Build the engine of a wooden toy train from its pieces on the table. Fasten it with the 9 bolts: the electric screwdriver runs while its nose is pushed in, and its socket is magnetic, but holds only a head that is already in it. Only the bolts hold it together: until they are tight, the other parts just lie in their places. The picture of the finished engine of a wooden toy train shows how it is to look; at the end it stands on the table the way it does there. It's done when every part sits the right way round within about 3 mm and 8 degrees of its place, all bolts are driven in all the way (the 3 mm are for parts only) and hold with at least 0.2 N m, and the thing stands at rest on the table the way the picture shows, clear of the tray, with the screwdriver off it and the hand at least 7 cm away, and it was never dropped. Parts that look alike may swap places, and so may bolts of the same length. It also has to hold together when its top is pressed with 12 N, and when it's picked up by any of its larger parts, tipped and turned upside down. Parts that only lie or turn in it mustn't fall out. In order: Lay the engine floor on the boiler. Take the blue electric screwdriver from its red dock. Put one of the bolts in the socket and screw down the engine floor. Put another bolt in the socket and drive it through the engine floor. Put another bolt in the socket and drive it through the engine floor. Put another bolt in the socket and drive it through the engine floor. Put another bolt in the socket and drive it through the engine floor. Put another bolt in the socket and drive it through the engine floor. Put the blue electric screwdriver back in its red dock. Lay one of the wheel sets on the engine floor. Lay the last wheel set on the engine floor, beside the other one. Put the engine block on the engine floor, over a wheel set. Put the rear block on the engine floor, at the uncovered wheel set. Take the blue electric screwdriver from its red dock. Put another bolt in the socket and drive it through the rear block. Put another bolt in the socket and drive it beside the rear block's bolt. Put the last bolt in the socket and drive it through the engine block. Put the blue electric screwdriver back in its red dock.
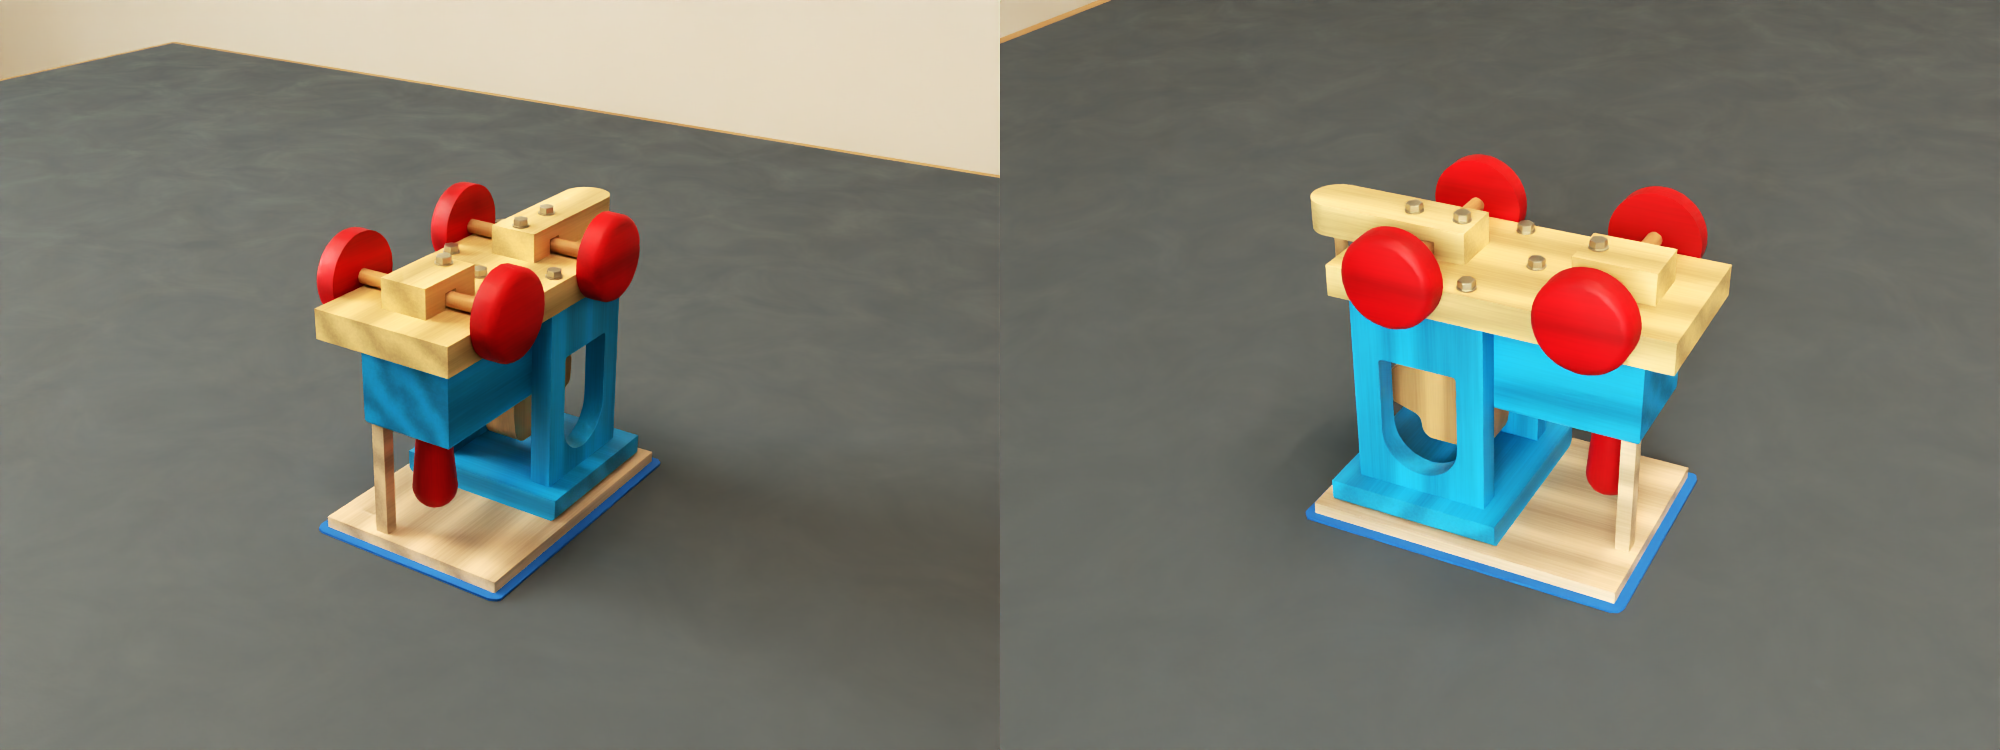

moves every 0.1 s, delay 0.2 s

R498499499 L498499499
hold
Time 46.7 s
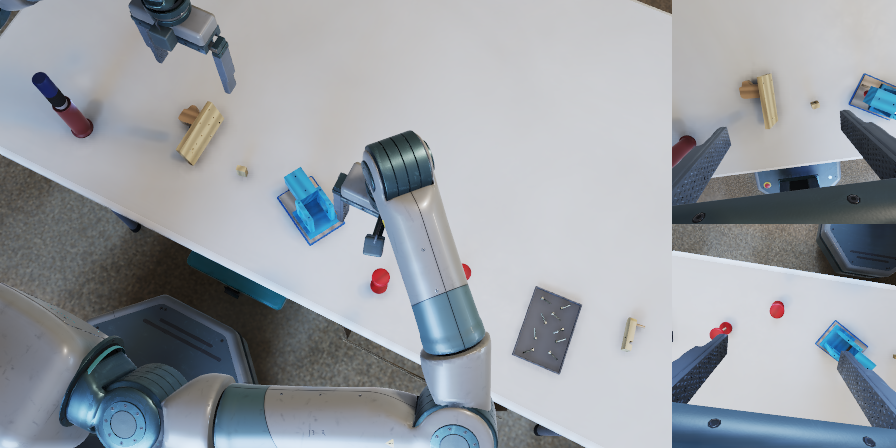C572 R513741326499600500411499545128e532711252 L433747401500600500589500455128e352704410

hold
R499499500 L499499500
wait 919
B500497500
B500488500
B500476500
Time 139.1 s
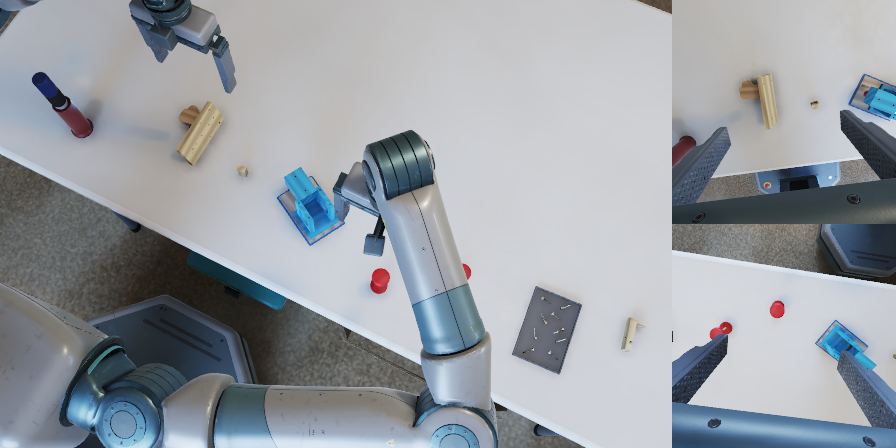C572 R513741326499600500411499545128e532711252 L433747402500600500589500455128e352704410

B500465499
B500455499
B499446499
B499440499
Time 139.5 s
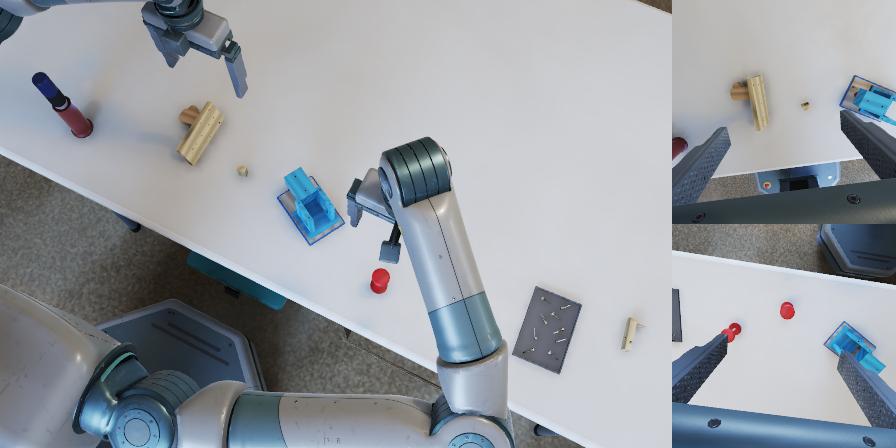C572 R521741322500600499411500545128e540711248 L440747398500600499589500455128e361704406

B500438499
B500437499
B500437499
B500440499
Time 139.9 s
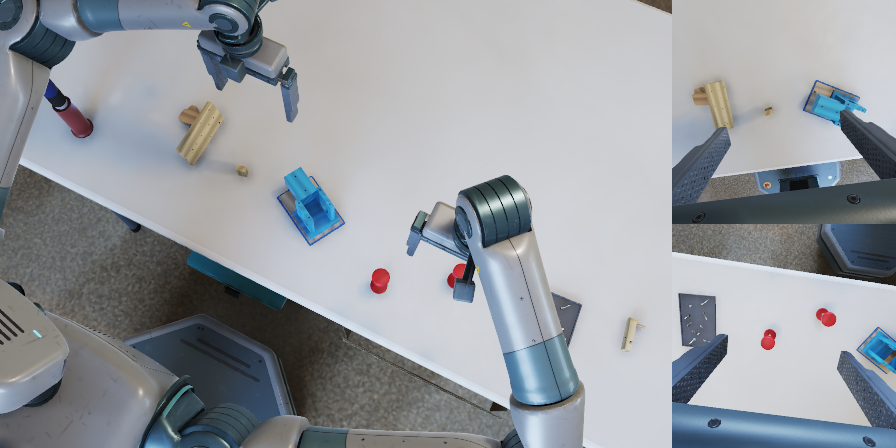C572 R544741310499600500411499545128e561711236 L464746386500600500589500455128e383704395

B500447499
B499455499
B499464499
B500475499
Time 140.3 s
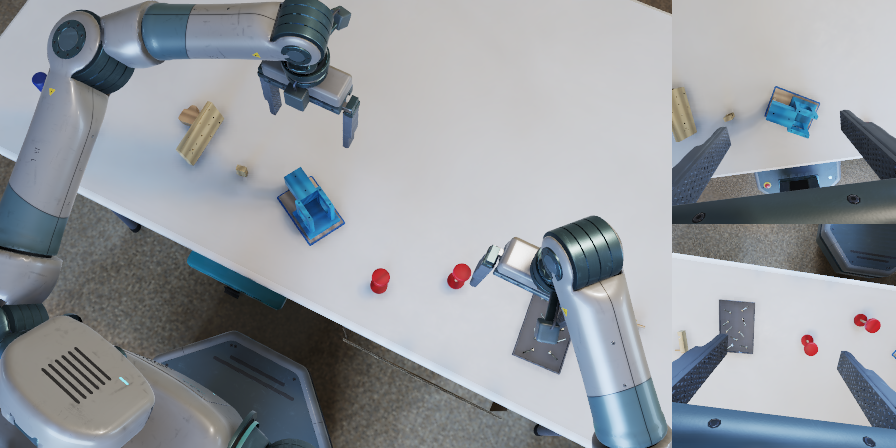C572 R567742298499600500411499546128e584711224 L487747374499600500589500454128e405704383

B500487500
hold
hold
hold
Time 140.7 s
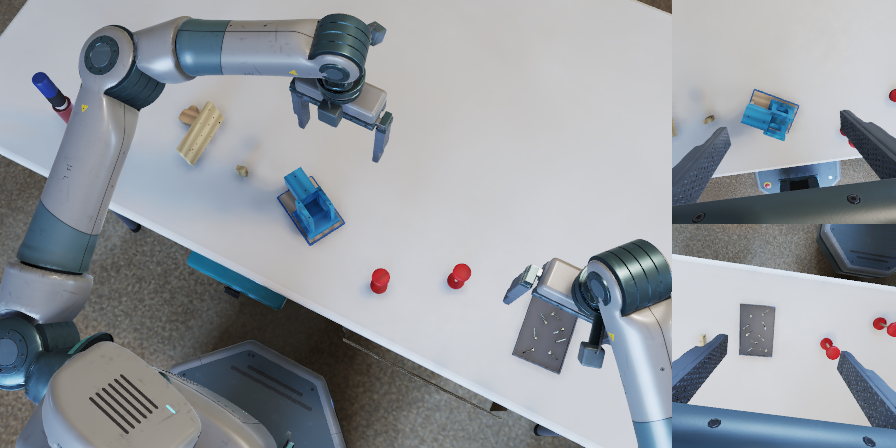C572 R577742292499600500411499546128e594711219 L497747369499600500589500454128e415704378

hold
hold
hold
hold
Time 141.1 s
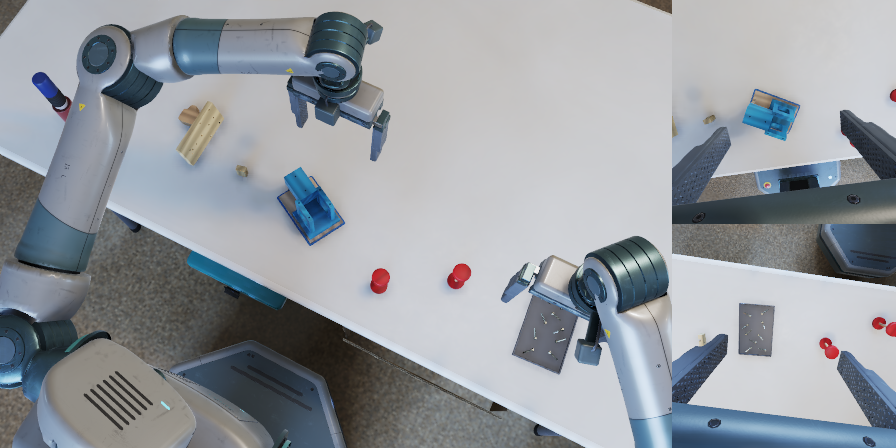C572 R576741292499600500411500546128e594711219 L496747369500600499589500454128e416704378

R497498500
hold
hold
hold
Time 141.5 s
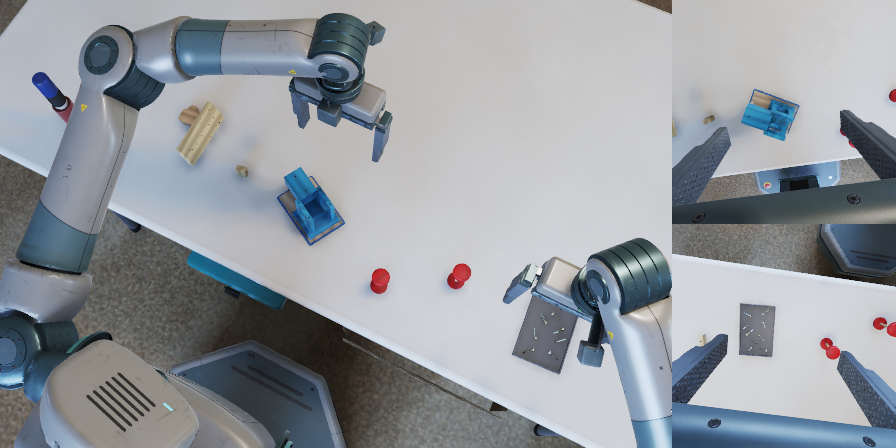C572 R576741292499600500411499546128e594711218 L496747369500600500589500454128e416704378

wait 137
R498496499 L498497499
R498492499e500494502 L498492499
R499486500e500487502 L499486499
R499480500e500480501 L499480500e502481500
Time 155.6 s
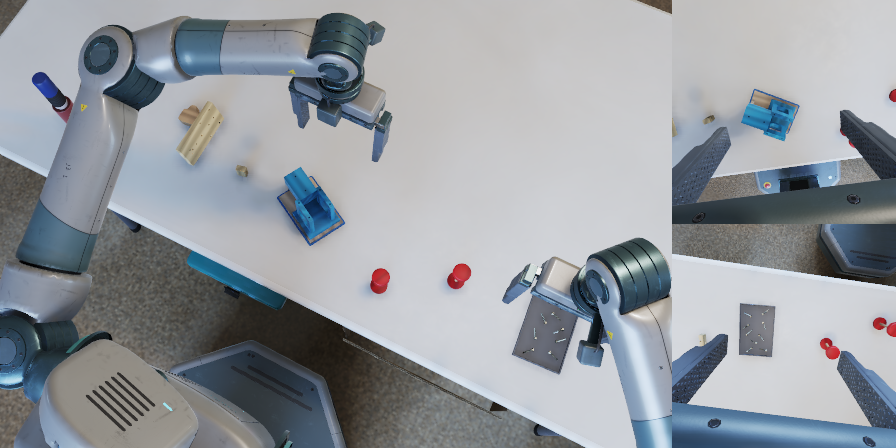C572 R576741292499600500411499546128e594711218 L496747369500600500589500454128e416704378

R498474500e500475501 L499475500e502476500
R498469499e500470501 L498470500e502471500
R498464499e500466502 L498465499e502467500
R499460499e500462502 L498460499e502462500
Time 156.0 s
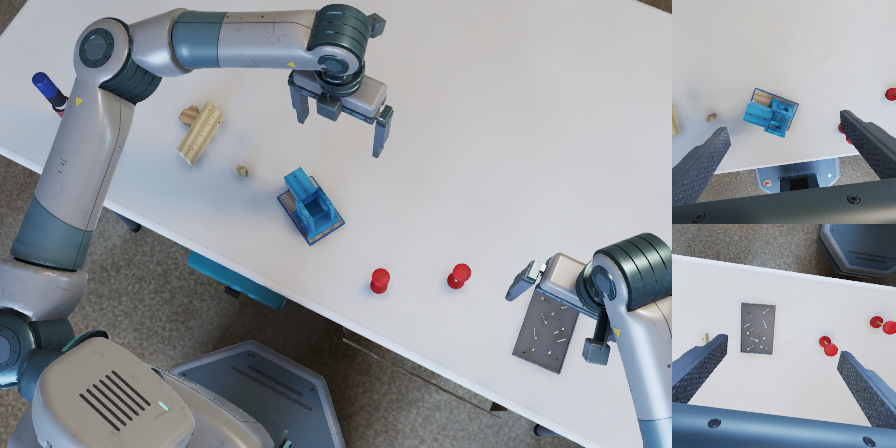C572 R576736292499600500411499546128e594706219 L497741369500600500589500454128e416699378

R499456499e501458502 L498456499e502458500
R498453500e501454502 L499453499e502455501
R498451500e502451502 L499452499e502453502
R498450500e503450502 L499450500e502451504
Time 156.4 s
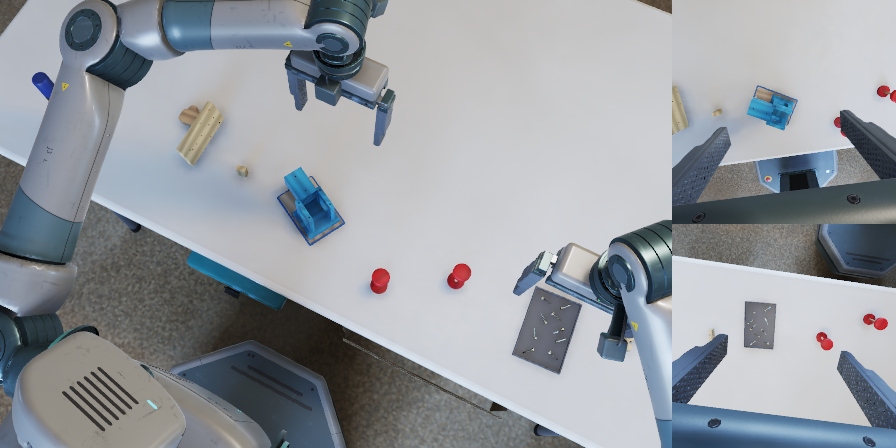C572 R576724292499600500411499546128e594694218 L496729369500600499589500454128e416687377

R498450499e504450502 L498450500e502450506
R498450499e506450502 L498450500e503450507
R498451499e507450502 L498452499e503451509
R499454499e509452502 L499454499e503453511
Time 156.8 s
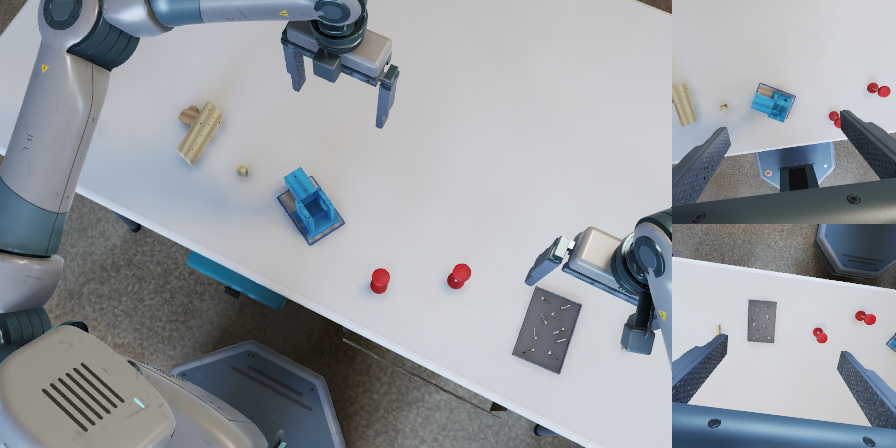C572 R576708292499600500411499546128e592678218 L497713369500600499589500454128e415671376

R499457499e510454502 L499457499e503455513
R499461500e512458502 L499461499e504458515
R498465500e513461502 L499465499e503462516
R498470500e513466502 L498470500e504467517
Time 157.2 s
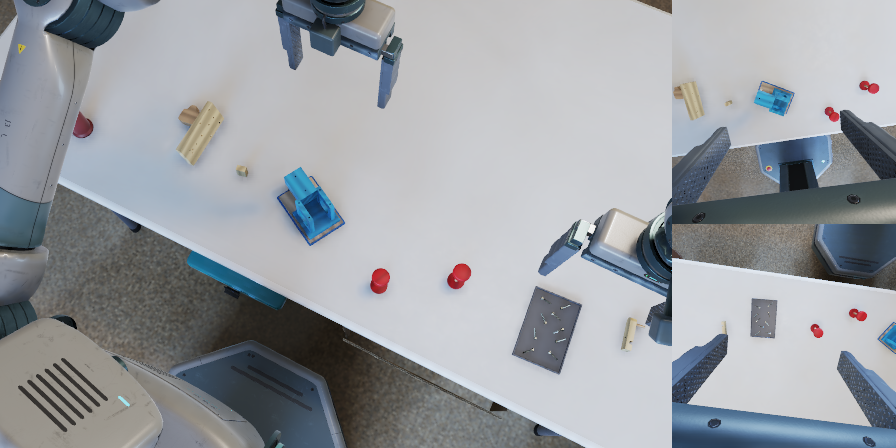C572 R576693292499600500411499546128e591664218 L496698369500600499589500454128e415657374

R498476499e514472502 L498476500e504473517
R498482499e514479502 L498482500e504479517
R498489499e513486502 L499489499e504485516
Re512491502 Le504492515
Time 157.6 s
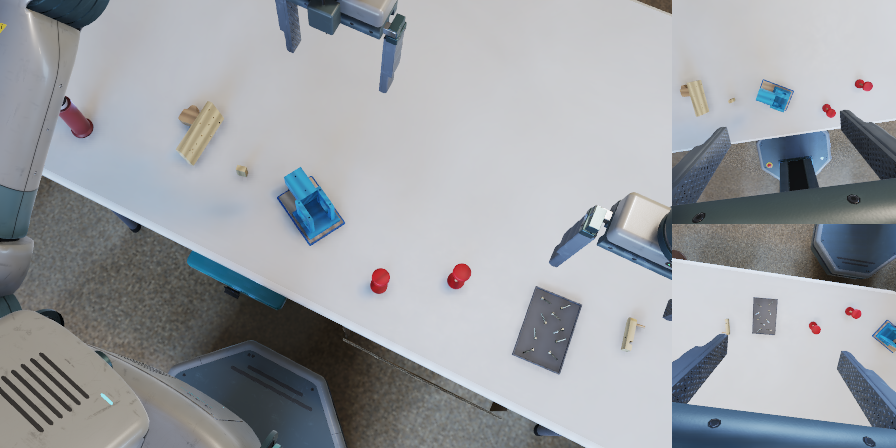C572 R576682292499600500411499546128e591654218 L496688369500600500589500454128e415647374

Re510495502 Le503496512
Le503498510
Re505499502
hold
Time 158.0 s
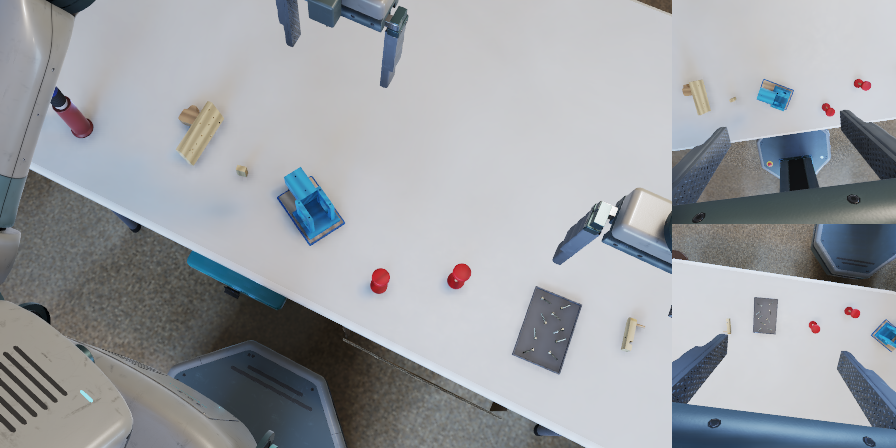C572 R576680292499600500411499546128e593650218 L497685369500600500589500454128e416643376

hold
hold
hold
hold
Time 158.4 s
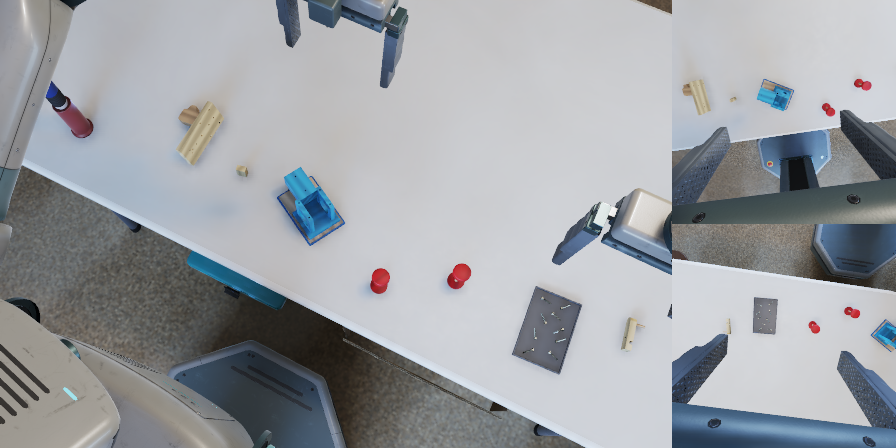C572 R576680292499600500411499546128e594650218 L497686369500600500589500454128e416643378

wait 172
R498499500
R495500501500500501500
R491502502501499503500
R486504503501499505500
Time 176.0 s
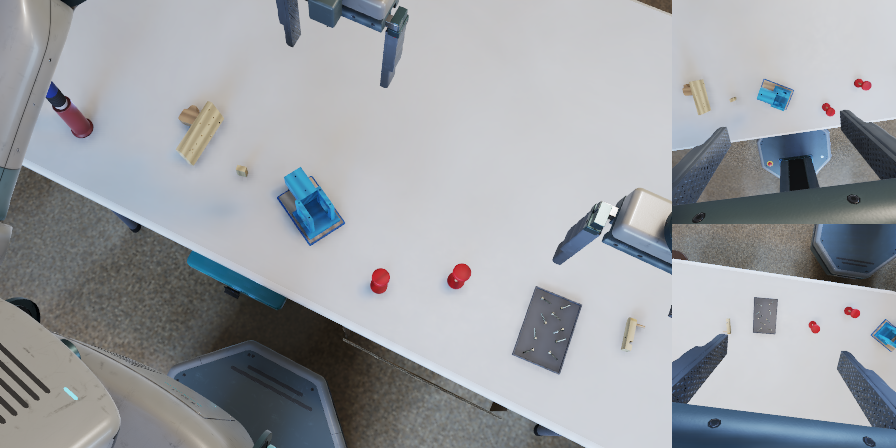C572 R576680292499600500411499546128e594650218 L497685369500600500589500454128e416643378

R481507505501498508500
R475509506501498510500e501503501
R470510508502498513500
R464510509502499515500
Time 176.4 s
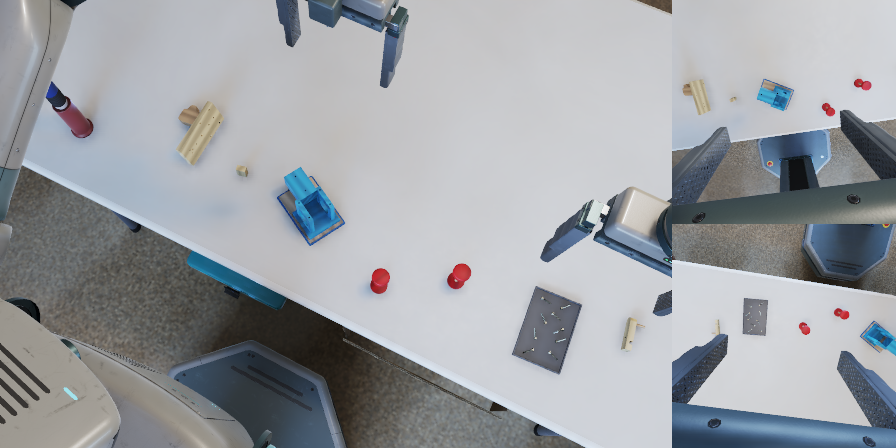C572 R572682294493600501411493544128e594651219 L497685369500600500589500454128e416643378

R458510509503499518500e501505500
R452509509502500521500
R448507510502501523500e501506499
R444504510502502526500
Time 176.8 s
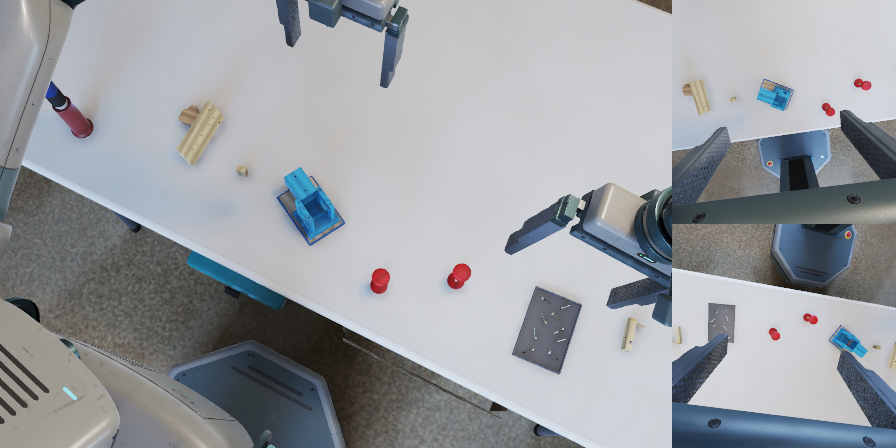C572 R561686297476597503412477543128e594652219 L497685369500600500589500454128e416643378

R440499511501504529500e501508499
R438494511500506531500
R438488513499508533500e501509498
R439482515498510535500
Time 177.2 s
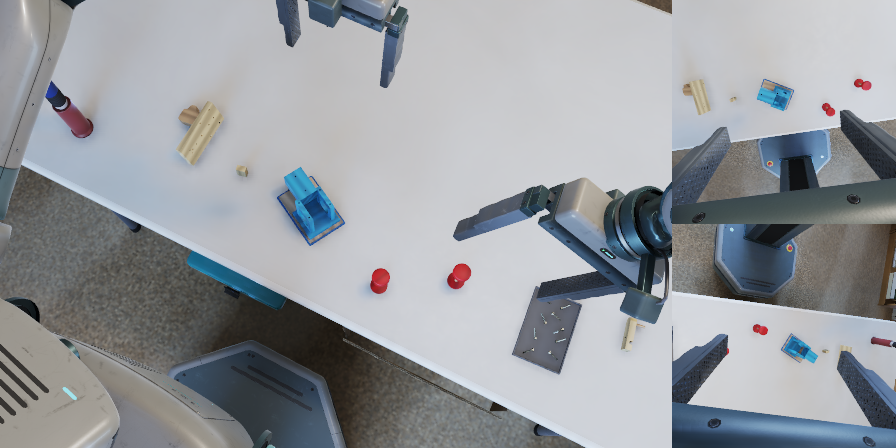C572 R543687300449586505424453544128e595655218 L497685369500600500589500454128e416643378

R443477518496513537500e501511497
R449471522494516539500
R456467527491519540500e501511496
R466465532489522541500
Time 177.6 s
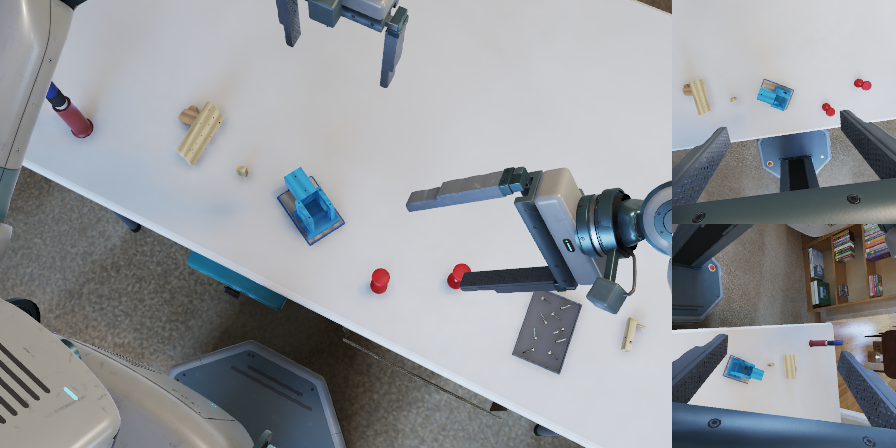C572 R523682306421561510453430554128e595658217 L497685369500600500589500454128e416643378

R477466539485525541500e501512495
R490470544482528540500
R503478550478530540500e501512495
R516489554475532539500
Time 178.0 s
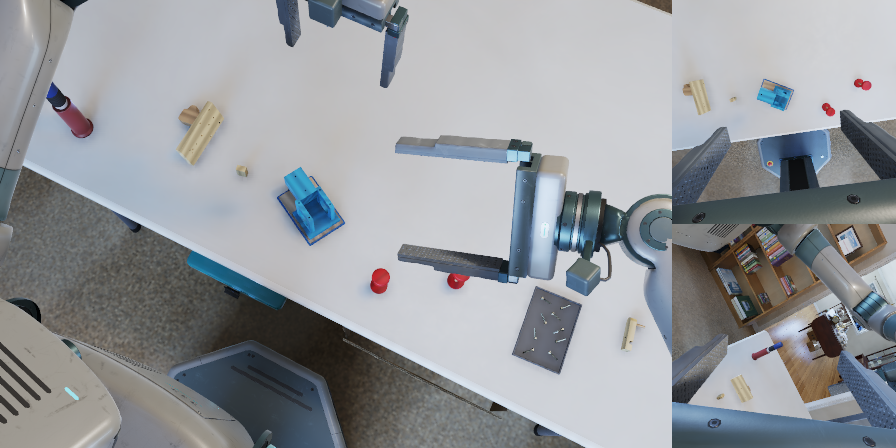C572 R513671316406524526501428569128e595662216 L497685369500600500589500454128e416643378

R526502556473533537500e500512496
R533515555471533534500 Le503504500
R536526551471532529500e500509498
R535536545471531524500 Le503505499
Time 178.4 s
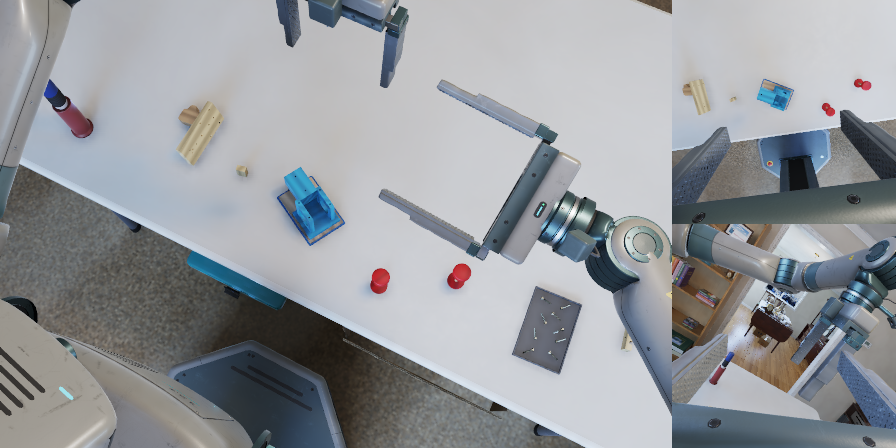C572 R518668334417496555552460576128e596666214 L497685369500600500589500454128e415642378

R532544539471530519500e500504503
R527552531470527514500 Le503504498
R522556524468524511500
R516561518467521510500e501502516
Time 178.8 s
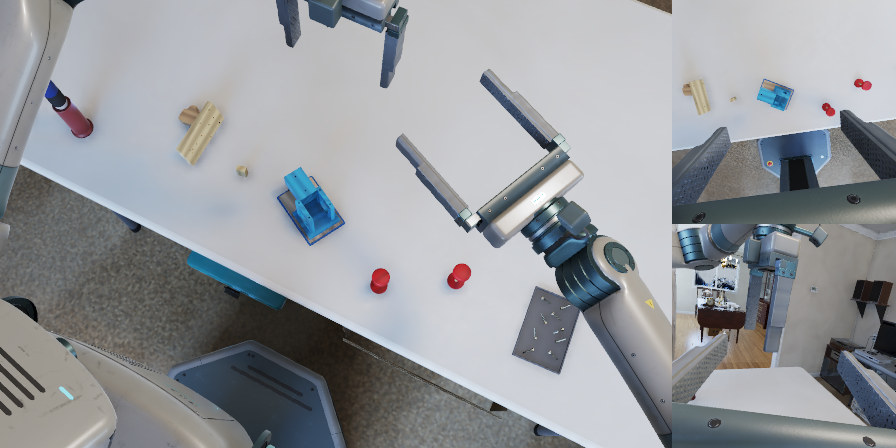C572 R529679349441499581581502559128e595669214 L497685369500600499589500454128e416643378

R511560515466520510500
R506561511465519511500e502504529
R503558508464518511500e501503533
R499555503465518511500
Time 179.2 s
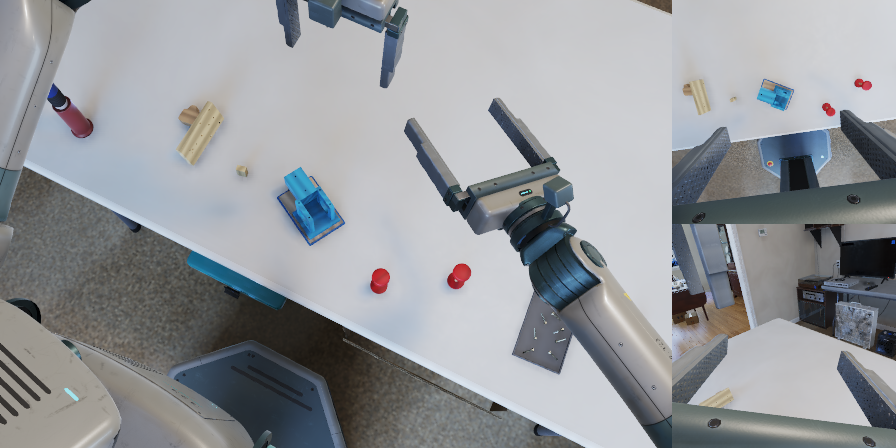C572 R535699355460525588590530532128e596670217 L497685369500600500589500454128e416644378

R497553498466518511500
R495549492467518510500e498505537
R494546487468518508500
R492543482469517506500e496508536
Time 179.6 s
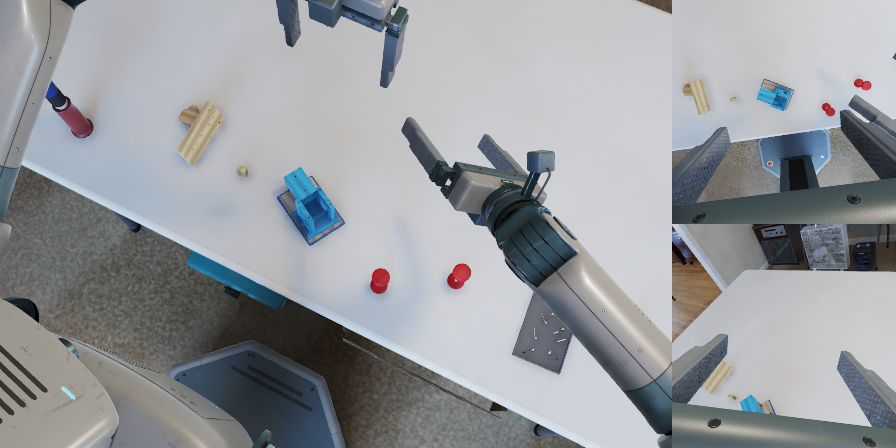C572 R536717356472554580588548498128e596670228 L497685369500600500589500454128e416643378

R491538477470516505500e496508535
R491534473471515504500e495509533
R491531470472515502500e495509531
R491525470474514501500
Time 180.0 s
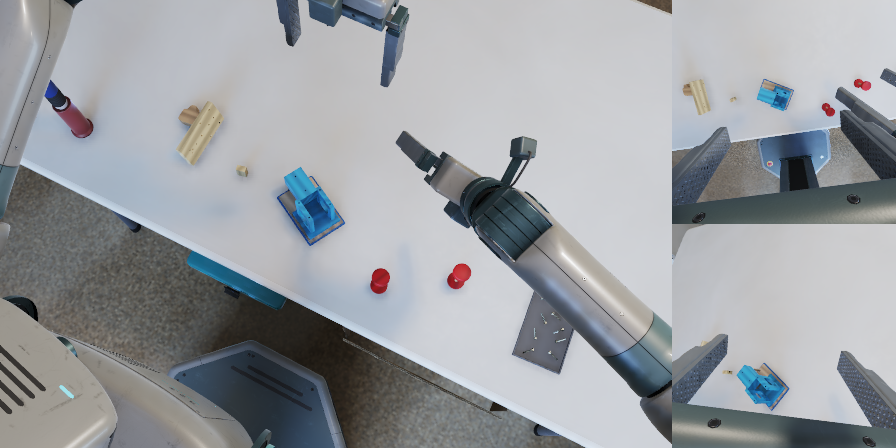C572 R534732351481577561580548465128e595672239 L497685369500600500589500454128e416642378

R491520469476512499500e493506529
R491518468477511498500
R492514468479510498500e493509525
R493510469481509497500e494509523
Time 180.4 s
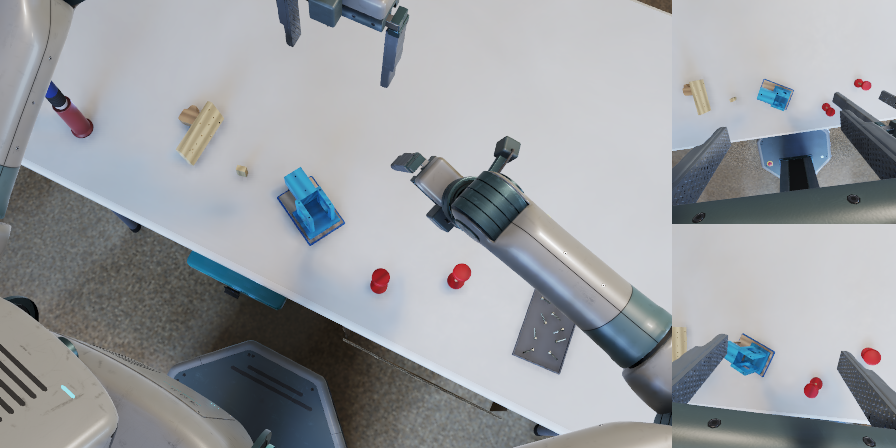C572 R531740341487591539572535441128e594674248 L497685369500600500589500454128e416643378

R494507471482508497500
R495504473484506496500e494507520
R496502476486506496500
R496501478487505497500e494507515
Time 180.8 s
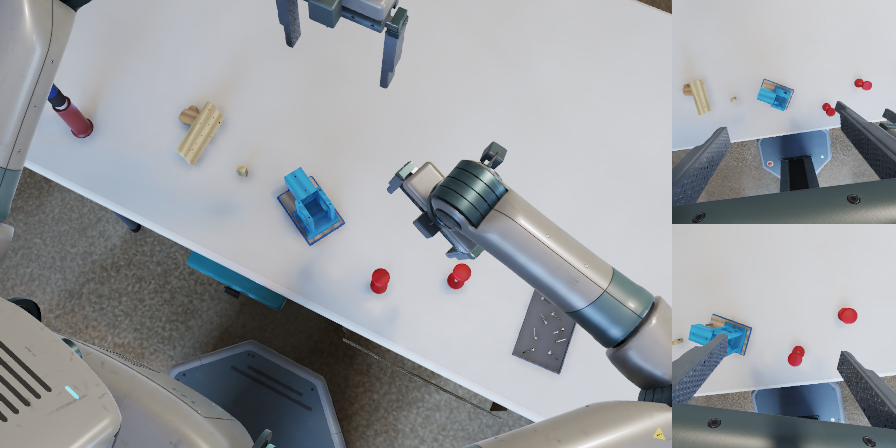C572 R529744331493598519566519428128e592677255 L497686369500600500589500454128e416644378

R497500481489504497500
R497500484491503497500
R498499487493502497500e496505510
R498499490495502498500
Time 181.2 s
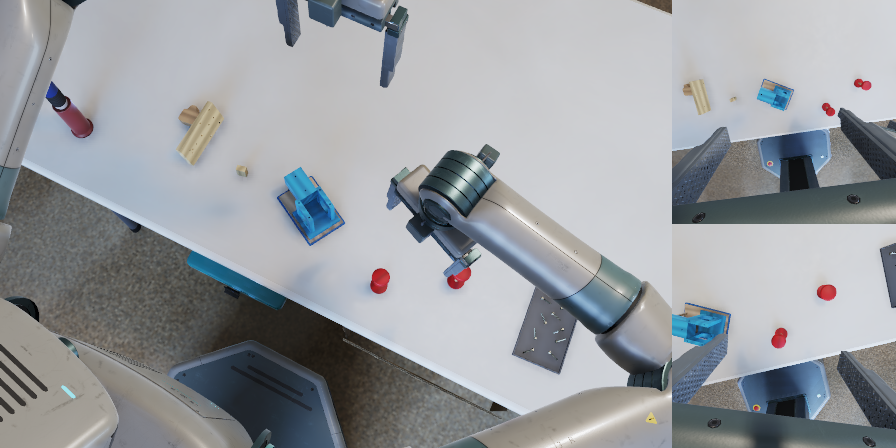C572 R528744324497600505563506422128e590678259 L497685369500600500589500454128e416643378

R498499493496501499500
R498499496
hold
hold
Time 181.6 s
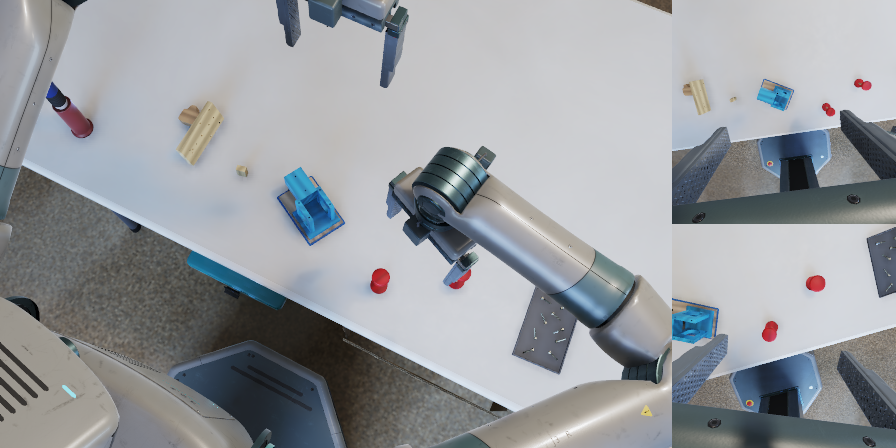C572 R528744321499600500561500421128e589679261 L497685369500600500589500454128e416643378

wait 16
L499499498499499499500
L501500495498498498500
L503502491496497497500e499503502
L506503487494496496500
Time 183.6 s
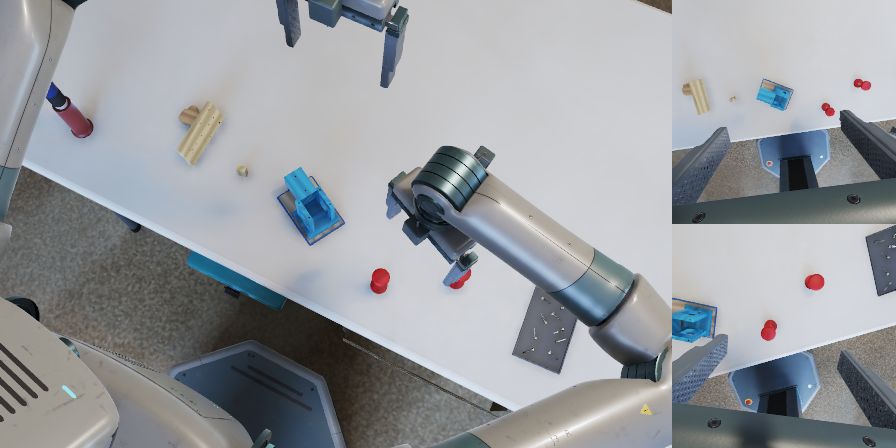C572 R528745321499600499561500421128e589679262 L497685369500600499589499455128e416643378

L508504483492494494500e497505503
L510504479489492493500
L512503475487491492500e494509504
L514502472484489491500e493510504
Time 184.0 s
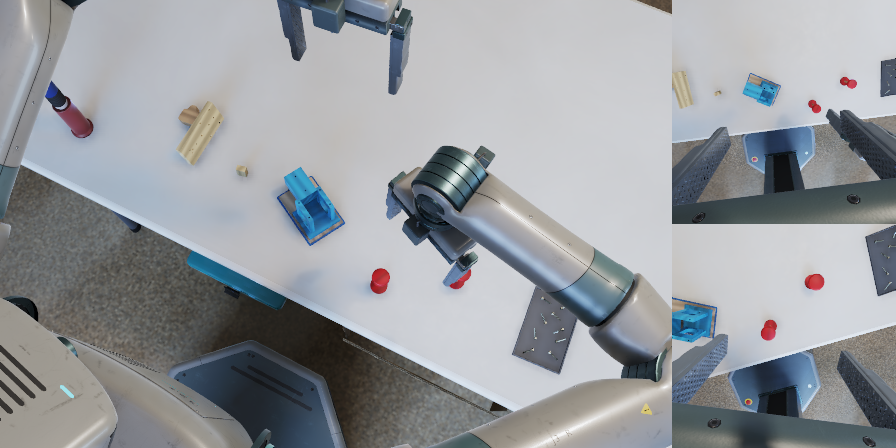C572 R528745321499600499561500421128e589679262 L499686365505600493591492460128e415644379

L516500468482487491500e492510504
L517497465479485491500e491512505
L518493462476483491500e490514506
L519488460473481492500e489515507
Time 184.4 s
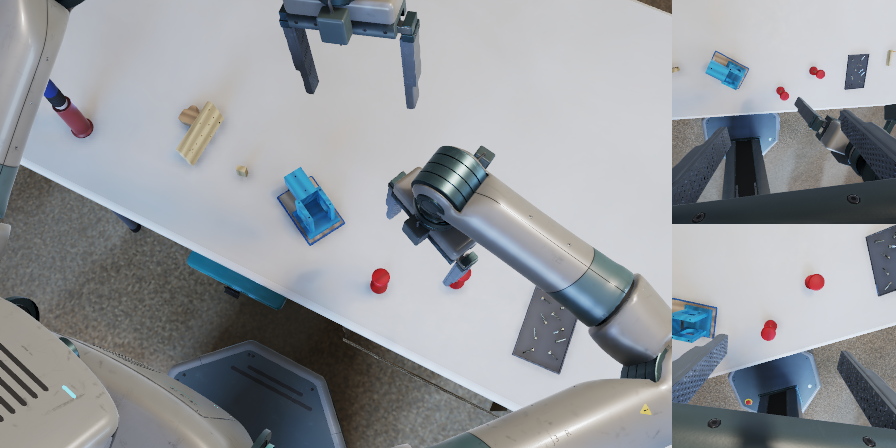C572 R528745321499600499561500421128e589679262 L505687355516596477594478475128e413647380

L519484459470479493500e488517507
L519477459467478494500e487518507
L519472460463477496500e486520507
L519465464460475498500e485520506
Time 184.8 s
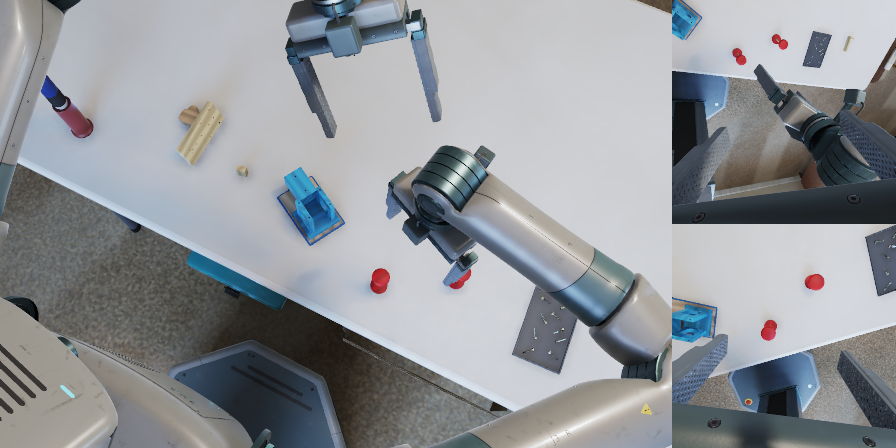C572 R528744321499600499561500421128e589679262 L511684343532583455594466504128e409650382

L519459469457474500500e484521506
L518454475453473502500e483523506
L518449483450473504500
L517446493447473507500e481524506
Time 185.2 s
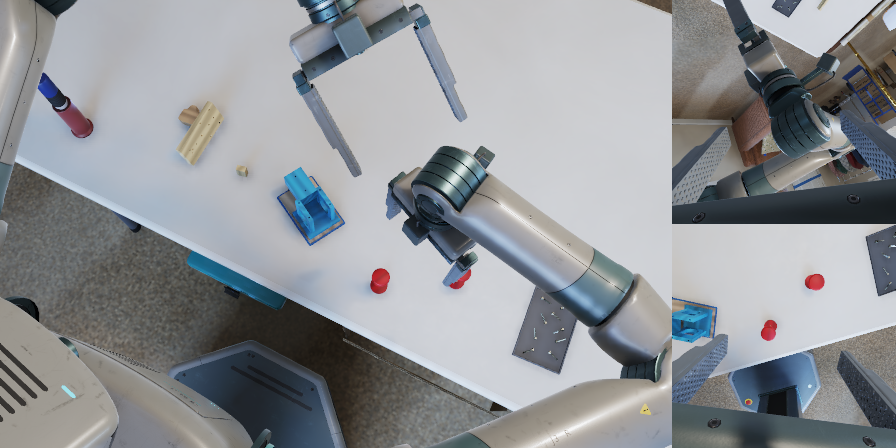C572 R528745321499600499561500421128e589680262 L518673331549558435587475543128e404655384

L516445504445474509500
L514447516442475511500e480523504
L513452528439475513500
L512458540437476514500
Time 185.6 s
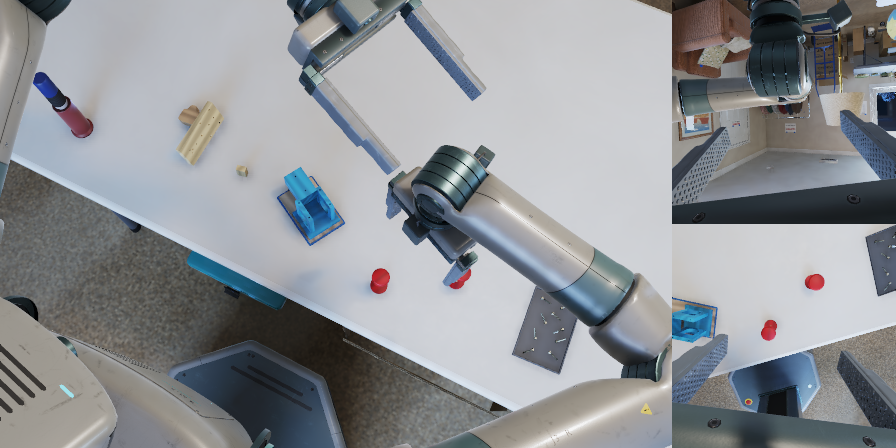C572 R528744321499600499561500421128e589679262 L525655330567522429569517570128e398661386

L510464551435477515500
L507475560434478516500
L504488568433479516500
L501503574432479517500
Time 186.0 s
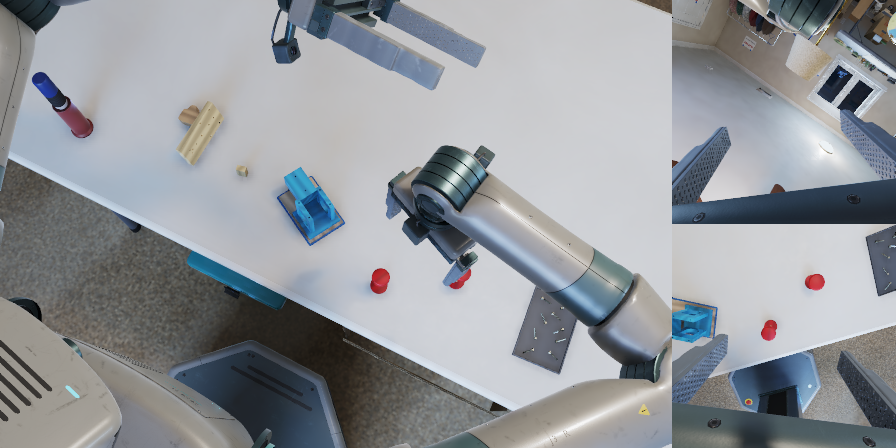C572 R528744321499600499561500421128e589680262 L529642343584489446544573553128e391668387

L497518576432479516500
L492533576432479516500
L487547574433478516500e478521498
L481560570434478516500
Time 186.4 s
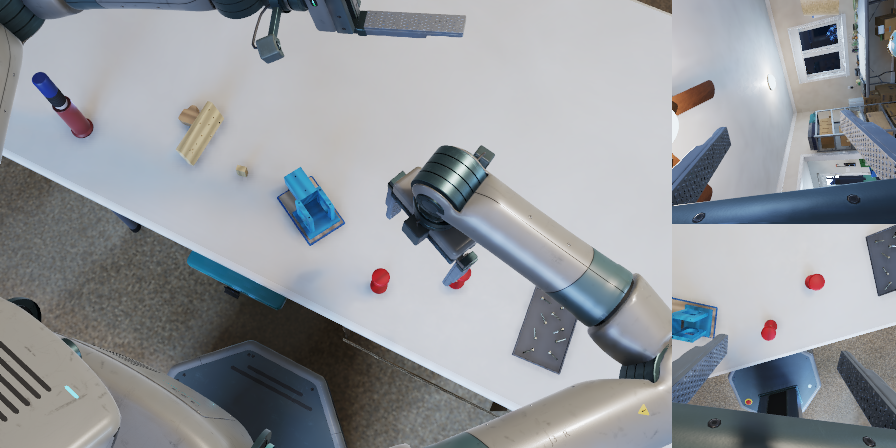C572 R528744321499600499561500421128e589680262 L529644367596478482521597491128e383675387

L475571563436477515500e477516497
L467581556439476515500
L460587549442474516500
L452592542445472517500e477510496
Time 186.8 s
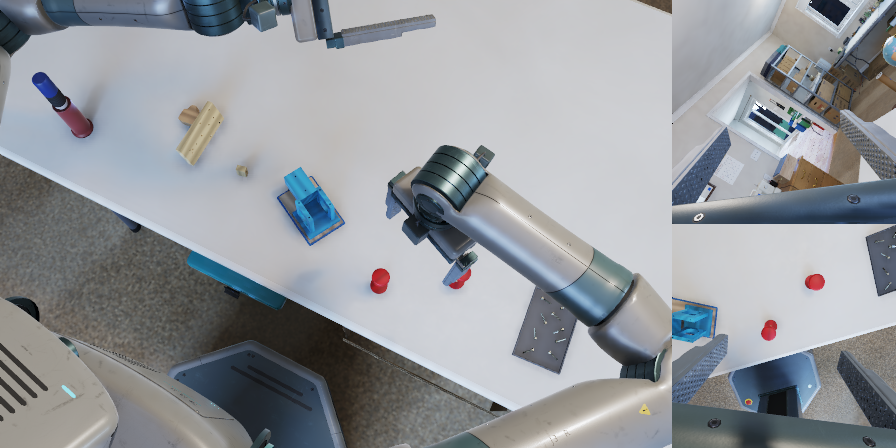C572 R528744321499600499561500421128e589680262 L523664390598495517516569429128e375682386

L443594536449471518500
L434594530454470520500
L425591525458470521500
L418586520463471523500
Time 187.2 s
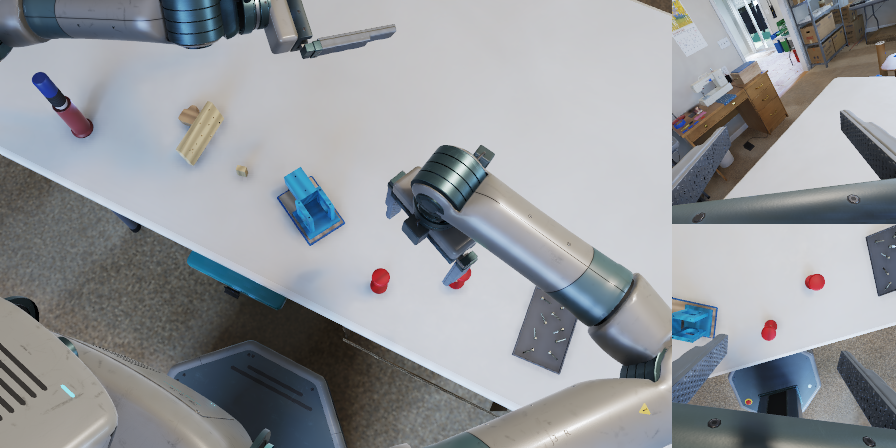C572 R528744321499600499561500421128e589679262 L508694404587531539534520408128e367687385

L412579515467472525500
L408570510470475526500
L407559505473477526500
L410548500475480525500
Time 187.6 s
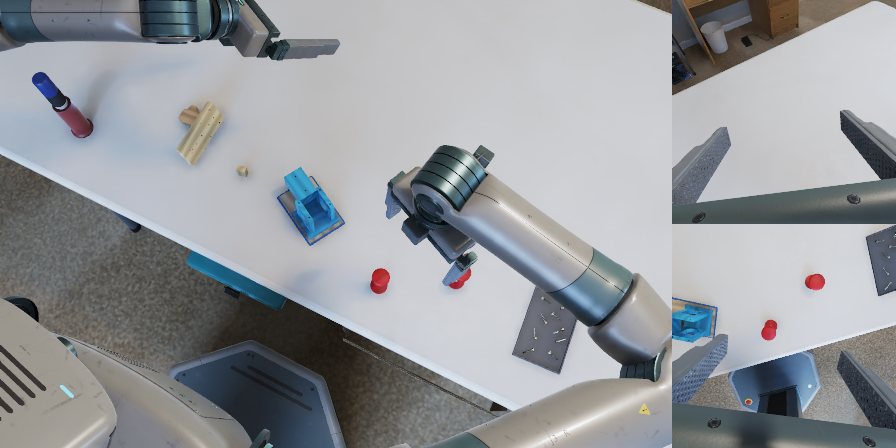C572 R528744321499600499561500421128e589679262 L481722411561567542561495421128e357688383

L415537495478483523500
L420528492480486521500
L427520490481489519500
L435514488483491517500
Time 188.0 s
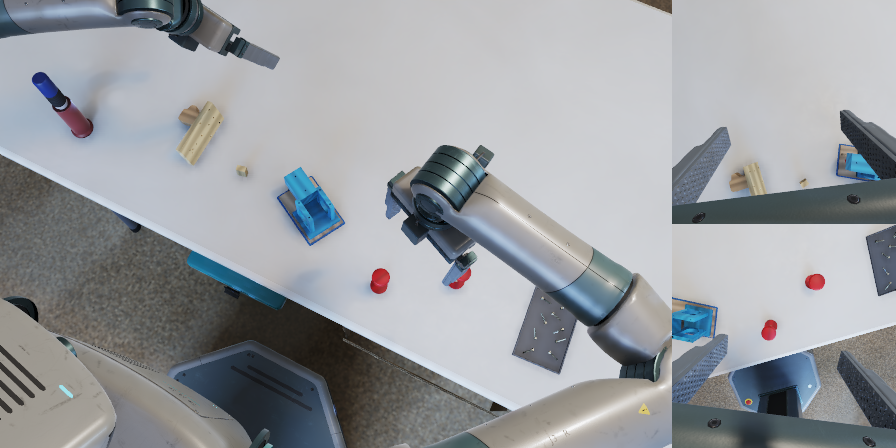C572 R528744321499600499561500421128e589679262 L452738410531590530578493438128e348686380

L443509487484492515500e486490496
R500499499 L450506487486494512500
L458503488488495510500
L465500489490496508500
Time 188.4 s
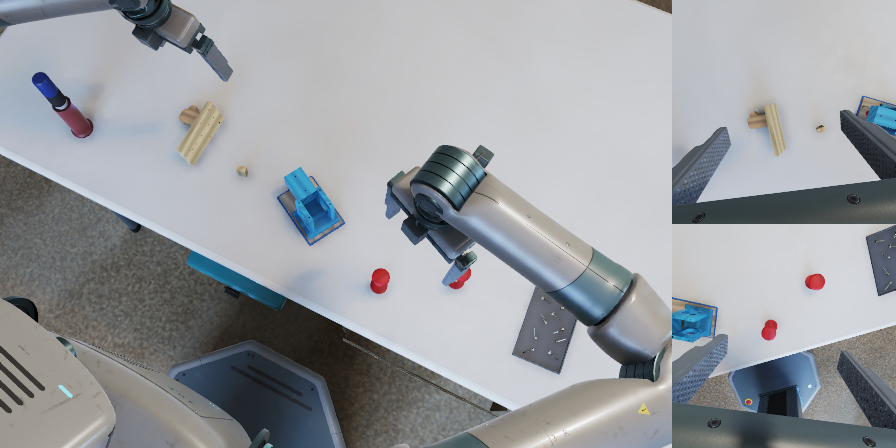C572 R528744321499600499561500421128e589680262 L431744406512598514586497448128e341683378

L472499490492497507500
L480499491493498505500
L487499494495498504500
L493499496
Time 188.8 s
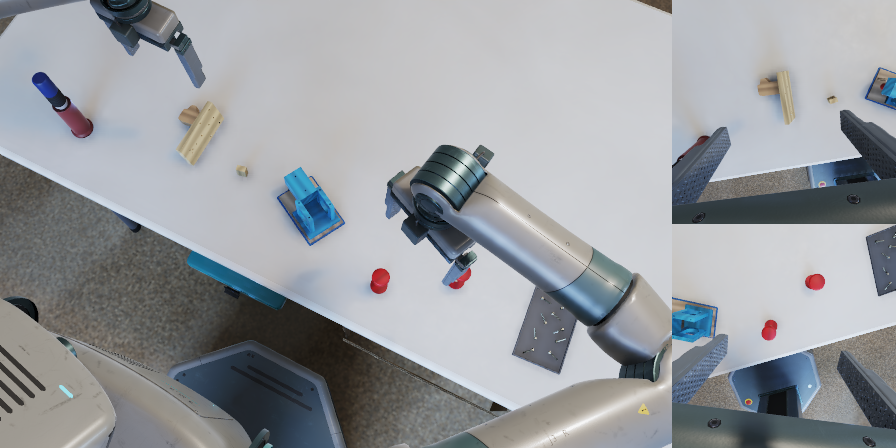C572 R528744321499600499561500421128e589680262 L419744403502600503588499452128e337681376

hold
L499499498
hold
hold
hold
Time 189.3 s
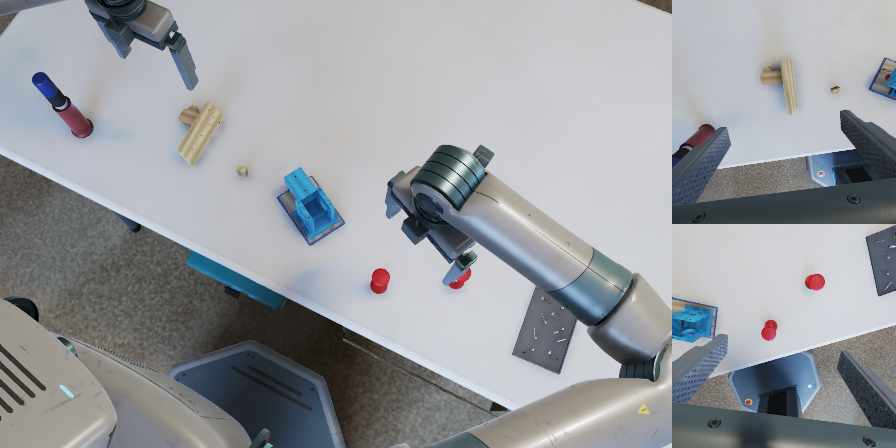C572 R528744321499600499561500421128e589680262 L417744402500600500589500454128e336681376

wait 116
L500502499500500499500
L500507499500500499483
L500513499499500498500
L499517499499500497464
L499519498498500496500
L499519498498500496467
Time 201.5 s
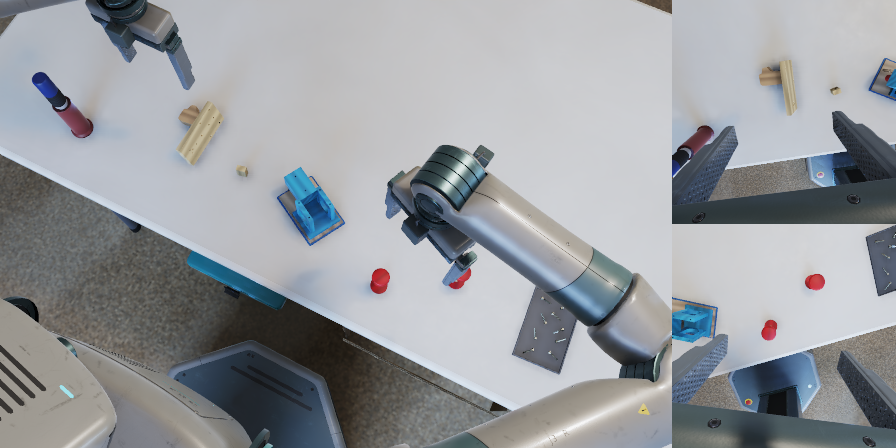C572 R528744321499600499561500421128e589680262 L417746402501600499589499454111e336682376

L499517498
L500515499499500497479
L500518499499500497500
L500525498498500495496
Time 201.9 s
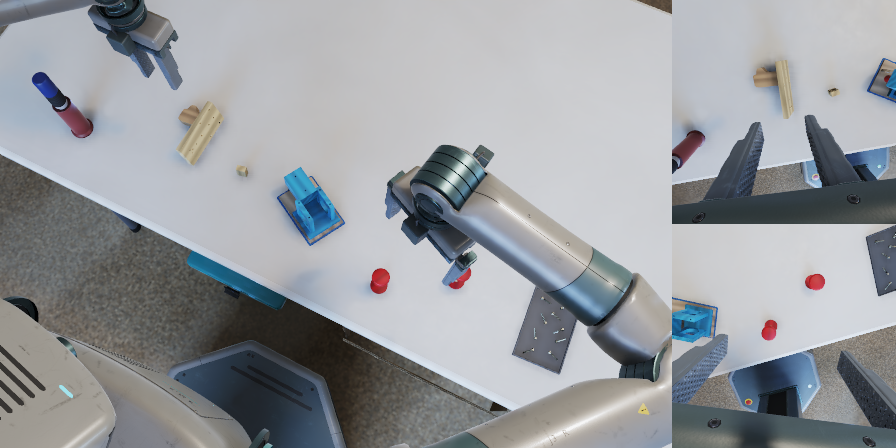C572 R528744321499600499561500421128e589680262 L417753402505600497588494454049e334685374

L499536498497500494500e494514494
L499548498496500492500
L499557499496500490500
L499563499495501489500
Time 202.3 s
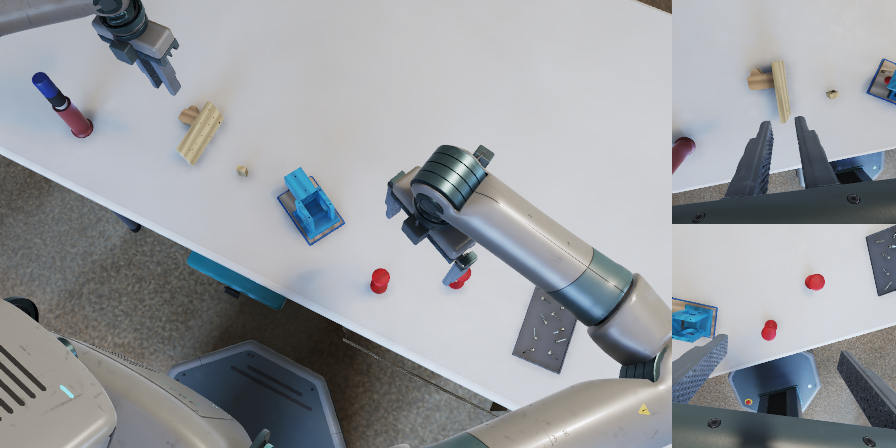C572 R528744321499600499561500421128e589680262 L417761402509599495588489454027e332689373

L499562500495500489500
L499558500496500490500
L499547500497500492500
L499534499498500494500
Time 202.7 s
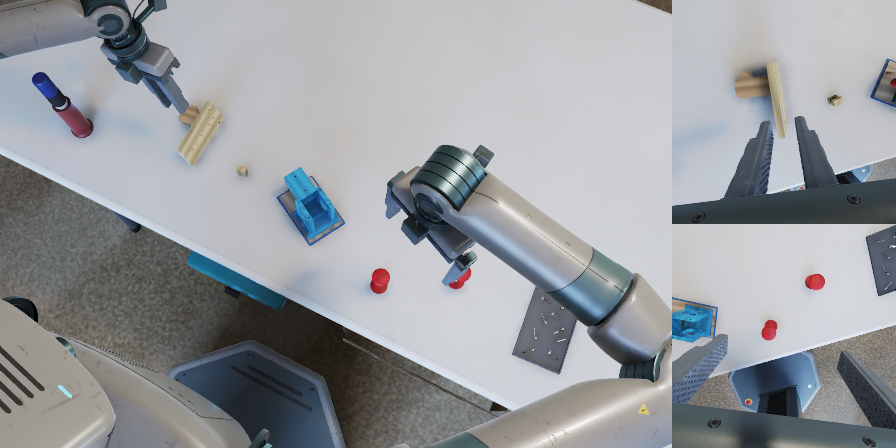C572 R528744321499600499561500421128e589679262 L417780402520597489586477454027e330697370

L499519499e503508498
hold
L500502499
hold
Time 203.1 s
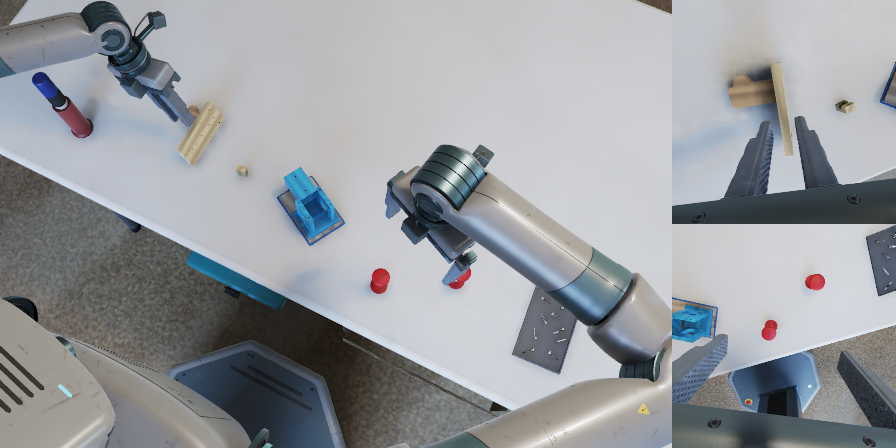C572 R528744321499600499561500421128e589679262 L416794402528595485584469455027e330703368

hold
hold
hold
hold
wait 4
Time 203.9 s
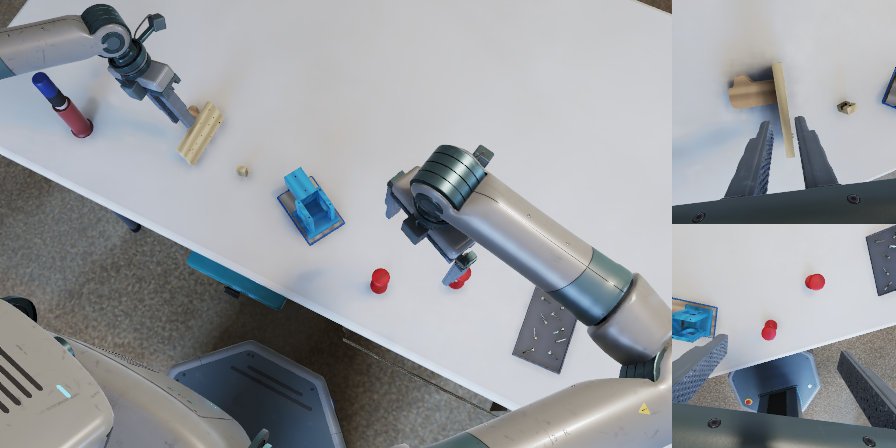C572 R528744321499600499561500421128e589679262 L416794402528595486584469455027e330703367

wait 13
L500500498
L501503497
L503508496
L506515495
L507521494
L507523494
L506521495
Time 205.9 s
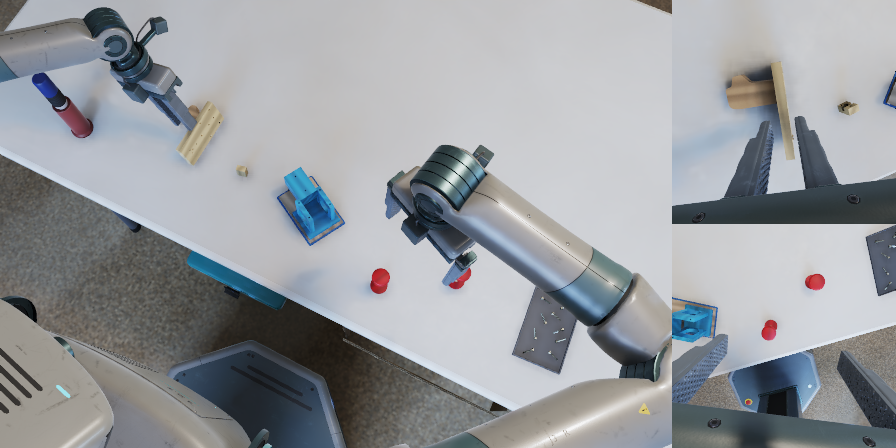C572 R528744321499600499561500421128e589679262 L417797402528595486584468455027e331704367

L505514496
L503509497
hold
hold
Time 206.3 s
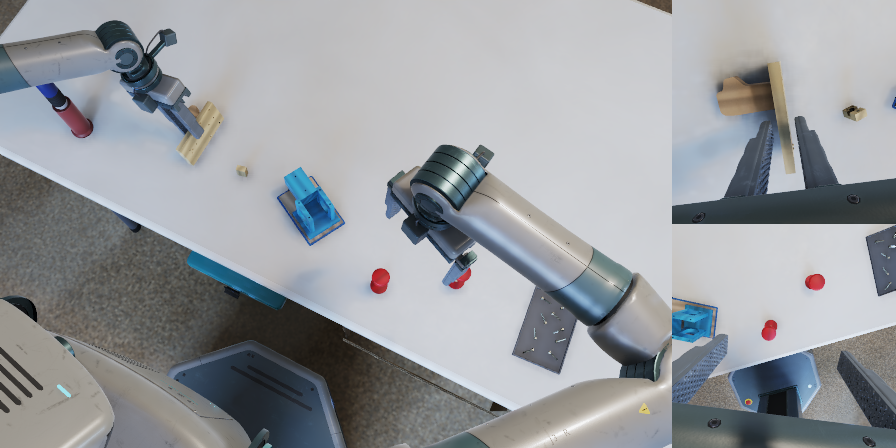C572 R528744321499600499561500421128e589679262 L419804400528595485584468455027e334708367

hold
L500499499500500500474
hold
hold
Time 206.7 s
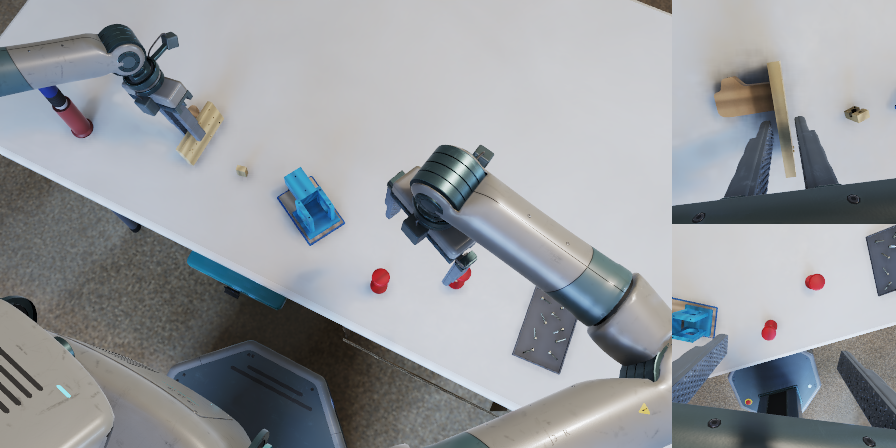C572 R528744321499600499561500421128e589679262 L420805400528595486584469455027e334709367

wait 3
L500498499
L500495499
L500491499
L500484499
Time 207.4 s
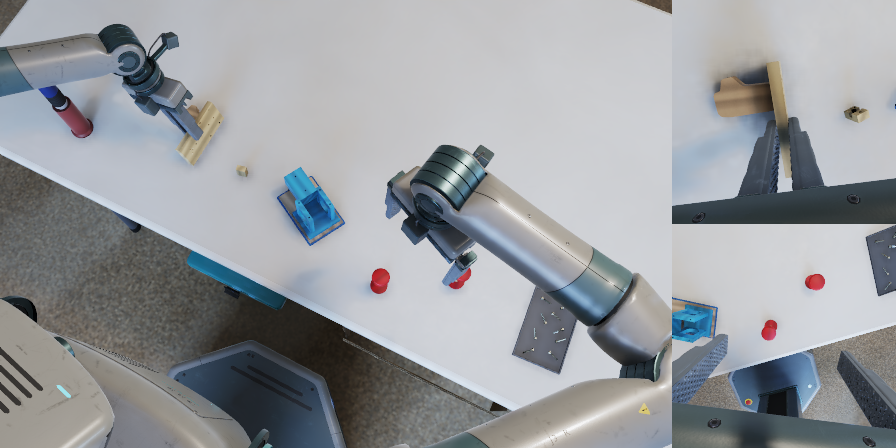C572 R528744321499600499561500421128e589679262 L420805400528595485584469455012e334709367

L500480499
L501480499
L501484499
L501490499
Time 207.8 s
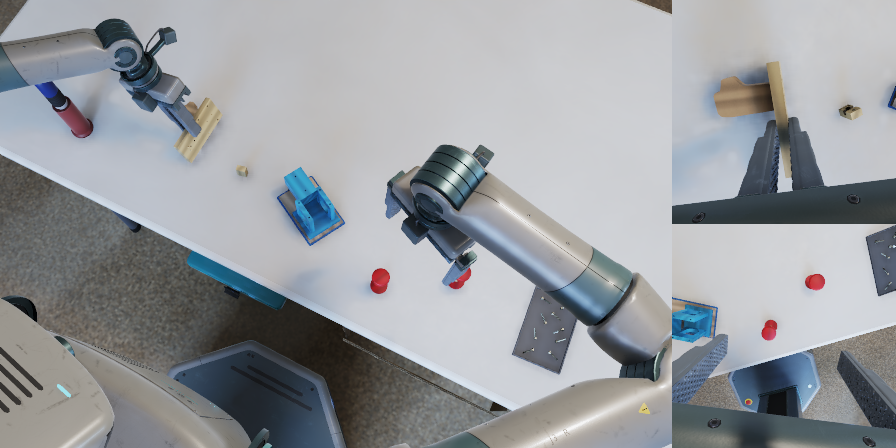C572 R528744321499600499561500421128e589679262 L420801400528595486584469455012e333707367

hold
hold
hold
hold
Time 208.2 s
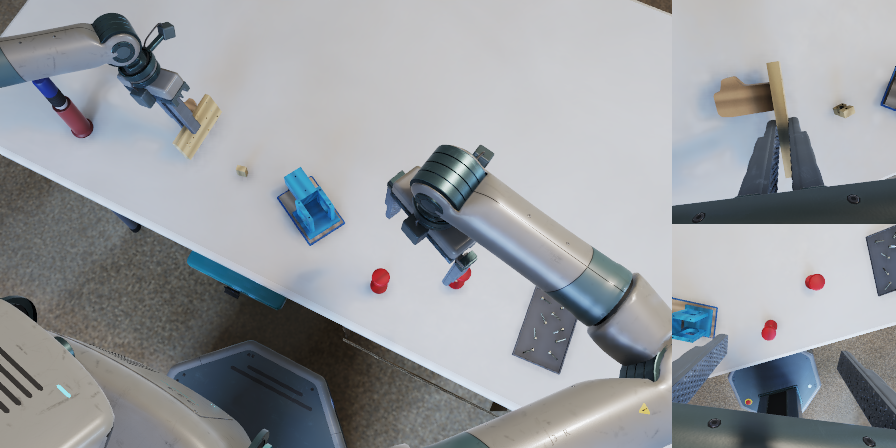C572 R528744321499600499561500421128e589679262 L420798400528595485584468455012e332706368

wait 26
L501498498
L504495495500500499500
R499499499 L510491490499500498500
R497499502501499501500 L520484483498500496500e503496503
R494499505503498503486 L529477476497500495500
R490499509504496506500 L539469468497500493500
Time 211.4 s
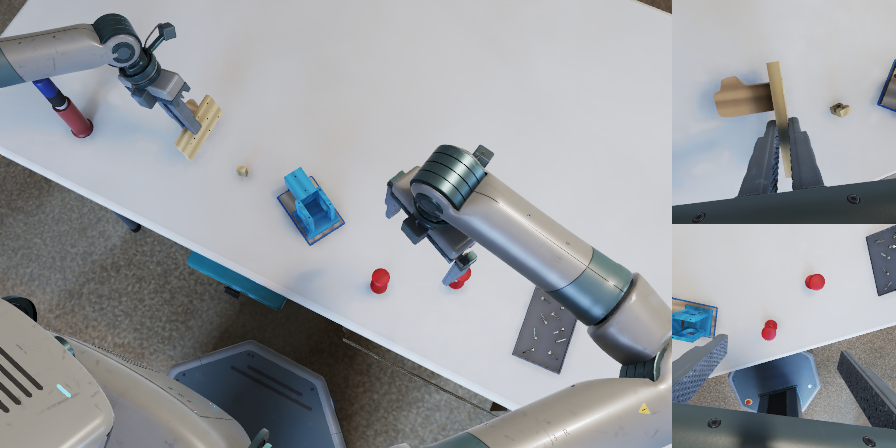C572 R528744321499600499561500421128e589679262 L421797399529595485583468455012e332706368

R487499512505495509472 L544465463496500492500
R485498514506493510500 L548461461495500491500
R483498517508493511485 L549460460495500490500
R480498519509492513500 L550459460495500490500
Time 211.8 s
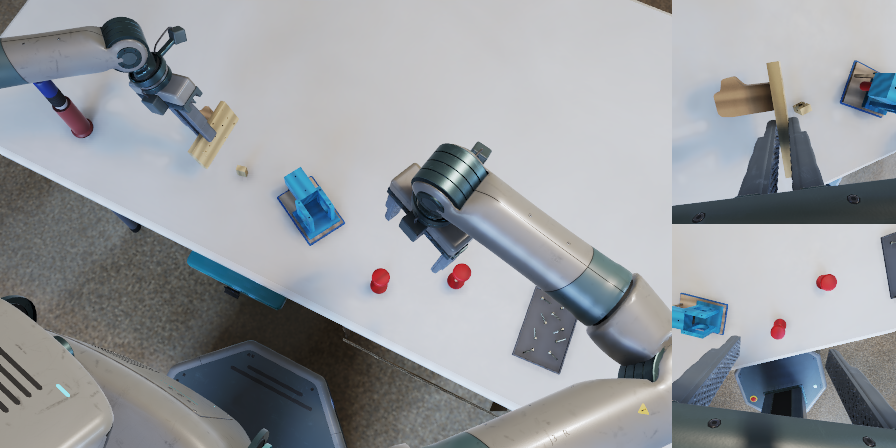C572 R525744324494600502564505423088e589680262 L432789390535592482581461457012e333704369

R478497522510492514500 L550459460495500490500e518500509
R475496524511490515500 L551459460495500491500
R473496527513490516500 L552459460495500491500
R471495528515489517500 L552459460495500491500
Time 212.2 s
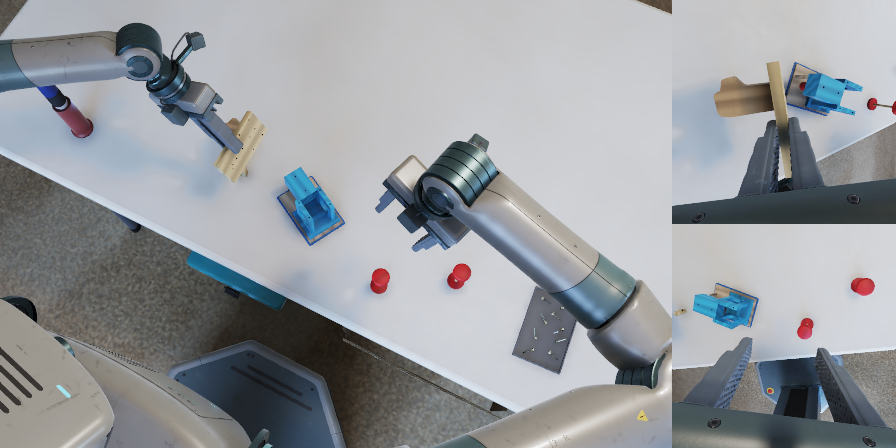C572 R519744330480597510568521430073e589684260 L448776378544587478577450459012e337705371

R470495529516489518503 L551460460495500490500
R470494530516489518500 L550460461495500490500
R470493530517490517495 L548461462495500491500e532504510
R472493527516491515500 L545464465495500491500
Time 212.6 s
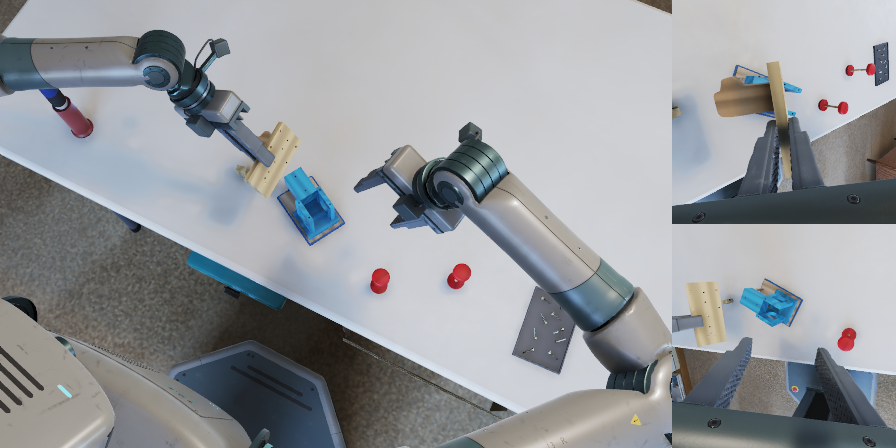C572 R510743339461590520570543443077e589690259 L465763365553581473571441462012e345705374

R475494524515493513500 L538469468496500492500
R481496517511495510500 L528476475497500494500
R487497512508497507500 L519482482498500496500
L510489490
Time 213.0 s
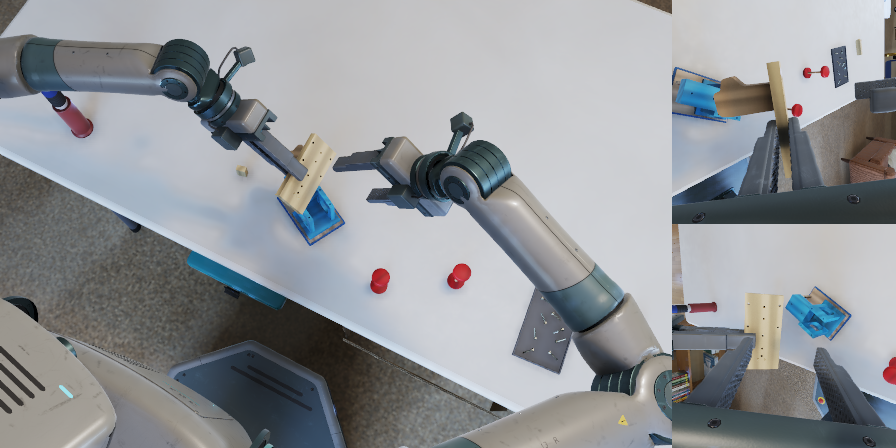C572 R501741349443577530566564460072e587698259 L481751354560574469565433466012e355707377

R496498502 L504494495
hold
hold
hold
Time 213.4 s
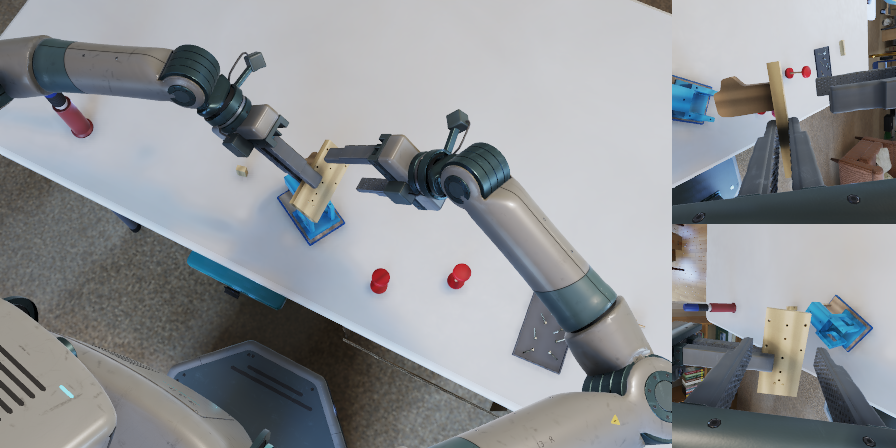C572 R498740352438571533563570467072e586701259 L486747349562571468563430467012e359707378

R499499499
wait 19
R498501499
R496504500
R492509502500499501500
R488513504
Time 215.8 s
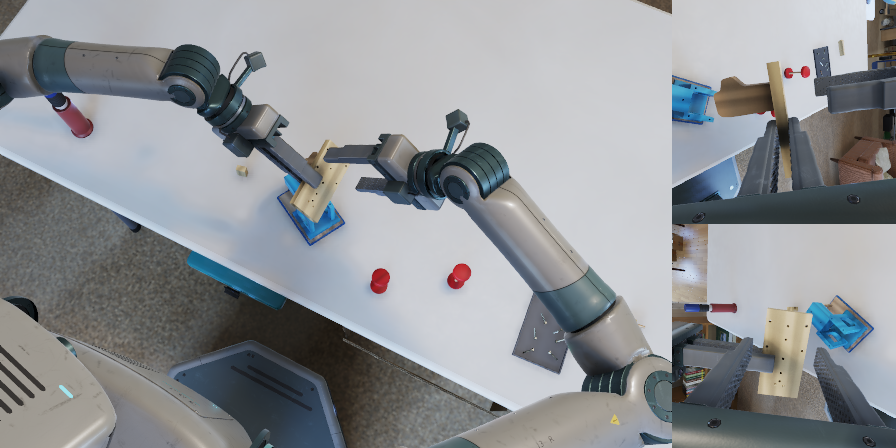C572 R498740352438571533563570467072e586701259 L486747349562571468563430467012e359707378

R486516505
R485517506
R487515505501500500500e493507510
R488512503
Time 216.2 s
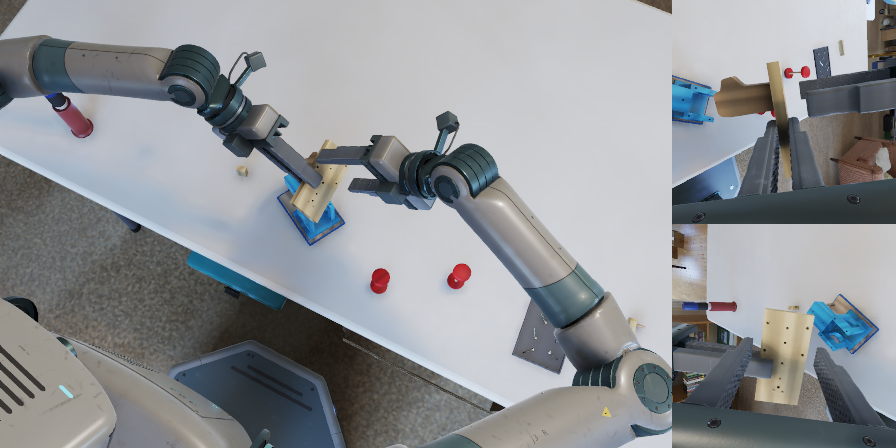C572 R494745354437570532562571467072e584704261 L486747349562571468563430467012e359707378

R492508502
R494505501
hold
hold
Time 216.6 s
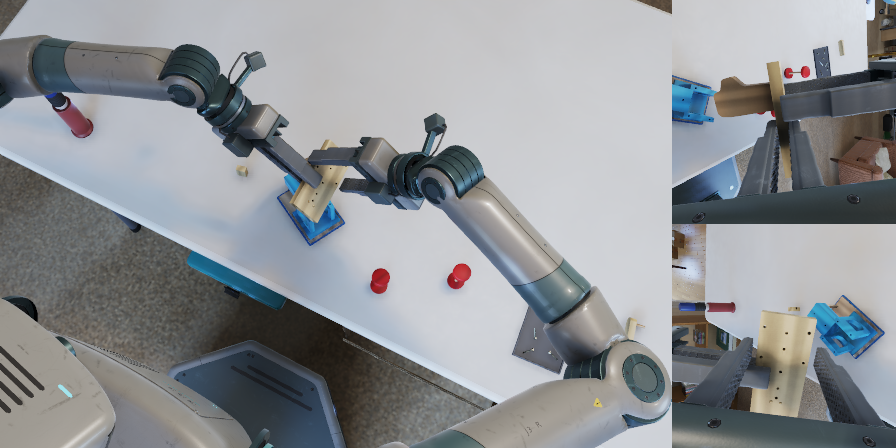C572 R491749355437570533562571468072e582706263 L486747349562571468563430467012e359707378

hold
R499499499500500500460
R500499499500500500460
R500499499500500500460
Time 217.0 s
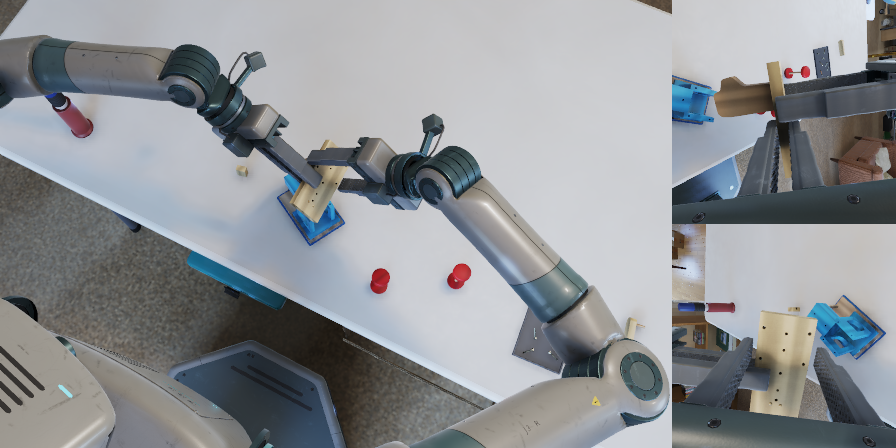C572 R490750355437570533562571468072e582706264 L486747349562571468563430467012e359707378

R500499499500500499490
R500499499500500499490
R500499499500500500490
hold
R500499499500500500500
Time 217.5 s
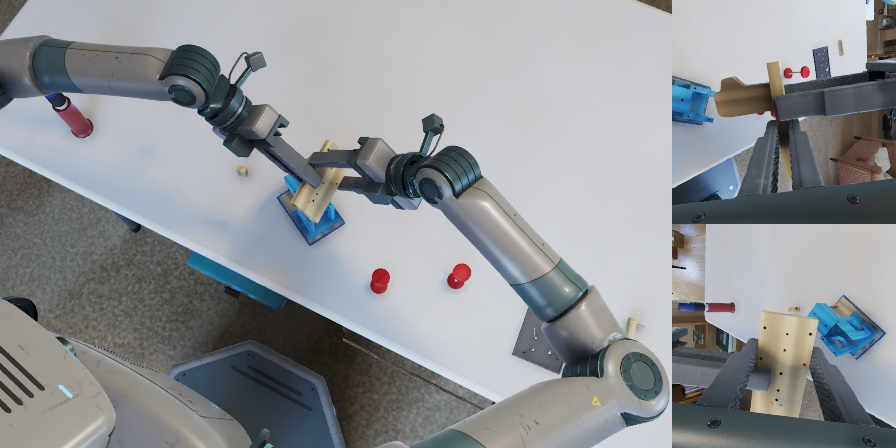C572 R490749355437570533562571468059e582706264 L486747349563571468563430467012e359707378

hold
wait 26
L499499499500500500515
L499499499500500500508
hold
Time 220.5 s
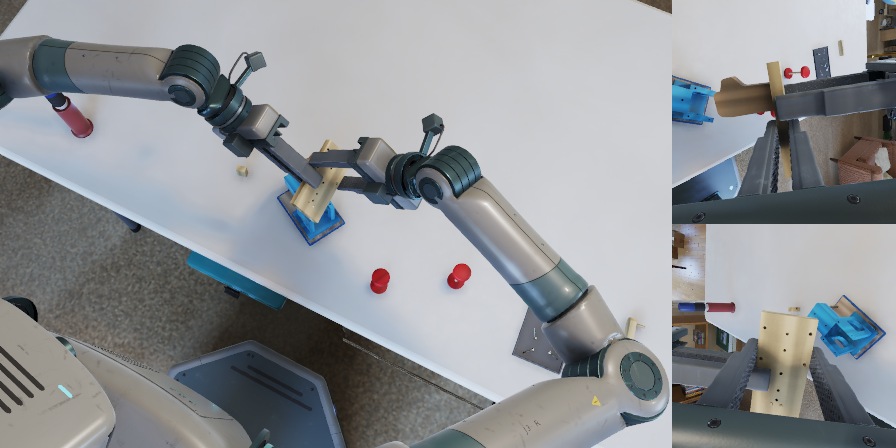C572 R490749355437570533562571468060e582706264 L486747349562571468563430467012e359707378

R499499499
hold
L499498499
L497496500
L493491503
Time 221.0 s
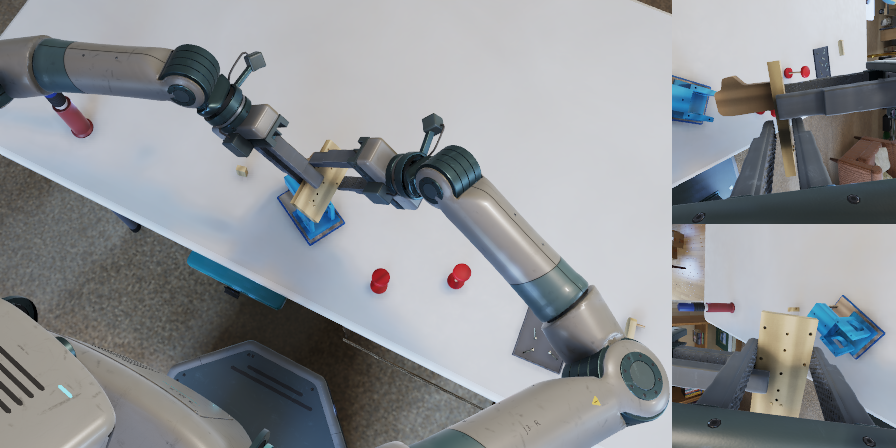C572 R490750355437570533562571468060e582706264 L486747349562571468563430467020e359707378

L488485506500500500506
R499499499499501500500 L482478510
R498500499498502500500 L476472512
R498502500495505500500 L475472512
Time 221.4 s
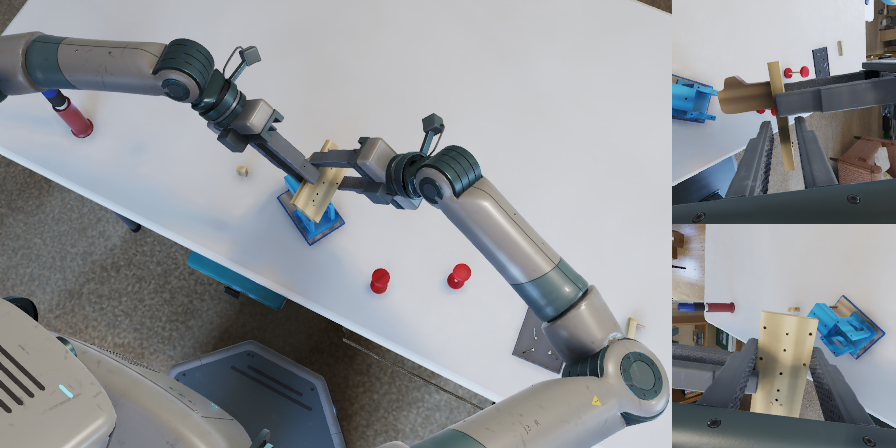C572 R490750355437570533562571468060e582706264 L483744351562571468563430467026e357706378

R498503500491508499500 L478476510
R497505500488512499500 L483483507500500500500
R497506500485515499500 L486488505500500500505
R497508499483517499500 L483488507
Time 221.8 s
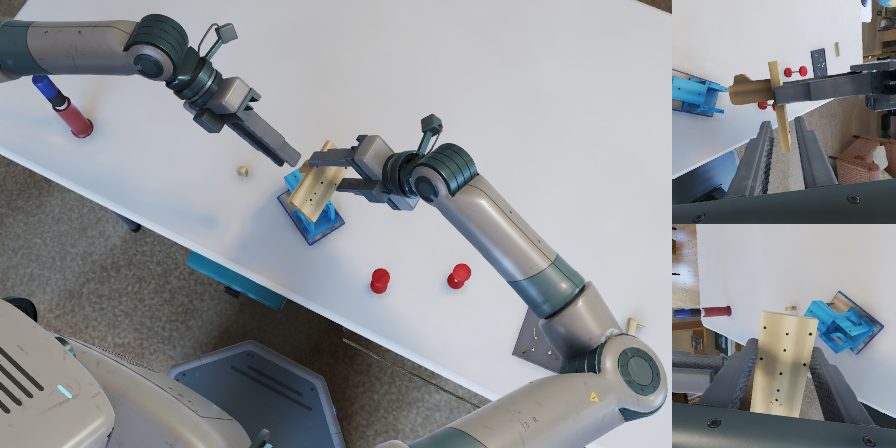C572 R490751356439573532560568459060e581706265 L476736355563571468563430467026e350700378

R496509498483518499500 L477486510
R496509498483519499500 L469482514500500500497
R496508499484519499500 L461478519e465481490
R496507500484519498500 L459477520
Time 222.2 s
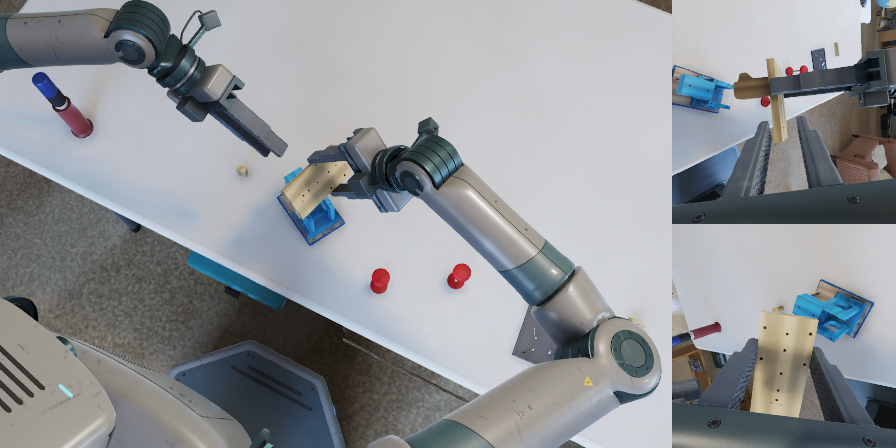C572 R489754356446579528551558436060e580705270 L470732358563571468563430467030e345697376

R497508500484520498500 L462478519
R498508500485520497500 L470482514
R498508500485521497500 L479486510
R498508500486521497500 L487491505
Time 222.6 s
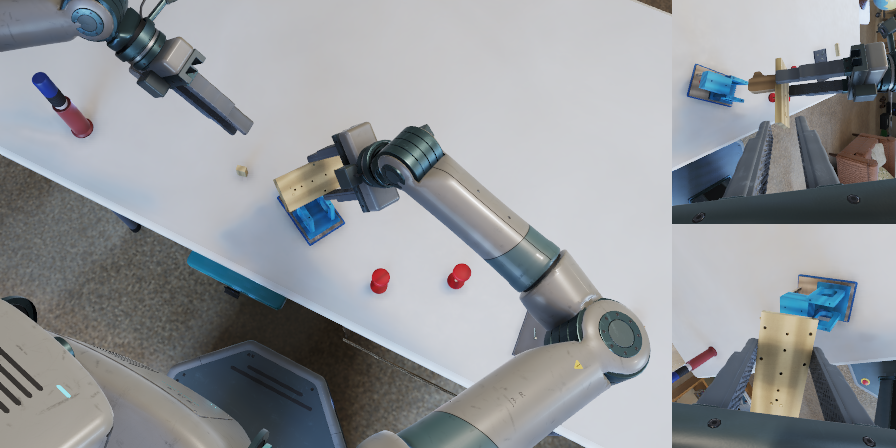C572 R487756356453585524536544417060e577704276 L457725364563571468563430467028e333691373

R497508500486521497500
R497509499487521497500
R497508499488521497500
R497508499488522497500
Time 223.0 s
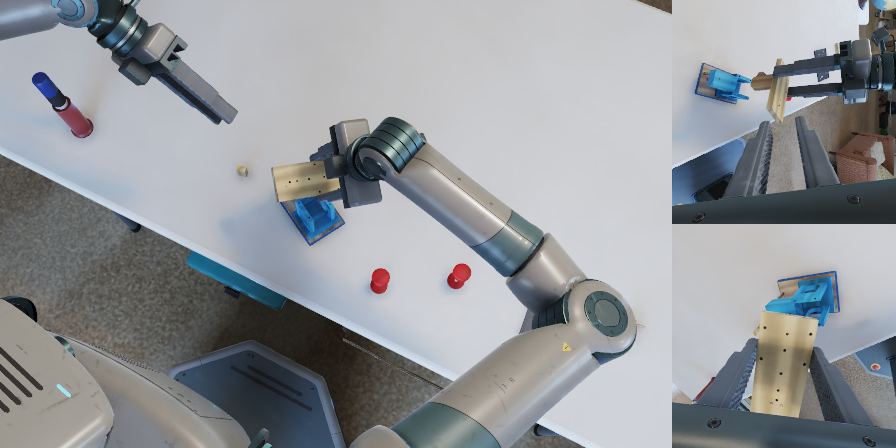C572 R487760357461590520516528405060e573704282 L453722366563571468563429467028e329689371

R498508499488522496500
R498508499489523496500
R497508499489523495500e486497519
R497507499490523495500
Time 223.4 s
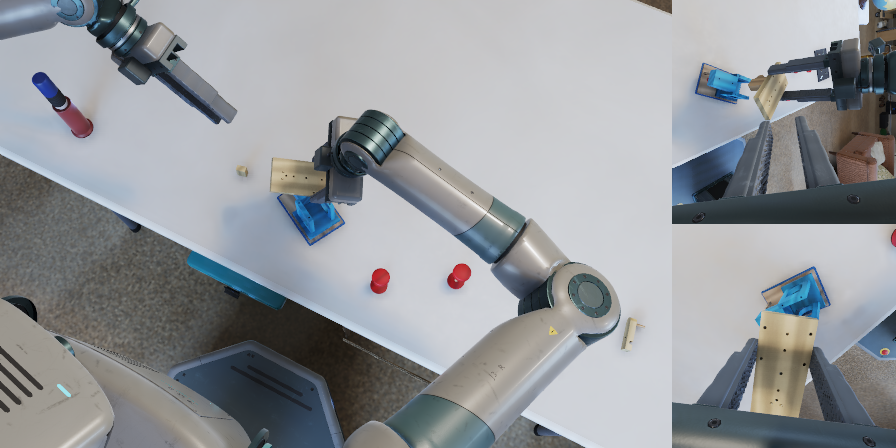C572 R486763357469594516492514401060e569704287 L453722366563571468563430467028e328689371

R497507499490522495500
R498507499491523495500
R498507499491523495500
R498507499492523494500
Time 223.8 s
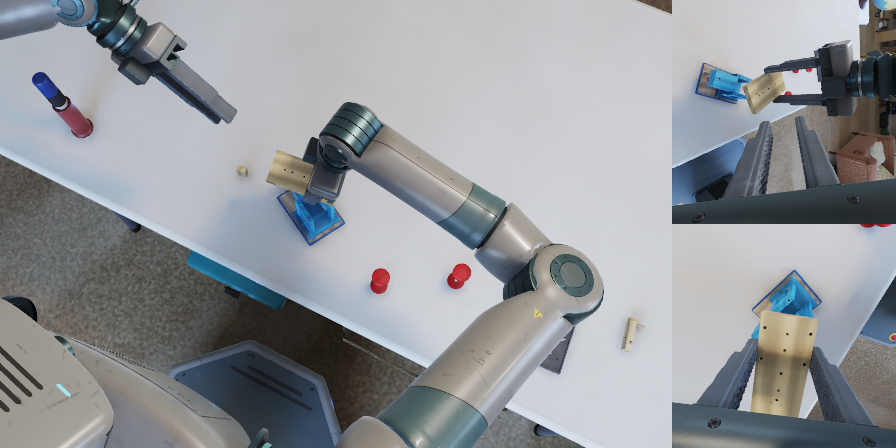C572 R485766357478597511467504406060e565703293 L453722366563571468563430467028e328689371

R498507499493523494500
R497507499493523493500
R497507499494524493500
R497508499494523493500
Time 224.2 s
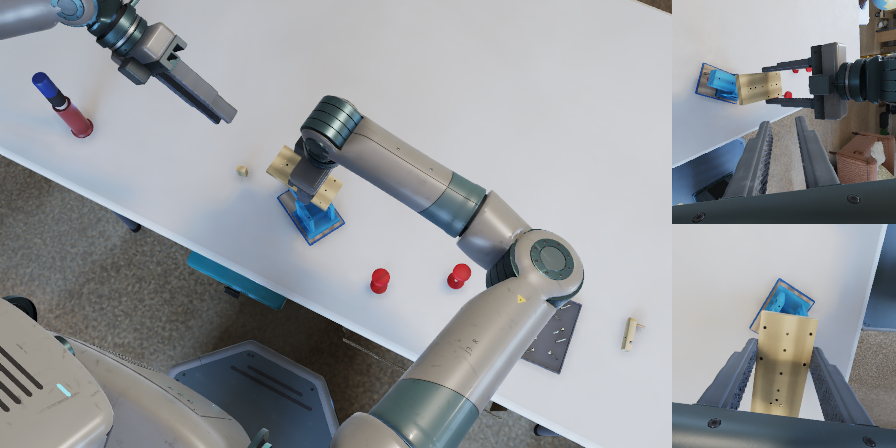C572 R484768357487599507444498417060e560704298 L453722366563571468563430467028e329689371

R498510499495522493500
R498514500496518494500
R498518500497515496500
R499524500498510497500
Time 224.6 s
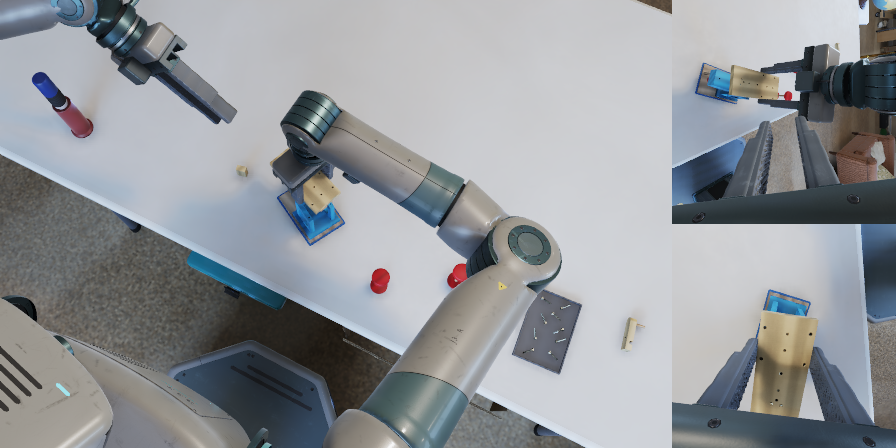C572 R483772357496600502424498435060e554705303 L453722366563571468563430467028e329689371

R500530500
R500533500
R500532500
R500526499
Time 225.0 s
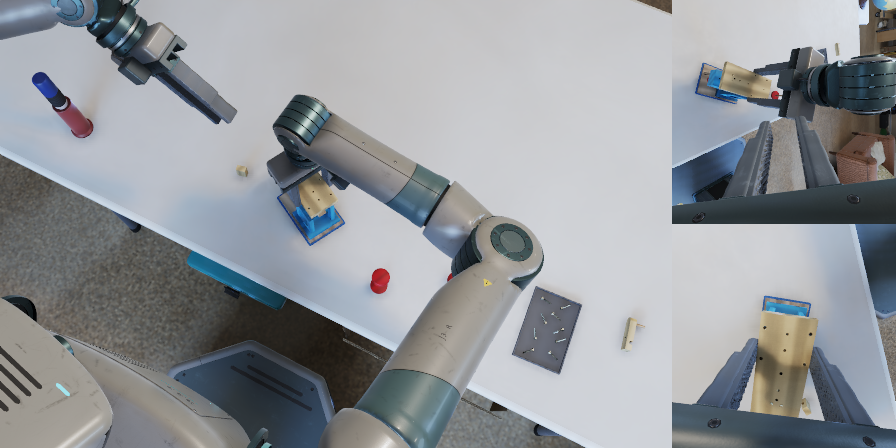C572 R483780358500600499417499444060e549709304 L453722366563571468563430467028e329689371

R499518499
R499510499
hold
hold
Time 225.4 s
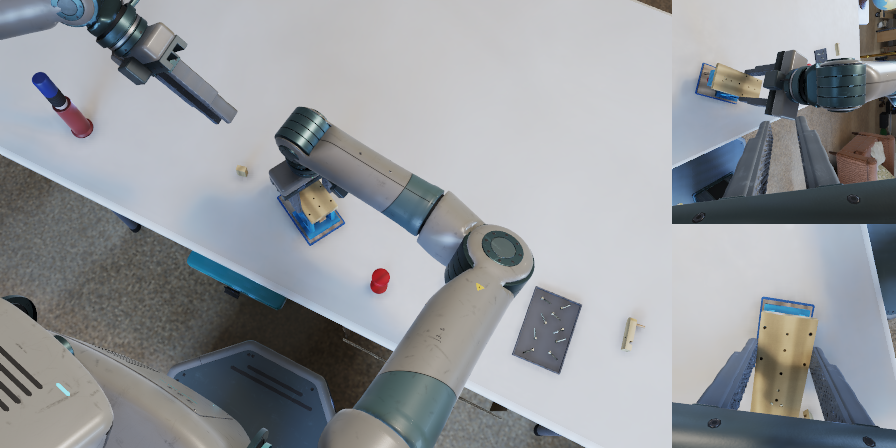C572 R483789358500600500417500444060e547715303 L453722366563571468563430467028e329689371

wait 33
R500500500
R500502500501501500500
R499503501
R499504501
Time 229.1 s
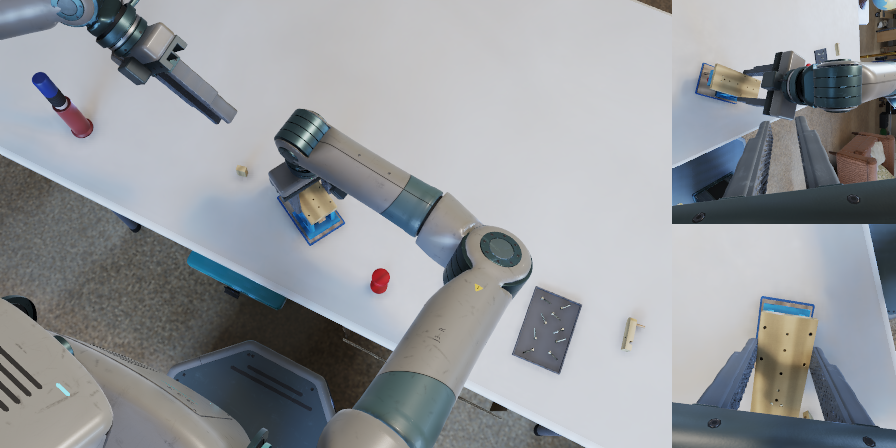C572 R482789358500600500417500444060e547715303 L453722366563571468563430467028e329689371

R499504501
R500504500
hold
R501501499
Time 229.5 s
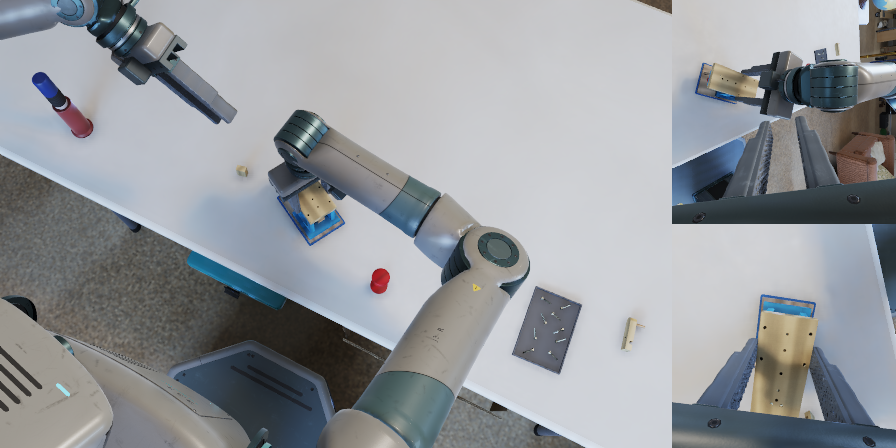C572 R482791359500600500417500444060e546716303 L453722366563571468563430467028e329689371

hold
hold
hold
hold
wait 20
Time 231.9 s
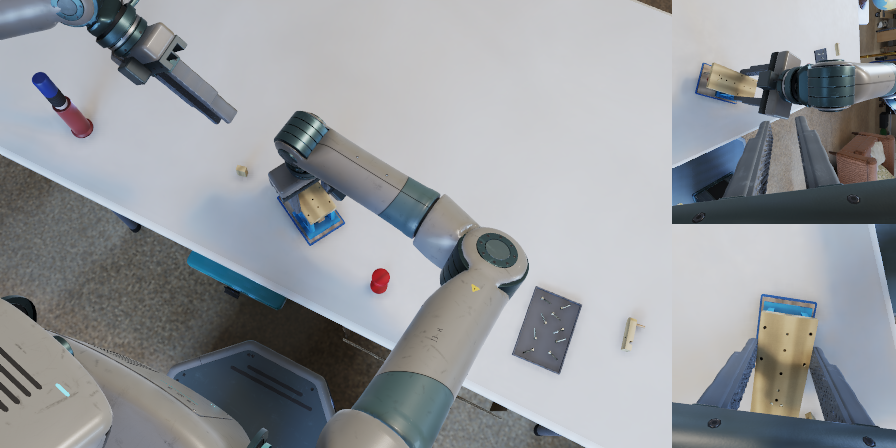C572 R482792359500600500417500444060e546717303 L453722366563571468563430467028e329689371

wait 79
R500500498501500500514 L499499499500500500505
R500500498501500500505 L495500501501500501500
R500499498 L489501504502500503507
R500497499 L479503507503500505500
R500493499 L469505511504500507509
R500487499 L457507516505500509500
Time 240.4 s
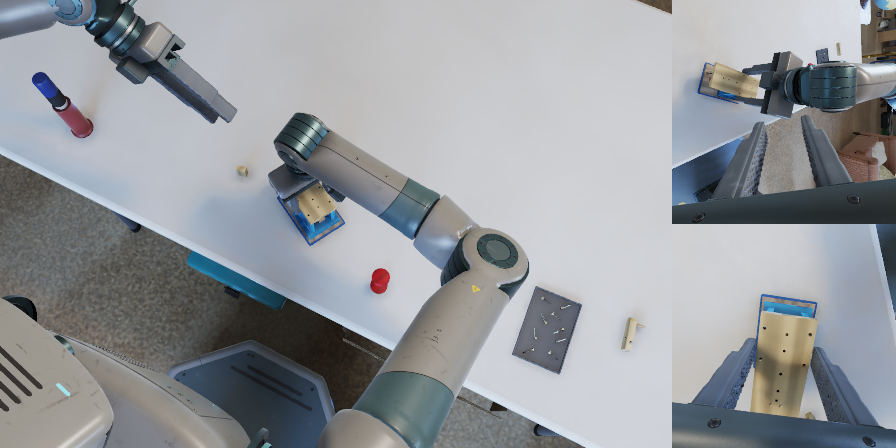C572 R482792359500600501417501444065e546717303 L451722367562572468564430467040e328689370

R500481498e502488505 L447510521505500511500
R501475499 L441512524506500513500
R501472499 L438514525506500513500
R501474499 L438516525507500514500
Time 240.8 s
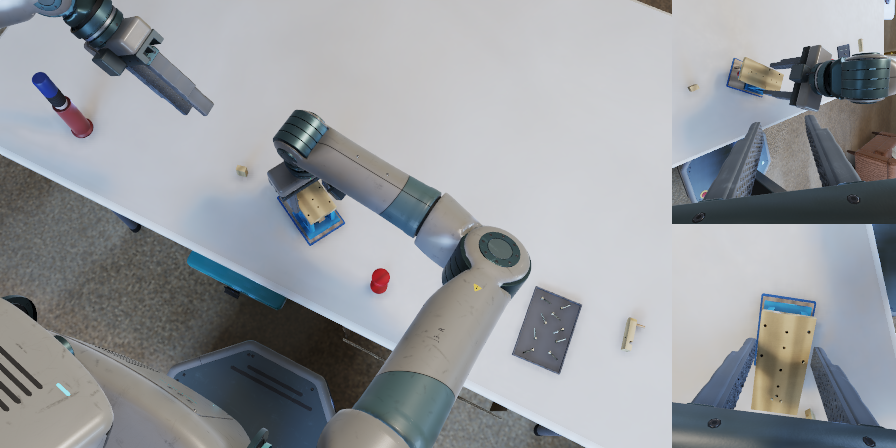C572 R482789359500600501417501444065e547715303 L439725372555578472569438464049e321686367

R502478498500500500503 L438518525507500514504
R504484496499501500500 L437519525506500513500
R508488495499502500480 L436520526506500513500
R512489493500503500500 L437521526506500513500
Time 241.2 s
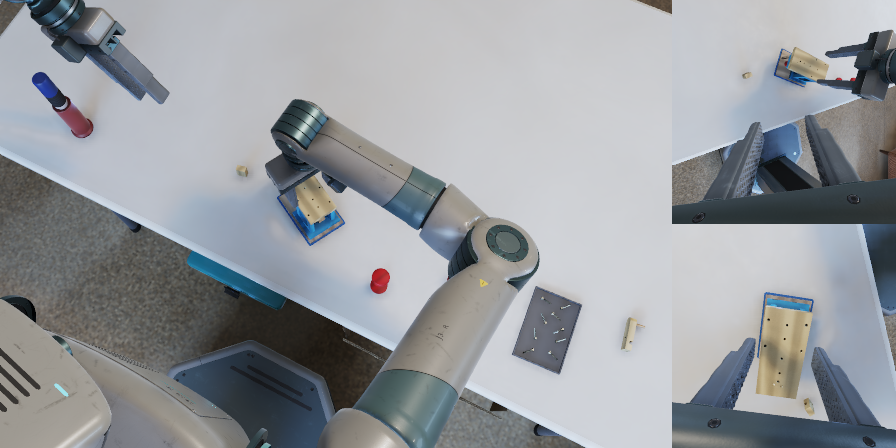C572 R482781359500600501417501444068e548710304 L418730381543587478578451460049e313682361

R515488491500503500470 L438522526507500513504
R519486489500504500500 L438524525507499513504
R523486486500505500487 L439525524507499513497
R529486483500505500500 L439526525506500513500
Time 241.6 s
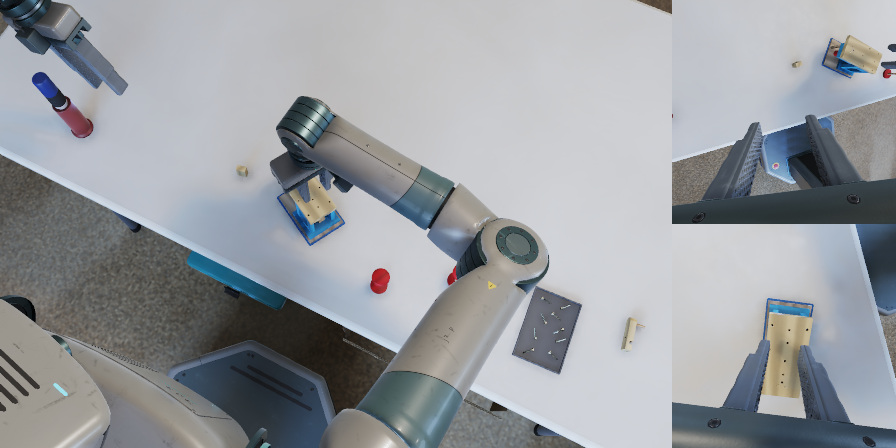C572 R485777357500600501416501447023e551709303 L398737390531594484583465457053e306680354

R535487479500506500500 L440527524506500513500
R544487475500507500500 L440528524507500513500
R550489471500508500500 L442528523507500513500
R556492467499509500500e540490456 L447527520506500512500
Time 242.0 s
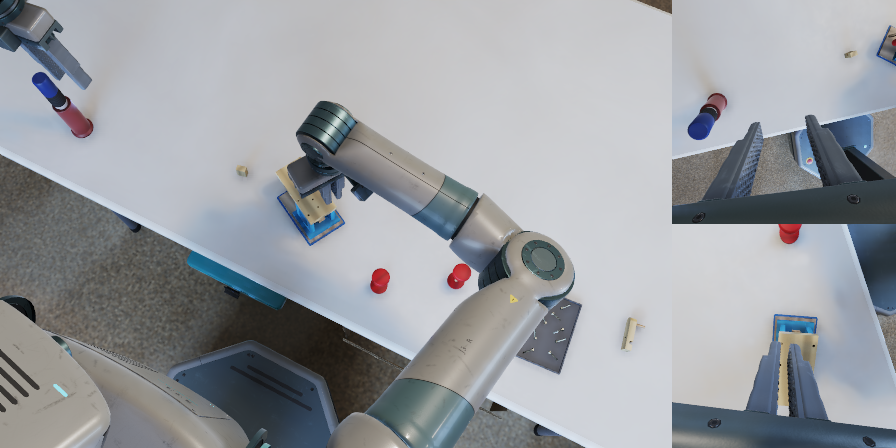C572 R494773353500600501413501451010e559707297 L378746399518598491587480455050e301678350

R558496465499509500500 L455524517505500510500
R560498465499509500500 L466519513504500508500
R559501465500509500500 L478513509504500506500
R559503466500508500500 L488506505
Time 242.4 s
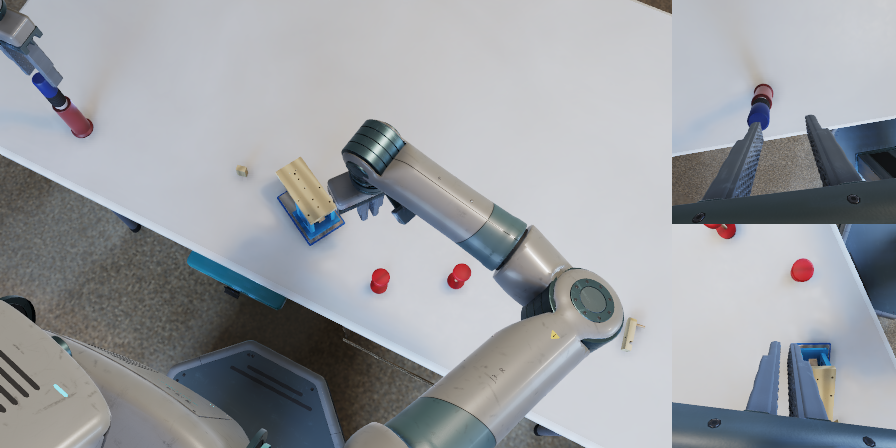C572 R511770343500600501408501460010e572704283 L360755406505600497589494455050e299678346

R558507466500508500500 L495502501
R558512466499508500500
R558517465499508500500
R558519467500508500500e518494448
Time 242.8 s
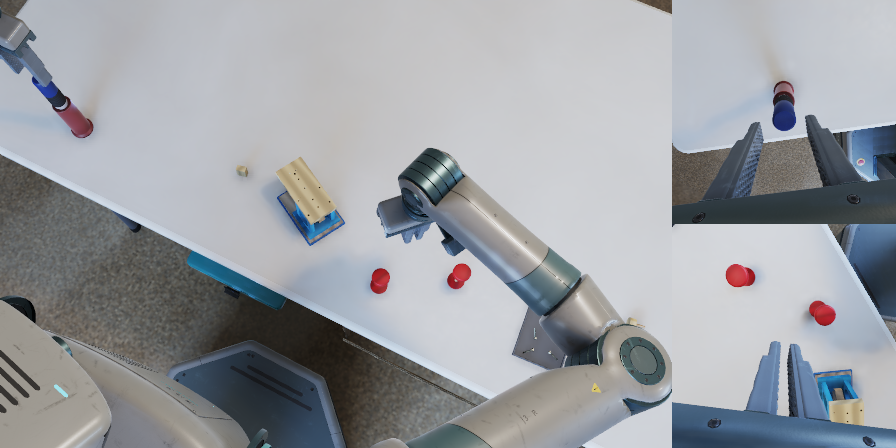C572 R530771332500600501405500469010e583702265 L354759409500600500589500455050e298678346

R558520469500508500500 Le502499503
R556523470500508500500
R554526470500507500500
R553530469500507500500
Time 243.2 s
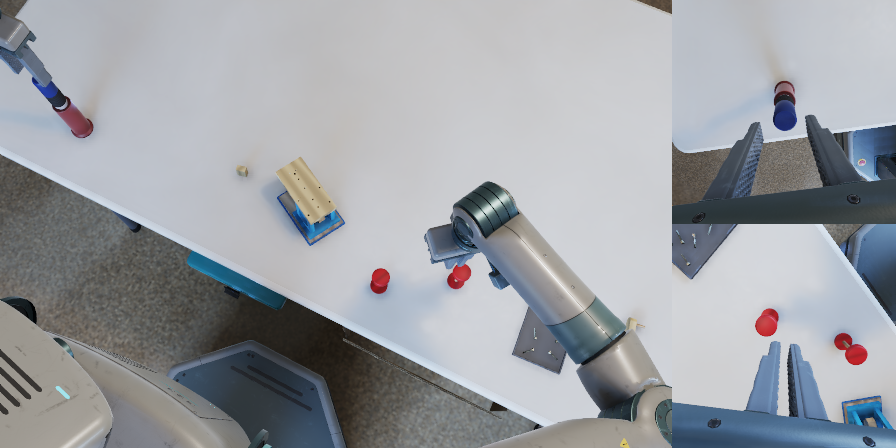C572 R549777322500600501402500478010e590700247 L354759408500600500589500455050e298679346

R552532469500508500500
R551534470500508499500
R549536472500508499500
R547539473500508499500
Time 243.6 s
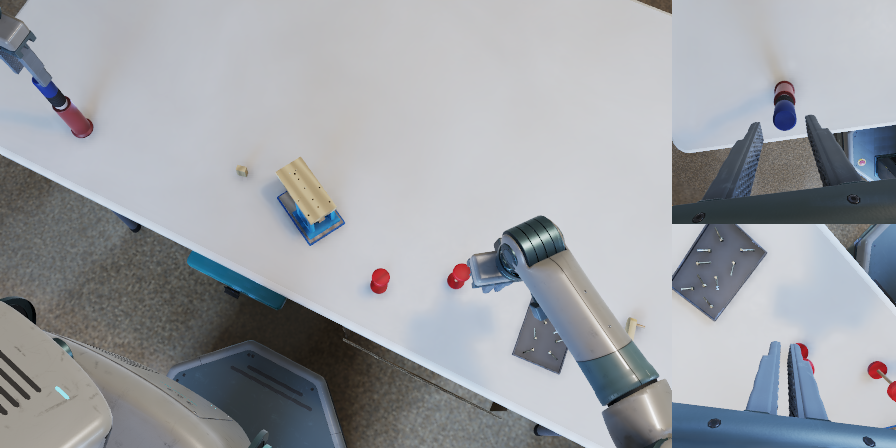C572 R566786312499600500401499486010e592699233 L354759408500600500589500455050e298678346

R544539475500508500500
R539538477500508500500
R532534481501507500500
R522526486501505499500
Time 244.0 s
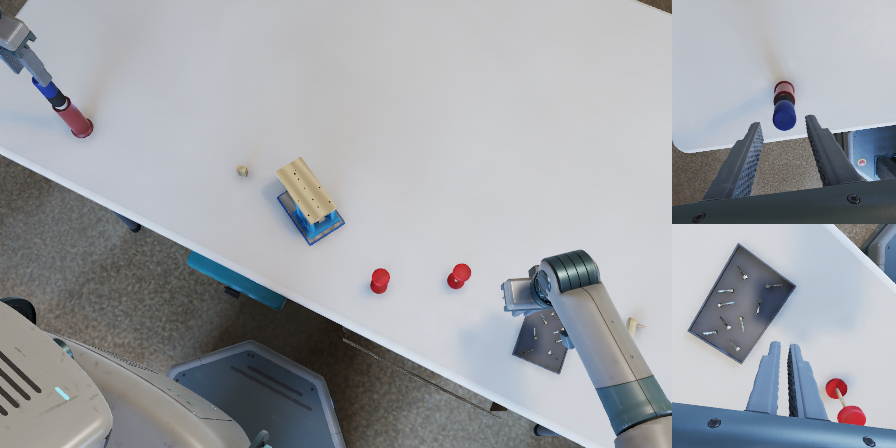C572 R582799304500600500400500495010e592701224 L354759408500600500589500455050e298678346

R515518490
R508509494500502499500
hold
hold
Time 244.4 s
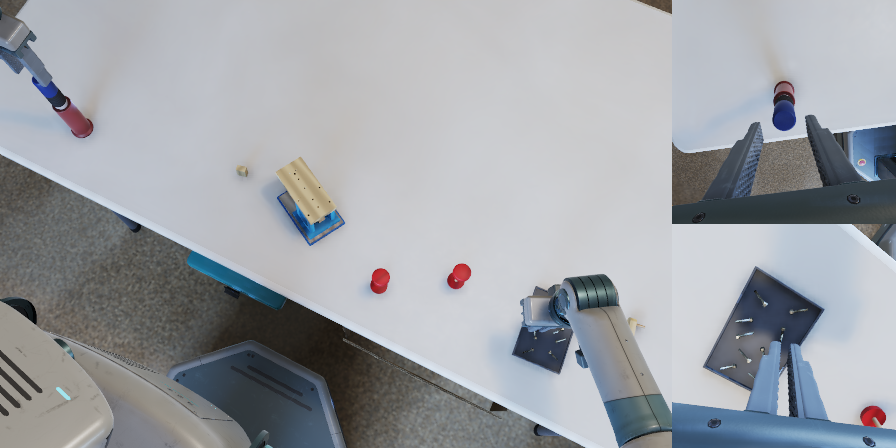C572 R591809299500600500400499502010e591703222 L354759408499600500589501455050e298678346

hold
hold
R499500499
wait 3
R500499499
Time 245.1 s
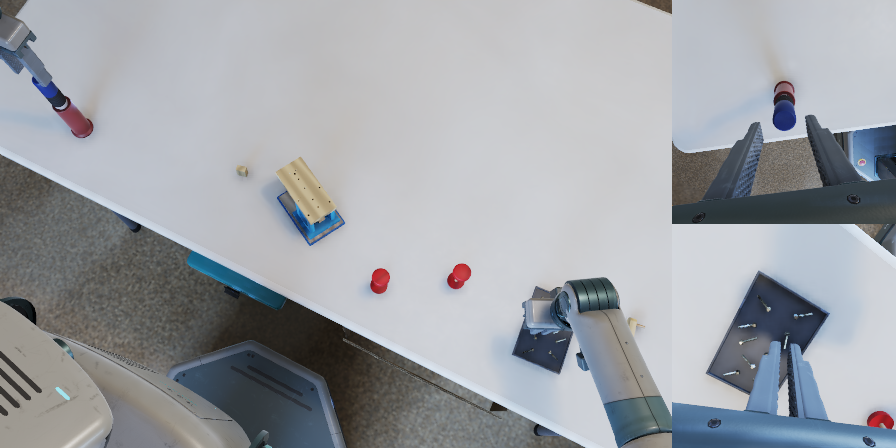C572 R592810298500600500400500503010e591704222 L354759408499600500589501455050e298678346

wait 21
L500503499
L501509499
L501522499
L501533500
L501541500
L501544500
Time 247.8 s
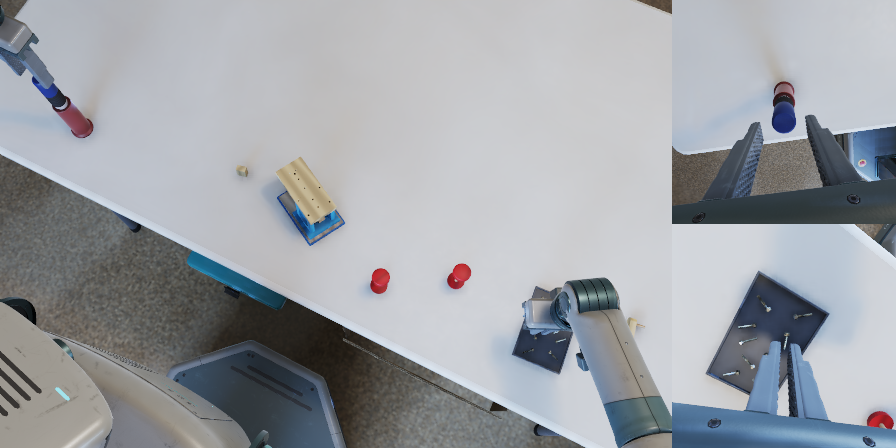C572 R592810298500600500400500503010e591704222 L354762408500600500589500455050e298678346

L501540500
L500534500
L500524500
L501515499
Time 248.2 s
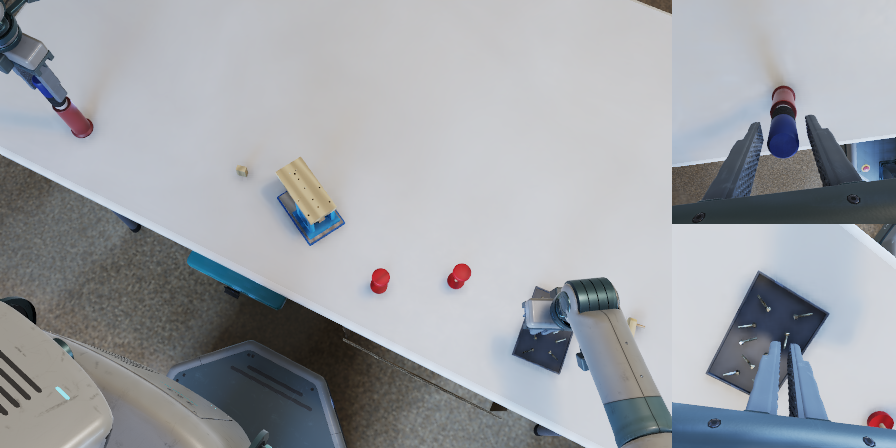C572 R592810298500600500400500503010e591704222 L354776409499600500589500455050e301683348

L500508500
L500503499
hold
hold
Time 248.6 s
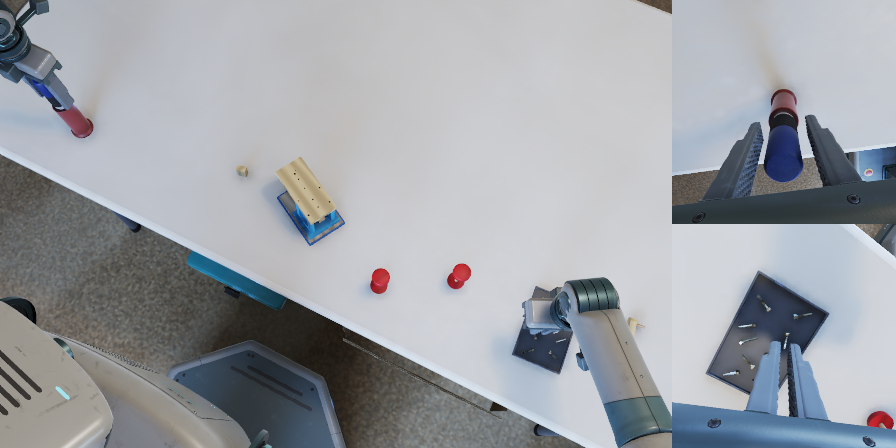C572 R592810298500600500400500503010e591704222 L355782409499600500589501455050e302685349

L500499499500500500460
L500499499500500500460
L500499499500500500460
L500499499500500499490
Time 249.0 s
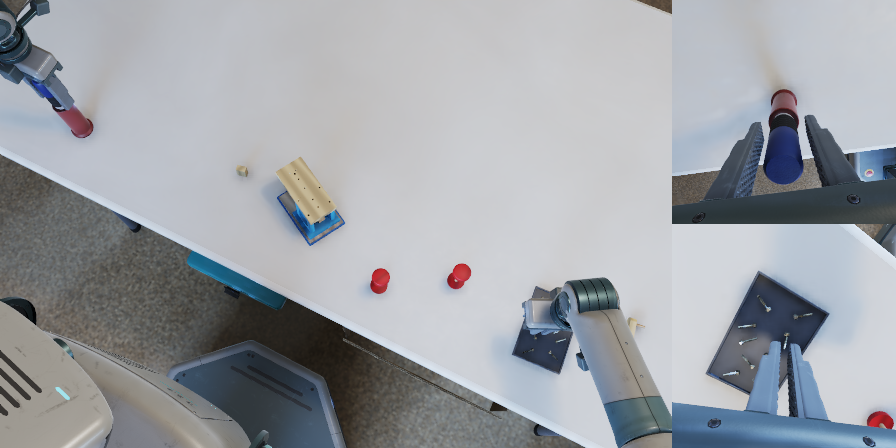C572 R592810298500600500400500503010e591704222 L355783409499600500589501455033e302686349

L500499499500500499490
L500499499500500500490
L500497499
L500494499
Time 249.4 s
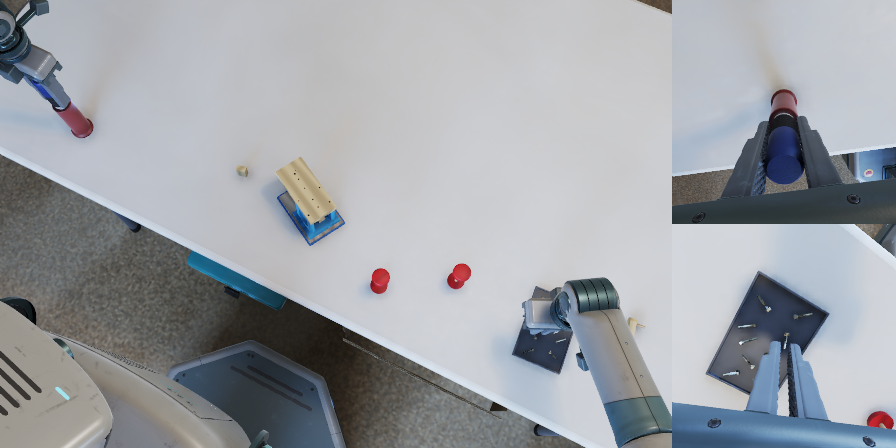C572 R592810298500600500400500503010e591704222 L355783409500600500589500455030e302685349

L500486499
L500474499
L500459499
L500446500
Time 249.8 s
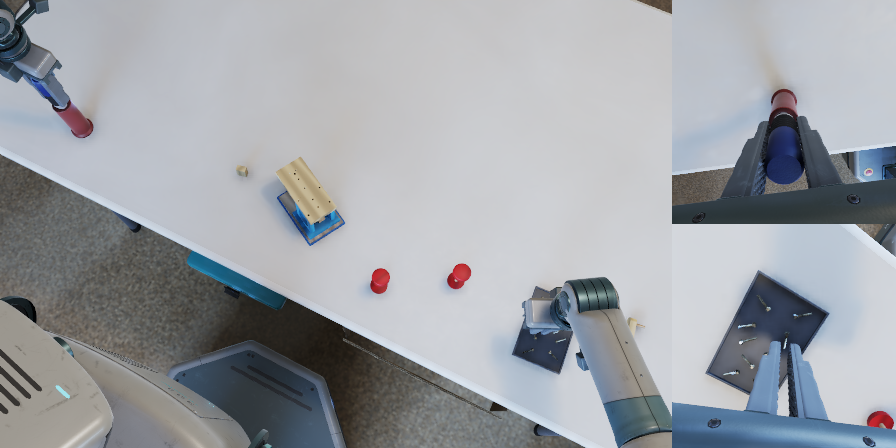C572 R592810298500600500400500503010e591704222 L355781409499600500589501455030e302685349

L500438500
L499436499
L499441498
L500454498
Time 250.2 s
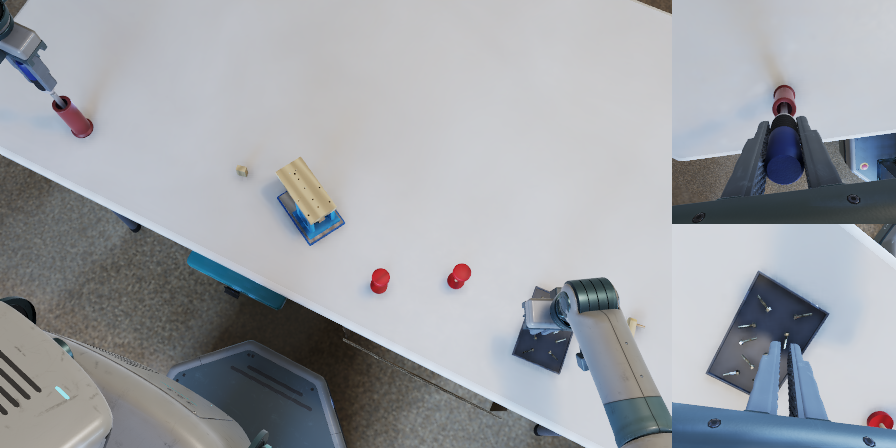C572 R592810298500600500400500503010e591704221 L355764409499600500589501455030e300681347

L500468498
L501482498
L500491499
hold
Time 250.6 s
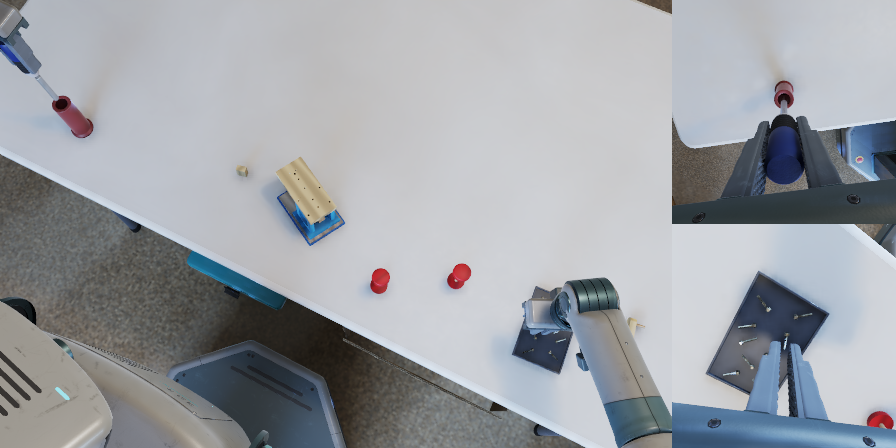C572 R592810298500600500400500503010e591704221 L355750409499600500589500455030e298677346

hold
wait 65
R500501499
R499503500500501500500
R499507500500502500500
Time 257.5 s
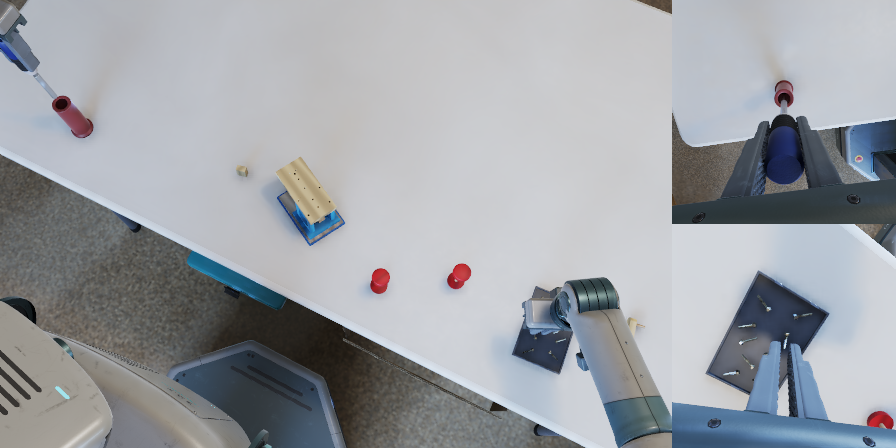C572 R592810298500600500400500503010e591704222 L355749409499600500589500455030e298677346

R500510499500503500500
R500512499
R500511499500502500500
R500508499
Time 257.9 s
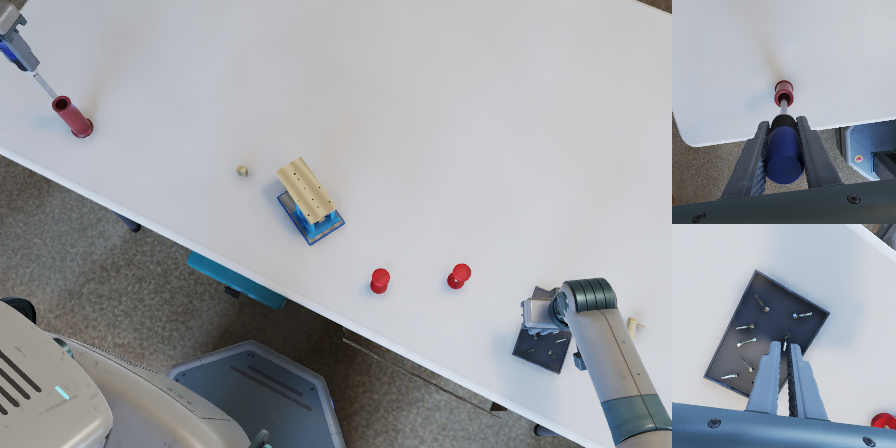C572 R592812298500600500400500505010e590705222 L355749409499600500589500455030e298677346

R500505499
hold
hold
hold
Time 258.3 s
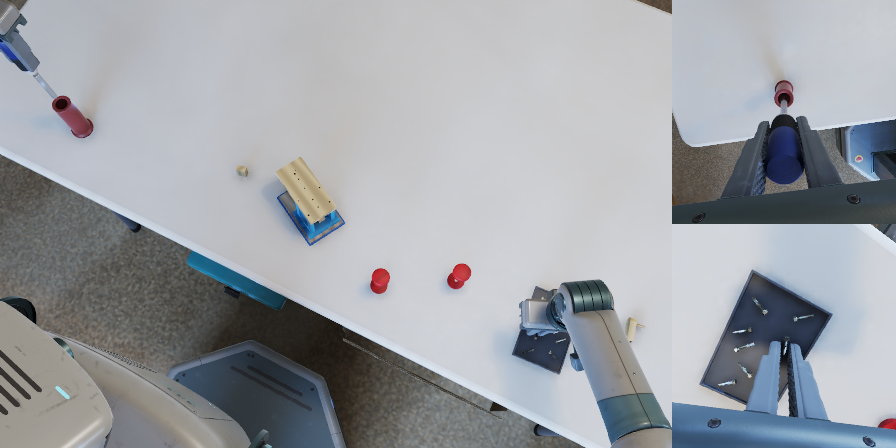C572 R592815298500600500400500506010e590706223 L355749409499600500589500455030e298677346

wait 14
R500500499500500500490
hold
hold
hold
hold
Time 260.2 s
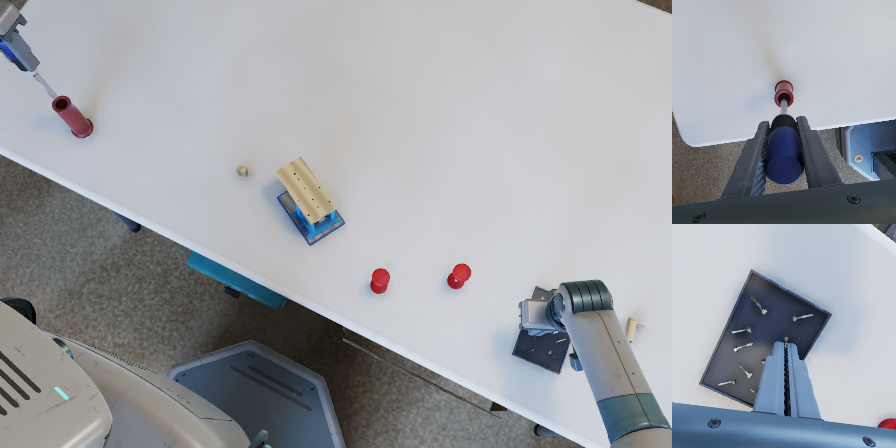C572 R591815298500600500400500506002e590707223 L354749409499600500589500455030e298677346

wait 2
R500497499
R500493499
R500487499e503492500
R500483499
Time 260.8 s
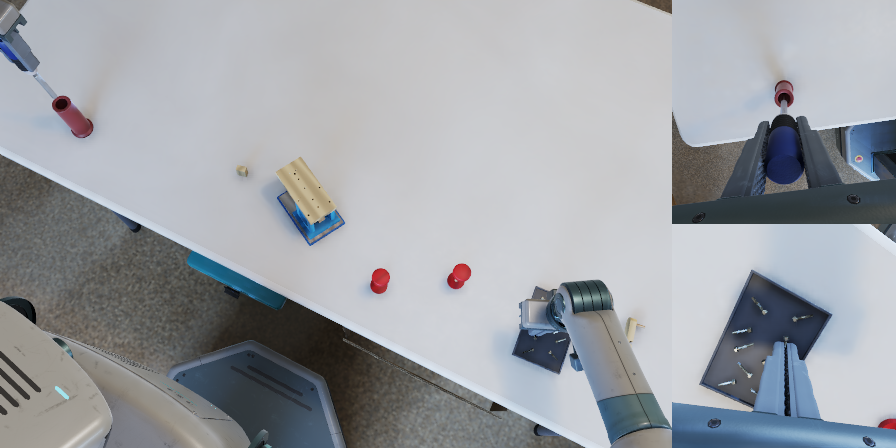C572 R592815298500600500400500507002e590706223 L354749409499600500589500455030e298677346

R500484499
R499488499500500501500
R499492499
R500496499
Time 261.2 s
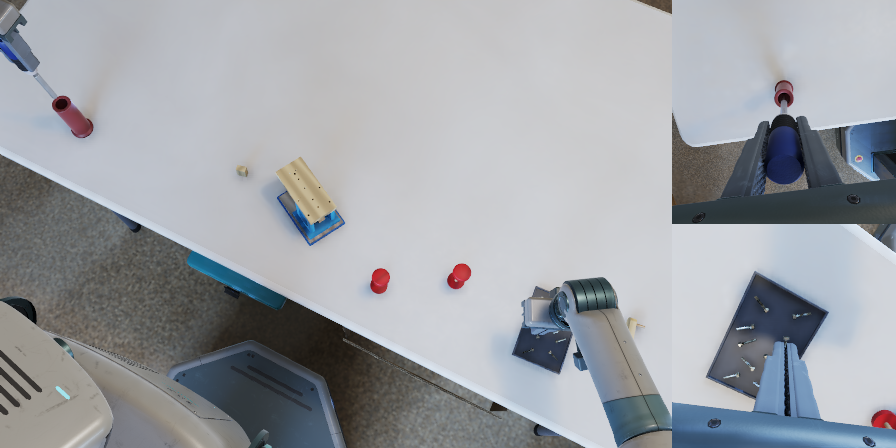C572 R592810298500600500400500506002e591704222 L355749409499600500589500455030e298677346

hold
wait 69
R499498500 L502498498
R497494501500502501500 L507497495500500499500
R493487503500505503500 L516497492500500498500
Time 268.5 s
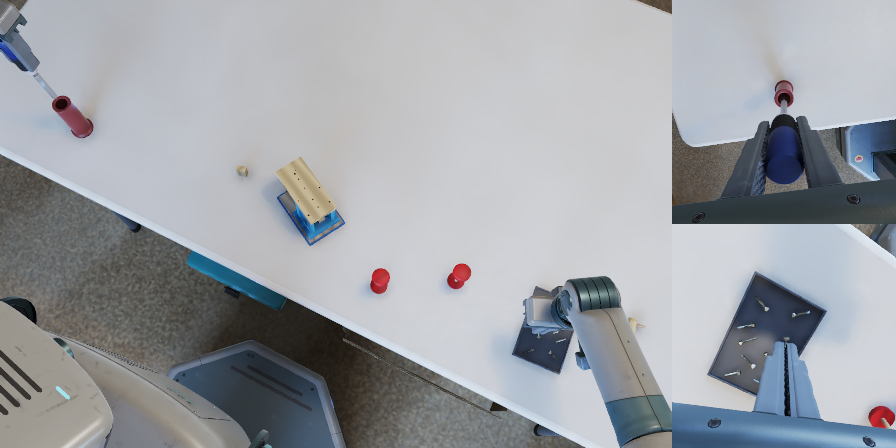C572 R591809298499600500400499507002e591703222 L355749409499600500589500455030e298677346

R487478506500509506500 L527496487500500497500e505500506
R480471510499513508500 L539496481500500496500
R473464515499517510500 L550495476500500495500
R468461519498519512500 L558495472499500494500
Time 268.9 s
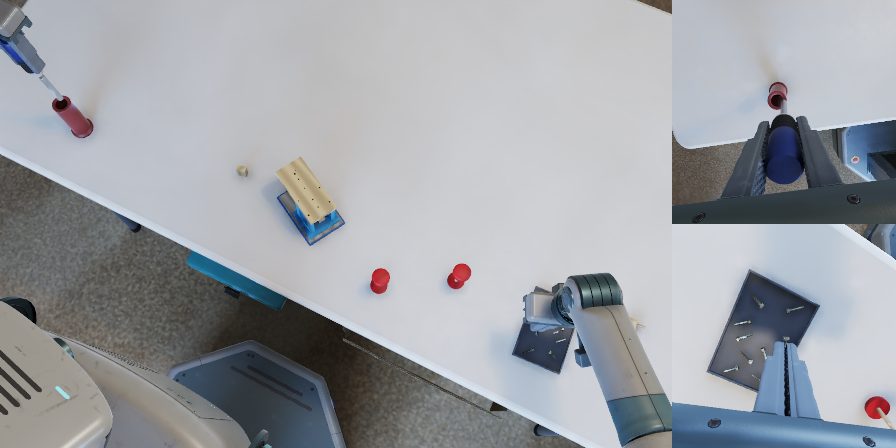C572 R590805299497600500401497511002e591702222 L359749407501600500589499455030e299677347

R465459521498520513500 L562495470499500493500
R463459522497520513500 L563494470499500493500e519508520
R462460522496520513500 L564493471500500493500
R460462523495520514500 L564492473500500493500
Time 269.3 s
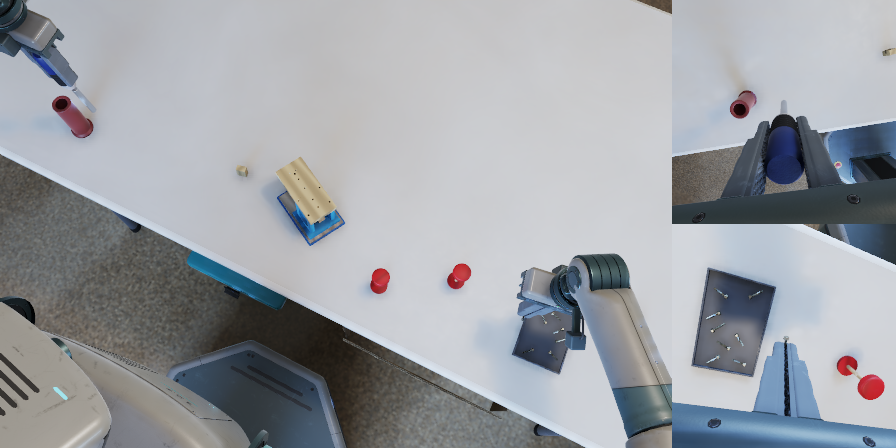C572 R580794305485599500406486531002e592699224 L376748399507600500589494455030e302679351

R459464523495520514500 L565492473499500493500
R458467524494520513500e500499523 L565493473499500493500
R456470525493520513500 L565492472499500493500e534512527
R456473527493520513500 L563492471500500493500
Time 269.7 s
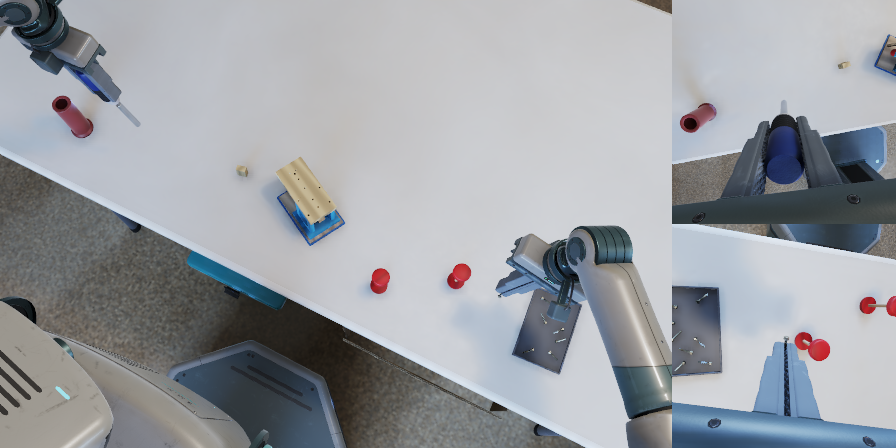C572 R568781313471596501419475552002e592699229 L397746391514599500588488455030e310682358

R455476527492519514500 L562491470500500493500
R456480526492519514500 L561493470500500493500
R456484526491518514500 L563493470499500493500
R457487527490518513500 L564493471499500493500e549513525
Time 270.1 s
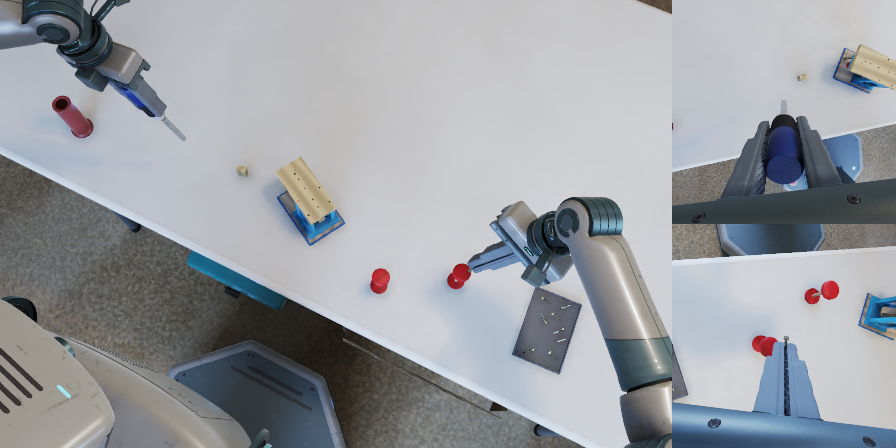C572 R554772322458591501437469571002e591699237 L418744382521598499587481455030e321686366

R457490528489518513500 L565492472500500493500
R457493528489517513500 L565493472500500493500
R458497527489517513500 L565493471500500493500
R459501525488516513500 L565494470500500493500
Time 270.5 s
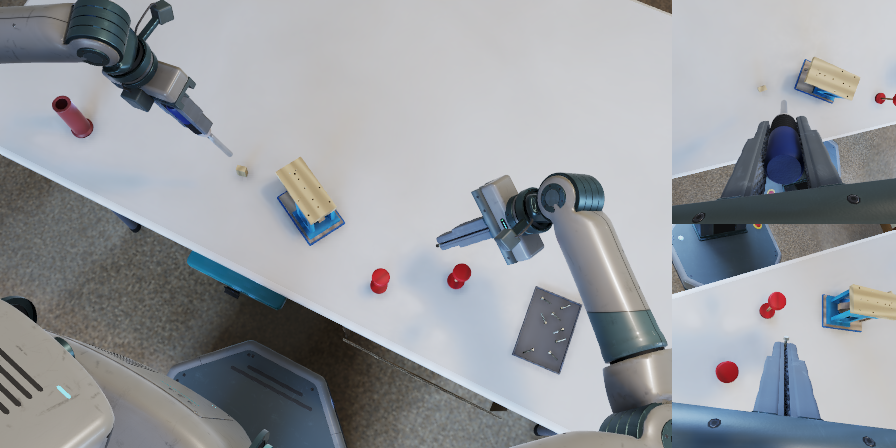C572 R540768331445583501458471586002e589702246 L439742373528596499586474455030e336690375

R461504524487516513500 L564494470500500493500e559512515
R463508522487516513500 L563495470500501493500
R465512520486515513500 L563494470500501493500
R468514517487514513500e484520520 L562494470499500493500
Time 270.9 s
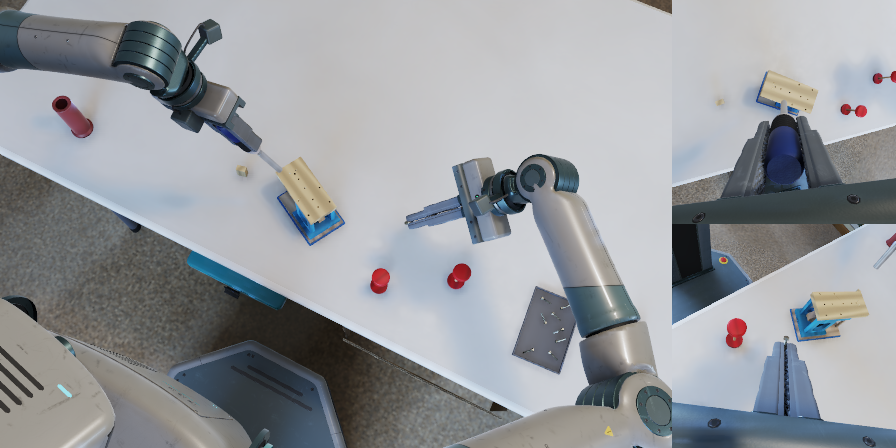C572 R526768340433574501478479595002e585708255 L461741364535594499584469456030e356695381

R472514515487512512500 L559494472499500493500
R478514512489510509500 L552495476500500494500
R483511509492508507500 L542499481500500495500
R489507505495505504500 L530501487
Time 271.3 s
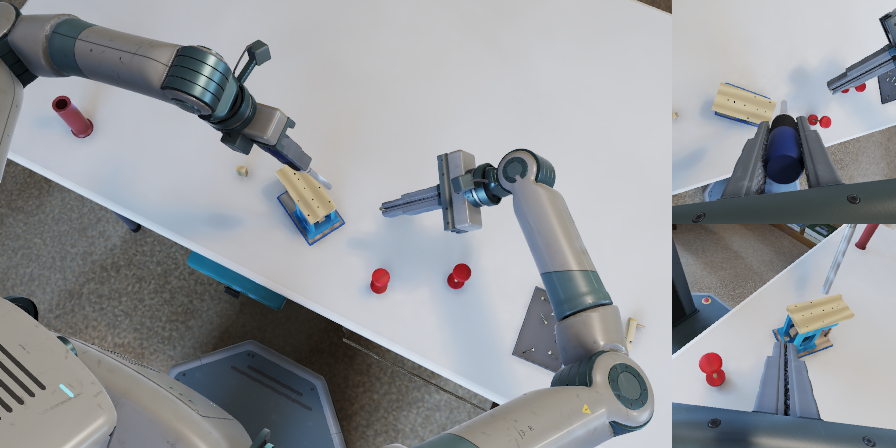C572 R516772346423564502496492600002e580714261 L481740355541591498581462455030e376698383

R494503502 L517503492
L508502495500500498500
L502501498
hold
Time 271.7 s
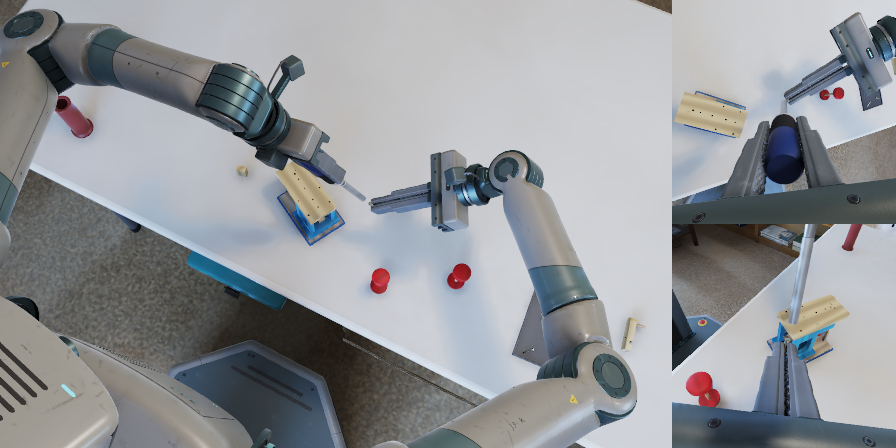C572 R512776348419559503503500600002e577718264 L493740350545590498580459455030e387701382

hold
hold
hold
hold
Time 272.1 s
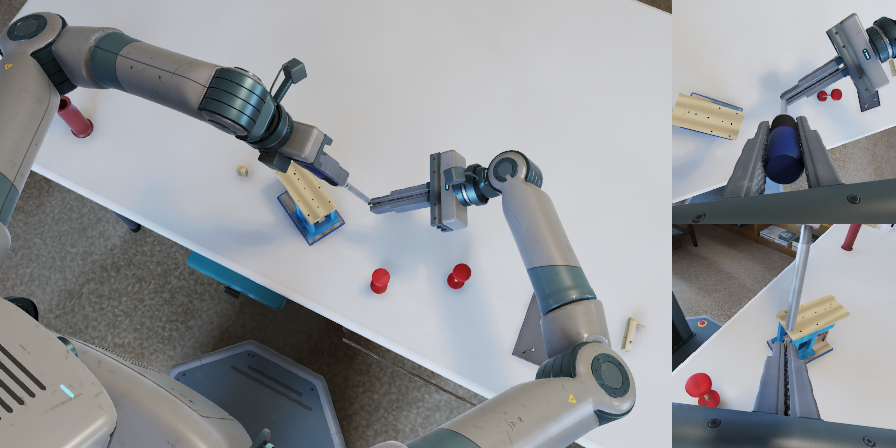C572 R511776349419559503504500600002e577718264 L494741350546589498579458455030e387702382

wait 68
L499499499
hold
L500501499
L500502499
L501504498
L501504498
L501503498
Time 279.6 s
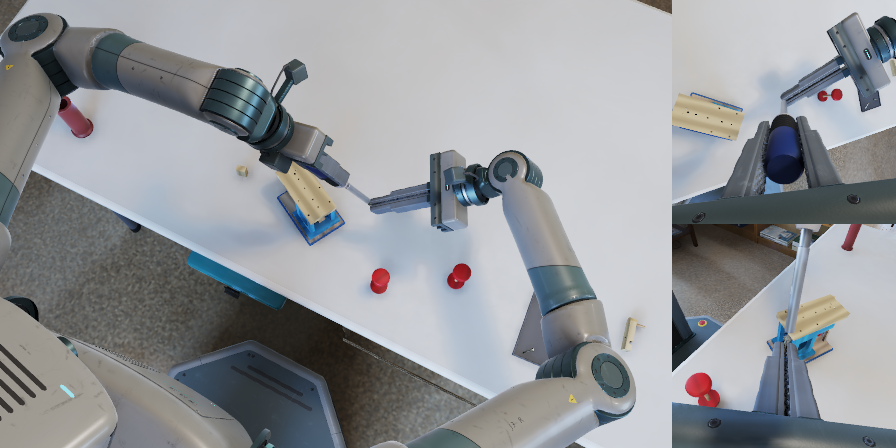C572 R511776349419559503504500600002e577718264 L494742350546589498579458455030e388703382

hold
L500500499
hold
L500500500
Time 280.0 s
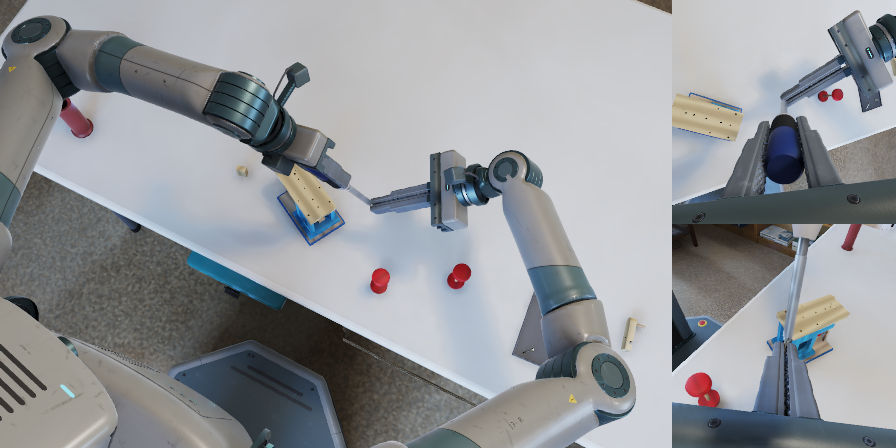C572 R511776349419559503504500600002e577718264 L495743349546589498579458455030e388704382

L499500500
L498500499
L498500498
L499499497
L500498498
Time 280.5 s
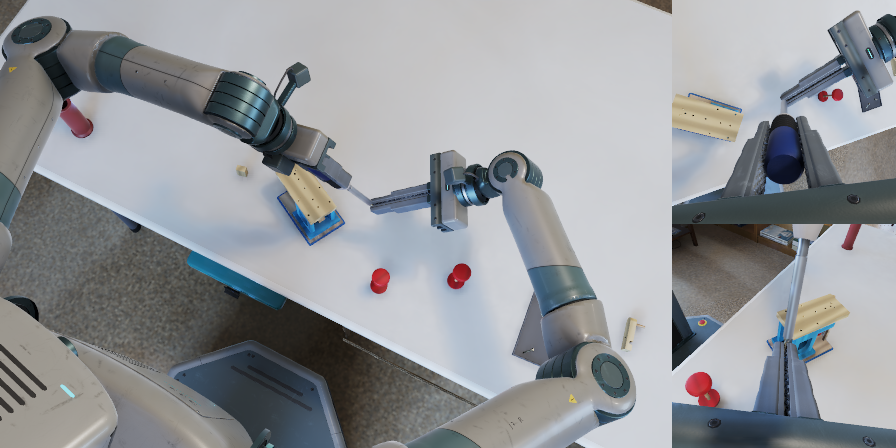C572 R512776349420559503504500600002e577718264 L495743349546589498579458455030e388704381

L501498499
hold
L500499501
L499500500
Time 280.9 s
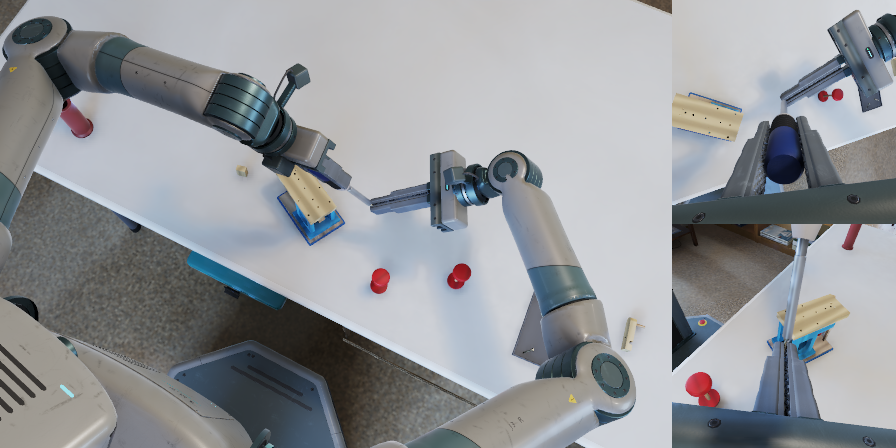C572 R511776348420559503504500600002e577718264 L495743349545589498579459455030e388704381

L499500499502503500500
L499500498508515500500e500492503
L499500498516529499500
L499500498521539499500
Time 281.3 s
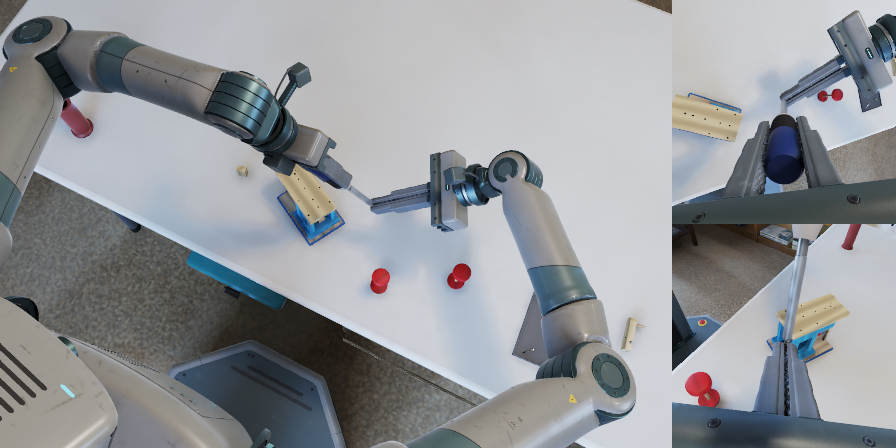C572 R512776349420560503504500600002e577718264 L495743349546589498579458455030e388704382

L499500499523544499500
L499500499523545500500
L499500499523545500500
L499500499523544499500e501481505
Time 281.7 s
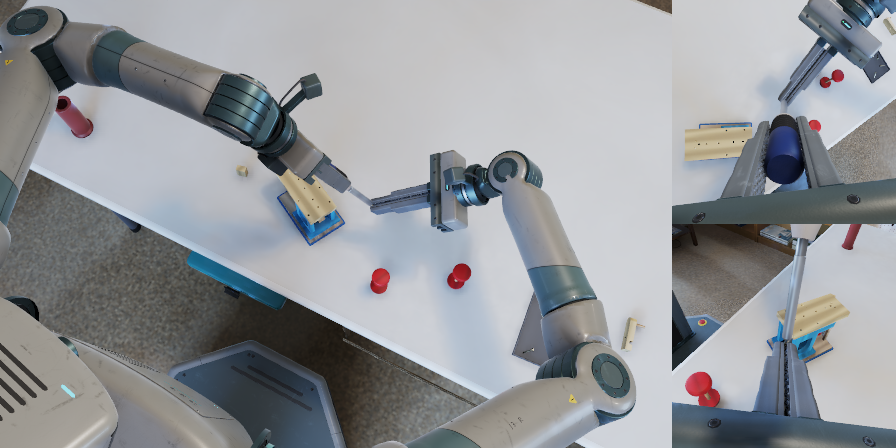C572 R512776348420560503504500600002e577718264 L495743349546589498555470422030e388699383

L500499499522541499500
L500499499516529499500
hold
L500499500503506499500
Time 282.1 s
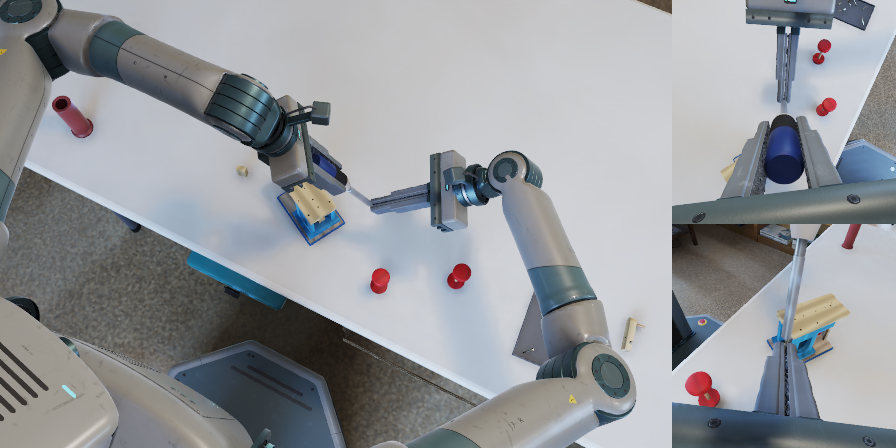C572 R512776349420560503504500600001e577718264 L495743349546589499510493401030e388693385

hold
hold
hold
hold
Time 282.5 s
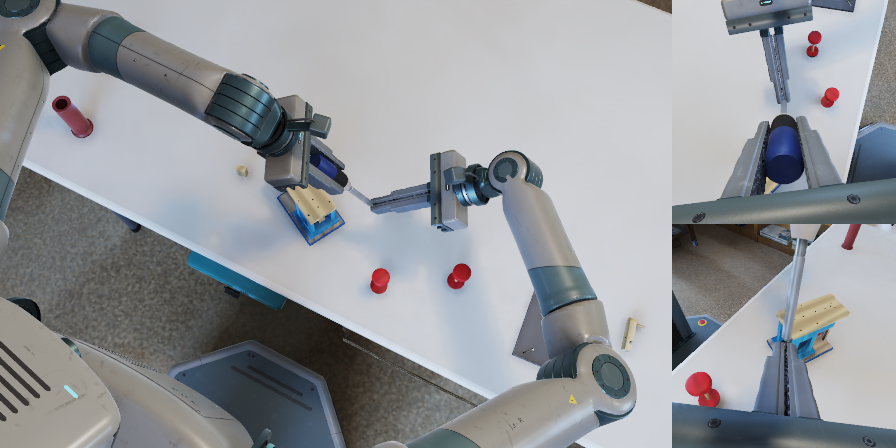C572 R512776349420560503504500600002e577718264 L495743349546589499495501400030e388691385

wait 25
L499499499
L498497499
L497495499
L497494499
L497494499
hold
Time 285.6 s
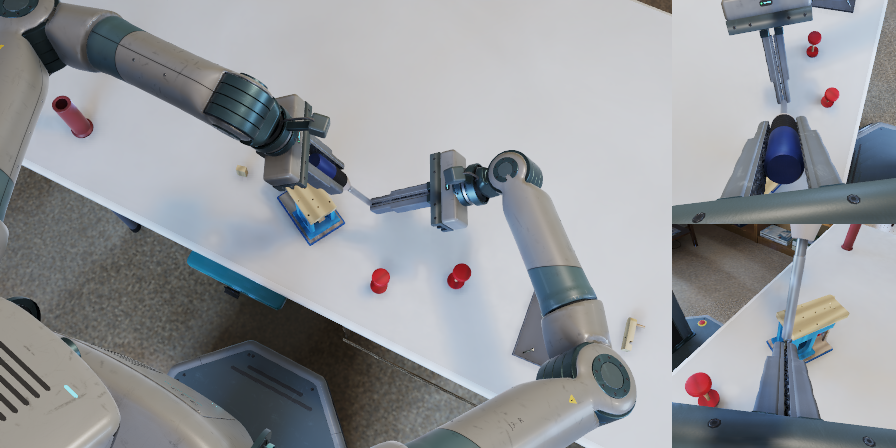C572 R511775349419559503504500600002e577719264 L495743349546589499495501400030e388691385

L498496499
hold
hold
hold
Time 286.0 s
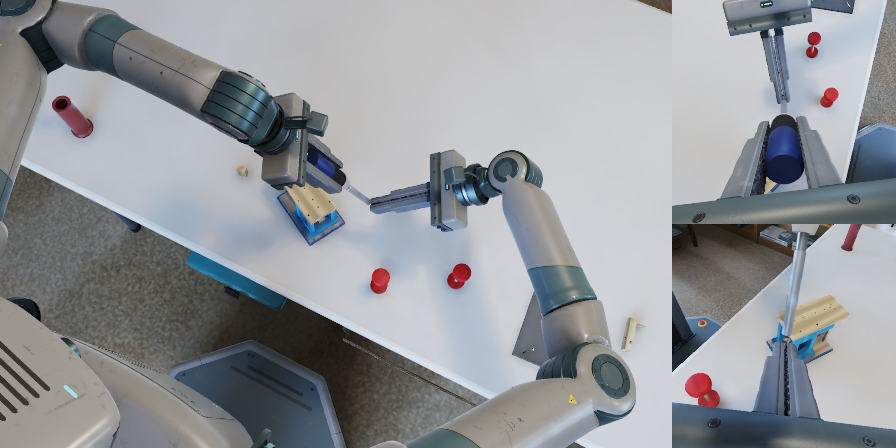C572 R511776349419559503504500600002e577719264 L495742349546589498495501400030e387690385

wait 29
L498500500
L497501499500500499500
L496503500500500497500
L495504499500500496500
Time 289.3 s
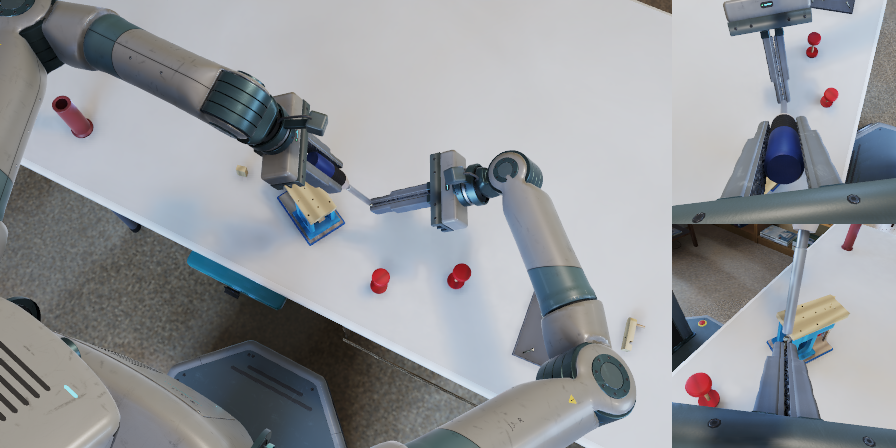C572 R511776349419559503504500600002e577719264 L495742349546589499495501400030e387690385

L495504499500500496500
L497503499500500497500
L498502499500500498500
L500501500
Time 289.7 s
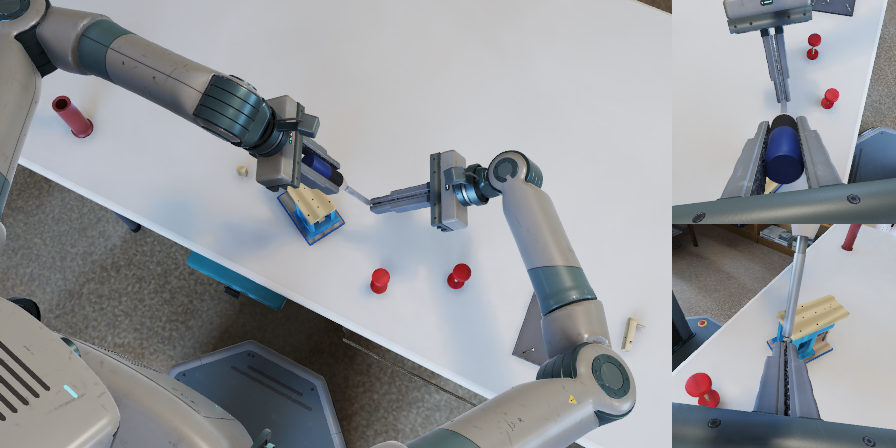C572 R511776349419559503504500600002e577719264 L493743349549587498496501400030e384693385

hold
L501499499
R499498499 L500499499
L499499500
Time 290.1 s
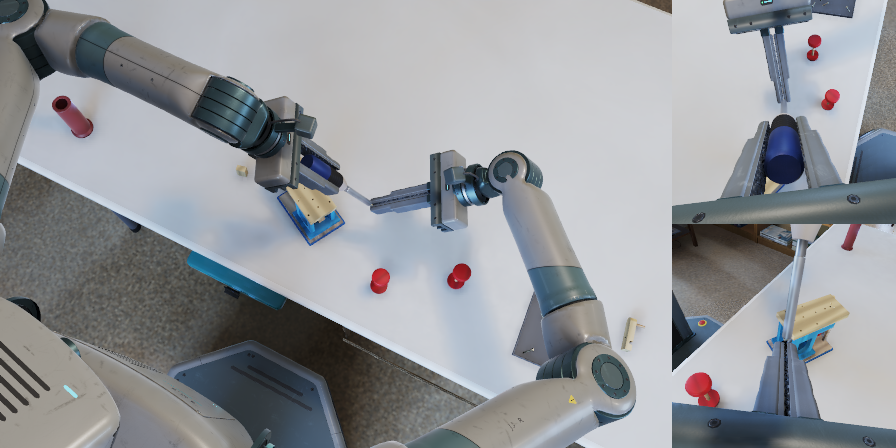C572 R511776349420559503504500600002e577719264 L494744349550586498495501400030e383694385

L498500499
hold
L498500498
L499500498
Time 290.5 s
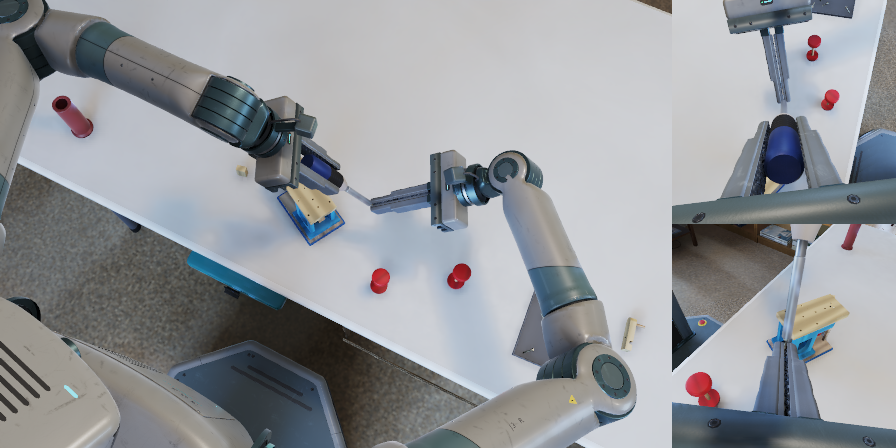C572 R512776349420559503504500600002e577718264 L494744349550586498495500400030e383694385

L500499498
L501499499
L501500500
L500500500501501500500
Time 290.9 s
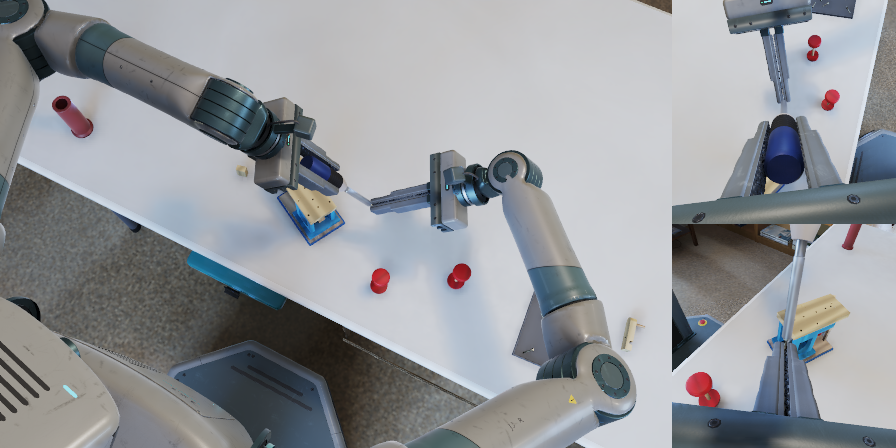C572 R511776348420560503504500600002e577718264 L494744349551586499496501400030e383694385

L500501499508512499500
L500501499516526499500
L500500499522537499500
L500499499525542499500
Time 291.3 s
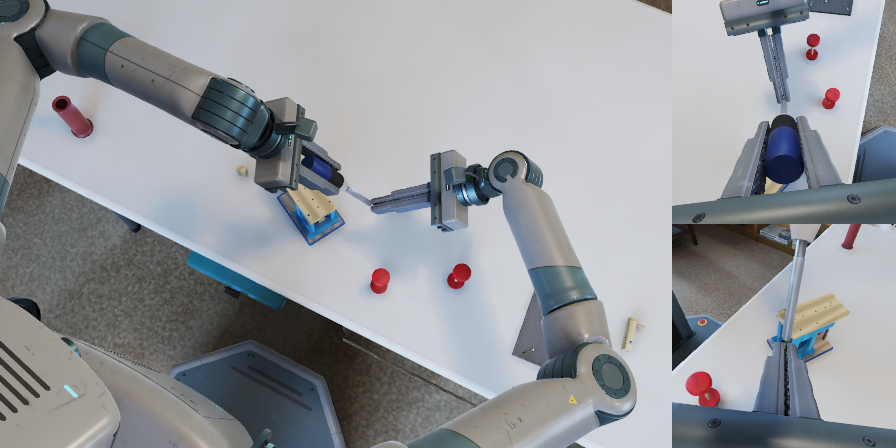C572 R512776349420560503504500600002e577718264 L494744349550586499489505401030e383694385

L500499499526543499500
L499499499525542499500
L499499499519531499500
Le501490501
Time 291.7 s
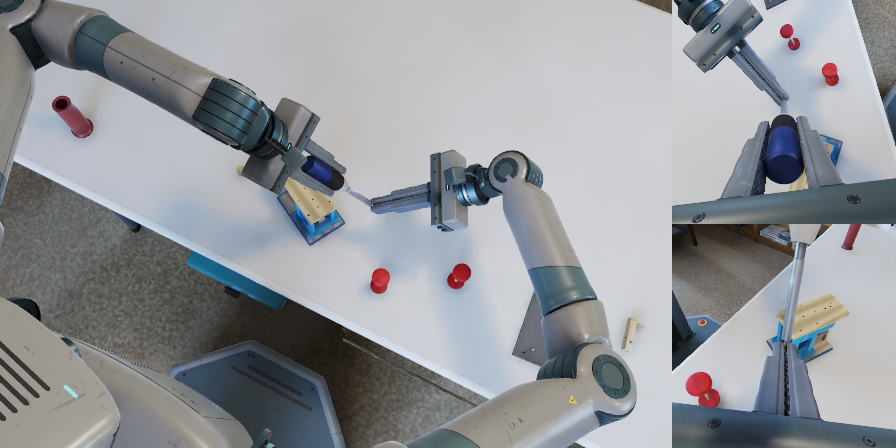C572 R512776349420560503504500600001e577718264 L494745349550586499447530421030e383689386

hold
hold
hold
hold
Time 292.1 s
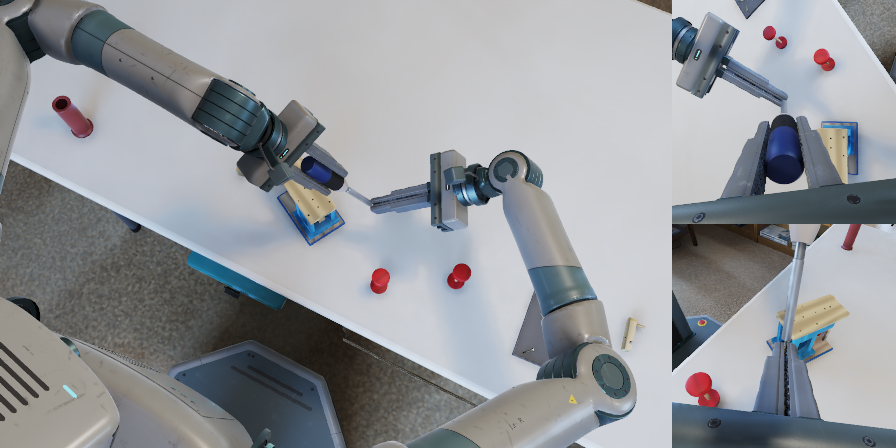C572 R512776349420559503504500600002e577718264 L494745349551586499432539438030e383685386

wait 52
R498499499500500500514
R498499499500500500508
hold
hold
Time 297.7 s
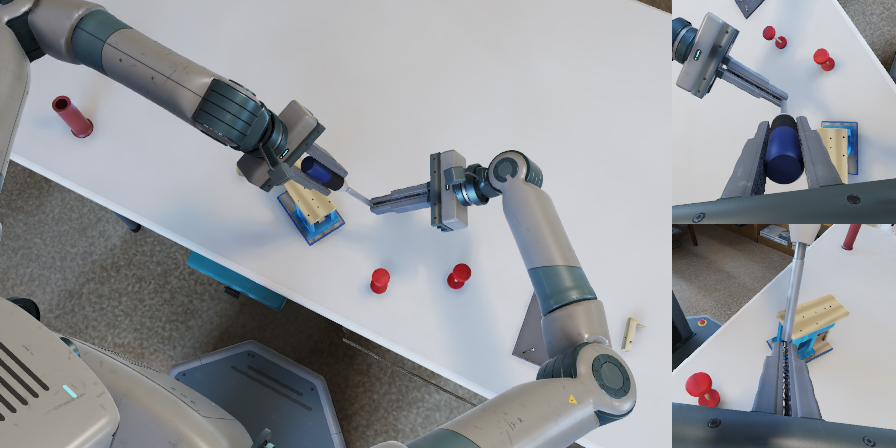C572 R511776349420559503504500600016e577718264 L494745349551586499432539438030e384684386

R501499499 L499498499
R502497499
R505495499 L498498500500501501500
R508492499 L496498502500500503500
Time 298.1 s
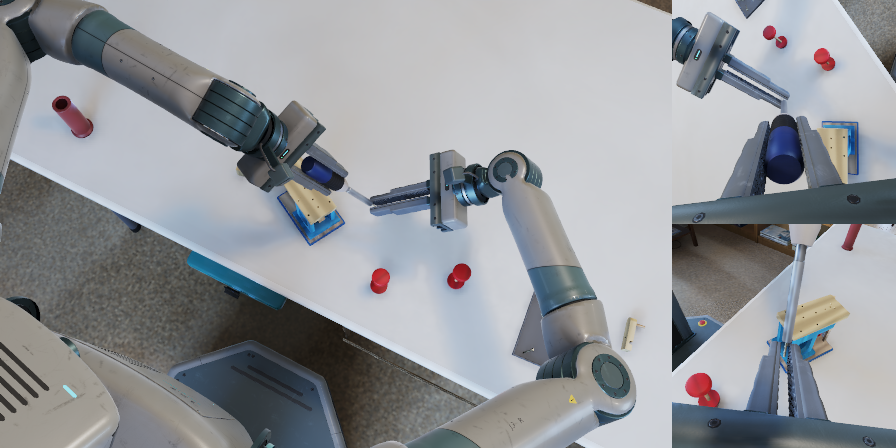C572 R511776349420559503504500600009e577718264 L494745349551586499432539438030e384685386

R509492499 L492500506500500506500
R509492500 L488501510501500511500
R506494500 L484502514501500516500
L480503517501500520500
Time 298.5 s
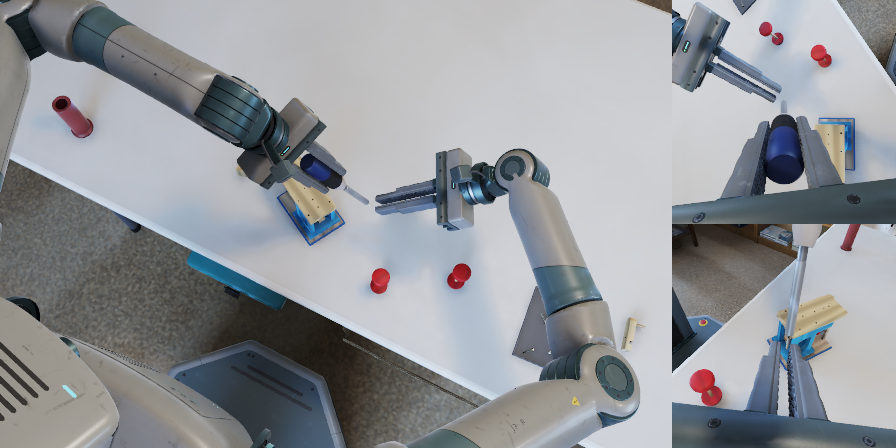C572 R514774348420559503504500600009e578717263 L493745351547588499430536438030e384683386

L477503520501500522500
L476503521501500524500
L477502520501500523500
R499499499 L479504518501500520500
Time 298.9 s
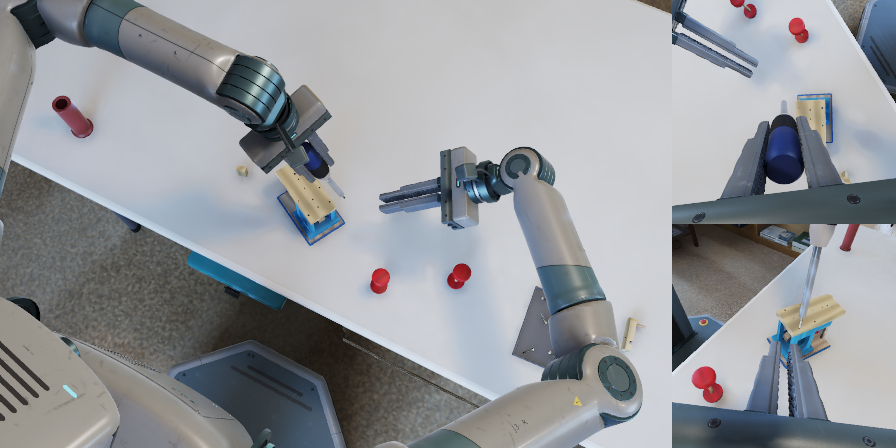C572 R515773349420559503504500600009e578717263 L487747356526596499424520439030e389677387

L483507514501500516500
L487509509501500511500
L491510505
L495509502
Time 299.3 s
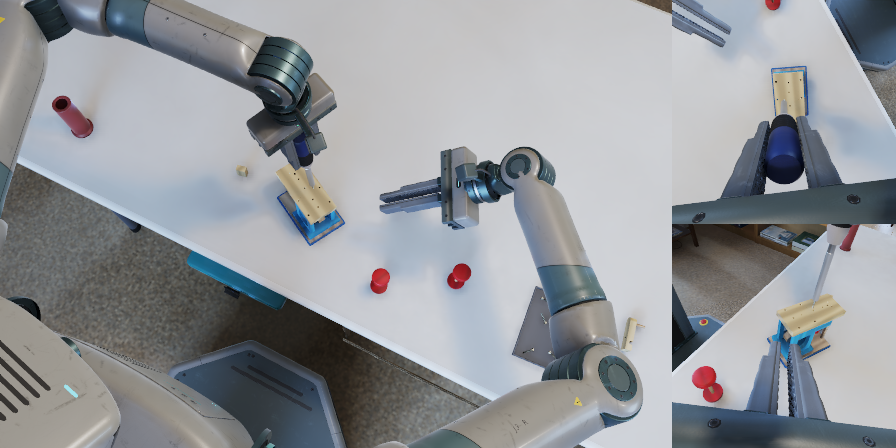C572 R516773349420559503504500600009e578717263 L481749362504600500421503439030e396672386

L498506500500500501500
L499503500
hold
hold
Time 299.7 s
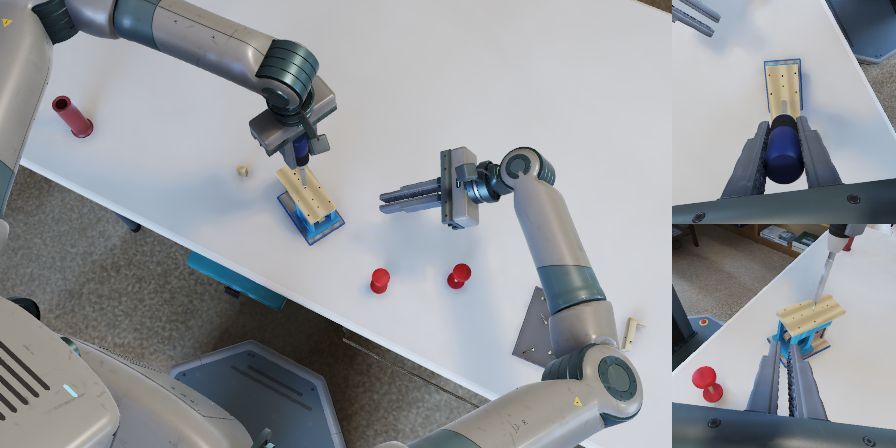C572 R515773349420559503504500600009e578717263 L479752363500600500421500439030e398673386

hold
hold
hold
hold
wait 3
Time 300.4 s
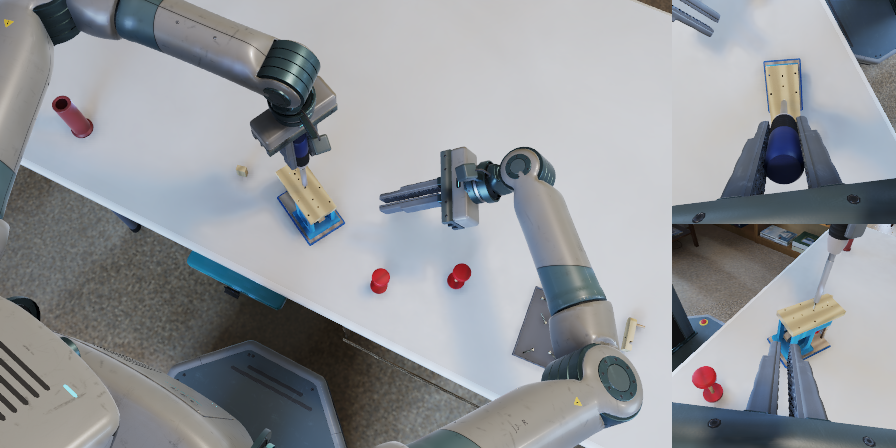C572 R516773349420559503504500600009e578717263 L479752363500600500421500439030e398673386

hold
hold
hold
hold
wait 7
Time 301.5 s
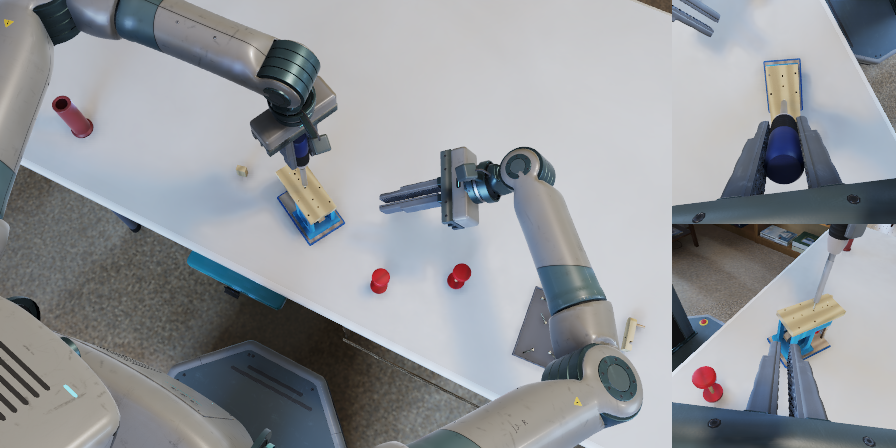C572 R516773349420559503504500600009e578717263 L479752363500600500421500439030e398673386

hold
hold
hold
hold
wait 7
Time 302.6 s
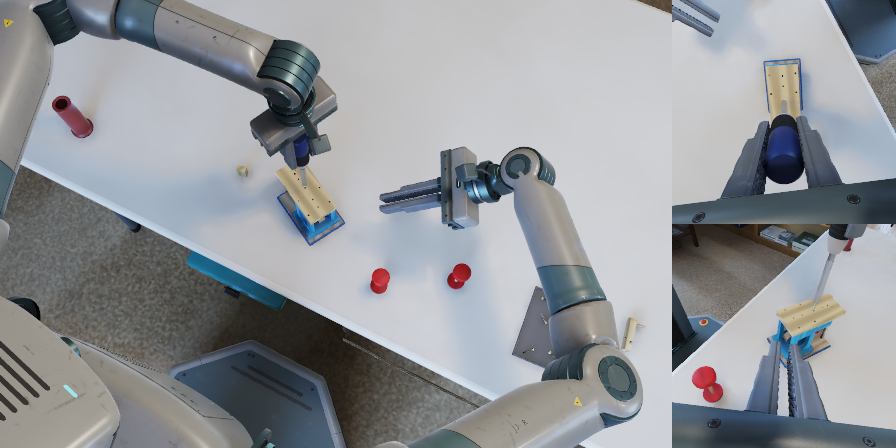C572 R516773349420559503504500600009e578717263 L479752363500600500421500439030e398673386

hold
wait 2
L498499499
L498500500
L498502500
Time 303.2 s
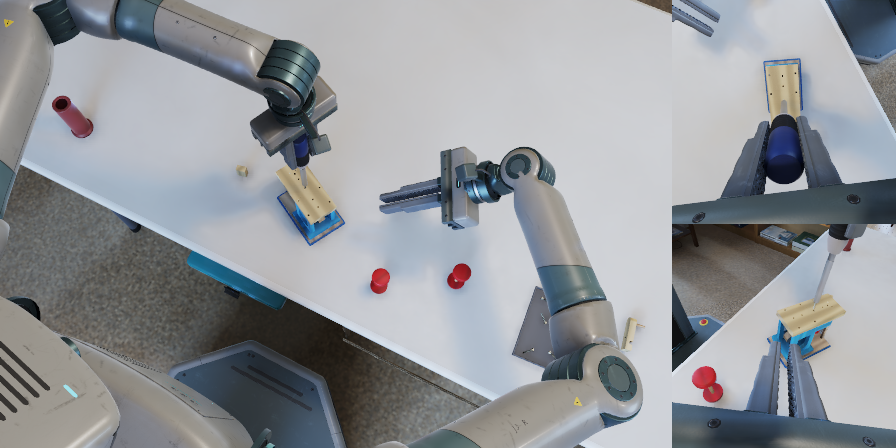C572 R516773349420559503504500600009e578717263 L479752363500600500421500439030e398673386

L498502501
L498503500
L498502500
hold
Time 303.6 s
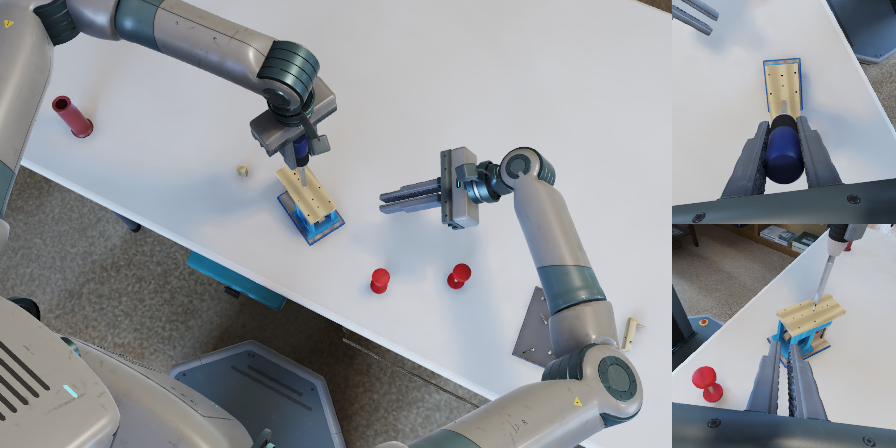C572 R516773349420559503504500600009e578717263 L479753364500600500421500439030e398674386

L499500499
hold
hold
hold
hold
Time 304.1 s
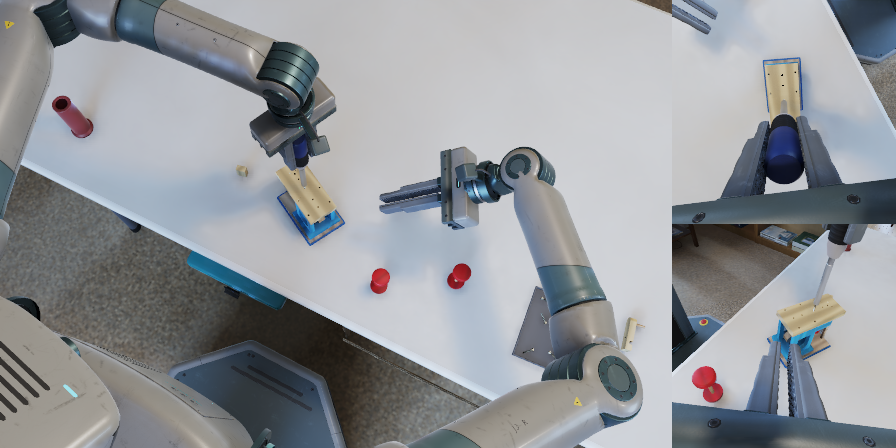C572 R516773349420559503504500600009e578717263 L479754364500600500421500439030e398674386

hold
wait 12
L499500499
L499501499
L499503499
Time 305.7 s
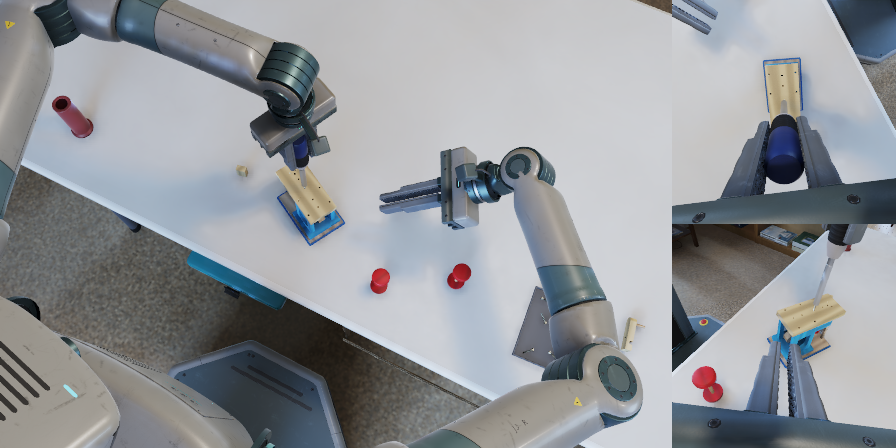C572 R516773349420559503504500600009e578717263 L479754364500600500421500439030e398674386

L499503499
L499503499
L499502499
L499502499
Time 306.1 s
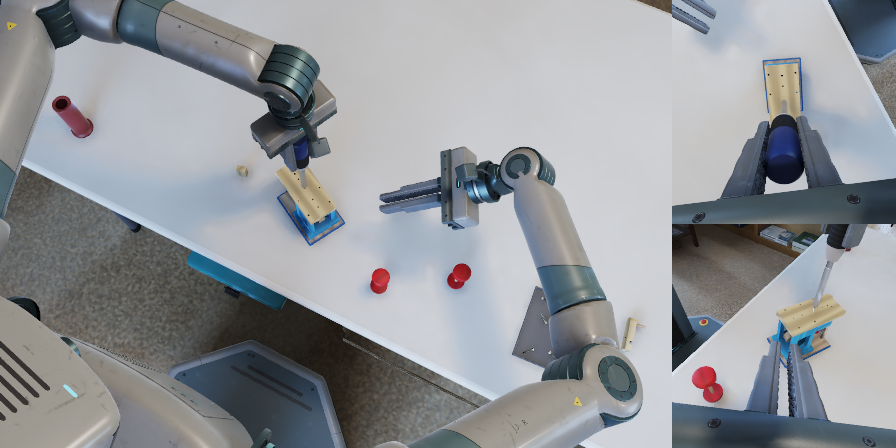C572 R516773349420559503504500600009e578717263 L479755364500600500421500439030e398675386

hold
L499501499
hold
hold
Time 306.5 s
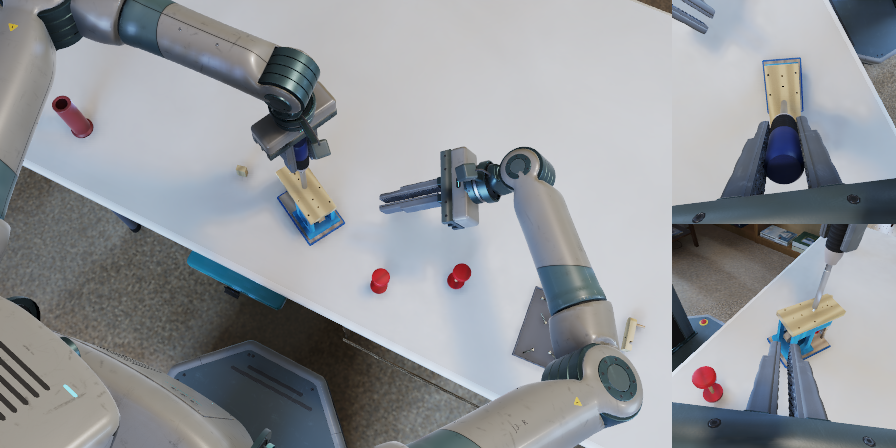C572 R516773349420559503504500600009e578717263 L479756364500600500421500439030e398676386

L498499499
hold
hold
hold
hold
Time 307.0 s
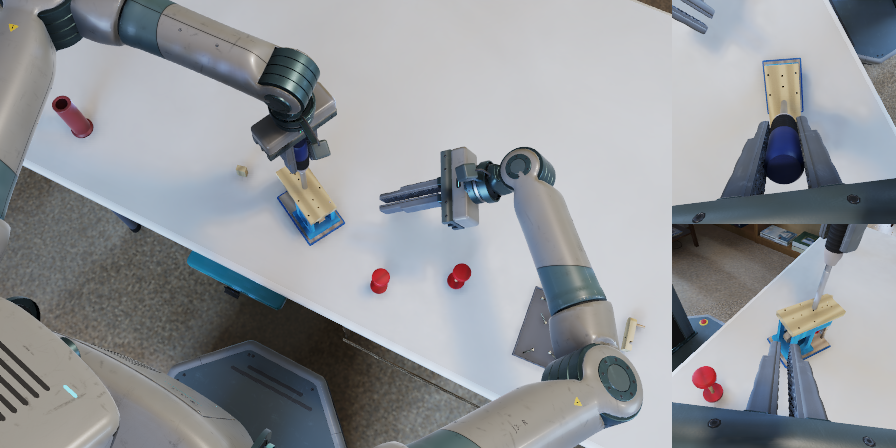C572 R516773349420559503504500600009e578717263 L479757364500600500421500439030e398676386

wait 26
L499500499
L499502499
L499504499
L499505499
hold
hold
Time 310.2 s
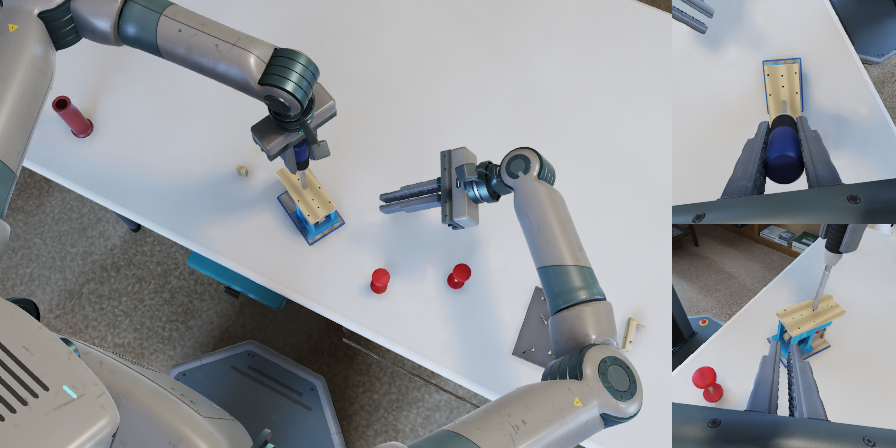C572 R516773349420559503504500600009e578717263 L479757363500600500421500439030e398676386

hold
hold
hold
hold
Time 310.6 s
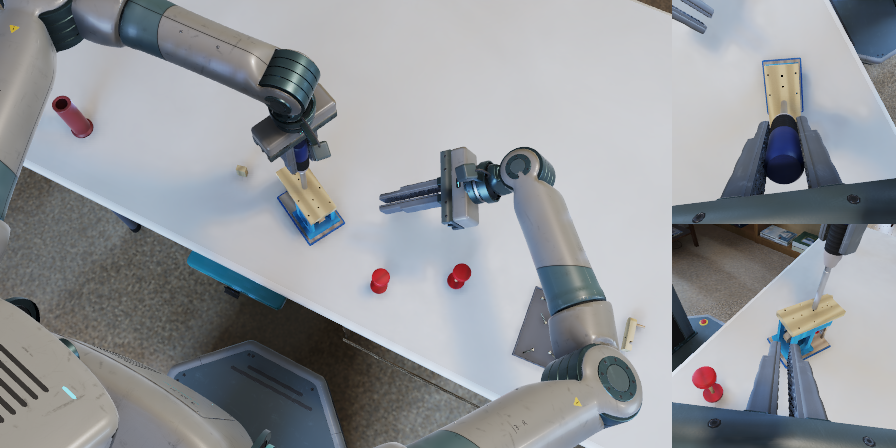C572 R515773349420559503504500600009e578717263 L479757363500600500421500439030e398677386

hold
hold
L498503499e499515499
hold
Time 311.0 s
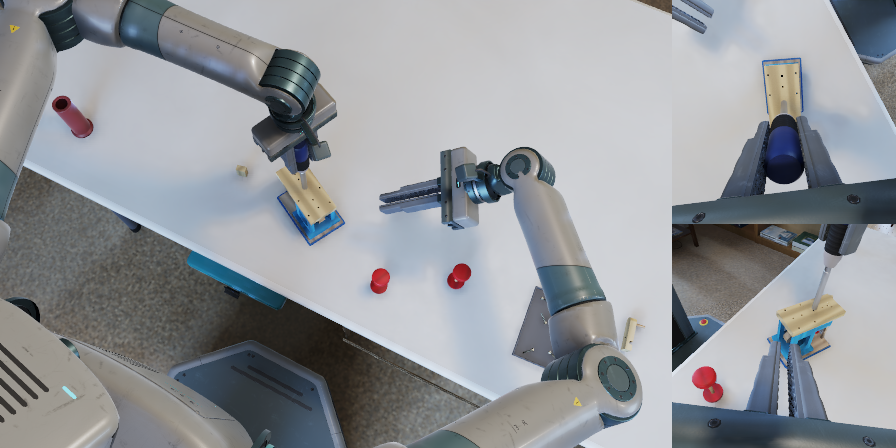C572 R515773349420559503504500600009e578717263 L479757363500600500421500439030e398677386

hold
L498503499
hold
L499504499
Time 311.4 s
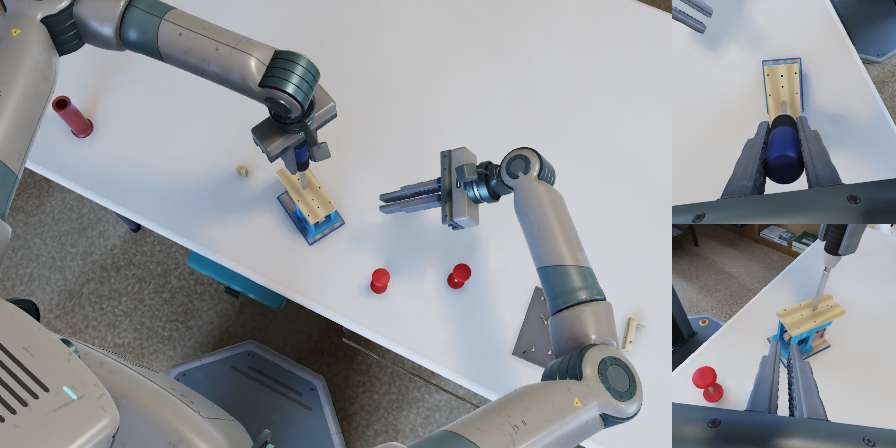C572 R516773349420559503504500600009e578717263 L479758363500600500421500439030e398680386

hold
hold
hold
hold
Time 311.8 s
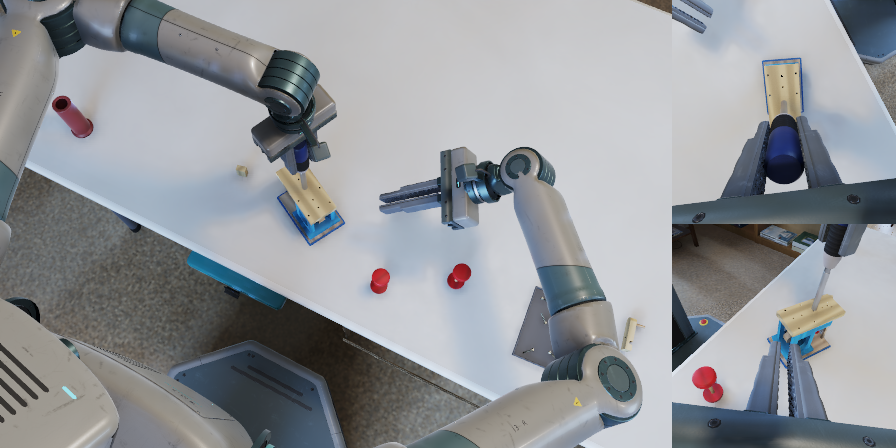C572 R515773349420559503504500600009e578717263 L479758363500600500421500439030e398680386

L498504499
hold
hold
hold
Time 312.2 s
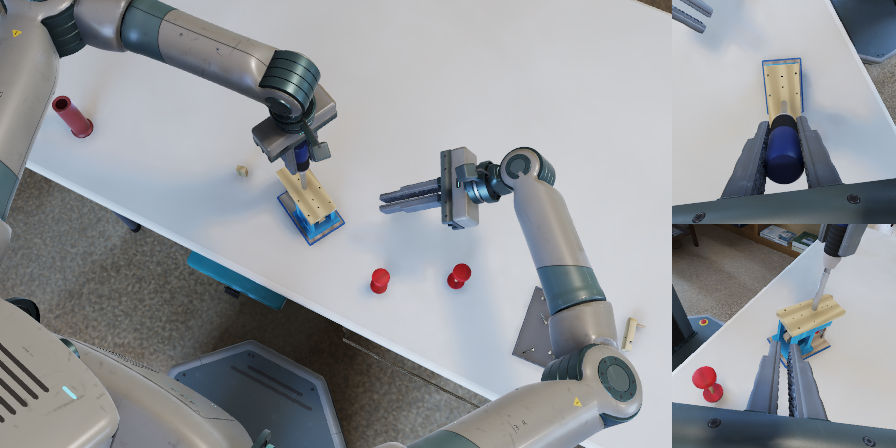C572 R516773349420559503504500600009e578717263 L479758363500600500421500439030e398680386

hold
hold
L499504499
hold
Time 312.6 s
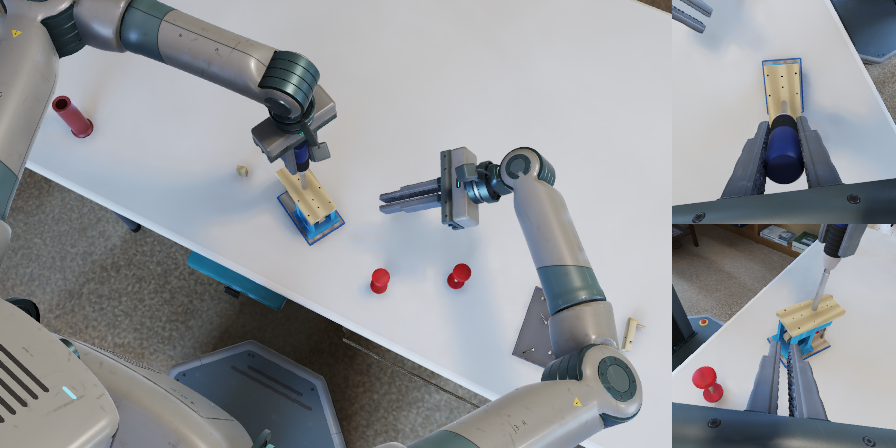C572 R516773349420559503504500600009e578717263 L479758363500600500421500439030e398680386

hold
hold
hold
L498504499
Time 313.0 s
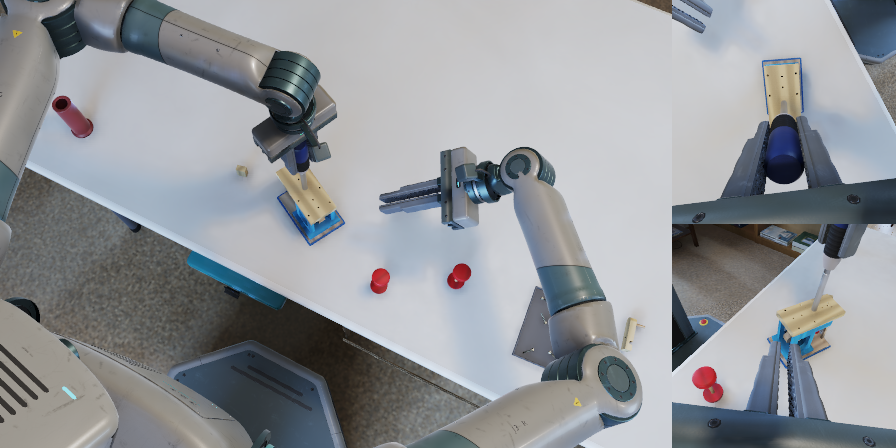C572 R515773349420559503504500600009e578717263 L479758363500600500421500439030e398680386

hold
hold
hold
hold
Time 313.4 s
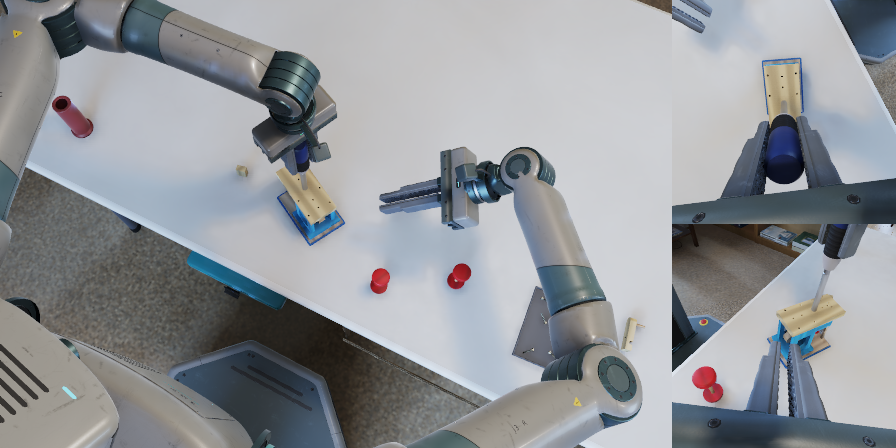C572 R515773349420559503504500600009e578717263 L479759363500600500421500439030e398680386

L499504499
hold
hold
hold
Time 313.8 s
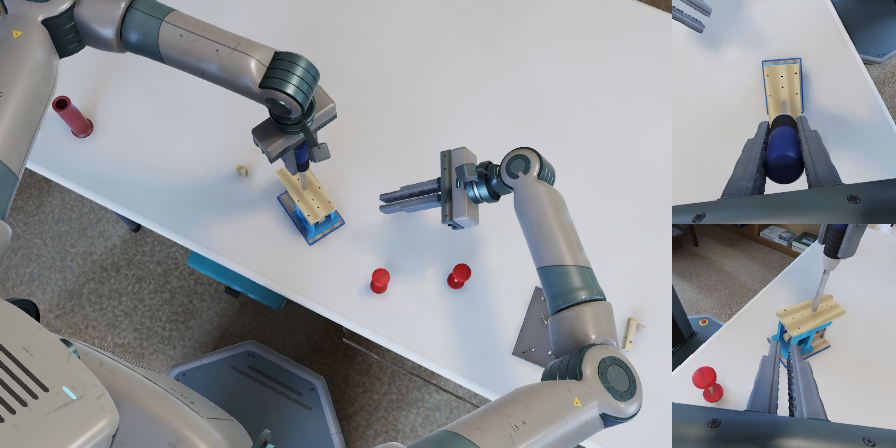C572 R515773349420559503504500600009e578717263 L479759363500600500421500439030e398681386

L498504499
hold
hold
hold
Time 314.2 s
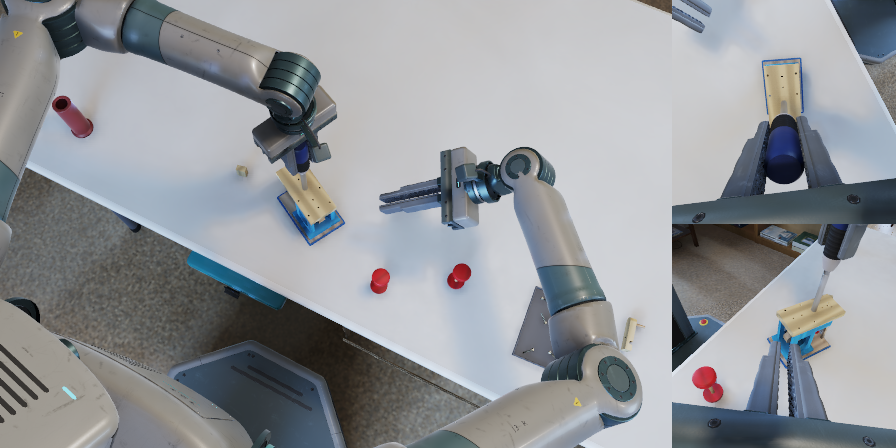C572 R515773349420559503504500600009e578717263 L479759363500600500421500439030e398681386

hold
hold
L499504499
hold
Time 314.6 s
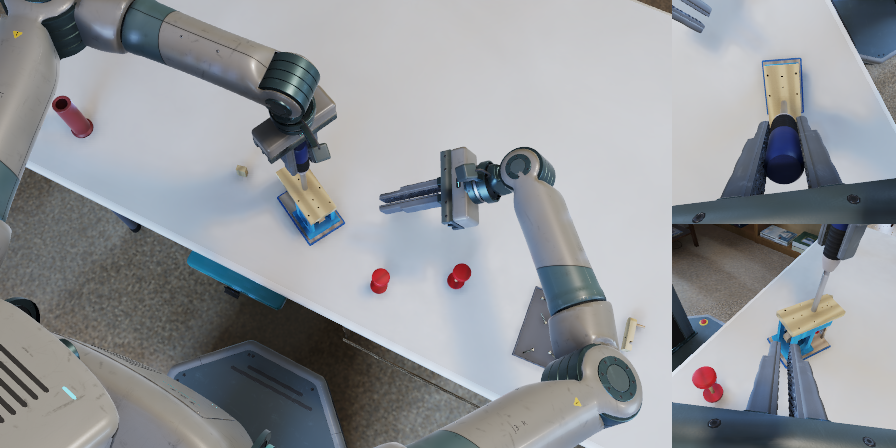C572 R515773349420559503504500600009e578717263 L479759363500600500421500439030e398681386

hold
hold
hold
L498504499
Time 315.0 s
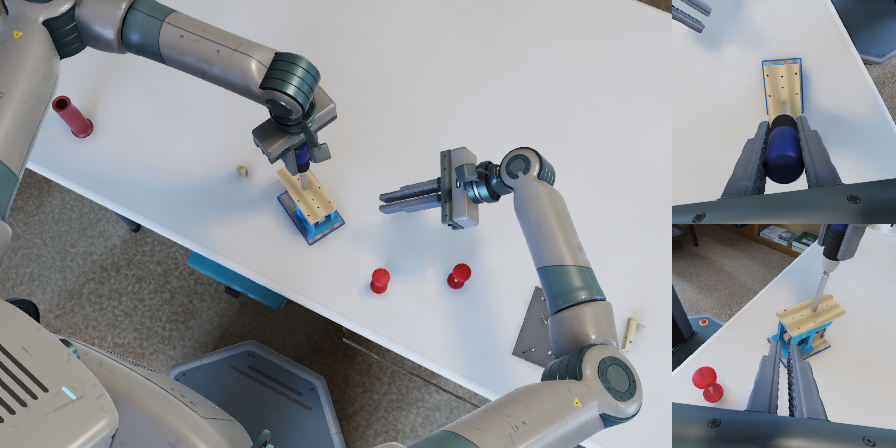C572 R515773349420559503504500600009e578717263 L479759363500600500421500439030e398681385

hold
hold
hold
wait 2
R502500498500501499500
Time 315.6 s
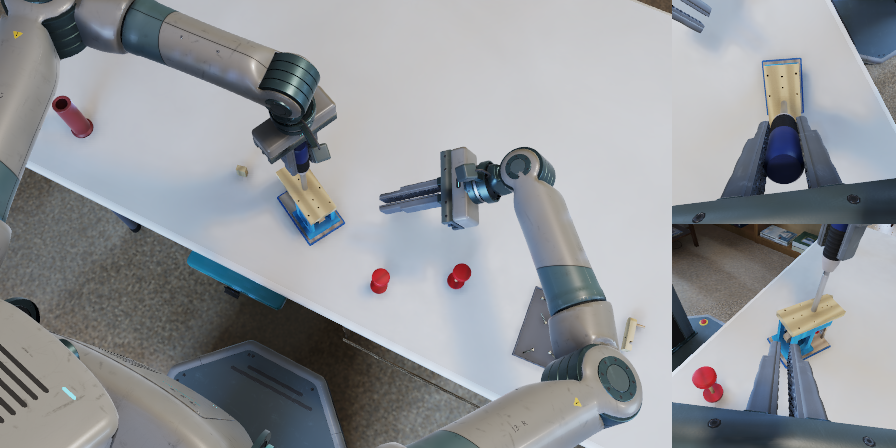C572 R515773349420559503504500600009e578717263 L479759363500600500421500439030e398681386

R507501496499501497500
R519503491497503493500
R531506485495504489500
R545511478493506485500
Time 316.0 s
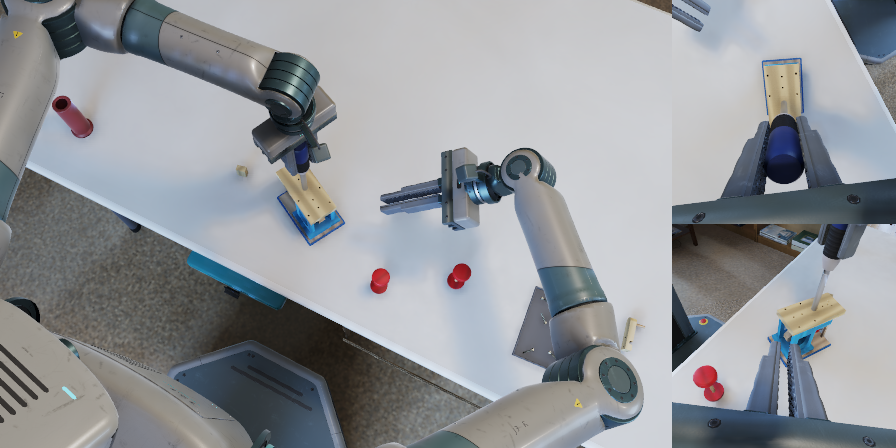C572 R516773348420560503504501600009e579716263 L479759363500600500421500439030e398681386

R557515473492507482500
R564518471492508480500
R567520471492509479500e516478477
R567522471492509479500
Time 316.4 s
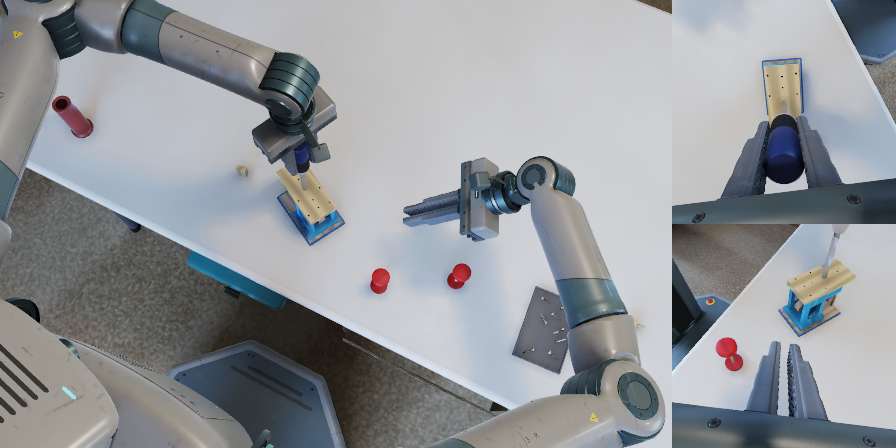C572 R529776342430571503511506599009e583711257 L479759363500600500421500439030e398681386

R566522471493509479500
R565523470494509480500
R565526470495510480500
R565530470495510480500 L498504499
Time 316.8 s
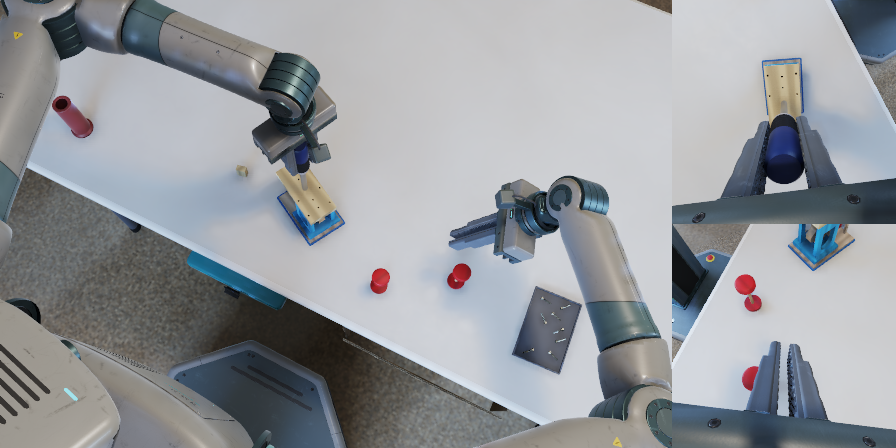C572 R551783333448586502523511597009e588705248 L479759363500600500421500439030e398681386

R564533471495510480500e504495485
R563534472496510480500
R562534474497511479500
R557534475497510480500
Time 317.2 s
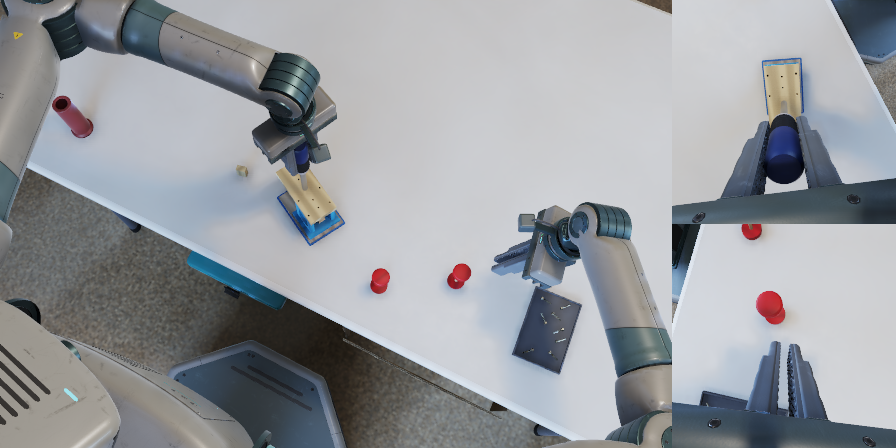C572 R573793323468595502536510593009e590702241 L479759363500600500421500439030e398681386

R551532477498509482500
R540527480499507485500
R529520485499506489500
R517511492500504493500
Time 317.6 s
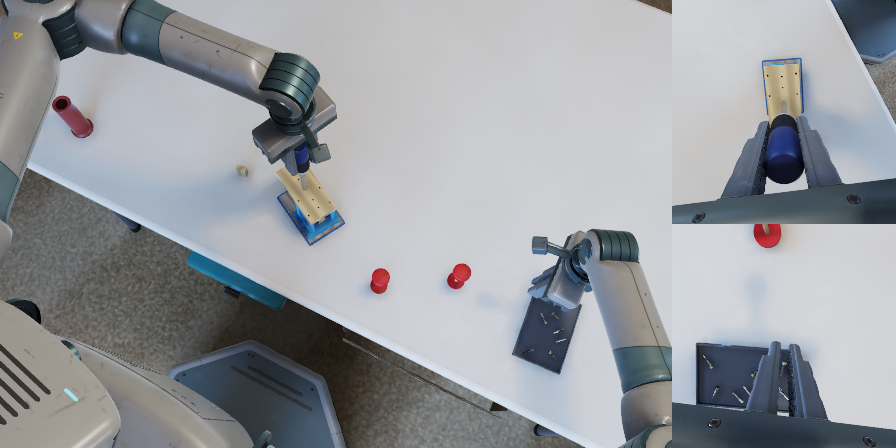C572 R592804315490599501547504588009e591703237 L479759363500600500421500439030e398681386

R508505496
hold
R500500499500500499500
hold
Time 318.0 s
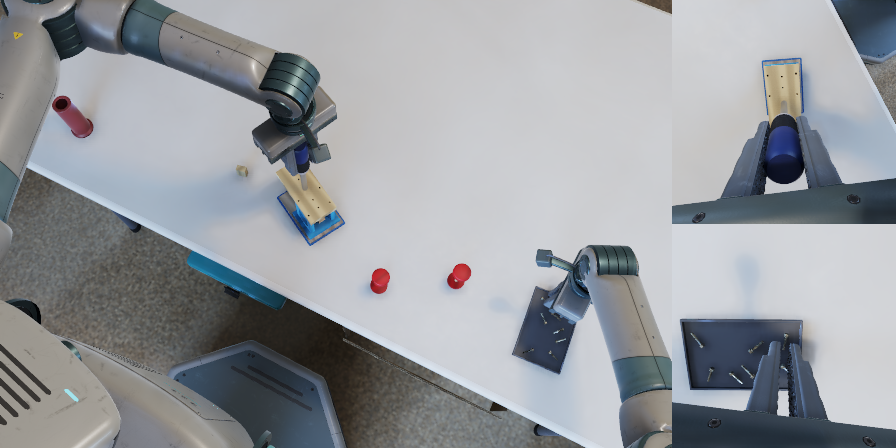C572 R600810311499600500552500585009e590704235 L479759363500600500421500439030e398681386

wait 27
R499499500
R499502500500501500500
R498505501
R498509501500502500500
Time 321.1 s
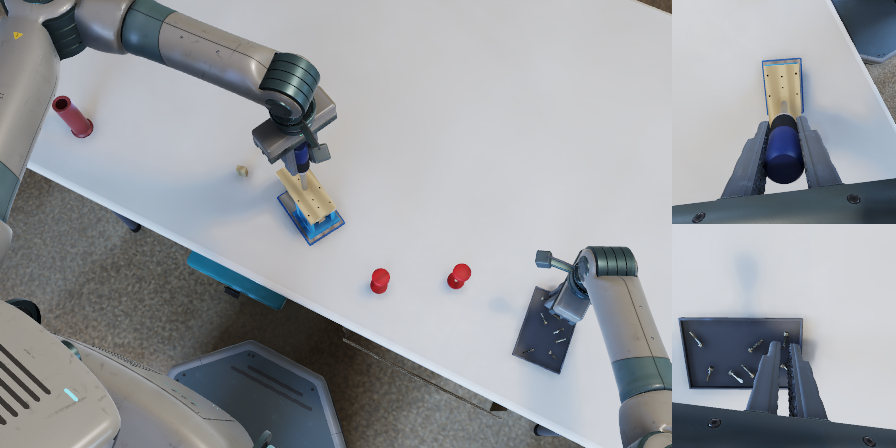C572 R601810311500600500552500585009e590704235 L479759363500600500421500439030e398681386

R498510501500502499500e498504508
R499509500500502499500
R498506500
R499503500500501500500
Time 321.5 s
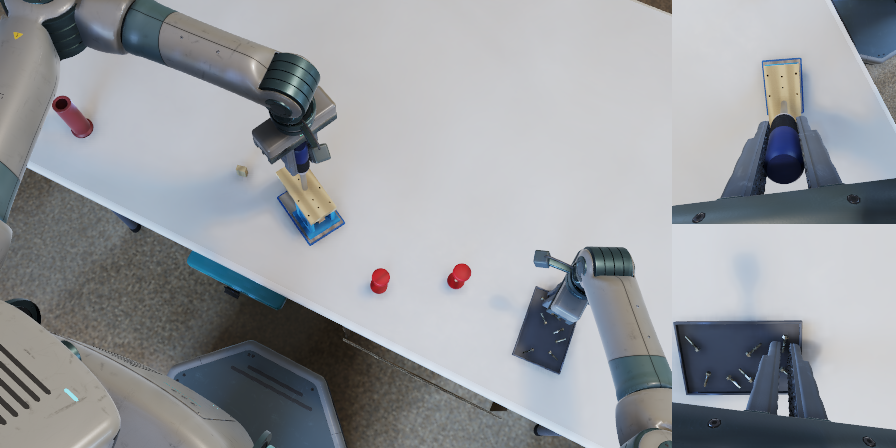C572 R600813311500600500554500584009e590706236 L479759363500600500421500439030e398681386

R498502500
hold
hold
hold
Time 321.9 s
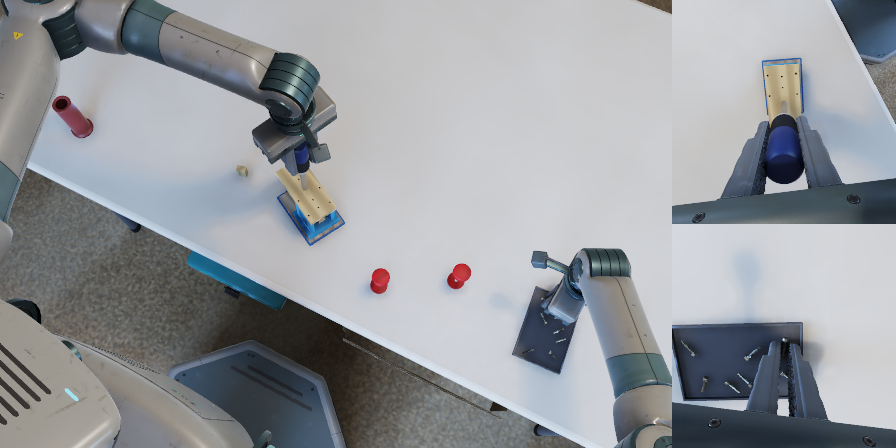C572 R600815311500600500555500583009e590706237 L479759363500600500421500439030e398681386

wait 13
R499499500500500500491
hold
hold
hold
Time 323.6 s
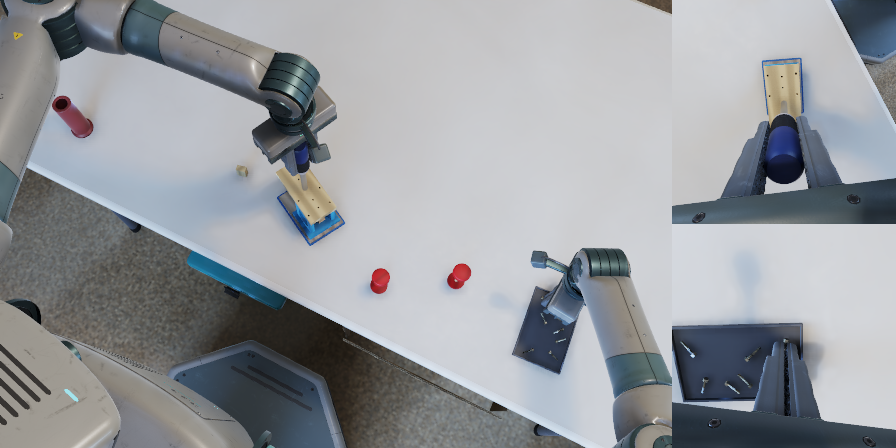C572 R600815311500600500555500583002e590706237 L479759363500600500421500439030e398681386

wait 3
R499496500
R499493500 L498502499
R499487500 L499490500
R498484500 L499478500
R498484500 L499478500
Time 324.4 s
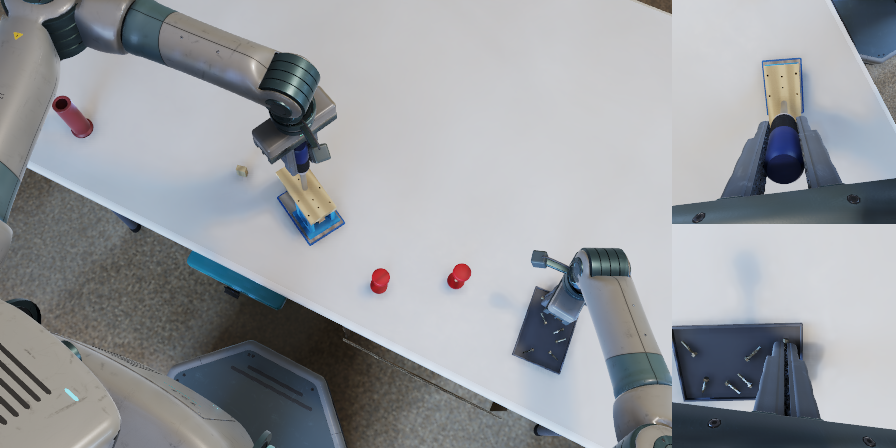C572 R600814311500600500555500583002e590706237 L479759363500600500421500439030e398681386

R499486499
hold
hold
hold
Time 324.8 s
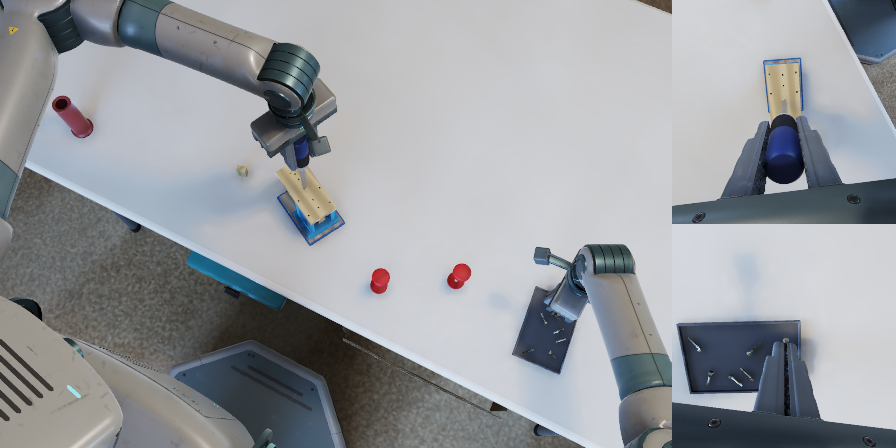C572 R600810311500600500555500583002e591704235 L479754364500600500421500439030e397678386

L499498500
hold
hold
hold
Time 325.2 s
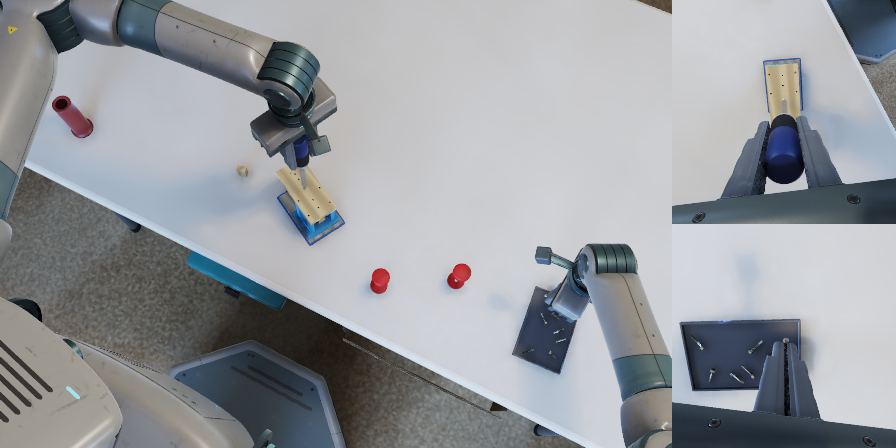C572 R600809311500600500555500583002e591704235 L479753364500600500421500439030e397678386

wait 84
R496497500
R492494502501499502500
R483489506502498504500
R473484510503498508500
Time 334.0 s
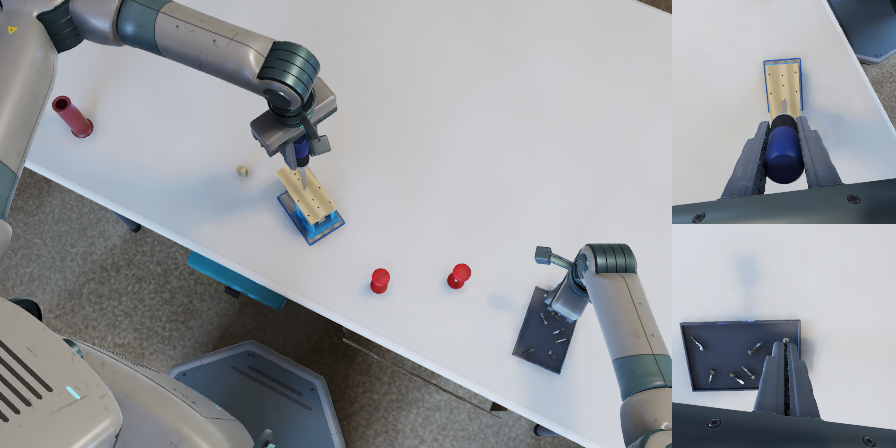C572 R600809311500600500555500583002e591704235 L479753364500600500421500439030e397678386

R462478513504497511500
R452474517504496514500
R444471520505495516500e500496506
R440469523506495517500
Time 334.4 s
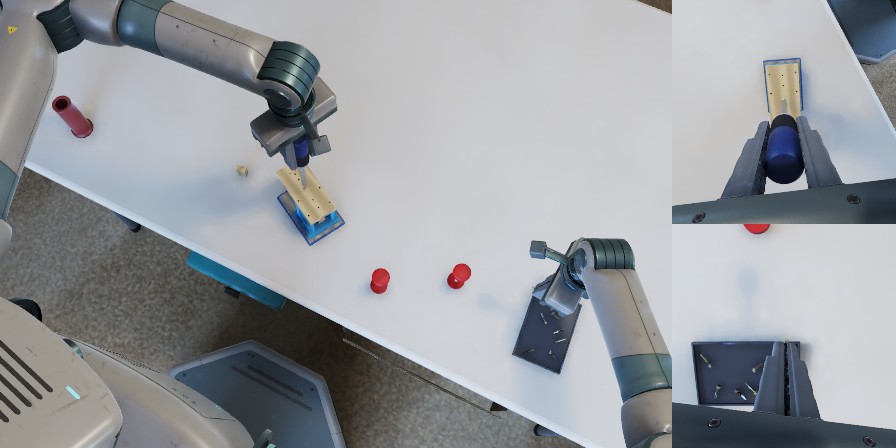C572 R591804315491600503553502585002e591703234 L479753364500600500421500439030e397678386

R438469525507495517500 L499498499500500499500
R437470526507495517500 L500496497500500497500
R437471525507495517500 L503493496498500494500
R437472525507495517500 L506490493497500490500
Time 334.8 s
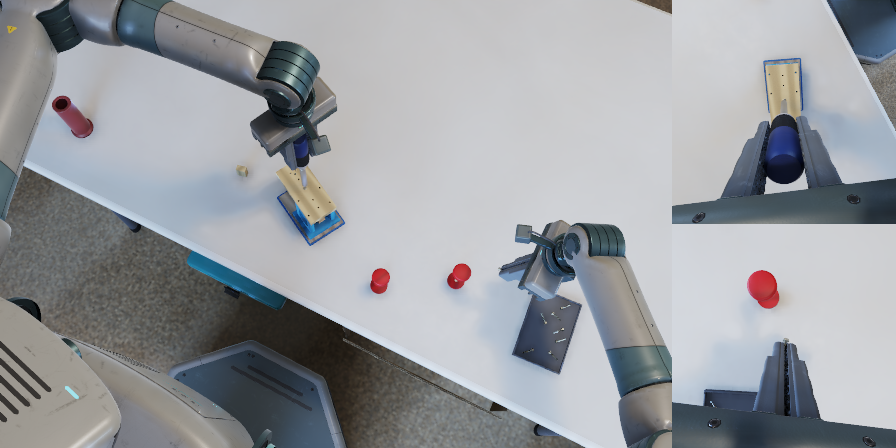C572 R572794323473596509547505588002e591702236 L479753364501600500421500439030e397678386

R437473524508495517500e495508514 L509487491495500486500
R436475524508495517500 L512484489494500482500
R436477524509495517500 L515480488494500480500
R436478525509495517500 L516479487493500478500
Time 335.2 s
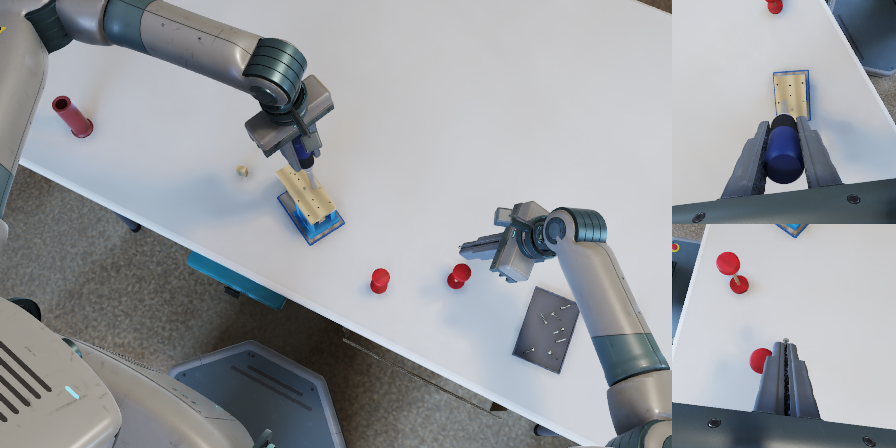C572 R552786331455588514541506591002e590704239 L482751362512599497422507438030e393679386

R436479526509495518500 L515479486493500478500
R436482526510496518500 L515481486494500479500
R439485524509496517500e487524519 L513485488495500482500
R446488522509497515500 L512490490496500486500e485512498
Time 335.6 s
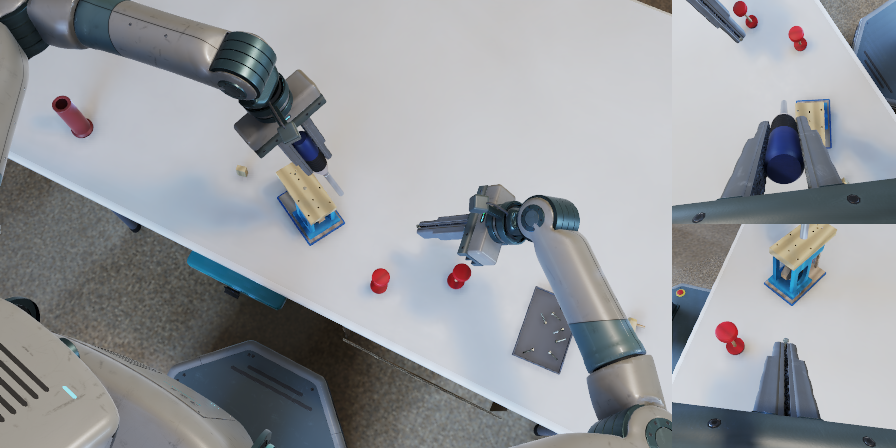C572 R531779340438576519535505594002e588708244 L487744357535593489425521437030e383683386

R457491518508498513500 L509494493497500491500
R468494513506498510500 L507498496498500495500
R480497507 L504501497
R489497503
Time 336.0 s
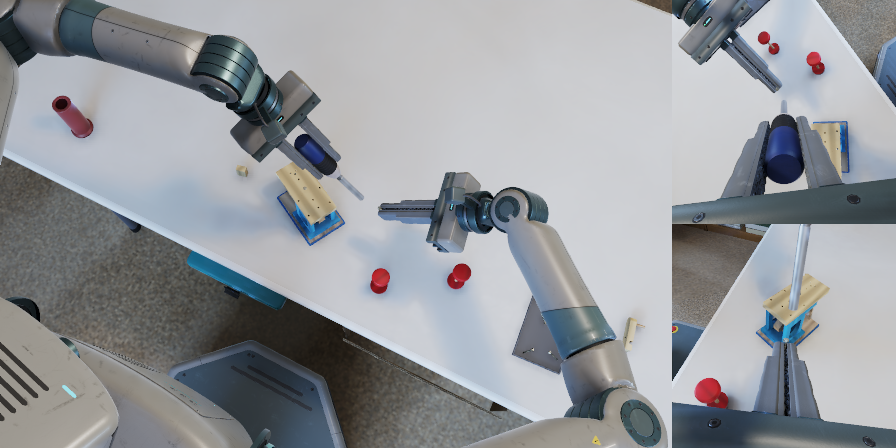C572 R514776347426563523531501595002e583716249 L491742355549586486429529436030e377687386

R495498500501500501500
R498499500
R499499499
hold
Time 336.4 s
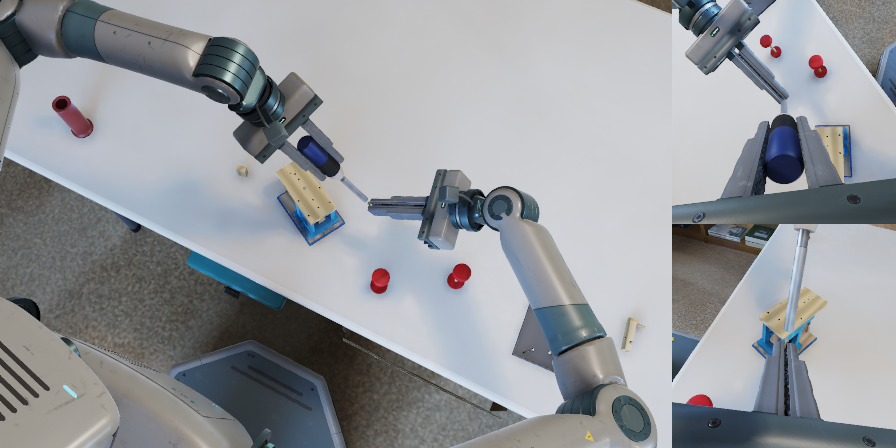C572 R511775348423559524530500595002e582719250 L492742354549586485429530436030e377688386

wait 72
L500500498
L501501498
L502503497
L502503497
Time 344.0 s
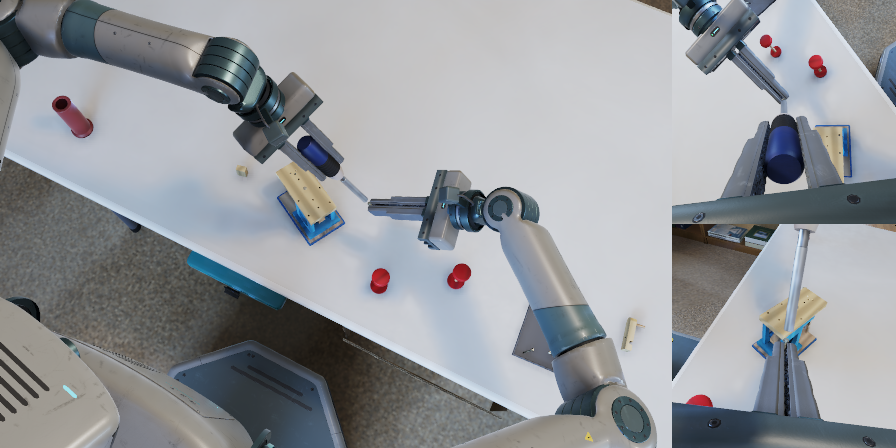C572 R511775348423559524530500595002e582719250 L492742354549586485429530436030e377688386

L502503498
L501502499
L501500499
L501499498
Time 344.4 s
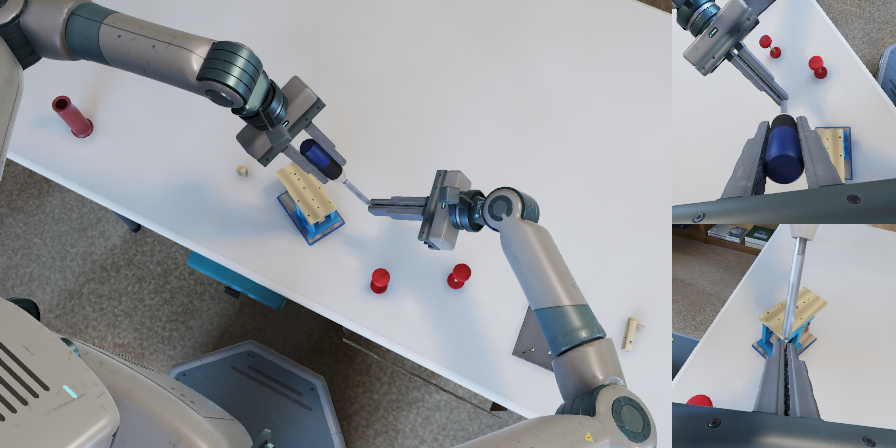C572 R511775348423559524530500595002e582719250 L493744354549586485429530436030e378689386

hold
L500498500
L499499500500500499500
L498499500
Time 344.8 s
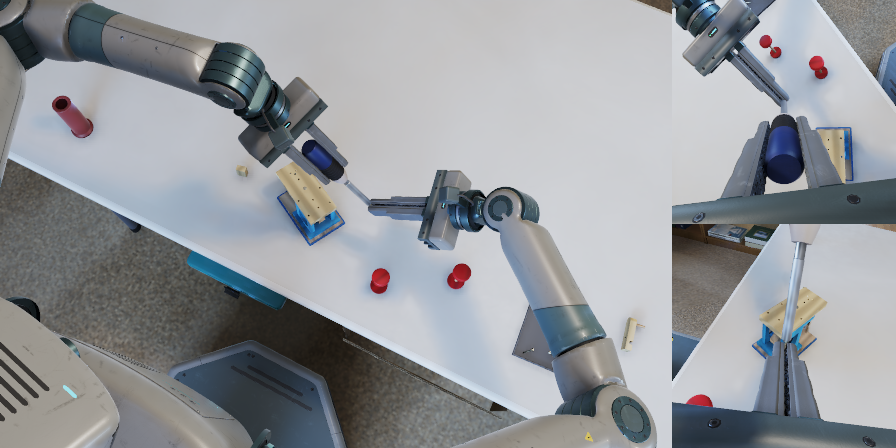C572 R511775348423559524530500595002e582719250 L494744354549586485429529436030e379689386

L498500499
L498499498
L499499497
L500499497
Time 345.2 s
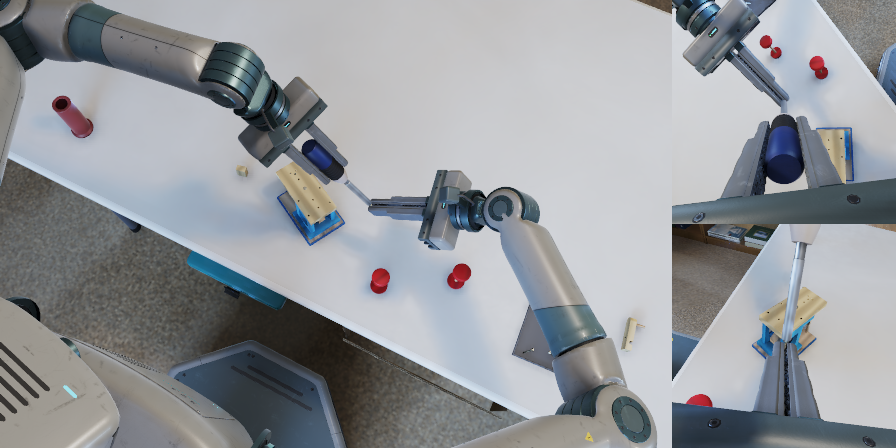C572 R511775348423559525530500595002e582719250 L494744354550586485429530436030e379689385

L500499498
L500500499499499500500
L500500500493488501500
L500500500485474504500
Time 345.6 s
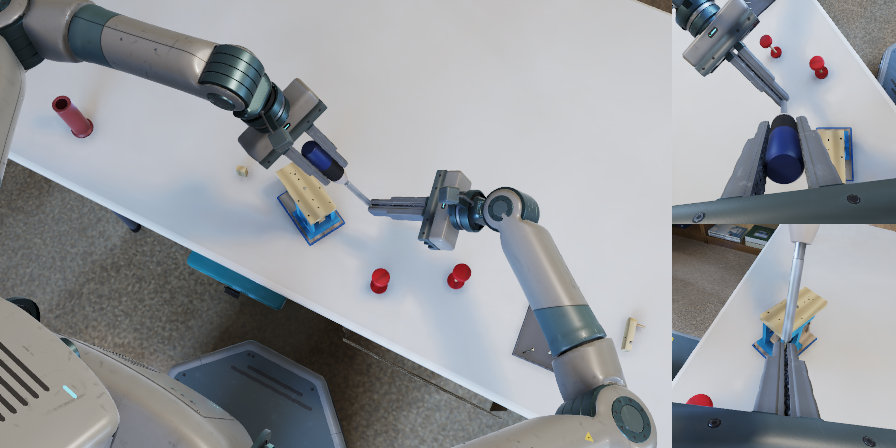C572 R511775348423559524530500595002e582719250 L494744353549586486429530436030e379689385

L500500499479463506500
L500499499476458507500
L500499499475457507500
L500499499475456507500e502509498
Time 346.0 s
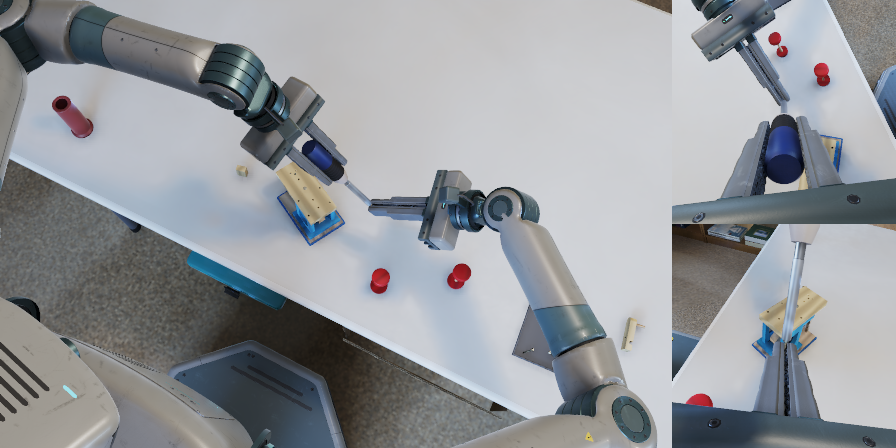C572 R511776348423560524530500595002e582719250 L494745354549586485444518419030e379691385

L500499499475456507500
L500499499476458507500
L500499499482469504500
L500499499490482502500
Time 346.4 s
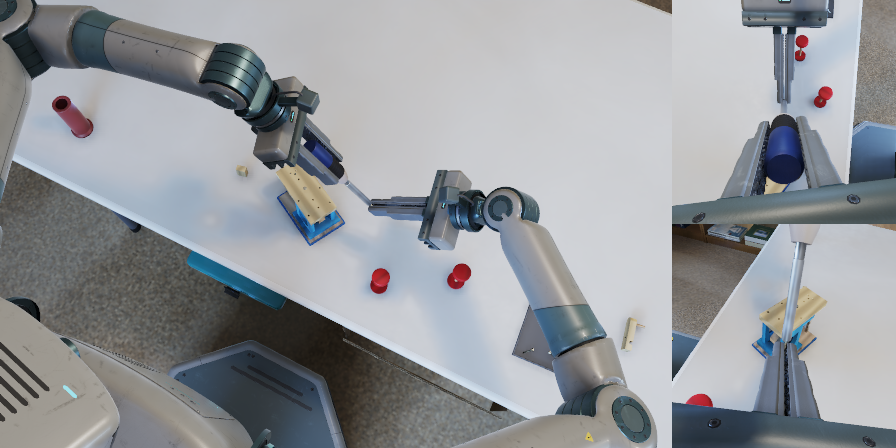C572 R511775348423559524530500595002e582719250 L494744353549586485490489401030e379694385

hold
hold
hold
L499498499
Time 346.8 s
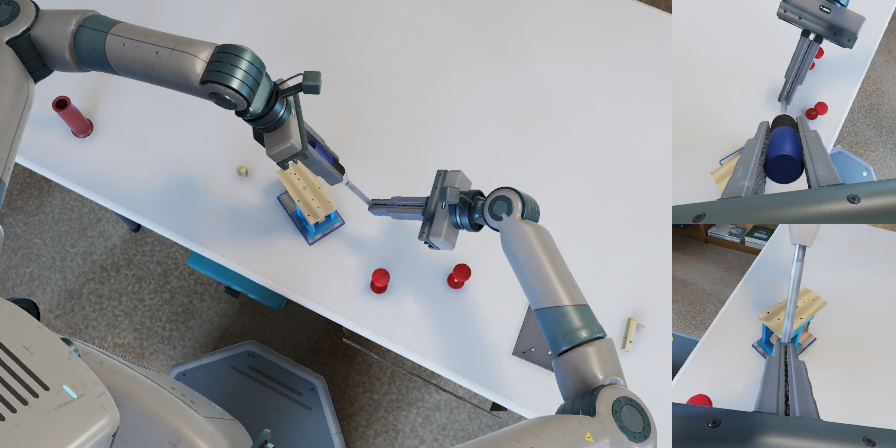C572 R511775348423559524530500595001e582719250 L494745353549586485517474405030e380696384

hold
hold
hold
hold
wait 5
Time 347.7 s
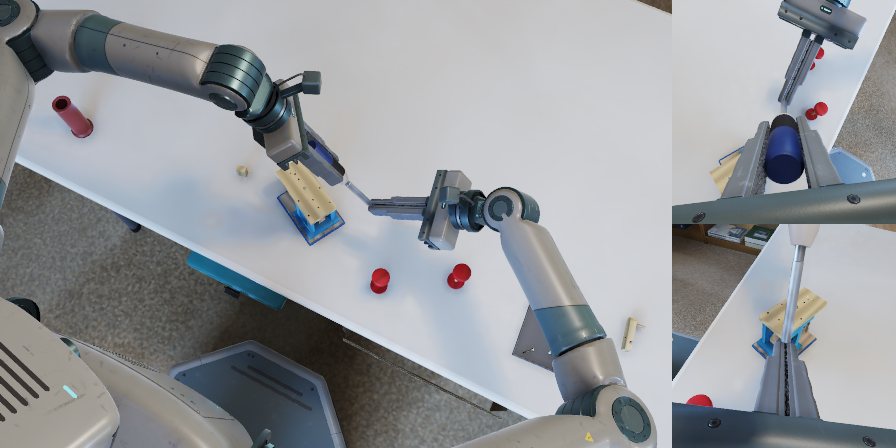C572 R511775348423559525530500595001e582719250 L494745353549586486517474405030e380696384

hold
hold
hold
hold
hold
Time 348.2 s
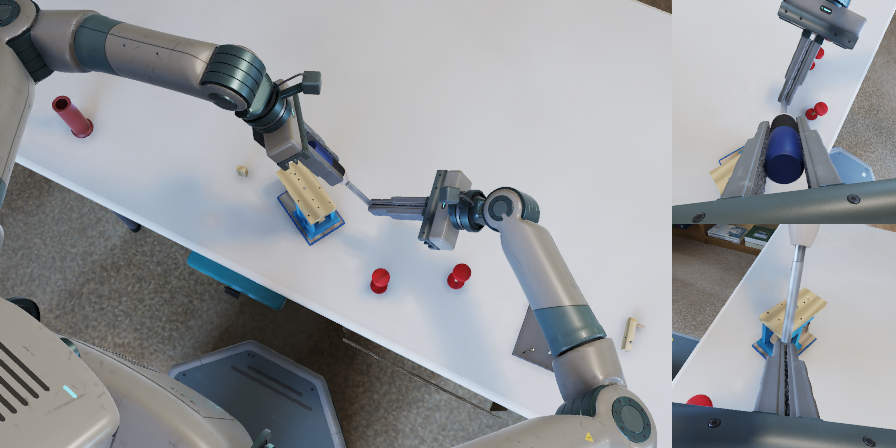C572 R511775348423559525530500595001e582719250 L494745353549586486517474405030e380696384

hold
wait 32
R498499499500500500515
R498499499500500500508
hold
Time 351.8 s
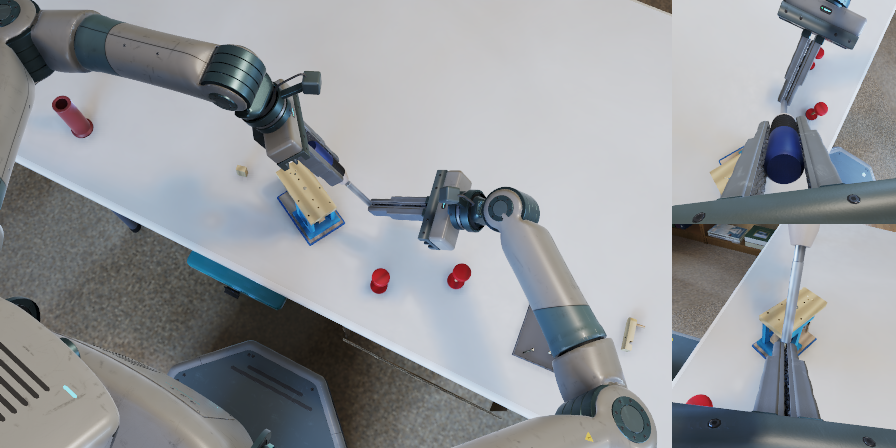C572 R511775348423559524530500595002e582719250 L494745353549586486517474405030e380696384

R499499500
hold
R501498499
R504496498
R507493497 L497499499500500502500
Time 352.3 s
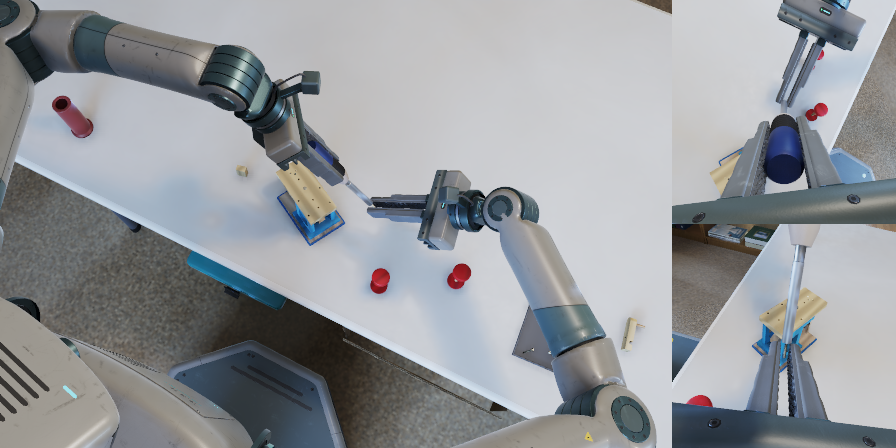C572 R511775348423559524530500595009e582719250 L494745353550586486517474405030e379696384

R509491496 L495500498501500504500
R508492496 L492500497503500509500
R507493496 L488501495504500513500
L484502494505500517500
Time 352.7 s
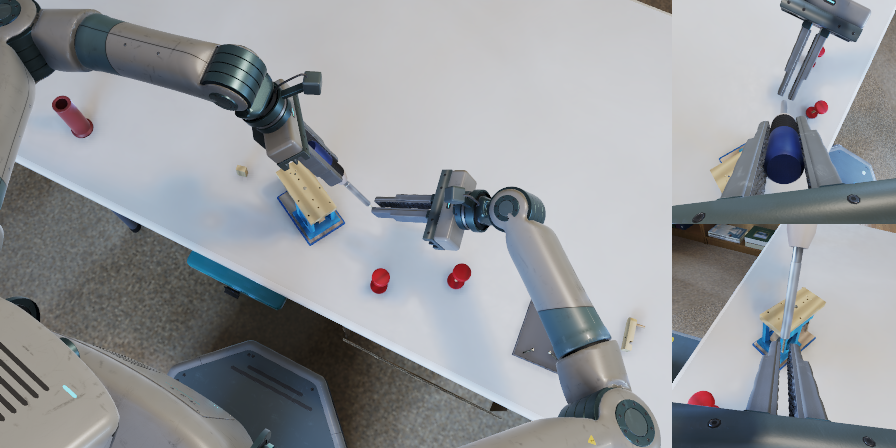C572 R513773348423559525530500595009e582718249 L494745353547587486518475405030e380696384

R502497499 L481503493506500520500
L479503493507500523500
L478502493508500523500
R499499499 L480504494507500522500
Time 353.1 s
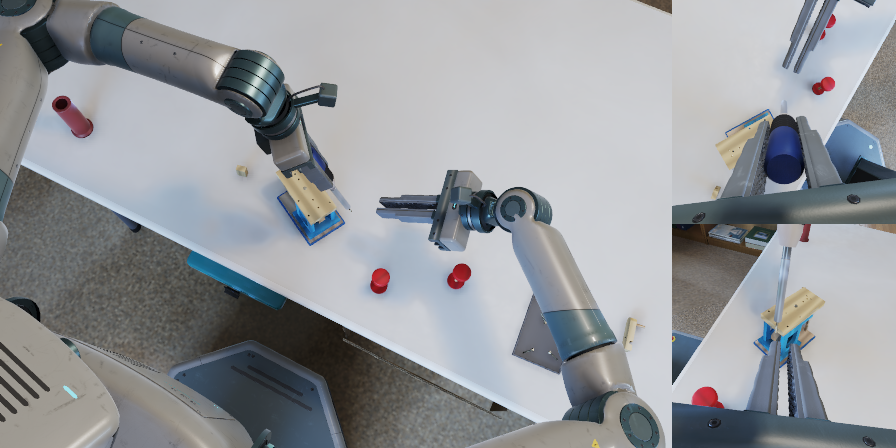C572 R515772347423559524530500595009e583717248 L489746351530595491522484404030e388690385

L482506495506500519500e533484497
L485509495504500514500
L489510497503500509500
L493510498
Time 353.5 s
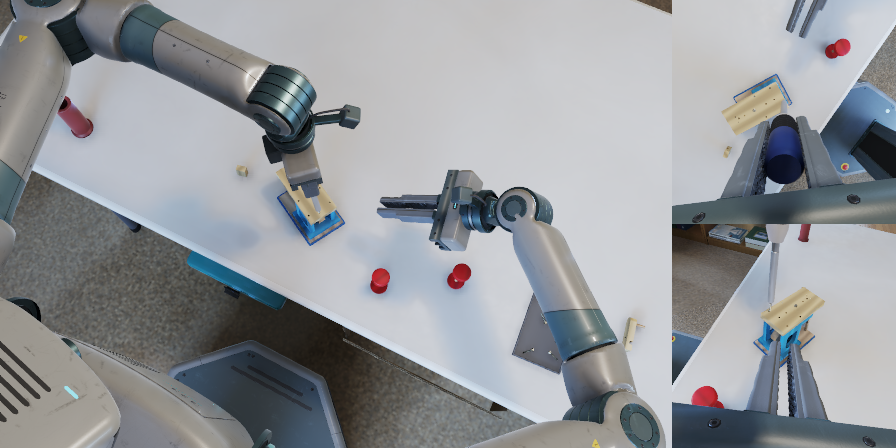C572 R515772347423559524530500595009e583717248 L483748349506600499524497403030e400683385

L496508499
hold
hold
hold
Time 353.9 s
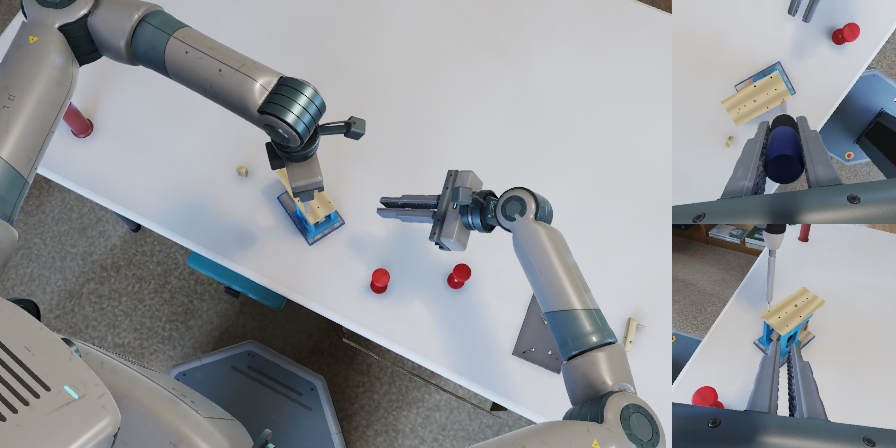C572 R515772347423559524530500595009e583717248 L481752349500600500524500403030e404683384

L499499499
hold
hold
hold
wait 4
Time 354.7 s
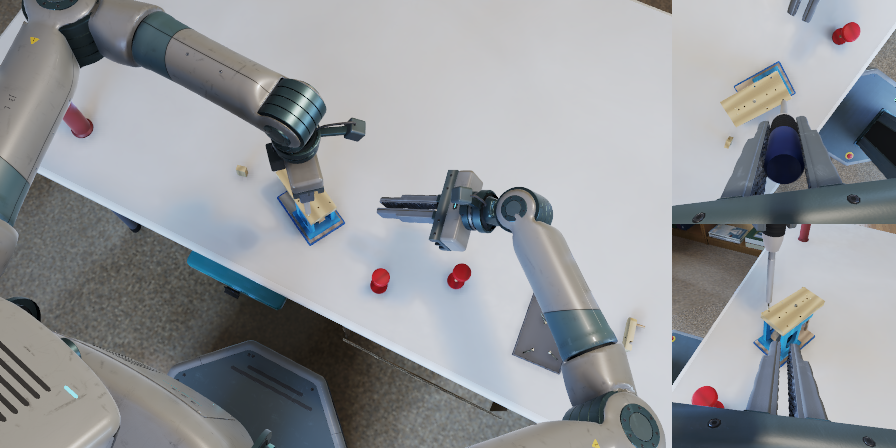C572 R515772347423559524530500595009e583717248 L481752349500600500524500403030e404684384

hold
hold
hold
hold
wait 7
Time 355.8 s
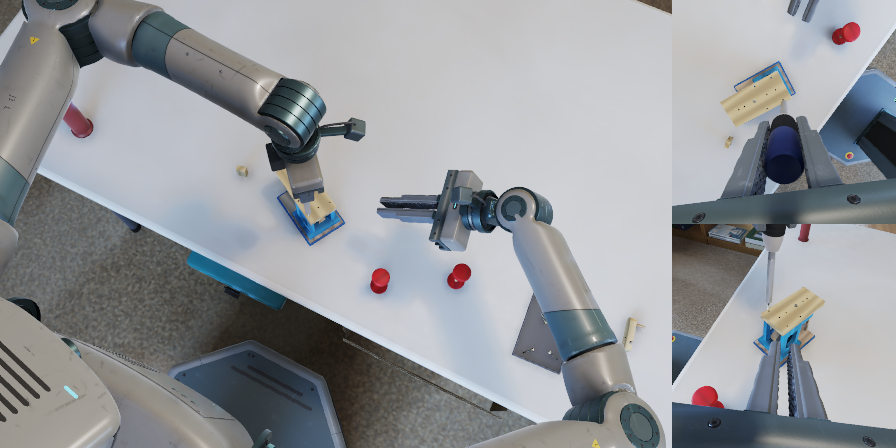C572 R515772347423559524530500595009e583717248 L481752349500600500524500403030e404684384

hold
hold
hold
hold
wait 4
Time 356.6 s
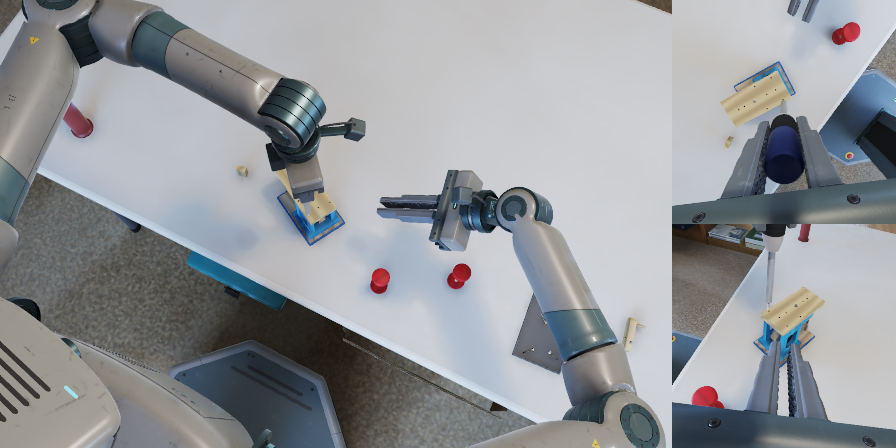C572 R515772347423559524530500595009e583717248 L481752349500600500524500403030e404684384

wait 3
L499500500
L499501501
L498502501
L498503500
L498503500
hold
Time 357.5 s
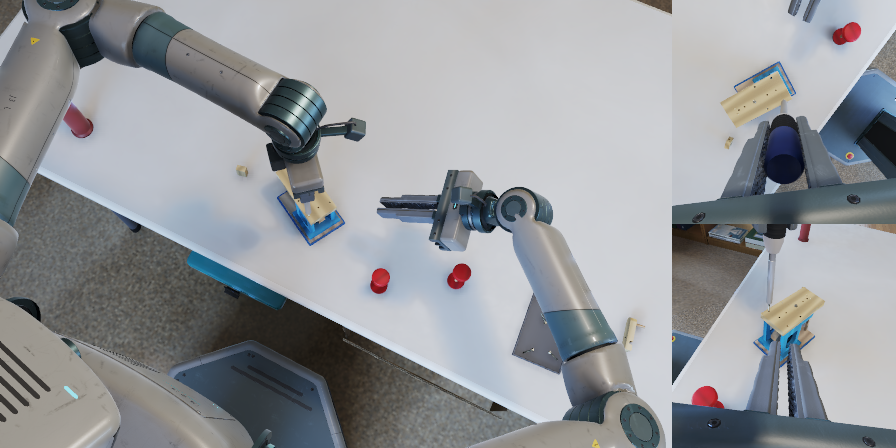C572 R515772347423559524530500595009e583717248 L481753349500600500524500403030e404684384

hold
hold
hold
hold
hold
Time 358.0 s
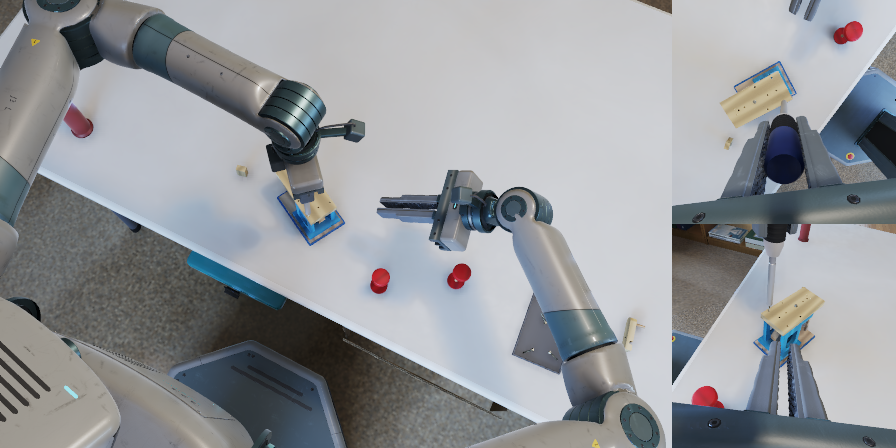C572 R515772347423559524530500595009e583717248 L481754349500600500524500403030e404685384

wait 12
L498499499
L498500499
L498502499
L499503499
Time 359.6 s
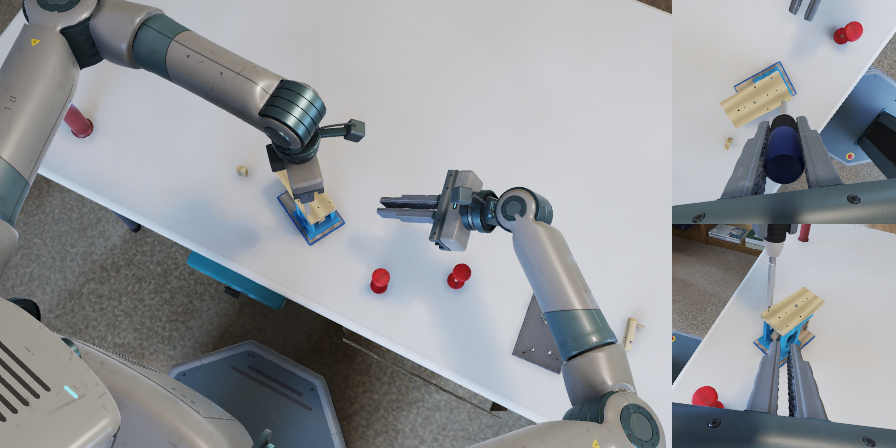C572 R515772347423559524530500595009e583717248 L481754349500600500524500403030e404685384

L499504499
L499503499
L498503499
hold
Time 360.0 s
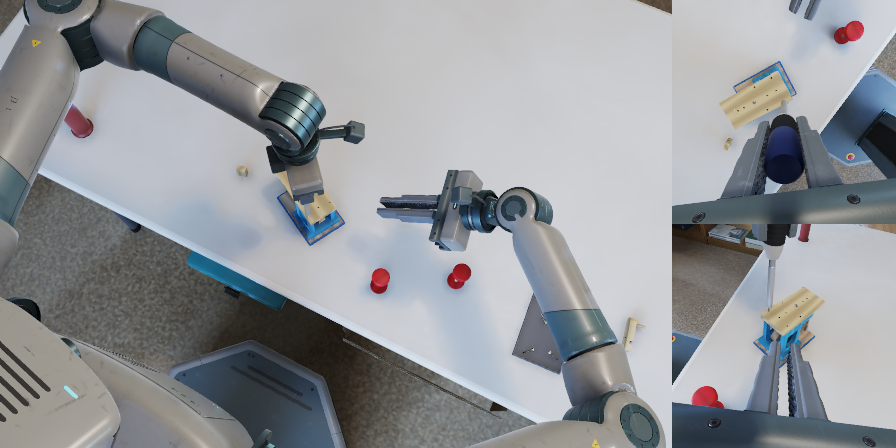C572 R515772347423559524530500595009e583717248 L481755349500600500524500403030e404686384

L498501499
hold
hold
hold
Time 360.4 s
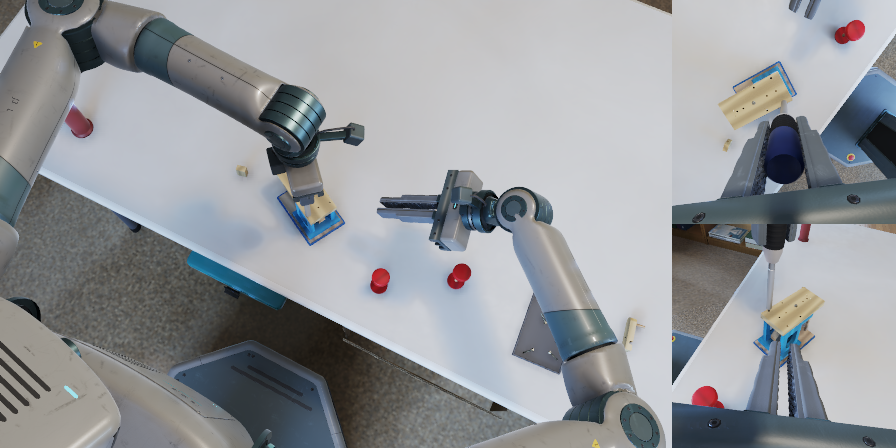C572 R515772347423559524530500595009e583717248 L481757349500600500524500403030e403686384

L499499500
hold
hold
hold
hold
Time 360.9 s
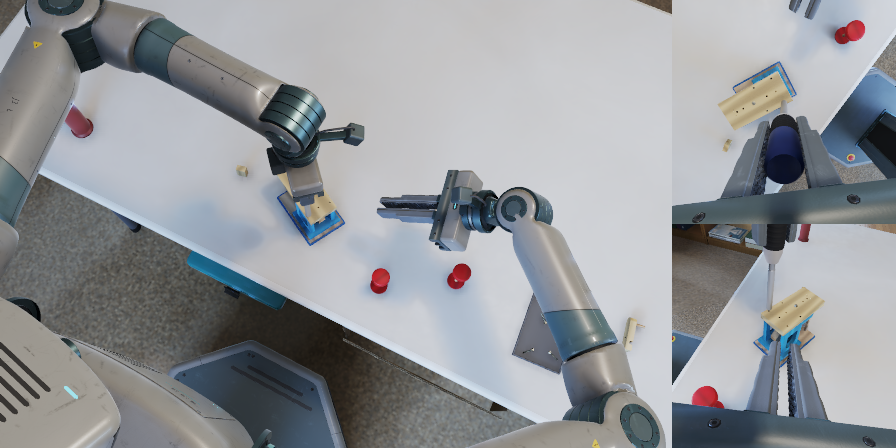C572 R515772347423559524530500595009e583717248 L481757349500600500524500403030e403687384

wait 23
L498500499
L498502499
L498503499
L499504499
hold
hold
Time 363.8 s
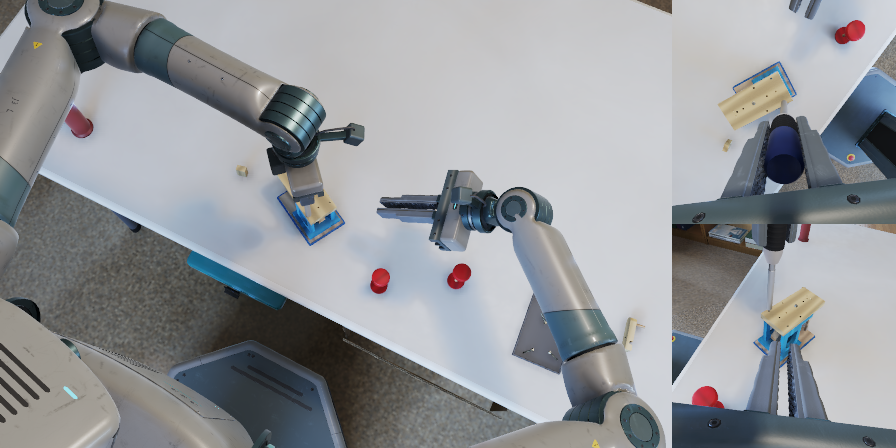C572 R515772347423559524530500595009e583717248 L481757349500600500524500403030e403687384

hold
hold
hold
hold
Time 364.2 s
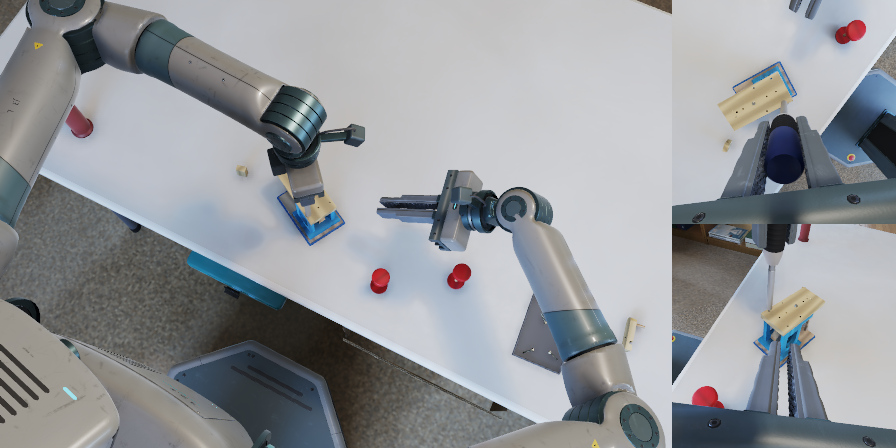C572 R515772347423559524530500595009e583717248 L481757349500600501524501403030e404687384

hold
hold
L498502500e499512498
L498503499
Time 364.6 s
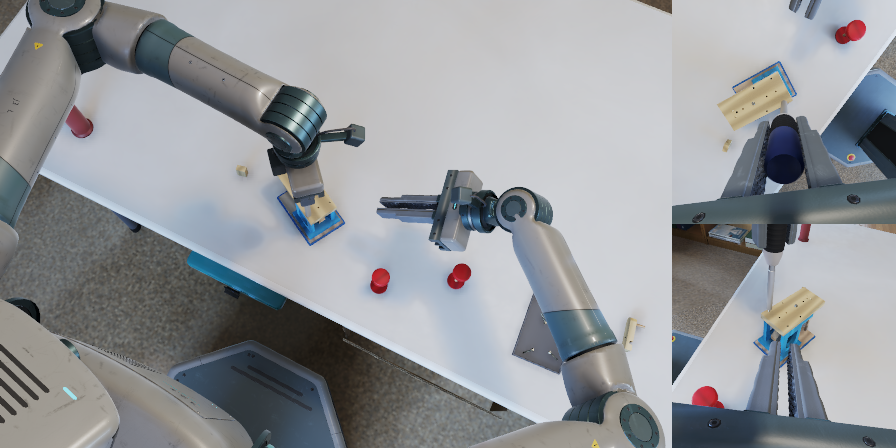C572 R515772347423559524530500595009e583717248 L481757349500600500524501403030e404687384

hold
hold
hold
L499503500
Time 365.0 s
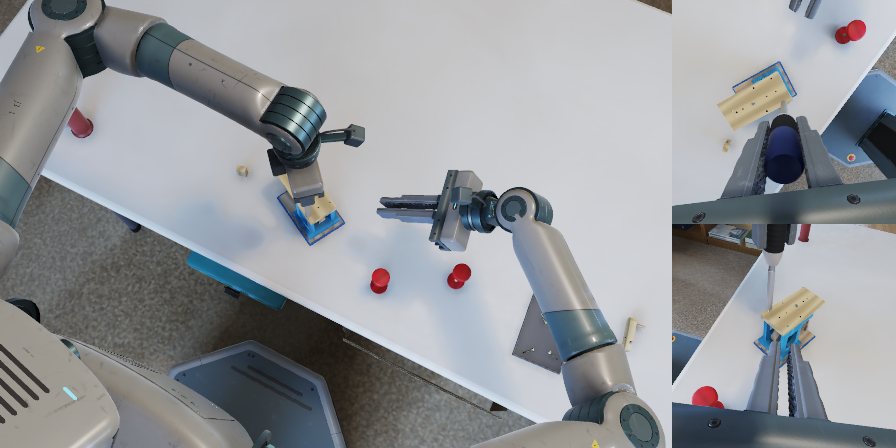C572 R515772347423559524530500595009e583717248 L481757349500600501524501403030e403689383

hold
hold
L498503499500500500500
L498503499
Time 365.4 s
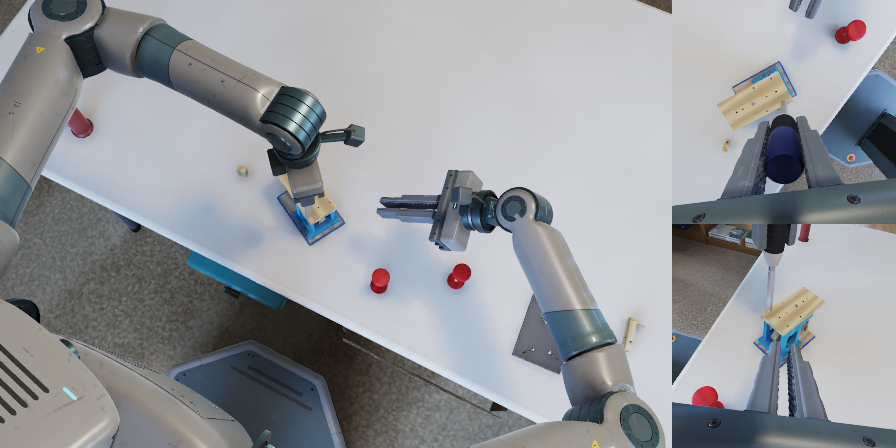C572 R515772347423559524530500595009e583717248 L481758349500600500524500403030e404690383

hold
L498503499
hold
hold
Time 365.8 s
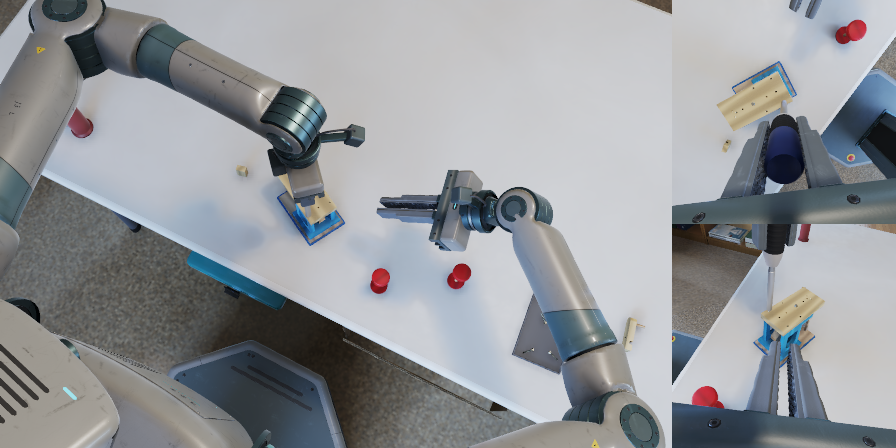C572 R515772347423559524530500595009e583717248 L481758349500600500524501403030e404690383

L498504500
hold
hold
hold
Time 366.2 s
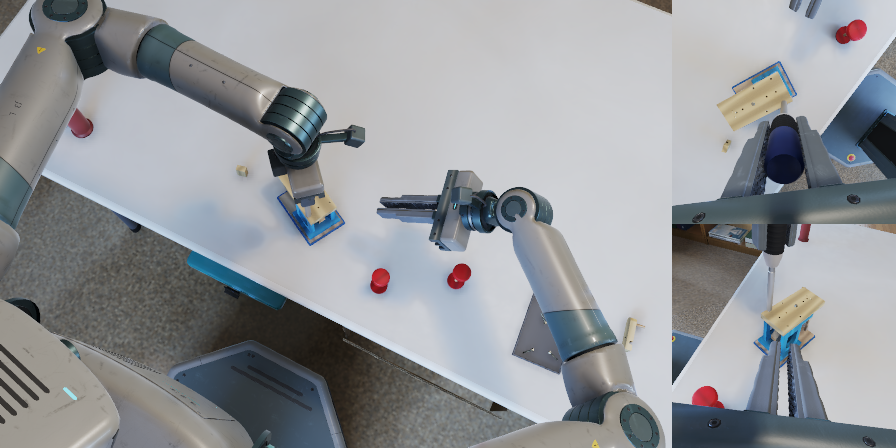C572 R515772347423559524530500595009e583717248 L481758349500600500524500403030e404690383

hold
hold
L498503499
hold
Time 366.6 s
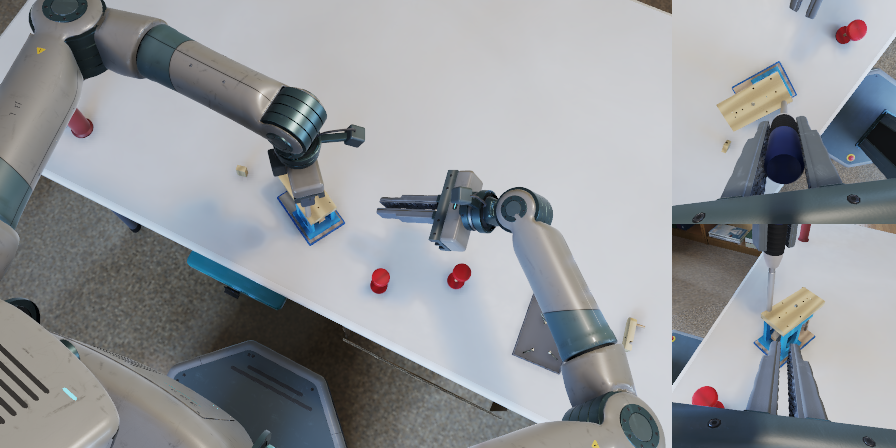C572 R515772347423559524530500595009e583717248 L481758349500600500524500403030e403690383

L498504499
hold
hold
hold
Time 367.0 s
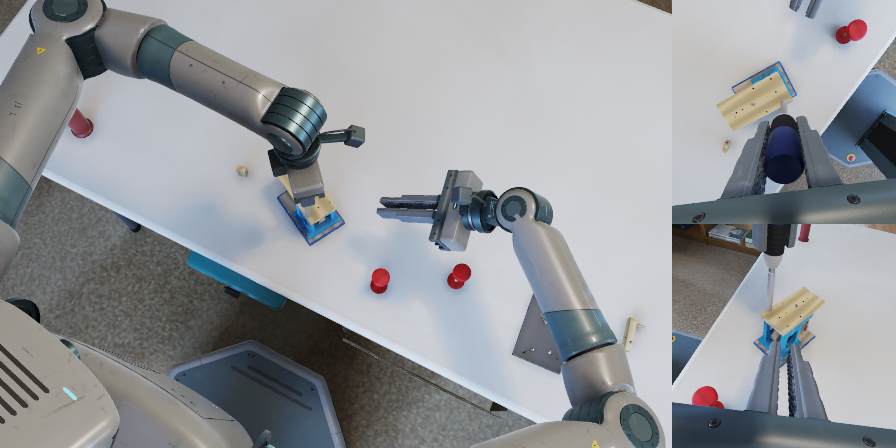C572 R515772347423559524530500595009e583717248 L481758349500600500524500403030e403690383

hold
hold
hold
L498503500
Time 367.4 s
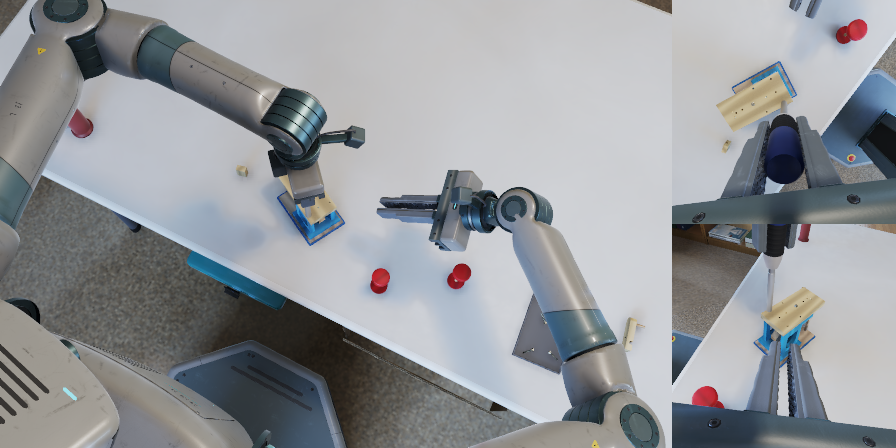C572 R515772347423559524530500595009e583717248 L481759349500600501524501403030e404690383

hold
hold
L498504499
hold
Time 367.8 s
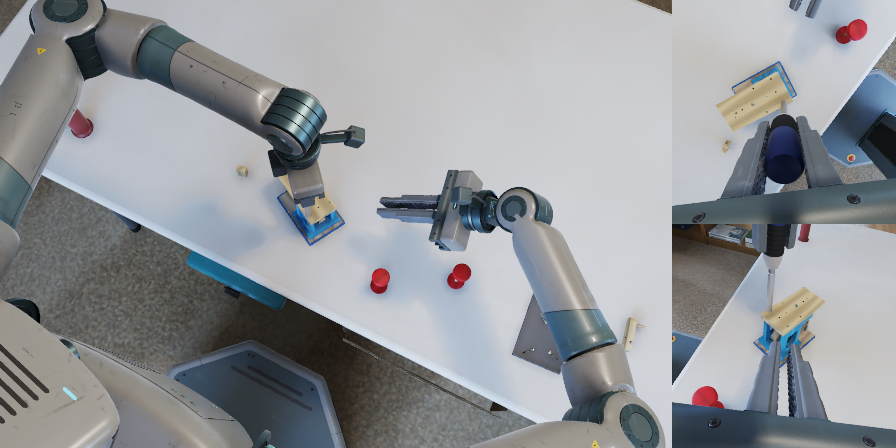C572 R515772347423559524530500595009e583717248 L481759349500600500524500403030e403690383

hold
hold
hold
hold
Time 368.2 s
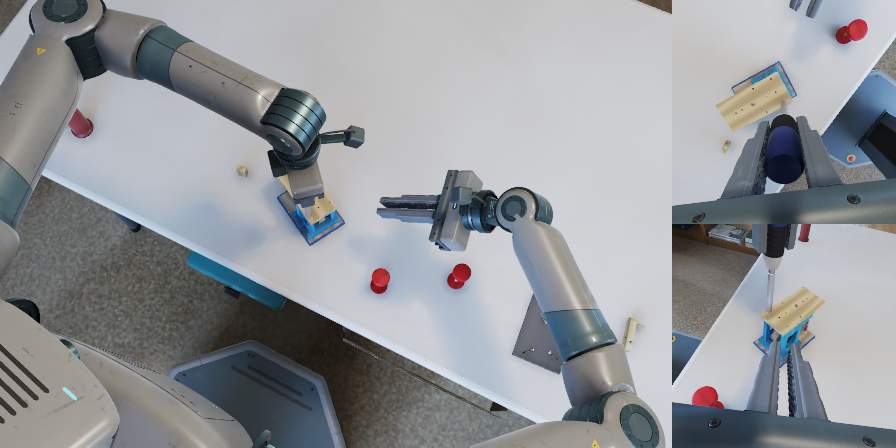C572 R515772347423559524530500595009e583717248 L481759349500600500525500403030e403691383

hold
hold
L498503500
L498504500
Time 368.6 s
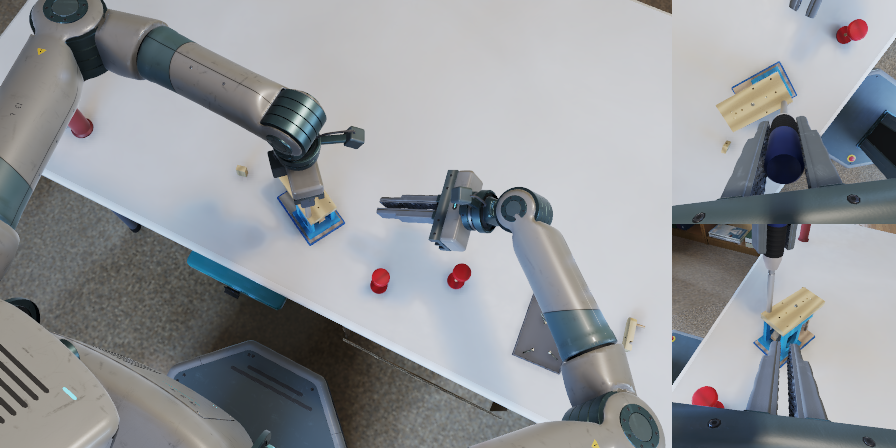C572 R515772347423559524530500595009e583717248 L481759349500600501524501403030e403691383

hold
hold
hold
hold
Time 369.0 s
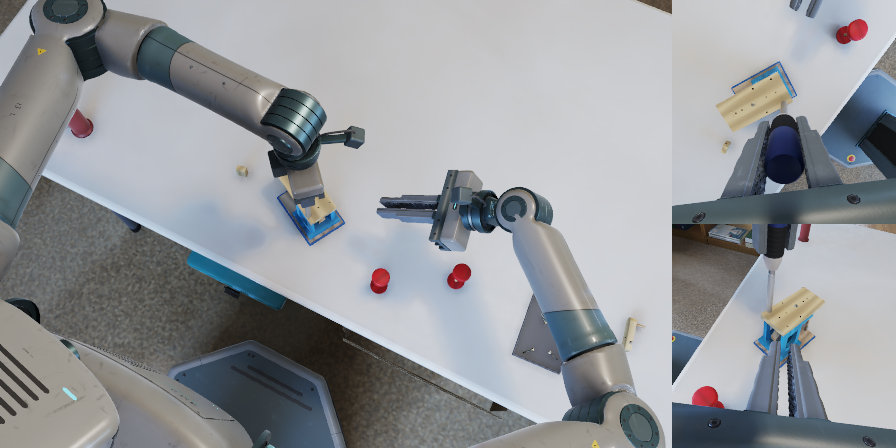C572 R515772347423559524530500595009e583717248 L481759349500600500524500403030e403691383

hold
R501500499499500499500
R506501496498501498500
R515503492497502495500
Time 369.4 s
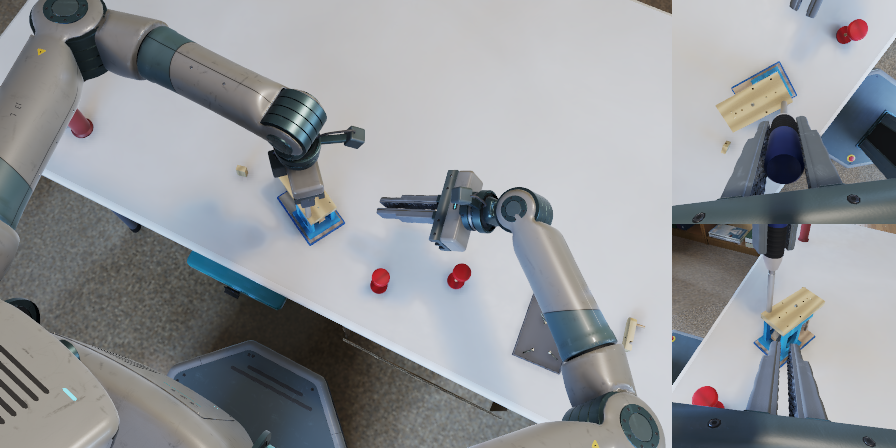C572 R515772347423559525530500595009e583717248 L481759349500600500524500403030e403691383

R526506485495503492500
R538508479492504489500
R550512474490505486500
R558515471489506484500
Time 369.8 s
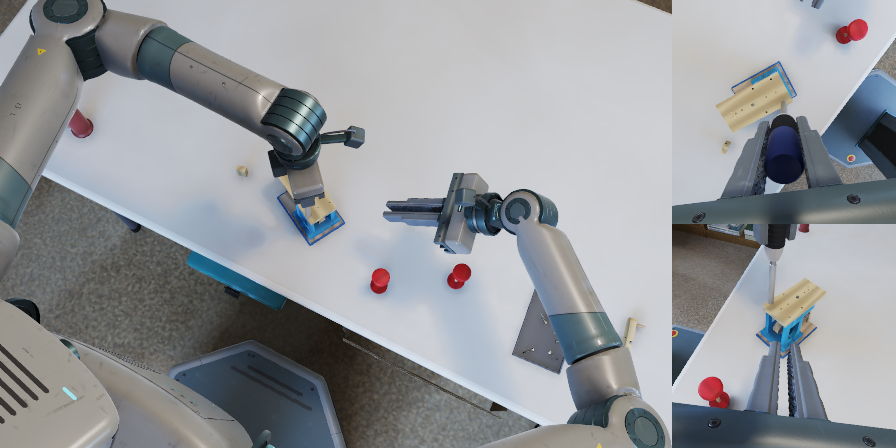C572 R519773345426563524532501595009e584715246 L481759349500600500524500403030e403691383

R562517469489506483500e512476484
R563519469489506483500
R563521468489506483500
R562523468489507484500
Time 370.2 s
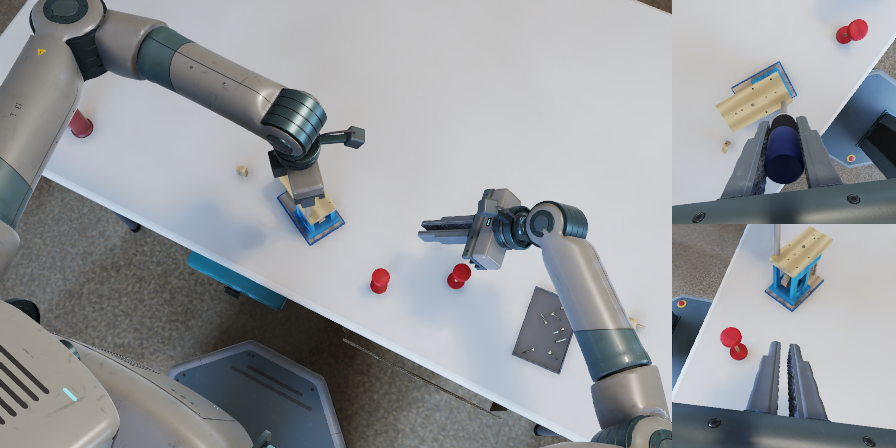C572 R537778336439576520538506592009e589708240 L481759349500600500524500403030e403691383

R561524469490507484500
R560526470491507484500
R558527470491507483500
R558528470492508483500e502494492
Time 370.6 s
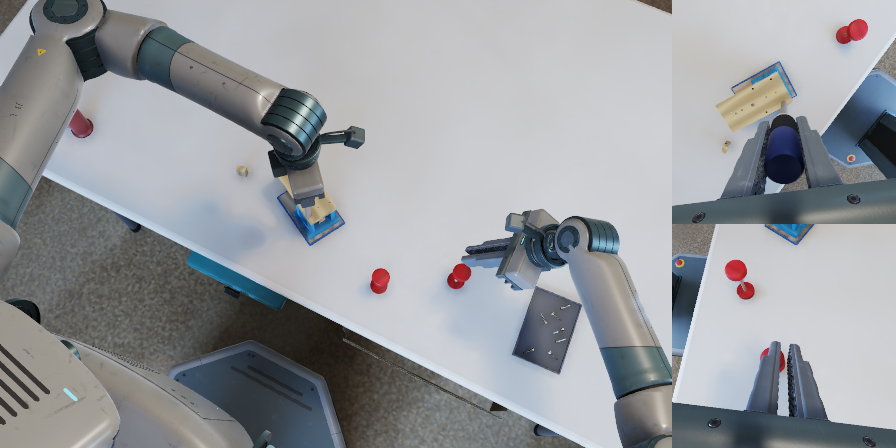C572 R558786326455588514547510588009e591703234 L481759349500600500524500403030e403691383

R557529471492508483500
R558530471493508483500
R557532470493508483500
R554531471493507483500
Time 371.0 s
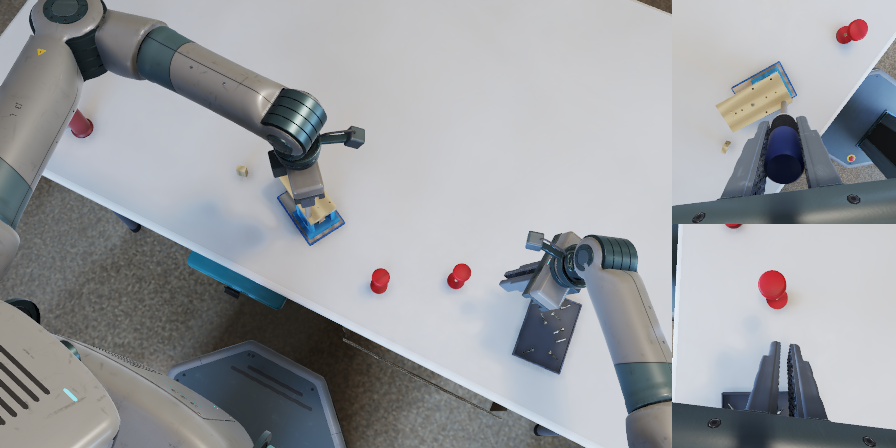C572 R577795316473596509555508583009e592701230 L481759349500600500524500403030e403691383

R549528473494507484500
R540522478495506487500
R530516484497504490500
R519510491498503493500
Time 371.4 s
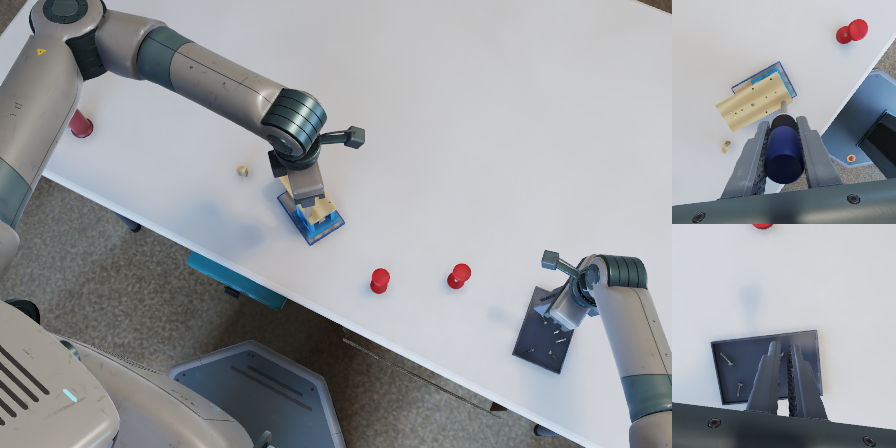C572 R595805307491600503563504577009e592702228 L481759349500600500524500403030e403691383

hold
R503501498
hold
hold
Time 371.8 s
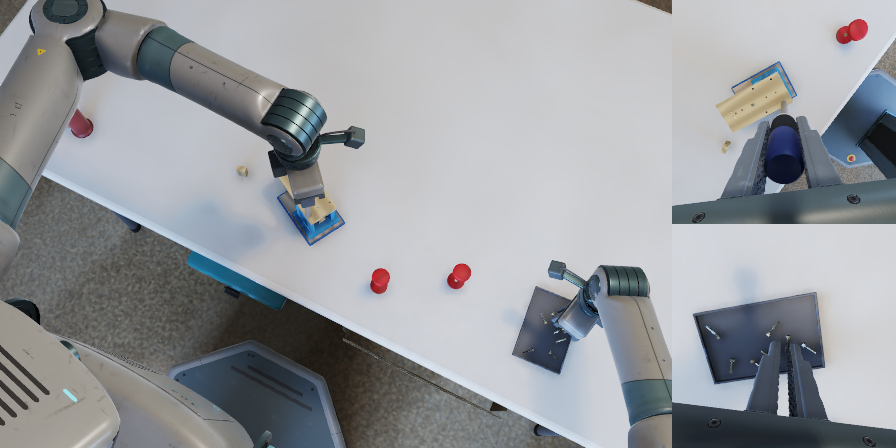C572 R604810302500600500567500574009e591703228 L481759349500600500524500403030e403691383

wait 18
L498504499
hold
hold
hold
hold
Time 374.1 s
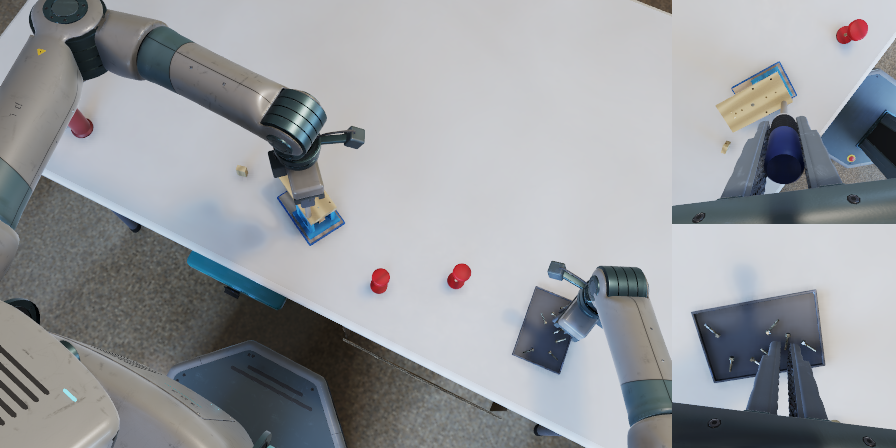C572 R604810302500600500567500574009e591703228 L481759349500600500524500403030e403691383

hold
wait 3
R499499500
R499501501e501499505
R499504501
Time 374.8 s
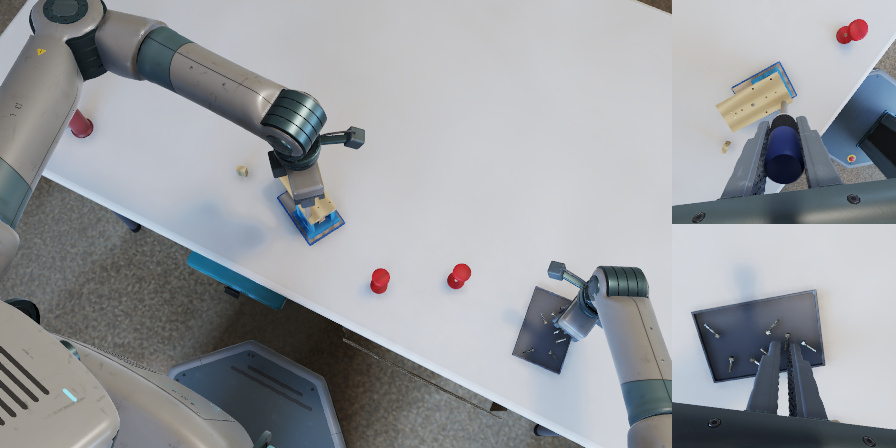C572 R604810302500600500567500574009e591703228 L481759349500600501524501403030e403691383

R499507501
R499509501
R499509501
R499508500
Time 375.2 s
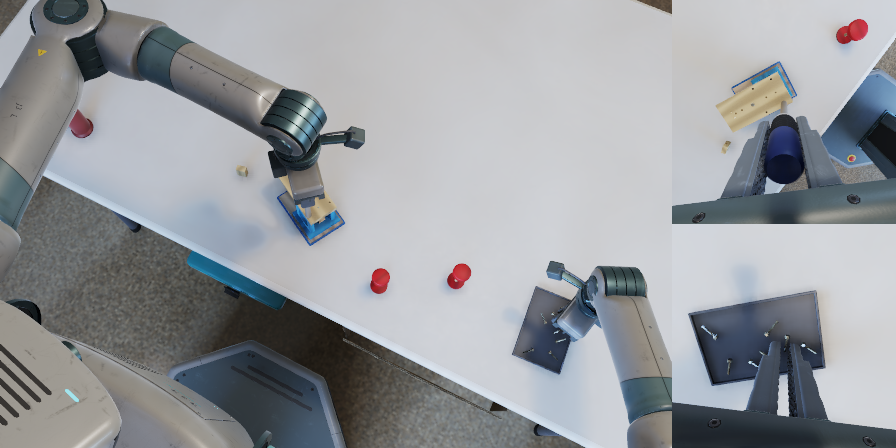C572 R604812303500600500567500574009e591703229 L481759349500600500524500403030e403691383

R499506500 L498503500
hold
hold
L498504499
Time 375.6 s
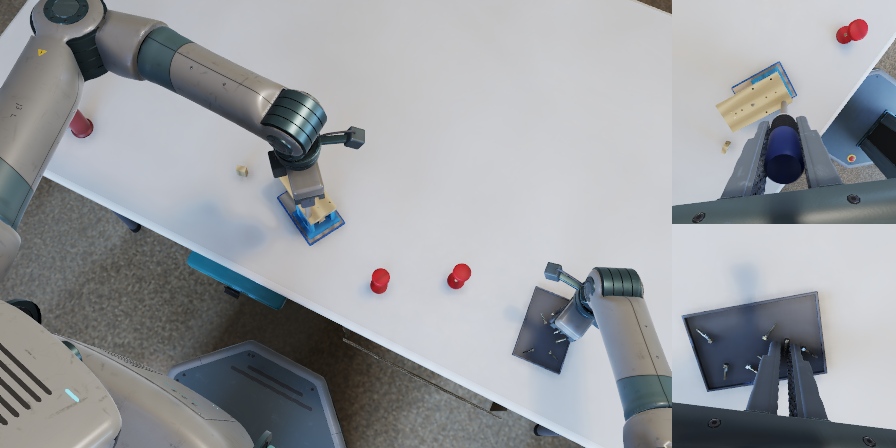C572 R604815303500600499567500574009e591705230 L481759349500600500524500403030e403691383

hold
hold
hold
hold
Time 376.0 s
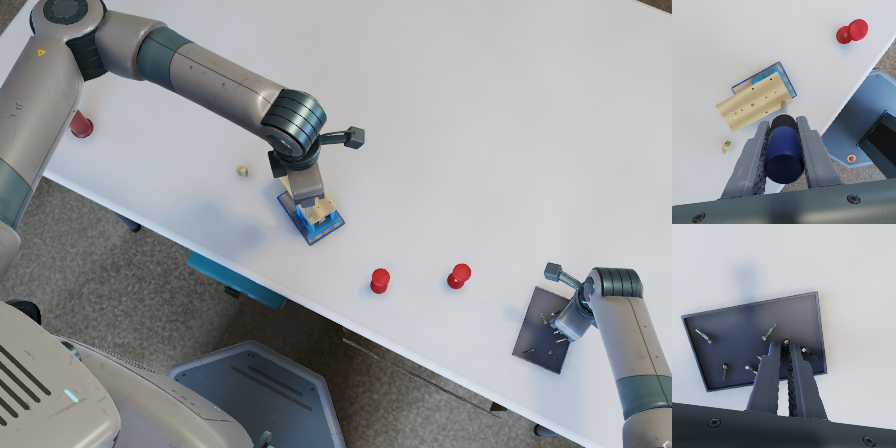C572 R604815303500600500567500574009e591705230 L481759349500600501524501403030e403691383

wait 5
R499500500
hold
hold
hold
hold
R499500500500500500491
hold
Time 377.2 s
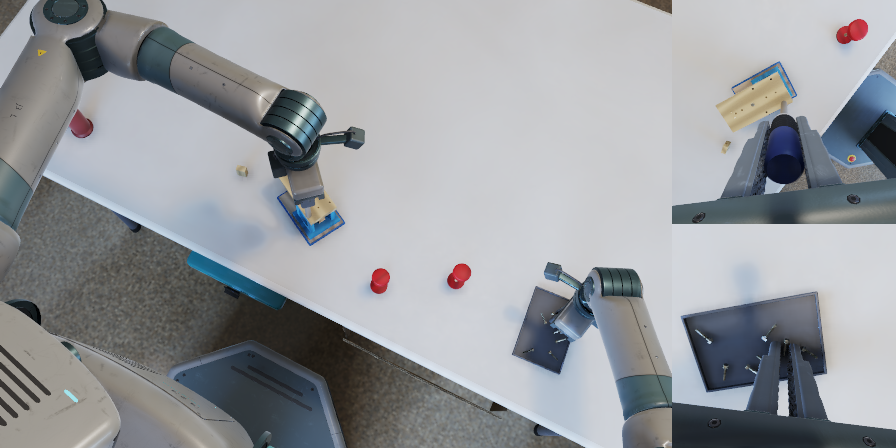C572 R604815303500600500567500574009e591705230 L481759349500600501524501403030e403691383

hold
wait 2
R499497500
R500494500 L498502500
R500488501 L498491500
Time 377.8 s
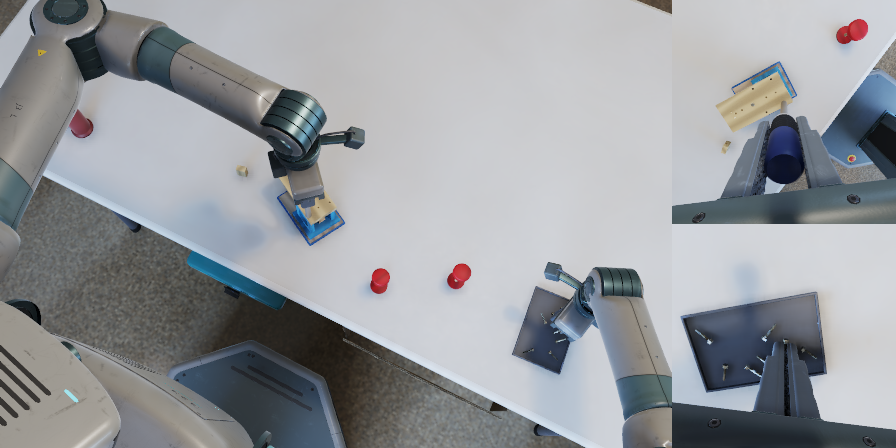C572 R604815303500600500567500574002e591705230 L481759349500600501524501403030e403691383

R500483501 L497478500
R499483500 L497477500
R498485499
R499490499
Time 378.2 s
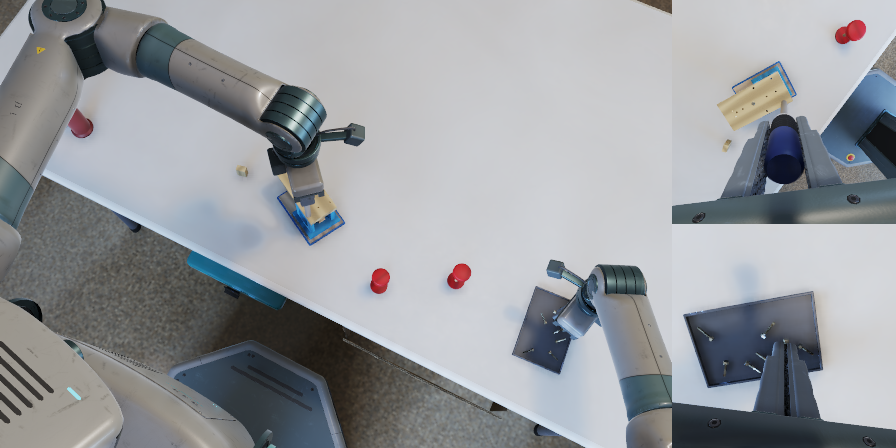C572 R604812303500600500567500574002e591704230 L481756349500600500524500403030e403690384

hold
hold
hold
hold
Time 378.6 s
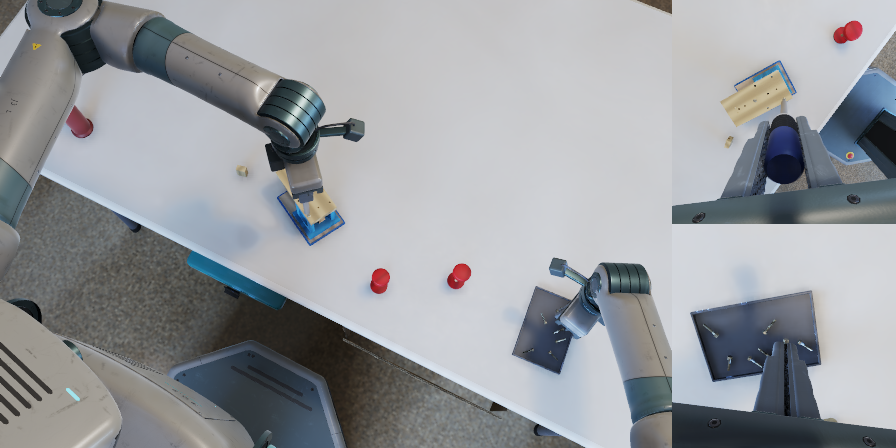C572 R604809303500600500567500574002e592702229 L481753349500600500524500403030e403687384

hold
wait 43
R498498499
R495496501500499501500
R490494503501499502500
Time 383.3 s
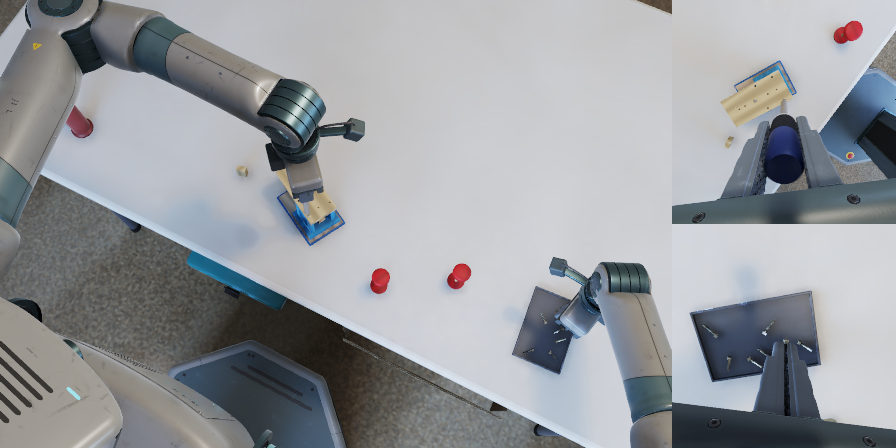C572 R604809303500600500567500574002e592702229 L481753349500600500524500403030e403687384

R480489508502497505500
R470483513503496508500
R458477519504494512500
R449471525506493515500e500496508
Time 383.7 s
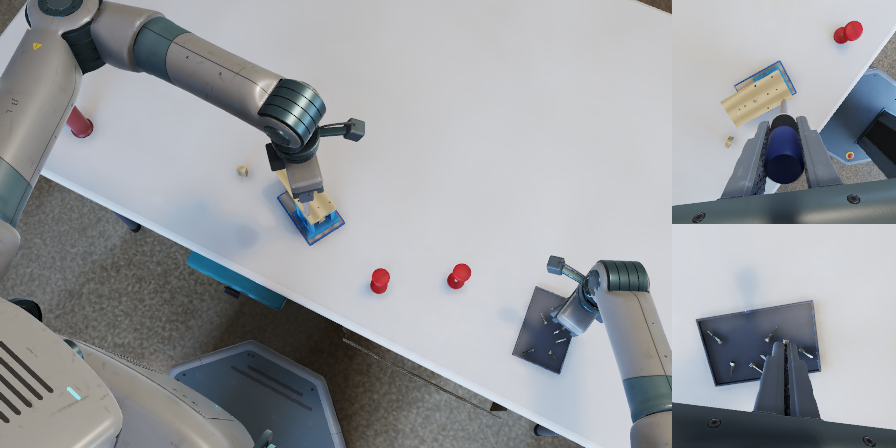C572 R601807305497600501565501576002e592702228 L481753349500600500524500403030e403687384

R442469528506493516500
R438468530507492517500
R436470530507492517500 L499497500500500499500
R436471530508492517500 L501495500499500497500
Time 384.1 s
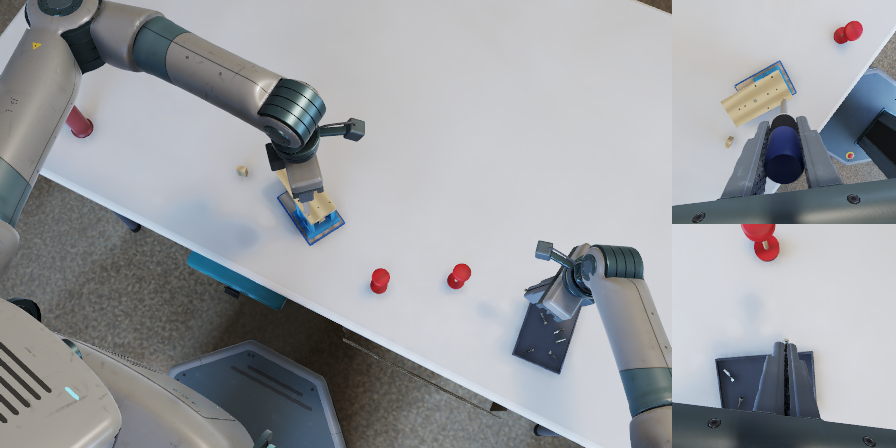C572 R585798313481598506559506580002e592700230 L481753349500600500524500403030e403687384

R435472529508493517500e497506515 L503492501498500493500
R435473527509493517500 L506489502497500489500
R434474528509493516500 L509486504495500485500
R435476529509493516500 L511483505494500481500
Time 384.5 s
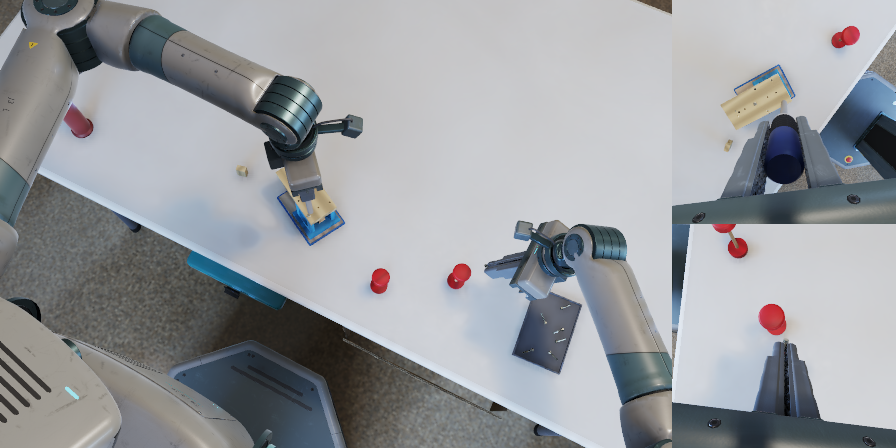C572 R564790323463592512550510586002e591702233 L482752350504600499524498403030e402687384

R433479530510493516500 L513480507494500479500
R434481531511493517500e491519523 L513479507494500477500
R433483531511493517500 L513479507494500478500
R433483531512494517500 L513482506494500479500
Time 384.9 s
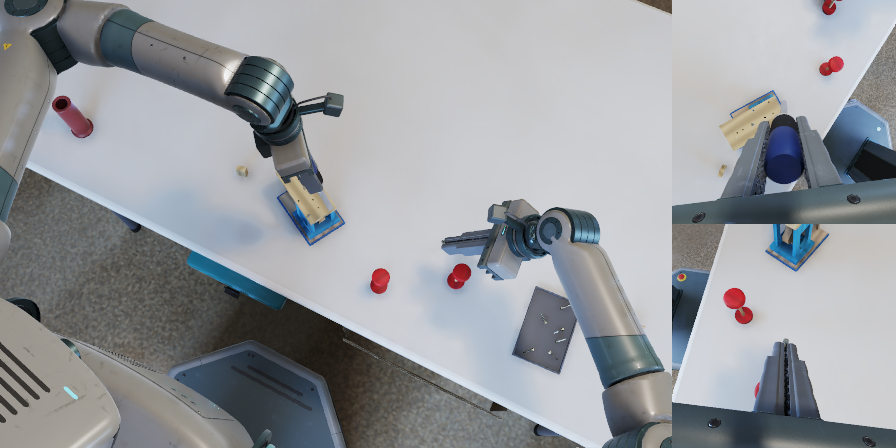C572 R543782333446582517541509591002e590705238 L486747351524597493523487403030e391690385

R437485529511494516500 L512486505495500483500
R444488526511495515500 L510491503496500487500
R456491521509496512500 L507496501498500491500
R468493515507498509500 L505499499
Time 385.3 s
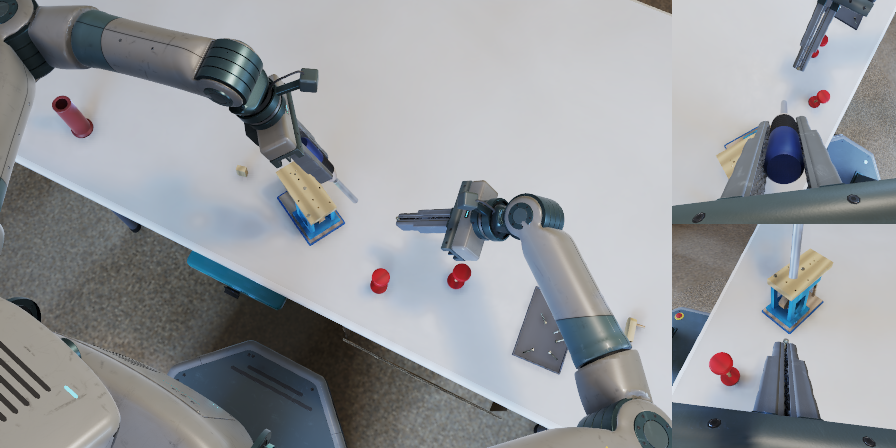C572 R522777343430568522533504594002e586712246 L490742354545588487519476405030e380695385

R480495508504499505500 L503500498
R489497503
hold
hold
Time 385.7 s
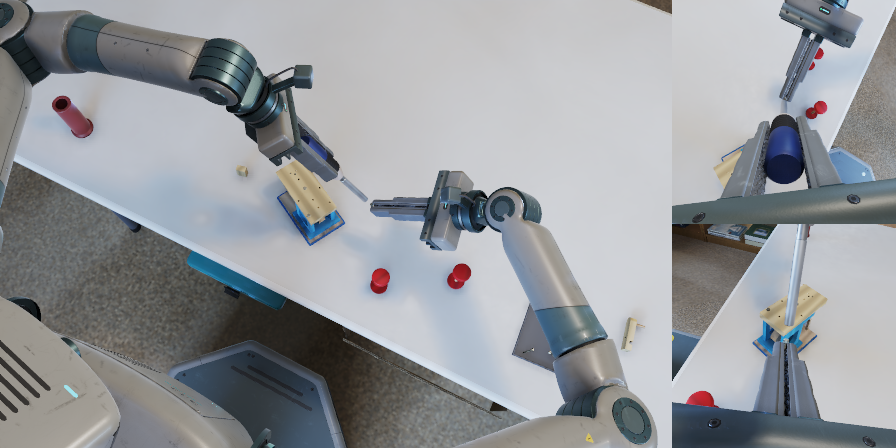C572 R512776348423560524531500595002e582719250 L492742354550585486517474405030e377698384

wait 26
L499499499
L499500499
L500501499
L501503498
L502504497e502501499
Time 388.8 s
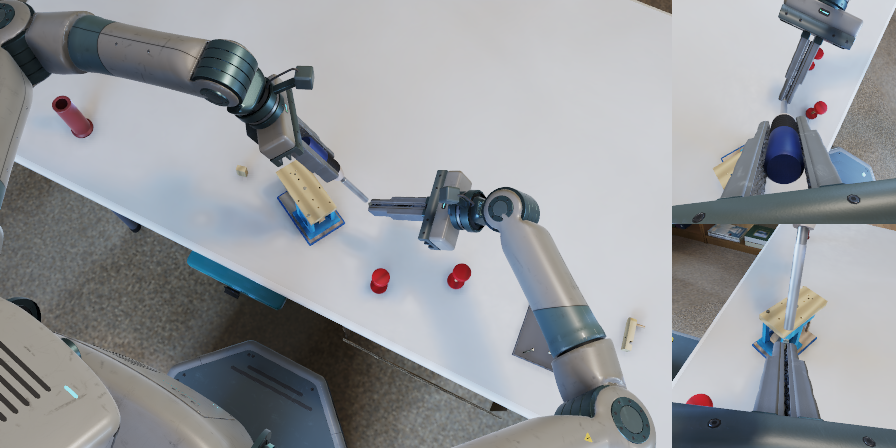C572 R511776348423559524530500595002e582719250 L492742354550586486517474405030e378698384

L502505497
L502504498
L502502498499500499500
L502500499
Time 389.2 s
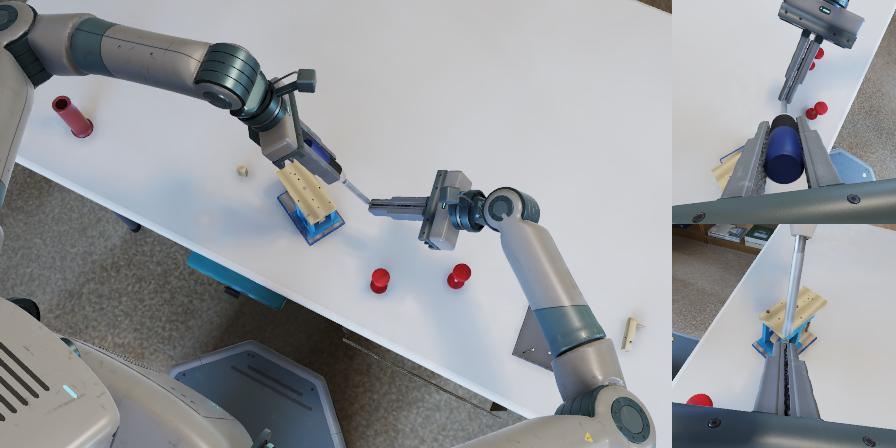C572 R511775348423559524530500595002e581719250 L493744353550586486517474405030e378698383

L501499500
hold
hold
L498499500
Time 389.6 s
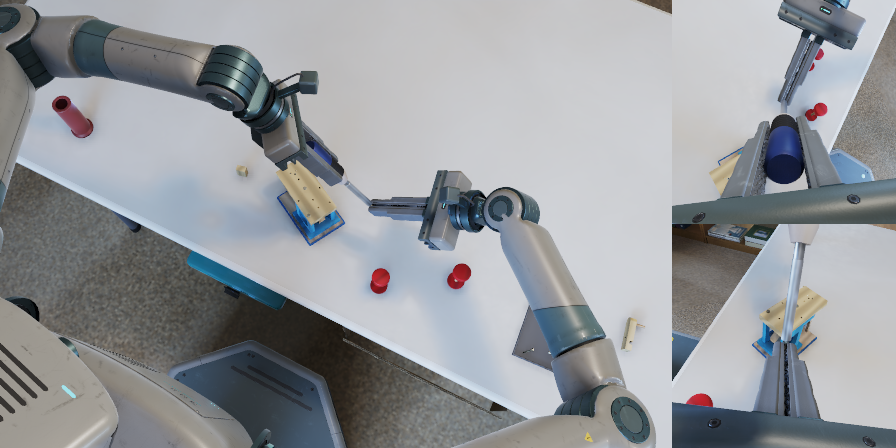C572 R511776348423559524530500595002e581719250 L494745353550585485517473405030e379699383

L498499499
L498500498
L499499497
L500499496
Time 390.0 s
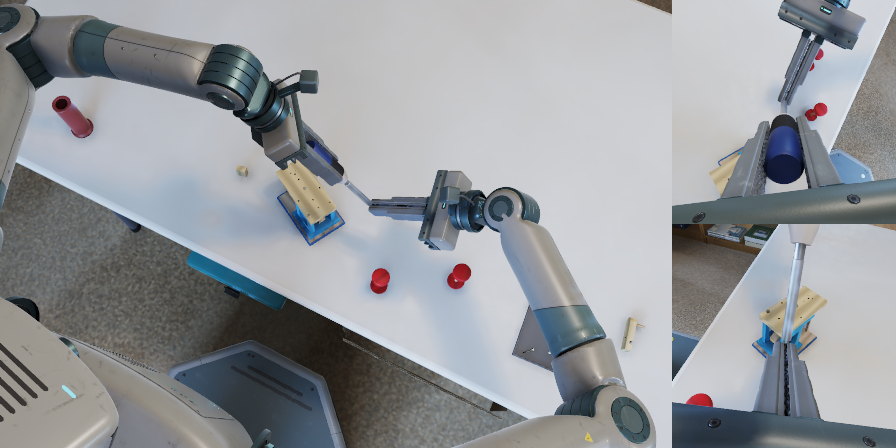C572 R511776348423559524530500595002e581719250 L494745353550585485517473405030e378699383

L501498498
L501498499500500500500
R499498500 L500499499
L499500499502503499500
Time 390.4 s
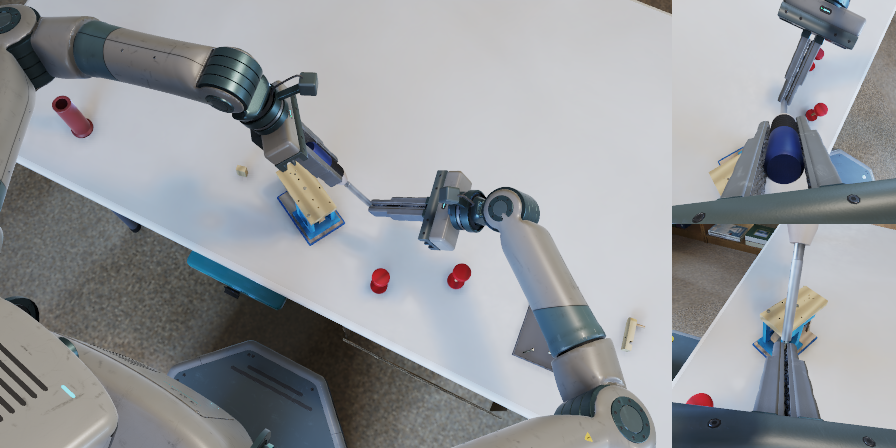C572 R511776348423560524530500595002e581719250 L494745353550585486518474405030e379699383

L499500498509515497500
L499500499516528495500
L499499499522538493500
L500500499524542493500
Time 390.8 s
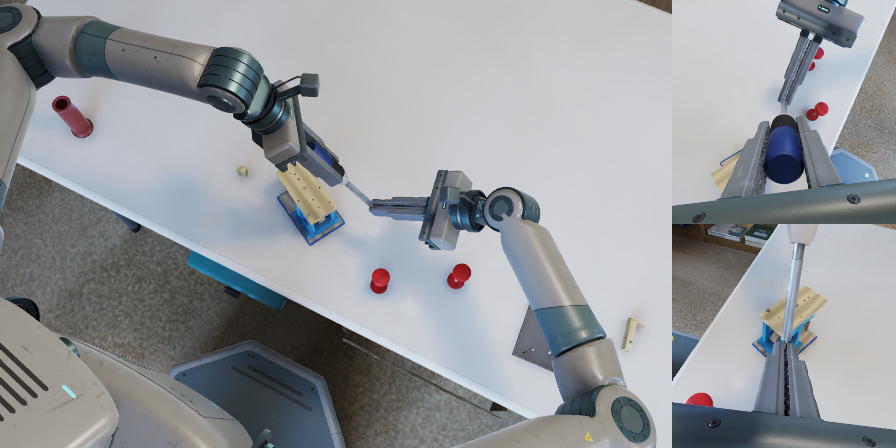C572 R511776348423560524530500595002e581719250 L494745353550585486513477404030e379699383

L499499499525543493500
L499499499525543493500
L499498499525544493500
L499498499523541493500
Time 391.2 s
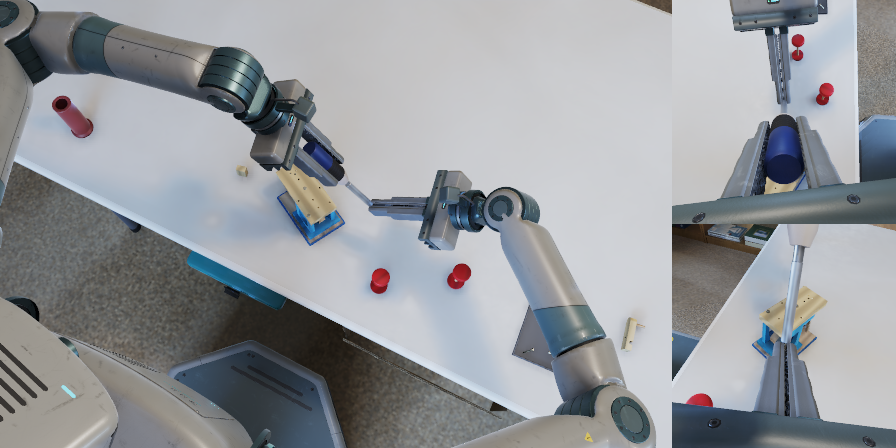C572 R511776348423559524530500595001e581719250 L494745353550585486469502405030e379696384

L499499499516529495500
hold
hold
hold
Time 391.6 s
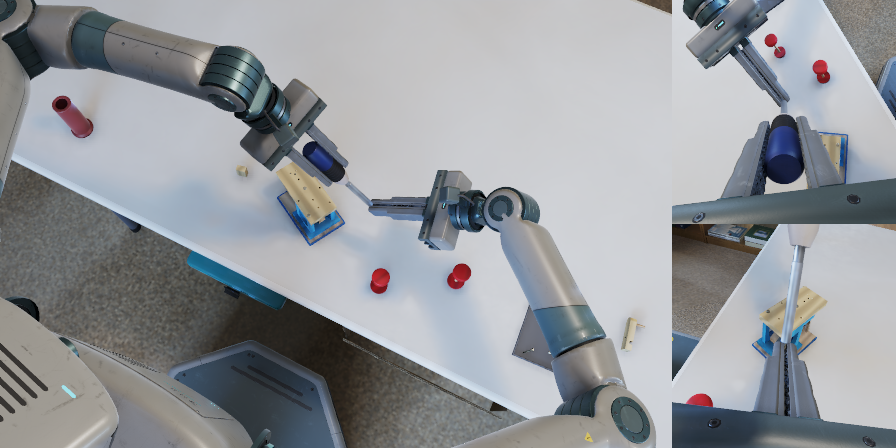C572 R511776348423559524530500595002e581719250 L494745353550585485432528432030e379693385

hold
L498498499500500500500
hold
hold
hold
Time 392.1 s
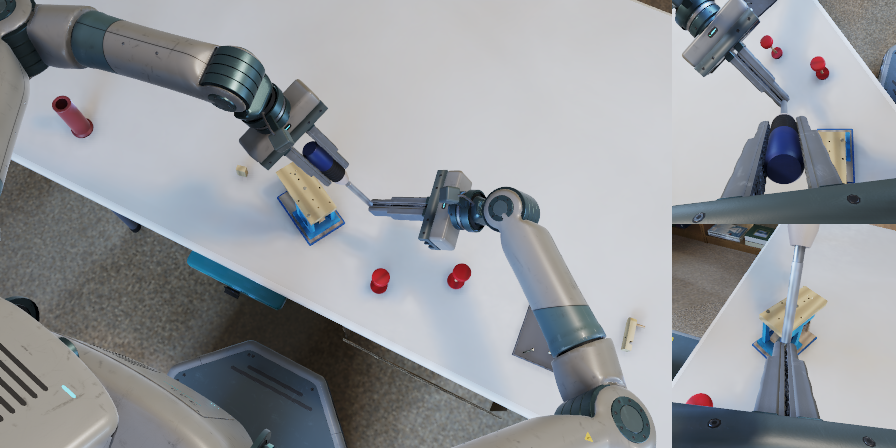C572 R511775348423559524530500595001e581719250 L494745353550585485430530436030e379693385

L499499499
hold
hold
hold
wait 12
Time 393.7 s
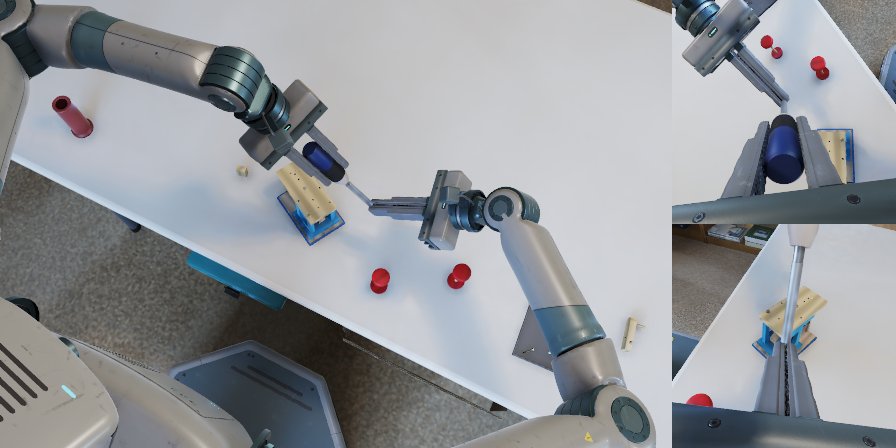C572 R511775348423559524530500595001e581719250 L494745353550585485430530436030e379693385

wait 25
R499499499500500500515
R499499499500500500509
hold
L499498499
hold
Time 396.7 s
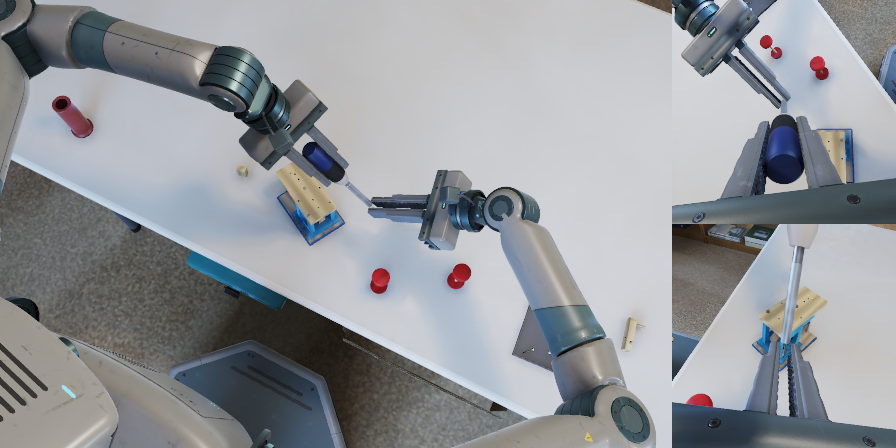C572 R511775348423559524530500595010e581719250 L494745353550585485430530436030e379693385

R500498499
R502496499
R505494498 L498499499501500501500
R507492497 L498499500501500504500
R508492496 L497500500502500508500e518486503
R507493496 L497500501503500512500
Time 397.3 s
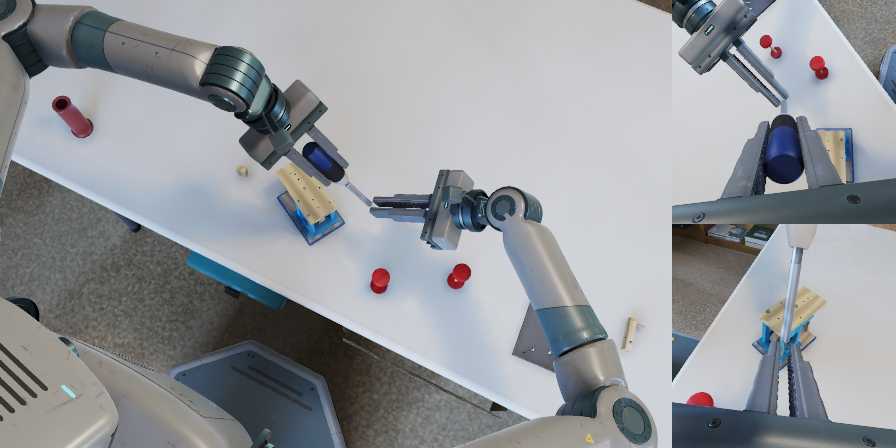C572 R512775348423559524530500595010e582718250 L494745353549586486429530436030e379693385

L496501502505500517500
R502497498 L495501504506500520500
L494501504507500523500
L494501505507500523500
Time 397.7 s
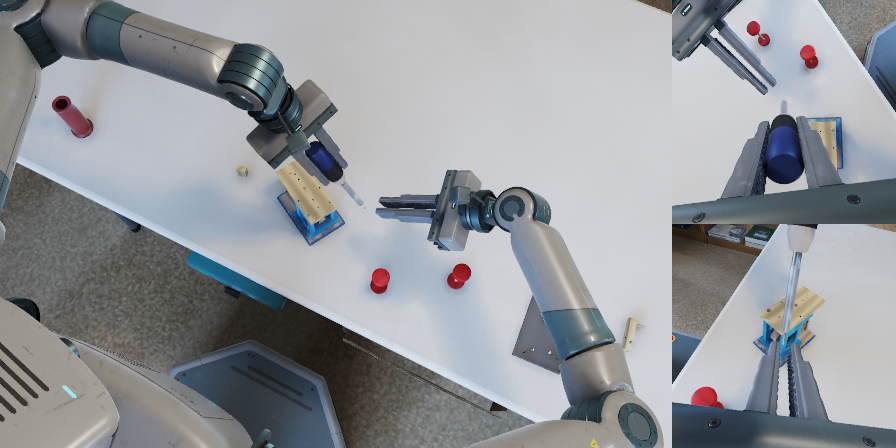C572 R515773347423559524530500595010e583717248 L493746354536592489426522437030e386688386

L494502503507500522500
L494504502506500519500
L495507501505500514500
L496510502503500509500
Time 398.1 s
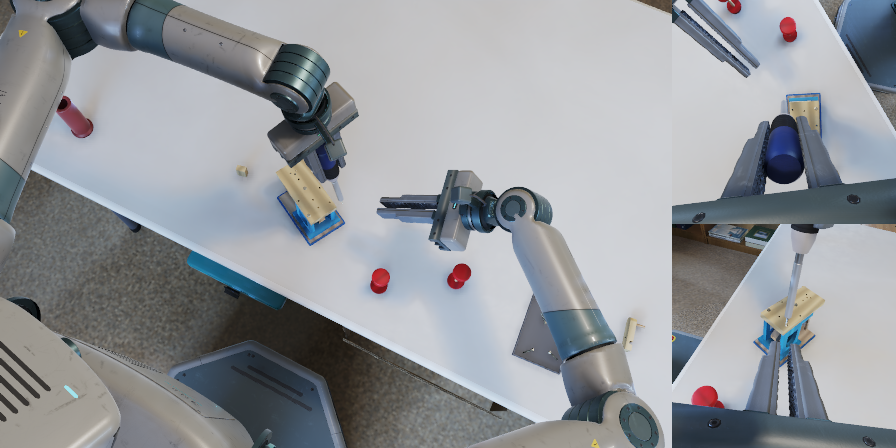C572 R515773347423559524530500595010e583717248 L492747355511599495422506438030e402680385

L496510501502500505500
L497509500
hold
L499502499
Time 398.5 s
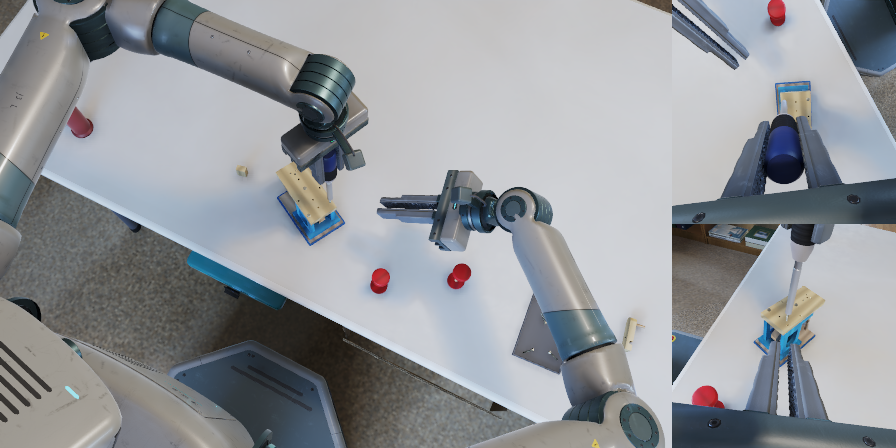C572 R515773347423559524530500595010e583717248 L491751356501600499421500438030e410678383

hold
hold
hold
L498498500
hold
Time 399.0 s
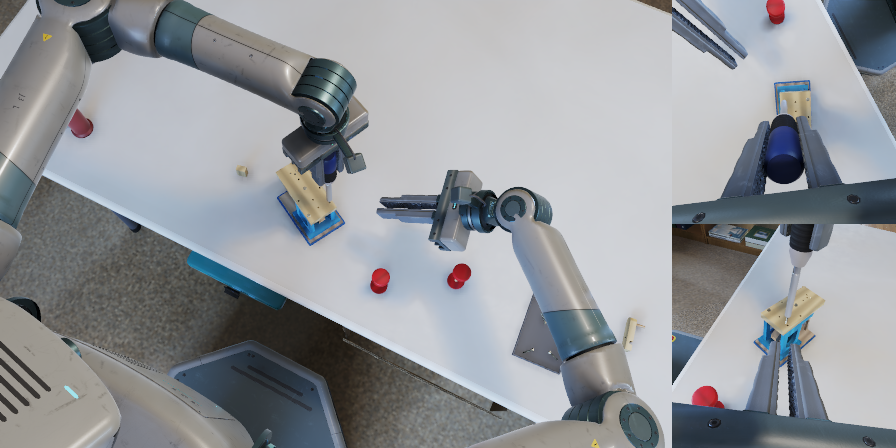C572 R515773347423559524530500595010e583717248 L491752356500600499421500438030e411679383

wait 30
L499499500
L499500500
L499502501
L499502501
L500503500
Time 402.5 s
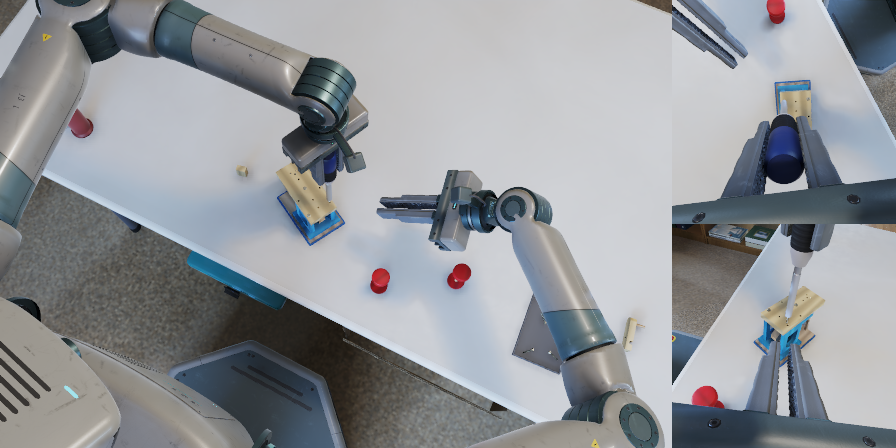C572 R515773347423559524530500595010e583717248 L491752356500600499421500438030e411679383

L499503500
L499502499
L499501499
hold
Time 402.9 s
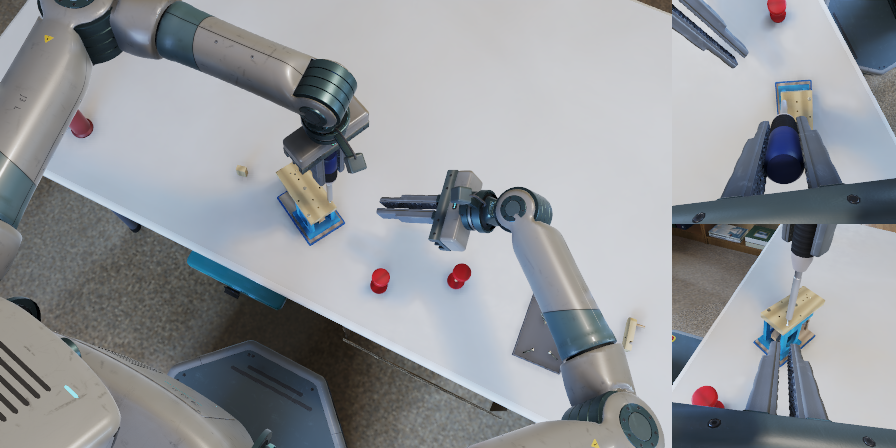C572 R515773347423559524530500595010e583717248 L491754356500600499421500438030e411680383

hold
hold
hold
hold
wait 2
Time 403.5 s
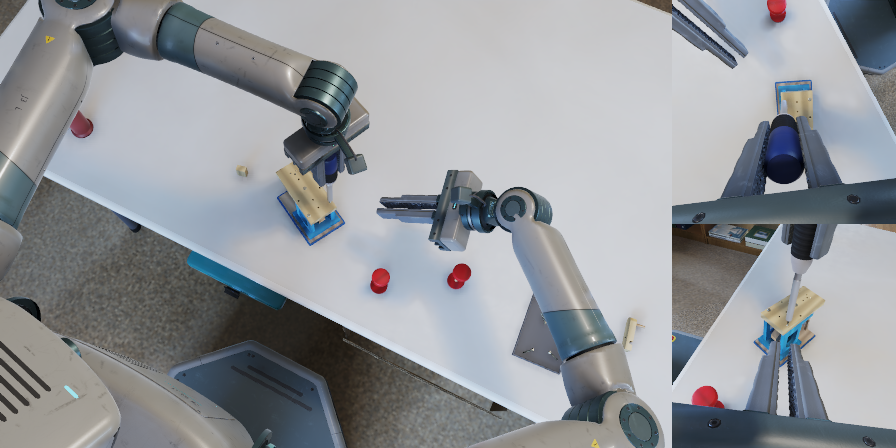C572 R515773347423559524530500595010e583717248 L491754356500600499421500438030e411680383

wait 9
L498499500
hold
L498501500
L499502499
L499503499
L499503499
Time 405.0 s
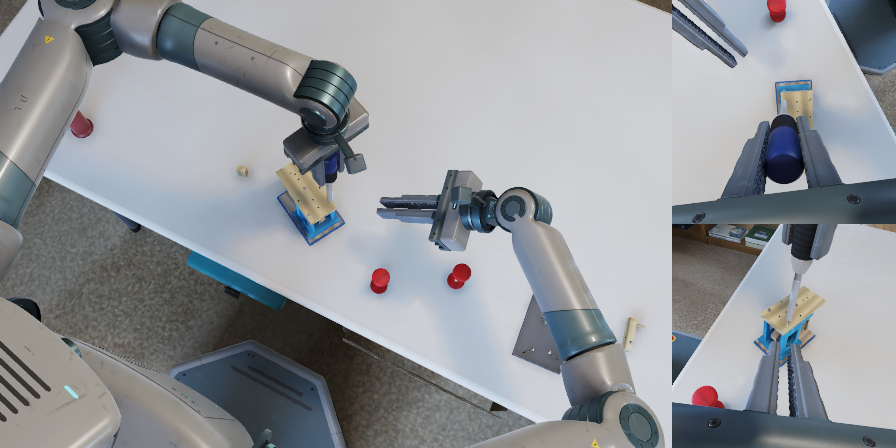C572 R515773347423559524530500595010e583717248 L491754357500600499421500438030e411681383

L498502499
L498502499
L498501499
hold
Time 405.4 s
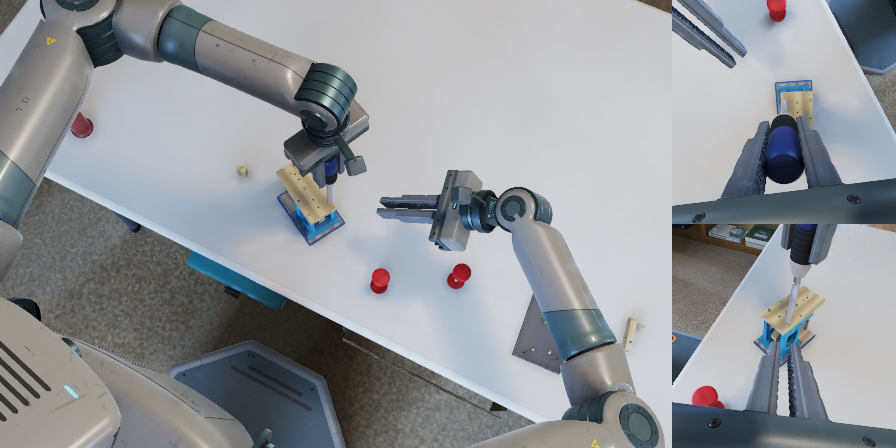C572 R515773347423559524530500595010e583717248 L491756356500600499421500438030e411682383

hold
hold
hold
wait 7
L499499500
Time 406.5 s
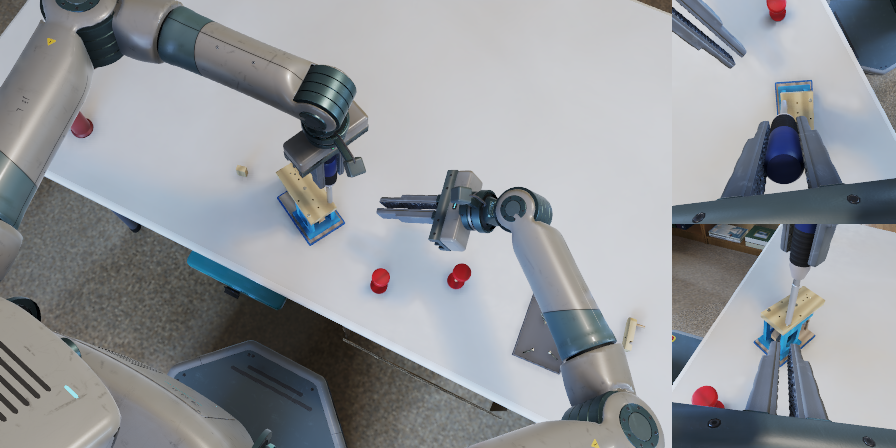C572 R515773347423559524530500595010e583717248 L491757356500600499421500438030e411682383

hold
hold
L498499499
hold
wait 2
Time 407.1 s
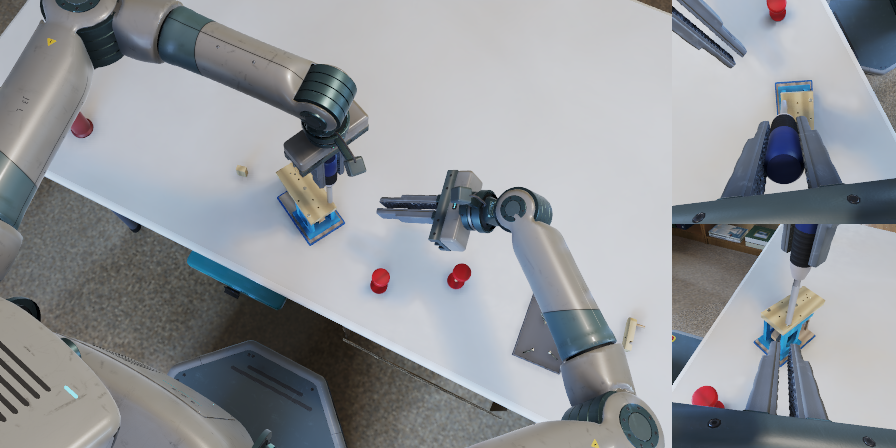C572 R515773347423559524530500595010e583717248 L491757357500600499421500438030e411682383

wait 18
L499501499
L499503499
L499505499
L498506499
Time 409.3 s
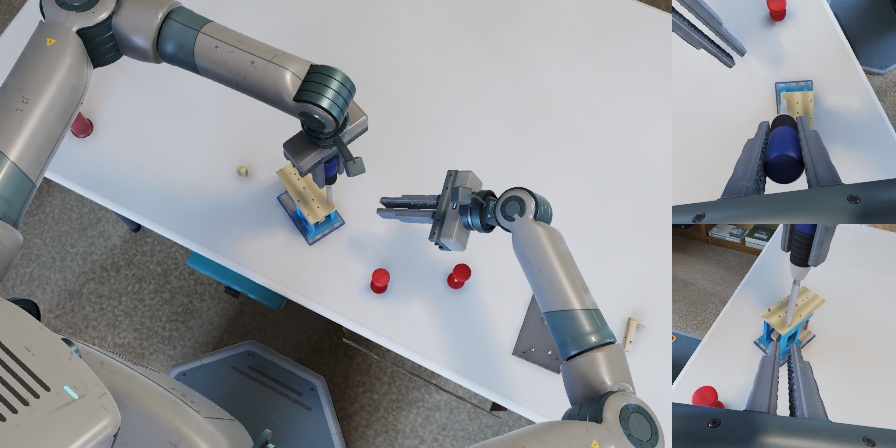C572 R515773347423559524530500595010e583717248 L491757356500600499421500438030e410682383

L498504500
hold
hold
hold
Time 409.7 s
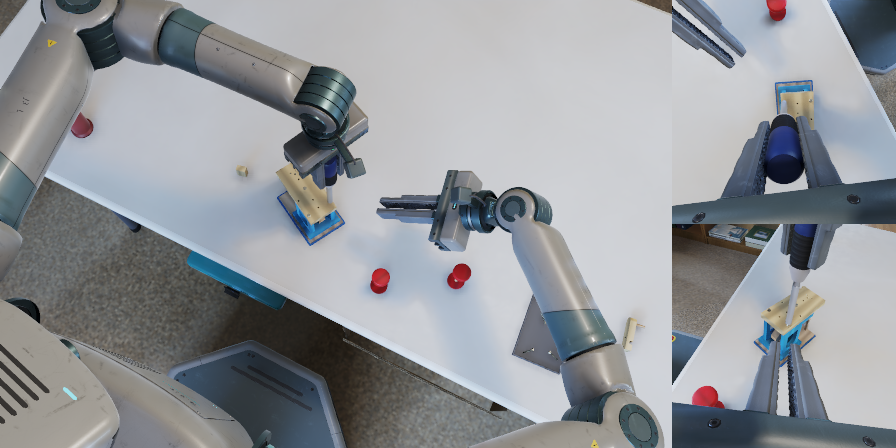C572 R515773347423559524530500595010e583717248 L491757356500600500421500438030e411683383

hold
hold
hold
hold
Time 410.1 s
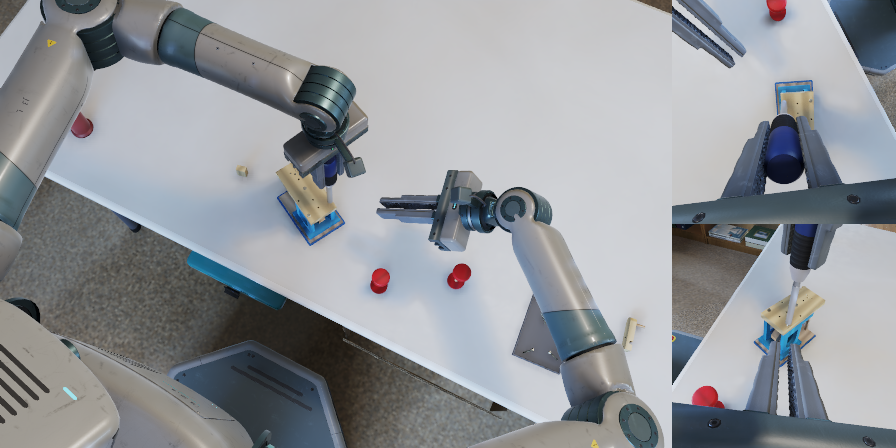C572 R515773347423559524530500595010e583717248 L491757357500600499421500438030e411683383

L499503499e500513498
hold
hold
L498504499
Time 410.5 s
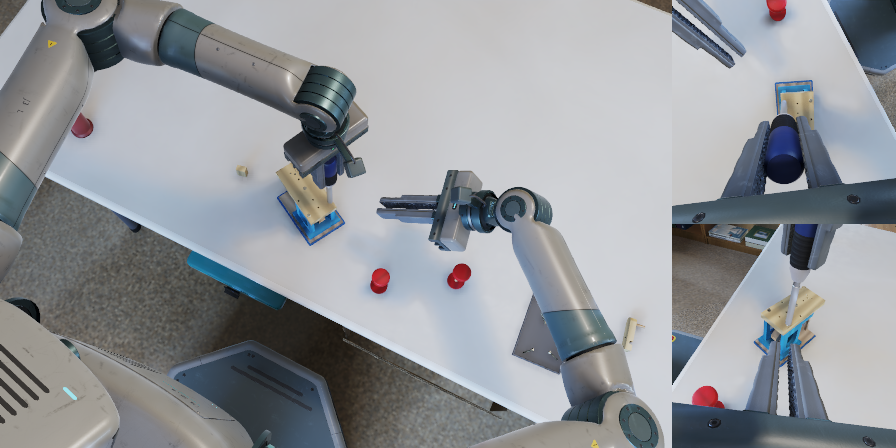C572 R515773347423559524530500595010e583717248 L491758356500600499421500438030e411683383

hold
hold
hold
hold
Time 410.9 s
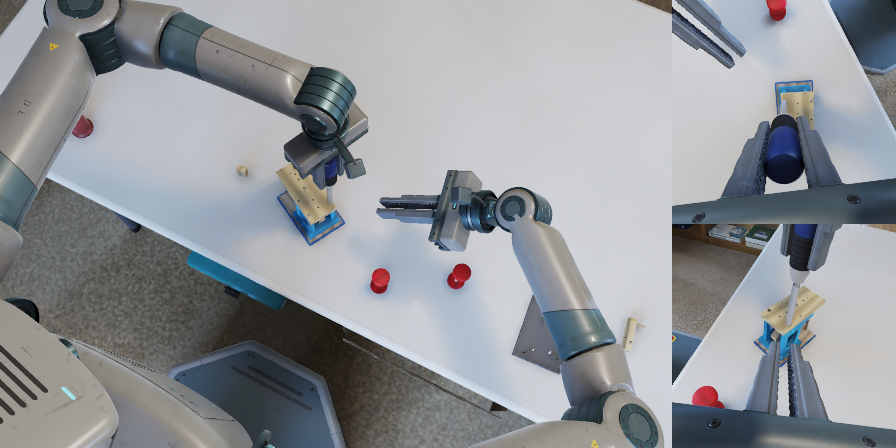C572 R515773347423559524530500595010e583717248 L491758356500600500421500438030e410685382

hold
L498504499
hold
hold
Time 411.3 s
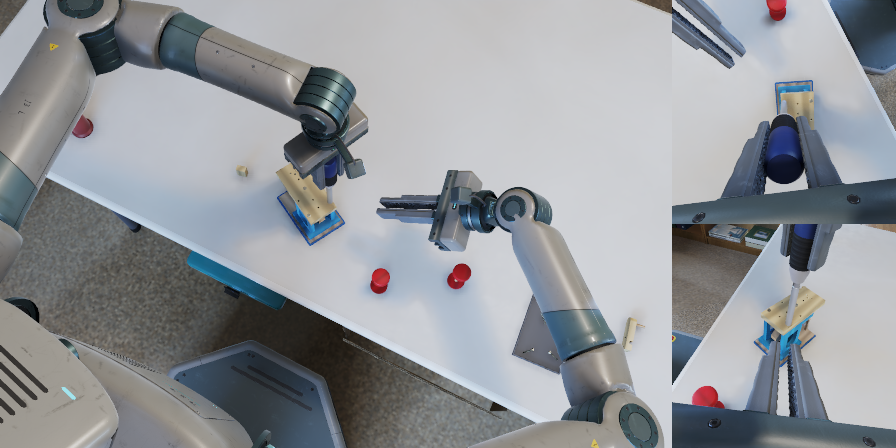C572 R515773347423559524530500595010e583717248 L491758356500600500421500438030e410685382

hold
hold
hold
L499504500
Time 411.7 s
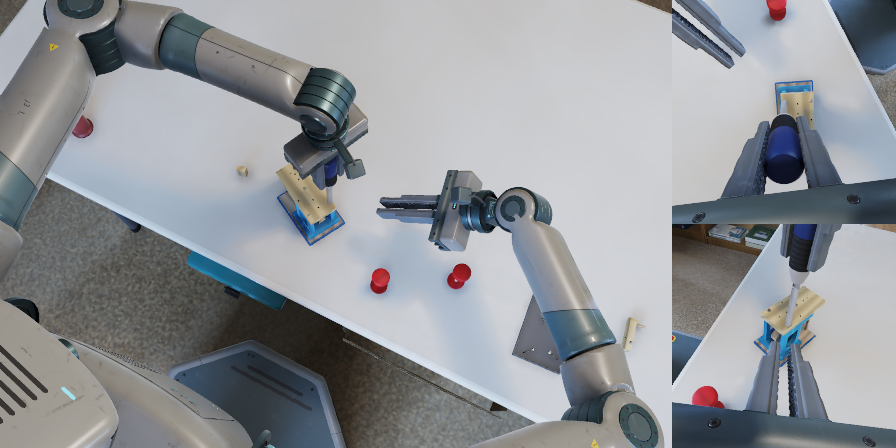C572 R515773347423559524530500595010e583717248 L491758356500600500421500438030e410686382

hold
hold
L498503499
L498504499
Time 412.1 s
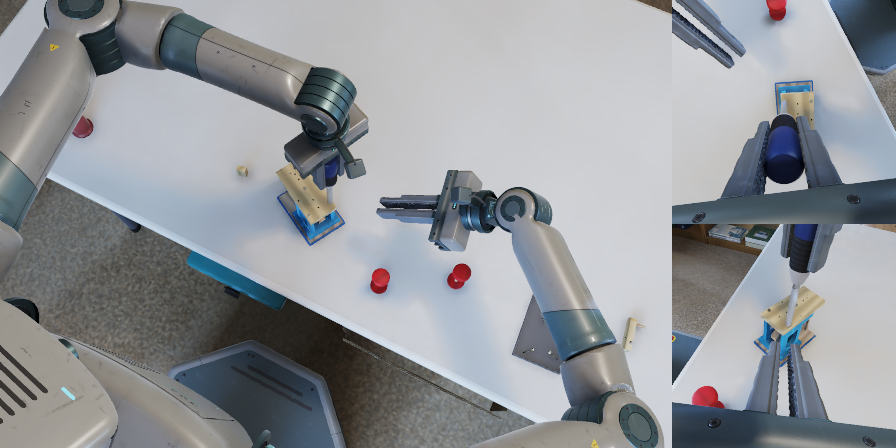C572 R515773347423559524530500595010e583717248 L491758356500600499421500438030e411686382

hold
hold
hold
hold
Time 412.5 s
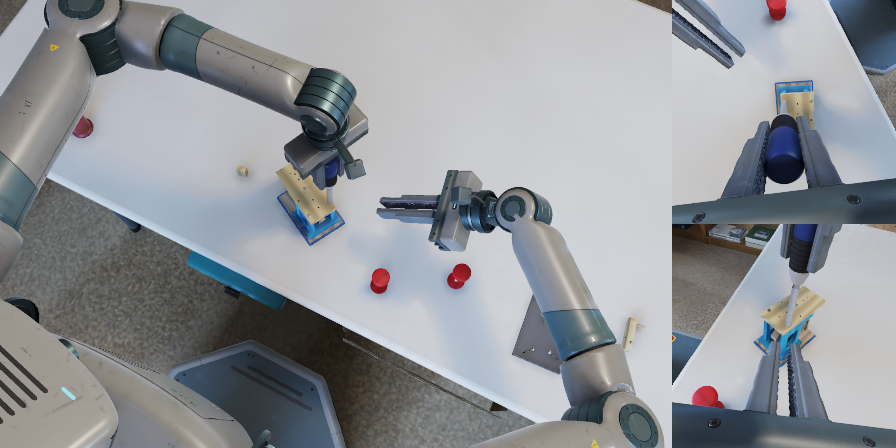C572 R515773347423559524530500595010e583717248 L491759356500600500421500438030e410686382

hold
L498504499
hold
hold
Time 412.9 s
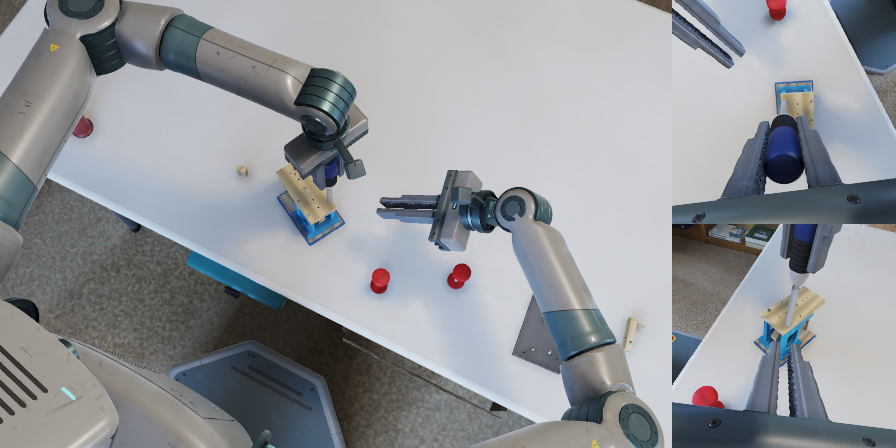C572 R515773347423559524530500595010e583717248 L491759356500600500421500438030e410686382

hold
hold
L498504500
hold
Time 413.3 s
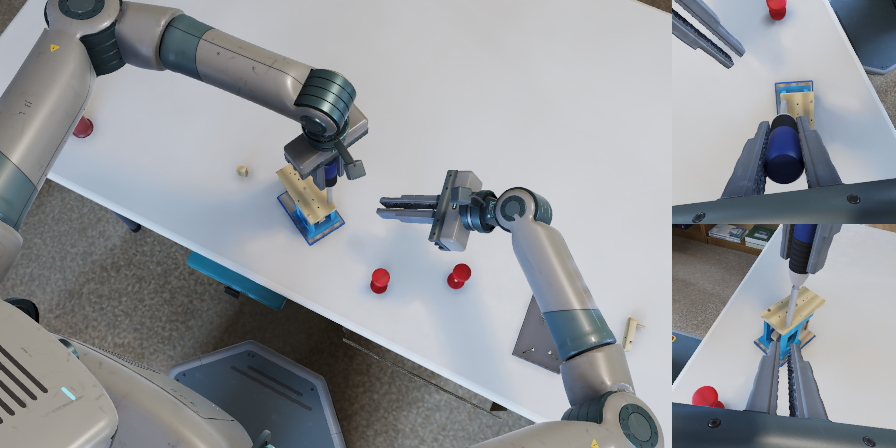C572 R515773347423559524530500595010e583717248 L491759356500600500421500438030e410686382

hold
hold
L498504499
hold
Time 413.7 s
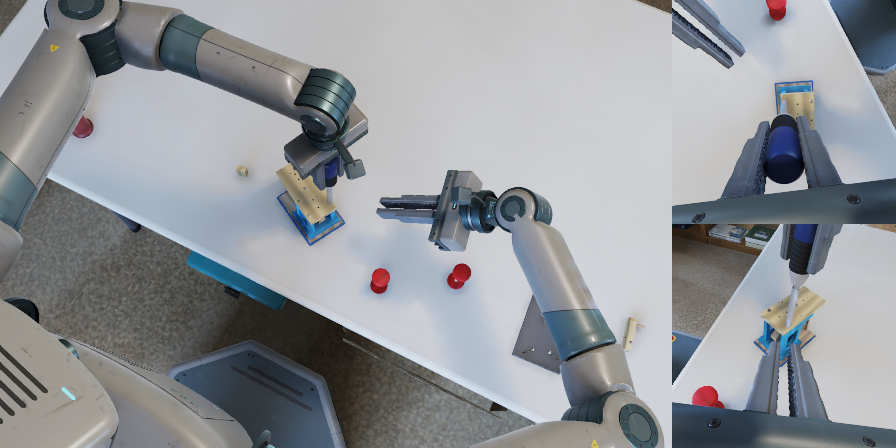C572 R515773347423559524530500595010e583717248 L491759356500600499421500438030e410686382

hold
hold
hold
L498504499
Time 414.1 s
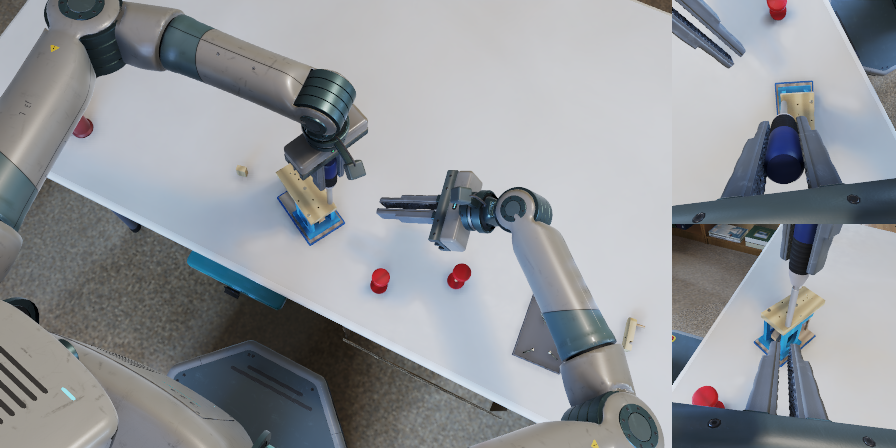C572 R515773347423559524530500595010e583717248 L491759356500600500422500438030e410686382

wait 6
R500499499501499499500
R502500497503498498500
R507501495505495495500
R513502492507492492500
R518503489510489489500
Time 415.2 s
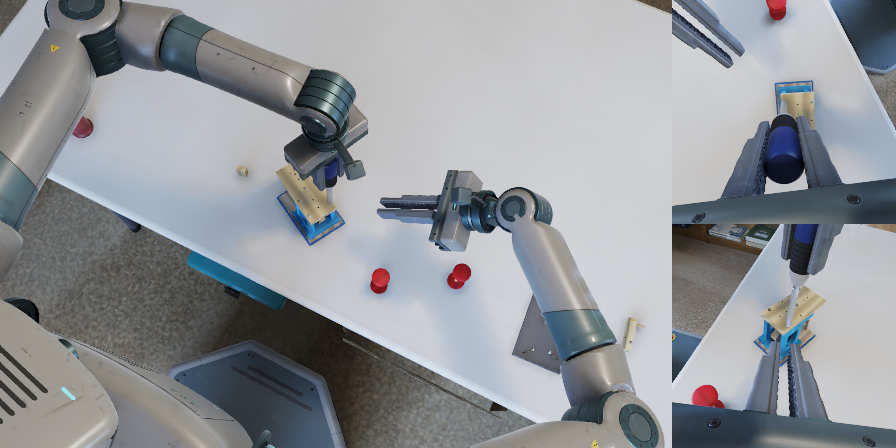C572 R515773347423560524530499596010e583717248 L491759356500600500421500438030e410686382

R523505486512487487500
R526506485513485486500
R528506484513484485500
R529507484512484485500
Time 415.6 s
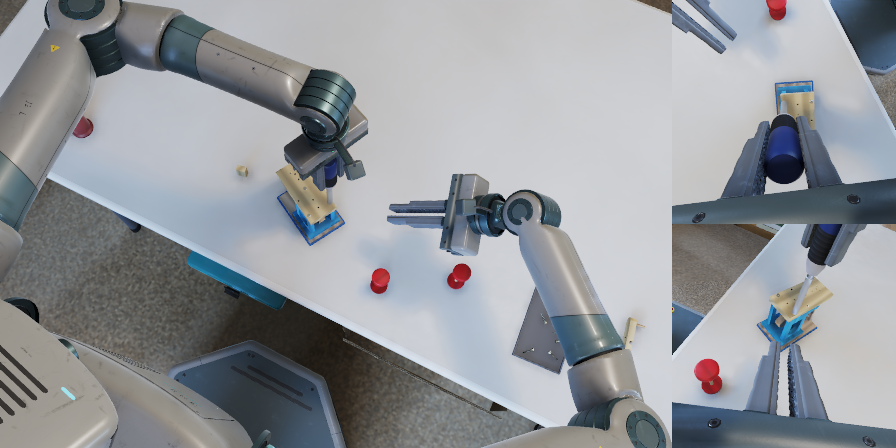C572 R521774344427565523519487597010e584715246 L491759356500600500421500438030e410686382

R530508484512483485500 L498504500499500500500
R530509484512482485500
R531509484511482486500
R531509484510482486500e506490493
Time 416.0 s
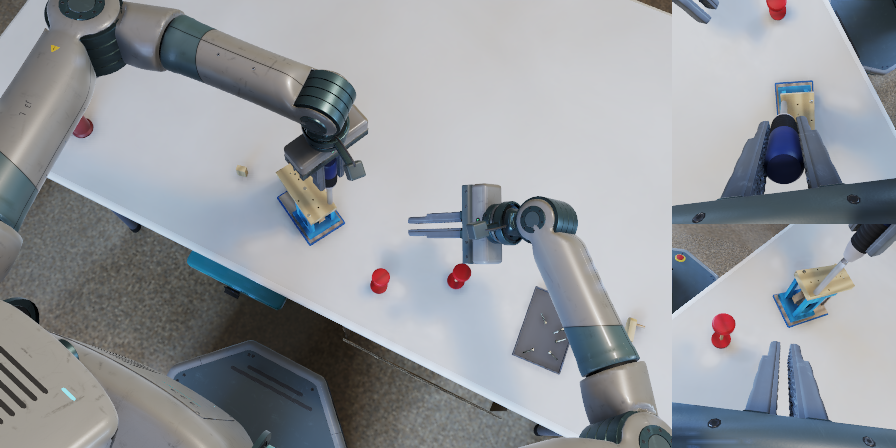C572 R530776339435573520497471596010e586712242 L491759356500600500421500438030e410686382

R532510484510482486500
R532511483510481486500
R531512482509480486500
R531512483508480486500
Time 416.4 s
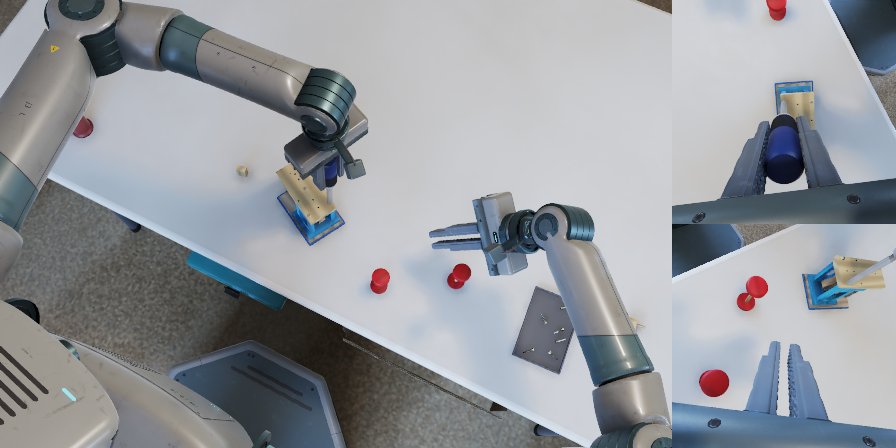C572 R541780334443580518473461588010e588709238 L491759357500600499421500438030e410687382

R530513484508480486500
R530514484507479486500
R531515484507479487500
R531515484506479487500
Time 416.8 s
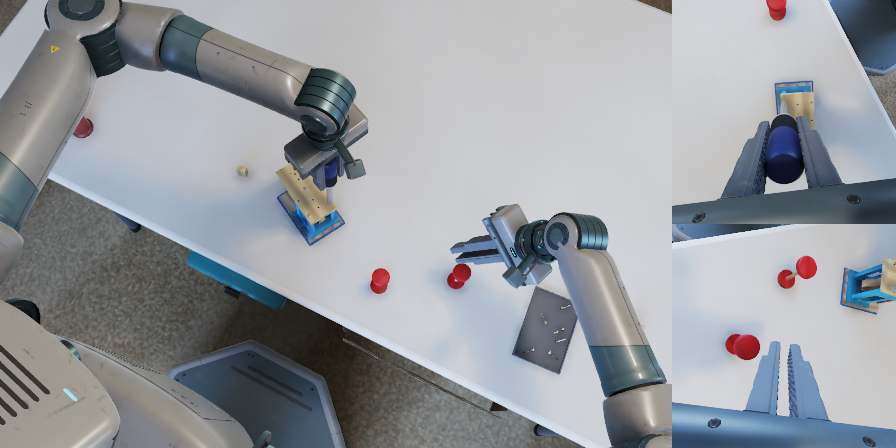C572 R551784328453587515448459575010e589707235 L491759357500600499421500438030e410687382

R531516483506479487500
R530516483505478487500
R531516483504478487500
R531516483504478488500
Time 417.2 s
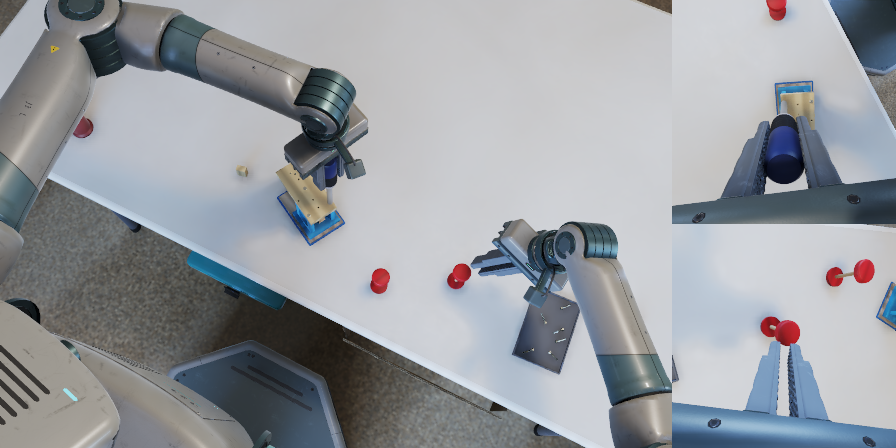C572 R562789323462592511427463557010e590706232 L491759357500600499421500438030e410687382

R531517483503478488500
R531518483503477488500e501497498
R531518483502477488500
R531517484501477488500
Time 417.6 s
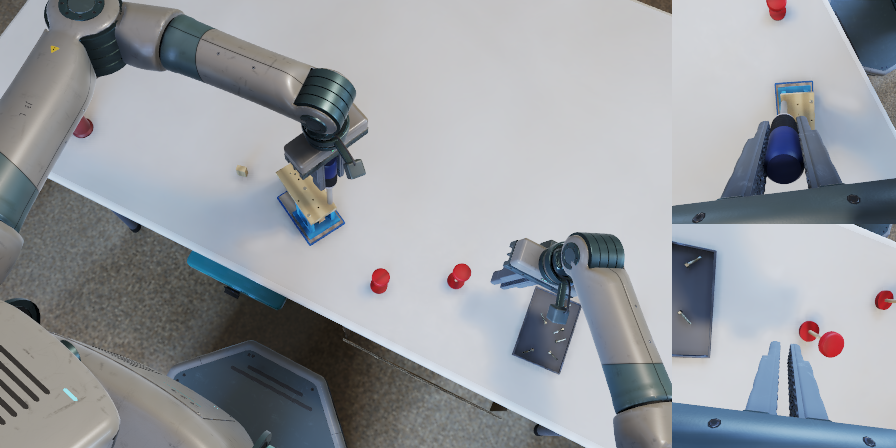C572 R572795317473596508410472534010e590706230 L491759357500600499421500438030e410687382

R530517484501477488500
R529518484500477489500
R529518483500477489500
R527518484499478490500
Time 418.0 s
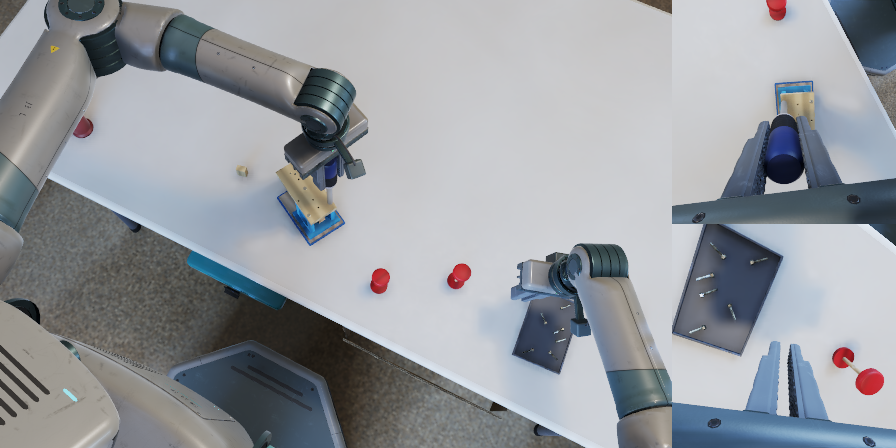C572 R582801312484599504402484509010e591705229 L491759357500600499421500438030e410687382

R525516487499480491500
R519513490499484492500
R513509493499489494500
R508504496499494496500
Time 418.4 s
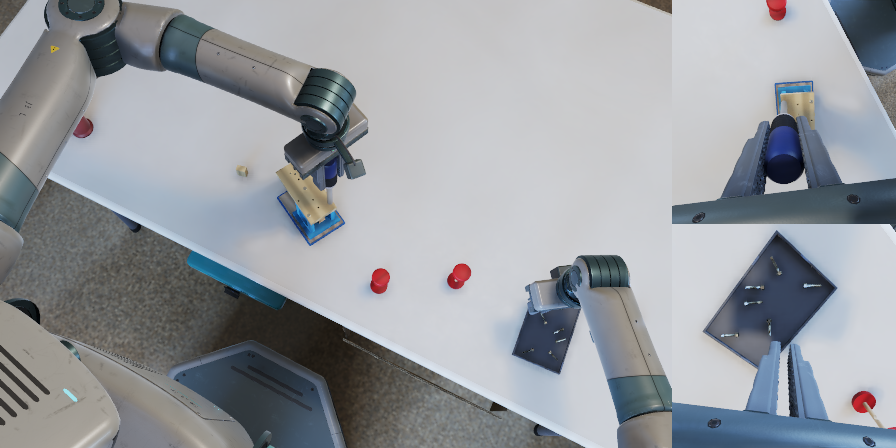C572 R592807307494600501401494484010e590705228 L491759357500600499421500438030e410687382

R504501498
R501500499500499499500
hold
R499499500
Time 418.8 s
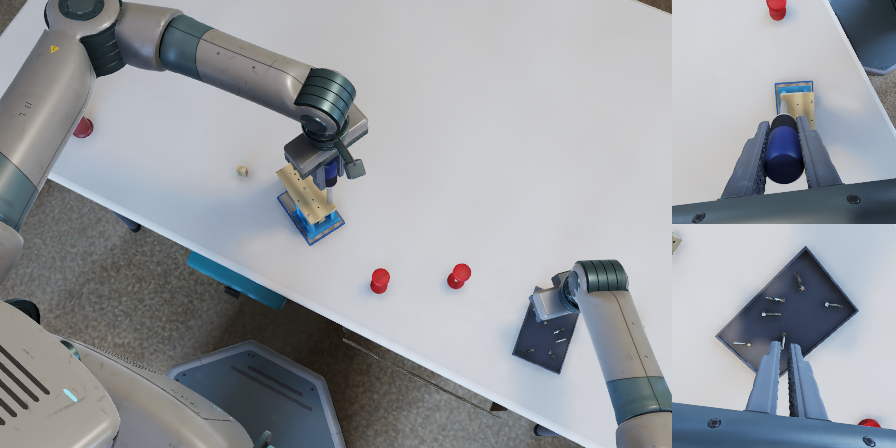C572 R596810305499600500403499474010e590706228 L491759357500600499421500438030e410687382

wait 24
R499500500
R499503500
R498506500
R498509500
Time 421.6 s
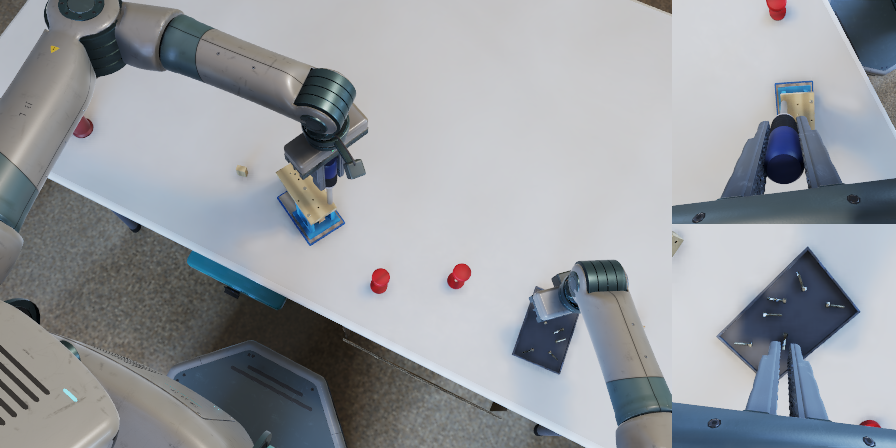C572 R596810305499600500403499474010e590706228 L491759357500600499421500438030e410687382

R498510500
R498509501
R498507500
R499504500
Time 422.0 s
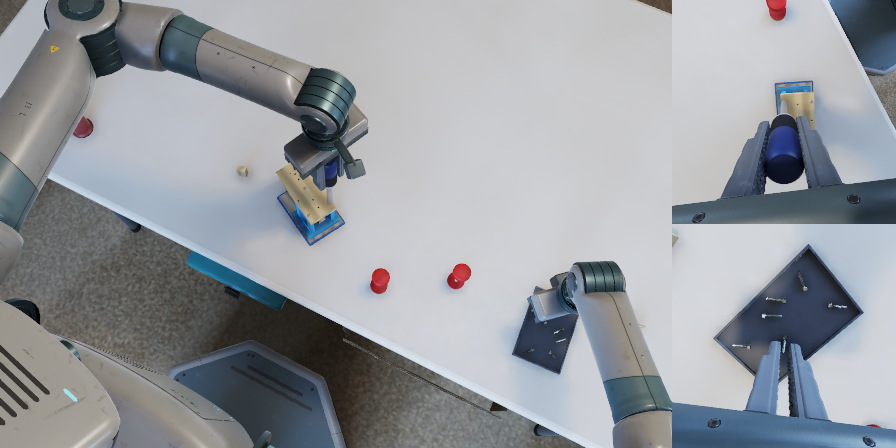C572 R596813305499600500403499474010e590707229 L491759357500600499421500438030e410687382

R499502500
hold
hold
hold
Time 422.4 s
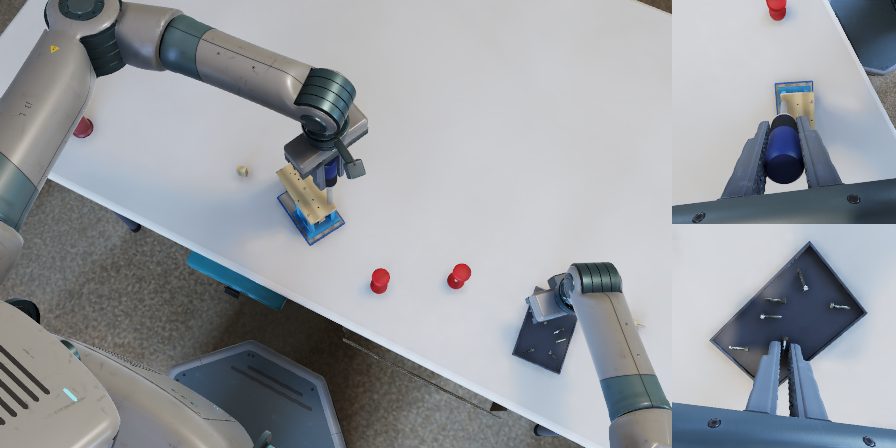C572 R595815306499600500403499474010e589709230 L491759357500600499421500438030e410687382

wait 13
R499499500500500500490
hold
hold
hold
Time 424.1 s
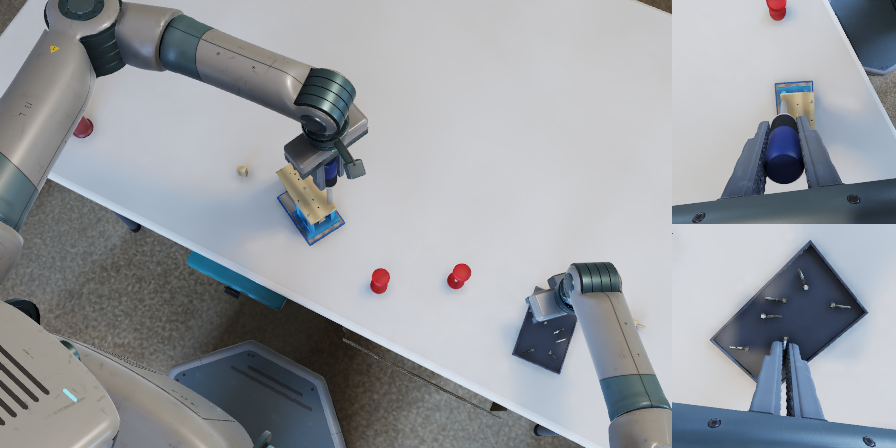C572 R595815306499600500403499474002e589709230 L491759357500600499421500438030e410687382

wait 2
R499498500
R499495500
R499491499 L498496499
R499486499 L498483498
R499484499 L498477498
R499484499 L498480498
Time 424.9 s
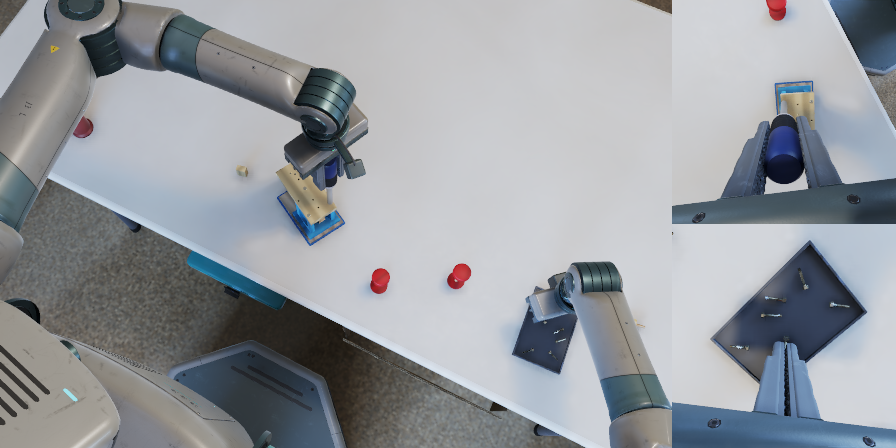C572 R595814306499600500403499474002e589708229 L491759357500600499421500438030e410686382

R498487499
hold
hold
hold
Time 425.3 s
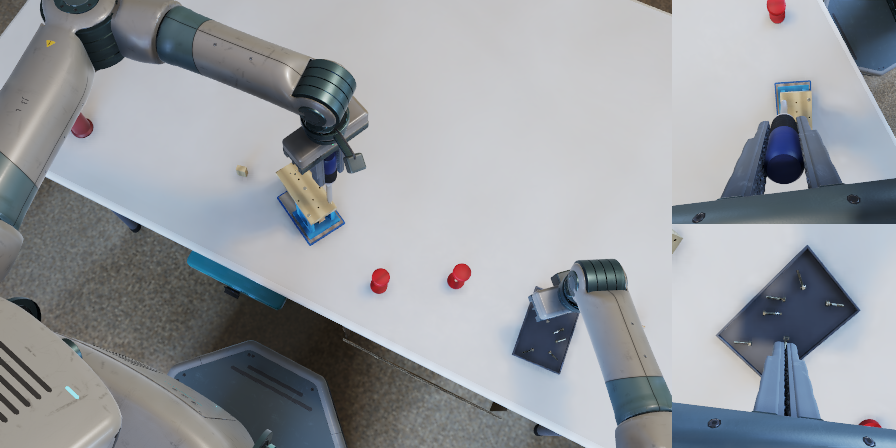C572 R595809306499600500403499474002e590706228 L491753356500600499421499438030e410683383

hold
hold
hold
hold
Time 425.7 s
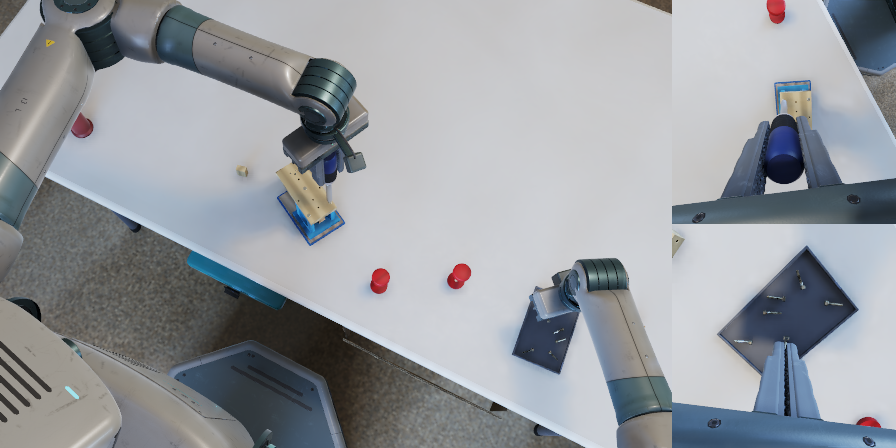C572 R595809306499600500403499474002e590706228 L491753356500600499421499438030e410683383

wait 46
R497496500500501501500
R495492501500503502500
R490484504500508504500
R486477506499512505500e503492505
R479470509499516508500
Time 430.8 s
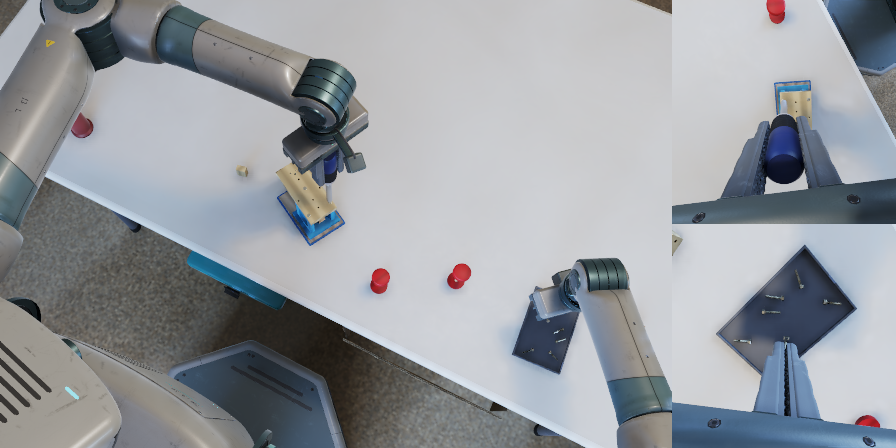C572 R595808306498600500403498475002e590706228 L491753356500600499421499438030e410683383

R474465511498519509500
R470462513498520511500
R467462515497521511500
R466464516497521511500
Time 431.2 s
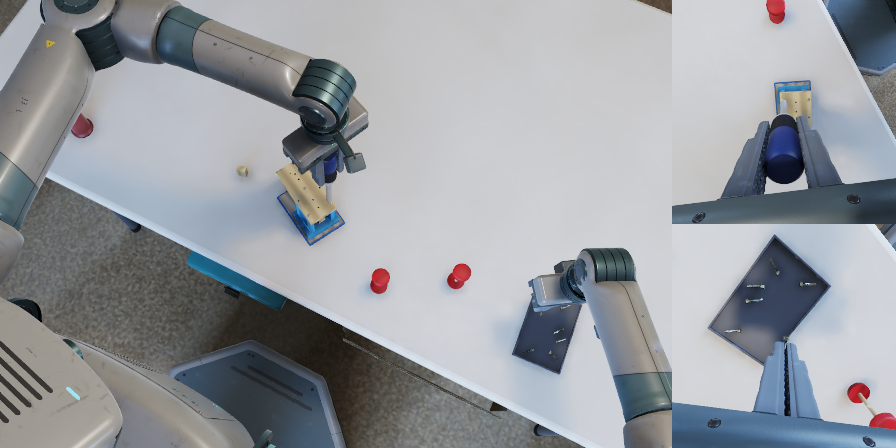C572 R590800308491600500401491491002e591703228 L491753356500600499421499438030e410684383

R465465517496522511500
R463466517495522512500
R462467518495521512500
R460469518494521512500
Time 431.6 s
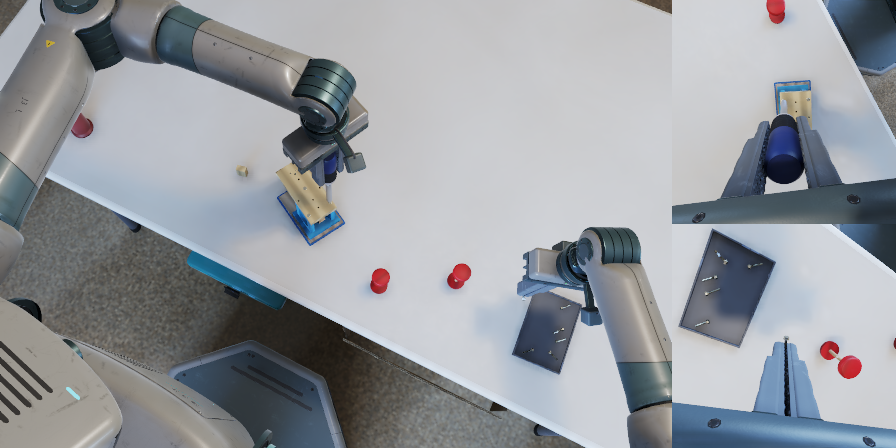C572 R579788314479598500403479515002e592701230 L491753356500600499421499438030e410684383

R460471520494520511500e498498520
R460473520493520511500
R461476520492520511500
R460479519491520512500
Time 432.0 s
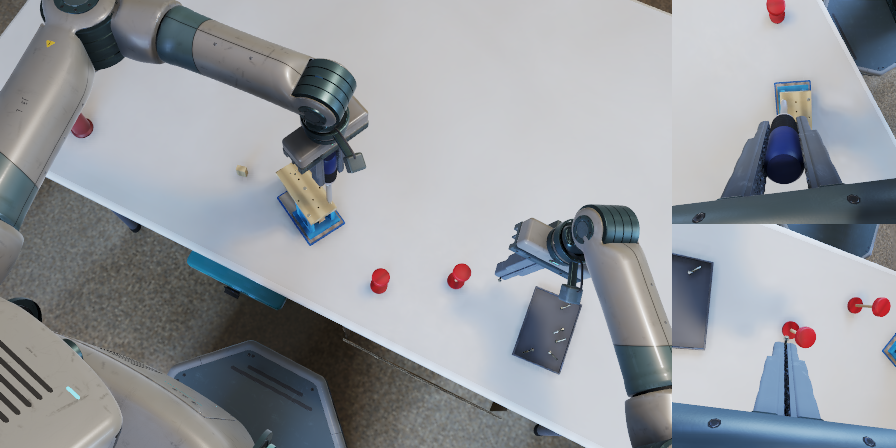C572 R567778320467594501413469539002e592700235 L491753356500600499421499438030e410684383

R460482520491520512500
R459484521491520512500
R459487521490519511500
R458489521489519511500 L498497498500500498500
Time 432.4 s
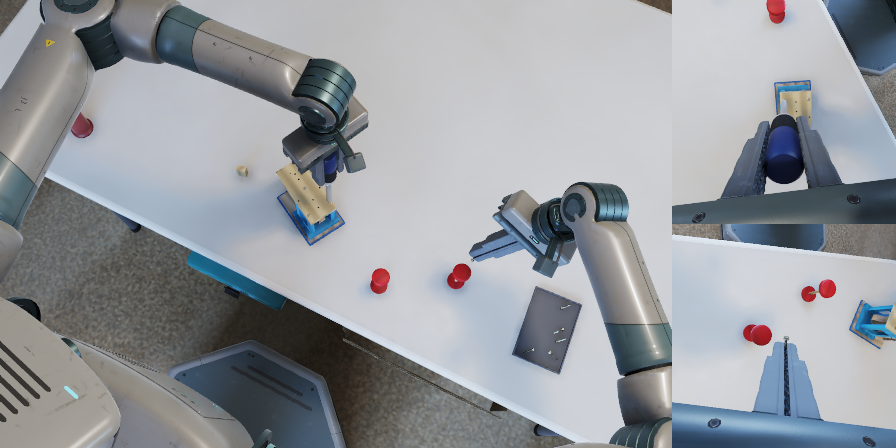C572 R554771327455589501429464561002e591701241 L491753356500600499421499438030e410683383

R458491520489519511500 L498495498500500496500
R459494519488518512500e492509522 L498492496500500492500
R461497518488518512500 L497488494500499488500
R462499518487517512500 L497484492500499483500
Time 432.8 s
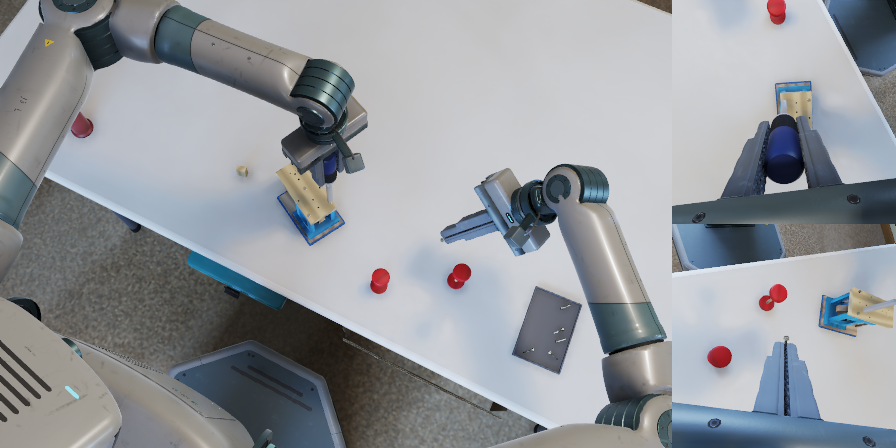C572 R541768334444583501449465579002e588704248 L491753356502600499421501438030e409683383

R462501518487517511500 L496480491499500480500
R463504518486517511500 L496479490499500478500
R465507516486516511500 L495477490499500477500
R467510515485516511500 L496479490499500478500e454511502
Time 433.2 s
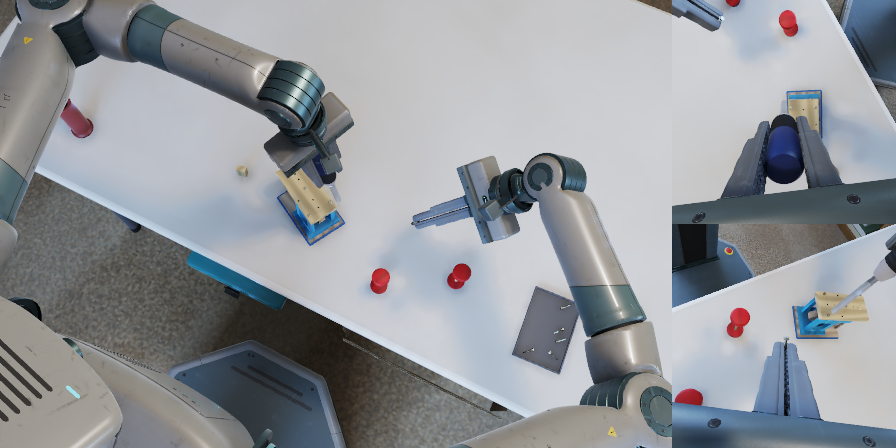C572 R529768340434575502470472591002e586707255 L491749354518598499423514438030e399685385

R469512514485515511500 L498481491499500479500
R473513512485514511500 L500486492499500483500
R477513510487512510500 L501492494499500487500
R483510508490509507500 L502497496500500492500
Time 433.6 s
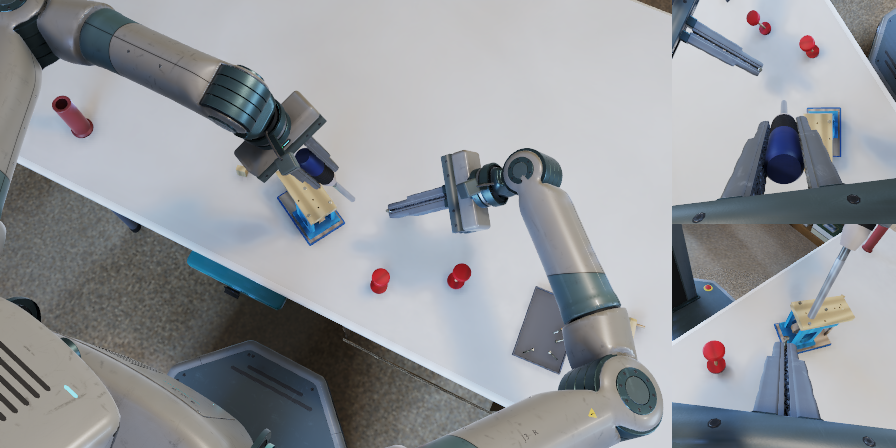C572 R518771345426567502490486599002e581713260 L490743351542591499429532437030e384688386

R488508505493506505500 L502500497500500495500
R492504503
hold
R498500499500501500500
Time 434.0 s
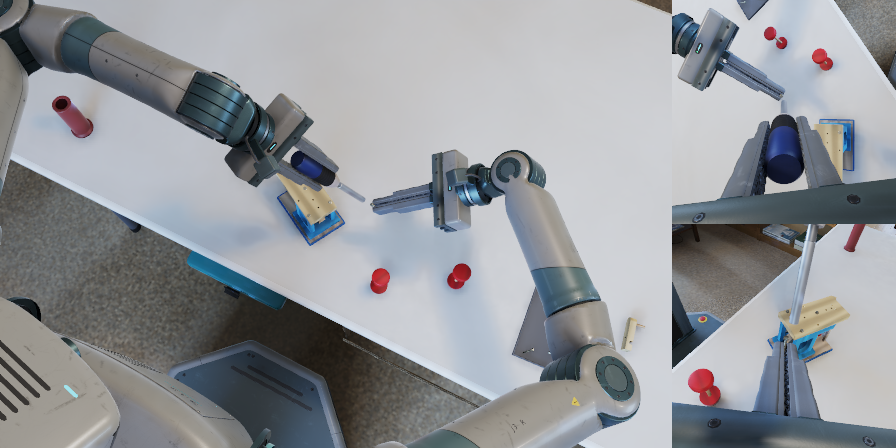C572 R512775348420560503502499600002e578718263 L491741350552585498433540437030e379692385

R499499499 L499499499
hold
hold
hold
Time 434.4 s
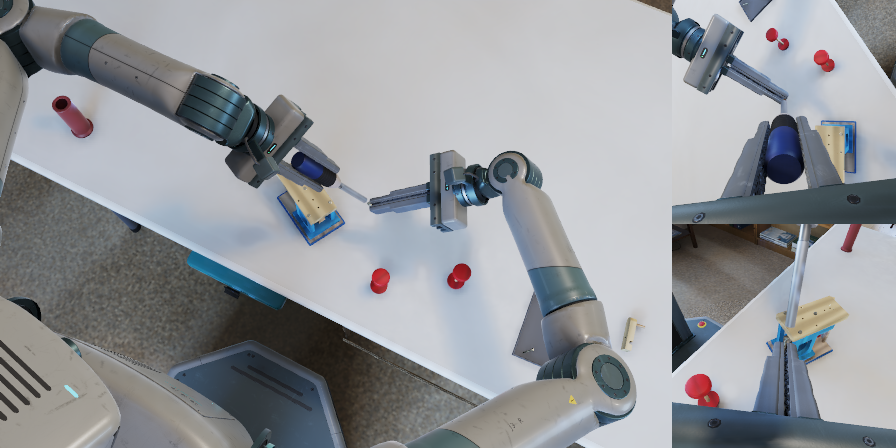C572 R511775348419559503504500600002e577719263 L491742350553585498434540437030e378693385

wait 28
L500500499
L501501499
L502503498
L503504498
L503504498
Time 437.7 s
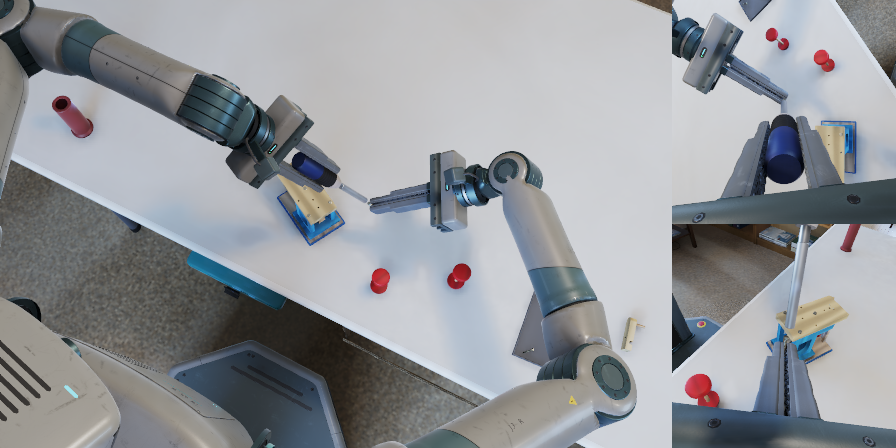C572 R511775349419559503504500600002e577719263 L491742350553585498434540437030e379693385

L502503498
hold
L500500498
hold
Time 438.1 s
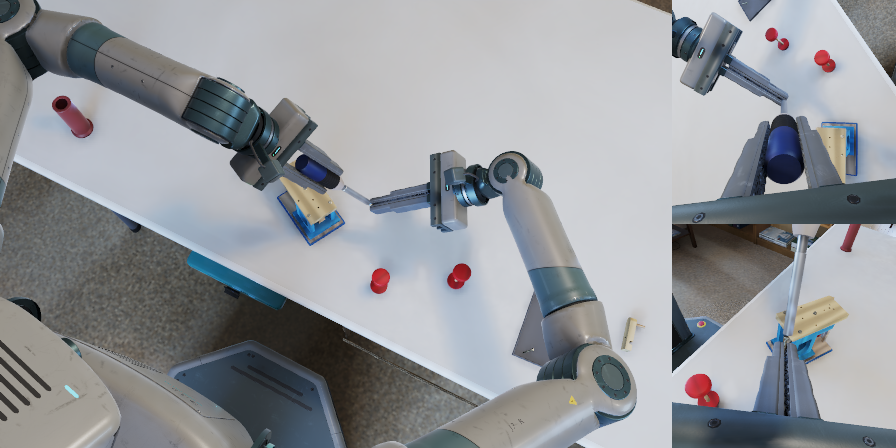C572 R511775349419559503504500600002e577719263 L492744350553585498434540437030e380694385

L500499499
L500498500
L499499501
hold
L498500500
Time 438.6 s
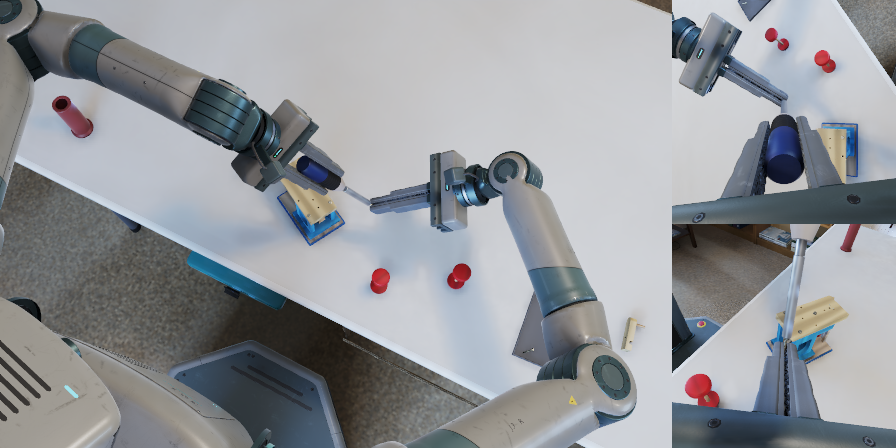C572 R511775349419559503504500600002e577719263 L493744349553585498434540437030e380694385

L498500498
hold
L500499497
L501499498
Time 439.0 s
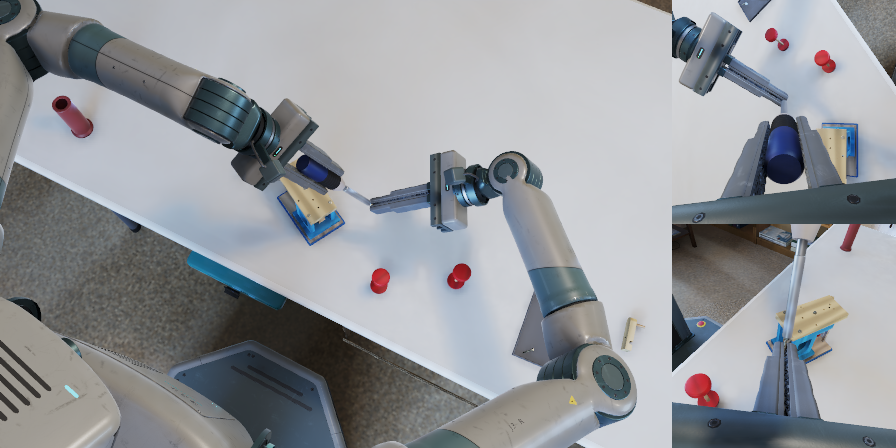C572 R511775349419559503504500600002e577719263 L493744350553585498434540437030e380695385

L501499499
R499498499 L500500500496493500500
L500500500488480500500
L499500500480467500500
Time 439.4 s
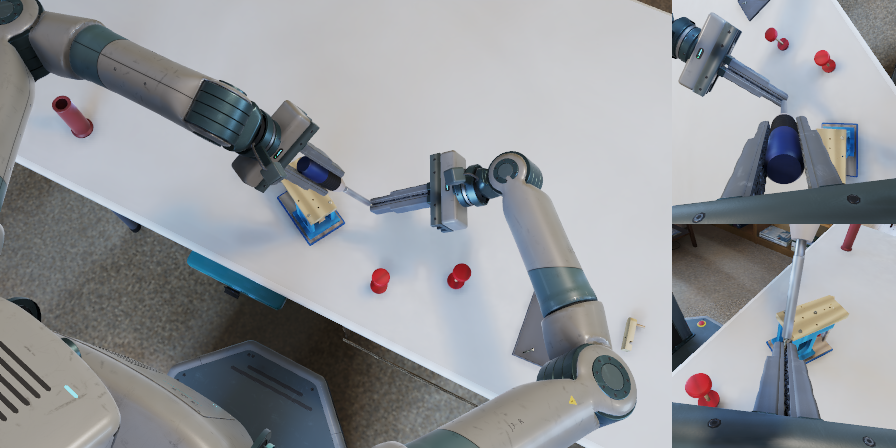C572 R511776348419559503504500600002e577719263 L493744349553585498434540437030e381695385

L499500500476460500500
L499500500474457501500
L499499500474457501500
L500499500473457501500
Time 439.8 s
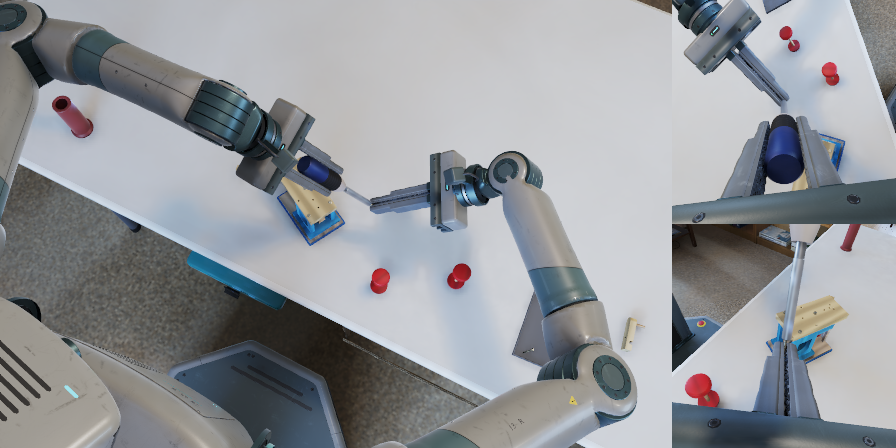C572 R511775348419559503504500600002e577719263 L493745349553585498455527415030e380699384

L499499500474457501500e502518494
L499498500478464500500
L499498500486477500500
L499498499494489500500
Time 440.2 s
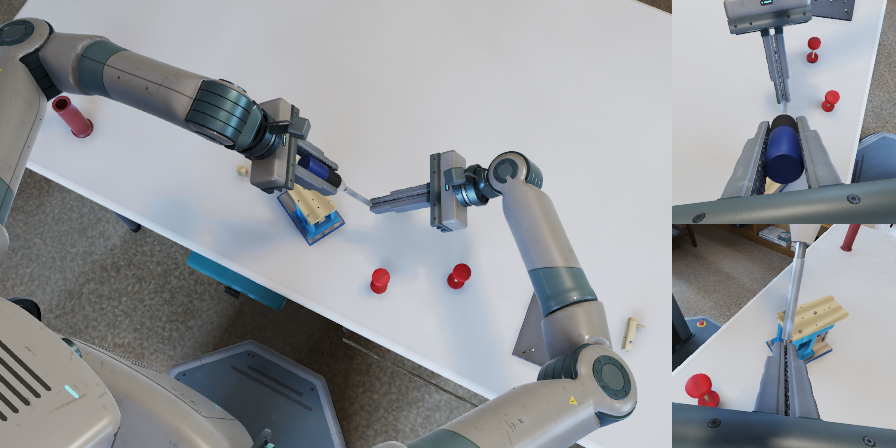C572 R511775348419559503504500600001e577719263 L493745349553585498501497400030e381706382

hold
hold
hold
hold
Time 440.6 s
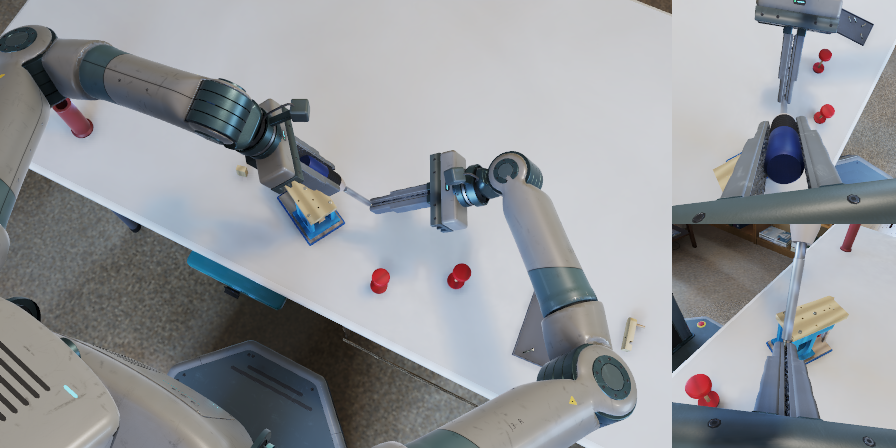C572 R511775348419559503504500600001e577719263 L493745349553585498521485403030e381708381

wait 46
R499499499500500500515
R499499499500500500509
hold
L499499499
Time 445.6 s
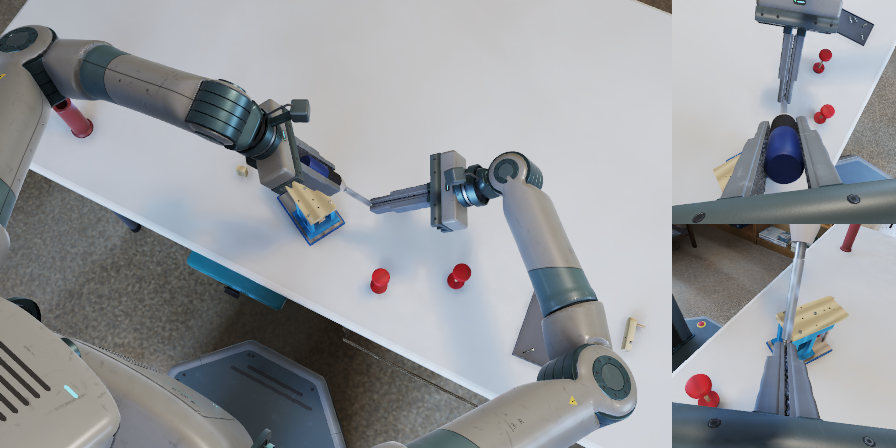C572 R511775348419559503504500600009e577719263 L493745349553585498521485403030e381708381

hold
R501498499
R503497499
R506494499 L498495500500500501500
R508492500 L495490500500500504500
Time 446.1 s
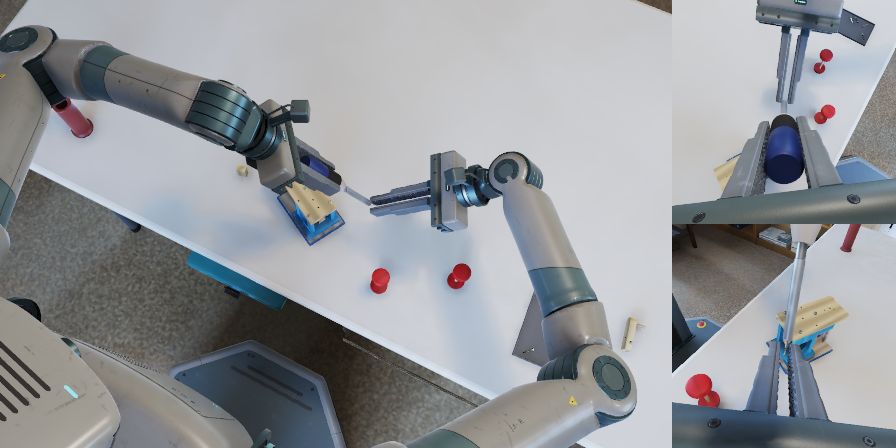C572 R511775348419559503504500600010e577719263 L493745349553585499521485403030e381708381

R509491499 L491483503500500508500
R508492499 L486477505500500513500
L480476508501500517500
L476479509501500521500
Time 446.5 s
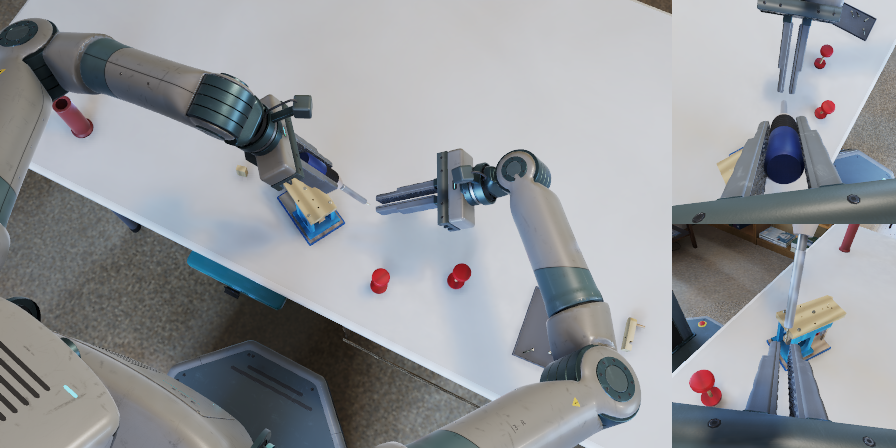C572 R514773348419559503504500600010e578718263 L491742350548588498522486403030e383705382

R500498499 L473491510501500524500
L472504511501500525500
L473520511501500524500
L476530510501500521500
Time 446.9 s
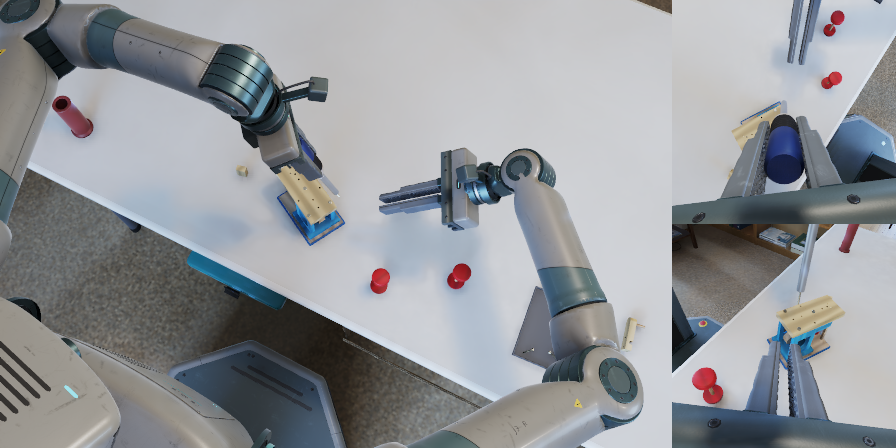C572 R515772348419559503504500600010e578717263 L484737353526596499524492403030e389693385

L481534507501500516500
L487531504501500511500
L492523501
L496515500500500503500
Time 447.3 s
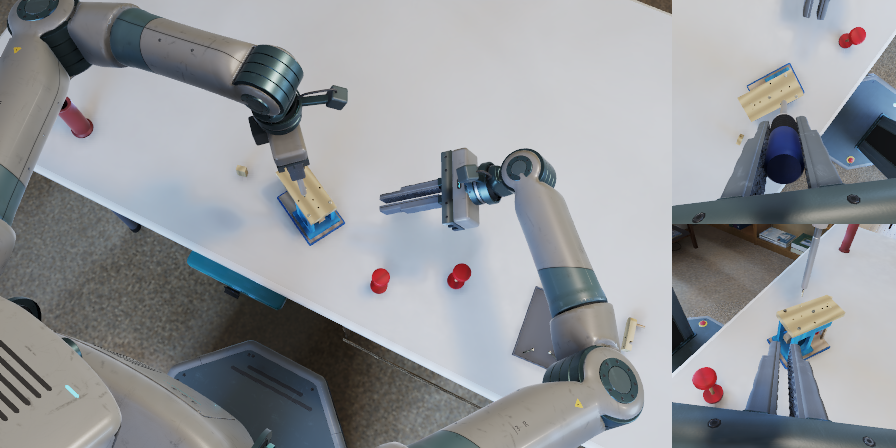C572 R516772348419559503504500600010e578717263 L477746356504600500525499403030e395692384

L498508499
hold
hold
hold
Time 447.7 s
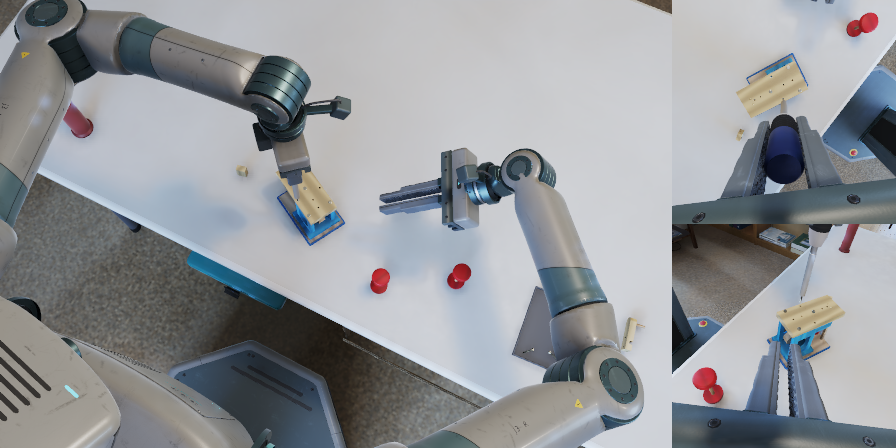C572 R515772348419559503504500600010e579717262 L476752356499600500525500403030e397695384

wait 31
L499499500
L499500501
L499502501
L499503501
L499503500
L499502500
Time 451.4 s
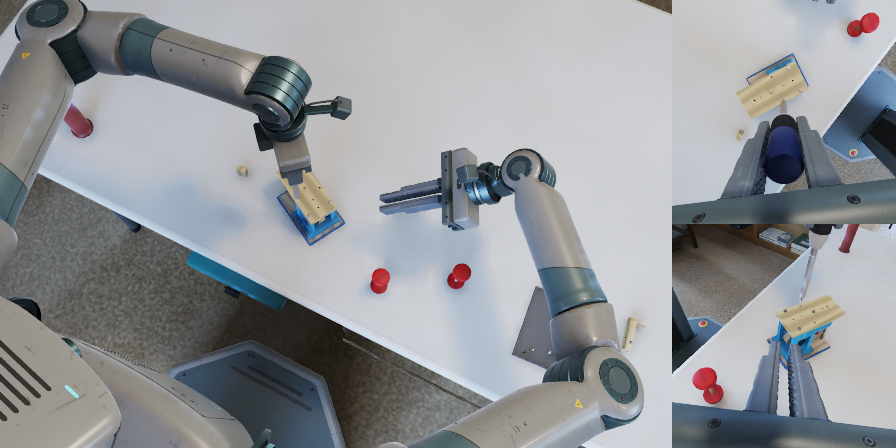C572 R515772348419559503504500600010e578717262 L476752357499600500525500403030e397695384

L499501500
hold
hold
L499499499
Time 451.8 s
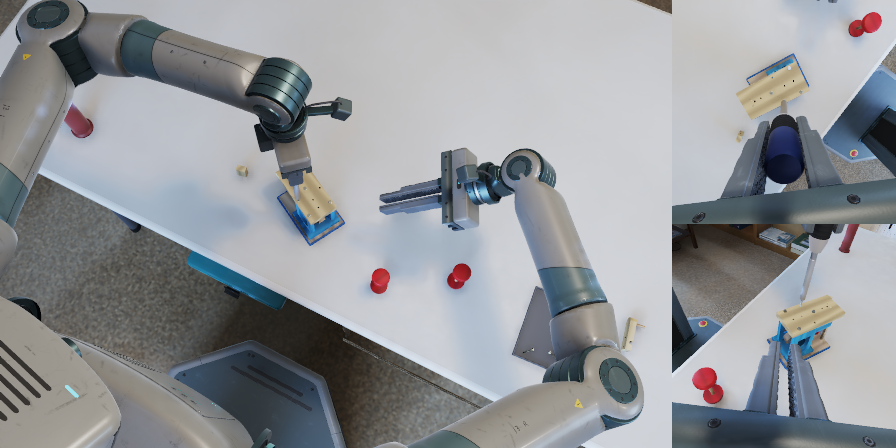C572 R515772348419559503504500600010e578717262 L476754357499600499525500403030e396696383

hold
hold
hold
hold
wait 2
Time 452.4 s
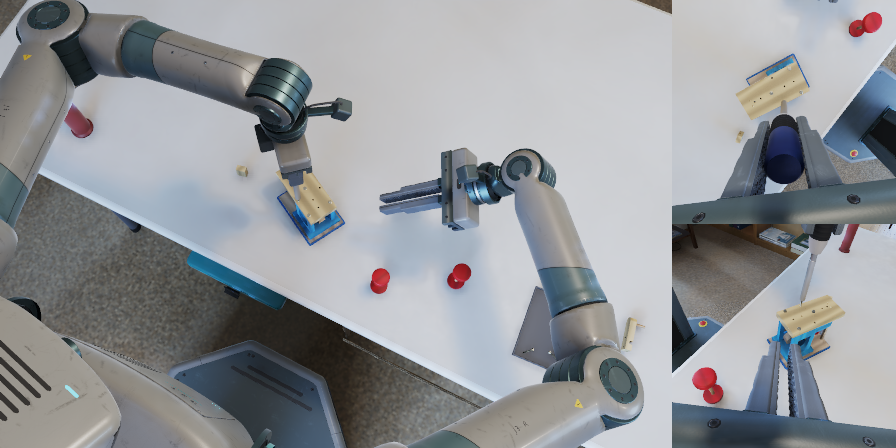C572 R515772348419559503504500600010e578717262 L476754357499600500525500403030e396696383

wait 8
L499499500
L499500499
L499501499
L499503499
L499503499
L499503499
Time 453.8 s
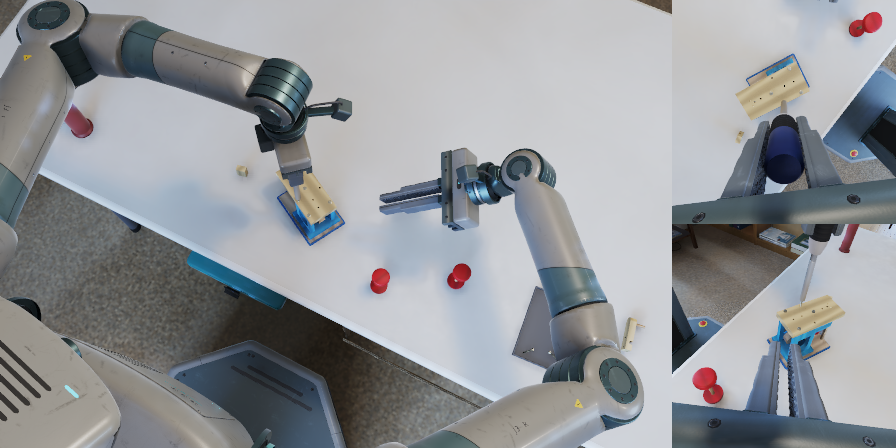C572 R515772348419559503504500600010e578717262 L476754357499600499525500403030e396696383

L499503499
hold
L499501499
L499500499
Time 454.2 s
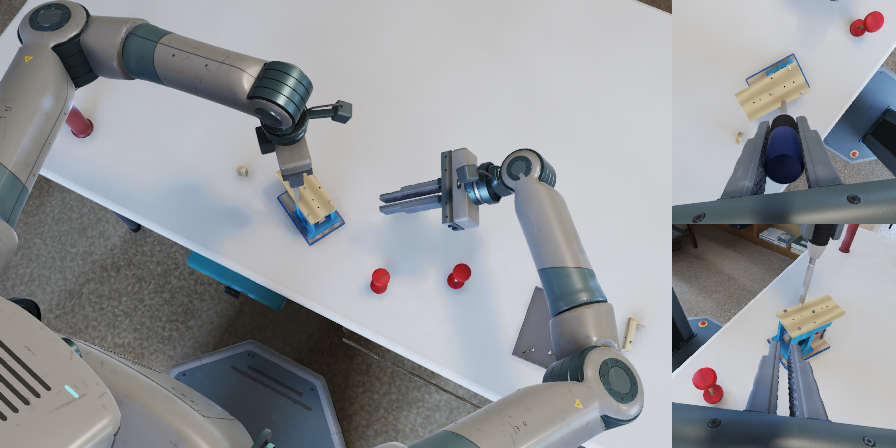C572 R515772348419559503504500600010e578717262 L476756357499600500525500403030e396697383

hold
hold
hold
hold
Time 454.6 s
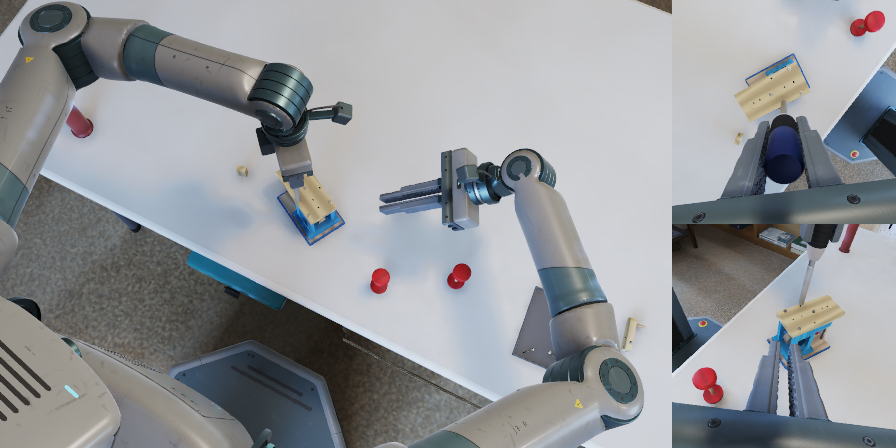C572 R515772348419559503504500600010e578717262 L476757357499600500525500403030e396698383

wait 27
L499499499
L499501499
L499503499
L499506499
hold
hold
R499499500
hold
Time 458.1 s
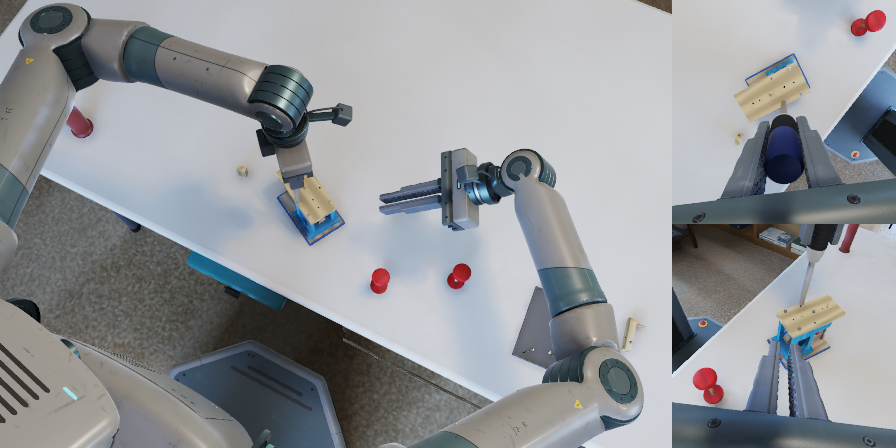C572 R515772348419559503504500600010e578717263 L476757357499600500525500403030e396698383

L499502499
hold
hold
hold
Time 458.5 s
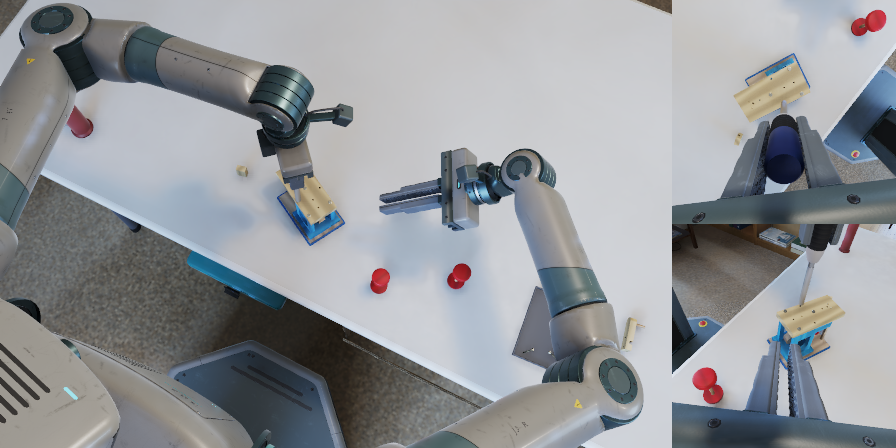C572 R515772348419559503504500600010e578717263 L476757357499600500525500403030e397698383

hold
L499503499e499508498
hold
L498504500
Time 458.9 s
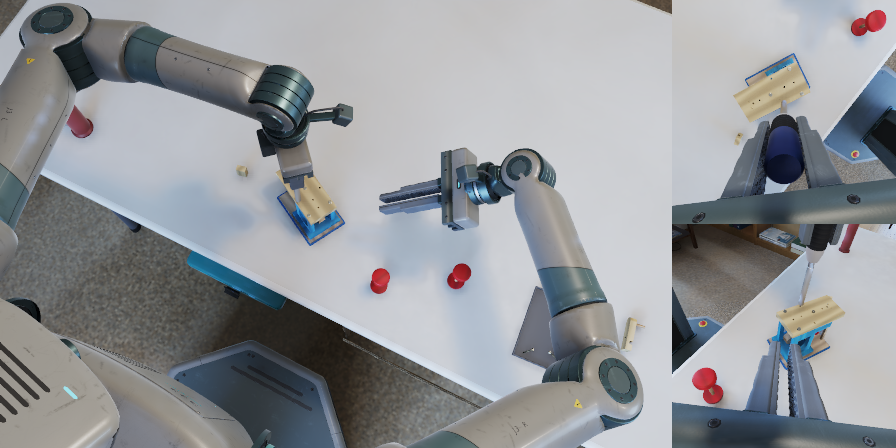C572 R515772348419559503504500600010e578717263 L476757357499600500525500403030e397698383

hold
hold
hold
L499503499
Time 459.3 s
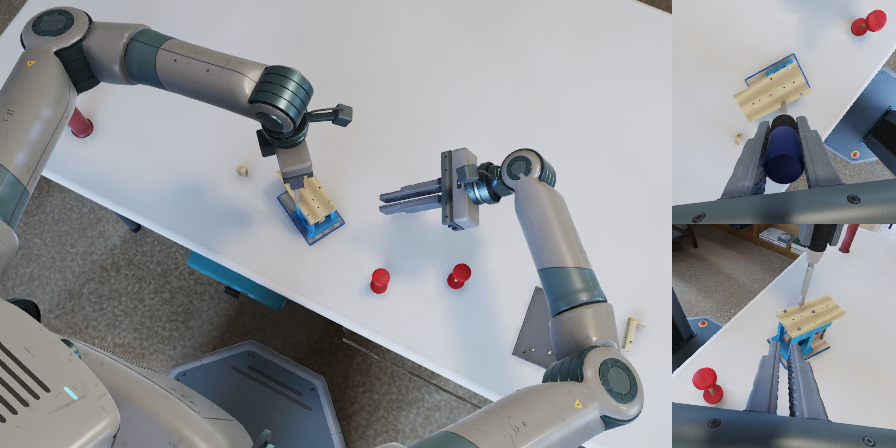C572 R515772348419559503504500600010e578717263 L476758357499600500525500403030e396700382

hold
hold
L499503499
hold
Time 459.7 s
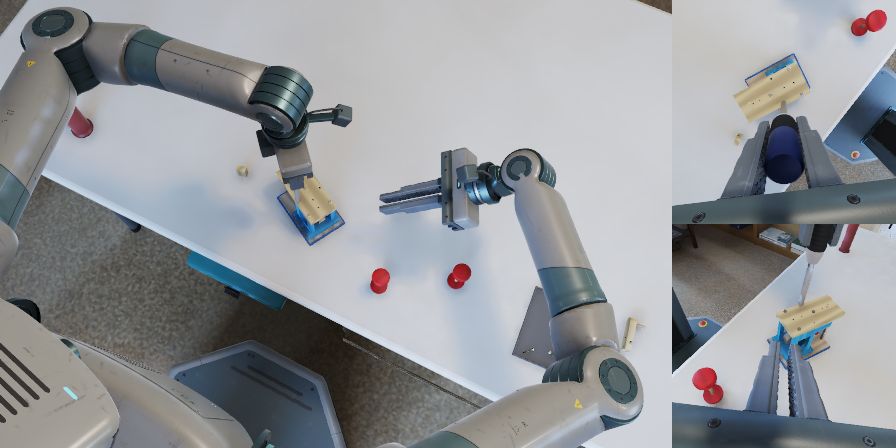C572 R515772348419559503504500600010e578717263 L476758357499600500525500403030e396700382

L499504500
hold
hold
hold
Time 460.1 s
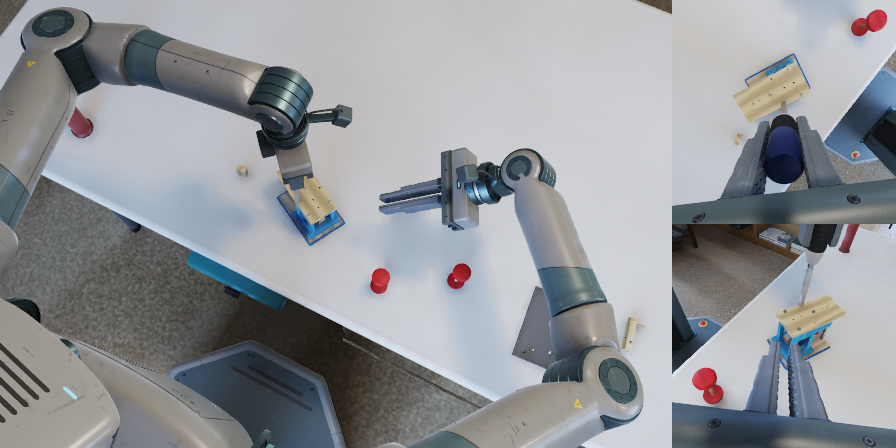C572 R515772348419559503504500600010e578717263 L476758357499600500525500403030e396700382

L499503499
hold
hold
L499504499
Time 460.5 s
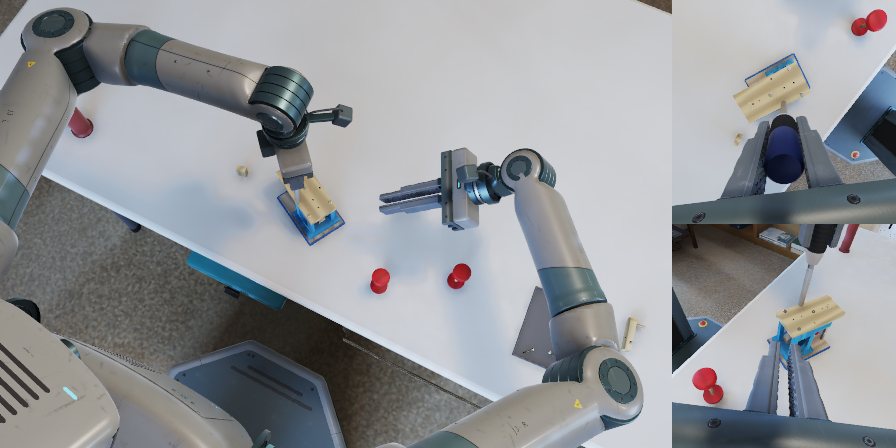C572 R515772348419559503504500600010e578717263 L476758357499600500525500403030e396700382

hold
hold
hold
hold
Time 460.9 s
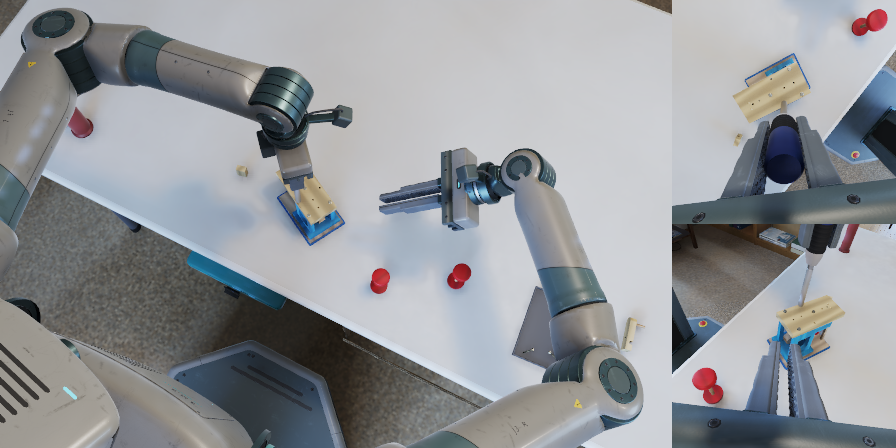C572 R515772348419559503504500600010e578717263 L476759357499600500525500403030e396700382

hold
hold
L499504499
hold
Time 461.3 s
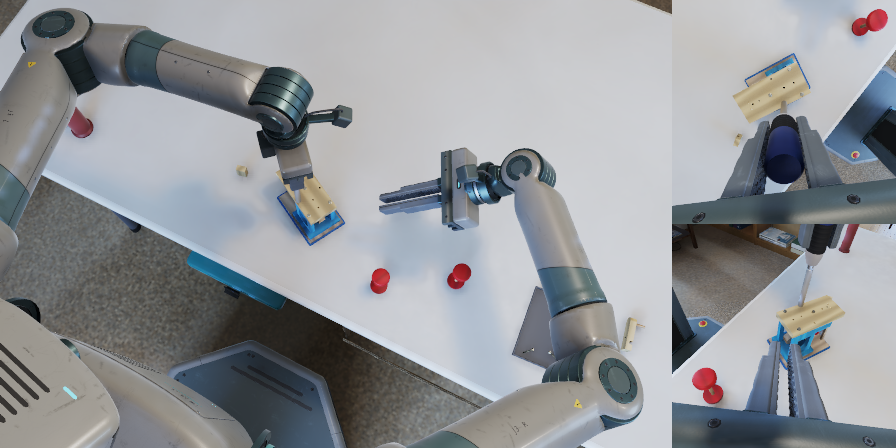C572 R515772348419559503504500600010e578717263 L476759357499600500525500403030e396700382

hold
hold
hold
hold
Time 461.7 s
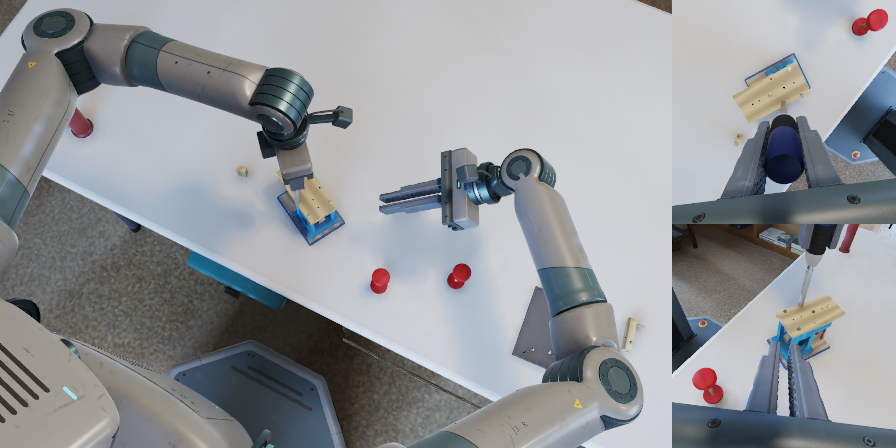C572 R515772348419559503504500600010e578717263 L476759357499600500525500403030e397700382

hold
L499504499
hold
hold
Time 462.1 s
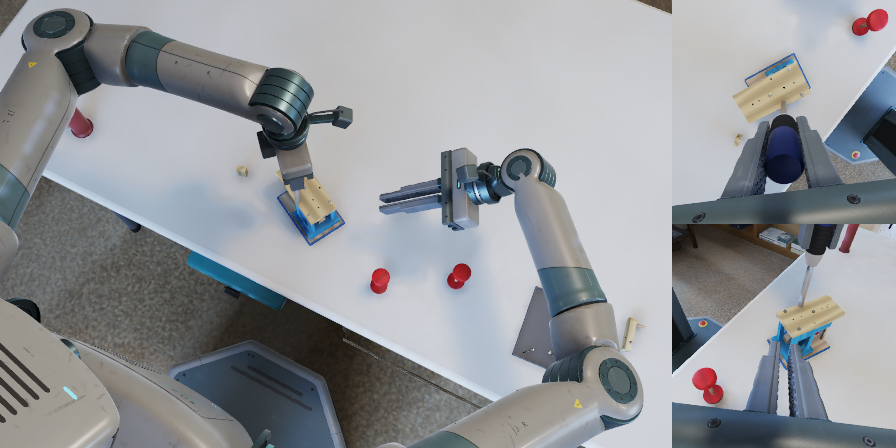C572 R515772348419559503504500600010e578717263 L476759357499600500525500403030e397700382

hold
hold
hold
L499504500
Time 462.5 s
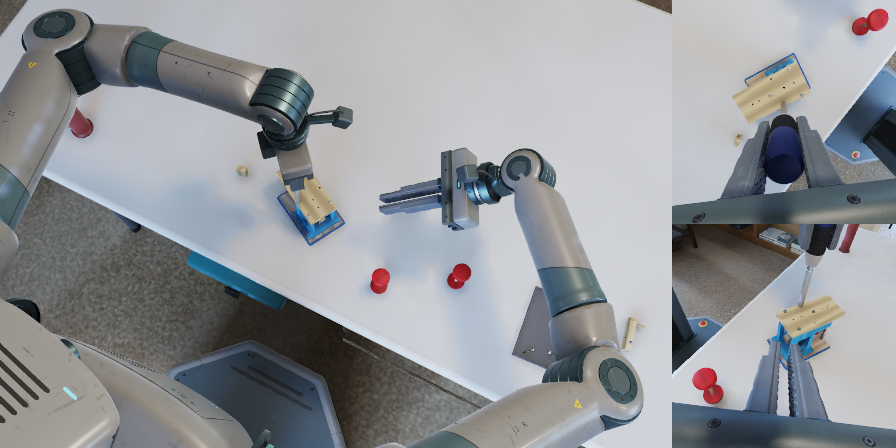C572 R515772348419559503504500600010e578717263 L476759357499600500526500403030e397700382

hold
hold
hold
hold
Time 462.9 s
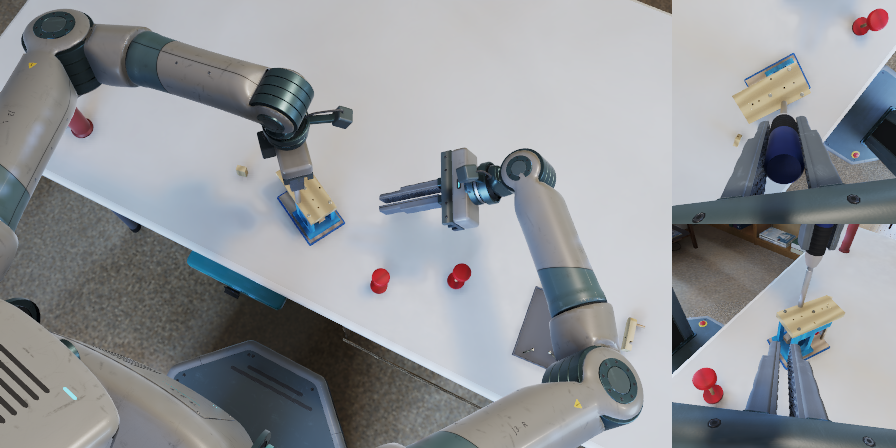C572 R515772348419559503504500600010e578717263 L476759357499600500525500403030e397700382

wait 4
R501500498500500499500
R506501495501499497500
R515503490501498494500
R526505483502497491500e511486487
R538508475503497487500
R548512469504496484500
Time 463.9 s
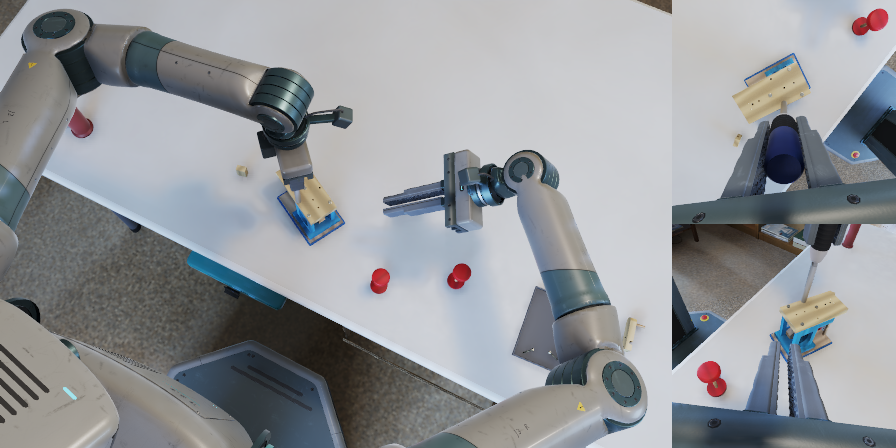C572 R518773347421562503503499600010e579716262 L476759357499600500525500403030e396701382

R555515465505495482500
R557518463504494481500
R558520462504494480500
R558521462503494481500
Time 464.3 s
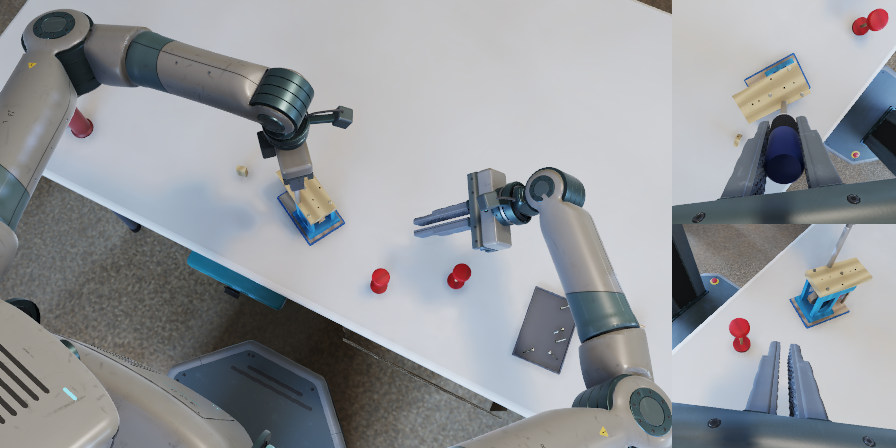C572 R534777337433574503498494600010e585710253 L476759357499600500525500403030e396700382

R559522462503493481500e511485471
R558523463502493481500
R558524464502493481500
R557526464502494482500
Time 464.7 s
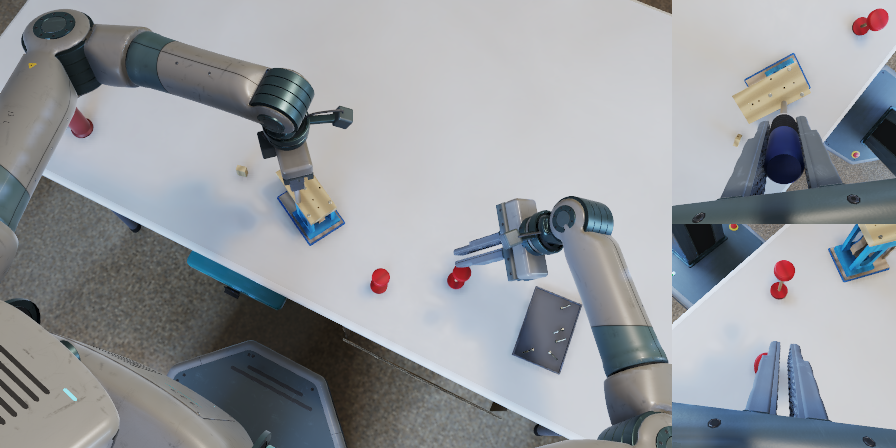C572 R553784324450587502489491599010e589706242 L476759357499600500525500403030e397700382

R557528465502493482500
R557529466501493482500
R557530467501493481500e502495482
R556530467501493481500
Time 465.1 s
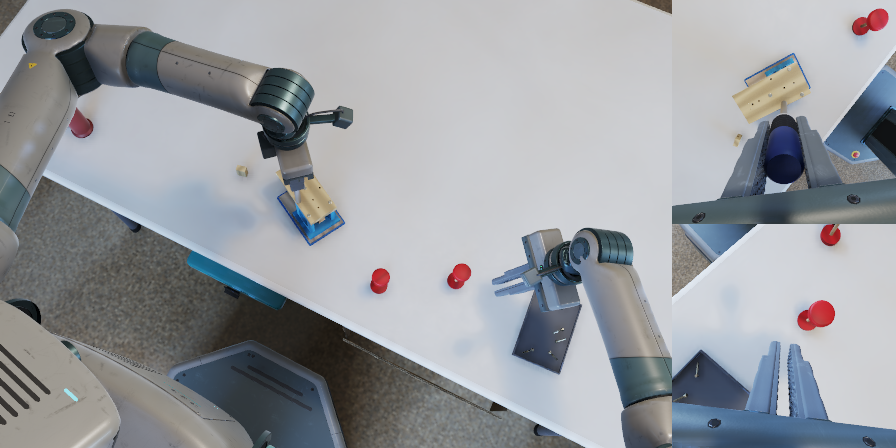C572 R572793313469595501480492598010e591702232 L476759357499600500525500403030e396701382

R553529469501493482500 L498504500
R547527472500494484500
R539522477500495486500
R529517484500496489500
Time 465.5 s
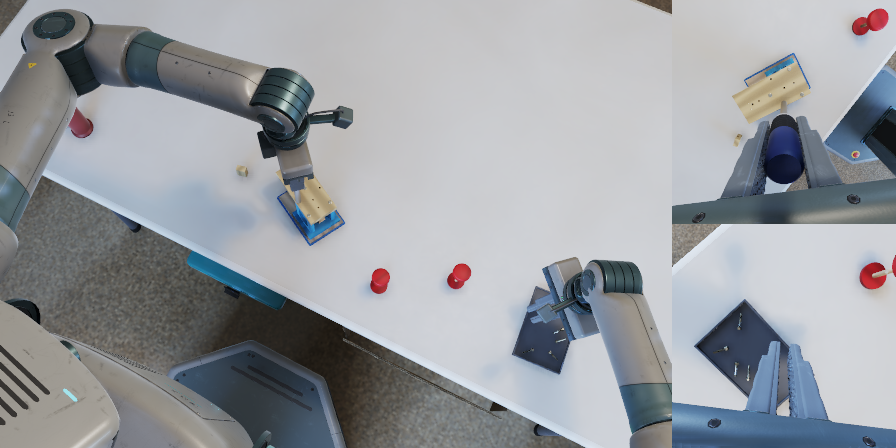C572 R591803302488599501471496596010e592701225 L476759357499600500525500403030e396700382

R519511489
R510505494500499496500
hold
hold
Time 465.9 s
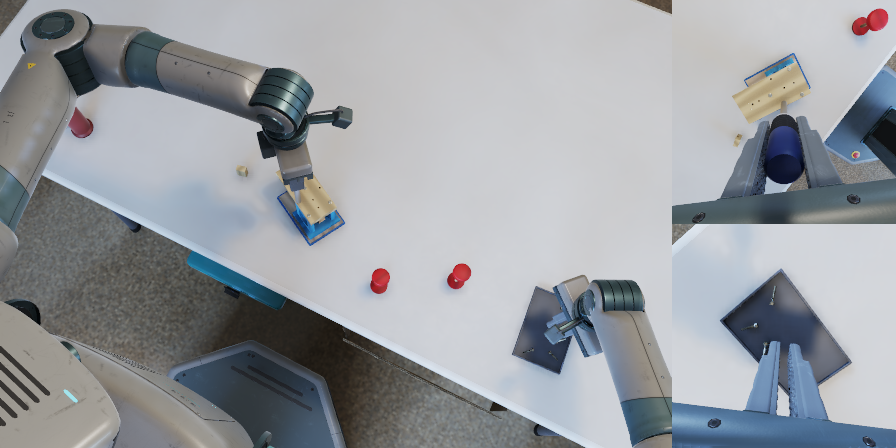C572 R600809297499600500467499594010e592702222 L476759357499600500525500403030e396700382

R499499500
hold
hold
L499504499
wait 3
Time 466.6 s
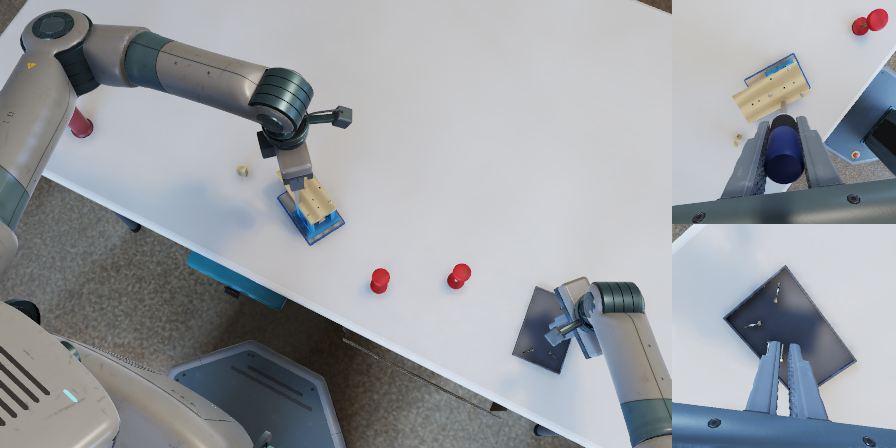C572 R601810297500600500467500594010e592702222 L476759357499600500525500403030e396700382

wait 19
R499501500
R499504500
R499507500
R499510499
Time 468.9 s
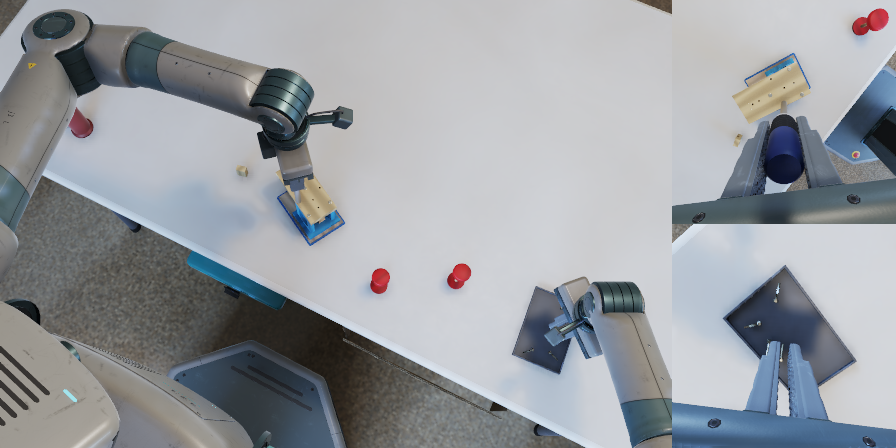C572 R601810297500600500467500594010e592702222 L476759357499600500525500403030e396700382

R499511499
R499510499
R499507500
R499504500
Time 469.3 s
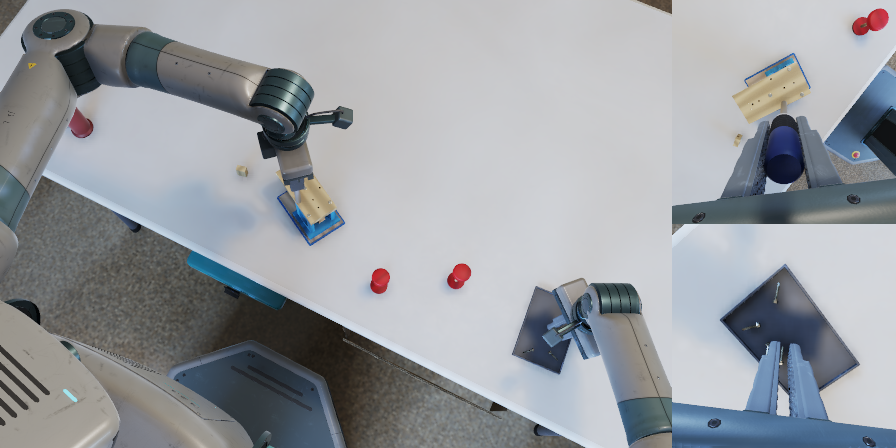C572 R601813297500600500467500594010e591704223 L476759357499600500525500403030e396700382

hold
hold
hold
hold
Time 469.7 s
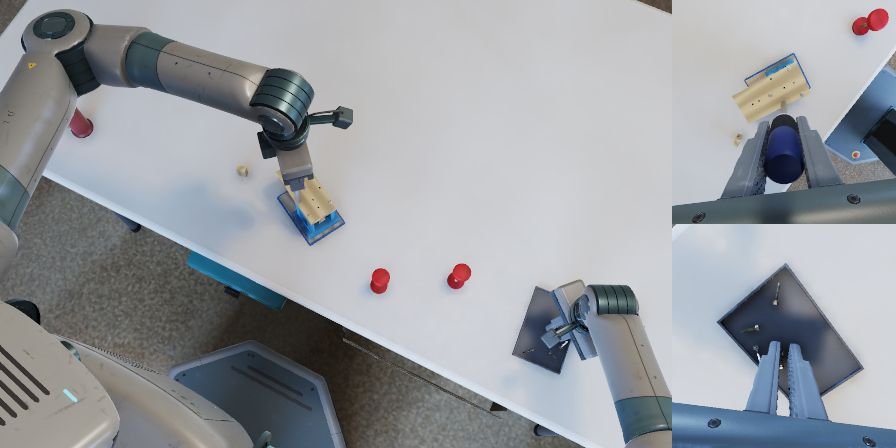C572 R601815297500600500467500594010e591705223 L476759357499600500525500403030e396700382

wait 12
R499500500500500500490
hold
hold
hold
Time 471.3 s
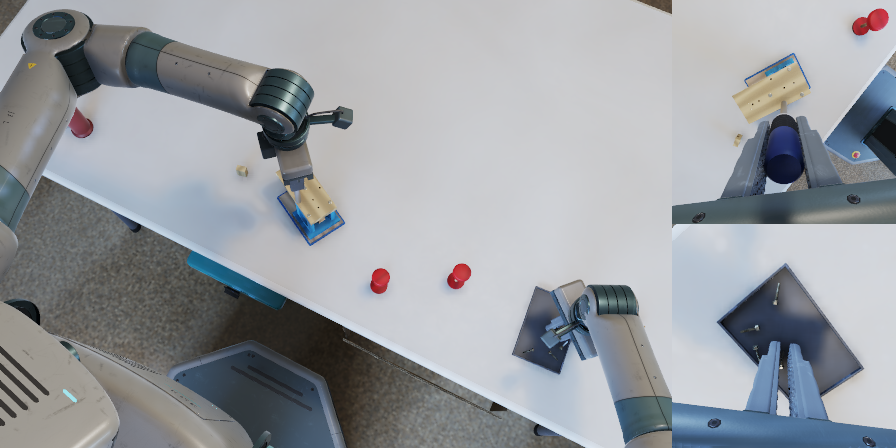C572 R601815297500600500467500594006e591705223 L476759357499600500525500403030e396700382

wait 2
R498499500
R498497500
R499494499 L499503500
R500488499 L499491500
R500484499 L499478499
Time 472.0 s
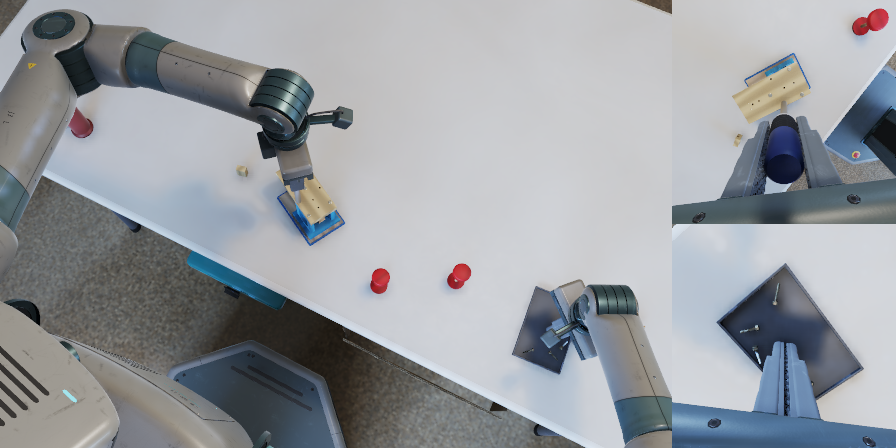C572 R601815297500600500467500594002e591705223 L476759357499600500525500403030e396700382

R499484500 L499477499
R498486500 L499482499
R498490499
hold
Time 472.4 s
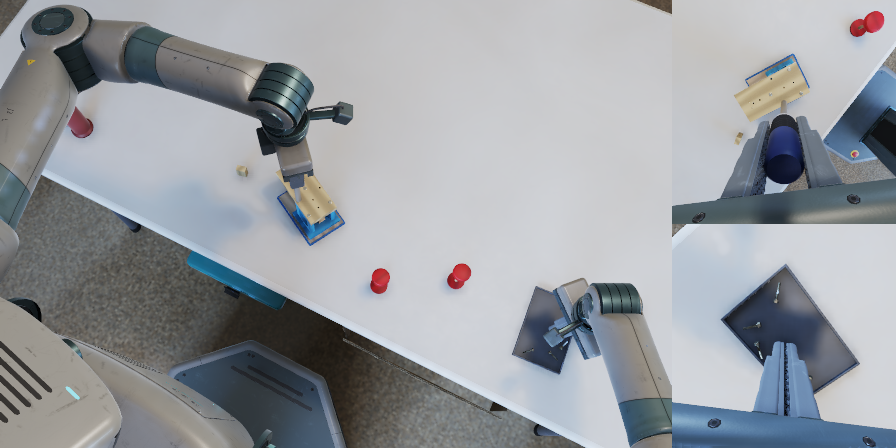C572 R601811297500600500467500594002e591703222 L476755357499600500525500403030e397698383

L498498500
hold
hold
hold
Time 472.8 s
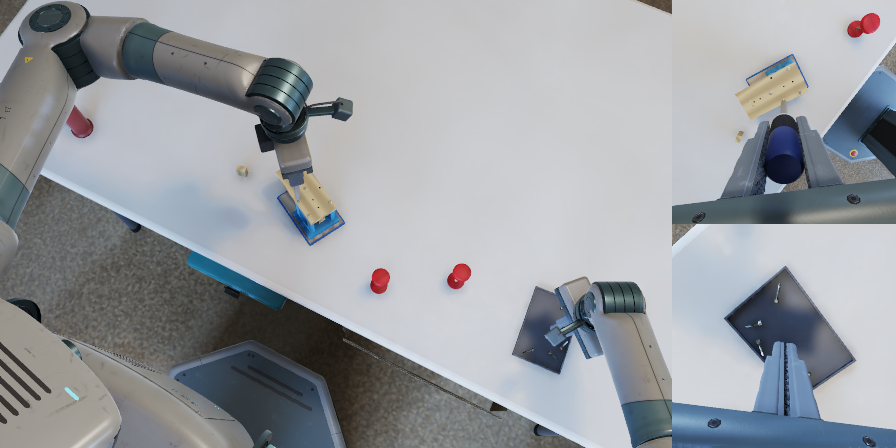C572 R601809297500600500467500594002e592702221 L476753357499600500525500403030e397697383

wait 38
R497497501500499500500
R494496503501497501500
R487492507503492502500
R481489511505488503500
R474485514506484504500e502494500
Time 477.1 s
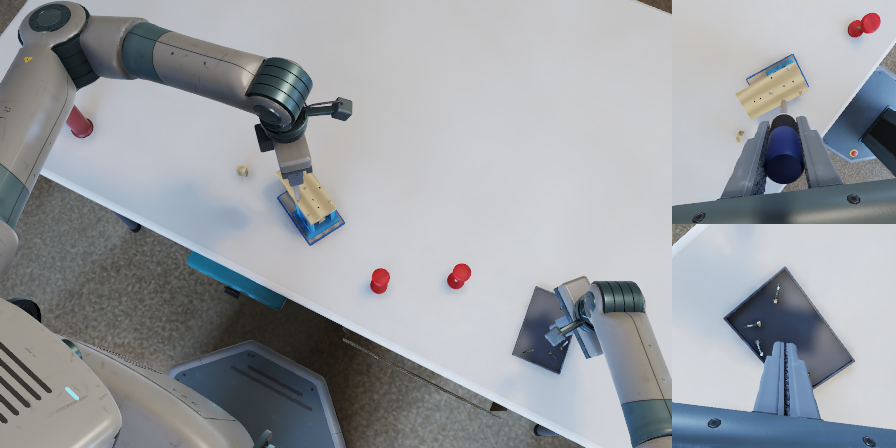C572 R601809297500600500466500594002e592702221 L476753357499600500525500403030e397697383

R469481517508481505500
R465479518509478506500
R464478519510477506500
R463479520511477505500
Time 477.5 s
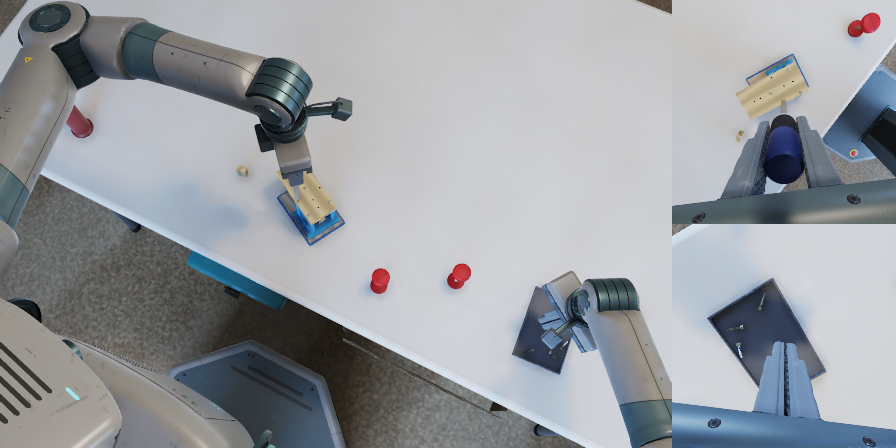C572 R593805301495600506451492587002e592700220 L476753357499600500525500403030e397697383

R463479520511477504500
R462480520511478504500
R461480521512478503500
R461481521513478503500
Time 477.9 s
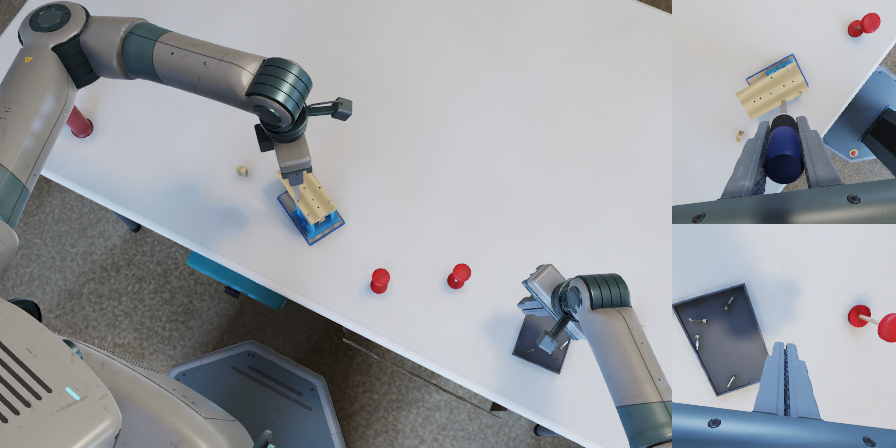C572 R582798308487598515432480570002e593699219 L476753357499600500525500403030e397697383

R460482520513478503500
R460483519513478502500e500501505
R461484520514478501500
R461484522515479501500
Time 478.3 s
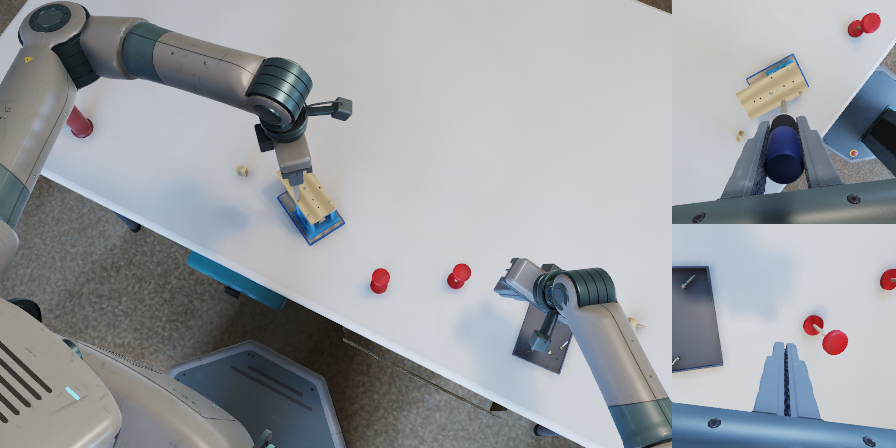C572 R570792315479595524417469547002e592699219 L476753357499600500525500403030e397697383

R460484522515479501500
R460485522515480500500
R460486521516480499500
R460486520516480499500 L500497500499500499500
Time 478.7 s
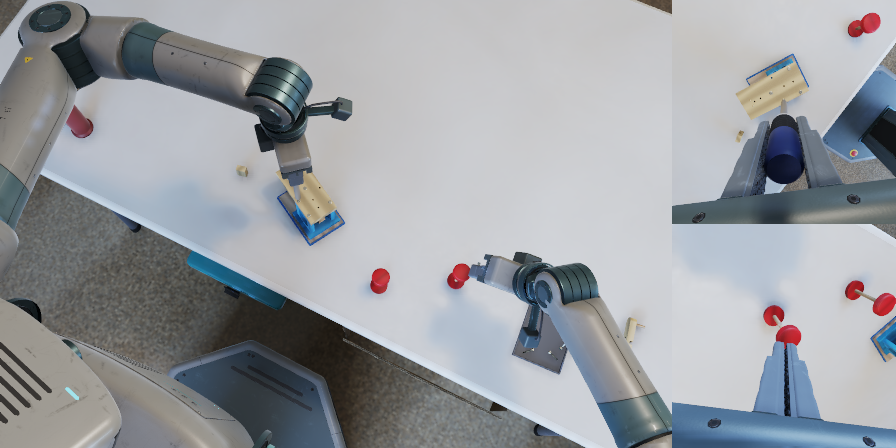C572 R557787322470590533409463520002e592699220 L476753357499600500525500403030e397697383

R460486520517480498500 L503496500498500498500
R460486520517481498500e498507512 L507492502495500495500
R461487520517481497500 L512489504492500492500
R461488520518482497500 L518485506489500489500
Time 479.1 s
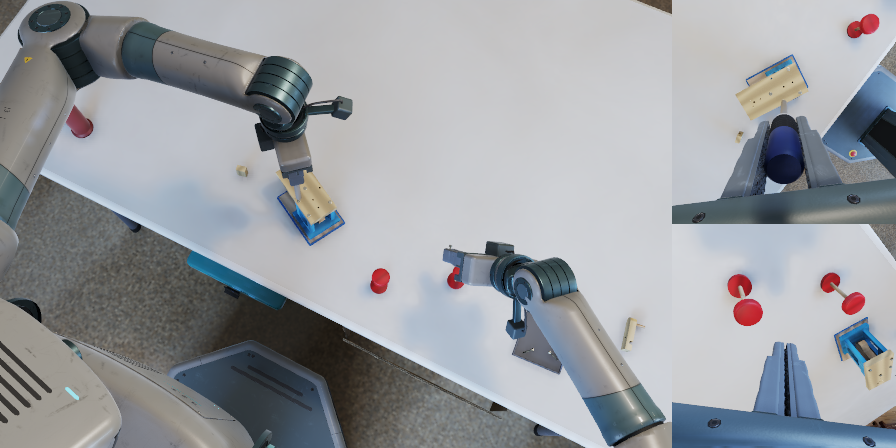C572 R544783329463584541408463493002e592702223 L477753357500600499525499403030e396697383

R462489521518482497500 L523482507486500487500
R462490520519483497500 L527479508485500485500
R462490520519483496500 L529478508484500484500
R462491519519484495500 L529479508484499485500
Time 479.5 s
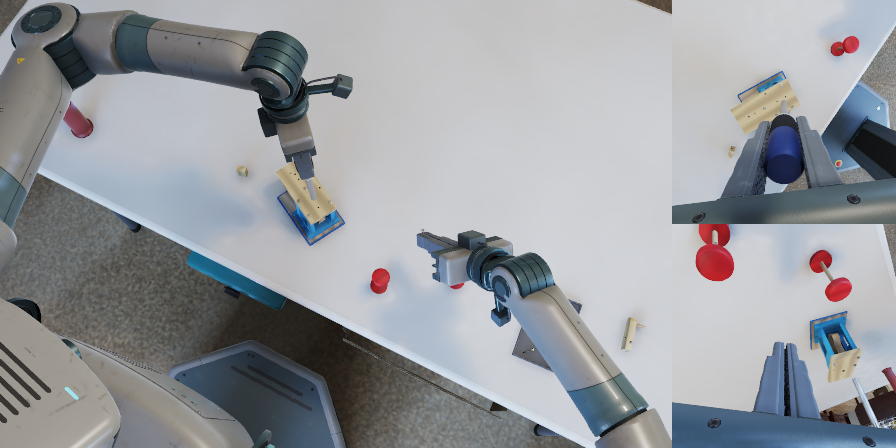C572 R532780336456576548411470467002e591705227 L482749359510599487524485404030e394698383

R463491518520485495500 L527481507485499486500
R465493516519486495500 L523486506488499488500
R469494515517487496500 L518492504491500490500
R475495512514490496500 L512497501
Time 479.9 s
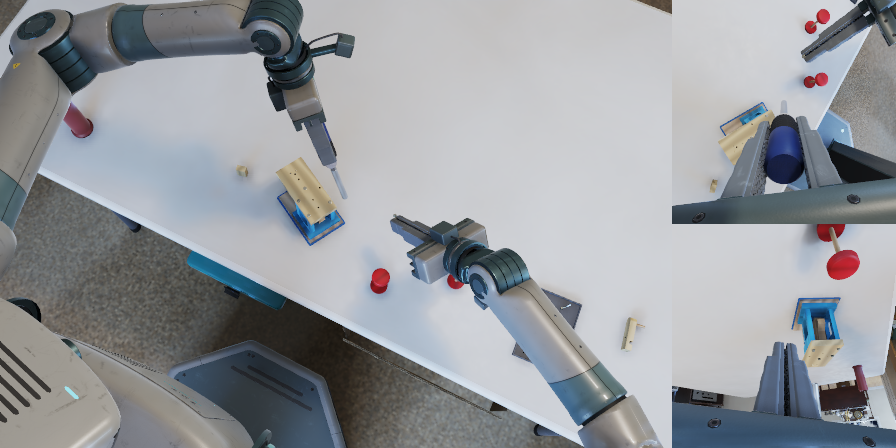C572 R520777343450568554418484445002e589710231 L492743361526592470520464409030e392702382

R482496509510493497500 L507500499497500496500
R489497505506496498500 L503501498
R494498502
hold
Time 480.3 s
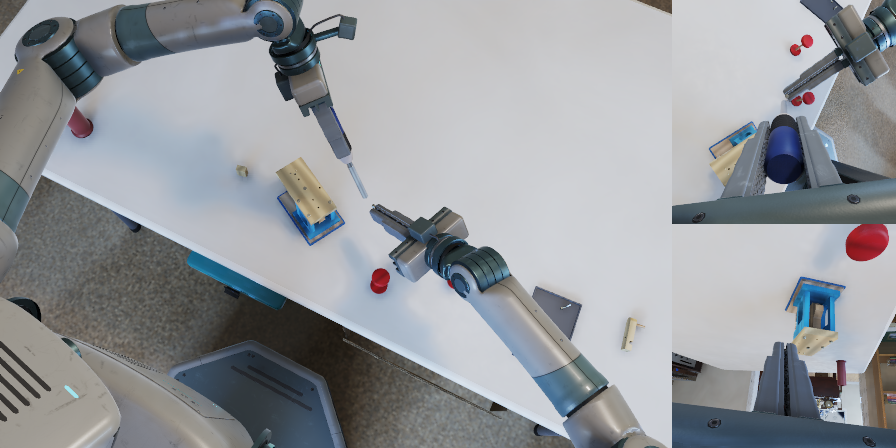C572 R512775347446560559425498434002e587714234 L497741362534586463517455412030e393705381

R498499499
hold
hold
hold
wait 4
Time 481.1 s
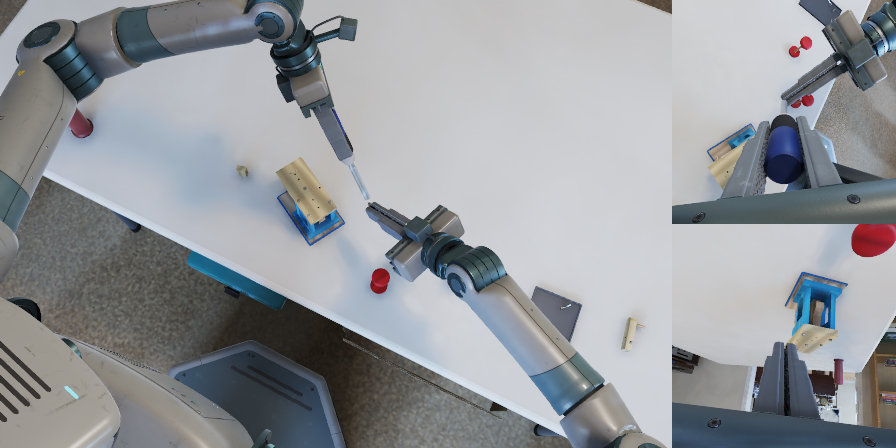C572 R510775348445559559426500432002e587715235 L498742362534586462517455412030e393705381

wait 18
L499499499
L499500498
L500503496
L500504495
L500505496
L500503497
L500502497
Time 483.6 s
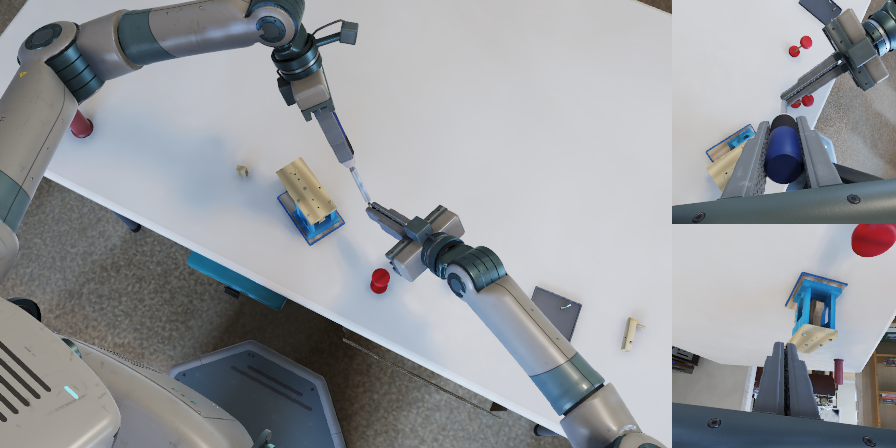C572 R510775348445559559426500432002e587714235 L498743361534586462517455412030e393706381

L500501498
L500500498
L500499499
L500500499
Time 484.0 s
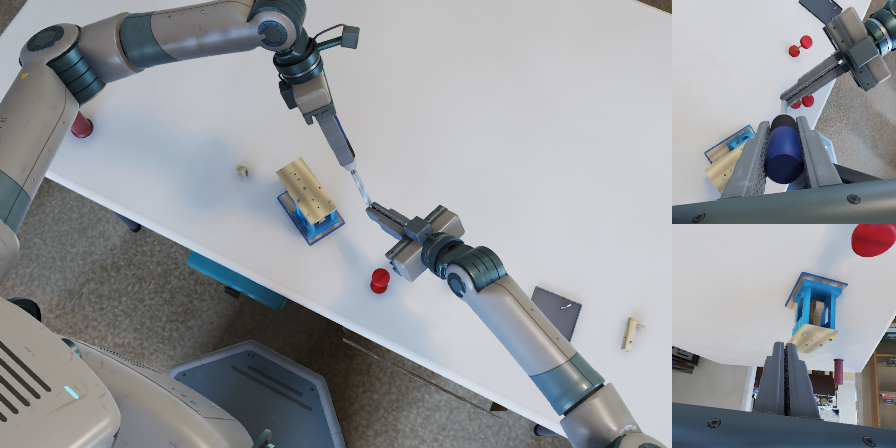C572 R510775348445559559426500432002e587714235 L499744361534586462517455412030e393707381

L499500500
L498500499
L497500498
L498499498
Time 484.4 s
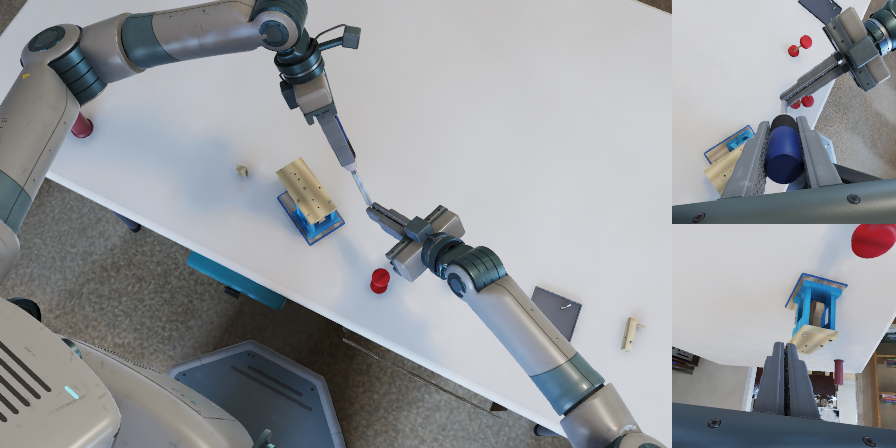C572 R511775348446559559426500432002e587714235 L499745361534586462517455413030e393707380

L499499498
L500499499
L501500500
L500500500
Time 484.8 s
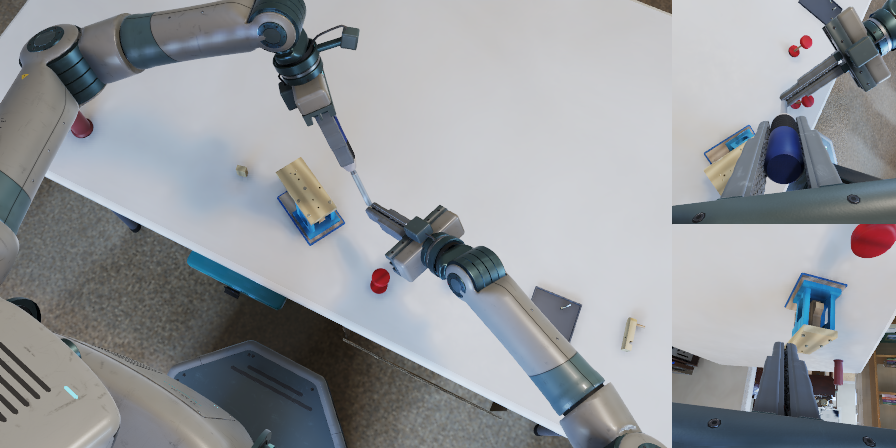C572 R510775348446560559426500432002e587715235 L499745360535586462517455412030e393707381

L499500500501502499500
L499500499506513494500
L499500498511527488500
L499500498515537483500e501499500
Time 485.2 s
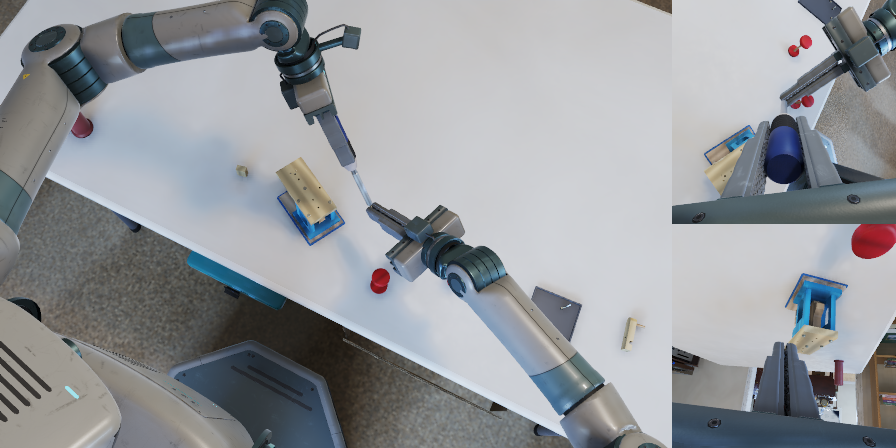C572 R511775348446560559426500432002e587714235 L499745361534586462515455412030e394707380

L499499498517542481500
L499499498518543480500
L499499498518543480500
L499499498518543480500
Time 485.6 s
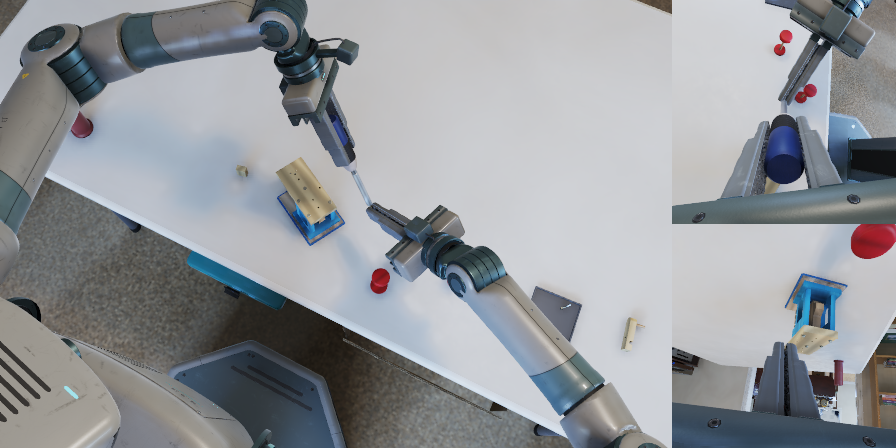C572 R511775348446560559426500432002e587714235 L499745360534586462472471409030e393707380

L499499498517541482500
L499499499512530487500
L499499499506517492500
hold
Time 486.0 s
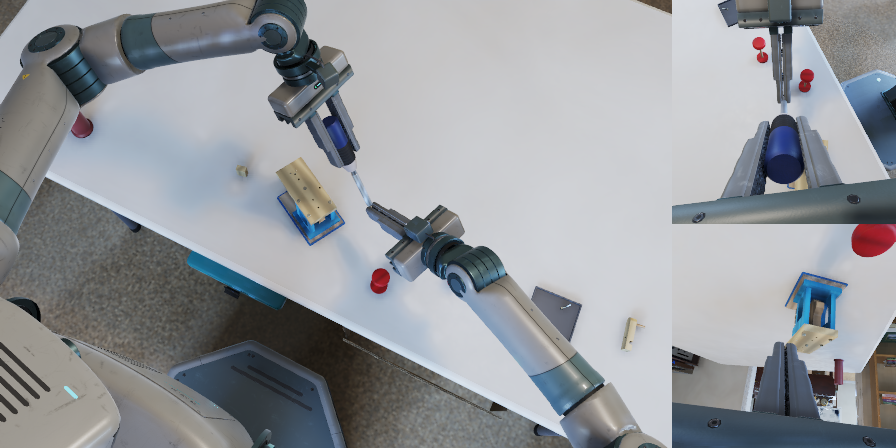C572 R510775348445559559426500432001e587714235 L499745360535586463429498430030e393707380

hold
hold
hold
hold
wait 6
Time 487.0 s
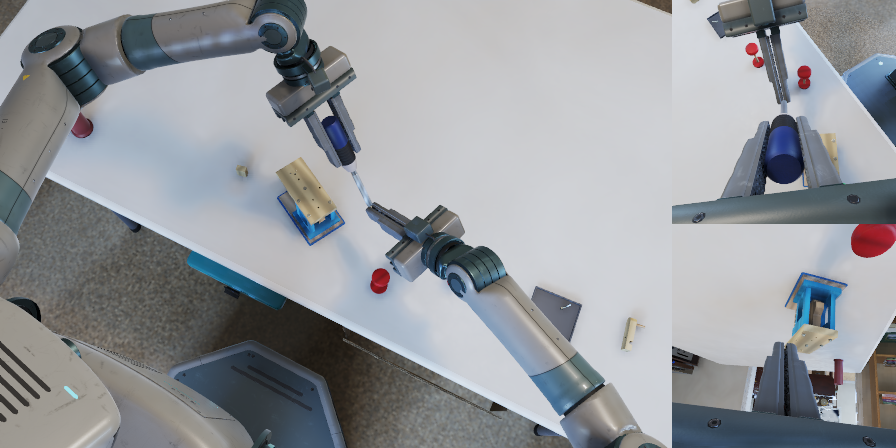C572 R511775348445559559426500432002e587714235 L499745360535586462423504437030e393708380

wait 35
R498499500501500500514
R498499500501500500508
hold
R499499499500500500500
hold
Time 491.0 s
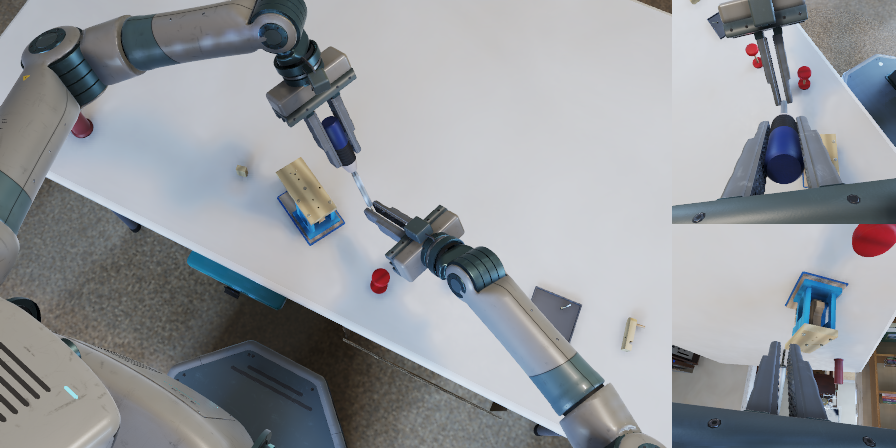C572 R510775348445559560426500432009e587715235 L499745360535586462423503437030e393708380

R501497498
R502495496 L498497500501500500500
R504493494 L497493500502500502500
R505492492 L495488500504500503500
R505492492 L491480501507500506500
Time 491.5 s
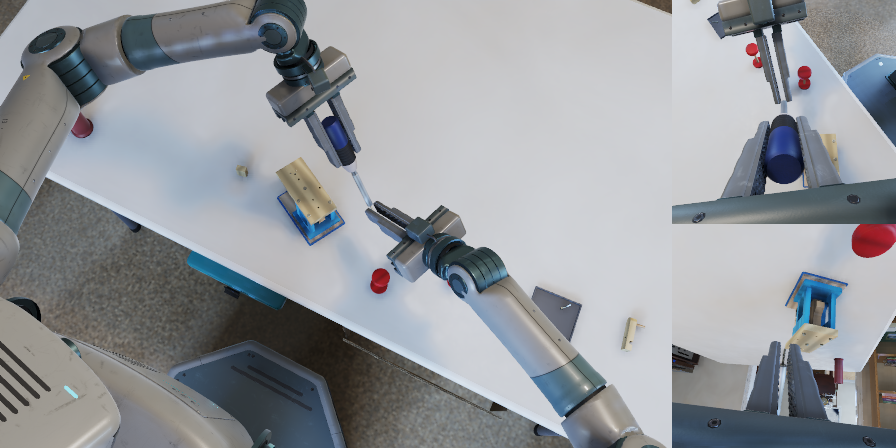C572 R511774347445559560426500432009e587714234 L499745360535586462423504437030e393708380

R504493493 L487476502511500509500
L483476503514500513500
L481482504516500515500
L479496504517500516500
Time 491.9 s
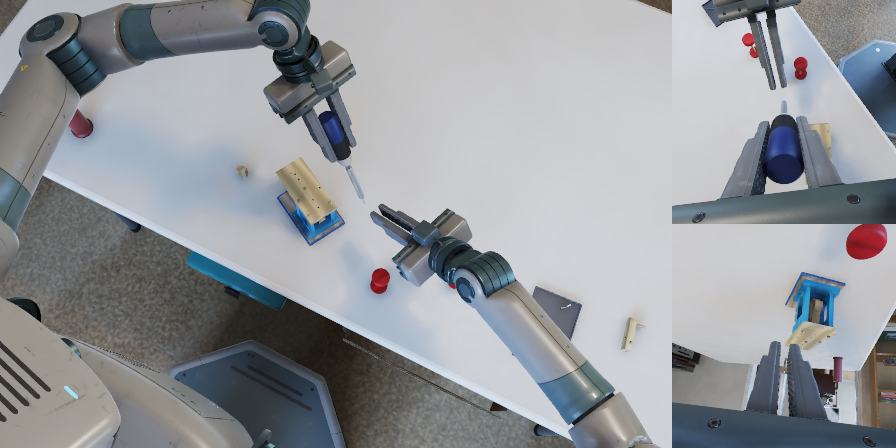C572 R513772345445559560426500432009e588712231 L496739361528591470423503437030e395702382

L479511505517500516500
L481525504516500515500
L484532504513500512500
L488531503510500509500
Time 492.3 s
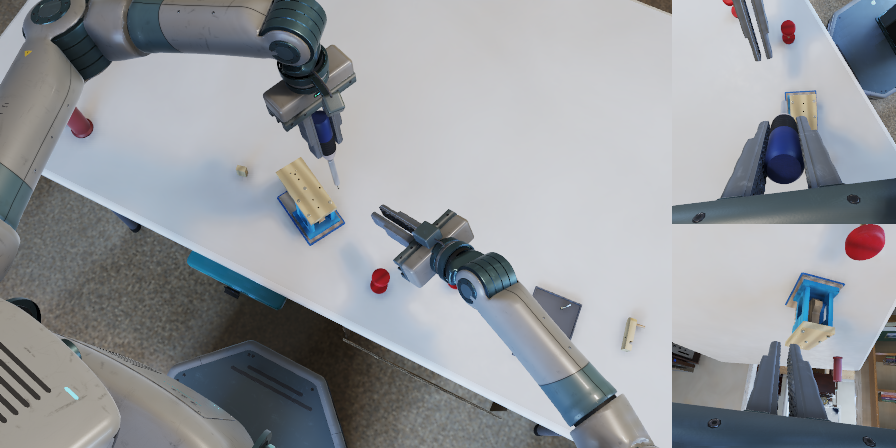C572 R513772345445559560426500432009e588711231 L490739362511599488422501437030e401693383

L492527501506500506500
L494519500
L496512500
hold
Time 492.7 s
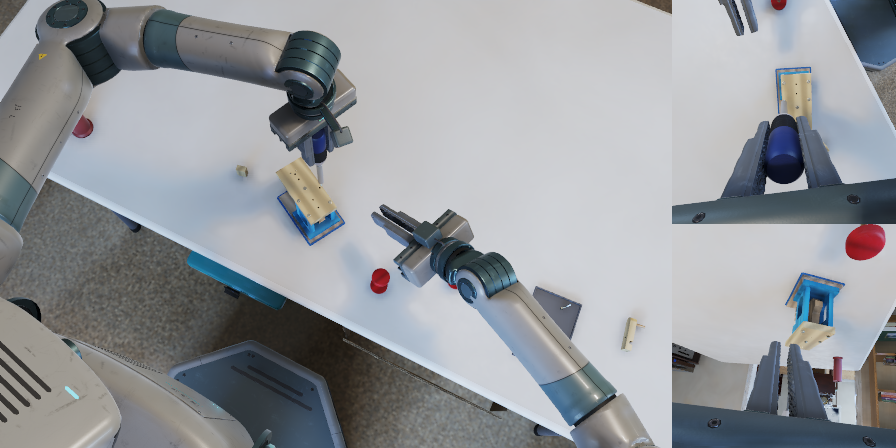C572 R513772345445559559426500432009e588711231 L487749363500600499422500437030e404694382

hold
hold
hold
hold
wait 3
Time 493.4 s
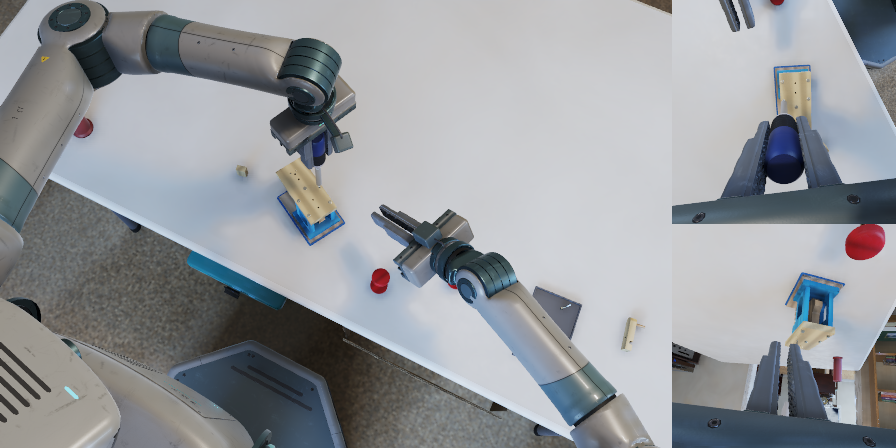C572 R513772345445559559426500432009e588711231 L486752364500600499422500437030e404696382

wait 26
L499499499
L499500500
L499501500
L498502500
L498503500
L498503500
L499502500e500499500
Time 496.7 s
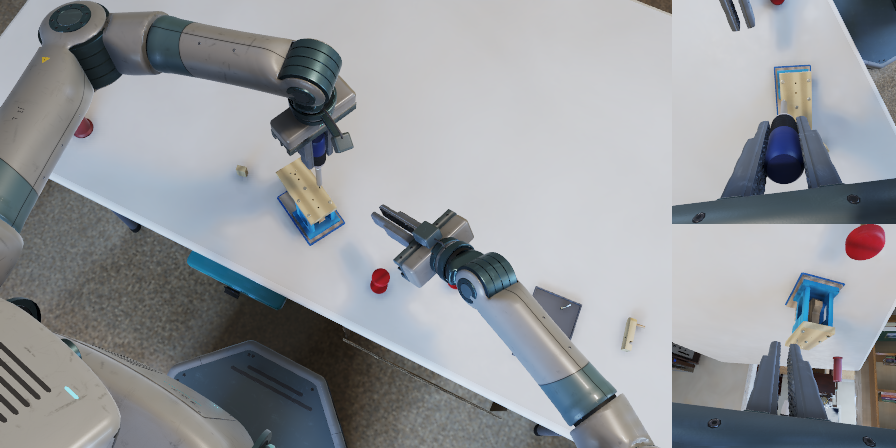C572 R513772345445559560426500432009e588711231 L486753364500600499422500437030e404696382

L499501499
hold
hold
hold
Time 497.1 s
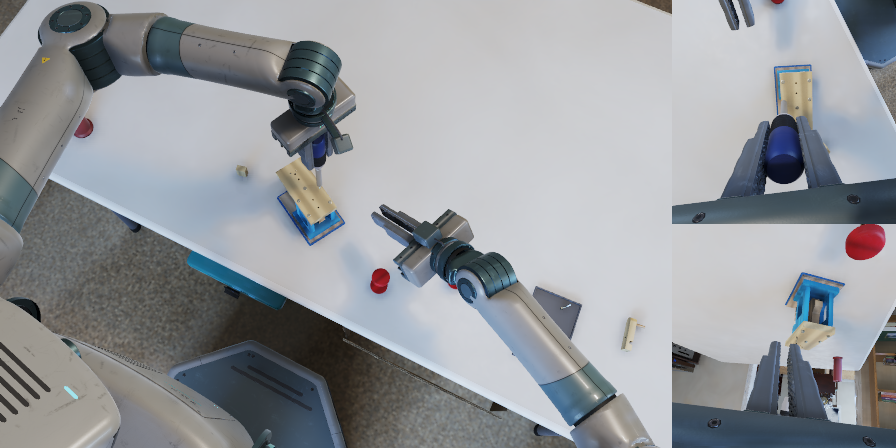C572 R513772345445559560426500432009e588711231 L486754364500600500422500437030e404696382

hold
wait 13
L498499500
L498500500
L498502500
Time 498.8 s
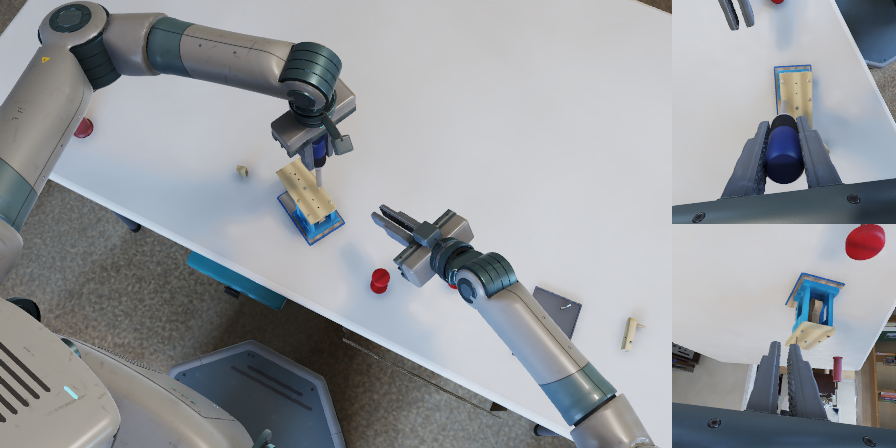C572 R513772345445559559426500432009e588711231 L486754364500600500422500437030e404696382

L499503500
L499504500
L499503500
L498503500
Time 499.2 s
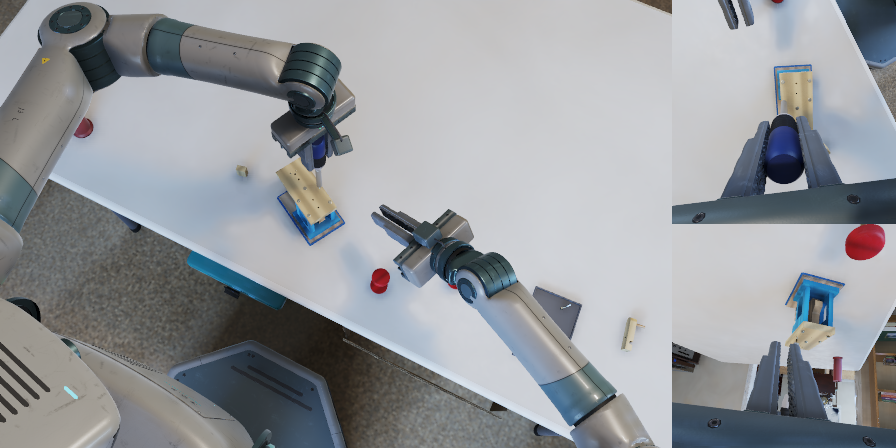C572 R513772345445559560426500432009e588711231 L486755364500600499422500437030e404696382

L498502499
hold
L498500499
hold
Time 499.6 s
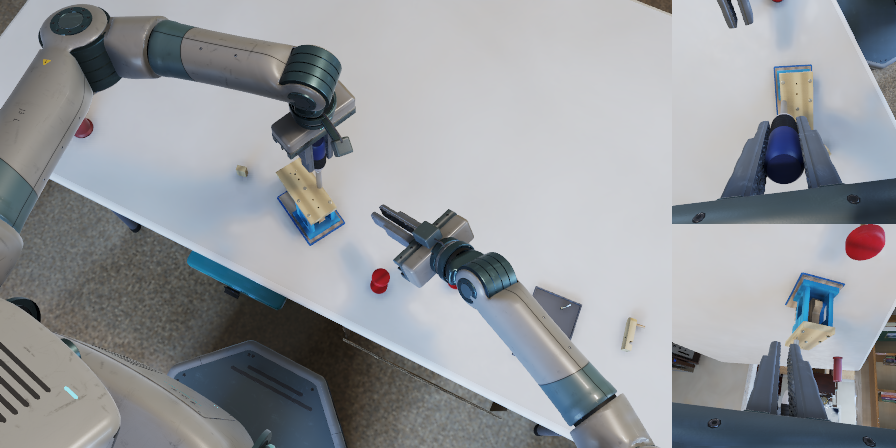C572 R513772345445559560426500432009e588711231 L486757364500600499422500437030e404697382

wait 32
L499501499
L499502499
L499503499
hold
L498503499
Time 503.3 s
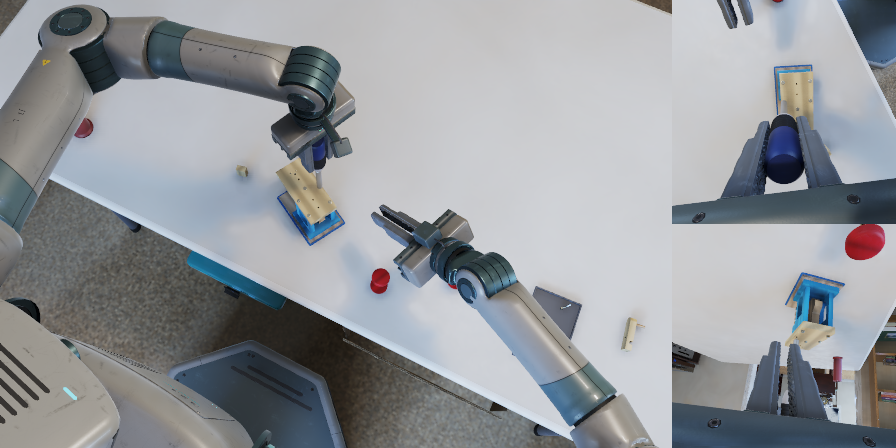C572 R513772345445559560426500432009e588711231 L486757364500600500422500437030e404697382

hold
L498503500
L498503500500500500500
hold
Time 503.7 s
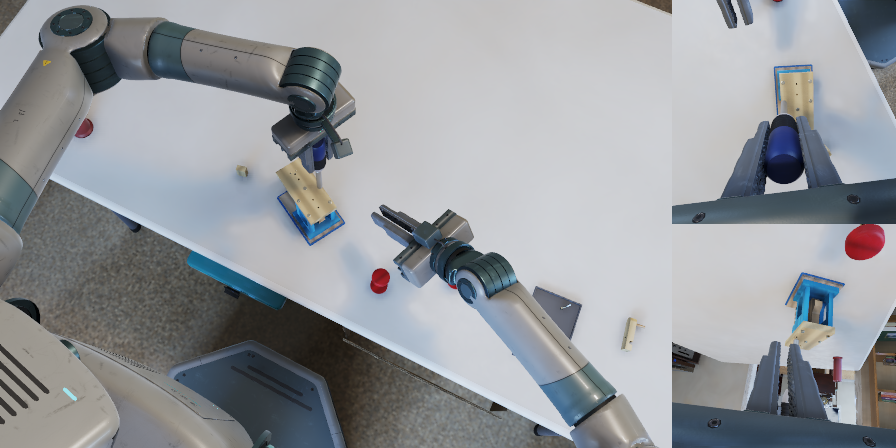C572 R513772345445559560426500432009e588711231 L486757364500600500422500437030e404698381

hold
hold
hold
Le501507498
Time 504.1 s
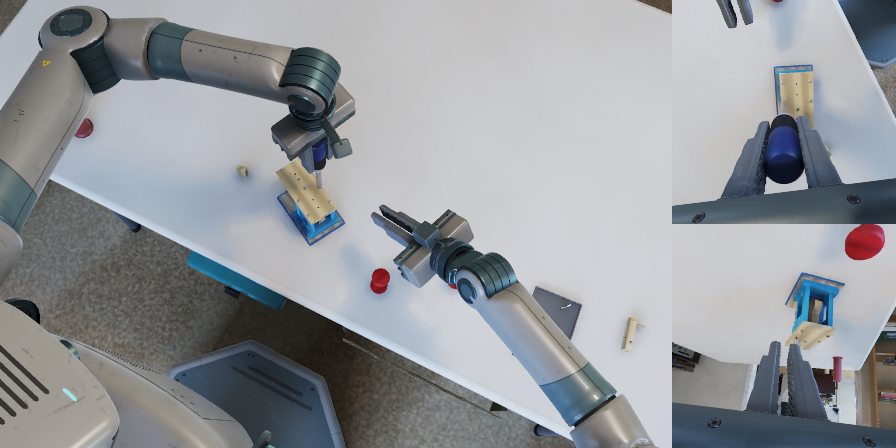C572 R513772345445559560426500432009e588711231 L486757364500600500422500437030e404698381

hold
L499503499
hold
hold
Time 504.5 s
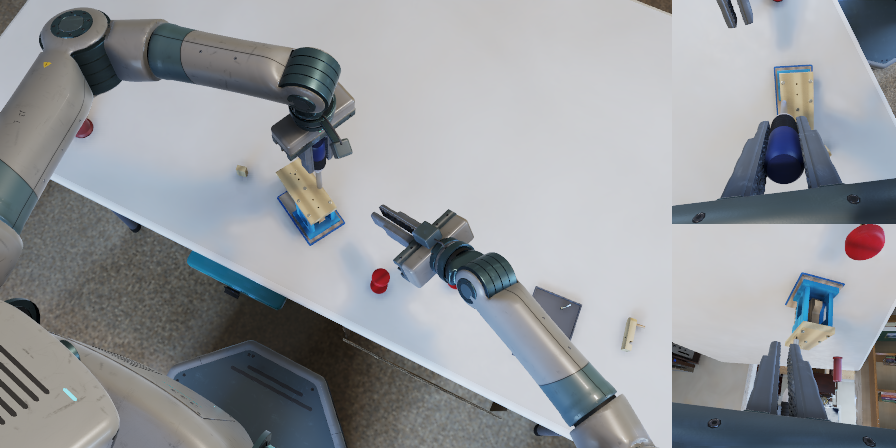C572 R513772345445559560426500432009e588711231 L486757364500600500422500437030e404699381

L498503500
hold
L498503500
hold
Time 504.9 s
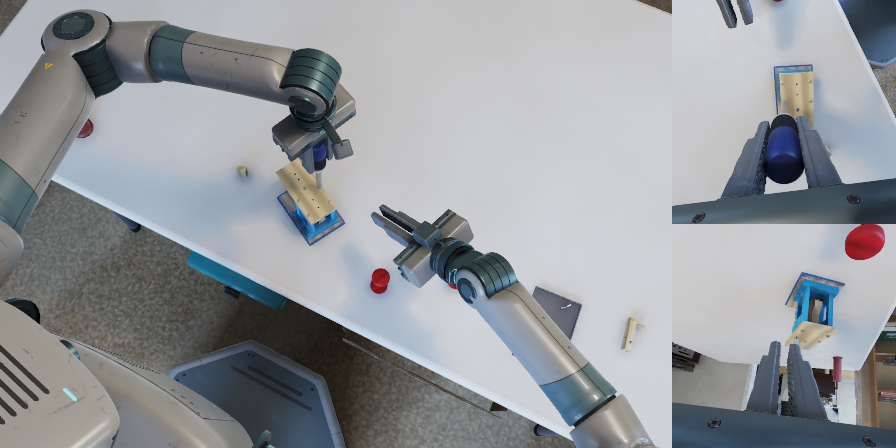C572 R513772345445559560426500432009e588711231 L486758364500600500422500437030e404699381

L498503499
hold
L498503499
L498503500
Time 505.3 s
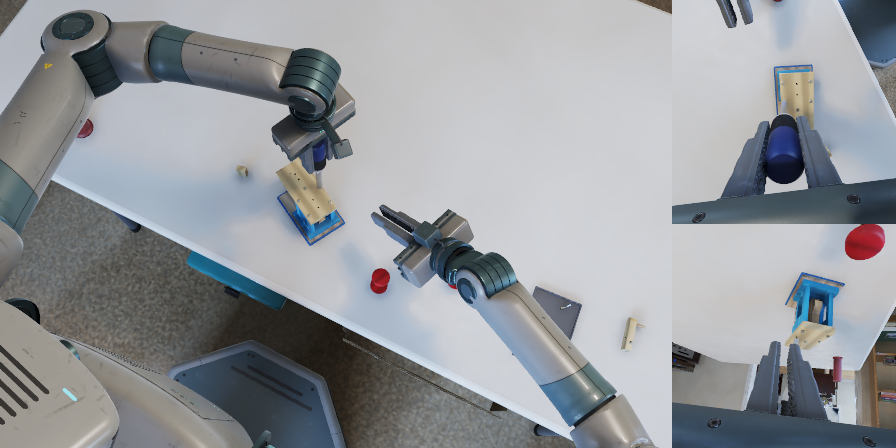C572 R513772345445559560426500432009e588711231 L486758364500600500422500437030e404699381

L498504500
hold
hold
hold
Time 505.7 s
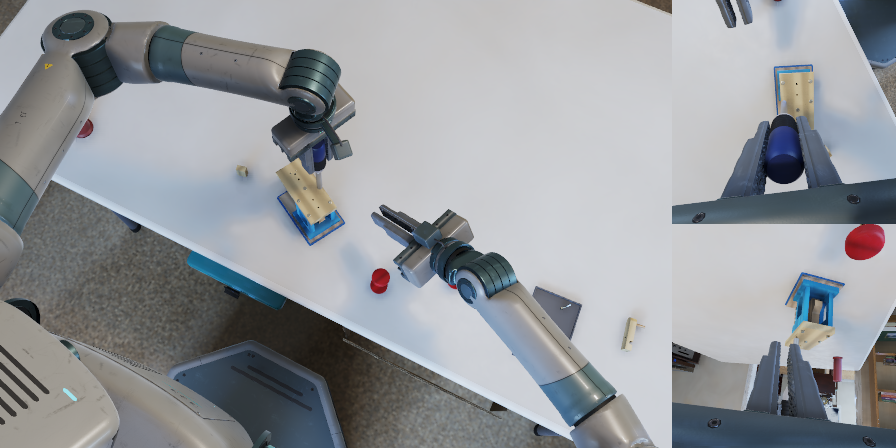C572 R513772345445559560426500432009e588711231 L486758364500600500422500437030e404700381

hold
hold
hold
L498504500
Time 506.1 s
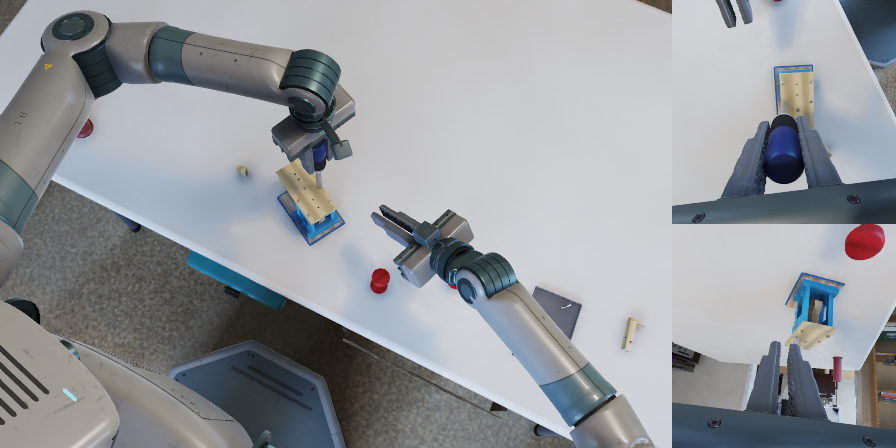C572 R513772345445559560426500432009e588711231 L486758364500600500422500437030e404700381

hold
hold
hold
hold
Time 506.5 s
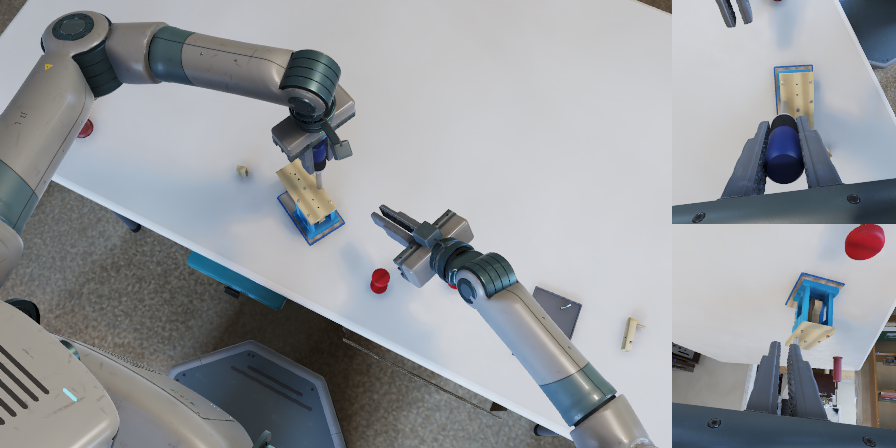C572 R513772345445559560426500432009e588711231 L486759364500600500422500437030e404700381

hold
hold
L498503499
hold
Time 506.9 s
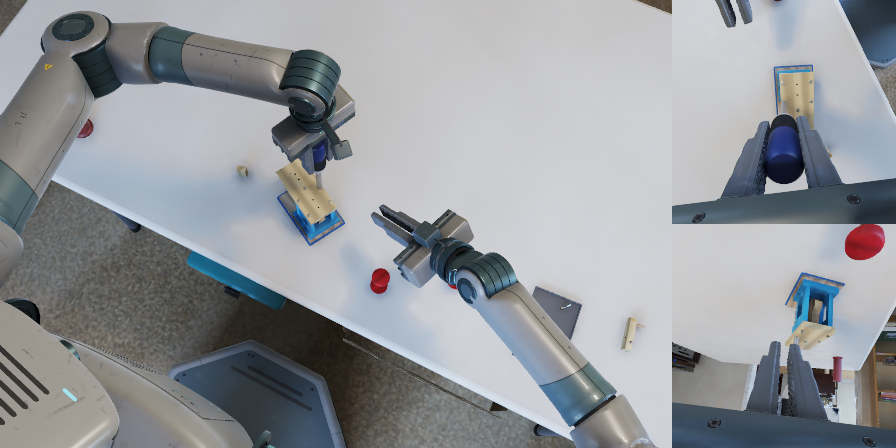C572 R513772345445559560426500432009e588711231 L486759364500600500422500437030e404700381

hold
L499504500
hold
hold
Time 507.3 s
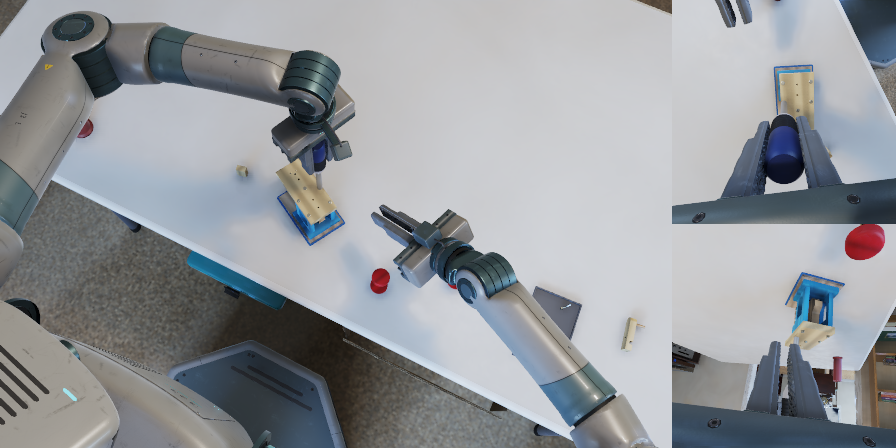C572 R513772345445559560426500432009e588711231 L486759364500600500422500437030e404700381

hold
L498503499
hold
hold
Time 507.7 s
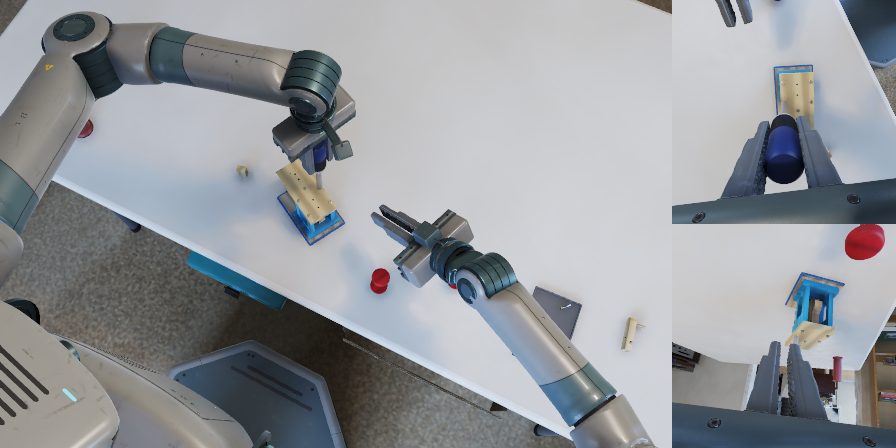C572 R513772345445559560426500432009e588711231 L486759364500600500422500437030e404700381

L498503500
L498504500
hold
hold
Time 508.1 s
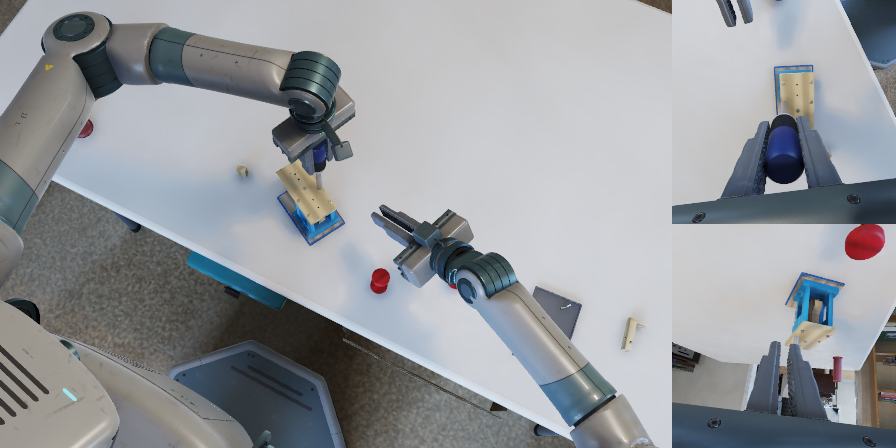C572 R513772345445559560426500432009e588711231 L486759364500600500423500436030e404700381

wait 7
R500499499499500500500
R503500499497502500500
R508501497494504501504
R514502495491507502500
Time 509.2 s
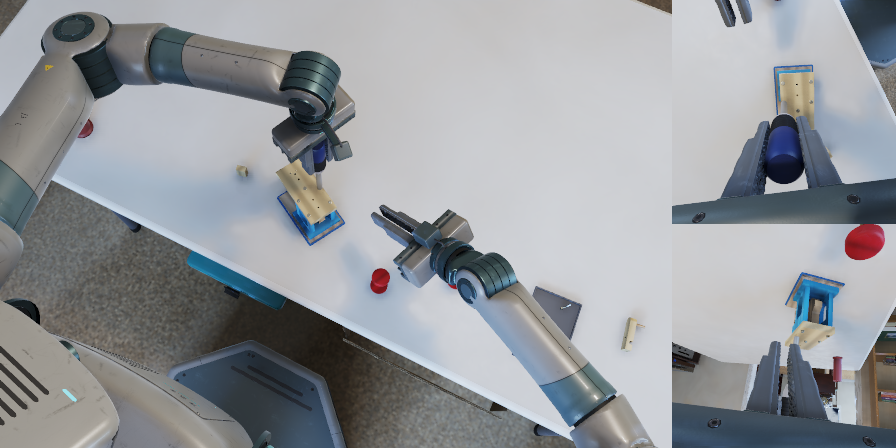C572 R513772345445559559426500432009e588711231 L486759364500600500422500437030e404700381

R521503492487509504500
R527505489484512505500
R531506487482514505500
R533507486481515504500e506485495
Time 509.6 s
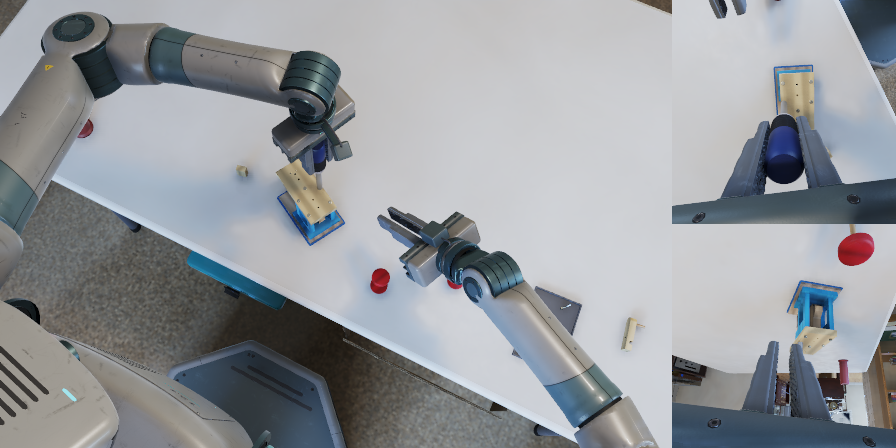C572 R518773343448563557422492437013e589710230 L486759364500600500422500437030e404700381

R534508486481516504503
R535509486481516504500
R535510485481517504500
R536510485482517503495
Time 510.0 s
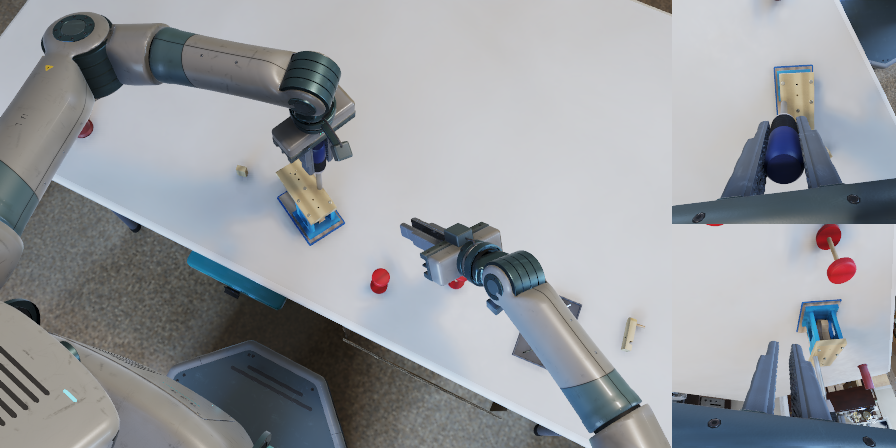C572 R528775339453571552414477454013e591705228 L486759364500600500422500437030e404700381

R537511484482518502500
R537511484483518502500
R537512484483519502500
R537513484483519501500
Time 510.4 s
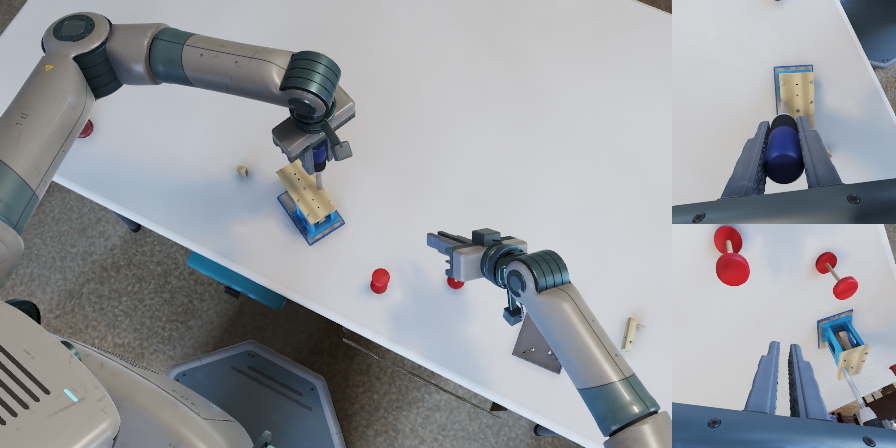C572 R541779334459580545409465478011e592702225 L486759364500600500422500437030e404700381

R537514484484520501500
R537514484484520500500
R538515485485520500500e501495504
R539514485485520499500
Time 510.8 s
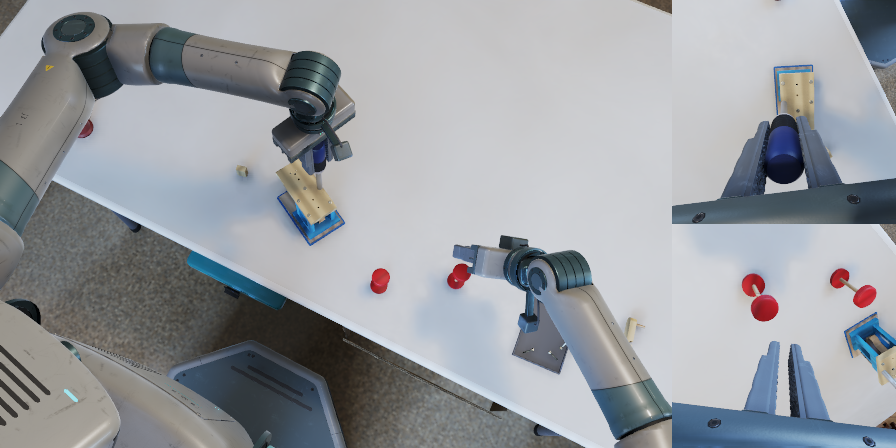C572 R553784329466586537408462505011e592700224 L486759364500600500422500437030e404700381

R539515484485521499500
R539517484486521498500
R538518484486522498500
R538518484487522497500
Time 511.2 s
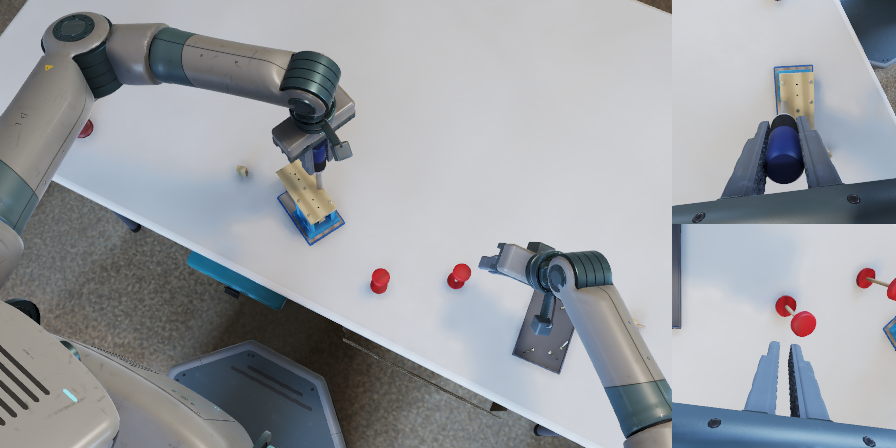C572 R566789324473592529412465532011e593698224 L486759364500600500422500437030e404700381

R537518484487522497500
R537518483488522496500
R537518484488522496500
R537518484489522495500
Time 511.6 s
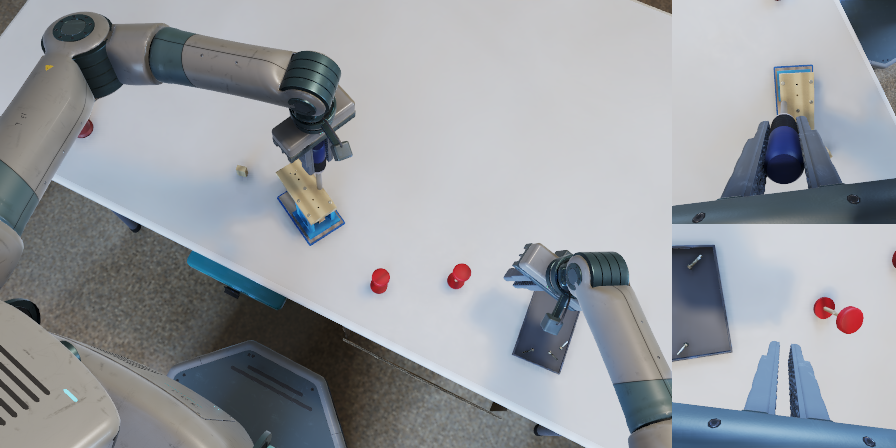C572 R579795319481596520423473557011e592699226 L486759364500600500422500437030e404700381

R536518485489522494500e499504513
R535519485490522494500
R533518487491521494500
R530518488492520494500
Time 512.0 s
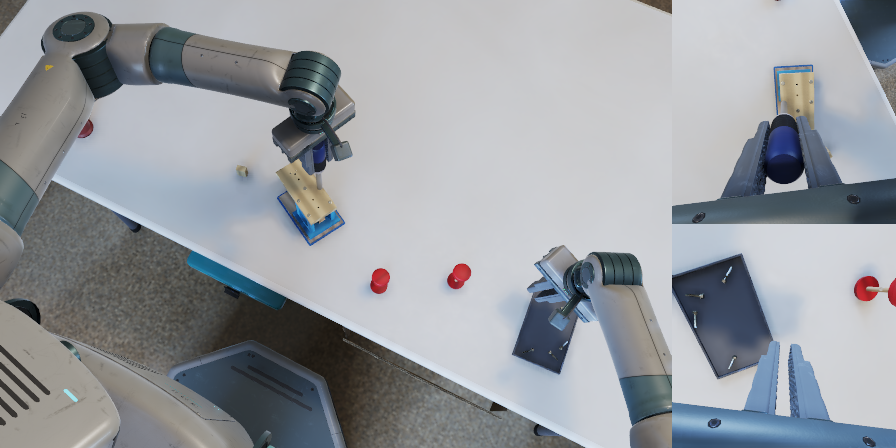C572 R591801313489599511439485578011e592701228 L486759364500600500422500437030e404700381

R524515490493516494500
R517511493495512495500
R510507496497508497500
hold
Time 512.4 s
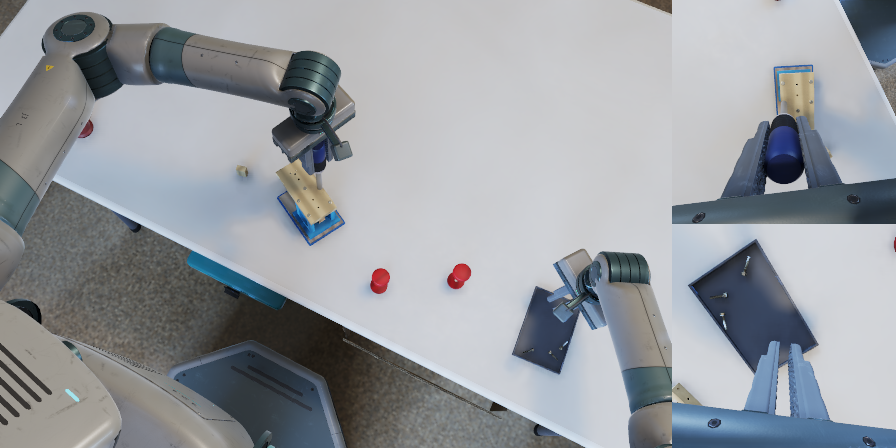C572 R602808309497600502457496590011e591703232 L486759364500600500422500437030e404701381

hold
R499499499
hold
hold
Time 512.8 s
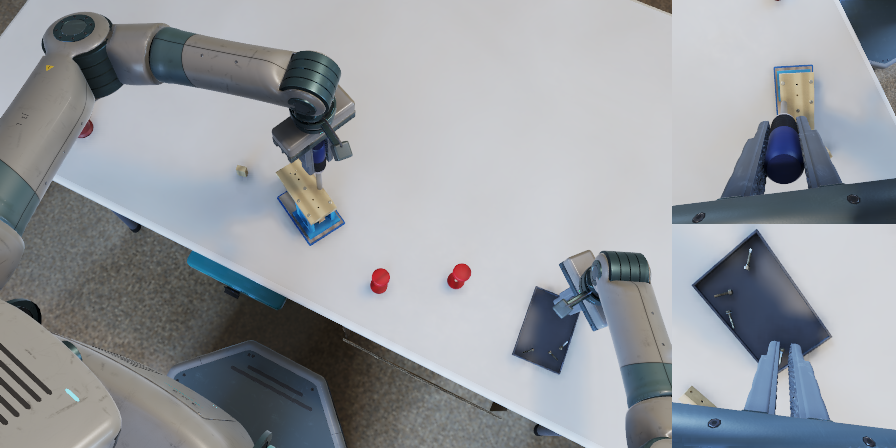C572 R605810308499600500464500593011e591704233 L486759364500600500422500437030e404701381

hold
hold
hold
hold
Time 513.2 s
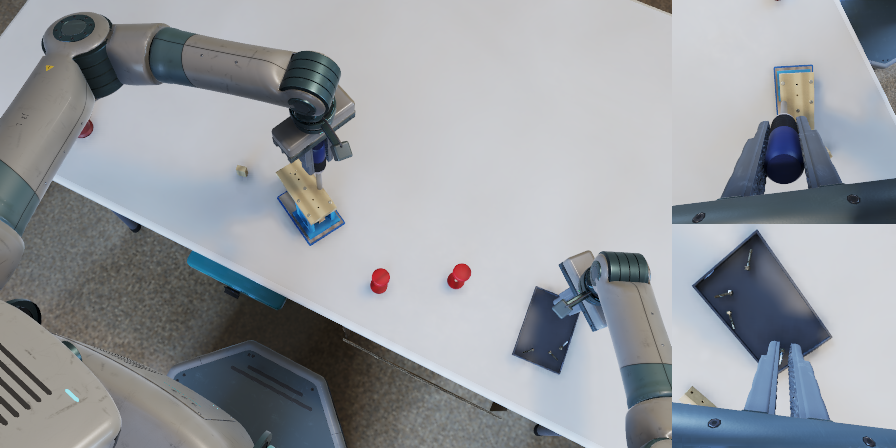C572 R605810308500600500464500593011e591704233 L486759364500600500422500437030e404701381

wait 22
R499501500
R500504500
R500507500
R499509499
R499509499
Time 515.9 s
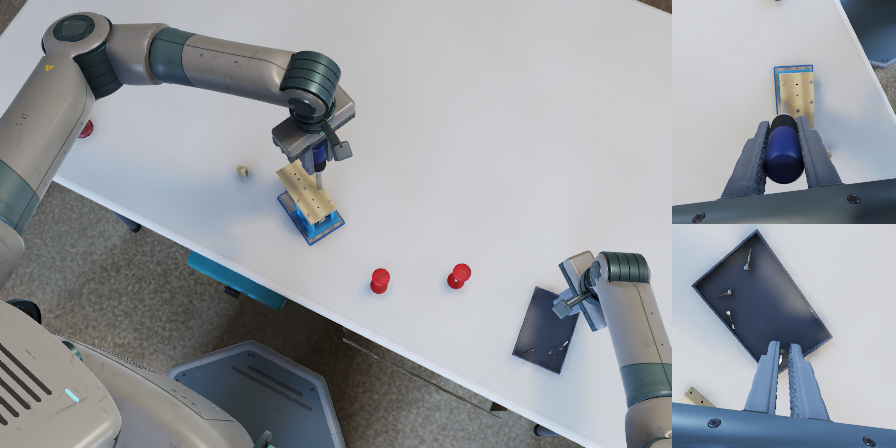C572 R605810308500600500464500593011e591704233 L486759364500600500422500437030e404701381

R499508499
R499506500
R499504500
R499502500
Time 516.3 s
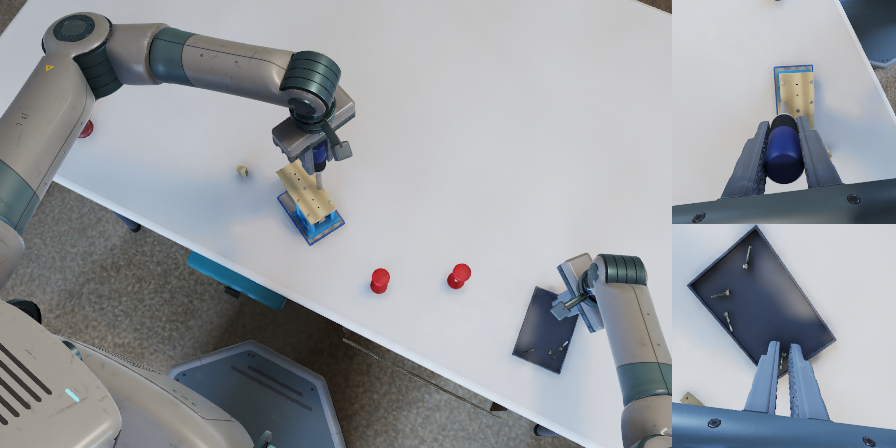C572 R605813308499600500464500593011e590706234 L486759364500600500422500437030e404701381

hold
hold
hold
hold
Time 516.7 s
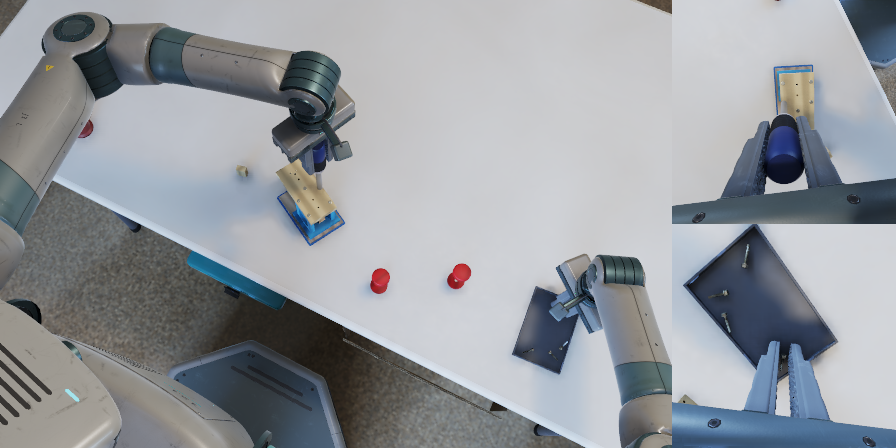C572 R605815308500600500464500593011e590706235 L486759364500600500422500437030e404701381

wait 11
R499499500500500500497
hold
R499499500500500500497
hold
hold
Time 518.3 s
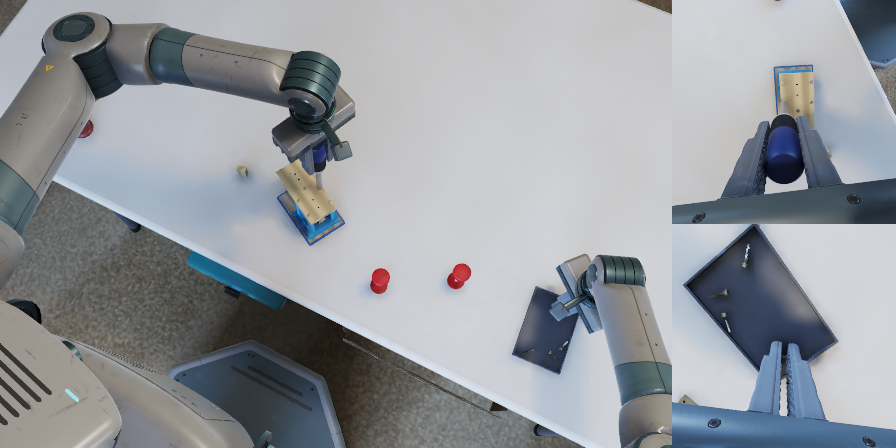C572 R605815308499600500464500593006e590706235 L486759364500600500422500437030e404701381

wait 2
R498497500
R498495499
R496493497
R494492494
R491494492
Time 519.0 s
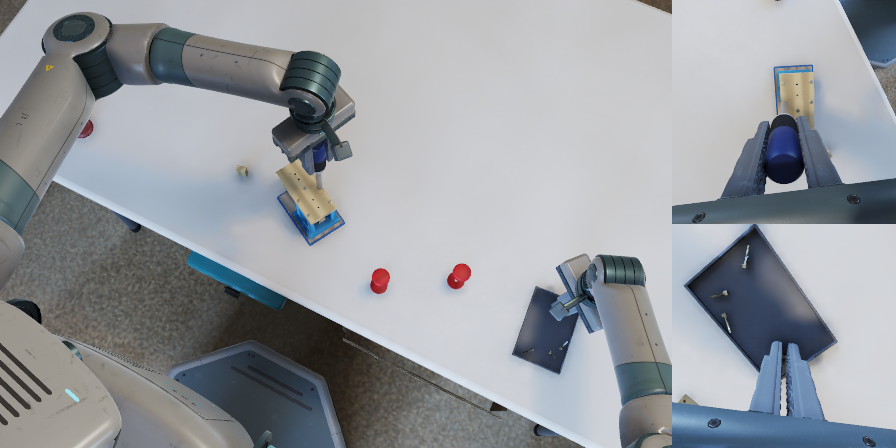C572 R605814308499600500464500593006e590706234 L486759364500600500422500437030e404701381

R491498491
R493502493
R496505496
R497504499e499501505
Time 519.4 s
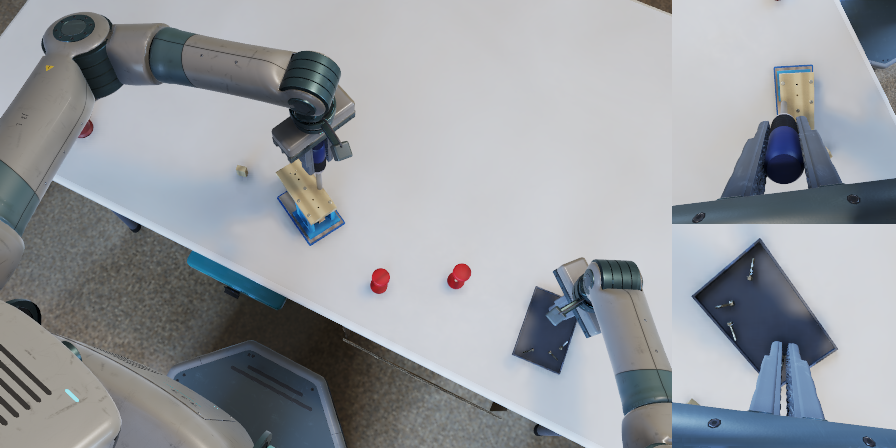C572 R603813306500600500464500593006e591705232 L486759364500600500422500437030e404701381

R498503500
hold
R499500500500500500507
hold
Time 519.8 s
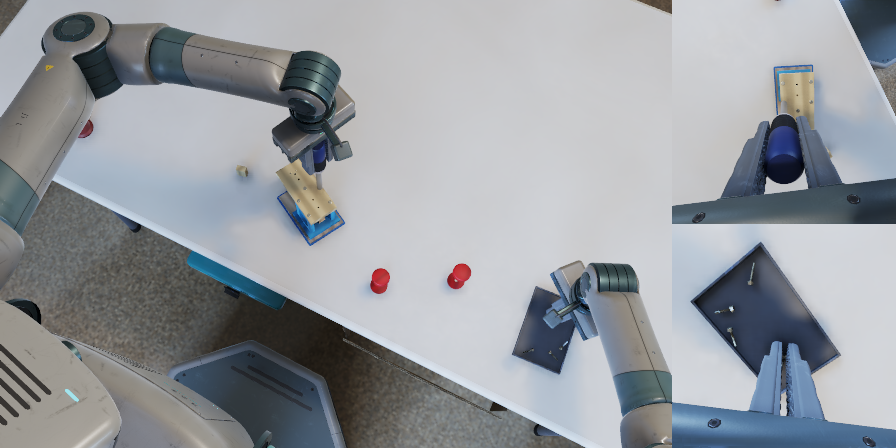C572 R602815305499600500464500593006e591705231 L486759364500600500422500437030e404700381

hold
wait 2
R499497499
R499495499
R499493500
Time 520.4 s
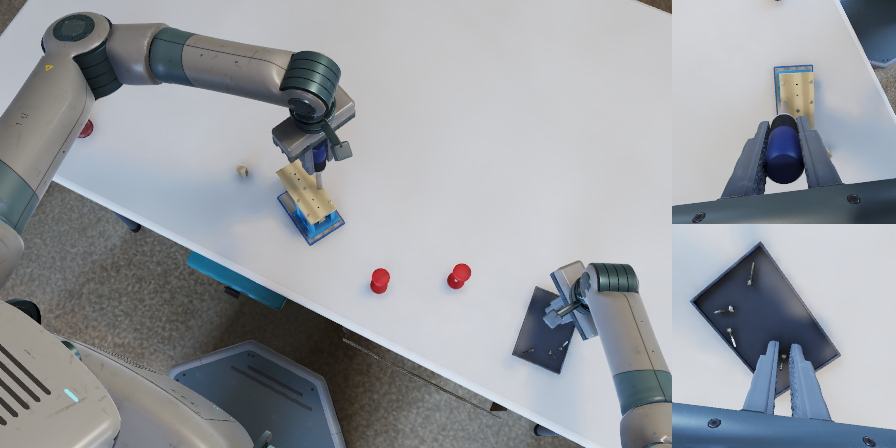C572 R602815305499600500464500593013e590705232 L486759364500600500422500437030e404700381

R498492500500500500497
R500493501
R502495501
R507496503
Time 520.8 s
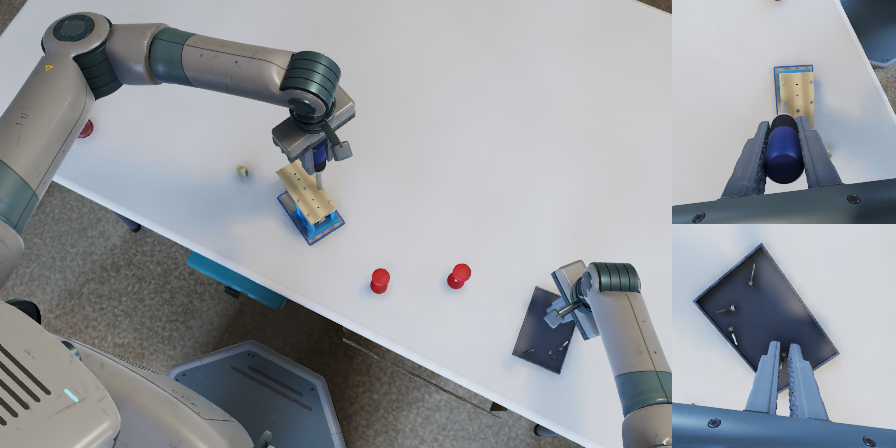C572 R602813305499600500464500593010e591704231 L486759364500600500422500437030e404700381

R510496504
R511496504500500499500
R509496503
R506497502
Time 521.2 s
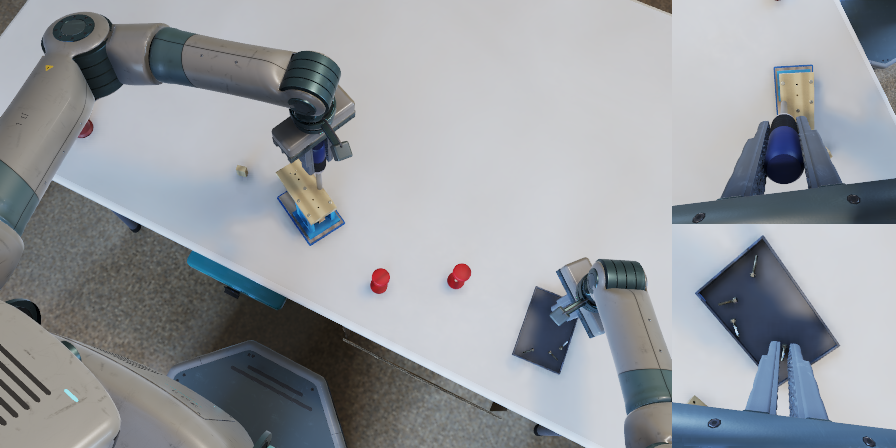C572 R605812306499600500464500593010e591704232 L486759364500600500422500437030e404700381

hold
hold
hold
hold
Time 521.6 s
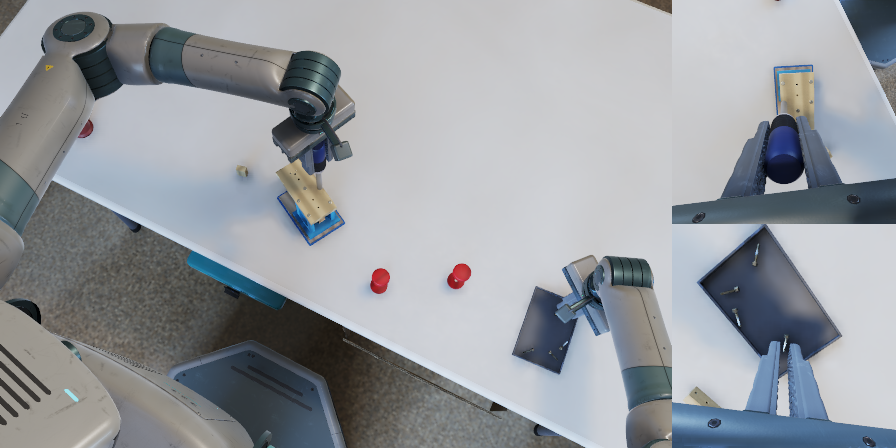C572 R607811307500600500464500593010e591704233 L486759364500600500422500437030e404700381

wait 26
R499500500
R499502500
R498505500
R498508500
R498508500
R498507500
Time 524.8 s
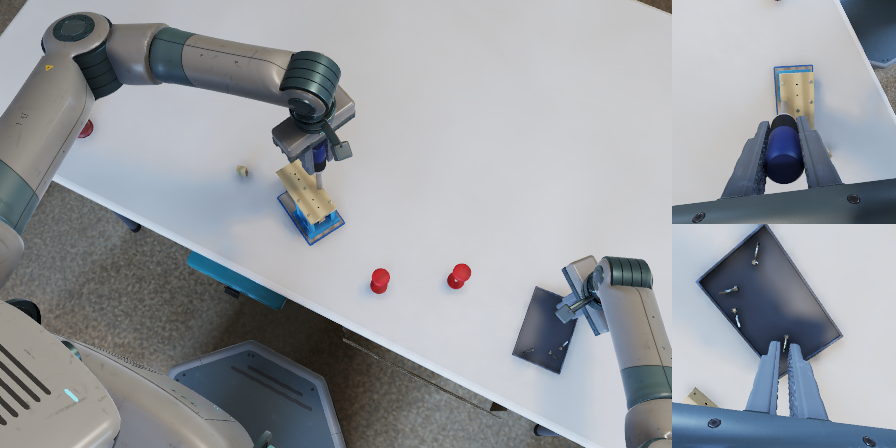C572 R607813307500600500464500593010e591704233 L486759364500600500422500437030e404700381

hold
hold
hold
hold
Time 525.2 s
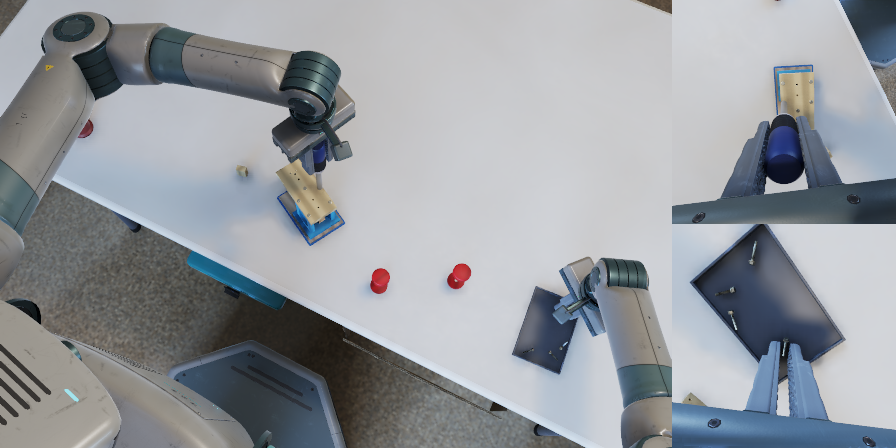C572 R607815307500600500464500593010e590706234 L486759364500600500422500437030e404700381

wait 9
L498504500
hold
hold
hold
R499500500500500500490
hold
hold
hold
hold
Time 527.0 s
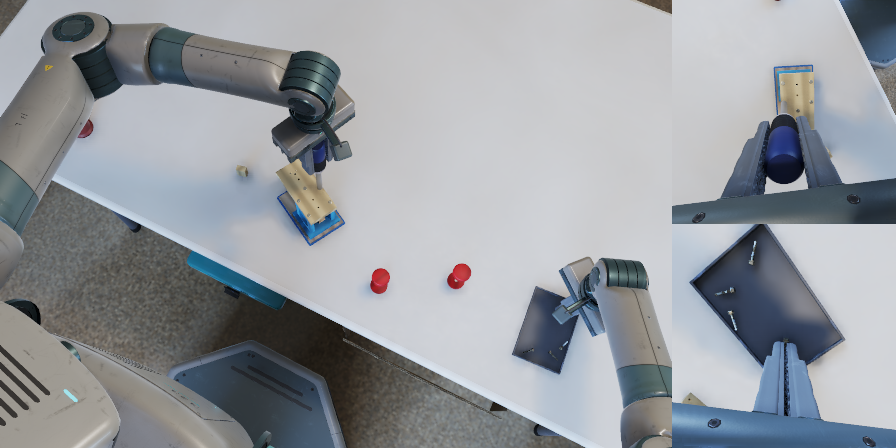C572 R607815307500600500464500593002e590706234 L486759364500600500422500437030e404700381

hold
R499498499
R499496499
R499491499 L498498500
R499486500 L498484499
R499483500 L498477499
R499484500 L498480499
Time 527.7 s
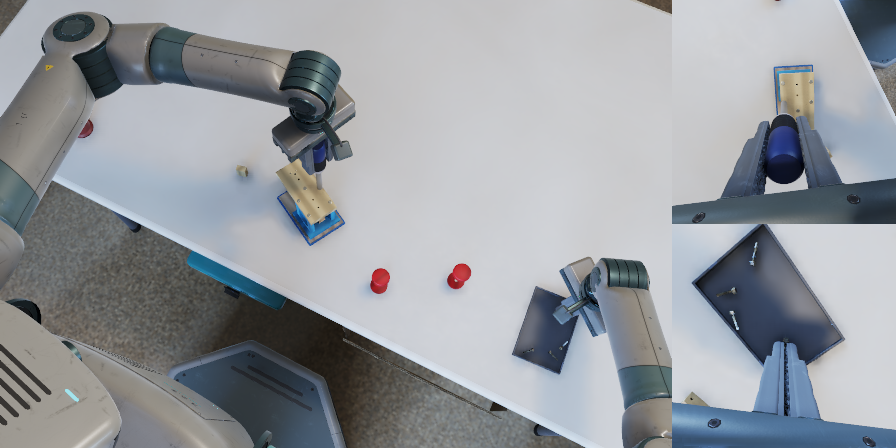C572 R607814307500600500464500593002e590705233 L486759364500600500422500437030e404700381

R499487499 L499486499
hold
hold
R499498501
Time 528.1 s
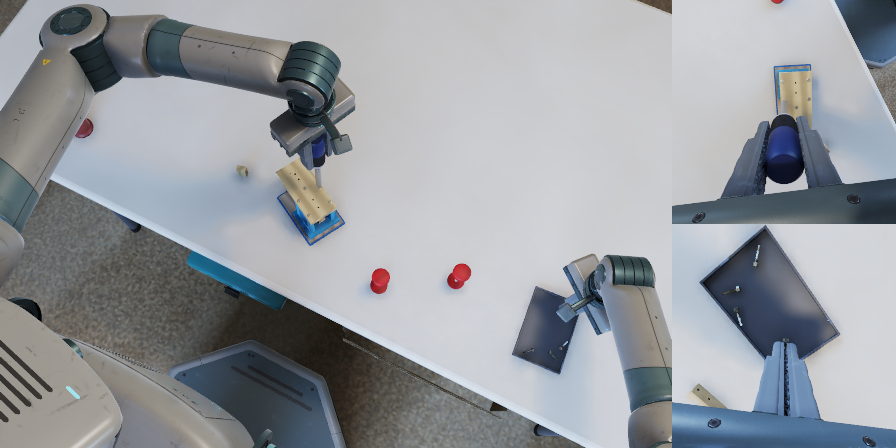C572 R607809307500600500464500593002e591703232 L486754364500600500422500437030e404697382

hold
hold
hold
hold
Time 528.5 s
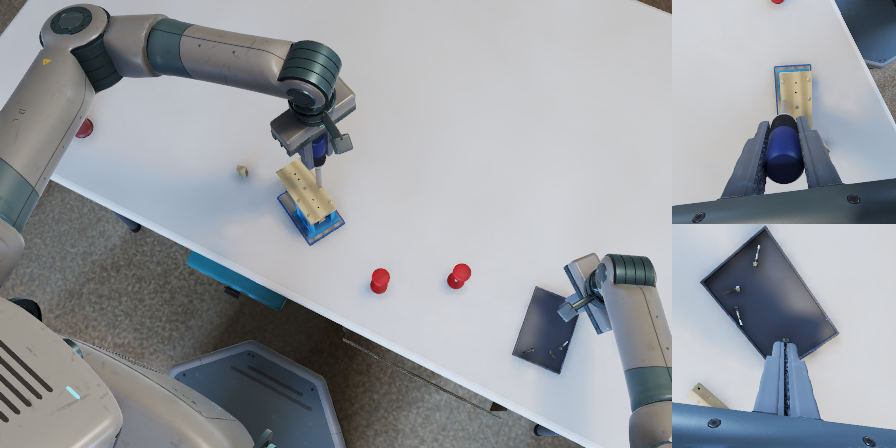C572 R607809307500600500464500593002e591703232 L486753364500600500422500437030e404697382

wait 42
R495496501500501501500
R490493503501502503500
R480487508502504506500
R469482512502506509500e501495504
R457477518503509512500
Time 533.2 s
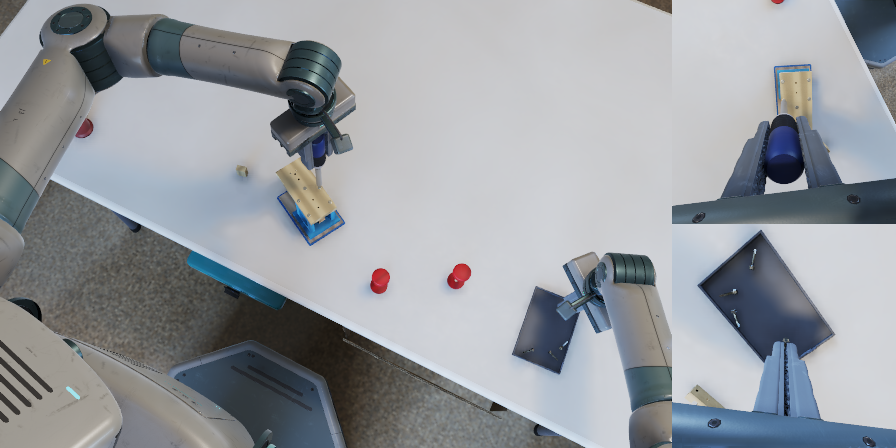C572 R605808308498600500465499594002e591703232 L486753364500600500422500437030e404697382

R447473522503511515500
R440470526503512517500
R436468527503512518500
R433469527502512518500 L499497499500500498500
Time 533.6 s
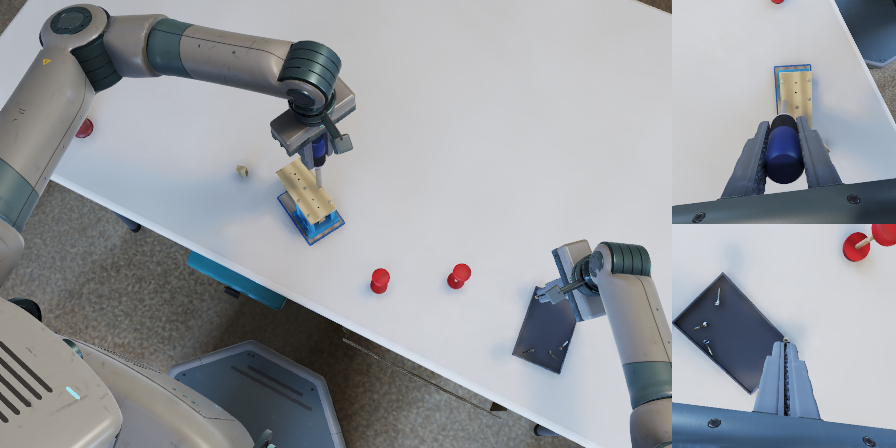C572 R592801314485599504475492597002e592701232 L486753364500600500422500437030e404697382

R433471526502512518500e498503512 L499495498499500497500
R433473526501512519500 L500492495498500493500
R433473527501511519500 L502489493497500490500
R432475528500511520500 L504485490495500485500
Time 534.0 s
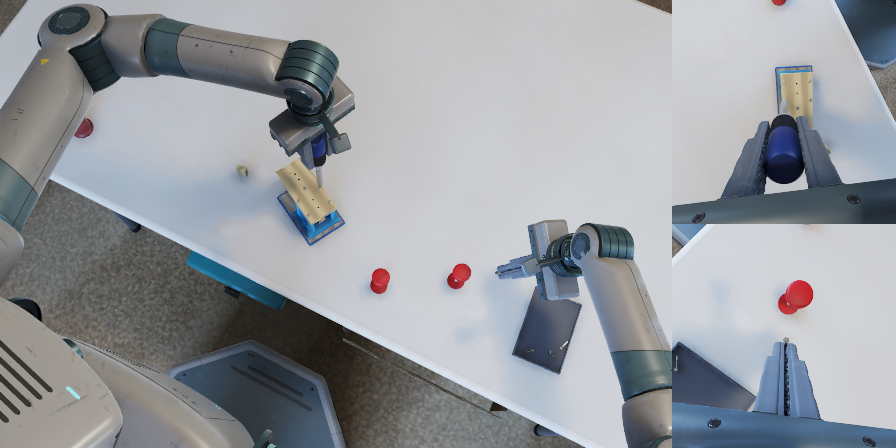C572 R570792323467594510491486599002e591702234 L486753364502600499422501437030e403697382

R432477529500511520500 L505481488494500482500
R432479528499511520500e492514521 L505479487493500479500
R432480529498511520500 L505478486493500478500
R432481528498511520500 L505479486493500479500
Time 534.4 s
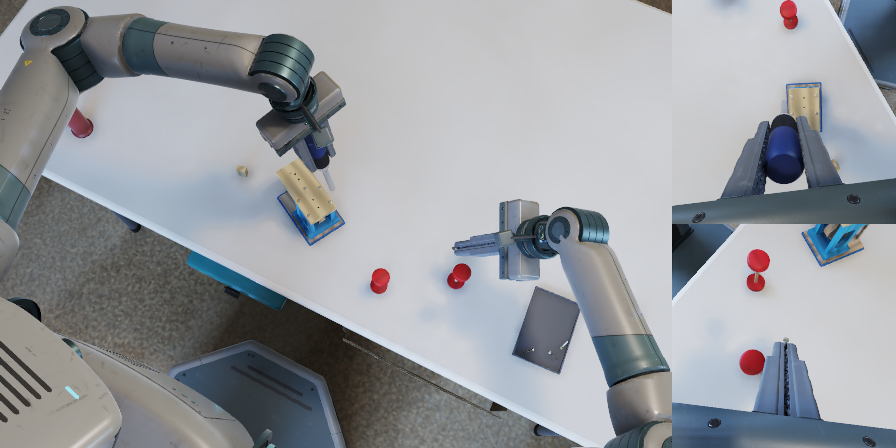C572 R549784332449585515507486599002e590704239 L488748361518598494423511437030e396699382

R433483528497510521500 L506481487494500480500
R437485526497509520500 L506486489495500483500
R443487523497509519500 L506492490496500487500
R454490519498507515500e488518516 L505496493497500492500
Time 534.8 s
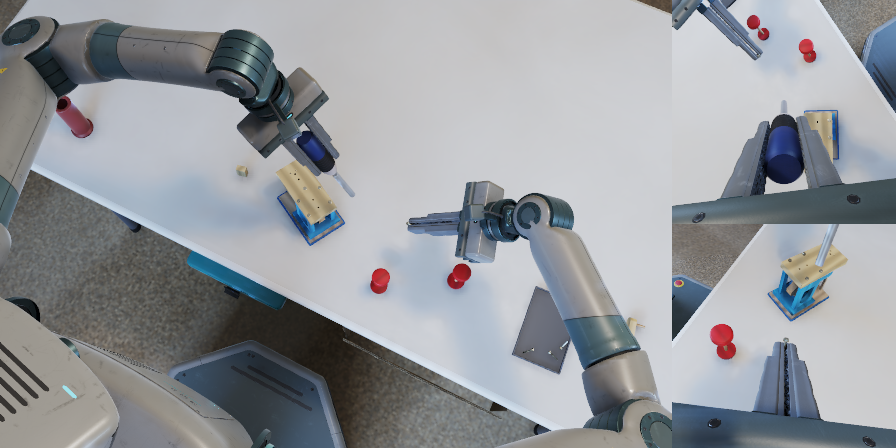C572 R527779341433572520521493597002e587710245 L490742356541591488427524436030e385704382

R466493513499505511500 L503500495
R480496508499503507500 L502500497499500498500
hold
L500499499500500499500
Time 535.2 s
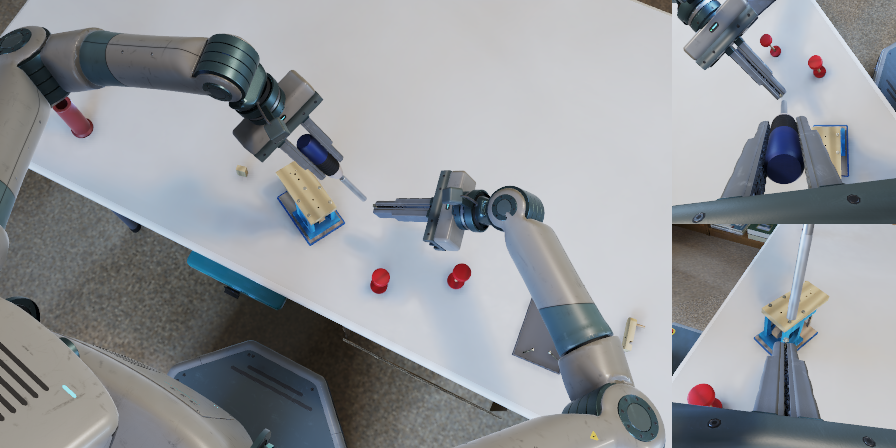C572 R512776348424561523529499596002e583716250 L492742355549586485430528435030e380708381

L499499499
hold
hold
hold
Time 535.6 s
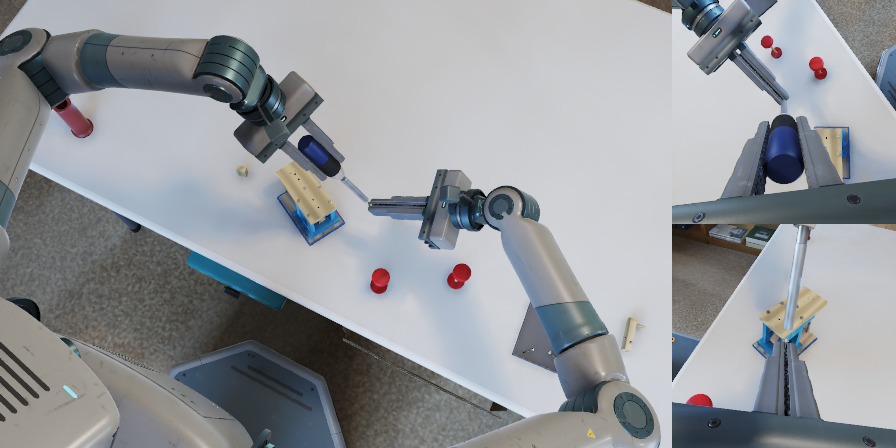C572 R511776348423559524530501595002e582717251 L493742354549586485430529435030e380709380

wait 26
L500500499
L501501499
L502503498
L502504498
L502504498
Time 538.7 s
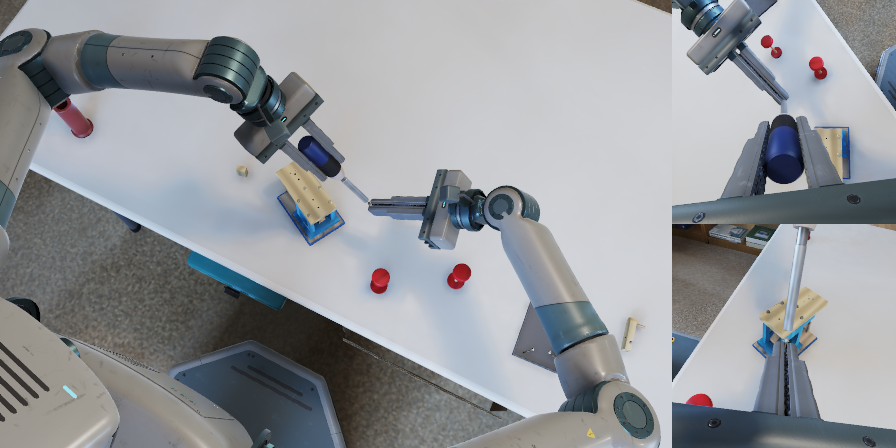C572 R511776348423559524530500595002e582717251 L493742354549586485430529435030e380709380

L501503498
L500502499
hold
L500499499
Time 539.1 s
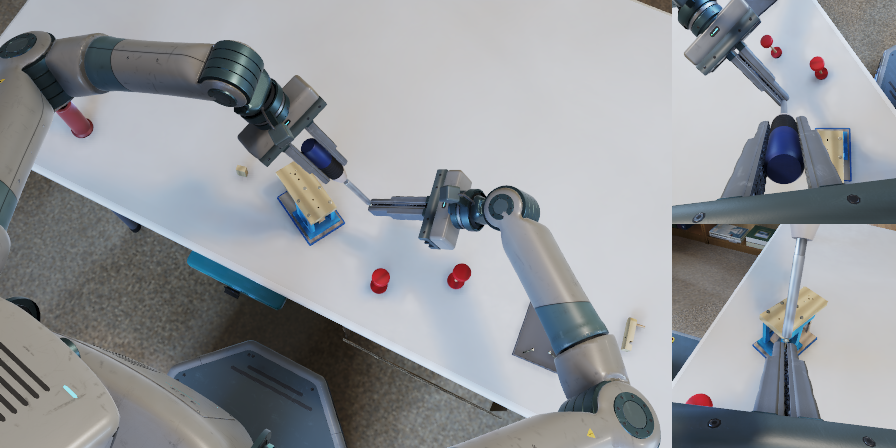C572 R511776348423559524530501595002e582717251 L494744354549586485430529435030e381710380

hold
R499498499
L500499500
hold
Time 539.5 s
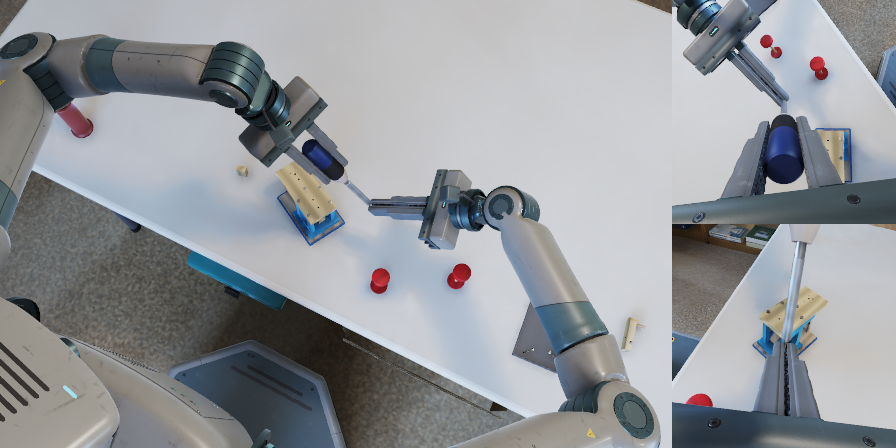C572 R511776348423559524530501595002e582717251 L494745354549586485430529435030e381711380

L498500500
L498500499
L498500498
L499499498
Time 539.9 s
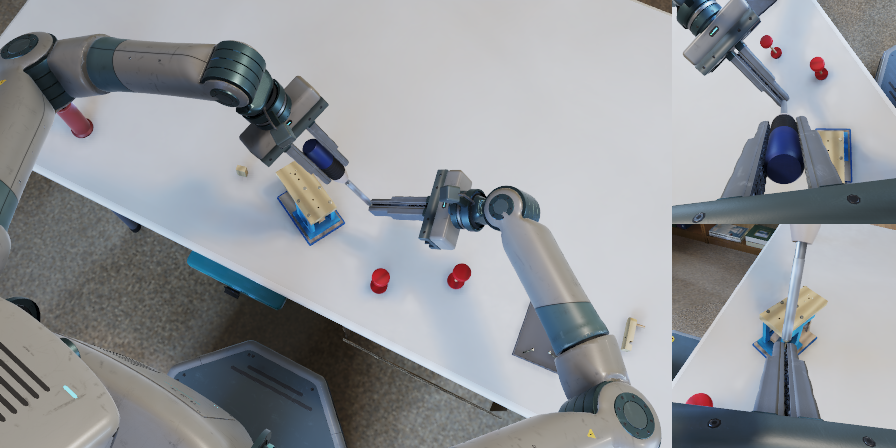C572 R511776348423559524530500595002e582717251 L494745354549586484430528435030e381711380

L500499498
hold
L500500499498496501500
L500500499491484503500
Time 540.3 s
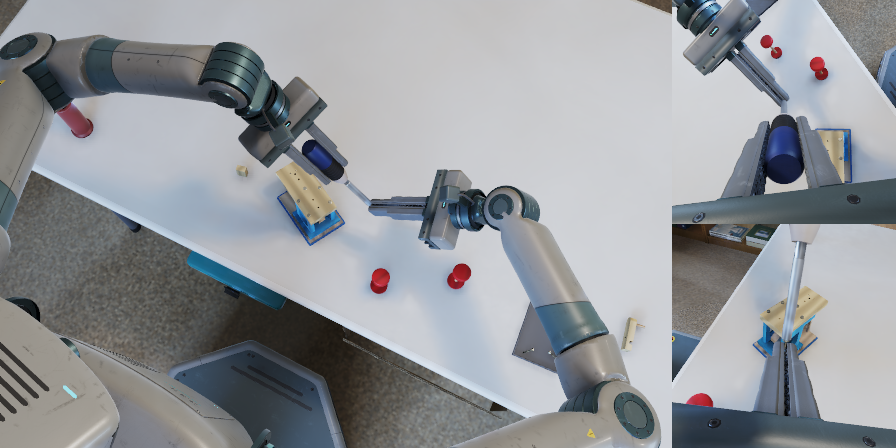C572 R511776348423559524530501595002e582717251 L494745354549586485430529435030e381711380

L500500499483471505500
L500500499478462506500
L500500499476458507500
L500499499475457507500
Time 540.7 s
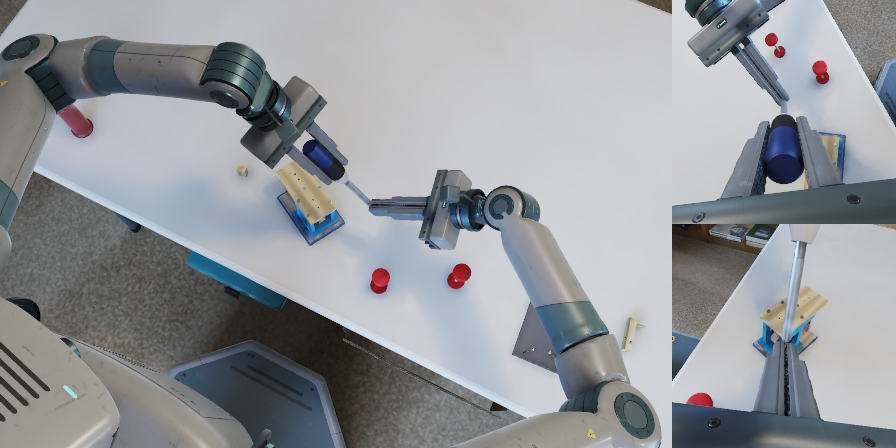C572 R511776348423560524530501595002e582717251 L494745354549586485439521423030e382712379

L500499499475456508500
L500500499475456508500
L500500499477460507500
L499500499484473504500
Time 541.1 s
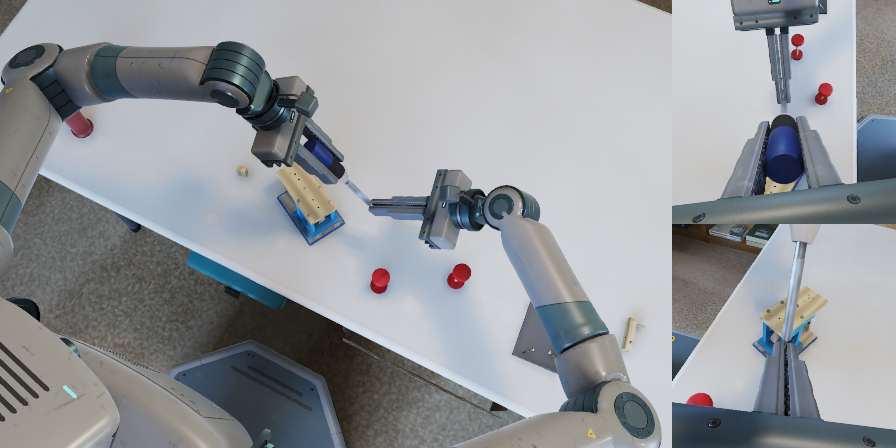C572 R511776348423560524530500595002e582717251 L494744354549586485481493402030e383716378

L499499499492486502500
hold
hold
hold
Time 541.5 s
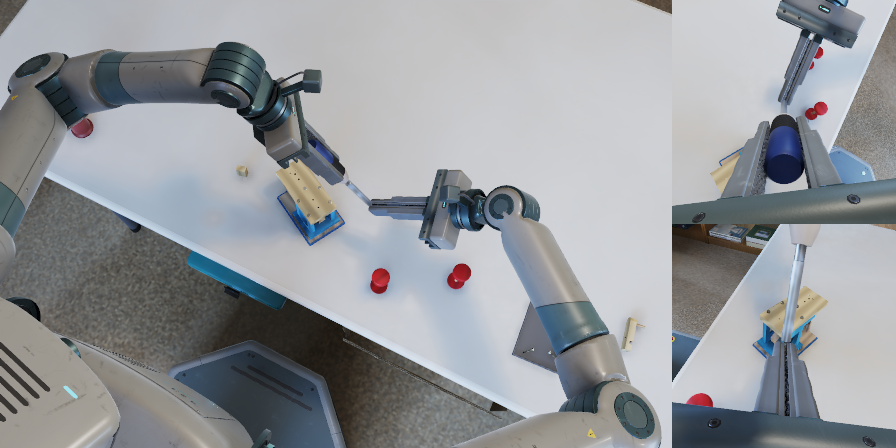C572 R511775348423559524530501595001e582717251 L494745354549586485517473405030e384719376

hold
hold
hold
hold
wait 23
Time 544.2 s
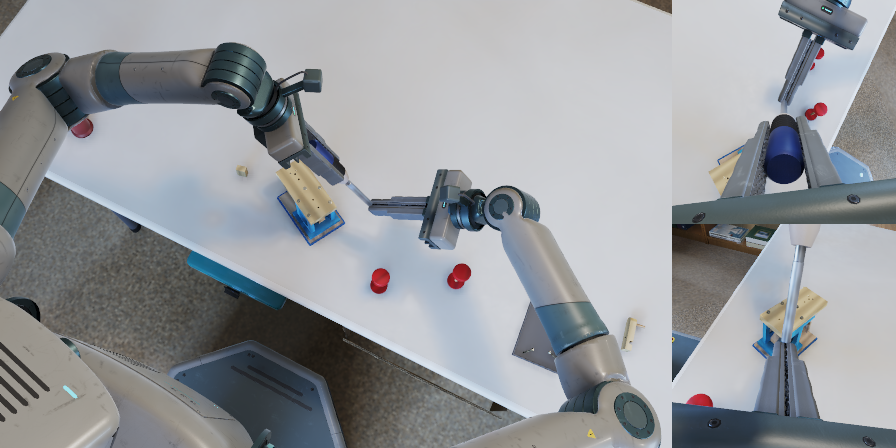C572 R511775348423559524530500595001e582717251 L494745353549586485518473405030e384719376

hold
hold
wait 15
R499500500500500500514
R499500499500500500509
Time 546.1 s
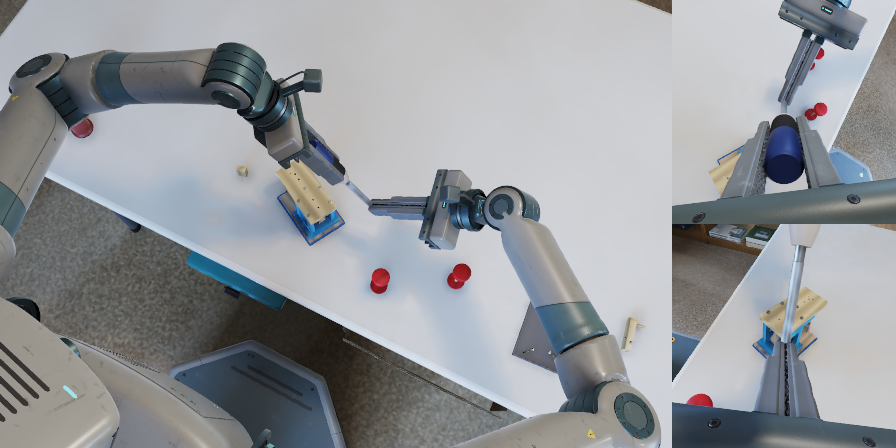C572 R511775348423559524530500595001e582717251 L494745353549586485518473405030e384719376

hold
hold
hold
R500497499
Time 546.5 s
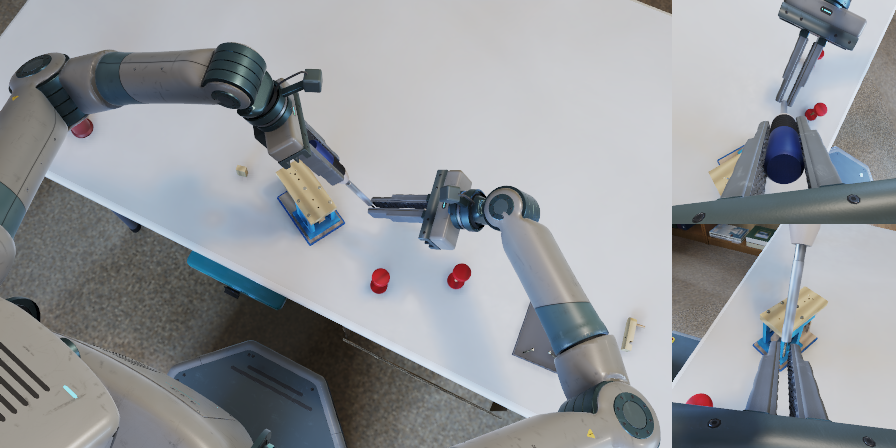C572 R511776348423559524530501595010e582717251 L494745353549586485518473405030e384719376

R503495499 L498498500
R506493498 L497494501501500502500
R509491497 L494489504501500504500
R508492496 L488480508503500509500
R507493496 L482475514504500513500
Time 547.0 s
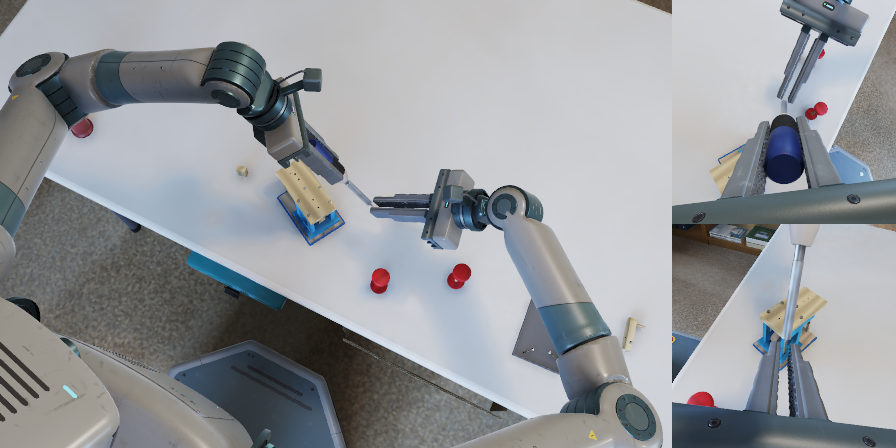C572 R512774348423559524530501595010e583717251 L494744354548586485518473405030e384718376

L474475520506500517500
R501497498 L468481525506500521500
L464495528507500523500e510461512
L464510528507500523500e506460511
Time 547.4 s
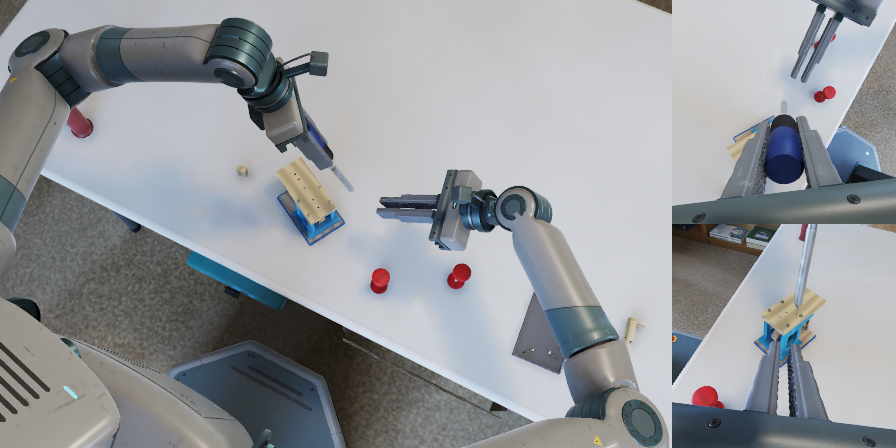C572 R515773347423559524530501595010e584715249 L488737359535593489522481404030e388709380

L468525525507500521500e502463510
L473533521506500518500e502474506
L480533515505500513500
L488529509503500508500
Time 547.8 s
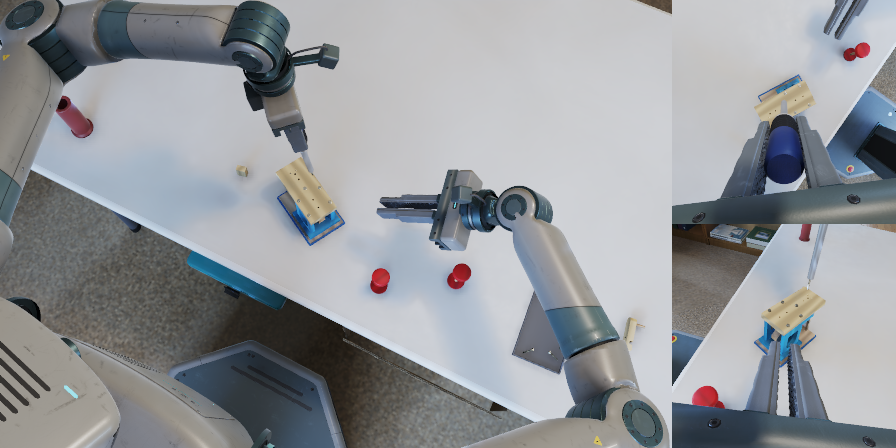C572 R515773347423559524530501595010e584715249 L478742367510599496525494403030e390696384

L493520503
L497512500501500502500
L498505499
hold
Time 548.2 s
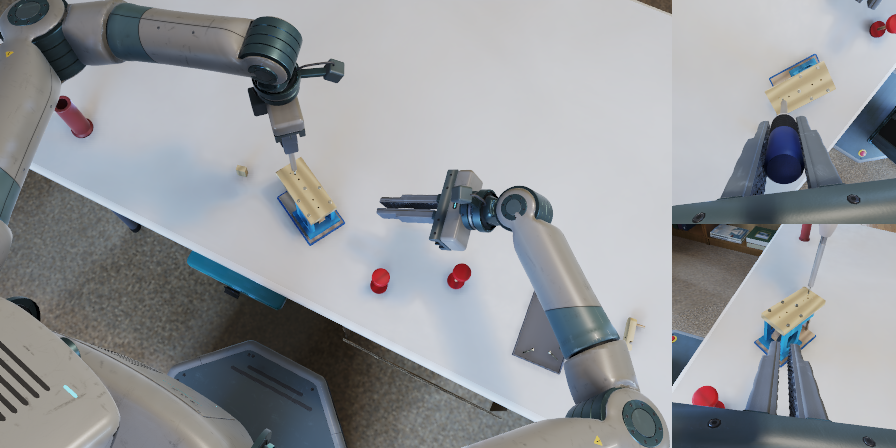C572 R515773347423559524530501595010e584715249 L474751370500600500525500403030e391695384

hold
hold
hold
hold
hold
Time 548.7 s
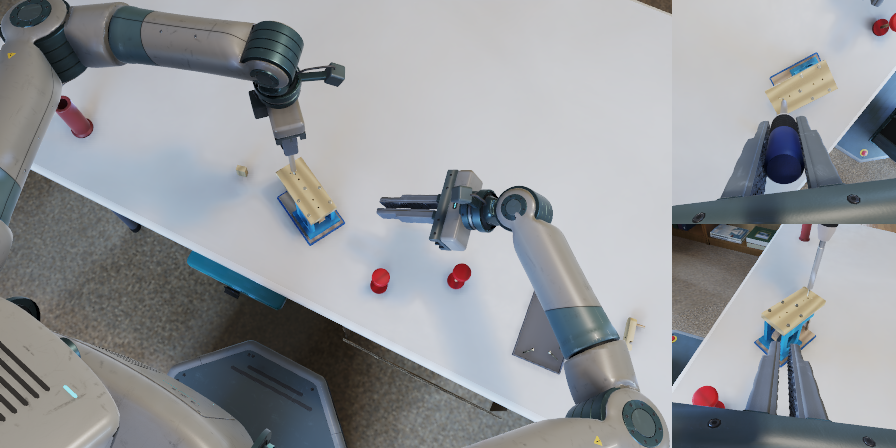C572 R515773347423559524530501595010e584715249 L474752370500600500525500403030e391696384

hold
L499498500
hold
hold
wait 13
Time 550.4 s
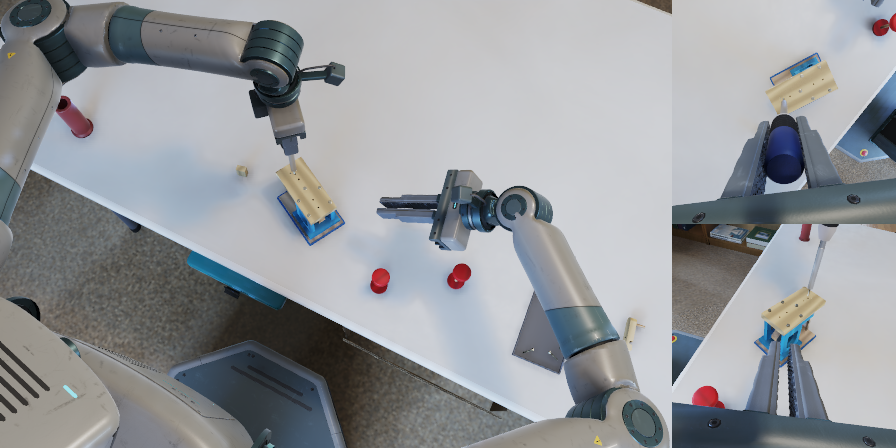C572 R515772347423559524530501595010e584715249 L474752371500600500525500403030e391695384

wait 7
L499499499
hold
L499501499
L499502500
L499503500
L499503499
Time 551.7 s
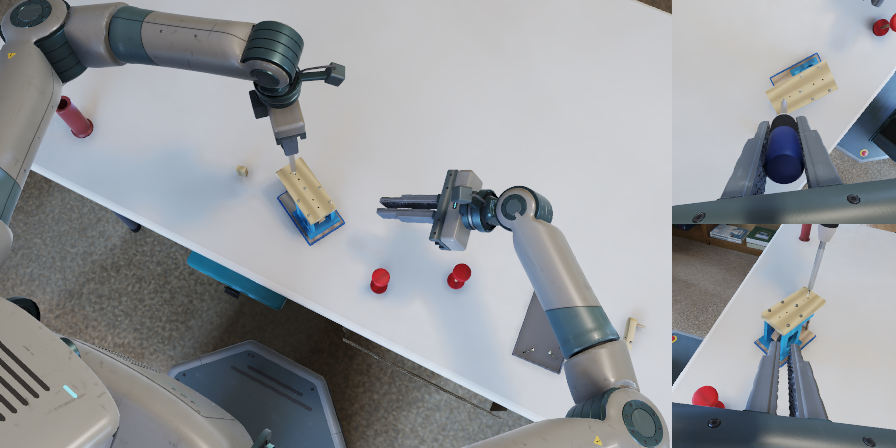C572 R515773347423559524530501595010e584715249 L474752371500600500525500403030e391696384

L499502499
L499501499
hold
hold
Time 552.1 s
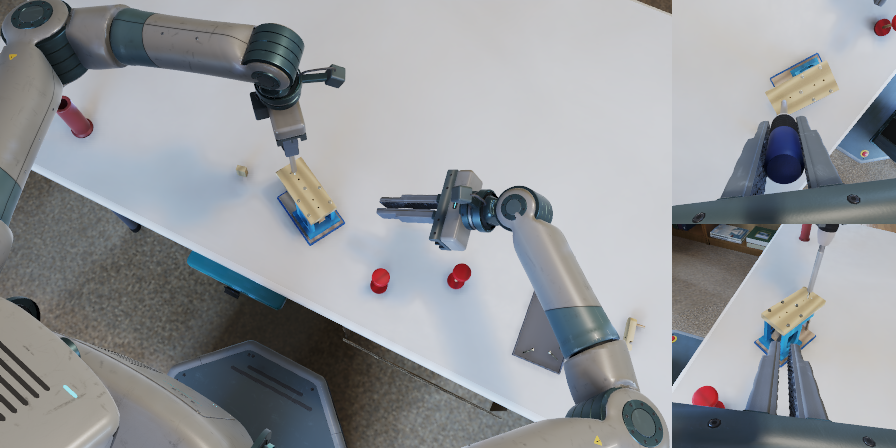C572 R515773347423559524530501595010e584715249 L474754371500600500525500403030e391696384

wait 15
L499499499
L499500499
L499502499
L498503499
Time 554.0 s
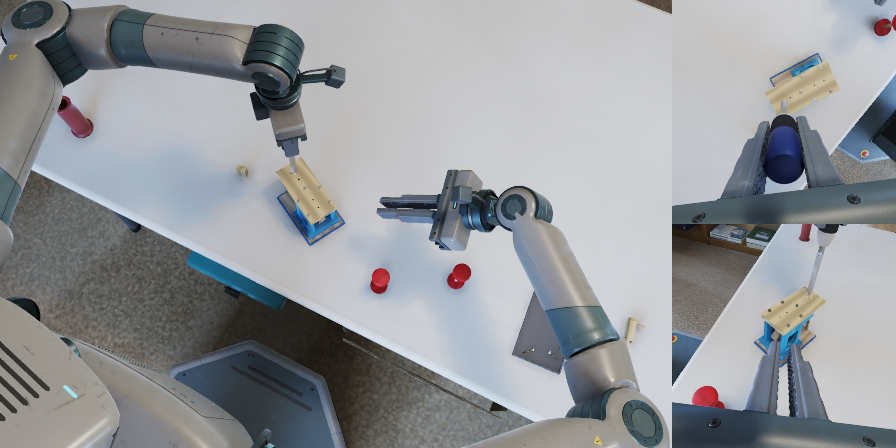C572 R515772347423559524530501595010e584715249 L474754371500600500525500403030e391697384

L498504499
L498503499
L499502499
L499501499
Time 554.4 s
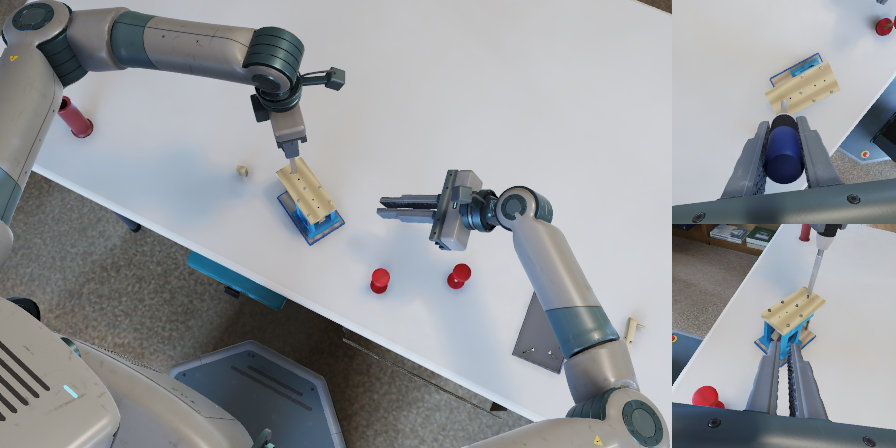C572 R515773347423559524530501595010e584715249 L474756371500600500525500403030e391697383

hold
L499500499499500500500
hold
hold
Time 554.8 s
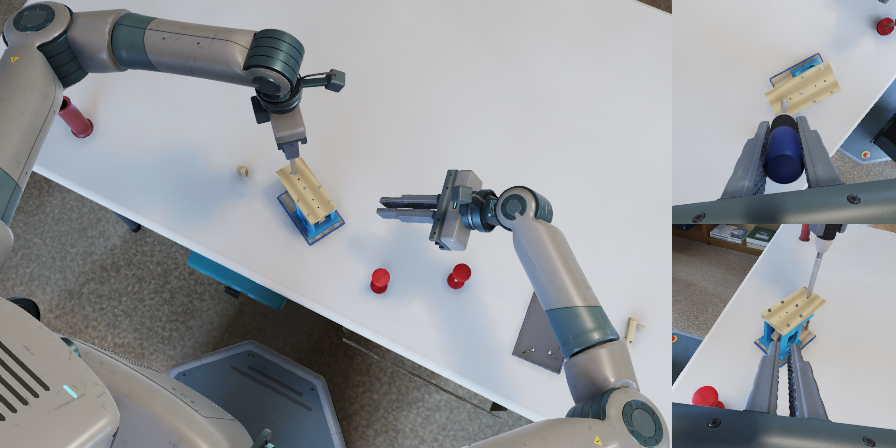C572 R515773347423559524530501595010e584715249 L474757371500600500525500403030e391698383

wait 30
L499500498
L499502498
L499503498
hold
L498503499
L498503499
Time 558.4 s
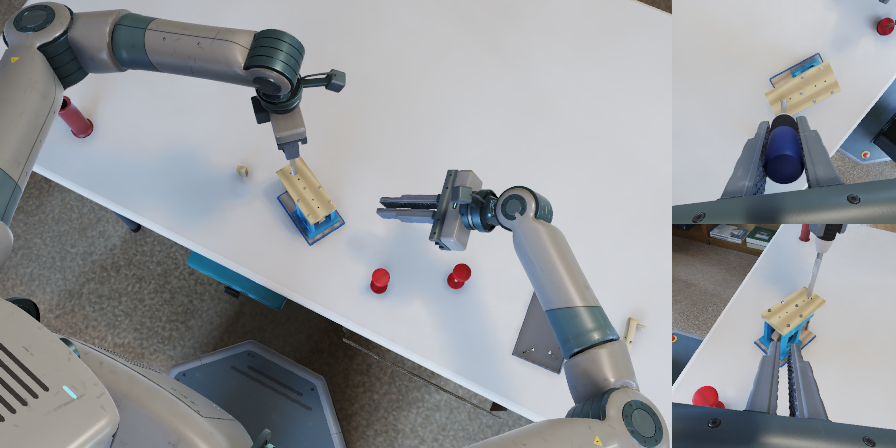C572 R515772347423559524530501595010e584715249 L474757371500600500525501403030e391698383

hold
hold
hold
hold
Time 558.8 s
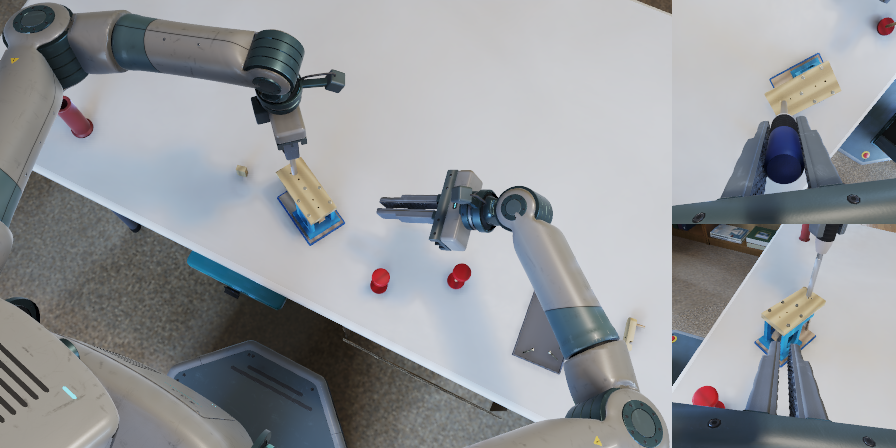C572 R515772347423559524530501595010e584715249 L474757371500600500525500403030e391698383

hold
hold
Le502509498
L499503498
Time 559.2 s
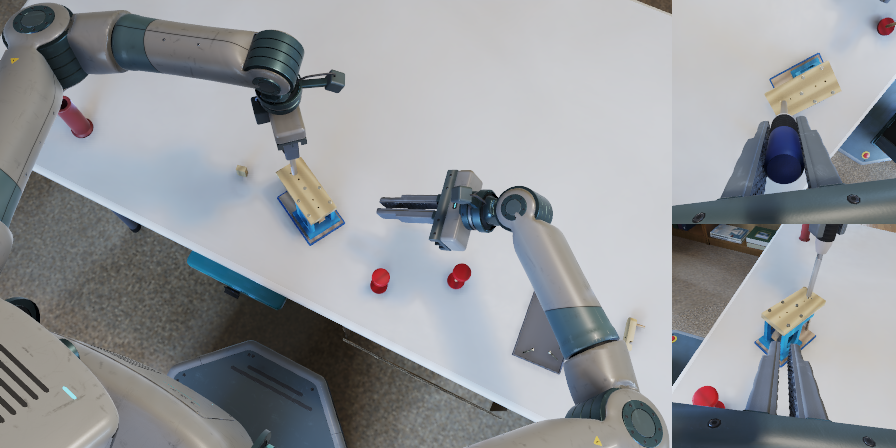C572 R515772347423559524530501595010e584715249 L474757371500600500525500403030e391698383

hold
L499504498
hold
hold
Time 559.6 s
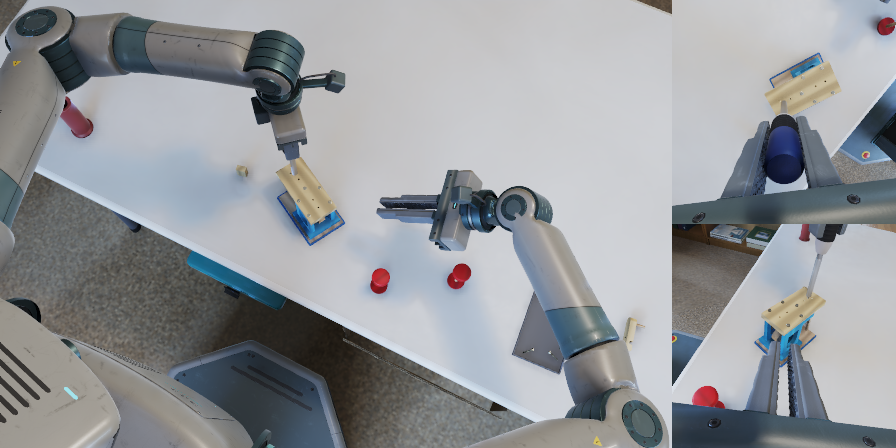C572 R515773347423559524530501595010e584716249 L474757371500600500525500403030e391700383

hold
L498504499
hold
hold
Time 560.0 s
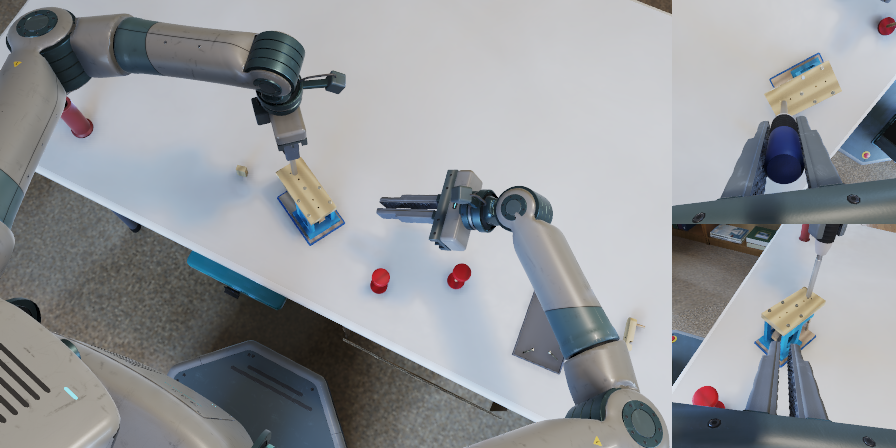C572 R515772347423559524530501595010e584715249 L474758371500600500525501403030e391700383

hold
L499504498
hold
hold
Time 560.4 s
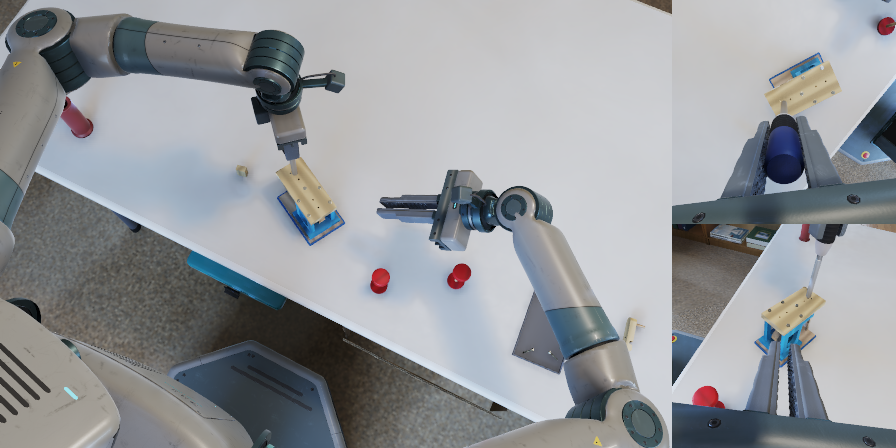C572 R515772347423559524530501595010e584716249 L474758371500600500525500403030e391701383

hold
hold
L498504498
hold
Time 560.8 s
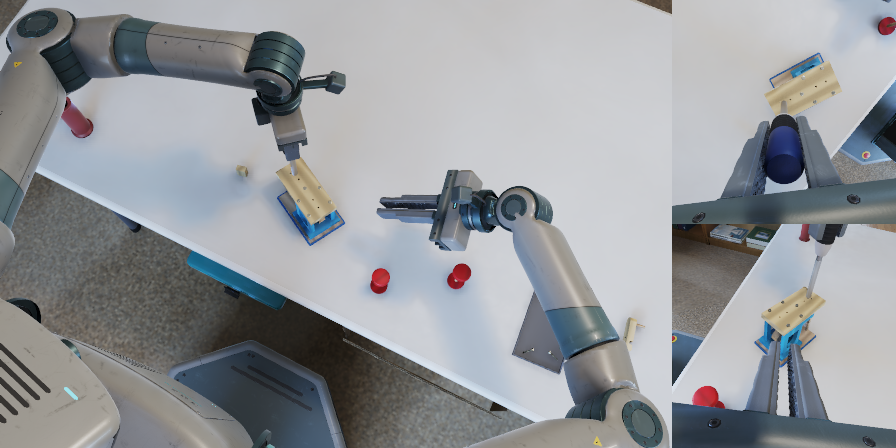C572 R515772347423559524530501595010e584716249 L474758371500600500525500403030e391701383

hold
hold
L499504499
hold
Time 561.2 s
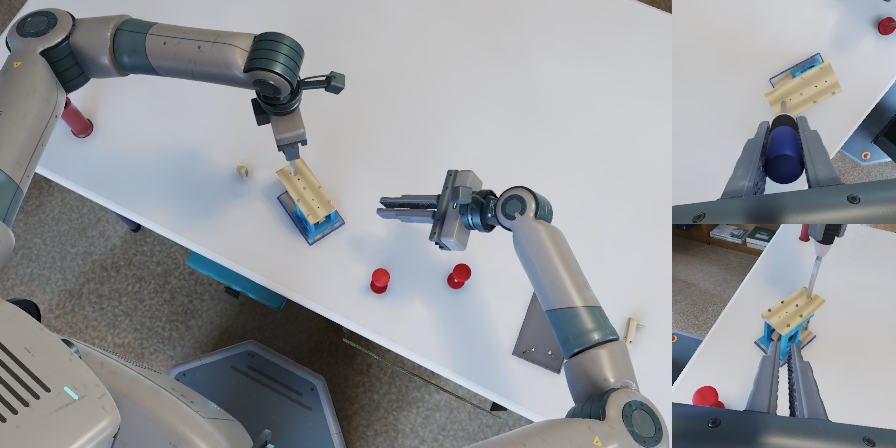C572 R515772347423559524530501595010e584716249 L474758371500600500525500403030e391701383

hold
hold
hold
L498504498
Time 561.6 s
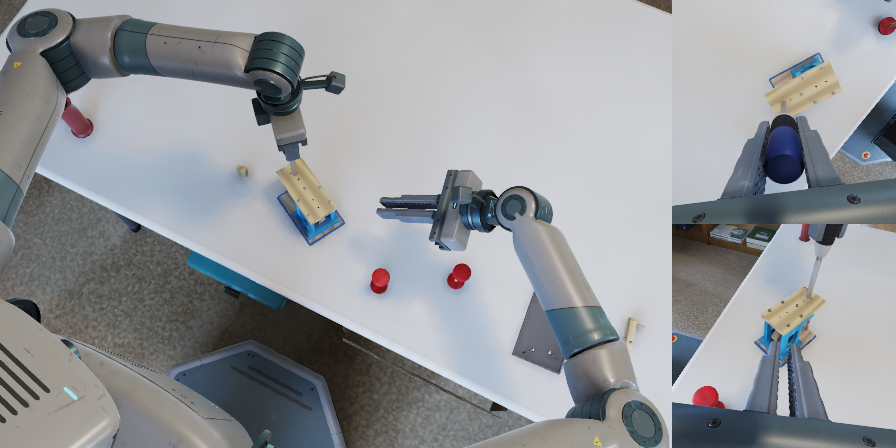C572 R515772347423559524530501595010e584716249 L474758371500600500525500403030e391701383

hold
hold
hold
hold
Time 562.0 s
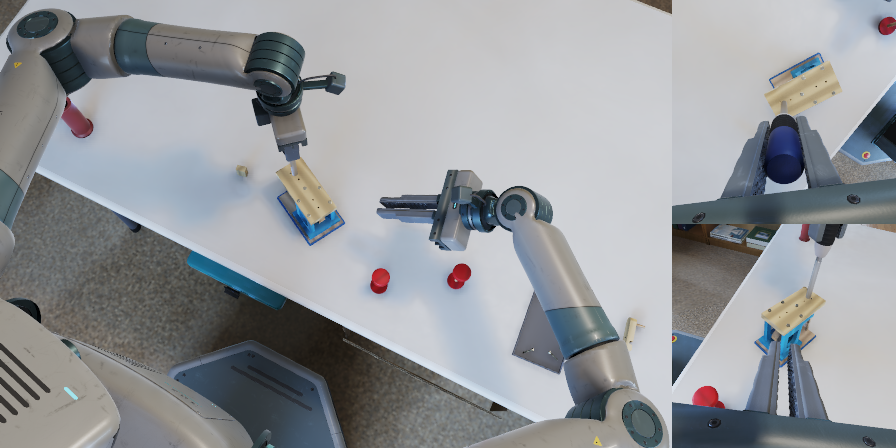C572 R515772347423559524530501595010e584716249 L474759371500600500525500403030e391701383

L499504499
hold
hold
hold
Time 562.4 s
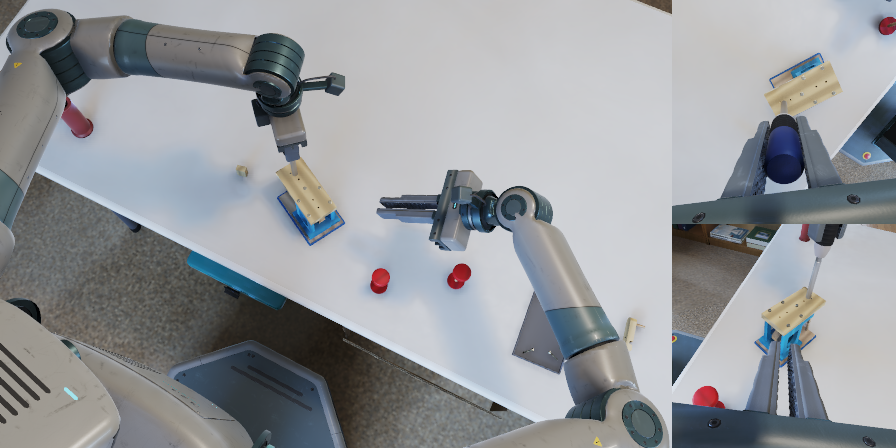C572 R515772347423559524530501595010e584716249 L474759371500600501525501403030e391701383

hold
hold
L498504499
hold
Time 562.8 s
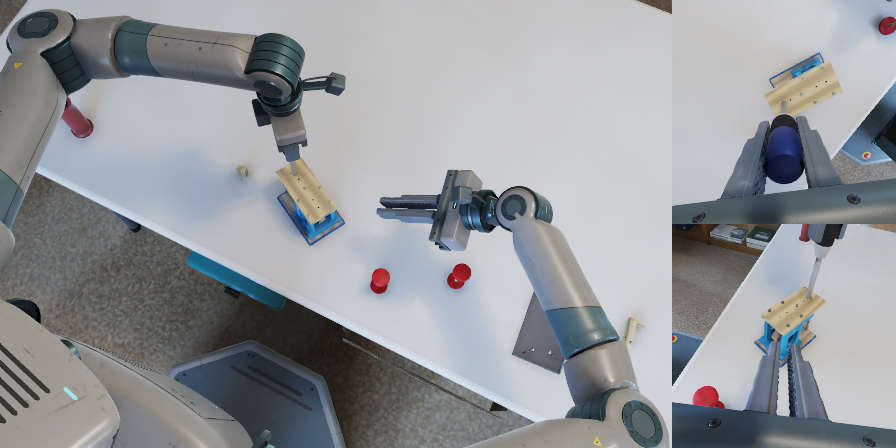C572 R515772347423559524530501595010e584716249 L474759371500600500525501403030e391701383

hold
hold
hold
L499504498
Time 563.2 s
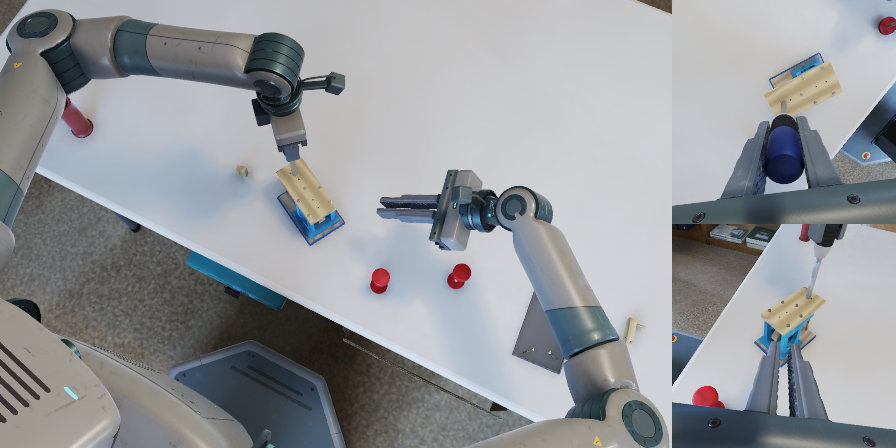C572 R515772347423559524530501595010e584716249 L474759371500600500525500403030e391701383

hold
hold
hold
hold
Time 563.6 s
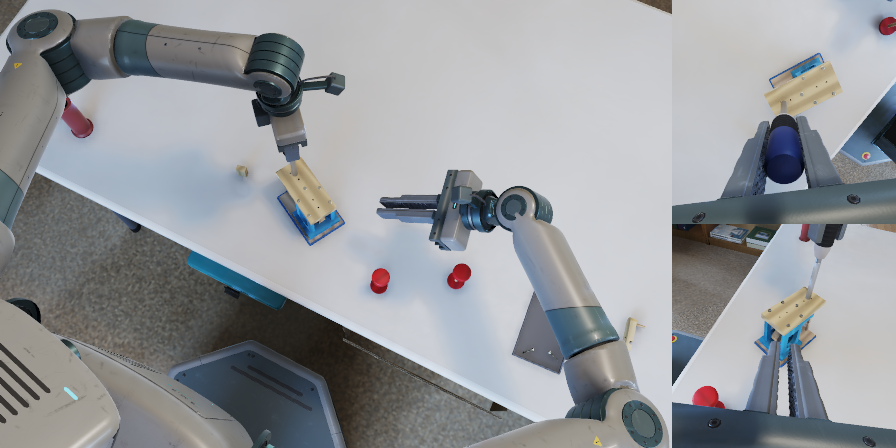C572 R515772347423559524530501595010e584716249 L474759371500600500525500403030e391701383

hold
hold
hold
hold
L499504499
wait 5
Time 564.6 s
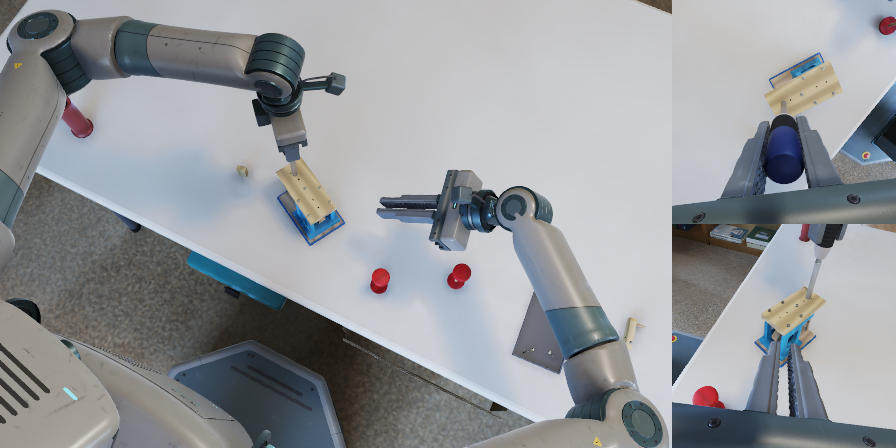C572 R515772347423559524530501595010e584716249 L474759371500600500525500403030e391701383

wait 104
L498502498
L498491498
L498479499
L498479499
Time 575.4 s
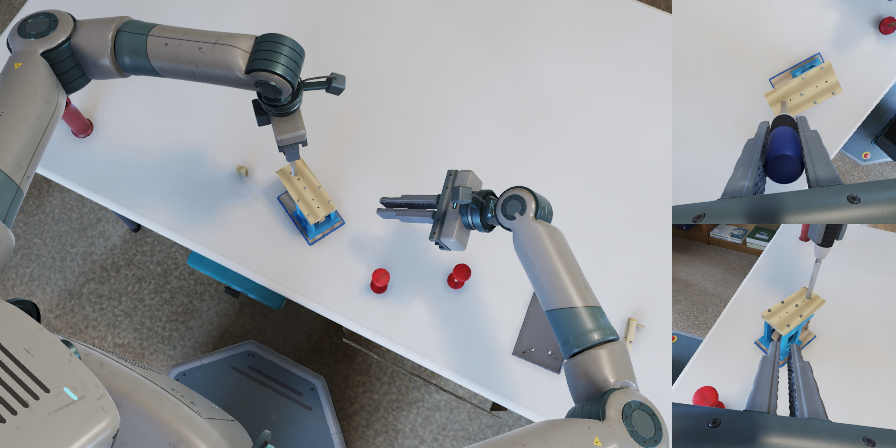C572 R515772347423559524530501595010e584716249 L474759371500600500525500403030e391701383

L499483499
hold
hold
hold
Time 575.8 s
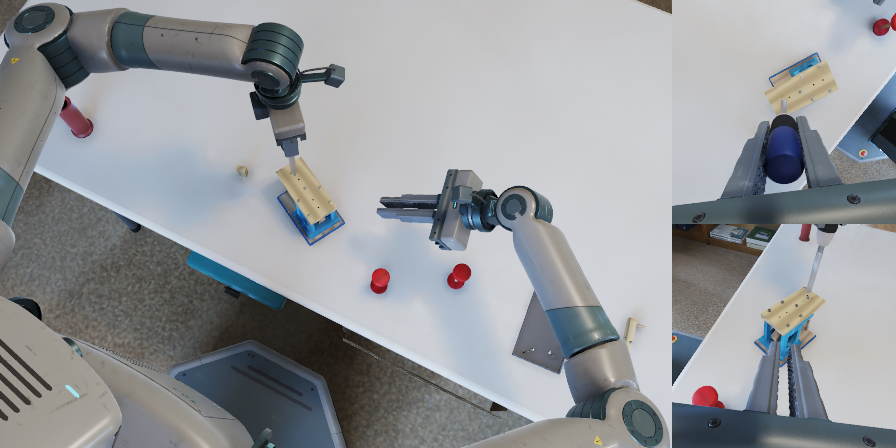C572 R515772347423559524530501595010e584715249 L474754371500600499525499403030e391699383

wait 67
L498498499
L493498501
L487497503
L475496507
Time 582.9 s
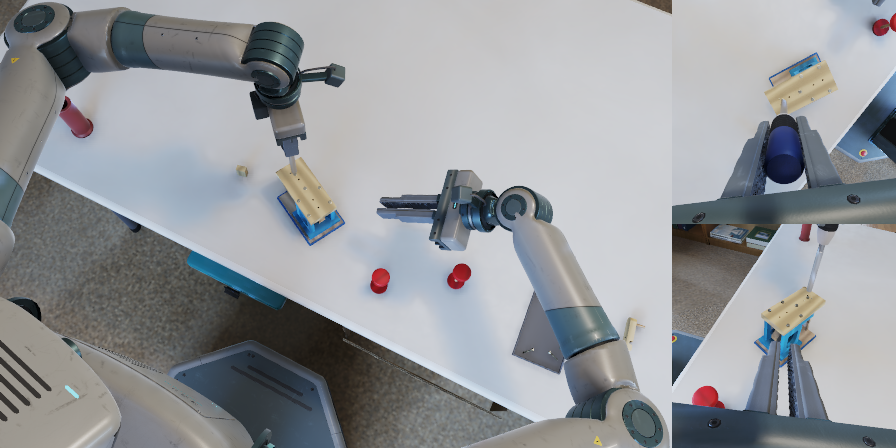C572 R515773347423559524530501595010e584715249 L474753371500600499525500403030e391698383

L463496510
L450495514
L442495516
L437495518
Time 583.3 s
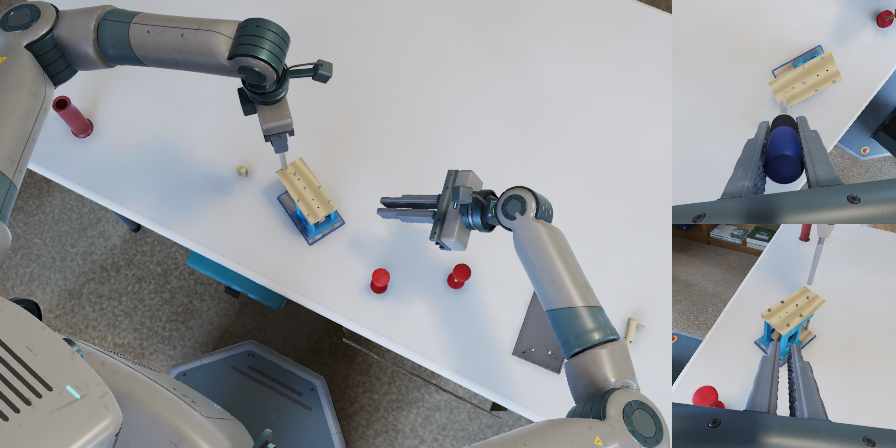C572 R515773347423559524530501595010e584715249 L468753373500600500525500403030e385698384

L435495519e436489493
L434495520
L434494521
L434494521
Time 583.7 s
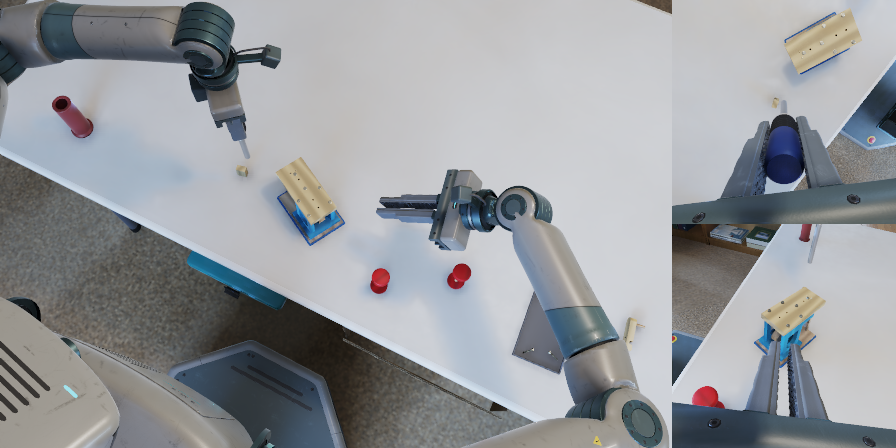C572 R515772347423559524530501595010e584715249 L448752378500600500525500403030e364696383

L433493522501500501500
L433493522
L433494520
L434495519
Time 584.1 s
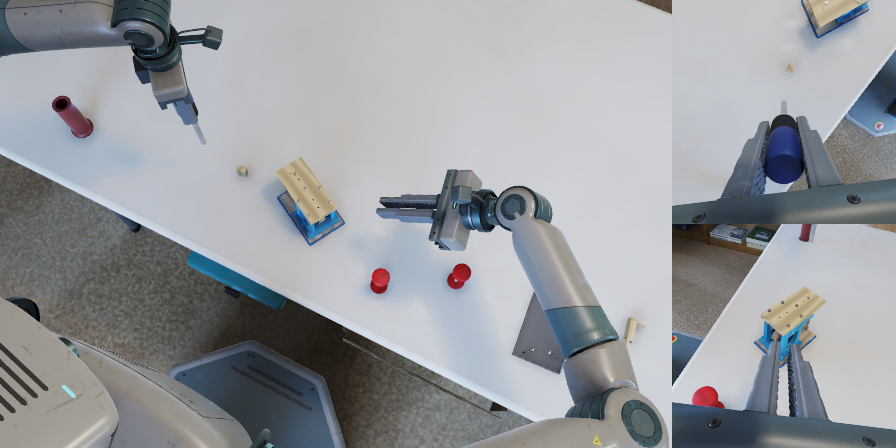C572 R515772347423559524530501595010e584715249 L427750386500600500525500403030e343692377

L434495519
L435495519
L436494519
L436495520
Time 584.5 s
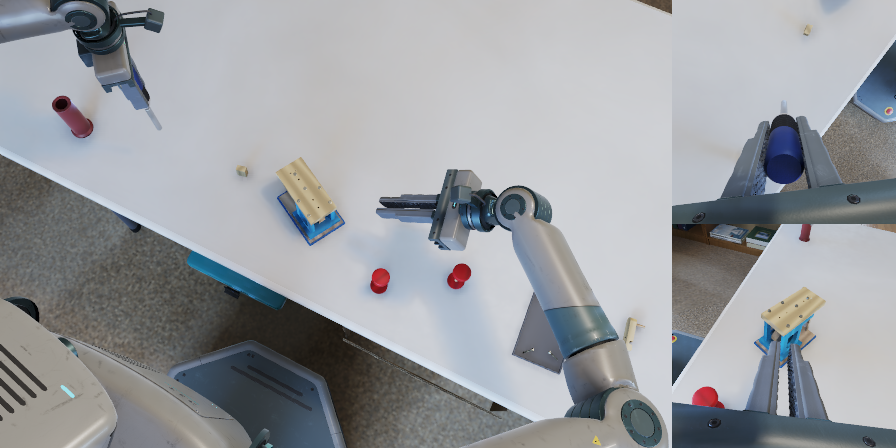C572 R515772347423559524530501595010e584715249 L405749392500600500525500403030e324688369

L436495520
L436495521501500500500
L436494520
L438495518
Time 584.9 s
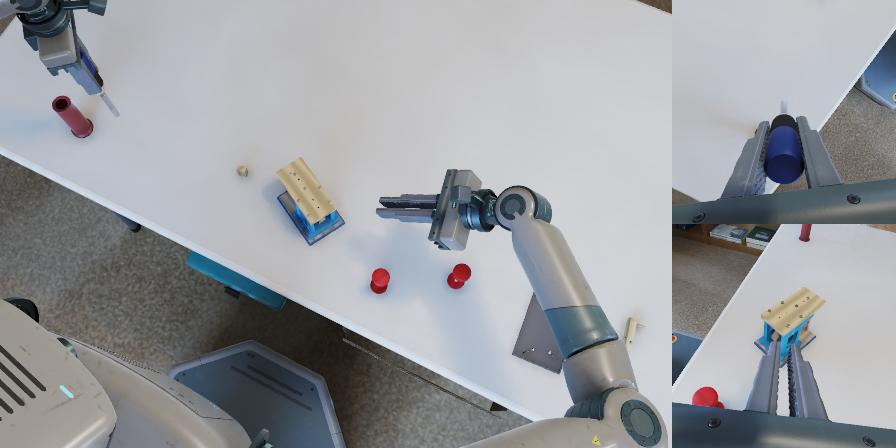C572 R515772347423559524530501595010e584715249 L384748399500600500525500403030e310683358

L443498516
L453507512
L464516509
L477528505
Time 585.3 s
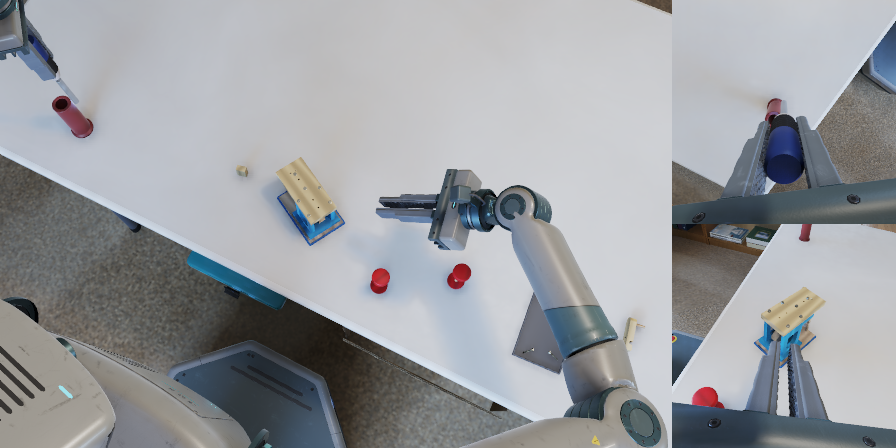C572 R514772347423559524530501595010e584715249 L364747406501600500525500403030e300679349

L487536503
L495544501
L499548500
L501547499e507511507
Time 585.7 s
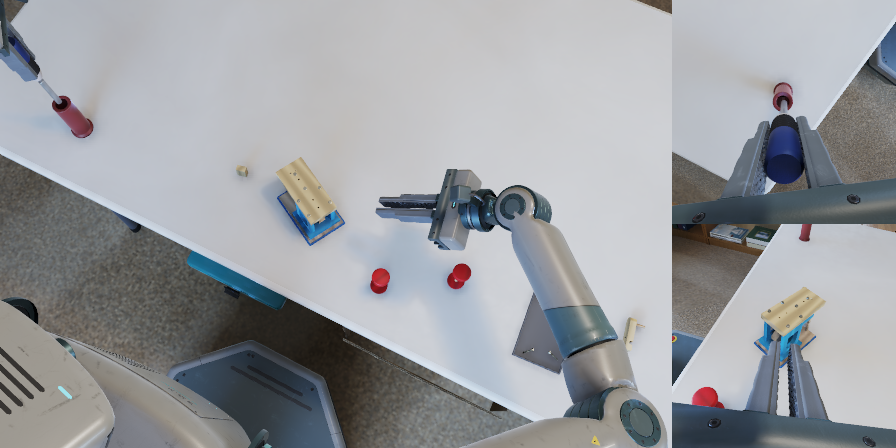C572 R515772347423559524530501595010e584715249 L354755409500600501525501403030e298679346

L501542498
L501532498
L501522498
L500511498
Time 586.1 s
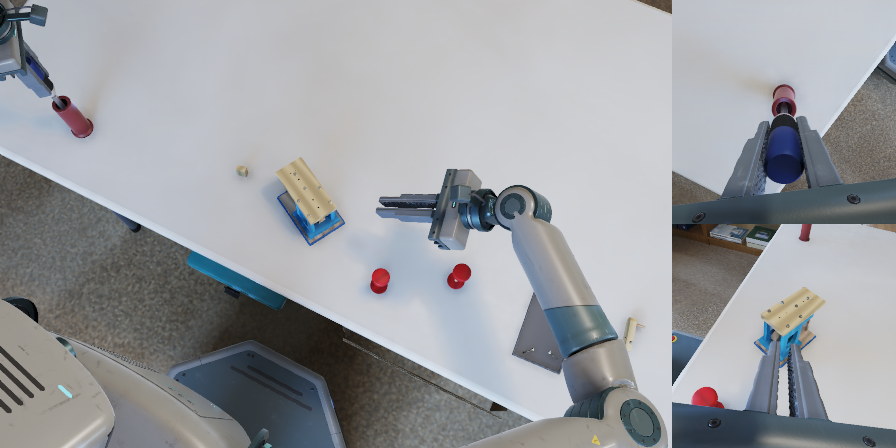C572 R515772347423559524530501595010e584715249 L354771409500600501525501403030e299682347

hold
hold
hold
hold
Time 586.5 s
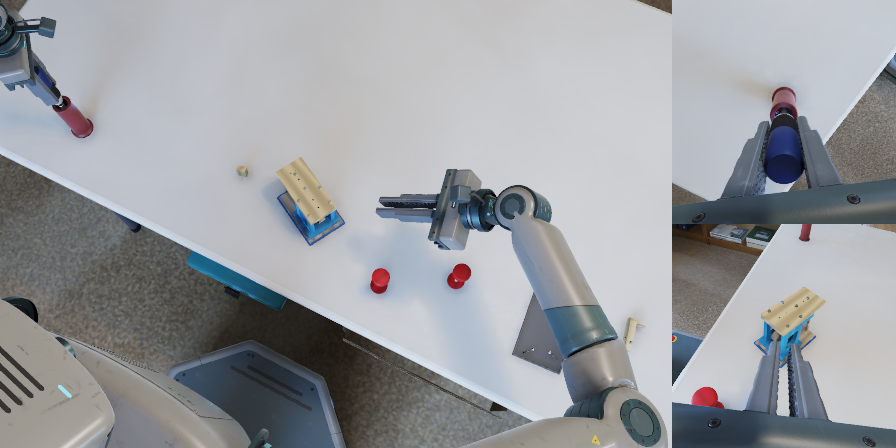C572 R515772347423559524530501595010e583715249 L354777409500600501525501403030e300684348

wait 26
L501499499
L501501499
L501504499
L501506499
L501507499
L501508499
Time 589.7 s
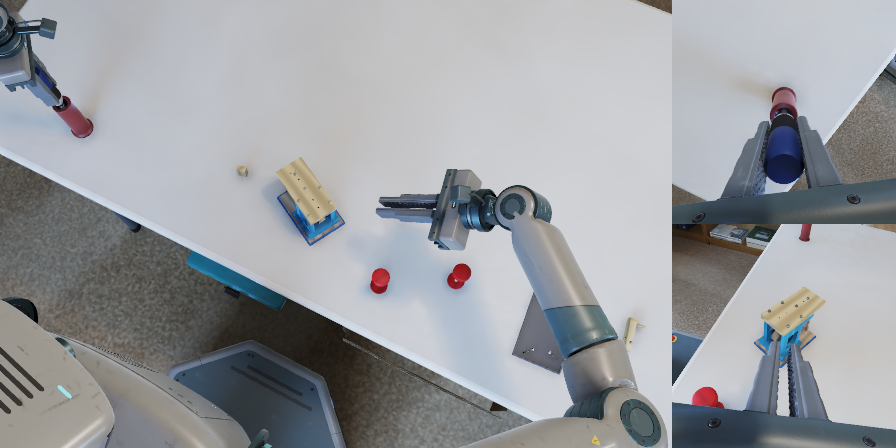C572 R515772347423559524530501595010e583715249 L354778409500600501525501403030e300684348

L501508499
L501507499
hold
hold
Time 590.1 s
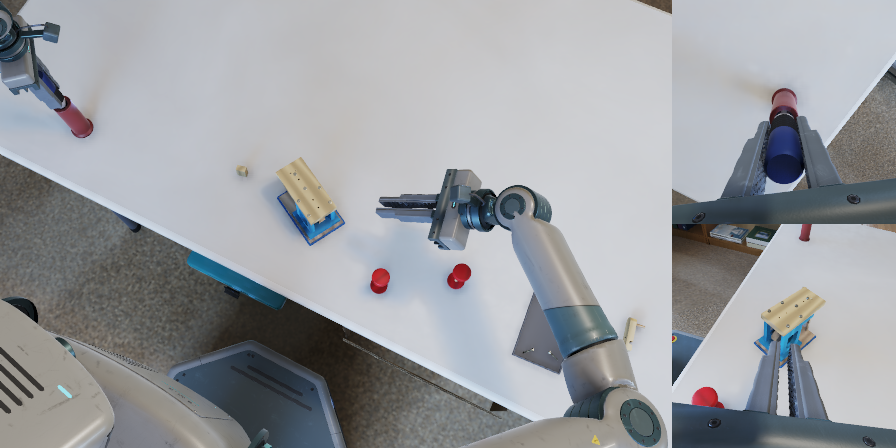C572 R515772347423559524530501595010e583715249 L354781409500600501525501403030e301685348

hold
hold
hold
hold
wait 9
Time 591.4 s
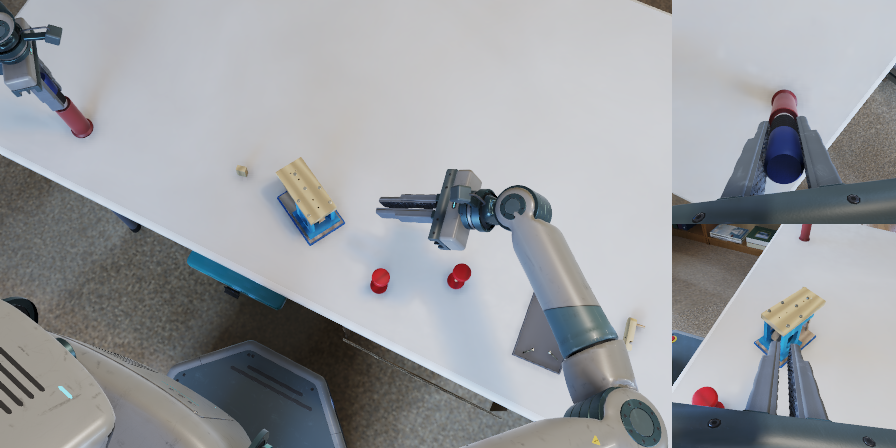C572 R515772347423559524530501595010e583715249 L354783409500600501525501403030e301686349

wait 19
L500500499500500500520
R503498497
R507496495 L500499499
R515491492 L500494498
R523486488 L500487498
R532480483 L500474498
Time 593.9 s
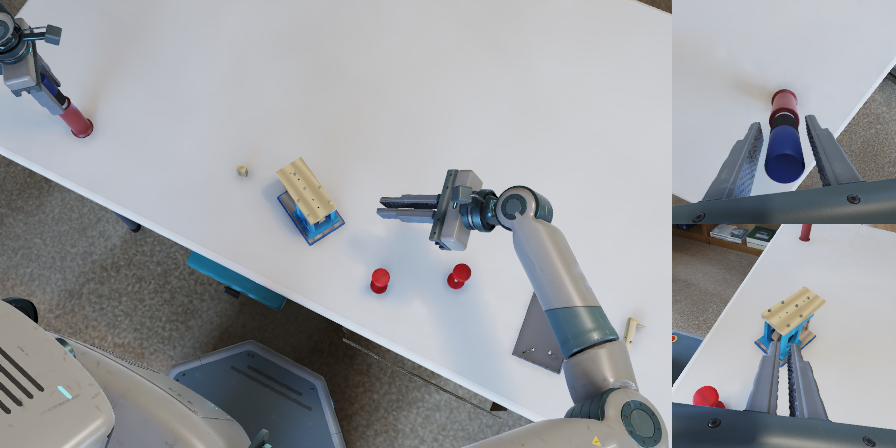C572 R515772347423559524530501595010e584715249 L354783409500600501525501403050e301686349

R538477479 L500460498
R541477478 L500449499
R538479479 L499444498
R530483483 L500451498
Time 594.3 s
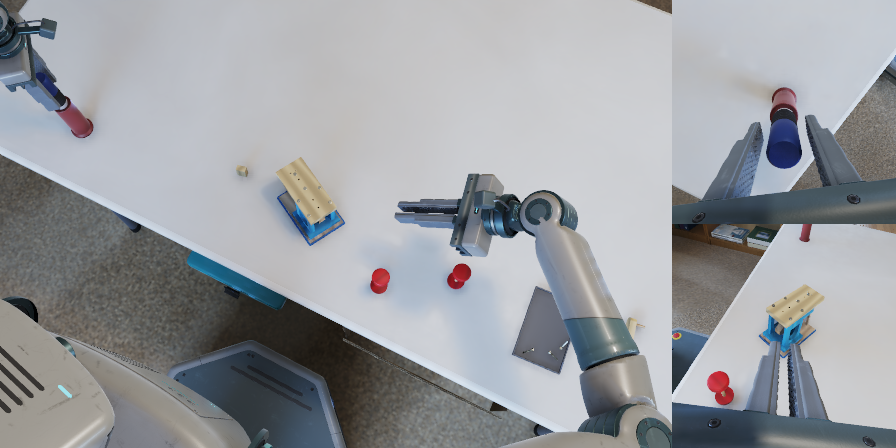C572 R524767342423559524530500595010e587711243 L354777409500600501525501403050e300684348

R521487488 L500462499
R512492493 L504476498
R506496496 L509485496499501498500
L520489491499502496500
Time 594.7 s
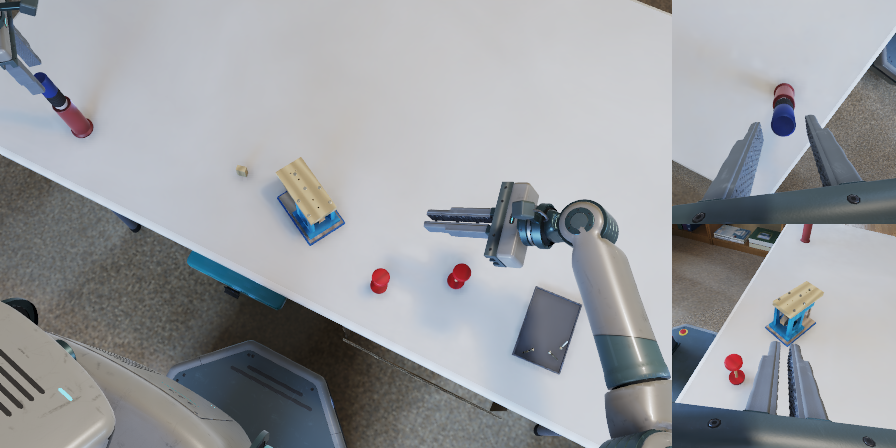C572 R535761337423559524530500595010e589707236 L354760409500600501525501403050e298679346

L530488486499503494500
L544485481499504492500
L554483477498504490500
L562483473498505489500e510502512
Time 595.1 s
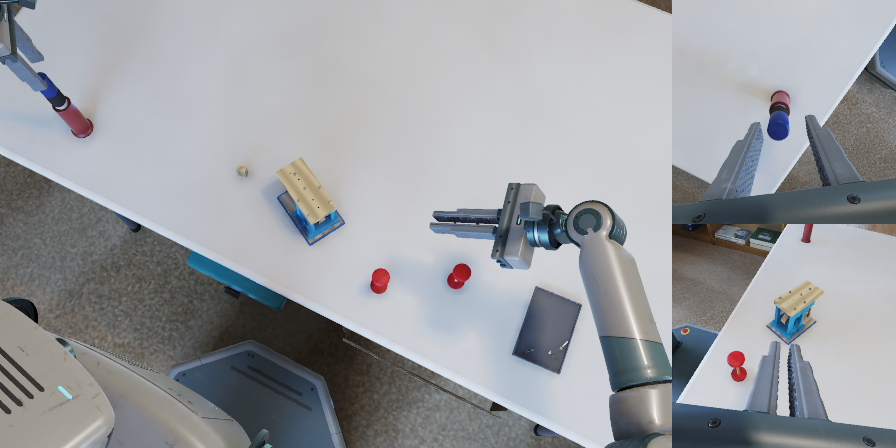C572 R537760336423559524530501595010e590706236 L359756407504600500523499403050e298679346

R500499499 L565486471498505488500
L566489469498505489500
L565491470498505489500
L564494470498505489500
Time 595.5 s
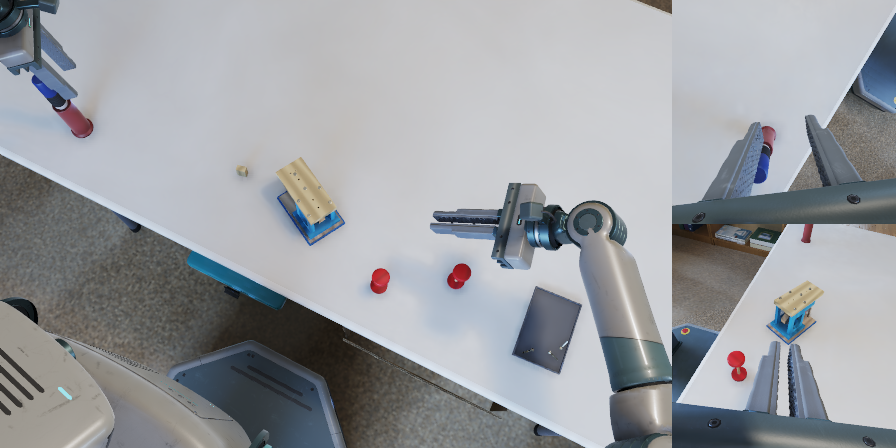C572 R537760336423559524530501595010e589706236 L378751399515599498518495402050e301679349

L564496470499504489500
L563499470499504490500e522513520
L563500469499504490500
L563501470499504490500
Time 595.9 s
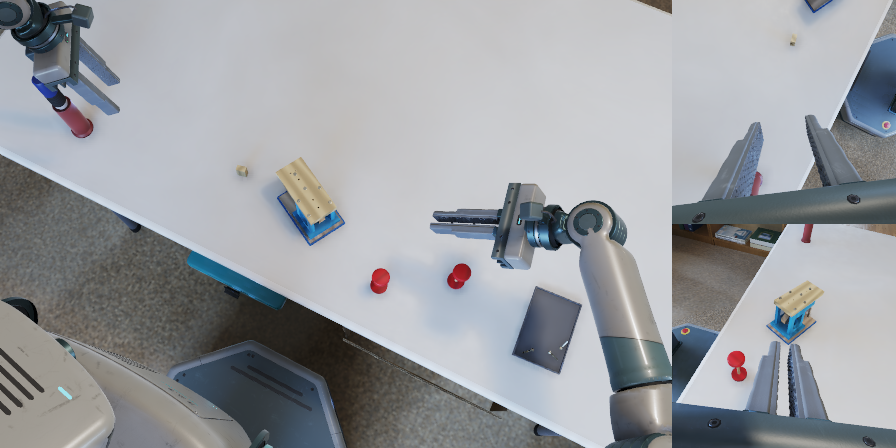C572 R537760336423559524530501595010e589706236 L399749390526596495512492401050e306683354

L564501470499504490500
L564503470499504490500
L564504469499504490500e536521523
Re501498502 L564506468500503490500
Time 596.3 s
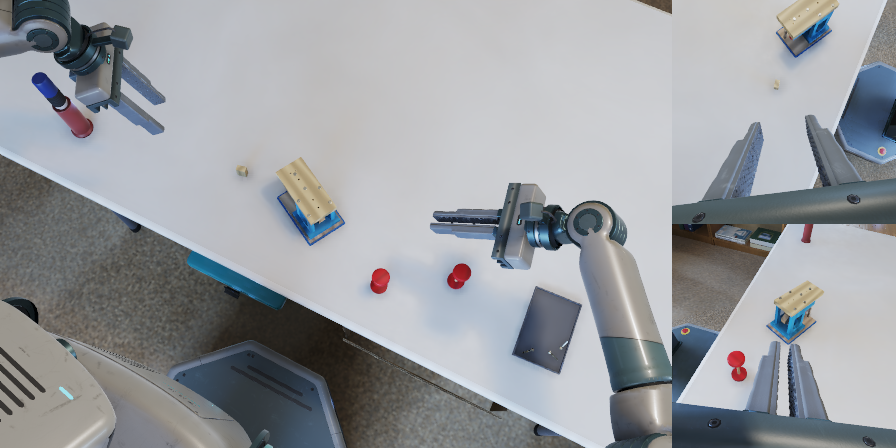C572 R537760336423559524530501595010e590706236 L420750381536593493507490401050e314688361

L564507468500503491500
L563509469500503491500
L563511469500504491500
L564512469500503490500
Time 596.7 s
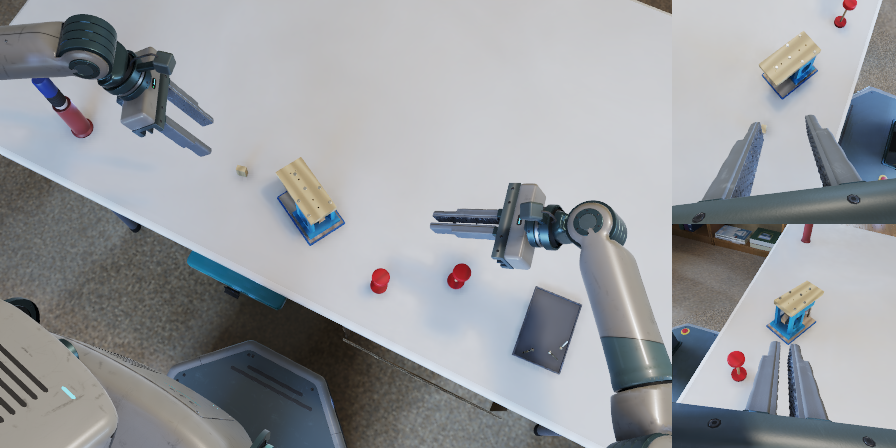C572 R537760336423559524530500595010e590706236 L441752371545589491502489401050e326695368

L564512470500503490500
L564513470500503490500
L563514471501503491500
L561516471501503491500
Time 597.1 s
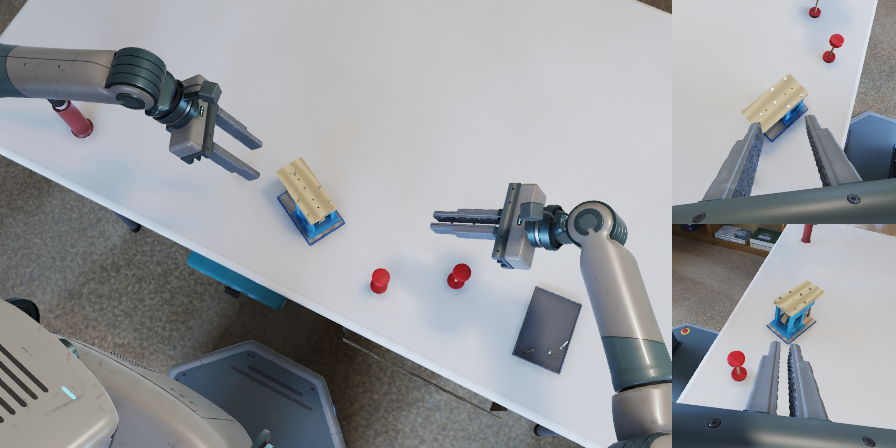C572 R537760336423559524530501595010e590705236 L462756361553584489497489401050e342705373

L560518472501503490500
L559519472501503490500
L559520473501503490500
L559520473501503490500e548533488
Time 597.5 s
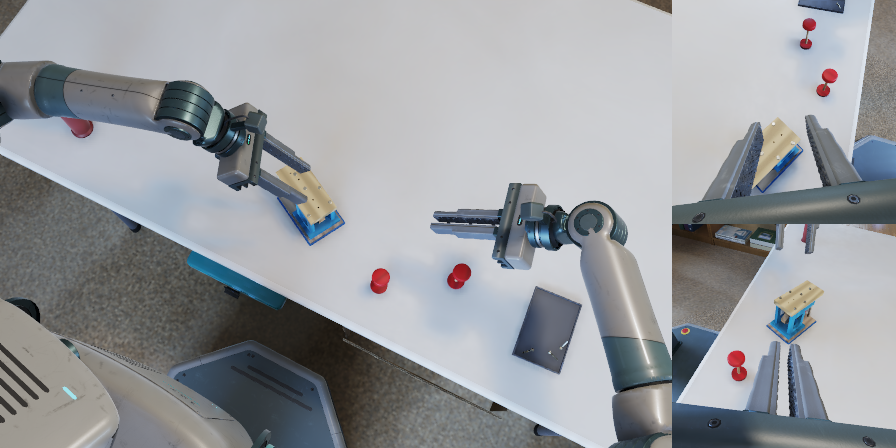C572 R537760336423559524530501595010e590705236 L483762352561579487492490401050e359717374

L559521473501502490500
L559522473501502490500
L557524474501502490500
L556526474501503490500
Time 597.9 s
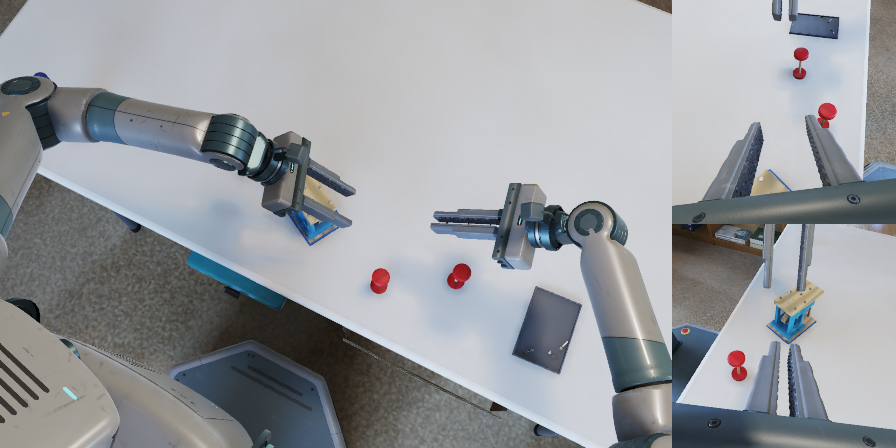C572 R537760336423559524530500595010e590705236 L503768344568572486488492401050e374728371

L555527473502503489500
L554528474502502489500
L553529476502502488500
L548530478502502489500
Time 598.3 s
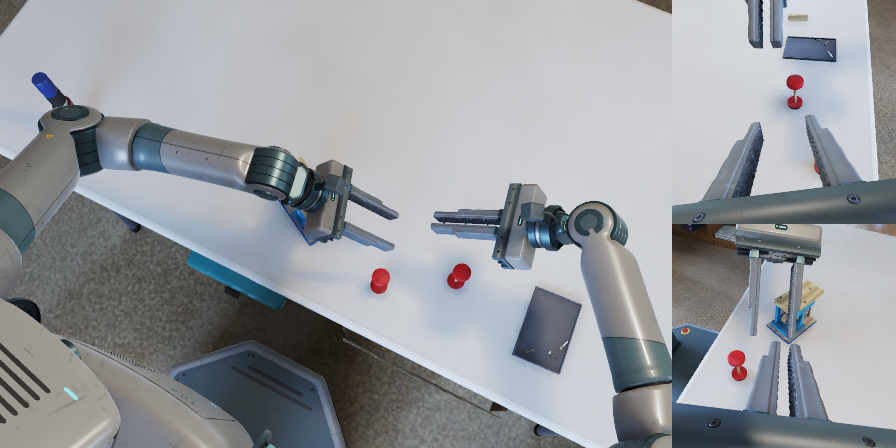C572 R537760336423559524530500595010e590705236 L522777335575564484483494402050e388739363

L541529481502502490500
L531524486502501492500
L522518491501501494500
L512511495501500496500
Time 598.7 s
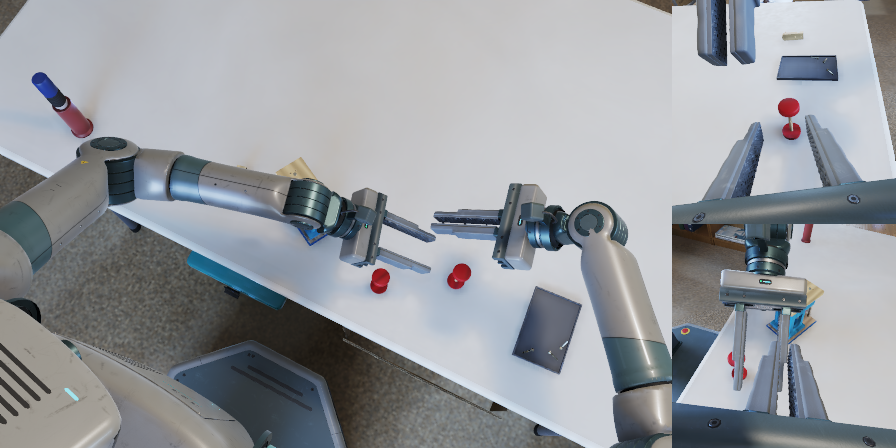C572 R537760336423559524530500595010e590705236 L539787327582555482480498402050e400747354

L505506498
hold
hold
hold
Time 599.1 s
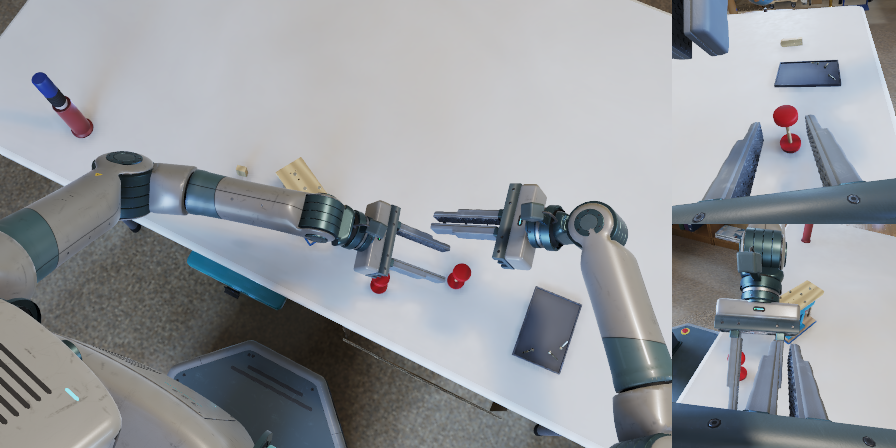C572 R537760336423559524530500595010e590705236 L545792325585550482479500402050e404750349

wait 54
L502500499
L506502497
L512505495
L517509494
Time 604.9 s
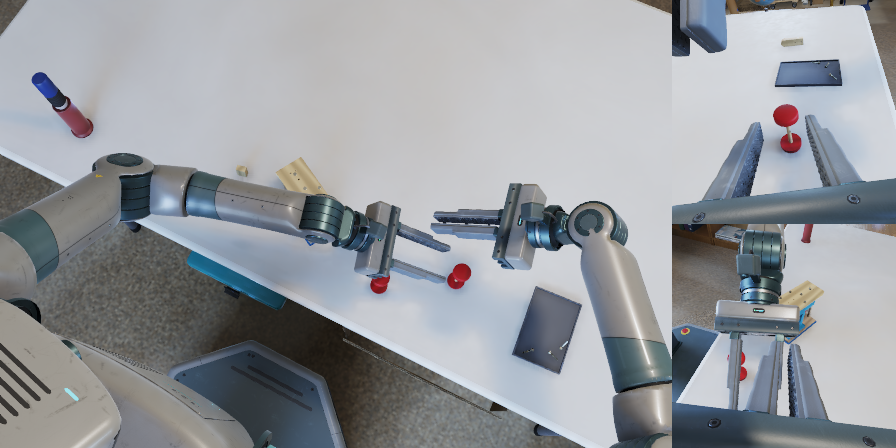C572 R537760336423559524530500595010e590705236 L545792325585550483480500402050e404750349

L519511494
L519510494
L514508496
L509504497
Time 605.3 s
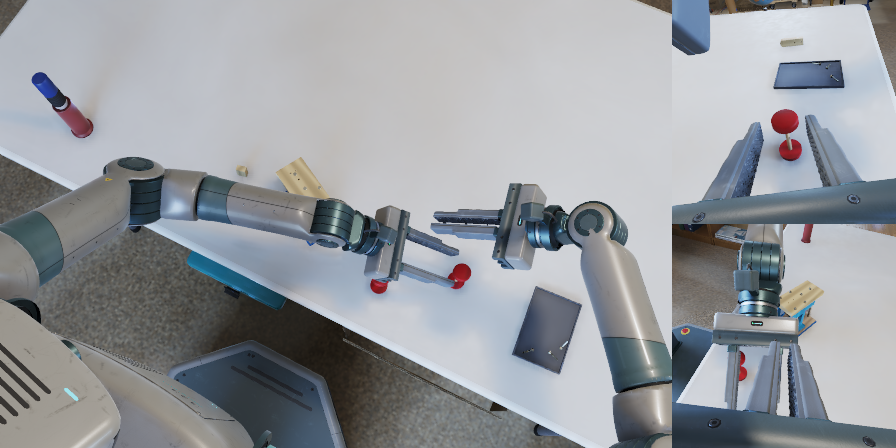C572 R537760336423559524530500595010e590705236 L551795323585550482479500402050e410751347

L503502498
hold
hold
L499499499
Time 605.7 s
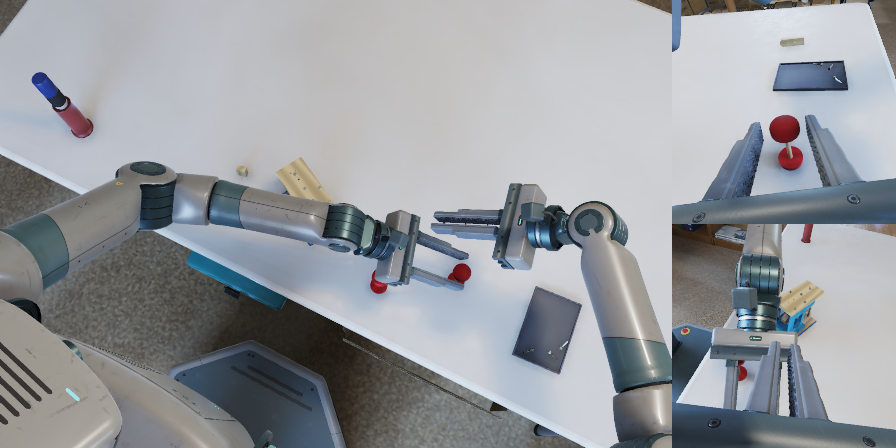C572 R537760336423559524530500595010e590705236 L555797323585550483480500402050e414750345

L499499499500500500460
L499499499500500500460
L499499500500500500461
hold
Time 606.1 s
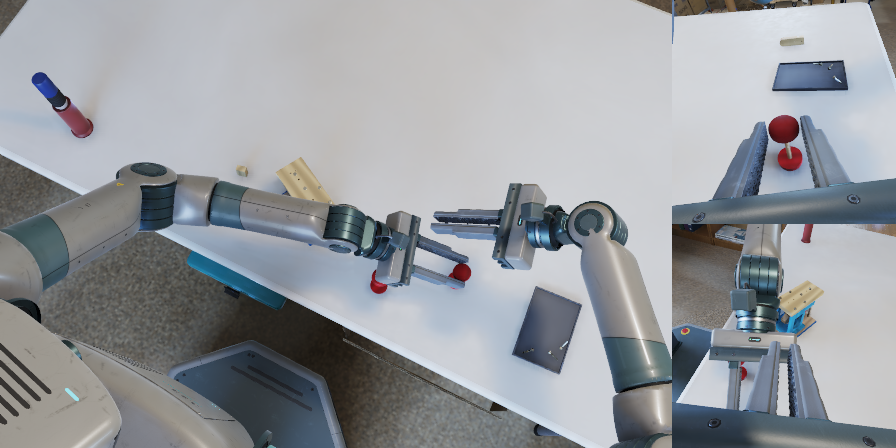C572 R537760336423559524530500595010e590705236 L555797322585550483480500402034e414751345

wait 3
L499496499
L499492499
L499486499
L499480500
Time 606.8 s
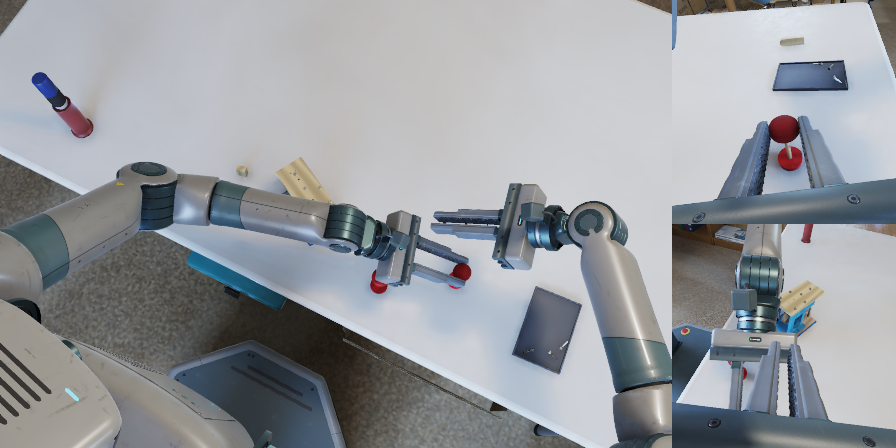C572 R537760336423559524530500595010e590705236 L555797322585550483480500402034e414750345

L499480500
L499482499
L498489499
hold
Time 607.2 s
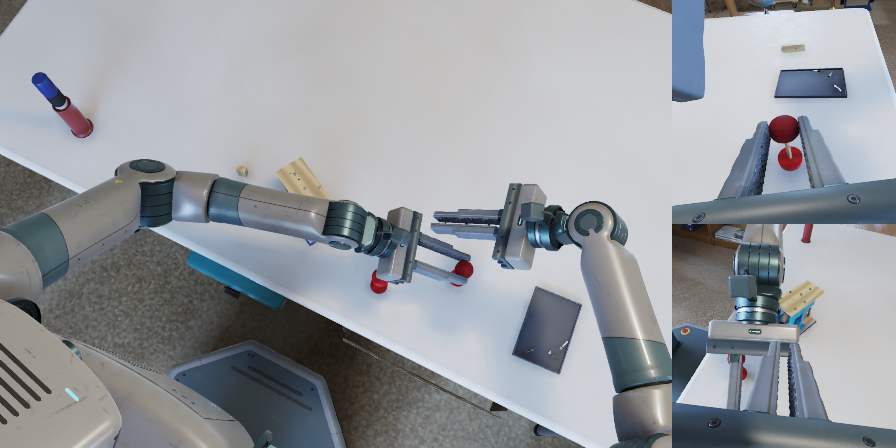C572 R537760336423559524530500595010e590705236 L555792323585551483480500402034e414750346

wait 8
L499498499
hold
hold
hold
hold
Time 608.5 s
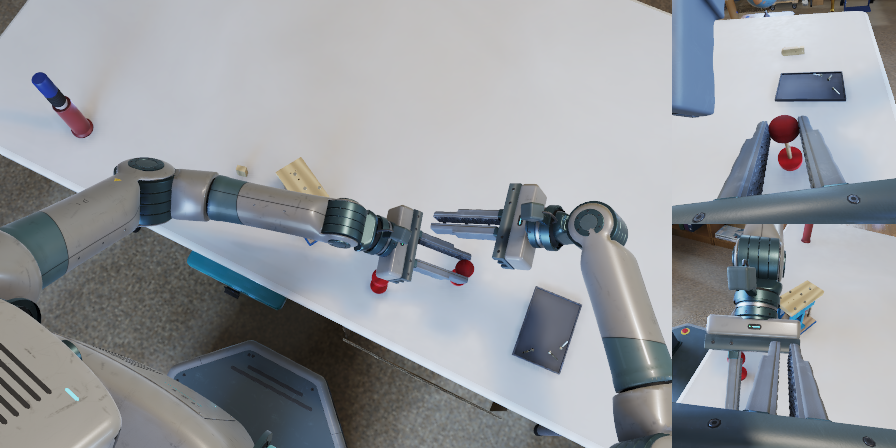C572 R537760336423559524530500595010e590705236 L555790322585551483480500402034e414749346

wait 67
R500498499 L498497500501500500500
R503496497 L497494501503501500500
R509492494 L495488502506503500500
R516488490 L492480503510504500500
R522485488 L489473504514506501500e499481522
R524484486 L485466506518508501500
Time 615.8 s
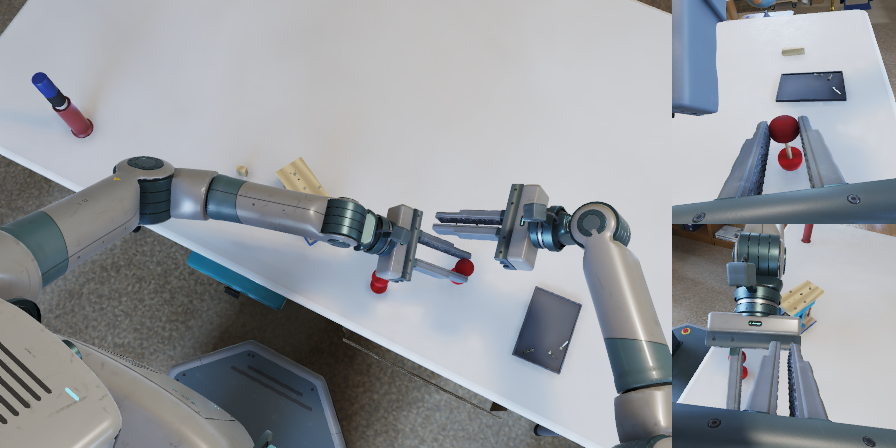C572 R538759335423559524530501595010e590705235 L554788323584551483479503402034e413749347

R522486488 L481462508521510502500
R517489491 L479462509522510502500
R510492494 L476464511522511503500
L474466512522511503500
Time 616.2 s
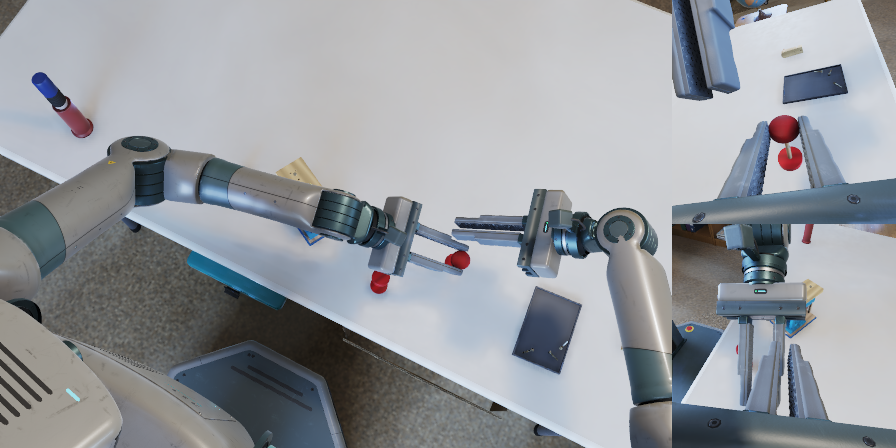C572 R546755331423559524530500595010e592702231 L551779325583555486471521407034e412742355

L473467514521511503500
L471469513521512503500
L470470513521512504500
L469472513521512504500
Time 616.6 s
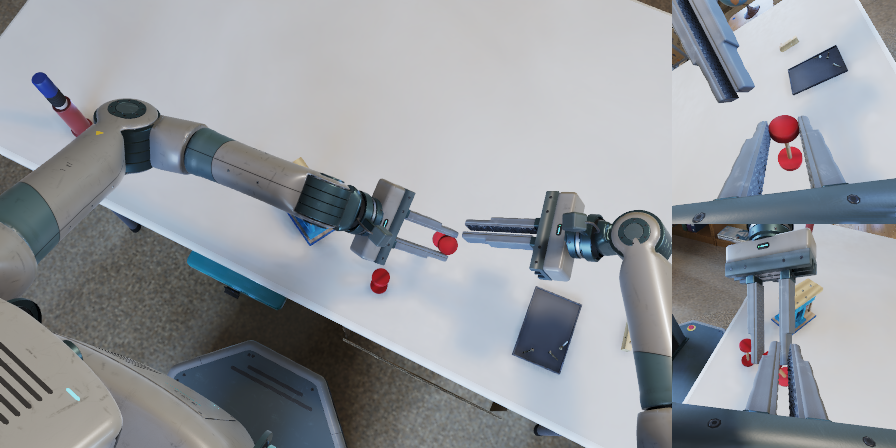C572 R549753330423559524530500595010e592701230 L543767329579560491459542419034e410731365

L468474514521512505500
L467477515521513505500
R499499500 L466479516520513505500
L465481516520513505500
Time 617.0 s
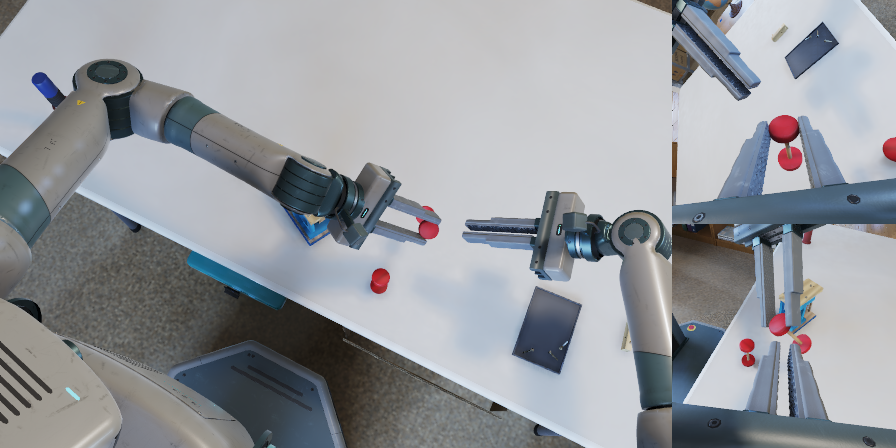C572 R549753330423559524530500595010e592701230 L533758333576565496448557437034e406717374

L465483516520513505500
L464486516520513506500
L463489516519514507500
R499499499 L463492517519514507500
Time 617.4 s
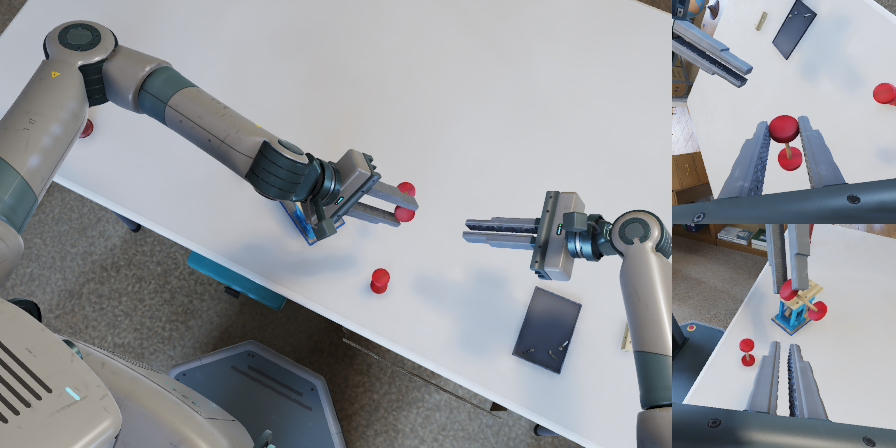C572 R549753330423559524530500595010e592701230 L522752339572569501437566460034e400703381

L463495518519514507500
L463498518519514507500e479464508
L463500518518515507500
L464502517518515508500
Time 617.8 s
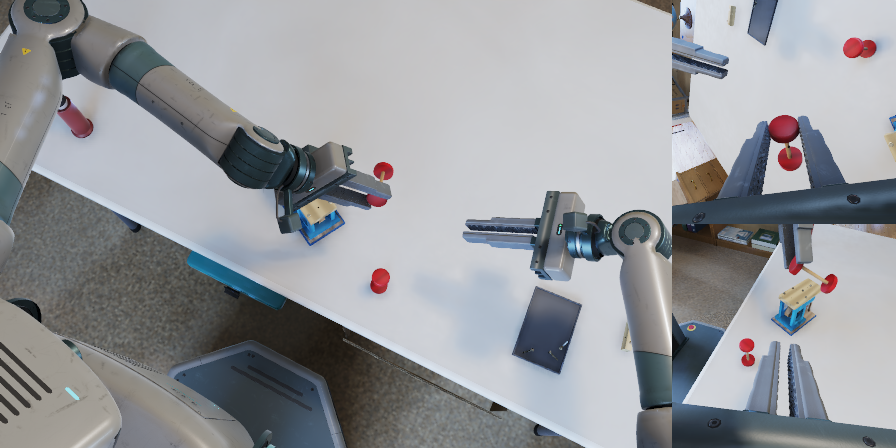C572 R549753330423559524530500595010e592701230 L511749344567574505427567486034e394691385

L464505516518515508500
L464507516518515508500
L465510515517515509500
L465512515517515509500
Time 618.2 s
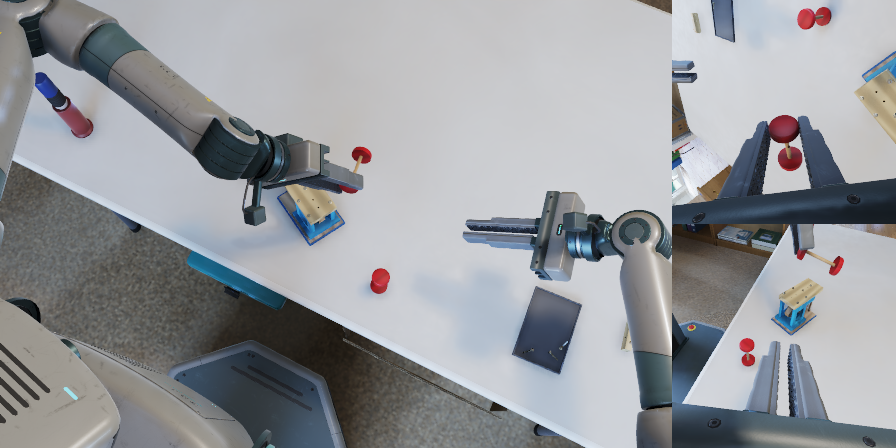C572 R549753330423559524530500595010e592701230 L499750350562577510422561512034e387680387

L466515514516516509500
L467518514516516509500
L469520514516516510500
L471521513516516510500
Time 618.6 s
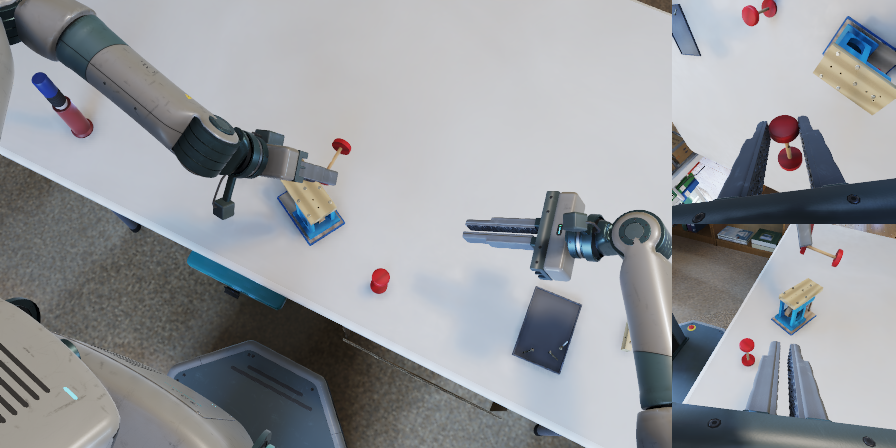C572 R549753330423559524530500595010e592701230 L488754355557581515421549537034e381675387

L472522512515516510500
L473524512515516510500
L475528511515517511500
L477530510515517511500
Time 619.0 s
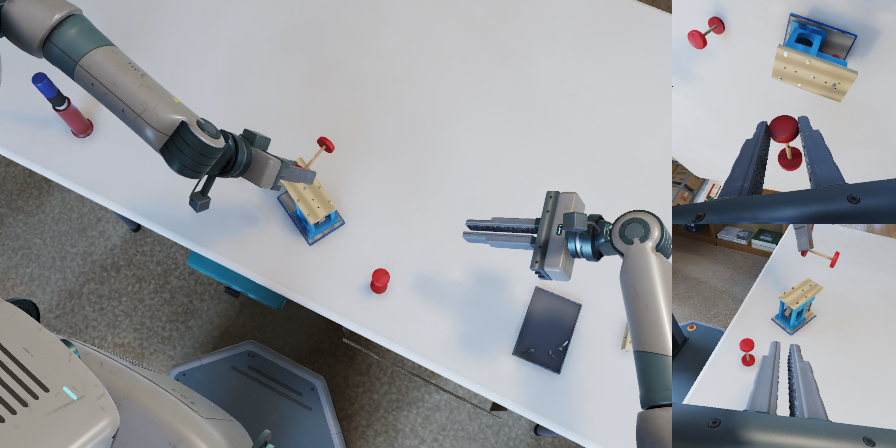C572 R549753330423559524530500595010e592701230 L479760360552583520425532558034e377672387

L480533509513516511500
L482535508512514510500e506516500
L486535506509511508500e502524499
L489532504507509506500
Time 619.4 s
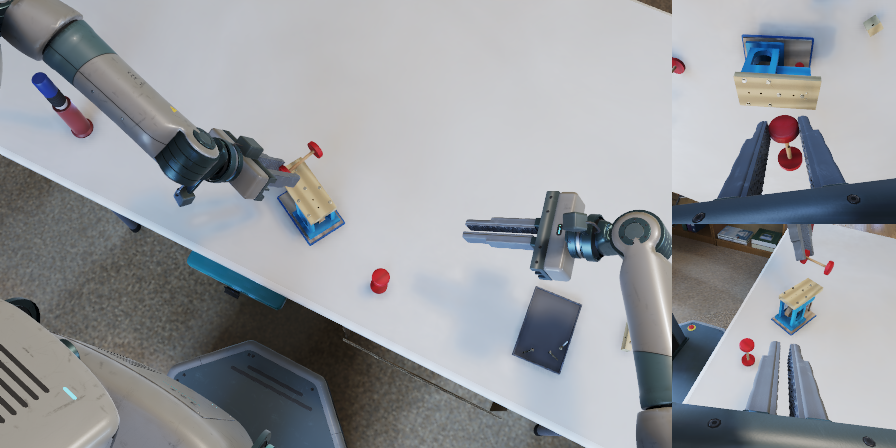C572 R549753330423559524530500595010e592701230 L472770364546586525436513576034e379672387

L493525503
L496519501
L498511500501501500500
hold
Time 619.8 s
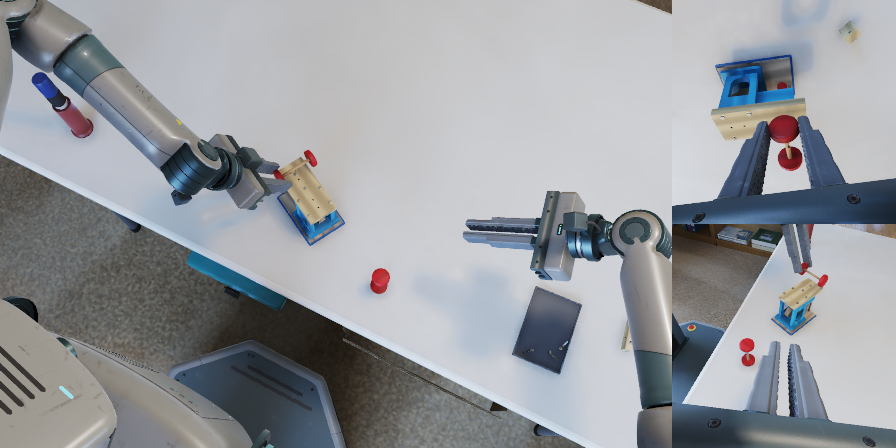C572 R549753330423559524530501595010e592700230 L468781365541587527444501583034e379679387

hold
L499499500
hold
L499499500
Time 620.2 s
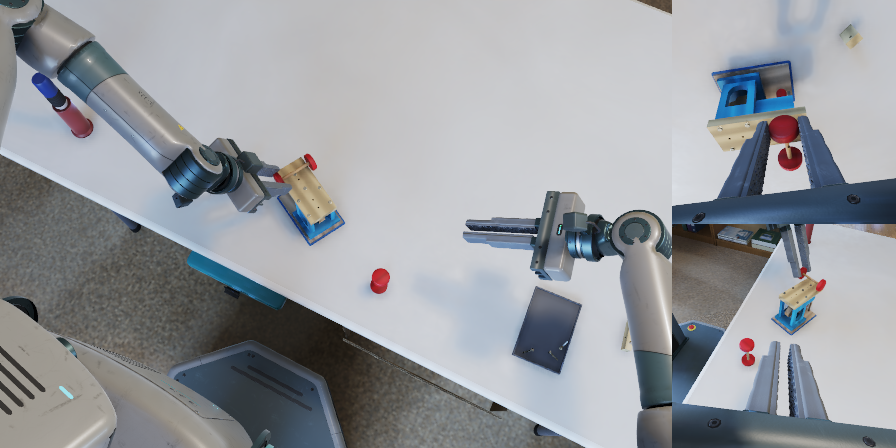C572 R549753330423559524530500595010e592700230 L468784366541587528445500583034e379681386

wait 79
L499500499
L499501499
L499503500
L499504500
L499505500
L499504499
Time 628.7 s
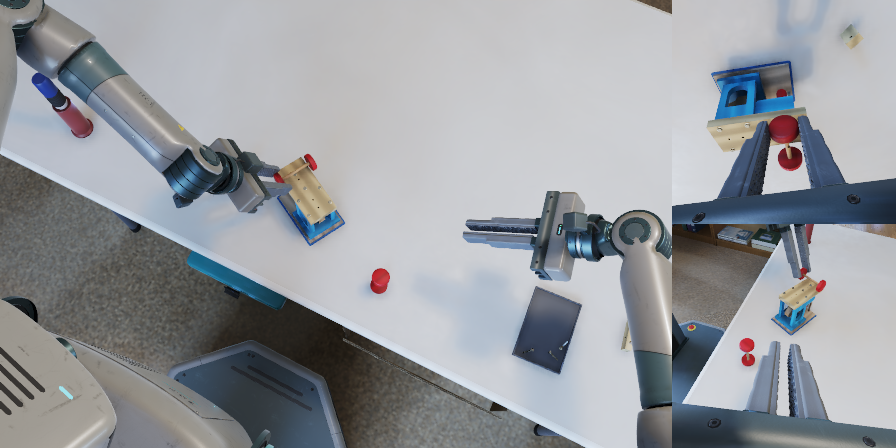C572 R549753330423559524530500595010e592700230 L468785366542587528445500583034e380682386

L499503499
L499502499
hold
hold
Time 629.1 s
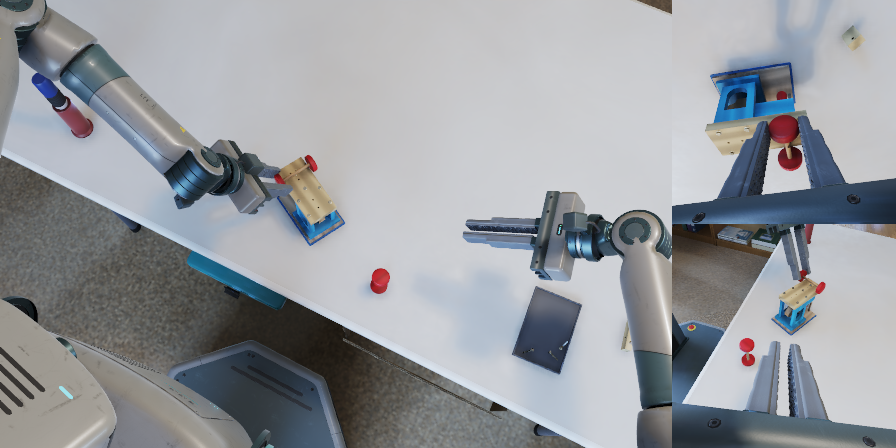C572 R549753330423559524530500595010e592700230 L468786366542587528445500583034e380683386

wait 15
L499501499
L499502499
L499504498
L499506498
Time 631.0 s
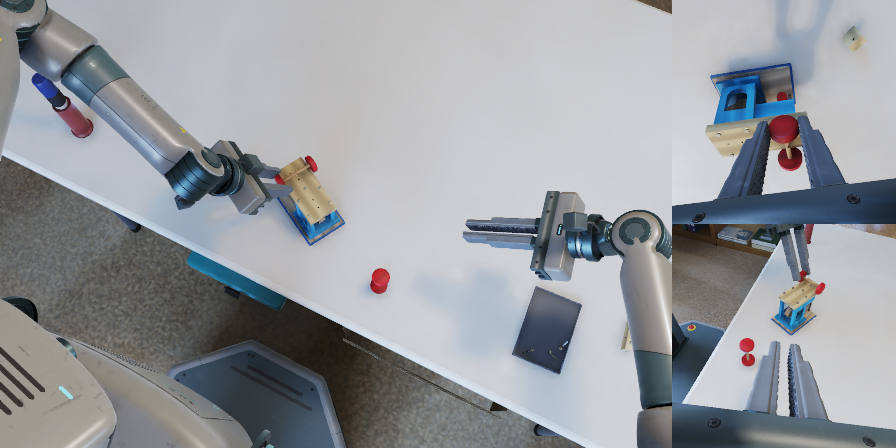C572 R549753330423559524530500595010e592700230 L468787366542587528445500583034e380683386

L498506498
L498504499
L498502500
hold
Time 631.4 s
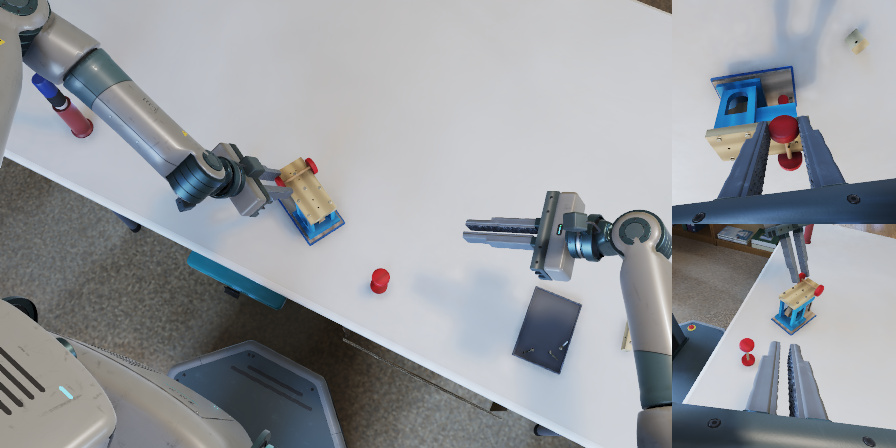C572 R549753330423559524530500595010e592700230 L468789365541587528445500583034e380685386

hold
L499500500
hold
hold
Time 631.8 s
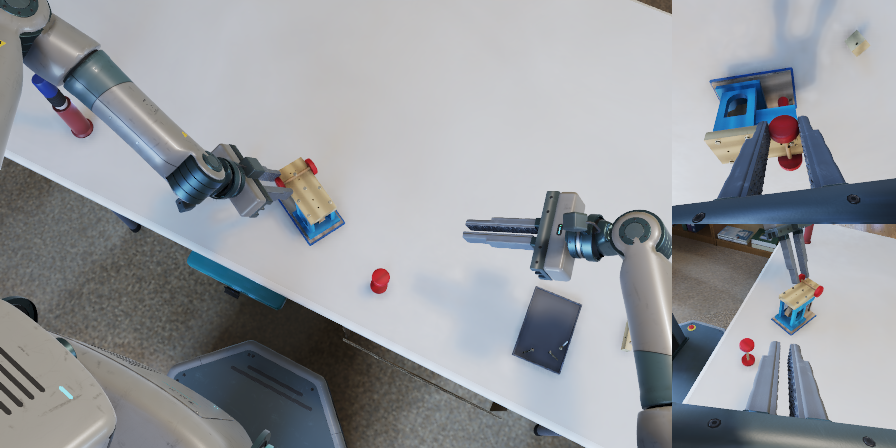C572 R549753330423559524530500595010e592700230 L468789365542587528445500583034e380685386

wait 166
L499499500
hold
L498499501
hold
hold
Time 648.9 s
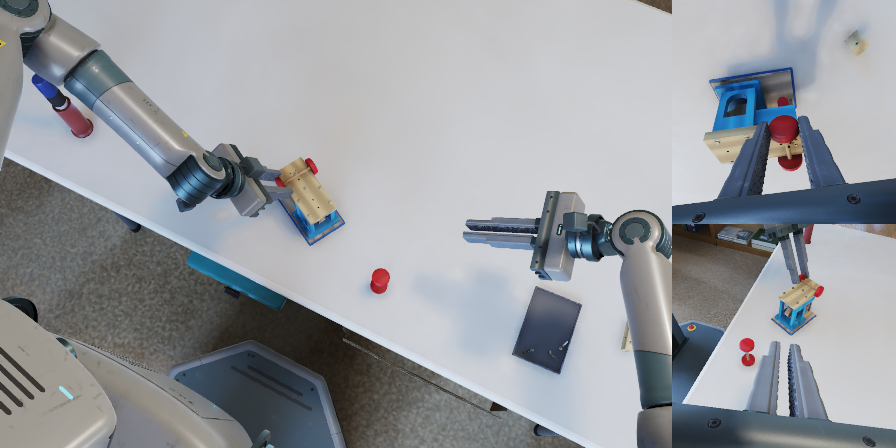C572 R549753330423559524530500595010e592700230 L468789366542587528445500583034e380685386

hold
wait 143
L499499500500500500514
L499499500500500500506
hold
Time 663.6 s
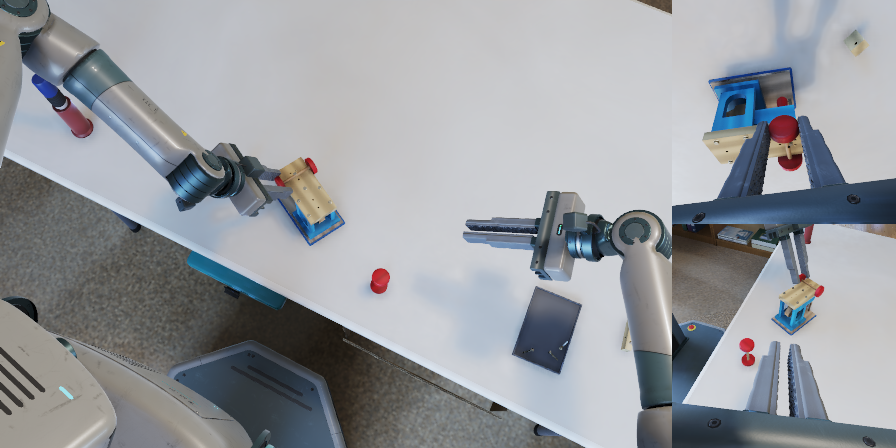C572 R549753330423559524530500595010e592700230 L468789366542587527445500583034e380685386

hold
hold
L498497499
L497495498
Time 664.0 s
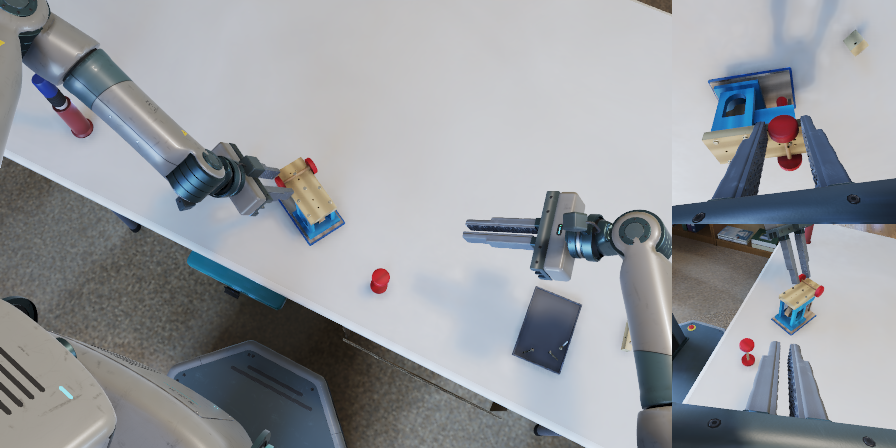C572 R549753330423559524530500595010e592700230 L468789366541587527445500583040e380685386

L495489496
L493484495
L490478493
L488475492
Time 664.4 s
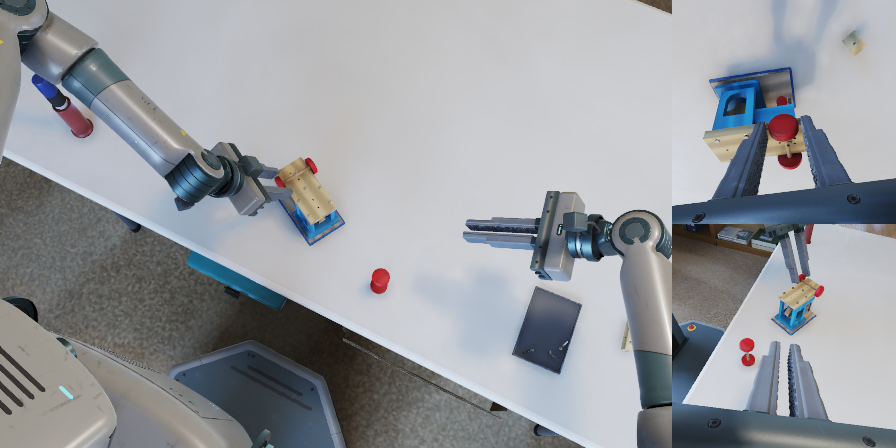C572 R549753330423559524530500595010e592700230 L468788366541587527445500583040e379684386

L488477492
L490481494
L494488495499499500500
L499493495498497500503
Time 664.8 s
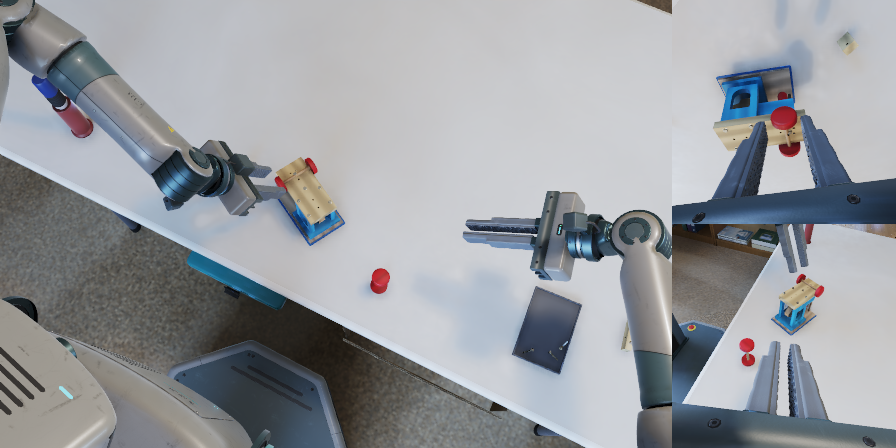C572 R549753330423559524530500595010e592700230 L465781363542587528445500583040e376680386

L505496493494494499500
L509497491491491498504
L514496488488488497500
L516496485485486496500
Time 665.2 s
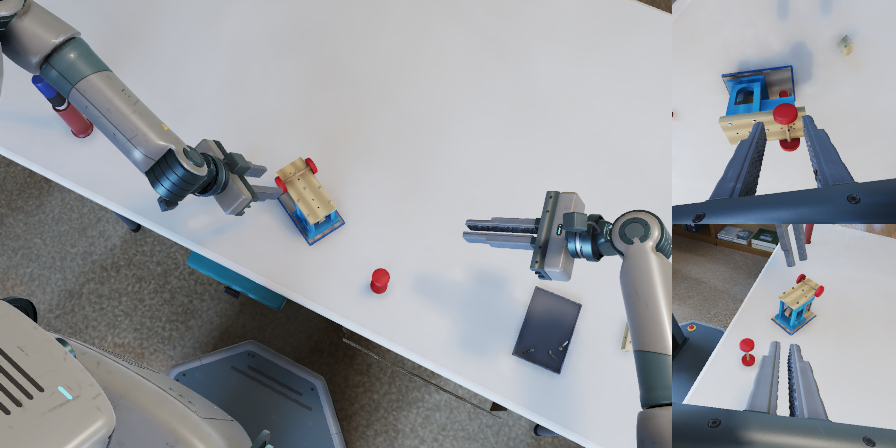C572 R549753330423559524530500595010e592700230 L464778362541587527443502582043e376678387

L519495484484484496500
L520496483483483497500
L521497483483483498500
L522497483483483498506
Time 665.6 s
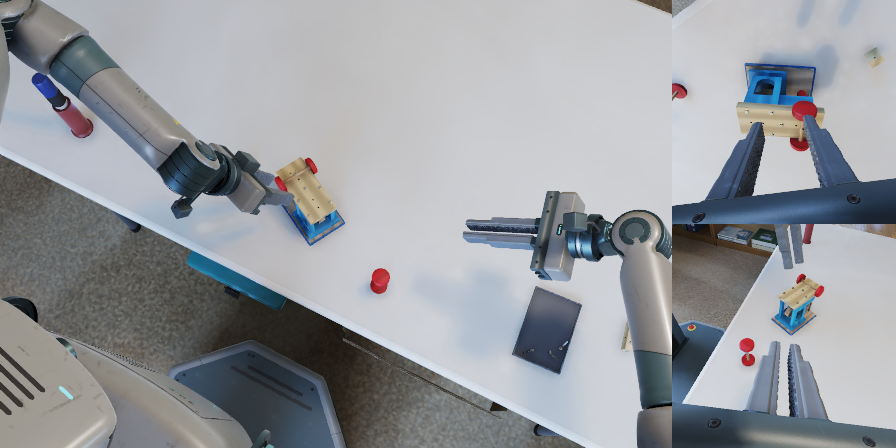C572 R549753330423559524530500595010e592700230 L469777358541589519431516571047e378679387

L522498483483483498500
L521499483483483499497
L521500482483483499500
L521500482483483500500
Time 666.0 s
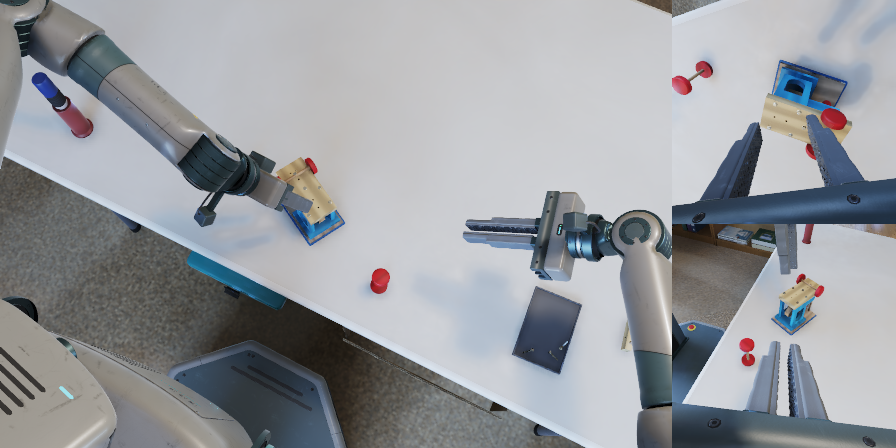C572 R549753330423559524530500595010e592700230 L477776352540591510420530552053e383682386

L521500481483483500500
L521501482483483501500
L521502482483482502500
L521503483483482502500
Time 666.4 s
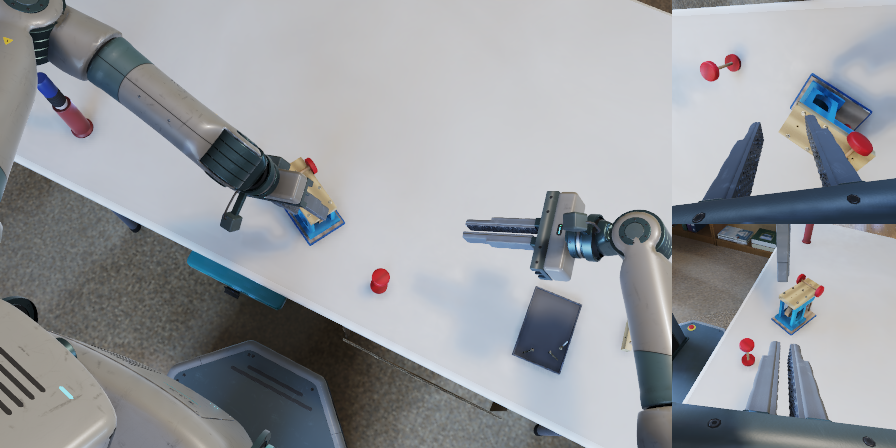C572 R549753330423559524530500595010e592700230 L484777346539592500412538528050e388686386

L521505483484482503500
L521505483484483503500
L521506482484483504500
L522507482484483504500
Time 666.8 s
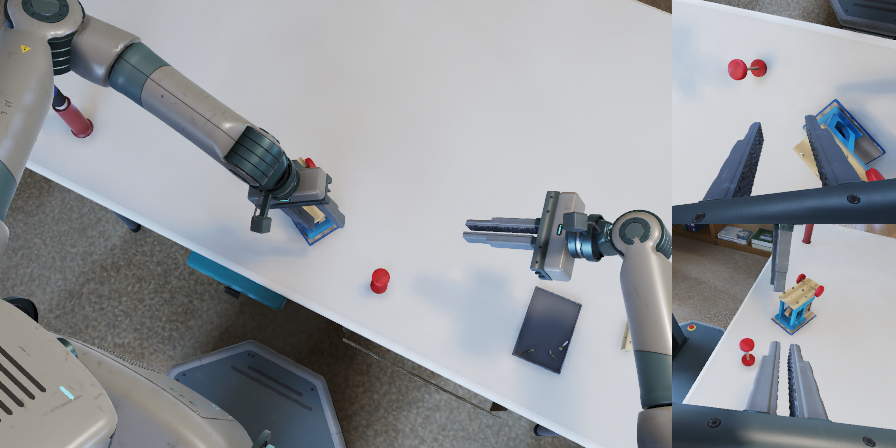C572 R549753330423559524530500595010e592700230 L491778341538592490408538503050e393691384

L521508482484483505500
L521508482484483505500e521515492
L520508482484483506500
L520508483484482507500
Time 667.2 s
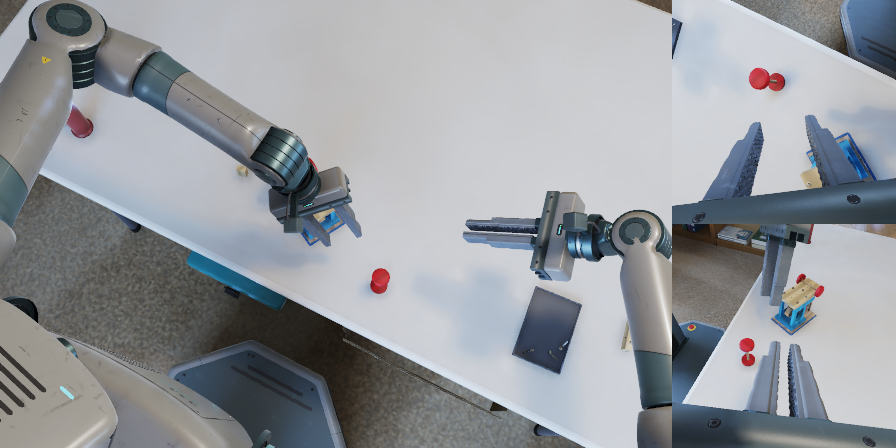C572 R549753330423559524530500595010e592700230 L498780335536591480408532478050e399697382

L520509483485483507500
L519511484485483508500
L518510485486485507500
L515509487488486507500
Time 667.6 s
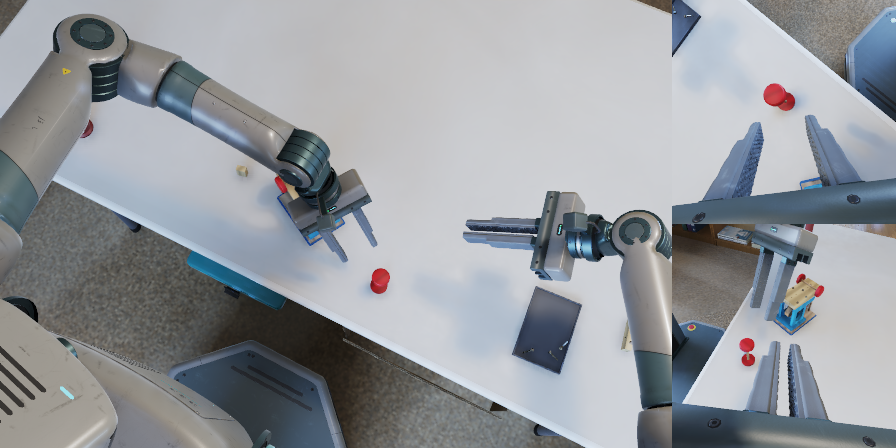C572 R549753330423559524530500595010e592700230 L505783330534589470412518455050e406701379

L511506490491490505500
L507504493494493503500
L504502496496496502500
hold
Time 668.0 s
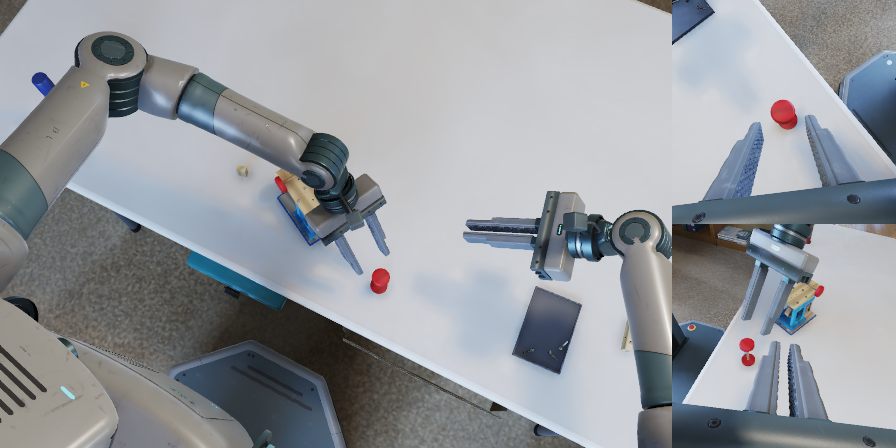C572 R549753330423559524530500595010e592700230 L511787325532587463420504440050e411707376

hold
hold
hold
hold
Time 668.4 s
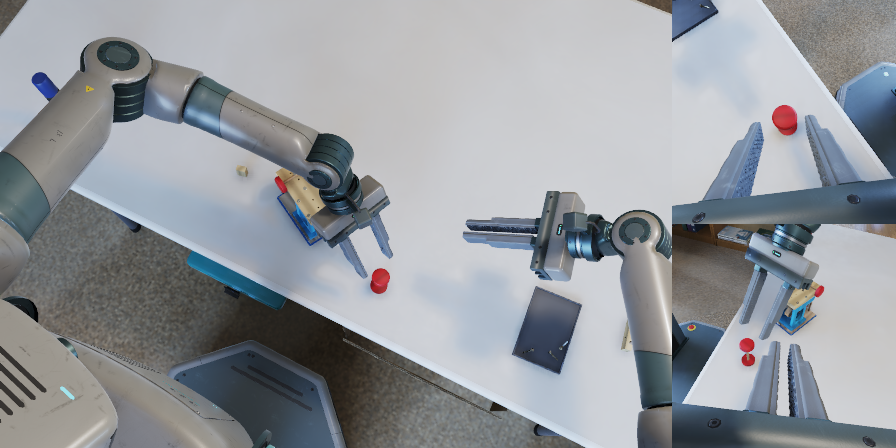C572 R549753330423559524530500595010e592700230 L512788324531586461422500438050e412708375

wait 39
L499501498
L500504497
L501509495
L504516492
L505520490
L506521489
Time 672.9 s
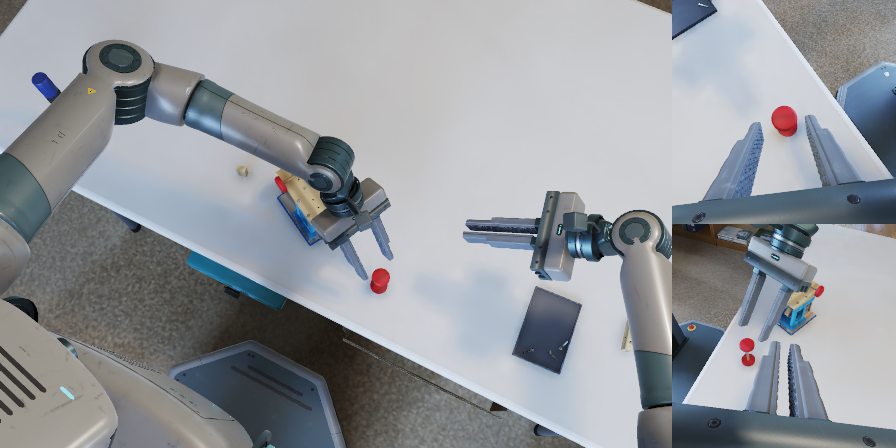C572 R549753330423559524530500595010e592700230 L513790324531587461422500438050e413709375

L505517492
L503512494
L501506496
L500502498
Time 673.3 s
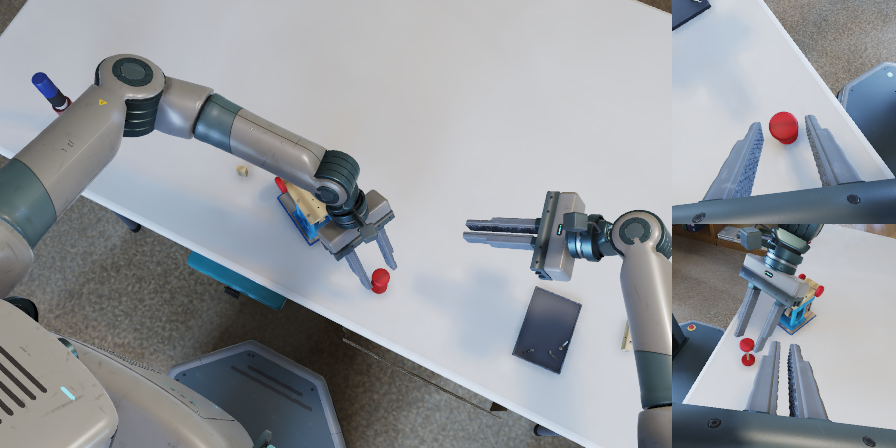C572 R549753330423559524530500595010e592700230 L515796321531586461422500438050e416714372

hold
hold
L499500500500500499460
L499499500500500499460
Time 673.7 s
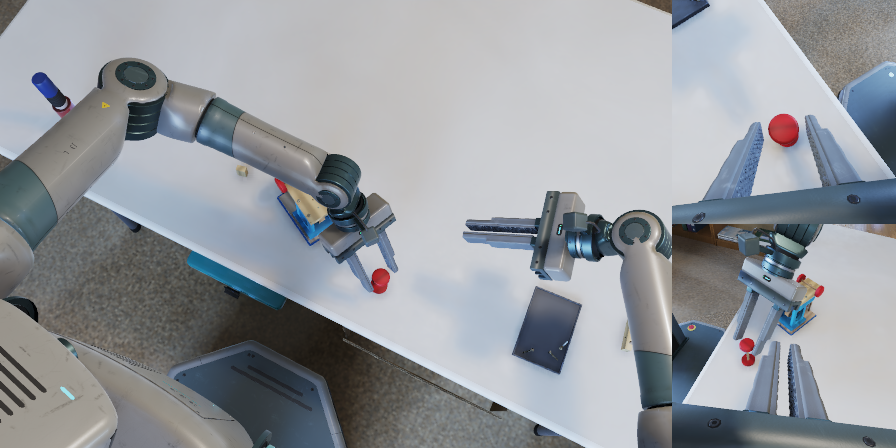C572 R549753330423559524530500595010e592700230 L515797320531586461422500438050e416715371

L499499500500500500466
hold
hold
hold
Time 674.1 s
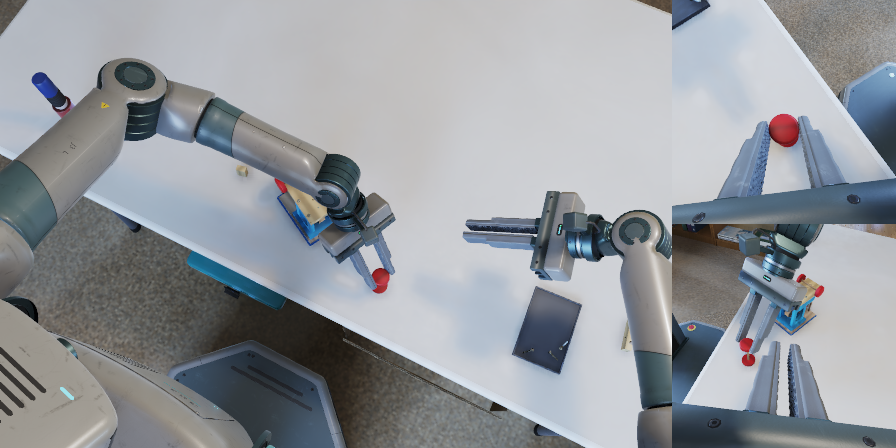C572 R549753330423559524530500595010e592700230 L515797320532586461422500438034e416715371

L498498499
L498494499
L499489500
L499483500
L499481500e502487505
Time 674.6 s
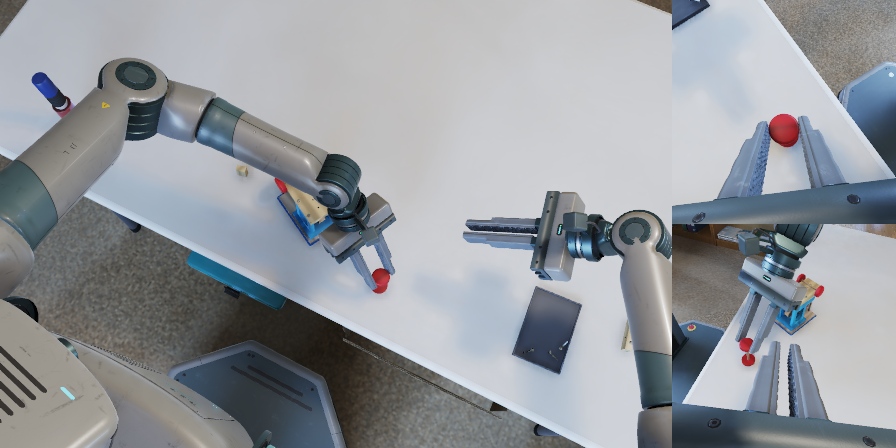C572 R549753330423559524530500595010e592700230 L515797320531586461422500438034e416715371

L499482499
L499486499
hold
hold
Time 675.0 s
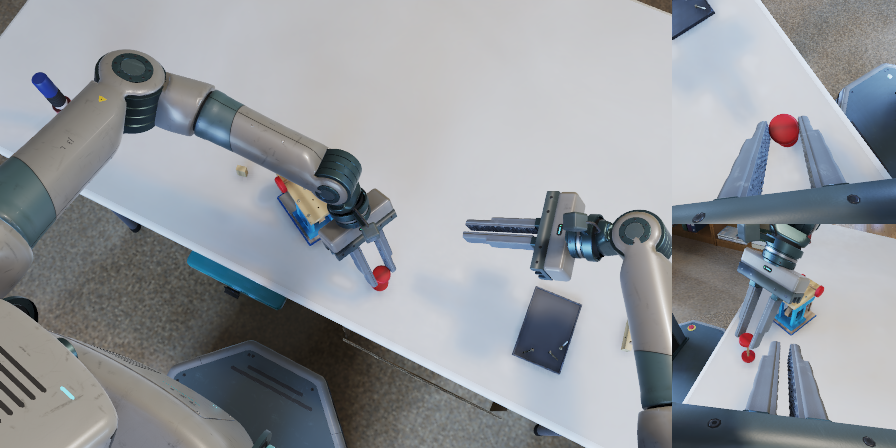C572 R549753330423559524530500595010e592700230 L516792320532586461422500438034e416711373

hold
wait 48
L499497500501500499500
L498493501502501498500
L497485502505503496500
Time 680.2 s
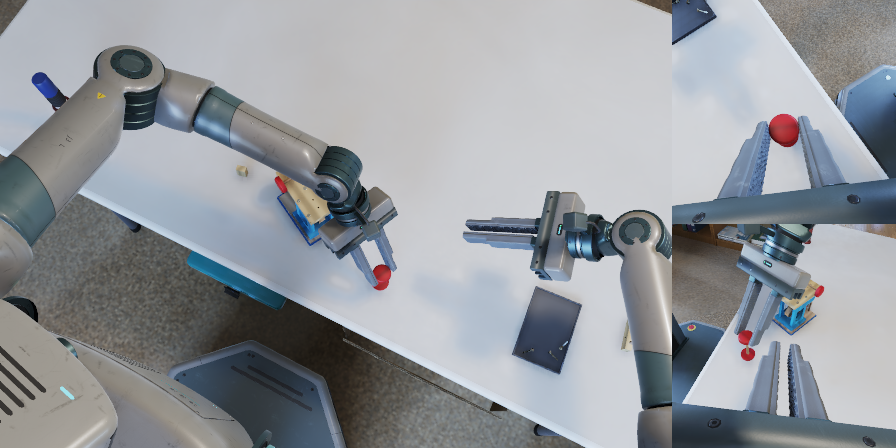C572 R549753330423559524530500595010e592700230 L516790320531586461422500438034e416710373

L495477502507506494500
L494468504510509491500
L492462506513511489500
L491458508515512488500
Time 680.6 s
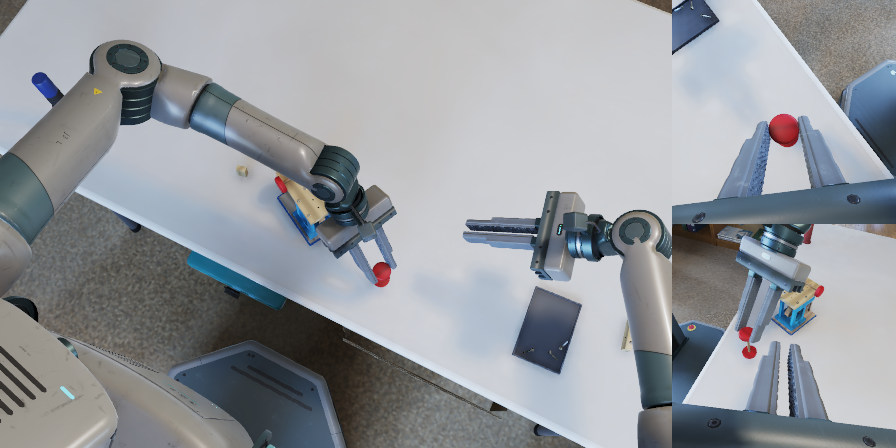C572 R549753330423559524530500595010e592700230 L515786321534587464420506440034e415707374

L489457509516512488500
L488459510516513488500
L487461510517513489500
L485464511518513489500e485470511
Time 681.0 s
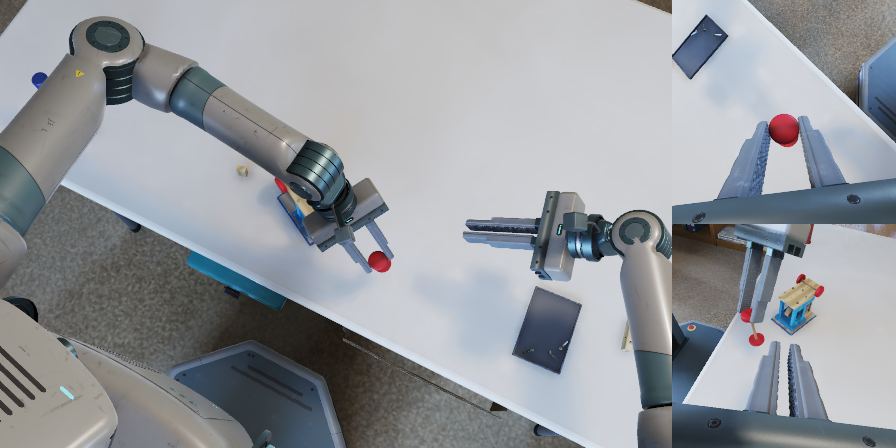C572 R549753330423559524530500595010e592700230 L513774323541587473415525453034e411699379

L483467511518513490500
L482470512518513491500
L482474512519513491500
L481477513519512492500
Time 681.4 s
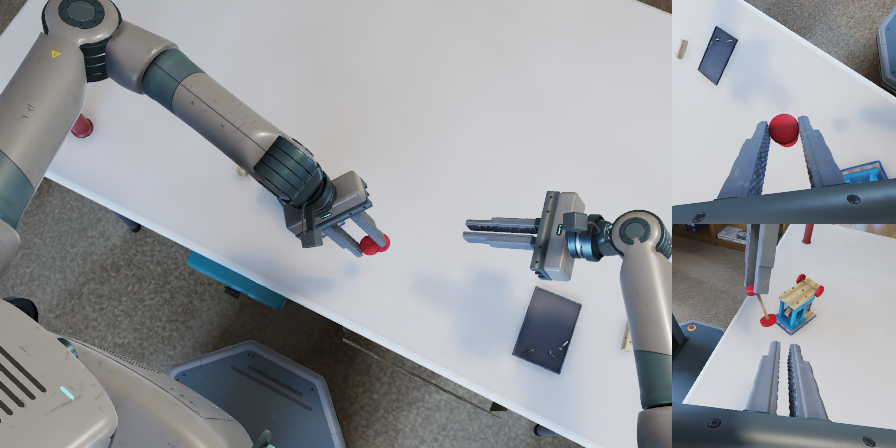C572 R549754330423559524530500595010e592700230 L509762327548586484414543472034e405689383

L481480513520512492500
L480482514520512493500
L480485513521512494500
L480488514521512494500
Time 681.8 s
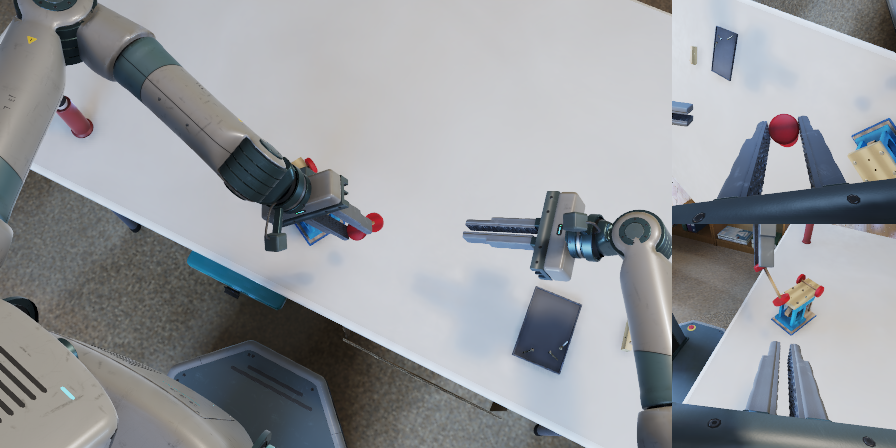C572 R549753330423559524530500595010e592700230 L503754332555583495417555495034e399683385

L479493514521511495500
L479497514521511495500
L479501514522511496500
L479504514522510497500
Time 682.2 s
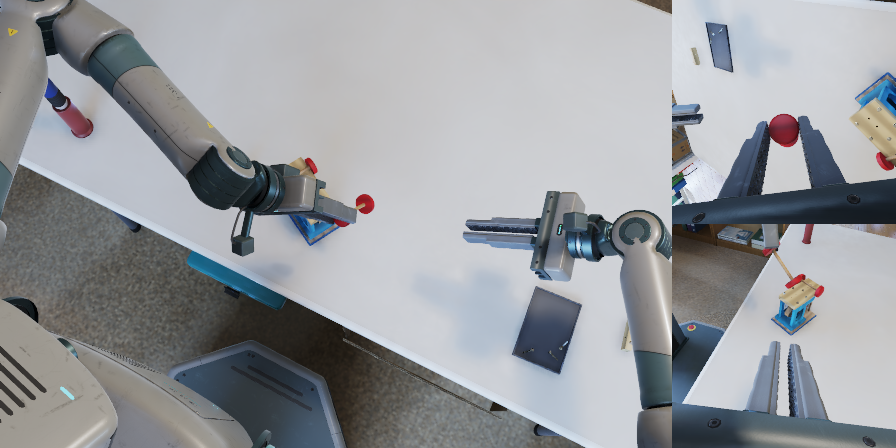C572 R549753330423559524530500595010e592700230 L497750336561579506422559520034e393679386

L479507513522510497500
L480511512522509498500
L482514512522509498500
L483518512523509499500
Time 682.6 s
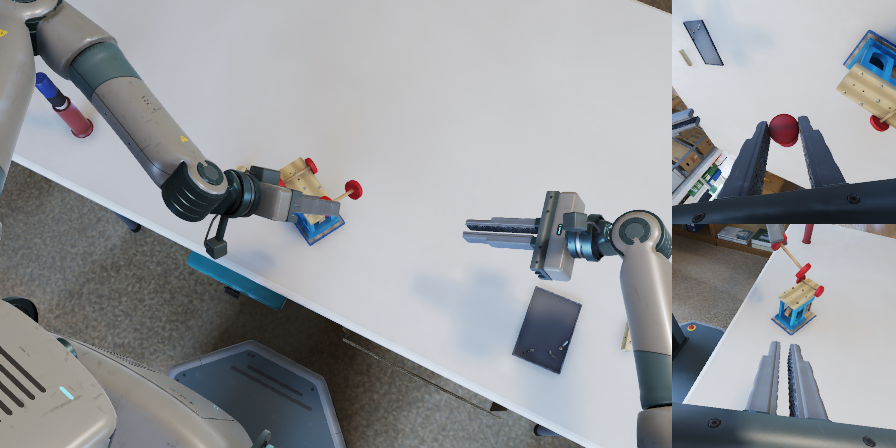C572 R549753330423559524530500595010e592700230 L490751341565574518428554543034e388681386

L484521512523509500500
L484525511523508500500
L485527511523508501500e498524495
L485530510523507501500e495532493
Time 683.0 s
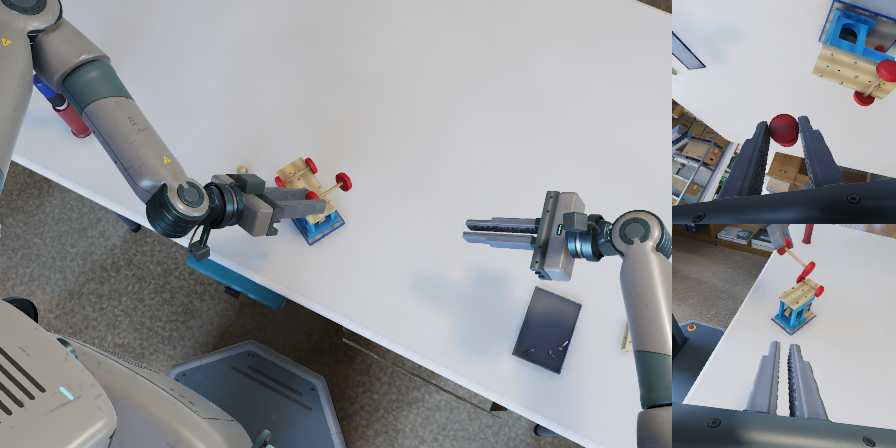C572 R549753330423559524530500595010e592700230 L485757345569567529434541563034e385687386

L487533510524507502500e489543489
L488536508523506502500e481554484
L489537507521505502500e480553482
L491536505516504501500e479549481
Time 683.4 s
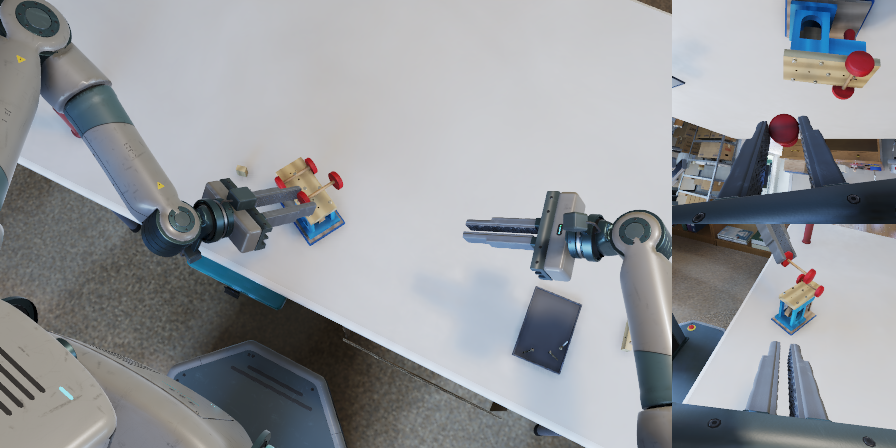C572 R549753330423559524530500595010e592700230 L481767349571559539440521577034e383697384

L493534502512503501500e483539483
L495528500508502501500
L497520500
L498512499
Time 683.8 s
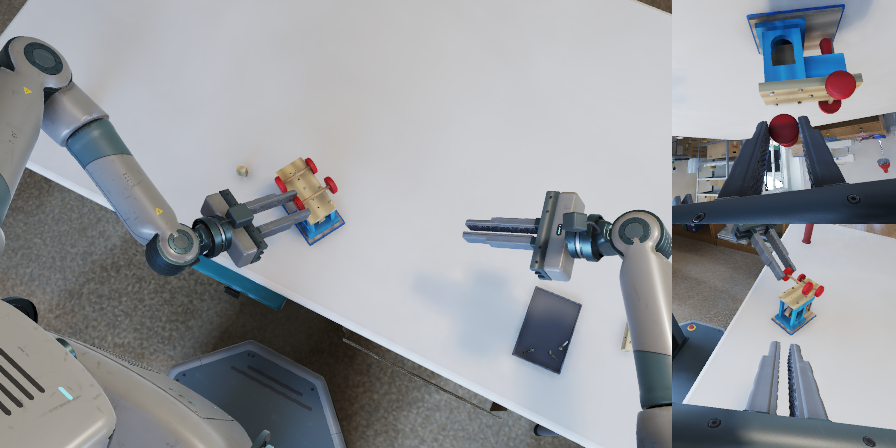C572 R549753330423559524530500595010e592700230 L478779351572552547444504582034e377714378

hold
hold
hold
hold
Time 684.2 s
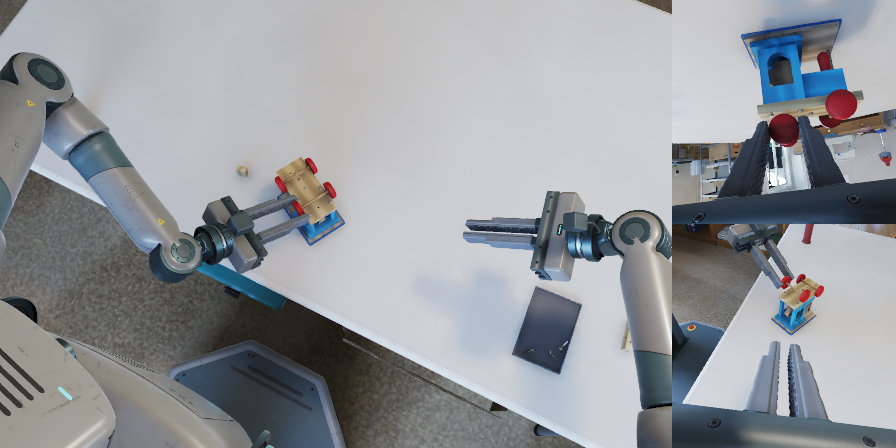C572 R549753330423559524530500595010e592700230 L478784351572551548444500583034e376718375

hold
L499499500
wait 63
L499501500
L499502500
L499504499
L499504499
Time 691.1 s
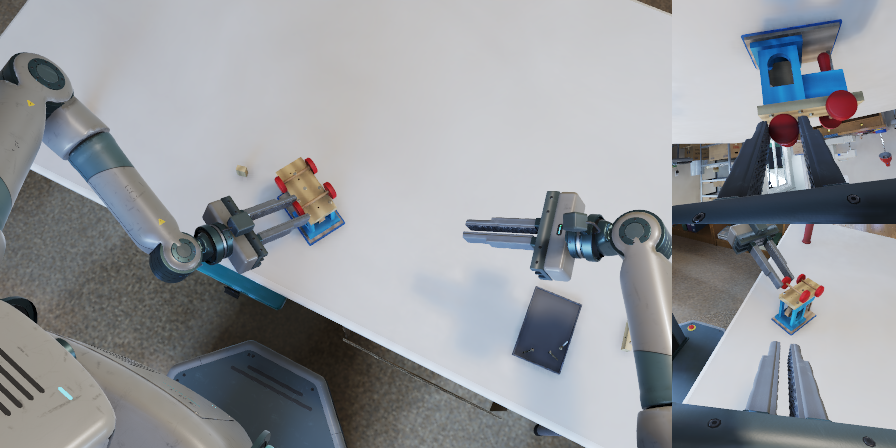C572 R549753330423559524530500595010e592700230 L478784351572551548444500583034e376718375

L499503499
L499502500
hold
hold
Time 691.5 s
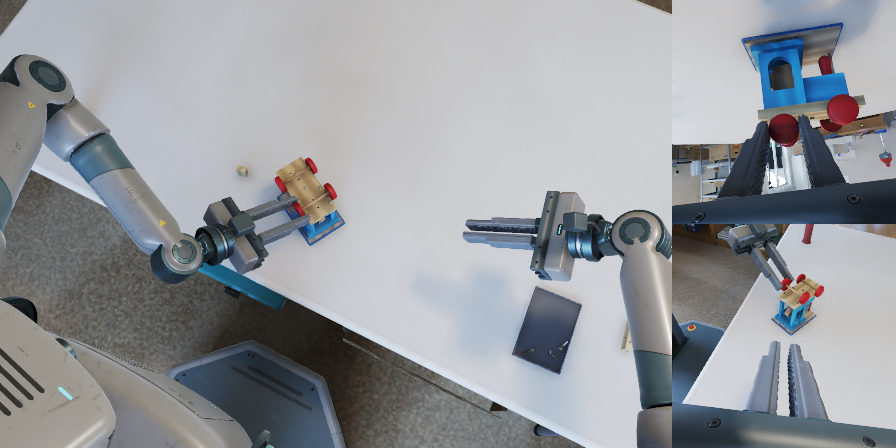C572 R549753330423559524530500595010e592700230 L478786351572551548444500583034e376719375

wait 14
L499500499
L499501499
L499503499
L499504499
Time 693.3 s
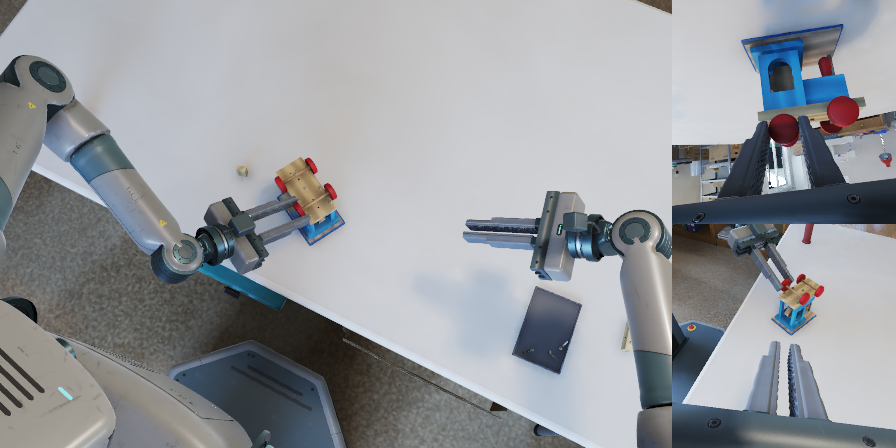C572 R549753330423559524530500595010e592700230 L478786351572551548444500583034e376719375

L499505499
L499504499
L499503500
L499502500
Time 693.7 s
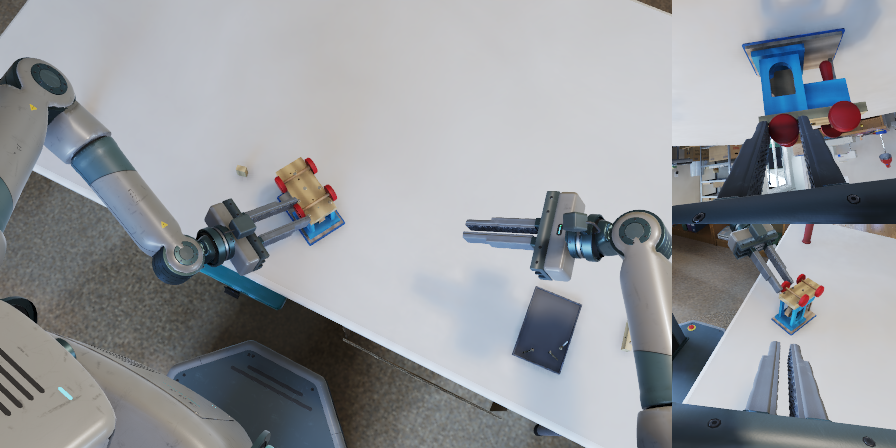C572 R549753330423559524530500595010e592700230 L478788351572551548444500583034e376720374

hold
hold
hold
hold
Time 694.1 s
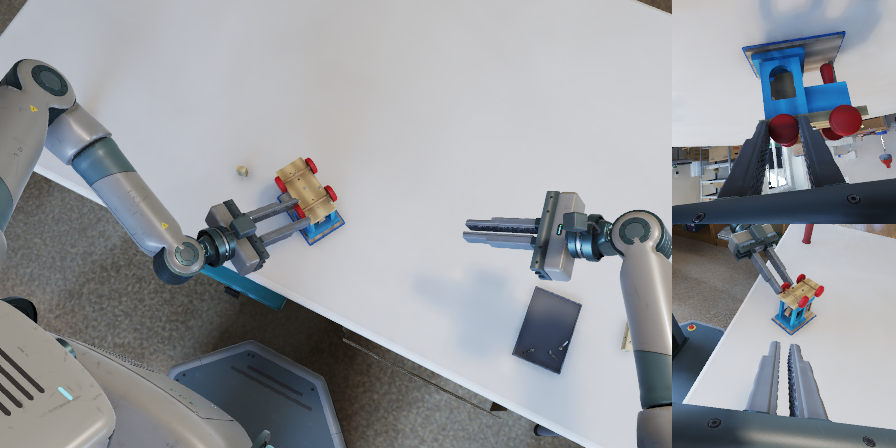C572 R549753330423559524530500595010e592700230 L478789351572551548444500583034e376720374

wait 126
L498499500
hold
hold
hold
hold
L499499499500500500515
L499499499500500500506
hold
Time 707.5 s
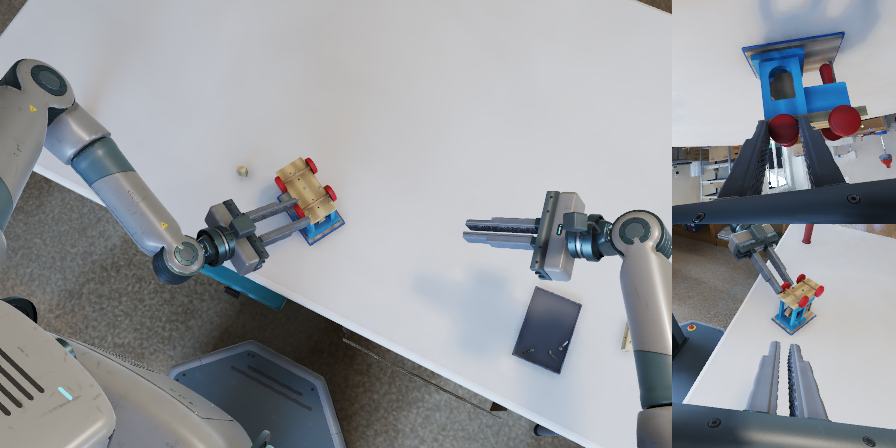C572 R549753330423559524530500595010e592700230 L478789351572551548444500583034e375720374

hold
hold
L497498499
L495496497
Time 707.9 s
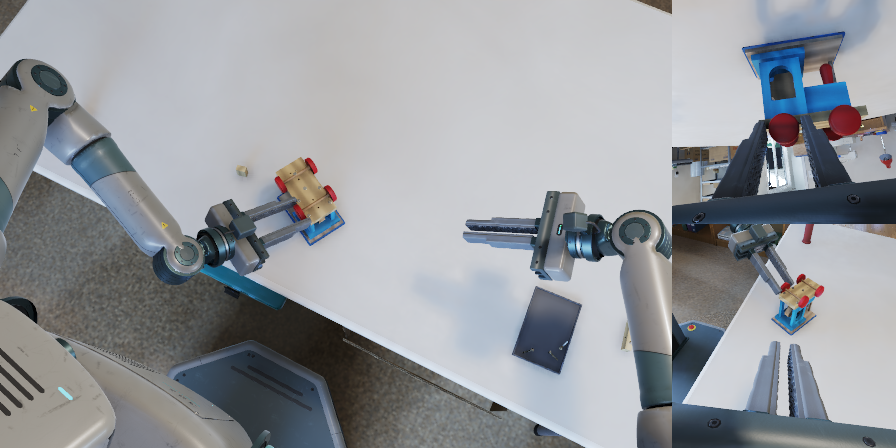C572 R549753330423559524530500595010e592700230 L478789351572551548444500583040e375720374

L491493494
L487490490
L482487487
L479486487e481503496
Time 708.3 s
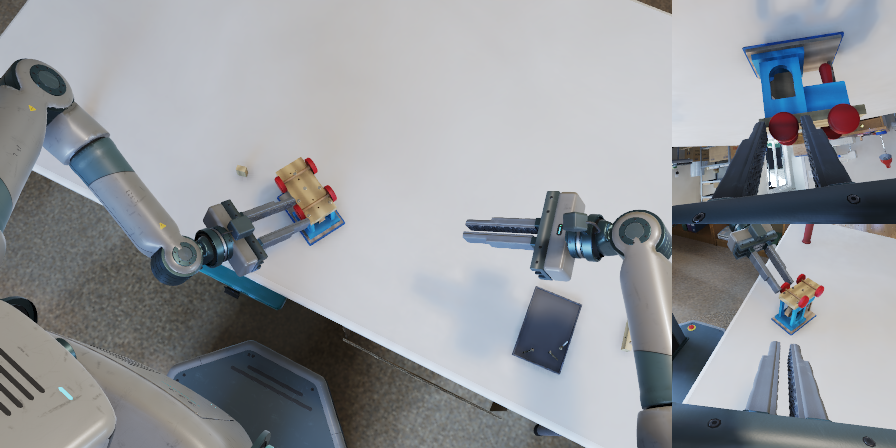C572 R549753330423559524530500595010e592700230 L477788351572551548444500583040e375720374

L480487488e478506494
L484488491
L489489496498499500500
L493488501496498501503
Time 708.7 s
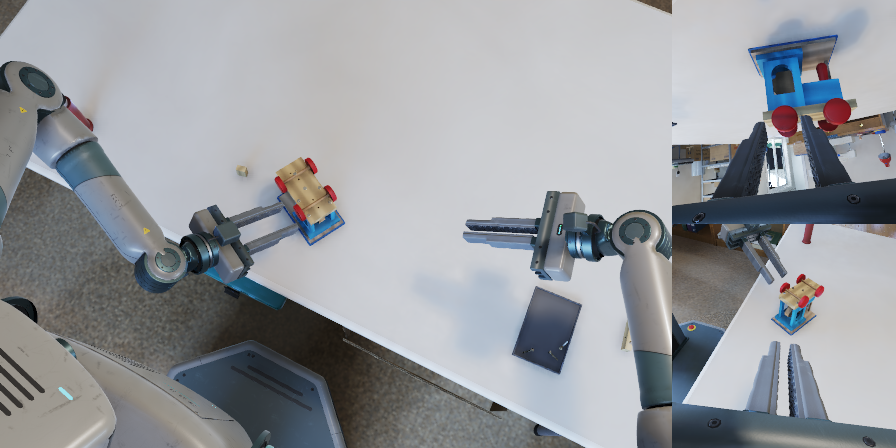C572 R549753330423559524530500595010e592700230 L471784347571551548444500583040e369721373

L493485506492497504500
L491480512488495506493
L488475516485494508500
L486474520482492509491
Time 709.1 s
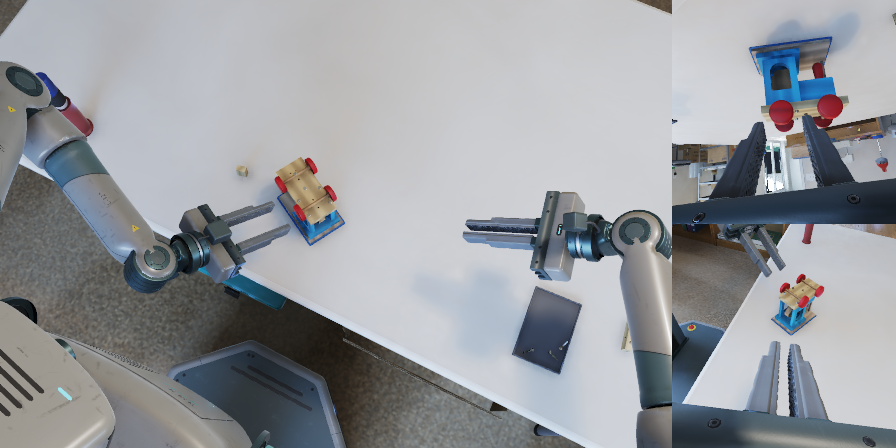C572 R549753330423559524530500595010e592700230 L468780346570554547443502582043e366719374

L484476523481491510500
L483481525480490511500
L481487526481490512500
L480494528481489513500
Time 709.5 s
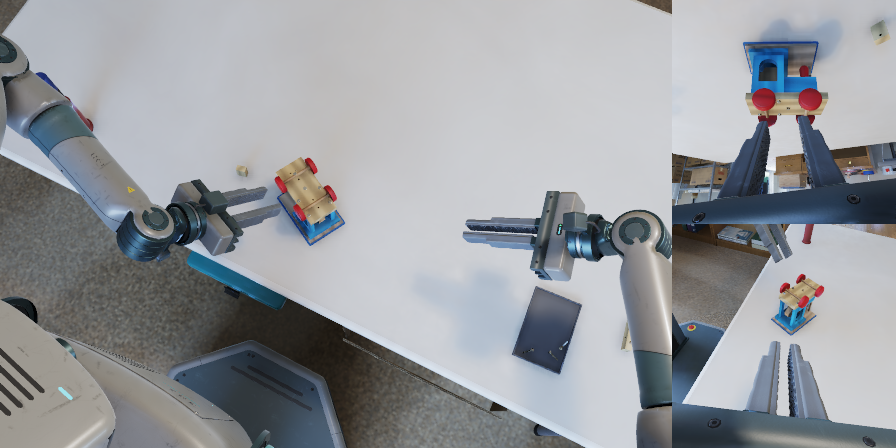C572 R549753330423559524530500595010e592700230 L464773353561568541436511576034e363705379

L480501528482488513500
L480508529482488513500
L481515528482487513500
L481522528483487513500
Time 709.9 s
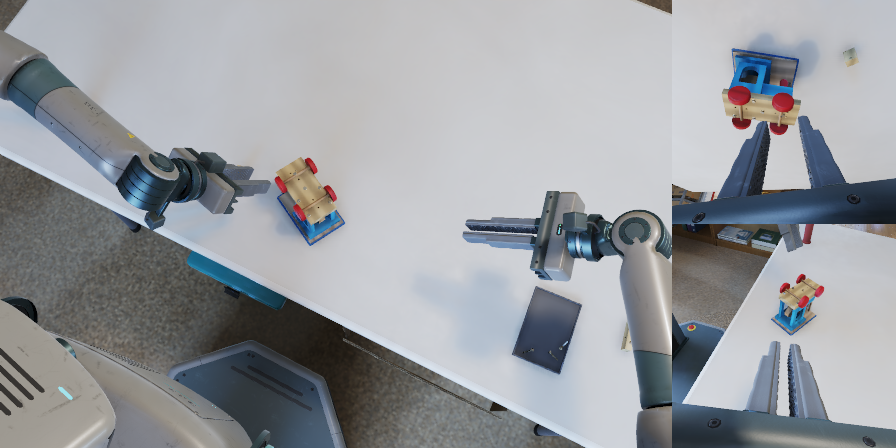C572 R549753330423559524530500595010e592700230 L458770362546583531425517564034e358689383

L481529527484487514500
L482535526485487514500
L482541524486486515500
L482545521487486515500
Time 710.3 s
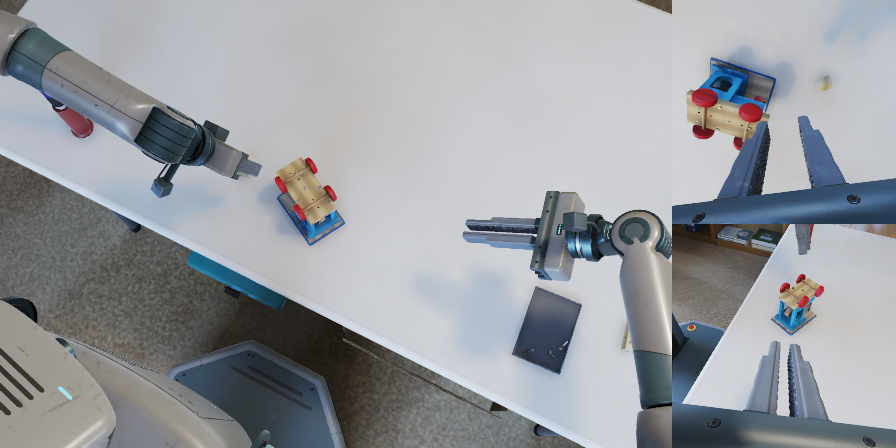C572 R549753330423559524530500595010e592700230 L452777371529594519415516549034e358682384

L484545517488487514500
L487541514490489512500
L490532511493492509500
L492522507495495507500
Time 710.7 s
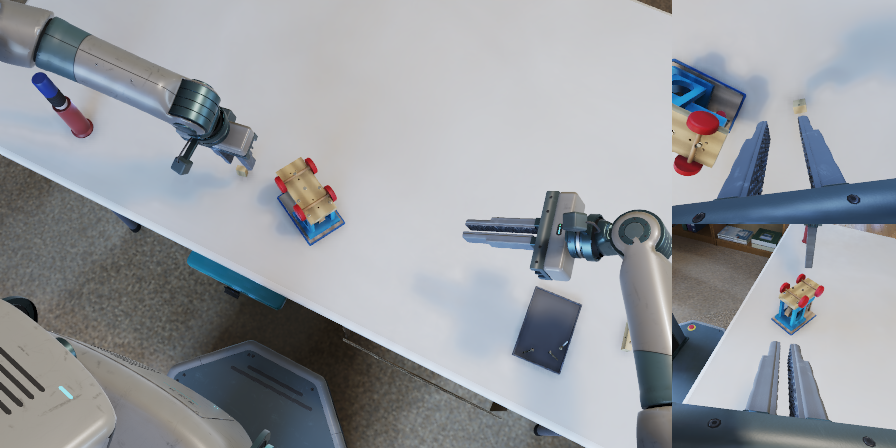C572 R549753330423559524530500595010e592700230 L447791378511599507406508533034e365685385

hold
L497504501
L498501500
hold
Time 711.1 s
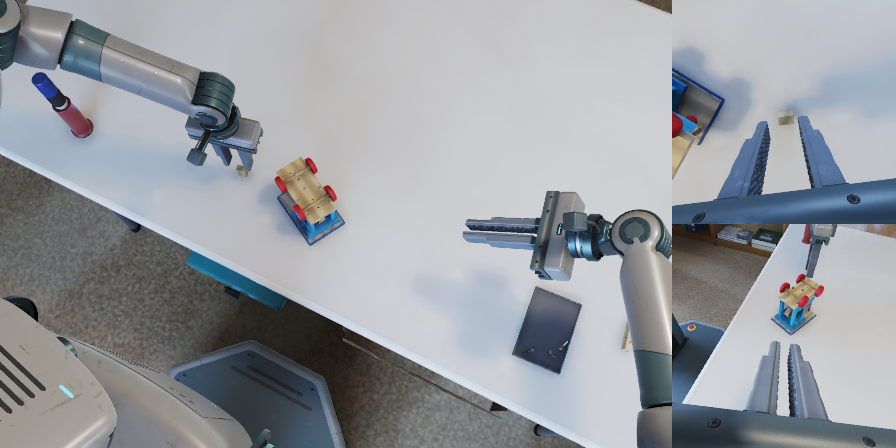C572 R549753330423559524530500595010e592700230 L444800381502600500403502526034e370689385

hold
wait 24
L499501500
L499505500
L499512500
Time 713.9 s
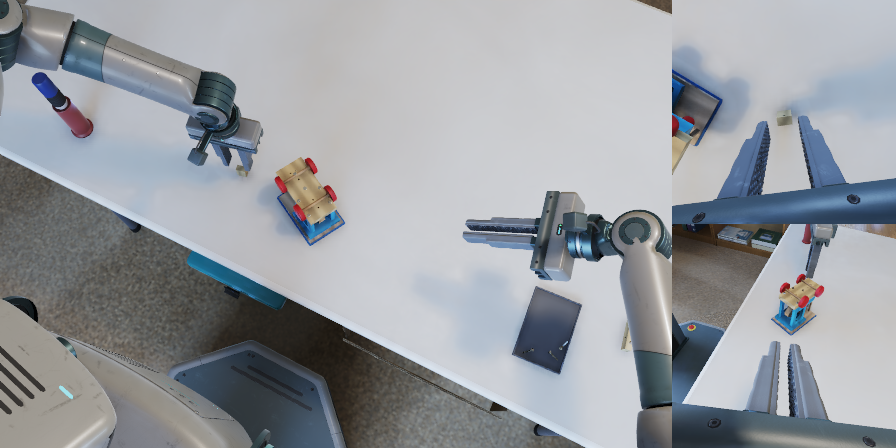C572 R549753330423559524530500595010e592700230 L444801382501600500403501526034e370689385

L499520500
L499525500e509514498
L500525500
L499521500
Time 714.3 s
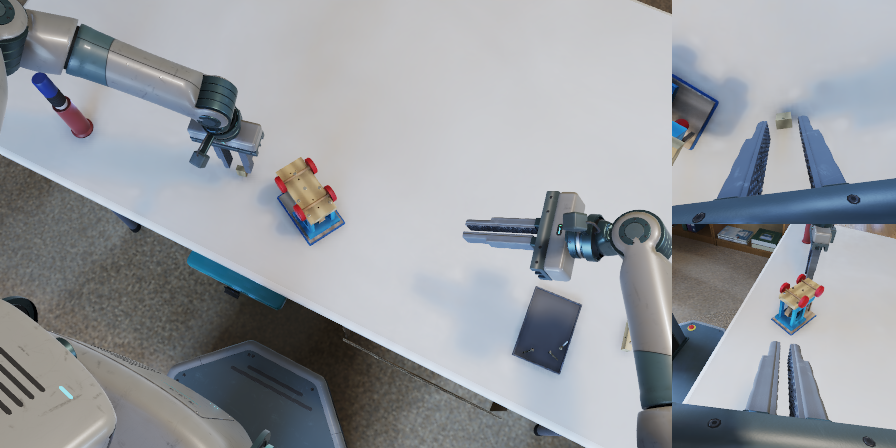C572 R549753330423559524530500595010e592700230 L444805382501600500403501526034e371691384

L499514499
L499507500
hold
hold
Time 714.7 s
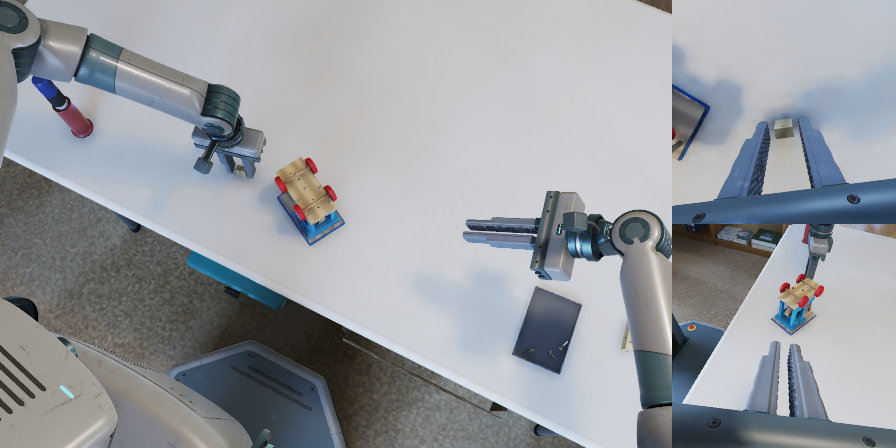C572 R549753330423559524530500595010e592700230 L444812382501600500403501526034e374695384

L499500499
L499500499500500500466
hold
hold
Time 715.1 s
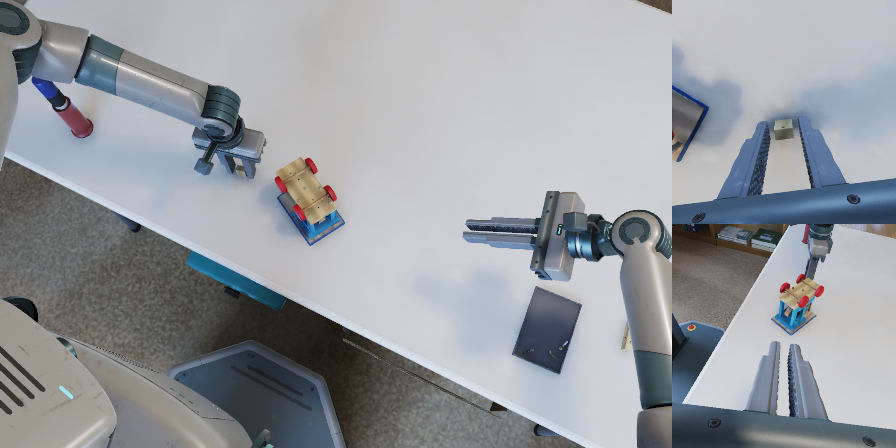C572 R549753330423559524530500595010e592700230 L444812382501600500403501526029e374696384

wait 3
L499497500
L499494500
L499488501
L499482500
L499480500
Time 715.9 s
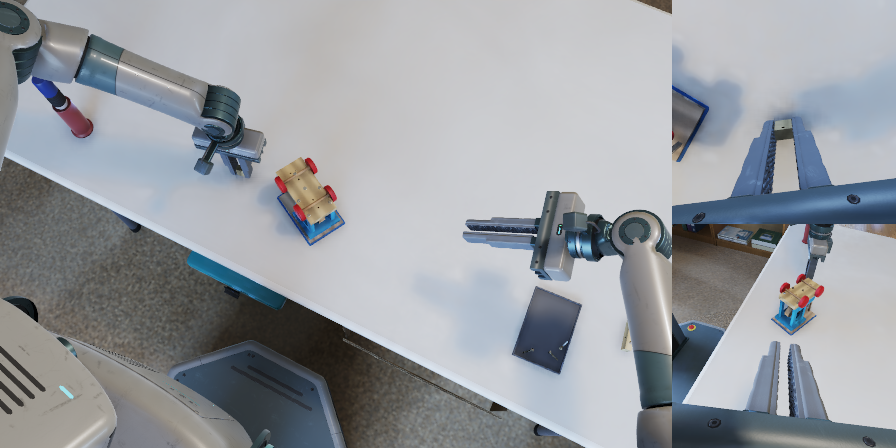C572 R549753330423559524530500595010e592700230 L444812382501600500403501526019e374695384

L500482500
L500487500
hold
hold
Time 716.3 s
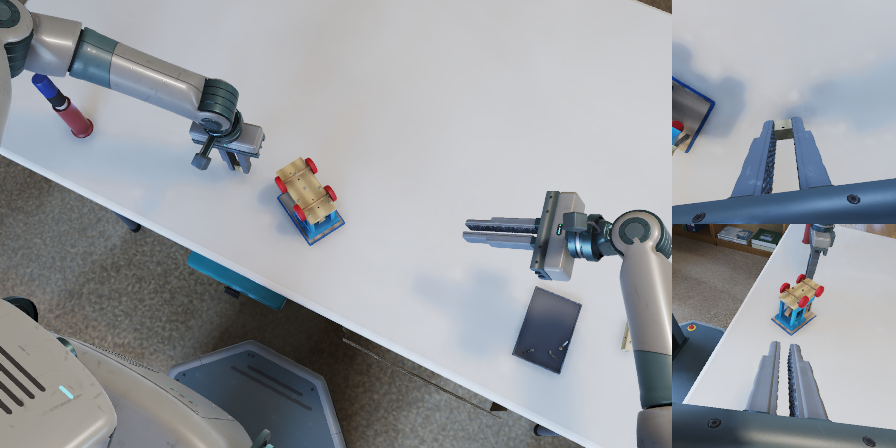C572 R549753330423559524530500595010e592700230 L444806382501600500403501526019e372692384

hold
hold
hold
L499499499
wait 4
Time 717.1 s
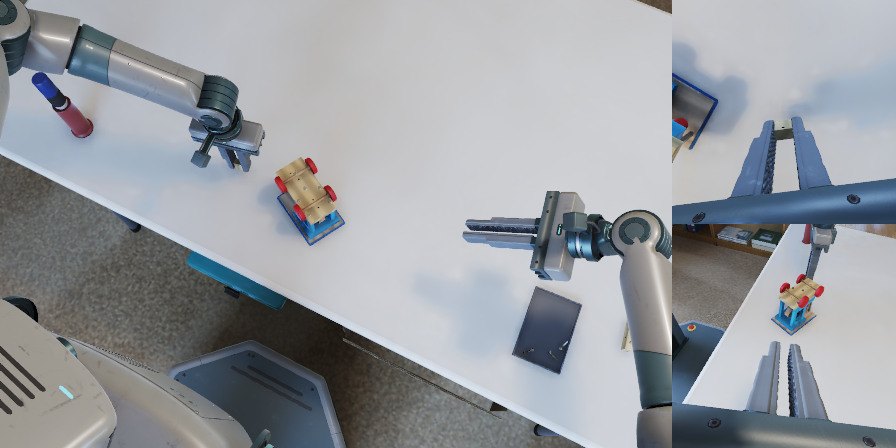C572 R549753330423559524530500595010e592700230 L444805382501600500403501526019e372691384

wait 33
L500495499500498499500
L501489498499496498500
L504476495498492496500
L508464491497489494500
L513452489495485492500e485478501
L517444486493482491500
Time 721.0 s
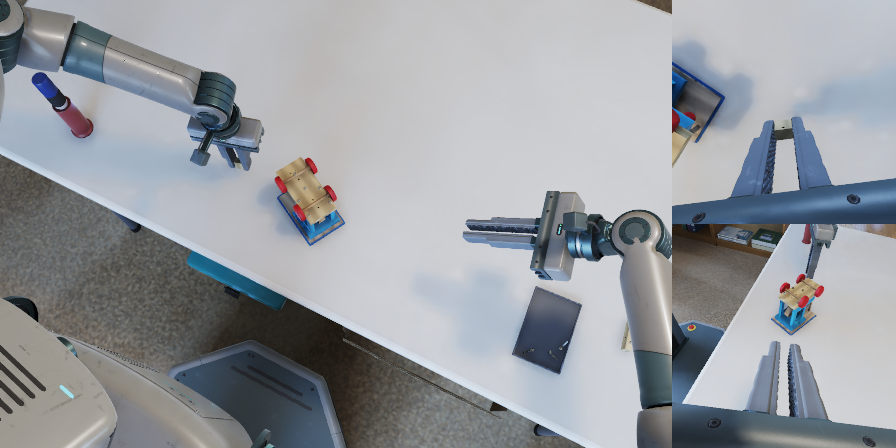C572 R549753330423559524530500595010e592700230 L445800381504600499402504520019e370690384

L521439485492480491500
L521440483491479491500
L523441483490479491500
R498499499501500500504 L524444482489479491500
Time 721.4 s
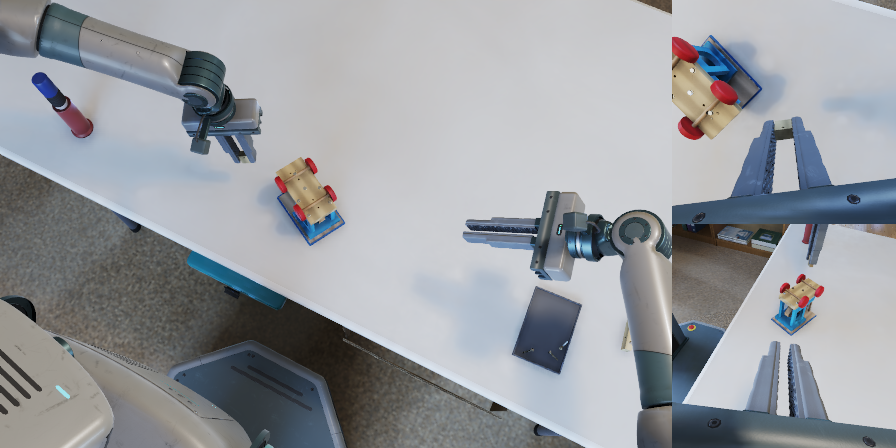C572 R549753330423559524530500595010e592699230 L451782377514599494401514500019e364683385

R495498500 L526446482489479491500e494484500
R491497502500501499506 L526450482488479491500
R483494505499502498500 L527454482488479492500
R474493508499502497509 L527458481487480492500
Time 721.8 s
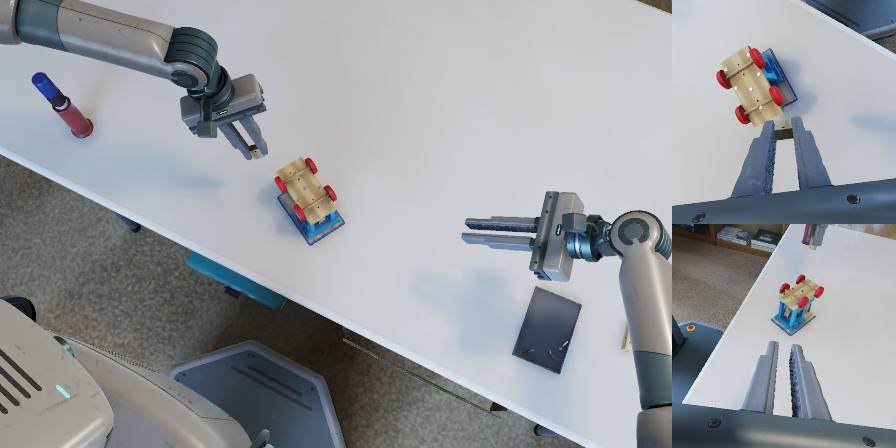C572 R548753330423559524530500595020e591699230 L459764372526596487406522474019e360677385

R463490512499503497500 L527462481487480492500
R454488515499504496503 L526467481486481492500
R447487517499505496500 L525473481485481493500e503500501
R443487518499505496500 L525478482484481493500
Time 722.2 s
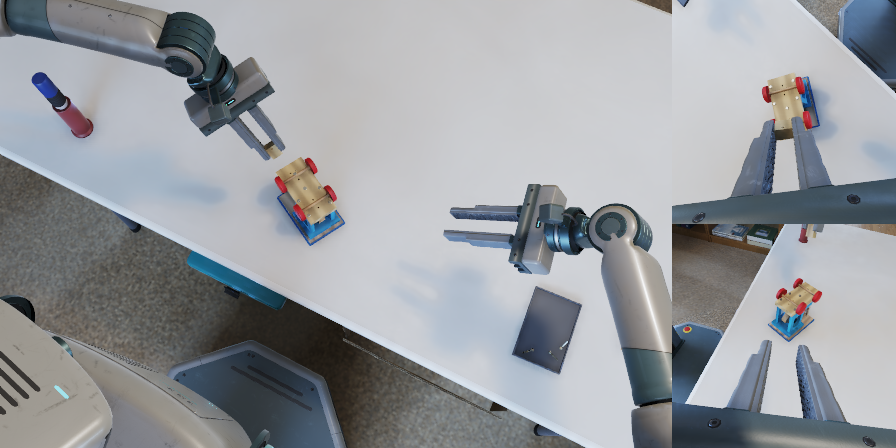C572 R540751333425561525532500595032e591698231 L469751366538591482417525450019e360674385

R442486518498505496500e498500527 L525483482484481494500
R442484519498506496500 L524487482484482494500
R442484520499506496500 L523494482483483494500
R443485519499506496500 L522501483483483494500
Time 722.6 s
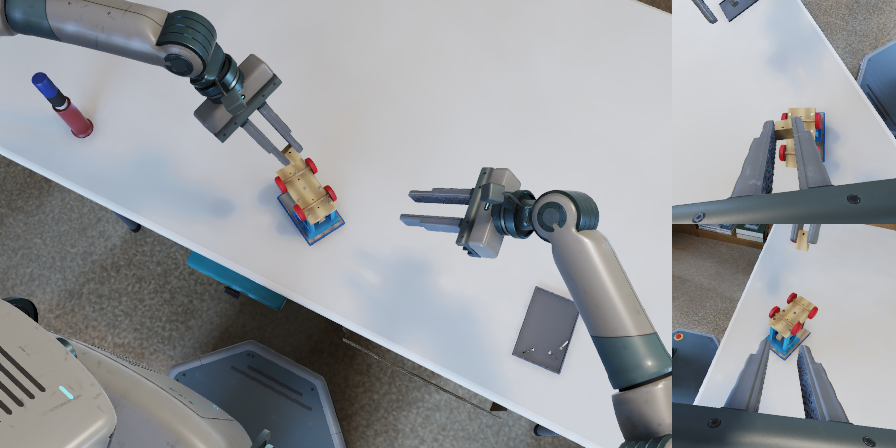C572 R522747339430566528538501593032e591699237 L477744360549584476432519429019e360674385

R448486518499505496500 L519505485483484495500
R455488515499504497500 L516507488485486496500
R465491511499503498500e493495531 L512507491488489497500
R475493507500502498500 L508506493492492497500
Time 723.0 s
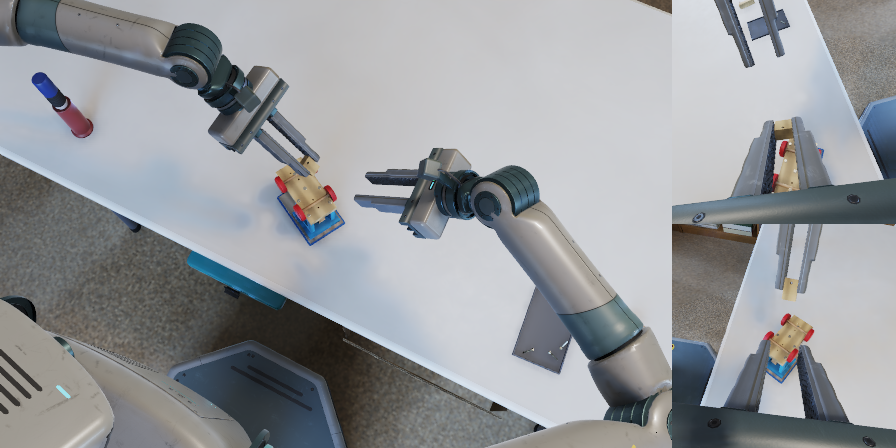C572 R504743346435570531544500590032e590697249 L484744355558576471447508415019e362679385

R485496503 L505503496495495498500
hold
hold
hold
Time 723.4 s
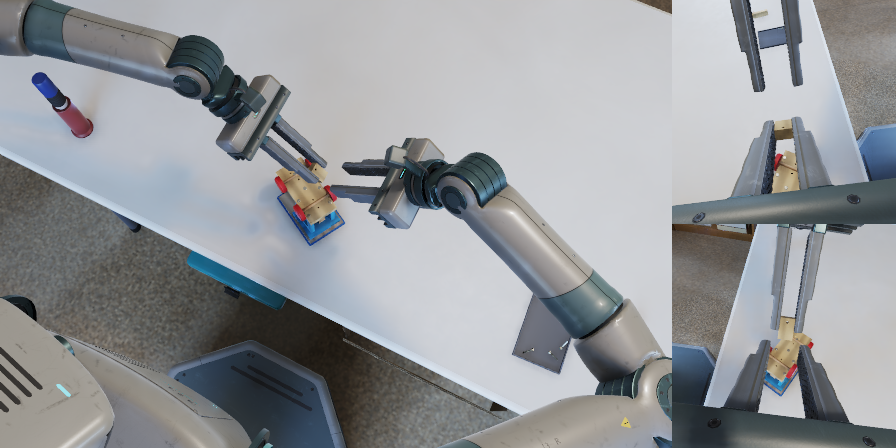C572 R496741348437571532546500589032e588696257 L487746353563571469455501411019e362684384

hold
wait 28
R498500500
R496503501
R492508503
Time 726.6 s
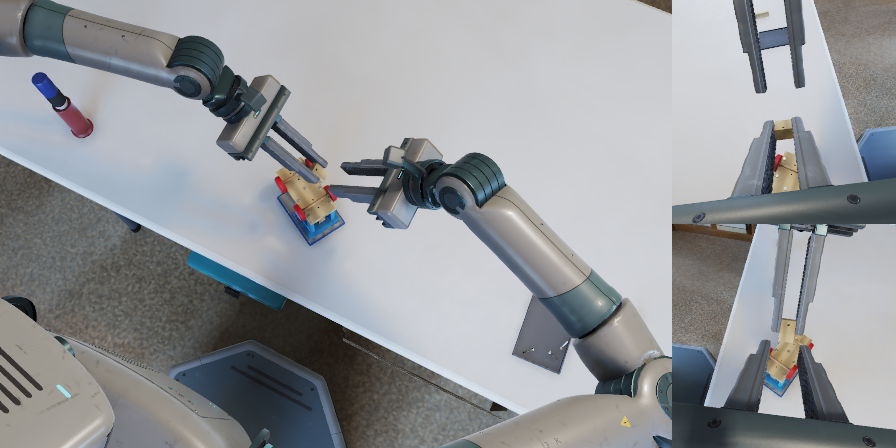C572 R496741348437571532546500589032e588696257 L488746353563571469456500410019e362684384

R489512505
R486515506
R485515507
R487513506
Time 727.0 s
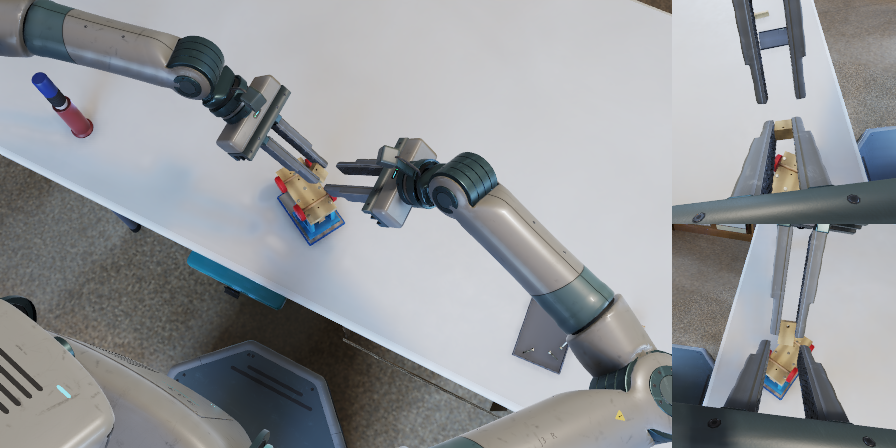C572 R494744350437571532546500589032e587697259 L487746353563571469456500410019e362684384

R489511505
R493508503
R494505502
hold
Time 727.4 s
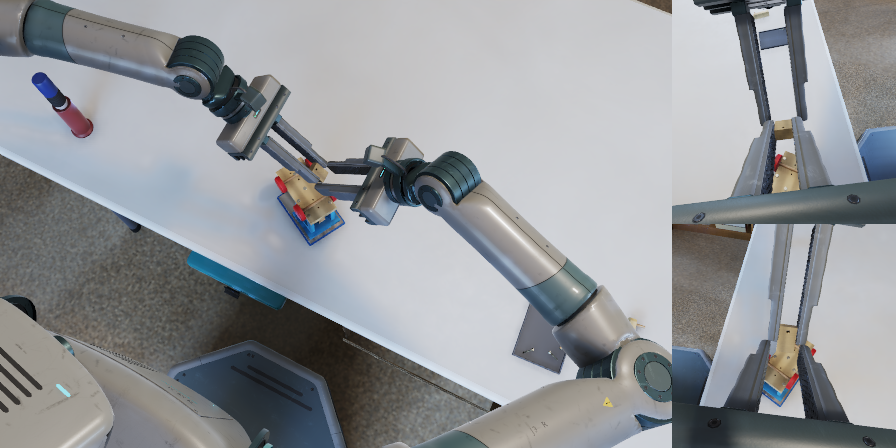C572 R490749352437571532545500589032e584700263 L487746353563571469456500410019e362684384

R498501500
hold
R500500499500500500468
hold
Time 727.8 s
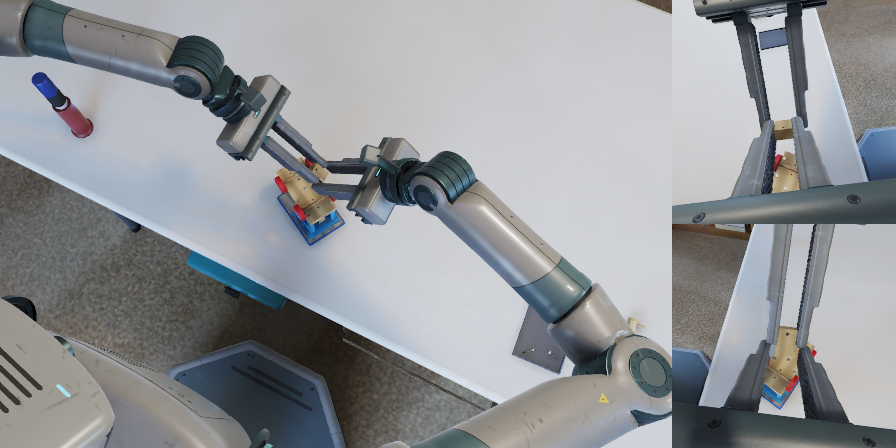C572 R489750353437571532546500589032e583701264 L487746353563571469456500410019e362684384

hold
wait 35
L499499499500500500515
L499499499500500500509
hold
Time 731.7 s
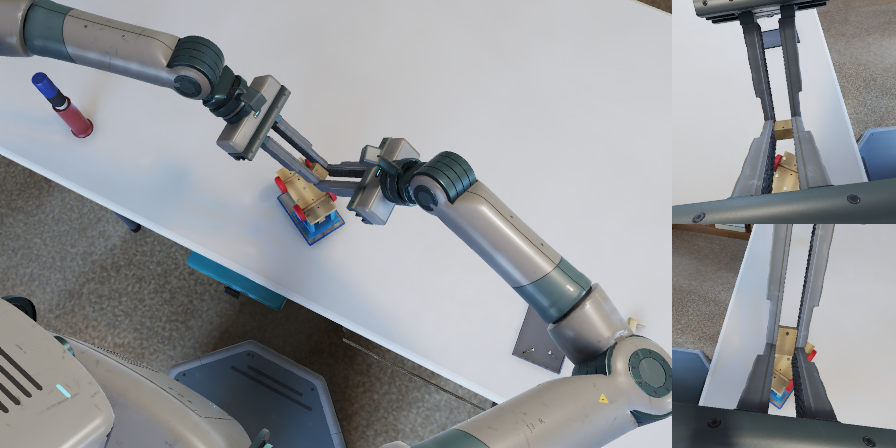C572 R489750353437571532546500589019e583702264 L488746353563571469456500410019e362684384

hold
L499499499
L497497499
L494493501
L489488504
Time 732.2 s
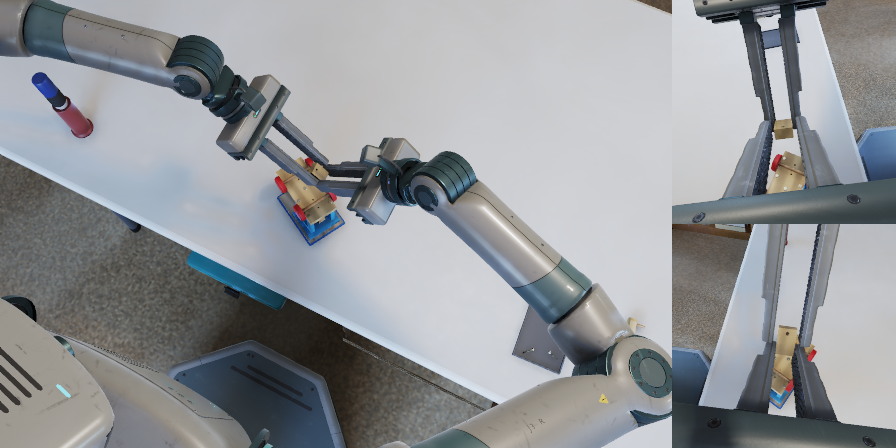C572 R489750353437571532546500589019e583702264 L487746353563571469456500410028e362684384

R498499499 L483481508501500500506
R498500499501498498500 L477475510
R497501500503496496500 L474472511
R496503502505492494500 L477474509
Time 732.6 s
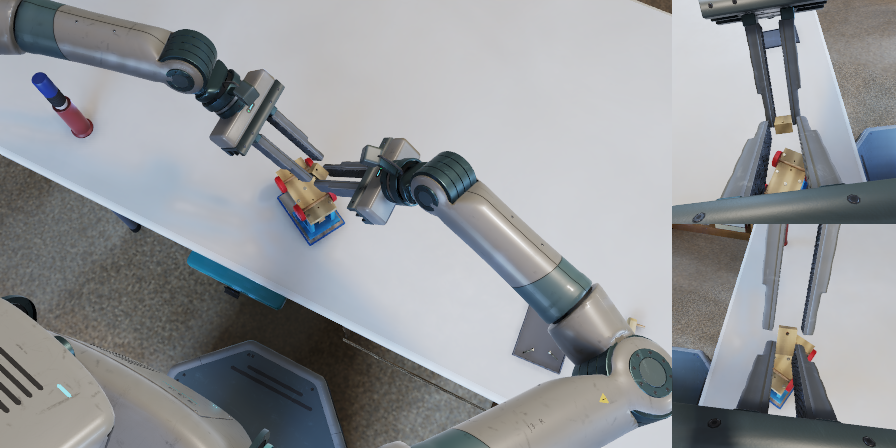C572 R489750353437571532546500589019e583702264 L485743355563571469456500410034e358683384

R495505504507489491500 L482480506
R495507505509486489500 L485487502
R495508505511483487500 L483491500499501500505
R495508505511482487500 L476492499e477495492
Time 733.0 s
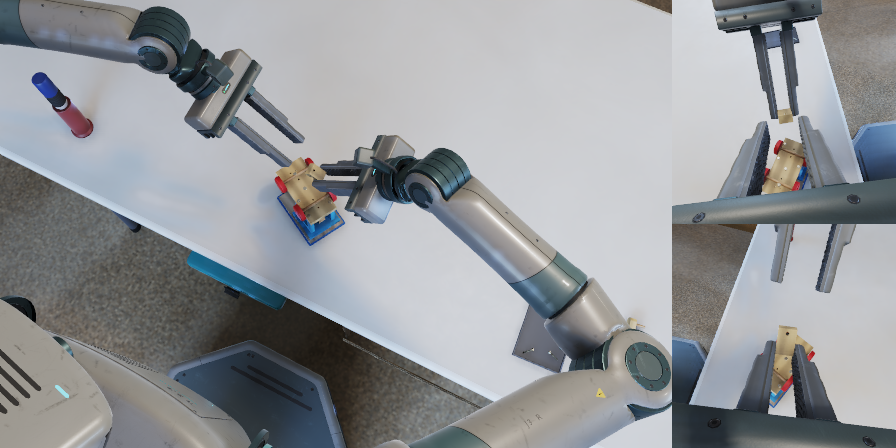C572 R488751353439573531539493592019e582701266 L477735358563571470456501410034e350678382

R493508505511481486500 L466491498500500500497
R493509506510481486500 L456489496
R493509506510480487500 L450488495
R494509506509480487500 L451487495
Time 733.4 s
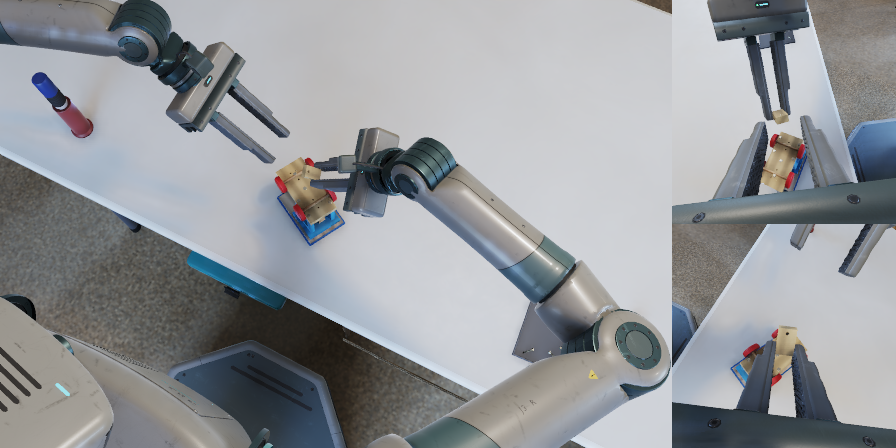C572 R487754355444578529518478596019e580700272 L470732359563571469455501410037e343677379

R495509506509480487500 L459488495
R495508506509480487500 L470491495
R496509506509479487500 L481494496
R496508506508479488500 L490497498
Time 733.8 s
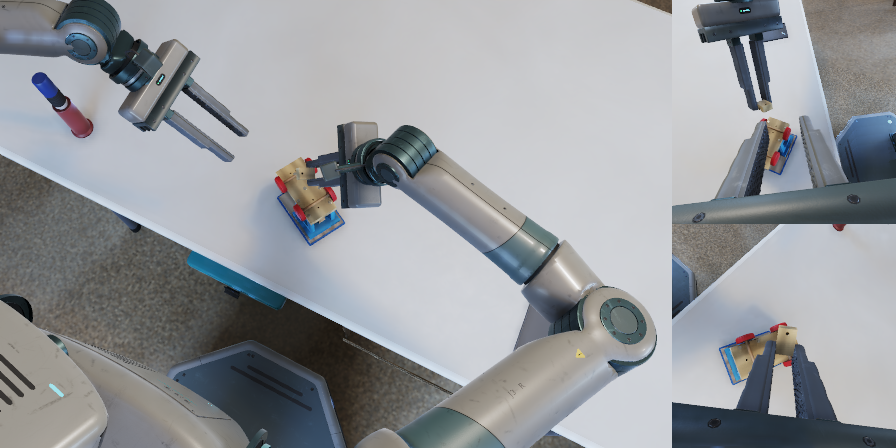C572 R484757358450583525492467594019e576698279 L454729358564571470456501410037e327675372

R495508506508479488500e489492523
R495509505507479488500 Le501499501
R494509506507478488500
R495508505506478488500
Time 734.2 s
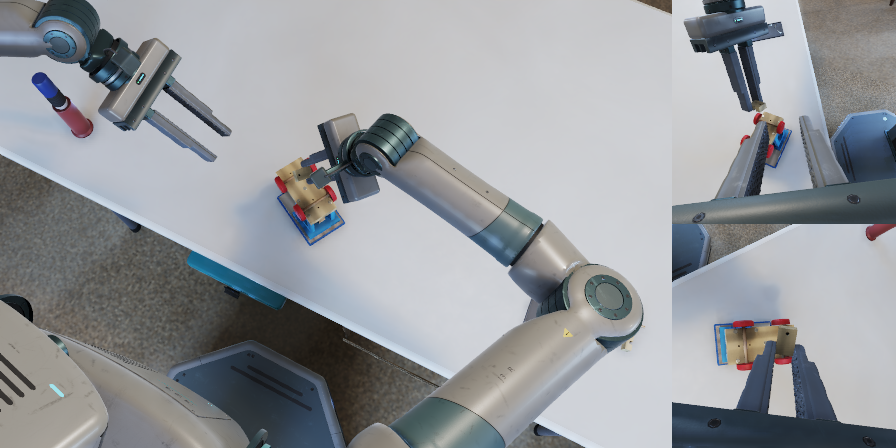C572 R483760360456587522465461585019e573696286 L449727357564571469456501410037e322674369

R494509505506478489500
R495508505506478489500
R496507505506477489500
R496507505505477489500
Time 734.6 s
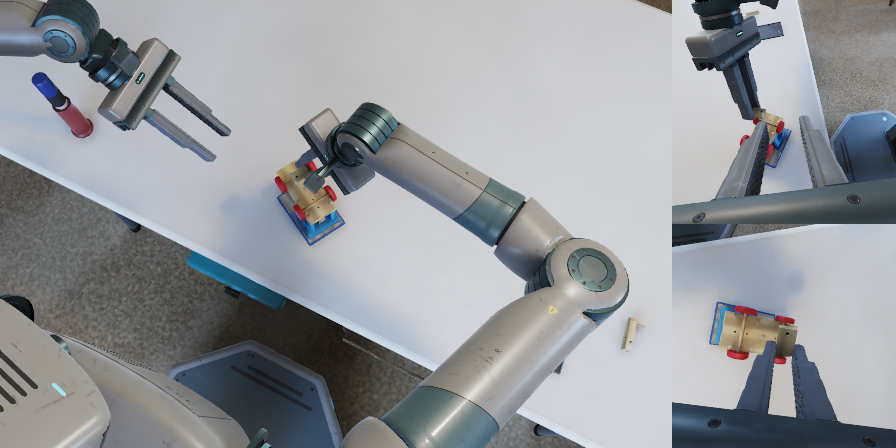C572 R481764363463591518441461571019e568693293 L449727357563571469456501410037e322674369

R496507506504477490500
R495508505504477490500
R495508505503477490500
R495508505503477490500
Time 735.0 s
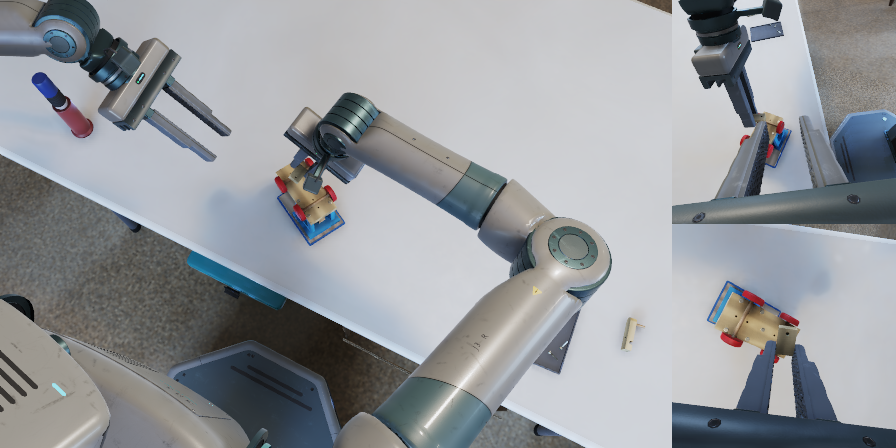C572 R479766365470594515420466550019e563691299 L449727357563571469456501410037e322674369

R495508505503476491500
R496508505503476491500
R495508505502476491500
R495507506502476491500e478493519
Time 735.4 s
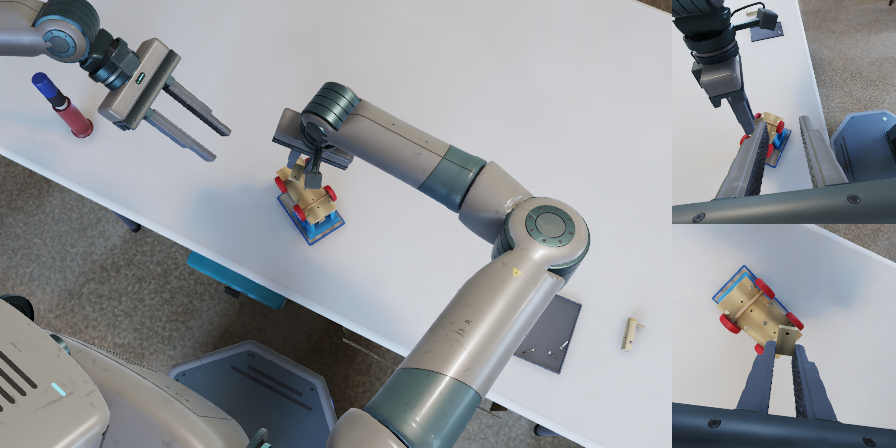C572 R477769367476597511407474526019e557690305 L449727357563571469456501410037e322674369

R495508505501476491500
R495508505501476491500
R495508505500476492500
R495507505500476492500
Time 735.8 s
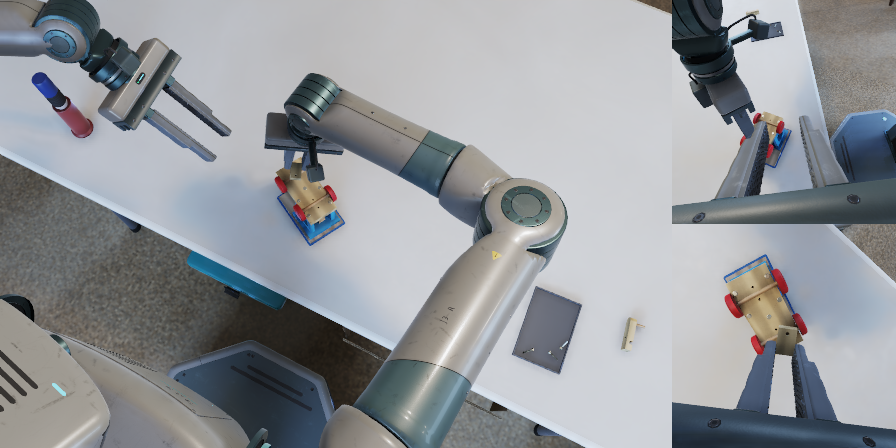C572 R476772369483598507401484498019e551688310 L449728357563571469456501410037e322674369

R495507506499476493500
R495508505499476492500
R495510505499477493500
R496513505499480494500
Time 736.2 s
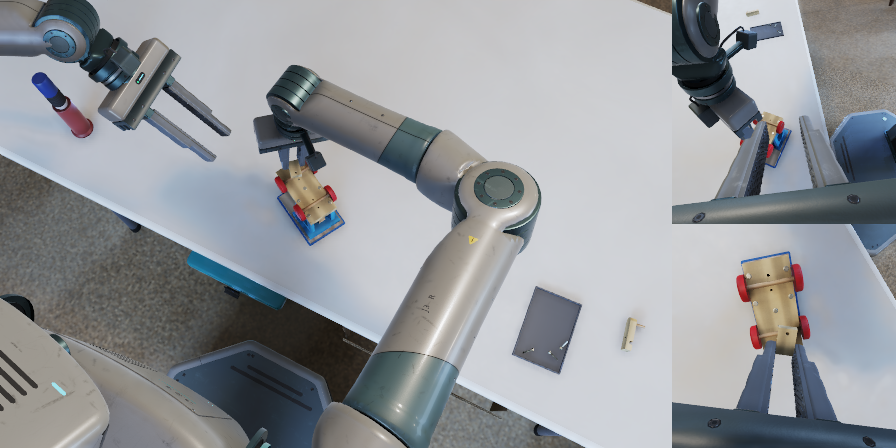C572 R474775371491600504404492472019e543687315 L449727357563571469456501410037e323674369

R498517503499484495500
R499521501499489497500
R499520500500493498500e488510504
R500517500
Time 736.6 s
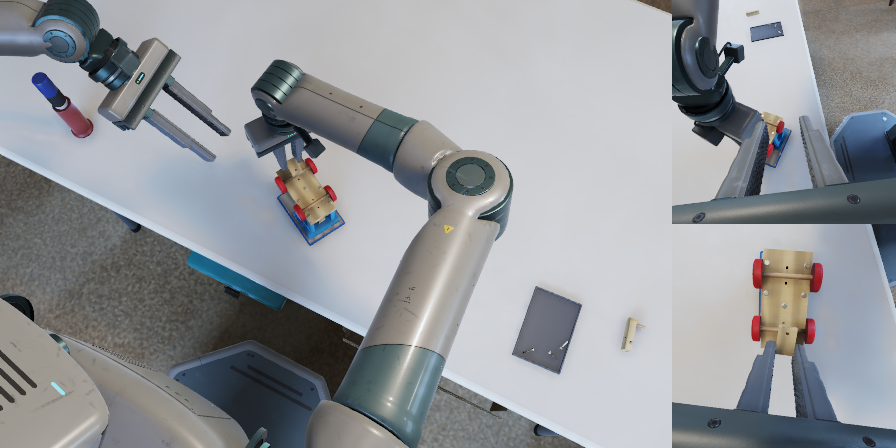C572 R472779373497600500414498450019e536688319 L449727357563571469456501410037e323674369

R500512499
R500506498500500500500
R500502498
hold
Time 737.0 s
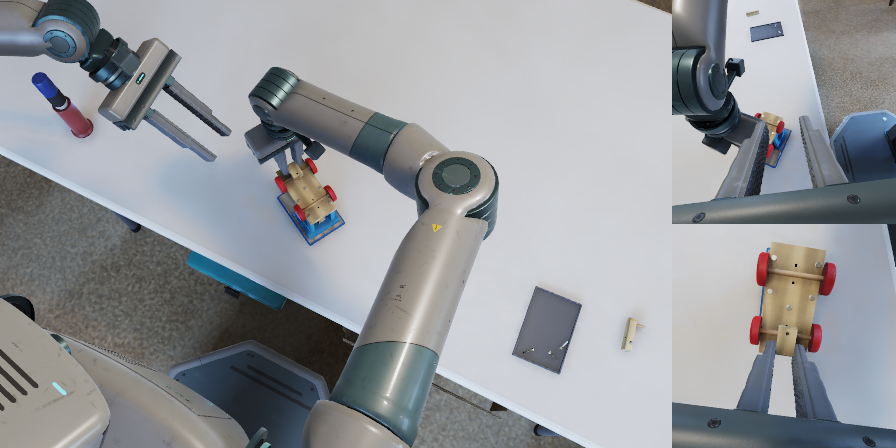C572 R472786374499600500417499445019e534691320 L449727357563571469456501410037e323674369

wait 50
R500500499
R501502499
R501504499
R501505499
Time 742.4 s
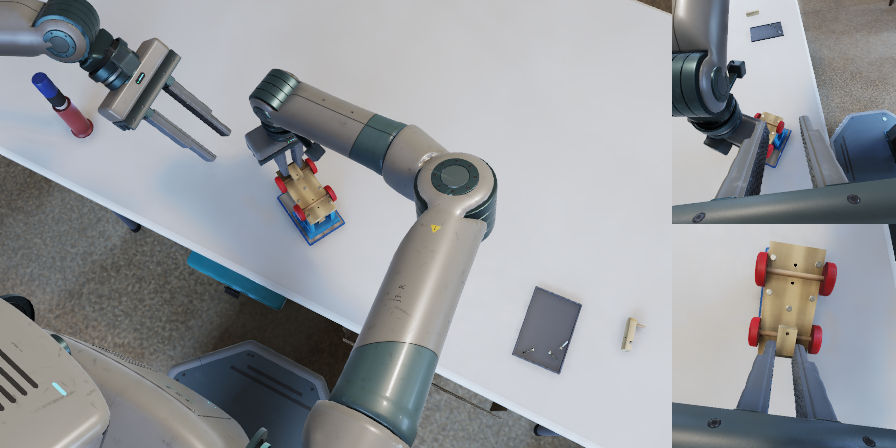C572 R472786374499600500417499445019e533692320 L449727357563571469456501410037e323674369

R501504499
R501504499
R500503499
R500503499
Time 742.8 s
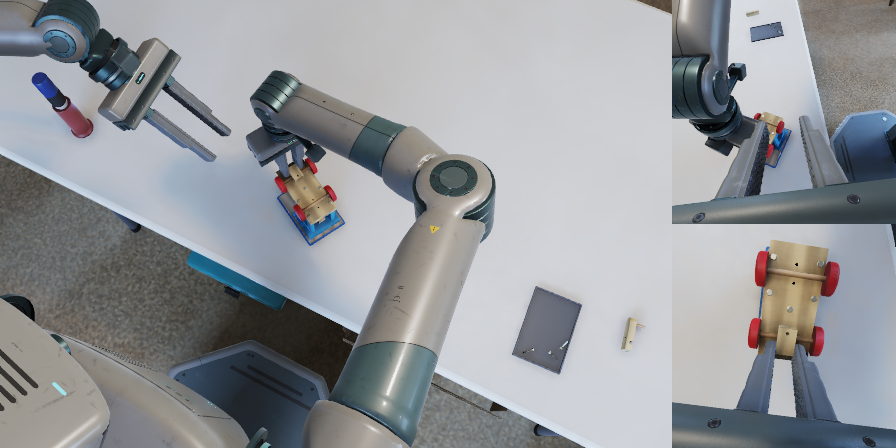C572 R472788374499600500417499445019e533693320 L449727357563571469456501410037e323674369

hold
R500501499
hold
hold
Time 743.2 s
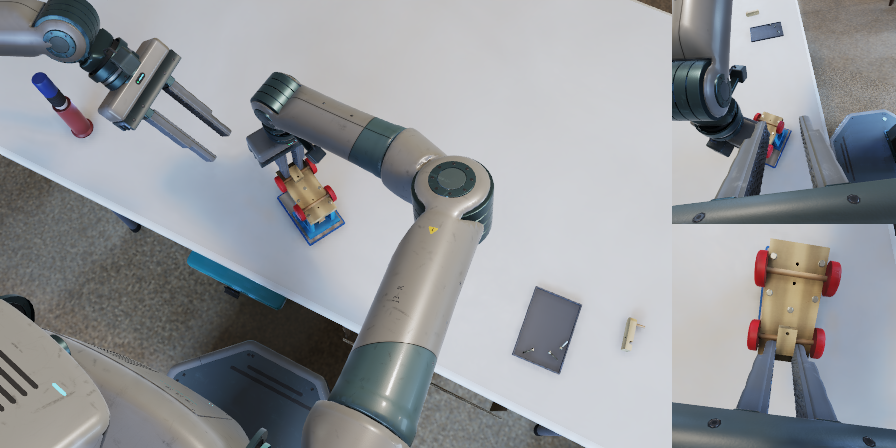C572 R472789374499600500417499445019e533694320 L449727357563571469456501410037e323674369

hold
hold
hold
hold
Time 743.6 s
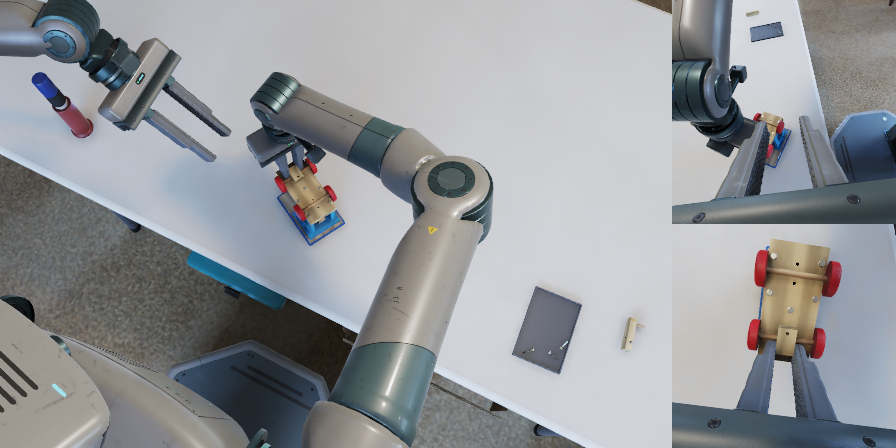C572 R472789374499600500417499445019e533694320 L449727357563571469456501410037e323674369

hold
hold
hold
hold
hold
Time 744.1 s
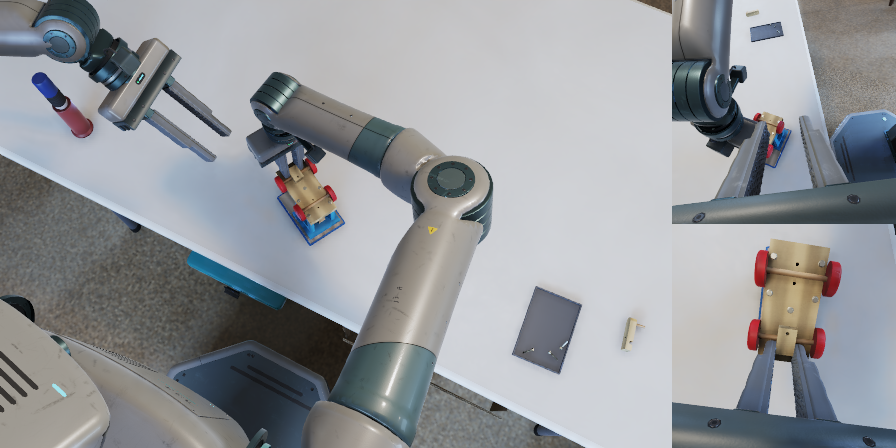C572 R472789374500600500417499445019e533694320 L449727357563571469456501410037e323674369

hold
hold
hold
hold
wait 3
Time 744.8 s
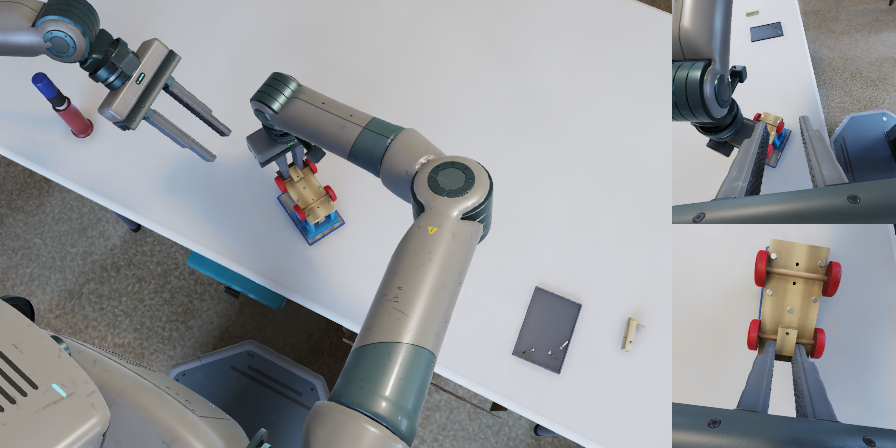C572 R472789374500600499417499445019e532694320 L449727357563571469456501410037e323674369

hold
hold
hold
hold
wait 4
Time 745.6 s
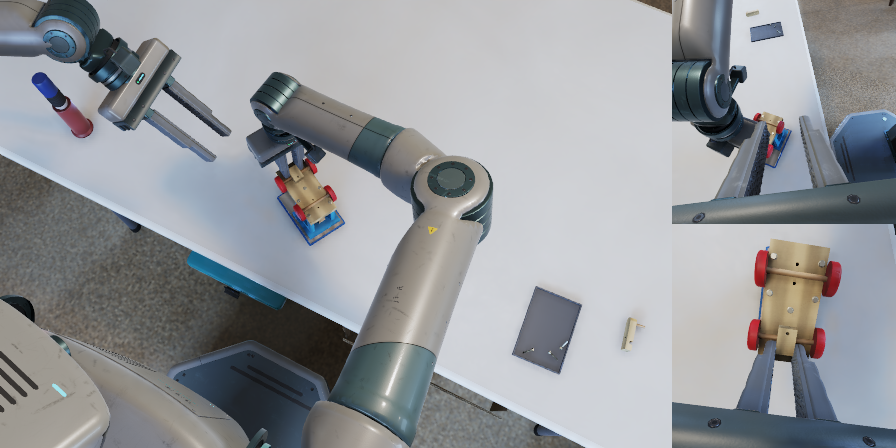C572 R472789374500600499417499445019e532694320 L449727357563571469456501410037e323674369

hold
hold
hold
hold
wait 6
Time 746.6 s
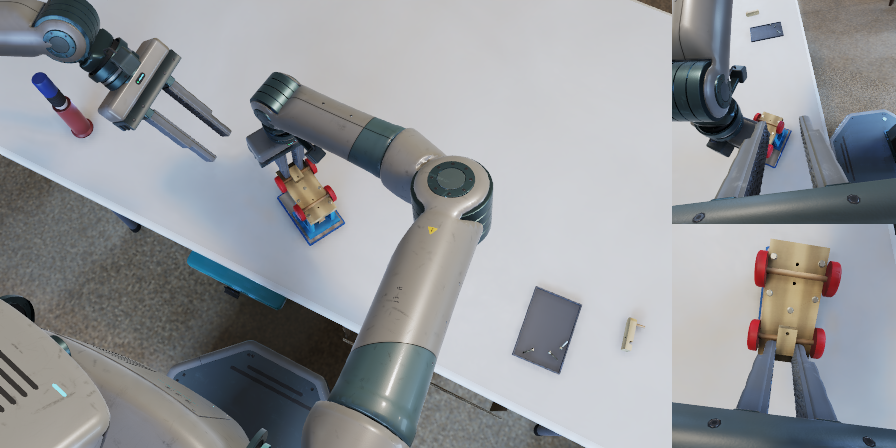C572 R472789374500600499417499445019e532694320 L449727357563571469456501410037e323674369

hold
hold
hold
hold
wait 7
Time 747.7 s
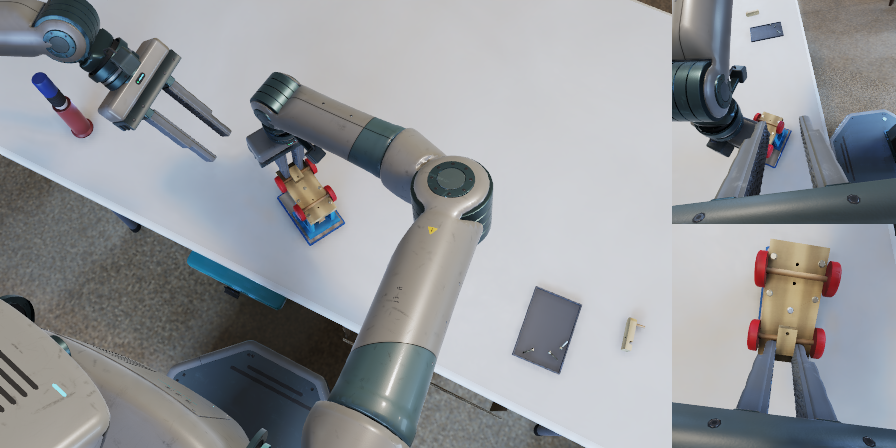C572 R472789374500600499417499445019e532694320 L449727357563571469456501410037e323674369

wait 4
R500499499
R500498499
R500497500
R500496500
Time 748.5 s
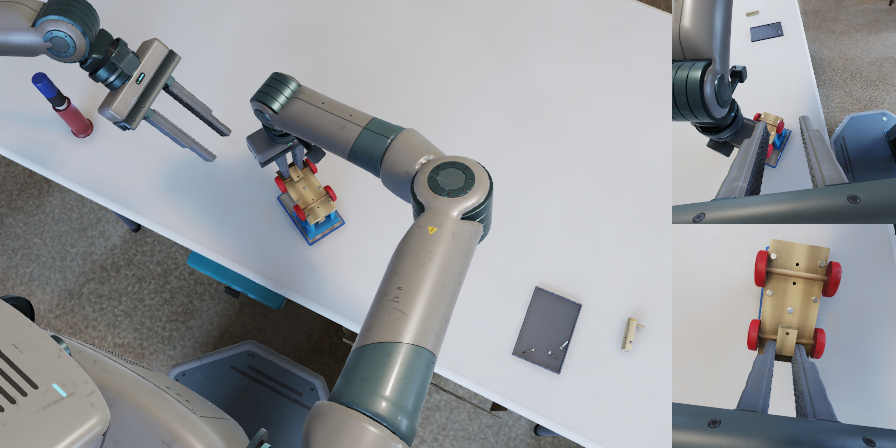C572 R472789374499600500417499445019e532694320 L449727357563571469456501410037e323674369

hold
hold
hold
hold
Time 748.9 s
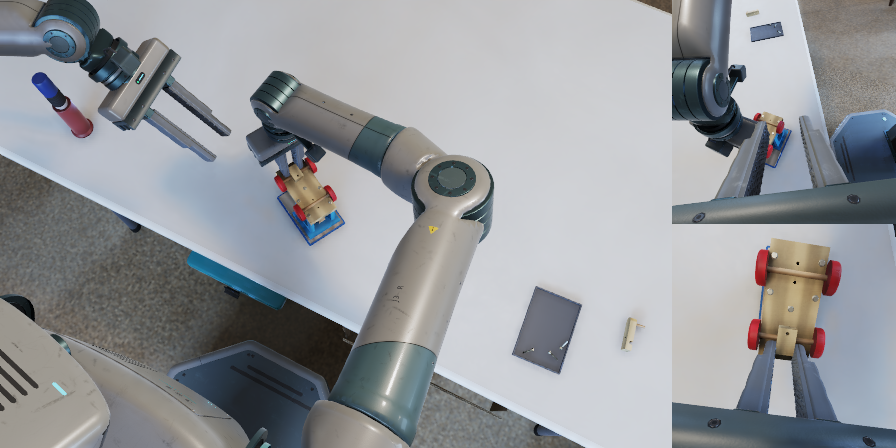C572 R472789374499600500417499445019e533693320 L449727357563571469456501410037e323674369

hold
hold
hold
hold
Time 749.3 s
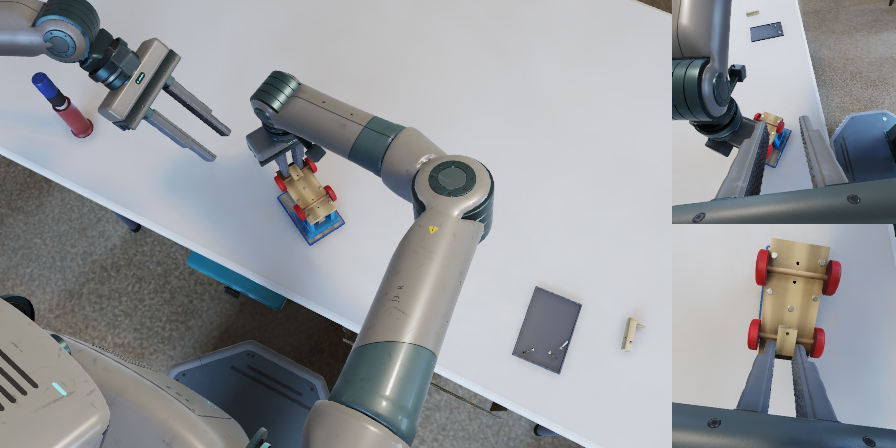C572 R472789374499600500417499445019e533693320 L449727357563571469456501410037e323674369

hold
hold
hold
hold
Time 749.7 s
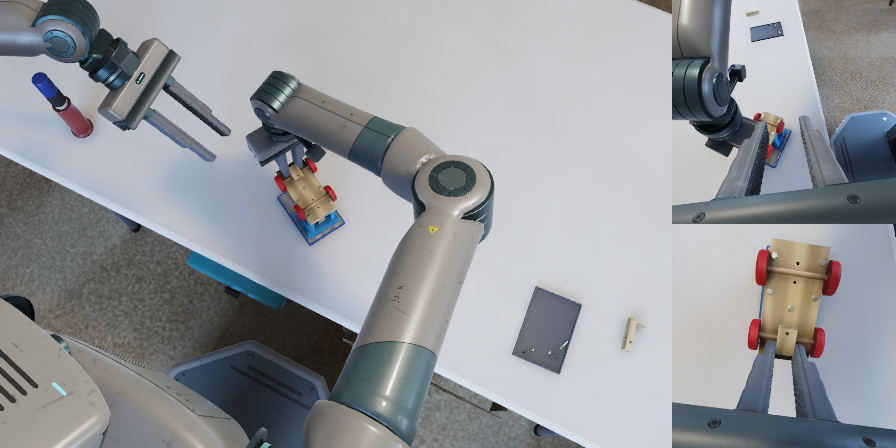C572 R472789374499600500417499445019e533693320 L449727357563571469456501410037e323674369

hold
hold
hold
hold
hold
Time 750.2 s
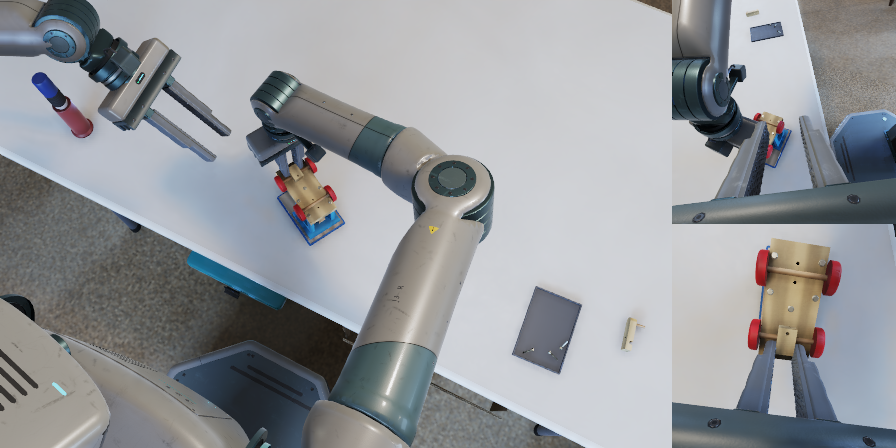C572 R472789374499600500417499445019e533693320 L449727357563571469456501410037e323674369

R500500498
hold
R501501497
R501502497
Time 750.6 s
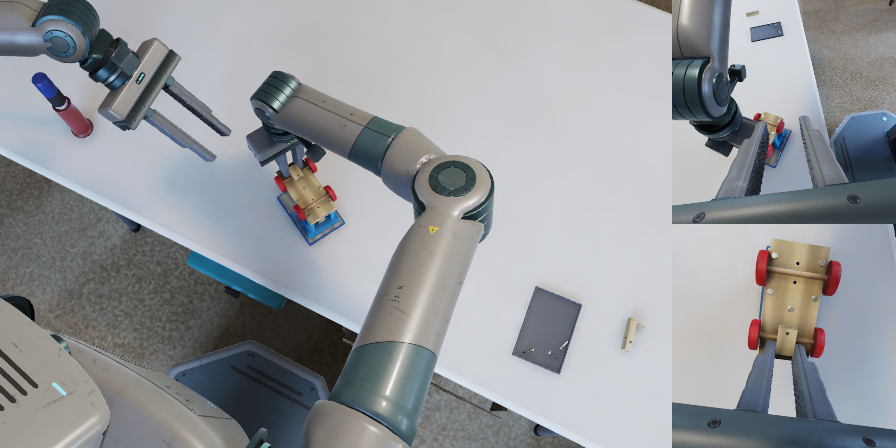C572 R472789374499600500417499445019e533693320 L449727357563571469456501410037e323674369

hold
R501502498
hold
hold
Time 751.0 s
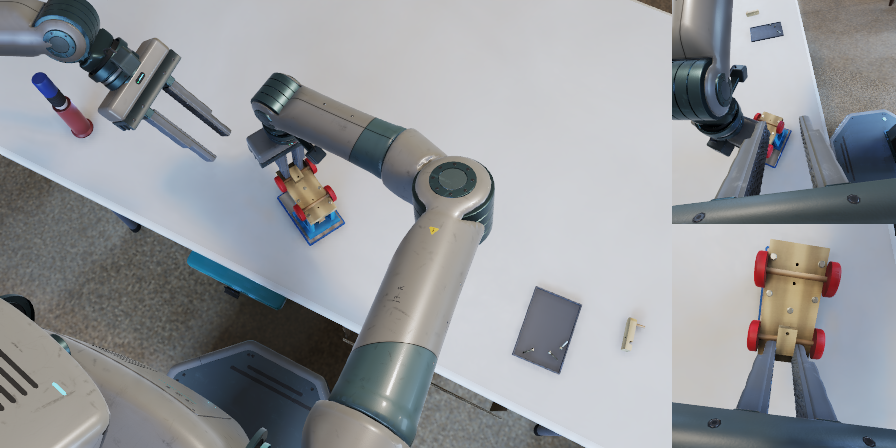C572 R472789374499600500417499445019e533694319 L449727357563571469456501410037e323674369

hold
hold
hold
hold
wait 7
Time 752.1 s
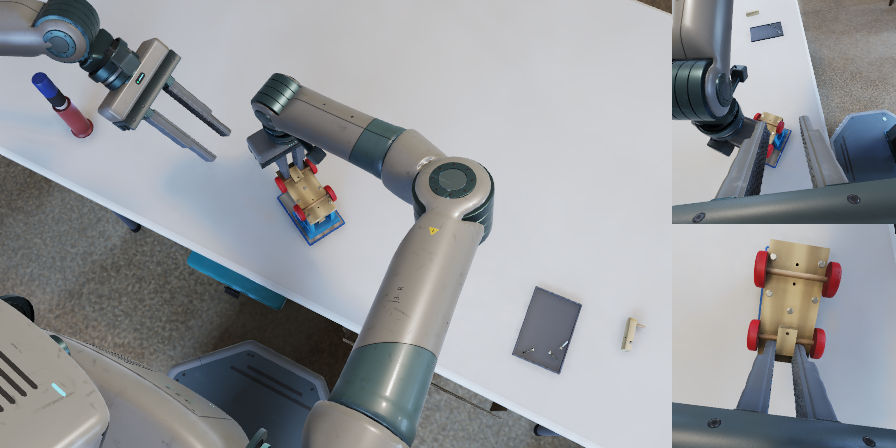C572 R472789374499600500417499445019e533694319 L449727357563571469456501410037e323674369

hold
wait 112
R501500498500500500514
R501500498500500500505
hold
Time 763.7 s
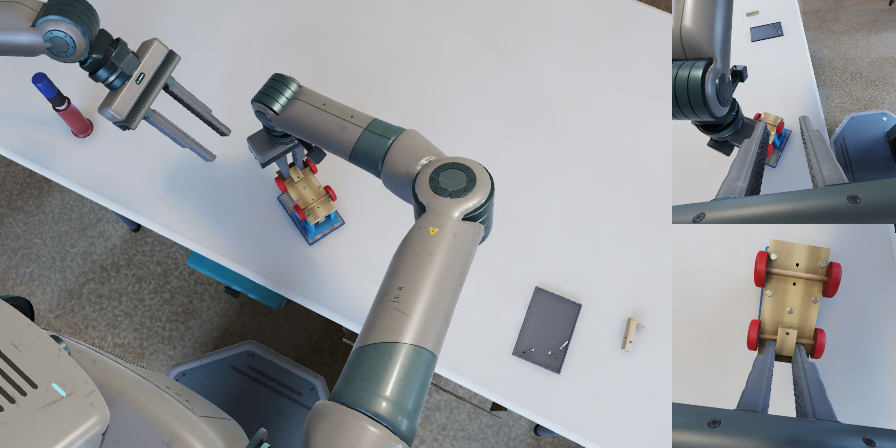C572 R472789374499600500417499445019e533694319 L449727357563571469456501410037e323674369

hold
hold
R500497499
R500493499
R500486499
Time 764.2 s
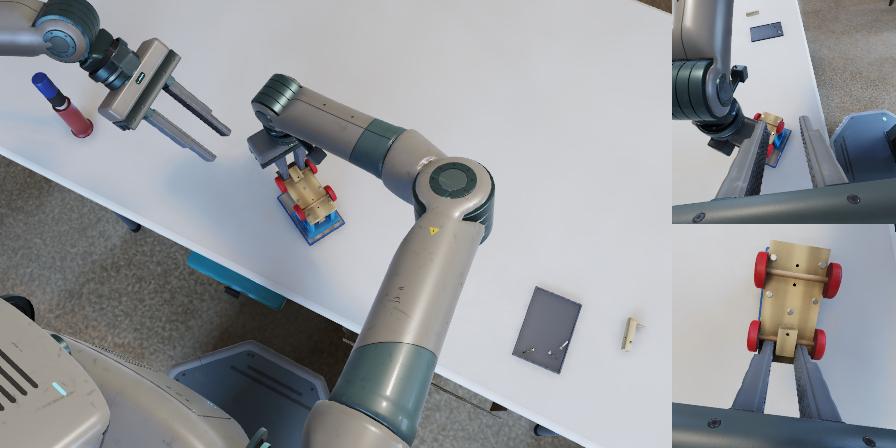C572 R472790373499600500417499445024e533694319 L449727357563571469456501410037e323674369

R500480498
R500474498e503483503
R501471498
R501474498
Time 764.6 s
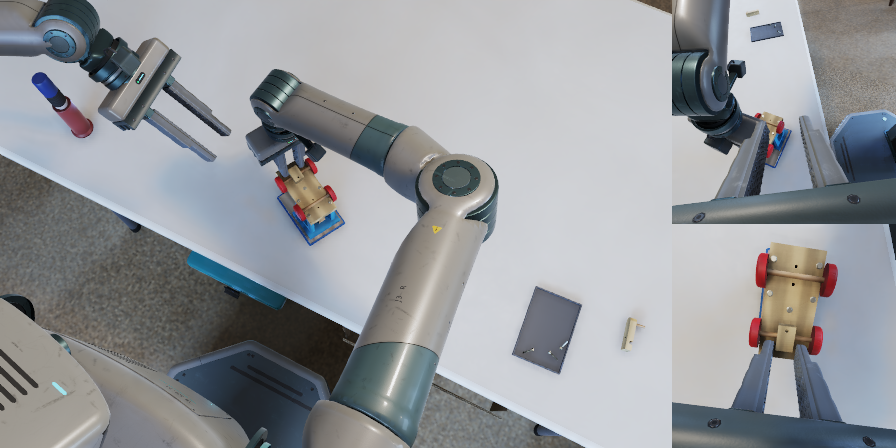C572 R472785373499600500417499445024e534692320 L449727357563571469456501410037e323674369

R503479498
R507487495500501500500
R515493492500502500504
R526497486500505500500
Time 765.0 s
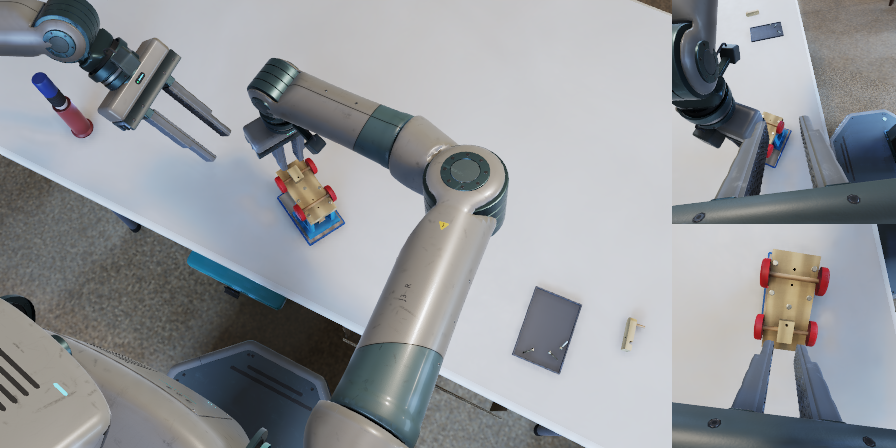C572 R473778373499600500417499445024e536686320 L449727357563571469456501410037e323674369

R538499480500507500497
R549500475500508500500e542497475
R557501472500509500500 Le501498501
R562502470499510500500
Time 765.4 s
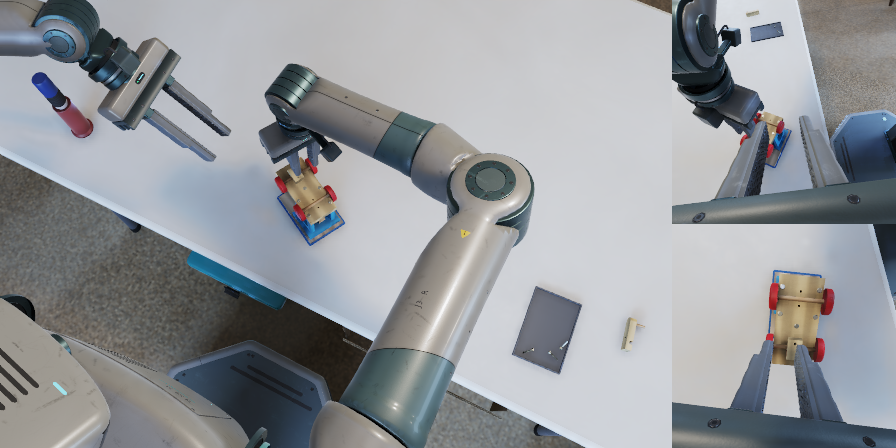C572 R481777369499600500414500450026e542685316 L449727357563571469456501410037e323674369

R564502469499511500500
R565503469499511500500
R565503468500510500500e544497456
R565504468500510500500
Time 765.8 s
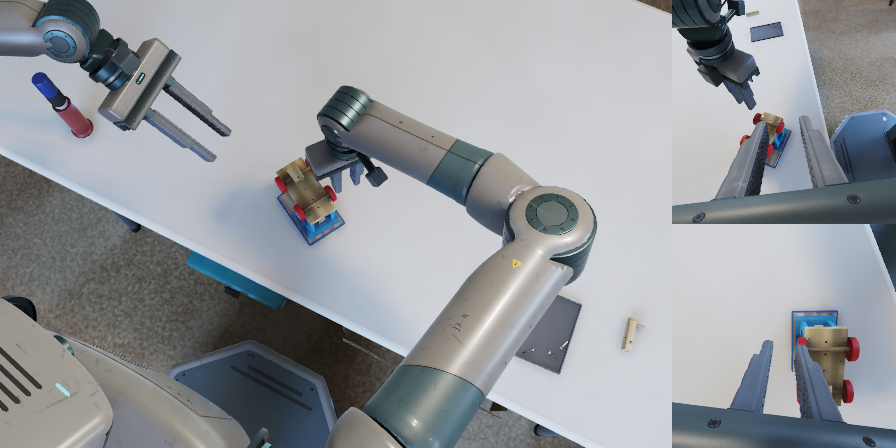C572 R501778360499600500408499460026e559684305 L449727357563571469456501410037e322674369

R565504469500510500500 L500499498
R566506468500510500500
R565507468499509500500e532498452
R564507468499509500500
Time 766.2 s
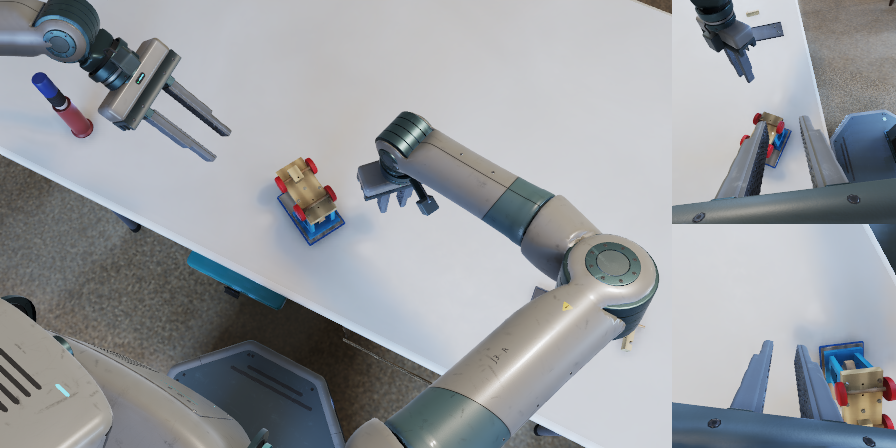C572 R523779350499600500404499470026e573683290 L449727357563571469456501410037e322674369

R562507469499510500500
R561507469500510499500
R561507469500510499500e520499455
R562507468500509499500
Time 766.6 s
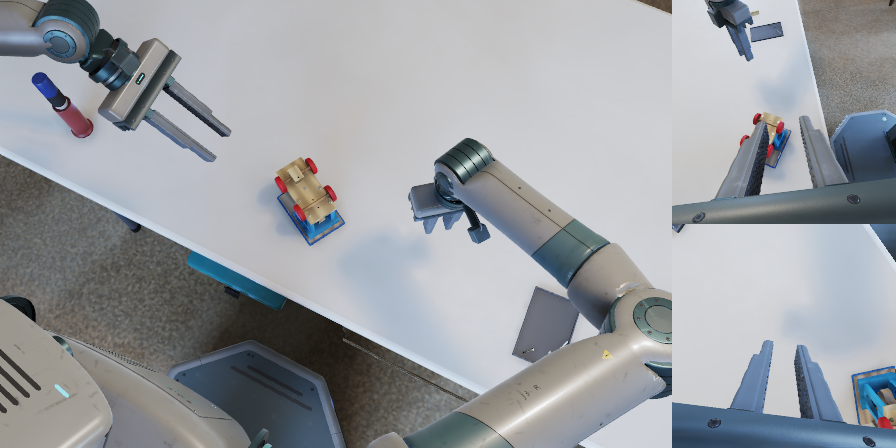C572 R543782340499600500402499481026e583682274 L449727357563571469456501410037e322673369

R562508468500510500500
R562508468500510500500
R562509468500510500500e511499462
R562510469500509499500
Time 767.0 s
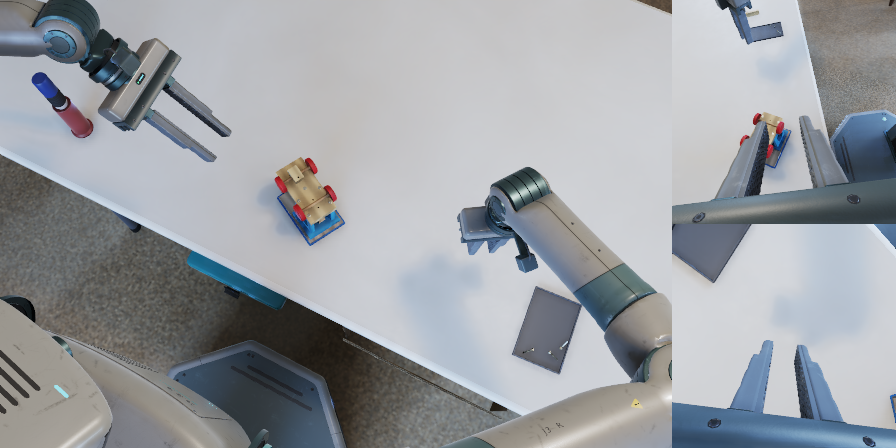C572 R564784330499600500400499492026e590682258 L449727357563571469456501410037e322673369

R562511470500509499500
R563512470500510499500
R563513469500510500500
R562514469500510500500e503504479
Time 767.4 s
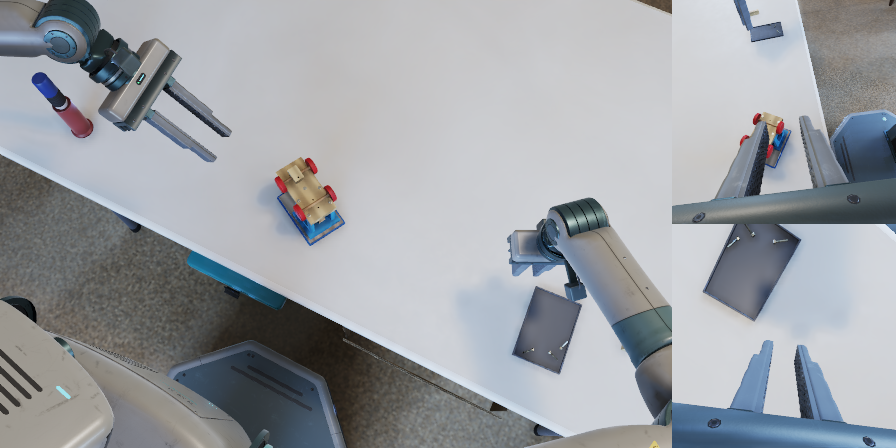C572 R584788321499600500400499502026e593682245 L449727357563571469456501410037e322673369

R561514469500510499500
R560515470500510499500
R559514471500510499500
R560514472500510499500
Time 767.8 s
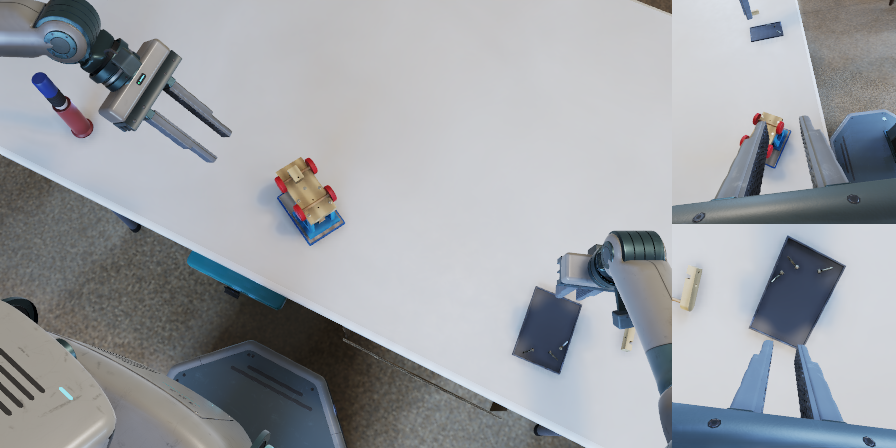C572 R605793311499600500401499514026e595684237 L449727357563571469456501410037e322674369

R559514473500510499500e498511502
R555513474500509499500
R547512477500508499500
R535509482501506499500
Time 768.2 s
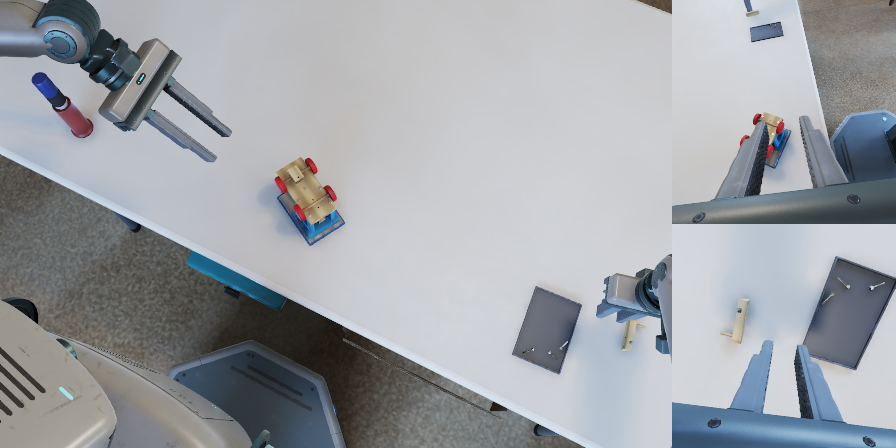C572 R624798302499600500403499525026e594687234 L450727357563571469456501410037e322674369

R523505487500504499500
R512502493
R505500496500501499500
hold
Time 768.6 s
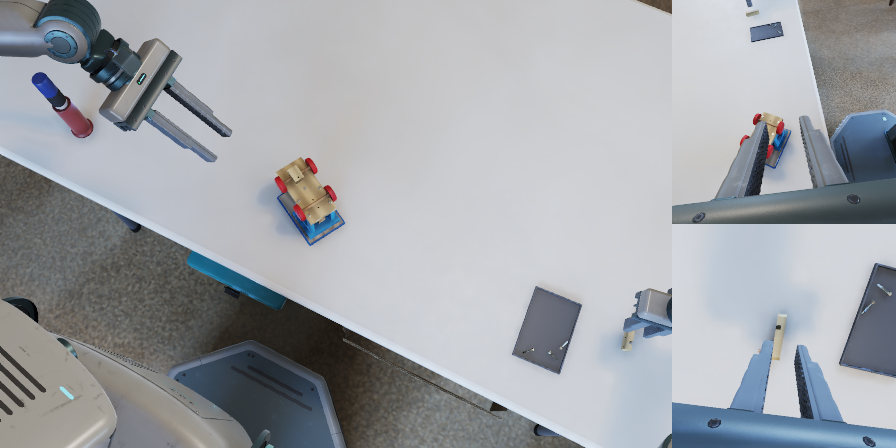C572 R636801296499600500405499532026e594690235 L450727357563571469456501410037e322674369

hold
hold
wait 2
R499498500
hold
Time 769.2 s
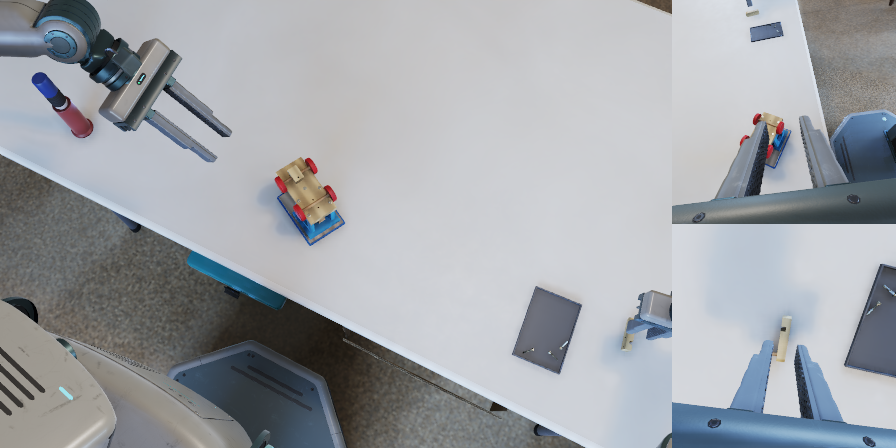C572 R637801296500600500405500532026e594691235 L450727357563571469456501410037e322674369

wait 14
R499499499
R499503499
R500508499
R500516499
R499522499
R499524499
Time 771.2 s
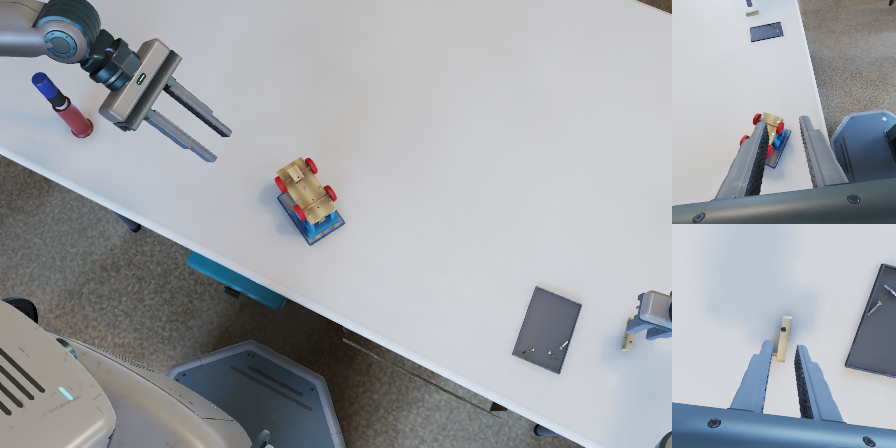C572 R637802296500600500405500532026e593692236 L450727357563571469456501410037e322674369

R499522498
R499516499
R499510498
hold
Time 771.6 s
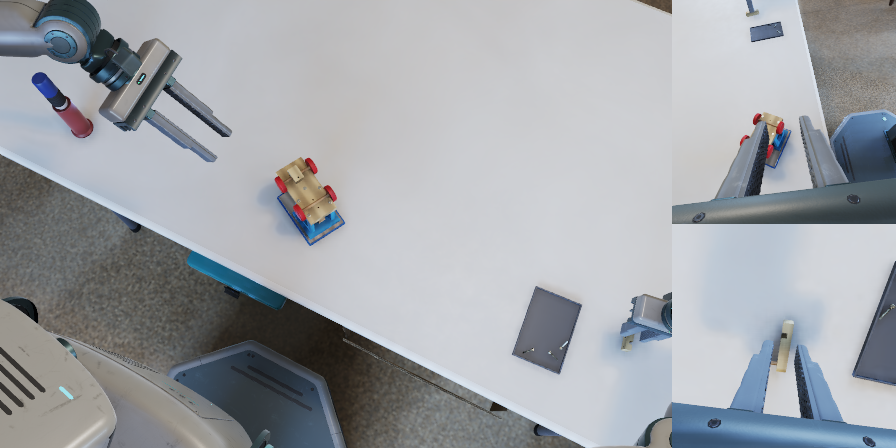C572 R637810295499600500405499532026e592697239 L450727357563571469456501410037e322674369

hold
hold
R499499500500500500474
hold
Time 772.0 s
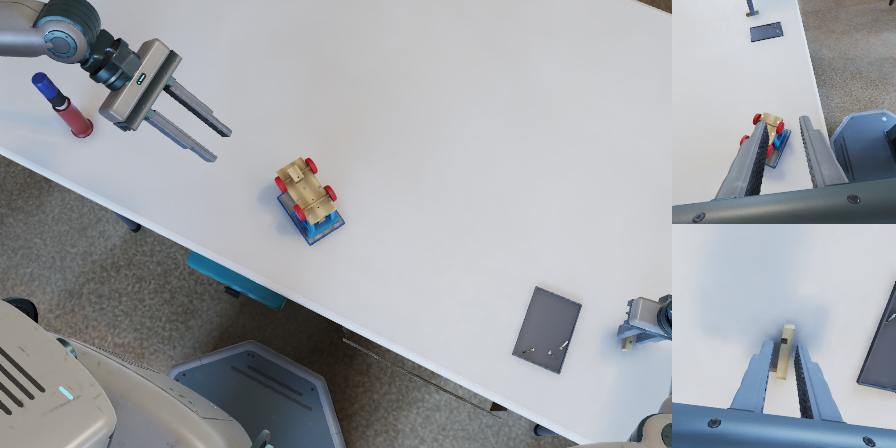C572 R637813295500600500405500532026e591699239 L450727357563571469456501410037e322674369

hold
hold
hold
hold
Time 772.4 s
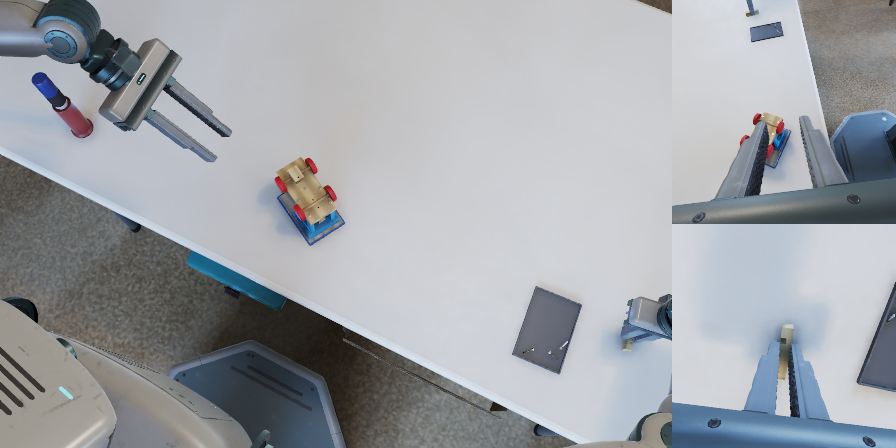C572 R637813295499600500405499532012e591699240 L450727357563571469456501410037e322674369

R499498499
R500495499e500496504
R500490499
R499484499
R498480499
R499481499
R500484499
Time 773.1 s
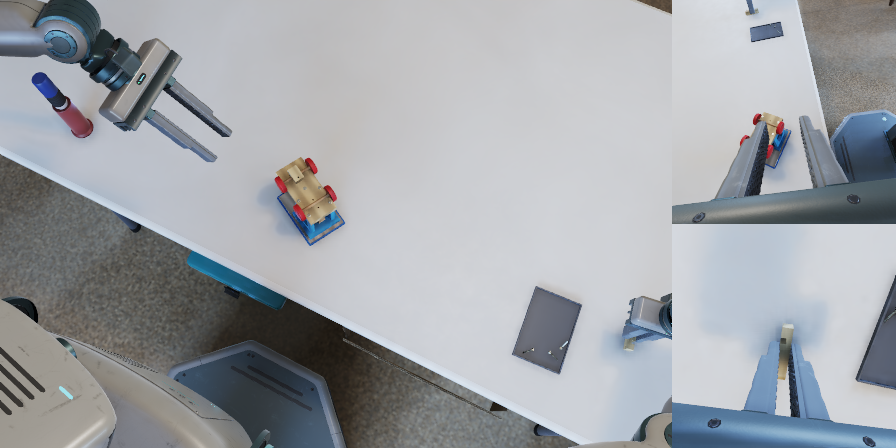C572 R637811295500600500405500532012e592697239 L450727357563571469456501410037e322674369

hold
R499494500
hold
R499498499
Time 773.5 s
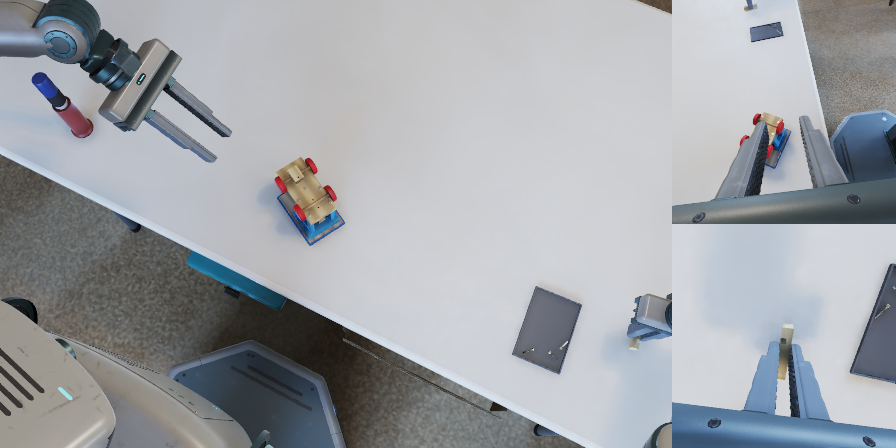C572 R637806295499600500405499532012e593693237 L449727357563571469456501410037e322674369

hold
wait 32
R498498500
R495497501
R489494504501501501500
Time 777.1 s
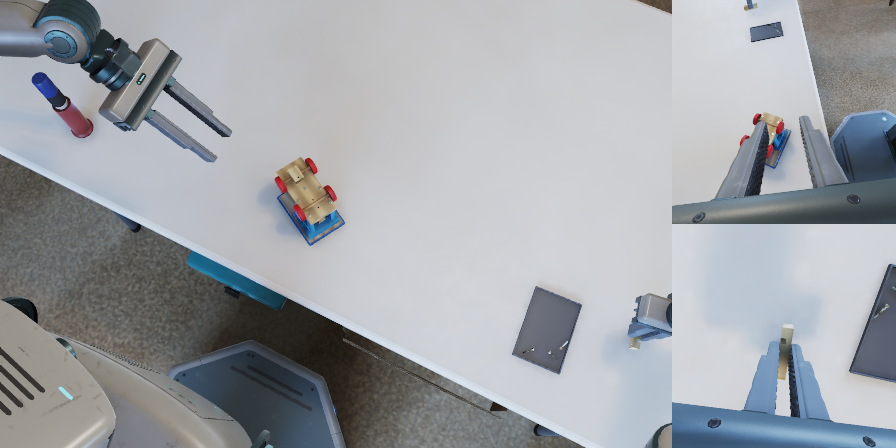C572 R637805295499600500405499532012e593693237 L450727357563571469456501410037e322674369

R478490507502501502500
R467486511502501504500
R454482516503501506500
R446478520504501508500e503486491
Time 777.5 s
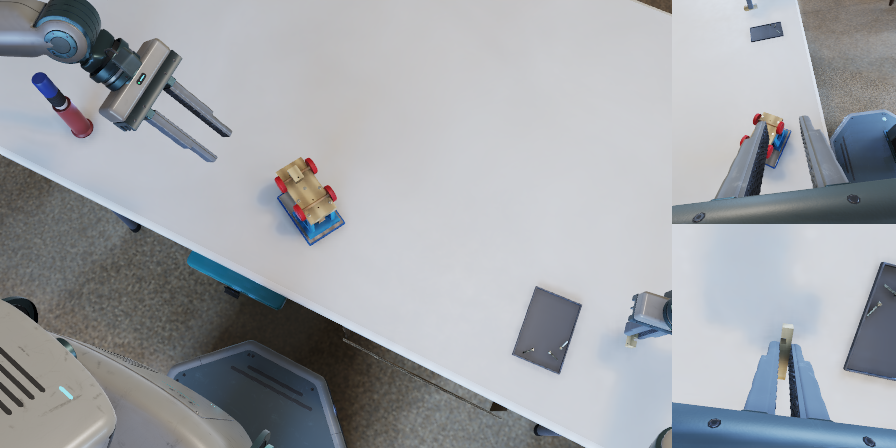C572 R635804296499600501405499533012e593692235 L450727357563571469456501410037e322674369

R440476522504502509500
R438475523504502509500
R437476524504502509500
R437476524504502509500
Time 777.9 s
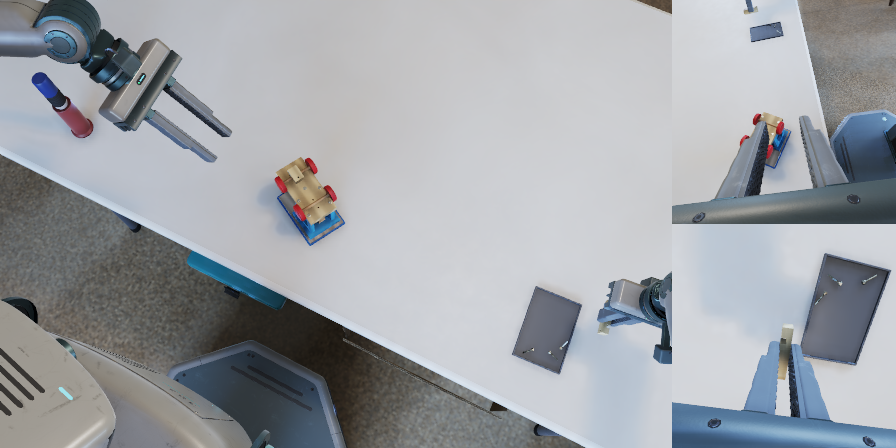C572 R619798302492600505406491534012e594688231 L450727357563571469456501410037e322674369

R435476524504501509500e501493502
R435476522504501509500
R435476522504501510500
R437475522504502510500
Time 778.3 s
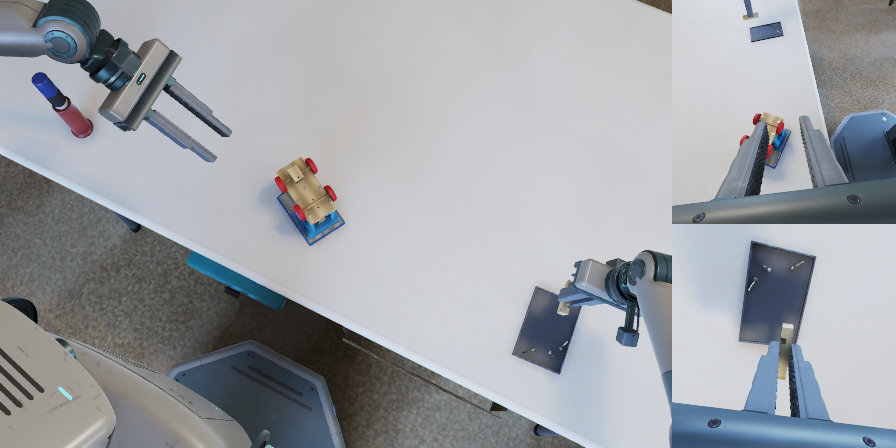C572 R599791310483598509408481535012e595685229 L450727357563571469456501410037e322674369

R438476523504502510500e499497510
R438476524504502509500
R438476523504502509500
R438476521504501509500
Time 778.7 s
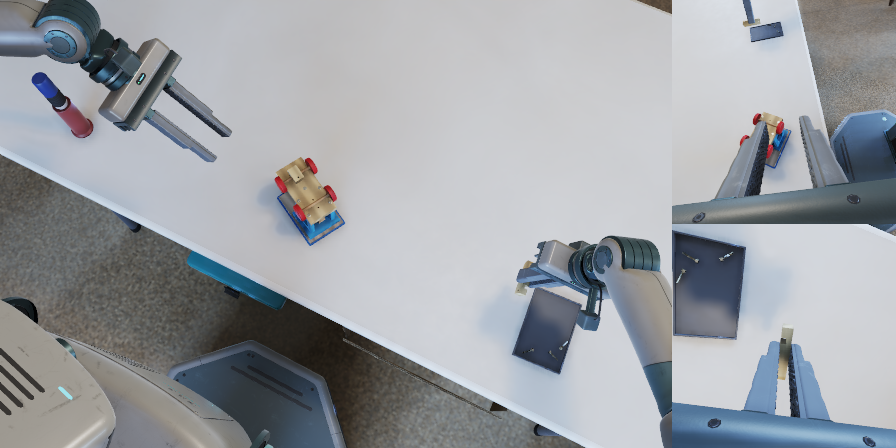C572 R578783318474595514412470536012e595683230 L449727357563571469456501410037e322674369

R438475521504501509500e499499516
R438474522504501509500
R437474523504502509500
R436474524504502509500 L500499499500500500503
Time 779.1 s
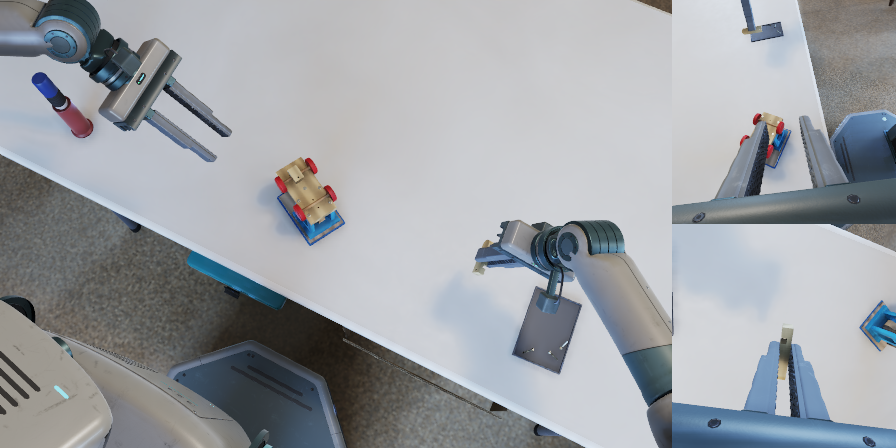C572 R558776326465592519416460536012e595683234 L449727357563571469456501410037e322673369

R436475523503501509500e496501527 L503500499
R436476523503501509500 L506501499500500500516
R437476522504501509500 L512504499
R438476522504502509500 L516506499500500500517
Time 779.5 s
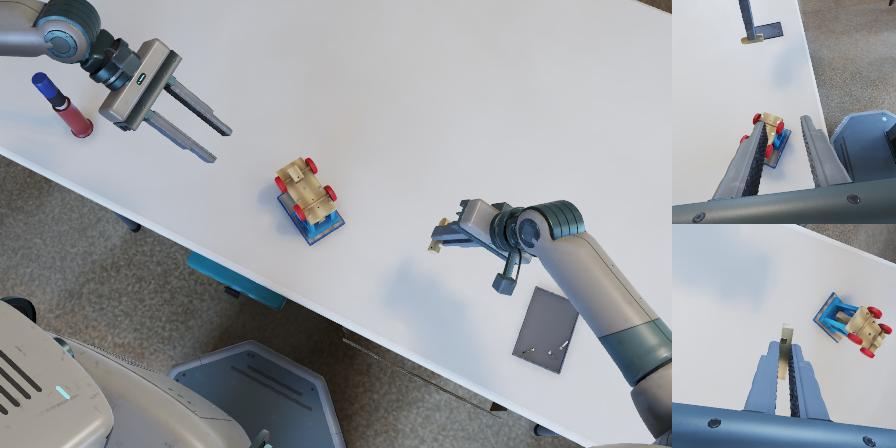C572 R538768334457587523420451536012e594683241 L450727357563571469456501410040e323673369

R438476521504502510500e492502532 L524509499
R438475522504501510500 L531512499500501500505
R438474522504501509500 L539515500
R439474522504501509500 L545518500
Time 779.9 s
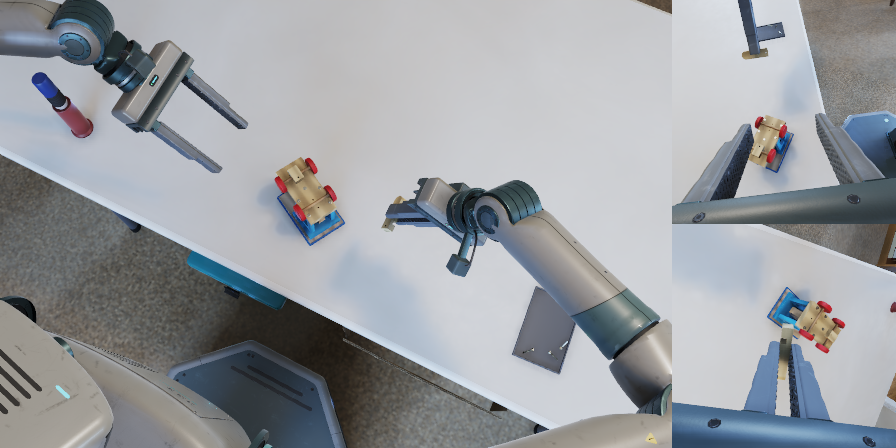C572 R517760341449582527426442535012e592683251 L454729357563571469455501410073e328675372

R443477520503501508500 L548519500e550510520
R450479517503501508500 L546518500500500499500
R461483513502501506500 L537514499
R473489508502501504500 L526511498
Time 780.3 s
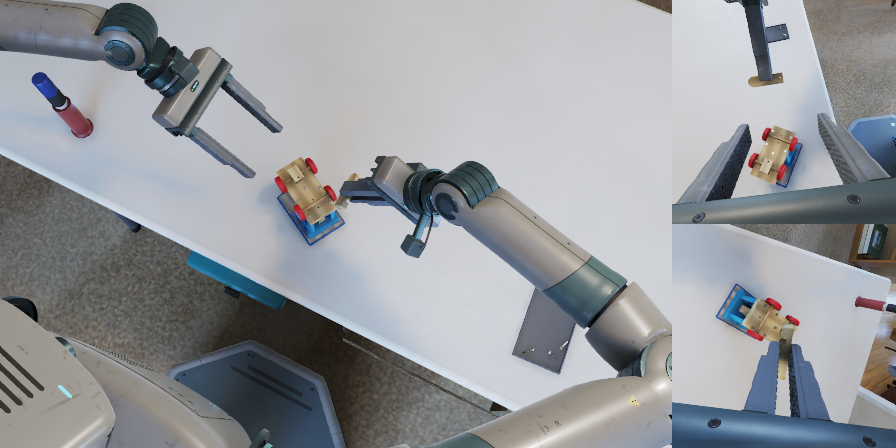C572 R498752349442575530433434534012e588684262 L468735357563571468454500411078e342678379

R485493504 L515505498500500500500
R493496501
hold
hold
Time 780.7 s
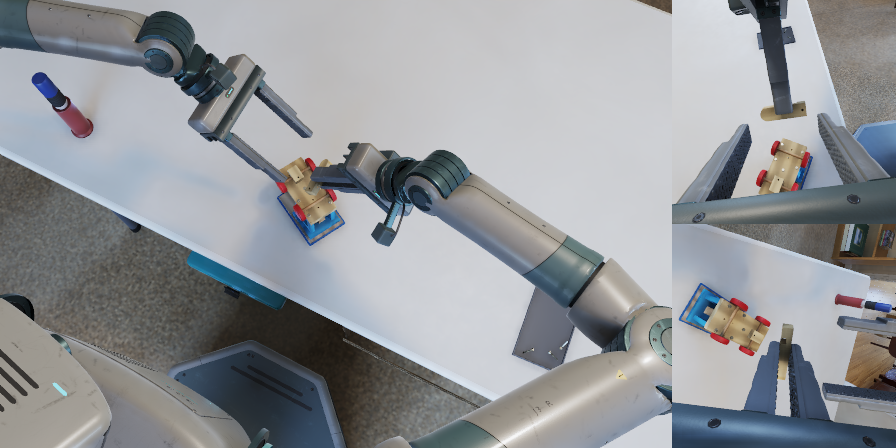C572 R487748353438572532437430533012e585684269 L479739357563571467454500411078e352681382

L500499499
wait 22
L501500498
L503502497
L506506495
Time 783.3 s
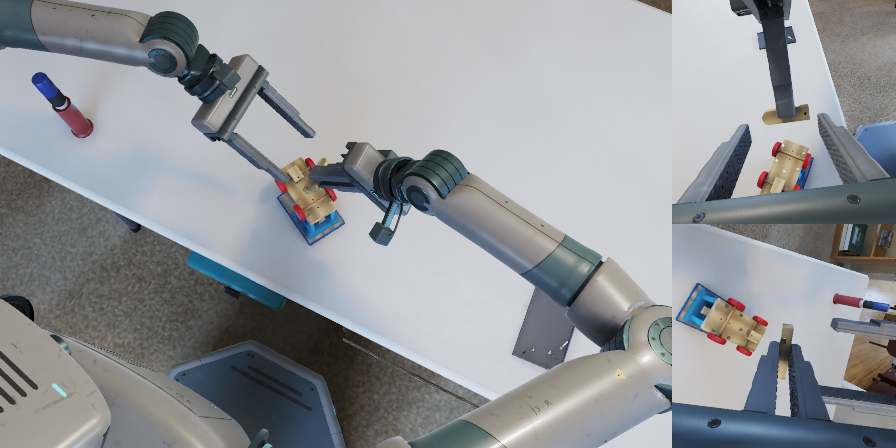C572 R487748353438571533437430533012e585684269 L479740357563571467454500411078e353681382

L510511492500500499500
L513515490
L515517489
L514516490
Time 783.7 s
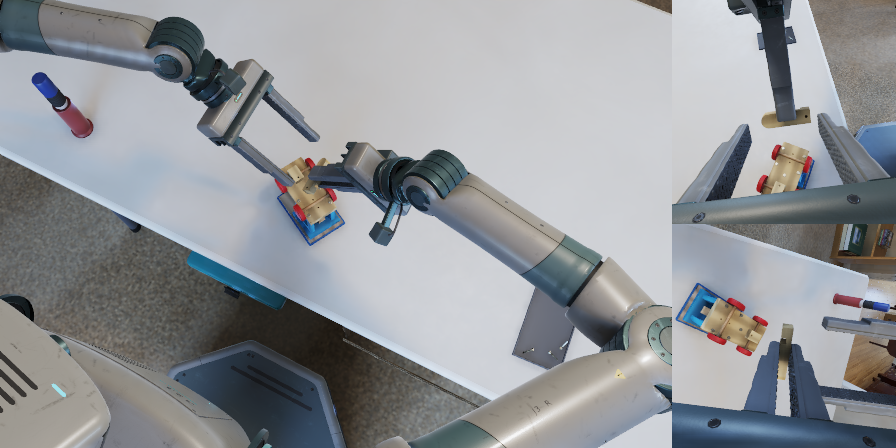C572 R487748353438571533437430533012e585684269 L482742356563570467454500411078e355682382

L511513492
L508509494
L505506495
hold
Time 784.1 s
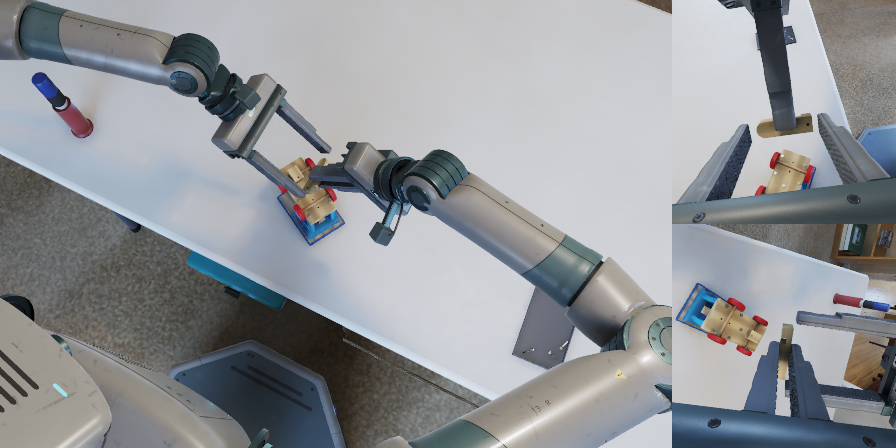C572 R487748353438571533437430533012e585684269 L486747353563570467454500411078e359686383

L501501498
hold
hold
L500499499500500500460
L500499499500500500460
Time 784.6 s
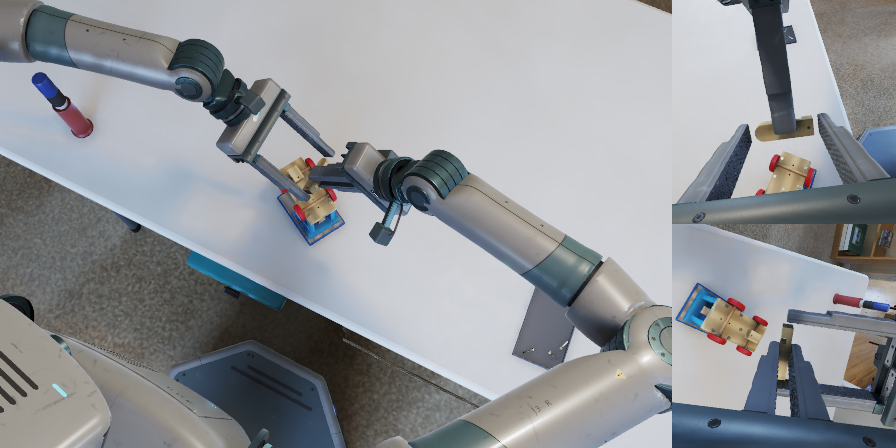C572 R487748353438571533437430533012e585684269 L487749353563570467454500411078e361687383

L499499499500500500460
L499499499500500500490
L499499499500500500490
L500499499500500500490
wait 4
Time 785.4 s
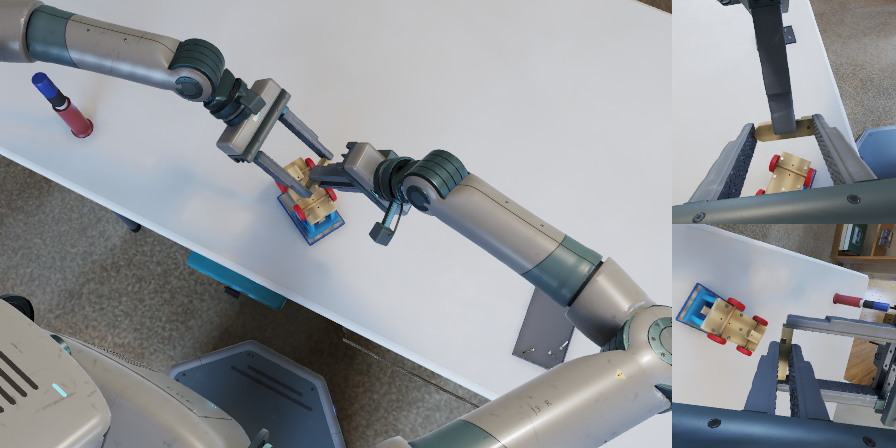C572 R487748353438571533437430533012e585684269 L487749353563570467454500411065e361687383

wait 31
R499499499500500500514
R499499499500500500508
hold
hold
hold
R501498498
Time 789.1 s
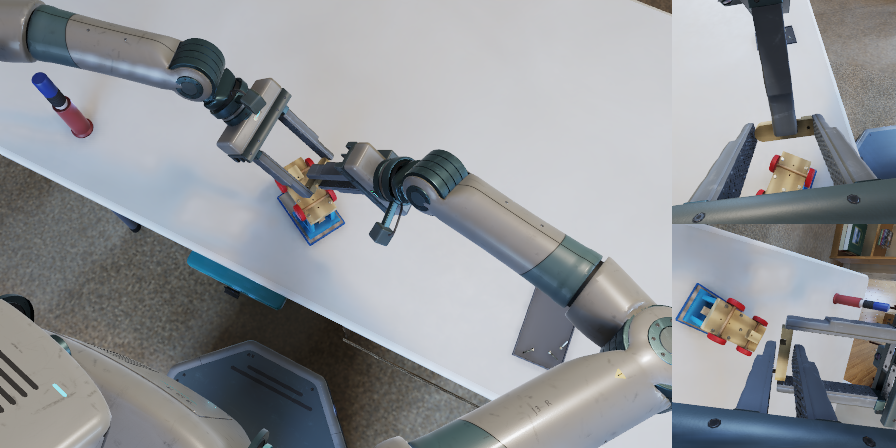C572 R487748353438571533437430533020e585684269 L487749353563570467454500411065e361687383

R503495497
R508489495500500500505
R514483493500500500506
R520476490 L499500499502501500500
R523472488 L499501499504503500500
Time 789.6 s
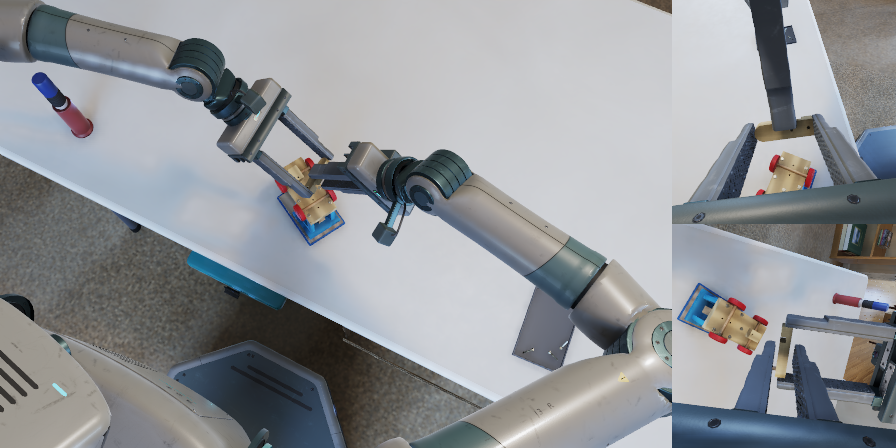C572 R488746352438571533437430533026e586683268 L487749353563570467454500411065e361687383

R522473488 L499503498507506500500
R518478489 L500506498510509500500
R514484491 L500508498513513500500
R512489492500500500505 L500510499515515501500e516493504
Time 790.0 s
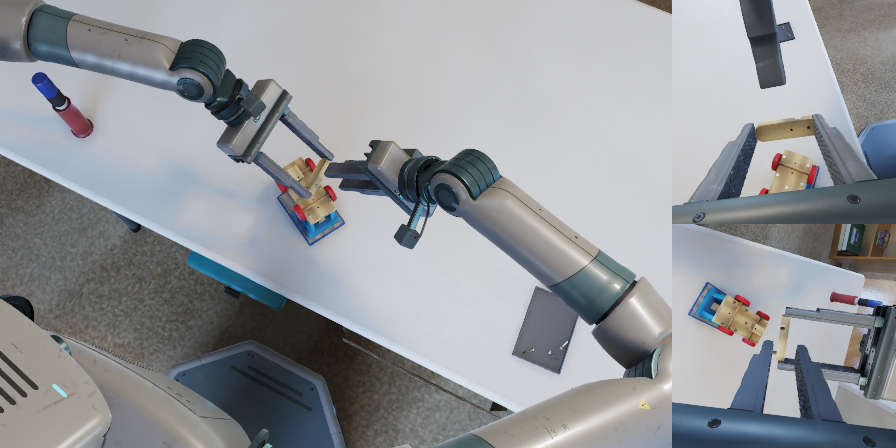C572 R496738349438571533437430533026e589679261 L487749353562572468450504413065e362687383

R517489490 L499511499517517501500
R524485486500500500497 L499511499517518501500
R533480480 L499511498517518501500
R539477476e510489461 L499511498516518502500
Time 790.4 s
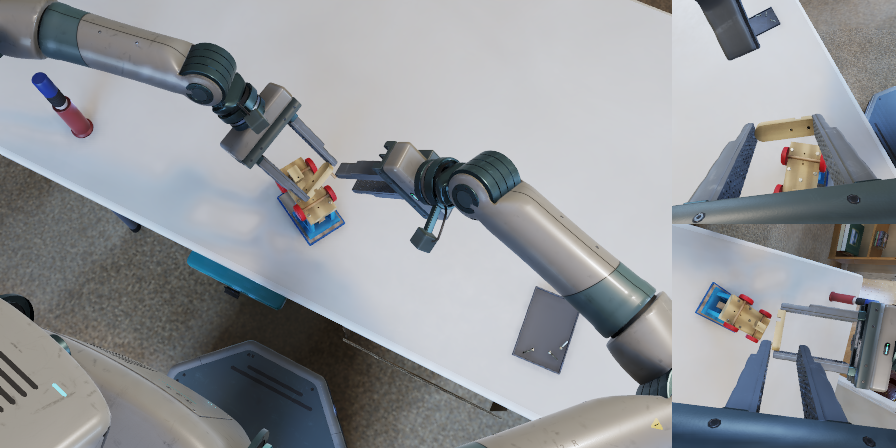C572 R501734346438571533437430533031e591677256 L487753353556577470436518425065e366685384

R539477476 L499511498516519502500e520493503
R536479479e506491466 L499511498516519502500
R527483485 L499510499516520502500
R518490490 L498512499515520502500
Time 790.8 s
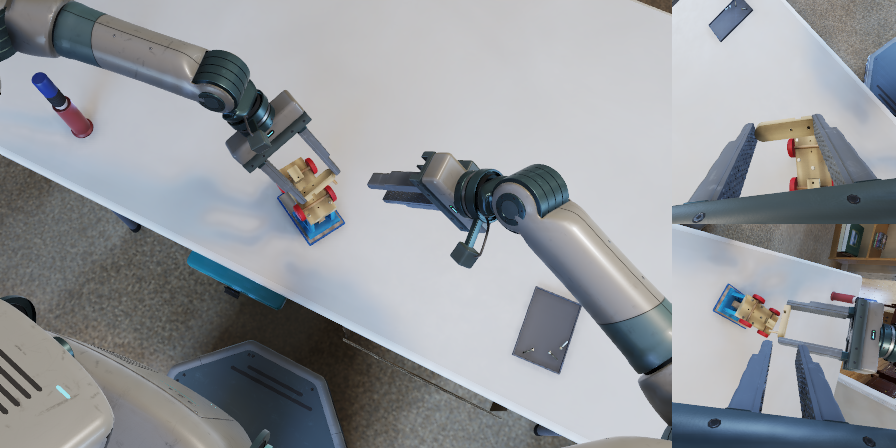C572 R513727339438571533437430533028e594673243 L487757352549583474422528444065e372684386

R509493495 L498510500514520503500
R504496498 L498510500514520503500
L499510499513521503500
L499511499513521503500e524492501
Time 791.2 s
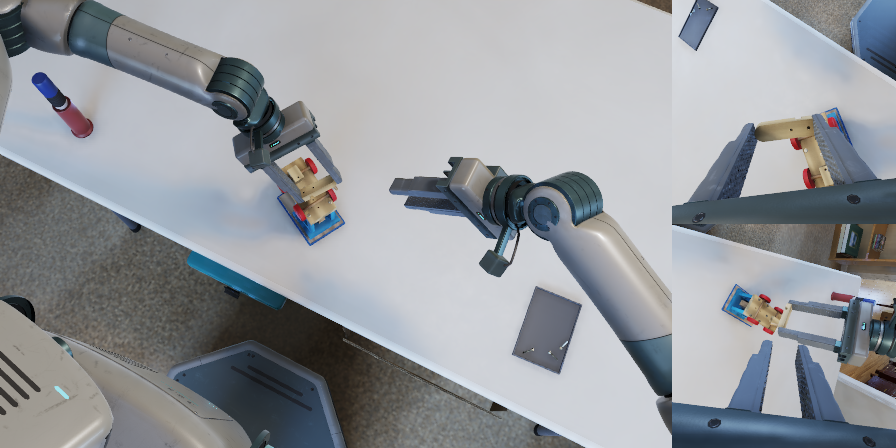C572 R520724336438571533437430533028e595672236 L487761352541588478411534469065e378681386

L499511499512521503500
L499511500512521504500
L498511500511522504500
L499510500511522504500
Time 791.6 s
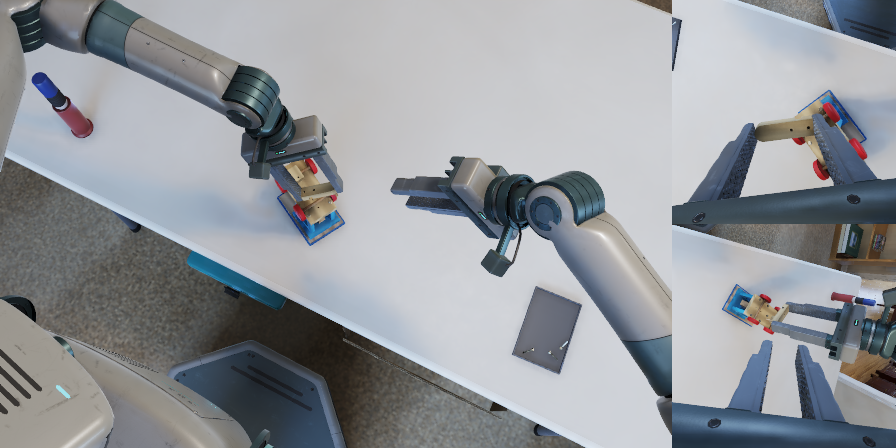C572 R520723336438571533437430533028e595672235 L487764352533593482406533496065e385679387

L498510499511522505500
L499510499510522505500
L499510499510522505500
L498510499509523505500
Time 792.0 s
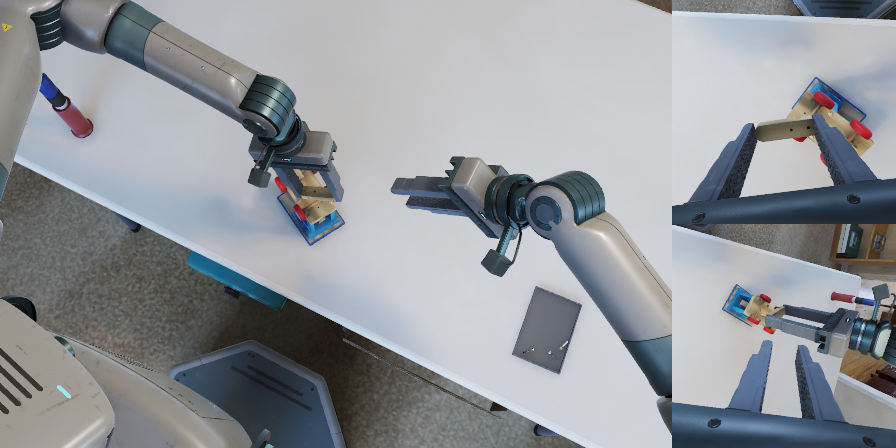C572 R520723336438571533437430533028e595672235 L487768352525596487407527523065e393677386

L498510499508523505500e526494496
Re500499502 L498509499508523506500
L498509499507523506500
L498509499507523507500
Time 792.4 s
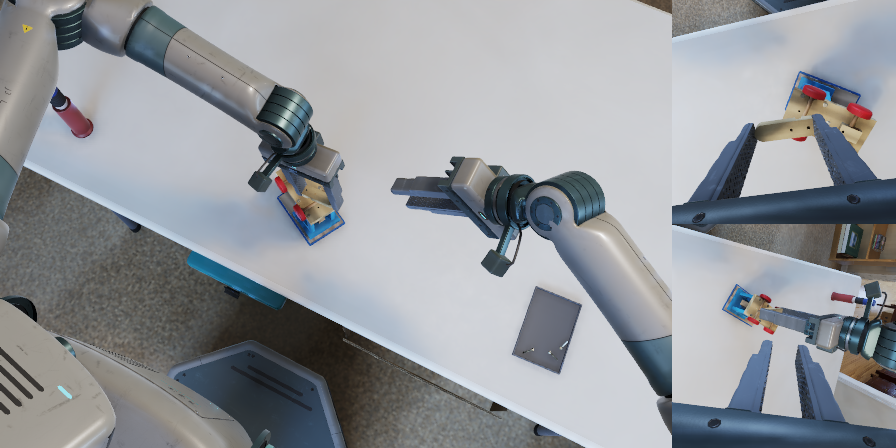C572 R520723336438571533437430533028e596672235 L487772352516598491415518549065e401675385

L497510500506522507500
L498511500506522506500
L498513500505520506500
L499517499504517505500
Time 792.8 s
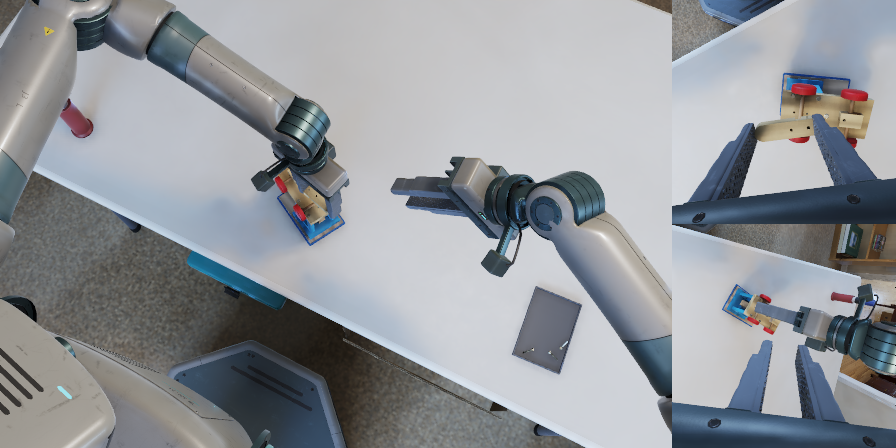C572 R520723336438571533437430533028e596672236 L487775352506600495429508570065e409673384

L499520498503512504500
L499521499502507502500
L499518499
L499513499
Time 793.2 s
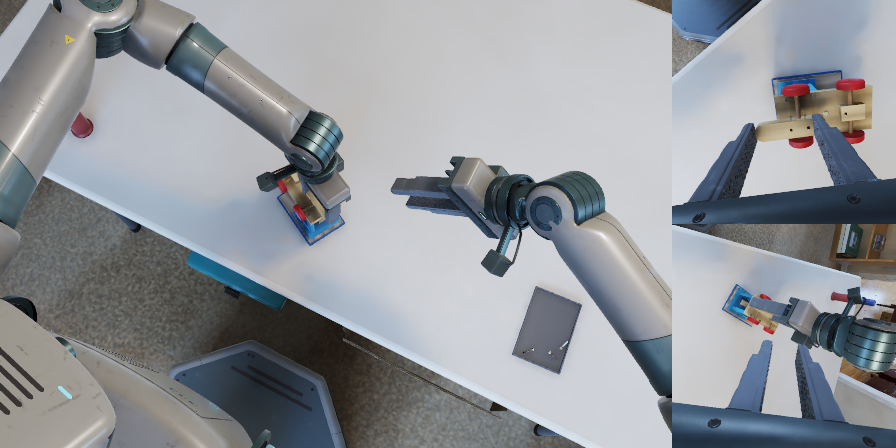C572 R520723336438571533437430533028e595672236 L487781352500600499443501582065e416675382

hold
hold
hold
hold
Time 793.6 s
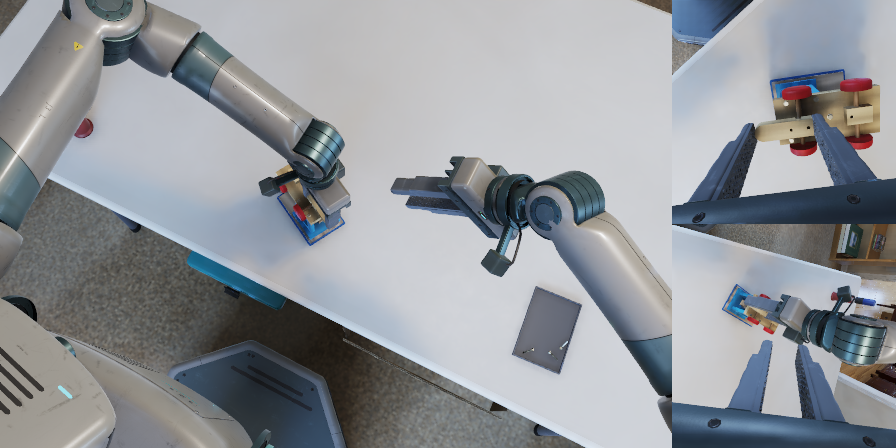C572 R520723336438571533437430533028e595672236 L487785352500600500444500583065e417678381

hold
L498500500
hold
hold
hold
L499499499
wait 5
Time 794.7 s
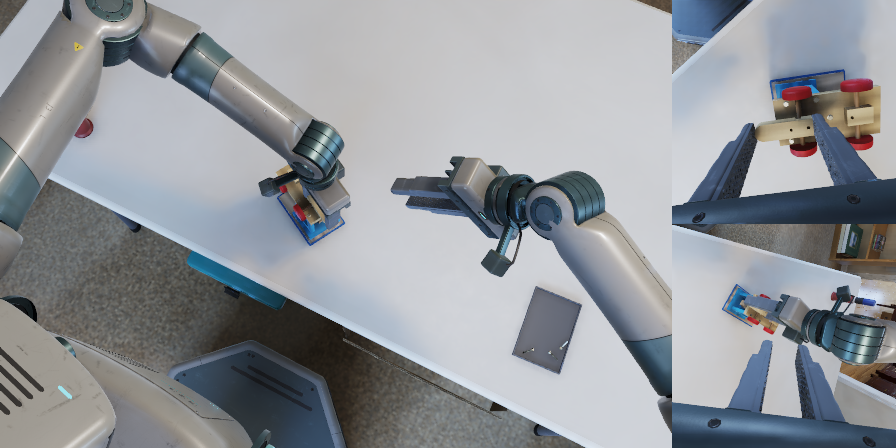C572 R520723336438571533437430533028e595672236 L487786352500600500444500583065e417679381

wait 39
L499500500
L499501501
L498503501
L498504501
L498505501
L498505501
L498504500
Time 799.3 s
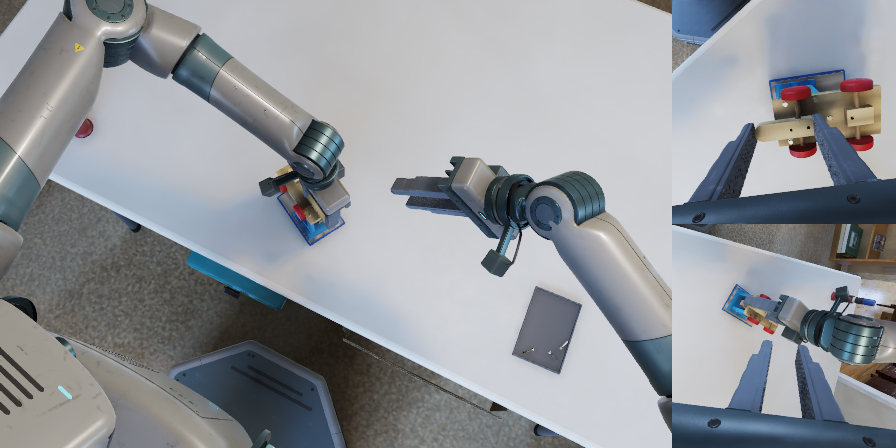C572 R520723336438571533437430533028e596672236 L487787352500600500444500583065e417679381

L498503500
L498503499
hold
hold
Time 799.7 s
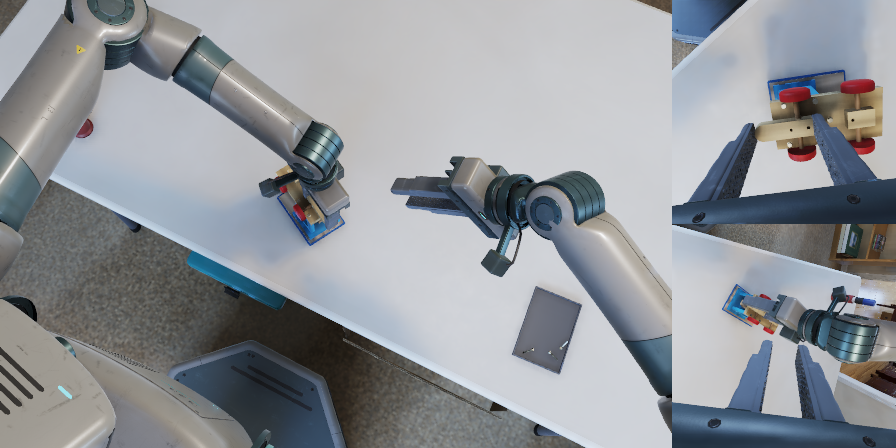C572 R520723336438571533437430533028e596672236 L487788352500600500444500583065e417681381

L499500499
hold
hold
hold
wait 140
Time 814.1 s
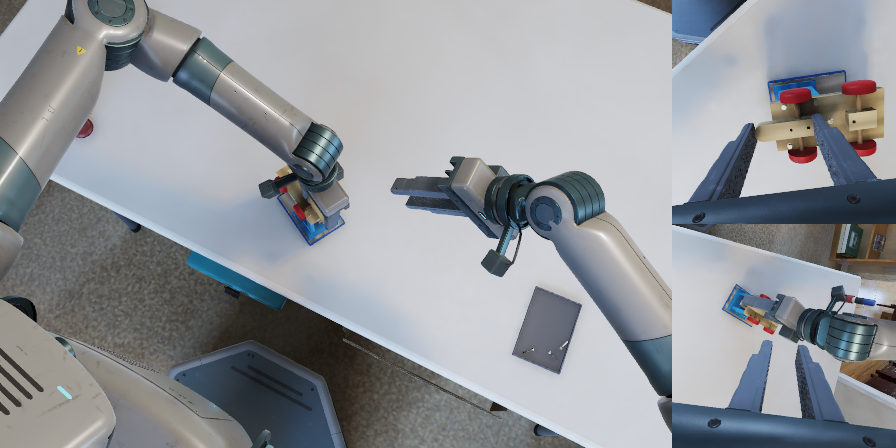C572 R520723336438571533437430533028e596672236 L487789352500600500444500583065e417681381

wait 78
R499500499 L499500500500500500514
R502502497498501500500 L499500500500500500506
R505506495496503500493
R512513490493507499500 L499497499
R518521486490510499493 L499494499
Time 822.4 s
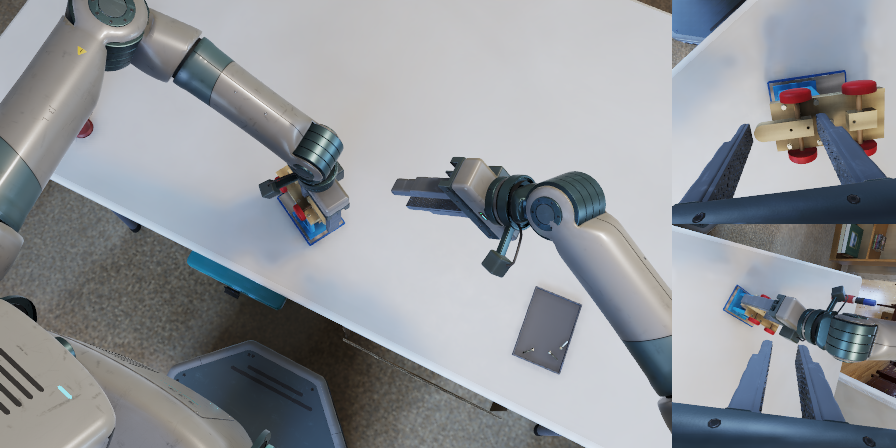C572 R520724336438571532437430534026e596672235 L487789352500600500444500583071e417681380

R525528482486514499500 L499488498
R529533479484516499500 L499481499
R531536479483518498500 L499474499
R532538479483518498500 L499470500e499479502
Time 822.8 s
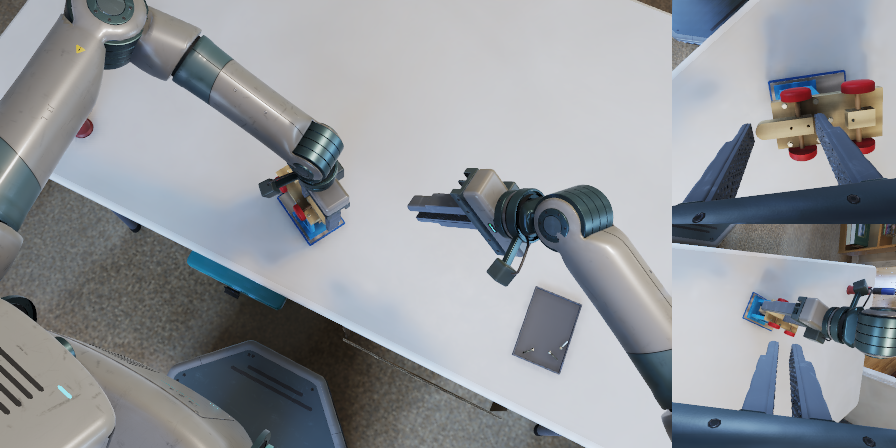C572 R527731331442575531442435549014e596672232 L487787352500600500444500583071e417680381

R533538479483519497500 L499473500
R534538478483519497503e500500490 L498478501500500500503
R534537478484520497500 L495483501500499500500
R533537478484520496495 L490484503500496500489
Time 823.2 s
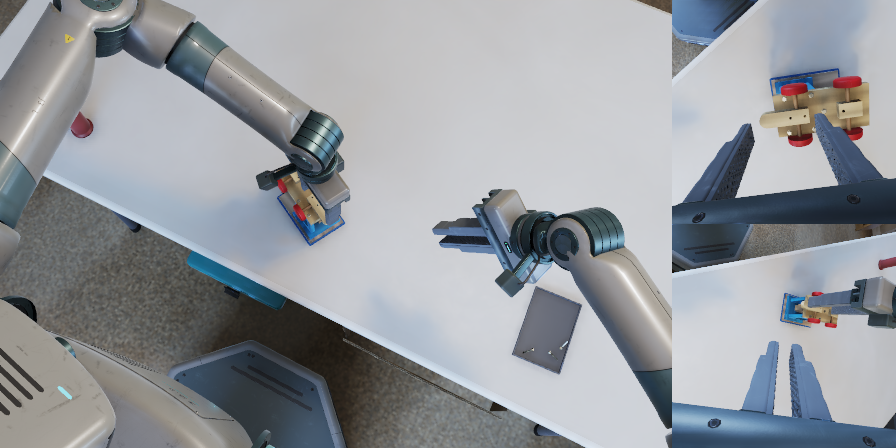C572 R538744325449582527454448572014e596674226 L487778352500600500444500583071e416674381

R533537478485521496500 L481481506500492500500
R532536479485521496500 L472477510500488500480
R531536479486521496500 L462471514500485500500
R531535479487521495500 L455467517500483500500
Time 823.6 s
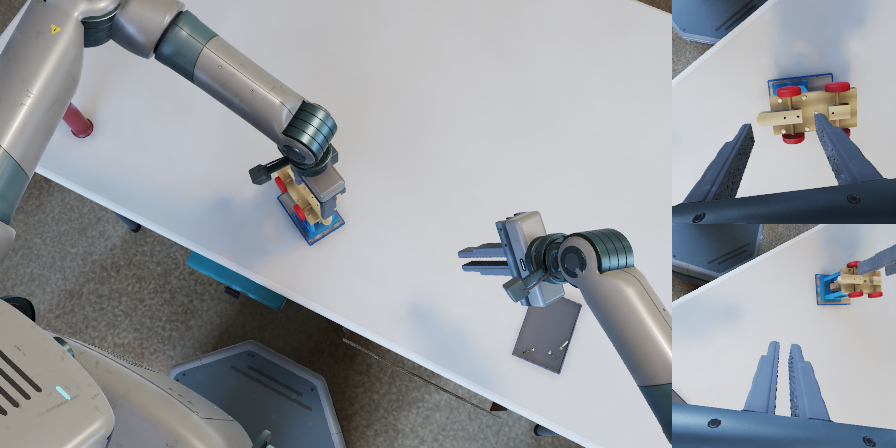C572 R549756317458588522471464589012e596674223 L484773353500600500440500580063e413670383

R531536479487522495500 L450466519499481500500
R531535479488522494500 L447467521499480500500e442476506
R532537478488522494500 L444470523500480501500
R532537477489522494500 L442472525500481501503
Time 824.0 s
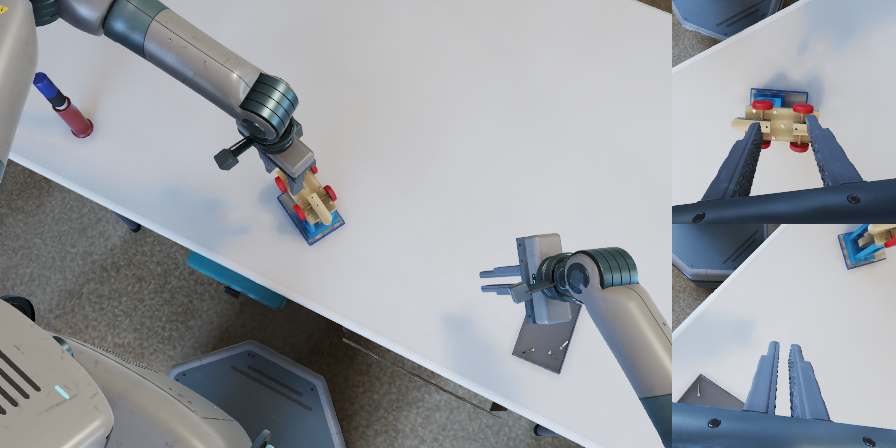C572 R560768311467593517492479597012e596676220 L470763359501600500426501567051e398663386

R533538478489522494500 L440475525500482501500
R532538478490523494500 L439476525500482500496
R532537479491523493500 L438478525500482500500
R532536478491523493500 L437481526500482501500e432491485
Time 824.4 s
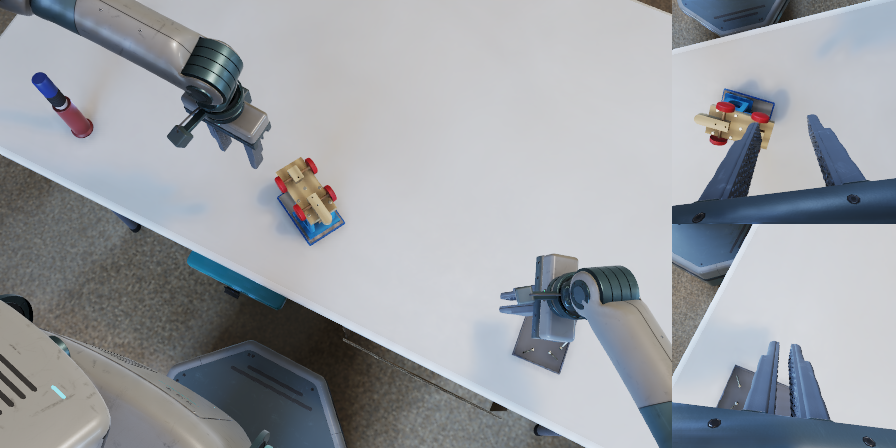C572 R571781303476596512516492598012e595678219 L451754367501600500413501549054e376656386

R533536477492523493500e500508505 L438484527500482501500
R534536476492523492500 L438487528500482501500
R534535477493523492500 L438488527500482501500
R533534478494523492500 L437491526500482500500e439502474
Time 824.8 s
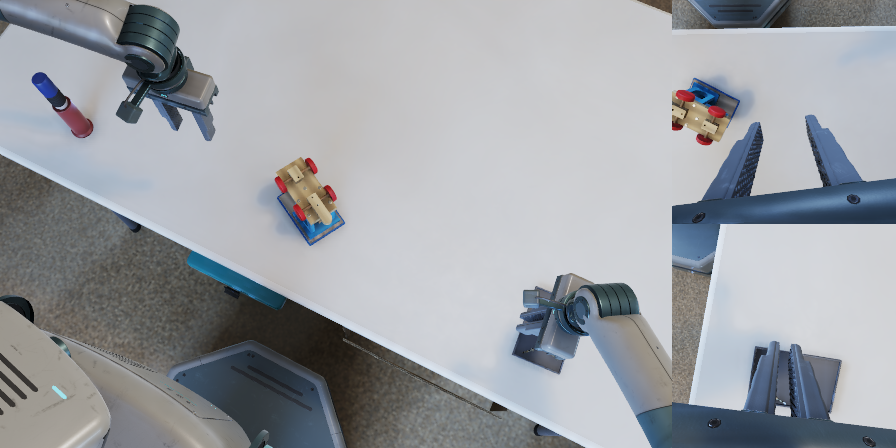C572 R582794296485599507541500591012e595682219 L431748376501600500405501531050e353653382

R531532480495522492500 L436494525500482500500
R528527483496519493500 L435496526500482500500
R521521486496514494500 L435498527500482501500
R515514490498510496500 L434500528500481501500
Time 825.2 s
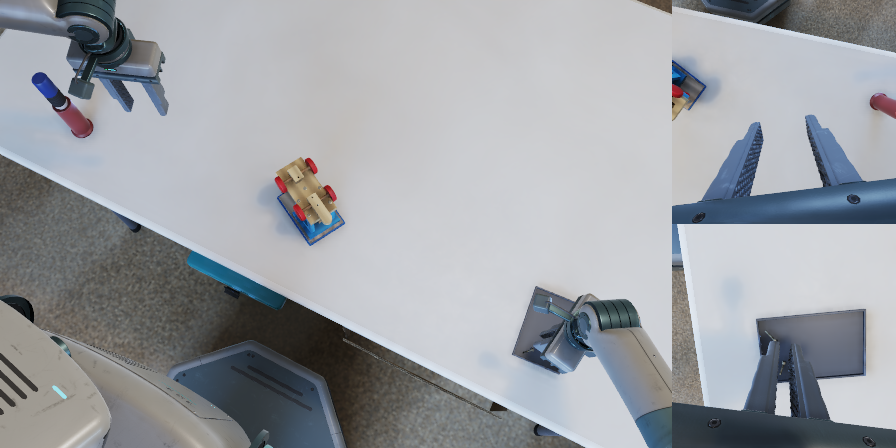C572 R593805289495600502563501578012e595684220 L411745385501600500401501510050e331654373

L435503528500481501500
L436506527500480501500e464511471
L437510525500480501500
R500499499 L439514525501480500500
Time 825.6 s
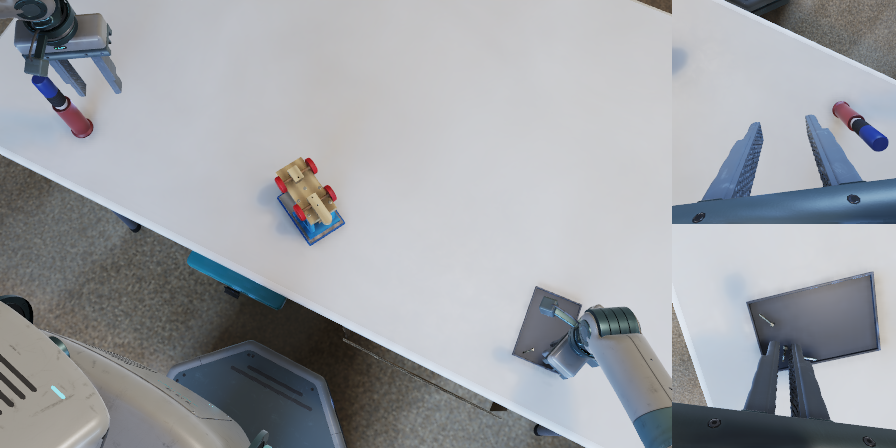C572 R597810286499600500571501570012e594686222 L389745394501600499401501489050e315658362

L441518524501479500500
L443522523501479501500
L448524521500480501500
L456524518500482501500e493505492
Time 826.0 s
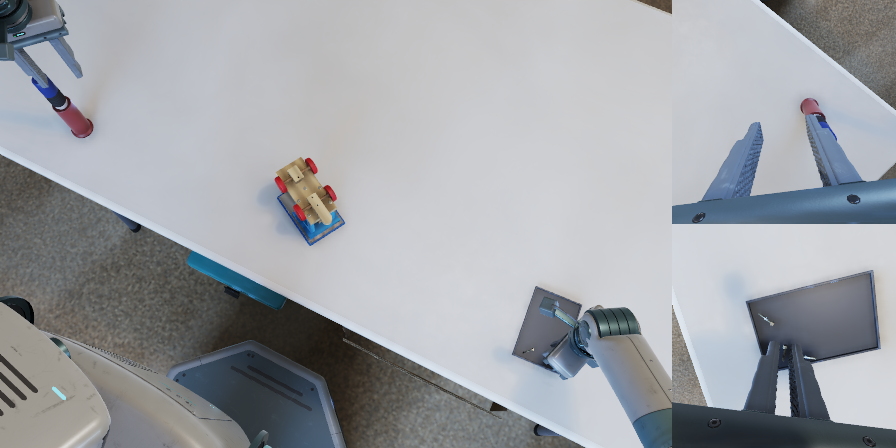C572 R598810286500600500571500570012e594687221 L370750403501600500406501466050e304663353

L468519514501486501500
L478514509501490501500
hold
hold
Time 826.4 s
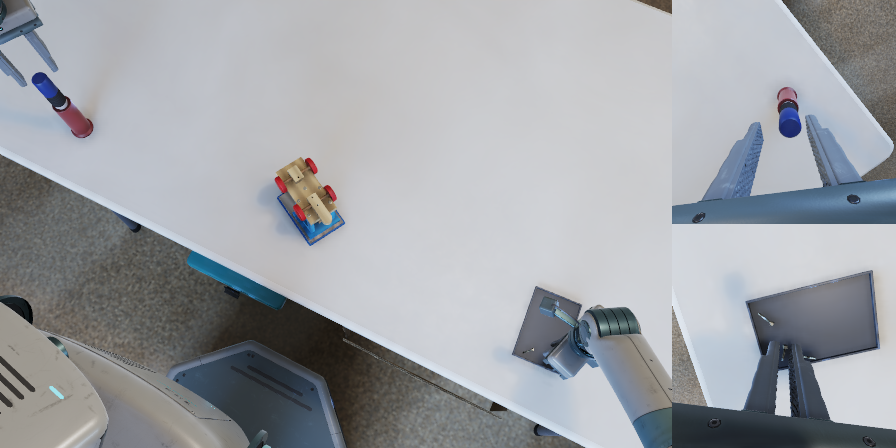C572 R598809286500600500571500570012e594687221 L356758409501600500414500449050e300665349

L498500499
hold
hold
hold
L500499499
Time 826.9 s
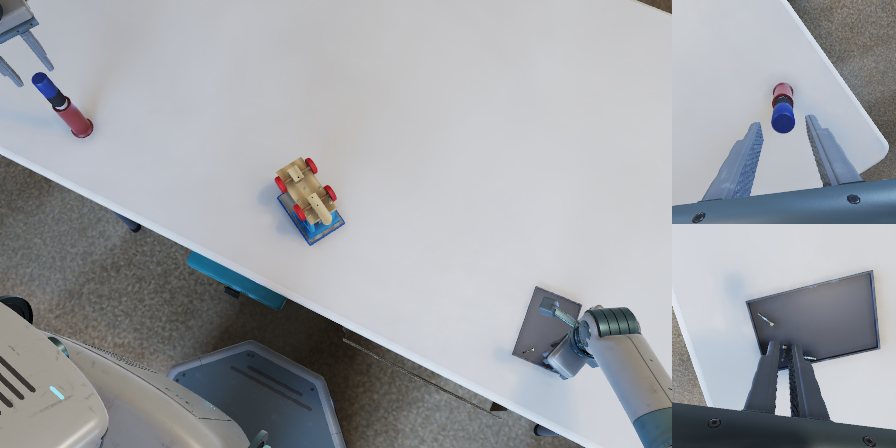C572 R598810286500600500571500570012e594687222 L354759409500600500416500446050e300666349

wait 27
L500502499
L500507499
L500516499
L501527499500499499500
L501537499
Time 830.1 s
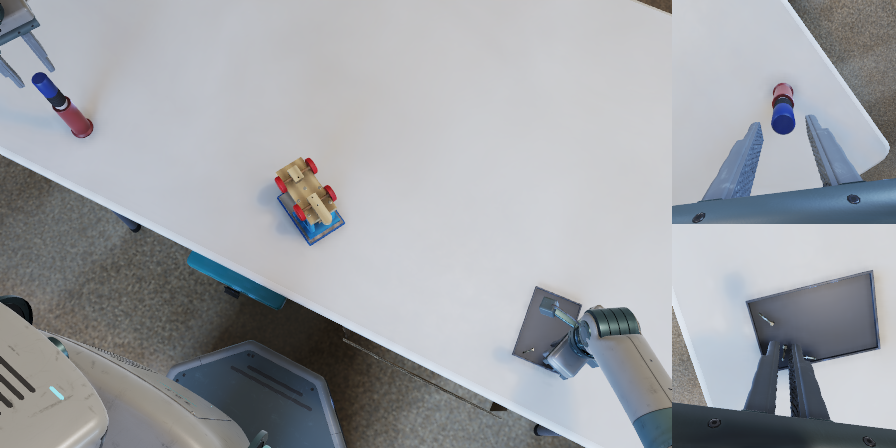C572 R598810286500600500571500570012e594687221 L354761410500600500416500446050e300666349

L501543499
L500543500
L500537500501500500500
L499528499
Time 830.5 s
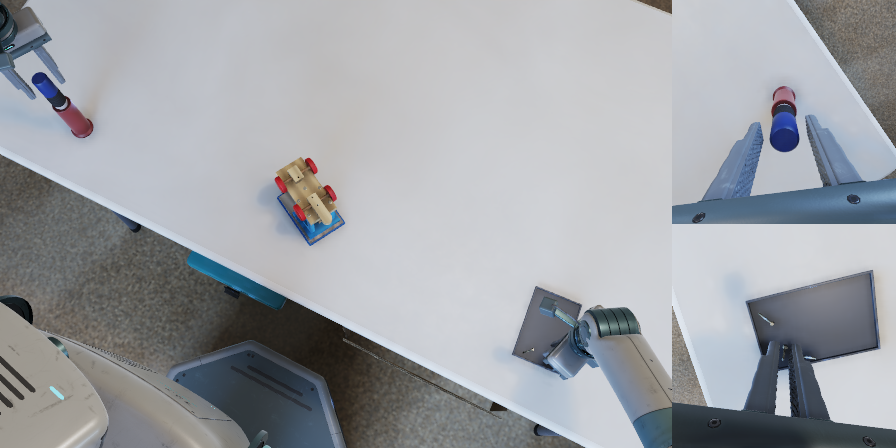C572 R598810286500600500571500570012e594687221 L354773410501600500416500445050e303668352

L499518499
L499510499
hold
hold
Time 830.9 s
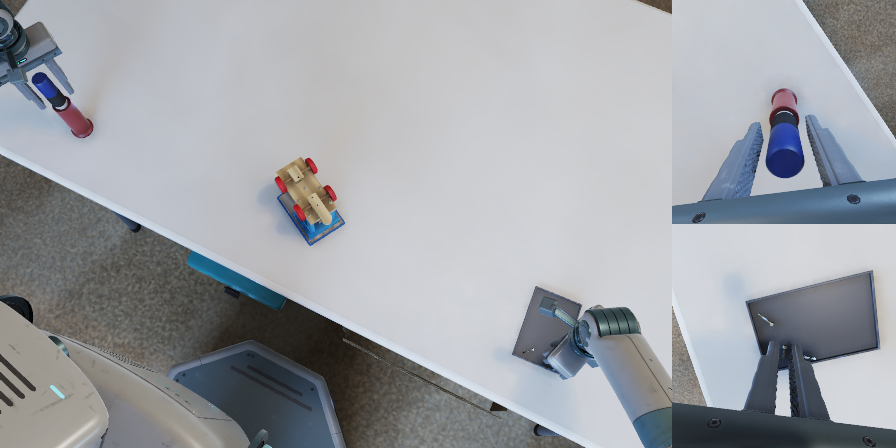C572 R598810286500600500571500570012e594687221 L354782410500600500416500445050e306670355

hold
L500499499500500500460
L500499499500500500460
L500499499500500500460
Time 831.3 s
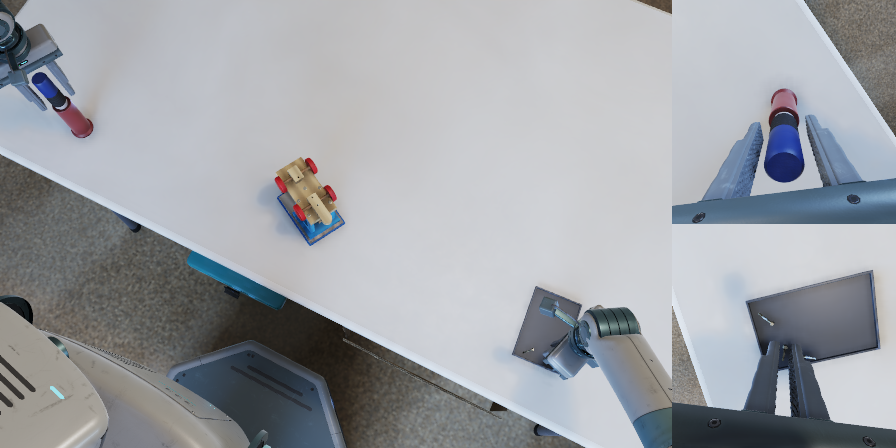C572 R598810286500600500571500570012e594687221 L354783410501600500416501445050e306671355

L500499499501500500490
L500499499501500500490
L500499499500500499490
hold
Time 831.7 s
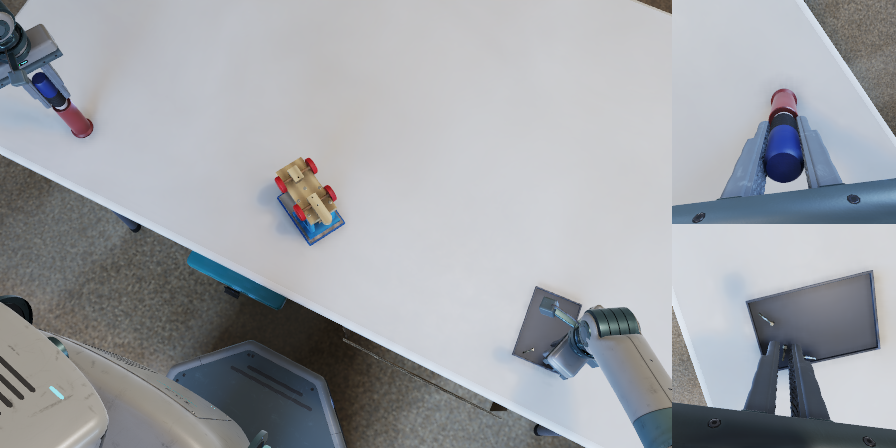C572 R598810286500600500571500570012e594687221 L354783410500600501416501445030e306671355

L500496499
L499490499
L499478499
L499465498
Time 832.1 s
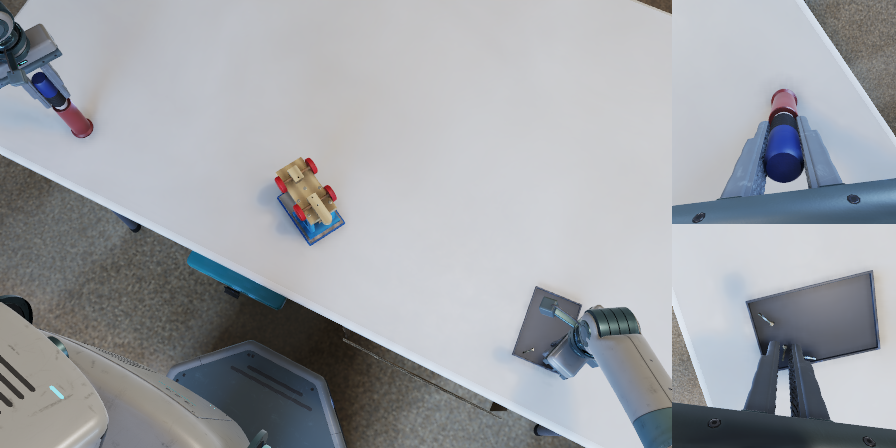C572 R598810286500600500571500570012e594687221 L354783410501600500416501445030e306671355

L500451498
L500442499
L499437499
L500437499
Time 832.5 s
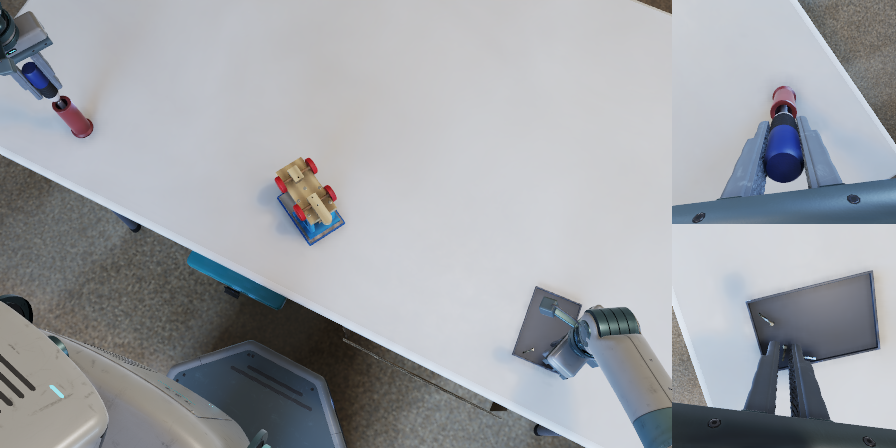C572 R598810286500600500571500570012e594687221 L354772410501600501416501445030e303669352

L500448499500500501500
L501461499
L501477499
hold
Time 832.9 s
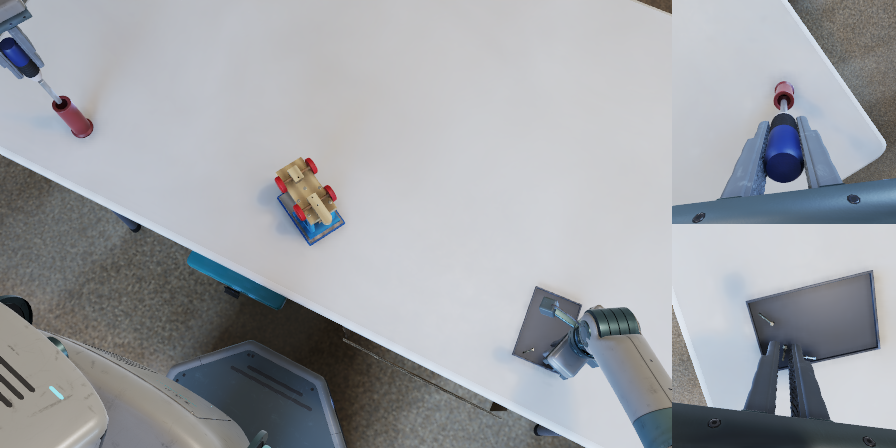C572 R598810286500600500571500570012e594687221 L354753410501600501416501445030e299667347

hold
hold
hold
hold
hold
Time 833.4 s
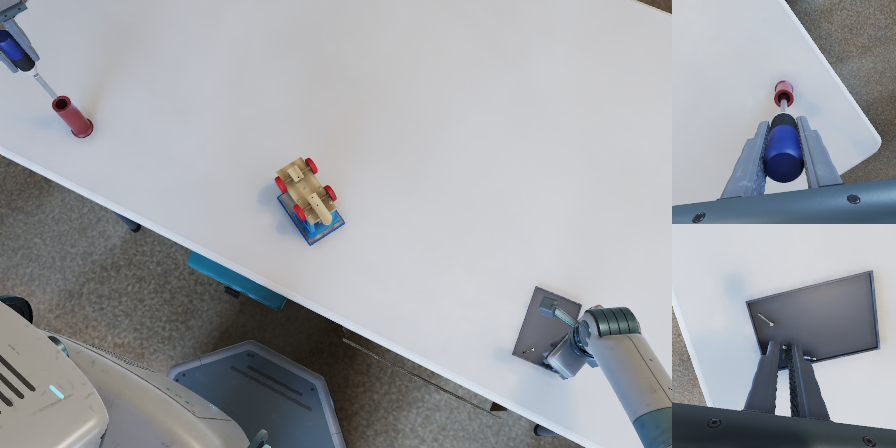C572 R598810286500600500571500570012e594687221 L354749410501600500416501445030e298666347

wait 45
R500500499
R500502499
R500505500
R501508500
R501509500
R501509499
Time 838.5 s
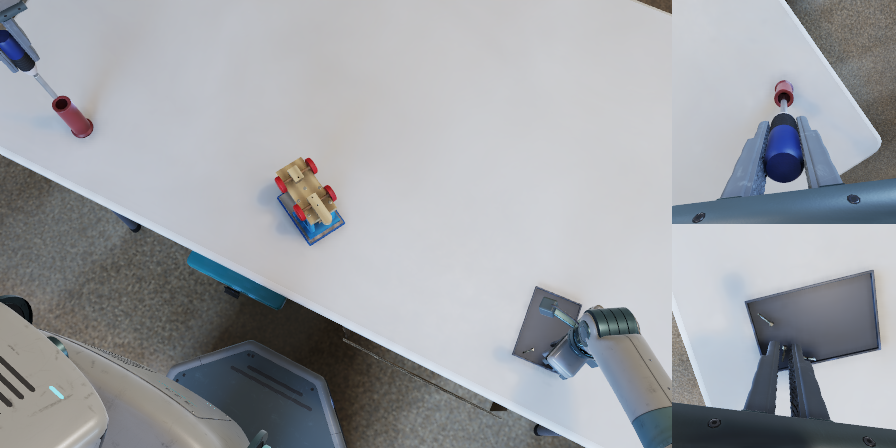C572 R598811286500600500571500570012e594687222 L354749410501600500416501445030e298666347

R500507499
R500505499
R499504500
hold
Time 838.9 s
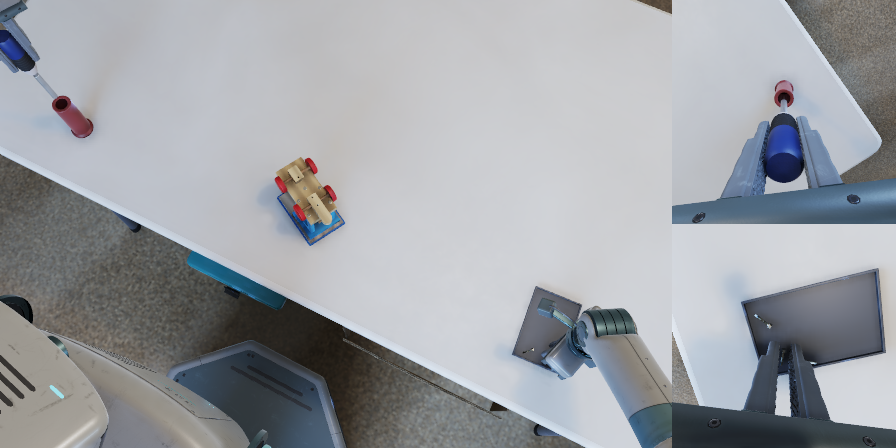C572 R598814286500600500571500570012e594689223 L354749410501600500416501445030e298666347

hold
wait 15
R500499499500500500497
hold
hold
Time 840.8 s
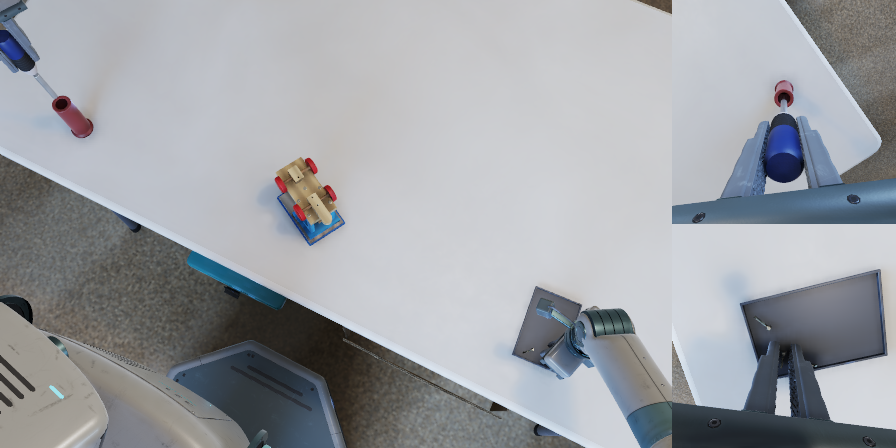C572 R598815287500600500571500570012e594689224 L354749410501600500416501445030e298666347

R500499499500500500497
hold
hold
hold
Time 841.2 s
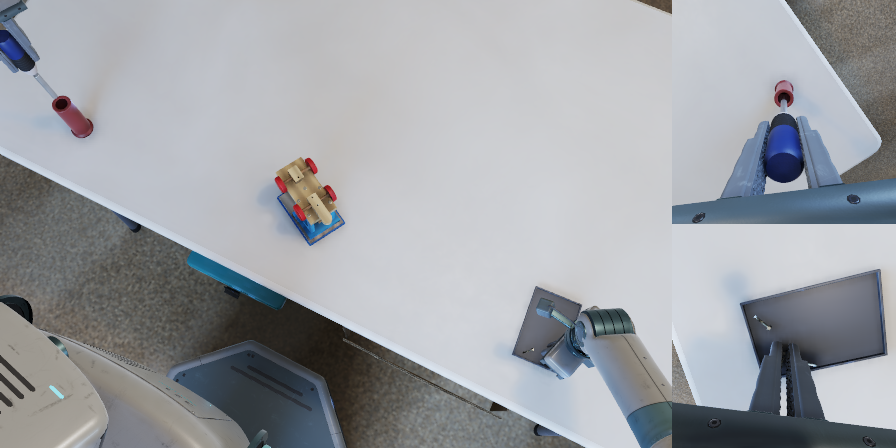C572 R598814286500600500571500570006e594689224 L354749410501600500416501445030e298666347

hold
R500498499
R500496500
R500494502
R499492507
R499493512
R498495518
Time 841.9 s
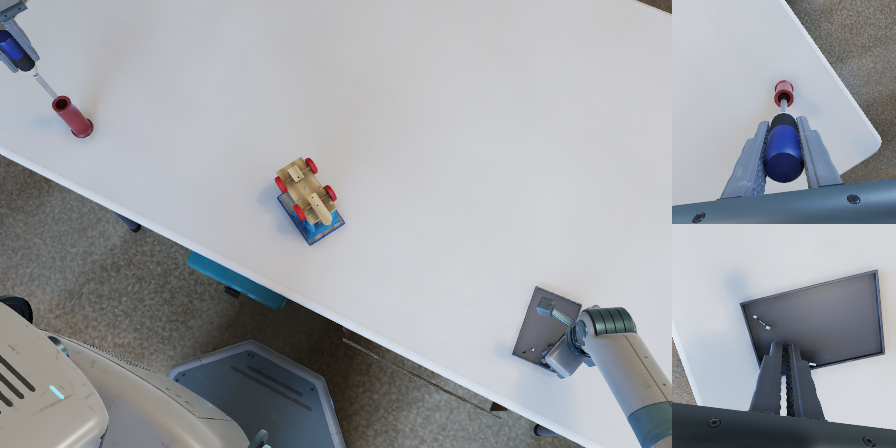C572 R598813287500600500571500570006e594689224 L354749410501600500416501445030e298666347

R498499519
R498502517
R499504512
R499505507
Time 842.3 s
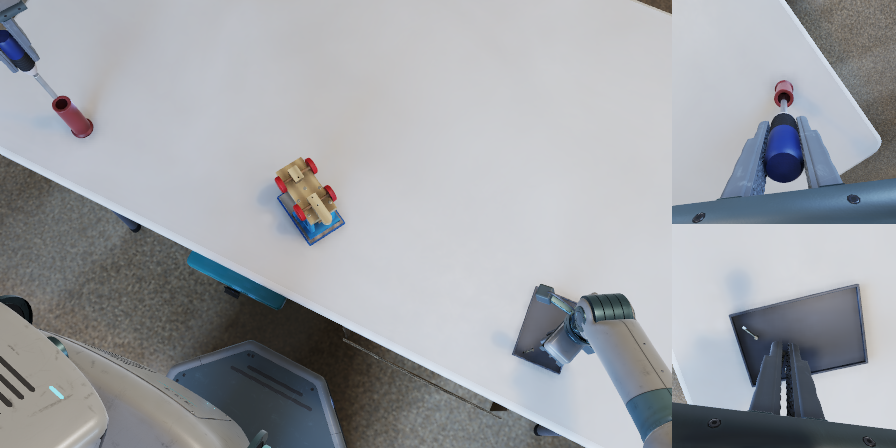C572 R597812293499600500571500570006e594689227 L354749410501600500416501445030e298666347

R500505502
hold
R500502500
hold
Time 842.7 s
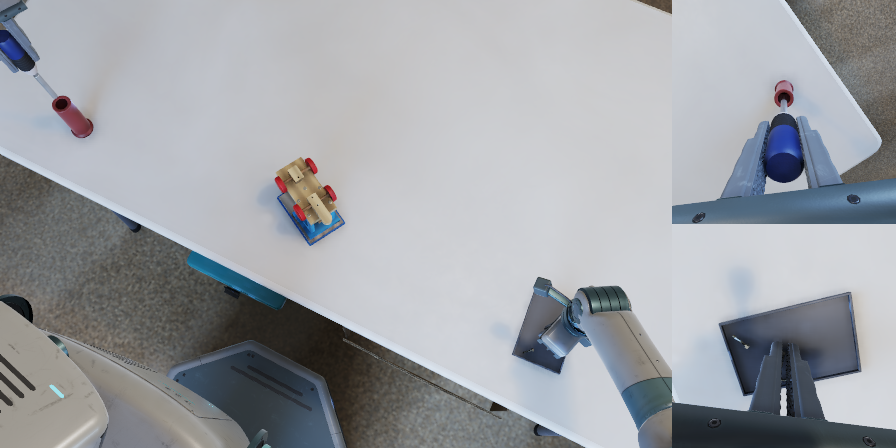C572 R597814295499600500571501570006e593691231 L354749410501600500416501445030e298666347

R500500500500500500507
hold
hold
hold
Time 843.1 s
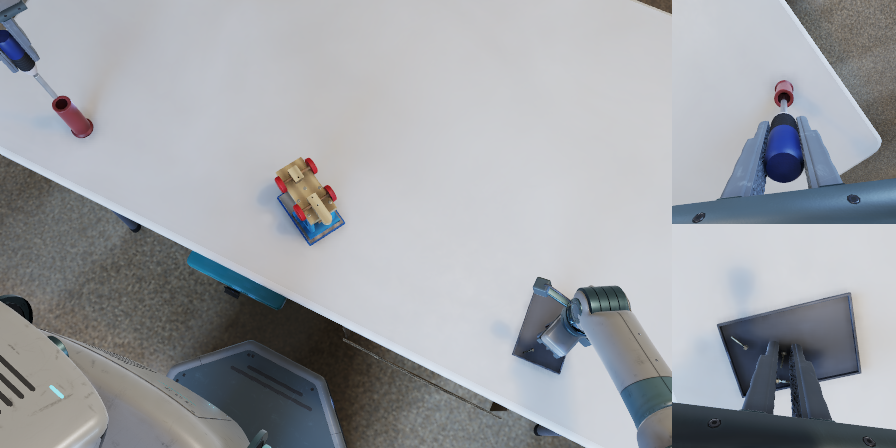C572 R597814295500600500571500570013e593691231 L354749410501600500416501445030e298666347

R500498499
R500496499e501496503
R500494499
R500493499
R501493497500500500497
R504494494
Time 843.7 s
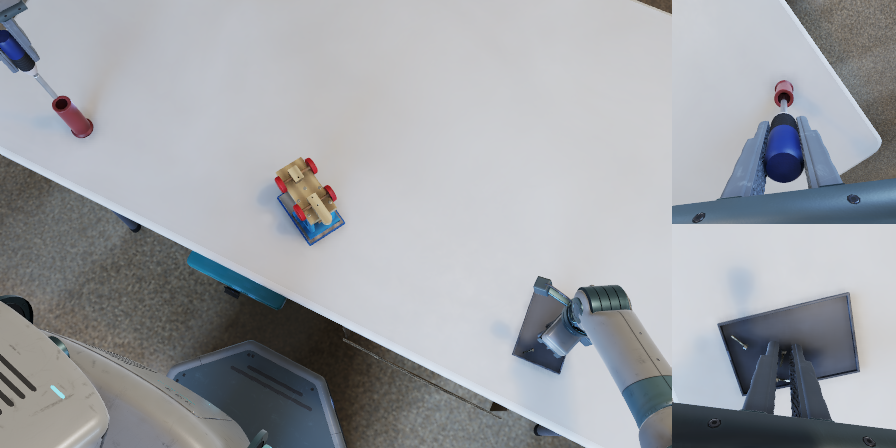C572 R597813295500600500571500570013e594690231 L354749410501600500416501445030e298666347

R506495492500501500500
R508496490
R507497491500501499500
hold
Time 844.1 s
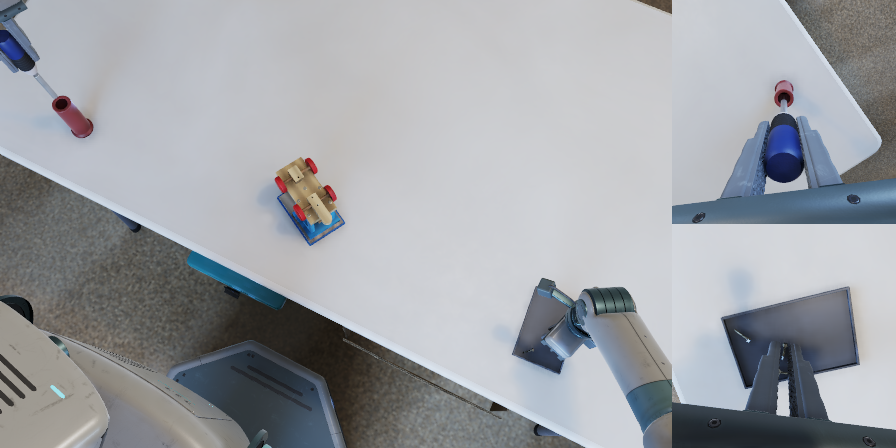C572 R599812294500600500572500570010e594689230 L354749410501600500416501445030e298666347

hold
hold
hold
hold
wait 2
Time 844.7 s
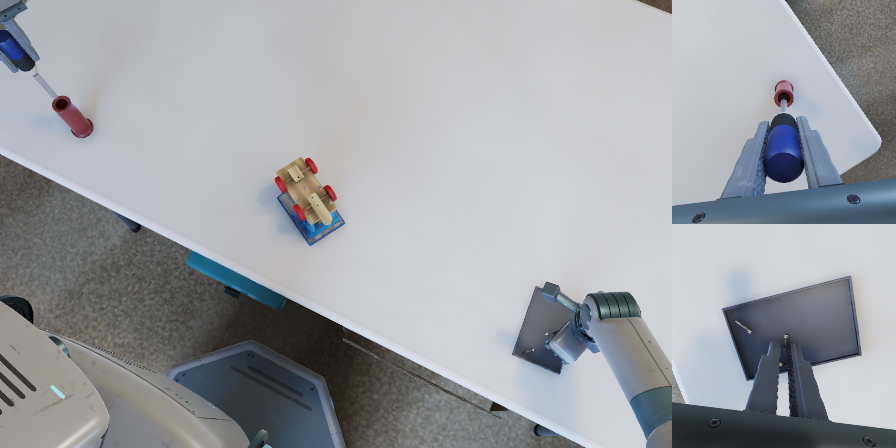C572 R600811292501600500572500569010e594689228 L354749410501600500416501445030e298666347

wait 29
R500502499
R500505499
R500508499
R501508499
R501507499
R500505499
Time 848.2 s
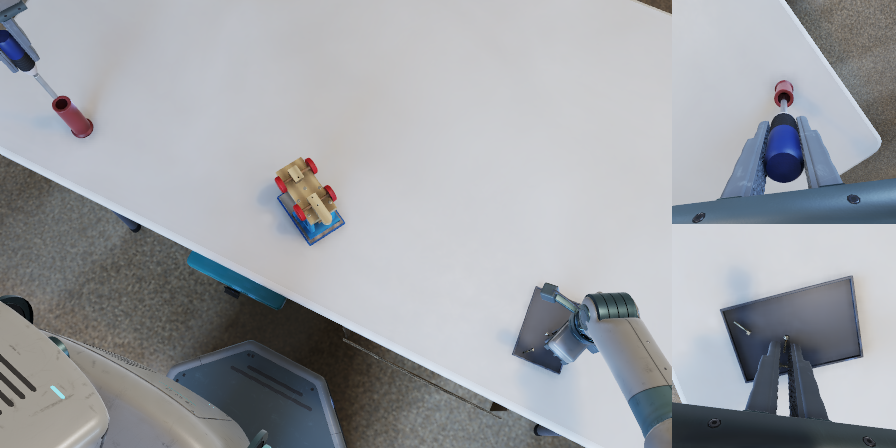C572 R600813292500600500572500569010e594689228 L354749410501600500416501445030e298666347

R500503499
hold
hold
hold
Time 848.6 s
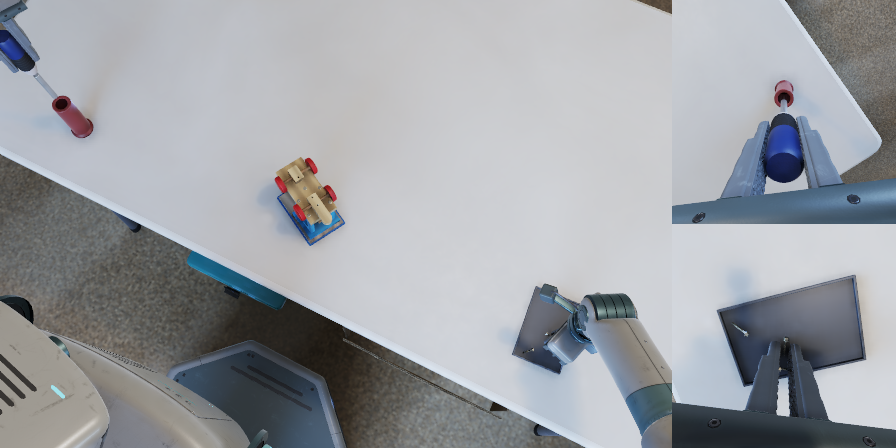C572 R600815292500600500572500569010e594691229 L354749410501600500416501445030e298666347

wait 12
R500500499500500500490
hold
hold
hold
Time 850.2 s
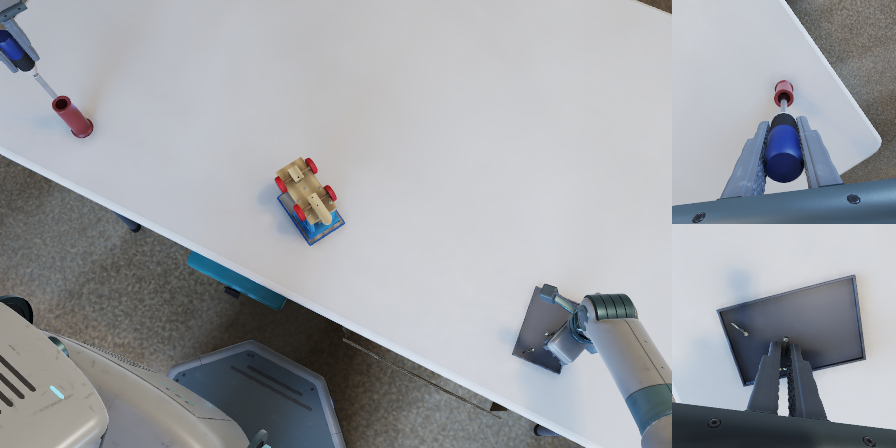C572 R600815292501600500572500569002e594691229 L354749410501600500416501445030e298666347

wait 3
R500498499
R499495499
R500489499
R500485499
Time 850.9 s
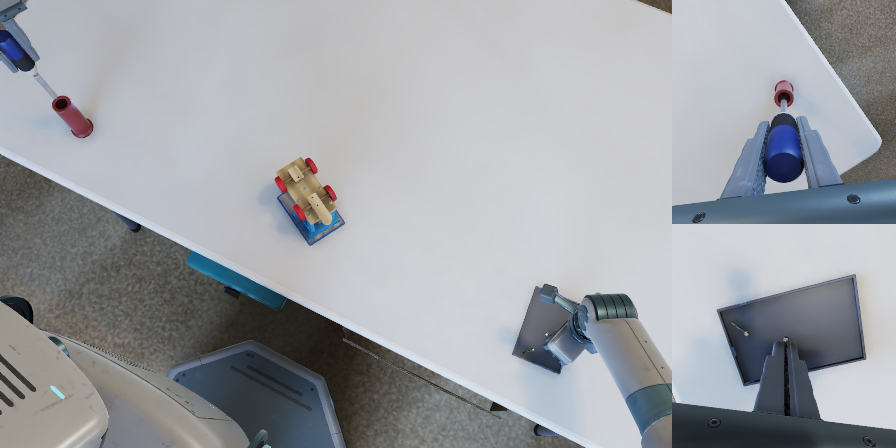C572 R600815292500600500572500569002e594691229 L354749410501600500416501445030e298666347

R500484499
R499487499
R500491499
hold
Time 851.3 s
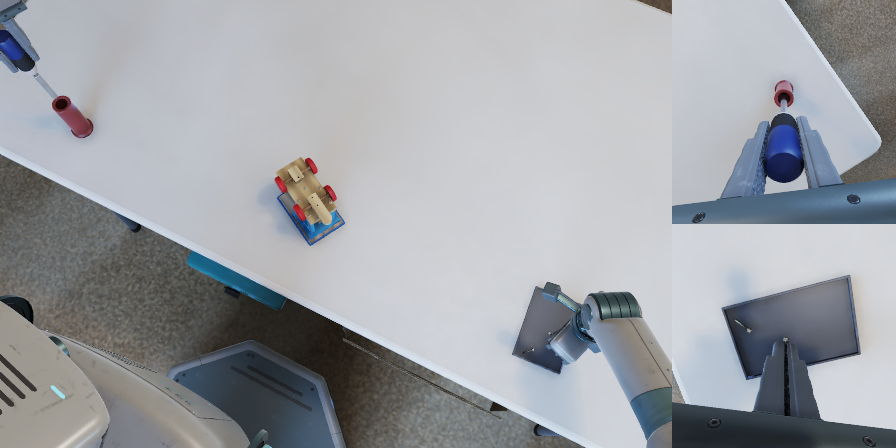C572 R600810292501600500572500569002e594689227 L354749410501600500416501445030e298666347

hold
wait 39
R496498501501500501500 L503498497500500499500
R492496504501499503500 L509497494
R482492511502497505500 L520496490500500498500
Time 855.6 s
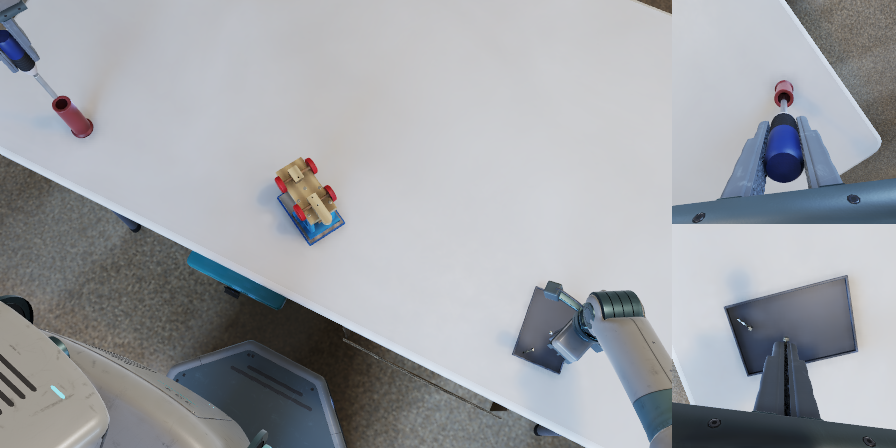C572 R600809292500600500572500569002e594688227 L354749410501600500416501445030e298666347

R470489518503495508500e500497509 L534495486499500497500e509493511
R458485526504494512500 L548495481498500495500
R448482532505492515500 L558496477498500494500
R442479537507491517500 L563496473498500493500
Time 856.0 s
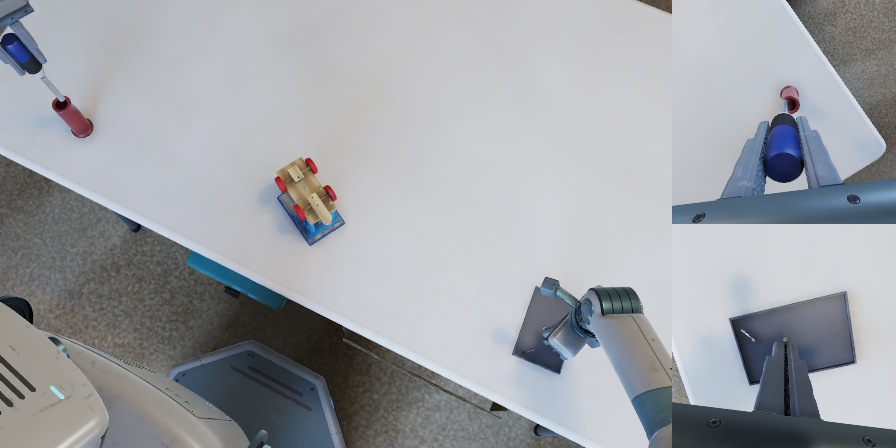C572 R596807295496600501570502571002e594688227 L359749407502600500416502445030e299666348

R439477539508490517500e498503518 L566495470498500493500
R438476538508491517500 L568493469498500492500
R438476537509491517500 L569492470498500492500e528491526
R438477537509491518500 L569492471497500492500
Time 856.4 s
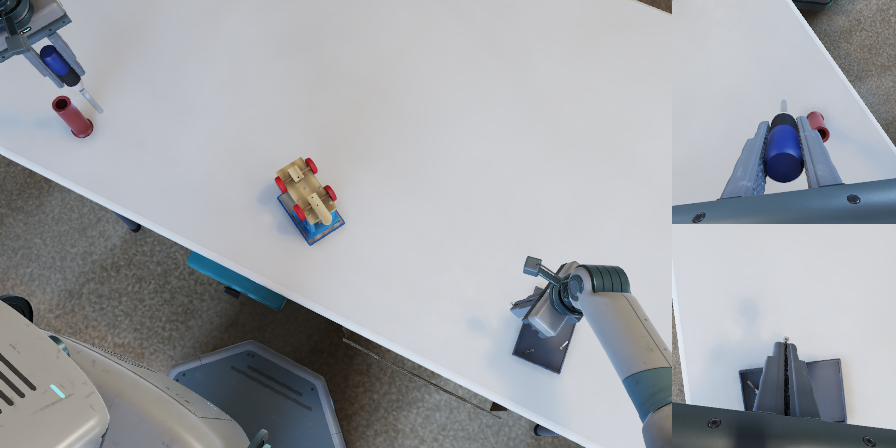C572 R578801307479597507562508578002e594688232 L379748400509600498417507445030e304664354

R439477537510491518500 L569491472497500493500
R439476538510491517500e494512523 L569491472498500493500e537492529
R440475537511492517500 L569492471498500492500
R439475536511492516500 L568493470498500492500
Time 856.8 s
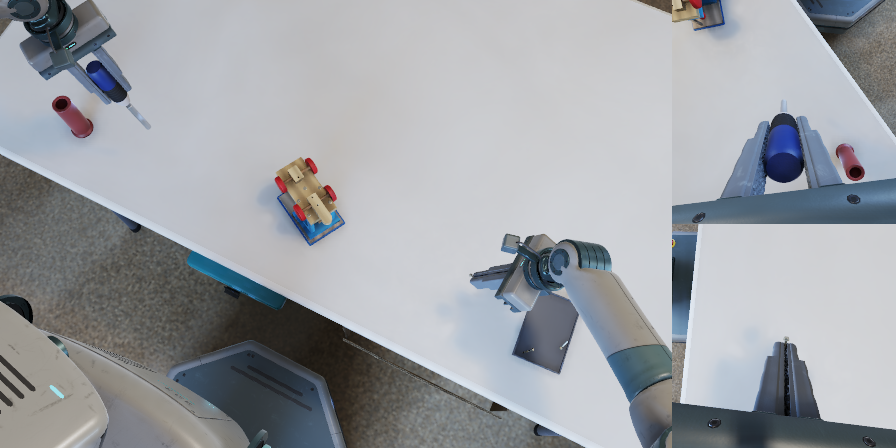C572 R558794320459591513552511585002e593690237 L402746391517598496417512445030e314661362

R439474534511492516500 L568493469498500492500e545495528
R438474534512492516500 L569493469498501492500
R439474534512493516500 L569494470498500492500e551495526
R443477533512494515500 L568494470498500492500
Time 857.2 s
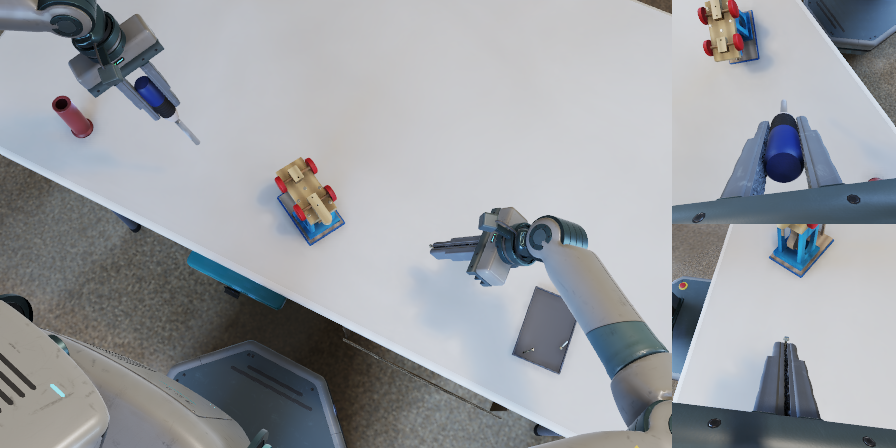C572 R538786332443580518541510591002e591695244 L424744382524597494419517444030e326659371

R449478531511495514500e489524522 L566494471498500493500
R459481525509496512500 L566492471498500493500e555500520
R470486518507497509500 L567493470498500493500
R481491510 L567492470498500492500e558501516
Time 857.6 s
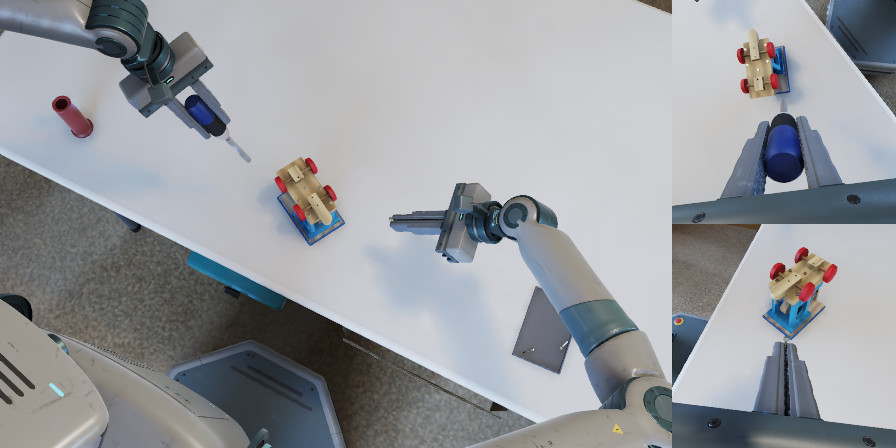C572 R519779343429566522533504594002e587701251 L447742373532594492420522444030e343658379

Re497507506 L567493471498500492500
L566493472498500492500e557504510
R499499500501500500500 L564495473498500493500
L557496476498500493500
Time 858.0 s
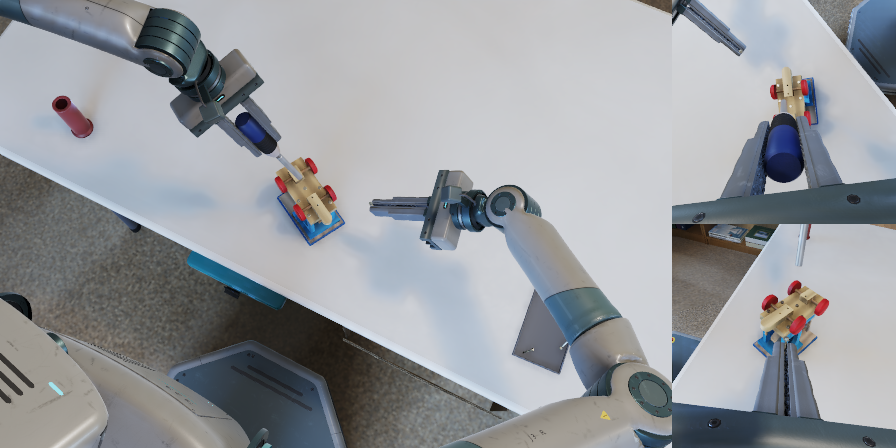C572 R511775348423559524530501595002e585704255 L469741363539591489422527444030e361658385

L546500480
R499499499 L532502486499500496500
L519503492
L509502496
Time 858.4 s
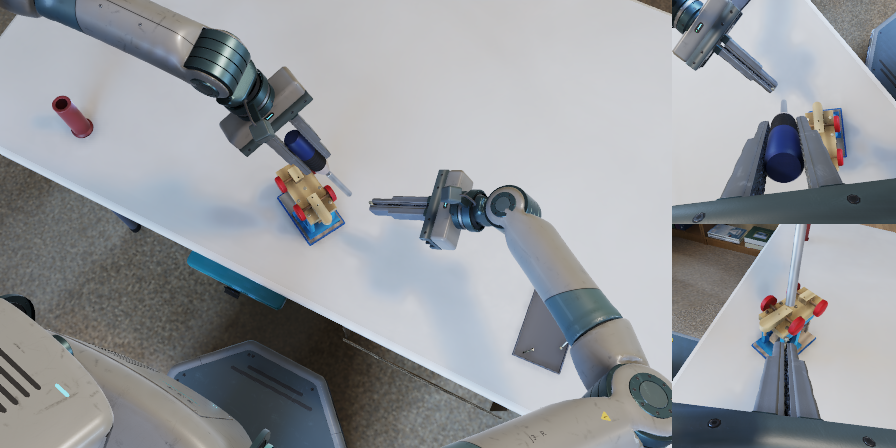C572 R512775348423559525530500595002e585705255 L488740355545588487424531443030e378660387

hold
hold
L499499499
hold
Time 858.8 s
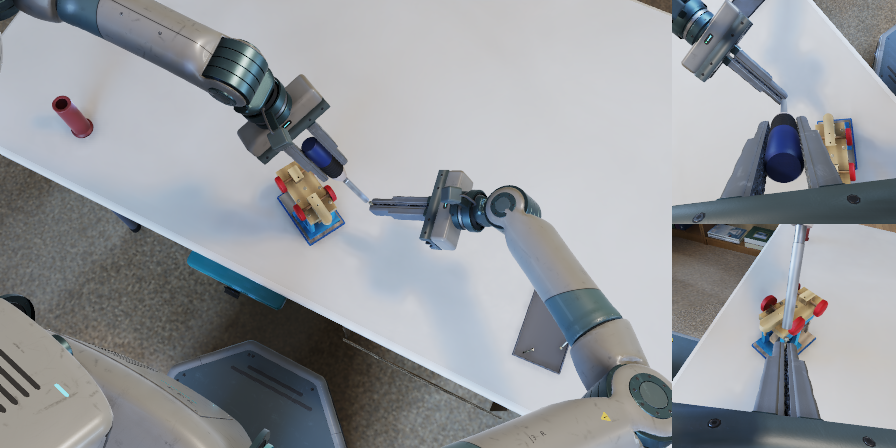C572 R511775348423559525530500595002e585705255 L494741354547588487424532443030e383662387

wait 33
L500500499
L501501499
L502502499
L502503499e505501500
L502503499
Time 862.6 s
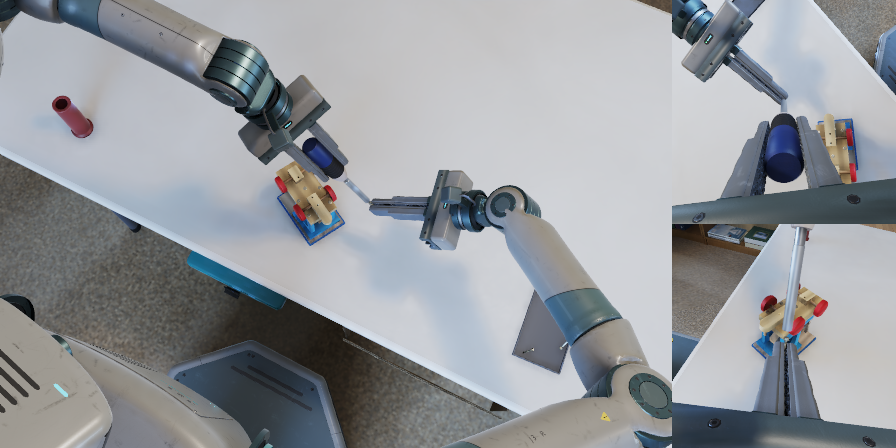C572 R511775348423559525530500595002e585705255 L494742354547587487424532443030e384663387

L501502499
L500501500
L500500501
L499500501
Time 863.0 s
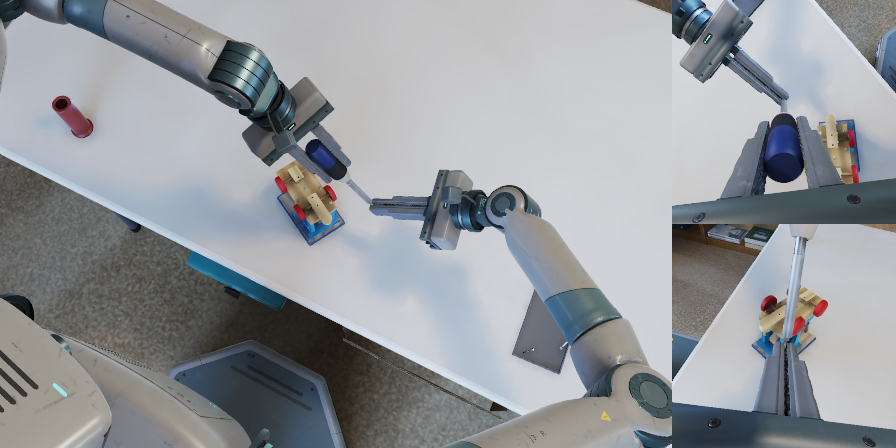C572 R512775348423559525530500595002e585705255 L495743354547587487424532443030e385663387

L498500500
L497499498
L498499497
hold
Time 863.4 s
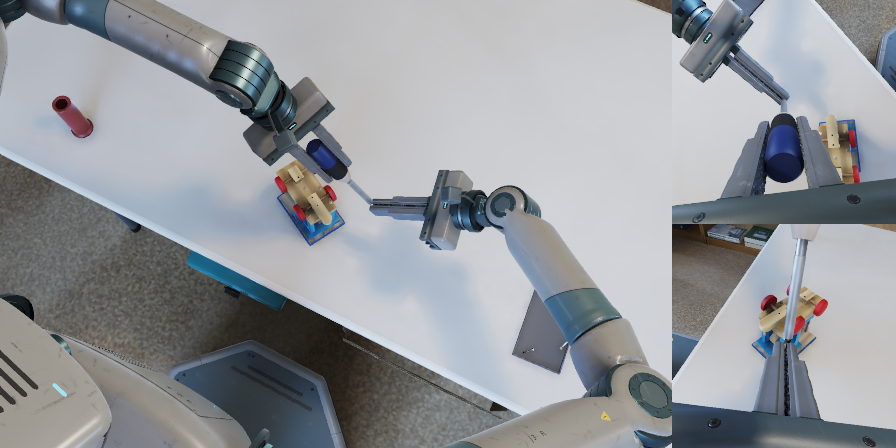C572 R512775348423559525530500595002e585705255 L495743354547587487424532443030e385663387

R499498499 L501498498
L501498499
L500499501
hold
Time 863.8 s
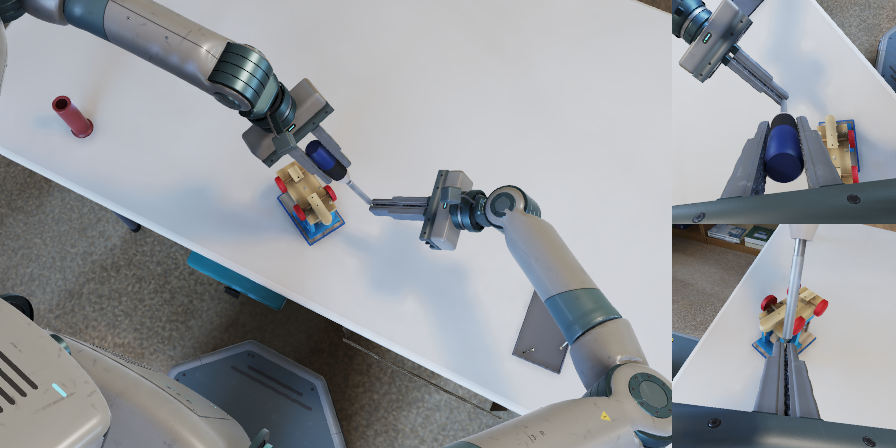C572 R511775348423559525530500595002e585705255 L495743353547587487424532443030e385663387

L499500500
L499500499496490501500
L499499499488476503500
L500499499482464505500
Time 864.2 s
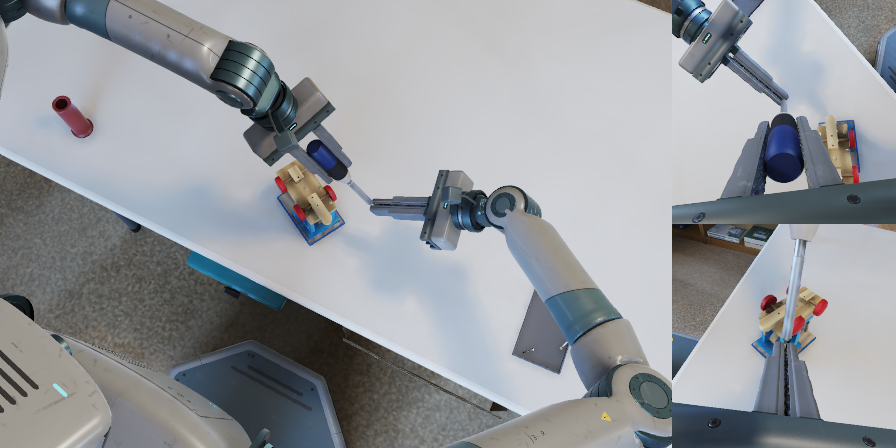C572 R512775348423559525531500595002e585704255 L495744354546587486424531443030e385663387

L500499499478458506500e500508500
L500499499478456506500
L500499498477455506500
L500499498477455506500
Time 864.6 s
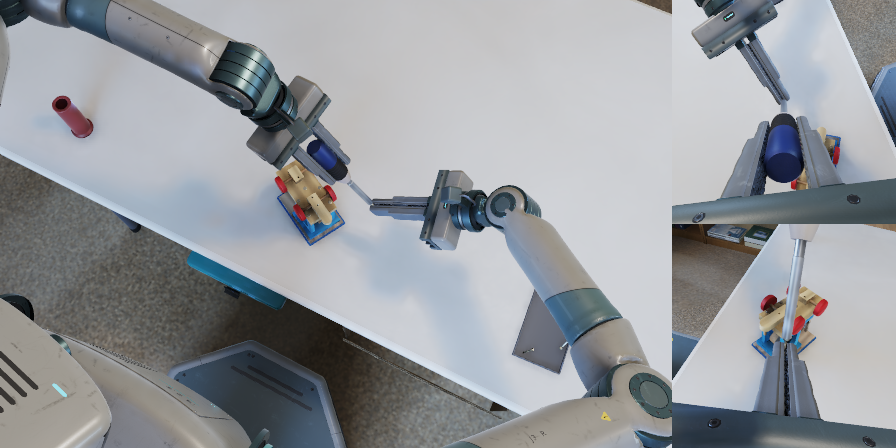C572 R512775348423559525531500595002e585704255 L495744353546588487446516418030e385665387

L499499499477455505500e498510500
L499499499482465504500
hold
hold
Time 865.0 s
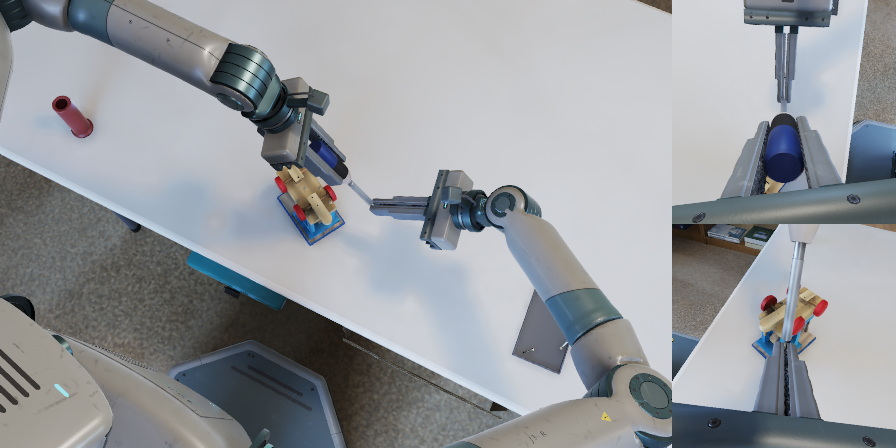C572 R512775348423559525530500595001e585705255 L495744353546588487493489401030e385668387

hold
hold
L499498500
hold
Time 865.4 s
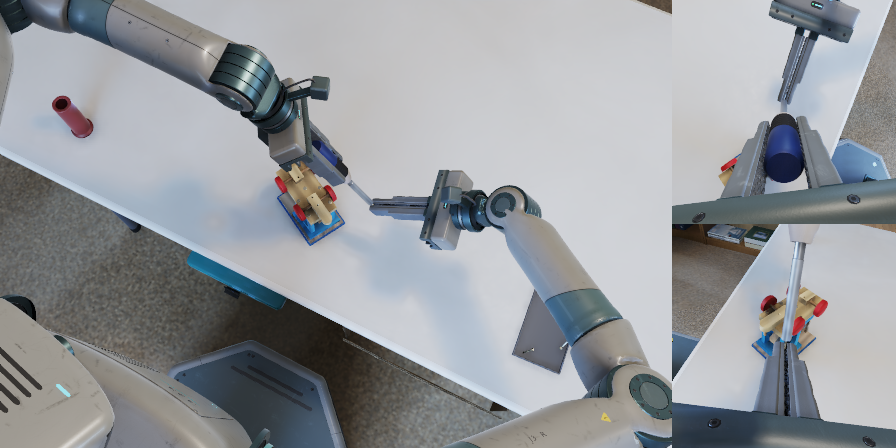C572 R512775348423559525531500595002e585705255 L495744353546588487511480403030e385669387

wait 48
R499499499500500500514
R498499499500500500508
hold
R499499500
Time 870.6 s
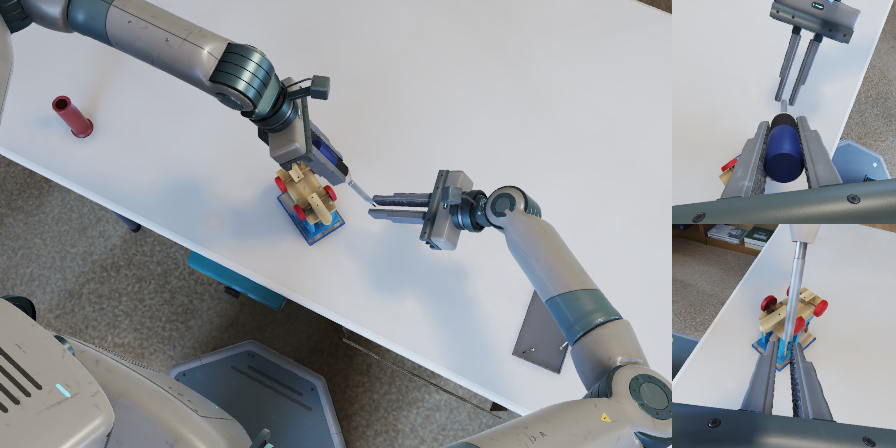C572 R511775348423559525531500595016e585705255 L495744353547588487511480403030e384669387

hold
R501498499
R503496498
R506494496 L497499499500500502500
R508492496 L495499499501500505500
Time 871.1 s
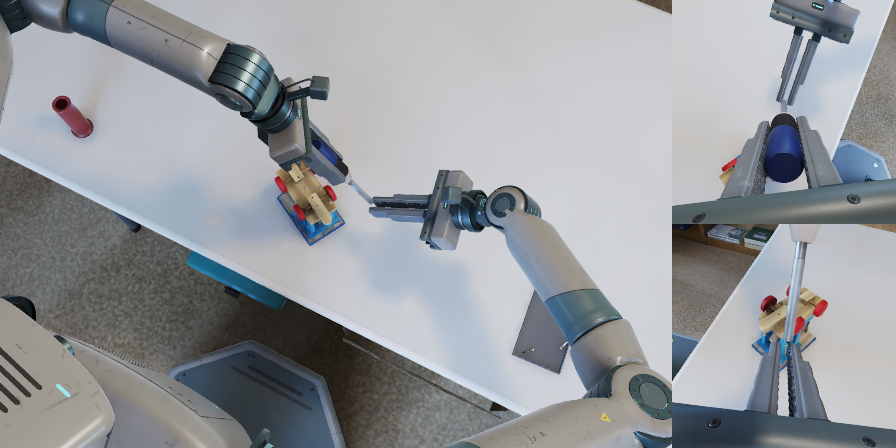C572 R512775348423559525531500595009e585705255 L495744353547588488511480403030e384669387

R508492496 L492499499503500509500
R506493497 L490499499504500513500
L487499500505500517500
L485499500506500520500
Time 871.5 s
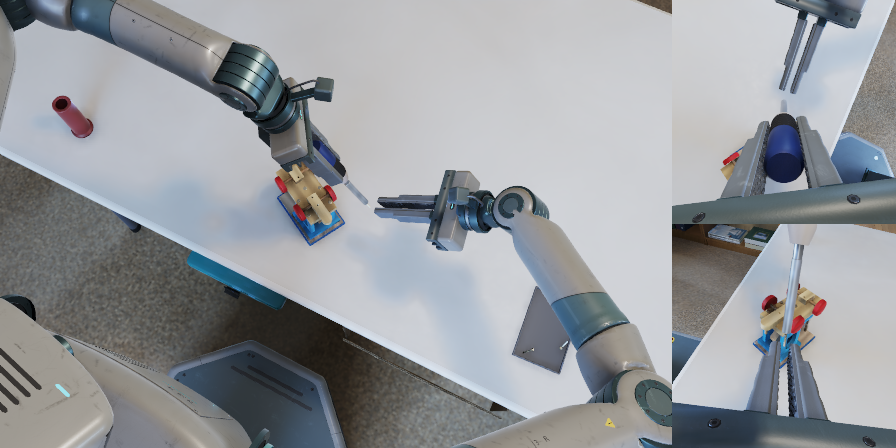C572 R514773347423559525531500595009e586704253 L494744353541591489512483402030e386667387

R500499499 L483499501506500521500
L482500501506500522500
L484502500506500519500
L486504500505500516500
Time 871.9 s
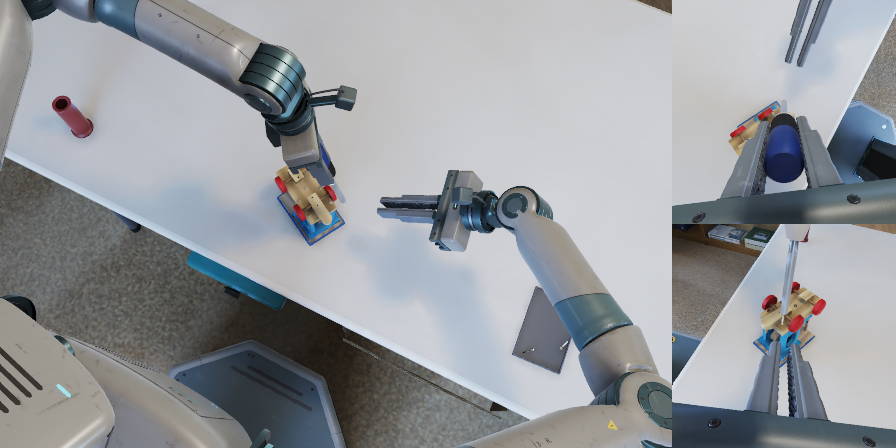C572 R515772347423559525531500595009e586704252 L489744353520598495515491401030e397660386

L489508499504500512500e524495494
L493509500
L496509500501501504500
L498507500
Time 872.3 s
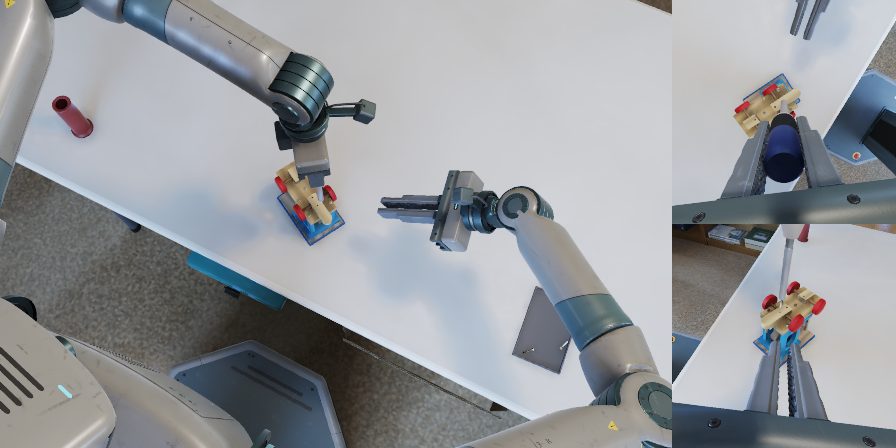C572 R515773347423559525531500595009e586704252 L486746353502600500516499401030e407656383

hold
hold
hold
L498499499
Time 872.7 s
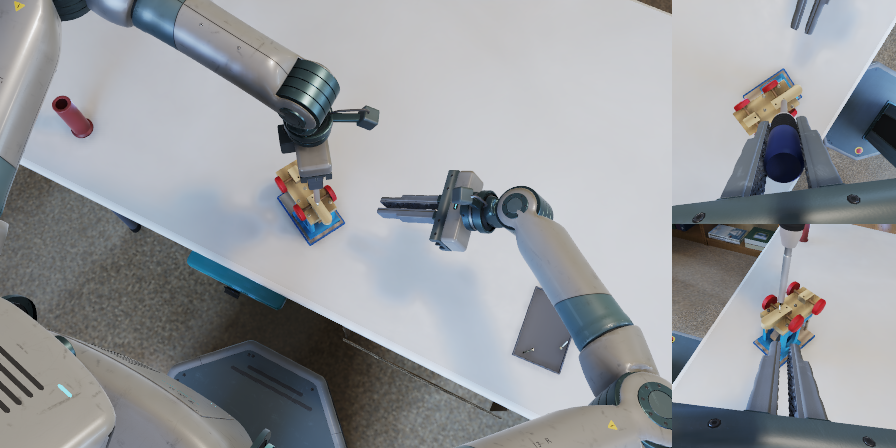C572 R515772347423559525531500595009e586704252 L485749353500600500515500401030e409657383

hold
hold
hold
hold
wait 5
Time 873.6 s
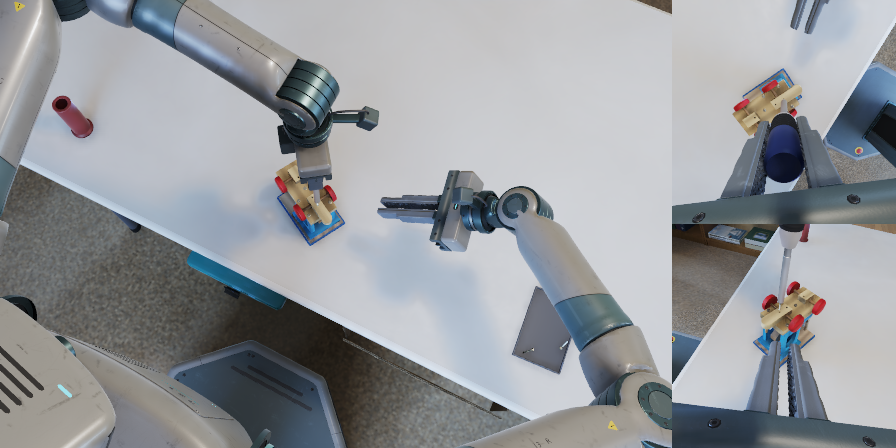C572 R515773347423559525531500595009e586704252 L485749353500600500515500401030e409657383

hold
hold
hold
hold
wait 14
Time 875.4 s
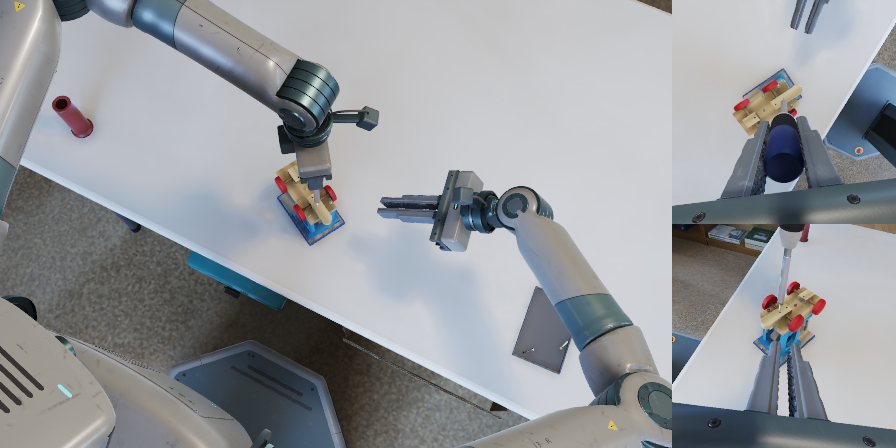C572 R515772347423559525531500595009e586704252 L485749353500600500515500401030e409657383

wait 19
L499499500
L499500500
L499501500
L499502500
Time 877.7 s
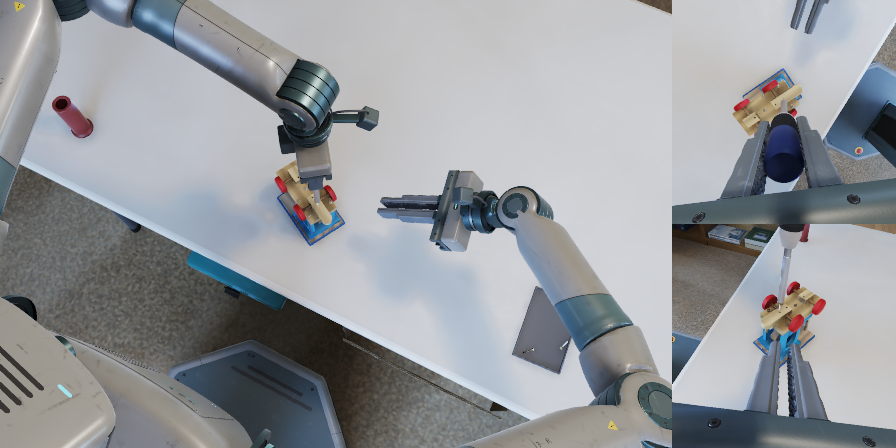C572 R515772347423559525531500595009e586704252 L485749353500600500515500401030e409657383

L498503499
L498503499
L498502499
L499501499
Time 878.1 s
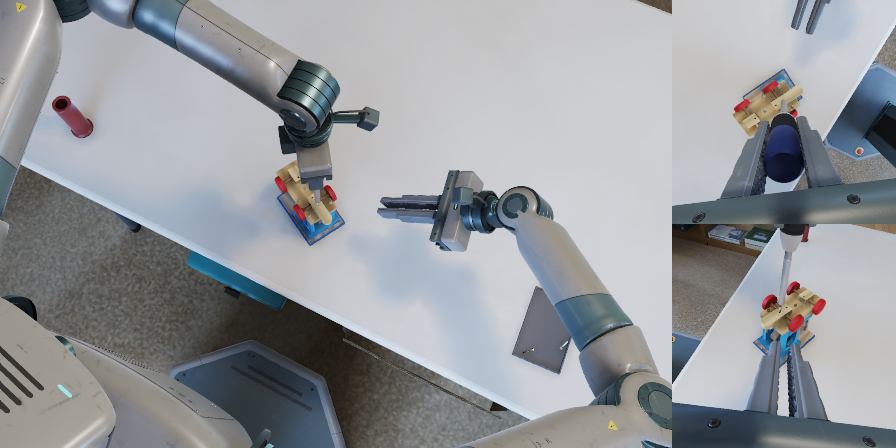C572 R515773347423559525531500595009e586704252 L485750354500600500515500401030e410657383

hold
hold
hold
hold
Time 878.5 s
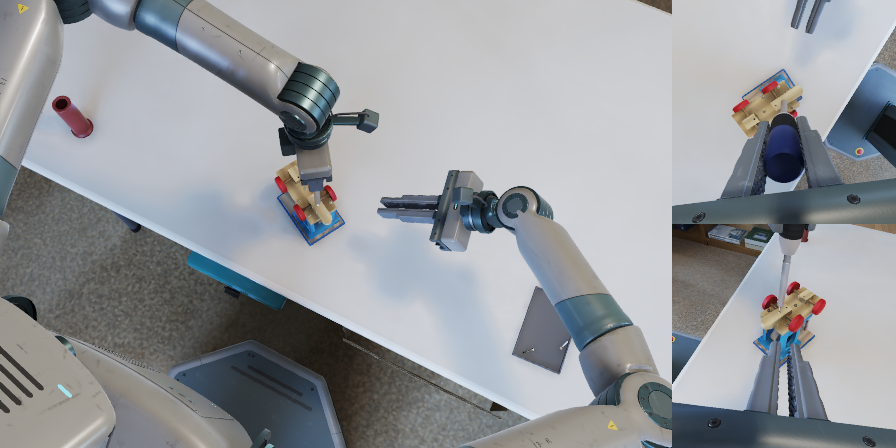C572 R515772347423559525531500595009e586704252 L485751353500600500515500401030e410658383

hold
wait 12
L498499500
L498500500
L498502500
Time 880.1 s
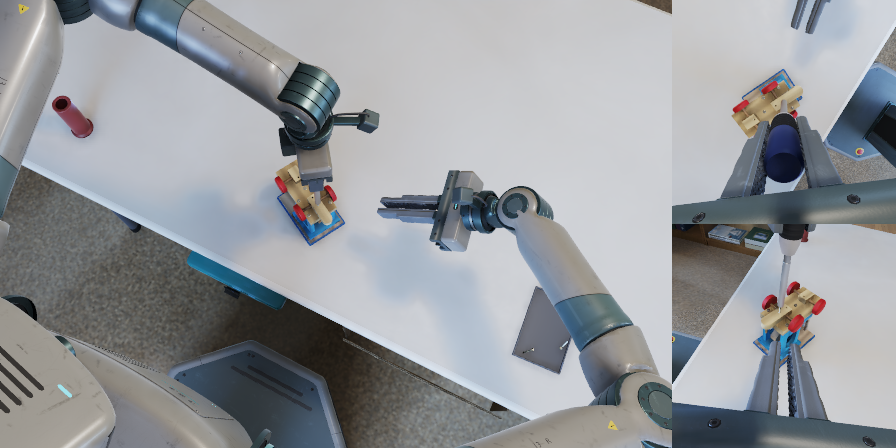C572 R515772347423559525531500595009e586704252 L485751353500600500515500401030e410658383

L499503499
L499503499
L499503499
hold
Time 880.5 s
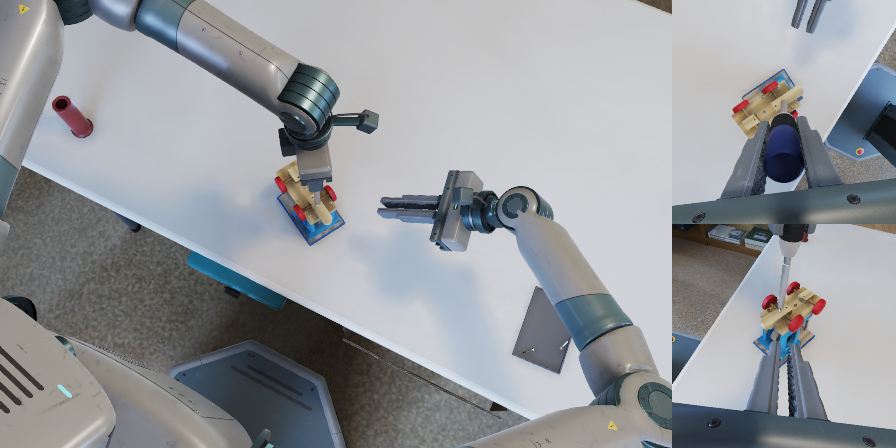C572 R515772347423559525531500595009e586704252 L485752354500600500515500401030e410659383

L498501500
L498501499
hold
hold
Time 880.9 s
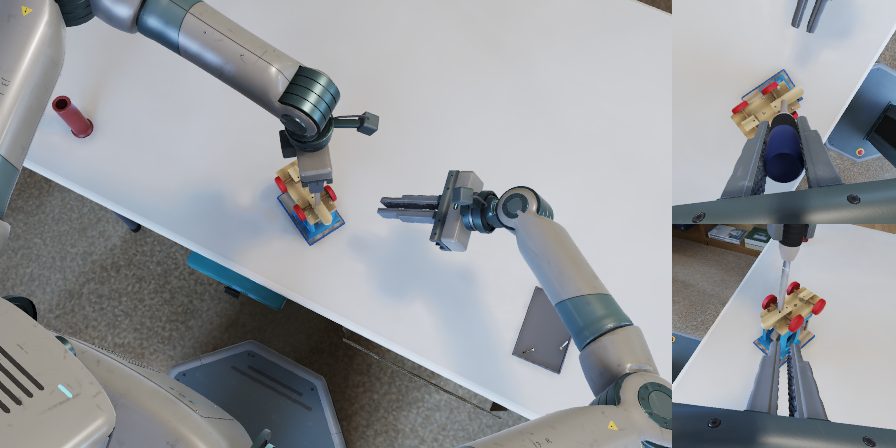C572 R515772347423559525531500595009e586704252 L485753354500600500515500401030e410660383

hold
hold
hold
hold
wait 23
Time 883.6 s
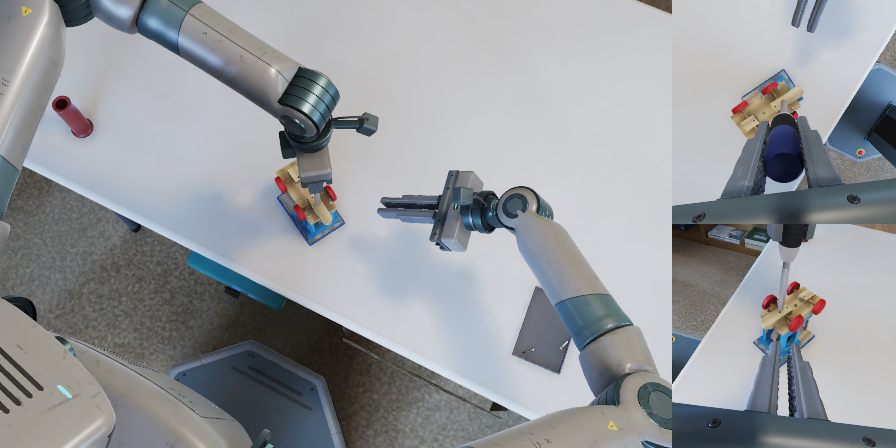C572 R515772347423559525531500595009e586704252 L485754353500600500515500401030e410660383

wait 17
L498498500
hold
L499497500
hold
L500499499
hold
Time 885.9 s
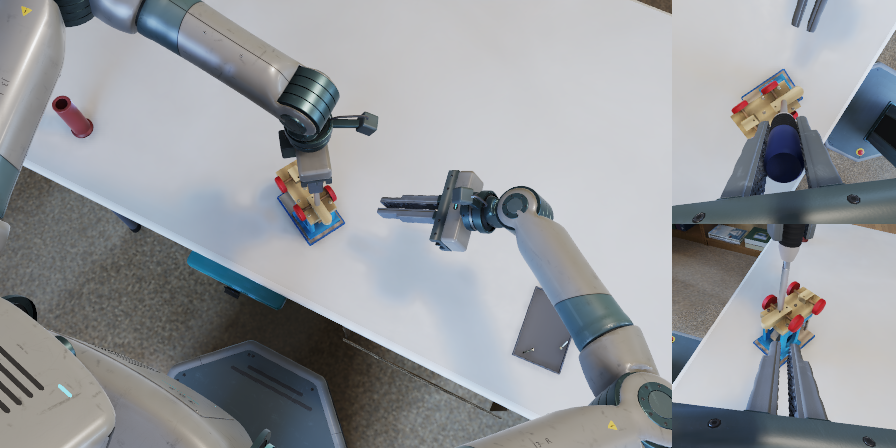C572 R515773347423559525531500595009e586704252 L485754354500600500515500401030e410660383

hold
L499500499
hold
hold
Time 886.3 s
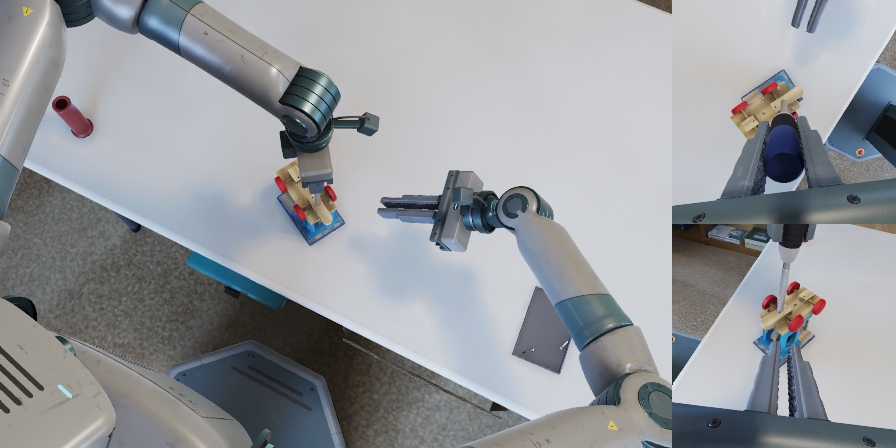C572 R515772347423559525531500595009e586704252 L485754353500600500515500401030e410660383

hold
hold
hold
hold
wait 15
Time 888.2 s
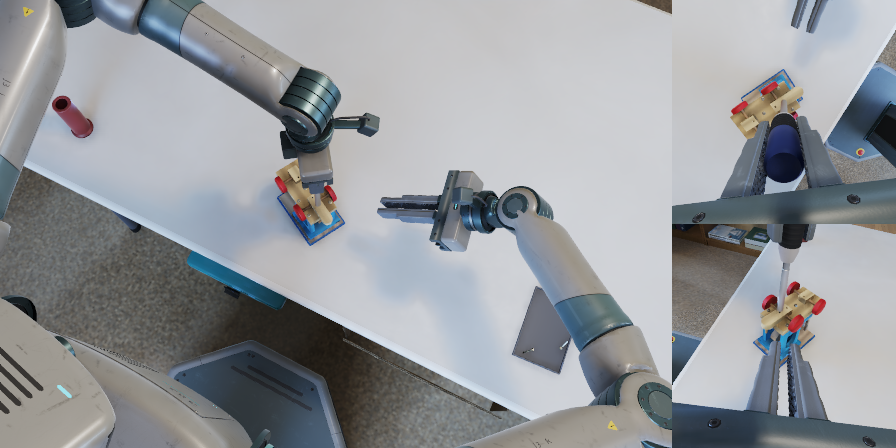C572 R515772347423559525531500595009e586704252 L485754353499600500515500401030e410660383

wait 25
L498501499
L498502499
L498503499
hold
L499503500
L499503500
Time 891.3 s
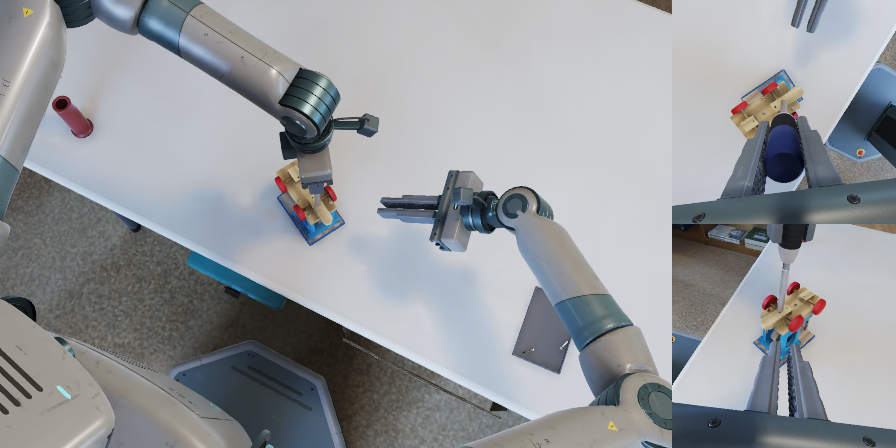C572 R515772347423559525531500595009e586704252 L485754353500600500515500401030e410660383

hold
hold
hold
hold
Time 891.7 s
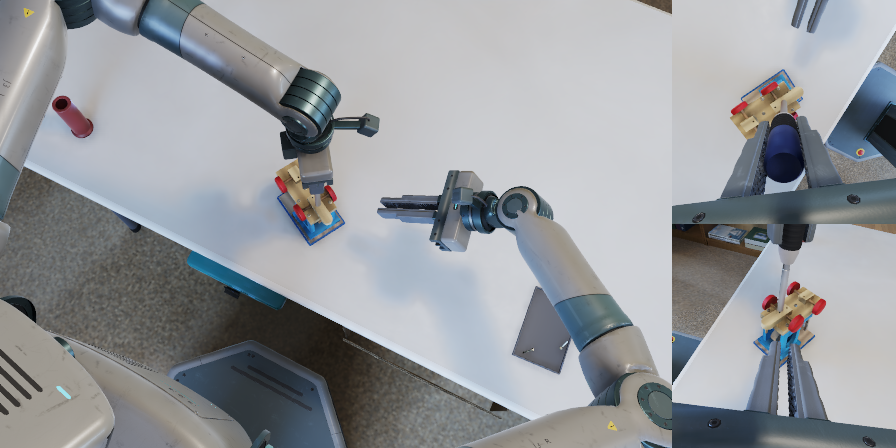C572 R515772347423559525531500595009e586704252 L485754353499600500515500401030e410661383

hold
hold
Le496520502
Re498499504 L498503499
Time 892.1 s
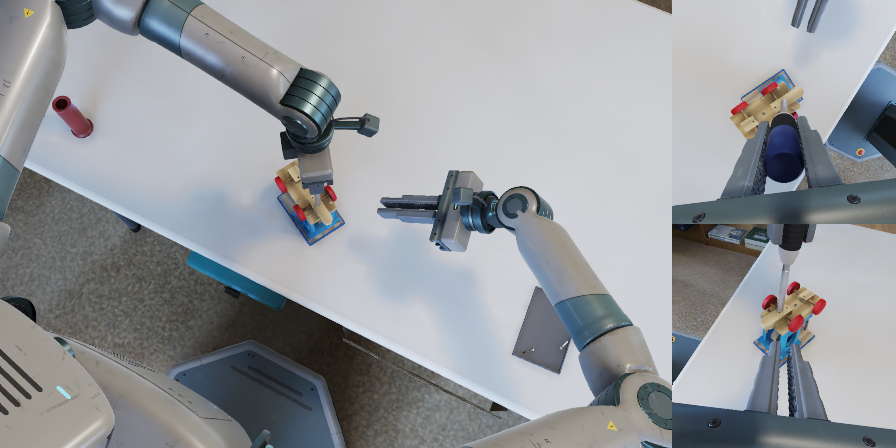C572 R515772347423559525531500595009e586704252 L485754353499600500515500401030e410661383

hold
hold
hold
L499503500
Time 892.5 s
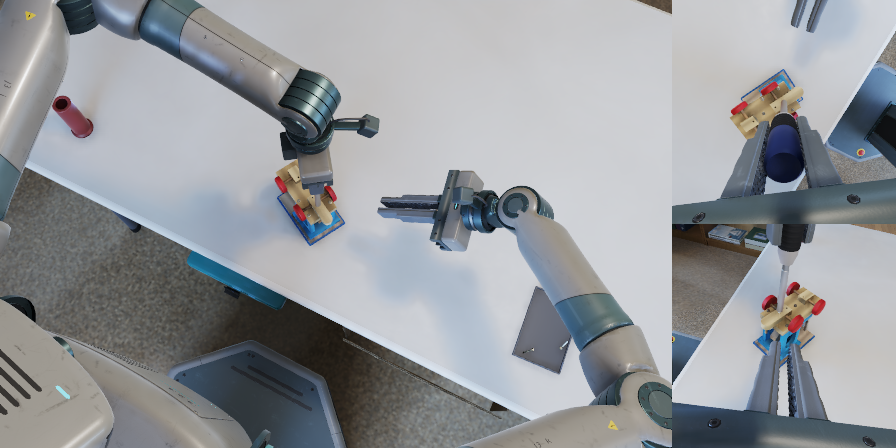C572 R515772347423559525530500595009e586703253 L485755353500600500515500401030e410664383

hold
hold
L498503499
hold
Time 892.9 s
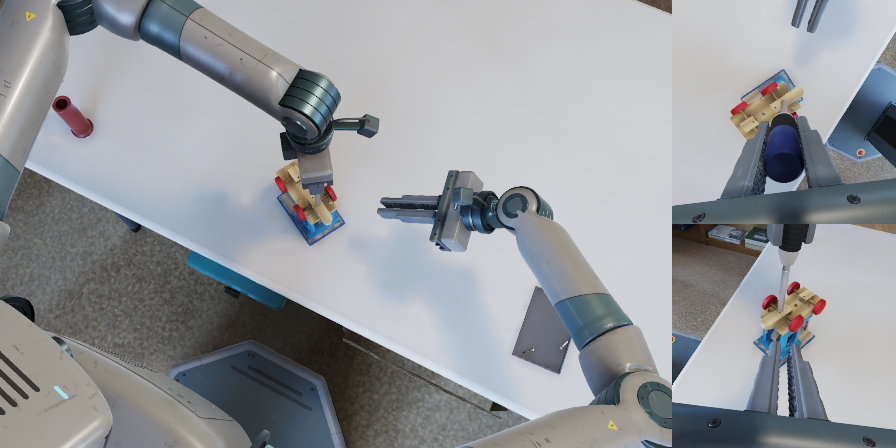C572 R515773347423559525531500595009e586703253 L485755353499600500515500401030e410664384

L498503499
hold
L499503500
hold
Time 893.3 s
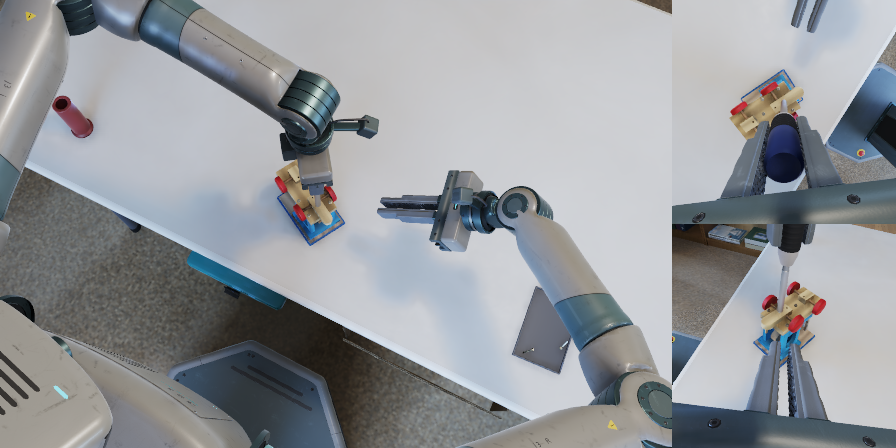C572 R515772347423559525531500595009e586703253 L485755353500600500515500401030e410665384

L499504500
hold
hold
hold
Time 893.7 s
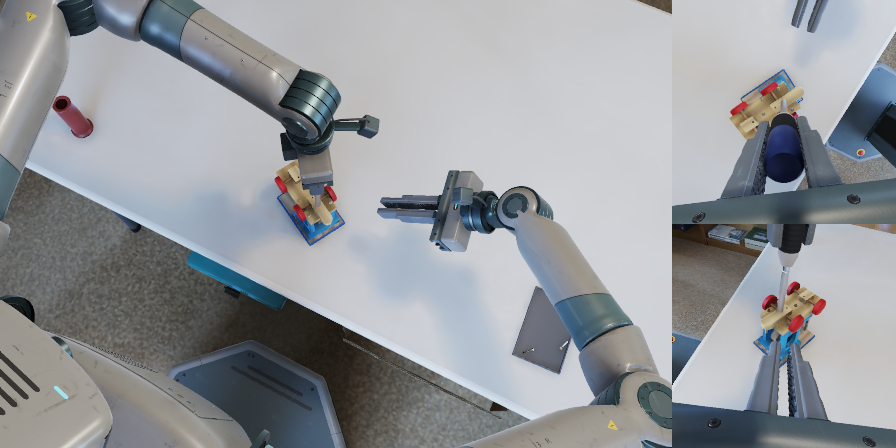C572 R515772347423559525531500595009e586703253 L485755353499600500515500401030e410665383

hold
hold
L498503499
hold
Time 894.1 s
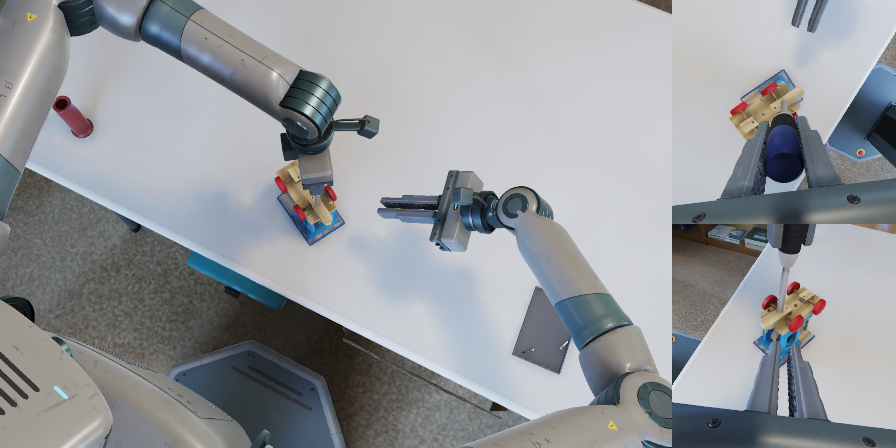C572 R515772347423559525531500595009e586703253 L485755353499600500515500401030e410665383

hold
L498504500
hold
hold
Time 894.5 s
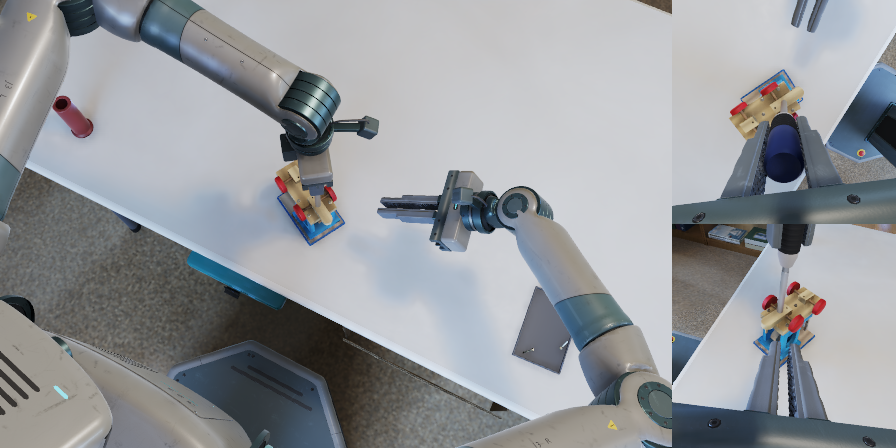C572 R515772347423559525531500595009e586703253 L485756353500600500515500401030e410665383

hold
hold
hold
hold
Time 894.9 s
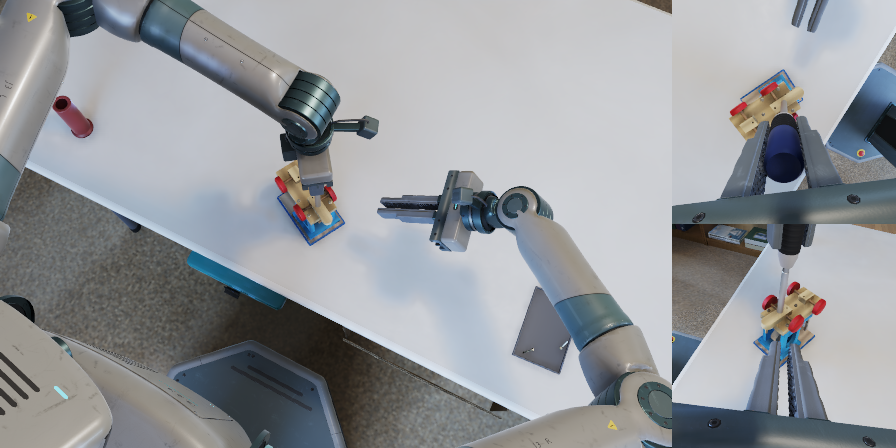C572 R515772347423559525531500595009e586703253 L485756353500600500515500401030e410665384

L499504499
hold
hold
hold
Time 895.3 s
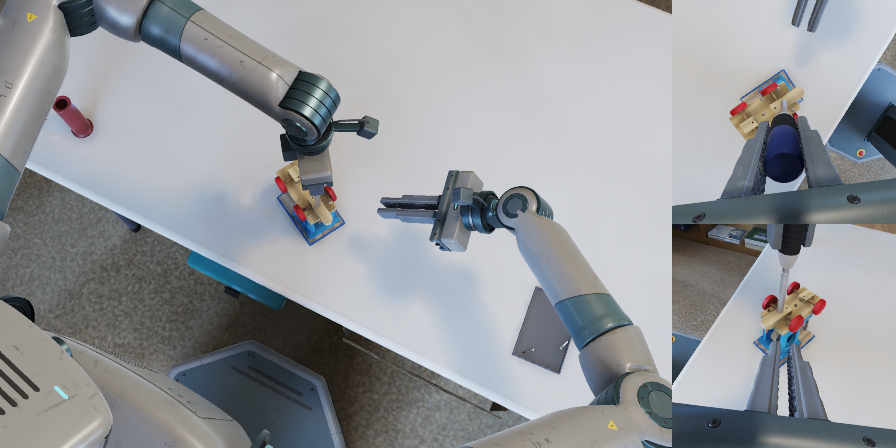C572 R515772347423559525531500595009e586703253 L485756353500600500515500401030e410665384

hold
hold
hold
L498504500
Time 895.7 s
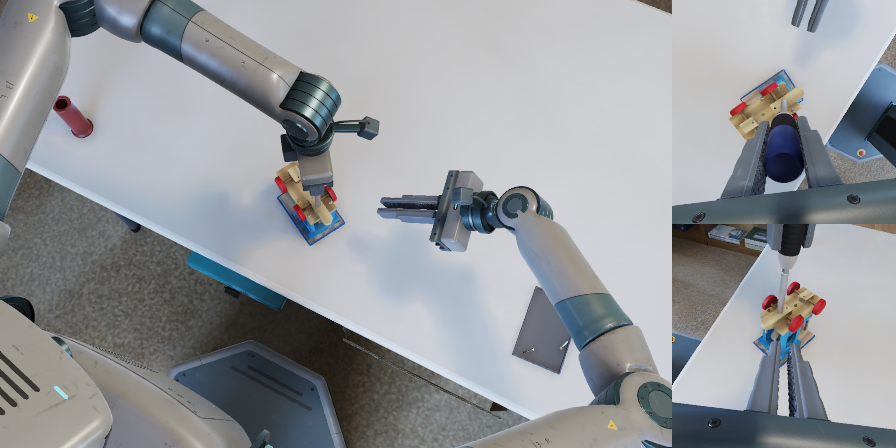C572 R515772347423559525531500595009e586703253 L485756353499600500515500401030e410665383

hold
hold
hold
hold
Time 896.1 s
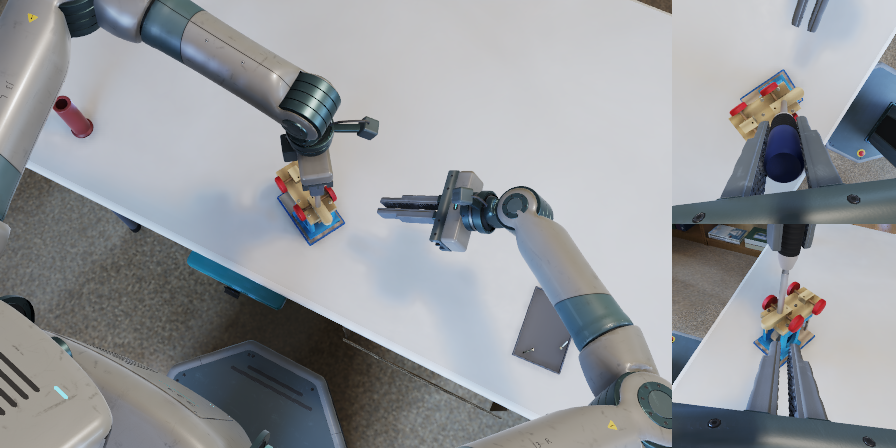C572 R515772347423559525531500595009e586703253 L485756353500600500515500401030e410665384

hold
hold
hold
hold
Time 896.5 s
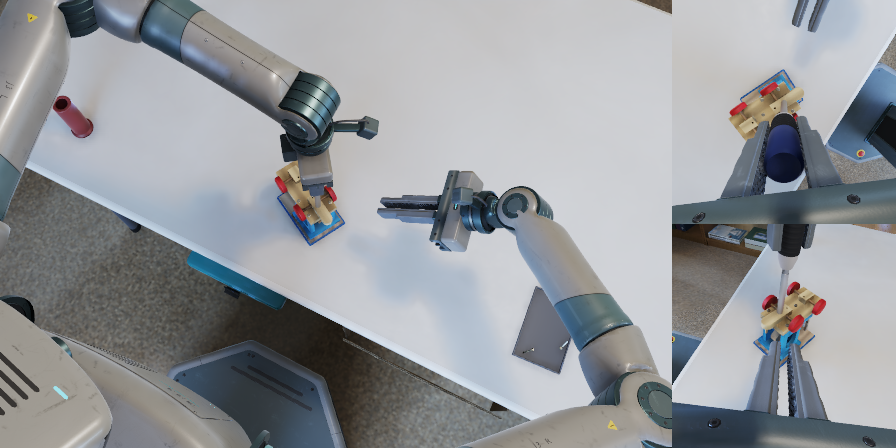C572 R515772347423559525531500595009e586703253 L485756353500600500515500401030e410666384

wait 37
R500500499
R504502496500499498500
R510505491500498495505
R518510484501497492500
R527515477501496488500
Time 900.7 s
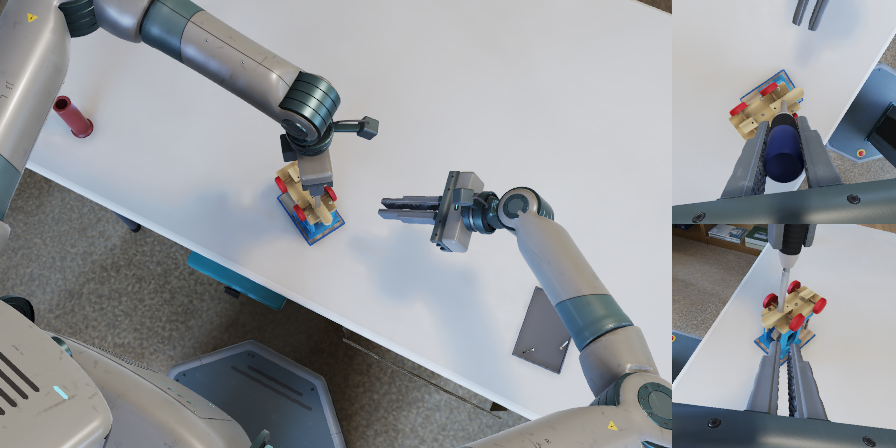C572 R516773346423559524530500595010e586703252 L485756353500600500515500401030e410666384

R536520469502494485500 L499504499
R544523464502493482500
R547525460501492480500e510483477
R549525459501491480503
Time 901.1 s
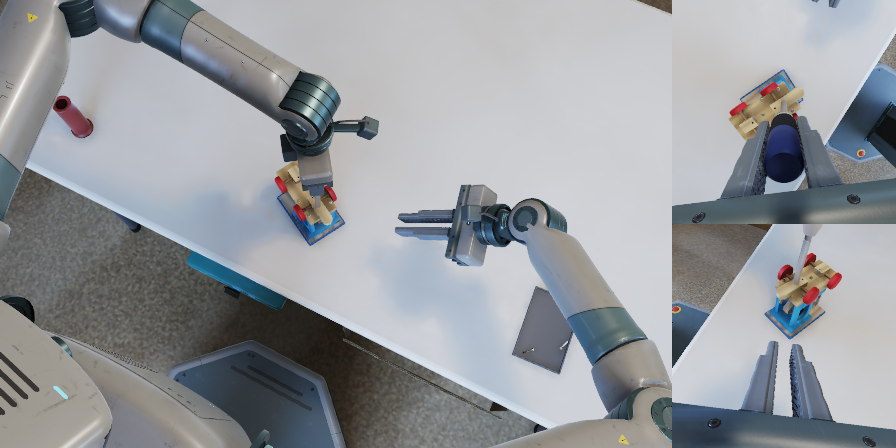C572 R525778339431569522525495597014e588700248 L485756353499600500515500401030e410666384

R550525459500491480500
R551524460500490480500
R552523460500490480495e505486481
R552524460499490480500
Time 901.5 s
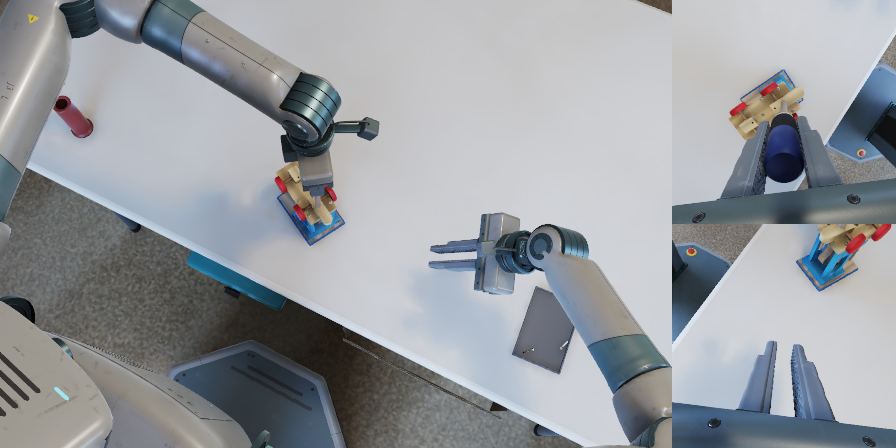C572 R542787325446582517514489598017e592695239 L485756353499600500515500401030e410666383

R551523460499490480500
R551524460498490480500
R552524459497489480500
R552525458497489480500
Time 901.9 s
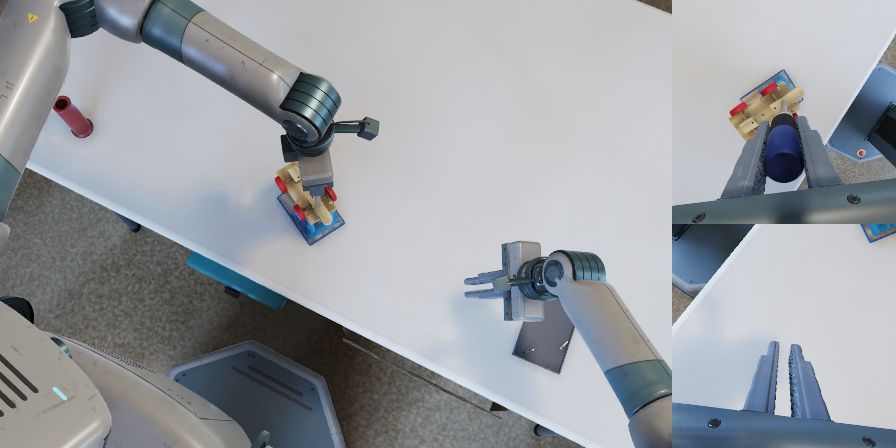C572 R559795312463592511500488599012e593691232 L485756353499600500515500401030e410665383

R553524458496489481500e501496486
R551523460496490482500
R547520465496491483500
R539516471497492486500
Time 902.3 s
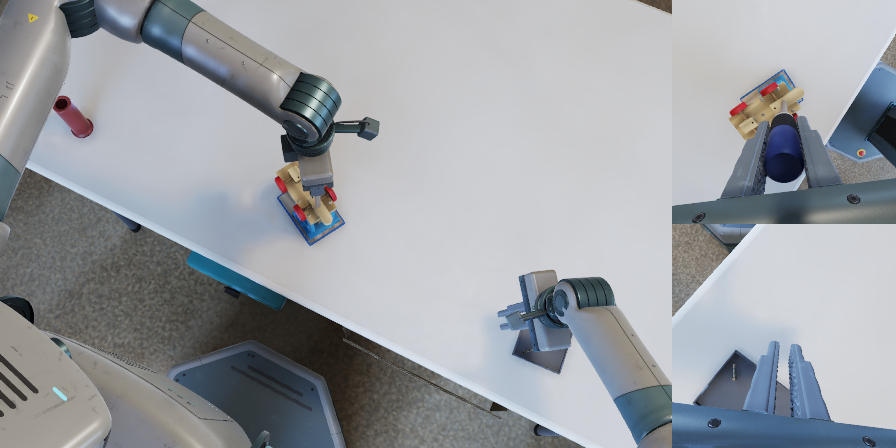C572 R576803299483598505485493599012e594690225 L485756353499600500515500401030e410665383

R528512478497494489500
R519508485498495492500
R510504492
R504501496
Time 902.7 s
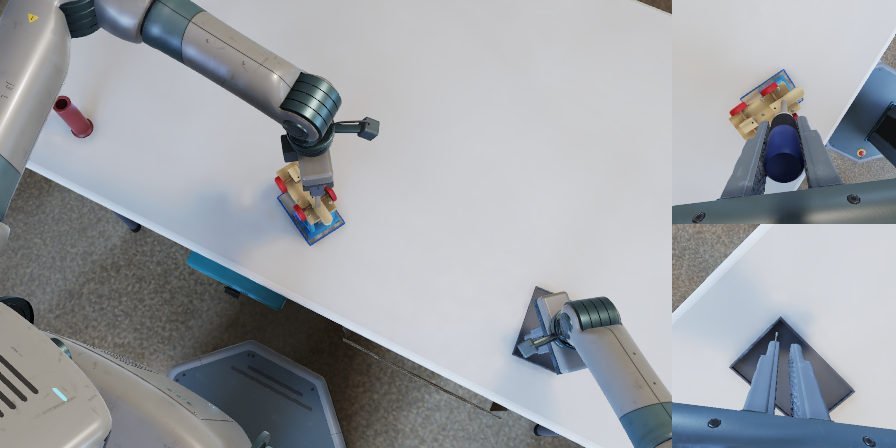C572 R589809290497600501476499597012e594689222 L485756353499600500515501401030e410665383

hold
hold
hold
hold
hold
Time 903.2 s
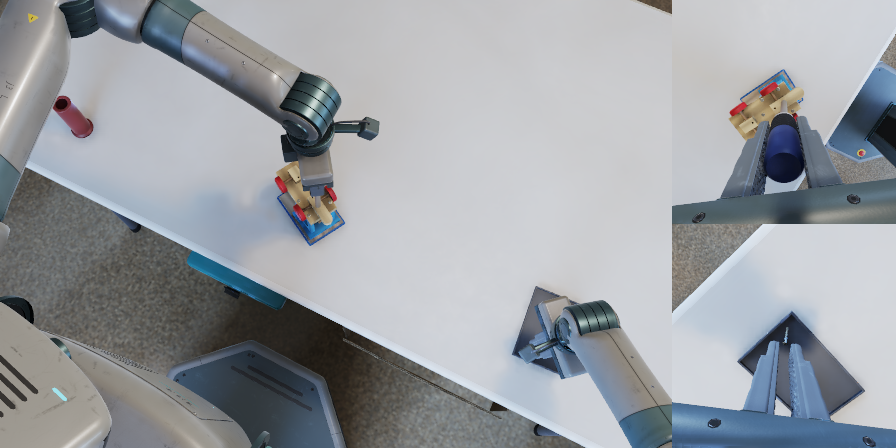C572 R591809288500600500474500597012e594690221 L485756353499600500515500401030e410665383

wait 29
R499500500
R499502500
R498506500
R498509500
R498510500
R498509499
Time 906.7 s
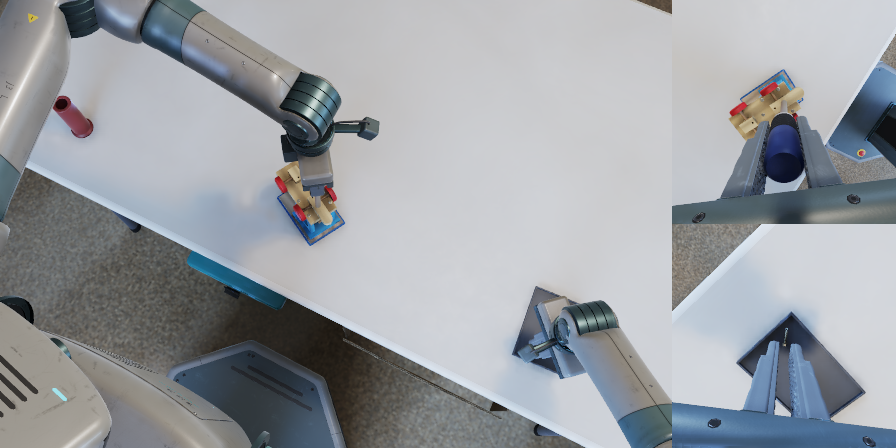C572 R591811288500600500474500597012e594690221 L485756353499600500515500401030e410665383

R498508499
hold
R499503500
hold
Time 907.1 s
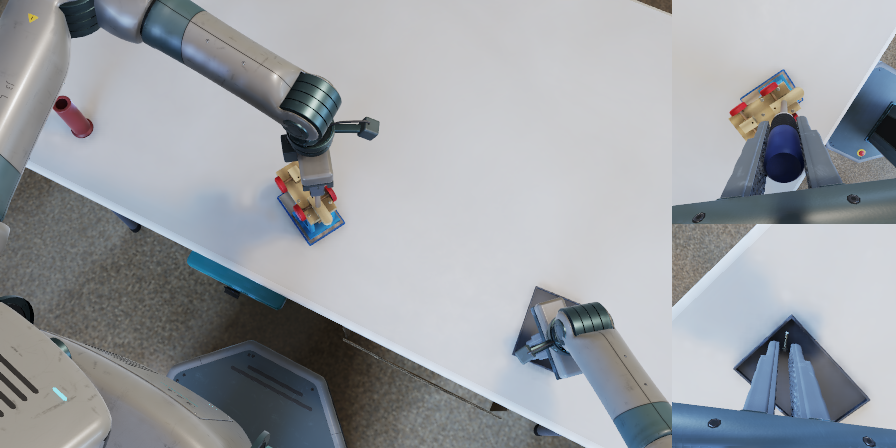C572 R590814288500600500474500597012e593692223 L485756353499600500515500401030e410665383

hold
hold
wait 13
R499499500500500500497
hold
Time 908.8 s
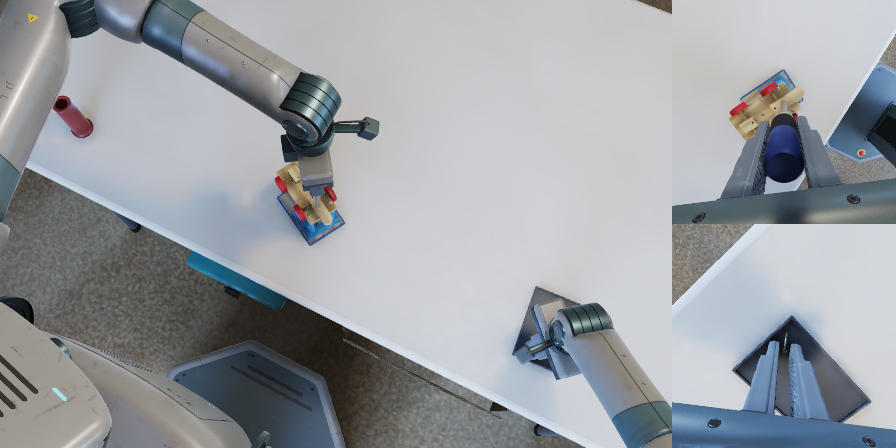C572 R590815288500600500474500597012e593692223 L485756353499600500515500401030e410665383

R499499500500500500497
hold
hold
hold
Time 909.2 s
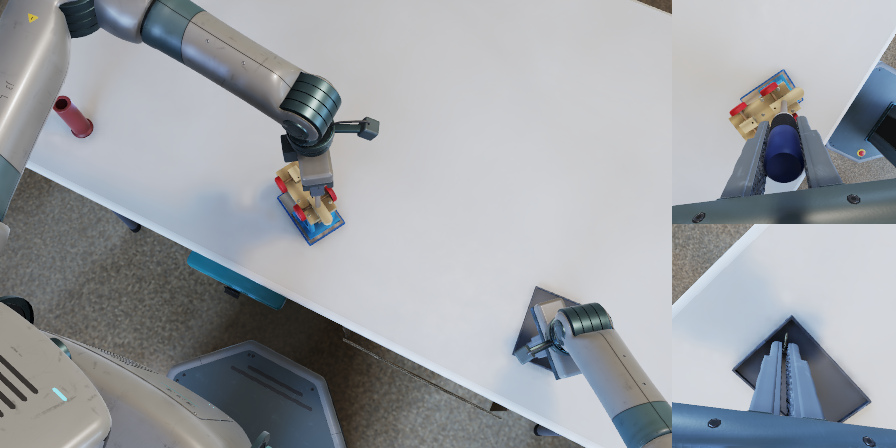C572 R591815288500600500474500597006e593692223 L485756353499600500515500401030e410665383

hold
R499497500
R499495500
R502494502
R506494504e502496506
R509496506
R510499506
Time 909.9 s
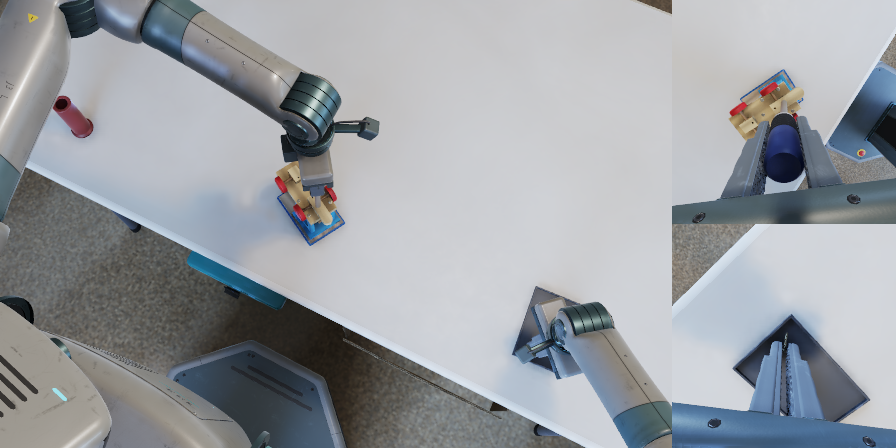C572 R591814289500600500474500597006e593692223 L485756353499600500515500401030e410665383

R507502505
R503504502
R500504500
R499503499
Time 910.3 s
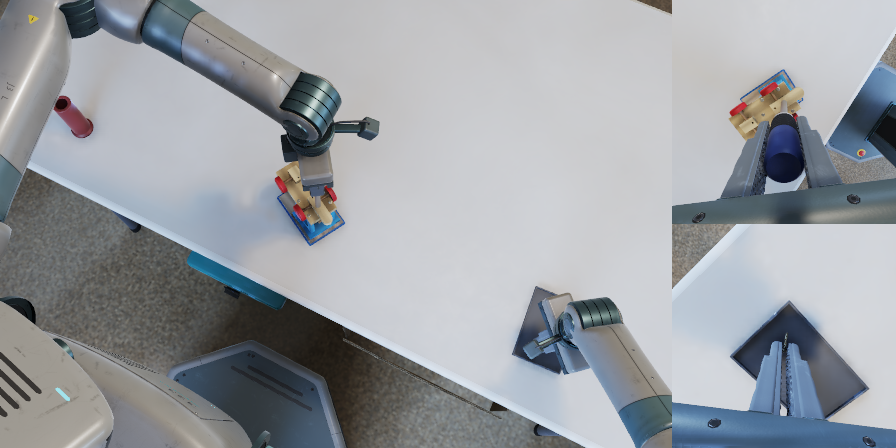C572 R594814291500600500474500597006e594691225 L485756353499600500515500401030e410666383

hold
R499500500500500500507
hold
hold
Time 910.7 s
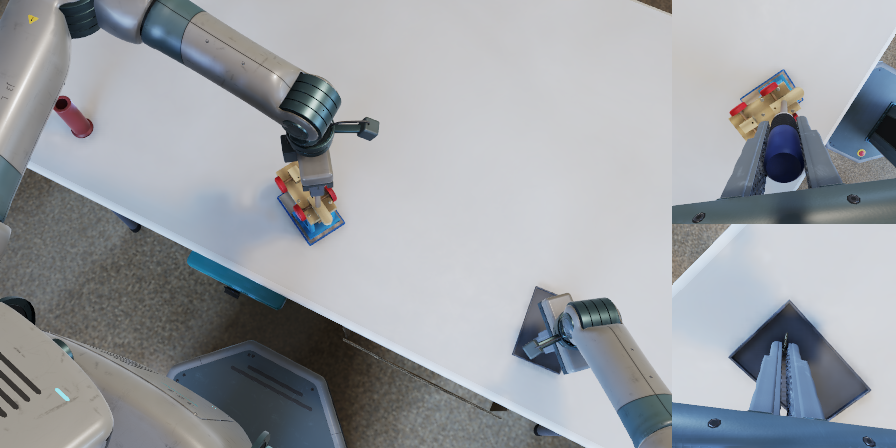C572 R594815291500600500474500597006e593692225 L485756353499600500515501401030e410666383

R499497500
R499495500
R499493500
R499492499500500500497
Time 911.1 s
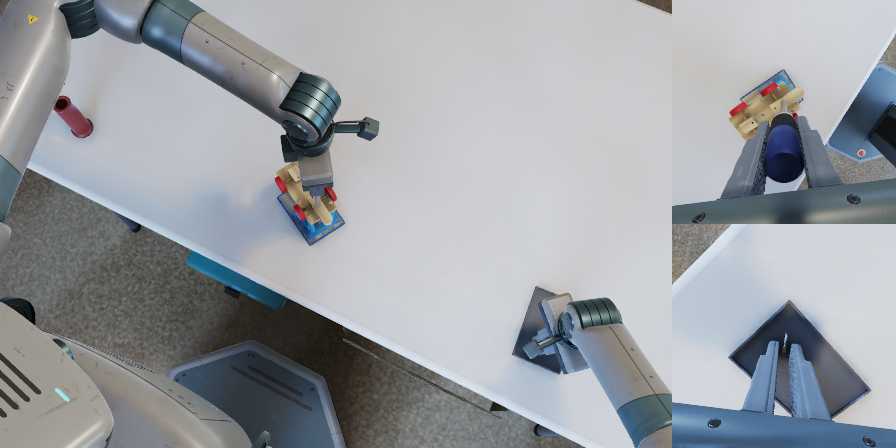C572 R594815291500600500474500597013e593692225 L485756353499600500515500401030e410666383

R497493499
R495495498
R491496498
R487497496
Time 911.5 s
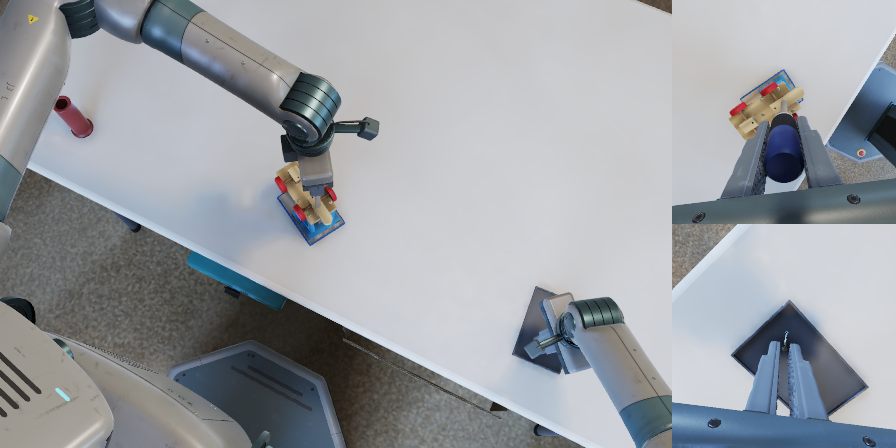C572 R594813290500600500474500597010e594691224 L485756353499600500515500401030e410666383

R486497496
R487497497 L498503500
R491497498
L498504500
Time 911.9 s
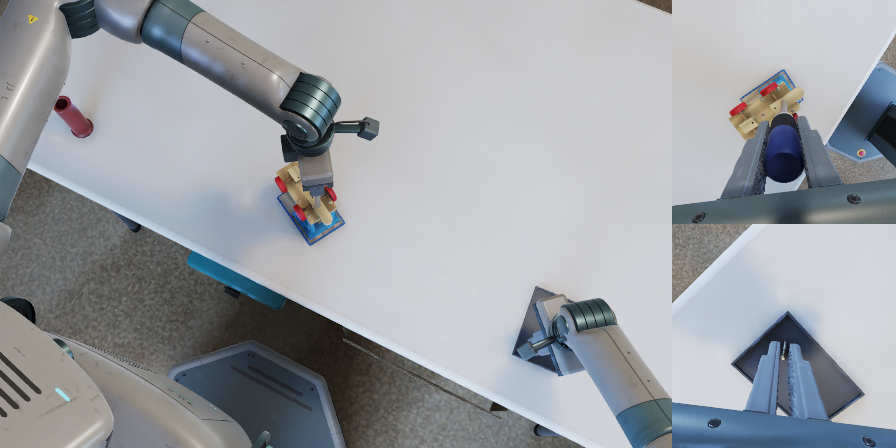C572 R590812289500600500474500597010e594691223 L485756353499600500515500401030e410666383

hold
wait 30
R499501500
R499503500
R499506500
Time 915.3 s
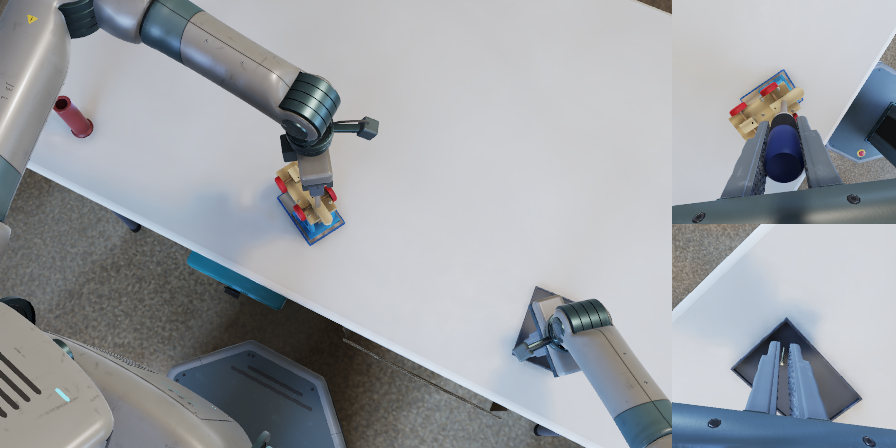C572 R589812289500600500474500597010e594691223 L485756353500600500515500401030e409666384

R500508500
R500508500
hold
R499503501
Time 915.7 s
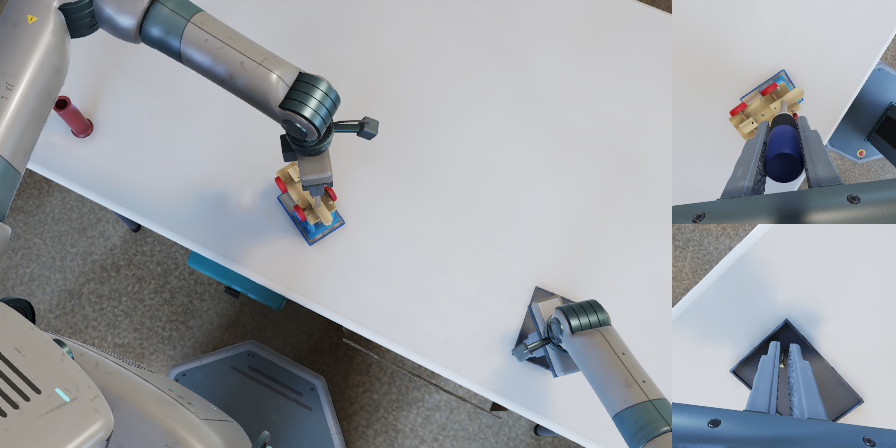C572 R589813289500600500474500597010e593692224 L485756353500600500515500401030e409666384

hold
hold
hold
hold
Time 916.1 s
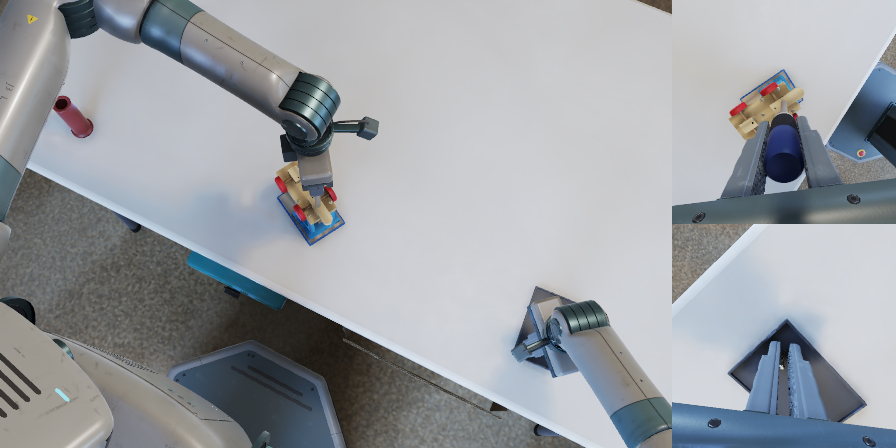C572 R589815289500600500474500597010e593693224 L485756353500600500515500401030e409666384

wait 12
R499500500500500500490
hold
hold
hold
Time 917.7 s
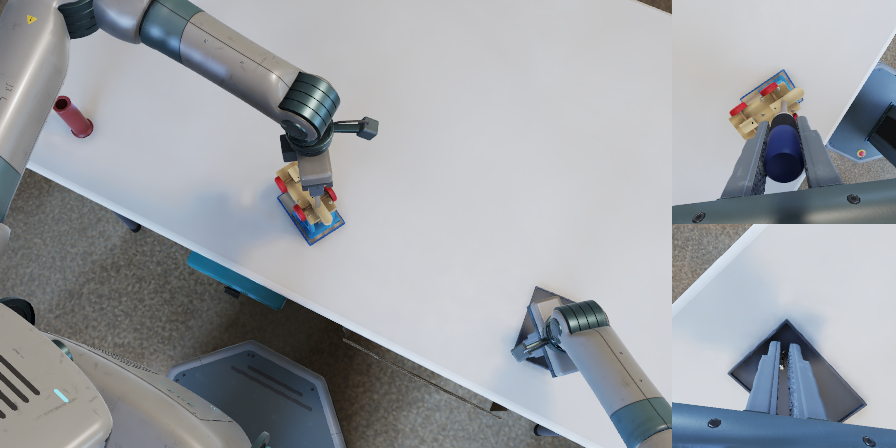C572 R589815289500600500474500597002e593693224 L485756353500600500515500401030e409666384

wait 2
R499499499
R499497499
R498492499 L499498500
R499486500 L498485500
R499483501 L498476499
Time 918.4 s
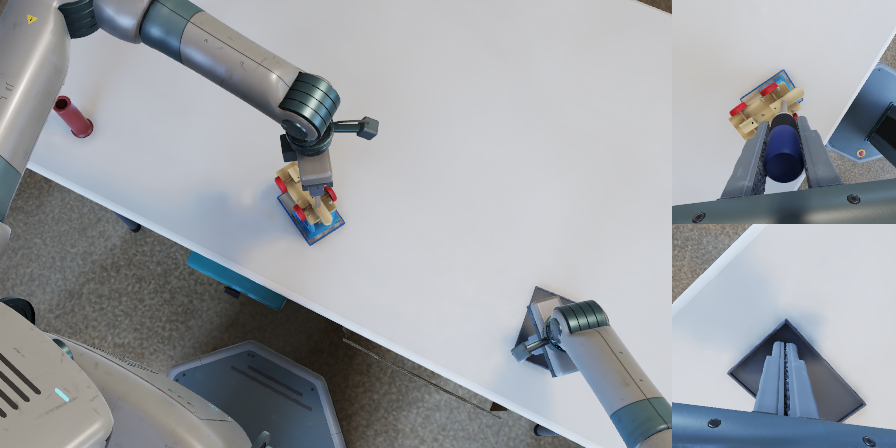C572 R589815289500600500474500597002e593693224 L485756353500600500515500401030e409666384

R499484501 L498478499
R499488499
R499493499 L498494499
hold
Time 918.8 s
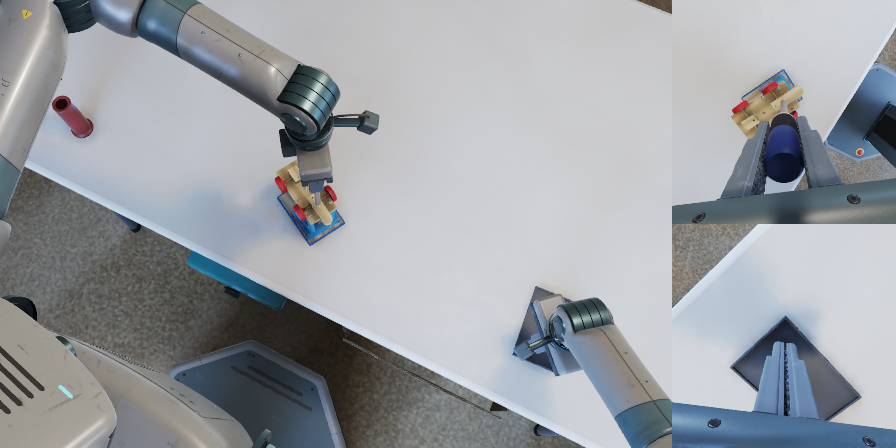C572 R589811290500600500474500597002e594691222 L485751353500600500515500401030e409663384

hold
hold
hold
hold
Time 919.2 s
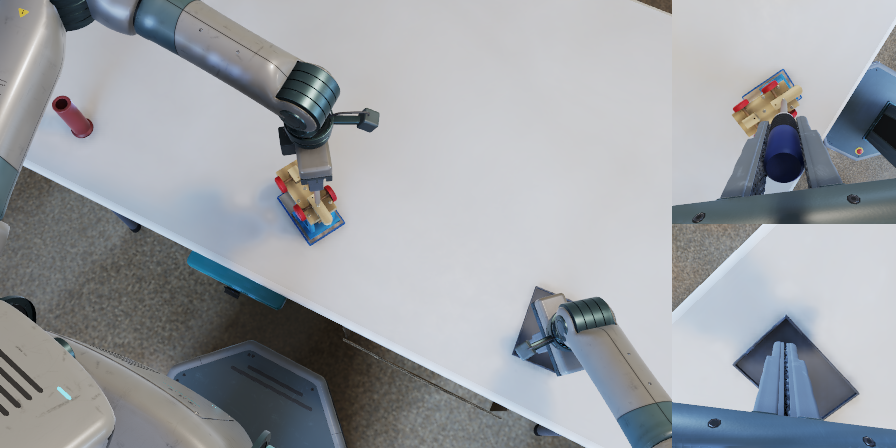C572 R589809289500600500474500597002e594690222 L485750353500600500515500401030e409662384

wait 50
R497498501501499500500
R495497503501497501500
R490495506503493502500
R485493510504489503500
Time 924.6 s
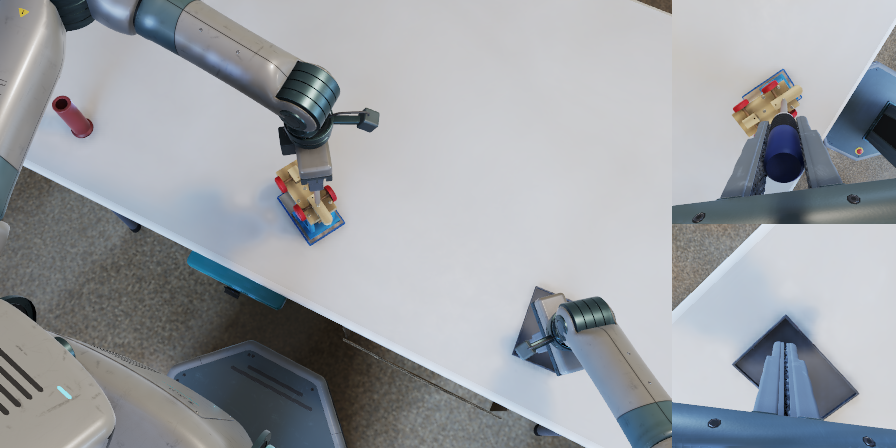C572 R589809289500600500474500597002e594690222 L485750353500600500515500401030e409662384

R479490514506485504500e500496504
R474488517507482505500
R470487519508479505500
R469487521509478505500
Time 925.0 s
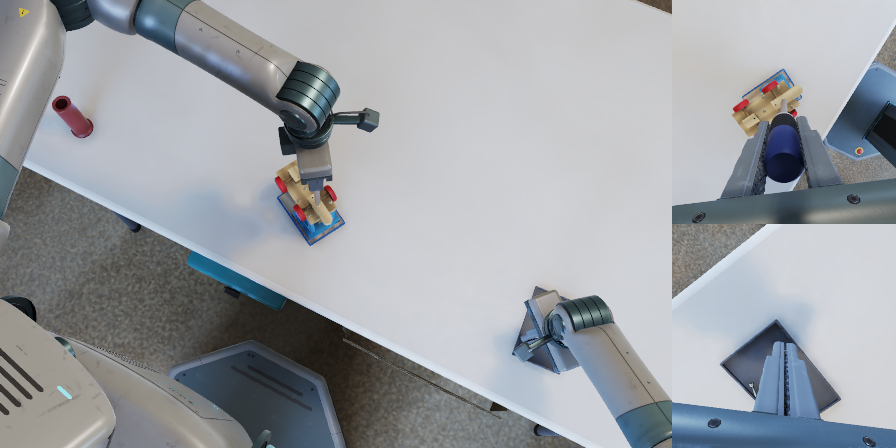C572 R585808292497600504464495593002e594689221 L485750353500600500515500401030e409662384

R469487522510478505500
R469487523511478505500
R468486522511478504500
R467486523512478503500
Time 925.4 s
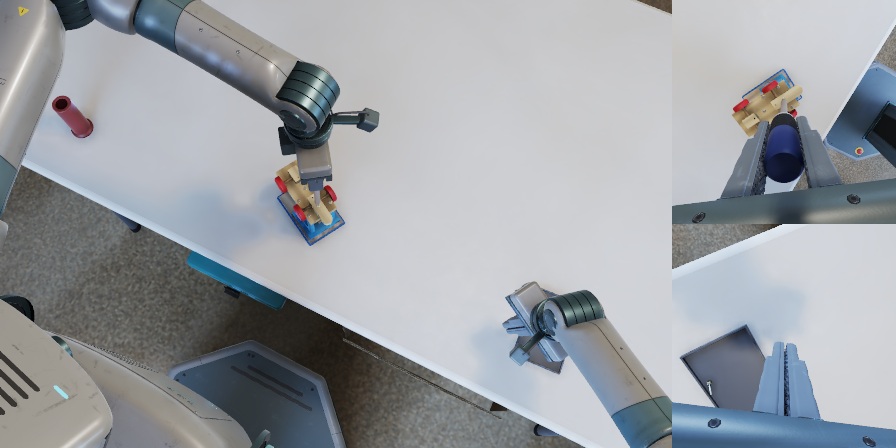C572 R576804299489599511443485581002e594688222 L485750353500600500515500401030e409662384

R467486522512478503500
R467486521512478502500e501500508
R468486521512479502500
R469486522513479501500
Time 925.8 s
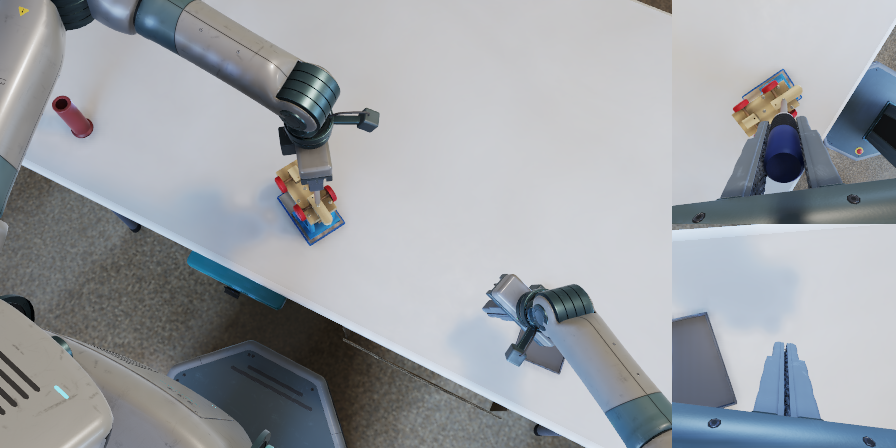C572 R566800307481596520426473562002e594689223 L485750353500600500515500401030e409662384

R469486522513479501500
R468485523514479501500
R468486522514480500500
R469486522515480500500
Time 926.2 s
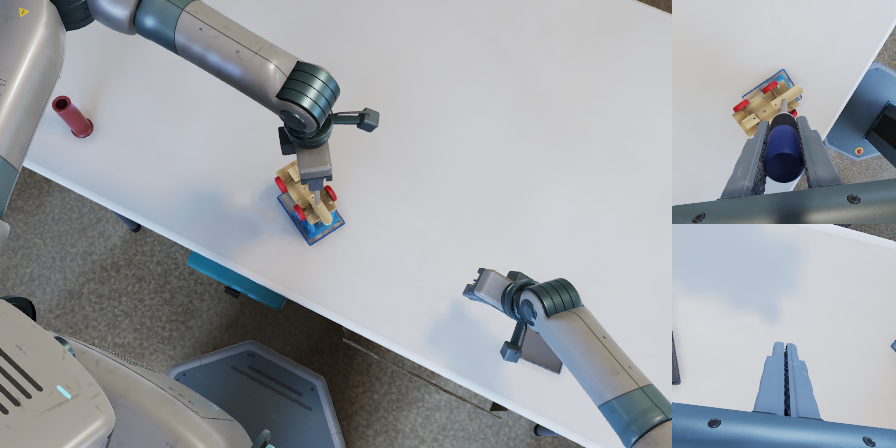C572 R556796314474592528415464538002e594689225 L485750353500600500515500401030e409662384

R470486521515480499500
R469486520516481499500e499503511
R468486521516481498500 L499498500499500499500
R468486521517482498500 L500496501498500498500
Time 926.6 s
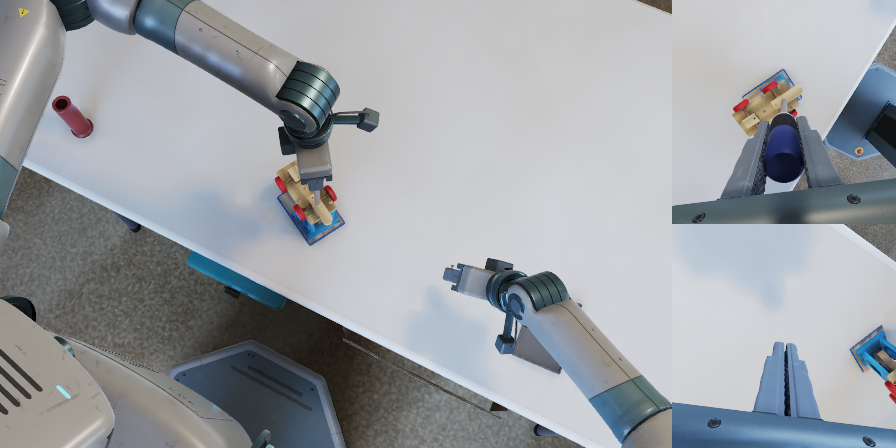C572 R546791322466587536409460511002e594690227 L485750353500600500515500401030e409662384

R468486521517482497500 L503494504496499495500
R468485521517482497500 L506491506493499493500
R468485522517482497500 L510488508489500490500
R468485523517483496500 L512485510486500487500
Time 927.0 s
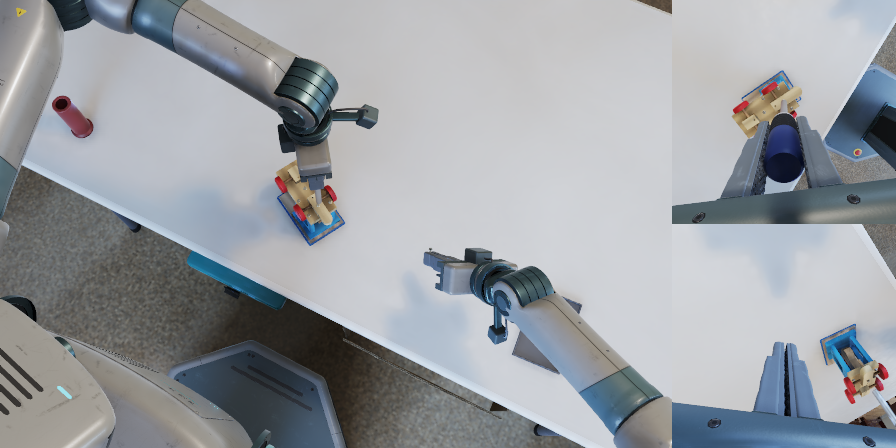C572 R536787329460581543408463484002e593692231 L486750354502600498515498401030e407663384

R469485523518483496500 L514484512485500485500
R468485522519484496500 L514483514484500484500
R469485521519484495500 L514484514485500484500
R469485520519485495500e495506519 L514486513485499485500
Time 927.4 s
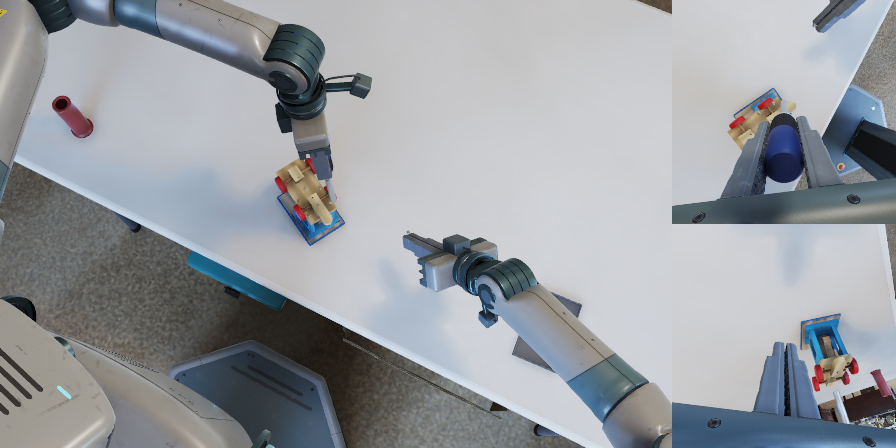C572 R526783336454573550413472460002e592694235 L490746357514598484514482403030e398667386

R471485520518486495500 L512489509488499488500
R475486518516488495500 L510494506490499490500
R479489514514490496500 L507497502
R484492510510493497500 L504500500497500496500
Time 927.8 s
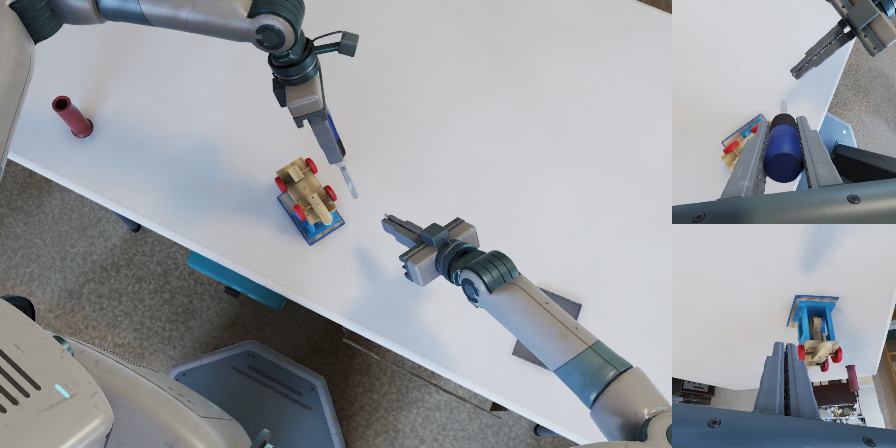C572 R517778344448565556420487441002e591696240 L495741361530590468510464407030e390674387

R489495505507496498500 L502500498
hold
R496498500
L499499499
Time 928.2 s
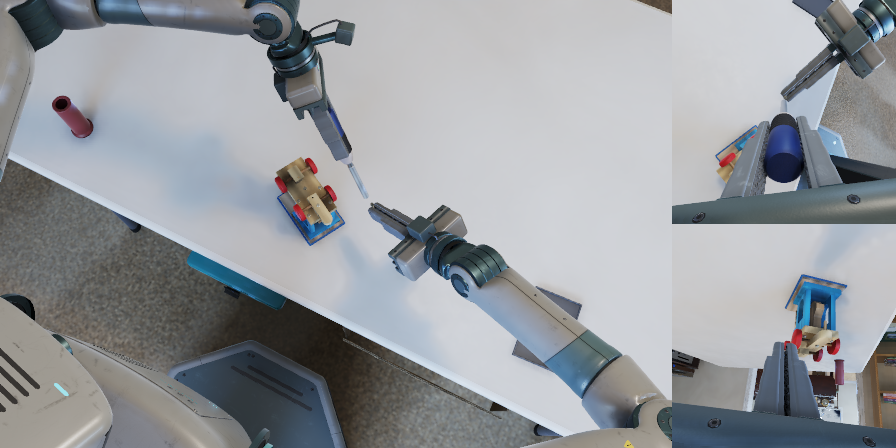C572 R511775348445560559426499433002e590698244 L497741362535586464508459409030e388678386

hold
hold
hold
hold
hold
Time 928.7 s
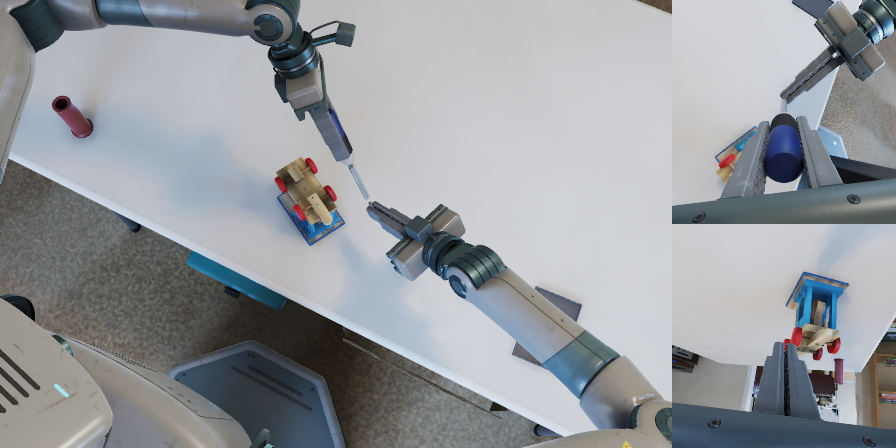C572 R511775348445559559426500432002e590698243 L497742362535586464508459409030e389678386

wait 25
L499499498
L500500498
L501503497
L502504496
R498498499 L502505496
L501504496
L500503497
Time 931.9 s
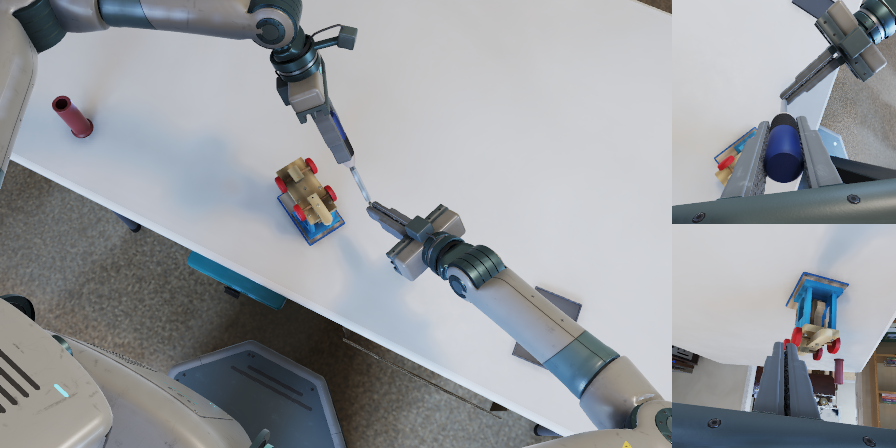C572 R511775348445559559426500432002e590698243 L498743361535586464508459409030e389679386

hold
L499500499
L499500500
L498500499e502499500
L498499498
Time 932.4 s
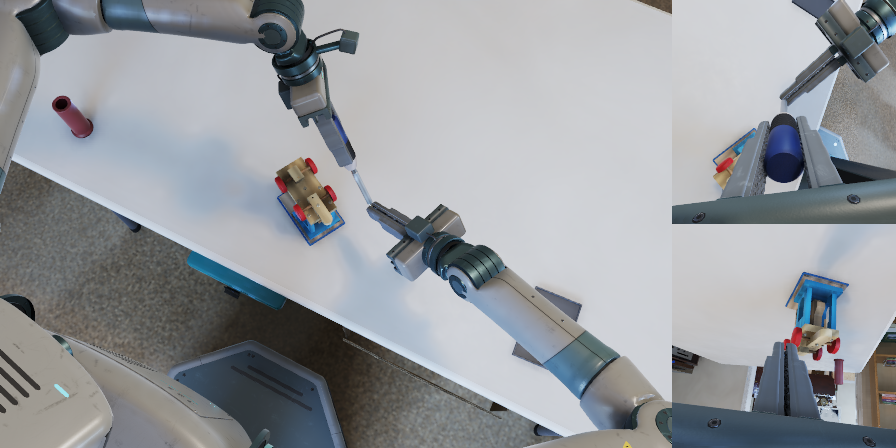C572 R511775348445559559426500432002e590698243 L498744360535586464508459409030e390680386

L499499497
L500498497
L501499498
R498498500 L500500499
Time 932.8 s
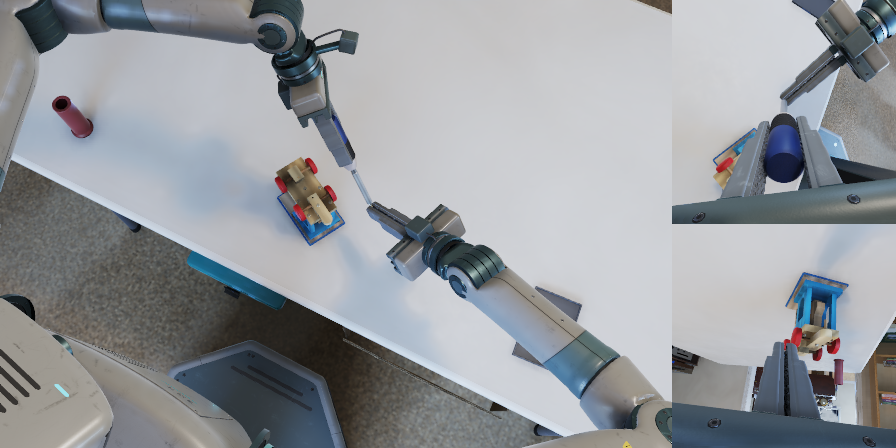C572 R511775348445559559426500432002e590698243 L498744360535586464508459409030e390679386

L499500500
L498501500
L498500499
L499500498501502499500
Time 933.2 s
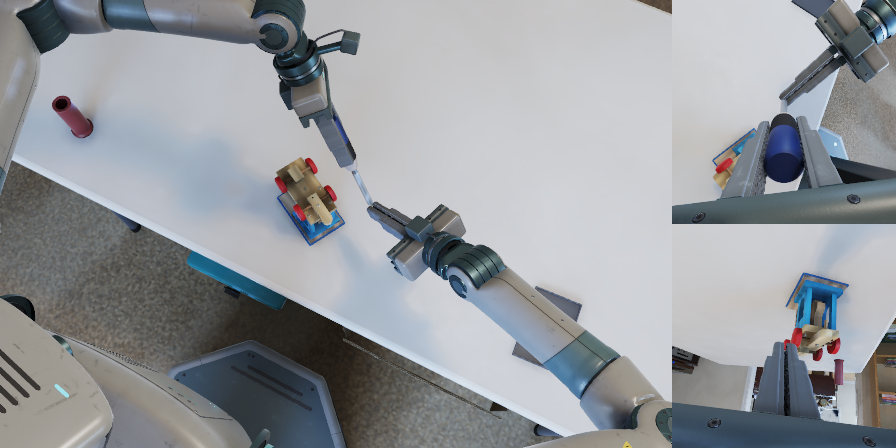C572 R511775348445559559426500432002e590698243 L499744360535586464508459409030e390679386

L499500498505514494500
L500500499511527489500
L500500499515537484500e503508499
L499500499517542482500
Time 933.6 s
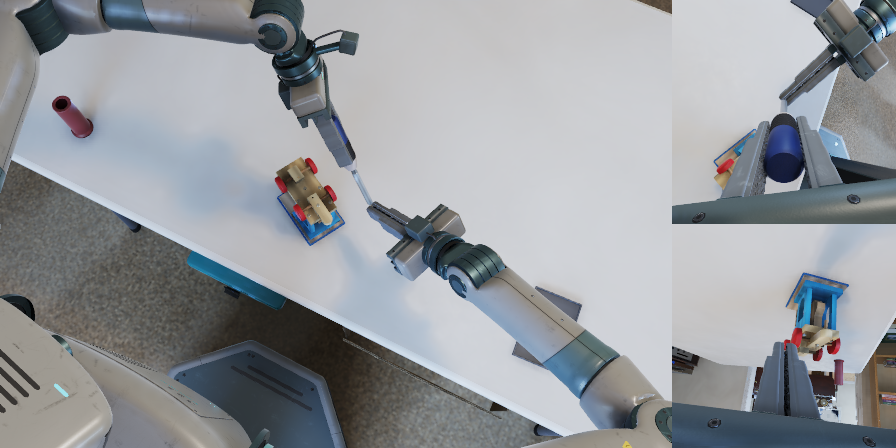C572 R511775348445559559426500432002e590698243 L498744360535586464504460408030e390679386

L499500499518544481500
L499500498518544481500
L499500498518544481500
L499499498517542483500e504507499
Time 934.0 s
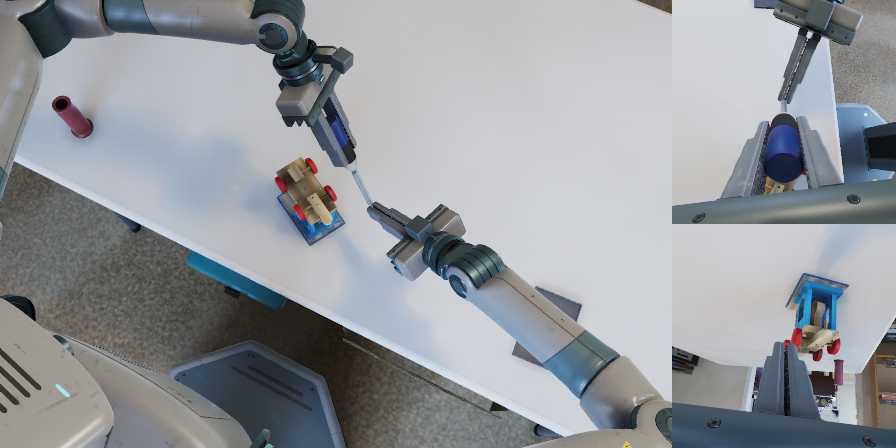C572 R511775348445559559426500432002e590699243 L499745360535586463458480412030e390682386

L499499499512530487500
L499499499506517493500
hold
hold
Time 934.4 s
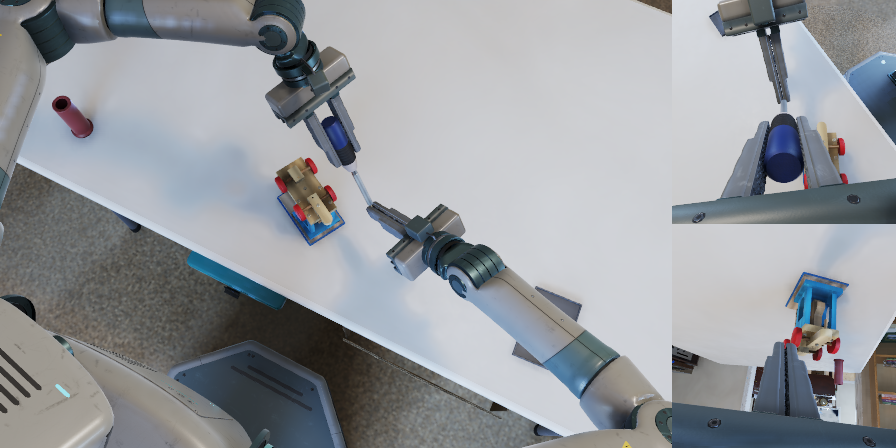C572 R511775348445559559427500432001e590699243 L499745360535586464421507439030e390685386

hold
hold
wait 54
R498499499500500500514
R498499499500500500508
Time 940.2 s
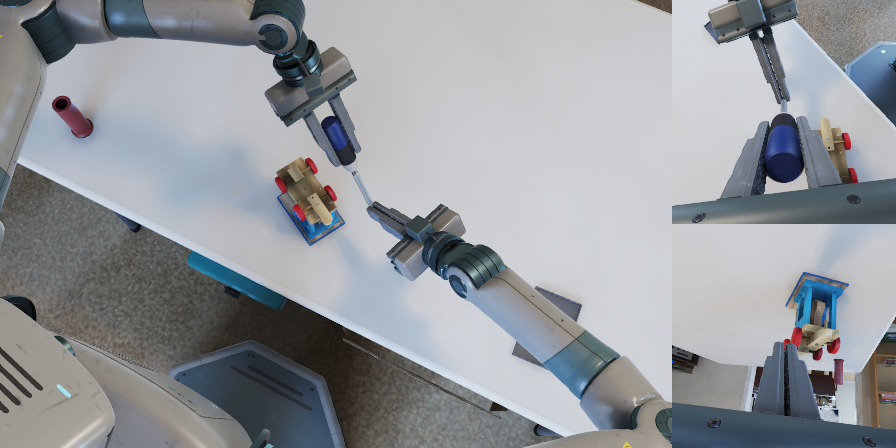C572 R511775348445559559427500432002e590699243 L499745361535586463418510444030e390685386

hold
hold
R499499498
R500497497
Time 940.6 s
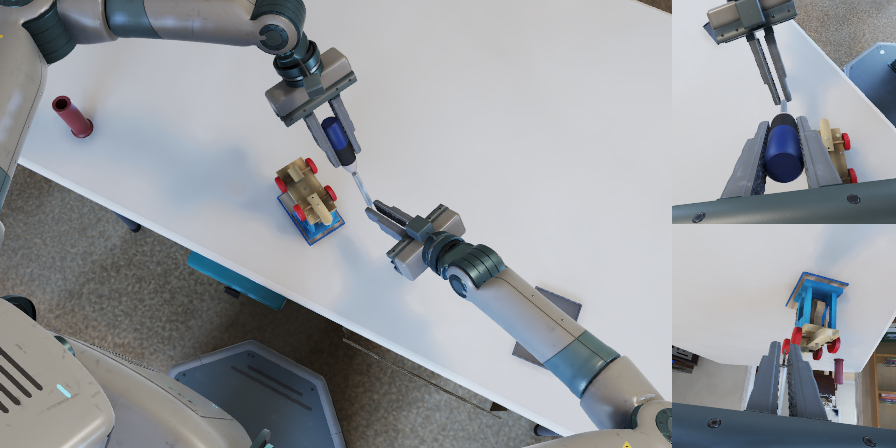C572 R511775348445559559427500432009e590699243 L499745360535586463418509444030e390685386

R501495495 L498498499501500501500
R503492493 L496498499503500502500
R504492492 L492498498505500504500
R504492492 L487498498508500507500
R502494494 L482498496511500511500
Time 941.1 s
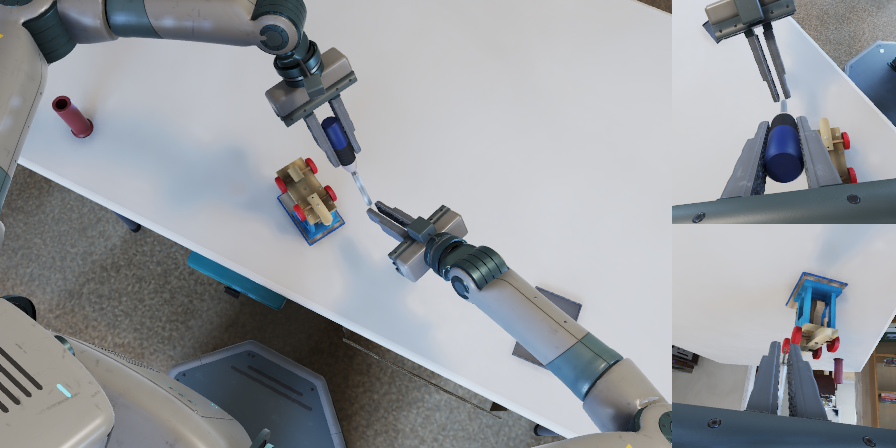C572 R512774347445559559427500432009e591698242 L499745360534587464418509444030e391684386

R500496497 L478498496514500514500
L475498495516500516500
L474498495517500517500e523467499
Re500495505 L475499495517500516500
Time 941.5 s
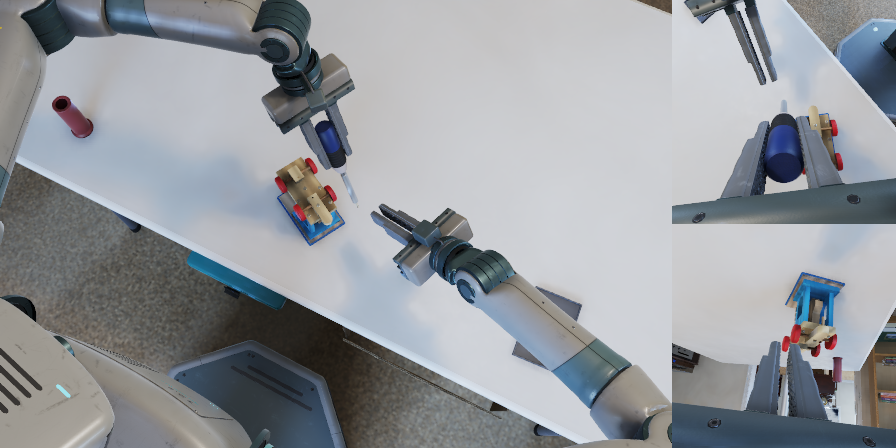C572 R513772345445559559427500432009e592695240 L494745359525593474417507445030e393678386

L477501497515500514500
L481504497512500511500
L486508498508500508500
L491509498
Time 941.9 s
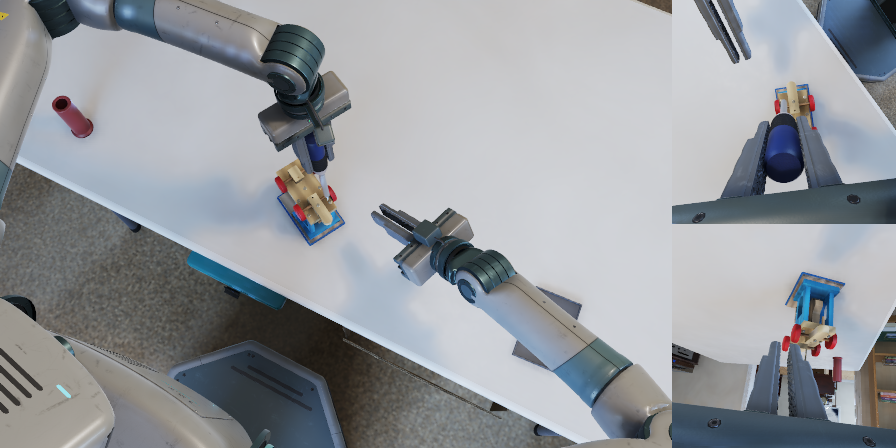C572 R513772345445559559427500432009e592694241 L486745358507599492416502445030e400668386

L496508499
L497505499
L498502499
hold
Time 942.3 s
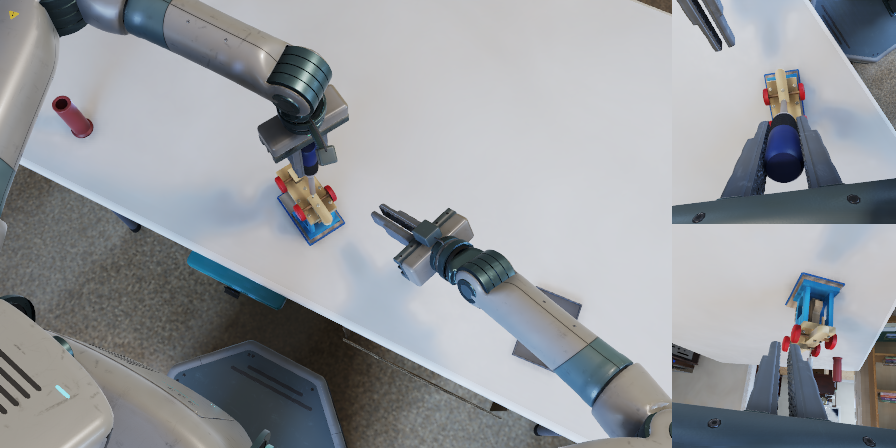C572 R513772345445559559427500432009e592694241 L483748358500600499416500445030e404667385

L499499499
hold
hold
hold
hold
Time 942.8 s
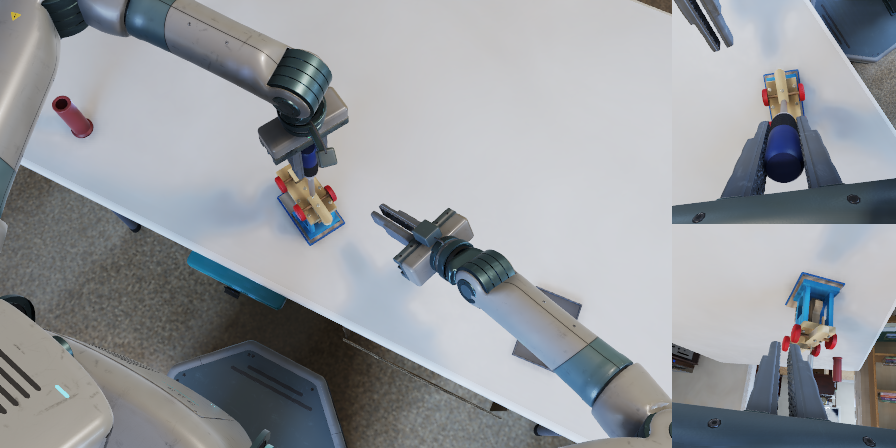C572 R513772345445559559427500432009e592694241 L483749358500600499416500445030e404668385

hold
hold
hold
hold
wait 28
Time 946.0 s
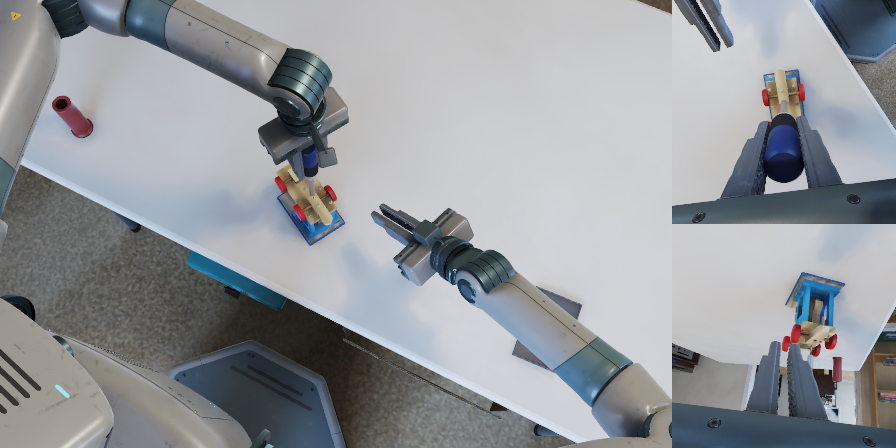C572 R513772345445559559427500432009e592694241 L483749358500600499416500445030e404668385

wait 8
L498499500
L498500500
L498501501
L498501501
L498502501
L498502500
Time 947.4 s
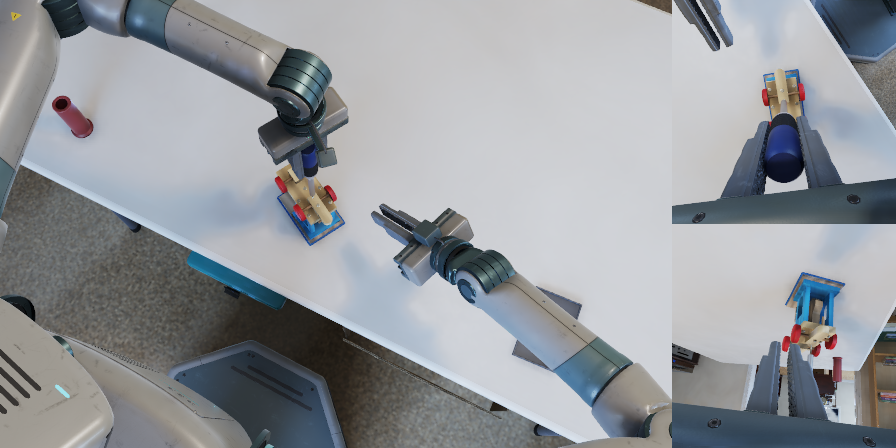C572 R513772345445559559427500432009e592694241 L483750358500600499416500445030e404668385

L498502500
hold
hold
hold
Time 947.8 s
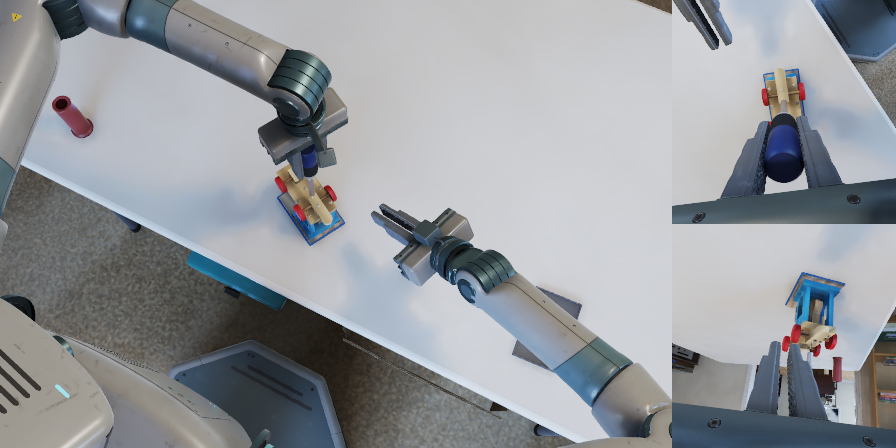C572 R513772345445559559427500432009e592694241 L483751358500600499416500445030e403669385

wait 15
L498499499
L498500499
L499502499
L499503499
L499504499
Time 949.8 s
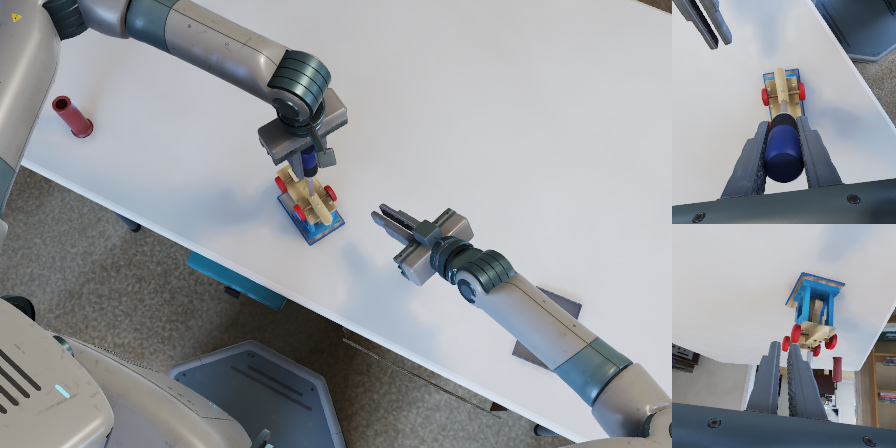C572 R513772345445559559427500432009e592694241 L483751358500600499416500445030e403669385

L499503499
L499502499
L499501499
L498501499
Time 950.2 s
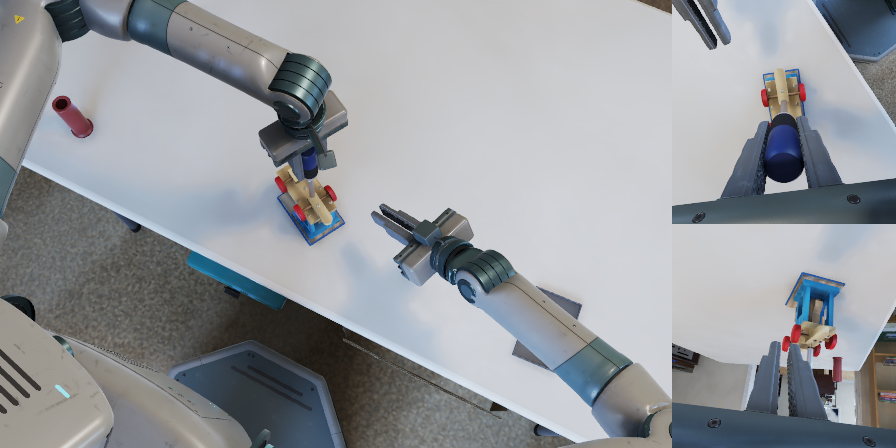C572 R513772345445559559427500432009e592694241 L483753358500600499416500445030e404670385

hold
L498500499
hold
hold
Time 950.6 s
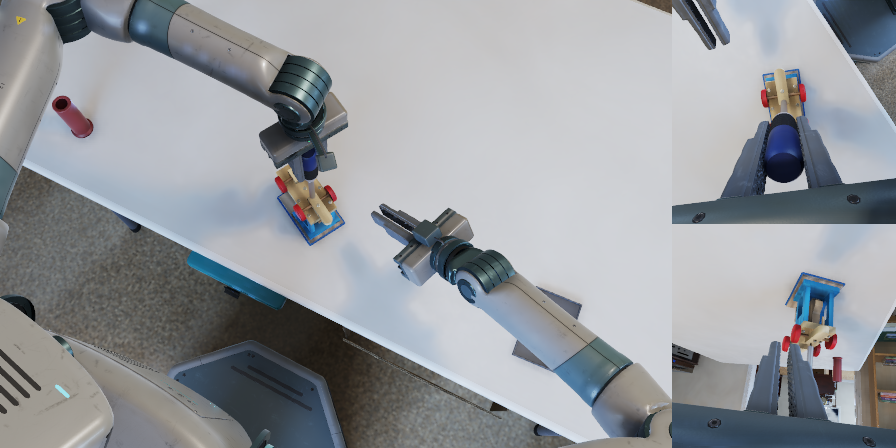C572 R513772345445559559427500432009e592694241 L483754358500600499416500445030e404671385

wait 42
L499501499
L499503499
L499504499
L498504500
hold
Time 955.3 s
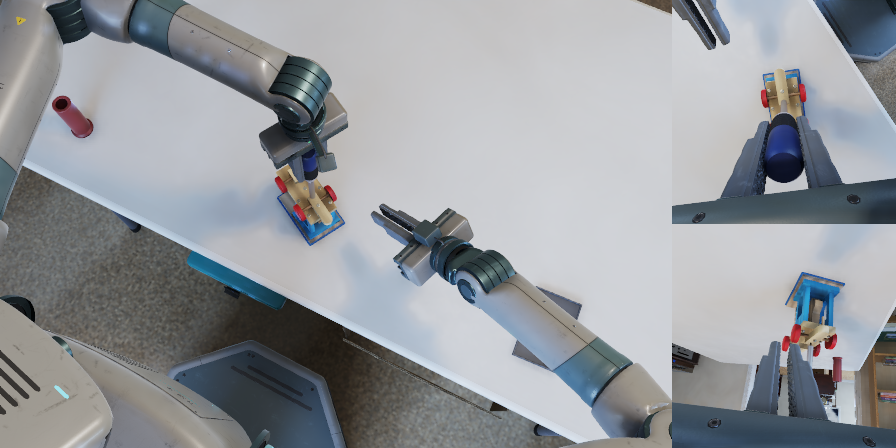C572 R513772345445559559427500432009e592694241 L483754358500600500416500445030e404671385

L498503500500500500500
hold
hold
hold
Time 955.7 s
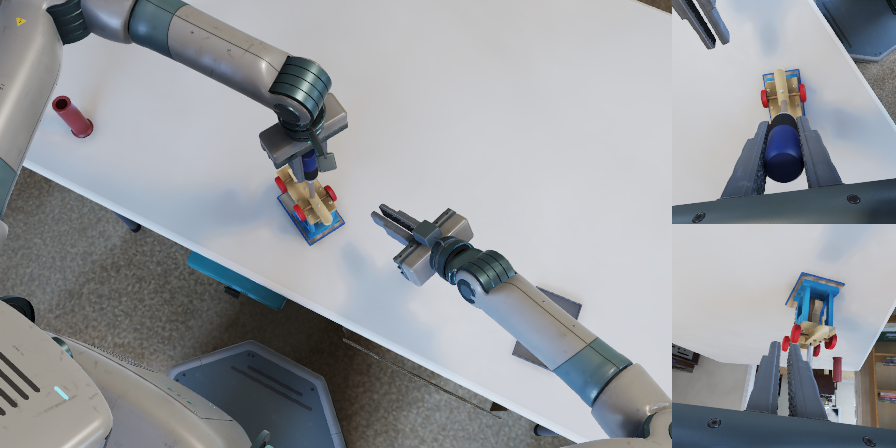C572 R513772345445559559427500432009e592694241 L483754358500600499416500445030e404671385

hold
hold
hold
Le499519499
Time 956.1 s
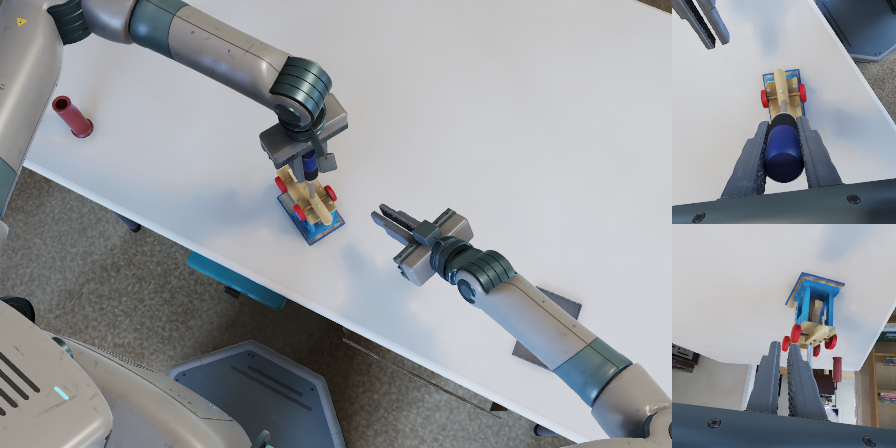C572 R513772345445559559427500432009e592694241 L483754358500600499416500445030e404671385

L498503499
L498504499
hold
hold
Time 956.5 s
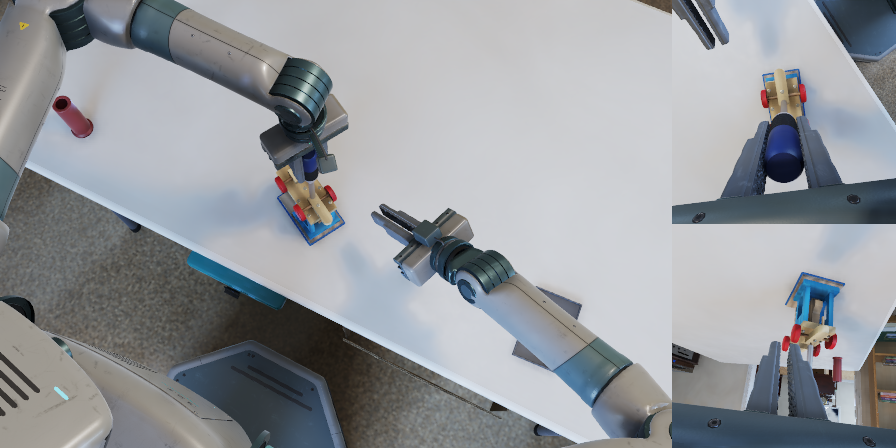C572 R513772345445559559427500432009e592694241 L483755358500600500416500445030e404674385

hold
L498503500
hold
L498504500
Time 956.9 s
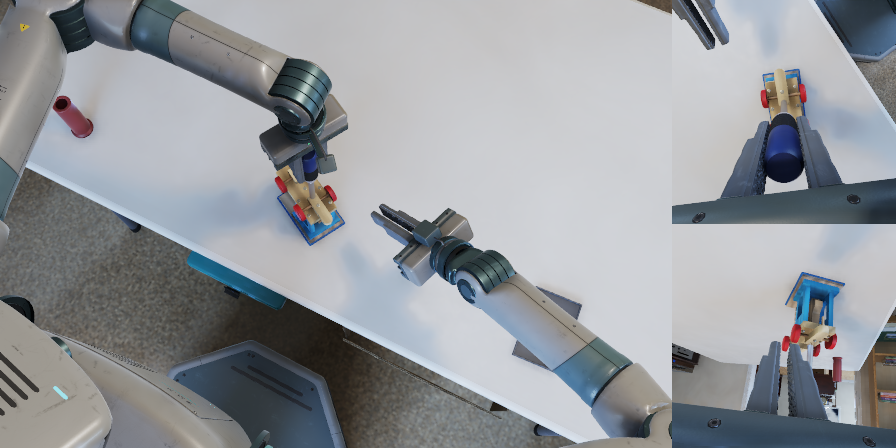C572 R513772345445559559427500432009e592694241 L483755358500600500416500445030e403676385

hold
hold
hold
hold
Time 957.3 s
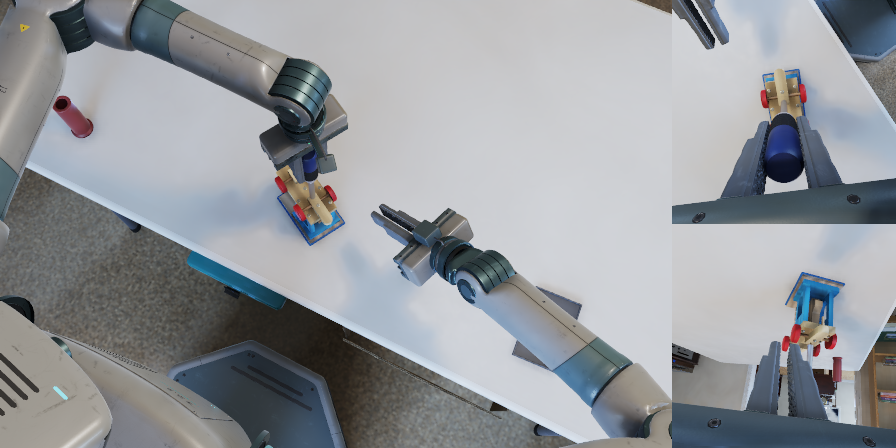C572 R513772345445559559427500432009e592694241 L483755358500600500416500445030e403676385

hold
L498504500
hold
hold
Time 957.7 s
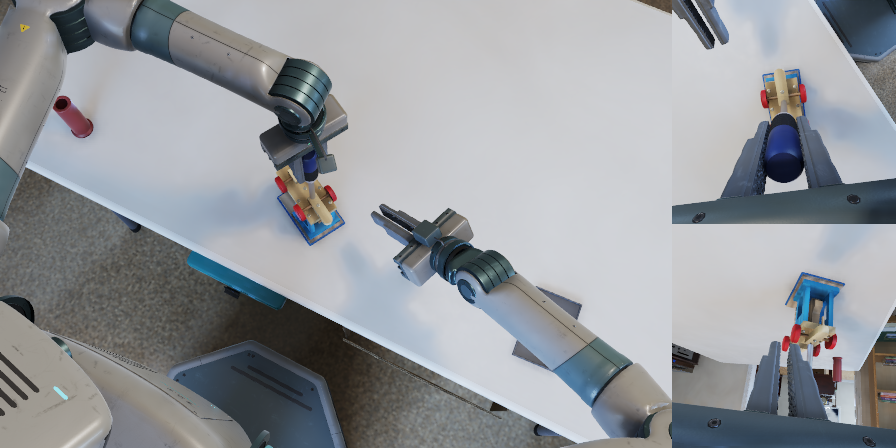C572 R513772345445559559427500432009e592694241 L483755358500600500416500445030e403676385

hold
hold
hold
L498504499
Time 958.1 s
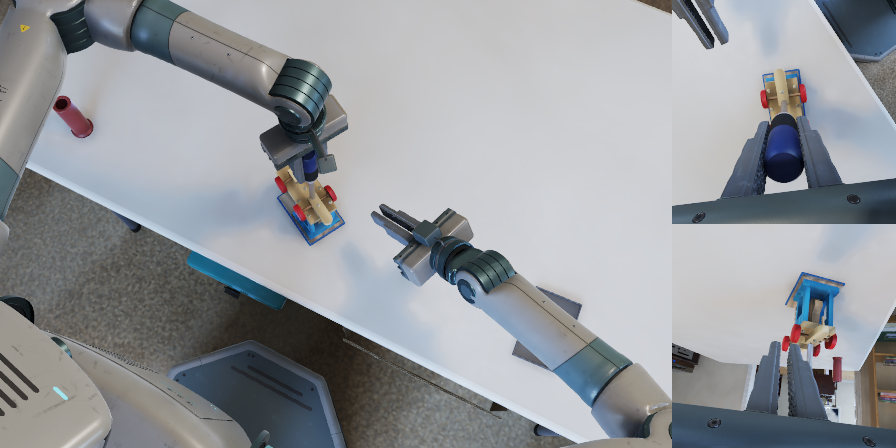C572 R513772345445559559427500432009e592694241 L483755358500600499416500445030e403676385

hold
hold
hold
hold
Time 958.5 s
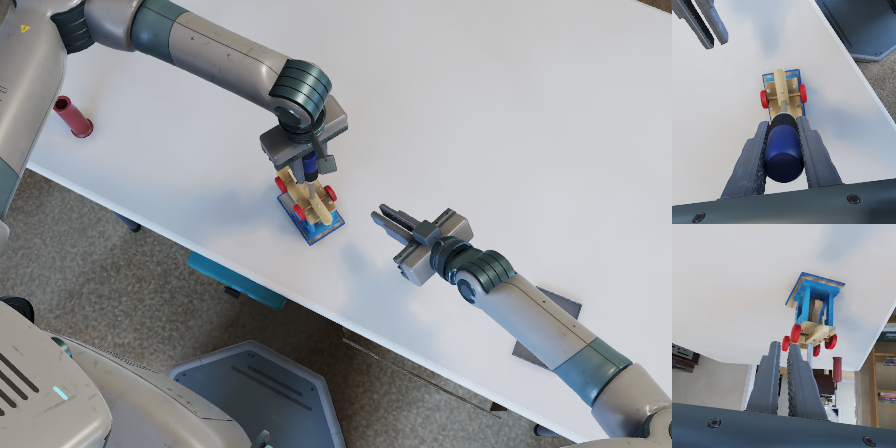C572 R513772345445559559427500432009e592694241 L483756358500600500416500445030e403676385

hold
hold
L498504500
hold
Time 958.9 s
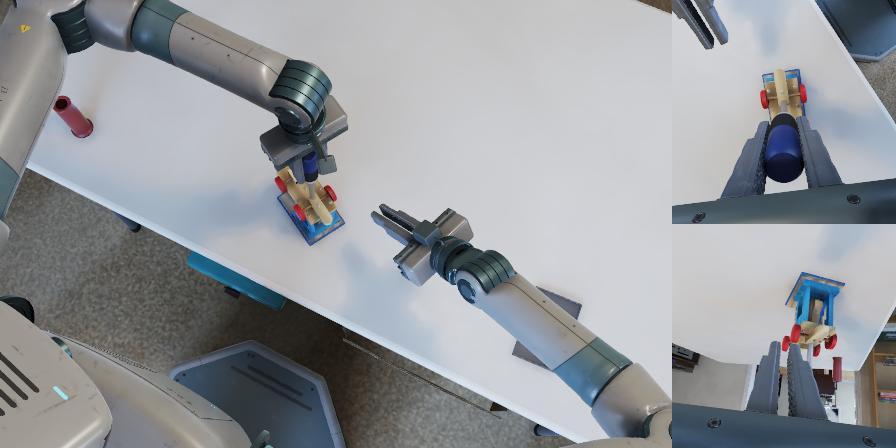C572 R513772345445559559427500432009e592694241 L483756358500600500416500445030e403676385

hold
hold
hold
hold
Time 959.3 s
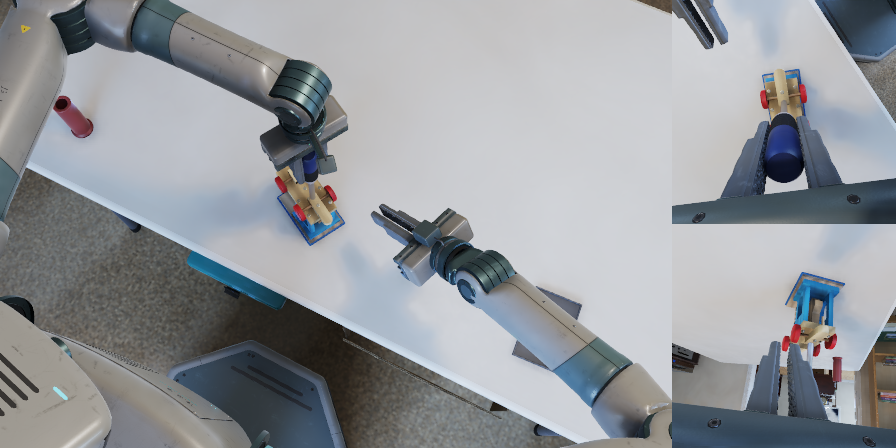C572 R513772345445559559427500432009e592694241 L483756358500600500416500445030e403676385

L498504499
hold
hold
hold
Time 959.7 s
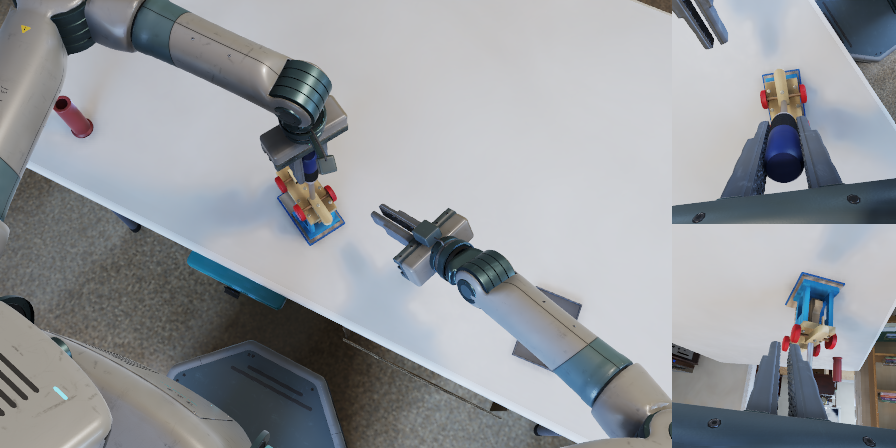C572 R513772345445559559427500432009e592694241 L483756358500600500416500445030e403676385

hold
hold
L498504500
hold
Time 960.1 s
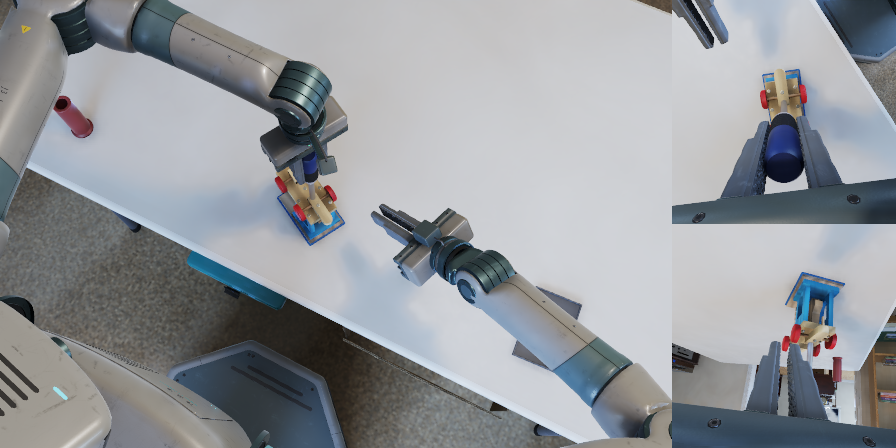C572 R513772345445559559427500432009e592694241 L483756358500600500417500444030e403677385

hold
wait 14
R499499499499500500500
R503501497498501500500
R508503494496503501504
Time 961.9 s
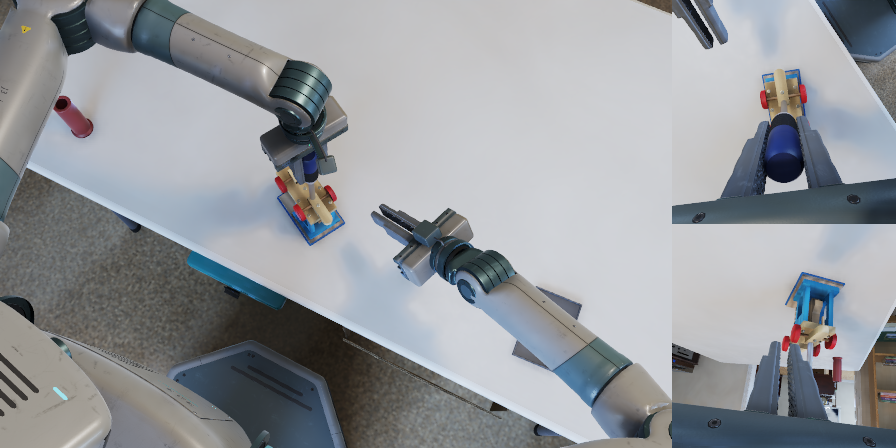C572 R513772345445559559427500432009e592694241 L483756358500600499416500445030e403677385

R516507489492506501500
R524510484488508502500
R532513480484511502500
R537515477482513503500
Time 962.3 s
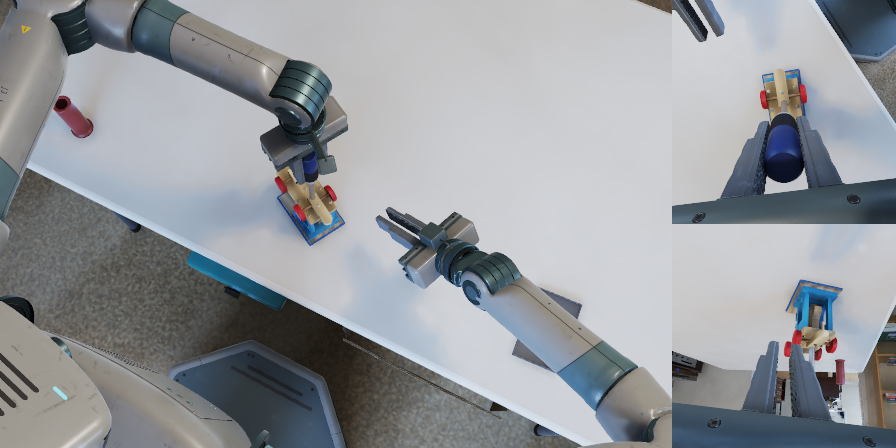C572 R517774343447562558424495435013e592693240 L483756358500600499416500445030e403677385

R539516474480514503500
R539517472480515503503
R539517472480516502500
R539517472481516501497
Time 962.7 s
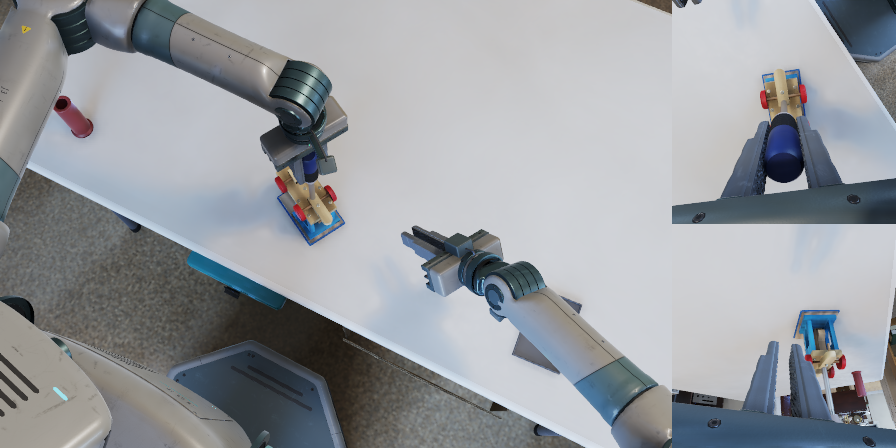C572 R529779335452571552416480449013e593690234 L483756358500600500416500445030e403677385

R540517473482517500500e502491490
R541517474482517500500 L498504500
R541517475482518500500
R541517475482518500500
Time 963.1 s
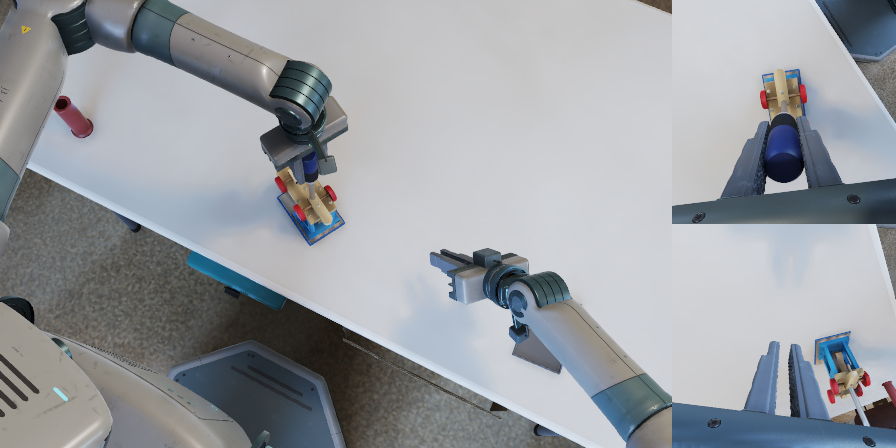C572 R543785326460580544409470471012e594687228 L483756358500600500416500445030e403677385

R541517475483519499500
R540516474484519498500
R541516474484520498500e501495498
R542516474484520497500
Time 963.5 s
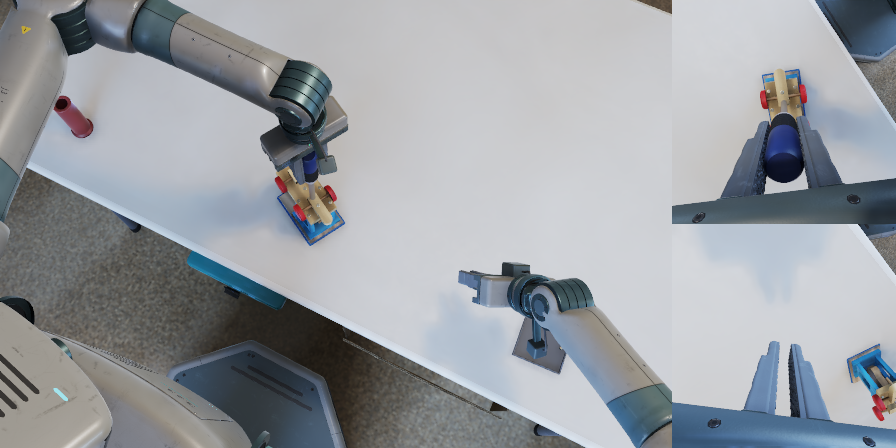C572 R556791318468588535406467497012e595685225 L483756358500600499416500445030e403677385

R542516474485520497500
R542515473485520496500
R542515472486520496500
R542515472487521495500
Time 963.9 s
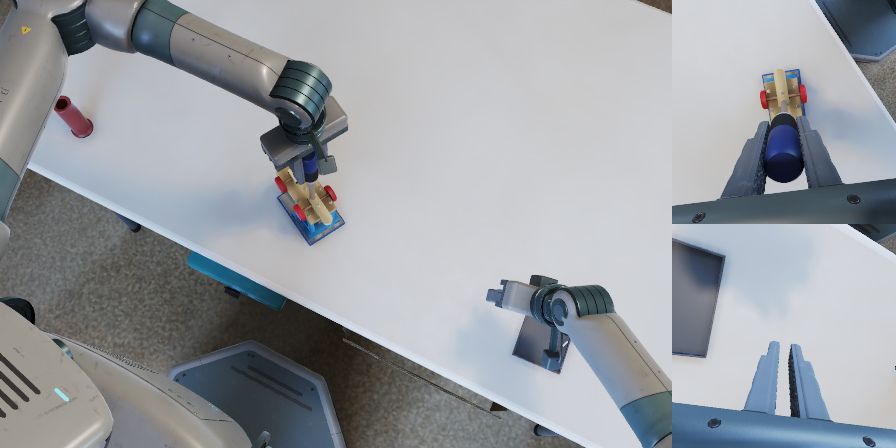C572 R570796310477594525407471523012e595684224 L483756358500600499416500445030e403677385

R541515472487521494500e500499503
R541514473488521494500
R541514474488521493500
R540514475489521493500
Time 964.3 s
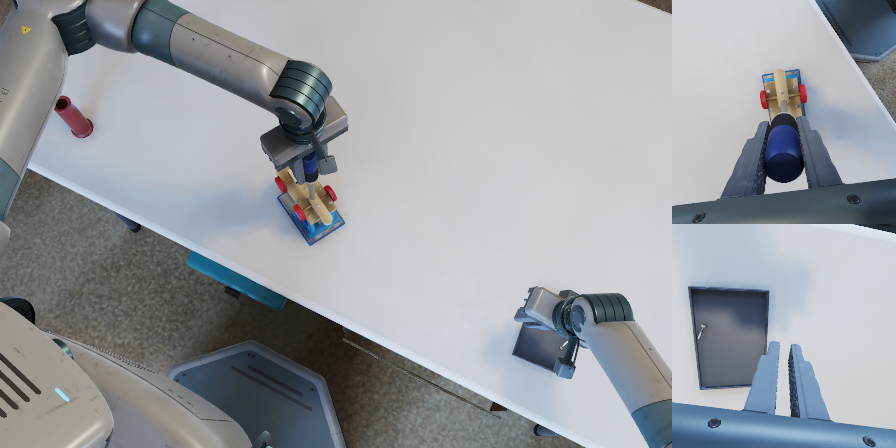C572 R584801301486598515415481548012e595684222 L483756358500600499416500445030e403677385

R536515476490519493500
R531513479492516494500
R524509484494512495500
R517505489496508496500e500501508
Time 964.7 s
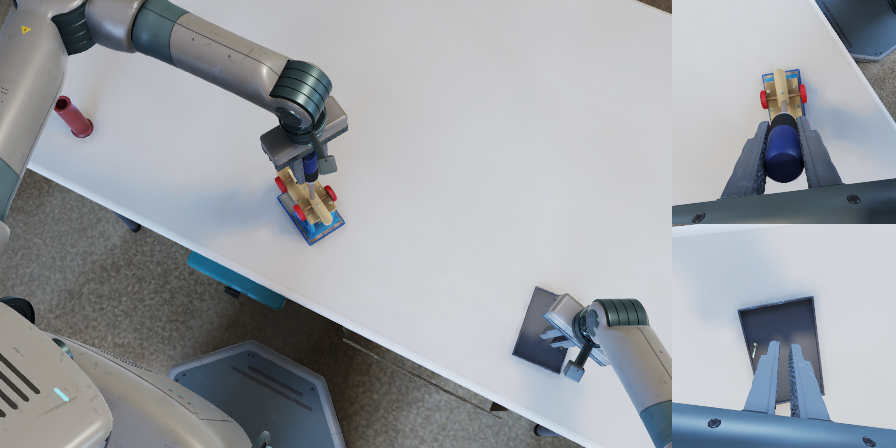C572 R597807292495600505427493568012e595684224 L483756358500600499416500445030e403677385

hold
hold
hold
hold
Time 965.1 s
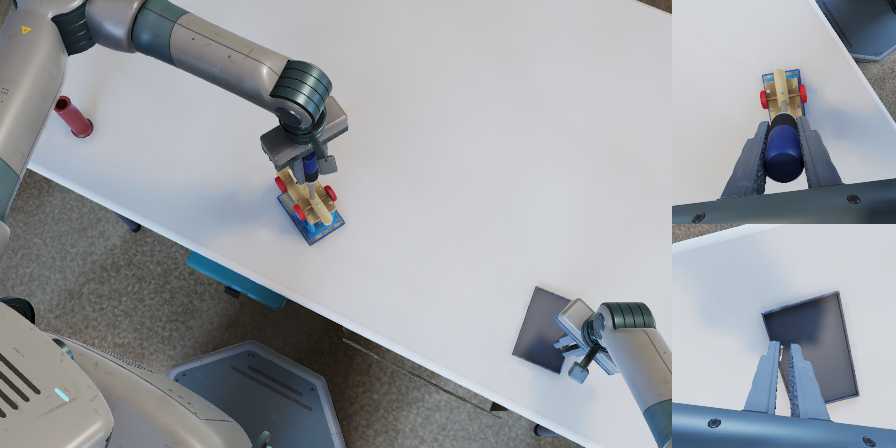C572 R603809289499600500433499575012e595685225 L483756358500600499416500445030e403677385

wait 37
R499500500
R499503500
R500506500
R500509500
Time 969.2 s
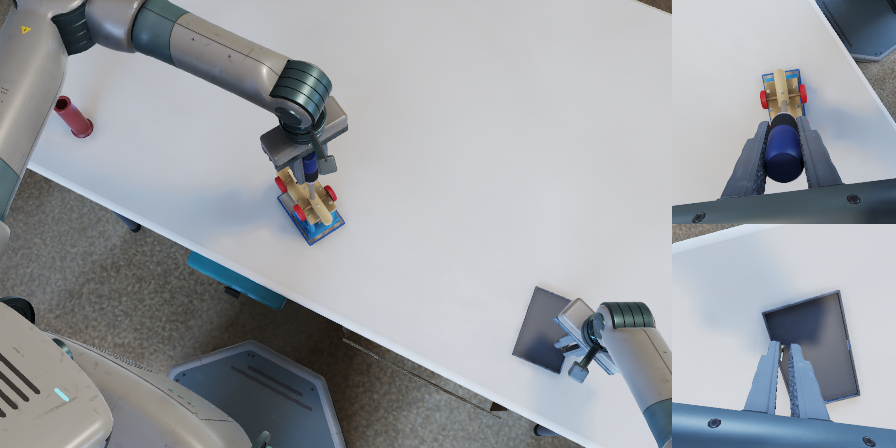C572 R603809289500600500433499575012e595684225 L483756358500600499416500445030e403677385

R500510500
R499509500
R499506500
R499504500
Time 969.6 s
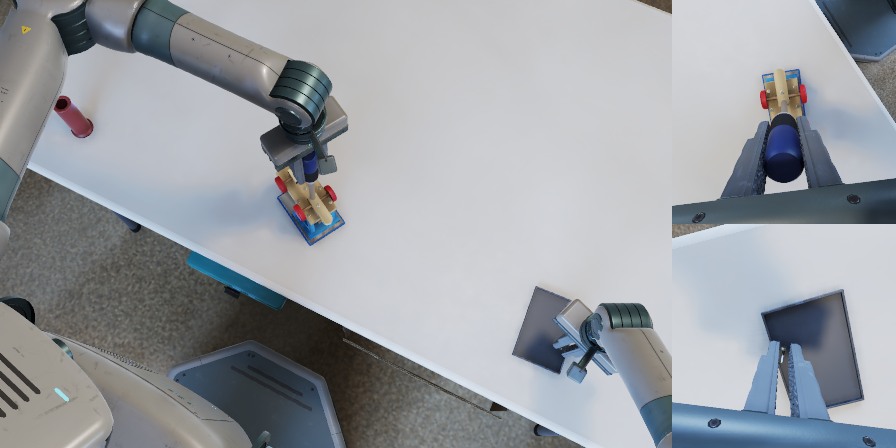C572 R604812289499600500433499575012e595686226 L483756358500600499416500445030e403677385

hold
hold
hold
hold
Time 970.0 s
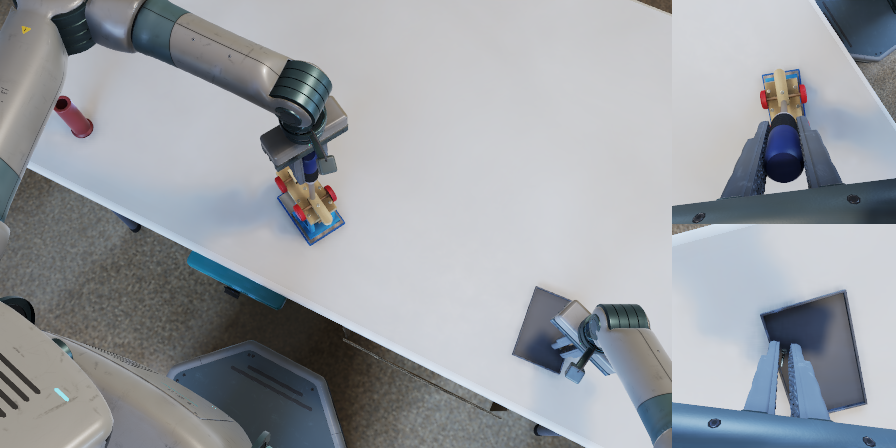C572 R604814289500600500433499575012e594687227 L483756358500600499416500445030e403677385

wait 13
R499499500500501500497
R499499500500501500507
R499499500500500500497
R499499500500500500497
hold
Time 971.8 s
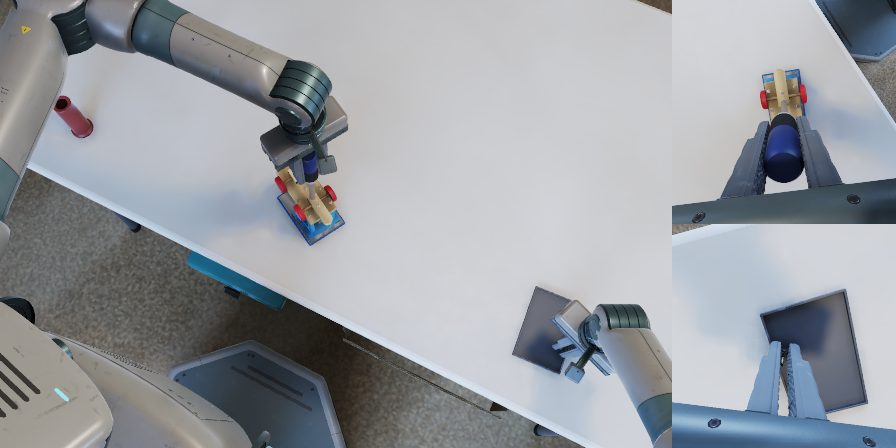C572 R604814289499600500434499575009e594687227 L483756358500600499416500445030e403677385

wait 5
R498499500
R497499501
R496499502
R495499503
R495499504
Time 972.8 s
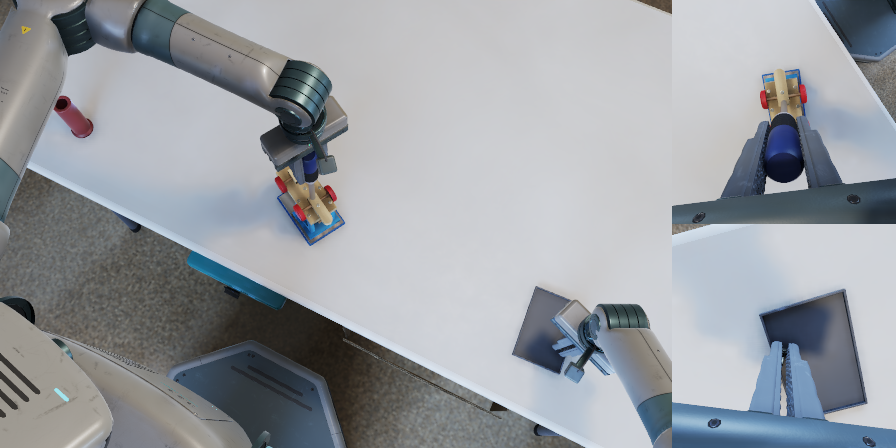C572 R603814289499600500434499575006e594687227 L483756358500600499416500445030e403677385

R495499504
R495499503
R495500503
R495500504
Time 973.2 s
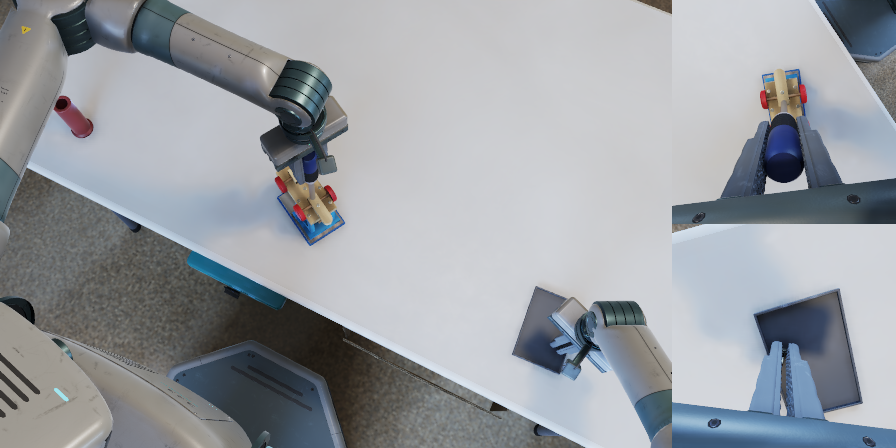C572 R602814290499600500434499575006e594688228 L483756358500600499416500445030e403677385

R494500504
R494500504
hold
R496499502
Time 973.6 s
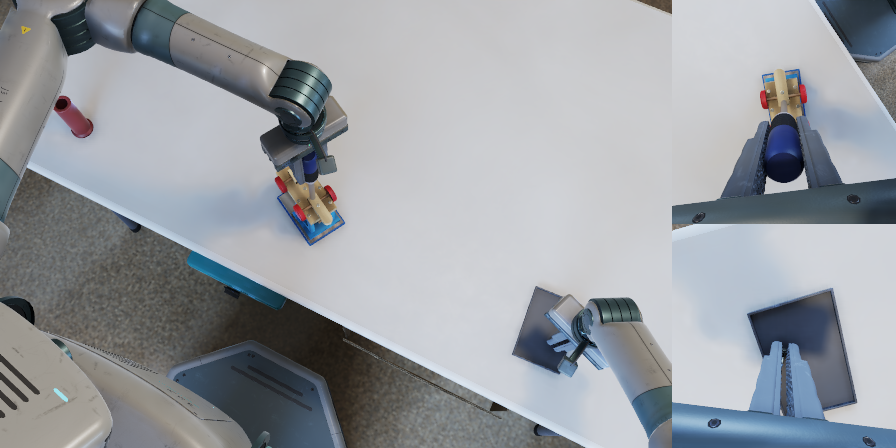C572 R601814292499600500434499575006e594688229 L483756358500600499416500445030e403677385

hold
R498499500500500500507
hold
hold
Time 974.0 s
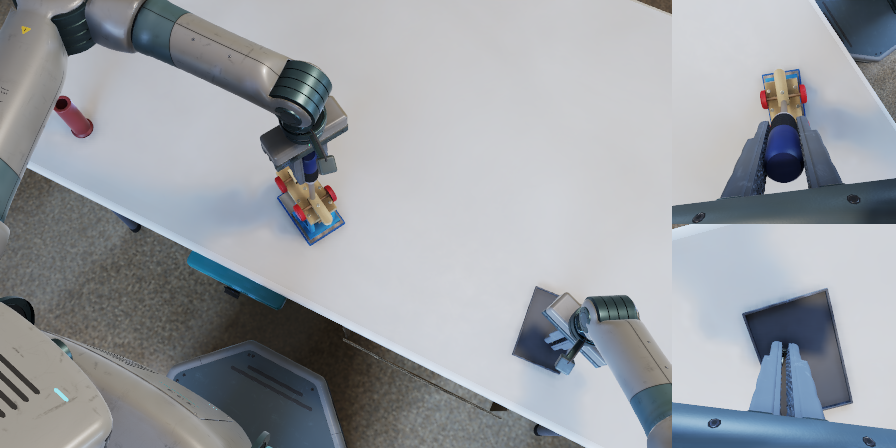C572 R600814292499600500434499575006e594688230 L483756358500600499416500445030e403677385

R499499500
hold
R499497500
R499495500
R500493500
R500492500500500500497
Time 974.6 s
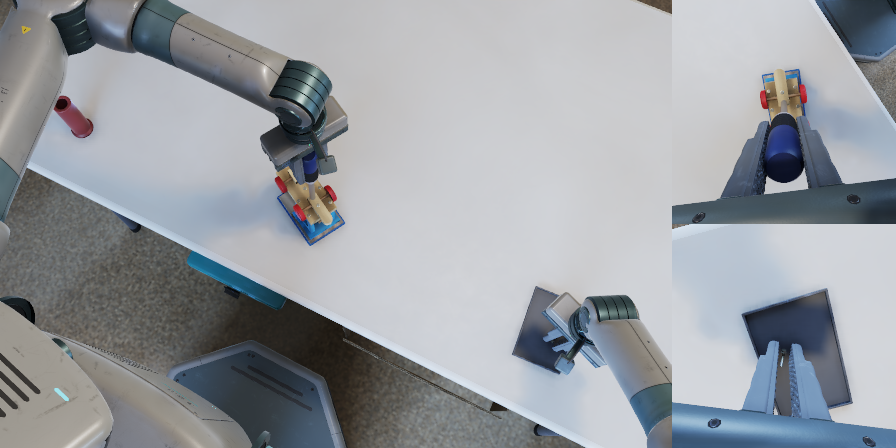C572 R600814292499600500434499575013e594688230 L483756358500600499416500445030e403677385

R502493502
R503495504
R506497507499500499500
R507498507
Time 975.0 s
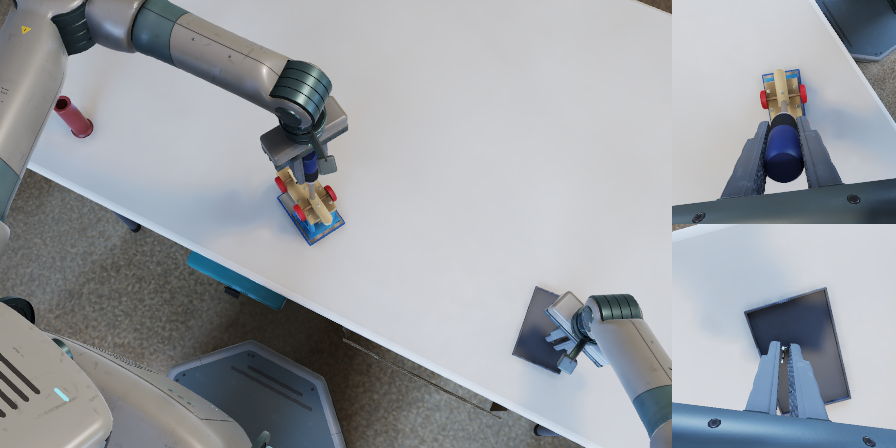C572 R600812293499600500434499575010e594687229 L483756358500600499416500445030e403677385

R505498506
R503499503
R501499501500500500500
hold
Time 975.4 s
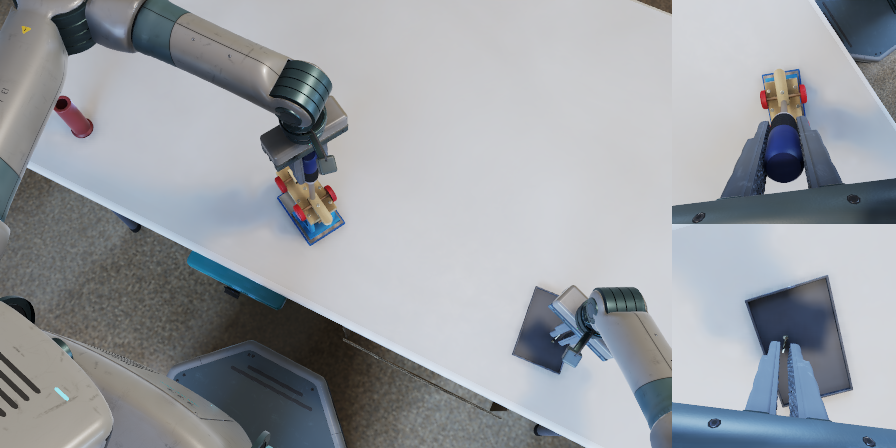C572 R603811295500600500434500575010e594687231 L483756358500600499416500445030e403677385

hold
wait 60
R498500500500501500500
R498503500500503500500
R498506500500504500500
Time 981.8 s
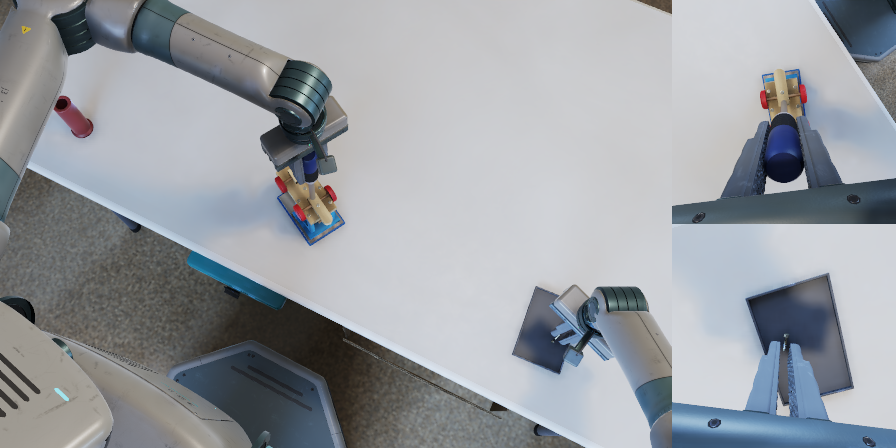C572 R603811295500600500434500575010e594688231 L483756358500600499416500445030e403677385

R499508500500504500500
R499507500
R499505500
R499503499
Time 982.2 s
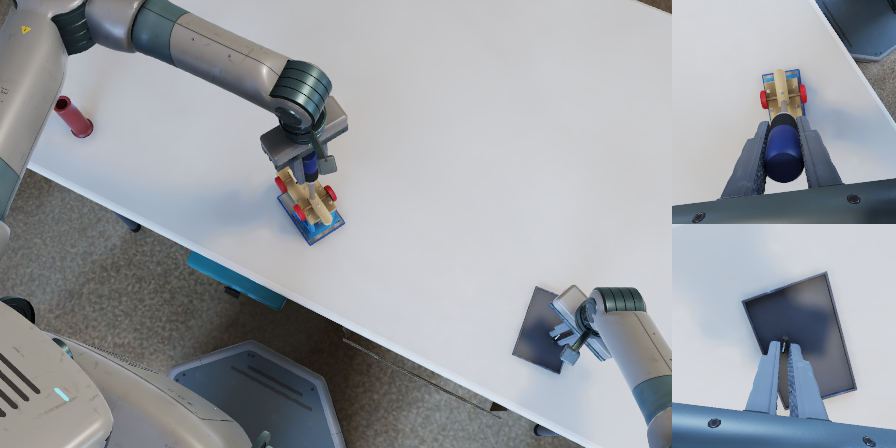C572 R603814295499600499437500578010e594689232 L483756358500600499416500445030e403677385

hold
hold
hold
hold
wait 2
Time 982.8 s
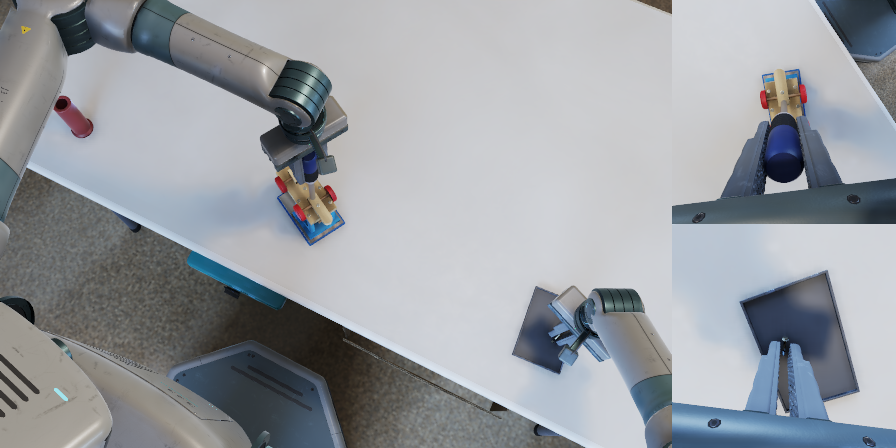C572 R603815295500600500437500578010e594690233 L483756358500600499416500445030e403677385

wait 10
R499500499500501500490
hold
hold
R498500500
hold
hold
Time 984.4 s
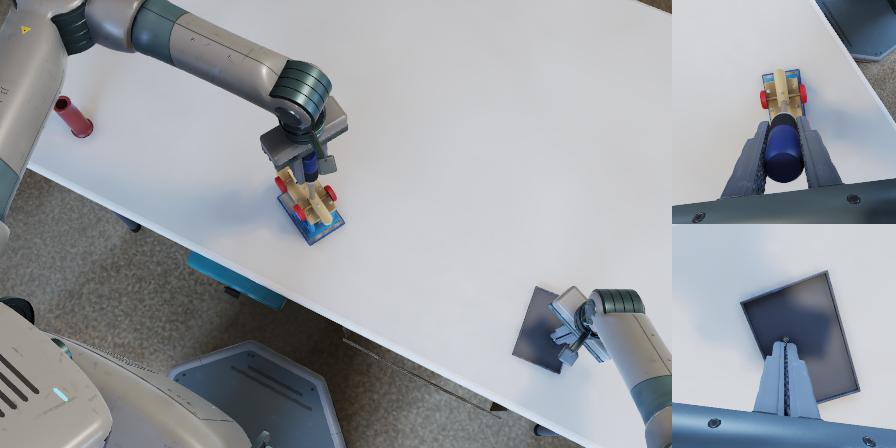C572 R603815295499600500438500579002e594690232 L483756358500600499416500445030e403677385

R498499500e500498505
R499496500
R499492500 L498499499
R499486501 L498485499
R499483500 L498477499
R499484500 L498479499
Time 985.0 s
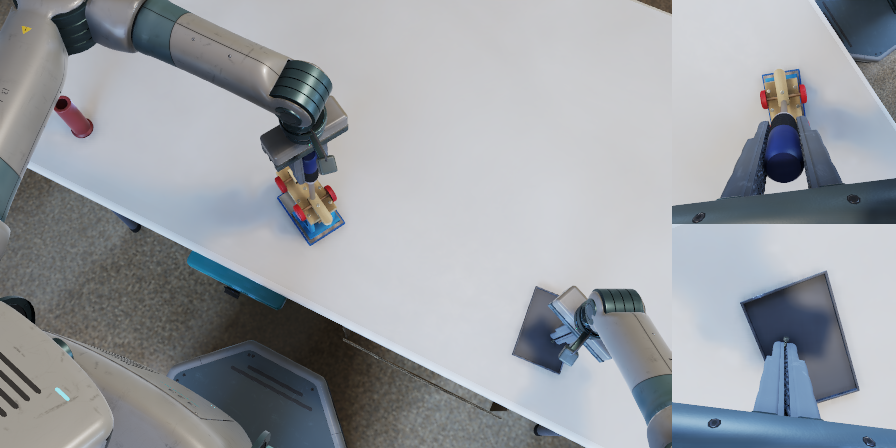C572 R603814295499600500438500579002e594689233 L483756358500600499416500445030e403677385

R498488499
R499492499
hold
hold
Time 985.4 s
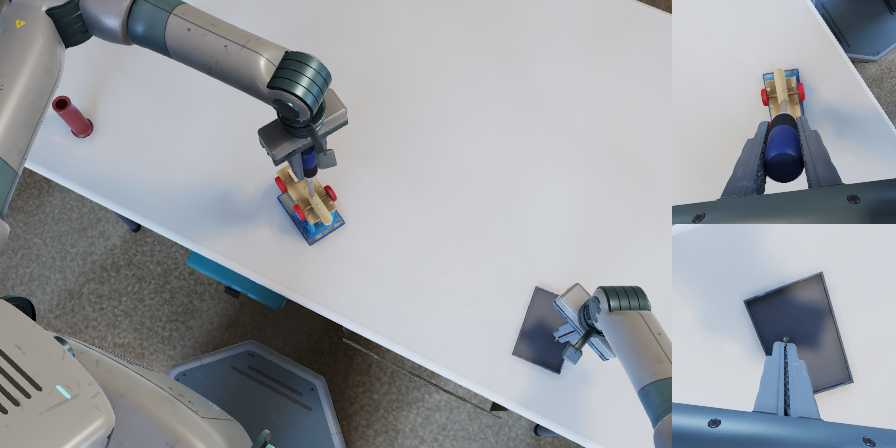C572 R603809295499600500438500579002e594686231 L483751358500600500416500445030e403673385

hold
hold
hold
hold
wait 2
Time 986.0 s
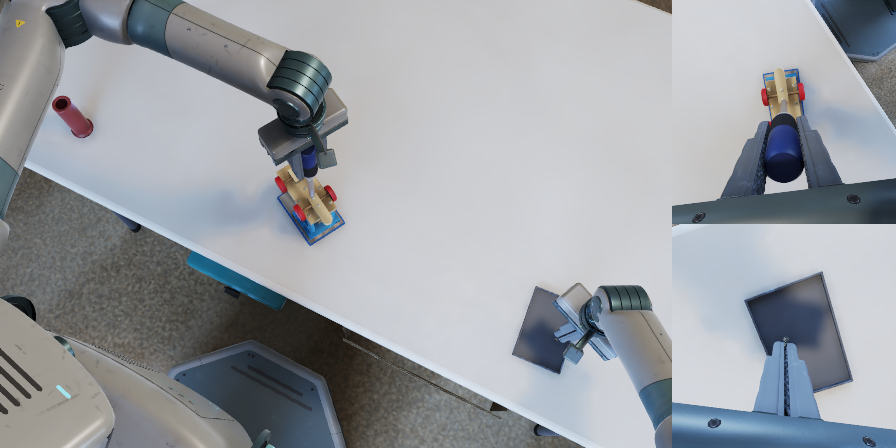C572 R603809295499600500438500579002e594686230 L483750358500600500416500445030e403673385

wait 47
R495497501
R490495504501502502500
R481492510501505504500
R472489516502508508500
R461486522502512511500
R451484527503514514500e499500512
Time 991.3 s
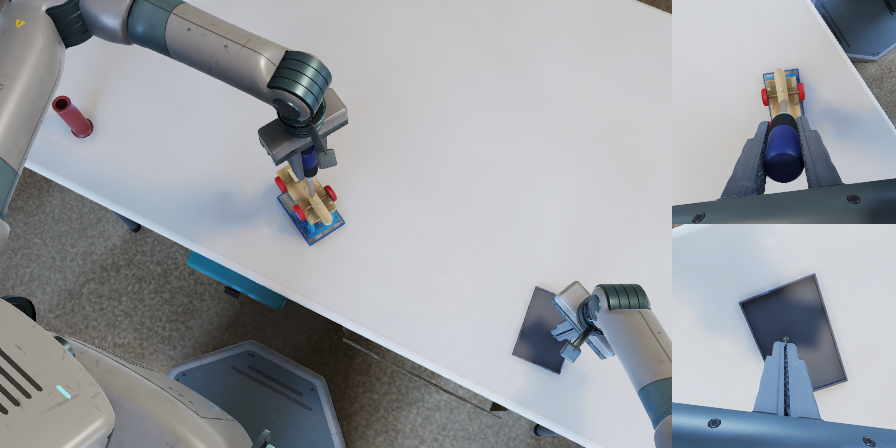C572 R601808296498600500440498580002e594686230 L483750358500600500416500445030e403673385

R445482531502516515500
R442481532502516517500
R442480533501517517500
R442479533501517518500
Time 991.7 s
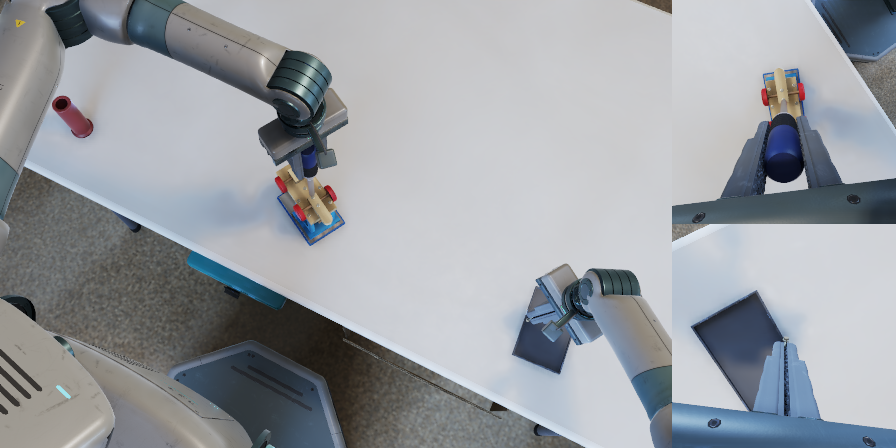C572 R587804304485599504453489588002e594685233 L483750358500600500416500445030e403673385

R442477533500516518500e497505518 L500497499500500499500
R441477533499516518500 L500496499499500497500
R441477532499515518500 L502494498498500493500
R440477532498515519500 L503492498496500489500
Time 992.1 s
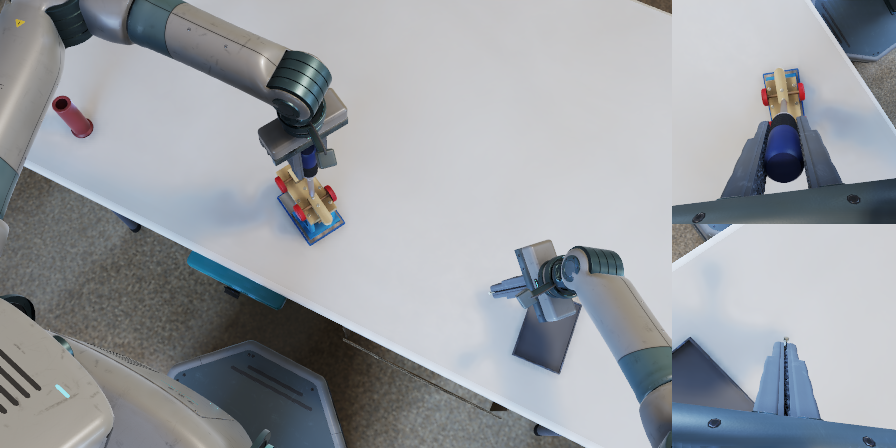C572 R568798315467594510473481595002e594687237 L483750358500600500416500445030e403673385

R440477531497515519500e495509521 L505489497495500484500
R441476531496515519500 L507487496494500480500e461511504
R442476532496514519500 L508485496493500478500
R443476532495514519500 L508483496493500477500
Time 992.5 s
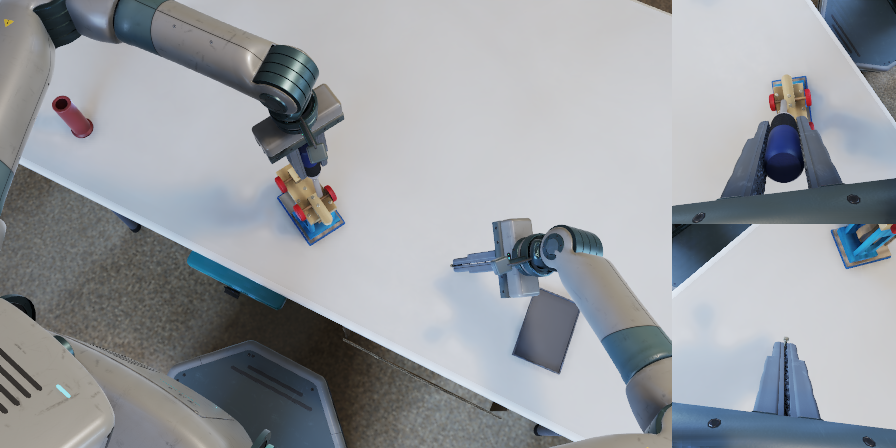C572 R549791326451586515494480598002e592689243 L484749358510599496417507445030e397675386

R443477532495513519500 L508483496493500478500
R444477532494513519500e489516525 L508485496493500479500
R447479530494511519500 L508489496494500482500
R453481526494510517500 L508494496495500485500
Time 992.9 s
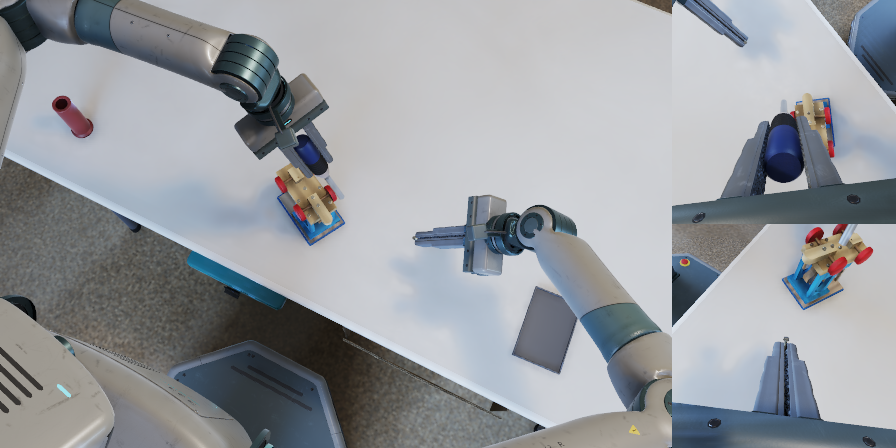C572 R531783337436575519514487598002e590692250 L487744356534593489420523444030e383679387

R464485521496508513500 L506498496497500490500
R473489515497506509500 L505501497
R484492509499503506500
R491496503
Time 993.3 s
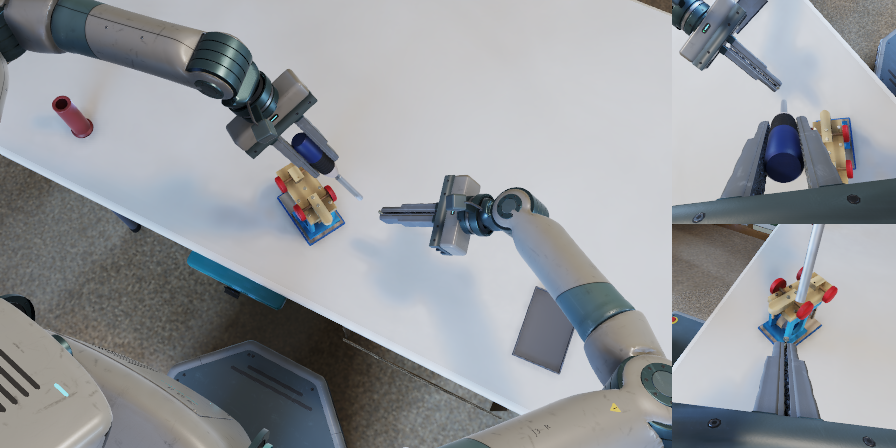C572 R515777346426563522527497596002e587697257 L490742356550585484425533442030e374685385

hold
hold
hold
hold
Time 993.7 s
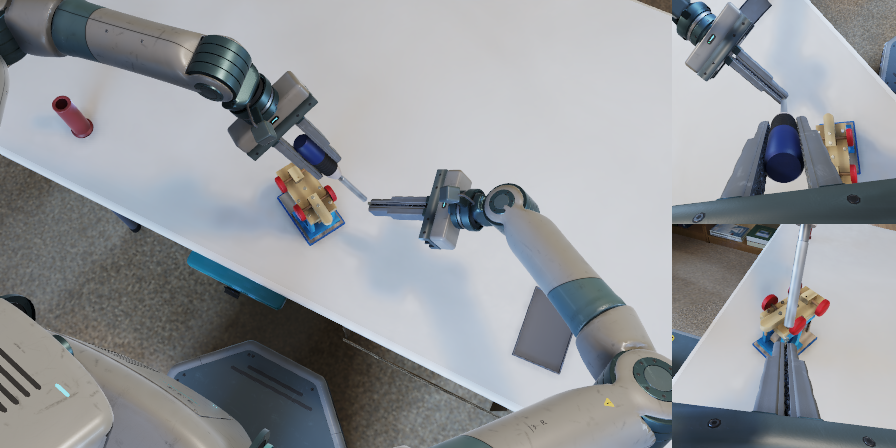C572 R511776348423559524529500596002e586699258 L491743355552584484426534442030e374686385

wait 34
L500500499
L500501498
L502503498
L503504498
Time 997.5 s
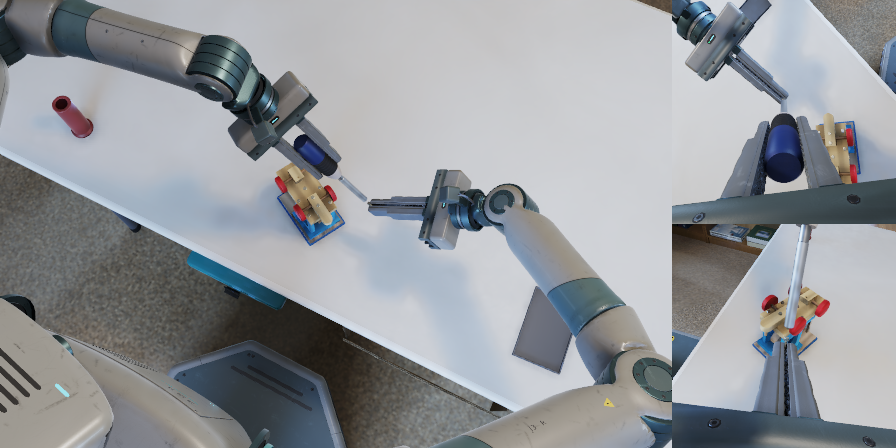C572 R511776348423559524529500596002e586699258 L491743355552584484426534442030e374686385

L503504498
L502504498
hold
L500501498
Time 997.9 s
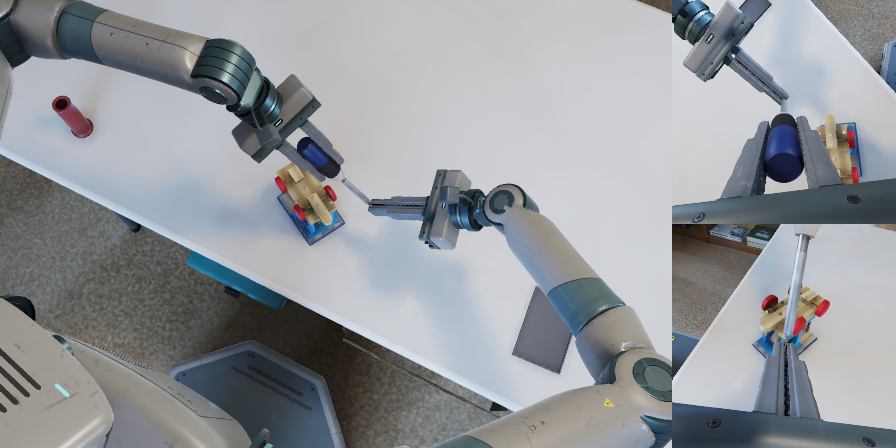C572 R511776348423559524529500596002e586699258 L492744355552584483426534442030e375687385

L500500499
hold
L499499500
L498499499
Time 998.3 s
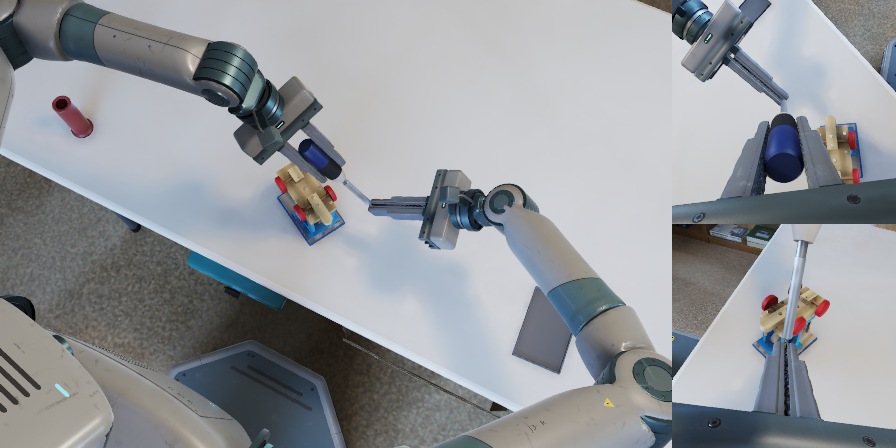C572 R511776348423559524529500596002e586699258 L493745355552584483426534442030e376688385

L498499498
R499498499 L499499497
hold
L500498499
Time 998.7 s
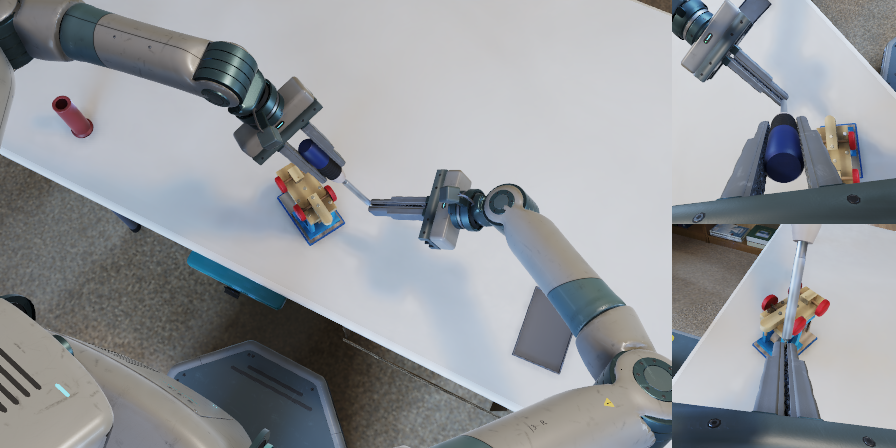C572 R511776348423559524529500596002e586699258 L493745354552584483426534442030e375688385

L500499500
L500500501
L500500500
L499500499499497500500
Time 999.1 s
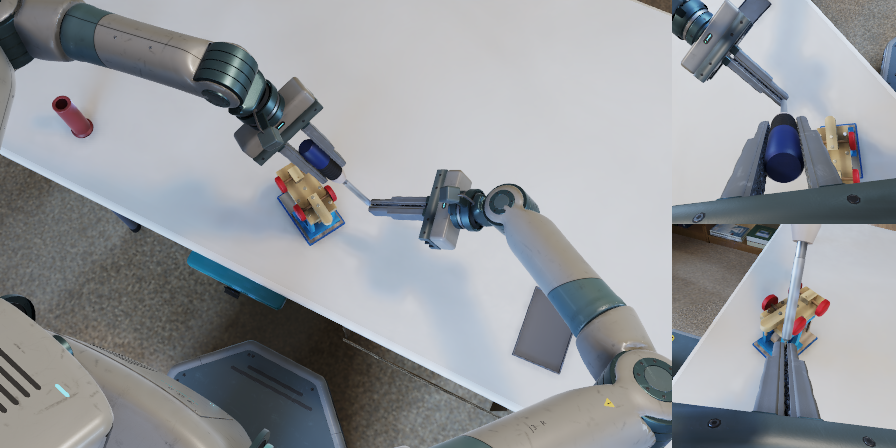C572 R511776348423559524529500596002e586699258 L493745354552584483426534442030e376688385

R498498499500500500500 L499500498492486502500
L499500498484473505500
L499500499478463507500
L500499499475459508500
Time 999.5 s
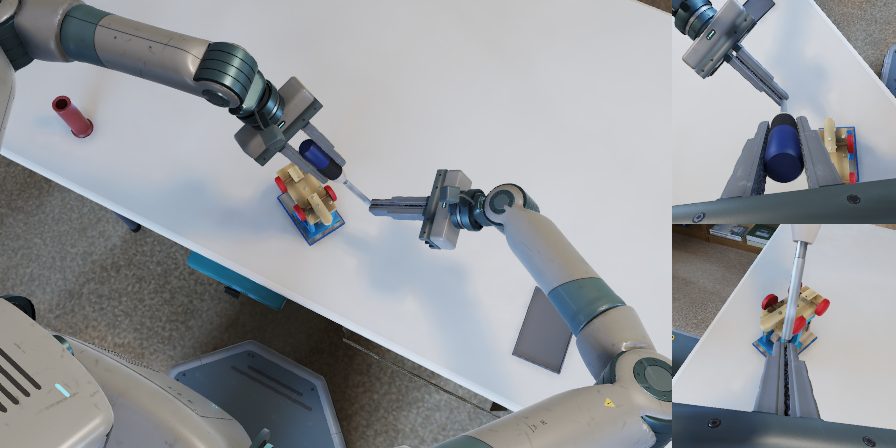C572 R511776348423560524529500596002e586699258 L493746354552584483430531435030e375689385

L500499499475458508500e501508498
L500498499475458508500
L499498499474457508500
R499499499 L499499499475459507500
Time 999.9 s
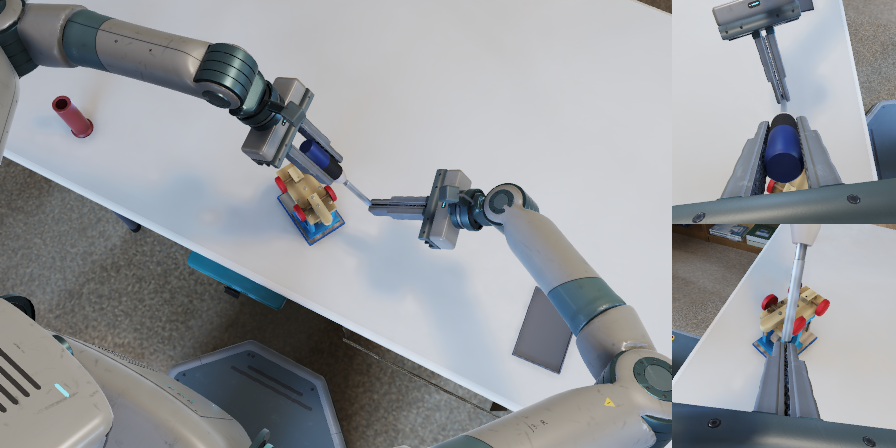C572 R511776348423560524529500596002e586699258 L493746354552584484466503406030e376692384

L499499499482470505500
hold
hold
hold
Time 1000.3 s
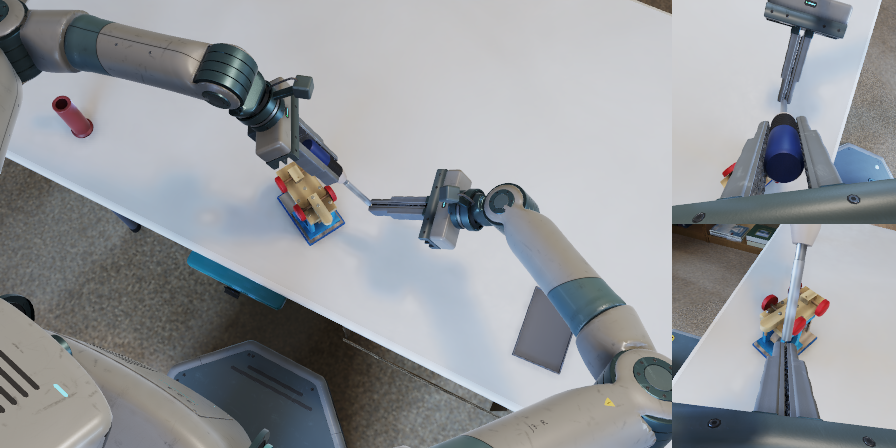C572 R511776348423560524529500596001e586699259 L493746354552584484507477403030e376695383

hold
hold
hold
hold
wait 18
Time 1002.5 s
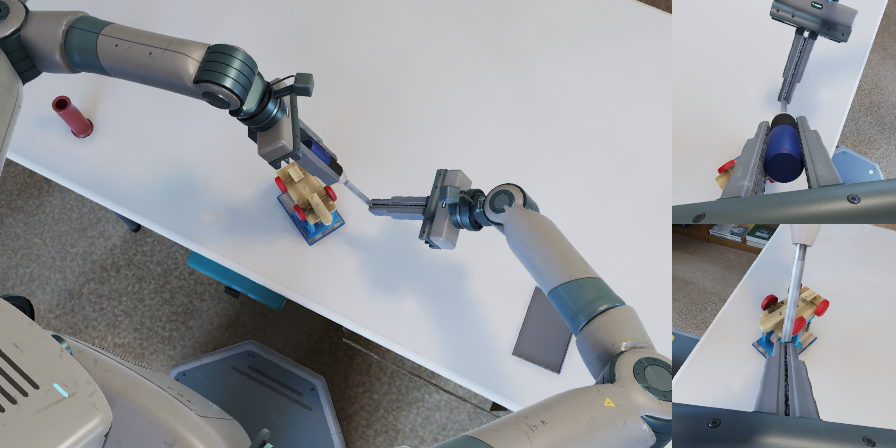C572 R511776348423559524529500596001e586699258 L493746354552584484509476403030e376695383

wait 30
R499499499500500500514
R499500499500500500509
hold
hold
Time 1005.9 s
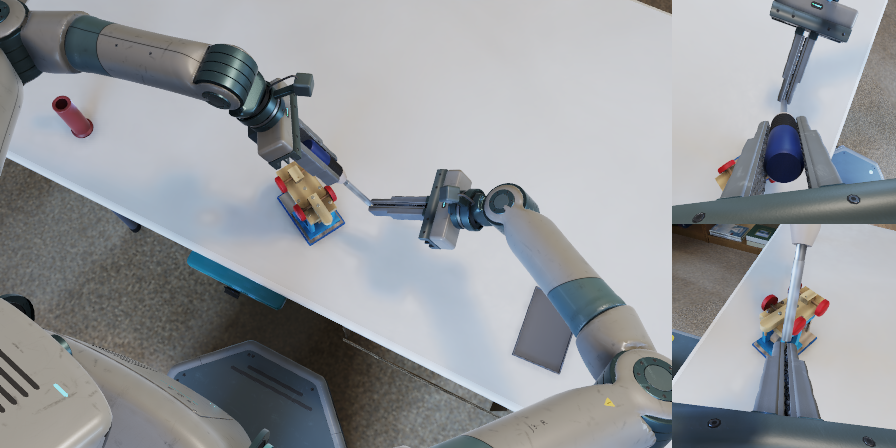C572 R511776348423559524529500596015e586699258 L493746354552584484509476403030e376695383

hold
R500498499
R502496499
R505494498 L498498500500500501500
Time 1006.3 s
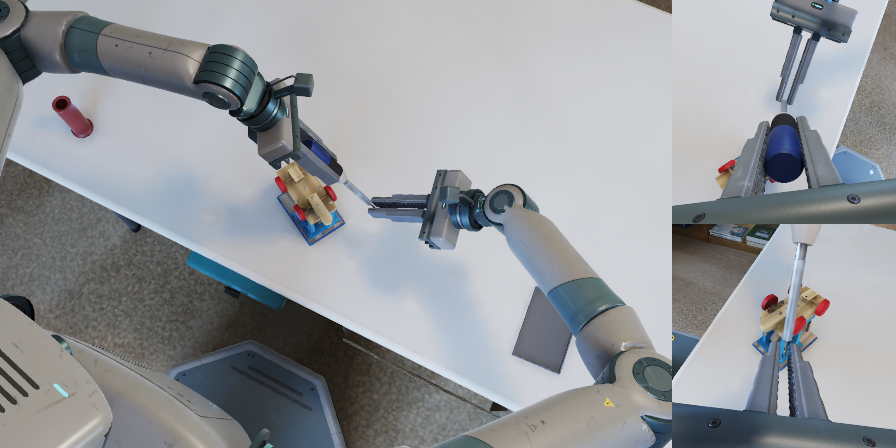C572 R511776348423559524529500596010e586699258 L493746354552584484509476403030e376695383

R507491497 L496498502501500502500
R508491496 L493498505502500506500
R508492496 L489498508503500509500
R505494497 L484498511504500513500
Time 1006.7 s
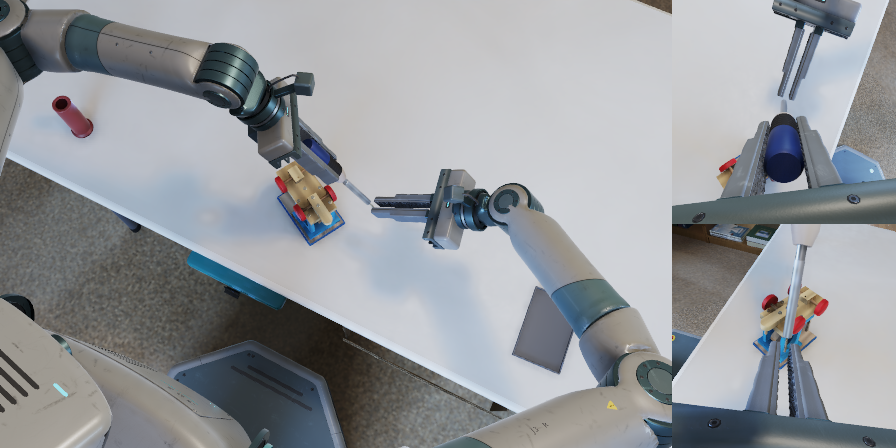C572 R513774348423559524529500596010e586698258 L493746354551585485510477403030e376695383

L480498515505500517500
R500498498 L477498517506500520500
L477496518507500521500
L476496518507500521500
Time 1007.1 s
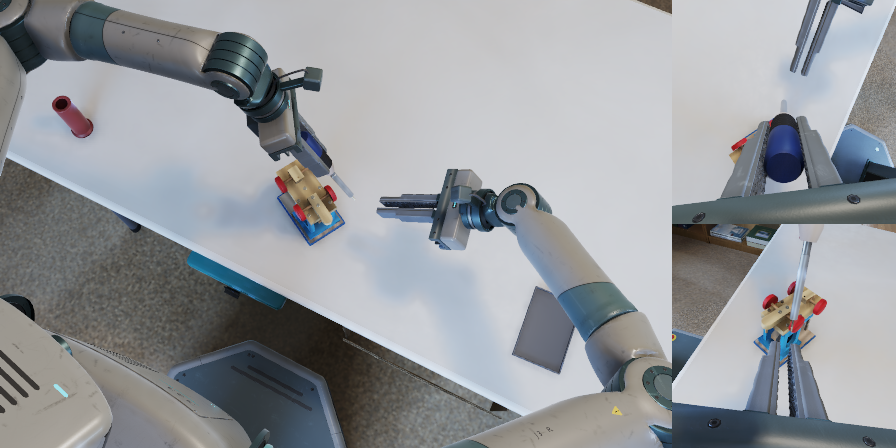C572 R515772347423559524530500596010e587697256 L488746358537592488513482402030e379690385

L476496517507500520500e525473503
Re499498504 L477499515506500519500
L480502513505500516500
L485505509504500512500
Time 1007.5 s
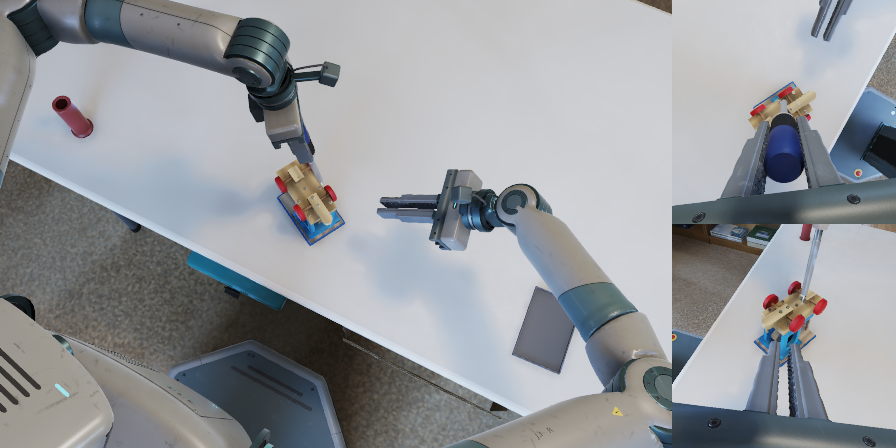C572 R515773347423559524529500596010e587697256 L480745364514599495515493401030e387681386

L489508506503500508500
L493508503
L496507501
L498504500
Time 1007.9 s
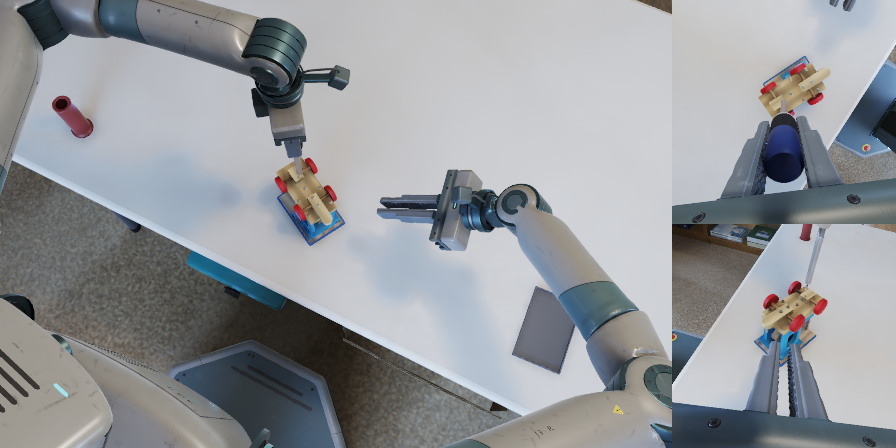C572 R515773347423559524529500596010e587696256 L476747367501600500516499401030e392676386

hold
hold
hold
hold
hold
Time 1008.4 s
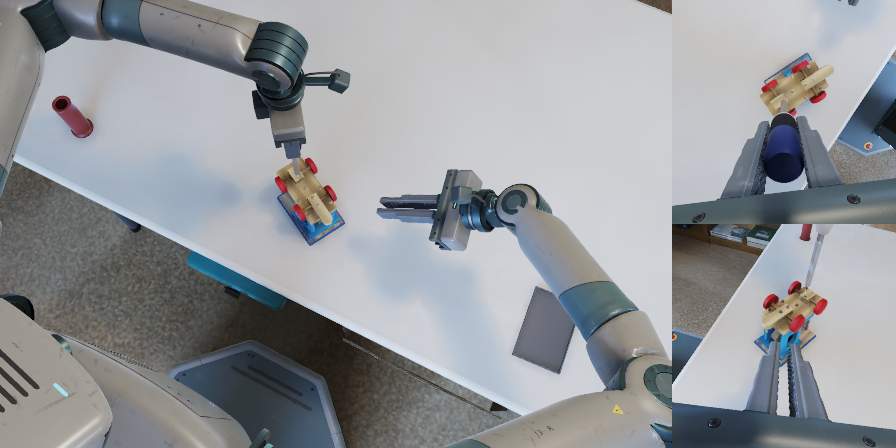C572 R515773347423559524529500596010e587696256 L475749368500600500516500401030e393677386

hold
hold
hold
hold
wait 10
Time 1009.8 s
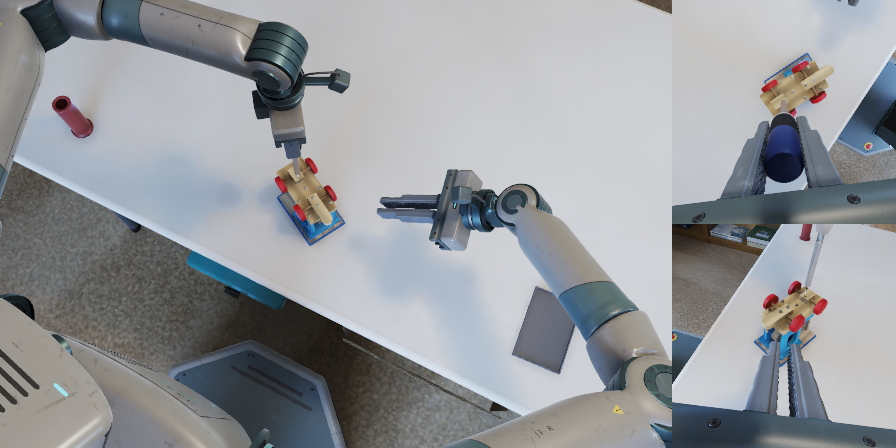C572 R515773347423559524529500596010e587696256 L476749368500600500516500401030e393677386

hold
hold
hold
hold
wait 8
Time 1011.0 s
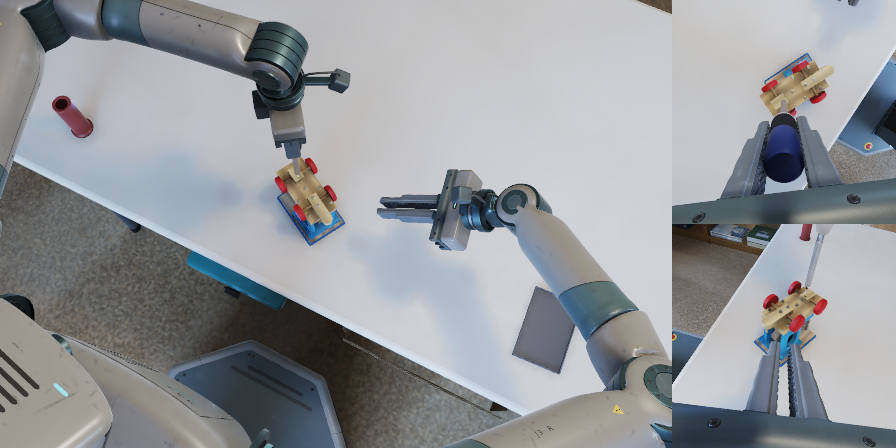C572 R515773347423559524529500596010e587696256 L476749368500600500516500401030e393677386

hold
hold
hold
hold
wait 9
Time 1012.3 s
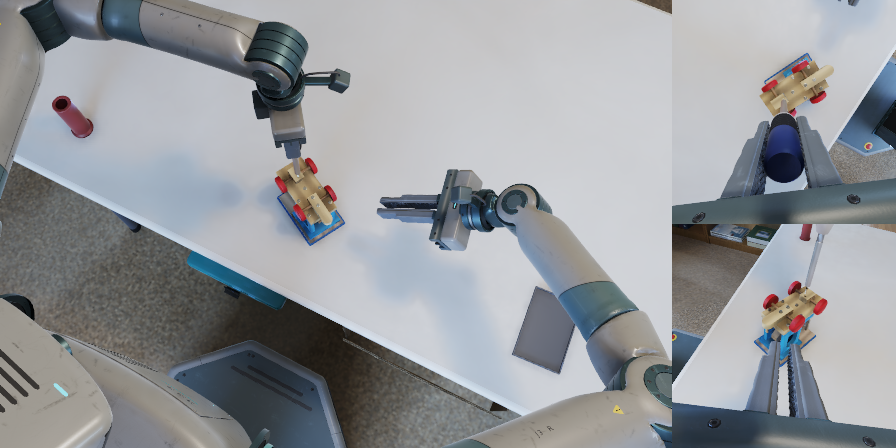C572 R515773347423559524529500596010e587696256 L476749368500600500516500401030e393677386

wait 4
L499499499
hold
L499500500
L498501500
L498503500
L498503500
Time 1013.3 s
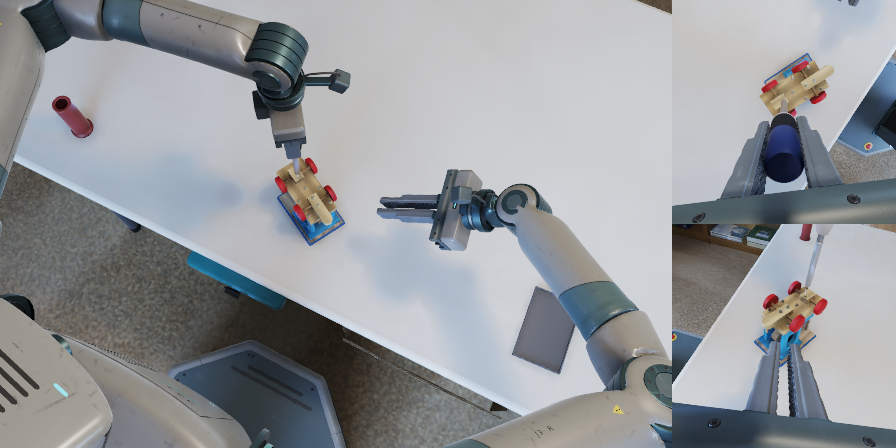C572 R515773347423559524529500596010e587696256 L476749368500600500516500401030e393678386

L499503500
L499502500
L499501499
hold
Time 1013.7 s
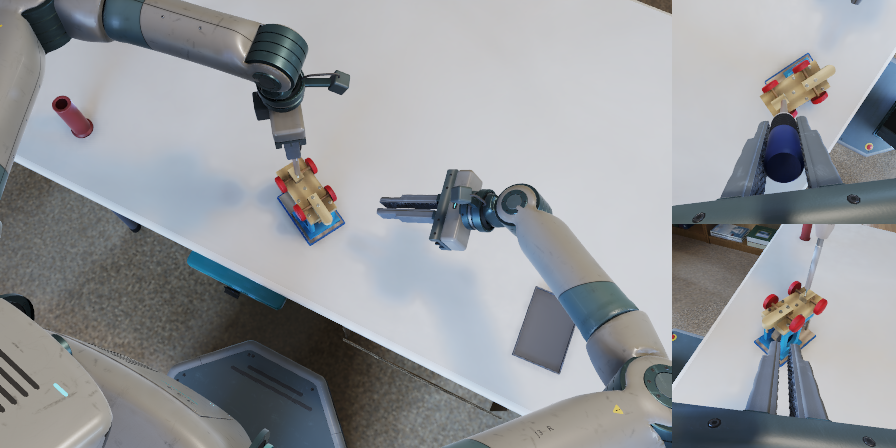C572 R515773347423559524529500596010e587696256 L475751368500600500516500401030e393678386

hold
hold
hold
hold
hold
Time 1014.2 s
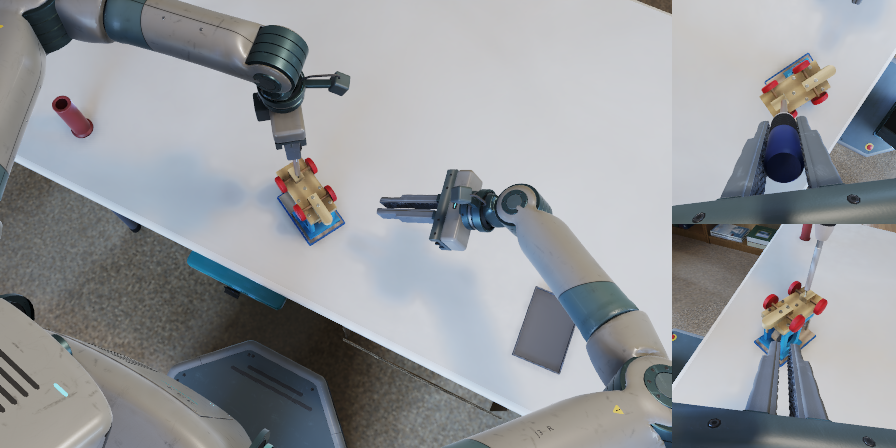C572 R515773347423559524529500596010e587696256 L476751368500600500516500401030e393679386

hold
hold
hold
hold
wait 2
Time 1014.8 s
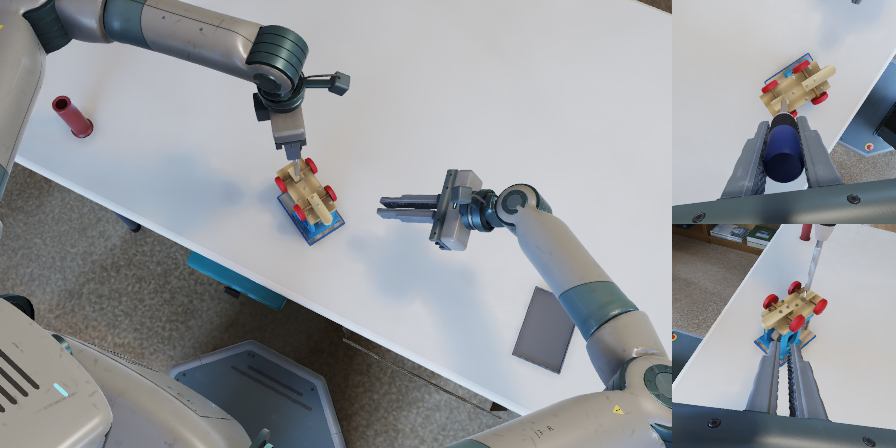C572 R515773347423559524529500596010e587696256 L476751368500600500516500401030e393679386

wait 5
L498500500
hold
L499502500
L499503499
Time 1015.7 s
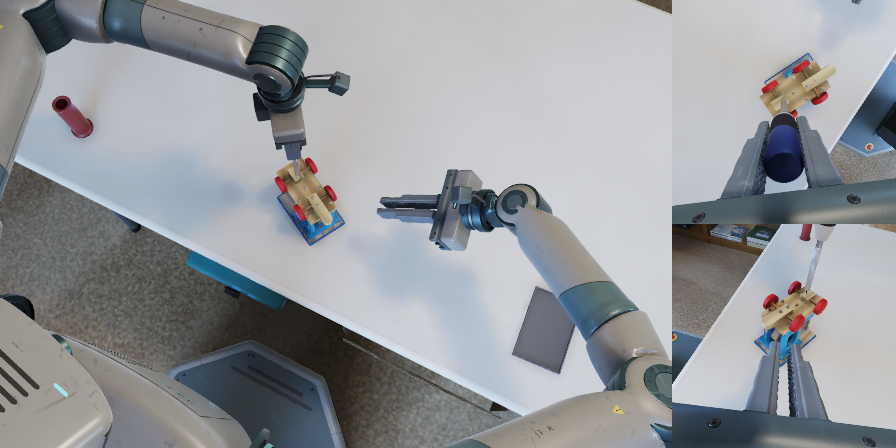C572 R515773347423559524529500596010e587696256 L475751368500600500516500401030e393679386

L499503499
L499503499
L499502499
L499502500
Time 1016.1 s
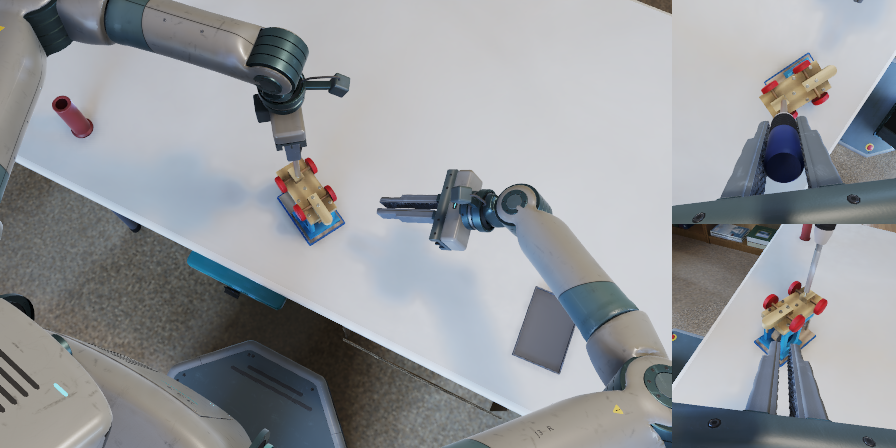C572 R515773347423559524529500596010e587696256 L475753368500600500516500401030e393680386

hold
L499500499
hold
hold
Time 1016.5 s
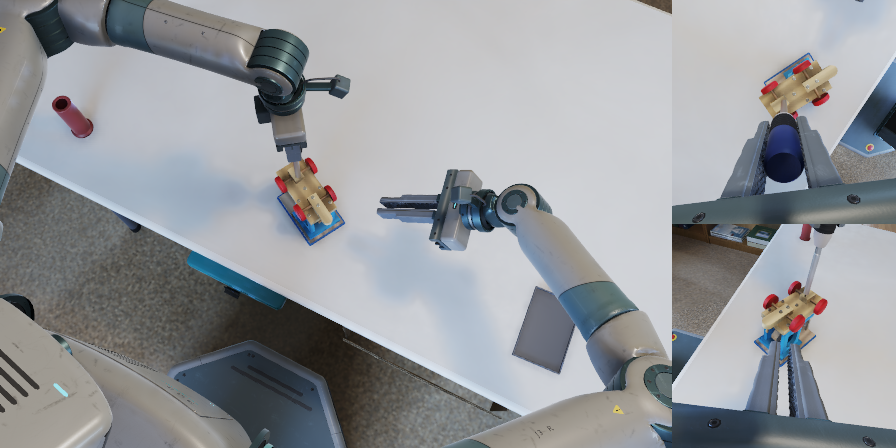C572 R515773347423559524529500596010e587696256 L476754368500600500516500401030e393680386

hold
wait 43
L499500500
L499501500
L499503500
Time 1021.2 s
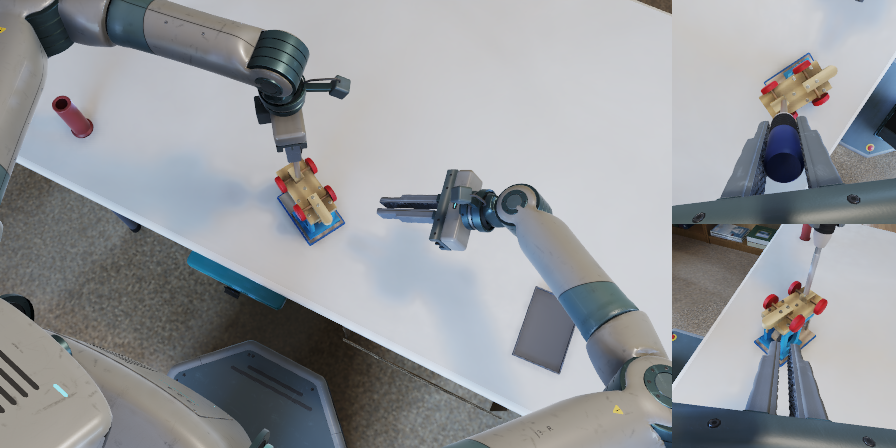C572 R515773347423559524529500596010e587696256 L476754368500600500516500401030e393680386

hold
hold
L499503499
hold
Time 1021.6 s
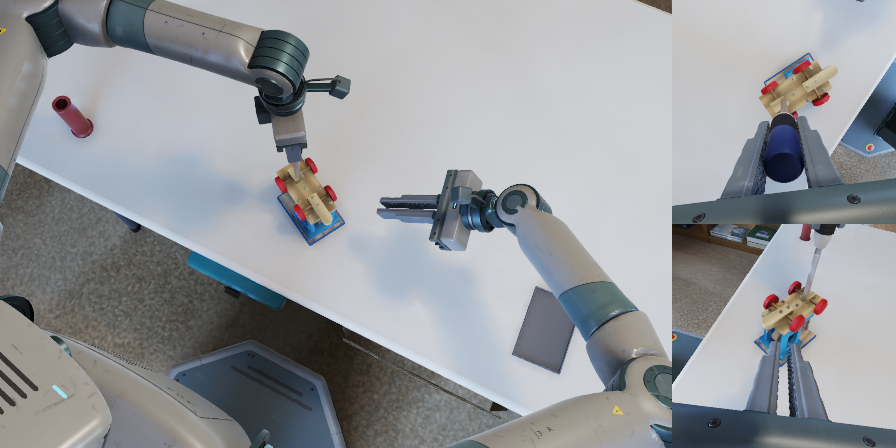C572 R515772347423559524529500596010e587696256 L476754368500600500516500401030e393681386

hold
hold
hold
hold
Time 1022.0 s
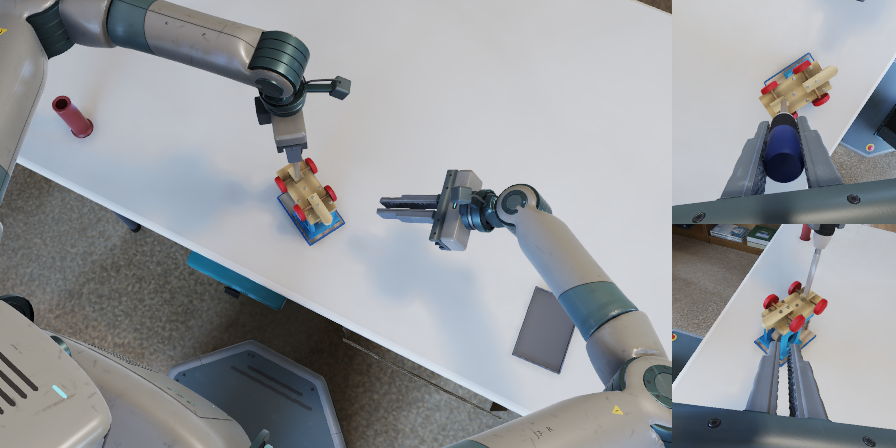C572 R515773347423559524529500596010e587696256 L476754368500600500516500401030e393681386

hold
Le499517498
L498503500
hold
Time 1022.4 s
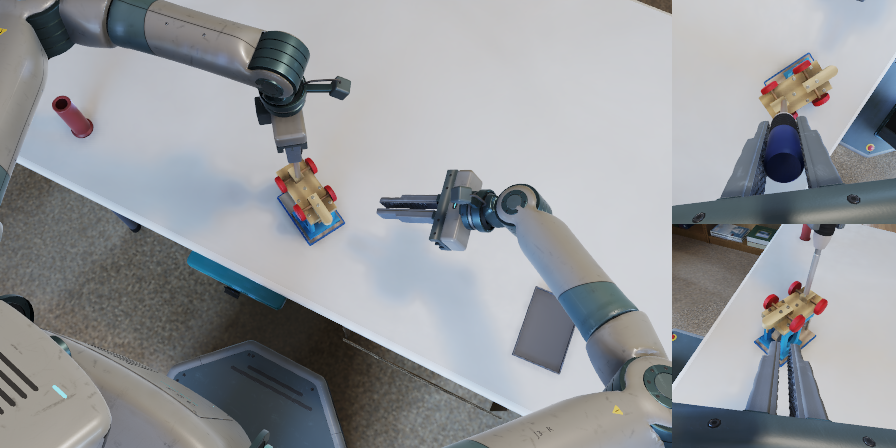C572 R515773347423559524529500596010e587696256 L476754368500600500516500401030e393681386

hold
hold
L499503499
hold
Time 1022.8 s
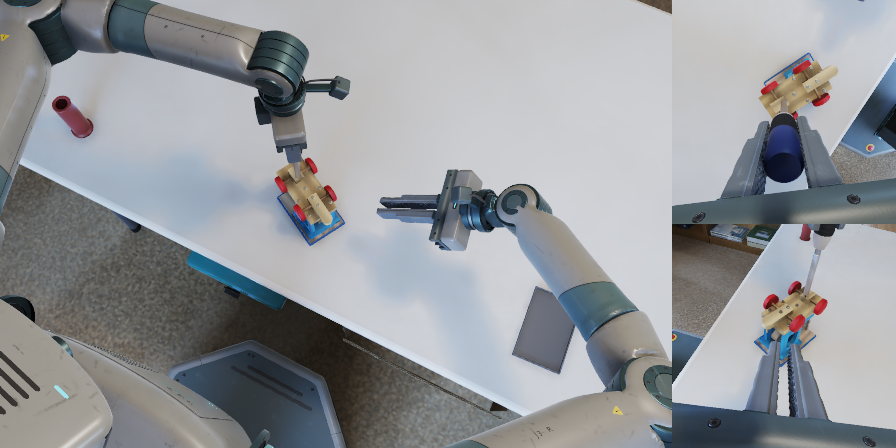C572 R515772347423559524529500596010e587696256 L476755368500600500516500401030e392684385

L499504499
hold
hold
hold
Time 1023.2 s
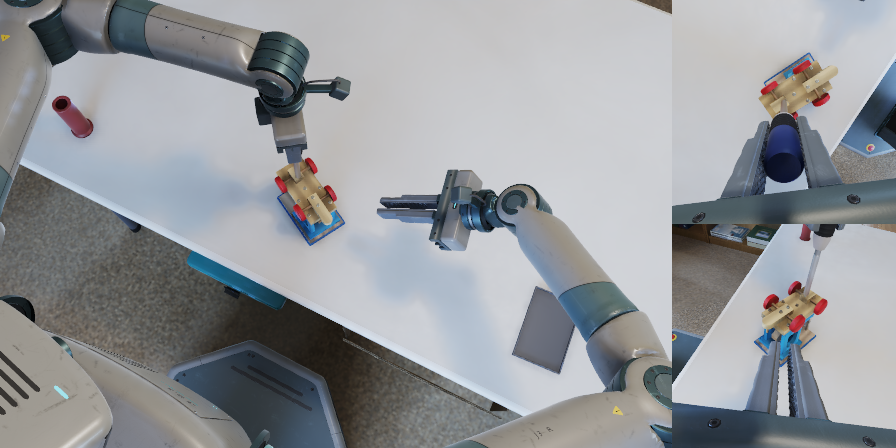C572 R515772347423559524529500596010e587696256 L476755368500600500516500401030e393685385

hold
L499503500
L499504500
hold
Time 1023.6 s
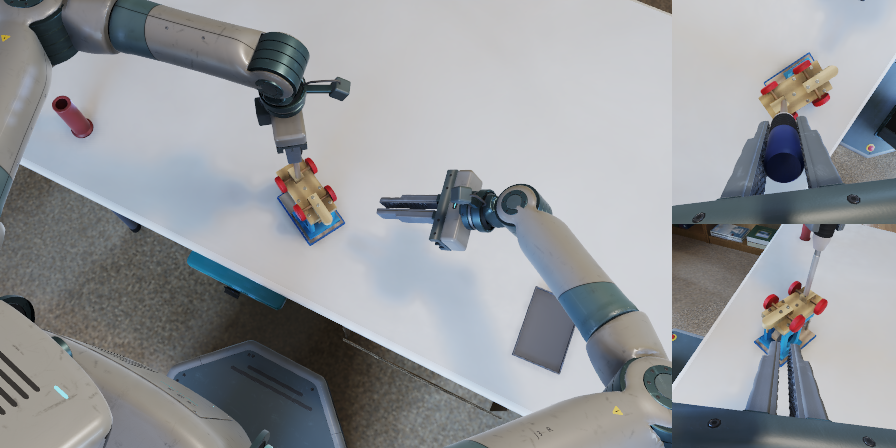C572 R515773347423559524529500596010e587696256 L476755368500600500516500401030e393685385

hold
hold
hold
hold
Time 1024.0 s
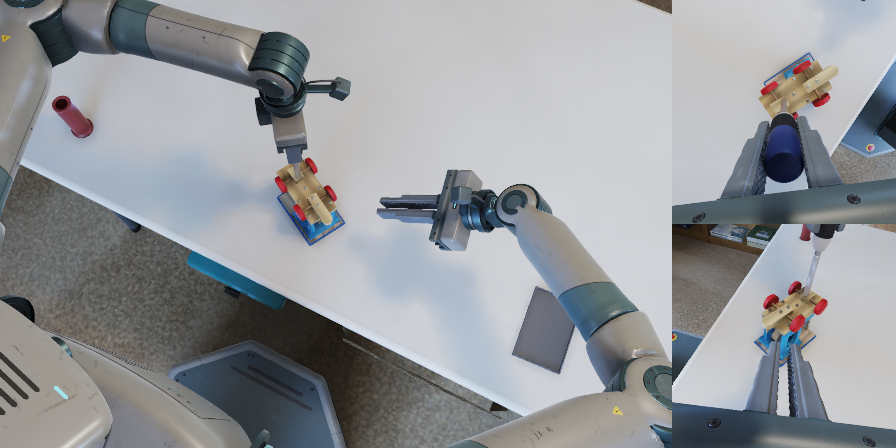C572 R515772347423559524529500596010e587696256 L476755368500600500516500401030e393685385

L498504499
hold
hold
hold
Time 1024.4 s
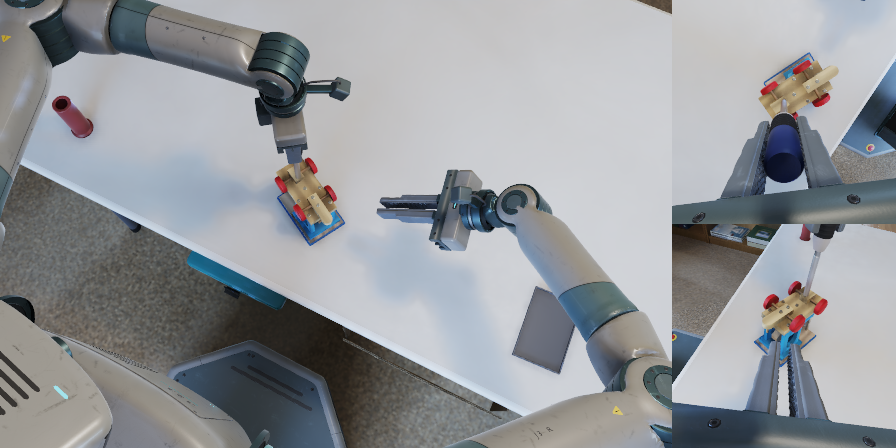C572 R515773347423559524529500596010e587696256 L476755368500600500516500401030e393685385

hold
hold
L499504500
hold
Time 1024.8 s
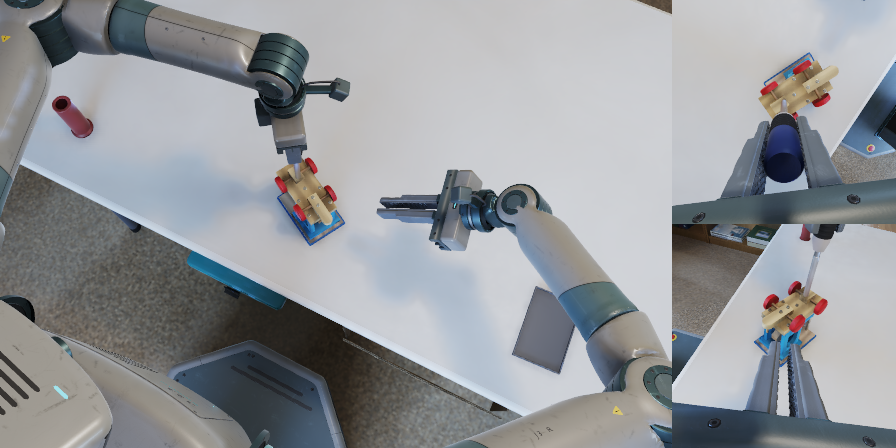C572 R515773347423559524529500596010e587696256 L476756368500600500516500401030e392685385

hold
hold
hold
hold
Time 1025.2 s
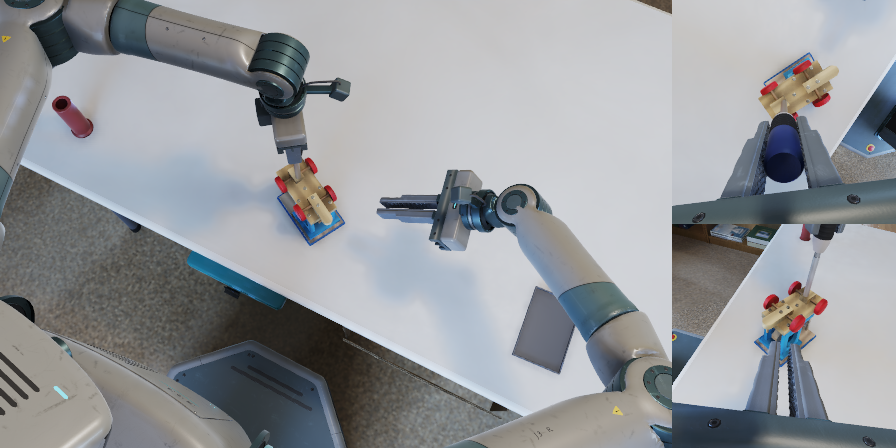C572 R515772347423559524529500596010e587696256 L476756368500600500516500401030e393685385

hold
L499504499
hold
hold
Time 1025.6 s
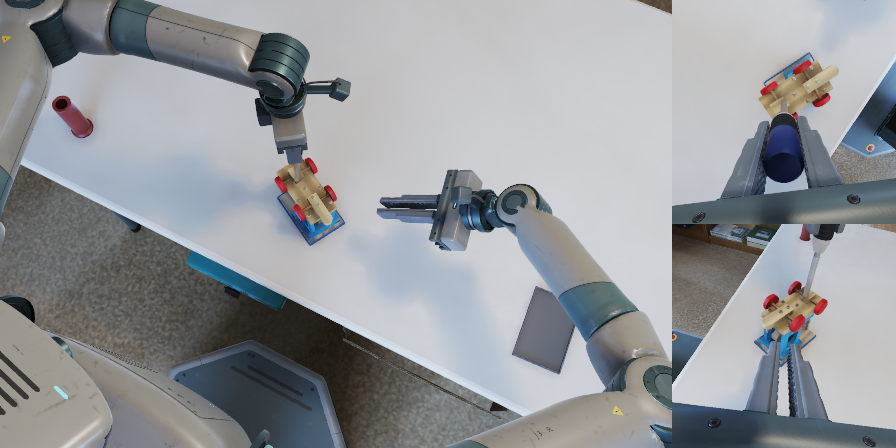C572 R515772347423559524529500596010e587696256 L476756368500600500516500401030e393685385

hold
hold
hold
L498504500
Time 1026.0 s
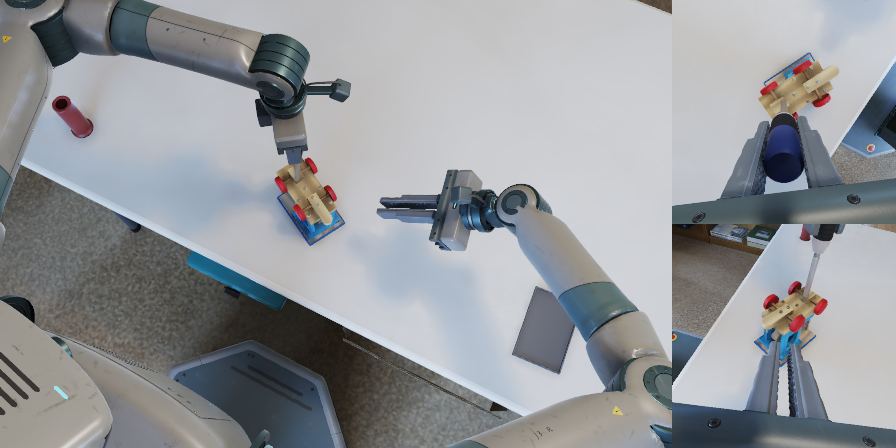C572 R515772347423559524529500596010e587696256 L476756368500600500516500401030e393685385

hold
hold
hold
hold
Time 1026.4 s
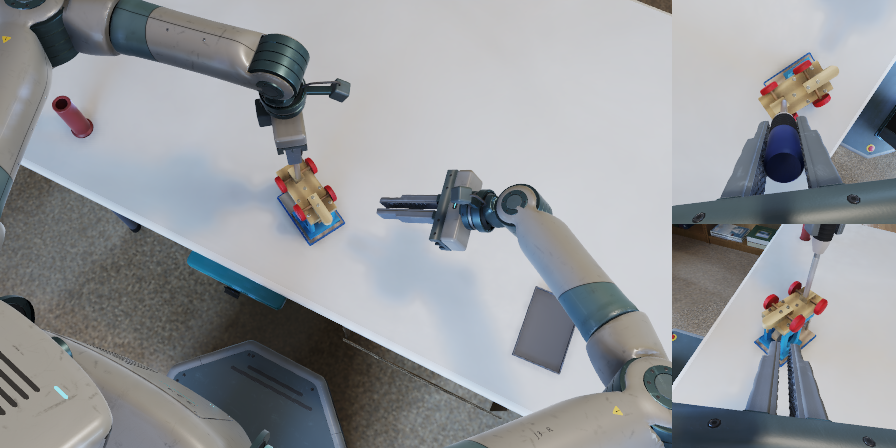C572 R515772347423559524529500596010e587696256 L476756368500600500516500401030e393686385

hold
hold
L499504500
hold
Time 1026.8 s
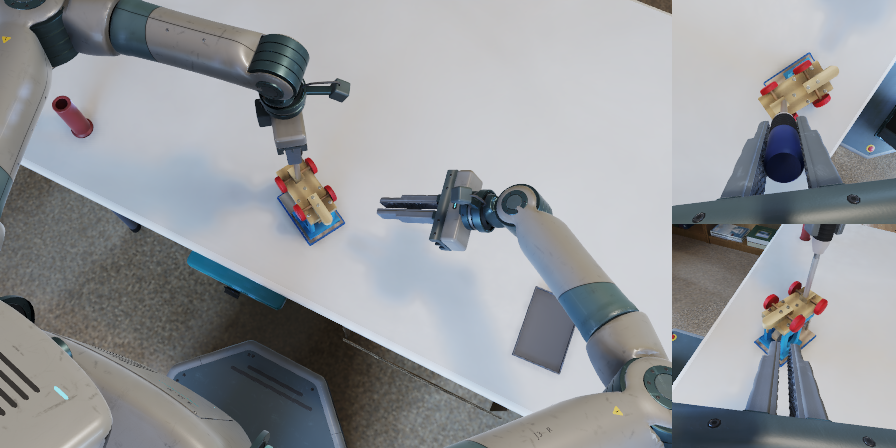C572 R515772347423559524529500596010e587696256 L476756368500600500516500401030e392686385

hold
hold
hold
hold
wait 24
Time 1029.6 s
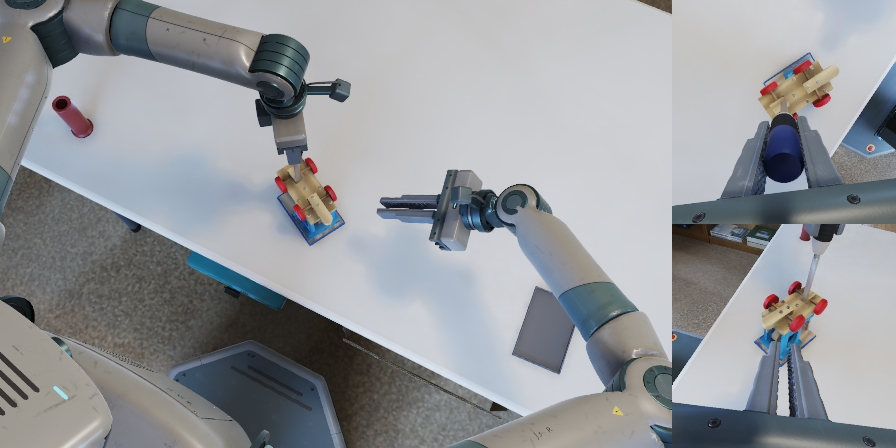C572 R515772347423559524529500596010e587696256 L476756368500600500516500401030e393686385

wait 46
R500499500
R501498499
R503497498
R506496497
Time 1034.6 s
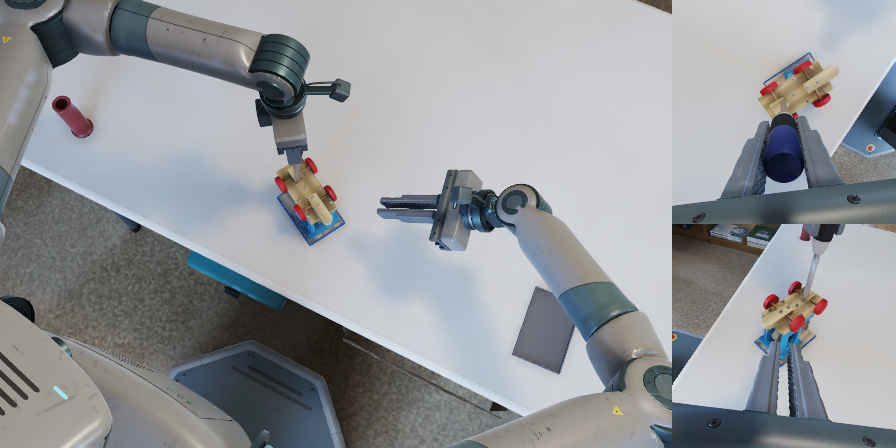C572 R515772347423559524529500596010e587696256 L476756368500600500516500401030e393686385

R507495497
R508495497
R507495497
R505496497
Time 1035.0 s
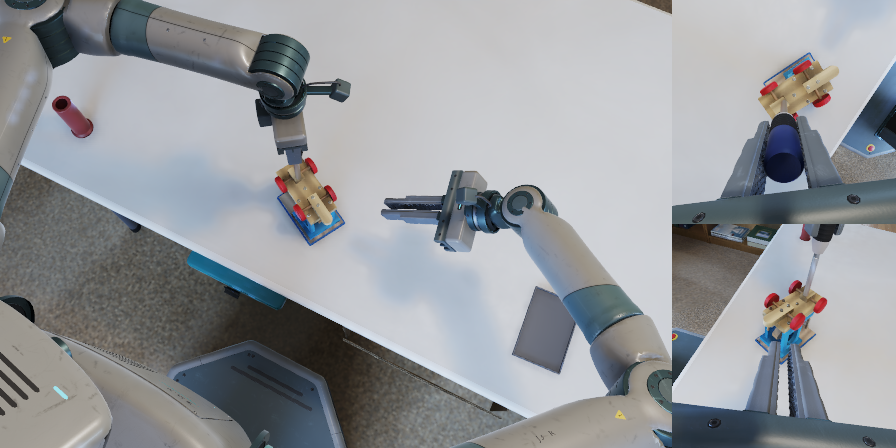C572 R517771346423559524529500596010e588696255 L476756368500600500516500401030e393686385

hold
hold
hold
hold
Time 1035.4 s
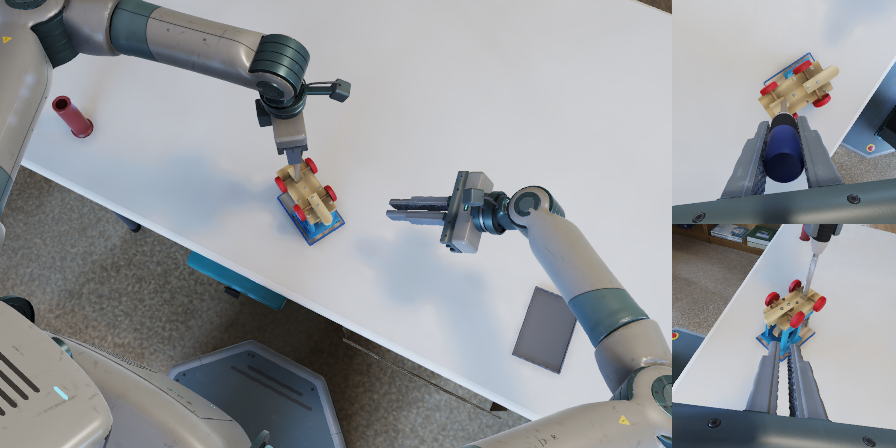C572 R519770345423559524529500596010e588695254 L476756368500600500516500401030e393686385

hold
hold
hold
hold
hold
hold
R499499500
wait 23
L498493500
L498479500
L498476500
L498480500
hold
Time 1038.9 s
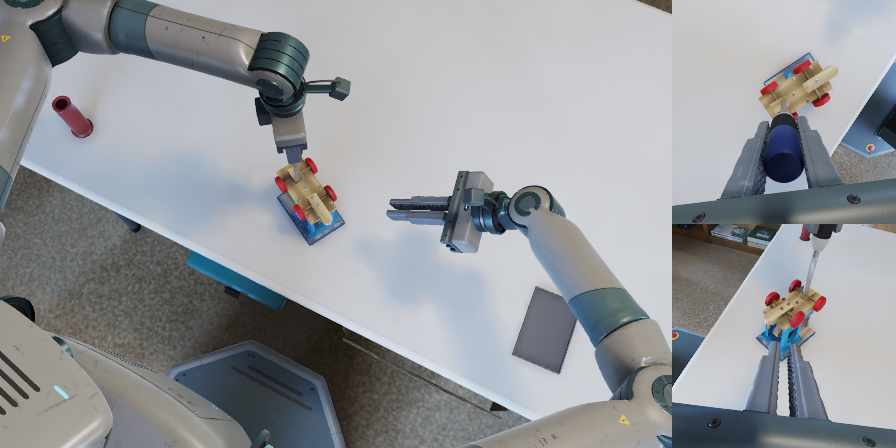C572 R519770345423559524529500596010e589695253 L476755368500600500516500401030e392685385

hold
hold
hold
hold
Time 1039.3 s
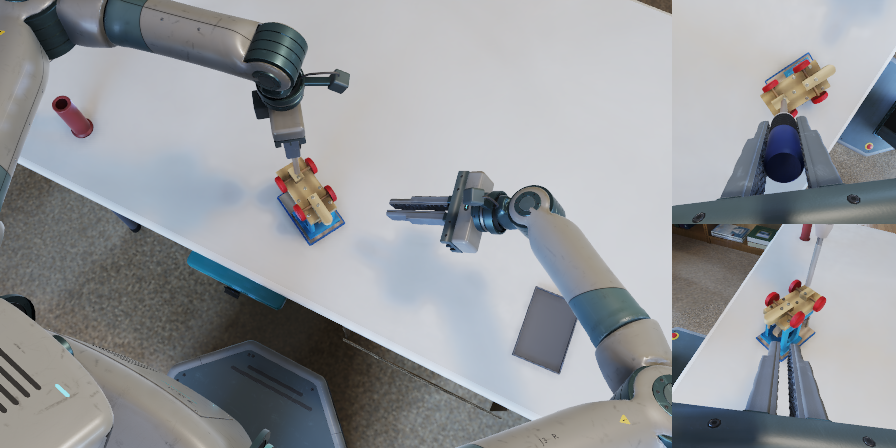C572 R519770345423559524529500596010e589695253 L475750368500600500516500401030e392682386

hold
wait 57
L495496500
L490494501
L479489505
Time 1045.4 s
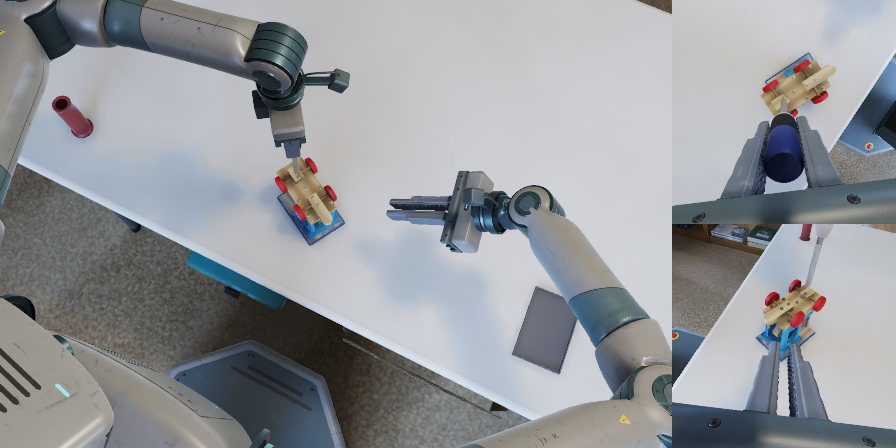C572 R519770345423559524529500596010e589695253 L475750368500600500516500401030e392682386

L468484510
L455480514
L444478516
L438479518e439485497
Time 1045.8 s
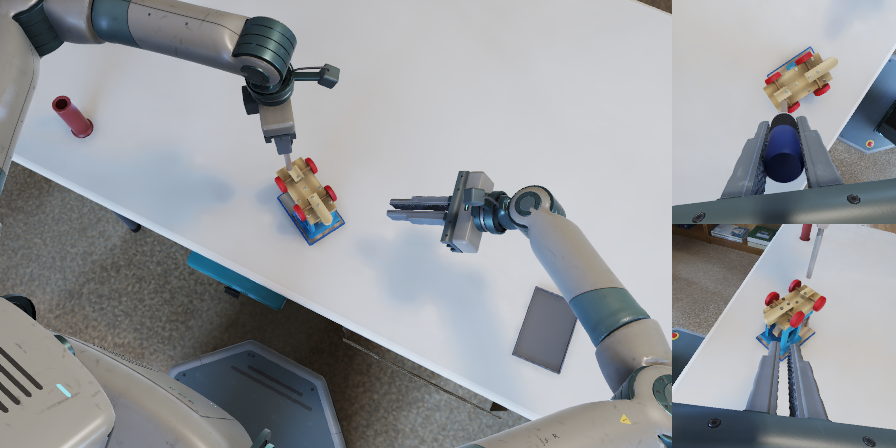C572 R519770345423559524529500596010e589695253 L470748370500600500516500401030e387681386

L436480520
L435482521
L434485522
L434487523
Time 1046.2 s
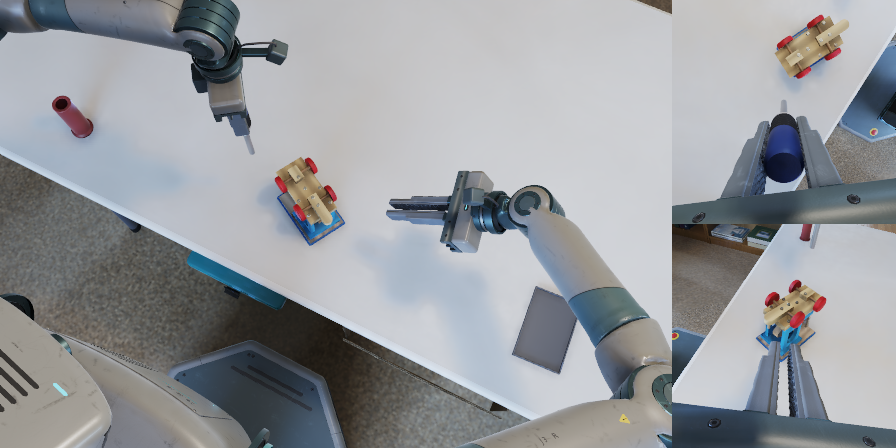C572 R519770345423559524529500596010e588695253 L452741376501600500516500401030e367676386

L434488522
L434490522
L434493521
L433496521
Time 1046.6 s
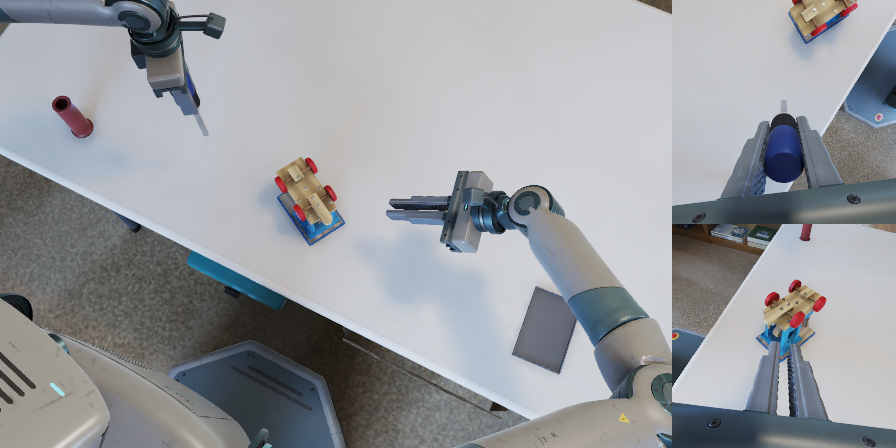C572 R519770346423559524529500596010e588695254 L431737383501600500516500401030e345674380

L432499521
L431501521
L432504521
L433505520
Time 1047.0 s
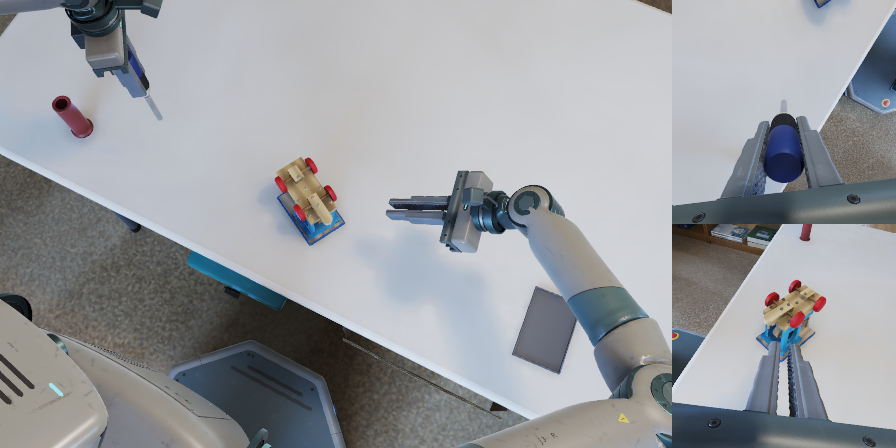C572 R519770346423559524529500596010e588695254 L409736391501600500516500401030e326672371

L434507520
L433509520
L433511520
L435514519
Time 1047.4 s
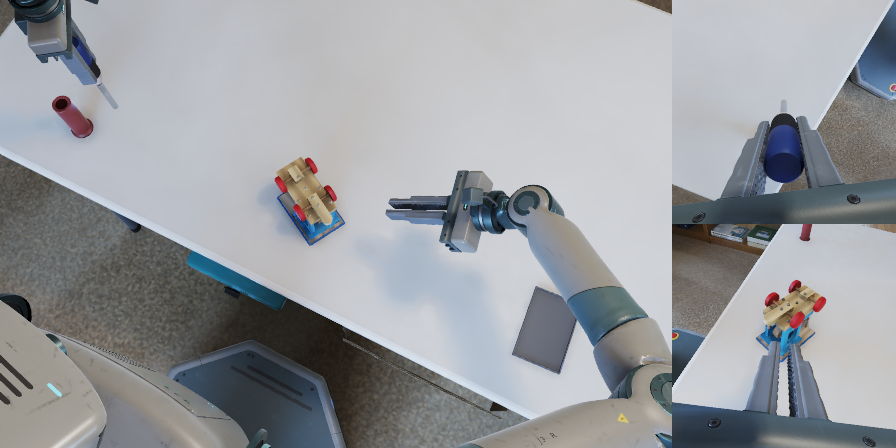C572 R519770346423559524529500596010e588695254 L387738398501600500516499401030e311672360

L439517518
L447522515
L457527512
L471534508
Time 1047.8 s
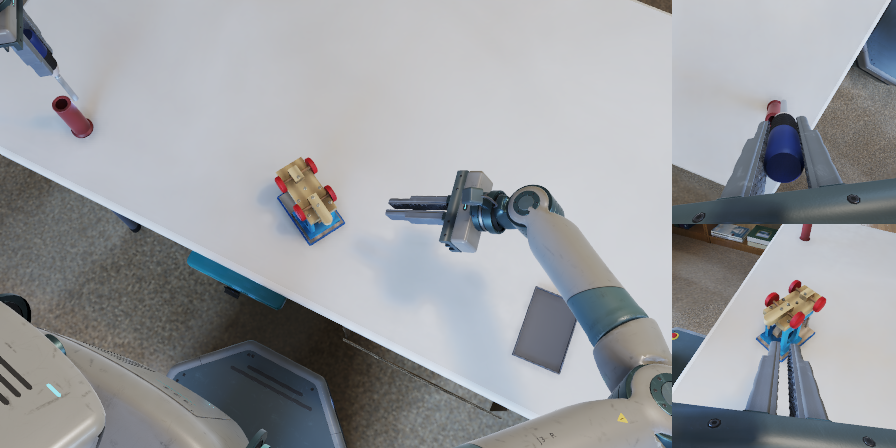C572 R519770346423559524529500596010e588695254 L366743405501600500516499401030e301671350

L484539505
L493545501
L498550499
L500550498
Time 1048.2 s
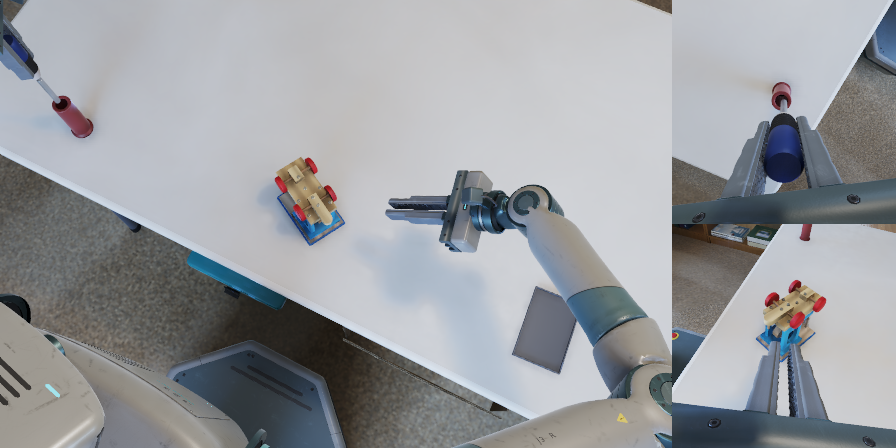C572 R519770346423560524529500596010e588695254 L354754409501600500516500401030e298672346

L501547498e509511510
L501537499
L502526499
L502514499
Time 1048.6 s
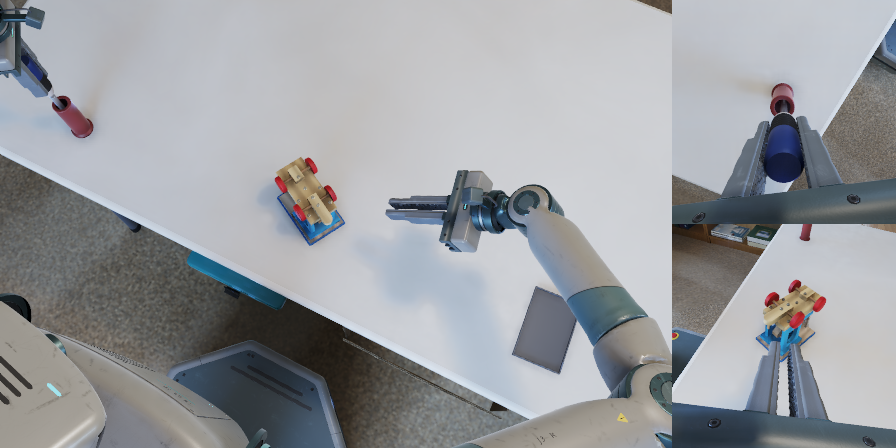C572 R519770346423560524529500596010e588695254 L353770409500600500516500401030e300676348

hold
hold
hold
hold
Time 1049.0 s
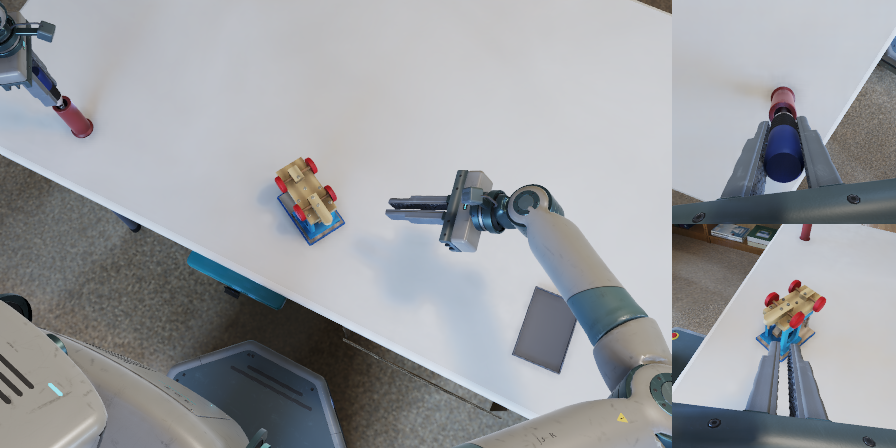C572 R519770346423560524529500596010e588695254 L354778409500600500516500401030e301678350

L500498499
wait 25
L501500499
L501503499
L501506499
L501507499
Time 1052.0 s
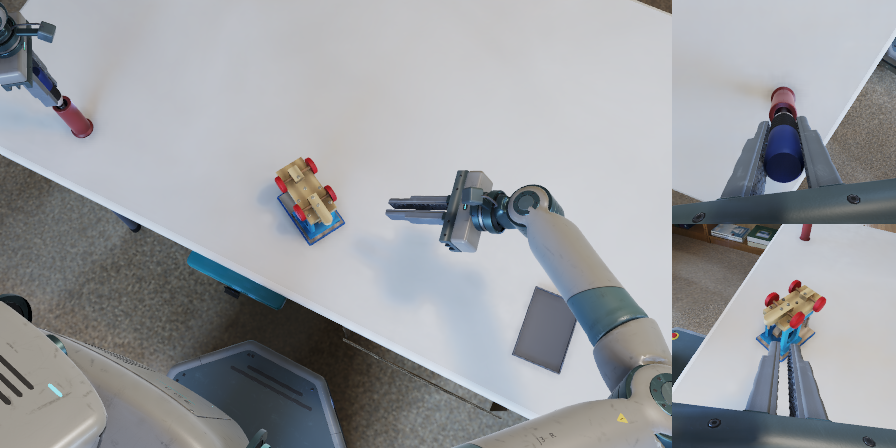C572 R519770346423560524529500596010e588695254 L354778409500600500516500401030e302678350

L501508499
L500508499
L500506499
L500503499
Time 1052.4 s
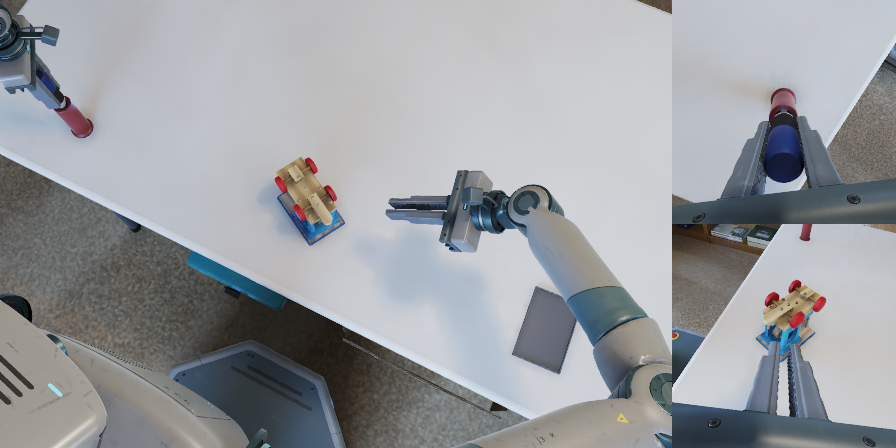C572 R519770346423560524529500596010e588695254 L354781409500600500516500401030e302679350

hold
L500499499
hold
hold
hold
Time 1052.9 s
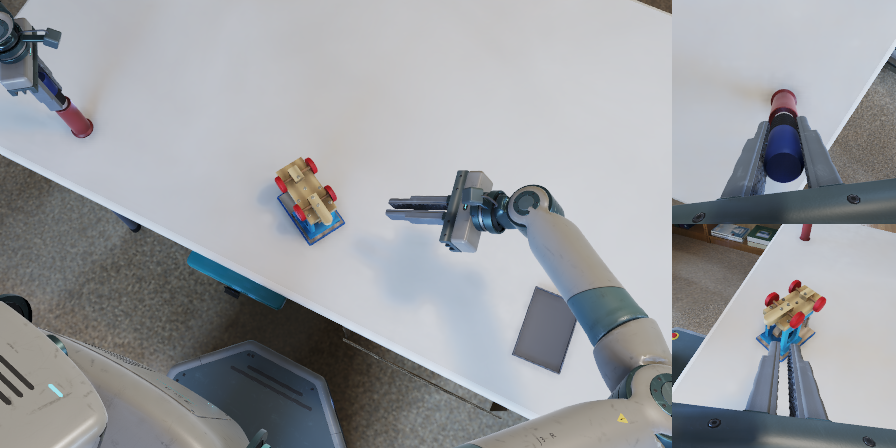C572 R519770346423559524529500596010e588695254 L354783409501600500516500401030e303680351

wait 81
L500499499501500500520
hold
hold
hold
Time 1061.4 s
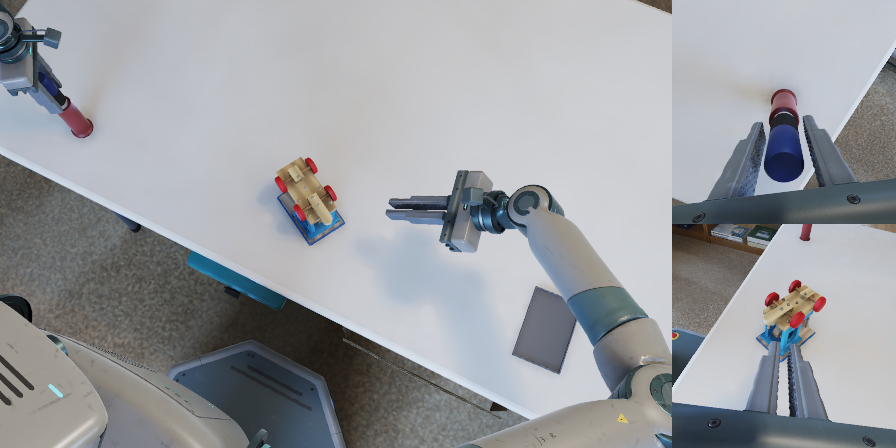C572 R519770346423559524529500596010e588695254 L354783409501600500516500401051e303680351

L500498499
L501493499
L501484499
L501469499
L501456499
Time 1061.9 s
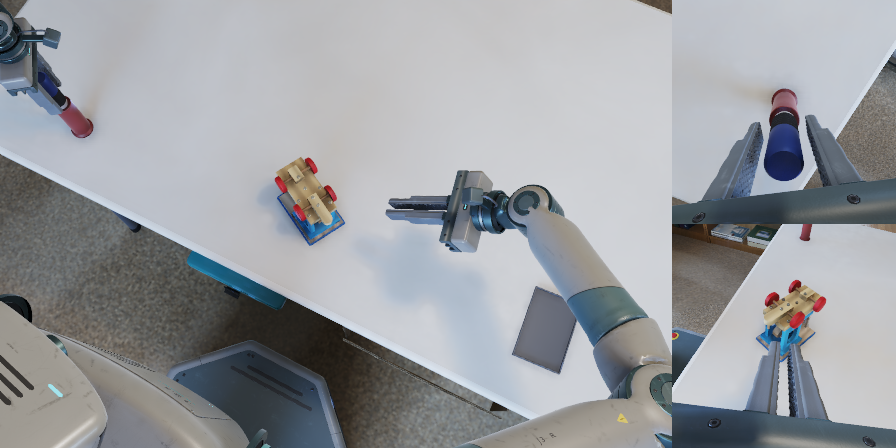C572 R519770346423559524529500596010e588695254 L354782409501600501516501401050e303679351

L500448498
L500447498
L499456498
L500468498
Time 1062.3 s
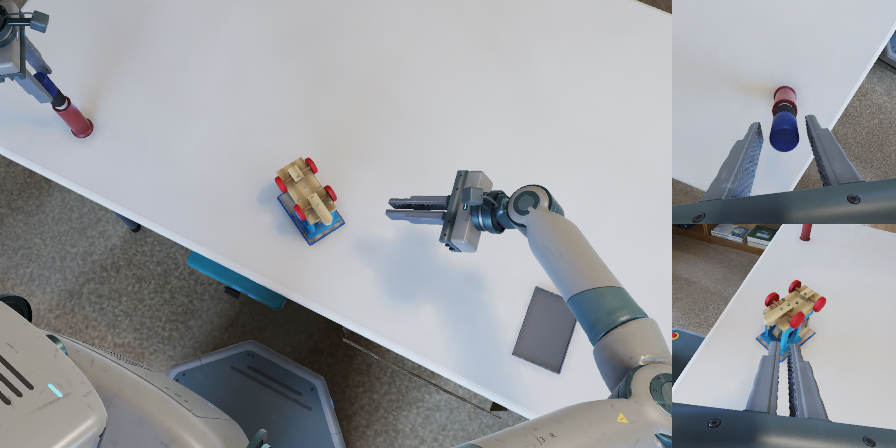C572 R519770346423559524529500596010e588695254 L354769409501600501516501401050e300676348

L500481499
hold
hold
hold
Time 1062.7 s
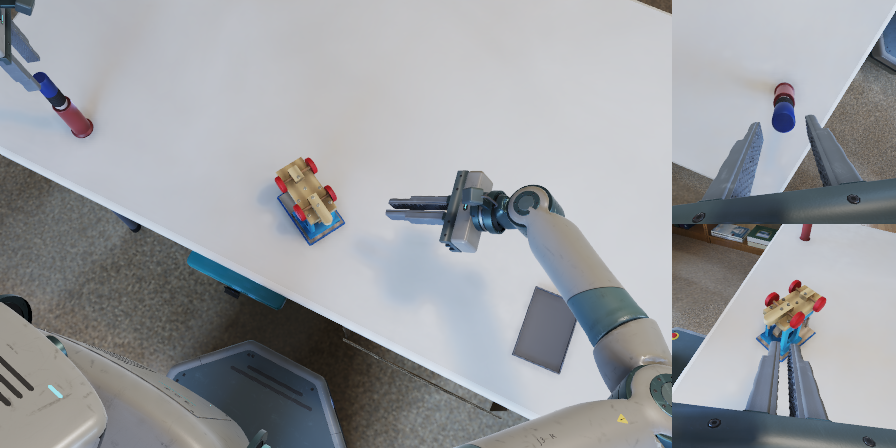C572 R519770346423559524529500596010e588695254 L354759409501600501516501401050e298673346

L500499498
hold
hold
hold
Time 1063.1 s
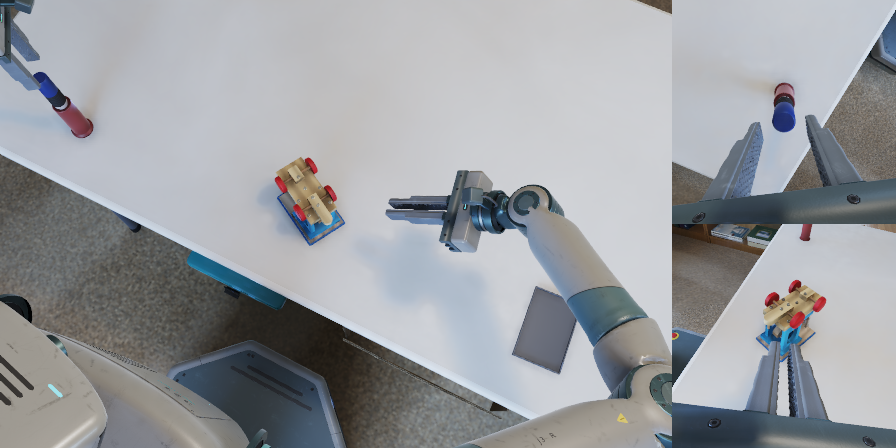C572 R519770346423559524529500596010e588695254 L354758409501600501516501401050e298673346

hold
hold
hold
hold
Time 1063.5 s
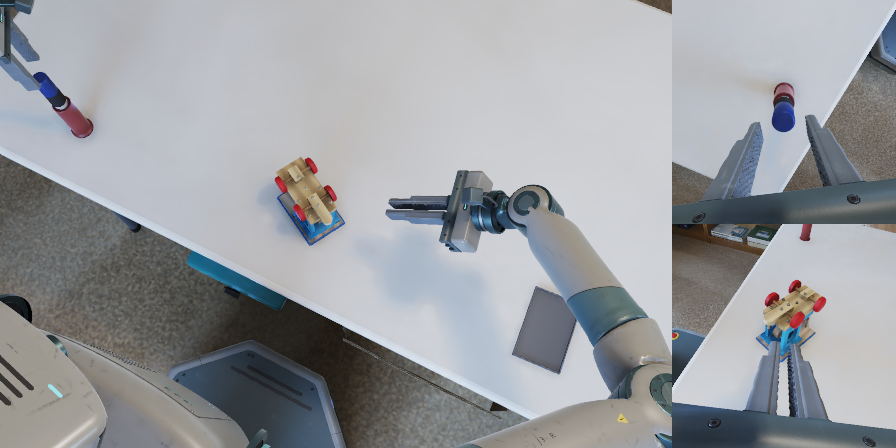C572 R519770346423559524529500596010e588695254 L354758409501600501516501401050e298673346

done
